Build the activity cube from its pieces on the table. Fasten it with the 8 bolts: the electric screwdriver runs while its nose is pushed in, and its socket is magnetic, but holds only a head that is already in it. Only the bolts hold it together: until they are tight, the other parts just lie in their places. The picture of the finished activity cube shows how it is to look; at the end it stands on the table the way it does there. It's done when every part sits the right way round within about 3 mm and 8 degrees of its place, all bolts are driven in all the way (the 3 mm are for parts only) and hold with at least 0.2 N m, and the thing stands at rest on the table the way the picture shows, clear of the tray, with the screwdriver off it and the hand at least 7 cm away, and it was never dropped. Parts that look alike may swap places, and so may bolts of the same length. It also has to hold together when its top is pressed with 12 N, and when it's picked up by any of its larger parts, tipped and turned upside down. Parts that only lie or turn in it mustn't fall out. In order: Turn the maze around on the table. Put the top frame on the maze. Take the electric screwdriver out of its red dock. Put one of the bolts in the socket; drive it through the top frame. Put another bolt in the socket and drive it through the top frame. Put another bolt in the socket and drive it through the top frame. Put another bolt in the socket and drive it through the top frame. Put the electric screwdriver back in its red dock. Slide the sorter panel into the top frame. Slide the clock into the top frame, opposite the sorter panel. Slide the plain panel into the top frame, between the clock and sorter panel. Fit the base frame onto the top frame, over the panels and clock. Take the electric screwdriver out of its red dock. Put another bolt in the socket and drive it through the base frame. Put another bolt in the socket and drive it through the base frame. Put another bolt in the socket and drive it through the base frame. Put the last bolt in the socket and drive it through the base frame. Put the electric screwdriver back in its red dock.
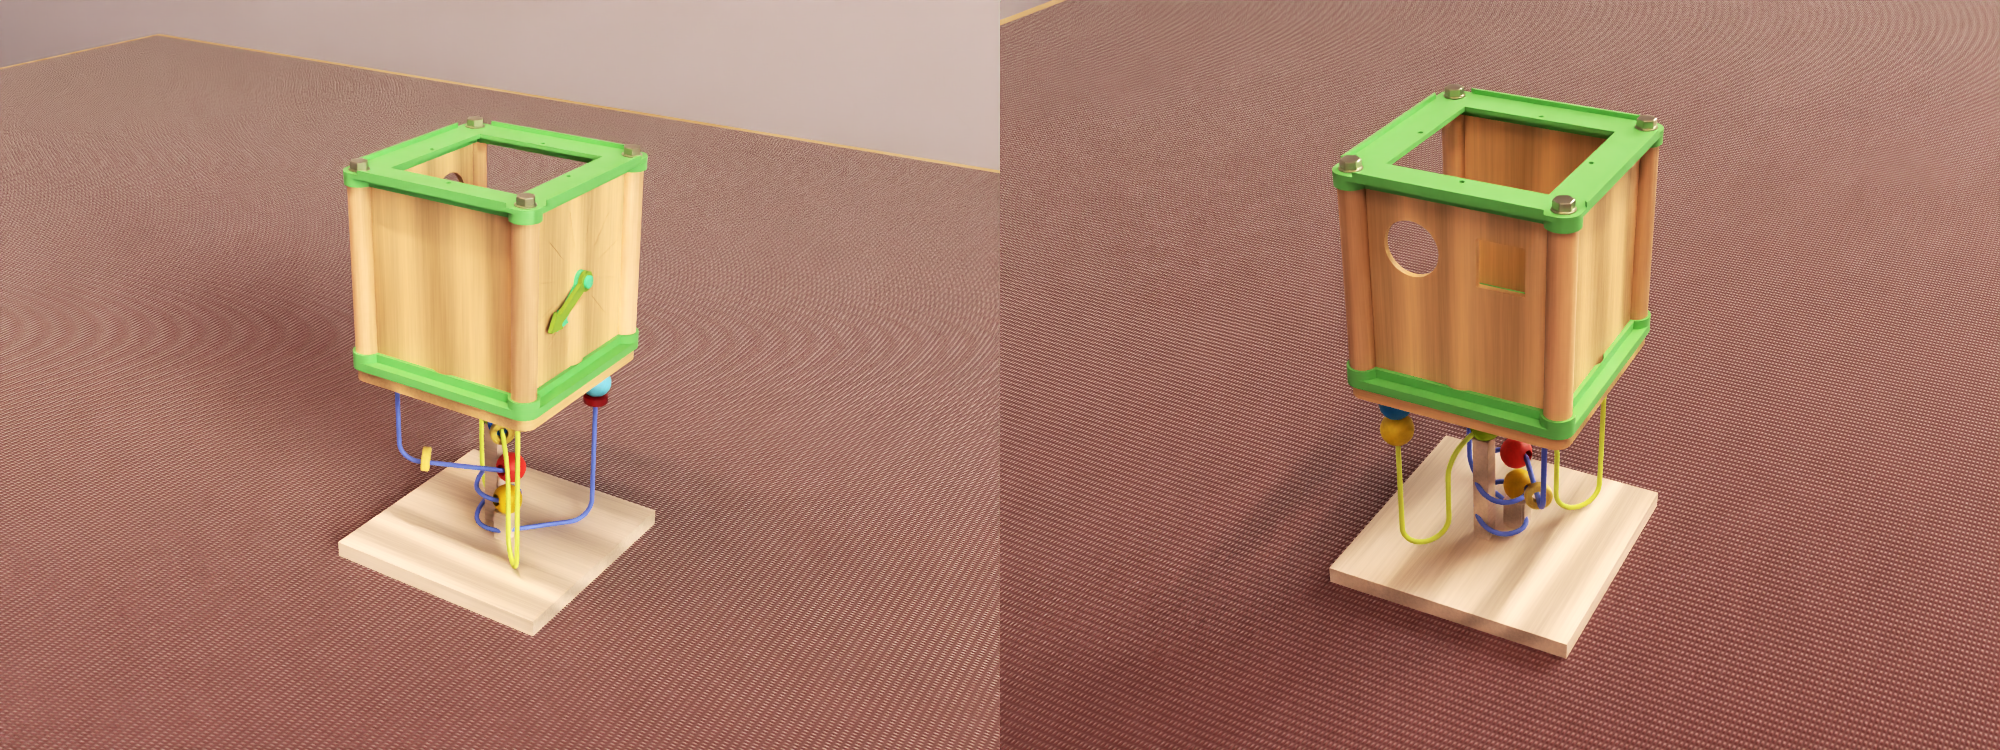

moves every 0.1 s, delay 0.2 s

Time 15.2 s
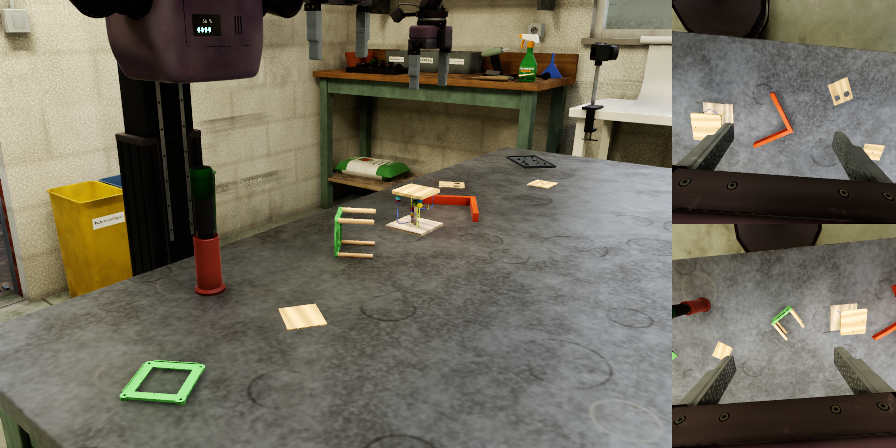C519 R498512500500600500564500577110e421417489 L549531583500600500564500577110e513448647

R498499500 L498499500
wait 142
L499500501500499500500
L499501503499498500500
L499502504498497500500
L499503505497496501500e498504506
L500504506497494501500
L499506506497493502500e497508507
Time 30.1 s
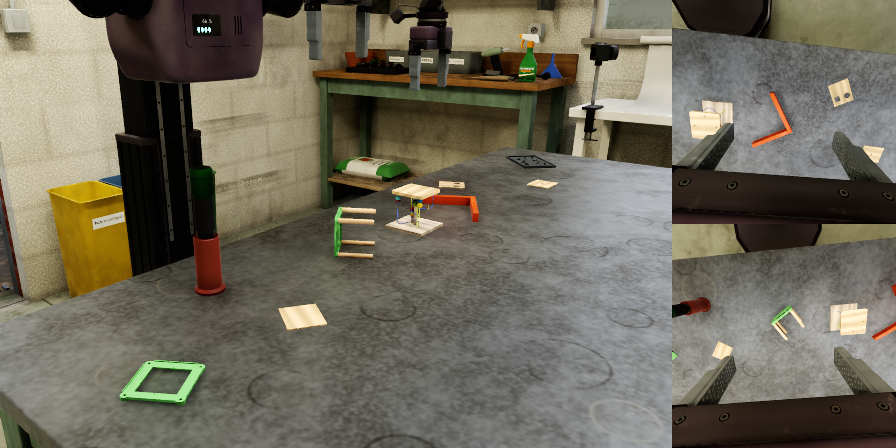C519 R498512500500600500564500577110e421417489 L549532584500600499562501579110e513450649

L498508505496493502500
L497509504495493503500e497513510
L495511503495493503500
L494513500495493504500
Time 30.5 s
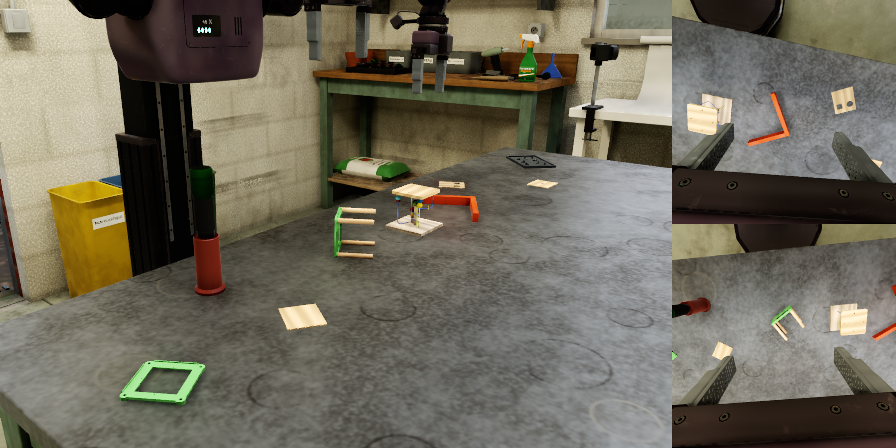C519 R498512500500600500564500577110e421417489 L549535587497600493553508584110e511454653

L493515497494493505500
L491517494493493505500e500523508
L489517489493494505500e502527506
L486518484493495506500e504529502
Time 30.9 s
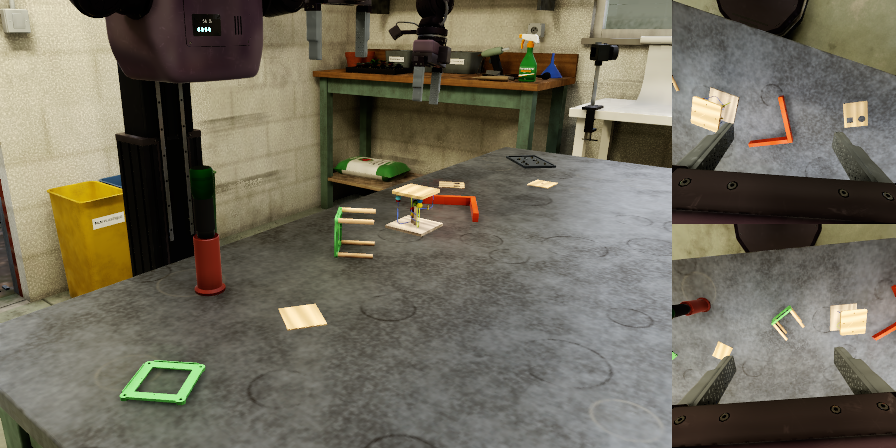C519 R498512500500600500564500577110e421417489 L547541587492598484543518588110e510462657

L484519480494496507500
L483517474494497506500e509531495
L481516471494499506500
L479514467494501506500e513529488
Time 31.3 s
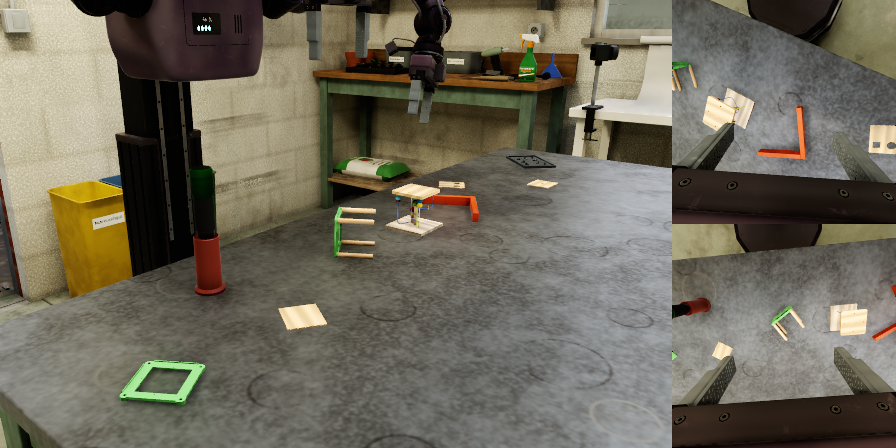C519 R498512500500600500564500577110e422417489 L543549581486595473534530589110e511473659

Re503500500 L478513465496502506500e515525483
L477511464497503505500
L474508460497505505500e519519475
L474507463498506504500e519511473
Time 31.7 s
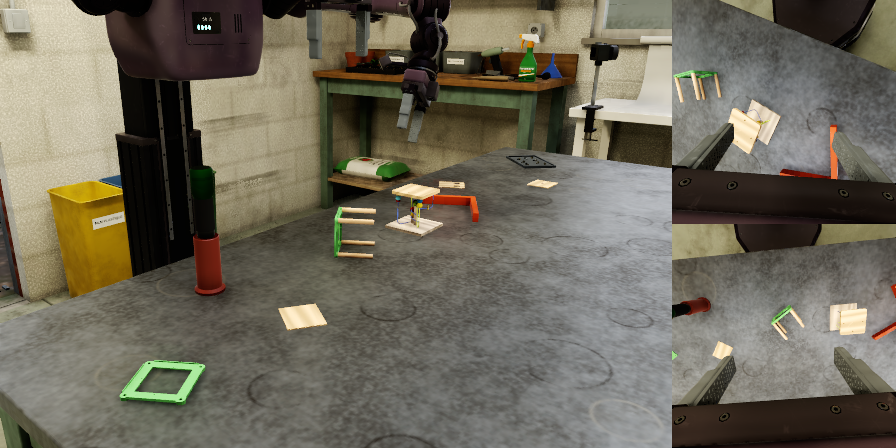C519 R498512500500600500564500577110e422417489 L535557566476591465530541586110e516484655

L476506468500506502500e518507472
L476505471501507500500e518504470
L479504474502507498500e517499469
L482503479503507497500e516494469
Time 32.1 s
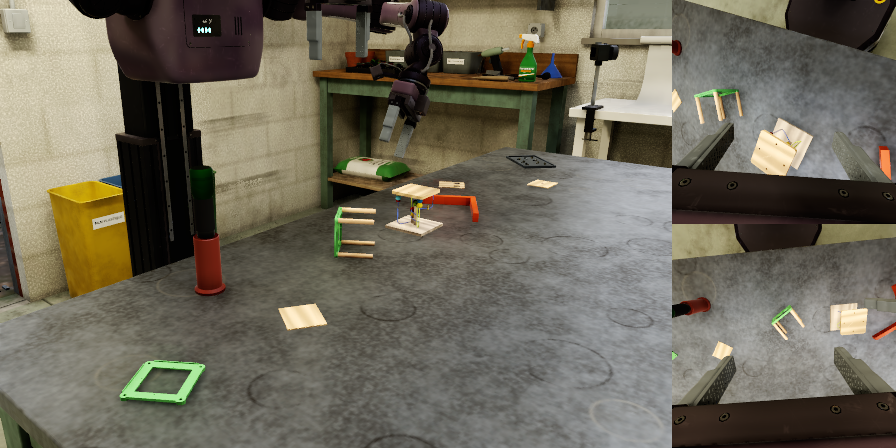C519 R498512500500600500564500577110e421417489 L524561549468588465535545582110e524491643

L486503483504507496500e514490469
L489504487505507495500e513487470
Re502502501 L493504490505507494500e511483471
L498502494505506492500e508482473
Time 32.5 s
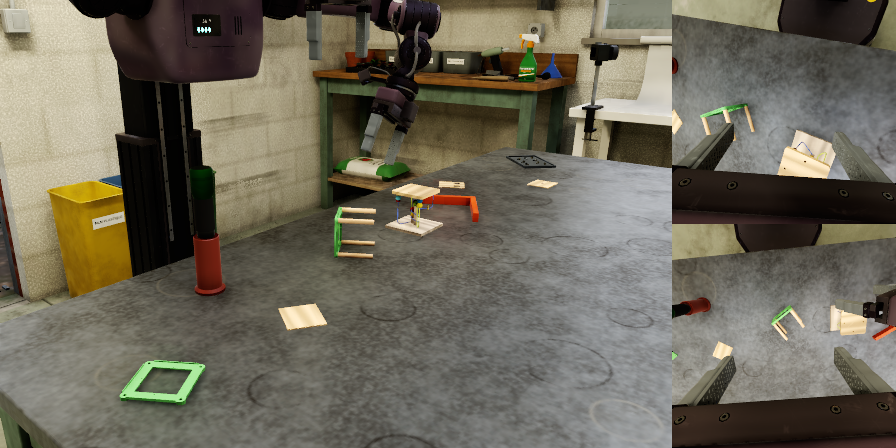C519 R498512500500600500564500577110e422417489 L517563539468591473546540580110e531488630

R499499500e504499499 L501502497506504492500e506479475
L504504501506504492500e505479477
Re500505502 L508501502506503491500e503480480
L510499502505502491500e501478481
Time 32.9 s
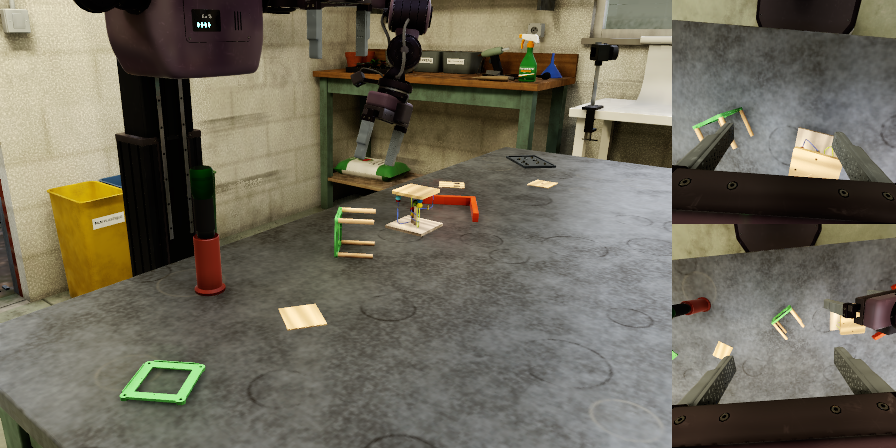C519 R498511500500600500564500577110e422416489 L516564536474595482555529578110e535480619

L511499505505502492500e500481484
L512497505505502492500e499481486
L512498505504501492500e498484487
L511497504503500494500e498486490
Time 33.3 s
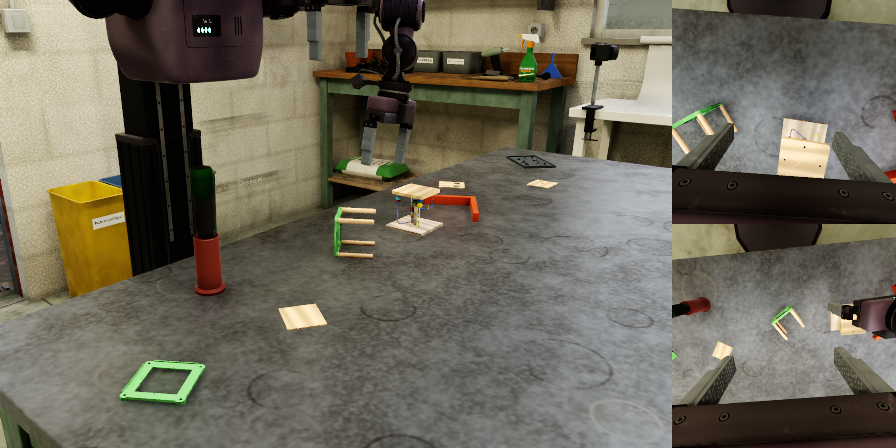C519 R498512500500600500564500577110e422417489 L521565537488599493562513577110e536471611

L509497504503500495500
L507498504502500496500e499492492
L505498502501500497500
L502498501501500498500
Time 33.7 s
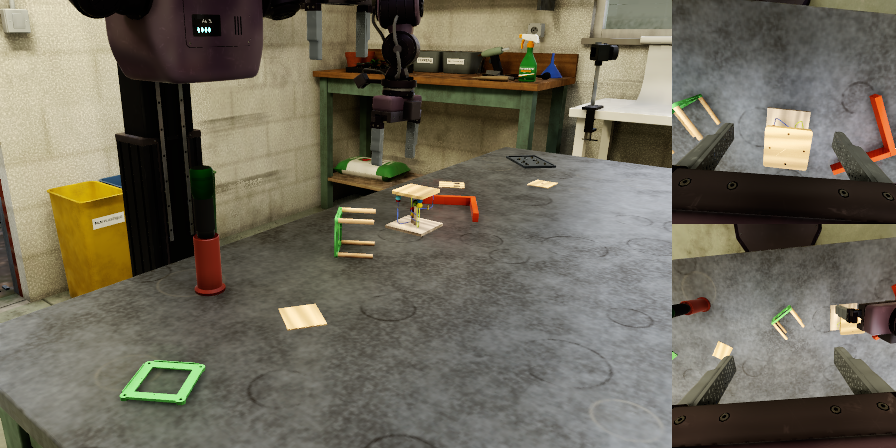C519 R498512500500600500564500577110e422417489 L526564540497600498563503577110e535465607

hold
hold
hold
hold
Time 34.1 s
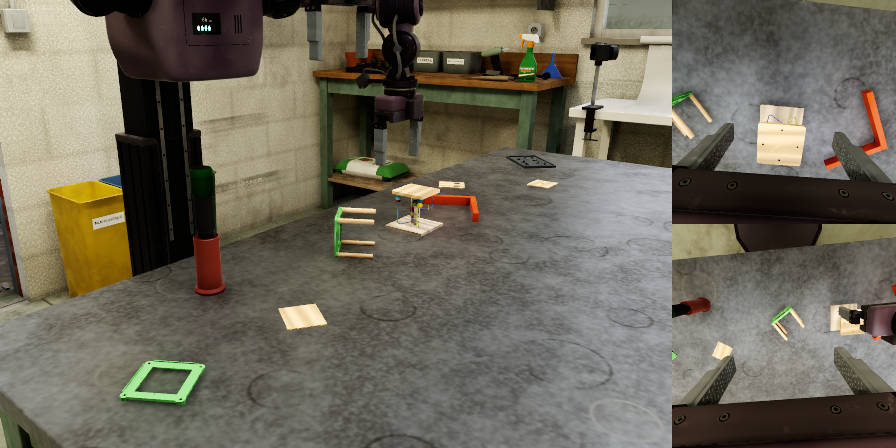C519 R498512500500600500564500577110e422417489 L528564540500600500563500577110e535463606

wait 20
R498500500500502500500 L499500499500500500494
R498507500500509500500 L501505497
R498515499500519499500 L502509496500500500490
R497524499500531500500 L503510495
R496531499500541500500 L503508495
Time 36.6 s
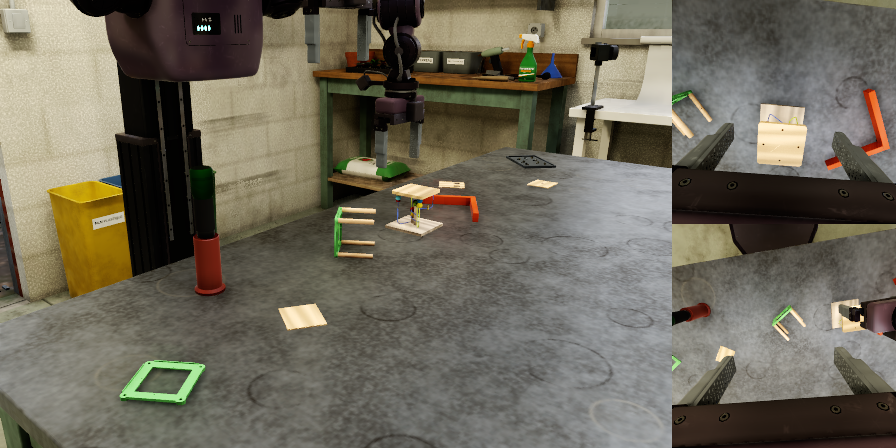C519 R498514500500600500571500570110e422417488 L529566540500600500563500577106e535463606

R496535499500546499500 L501504498
R496536499500548499500 L499501500
R496538499500548500500
R497538498500548500500
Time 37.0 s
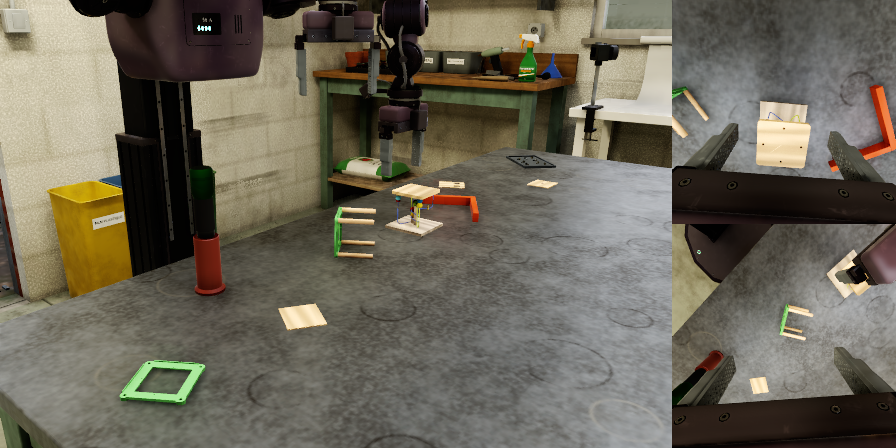C519 R497528499500600500599500514110e428426480 L530569538500600500563500577100e536465603

R497538498500549499500
R497537499500549499500
R496537499500549500500
R497537498500549500500e511532491
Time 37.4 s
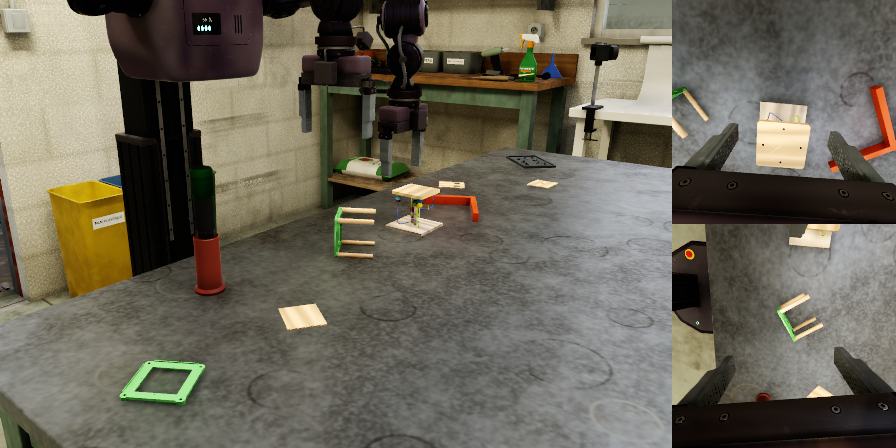C519 R496546499500600500582500443110e435439471 L530569538500600500563500577100e536465603

R498537499500548499500
R497536499499546499500
R497533499500536500500
R497529499500524500500
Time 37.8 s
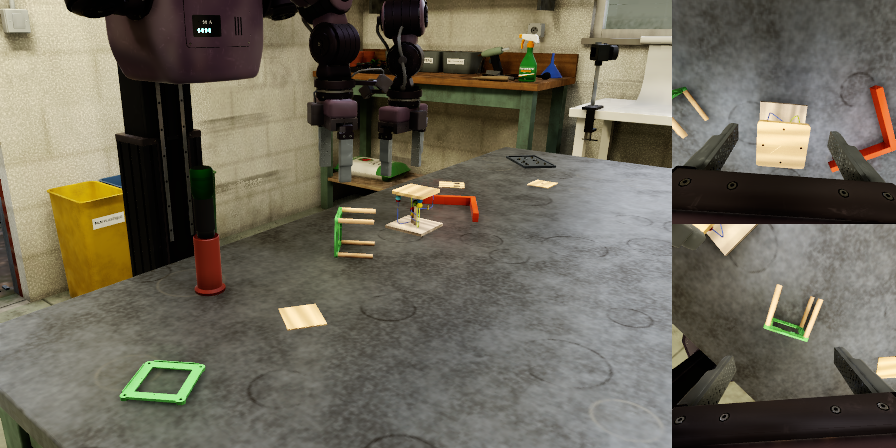C519 R496563498500600500521500402110e439453466 L530569538500600500563500577100e536466604

R498522499500512499500
R499514501500504499500
R499507501
hold
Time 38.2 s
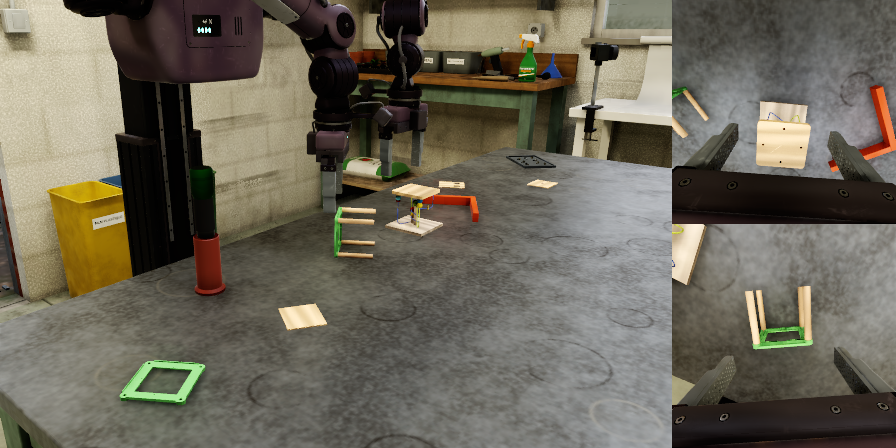C519 R495575498500600500490500401110e442465464 L530569538500600500563500577100e536466604

hold
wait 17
L499499500500500499497
L503502497
L508507492
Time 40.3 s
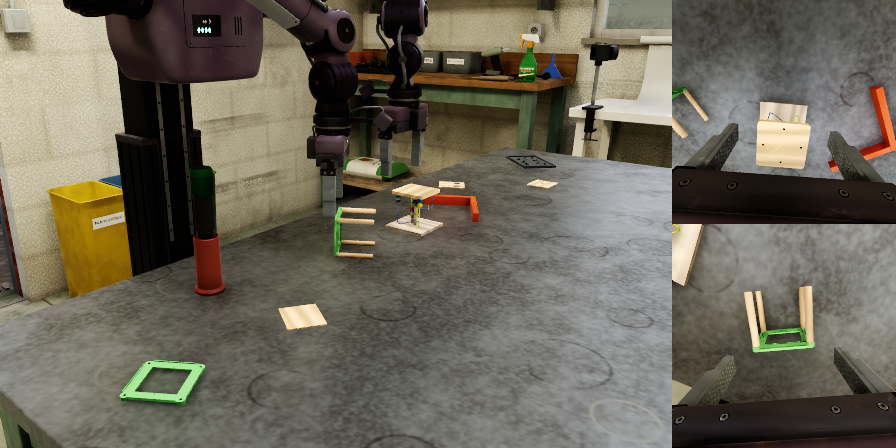C519 R495576498500600500490500401110e442466464 L530569538500600500563500577100e536466604

L512513488500501500497
L514517486
L510517489500500500497
R498499500 L504515495e502516494
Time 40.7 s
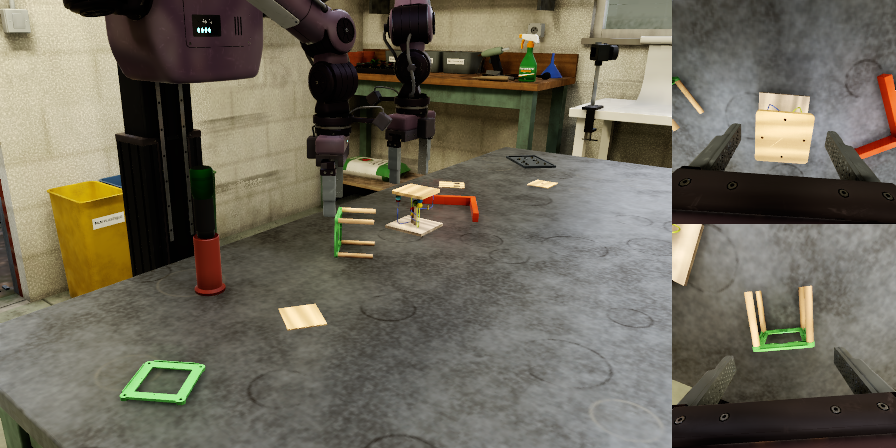C519 R495576498500600500490500401110e442466464 L534572535500600500564500577094e536467600

L499509500499500499497
L499503501
hold
L499499500500500500497
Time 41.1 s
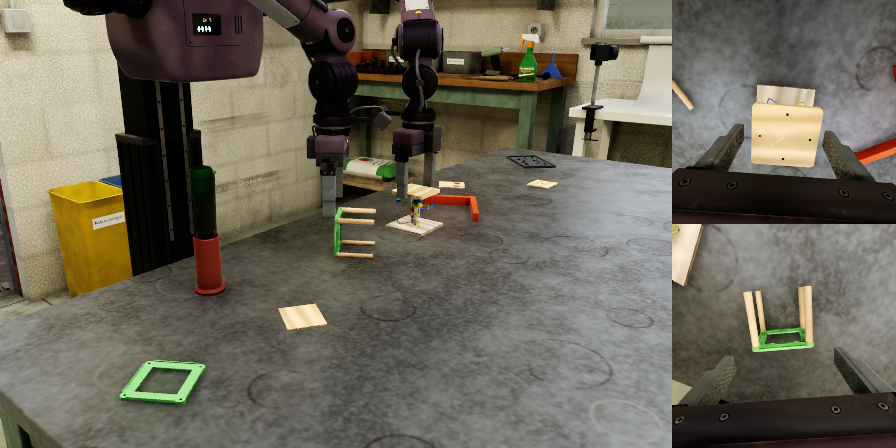C519 R495576498500600500490500401110e442466464 L537579532500600500564500577088e537473597

hold
L499499500500500500497
hold
L498499500500500500497
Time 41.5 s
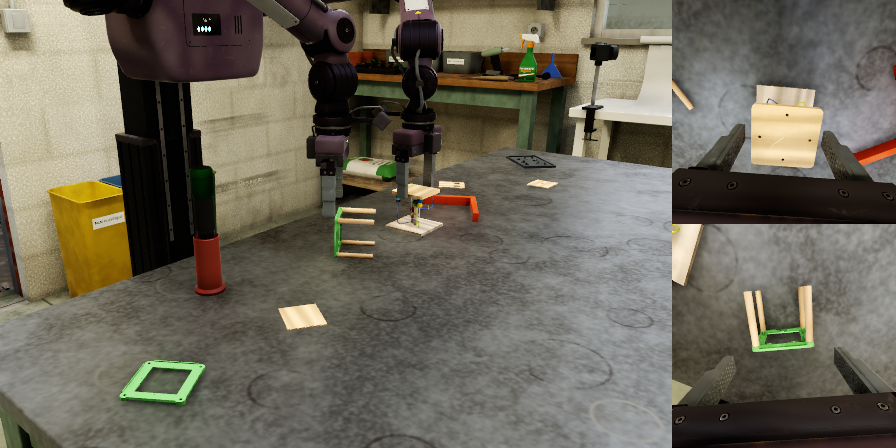C519 R495576498500600500490500401110e442466464 L537579532500600500564500577082e537473597

hold
L499499500500500500497
hold
L499499500500500500497
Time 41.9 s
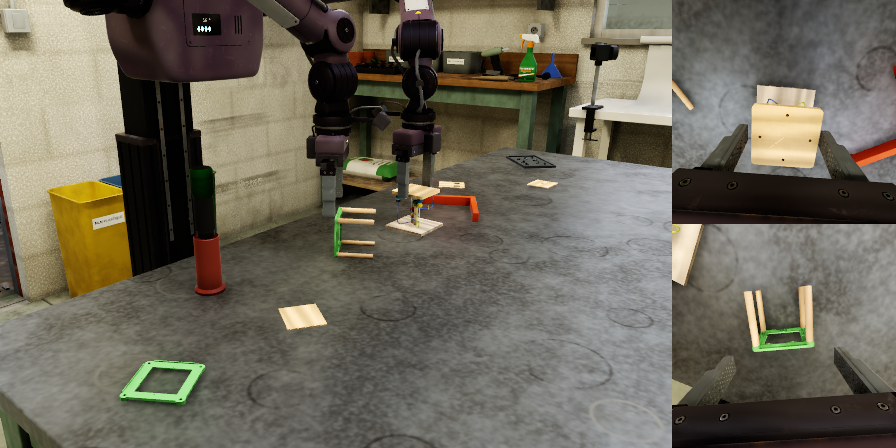C519 R495576498500600500490500401110e442466464 L537579532500600500564500577076e537473597

hold
L498499500500500500497
hold
L498499500500500499497
hold
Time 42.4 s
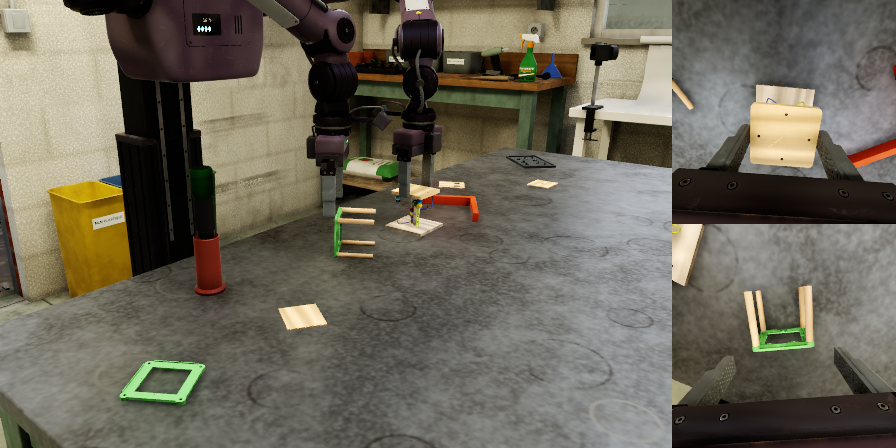C519 R495576498500600500490500401110e442466464 L537579532500600500564500577072e537473597

L499499500500500500500
hold
hold
hold
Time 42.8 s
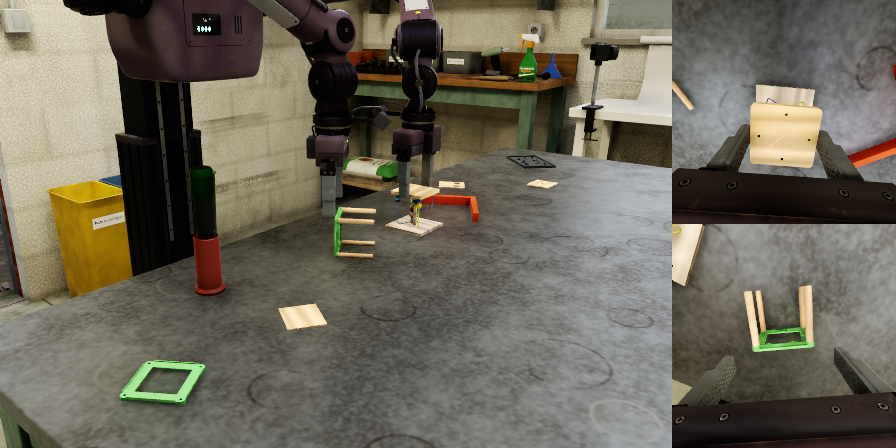C519 R495576498500600500490500401110e442466464 L537579532500600500564500577073e537473597

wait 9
L499498500500504500500
L499496500500511500500
L499496500500522500500
L498498501500534500500
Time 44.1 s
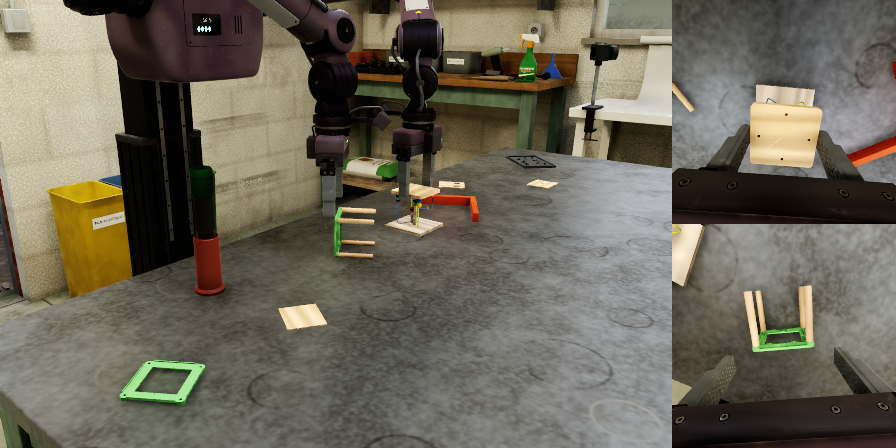C519 R495576498500600500490500401110e442466464 L537579532500600500568500574073e537473597

L498500501500541500500
L499499500500543499500e498491492
L500499499500544499500e499496494
L499499500500544500500
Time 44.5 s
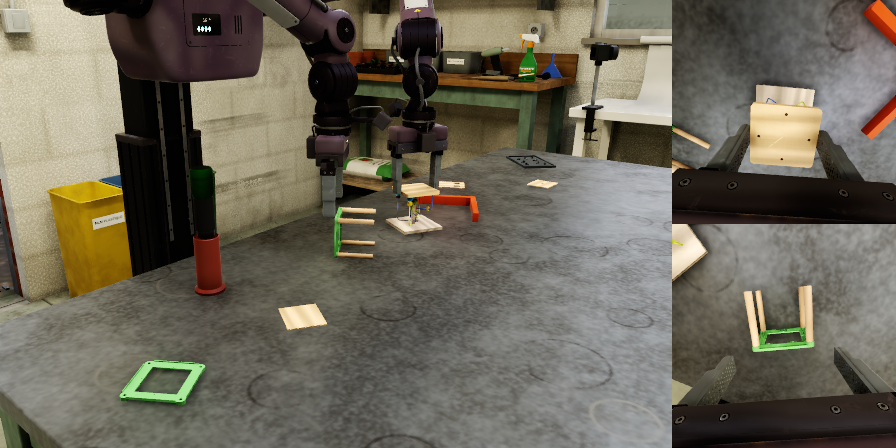C519 R495576498500600500490500401110e442466464 L537578532500600500596500529073e536471597

L499499501500543500500e500501498
L499499500500544500500e500503498
L499499500500544500500
L499499500500544499500e500502498
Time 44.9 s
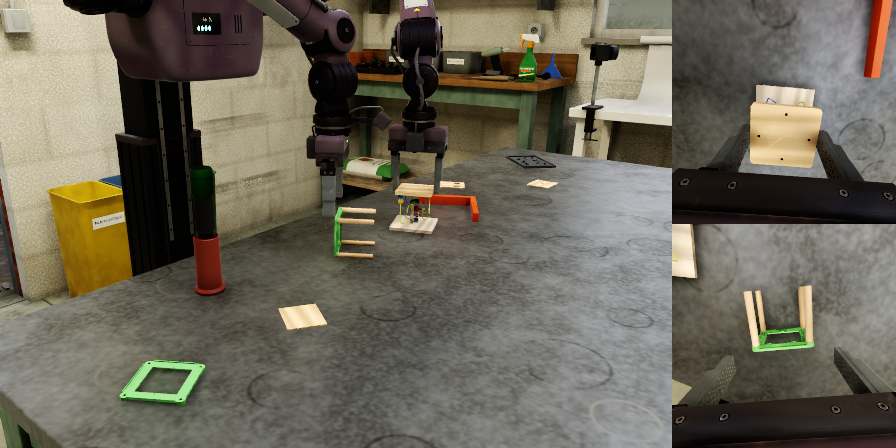C519 R495576498500600500490500401110e442465464 L537578532500600499593500463073e536469596

L499498500500544499500
L499499501500543500500e500502498
L499499500500543500500
L499500501500544500500e500501497
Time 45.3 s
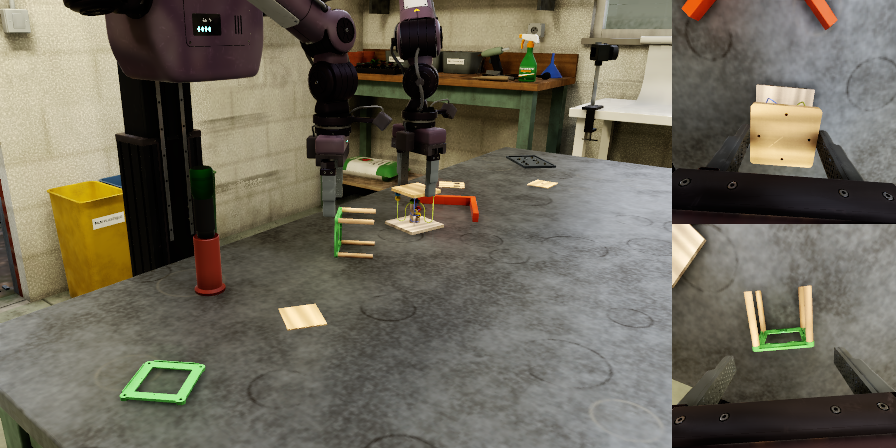C519 R495576498500600500490500401110e442466464 L537578532500600500549500413073e536469596

L499499500500544500500e500504499
L499499500500543500500
L499498501500541500500
L499498500500537500500e500501498
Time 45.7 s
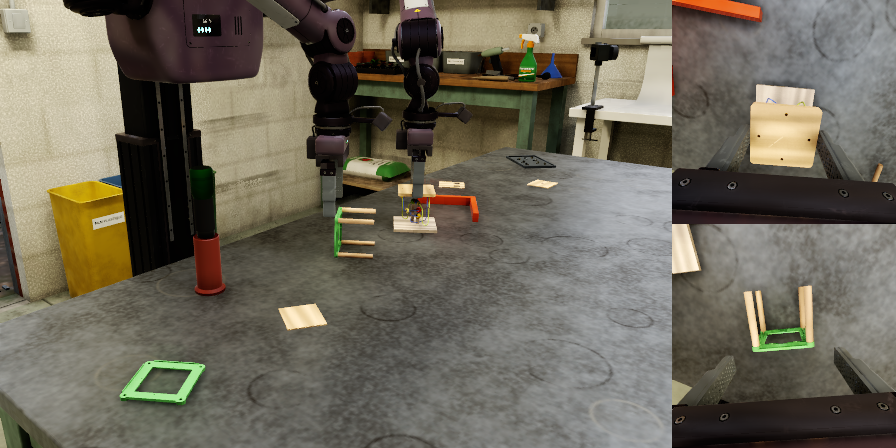C519 R495576498500600500490500401110e442466464 L537579532499600500484500401073e536470596

L499500500500528500500
L499502500500516500500
L499502500500507500500
L498501500
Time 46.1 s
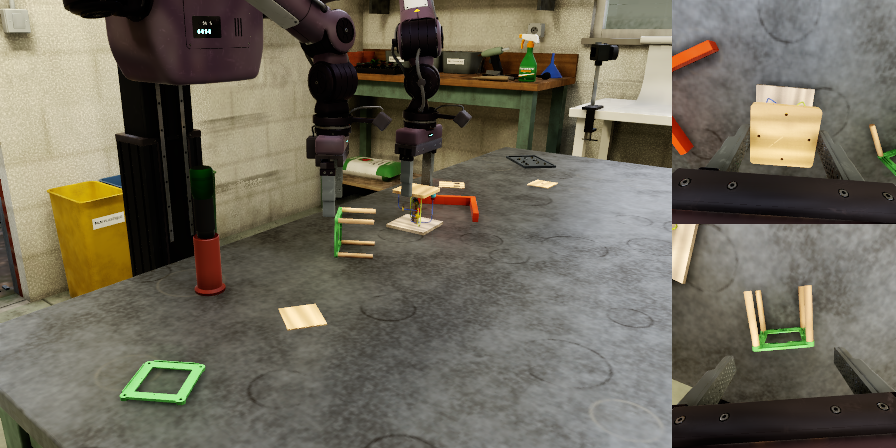C519 R495576498500600500490500401110e442466464 L537579532499600500439500421073e536469595

hold
hold
hold
hold
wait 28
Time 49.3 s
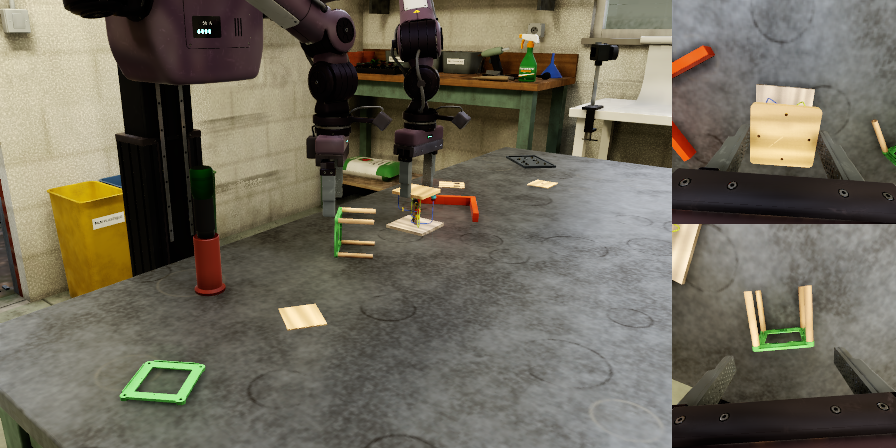C519 R495576498500600500490500401110e442466464 L537579532500600501436500423073e536469595

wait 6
R500501500500500500496
R503509499
R504518499
R502525500
R500527501500499500496
R498524500e507514505
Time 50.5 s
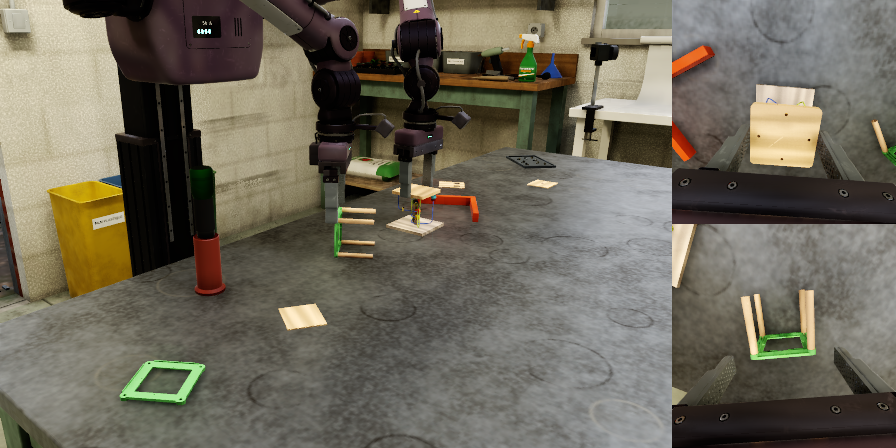C519 R496580498499600500489500401106e444469465 L537579532500600501436500423073e536469595

R498518500500500499496
R498509501
R499502501500500500496
R499499500
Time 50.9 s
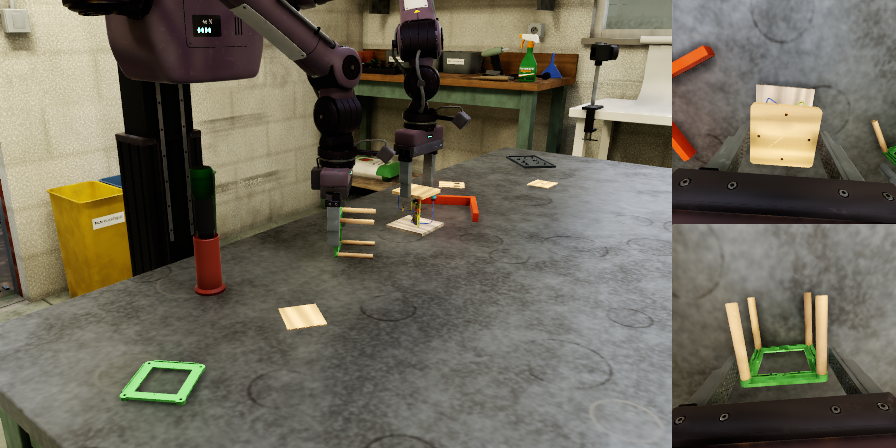C519 R497591498499600500490500400098e447475467 L537579532500600501436500423073e536469595

R499499500500500500496
hold
R499499500500500500496
hold
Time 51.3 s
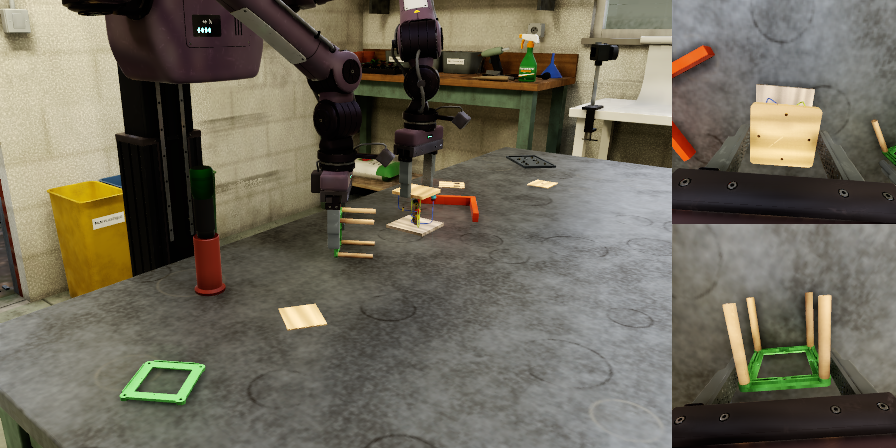C519 R497591498499600500490500400090e447476467 L537579532500600501436500423073e536469595

R499499500500500499496
hold
R498499500500500500496
hold
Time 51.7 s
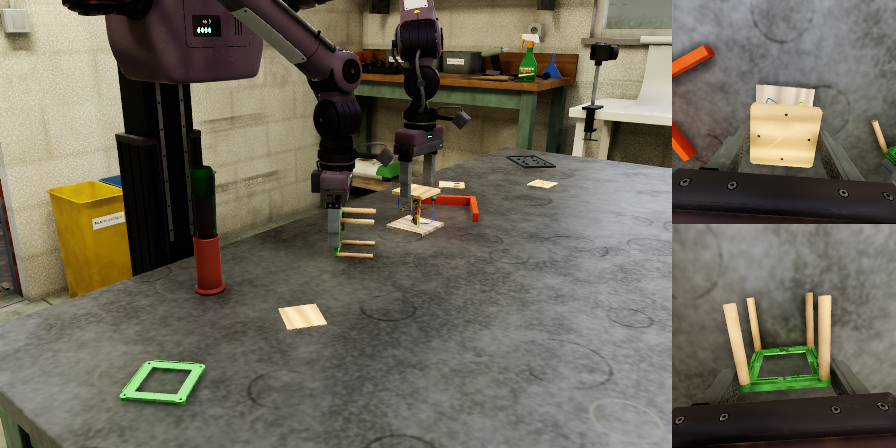C519 R497591498500600500490500400082e447476467 L537579532500600501436500423073e536469595

R499500500500500500496
hold
R499500500500500500496
hold
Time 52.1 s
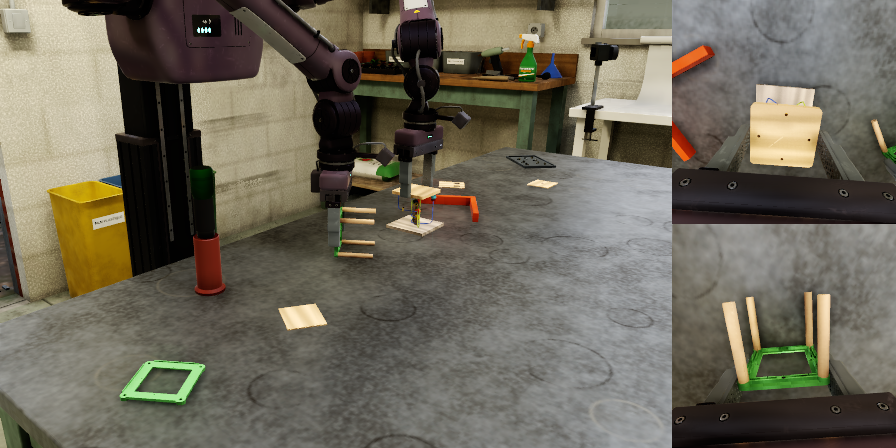C519 R497591498499600500490500400074e447476467 L537579532500600501436500423073e536469595

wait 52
L499500500500500500517
hold
hold
hold
hold
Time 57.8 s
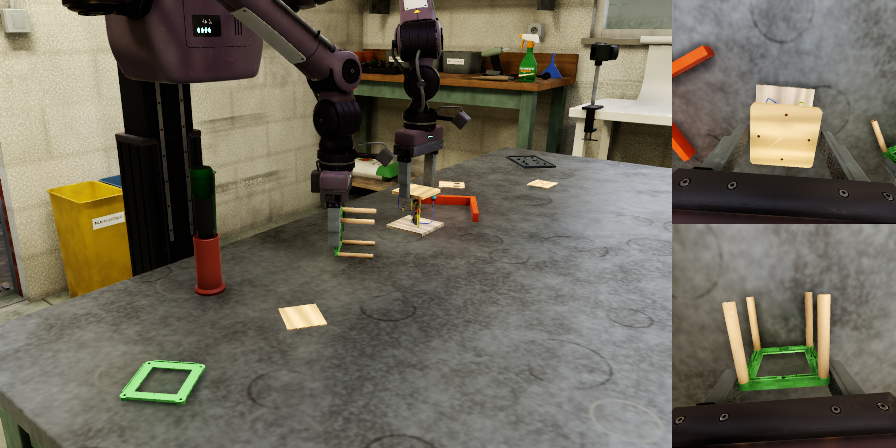C519 R497591498499600500490500400074e447476467 L537579532500600501436500423087e536469594

hold
R499499500 L498498500
R499493500 L498491500
R499485500 L498481500499500500500
R498473500504496500500 L493469498498496501500
R496464500509489501500 L485460496496492503505
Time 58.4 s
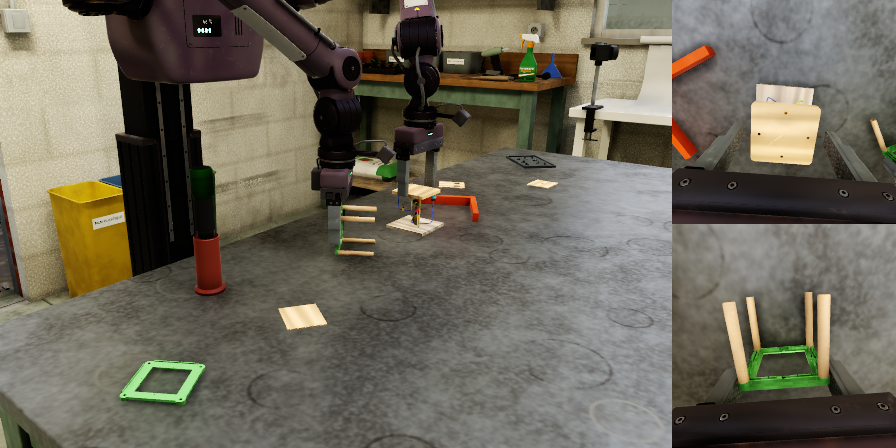C519 R497589498499600500490500400074e447475467 L537577532499600500436500423090e536468595

R495462500517480500500 L479458492494488506500
R495463499525472499500 L475459489494485508500
R498463498529469496500 L473459486494484508500
R499462498530470492500 L473458484494485509503
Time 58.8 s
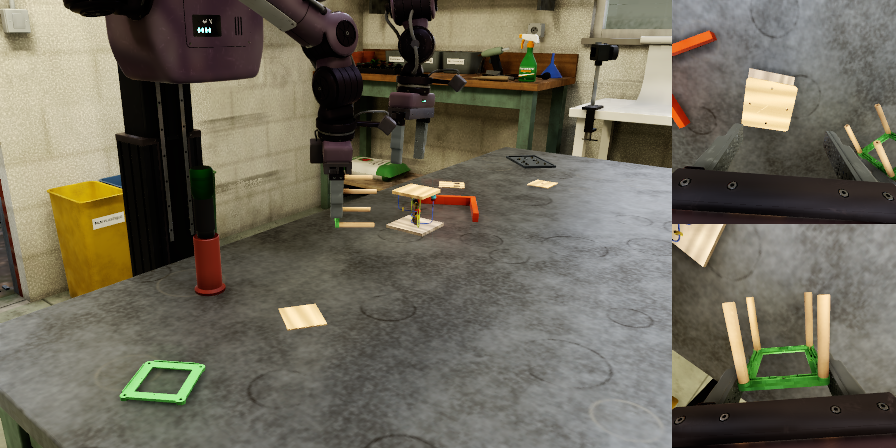C519 R496574498497598518513519403074e440467461 L530560530494599492449490415090e535463603

R499461498530471489500 L474458487494485510500
R498460498530472486500 L474457488494484510500
R497459498530475483500 L474456489495485511500e497492509
R497460497531477481500 L474456489496485511500
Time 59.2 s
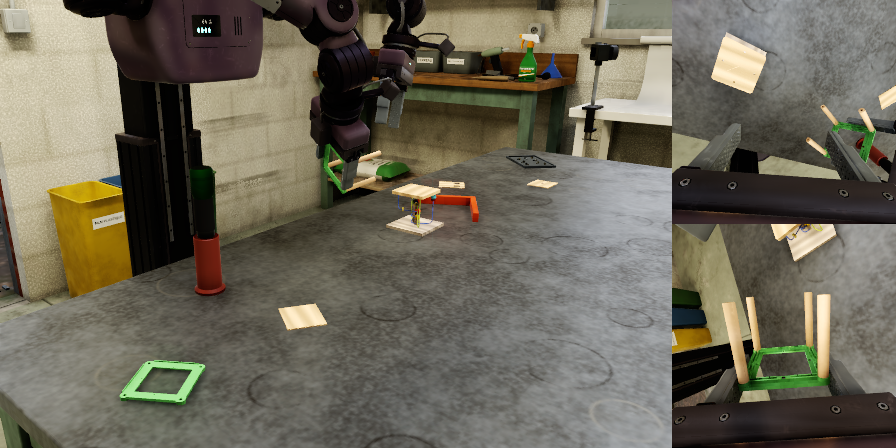C519 R495557497491581557557552436074e431463455 L519541523484597480473476407095e534461610

R496462498531480479500 L474457488496485511500
R496465502530483478500 L475460488496486512500
R496476512524488482500 L476470487497488511500
R495490524516493488500 L477482486497490509504
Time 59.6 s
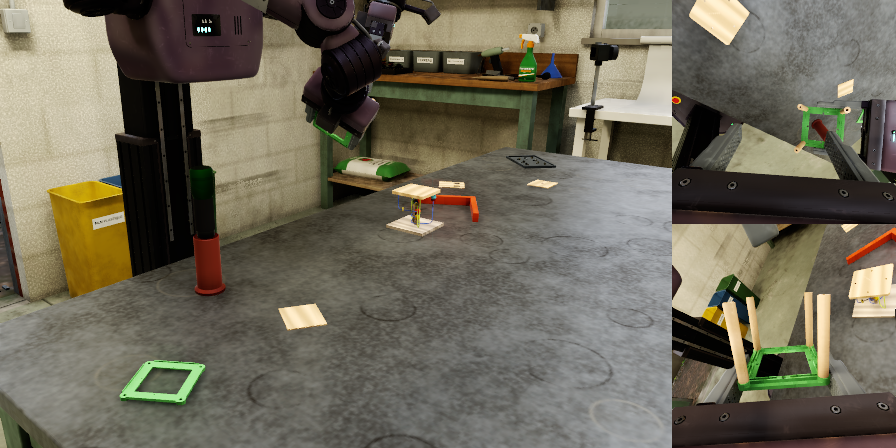C519 R494540496486551585586548485074e427464453 L508522517474591468500467406093e533458615

R495500524508497494500 L483496488498495506500
R496504518503499498500 L490506493
R498503510 L495507496
L498503499500499500497
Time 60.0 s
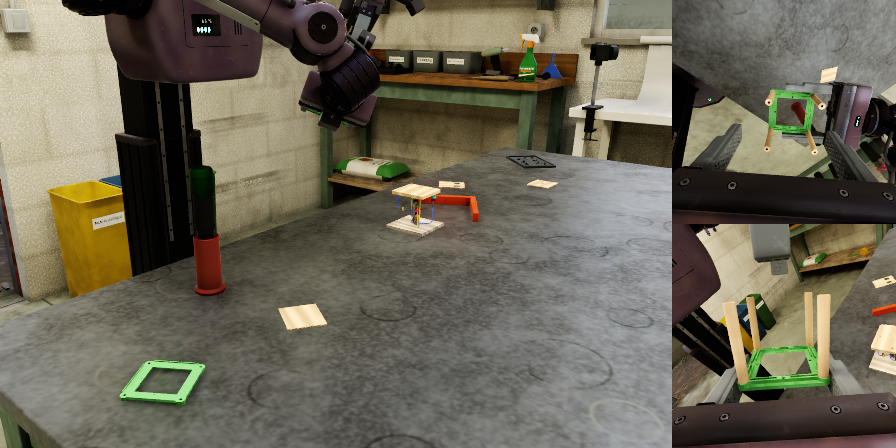C519 R493536504484534593594535503074e425471450 L500516512468587462515464408094e533459614

hold
hold
L499499501
hold
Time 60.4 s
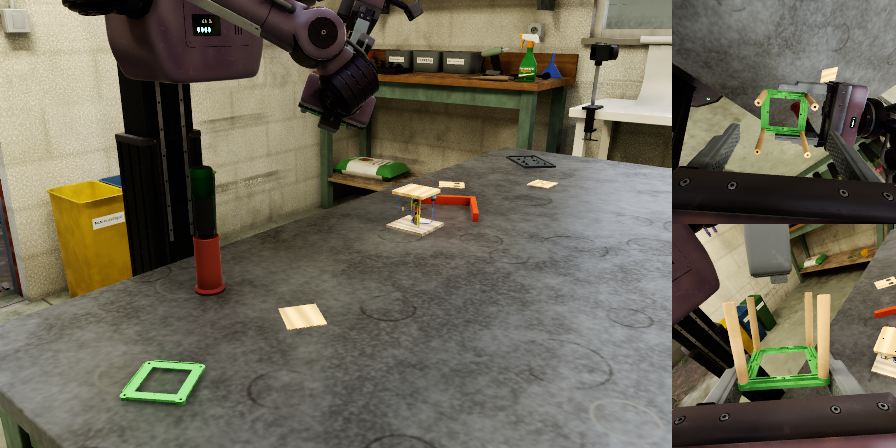C519 R493537506484534593593536503074e424472450 L500518511468587461516465408094e534460613

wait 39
L497502499500500501496
L494510496e501501493
L491517492500500501500
L490521490500500501505
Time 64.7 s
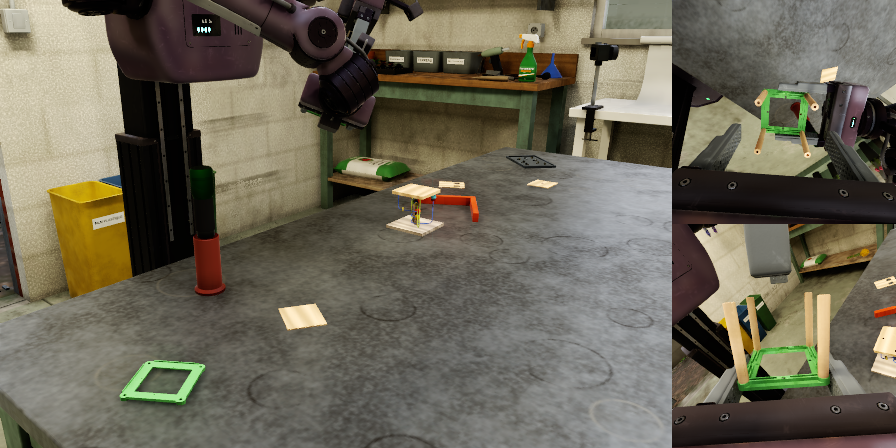C519 R493537506484534593593536503074e424472450 L500518511468587461516464408094e534460613

L490522489
L489522489
L489520491
L491517493
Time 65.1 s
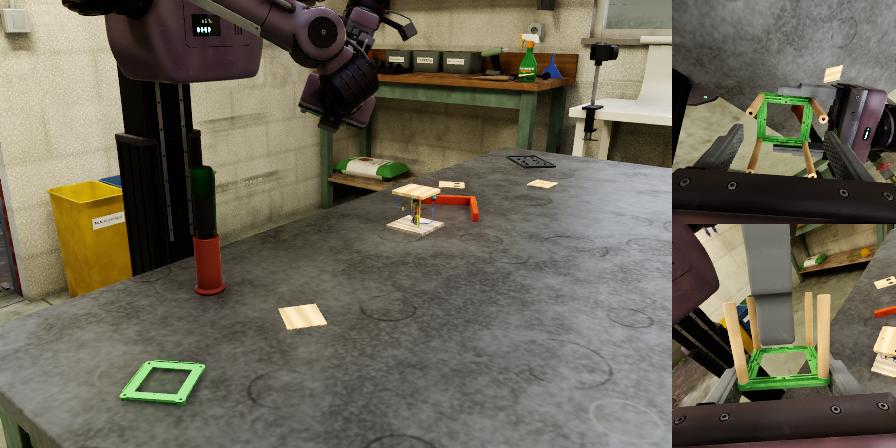C519 R493537506484534593593536503074e424472450 L496527506467586462516465408089e535463607

L494512495
hold
hold
L499499501500500500496
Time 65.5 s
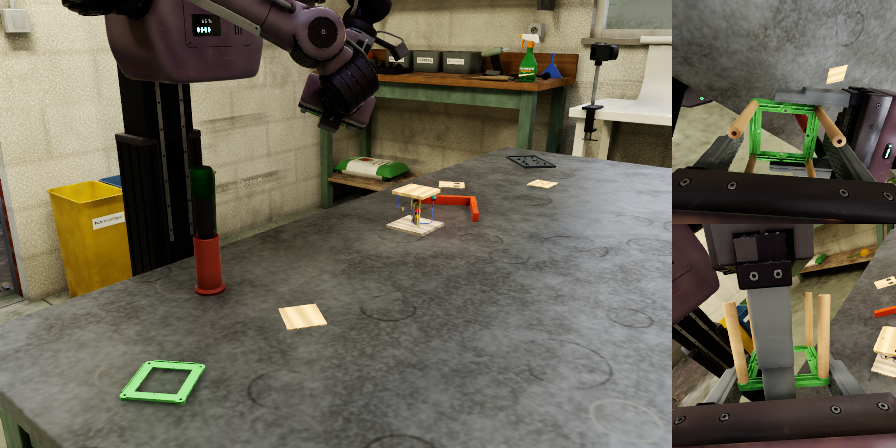C519 R492537506484534593593536503074e424472450 L493535503467586462516465408089e536466602

hold
hold
hold
L499499501500500500496
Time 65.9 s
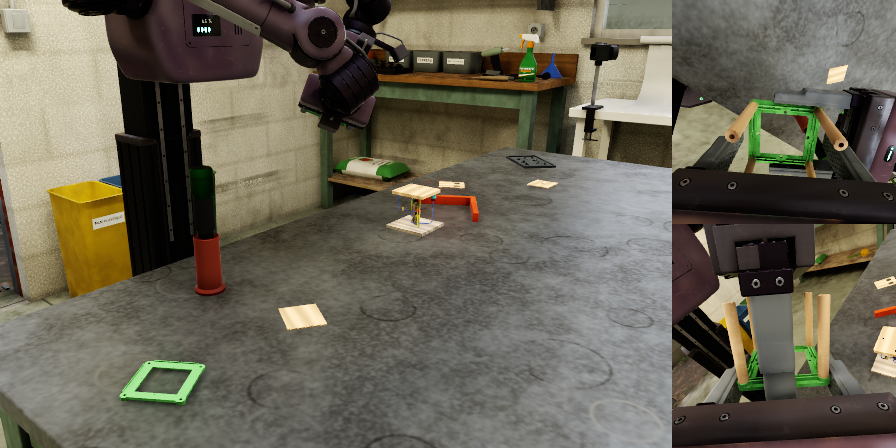C519 R492537506484534593593536503074e424472450 L493535503467586461516465408087e536466601

hold
L499499501500500500496
hold
L499500500500500500496
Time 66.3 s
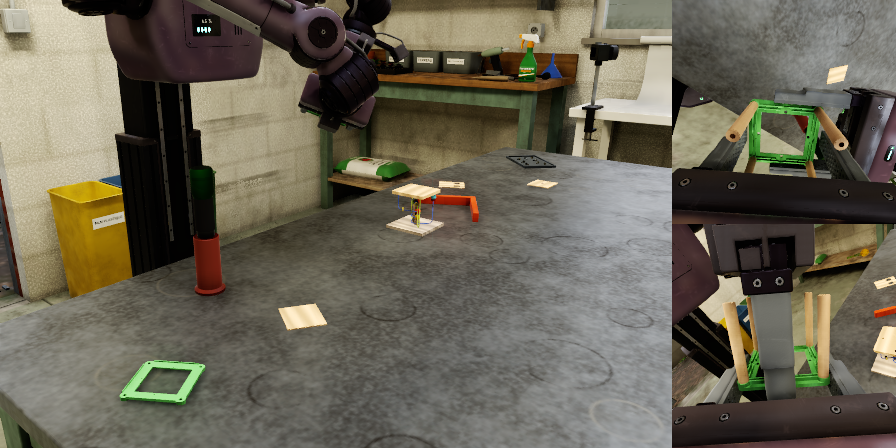C519 R493537506484534593593536503074e424472450 L493535503467586462516465408077e536466602

hold
L499499500500500500496
hold
L499499500499500500496
hold
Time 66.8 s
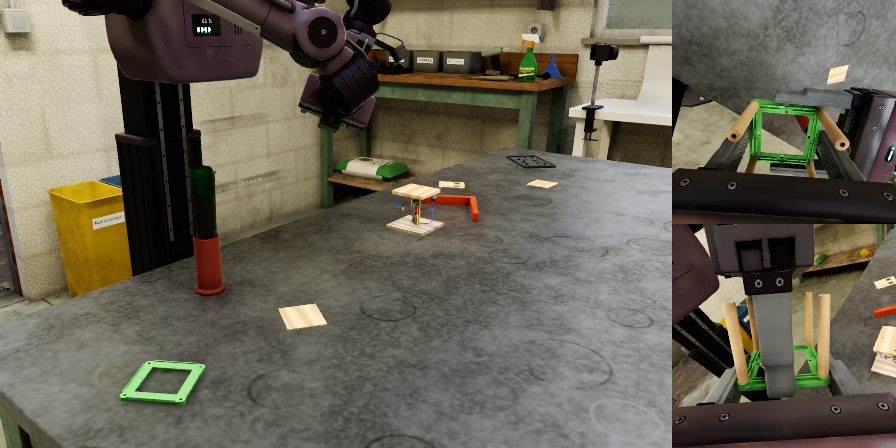C519 R493537506484534593593536503074e424472450 L493535503467586462516465408074e536466601

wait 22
R499500502500500499514
R499500502500500499513
L499499500500500500500
hold
hold
R498499502500500500500
hold
R499499500
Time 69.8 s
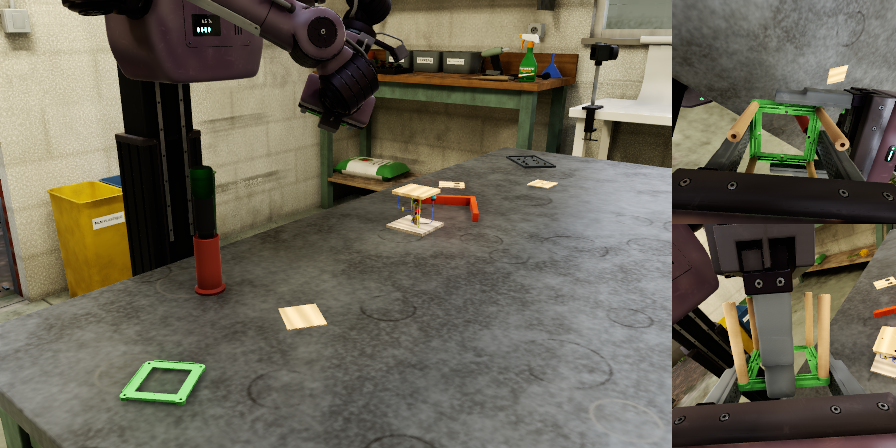C519 R493537506484534593594535503081e424472450 L493535503467586461516465408074e536466601

R499500500500500500508
hold
hold
hold
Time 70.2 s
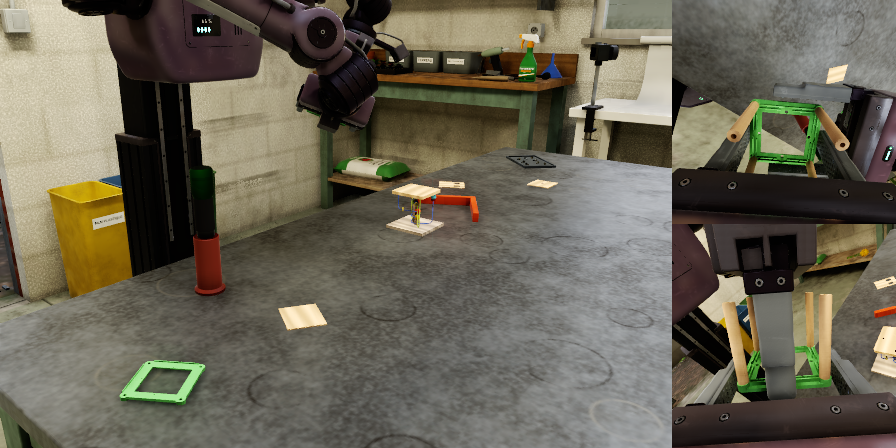C519 R492537506484534593593535503087e424472450 L493535502467586461516465408074e536466601

hold
hold
R500498498
R501496492
R501493484
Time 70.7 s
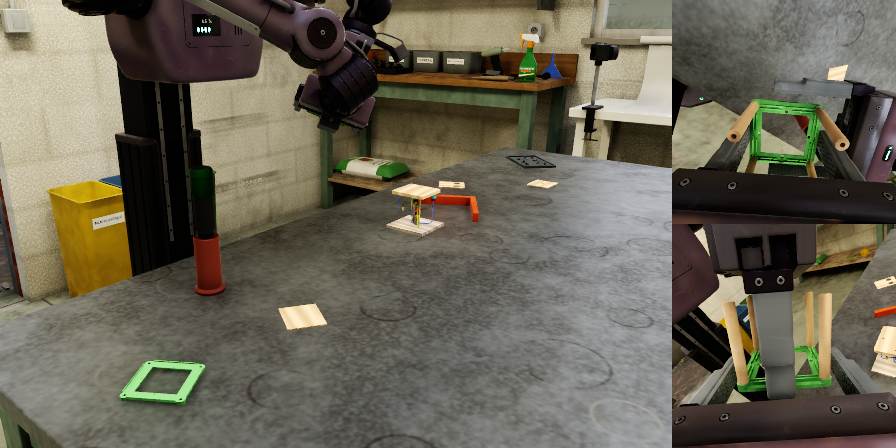C519 R492537506484534593593535503095e424472450 L493535503467586462516465408074e536466601

R502490476
R503489472 L501501502501497500500
R503489474 L507505506506490502500
R503491479 L514510511511481505500e500500501
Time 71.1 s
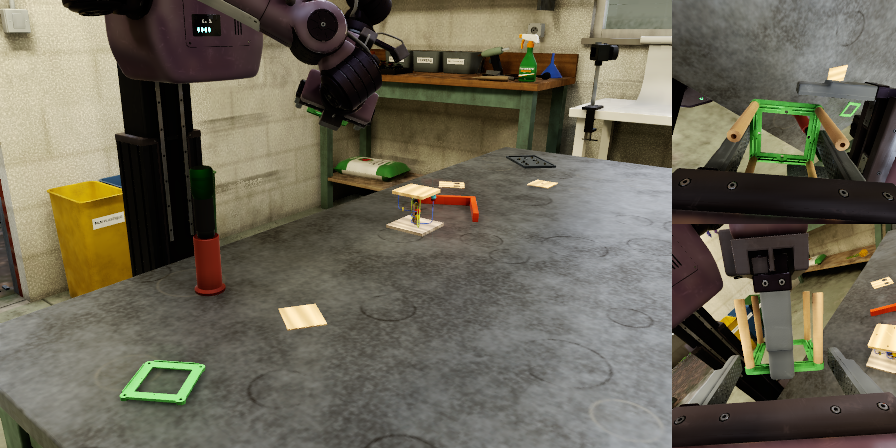C519 R494534499485534593594535503095e425470450 L493535503467586462516465408074e536466601

R502493484 L521515516515471506500
R500495490 L527517519518463507500
L529517520520460507500
L530517520519458506500
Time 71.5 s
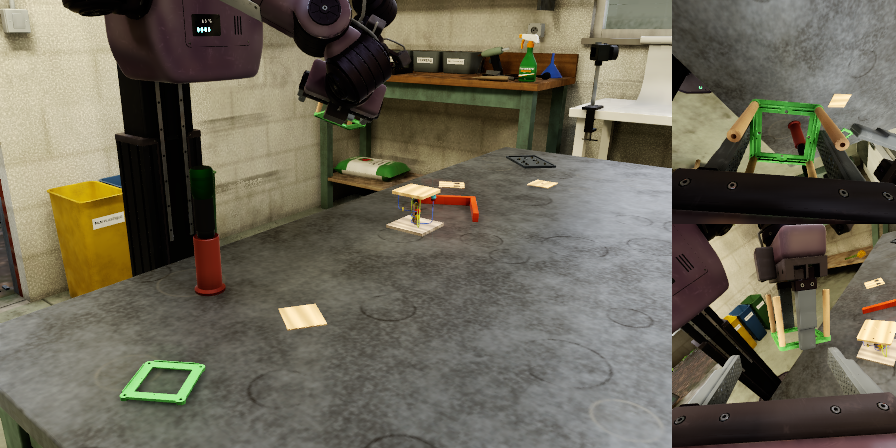C519 R495530489484534593593535503095e427468451 L499540507471589466544481412074e536467603

L530518520518456504500e500503499
L530518520517456502500
L529518520516456501500
R499499500 L529519520515455500500e501504495
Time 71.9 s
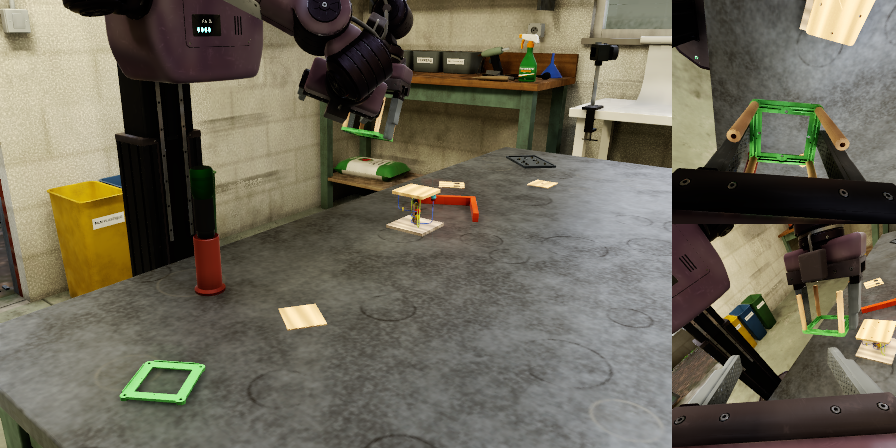C519 R496530488484534593593535503095e427468452 L512548516480595477590508456074e536469605

L529519520513454499500e500497494
L529518520512454498500e499493494
L528518520510455496500e499495492
L525519517508461495500
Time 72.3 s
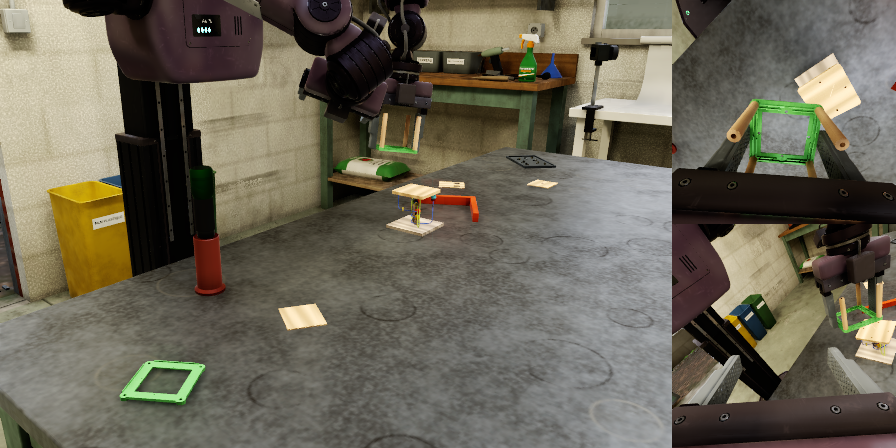C519 R496530487484534593593535503095e427467452 L526557525491599489596511526074e536470604

L516522511505475497500
L507524505503487498500
L502519502
L499512501
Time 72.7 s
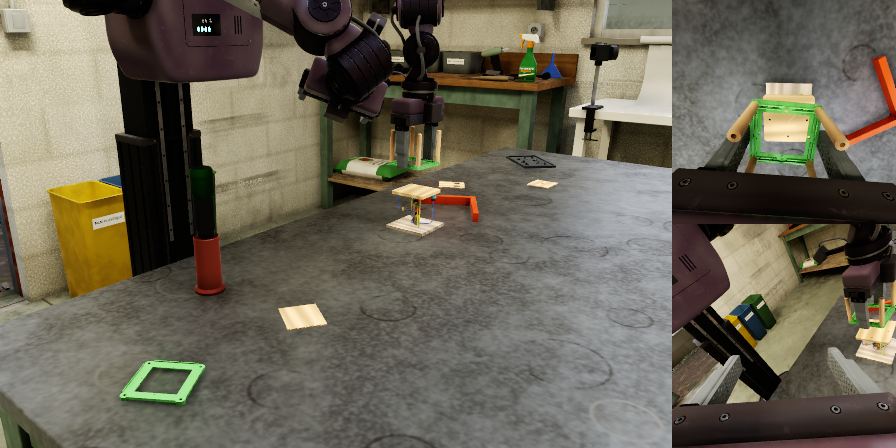C519 R496530487484534593593535503095e427468452 L536566532499600499567501574074e537471602

hold
hold
hold
hold
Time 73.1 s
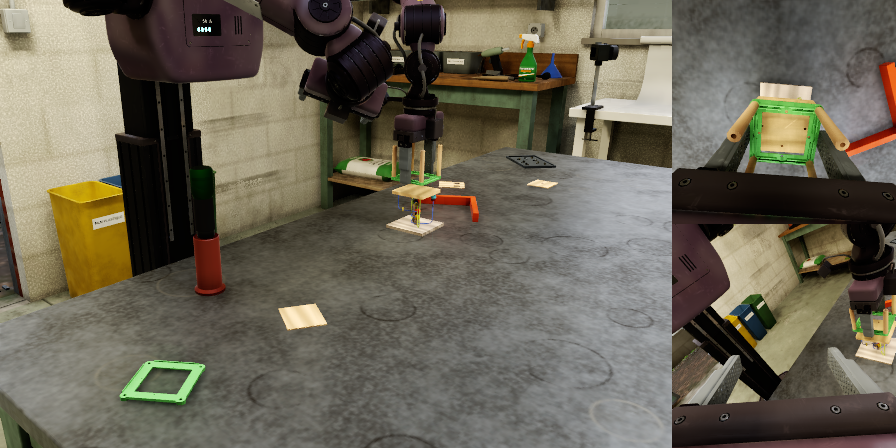C519 R496530487484534593593535503095e427467452 L537572532500600500564500577074e537474600

hold
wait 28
L501503500499499501500
L503507500498499503500
L503507500498500504500
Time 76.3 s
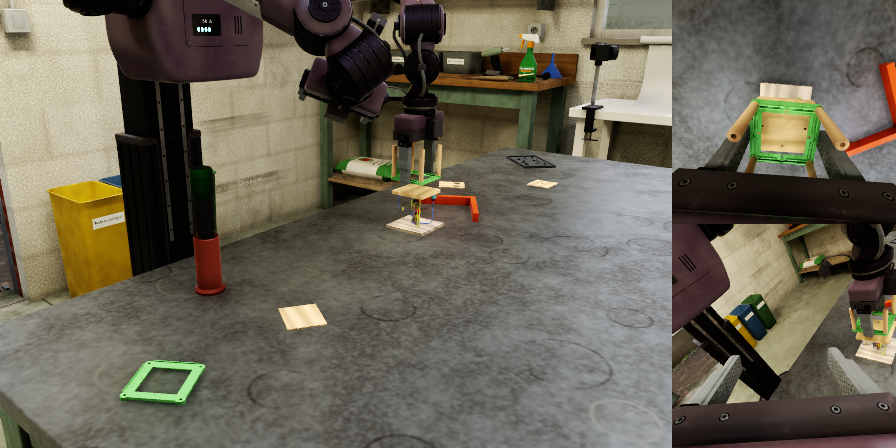C519 R496530487484534593593535503095e427467452 L537572532500600500564500577074e537474600

L501506501498500504500
L499505501498500503500
R498499501 L498503500499500502500
L498502500
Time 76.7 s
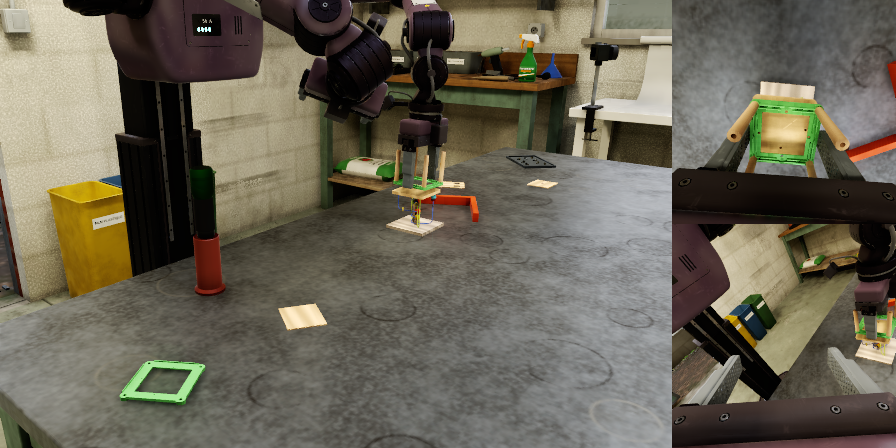C519 R496530487484534593593535503095e427467452 L538575532495600498563505577074e537476602

L499503500e500499493
Re502503501 L499502500
L498501500e500500496
L497501501
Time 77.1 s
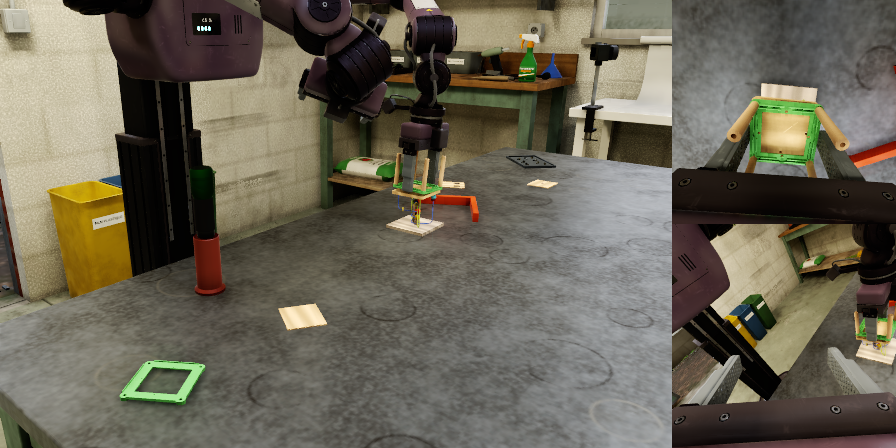C519 R495530488484534593593536503095e427467452 L538577532493600497563507577074e537477602

L497500500
L497500501
L497500500500500499500
L497501500501500497500
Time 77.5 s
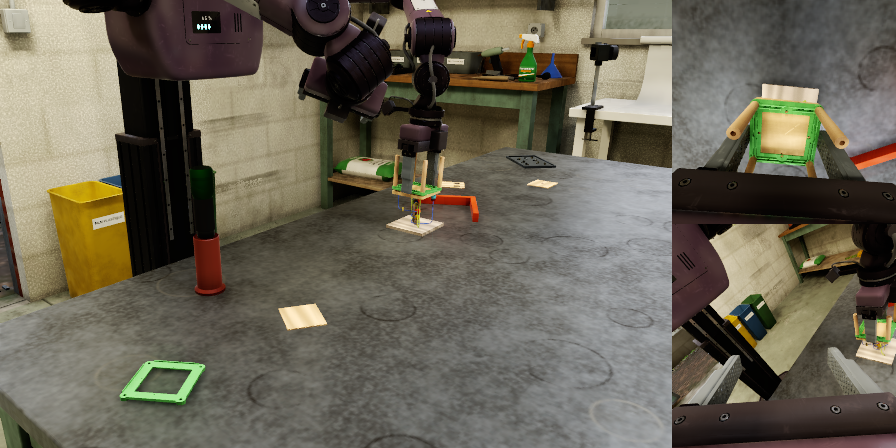C519 R495530488484534593593535503095e427467451 L538577532493600497563507577074e537477601

L498501500502500496500
L498501500501500496500
L499501500501500497500
L500501500501500498500
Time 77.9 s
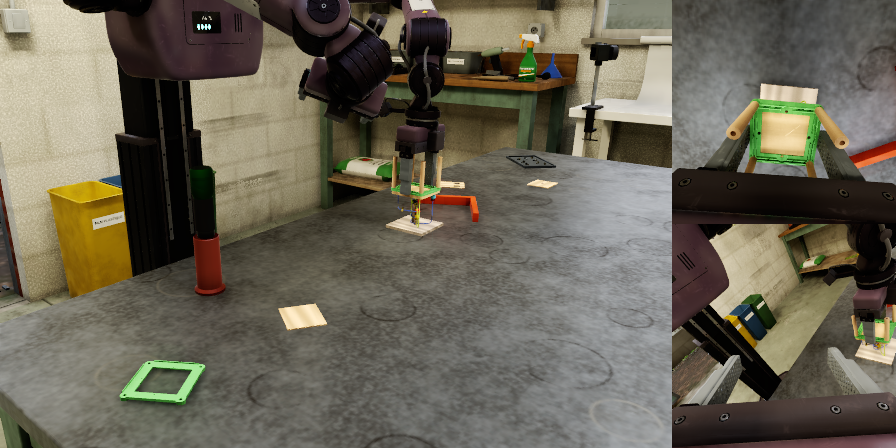C519 R496530488484534593593535503095e427467451 L537578532497600498563503577074e537477600

L501501500
L501501500
L502501501
L501501502
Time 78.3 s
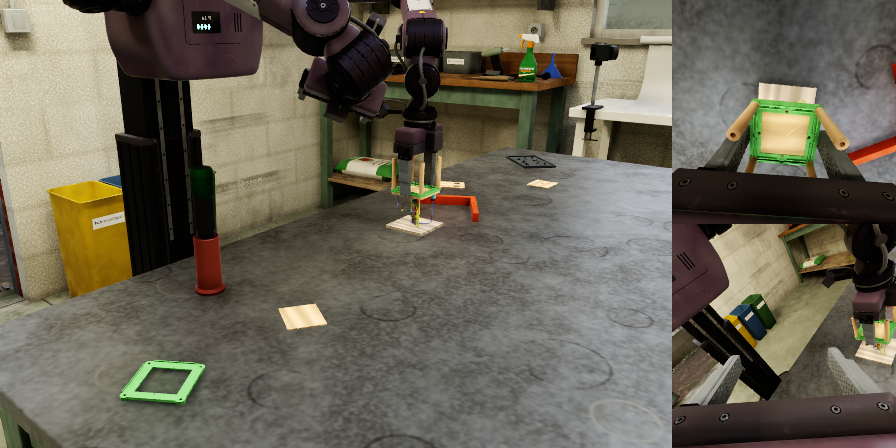C519 R495530488484534593593535503095e427467451 L537578532500600500564500577074e537477599

L500501503
L499501502
L498501501
L498501500
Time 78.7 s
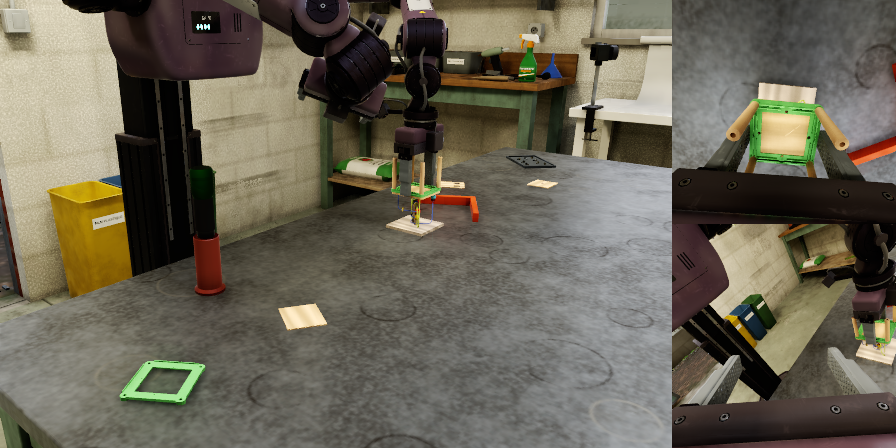C519 R495530487484534593593535503095e427467451 L537578532500600499564501577074e537477599

L499501501
hold
hold
hold
hold
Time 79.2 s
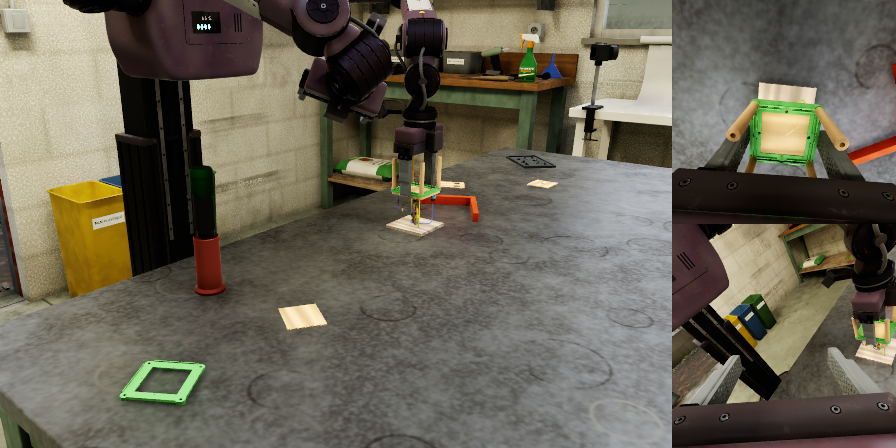C519 R495530488484534593593535503095e427467451 L537578532500600500564500577074e537477599

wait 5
L499500500
L499500500500500500514
hold
hold
hold
hold
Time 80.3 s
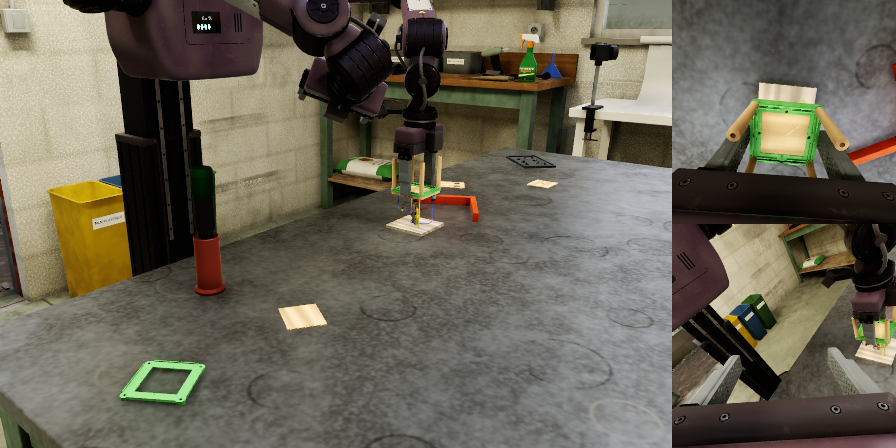C519 R495530488484534593593535503095e427467451 L537578532500600500564501577074e537477599

hold
hold
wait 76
R497500500498501500496 L499497501
R492501496491502503500 L499488501
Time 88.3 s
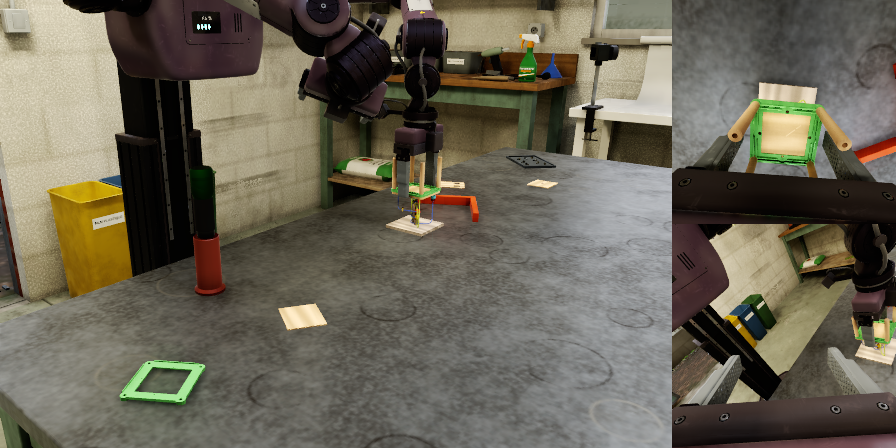C519 R495530488484534593593535503095e427467451 L537578532500600500564501577088e537477599

R486503492483505507500 L499478500
R478506487474509510496 L498466501
R472508482467512512500 L497458502e499480505
R470508480464515512496e479461508 L498459502e497473502
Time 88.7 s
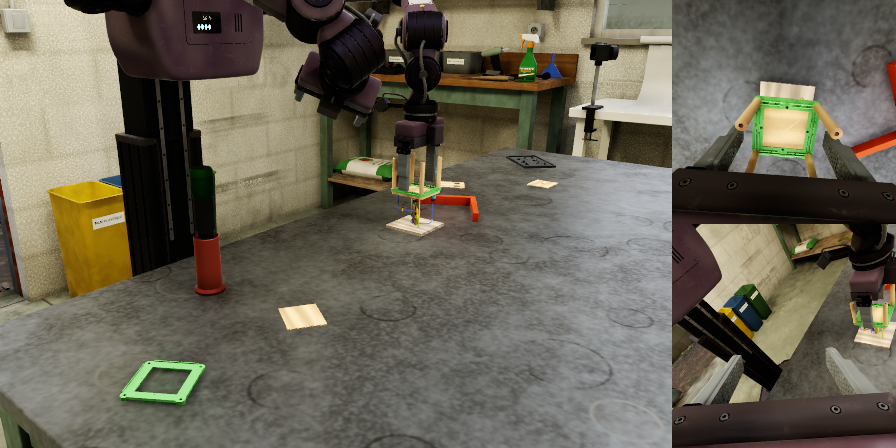C519 R493531486486546588591540494091e424460451 L538574532500600499564501577088e537475600

R470508478464518510500e474479502 L500466502
R470508476464519508496e469493495 L500474500e496480498
R471506476464520506500e471503491 L499482499e496481496
R473504479467519503496e476507491 L499490499
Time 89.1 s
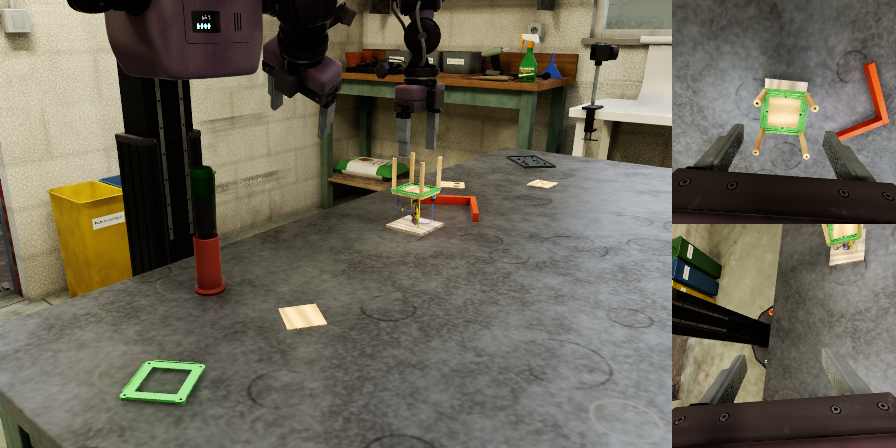C519 R480535477492583556578540452083e412444453 L537557532500600499564501577088e536465603

R478502483473517501500
R484502488480513500496 L499500501
R489501493487508499500
R495500497494504499496
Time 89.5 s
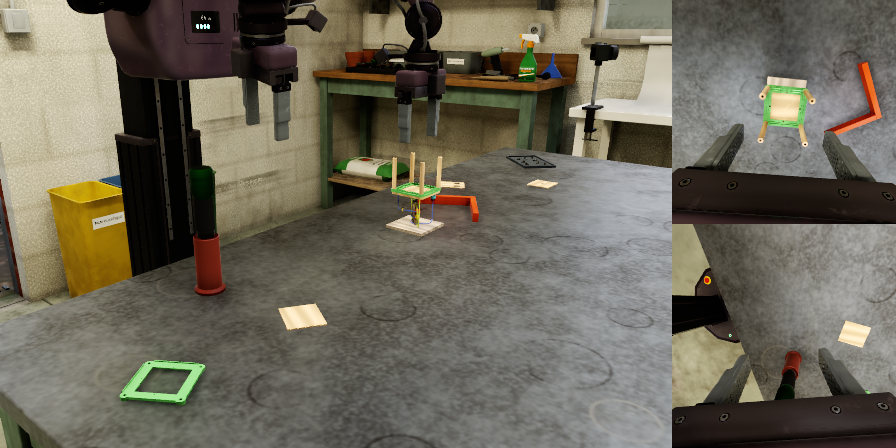C519 R469537467499599512557511419075e399444450 L537552532500600500564500577088e535460603

R498500499
R499500500500500500496
hold
R499499502500500500496
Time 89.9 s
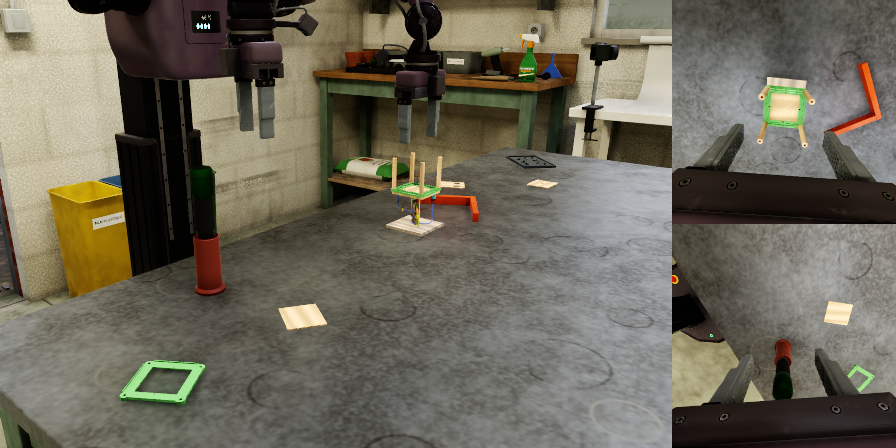C519 R467537465500600500551500414067e397443450 L537552532500600500564501577088e535460603

R499499502
hold
hold
B498495500
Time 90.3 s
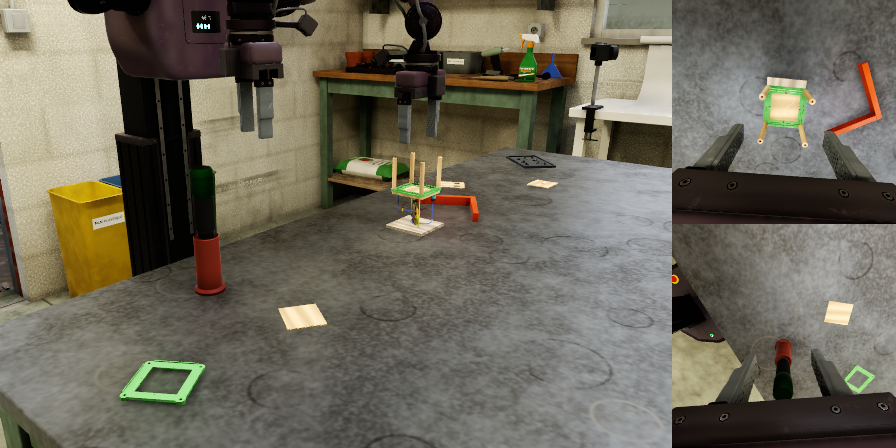C519 R467538465500600500551500414059e397443450 L537552532500600500564500577088e535460603

B492483500
B485470501
B481462501
B481462500
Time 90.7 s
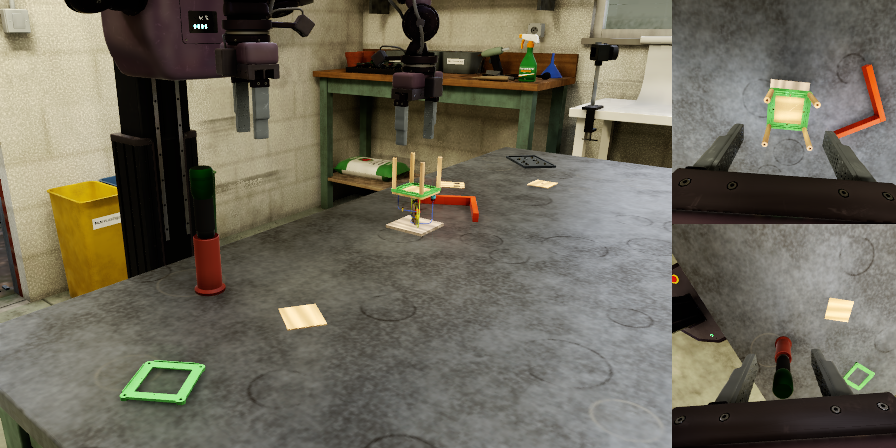C519 R464538464500600500551500414059e394443448 L534553531499600499563501577088e532460601

B486470500
B493486500
hold
hold
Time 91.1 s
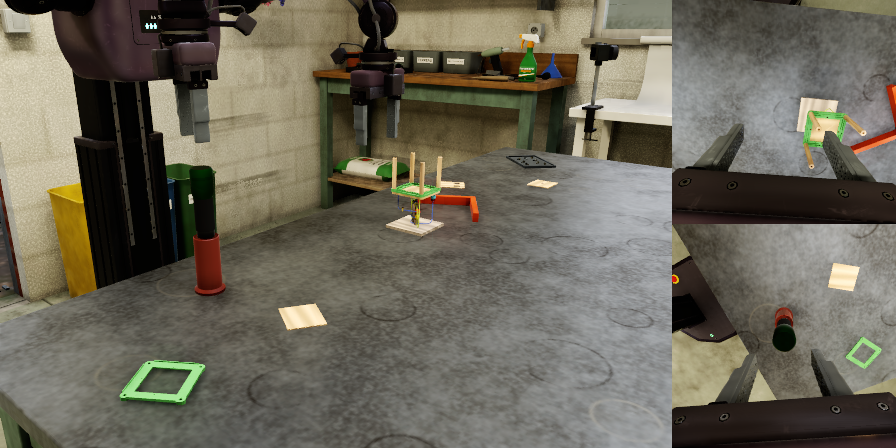C519 R445537455501600500551500414059e378444441 L515551522501600500564500577088e516460594

hold
hold
hold
hold
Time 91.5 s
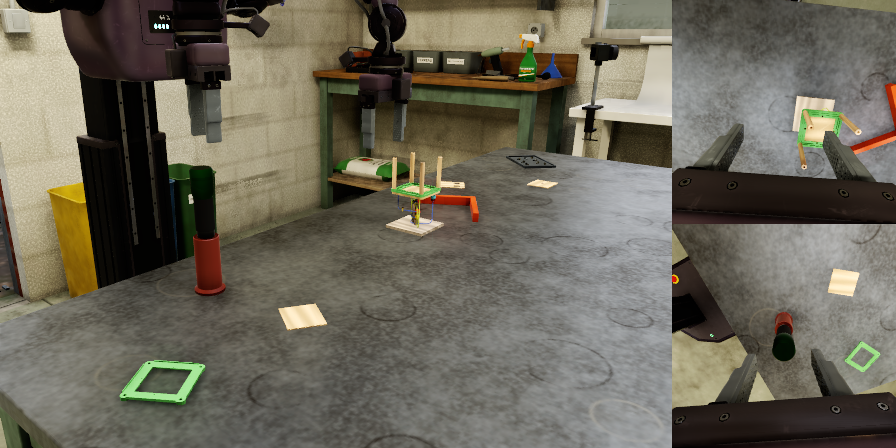C519 R449538457500600500551500414059e379443441 L519553524499600499563501577088e515460595

hold
hold
hold
hold
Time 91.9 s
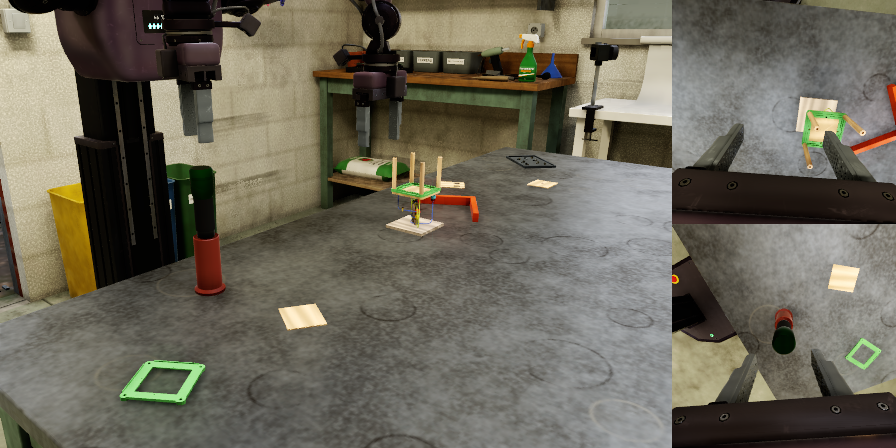C519 R447538456500600500551500414059e378443441 L517552523500600500563500577088e515460594

hold
hold
hold
hold
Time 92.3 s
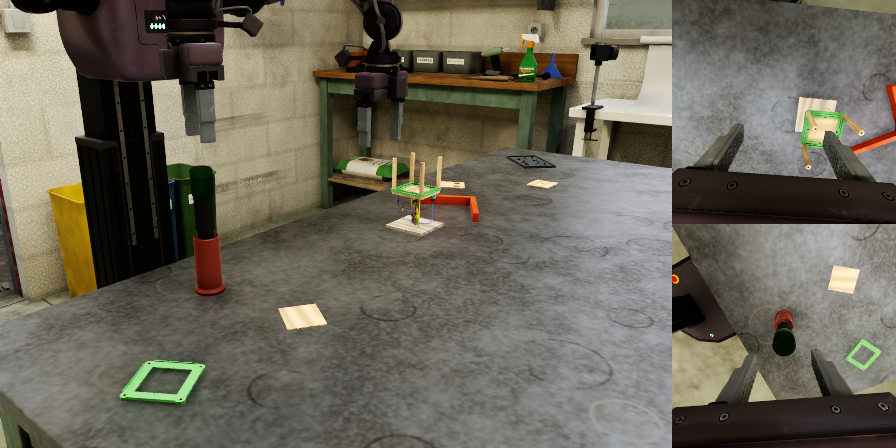C519 R447538456500600500551500414059e378443441 L518552524500600500563500577088e515460594

hold
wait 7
R499500501
R499506501
R500512501
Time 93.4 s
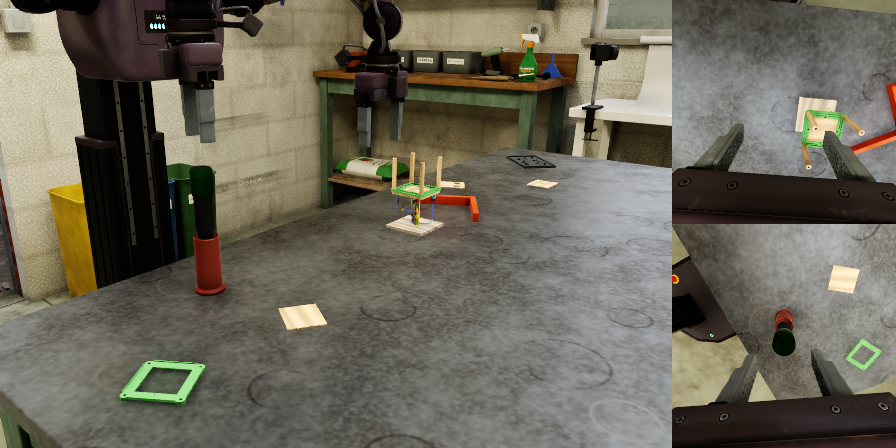C519 R447538456500600500551500414059e378443441 L518552523500600500563500577088e515460594

R500512501
R500510501
R499505501500500500500
hold
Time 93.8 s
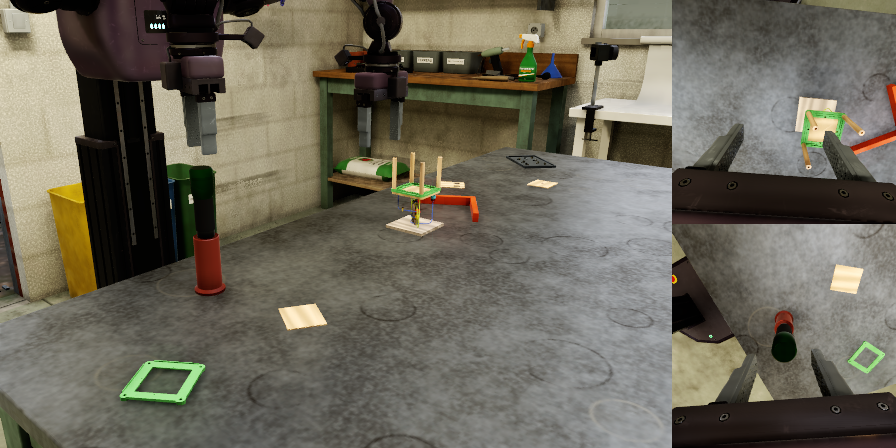C519 R448542456500600500551500414059e380445440 L518552523500600500563500577088e515460594

hold
hold
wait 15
R499504500500500500493
R498511500
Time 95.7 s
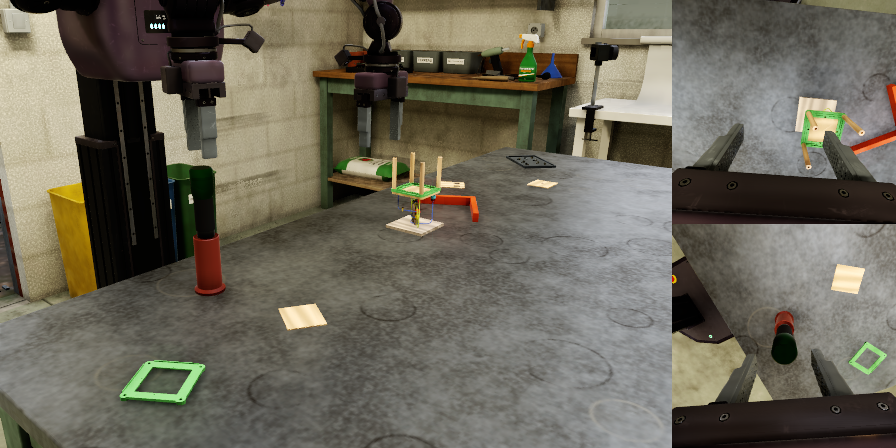C519 R448543457500600500551500414059e380446440 L518552523500600500563500577088e515460594

R498518500
R498522500e507517494
R497523501
R498523501
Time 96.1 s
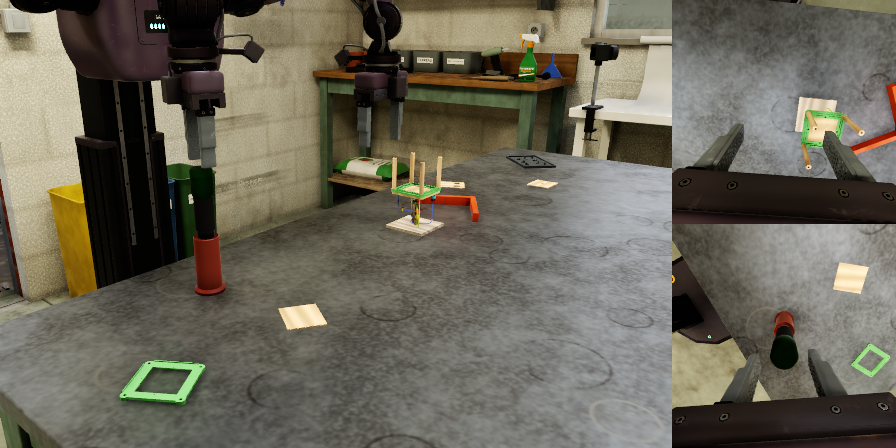C519 R447548456500600500551500414052e381448439 L518552524500600500563500577088e515460594

R499520501
R499515501
R498509500
hold
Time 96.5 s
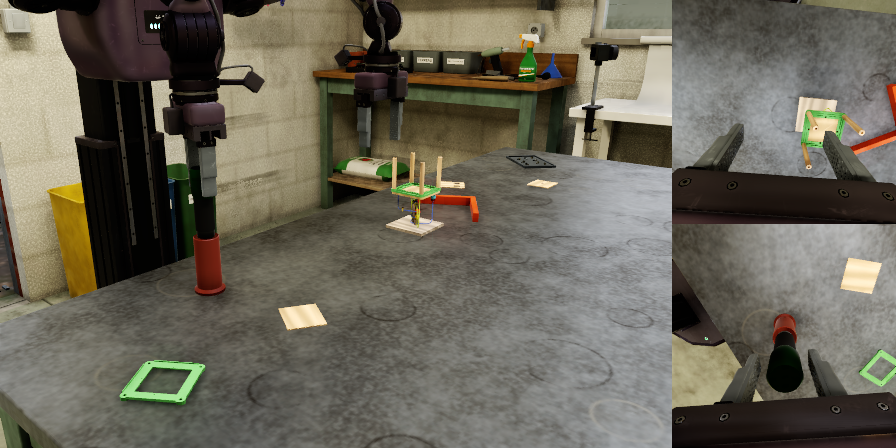C519 R447558456500600500551500414052e384454437 L518552523500600500563500577088e515460594

hold
R499499501500500500460
R500499501500500500460
R500499501500500500460
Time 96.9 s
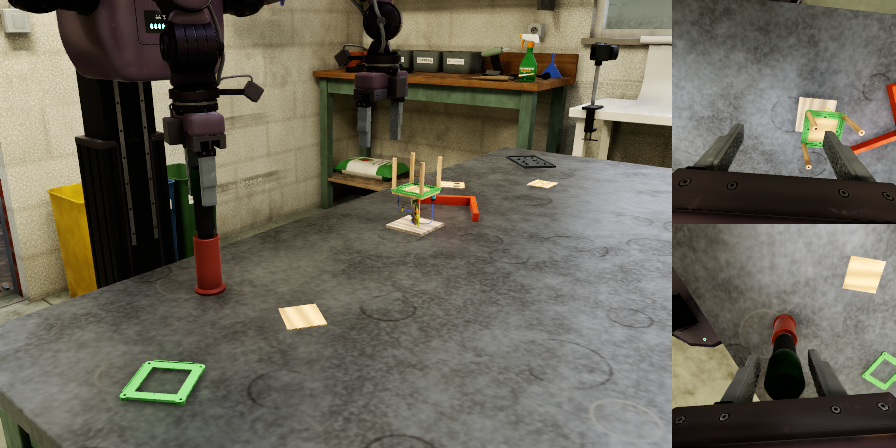C519 R447561456500600500551500414052e384456437 L518552523500600500563500577088e515460594

hold
R499500501500500500463
hold
hold
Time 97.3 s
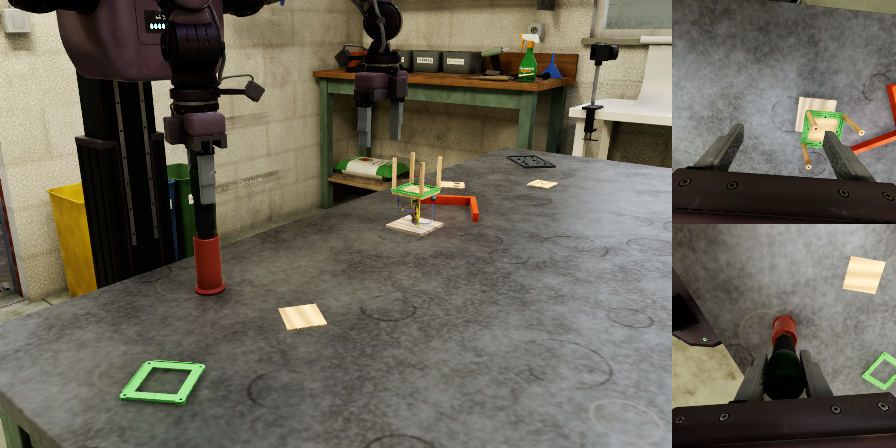C519 R447560456500600500551500414034e384455437 L518552523500600500563500577088e515460594

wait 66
R499499501 L500499501500500500503
R499494501 L504500508500498500500
R499487500 L509501517500496500496
R500477500 L516503529500493500500
R500468501 L523505539500491500496
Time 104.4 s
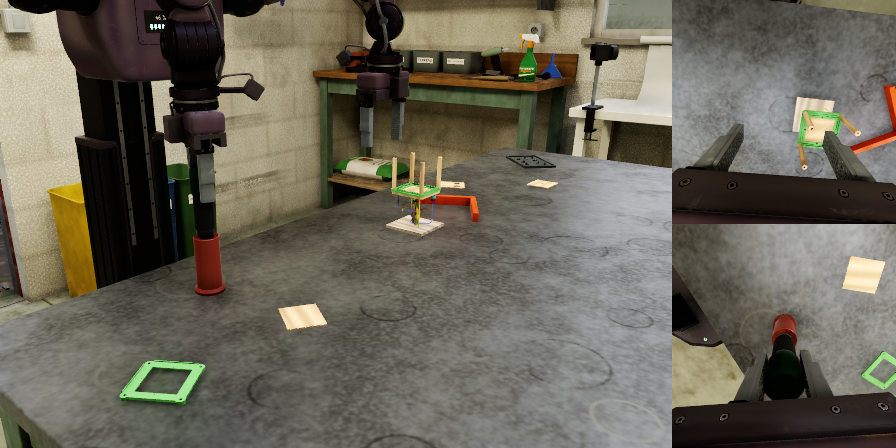C519 R447559456500600501551501414034e384455437 L519552525500600500562500579091e515460595

R500460501 L526504544500489500500e496506535
R500455500 L526502544500489499500
R502453500500503500500 L526501543500489499496
R505454501500509500500e500478509 L526502543500489500496
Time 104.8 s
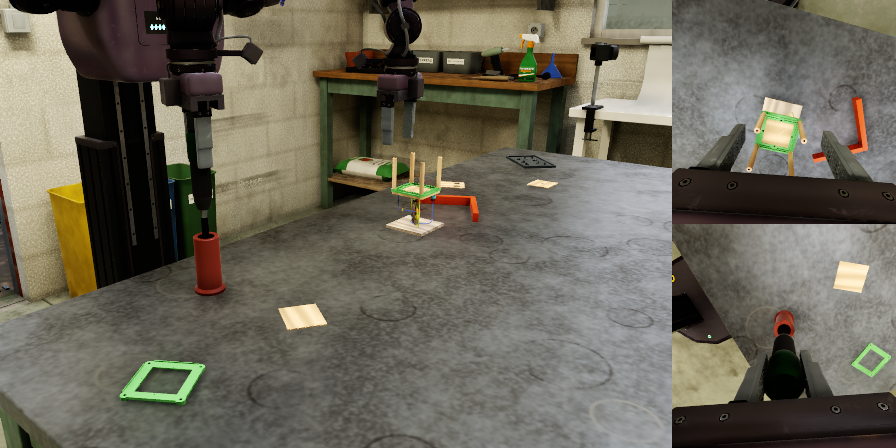C519 R447545456500600500551500414034e380450438 L529554543500600499550501587087e514463610

R512464503500524500500e511477512 L526503544500489500500
R520474506500540500500e520480514 L527504544501489500500
R523481508500548500500e524485514 L528503543501489500500
R523482507499549500500e523487513 L528501542500489499496
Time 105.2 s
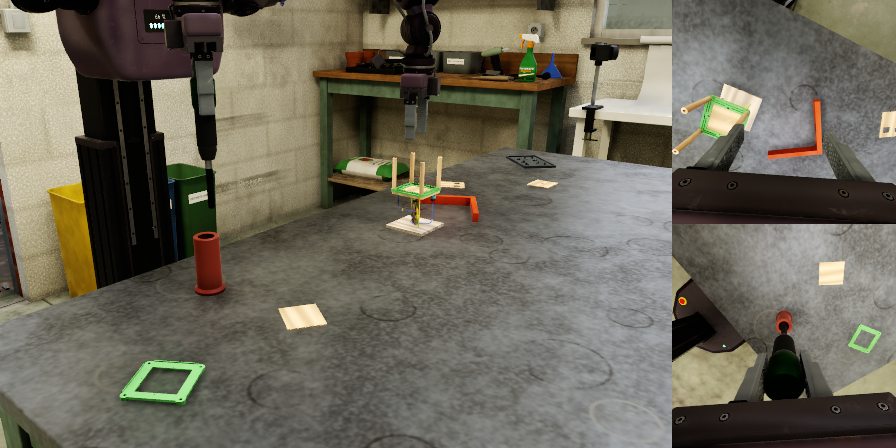C519 R451527457500600501526501403034e379441442 L541555562500600499535501594081e510466625

R520483505500544500500e521488513 L527500543500489499496
R516485504500537499500e517489513 L527499543501489500500
R511489503500528499500 L526498543501489500500
R507492502500520500500 L525499543500489499500
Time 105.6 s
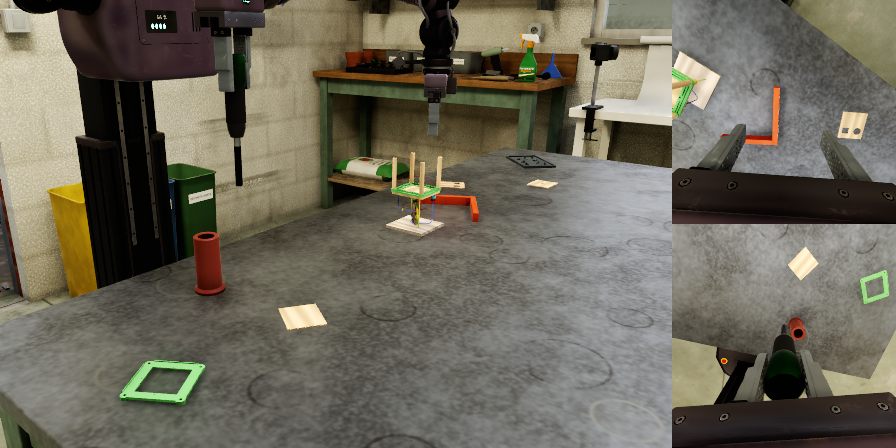C519 R461520460499600501458500409034e388435448 L554556582500600499518501598083e505470634

R504495501500511500500 L525504542500489499500
L525510541501490500496
L521514536501491500500
R498499499500500500500 L517516530501492499500e505500492
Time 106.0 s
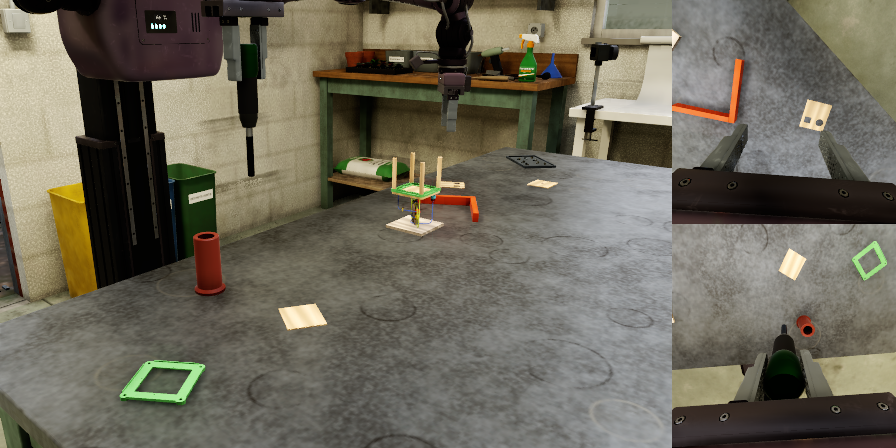C519 R465517461500600501436500423034e391434451 L565558601499600499501501600079e503472638

L511514522500494499496
L507509514500497499500
L503505507500498499496
hold
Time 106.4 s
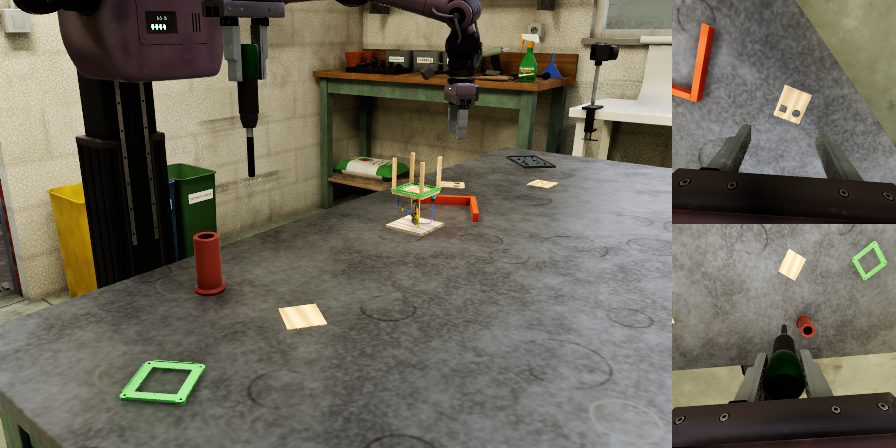C519 R465517461500600500436500423034e391434451 L572565613499600500490500600072e505473635

L498498500500500500496
L498498500
L498499500500500499496
L498499500
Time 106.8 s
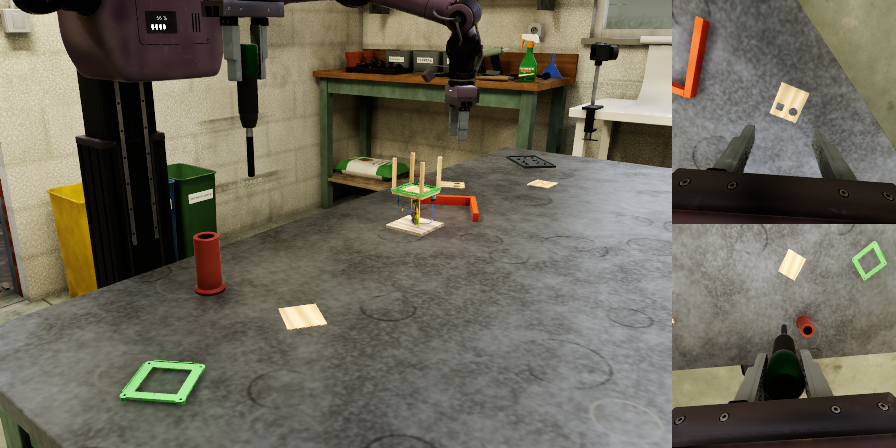C519 R465517461500600500436500423034e391434451 L573566614500600500490500599064e505474635

R498499501 L498498500500500500496
hold
L499499500500500500496
hold
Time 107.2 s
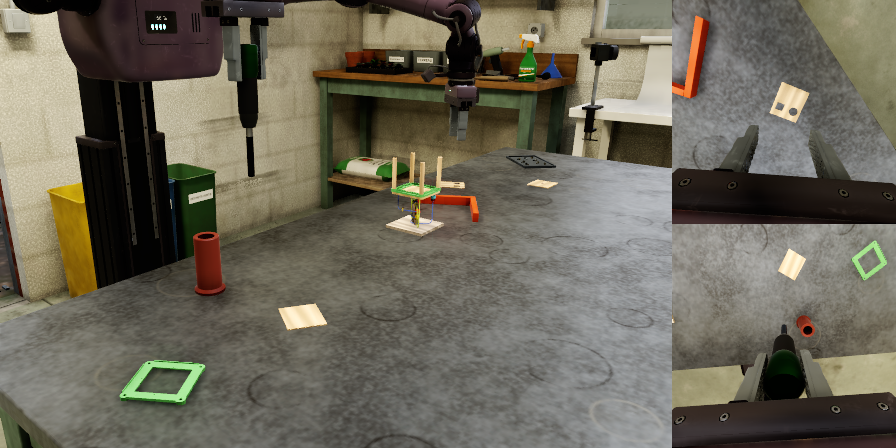C519 R465517461500600500436500423034e391434451 L573566614500600500489500599056e505474635

L498499500500500500496
hold
L498498500500500500496 B500501500
B500505500
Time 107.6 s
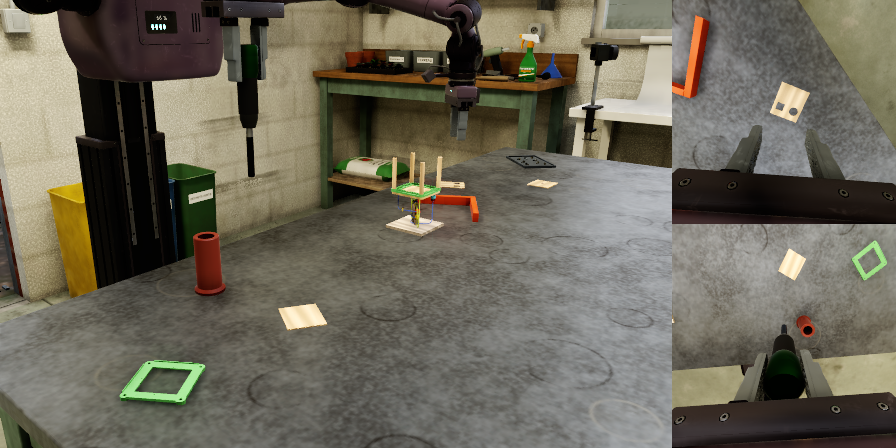C519 R465517461500600500436500423034e391434451 L573566614500600500489500599048e505474635

L499499500500500499496 B501512500
B502519500
L500501503500500500496 B503526500
B504533500
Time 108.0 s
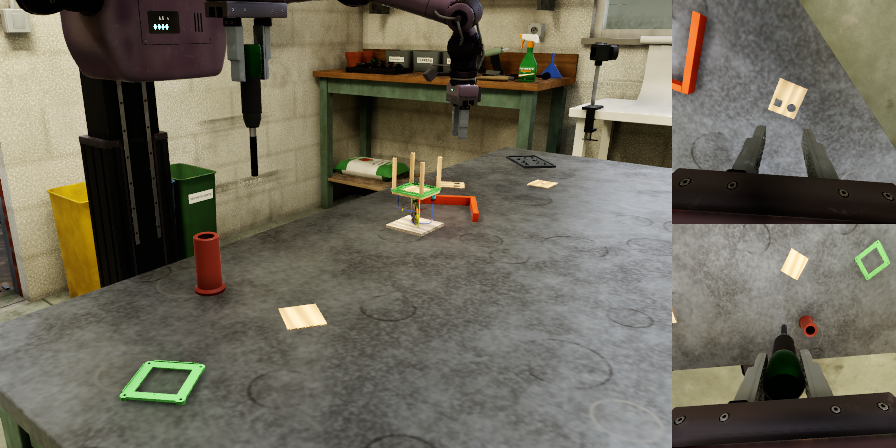C519 R467517463500600501436500423034e393434452 L575565616501600500489500599040e507474637

L499500501500500500496 B504539500
B504543500
L499499501500500500496 B505547500
B505551500
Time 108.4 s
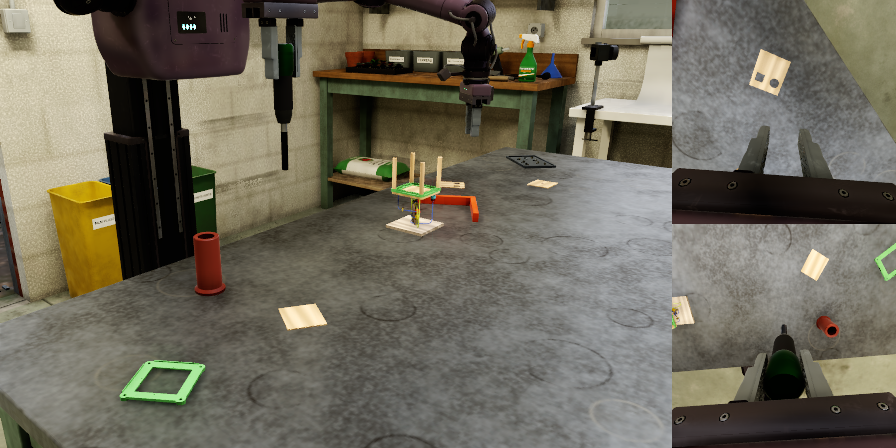C519 R478518474500600501436500423034e403434462 L587566627500600500490500599032e517474647

L498499500500500500496 B505554500
B506556500
L499498500500500500496 B506557501
B506557501
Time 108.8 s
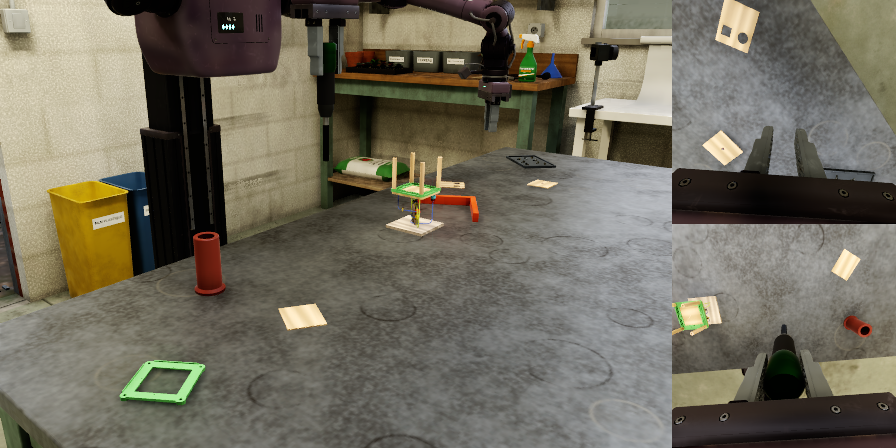C519 R495517491500600500436500423034e419434478 L603566644500600500489500599024e533474663

L498498500500500500496 B506557500
B505555500
L498498500500500500496 B505552500
B505549500
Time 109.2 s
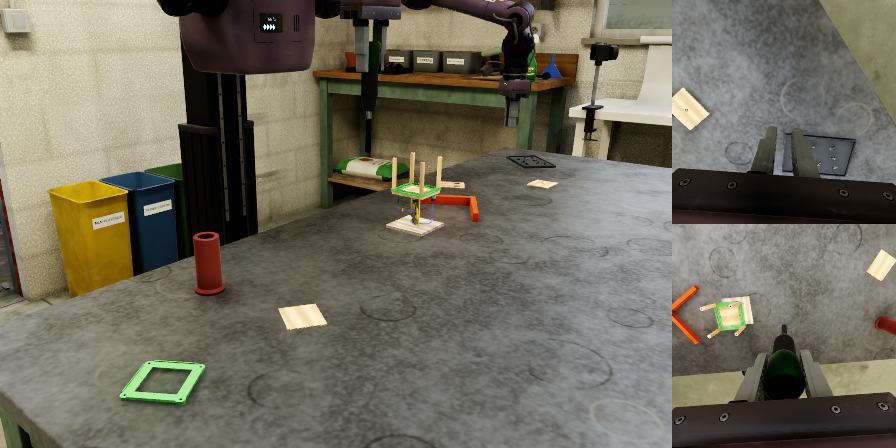C519 R513517509499600500436500423034e437434496 L621566662500600500489500599016e551474680

L497498499500500500497 B504545500
B504540500
B504534500
B503528500
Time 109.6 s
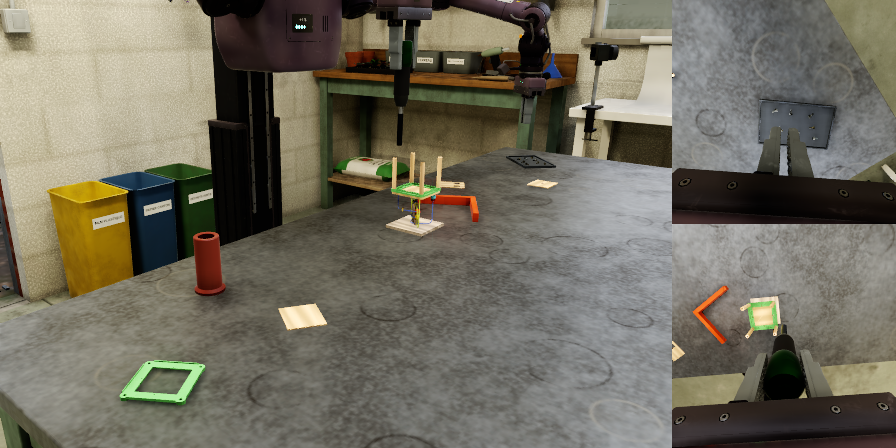C519 R528517524499600500436500423034e453434512 L636566677500600500489500599007e567474696

L498498499 B502521500
B501514500
B501508500
hold
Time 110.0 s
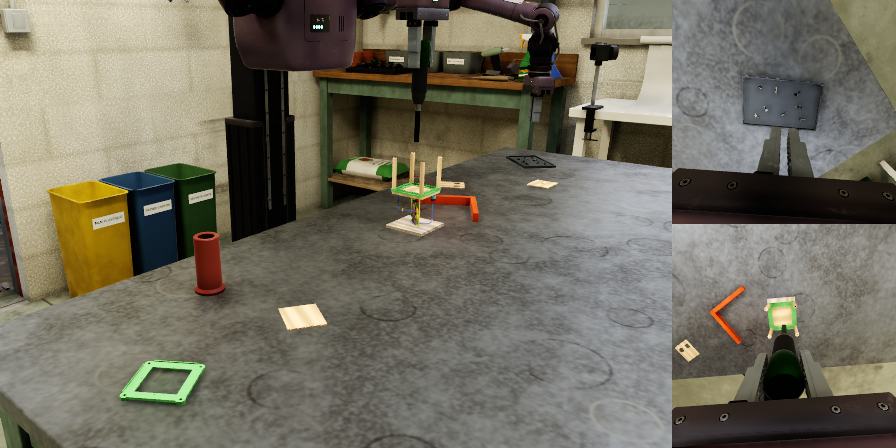C519 R537517532499600500436500423034e462434520 L645566685500600500489500599007e576474705

hold
hold
hold
hold
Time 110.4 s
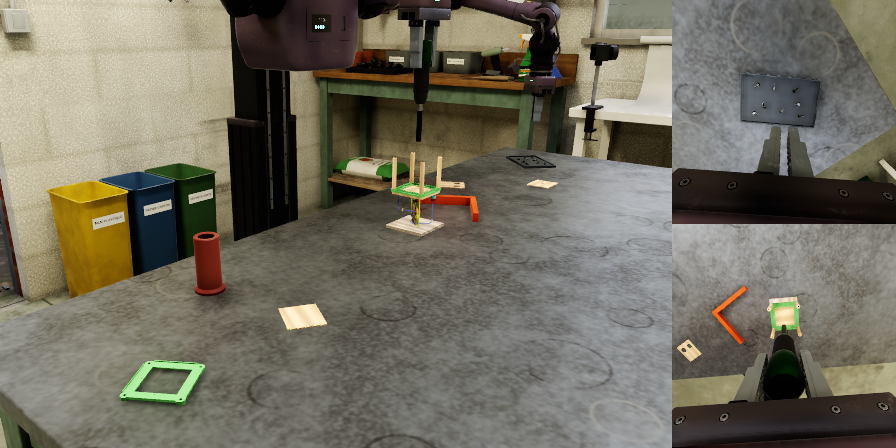C519 R537517532500600501436500423034e463434522 L645566686500600500489500599007e578474707

hold
hold
hold
hold
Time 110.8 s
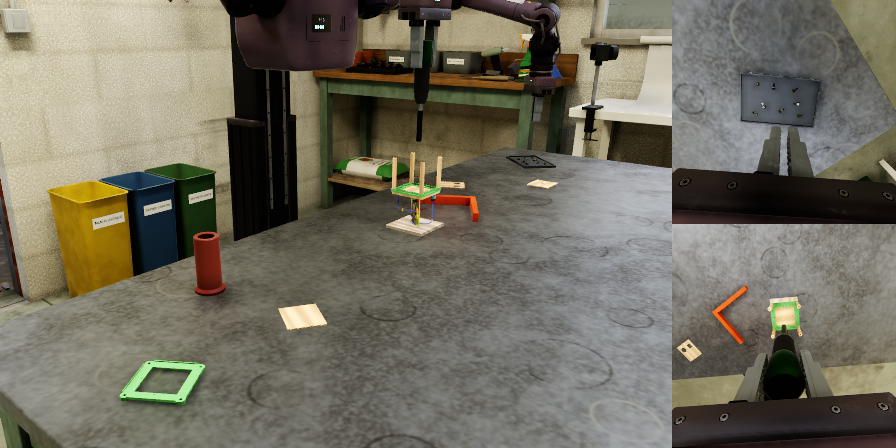C519 R538517533499600500436500423034e464434522 L646566686500600500489500599007e578474706

hold
hold
hold
hold
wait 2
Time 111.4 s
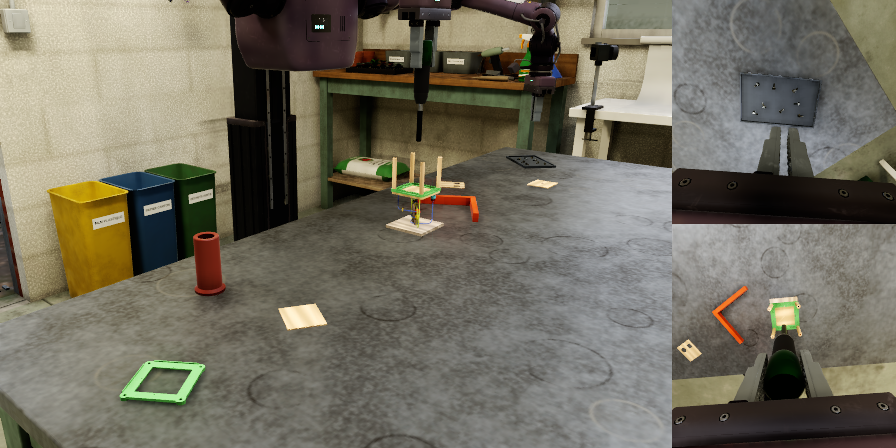C519 R537517533500600500436500423034e464434522 L646566686500600500489500599007e578474706

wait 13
R497498498 L497504498
R496498496e500497502 L495512495
R496498496 L495516495e503508496
Re501498502 L497515497500500499500
L498510500
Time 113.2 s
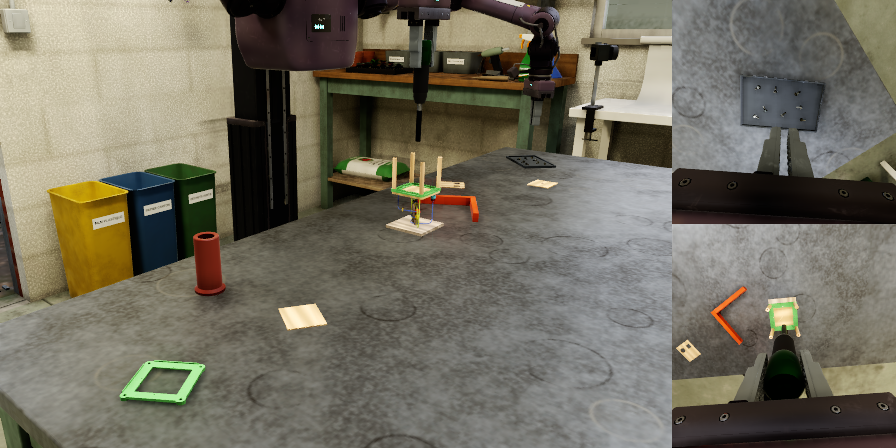C519 R537517531500600500436500423034e463433522 L645570684500600500489500599007e578474706

hold
hold
hold
hold
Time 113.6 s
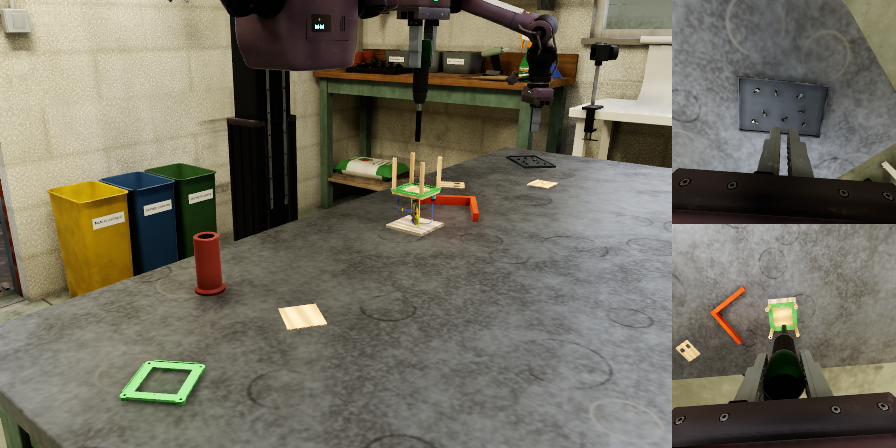C519 R537517531500600500436500423034e463433523 L645574684500600500489500599007e579475705

hold
hold
hold
hold
hold
hold
hold
R498499500
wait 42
L498499500500503500500e502504497
L499500501500512500500
L499501504500524500500
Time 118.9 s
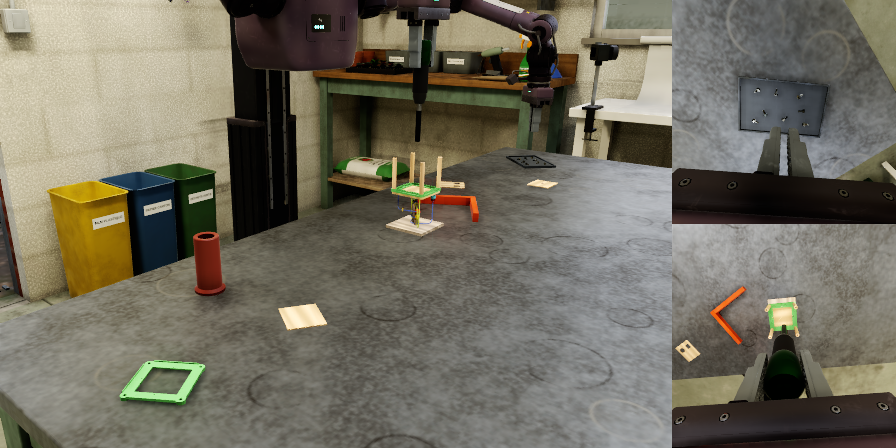C519 R537517531500600500436500423034e463433522 L645574684500600500490500600007e578476706

L500502504500537500500
L500504505500546500500e503505495
Re503499500 L500504505500550500500
L500504506500551500500e503504496
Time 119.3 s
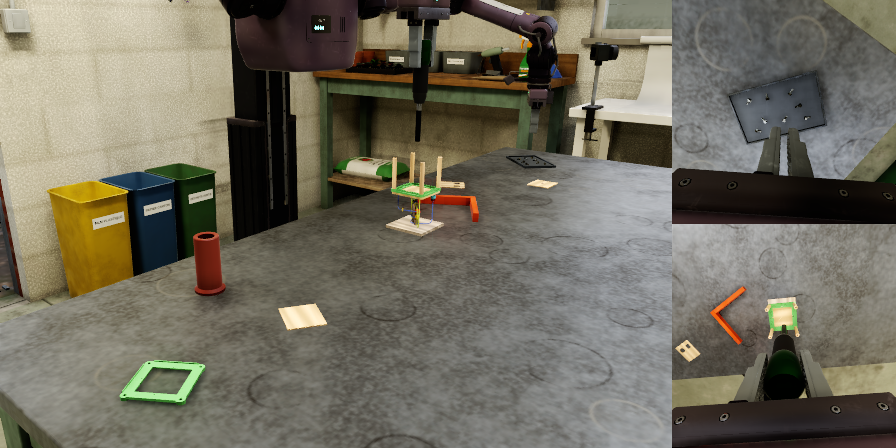C519 R537517531500600500436500423034e463433523 L645575686500600500534500594007e579477705

Re503499500 L501504505500552499500
L500506505500552500500e503506495
Re504497500 L501504504500552500500
L500505506500552500500e503507495
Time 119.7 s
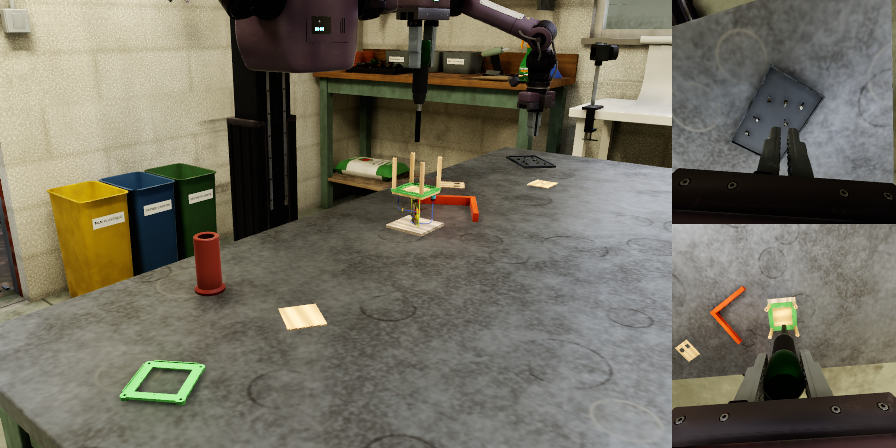C519 R537517531500600500436500423034e462433523 L646577688500600500591500542007e579477705

Re504497499 L501503505499552499500
L499506507500552499500e502507496
L501504505500553499500
L498508508501552500500
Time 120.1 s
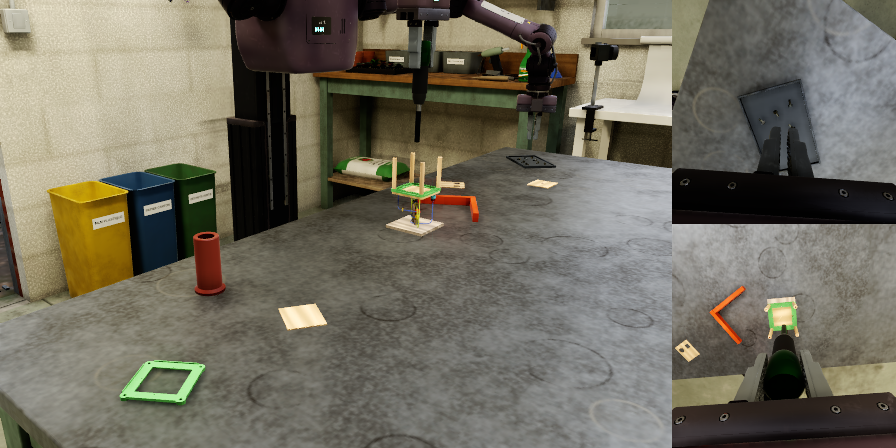C519 R537517531500600500436500423034e462434523 L647580690500600500593500464007e580478703

L502504504500552500500e503506494
L501504504500552500500
L500504505500552499500
L500503505500552499500e503503494
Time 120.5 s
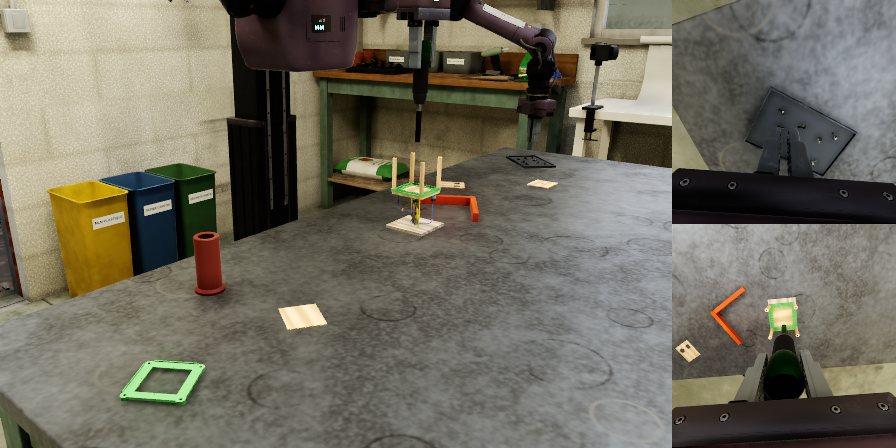C519 R537518531499600501436500423034e463433523 L647584693499600500539501408007e581481702

L500504506500552500500
L499506506500552500500e504506492
Re502504502 L500505505500552500500
L500504506500552500500
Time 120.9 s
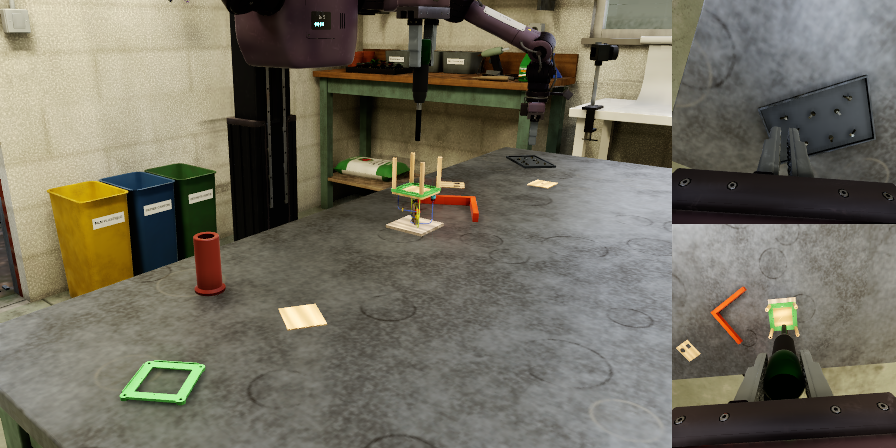C519 R537517531499600500436500423034e463432522 L648586695500600500461500408007e581482701

L501504505500552500500
L500503505500550500500
L500504505500544500500
L500504504500536500500
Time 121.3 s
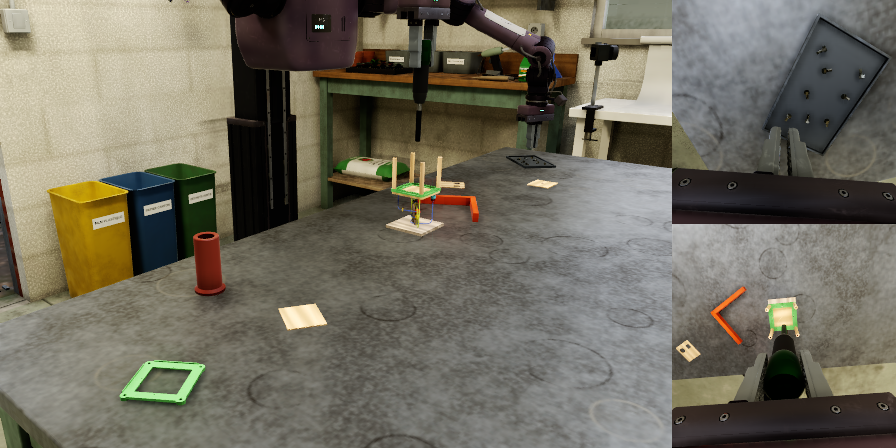C519 R537517531500600500436500423034e463433523 L649589698500600500407500463007e582484700

L499507502500524500500
L498508501500512499500
L498505500500504499500
L498500500500501500500
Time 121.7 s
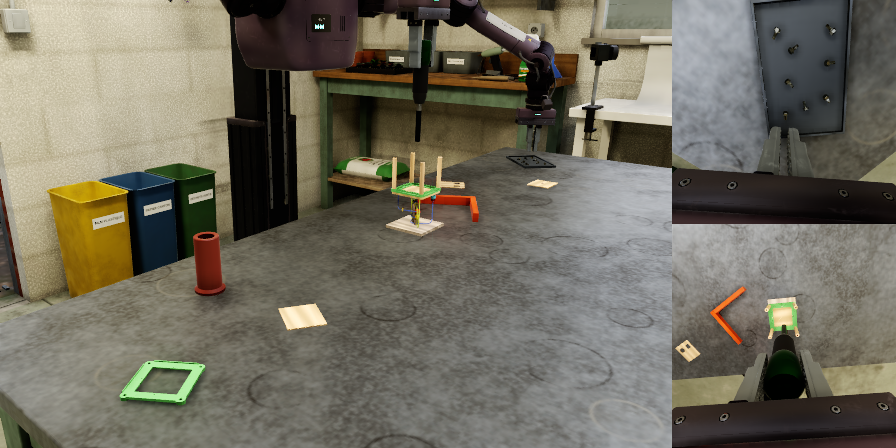C519 R537517531500600500436500423034e463433522 L649592699500600500400500509007e583484697

hold
hold
L498499500
hold
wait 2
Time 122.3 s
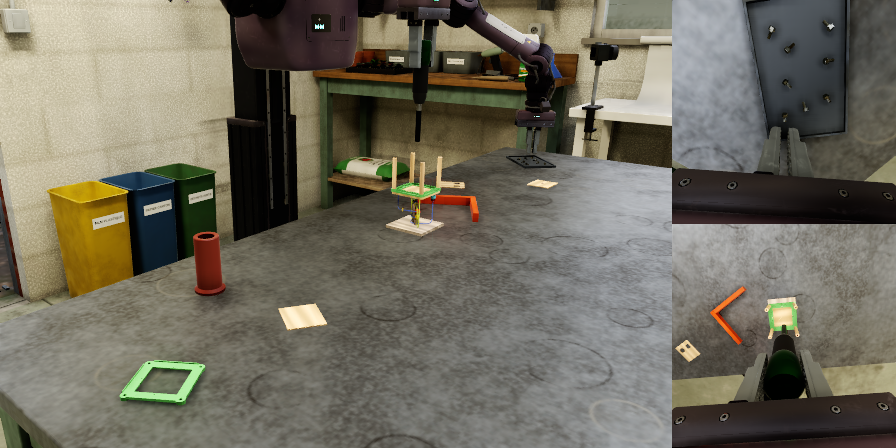C519 R537517531500600500436500423034e463433522 L649593699500600500401500511007e583485697

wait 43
L498499499500499500500
L498501498500497500500
L498502497500495500500
L498502496499494499500
L497503497499495499500
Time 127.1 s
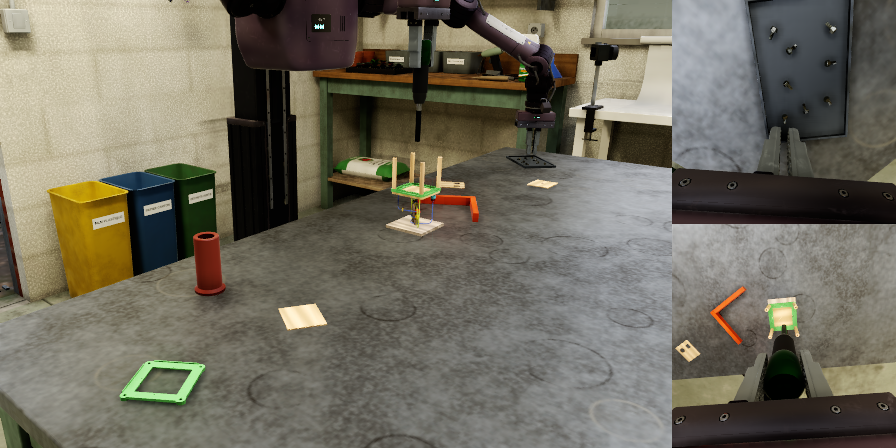C519 R537517531500600500436500423034e463433523 L649594699500600501400500508007e583485697

L497503500
L498502500
hold
L498499499
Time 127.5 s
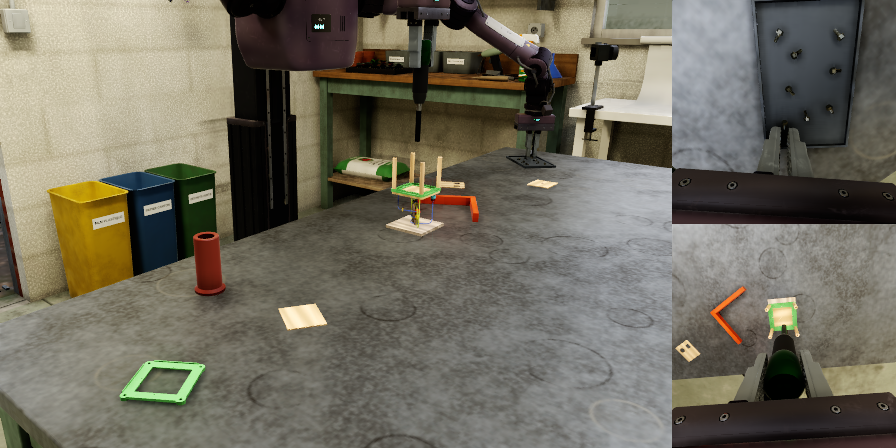C519 R537517531500600500436500423034e463433523 L649596698500600500400500503007e583486697

L498499499
hold
L499500500
hold
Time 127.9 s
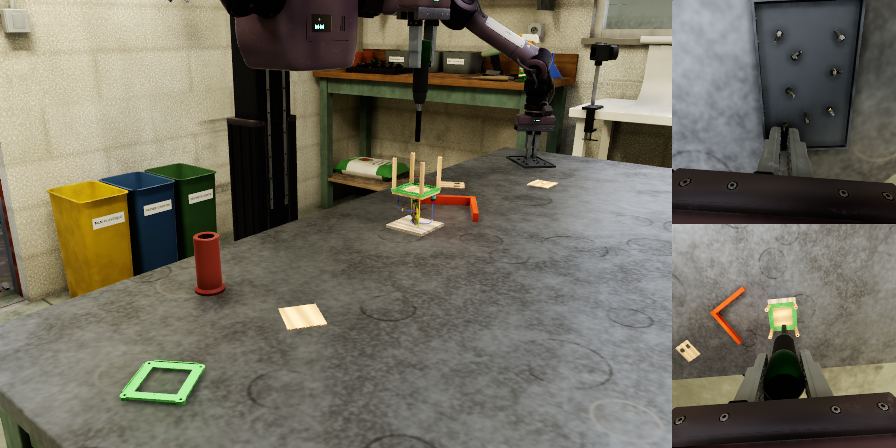C519 R537517531500600500436500423034e463433523 L649596697500600500400500503007e583486696

L498500500
L498500500
L498500501
L498501501
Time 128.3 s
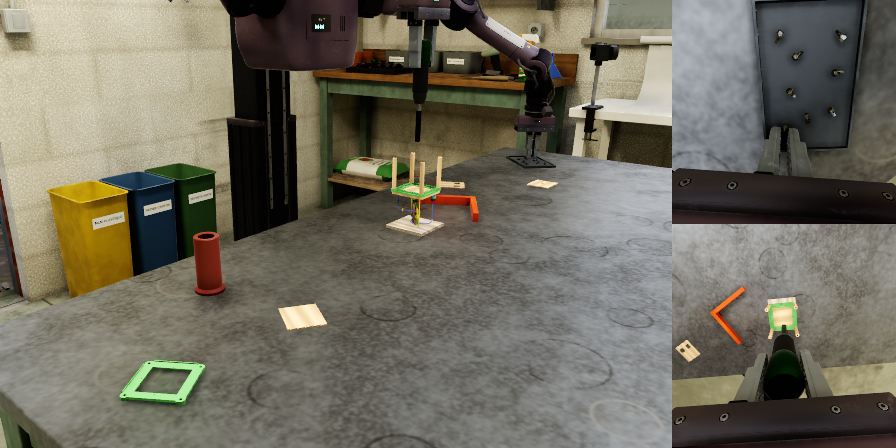C519 R537517531500600500436500423034e463433523 L649596697500600500400500503007e583487696

L498502501
L498499500
hold
hold
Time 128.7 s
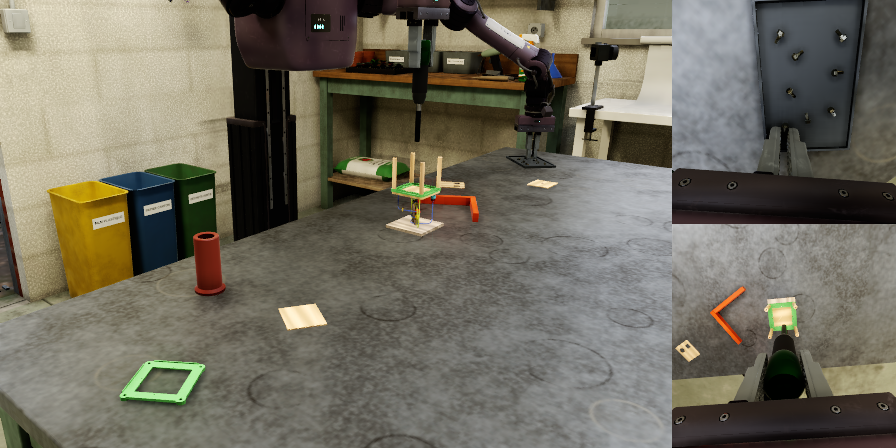C519 R536517531500600501436500423034e463433523 L649596697500600500400501503007e583487696

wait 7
L498499501500500500503
L498499501500500500503
L498498500501500500503
L498498500500500500497
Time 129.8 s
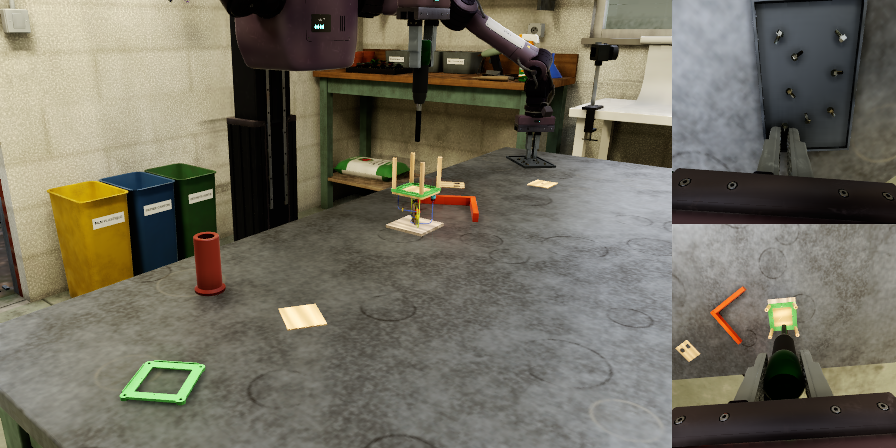C519 R537517531500600500436500423034e463433523 L649596697500600499400500503007e583487696

L499499500
hold
hold
hold
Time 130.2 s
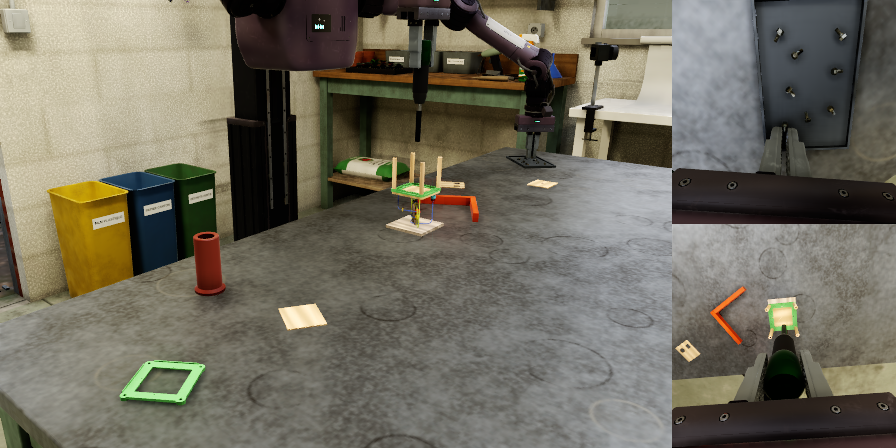C519 R537517531500600500436500423034e463433523 L649596698500600500400500503005e583487696

L498499499
L498498498
hold
hold
L498499499500500500495
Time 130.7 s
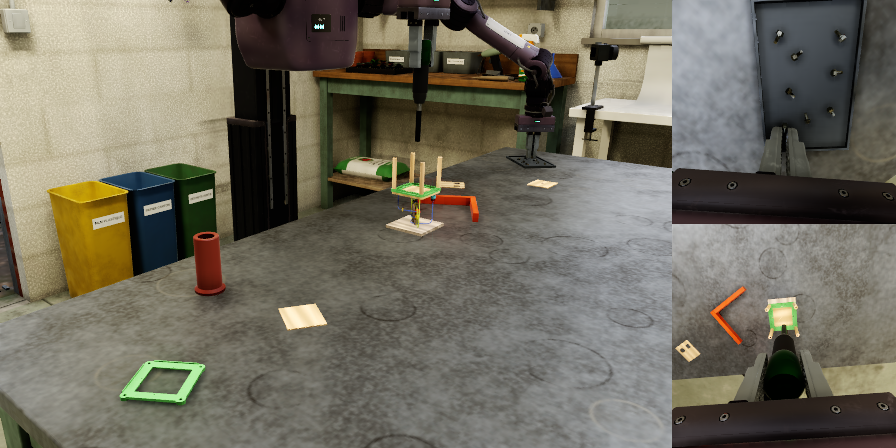C519 R537517531500600500436500423034e463433523 L649596697500600500400500503005e583487696

hold
hold
hold
hold
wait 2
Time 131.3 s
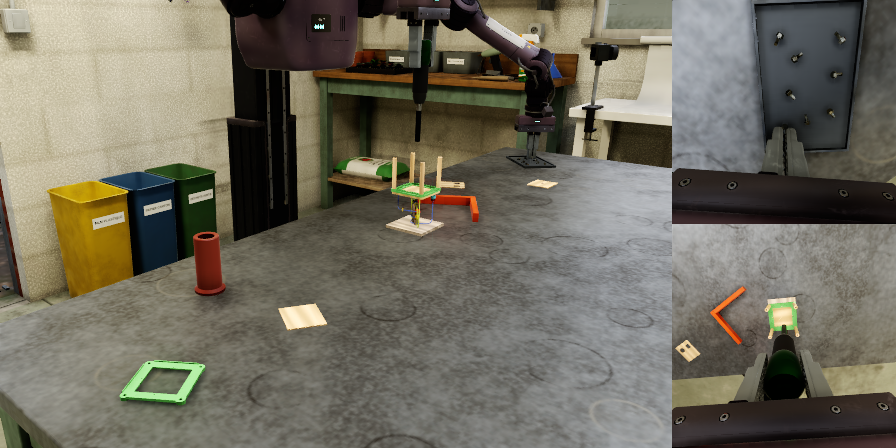C519 R537517531500600500436500423034e463433523 L649596697500600500400500503001e583487696

hold
hold
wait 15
R501499503 L498495500
R506499509 L498488500
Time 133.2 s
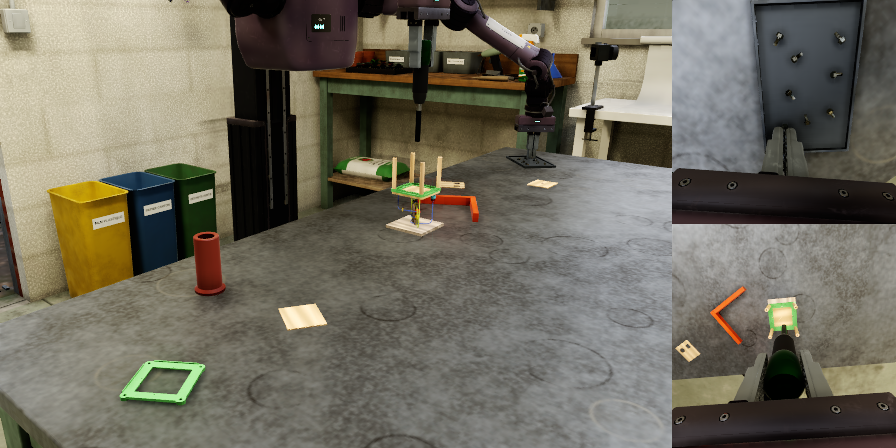C519 R537517531500600500436500423034e463433523 L649596697500600500400500503002e583487696

R511500516 L497479497
R515500521 L494468492498501501500
R518500523 L487464483496502504500
R519500523 L478469471493504507500
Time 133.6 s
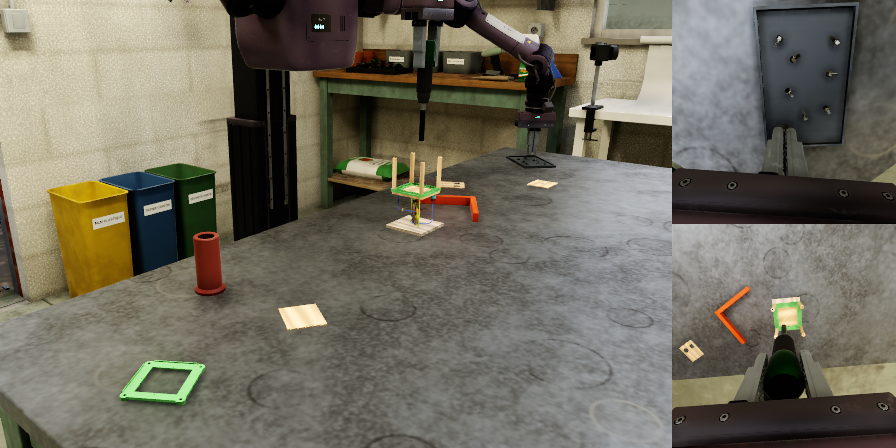C519 R540517535499600500436500423034e466433524 L649592696500600499400500503002e582484698

R519501522 L472473461490505508500
R518501521 L471475457489506509500
R517501522 L471476457488506509500
R517501521 L470478457488506509500
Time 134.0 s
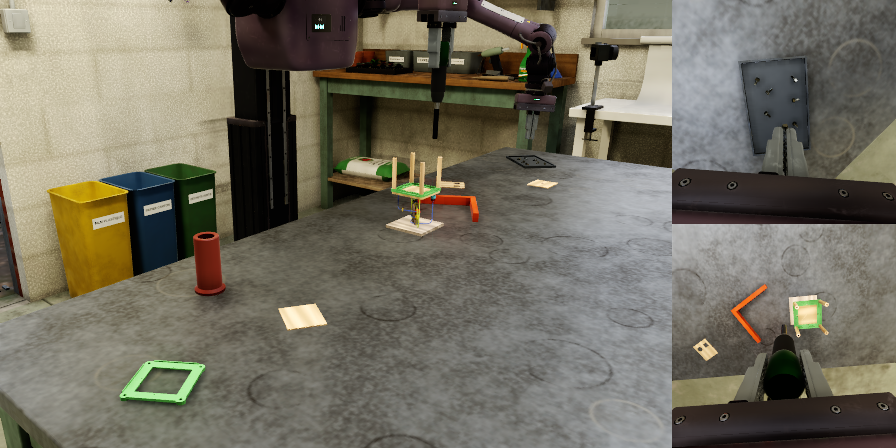C519 R549518545499600500436500423034e476433529 L641578685492599489401493509002e579478704

R515500519e519501516 L469482457487506509500
R510500514 L468486456487506509500
R505500508 L467488454487506509500
R500499503 L467491453486506508500
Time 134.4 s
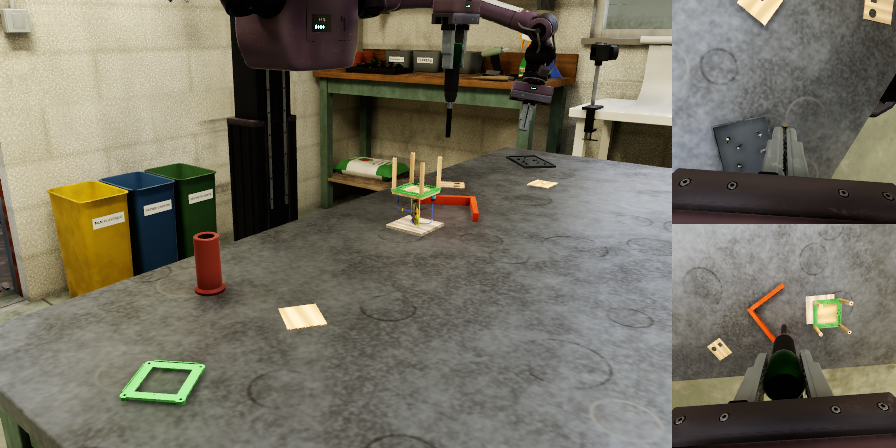C519 R557519555499600500436500423034e485434535 L630569665478594473403483520002e578477706

L467494452485505508500e503501495
L467497452485505508500
L468498452485505507500
L469499453485505507500
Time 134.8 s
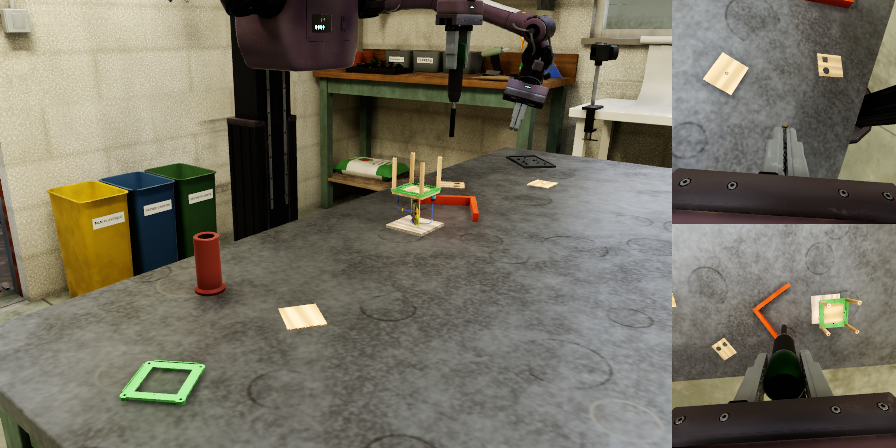C519 R558519557499600500436500423034e486434536 L618566648466585459408478531002e578477706

L469498454485504507500
L469497454485504507500
L469496454484504506500
L469496455484503506500
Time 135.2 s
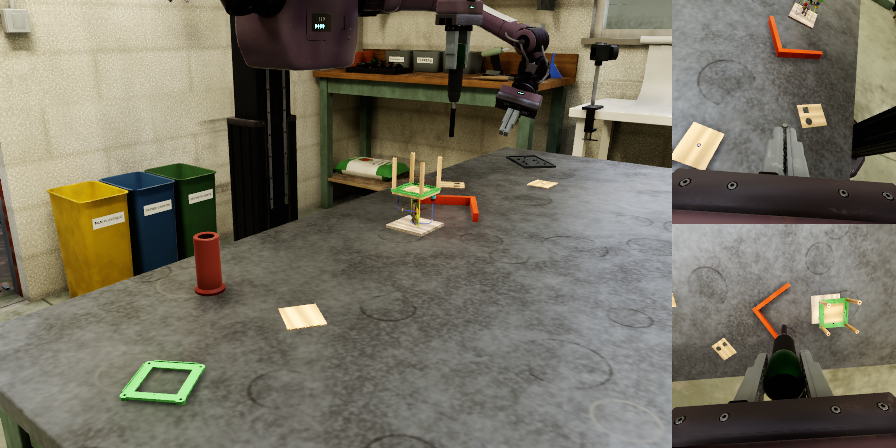C519 R558520557499600500436500423034e486434536 L604565624453568444414477545002e579480704

L469496455484503506500
L469497455484503506500
L469499455484502506500
L469499455484501506500
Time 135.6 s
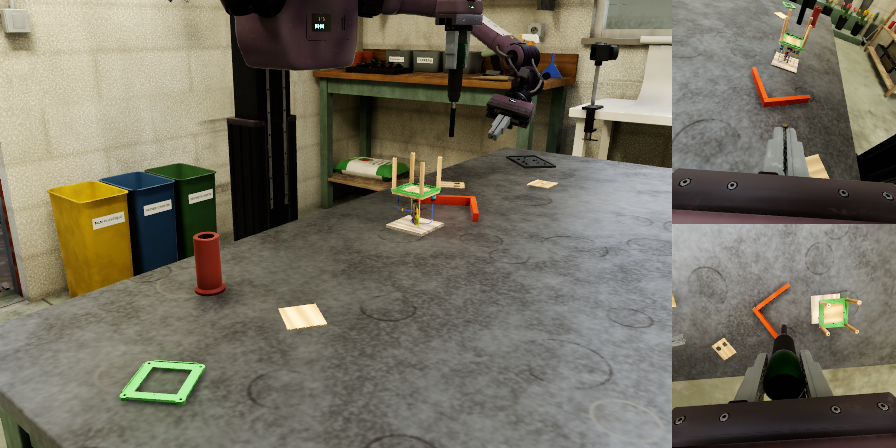C519 R558519557500600500436500423034e486434536 L591564604444548433419481555002e581486700

L469499456484501506500
L468499456484501505500
L468499456484501505500
L469499457484500506500
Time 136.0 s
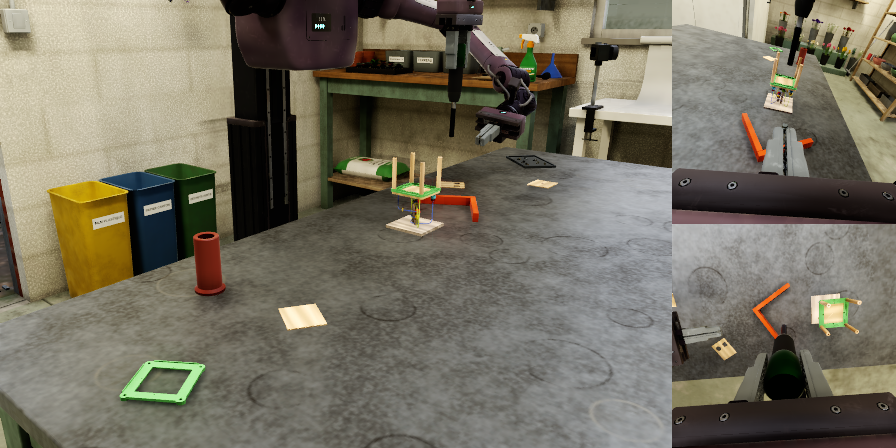C519 R558519557500600500436500423034e486434536 L579563584438526426422488561002e583497692

L471499461485500505500
L473497465489500503500
L476495472494499502500
L482495480
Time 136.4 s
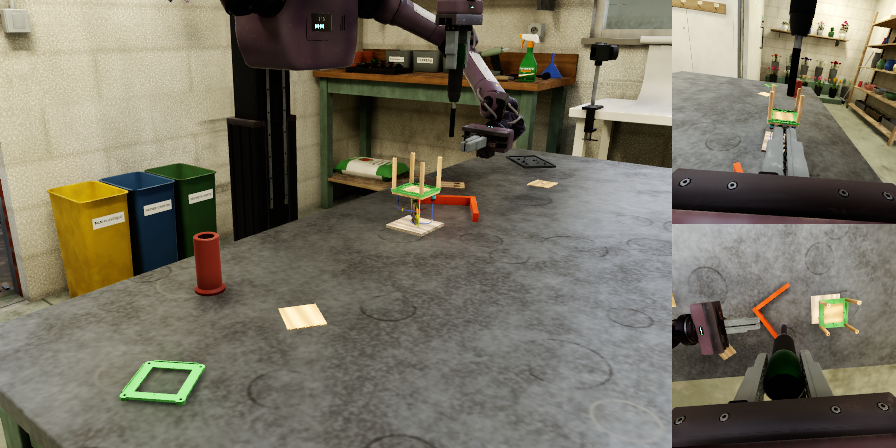C519 R558519557500600500436500423034e487434536 L566563565436504424423498564002e581511680

L488496489
L495498496500500500500
hold
hold
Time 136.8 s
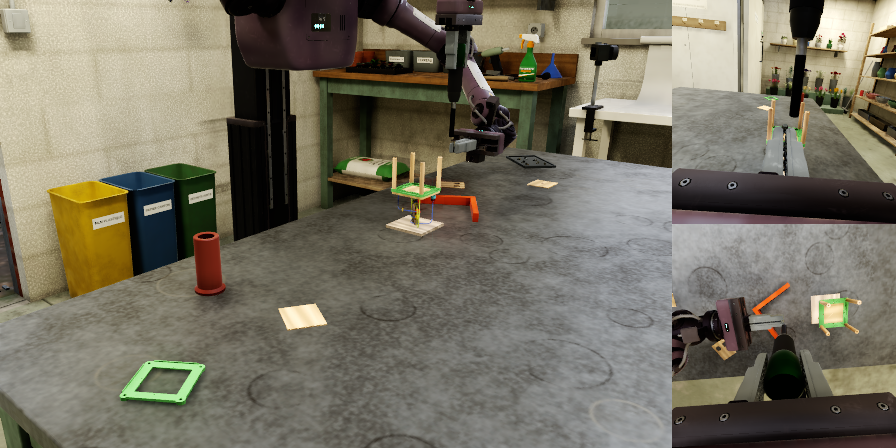C519 R558519557500600500436500423034e487434536 L559561555436499423423500564002e580515674

hold
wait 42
L496498501
L493497504
L494496505
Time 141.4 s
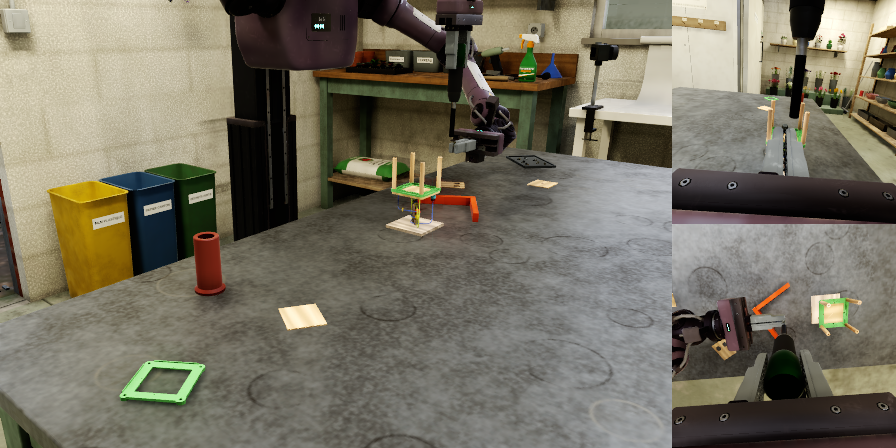C519 R558519557499600500436500423034e487434536 L559561555436498423423499564002e580515674

L497496503e503497499
L498496501
R499499500 L499495500
L499495499
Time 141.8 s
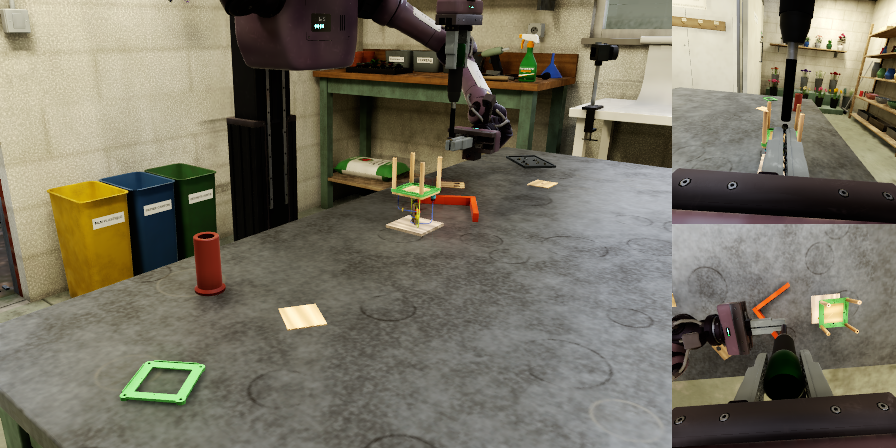C519 R558519557500600500436500423034e487434536 L557560557436498423423499564002e580514676

L499496500
hold
L499497500
hold
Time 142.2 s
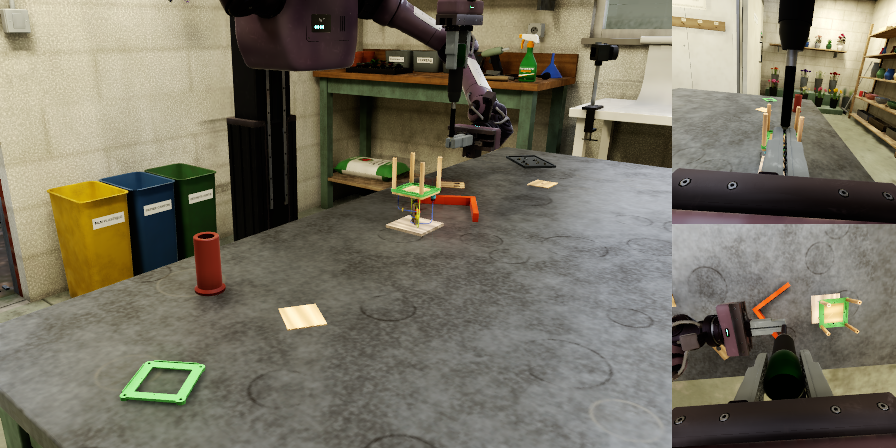C519 R558519557499600501436500423034e487434537 L557559557436499423423499564002e581513676

L498498500499500500500
L497498499500500499500
L498498499502500497500
L498498500504500496500
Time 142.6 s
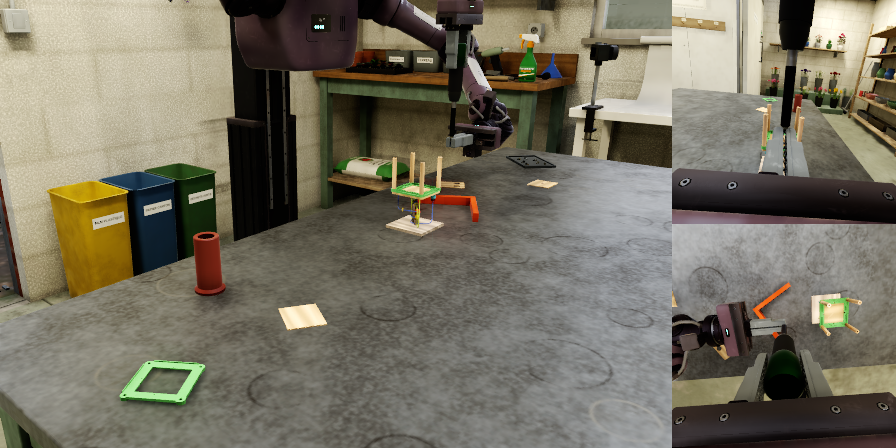C519 R558519557499600501436500423034e487434536 L557558557436498423423500564002e581513676

L498498501506501495500
L499498501507501494500
L500498501508500493500
L499498501508500493500
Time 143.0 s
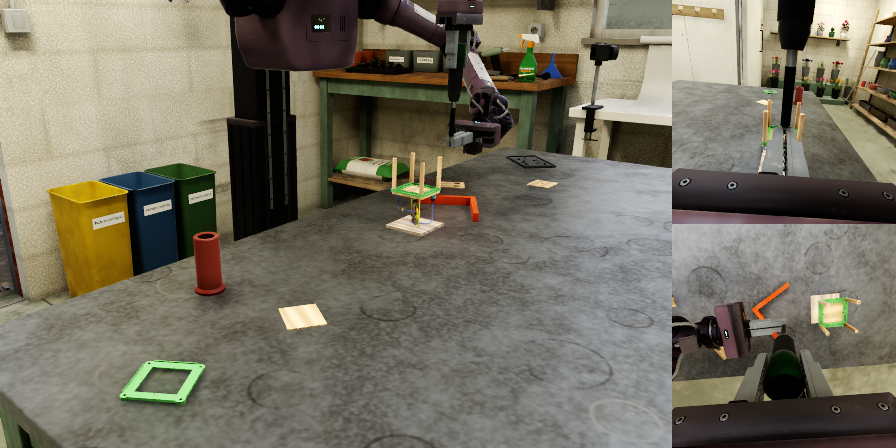C519 R558519557499600500436499423034e487434537 L557558557436507423423500564002e583509677

L499498501507500494500
R498500500500507499500 L499498501505500496500
R499500500500519499500e501499502 L499498500502500498500
R499500500500527499500 L499498500
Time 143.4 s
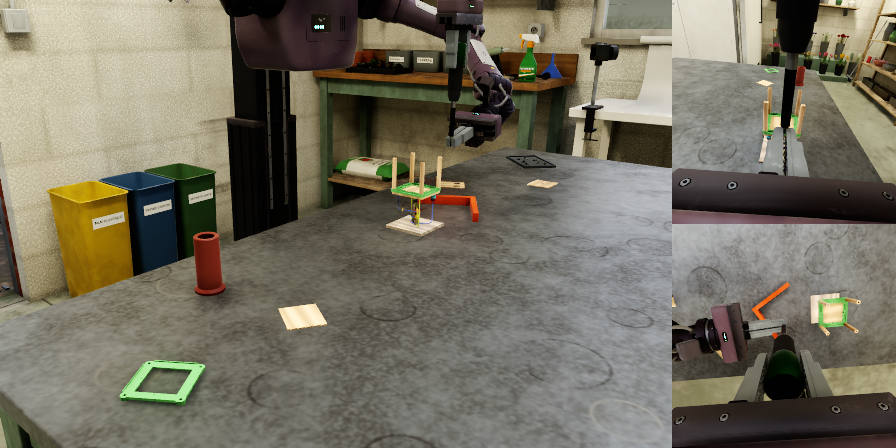C519 R558519557499600500436500423034e487434537 L558558557438523425423500564002e585502678

R499499501500529499500e502502500
R499499501500529499500e501499502
R498499501500529500500
R498499501500529499500e503503498
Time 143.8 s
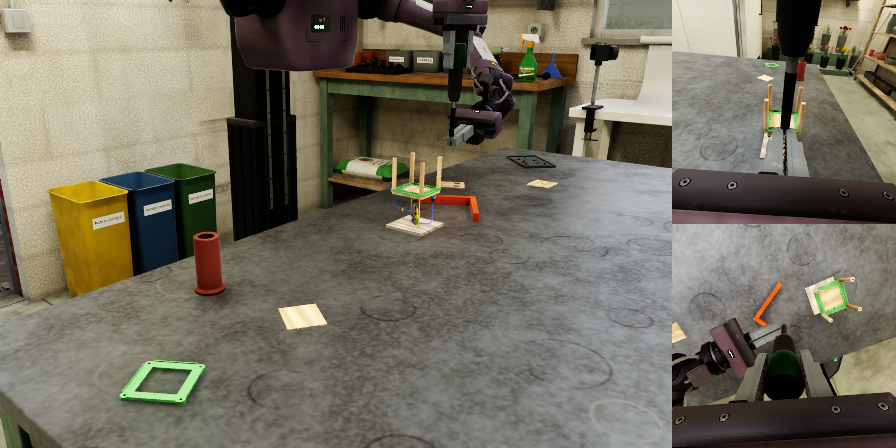C519 R558519557499600500413500451034e487434537 L558558557438526426423500564002e585501678

R499499500501530499500e501500501 L499499500
R498499500501530499500
R498499501500529499500e502503499
R499499501500529500500e502499502
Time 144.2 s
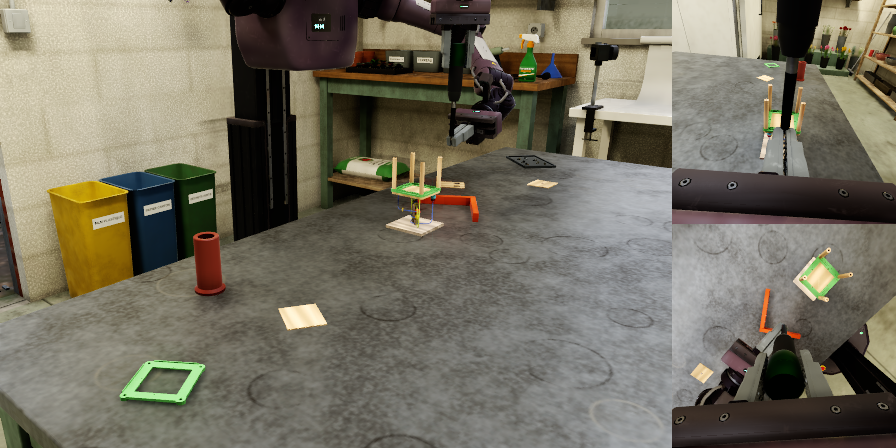C519 R558519557499600500400499494034e487433537 L558558557438526426423500564002e585501678

R499499500501529500500
R498499500501522499500e502503499
R498500500500511499500
hold
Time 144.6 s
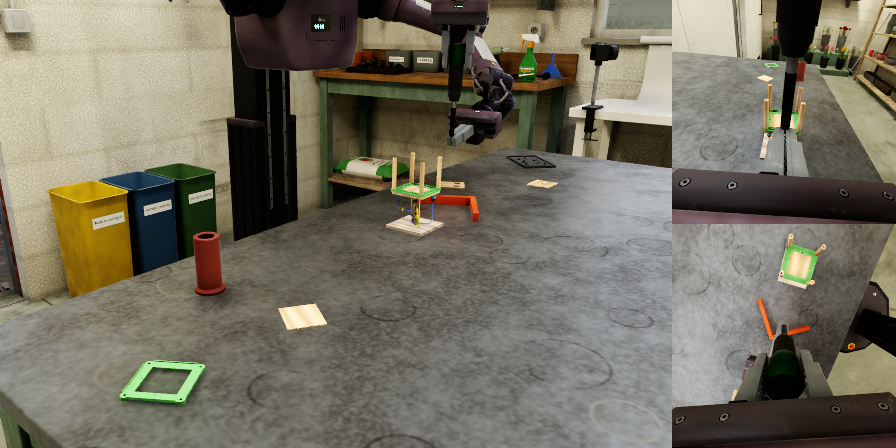C519 R558519557499600500407499538034e487434537 L558558557438526426423500564001e585501678

hold
L499498500
hold
hold
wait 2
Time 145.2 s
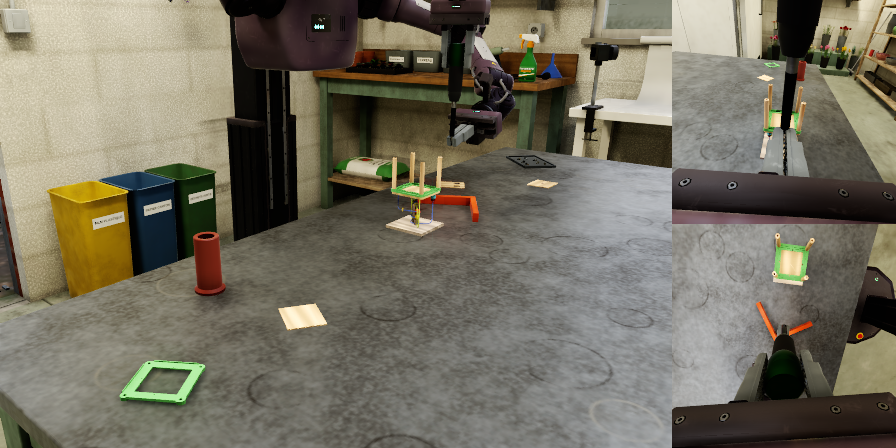C519 R558519557500600500412500547034e487434537 L558558557438526426423500564002e585501678

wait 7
L498499500500500500514
L498499500500500500508
hold
hold
hold
hold
R498497499501499500500 L498501500500500500533
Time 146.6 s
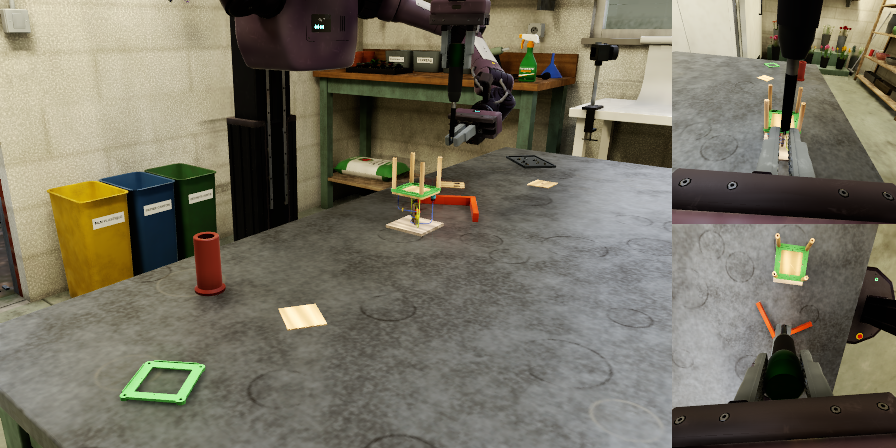C519 R558519557500600500412500547034e487434537 L558558557438526426423500564009e585501678

R496493495501496499500 L497506498
R491490488501491498500 L495511496500500499540
R483493478502481496500 L491513492501500499540
R477499469503472495500 L487513488501500499540
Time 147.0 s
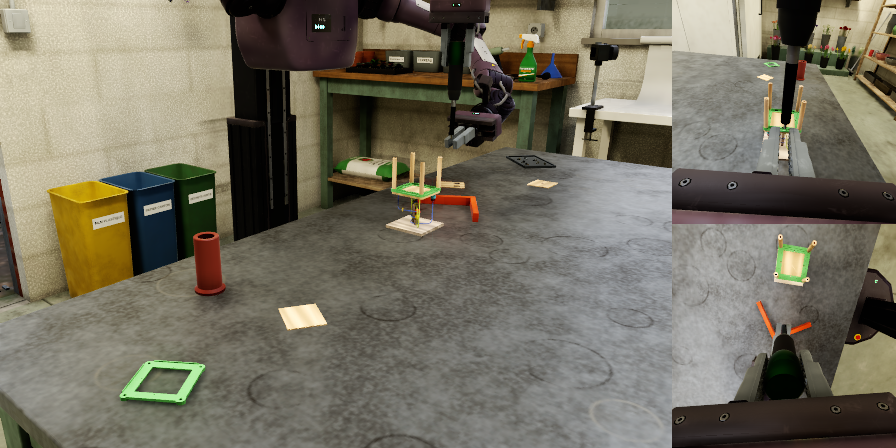C519 R558518556500600501409500542034e486433536 L558560557438526426423500564013e585502677

R474502462503468494500 L486514486502500498538
R473502460502467493500e461499481 L486514486502500498536
R473501461501467493500 L487513486
R474501462500468492500e464508482 L488512487501500499514
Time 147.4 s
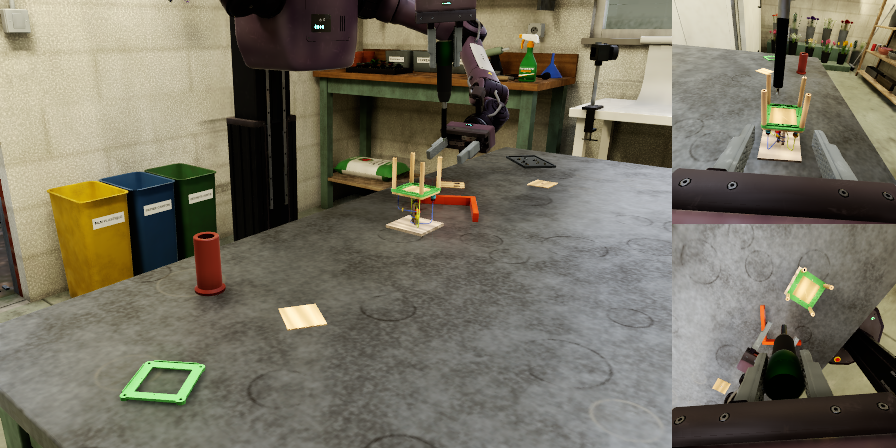C519 R548518541507600507400507501034e471433526 L553566551438529427423500564071e585505671

R476504464500468492500e468519478 L488511488
R479510469500469492500e475525479 L488510489501500499500
R486519481500474494500e486525483 L488510488
R493526493500481496500 L488508487
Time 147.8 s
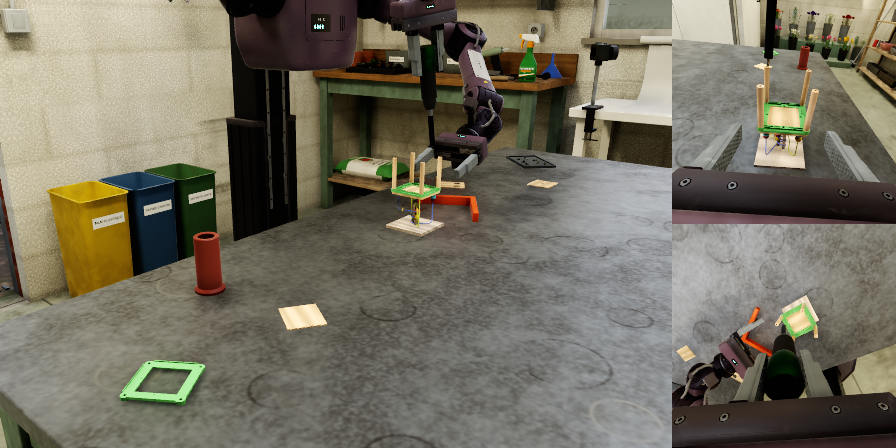C519 R538520524514598514413519454034e454436518 L548572545438530427424500565092e584509664

R498528500500485497500e502519491 L486507487
R500526503500487497500 L485506486
R499520502500491498500e504515493 L485506485
R499513502500494498500 L486506485
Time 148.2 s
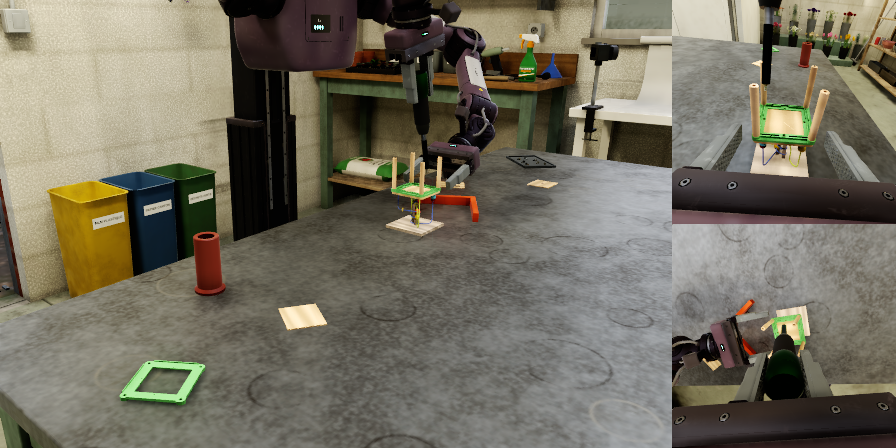C519 R535532520516597518432524431034e450446512 L542576538439531427424500565092e581513657

R499507501 L487506487
R499503501500499500500 L490504490500499500460
R500501502 L495501496500499500460
R501501502 L498499500500500500460
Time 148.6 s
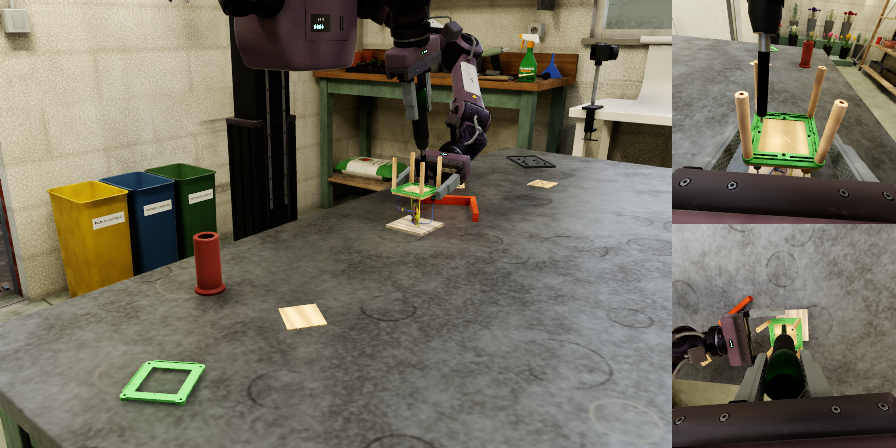C519 R535538520517597520438526426034e450450509 L536579531439531427424500564092e578516650

R500501501
R500501501
L500499502499500500460
L500499502499500500460
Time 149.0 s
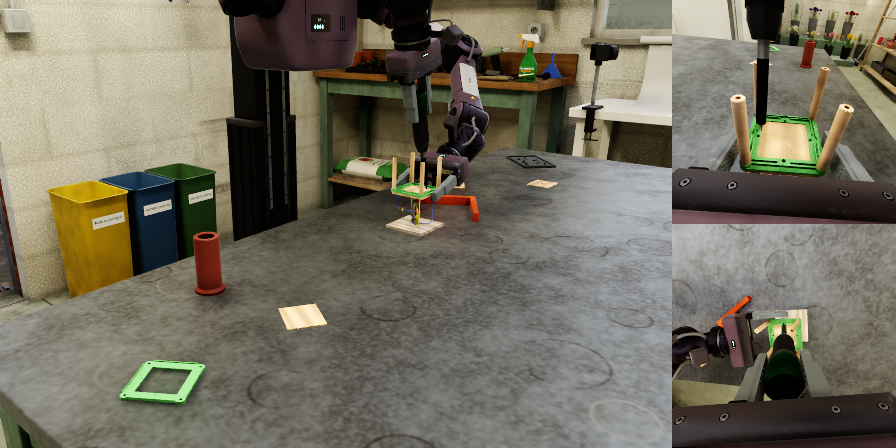C519 R535540520516597520438525426034e451451509 L535579530439531427423500564078e577517649

L500500502500500500490
L500501501500500500490
L500501501500500500490
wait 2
L500501502
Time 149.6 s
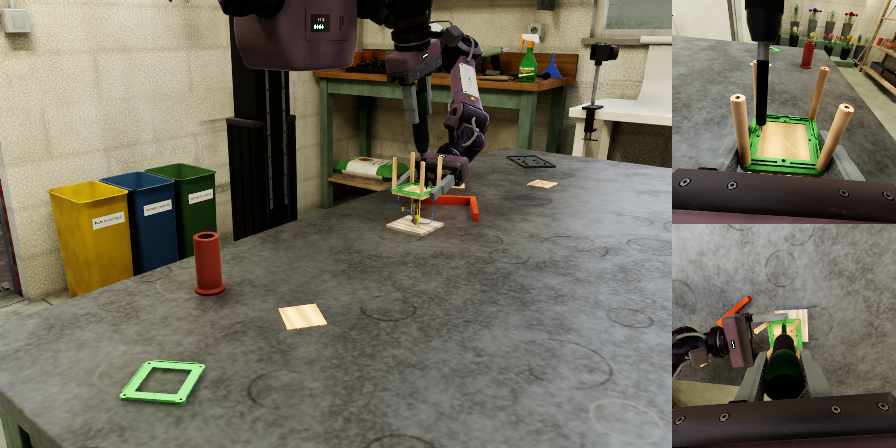C519 R535540520516597520438526426034e451451509 L535579531439531427423500564075e577517649

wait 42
R500499501500500499500
R502500502
R502500502501499500500
R501500501
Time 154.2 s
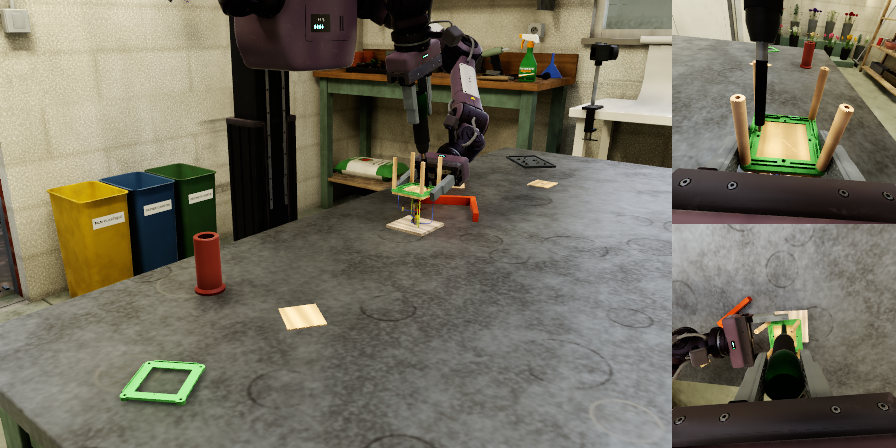C519 R536540520517597520438526426034e451451509 L535579531439531427423500564075e577517649

R500501501500500500500
R500501502
hold
R499499501
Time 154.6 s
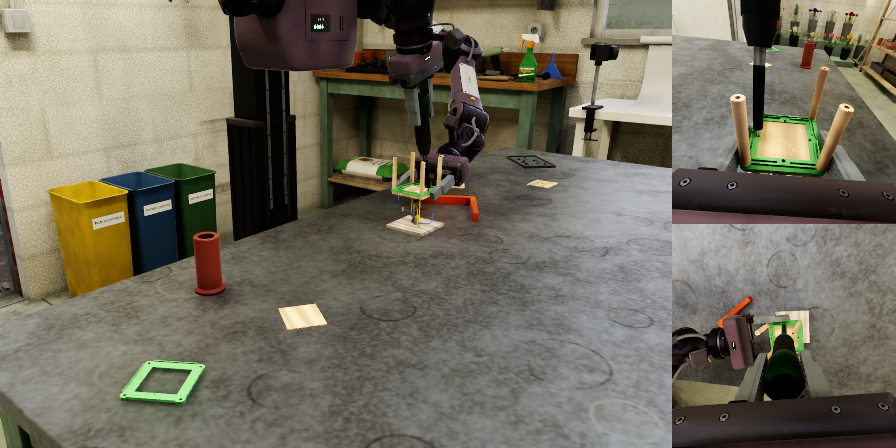C519 R536541520517596521438526426034e452452509 L535579531439531427423500564075e577517649

hold
hold
R499499501499500500500
R499499502498500501500
R501499504497500502500
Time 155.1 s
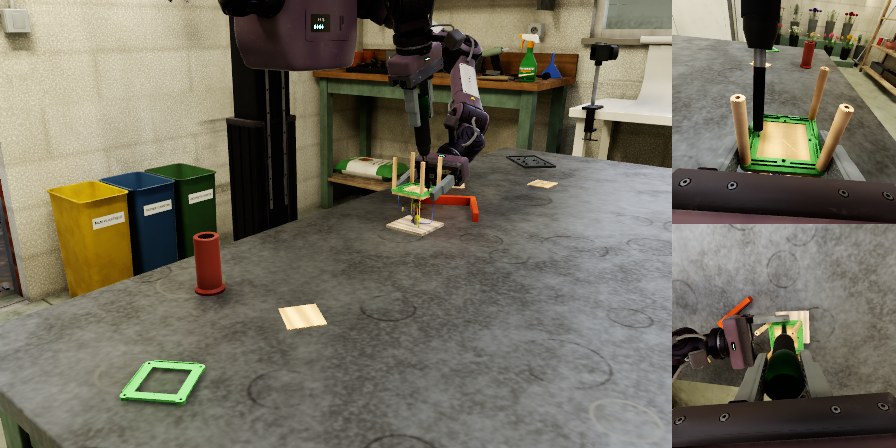C519 R536541520517596521438527426034e452452509 L535579531439531427423500564075e577517649

R504498507496500504500
R506497509494500506500
R507496510493500506500
R507497510494500506500
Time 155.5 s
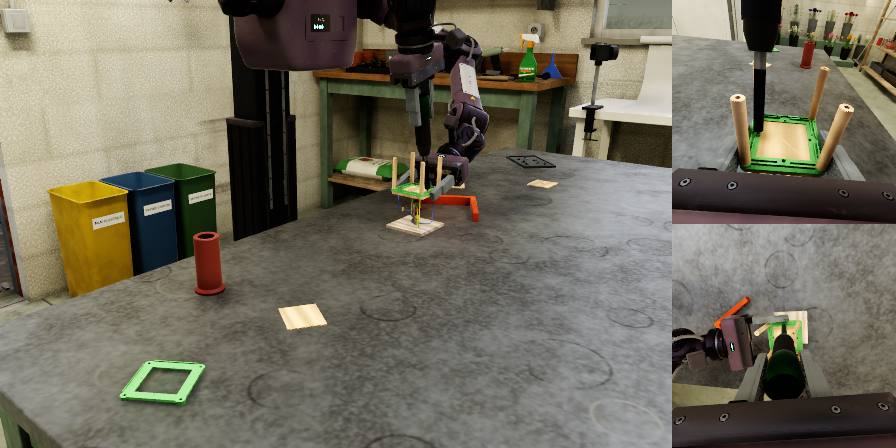C519 R537541522514598517438522425034e455451510 L535579531439531427423500564075e577517649

R507498509494500505500
R506498509494500505500
R505498508495500504500
R504499506497500503500
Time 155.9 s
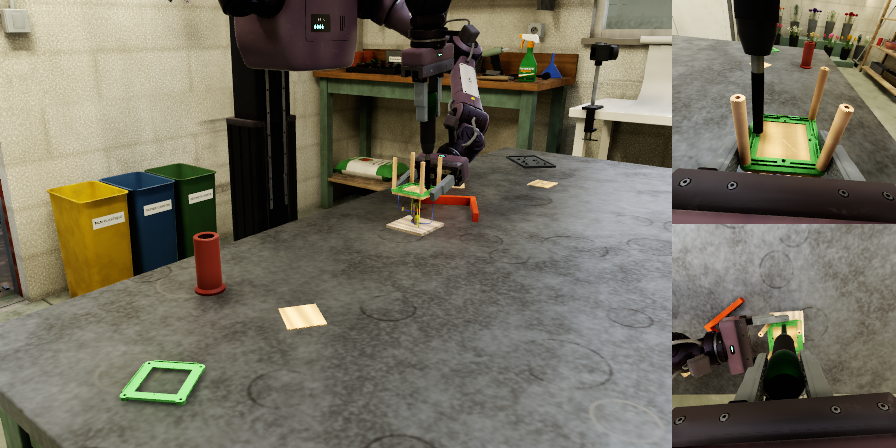C519 R540540525506600508437510423034e466447514 L535579531439531427423500564075e577517649

R502499504498500502500
R500499503
hold
hold
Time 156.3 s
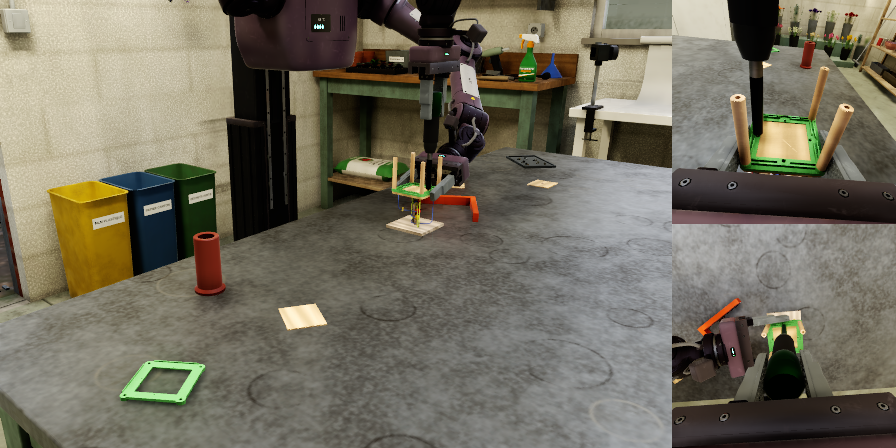C519 R542541528500600500436500423034e472445518 L536579531439530427423500564075e577517649

hold
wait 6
R499500501
R499502501
R499503502
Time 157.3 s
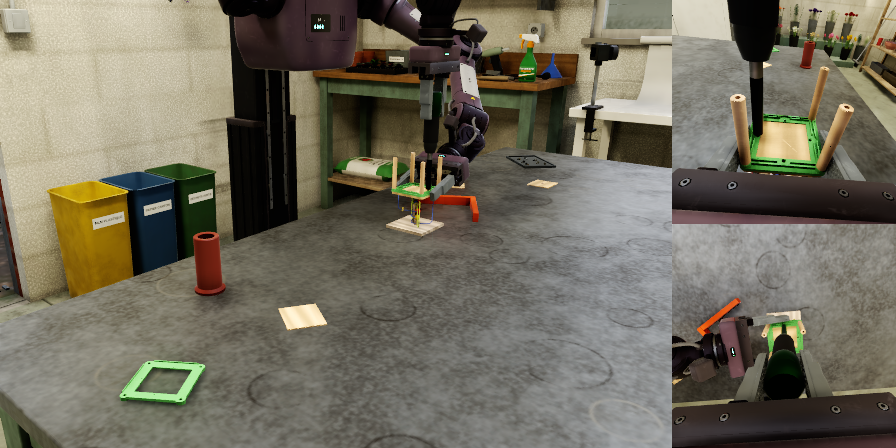C519 R542541528500600500436500423034e472445518 L536579531439531427423500564075e577517649

R499504502
R499503501501500500500
R499503501
hold
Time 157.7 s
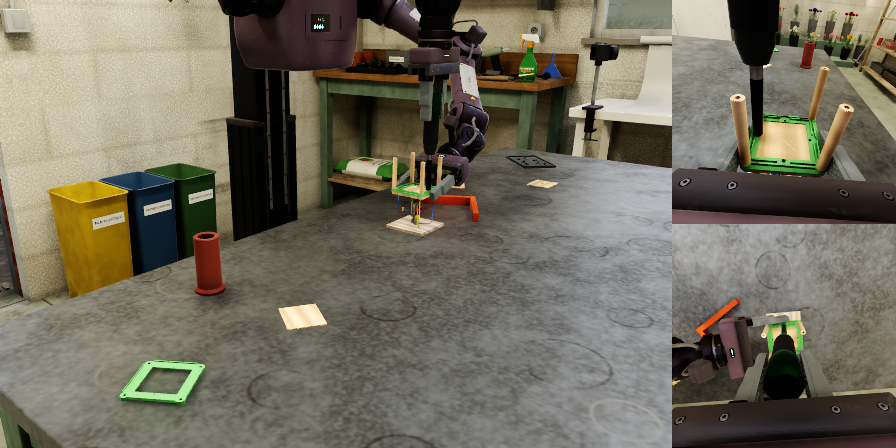C519 R542541528500600500436500423034e473446518 L536579531439531427423500564075e577517649

R499504502
hold
hold
hold
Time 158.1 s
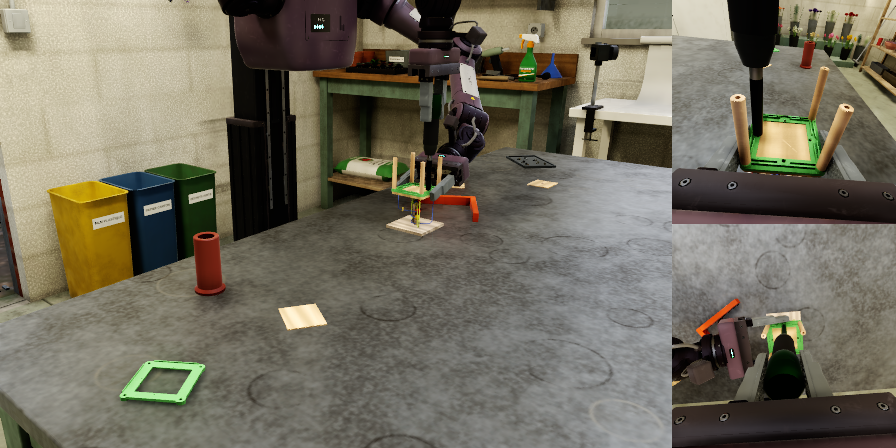C519 R542542528500600500436500423034e473446518 L535579531439531427423500564075e577517649

R499504501
hold
R499504502
hold
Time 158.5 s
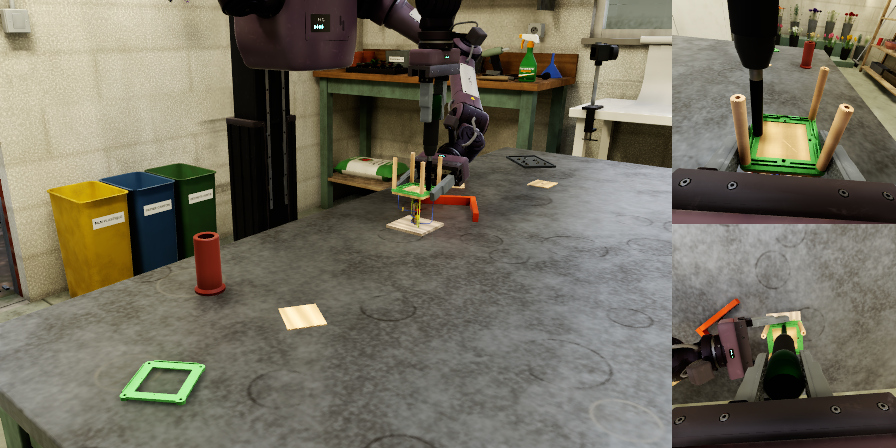C519 R542542528500600500436500423034e473446518 L535579531439530427423500564075e577517649

R499504502
hold
hold
R499504501
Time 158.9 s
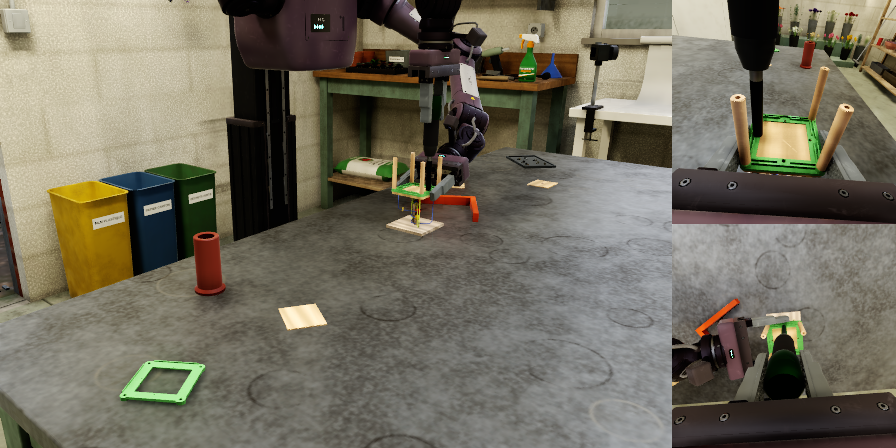C519 R542542528500600500436500423034e473446518 L536579531439531427423500564075e577517649

hold
R499504502
R499504502
hold
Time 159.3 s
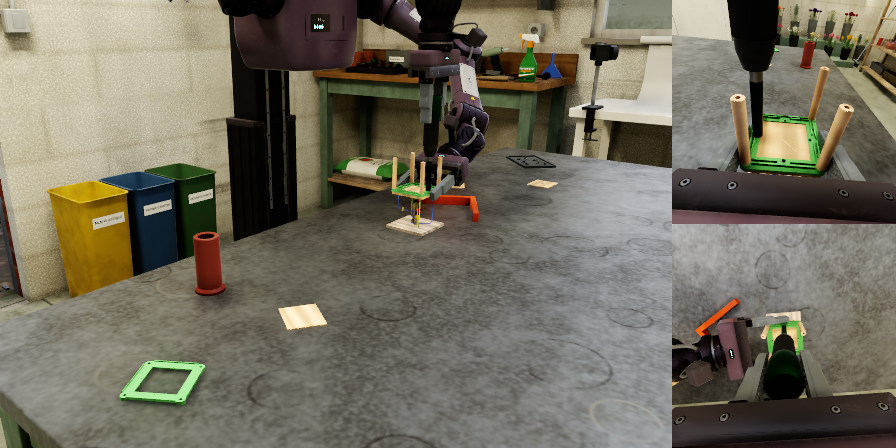C519 R542542528500600500436500423034e473447518 L536579531439531427423500564075e577517649

R499505501
hold
hold
R499504502
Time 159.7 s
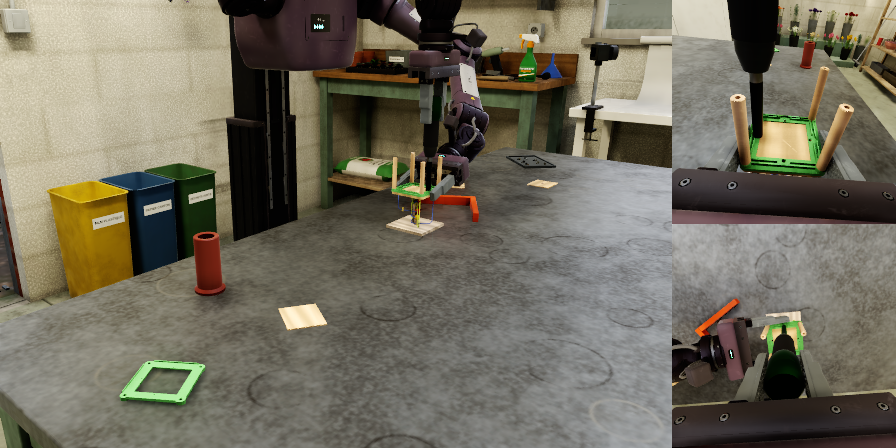C519 R542543528500600500436500423034e473447518 L536579531439531427423500564075e577517649

hold
hold
R499505501
hold
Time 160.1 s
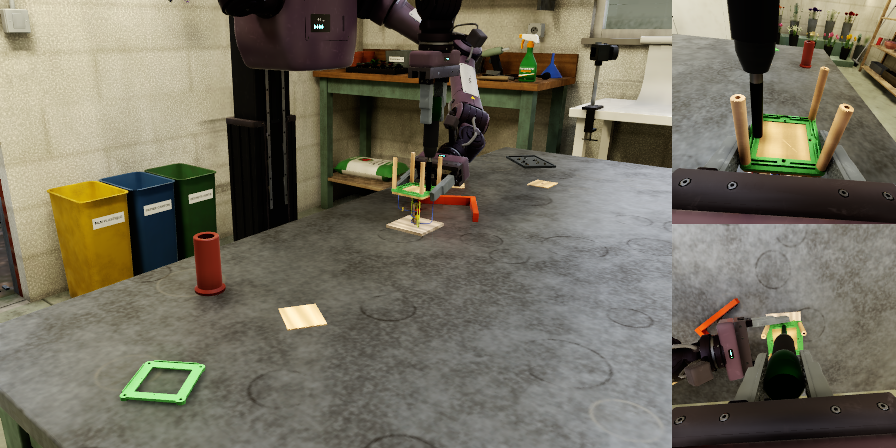C519 R543543528500600500437500422034e473447518 L535579531439531427423499564075e577517649

L500501501499500499500
hold
R499504502
hold
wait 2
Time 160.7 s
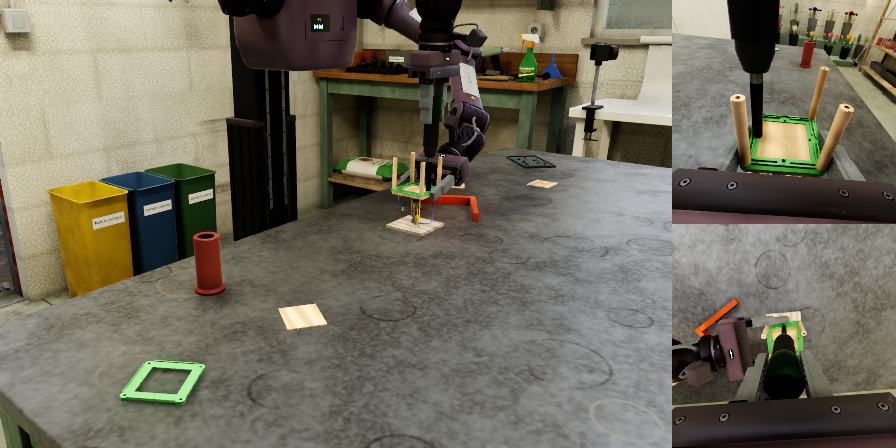C519 R543543528500600500436500423034e473447518 L535579531439531427423499564075e577516648

hold
hold
Re497570474
R499505501
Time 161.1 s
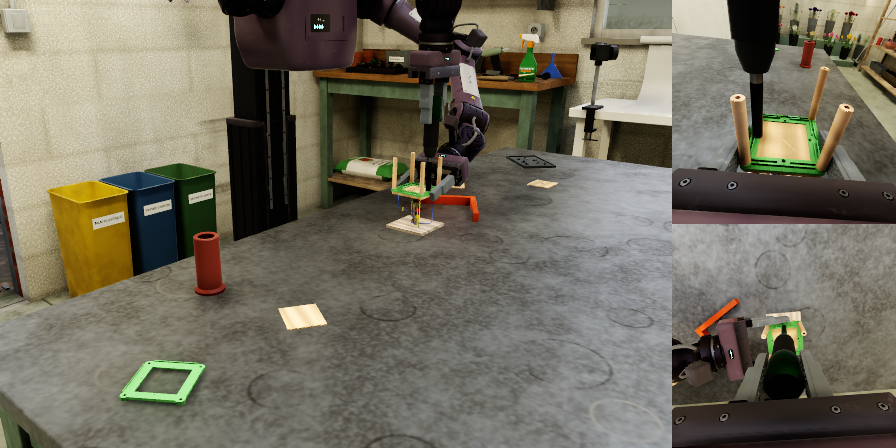C519 R543543528500600500436500423034e473447518 L535579531439531427423499564075e577516648

L499501500
R497505498
hold
R499504502
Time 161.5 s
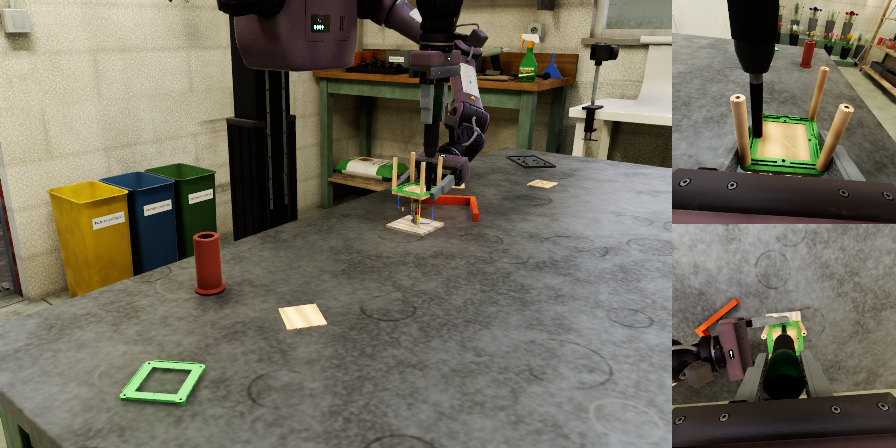C519 R543543528500600501436500423034e473463511 L536579531439531427423499564075e578517649

hold
R499505501
hold
hold
hold
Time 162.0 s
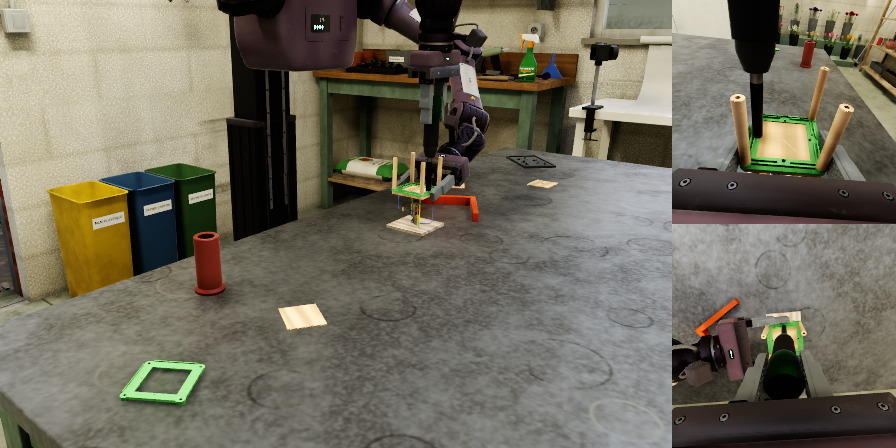C519 R543543528500600500436500423034e472463511 L536579531439531427423499564075e577517649

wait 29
R499501501
R499497501e501494502
R499490502e500486503
R499483502e500481505 L499501501499500499521
R499472502e499473508
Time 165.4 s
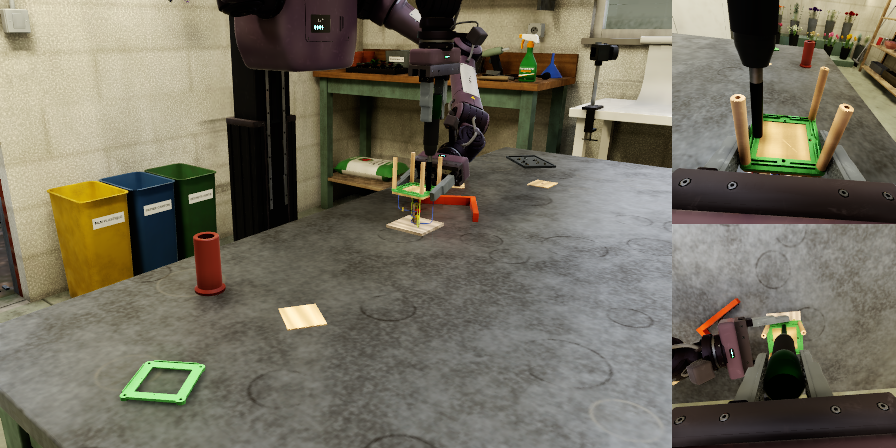C519 R542542528500600501436500423034e472462511 L535579531439531427423499564075e578517649

R499466501e499469511
R499463500e499467514
R499465501e499468516 L500500501
R500471501e499473515 L505497507
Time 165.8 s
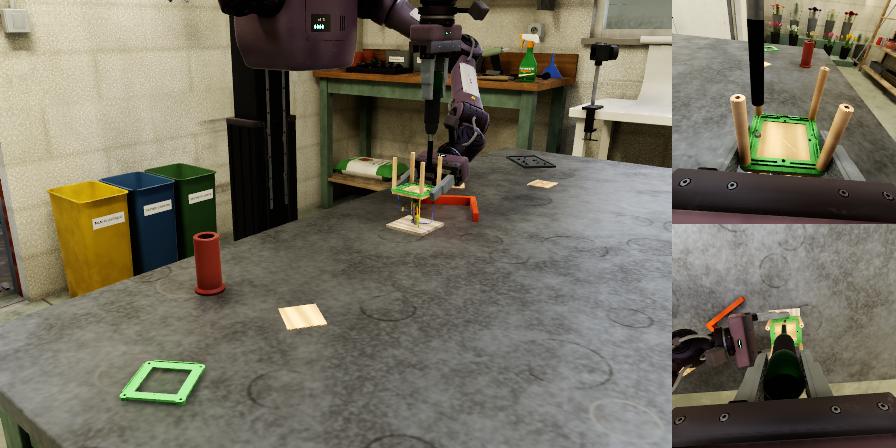C519 R542531528500600501436501423034e471451514 L535579531439531427423499564075e577516649

R500479500e500480512 L511492514
R499489501 L516488520
R499496501 L519486523
L522486526501500500500
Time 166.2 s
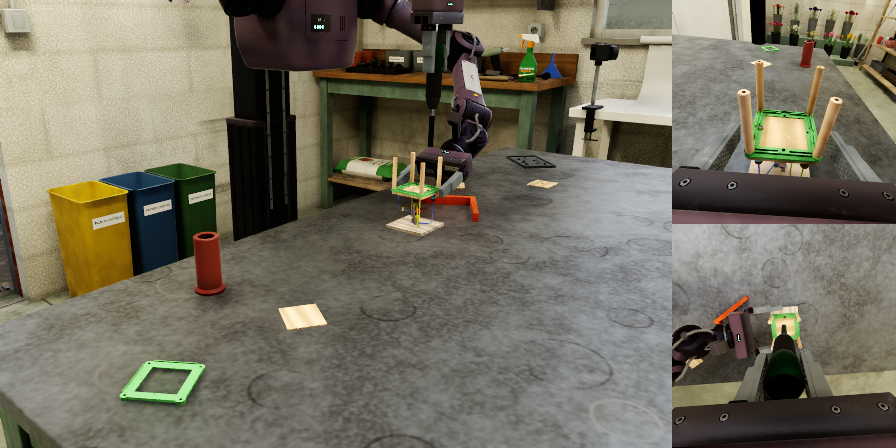C519 R543519528500600501436501423034e469439520 L539577535439531427423500564096e579515652

L522486528503499501500
L524487532507498501500
L526488536512497501503
L528489541514496502500
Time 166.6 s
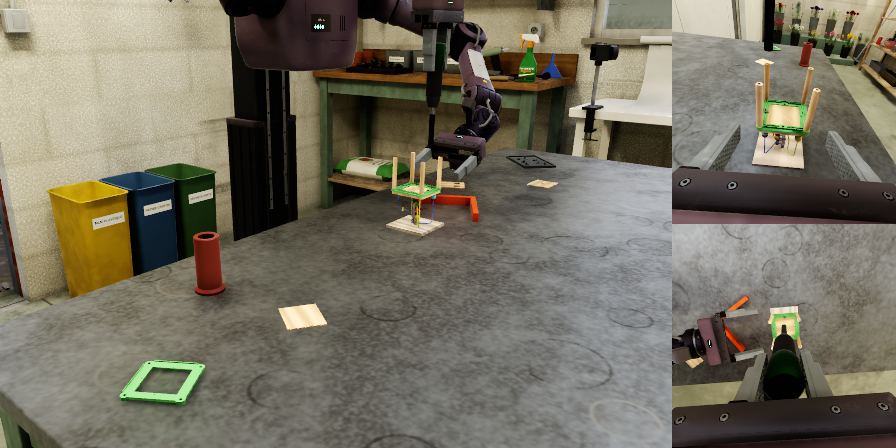C519 R543519528500600501436501423034e469438520 L549571547440533427422497563096e584509664

L528489543515496502496
L528490543515495501500
L528493542515494501487
L528496543515494501500
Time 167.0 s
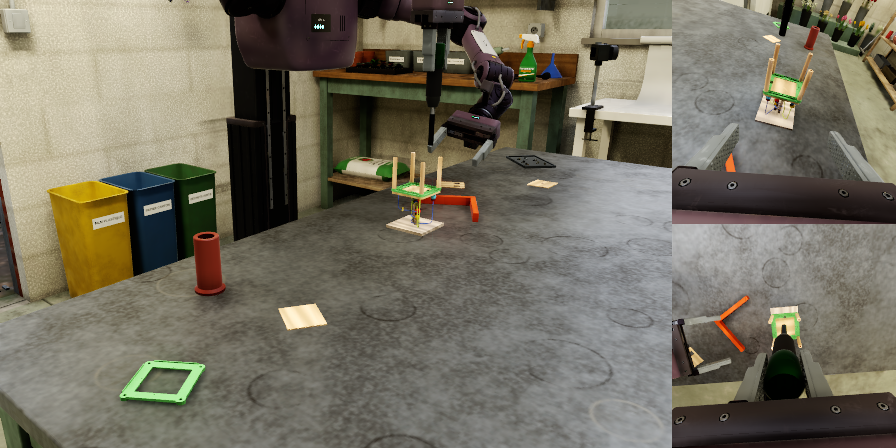C519 R543518528500600501436501423034e469438520 L561566565444547432419482555099e586498679

L528498544515494501484
L528500543516493501500
L527501542515493500491
L527502542515492500500
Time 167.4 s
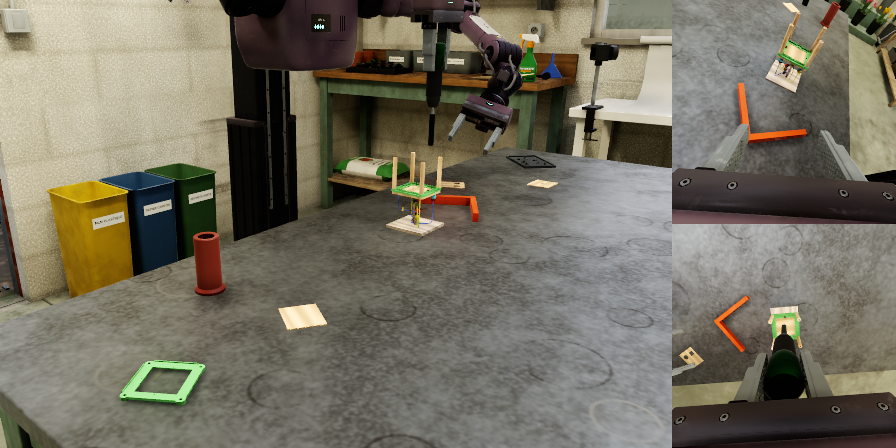C519 R543518528500600501436501423034e469438520 L574564584449561439414470541077e584490692

L527503542515492500491
L527502541514491499500
L529502541514491499491
L530502541514491499500e497491506
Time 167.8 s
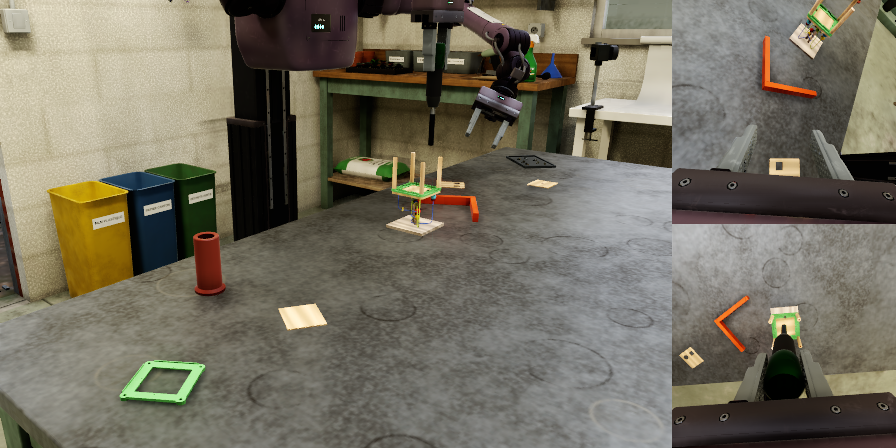C519 R543518528500600501436501423034e469438520 L586565603456573447410462522059e581485700

Re503499502 L530503541514490498491
L531501541513490497500e497495504
L530501542513490498491
L528503543513489498500
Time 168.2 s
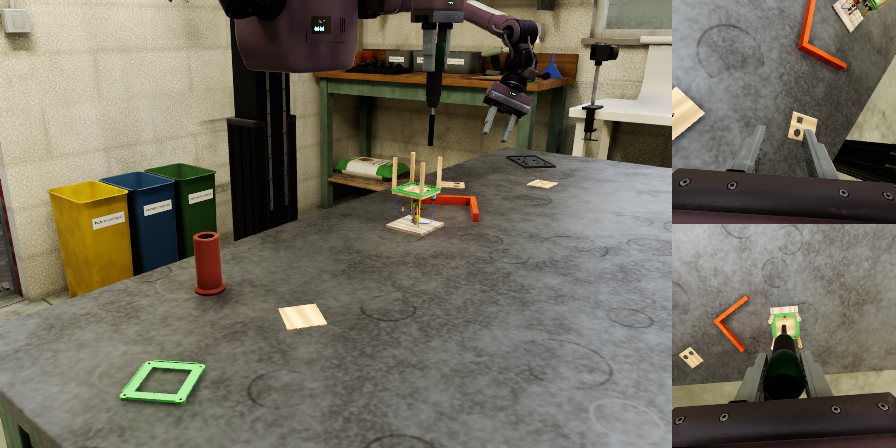C519 R543518528500600501436501423034e469439521 L599566622465583457408461501041e579481705

L530500541512489496491
L530500542512489496500
L529499542512489496492
L528500542512488496500
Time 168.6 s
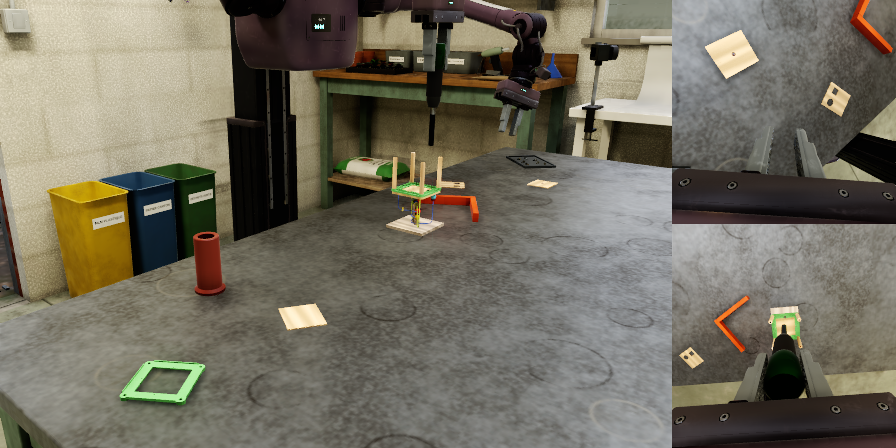C519 R543519528500600501436501423034e469438521 L613567641474591469408467478023e577480709

L528502542511488496495
L528506542510488495500
L527511542510489495500
L526518540510489495500
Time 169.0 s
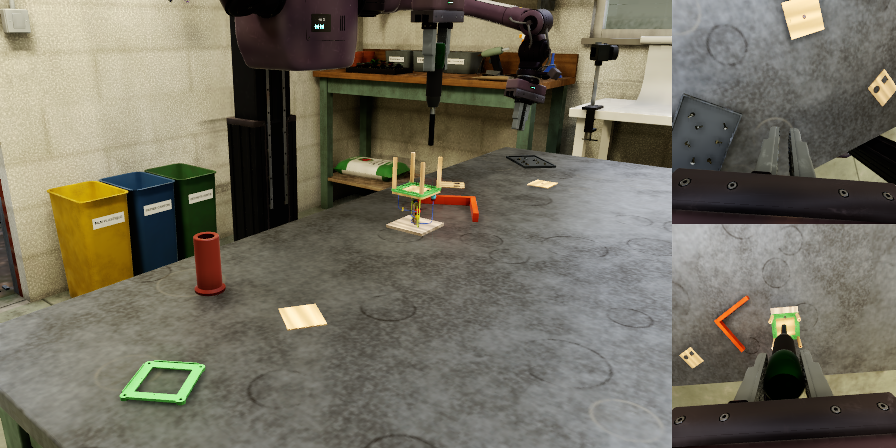C519 R543518528500600501436501423034e469438521 L626568660484597481413477457010e576480710

L525523537509489494500
L523526535508490494500e507504489
L521528533507491494503
L517527527505492495503
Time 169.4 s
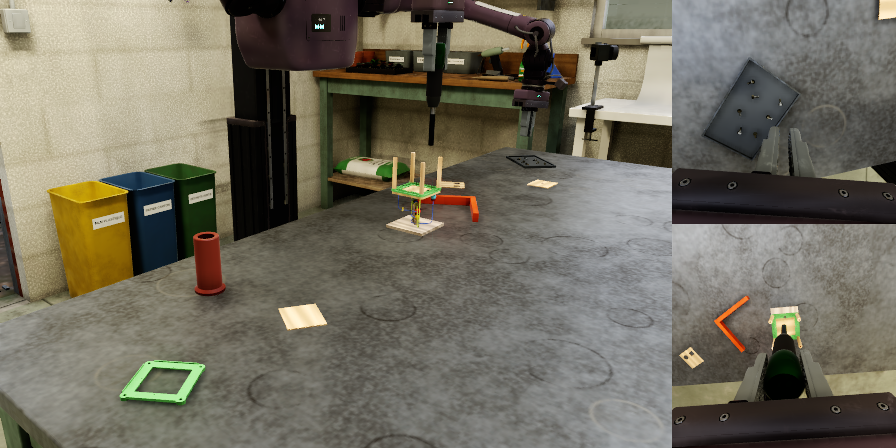C519 R543518528500600501436501423034e468438521 L637577678493600493421490440010e577481708

L511527520504494496503
L506522510503497497503
L502516503501499499496
L499508500
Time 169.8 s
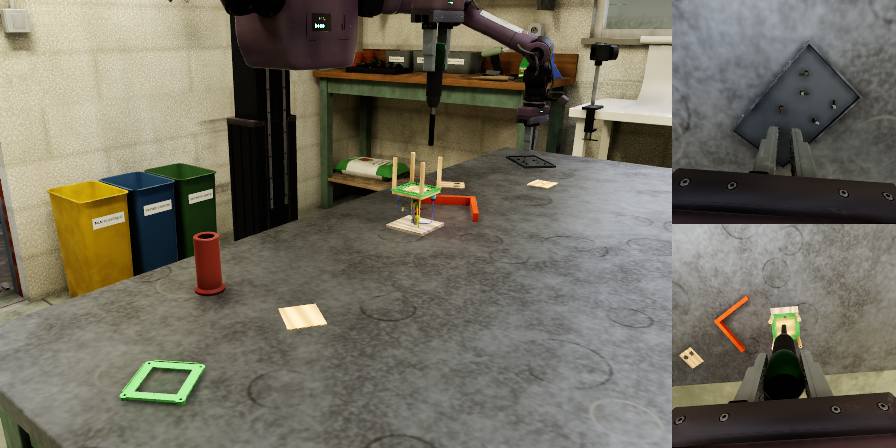C519 R543519528500600501436501423034e468438520 L644588688499600499427499432013e580484703

L498502500
L498499500500500499504
hold
hold
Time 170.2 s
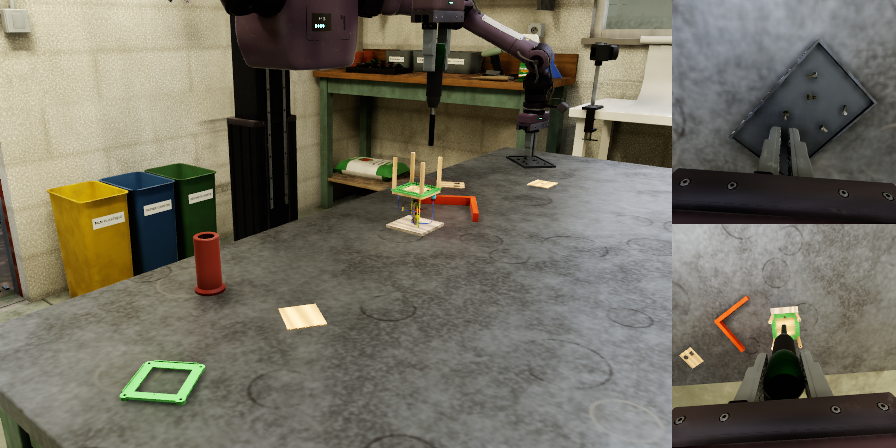C519 R543519528500600501436501423034e468438520 L645593689500600500427500431007e581486701

hold
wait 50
L499499499
L500500498
L501502497
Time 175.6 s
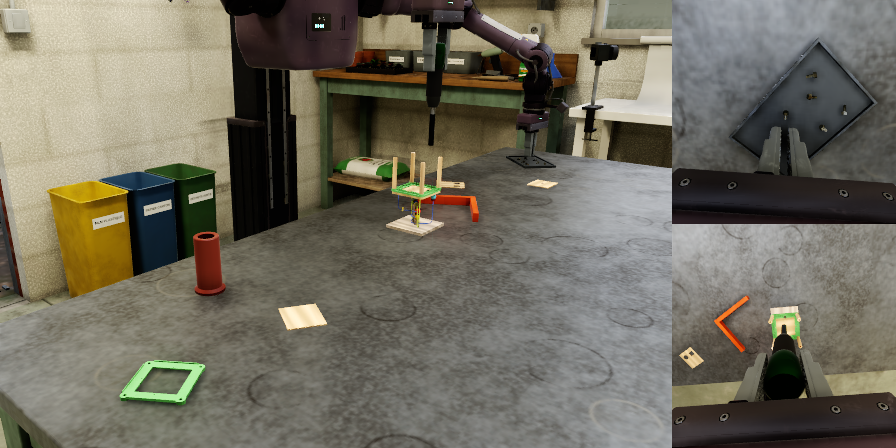C519 R543519528500600501436501423034e468438520 L645593689500600500427500431007e580486702

L501503497
L501504497
L500503498
L500502499500500500503
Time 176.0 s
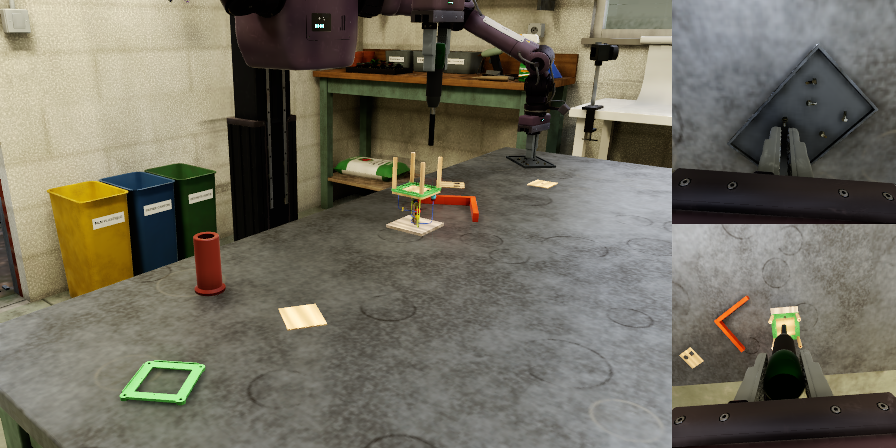C519 R543519528500600501436501423034e468438520 L646595687500600500427500431007e581487700

L499501499500500500503
L498501499500500500503
L498500500500500500503
L499499500500500500503
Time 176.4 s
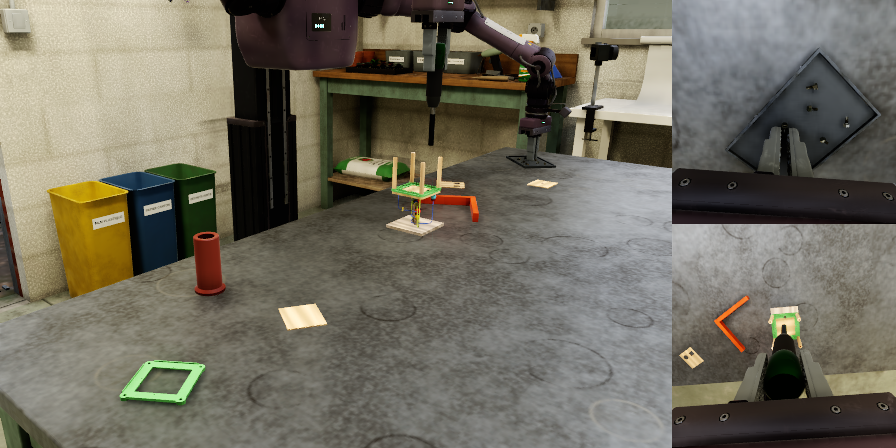C519 R543519528500600501436501423034e468438521 L646596687500600500427500431007e582489698

L499499501500500500497
L499499500
hold
hold
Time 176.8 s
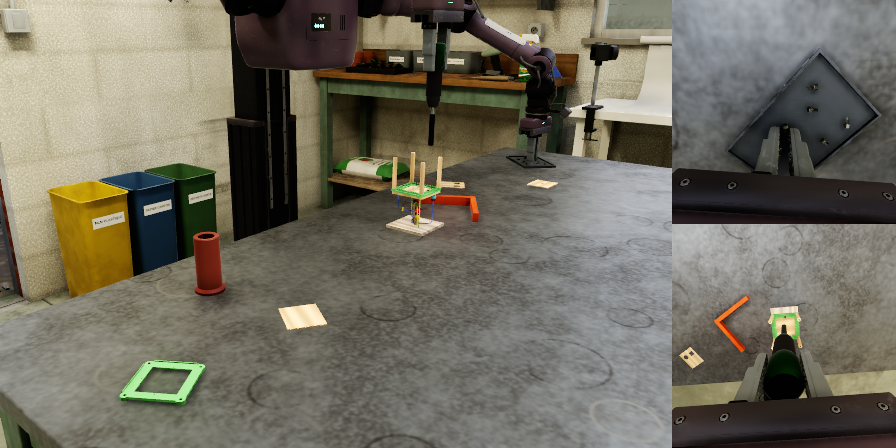C519 R543519528500600501436501423034e468438521 L646596687500600500427500431009e582489697

L499499499
hold
L499499499
L499499499500500499495
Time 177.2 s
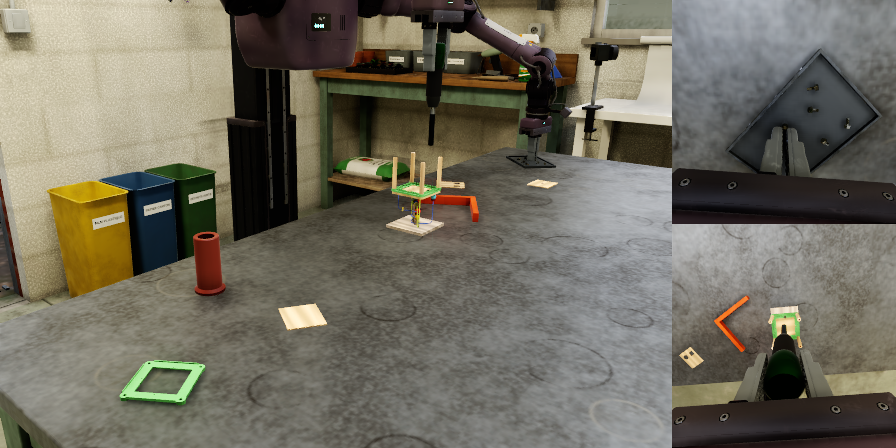C519 R543518528500600501436501423034e469438521 L647596687500600500427500431004e582489697

hold
hold
hold
L499499500
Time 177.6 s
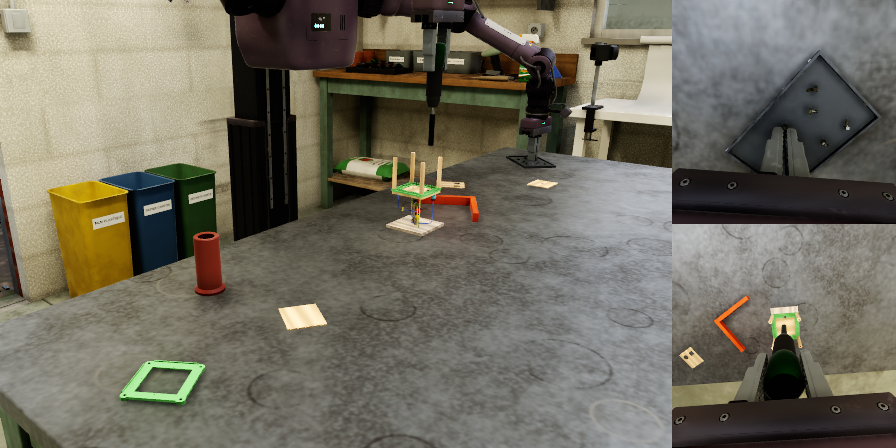C519 R543519528500600501436501423034e469438521 L647596686500600500427500431002e582489697

hold
hold
hold
hold
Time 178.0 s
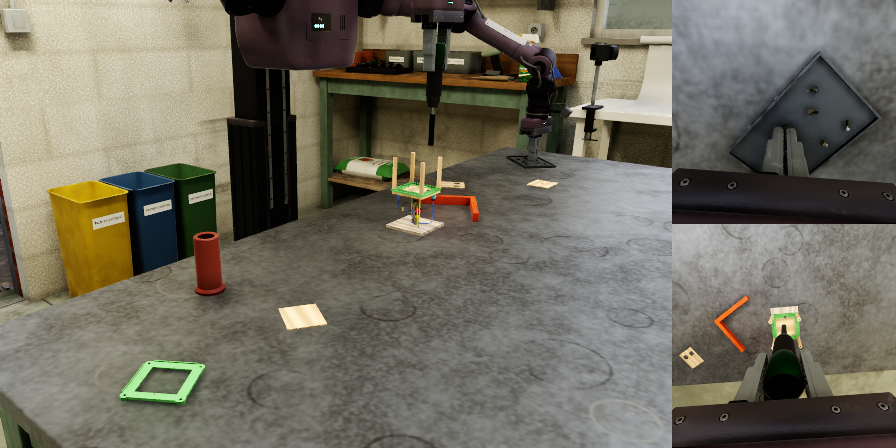C519 R543519528500600501436501423034e469438521 L647596686500600500427500431002e582489697

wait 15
R499498502 L498498500
R502498508e507496507 L498492500
R506499516e511491512 L497483499
R510499523e515488517 L494471496499502501500
R512499525 L490464489497504503500
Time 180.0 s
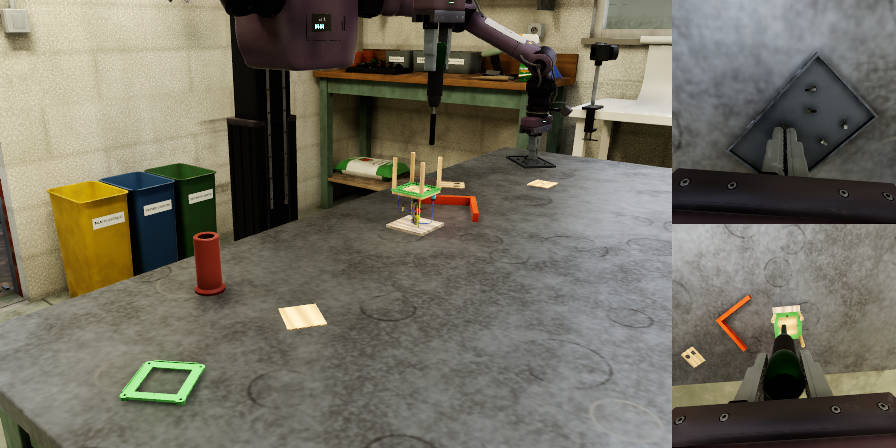C519 R544519530500600501436501423034e469437522 L647594686500600500427500431002e582488698

R513499526e519497514 L481466477493508506500
R513500526 L474472465489512508500
R513499526 L470475459488513509500e500492500
R512499526 L469476458487513509500
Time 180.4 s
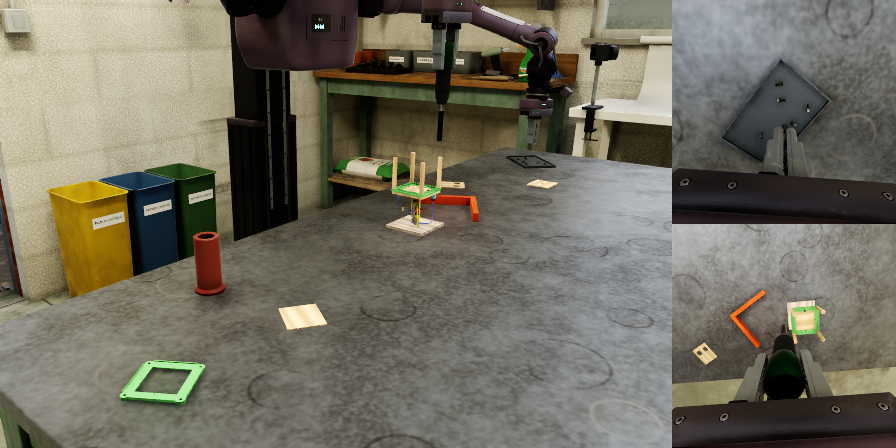C519 R550519542500600501436500423034e475433528 L641581679494600493422491439002e580483704

R511499525 L470477457486514508500
R510499523 L470481456485514507500
R509499519 L469484455484513507500
R506500514 L468488455483513507500
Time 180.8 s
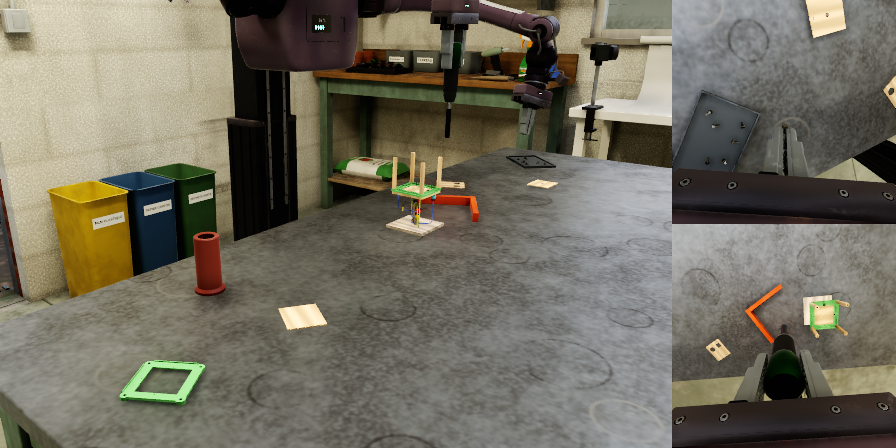C519 R556519553500600501436500423034e483434533 L629571660480595476413471460002e579480705

R502500508 L467492454482513506500
L466495452482513505500
L466495453481513504500
R498498499499500500500 L467495455480512503500e504504493
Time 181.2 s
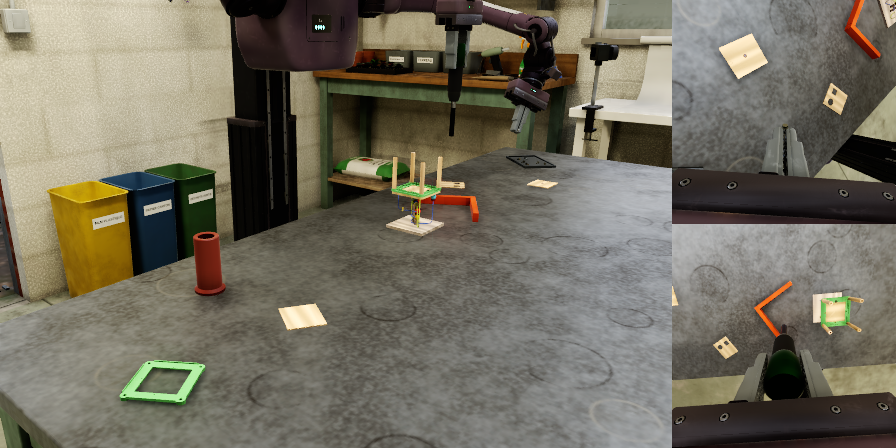C519 R559519558500600501436500423034e487435536 L616567640465584458411456488002e579481705

R498498500 L467496456480511503500
L467496455479510503500
L468497454479509502500
L468496454479509502500
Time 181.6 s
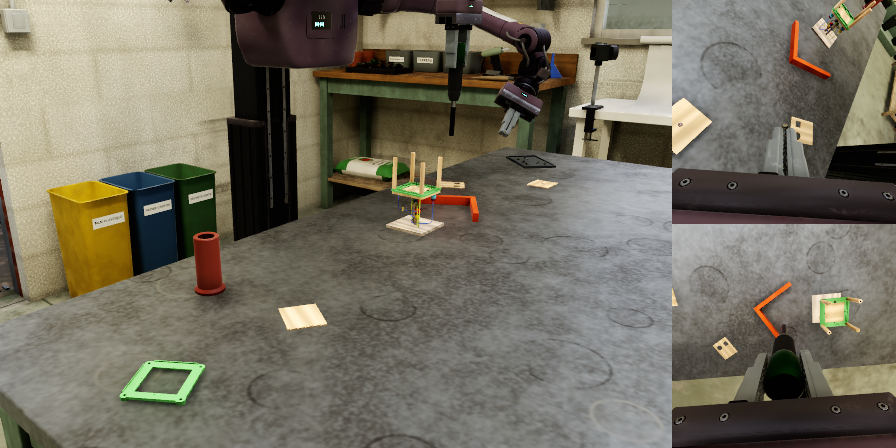C519 R558519558500600500436500423034e487433536 L602565620452567444413453517002e580483703

L468496455478508501500
L468497456478506501500
L469497457478505501500
L469497457477505500500
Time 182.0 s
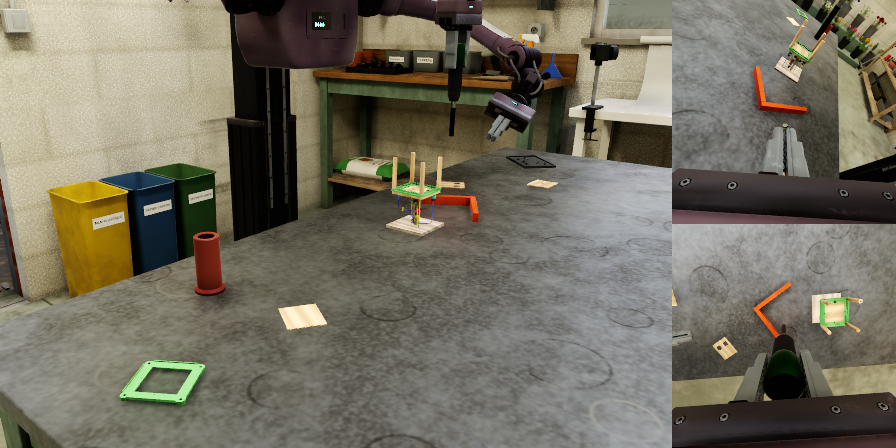C519 R558519558500600500436500423034e487434536 L589564599443546432418461543002e581489699

L468498457477504499500
L467498456477503500500
L468499456477502500500
L468499457478501499500
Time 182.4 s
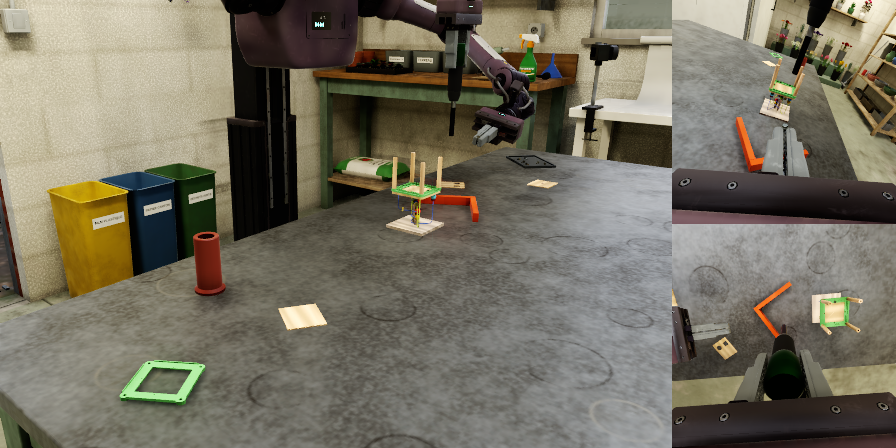C519 R558519558500600500436500423034e487433536 L576562580437522425422479560002e582499692

L471498462483500499500
L475497468489499500500
L481497477495499500500
L486496485
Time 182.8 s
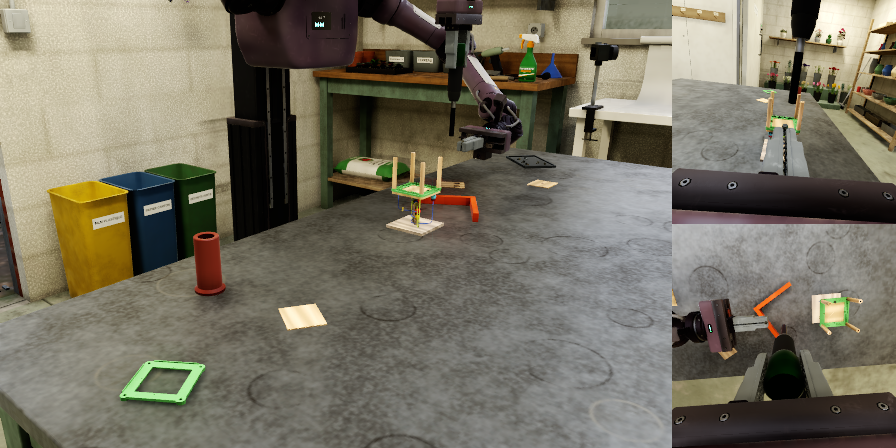C519 R558519558500600500436500423034e487433536 L564562562435501424424498565002e580512680

L492497493
hold
hold
hold
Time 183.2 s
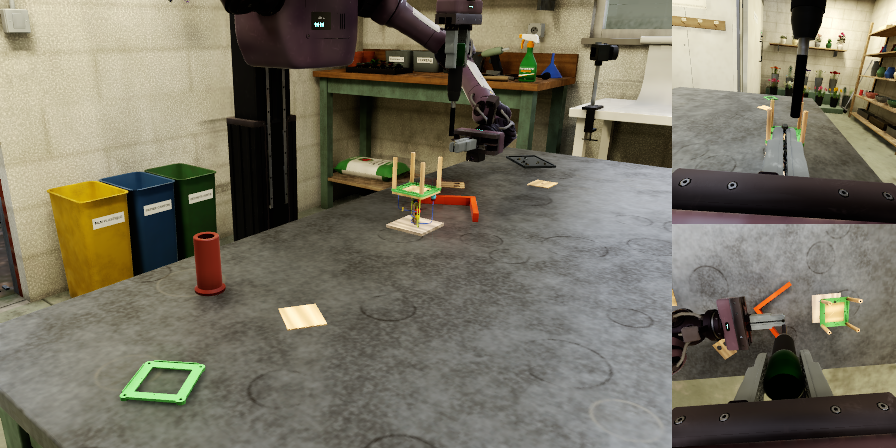C519 R558519558500600500436500423034e487433537 L559561557436499423423500564002e579516675

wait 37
L498498500
L495497503
L493495506
L494495505
L497496501
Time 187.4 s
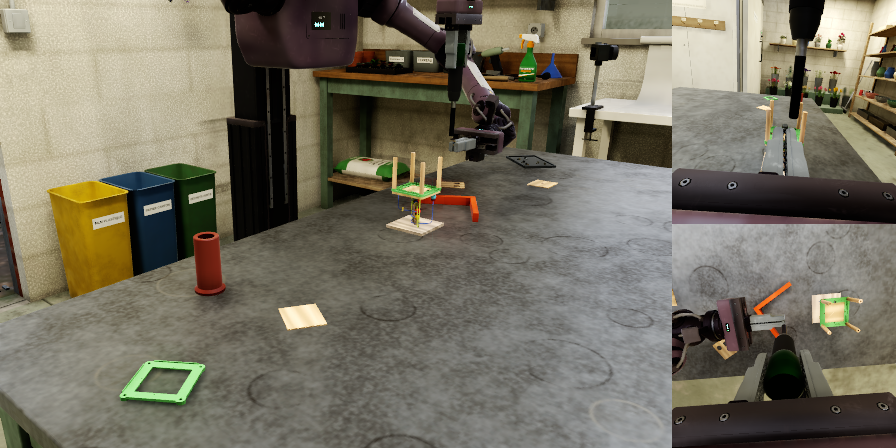C519 R558519558500600500436500423034e487433536 L559560557436499423423500564002e579515676

L498496499
hold
L498497500
L498497500
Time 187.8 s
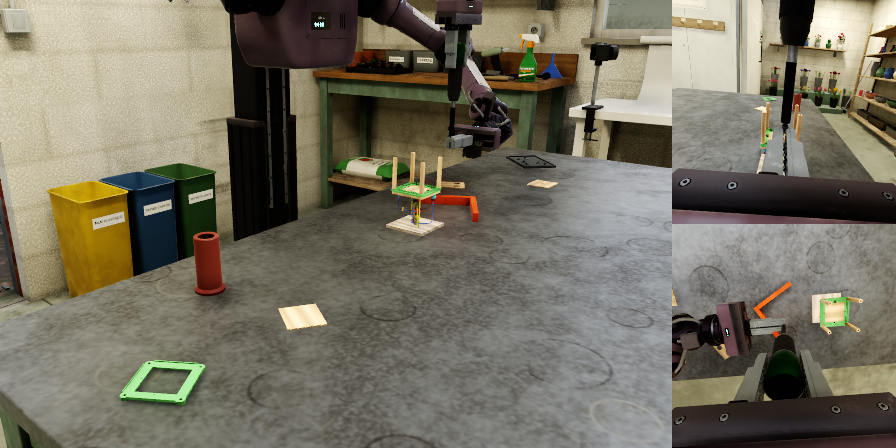C519 R558519558500600500436500423034e487433536 L558559558436499423423500564002e579515678

hold
L499498500
hold
L498498499
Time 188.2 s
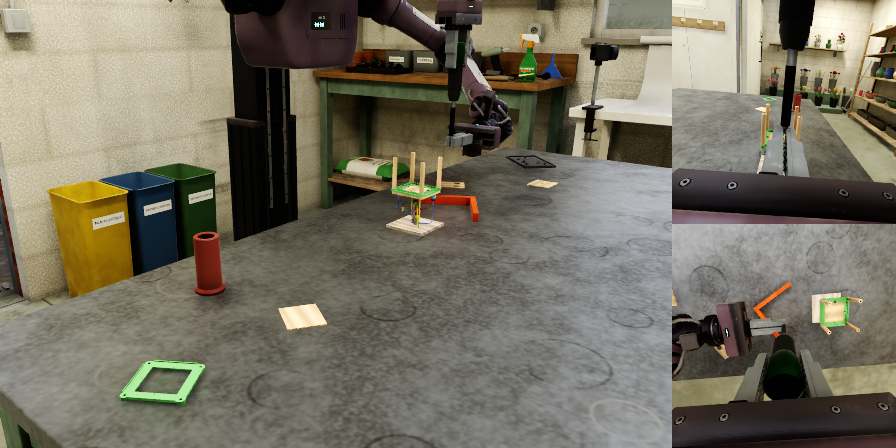C519 R558519558500600500436500423034e487433537 L558558558436499423423500564002e579514678

L498498499501500498500
L498499499503500496500
L499499500505500495500
L498499501507500494500
L499499501508500493500
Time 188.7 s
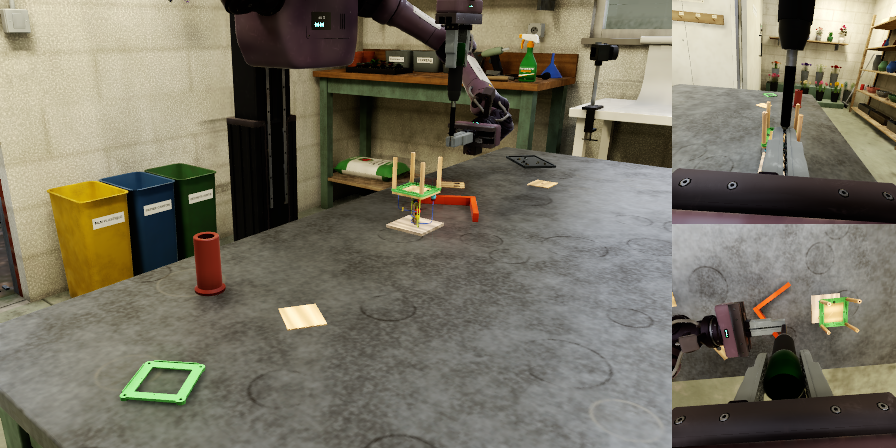C519 R558519558499600499436499423034e487433537 L558558558436504423423501564002e580513678

L500499501508500493500
L500499501507500494500
R498499500501502499500 L499498501506500495500
R499499500501513499500e500498502 L499498501504500497500
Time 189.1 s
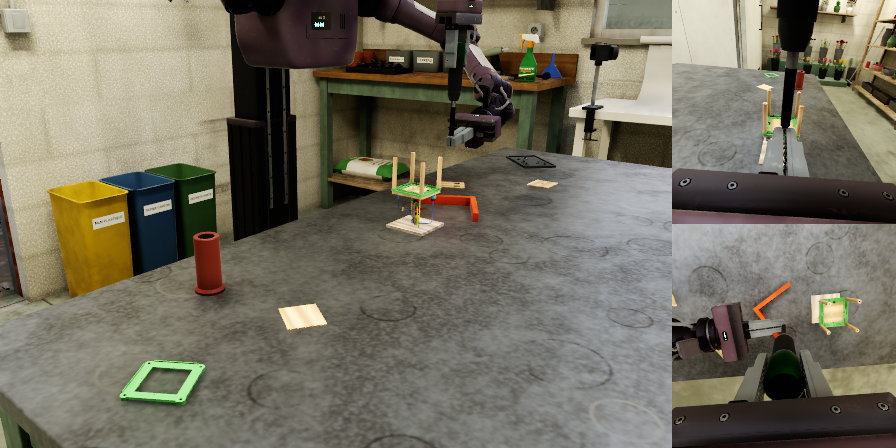C519 R558519558499600499436499423034e487433537 L558558558437520425423500564002e582507679

R499499501500524500500
R498500502500528500500e503503500
R498500501500529499500e500500500
R498499500501530499500 L499498500
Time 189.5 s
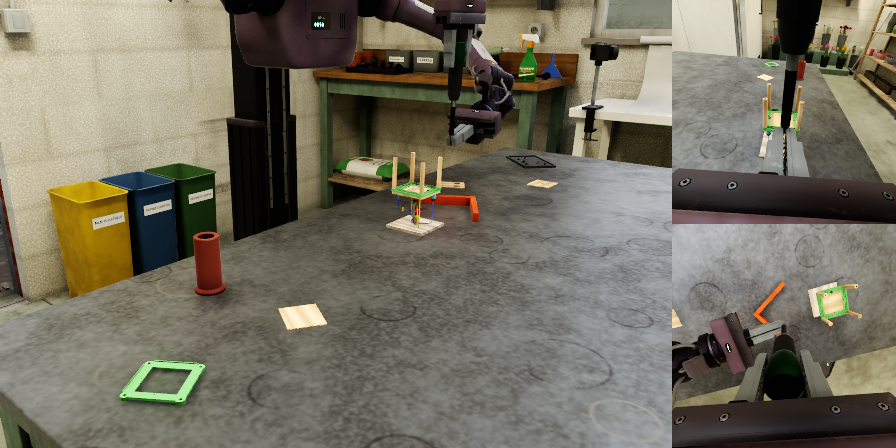C519 R558519558499600499419499441034e487433537 L558558558438526426423500564002e584504680

R498498500501529500500e502503499
R498499500501529500500e501498503
R498499500500529500500
R498499501500529500500e503503500 L499499500
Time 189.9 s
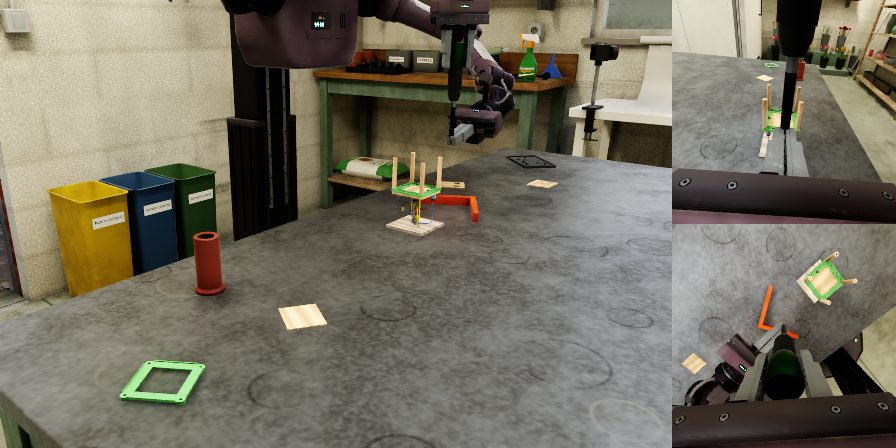C519 R558519558500600500402500482034e487433537 L558558558438526426423500564001e584504680

R498499500500529500500e502500502
R498499500500530500500 L499498500
R498499501500527500500e503504499
R498499500500517500500
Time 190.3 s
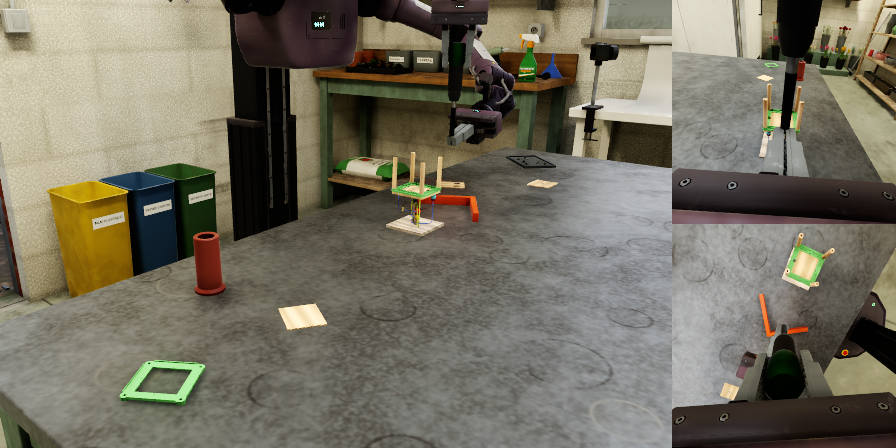C519 R559519558500600500404500527034e487433537 L558558558438526426423500564001e584504680

hold
hold
hold
hold
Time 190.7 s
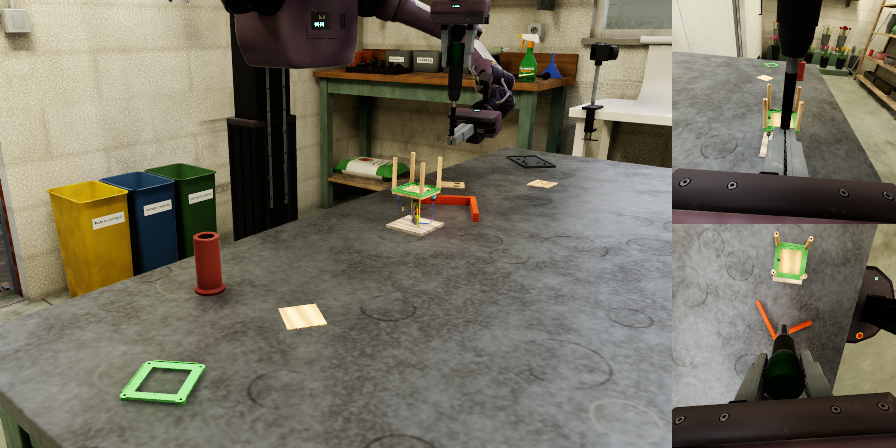C519 R559519558500600500412500547034e488434537 L558558559438526426423500564001e584504680

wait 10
L498499500500500499514
L498499500500500499509
hold
hold
hold
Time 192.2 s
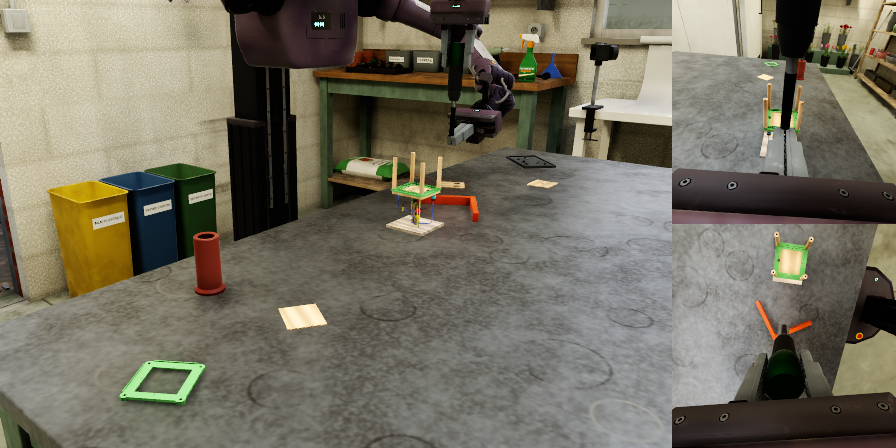C519 R558519558500600500411500546034e488434537 L558558558438526426423501564001e584504680

hold
R498498500 L498501500500500500533
R494493496501495499500 L497506498
R489489490502488498500 L496511496501500500540
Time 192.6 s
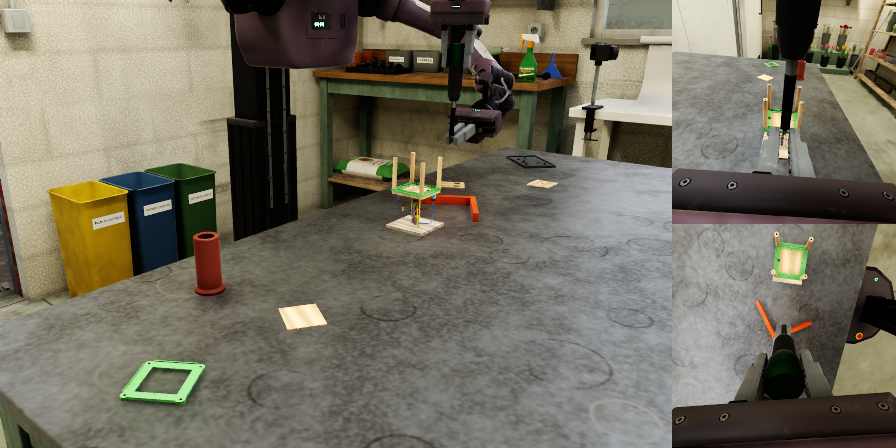C519 R558519558499600500411500546034e488434537 L558558558438526426423501564009e584504680

R480492479503477495500 L492513491501500499540
R472498469503467493500e459496475 L488513487501500499540
R467501463503461492500 L485513484501500499540
R465502463502459492500 L485513484501500498540
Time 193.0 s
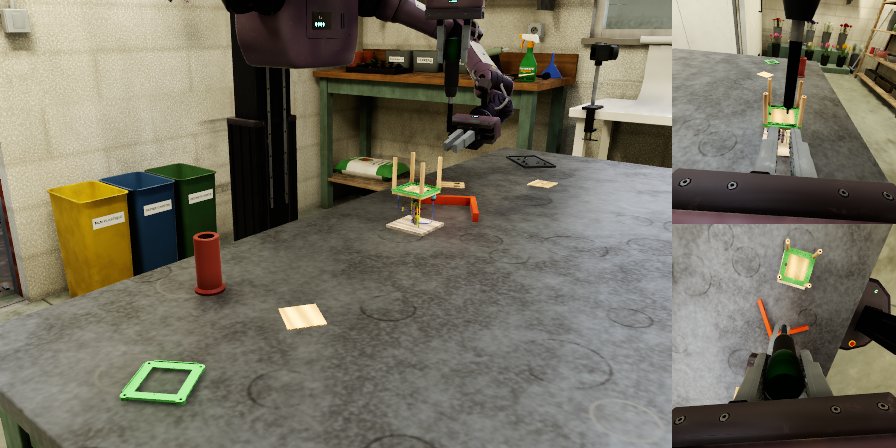C519 R554517554503600503404502528034e480432531 L557562557438527426423500564019e583506677

R468503466501459491500 L487513486502500498538
R472507470500461490500e459513481 L488512487502500499529
R480516479500468492500e473520481 L488512488
R488526489500475494500e489525483 L488511488
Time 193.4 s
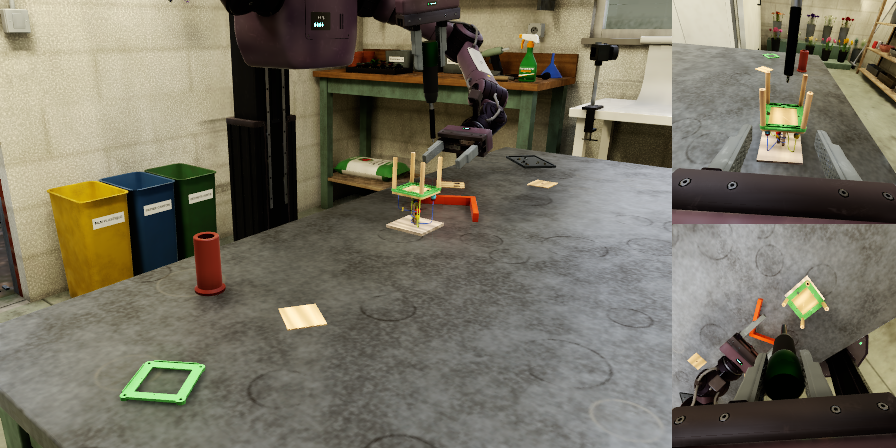C519 R540518537512599511406515468034e458433520 L551568549439530427423500564077e583510669

R495530496500481496500 L488510488
R499528500500486497500e505519490 L487508487500500499500
R500522502500490498500 L486506486
R499516502500493498500e504514494 L485506484
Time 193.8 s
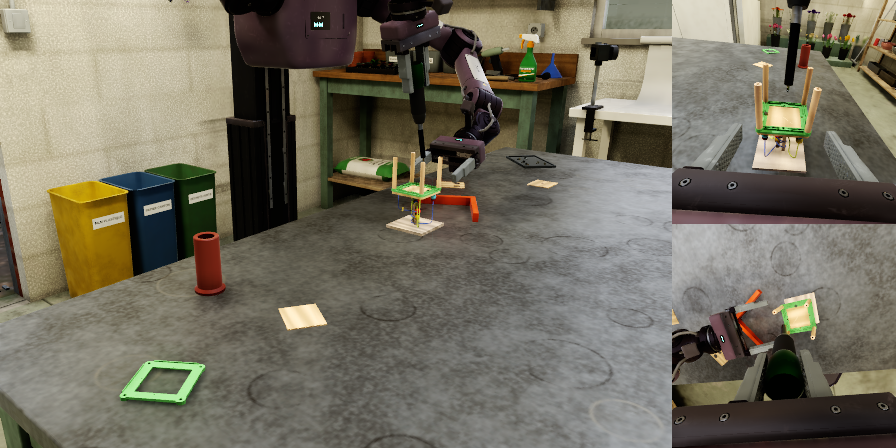C519 R535529530516597518429524434034e450442513 L546573543439531427423500564091e581514663

R499509501500496498500 L484507484
R499504500 L485506484
R500502501 L488505487
R500501501 L490504491500500500460
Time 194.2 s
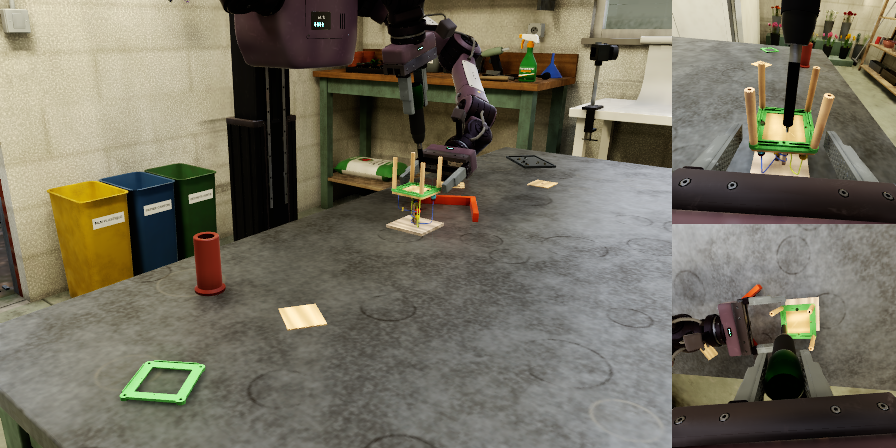C519 R535537530517597520438526426034e450448510 L540577536439531427424500565091e578517655

R500500501 L494502496500500500460
R499500502 L498500499500500500460
R499500502
L500498502500500500460
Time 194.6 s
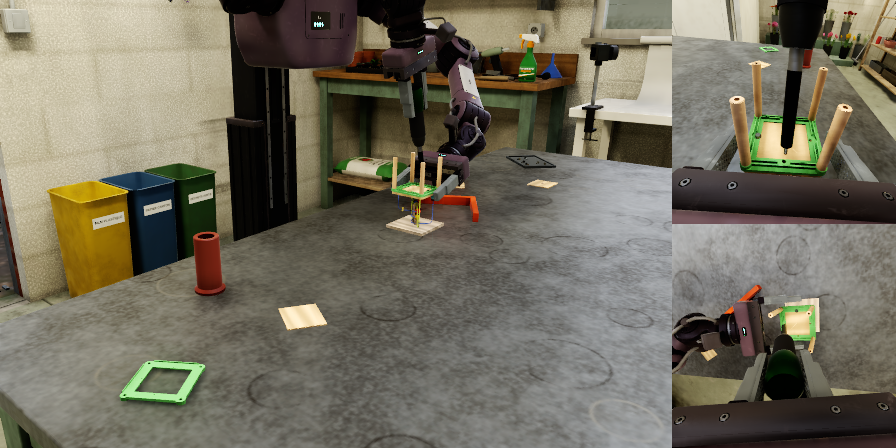C519 R535538530517597520438526426034e451448510 L535579531439531427424500565091e575519650

L500498502500500500490
L500499501500500500490
L500499501500500500490
L499499502
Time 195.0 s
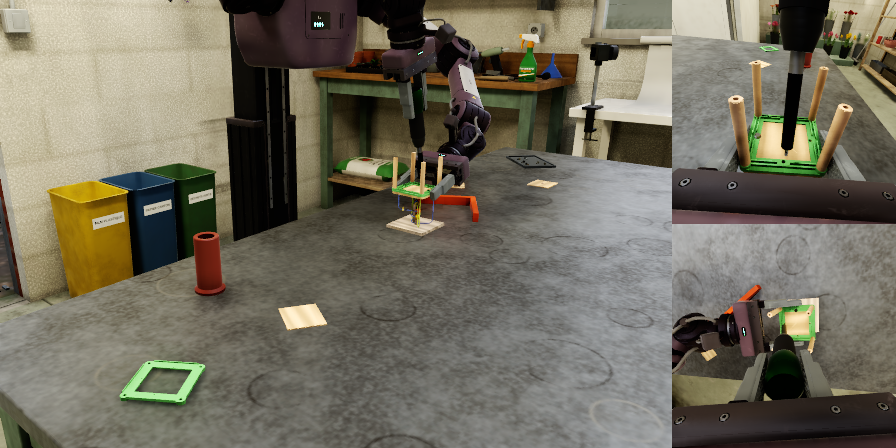C519 R535539530517597520438526426034e451449510 L536579531439531427424500565075e576519650

hold
L500500502
hold
hold
hold
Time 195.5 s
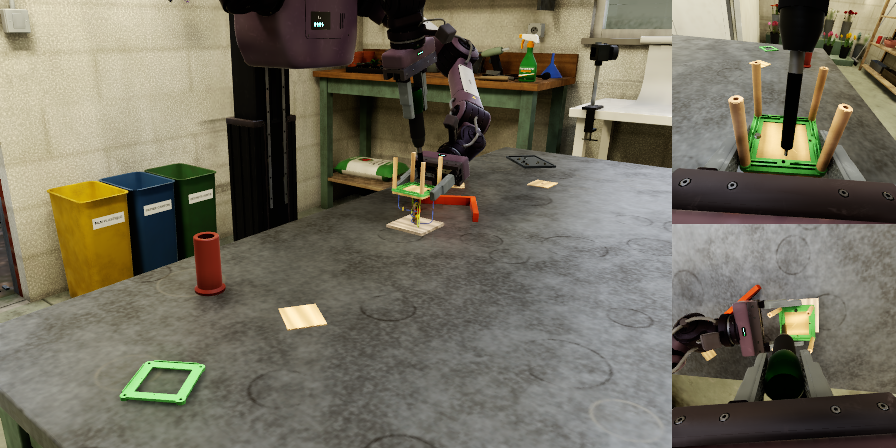C519 R535539530517597520438526426034e451449510 L536579531438531428424500565075e576519650

hold
hold
hold
hold
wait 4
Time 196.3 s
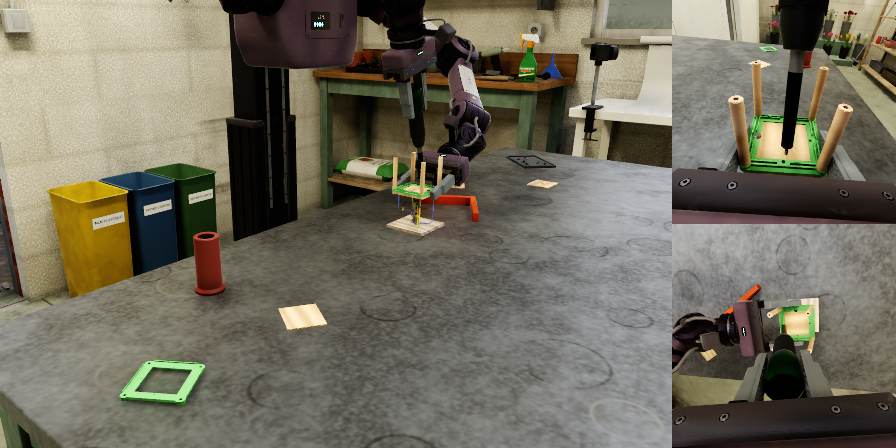C519 R535539530517597520438526426034e451449510 L536579531438531428424500565075e576519650

hold
hold
hold
hold
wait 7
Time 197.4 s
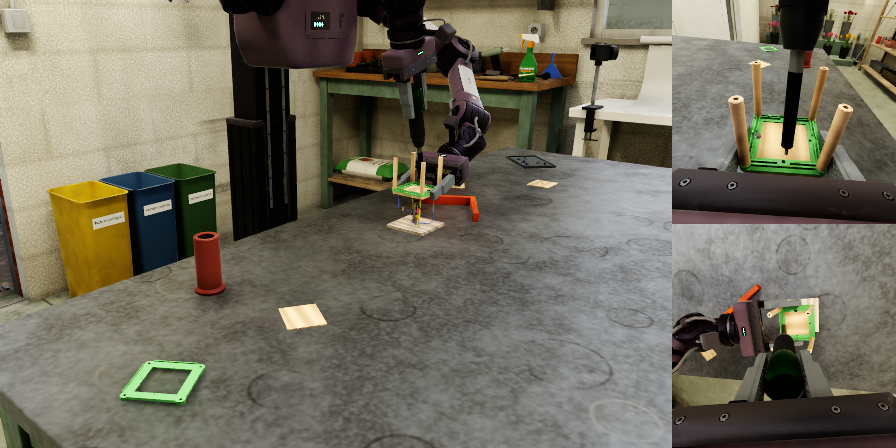C519 R535539530517597520438526426034e451449510 L536579531438531427424500565075e576519650

hold
hold
hold
hold
hold
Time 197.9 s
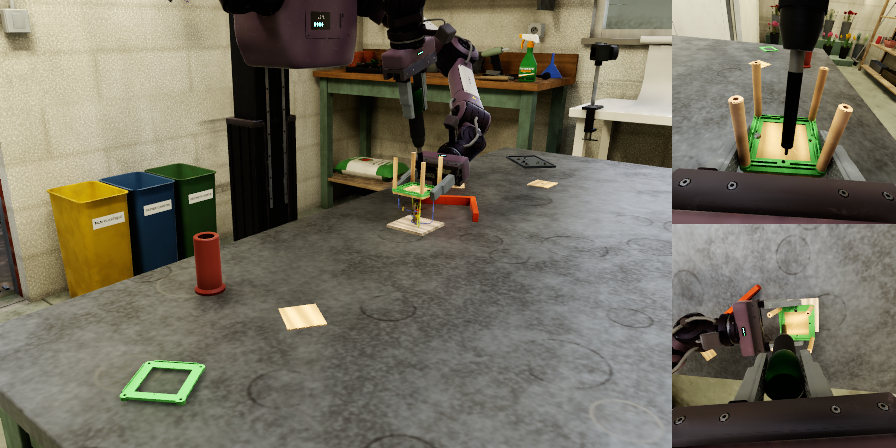C519 R535539530517597520438526426034e451449510 L536579531438531427424500565075e576519650

hold
hold
hold
hold
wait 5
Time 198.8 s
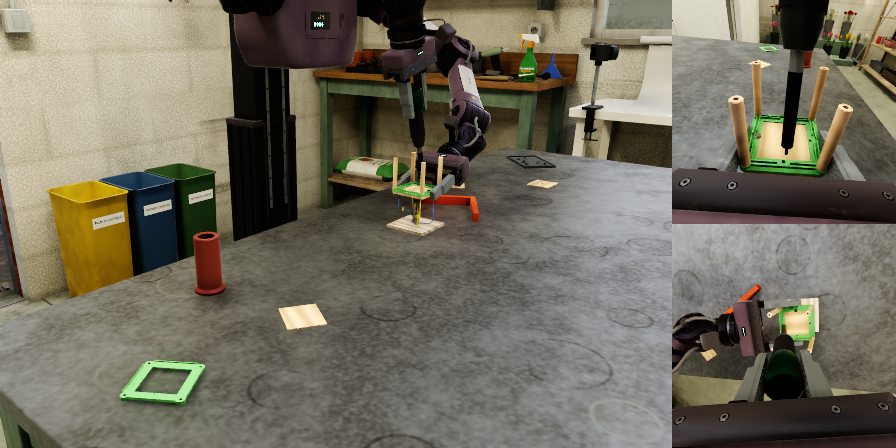C519 R535539530517597520438526426034e451449510 L536579531439531427424500565075e576519650

hold
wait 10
R501500502
R503502502
R503503502
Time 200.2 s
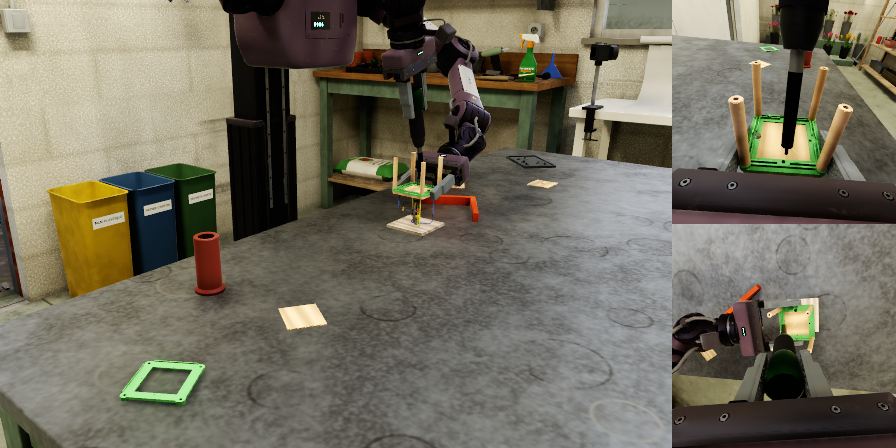C519 R535539530517597520438526426034e451449510 L536579531439531427424500565075e576519650

R501502502
hold
R499500501
hold
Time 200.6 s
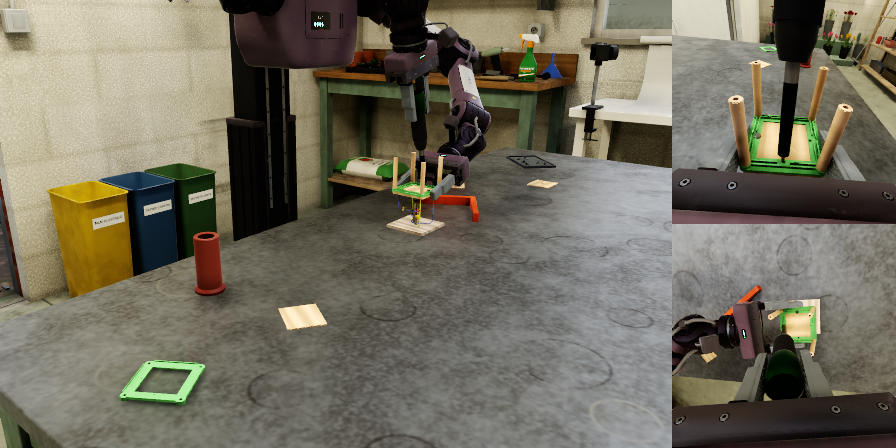C519 R536541531517597520438526426034e452449510 L536579531439531427424500565075e576519650

hold
R499499501
hold
R499499501500500501500
R500498501499499501500
R502497504497500502500
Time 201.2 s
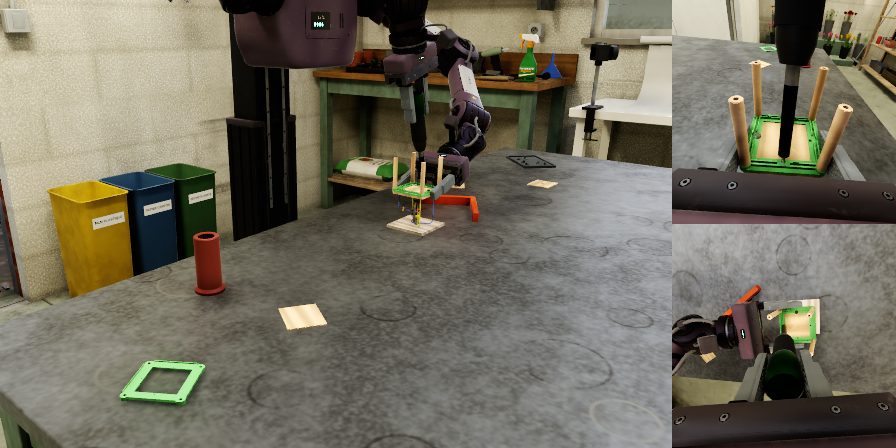C519 R536541530517597520438526426034e452449509 L536579531439531427424500565075e576519650

R504497507495500504500
R506497509494500506500
R507497509493500506500
R507498510493500506500
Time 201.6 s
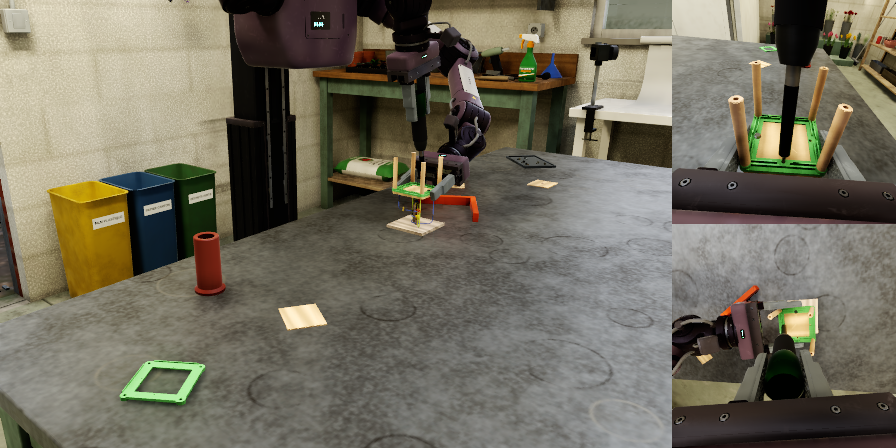C519 R536541531515597517437522426034e456448511 L536579531439531427424500565075e576519650

R506498510493500506500
R505498509494500505500
R504499507495500504500
R503499505497500503500
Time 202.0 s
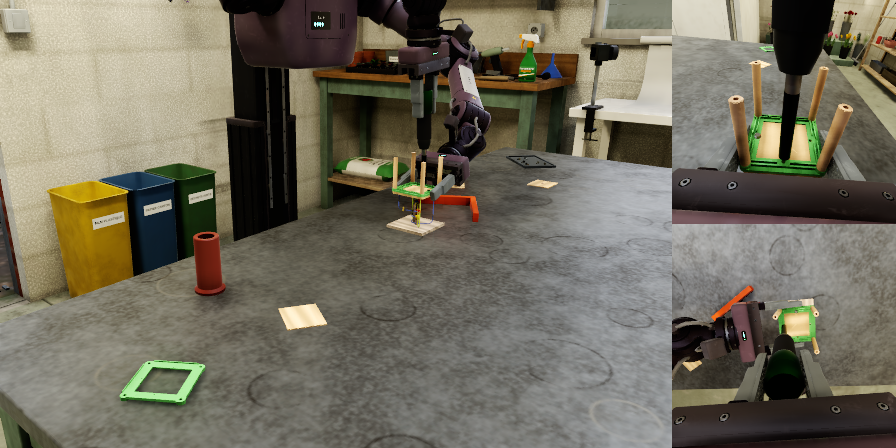C519 R540540536505600506436507424034e468444516 L536579531439531427424500565075e575519650

R502499504499500502500
hold
hold
R499499501
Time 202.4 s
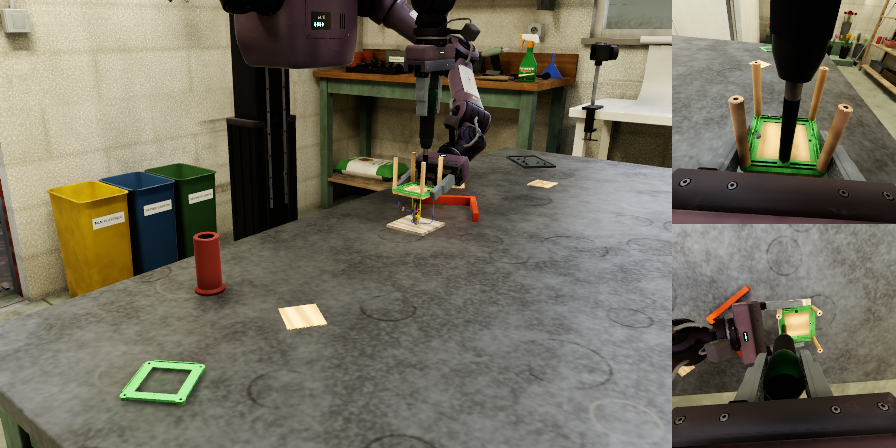C519 R542540538500600501436501424034e474443520 L536579531439531427424500565075e576519650

hold
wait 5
R499499502
R499501502
R499502502
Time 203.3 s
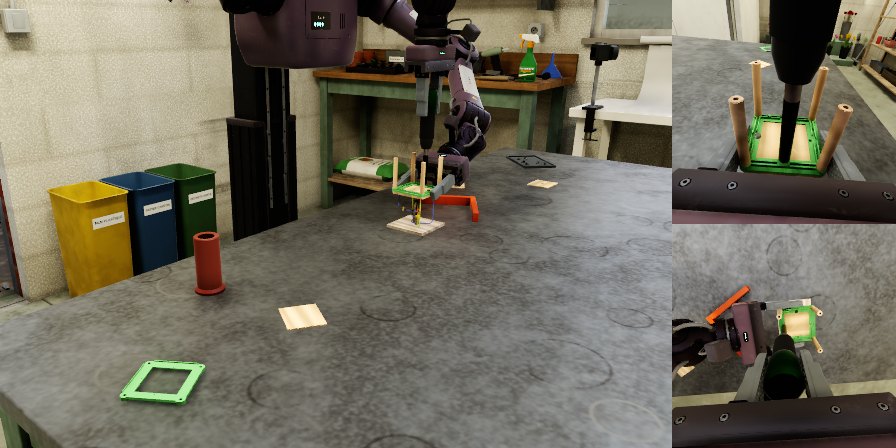C519 R542540538500600500436500423034e474443520 L536579531439531427424500565075e575519650

R499503501
hold
R499503501
R499503502
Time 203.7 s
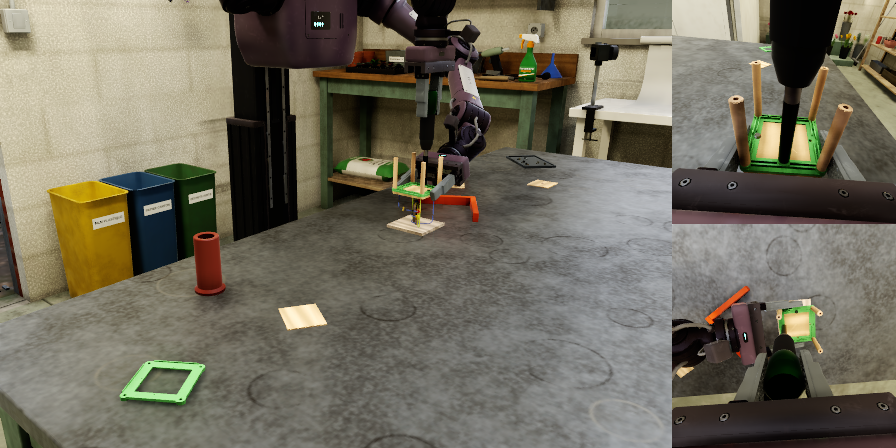C519 R542541538500600500436500423034e475443520 L536579531439531427424500565075e575519650

R499504502
hold
hold
hold
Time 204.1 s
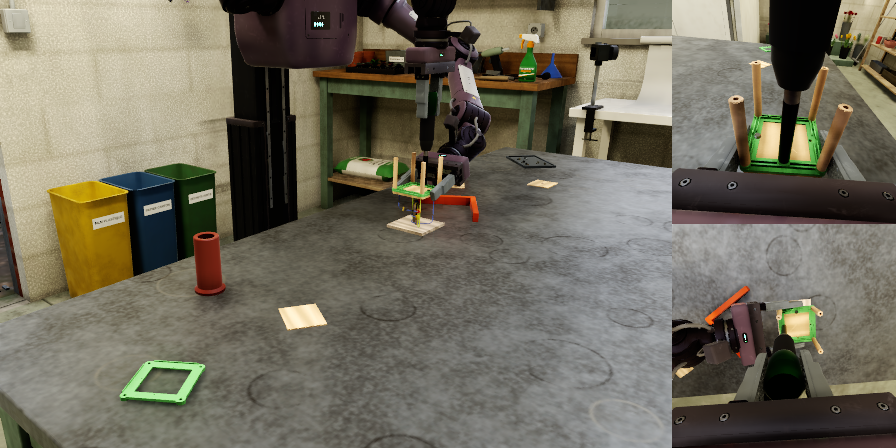C519 R542542538500600500436500423034e475443520 L536579531439531427424500565075e575519650

hold
R499503501
hold
hold
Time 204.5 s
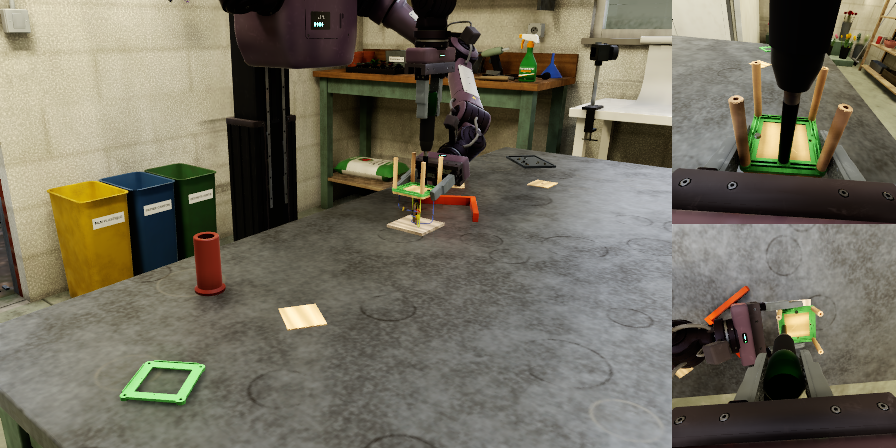C519 R542542538500600500436500423034e475443520 L536579531439531427424500565075e575519650

hold
R499504501
hold
hold
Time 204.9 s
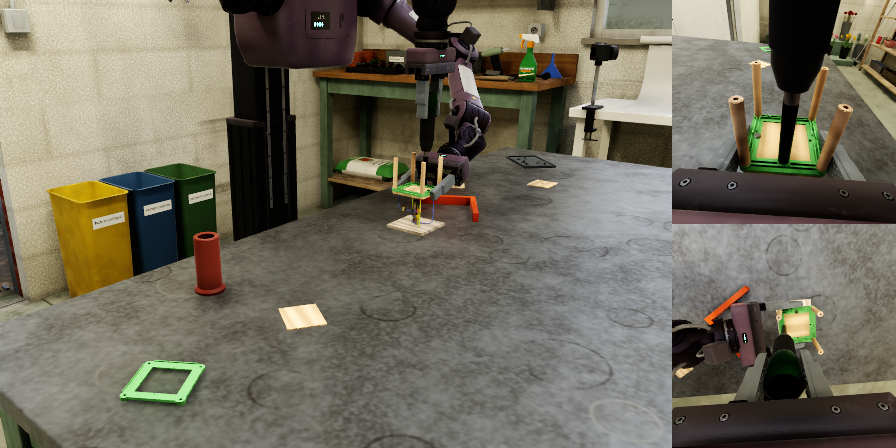C519 R542542538500600500436500423034e475444520 L536579531439531427424500565075e575519650

hold
hold
R499503502
R499504502
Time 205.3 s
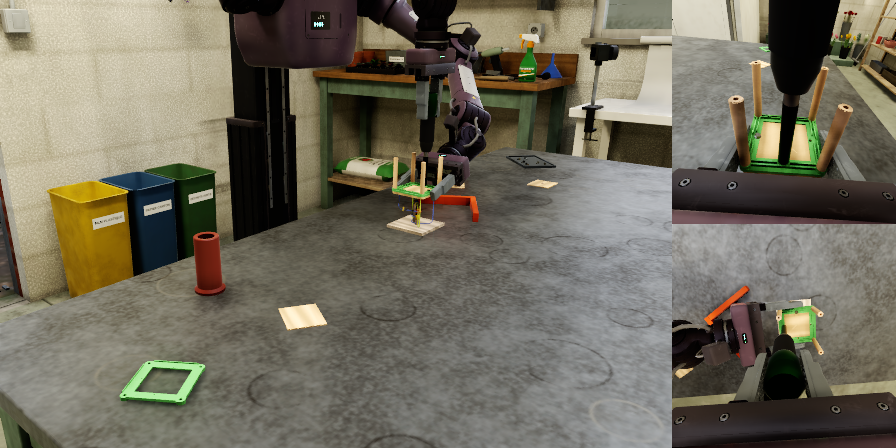C519 R542542538500600500436500423034e475444520 L536579531439531427424500565075e575519650

hold
hold
hold
R499504501
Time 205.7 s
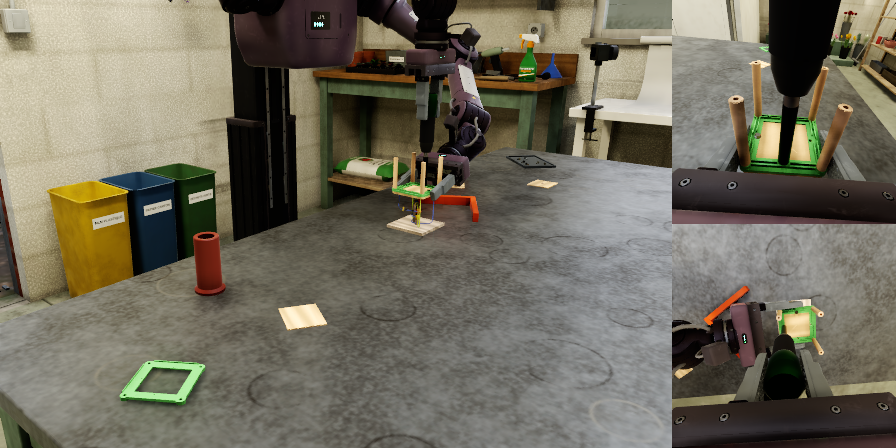C519 R542542538500600500436500423034e475444520 L536579531439531427424500565075e575519650

hold
hold
hold
R499504501
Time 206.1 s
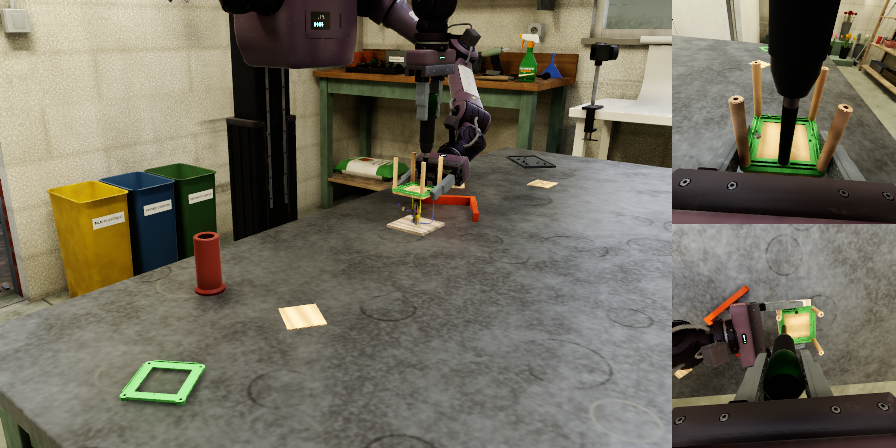C519 R542543538500600500436500423034e475444520 L536579531439531427424500565075e575519650

hold
hold
hold
hold
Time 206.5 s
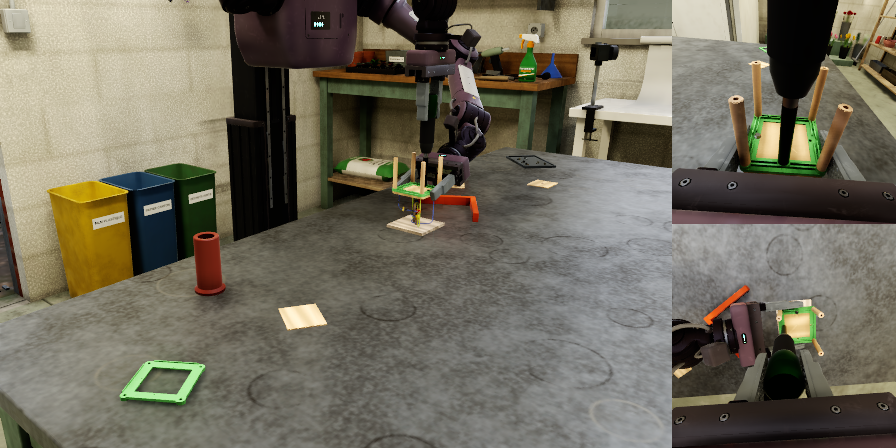C519 R542543538500600500436500423034e476444520 L536579531438531427424501565075e575519650

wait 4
Re498572472
hold
R497504498
R497504498
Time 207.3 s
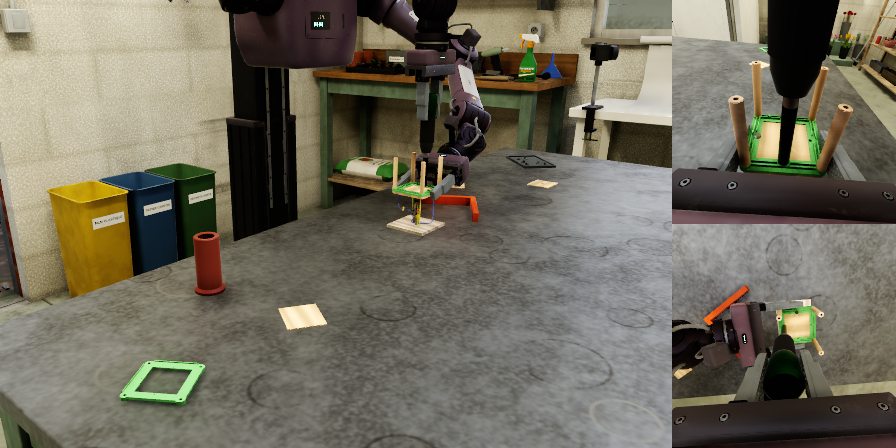C519 R542543539499600498436498423034e477451517 L536579531438530427424501565075e575519650

hold
hold
hold
R499504501
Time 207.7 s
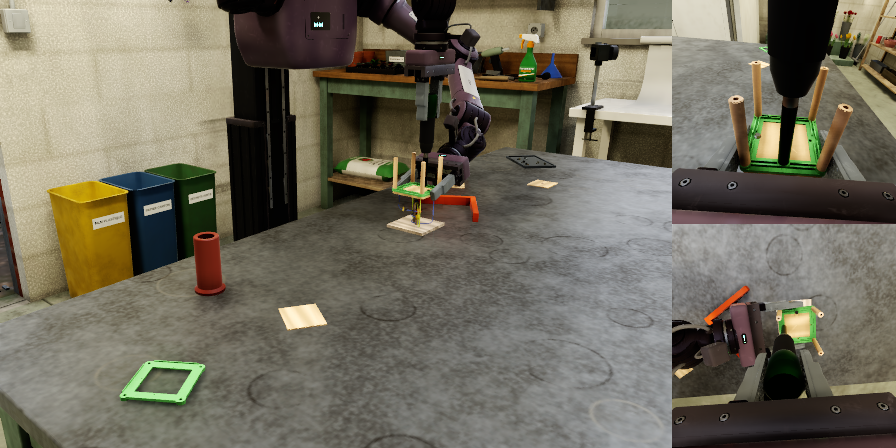C519 R542543538500600500436500424034e475461512 L536579531439531427424501565075e576519650

hold
hold
hold
hold
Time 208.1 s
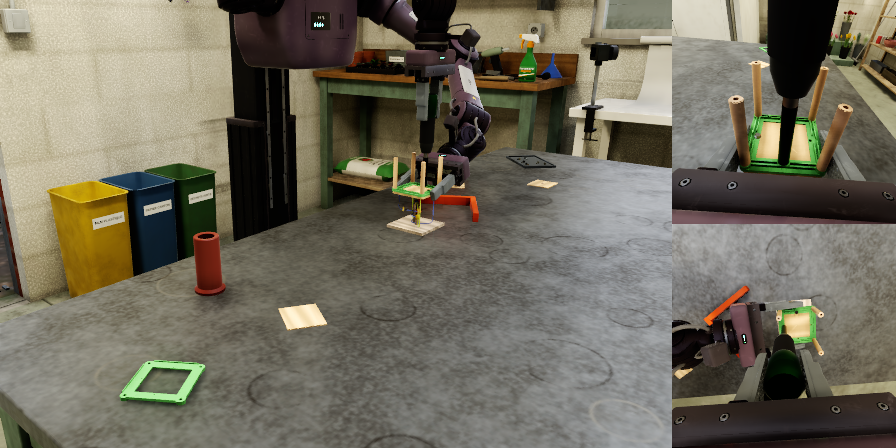C519 R542543538500600500436500424034e475461512 L536579531439531427424501565075e576519650

hold
hold
hold
hold
hold
hold
hold
hold
hold
hold
hold
hold
R499504501
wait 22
R499500501
R499495501e500494501
R498489502e499485503
R498481502e499479506 L499500500500500500521
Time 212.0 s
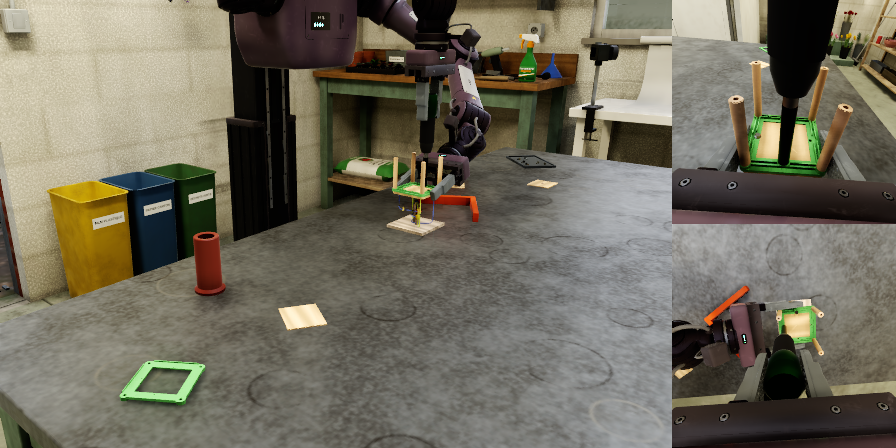C519 R542542538500600500436500424034e475461513 L536579531439531427424501565075e576519650

R499469503e498472509
R500465501e497467512
R500464500e497466515
R499466500e496468516 L500499502
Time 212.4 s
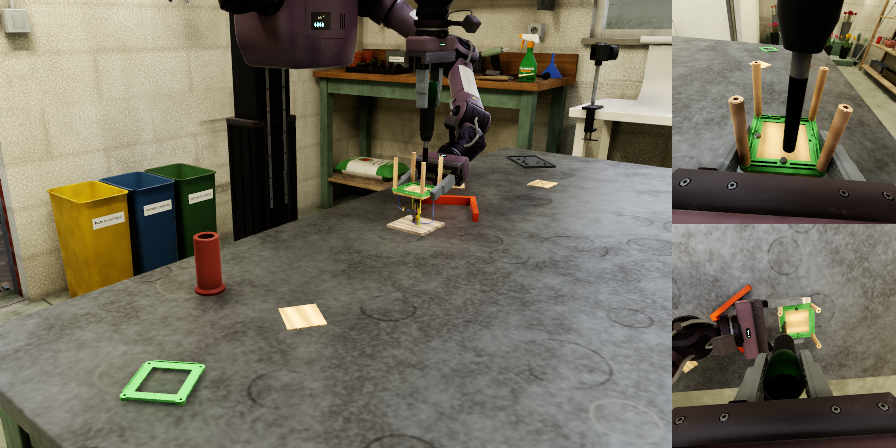C519 R542535538500600501436501423034e473452515 L536579531439531427424501565075e576519650

R499472501e497473515 L505495507
R499480501e498480512 L511491514
R499489501 L516489520
R499495501 L518488523
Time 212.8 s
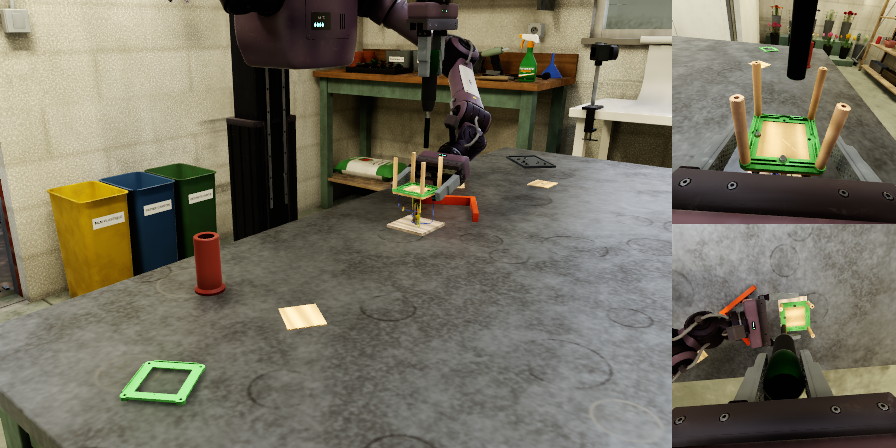C519 R542521538500600501436501424034e470438521 L537578532439531427424500565096e576518651

L521487525503499501500
L523485527506498503500
L526486531511496505500
L528488535518493508503
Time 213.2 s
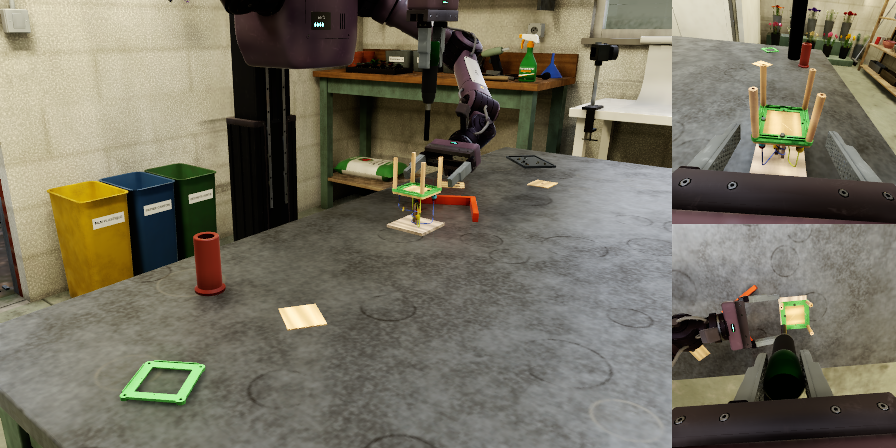C519 R542518538500600501436501423034e470435522 L543574540439531427423500564096e581514661

L529489537522491510500
L528490539523490510494
L529491539523488510500
L530494540524487510484
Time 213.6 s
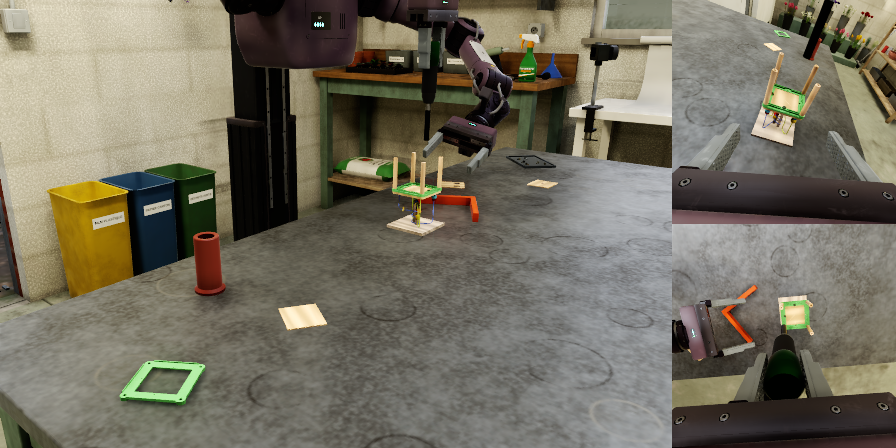C519 R542518538500600501436501423034e469435522 L557568557442542430419475552099e584505675

L530496540524486509500
L528498540523485508475
L529500540522484508500
L530502541522484508487
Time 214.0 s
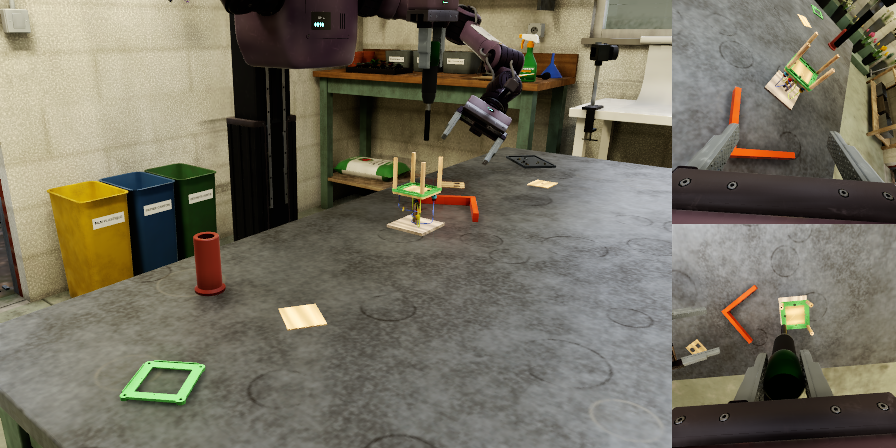C519 R542518538500600501436501423034e470435522 L570565575448558437417448521092e584497687

L530502541522483507500
L530502541521481506490
L530501540520480505500
L530500540520480505490
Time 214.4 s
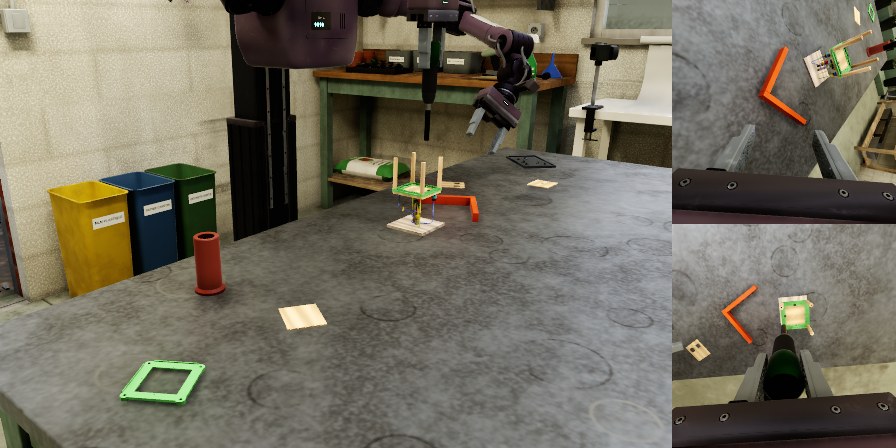C519 R542518538500600501436500423034e470435522 L584565593455571446424438481064e582491695

L531500539520479504500
L532501539519479503491
L531500541518478503500
L530499542517477502490
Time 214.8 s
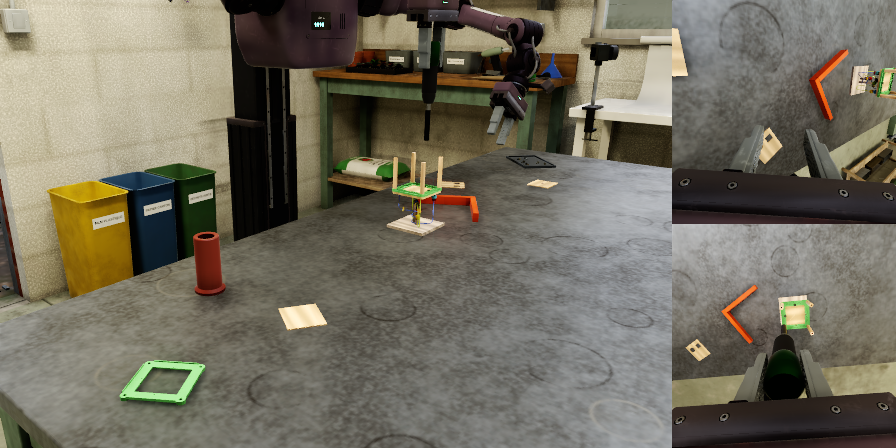C519 R542518538500600501436500423034e470435522 L598566611464583457442444441044e581487701

L529500542517477501500e499492503
Re503499502 L529500541516477500491
L530501541515476499500
L529504541515475498494
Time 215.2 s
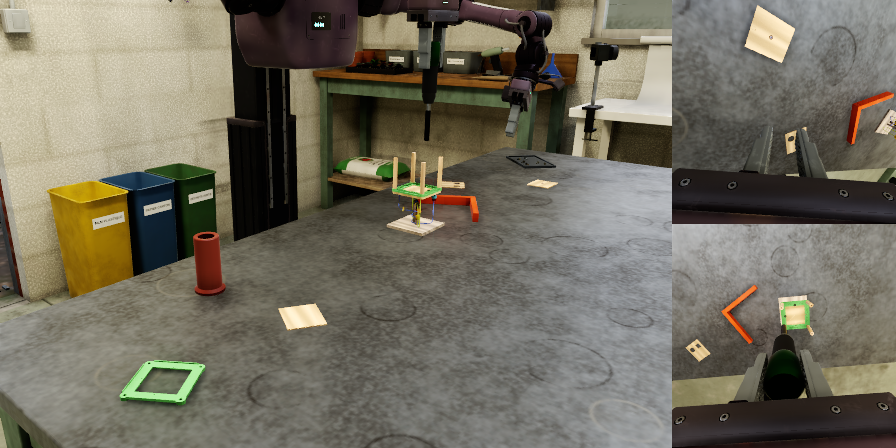C519 R542518538500600501436500423034e469436522 L611566630474591469470461413025e579484704

L529508541514475498500
L530512541512476497500
L528518539512476496500
L527523535511477495500
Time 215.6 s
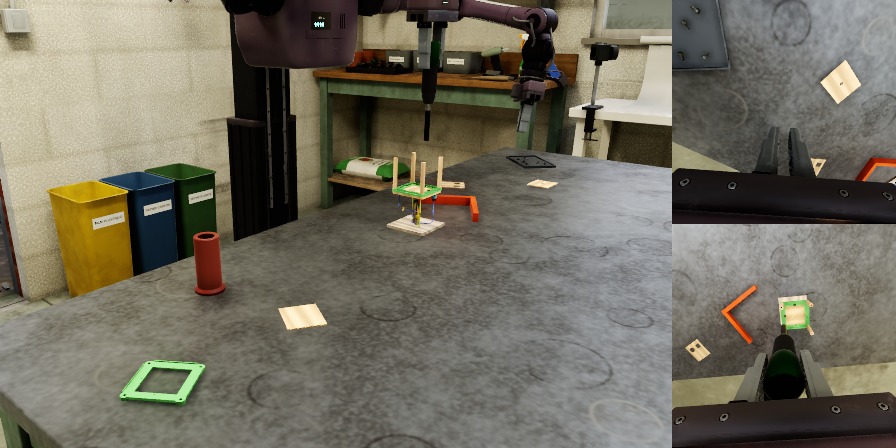C519 R542518538500600501436500424034e469435522 L625568649484597481507482402010e579482705

L525527532509479495500
L522529531508480495503
L517529526506484495500
L512528519504489496500
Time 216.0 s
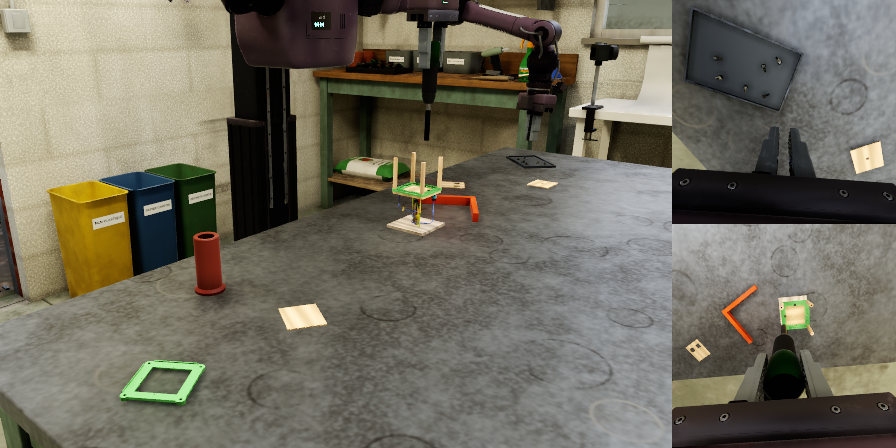C519 R542518538500600501436500423034e469435522 L638578665494600494540497408010e580485703

L506523510503494497500
L502517502501498499503
L499509499500500499496
hold
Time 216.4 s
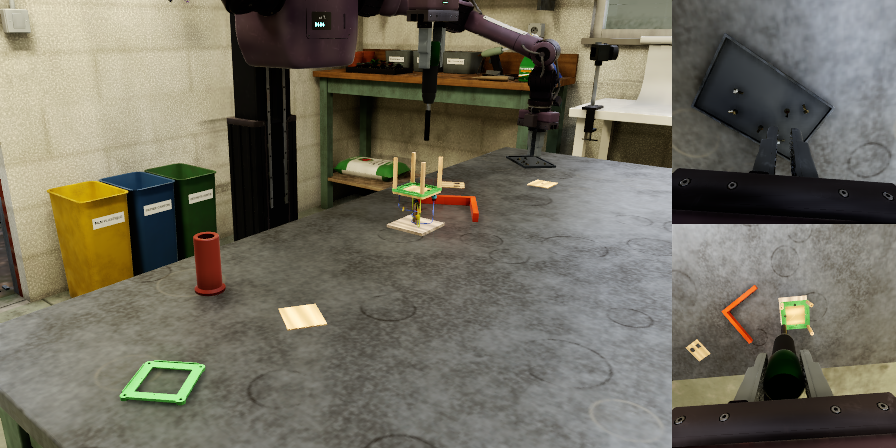C519 R542518538500600501436500423034e469435522 L644591674499600500557501418013e581490699

hold
L499498500500500500504
hold
hold
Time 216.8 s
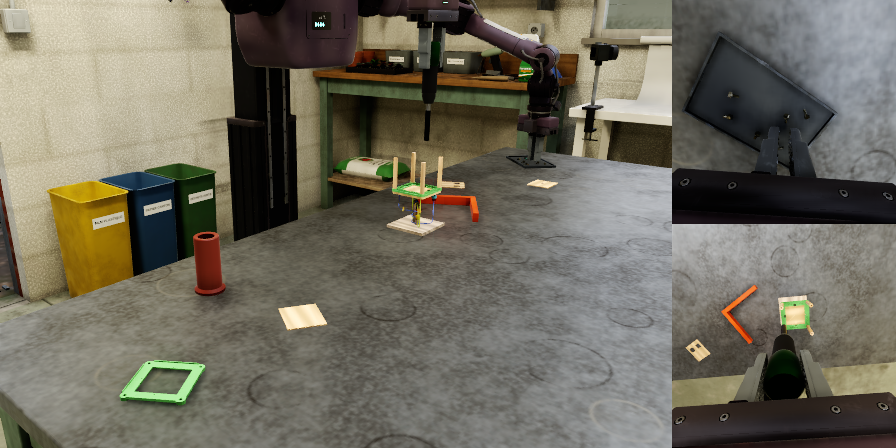C519 R542518538500600501436500424034e469435522 L644593674500600500557500418008e581491698

hold
hold
hold
hold
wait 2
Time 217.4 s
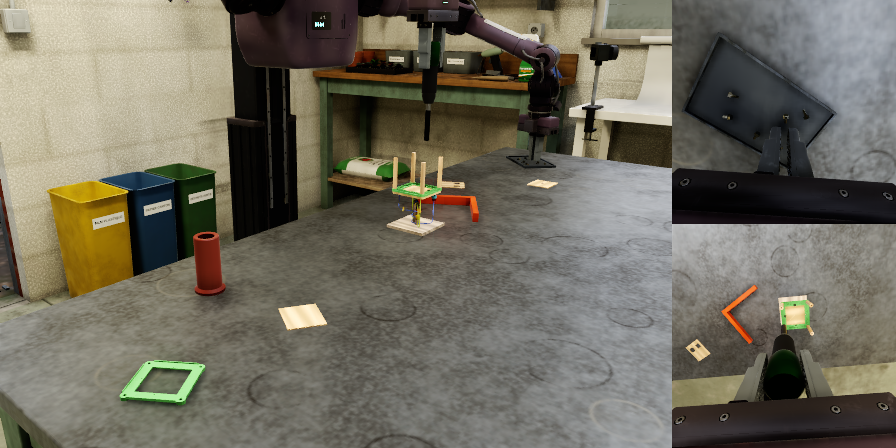C519 R542518538500600501436500423034e469435522 L644593674500600500557500418007e582491698

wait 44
L499499500500498500500
L500501500500494500500
L500502500500494500500
L501502500
L501502501
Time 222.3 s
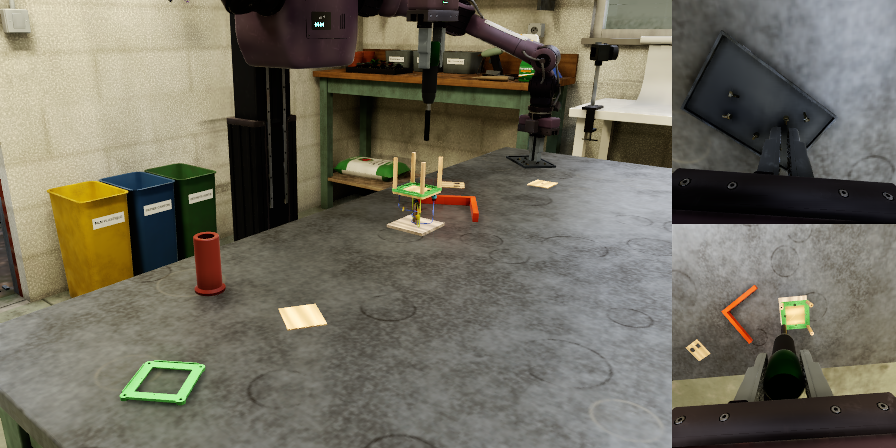C519 R542518538500600501436500423034e469435522 L644594674500600500561501421007e582491697

L500503501500499500503
L499502501500499499503
L498501500500500499503
L498500500500500500497
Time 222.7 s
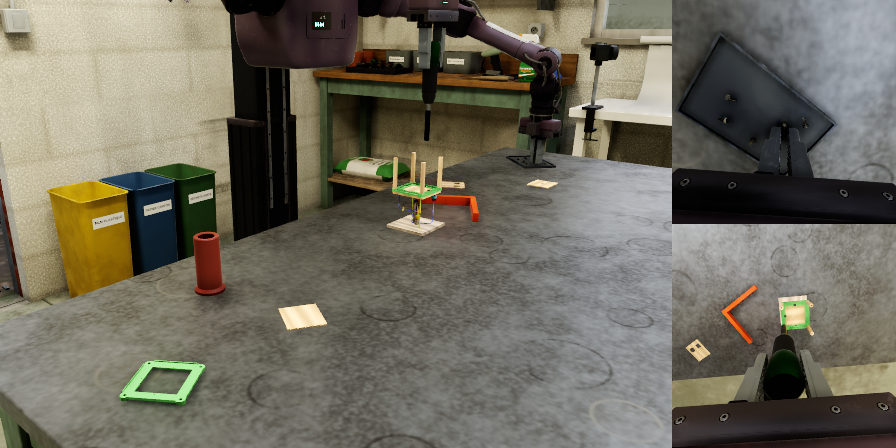C519 R542518538500600501436500423034e469435522 L645596674500600500563500422007e582492695

hold
L499499500
hold
hold
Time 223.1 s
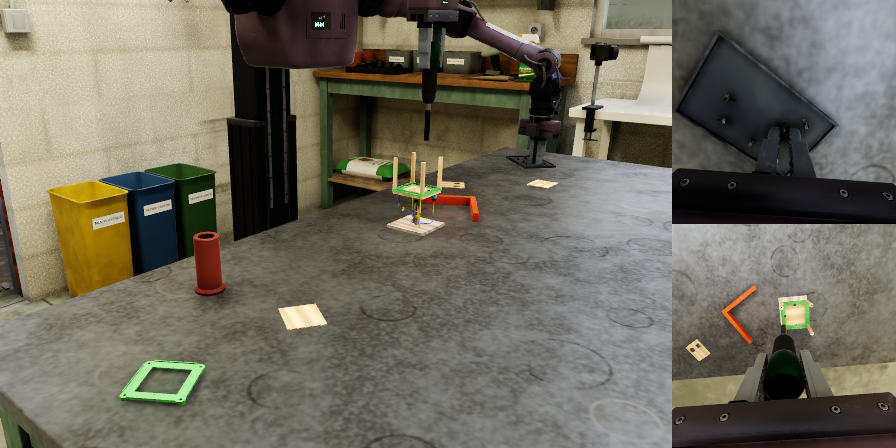C519 R542518538500600501436500423034e469435522 L645596674500600500563500422010e582493695

hold
hold
L499499501
hold
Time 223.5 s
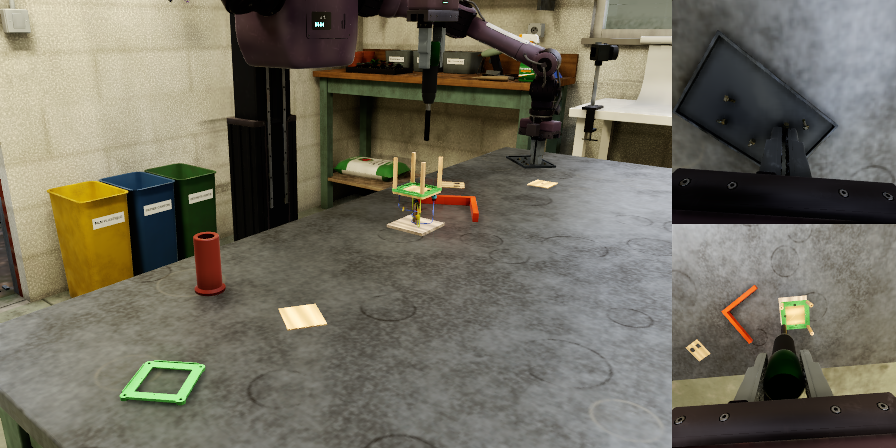C519 R542518538500600501436500423034e469435522 L646596674500600500563500422004e582493695

L499499501
L499499501500500500495
hold
hold
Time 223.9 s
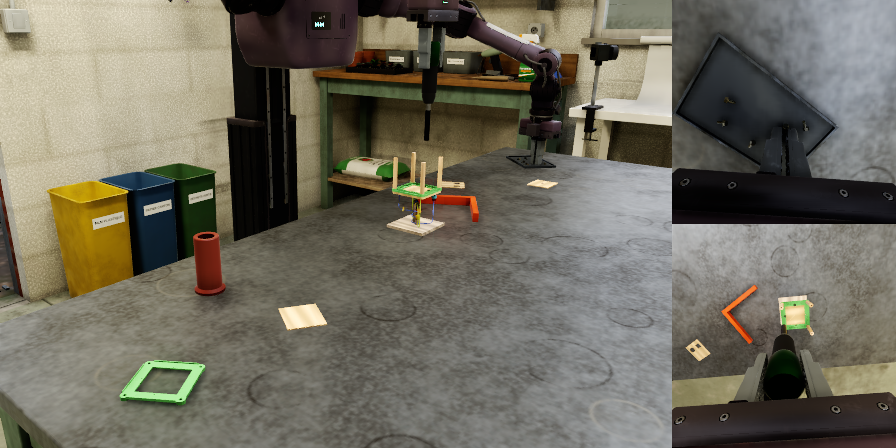C519 R542518538500600501436500423034e469435522 L646596674500600500563500422004e582493695

hold
hold
L498499500
hold
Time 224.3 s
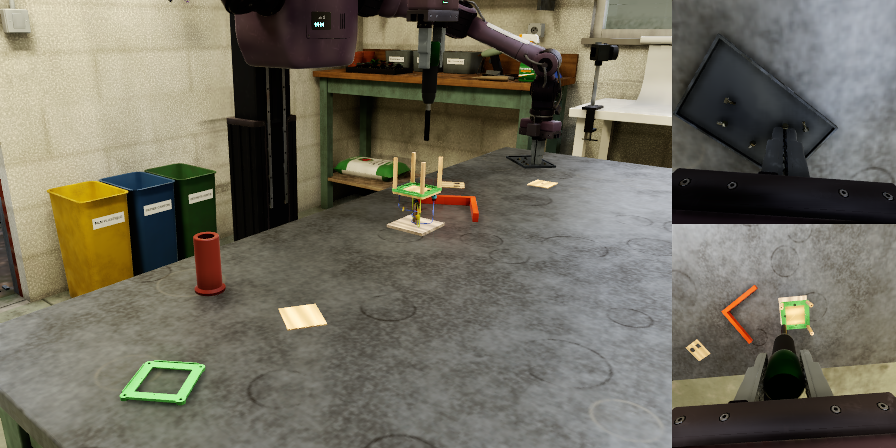C519 R542518538500600501436500423034e469435522 L646596675500600500563500422002e583493694

hold
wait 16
R501499503 L498496500
R506500508e511494510 L498489500
R511500515 L497478498499502500500
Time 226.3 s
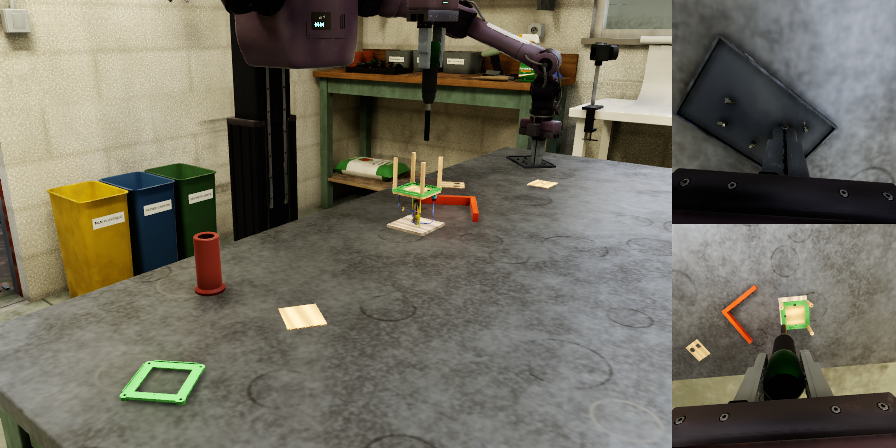C519 R542518538500600501436500424034e469435522 L646596675500600500563501422002e583493694

R515499520499500500500e521496515 L494467493498506502500
R517500522 L486464484495512504500
R518500522 L476468470490521506500
R517500521 L470473462487527507500
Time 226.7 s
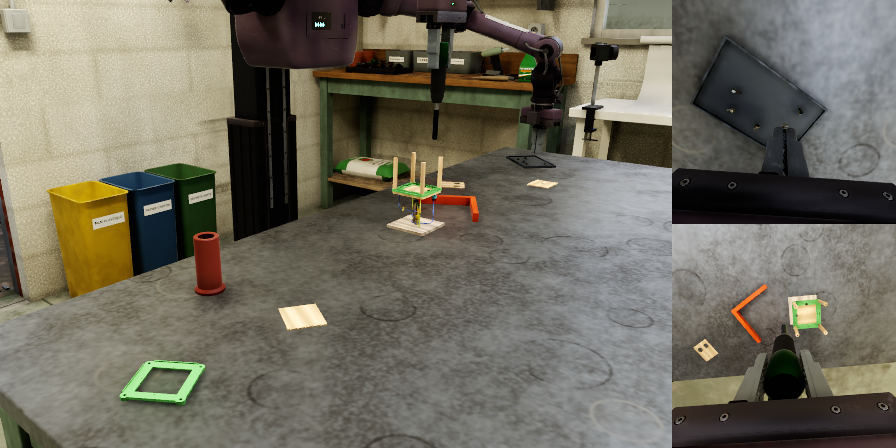C519 R548518546499600500436500423034e475433527 L644586672498600498557499418002e582489698

R516499520 L469475459485529507500
R514499518 L468477459483529506500
R510499515500500499500 L468478459481530505500
R506499510 L467481458479530504500e503495495
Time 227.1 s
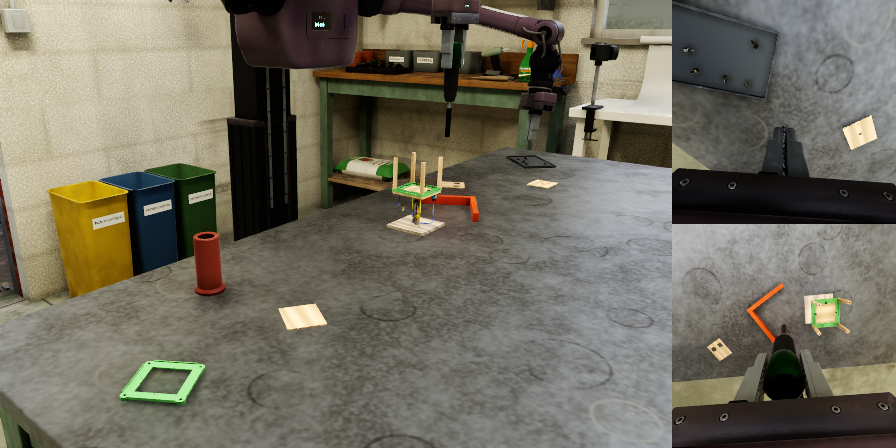C519 R556519555499600500436500423034e484434533 L632574656485597481521485403002e580485702

Re506500506 L465485455477530502500
L465488454476529500500
L463492454474528499500
L463495455473527497500
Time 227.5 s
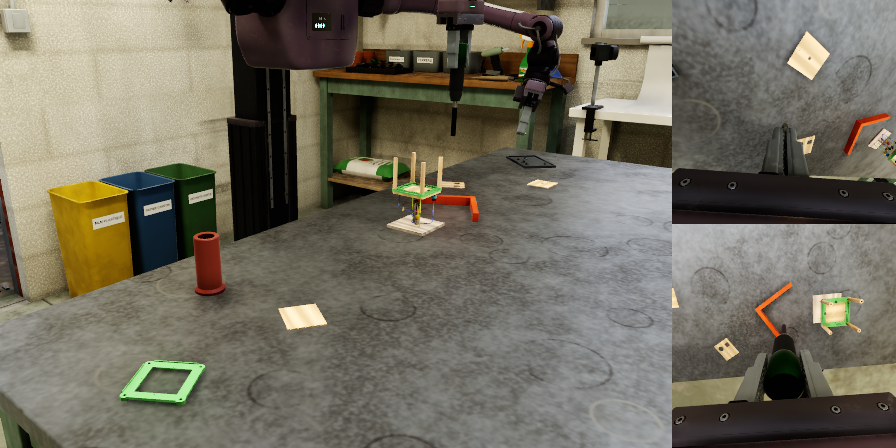C519 R559519559500600500436500424034e488434537 L621568639470589465483459411002e580483702

L465495455472525495500
L465495455470524494500
L465495455469522493500
L465495455468520492500
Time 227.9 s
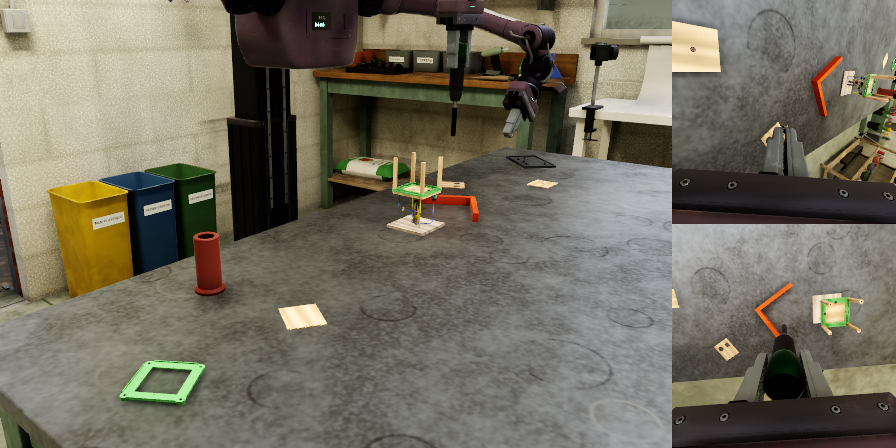C519 R559519558500600500436500424034e488434536 L604565617454570446446429454002e581486701

L465495455467519491500
L466496455467517490500
L466498456466514489500
L466499456465511489500
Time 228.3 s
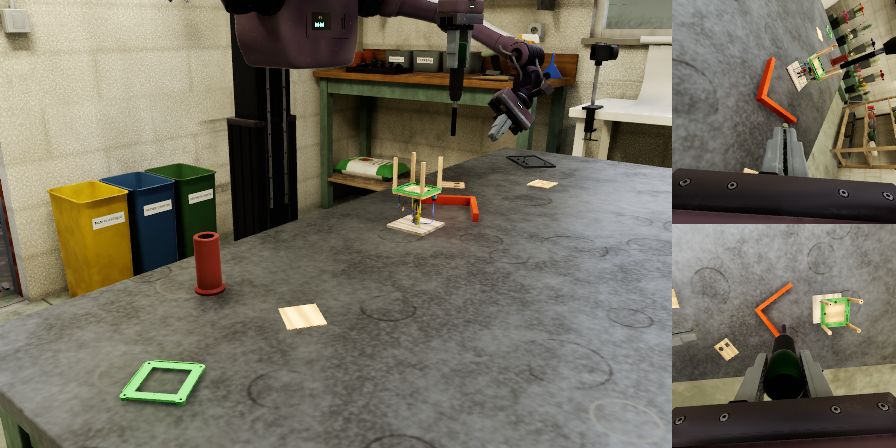C519 R559519558500600500436500424034e488434536 L589563597443548433430429509002e582491697

L466499458465509488500
L467499459464507487500
L468499458464505487500
L470499460468503489500
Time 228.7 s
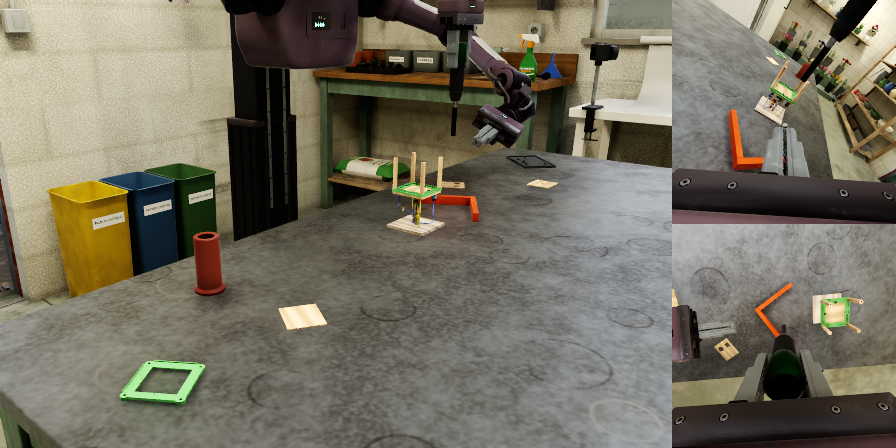C519 R559519558500600500436500424034e488434536 L575562578437521426425460552002e582501690

L473498464477501492500
L477497472486499495500
L483495481494499497500
L489496490
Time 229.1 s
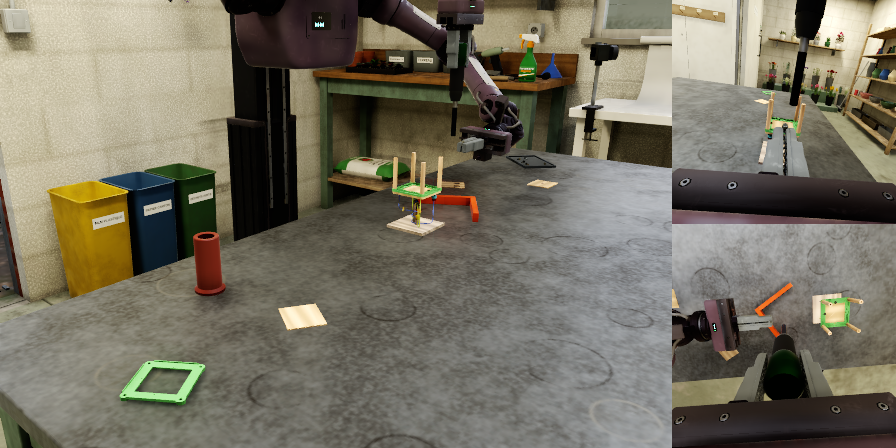C519 R559519558500600500436500424034e488434537 L564562561435500424424497565002e580513678

L495498496500500500500
hold
hold
hold
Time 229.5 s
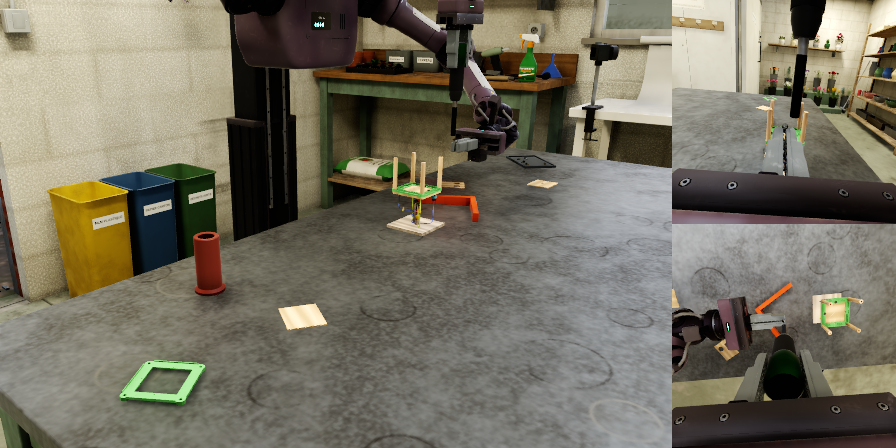C519 R559519558500600500436500424034e488434537 L560561557435498424424500565002e579515675

hold
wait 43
L497498501
L495496504
L494494505
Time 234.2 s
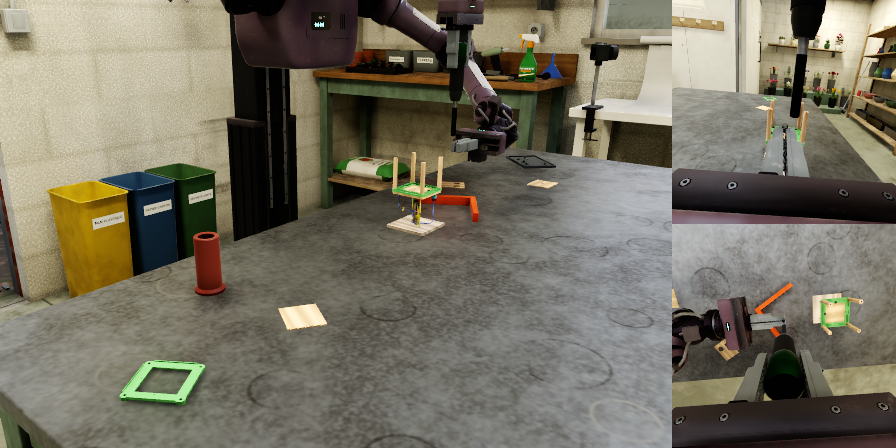C519 R559519558500600500436500424034e488434537 L560561557435498424424500565002e579515675

L496495503
L498496501
L498496500
L498496500
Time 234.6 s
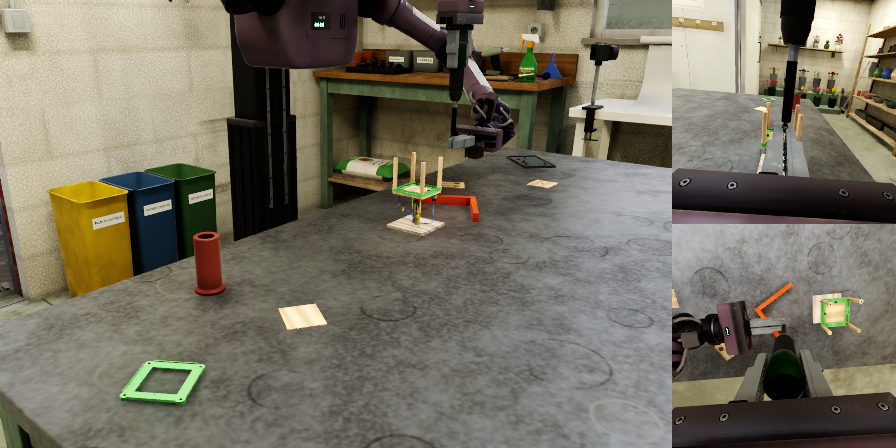C519 R559519558500600500436500424034e488434537 L559559558435498424424500565002e579515677

L499497500
L499497500
hold
hold
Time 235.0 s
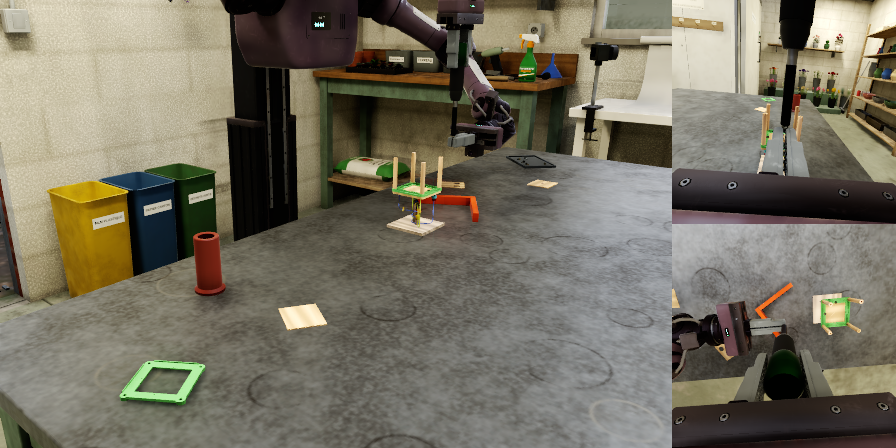C519 R559519558500600500436500424034e488434537 L559558558435498424424499565002e579514677

L498497499
L497497499500500499500
L498498500502500498500
L498498500504500496500
L499498501506500494500
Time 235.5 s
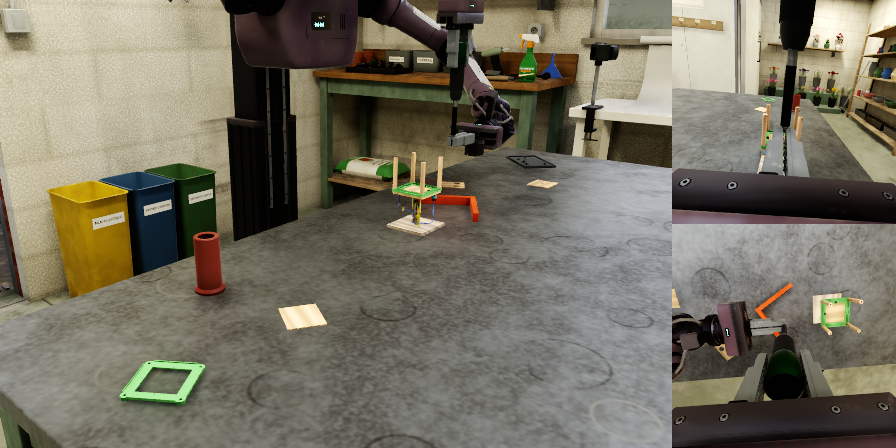C519 R559519558500600500436500424034e488434537 L558558558435499424424500565002e580514677

L499498501507500493500
L499498501507500493500
L500498501507500494500
L500498501507500494500
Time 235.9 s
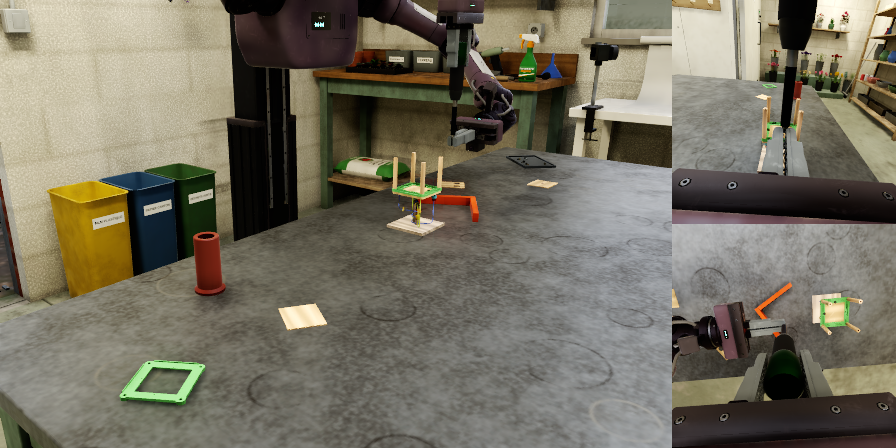C519 R559519558500600500436500424034e488434537 L559558558436512424424500565002e582509679

R498501500500506500500e502499503 L499498501505500495500
R498500500500518500500e502498504 L499498501502500498500
R498500501500526500500
R499500500500529500500e503502500
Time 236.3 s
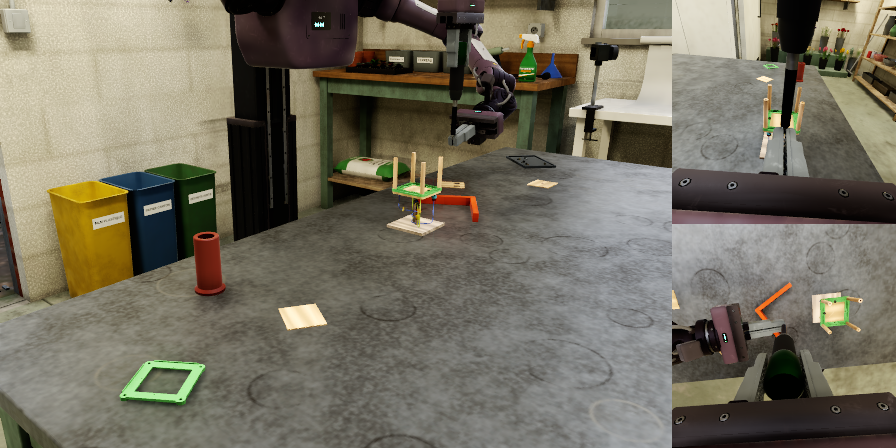C519 R559519558500600500433500426034e488433537 L559558559438526426424500565001e584504679

R499500500500530500500e502499503 Le499504498
R498500500500530500500
R498500501500529499500e502503500
R498500501500529499500e501499502
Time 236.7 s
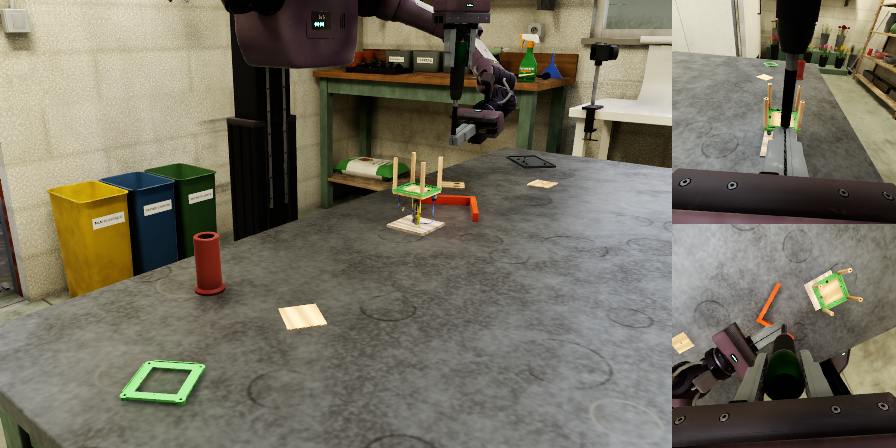C519 R559519558499600500408500461034e488433538 L559558559438526426424500565001e584504679

R498500501500529500500 L499497500
R498500500500529500500e503503500
R499501500501529499500e501501501
R498501500500529499500
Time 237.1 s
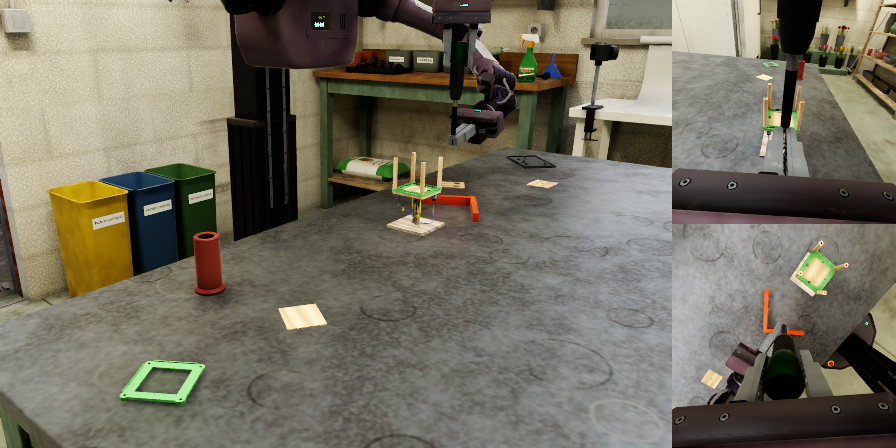C519 R559519559500600500400500499034e488433538 L559558559438526426424500565002e584504679

R498500500500524500500
R498500500501512500500
hold
hold
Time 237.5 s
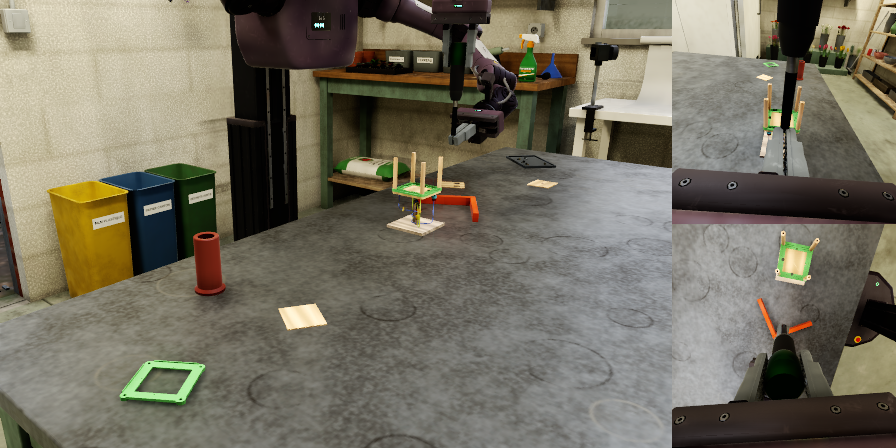C519 R559519559500600499411500545034e488434537 L559558559438526426424500565002e584504680

hold
hold
hold
hold
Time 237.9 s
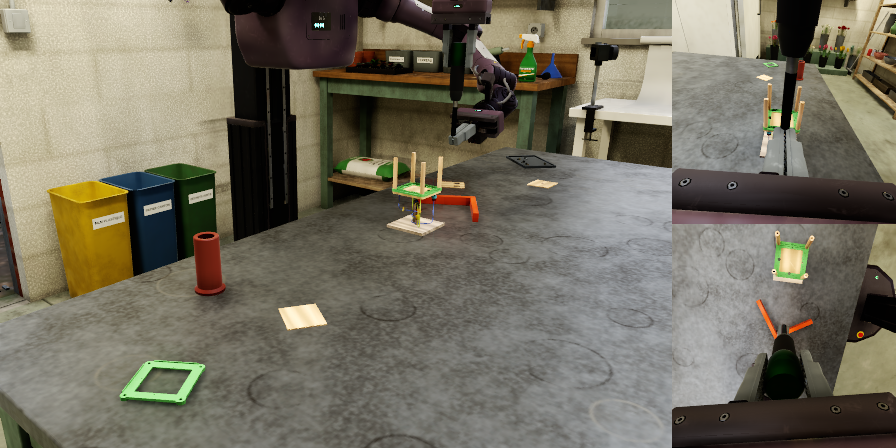C519 R559519558500600500412500547034e488434537 L559558559437526426424500565001e584504680

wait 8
L498499500500500500514
L498499500500500500508
hold
hold
hold
hold
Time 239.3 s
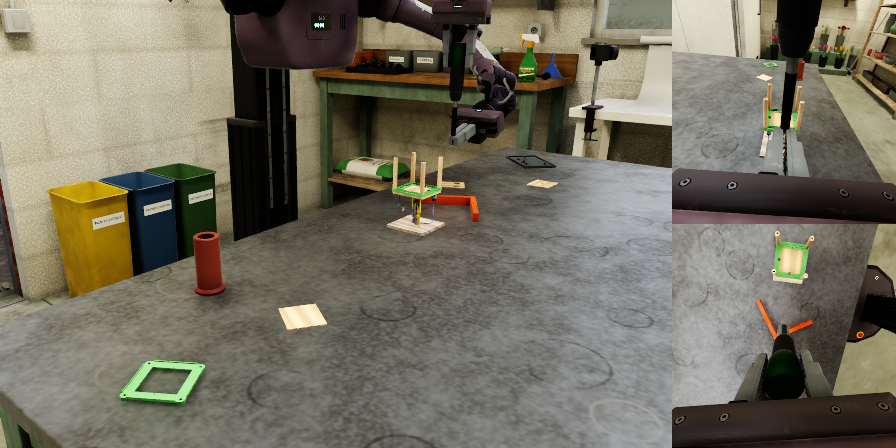C519 R559519559500600500412500547034e488434537 L559558559437526426424500565002e584504680

R497497499500499500500 L499501500500500500532
R494491496501496499500 L497507499
R487488490502490498500 L494513496501500499540
R476492481502480496500 L489514490501500499540
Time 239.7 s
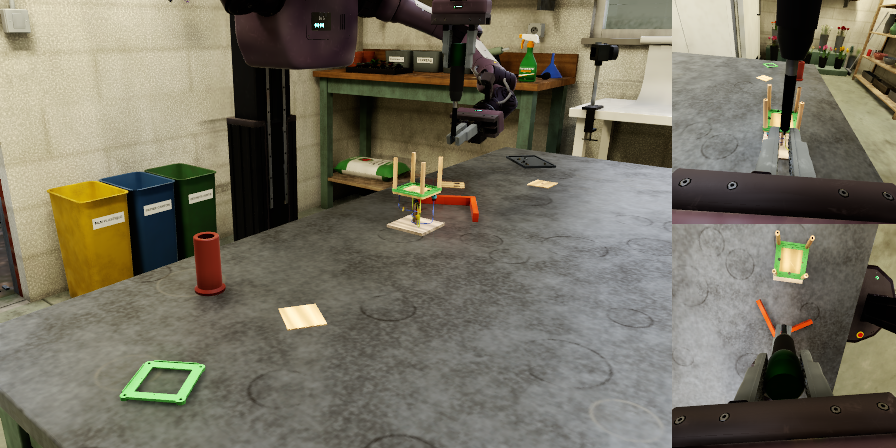C519 R559519558500600500411500546034e488434537 L559558559437526426424500565009e584504679

R466499474502472495500e460494475 L486513486501500499540
R462502470503468494500 L485513485502500498540
R463502470502468494500 L486512485502499498540
R464502471501468493500 L486512486501499499539
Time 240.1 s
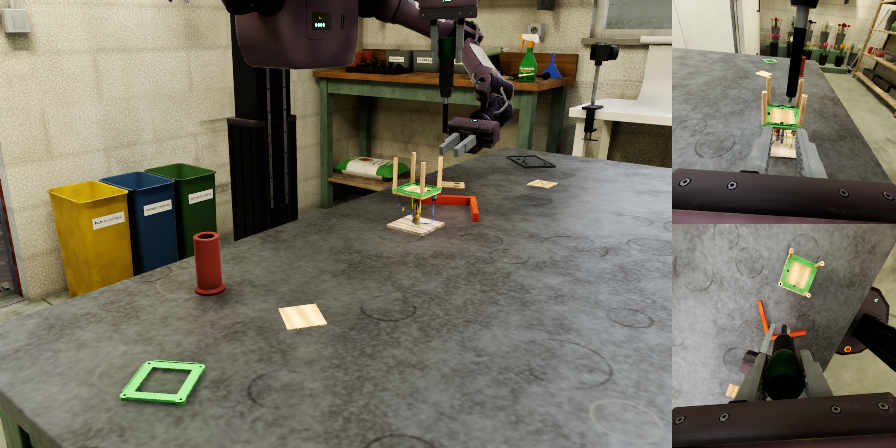C519 R550517551505600504402504519034e475432528 L556564555437527427424500565032e583507674

R464502472501467493500e451505486 L487512487501500499540
R464505473500467492500e454514485 L487511487501500499538
R470509477500469492500e462527481 L488510487501500499500
R480519486500475494500 L487509487
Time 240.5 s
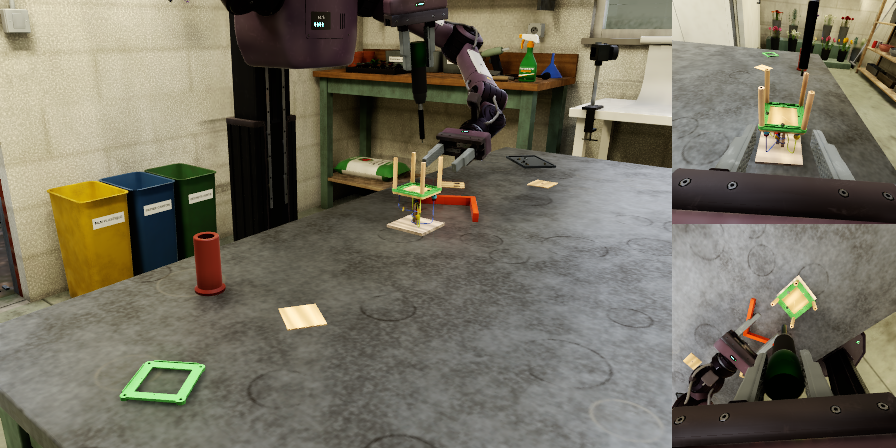C519 R534518537512599511406515470034e452433519 L550569548438530427424500565068e582511667

R490527494500481496500e494522488 L487508486
R497529500500485497500e502523488 L487506486
R500526502500488497500 L487506486
R500519502500491498500 L486507485
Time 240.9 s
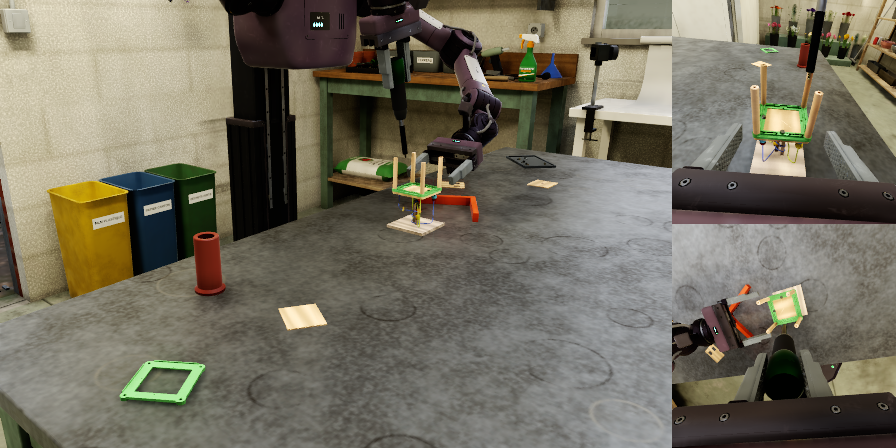C519 R525527529516597517426523437034e440444511 L544574541438531428424500565091e580514660

R499513502500494499500 L485506486
R499507502500497499500 L487504488
R500503502 L491503491500499500460
R500501502 L495501496500500500460
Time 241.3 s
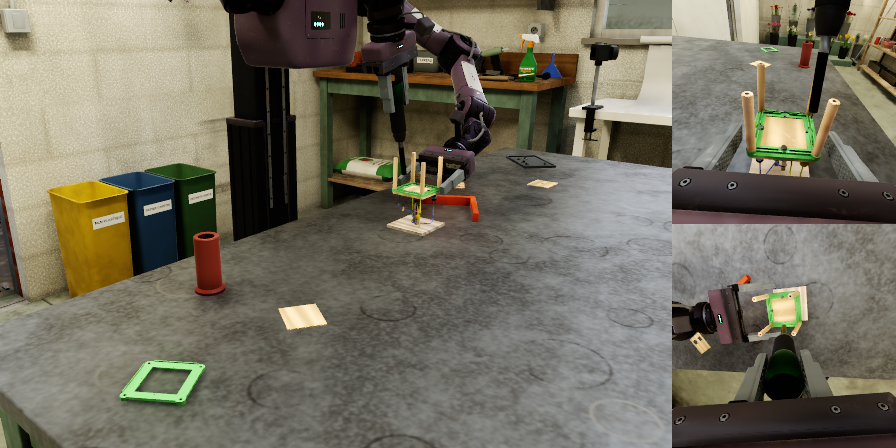C519 R525537529516597520437525427034e441450509 L538577534438531428424500565091e577517653

R500501502 L499499500500500500460
R500501502
R500501501 L500499502500500500460
L500499502500500500490
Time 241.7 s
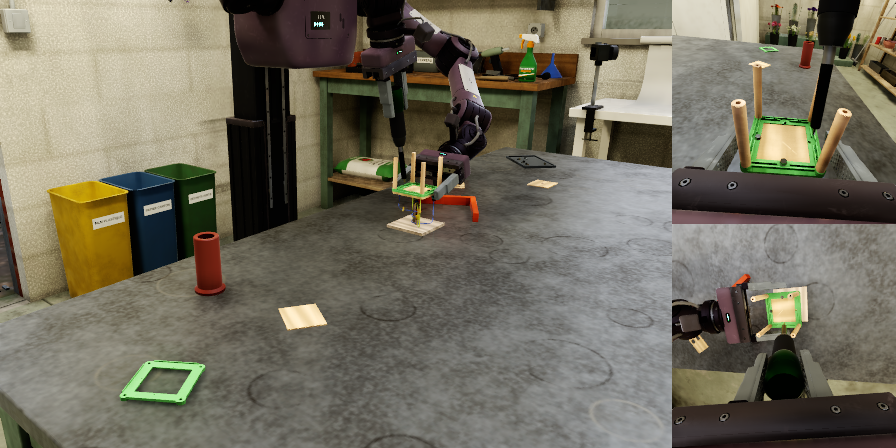C519 R525539530517597520438526426034e441450509 L536578531438531428424500565083e576518650

L500500502500500500490
L499500501500500500490
L499501501
hold
L499502501
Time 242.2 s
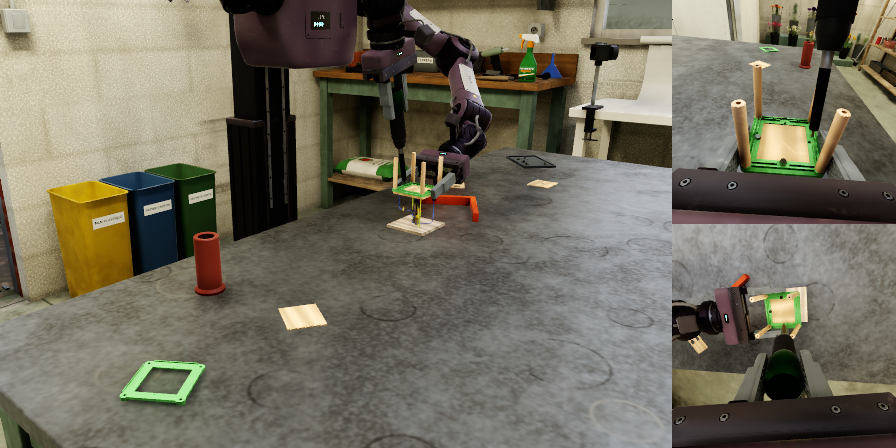C519 R525539529517597520438526426034e442451508 L536578531438531428424500565074e576518650

hold
hold
hold
hold
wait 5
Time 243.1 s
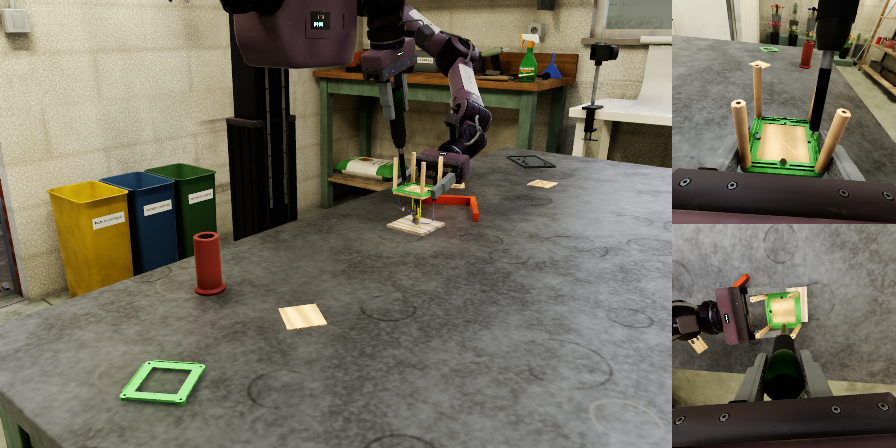C519 R525539530517597520438526426034e442451508 L536578531438531428424500565074e576518650

hold
hold
hold
hold
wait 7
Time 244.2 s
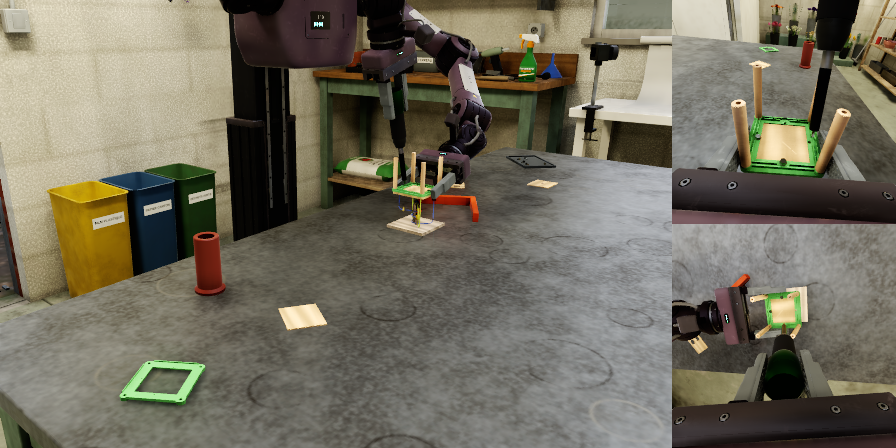C519 R525539530517597520438526426034e442451508 L536578531438531428424500565074e576518650

hold
hold
hold
hold
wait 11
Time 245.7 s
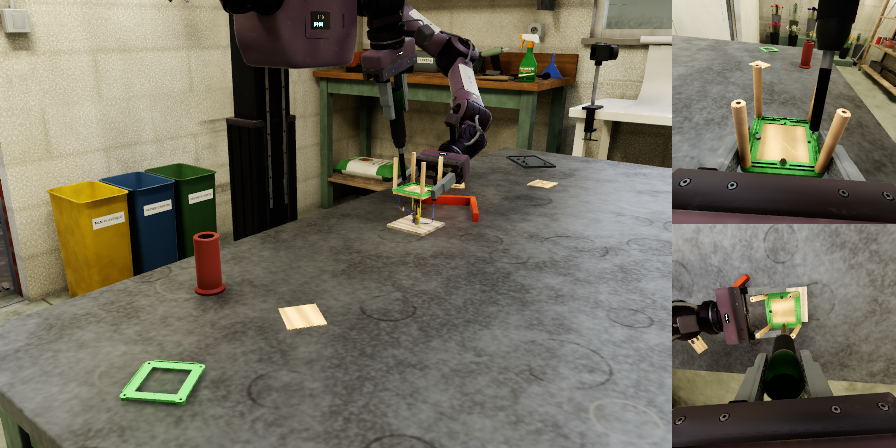C519 R525539530517597520438526426034e442451508 L536578531438531428424500565074e576518650

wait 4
R500499502
R501501502
R502502501
hold
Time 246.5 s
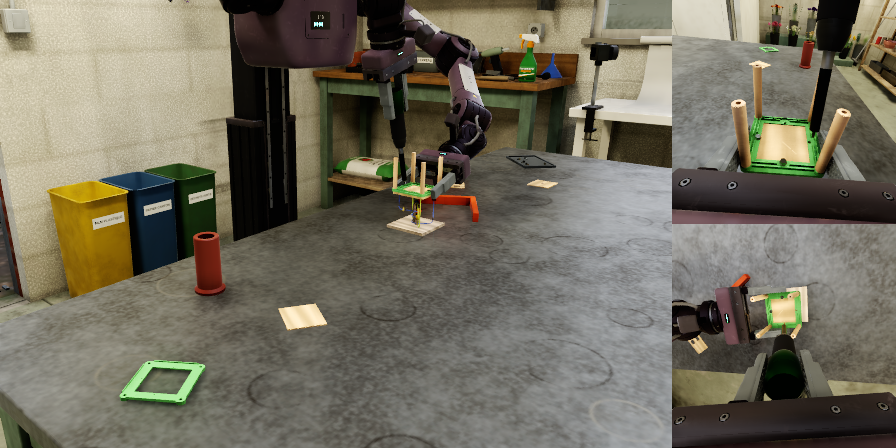C519 R526539530517597520438526426034e442451508 L536578531438531428424500565074e576518650

R500501501
R500501501
R499500500
R499499500
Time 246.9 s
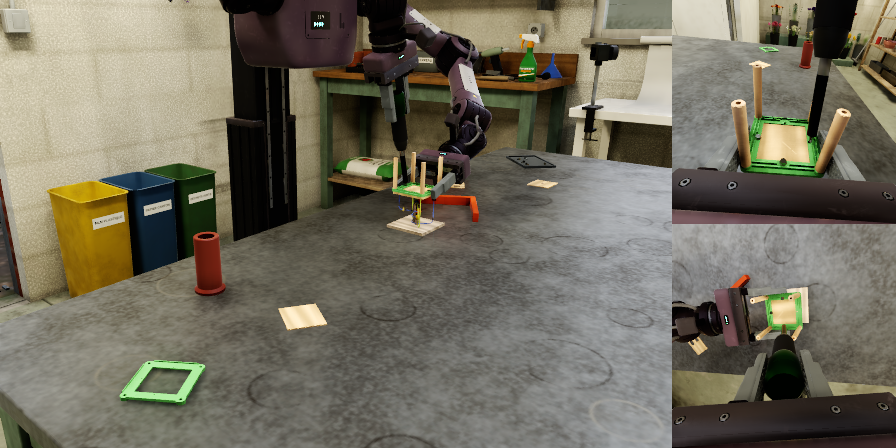C519 R526541530517597520438526426034e443451508 L536578531438531428424500565074e576518650

hold
R499499500
hold
R500498501499500501500
R502498504497500502500
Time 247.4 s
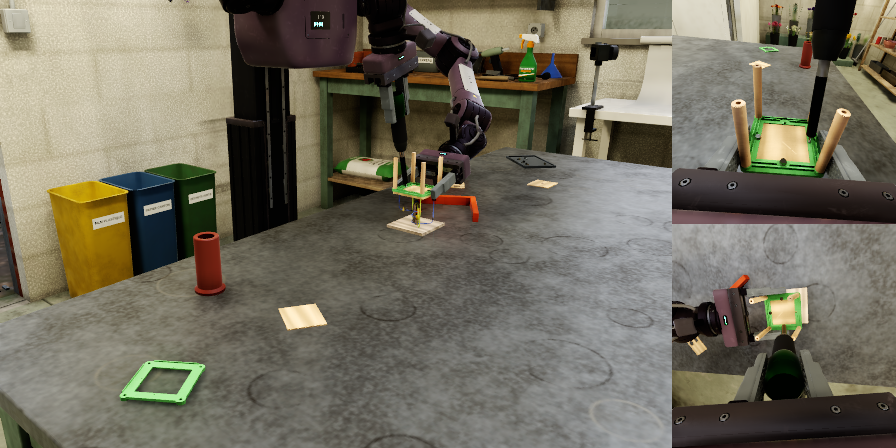C519 R526541529517597520438526426034e443451508 L536578531438531428424500565074e576518650

R504498506495500504500
R506498508494500505500
R507498509494500506500
R508498510493500506500
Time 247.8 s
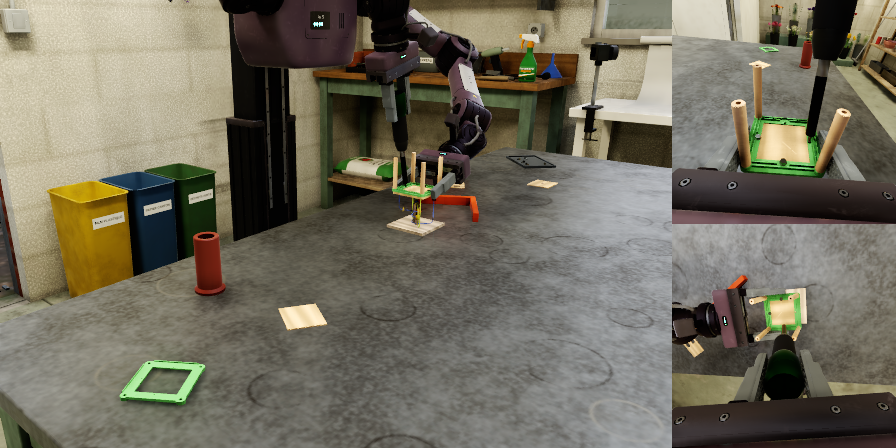C519 R527540531514598516437521425034e447449509 L536578531438531428424500565074e576518650

R507499510493500505500
R507500509494500505500
R505500508496500504500
R503501506497500503500
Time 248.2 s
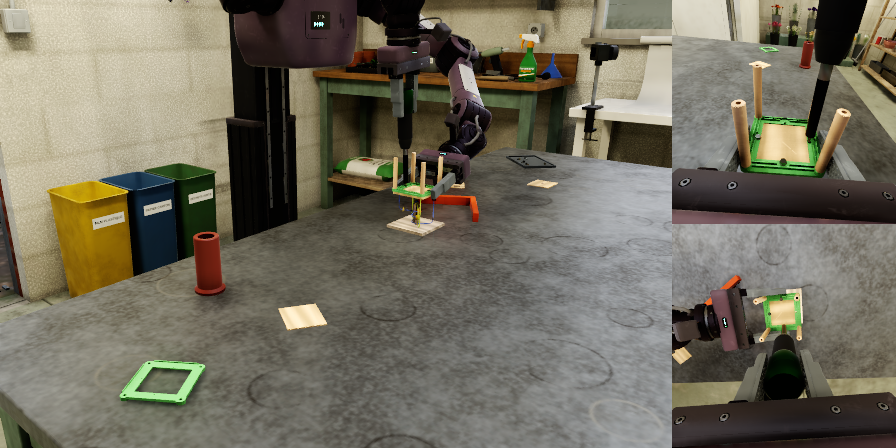C519 R530540534505600506436508424034e459445513 L536578531438531428424500565074e576518650

R502501504
R501499502499500500500
hold
hold
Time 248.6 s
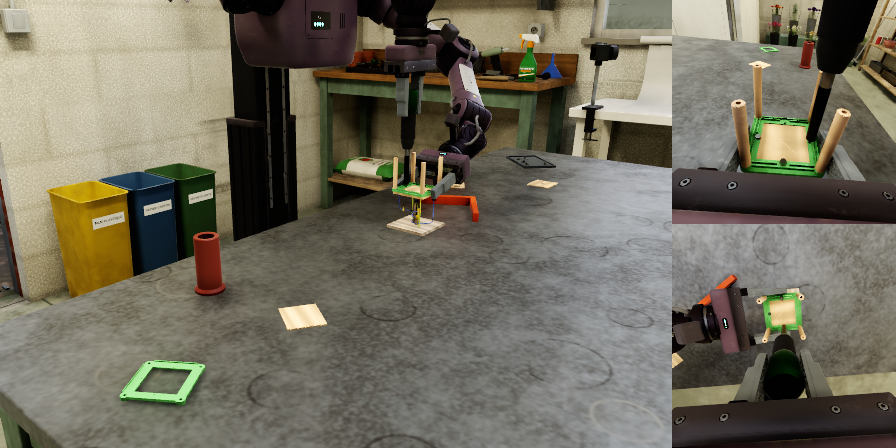C519 R532540537500600501435500424034e466444515 L536578531438531428424500565074e576518650

hold
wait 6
R499499501
R499502501
R500504501
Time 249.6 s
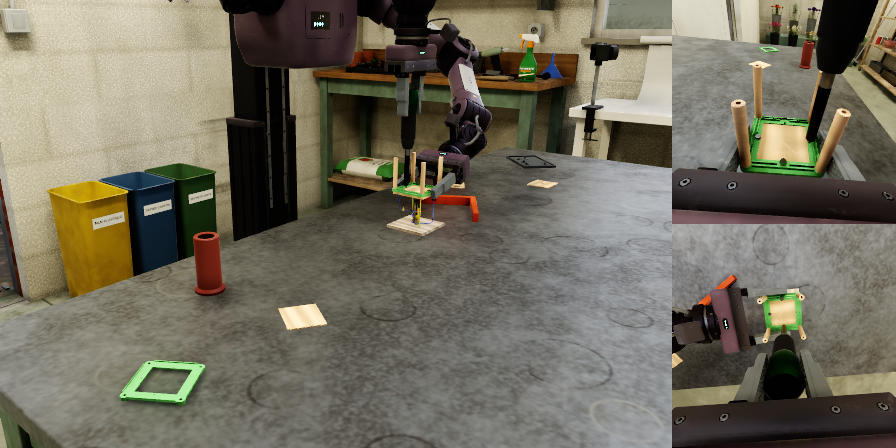C519 R532540537500600500435500424034e466443516 L536578531438531428424500565074e576518650

R500505501
R500506501
L500502502500500500500
hold
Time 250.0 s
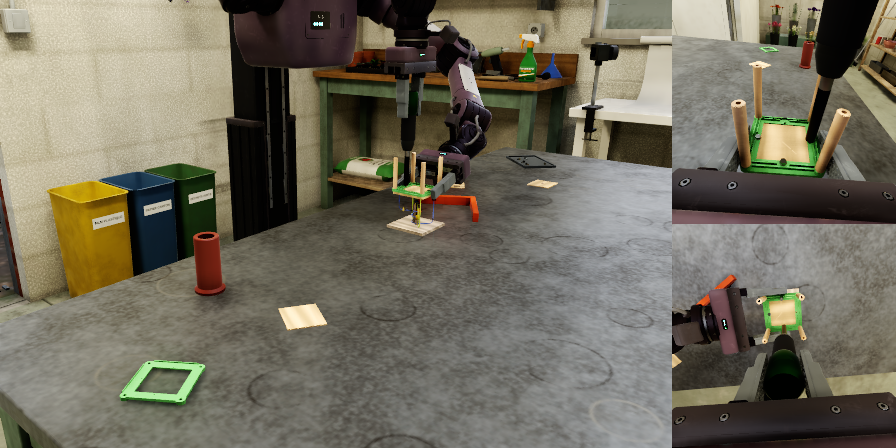C519 R532541537500600500435500424034e467444515 L536578531438531428424500565074e576518650

hold
hold
hold
hold
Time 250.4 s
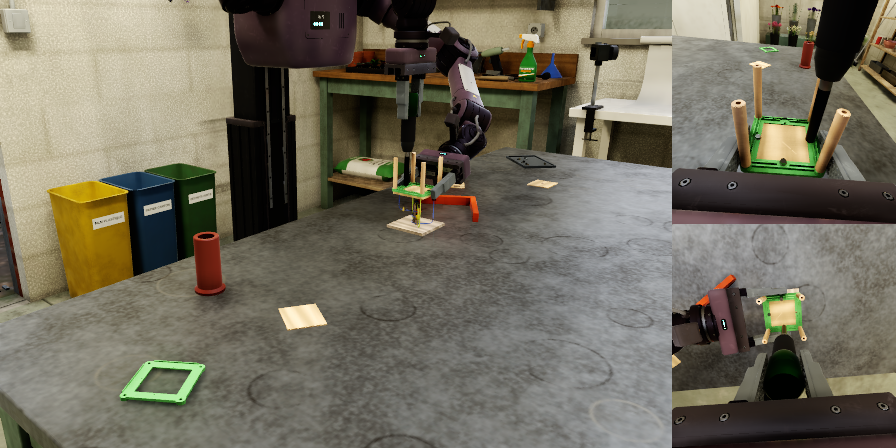C519 R532542537500600500435500424034e467444515 L536578531438531428424500565074e576518650

R499504501
hold
hold
hold
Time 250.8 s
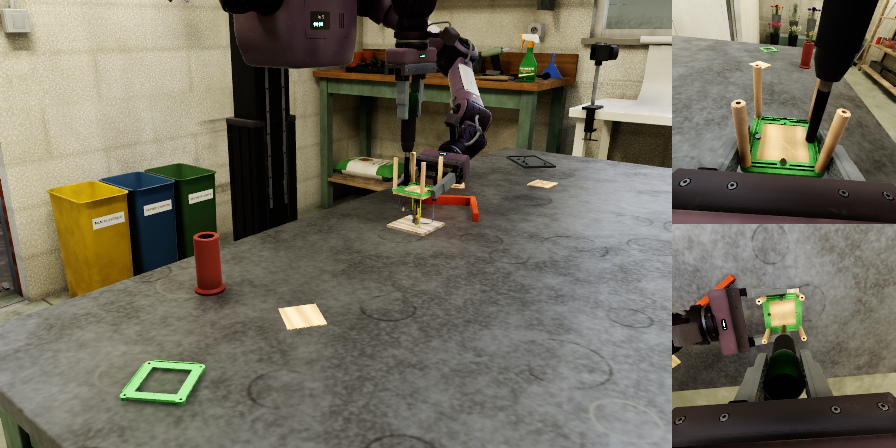C519 R532542537500600500436500424034e467444516 L536578531438531428424500565074e576518650

R500504501
R500504501
hold
hold
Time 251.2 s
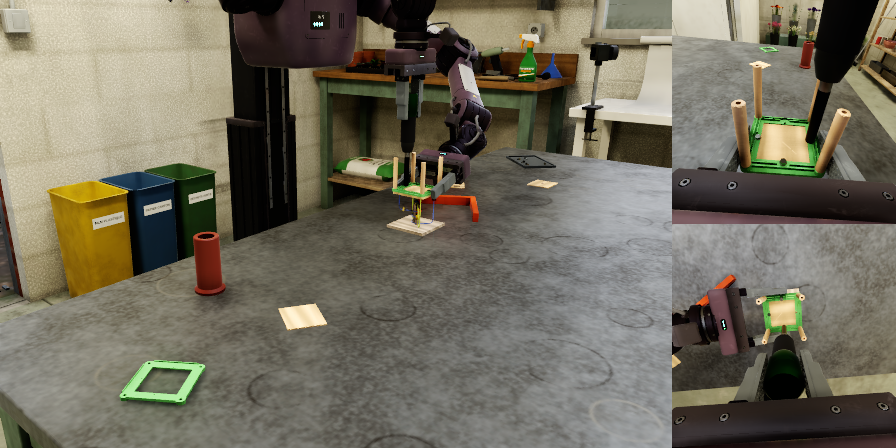C519 R532542537500600500435500424034e467444515 L536578531438531428424500565074e576518650

hold
R499504501
hold
hold
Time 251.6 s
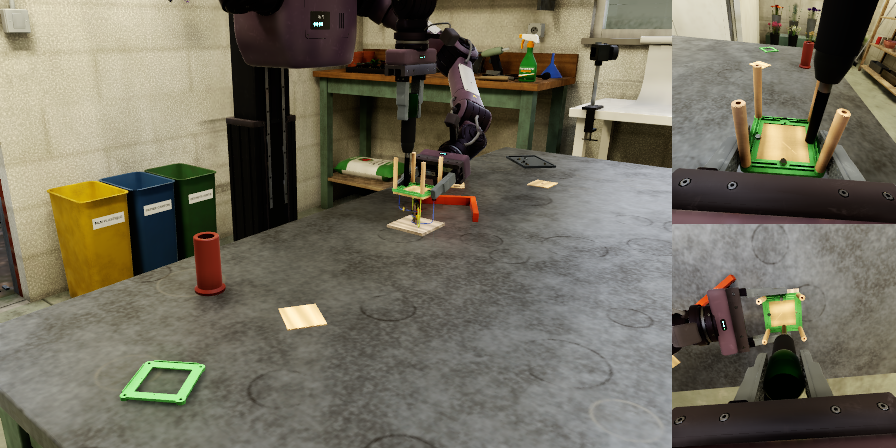C519 R532542537500600500436500424034e467444515 L536578531438531428424500565074e576518650

hold
R500504501
hold
hold
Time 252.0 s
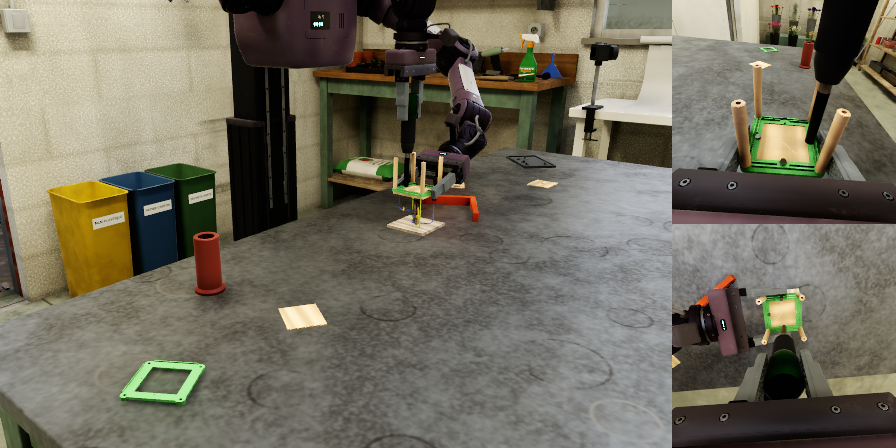C519 R532542537500600500436500424034e467444515 L536578531438531428424500565074e576518650

hold
hold
hold
hold
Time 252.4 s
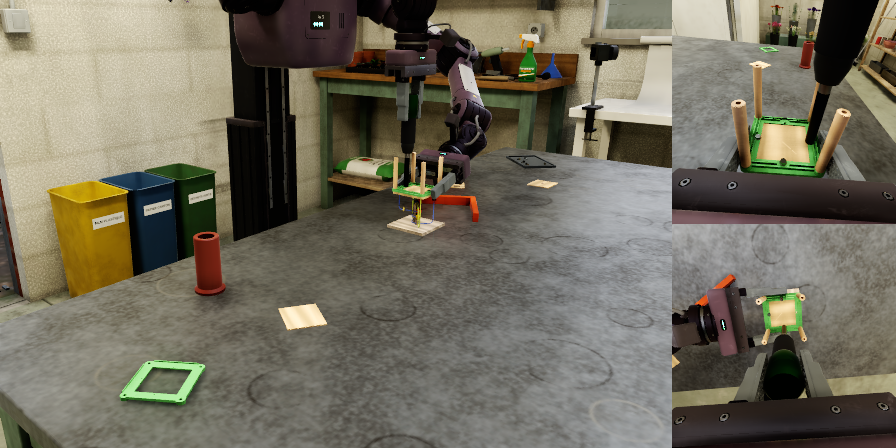C519 R532543537500600500436500423034e467445515 L536578531438531428424500565074e576518650

hold
R499504501
hold
hold
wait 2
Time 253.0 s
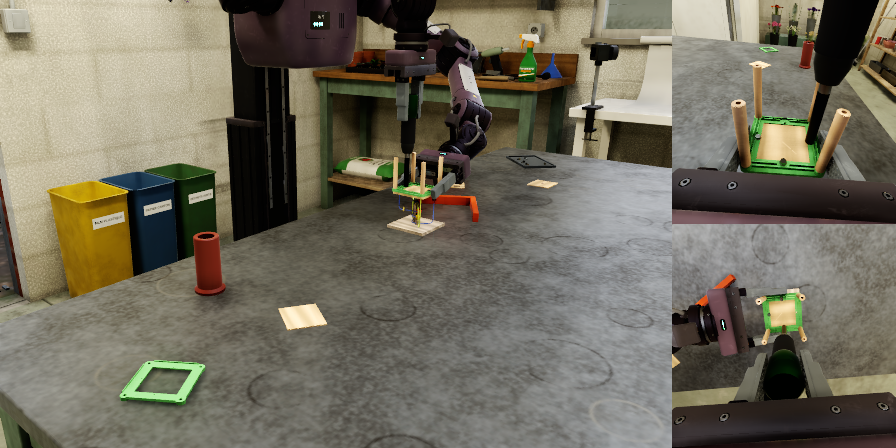C519 R532543537500600500436500424034e467445515 L536578531438531428424500565074e576518650

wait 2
Re498576474
hold
L499502501
R498504497
hold
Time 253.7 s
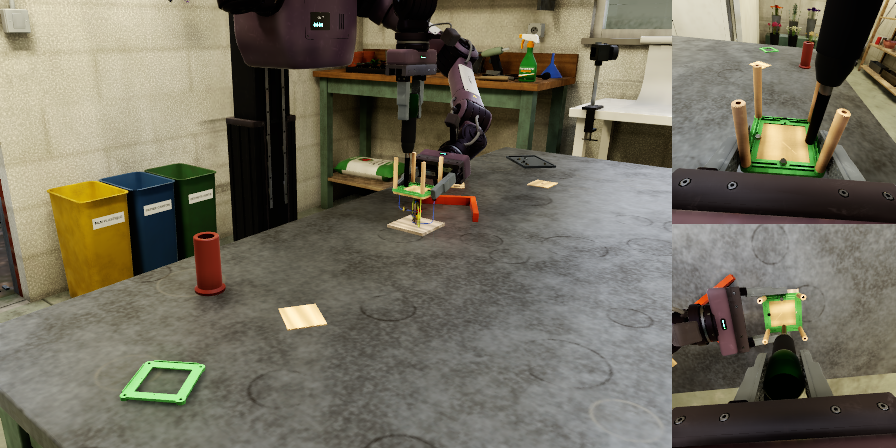C519 R533543537499600499436499423034e468460510 L536578531438531428424500565074e576519650

hold
hold
hold
R500504501
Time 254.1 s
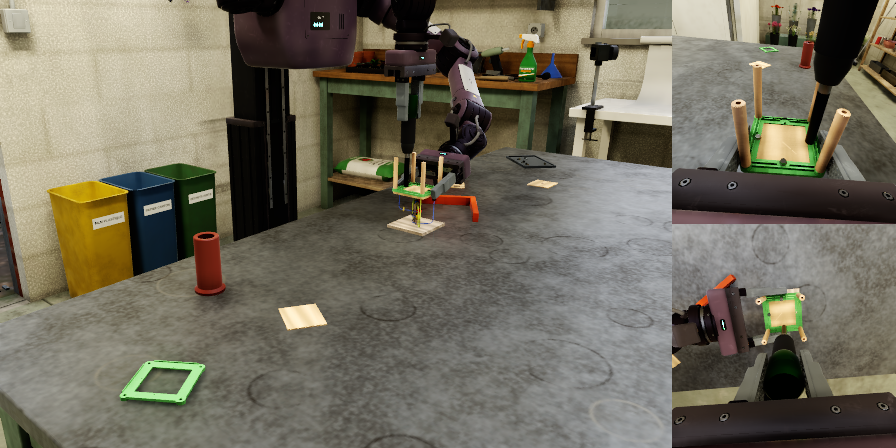C519 R532543537500600500436500424034e466463509 L536578531438531428424500565074e576519650

hold
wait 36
R499500500
R499494500e499491501
R499487500e499483504
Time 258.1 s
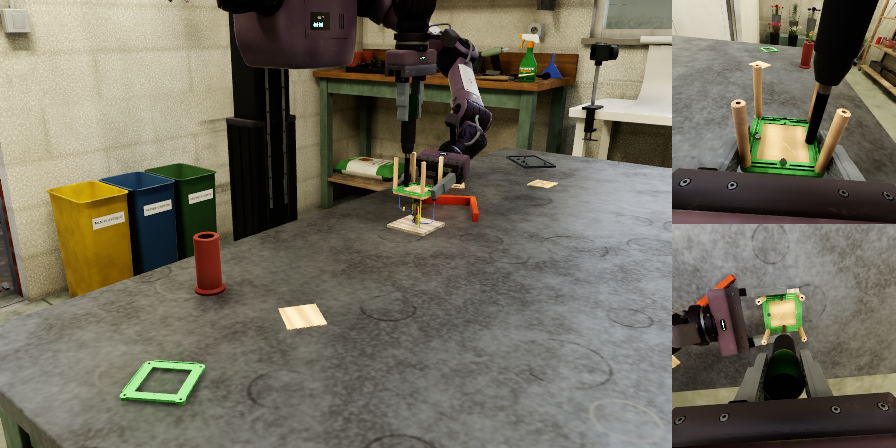C519 R533543537500600500435500424034e467463509 L536578531438531428424500565074e576519650

R499480500e498478506 L499502501500500500521
R500471500e498471509
R501465501e498466512
R500464501e497466514
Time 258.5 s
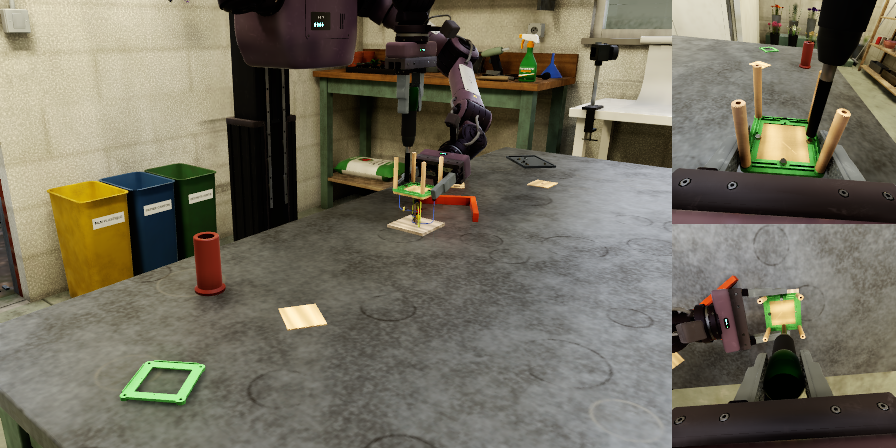C519 R533538537500600500436500424034e465457510 L536578531438531428424500565074e576519650

R499467502e497469514 L500498502
R498474502e497474513 L506494509
R498482502e499481511 L513490516
R499490502 L518487521
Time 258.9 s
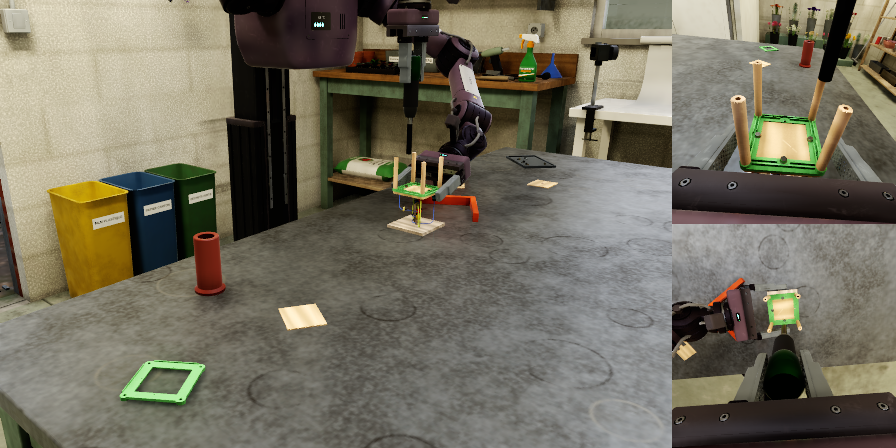C519 R533525537500600500436500424034e462442515 L536579531438531428424499565095e576519650

L521485525
L523485528504498503500
L525485531510496506500
L526488537519492511500
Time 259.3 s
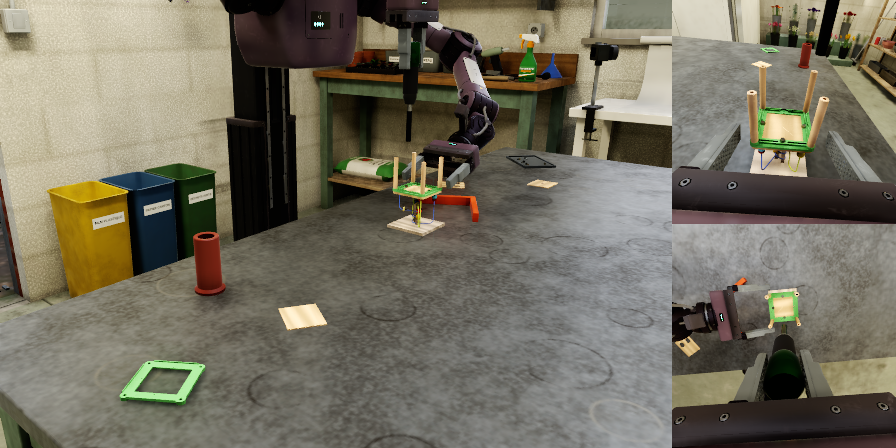C519 R533518537500600500436500424034e461437518 L544573540439531427424500565095e580514660

L527490542526488516503
L528490544529486517500
L528490543530485517494
L529493542530483517500
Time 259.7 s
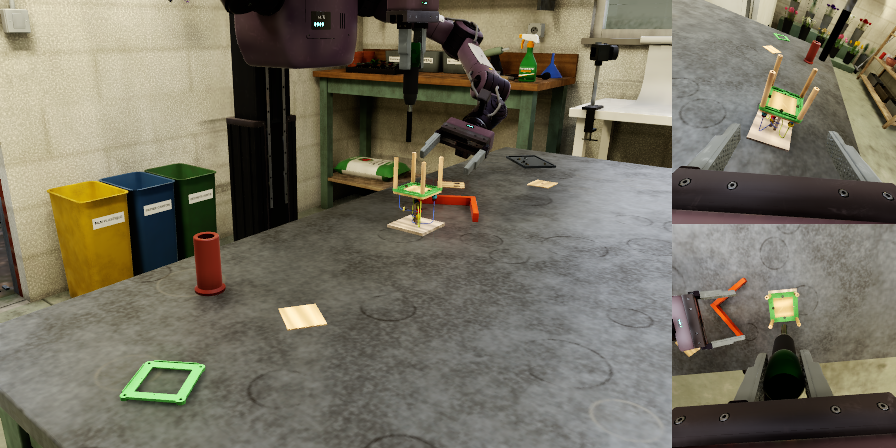C519 R533518537500600500435500424034e461437518 L555568556442540430419471550095e583507675

L531496542529481517484
L531498543529479516500
L530499544529478516486
L530500544528477515500
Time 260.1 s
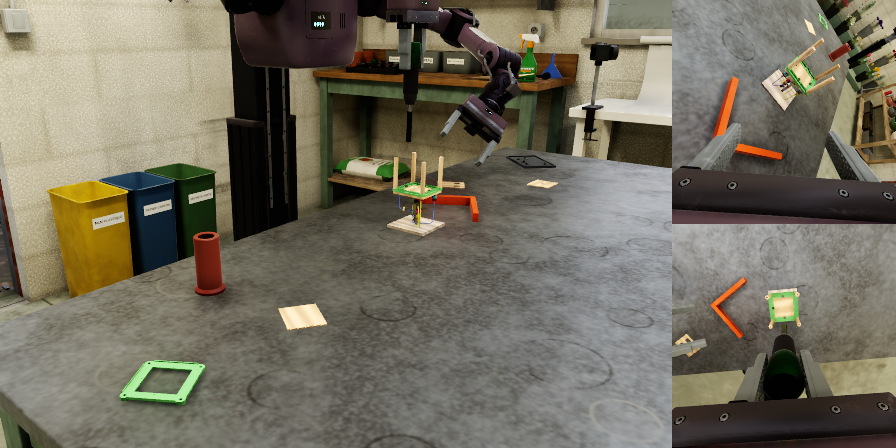C519 R533518537500600500436500424034e461437518 L569565575447555436424435507087e583499689

L531500543527475513490
L530501543526474512500
L530502543526473512491
L530503544525472511500
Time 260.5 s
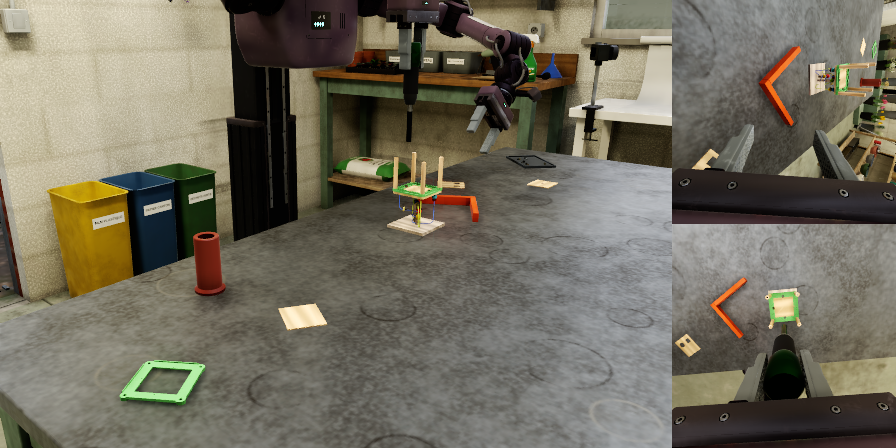C519 R533518537500600500436500424034e461437518 L582565595454569444448428453063e581492698

L530503545524471510490
L530502545523470509500
L529501544522470508491
L529501544522469507500
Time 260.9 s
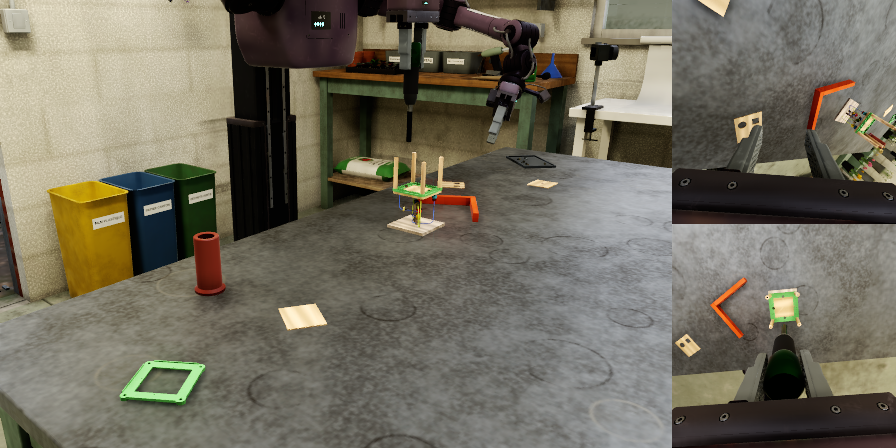C519 R533518537500600500436500424034e461437518 L596566615462581455490448415044e578488705

L530501544521467506490
L530500544519466505500
L530500544518466503491
L530501544518466502500
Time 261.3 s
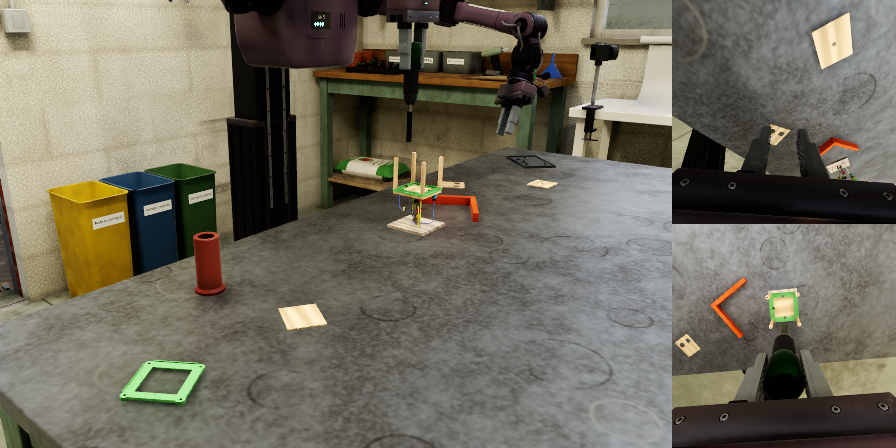C519 R533518537500600500436500424034e461437518 L609567635472590466539479410025e576486708

L529503544517465501494
L529508543515465500500
L528513543514465499500
L528518542513466498500
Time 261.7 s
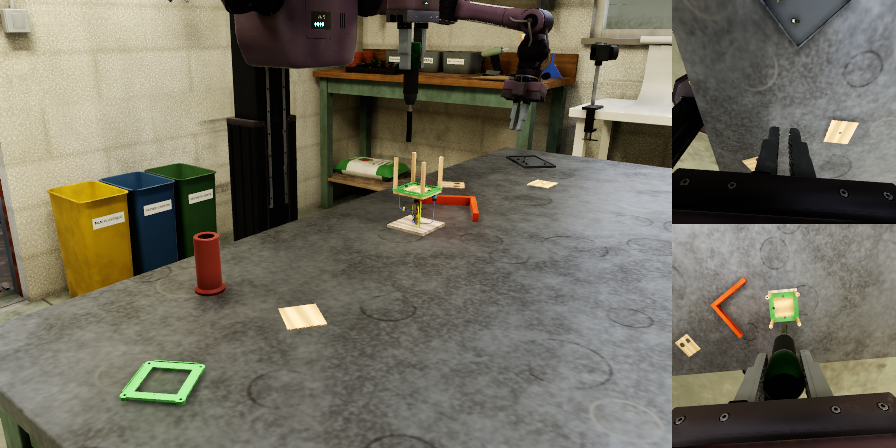C519 R533518537500600500436500424034e461437518 L623567655482596479581502441010e575484709

L528522540511467497500e505504491
L526526537510469496500
L523528535509472495503
L517530528506477495500
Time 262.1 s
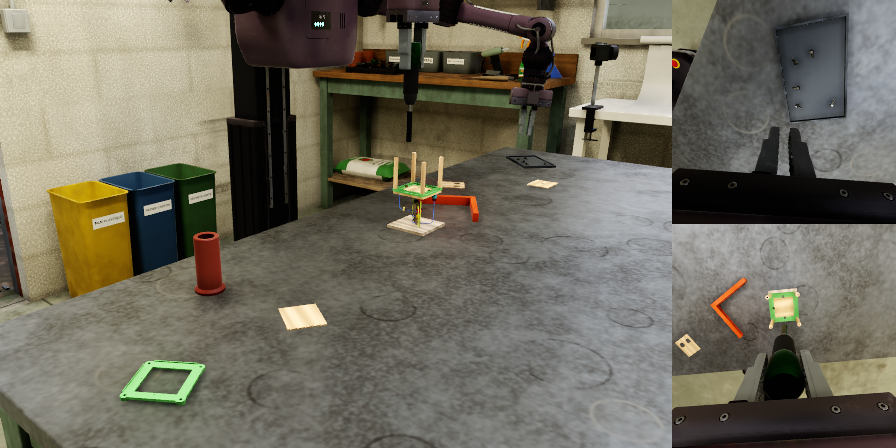C519 R533518537500600500436500424034e461437518 L636576674491599491599508492010e576486708

L513528519504483496500
L507523509503491498500
L501517502501498499503
L499508500500500499495
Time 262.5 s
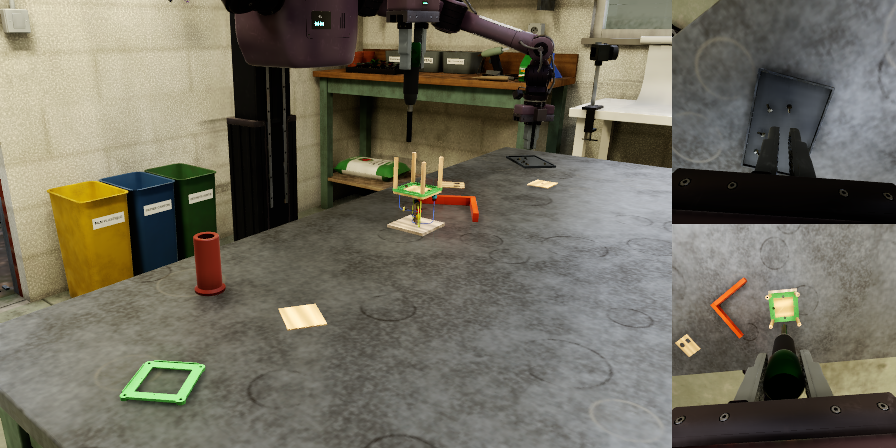C519 R533518537500600500435500424034e461437518 L645589687499600499596501528011e578491703

hold
hold
hold
hold
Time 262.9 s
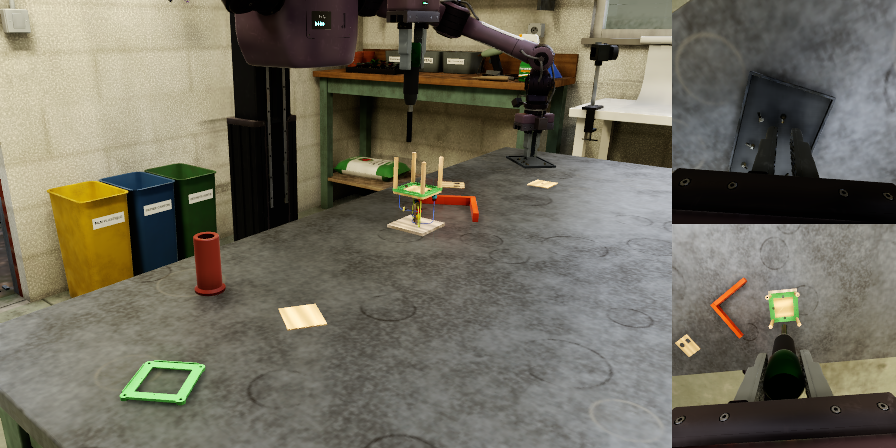C519 R533518537500600500435500424034e461437518 L645594688499600500595501530014e579493701

hold
hold
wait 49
L498499500500496500500
L498501500500491499500
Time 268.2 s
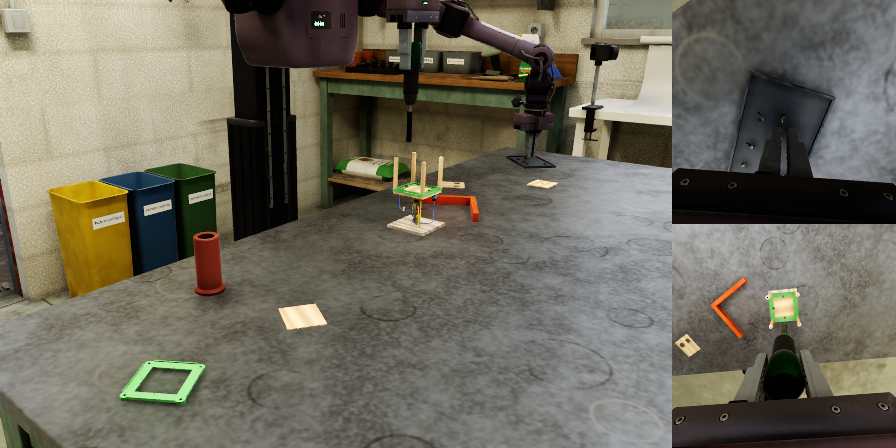C519 R533518537500600500436500424034e461437518 L645593688500600500595500530006e579493701

L497503501500492499500
L496503503500496500500
L497503503
L498503501500500500504
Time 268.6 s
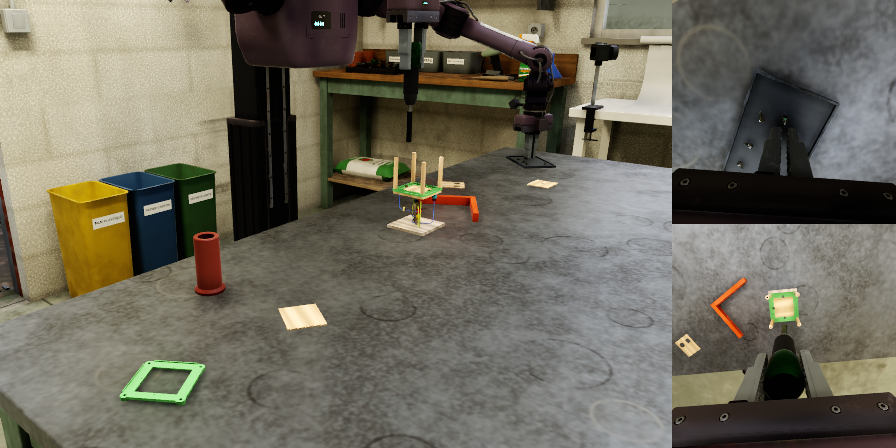C519 R533518537500600500435500424034e461437518 L645595688500600500592500539006e579494701

L498502501500500500504
L498501500500500500504
L498500500500500500504
L498499500500500500504
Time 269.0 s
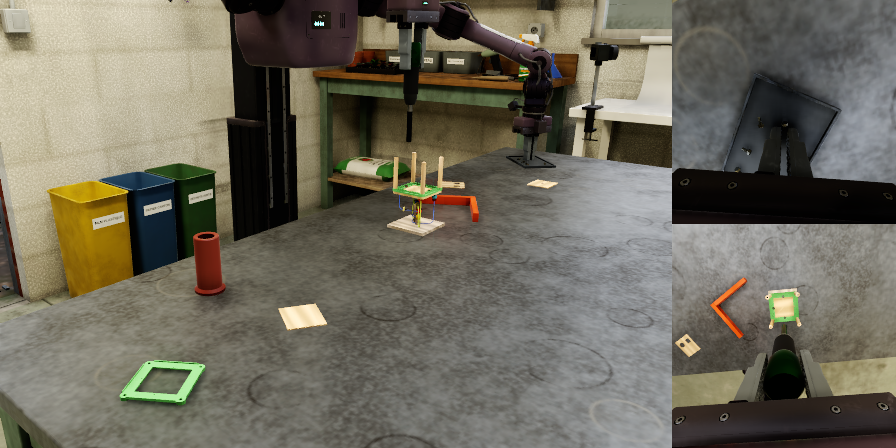C519 R533518537500600500436500424034e461437518 L645596689500600500592500540006e579494701

L498499500500500499497
hold
hold
L498499501
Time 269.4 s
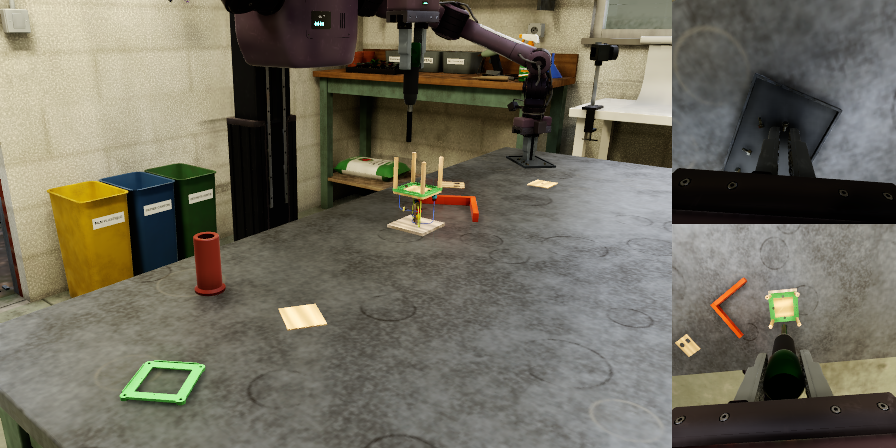C519 R533518537500600500436500424034e461437518 L645596689500600500592500540004e579494701

hold
L498499502
hold
L498498502
L498498501500500500495
hold
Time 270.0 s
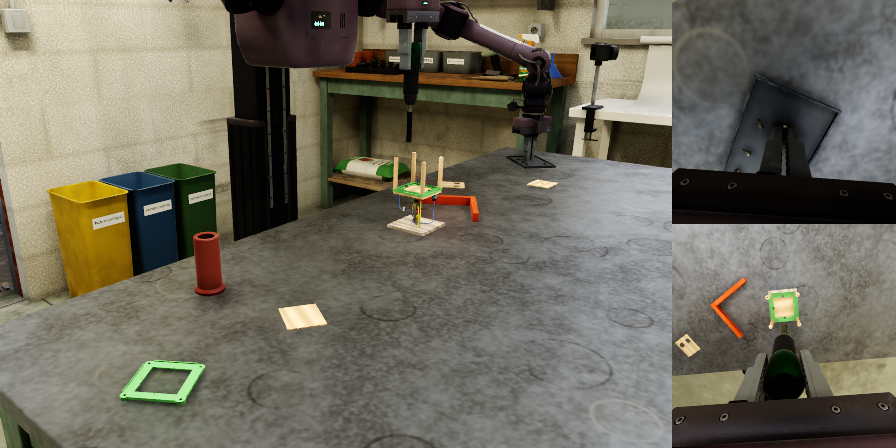C519 R533518537500600500435500424034e461437518 L645596689500600500592500540004e579494702

hold
hold
hold
L498499500
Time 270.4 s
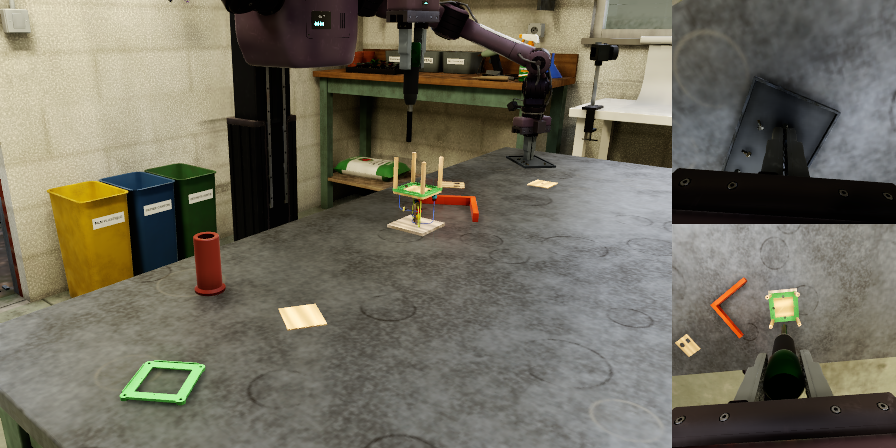C519 R533518537500600500436500424034e461437518 L645596689500600500592500540002e579494702

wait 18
R501499502 L498497500
R507498507e512492510 L498490499
R513498512e517486516 L497481498500502500500
R517498515e521485520 L494470494498506502500
R519498517 L489464485496514503500
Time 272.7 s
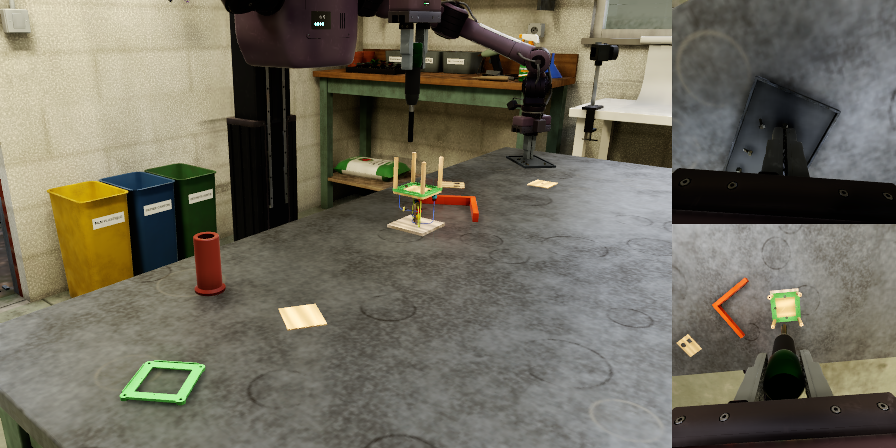C519 R534519538500600500435500424034e463435519 L644596689500600500592500540002e578493703

R521499517500500500500 L480467472492526505500
R522500517 L473472462488535506500
R523500518e527500517 L471475458485538506500
R523499519 L471476456483540504500
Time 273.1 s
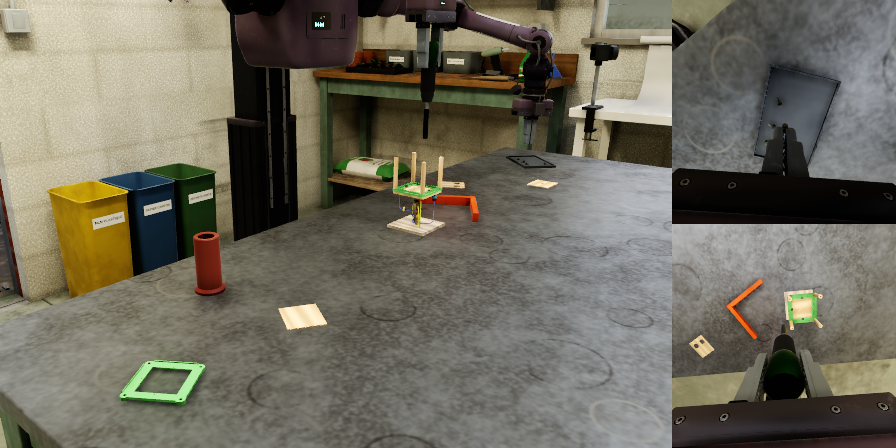C519 R542518545500600500436500424034e472431527 L642583684497600496597504524002e576488707

R521498519 L470479456481540502500e503496496
R519499517 L469481456479540501500
R514500513 L468484455477540499500
R509500508 L468487453475539497500e504500494
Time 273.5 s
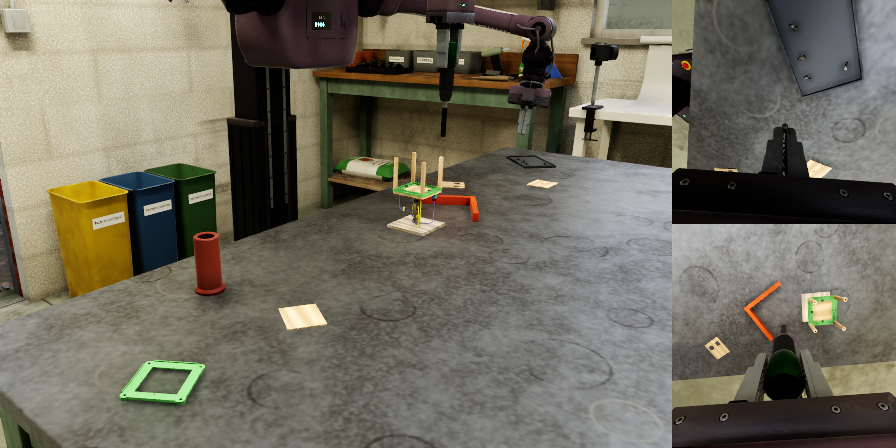C519 R554519554499600500435500424034e483431534 L628571663481595477590507457002e576485708

R503499504 L468491453474538495500
L468493453472537493500
R498498500 L467496454469536491500
L469498455468534489500
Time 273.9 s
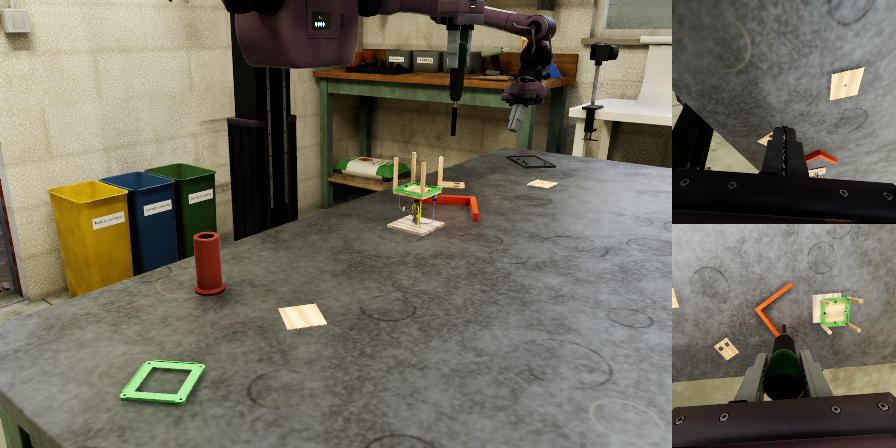C519 R559519559500600500436500423034e488433538 L617566645467586461555484418002e577485707

L470498455467531488500
L470497454466529486500
L470496454464527484500
L469495454463525484500
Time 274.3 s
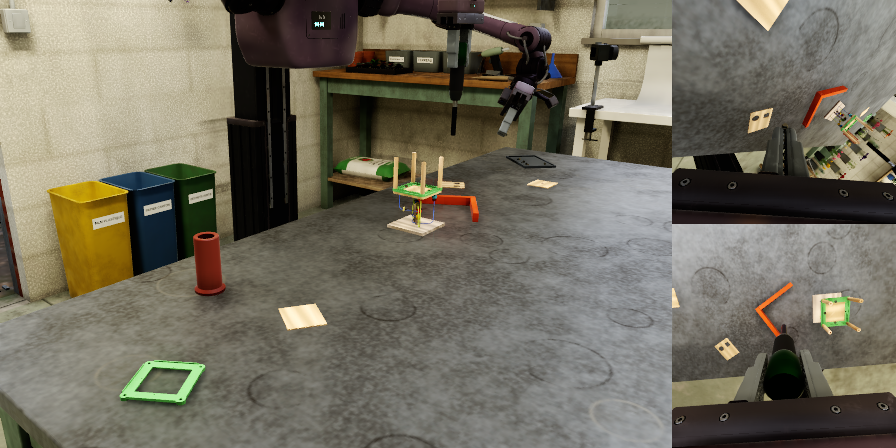C519 R559519559500600500436500424034e488433538 L602565622452568444496435424002e578488704

L469495455462523482500
L469496455461520481500
L470498455461518480500
L470498455460515479500
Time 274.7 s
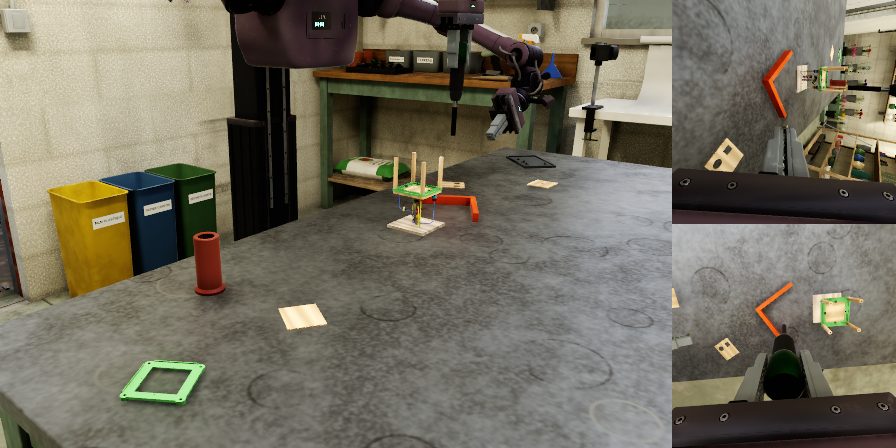C519 R559519559500600500436500424034e488433538 L590563602443547433454414478002e580494700

L471498455459512479500
L471499456459509479500
L471499457459506478500
L471499459462503479500
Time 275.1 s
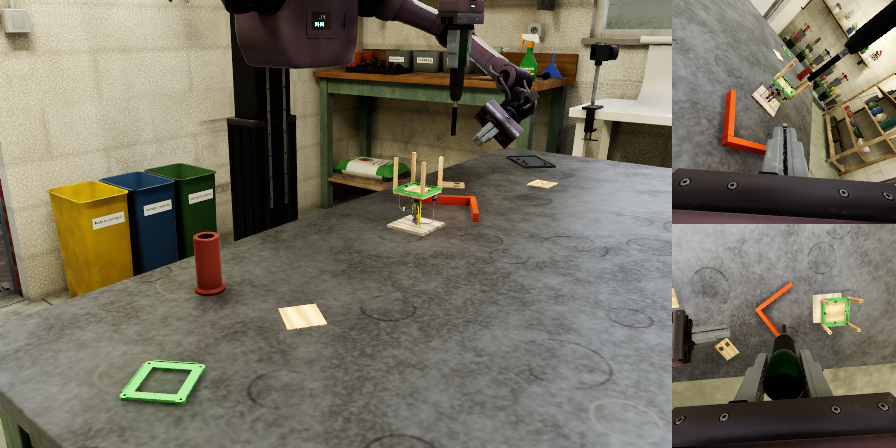C519 R559519559500600500436500424034e488433538 L577562582437523426431439540002e581503691

L473498463471501484500
L477497469481500490500
L482496478491500495500
L488497487
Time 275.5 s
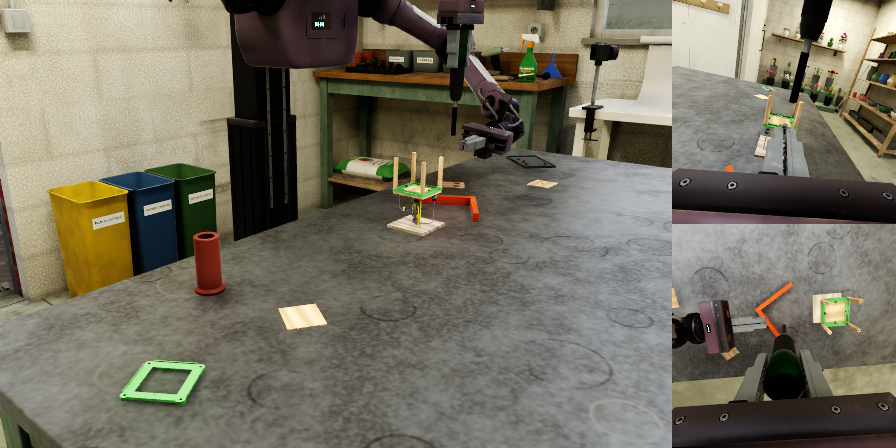C519 R559519559500600500436500424034e488433538 L565562564435501424424492565002e579513679

L494498494
hold
hold
hold
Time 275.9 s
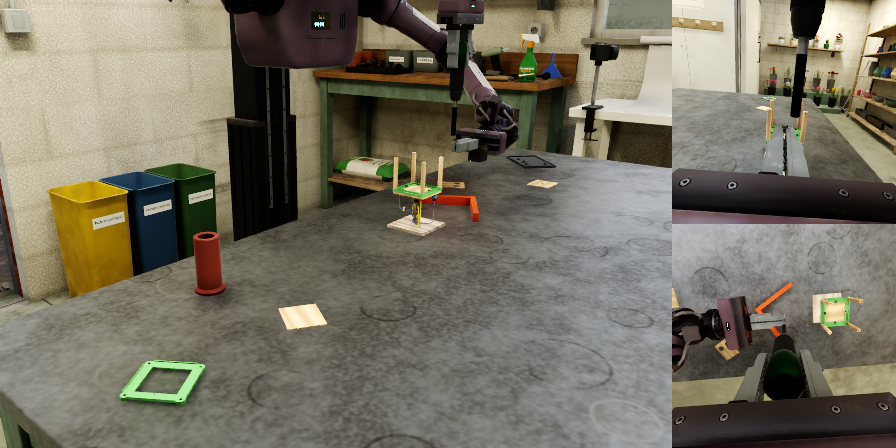C519 R559519559500600500436500424034e488433538 L560561557435498424424500565002e579516675

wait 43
L496498503
L493496507
L494495507
L497495503
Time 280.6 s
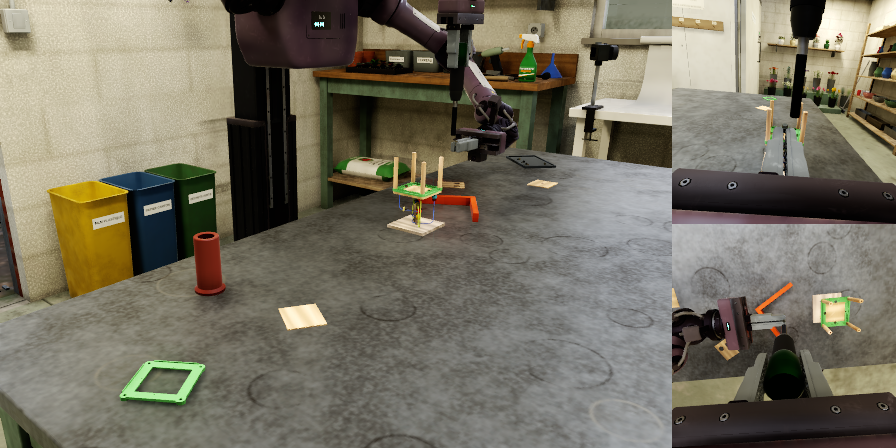C519 R559519559500600500436500424034e488433538 L560561557435498424424500565002e579516675

L498496500
L499497499
L499497500
L498497500
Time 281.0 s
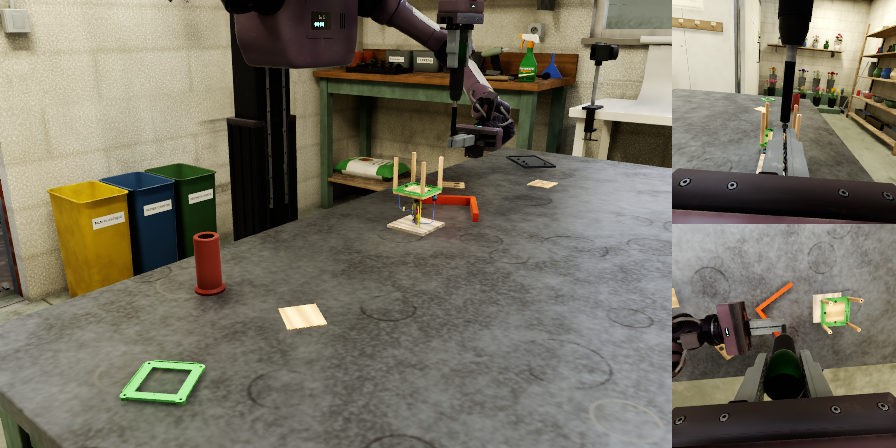C519 R559519559500600500436500424034e488433538 L559559559435498424424500565002e579515678

L498497500
hold
L498498499
hold
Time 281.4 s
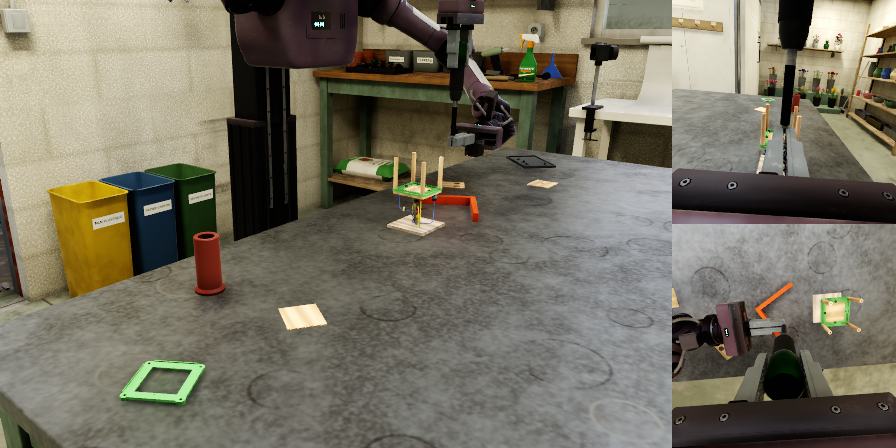C519 R559519559500600500436500424034e488433538 L559558559435498424424500565002e579514678

L498499499501500499500
L498499500503499497500
L498499500505500495500
L499499500506500494500
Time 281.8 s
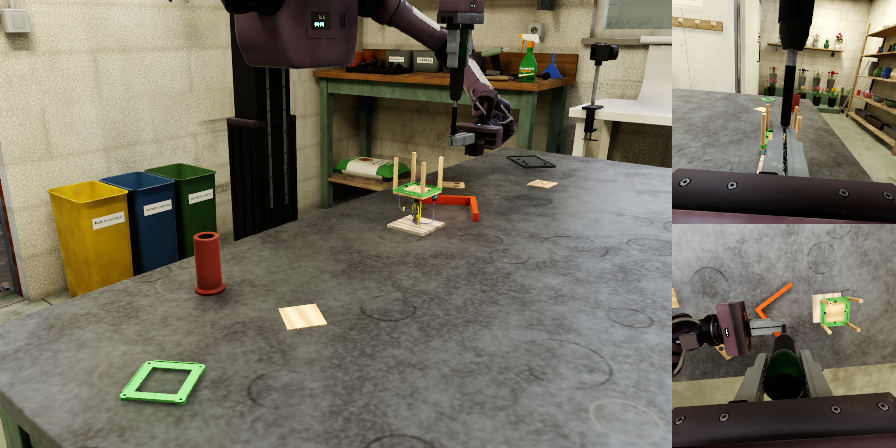C519 R559519559500600500436500424034e488432538 L559558558435499424424500565002e579514678

L499499500507500494500
L500499501508500493500
L500499501508500493500
L499499501507500494500
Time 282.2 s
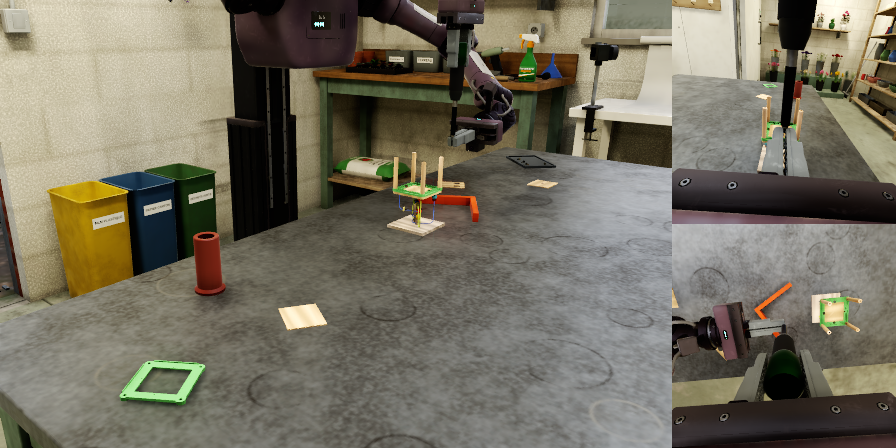C519 R559519559499600499436499424034e488432538 L559558558436512424424500564002e581509679

R498499500501508500500 L499499501505500496500
R499499500501520499500e502504499
R498499500500527500500e501500502
R498498500500529500500 L499498500
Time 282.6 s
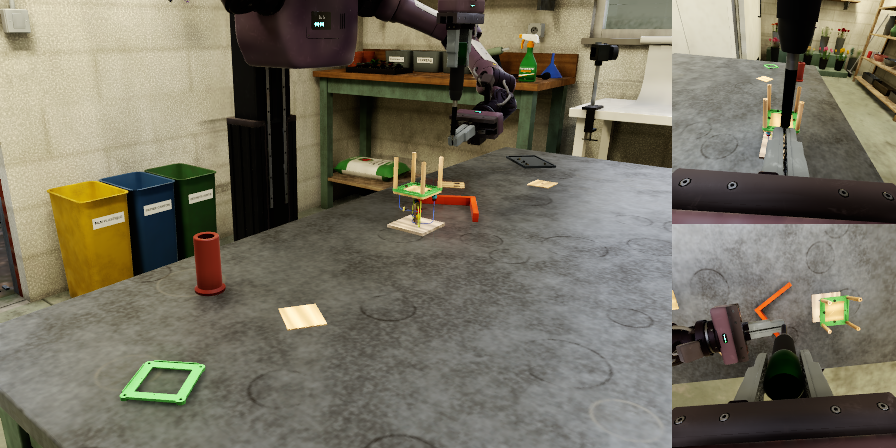C519 R559519559500600500432500427034e488433538 L559558559438525426424500564002e583505680

R498498501500529500500e503503499
R498499500500529500500e501499503 L499498500
R498499500500529500500 L498498500
R498499501500529500500e502503500
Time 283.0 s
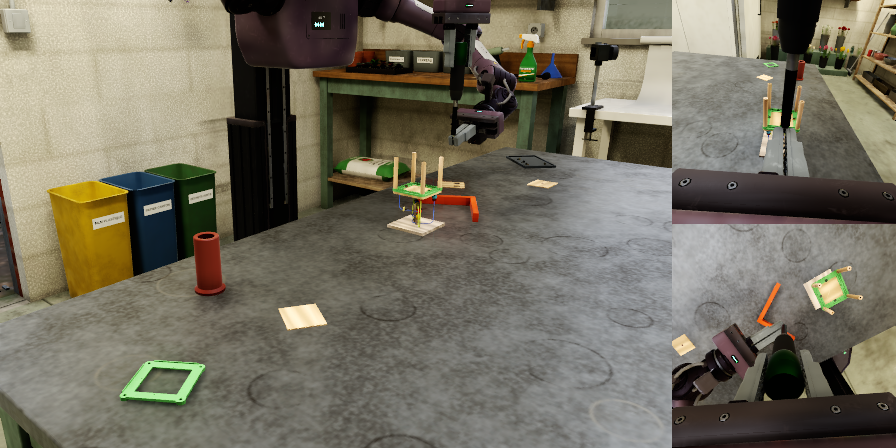C519 R560519559500600500407500462034e488433537 L559558559438526426424500564002e583504680

R498498501501529500500e501498502
R498498500500529500500
R498498501500529500500e502503499 L498499500
R498499500501530500500e501500502
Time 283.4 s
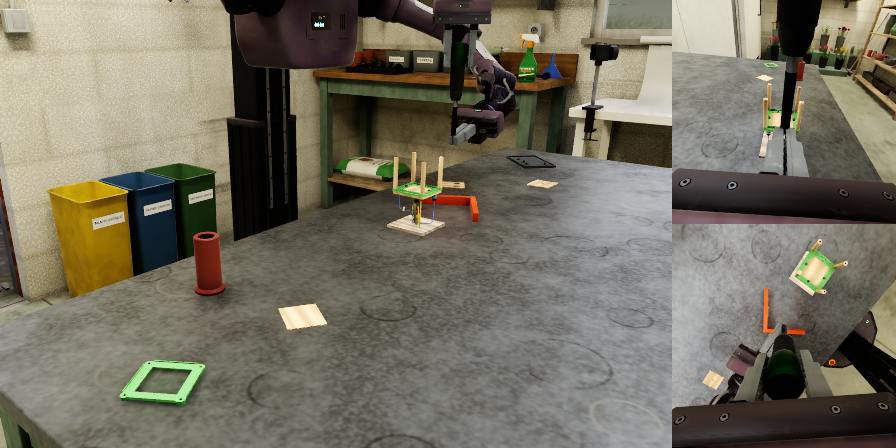C519 R559519559500600500400500507034e488433538 L559558559438525426424500565001e583504680

R498498500501522499500
hold
hold
L498499500
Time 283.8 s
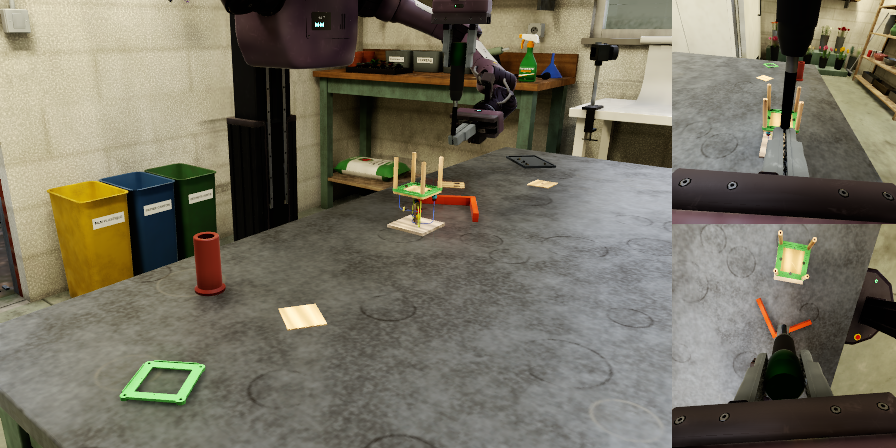C519 R559519559500600500411500546034e488433538 L559558559438525426424500565002e583504680

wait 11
L499499500500500499515
L498499500500500499508
hold
hold
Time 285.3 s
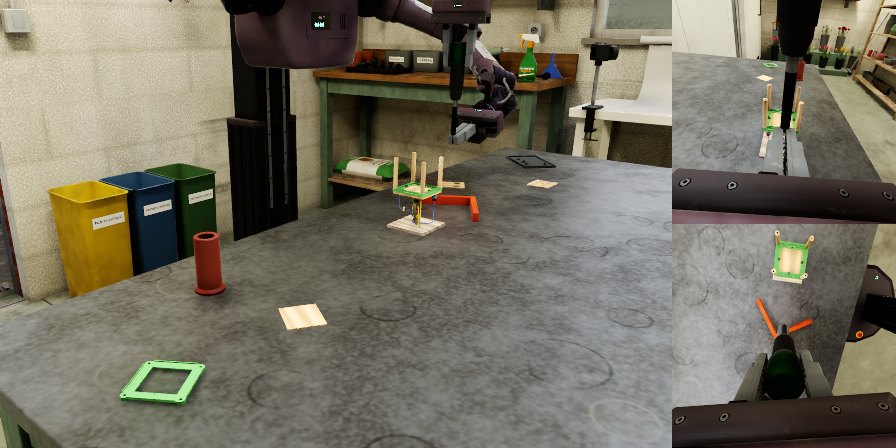C519 R559519559500600500411500546034e488433538 L559557559438526426424500564002e584504680

hold
R498499500500501500500 L499500500
L499500500500500500533
R496495497500498500500 L498503499
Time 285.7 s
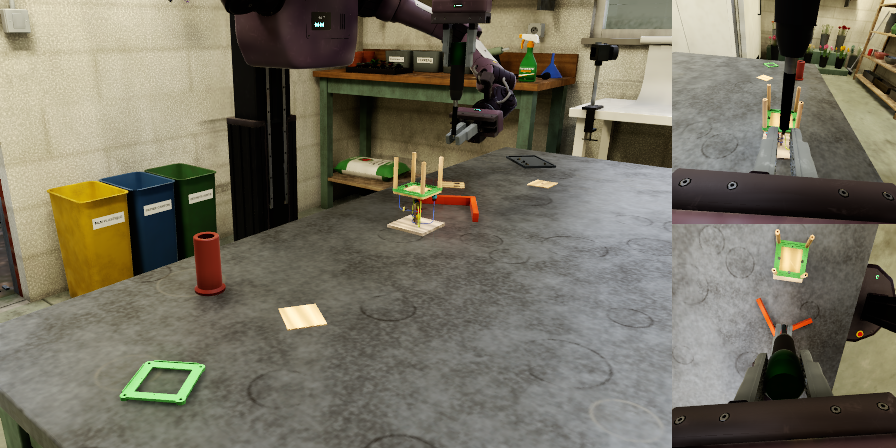C519 R559519559500600501411500546034e487433537 L559557559438526426424500564009e584504680

R492489492500493499500 L497509497500500500540
R483490482501486497500 L493512492501500499540
R473496470503477496500e466494478 L489513487501500498540
R466501463503471495500 L486513484502500498538
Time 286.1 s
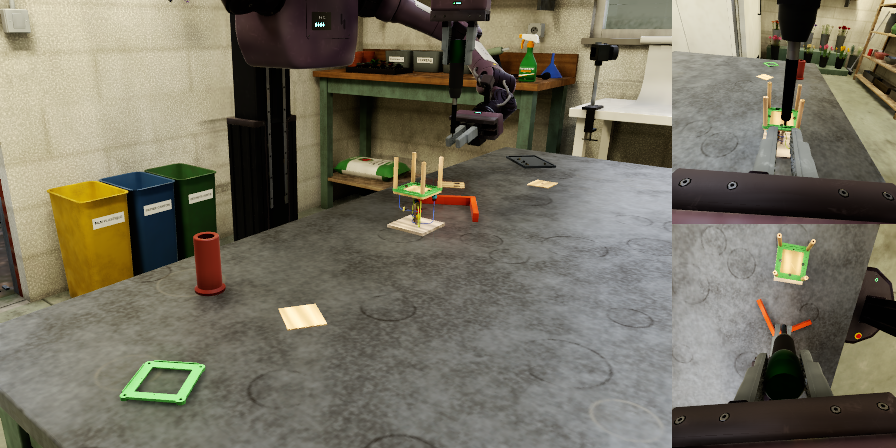C519 R558517557501600501410500543034e486432537 L559560559438526426424500565020e583505679

R464502462502469494500 L485514484502500499536
R465502463501469494500 L487513486501500499500
R466502464501469493500 L488512487501500499514
R466502465501469493500e456519477 L487511487501500499500
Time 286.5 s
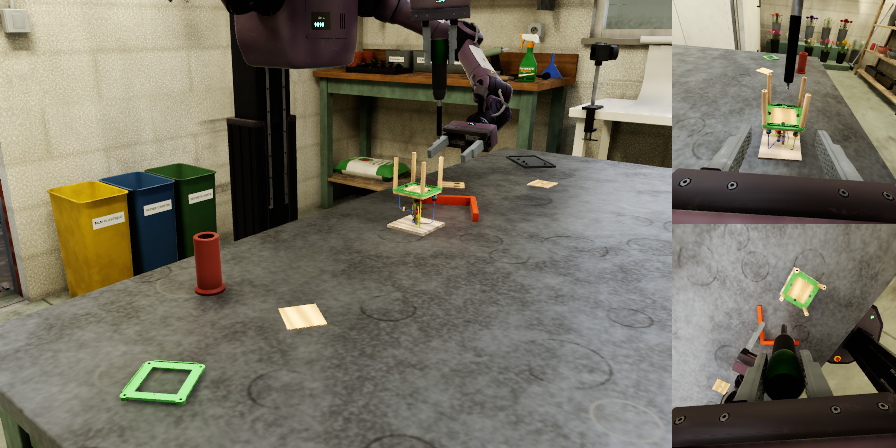C519 R546517542507600506400507503034e467430525 L554566552438529427424500565078e583509672

R465503465500470493500e458526478 L486510487501500499500
R471511470500472493500e467527482 L486509487
R482522481500475494500 L486508487
R492529492500480495500e495524488 L486508487
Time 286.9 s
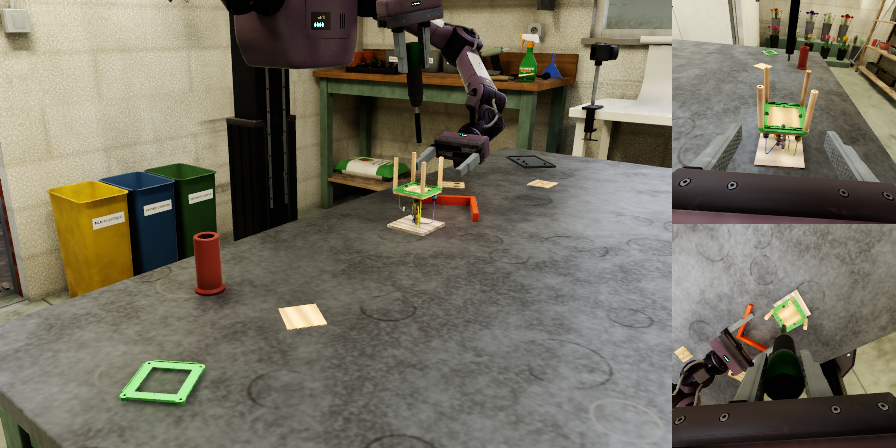C519 R531519526514598513411518458034e446437515 L549571546438530428424500565092e581512665

R498530500500484496500 L487508486
R500526502500487497500e505517492 L486507485
R500519503500491498500e505516494 L485506486
R499512502500495499500 L486506487
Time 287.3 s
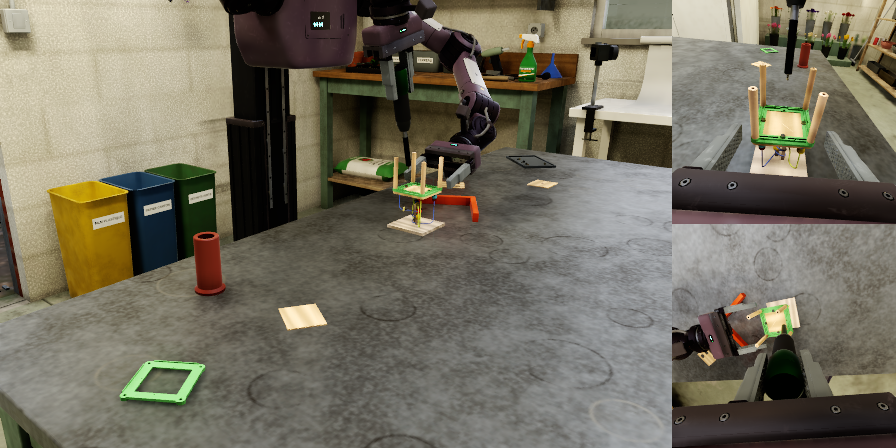C519 R526531520517597518430525433034e440448510 L543575539438531428424500565092e579516658

R499505501 L488505489500499499460
R500501501 L493502493500499499460
R500501502 L498500499500500500460
R501501502 L500499501
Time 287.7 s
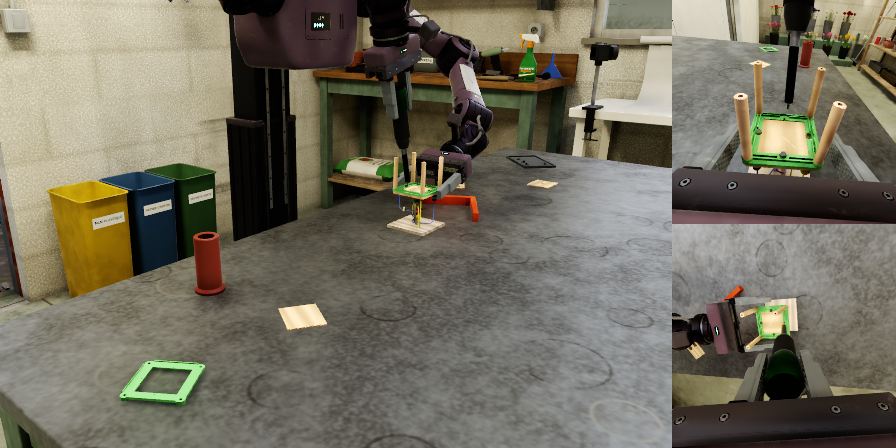C519 R526538520517597520438526426034e441452508 L537578532439531427424500565092e576519652

R501501501 L500499501500500500460
R500500501 L499499501500500500490
L499499501499500500490
L500499501499500500490
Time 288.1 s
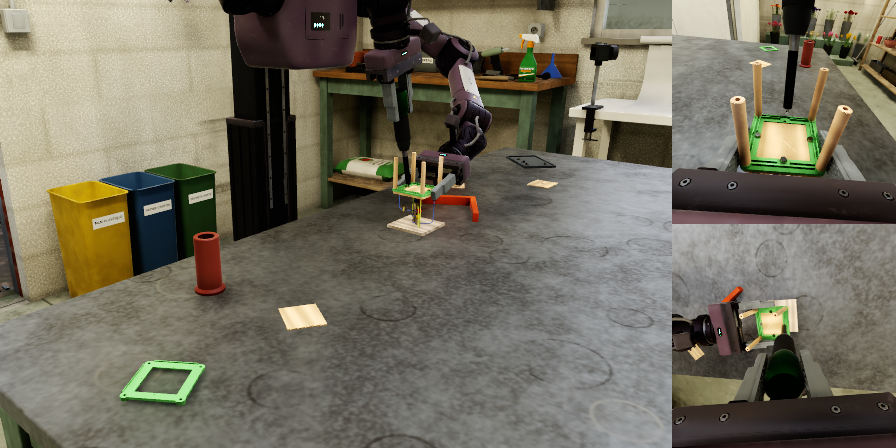C519 R526539520516597520437526426034e442453508 L536579531439531428424500565075e576519651

L500500501500500500500
hold
L500500501
hold
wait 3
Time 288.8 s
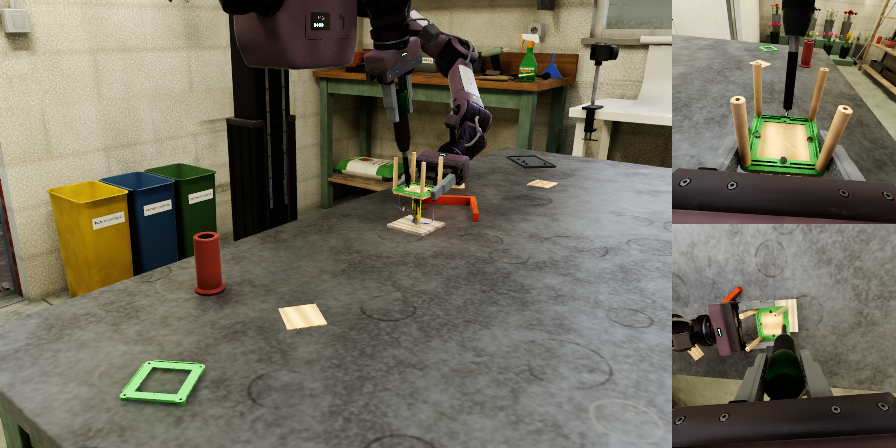C519 R526539520516597520437526426034e442453508 L536579531438531428424500565075e576519650

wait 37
R500500501
R501502502500499499500
R501503502
R500502501
R500501501
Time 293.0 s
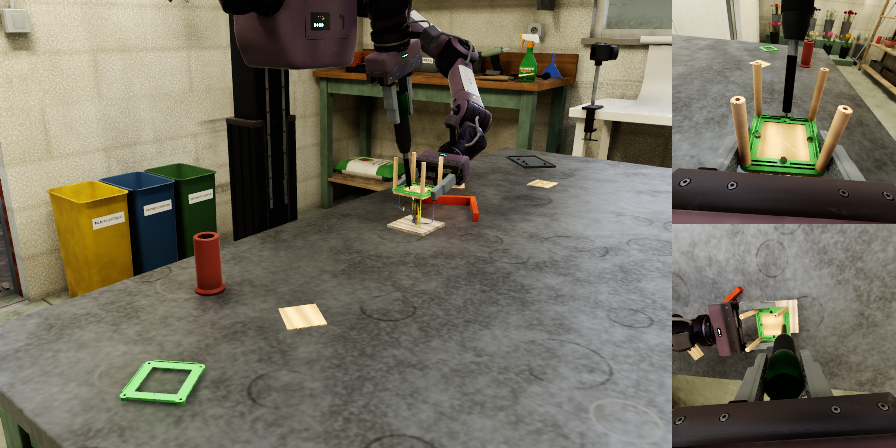C519 R527540520517596520438526426034e442453508 L536579531438531428424500565075e576519650

R500500501
R500500501
hold
hold
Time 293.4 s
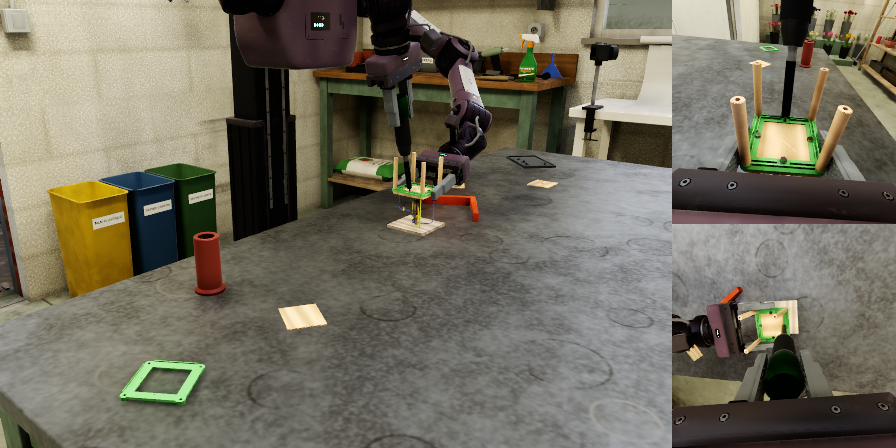C519 R527541520517596520438526426034e442454508 L536579531438531428424500565075e576519650

R499498501
hold
R500498502499500501500
R503497504497500503500
R505496507495500505500
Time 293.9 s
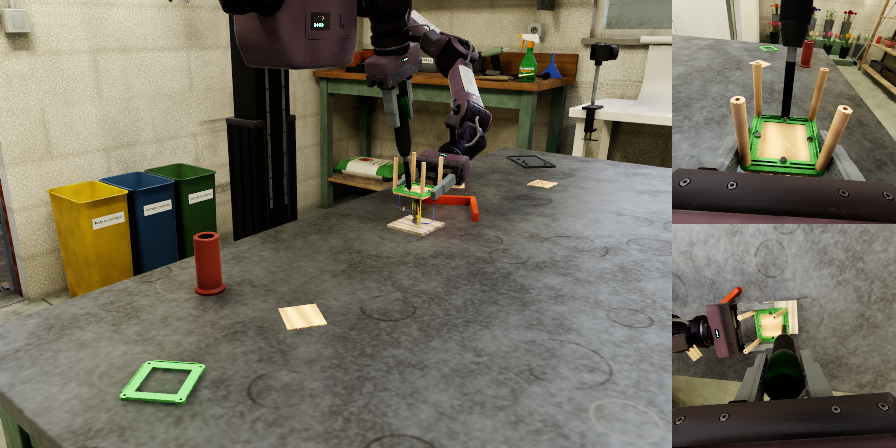C519 R527541520517596520438526426034e442454507 L536579531438531428424500565075e576519650

R506496509493500505500
R507497510493500505500
R507497509493500506500
R507498509493500506500
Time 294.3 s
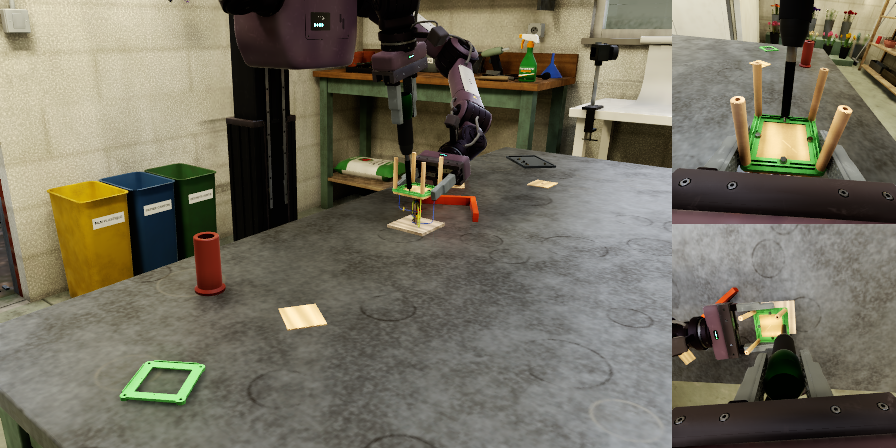C519 R529540522512598514437518424034e449451509 L536579531438531428424500565075e576519650

R506498508494500505500
R505499507495500504500
R503499506496500503500
R501499504
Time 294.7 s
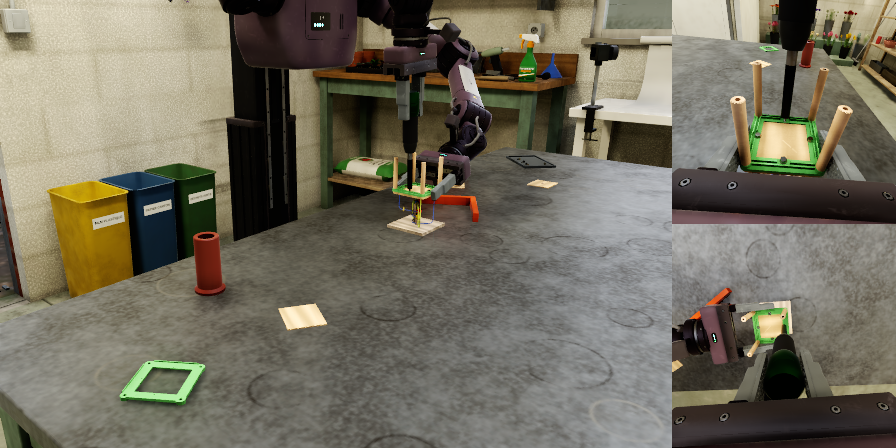C519 R532540526503600504436505423034e460447512 L536579531438531428424500565075e576519650

R500499503
hold
hold
hold
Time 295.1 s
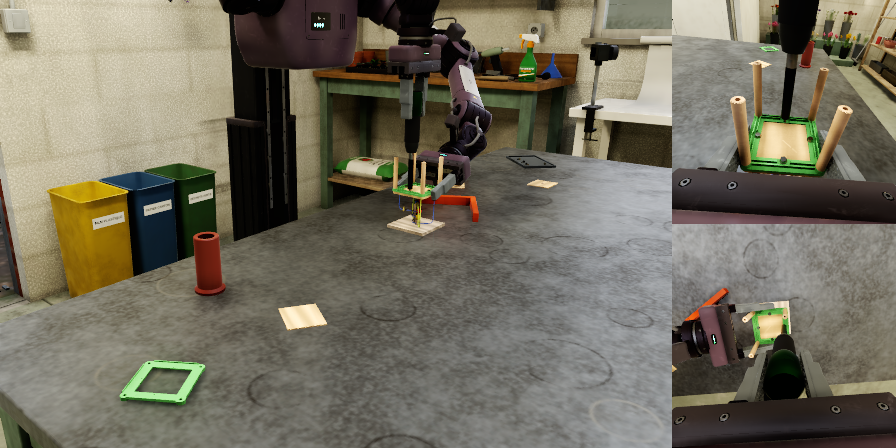C519 R533540527500600500436500423034e464446514 L536579531438531428424500565075e576519650

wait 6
R499500501
R500501501
R500502501
R500503501
R499504501
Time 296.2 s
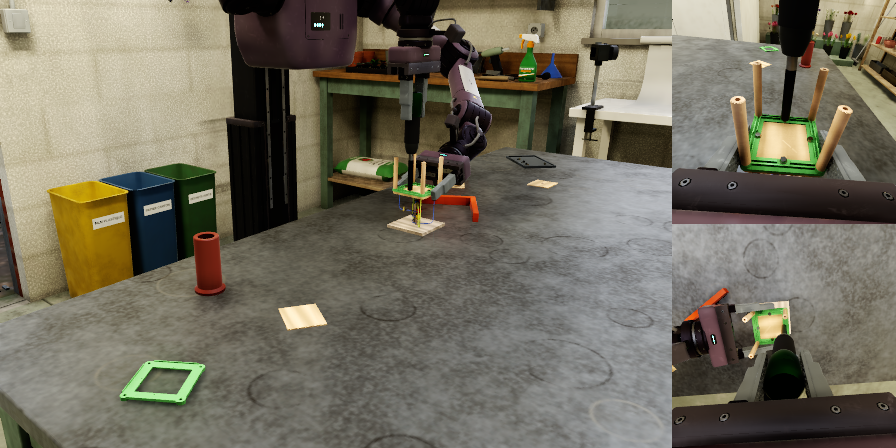C519 R533541527500600500436500423034e464446513 L536579531439531428424500565075e576519650

hold
R499503501
hold
R499503502
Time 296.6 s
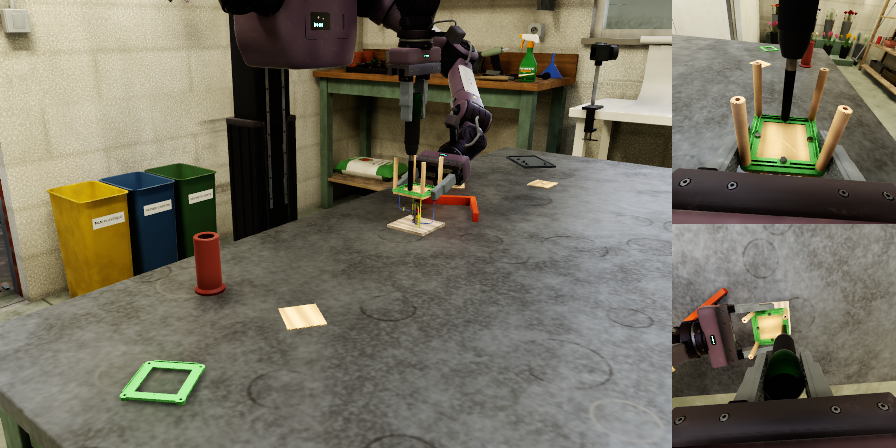C519 R533541527500600500436500423034e464447513 L536579531439531428424500565075e576519650

hold
R499504501
hold
hold
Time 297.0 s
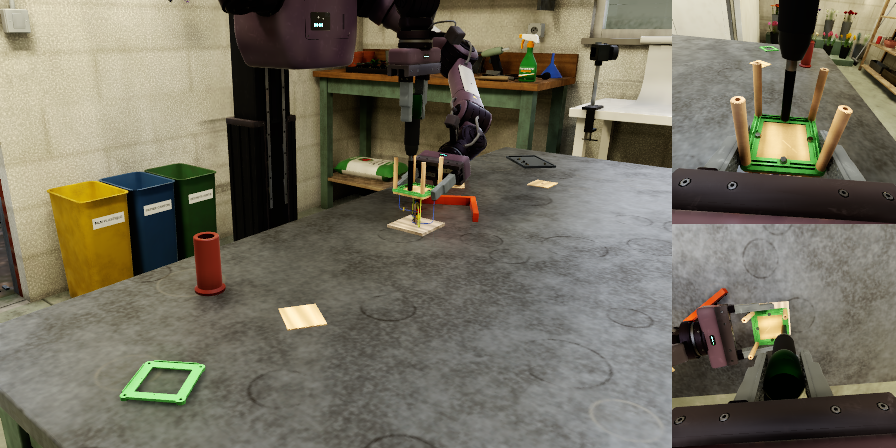C519 R533542527500600500436500423034e464447513 L536579531439531428424500565075e576519650

hold
hold
R500503502
hold
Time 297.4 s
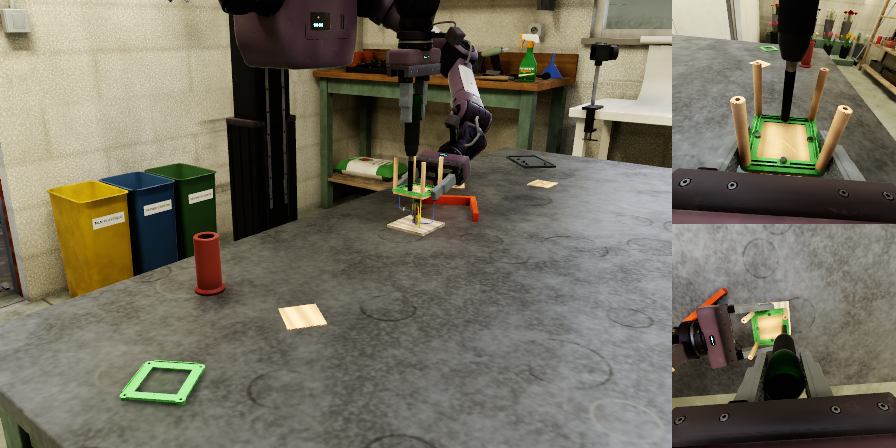C519 R533542527500600500436500423034e464447513 L536579531439531428424500565075e576519650

R499503501
R499504501
hold
hold
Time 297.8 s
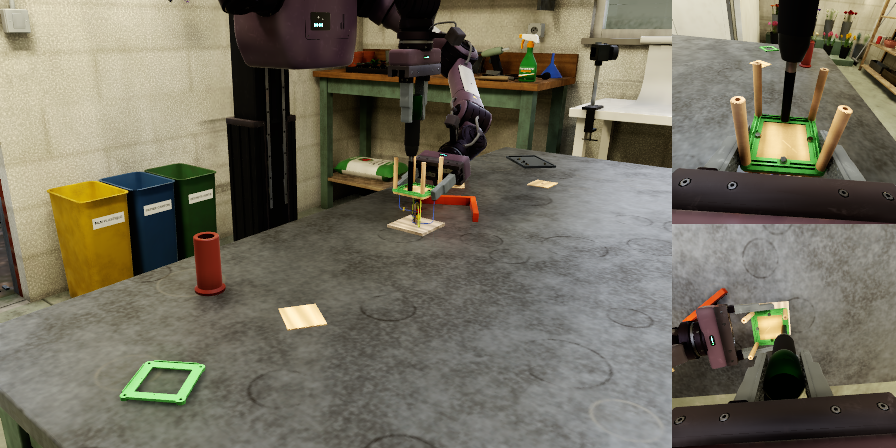C519 R533542527500600500436500423034e464447513 L536579531439531428424500565075e576519650

hold
hold
R499504501
hold
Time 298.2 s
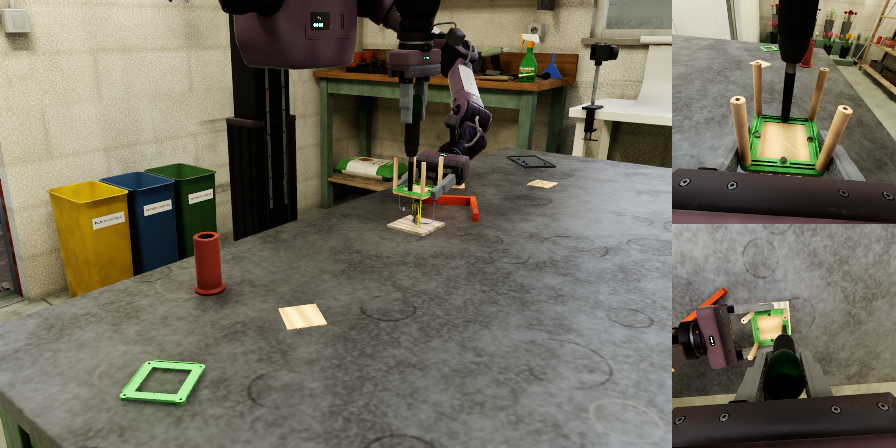C519 R533542527500600500436500423034e464447513 L536579531439531428424500565075e576519650

R499504501
hold
hold
hold
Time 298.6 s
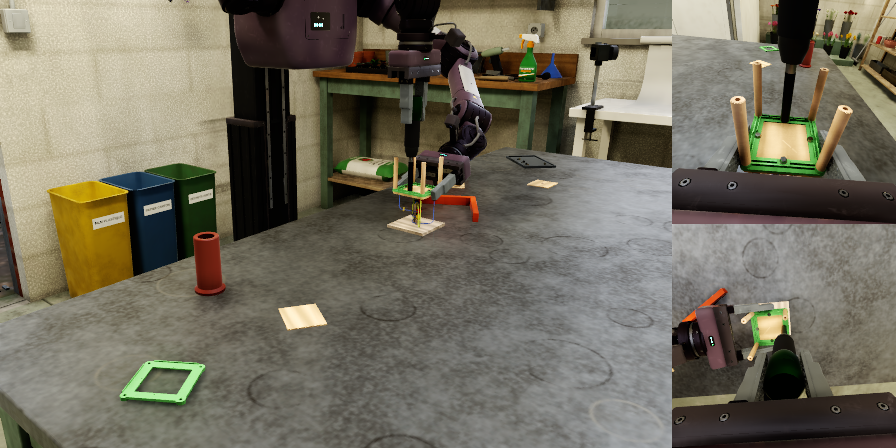C519 R533542527500600500436500423034e464447513 L536579531439531428424500565075e576519650

R499504501
R499504501
hold
hold
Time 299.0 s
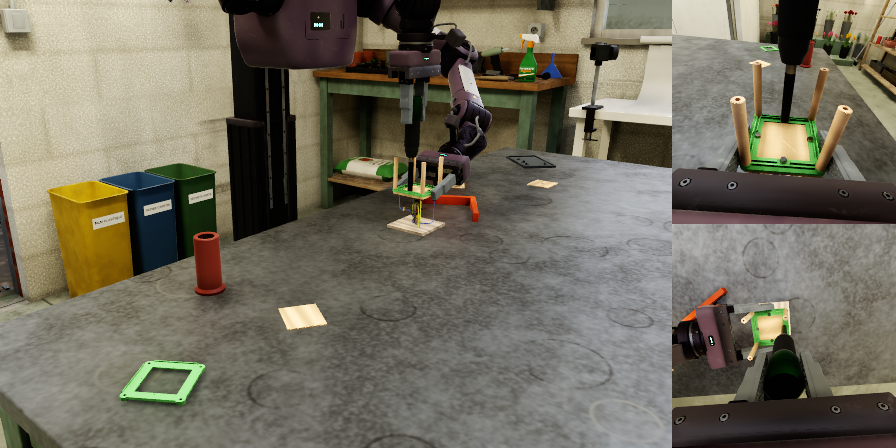C519 R533543527500600500436500423034e464447513 L536579531439531428424500565075e576519650

R499504501
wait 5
Re498566478
hold
hold
R498505499
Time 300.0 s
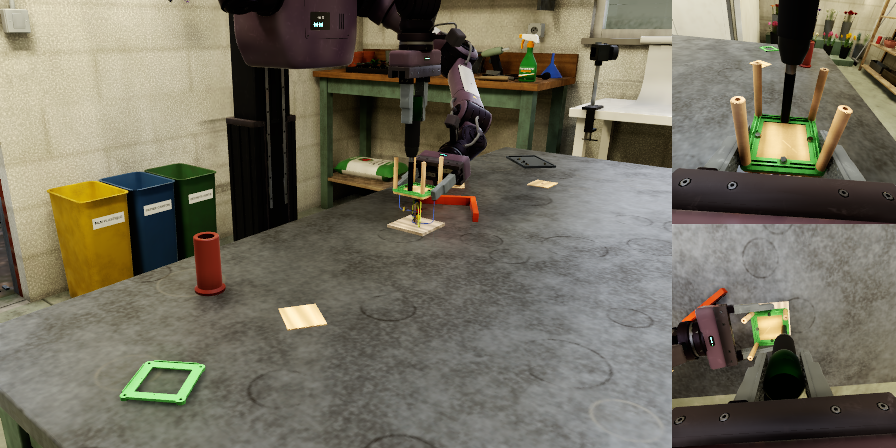C519 R534542528499600498436498423034e465454511 L536579531439531427424500565075e575519650

hold
hold
hold
R499504501
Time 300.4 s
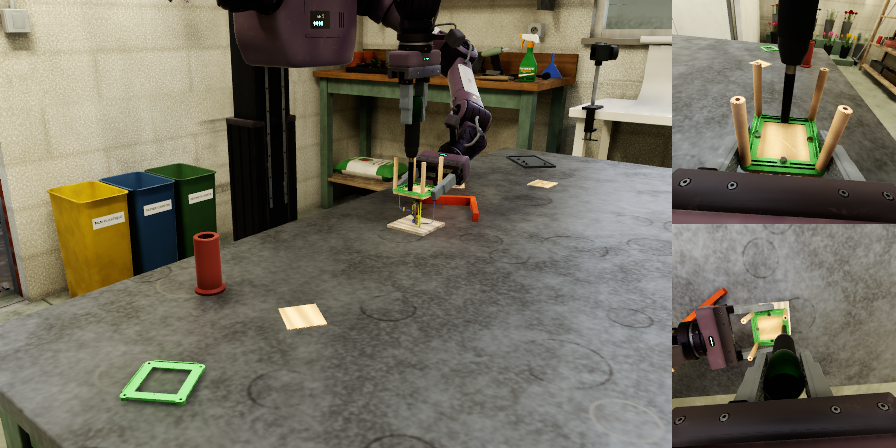C519 R533543527500600500436500423034e464463508 L536579531439531427424500565075e575519650

hold
hold
R499503501
R499499501e502497502
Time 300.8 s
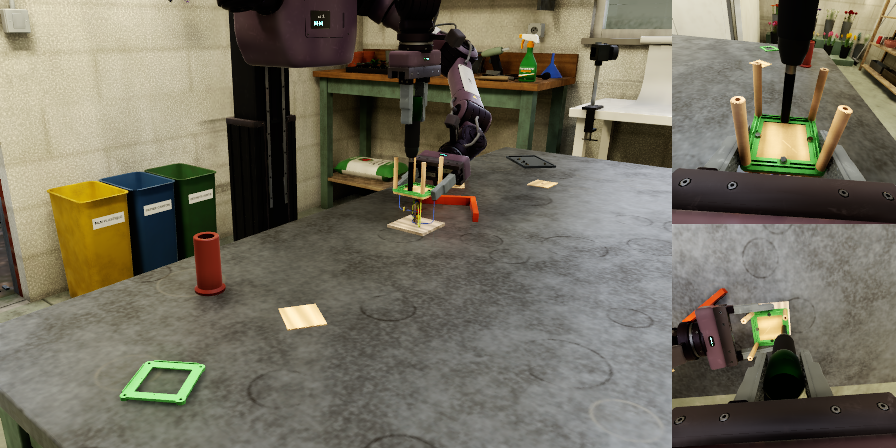C519 R533543527500600500436500423034e464463508 L536579531439531427424500565075e575519650

R499494501e501491503
R500487502e501485504
R500478502e501478506 L500500501500500500521
R499468502e501471509
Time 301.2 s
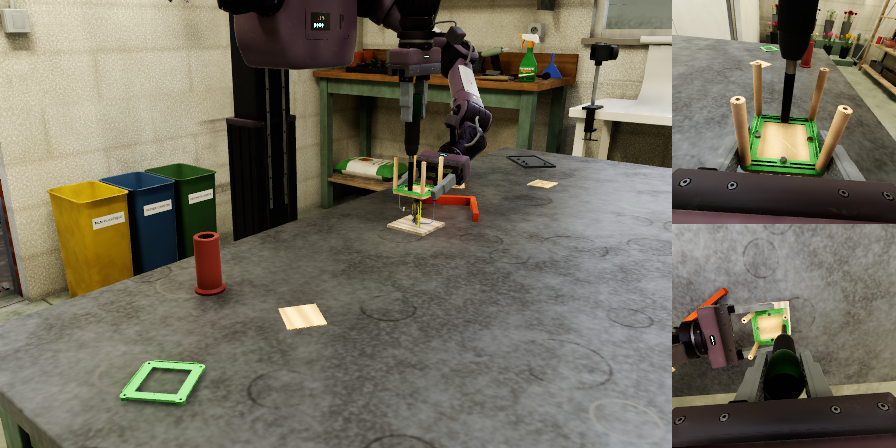C519 R533541527500600500436500423034e463461508 L536579531438531428424500565075e576519650

R499465502e499467511
R499464502e499467514
R499467501e499469515 L501498502
R499474501e499475513 L505495508
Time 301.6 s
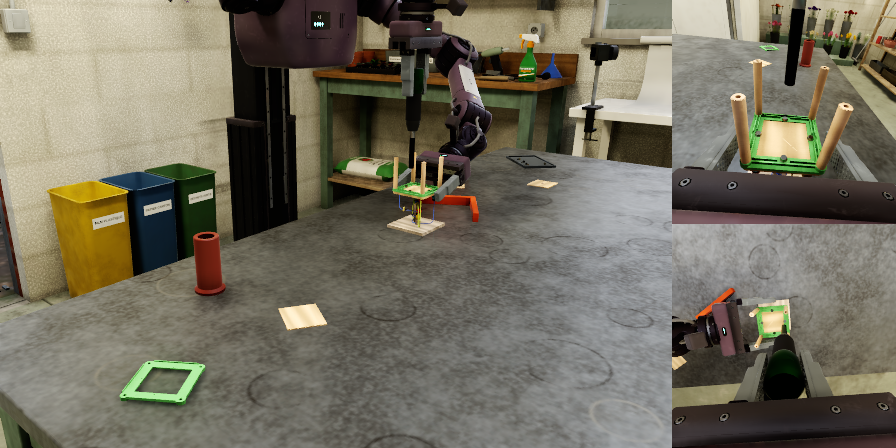C519 R533528528500600500436501423034e462449511 L536579531438531428424500565095e575519650

R499482501e501483510 L510491513
R499491501 L514489517
L517488519
L517488520
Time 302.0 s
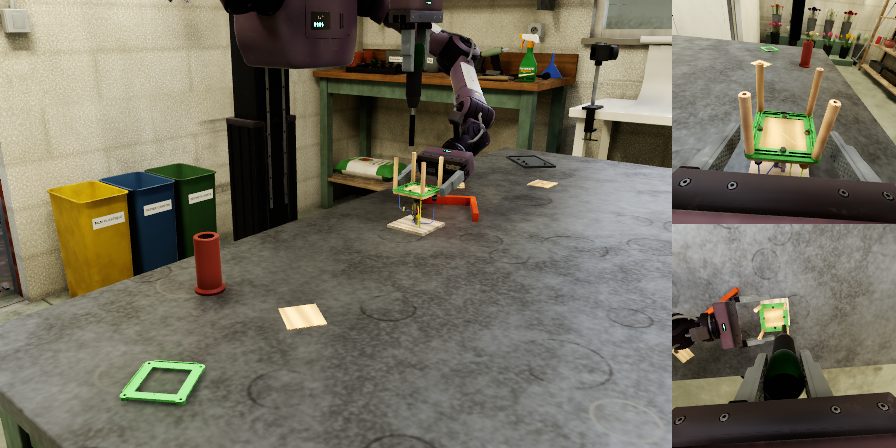C519 R533518528500600500436500423034e460438517 L539577535439531427424500565096e577518654

L514489518
L511491514
L507494509
L502497505
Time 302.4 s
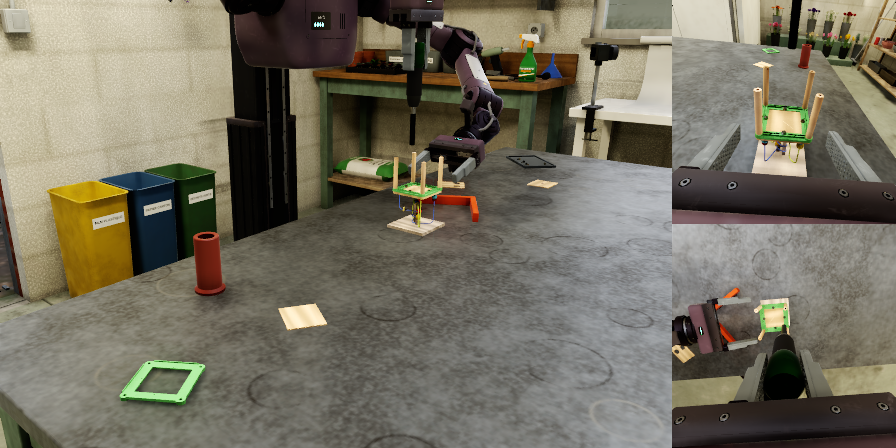C519 R533518527500600500436501423034e460438517 L547572543439531427424500565096e581513662

hold
hold
hold
hold
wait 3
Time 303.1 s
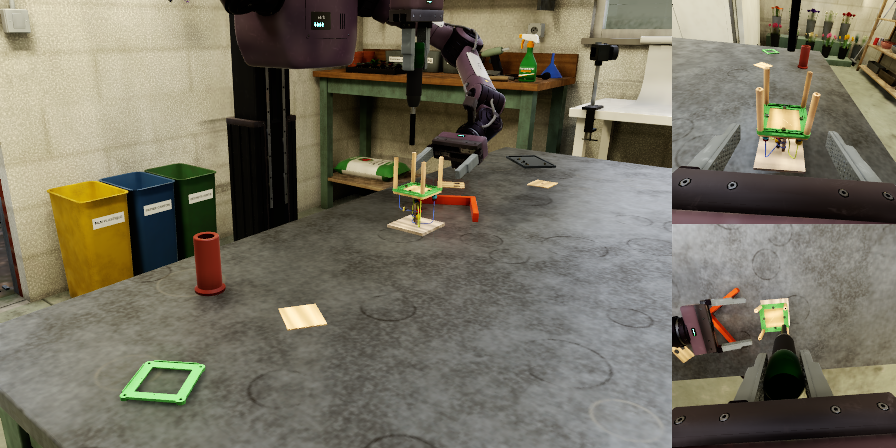C519 R533518527500600500436501423034e460438517 L548571545439531428424500565096e581512664

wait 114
R499499500500501500500 L499498501
R497500494500502500500e502496503 L499492501
R495501485500503500500e499492505 L500483502
R493503475500505500500e497492505 L499472502
R491505466499507500500e496496502 L499464502
R490506461499508500500 L499464501
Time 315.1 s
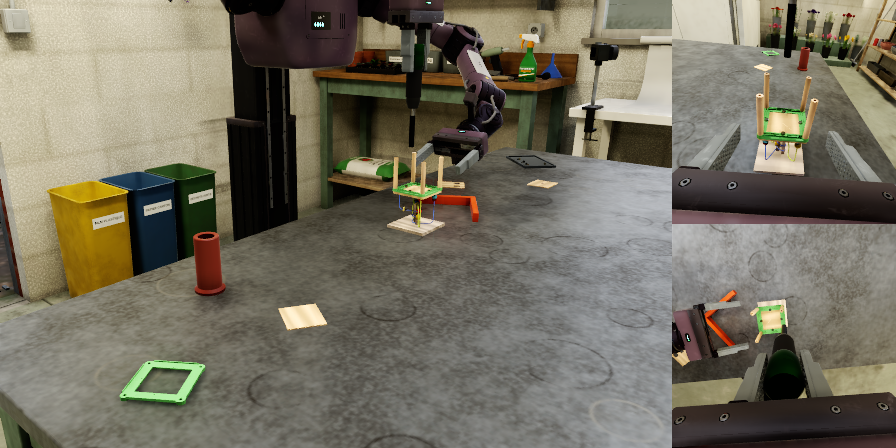C519 R533519524500600501434500425034e459436518 L548567545439531428424500565096e582511666

R490507458500509500500 L499469500
R490508458500508500500 L499476499
R490508460500508500500 L499484500
R491506466499507500500 L498491501
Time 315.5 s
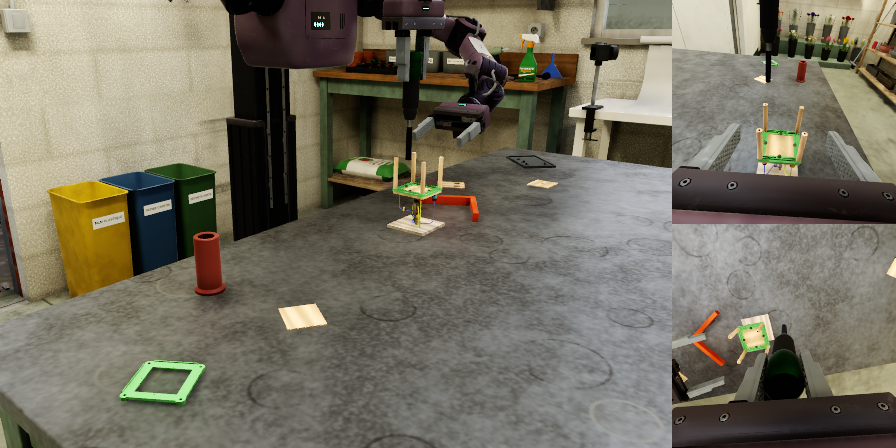C519 R529522507500600500425500433034e456437517 L548553545439531427424500564096e584505669

R493504472499506500500
R494502480499505500500 L500499502
R496501487500503500500
R497499494
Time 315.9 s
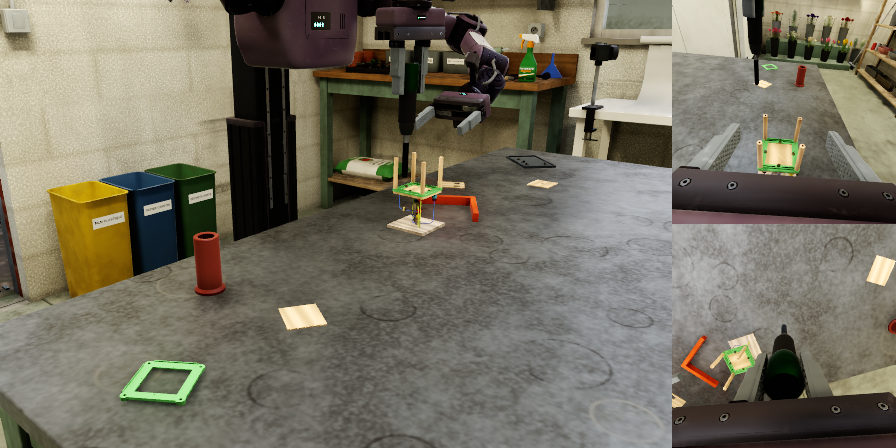C519 R526526491500600500419500442034e456440515 L548548545439531428424500565096e585504670

R498499499
R499498501
hold
hold
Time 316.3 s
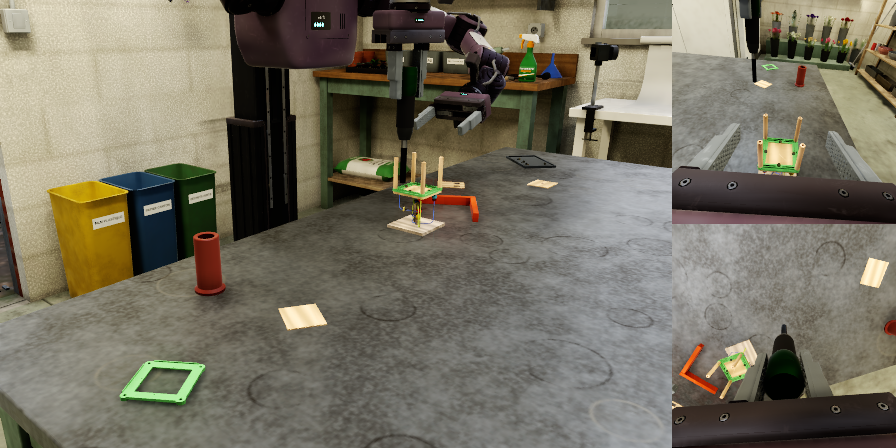C519 R525527487500600501417500444034e456441514 L548548545439531428424500565096e585504670

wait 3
B500498497
B499489487
B497475471
B494462455
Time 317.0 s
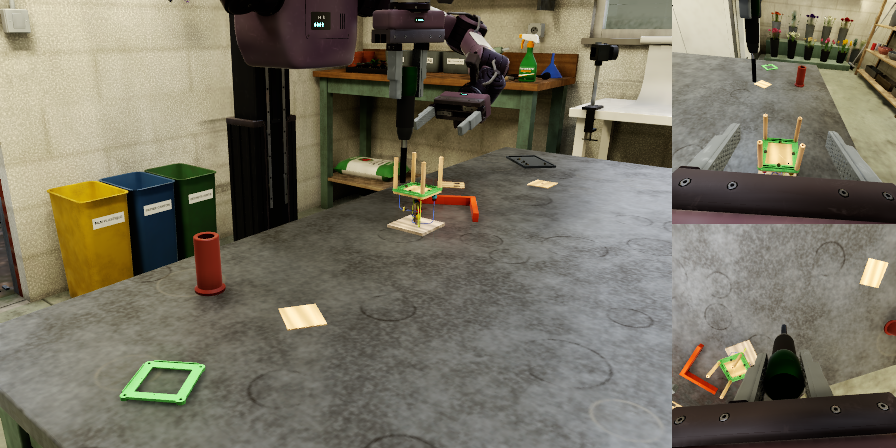C519 R525526487500600500417500444034e456441514 L548548545438531428424500565096e585504670

B492454444
B491450439
B492451440
R503496505499500500500 B493457447
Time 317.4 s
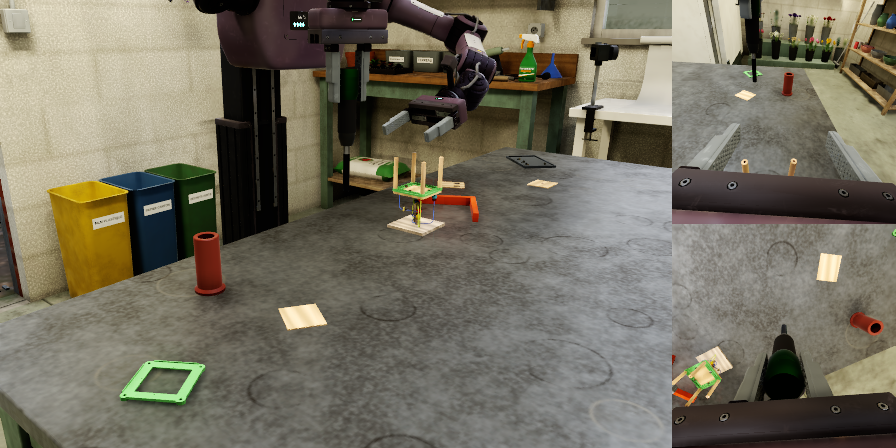C519 R494527470500600500411500455034e429441506 L524549525430531436433500574096e577504644

B495467459
R505497505 B497480475
hold
hold
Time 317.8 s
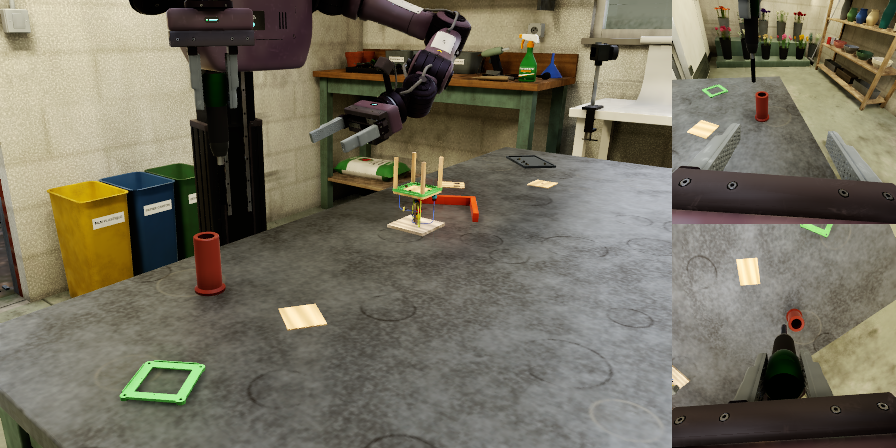C519 R451527455501600500404501471034e394441502 L490548504420532448446500584096e563504614

hold
hold
hold
hold
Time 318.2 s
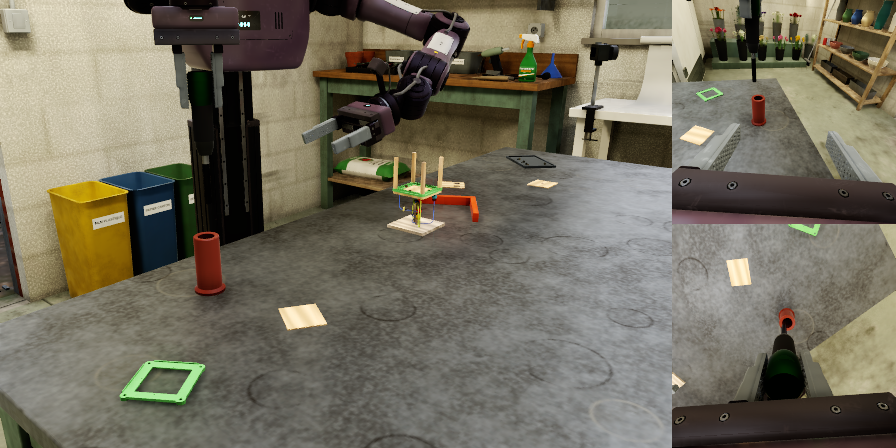C519 R450526455500600500404500472034e391441502 L489549504420531449447500585096e561504612

hold
hold
hold
hold
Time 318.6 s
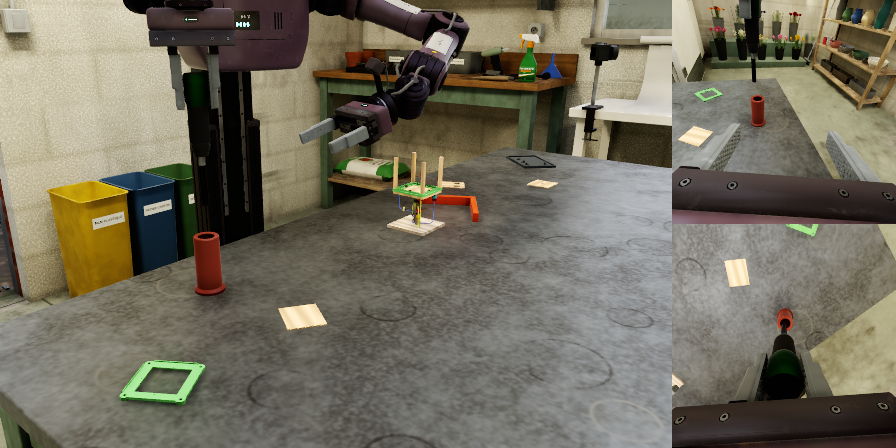C519 R448527454500600500404500472034e391441502 L487548503420531450447500585096e561504611

hold
hold
hold
hold
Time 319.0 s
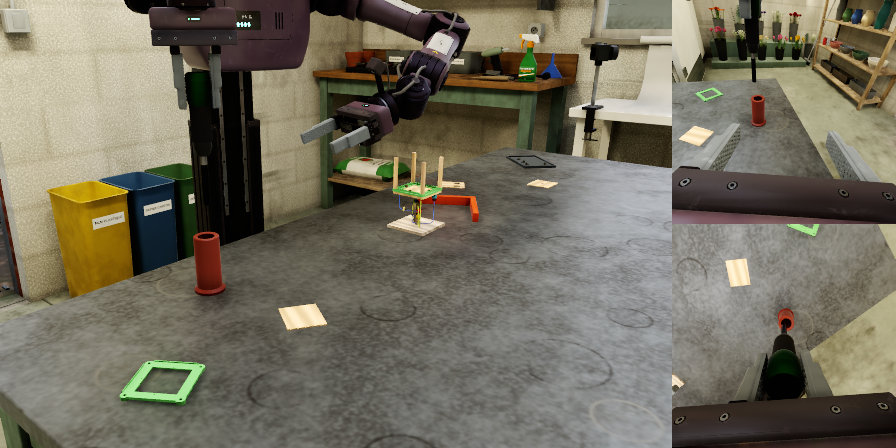C519 R449526455500600500404500472034e391441501 L488548503420531449447500585096e561504611

hold
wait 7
R499500502
R498505502
R498509502500501500500
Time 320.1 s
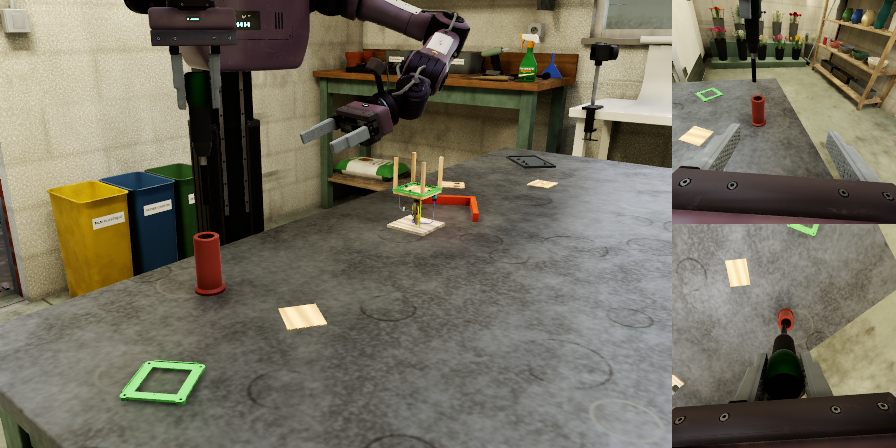C519 R448526455500600500404500472034e391441502 L488548503420531449447500585096e561504611

R498510502
R499509502
R500504502
hold
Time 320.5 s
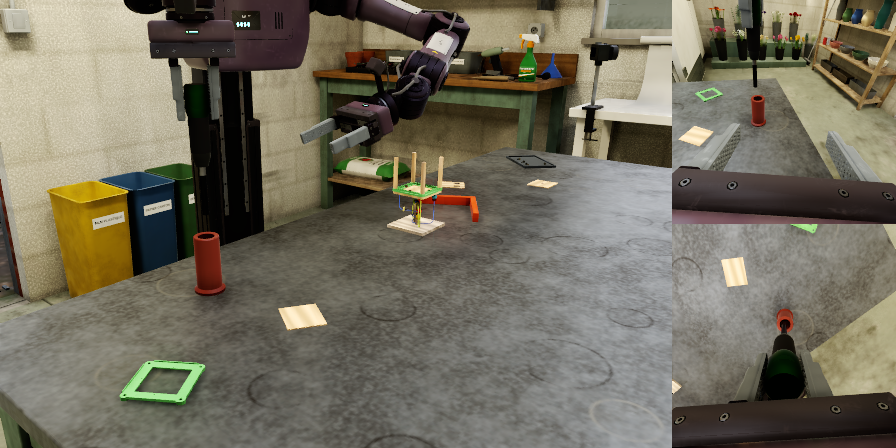C519 R448531455500600500404500473034e390443501 L488548503420531449447500585096e561504611

hold
hold
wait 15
R498503503
R497511504
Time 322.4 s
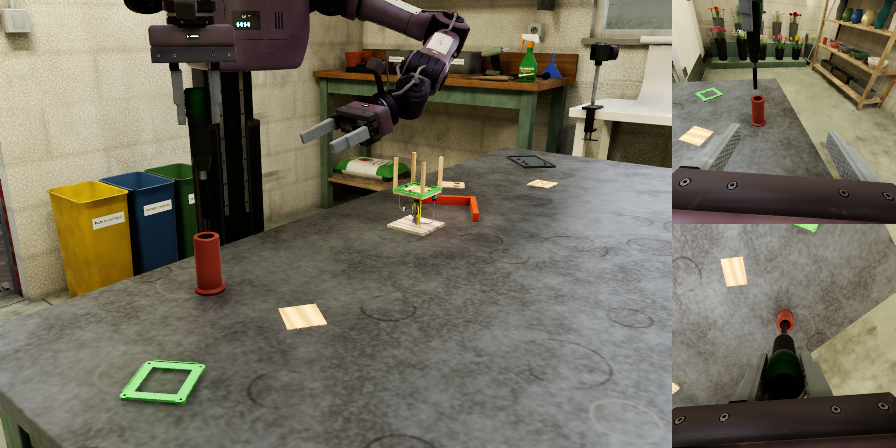C519 R448532455500600500404500473034e390444500 L488548503420531449447500585096e561504611

R497515504
R498515503
R499515502e502514494
R500516502
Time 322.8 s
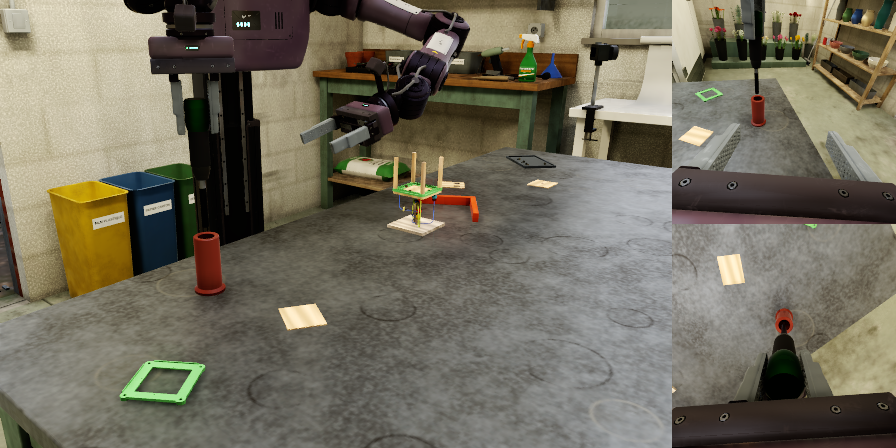C519 R447536456500600500404500473034e389446499 L488548503420531449447500585096e561504611

R500520502
R500524502e503519492
R499524502
R499518501
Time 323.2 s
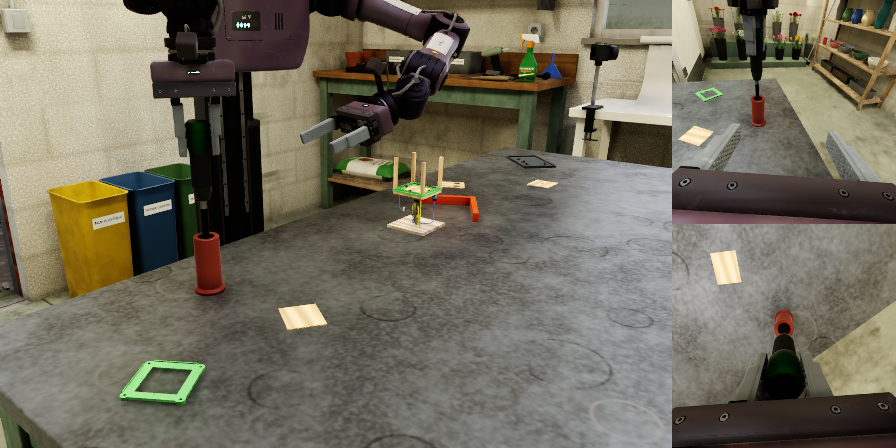C519 R447545456500600500404500473034e389451497 L488548503420531449447500585096e561504611

R500511501
R501505502
R500502503
R500501502
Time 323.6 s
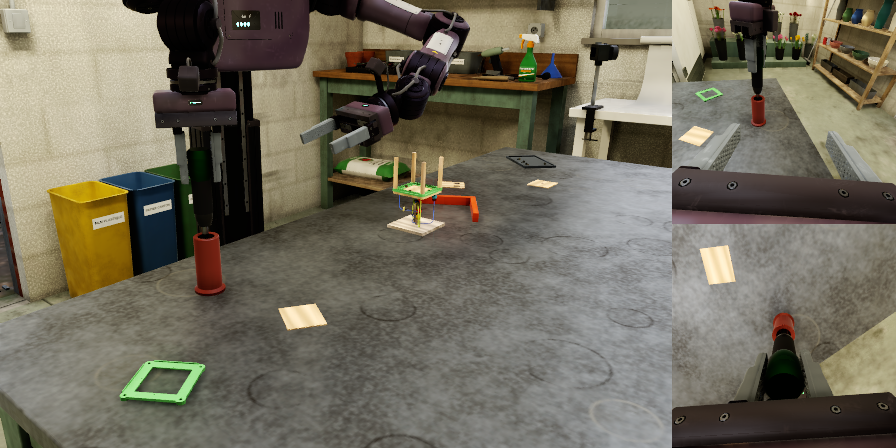C519 R447554456500600500404500473034e389457495 L488549503420531449447500585096e561504611

R500501501
R500501500
R500501501
hold
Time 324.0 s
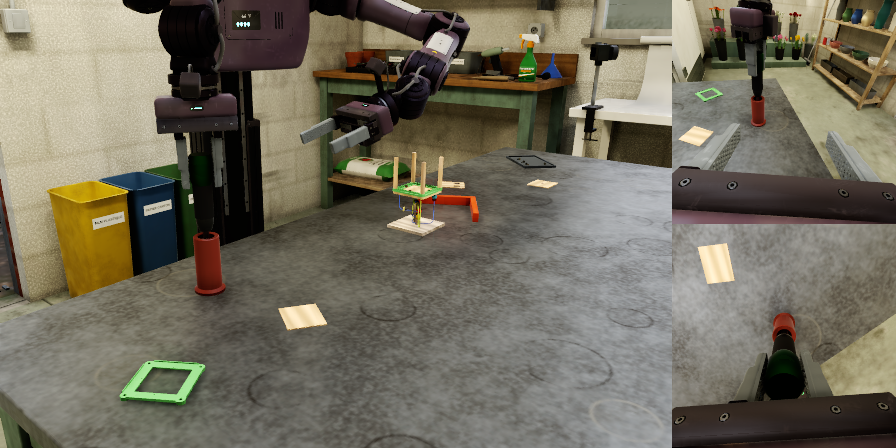C519 R447556456500600500404500473034e389458495 L488548503420531449447500585096e561504611

hold
hold
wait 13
R500500501e502507498
R500501501
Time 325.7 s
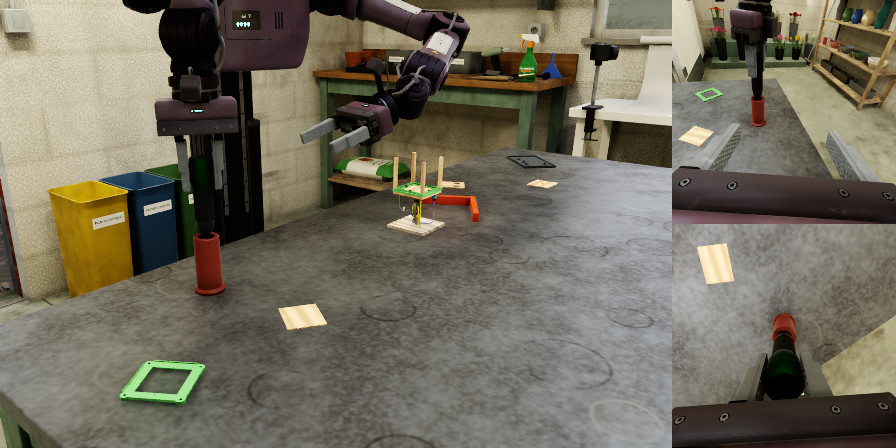C519 R447556456500600500404500473034e389458495 L488548503420531449447500585096e561504611

R499502502e502508498
R499502502
R499502502
R500501502
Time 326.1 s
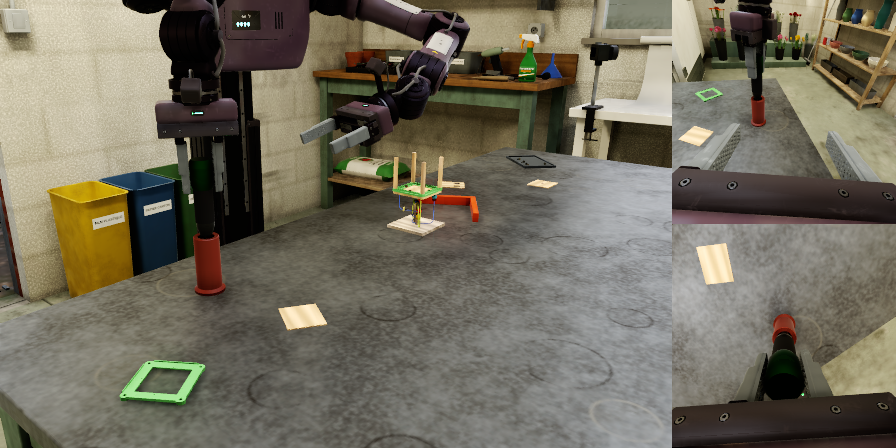C519 R447557456500600500404500473034e389460494 L488549503420531449447500585096e561504611

R500501501
R500502501
R500502501
hold
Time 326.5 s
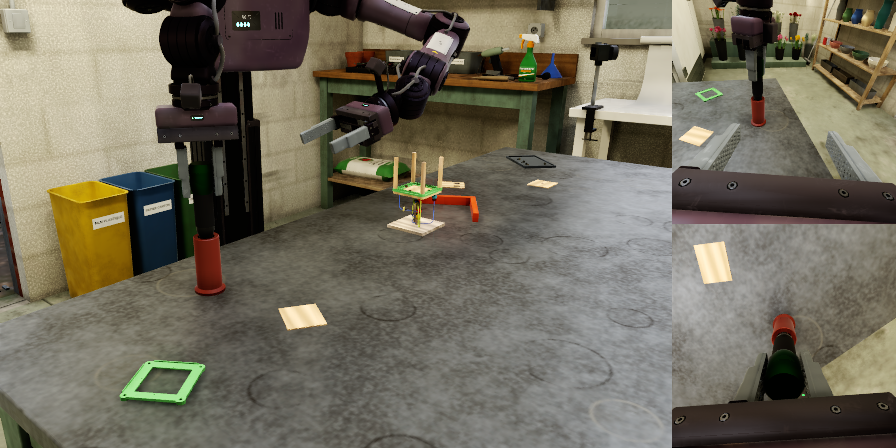C519 R447559456500600500404500473034e389462494 L488548503420531449447500585096e561504611

hold
hold
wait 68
R499499501500500500521 L502495504502499500500
L506489508506498500500
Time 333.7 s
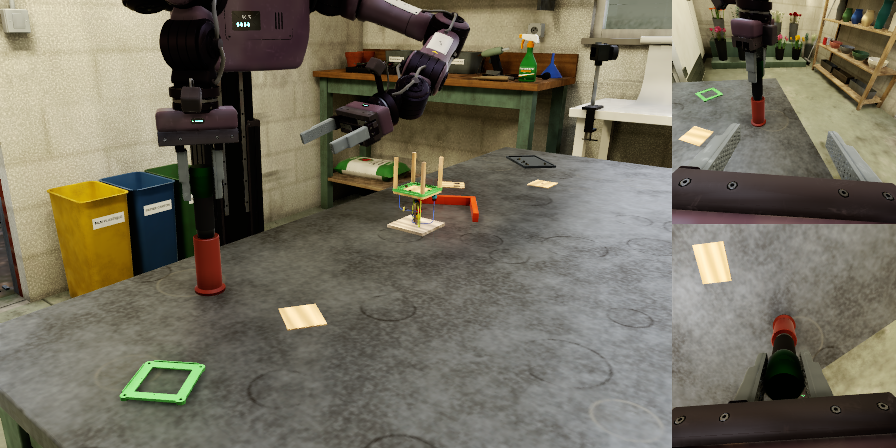C519 R447560456500600500404500473034e389462494 L488548503420531449447500585096e561504611

L512482515512496500503
L517476523520493499500
R500494501 L523477530526490498497
R500486502 L527483536530487498500
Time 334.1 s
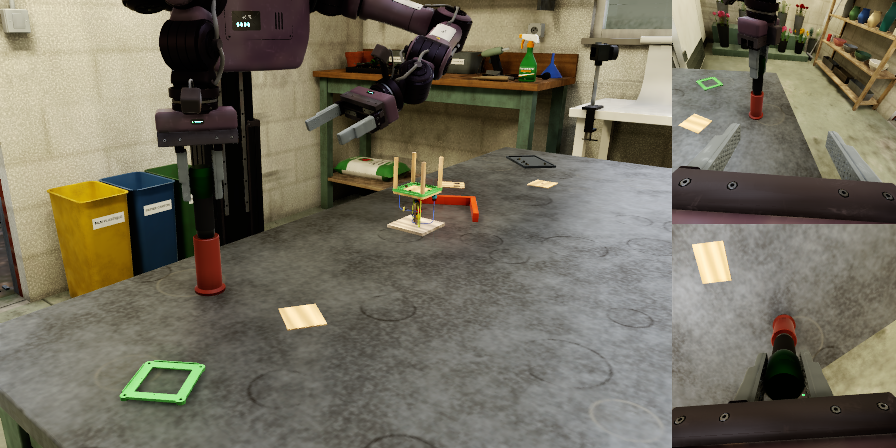C519 R447560456500600501404500473034e389462494 L490544507421536450444491582096e563501615

R500476502 L530490539532484498495
R500465501 L532497540532482497500
R501462501 L533501541531480497500
R500466501 L534503540530477496500
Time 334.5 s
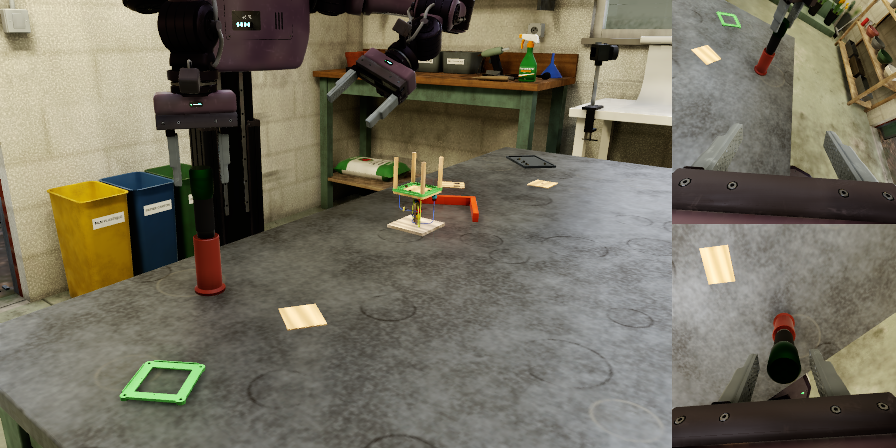C519 R447552456500600500404500473055e388460495 L504536524434561457427458553091e567490626

R499473501 L535503540529475494500
R499480501 L535502540528475493500
R500487501 L534502540526473492503e500486509
L534502540524471491500e500482509
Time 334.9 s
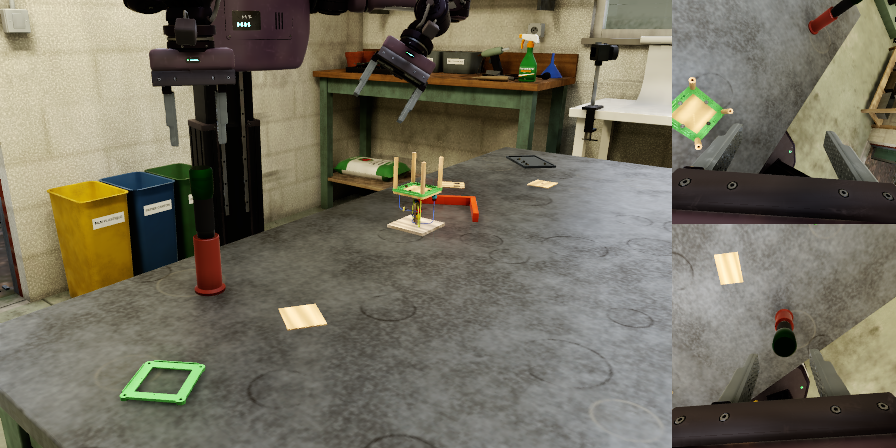C519 R447539456500600500404500473055e387454497 L517537539449579466414449509091e567484636

L533506540522471490500e499481510
Re503501500 L532512540519471489500e498484510
L529519537516473489503e498490508
L524529530513477490495e499491504
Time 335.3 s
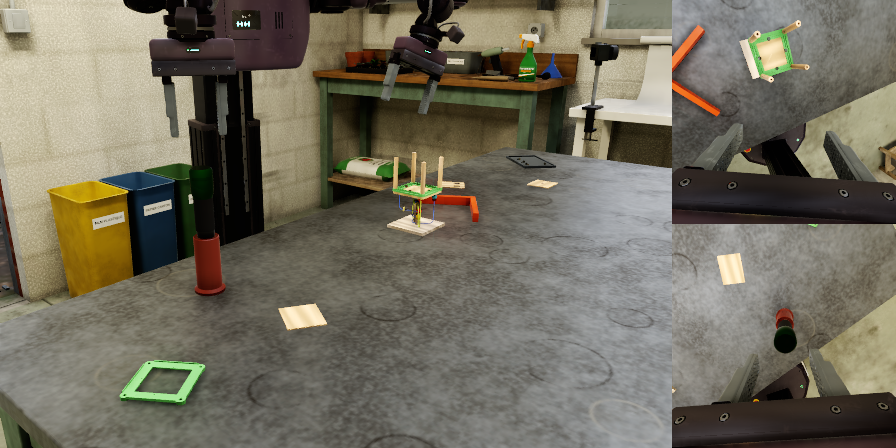C519 R447537456500600500404500473055e387452497 L533540559474595483419469450092e567476642

Re503502500 L520539524509482492500e500496500
L515542517506487494500
L511545514504490495505
L510547512503491495500
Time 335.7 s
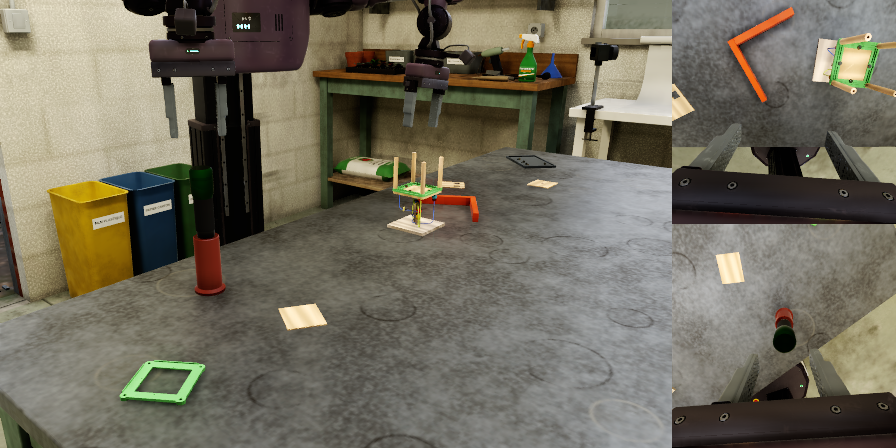C519 R447536456500600500404500473055e387453497 L544554570491599494438489422089e566473646

L509543511503492496500
L506537510502493497500
L505529508501495497500
L504520506501497497500
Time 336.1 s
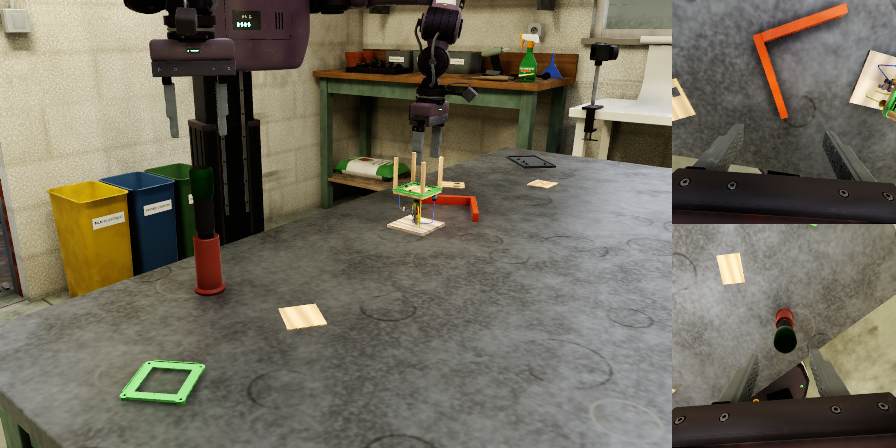C519 R447536456500600500404500473055e387452497 L548574576497600499448498414089e566478643

L502511504500498498500
L500504502
hold
L499499500500500500500
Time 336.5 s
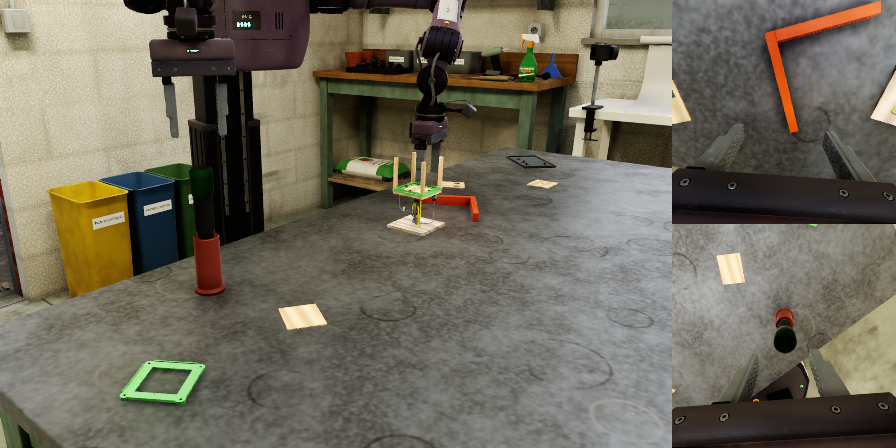C519 R447536456500600500404500473055e387452497 L550582578500600500453500412089e567480642

hold
hold
hold
L499499501
hold
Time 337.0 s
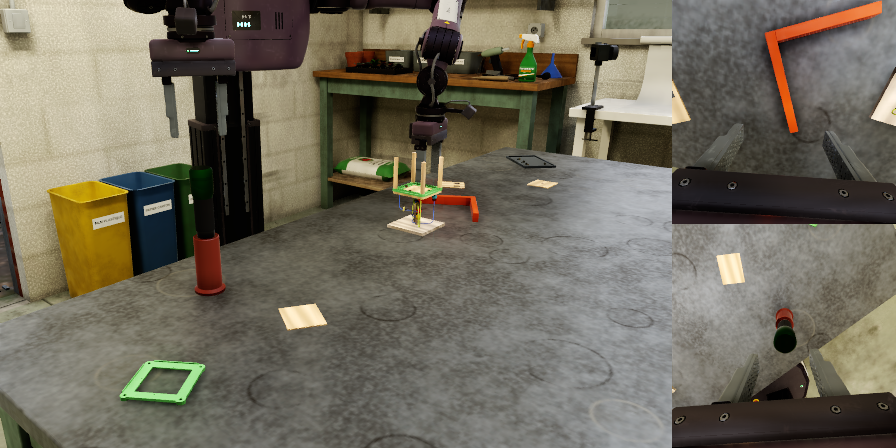C519 R447536456500600500404500473055e387452497 L549582577500600500452500412089e567480642

B500500501
B502503510
R499499501 B505508525
B508512542
B510516555
B511519561
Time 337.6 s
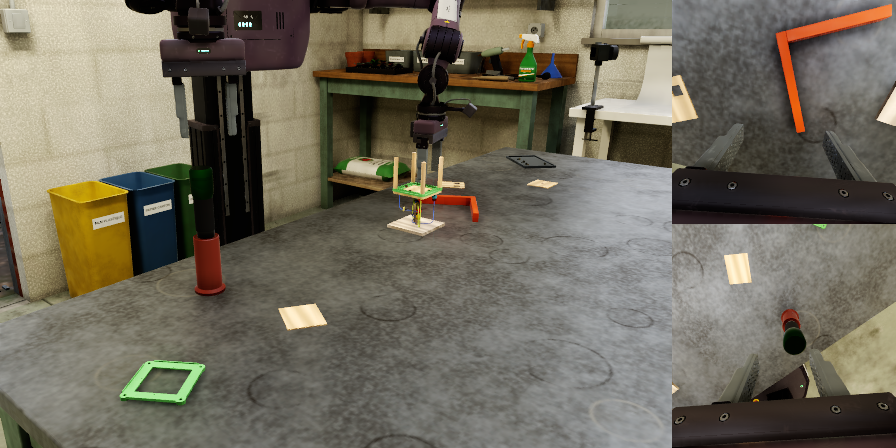C519 R453536456501600501405501469055e393452495 L552581581501600500456500410089e567480647

B511519561
B510516555
B508513544
B505508527
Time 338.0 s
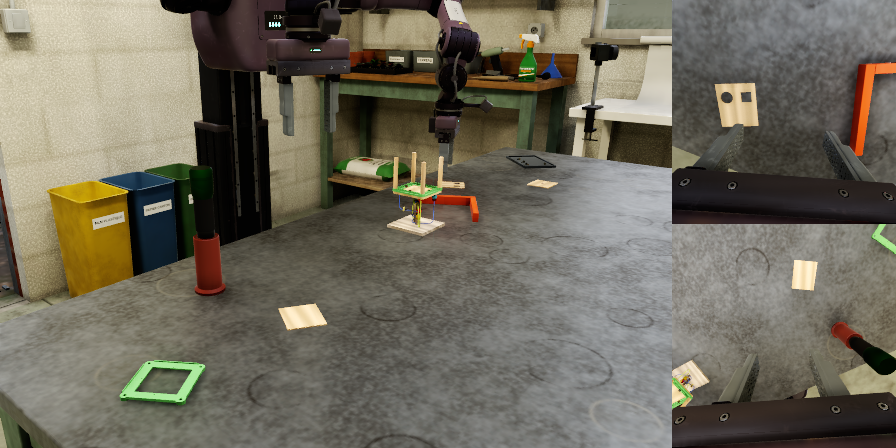C519 R492536463500600500412500453055e424452490 L565582603500600500472500404089e568480670

B502503511
hold
hold
hold
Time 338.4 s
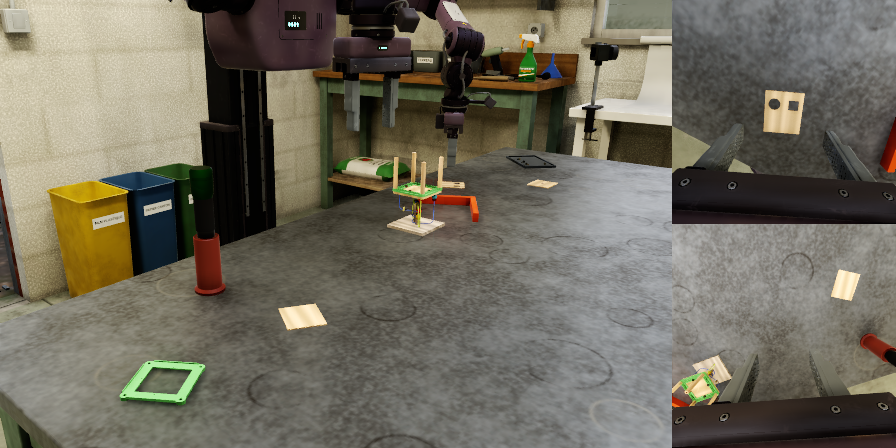C519 R510536469499600500417500445055e439452490 L570582616500600500481500402089e567480682

hold
hold
hold
hold
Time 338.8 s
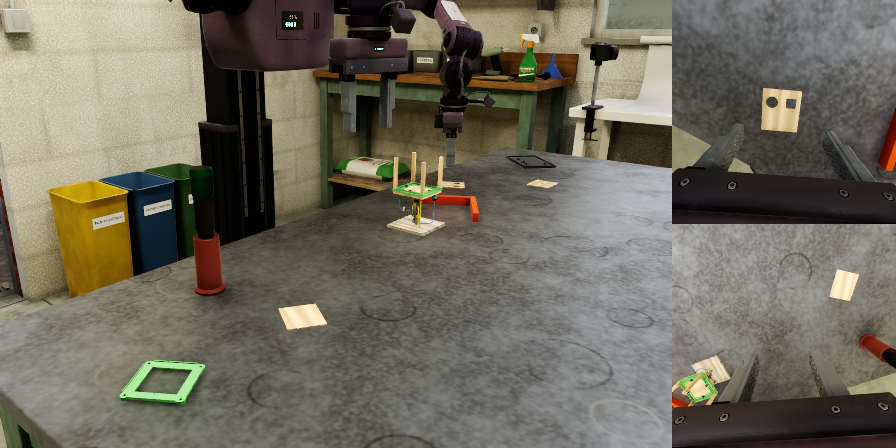C519 R509536468500600500416500445055e439452490 L570582615500600500481500402089e567480682

hold
hold
hold
hold
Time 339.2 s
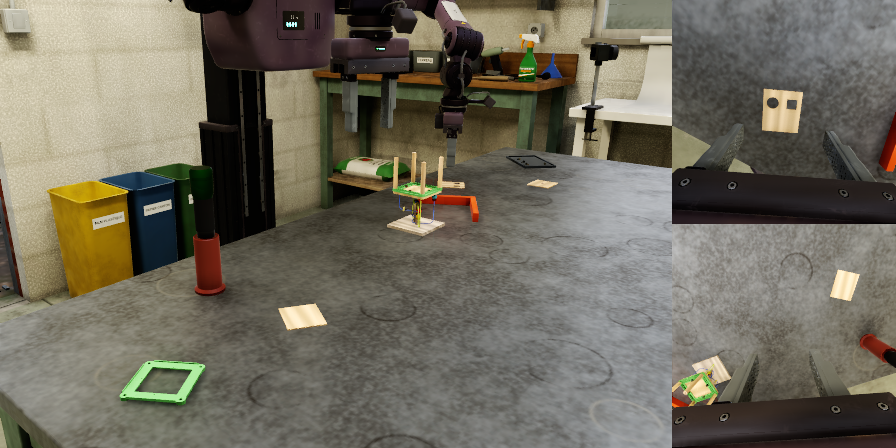C519 R509536468500600500416500445055e439452490 L570582615500600500481500402089e567480682

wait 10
L499502500
L499508501
L499513501
L499517501
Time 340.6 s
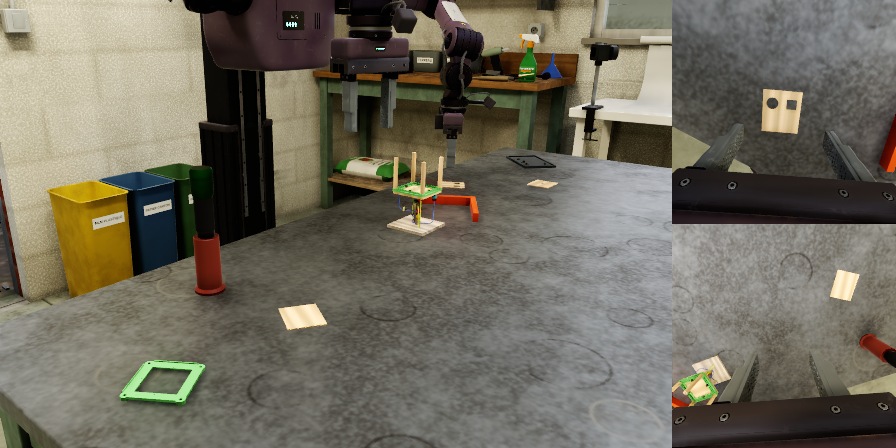C519 R509536468500600500416500445055e439452490 L570583615500600500481500402089e567481682

L499517500
L499513500
L500508500
hold
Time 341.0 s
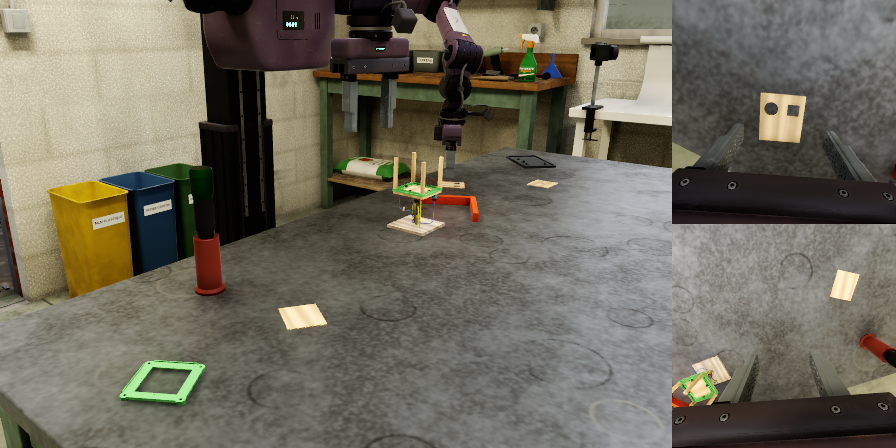C519 R509536468500600500416500445055e439452490 L570590615500600500481500402089e568483680

L499500501
hold
hold
hold
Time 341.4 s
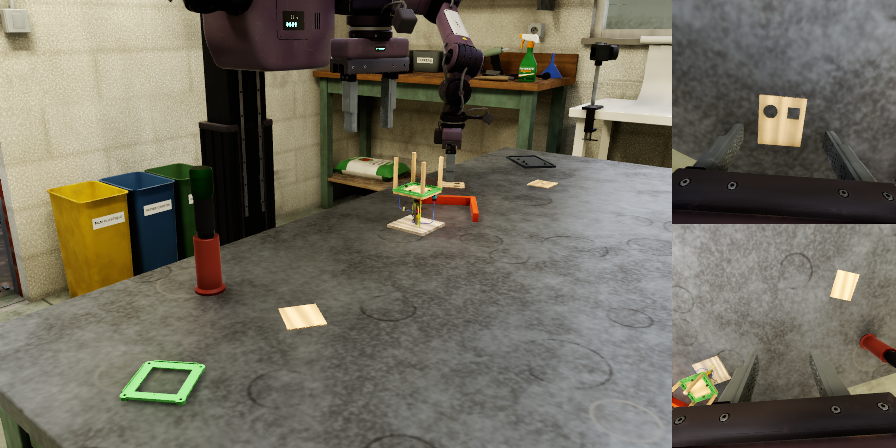C519 R509536468500600500416500445055e439452490 L570592615500600500481500402089e568484679

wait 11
L499500500500500500497
L500502501
L501504501
L502505501
L501505501500500500497
L501504501
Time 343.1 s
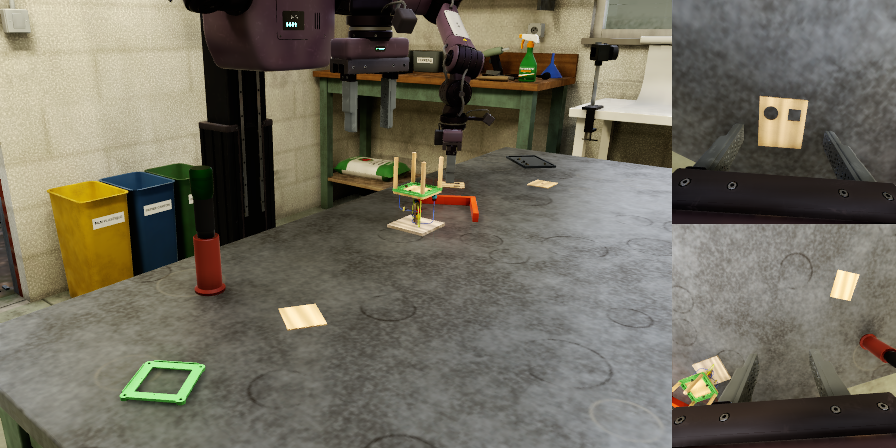C519 R509536468500600500416500445055e439452490 L570593615500600500481500402085e568484679

L501504501500501500497
L501504501
L501503501500500500497
L500502501
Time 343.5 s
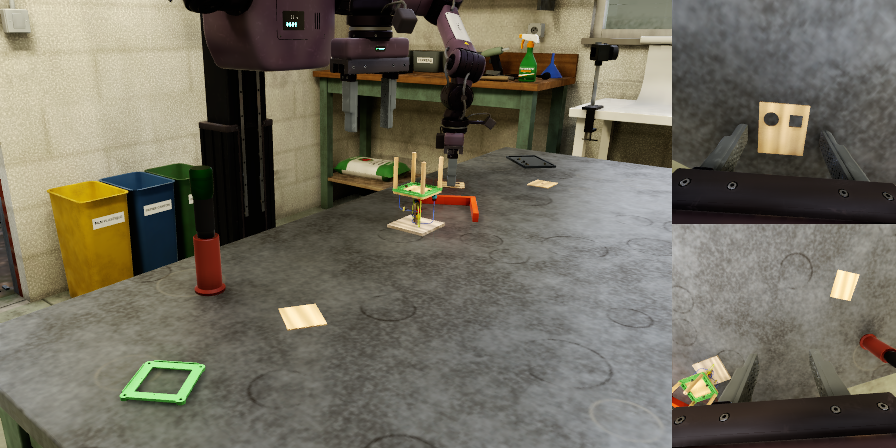C519 R509536468500600500416500445055e439452490 L571595616500600500481500402079e568485678

L500501501500500499497
L500501501
L499502500
L499502500
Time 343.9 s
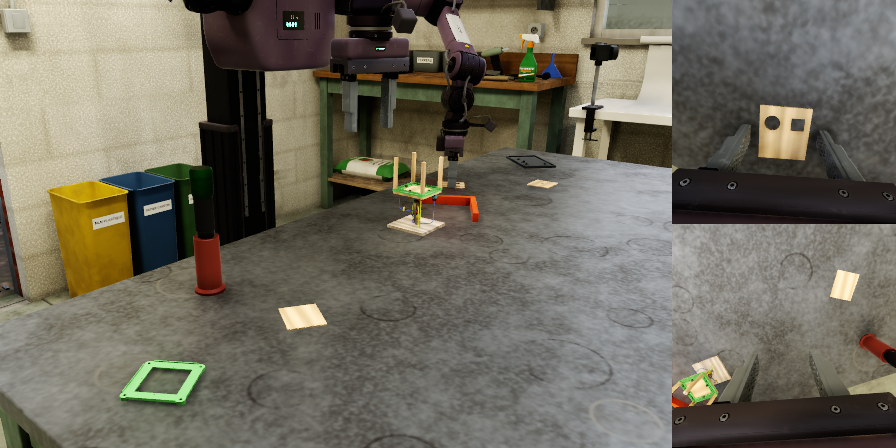C519 R509536468500600500416500445055e439452490 L572597616500600500481500402073e568485678

L499502500
hold
L499499501500500500503
L499499501500500500503
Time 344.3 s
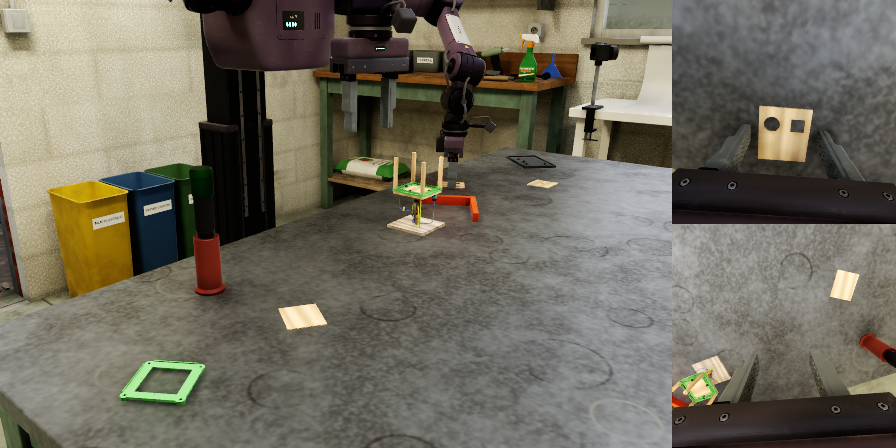C519 R509536468500600500416500445055e439452490 L572597616501600500481500402073e568485677

L500499500500500500503
L499499500500500500497
hold
hold
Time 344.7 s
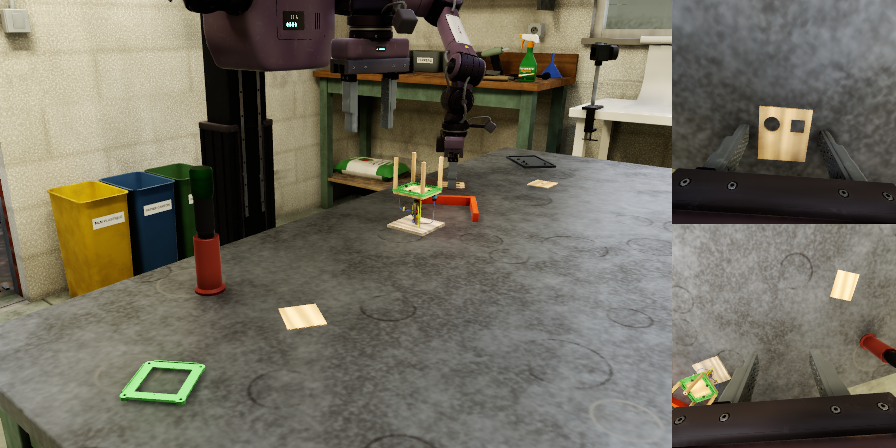C519 R509536468500600500417500445055e439452490 L572597616500600500481500402076e568485678

L500500501500500500497
hold
L499499501500500500497
hold
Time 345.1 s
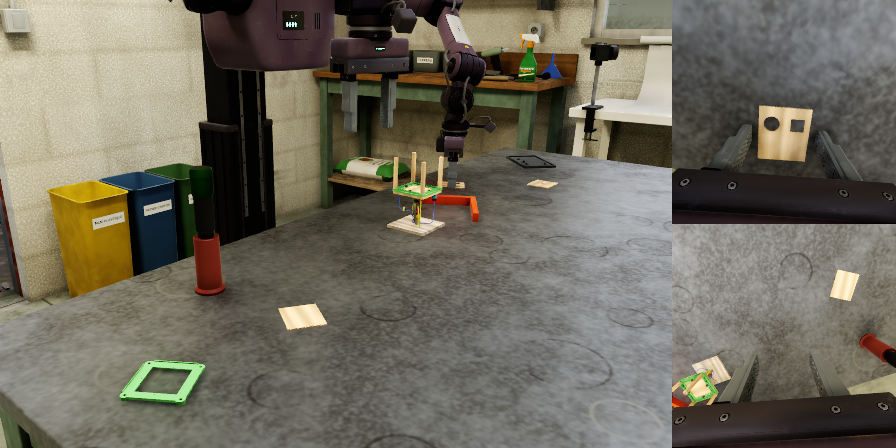C519 R509536468500600500416500445055e439452490 L572597616500600500481500402070e568485678

L499499500500500500497
hold
L499500500500500500497
hold
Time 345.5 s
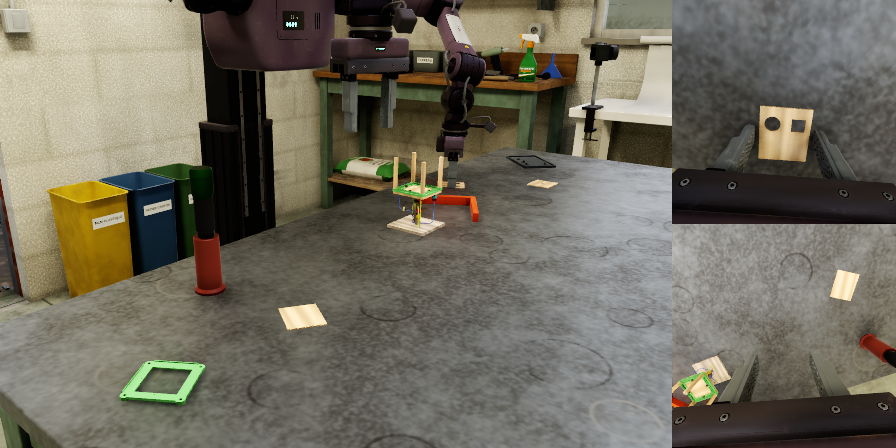C519 R509536468500600500416500445055e439452490 L572597616500600500481500402064e568485678

L499499501500500500497
hold
L499499500500500500497
hold
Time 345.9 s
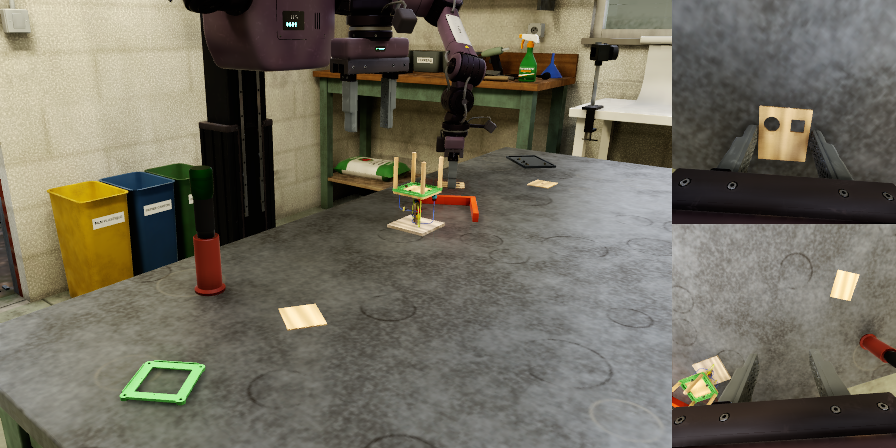C519 R509536468500600500416500445055e439452490 L572597616500600500481500402058e568485677

L500500500500500499497
hold
L499499501500500500500
hold
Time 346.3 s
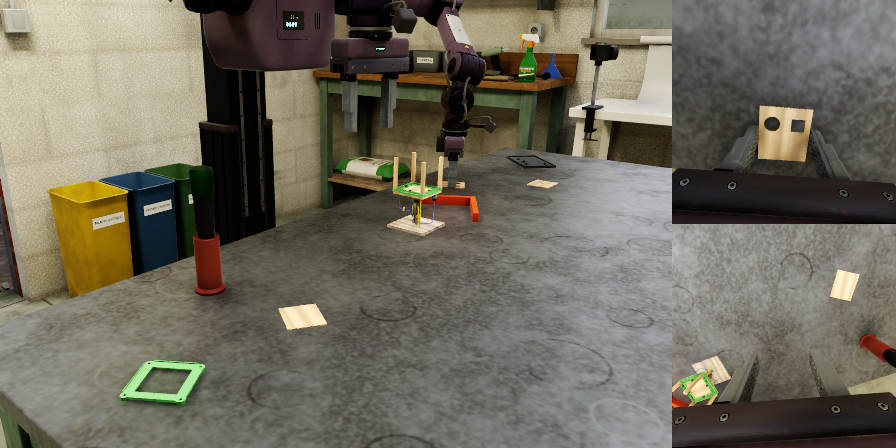C519 R509536468500600500416500445055e439452490 L572597616500600500481500402055e569485677

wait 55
R499498502500499500497 L499498500
R500495509500496500500e503493503 L499491500
R502490517500492500490 L499482498499501500500
R505485526500487500500e504486506 L494472491495505502500
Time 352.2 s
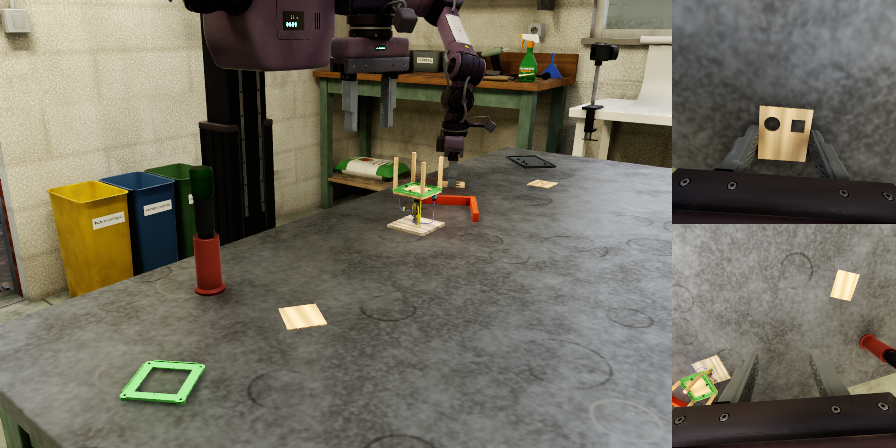C519 R509536469500600500417500444055e439452490 L572596616500600500481500402055e568485678

R508481533500483500493 L488467481491510503500
R509478536500481500500e508480511 L482469468485517503500
R510478537500481500493e509478513 L477474458480521503500
R510478538500481500500 L476475454478522503500
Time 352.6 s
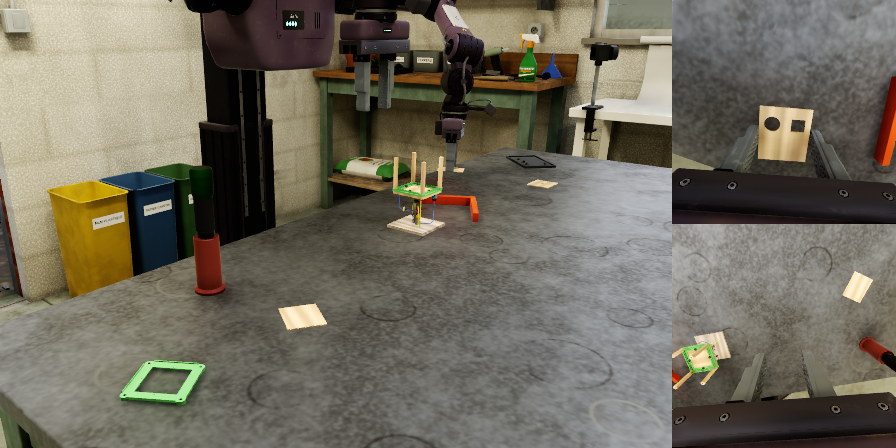C519 R511530479500600500429500430038e440446492 L569586611498600493473493404055e566482682

R509479537500482500495e509484511 L476473454477523501500
R507482532500484500500e508481515 L475471454476522499500
R505485526501487500497 L474471456476521497500
R502488519501491500500 L474471456475520496500
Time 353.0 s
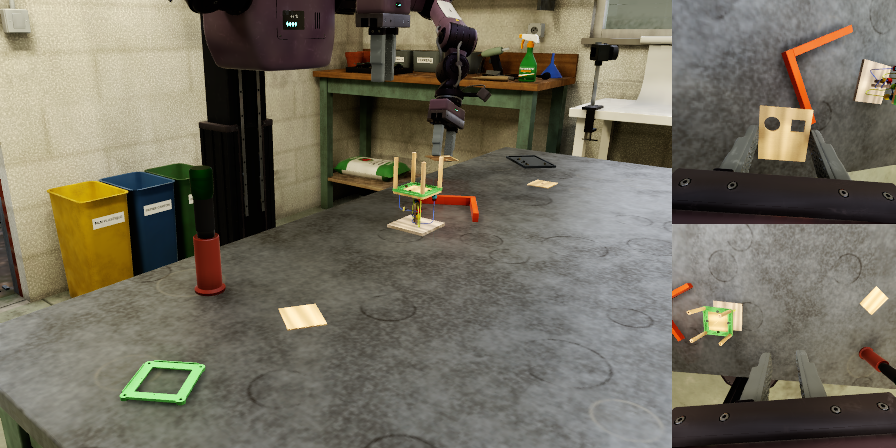C519 R516520497500600499455499411026e442437497 L559573589487591460441461430055e564481686

R501492512500494500500 L474472455474519495500
R500496506500497500500e504495504 L475472455473517493500e505503490
R499499501 L476472456473516491500
L476472456473514490500
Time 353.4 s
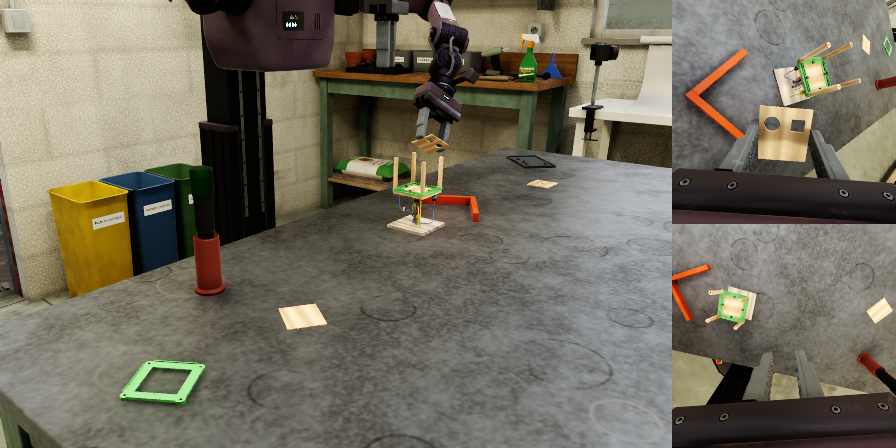C519 R518515505500600499467499406023e444432502 L548560570477572435421447469055e564482686

L476472456472513489500
L476470456471511488500
L476470456471509488500
L475471457472507487500e509519464
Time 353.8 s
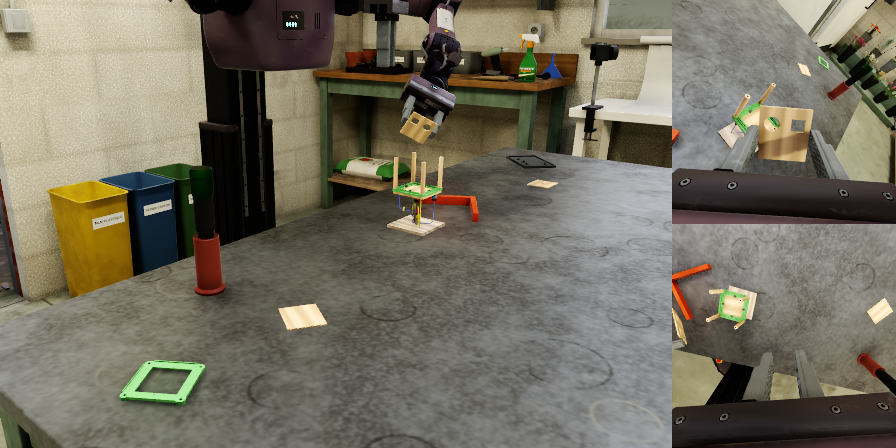C519 R518515505499600500467499406023e444431502 L538548550470546416410457508055e568485679

L476472458472506486500
L477475459474504488500
L479480460479502490500
L483486462486500493500
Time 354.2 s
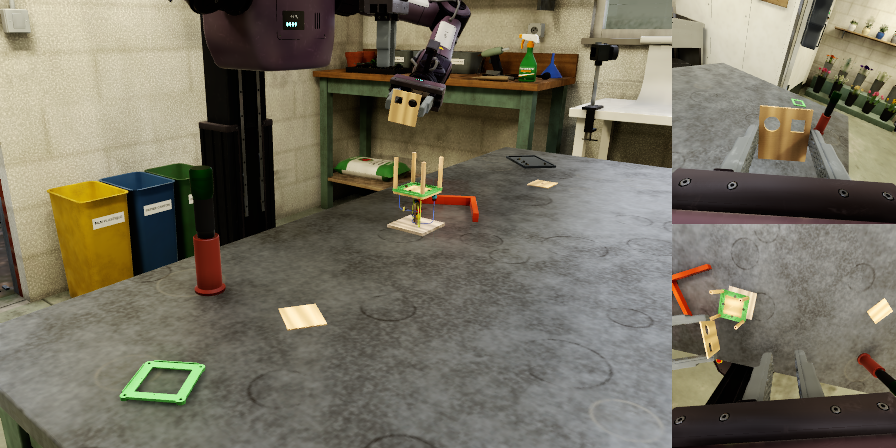C519 R518515505500600500467500406023e444431502 L528536531467515407406485531055e572493664

L486491467492499496500e498512462
L489495475
L492498483499500500500
L496499493499500500500
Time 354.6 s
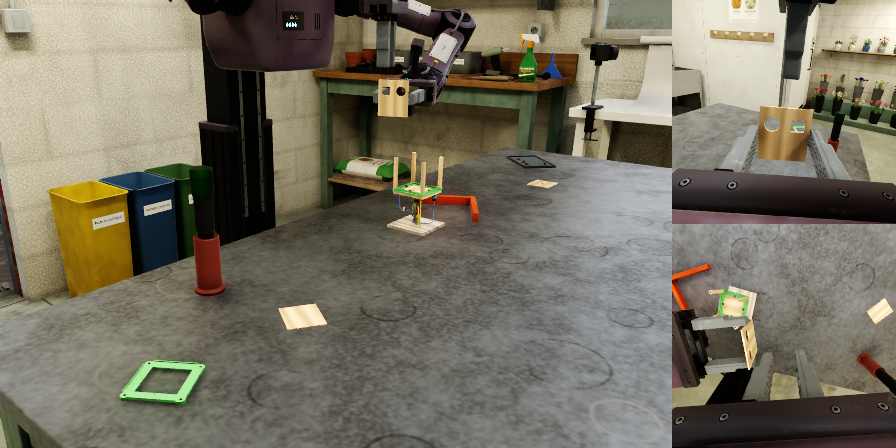C519 R518515505500600500467500406023e444432502 L522530515467501406406500533055e572501647

hold
hold
hold
hold
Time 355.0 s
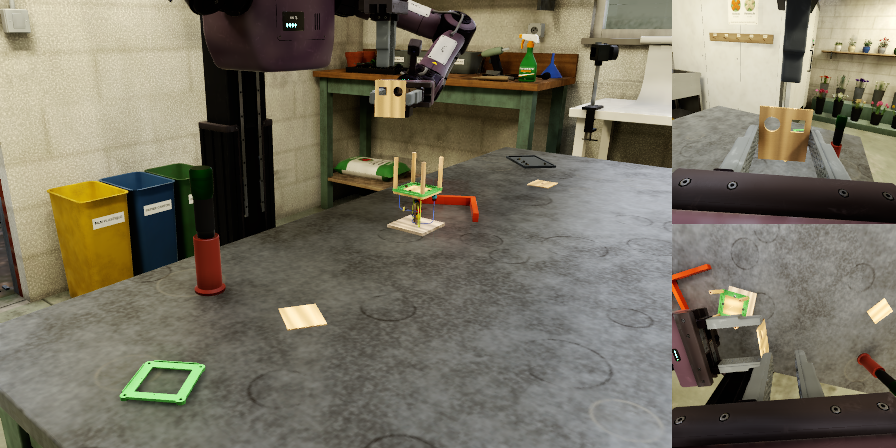C519 R518515505500600500467500406023e443432502 L520530511467500406406500533055e571503642

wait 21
R501502506500499500496
R505506515
R507512518
R506520515499500500497 L500499501
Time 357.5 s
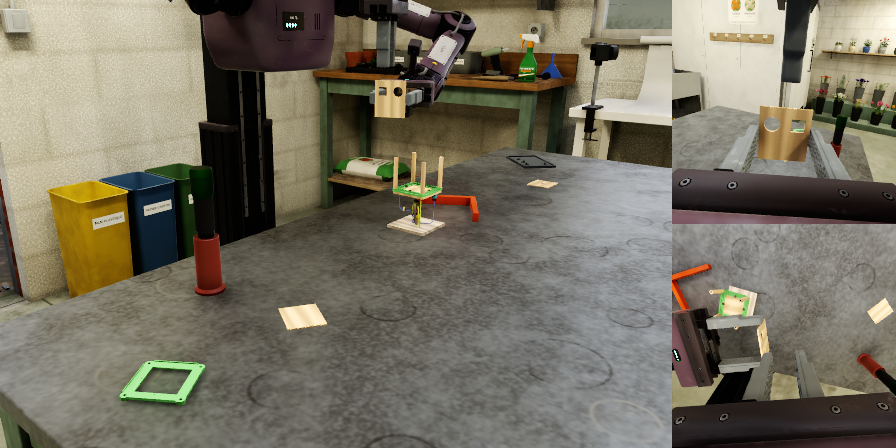C519 R518516505500600500467500406023e444432502 L520530512467500406406500533055e571503642

R504523510
R502521505500499500497
R499515502
hold
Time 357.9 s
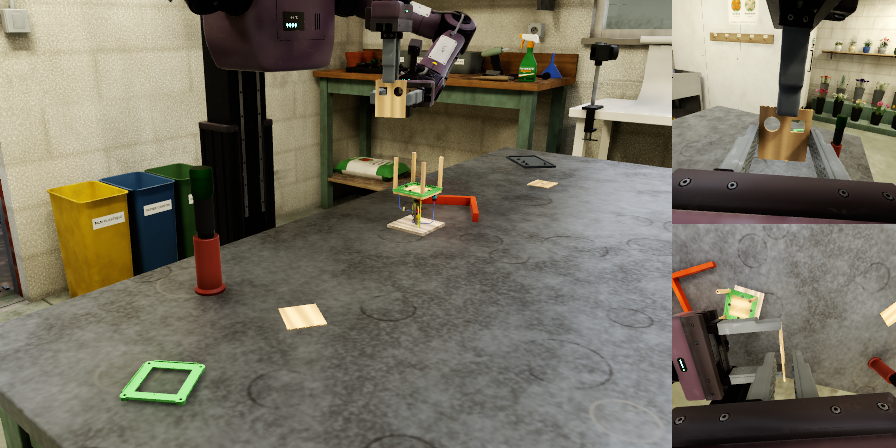C519 R521524512499600499467499405017e449435501 L521530512467500406406500533055e571503642

hold
R499499501
R500500501500500499497
hold
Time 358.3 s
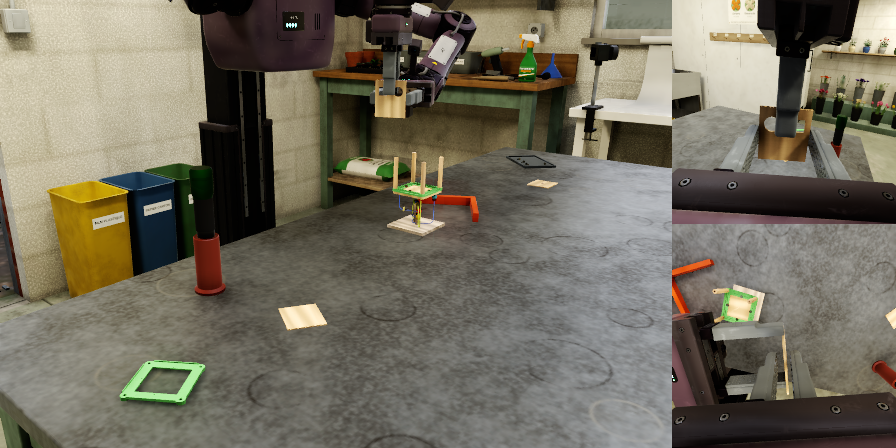C519 R521528512499600499468499405014e450436500 L520530511467500406406500533055e571503642

R499499500500500500497
hold
R499499501500500500497
L499499501
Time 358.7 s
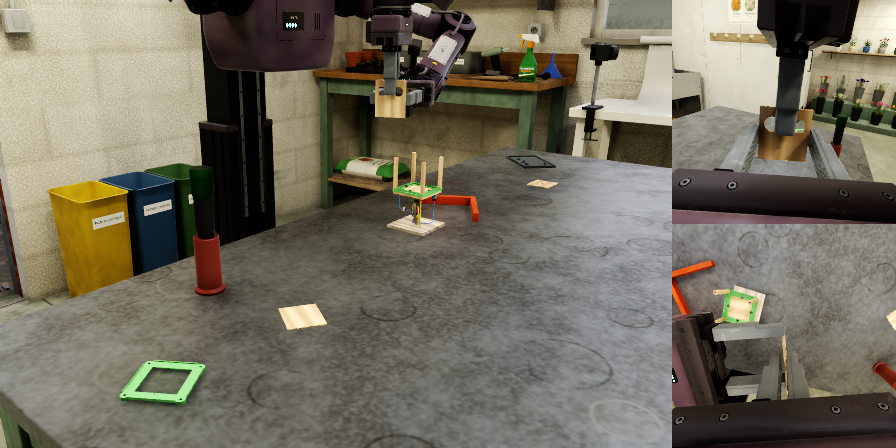C519 R521528512500600499468499405005e450437500 L521530511467500406406500533055e571503642

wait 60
L499499500500500500515
hold
hold
hold
hold
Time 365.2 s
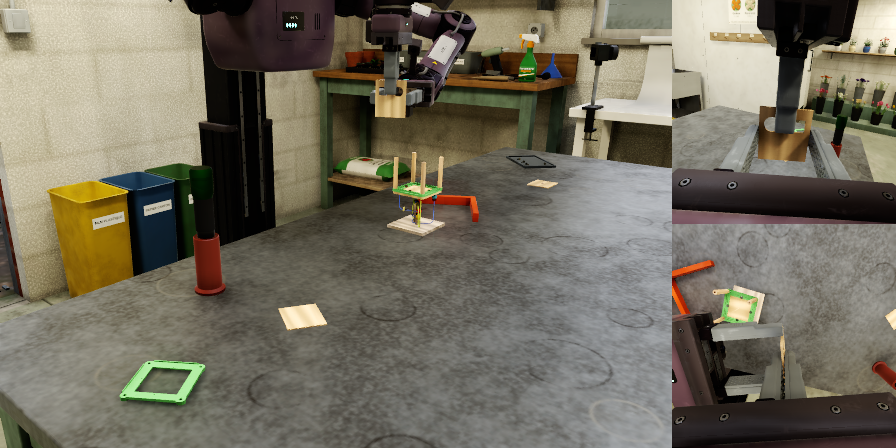C519 R521528512500600499468499405001e450437500 L521530512467500406406500533055e571503642

hold
L499500501500500500510
hold
hold
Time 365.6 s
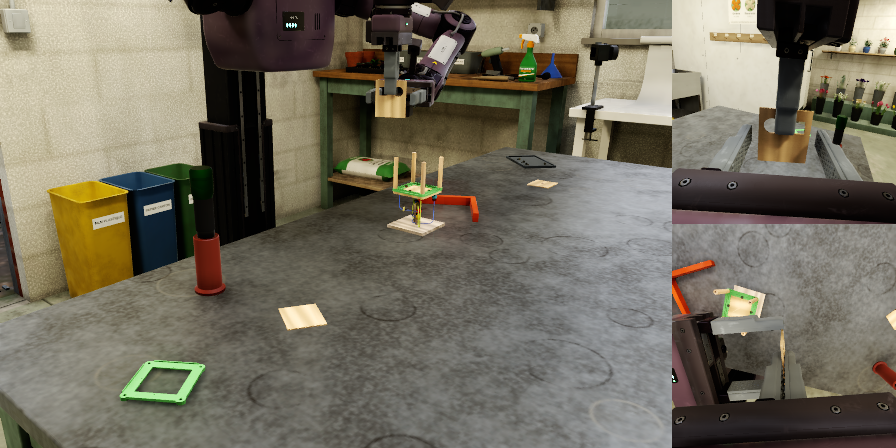C519 R521528512500600499468499405001e450437500 L521530511467500406406500533070e571503642

hold
L501499506
L505500516
L509500527
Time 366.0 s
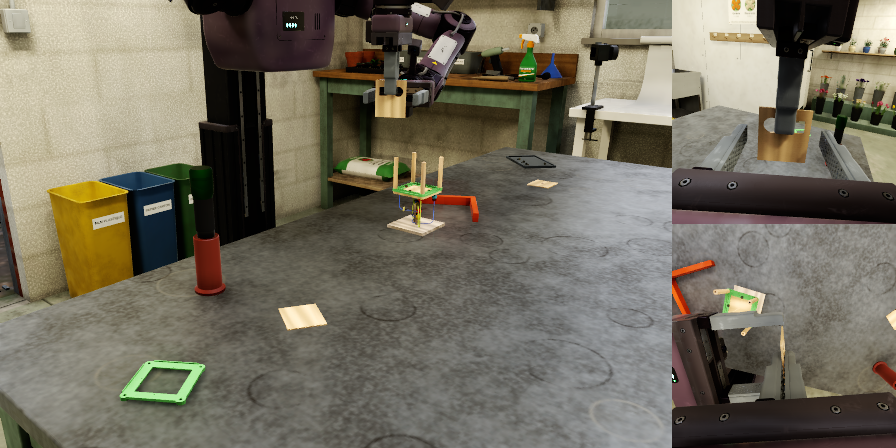C519 R521528512500600499468499405001e450437500 L520530512467500406406500533080e571503642

L513501536501500501500
R500502507499495500500 L519504540505500504500
R502508515498485499500e508497504 L525509539512500510500e499480540
R505515525497472498500 L531513535518499515500
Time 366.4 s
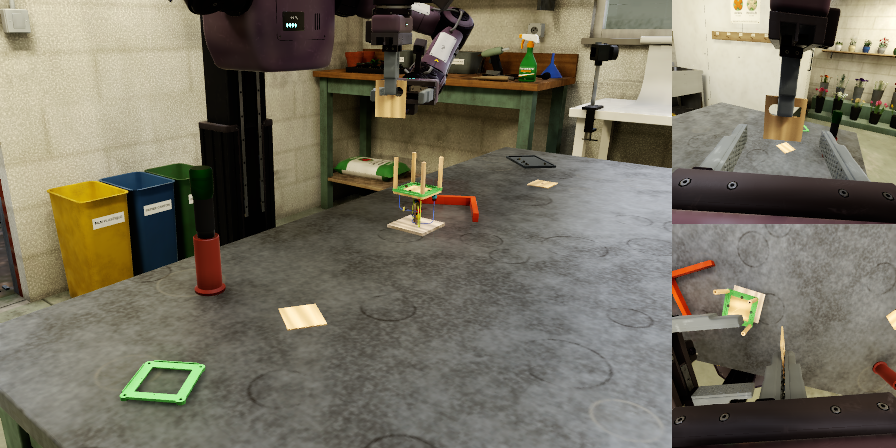C519 R521528512500600499469499405001e450437500 L525531524467501406406498533080e572500653

R509522533496461497500 L535517530522497519500
R510527539494454497500 L538521528525495521505
R511527541493451497500e530499517 L539522529526493521500
R509529540491454497500 L538522530525491520500
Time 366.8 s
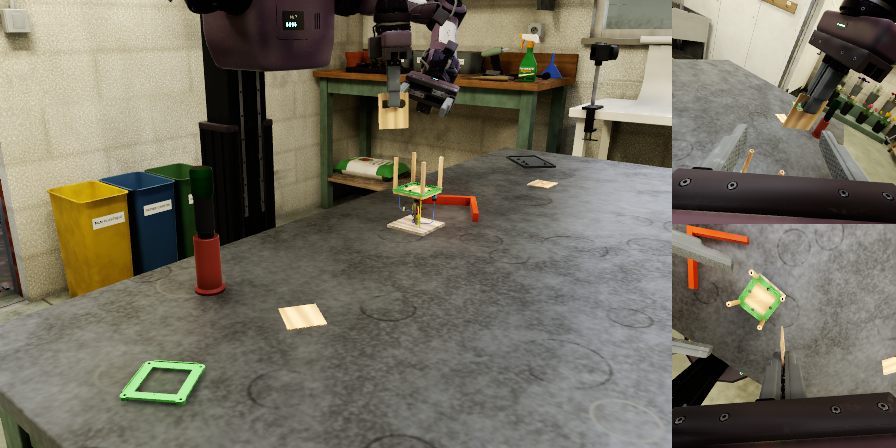C519 R523534522503600496508495400001e455436503 L537536538467516407408471527080e570492671

R505534535489462496500 L537521530525490519497
R501537525489474494500 L536521529525488518500
R499538512491489492500 L535522528525486517500e499490504
R498533503494498493500 L534522527524485517508
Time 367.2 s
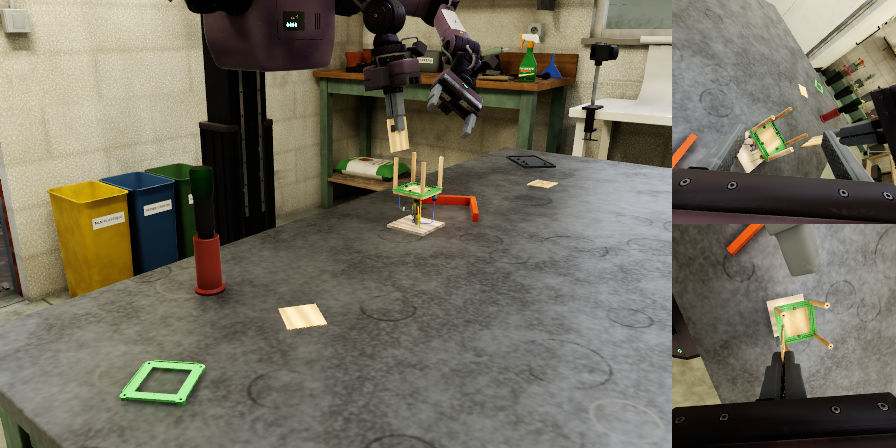C519 R527551541515598486571479433001e469437511 L557547553470544415424435493085e567486681

R499523499497500496500 L536521527524483516500
R500513497499501498500 L536520529524482515500
R500505499 L536519529523481514500
L536519529522479512503
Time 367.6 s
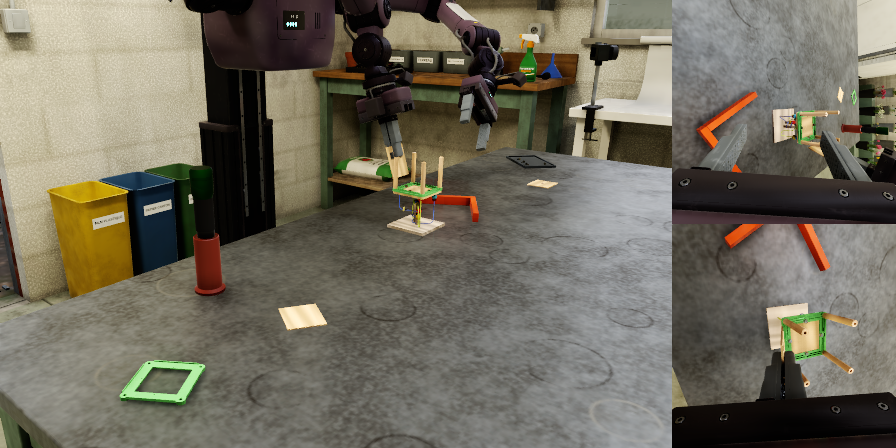C519 R528563542524595479573468439001e479444515 L573557566475565428451428451082e566482683

L536519530522478511500
R498499499 L536519530522477510500e508496484
Re500499500 L536519530521476508500
L536518530521475506500e508499480
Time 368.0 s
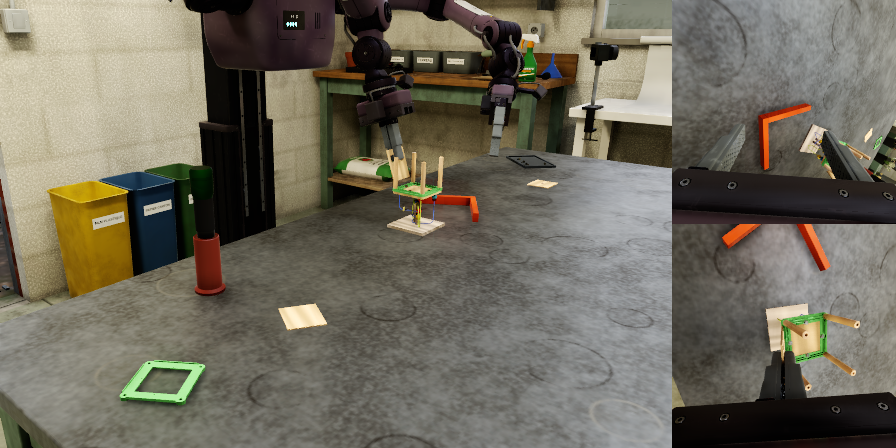C519 R528564542524595479572468439001e480445515 L590566580481582446486443419085e568481680

L536518531520474505500
L536520531519473504505
L537518530519473502500
L536518530519473500500
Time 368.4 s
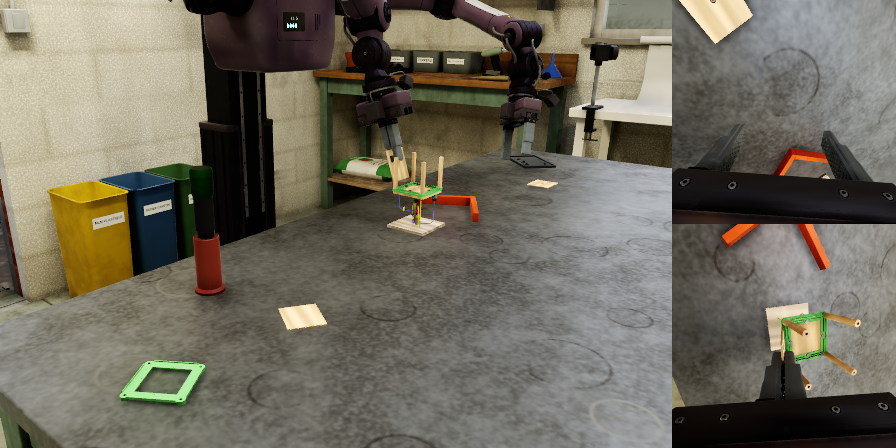C519 R528564542524595479572468439001e480445515 L606574594489594467526471408085e571481673

L537517530518472498500
L533518527515474497500
L525520521512480497500
L515520514508488497500
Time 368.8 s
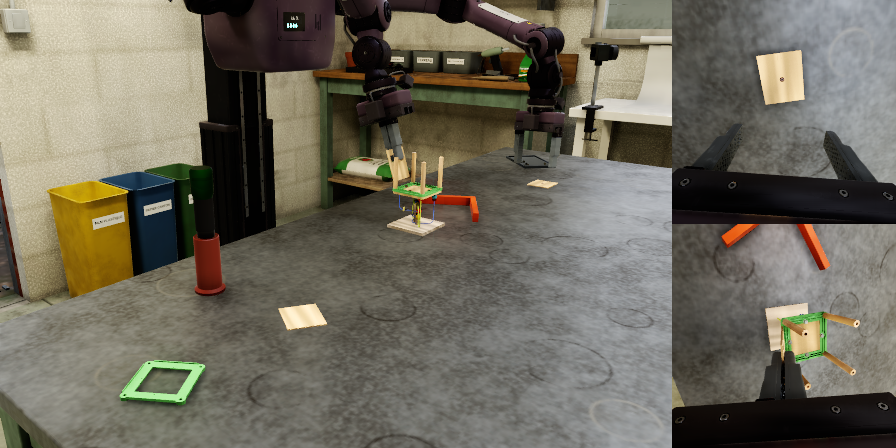C519 R528564542524595479572468439001e480445515 L623583607497600491564495423090e574483661

L506518506503495498500
L500512502501498499503
hold
L499500500
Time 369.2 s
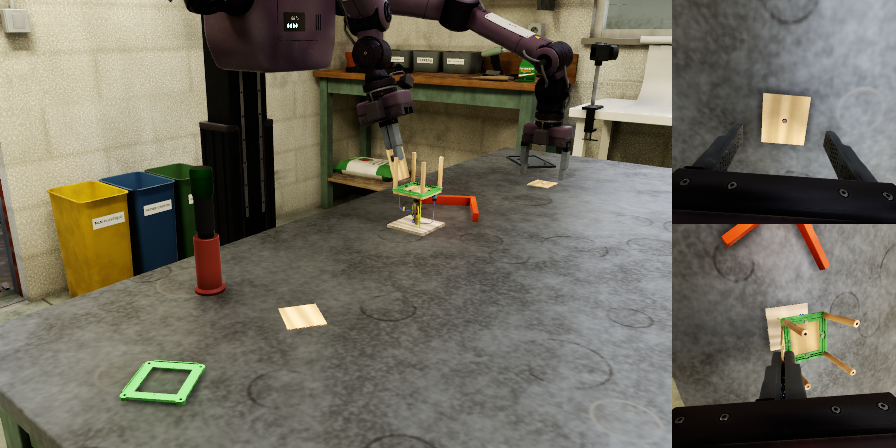C519 R528564542524595479572468439001e480445515 L629591613499600500575500434090e575488652

L499499500500501500497
hold
hold
hold
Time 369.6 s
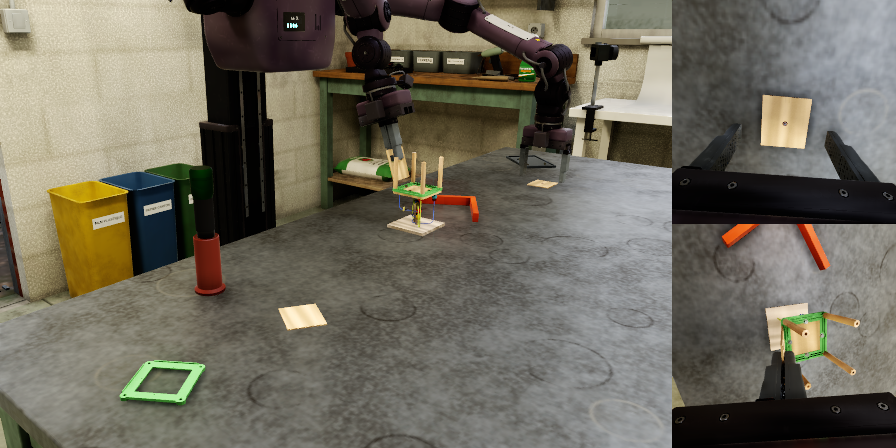C519 R528564542524595479572468439001e480445515 L629592612499600500575501434093e575489651

hold
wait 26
R499500499
R500501497
R500502497
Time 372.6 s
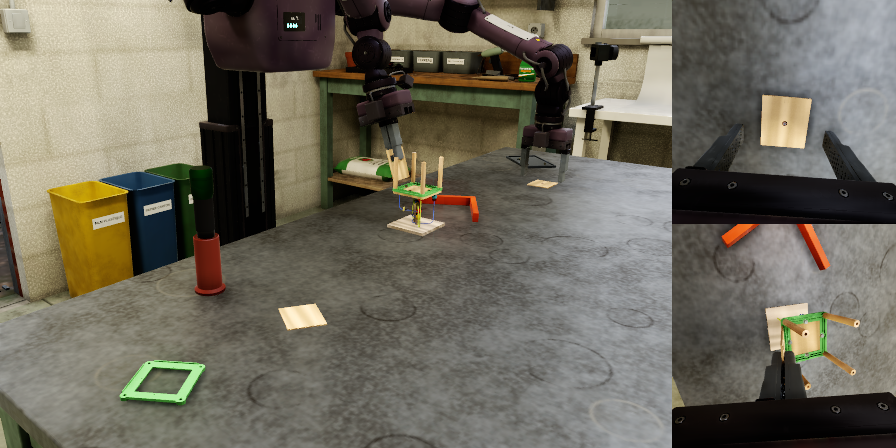C519 R528564542524595479572468439001e480445515 L629592612500600500575501434088e575489651

R500502497e500507494
R501502498500499499500
R500502498e500510492
R499502499500500500500
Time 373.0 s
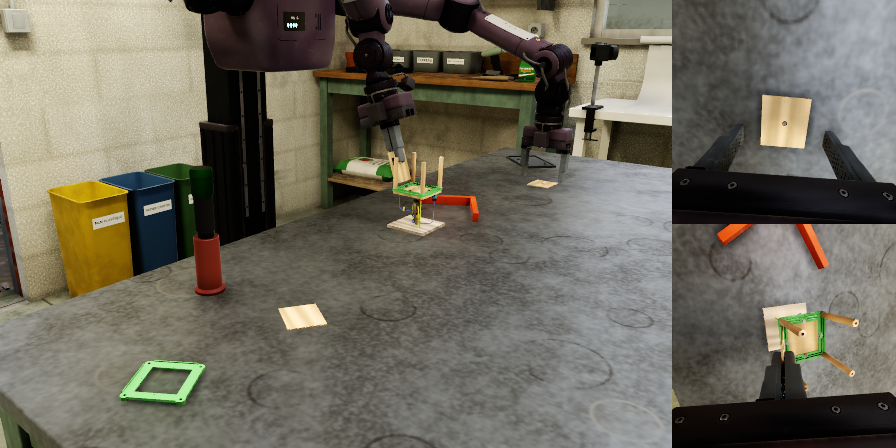C519 R529565541524595479572468439001e479446514 L629592612500600500575501434088e575489651

R499502500
R499502500
hold
R499500499
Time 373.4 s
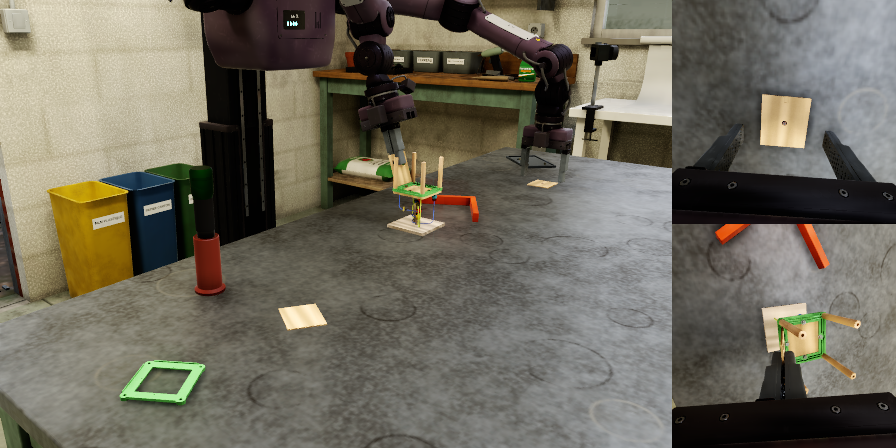C519 R529567540525595479572468439001e480449512 L629592612500600500575501434088e575488651

R499500499
R500500499
R500500499
hold
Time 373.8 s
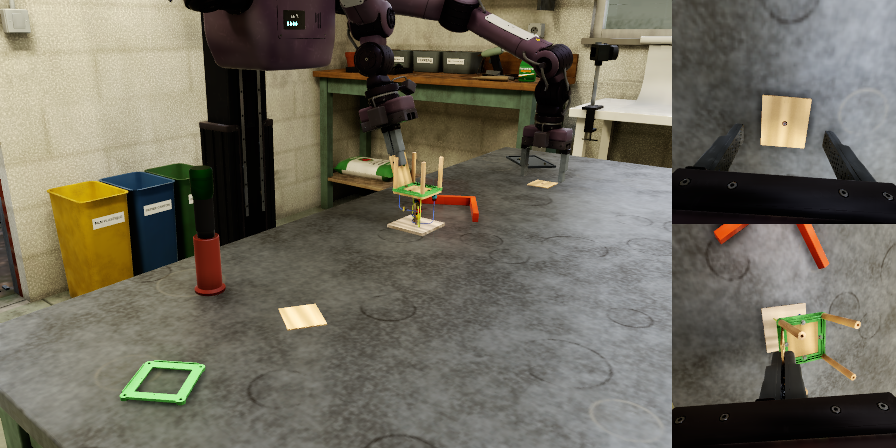C519 R529567540525595479572468439001e480449512 L629592612500600500575501434088e575488651

R499500500501500501500
R499500500502500502500
R498499500503500503500
R499498499504500504500
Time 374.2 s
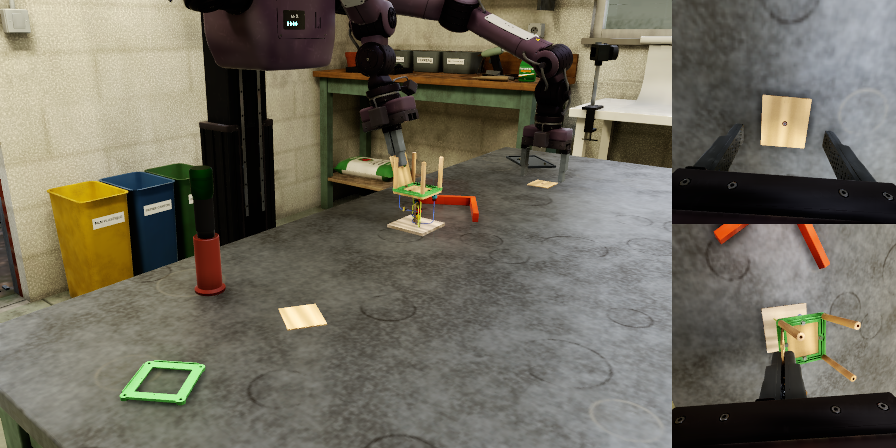C519 R529567540523595480573469439001e480449512 L629592612500600500575501434088e575488651

R500498498505500506500
R500499498506500507500
R501499498506500506500
R501499498506500506500
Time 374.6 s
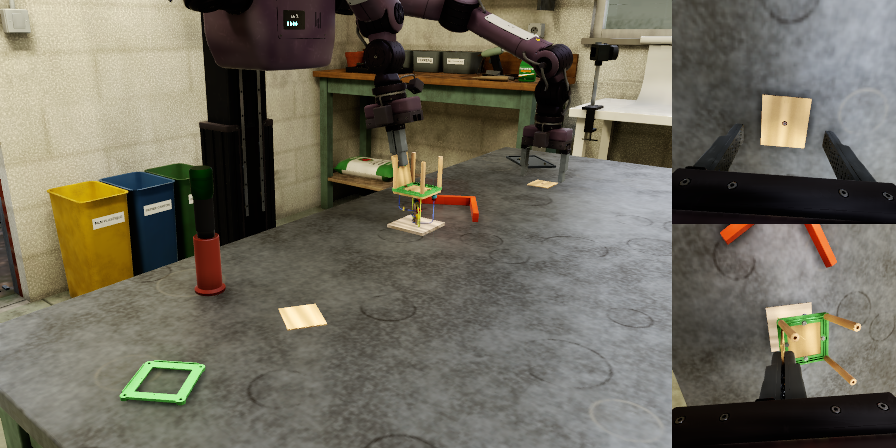C519 R530567539516598486575479437001e478449510 L629592612500600500575501434088e575488651

R501499498506500507500
R501500497506500507500
R501500497506500506500
R501500498504500505500
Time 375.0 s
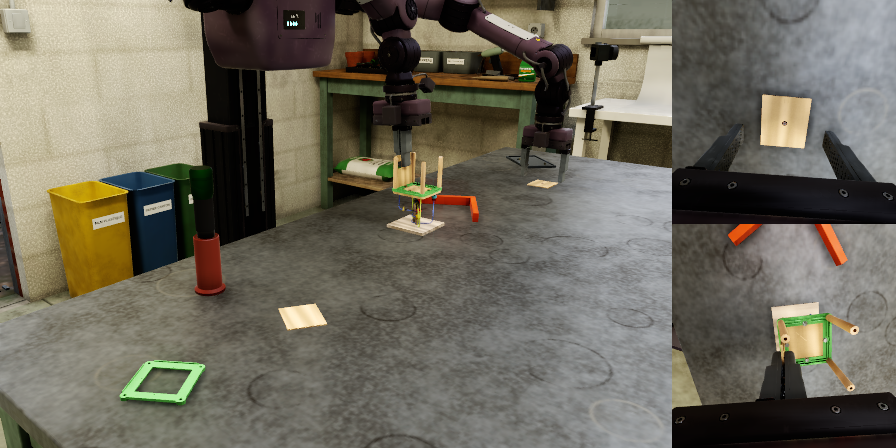C519 R531567538505600496576493436001e478451509 L629592612500600500575501434088e575488651

R501499499503500503500
R500499500502500502500
R499500500
R498501501498500498500
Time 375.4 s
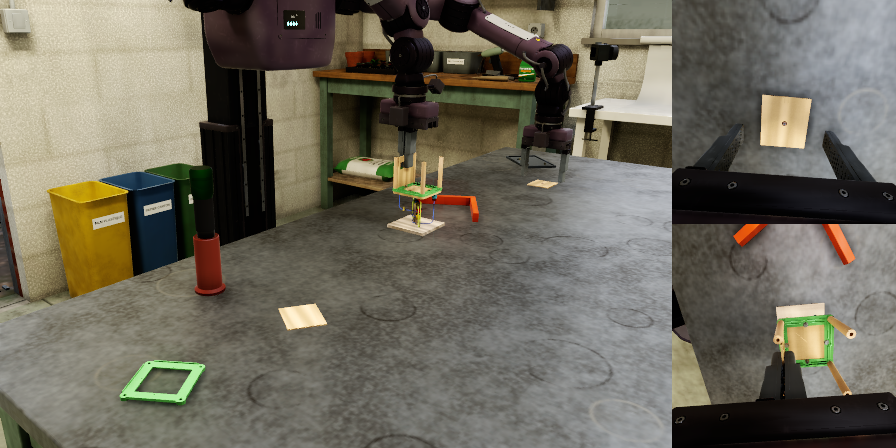C519 R532567538498600502577503436001e478452509 L629592612500600500575501434088e575488651

R497500501496500495500
R496499502495500494500
R496499502495500494500
R497499502496500495500
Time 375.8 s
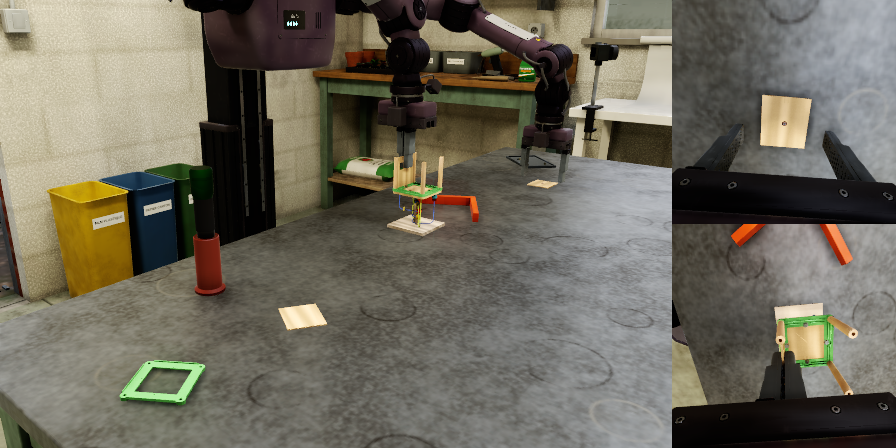C519 R531567538502600498577497436001e478452509 L629592612500600500575501434088e575488651

R497499501497500496500
R498499501498500497500
hold
hold
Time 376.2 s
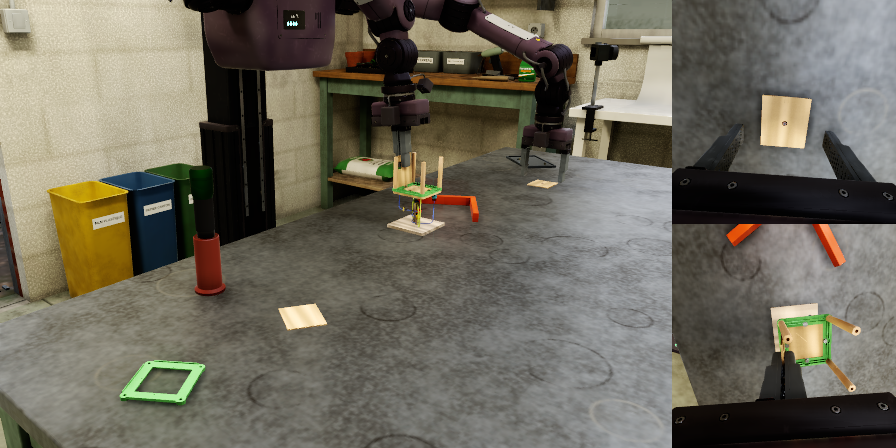C519 R531567539509599493576488436001e477451509 L629592612500600500575501434088e575488651

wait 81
L498499500500500499497
L499501501
L499503502
L500504502
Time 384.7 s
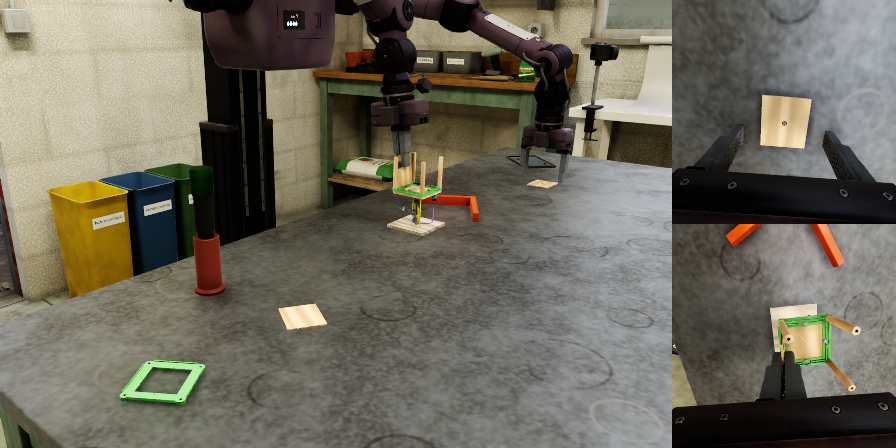C519 R531567539510599492576488436001e477451509 L629592612500600500575500434088e575488651

L500504502
L500503502500500500497
L500503501
L499502501500500500497
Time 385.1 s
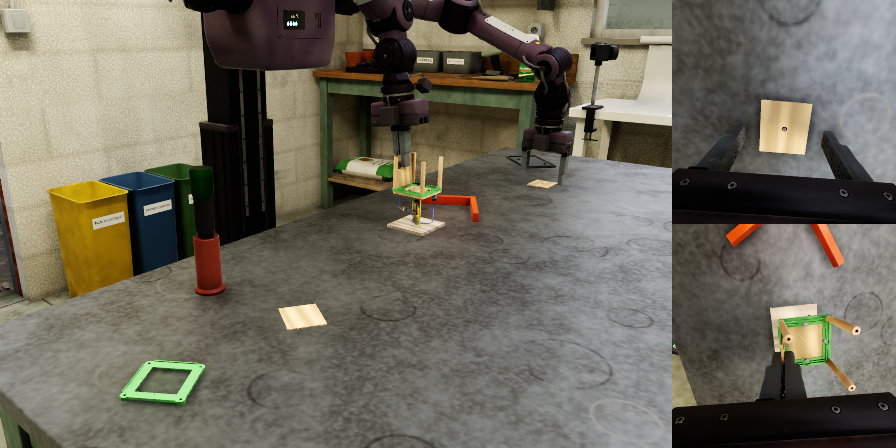C519 R531567539510599492576488436001e477451509 L630594613500600500575500434085e574490650

L499502501
L499502501500500500497
L498501501
L498501501500500499497
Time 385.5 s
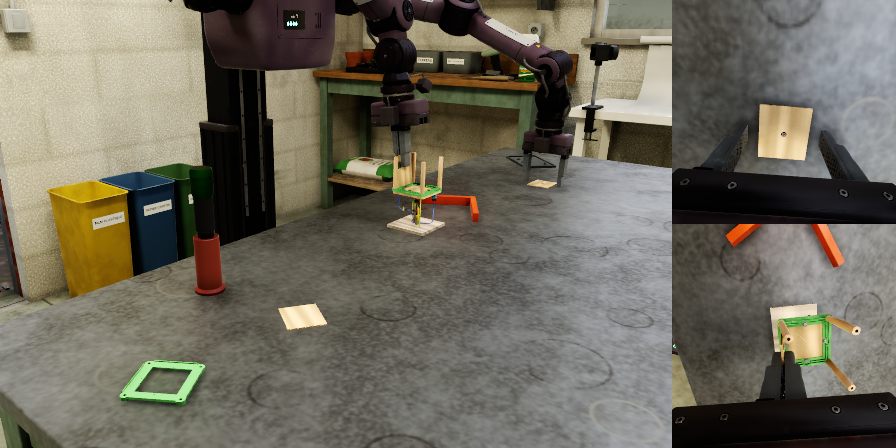C519 R531567539510599492576488436001e477451509 L631596614500600500575500434079e574491649

L499501500
L499501500
L498500500
L498501500
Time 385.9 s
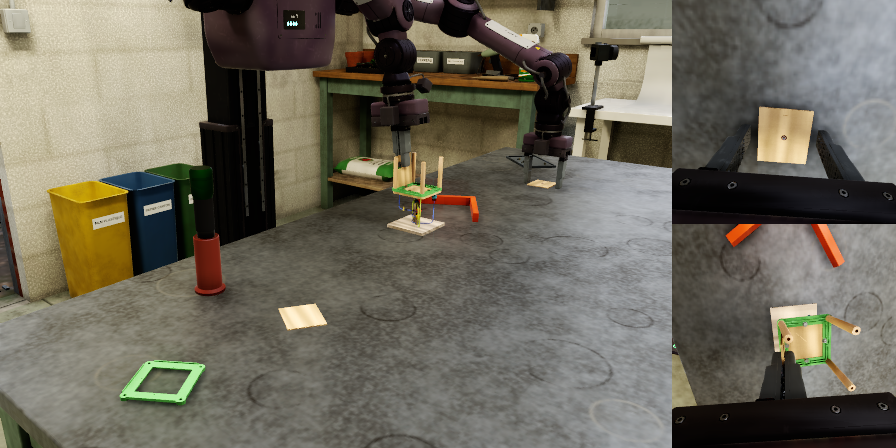C519 R531567539510599492576488436001e477451509 L631597614500600500575500434073e574491649

R499500500 L498503500
L498499500500500500503
R499499500
hold
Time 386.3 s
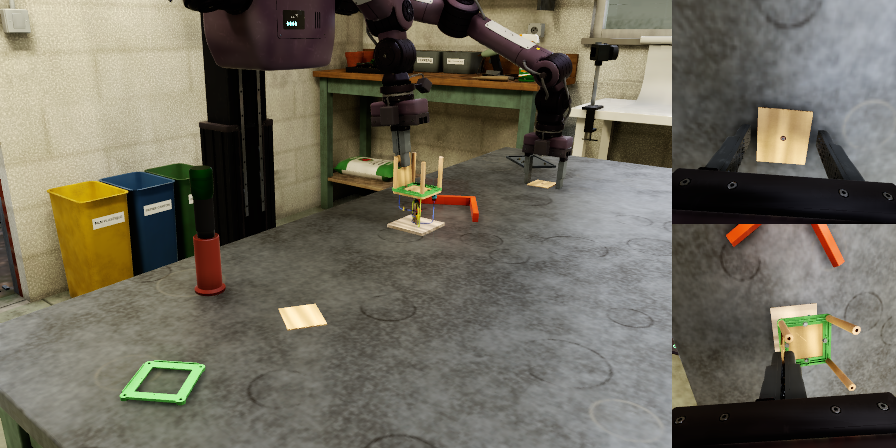C519 R531567539510599492576487436001e477451509 L631597614500600500575500434073e574492648

L498499500500500499497
hold
hold
hold
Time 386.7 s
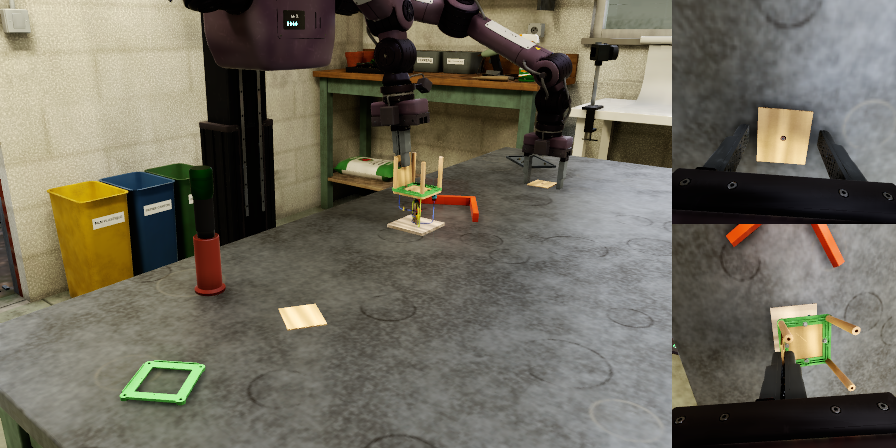C519 R531567539510599492576488436001e477451509 L631597614500600500575500434076e574492649

L498499500499500500497
hold
L499499500500500500497
hold
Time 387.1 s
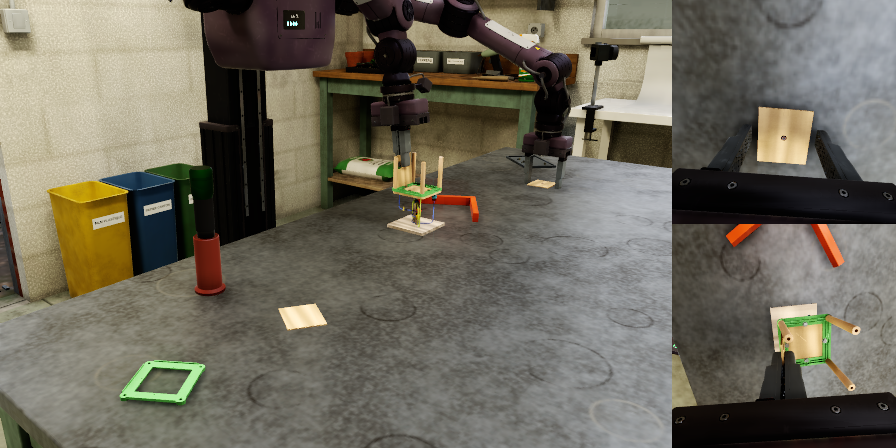C519 R531567539510599492576487436001e477451509 L631597614500600500575500434070e574491649

L498499500500499500497
hold
L498499500500500500497
hold
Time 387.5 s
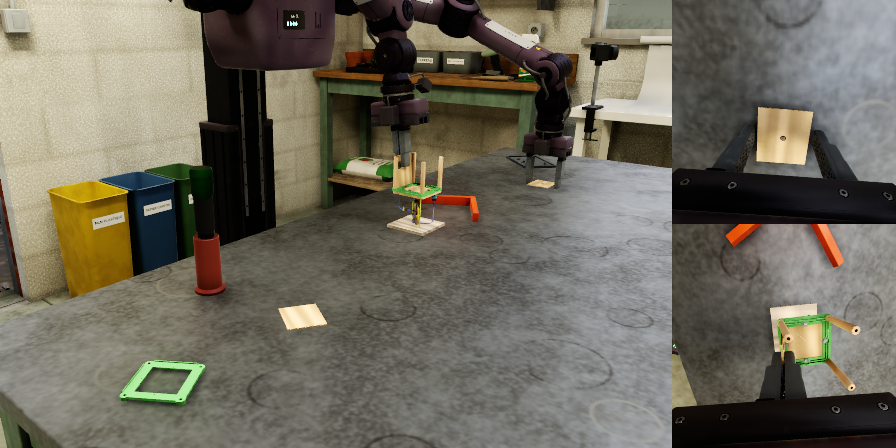C519 R531567539510599492576488436001e477451509 L631597614500600500575500434064e574492648

L498499501500500500497
hold
L498499501500500500497
hold
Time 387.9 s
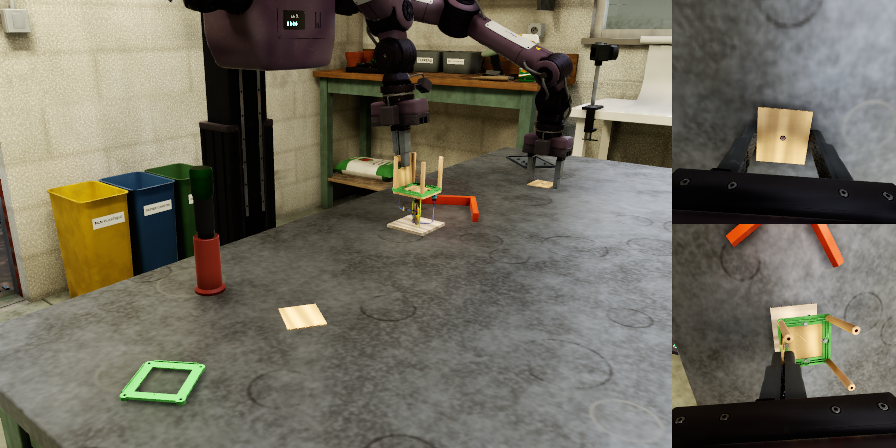C519 R531567539510599492576487436001e477451509 L631597614500600500575500434058e574492648

L498499500500500499497
hold
L498499500500500500500
hold
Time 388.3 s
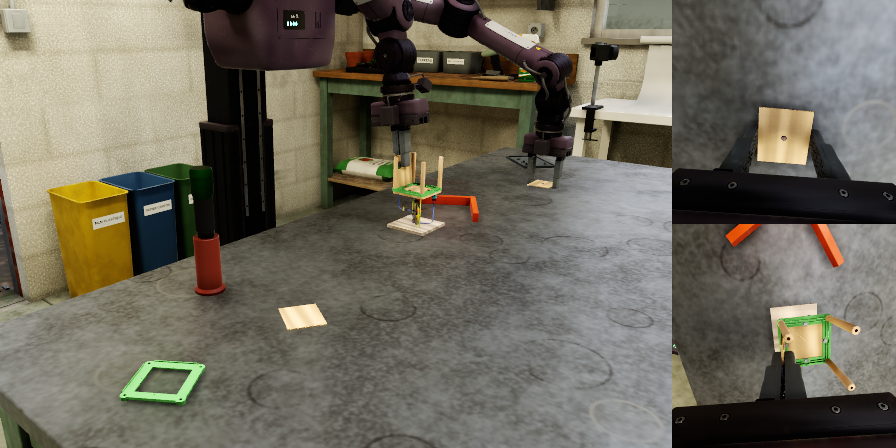C519 R531567539510599492576488436001e477451509 L631597614500600500575500434055e574492649

hold
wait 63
R499500500500500500508
L498493501
L497485501
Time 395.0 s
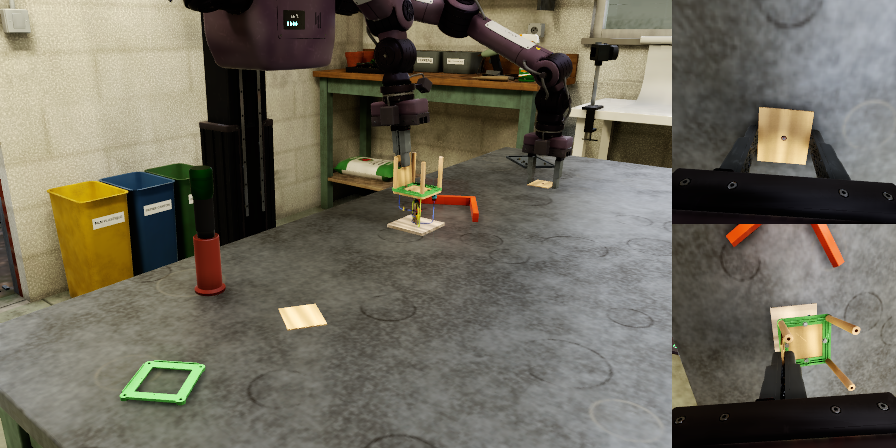C519 R531567539510599492576487436001e477451509 L631597614500600500575500434055e574492648

L493475497498499500500
R498499500 L487468490496499502500
L477468481492498504500
L467472473488497505500
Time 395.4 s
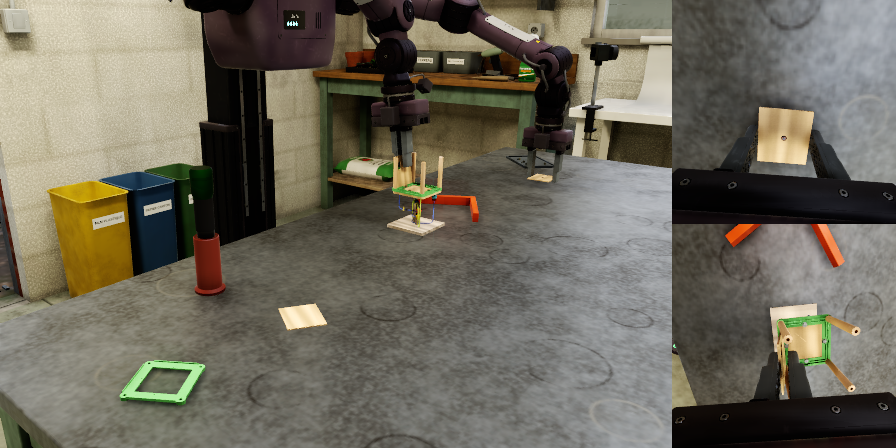C519 R531567539510599492576488436008e478451509 L630591613500600499576499435055e575488653

R498493500 L463476470486497505500
R496485502 L462477469486496506500
R496478502 L461477469486496507500
R497473501500500500505 L461476468486497507500e495498517
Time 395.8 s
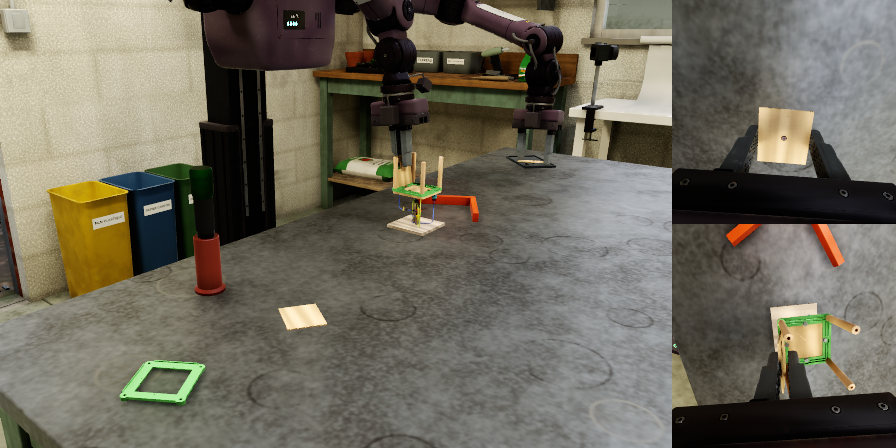C519 R531566539510599492576488436008e477450509 L618579602495598482578493438055e573484665

R496466495501506500500e485483498 L461476469486497507500
R494460486503514500500 L462476469486497508500
R492458479504521500500 L462476469485497508500
R490459476504525500500 L461476468486497507500
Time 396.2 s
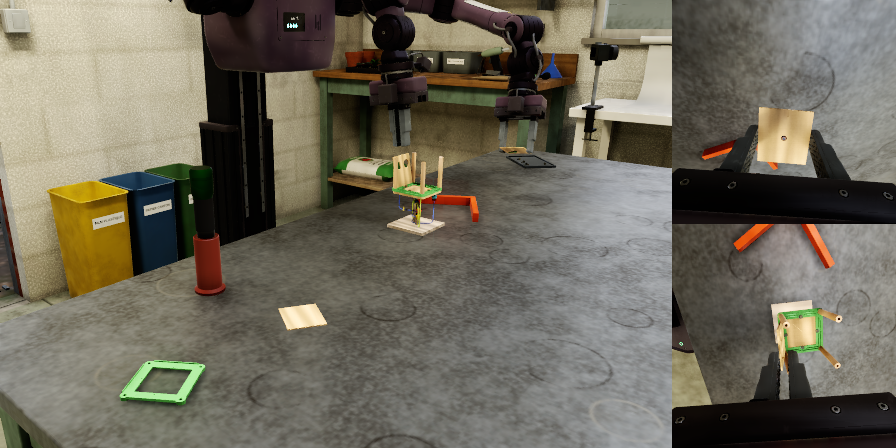C519 R529554539510599492573488433008e471444508 L602569588487592462582488444055e570483675

R489458474504526501500 L461474468486497508500
R489458473504527501505 L462475469486497508500
R488459473504527501500 L463475469486497508500
R488460474503526502503e479489500 L462473469486497508500
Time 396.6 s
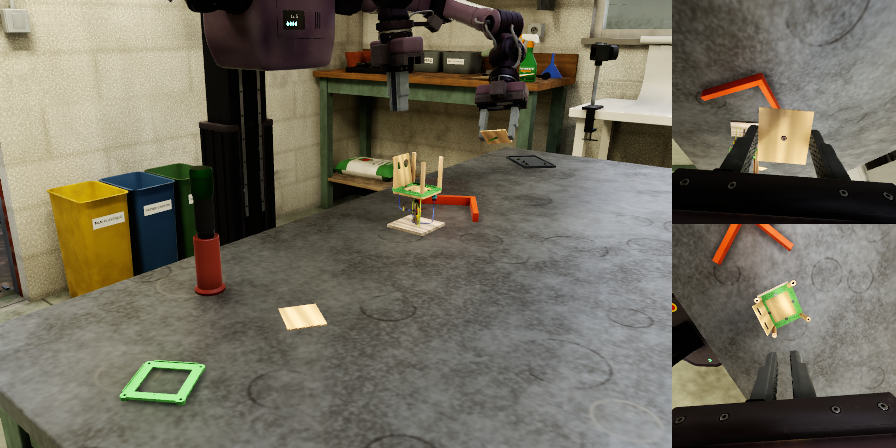C519 R526535528507600496545493411013e457437503 L585558574480579443586487451055e567484680

R489460473503526502500 L462473469486498508500
R490460473503527502500e487483509 L463474470486498508500
R490463475503525502500e490481513 L463475470486498508500
R491467479502521502500e493481515 L462475471486498508500
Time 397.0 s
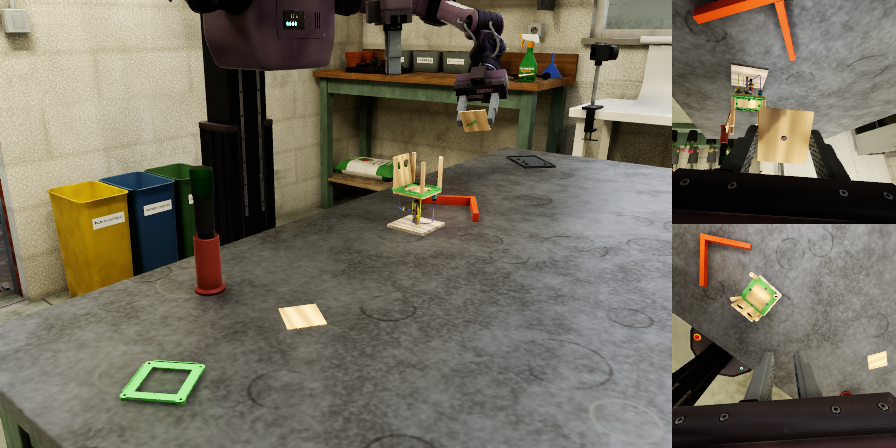C519 R522517516504600499506499400021e446433502 L569547560474563427590487458055e566486683

R492475484501516502500 L463475471487498509500
R494482489500511501505 L464474471487498509500
R496490494500506501500 L464474471487499508500
R498496497 L464473471486499508500
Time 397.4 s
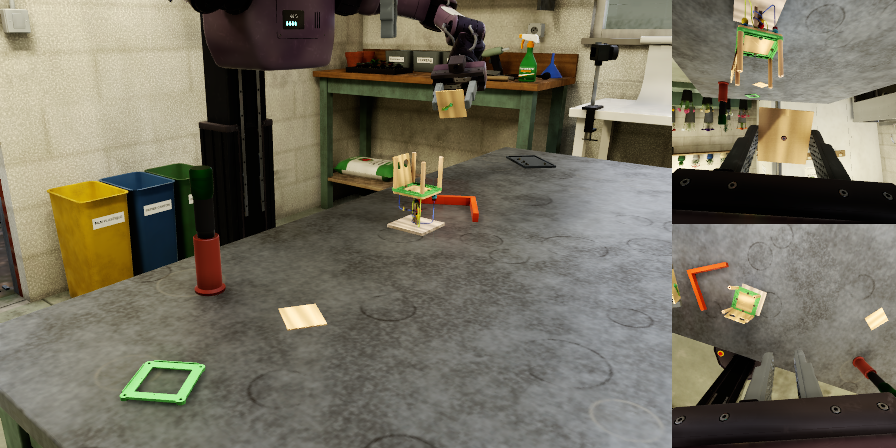C519 R519503507502600502473502404021e442425507 L553536546470543415592491463055e567489680

R499499500500500500500 L464473472486499509500e505516477
R499500501500500500505 L464473473487499509500
R499500501500500500497 L466475472488499507500
L468479471490500506500
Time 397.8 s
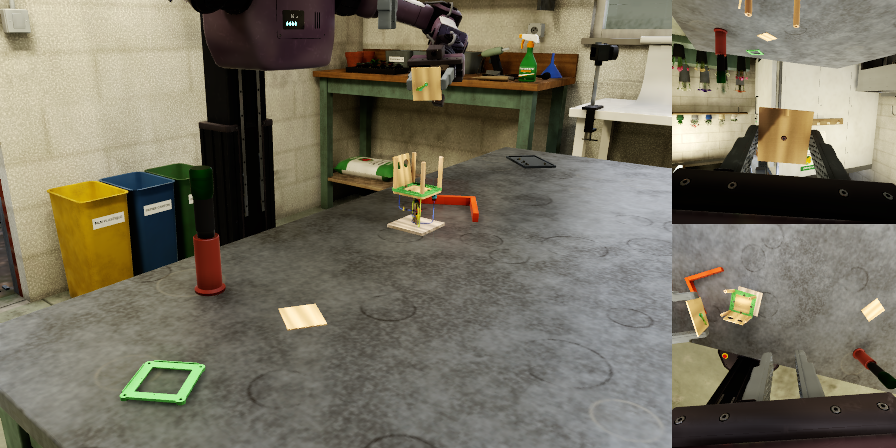C519 R518500505501600502467502405024e441425507 L540526535468523408594495466055e568496672

L473486470492500505500
L479492470495500503500
L486496475
L491498482
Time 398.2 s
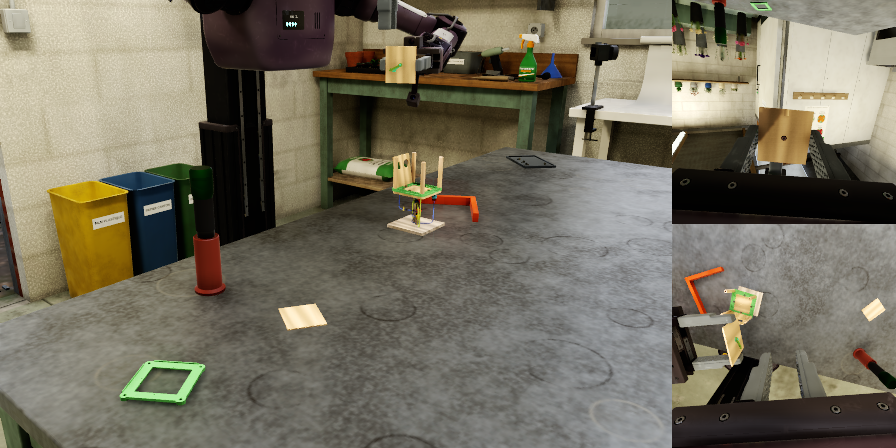C519 R518500505501600502467502406023e442425507 L525515519467502406594500467055e569506657

L496499490
hold
L499499501
R499499501
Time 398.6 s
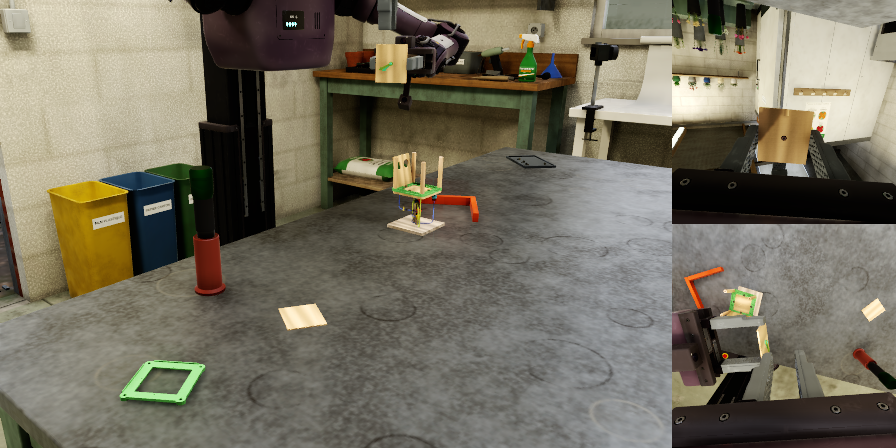C519 R518500505501600502467502405023e442425507 L521515510467501406594500467055e568510648

hold
hold
hold
hold
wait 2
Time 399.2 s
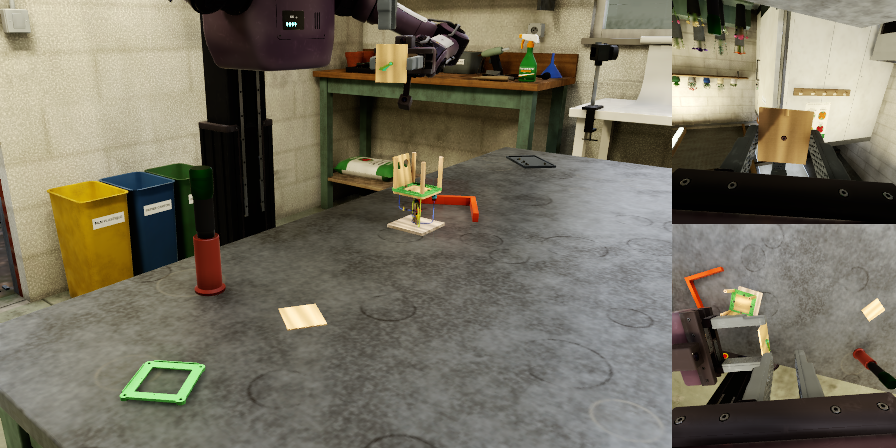C519 R518500505501600502467502405023e442425507 L521514510467501406594500467055e568510648

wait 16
R499500502500500500496
R502503508e505498503
R506507516499499500500
R506514517
R505521513499500500497
R502522506500500500500
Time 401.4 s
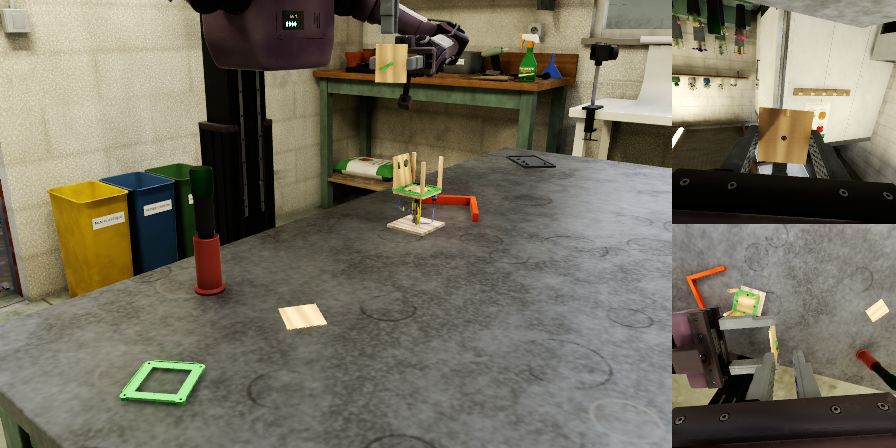C519 R520503509501600501468501405019e443424508 L520514510467501406594500467055e568510648

R500517502500500500497
R498510501
hold
hold
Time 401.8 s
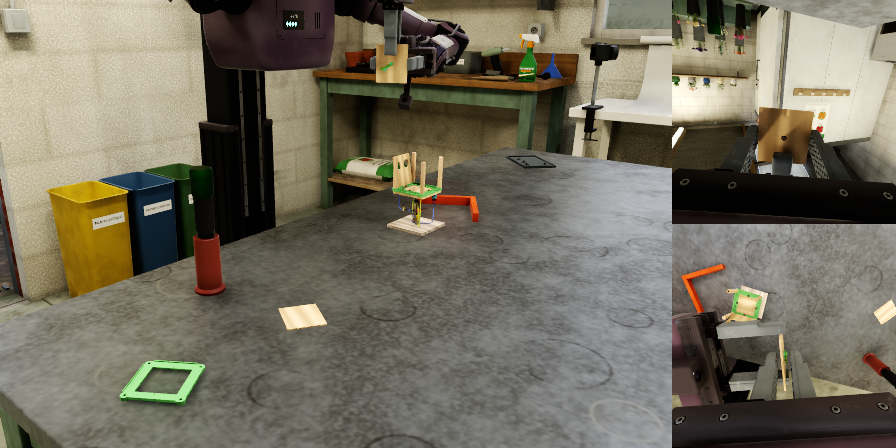C519 R521511511500600501468501405013e446427506 L521515510467501406594500467055e568510648

R499499501500500500497
hold
R499500501500500500497
hold
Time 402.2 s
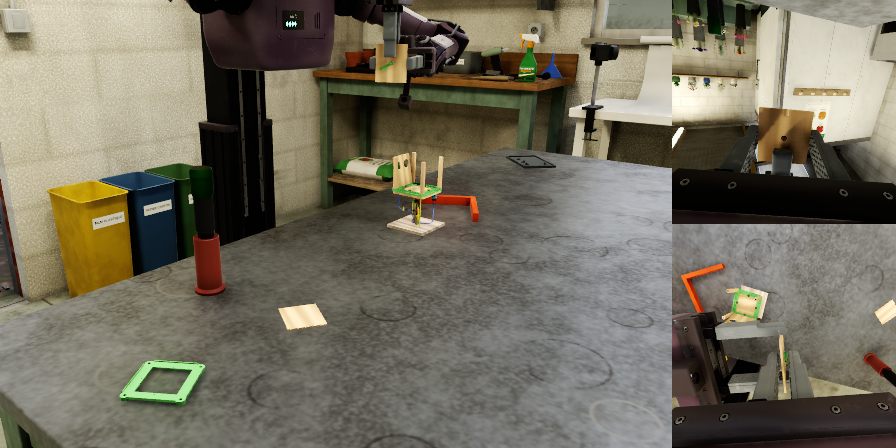C519 R521512511500600501468501405010e446428505 L520514510467501406594500467055e568510648

R499499501500500499497
hold
R499499500500500500500
hold
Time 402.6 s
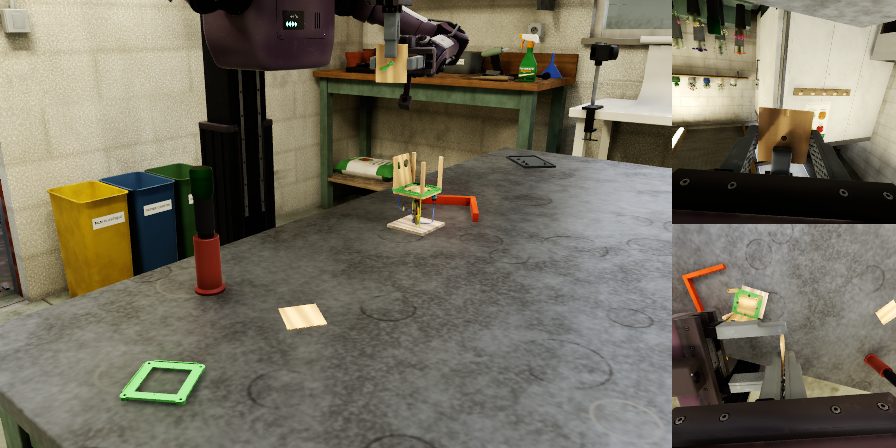C519 R521512511501600501468501405001e445428505 L521514510467501406594500467055e568510647

hold
R499499501499500500507
hold
hold
hold
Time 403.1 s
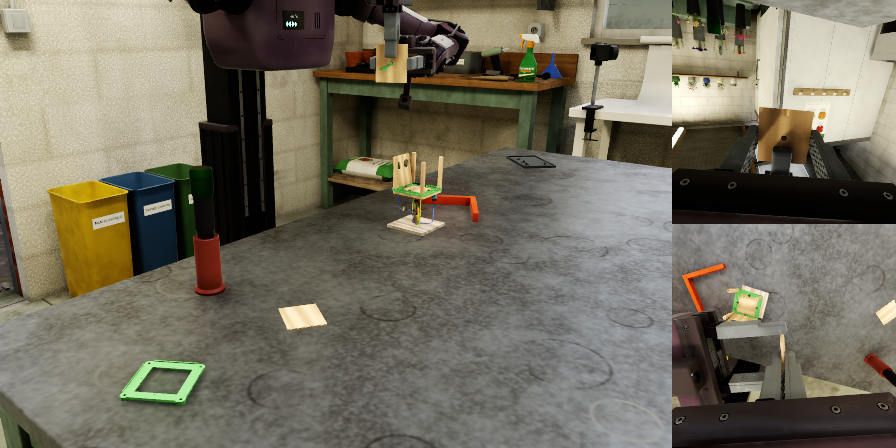C519 R521512511500600501468501405001e446428505 L521514510467501406594500467055e568510647

hold
R499499500500500500500
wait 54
L499499502500500500515
hold
hold
hold
hold
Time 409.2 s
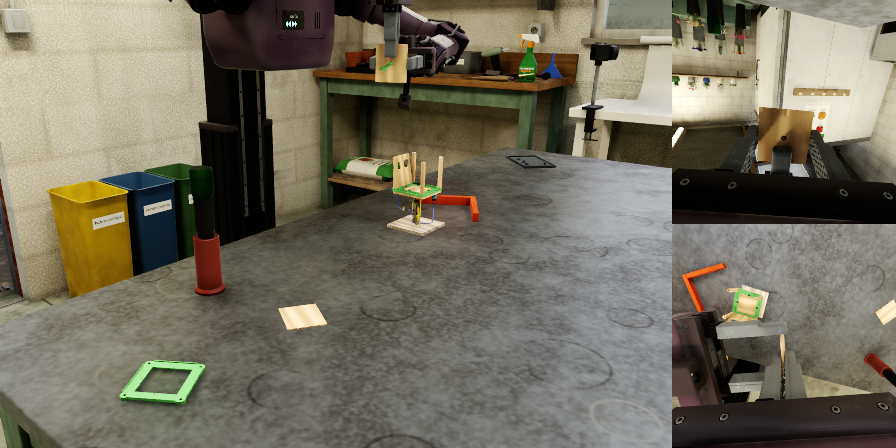C519 R520512511500600501468501405001e446428505 L520514510467501406594500467055e568510647

L500499501
L500499501500500500510
hold
hold
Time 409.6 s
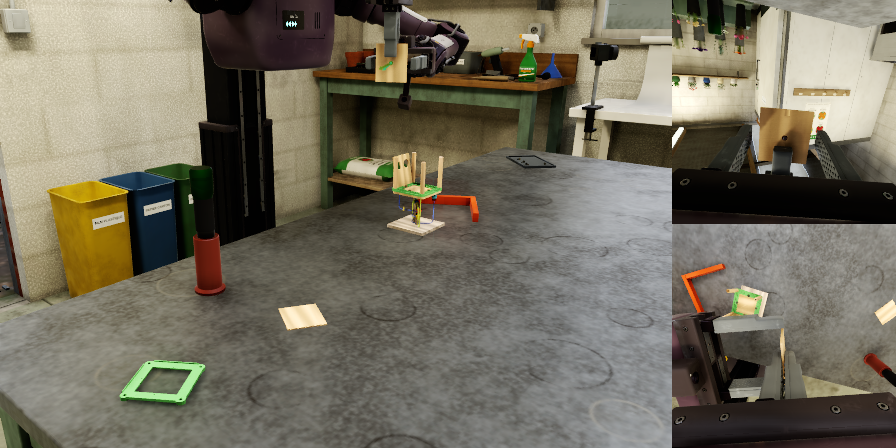C519 R520512511500600501468501405001e445428505 L521514510467501406594500467070e568510648

hold
L500499503
L503499512e502495510
L508500523
L513500535500500499500
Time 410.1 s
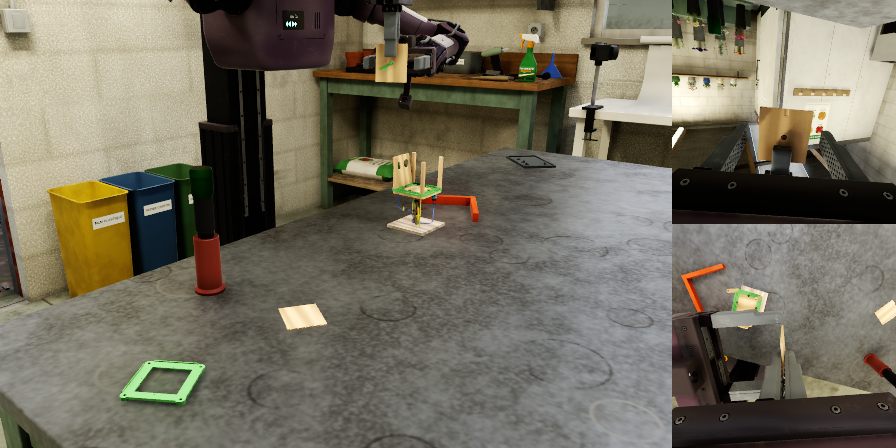C519 R520512511500600501468501405001e446428505 L521514511467501406594500467080e568509648

R501502503500498500500 L518501541502500496500
R507510506501490501500 L526506542507501489500e501470543
R514519508502482502500 L532513538512502482500
R521529511503473502500 L536516533515503478500
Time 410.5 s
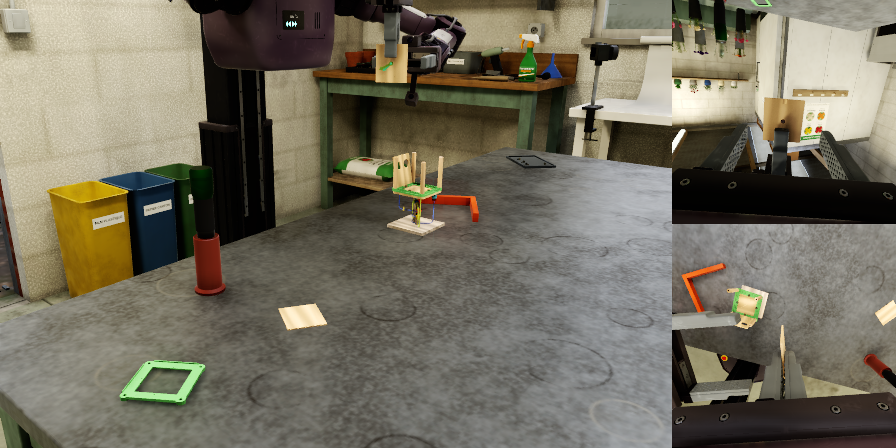C519 R521512512500600501469501405001e446428505 L526515525467503406594498467080e569504663

R526536513504466502500 L537517531517505475500
R528539514505463501500 L538517532518507474500
R528540515506462501500e544524511 L538517535519509475500
R527540515506462500500 L539517535520510475500
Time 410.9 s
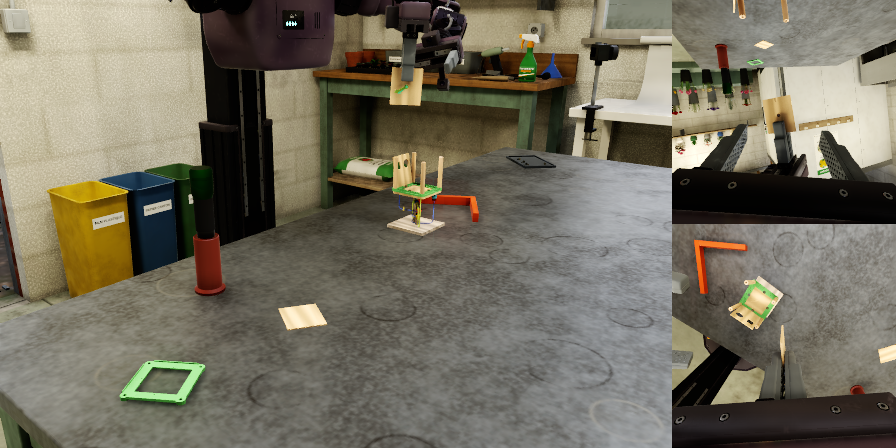C519 R530524516495600505508505400001e460432508 L541521540469533411589477460080e568490678

R526540513507464500500e542532514 L540516534520511476500e505481491
R523540509509470502500e541542514 L540515533520513478500
R518542505510479504500e539549517 L540515533521515479500
R510540500509490506500 L540514534522516480500
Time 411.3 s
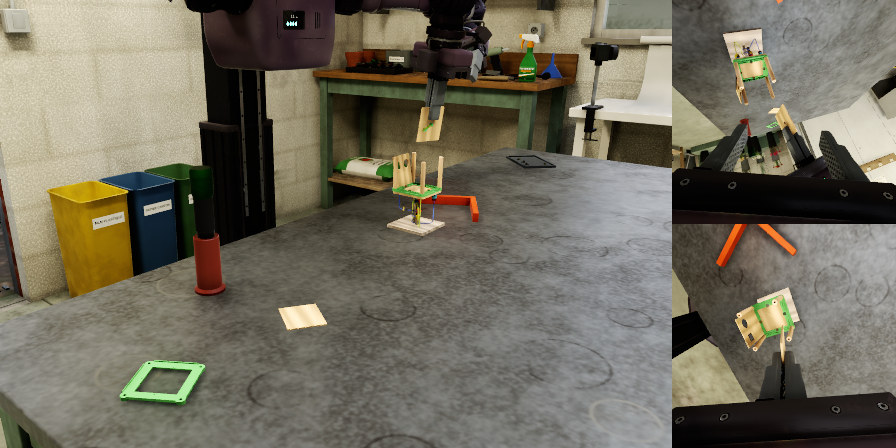C519 R543542523489599510561515422001e478443514 L559529556475567430570462439080e568481680

R503534498507497507500 L540512536522516481500e509482474
R498524500504499504500e515529513 L540513537523517483500e508475472
R496514503 L539513536523518485500e506470470
R495506501 L535510533521516488500e503472471
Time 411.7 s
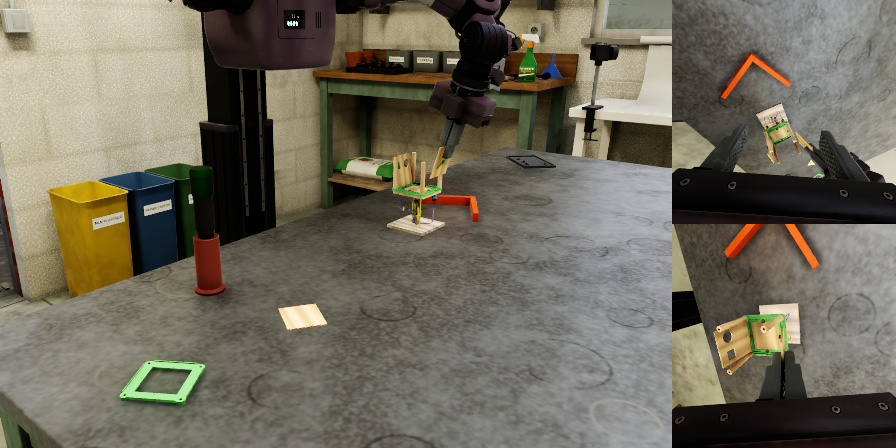C519 R548560523476595521572532438001e493461523 L577536571486591460542469415080e571474672

R497499500 L529506526518513490500e501473473
R497500501 L522505520513510493500e500480477
L514502513509507496500
L506501506e500492489
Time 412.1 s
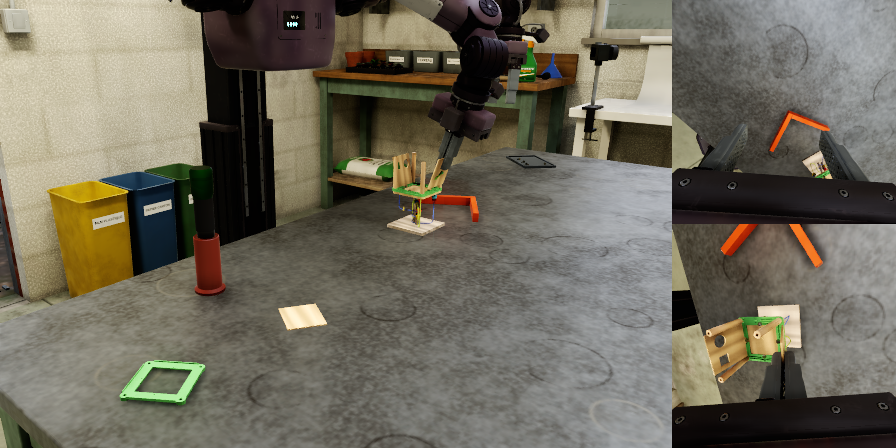C519 R548564524476595522572533439001e493465523 L592541586496600492516492402080e573462661

hold
L498498500500500499500
hold
hold
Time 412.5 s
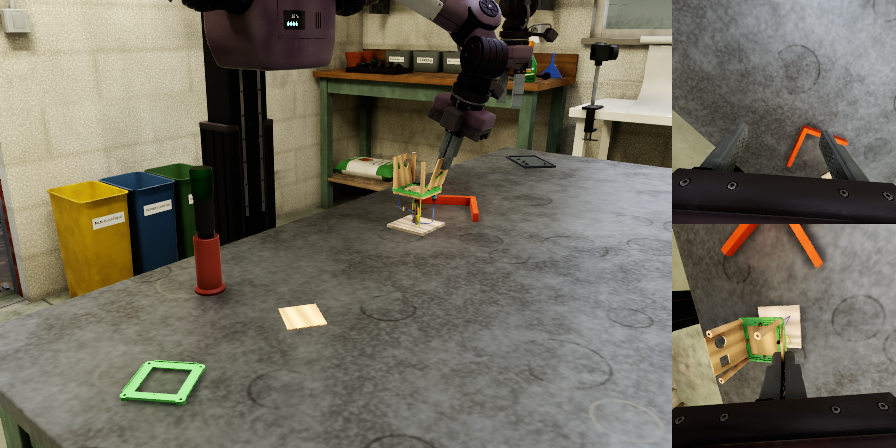C519 R548564524476595521572533439001e493465523 L596542589499600500510500400080e572458658

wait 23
R498499500500500500490
R497500500
R495502501
R494503502e500508498
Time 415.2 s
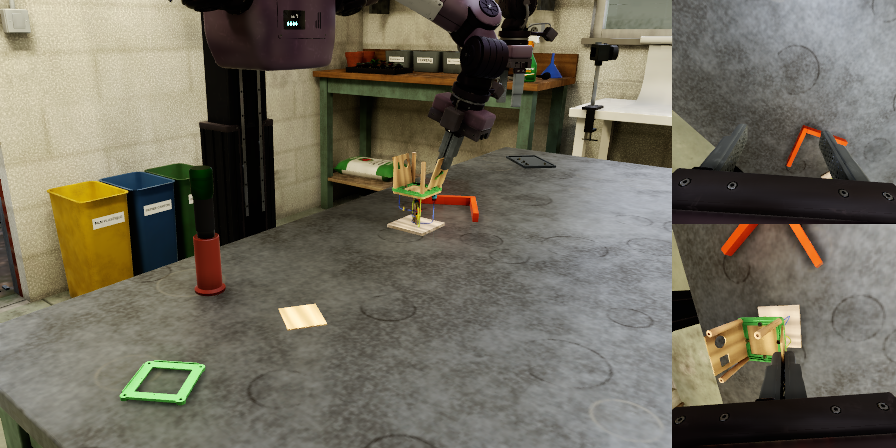C519 R548564524476595521572533439001e493465523 L596542589500600500510500400080e572458658

R495502502
R495502502
R496502502
R497502502
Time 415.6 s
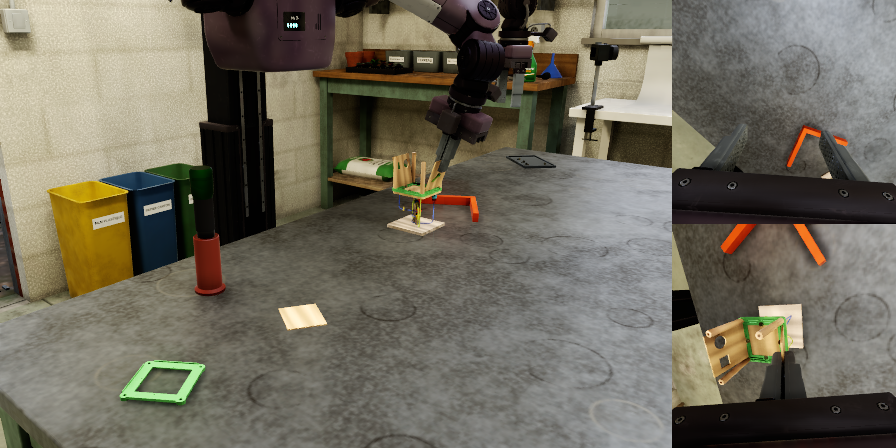C519 R547565525476595521572533439001e493467522 L596542589500600500510500400080e572459658

R497502501
hold
R497501500
hold
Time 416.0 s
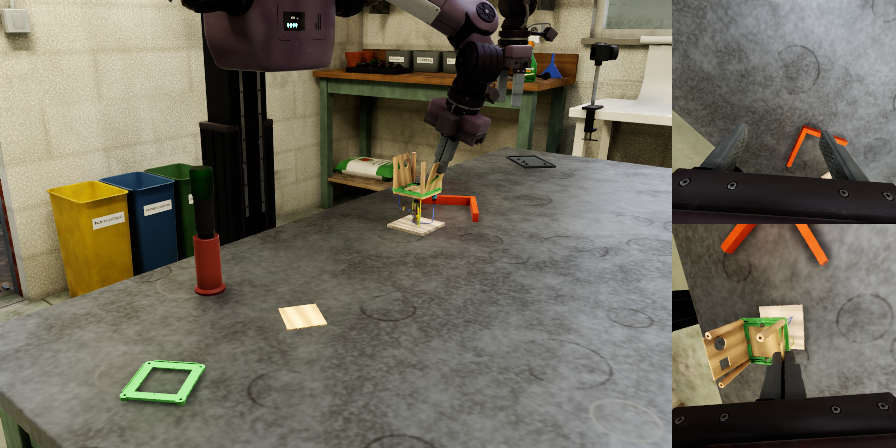C519 R546566525476595521572533439001e492467521 L596542589500600500510500400080e572459658

R497502501
hold
R496502501
hold
R497502501500500499500
R497502501499500498500
R496501501498500497500
R496502501496501495500
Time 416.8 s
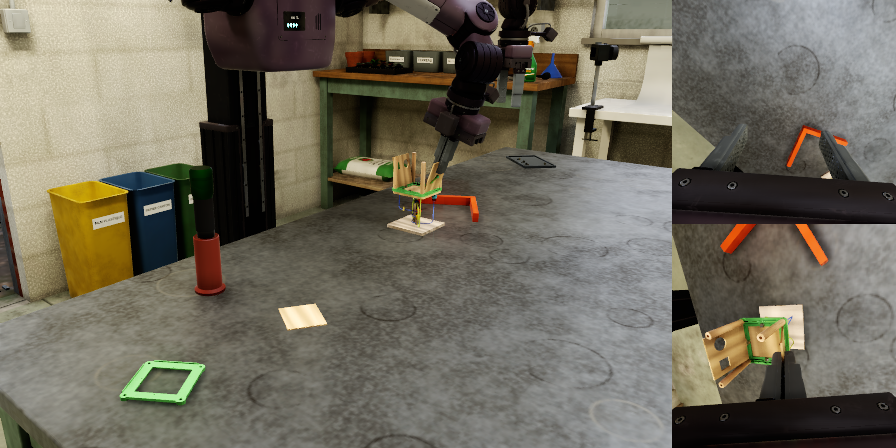C519 R546566525476595521572532439001e492467520 L596542589500600500510500400080e572459658

R496502502495501494500
R496502502494500493500
R496502502494500493500
R496500502494500493500
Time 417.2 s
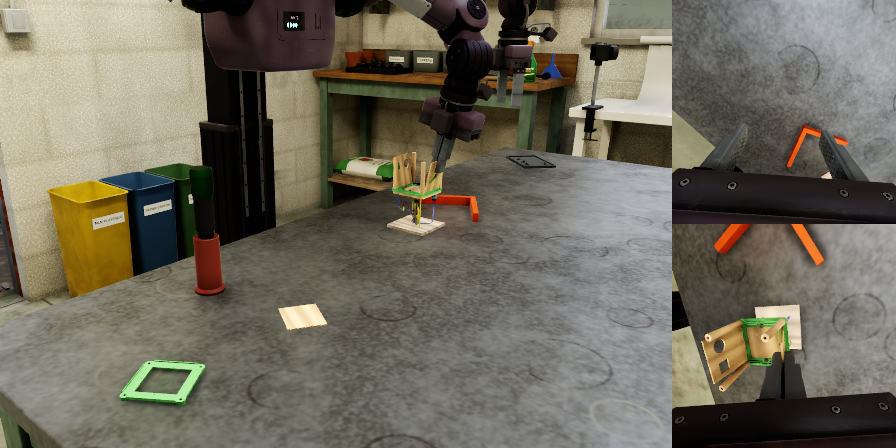C519 R545566526481597517574525437001e488464516 L596542589500600500510500400080e572459658

R496499503494500492500
R496500503494500492500
R496500503495500493500e493501492
R496501502496500495500
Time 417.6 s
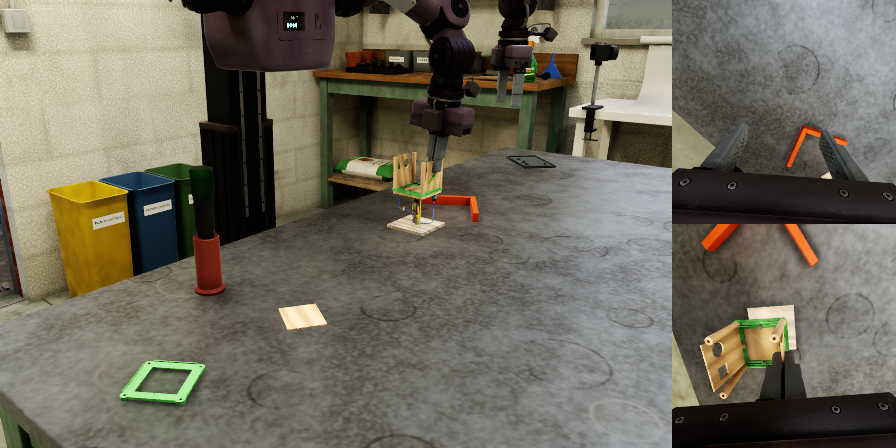C519 R544567527493600507576510435001e483461510 L596542589500600500510500400080e572459658

R496501502497500496500
R497501501498500498500
hold
R499501499502500502500
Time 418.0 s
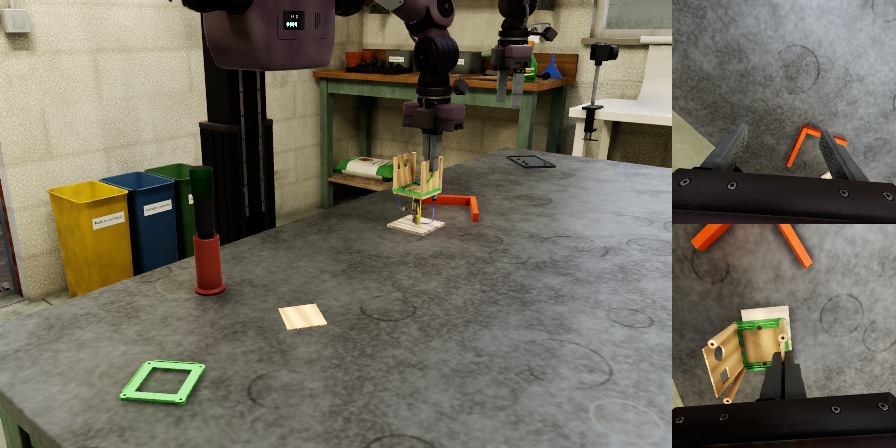C519 R543566528502600499576498435001e480460507 L596542589500600500510500400080e572458658

R500501499504500504500
R500501499505500505500
R500501499506500505500
R500501499505500505500
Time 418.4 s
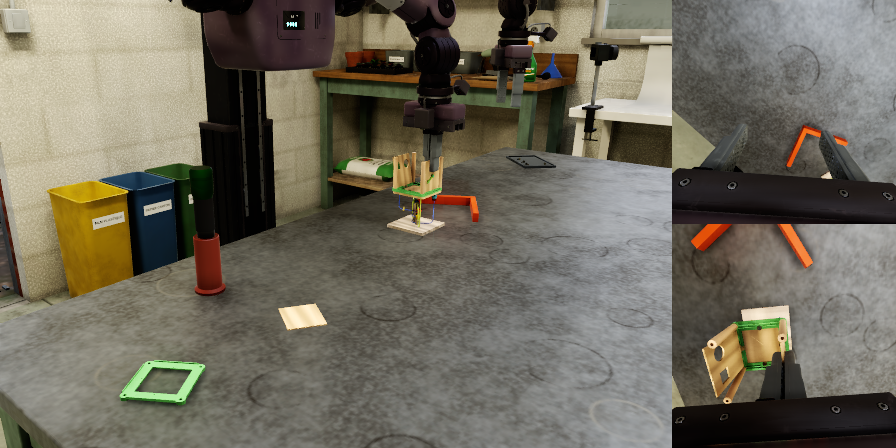C519 R543567528499600501576501435001e481461508 L596542589500600500510500400080e572459658

R499501499504500505500
R499500500503500503500
R498500500
L498499500
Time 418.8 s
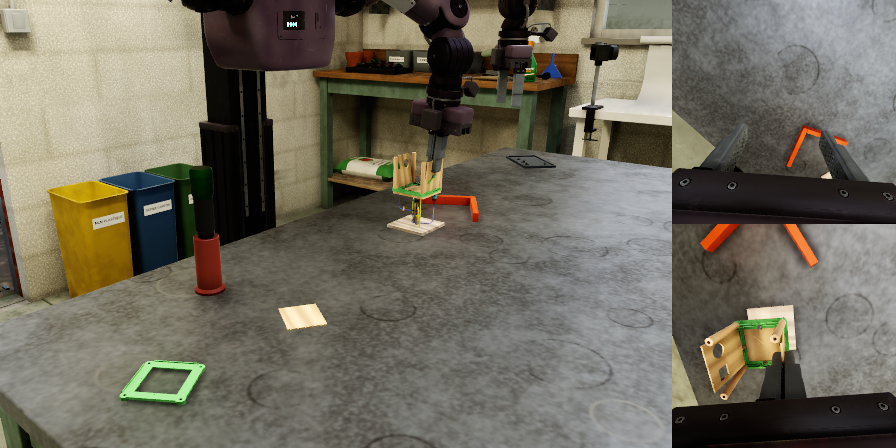C519 R544567527491599508575512435001e484462510 L596542589500600500510500400080e572458658

hold
hold
hold
hold
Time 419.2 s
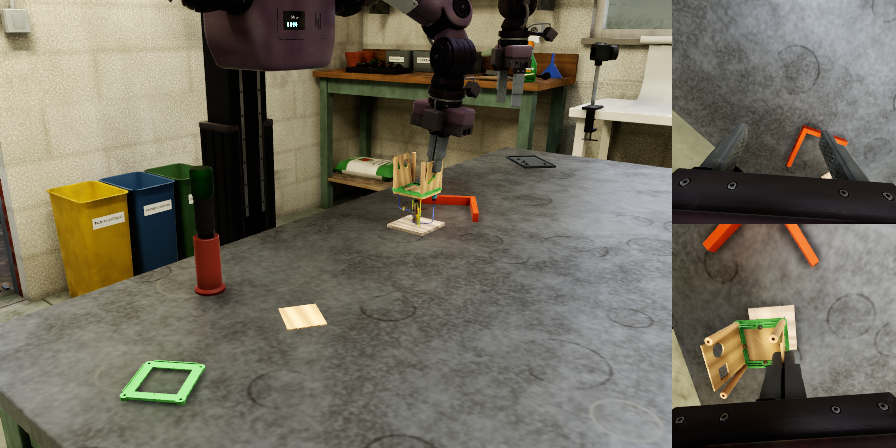C519 R544567527491599508575513436001e484463510 L596542589500600500510500400080e572458658

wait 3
R496499501498500497500
R495499502495500493500
R495498502494500493500
R496498502496500495500
R499498501499500498500
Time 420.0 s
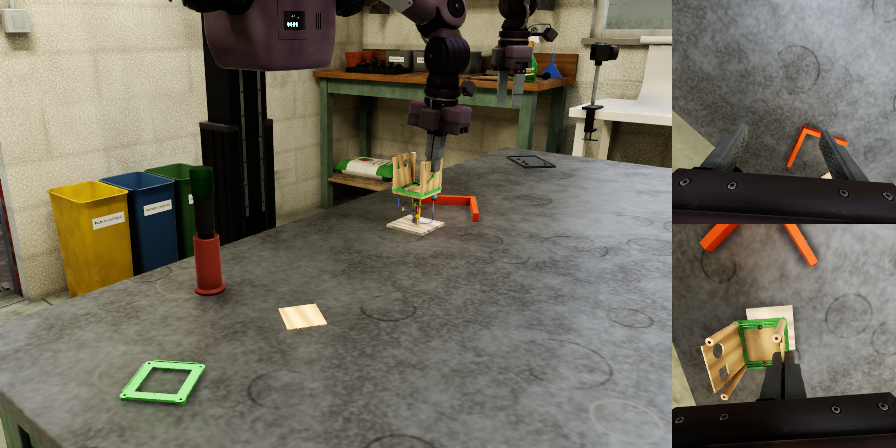C519 R544566527496600505576506435001e481461508 L596542589500600500510500400080e572459658

R500498499502500501500
R501498497505500506500
R502498497507500509500
R503498497508500509500
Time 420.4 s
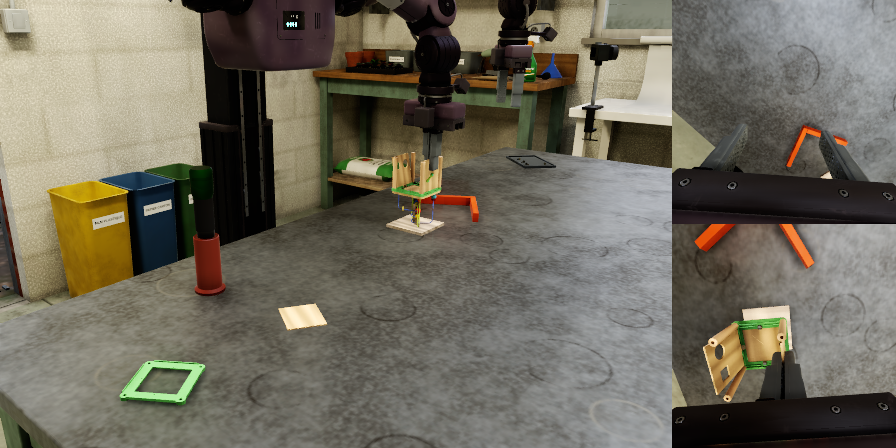C519 R543566528499600502576502435001e480460507 L596542589500600500510500400080e572459658

R503498497508500509500
R503499495509500510500
R504498494509500510500
R505495496506500506500
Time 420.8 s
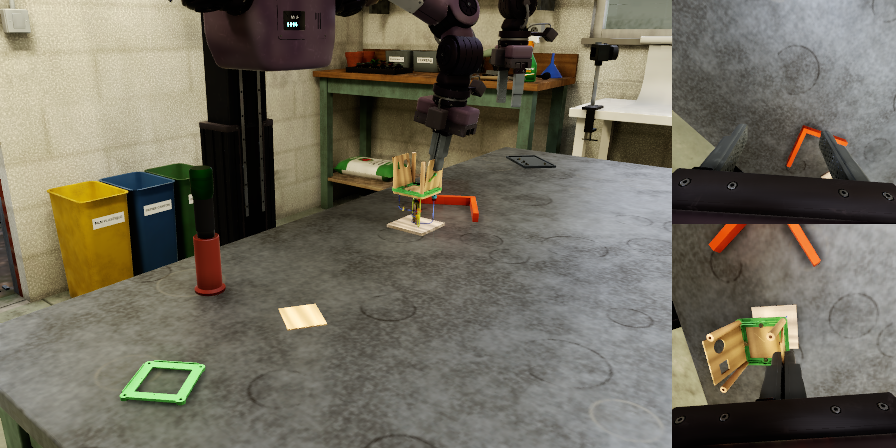C519 R545565526485598513575520437001e486463513 L596542589500600500510500400080e572459658

R503494498
hold
hold
hold
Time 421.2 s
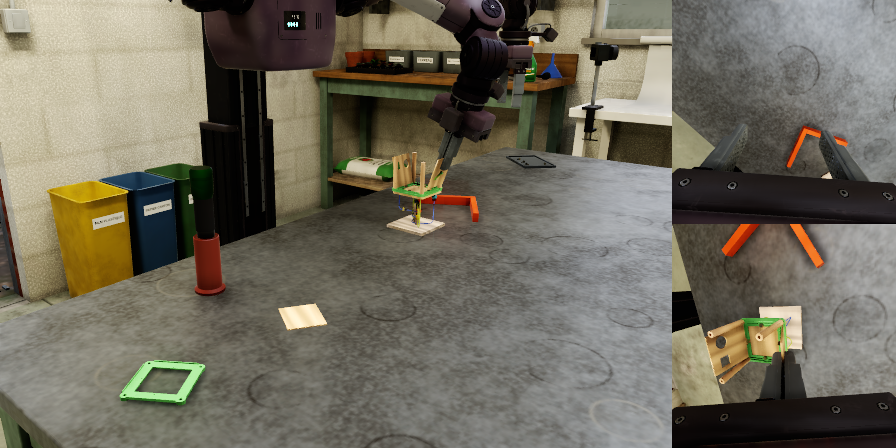C519 R548564524475594522572533439001e493468522 L596542589500600500510500400080e572458658

hold
hold
hold
hold
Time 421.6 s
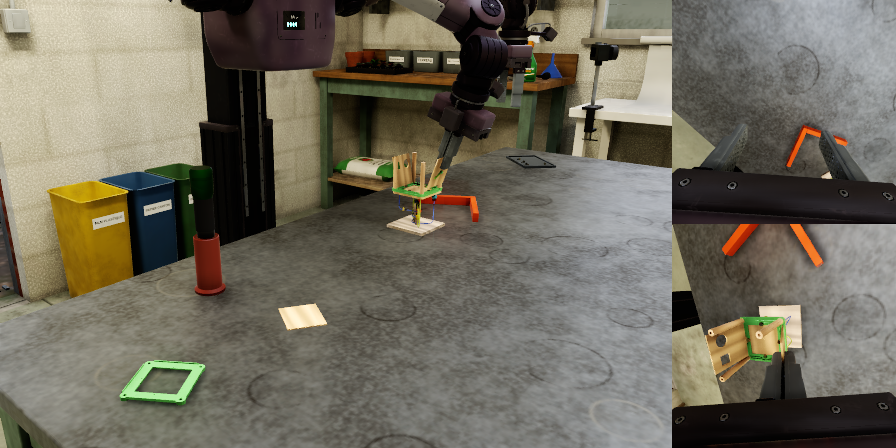C519 R548564524476594522572533439001e493467522 L596542589500600500510500400080e572458658

hold
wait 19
R497500500500501500500
R496502501
R495503502500501500500
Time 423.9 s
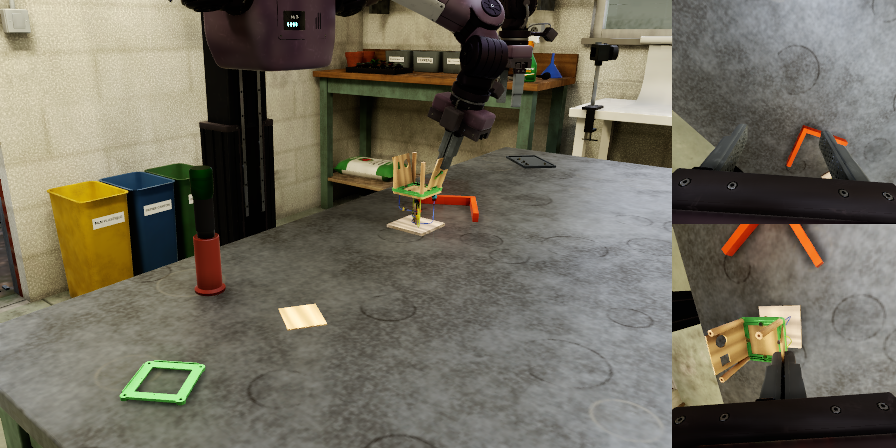C519 R548564524476594522572533439001e493467522 L596542589500600500510500400080e572458658

R495502502
R495502502
R495503502
R496502502
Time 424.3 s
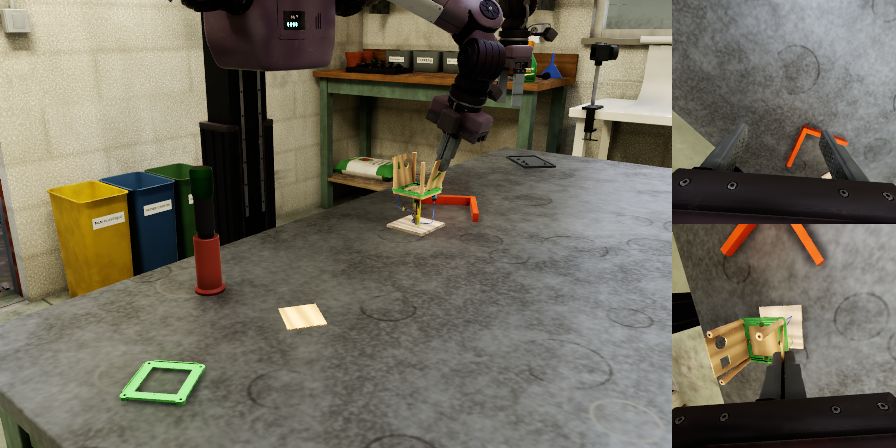C519 R547565524476594522571533438001e493468521 L596542589500600500510500400080e572458658

R497501501
R497501501
R497502500
hold
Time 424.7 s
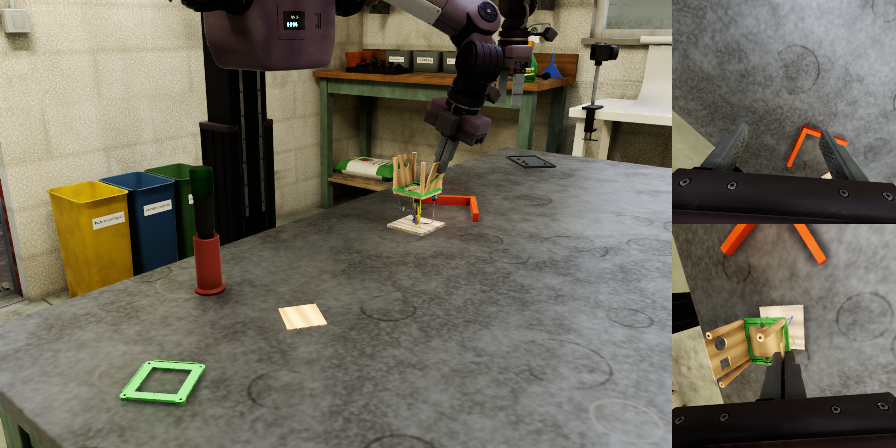C519 R546566525476594522571533438001e492468520 L596542589500600500510500400080e572458658

R497501501
R497502501
hold
R497500501499500499500
R497499501498500498500
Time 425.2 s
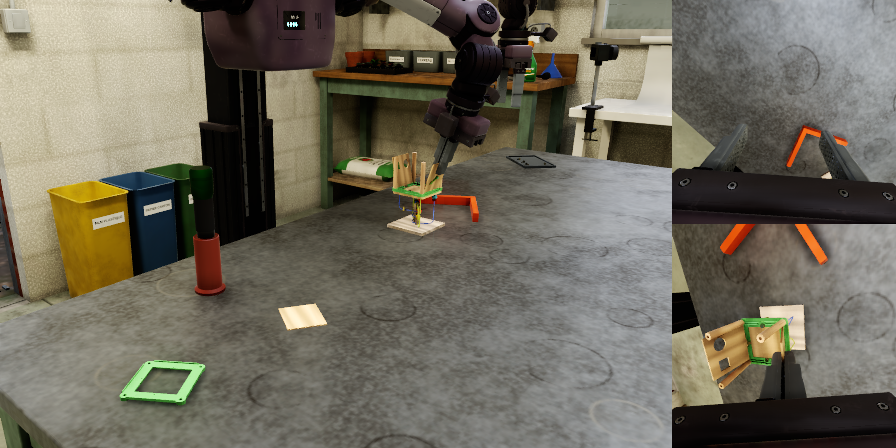C519 R546567525476594522571533438001e492469520 L596542589500600500510500400080e572459658

R497499500498500498500
R497499500498500497500
R497500500496500496500
R496499500495500494500
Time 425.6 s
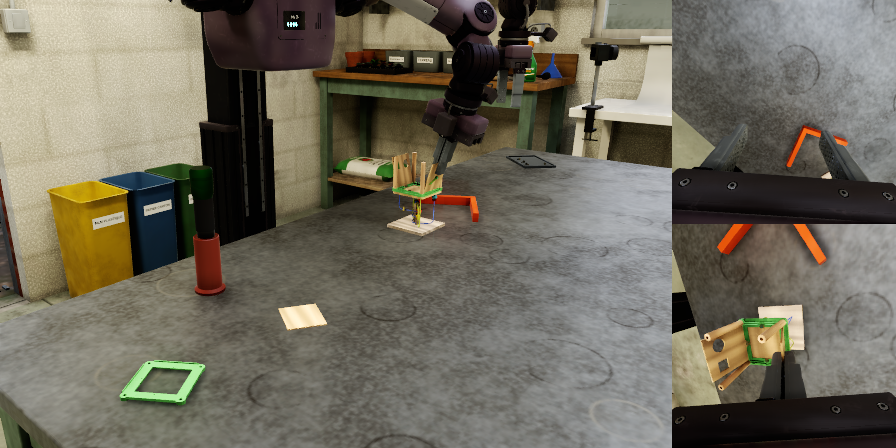C519 R546567525478595520572530437001e491468518 L596542589500600500510500400080e572459658

R496500501494500493500
R496500501494500493500
R496500502494500493500
R496500502494500493500
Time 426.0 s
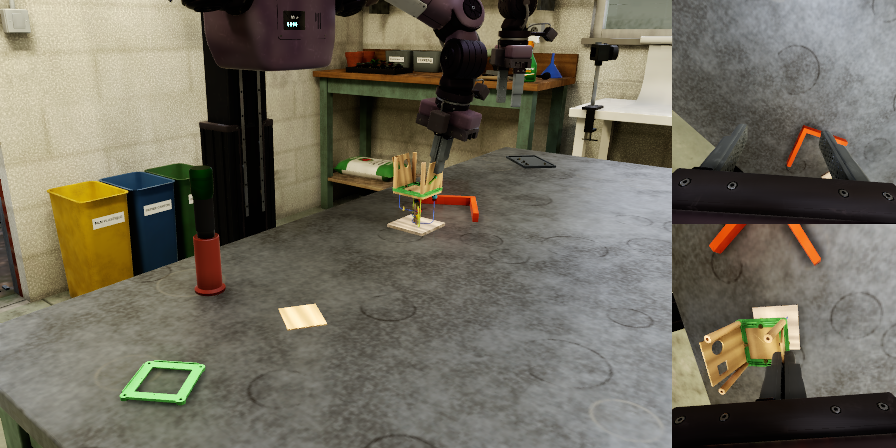C519 R545567526486598513574520436001e486465512 L596542589500600500510500400080e572458658

R496500502494500494500
R496500502494500494500
R496500502495500495500
R496500502497500496500
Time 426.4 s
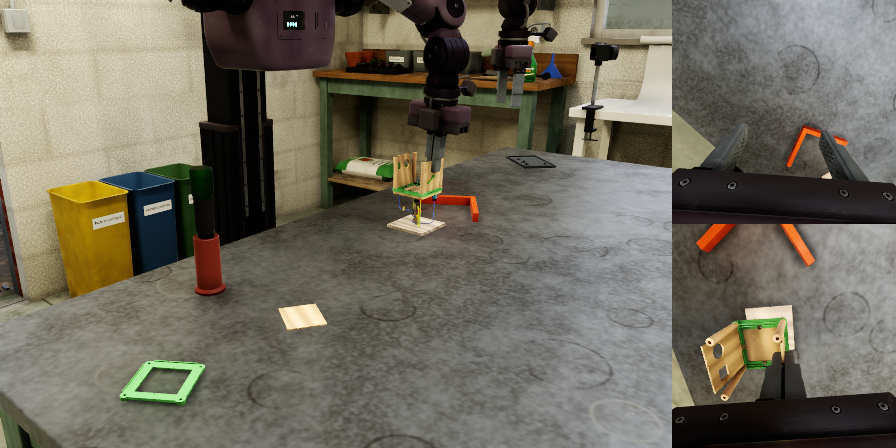C519 R544566527496600504575506434001e481462508 L596542589500600500510500400080e572459658

R497501501498500497500
hold
R499502499502500502500
R500502499505500505500
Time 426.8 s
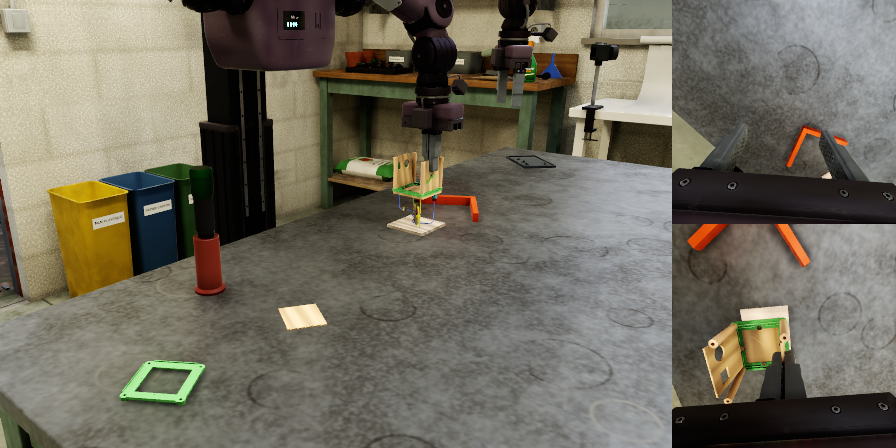C519 R543566527503600498575497434001e479461506 L596542589500600500510500400080e572459658

R500502498505500506500
R500502499505500506500
R500502499505500505500
R499502499505500504500
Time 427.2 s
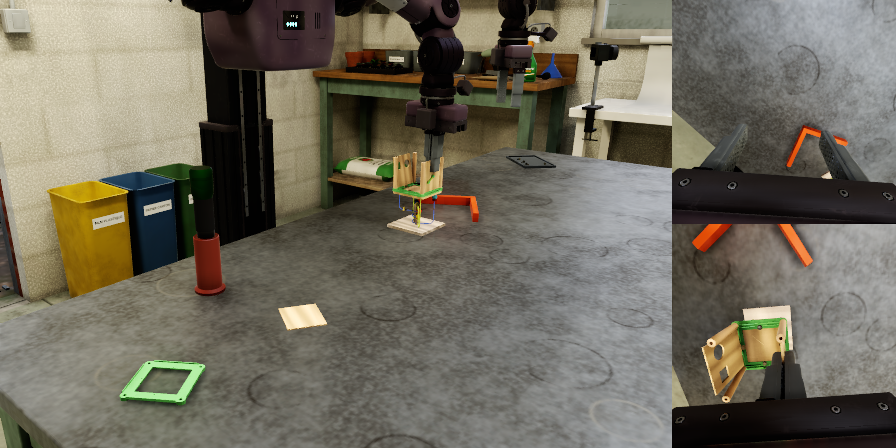C519 R544566527497600503575504434001e481462508 L596542589500600500510500400080e572459658

hold
R498501500501500501500
hold
hold
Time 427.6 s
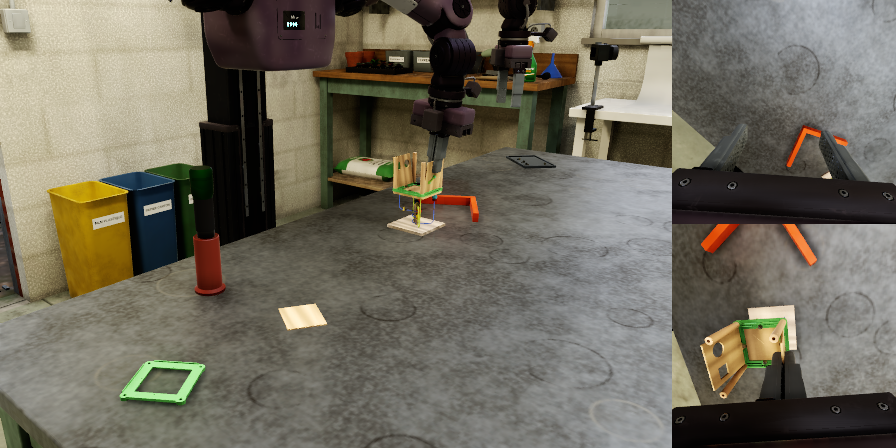C519 R544567526491599509575513435001e483463510 L596542589500600500510500400080e572459658

hold
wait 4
R497501501500500499500
R496500502497500496500
R495499503494500493500
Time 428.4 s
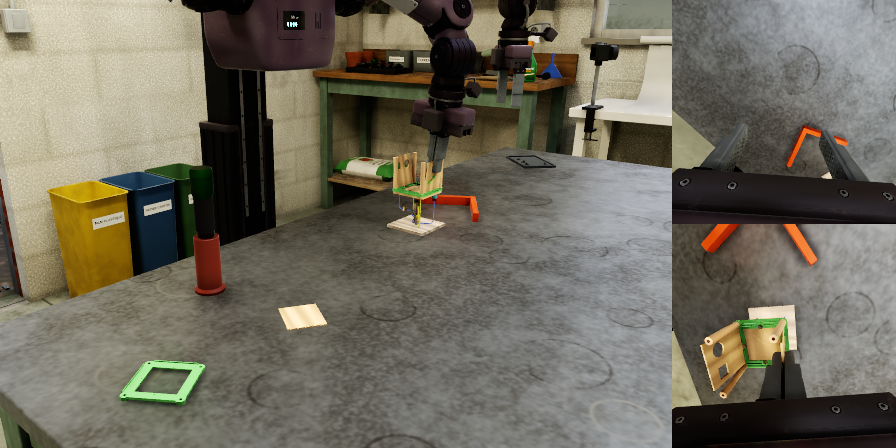C519 R544567526491599509574513435001e483464510 L596542589500600500510500400080e572459658

R495499502495500494500
R496499502497500496500
R498498501499500499500
R500498500502500502500
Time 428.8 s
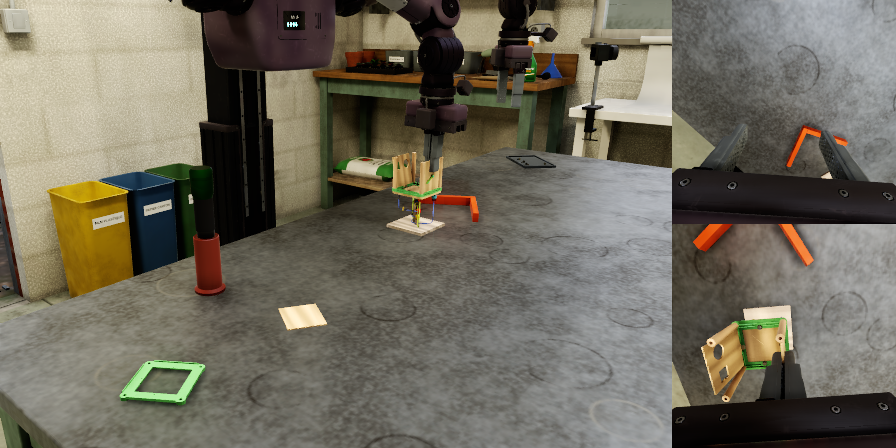C519 R543566527498600502575502434001e480462507 L596542589500600500510500400080e572459658

R501498498506500506500
R501498497508500509500
R502498497508500509500
R503498496508500509500
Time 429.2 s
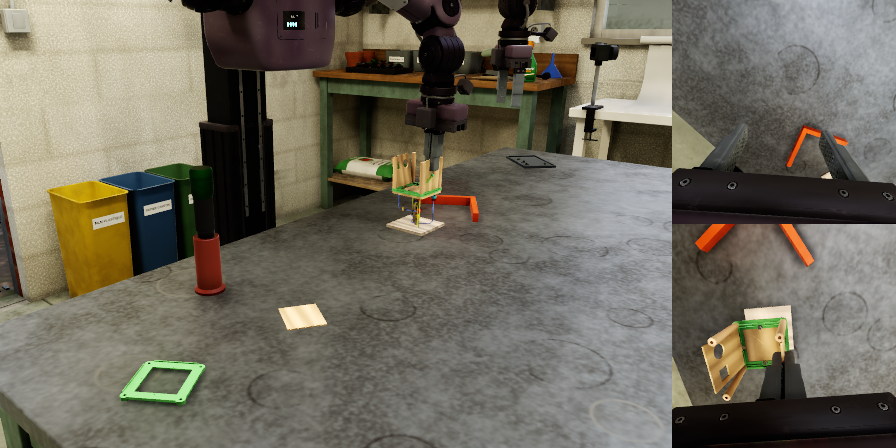C519 R543566527495600505575507434001e481462508 L596542589500600500510500400080e572459658

R503498495509500510500
R504497495509500509500
R504495497505500505500
R503495498
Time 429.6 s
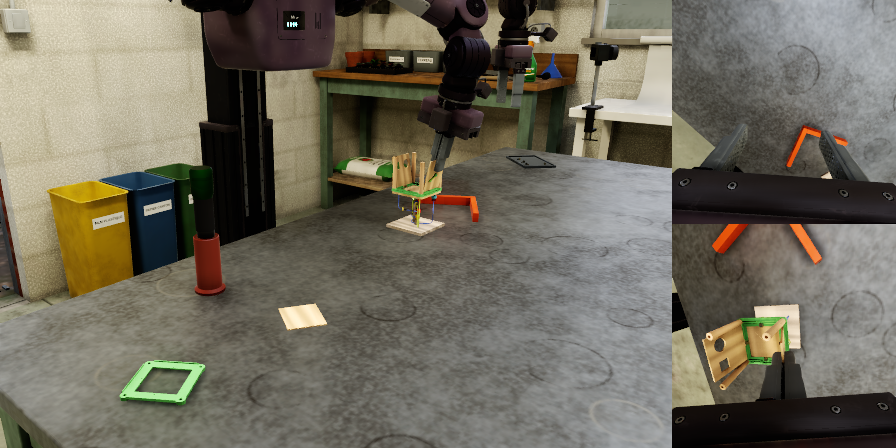C519 R545565525480596518572526436001e489466516 L596542589500600500510500400080e572459658

R499497498500500500500
hold
hold
hold
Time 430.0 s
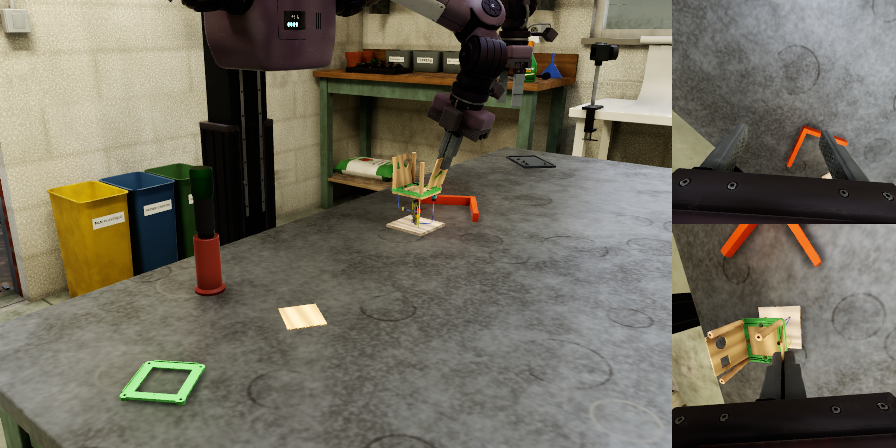C519 R548564524476594522571533438001e493468522 L596542589500600500510500400080e572458658

hold
hold
hold
hold
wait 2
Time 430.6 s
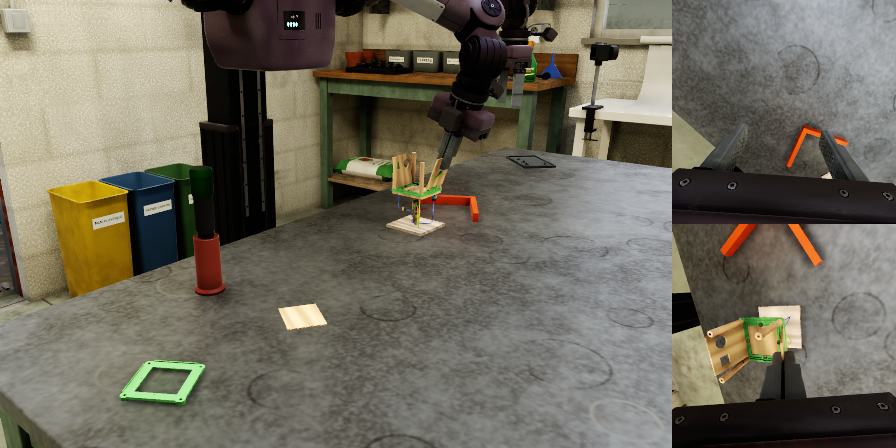C519 R547564524476595522571533438001e493468522 L596542589500600500510500400080e572458658

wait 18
R496500501
R494502501500501500500
R494502502
R494503503
R495503502
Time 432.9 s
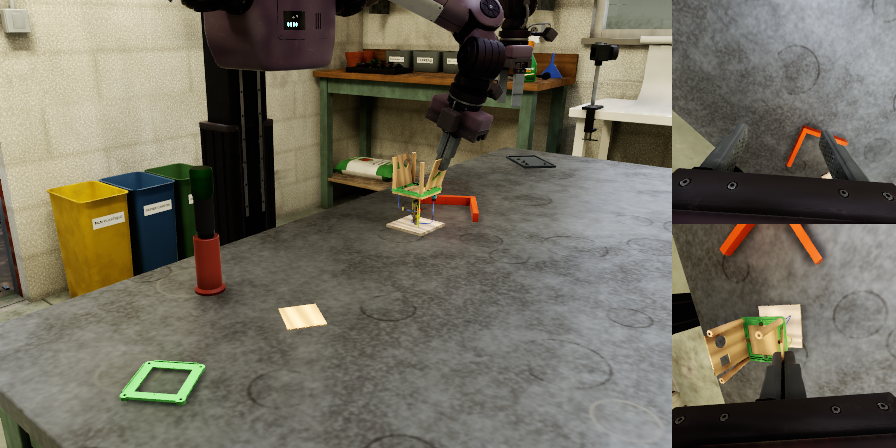C519 R547565524476595522570533437001e492468521 L596542589500600500510500400080e572458658

R495503502
hold
R497501501
R498501500
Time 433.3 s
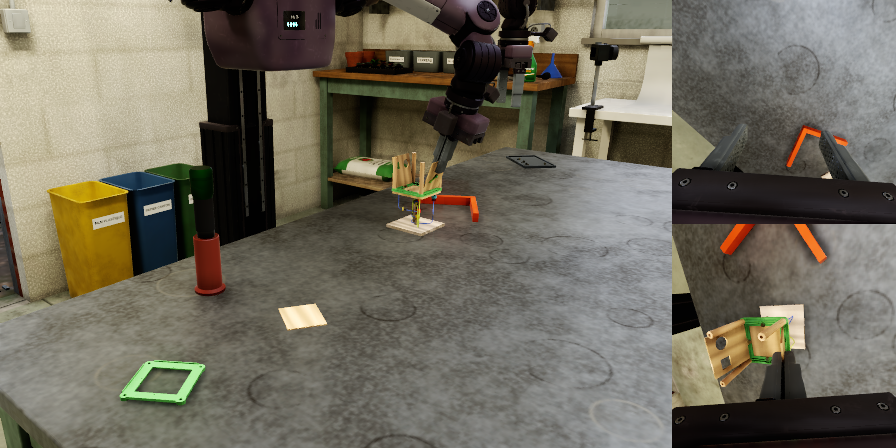C519 R545566525476594522570533437001e492468519 L596542589500600500510500400080e572458658

R498501500
R497501501
hold
hold
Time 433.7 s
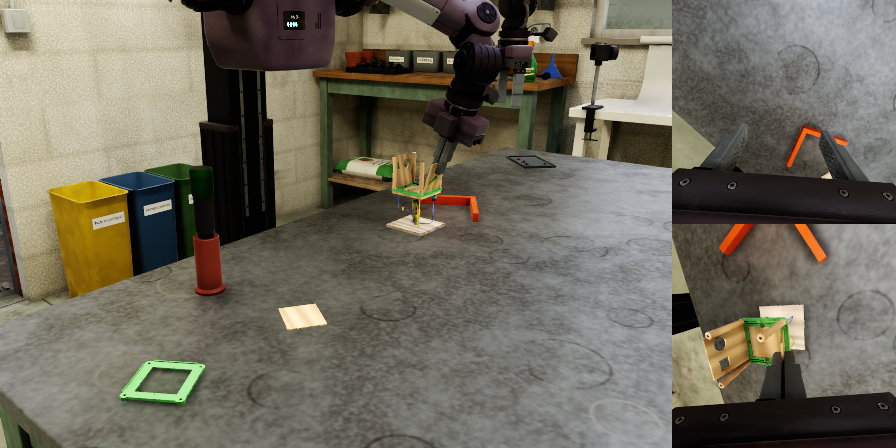C519 R545567525476594522570533437001e492469519 L596542589500600500510500400080e572458658

hold
R497500501
R497500501499500499500
R497499501498500498500
R497499500498500497500
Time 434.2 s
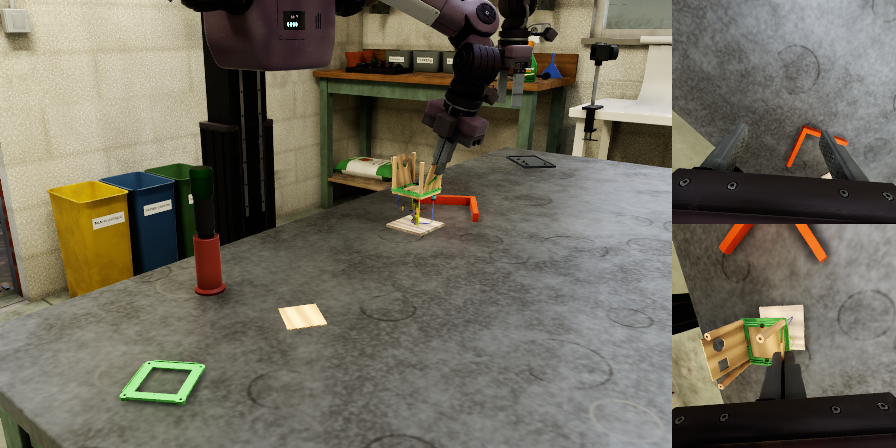C519 R545567525476595522571532437001e491469519 L596542589500600500510500400080e572458658

R496500500497500496500
R496500501495500495500
R496500501494500494500
R496500501493500493500
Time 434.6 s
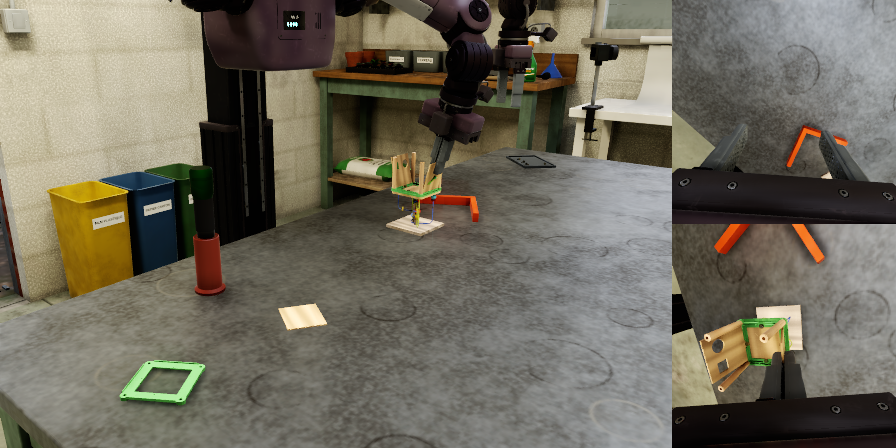C519 R545567526481597518572526436001e488467515 L596542589500600500510500400080e572458658

R496500502493500493500
R496500502494500493500
R496500502494500493500
R495501502494500494500
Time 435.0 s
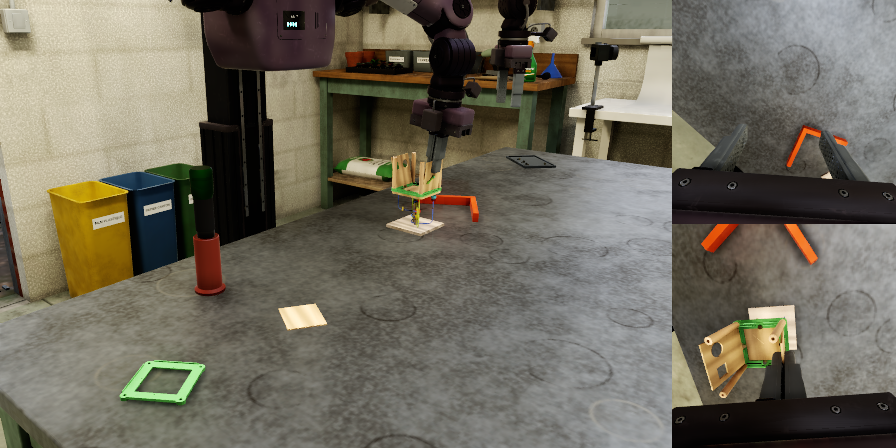C519 R544567526492599508574511434001e483464509 L596542589500600500510500400080e572459658

R495501502495500495500
R496501502497500496500
R496501501498500498500
R497502501499500499500
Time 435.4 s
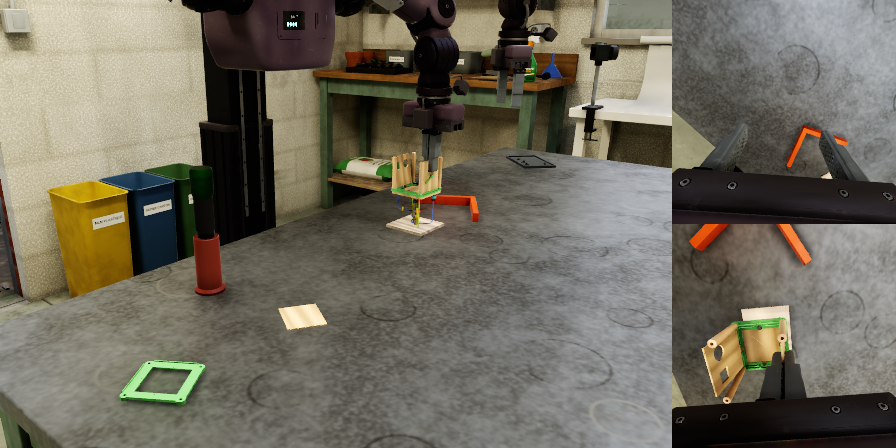C519 R543566527501600500575499433001e479462506 L596542589500600500510500400080e572459658

R498502500501500502500
R499501498504500505500
R500501498506500506500
R500501498506500506500
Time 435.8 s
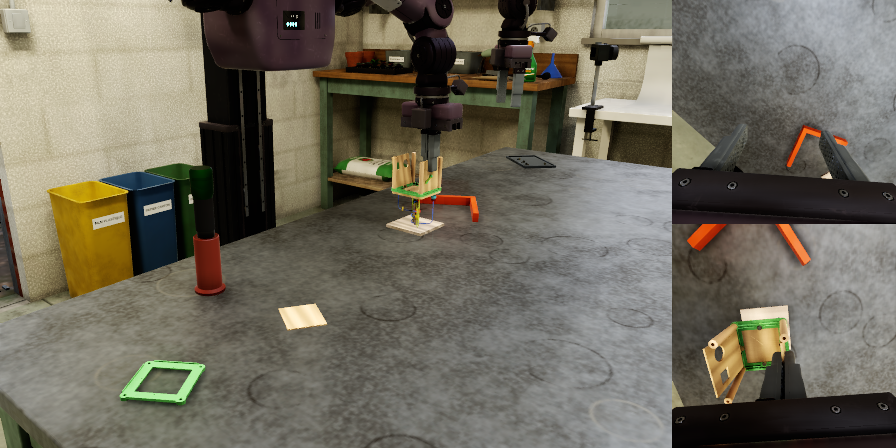C519 R543566527501600499575499433001e479462506 L596542589500600500510500400080e572459658

R500501498505500505500
R499501499504500504500
R499501499503500503500
hold
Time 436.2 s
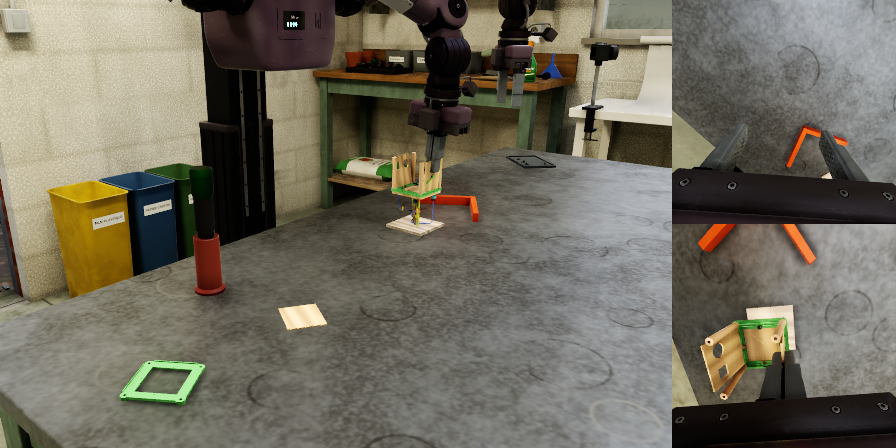C519 R544566526492599507574510434001e482464508 L596542589500600500510500400080e572459658

hold
hold
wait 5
R498501500500500499500
R497500501497500496500
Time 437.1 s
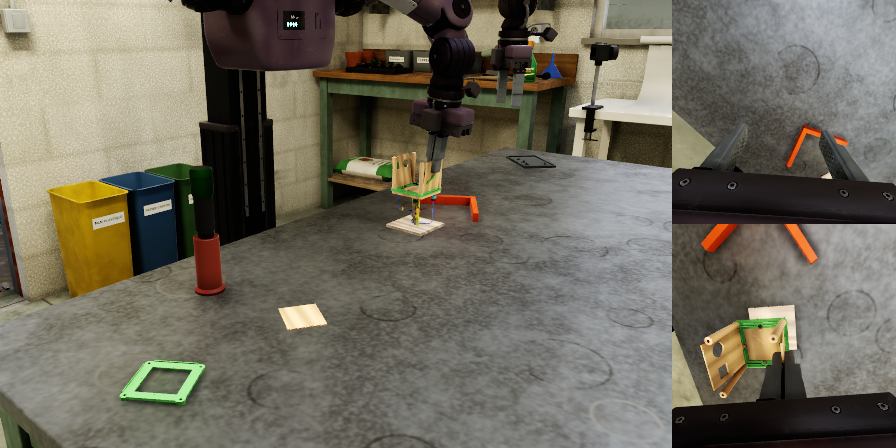C519 R544567526491599509574513434001e483464509 L596542589500600500510500400080e572459658

R496499502494500494500
R496499502494500494500
R497499502496500495500
R498498501499500498500
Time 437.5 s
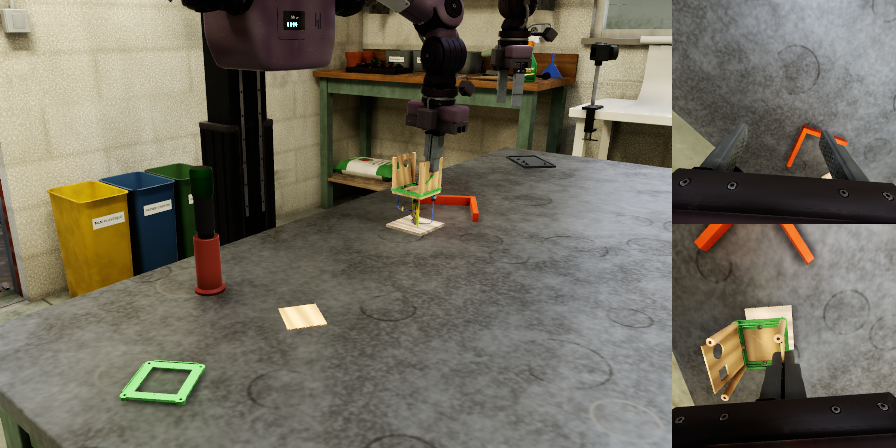C519 R543566527496600504574506433001e481463507 L596542589500600500510500400080e572459658

R499497500502500501500
R500497498505500505500
R501498497507500509500
R502498497508500509500
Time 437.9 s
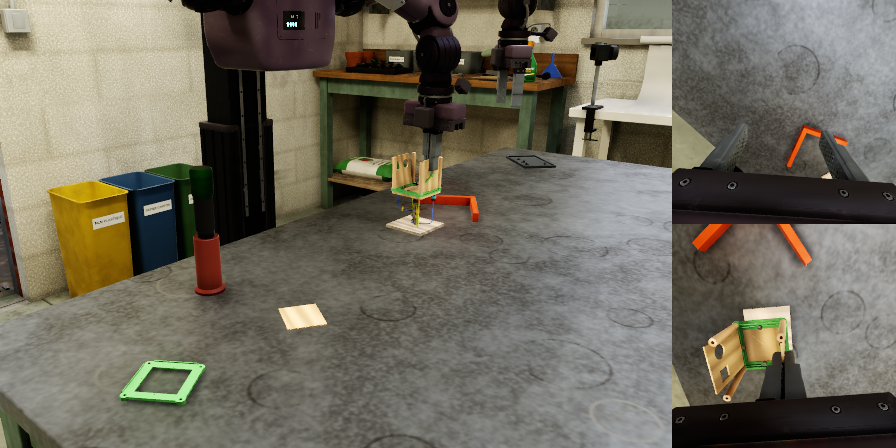C519 R543566527498600503574503433001e479462506 L596542589500600500510500400080e572459658

R502498497509500509500
R502499495510500510500
R503498495509500510500
R504496496506500506500
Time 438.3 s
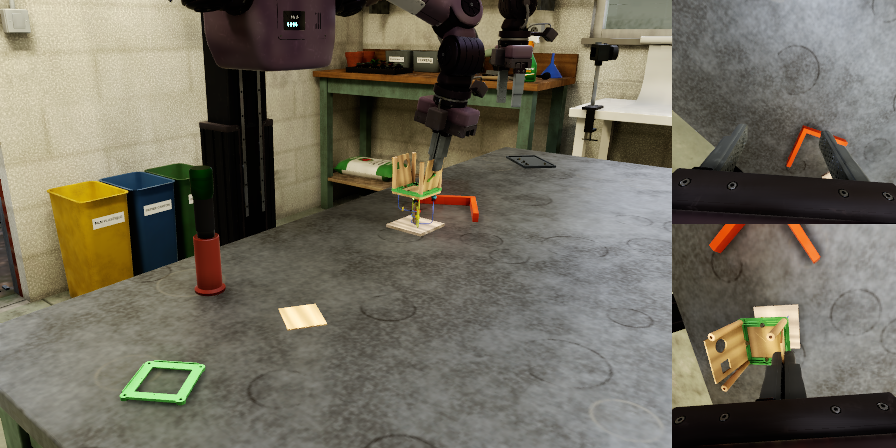C519 R545565525483597516572523435001e485465511 L596542589500600500510500400080e572459658

R503494497
hold
hold
hold
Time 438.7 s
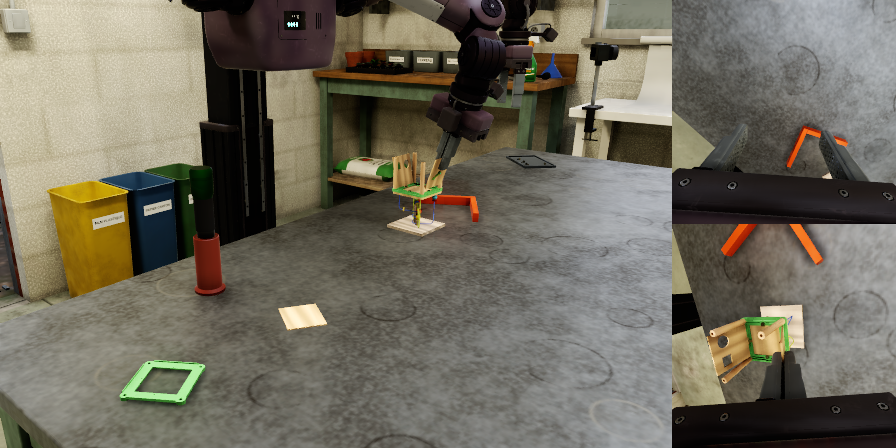C519 R547564524476594523570533437001e492469520 L596542589500600500510500400080e572458658

hold
hold
hold
hold
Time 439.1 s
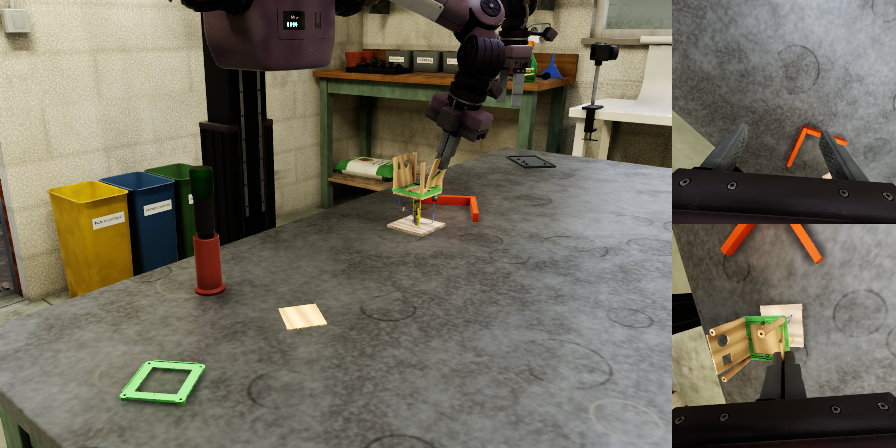C519 R547564523476594523570533437001e492468520 L596542589500600500510500400080e572458658

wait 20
R498501500
R498502500
R496503501
R495503502
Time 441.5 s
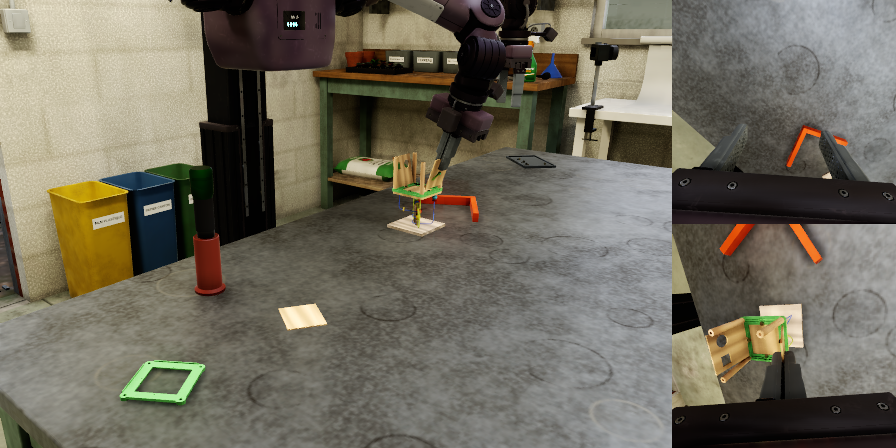C519 R547564523476594522570533437001e492469521 L596542589500600500510500400080e572458658

R495502502
R496502502
R497502502
R498502501
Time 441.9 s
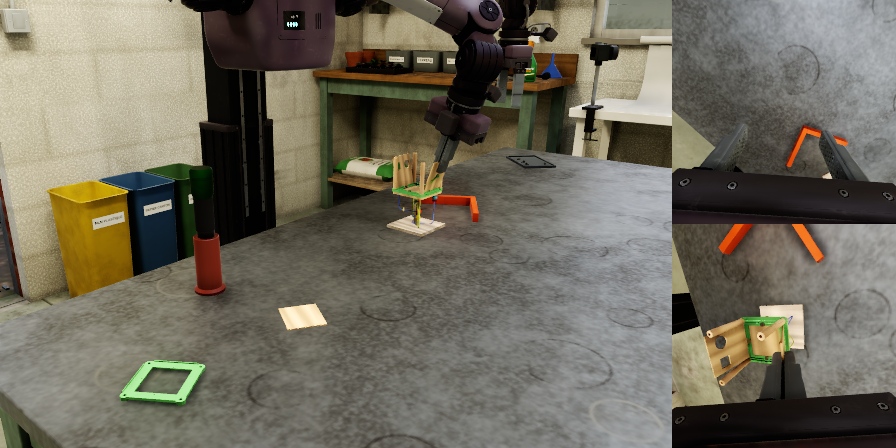C519 R546566524476594522570533437001e492469520 L596542589500600500510500400080e572458658

R498501501
hold
R497501501
R497501500
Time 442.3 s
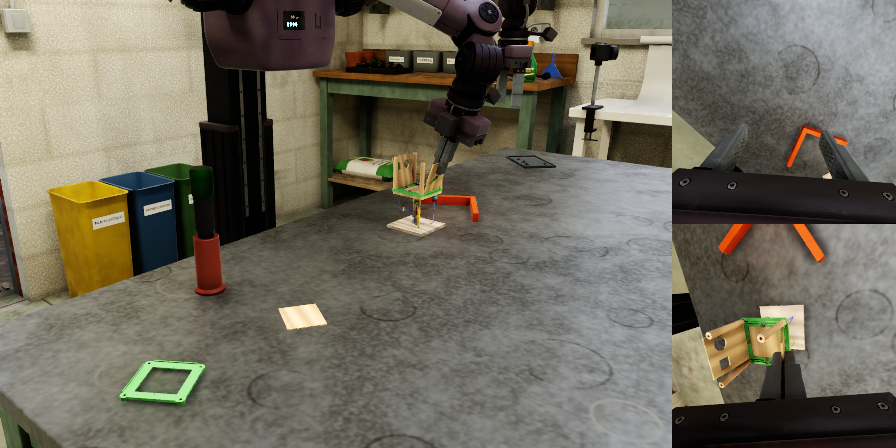C519 R546566524476594522570533437001e492470520 L596542589500600500510500400080e572458658

hold
R497500501
R497500501499500499500
R497500501498500498500
R497500500498500498500
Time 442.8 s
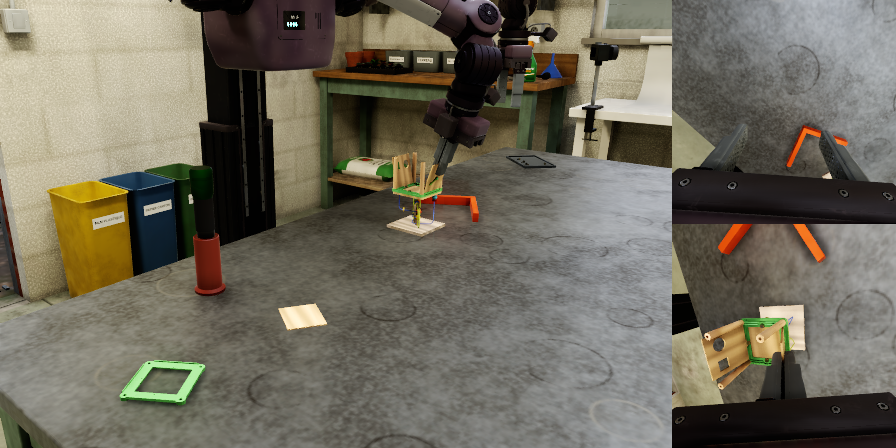C519 R546567524476594522570533437001e492470519 L596542589500600500510500400080e572458658

R497500500498500497500
R496500500496500496500
R496500501494500495500
R496500501494500494500
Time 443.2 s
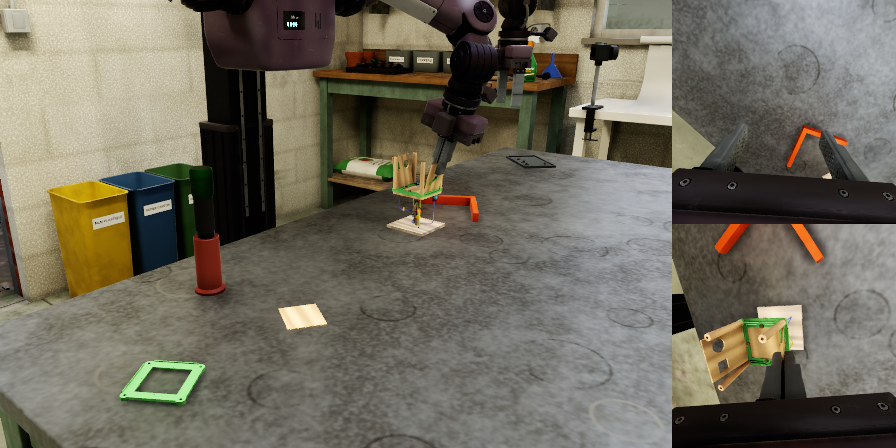C519 R545567525479596520571529436001e489468516 L596542589500600500510500400080e572459658

R496500502494500493500
R496500502493500493500
R496500502493500493500
R496500502494500493500
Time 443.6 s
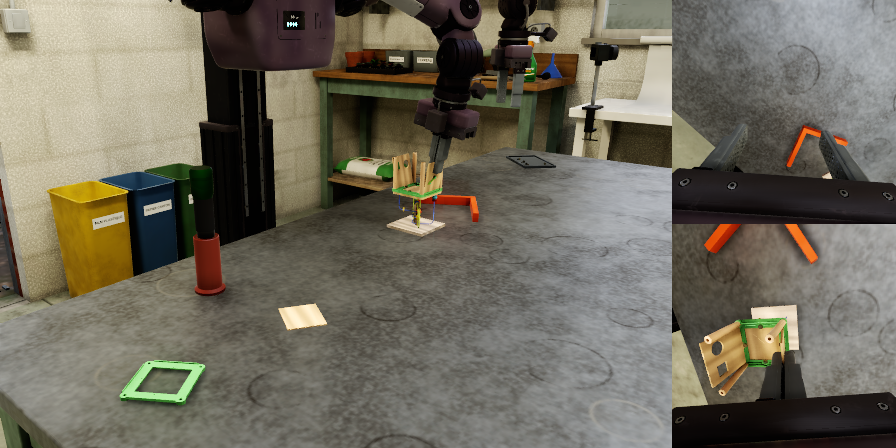C519 R544566526488599511573516434001e484466510 L596542589500600500510500400080e572459658

R496501502495500494500
R496501502496500495500
R496501501497500496500
R497501501498500498500
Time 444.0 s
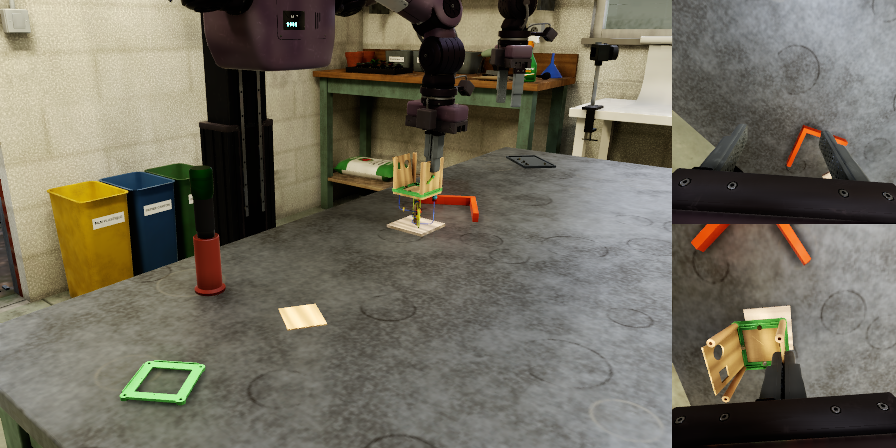C519 R543566527499600502574502433001e480463506 L596542589500600500510500400080e572459658

R498502500
R499502499502500502500
R499502498504500505500
R500502498505500506500
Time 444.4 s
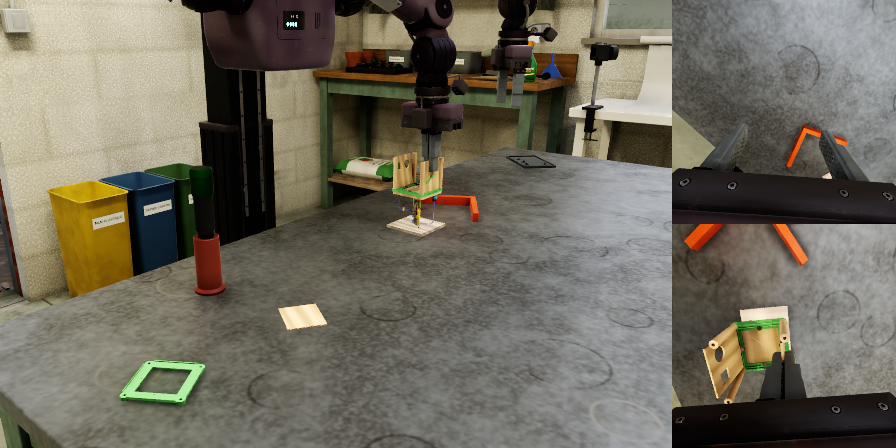C519 R543566527502600498574497433001e479463505 L596542589500600500510500400080e572459658

R500502498505500505500
R499502498505500505500
R499502499504500504500
R498501500503500503500
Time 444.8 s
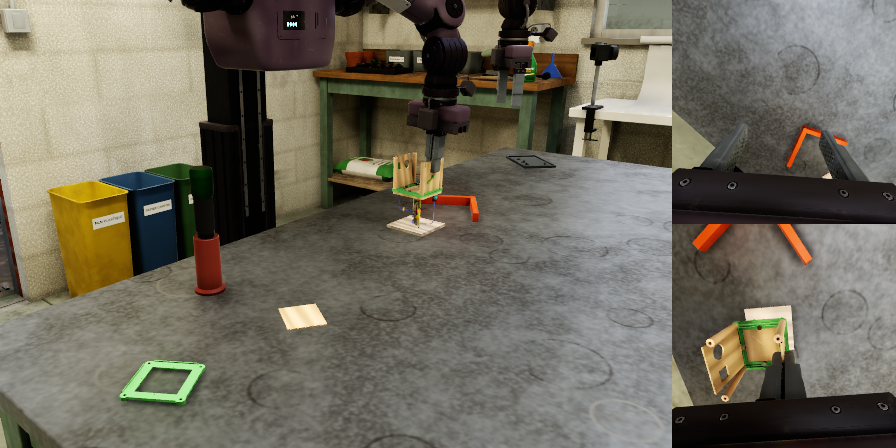C519 R544566526495600505574507433001e481464507 L596542589500600500510500400080e572459658

R498501500501500501500
hold
hold
hold
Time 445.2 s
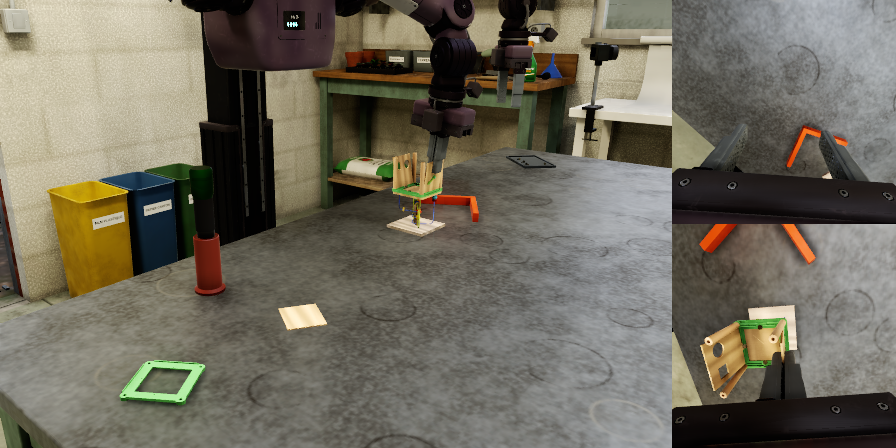C519 R544567526491599509574513434001e483465509 L596542589500600500510500400080e572459658

hold
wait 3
R497501501499500499500
R496500502496500496500
R495499502494500494500
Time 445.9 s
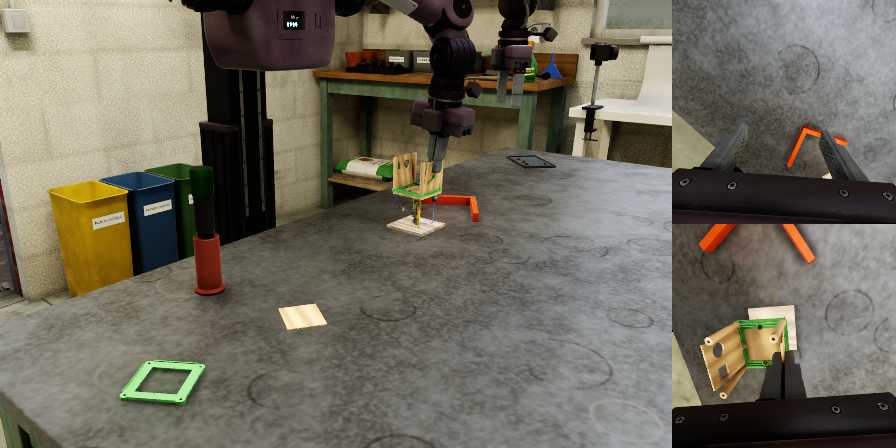C519 R544566526491599509574513434001e483465509 L596542589500600500510500400080e572459658

R496498502495500494500
R497498502497500496500
hold
R500499499502500503500
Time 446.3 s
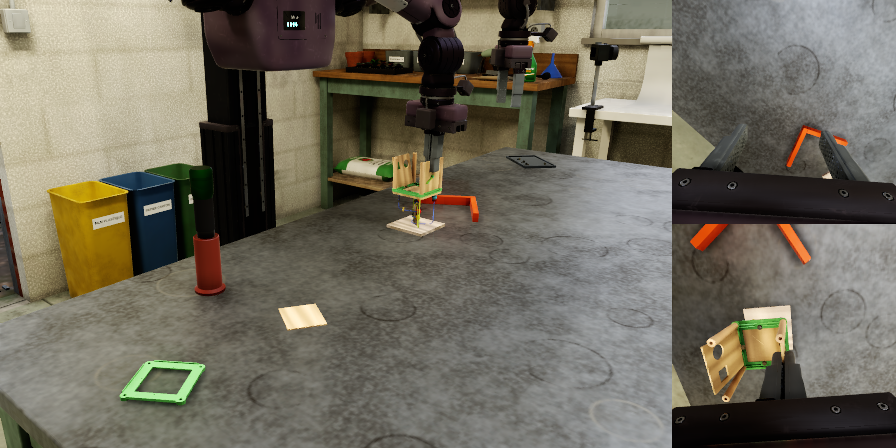C519 R543566526499600502574502433001e479463506 L596542589500600500510500400080e572459658

R501498498506499507500
R502498497509499509500
R502498497509500509500
R502498496508501509500
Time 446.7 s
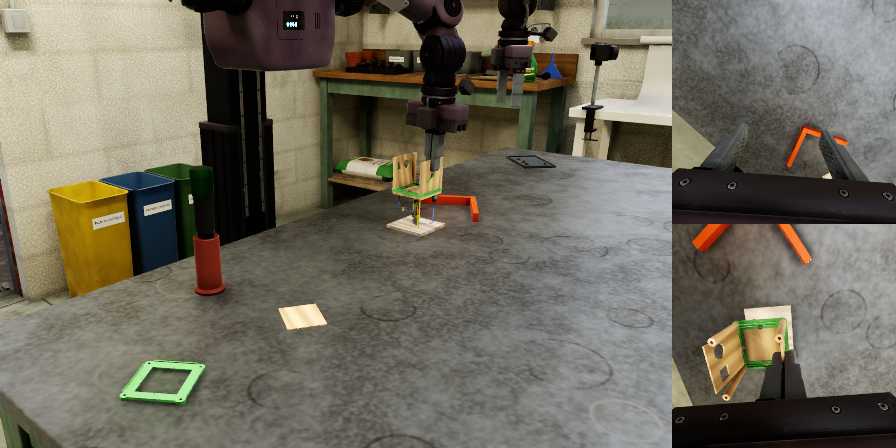C519 R544566526495600505574507433001e481464507 L596542589500600500510500400080e572459658

R502498495509500510500
R503497495509500509500
R504495497
R502496498
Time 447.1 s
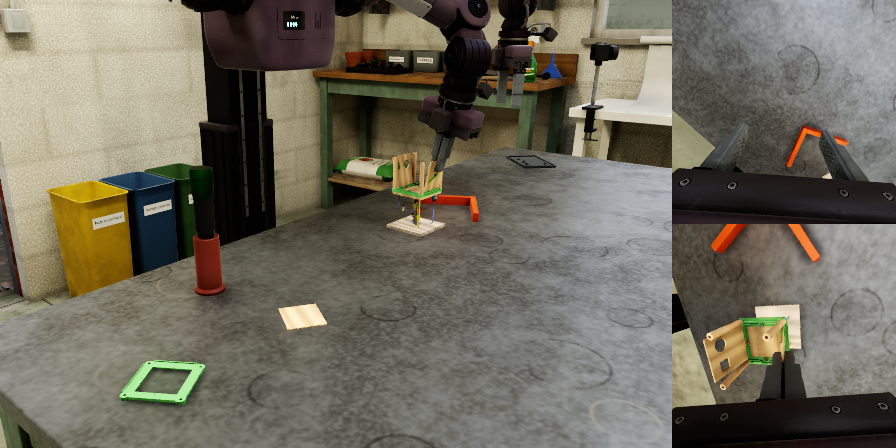C519 R545565525482597516572524435001e489468515 L596542589500600500510500400080e572459658

hold
hold
hold
hold
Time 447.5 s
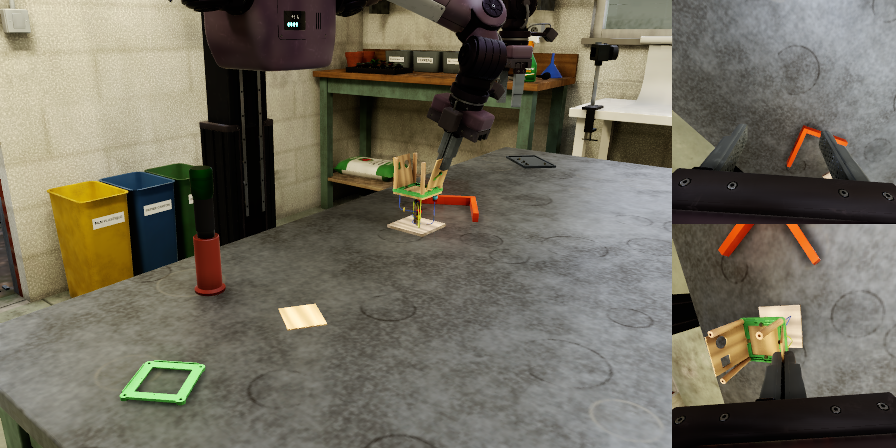C519 R547564523476595522570532437001e493469521 L596542589500600500510500400080e572458658

hold
hold
hold
hold
hold
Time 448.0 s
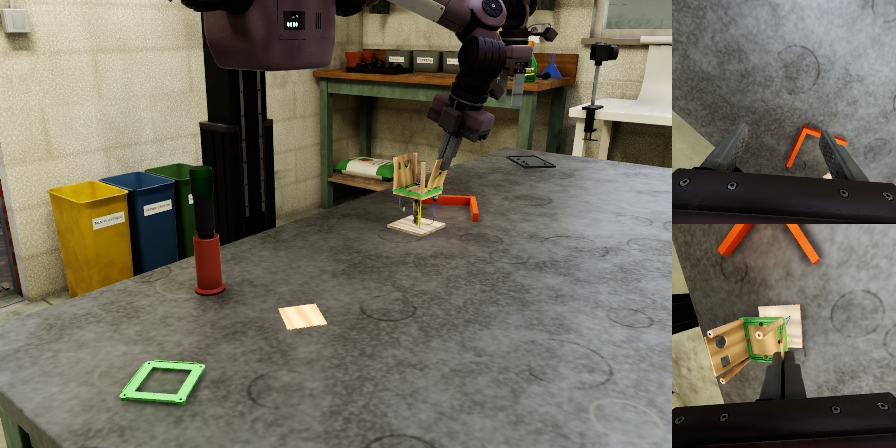C519 R547564523476595522570532437001e493469521 L596542589500600500510500400080e572458658

R498499500
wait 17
R497501501
R496502501501499500500
R496503502
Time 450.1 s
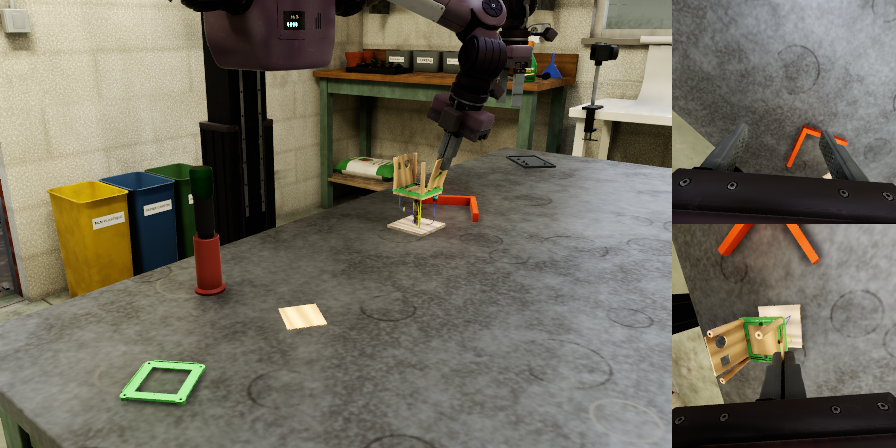C519 R547564523476595522570532437001e493469521 L596542589500600500510500400080e572458658

R496503502500500500500
R495503502
R495502502
R496502502
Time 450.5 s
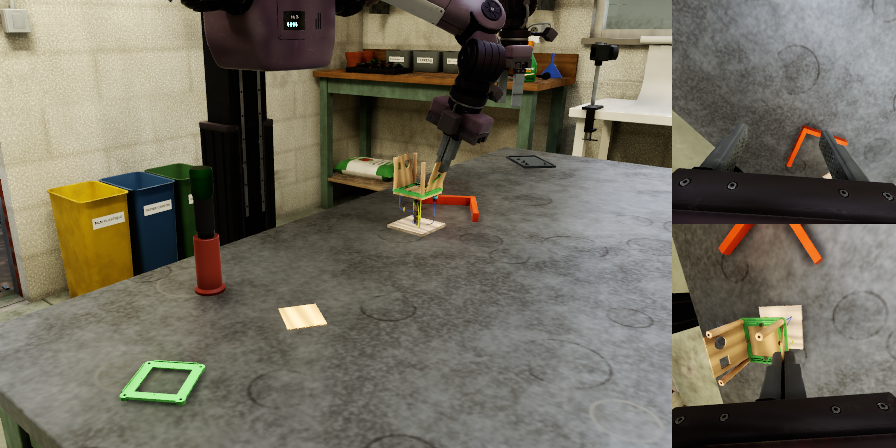C519 R547565524476594522571533437001e493470521 L596542589500600500510500400080e572458658

hold
R497502500
hold
R497503501
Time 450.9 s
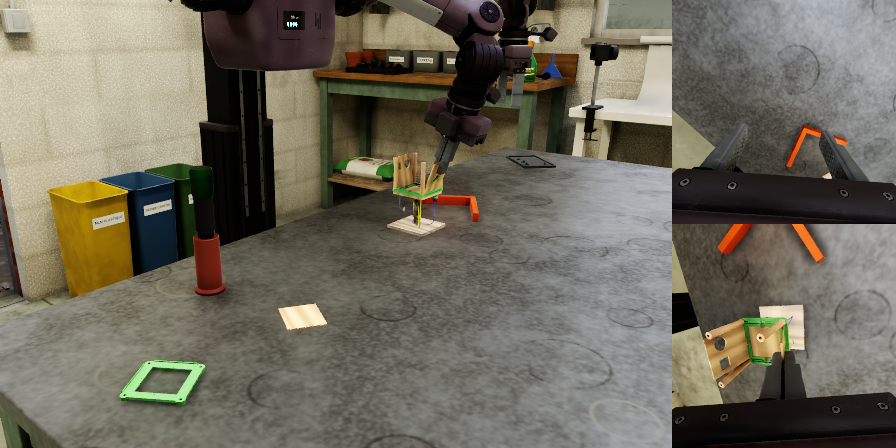C519 R546566524476594522571533437001e492470520 L596542589500600500510500400080e572458658

hold
hold
R497503501
R497500500499500499500
R497500500498500498500
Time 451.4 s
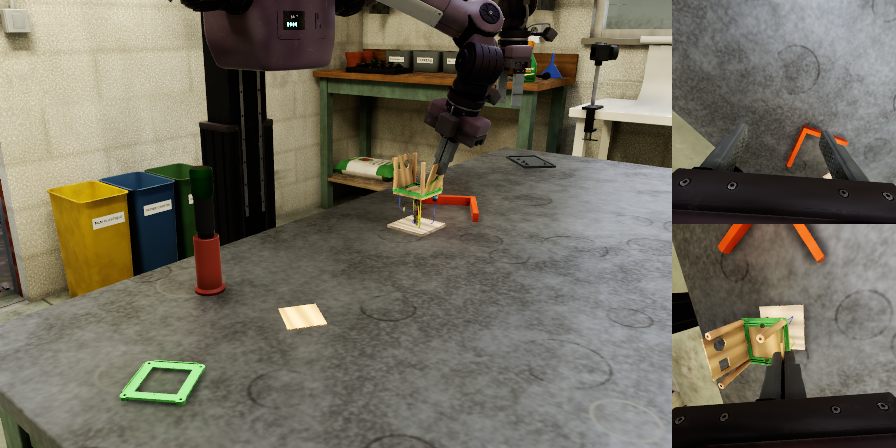C519 R546567524476594522571533437001e493471520 L596542589500600500510500400080e572459658

R497500500497500497500
R497500500496500496500
R496500500495500495500
R496500501494500493500
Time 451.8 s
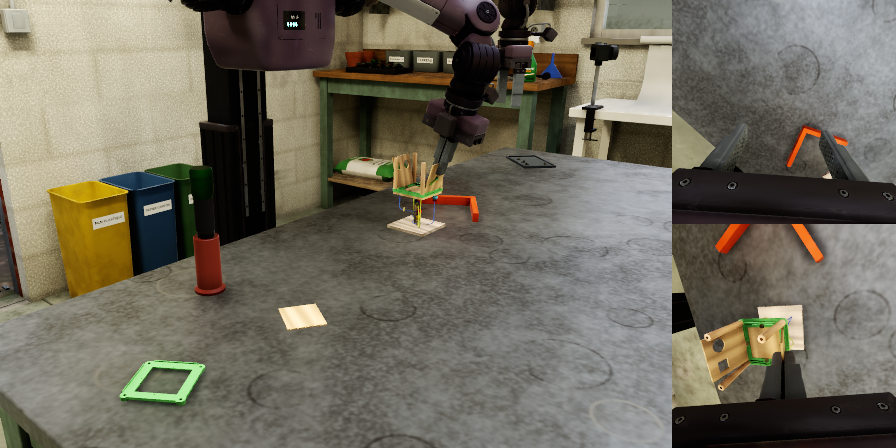C519 R546567524478595520571530437001e491469518 L596542589500600500510500400080e572459658

R496501501494500493500e487500484
R495501501494500493500
R495501502493500493500
R495501503493500493500
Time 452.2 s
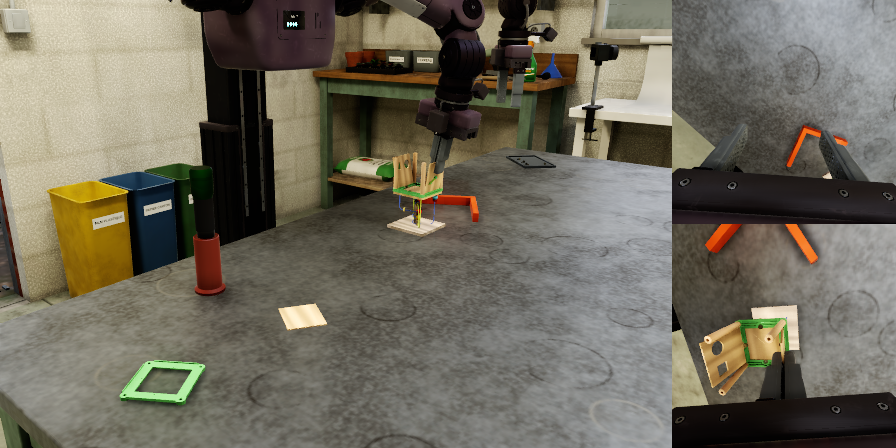C519 R545566525487598512574518435001e485467510 L596542589500600500510500400080e572458658

R495501502494500494500
R496501502495500495500
R496501502496500496500
R496501501498500497500
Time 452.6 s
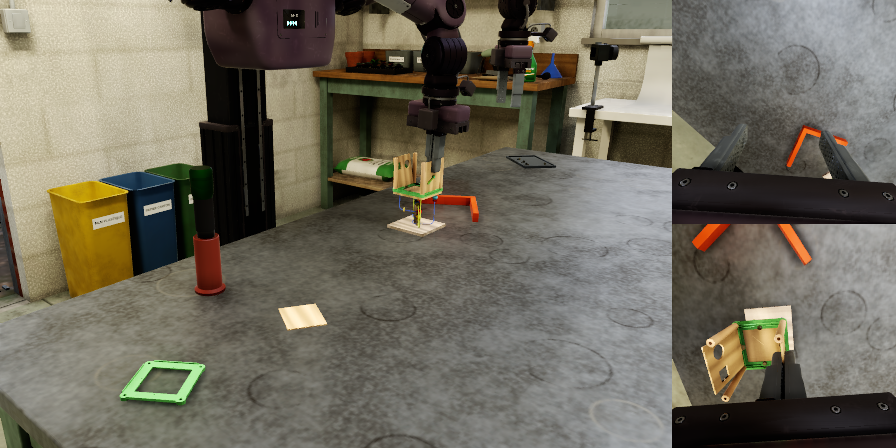C519 R544566526496600504575505434001e480466506 L596542589500600500510500400080e572458658

R497502500499500498500
R498502500501500501500
R499502499503500504500
R499502498505500506500
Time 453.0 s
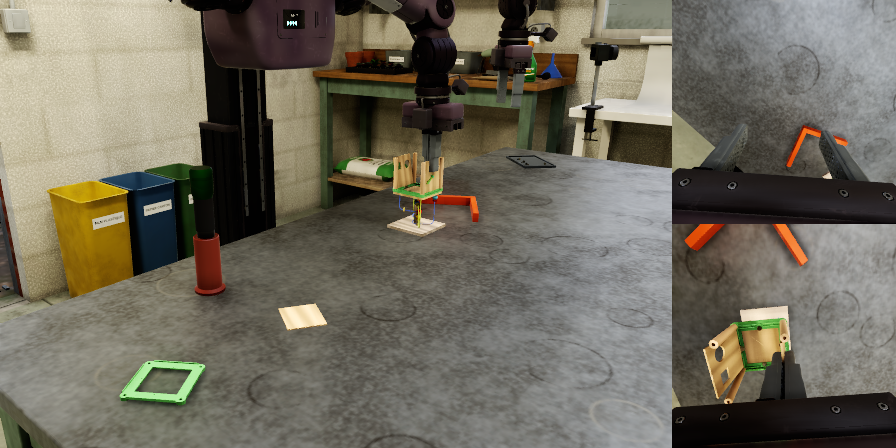C519 R543566527503600498575497434001e478465504 L596542589500600500510500400080e572458658

R499502498506500506500
R499502498505500505500
R499502499504500505500
R499502499503500504500
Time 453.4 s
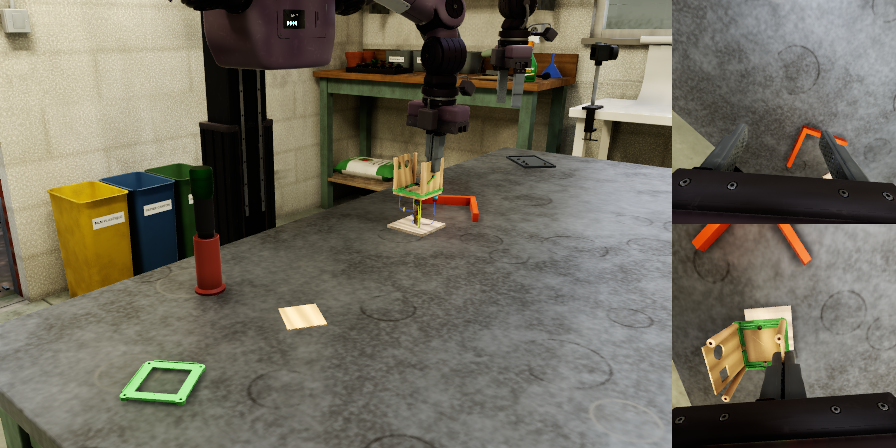C519 R544566526496600505575506434001e480466506 L596542589500600500510500400080e572458658

hold
hold
hold
hold
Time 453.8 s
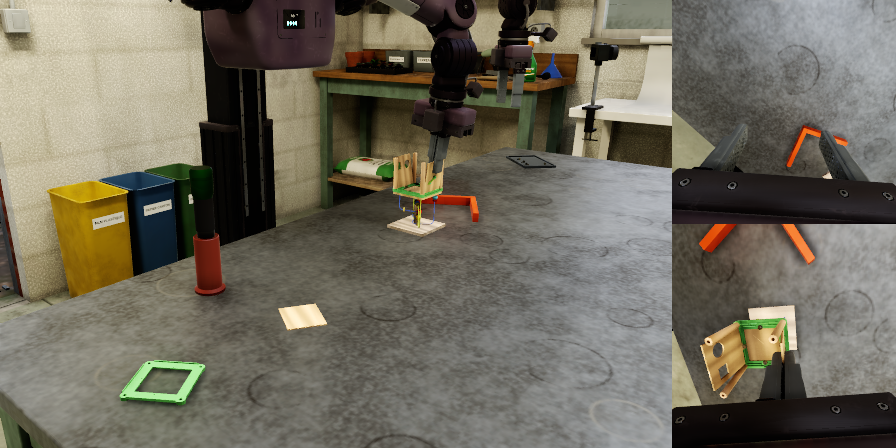C519 R544566526490599509574513434001e483467508 L596542589500600500510500400080e572458658

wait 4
R497502501500500499500
R496501502497500496500
R495500502494500494500
R495500502494500494500
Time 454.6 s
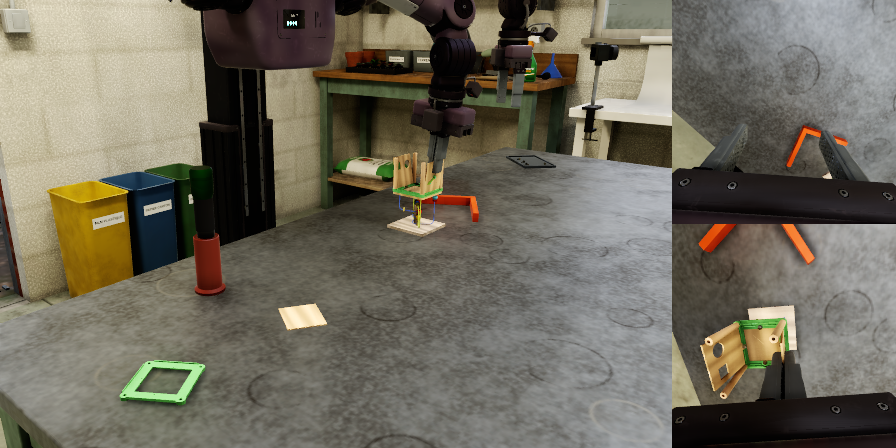C519 R544566526491599509574512434001e482467508 L596542589500600500510500400080e572458658

R496500501496500496500
R497499500499500499500
R498498499502500502500
R500497498505500506500
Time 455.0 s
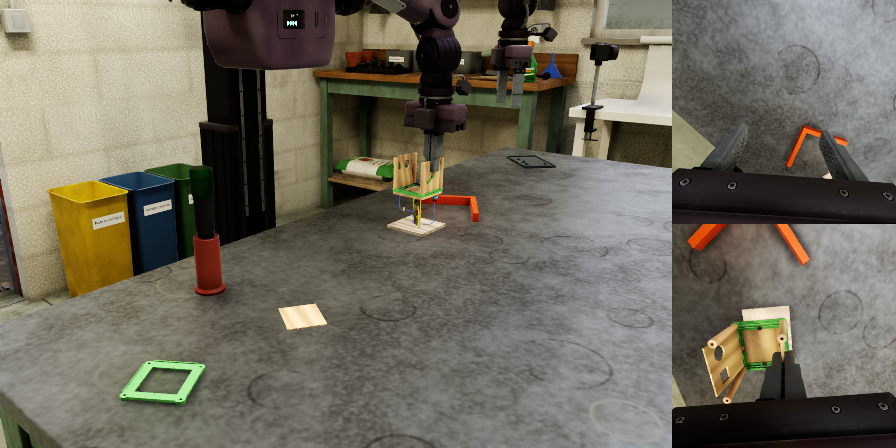C519 R543566526500600501575500434001e479465505 L596542589500600500510500400080e572458658

R501497497508500509500
R502498497509500509500
R503499496508500508500
R502499495509500510500
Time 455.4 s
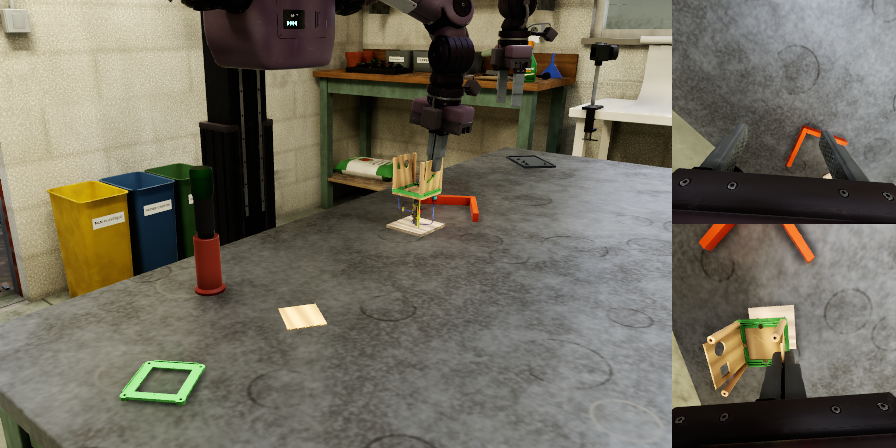C519 R544566525490599509574514434001e482466508 L596542589500600500510500400080e572458658

R504497495509500510500
R505494497506500505500e521505530
R503494498
R498496498
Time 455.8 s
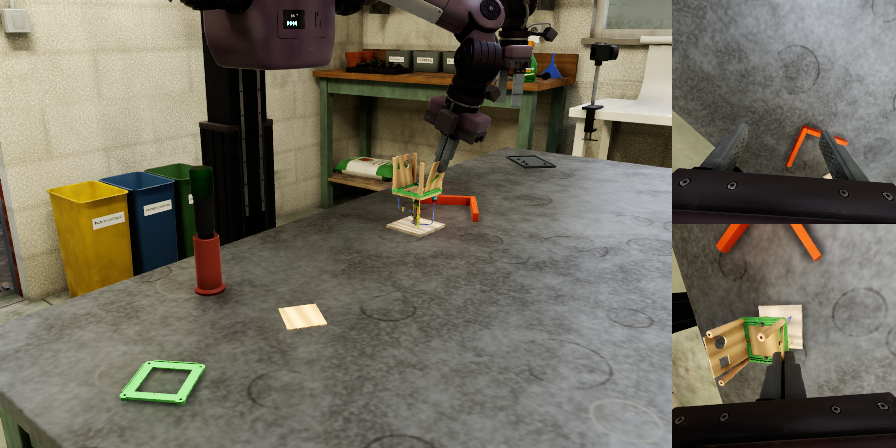C519 R547565523476595522571533437001e492471519 L596542589500600500510500400080e572458658

hold
hold
hold
hold
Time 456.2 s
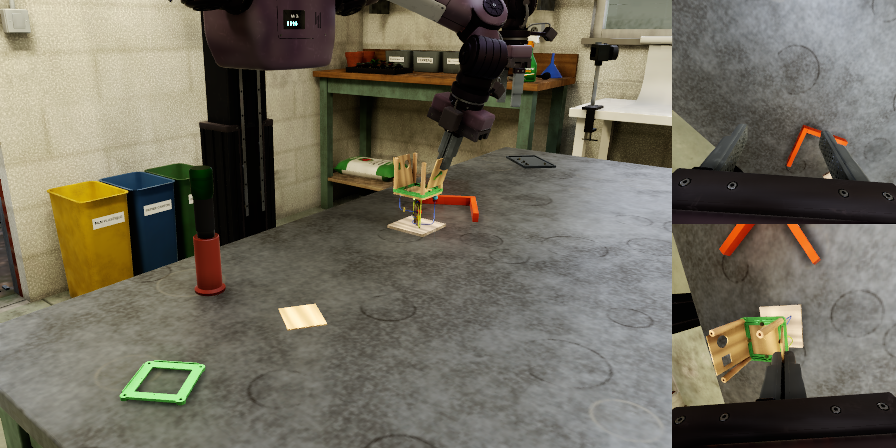C519 R547564523476594523571533437001e493469521 L596542589500600500510500400080e572458658

hold
hold
hold
hold
hold
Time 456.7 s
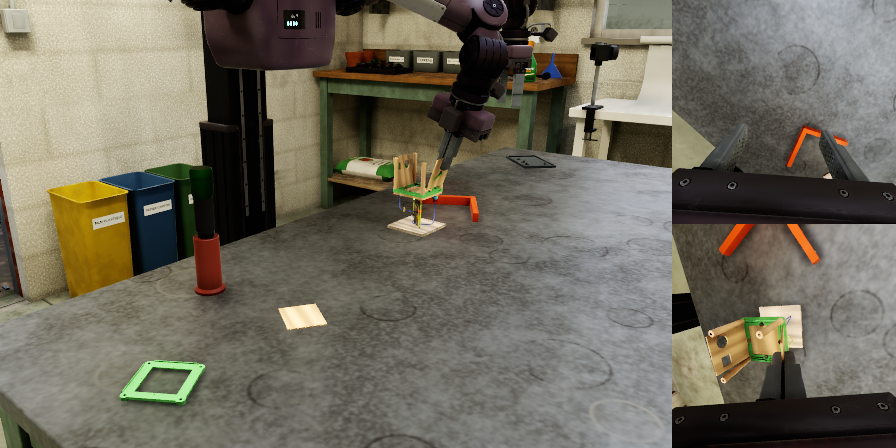C519 R547564523476594523571533437001e493470521 L596542589500600500510500400080e572458658

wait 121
L495501497497504500505
L488506493492510500500e498500510
L479510488485518500506
L471512482478527499500
L466515479473532496511
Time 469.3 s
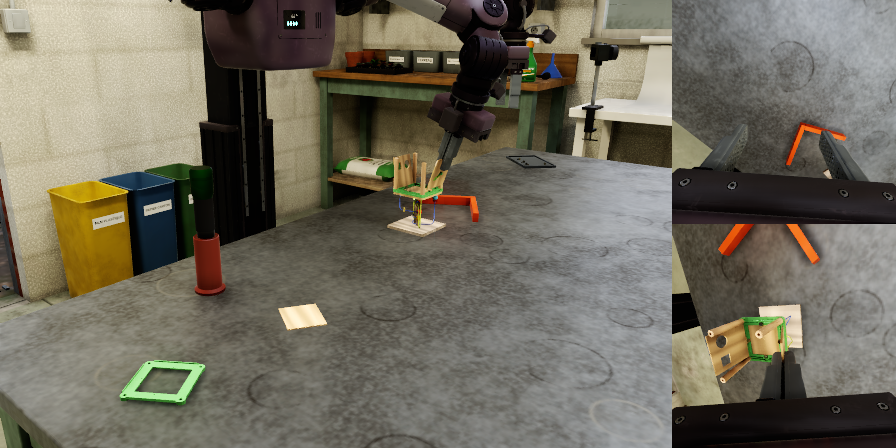C519 R547564523476594523571533437001e493470521 L594543587499600494503494400080e572458661

L464515478470532493500
L464514478469531489504e487524537
L464514478469530486500
L463515479468527483505
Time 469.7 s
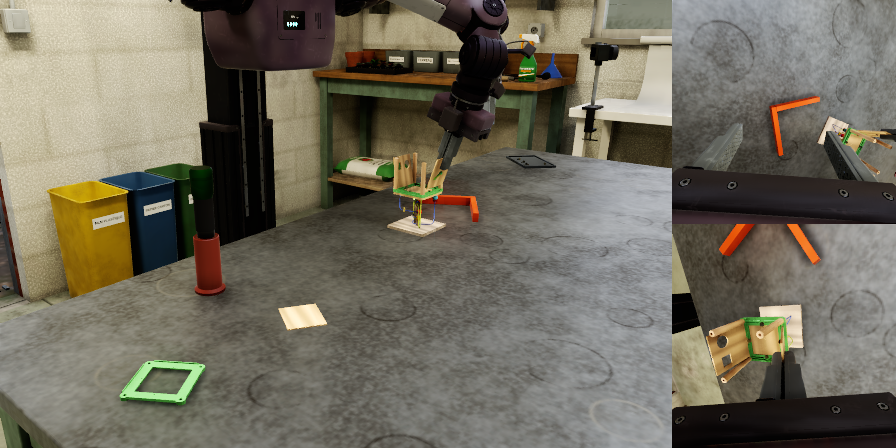C519 R547564523476594523571533437001e493470521 L582549580495593463464464414091e568468678

L463516480467525480500
L465514480467522477504
L465513480467519475500
L465513480467515473505e515527469
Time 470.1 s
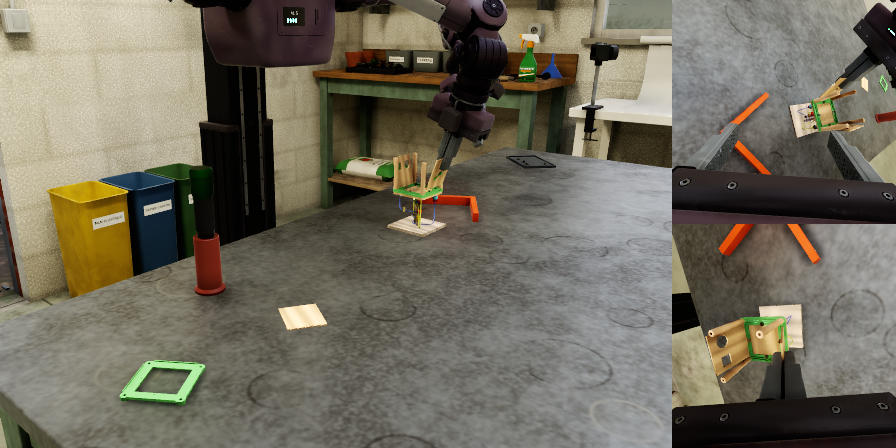C519 R547564523476594523571533437001e493469522 L565557569490565424420449467100e563477688

L466512480467512472500
L471513478471508476500
L478515476480504484500e502547463
L486514477489502491500e496539477
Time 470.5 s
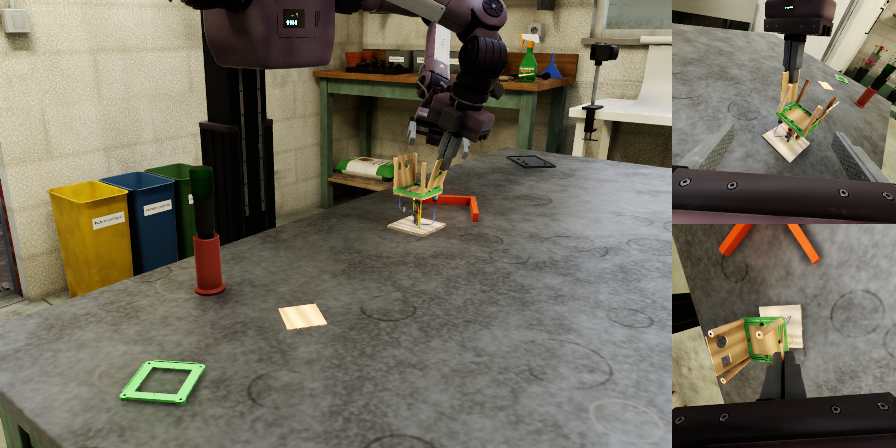C519 R547564523476594523571533437001e493470522 L550563560487527405402481508109e568489677

L492510482
L496506489499500499500
hold
hold
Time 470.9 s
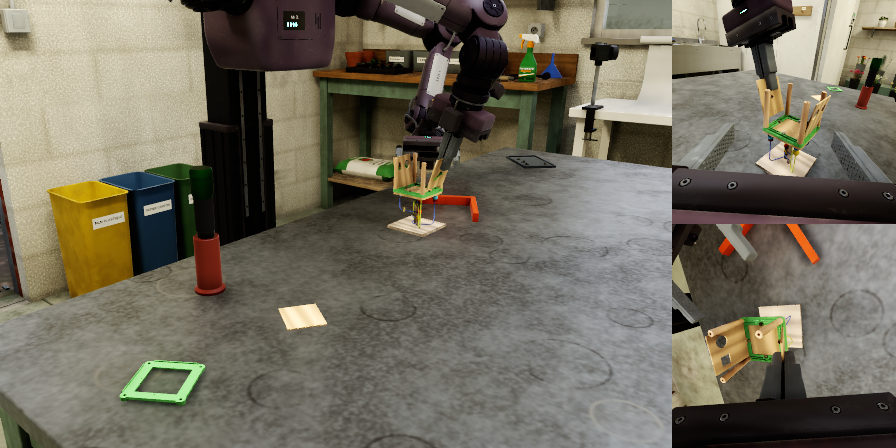C519 R547564523476594523571533437001e493470521 L544569550486510402401499514109e568504666

hold
hold
hold
hold
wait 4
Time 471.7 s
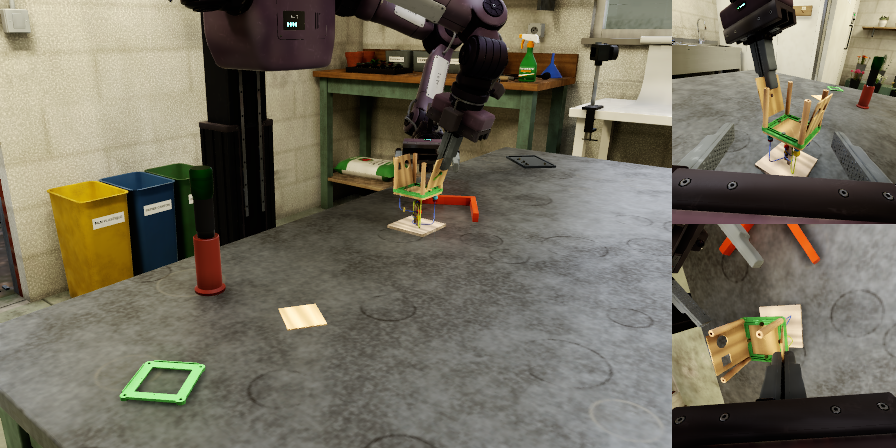C519 R547564523476594523571533437001e493470522 L544570549486510402401500514109e568505664

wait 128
R497500500500499500500
R496501501
R496502503
R496503503
R496503502
R496502501
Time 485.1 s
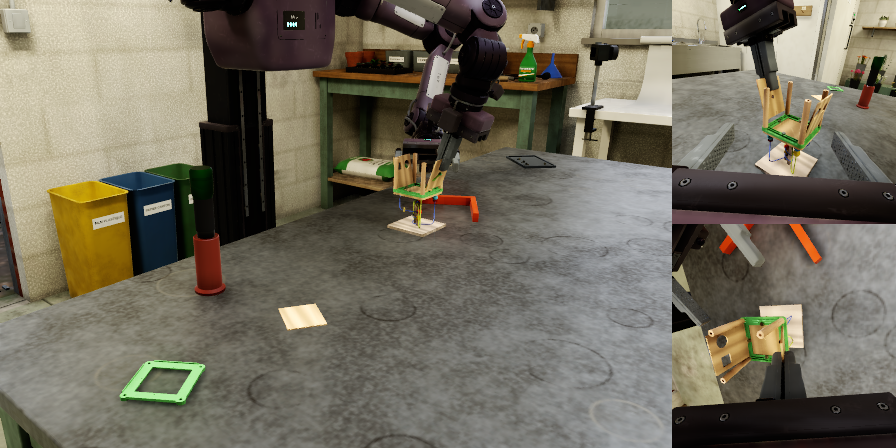C519 R547564523476594522571533438001e493470521 L544570549486510402401500514109e568505664

hold
R497501500
R498501501
R498501501
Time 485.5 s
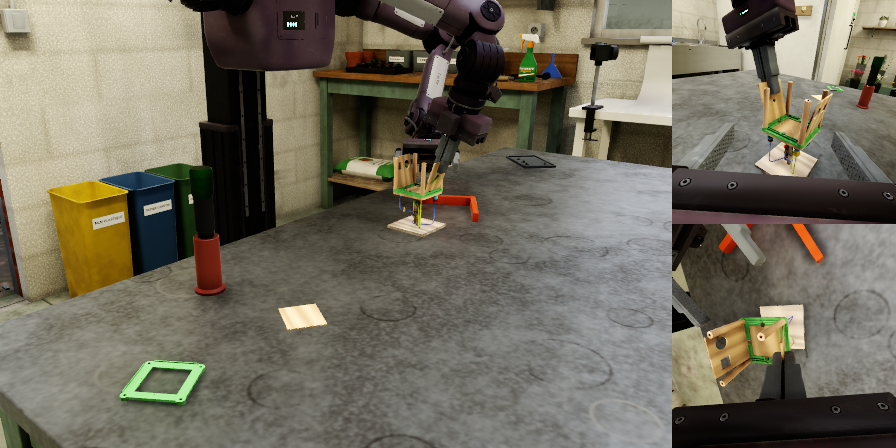C519 R546566524476594522571533438001e493470521 L544570549486510402401500514109e568505664

R497500501
hold
R497500501
R497500501
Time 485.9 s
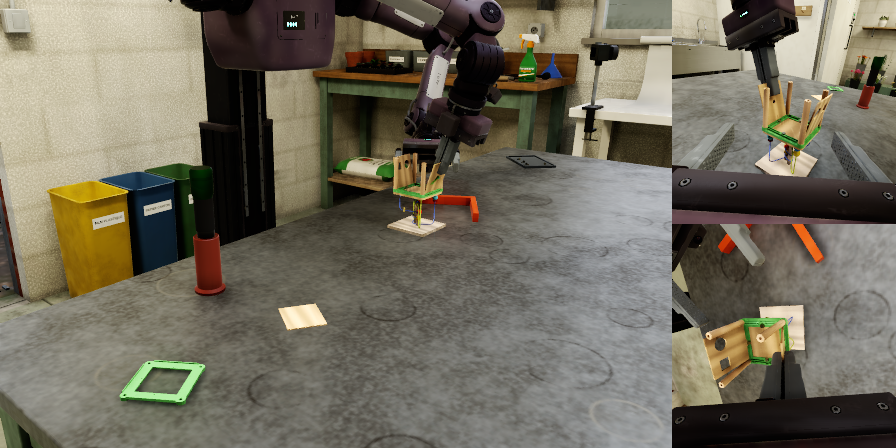C519 R546566524476594522571533438001e493471521 L544569549486510402401500514109e568505664

R497500501499500499500
R497499500498500498500
R497499500498500497500 L498499500
R497499500497500496500
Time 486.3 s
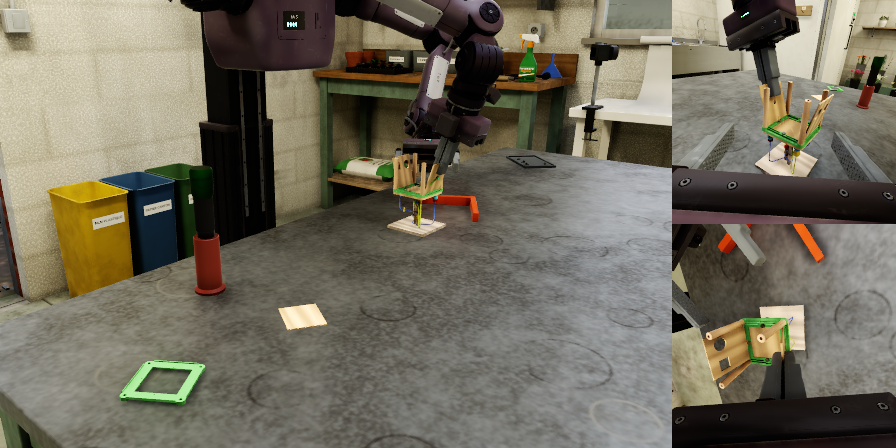C519 R546566524476595522571532438001e492470520 L544570549486510402401500514109e568505664

R496499501495500495500
R496499502494500494500
R496499503494500493500
R496499503494500493500
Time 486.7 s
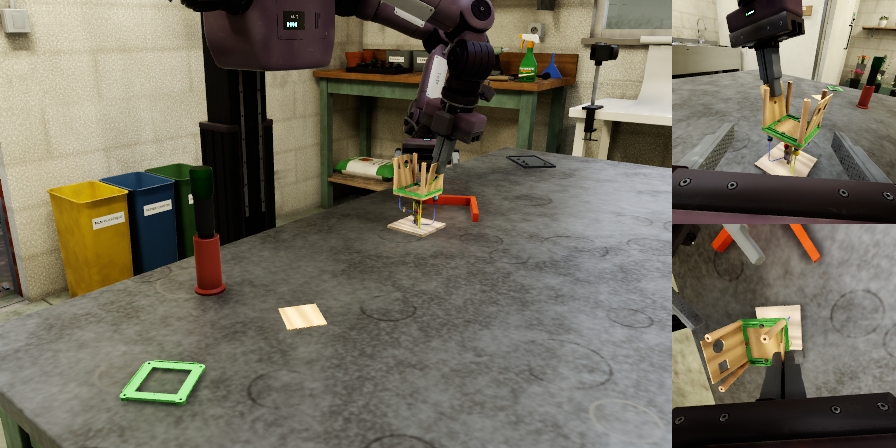C519 R545566524482597517573525436001e488468514 L544569549486510402401500514109e568505664

R496499502494500493500
R496499502494500493500
R496499503494500494500
R496500503495500495500
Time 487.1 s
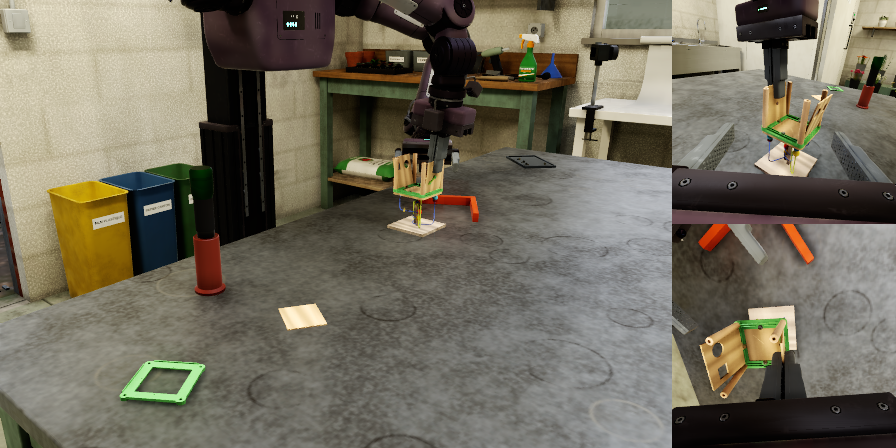C519 R544566525493599507575510434001e482465508 L544569549486510402401500514109e568505664

R496500503497500496500
R496501501498500497500
hold
R499501499501500501500
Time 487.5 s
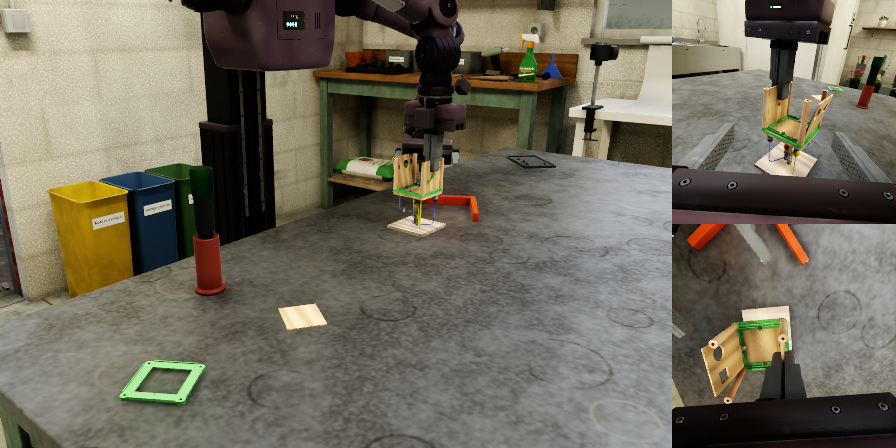C519 R543566526501600500575499434001e479464505 L544569549486510402401500514109e568505664

R500501498504500504500
R500501498505500506500
R500500498505500506500
R500500499505500505500
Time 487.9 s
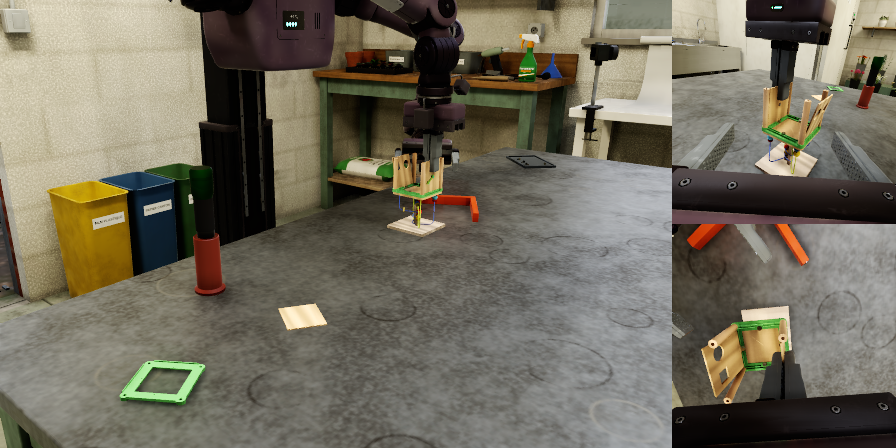C519 R543566526500600501575501434001e479464505 L544569549486510402401500514109e568505664

R500500499504500504500
R499500499503500503500
hold
hold
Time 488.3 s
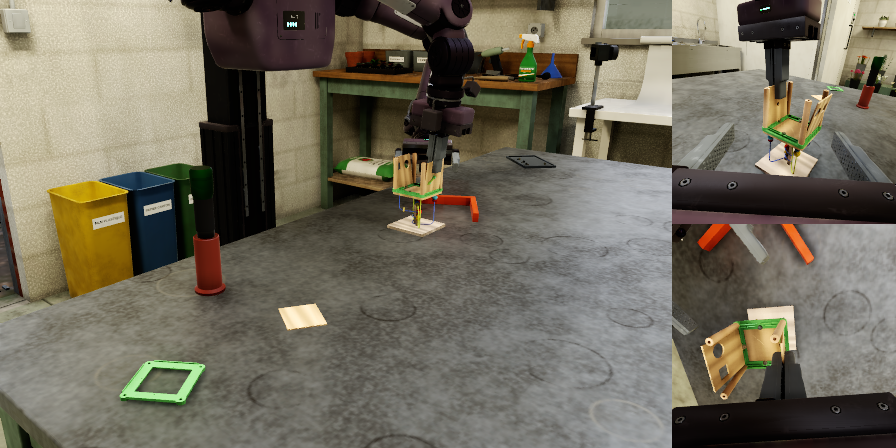C519 R544566525492599508575512434001e482466508 L544569549486510402401500514109e568505664

hold
hold
hold
hold
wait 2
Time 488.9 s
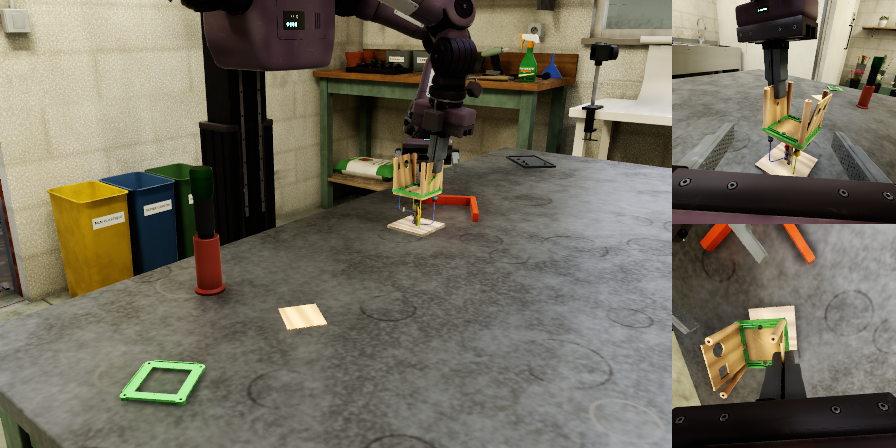C519 R544566525490599509574513435001e483466509 L544569549486510402401500514109e568505664

hold
hold
hold
hold
hold
hold
hold
hold
hold
hold
hold
hold
hold
hold
hold
hold
hold
hold
hold
hold
hold
hold
hold
hold
hold
hold
hold
hold
hold
hold
hold
hold
hold
hold
hold
hold
hold
hold
hold
hold
hold
hold
hold
hold
hold
hold
hold
hold
hold
hold
R499500500
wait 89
R498500500500500500514 L499499500
R498500500500500500508 L500495507
L501489515
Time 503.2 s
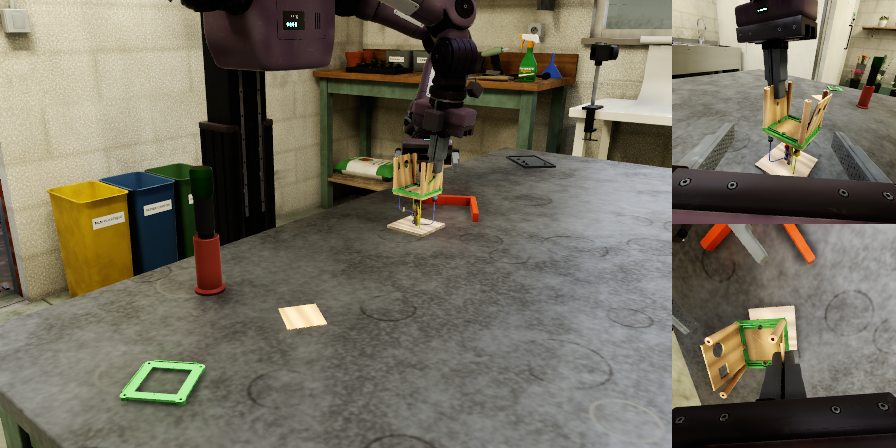C519 R544566525490599509574514435001e483466509 L544569549486510402401500514109e568505664

L502479522e496484528
L503469525
L502464518e493478534
R499499500 L500463506
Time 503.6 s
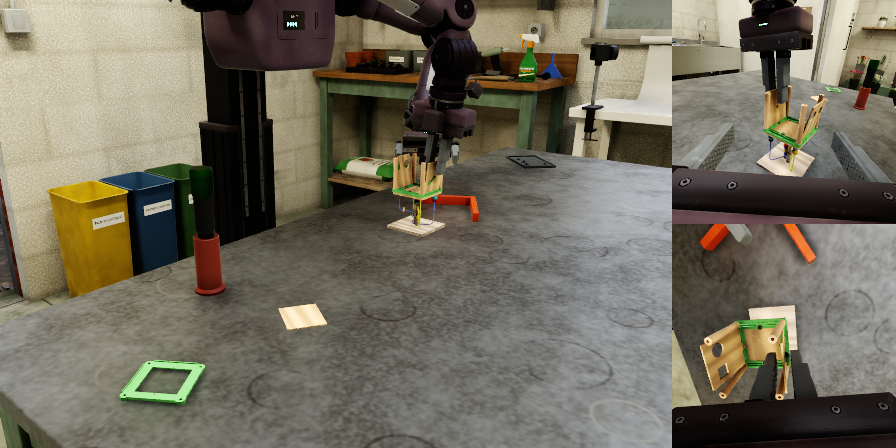C519 R544567525490599509574514435015e483466509 L545564555486510401401500514109e567501672

R500492499 L499470500500500500500
R501483498 L499478499
R500476498 L499488500
R500472498500501500508
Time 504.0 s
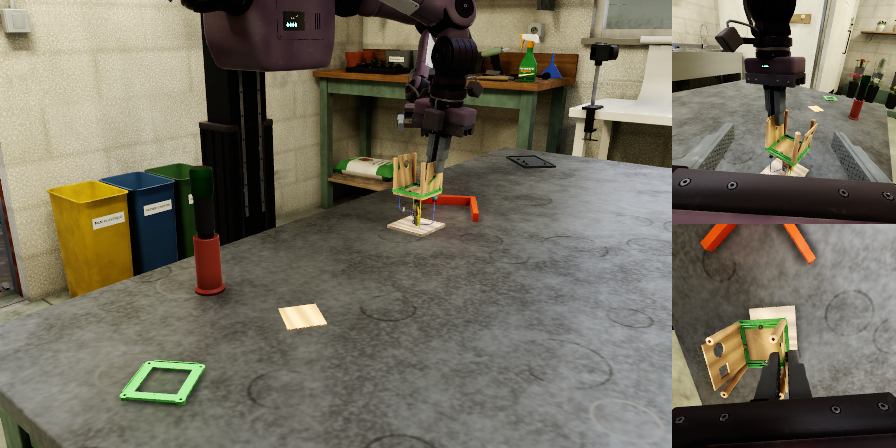C519 R545565525490599509574514435008e483466509 L546550559486511401401500514109e564492684

R495475490498516500500 L498499500
R488482478496534501531e486491489
R484490472495541502500
R485495474495540502540
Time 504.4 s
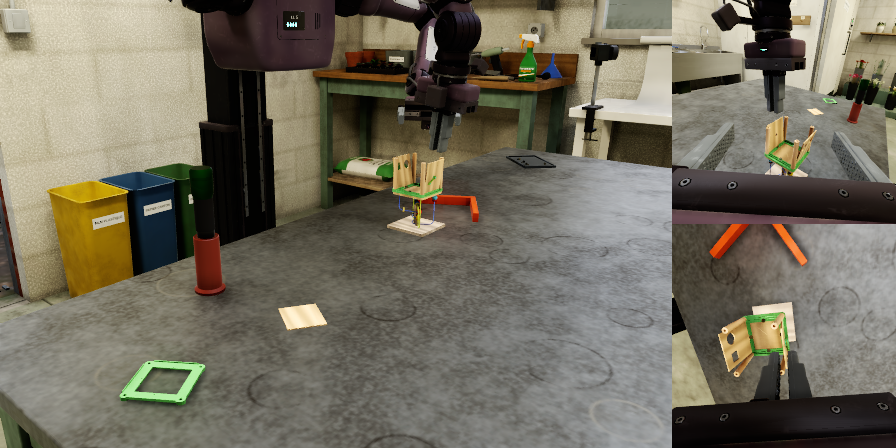C519 R545555523491599509567512427008e480460508 L546547560486510401401500514109e563490686

R488499480496533501531e490501491
R491499485497525501536e493495496
R492499485497524500500
R490499483497527500518
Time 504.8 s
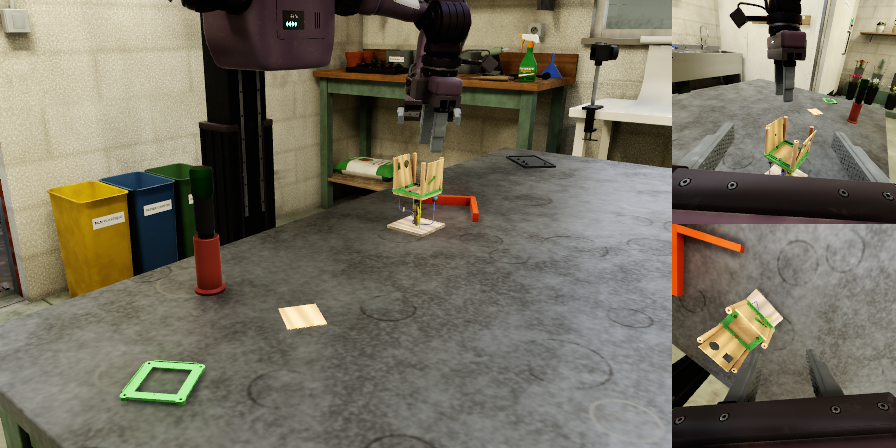C519 R539552512493600507516508402055e473459502 L546547559486510401401500514109e563490685

R488499479497533500500e488504492
R486501475497540500500e487502492
R485512473497544500500e488506491
R486526473497544499500
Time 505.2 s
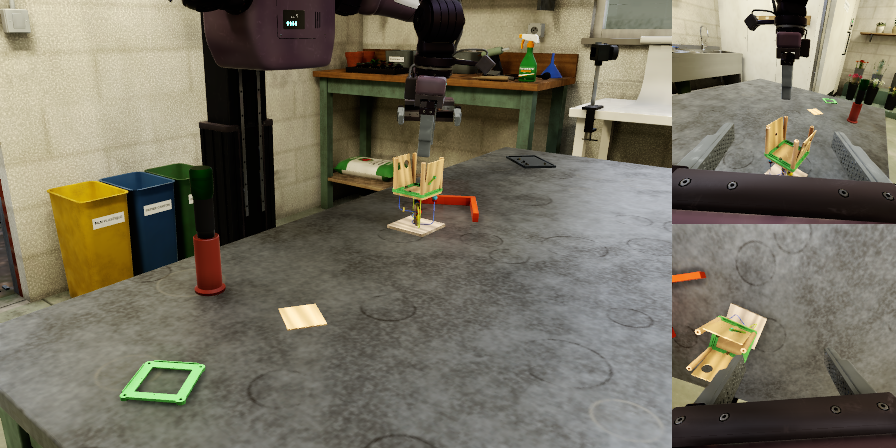C519 R536552504495600504473503404088e468459498 L546547559486510401401500514109e563490685

R488539476497537499500
R491545481498530499500
R493542485498524499500
R493537488498519499500
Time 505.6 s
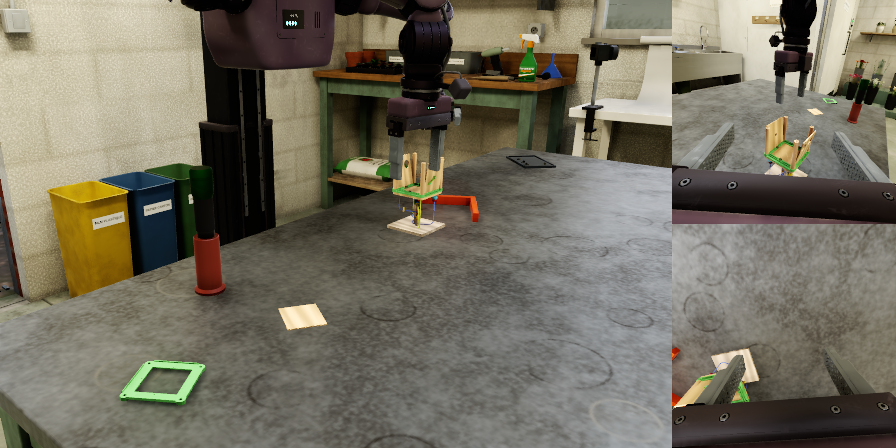C519 R530563492498600502421500439088e462466493 L546547559486510401401500514109e563490685

R493527492499514499500
R495518495500509499500
R497509497499505499500
hold
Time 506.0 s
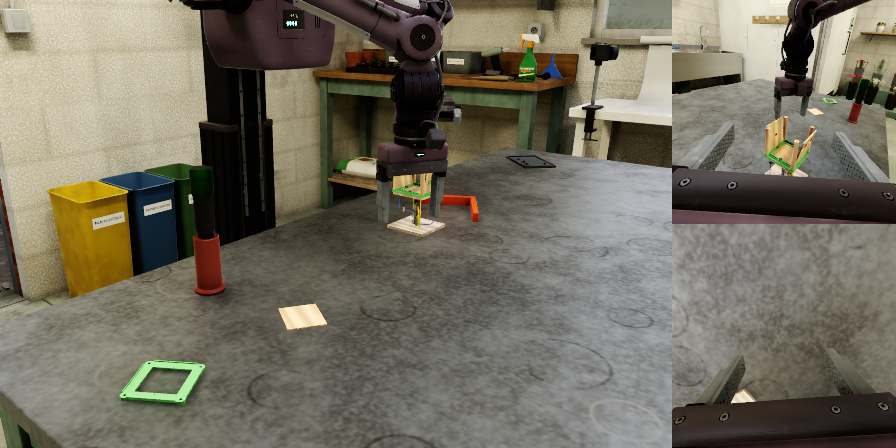C519 R528579487499600501406500466088e462476492 L546547559486510401401500514109e563490685

R499499500500500500500
hold
hold
hold
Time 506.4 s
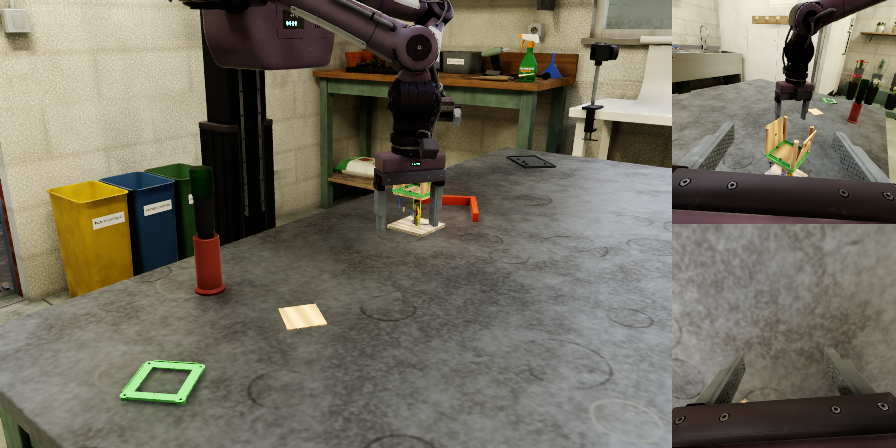C519 R527582486500600500404500471088e461478492 L546547559486510401401500514109e563490685

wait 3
B500499500
B500493500
B500482500
B500469500
B500458500
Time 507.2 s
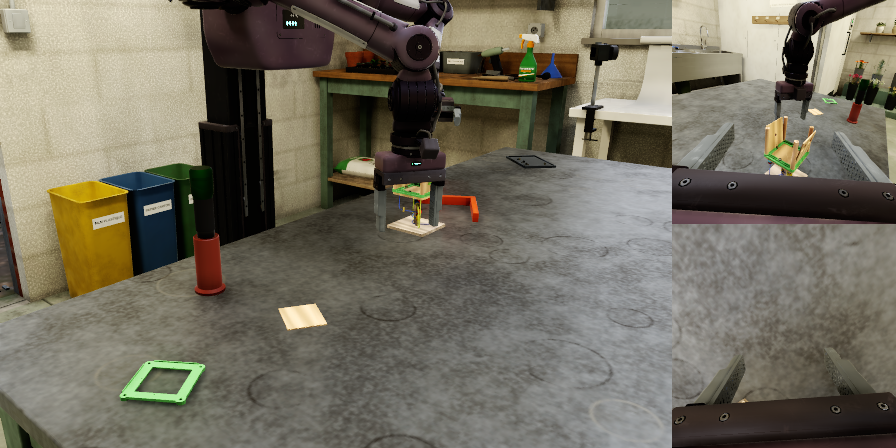C519 R527582485500600500404500470088e461478491 L545547559486510401401499514109e563490684

B500450500
B500444500
B500440500
B499438500
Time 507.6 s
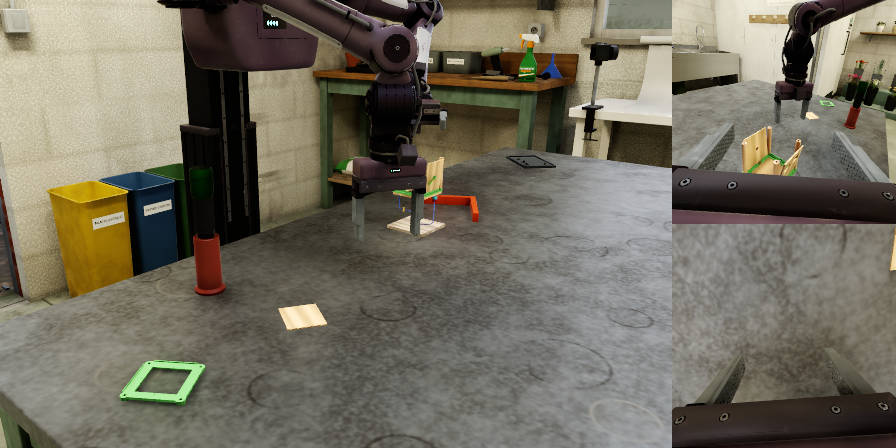C519 R516582471500600500404500470088e449478478 L534547545486510402401500514109e552490671

B499440500
B500444500
B500449500
B500456500
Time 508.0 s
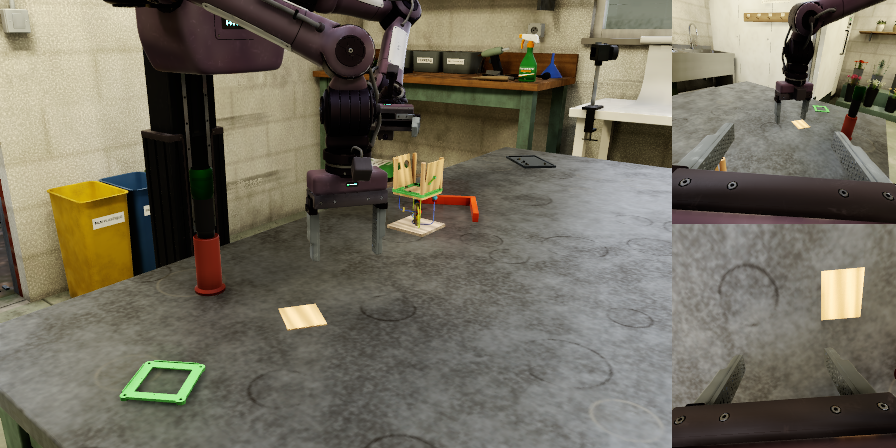C519 R498582451500600501404500470088e432478457 L516547524486510401401500514109e534490650

B500467500
B500478500
B500490500
hold
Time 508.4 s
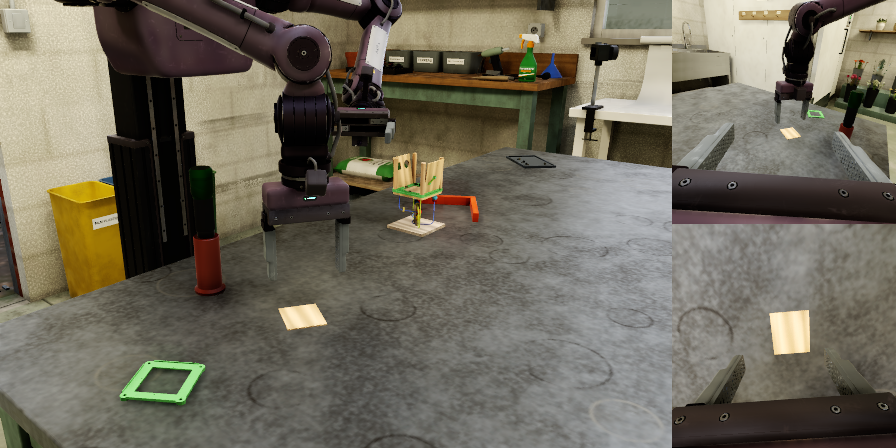C519 R485582435500600501404500470088e420478442 L504547508486511402401500514109e522490635

hold
hold
hold
hold
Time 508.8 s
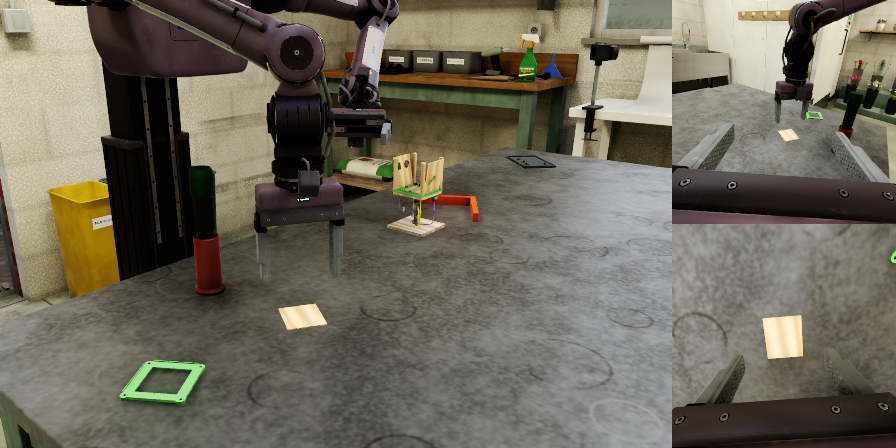C519 R484582434500600500404500470088e419478440 L503547507486510401401500514109e520490633

hold
hold
hold
hold
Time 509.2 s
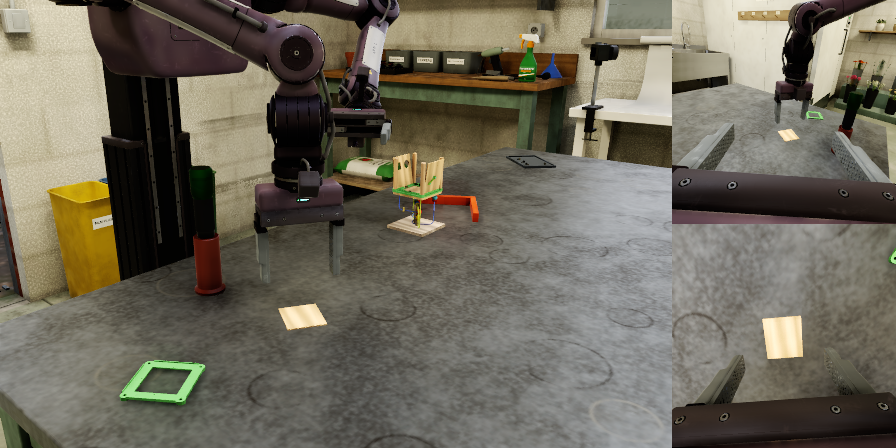C519 R484582434500600500404500470088e418478440 L502547507486510401401500514109e520490633

hold
hold
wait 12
R499504501
R500511501
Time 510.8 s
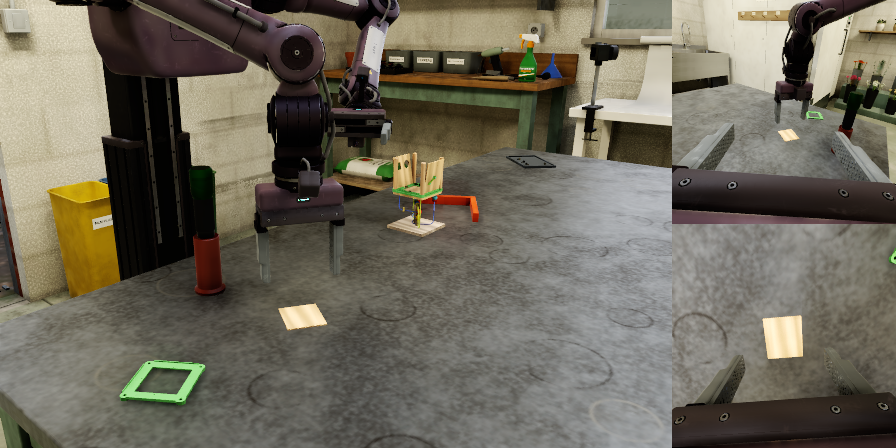C519 R484582434500600500404500470088e418478440 L503547507486510401401500514109e520490633

R501517501
R501520502
R501517502
R499512501
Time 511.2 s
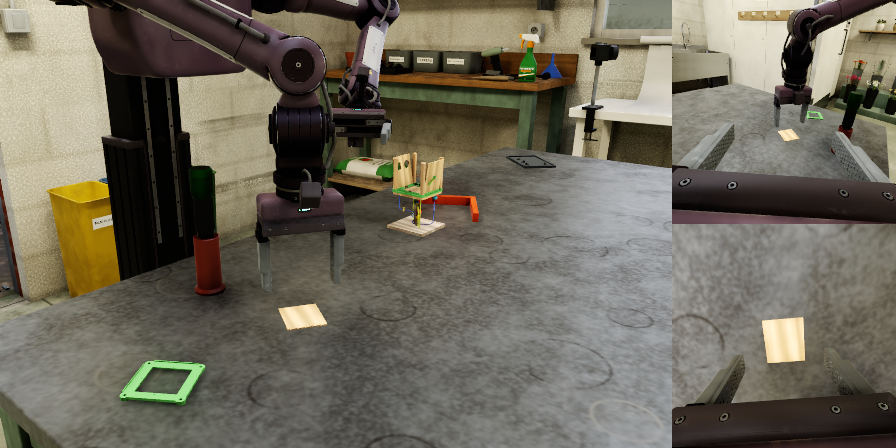C519 R485586434500600501404500470088e420481441 L503547507486510401401500514109e520490633

R499506501
hold
hold
hold
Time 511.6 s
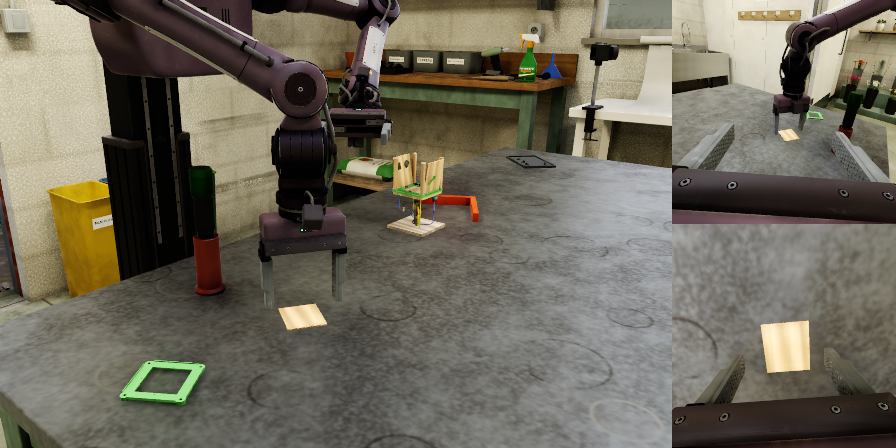C519 R485592434500600501404500470088e422484442 L503547507486510401401500514109e520490633

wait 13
R498500500500500500497
R498502499
R498504498
R498505499
R498505499
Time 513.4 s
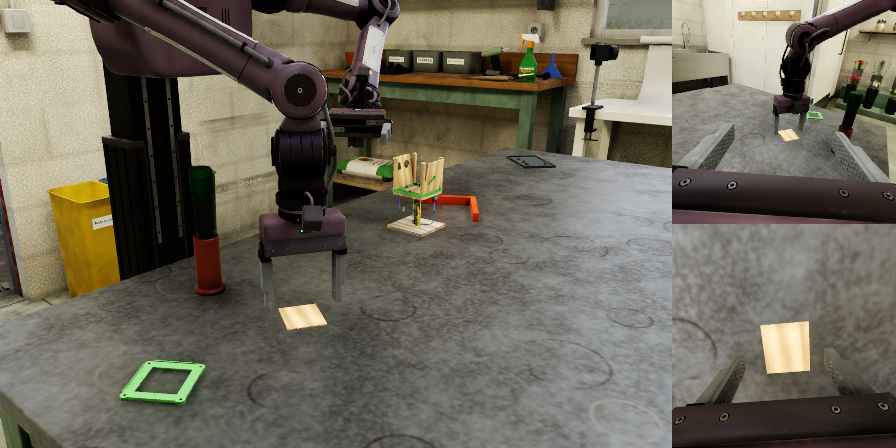C519 R485593434500600500404500470088e422485442 L503547507486510401401500514109e520490633

R498505499500501499497
R498504499
R498503499500500500497
hold
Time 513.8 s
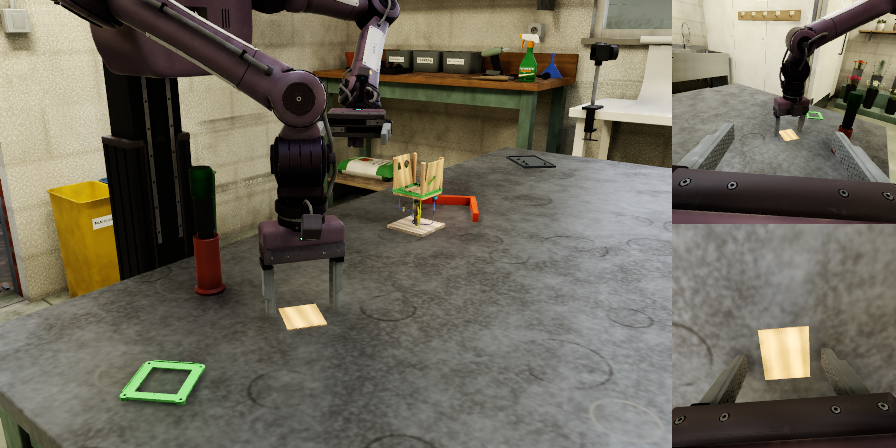C519 R485595433500600501404500471082e422486442 L503547507486510401401500514109e520490633

R498501500500500500497
R498501500
R499502500500500500497
R499502500
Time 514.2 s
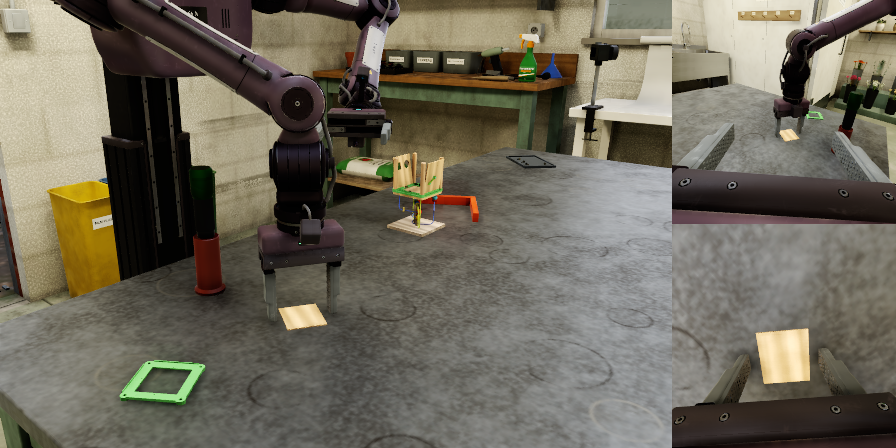C519 R485596433500600501404500471076e422487443 L503547507486510401401500514109e520490633

R499502501
R499502500
R498503500
R499500500
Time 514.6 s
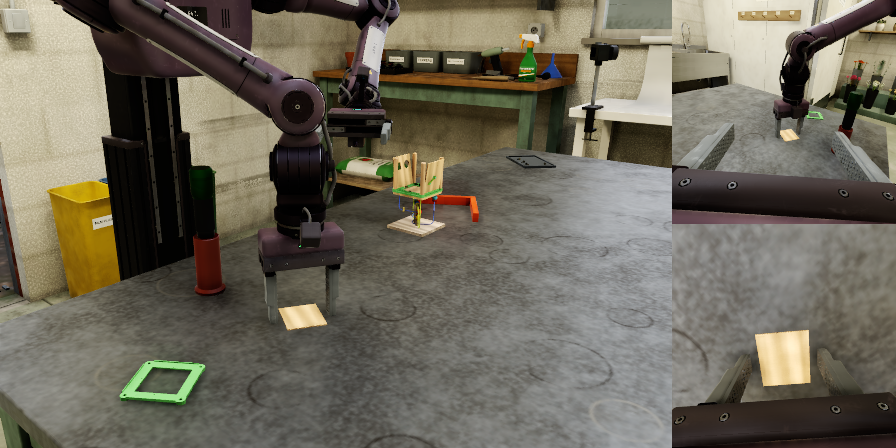C519 R485597433500600501404500471072e422487443 L503547507486510401401500514109e520490633

hold
hold
hold
hold
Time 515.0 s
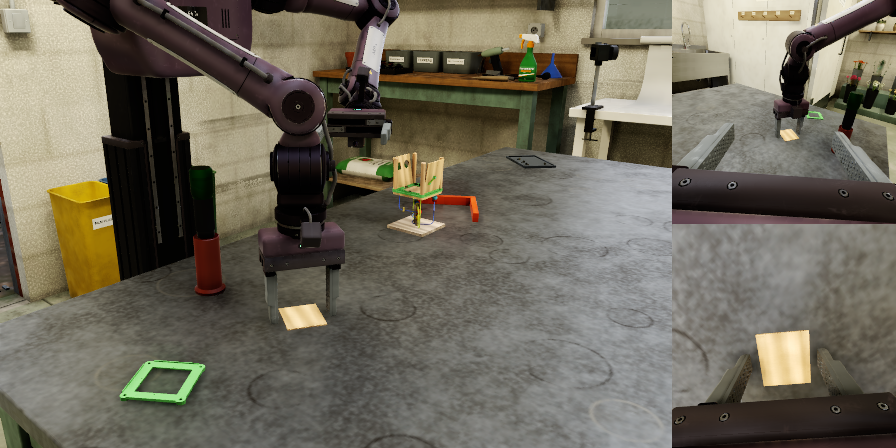C519 R485597433500600501404500471072e423487443 L503547507486510401401500514109e520490633

hold
R498500500500500500497
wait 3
R498500500500500500497
hold
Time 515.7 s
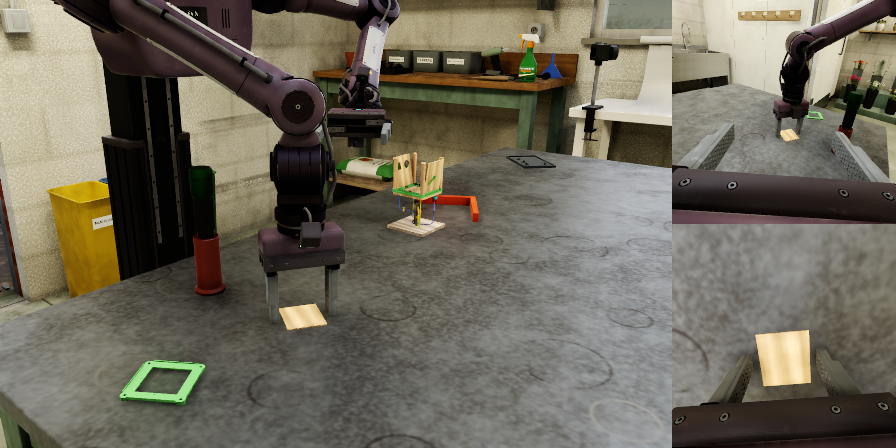C519 R485597433500600501404500471070e423487443 L503547507486510401401500514109e520490633

R498500500500500500497
hold
R498500500500500500497
hold
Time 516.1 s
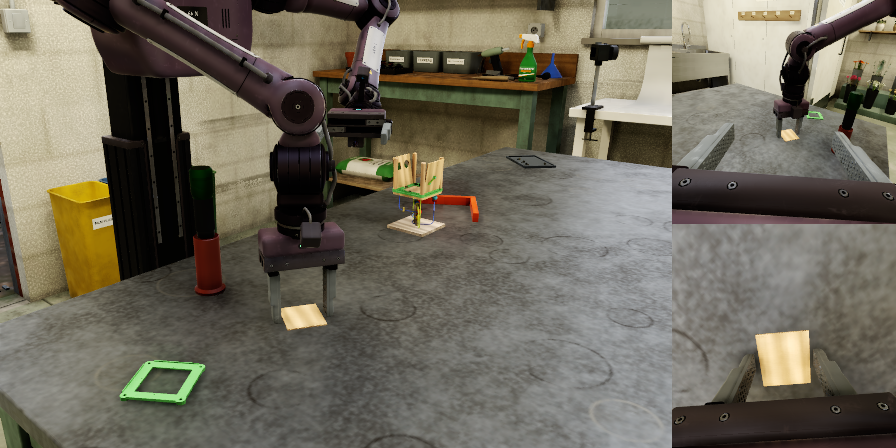C519 R485597433500600501404500471063e422487443 L503547507486510401401500514109e520490633

R499500501500500500497
hold
R499500501500500500497
hold
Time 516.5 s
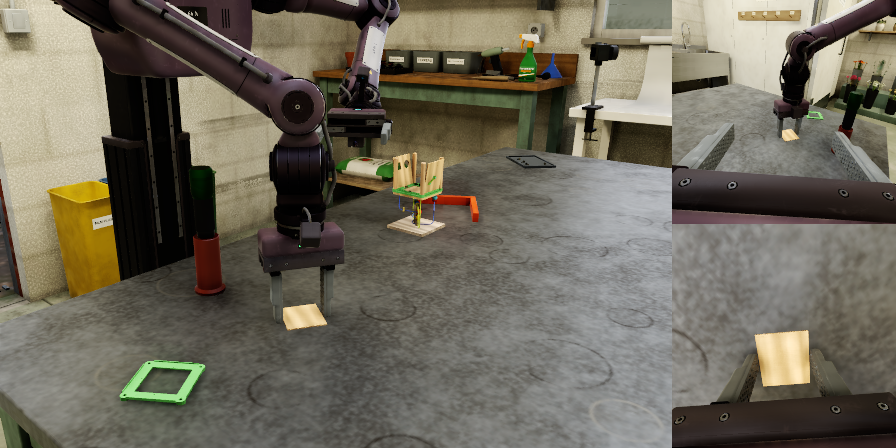C519 R485597433500600501404500471057e422487443 L503547507486510401401500514109e520490633

R499500500500500500497
hold
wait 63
R499497500 L499499499502500501497
R498490500 L501497496509499505500
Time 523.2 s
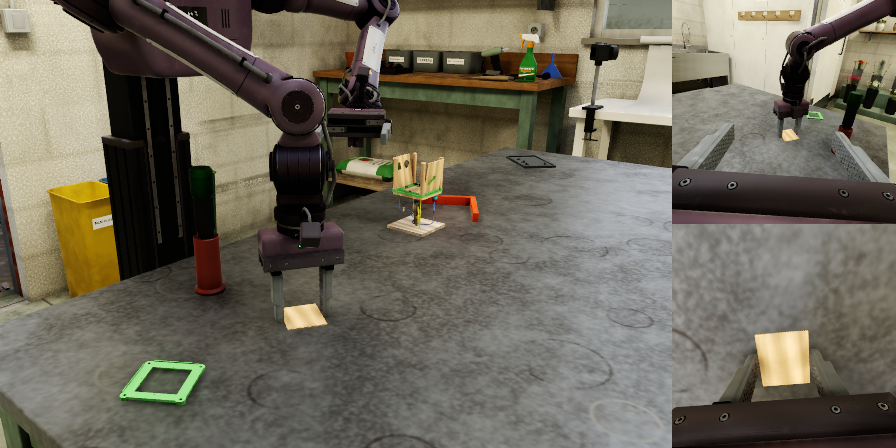C519 R485597433500600501404500471055e422487443 L503547507486510401401500514109e520490633

R499480502502501498500 L504494493518497510500
R502468508508505495500 L504491491528495516500
R505462514515509492500 L504490489534492519500
R507465519523513489500 L507490489536488517497
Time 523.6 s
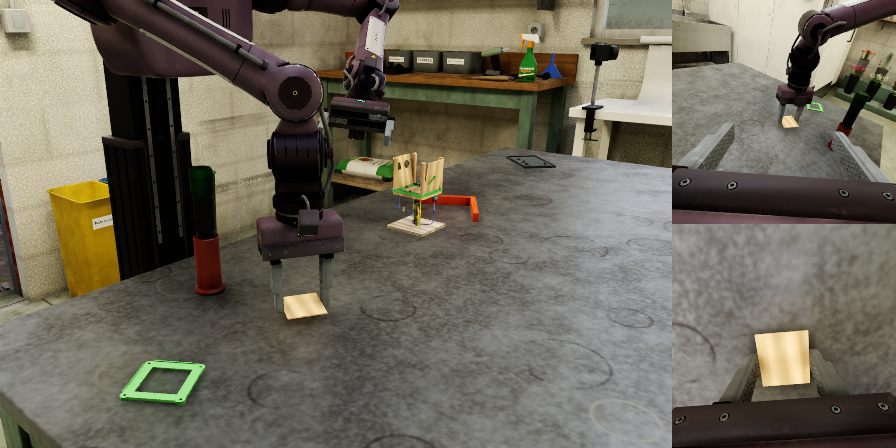C519 R485591434502600503404503473055e420485441 L504545505487528405402485509108e520487635

R508470523530515488500 L509489490537485516500e524474454
R509471524535516489500 L510488490538482514497
R510468524536516490500 L510487491538479512500
R509466525537515491500 L509486492537476510497e509461417
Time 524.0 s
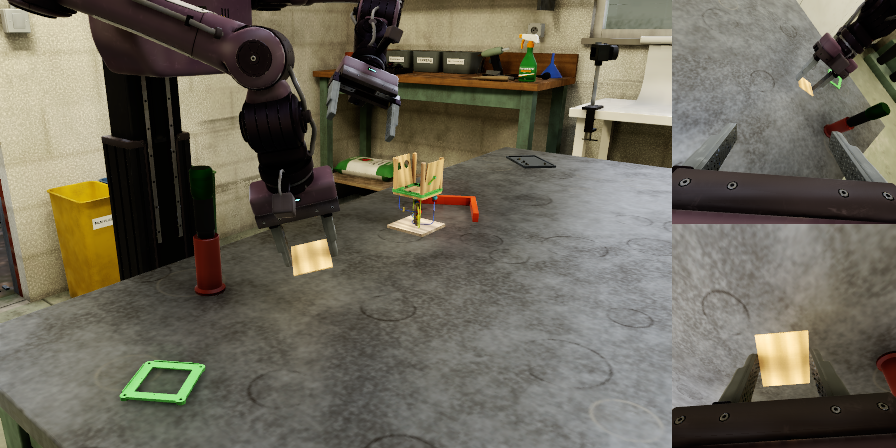C519 R488578441518593532402521493055e408483436 L507541501489565425409463481103e526477625

R508465525538513493500 L508485494536475507500
R507464524540511494500 L506486495533477503497e486461421
R508462524540509495500 L504488495527480501500e477459431
R509464525539506497500 L503491497520484500497e475466447
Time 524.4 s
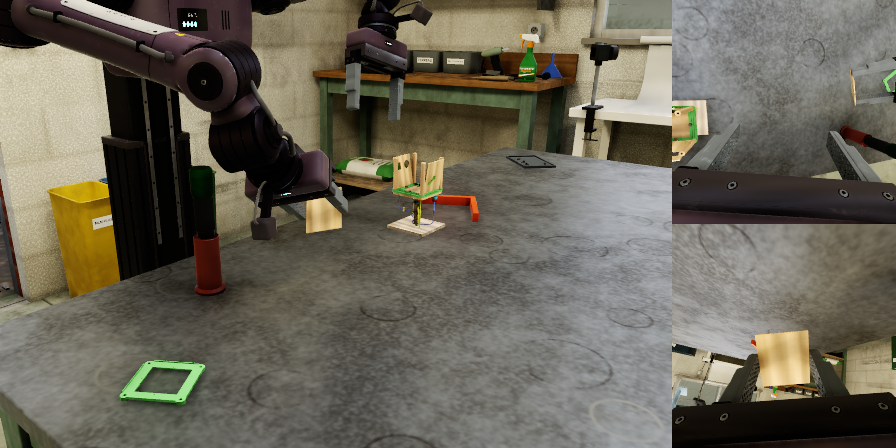C519 R493561453541555573409524533055e399492435 L513534496496596472433477429094e531461592

R511467527536504497500 L502493499513490499500e479478464
R513477531526502498500 L502496501506495499497
R514487533515500499500
R513494527507500499500 L500500503500500500497
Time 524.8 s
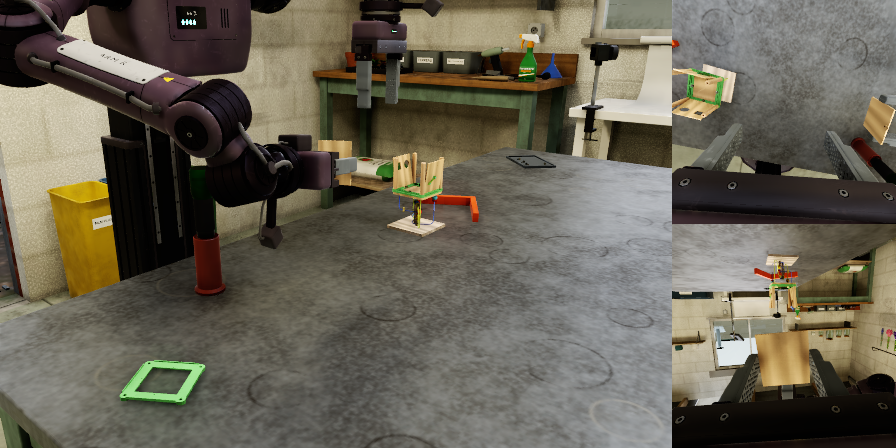C519 R497547462549508587413504549055e397503438 L514530494499600498450498413088e522447570

R509498518
R503499509501500500500 L499500501500501500497
hold
R499500501 L499500500500500500497
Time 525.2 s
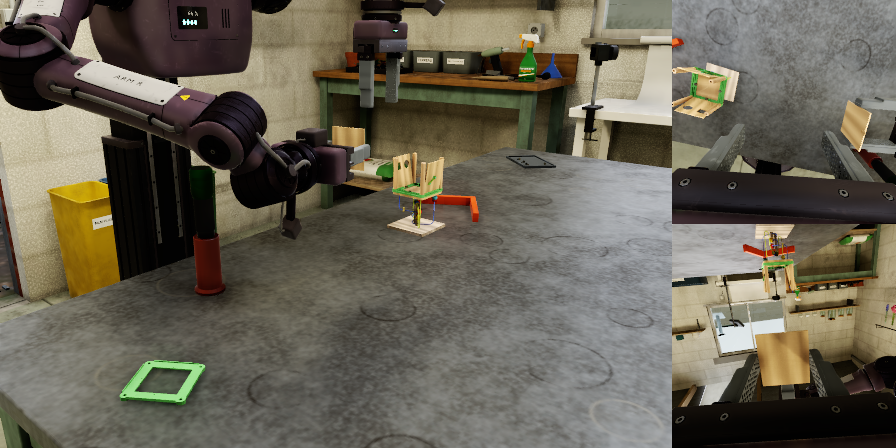C519 R502544472549500587413500549055e398511442 L515530495499600499451498413082e521446569

hold
L499499502500500500497
hold
L500499502500500500497
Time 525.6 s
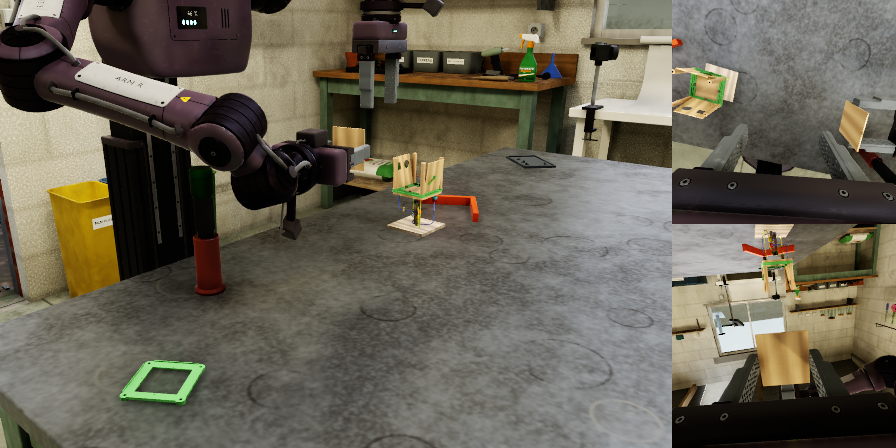C519 R501545472549499587413500549055e399511442 L514530494499600499450499413076e521446568

hold
L500500501499500500497
hold
L499499502500500500497
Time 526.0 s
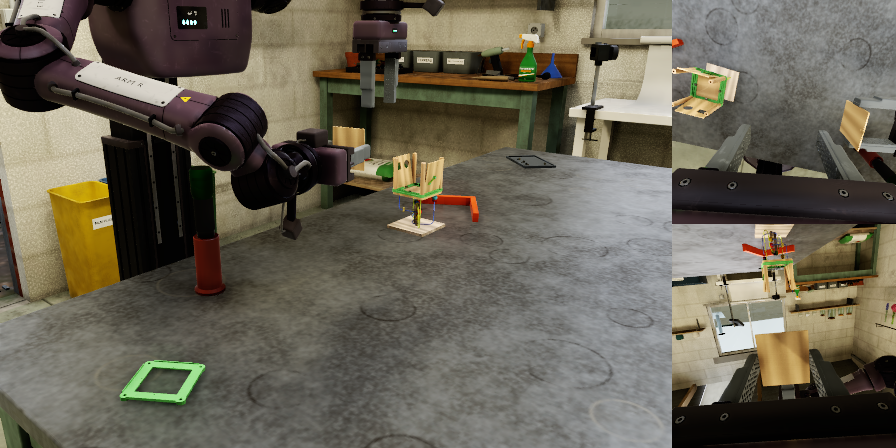C519 R501545472549499587413500549055e399511442 L514530494499600499450499413070e521446568

hold
L499499501500500500497
hold
L500500501500500500497
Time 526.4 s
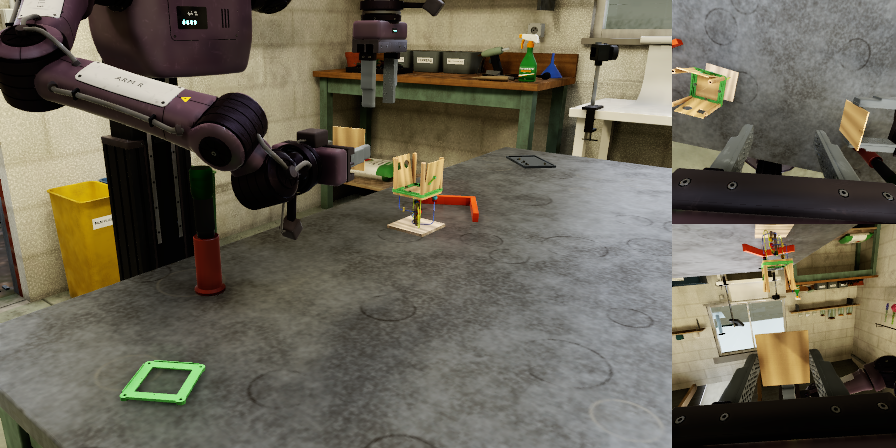C519 R501545472549499587413500549055e399511442 L514530495499600499450498413064e521446569

hold
L500500502500500500497
L499499502
L499499502500500500497
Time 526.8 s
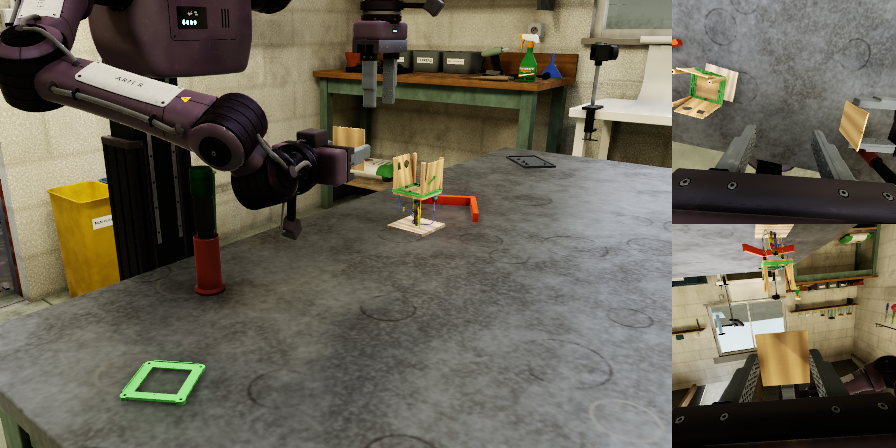C519 R501545472549499587413500549055e399511442 L514530494499600499450499413058e521446568

hold
L500499501500500500497
hold
L500500501499500500497
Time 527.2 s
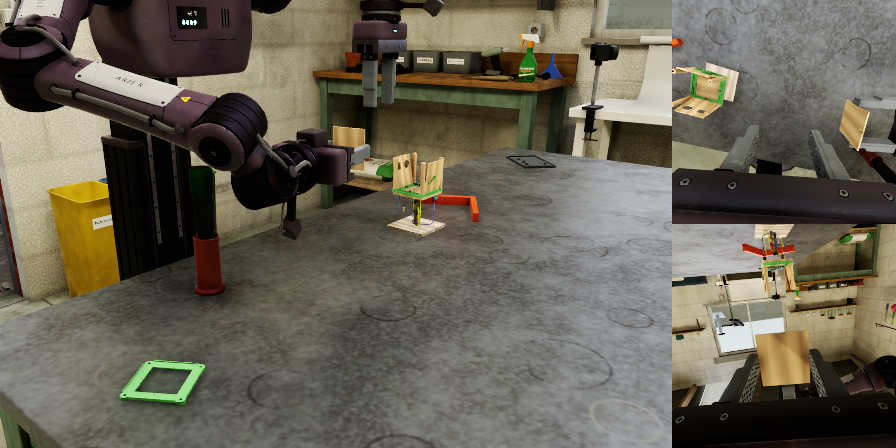C519 R501545472549499587413500549055e399511442 L514530494499600499450499413052e521446568

hold
L499499502500500500497
L499499502
L499499501500500500497
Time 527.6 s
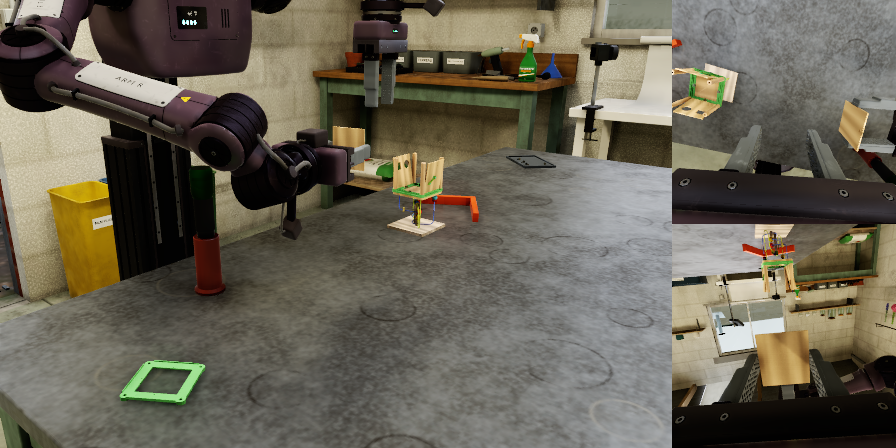C519 R501545472549499587413500549055e399511442 L515530494499600498450498413049e521446569

hold
L500500502500500500497
L500500502
L500500502500500500497
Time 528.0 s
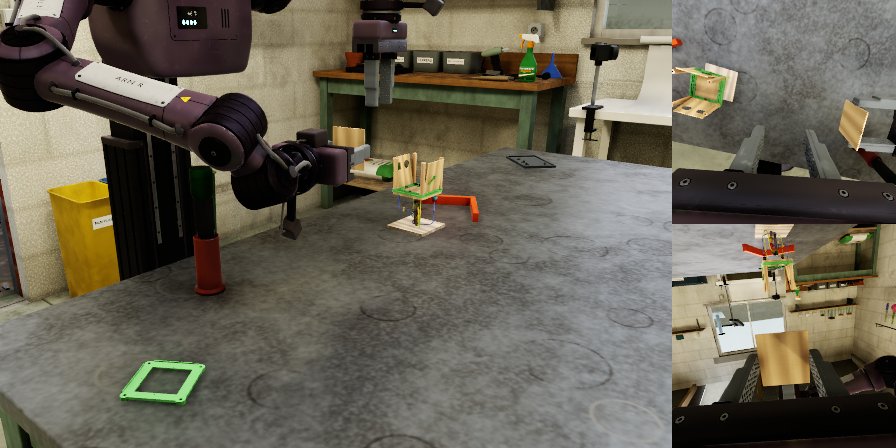C519 R501545472549499587413500549055e399511442 L514530494499600499450498413040e521446568

hold
L499499501500500500497
hold
L499499501500500500497
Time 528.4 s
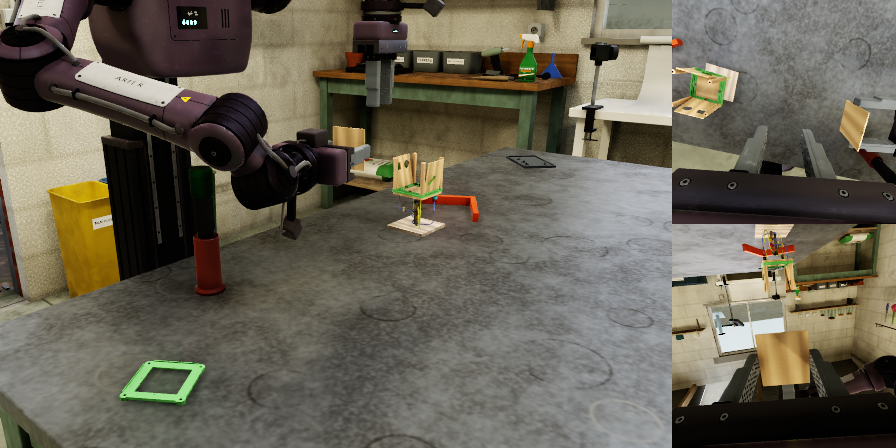C519 R501545472549499587413500549055e399511442 L514530494499600499450499413034e521446568

hold
L500499502499500500497
hold
L500500502500500500497
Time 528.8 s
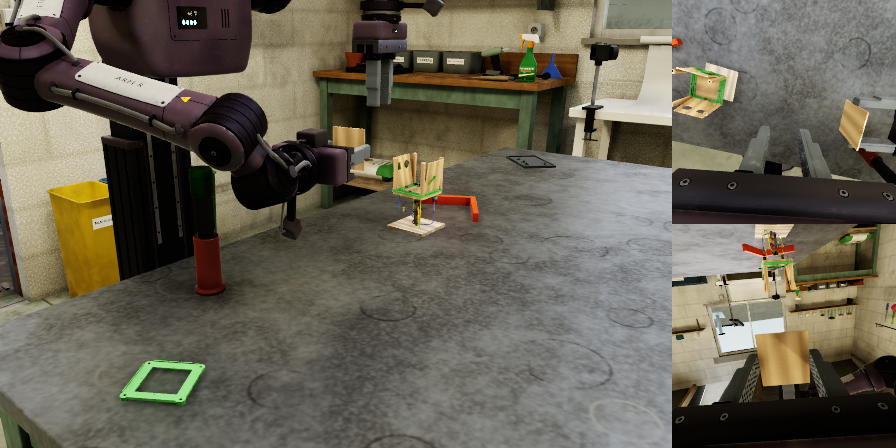C519 R501545472549499587413500549055e399511442 L514530494499600499450499413028e521446568

hold
hold
L499499501
hold
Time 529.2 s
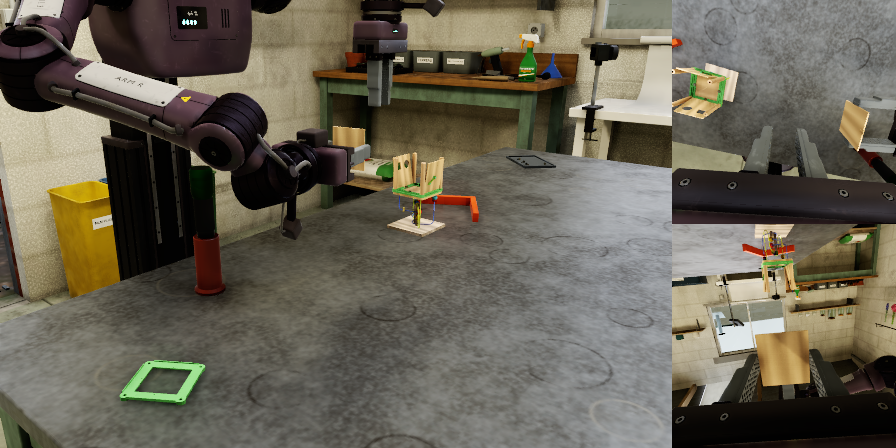C519 R501545472549499587413500549055e399511442 L514530494499600499450498413025e521447569

hold
L500499502500500500503
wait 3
L499500501500500500497
hold
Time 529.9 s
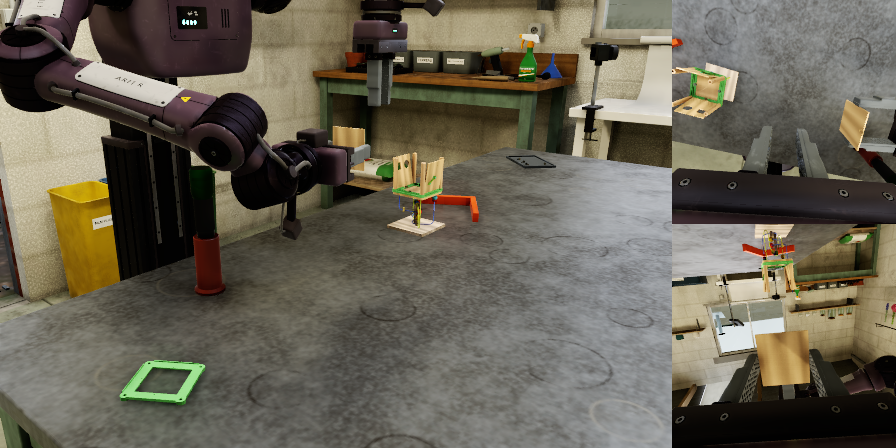C519 R501545472549499587413500549055e399511442 L514530494499600499450499413028e521446568

hold
hold
L500499502
hold
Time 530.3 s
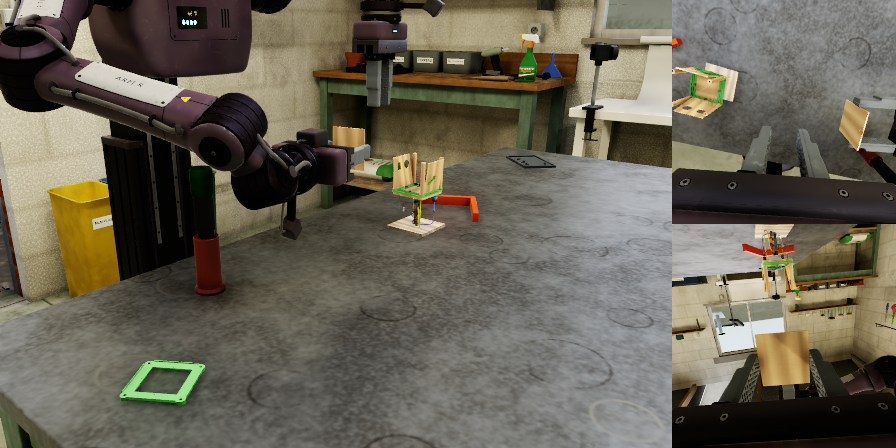C519 R501545472549499587413500549055e399511442 L514530494499600499450499413028e521446568

hold
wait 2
L499499501499500500503
hold
hold
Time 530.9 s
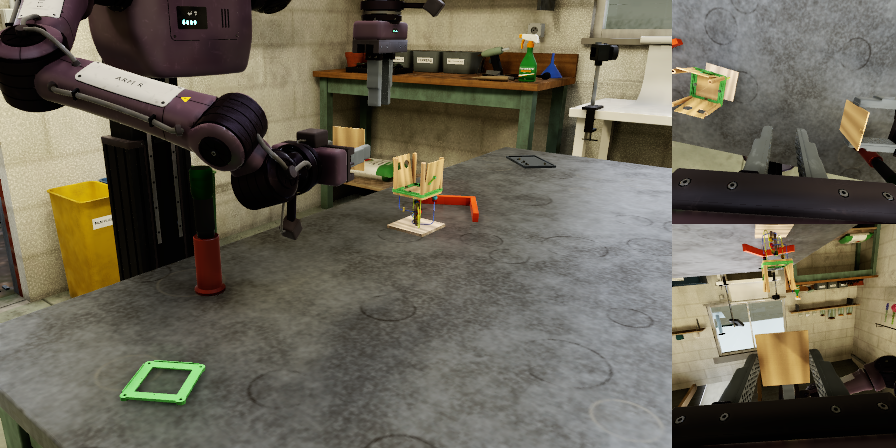C519 R501545472549499587413500549055e399511442 L514530494499600499450499413025e521446568

L500500502
L500500502500500500497
hold
hold
hold
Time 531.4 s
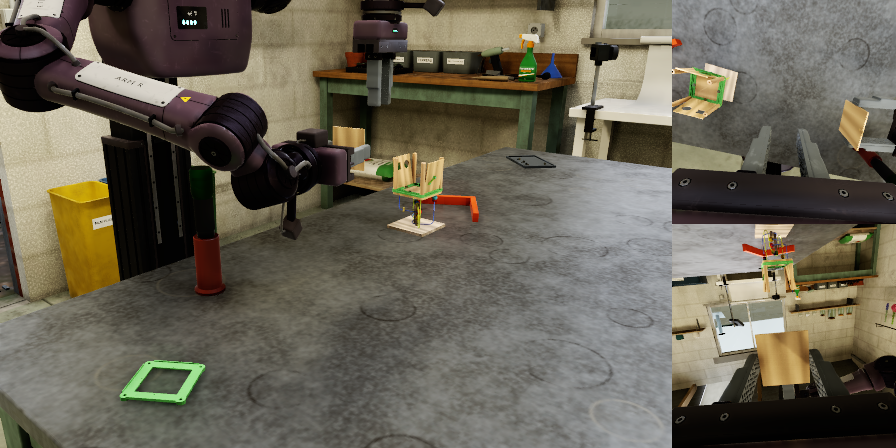C519 R501545472549499587413500549055e399511442 L514530494499600498450498413028e521447569

hold
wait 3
L499499501500500500503
hold
hold
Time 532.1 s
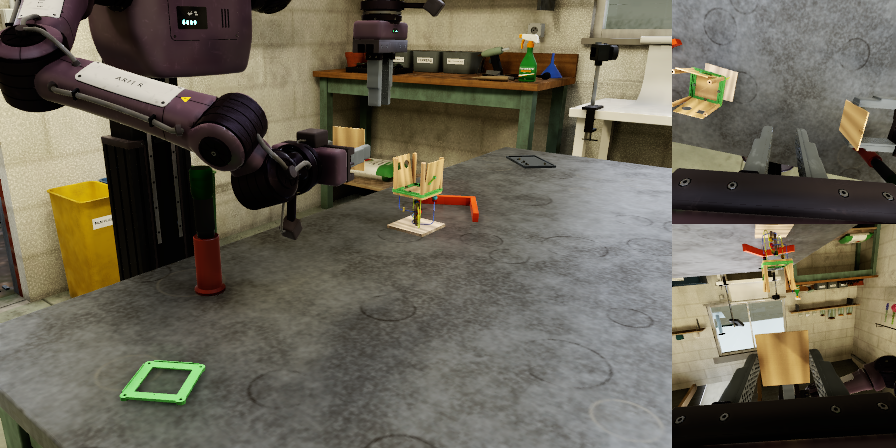C519 R501545472549499587413500549055e399511442 L514530494499600498450498413025e521447569

R500499502498500496500 L498500499500500500497e496497494
R500499501493500489500 L495500493e491493487
R499499500487500479500 L490499485501499499500e485490479
R498499500482500469500 L486499478501499499507e478490472
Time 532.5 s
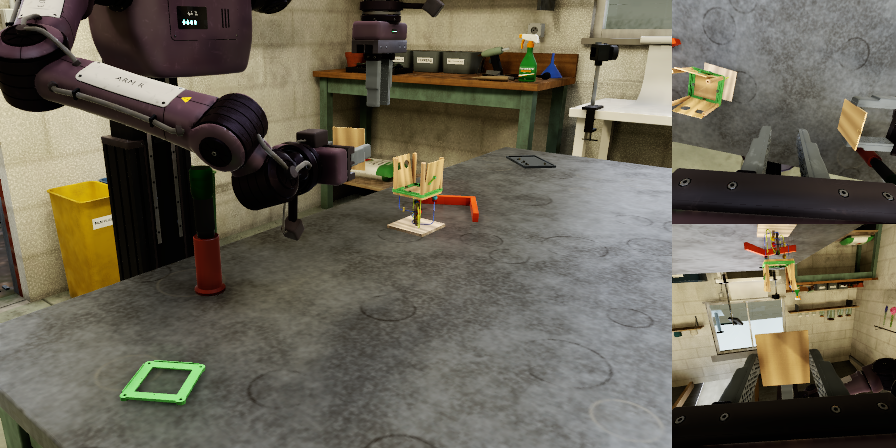C519 R502545472549499587413506549055e399511442 L514530494499600499450498413028e521446568

R499499500478500463500 L484499475501500499500
R499499501476501460500 L485499477501500499500
R500498501476501458500 L488499482
R500499501475500458500 L492500488
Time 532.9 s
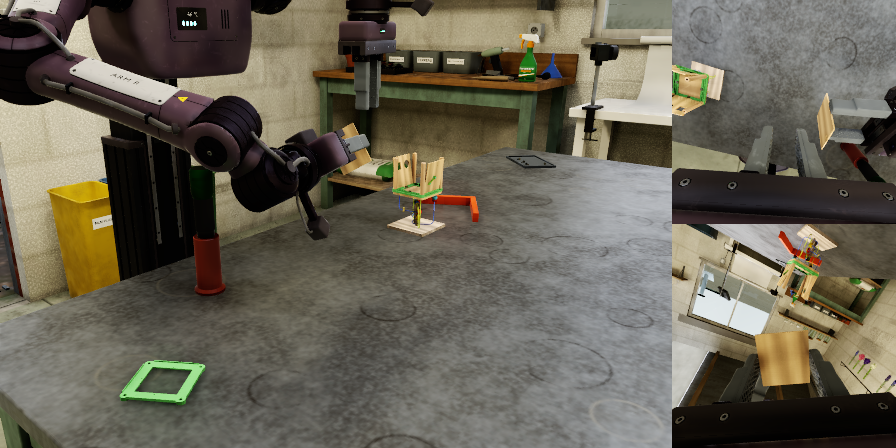C519 R501545472549500587430559540055e397509441 L508530483500600501451501413025e513442558

R501499502475500458500 L495500494500500500503
R501499502475500458500 L498499498
R500499501475500458500 L500499501500500500497
R499498501476500458500
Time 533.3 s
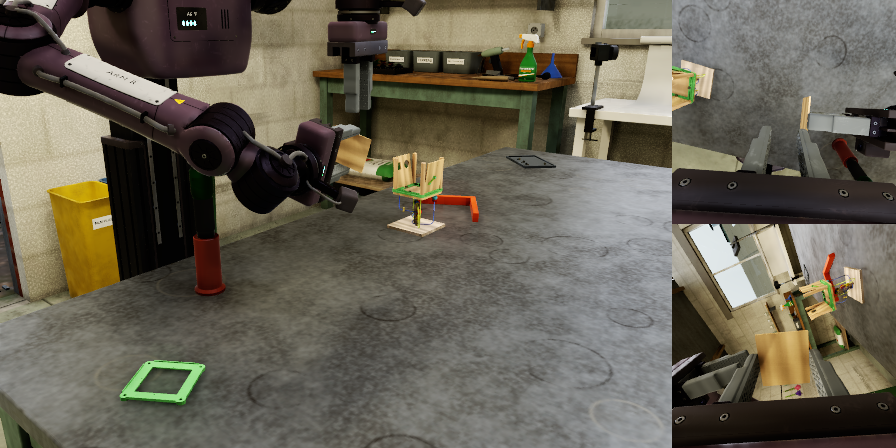C519 R502545472549499587484598509055e395506439 L505530478500600501451501413028e508443551

R499499502476500459500
R500499502475501458500
R500499501475501458500
R500499501476500459500
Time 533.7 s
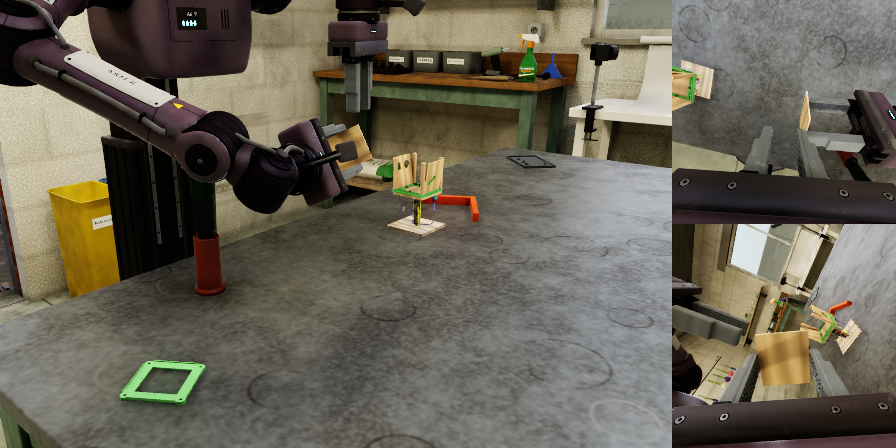C519 R502544472549500587547584474055e395503438 L505530478500600502451502413025e508443551

R500499501478500462500
R500499502480500467500 L500499502500500500503
R500499502484500473500
R500499502489500481500
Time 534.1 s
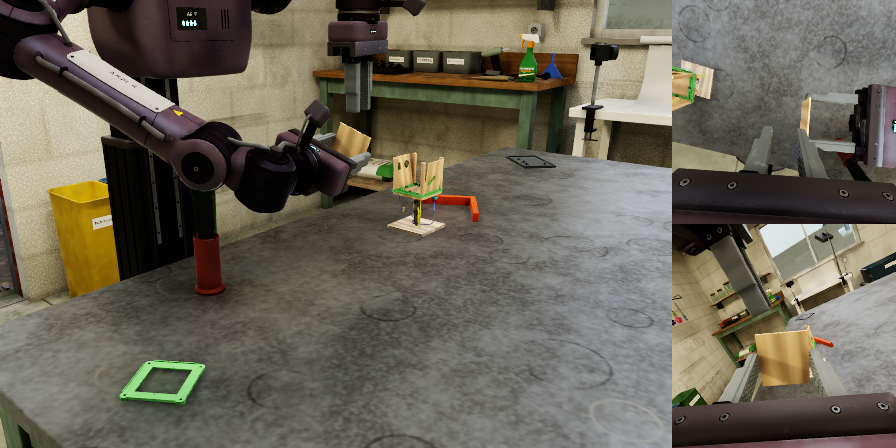C519 R502544471549500587583529453055e396501437 L505530478500600502451502413025e508443551

R500499501493500489500
R500499501497500495500 L499500501499500500503
L499500501499500500497
L500499502
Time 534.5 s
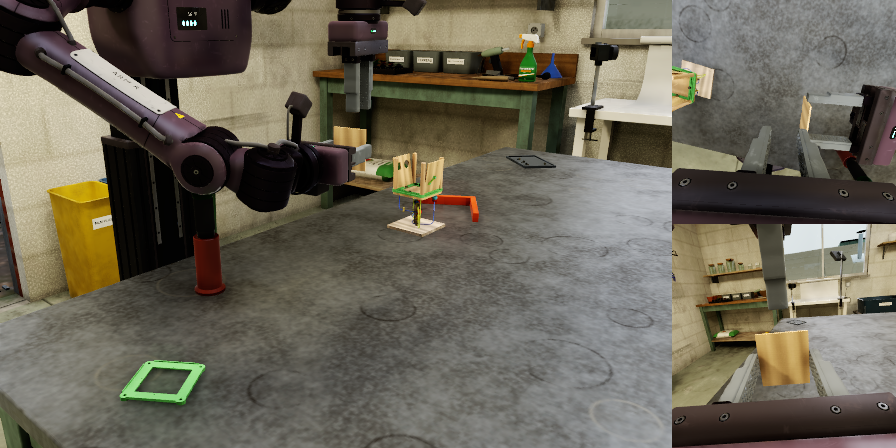C519 R502544471549500587587500451055e397499437 L505530478500600501451502413028e508443551

hold
R499499502
hold
hold
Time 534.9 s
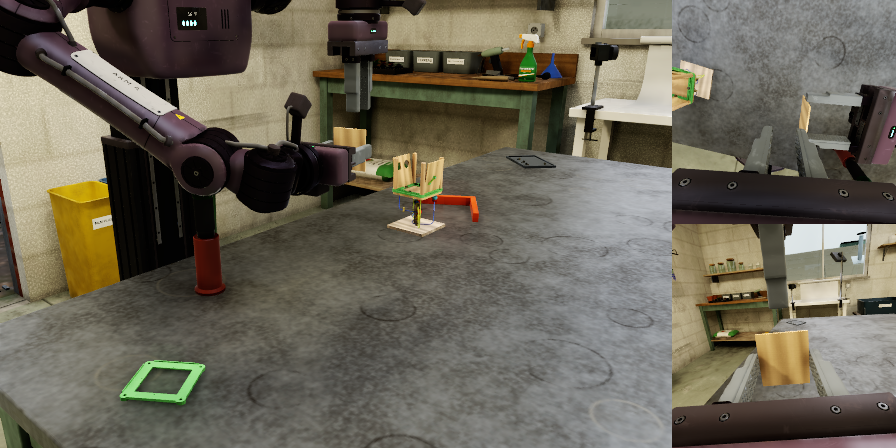C519 R502544471549500587587500451055e397500437 L505530478500600501451501413025e508443551

hold
hold
L500500502500500500503
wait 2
L499499502
L499499502500500500497
hold
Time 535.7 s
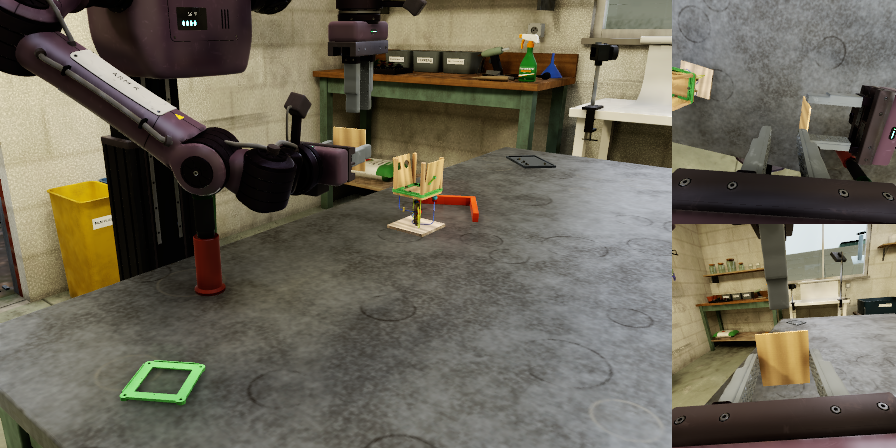C519 R502544471549500587587500451055e397500437 L505530478500600501451501413028e508443551

hold
hold
hold
hold
hold
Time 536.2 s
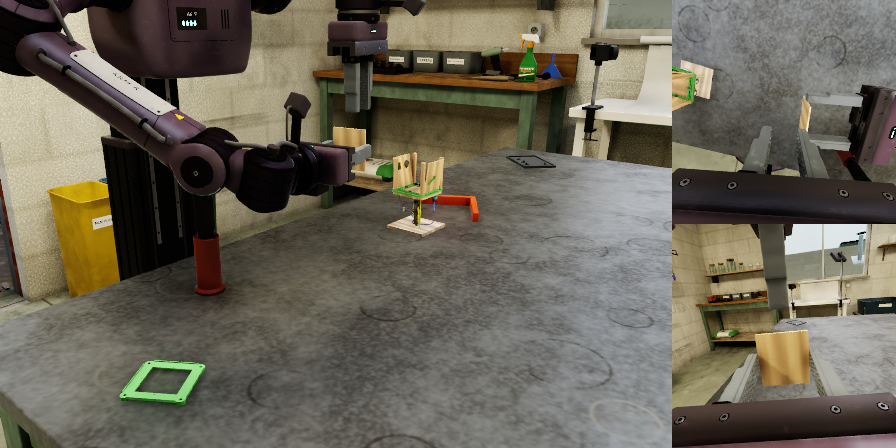C519 R502544471549500587587500451055e397500437 L505530478500600501451501413025e508443551

hold
hold
L500499502500500500503
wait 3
L499500501500500500503
L499500501500500500497
hold
L500499502
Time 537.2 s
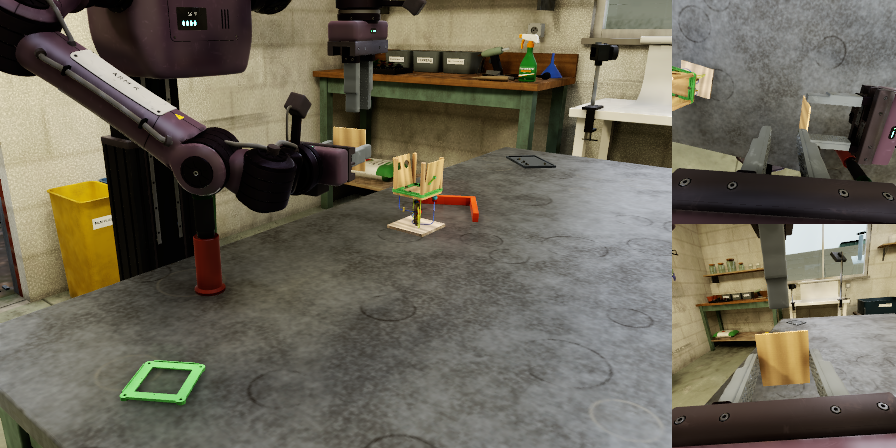C519 R502544471549500587587500451055e397500437 L505530478500600501451501413028e508443550

hold
hold
L497501498500500500497
L492505490
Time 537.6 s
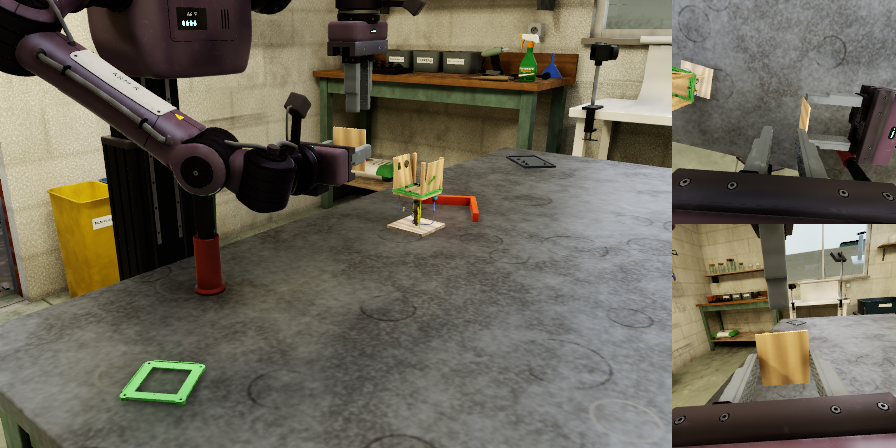C519 R502544471549500587587500451055e397500437 L505530477500600501451501413025e508443550

L489511486500500500497
L490519489
L494523494499500500497
L498521499
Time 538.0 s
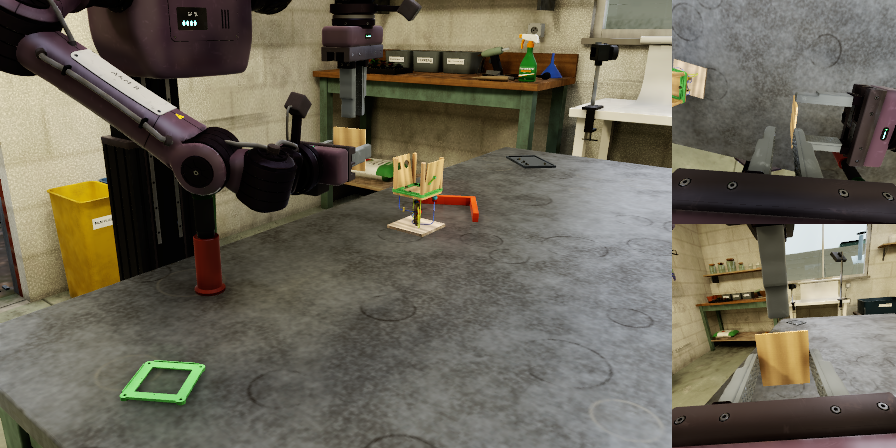C519 R502544471549500587587500451055e397500437 L502533473500600502451502413019e505445546

L500514502499500500497
hold
hold
hold
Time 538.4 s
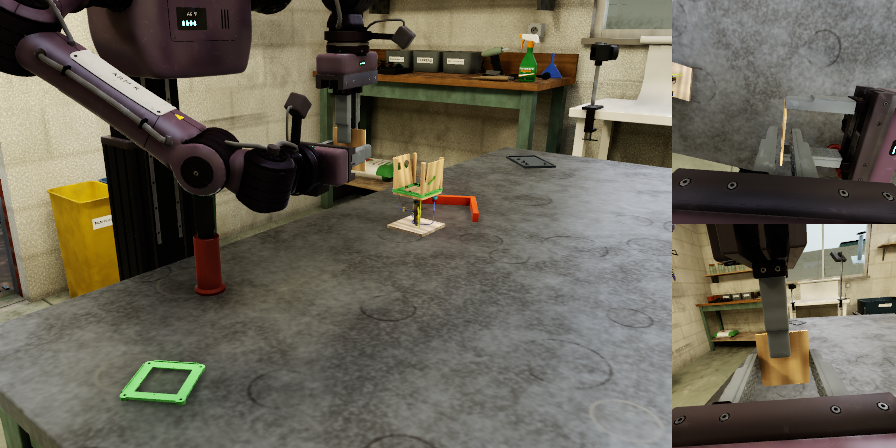C519 R502544471549500587587500451055e397500437 L501542471500600501451501413013e506451543

L500500501500500499497
hold
L500499502500500500497
hold
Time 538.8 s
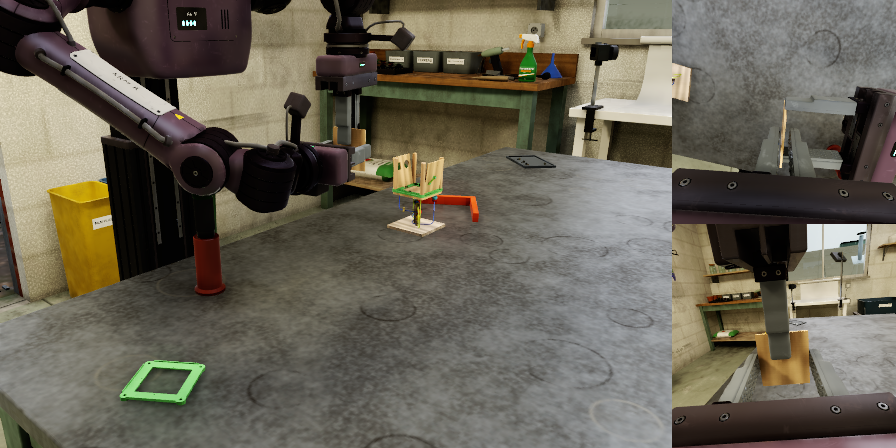C519 R502544471549500587587500451055e397500437 L501542471501600501451501413010e505451543

L500499502500500500497
hold
hold
hold
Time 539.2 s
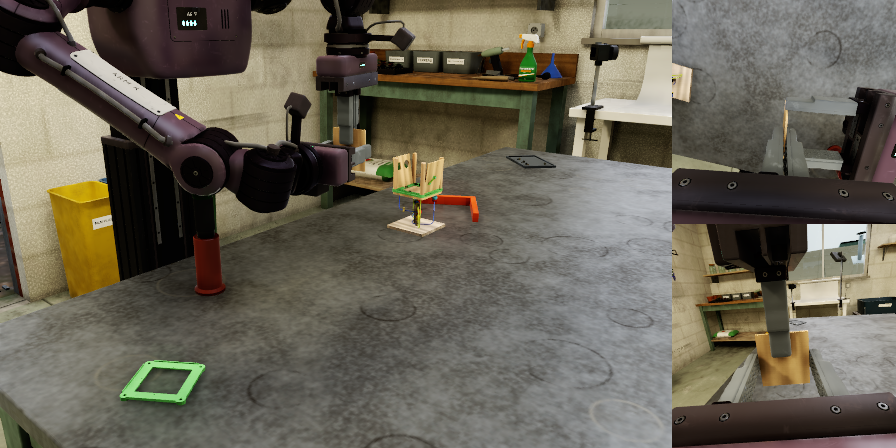C519 R502544471549500587587500451055e397500437 L501542471501600501451502413001e505451543

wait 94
R500499502500500500515
hold
hold
hold
hold
hold
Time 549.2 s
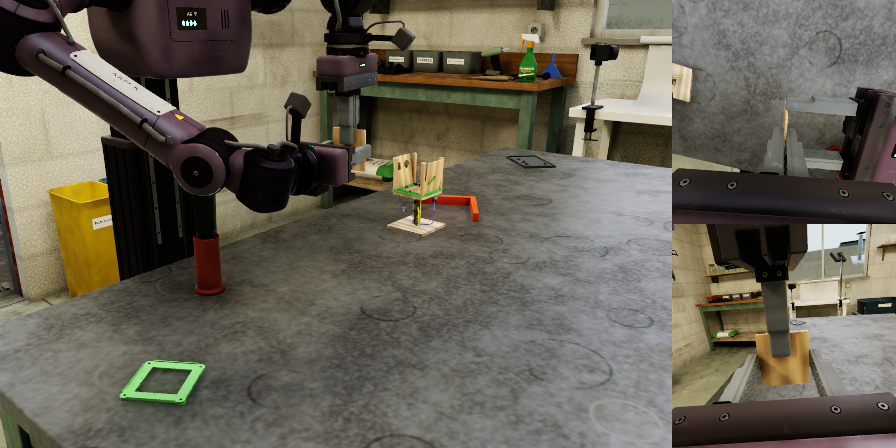C519 R502544471549500587587500451057e397500437 L501542471501600501451502413001e505451543

R499499501499500500510
hold
R499499499
R494499493
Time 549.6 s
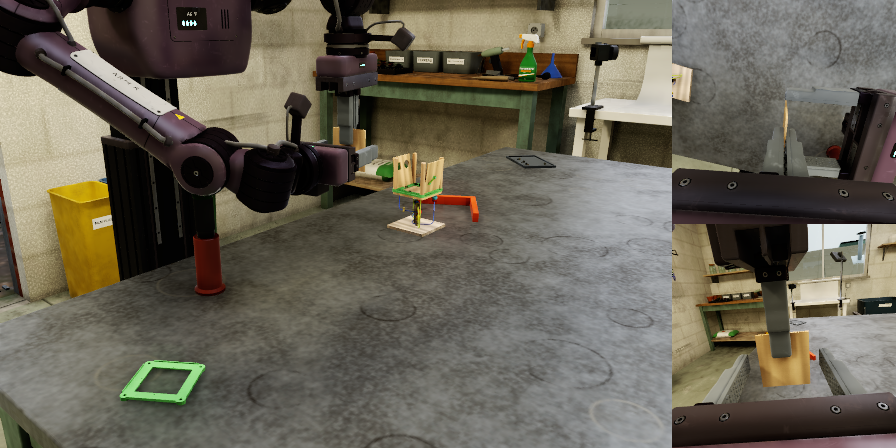C519 R502544471549500587587500451080e397499437 L501542471501600501451502413001e505451543

R489499483
R483500472500500501500
R478503464499500503503
R475509462495500511500
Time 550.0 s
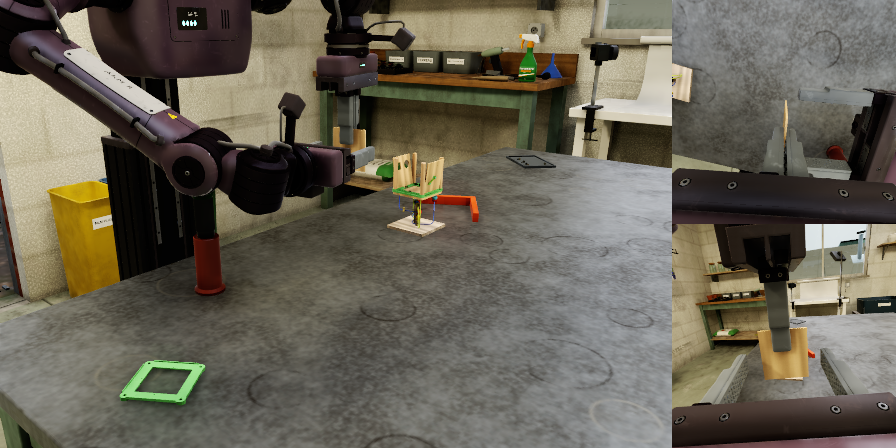C519 R499544467549500587587500451080e396499436 L501542471501600501451501413001e505451543

R473515464492501519506
R473521466489503525500
R471526467486505530509
R471526465485507531500
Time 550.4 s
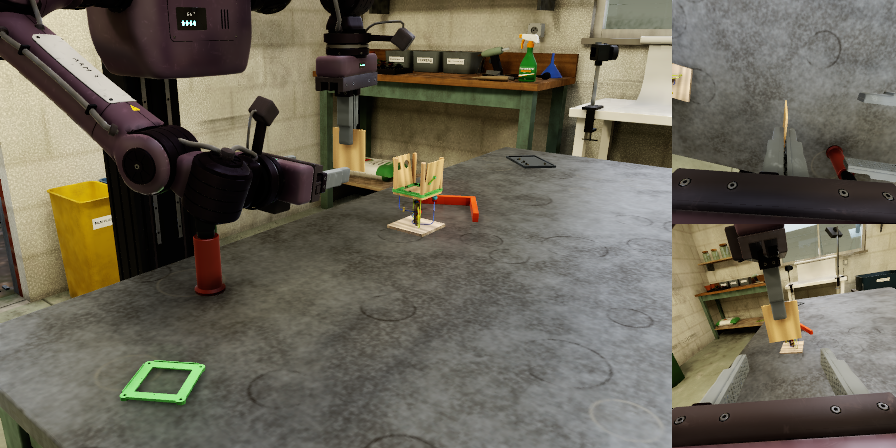C519 R489549450549514586586510450081e392493434 L501542471501600501451502413001e505451543

R471525463485509530503
R472525463484511529500e512474501
R472525463483512529504
R470525463483514528500e512489502
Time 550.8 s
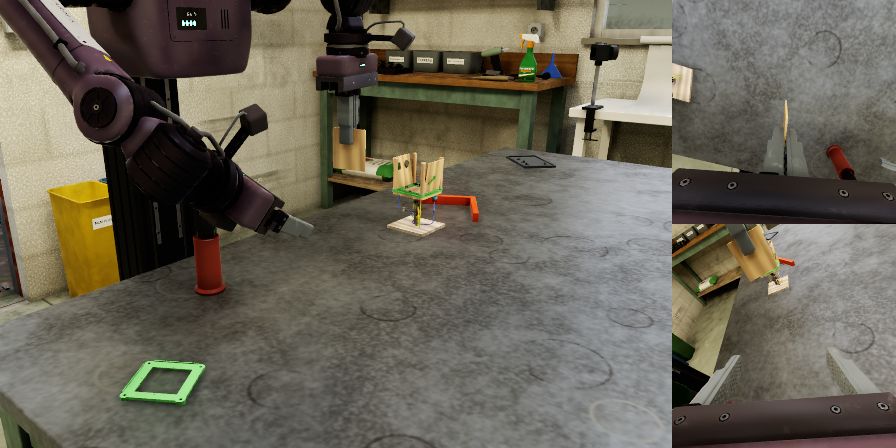C519 R476561434542553574569534436093e393475433 L501542471501600501451502413001e505451543

R470525462482516526503e508499501 Le497502498
R469525462481517524500e507505500
R468524462480518523504e507509500
R468525463479519521500e504515499
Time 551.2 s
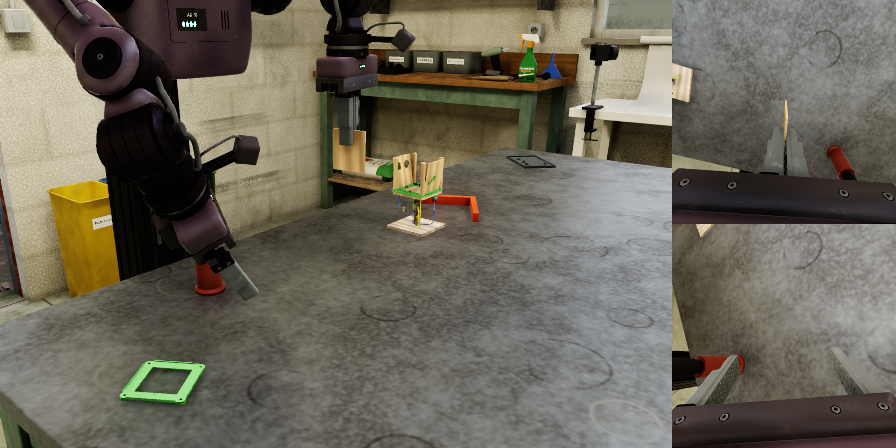C519 R464572416528583548537537415100e396469434 L501542471501600501451502413001e505450543

R470524464479518518500e504518499
R475524471482515514500e505521500
R482523480486512510500e506524501
R491519491492506505500
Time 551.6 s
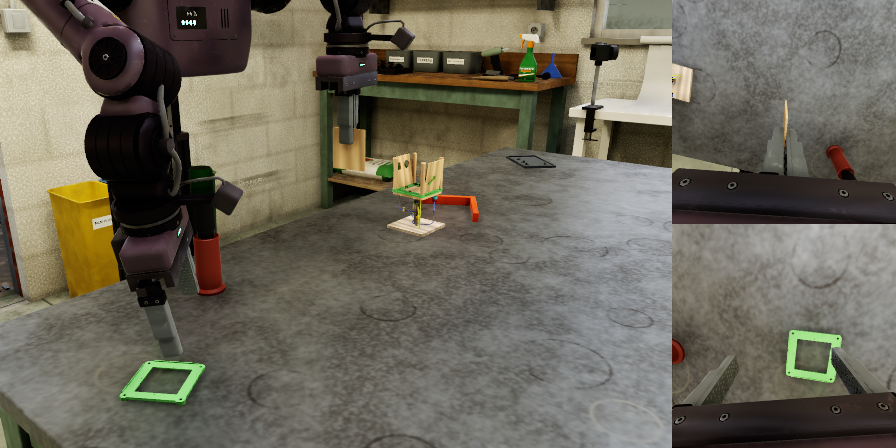C519 R450583398508599514502514401104e396474433 L501542471501600501451502413001e505450543

R496515499497502501505
hold
R500501502 L499499502
hold
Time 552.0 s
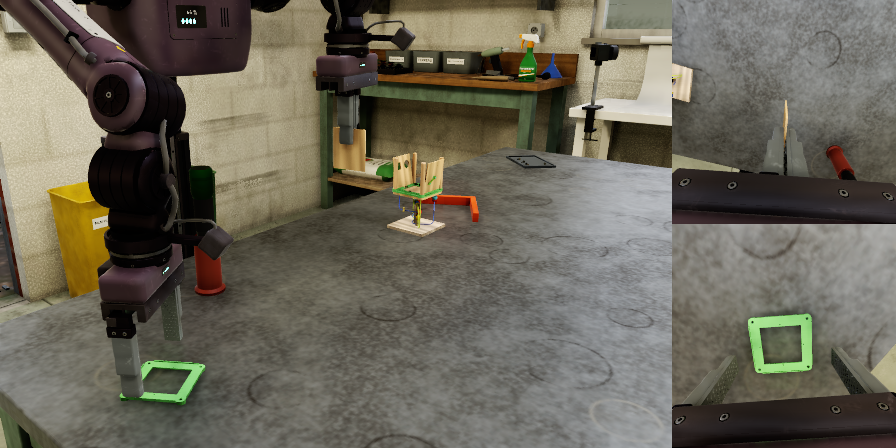C519 R445592392500600501490501401104e396481433 L501542471501600501451502413001e505450543

R500499502500500500505
R500499502500500500497
hold
hold
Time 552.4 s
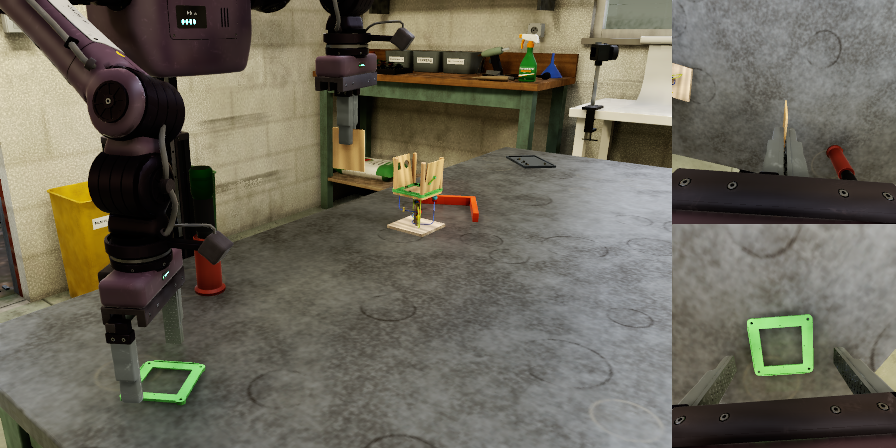C519 R445592392500600501490501401109e396481433 L501542471501600501451502413001e505450543

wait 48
R500498501500500500497
R500500502
R501503502
R502504502
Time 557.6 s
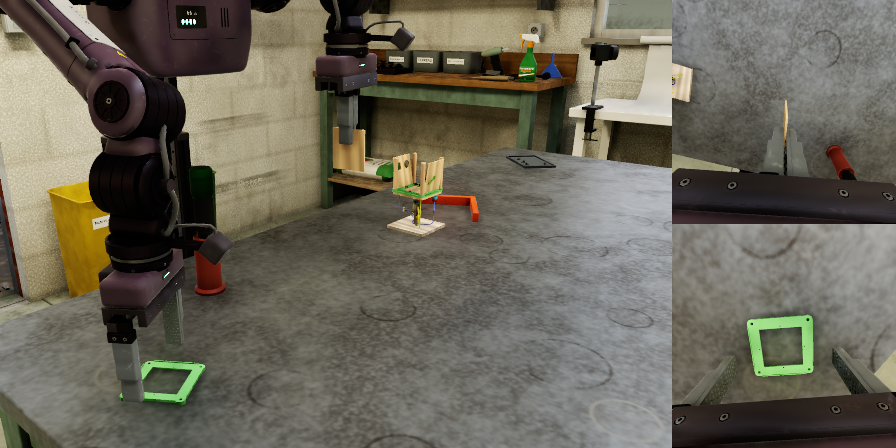C519 R445592392500600501490501401106e397481433 L501542471501600501451502413001e505450543

R502504502
R502504503499501500497
R502503503
R501503502500500500497
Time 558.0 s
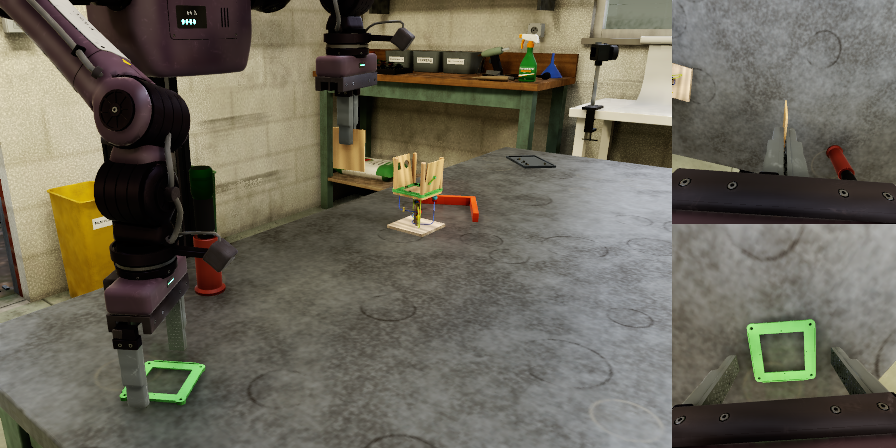C519 R446595392500600501490501401100e398483434 L501542471501600501451502413001e505450543

R501503501
R501502501500500500497
R500501501
R499501501499500500496
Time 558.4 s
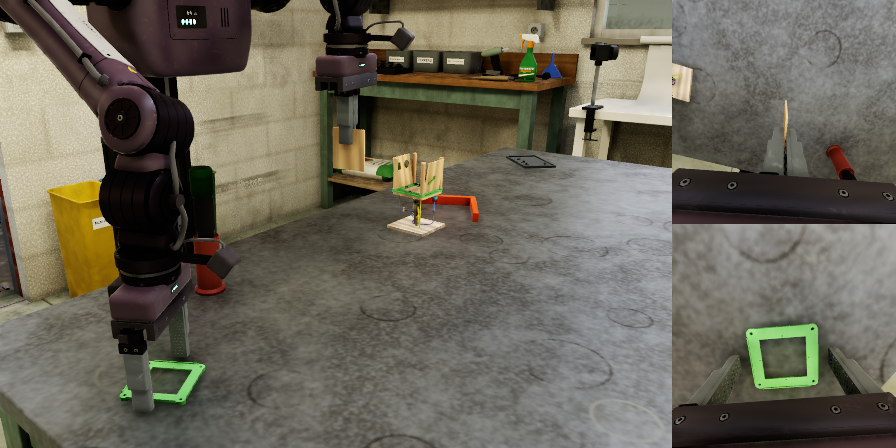C519 R447596392500600501489501401094e400484434 L501542471501600501451502413001e505450543

R498501502
R498501502
R499501502
R500499502
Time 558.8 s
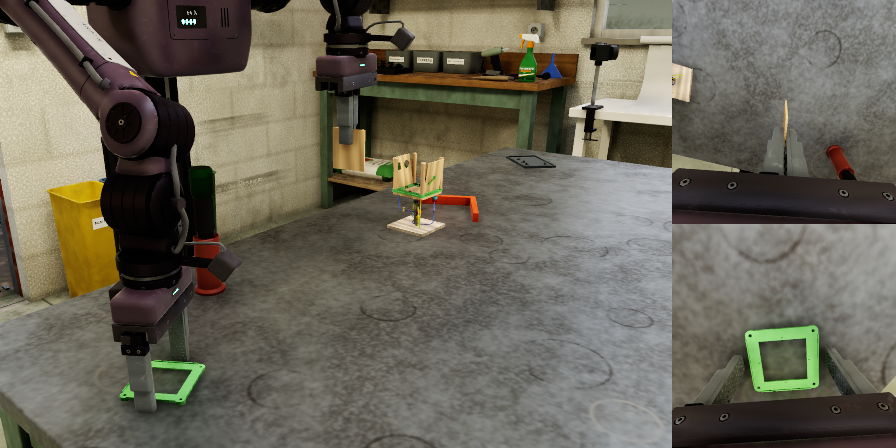C519 R447597392500600500489500401090e400485434 L501542471501600501451502413001e505450543

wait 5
R499499501500500500497
hold
R499499502500500500497
hold
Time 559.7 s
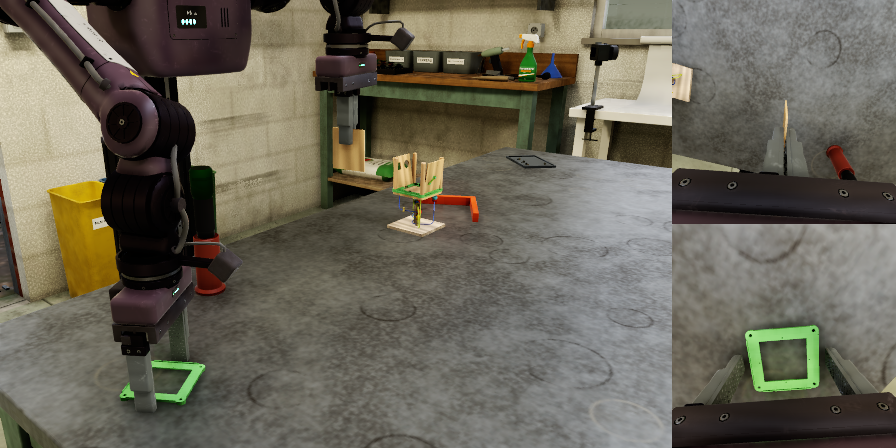C519 R447597392500600500490500401090e400485434 L501542471501600501451502413001e505450543

R499499502500500500497
R499499502500500500497
R499499501500501500497
R499499501500501500497
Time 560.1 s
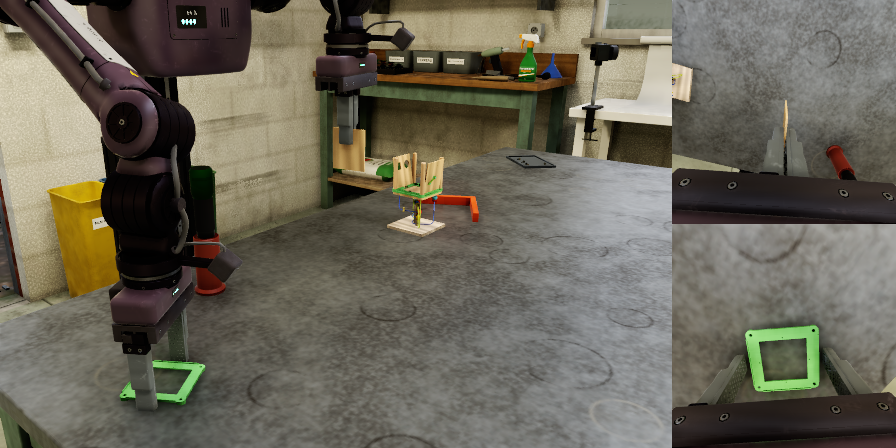C519 R447597392500600500490500401084e400485434 L501542471501600501451502413001e505450543

R499499502500500500497
hold
R500499502500500500497
hold
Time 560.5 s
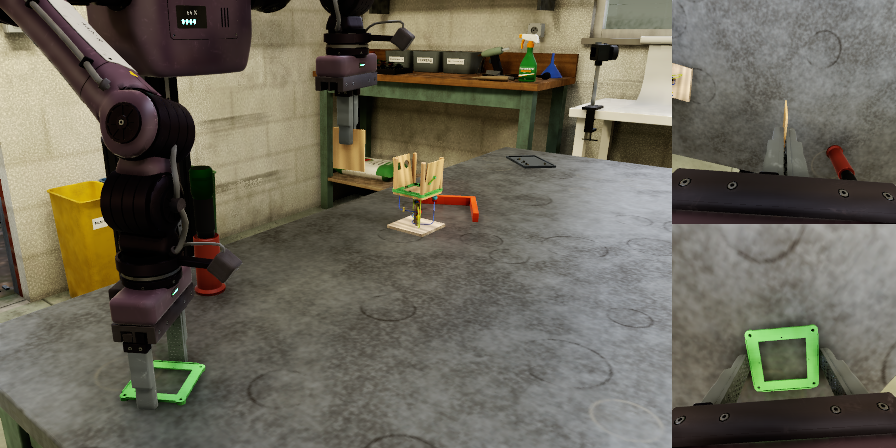C519 R447597392500600500489500401078e400485434 L501542471501600501451502413001e505450543

R500499502500500500497
hold
R499499502500500500497
hold
R499499502500500500497
R499499502500500500497
R500499502500500501497
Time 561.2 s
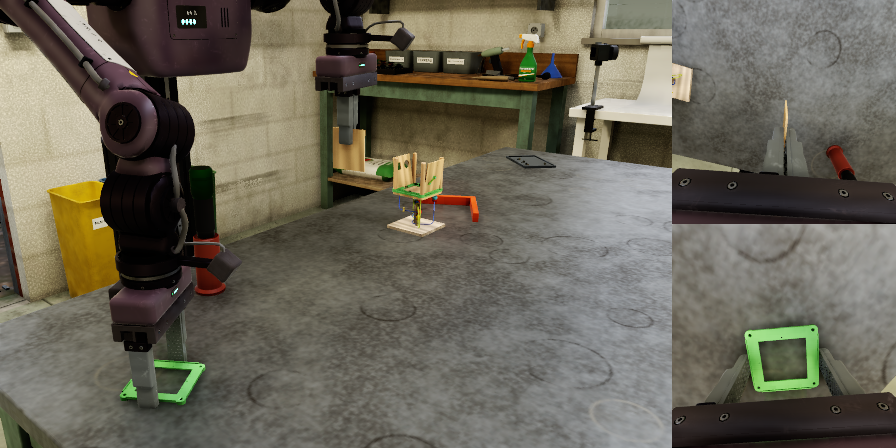C519 R447597392500600500489500401074e400485434 L501542471501600501451502413001e505450543

R500499502500500501497
R500499501500500500497
R499499501500500500497
R499499501500500500497
R499499502500500500497
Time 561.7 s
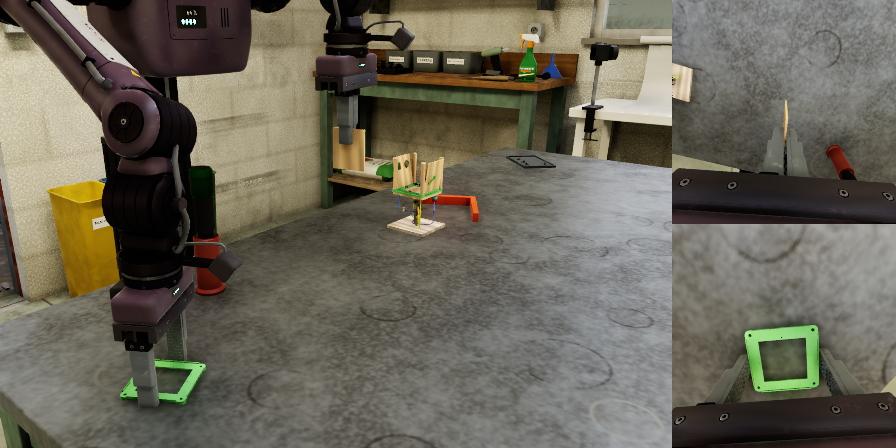C519 R447597392500600500489500401074e400485434 L501542471501600501451501413001e505450543

R499499502500500500497
R499499502500500500497
R499499502500500500497
R499499502500500500497
R499499502500500500497
hold
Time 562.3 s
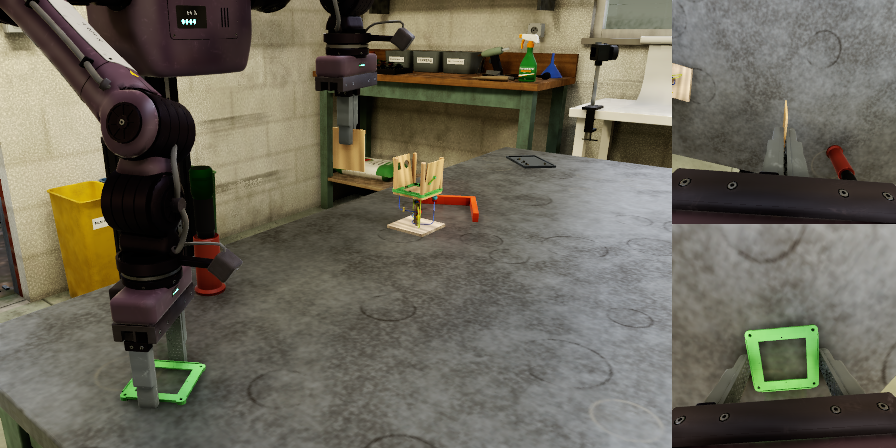C519 R447597392500600500489500401074e400485434 L501542471501600501451502413001e505450543

R500499501500500500497
hold
hold
R499499502
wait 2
R499499502500500500497
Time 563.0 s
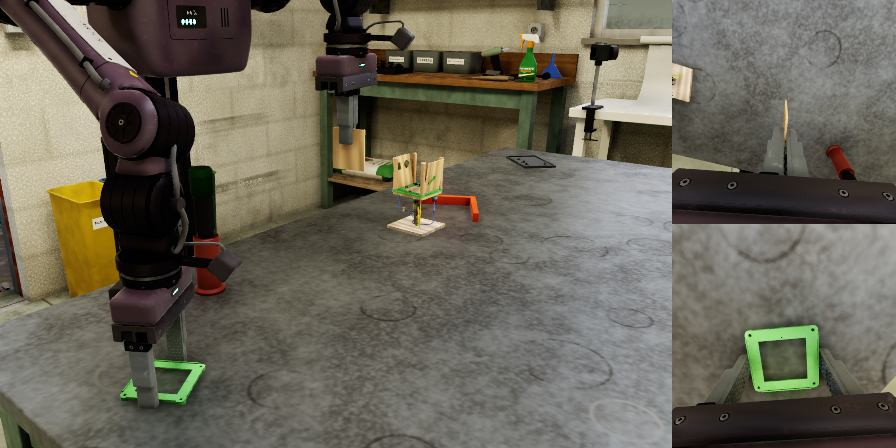C519 R447597392500600500489500401074e400485434 L501542471501600501451502413001e505450543

R500499502500500500497
hold
hold
hold
hold
hold
hold
R499499501
hold
R499499501500500500497
hold
R499499502500500500497
R499499502500500500497
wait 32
R500498501500500500490 L500499502
R500492502 L501496506496504504500
R500484502e498498499 L502493510492510509500
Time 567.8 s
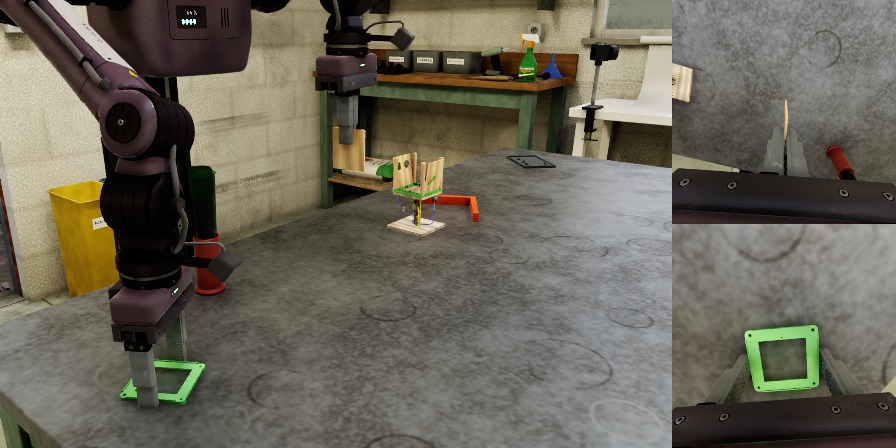C519 R447597392500600500489500401074e400485434 L501542471501600501451502413001e505450543

R504472507502500498500 L505488517486516513500
R508464514505499496500 L505484522480520516500
R515463524510498492500 L505481524476522517500
R520466533514498488500 L505479524474523517500
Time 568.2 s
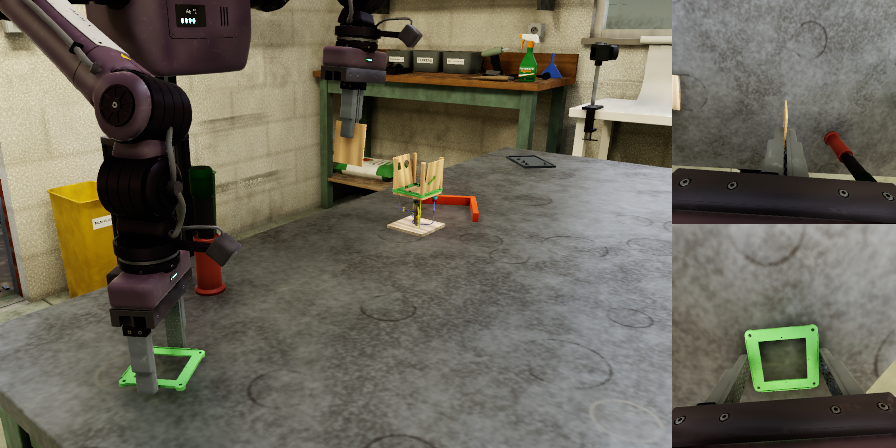C519 R447591393501600502489502401074e396482434 L502539475489599490440485422001e515449555

R522470537516497486500 L505479523471522516500
R523472538516497485500 L506479523469520514500
R524470539516497485500 L507478524468519512500
R525468540516497485500 L508477525466517511500
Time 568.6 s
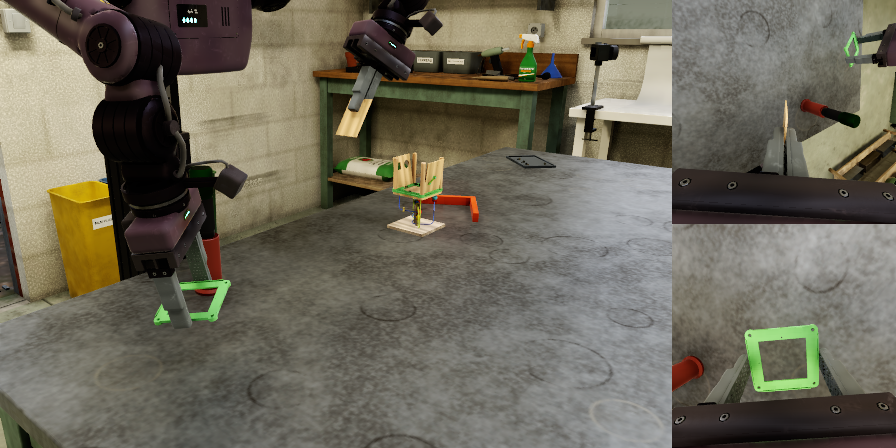C519 R454577404514598517493518402074e388477433 L504532484462586465428449454001e529456587

R524467540516498485500 L509477526465514510500
R523466539516498485500 L509478524467511508500
R523466538516498484500 L500483510475507506500
R523467537516498484500 L490490494485504504500
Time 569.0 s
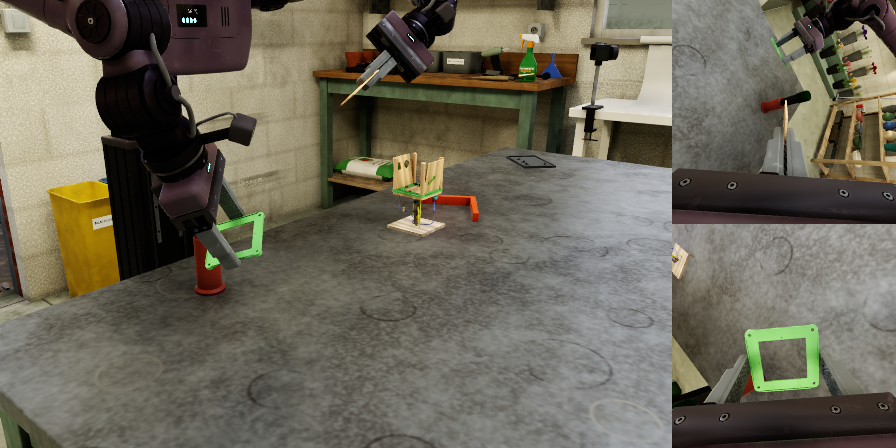C519 R465564421533585541504542409074e381477433 L507522494437553443432427506001e530468612

R522468536516498484500 L486496487493502502500
R521468536516498483500 L489498488
R520467537515499483500 L493499494
R520466537515499484500
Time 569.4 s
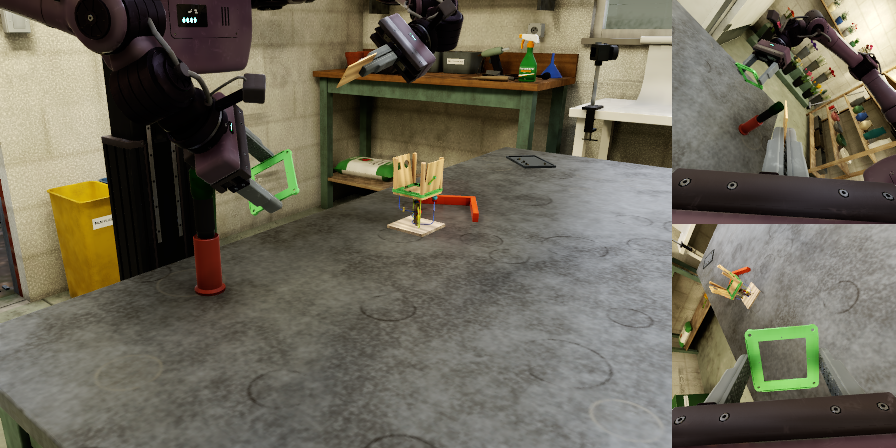C519 R476548440550560562521561424074e375481433 L506516495429529436439430537001e529474616

R521465538515499484500
R522466537515499483500
R521468536514500484500
R521470536513500486500
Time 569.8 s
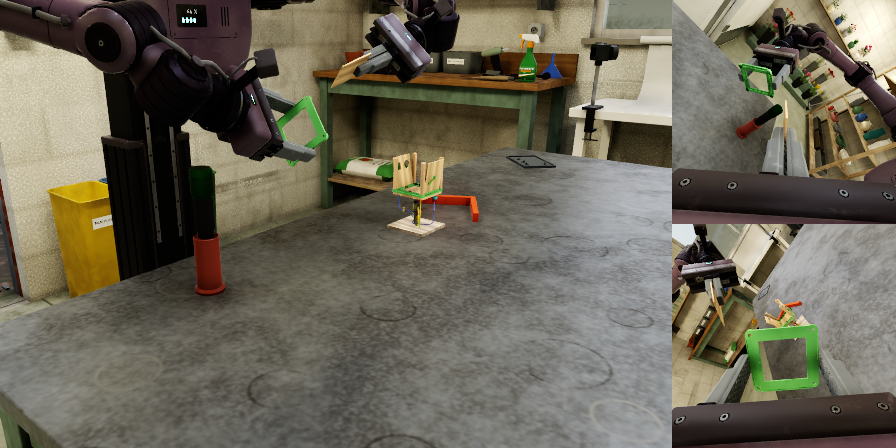C519 R485533456560531574539570440074e371487435 L504516494429528436439430537001e530474614

R520478532509500490500
R520488528506501494500
R516495521503501497500
R511498514
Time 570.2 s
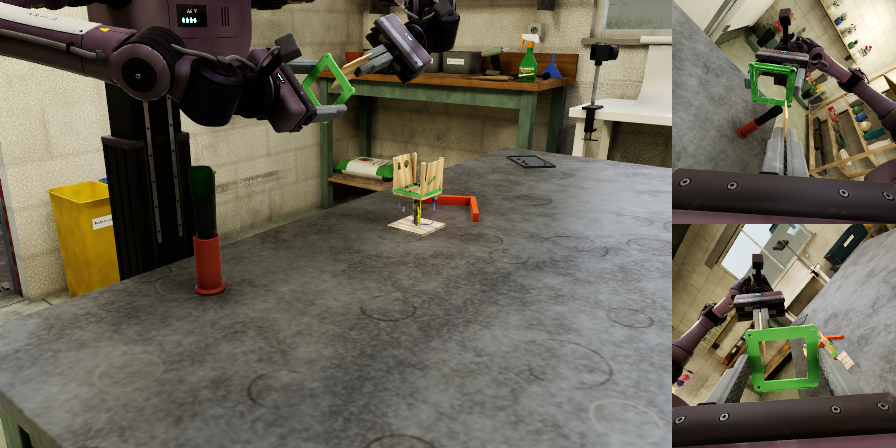C519 R494521471563504578553571453074e373496436 L504516494429528436439430537001e530474614

R505499507
hold
hold
hold
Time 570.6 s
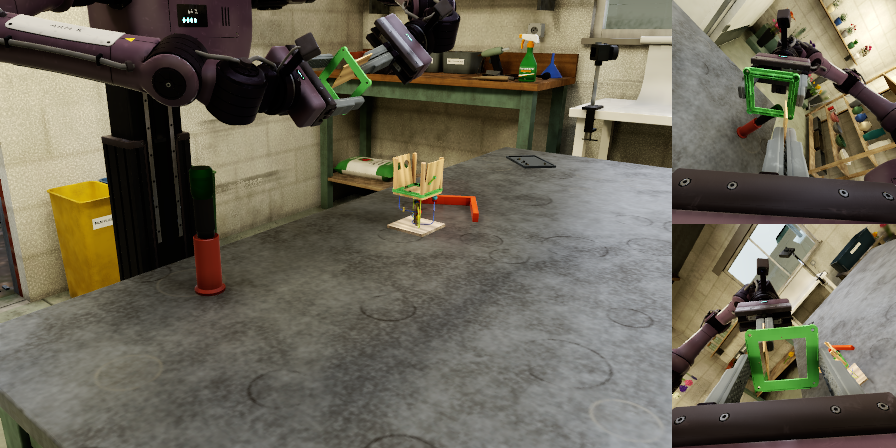C519 R500519477563501577555570455074e377499437 L504516494429528436439430537001e530474614

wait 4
R499499501500500499500
hold
hold
hold
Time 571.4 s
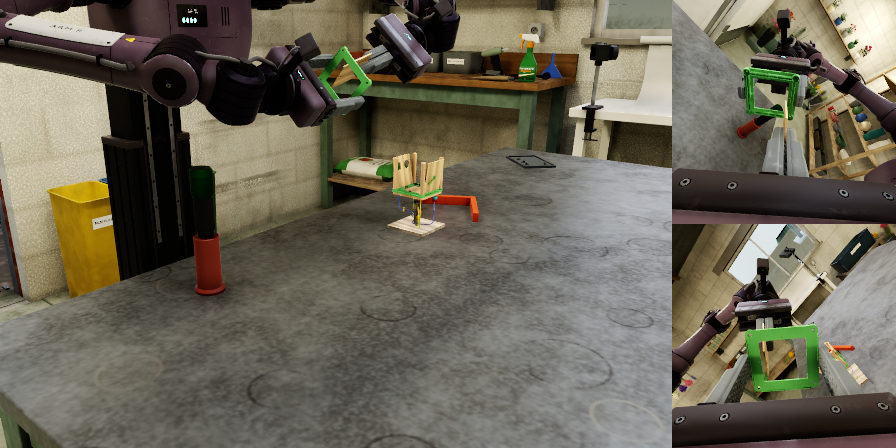C519 R500519477563500577555570455074e377499437 L504516494429528436439430537001e530474614

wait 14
L496499499
L493498497500499499500
L493497496
L495498497
L496499498e501497494
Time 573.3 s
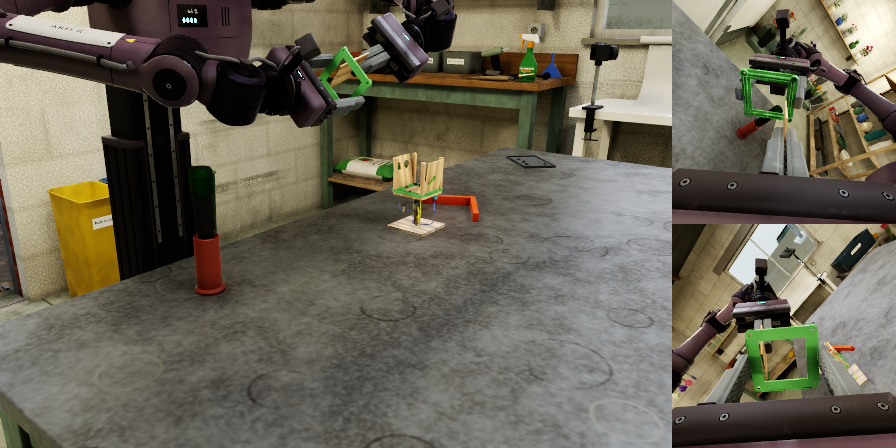C519 R500519477563500577555570455074e377499437 L503515493429529435438430536001e530474614

L497500498
L497499498
L497499499
L497499499
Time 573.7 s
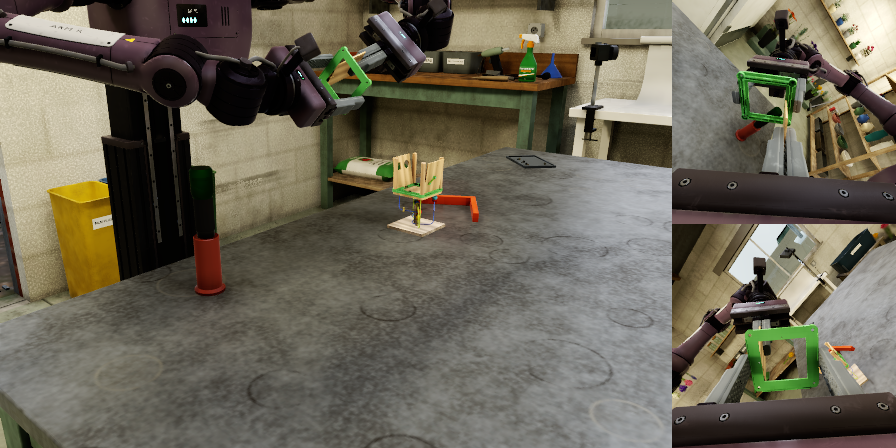C519 R500519477563500577555570455074e377499437 L502515491429529435438430536001e530473613

L497499498
hold
hold
hold
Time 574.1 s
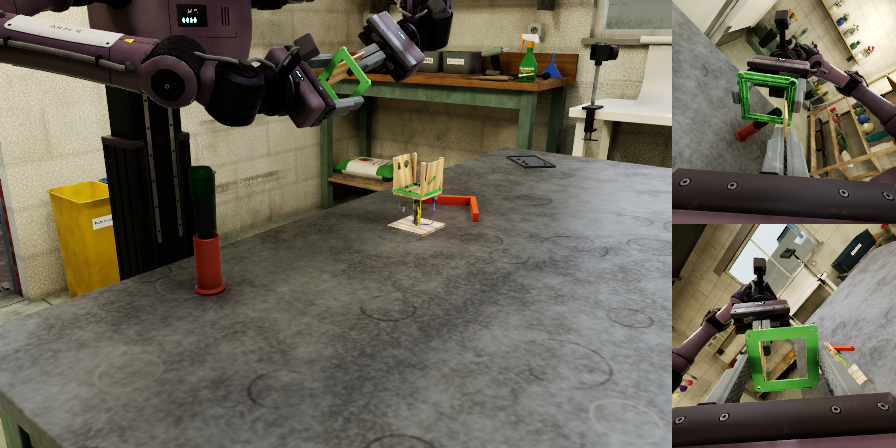C519 R500519477563500577555570455074e376499437 L501515491429529435438430536001e530473612

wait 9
L499499502
L500498504
L501498504
L502499504
L500499503
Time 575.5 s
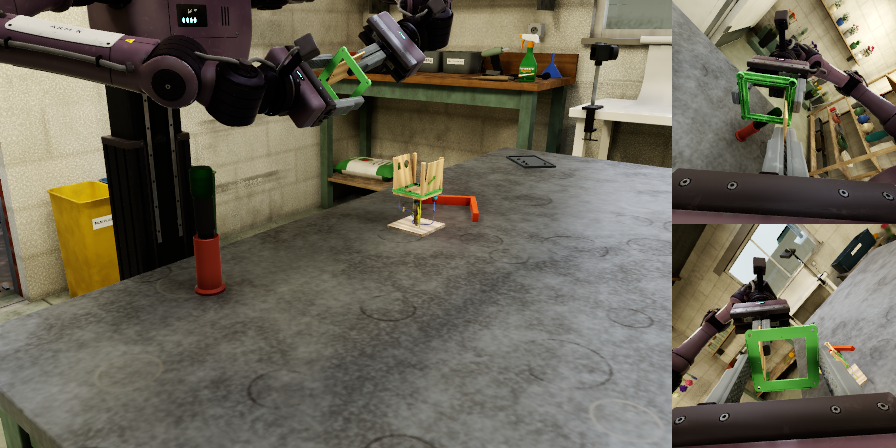C519 R500519477563500577555570455074e377499437 L501515491429529435438430536001e530473613

L498498503
hold
L498498501
L498499500
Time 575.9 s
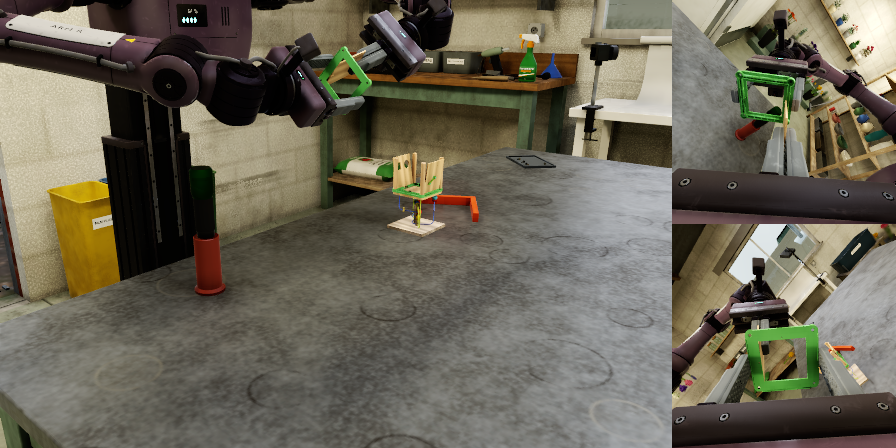C519 R500519477563500577555570455074e377499437 L502515492429529435438430536001e530473614

L498499499
L498499500
L498499501
L497498501
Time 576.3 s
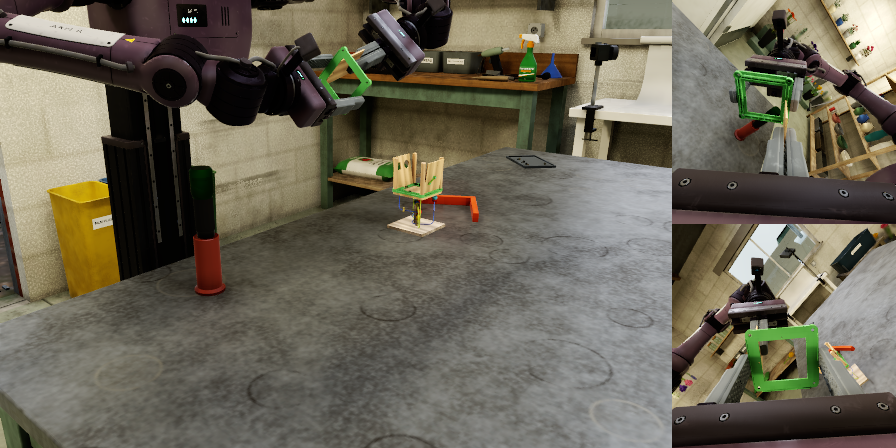C519 R500519477563500577555570455074e377499437 L501514492429529435438430536001e530473614

hold
R499500501
L498498500
L498499500
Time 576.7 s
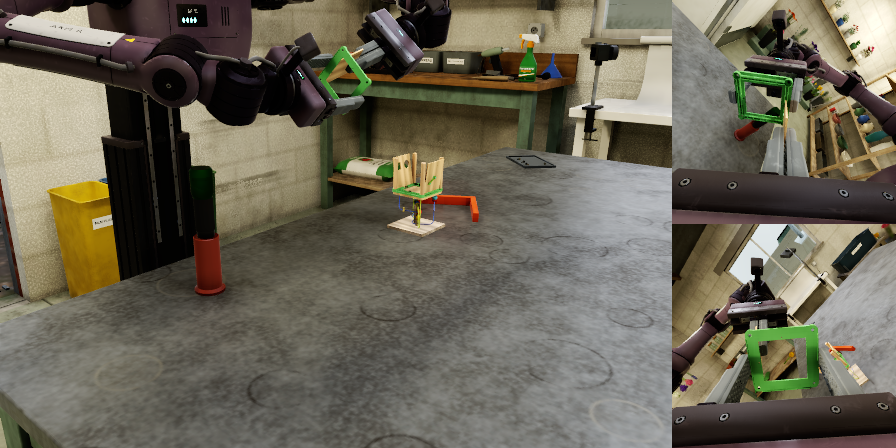C519 R500519477563500578555570455074e377499437 L501514492430529435438430536001e530473614

L498500499
hold
L499500499
hold
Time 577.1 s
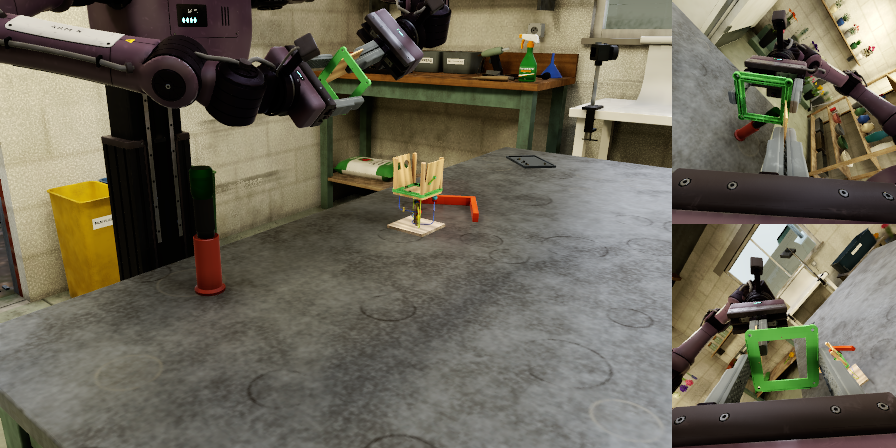C519 R500519477563500577555570455074e377499437 L501514491430529435438430536001e530473613

hold
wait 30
L499499501
L500500503
L502500505
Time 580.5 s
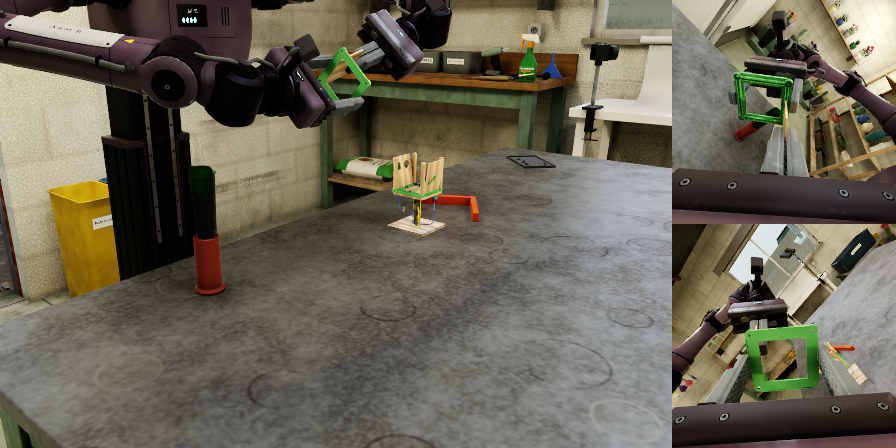C519 R500519477563500577555570455074e376499437 L501514491429529435438430536001e530473613

L504500506
L506502503499501500500
L508507498498503501500
L510514493496504503500
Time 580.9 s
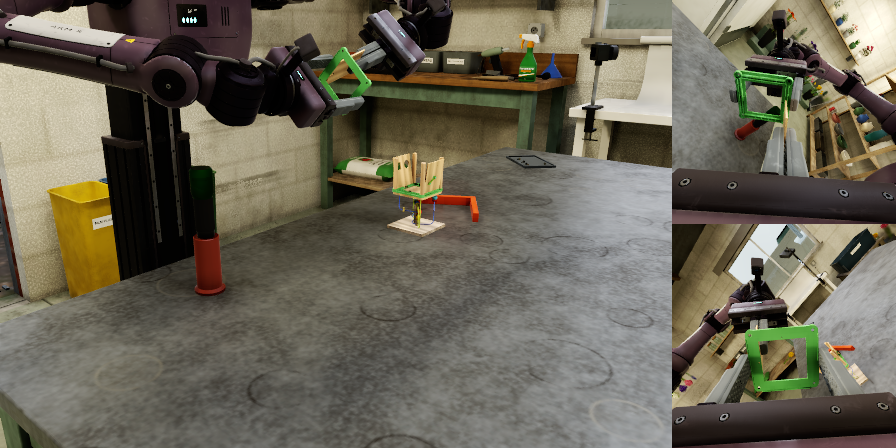C519 R500519478563500577555570455074e377499437 L502514493429529435438430536001e530473614

L513519489494505504500
L514520489494506504500
L512517490494505504500
L507512492496503503500
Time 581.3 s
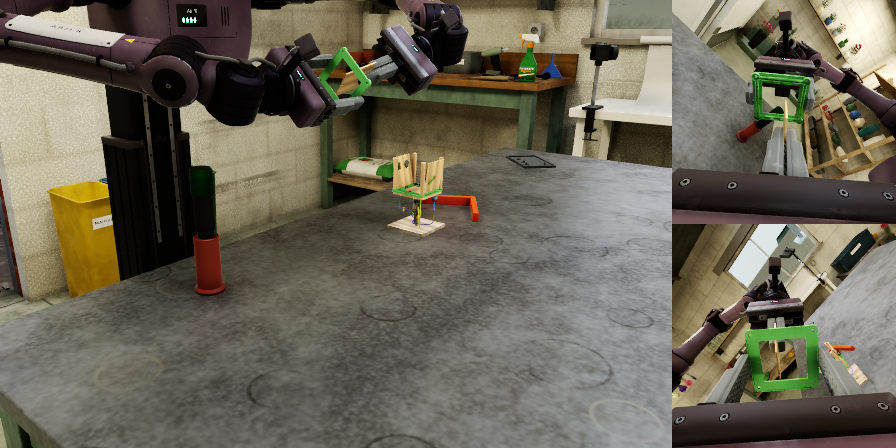C519 R500519478563500577555570455074e377499437 L507520490425522438443430544001e531477607

L501507493498502502500
L499502496
L499501499499500500500
hold
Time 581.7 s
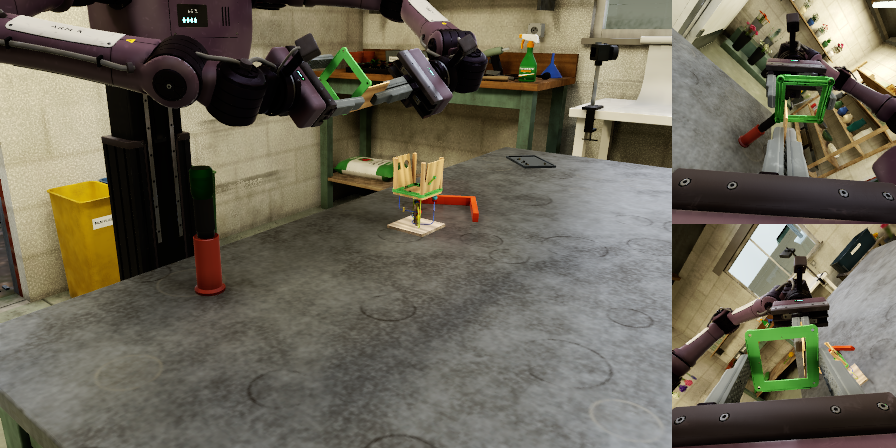C519 R500519477563500577555570455074e377499437 L511526486420515442450431551001e532483599

L499499501
hold
hold
hold
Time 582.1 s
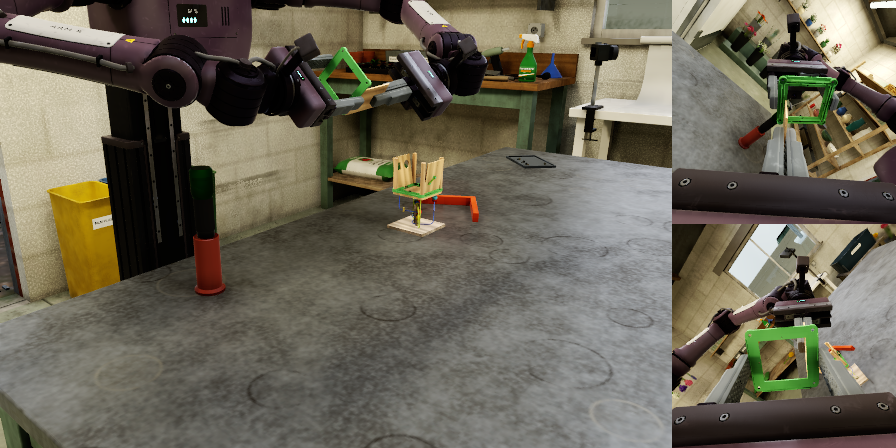C519 R500519477563500577555570455074e377499437 L511527485420514442450431552001e532484598

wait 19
L500499501501501500500
L500498500501502501500
L499498499
L498500498
L498499499
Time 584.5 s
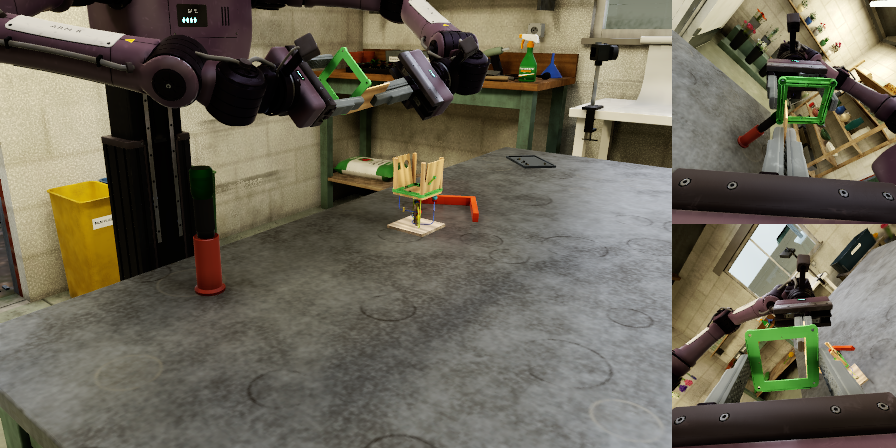C519 R500519478563500577555570455074e377499437 L511526485419514443451430552001e532484597

L497499499
L497499499
L497499499
hold
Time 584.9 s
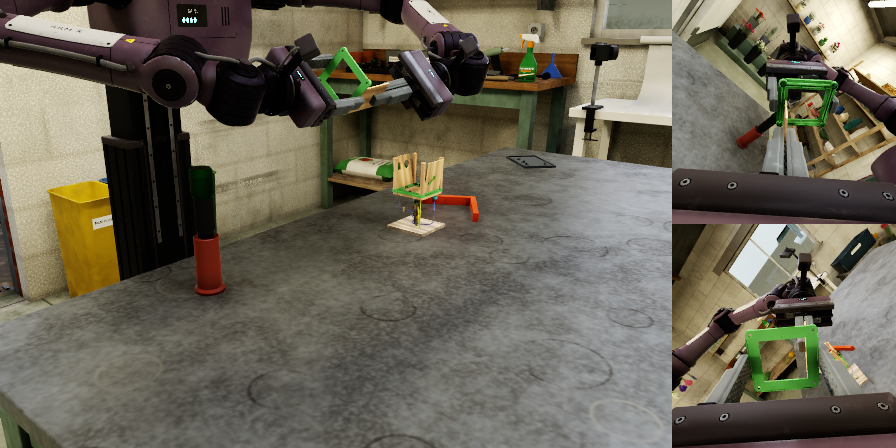C519 R500519477563500577555570455074e377499437 L510526484419514443451430552001e532484596

hold
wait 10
L499499503
L501499504
L502500504
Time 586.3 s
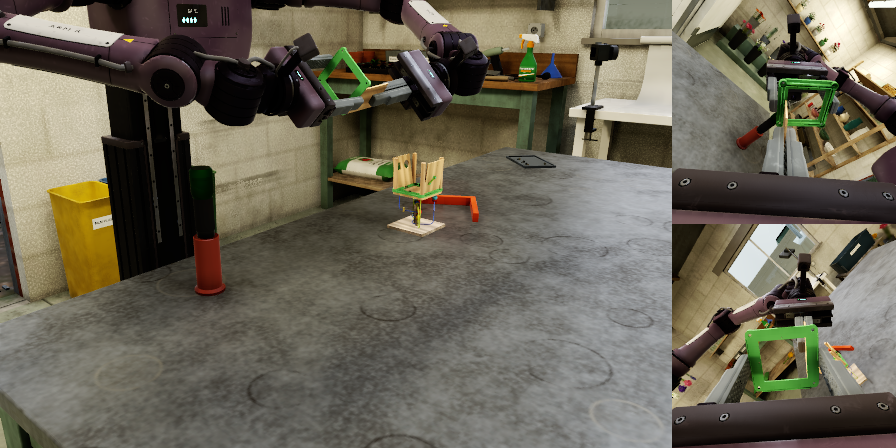C519 R500519477564500577555570454074e376499437 L510526484419514443451430552001e532484596

L502500503
L501500501
L501501500
L499501499
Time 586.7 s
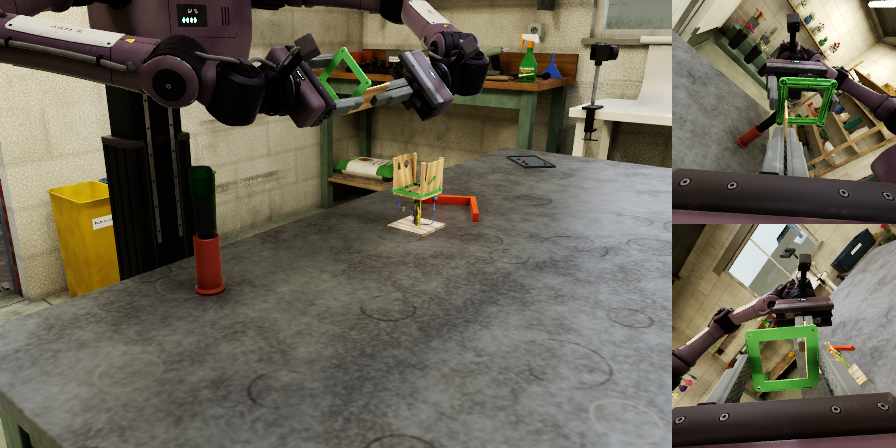C519 R500519478563500577555570455074e377499437 L511526485419514443451430552001e532484597

hold
L498499500
L498499499
L498500499
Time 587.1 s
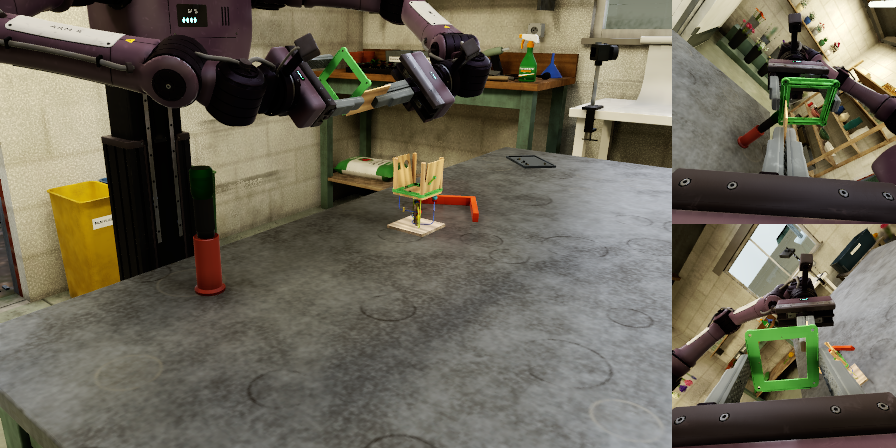C519 R500519477563500577555570455074e377499437 L511527484419514443451430552001e532484596

L499500499
L499500499
L499500500
hold
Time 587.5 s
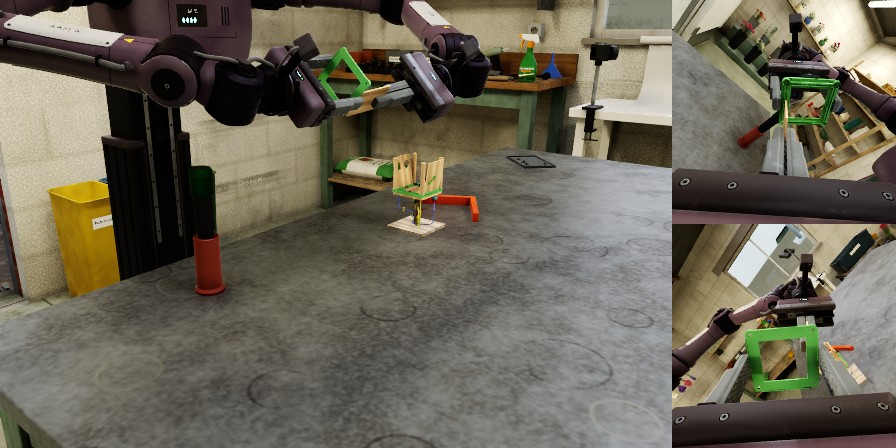C519 R500519477564500577555570454074e376499437 L511527484419514443451430552001e532485595

L499500500
L498499500
hold
L498498501
L497498501
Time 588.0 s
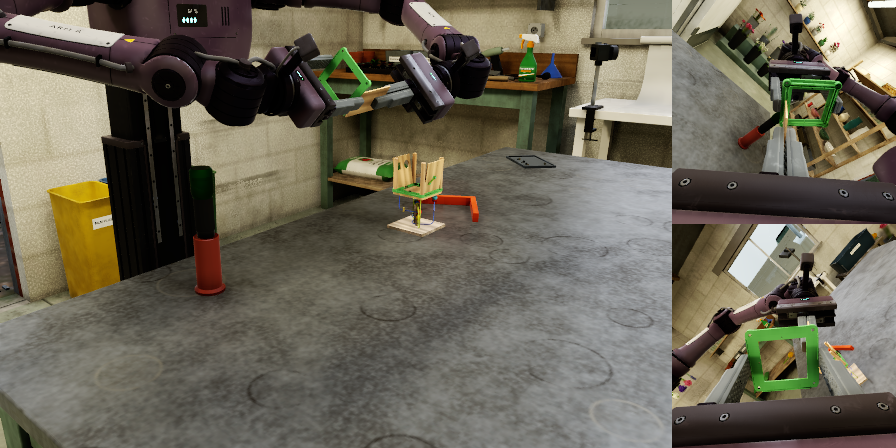C519 R500519477564500577555570454074e376499437 L511527483419514443452430552001e532485595

L497499500
hold
hold
L498500500
hold
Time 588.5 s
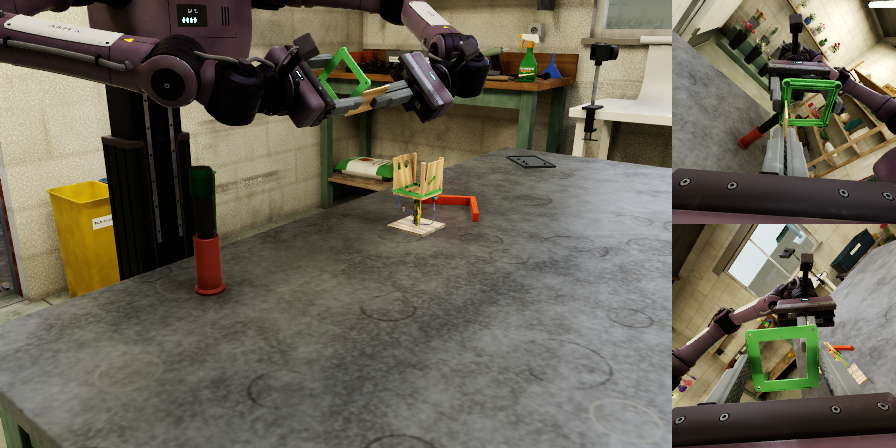C519 R500519477564500577555570454074e376499437 L511527483419514443451430552001e532485595

hold
hold
hold
hold
hold
hold
hold
hold
hold
hold
hold
hold
hold
L498499500
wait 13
L499499501
L501500503
L503500505
L504499506500500499500
L503497505496500495500
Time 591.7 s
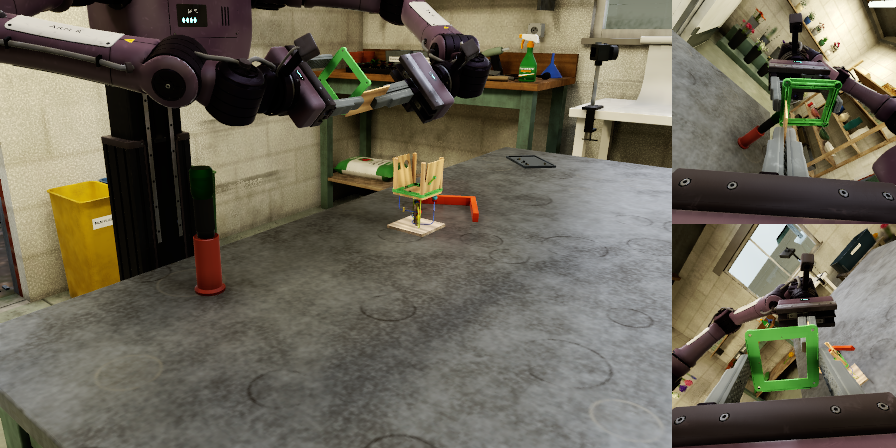C519 R500519478563500577555570455074e376499437 L511527484419514443451430552001e532485595

L501495503489499489500
L500493501480498481500
L500490501473497473500
L502488501470497467500
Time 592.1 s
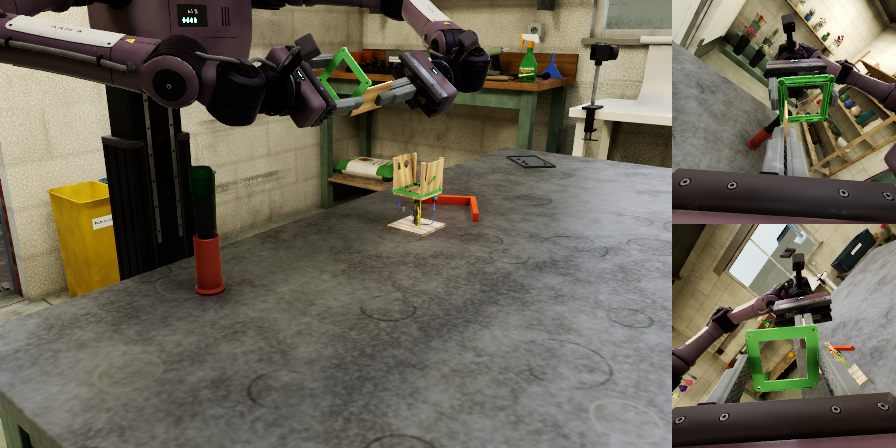C519 R500519477563500577555570455074e377499437 L512526485421517441443443559001e532482598

L502487501469498464500
L502486500469499462500e497476513
Re504498498 L501486501471499462500e496483515
L501487501475499465500
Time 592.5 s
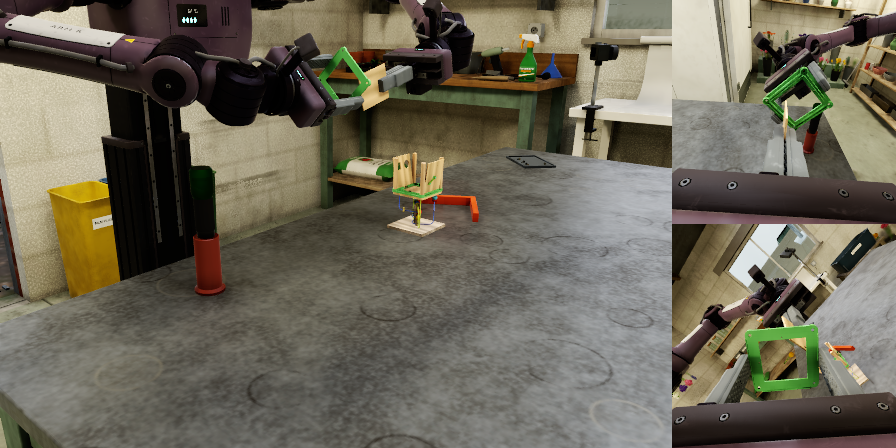C519 R500519478563500577555570455074e377499437 L513522485433524430427499569001e532473605

L501489501480500470500
L499492499486500479500
L497496497492500488500
L497497497496500494500
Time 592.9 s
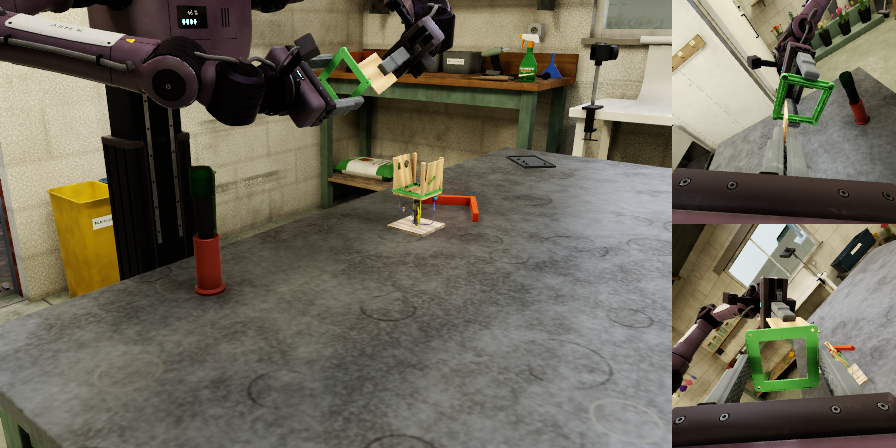C519 R500519478563500577555570455074e377498436 L514516485450528418446564555001e530466612

hold
hold
hold
hold
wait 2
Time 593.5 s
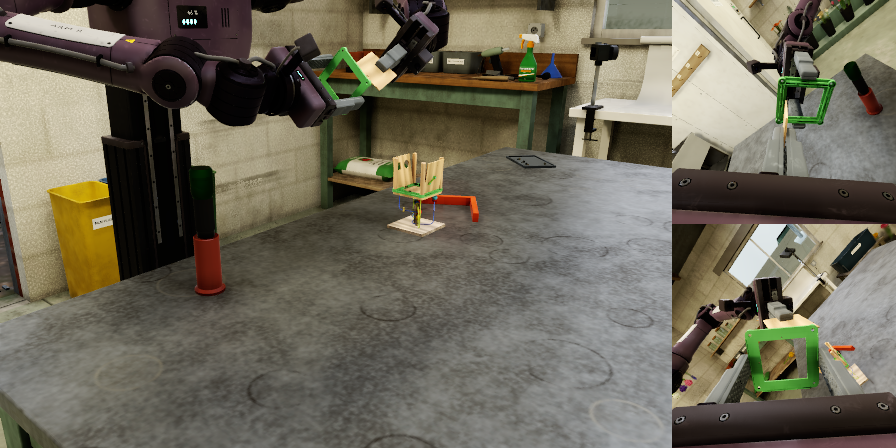C519 R500519478563500577555570455074e377498436 L513515484452528417451571551001e529465613

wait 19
L499500501500500499500
L498500500
L497499498501501499500
L497499497
L497499498
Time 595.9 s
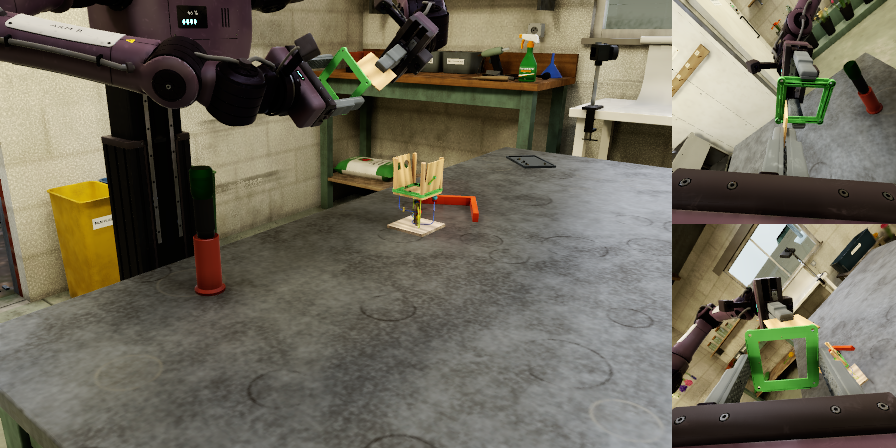C519 R500519478563500577555570455074e377498436 L513516483452528417452571552001e529465613

L497500499
L497499499
L497499498
L497499498
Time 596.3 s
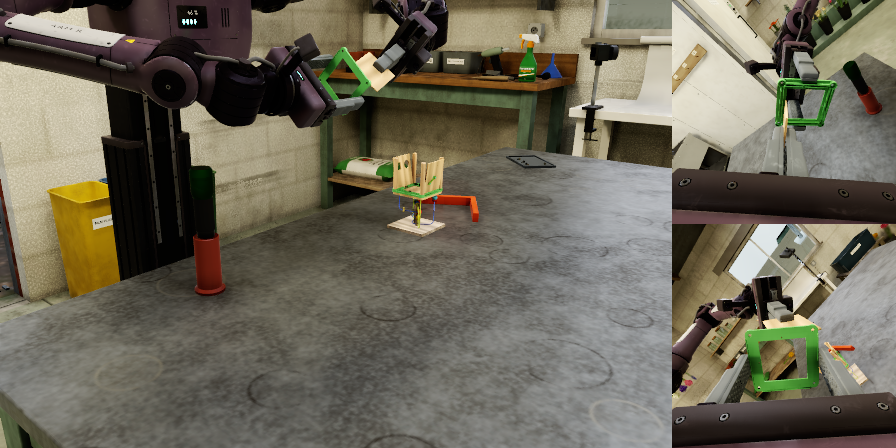C519 R500519477563500577555570455074e377498436 L512515482452529417452571553001e530465611

hold
hold
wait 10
L499499502
L501499504
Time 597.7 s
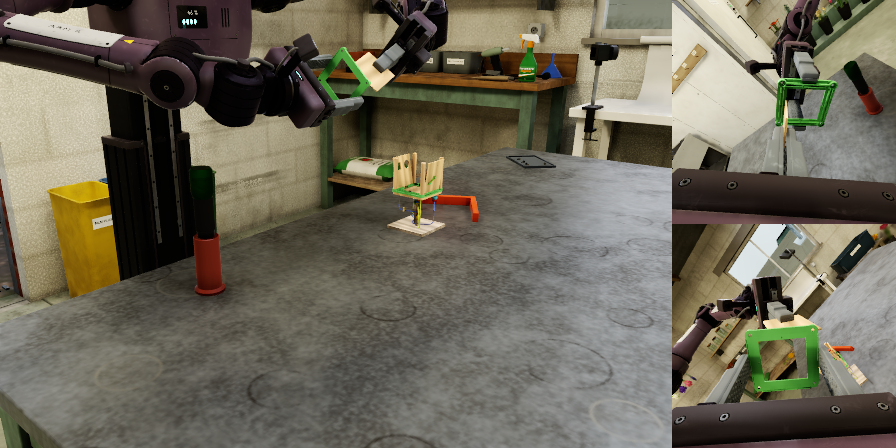C519 R500519477564500577555570455074e376498436 L512515482452529417452571553001e530465611

L502498504
L502498503
L501498502
L501498500
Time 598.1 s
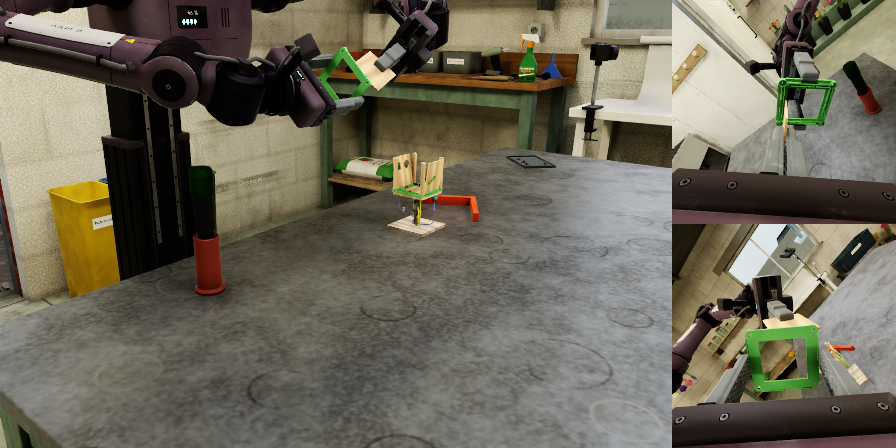C519 R500519478563500577555570455074e377498436 L513515483452529417453571553001e530465612

hold
L499499499
hold
L498499499
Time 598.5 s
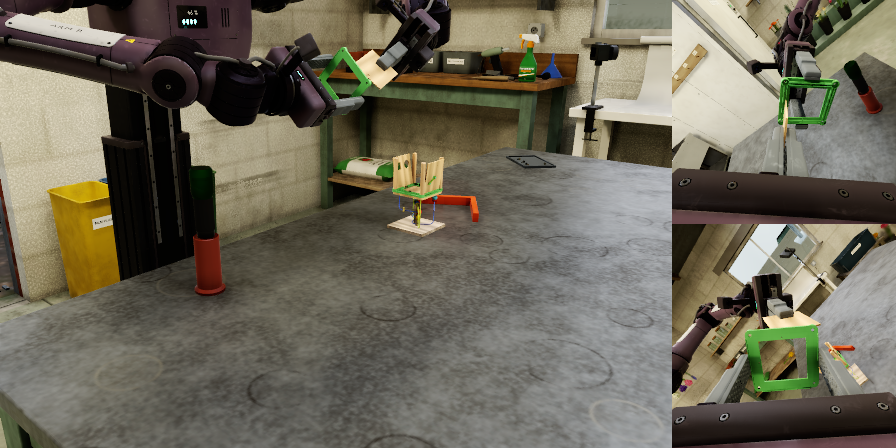C519 R500519478563500577555570455074e377498436 L514515483452529417452571553001e530465612

hold
L499499499
L499498499
L499497499
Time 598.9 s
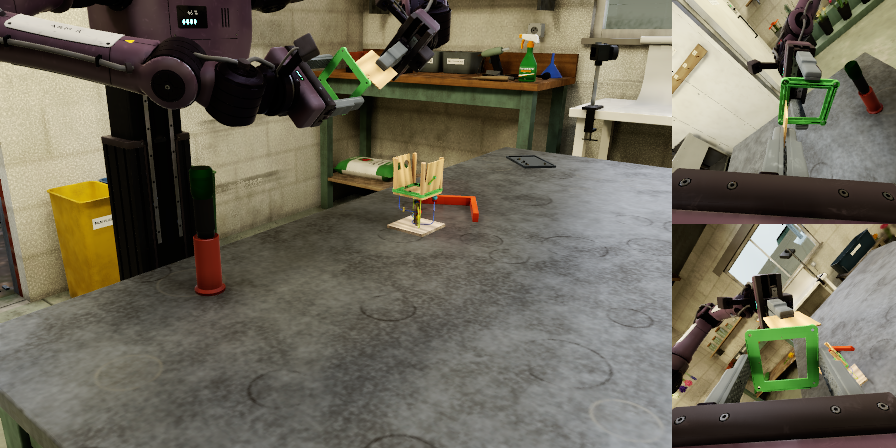C519 R500519477564500577555570455074e376498436 L513515482452529417453571553001e530465611

hold
L498499499
hold
L498500500
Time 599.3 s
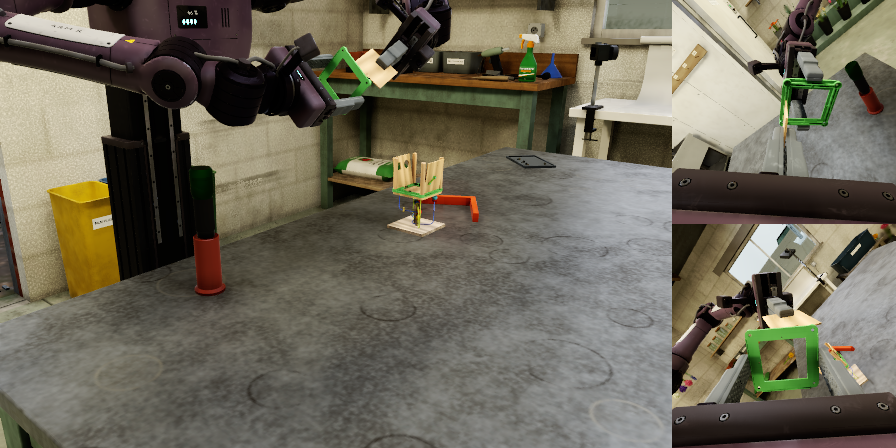C519 R500519477564500577555570455074e377498436 L513514482451529418453571553001e530464611

L497500500
L497501501
L497500501
L497500500
hold
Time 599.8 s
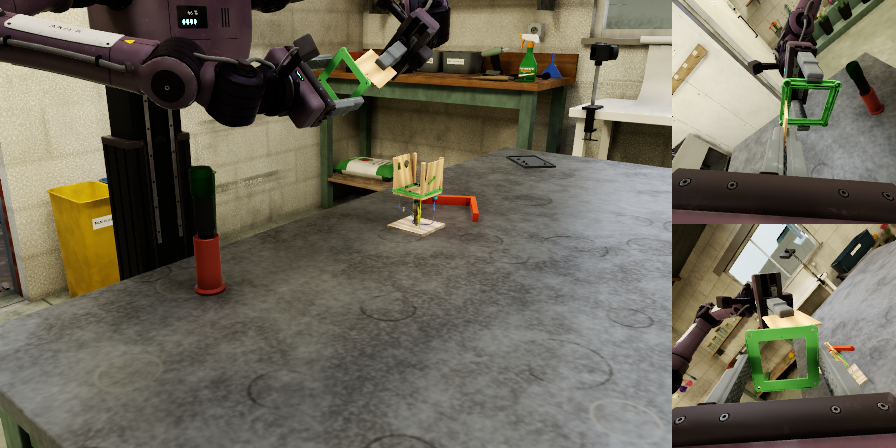C519 R500519477564500577555570455074e376498436 L513514481452529417453571552001e530465611

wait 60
L499500502
L500500503
L502500505
L504500506
R499499500500500500500 L507499510
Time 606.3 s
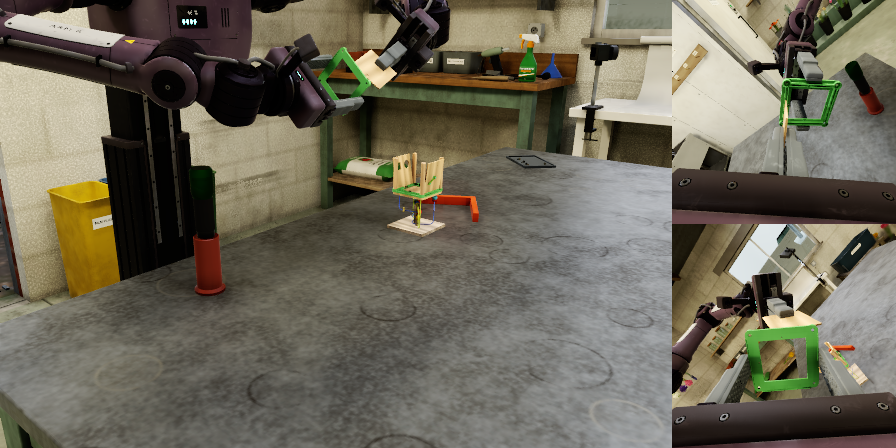C519 R500519478563500577555570455074e377498436 L513515482452529417452571552001e530465611

L510498514
R499499501 L510498514
R500500502500500501500 L509499513
R499507506501500509500 L505499508
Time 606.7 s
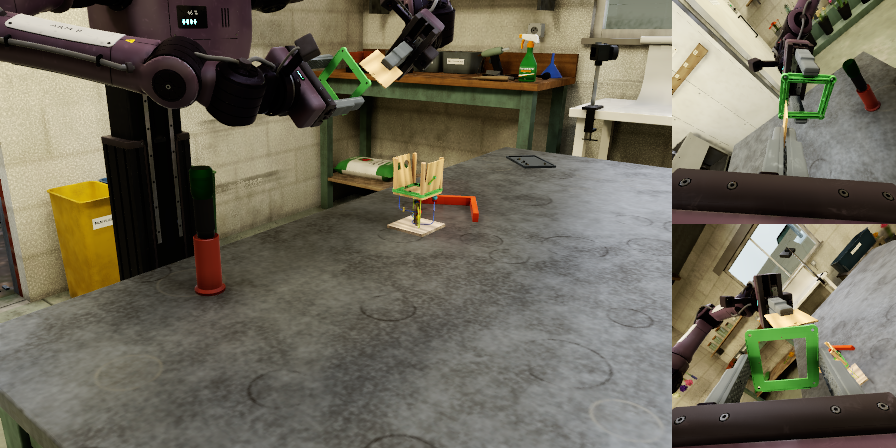C519 R500519477563500577555570455074e377498436 L516515486452529417452571552001e529465615

R499517511503501519500 L501499503
R499527518504504530500
R498535524504506540500
R497539527504510544500
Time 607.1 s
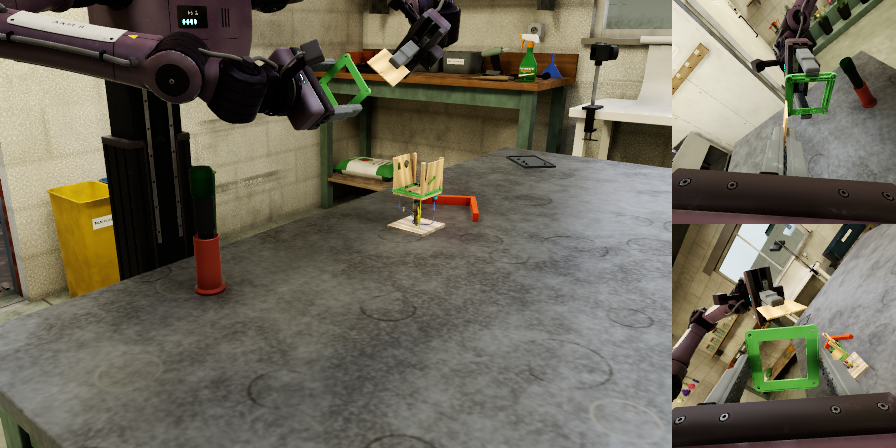C519 R500523480563508577544578456074e377497436 L519514489452529417452571552001e528465617

R496540527504514545500
R495540527503518544500
R495540526502521542500
R494539526501524540500e539503503
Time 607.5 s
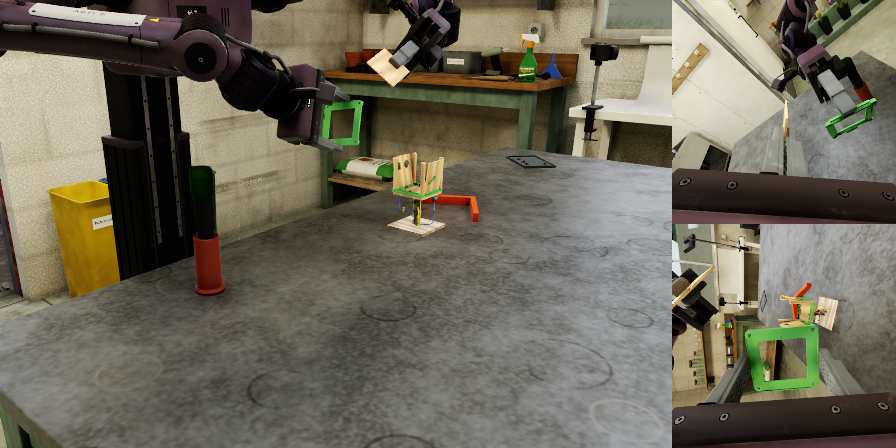C519 R499540491557543570480590460074e383497435 L519514489452529417452571553001e528465617

R493538525499527539500
R495538524496530537500
R496538524495533534500
R495537524492535531500
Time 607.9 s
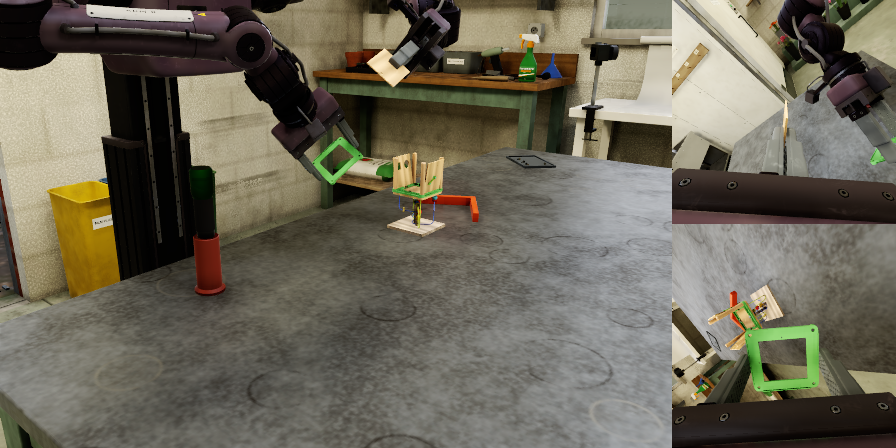C519 R497558502542575552421558480074e399499437 L519514489452529417452571553001e528465617

R493536525490536529500e564503535
R494534526488538526500e568486541
R494534523486538523500e567476548
R495533517488530516500e551481546
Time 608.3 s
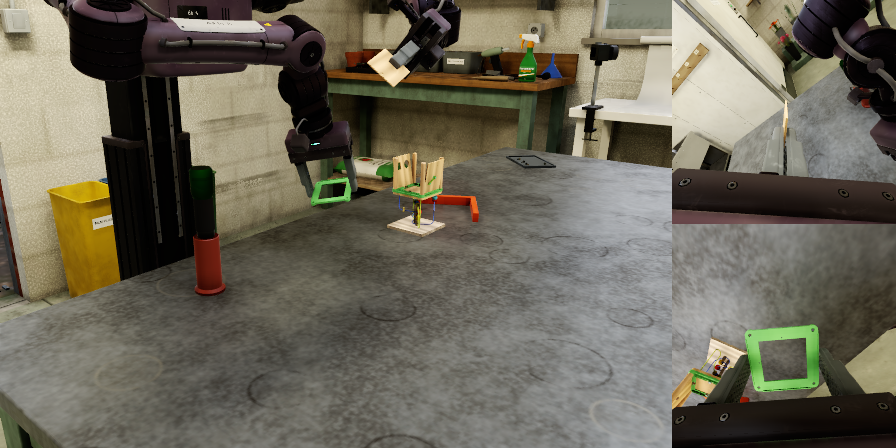C519 R495575513519595525404513524074e425502449 L519514489452529417452571553001e528465617

R496531511491520509500e531492537
R496525504496510504500
R497518500499503501500
R498510500
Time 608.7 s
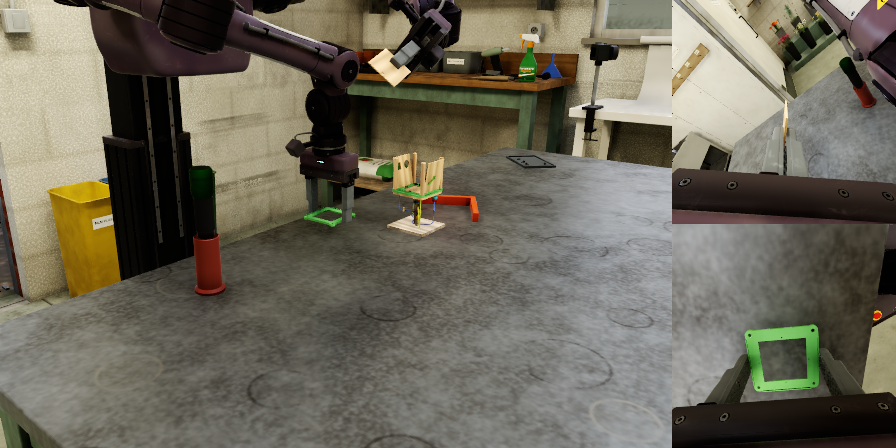C519 R493589521501600503421499561074e447495468 L520514490452529417452571552001e528465617

hold
hold
hold
R499499500
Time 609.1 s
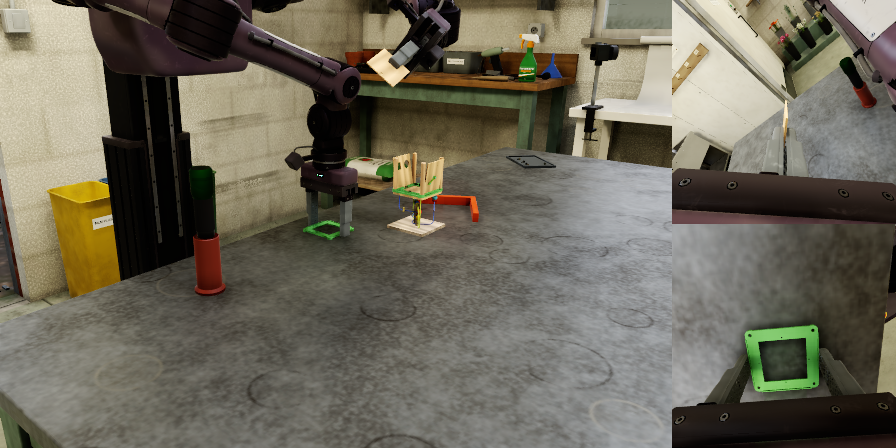C519 R493596521499600501425499566074e448498471 L519514489452529417452571553001e528465617

hold
hold
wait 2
R498501500
R497503500
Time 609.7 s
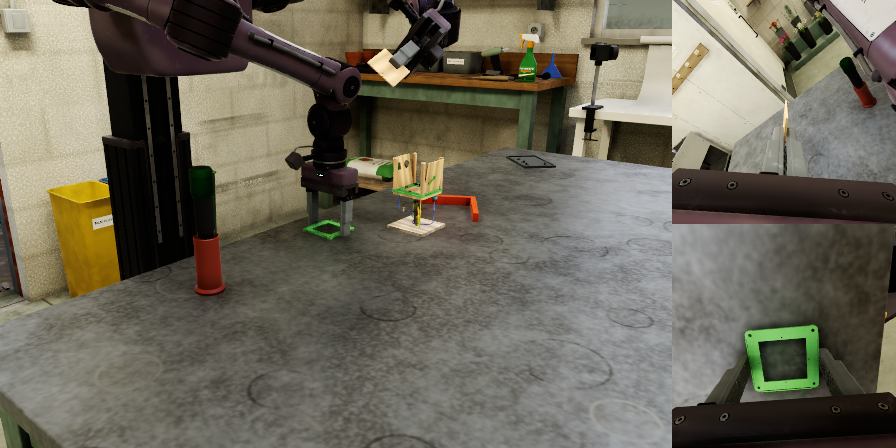C519 R493596521499600501425499566074e448498471 L519514489452529417452571553001e528465617

hold
R498501500
R499501500
R499501500
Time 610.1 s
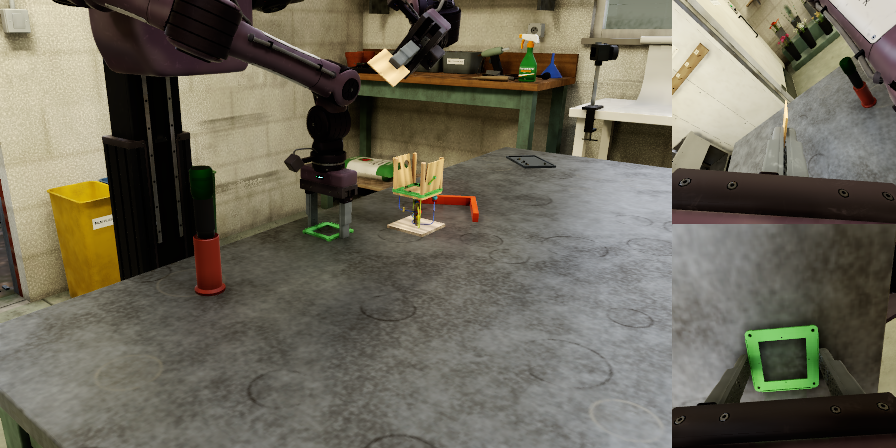C519 R492596521499600501424499566074e447498471 L519514489452529417452571553001e528465617

R499501500
R499501500
R499499500
hold
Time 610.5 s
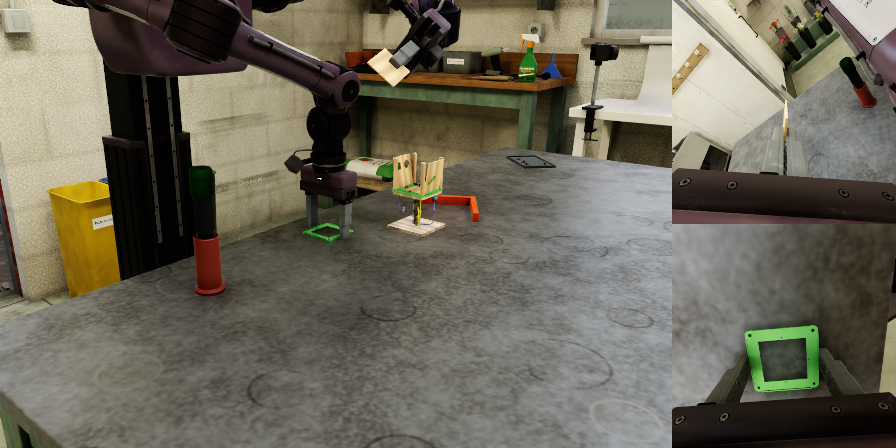C519 R492597521499600501425499566074e447498471 L519514489452529417452571552001e528465617

hold
hold
hold
hold
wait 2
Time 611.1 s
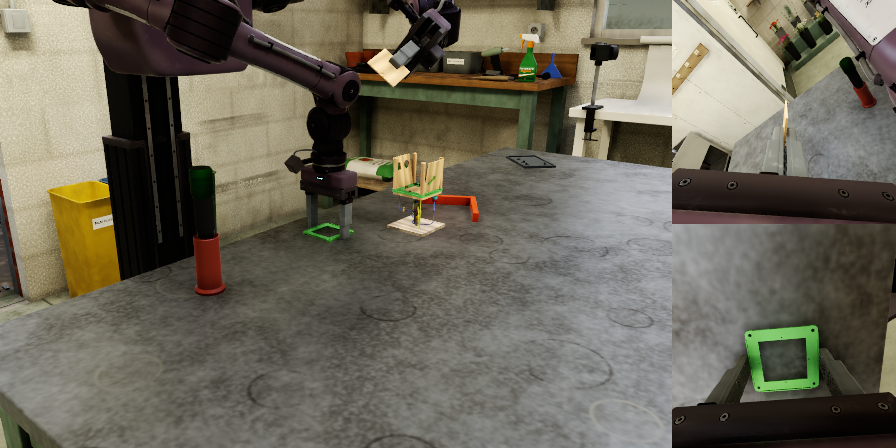C519 R492597521499600501424499566074e447498471 L519514489452529417452571553001e528465617

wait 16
R499499500500500500520
hold
hold
hold
R499498499
R498491500500497500500
R498484501500491500503
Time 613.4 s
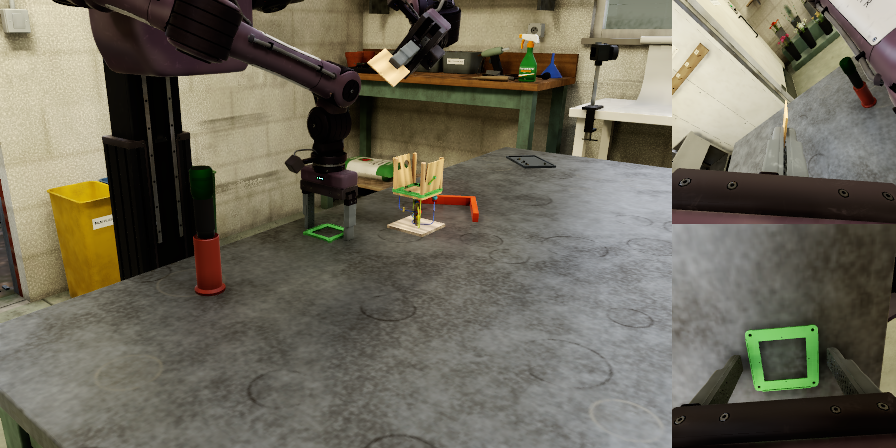C519 R493597521499600501425499566094e447498471 L519514489452529417452571552001e528465617

R498487501500476499500
R497494500500461499503
R497498501500453500500
R498499502500451500503e507483505
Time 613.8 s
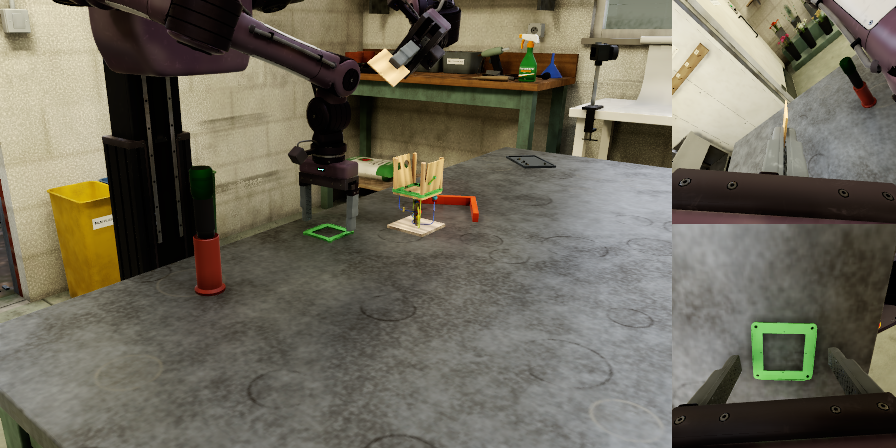C519 R492592521500600501414499550097e448495470 L519514489452529417452571552001e528465617

R497499501500450500500
R496499501500451500500
R497499501501457499500
R497499501501464499503e505486505
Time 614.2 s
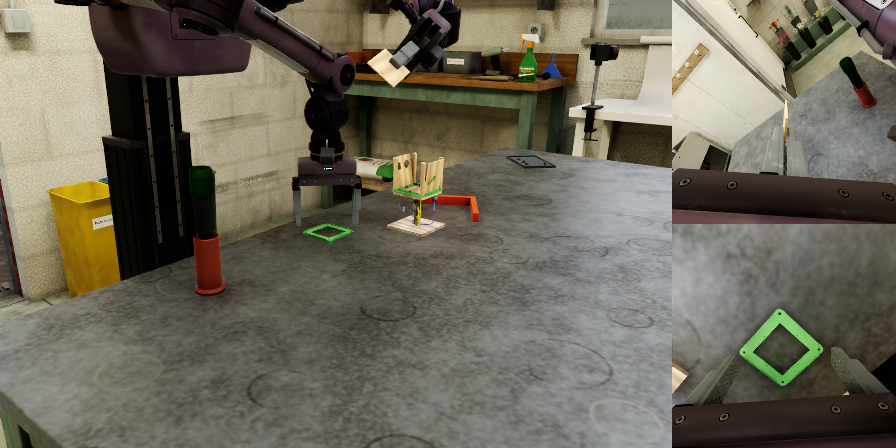C519 R491592522499600500402499478103e451488472 L519514489452529417452571553001e528465617

R498499500500473500500
R498498501500482500500
R499499501500491500500
hold
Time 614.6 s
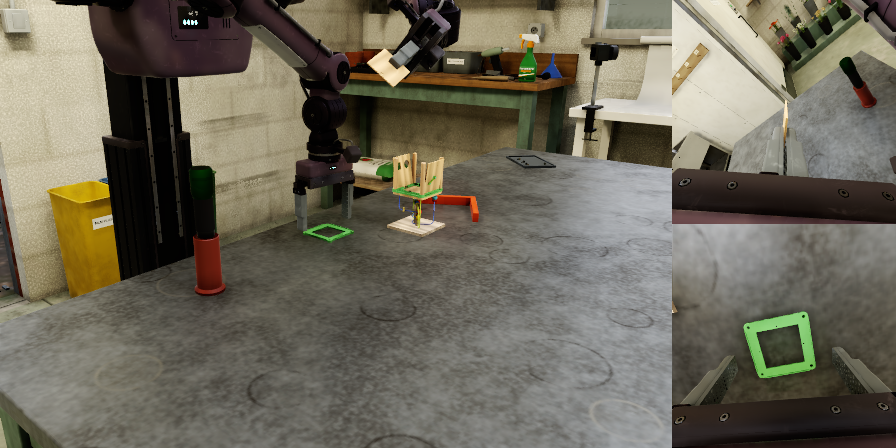C519 R491592522499600500429500430106e452482474 L519514489452529417452571553001e528466617

hold
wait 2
R498499500
hold
hold
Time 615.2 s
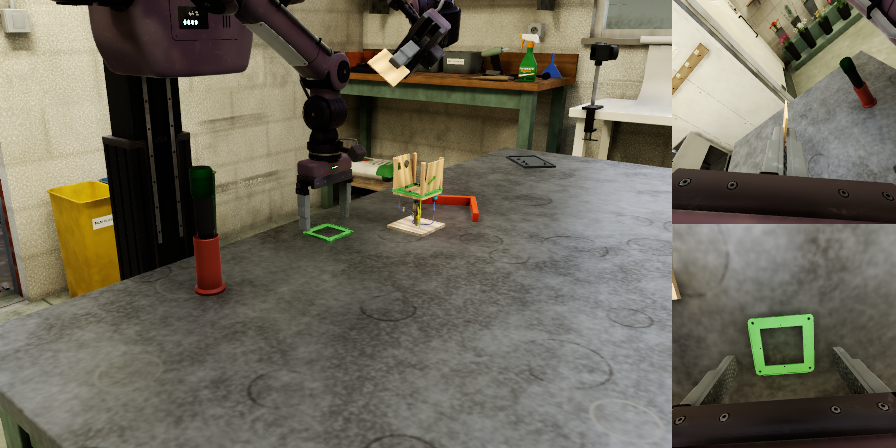C519 R491592522499600500435500424106e453481474 L519514489452529417452571552001e528465617

hold
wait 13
R499499500500500499497
R500501499500500499497
R500503499500500500500
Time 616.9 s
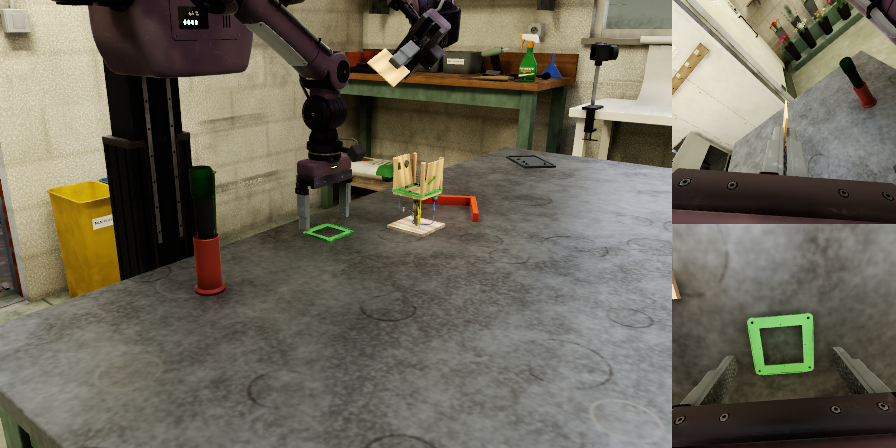C519 R491592522499600500435500424106e453481474 L519514489452529417452571552001e528465617

R500504499
R500504498500500500497
R501504498
R501504499500500499497
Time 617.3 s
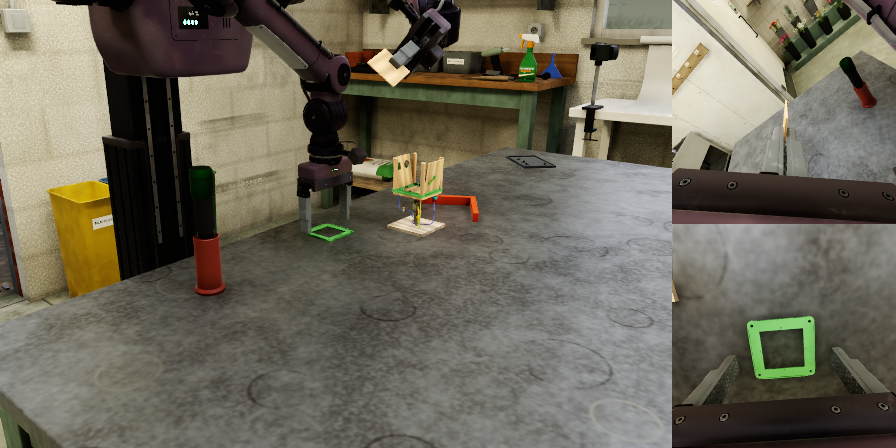C519 R491593522499600500435500424100e453482474 L519514489452529417452571553001e528465617

R500504499e498510499
R500503499500500500497
R500502499e499509499
R499502500500500500496 Le501503498
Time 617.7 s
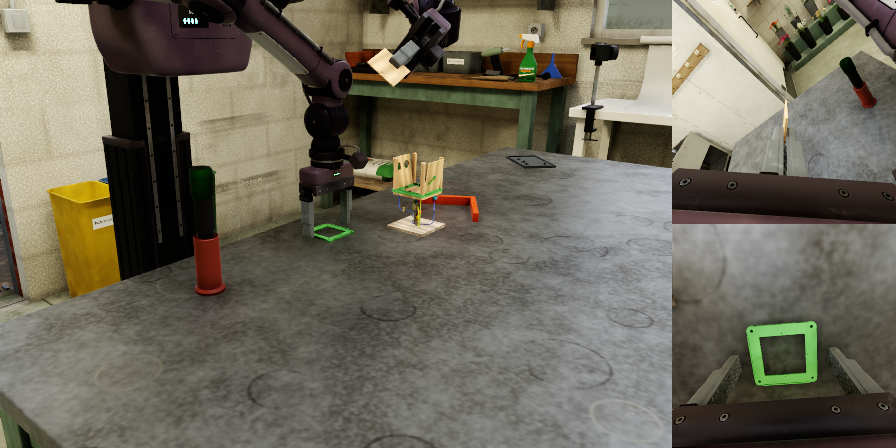C519 R492595521500600500435500424094e452484474 L519514489452529417452571552001e528465617

R499501499
R499501499
R498503500
R499501500
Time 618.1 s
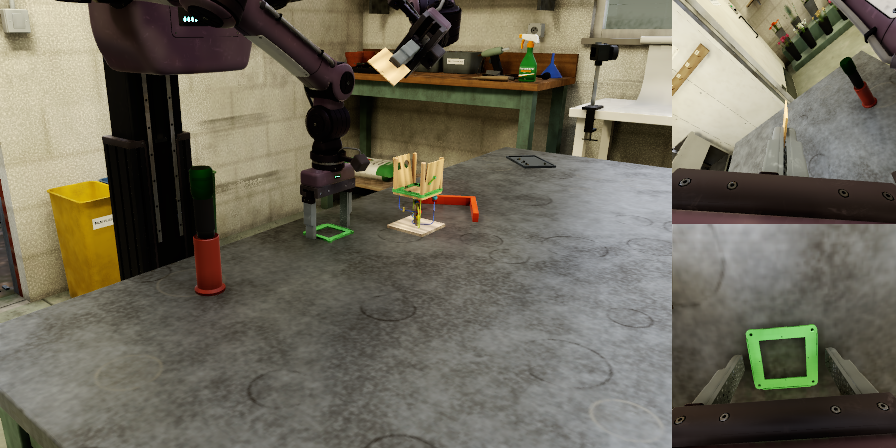C519 R492597521500600500435500424090e452486474 L519514489452529417452571552001e528465617

R499501500
R499502500
R498503500
R499499500
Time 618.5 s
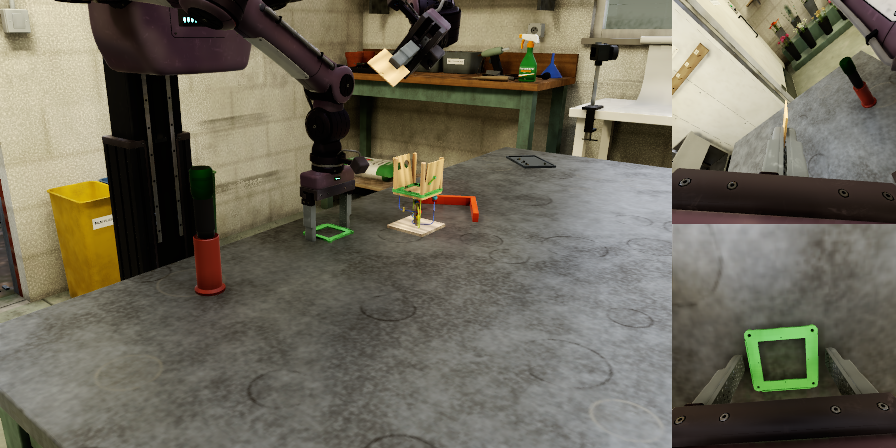C519 R492597521500600500435500424089e452486474 L519514489452529417452571552001e528465617

hold
hold
hold
hold
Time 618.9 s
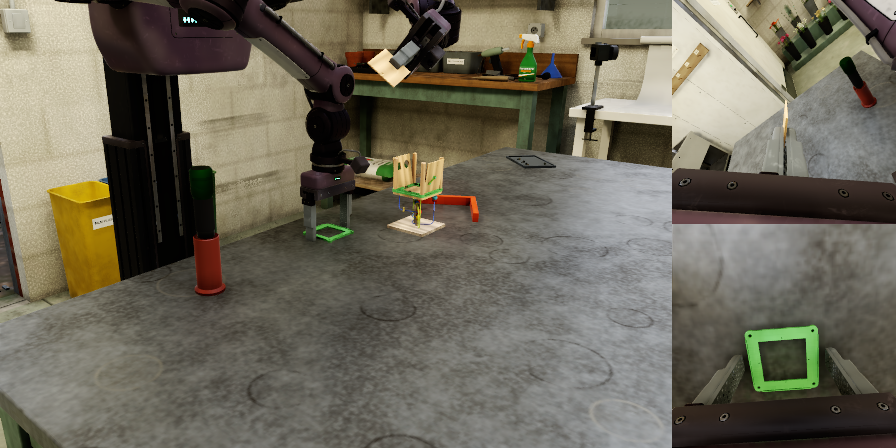C519 R492597521500600500435500424090e452486474 L519515489452529417452571553001e528465617

hold
R498500500500500500497
R498500500500500500497
R499499500500500500497
hold
R499499500500500500497
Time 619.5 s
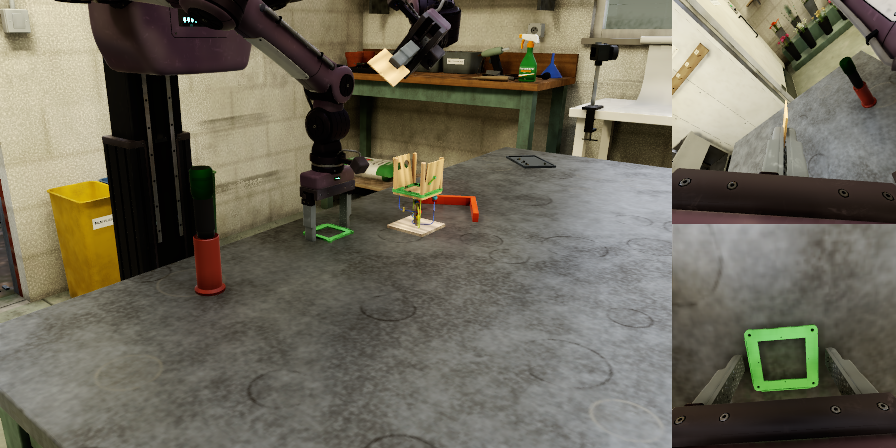C519 R492597521500600500435500424090e452486474 L519514489452529417452571552001e528465617

hold
R498500500500500500497
hold
R499499500500500499497
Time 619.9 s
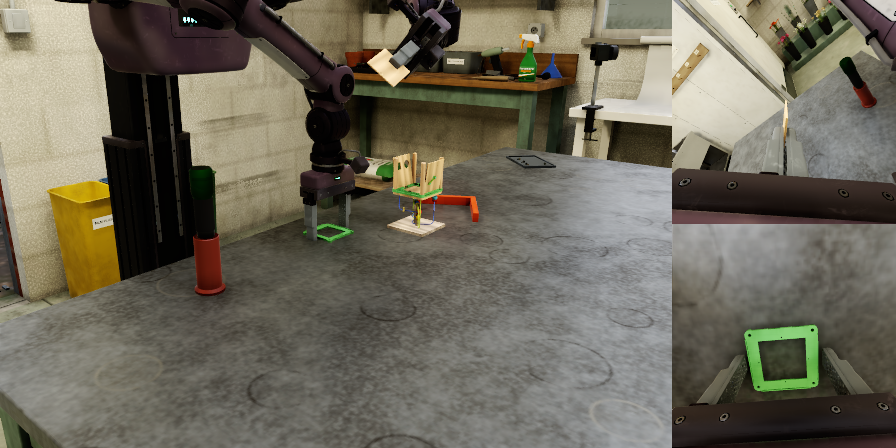C519 R492597521499600500435500424084e452486474 L519514489452529417452571553001e528465617

hold
R499499499500500500497
hold
R499500500500500500497
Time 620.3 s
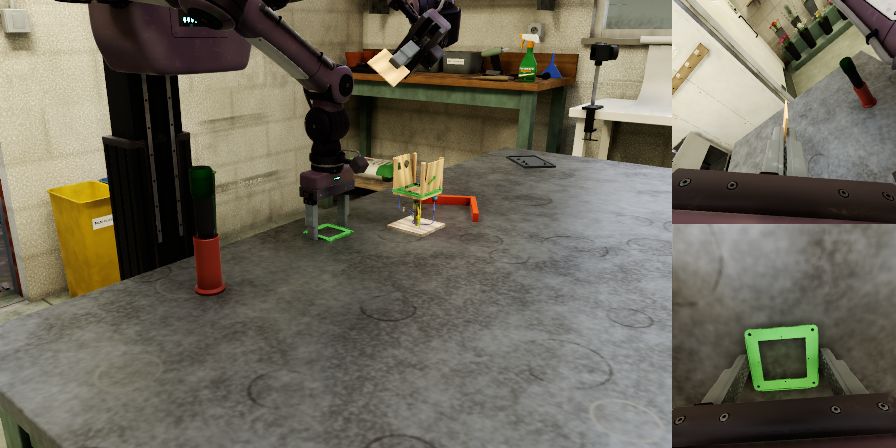C519 R492597521500600500435500424077e452486474 L519514489452529417452571553001e528465617

hold
R498500500500500500497
R498500500500500500497
R498500500500500500497
R498500500500500500497
R498500500500500500497
R498500500500500500497
R498500500500500500497
R499500500500500500497
R499500500500500500497
R499500500500500500497
R499500500500500500497
R499500500500500500497
R499500500500500500497
R499500500500500500497
R499500500500500500497
R499500500500500500497
R499500500500500500497
R499500500500500500497
hold
hold
hold
hold
hold
hold
hold
hold
hold
R499500500500500500497
R499500500500500500497
hold
R499500500500500500497
R499500500500500500497
R499500500500500500497
R499500500500500500497
R499500500500500500497
R499500500500500500497
R499500500500500500497
R499500500500500500497
R499500500500500500497
R499500500500500500497
hold
hold
hold
hold
hold
hold
hold
hold
hold
hold
R499500500500500500497
R499500500500500500497
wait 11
R499500500500500500497
R499500500500500500497
R499500500500500500497
R499500500500500500497
hold
hold
hold
hold
hold
hold
hold
hold
hold
R499500500500500500497
R499500500500500500497
R499500500500500500497
hold
R499500500500500500497
hold
hold
hold
hold
R499500500500500500497
R499500500500500500497
R499500500500500500497
R499500500500500500497
R499500500500500500497
R499500500500500500497
R499500500500500500497
hold
R499500500500500500497
R499500500500500500497 L498500500501500500500
L499504503507498503500
L501508507515494507500
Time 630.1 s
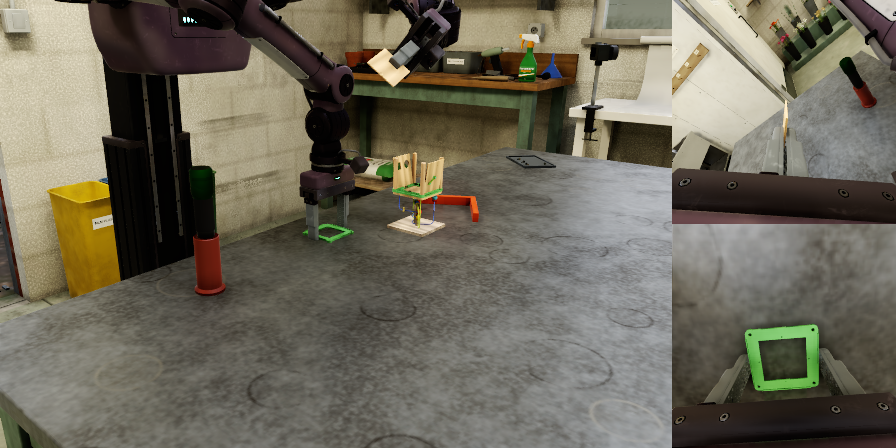C519 R492597521500600500434500424074e452486474 L519514489452529417452570553001e528465617

L502513512525489510500e498496503
R499499500 L503518516533485513500
R498493500 L505520518536481514500
R498485499500500500497 L505520519537478513500
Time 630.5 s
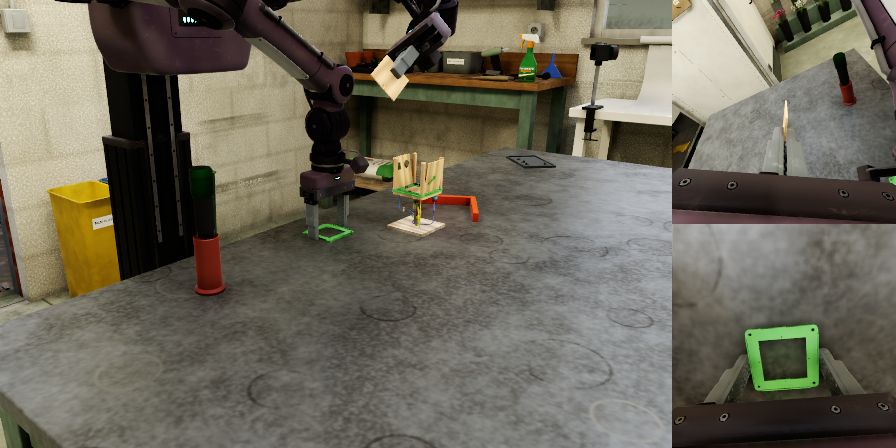C519 R492597521500600500434500424074e452486474 L520519493456546423437546563001e527464619

R498475493499500500497 L505520519536474511500
R497467486499500500497 L505520520534471509500
R496466474498500501500 L505519521533469506500e500482476
R495470464497500501497 L506519521532467503500
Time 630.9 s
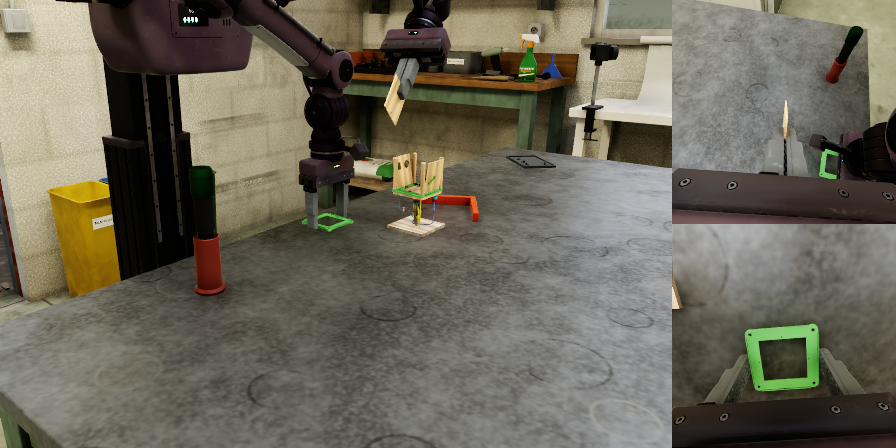C519 R492589519500600500435500424074e451483472 L523529502469576443411499546001e527458615

R494473458497500501497 L506519520529465501500
R494473456497499502497 L506518520527464498500
R492475456496499502497e484476483 L506517521525463495500e498487461
R490477456496500501497 L506516522523462492500
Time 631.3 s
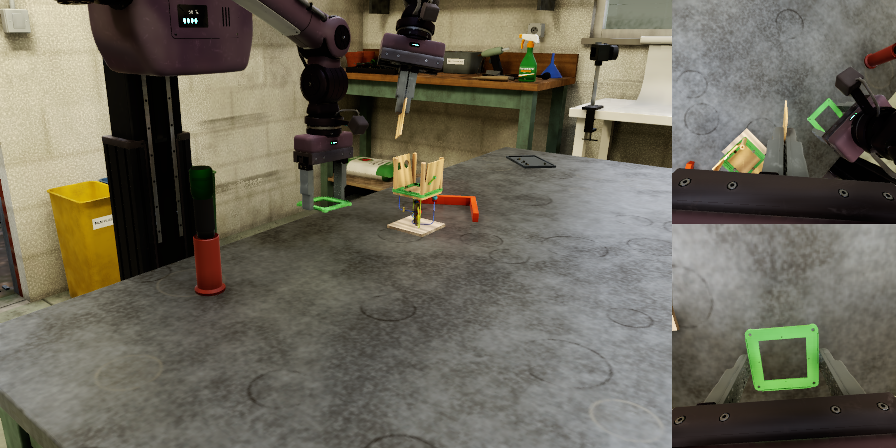C519 R490576503498600495435496424074e446472462 L526537511487595471402483491001e527451605

R488479455497500501497 L505513520520465490500
R486481455497500502497 L503511517516471490500e494495464
R484480456498500502497 L502508513511478491500
R482479458498500502497 L502505509507485493500
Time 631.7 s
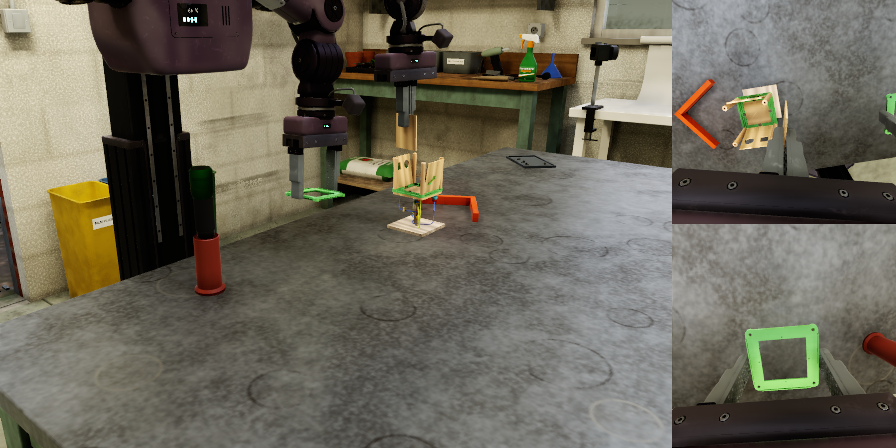C519 R487566483497599490435491424074e437463454 L529544520505600502421505439001e527447590

R480478461498500501497 L500503505503492497500
R478477462499501501497e471484487 L499501502501498499500
R476476463500501501497 L499499501
R475476465500500501497
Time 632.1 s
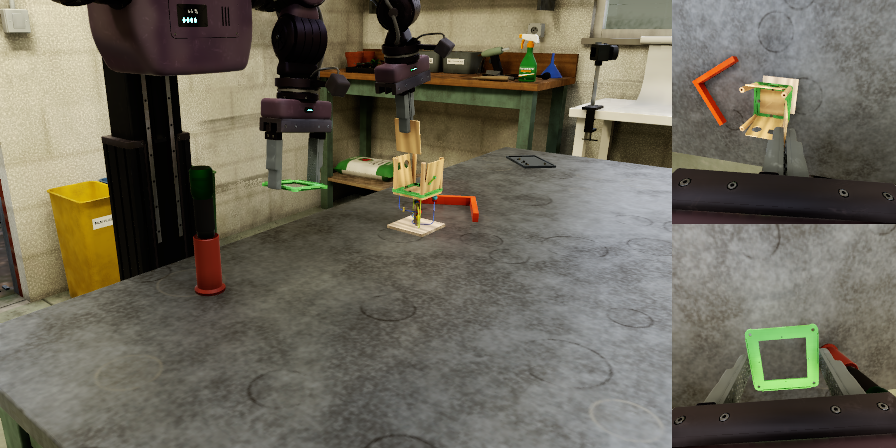C519 R479557464495599488435487425074e424456446 L530546523512599512435517426001e525446582

R471477467501500501497
R469476469502500500497
R467477474503500499497
R464480478504500498497e455496495
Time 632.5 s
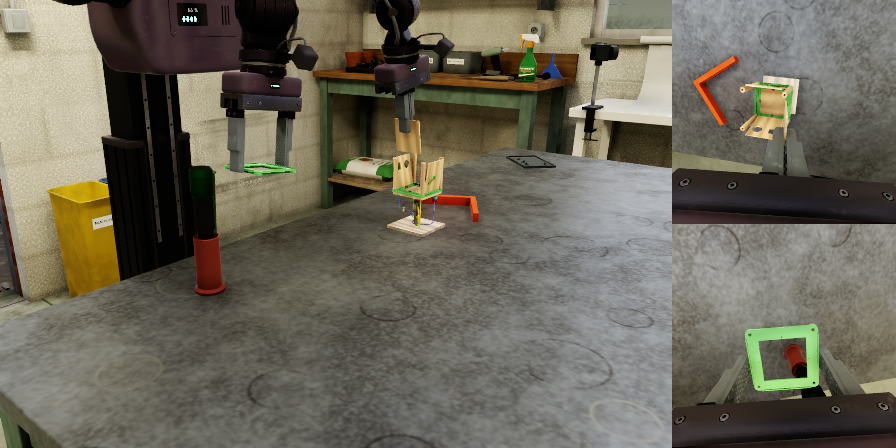C519 R468546448494599489435488425074e408450440 L530546523512598513435517426001e525446581

R465489483505499497497
R467499488505498497497
R474505493505499498497
R484505496503499498497
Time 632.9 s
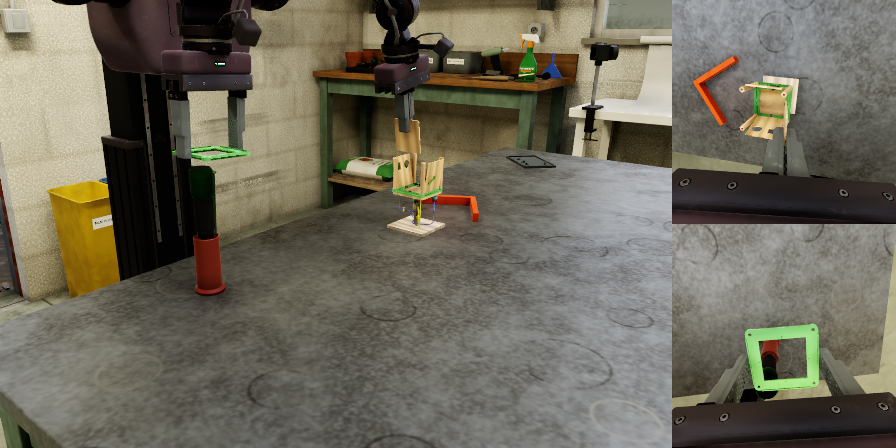C519 R453540439498600496436496423074e386449437 L530546523512598513435517426001e525446581

R492503499
R497500501500500500500
R500499502
hold
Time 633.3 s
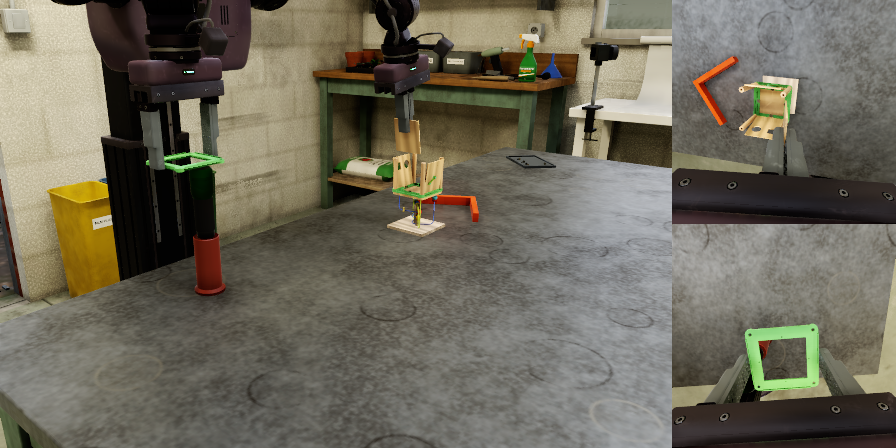C519 R447542437500600500437500422074e375453437 L530546523512598513435517426001e525446581

hold
hold
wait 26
L497507500501500499500
L494517497504500497500
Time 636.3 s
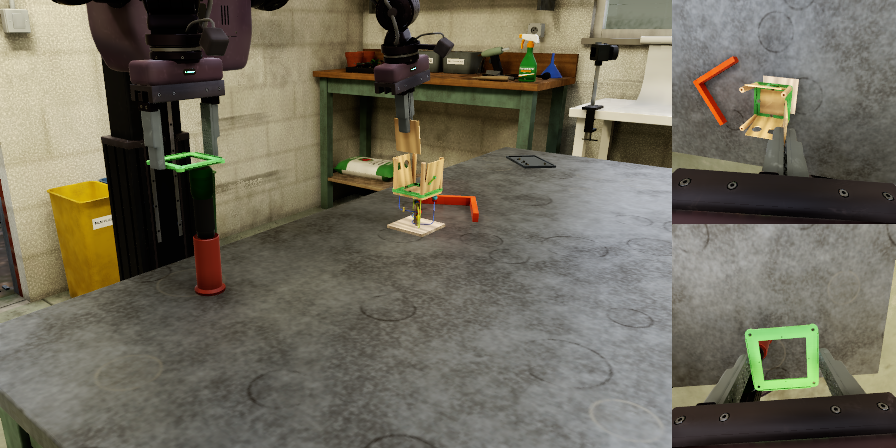C519 R447542437500600500437500422074e375453436 L530546523512598513435517426001e525446581

L494527497506500494500
L496534498508500492500
L498531500506500494500
L500522502503500497500e496512482
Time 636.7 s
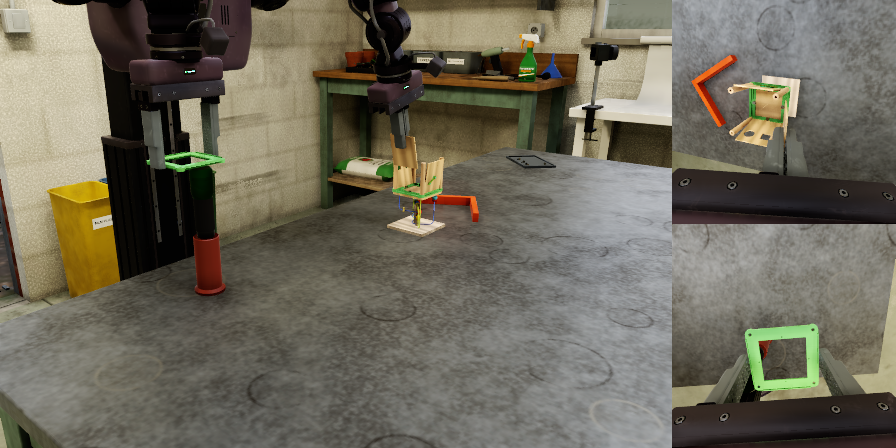C519 R447542437500600500437500422074e375453437 L528555522518596520436527428001e525449573

L501512504
hold
hold
hold
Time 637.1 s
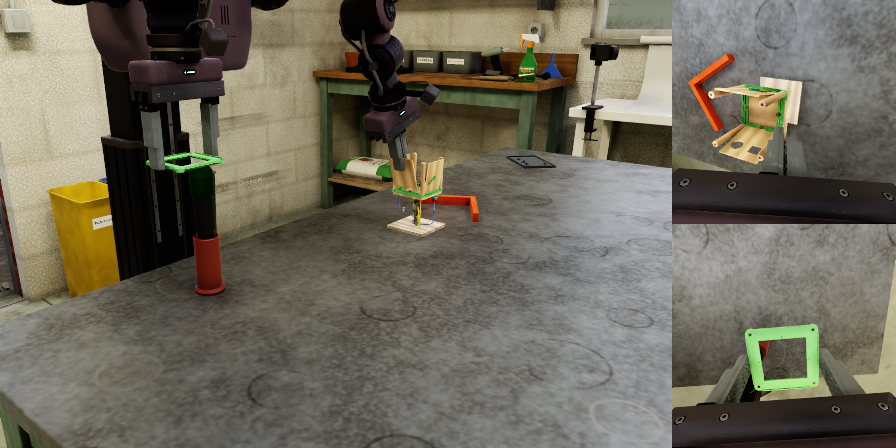C519 R447542437500600500437500422074e375453436 L528564522522594524437533429001e523455564

hold
hold
hold
hold
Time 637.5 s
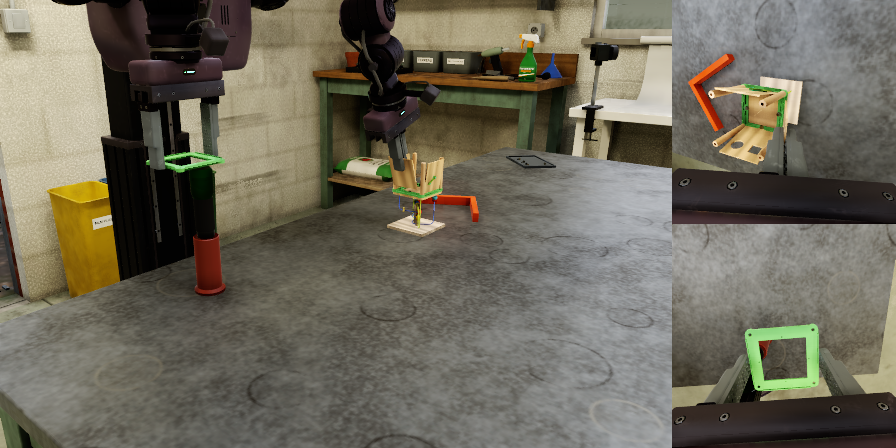C519 R447542437500600500437500422074e375453437 L528564522522595524437533429001e523455564

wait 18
L501500502
L502501502
L502502502
L502503503
L502503504
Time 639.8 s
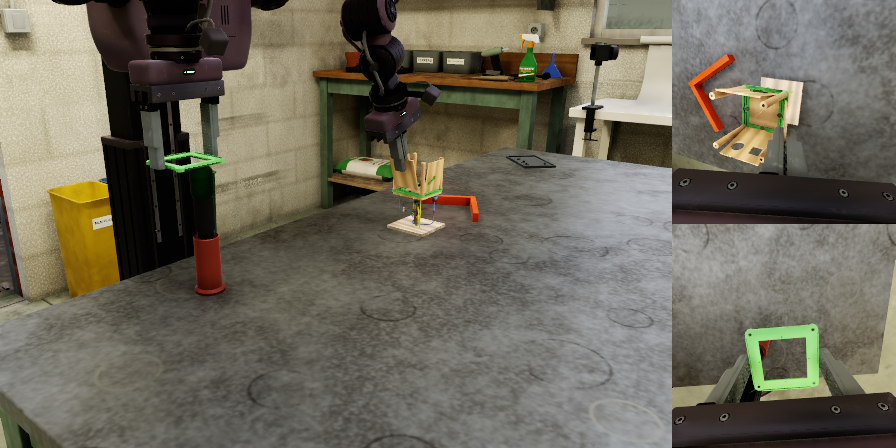C519 R447542437500600500437500422074e375453437 L528564522522595524437533429001e523455564

L501502504
L501502503
hold
L500501501
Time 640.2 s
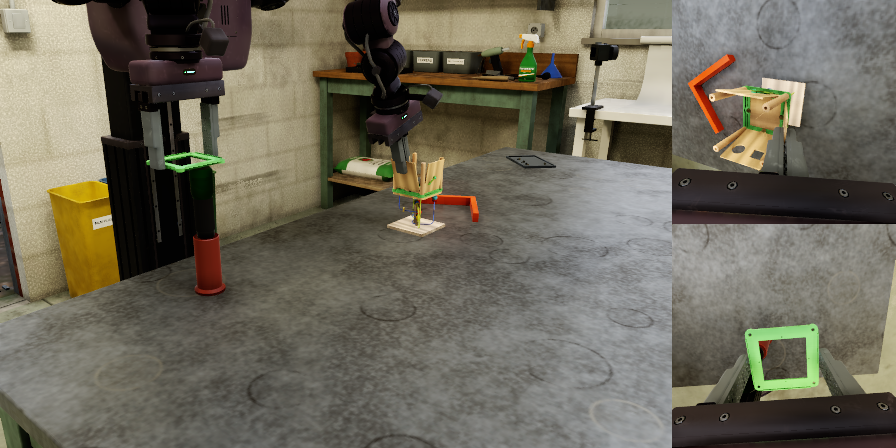C519 R447542437500600500437500422074e375453437 L529566523522595524437533429001e524456565

L500501501
L500501501
hold
L500501502
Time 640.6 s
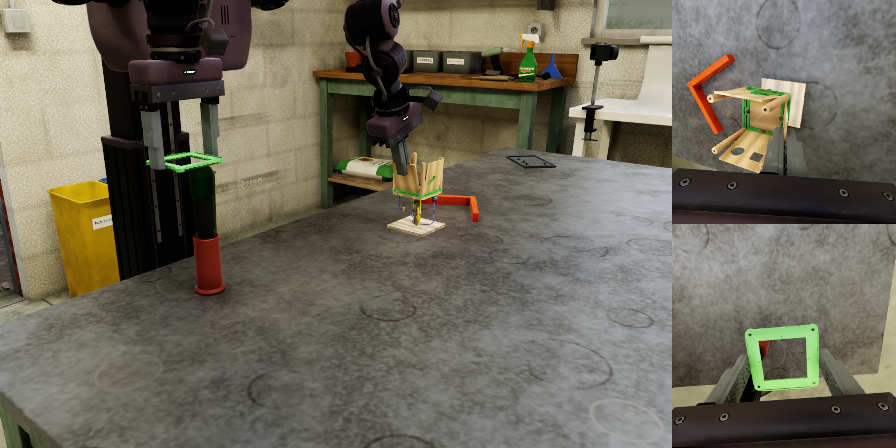C519 R447542437500600500437500422074e375453436 L529566523522595524437533429001e524456565

hold
L501501503499500500500
L501501503498500501500
L501501502498500502500
L500500502497500502500
L501500502496500503500
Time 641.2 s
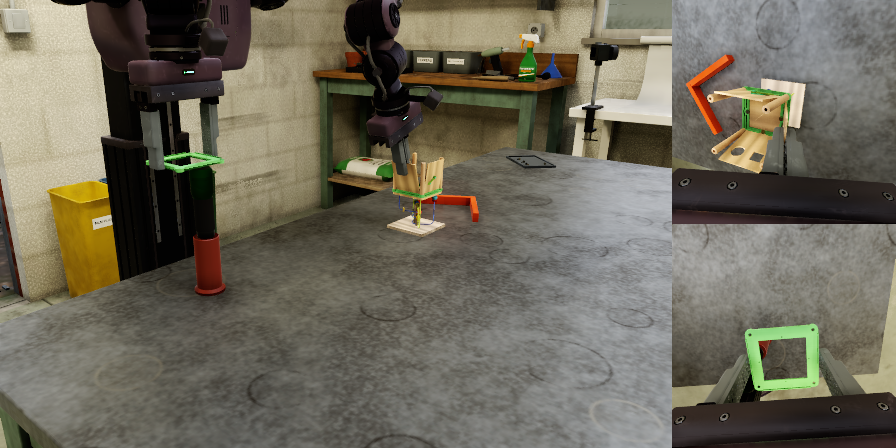C519 R447542437500600500437500422074e375453436 L529566523521595523437531429001e524456566

L501501502494500505500
L502501502493500506500
L502501503493500506500
L502501503493501506500e509509527
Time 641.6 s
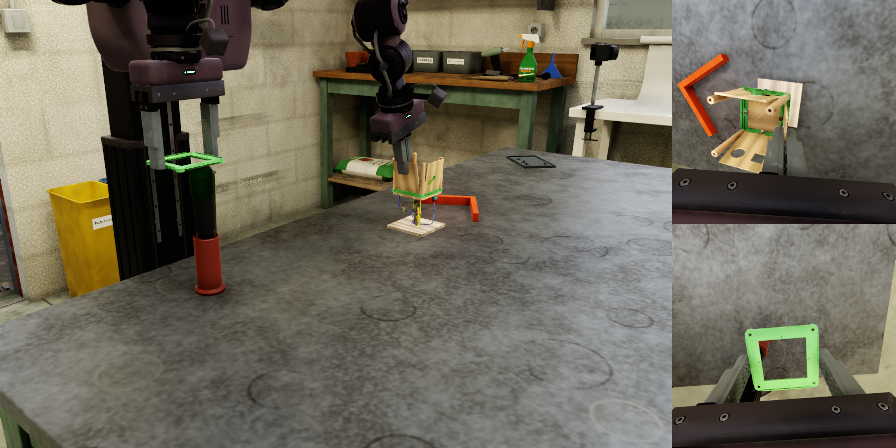C519 R447542437500600500437500422074e376453436 L530566523518597519436526428001e526456571

L503501503492501507500
L503502504492500506500
L502502504493500505500
L502502503494500505500
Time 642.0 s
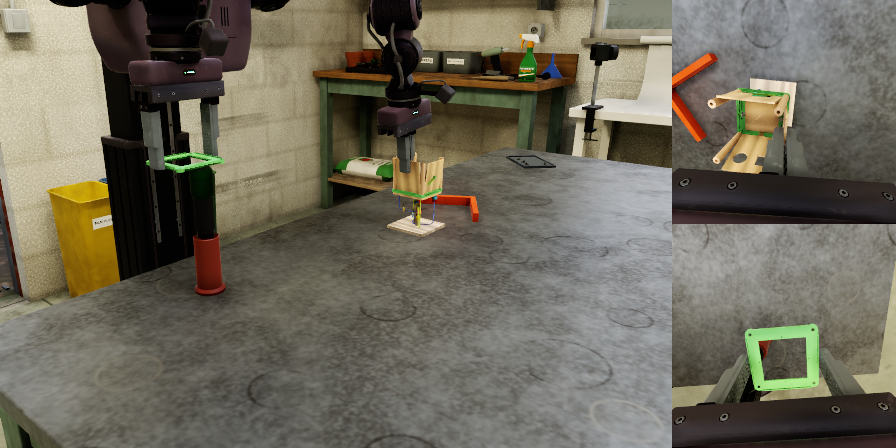C519 R447542437500600500437500422074e375454437 L531566525507599508434510426001e529458583

L502503503495500504500
L502503503497500502500
L501503502498499501500
L501503502498499501500
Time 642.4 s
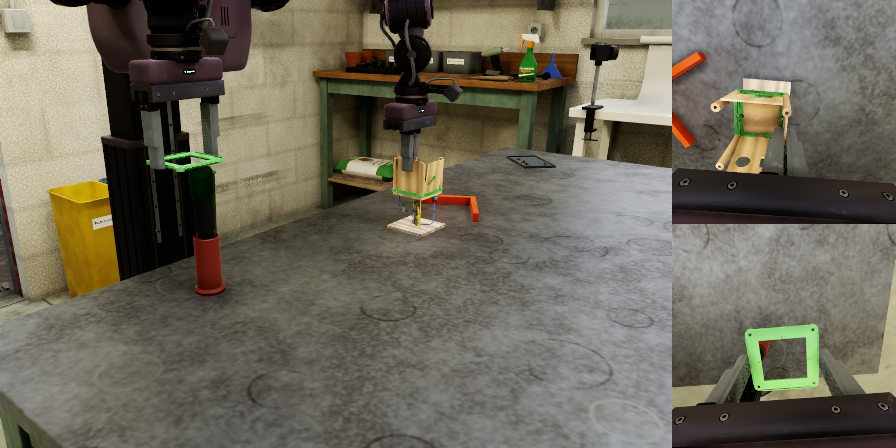C519 R447542437500600500437500422074e375454437 L532566525500600499433499426001e531459591

L502503503496500503500
L502503503494500504500
L503503503494500505500e502511517
L503503503495500504500
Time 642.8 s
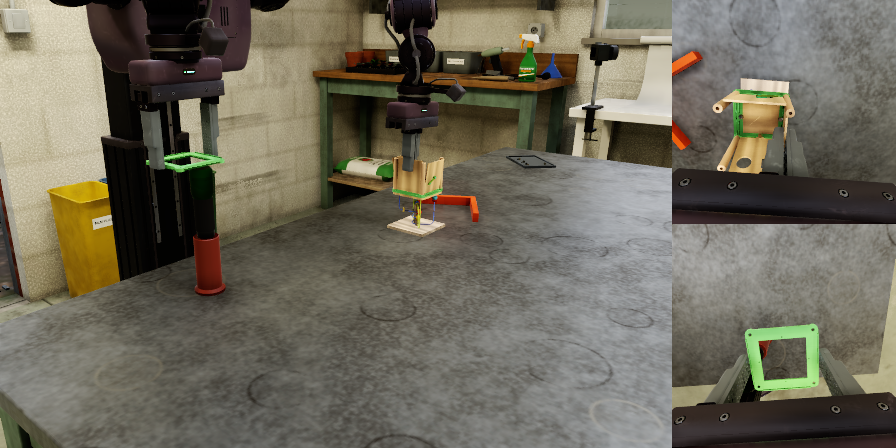C519 R447542437500600500437500422074e376454437 L532566526496600495434493425001e531460595

L502503503495500504500e501512513
hold
hold
L500503501499499500500
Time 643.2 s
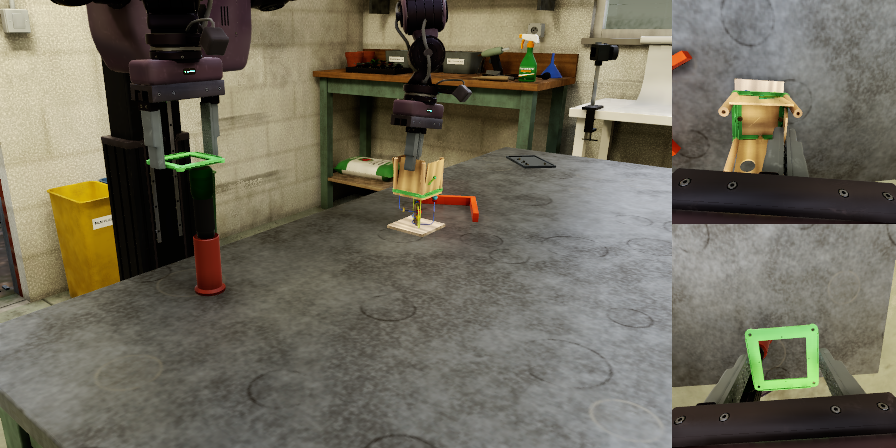C519 R447542437500600500437500422074e376454437 L533566527489599488434484427001e531464603

hold
L501502501500500499500
hold
hold
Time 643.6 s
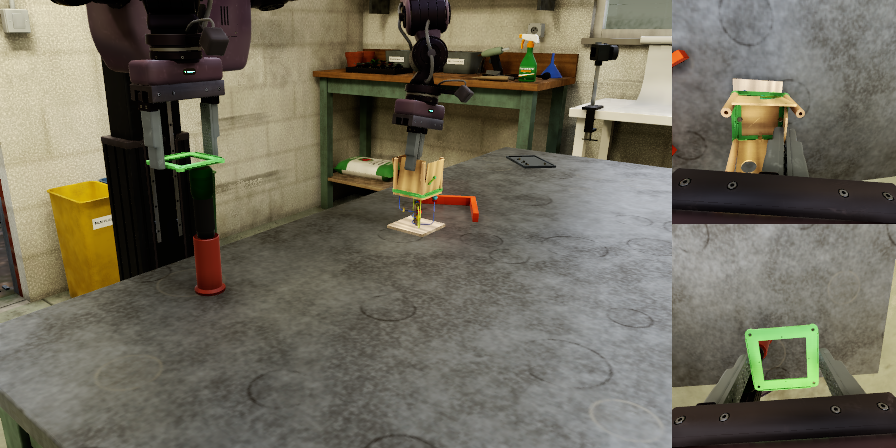C519 R447542437500600500437500422074e376454437 L533566527487598485435480427001e531465604

hold
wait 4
L500502501501500499500
L499500499505500495500
L498499498509500491500
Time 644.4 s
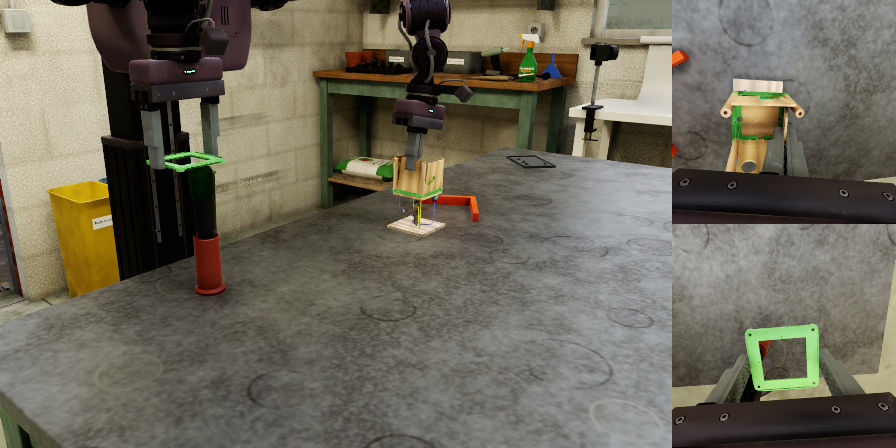C519 R447542437500600500437500422074e376454437 L533566527488598485435481427001e531465604

L497499498509500491500
L497498498507500493500
L497498499505500495500
L498497500503500497500
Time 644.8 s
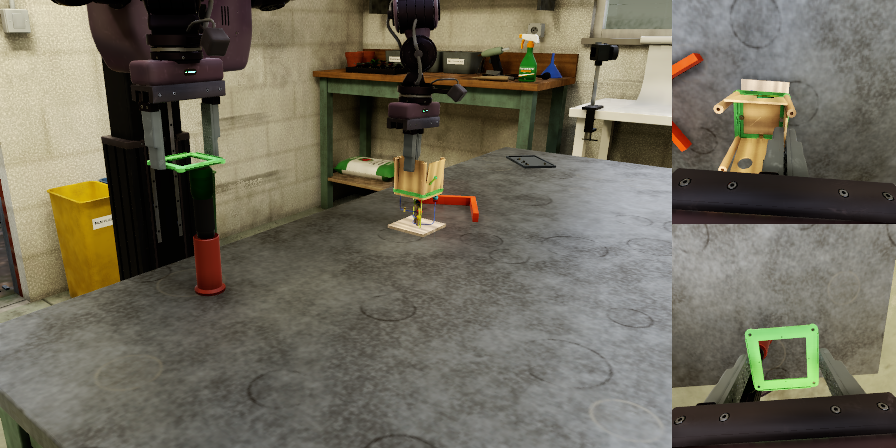C519 R447542437500600500437500422074e376454437 L533566526498600497433497426001e531463595

L497498500505500495500
L496498498508500492500
L495498496509500491500
L495498496509500492500
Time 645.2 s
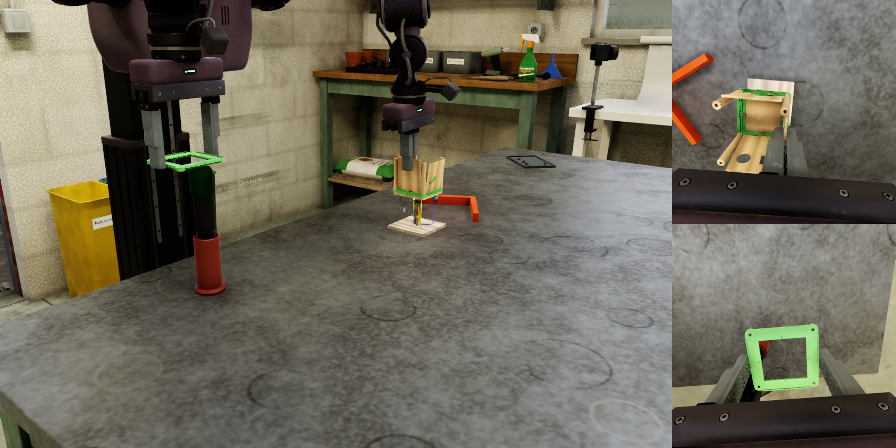C519 R447542437500600500437500422074e375454437 L532565525506600505434508426001e531461588

L494499496510500491500
L493499496510500491500e484495457
L495497497507500494500
L497495498e492493485
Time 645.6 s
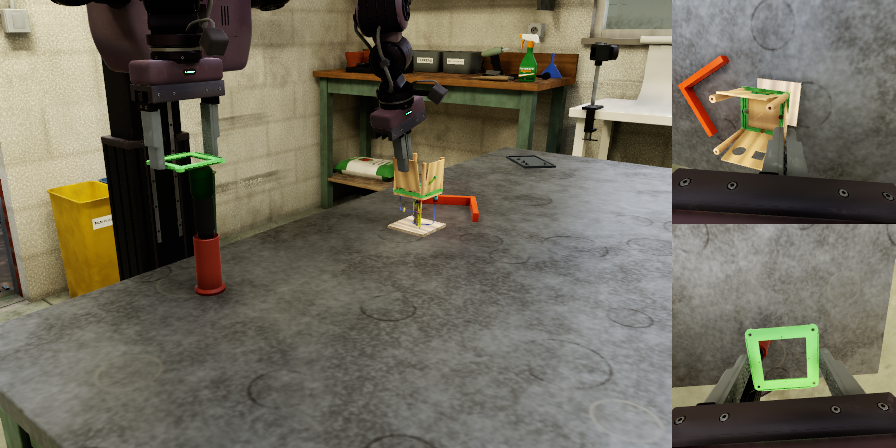C519 R447542437500600500437500422074e375454437 L529565522519596520436527428001e528460573

L499497500
hold
hold
hold
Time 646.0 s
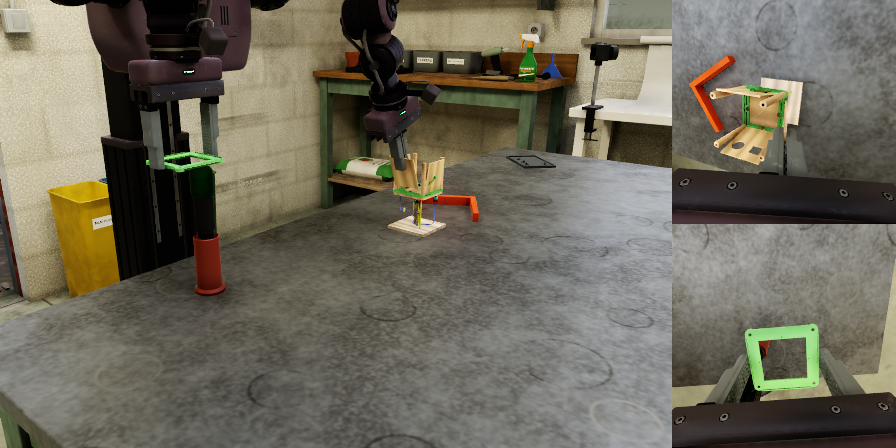C519 R447542437500600500437500422074e375453437 L528564521522594524437533430001e524457565

hold
hold
hold
hold
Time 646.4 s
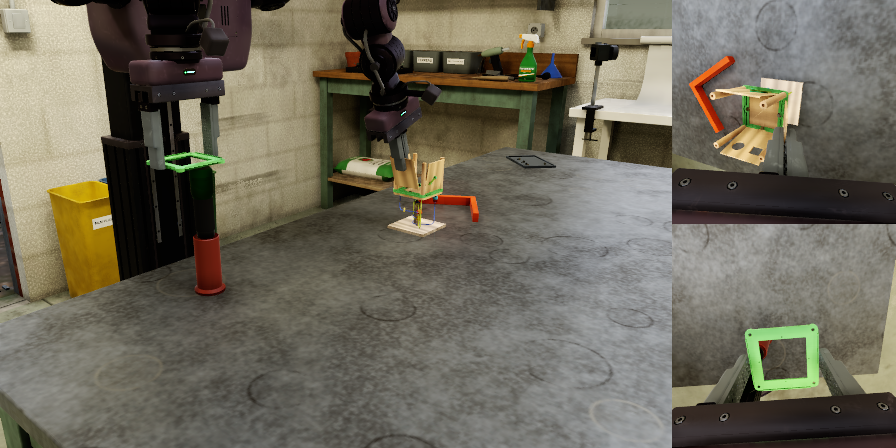C519 R447542437500600500437500422074e375454437 L528564521522594524437533430001e524457565

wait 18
L500500502
L501501502
L502503503
L502503504
L502503504
L502502504
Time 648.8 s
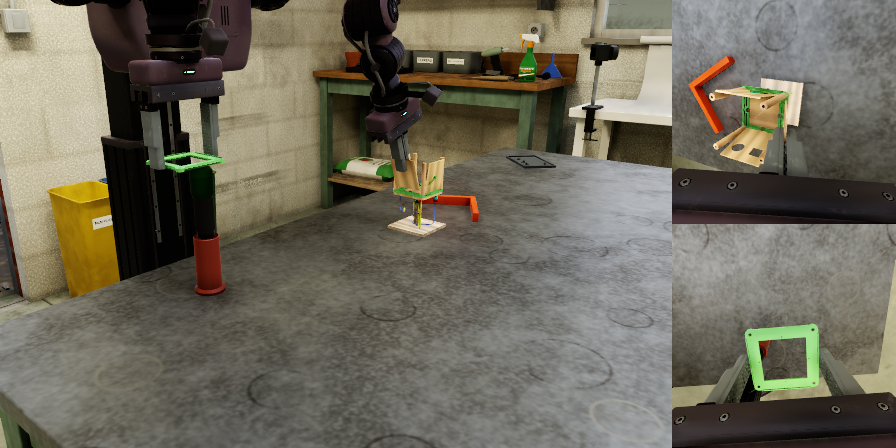C519 R447542437500600500437500422074e375454437 L529565522522595524437533429001e524458565

L501502503
L500502502
hold
L500501501
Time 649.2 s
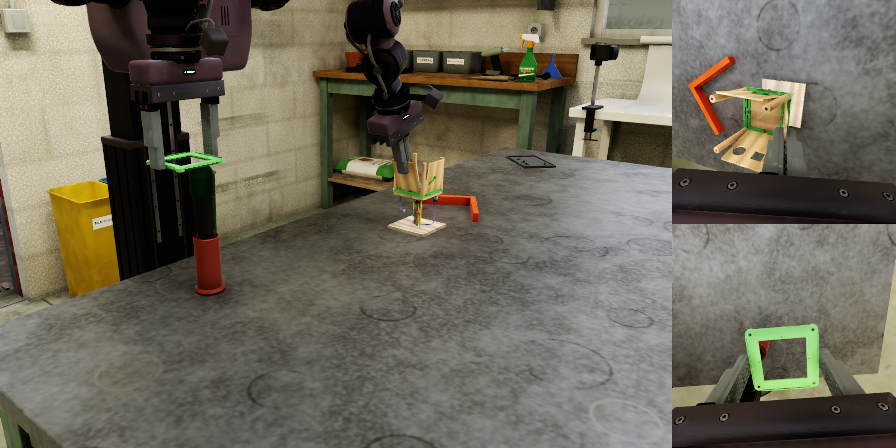C519 R447542437500600500437500422074e375454437 L530566523522595524437533430001e525458566

L500501501499499500500
hold
L500501502500500500500
hold
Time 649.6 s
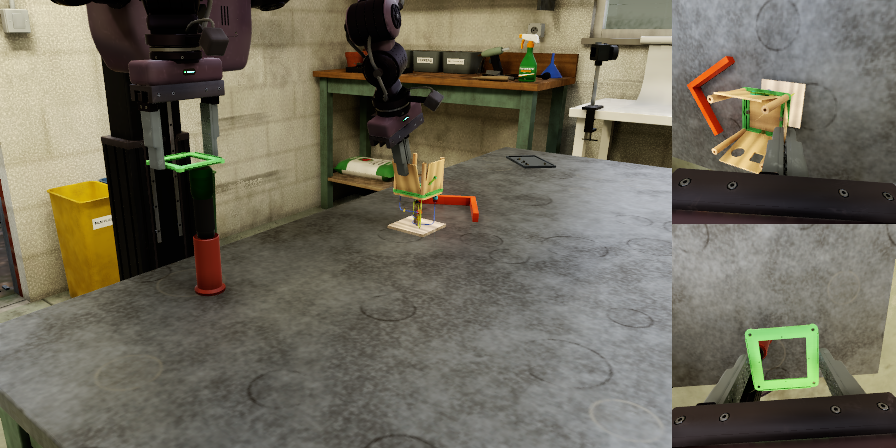C519 R447542437500600500437500422074e375454437 L530567523522594524437533429001e525459566

L500501503
L500501503498500501500
L500501503497500502500
L500501502497500503500
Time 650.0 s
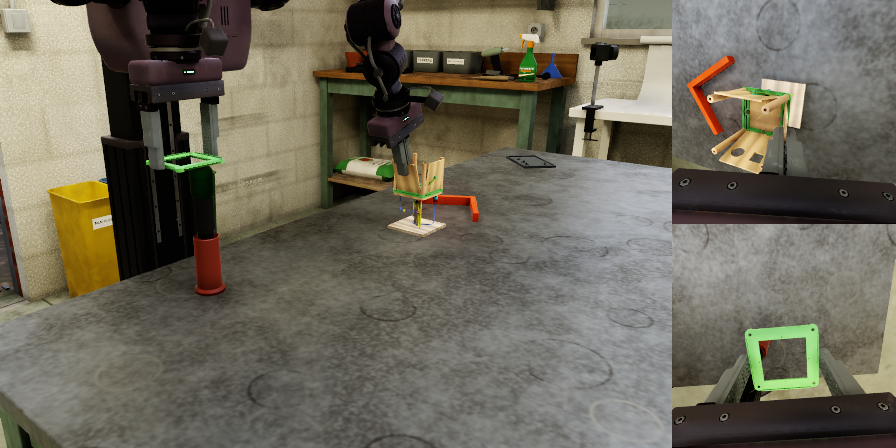C519 R447542437500600500437500422074e375454437 L530567523522594524438533429001e525459566

L500501502496500504500
L500500502495500505500
L501500503494500506500
L501501504493500506500
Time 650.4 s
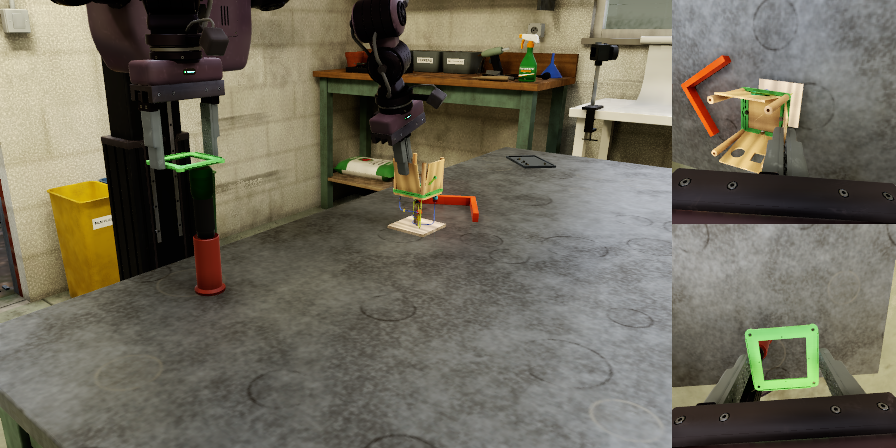C519 R447542437500600500437500422074e375454437 L530566523519596520436527428001e526458570

L501501504492500507500
L502501503492500507500
L502501503493500507500
L502501503493500506500
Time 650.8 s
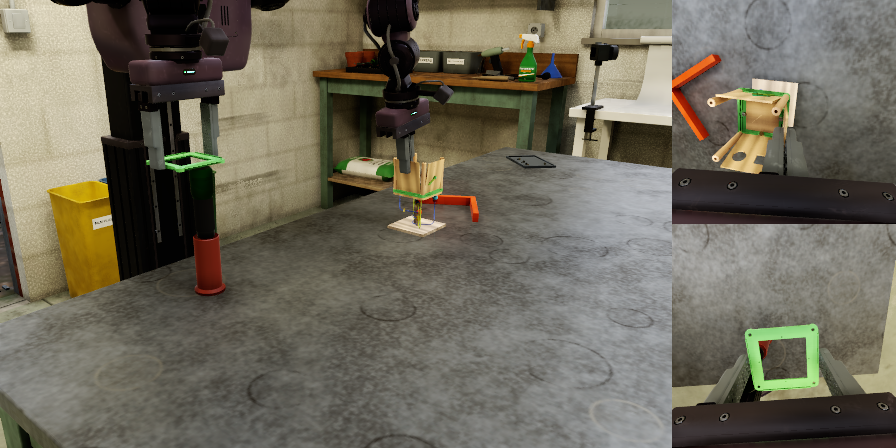C519 R447542437500600500437500422074e375454437 L531566524510599510435514426001e529459580

L501501503494500505500
L501501503495500504500
L501502503497500503500
hold
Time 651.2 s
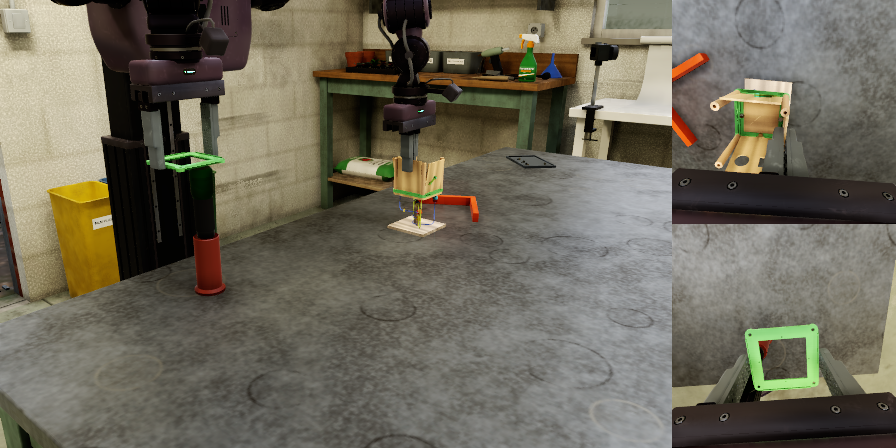C519 R447542437500600500437500422074e375454437 L532566525501600500434501425001e531460590

L500503502498500501500
L501503503496500503500
L502503504495500505500
L502503504494500505500e502512517
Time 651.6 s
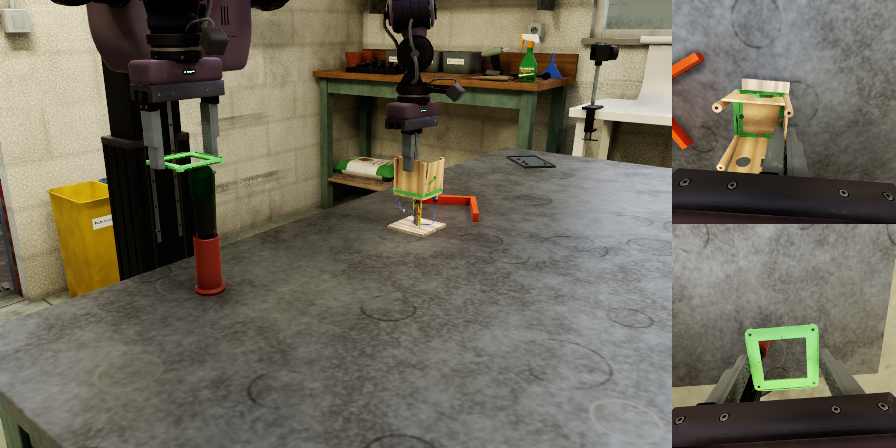C519 R447542437500600500437500422074e375454437 L532566525498600497434496425001e531461593

L502503504494500505500
L502503504495500504500
L501503503497499503500
hold
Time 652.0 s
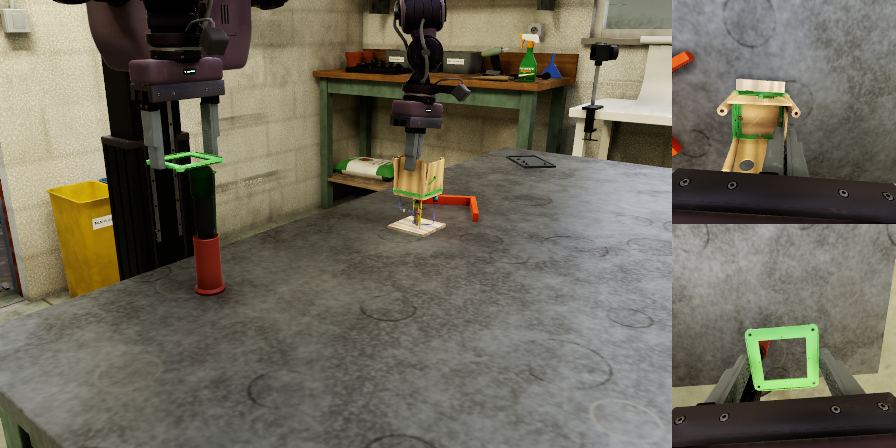C519 R447542437500600500437500422074e376453436 L533566526490599488434484426001e531464601

hold
hold
hold
hold
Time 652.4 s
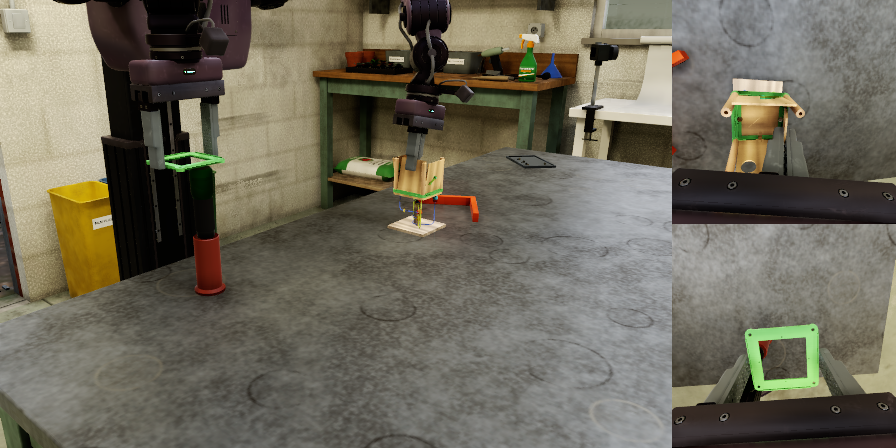C519 R447542437500600500437500422074e376453436 L533566527487598485435480426001e531465604

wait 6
L499502501502500498500
L498500500506500494500
L497499498509500491500
L497498497509500491500
L497498498508500493500
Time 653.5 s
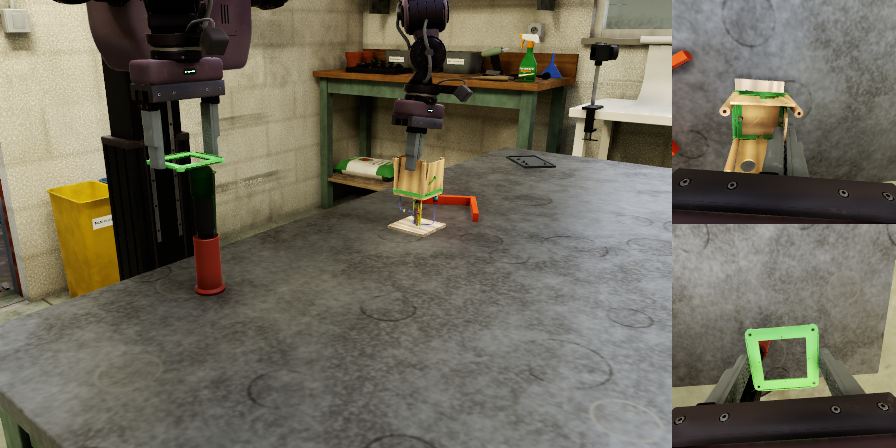C519 R447542437500600500437500422074e376453436 L533566527491599489435486426001e531464601

L497498499505500496500
L498498500503500497500
L498498499505500494500
L497499498509500492500
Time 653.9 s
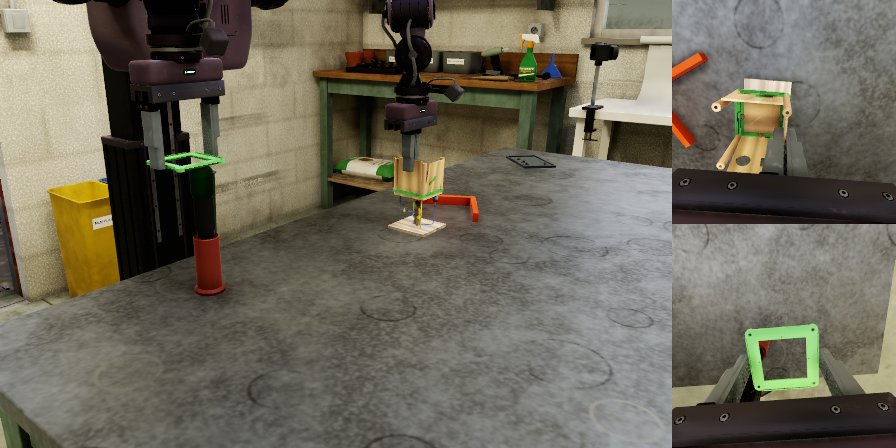C519 R447542437500600500437500422074e375453436 L532566525501600500434501425001e531462591

L496498496509500492500
L495498495509500491500
L494498495510500491500
L494498496510500491500e483494459
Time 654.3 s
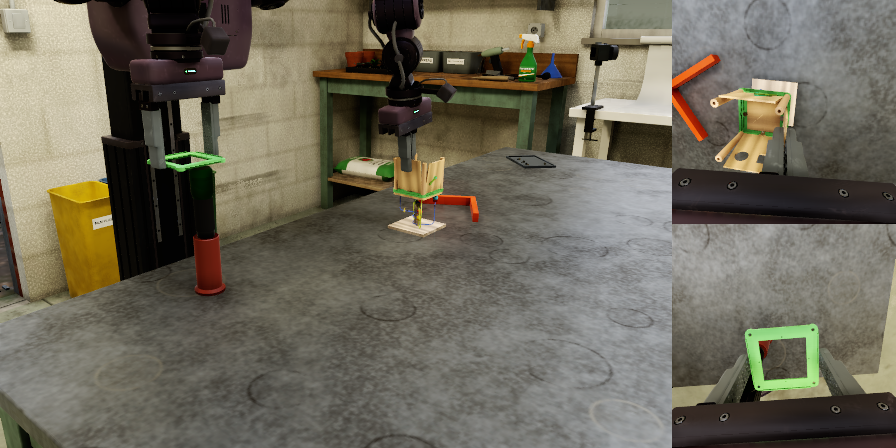C519 R447542437500600500437500422074e376453436 L531565524511599511435516426001e530460580

L495496497
L496494498e493492488
L498497501500500500500
L500500502
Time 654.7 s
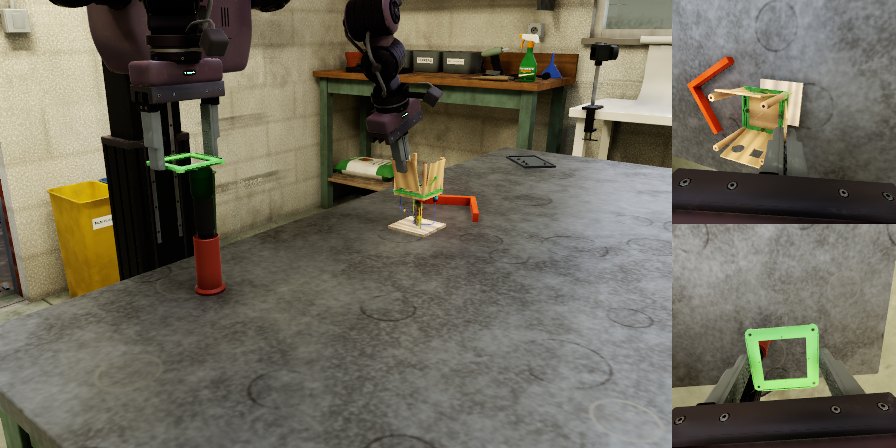C519 R447542437500600500437500422074e375454437 L529564521522595524438532429001e524458566

hold
hold
hold
hold
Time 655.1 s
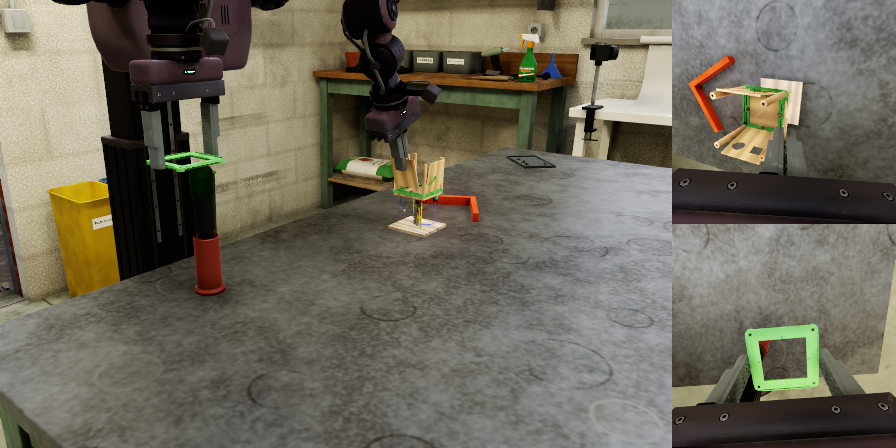C519 R447542437500600500437500422074e375453436 L528564521522595524438533429001e524457565

hold
hold
hold
hold
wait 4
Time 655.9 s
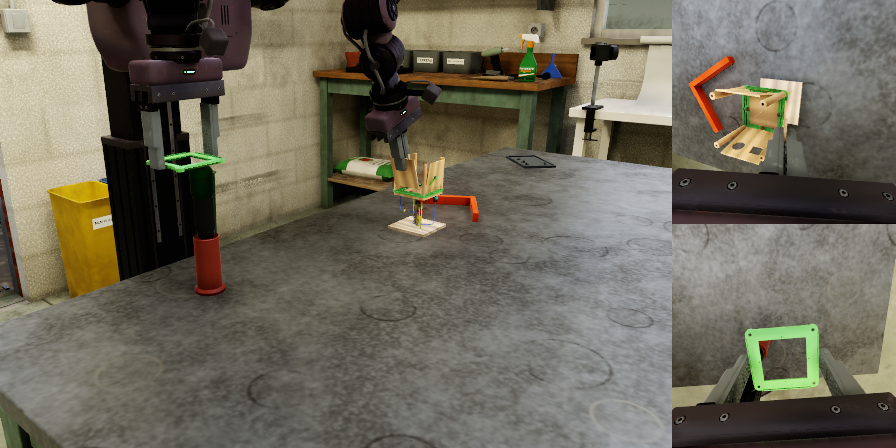C519 R447542437500600500437500422074e375453436 L528564521522595524438533429001e524457565

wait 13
L501500502500499500500
L502502502500498500500
L502503503
L502503504
L502503504
L502502504
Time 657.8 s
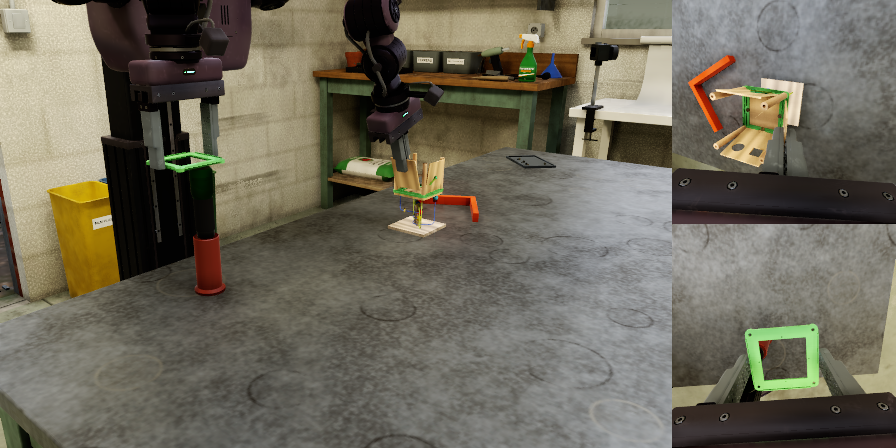C519 R447542437500600500437500422074e375453436 L529565521522595524439533428001e524457565

L501502503
L500502502
hold
L500501501
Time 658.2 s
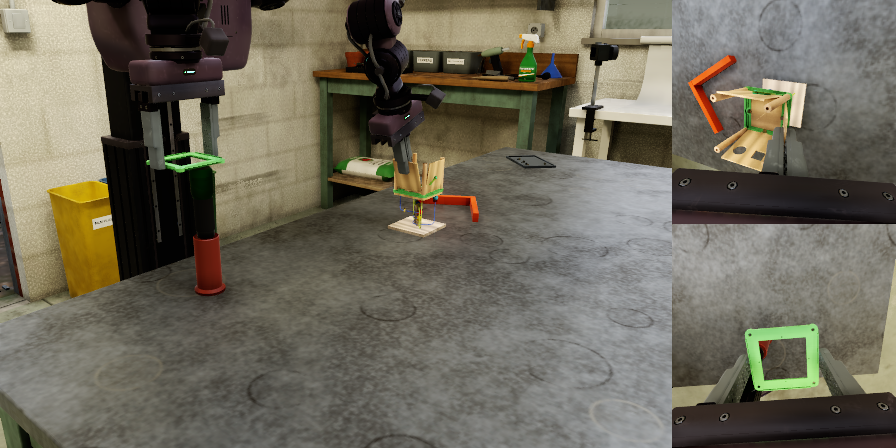C519 R447542437500600500437500422074e375453436 L530566522522595524439533428001e524458565

hold
L500500502
L500500502
hold
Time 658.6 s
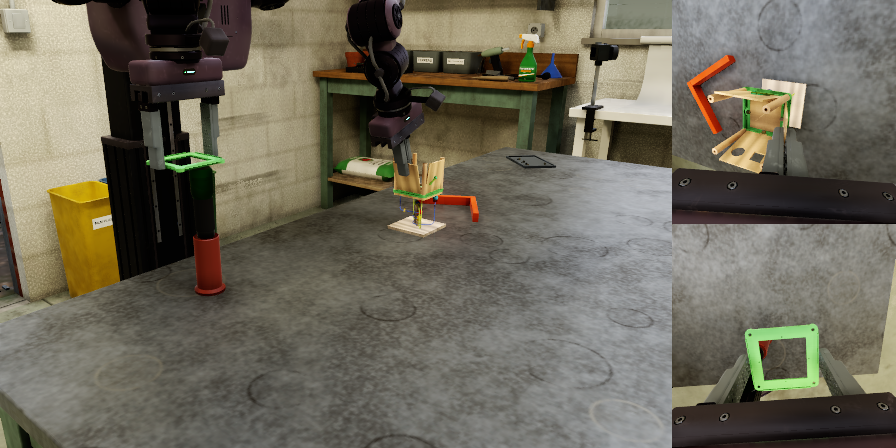C519 R447542437500600500437500422074e375453436 L530567522522595524439533428001e524459565

L500500502
L500500502499500501500
L500500502498500502500
L500499502497500503500
L500499502495500504500
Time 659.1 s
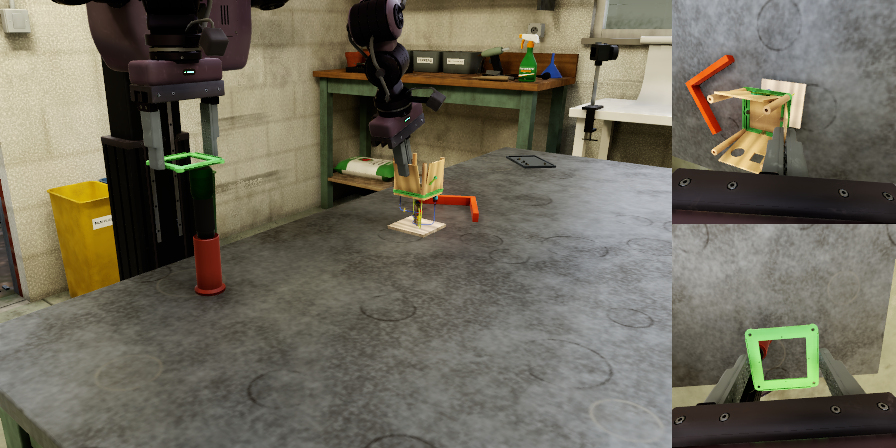C519 R447542437500600500437500422074e375453436 L530567522521595523439531428001e525459566

L500499503494500505500
L501499503493500506500
L502499504493500506500
L503499504493500506500
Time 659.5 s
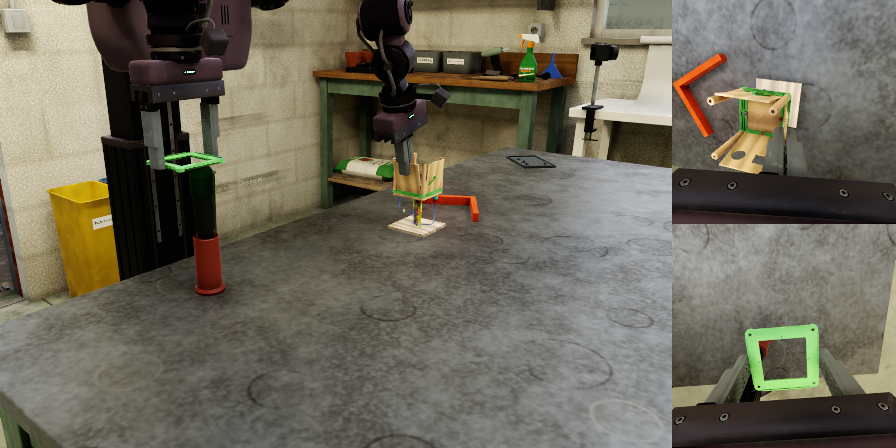C519 R447542437500600500437500422074e375453436 L530567523515598516437522426001e527458572

L502499504493500506500
L502500504493500506500
L502500504493500506500
L502500504495500505500
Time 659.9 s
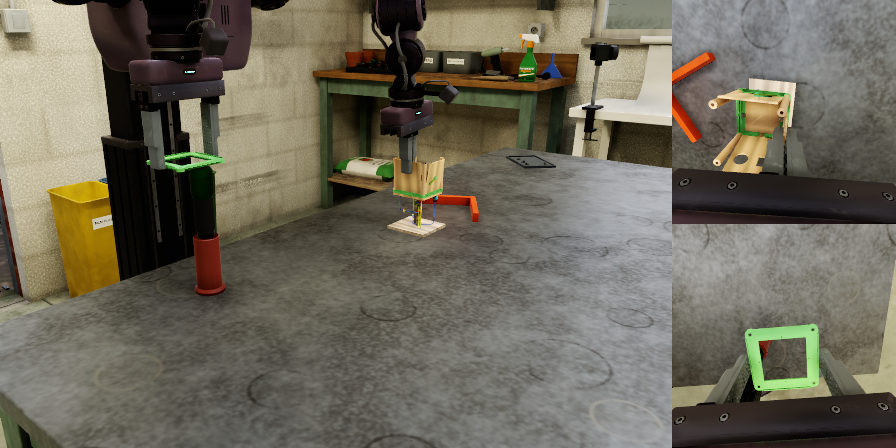C519 R447542437500600500437500422074e375453437 L532566524506600505436508424001e530459583

L501500503496500503500
L500500502498500502500
L500500502499500501500
L500500502498500502500
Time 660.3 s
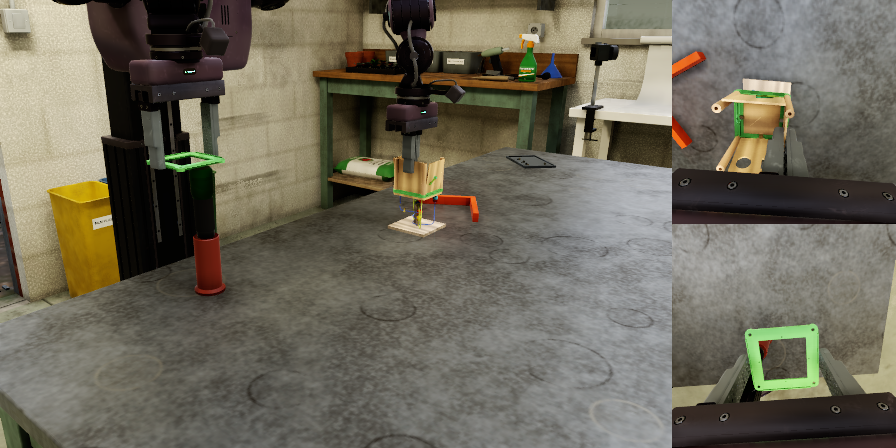C519 R447542437500600500437500422074e375453436 L532567525499600497435498424001e531460592

L501500502496500503500
L501500502495500504500e501510515
Re503499500 L501500503494500505500
L501500503494500505500e501509515
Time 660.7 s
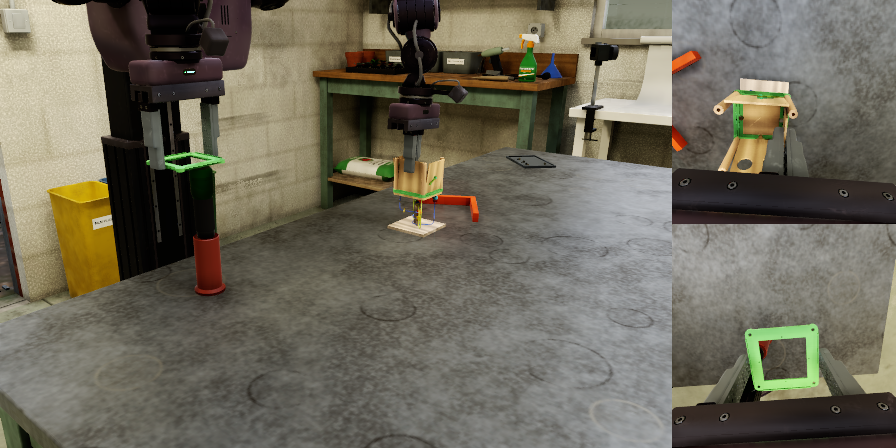C519 R447542437500600500437500422074e375453436 L533567526495600493435492424001e531461595

L501500503495500504500
hold
L500500502499500501500
L499500501
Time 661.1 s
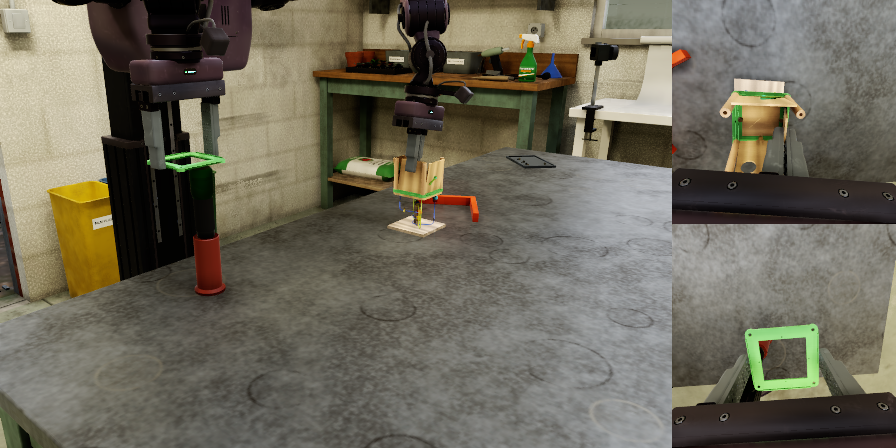C519 R447542437500600500437500422074e375453437 L534567527489598485436481425001e531465603

hold
hold
hold
hold
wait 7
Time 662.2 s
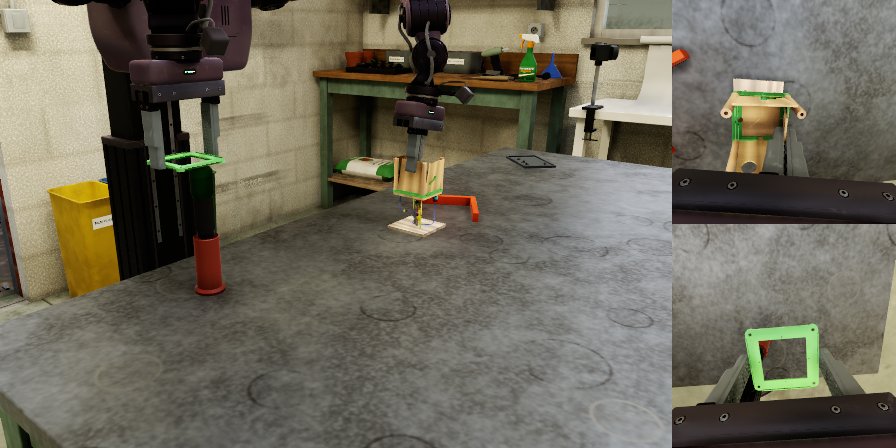C519 R447542437500600500437500422074e375453437 L533567527488598485436481425001e531465604

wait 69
R503498505 L499499501500500500514
R510496511 L499499501500500500509
R519493519
R528490528 L500500501
R534489533
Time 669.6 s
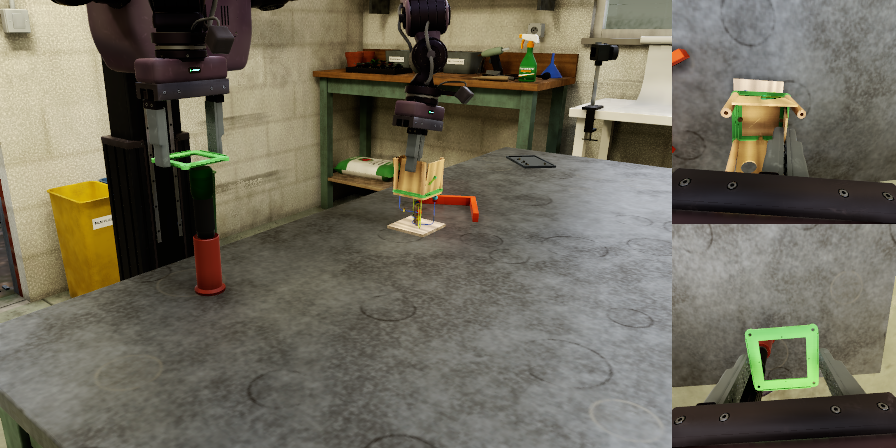C519 R449541439500600500437500422074e378452437 L533567527488598485436481425001e531465604

R535489534e541487506
R534489534 L500495502
R534489534501501499500e540485514 L501486502
R533490534e540483518 L501478502
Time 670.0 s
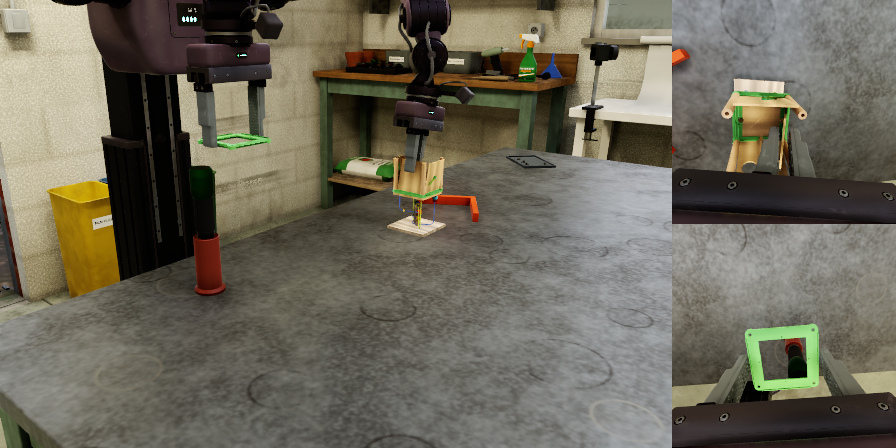C519 R463537452499600500437500422074e393448438 L534567527488598485436481425010e531465604

R533489534 L501473503
R533489534 L499474501494507502503
R533489533500500500500 L497478497485518507503
R534488533 L495483494476527509503
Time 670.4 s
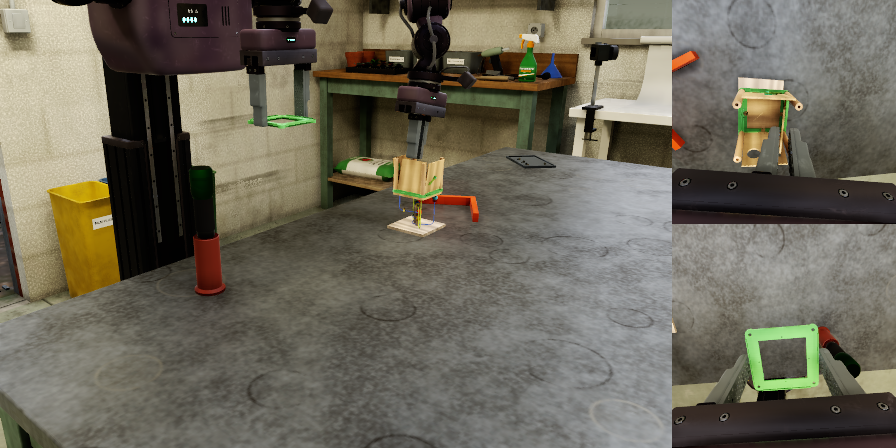C519 R476533466500600501436500423074e410441445 L534560528488598485436481425010e530462607

R534488534e535490530 L494488493470530508495
R533489534e533486536 L494491494467529506500
R534488533 L494491495465527503500
R533489531 L495490495463525501500
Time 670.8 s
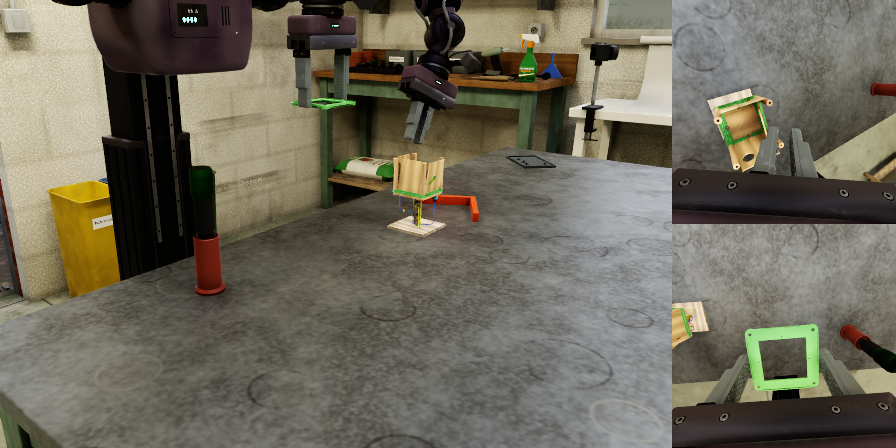C519 R493528483499600501436500423074e426438456 L533551525468587461419454463013e527465619

R528490527 L495490494461522499500
R522492520 L495489494459519497494
R515494514500501499500 L495488495458516496500
R508497509 L496488496460512496500
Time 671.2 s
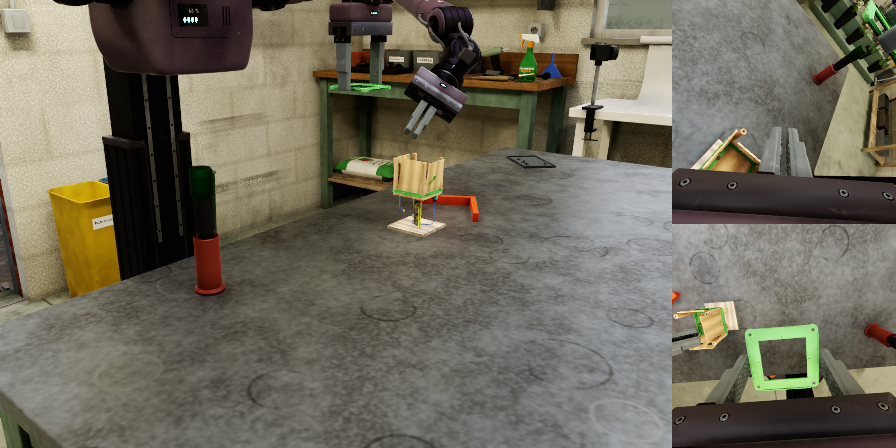C519 R508523497499600500436500423074e438436471 L532547523447557437417450525006e525472626

L496489497464508496500
R498499500 L496492498471504496500
L497494499479502497500
L498495499487501499500
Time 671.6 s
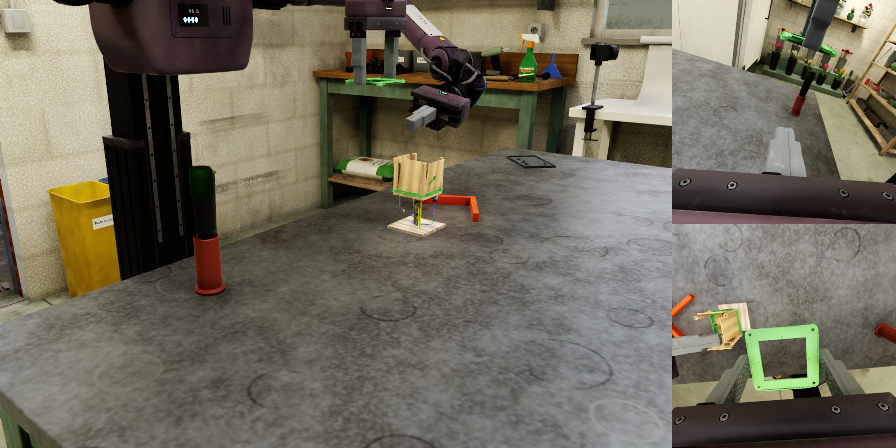C519 R513522501500600500435500424074e442437476 L531542522436519425423484562000e525482627

L498497499495500500500
hold
L498499500
hold
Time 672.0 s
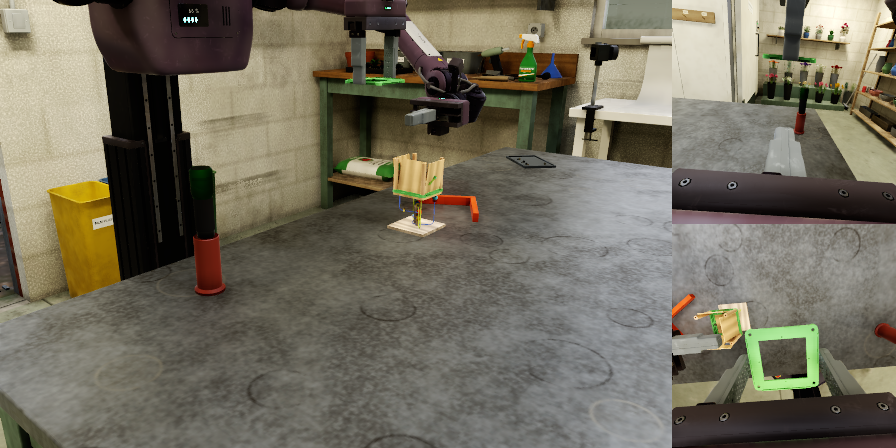C519 R513522501500600501435500424074e442437476 L530541521435505424424500565000e524488626

hold
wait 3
B500506500
B500518500
B500530500
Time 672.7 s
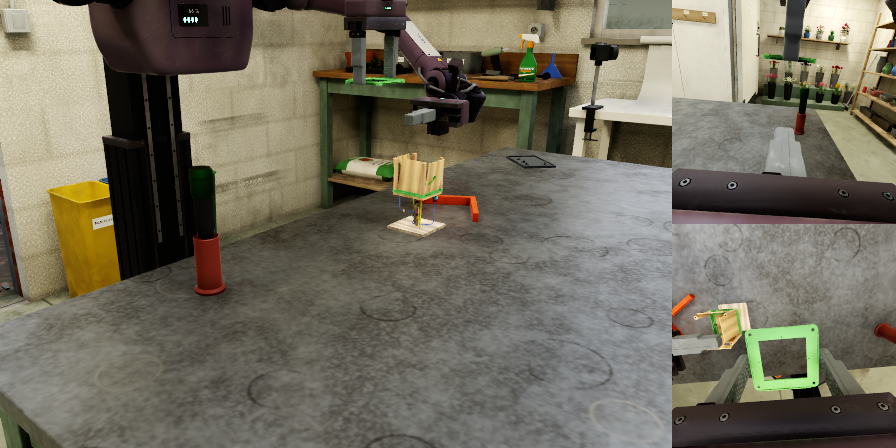C519 R513522501500600501435500424074e442437476 L530541522435505424424500565000e524488626

B500538500
B500544500
B500547500
B500547500
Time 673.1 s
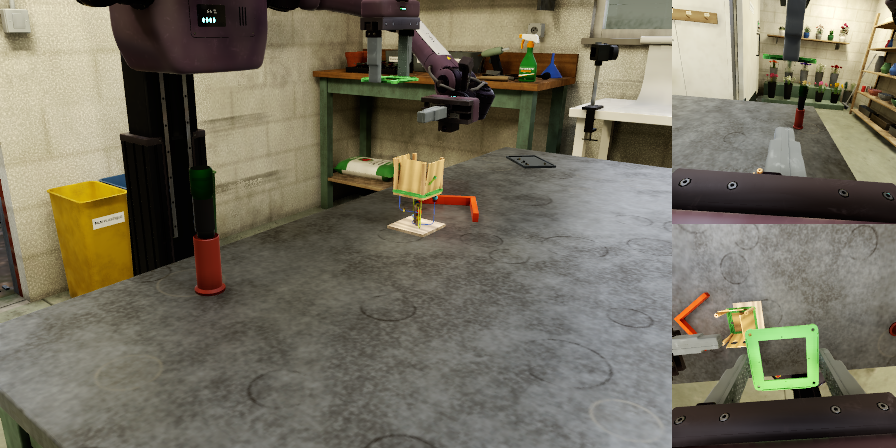C519 R522522512500600501435501424074e450437486 L539541532435505424424500565000e532488635

R497499498 B500542500
B500534500
B500524500
B500512500
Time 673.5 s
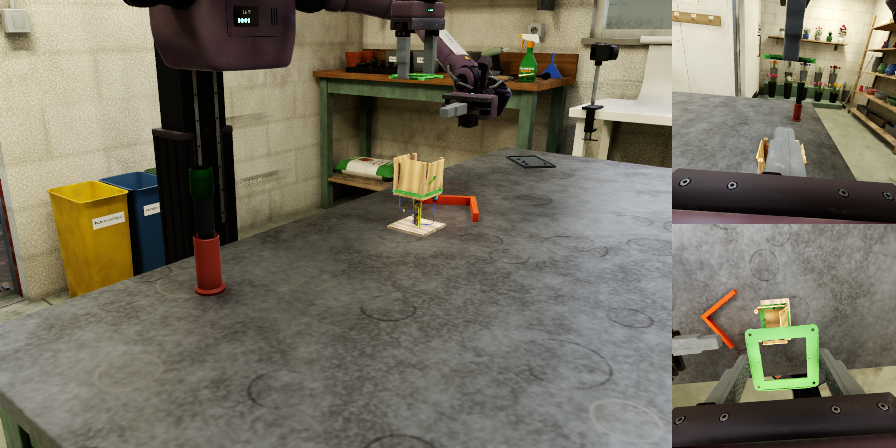C519 R535522528500600500435500424074e462437501 L552541548435505424424500565000e545488651

hold
hold
hold
hold
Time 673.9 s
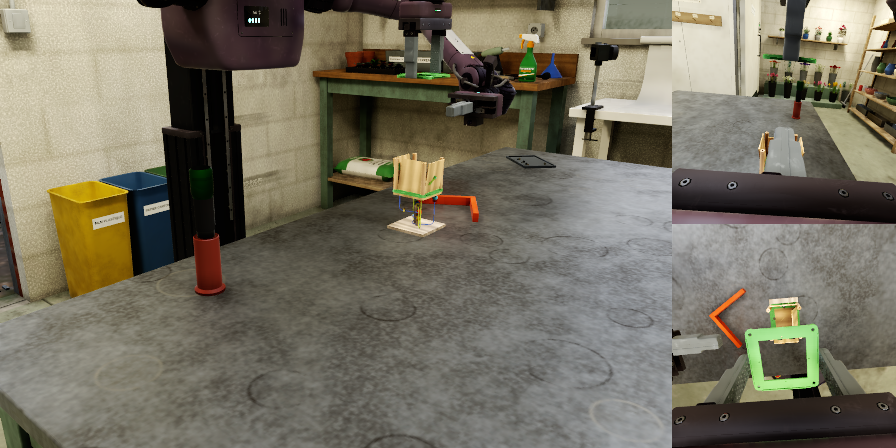C519 R538522531500600500436500424074e466437506 L555541551435505424424500565000e549488656

hold
hold
hold
hold
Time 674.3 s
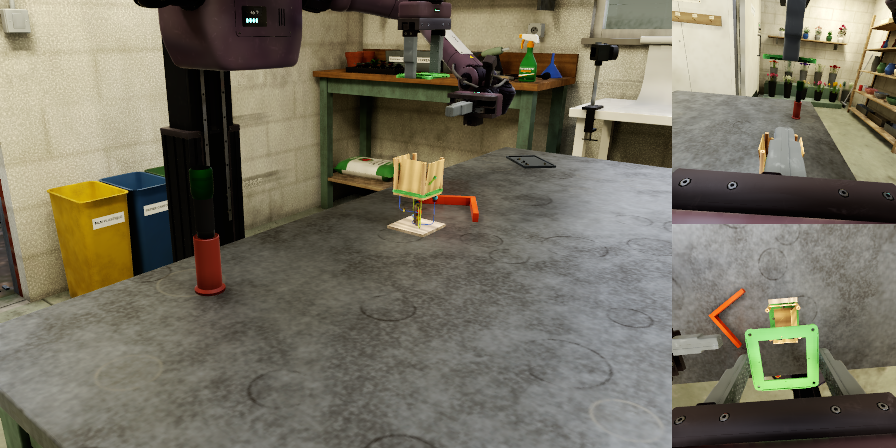C519 R538522531500600500436500424074e467437506 L555541551435505424424500565000e549488656

hold
hold
hold
hold
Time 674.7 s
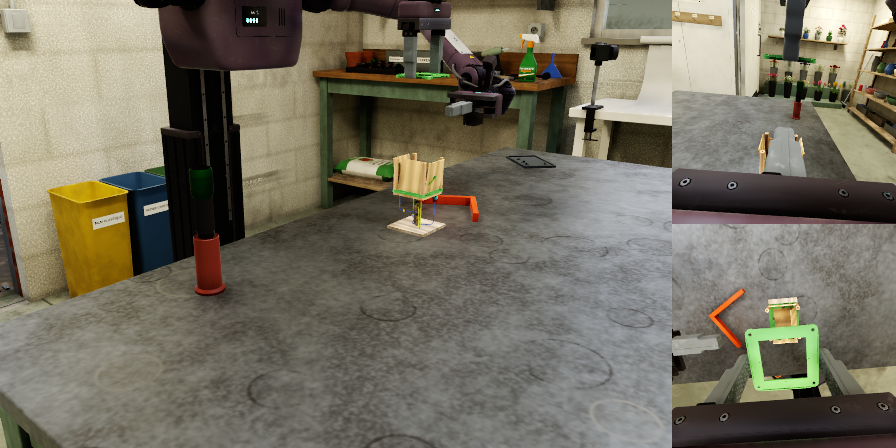C519 R537522531500600501435500424074e466437506 L555541551435505424424500565000e549488656

hold
hold
hold
hold
hold
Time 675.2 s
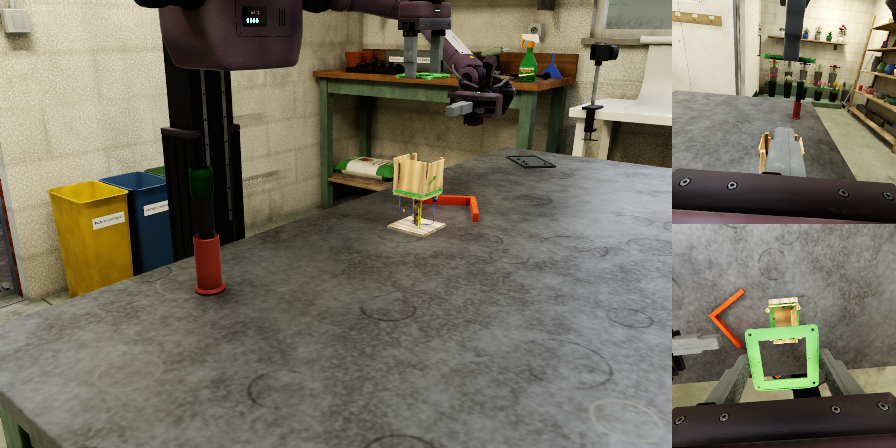C519 R538522531500600500435500424074e467437506 L555541551435505424424500565000e549488656

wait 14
R498504500 L498503500
R498513500 L498513500
R499524499 L499525500
R500536499 L500535500
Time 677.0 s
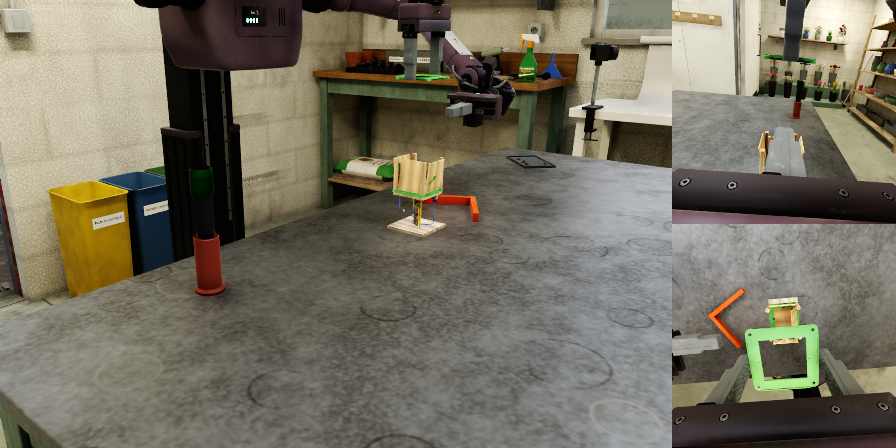C519 R537523531500600501435500424074e467437506 L555542551435505424424500565000e549488656

R500542500 L499540500
R499539500 L498538500
R498531500 L498530501
R498521500 L498521501500499499500
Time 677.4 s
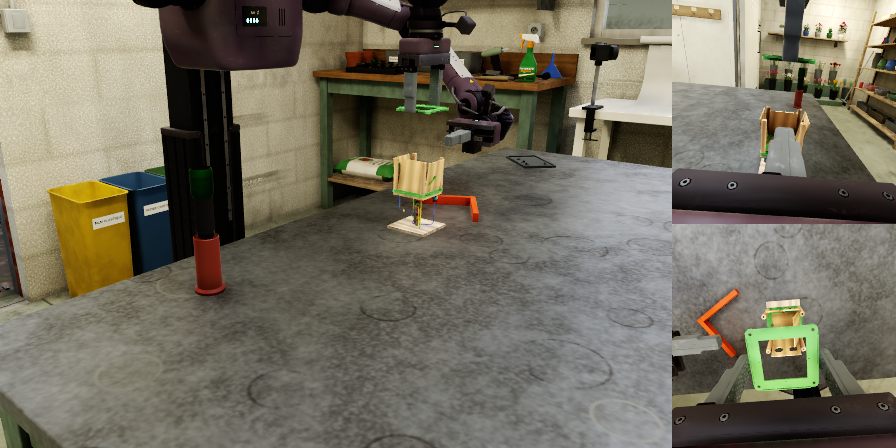C519 R538539531500600501436500424074e470445504 L555559551435505424424499565000e549497650

R498512500500500500500 L498512500
R498505500
L499500500
hold
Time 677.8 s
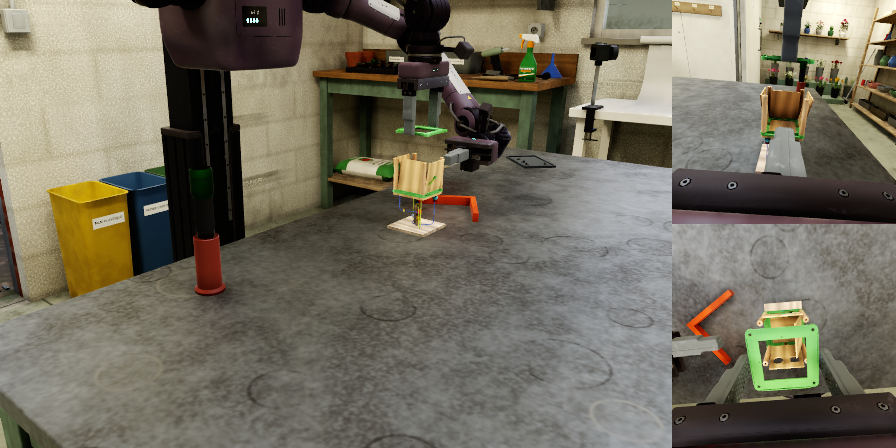C519 R538548531500600501435500424074e473451503 L555567551436505424424500564000e548503645

R498499500
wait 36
L498499500
R498506500 L495500496
R498515500 L491500491
R498518500 L486500486500501500500
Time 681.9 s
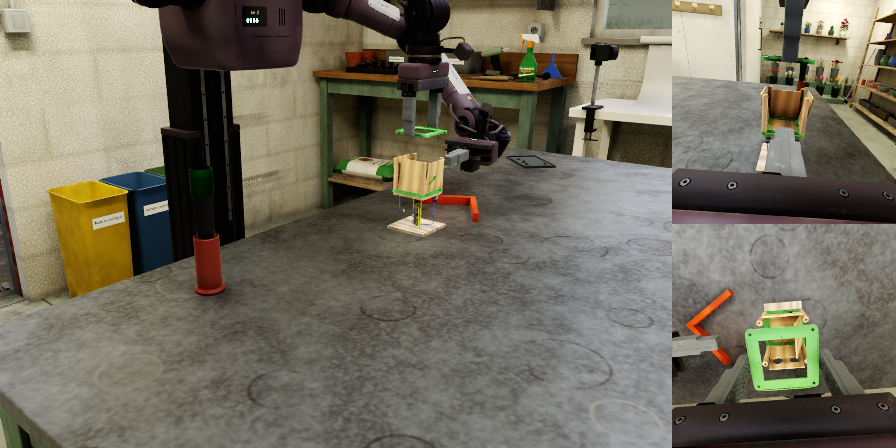C519 R538548531500600501435500424074e473451503 L555567551436505424423500564000e548504645

R497515500 L484500484
R497509500 L486499486
L490500490
L494500495
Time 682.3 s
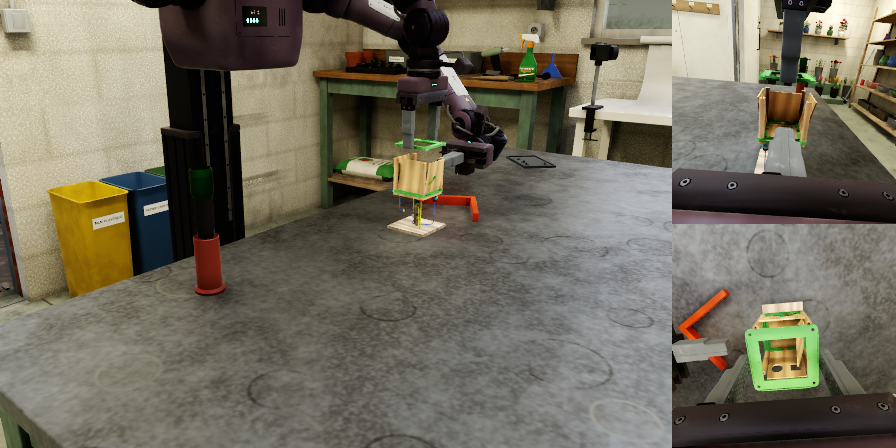C519 R538554531499600501435500424074e474455503 L551568547435505424424500565000e549504643

R499499500
hold
hold
hold
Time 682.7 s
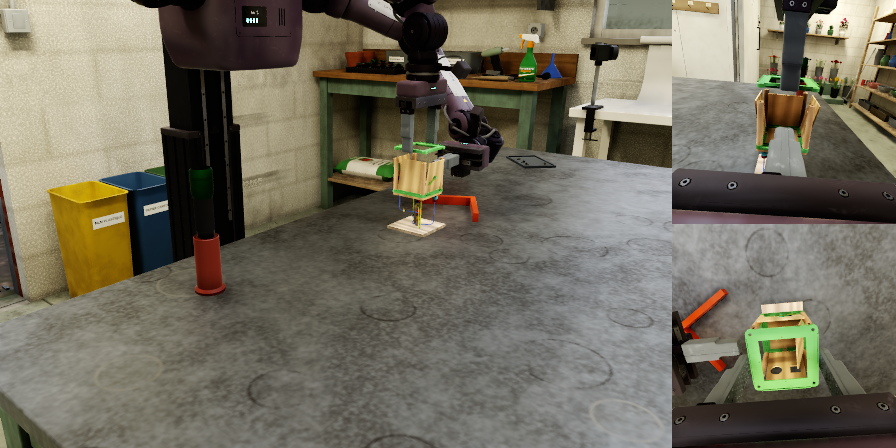C519 R538556531500600501435500424074e474456503 L548568543435505424424500565000e549504642

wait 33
R498499500500501500497
R498499500500501500497
hold
R499500500499500501500
R499501501496500503500
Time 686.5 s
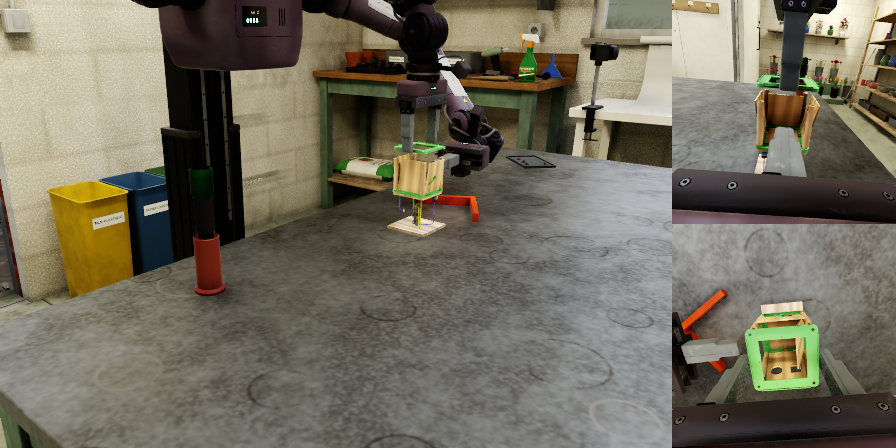C519 R537556531499600501435500424074e474456503 L548568543435505424424500565000e549504642

R498503501495500504500
R499503501495500504500
R499503501496500503500
R498503500497500502500
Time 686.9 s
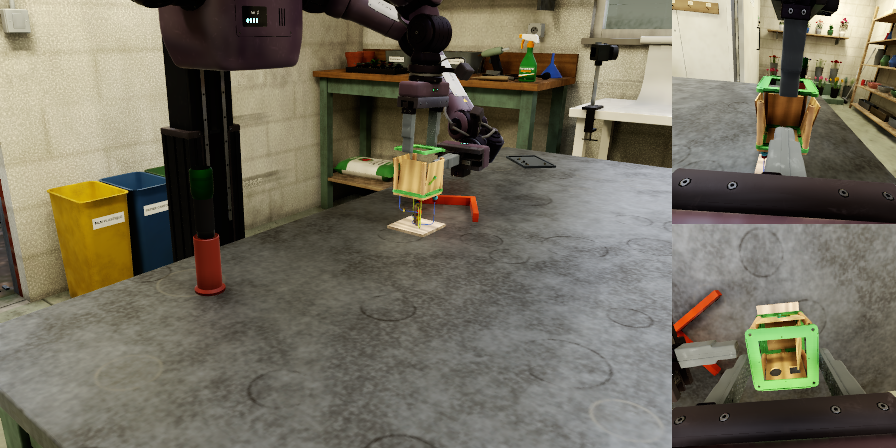C519 R538557531495600495435493424074e477457508 L548568543435505424424500565000e549504642

R497502500498500501500 L498499499
R497502499
hold
R498501500
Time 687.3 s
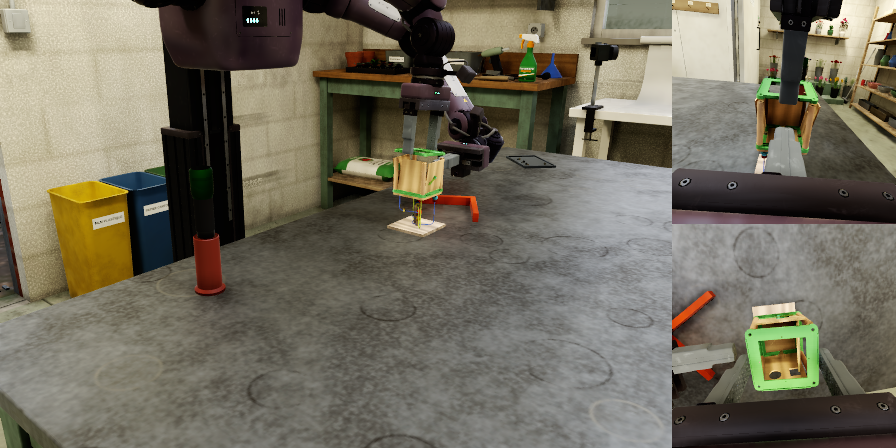C519 R538559531492599491435488425074e479458513 L548568543435505424424500565000e549504642

R498501500
R498501500
R498501500
hold
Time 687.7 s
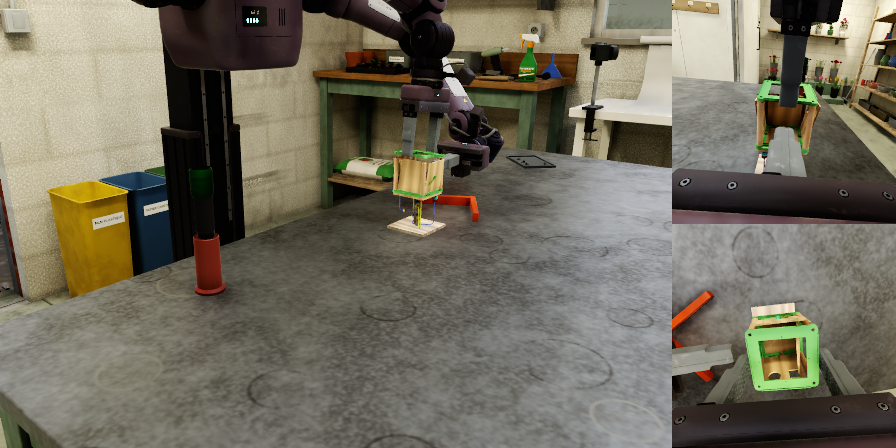C519 R538559531492599491435488425074e479458513 L548568543435505424424500565000e549504642

hold
R498500499501500500500
R498500499502500499500
R498500500502500498500
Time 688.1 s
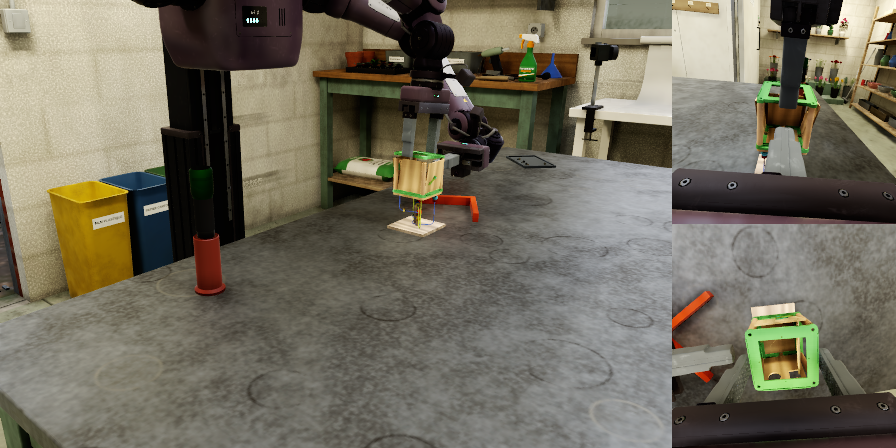C519 R537560531492599491435488425074e479459513 L548568543435505424424500565000e549504642

R498501500502500497500
R498501500503500497500
R498501500503500497500
R499501500503500497500
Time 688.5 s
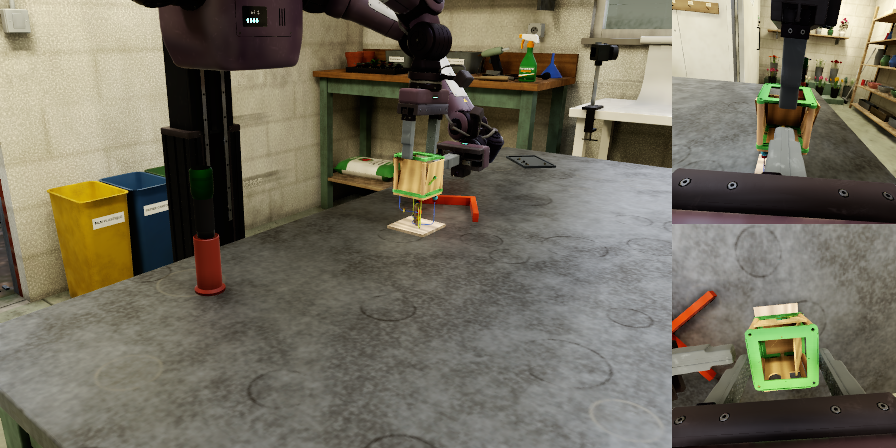C519 R537561531495600494435492424074e478459509 L548568543435505424424500565000e549504642

R498501500503500498500
R498501500503500498500
R499501500502500498500
hold
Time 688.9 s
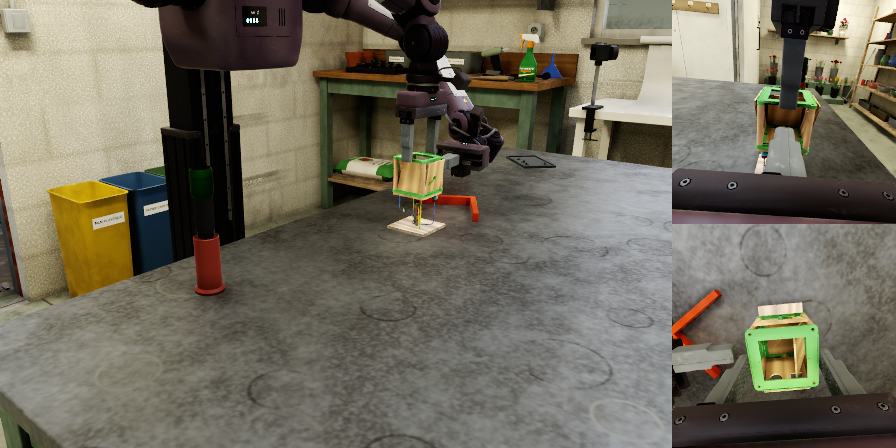C519 R537561531499600499435498424074e476459505 L548568543435505424424500565000e549504642

R498500500
hold
hold
hold
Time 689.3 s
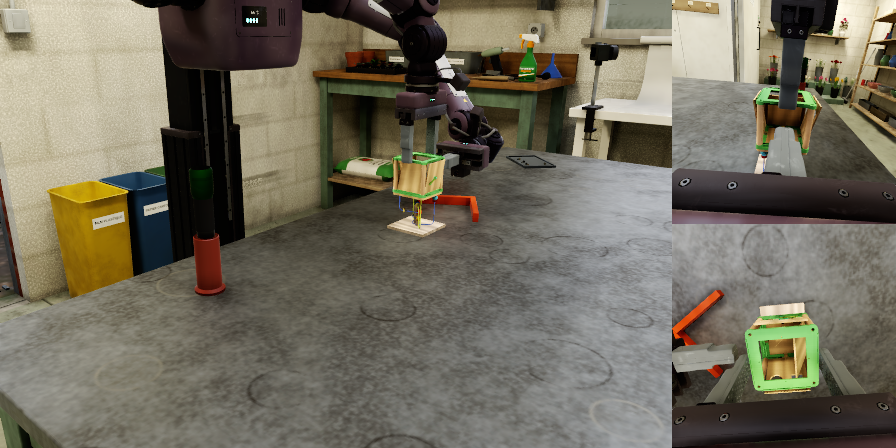C519 R537561531500600500435500424074e475459503 L548568543435505424424500565000e549504642

hold
hold
hold
hold
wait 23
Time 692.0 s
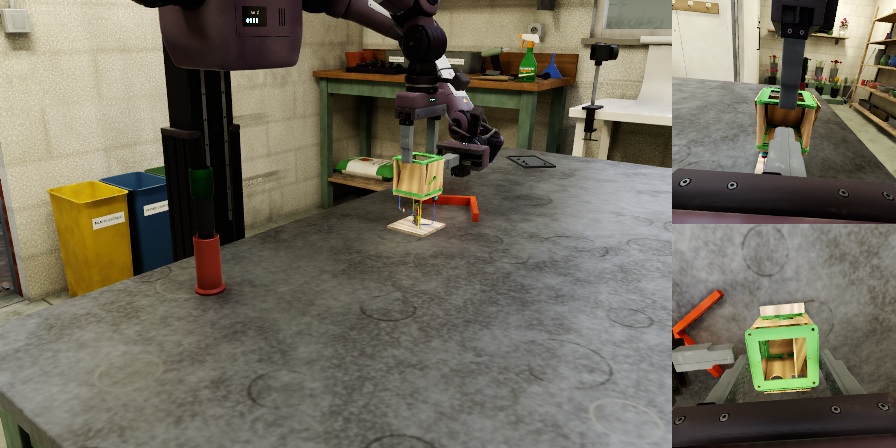C519 R537561531500600500435500424074e475459503 L548568543435505424424500565000e549504642

hold
hold
hold
hold
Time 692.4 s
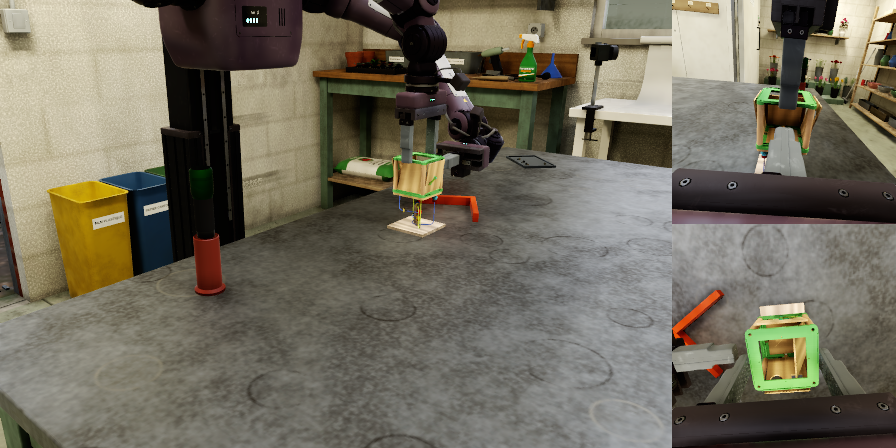C519 R537561531500600500435500424074e475459503 L548568543435505424424500565000e549504642

hold
hold
hold
hold
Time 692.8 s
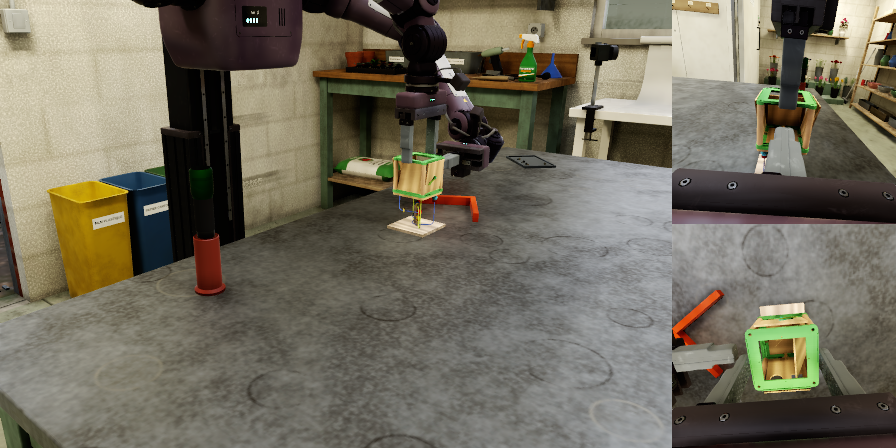C519 R537561531500600500435500424074e475459503 L548568543435505424424500565000e549504642

hold
hold
hold
hold
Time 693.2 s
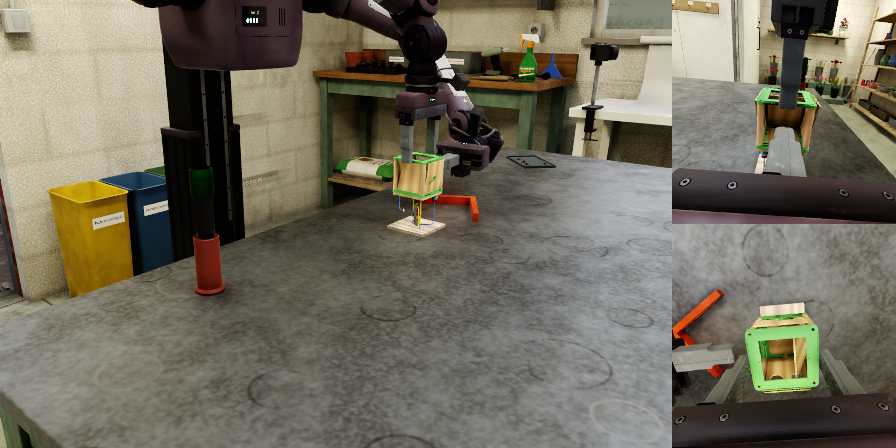C519 R537561531500600500435500424074e475459503 L548568543435505424424500565000e549504642

hold
hold
hold
hold
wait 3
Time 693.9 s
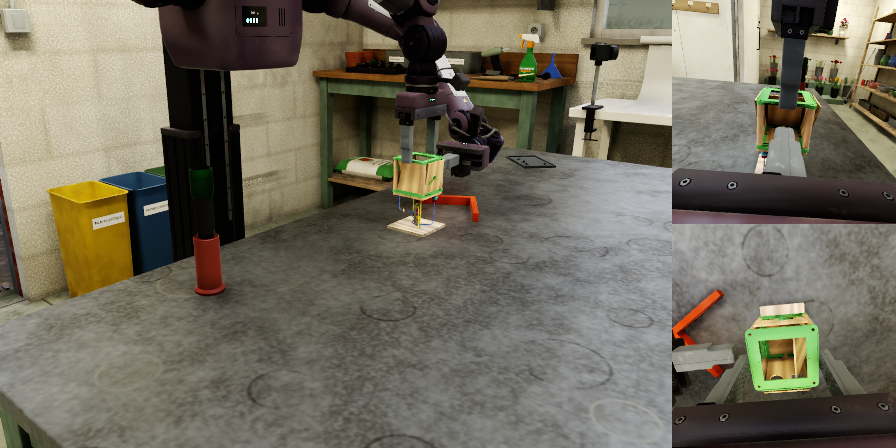C519 R537561531500600500435500424074e475459503 L548568543435505424424500565000e549504642

hold
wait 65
R498500500500500500510 L497499498
L491499492
R499500500501500499500 L485499485
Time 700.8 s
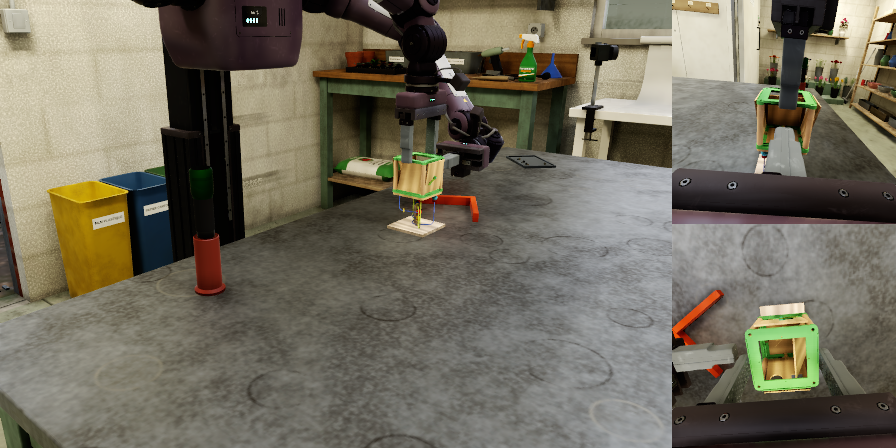C519 R537561531500600500435500424074e475459503 L548568543435505424424500565000e549504642

R499502500504500496500e496501492 L482499481
R500503500507500494505 L481499480500501499500
R500503500508500493500 L479498479
R499503501508500493500 L481498481
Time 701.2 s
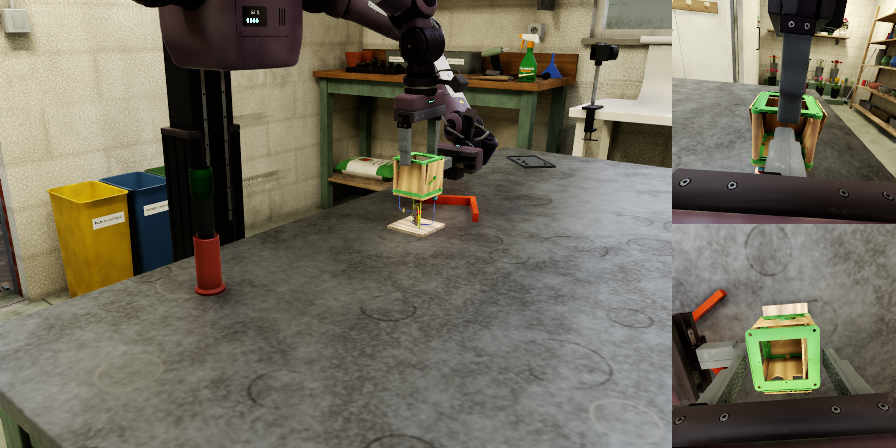C519 R538562531503600504435505424084e474459501 L542568536435505424424500565000e549505639

R499503501507501493500 L484498485
R500503501506501494500 L488498490
L493499495
hold
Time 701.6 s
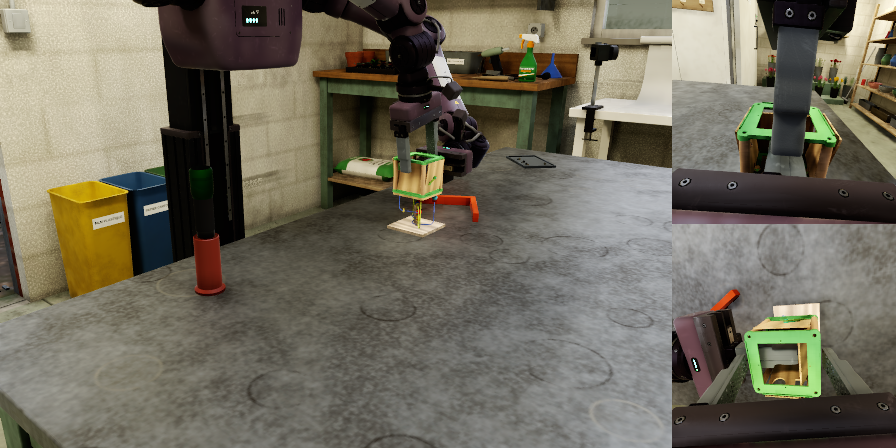C519 R538564531512598514436519426083e468462492 L535568529434505425425500566000e550505635

hold
R498499500500500500497
hold
hold
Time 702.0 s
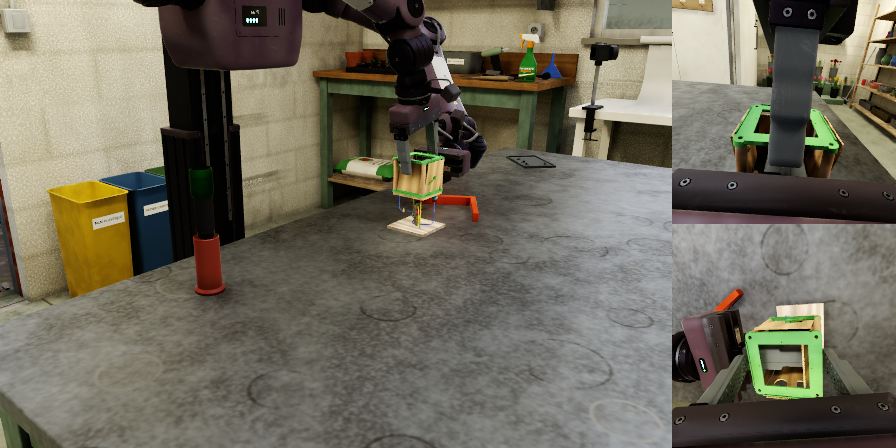C519 R538564532515597517436522427083e467463490 L534568527434505425425500566000e550506634

hold
R499499500500500500497
hold
R499499500500500499497
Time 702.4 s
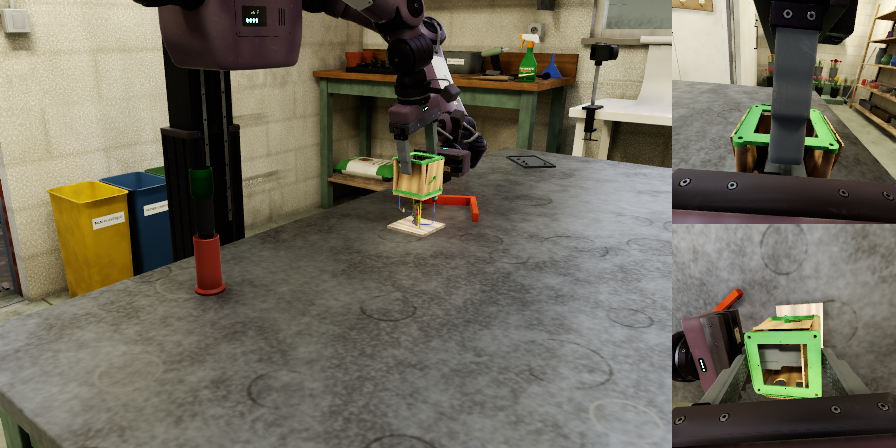C519 R538564531514597517436523427077e467463490 L534568527434505425425500566000e550506634

hold
R498499500500500500497
hold
R498500500500500500497
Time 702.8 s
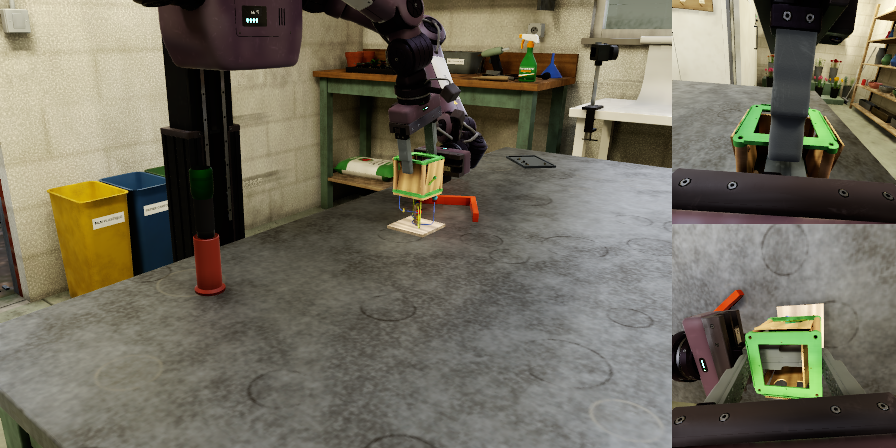C519 R538564532515597517436523427073e467463490 L534568527434505425425500566000e550506634

hold
L498499500
R498499500499500501500
R498499500498500502500
R498499500498500502500 L498499500
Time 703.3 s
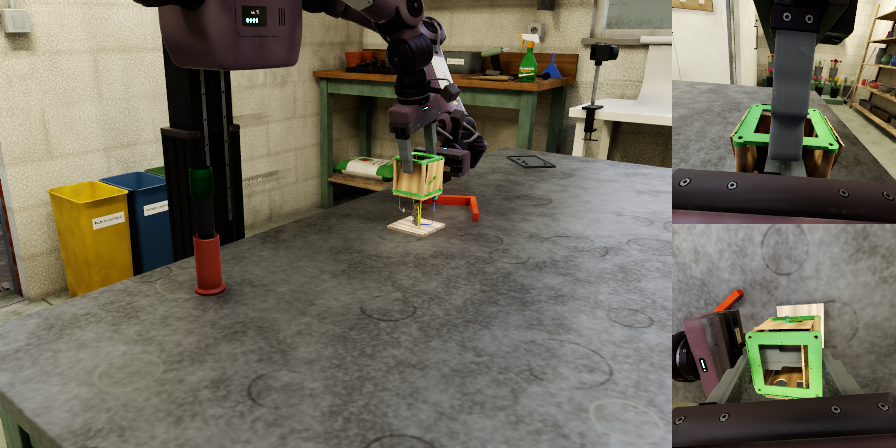C519 R538564532515597517436523427072e467463490 L534568527434505425425500566000e550506634

R498499500498500502500 L498499499
L497499498
R498499500499500501500 L497499498
L497499498
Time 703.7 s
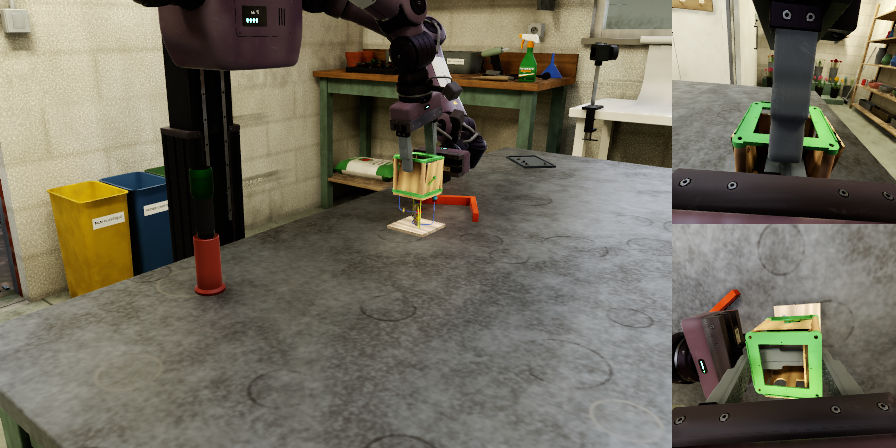C519 R538564531512598514435518426072e468462492 L534568527434505425425500566000e550506634

L497499498
L497499498
L497499498
L497499499
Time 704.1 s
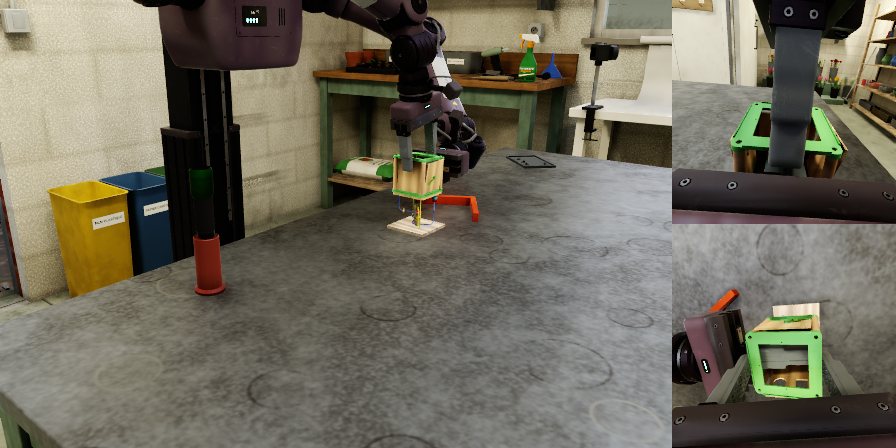C519 R538564531511598513435518426072e469462493 L533568526434505425425500566000e550506633

L497499499
hold
L498499499
hold
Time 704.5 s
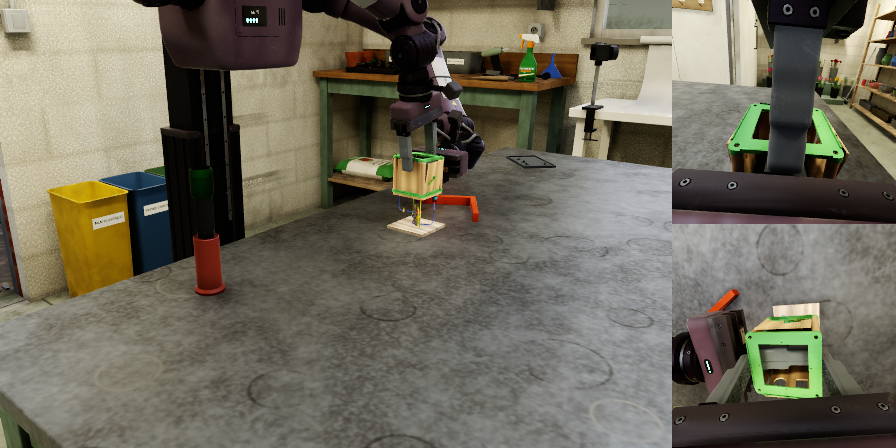C519 R538564531511598514435518426072e469462493 L532567526434505425425500566000e550506633

R499500500501500499500
hold
R499500500501500498500
hold
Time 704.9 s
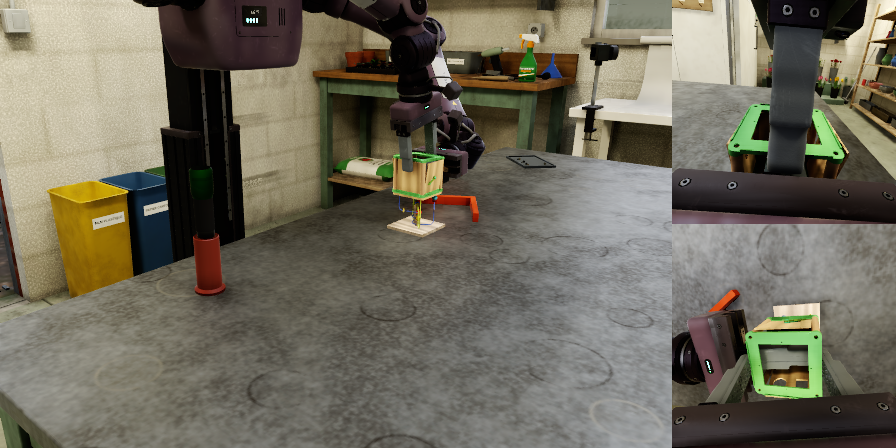C519 R538564531512598514435519426072e469462492 L532568526434505425425500566000e550506633

R499500500501500499500
R499500501501500499500
R498499501501500499500
R498499501501500499500
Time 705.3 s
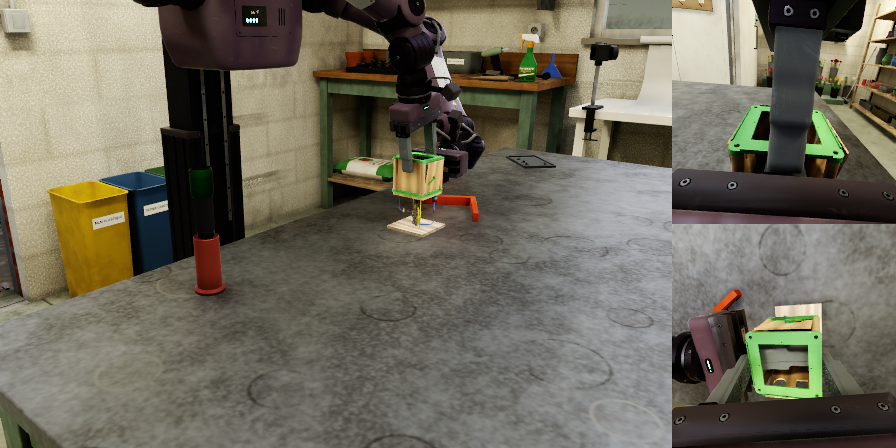C519 R538564531514598516436521426072e468462491 L533568526434505425425500566000e550506633

R499499500501500499500
R499500500
hold
L499500501
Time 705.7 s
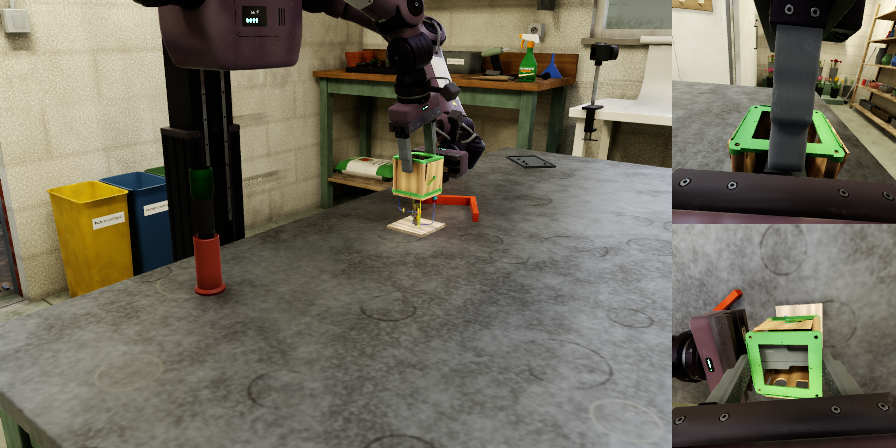C519 R538564531514598516436522426072e467462490 L532567525434505425425500566000e550506633

R499500501501500500512 L500500502
L501500503
L501499503
R499500500500500499500
hold
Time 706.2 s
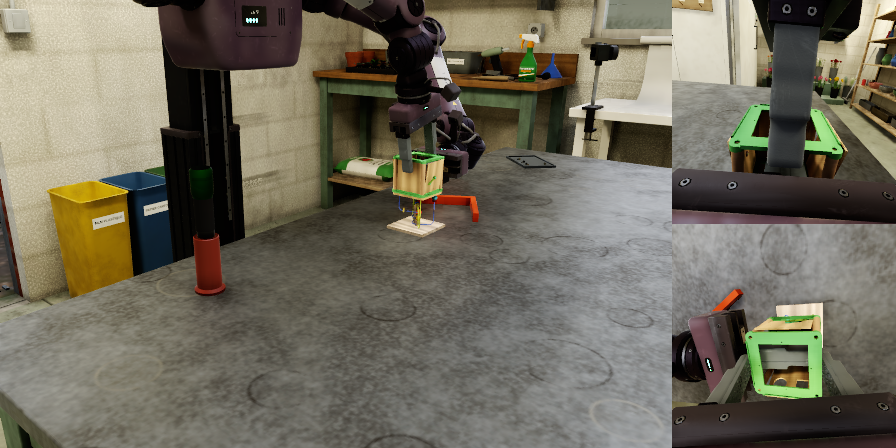C519 R538564531514598517436522427072e467462490 L533568526434505425425501566000e550506633

R498500500 L499499500
hold
hold
hold
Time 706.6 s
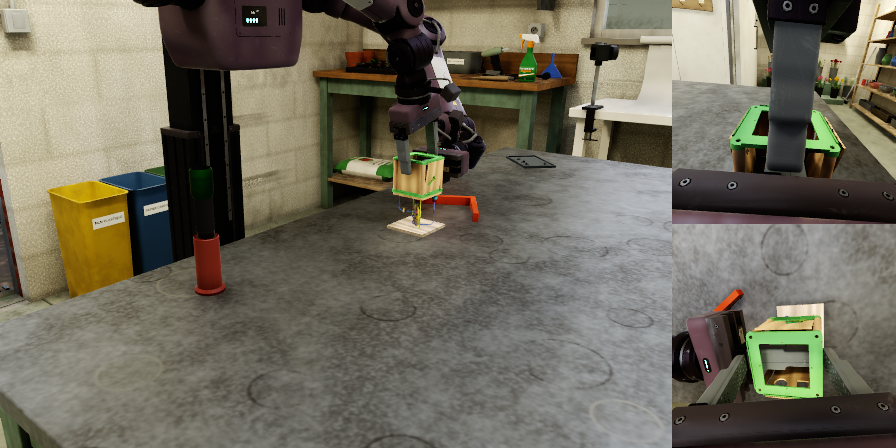C519 R538564532515597517436522427084e467463490 L533568527434505425425500566000e550506634

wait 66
R499498499498500502500 L502499503
R498497499495500504500 L507499509
R498496500493500506503 L514499517
R498495500493500507500 L520498525
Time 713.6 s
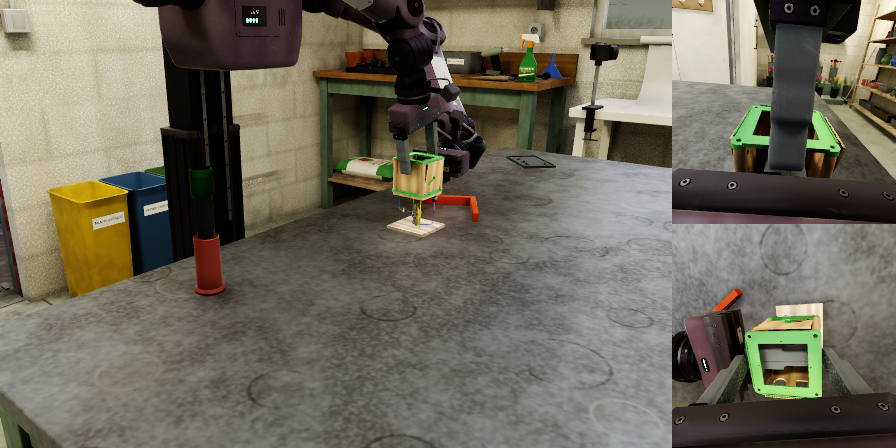C519 R538564531514598516436521426084e468462491 L534568527434505425425500566000e550506634

R498496500493500507500 L520497528500500500514
R497496499493500506500 L513496527500500501508
R497496499494500504494 L503496522499500501517
R498497499497500502494 L492495515
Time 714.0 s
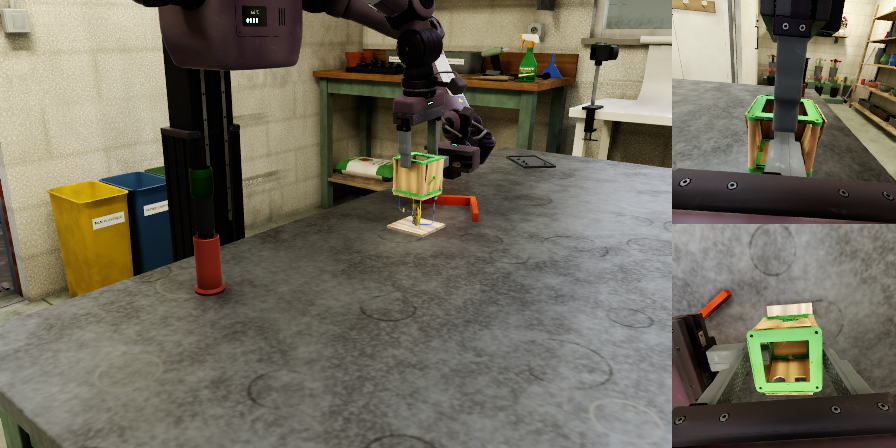C519 R538563531504600505434506425084e473460499 L542567537435505425424500566000e550504639

L486496509499500500524
L486496507
L490498506
R499500500500500500494
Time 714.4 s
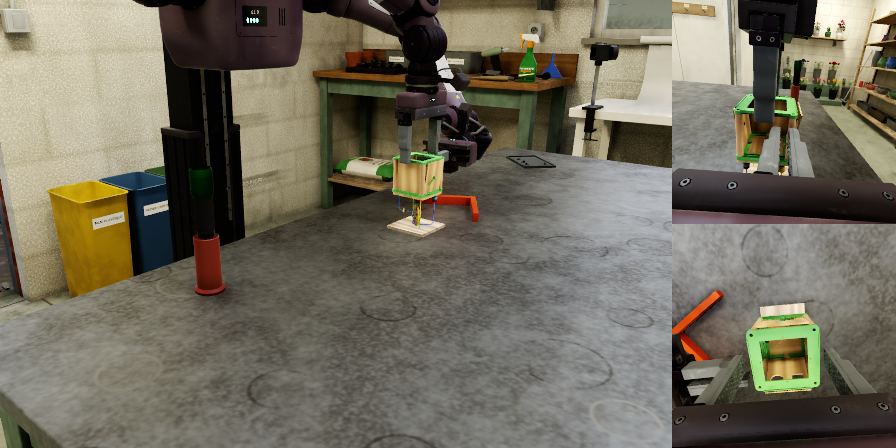C519 R538562531500600500434500425087e475459504 L540565544435504424424501565006e549501645

hold
hold
R498500500
R498500500500500500494
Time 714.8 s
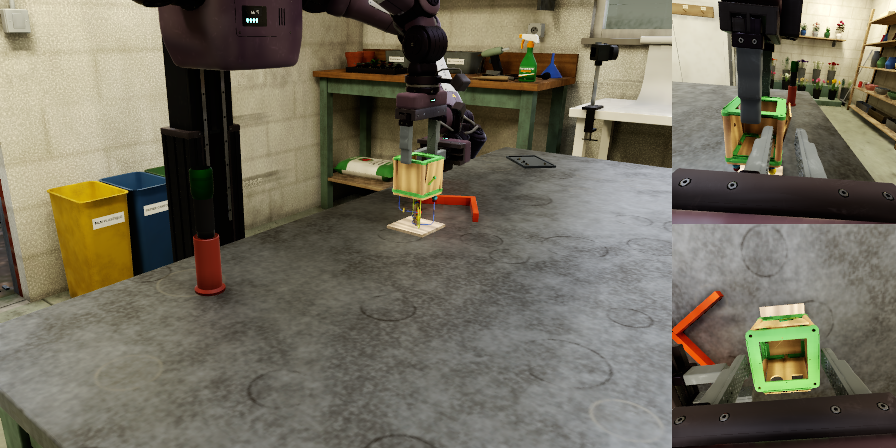C519 R538562531500600500434500425081e475459504 L538565546435504424424501565024e549500647

R498501500 L498499500
hold
hold
hold
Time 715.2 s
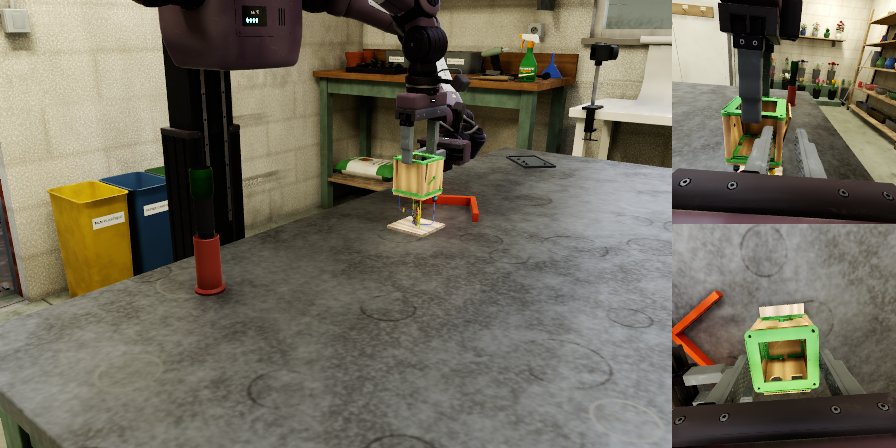C519 R538562531499600500434499425074e475459504 L538565546435504424424501565024e549500647

R499500500500500499504
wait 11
L497499499
L494499495
L490499490
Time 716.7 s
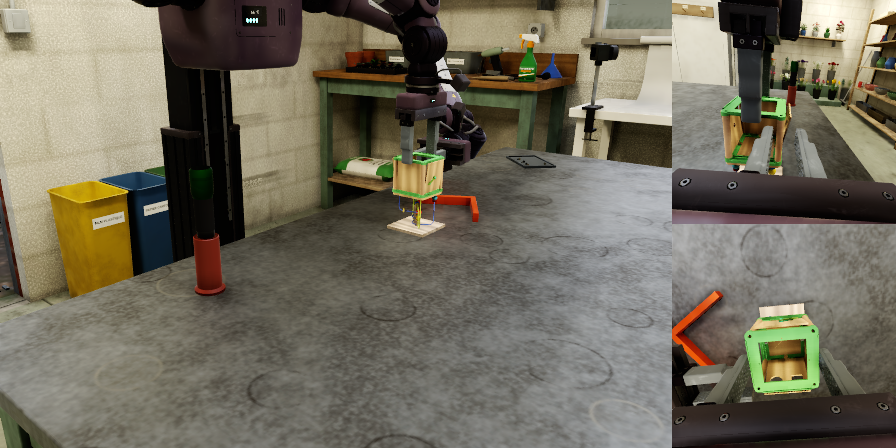C519 R538562531500600500434500425074e475459504 L538565546435504424424501565024e549500647

L487500487
L487500487
L490499489
L494499492500500500500
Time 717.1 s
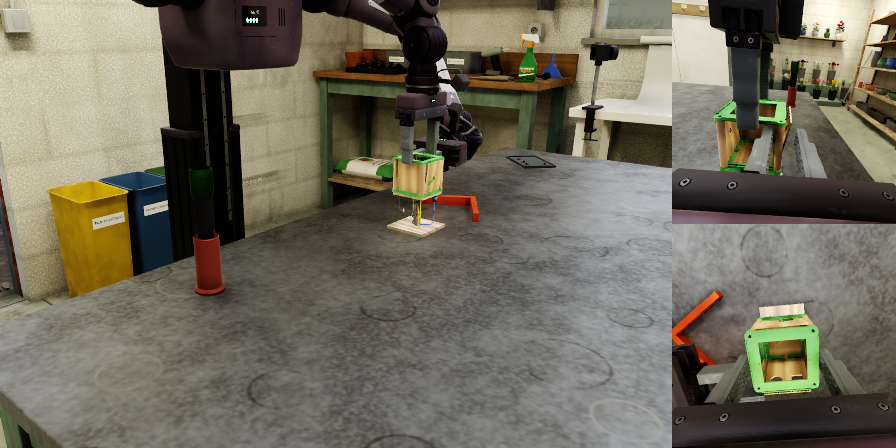C519 R538562531500600500434500425074e475459504 L535565542435504424424501565024e549501645

L496499496
hold
hold
hold
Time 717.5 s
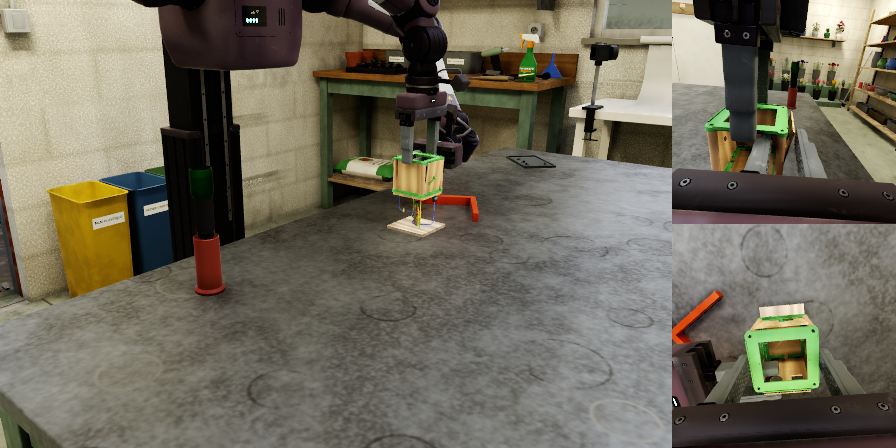C519 R538562531500600500434500425074e475459504 L532565538434503425425500566024e549502643

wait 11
R498500500500500500500 L499499500500500500497
L500499500500500500496
R498499500 L500499499500500500509
R498499500501500500500 L500499498500500500497
hold
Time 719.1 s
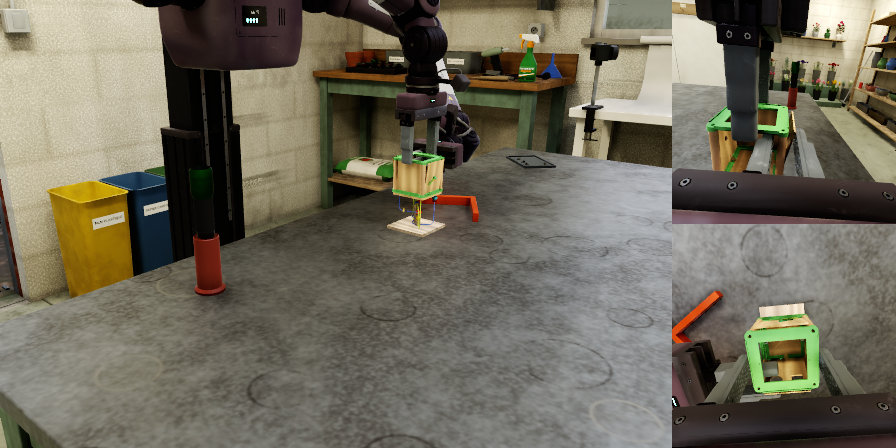C519 R538562531499600500434500425074e475459504 L533565539435503425424500566020e549502643

hold
hold
L499499500500500500497
hold
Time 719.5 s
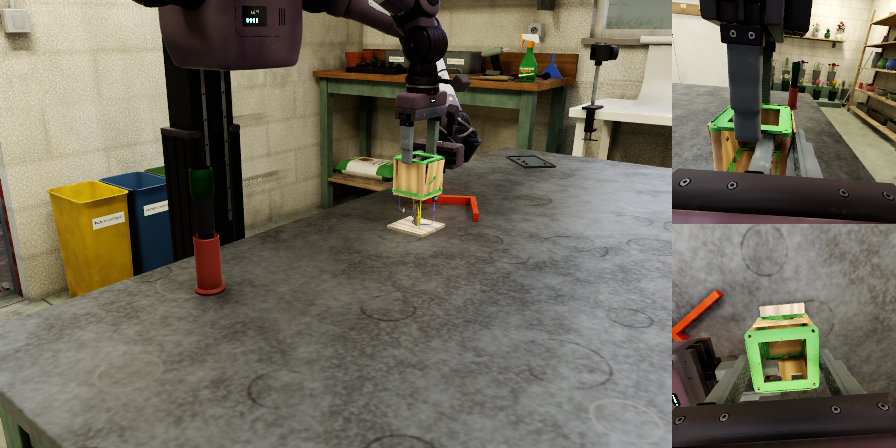C519 R537562531499600501434500425074e475459503 L533565538434503425425500566018e549502643

L499500500500500499497
hold
L498499500500500500497
hold
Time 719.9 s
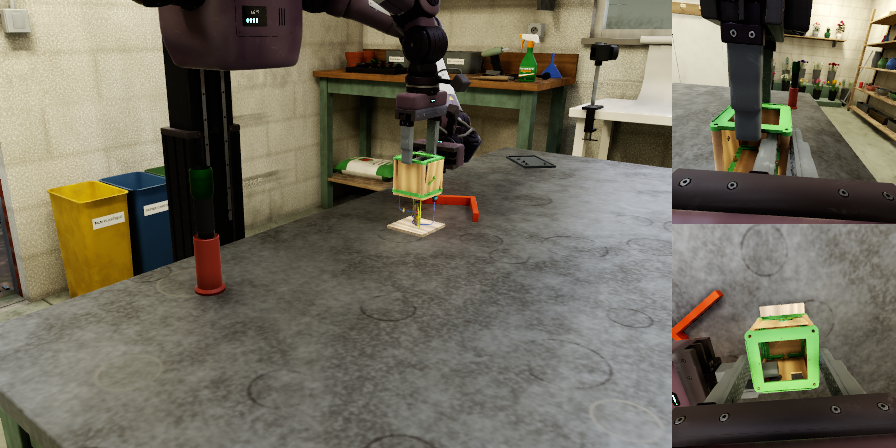C519 R537562531499600501434500425074e475459503 L533566538434504425425501566013e549502643

L499499500500500500497
hold
hold
hold
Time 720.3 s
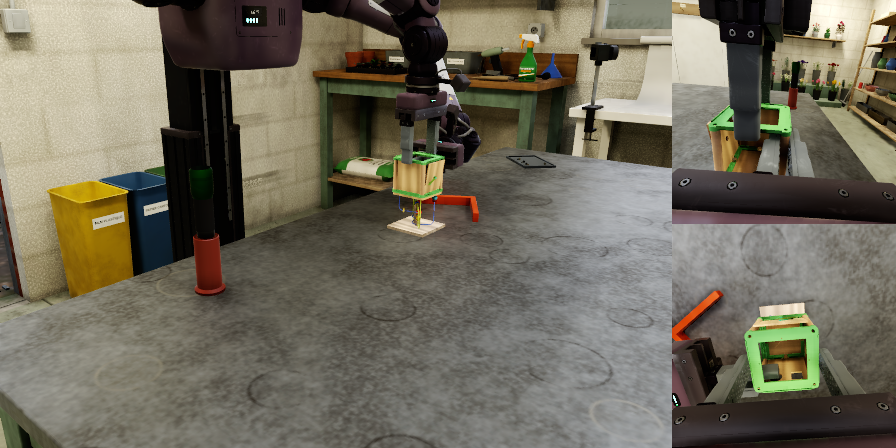C519 R538562531499600501434500425074e475459503 L533565538434503425425500566008e549502643

R498498500500500501500
R498498500501500502500 L499499500
R498498500502500502500
R498499500502500502500
hold
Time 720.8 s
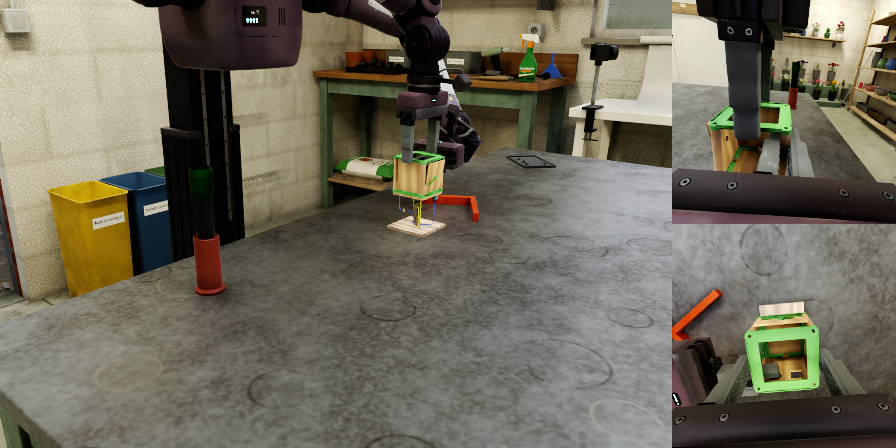C519 R538561531498600502434500425074e476459504 L533565538434503425425500566008e549502643

R498499500501500501500
L499499500500498500500
L500499500500495500500
L500499500500494500500
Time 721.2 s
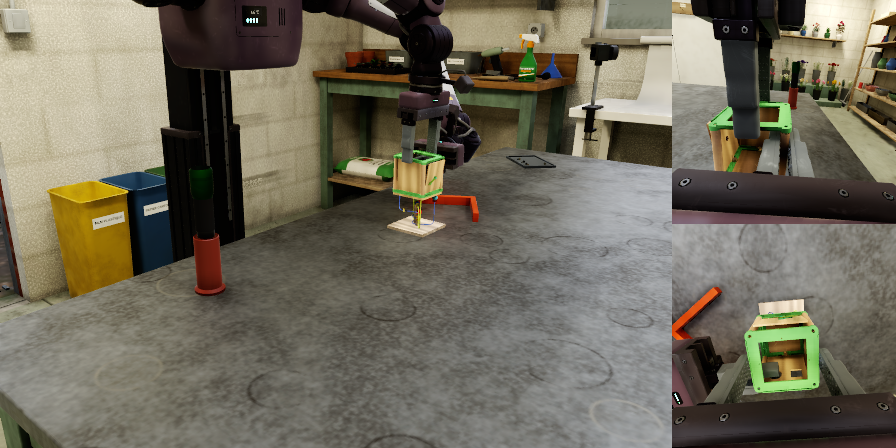C519 R538561531495600504434500425074e476460504 L533565538435503424424500565008e549502643

L499499500500495500500
L499499499500496499500
L499499499500496499500
L499499500500498500500
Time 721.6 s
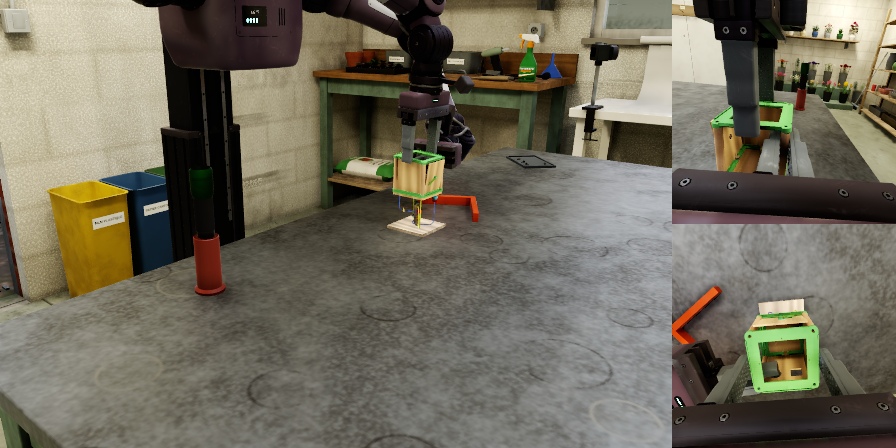C519 R538561531495600504434500425074e476460504 L533565538441503420420500559008e549502645

R498500500499500499500 L499499500
R498500500498500498500
hold
R498500500499500499500
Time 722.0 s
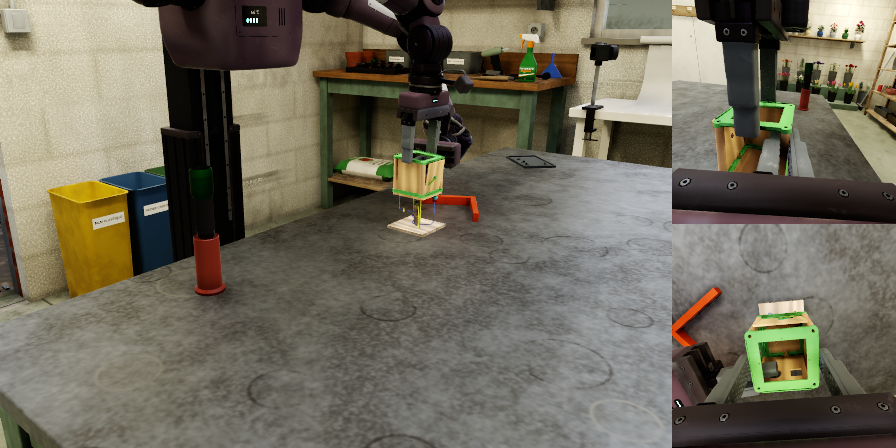C519 R538561531496600503434500425074e476460504 L533565538443503418418500557008e548502647

hold
R498501500 L499499500500499500500
L499499500500498500500
L499499500500497500500
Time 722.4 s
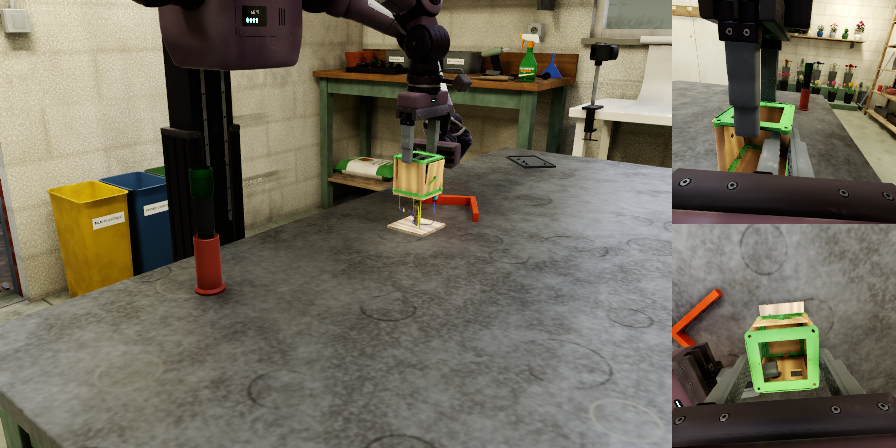C519 R538561531498600502434500425074e475460504 L533565538443503418418500557008e548502647

hold
L499499500500498500500
L499499500500498500500
L499499500500498500500
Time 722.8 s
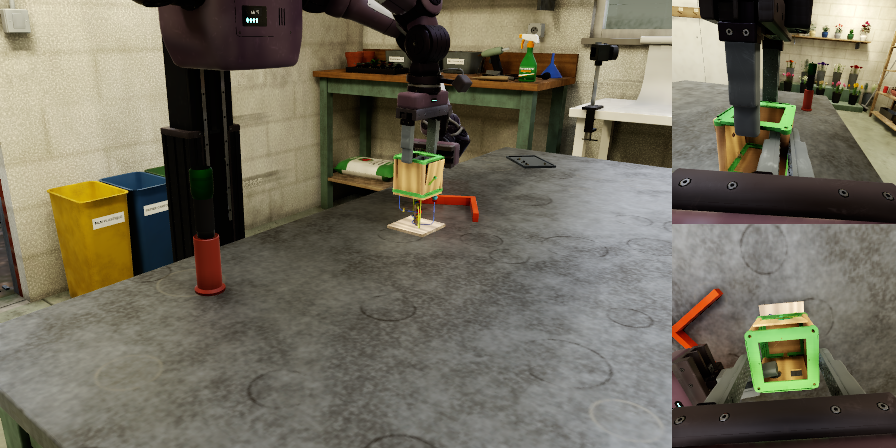C519 R538561531498600502434500425074e476460504 L534565538445503416416500555008e548503648

L499500500500498499500
L499500500500498499500
L499499500500498500500
L499499500500498500500
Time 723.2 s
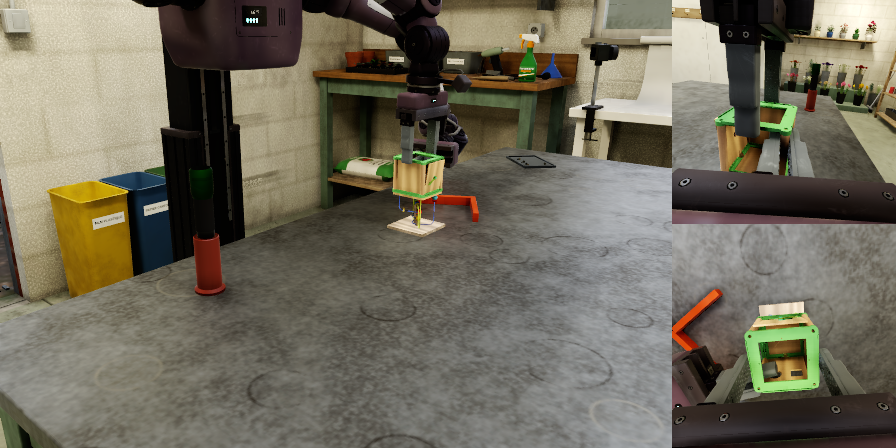C519 R537562531498600501434500425074e476460504 L534565538448504415415500552008e547503648

L499499500500498500500
hold
R498500500499500499500 L500499499500498500500
hold
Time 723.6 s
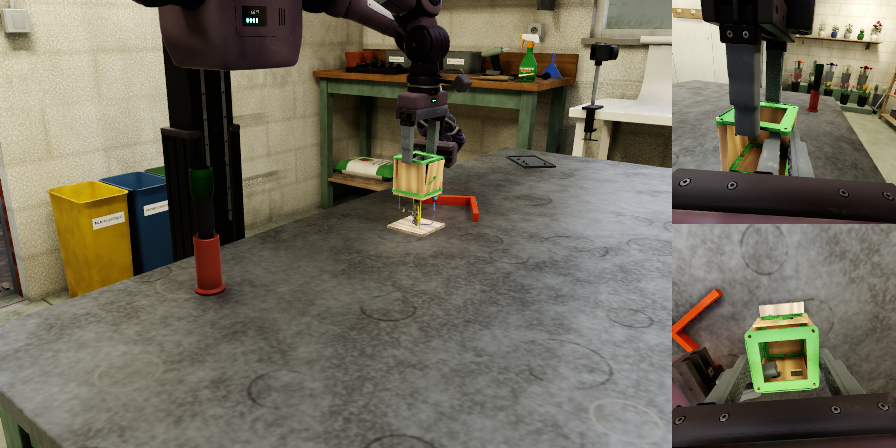C519 R538562531498600501434500424074e476460504 L534565538450503414413500550008e547503649

R499501500 L499499500500500499500
R499501499499501499500 L499499500500503499500
L498499500500505500500
R498500500 L497499501500507500500
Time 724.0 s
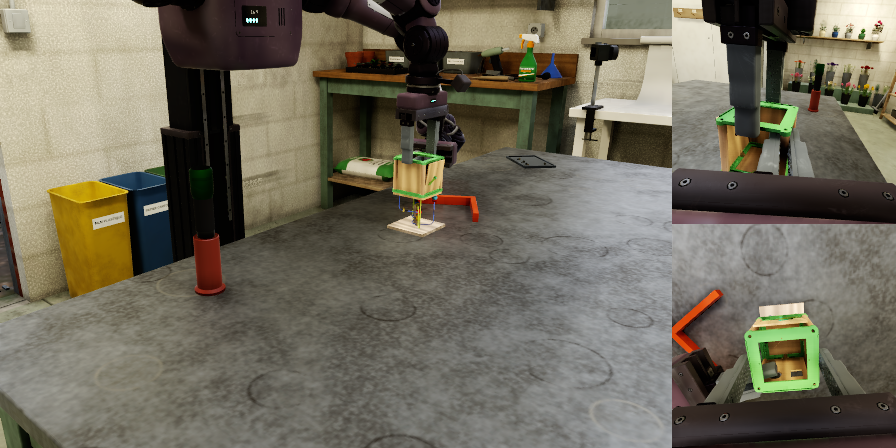C519 R538562531499600500434500425074e476460504 L534565538450504414414500550008e547503649

L496500501500508500506
L496500501500508500500
L496500501500507500516
L498501500500506499500
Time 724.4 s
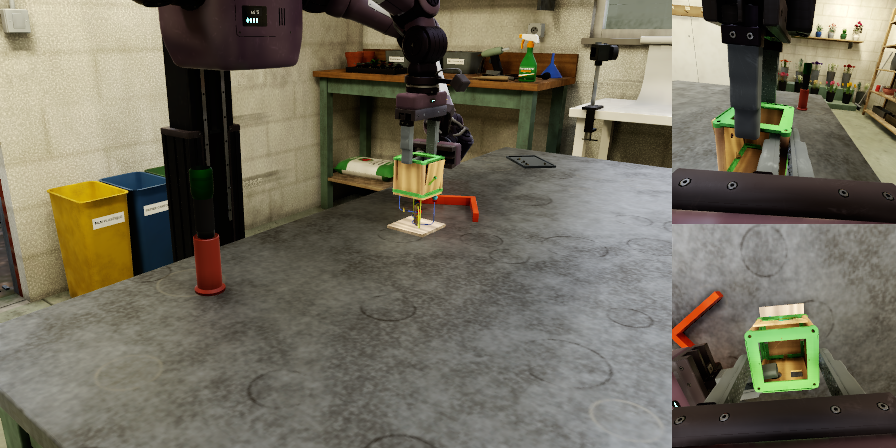C519 R538562531500600500434500425074e475459504 L533565538441503420420500559008e548502646

L500502498500504499500
L500501498500502500500
hold
hold
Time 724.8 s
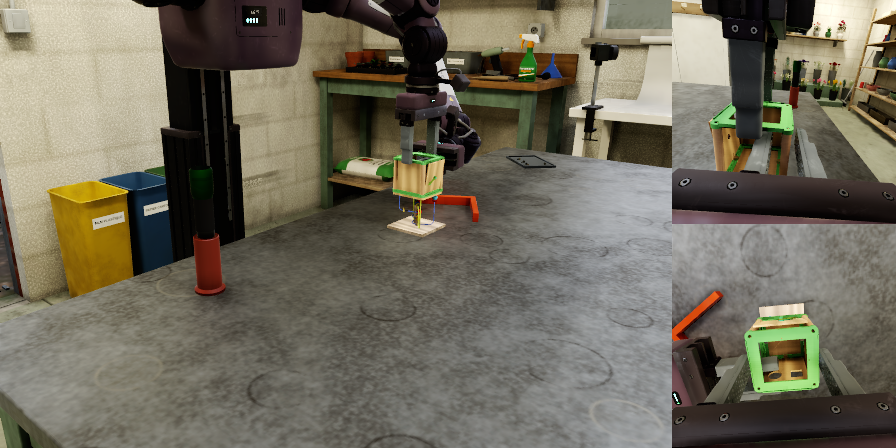C519 R538562531500600500434500425074e475459504 L533566538435504424424500565024e549503642

hold
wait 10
L501498504
L506497512
L512496515
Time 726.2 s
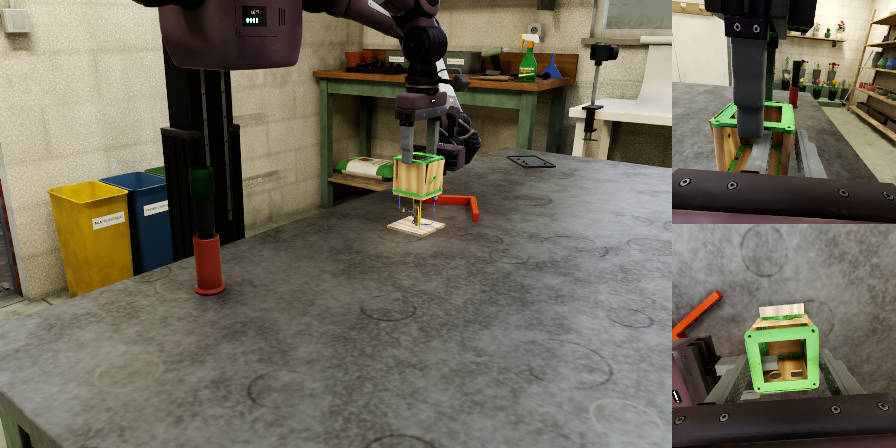C519 R538562531500600500434500425074e475459504 L533566538434503425425500566024e549503642

L516496511
L520497500
L522499488
L522499479
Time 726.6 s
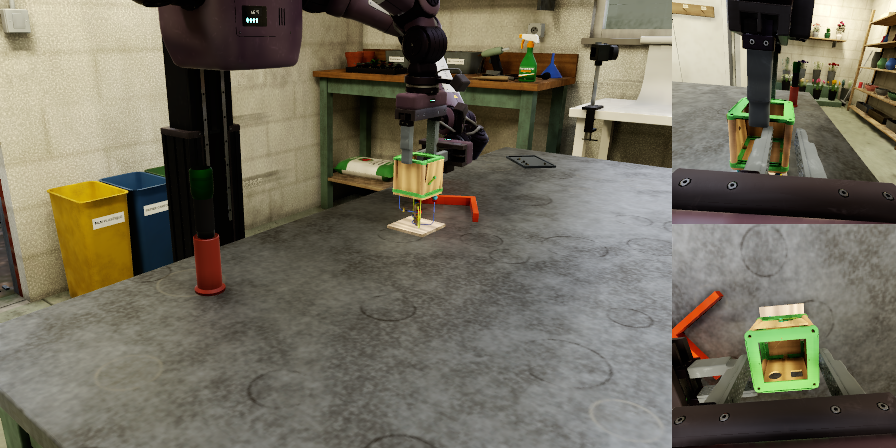C519 R538562531500600500434500425074e475459504 L540565543435504424424500565024e549502645

L521499476
L512499478
L496500480
L487500483
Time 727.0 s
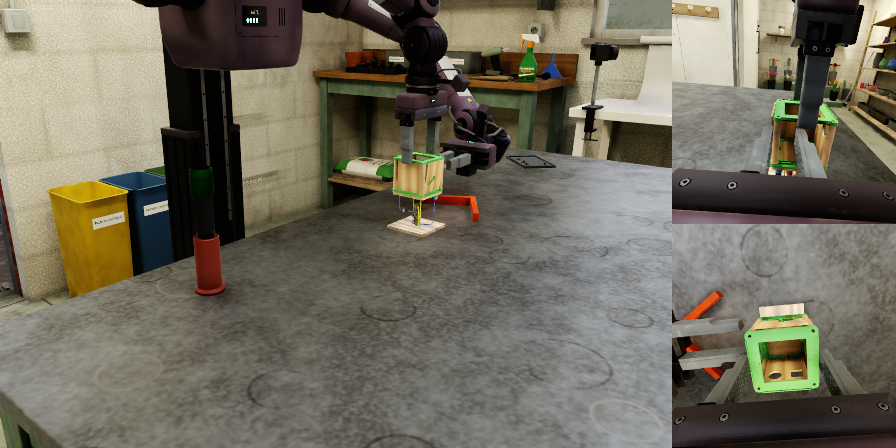C519 R538562531500600500434500425074e475459504 L549565536434503425425500566024e549506637

L486500487
L490499491
L495499496
hold
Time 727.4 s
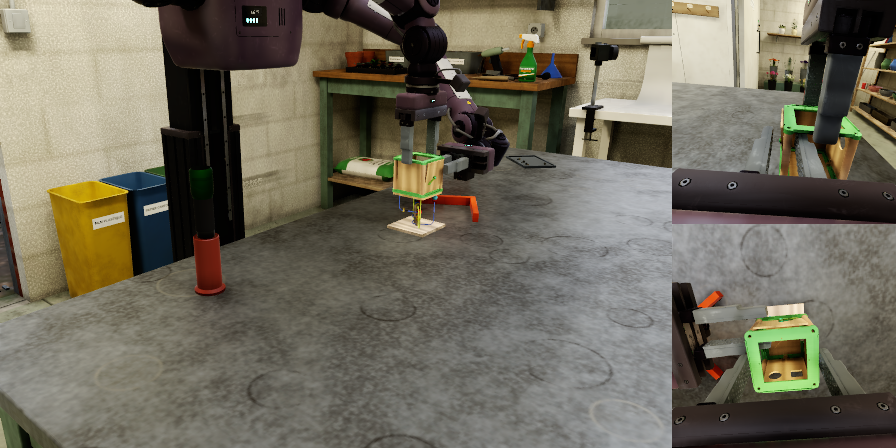C519 R538562531500600500434500425074e475459504 L546566527434503425425500566024e549507632

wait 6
L498499500
hold
hold
hold
hold
hold
L498499501500500500497
L498499501500500500496
R498499500 L498499501500500500509
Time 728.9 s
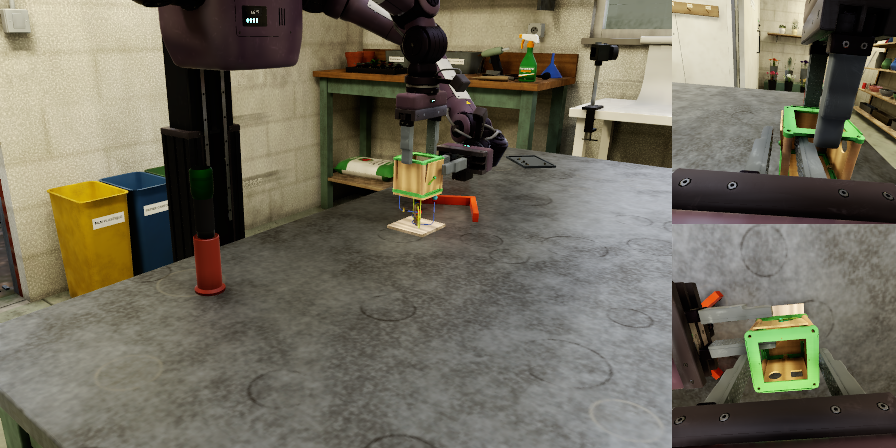C519 R538562531500600500434500425074e475459504 L545565527434503425424500566024e549507631

R498499500499500499500 L497498502
hold
L498499501500500499497
R499499500 L498499500500500499497
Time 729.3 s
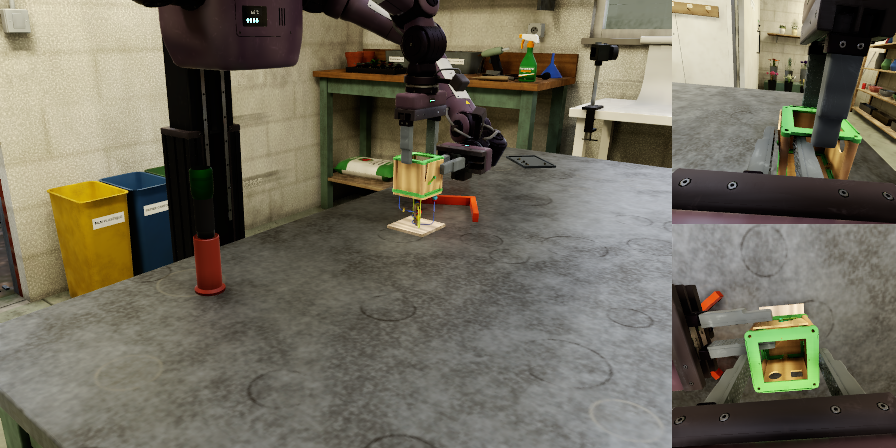C519 R537562531500600499434500425074e475459504 L545565528435503424424500565023e549507632

hold
hold
L498499500500500500497
hold
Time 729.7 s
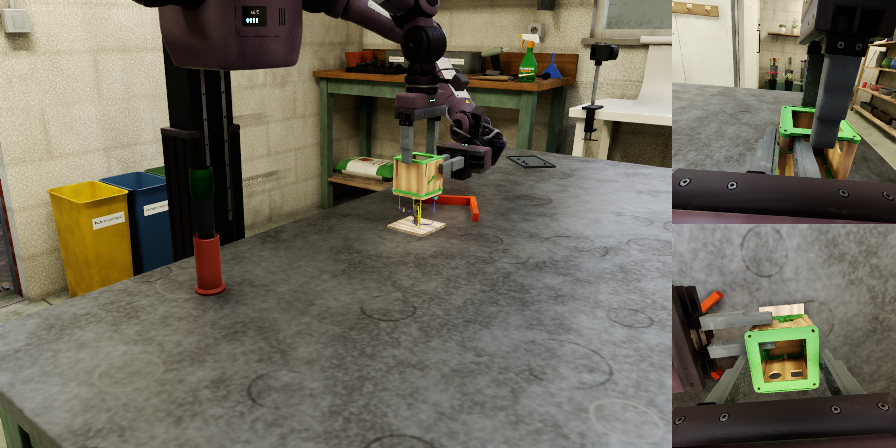C519 R538562531500600499434499425074e475459504 L545565528435504424424501565017e550507632

L498499500500500500497
hold
L499499500500500500497
hold
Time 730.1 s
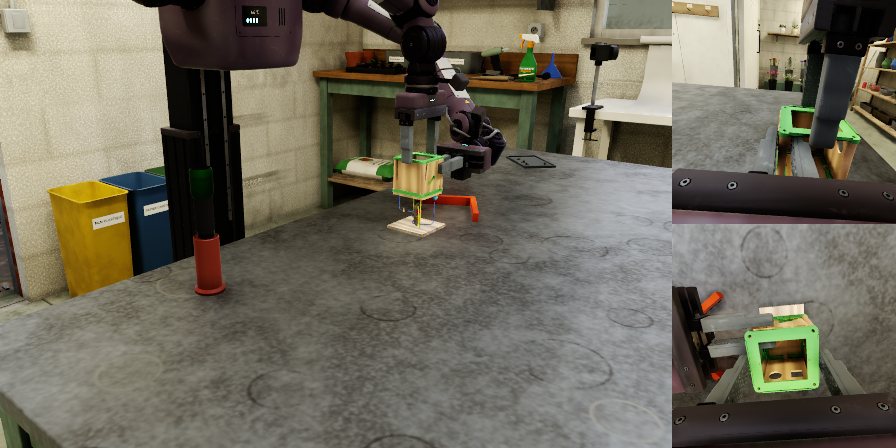C519 R538562531500600499434499425074e475459504 L545565528435504424424500565014e550507632

L498499500500500500497
hold
L499499500500500500497
hold
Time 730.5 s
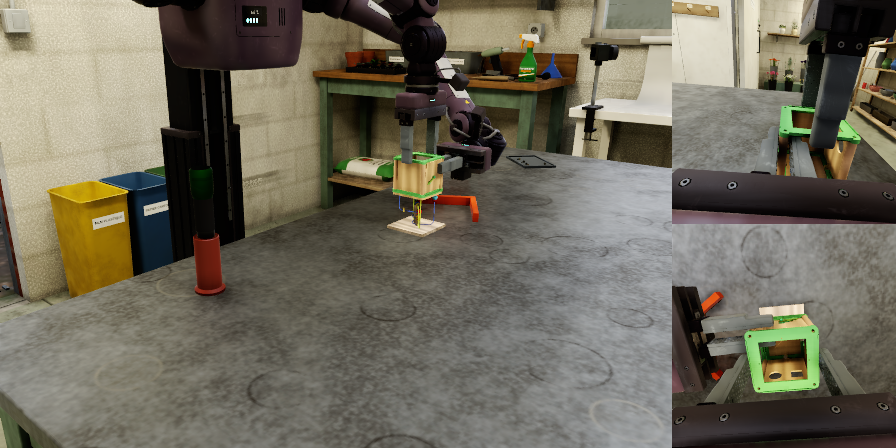C519 R538562531500600499434499425074e475459504 L545565528435503424424500565011e550507632

L498499500500500500497
hold
L498499500500500500497
hold
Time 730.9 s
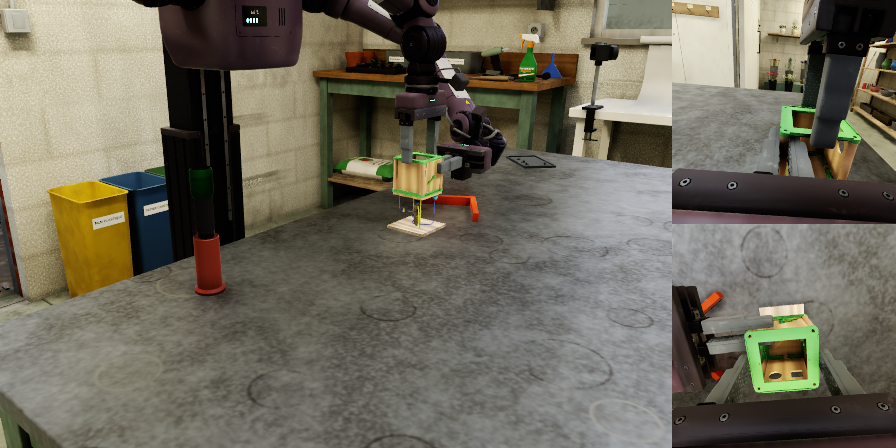C519 R538562531500600499434499425074e475459504 L545565528435503424424500565008e550507632

R498499500499500499500
R498498500499500498500 L498499500500500500497
R498498500499500498500
R498499500500500500500
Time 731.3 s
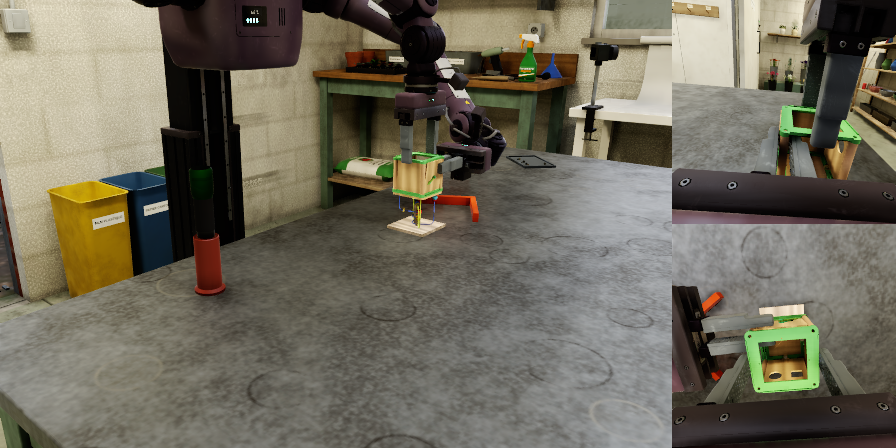C519 R537562531501600498434499425074e475459504 L545565528435503424424500565008e549507632

R499500500
hold
hold
R498499500500500500500 L498499500500500500496
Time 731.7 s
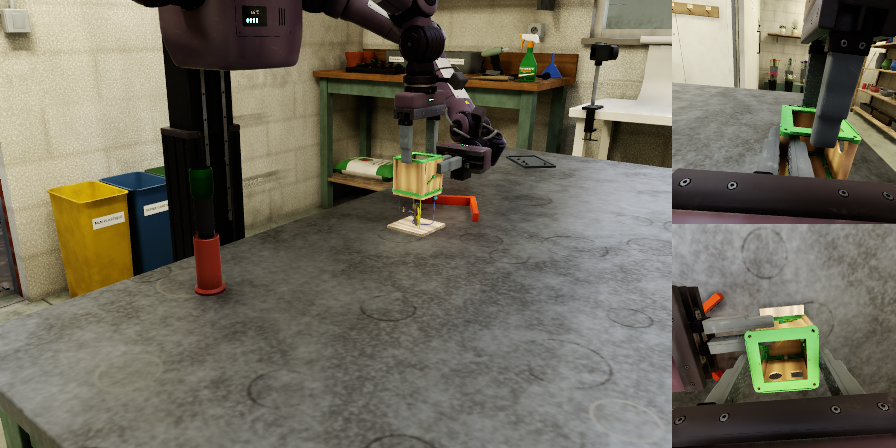C519 R537562531501600498434499425074e475459503 L545565528435503424424500565008e549507632

L498499500500500500497
hold
L499499500500500500509
hold
hold
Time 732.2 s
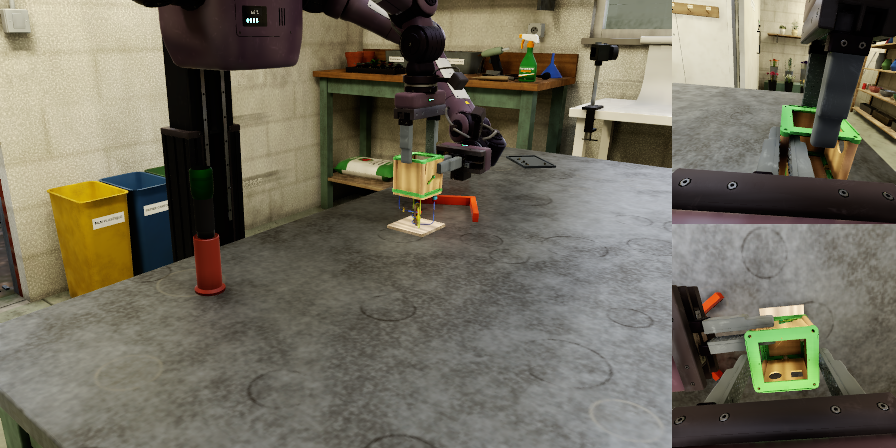C519 R537562531501600498434499425074e475459504 L545565528435503424424500565008e549507632

hold
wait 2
R498499500500500499500
R498499500499500498500
R498499500498500498500 L499499501500502499500
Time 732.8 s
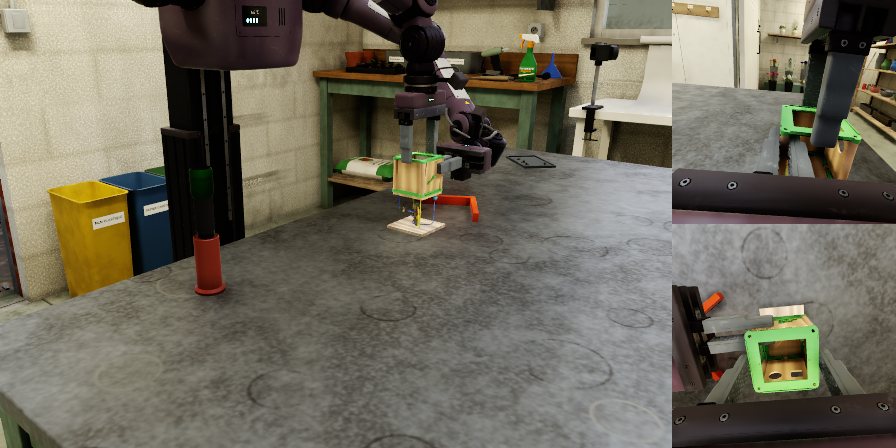C519 R537562531501600498434499425074e475459504 L545565528435503424424500565008e549507632

L498499501500504499500
L498499501500505500500
L498499501500505500500
L498499501500505500500
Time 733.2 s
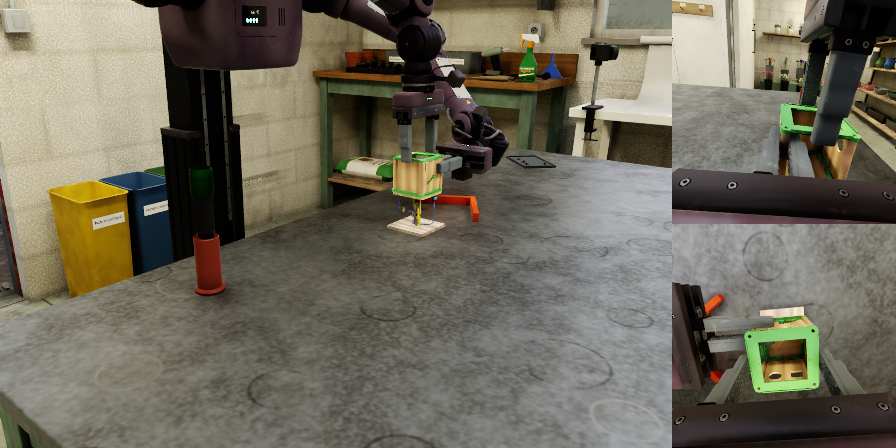C519 R537561531504600496434500425074e475458503 L545565528432503427427500568008e550507631

L498499501500504500500
hold
R498500499501500501500 L499499500500501500500
hold
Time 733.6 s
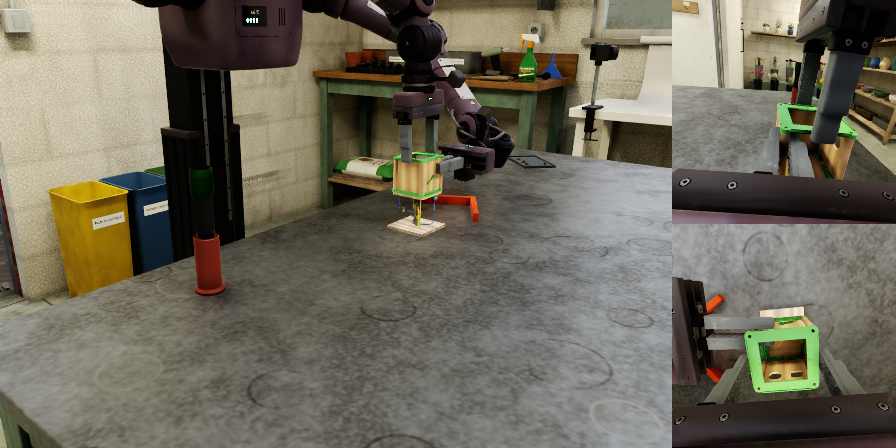C519 R537561531504600496434500425074e475458503 L544565528427503432432500573008e550507628

R499500500501500501500
R498500500501500501500
R498501500501500501500
hold
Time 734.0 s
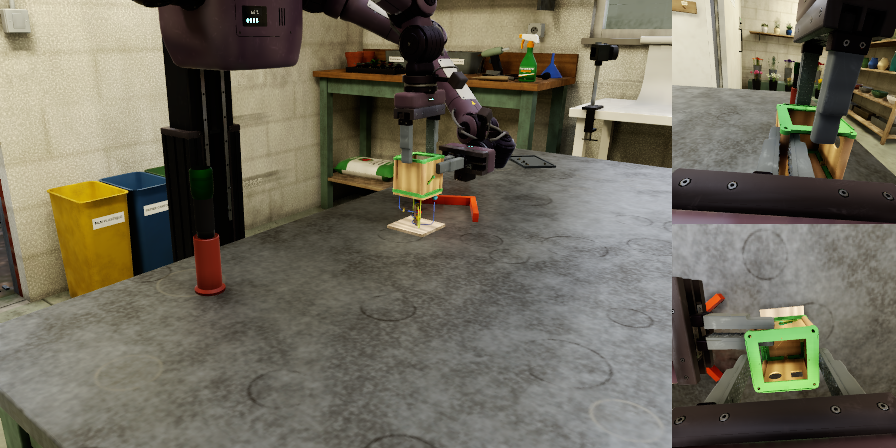C519 R538562531502600498434500425074e475459503 L545565528427503432432500573008e550507627

L498499501500502499500
hold
L498499500500502500500
L498499500500502500500
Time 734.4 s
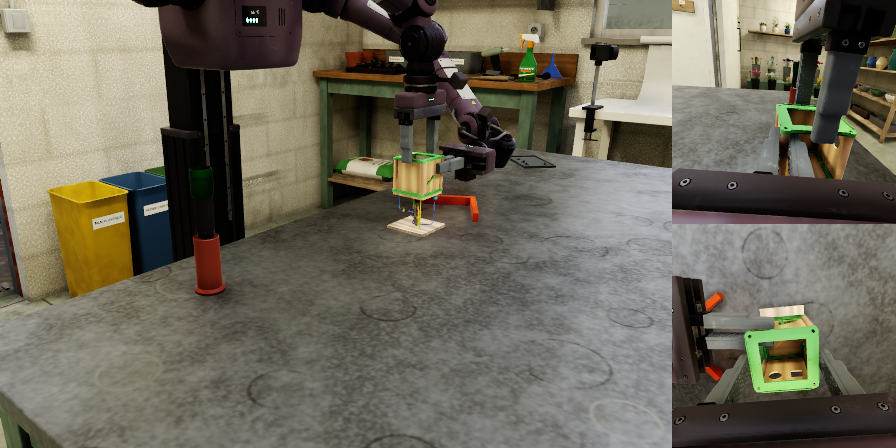C519 R538562531502600498434500425074e475459503 L545565528426504433433500574008e550507626

L498499500500502500500
L498499500500502500500
L498499501500502500500
L498499501500502499500
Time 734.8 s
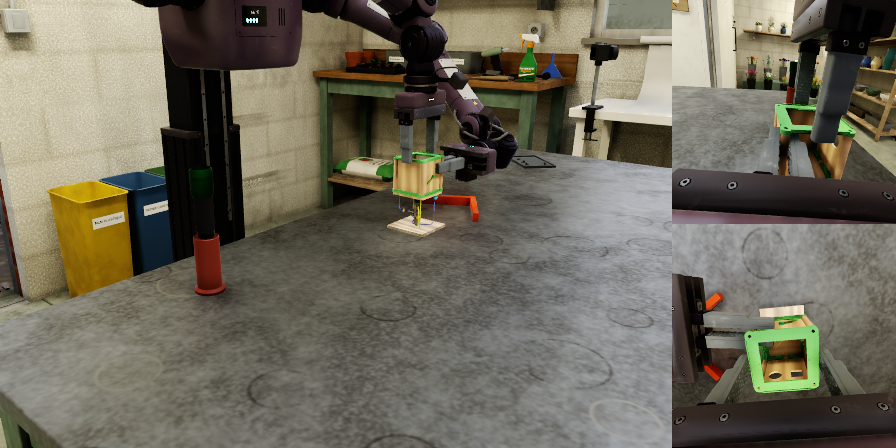C519 R538562531501600498434500425074e475459503 L544565528424503435435500576008e550507625

L498499501500503499500
hold
R498501500 L498499501500502500500
R498501500500500500500
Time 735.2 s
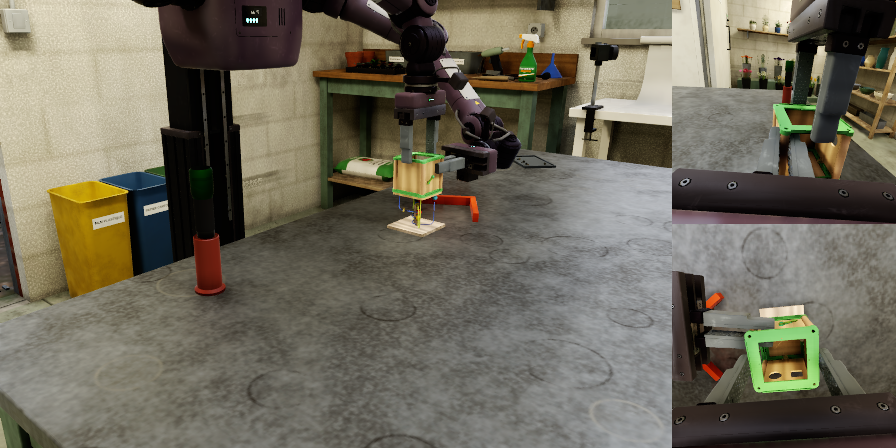C519 R538562531501600498434500425074e475459503 L544565528422504438438500578008e550507623

L498499500500501500500
R499501500500500500500
hold
R498501500501500501500 L499499500500499500500
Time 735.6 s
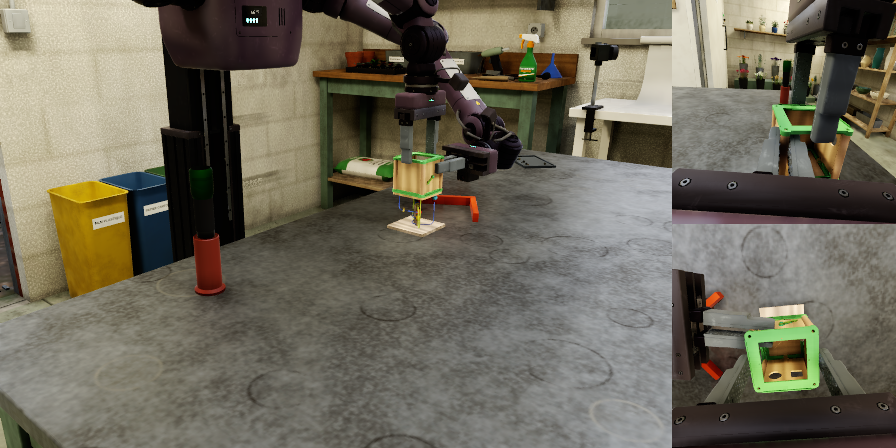C519 R537562531501600499434500425074e475459503 L544565529421504439439500579008e550507622

L499498499500496500500
L500498499500493500500
L499499499500492500500
R499501500 L500499499500492500514
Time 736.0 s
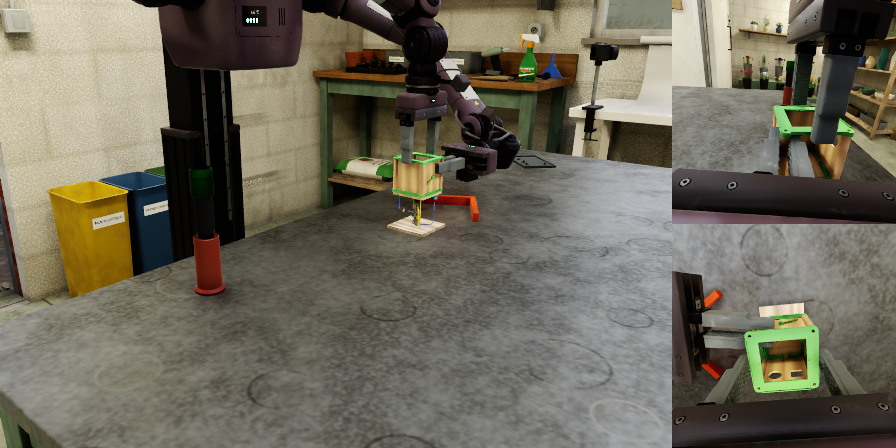C519 R537562531499600500434500425074e475460504 L544565528423503436436500577008e550507624

L500499498500492500506
L499500499500493499516
L498501501500495499500
L498502501
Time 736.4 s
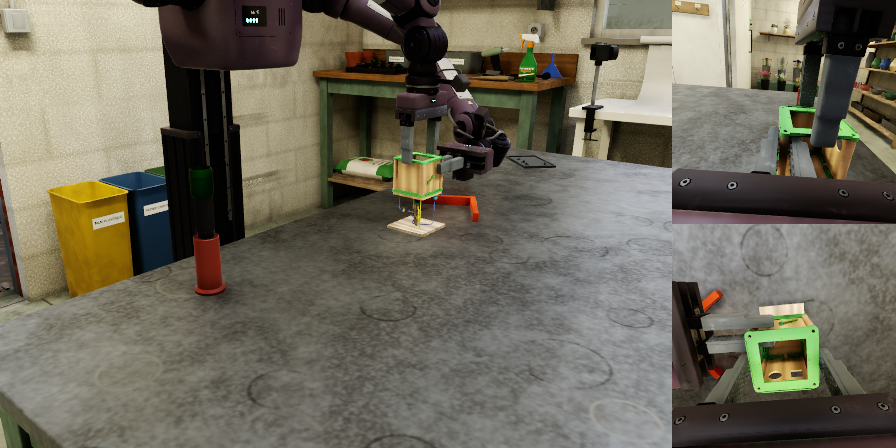C519 R538562531499600500434500425074e476460504 L545565528432503427427500568018e550507630

L499501501500499500500
L498499500
hold
hold
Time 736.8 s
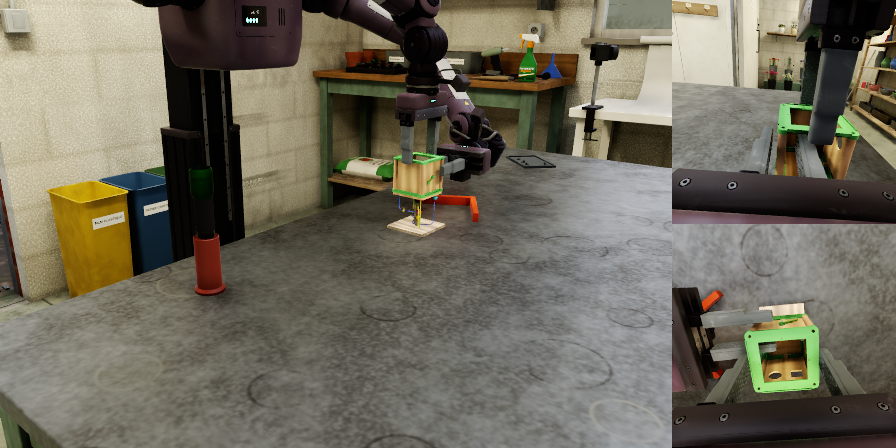C519 R538562531499600500434500425074e476460504 L545566528434504425425500566024e549507632

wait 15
R498501500500500500514 L501499502
R498501500500500500512 L507499508
L513498514
L515497517
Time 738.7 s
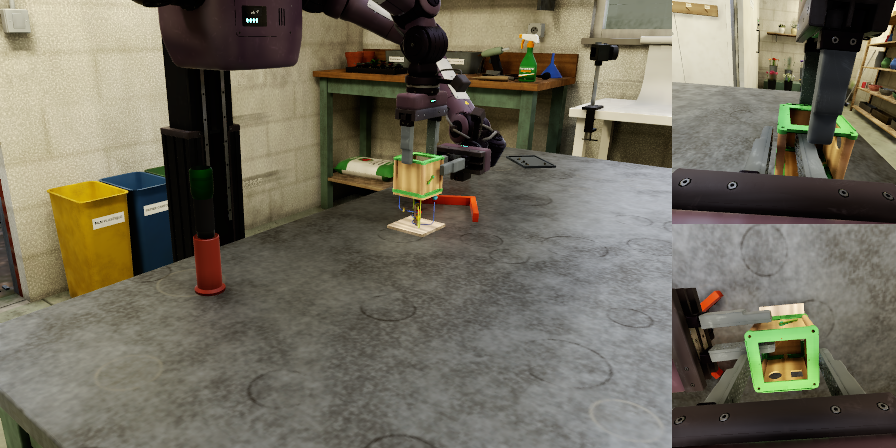C519 R538562531499600500434500425074e476460504 L545566528434504425425500566024e549507632

R499498500 L515497517
R498490499 L512497514
R498484499 L508498510
R498481499
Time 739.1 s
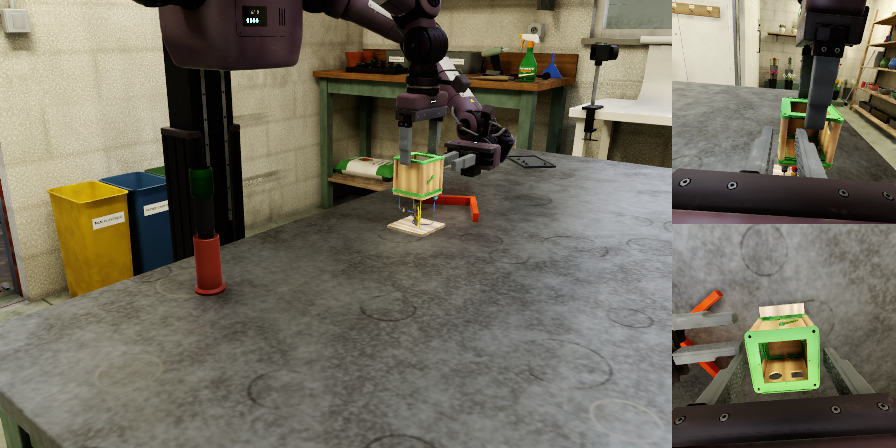C519 R538562531499600500434499425086e476460504 L552565536434504425424500566024e549506636

R499481500
R498485500
R498490500
R498495500
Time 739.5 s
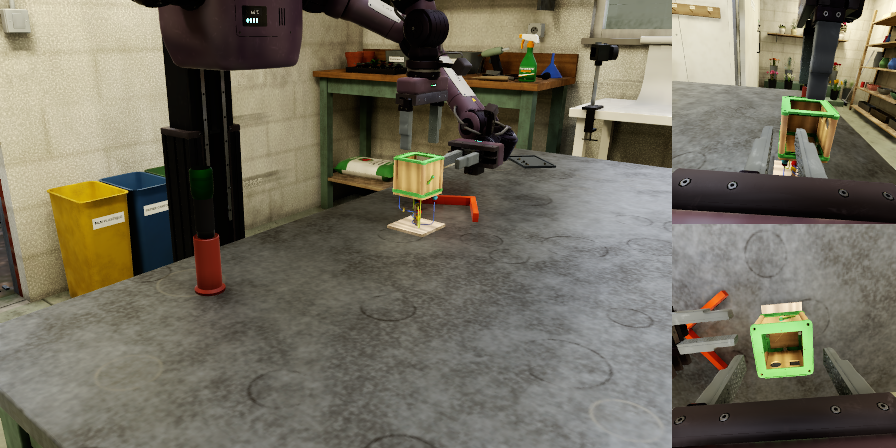C519 R538554531499600500434500425086e474456503 L554565538434504425425500566024e549506636

hold
hold
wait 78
R498499500500500499503
R495497494500503499500 L499491500
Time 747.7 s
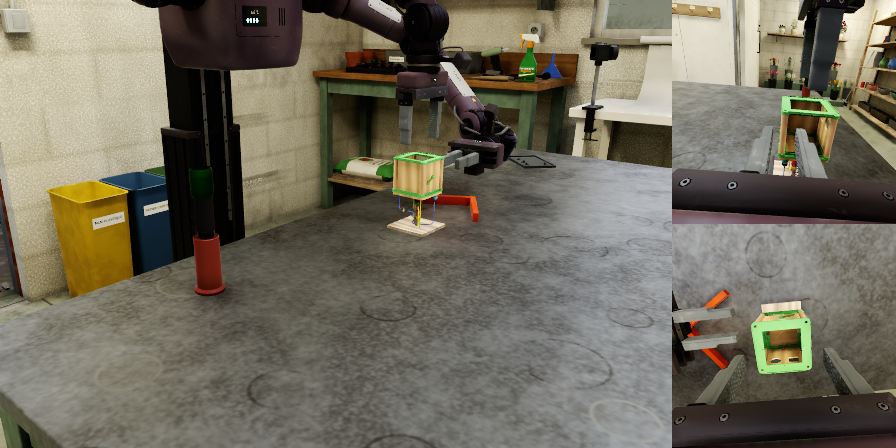C519 R537552531499600500434499425086e474454503 L554565538434504425425500566024e549506636

R490495485500506500495 L499481500
R483494475500509500500 L499469499
R478493467500512500500 L499460498
R474491461500514500494 L499458499
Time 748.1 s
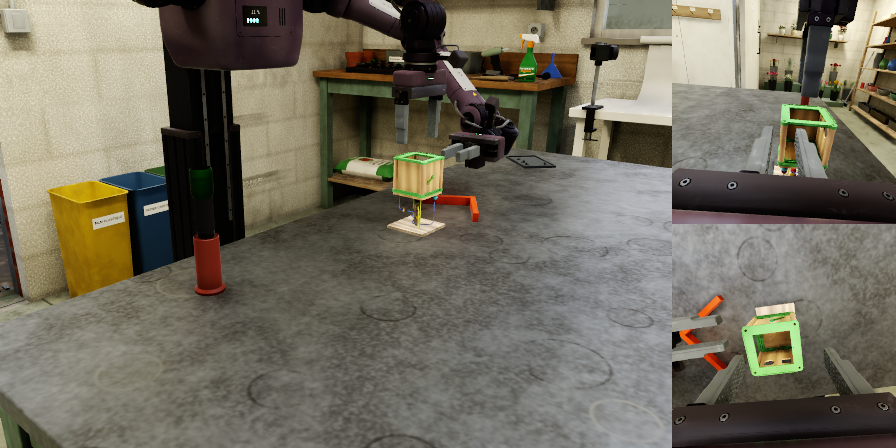C519 R535551527500600500430500429089e472453500 L554560538434504425425500566024e550504638

R473490459500515500494e473493474 L498462500
R474490460500516500494 L498471501
R474491460500515500500 L498480502
R474492460500515500494 L498489501
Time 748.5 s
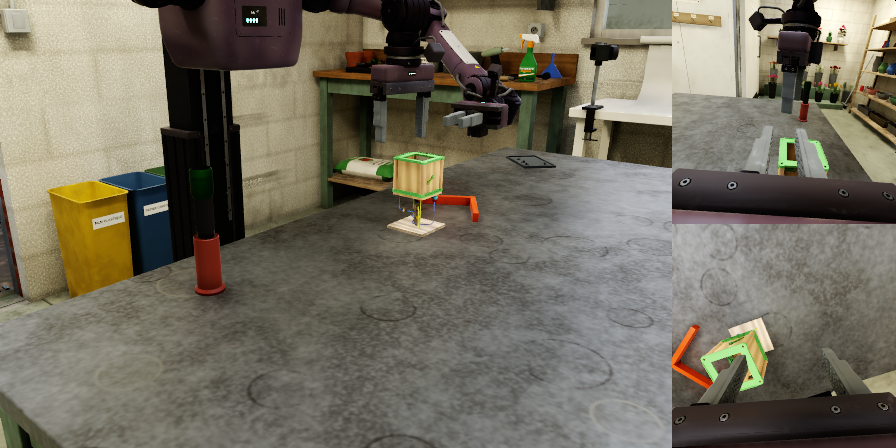C519 R525547509500600500416500446083e460451487 L554543537435504424424500566024e552494645

R474492460500515500494 L499496500
R473492460500515500500
R472492459500515501500e473497487
R473492459500515501500
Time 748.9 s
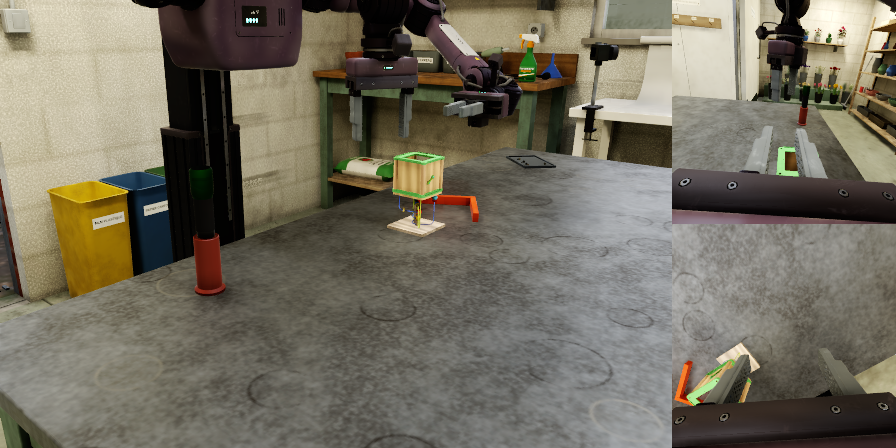C519 R514544491500600500406500467075e446450477 L554539538435504425424500566024e552491647

R474492459500515500494
R476492464500514500500
R479492470499512500497
R484493478499508500500
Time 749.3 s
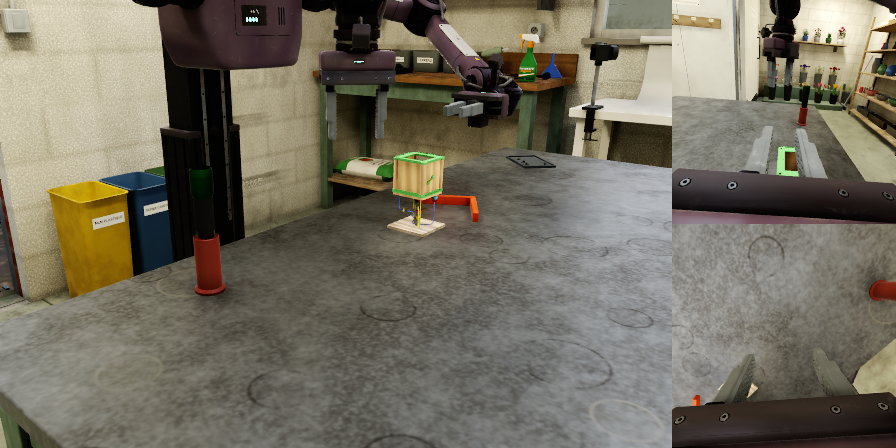C519 R503541473500600501400500490063e433449471 L554539538434504425425500566024e552491647

R489495485500505500500
R494497493500503500500
R498499498
hold
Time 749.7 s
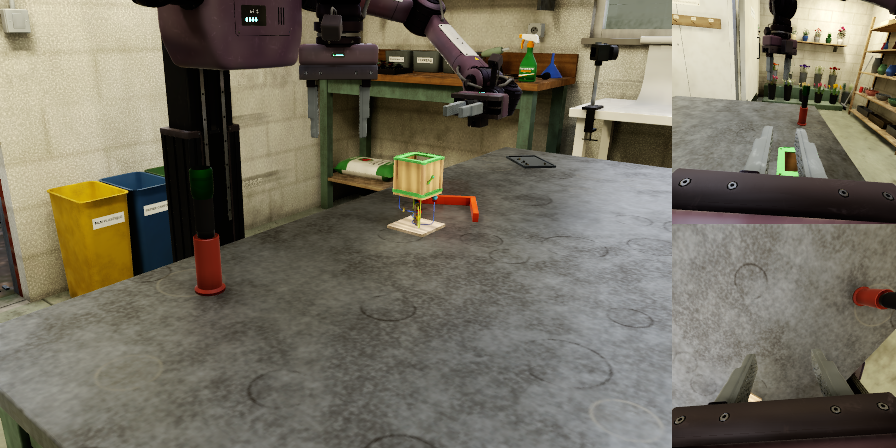C519 R497538464500600501400500502060e426449468 L554539538434504425425500566024e552491647

hold
hold
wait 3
B499500496
B496500483
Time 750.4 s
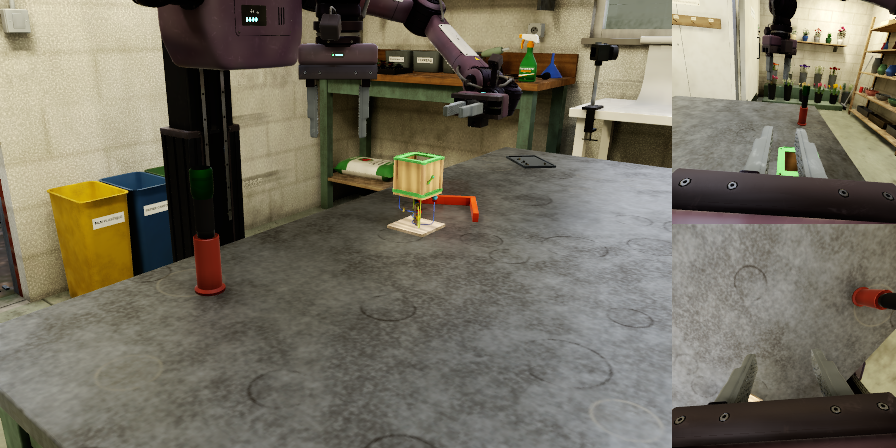C519 R497538463500600500400500502060e425449468 L554539538434504425425500566024e552491647

B493499466
B489499451
B487499441
B486499437
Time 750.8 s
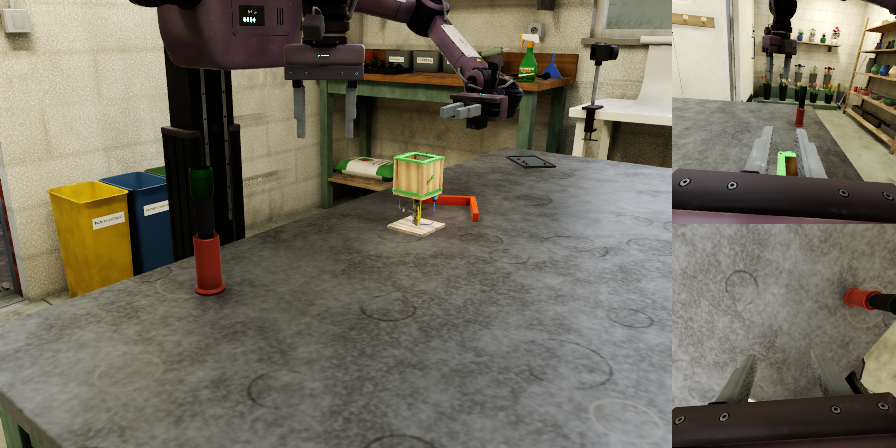C519 R490538461500600500400500507060e418449470 L550540533431503428428500569024e553491642

B486499439
B488499448
B492500461
B496500478
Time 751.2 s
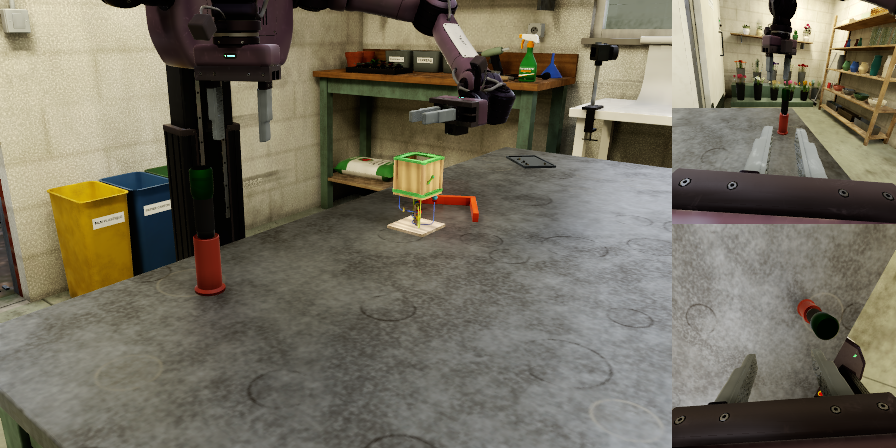C519 R459538456500600500403500526060e390449478 L531539515418504442442501582024e555491622

hold
hold
hold
hold
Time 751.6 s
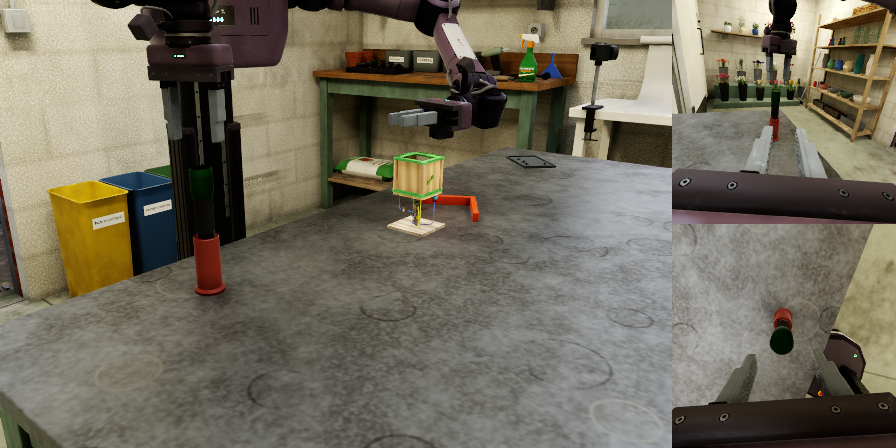C519 R446538456500600500406500533060e380449483 L523539509414504449449500586024e555491613

hold
hold
hold
hold
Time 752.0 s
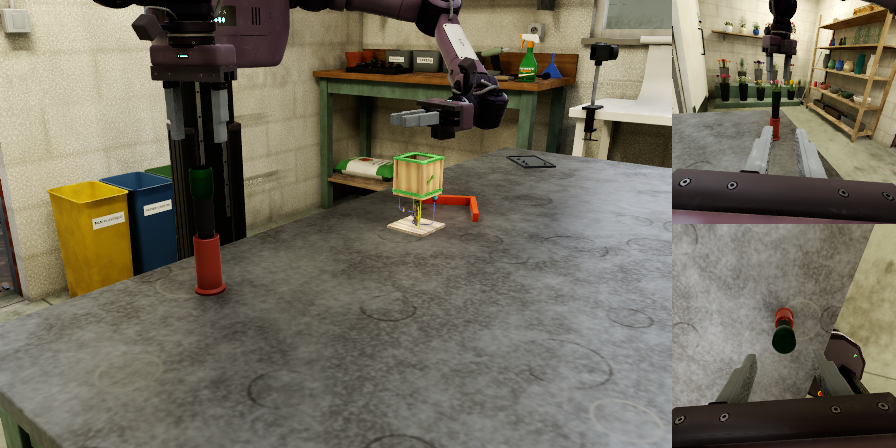C519 R447538456500600500406500533060e380449483 L524539509414504449449500586024e556491614

hold
hold
hold
hold
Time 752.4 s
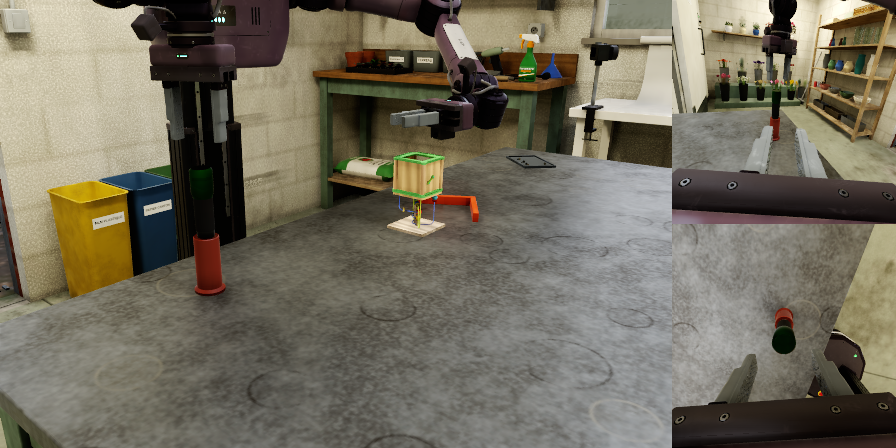C519 R447538456500600500406500533060e380449483 L524539509414504449449500586024e555491614

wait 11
R500502501
R501508501
R501512501
R500511501
R499507501
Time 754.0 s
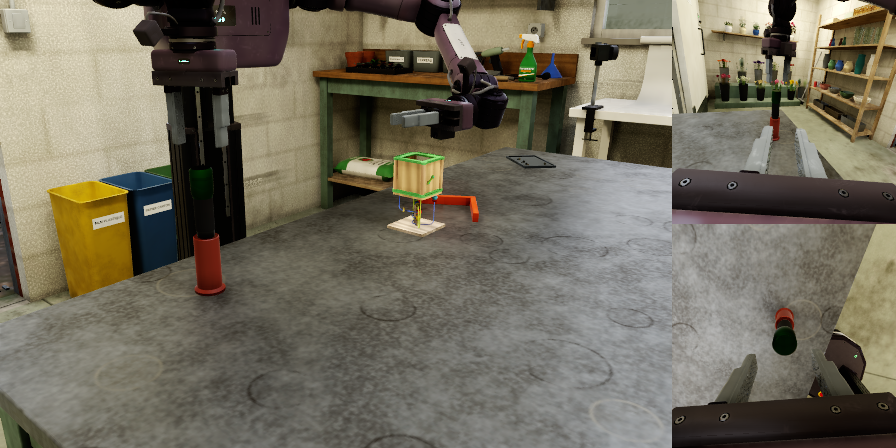C519 R448541456500600500406500533060e381450483 L524539509414504449449500586024e555491614

hold
hold
hold
hold
hold
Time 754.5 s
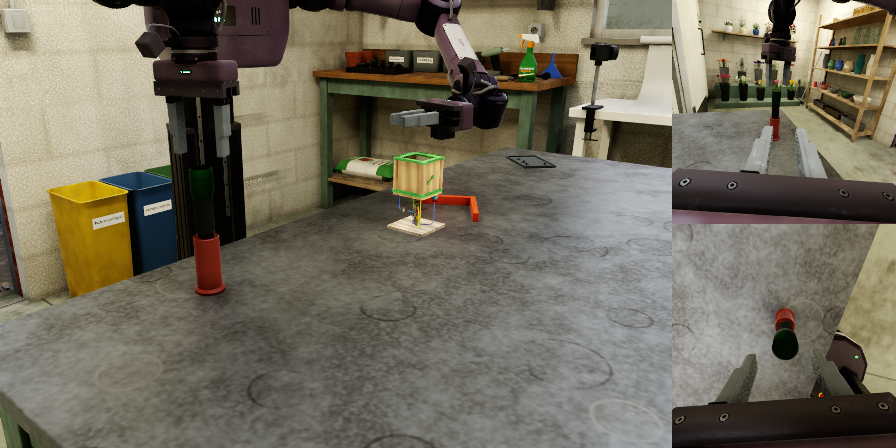C519 R448543456500600500406500533060e381452482 L524539509414504449449500586024e555491614

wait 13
R499501500500499500493
R497507500
R495514499500500500492
R496519499
R498523500
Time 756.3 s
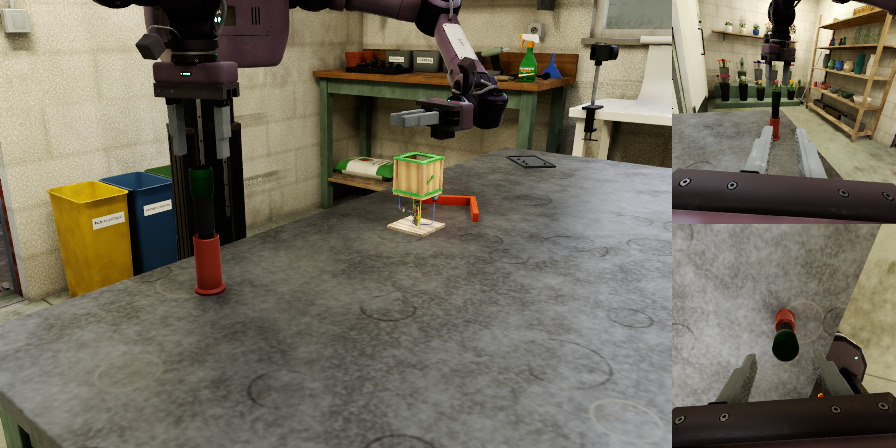C519 R447545456500600500405500532060e381452482 L524539509414504449449500586024e555491614

R499523500
R499521501
R499517501
R499512501
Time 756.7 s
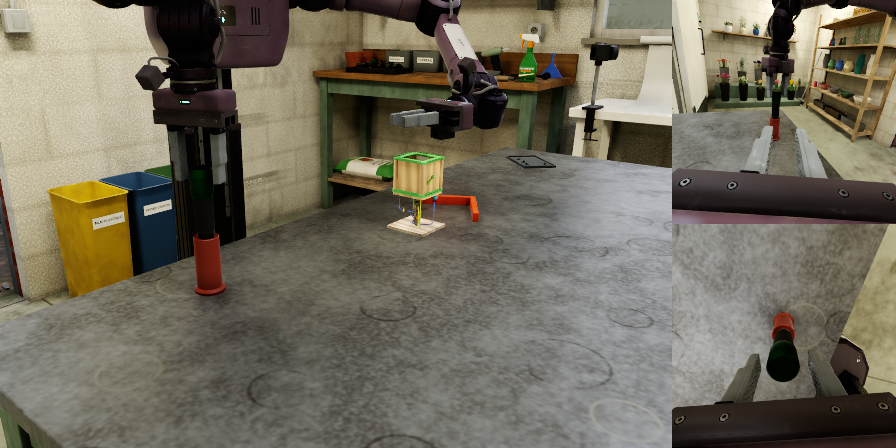C519 R447554456500600500405500532052e382457481 L524539509414504449449500586024e555491614

R499506501
hold
hold
R499499501500500500460
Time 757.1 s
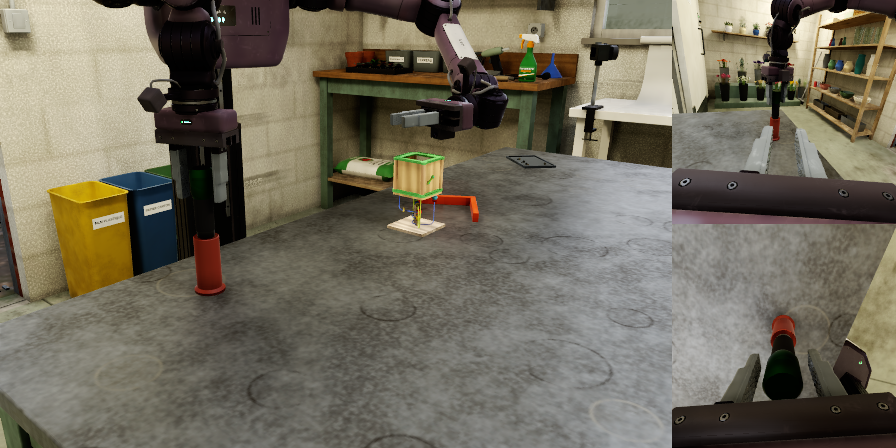C519 R447560456500600500405500532052e383460480 L524539509414504449449500586024e555491614

R499499500500500500460
R499499500500500500460
hold
hold
R499500501500500500460
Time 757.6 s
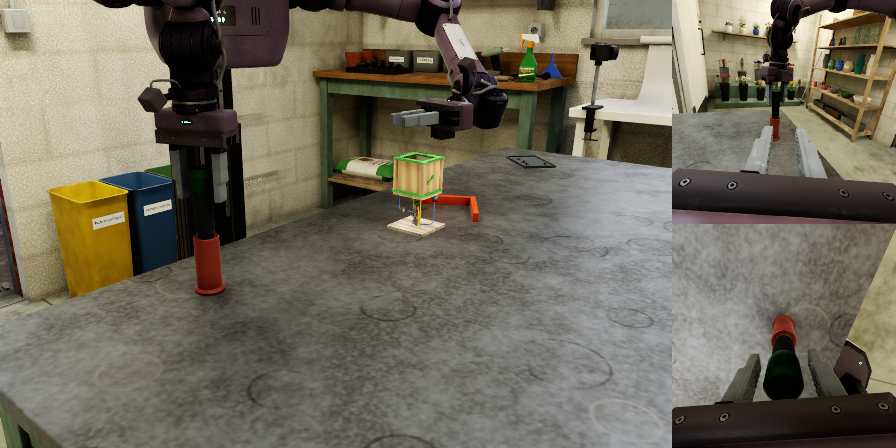C519 R447560456500600500405500532048e383460480 L524539509414504449449500586024e555491614

hold
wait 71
R498499501 L500499501500500500503
R499493501 L505502507503500498500
R499484502e501491502 L512505514507500495497
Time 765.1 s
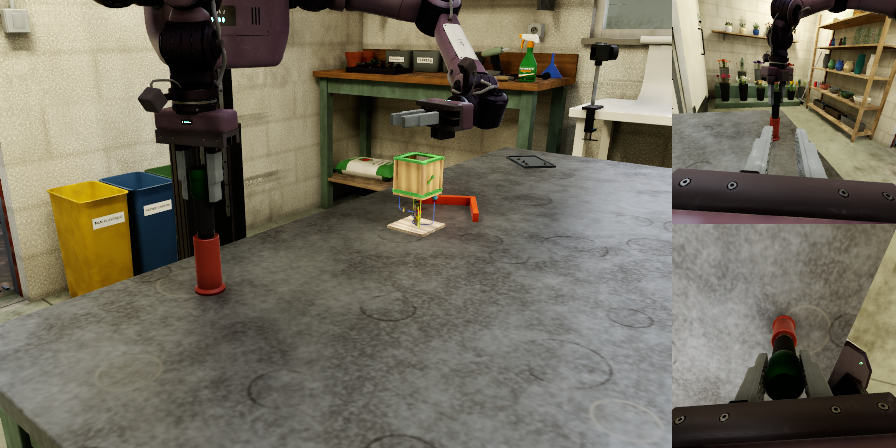C519 R447560456500600500405500532034e383460480 L524539509414504449449500586024e555491614

R499471502500500499500 L521507524511499492500
R499461502 L528509532515498490500
R500453500 L532511535517498489497
R501450500500499500500 L534513534518498488500
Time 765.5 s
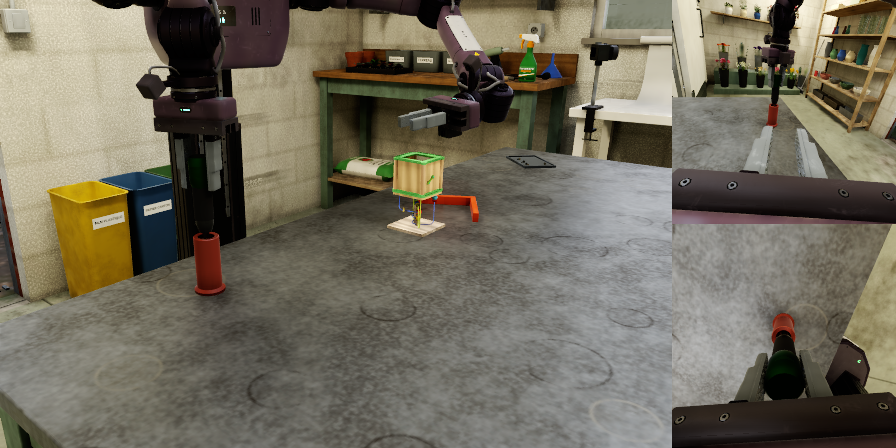C519 R447556456500600501405500532034e381457481 L528541513415512449448496586025e556485617

R505452507500491500500e506472510 L536513534518497488497e499479506
R509455517500481500500e510466513 L537512534518496488497e499486504
R515461528500470500500 L538511535518495487500e499489501
R519467536500462500500e515469515 L537510535518495487500e500492498
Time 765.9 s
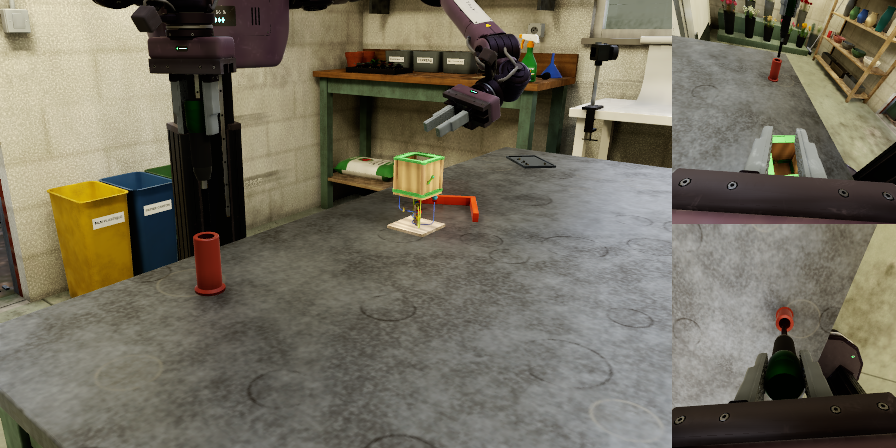C519 R448533457501600501404500527034e380447484 L544547530422541453442482580024e556473623

R519473536500462500500 L536511536517494487497e500496498
R516476531500467500500 L536511537517494486497e500499499
R511483523500475500500 L536513537517494486500
R506489515500483500500 L536513536516493486500e500502500
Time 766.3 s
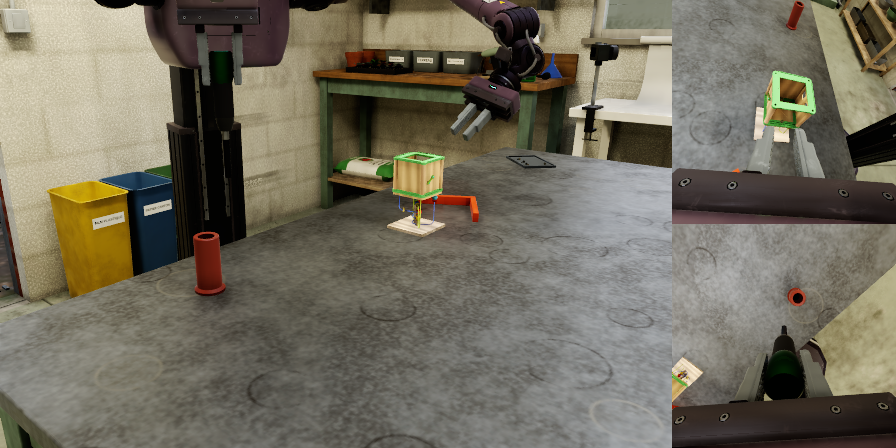C519 R455518471500600500403500475034e384433491 L561552546436566460431474568021e556469626

R503493507501491500500 L537511535515492486497
R500497502 L538510536515491486500
L538510536514491485497
L538510536513491484500
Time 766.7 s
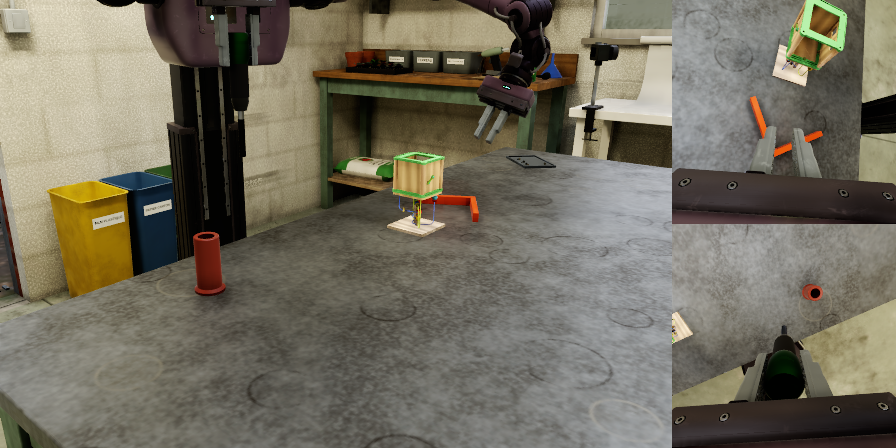C519 R459513478499600501414500449034e387429494 L577558562455585473419474553018e556470629

L538509537513491484497
L538508537512491484500
L535507533510491485500
L530506527508492487497
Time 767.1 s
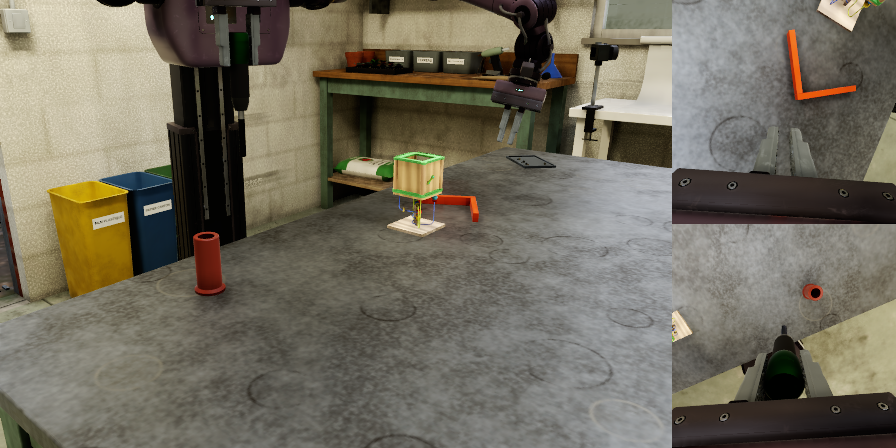C519 R459513478499600501414500449034e387429494 L594562579478597487408484536012e555470632

L522504520506494490500
L514502514504496493500e500506500
Re502500503 L506500507502498496500
L501499503501499499497
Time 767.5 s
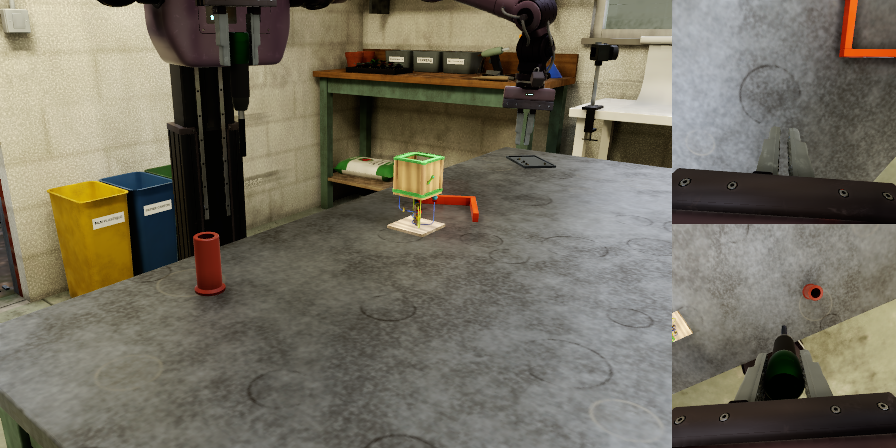C519 R459513478499600501414500449034e387429494 L607565590495600497403496525008e554471635

hold
hold
hold
hold
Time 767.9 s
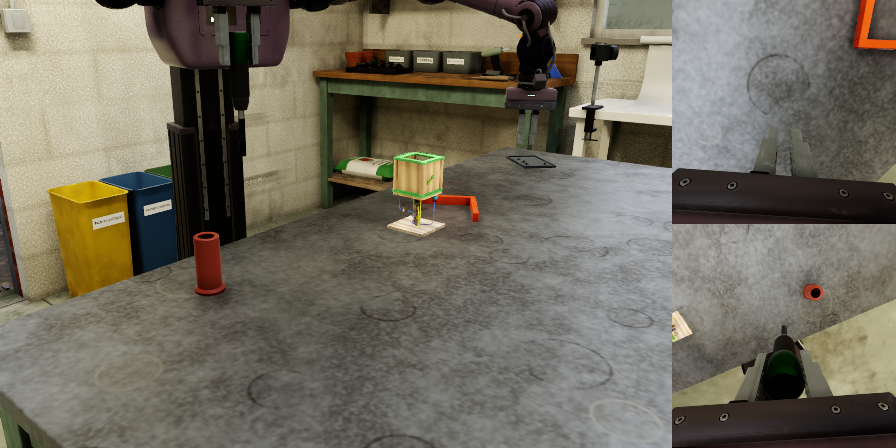C519 R459513478499600501414500449034e387429494 L610566593500600500402500522010e554472635

hold
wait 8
B500503502
B500511509
B500521517
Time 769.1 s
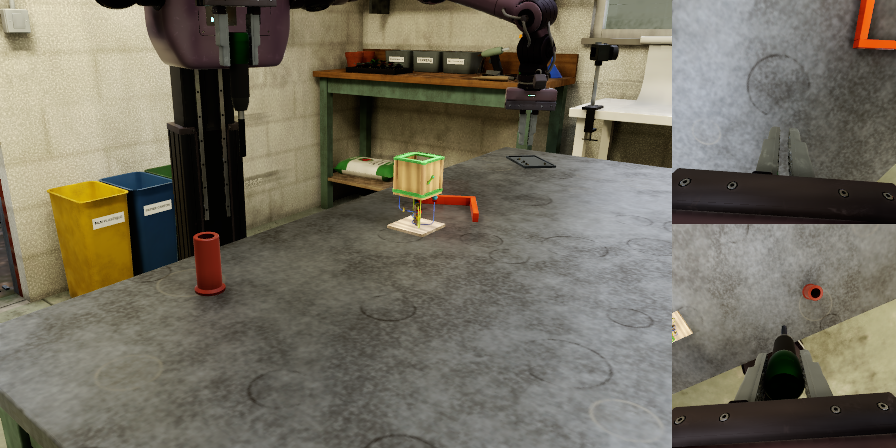C519 R459513478499600501414500449034e387429494 L610566593500600500402500522009e554472635

B500531525
B500539532
B499546538
B499550541
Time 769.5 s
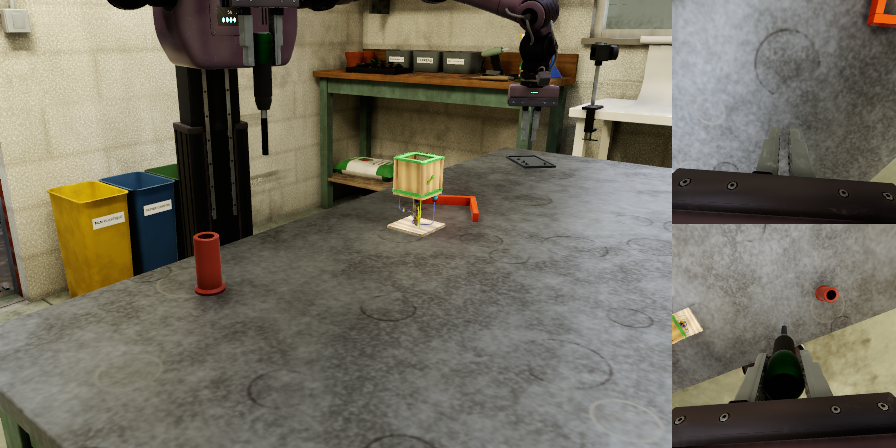C519 R471513484500600501416501445034e399429497 L616565606500600500401500517009e559472646

B499551542
B499551542
R496499499500500499500 B499549540
B499545537
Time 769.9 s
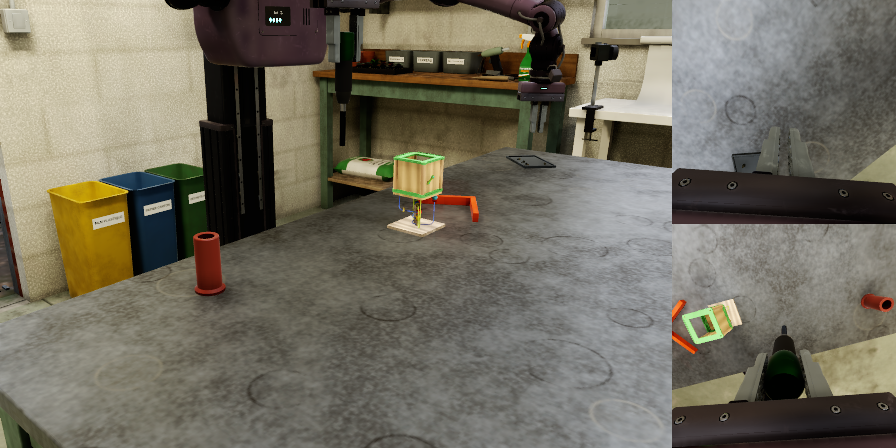C519 R504513504499600501424500435034e430429507 L632566642499600500400499505009e570472674

B499538532
B499530525
B500521517
B500511508
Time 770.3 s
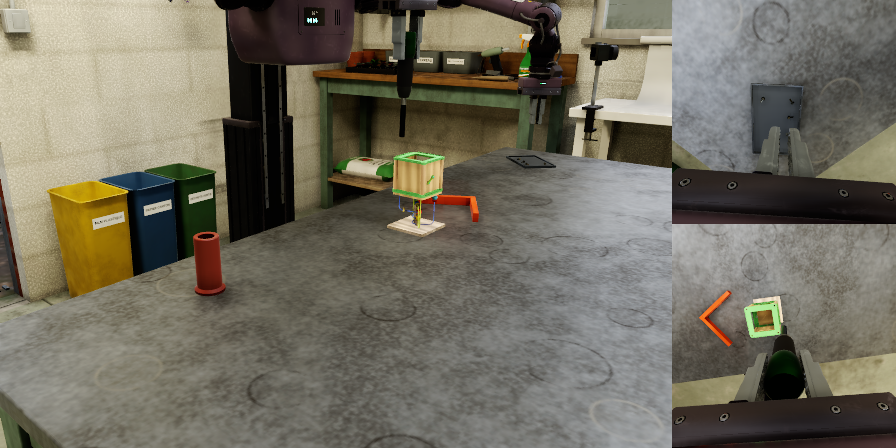C519 R531513525499600500432500427034e456429519 L642566678499600500400499493009e577472702

hold
hold
hold
hold
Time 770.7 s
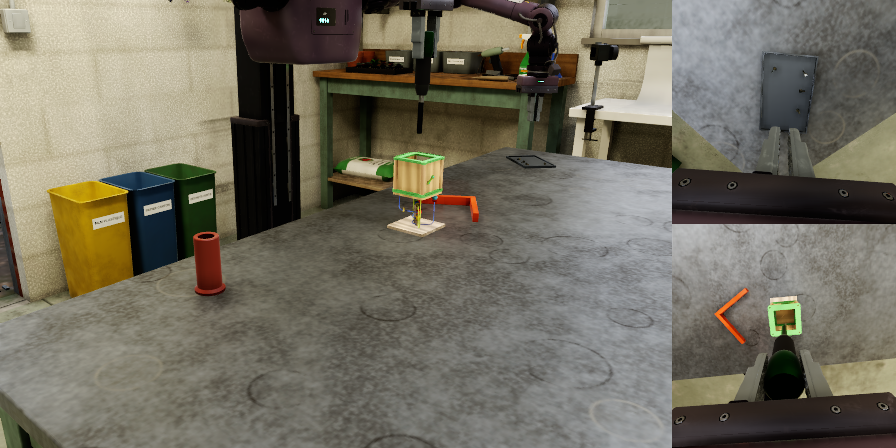C519 R538513532499600501434500425034e463429524 L644566688500600500401500490009e578472711

hold
hold
hold
hold
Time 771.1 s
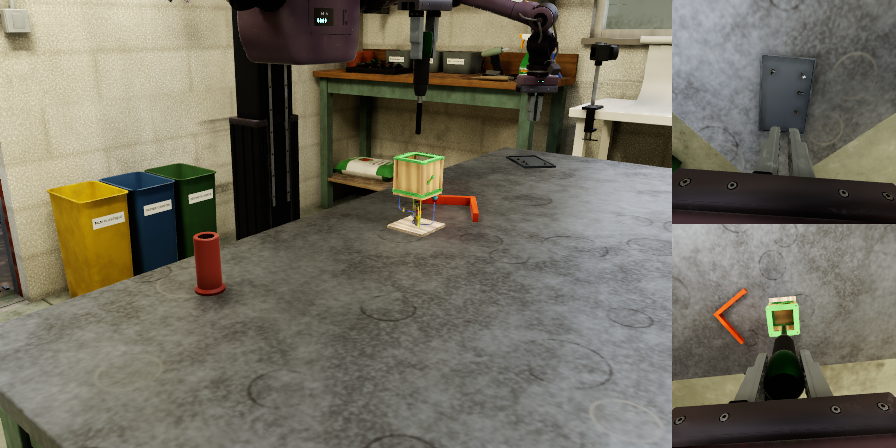C519 R537513531500600501434500425034e463429524 L644566687500600500400500490009e578472710

hold
hold
hold
hold
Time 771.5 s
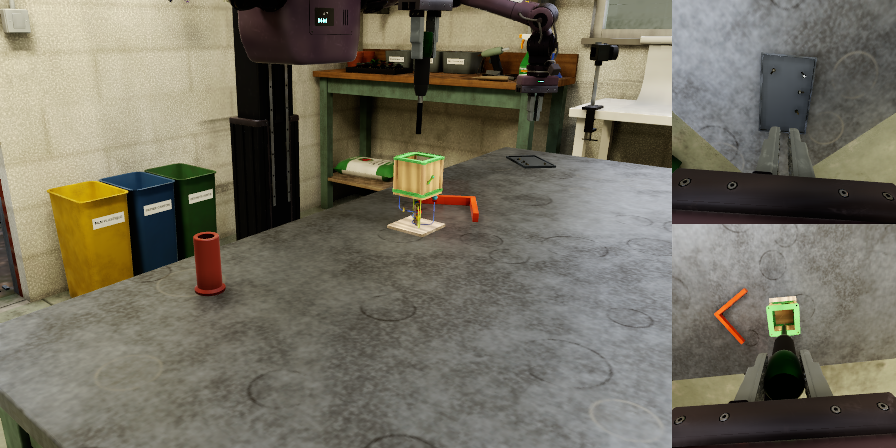C519 R537513531500600501434500425034e463429524 L644566687500600500400500490009e578472710

hold
hold
hold
hold
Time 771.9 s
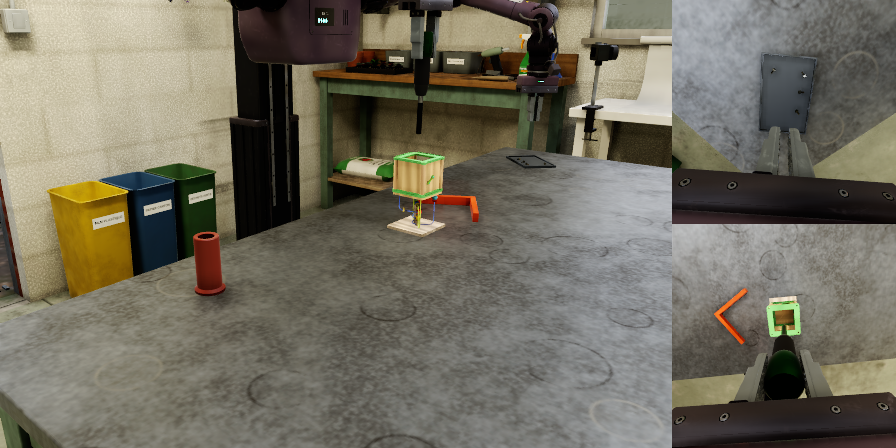C519 R538513531500600501434500425034e463429524 L644566687500600500400500490009e578472710

hold
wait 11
R499501500 L497504500
R499506501 L496511501
R499508501 L496515501
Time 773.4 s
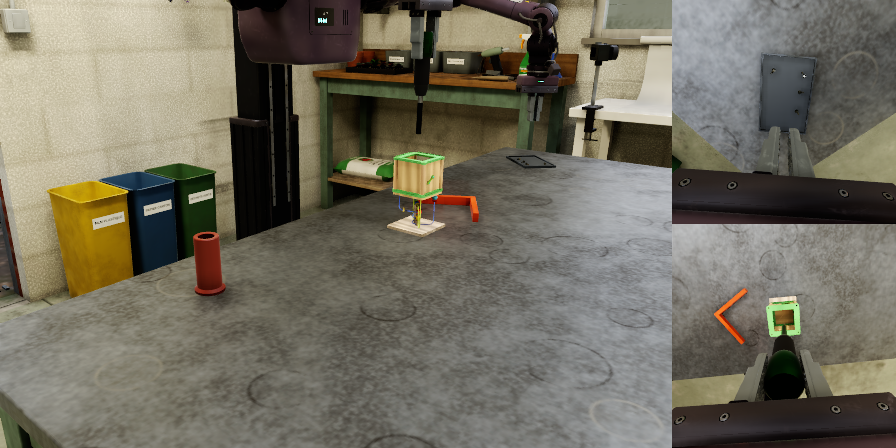C519 R537513531500600501434500425034e463429524 L644566687500600500400500490009e578472710

R499507501 L497515501500500499500
R498504500 L498510500
L498503500
hold
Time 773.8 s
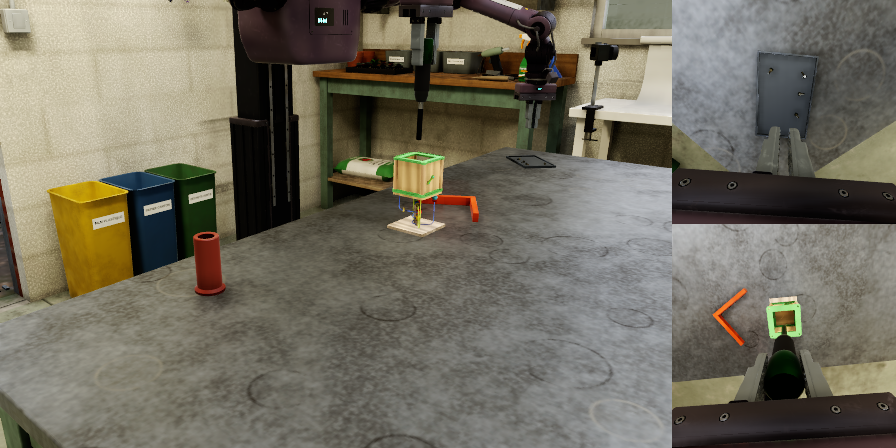C519 R538517531500600501434500425034e464430523 L643572687500600500400500490009e579473709

hold
hold
hold
hold
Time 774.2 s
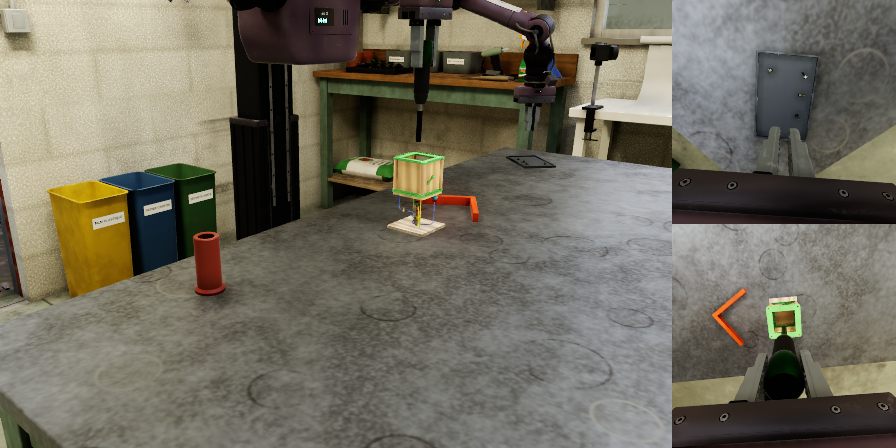C519 R538517531500600501434500425034e464430523 L643573687500600500400500490009e579474709

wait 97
L498499500500499500500
L496502499500492500500
L494505497500483500500
L492510495500471500500
L490514494500461500500
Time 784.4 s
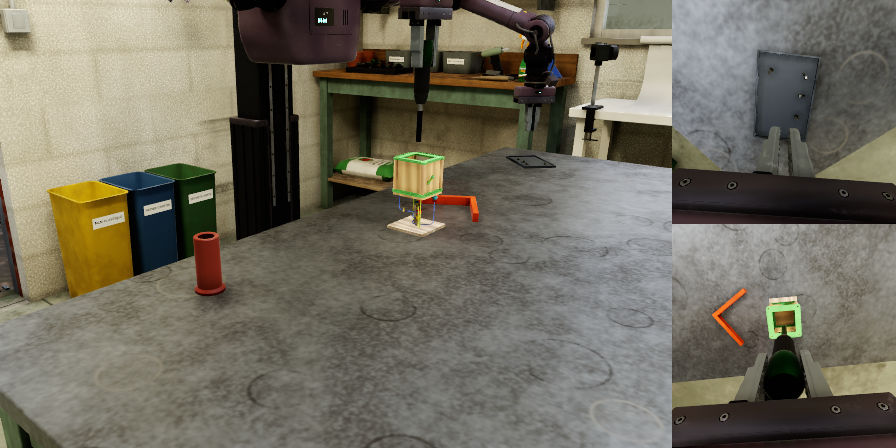C519 R538517531500600501434500425034e464430523 L643574687500600500401500485009e579474710

L488517493500456500500
L487518492500454500500
L487517491500453500500
L487516491500454499500
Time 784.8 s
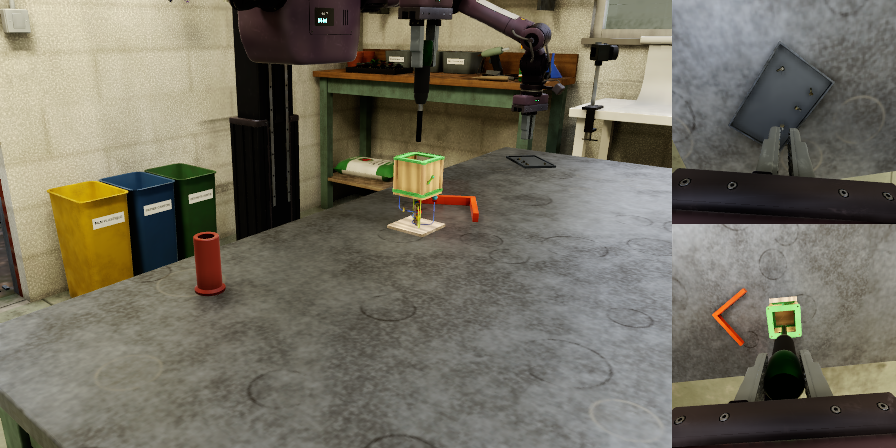C519 R538517531500600501434500425034e464430523 L639580684500600500424500436009e578476710

L489515492500460500500
L491513494500467500500
L494511496500478500500
L495510498500488500500
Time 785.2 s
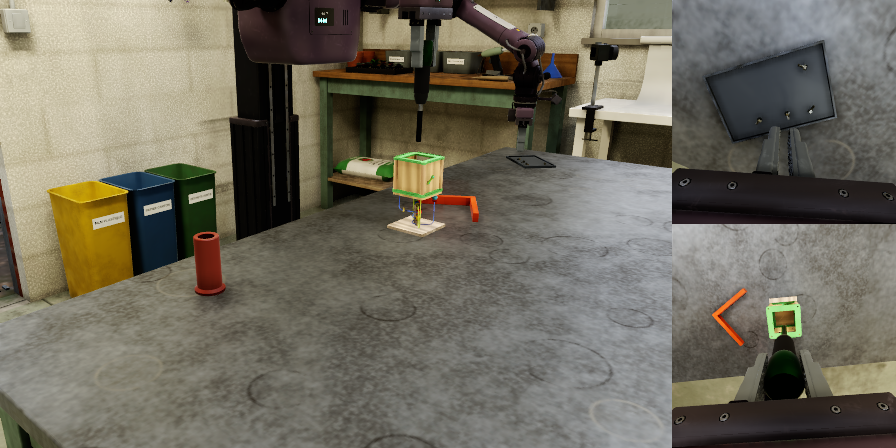C519 R538517531500600501434500425034e464430523 L635588681500600500474500403009e578479710

L497506499
hold
hold
hold
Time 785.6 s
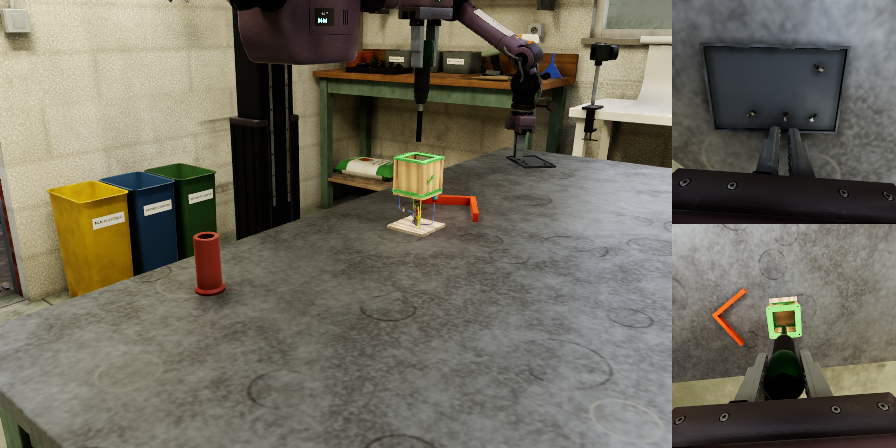C519 R538517531500600501434500425034e464430523 L633593679500600500503500400009e579481708

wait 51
L504499500500499499500
L511500500500498499500
L514502500500497500500
L514504501
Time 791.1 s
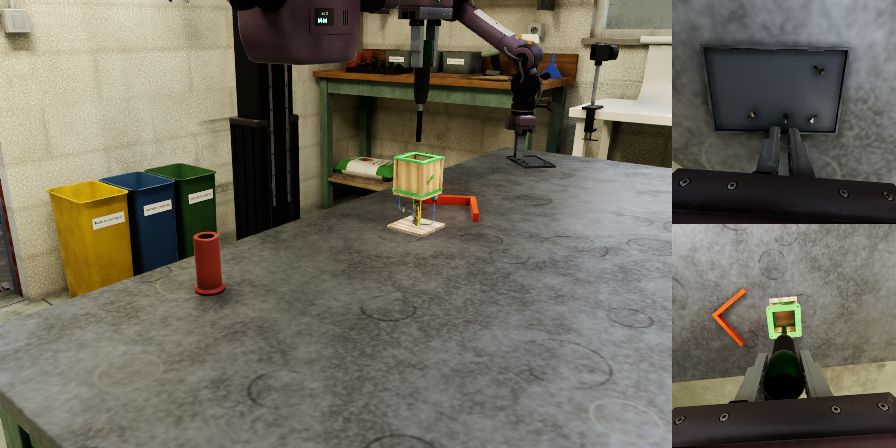C519 R538517531500600501434500425034e464430523 L634593679500600500504500400009e579481708

L509505500500499500500
L503505500
hold
hold
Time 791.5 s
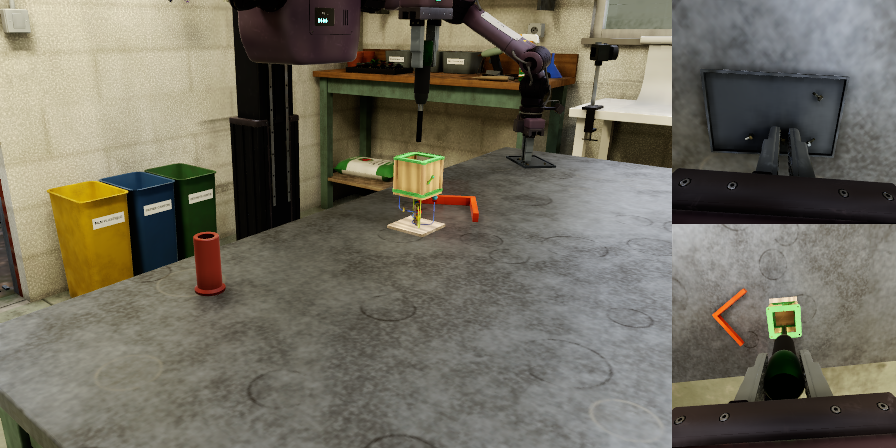C519 R538517531500600501434500425034e464430523 L640595679499600500507500400009e582483702

L498499500500499499497
hold
hold
L499499500500501500509
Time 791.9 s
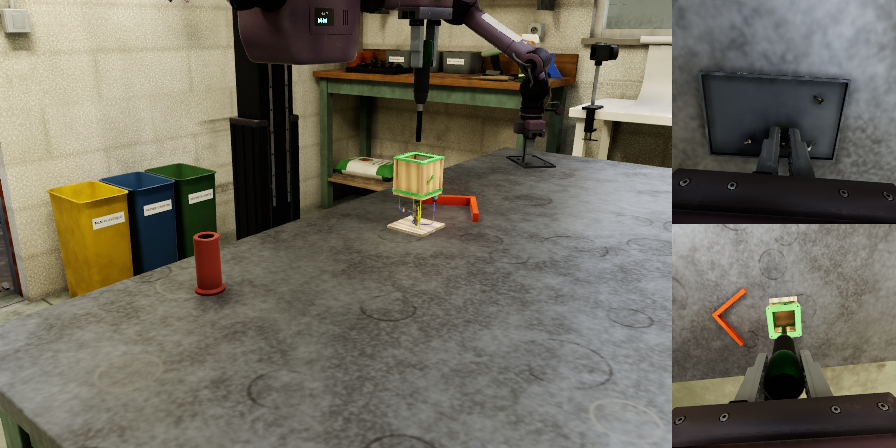C519 R538517531500600501434500425034e464430523 L640596679500600500507500400009e583483702

L498499500500501500497
hold
L499498501500500500497
hold
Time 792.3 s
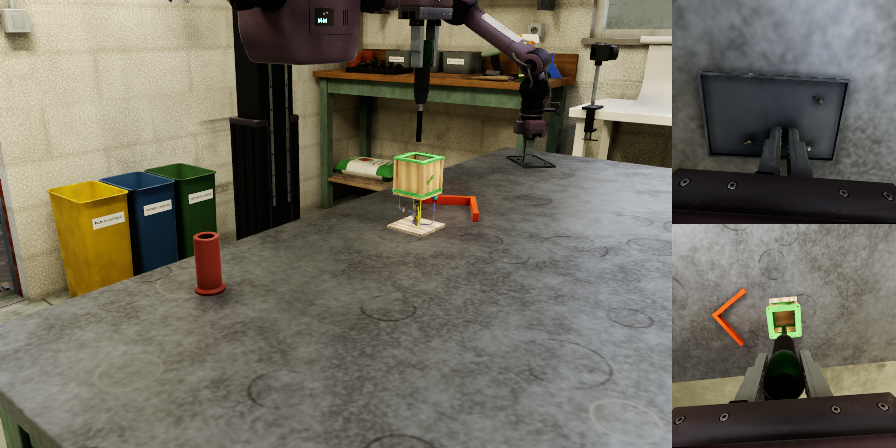C519 R538517531500600501434500425034e464430523 L640596679500600500507500400008e583483702

hold
hold
hold
L498499500
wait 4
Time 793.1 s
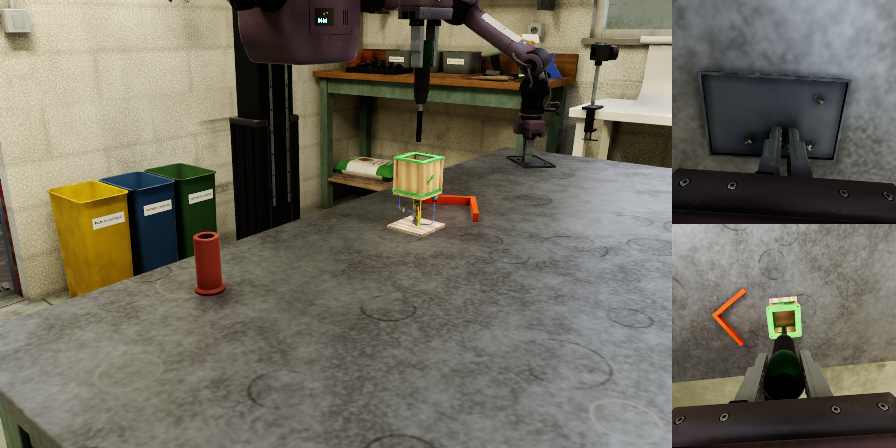C519 R538517531500600501434500425034e464430523 L640596680500600500507500400006e583483702

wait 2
L499498500
L502495500
L505492501
L505496502
L503503501500500500504
L500504500
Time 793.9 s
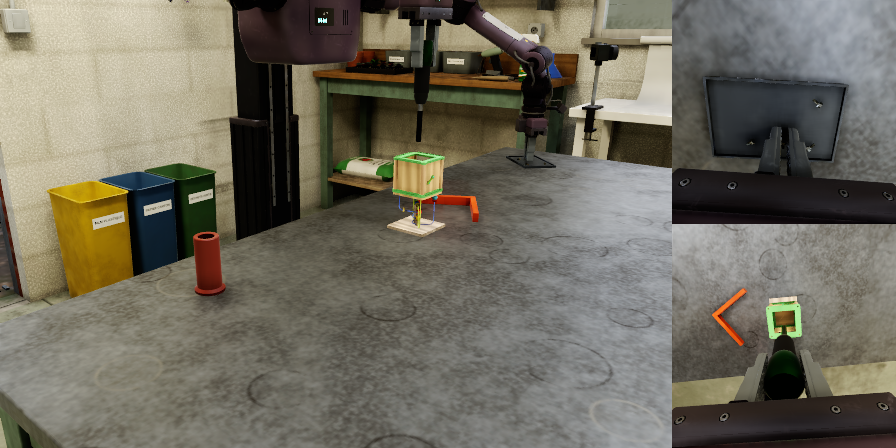C519 R538517531500600501434500425034e464430523 L642595680500600500507500400006e583483701

hold
hold
hold
L498495500
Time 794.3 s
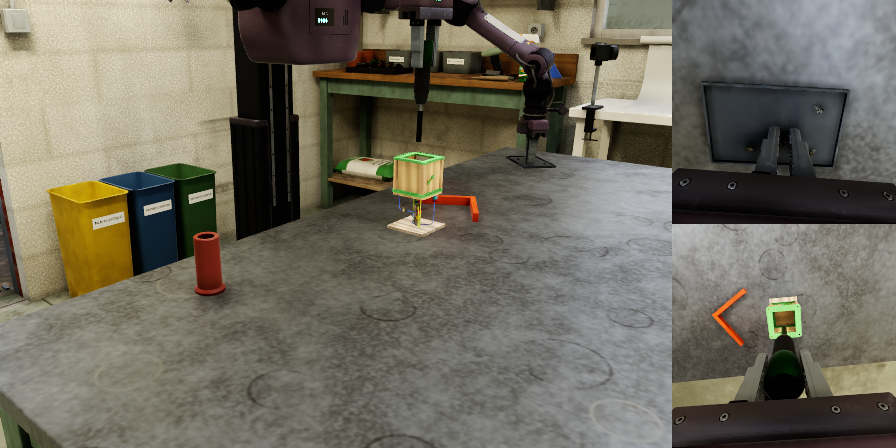C519 R538517531500600501434500425034e464430523 L643596680500600500507500400010e584484700

L497492500500500500497
L491492499500500499509
L483495499
L482497500
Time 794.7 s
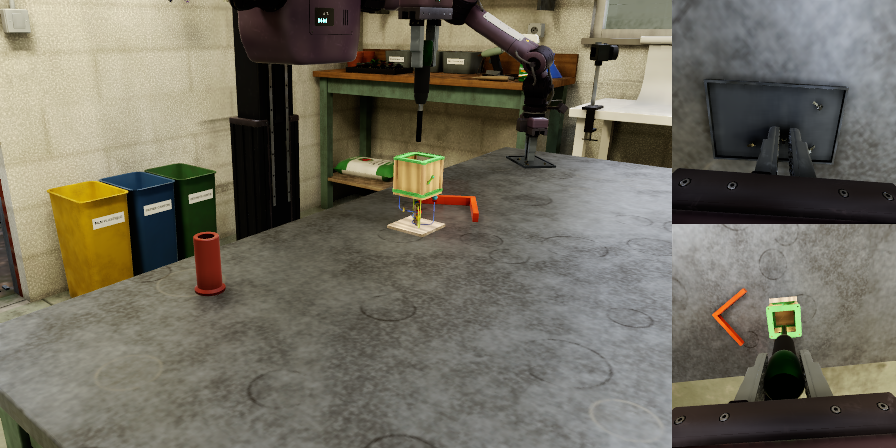C519 R538517531500600501434500425034e464430523 L642594680500600500507500400010e583483701

L486498499
L492498499
L496498499500500501497
hold
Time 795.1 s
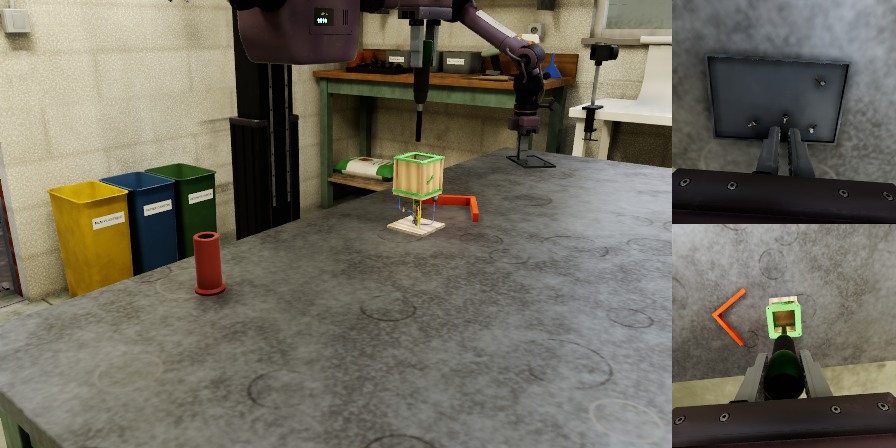C519 R537517531500600501434500425034e464430523 L636594680501600500507500400009e580481707

L499499500
L499499501500500499509
hold
hold
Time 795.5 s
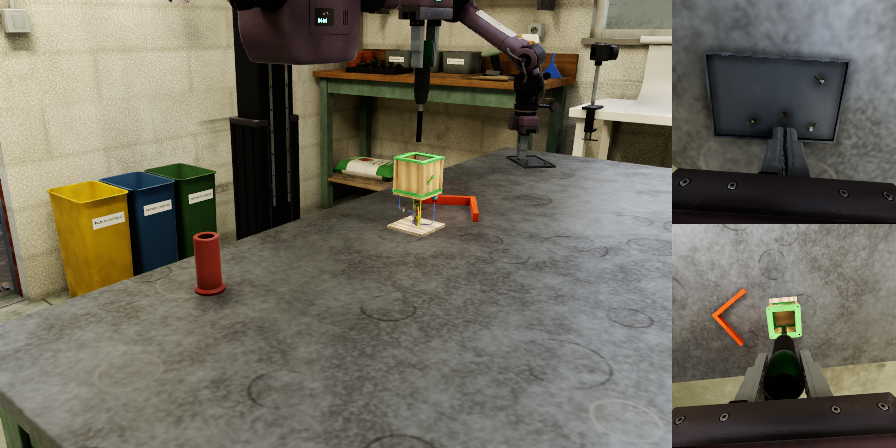C519 R538517531499600501434500425034e464430523 L636593679500600500507500400002e580481707

hold
hold
hold
hold
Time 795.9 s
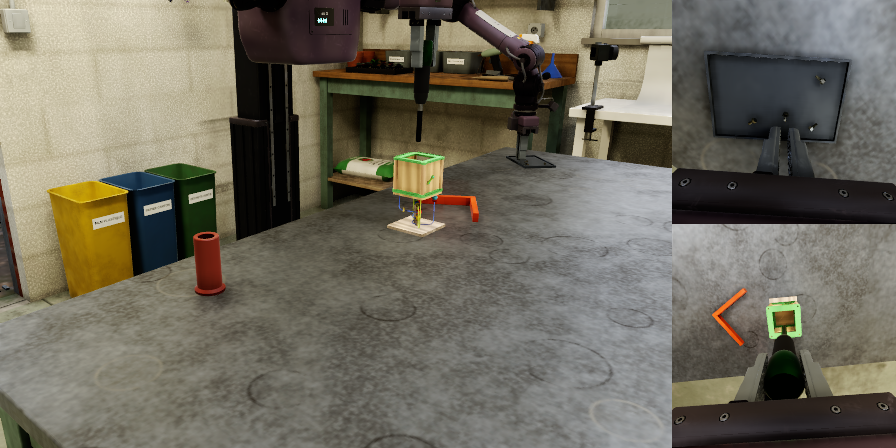C519 R538517531500600501434500425034e464430523 L636593680501600500507500400008e580481707

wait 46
L499500500
L501502499
L502503499
L503503500
L501502500500500500500
L499502500
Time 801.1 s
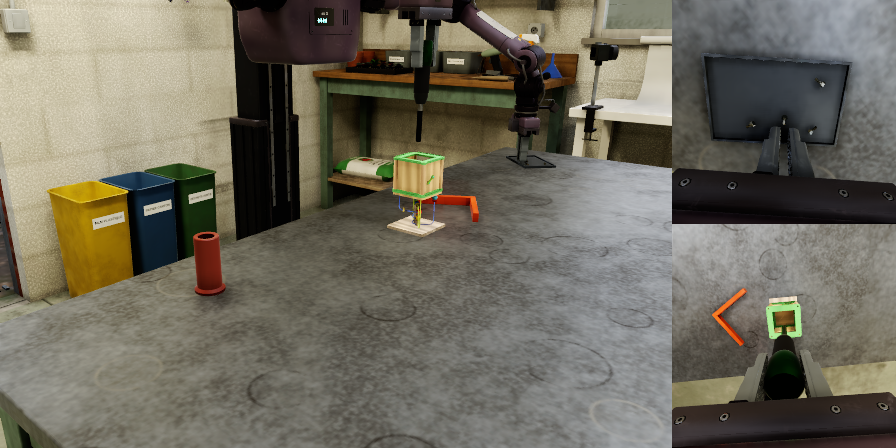C519 R538517531500600501434500425034e464430523 L636595679500600500507500400008e580482706

L498502500
hold
hold
L499499500
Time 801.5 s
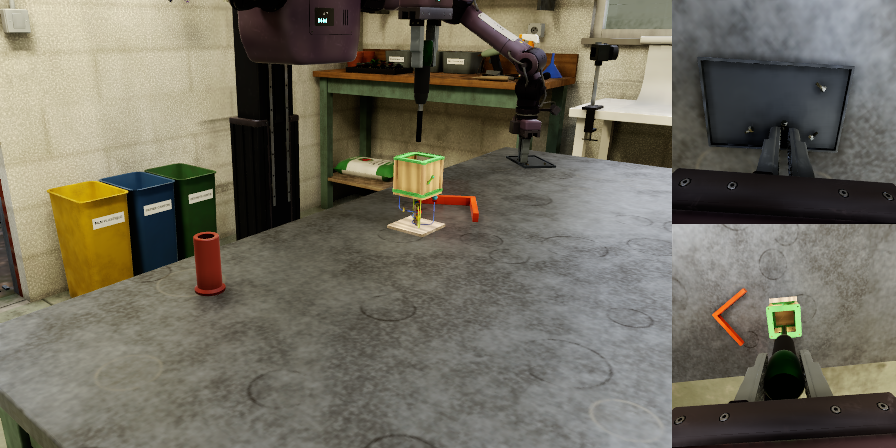C519 R538517531500600501434500425034e464430523 L637596679500600500507500400008e581483705

L499500500
L499500500
hold
L499501501
L499501500
L499499500
hold
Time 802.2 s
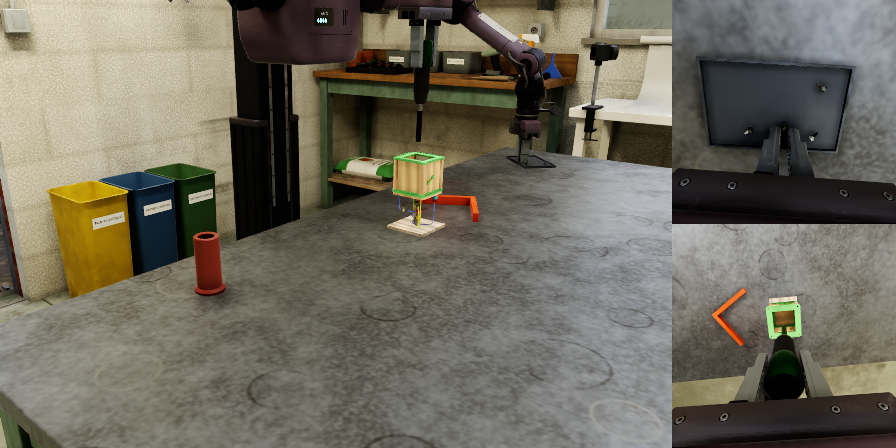C519 R537517531500600501434500425034e464430523 L637596679500600500507500400008e581483704

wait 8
L498499500500500500503
L498499501500500500503
L498499501500500500503
L499499501500500500503
L499499500500500500503
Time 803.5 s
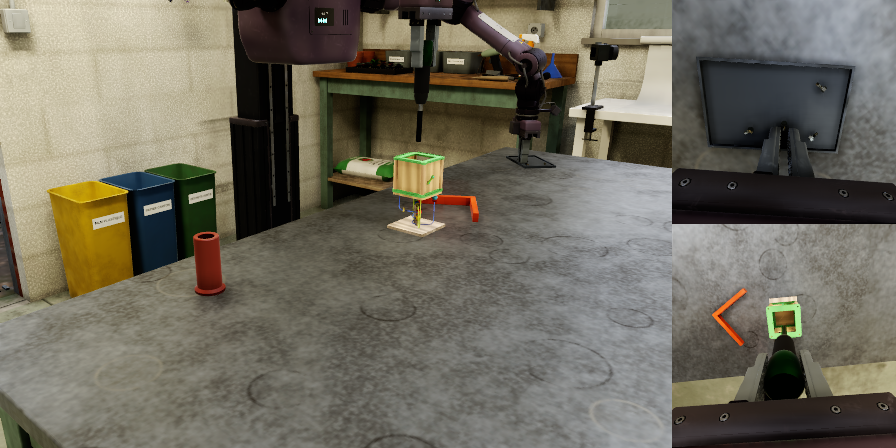C519 R538517531500600501434500425034e464430523 L637596679500600500507500400008e581483705

L499499500500500500496
hold
hold
hold
hold
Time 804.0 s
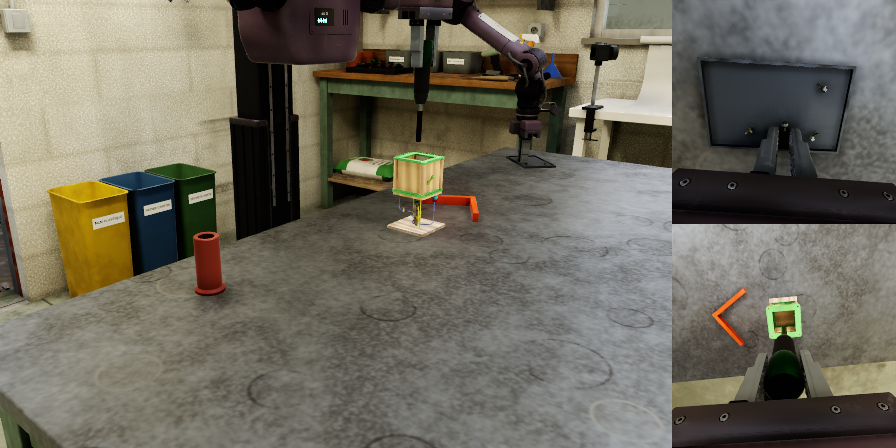C519 R538517531500600501434500425034e464430523 L637596680500600500507500400012e581483704

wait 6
L499499500
hold
L500499501
hold
hold
L499499500500500500495
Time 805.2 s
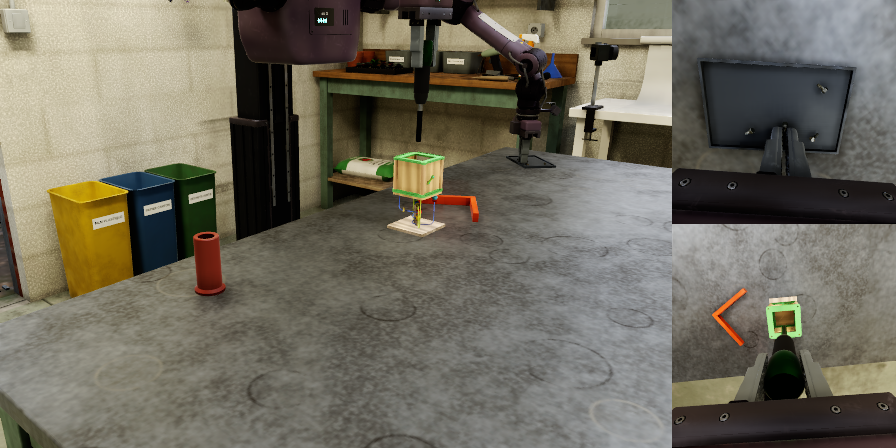C519 R538517531500600501434500425034e464430523 L637596680500600500507500400004e581483704

hold
hold
hold
hold
hold
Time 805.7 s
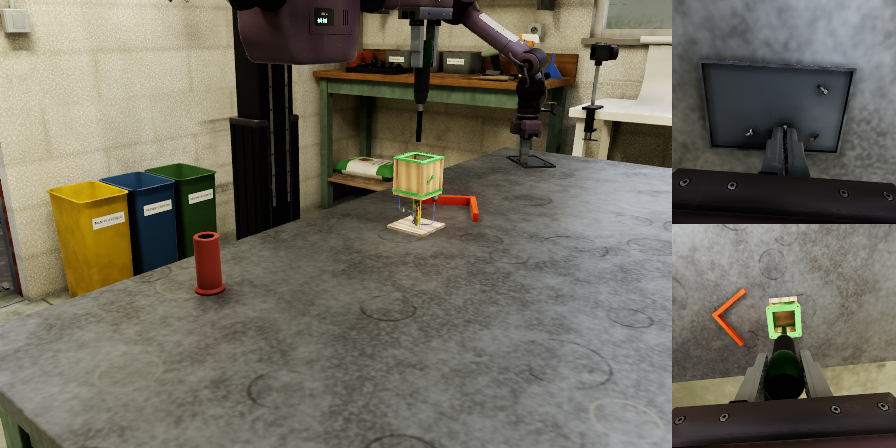C519 R538517531500600501434500425034e464430523 L638596680500600500507500400002e581483704

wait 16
R499499501
R503499506 L499494500
R509500513 L499486500
R514500518 L497475496499502500500
R517500521 L493468491498504502500
R518500523 L485467481494511505500
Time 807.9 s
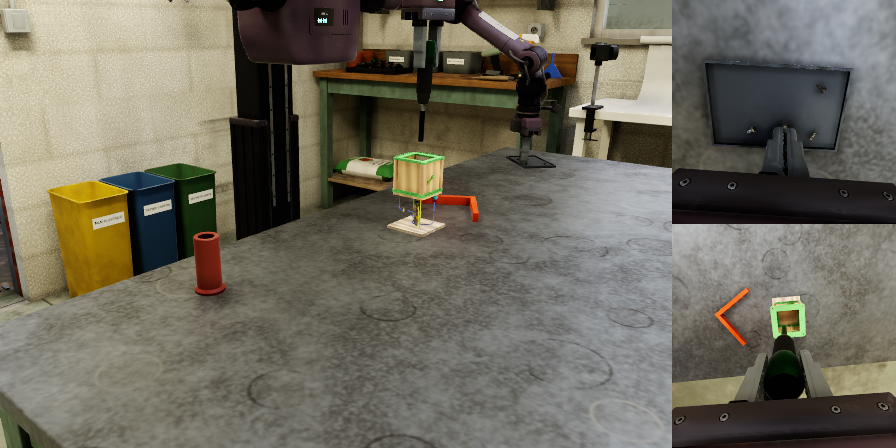C519 R540517534499600501434500425034e467431524 L638594680500600500507500400002e581482705

R518501522 L478470469490518507500
R518501522 L475474462488521508500
R518502521 L475476459487521508500
R518501521 L473478458485522507500
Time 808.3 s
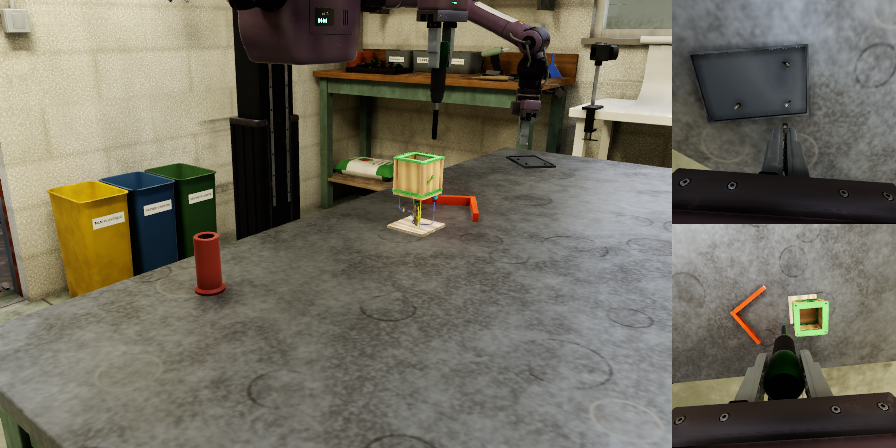C519 R548518544499600501434500425034e476431528 L632580672493599492490491401002e578478710

R516500521e521500516 L471480458484522506500
R512499518 L469483458482522505500
R509499512 L469486456480522504500
R504499506 L470490456480522502500
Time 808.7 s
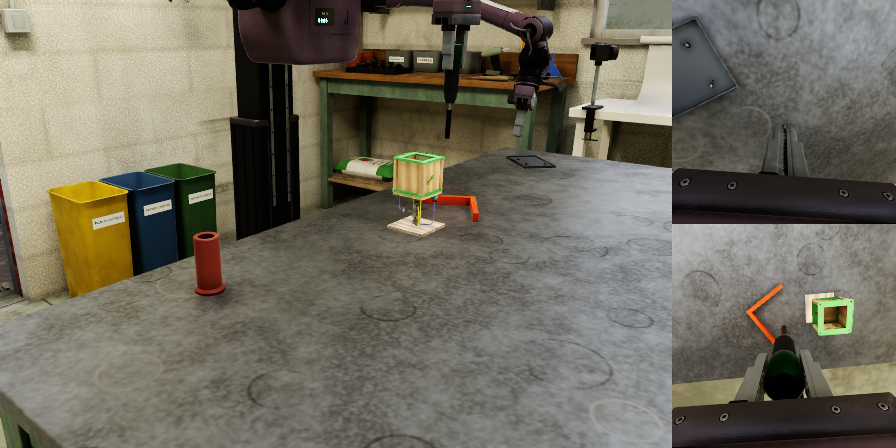C519 R557519554499600501434500425034e485432534 L621571653478594475461468414002e579477709

L471492455479521501500e507501489
L471494455478520501500
L471496456476519500500
L471497457475518499500
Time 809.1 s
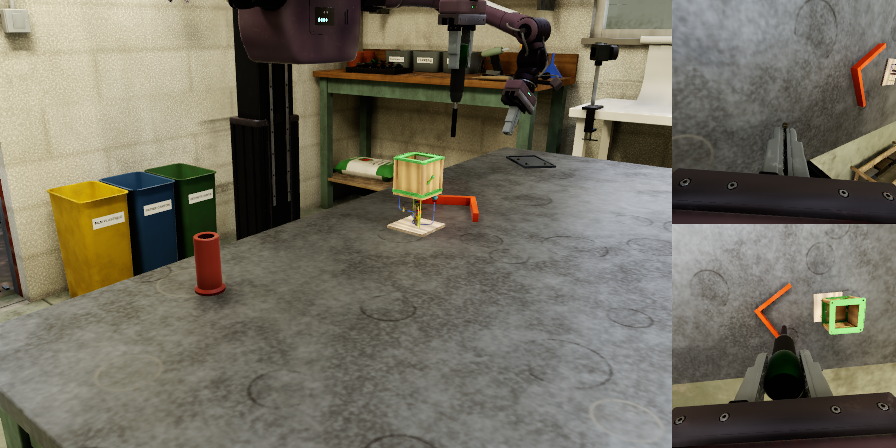C519 R560519557499600501434500425034e489432536 L609566633463583458438444445002e580478707

L471496458475517498500
L471495457474516497500
L473495456474514496500
R498499500 L473496456473513495500
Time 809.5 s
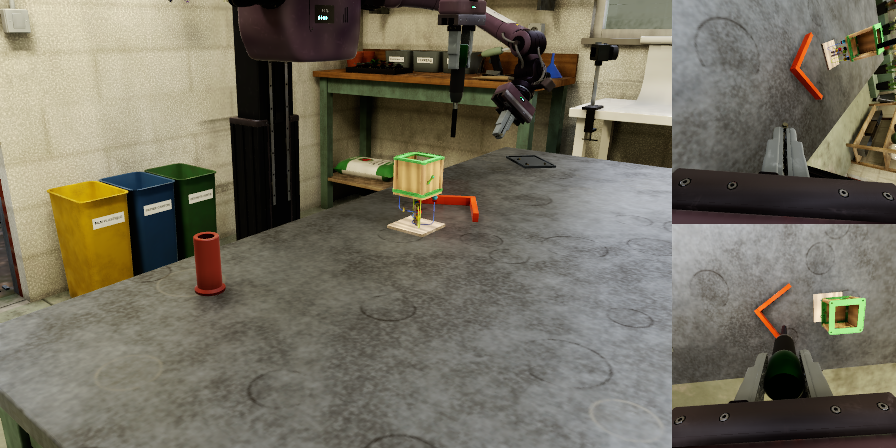C519 R560519557500600501434500425034e489431536 L597565614450565443427433488002e583481702

L472497457472512495500e506516482
L472498458472510495500
L472497458472508494500
L473498457471506493500
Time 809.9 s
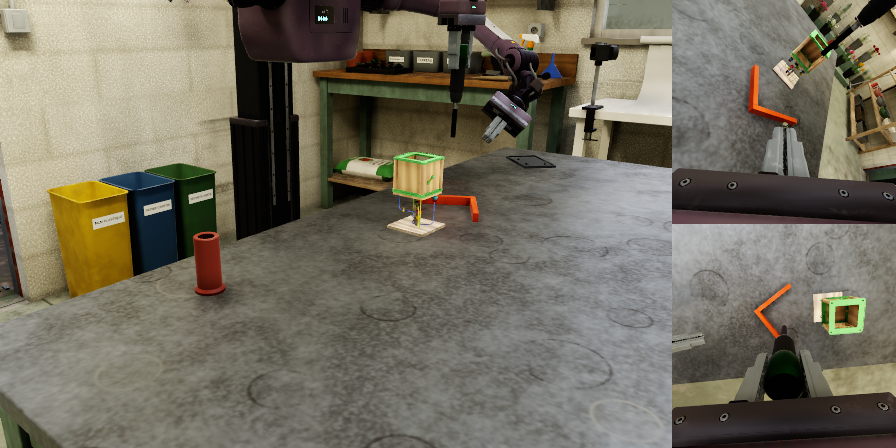C519 R560520557500600501434500425034e488432536 L586563594440543432424443531002e585487695

L473500457471505493500
L474501457471503493500
L475501459472502494500
L476499464478500495500
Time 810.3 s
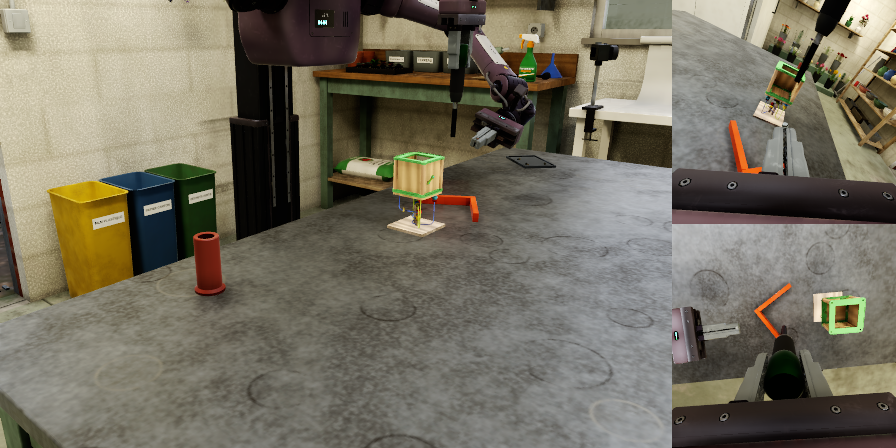C519 R560519557500600501434500425034e488433536 L574563575435519426425471559002e586499685

L477497469486499496500
L481495478493499498500
L486495486
L493496494
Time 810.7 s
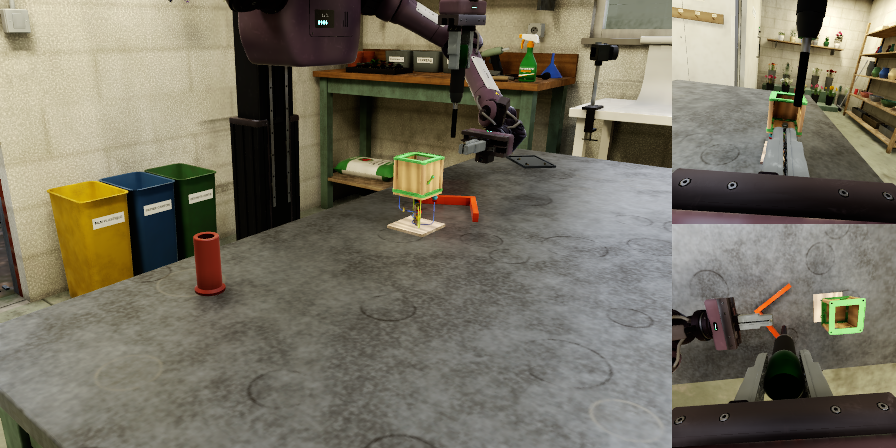C519 R560520557499600501434500425034e488433536 L564562559434499425425498566002e583511673

hold
L499499500
hold
hold
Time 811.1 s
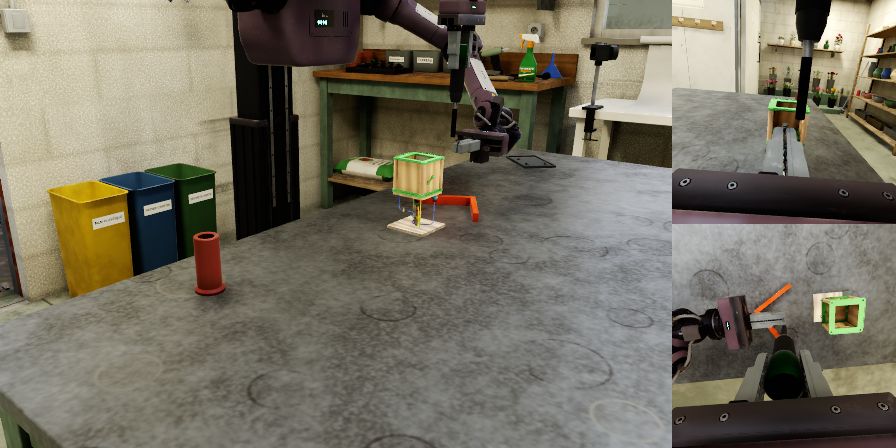C519 R560519557500600501434500425034e488433537 L561561555435498424424500565002e582512671

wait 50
L498499501
L493499505
L489499509501500499500
L492498507
L497495502
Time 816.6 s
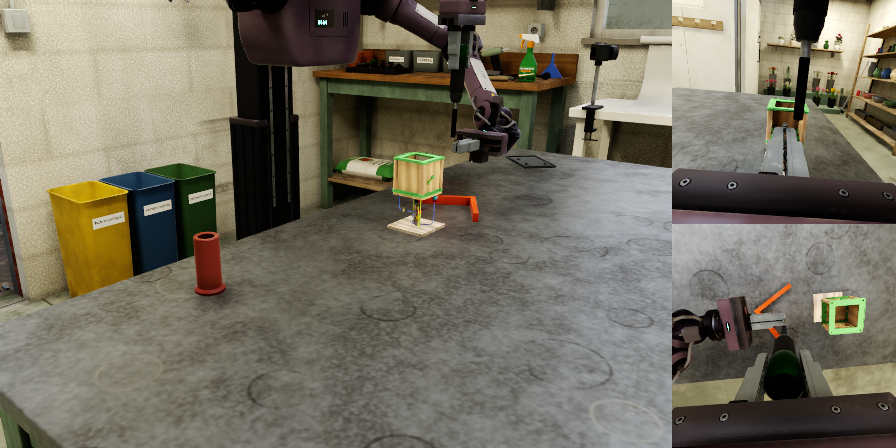C519 R560520557499600501434500425034e488433537 L560561556435498424424499565002e582512672

L499496500
L499496500
L498496500
hold
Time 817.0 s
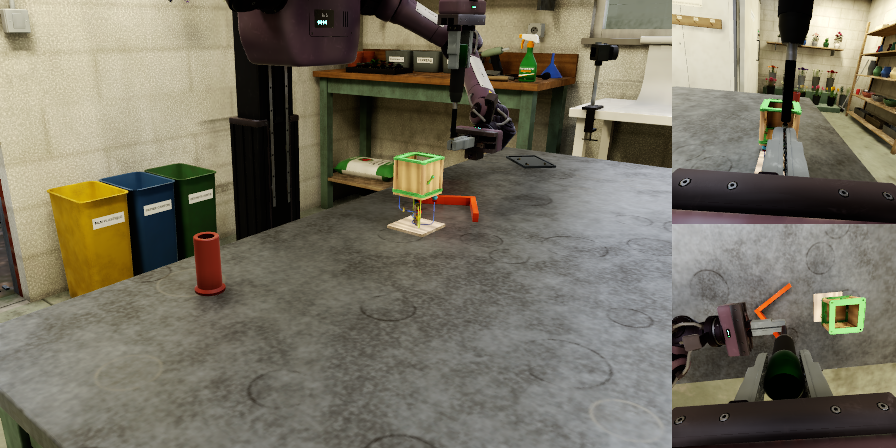C519 R560519557500600501434500425034e488433537 L558560557435499424424500565002e583510674

L498497500
hold
hold
L498498499
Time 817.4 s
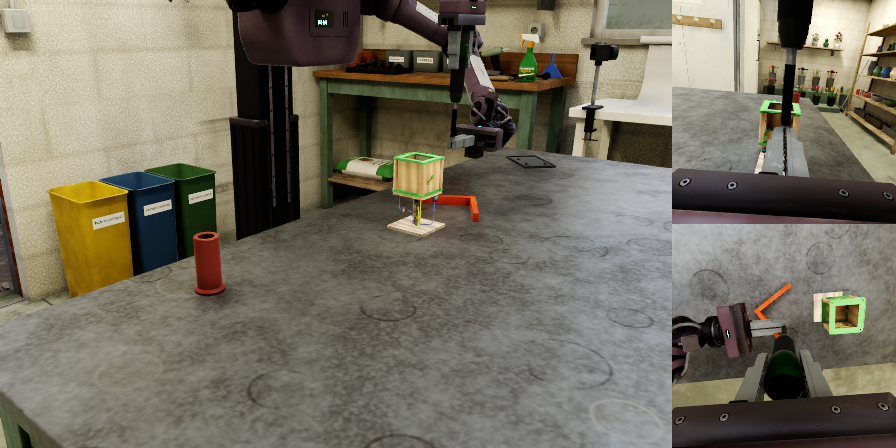C519 R560519557499600501434500425034e488433536 L558559557435499424424499565002e583510674

L498498499501501498500
L498498499503501497500
L498498500505500495500
L498499501507500494500
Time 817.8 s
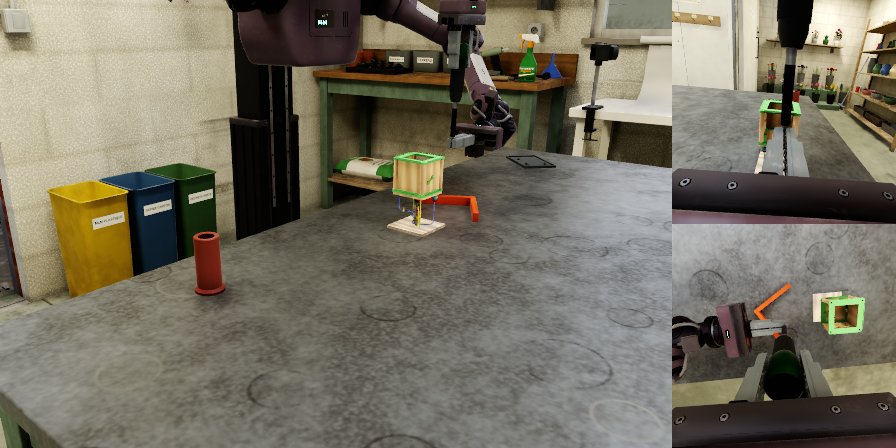C519 R560519557499600500434500425034e488432537 L558559557434502425425500566002e584509674

L499499502507500493500
L499499502507500493500
L499499501507500493500
R499499500500502499500 L499499501507500494500
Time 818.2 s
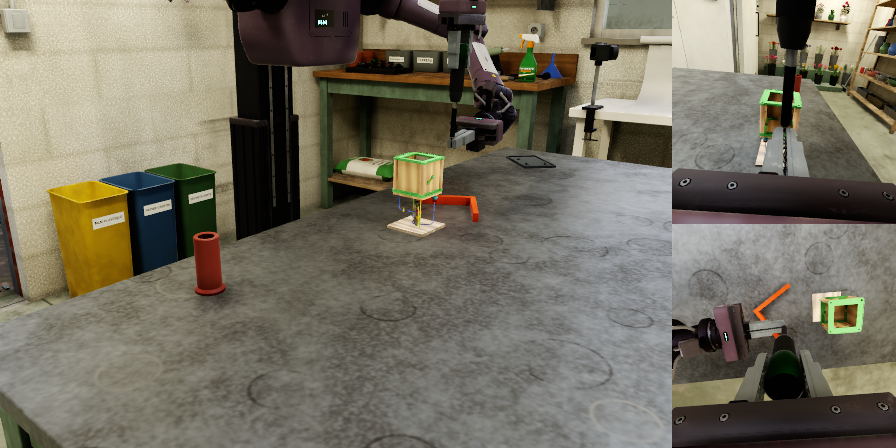C519 R559519557499600500434499425034e489432537 L558559558435516426424500566002e586503675

R499499500500512499500 L499499501
R499500500500524499500e501503499
R499500500500529499500e501500500 L499498500
R499499500500529499500 L499497500
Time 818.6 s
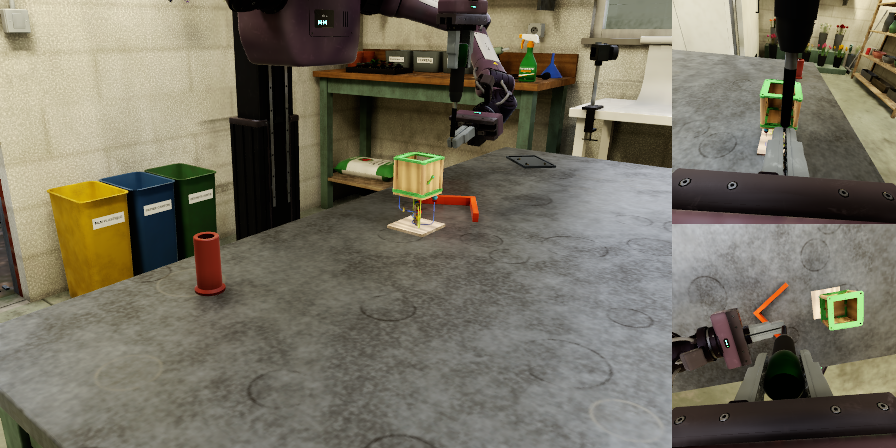C519 R560519557499600500425499434034e489433537 L559559558437526427424499565002e588497676

R499499500500529499500e501502499
R499501500500529499500e500500501
R499500501500529499500
R499500501500529499500e501502499
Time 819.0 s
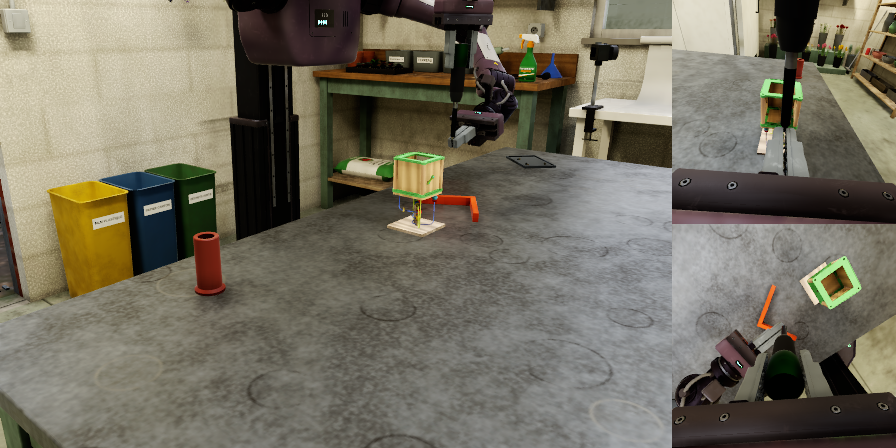C519 R560519557499600501404499474034e489433537 L559559558437527427424499565002e588497676

R499500500500529498500e500500500
R499500500500529498500 L498497499
R499500500500530498500e500502498
R499500500500528498500e500499501
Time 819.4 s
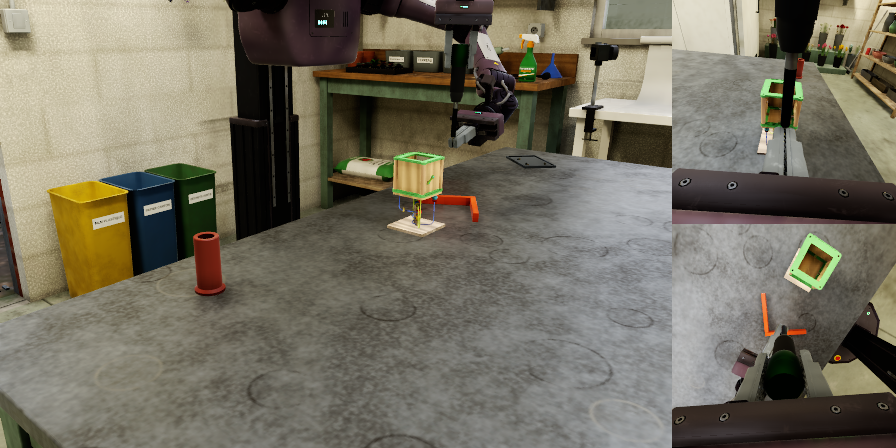C519 R560519557498600500402498518034e489433537 L559559558437527427424499565001e588497676

R499500500500516498500
R500500500500505498500
R500500500
L498498500
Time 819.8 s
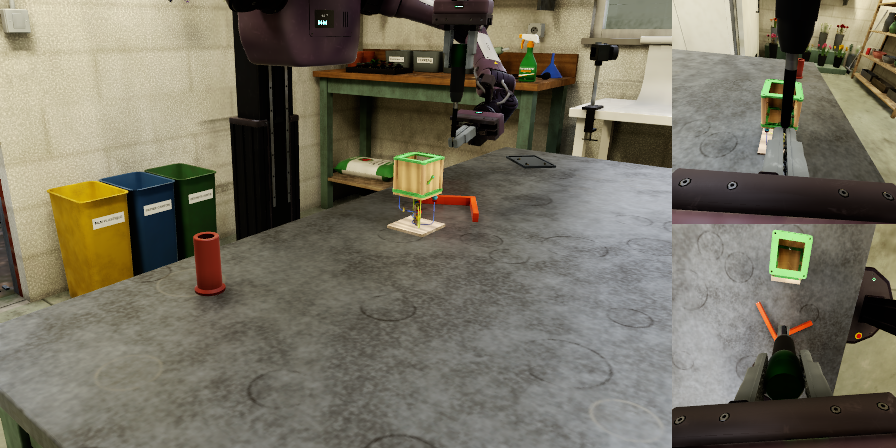C519 R559519557498600500413498549034e489432537 L559559558437527427424499565002e588497676

hold
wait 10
R499500500500494498500 L498498499498501501500
R499500499500484498500 L499500497494501505500
R499499499500472498500 L499501494490501508500
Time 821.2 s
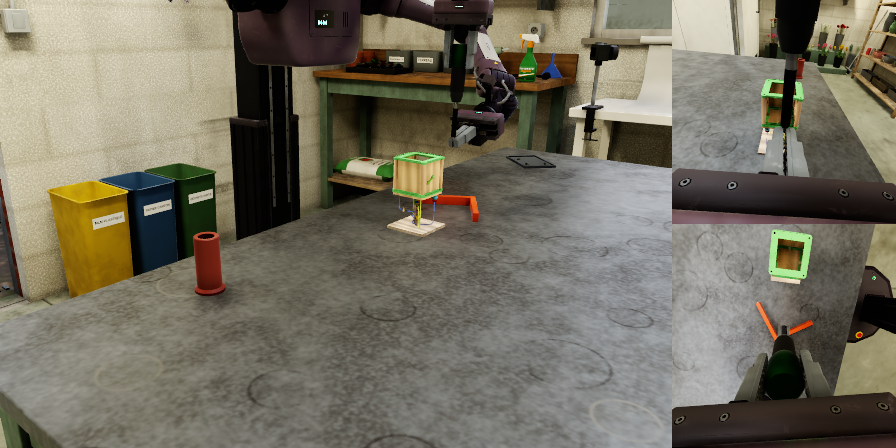C519 R560519557498600500413498549034e489433537 L559559558437527427424499565002e588497676

R499499499500460499500e499491508 L500503493489500510500
R499498500500453500500 L501504493490500510500
R498497499500450500500 L501505496492500507500
R498496499500453500500 L500503498495500504500
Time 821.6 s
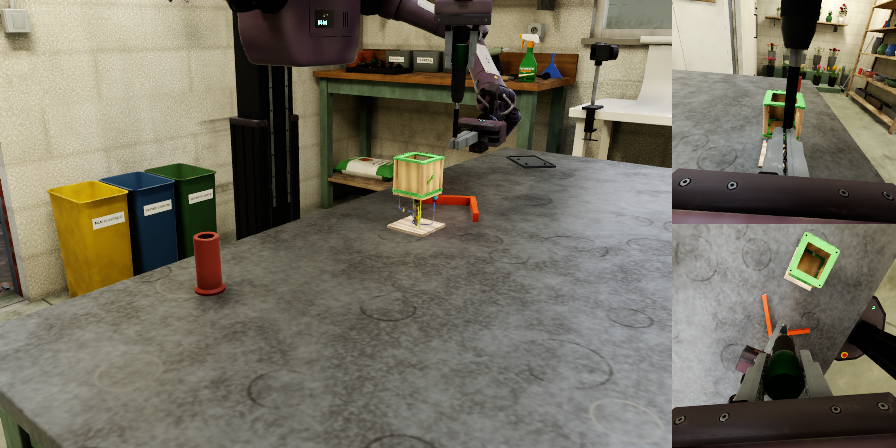C519 R560520557500600500401500510034e488430539 L560559556434510426425500566002e586505673

R498497499500459499500e499490511
R498498500500467499500 L499499500
R498498500500477500500
R498498500500486500500
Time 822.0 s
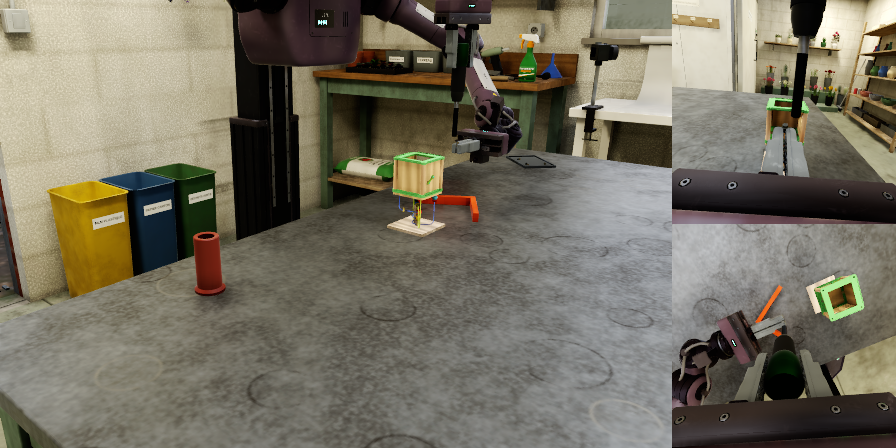C519 R560519556500600500418500443034e486425543 L560561555433499426426500567002e583512670

hold
hold
R498498499500500500500
hold
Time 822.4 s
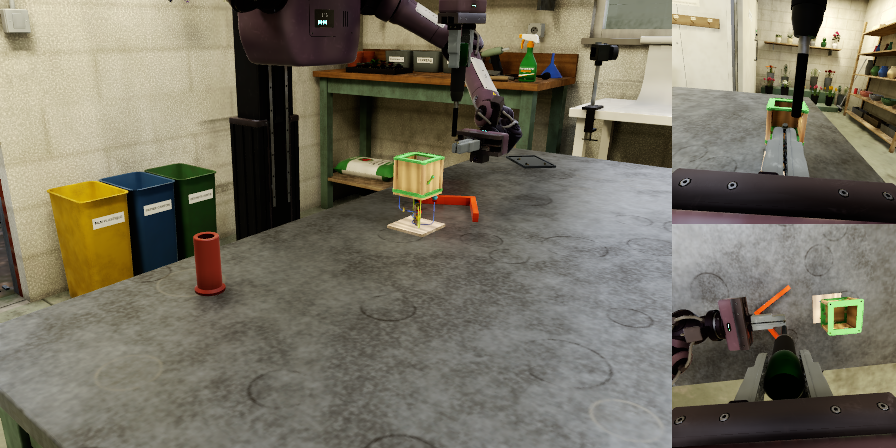C519 R560519556500600500434500425034e486423544 L561561555433499425425500567002e583511670

hold
hold
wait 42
L497498502
L495495506
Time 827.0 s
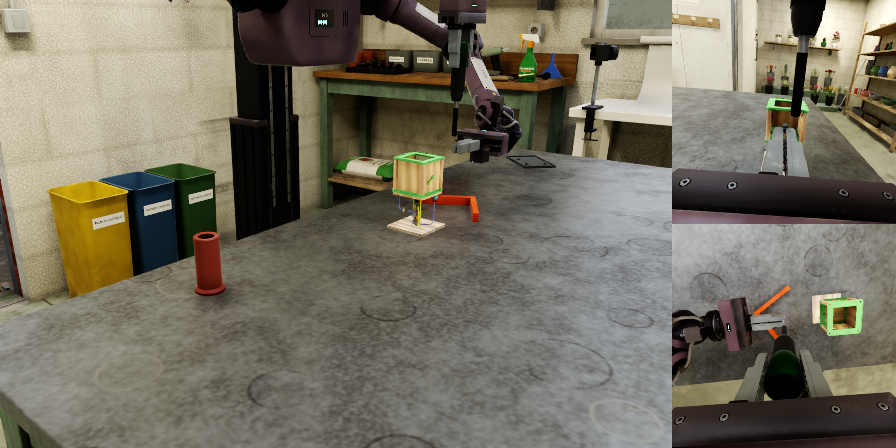C519 R560519556500600500434500425034e486423545 L560561555433499425425500567002e583511670

L495494507
L497495504
L498496501
L498496500
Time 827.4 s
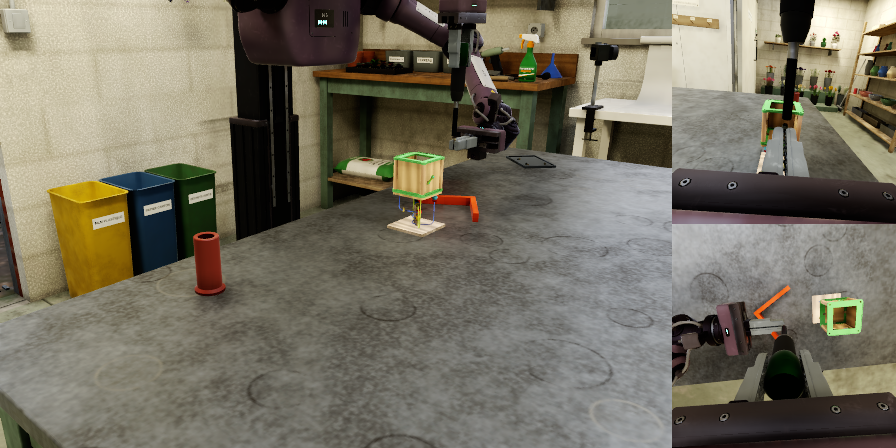C519 R560519556500600500434500425034e486423545 L559559557433499425425500567002e583510672

hold
L499496500
hold
L499497500
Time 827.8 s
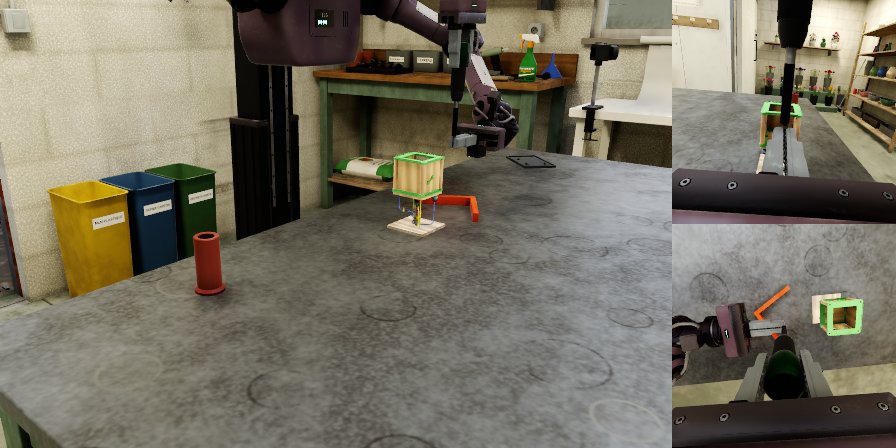C519 R560519556500600500434500425034e486423545 L559558557433499425425500567002e583510673

L498497500
R498500500 L498497499
L498497499500500500500
L498497499502500499500
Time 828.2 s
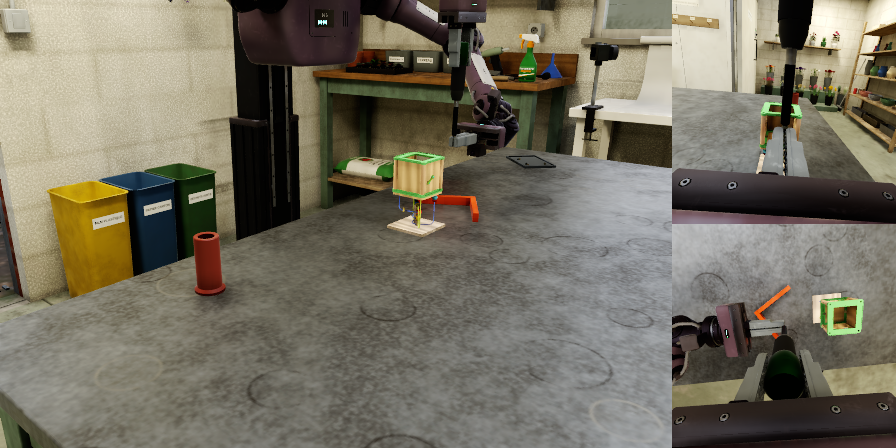C519 R560518556500600500434500425034e485423544 L559558557433500425425500567002e584509673

L498498500504500496500
L498498500505500494500
L499498501507500493500
L500498502508500493500
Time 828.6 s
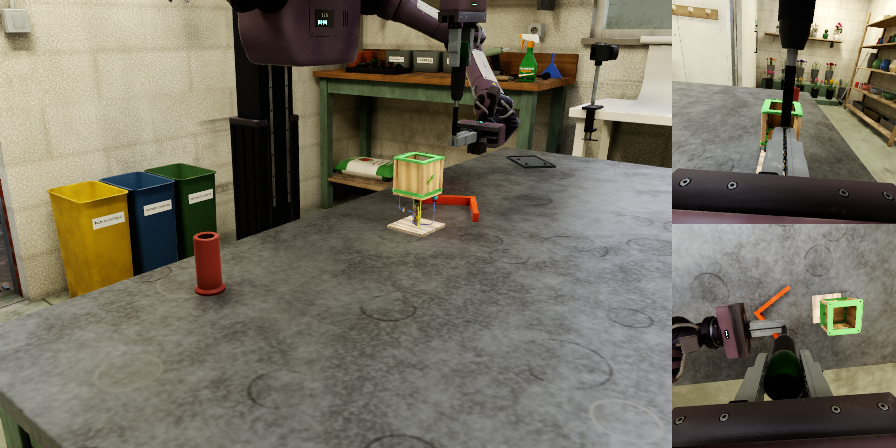C519 R560518556500600500434500425034e485423544 L559558556434506425425500566002e585507673

L500498502507500493500
L499498501507500494500
R498501500499494500500 L500497501505500495500
R498500500499482500500
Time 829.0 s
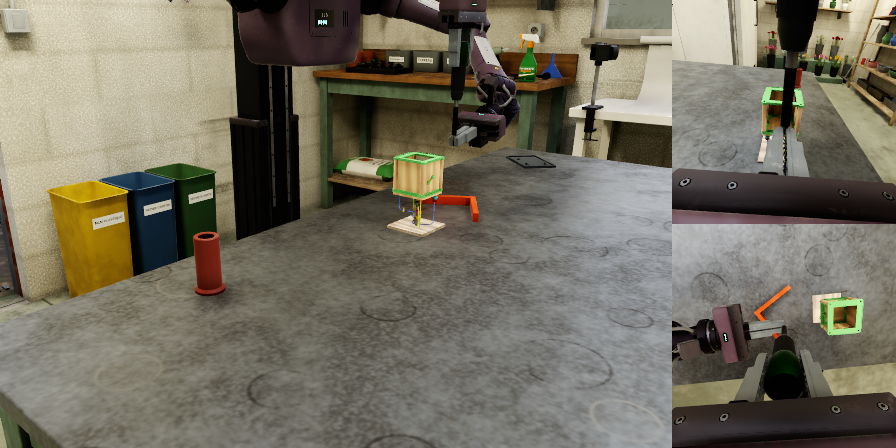C519 R560518556500600500434500425034e485423544 L559558557435522427425500566002e587500674

R498501500499474500500
R498501500499471500500
R498501500499470500500
R498501499499470500500e503500505
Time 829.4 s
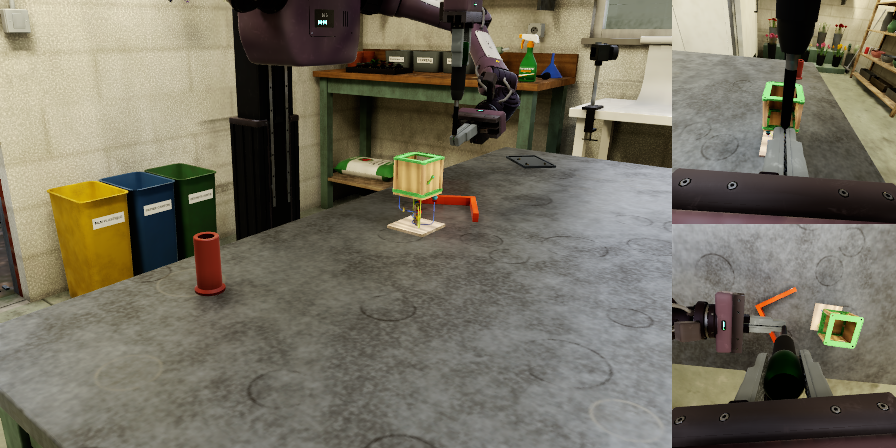C519 R560518556500600501458501409034e485422546 L559558557436527428425500566001e588497675

R498501499499470500500
R497501499499470500500e503501503
R497500500499470500500e504502501
R498501499498471500500 L499498501
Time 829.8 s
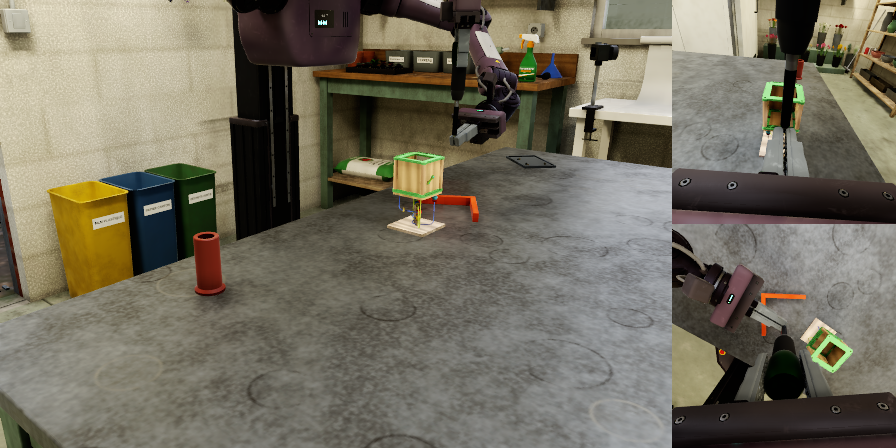C519 R560518556500600501502501400034e485421548 L560558557436527428425500566002e588497675

R498500499499471500500e505502502 L500499502
R498500499499470500500
R498500498498476500500e505502502 L499499501
R498500498498488500500
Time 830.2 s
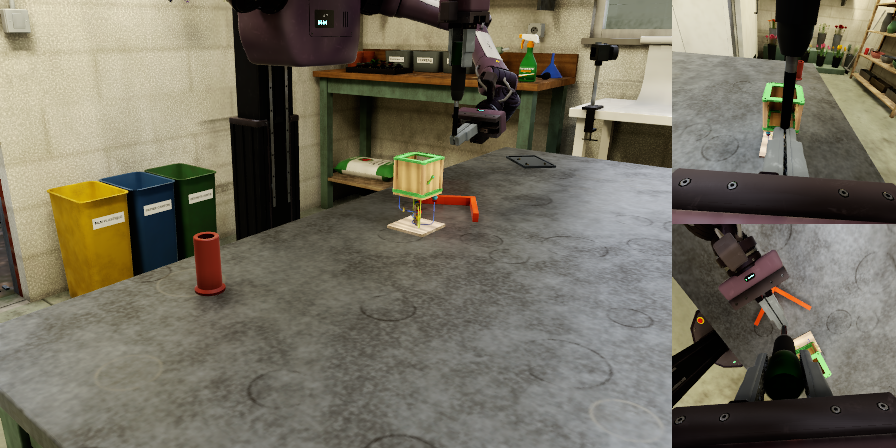C519 R560518557501600502546501411034e484421548 L560557557436526428425500566001e588497675

R498500498
hold
hold
hold
hold
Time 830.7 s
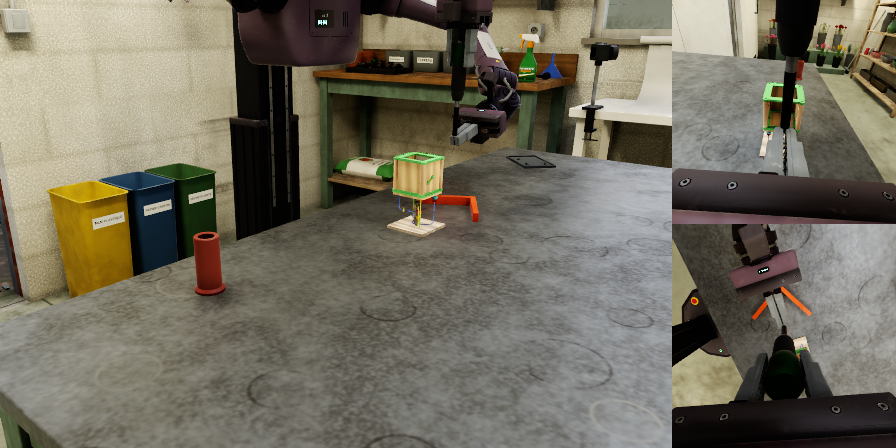C519 R560518557500600502560501420034e484421547 L560557557436526428425500566002e588497675

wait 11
L498499501500500500514
L498499501500500500508
hold
hold
R497495498500503500500 L498503499500500500534
R495489492501507499500 L495508496
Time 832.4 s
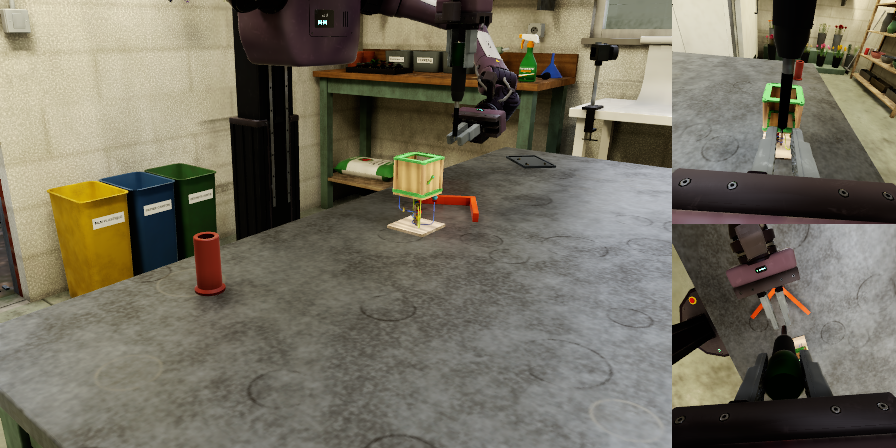C519 R560519556500600500560500420034e485421548 L560557557436526428425500566016e588497675

R489490484503515498500 L493508493499500501540
R482496473505527497500e479511466 L491505491499500502540
R477501464507535497500 L489503490499500501540
R475501461508538498500e470523456 L489502489498500501540
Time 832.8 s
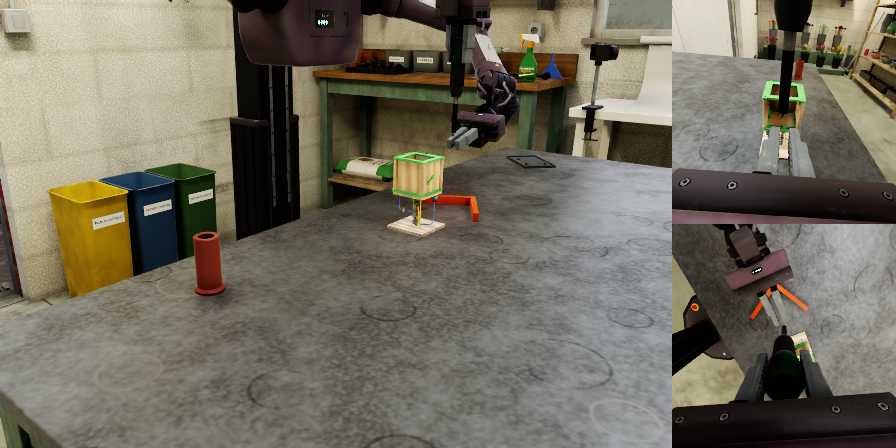C519 R558516553501600502549501413034e481420545 L559560556436525427425500566015e588499673

R475501462509539500500 L490502489498500501540
R476502462510539501500 L489503490499500501540
R480503468509538501500 L488503489499500501537
R486504478508536500500 L487504487
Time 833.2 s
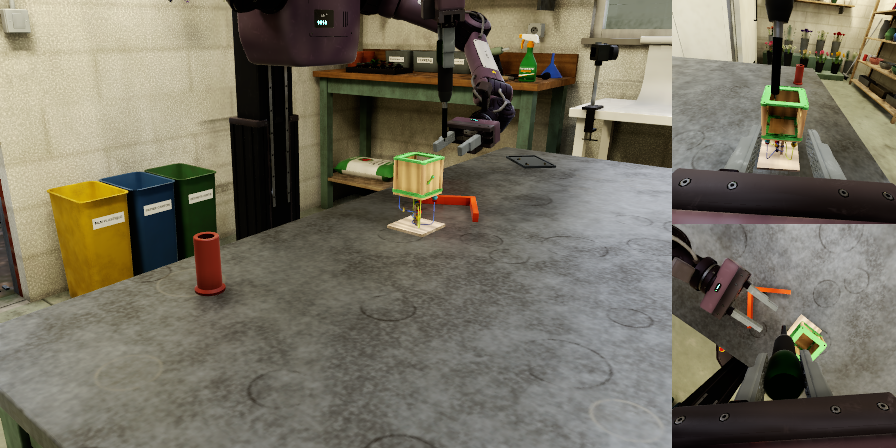C519 R548517536508599512494512401034e467429525 L554561550435522427425500566055e587502669

R492504488507530500500 L485505485
R497502496505521500500 L485505484
R499502501503512500500 L485504484
R499502502501505500500 L484504485
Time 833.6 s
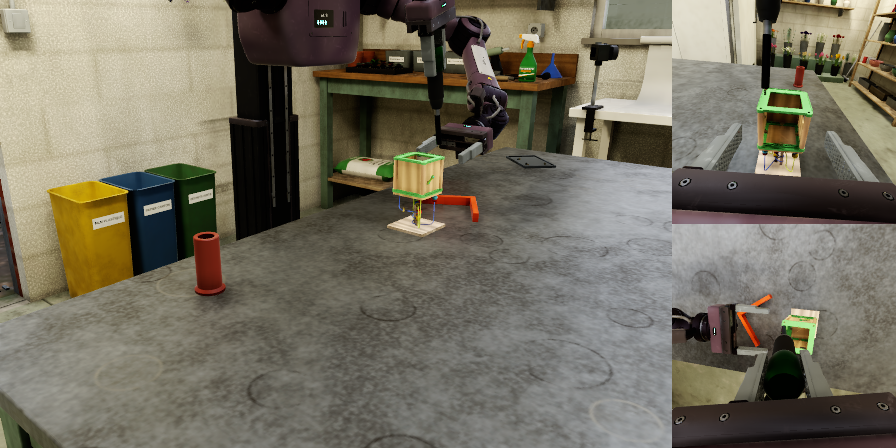C519 R542519525516597518445524420034e456438516 L549563544435521427425500567092e585506663

R499501501 L484504486
R499501501 L486504488
R500501502 L490502492500500500460
R500501502 L495500497500500500460
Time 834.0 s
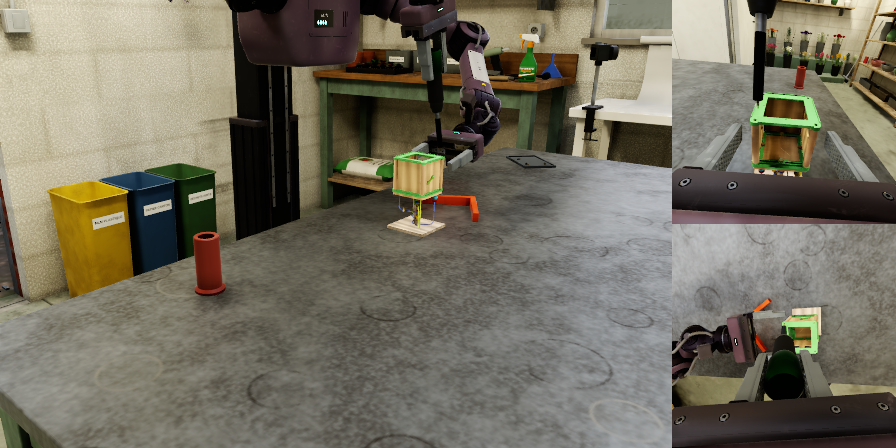C519 R542521524517597519436526428034e454440515 L542565536435521427425500566092e583509655

L499499500500499500460
hold
L500499502500500500460
L500499502500501499490
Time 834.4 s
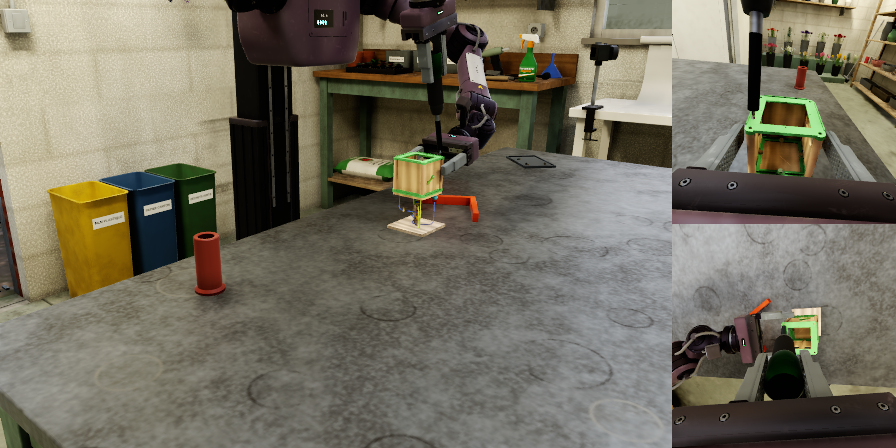C519 R542522524517597519436526428034e455440515 L540566534435521427425499566080e582510653

R499499501 L500499501500500499490
L500500501500500500490
hold
L499500502
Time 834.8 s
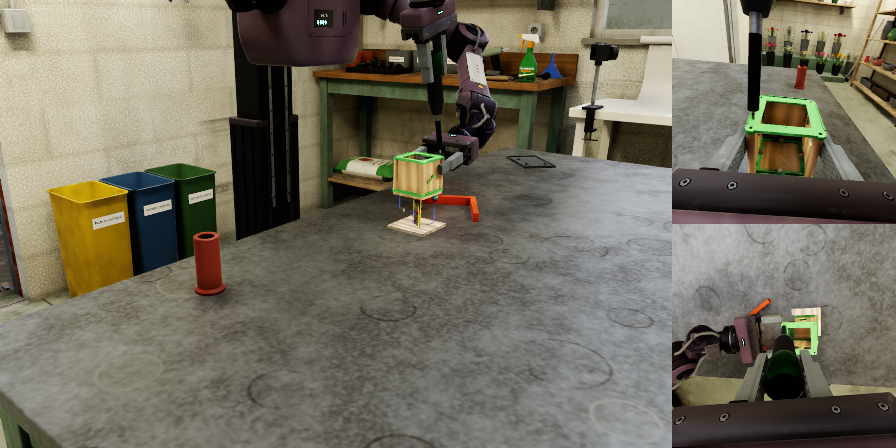C519 R542522524517597519436526428034e455440515 L540566534435521427425500566072e582510653

hold
L499501501
hold
hold
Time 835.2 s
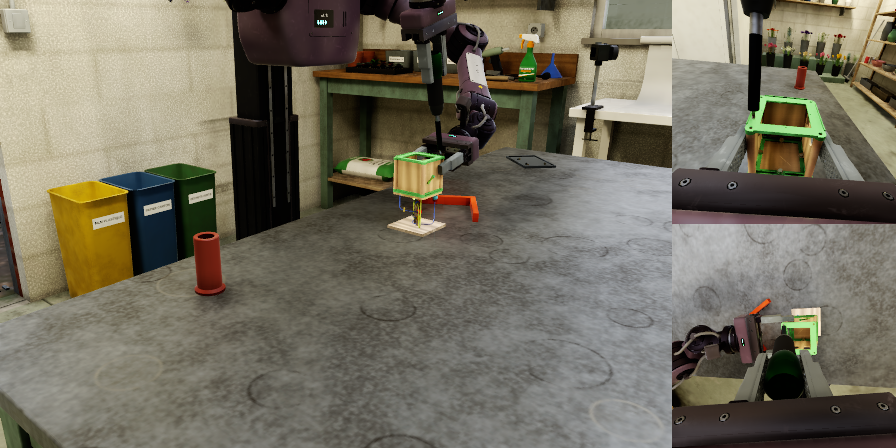C519 R542522524517597519436526428034e455440515 L540566534435521427425500566072e582510653

hold
hold
hold
hold
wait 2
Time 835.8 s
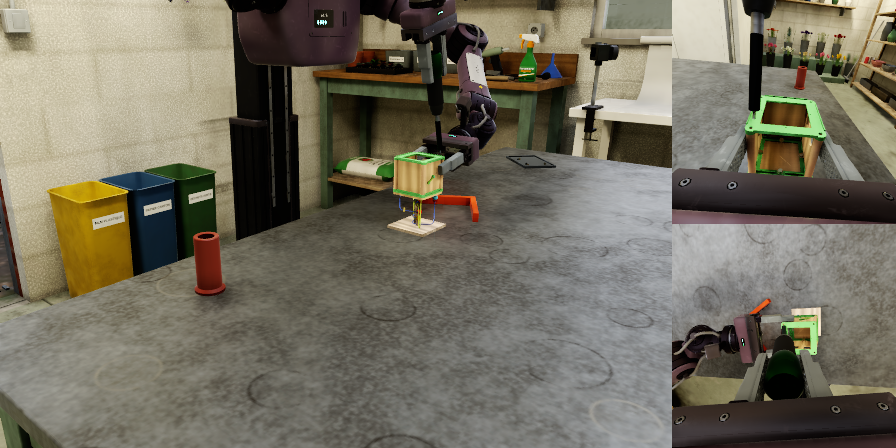C519 R542522524517597519436526428034e455440515 L540566534435521427425499566072e582510653

hold
hold
hold
hold
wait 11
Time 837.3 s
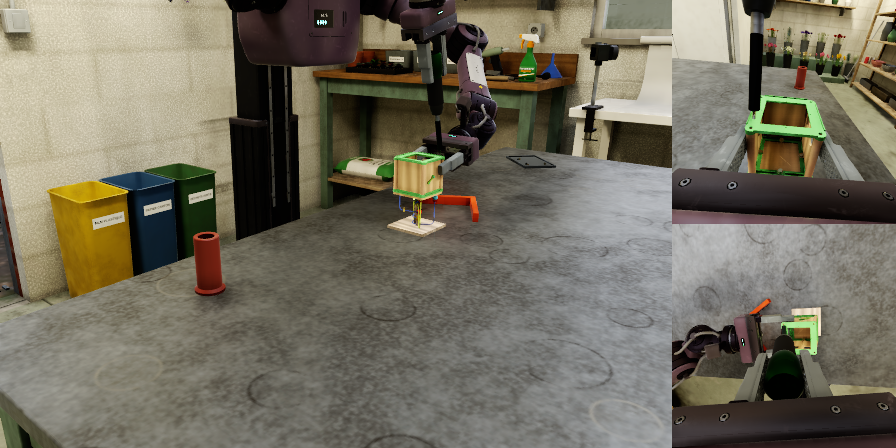C519 R542522524517597519436526428034e455440515 L540566534435521427425499566072e582510653

hold
hold
hold
hold
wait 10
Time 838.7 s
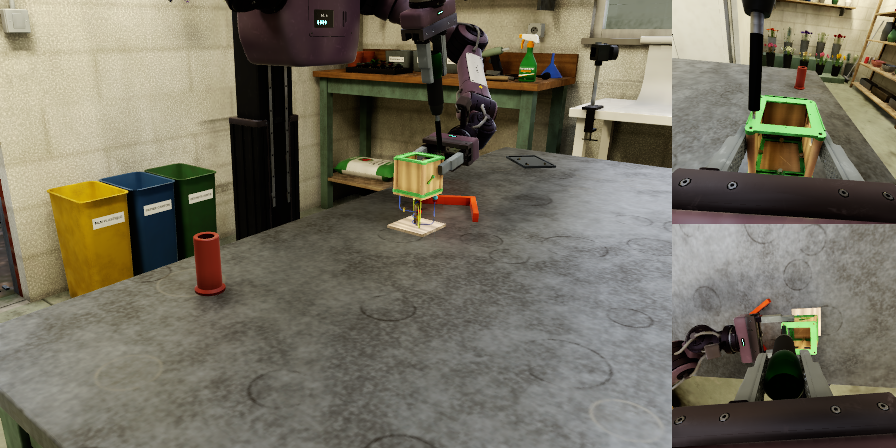C519 R542522524517597519436526428034e455440515 L540566534435521427425499566072e582510653

hold
hold
hold
hold
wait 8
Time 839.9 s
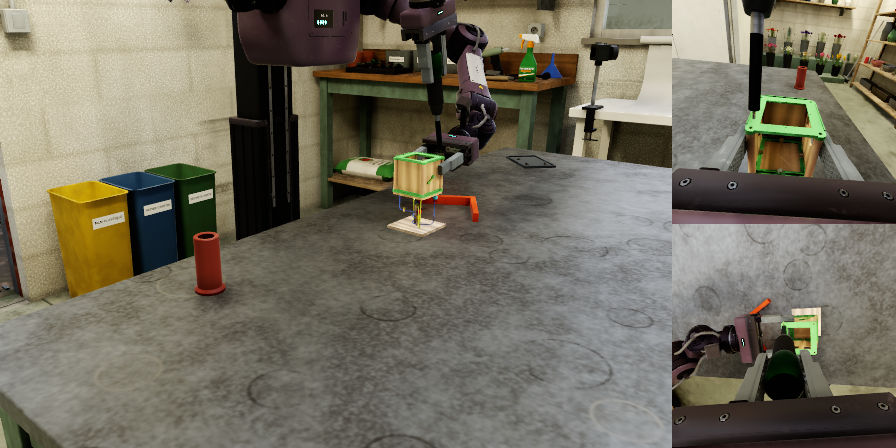C519 R542522524517597519436526428034e455440515 L540566534435521427425499566072e582510653

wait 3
R501500501
R502502502500500499500
R502502502
R500501502
R499501502
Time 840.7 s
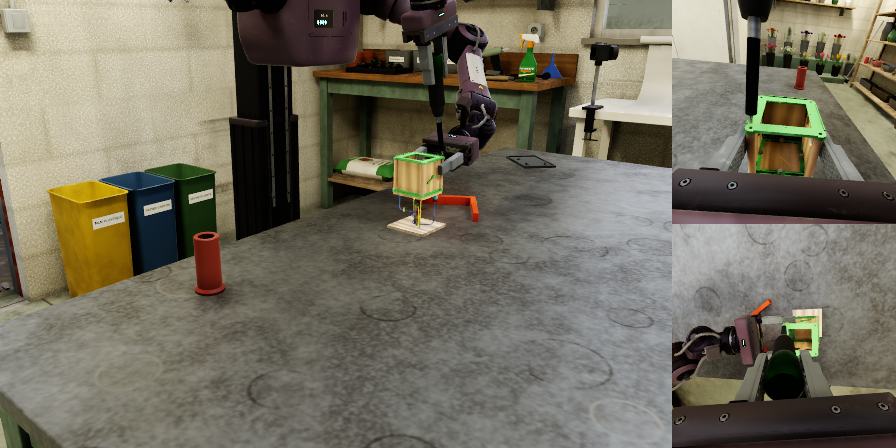C519 R543523524518597519436526428034e455440515 L540566534435521427425499566072e582510653

R499501501
R499500501
R499500501
R499499501
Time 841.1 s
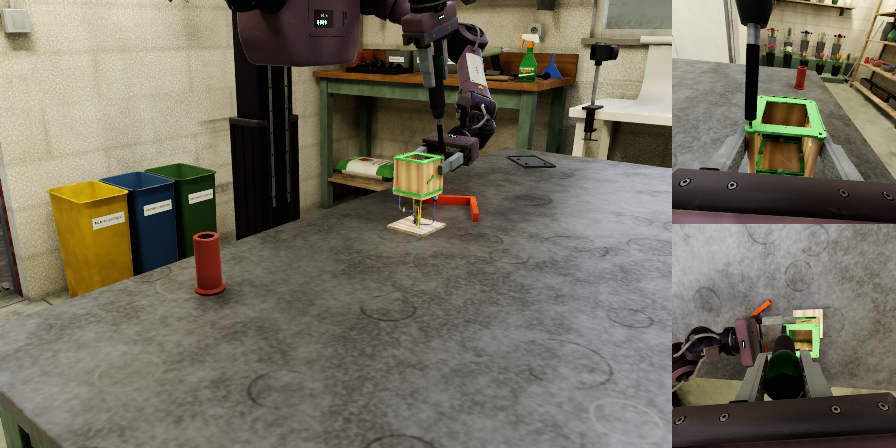C519 R543524525518597519436526428034e455441514 L540566534435521427425499566072e582510653

R498499500
R499499500
R500498502499500501500
R503498504497500503500
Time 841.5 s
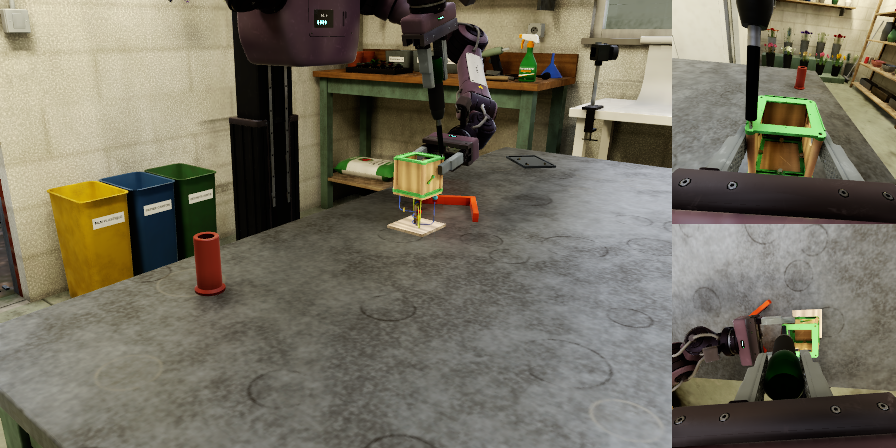C519 R543524524518597519436526428034e455441514 L540566534435521427425499566072e582510653

R505497507495500505500
R506497509494501506500
R507497509493500506500
R507498509493500506500
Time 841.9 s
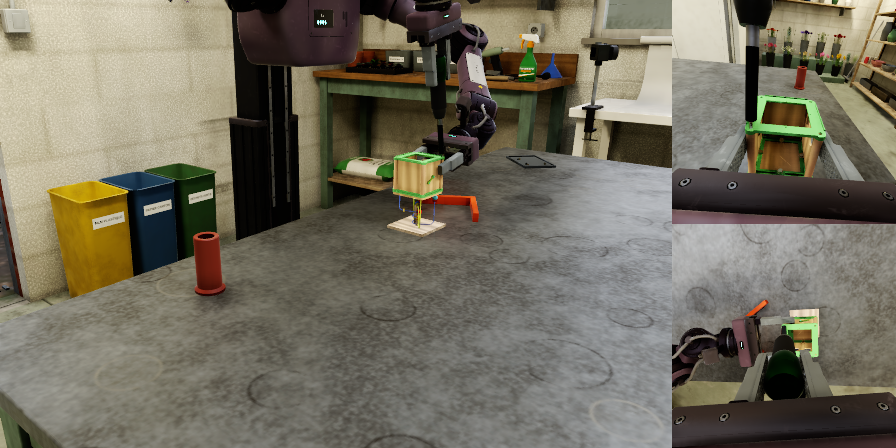C519 R545524526513598514435519427034e459439516 L540566534435521427425499566072e582510653

R507498510493500506500
R506498509494500505500
R505499507495500504500
R503499505
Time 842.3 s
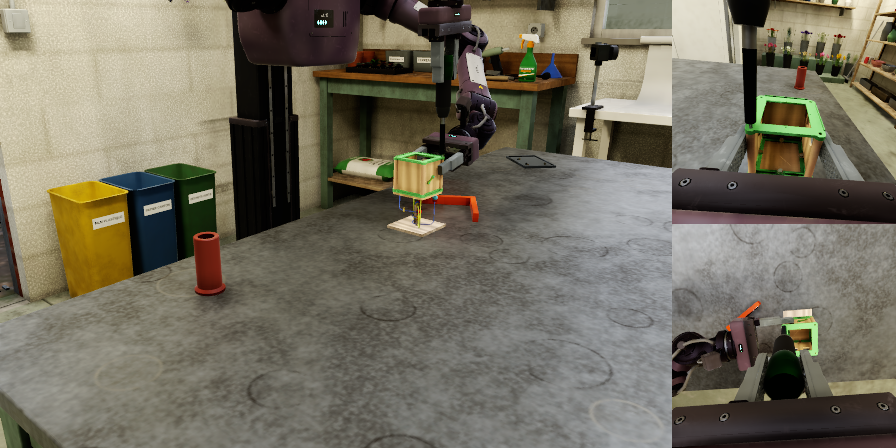C519 R548523530504600504434505425034e470435522 L540566534435521427425499566072e582510653

R502499503499500501500
R500498502
R499498502
hold
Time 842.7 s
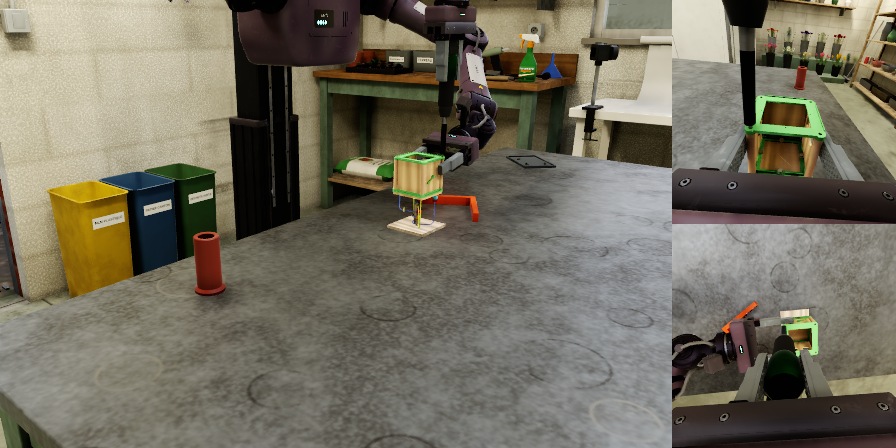C519 R550523532500600500434500425034e476434526 L540566534435521427425499566072e582510653

R499499500
hold
hold
hold
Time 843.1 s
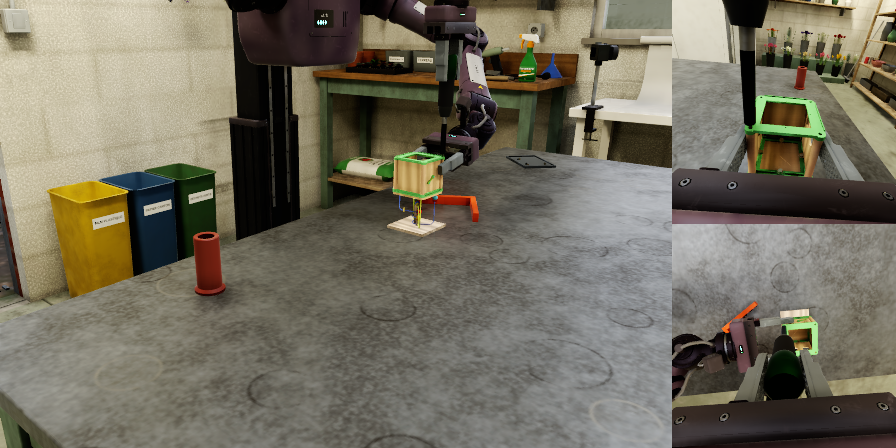C519 R550523532500600500434500425034e476434526 L540566534435521427425499566072e582510653

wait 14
R499499501
R499502501
R499505501
R499506501
hold
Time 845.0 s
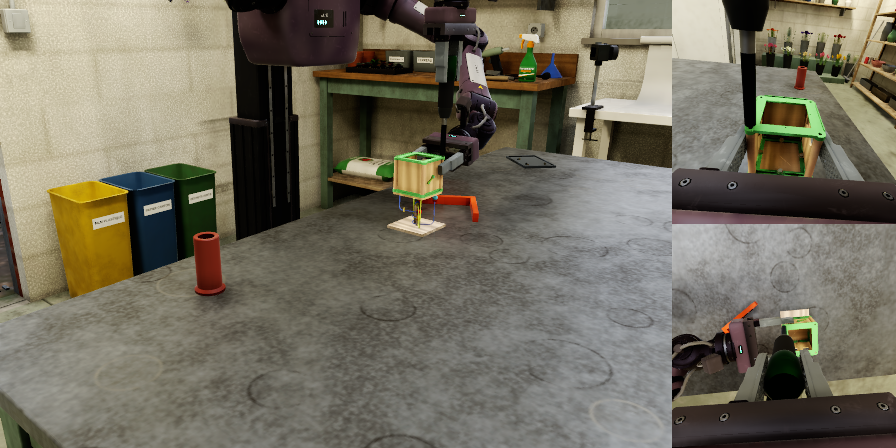C519 R549524532500600500434500425034e476434526 L540566534435521427425499566072e582510653

R499504500
R499504500
hold
R499505501
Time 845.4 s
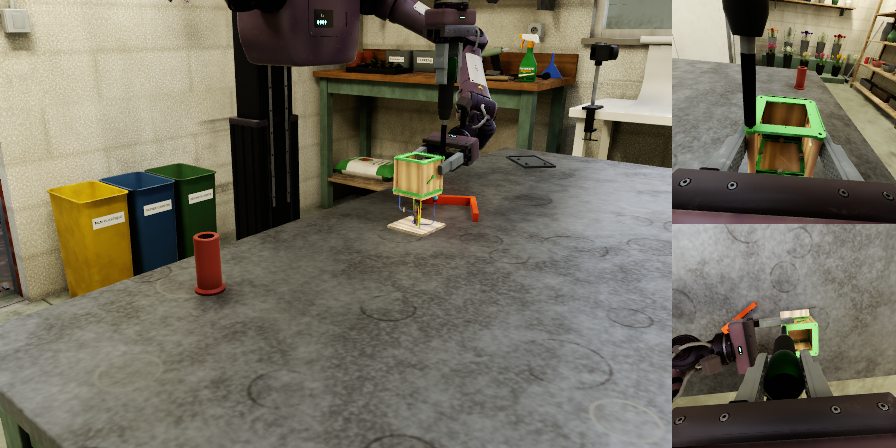C519 R549525532500600500434500425034e476435525 L540566534435521427425499566072e582510653

hold
hold
hold
hold
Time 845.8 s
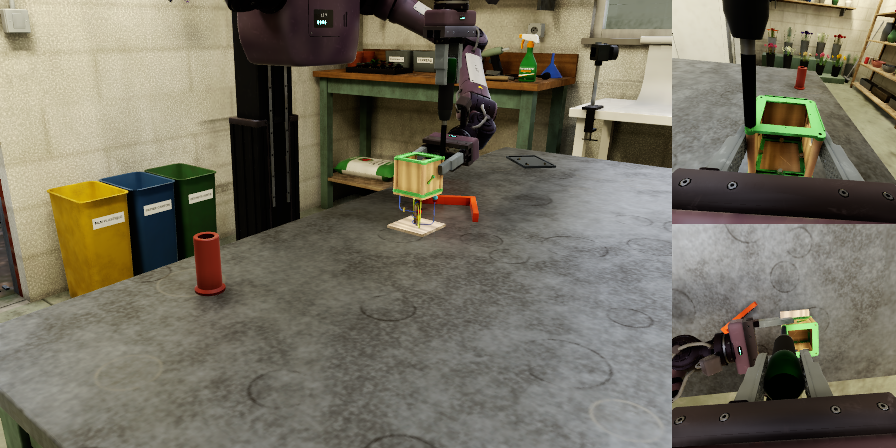C519 R549525532500600500434500425034e476435525 L540566534435521427425499566072e582510653

hold
R499504500
R499505500
hold
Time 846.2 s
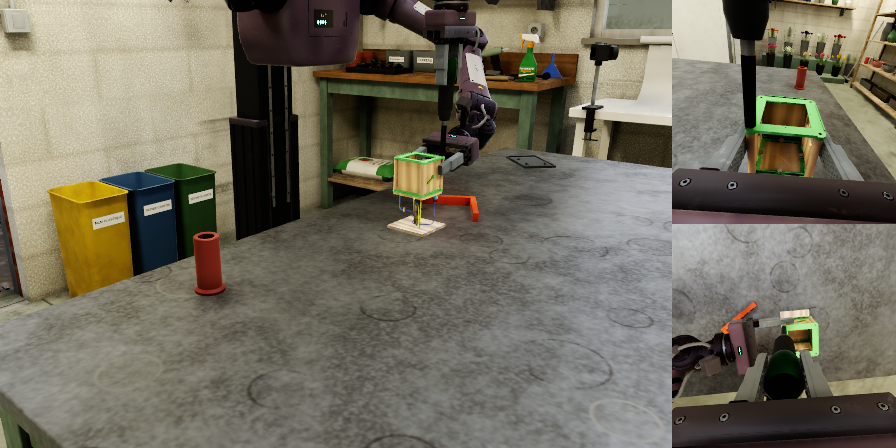C519 R549525532500600500434500425034e476435525 L540566534435521427425499566072e582510653

R499504501
hold
R499505501
hold
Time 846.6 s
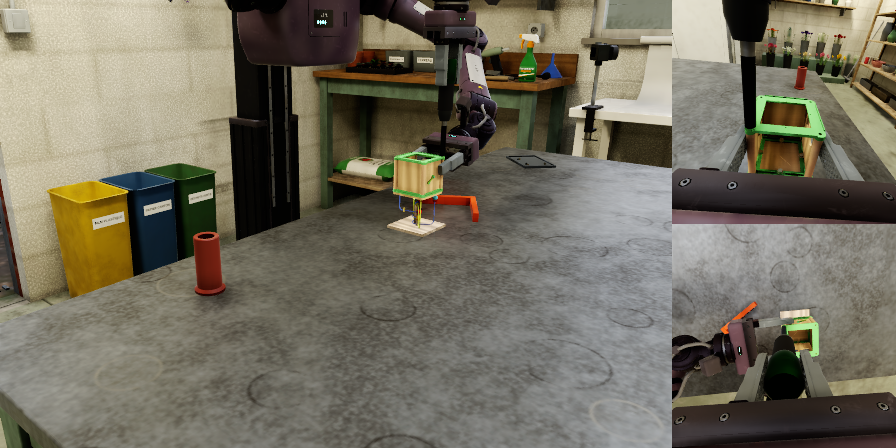C519 R550525532500600500434500425034e476435525 L540566534435521427425499566072e582510653

hold
hold
hold
R499505500
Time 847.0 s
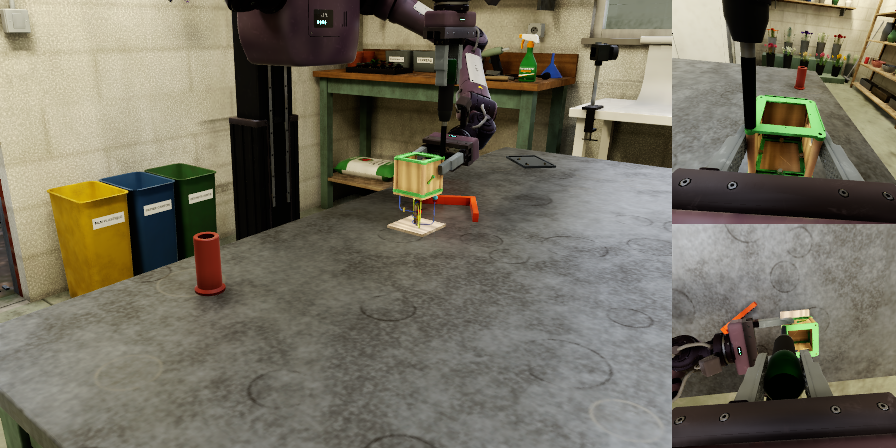C519 R550526532500600500434500425034e477435525 L540566534435521427425499566072e582510653

hold
hold
hold
R499505501
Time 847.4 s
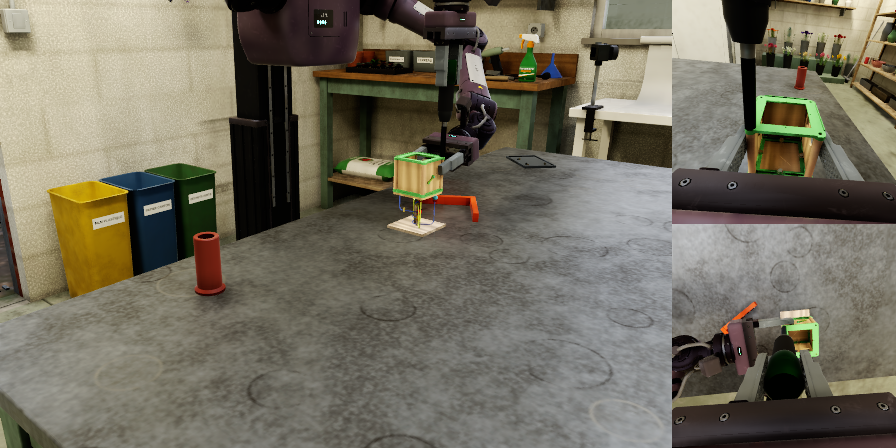C519 R550526532500600500434500425034e477435525 L540566534435521427425499566072e582510653

hold
hold
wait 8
Re504557470
hold
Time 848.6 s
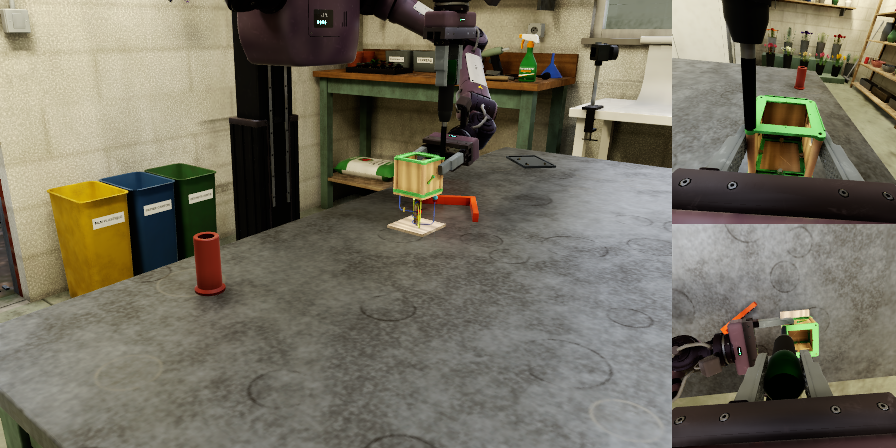C519 R550526532500600500434500425034e477435525 L540566534435521427425499566072e582510653

hold
hold
hold
hold
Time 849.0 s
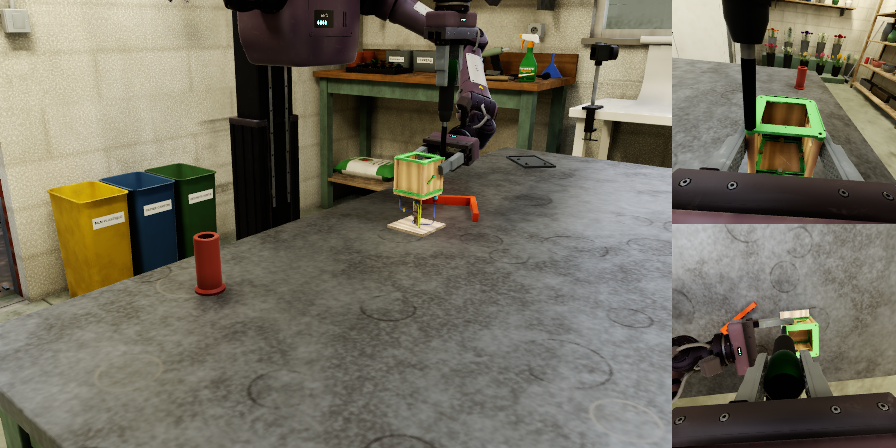C519 R550526532500600500434500425034e478449518 L540566534435521427425499566072e582510653

R499506500
R499506500
hold
hold
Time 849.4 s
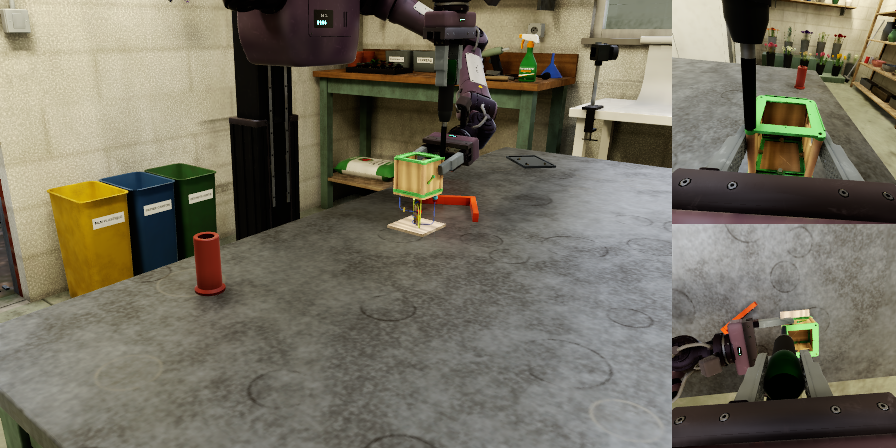C519 R550526532500600500434500425034e477449518 L540566534435521427425499566072e582510653

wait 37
R499503501
R499499501e501496502
R499493500e500489505
R499488500e499485507 L499500501499500499523
R499484500e499482509
R498482502e500482510
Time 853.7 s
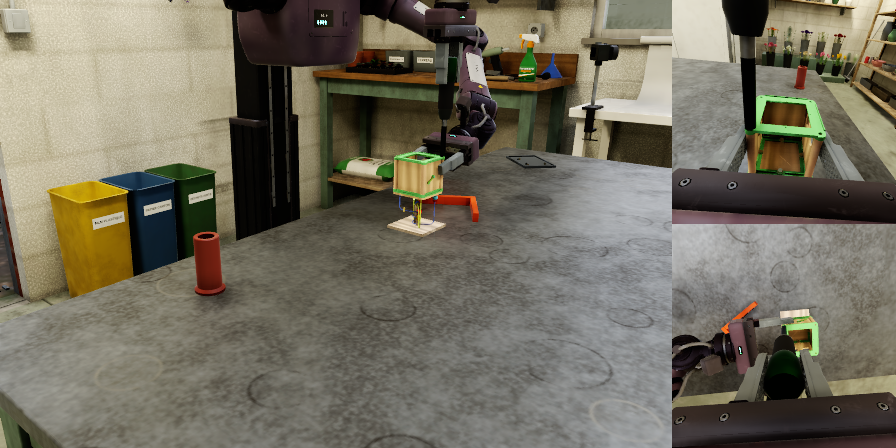C519 R550524532500600500434500425034e477446519 L540566534435521427425499566072e582510653

R498487502
L499500501
L504497506
L510494513
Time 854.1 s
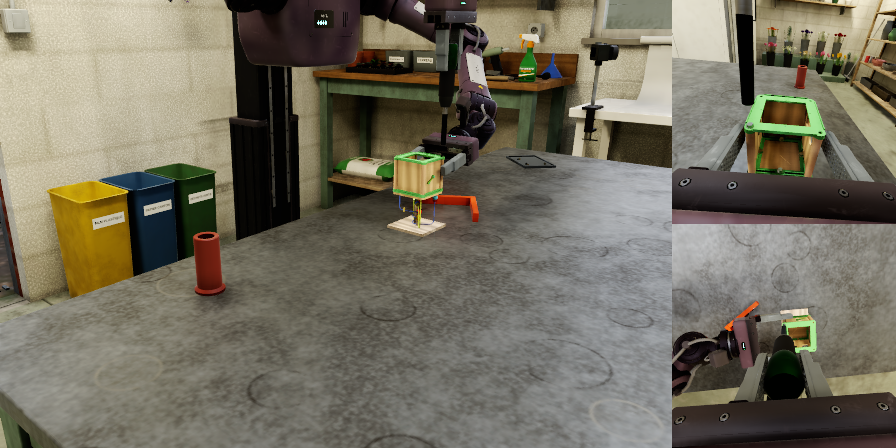C519 R549518532501600500434500425034e475440522 L540567534435521427425500566092e582510653

L516491520
L520490524
L522490528501500501500
L523490530504500501500
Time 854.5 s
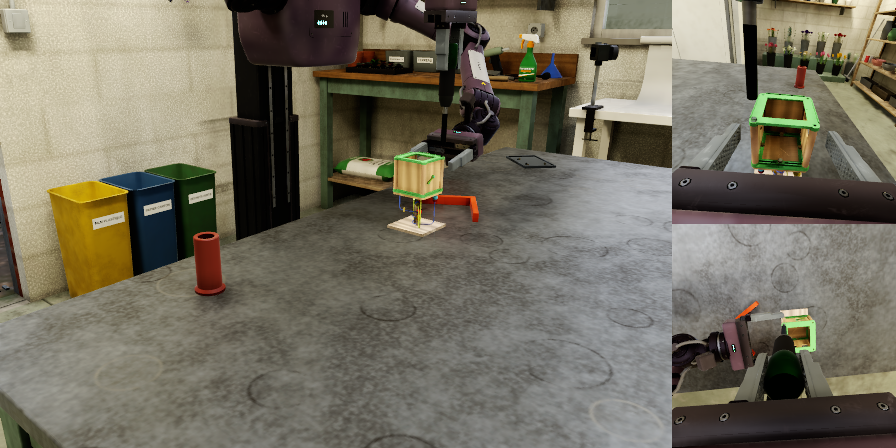C519 R549518531501600500434500425034e476440522 L544565539435521427425500566095e584508658

L524495534509499501500
L525500539513497501503
L525504543516496501500
L524504545518496501494
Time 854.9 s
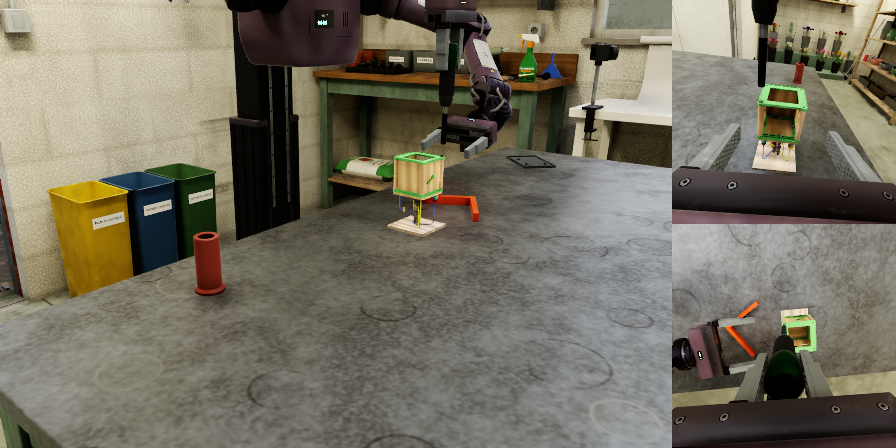C519 R550518532501600500434500425034e476440522 L555561553436526428424494565095e587501671

L524503544518495501500
L524502543518495501487
L523502544518494501500e497479523
L524502545517493500490
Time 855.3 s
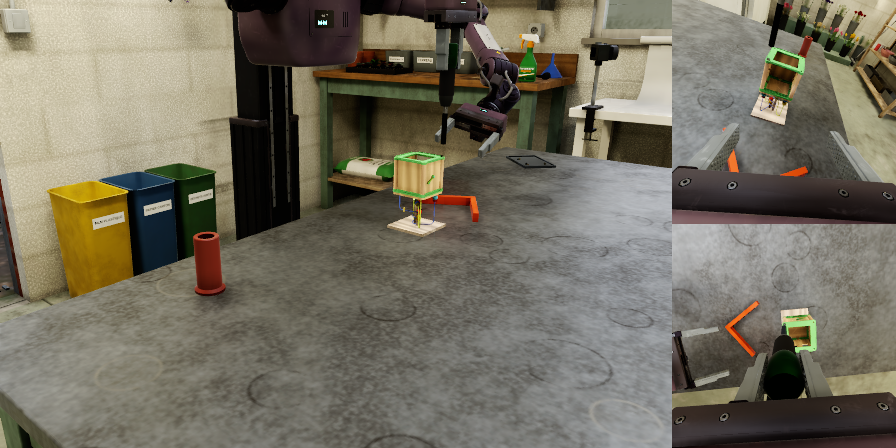C519 R550518532501600500434500425034e476440522 L566563572441542432420477555097e588491685

L525503546517493500500
L526503546517493500490
L526503545517492499500
L526503544517491499491
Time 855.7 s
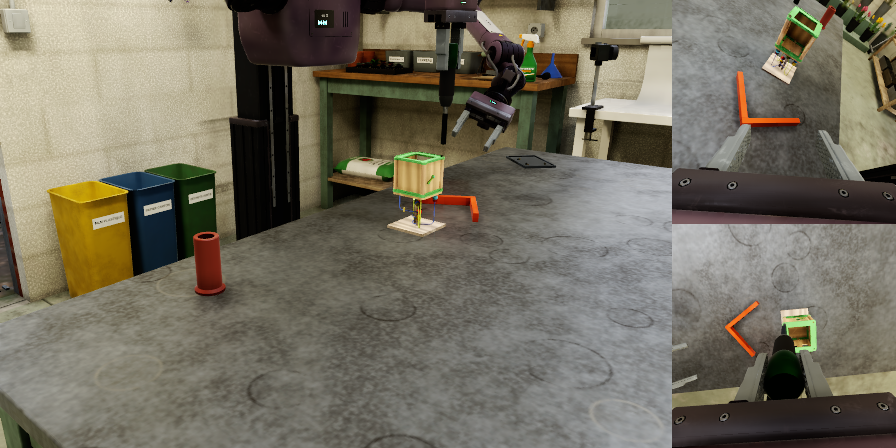C519 R550518532501600500434500425034e476440522 L577564593447559439415463539073e585483697

L525503544516491499500
L525503545516490498490
L525503546516489498500
L526502545516489497491
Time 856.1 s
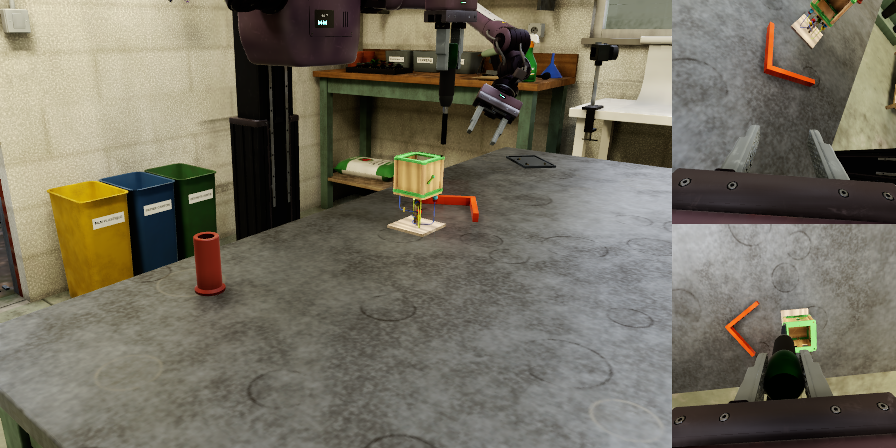C519 R550518532501600500434500425034e476440522 L588565613455573448411457517054e581479706

L526502545515489497500
L527501546515489497490
L527501546514488496500
L526500546514488495491
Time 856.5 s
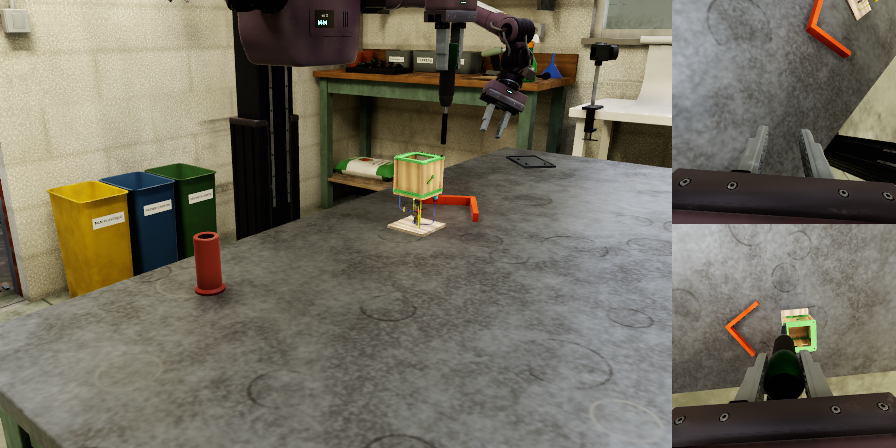C519 R550518532501600500434500425034e476440522 L599566633465585460409459491035e576478713

L526501546514488495500
L527502546513487495494
L527506545512487495500
L526510543512487494500
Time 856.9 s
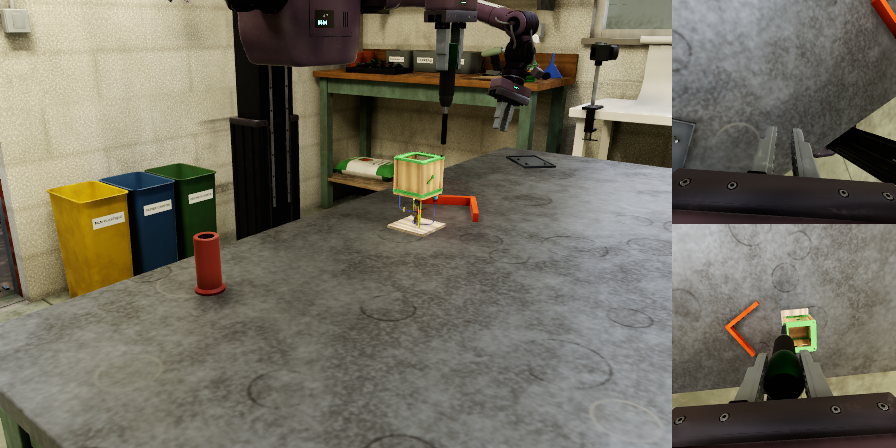C519 R550518532501600500434500425034e476440522 L611567654477593473411468467016e573477717

L525515542511488494500
L524521541510488494500
L522526538509488493500e505500494
L520529535508489493503
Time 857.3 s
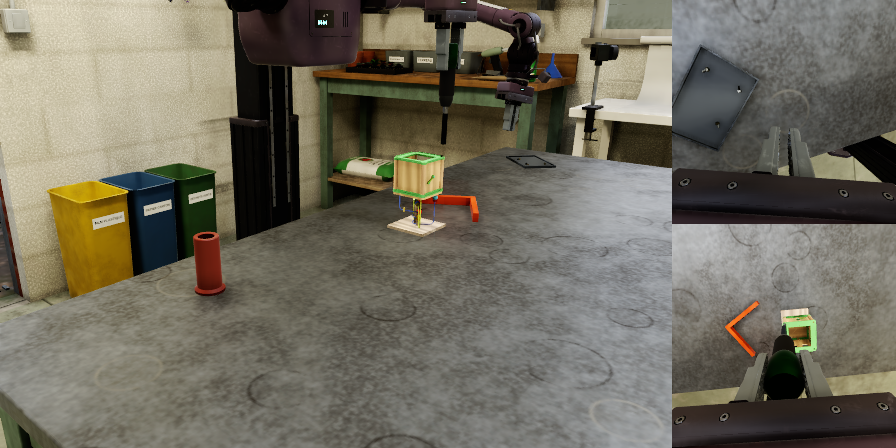C519 R550518532501600500434500425034e476440522 L622571671487598485417481447009e571478718

L516530529507491494503
L512529521505494495503
L507524513503496497503
L502518505501498498496
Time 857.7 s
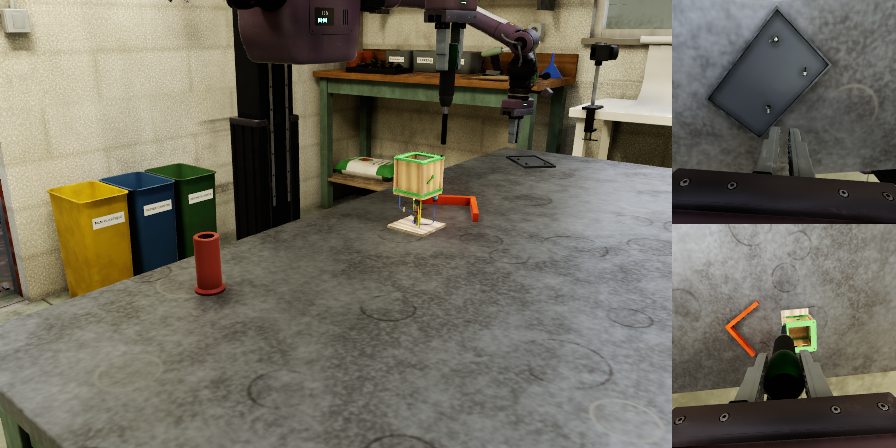C519 R550519532501600500434500425034e476439521 L632585689497600498428496431009e573479716

L499510501500500499500e506501492
hold
hold
hold
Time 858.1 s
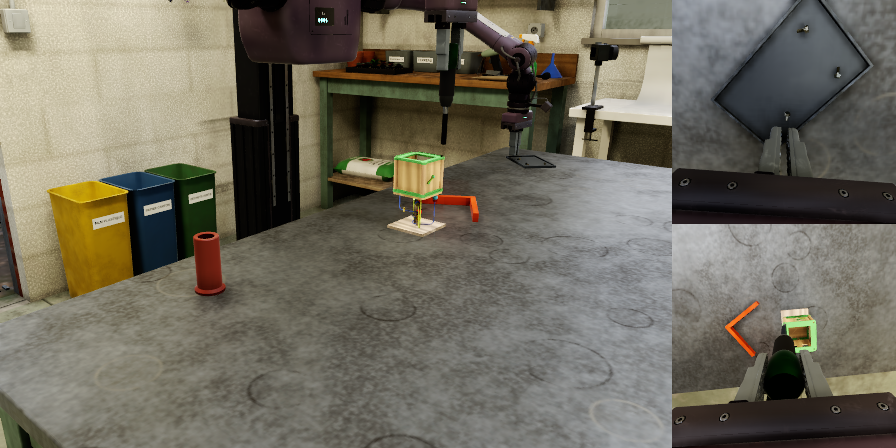C519 R550518532501600500434500425034e476439521 L634594693500600500430500428006e576480713

hold
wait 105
L500499498500501500503
L504500493500503500500
L507501489500505500500
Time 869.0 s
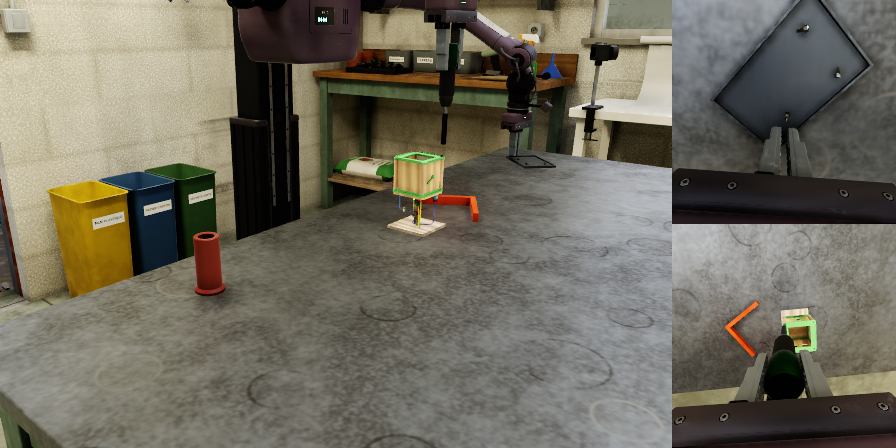C519 R550518532501600500434500425034e476439521 L634593693500600500430500428006e576480713

L509502487500505500500
L508503489500504499500
L504505494500503499500
L500505499
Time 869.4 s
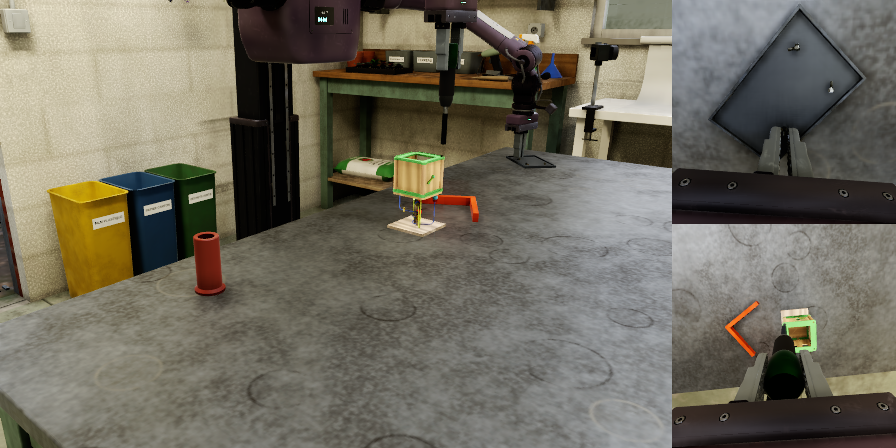C519 R550518532501600500434500425034e476439521 L637594689500600500426500433009e579481708

hold
hold
L498499501500500500491
hold
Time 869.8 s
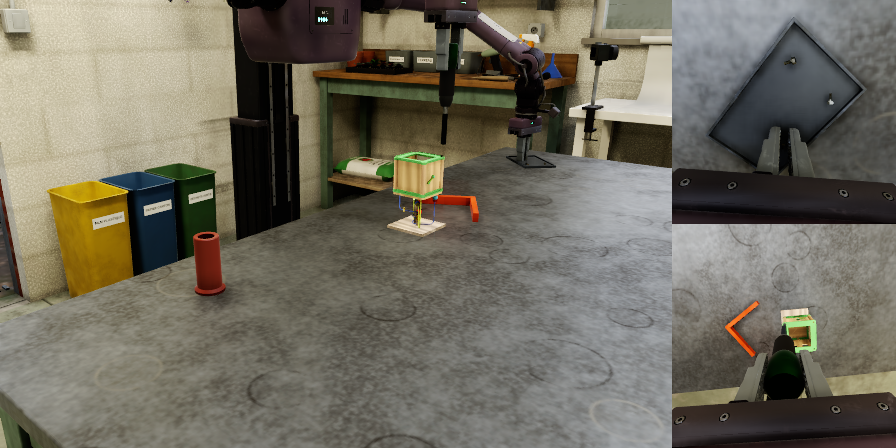C519 R550518532501600500434500425034e476439521 L639596687500600500424500435009e580482706

L499499500
hold
hold
hold
hold
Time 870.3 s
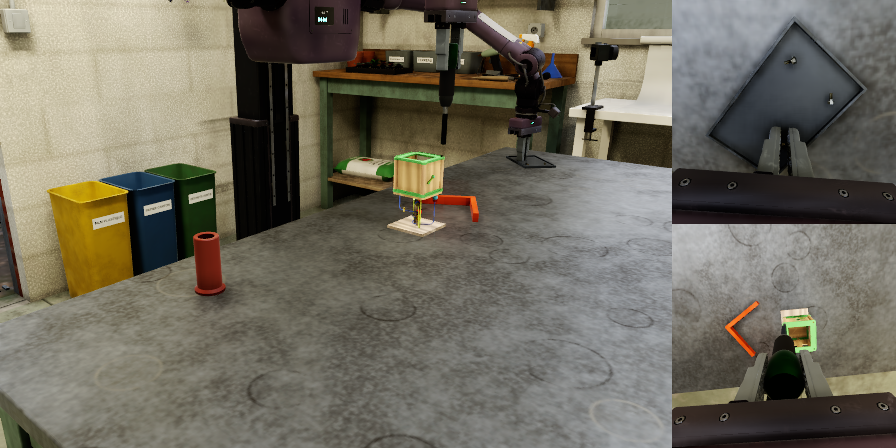C519 R550518532501600500434500425034e476439521 L639596687500600500424500435006e580483706

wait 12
L503495500
L507492500
L507497500
L503504499500500500514
L500504500501500500504
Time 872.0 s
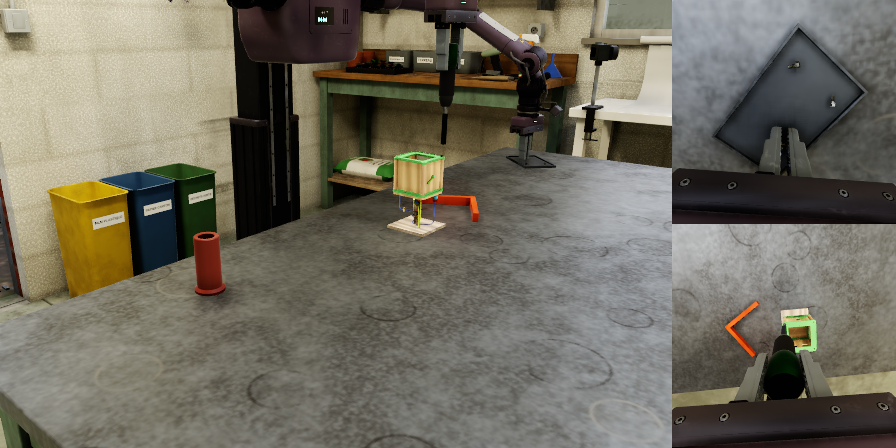C519 R550518532501600500434500425034e476439521 L641595687500600500424500435006e581482705

hold
hold
hold
hold
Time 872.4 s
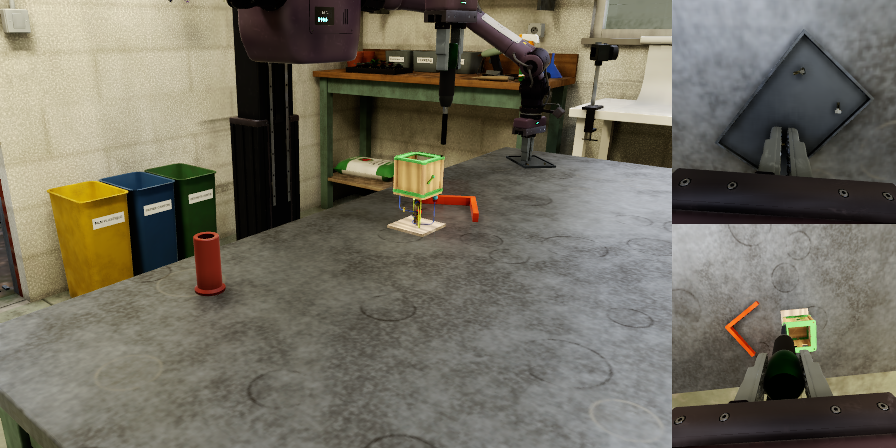C519 R550518532501600500434500425034e476439521 L642596687500600501424500435006e582484703

hold
L498495500
L497491501
L493491506
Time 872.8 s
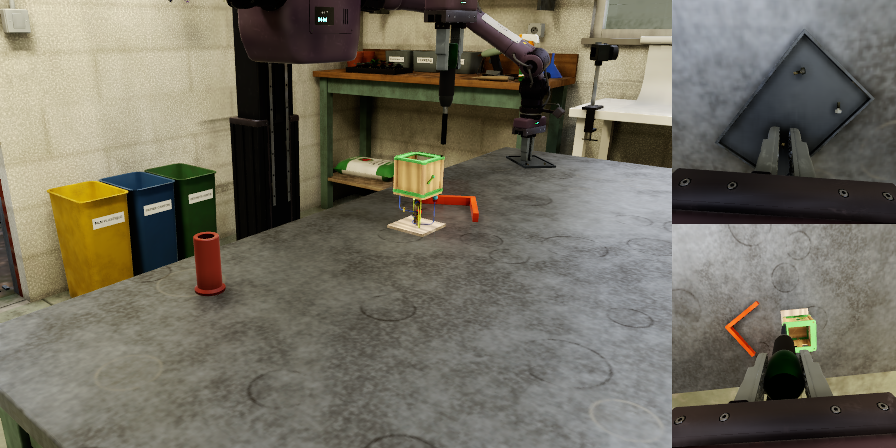C519 R550518532501600500434500425034e476439521 L642596687500600501424500435010e582484703

L488494512500500500503
L488496512500500500503
L491498509499500500503
L495499505500500500503
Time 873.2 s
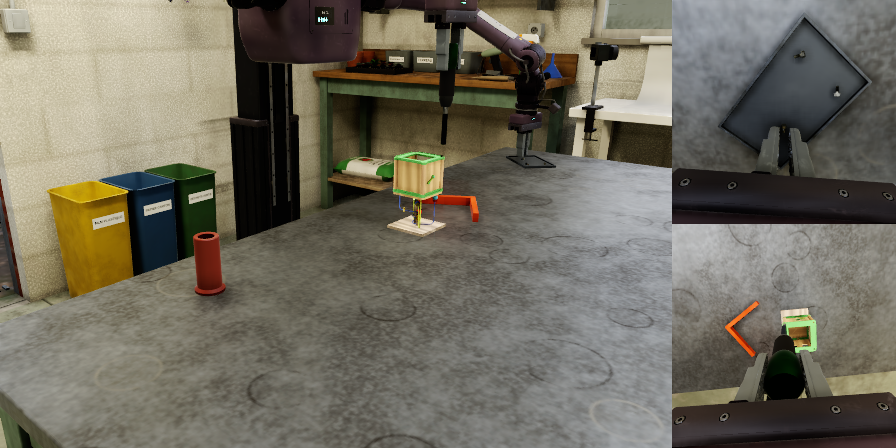C519 R550518532501600500434500425034e476439521 L639594691500600501424500435010e580482707

L497499501500500500503
L498498499500500500496
hold
hold
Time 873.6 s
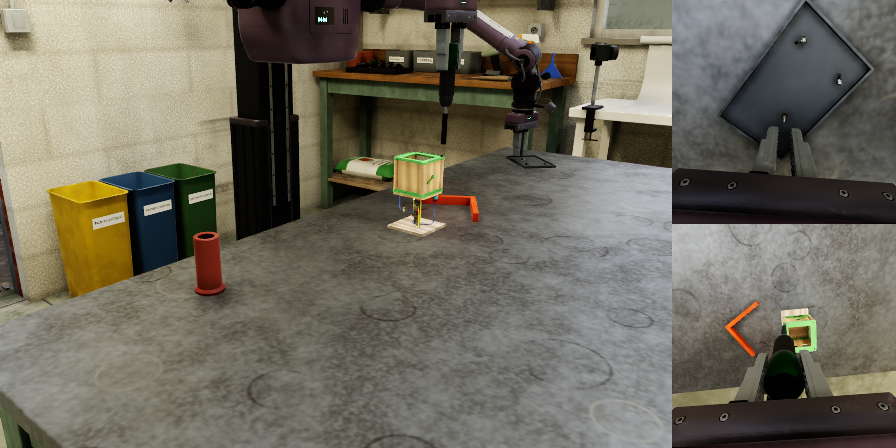C519 R550518532501600500434500425034e476439521 L637594692500600500424500435013e578481710

L499499501500500499504
hold
hold
hold
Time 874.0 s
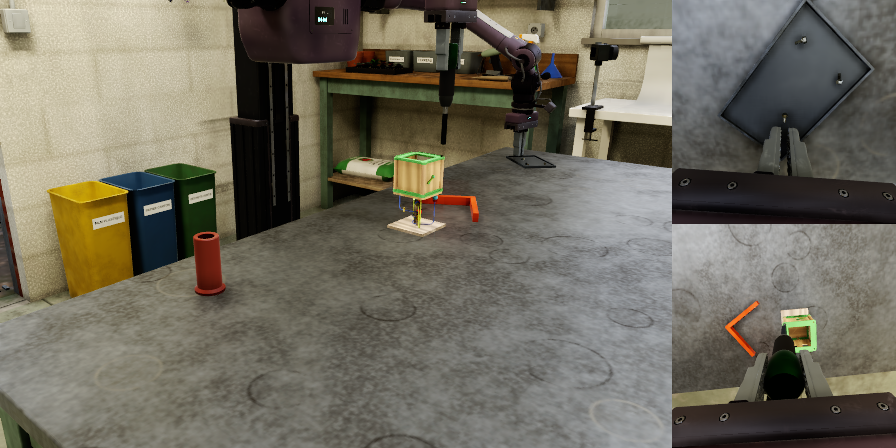C519 R550518532501600500434500425034e476439521 L637593693500600500424501435007e578481710

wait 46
L498499499500499500500
L499500499500496500500
L500501498500493500500
L500502498500495500500
L500502498
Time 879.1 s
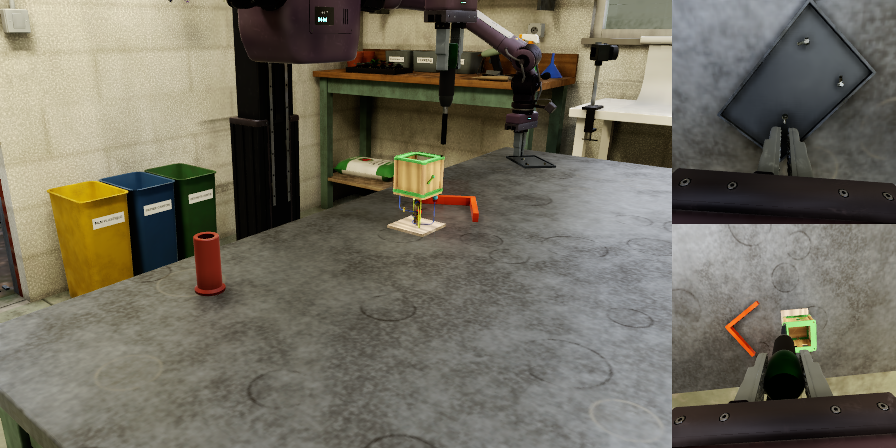C519 R550518532501600500434500425034e476439521 L638594692500600500427500432007e578481710

L500502499
L500502499500500500503
L499502499500500500503
L498501499500500500503
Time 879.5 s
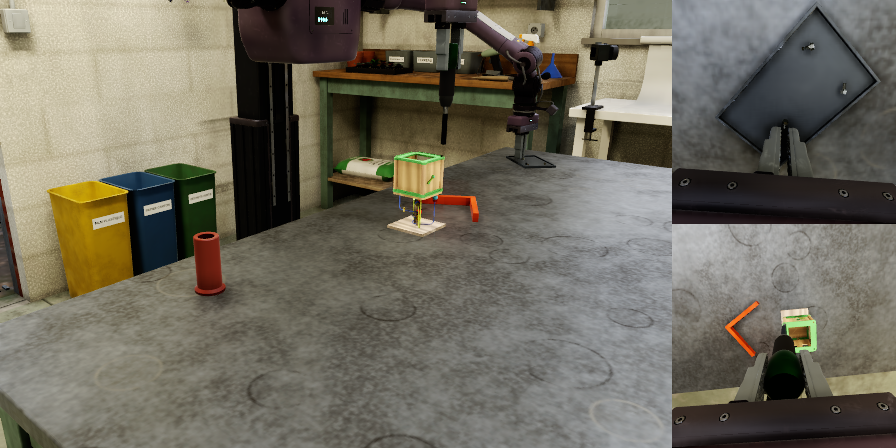C519 R550518532501600500434500425034e476439521 L638595692500600500429500429007e579482708

L498500500500500500503
L499499500500500500497
hold
hold
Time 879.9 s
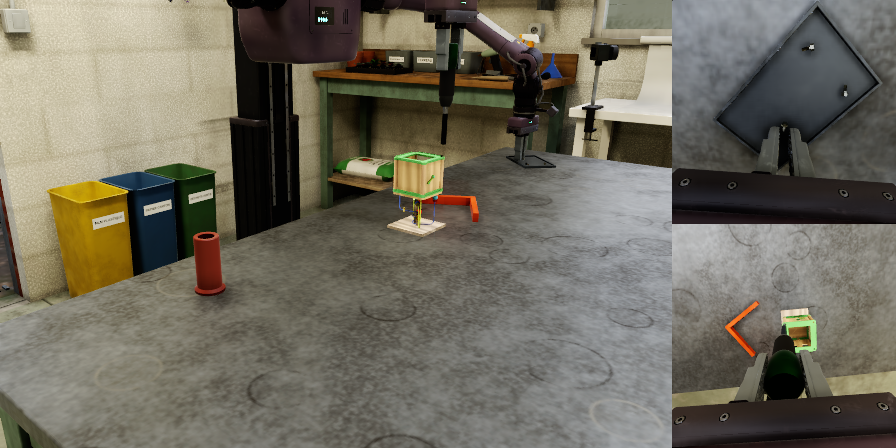C519 R550518532501600500434500425034e476439521 L638596691500600500429500429010e579482707

hold
L498499499
hold
L499498499
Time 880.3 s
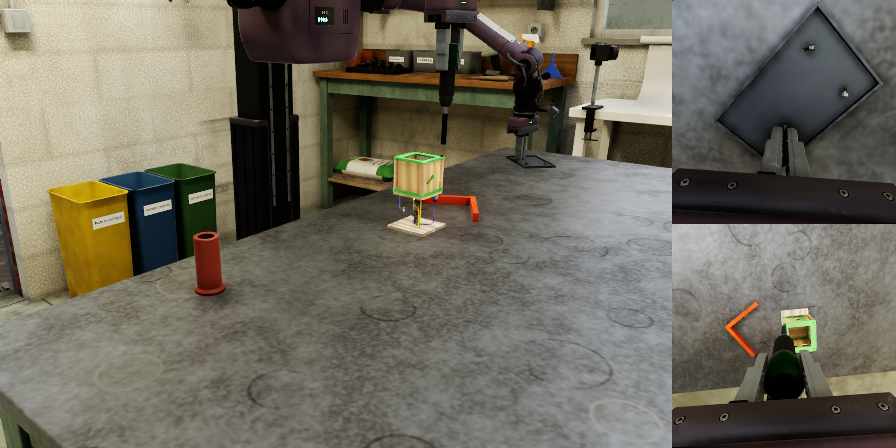C519 R550518532501600500434500425034e476439521 L638596691500600500429500429004e580483707

hold
L500499499
L499499500500500499495
hold
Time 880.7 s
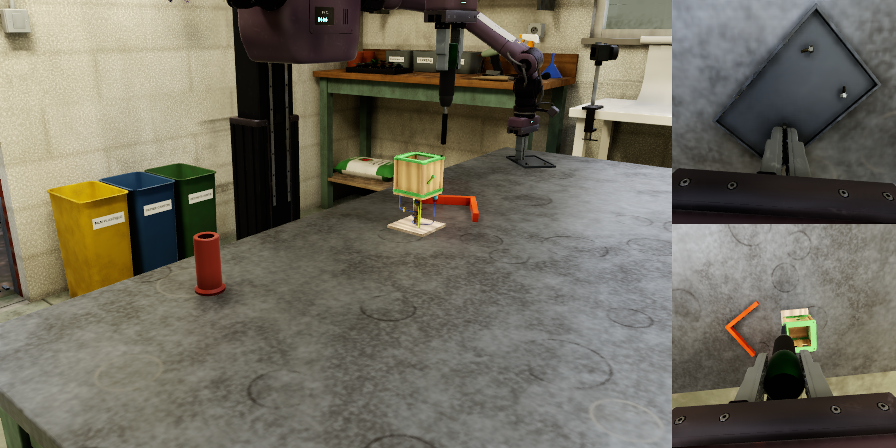C519 R550518532501600500434500425034e476439521 L638596691500600500429500429004e580483707

hold
hold
hold
hold
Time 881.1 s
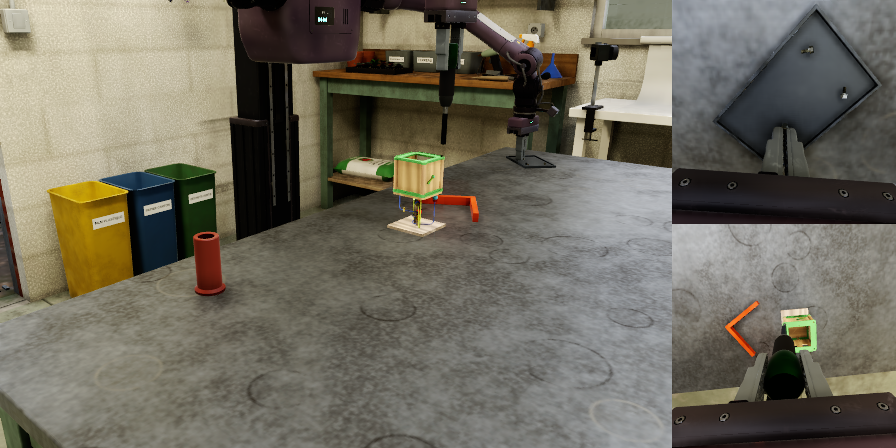C519 R550518532501600500434500425034e476439521 L638596691500600500429501429002e579483707

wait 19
R499499502 L499497500
R502499508e508495507 L499491500
R506498516e512490513 L498483498499501501500
R509498523e514487517 L495472495498502502500
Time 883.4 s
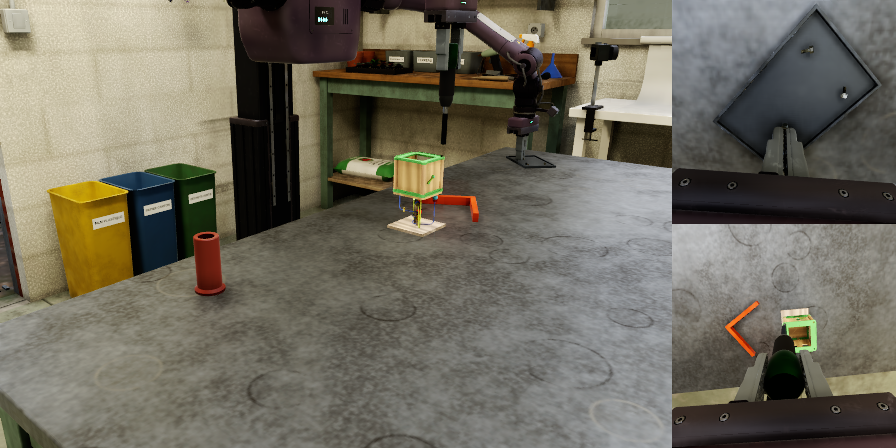C519 R550518532501600500434500425034e476439521 L639596691500600500429501429002e579482707

R510498526e516485521 L491465487497504503500
R510498526e517488520 L483468474493509506500
R510499526 L475473462490512508500
R511500525 L472475457488513509500
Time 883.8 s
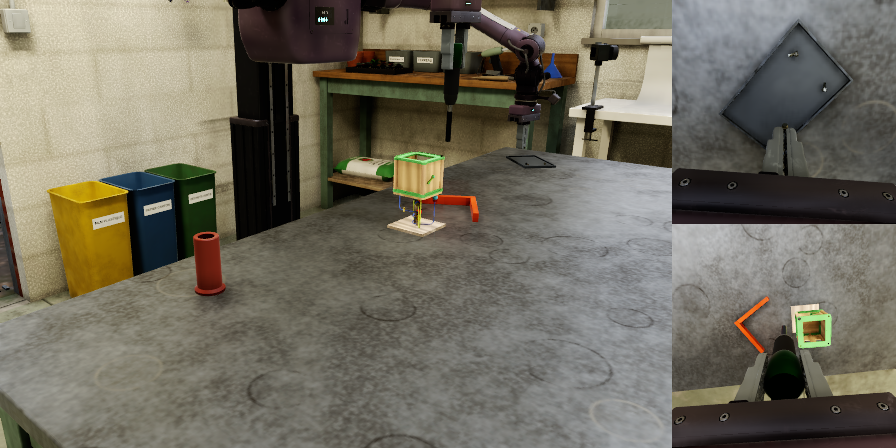C519 R554518541500600500434500425034e480433528 L637585688498600497427497432002e577479712

R510500524 L472476456487514509500
R507499519 L472478456486514508500
R504498513 L471481455485514508500
R500498506 L470484454484514507500
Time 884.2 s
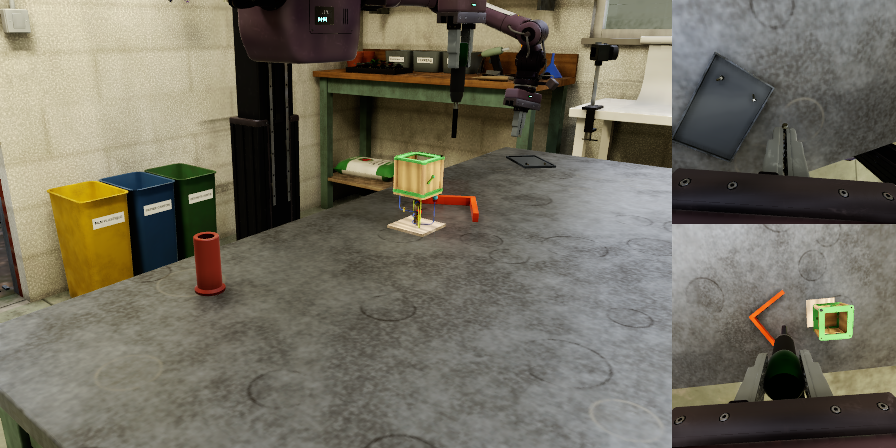C519 R559519553500600500434500425034e487432534 L627574670484597482417477450002e576477713

L470487453483514506500
L471489452482514506500e508500489
L471492452482514506500
L472494453481513504500
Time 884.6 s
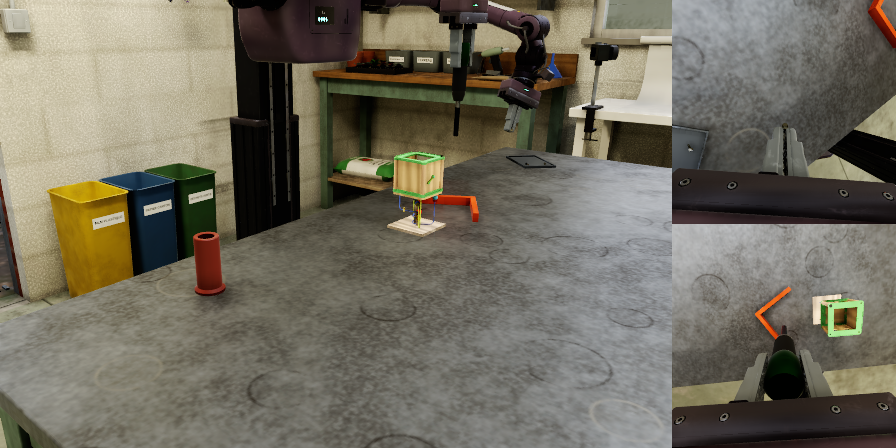C519 R560519556501600500434500425034e489433535 L615567650469588465412460477002e577477711

R499498501 L471496453480512504500
L471497452480511503500
L470498451480510503500
L470498451479509502500
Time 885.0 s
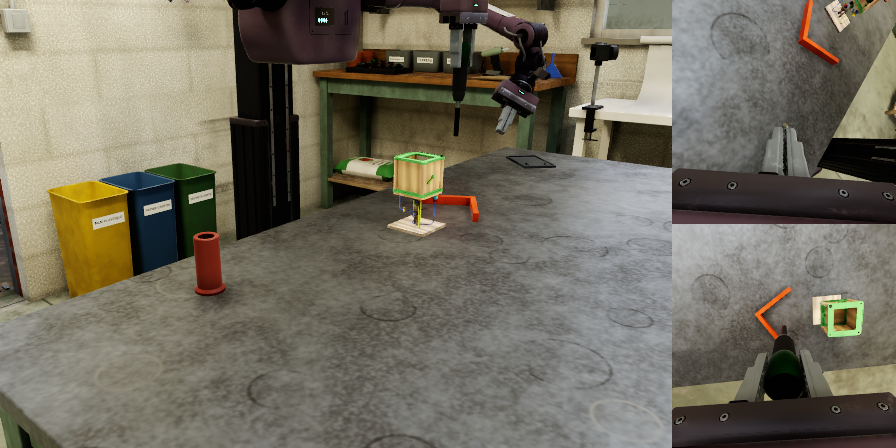C519 R561519556501600500434500425034e489433535 L603565628454573450413451508002e580478707

L471497452478509502500
L472497454478508501500
L472497455478507501500
L473497454478505501500
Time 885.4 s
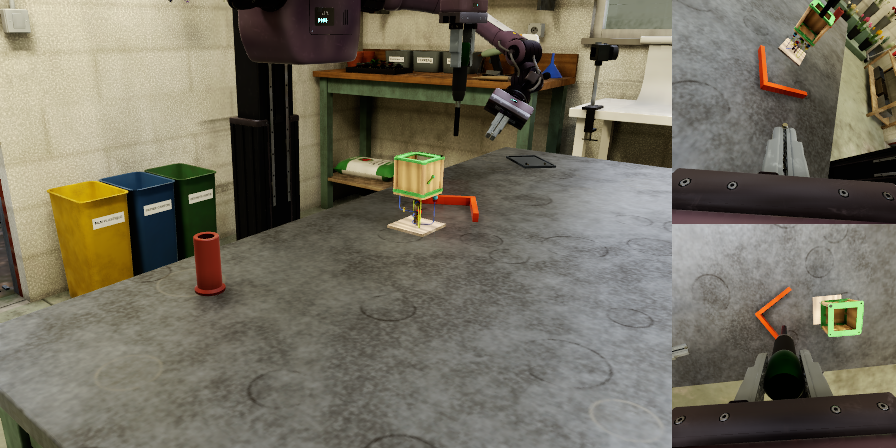C519 R561519556501600500434500425034e489433536 L591564607443554438418455536002e583484701

L474497453477504500500
L473498454477504500500
L472500454477503500500
L473499454477502500500
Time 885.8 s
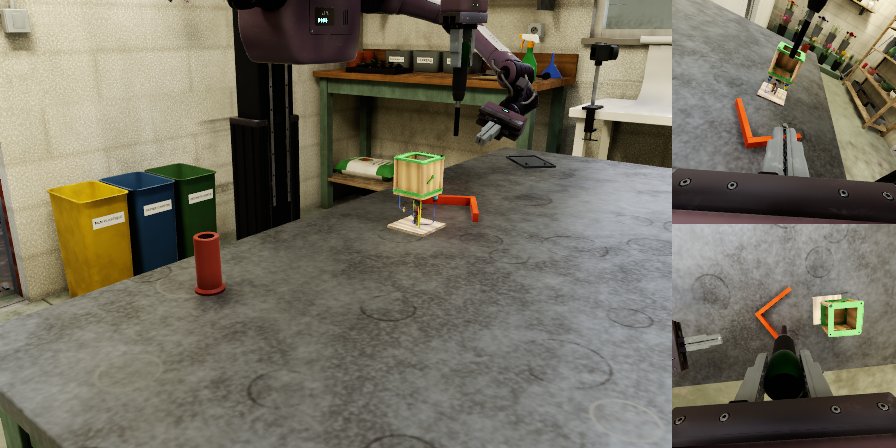C519 R561519556501600500434500425034e489433536 L580563586436530429423471557002e585494692

L475498456478501500500
L475497461483500500500
L477496468490499500500
L482496478495499499500
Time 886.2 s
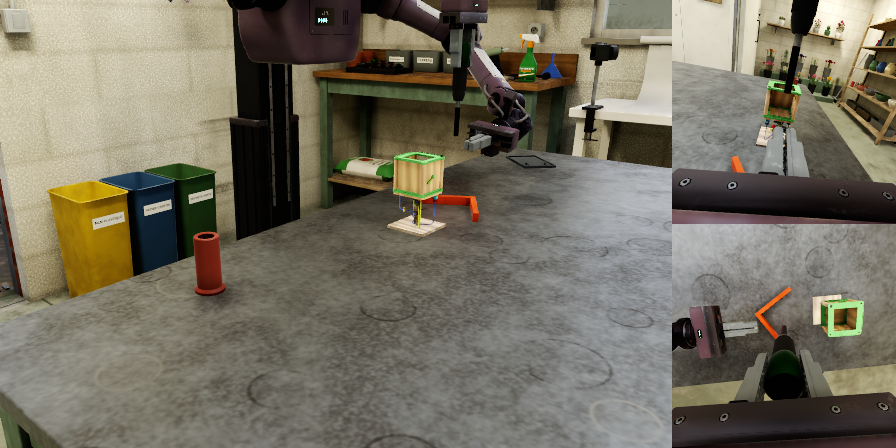C519 R561519556501600500434500425034e489433536 L569562566433505426426493567002e583508678

L487496487
L493498494
L497499498
hold
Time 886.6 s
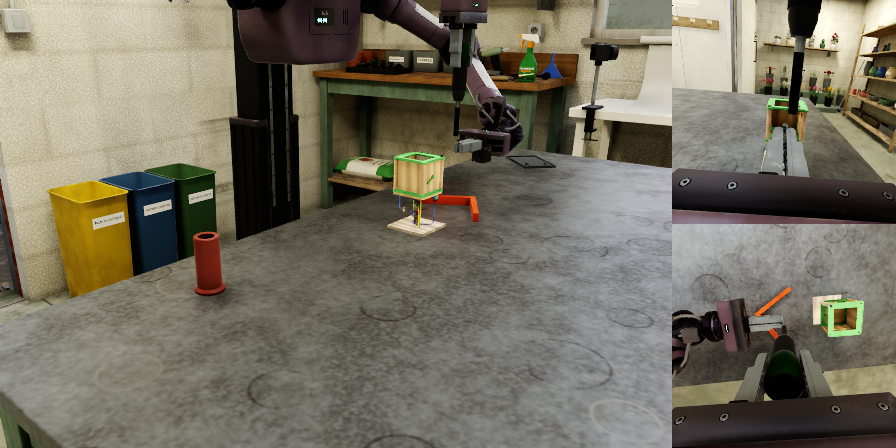C519 R560519556501600500434500425034e489433536 L561561555433498426426500567002e581513671

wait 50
L498498501
L496495504
L495494506
L496495504
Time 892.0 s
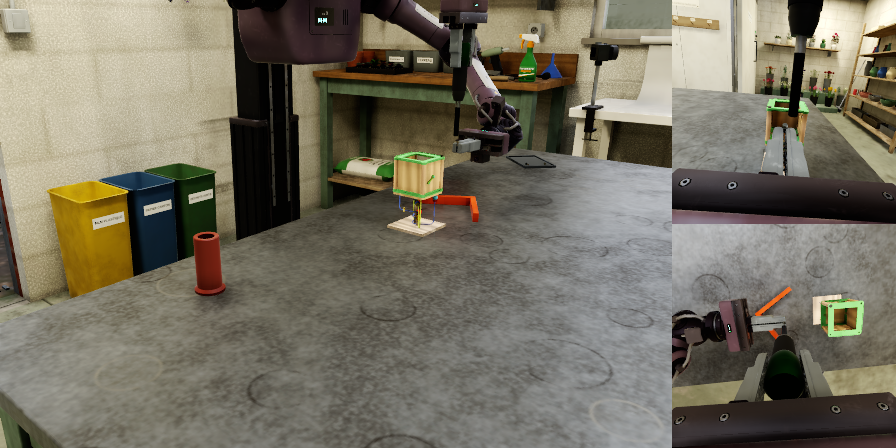C519 R561519556501600500434500425034e489433536 L561561555433498426426500567002e581513671

L498495501
hold
L499497500
L498497500
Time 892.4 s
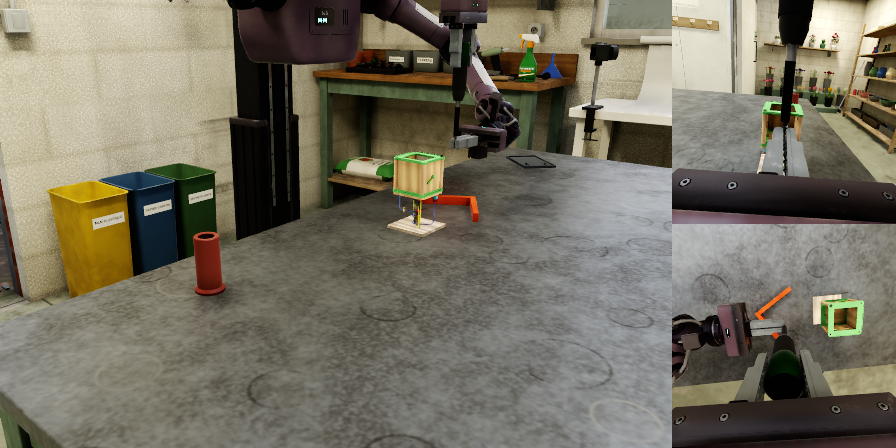C519 R561519556501600500434500425034e489433536 L560559557433498426426500567002e581512673

L498496500
hold
hold
hold
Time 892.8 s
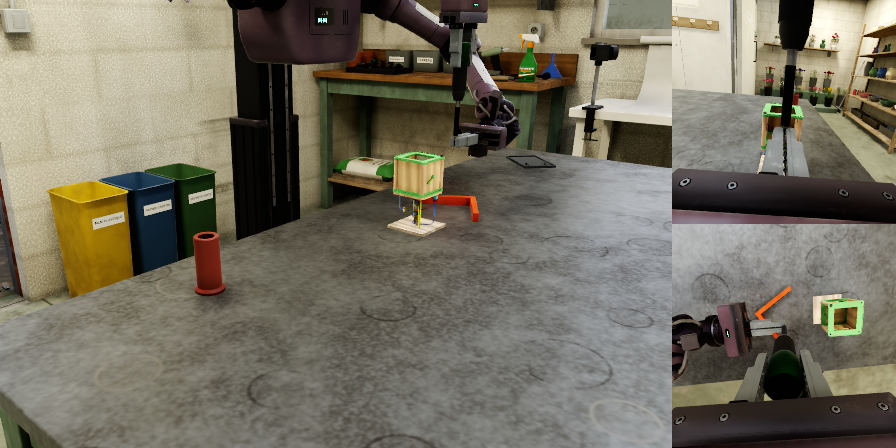C519 R561518556500600500434500425034e489433536 L560558556433499426426500567002e582512674

L498498499
L498498499502500498500
L499498500504500496500
L499498501505500495500
L499498501506500494500
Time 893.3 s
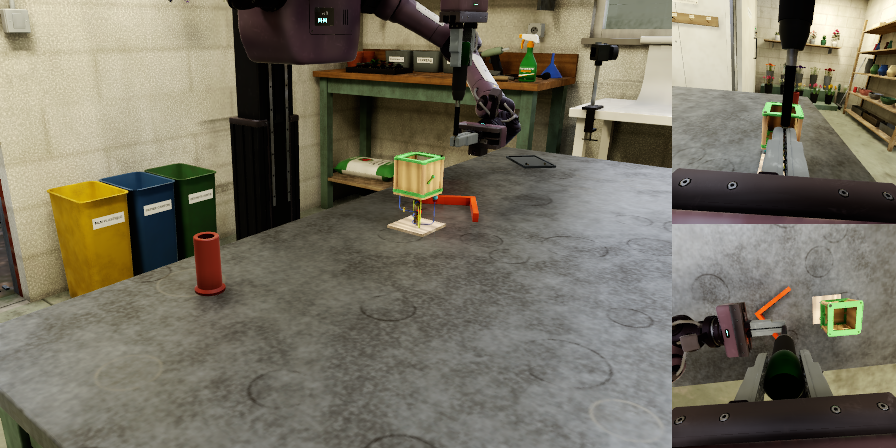C519 R561518556500600500434500425034e489433536 L560558556433502426426500567002e582511674

L499498501507500493500
L500498501508500493500
L500498501507500493500
R499500500500504500500 L500498501505500495500
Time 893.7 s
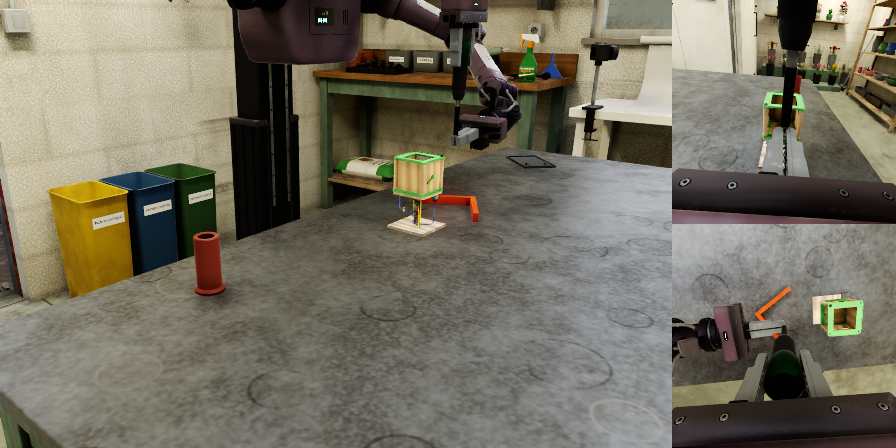C519 R561518556500600500434500425034e489433536 L560558557434517426425500567002e585505675

R498500500500515500500e503500502 L499498501503500497500
R498501500500525500500e502497503 L499498501
R498500500500529500500
R498500500500530500500e503503500
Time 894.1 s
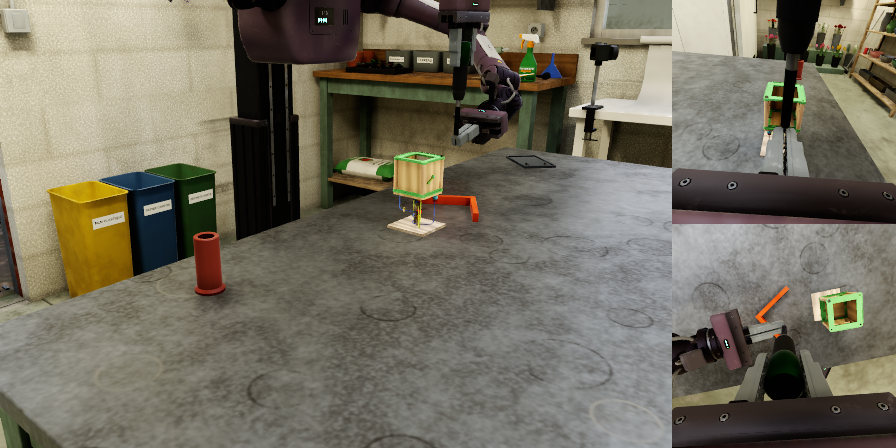C519 R561518556500600500423500436034e489432536 L560557557436526428425500567002e587500675

R498499500500530500500e502499503
R498499500500529499500
R498499500500529499500e502502500 L498498500
R498499499500529500500e502499503
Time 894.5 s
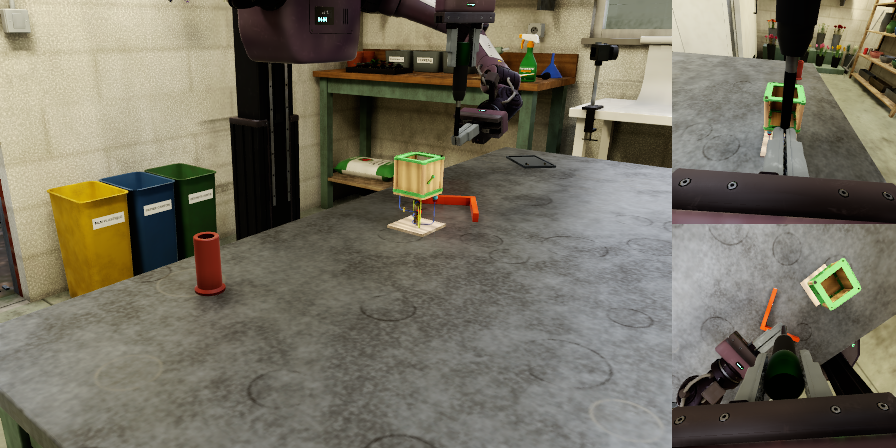C519 R561518556500600500403500477034e489432536 L560557557436526428425500567001e587500676

R499499500500529499500
R499499501500529499500e502502500
R499499500500529499500e501498503 L498498500
R499499500500526499500
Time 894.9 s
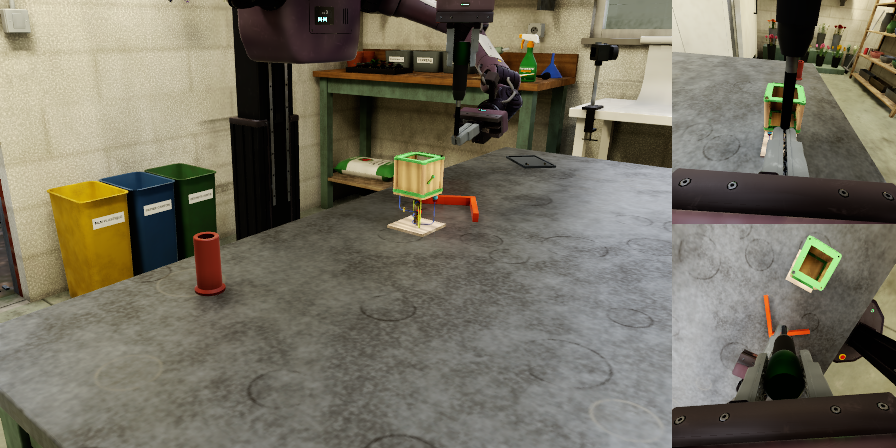C519 R560518556500600500402500522034e489432536 L560557557436526428425500566002e587500676

R499499500500515499500
hold
hold
L498499500
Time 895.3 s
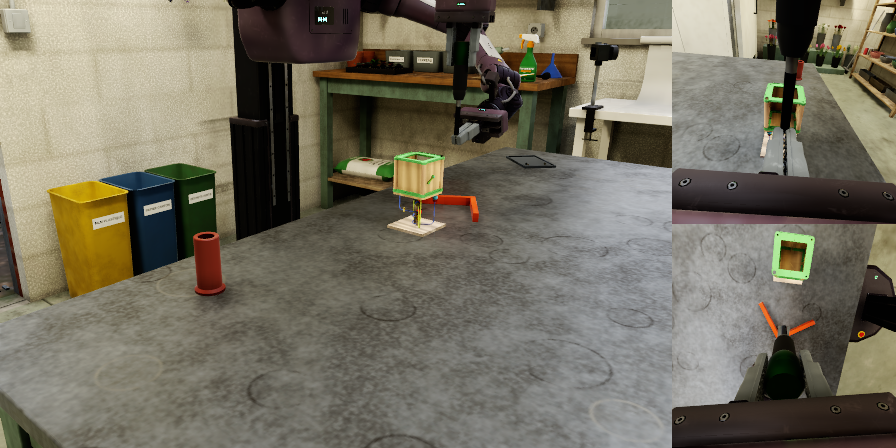C519 R561518556499600500413499550034e489432537 L560557557436526428425500566001e587500676

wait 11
L498499500500500500515
L498499500500500500508
hold
hold
hold
hold
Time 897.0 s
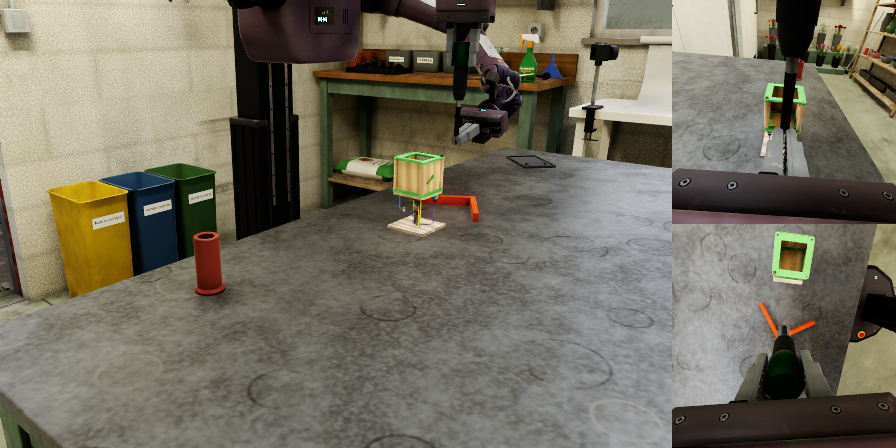C519 R561518556499600500413499550034e490432537 L560557557436526428425500566002e587500676

R497498500501499499500 L498500499500500500540
R493493497501495498500 L496505497499500500540
R487489492501489498500 L493509494499500501540
R476493484502478496500e471492484 L491507492499500501540
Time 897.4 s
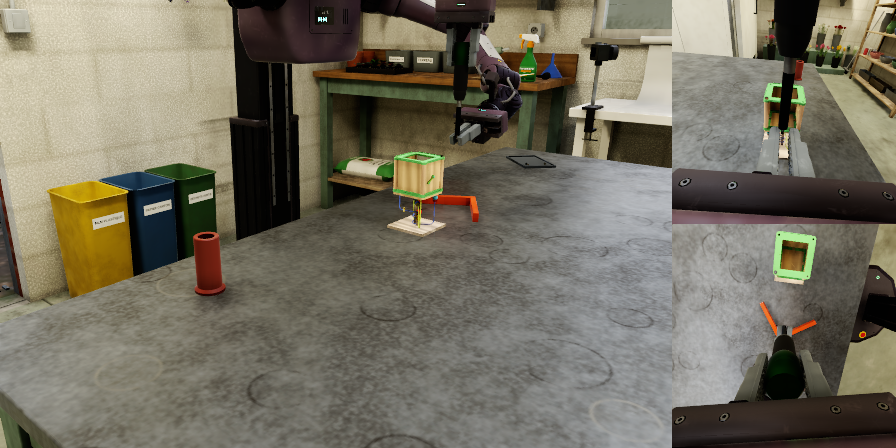C519 R561518556500600500413500549034e489432536 L560557557436526428425500566009e587500675

R466499477503468494500 L490503491499500501540
R460501474502463493500 L489501490499500501540
R459502474501461492500 L489501490498500501540
R461501476501461491500e448503483 L489502490498500501540
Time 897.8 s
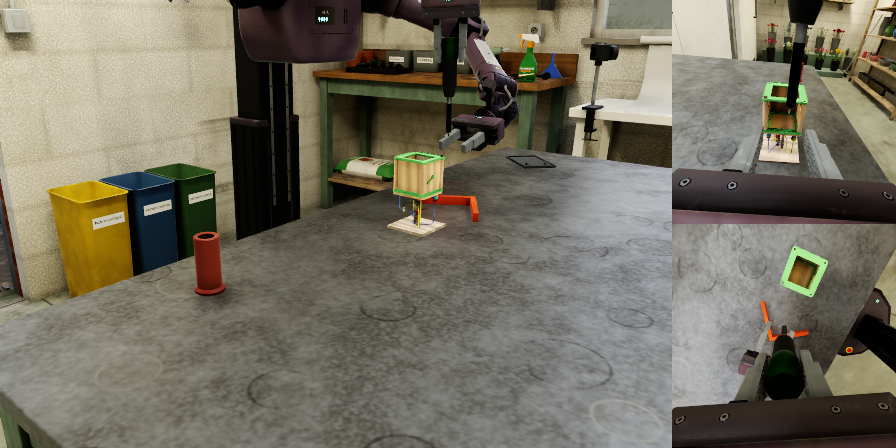C519 R552516550506600504402505519034e475429528 L557560554435524428425500567049e586503672

R465501479500461491500e451509486 L488503489499500501529
R473503485499463492500e463518485 L487504488
R482505490500467493500 L486505487
R492504495500475495500 L486505486
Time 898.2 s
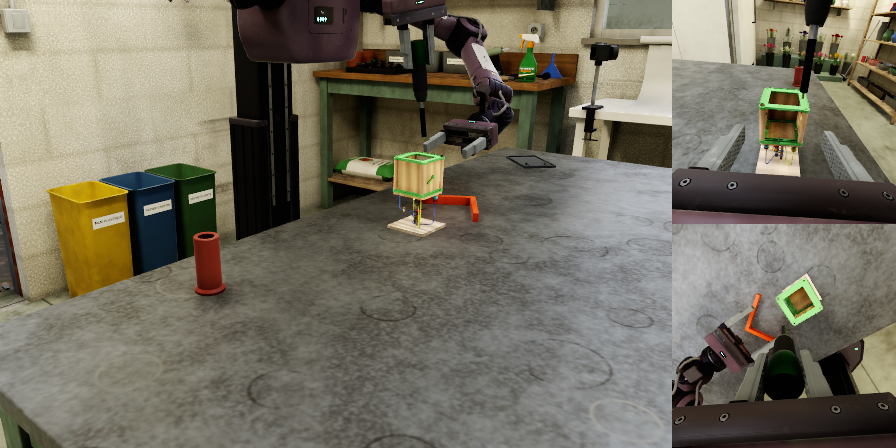C519 R537517539514598511407517468034e451432519 L553561549435521427426500567085e585506668

R498502500500483496500 L485506486
R499502502500492498500 L483505485
R499502502 L483504485
R499501501e504506496 L486503487
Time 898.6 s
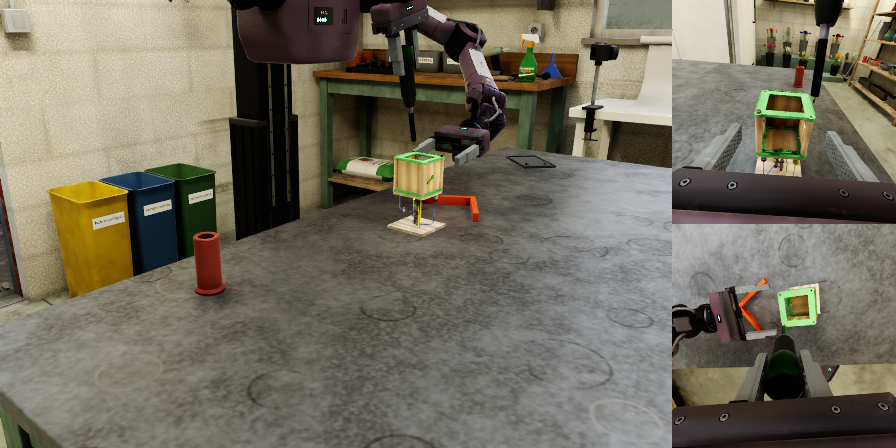C519 R530520535518597518434525429034e444437515 L546564541435521427426500567092e583510661

R500501501 L489502490500500500460
R500501501 L494500495500500500460
R500501501 L498499500500500500460
hold
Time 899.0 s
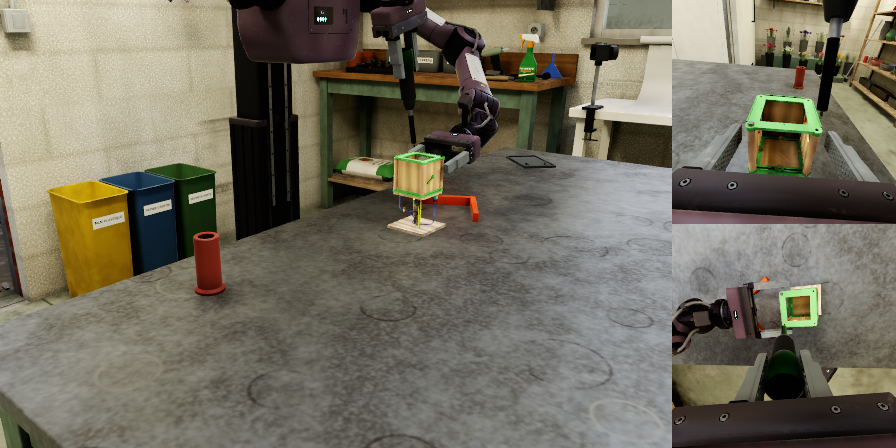C519 R530521535518597519435526428034e444438514 L540566535435521427426500567092e580512655

R499498502 L500499502500500500460
L499499501500500500490
L499499501500500500490
L500499501500500500490
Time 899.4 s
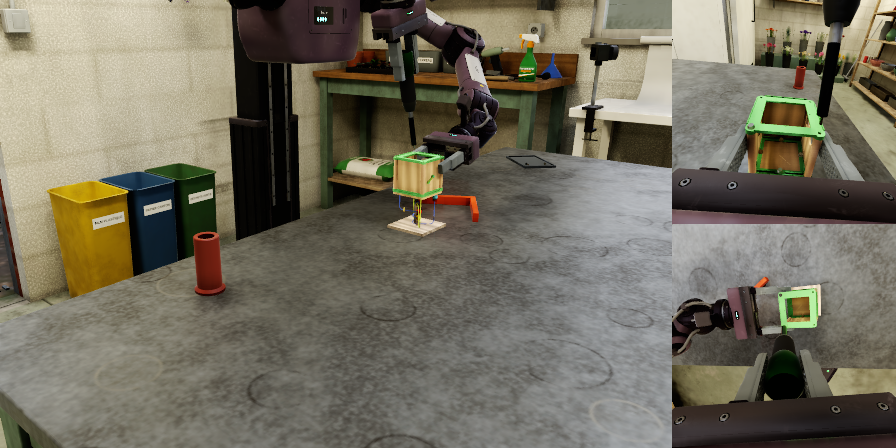C519 R530522535518597519435526429034e444439514 L540566535435521427426500567072e580512655

L500500501
hold
L499501501
hold
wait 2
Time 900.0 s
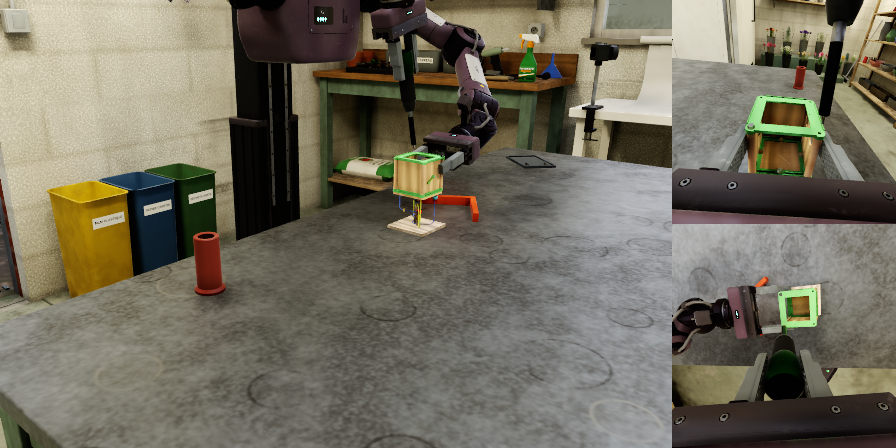C519 R530522535518597519435526429034e444439514 L540566535434521427426499567072e580512654

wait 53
R500500501500499499500
R501502502
R501503502500499500500
R501502502
R500501502
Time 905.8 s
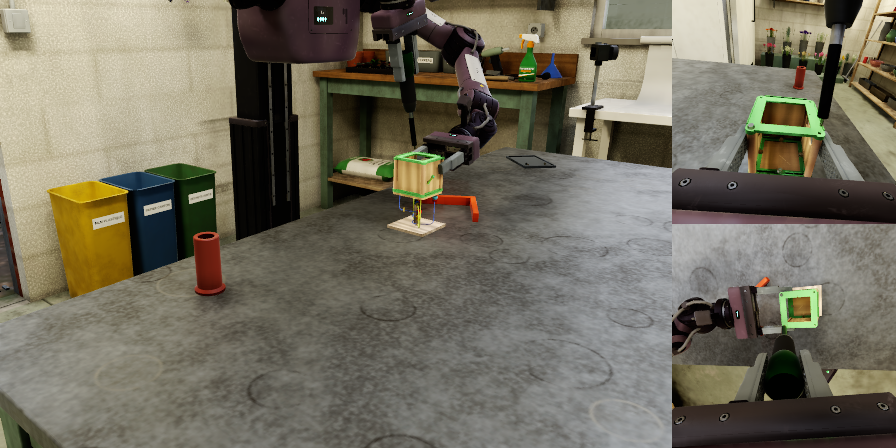C519 R531522535518596519436526428034e444439514 L540566534434521427426499567072e580512654

R499501502
R499501501
hold
hold
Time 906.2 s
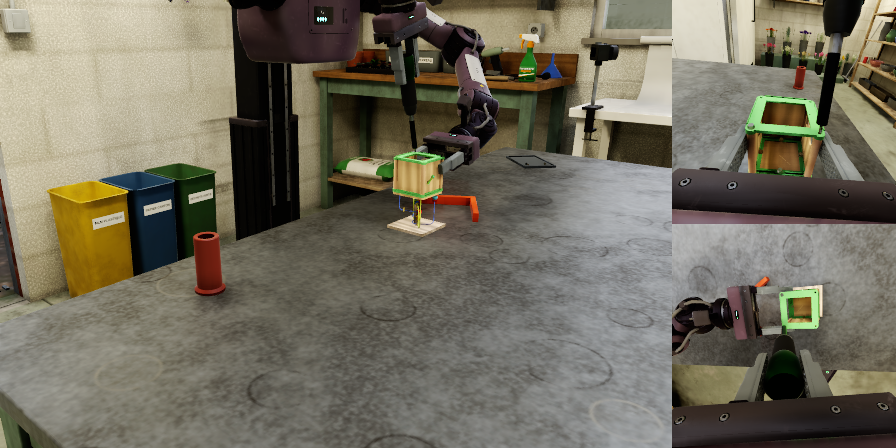C519 R531524536518597519436526428034e445439514 L540566534434521427426499567072e580512654

R498499500
R499499501499500500500
R500498502499500501500
R502497504497500503500
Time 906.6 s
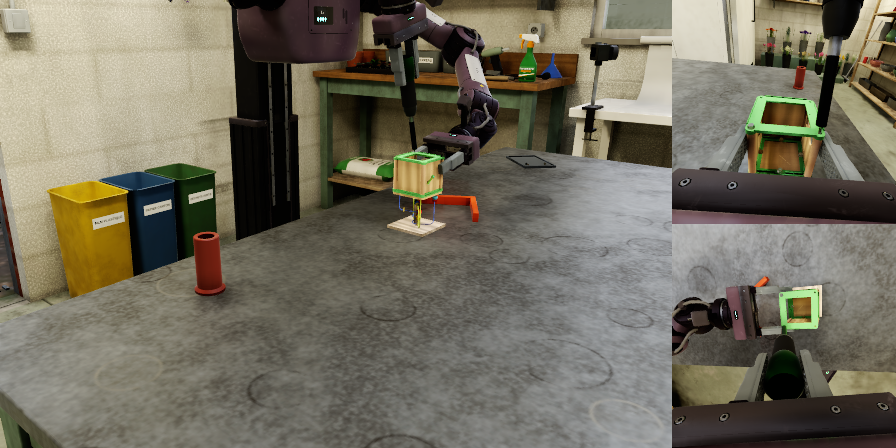C519 R531524535518597519436526428034e445440513 L540566534434521427426499567072e580512654

R504497506495500505500
R506497509494500506500
R506497509493500506500
R506498509493500506500
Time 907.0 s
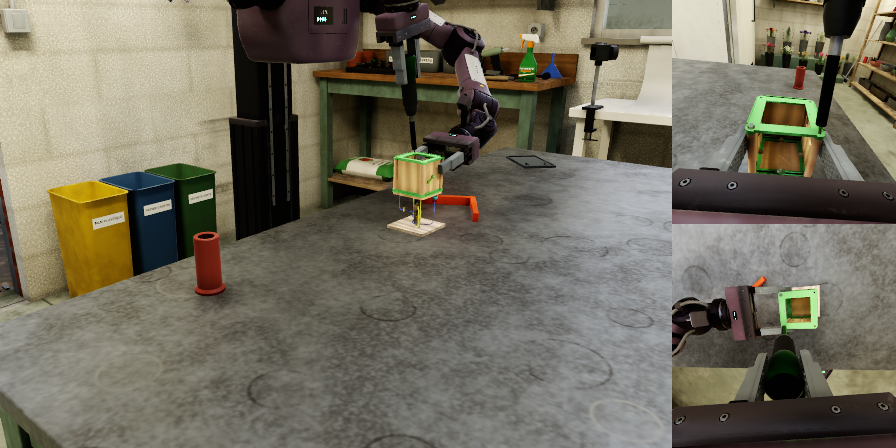C519 R532524537514598515435521427034e449437515 L540566534434521427426499567072e580512654

R507498509494500506500
R506499509494500505500
R505499508495500504500
R504499506497500503500
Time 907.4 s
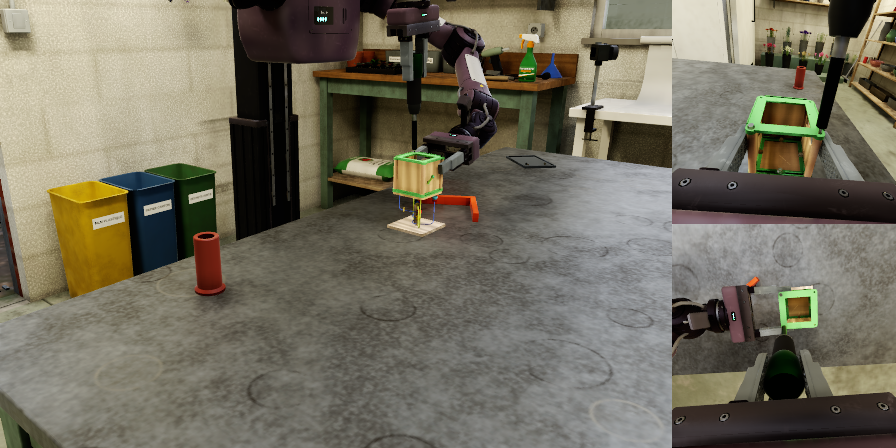C519 R535523540505600505434508425034e461432520 L540566534434521427426499567072e580512654

R503499503498500502500
R501498502
R499498502
hold
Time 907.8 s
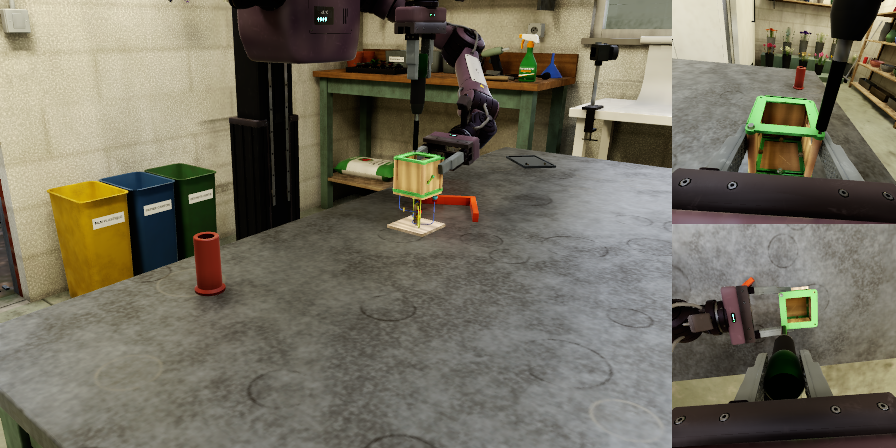C519 R538523543500600500434500425034e468430524 L540566535434521427426499567072e580512654

hold
L500501501
hold
hold
hold
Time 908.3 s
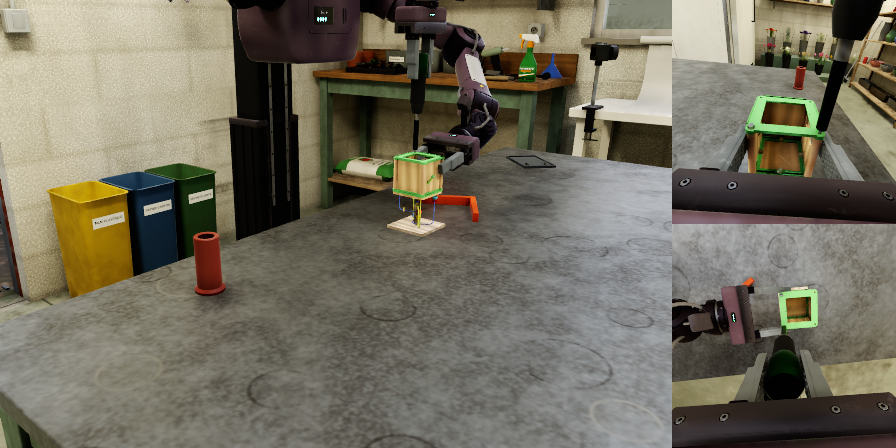C519 R537523543500600499434500425034e468430524 L540566535434521427426499567072e580512654

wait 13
R499500501
R499503501
R499505500
R499506501
hold
hold
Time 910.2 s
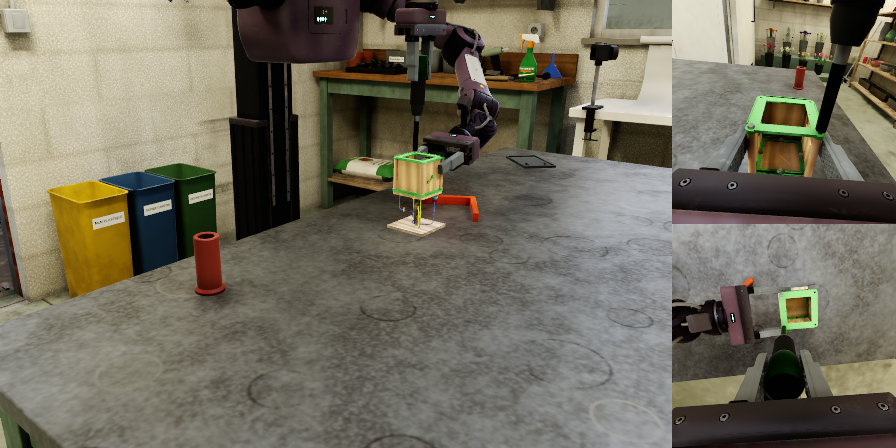C519 R537524543500600499434500425034e468431523 L540566535434521427426499567072e580512654

hold
R499504500
hold
hold
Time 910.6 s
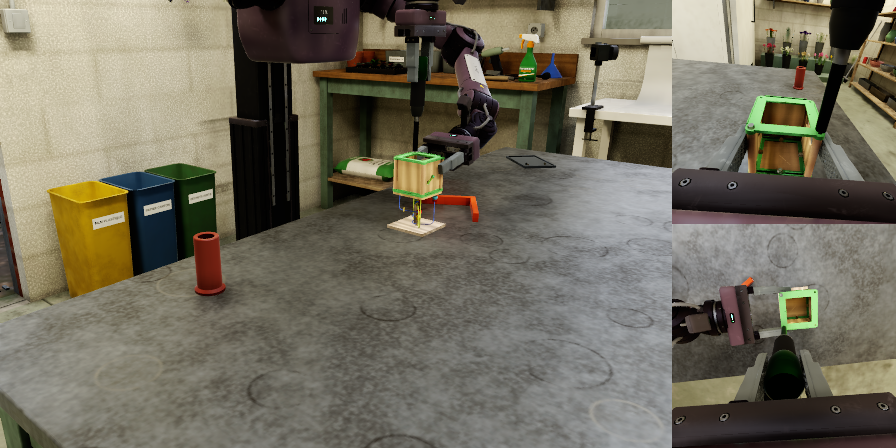C519 R537525543500600499434499425034e469431523 L540566535434521427426499567072e580512654

R499504501
hold
hold
R499504500
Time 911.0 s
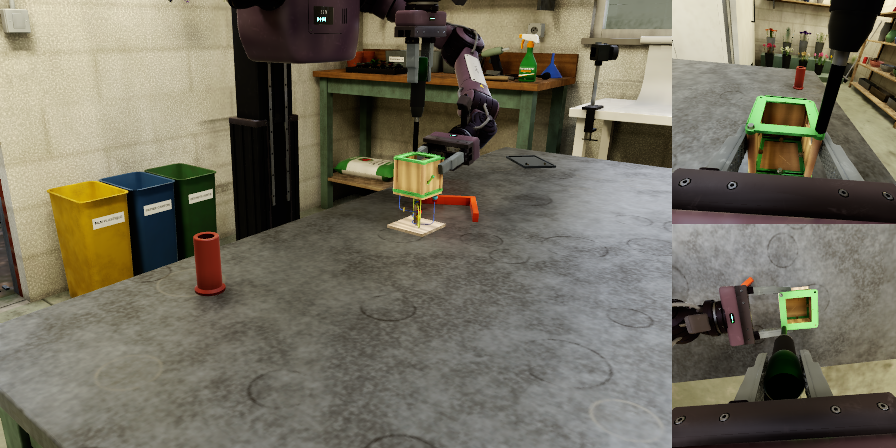C519 R537525543500600499434499425034e469431523 L540566535434521427426499567072e580512654

hold
hold
R499504501
hold
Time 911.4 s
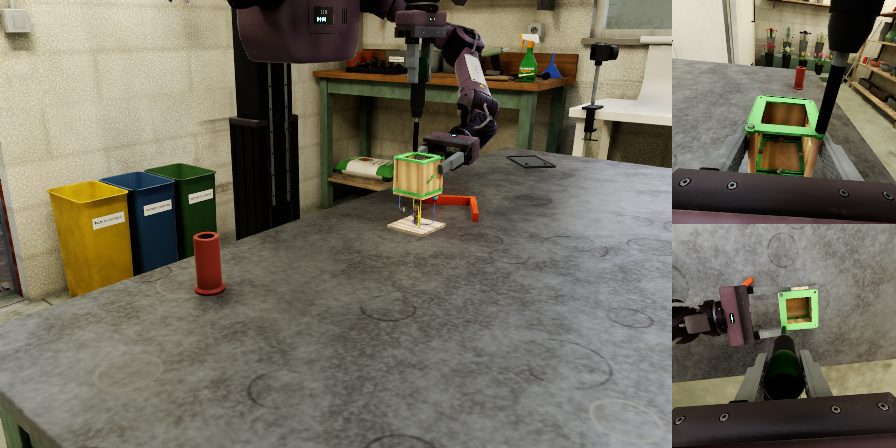C519 R537525543500600499434500425034e469431523 L540566535434521427426499567072e580512654

R499504501
hold
R499504500
hold
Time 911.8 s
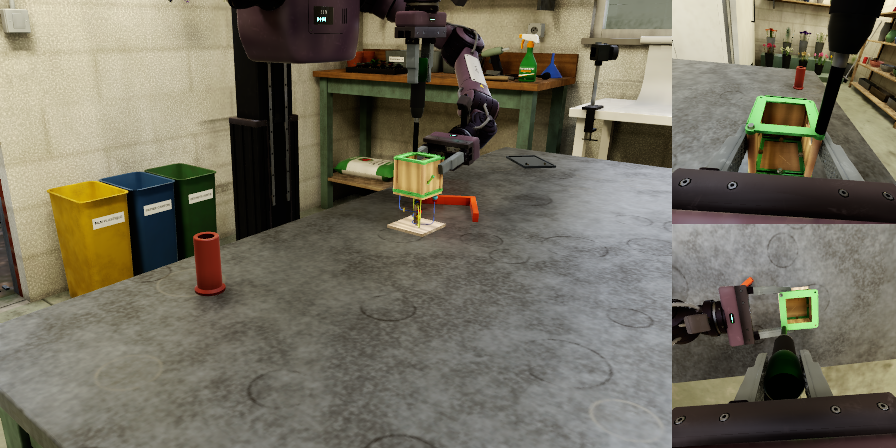C519 R537525543500600499434499425034e469431523 L540566535434521427426499567072e580512654

hold
R499504501
hold
R499504501
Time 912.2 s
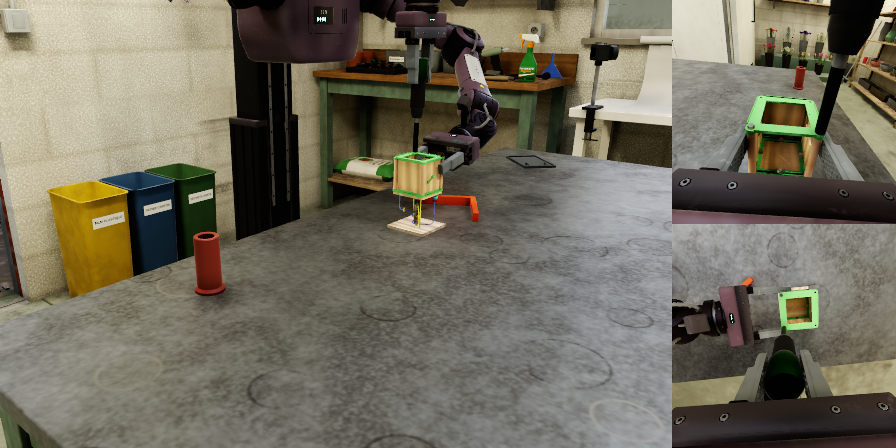C519 R538526543500600499434500425034e469431523 L540566535434521427426499567072e580512654

hold
hold
R499504500
hold
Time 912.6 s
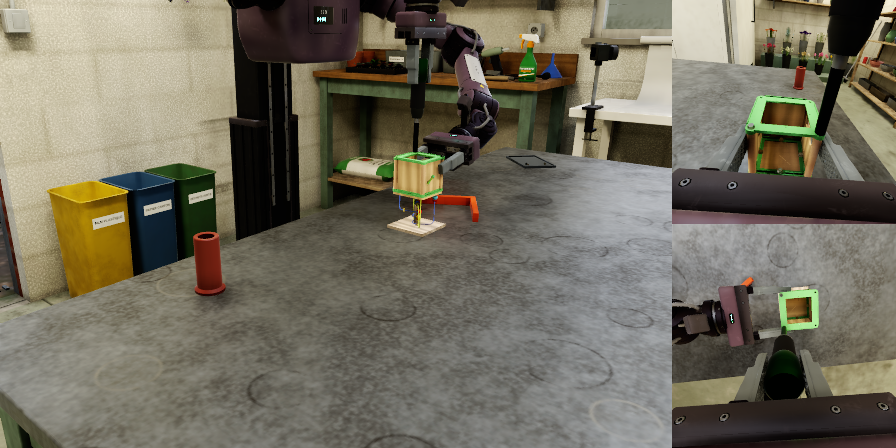C519 R538526543500600499434499425034e469431523 L540566535434521427426499567072e580512654

hold
hold
R499505501
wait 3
R499504500
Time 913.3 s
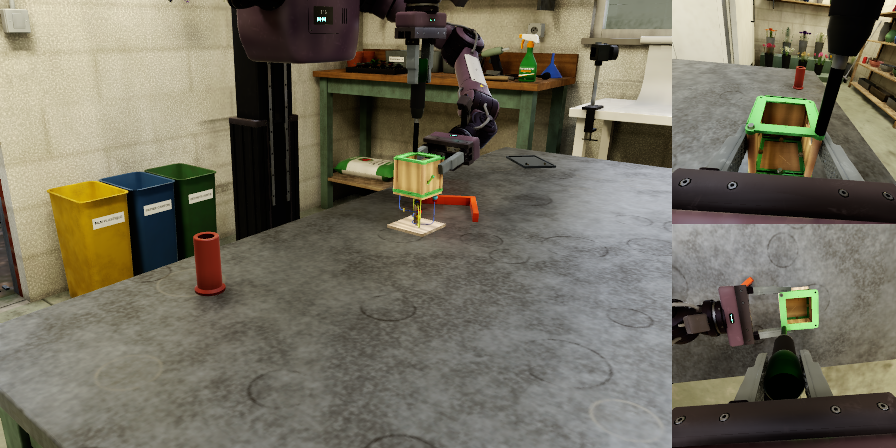C519 R538526543500600499434499425034e469431523 L540566535434521428426499567072e580512654

hold
hold
Re507569465
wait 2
R497505498
hold
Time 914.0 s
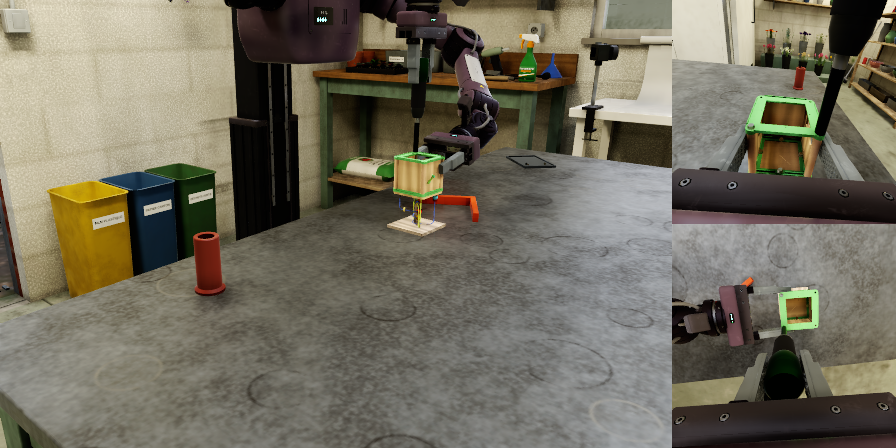C519 R538526544500600498434498425034e472446516 L540566535434520427426499567072e580513654

hold
hold
R499505500501500500500
R499506500
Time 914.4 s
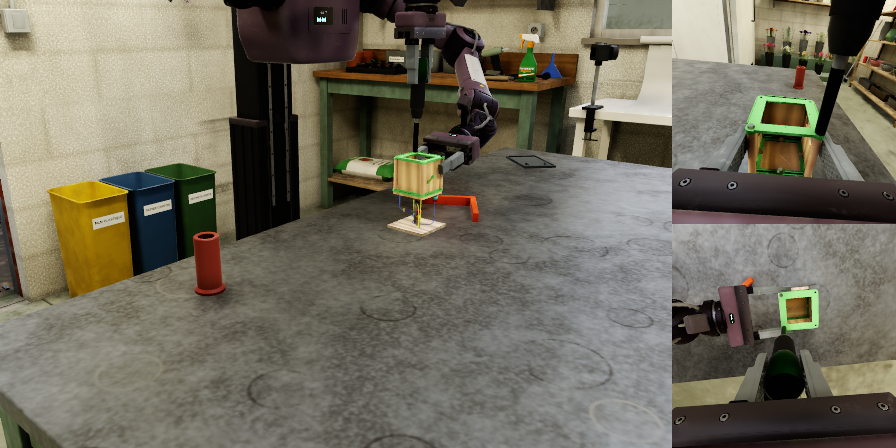C519 R537526543500600499434500425034e471448515 L540566535434521427426499567072e580512654

hold
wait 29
R499504501
R499500501e500496502
R499494501e499489504
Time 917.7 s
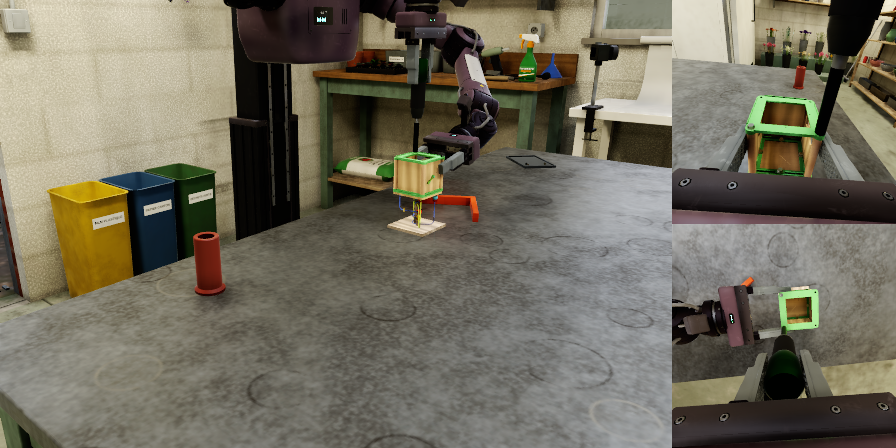C519 R538526543500600500434500425034e471448514 L540566535434521427426499567072e580512654

R499488501e498484506
R499484501e497481508 L499501501499500499523
R498482501e498480510
R499487501
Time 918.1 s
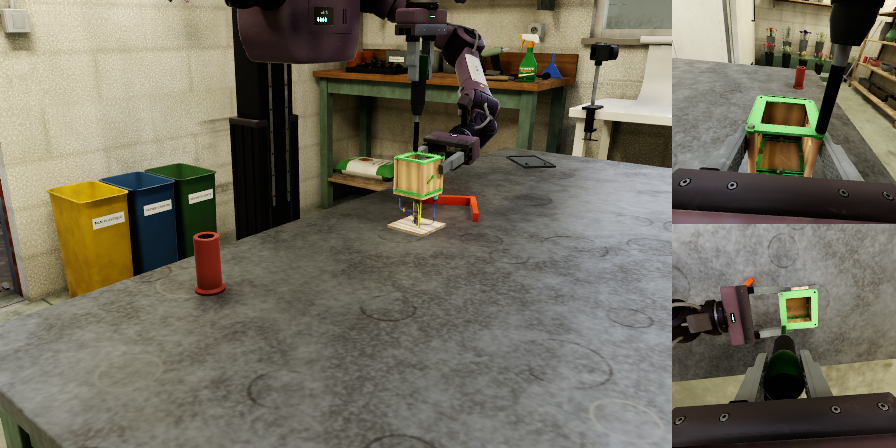C519 R538523543500600500434500425034e469444516 L540566535434521428426499567072e580512654

R499493501
L503497504
R499499501 L509494511
L515491519
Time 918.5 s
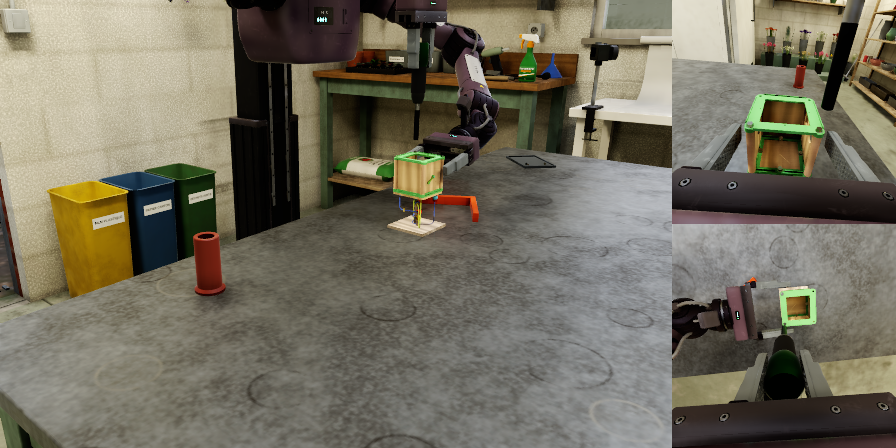C519 R538518543500600500434500425034e468438518 L540567535435521427426500567095e580512654

L520490524
R499499501499500500500 L523490526503499502500
L524492528508498506500
L526495531518495512500
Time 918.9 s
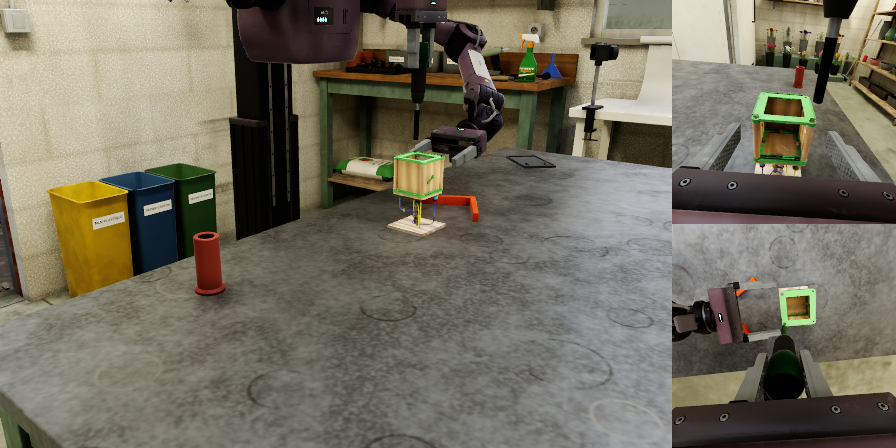C519 R538518543500600500434500425034e468438518 L546563542435521427426500567095e583509662

L529499534531490520500
L530501536538486525503
L530505538540484527500
L531506538541481527494
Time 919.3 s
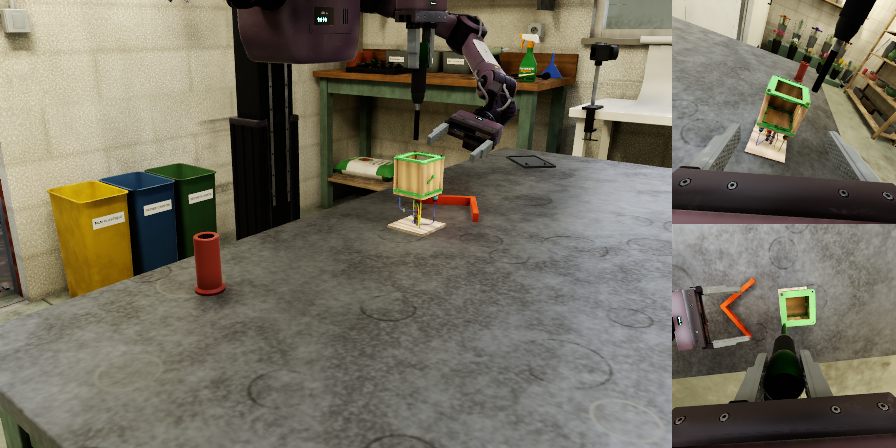C519 R538518543500600499434500425034e468438518 L559561556437529428423468555095e586503674

L531504537541479525500
L531502537540477524484
L531502538539474524500
L531502538538472523475
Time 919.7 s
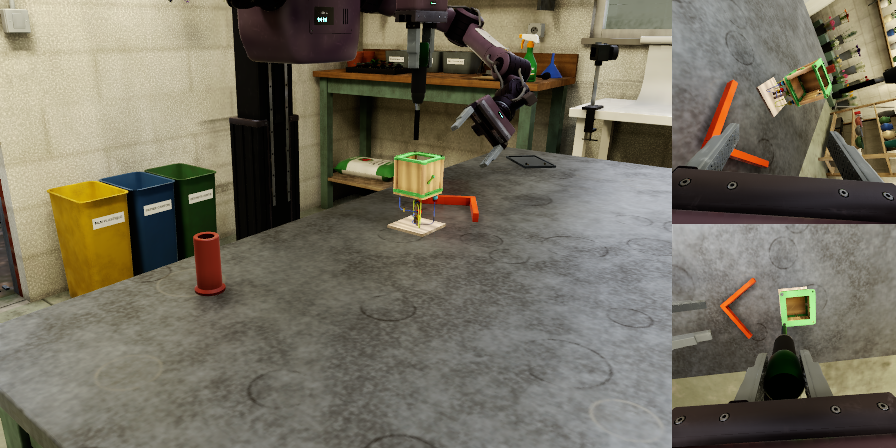C519 R538518543500600499434500425034e468438518 L572563573441546434440420498098e586498685

L531501538537471522500
L532501538536469521465
L532501538535467520500e501489505
L533502539534465519471
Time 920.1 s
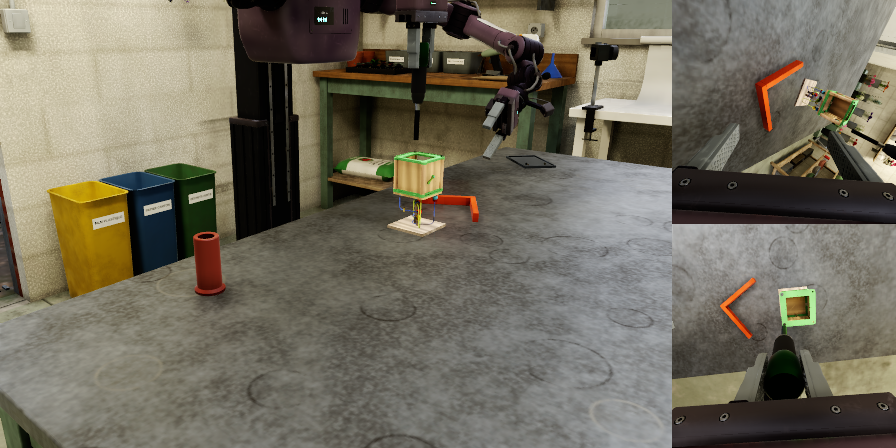C519 R538518543500600499434500425034e468438518 L587564590448562442486426434097e585493692

L533502540533463517500
L533502539532461516491
L533502538531460514500
L532501536529459513490e503491497
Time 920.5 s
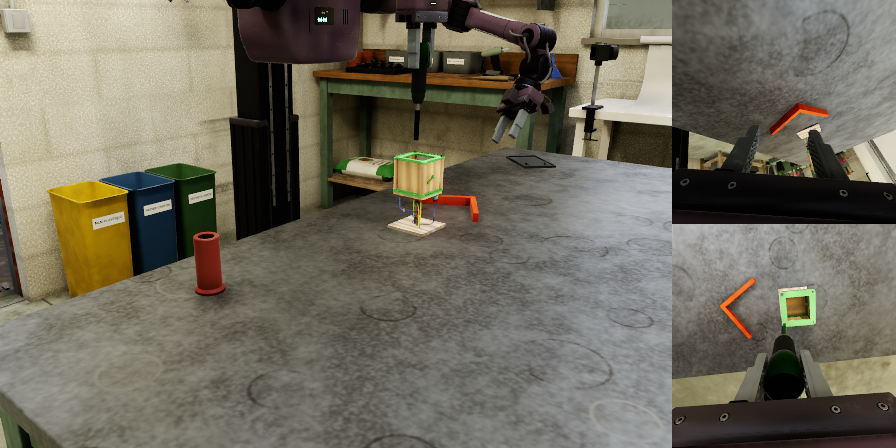C519 R538518543500600499434500425034e468438518 L602565608456575451546472416054e584489696

L530500536527458512500e504485497
L530500537526456510491e503486497
L530501538525455508500e503487497
L530502538524454507491e503488496
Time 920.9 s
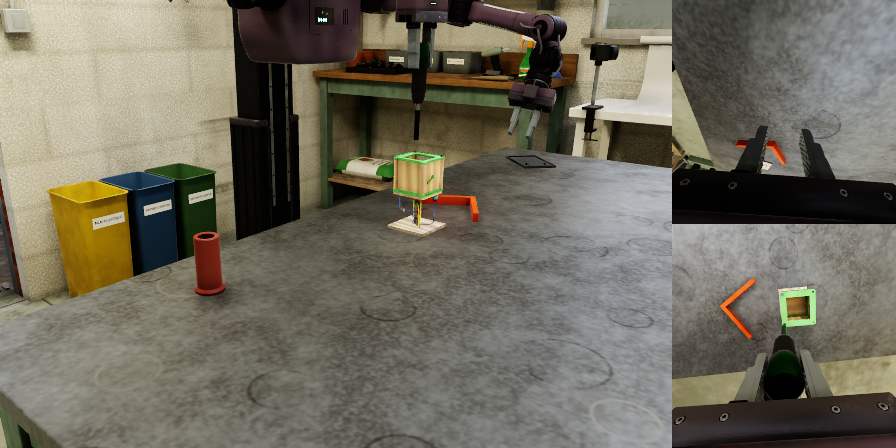C519 R538518543500600499434500425034e468438518 L616566625466586462590518459035e585485697

Re501500503 L531502539522452506500e503491495
L531503539520452504493
L531509539519451502500
L531516538517452500500e504504488
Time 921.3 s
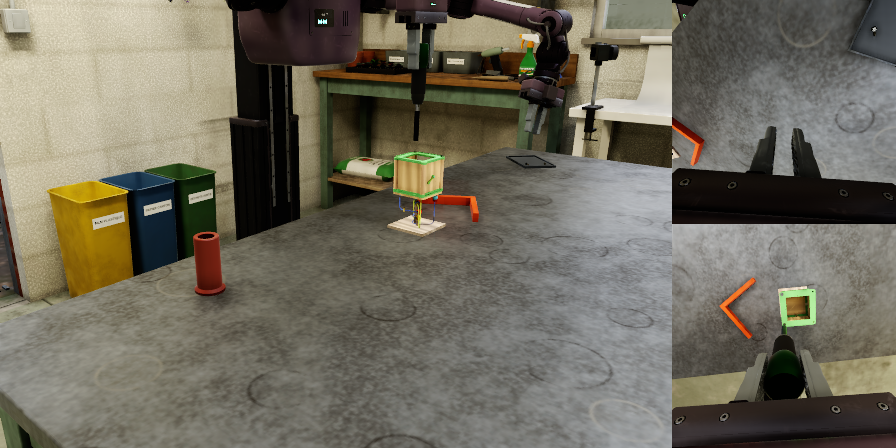C519 R538518543500600499434500425034e468438519 L631567642477594475588531536017e585480697

L530520536515453499500
L528525534513454497500
R498499500 L527530533511457496500
L523531529509463495503
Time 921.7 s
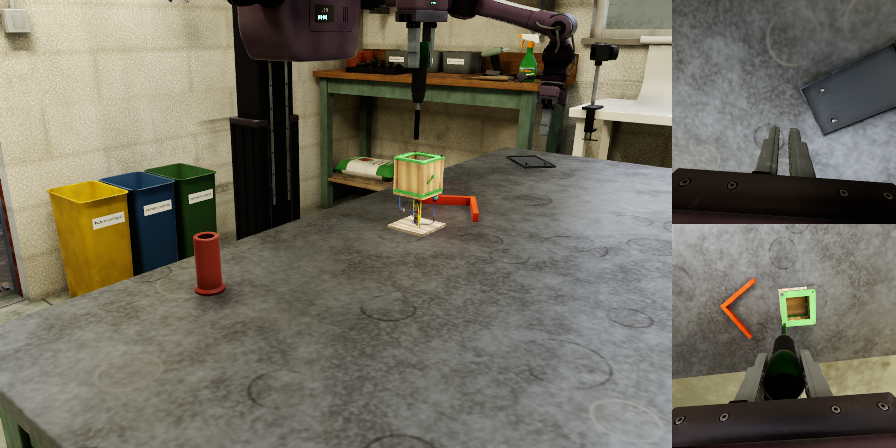C519 R538518543500600499434500425034e468437519 L643572658488598486545518587010e586481694

L518530522506471495503e504521474
L511525514504482496503
L504519505502493498503
L499512500500498499503
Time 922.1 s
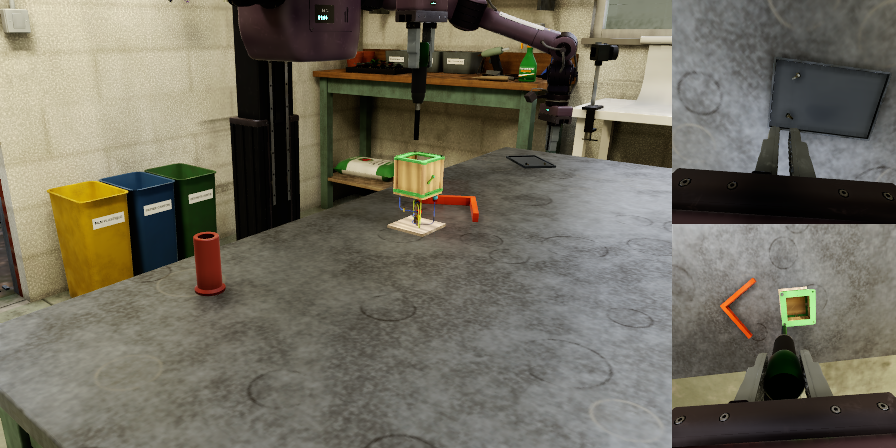C519 R538518543500600499434500425034e468437519 L655587673499600498482501598010e588489685

L497504499500500500496
hold
L497498500
hold
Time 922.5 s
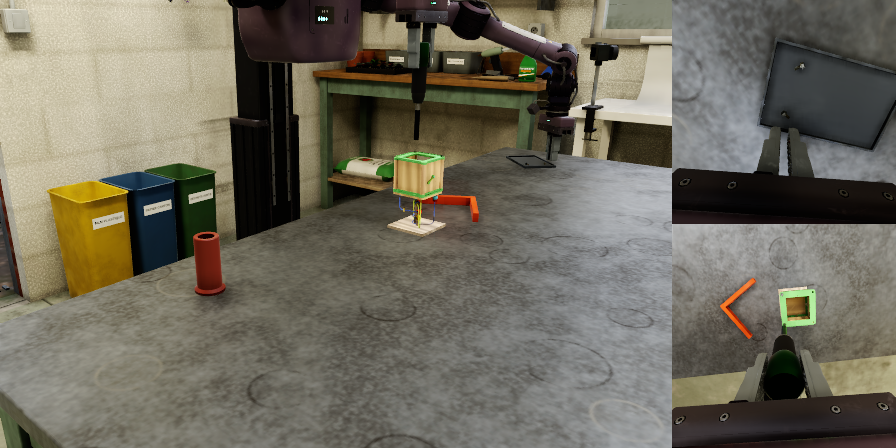C519 R538518543500600499434500425034e468437519 L657593674500600500475500597008e588494678

hold
hold
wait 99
L493499499500506499500
L488499497500516499500
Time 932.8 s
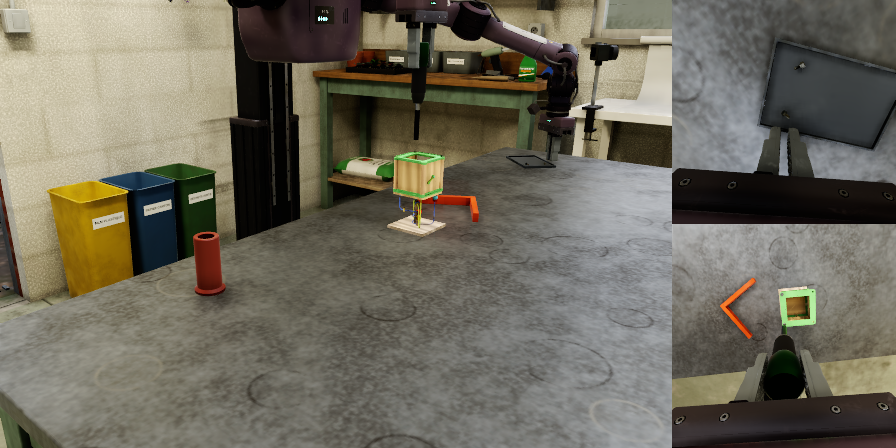C519 R538518543500600499434500425034e468437519 L657593674500600500475500597008e588494677

L482498496500528500500
L476498494499541500500
L474498493499545500500
L475498493500542500500e497488517
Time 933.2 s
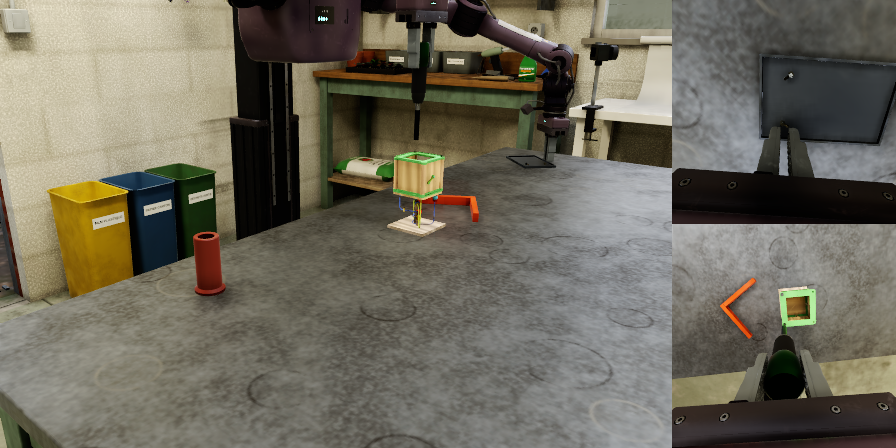C519 R538518543500600499434500425034e468437519 L653593673500600500499500600008e587491687

L480498492500534500500
L485499495500524500500
L491499498500514500500
L495499500500506500500
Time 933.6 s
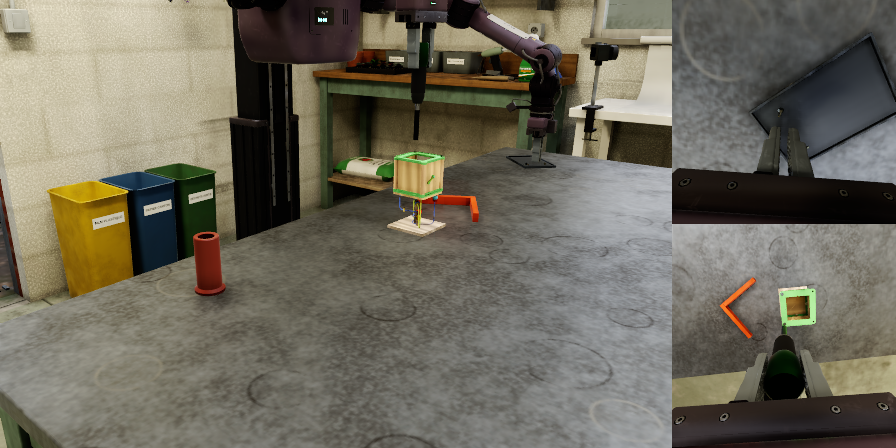C519 R538518543500600499434500425034e468438519 L644593669500600500558500581008e585486697

hold
hold
hold
hold
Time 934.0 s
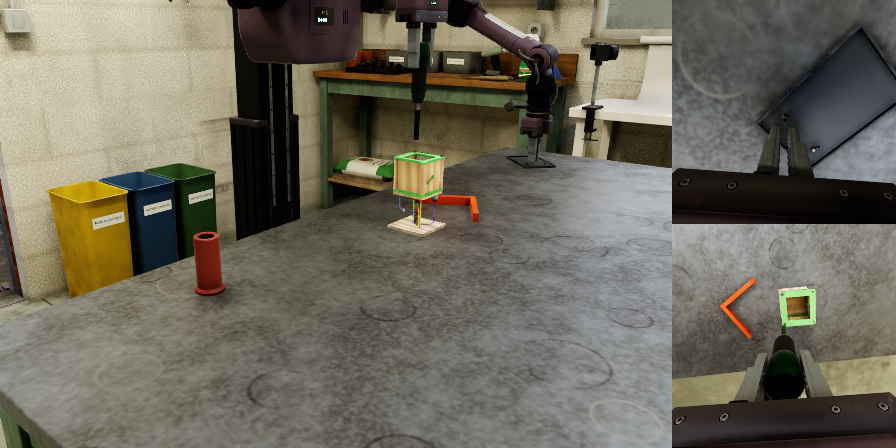C519 R538518543500600499434500425034e468438519 L641593669500600500569500573008e584485698

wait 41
L500499500500497500500
L505498502500488500500
L512498504500476500500
L519499506500463500500
L522500506500456500500
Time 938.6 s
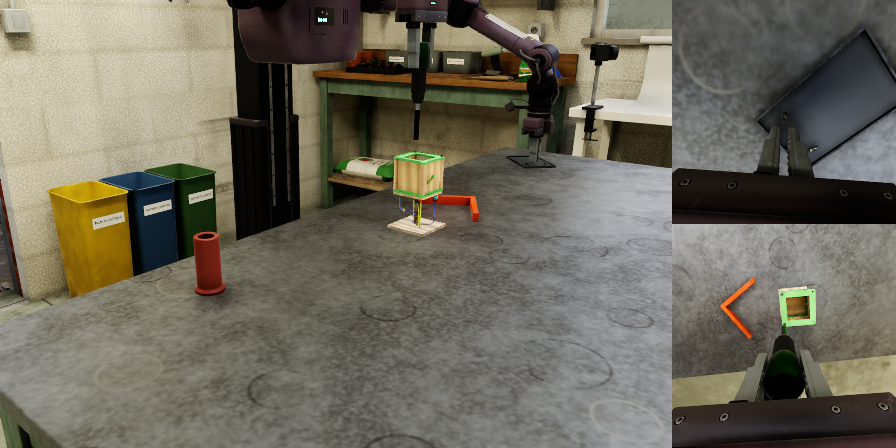C519 R538518543500600499434500425034e468438519 L643593669500600499562500578008e584486697

L520500507500458500500
L516498505500464500500
L511497504501474500500
L506498502501483499500
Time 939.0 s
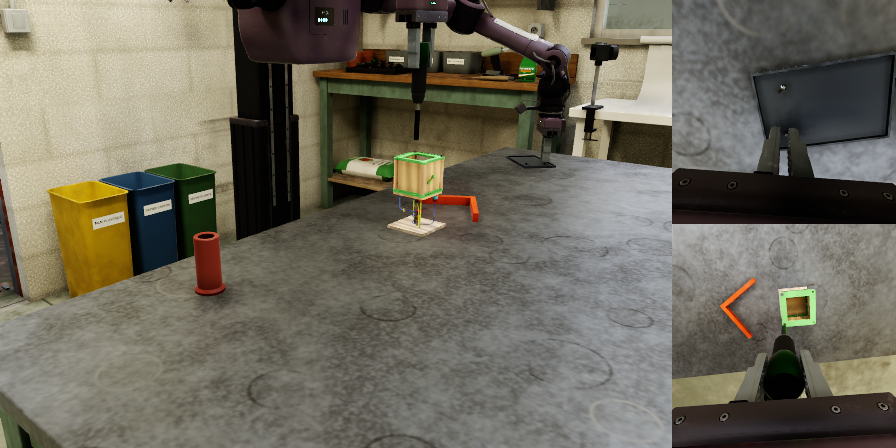C519 R538518543500600499434500425034e468438519 L652594672500600499506501600008e587491688

L502498501500492499500
hold
hold
hold
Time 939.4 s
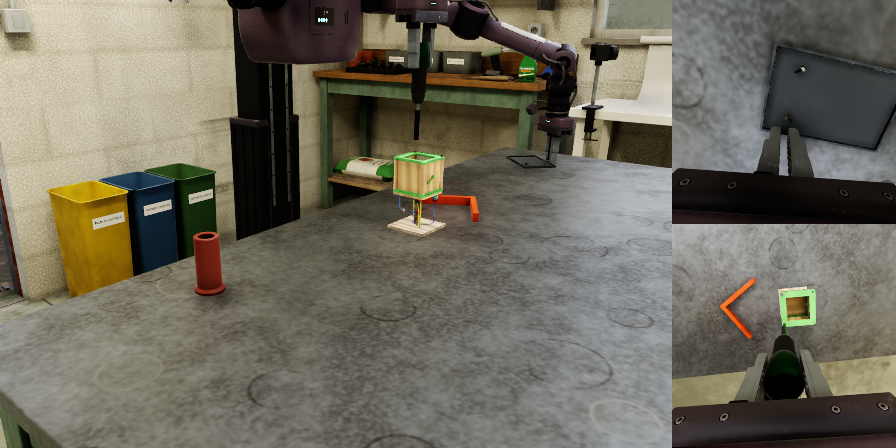C519 R538518543500600499434500425034e468438519 L656593673500600500477500597008e588494680

hold
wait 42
L495499500
L489500499500501500500
L484500499500502500500
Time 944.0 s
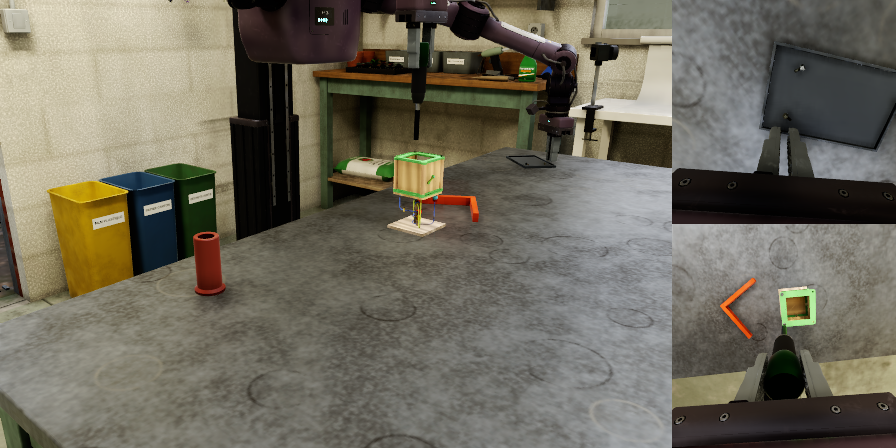C519 R538518543500600499434500425034e468438519 L657593673500600500478500598008e588494680

L483501498500502500500
L485503497500502500500
L490505498
L496505500
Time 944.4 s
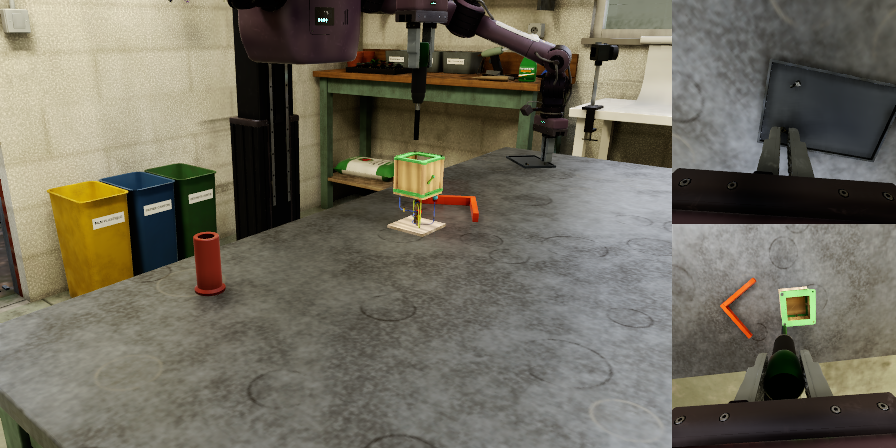C519 R538518543500600499434500425034e468438519 L652594673500600500480500598008e586492689

L498502499
L498502499500500500492
hold
hold
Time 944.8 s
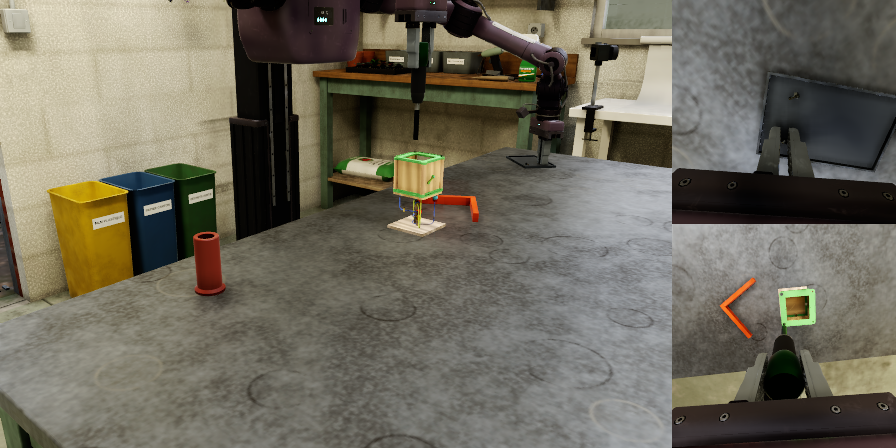C519 R537518543500600499434500425034e468438519 L650596672500600500481500598008e586493690

hold
hold
hold
hold
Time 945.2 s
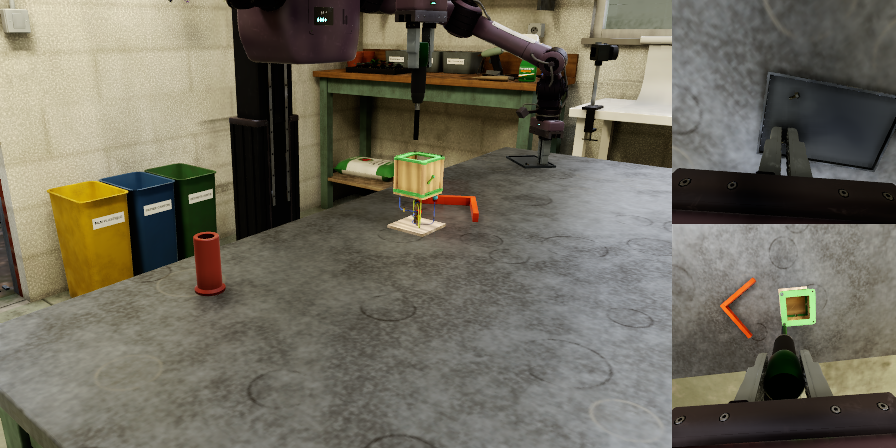C519 R538518543500600499434500425034e468438519 L650596672500600500481500598005e586493690

hold
hold
hold
hold
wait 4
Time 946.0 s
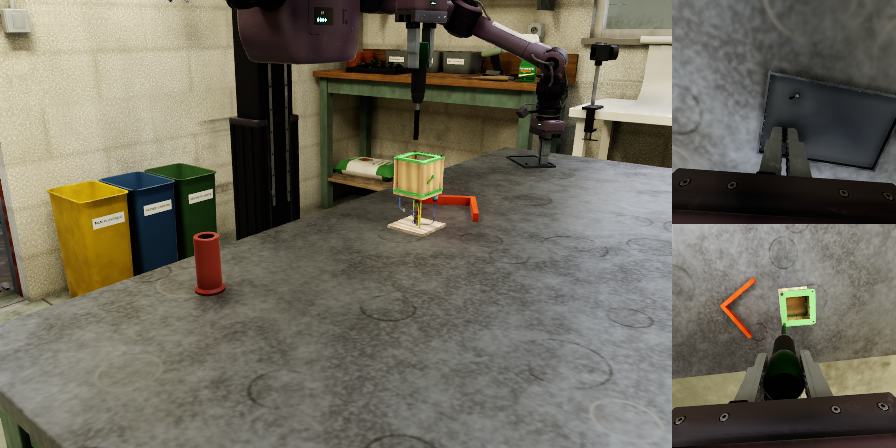C519 R538518543500600499434500425034e468438519 L650596672500600500481500598005e586493690

hold
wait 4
L497502500500499500500
L497498500500495500500
L497496502500488501500e501497498
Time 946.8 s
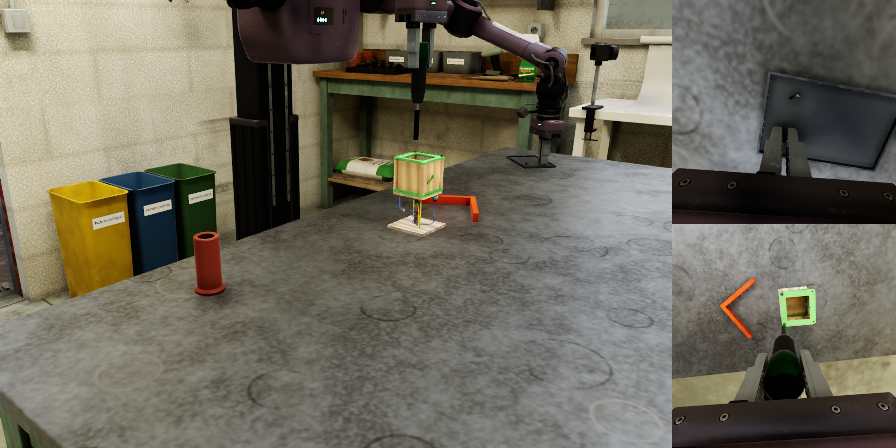C519 R538518543500600499434500425034e468438519 L650596672500600500481500598004e586493690

L497495503500478500500
L496495503500471500500
L495498504500473500500
L496500502500479500500
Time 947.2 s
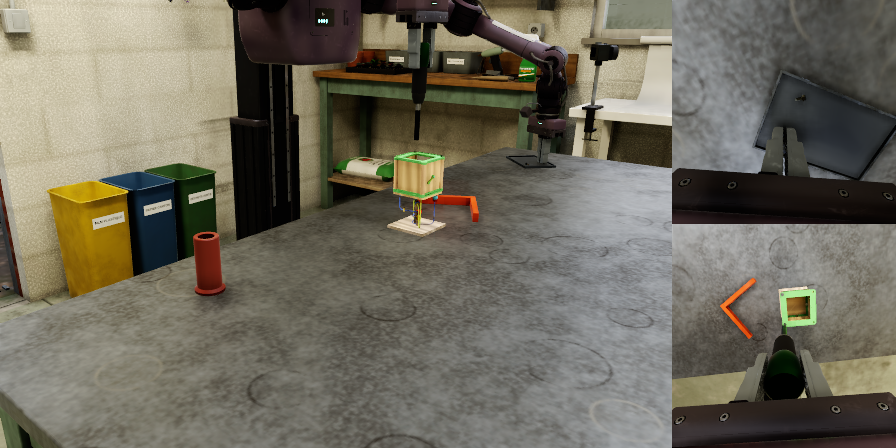C519 R538518543500600499434500425034e468438519 L649595673500600500457500590002e586492692

L497503501500488500500
L498505500500496499514
L498503500500499499508
hold
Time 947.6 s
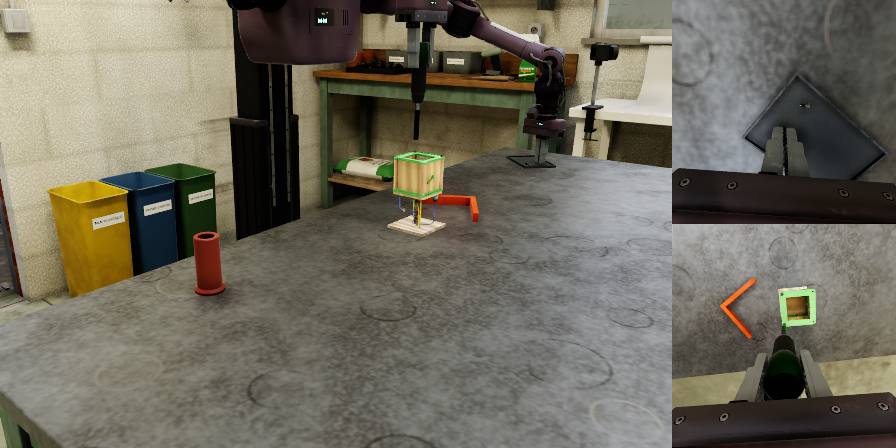C519 R538518543500600499434500425034e468438519 L648595674500600500435500576002e585493693

hold
hold
hold
L499500499499501500500
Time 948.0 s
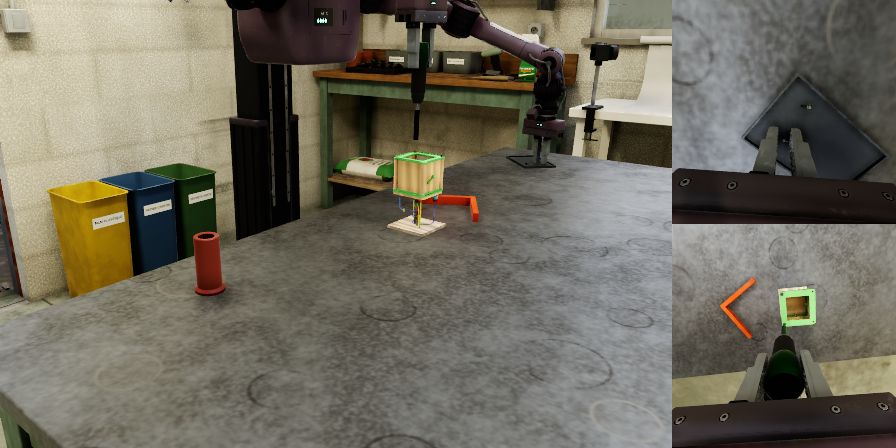C519 R538518543500600499434500425034e468438519 L648596674500600501434500575010e585493693

L499496499500504500500
L499493500500509500500
L499493501500522500500
L498495501500536500500
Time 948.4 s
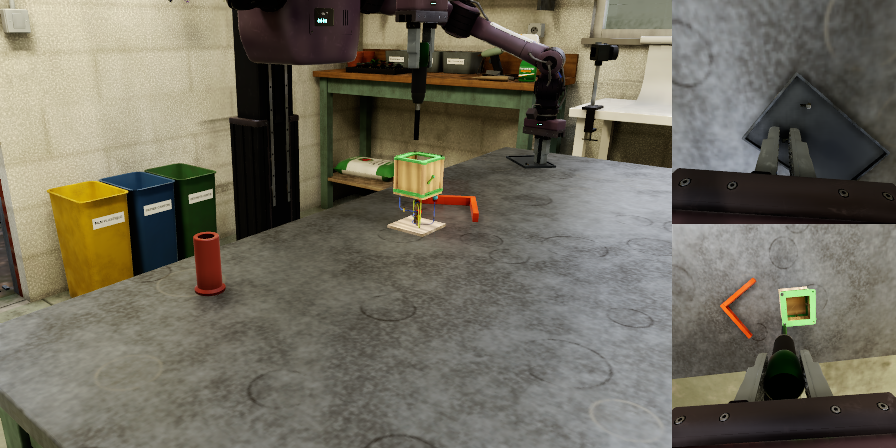C519 R538518543500600499434500425034e468438519 L649595674500600500437500578010e585493693

L498497501500545500500
L499499502500550500500e503494493
L500499502500551500500
L499498502500551500500
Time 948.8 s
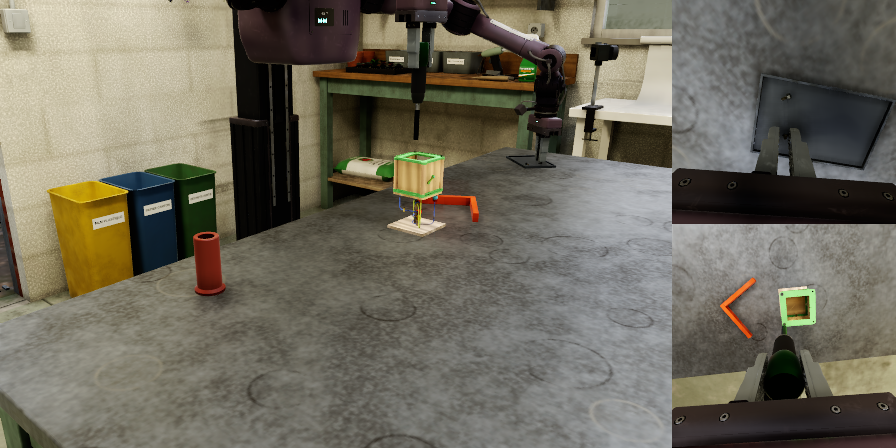C519 R538518543500600499434500425034e468438519 L649594674500600500490500599010e585491694

L498498502500551500500
L498498502500551500500
L499498502500551500500
L499499502500551500500
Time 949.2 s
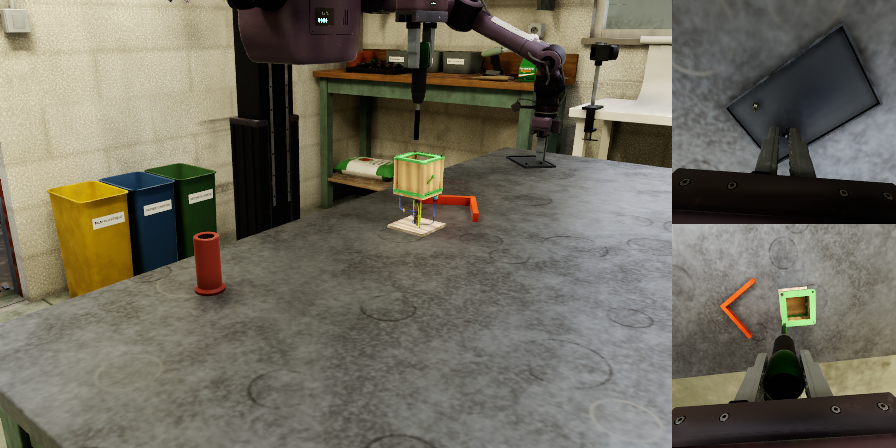C519 R538518543500600499434500425034e468438519 L649594675500600500555500583010e586488693

L500499502500551500500e503493493
Re503500500 L499498502500552500500
L499497503500552500500
L499498502499551499503e501499495
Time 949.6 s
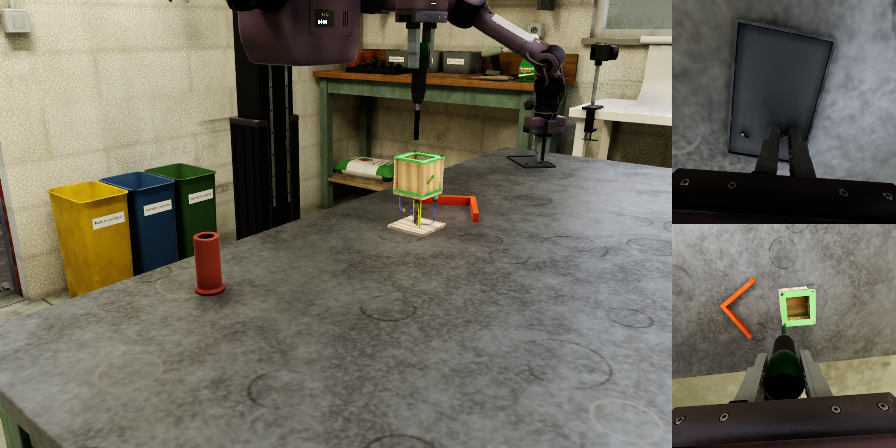C519 R538518543500600499434500425034e468438519 L649594676499600500600501509010e587485692

L499499502500551499500
L499499503500551500500e501503497
L499499501500551500497
L499498502500551500500e501502497
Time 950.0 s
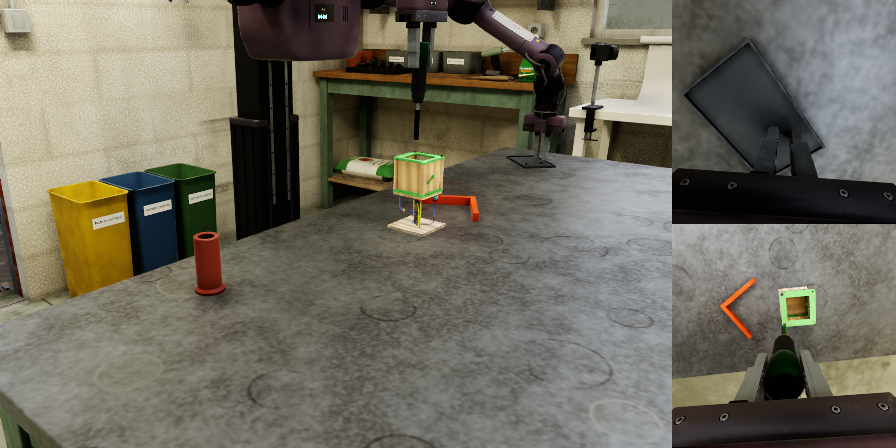C519 R538518543500600499434500425034e468437518 L650594677500600500577500436013e587483691

L499497502500552500500
L498498503500551500500e501503496
L500498502500551499500
L499499503500551500500e501504496
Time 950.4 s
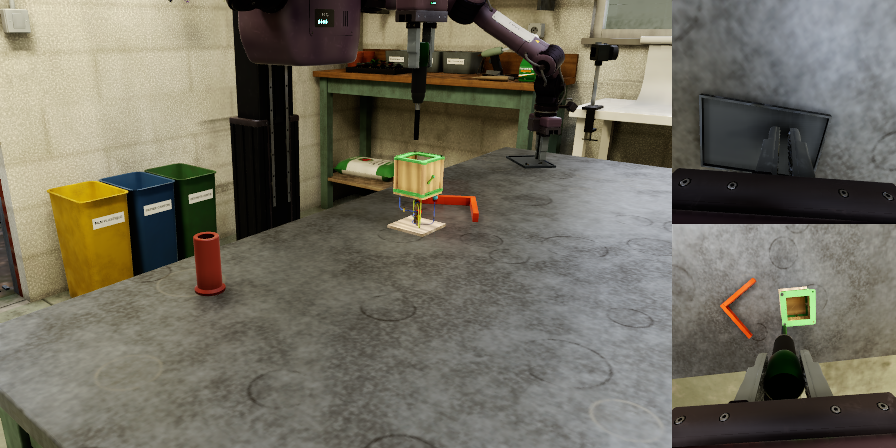C519 R538518543500600499434500425034e468438519 L650594678499600500508500400009e587483691

L499498501500552500500
L499498503500551500500e500503496
L499498502500551500500
L498499503500549500503e501503496
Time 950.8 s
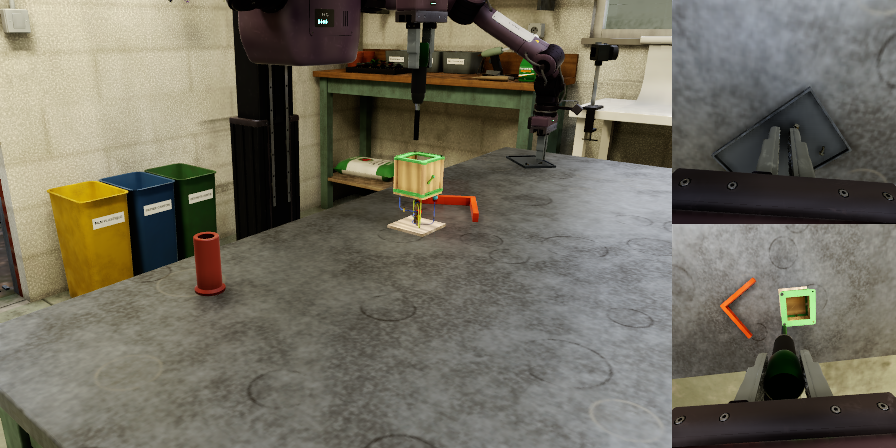C519 R538518543500600499434500425034e468438519 L650593679500600500435500424009e587483692

L499498501500544500503
L499498502500536500503
L499498500499527500503
L499498500500518500496
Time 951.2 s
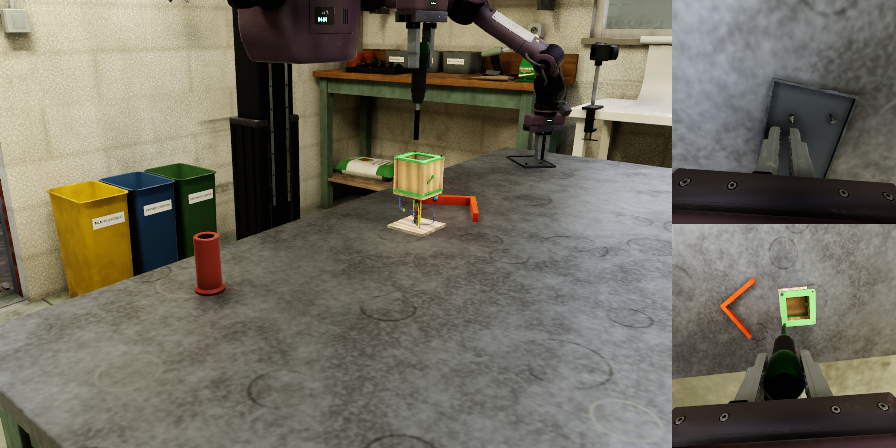C519 R538518543500600499434500425034e468438519 L650593680500600501401500484012e587483692

L498499500500509500500
hold
hold
hold
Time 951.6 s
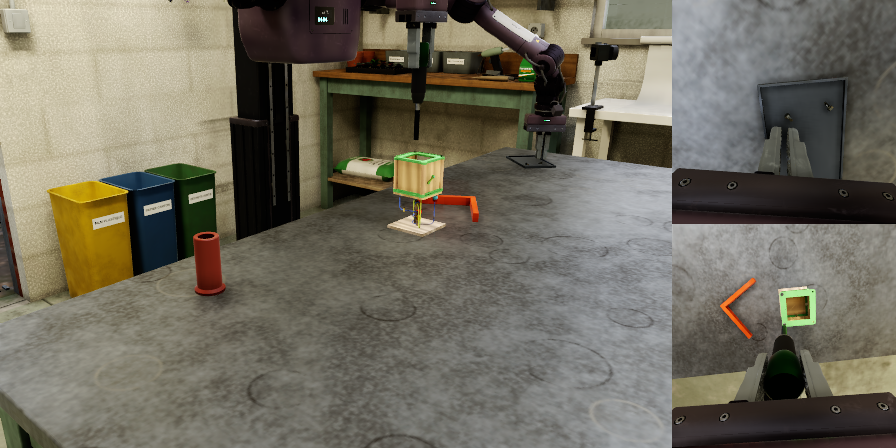C519 R538518543500600499434500425034e468438519 L650593680500600500400500508006e587482691

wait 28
L498498500500495500500
L495498499500484500500
L492498499500473499500
L490499498500464499500
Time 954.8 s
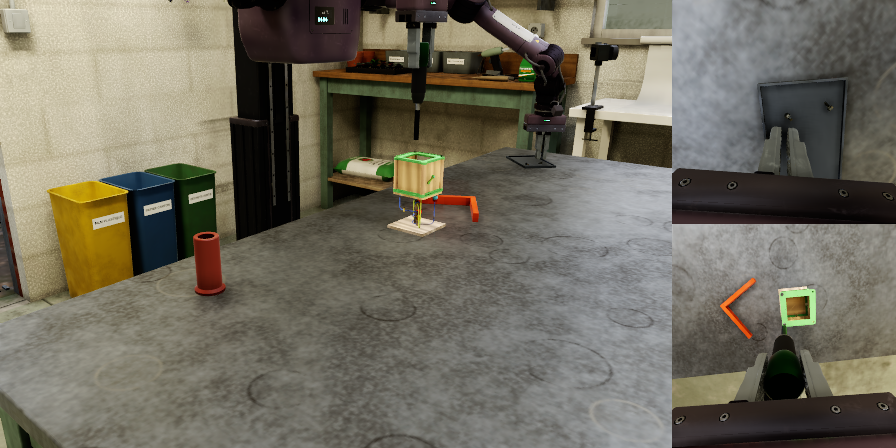C519 R538518543500600499434500425034e468438519 L650593680500600500400500506006e587482691

L490499499500462500500
L492499499500470500500
L494499499500481500500
L497499499500492500500
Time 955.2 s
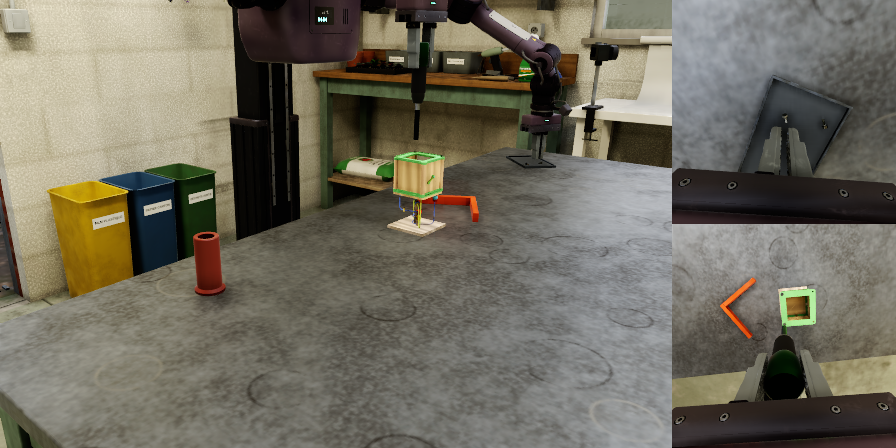C519 R538518543500600499434500425034e468438519 L647593679500600500410500456006e586483696

hold
L499498500500500500500
hold
hold
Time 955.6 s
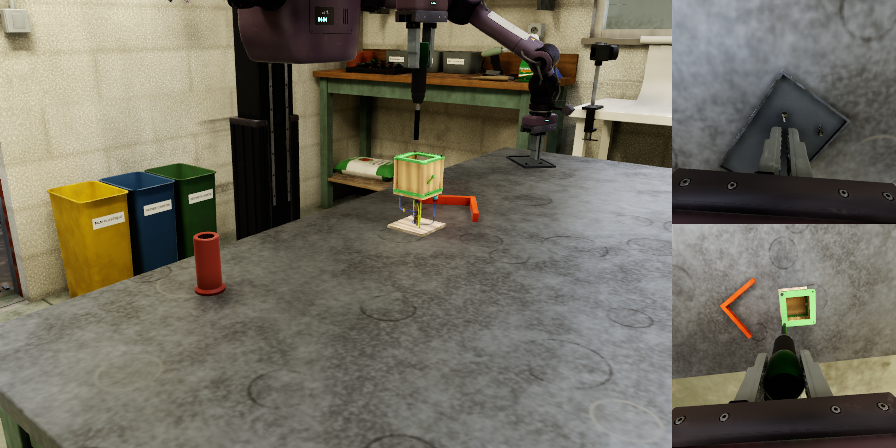C519 R538518543500600499434500425034e468438519 L646593679500600500419500441006e585483697

hold
hold
hold
L498499500
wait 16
L499499499500498500500
L499501498500495500500
L499503497500496500500
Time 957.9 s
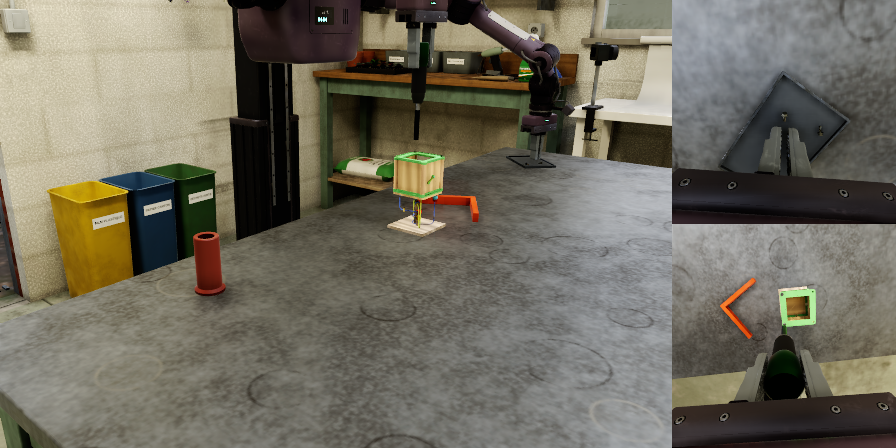C519 R538518543500600499434500425034e468438519 L646593679500600500419500441006e585483697

L500503497
L500502498
L500502499500500499504
L499502500500500499504
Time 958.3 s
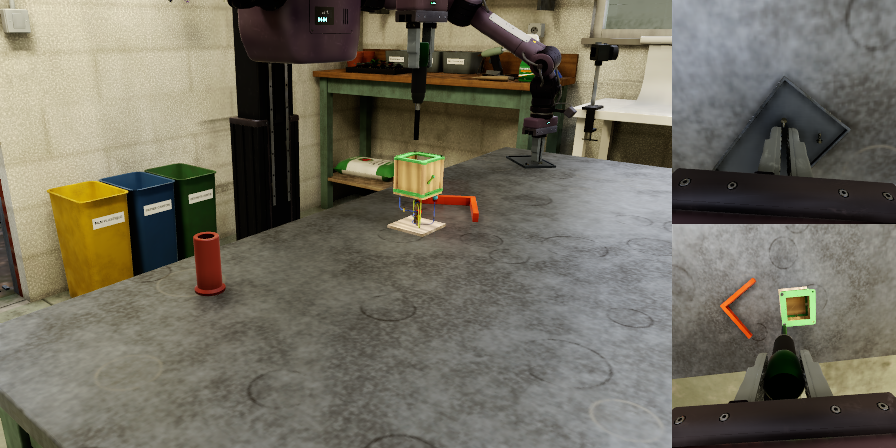C519 R538518543500600499434500425034e468438519 L647595677500600500422500437006e586484695

L499501500500500500504
L499500500500500500504
L498499499500500500504
L498498500500500500497
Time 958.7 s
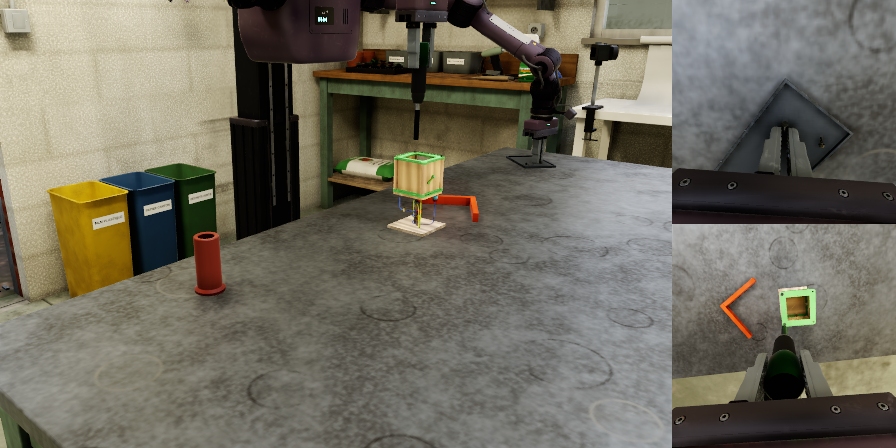C519 R538518543500600499434500425034e468438519 L647596677500600500422500437010e586485694

hold
L499499500
hold
hold
L499498500
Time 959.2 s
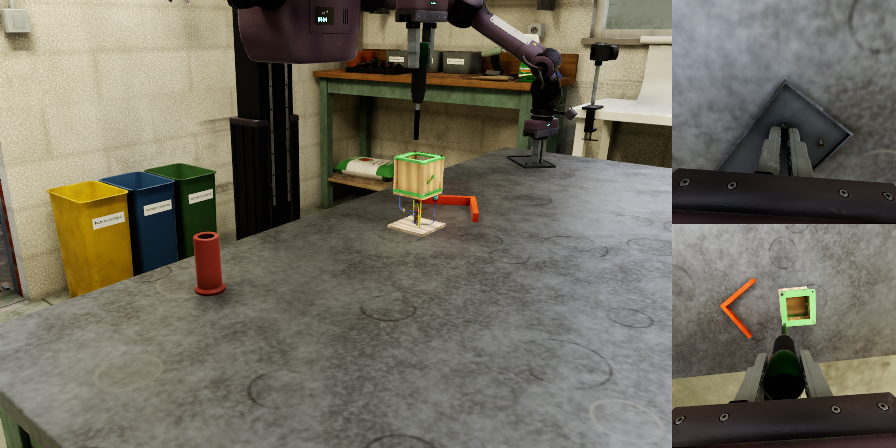C519 R538518543500600499434500425034e468438519 L647596677500600500422500437005e586485693

L499498499
hold
L499499499
L499499500500500500495
hold
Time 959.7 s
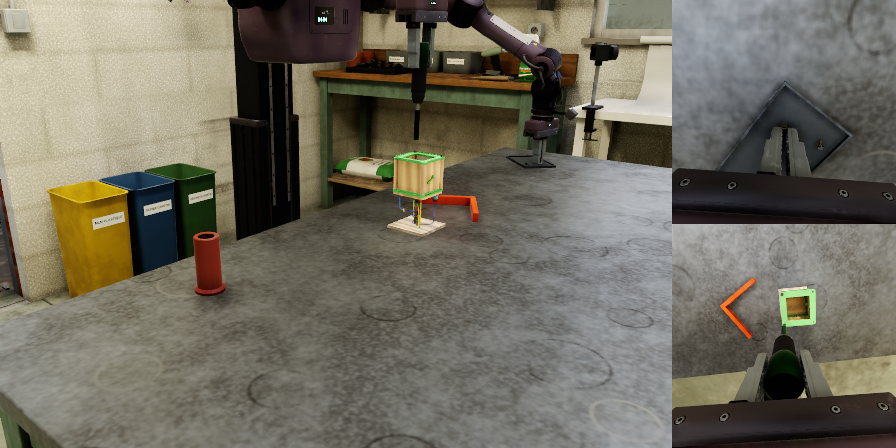C519 R538518543500600499434500425034e468438519 L647596677500600500422500437005e586485693

hold
hold
hold
hold
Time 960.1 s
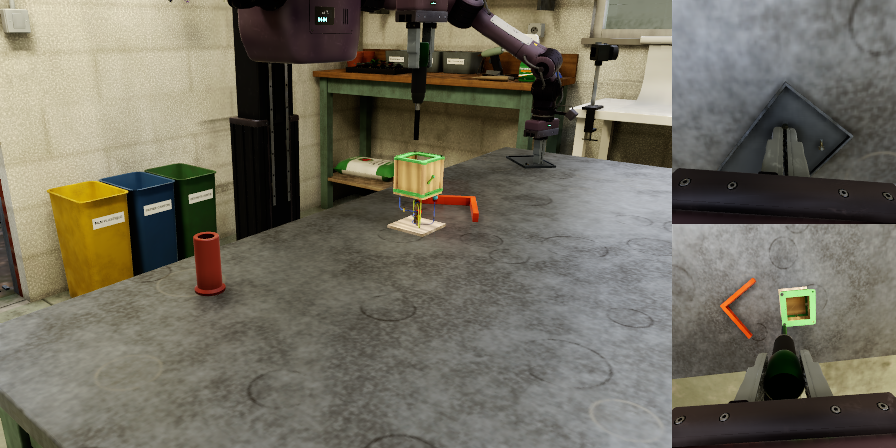C519 R538518543500600499434500425034e468438519 L648596677500600500422500437002e586485693

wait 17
R501499502 L498496500
R508500507e511493509 L498490499
R515500511e518487516 L497481498
R520499513e522484521 L495470495499501501500
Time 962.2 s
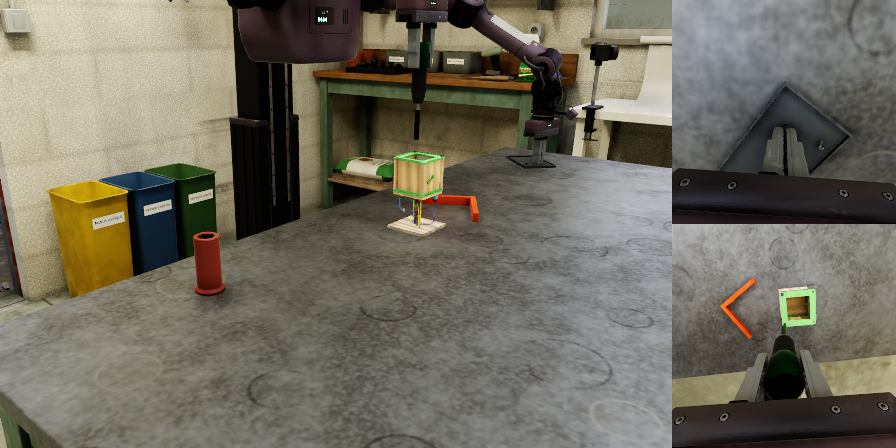C519 R538518543500600499434500425034e468438519 L648596677500600500422500437002e586485693

R523498513e523484524 L490465487496504503500
R523498513e523489522 L479467475493509506500
R522499513 L472471466490512509500
R522500513 L470473462488513509500
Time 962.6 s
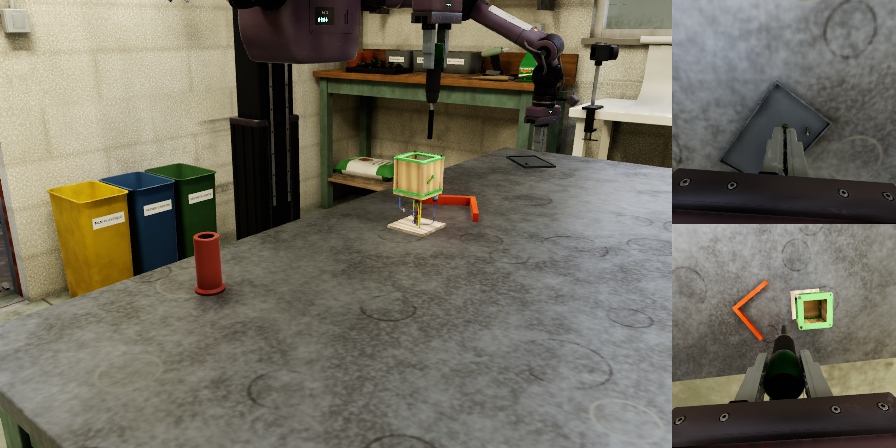C519 R547519549500600499434499425034e477431527 L646585674498600497420497440002e585480698

R520500512 L469475461487513509500
R515499511 L469478460486513509500
R510498508 L467482459485513508500
L466485458484513507500
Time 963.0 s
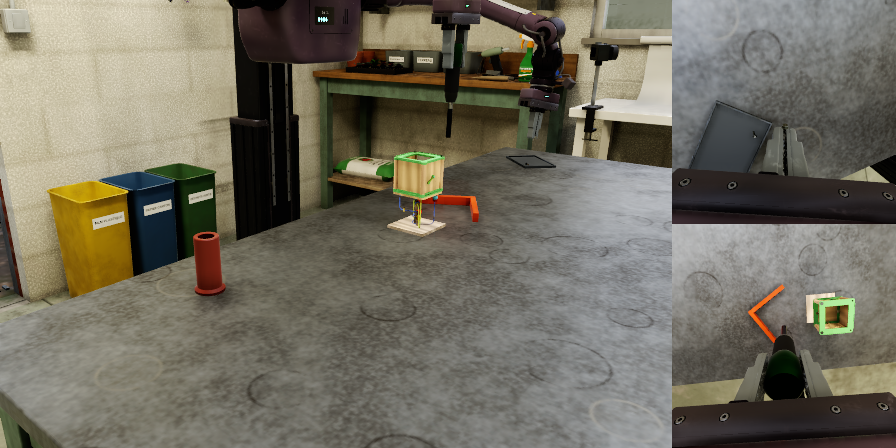C519 R557519555500600499434499425034e486431534 L634573658484597482412478458002e583476702

L465488457483513507500
L465492456482513507500
L466494456482513506500
L466496457481512505500
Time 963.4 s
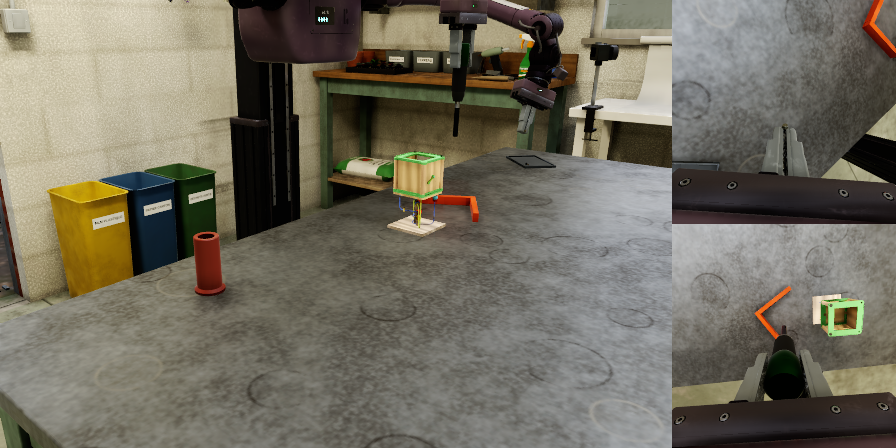C519 R560519557500600499434500425034e489431536 L620567639469588465409461484002e583476702

L466497458480511505500
L466496459480510504500
L467496458480510503500
L468496457479509503500
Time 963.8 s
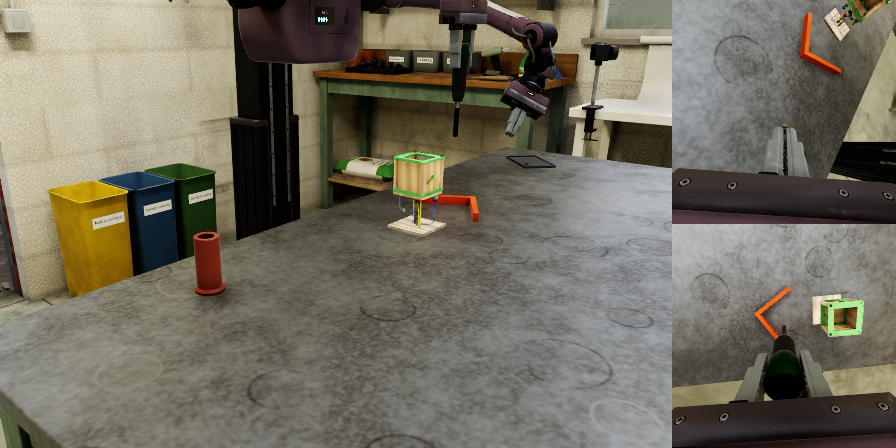C519 R560519557500600499434500425034e489431537 L606565620454573449412454513002e584480700

L469496457479508503500
L469496457479507502500
L469497457478506501500
L470498457477505501500
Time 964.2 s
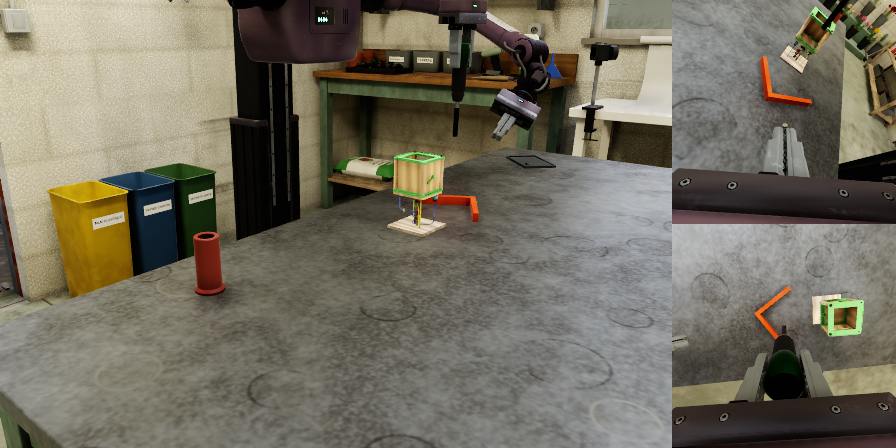C519 R560519557500600499434500425034e489431537 L593563601443553437418459539002e585486696

L470498458477505501500
L470498459478504501500
L469499459478502501500
L468499460478501501500
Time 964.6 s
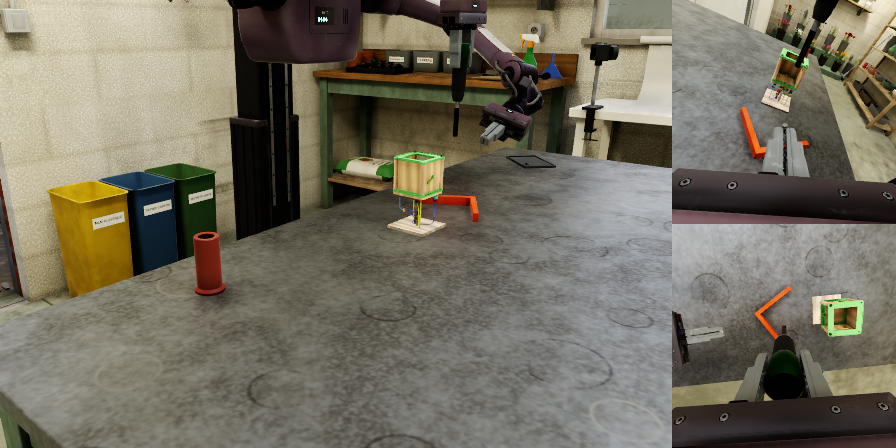C519 R560519557500600499434500425034e489431537 L582562584437532429423472557002e585496688

L469499462480501501500
L473497467485500500500
L478496474491499500500
L484496482
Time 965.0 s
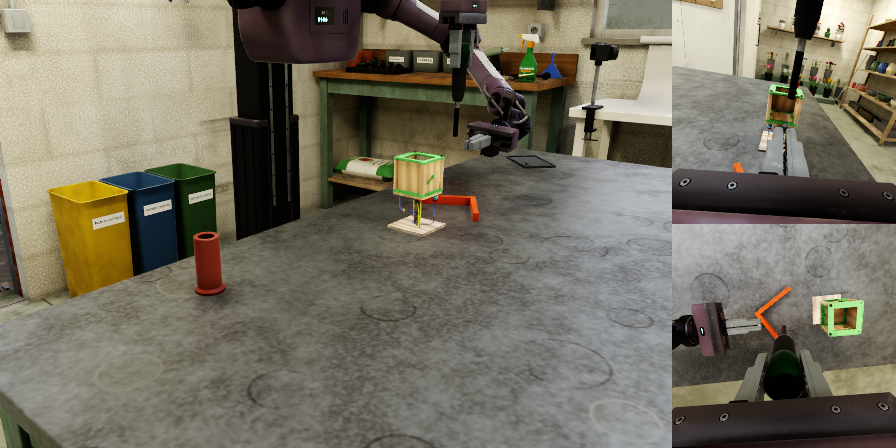C519 R560519557500600499434500425034e489431537 L569562566433507426426492566002e582510677

L489497489
L494498496
hold
hold
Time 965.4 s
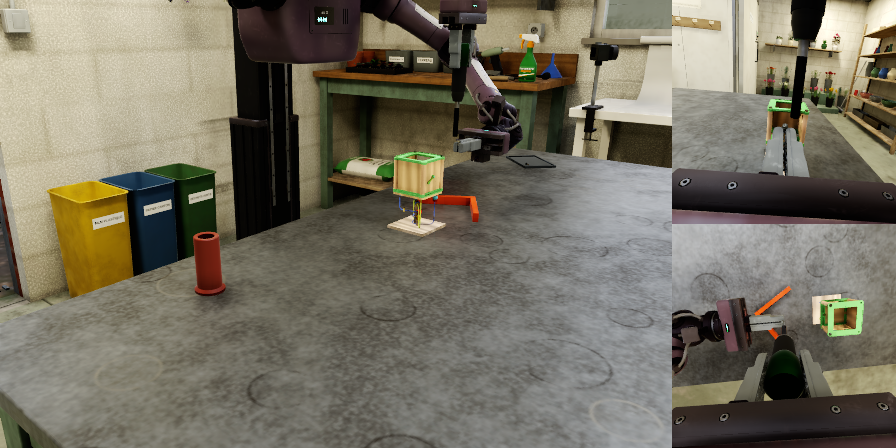C519 R560519557500600499434500425034e489431537 L561561555434498425425500566002e580514672

hold
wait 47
L498499501
L495497504
L494496506500500499500
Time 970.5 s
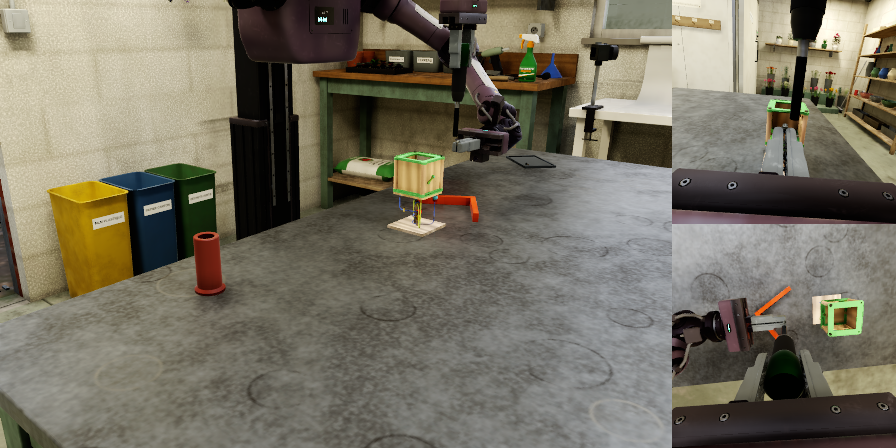C519 R560519557500600499434500425034e489431537 L561560555434498425425499566002e580514672

L495496504
L498496502
L498496500
L499496500
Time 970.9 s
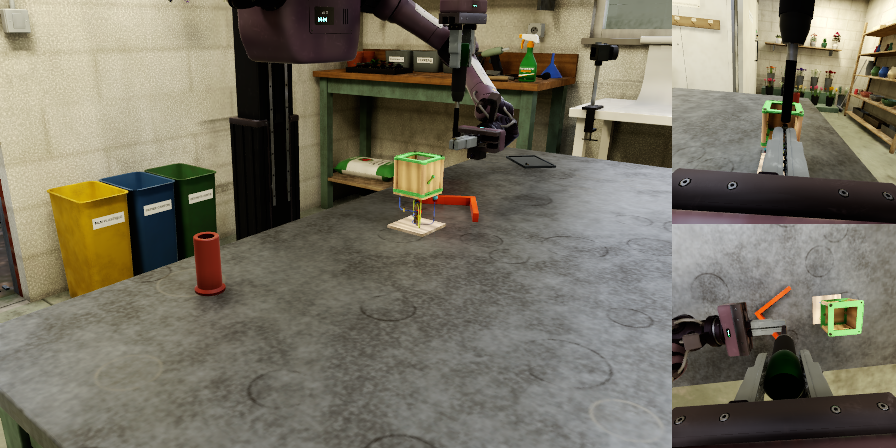C519 R560519557500600499434500425034e489431537 L559559557434499425425500566002e580513674

L499497500
L499497500
hold
L498497500
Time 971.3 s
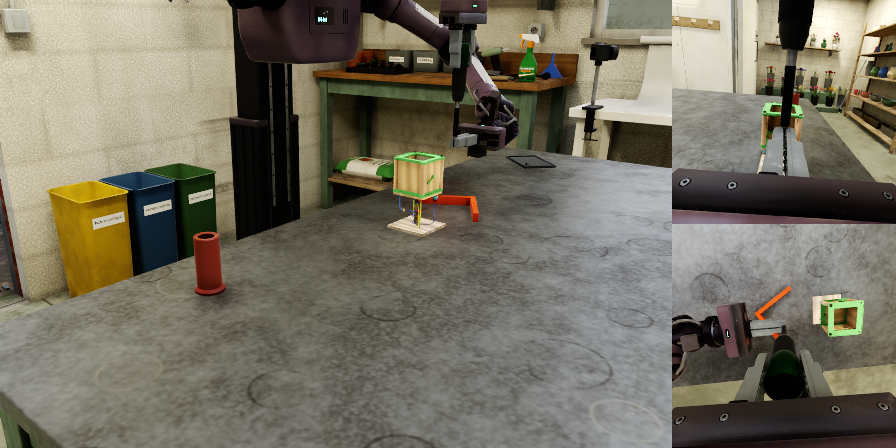C519 R560519557500600499434500425034e489431537 L559558557434499425425500566002e581513674

hold
hold
L498498499502500498500
L498498500504500496500
L499498501506501494500
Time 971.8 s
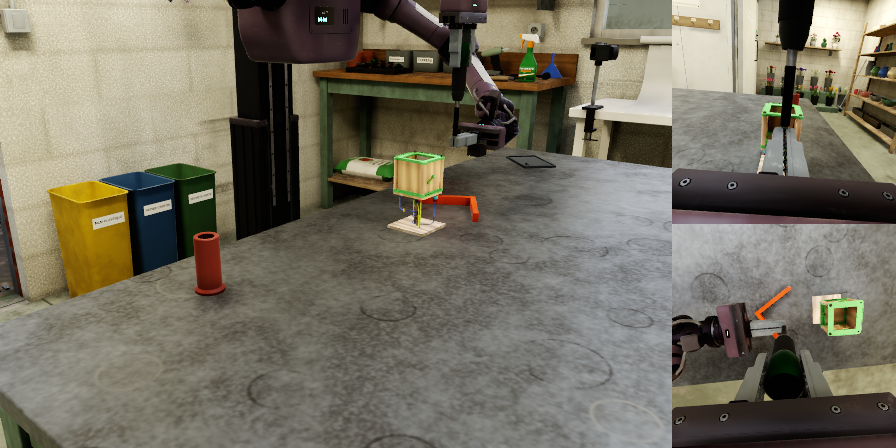C519 R560519557500600499434500425034e489431537 L559558557434499425425500566002e581513675

L499498501507501494500
L499498500507500493500
L499498501507500493500
R499500501 L500498501507500494500
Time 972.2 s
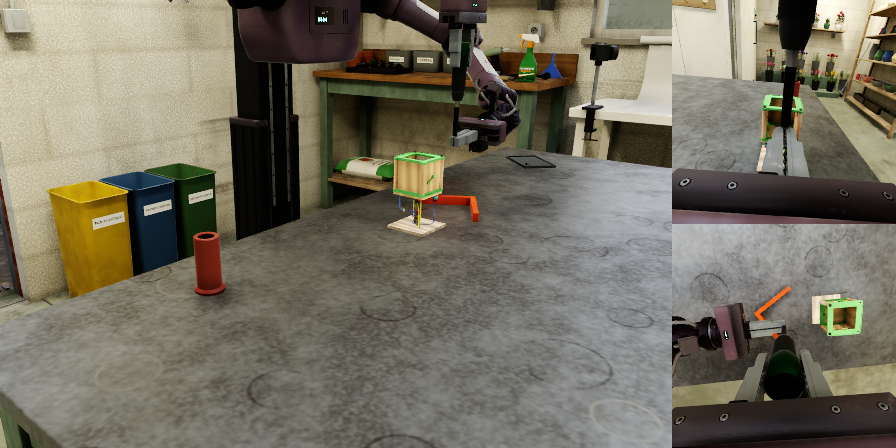C519 R560519557500600499434499425034e489431537 L559558557434512426426500567002e584507675

R499500501501505499500 L500498501505500495500
R499500500501517499500 L499498501502500497500
R499500500501526499500e502505497
R499500500500529499500e501500502
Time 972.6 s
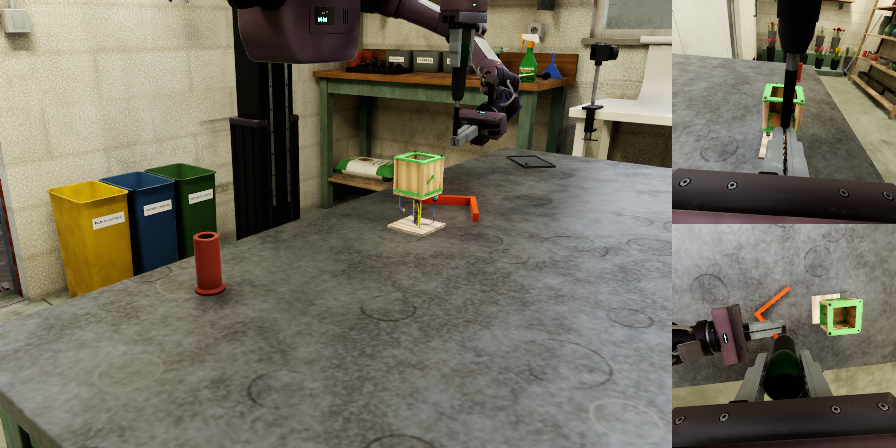C519 R560519557500600499432499427034e489431537 L560558557436526428425500567002e586502676

R498500501500529499500e501500502
R498500501500529499500
R499500500501529499500e501501499
R499500500501530498500
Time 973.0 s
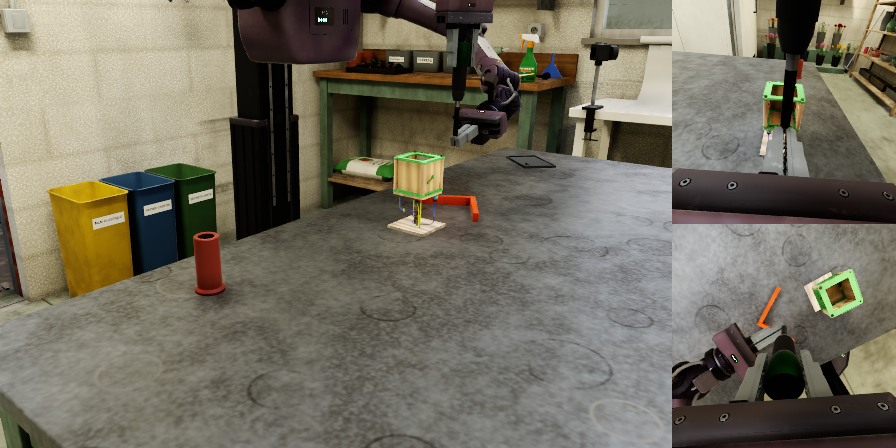C519 R560519557500600499408499462034e489432537 L560558557436527428425500567002e586502676

R499500500500529498500e501504498
R499500501501529498500e501503499
R500499501501529498500e500499501
R500499501500529498500
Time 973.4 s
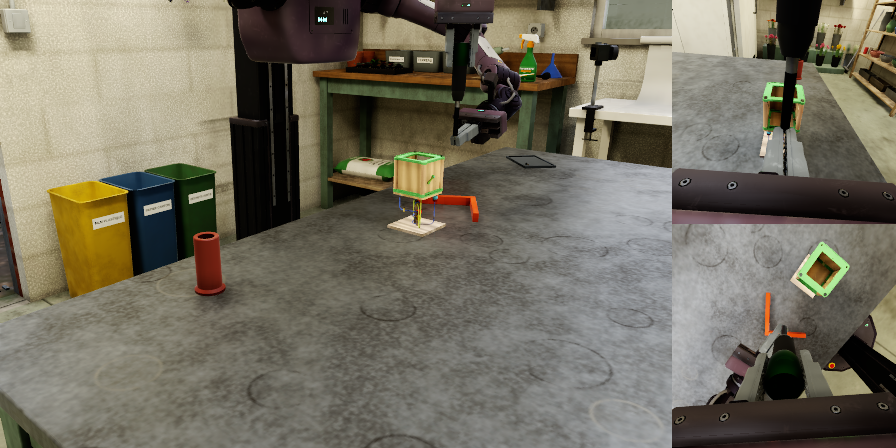C519 R560519557500600499400500506034e489432537 L560558557436527428425500567002e586502676

R499499501500525498500
R499499500501513498500
hold
hold
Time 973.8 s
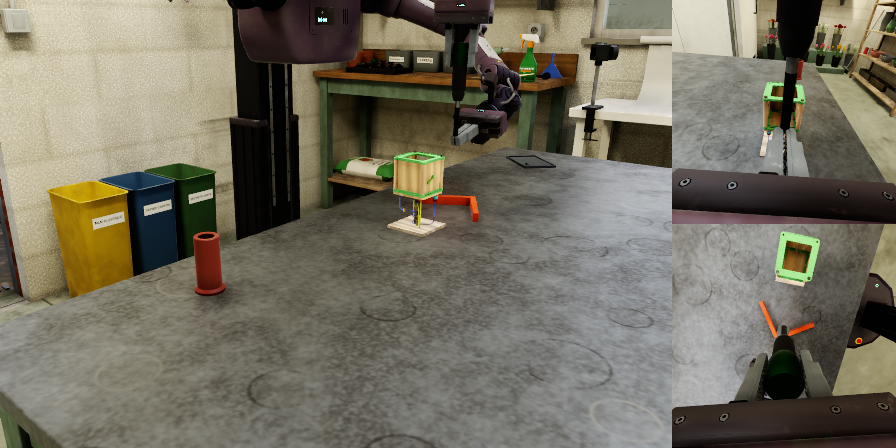C519 R560519557499600498412500547034e490433537 L560558557436526428425500567002e586502676

hold
hold
hold
hold
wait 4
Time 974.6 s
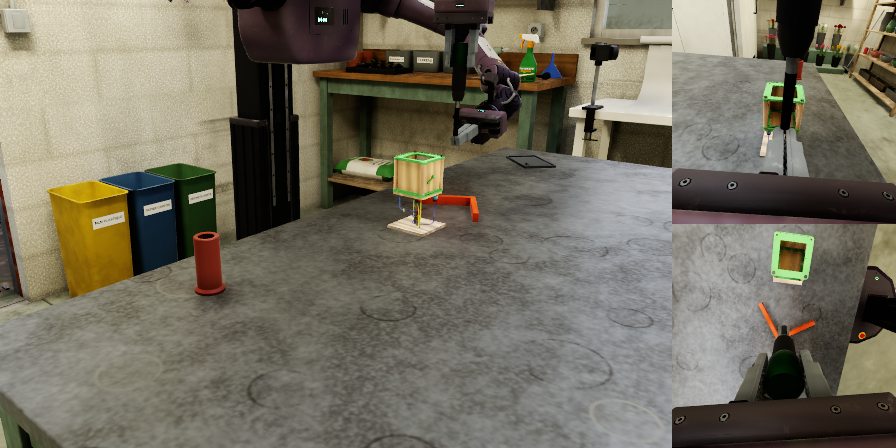C519 R560519557499600499413500550034e490433536 L560558557436526428425500567001e586502676

hold
hold
hold
hold
L498499500500500500514
L498499500500500500508
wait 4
L498499499500500500540
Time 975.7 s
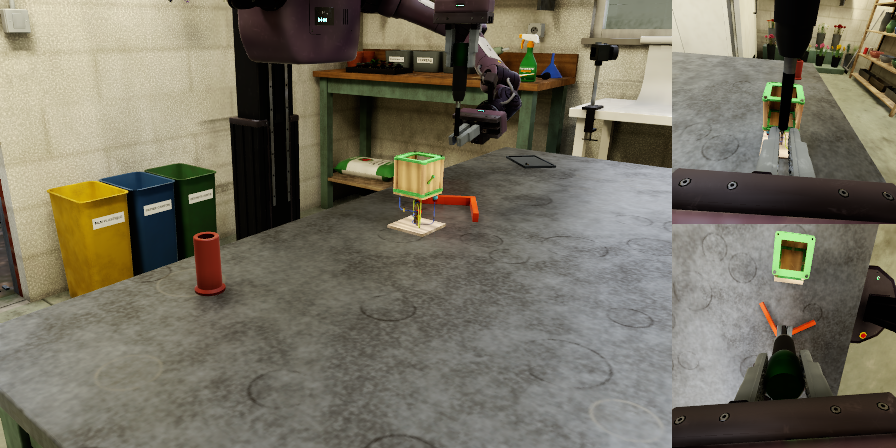C519 R560519557500600499413501549034e490433536 L560558557436526428425500567009e586502676

R495495497501498499500 L496503498500500500540
R490489493501494498500 L494507495499500501540
R479490485502486497500 L492508493499500501540
R468496477502478496500e463495478 L491504491499500501540
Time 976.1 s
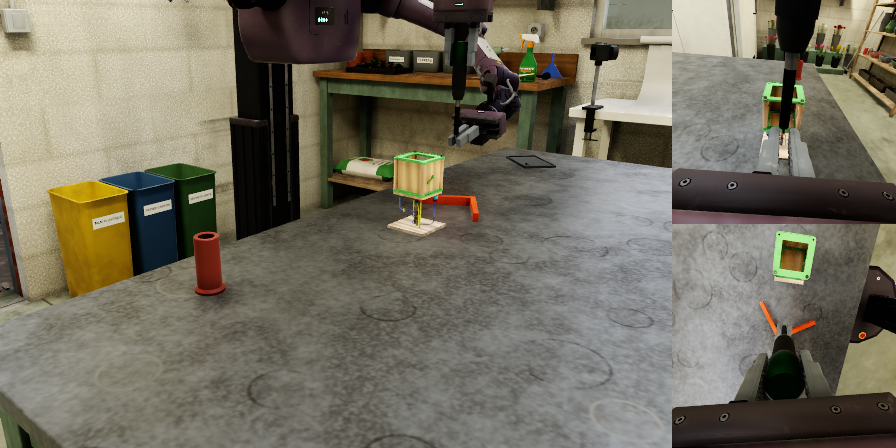C519 R560518556501600500412501547034e488433535 L559559557436526428425500567012e586502676

R461499471502473496500 L490501490499500501540
R458499469502471495500 L490500491499500501540
R459500469501471494500 L490501491499500501540
R460501470501471494500e449505485 L489503491499500501540
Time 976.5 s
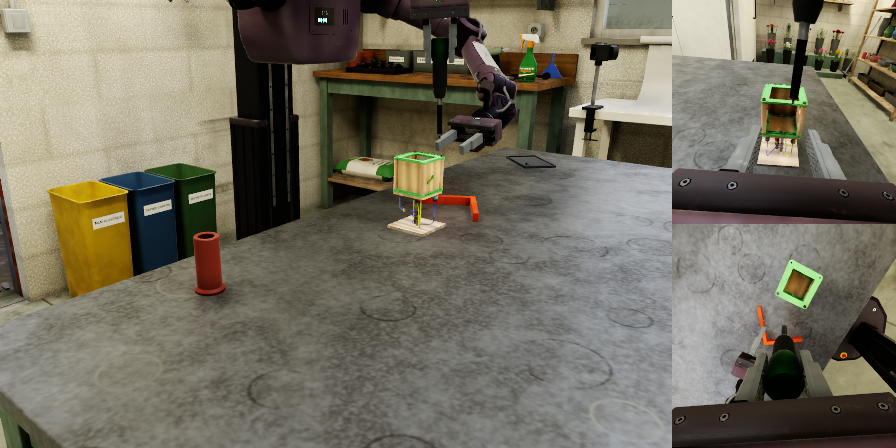C519 R546516545507600504401506514034e472431525 L556560552435523428426500567049e585505672

R461501470500471494500 L487504489499500501536
R462500471500471493500e451517487 L487505488
R467502476500469493500 L486504486
R473504481500468493500e468521493 L484504484
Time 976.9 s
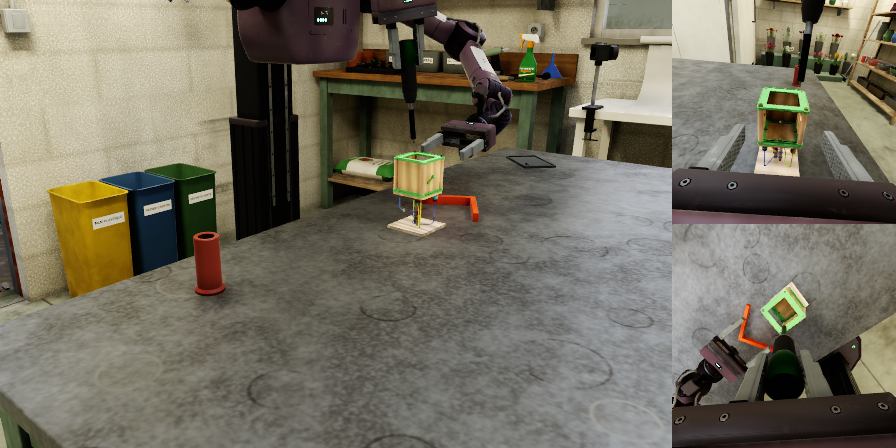C519 R531517533513599509404515475034e448433517 L552562548435521427426500567085e584508668

R484504490500472493500e481520493 L484505484
R494504497500479495500 L484504484
R500503501499487497500 L486504486
R501503503 L489504489500500500460
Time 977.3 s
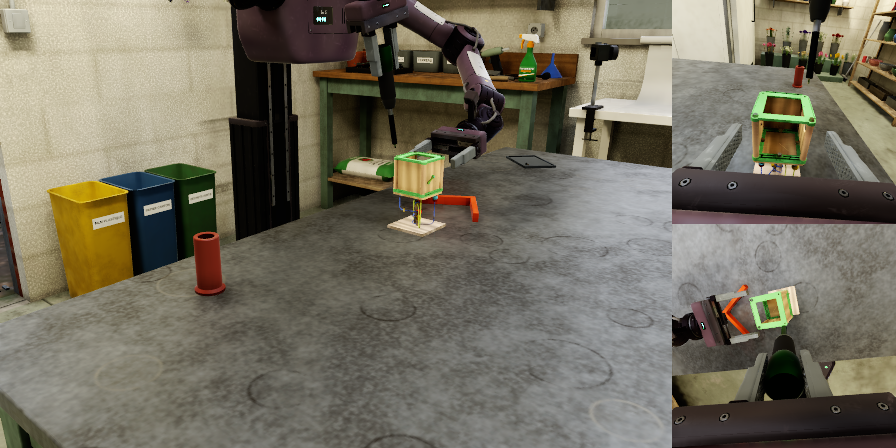C519 R519519523518597518430526434034e432443513 L544564540434521428426500567092e582511661

R500502503500499500500 L493501494499500500460
R499501502 L496499499499500500460
R499501502 L500499501
R500501502 L501499501500500500460
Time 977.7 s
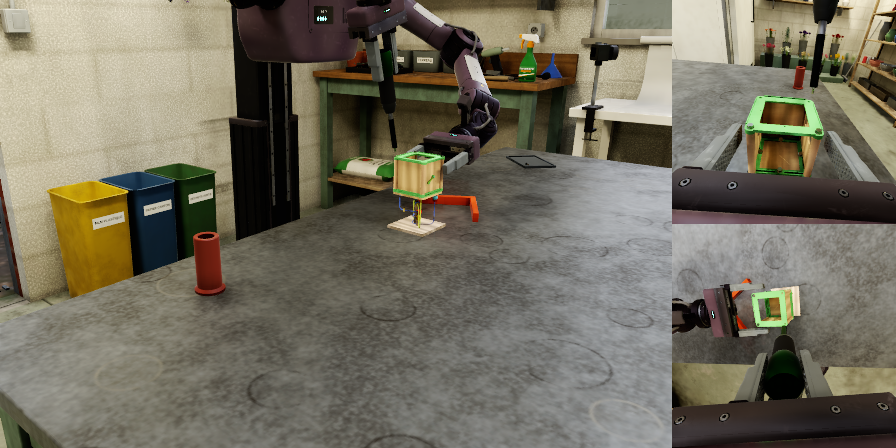C519 R519521524518596519436526428034e432444512 L540566535434521427426500567092e579513655

L500499501500500500460
L500499502500500499490
L499500502500500499490
L499501502500500500490
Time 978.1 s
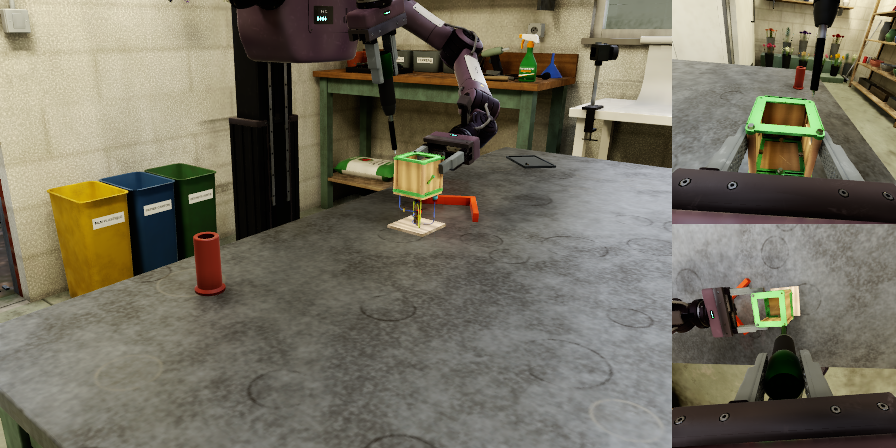C519 R519522524518596519436526428034e432445512 L540566535434521427426500567072e579513655

hold
L499501501
hold
hold
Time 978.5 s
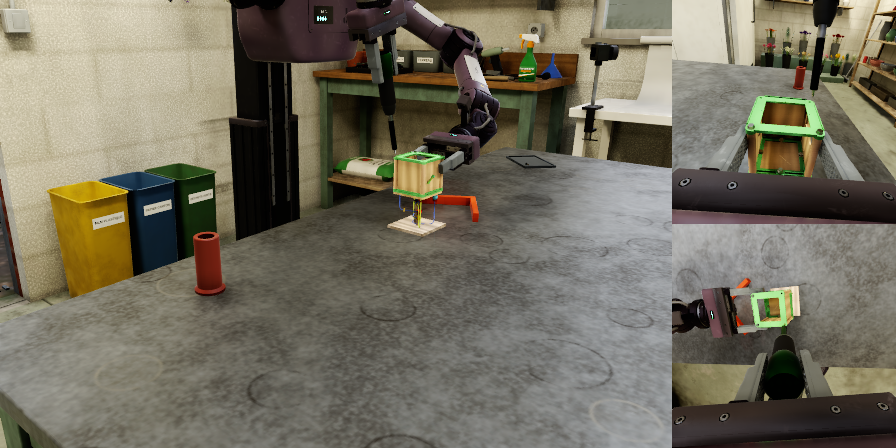C519 R519522524518596519436526428034e432445512 L540566535434521427426500567072e579513655

hold
hold
hold
hold
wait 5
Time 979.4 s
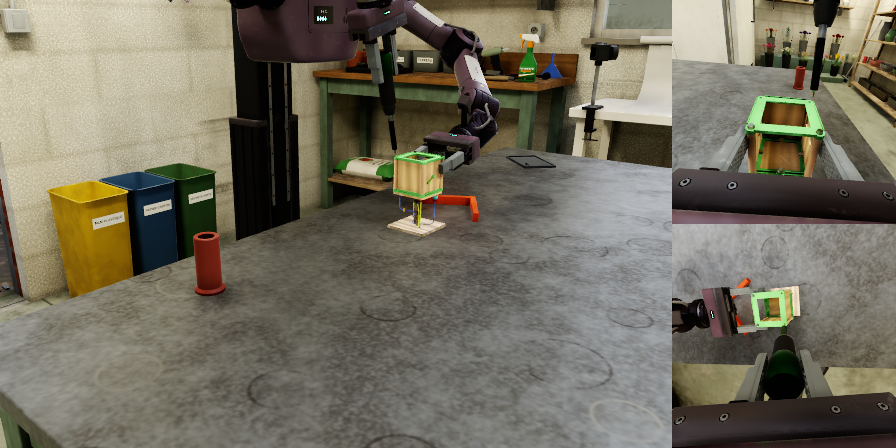C519 R519522524518596519436526428034e432445512 L540566535434521427426500567072e579513655

hold
hold
hold
hold
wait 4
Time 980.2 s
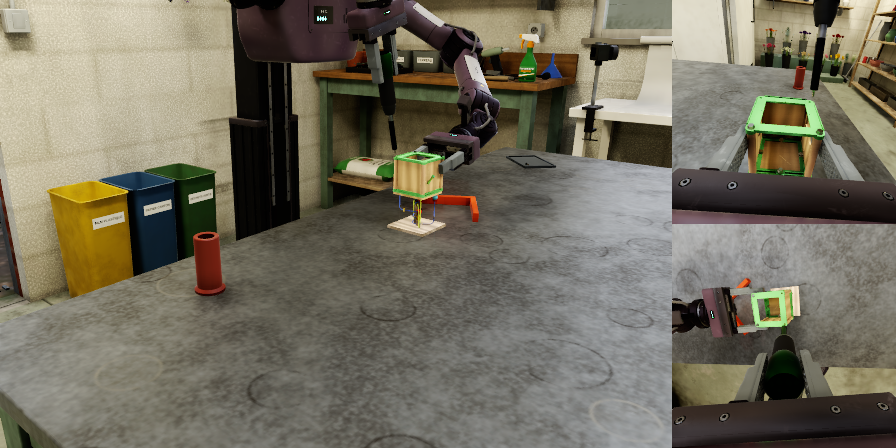C519 R519522524518596519436526428034e432445512 L540566535434521427426500567072e579513655

hold
hold
hold
hold
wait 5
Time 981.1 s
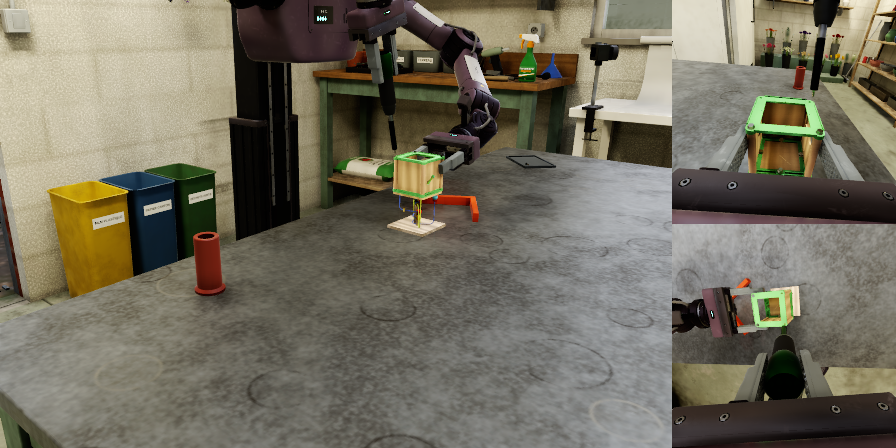C519 R519522524518596519436526428034e432445512 L540566535434521427426500567072e579513655

hold
hold
hold
hold
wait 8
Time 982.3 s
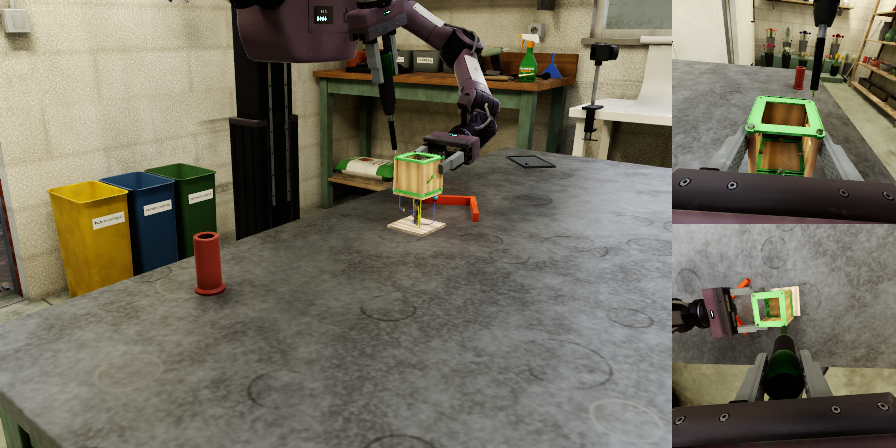C519 R519522524518596519436526428034e432445512 L540566535434521427426500567072e579514655

hold
hold
hold
hold
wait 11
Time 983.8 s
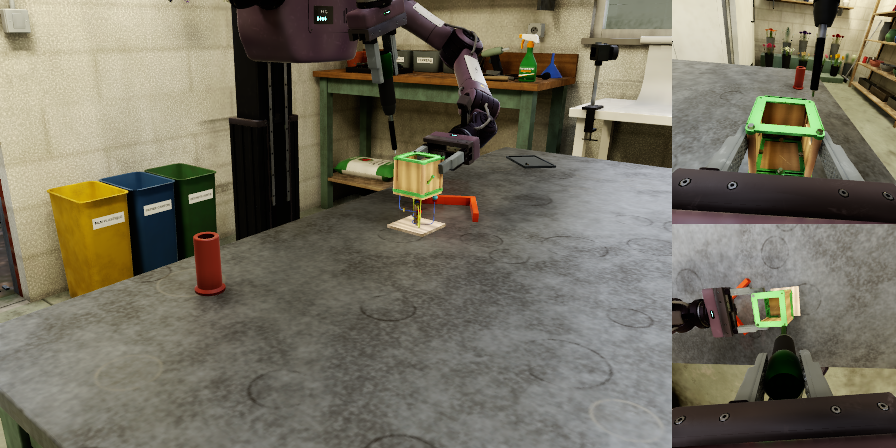C519 R519522524518596519436526428034e432445512 L540566535434521427426500567072e579514655

R500500501
R502502501
R502502501
R501501501
R500501501
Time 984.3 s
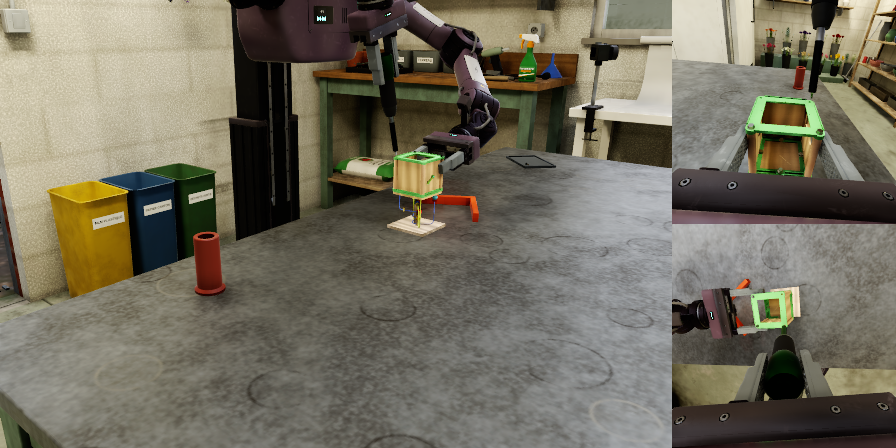C519 R520523524518596519436526428034e432445512 L540566535434521427426500567072e579514655

R500501502
R500500502
hold
R499499501
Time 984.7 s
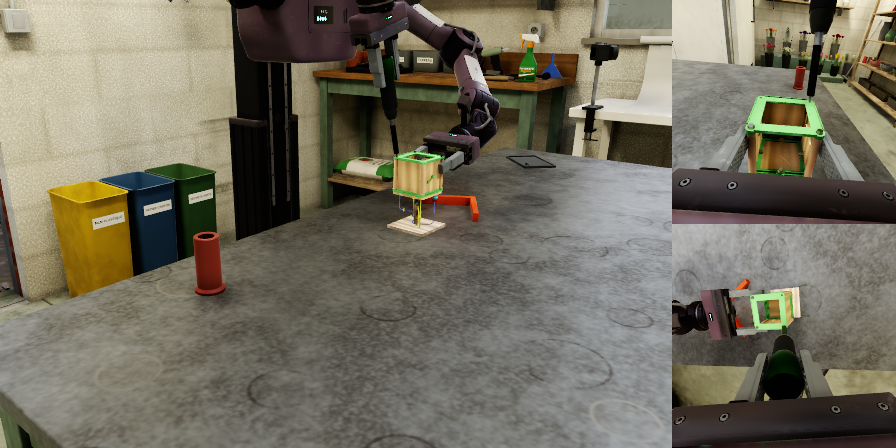C519 R520524524518596519436526428034e433445512 L540566535434521427426500567072e579514655

R499499500
hold
R501499502499500501500
R503498505497500503500
R505497508495500504500
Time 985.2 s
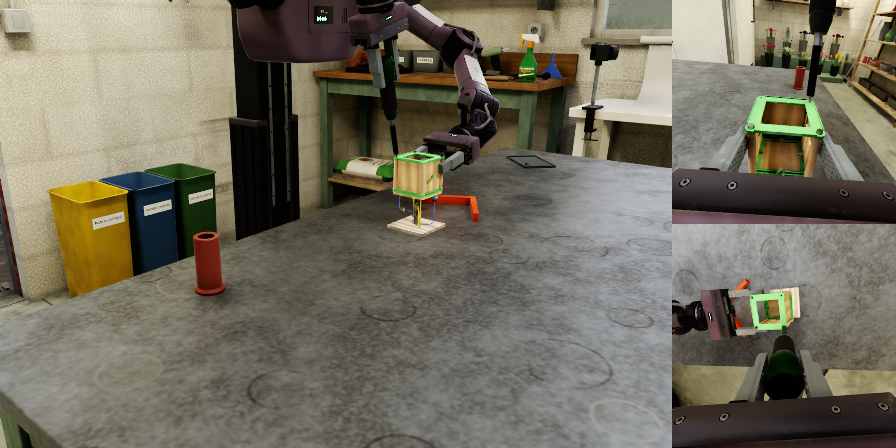C519 R520524523518596519436526428034e433445512 L540566535434521427426500567072e579514655

R506496509494500505500
R507496510494500506500
R507497510494500506500
R507498510494499505500
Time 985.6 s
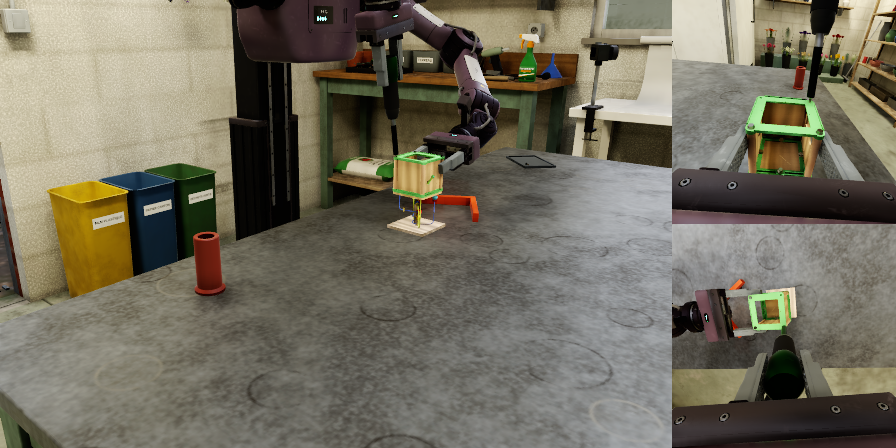C519 R522524526512598513434518427034e440441513 L540566535434521427426500567072e579514655

R507498509495500505500
R506499508496500504500
R504499506497500503500
R503498504
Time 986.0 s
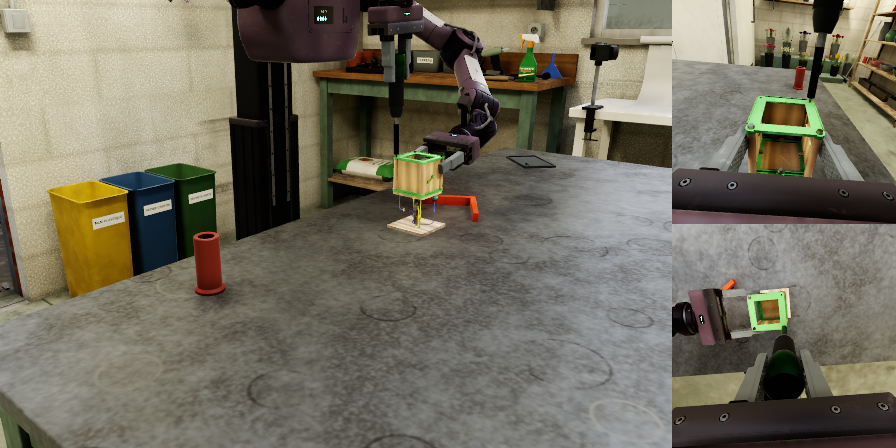C519 R525523529503600503433505426034e451436516 L540566535434520427426500567072e579514655

R501498503500500500500
hold
hold
R499499501
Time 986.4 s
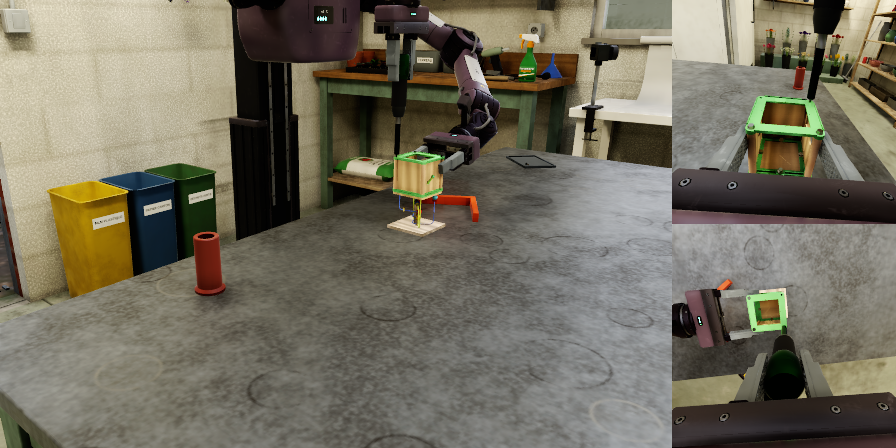C519 R527523531500600500433500425034e456434517 L540566535434520427426500567072e579514655

hold
hold
hold
hold
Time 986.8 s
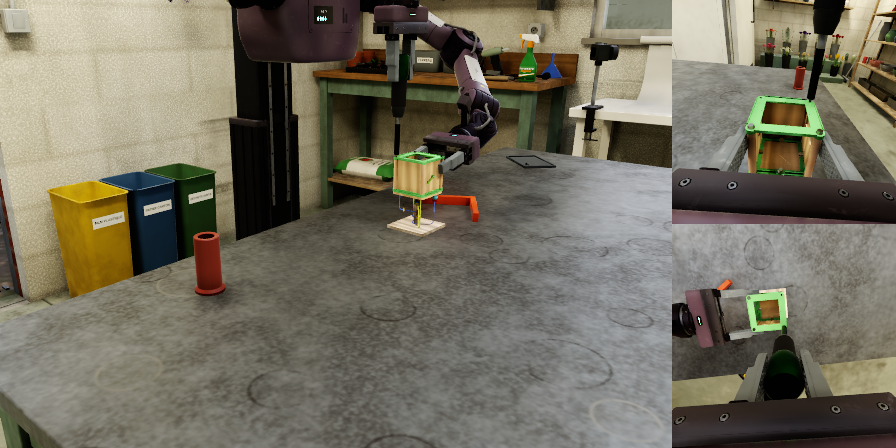C519 R527523531500600500433500425034e455434517 L540566535434520427426500567072e579514655

hold
hold
hold
hold
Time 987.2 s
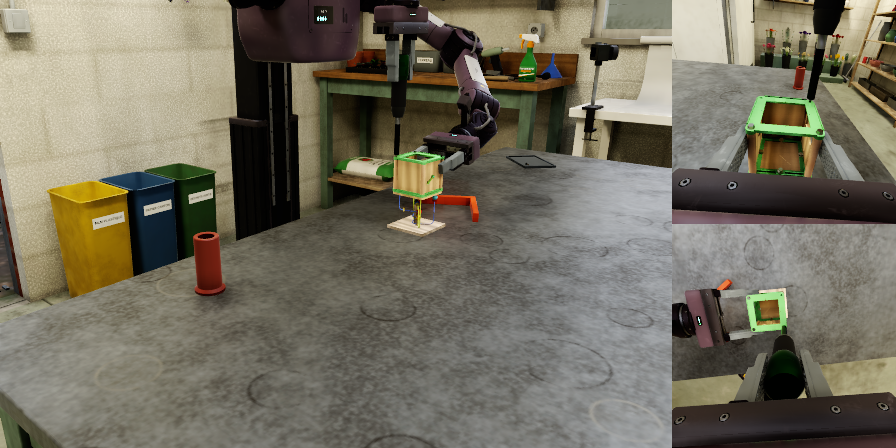C519 R527523531500600500433500425034e455434517 L540566535434520427426500567072e579514655

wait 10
R500501501
R500503501
R500504502
R500505502
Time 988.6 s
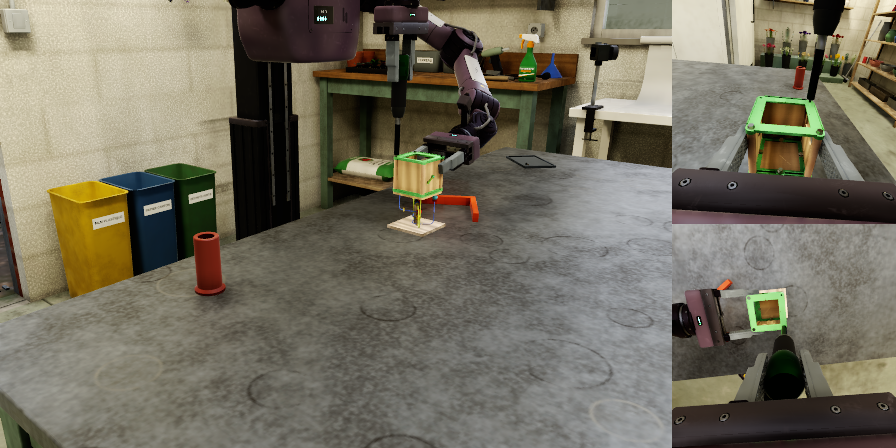C519 R527524531500600500433500425034e455434517 L540566535434520427426500567072e579514655

hold
R500504501
hold
R499504501
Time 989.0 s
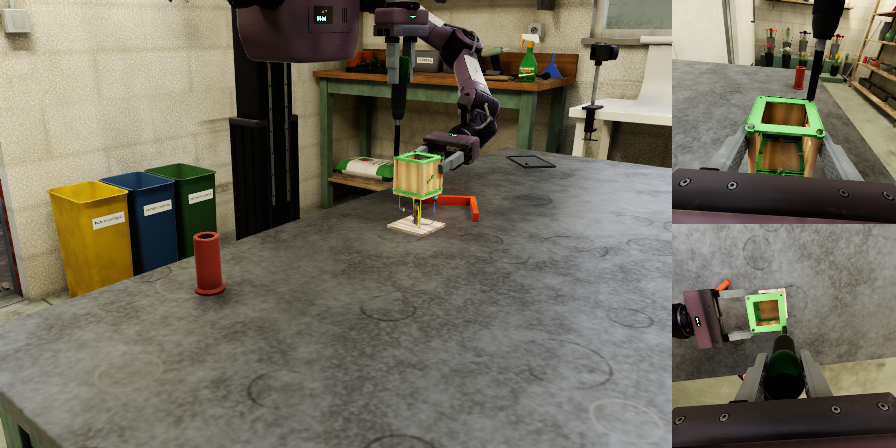C519 R527524531500600500433500425034e456435517 L540566535434521427426500567072e579514655

hold
R499505502
hold
R500504501
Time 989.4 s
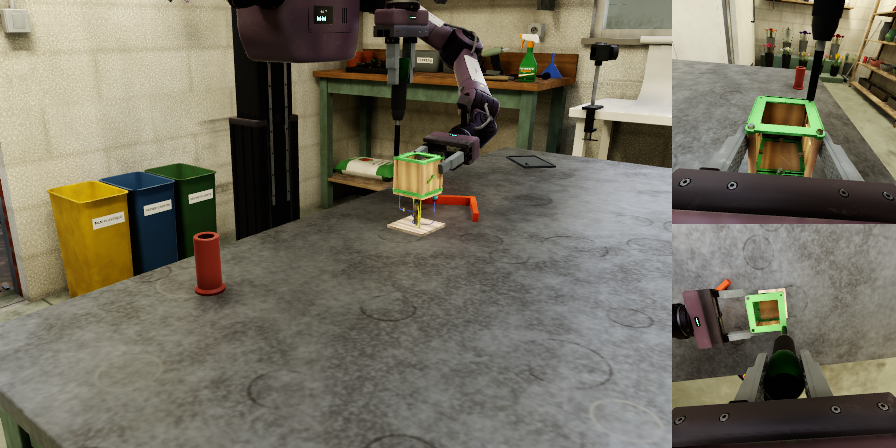C519 R527525531500600500433500425034e456435517 L540566535434521427426500567072e579514655

hold
R500505501
hold
hold
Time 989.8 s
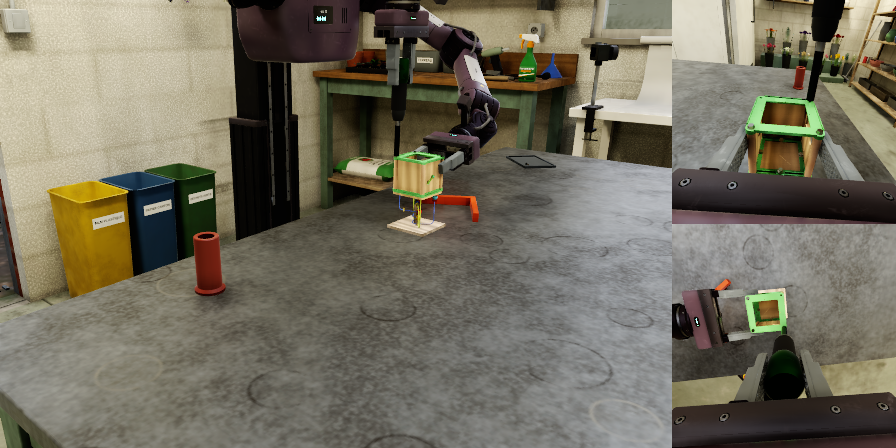C519 R527525531500600500433500425034e456435517 L540566535434521427426500567072e579514655

hold
hold
hold
hold
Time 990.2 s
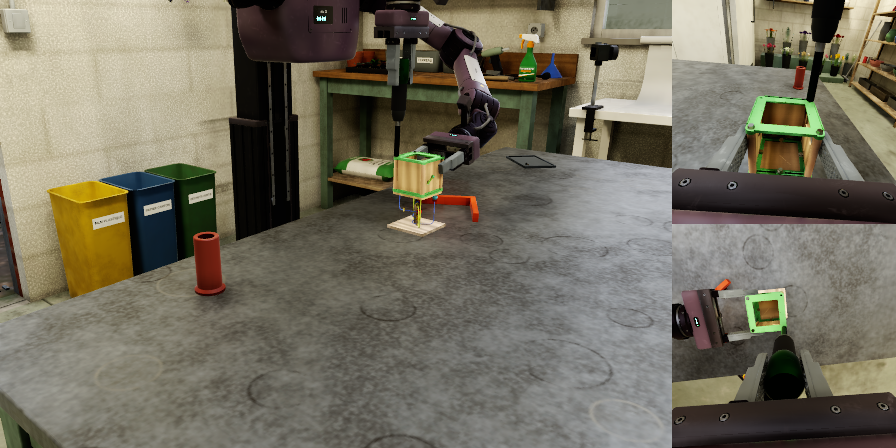C519 R527525531500600500433500425034e457435517 L540566535434521427426500567072e579514655

hold
R499505501
hold
hold
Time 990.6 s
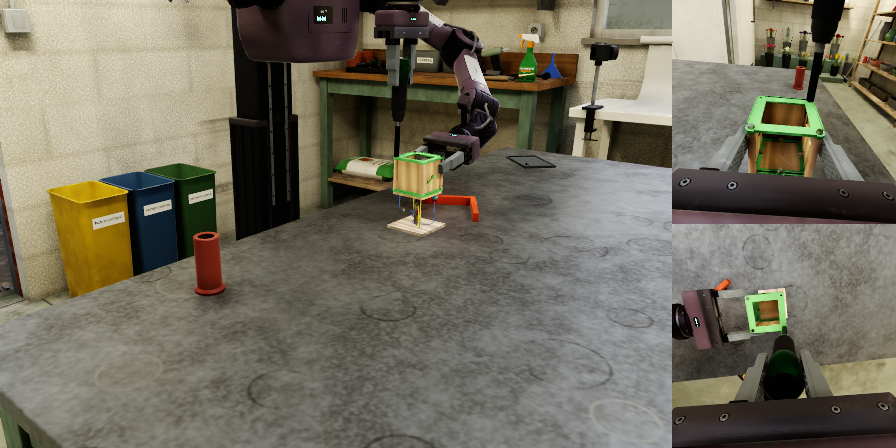C519 R527525531500600500433500425034e457435517 L540566535434521427426500567072e579514655

hold
hold
hold
hold
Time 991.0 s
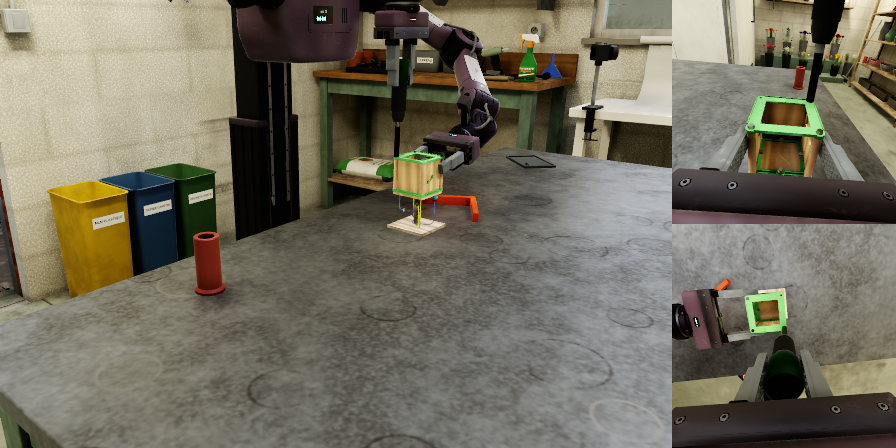C519 R527526531500600500433500425034e456435517 L540566535434521427426500567072e579514655

hold
L499501501
hold
R500505501
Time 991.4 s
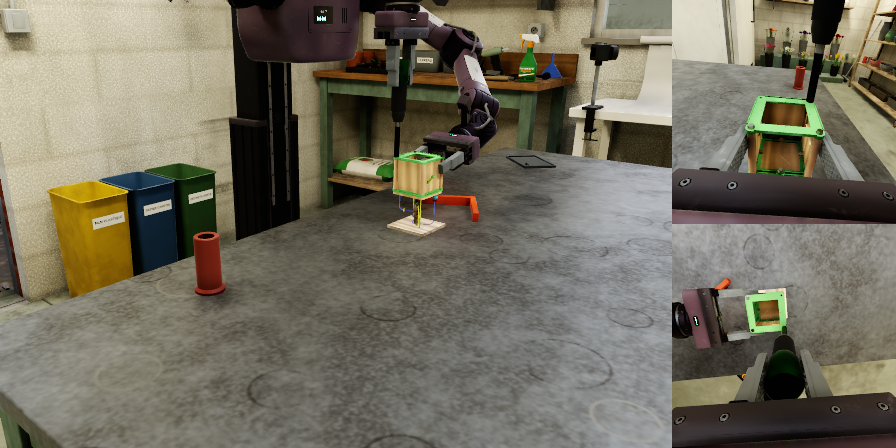C519 R527526531500600500434500425034e456435517 L540566535434521427426500567072e579514655

hold
hold
R499504501
hold
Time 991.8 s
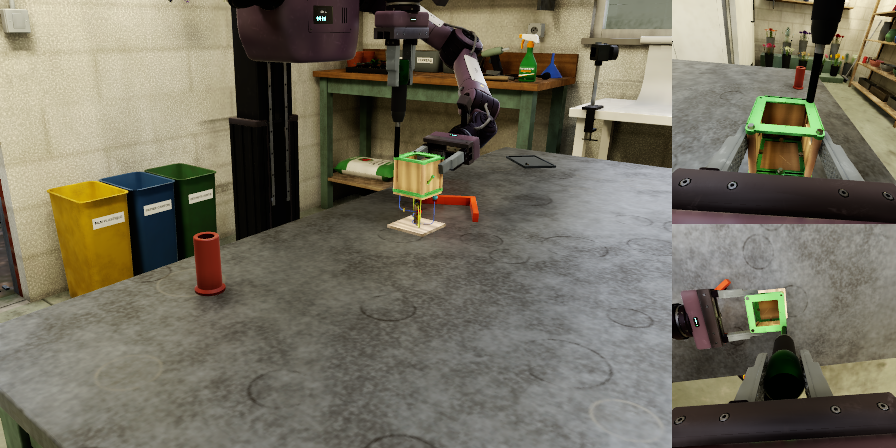C519 R527526531500600500433500425034e457435517 L540566535434521427426500567072e579514655

hold
hold
Re503554475
hold
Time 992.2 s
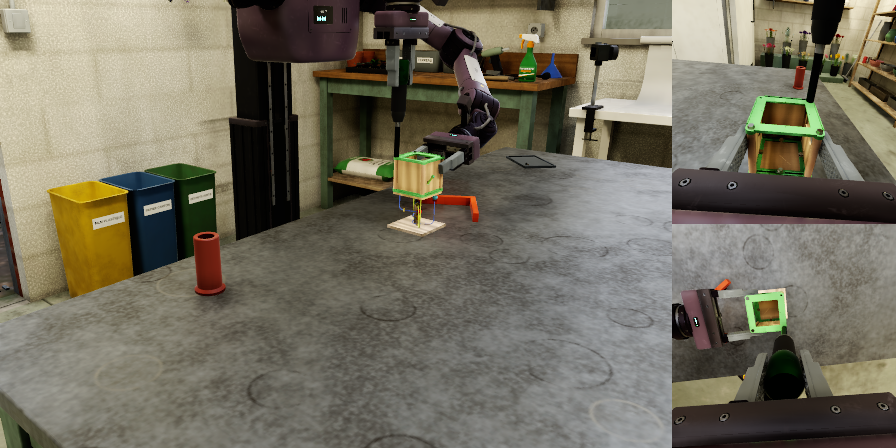C519 R527526531500600500433500425034e456435517 L540566535434521427426500567072e579514655

R499506499
R499505500
hold
hold
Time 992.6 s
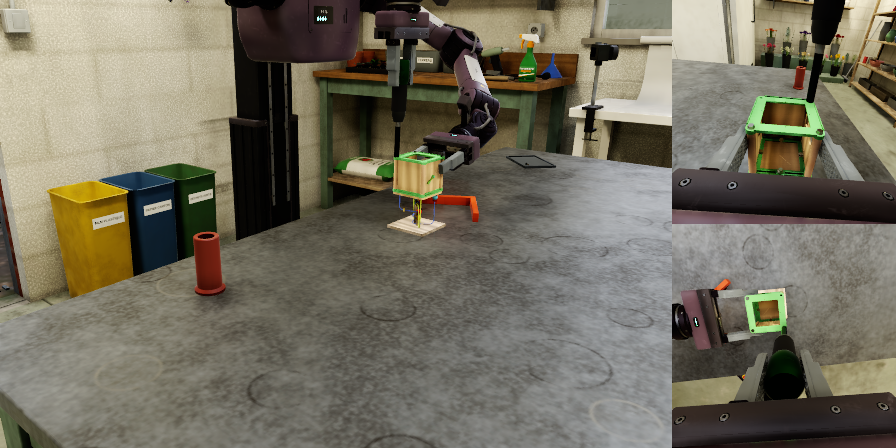C519 R527526531500600500433500425034e457448511 L540566535434521427426500567072e579514655

hold
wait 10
R499502501
R499498501e499497502
R499493501e499490504
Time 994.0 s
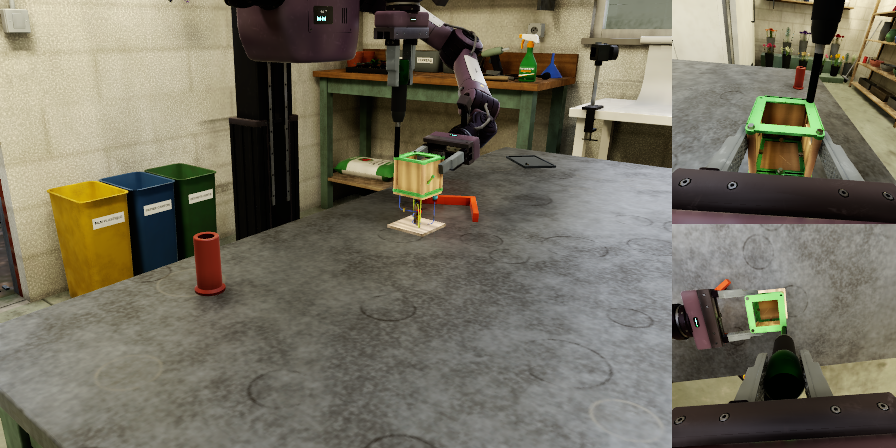C519 R527526531500600500433500425034e457448511 L540566535434521427426500567072e579514655

R499488502e499486506
R499483502e498482508 L499501501500500499523
R498483501e499482509
R499487501
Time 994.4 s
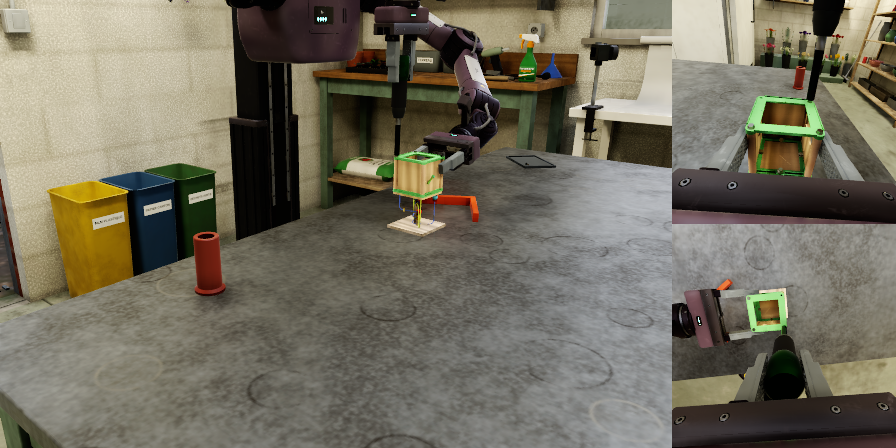C519 R527523531501600501433501425034e456444512 L540566535434521428426500567072e579514655

R500494501499500500500
L503499505
L510494511
L517491519
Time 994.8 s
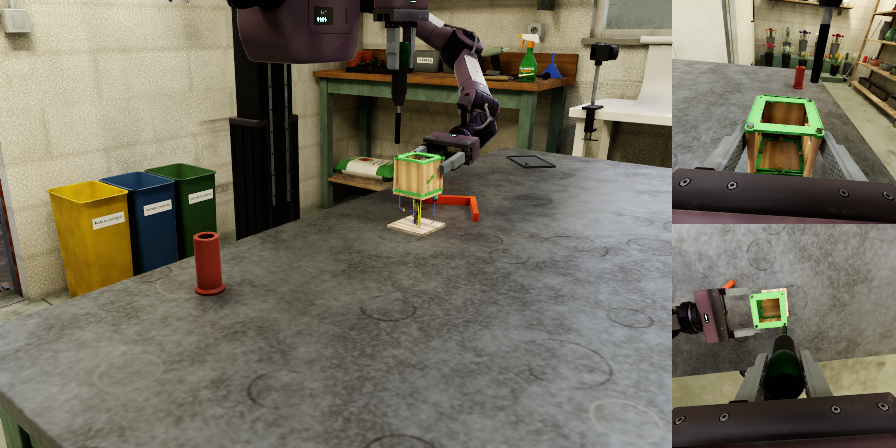C519 R527518531501600500433500425034e455439514 L540566535434521428426500567085e579514655

L520489524
L523489527503499502500
L524492529509498505500
L526496533519495511500
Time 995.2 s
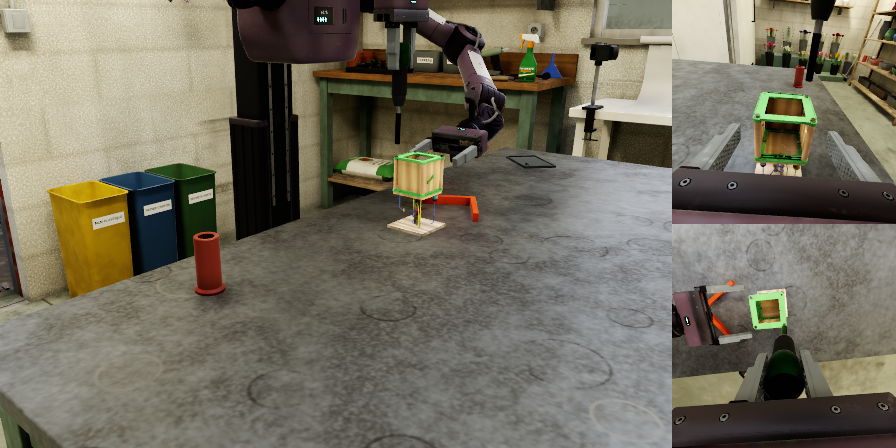C519 R527518531501600500433500425034e455439514 L547563542435521427426500567095e582510663

L529500538531490518500
L531503541538486522497
L531505542540483523507
L531505542540480523490
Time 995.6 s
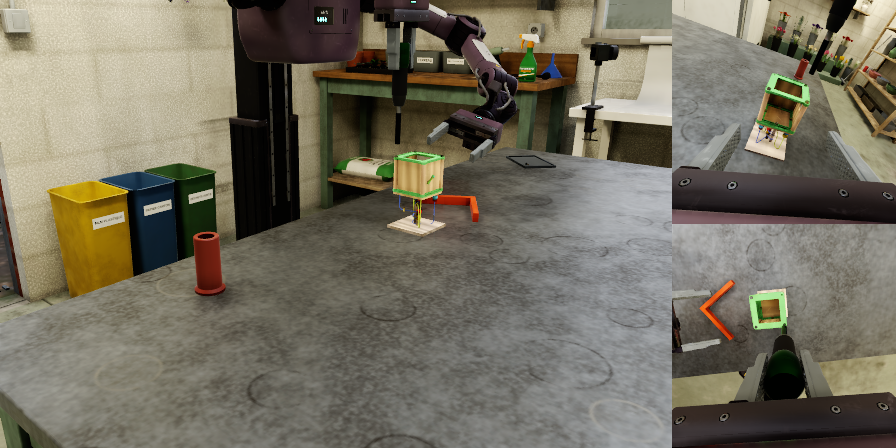C519 R527518531501600500433500425034e455439514 L559561557437531429423469555095e585504676

L532504542540478522500
L532504543540476521483
L531503544539473520500
L531502545537471519489
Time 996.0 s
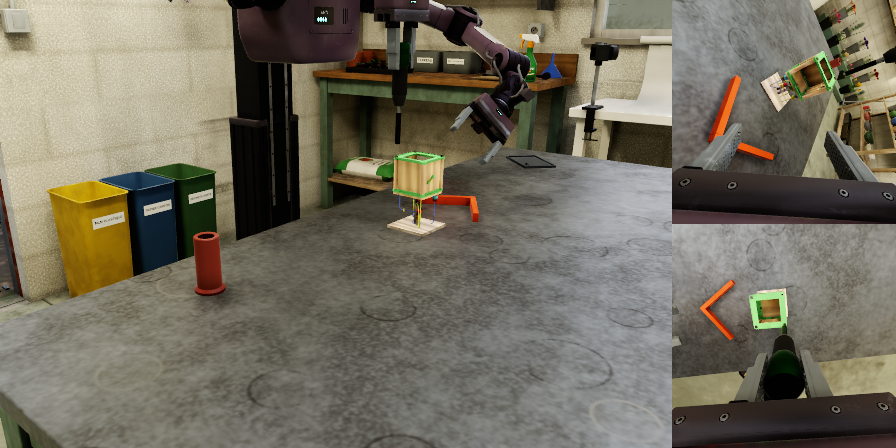C519 R527518531501600500433500425034e455439514 L573563576443550435435424498087e585497687

L532502545536469518500
L532502544535467516489
L533502543533465515500
R498499500 L533503544532463514489e499489507
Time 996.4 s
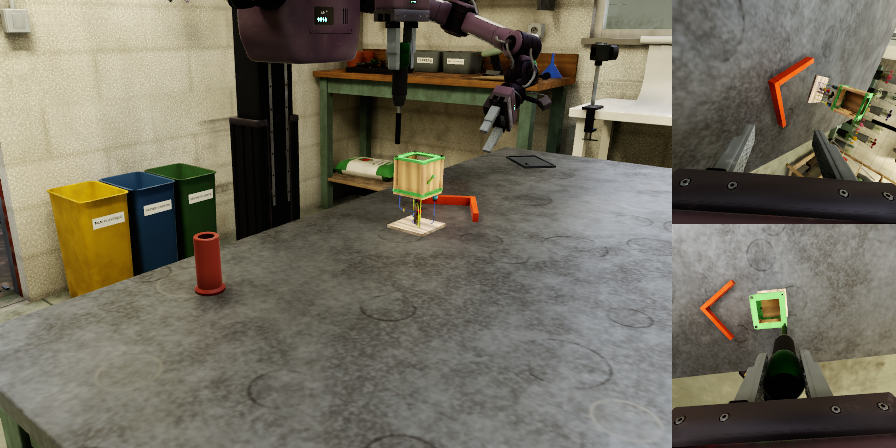C519 R527518531501600500433500425034e455439514 L587564596451568446476429433064e584492696

L533502544531461512500
L532501543529460510489
L531501542528459509500
L532502542526457507489
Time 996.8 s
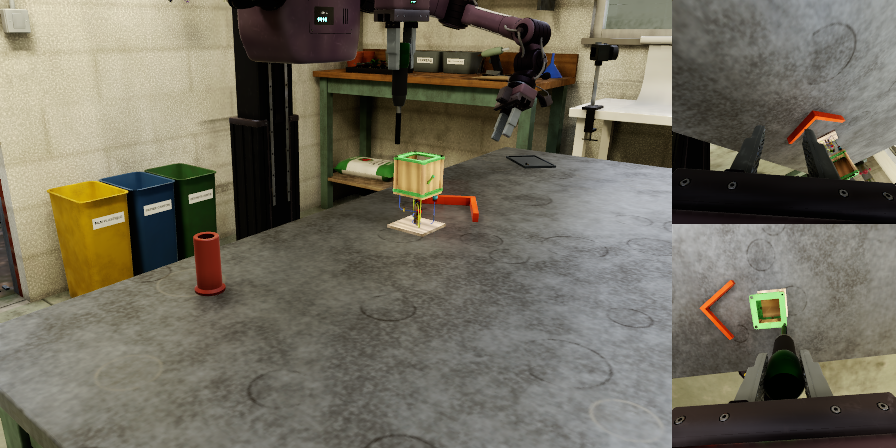C519 R527518531500600500433500425034e455439514 L602566615462582458535471411042e582487701

L533502543525455505500
L533504544523455503492e500494501
L532508543521455501500
L531513542518455500497e501496499
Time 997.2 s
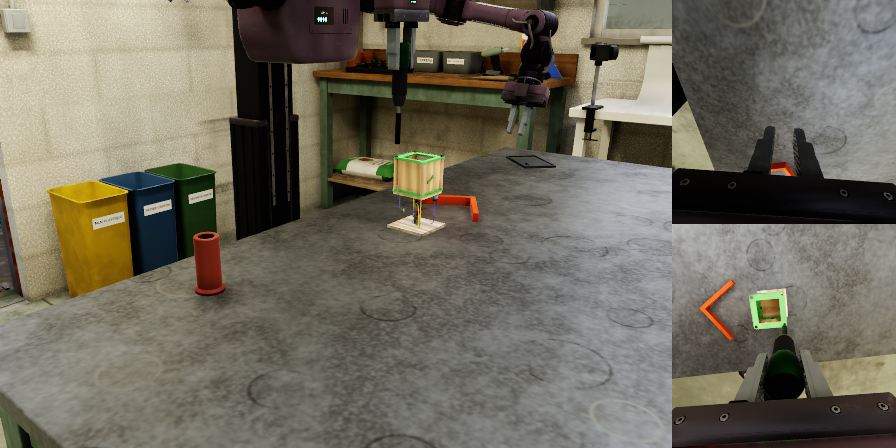C519 R527518531500600500433500425034e455439514 L615566632473591470581505442020e581485704

Re502498502 L528518540516456498500
L527523538514459496500
L524528535512462495500
L520531529510467495500
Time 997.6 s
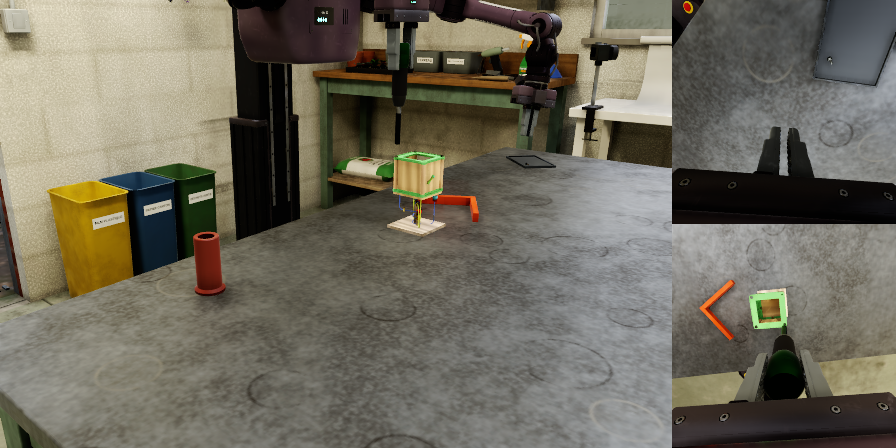C519 R527518531500600500433500425034e455439515 L631572654488598487597514519008e581483705

L515532522507474495500
L509529514504483496500
L503522506
L500513501500499499500
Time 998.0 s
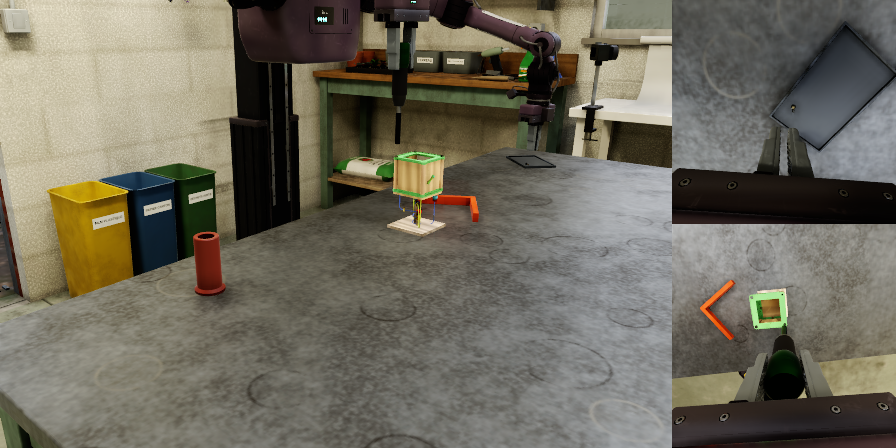C519 R527518531500600500433500425034e455439515 L640586668498600498575502566008e582487702

hold
L498500499
L498499499500500500500
hold
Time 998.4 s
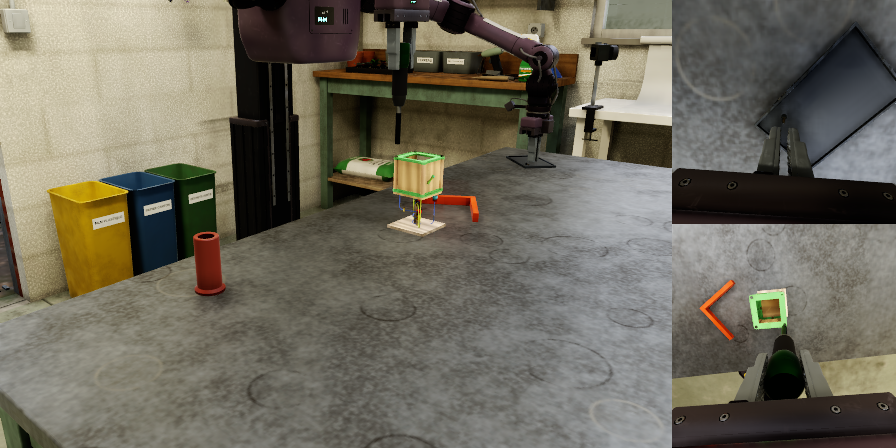C519 R527518531500600500433500425034e455439515 L641593669500600500571500570008e582490700

hold
hold
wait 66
L499499501500491500500
L500500502500479500500
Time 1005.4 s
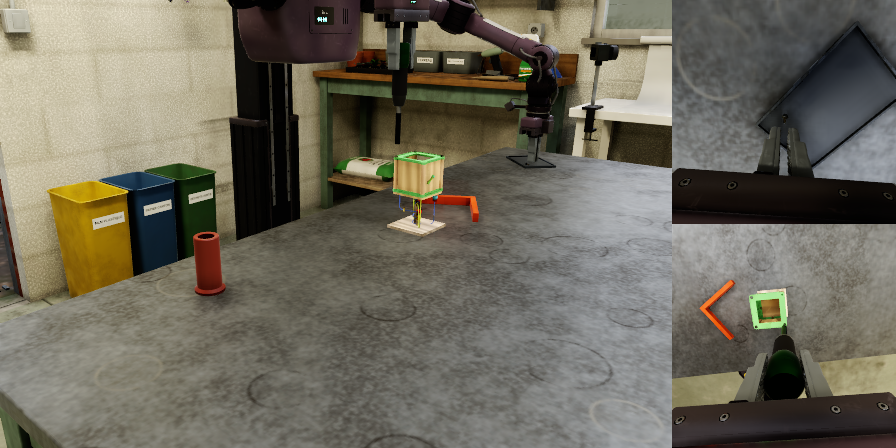C519 R527518531500600500433500425034e455439515 L641593669500600500571500570008e582490700

L500500502500481500500
L498501501500492500500
L497502501
L497503501
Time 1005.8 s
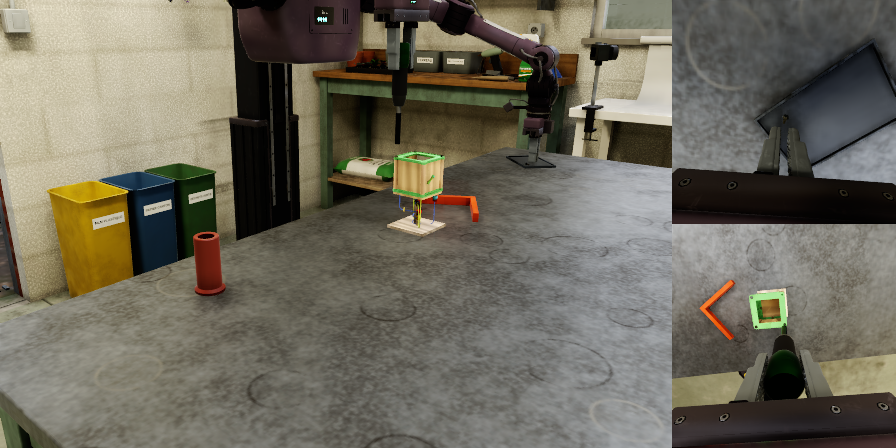C519 R527518531500600500433500425034e455439515 L642594670500600500555501584008e582491700

L497503501
L497503501500500499503
L498502501500500499503
L499501500500500500503
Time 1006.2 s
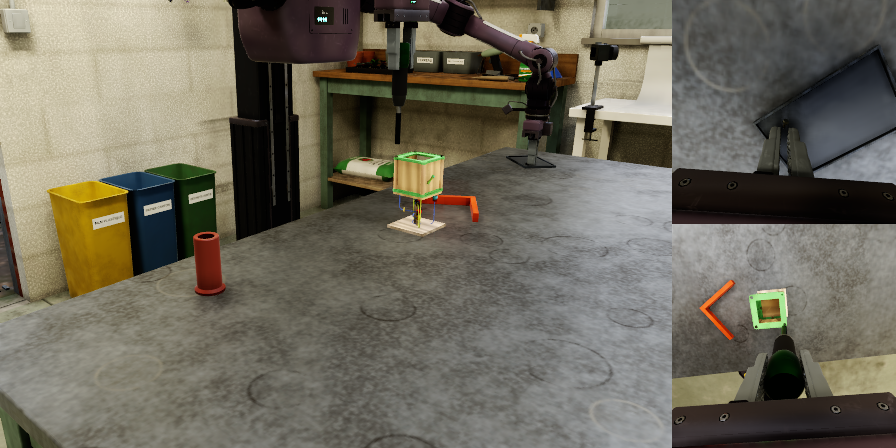C519 R527518531500600500433500425034e455439515 L641595670500600500553501585008e582492700

L498500500500500500503
L498499500500500500496
hold
L499499500
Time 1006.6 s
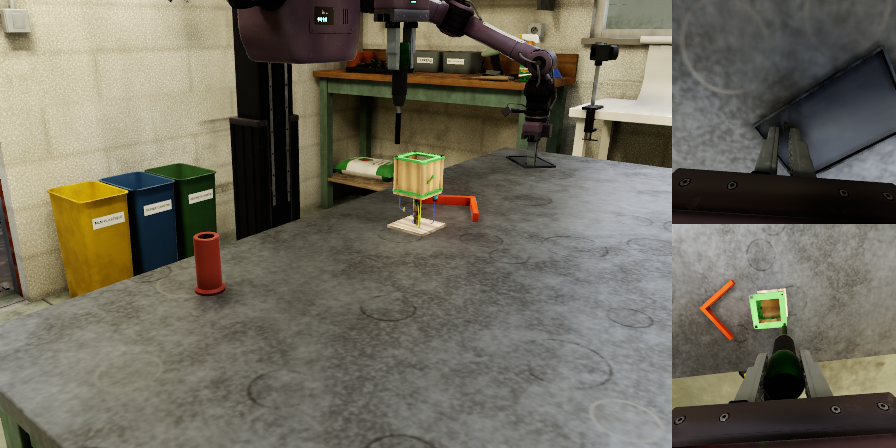C519 R527518531500600500433500425034e455439515 L641596670500600500553500585011e582492700

hold
hold
L498499501
L497499501
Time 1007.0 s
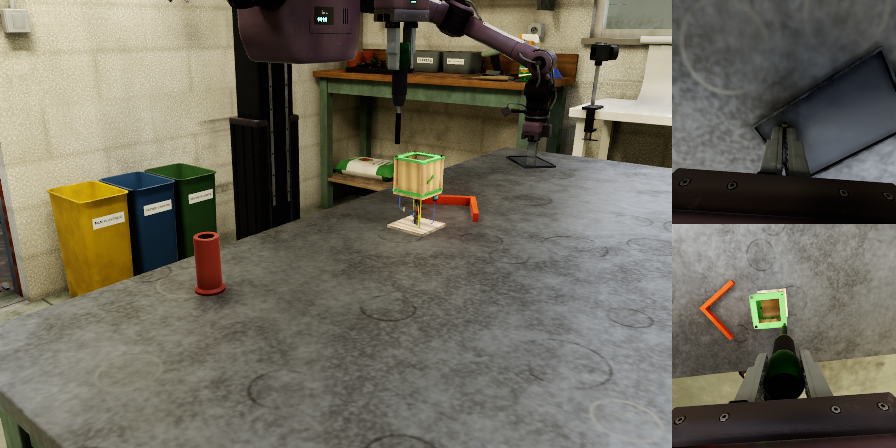C519 R527518531500600500433500425034e455439515 L641596670500600500553500585003e582492700

hold
L497499501500500500495
hold
hold
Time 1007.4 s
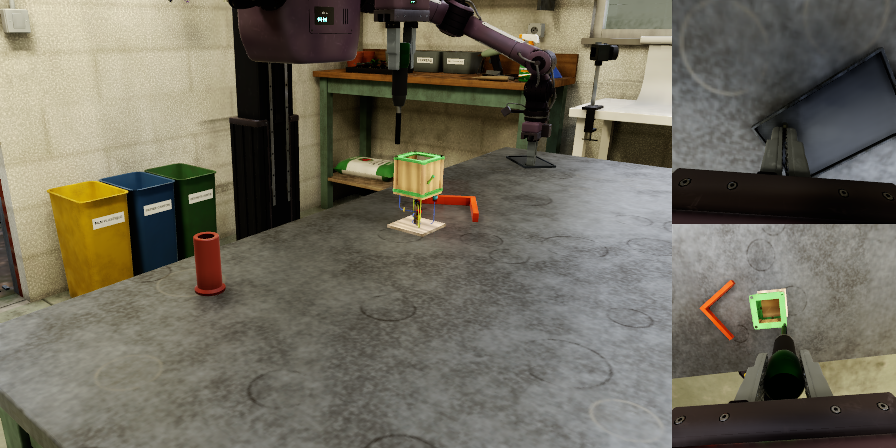C519 R527518531500600500433500425034e455439515 L641596670500600500553500585003e582492700

hold
hold
hold
hold
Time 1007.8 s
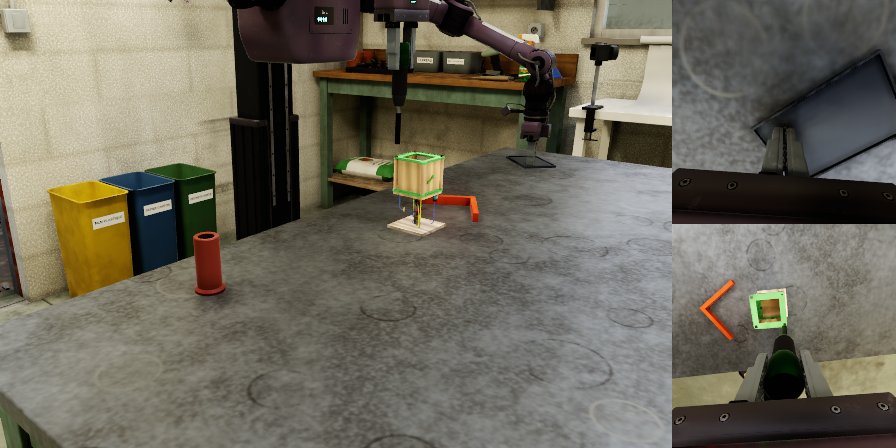C519 R527518531500600500433500425034e455439515 L640596671500600500553500585002e581492700

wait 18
R499498501
R505498505e510494505 L499493500
R513499511e518488510 L498484499
R519499515e523484515 L496472496499505501500
R522500517e526486516 L492464490497513503500
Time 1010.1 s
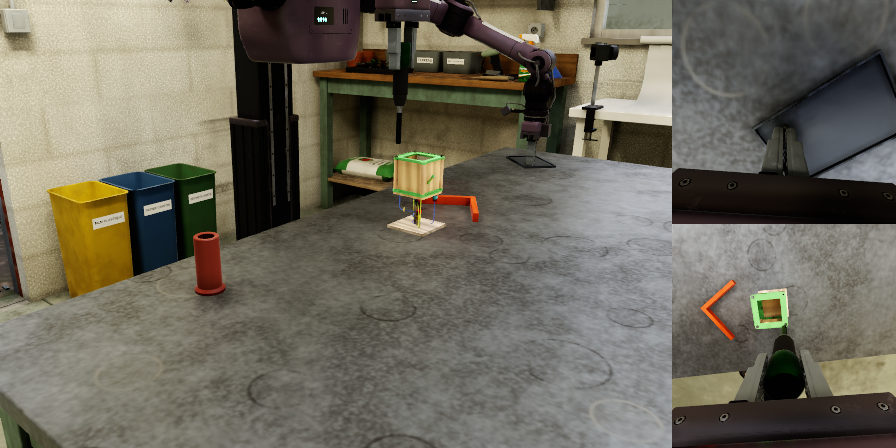C519 R528518532500600500433500425034e456437516 L640595671500600500553500585002e581492701

R522500518 L483465478492528505500
R522499518 L475471467488541506500
R523499518 L471474462484547505500
R524499518 L470475460482549504500e503494496
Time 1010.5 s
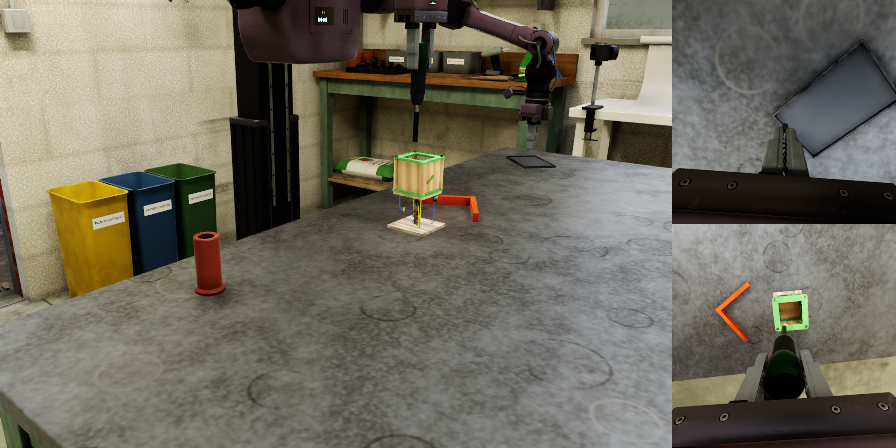C519 R538518540500600499434500425034e466432522 L637582665495600494571508570002e580487705

R523498519e528499516 L470478460480548501500
R522498519 L471480460477547499500
R522498518 L470484461475546498500
R522500517 L470487461474545496500
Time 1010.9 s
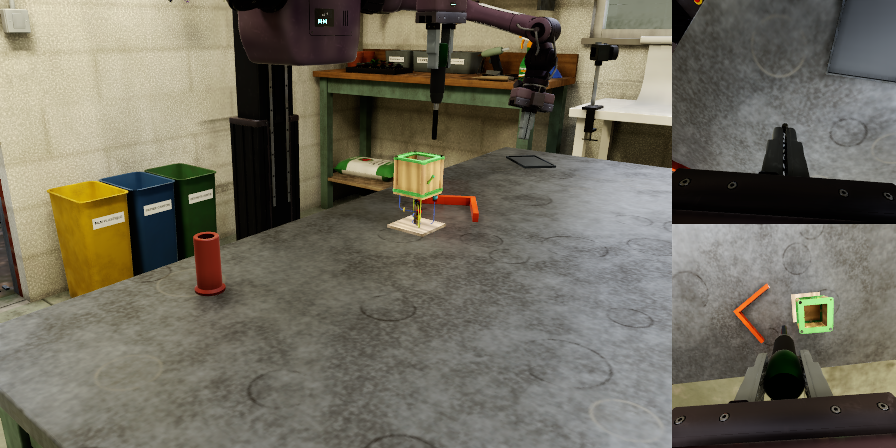C519 R549519548500600500433500425034e478432528 L625572647480595477598521500002e581483705

R518499514 L470491460472543493500
R511499511 L470495461469541491500
R505498506 L471496462467539489500
L472495463466538487500
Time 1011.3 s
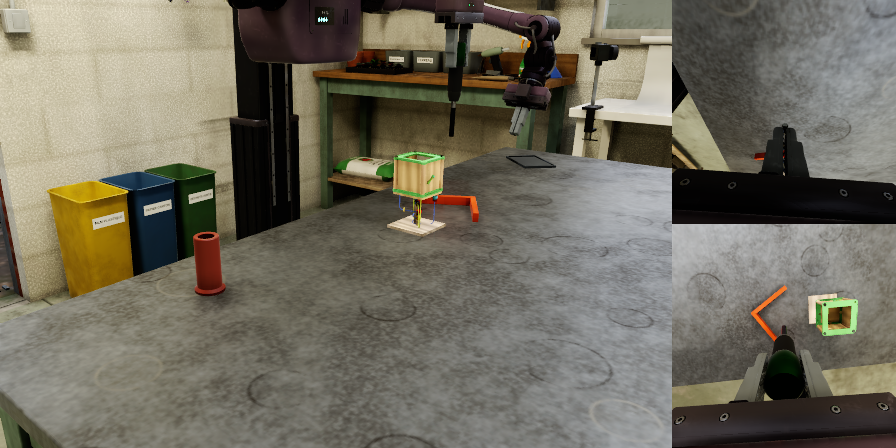C519 R559519556500600500433500425034e487433534 L613566630464584460574500433002e582484703

L472495462465536485500
L472495461464533484500
L473496461462530482500
L472496461460528481500
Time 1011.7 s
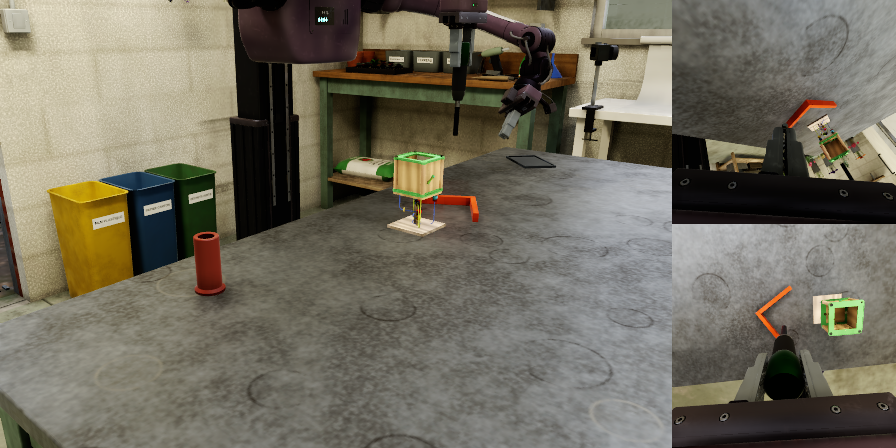C519 R560519557500600500433500425034e489433535 L601565613451568446521449417002e583487700

L472496462459526480500
L473497462459523478500
L473498462458520477500
L472498463457517477500
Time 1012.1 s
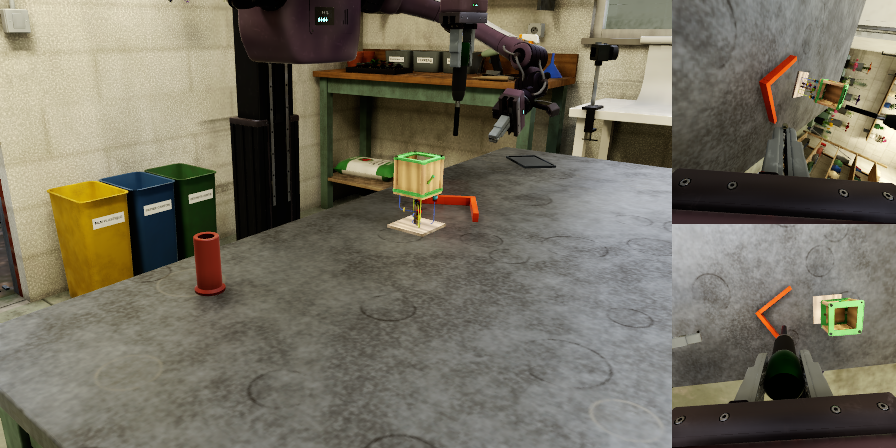C519 R561519557500600500433500425034e489433536 L589563595441548435470412462002e584492695

L472498464456514476500
L472498463455512475500
L473498463455508475500
L474498464456505476500
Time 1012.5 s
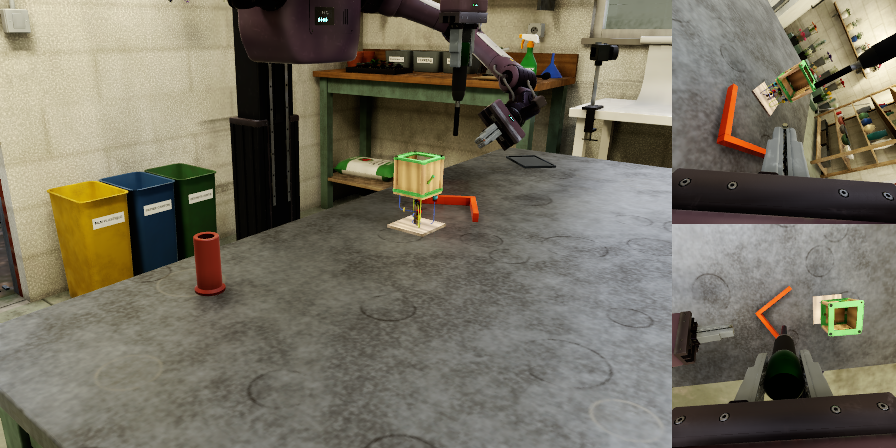C519 R561519557500600500433500425034e489433536 L578563578435525428437428531002e585500687

L475498468465502480500
L476496471475500486500
L480495478486500492500
L486495486
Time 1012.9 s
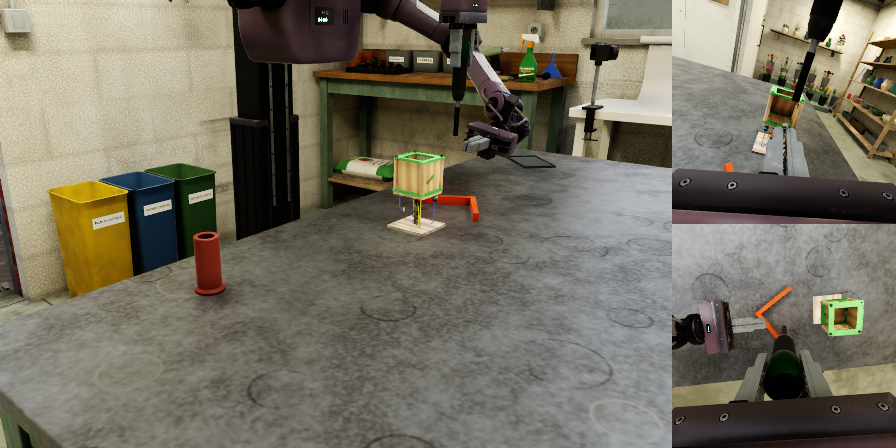C519 R561519557500600500433500425034e489433536 L567562562433503426426486566002e582510676

L493497493
hold
L499499500
hold
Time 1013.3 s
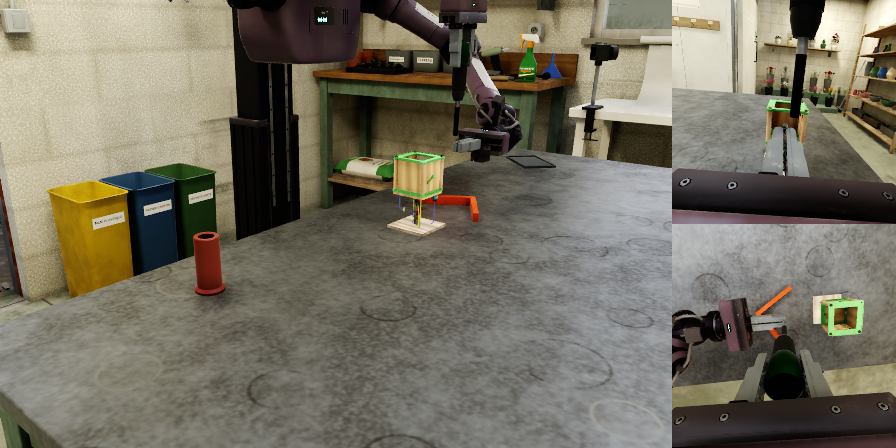C519 R560519557500600500433500425034e489433536 L561561555433498426426500567002e581512671

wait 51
L498499501
L496497504
L494495506500500499500
L495495505
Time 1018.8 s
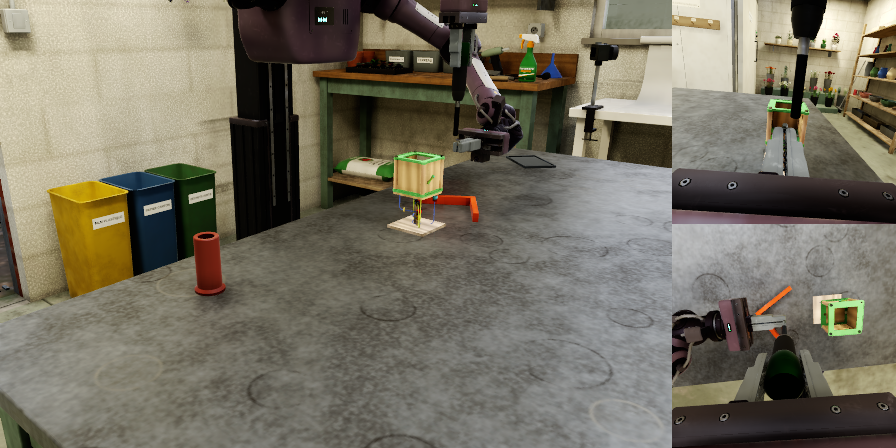C519 R561519557500600500433500425034e489433536 L561560555433498426425500567002e581512671

L497496502
L498497501
L499497500
L499497500
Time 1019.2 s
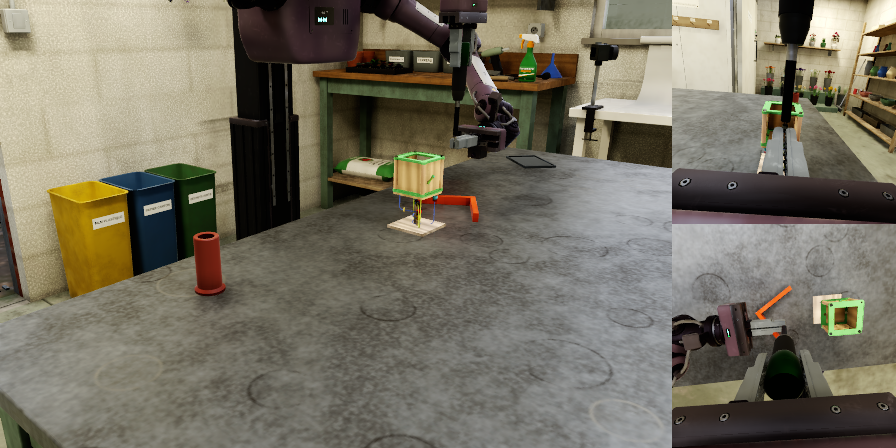C519 R560519557500600500433500425034e489433536 L559559557433499425425500567002e582511674

L499497500
hold
L498498500
hold
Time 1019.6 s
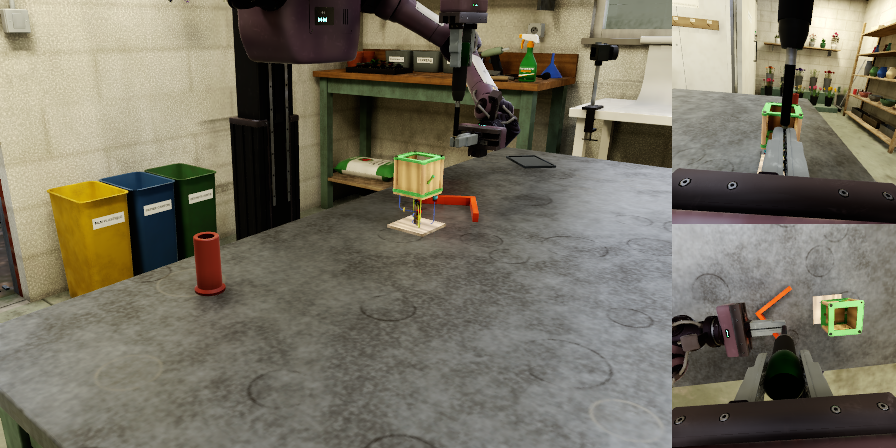C519 R561519557500600500433500425034e489433536 L560558557433499425425500567002e582511674

L498498500
L498498500502500498500
L498498500503500496500
L498499500505500495500
L498499501507500494500
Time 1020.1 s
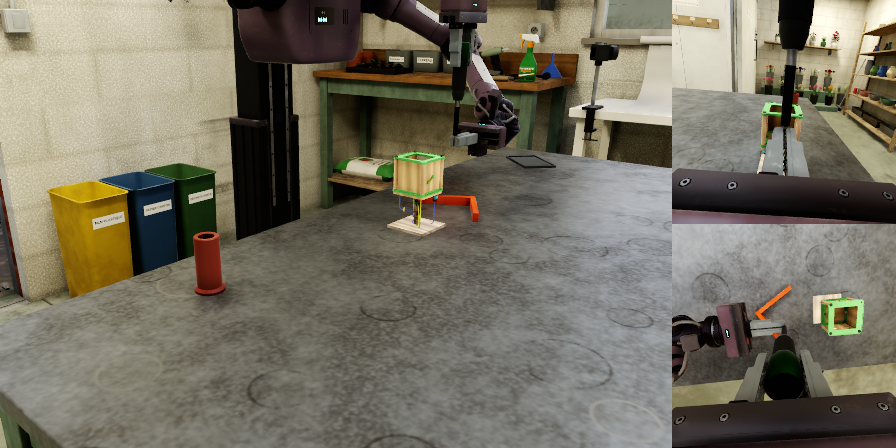C519 R561518557500600500433500425034e489433536 L560558557433501425425500567002e583510674

L499499501507500493500
L500499501507500493500
L500499501507500494500
R498499500500502499500 L500499501506500494500
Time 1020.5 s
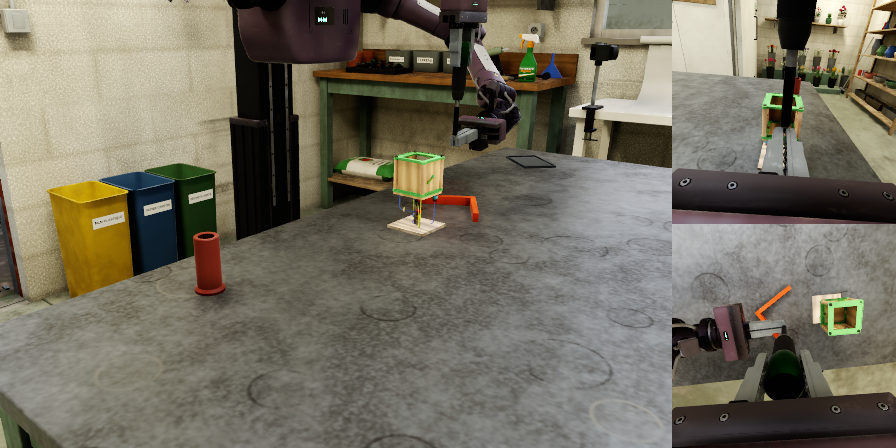C519 R560518557500600500433500425034e489433536 L560558557434512426425500566002e585504675

R498499500500512500500e501496504 L499499501504500496500
R498499500500524500500e502497505
R499499501500529500500
R499499501500529499500e502500502 L499498500
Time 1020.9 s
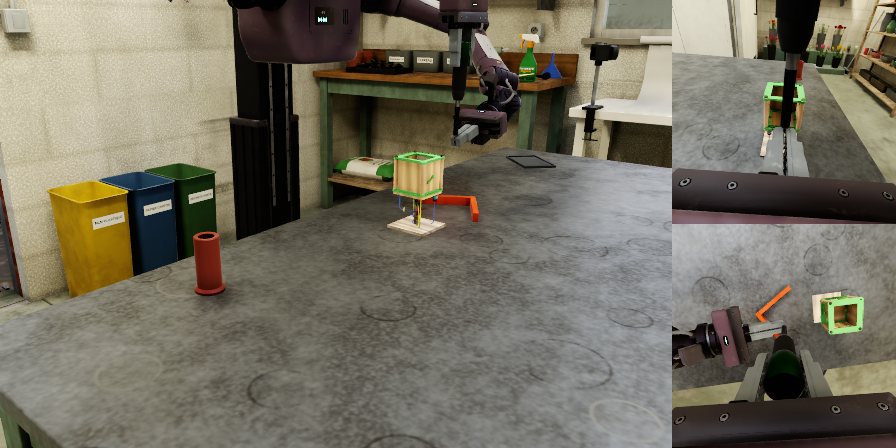C519 R560518557500600500428500431034e489432536 L560558558436526428425500566002e587499676

R499498500500529499500
R498498501500529499500e502502500
R498499501501529499500e501499502
R499499500501529499500
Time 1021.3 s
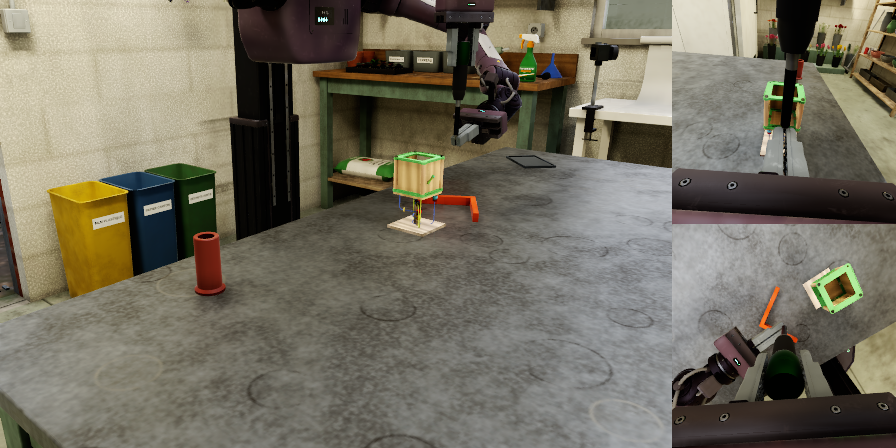C519 R561518557500600499405500469034e489432537 L560558558436526428425500566002e587499676

R499499500501529499500e502503498
R499500500501529498500e500500500
R499500500500529498500
R499499500500527498500
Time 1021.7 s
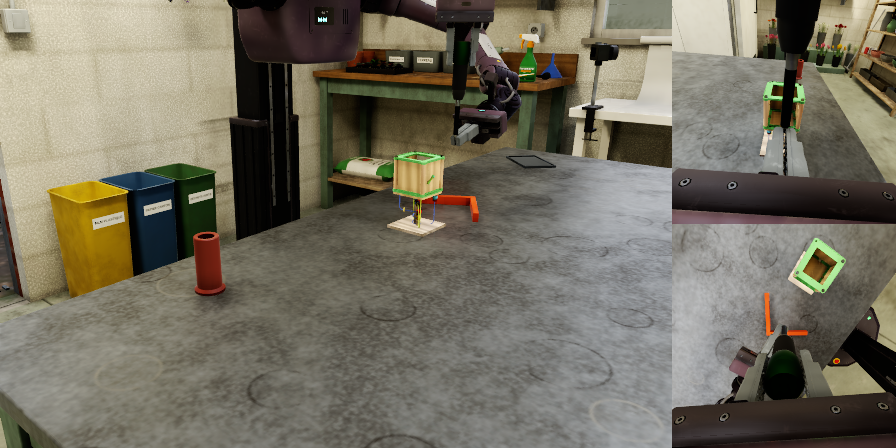C519 R561518557499600499401499514034e490432537 L560558558436527428425500566002e587499676

R499499500500517498500 L497497500
L497498500
hold
hold
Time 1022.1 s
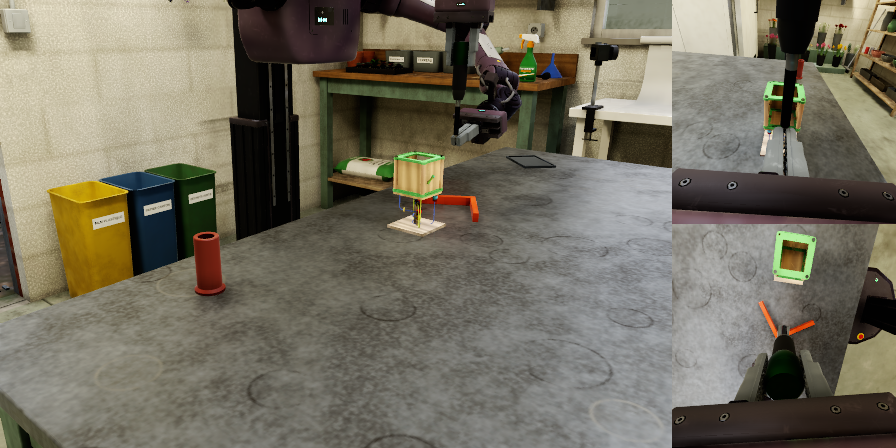C519 R560518557499600499413500549034e490433536 L560558558436527428425500566002e587499676

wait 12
L498499500500501500514
L498499500500501500508
L497499500500500500500
hold
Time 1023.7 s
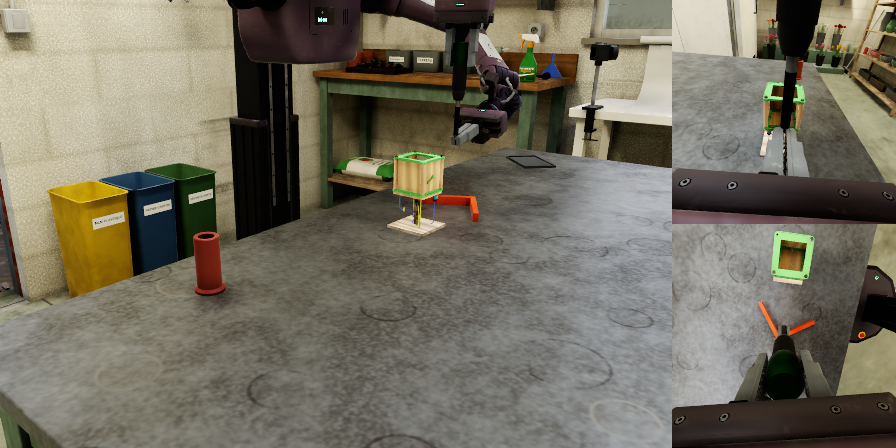C519 R560518557500600499413500549034e490433536 L560558558436526428425500567002e587499676

hold
R499498500501500499500
R497496497501498499500e498497500 L497502498500500500540
R494490492501495499500 L495507496499500500540
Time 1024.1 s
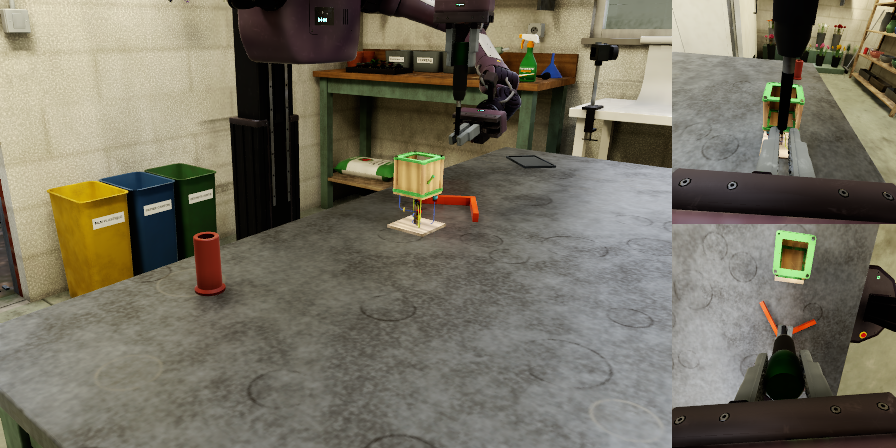C519 R561518557500600499413501549034e489433536 L560557558436526428425500566009e587499676

R487489482501488498500 L492508494499500501540
R478495470502479496500 L490505492499500501540
R472500462502474495500 L490502489499500501540
R470501459502472495500e460499479 L490501489499500501540
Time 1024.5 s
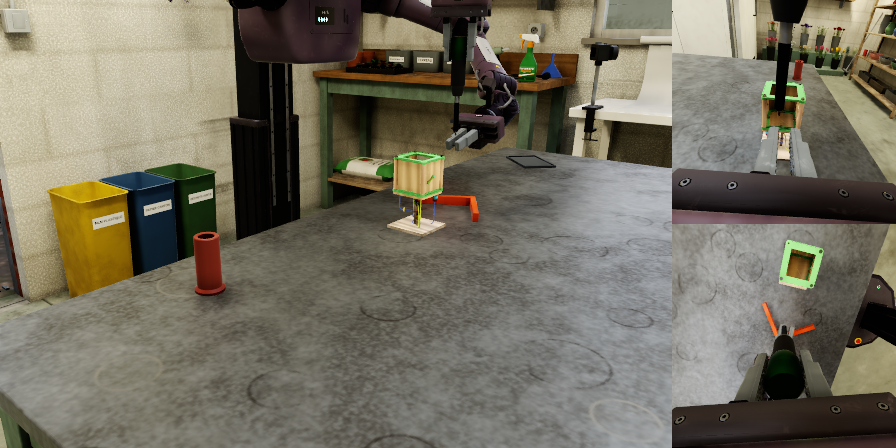C519 R557516551503600501407502536034e485431534 L558560556435525428425500567019e587501674

R470500460502471495500 L490501490498500501540
R471500461501471494500 L491503490498500501540
R471500461500471493500e462512481 L489504489499500501540
R471501461499471493500e464518481 L486504487500500500540
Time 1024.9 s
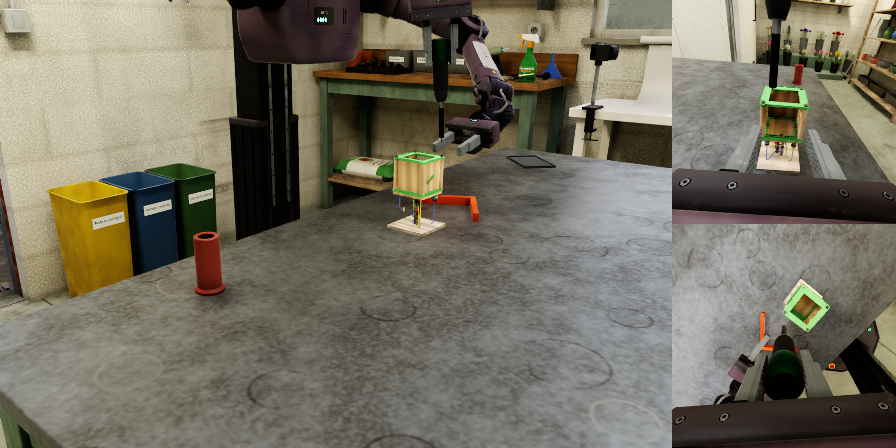C519 R545517533509599508401510494034e466430523 L554561550435522427426500567049e586504670

R474502465500470493500e469521484 L484505485500500500540
R480503472500468492500 L484505484500500500530
R487503483500470493500e487514492 L484505484
R495502495499477495500 L484504484
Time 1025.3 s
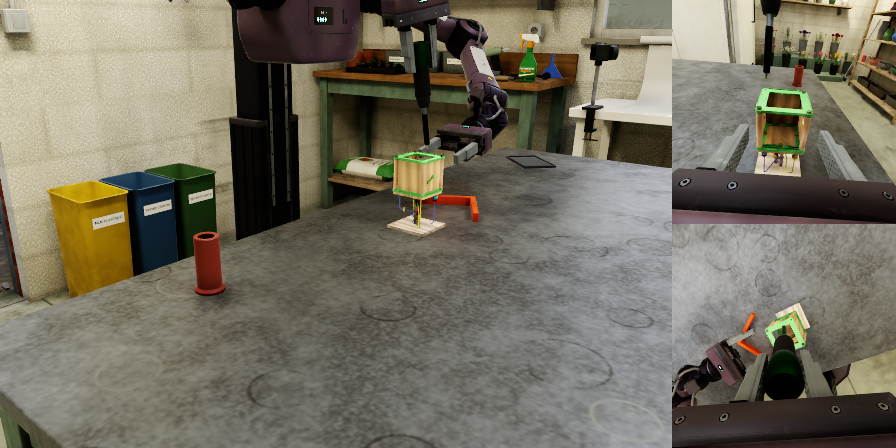C519 R534518516516598514415521451034e449437515 L548564544434521428426500567083e584507664

R499503501499486497500 L485504486
R500503502500494499500 L488503488
R500502502 L492502492500500500460
R500501501 L496500497500500500460
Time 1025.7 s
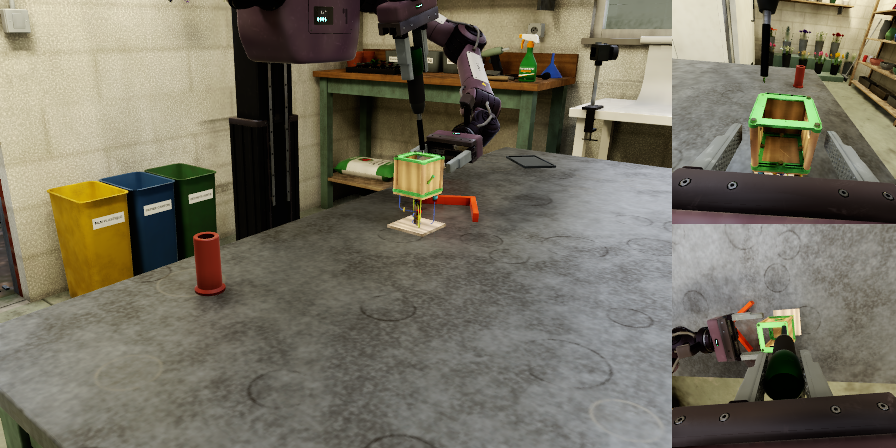C519 R532520513518597519435526429034e445441513 L541566536434521428426500567092e582510656

R499501501500500499500 L499499501500500500460
R499501502 L500499502500500500460
L500499502500500500460
L500499502500500500490
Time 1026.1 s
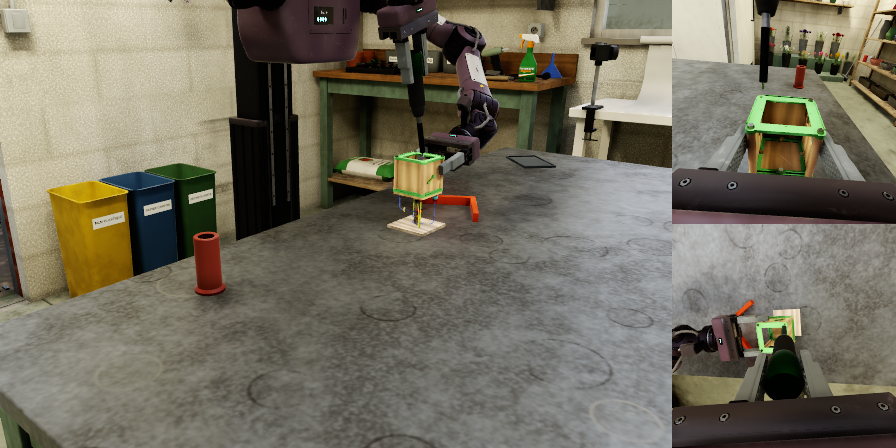C519 R532521513518596519435526428034e445442512 L540566534434521428426500567072e581511654

L500499502500500500490
L500499502500500500490
hold
L500500501
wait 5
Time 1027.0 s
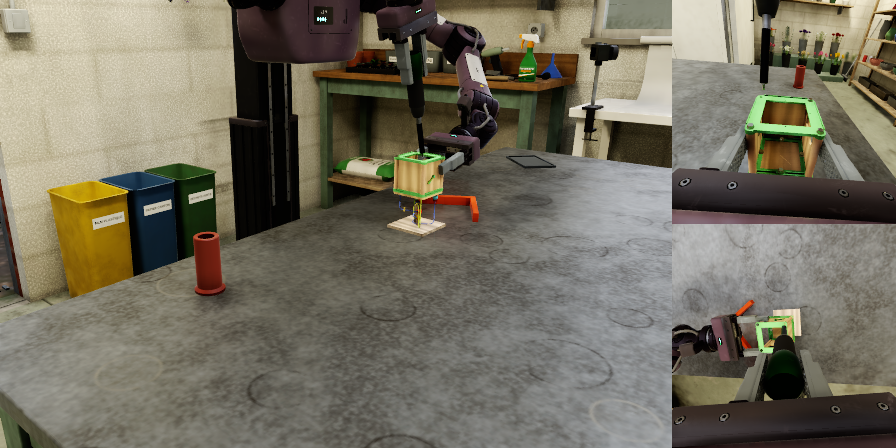C519 R531522513518596519435526428034e444442512 L540566535434521428426500567072e581511654

hold
hold
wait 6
L499500502
hold
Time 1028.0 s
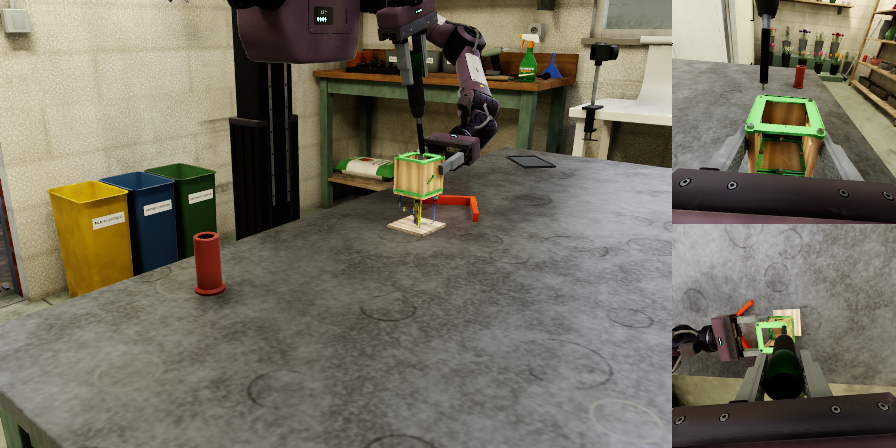C519 R532522513518596519435526428034e444442512 L540566534434521428426500567072e581511654

hold
hold
hold
L500500501
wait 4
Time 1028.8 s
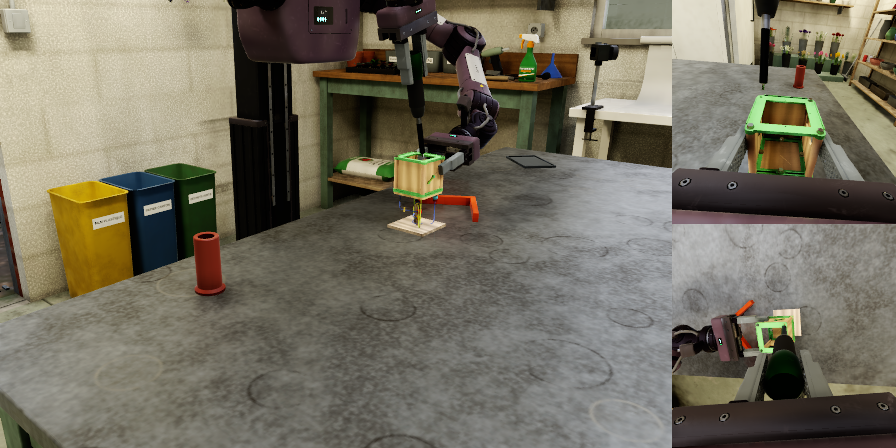C519 R532522513518596519435526428034e444442512 L540566535434521428426500567072e581511654

hold
hold
hold
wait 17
R500500502
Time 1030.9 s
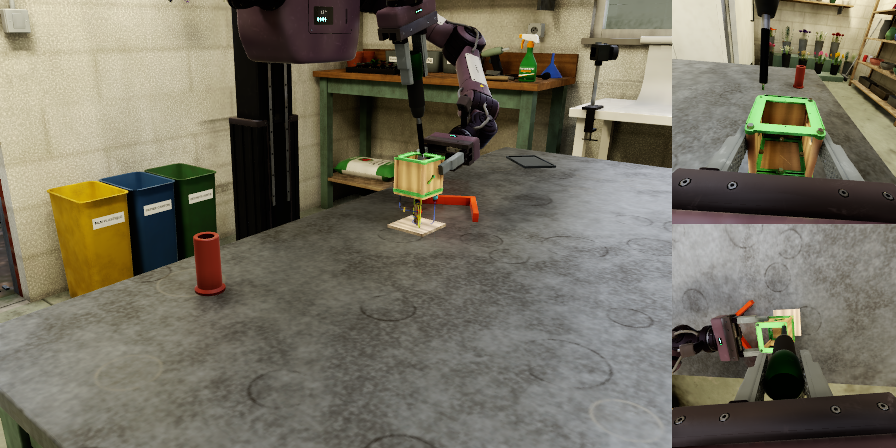C519 R532522513518596519435526428034e444442512 L540566535434521428426500567072e581511654

R502502502
R503503502
R502502501
R500501501
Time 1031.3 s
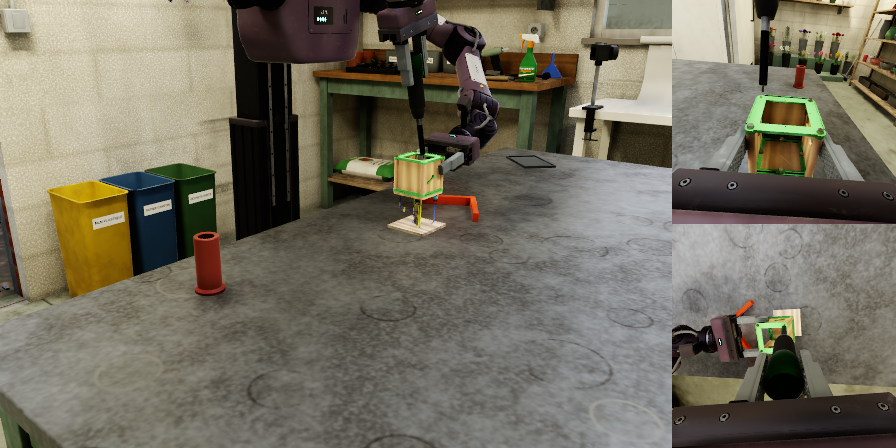C519 R532522513518596519435526428034e445443512 L540566535434521428426500567072e581511654

R499501501
R500501502
R500500501
hold
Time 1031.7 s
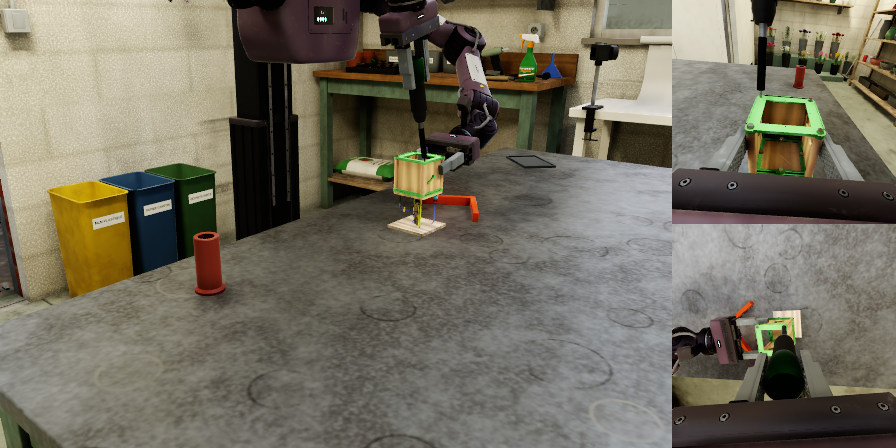C519 R532524513518596519435526428034e446443512 L540566535434521428426500567072e581511654

R499500501
R499500501499500500500
R500500502498500501500
R502498503498500502500
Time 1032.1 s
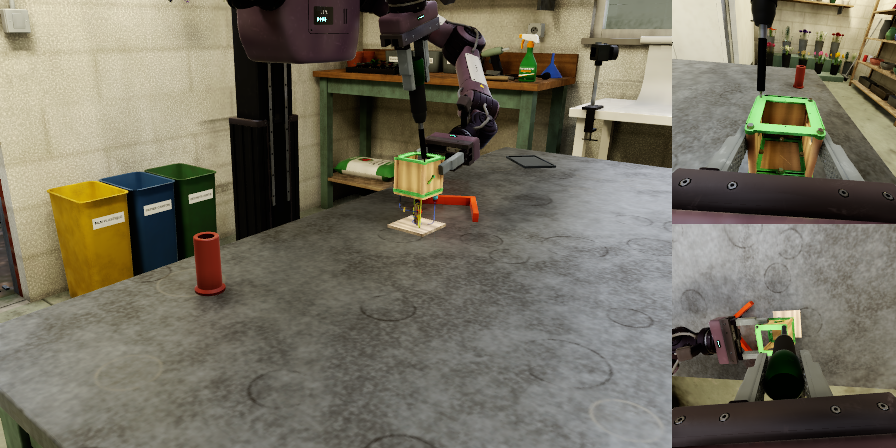C519 R532524513518596519435527428034e446443512 L540566535434521428426500567072e581511654

R504496506496500504500
R506496508494500505500
R507496509493500506500
R507497509493500506500
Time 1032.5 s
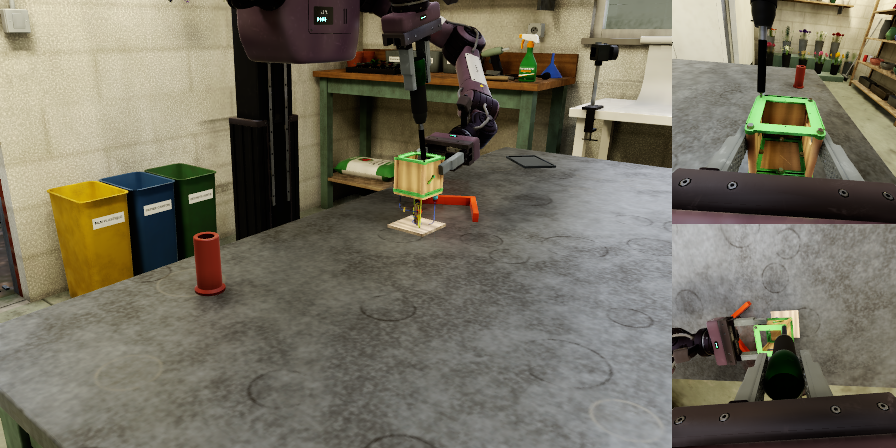C519 R533524514515598516435522427034e449442512 L540566534434521428426500567072e581511654

R506498509493500506500
R506499508494500505500
R505499507495500505500
R504499506496500504500
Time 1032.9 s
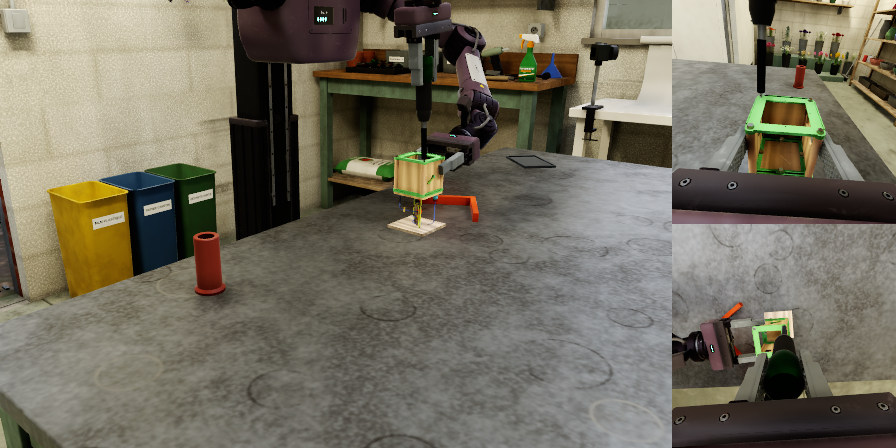C519 R537523518506600506434509426034e458438516 L540566534434521428426500567072e581511654

R503499505497500502500
R501499503498500501500
R500498502
R499498502
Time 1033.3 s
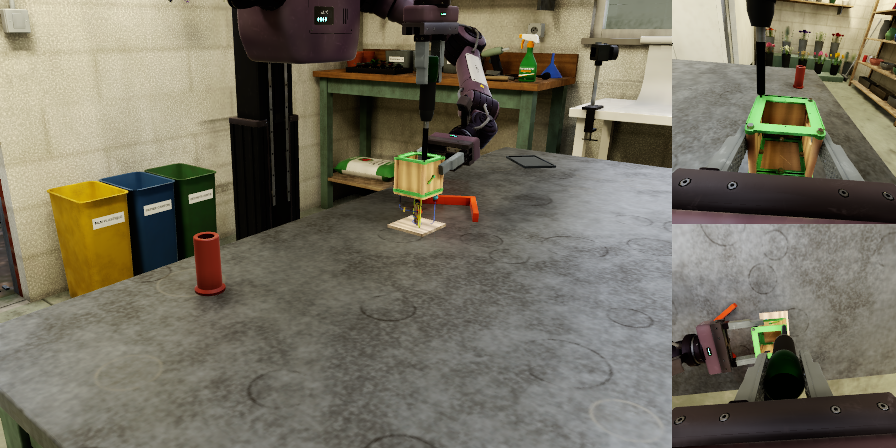C519 R539524520501600500433500426034e465436519 L540566535434521428426500567072e581511654

R499498501
hold
hold
hold
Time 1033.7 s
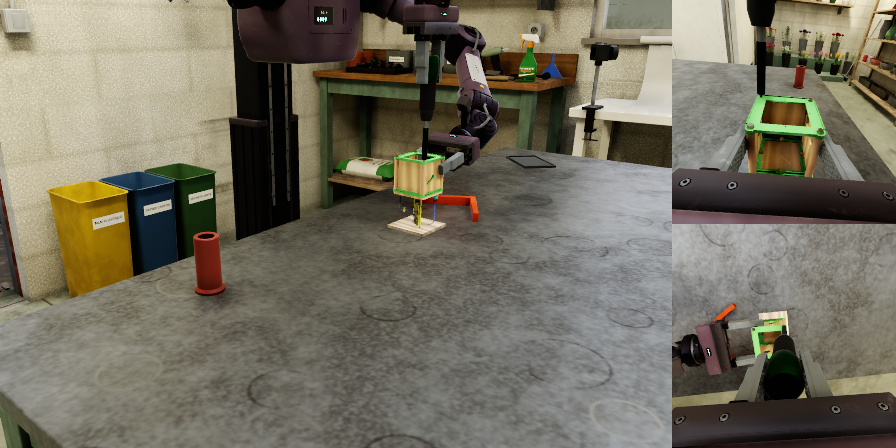C519 R539523520500600499433500426034e466435519 L540566535434521428426500567072e581511654

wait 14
R499500501
R499503501
R499505501
R499506501
hold
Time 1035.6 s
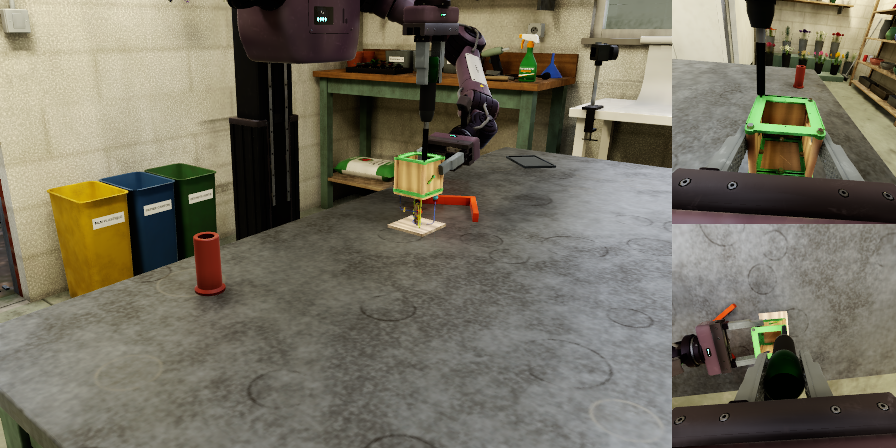C519 R539524520500600499433500426034e466436519 L540566535434521428426500567072e581511654

R499504501
hold
R499504501
R499505501
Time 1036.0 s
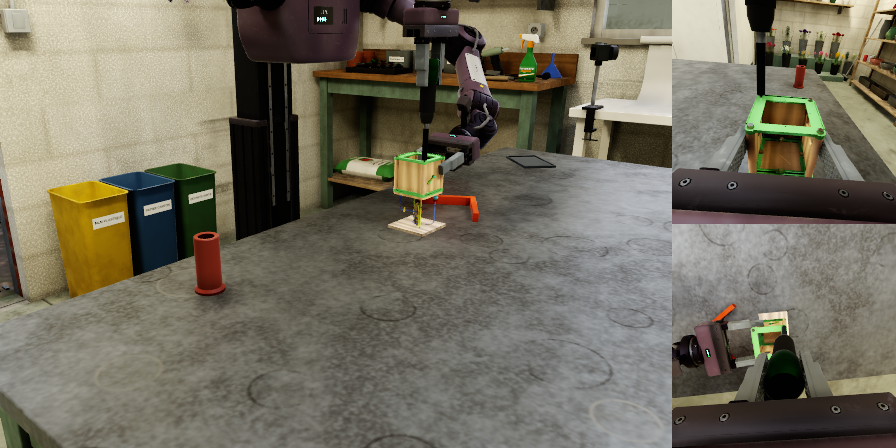C519 R539525520500600499433500426034e466436519 L540566535434521428426500567072e581511654

hold
hold
hold
hold
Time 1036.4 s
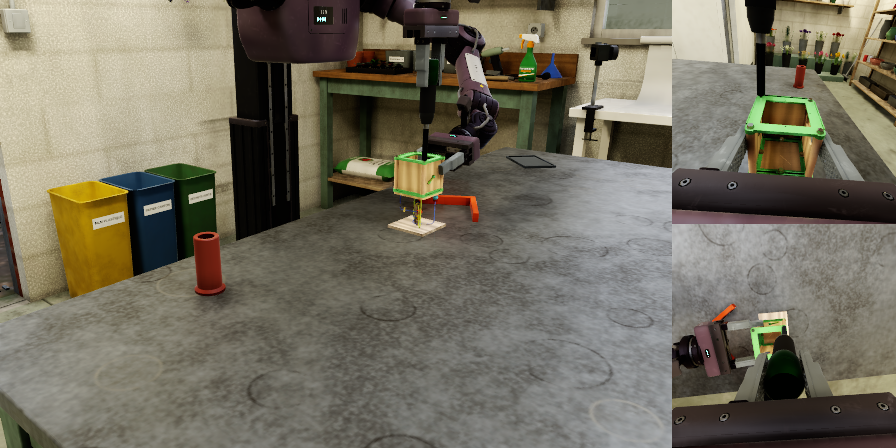C519 R539525520500600499433500426034e466436519 L540566535434521428426500567072e581511654

hold
hold
hold
hold
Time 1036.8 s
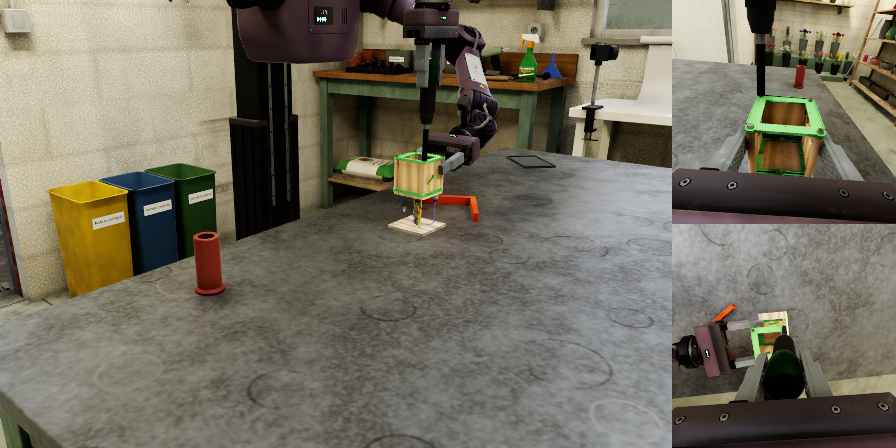C519 R539525520500600499433500426034e466436519 L540566535434521428426500567072e581511654

R499504501
hold
hold
hold
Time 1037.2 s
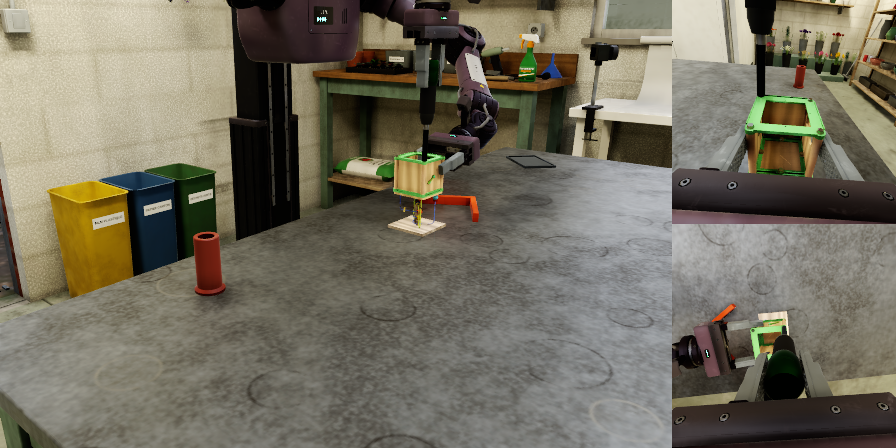C519 R539525520500600499433500426034e466436519 L540566535434521428426500567072e581511654

hold
R499504500
hold
R499504501
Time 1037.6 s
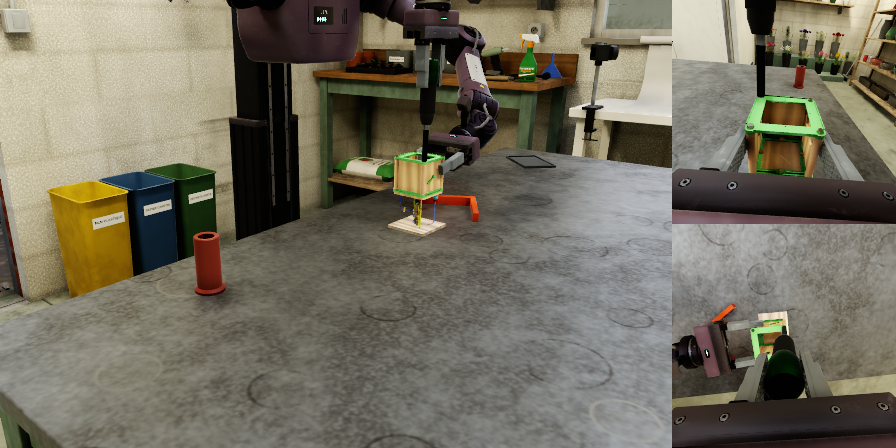C519 R539525520500600499433499425034e466436519 L540566535434521428426500567072e581511654

hold
R499504501
hold
L499500501500500500500
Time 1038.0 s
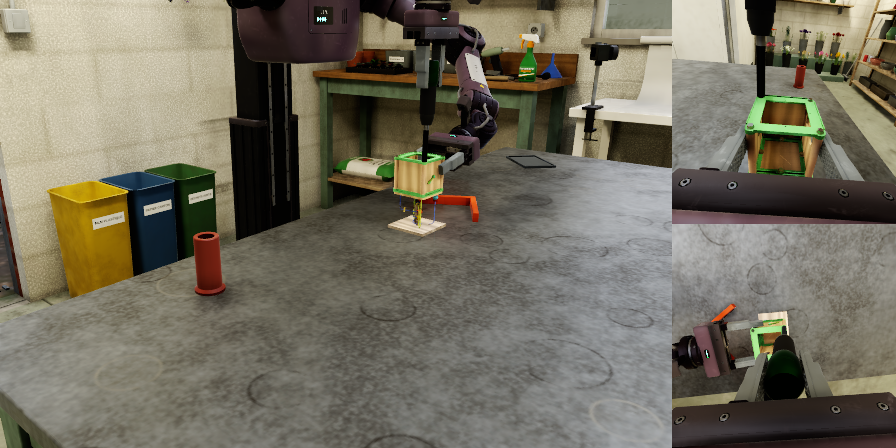C519 R539526520500600499433500426034e466437519 L540566535434521428426500567072e581511654

hold
R499505501
hold
hold
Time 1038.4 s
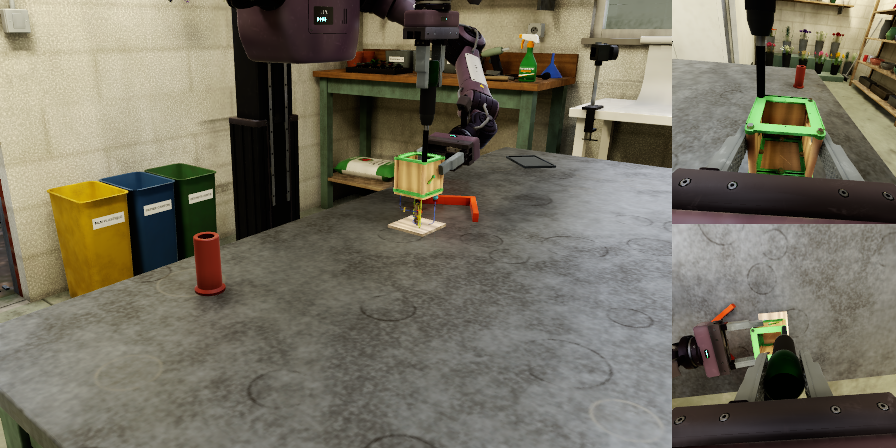C519 R539526520500600499433500425034e466437519 L540566535434521428426500567072e581511654

R499504501
hold
hold
hold
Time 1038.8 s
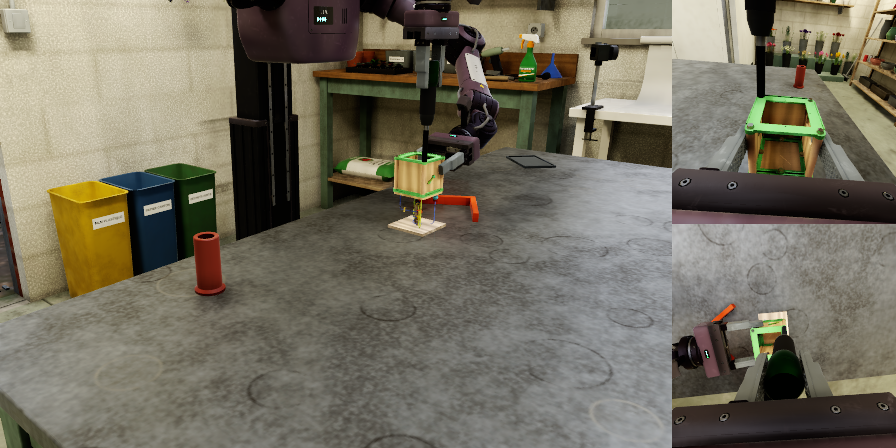C519 R539526520500600499433499425034e466437519 L540566535435521427426500567072e581511654

hold
hold
Re500549476
hold
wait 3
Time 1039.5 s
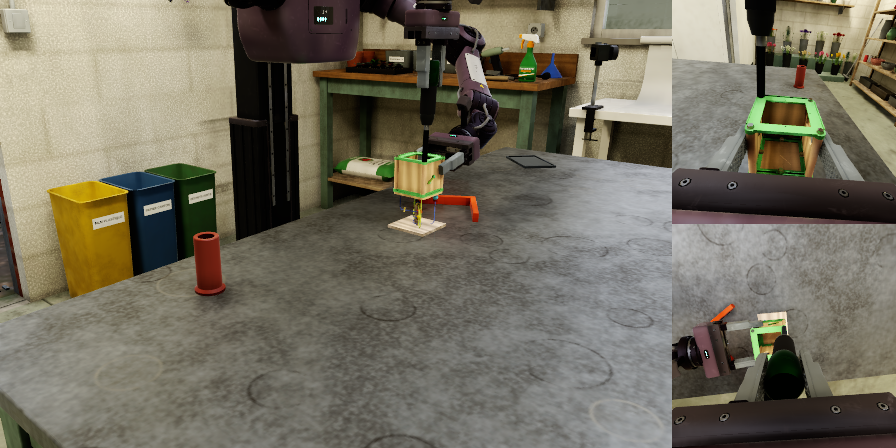C519 R539526520500600499433499425034e467447514 L540566535435521427426500567072e581511654

R499505501
hold
R499506501
hold
hold
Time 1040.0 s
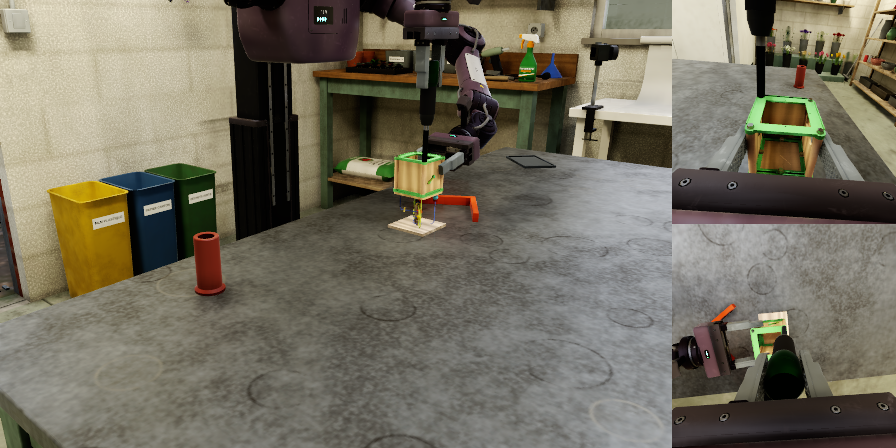C519 R539526520500600499433500426034e466448513 L540566535435521427426500567072e581511654

R499504501
R499500501e501497502
R499494501e500491504
R499488501e500486506
R499484500e500483508 L499500501500500500523
R499482501e501481509
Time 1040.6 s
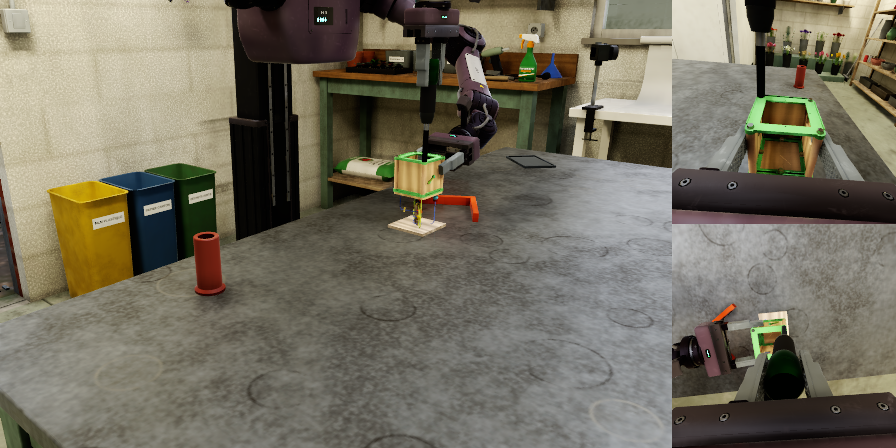C519 R539524520500600500433500426034e466446514 L540566535435521427426500567072e581512654

R499487501
R499494501
Re503498503 L502499504
L507494509
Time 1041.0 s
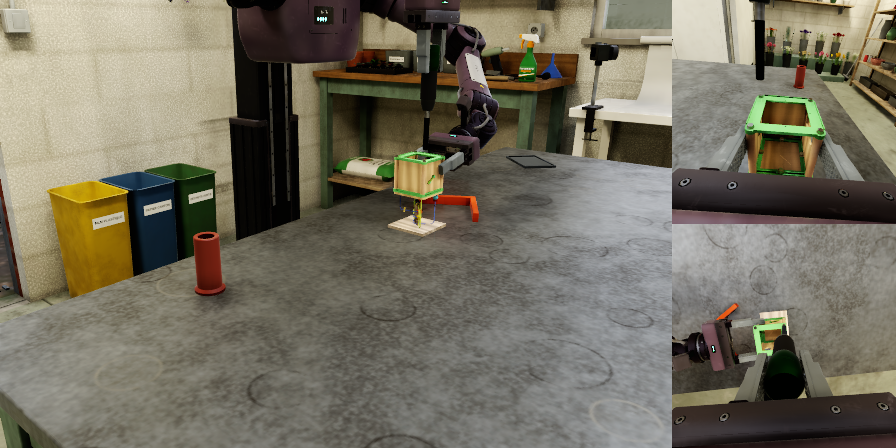C519 R539519520500600499433500426034e465439517 L540566535435521427426500567072e581511654

L512492516
L516491520
L518491522
L518491521
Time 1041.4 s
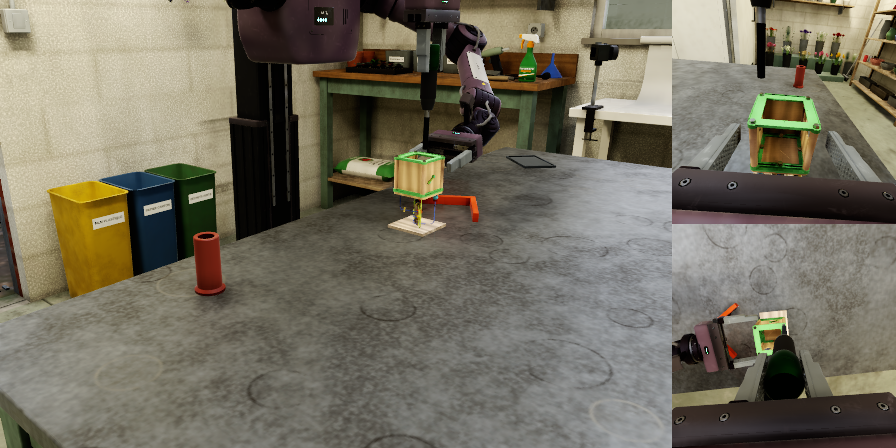C519 R539518520500600499433500425034e465439517 L543565538435521427426500567095e582510658

L515492517
L511494511
L506496506
L502498503
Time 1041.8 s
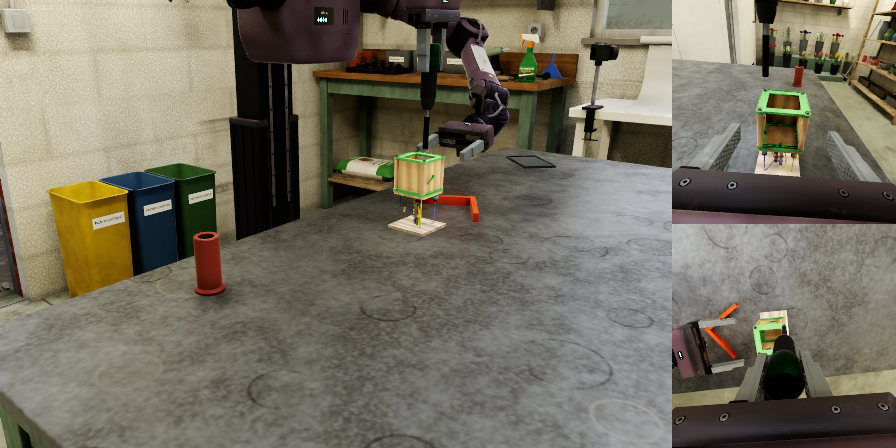C519 R539518520500600499433500426034e465439517 L551562547435521427426500567095e585506666

hold
hold
hold
hold
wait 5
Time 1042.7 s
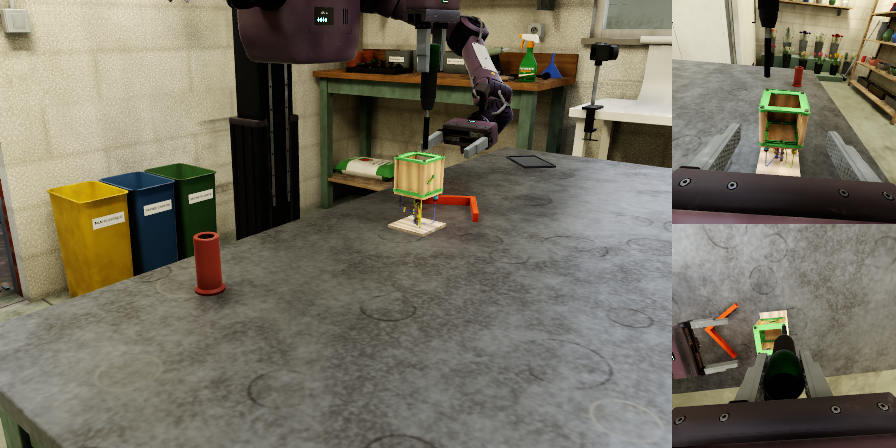C519 R539518520500600499433500426034e465439517 L553561549435521427426500567095e585505668

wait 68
R497498502 L499496501
R493496507500499500500e497494503 L499486501
R487494514e491487505 L499475500
R480493522500498500500e486483506 L499465501
R477492526500498500500e483482508 L499463502
R478493525501498500500e484486507 L500470502
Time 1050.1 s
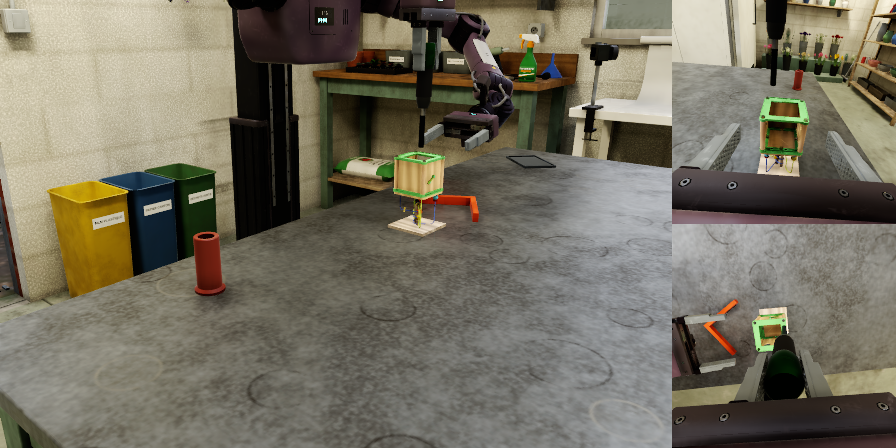C519 R536518523500600499434500425034e462436518 L553555548435521427426500567095e586503669

R481494521501498500500 L499481502
R487496515 L500491501
R492497510500499500500 L500497500
R496498505
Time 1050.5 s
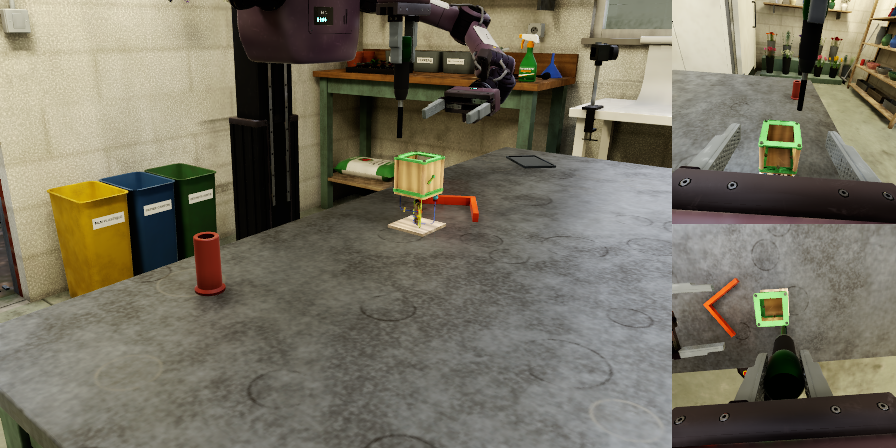C519 R527515533501600500436500423034e454430520 L553542549435521427426500567095e588498673

R498498502
hold
hold
hold
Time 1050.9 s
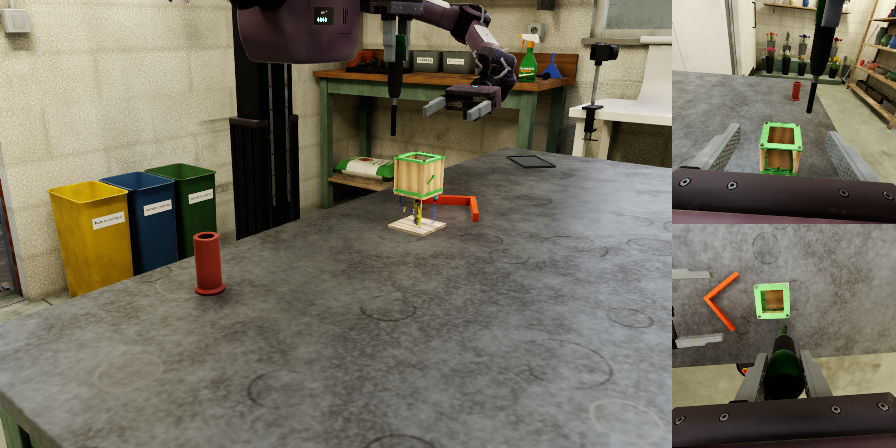C519 R525515535501600500437500422034e452430520 L553542549435521427426500567095e588497673

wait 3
B500496500
B499489500
B498481500
L496499498 B498474500
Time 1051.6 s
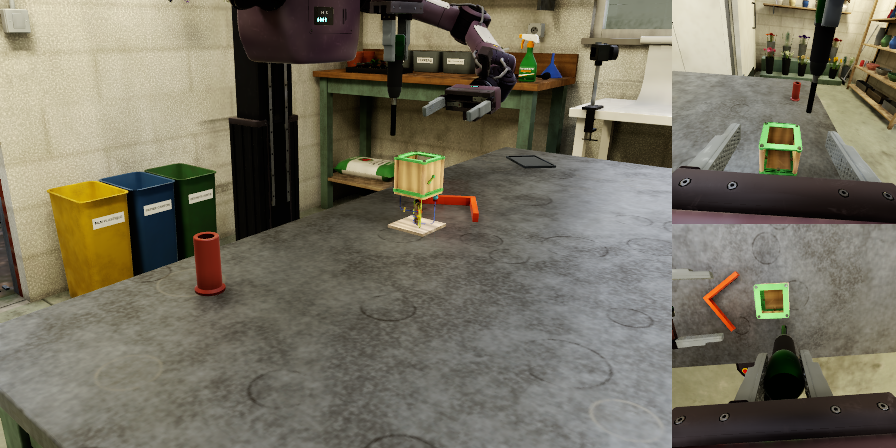C519 R525515535500600500437500422034e452430519 L553542549435521427426500567095e588497673

B497466500
B496459500
B496453501
B496448501
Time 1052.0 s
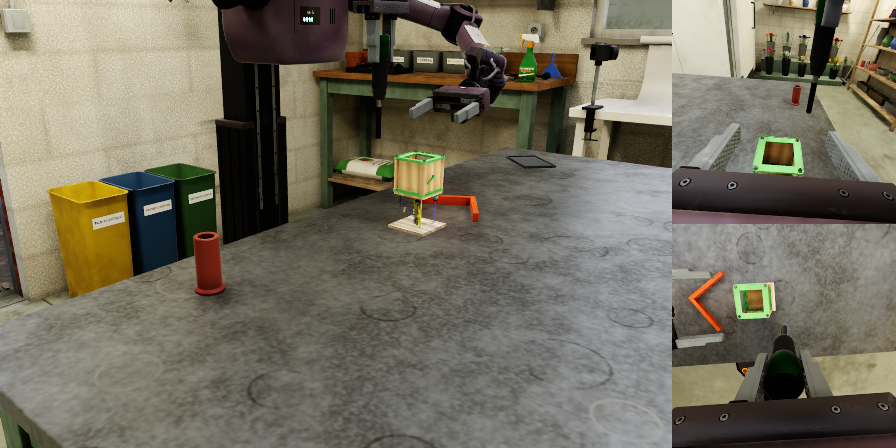C519 R515515526501600500437500422034e444430511 L543542539435521427426500567095e580497664

B495444500
B495440500
B495438501
B495436501
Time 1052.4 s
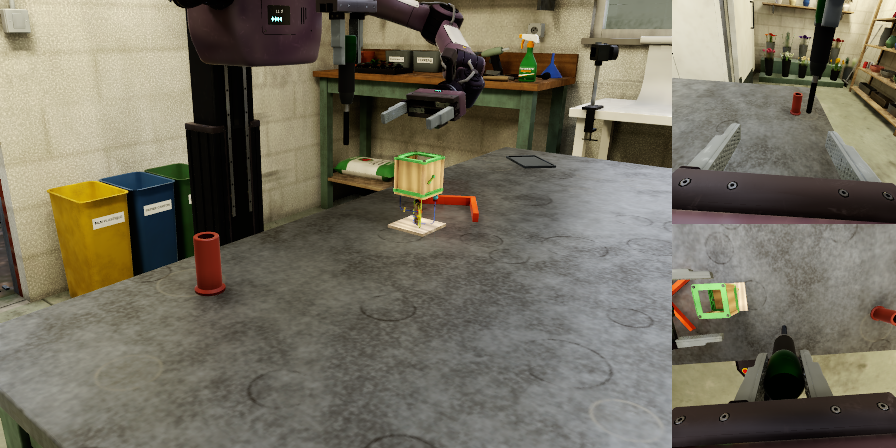C519 R499515509501600500437500422034e428430495 L527542522435521427426500567095e564497648

B494435500
B494436500
B495438501
B495440501
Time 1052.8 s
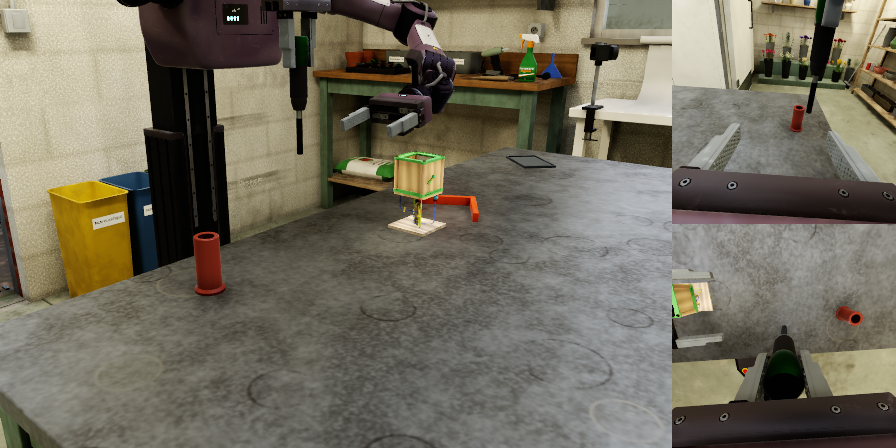C519 R481515490501600500437500422034e409430474 L509542504435521427425500567095e544497628

B495443500
B495448500
B496453500
B497458501
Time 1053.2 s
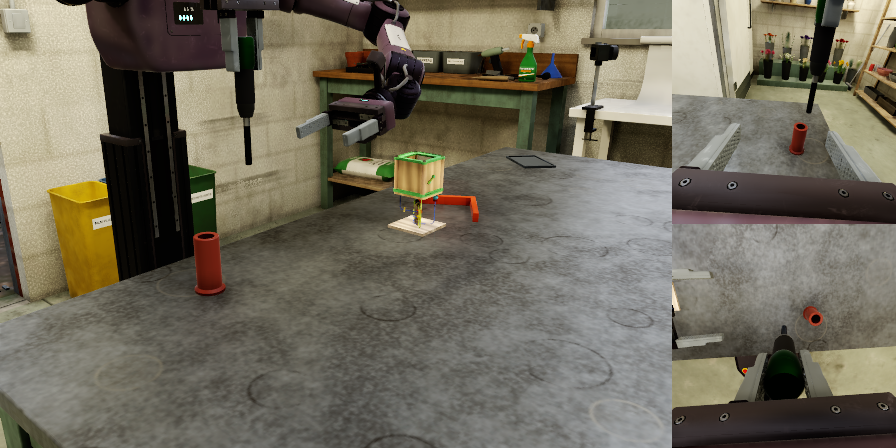C519 R460515468501600500437500422034e390430455 L488542482435521427425500567095e525497609

B497465501
B497473500
B498480500
B499488500
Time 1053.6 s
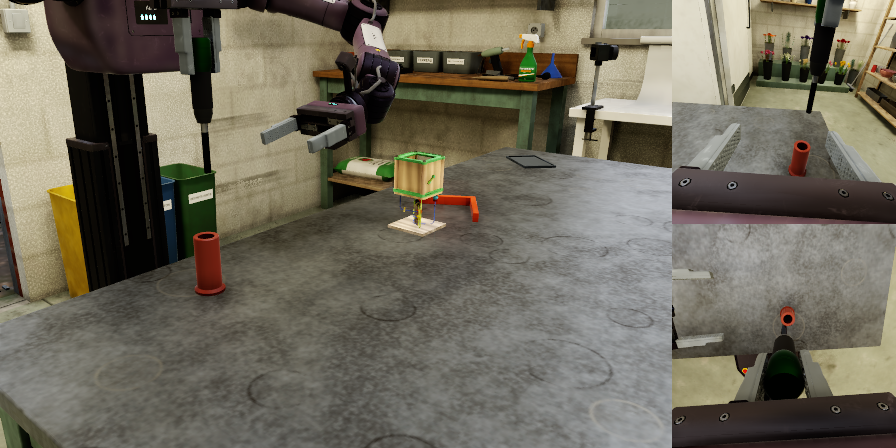C519 R448515456501600500438501422034e377430441 L476542469435521427425500566095e512497595

hold
hold
hold
hold
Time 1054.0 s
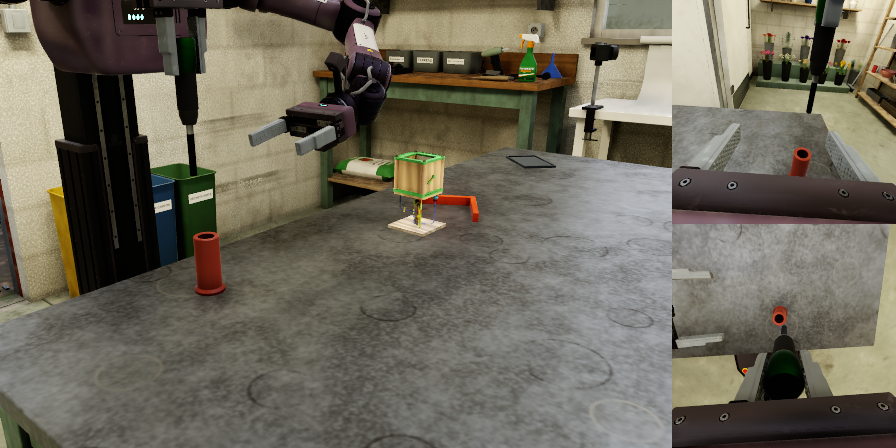C519 R445515453501600500438501422034e373430437 L473542466435521427425500566095e507497591

hold
hold
hold
hold
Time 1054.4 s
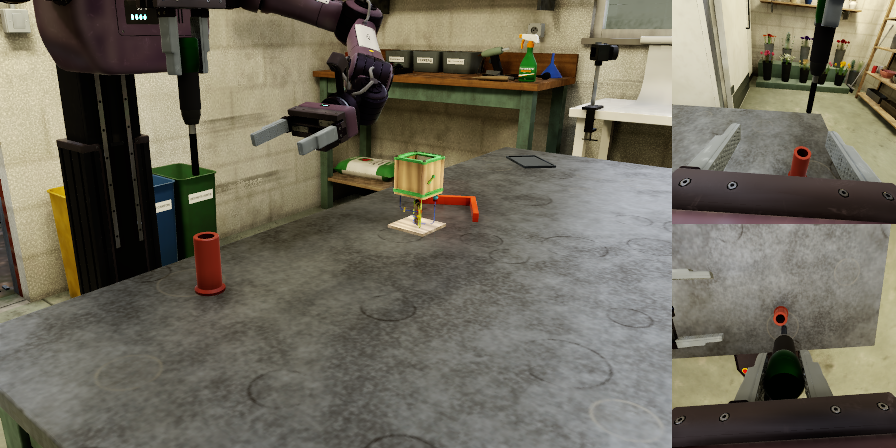C519 R446515453501600500438500422034e373430437 L473542467435521427425500566095e508497591

hold
hold
hold
hold
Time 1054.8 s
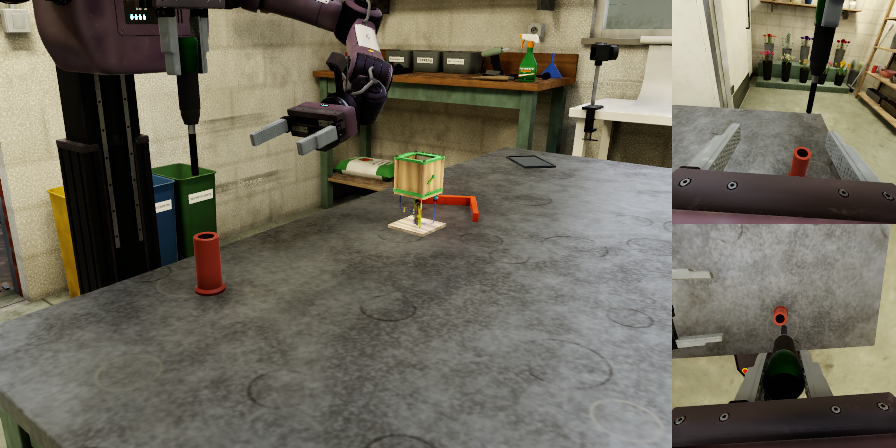C519 R446515453501600500438500422034e373430437 L473542467435521427425500566095e508497591

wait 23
R500503502 L502500504502500499500
R501513505 L509500511507499498500
R503523507 L518501519514498497500
R504529507 L526501526520496496500
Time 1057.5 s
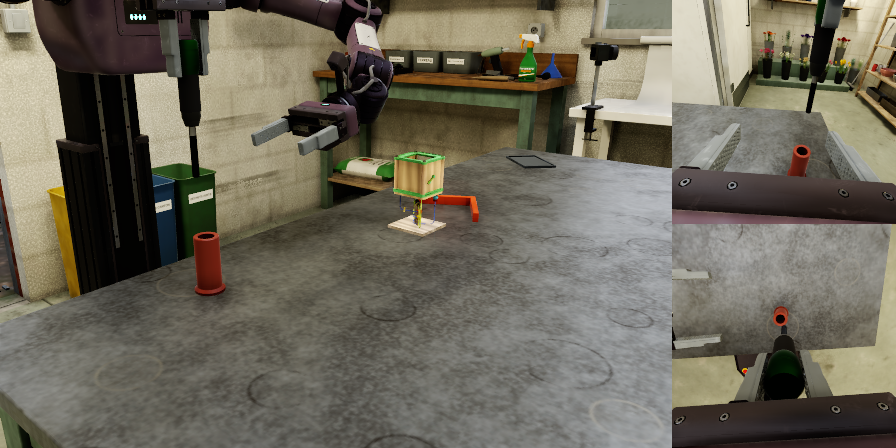C519 R446516454501600500438500422034e373430437 L474542468435524427425499566095e508497592

R503529506 L532501532524495494500
R501522503 L533501536526494493500
R499513501 L533501537526492493500
R498505500 L533501537526491492500
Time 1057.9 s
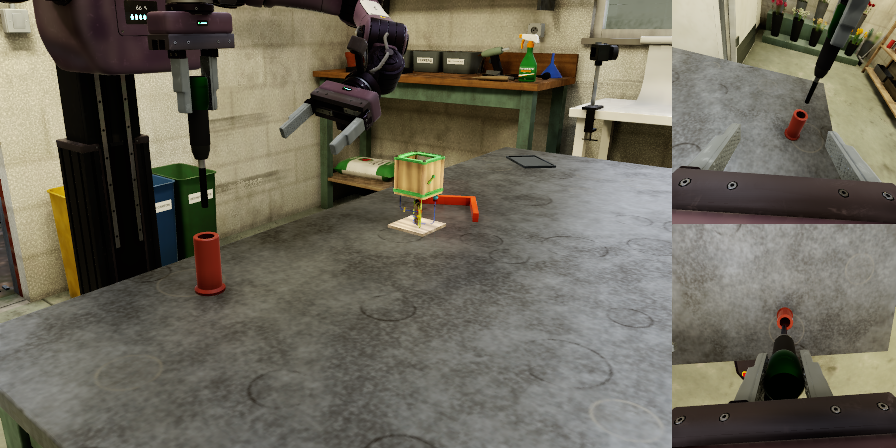C519 R448529456500600500438500422034e379435435 L487543480443550435420484558095e509487598

L535501537525490491500
L536500538525489491500
L535500539524489490500
L535499538523488489500e501479492
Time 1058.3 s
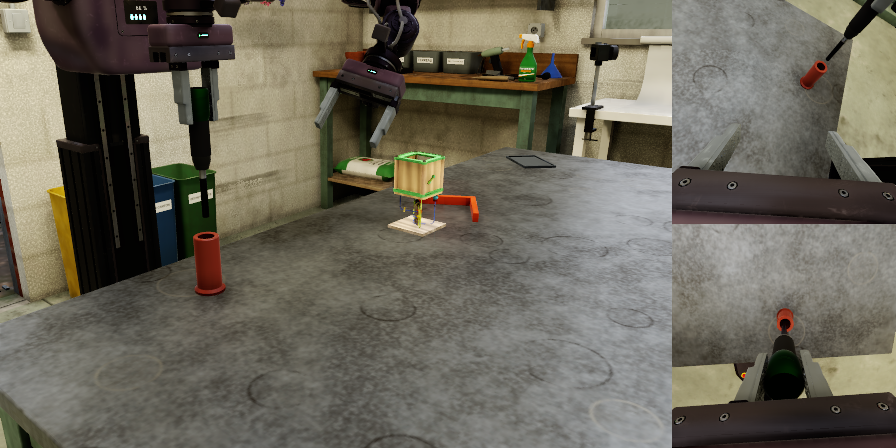C519 R448532456501600500438500422034e380437434 L502543497459577452411475537095e509476602

L535499538523487488500
L535499537522487487500e500476487
L533500534520487487500e498472486
L530497530516488488500e497472485
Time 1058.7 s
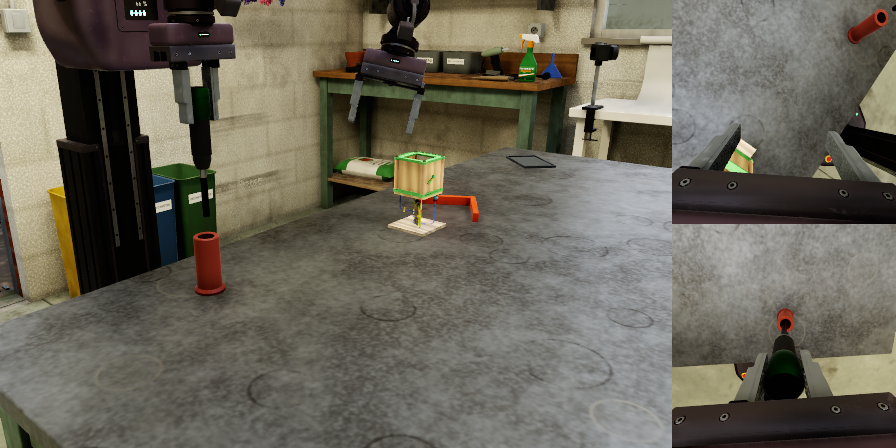C519 R448532456501600500438500422034e380436434 L518543514479595476402481511095e509467601

L524497525513491490500e497478487
L517498518509494492500
L510498511506496495500
L504498505
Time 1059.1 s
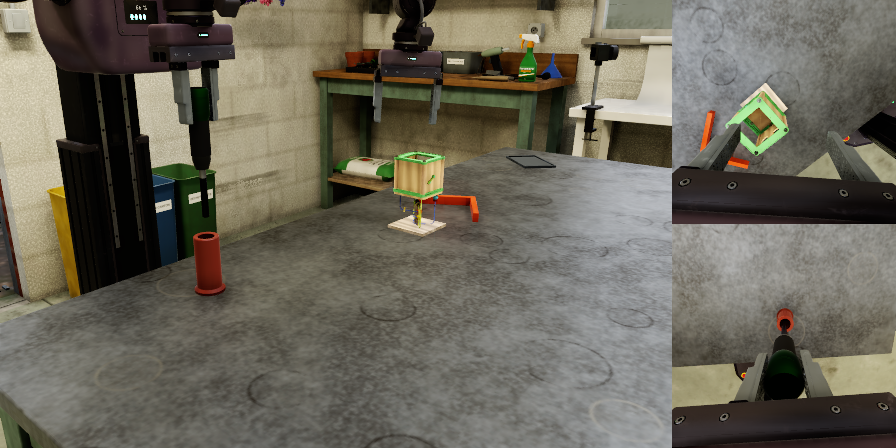C519 R448532456501600500438500422034e380437434 L530543526497600496400497492095e508456597

hold
hold
hold
hold
hold
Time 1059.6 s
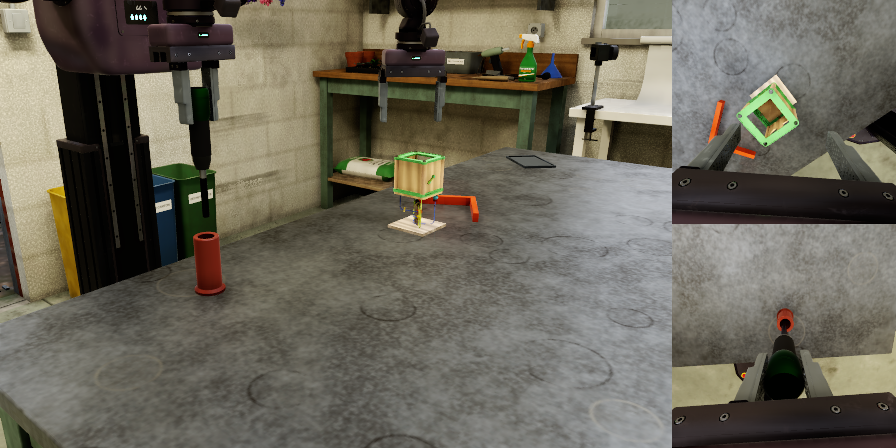C519 R448531456501600500438500422034e380437434 L532542528500600500401500490095e508455596

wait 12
R498500501
R498507500
R497514499e507504499
R498516499
R499515500 L499500501
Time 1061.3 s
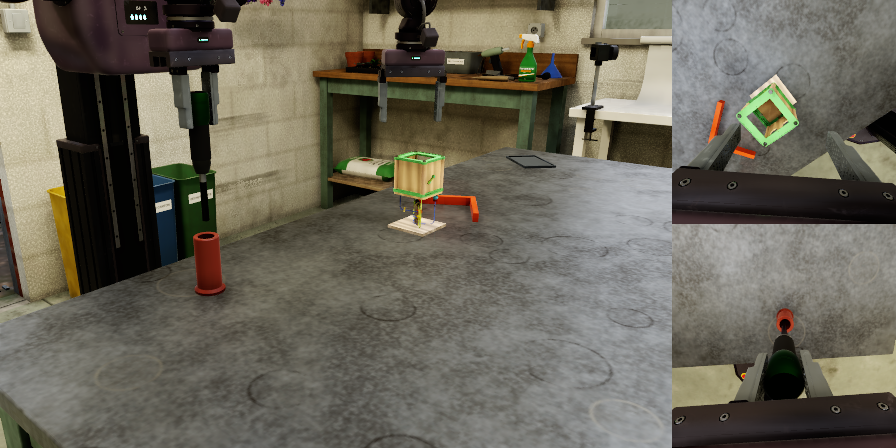C519 R447534456501600500438500422034e380438434 L532542528500600500401500490095e508455596

R499516501
R499518501
R499523501
R499526500
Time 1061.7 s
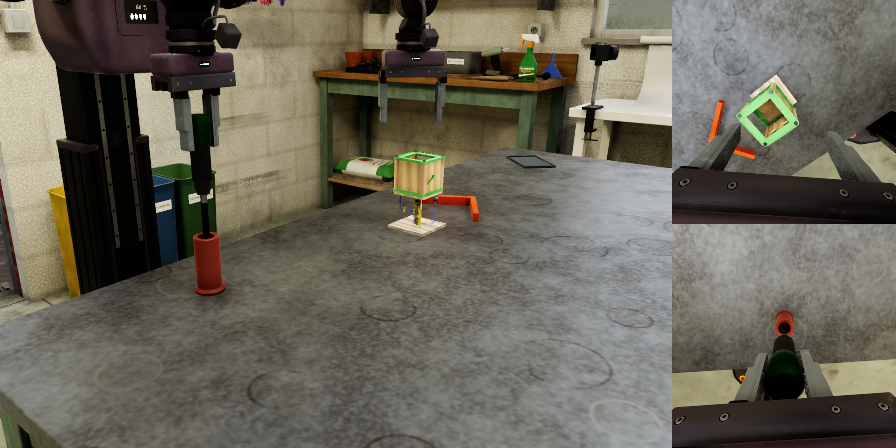C519 R447542456501600500438500422034e383440433 L532542528500600500401500490095e508455596

R499521500
R499514500e506517495
R499508500
R499504500
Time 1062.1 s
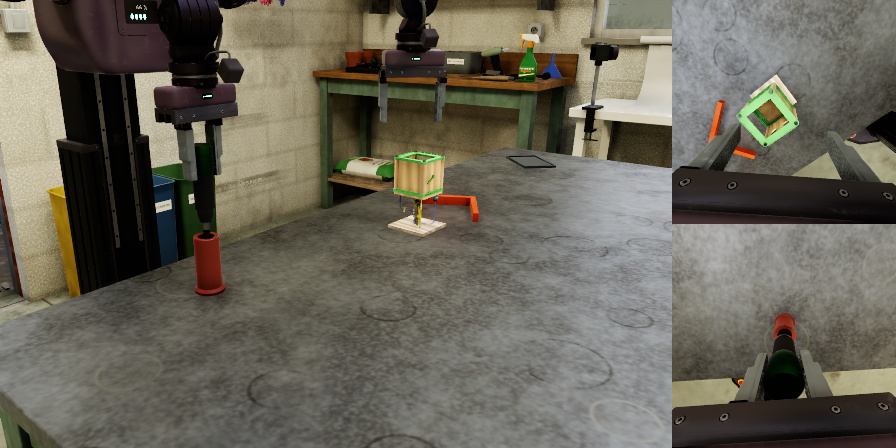C519 R448552456500600500438500422034e386446431 L532542528500600500401500490095e508455596

R499502500
R498502501
R498502501
R499501500
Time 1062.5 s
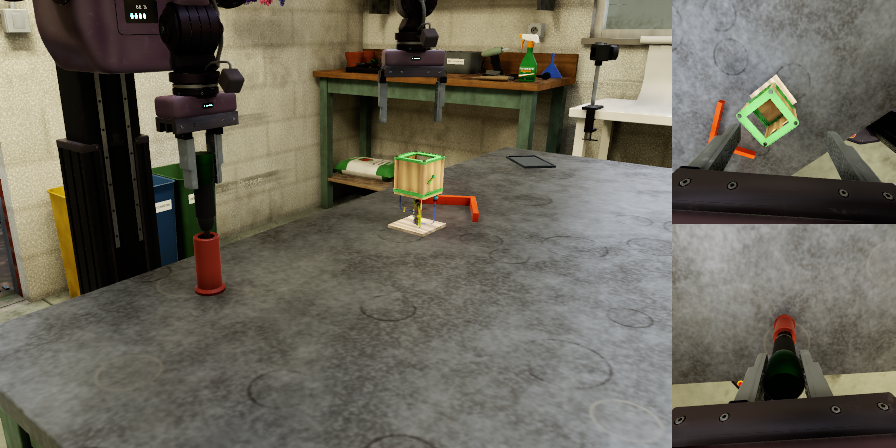C519 R448555456501600500438500422034e387450430 L532542528500600500401500490095e508455596

hold
hold
hold
hold
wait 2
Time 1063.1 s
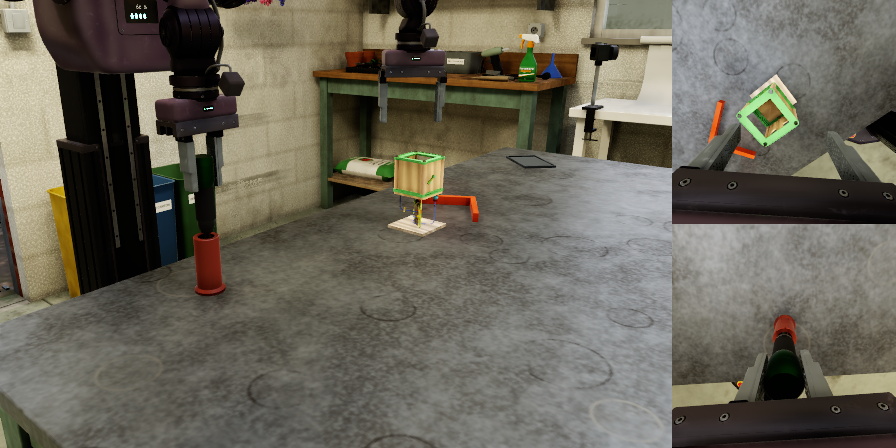C519 R448556456501600500438500422034e387450430 L532542528500600500401500490095e508455596

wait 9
R498500501
R497501501
R497501500
R498502500
R498502501
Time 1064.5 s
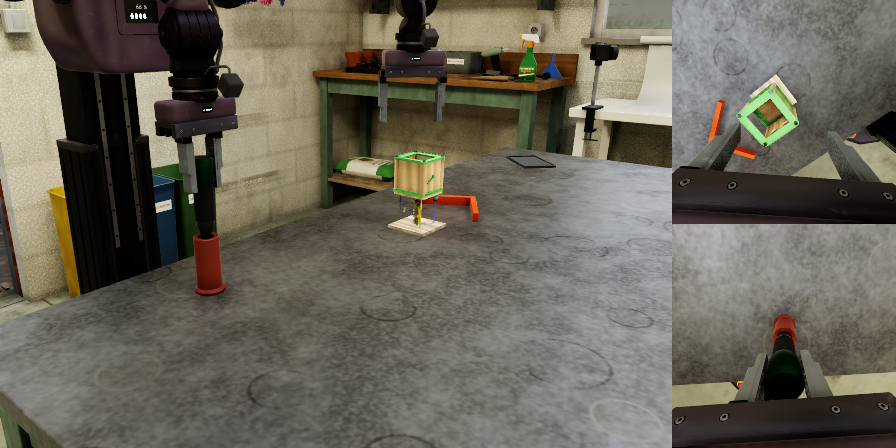C519 R447556456501600500438500422034e387450430 L532542528500600500401500490095e508455596

R498502501
R499502501
R499502500
R499502500
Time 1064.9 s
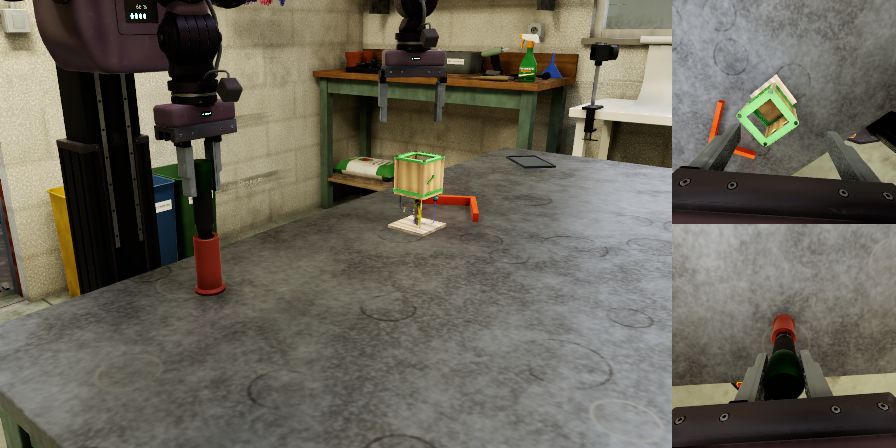C519 R447558456501600500438500422034e387451429 L532542528500600500401500490095e508455596

R499502501
R499501501
hold
hold
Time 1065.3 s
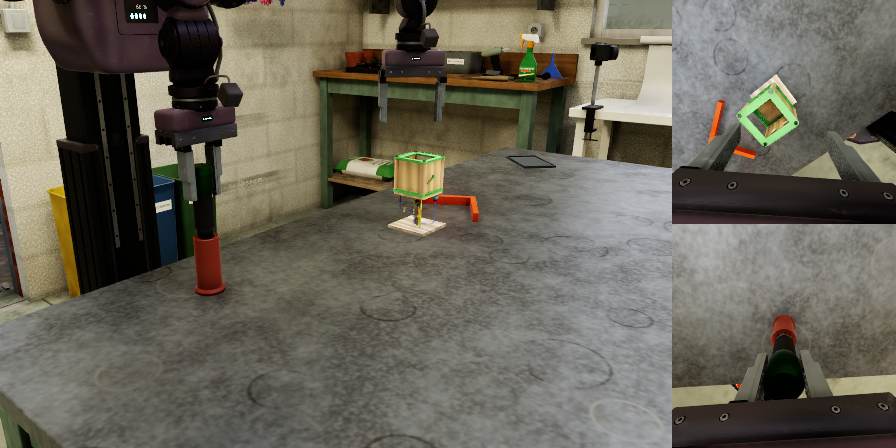C519 R447559456501600500438500422034e388452429 L532542528500600500401500490095e508455596

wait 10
R499499500500500500522
hold
hold
hold
hold
hold
hold
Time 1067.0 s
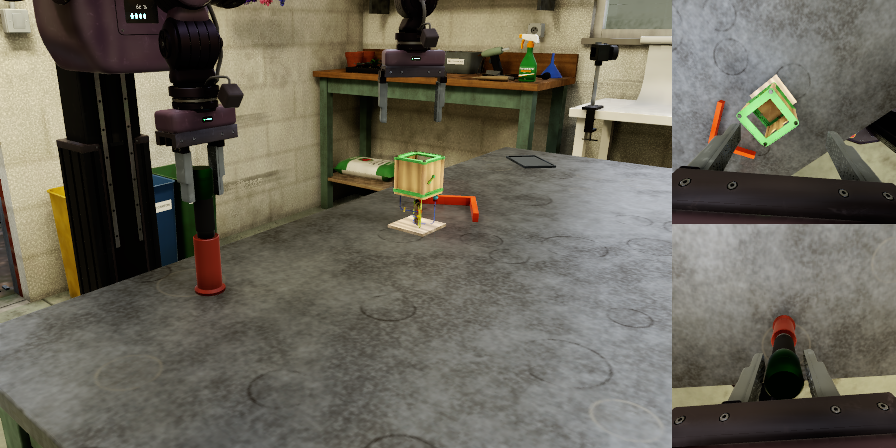C519 R447559456501600500438500422049e388452429 L532542528500600500401500490095e508455596

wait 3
R498496501
R498489501
R499479500
R499470499
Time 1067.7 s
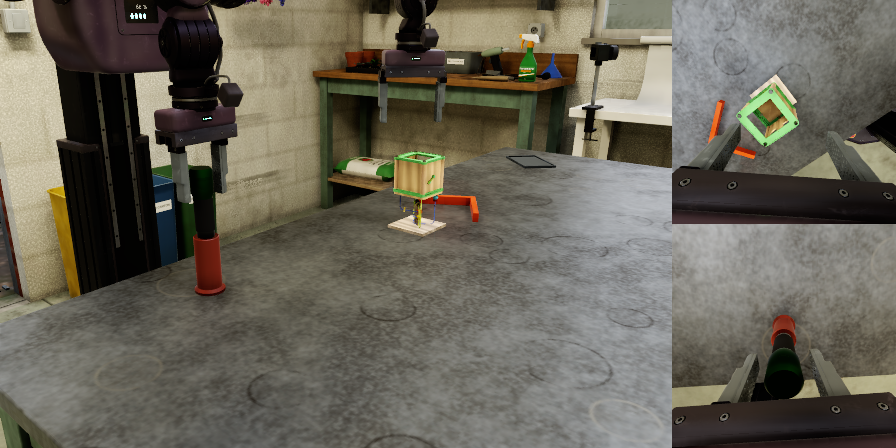C519 R447559456500600500438500422056e388452429 L532542528500600500401500490095e508455596

R499467500
R498470501
R499476500
R499483500e499490505
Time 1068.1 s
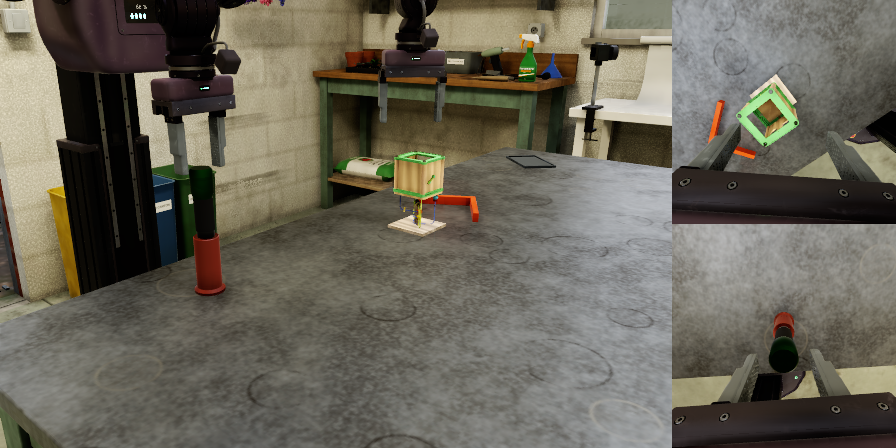C519 R447547456501600500438500422056e384447430 L532542528500600500401500490095e508455596

R499490500
hold
hold
hold
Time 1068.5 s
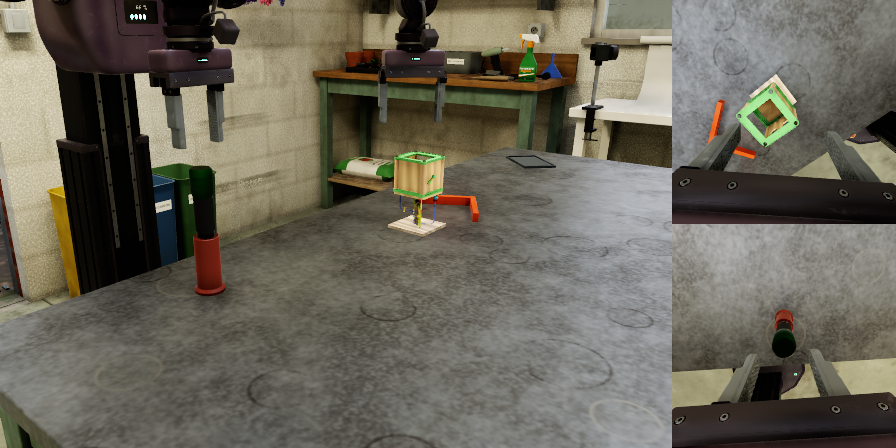C519 R447539456501600500438500422056e381442431 L532542528500600500401500490095e508455596

hold
hold
hold
hold
R499499500
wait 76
L499496503
L501491508e497491503
L505485515
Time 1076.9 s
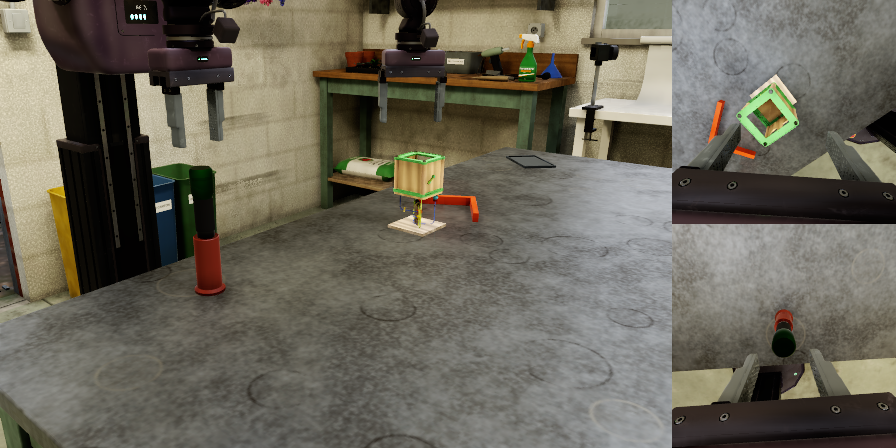C519 R447539456501600500438500422056e381442431 L532542528500600500401500490095e508455596

L508479523
L510475528e492489518
L511474530e490484516
L510476527
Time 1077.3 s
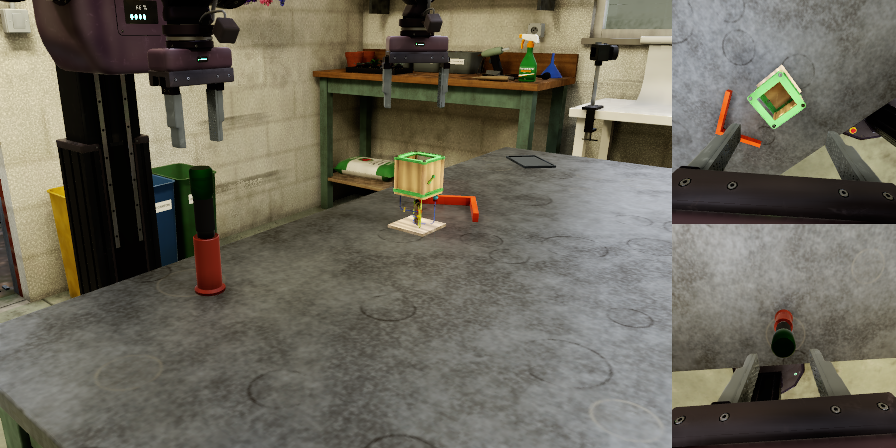C519 R447539456501600500438500422056e381442431 L535535536500600500401500490095e506452601

L508479523
L506483518e495493508
L504487513
L502491508e497493500
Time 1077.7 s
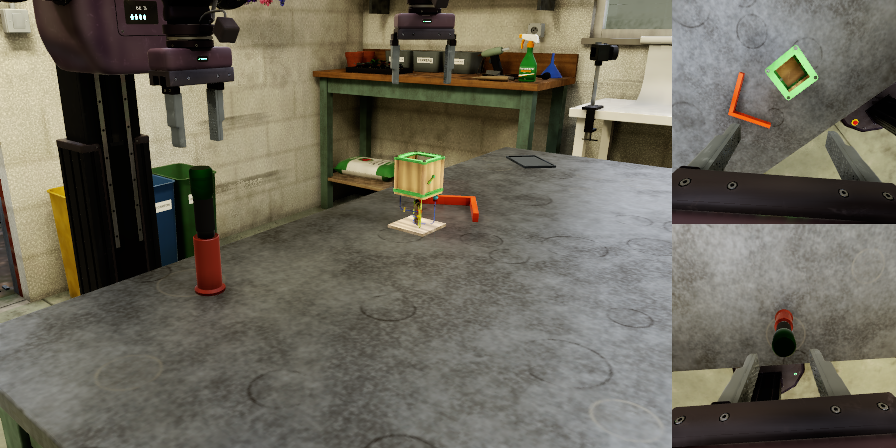C519 R447539456501600500438500422056e381443431 L539525547500600500401500490095e502448610

hold
hold
hold
hold
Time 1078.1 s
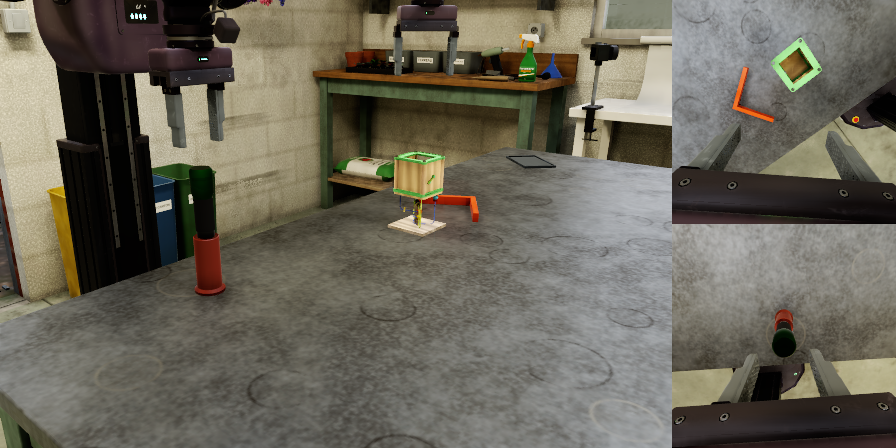C519 R447539456500600500438500422056e382442431 L541522550500600500401500490095e500445612

hold
hold
hold
hold
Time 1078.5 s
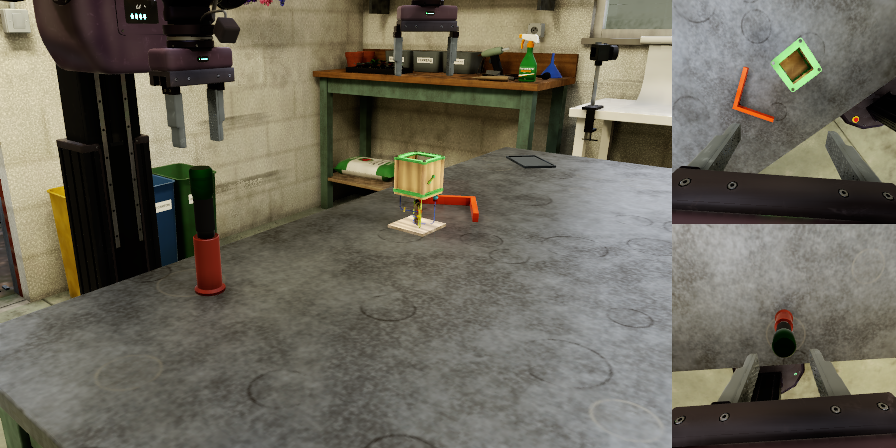C519 R447539456500600500438500422056e381442431 L541522550500600500401500490095e500445611

hold
hold
hold
hold
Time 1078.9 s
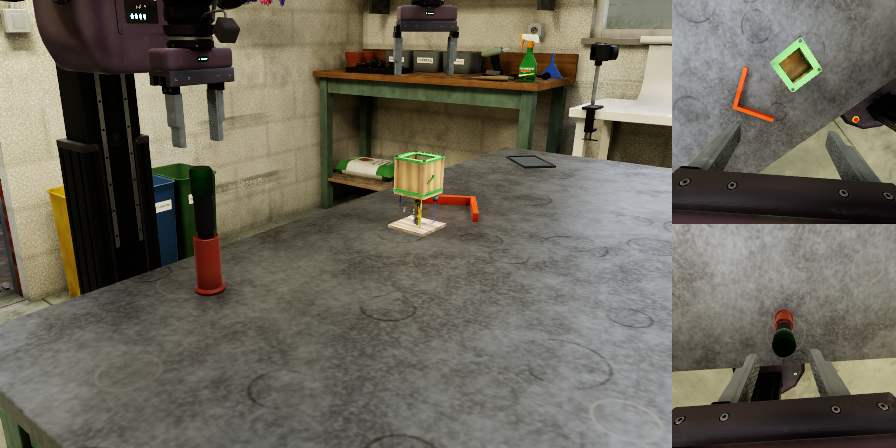C519 R447539456501600500438500422056e381442431 L541522550500600500401500490095e500445611

done
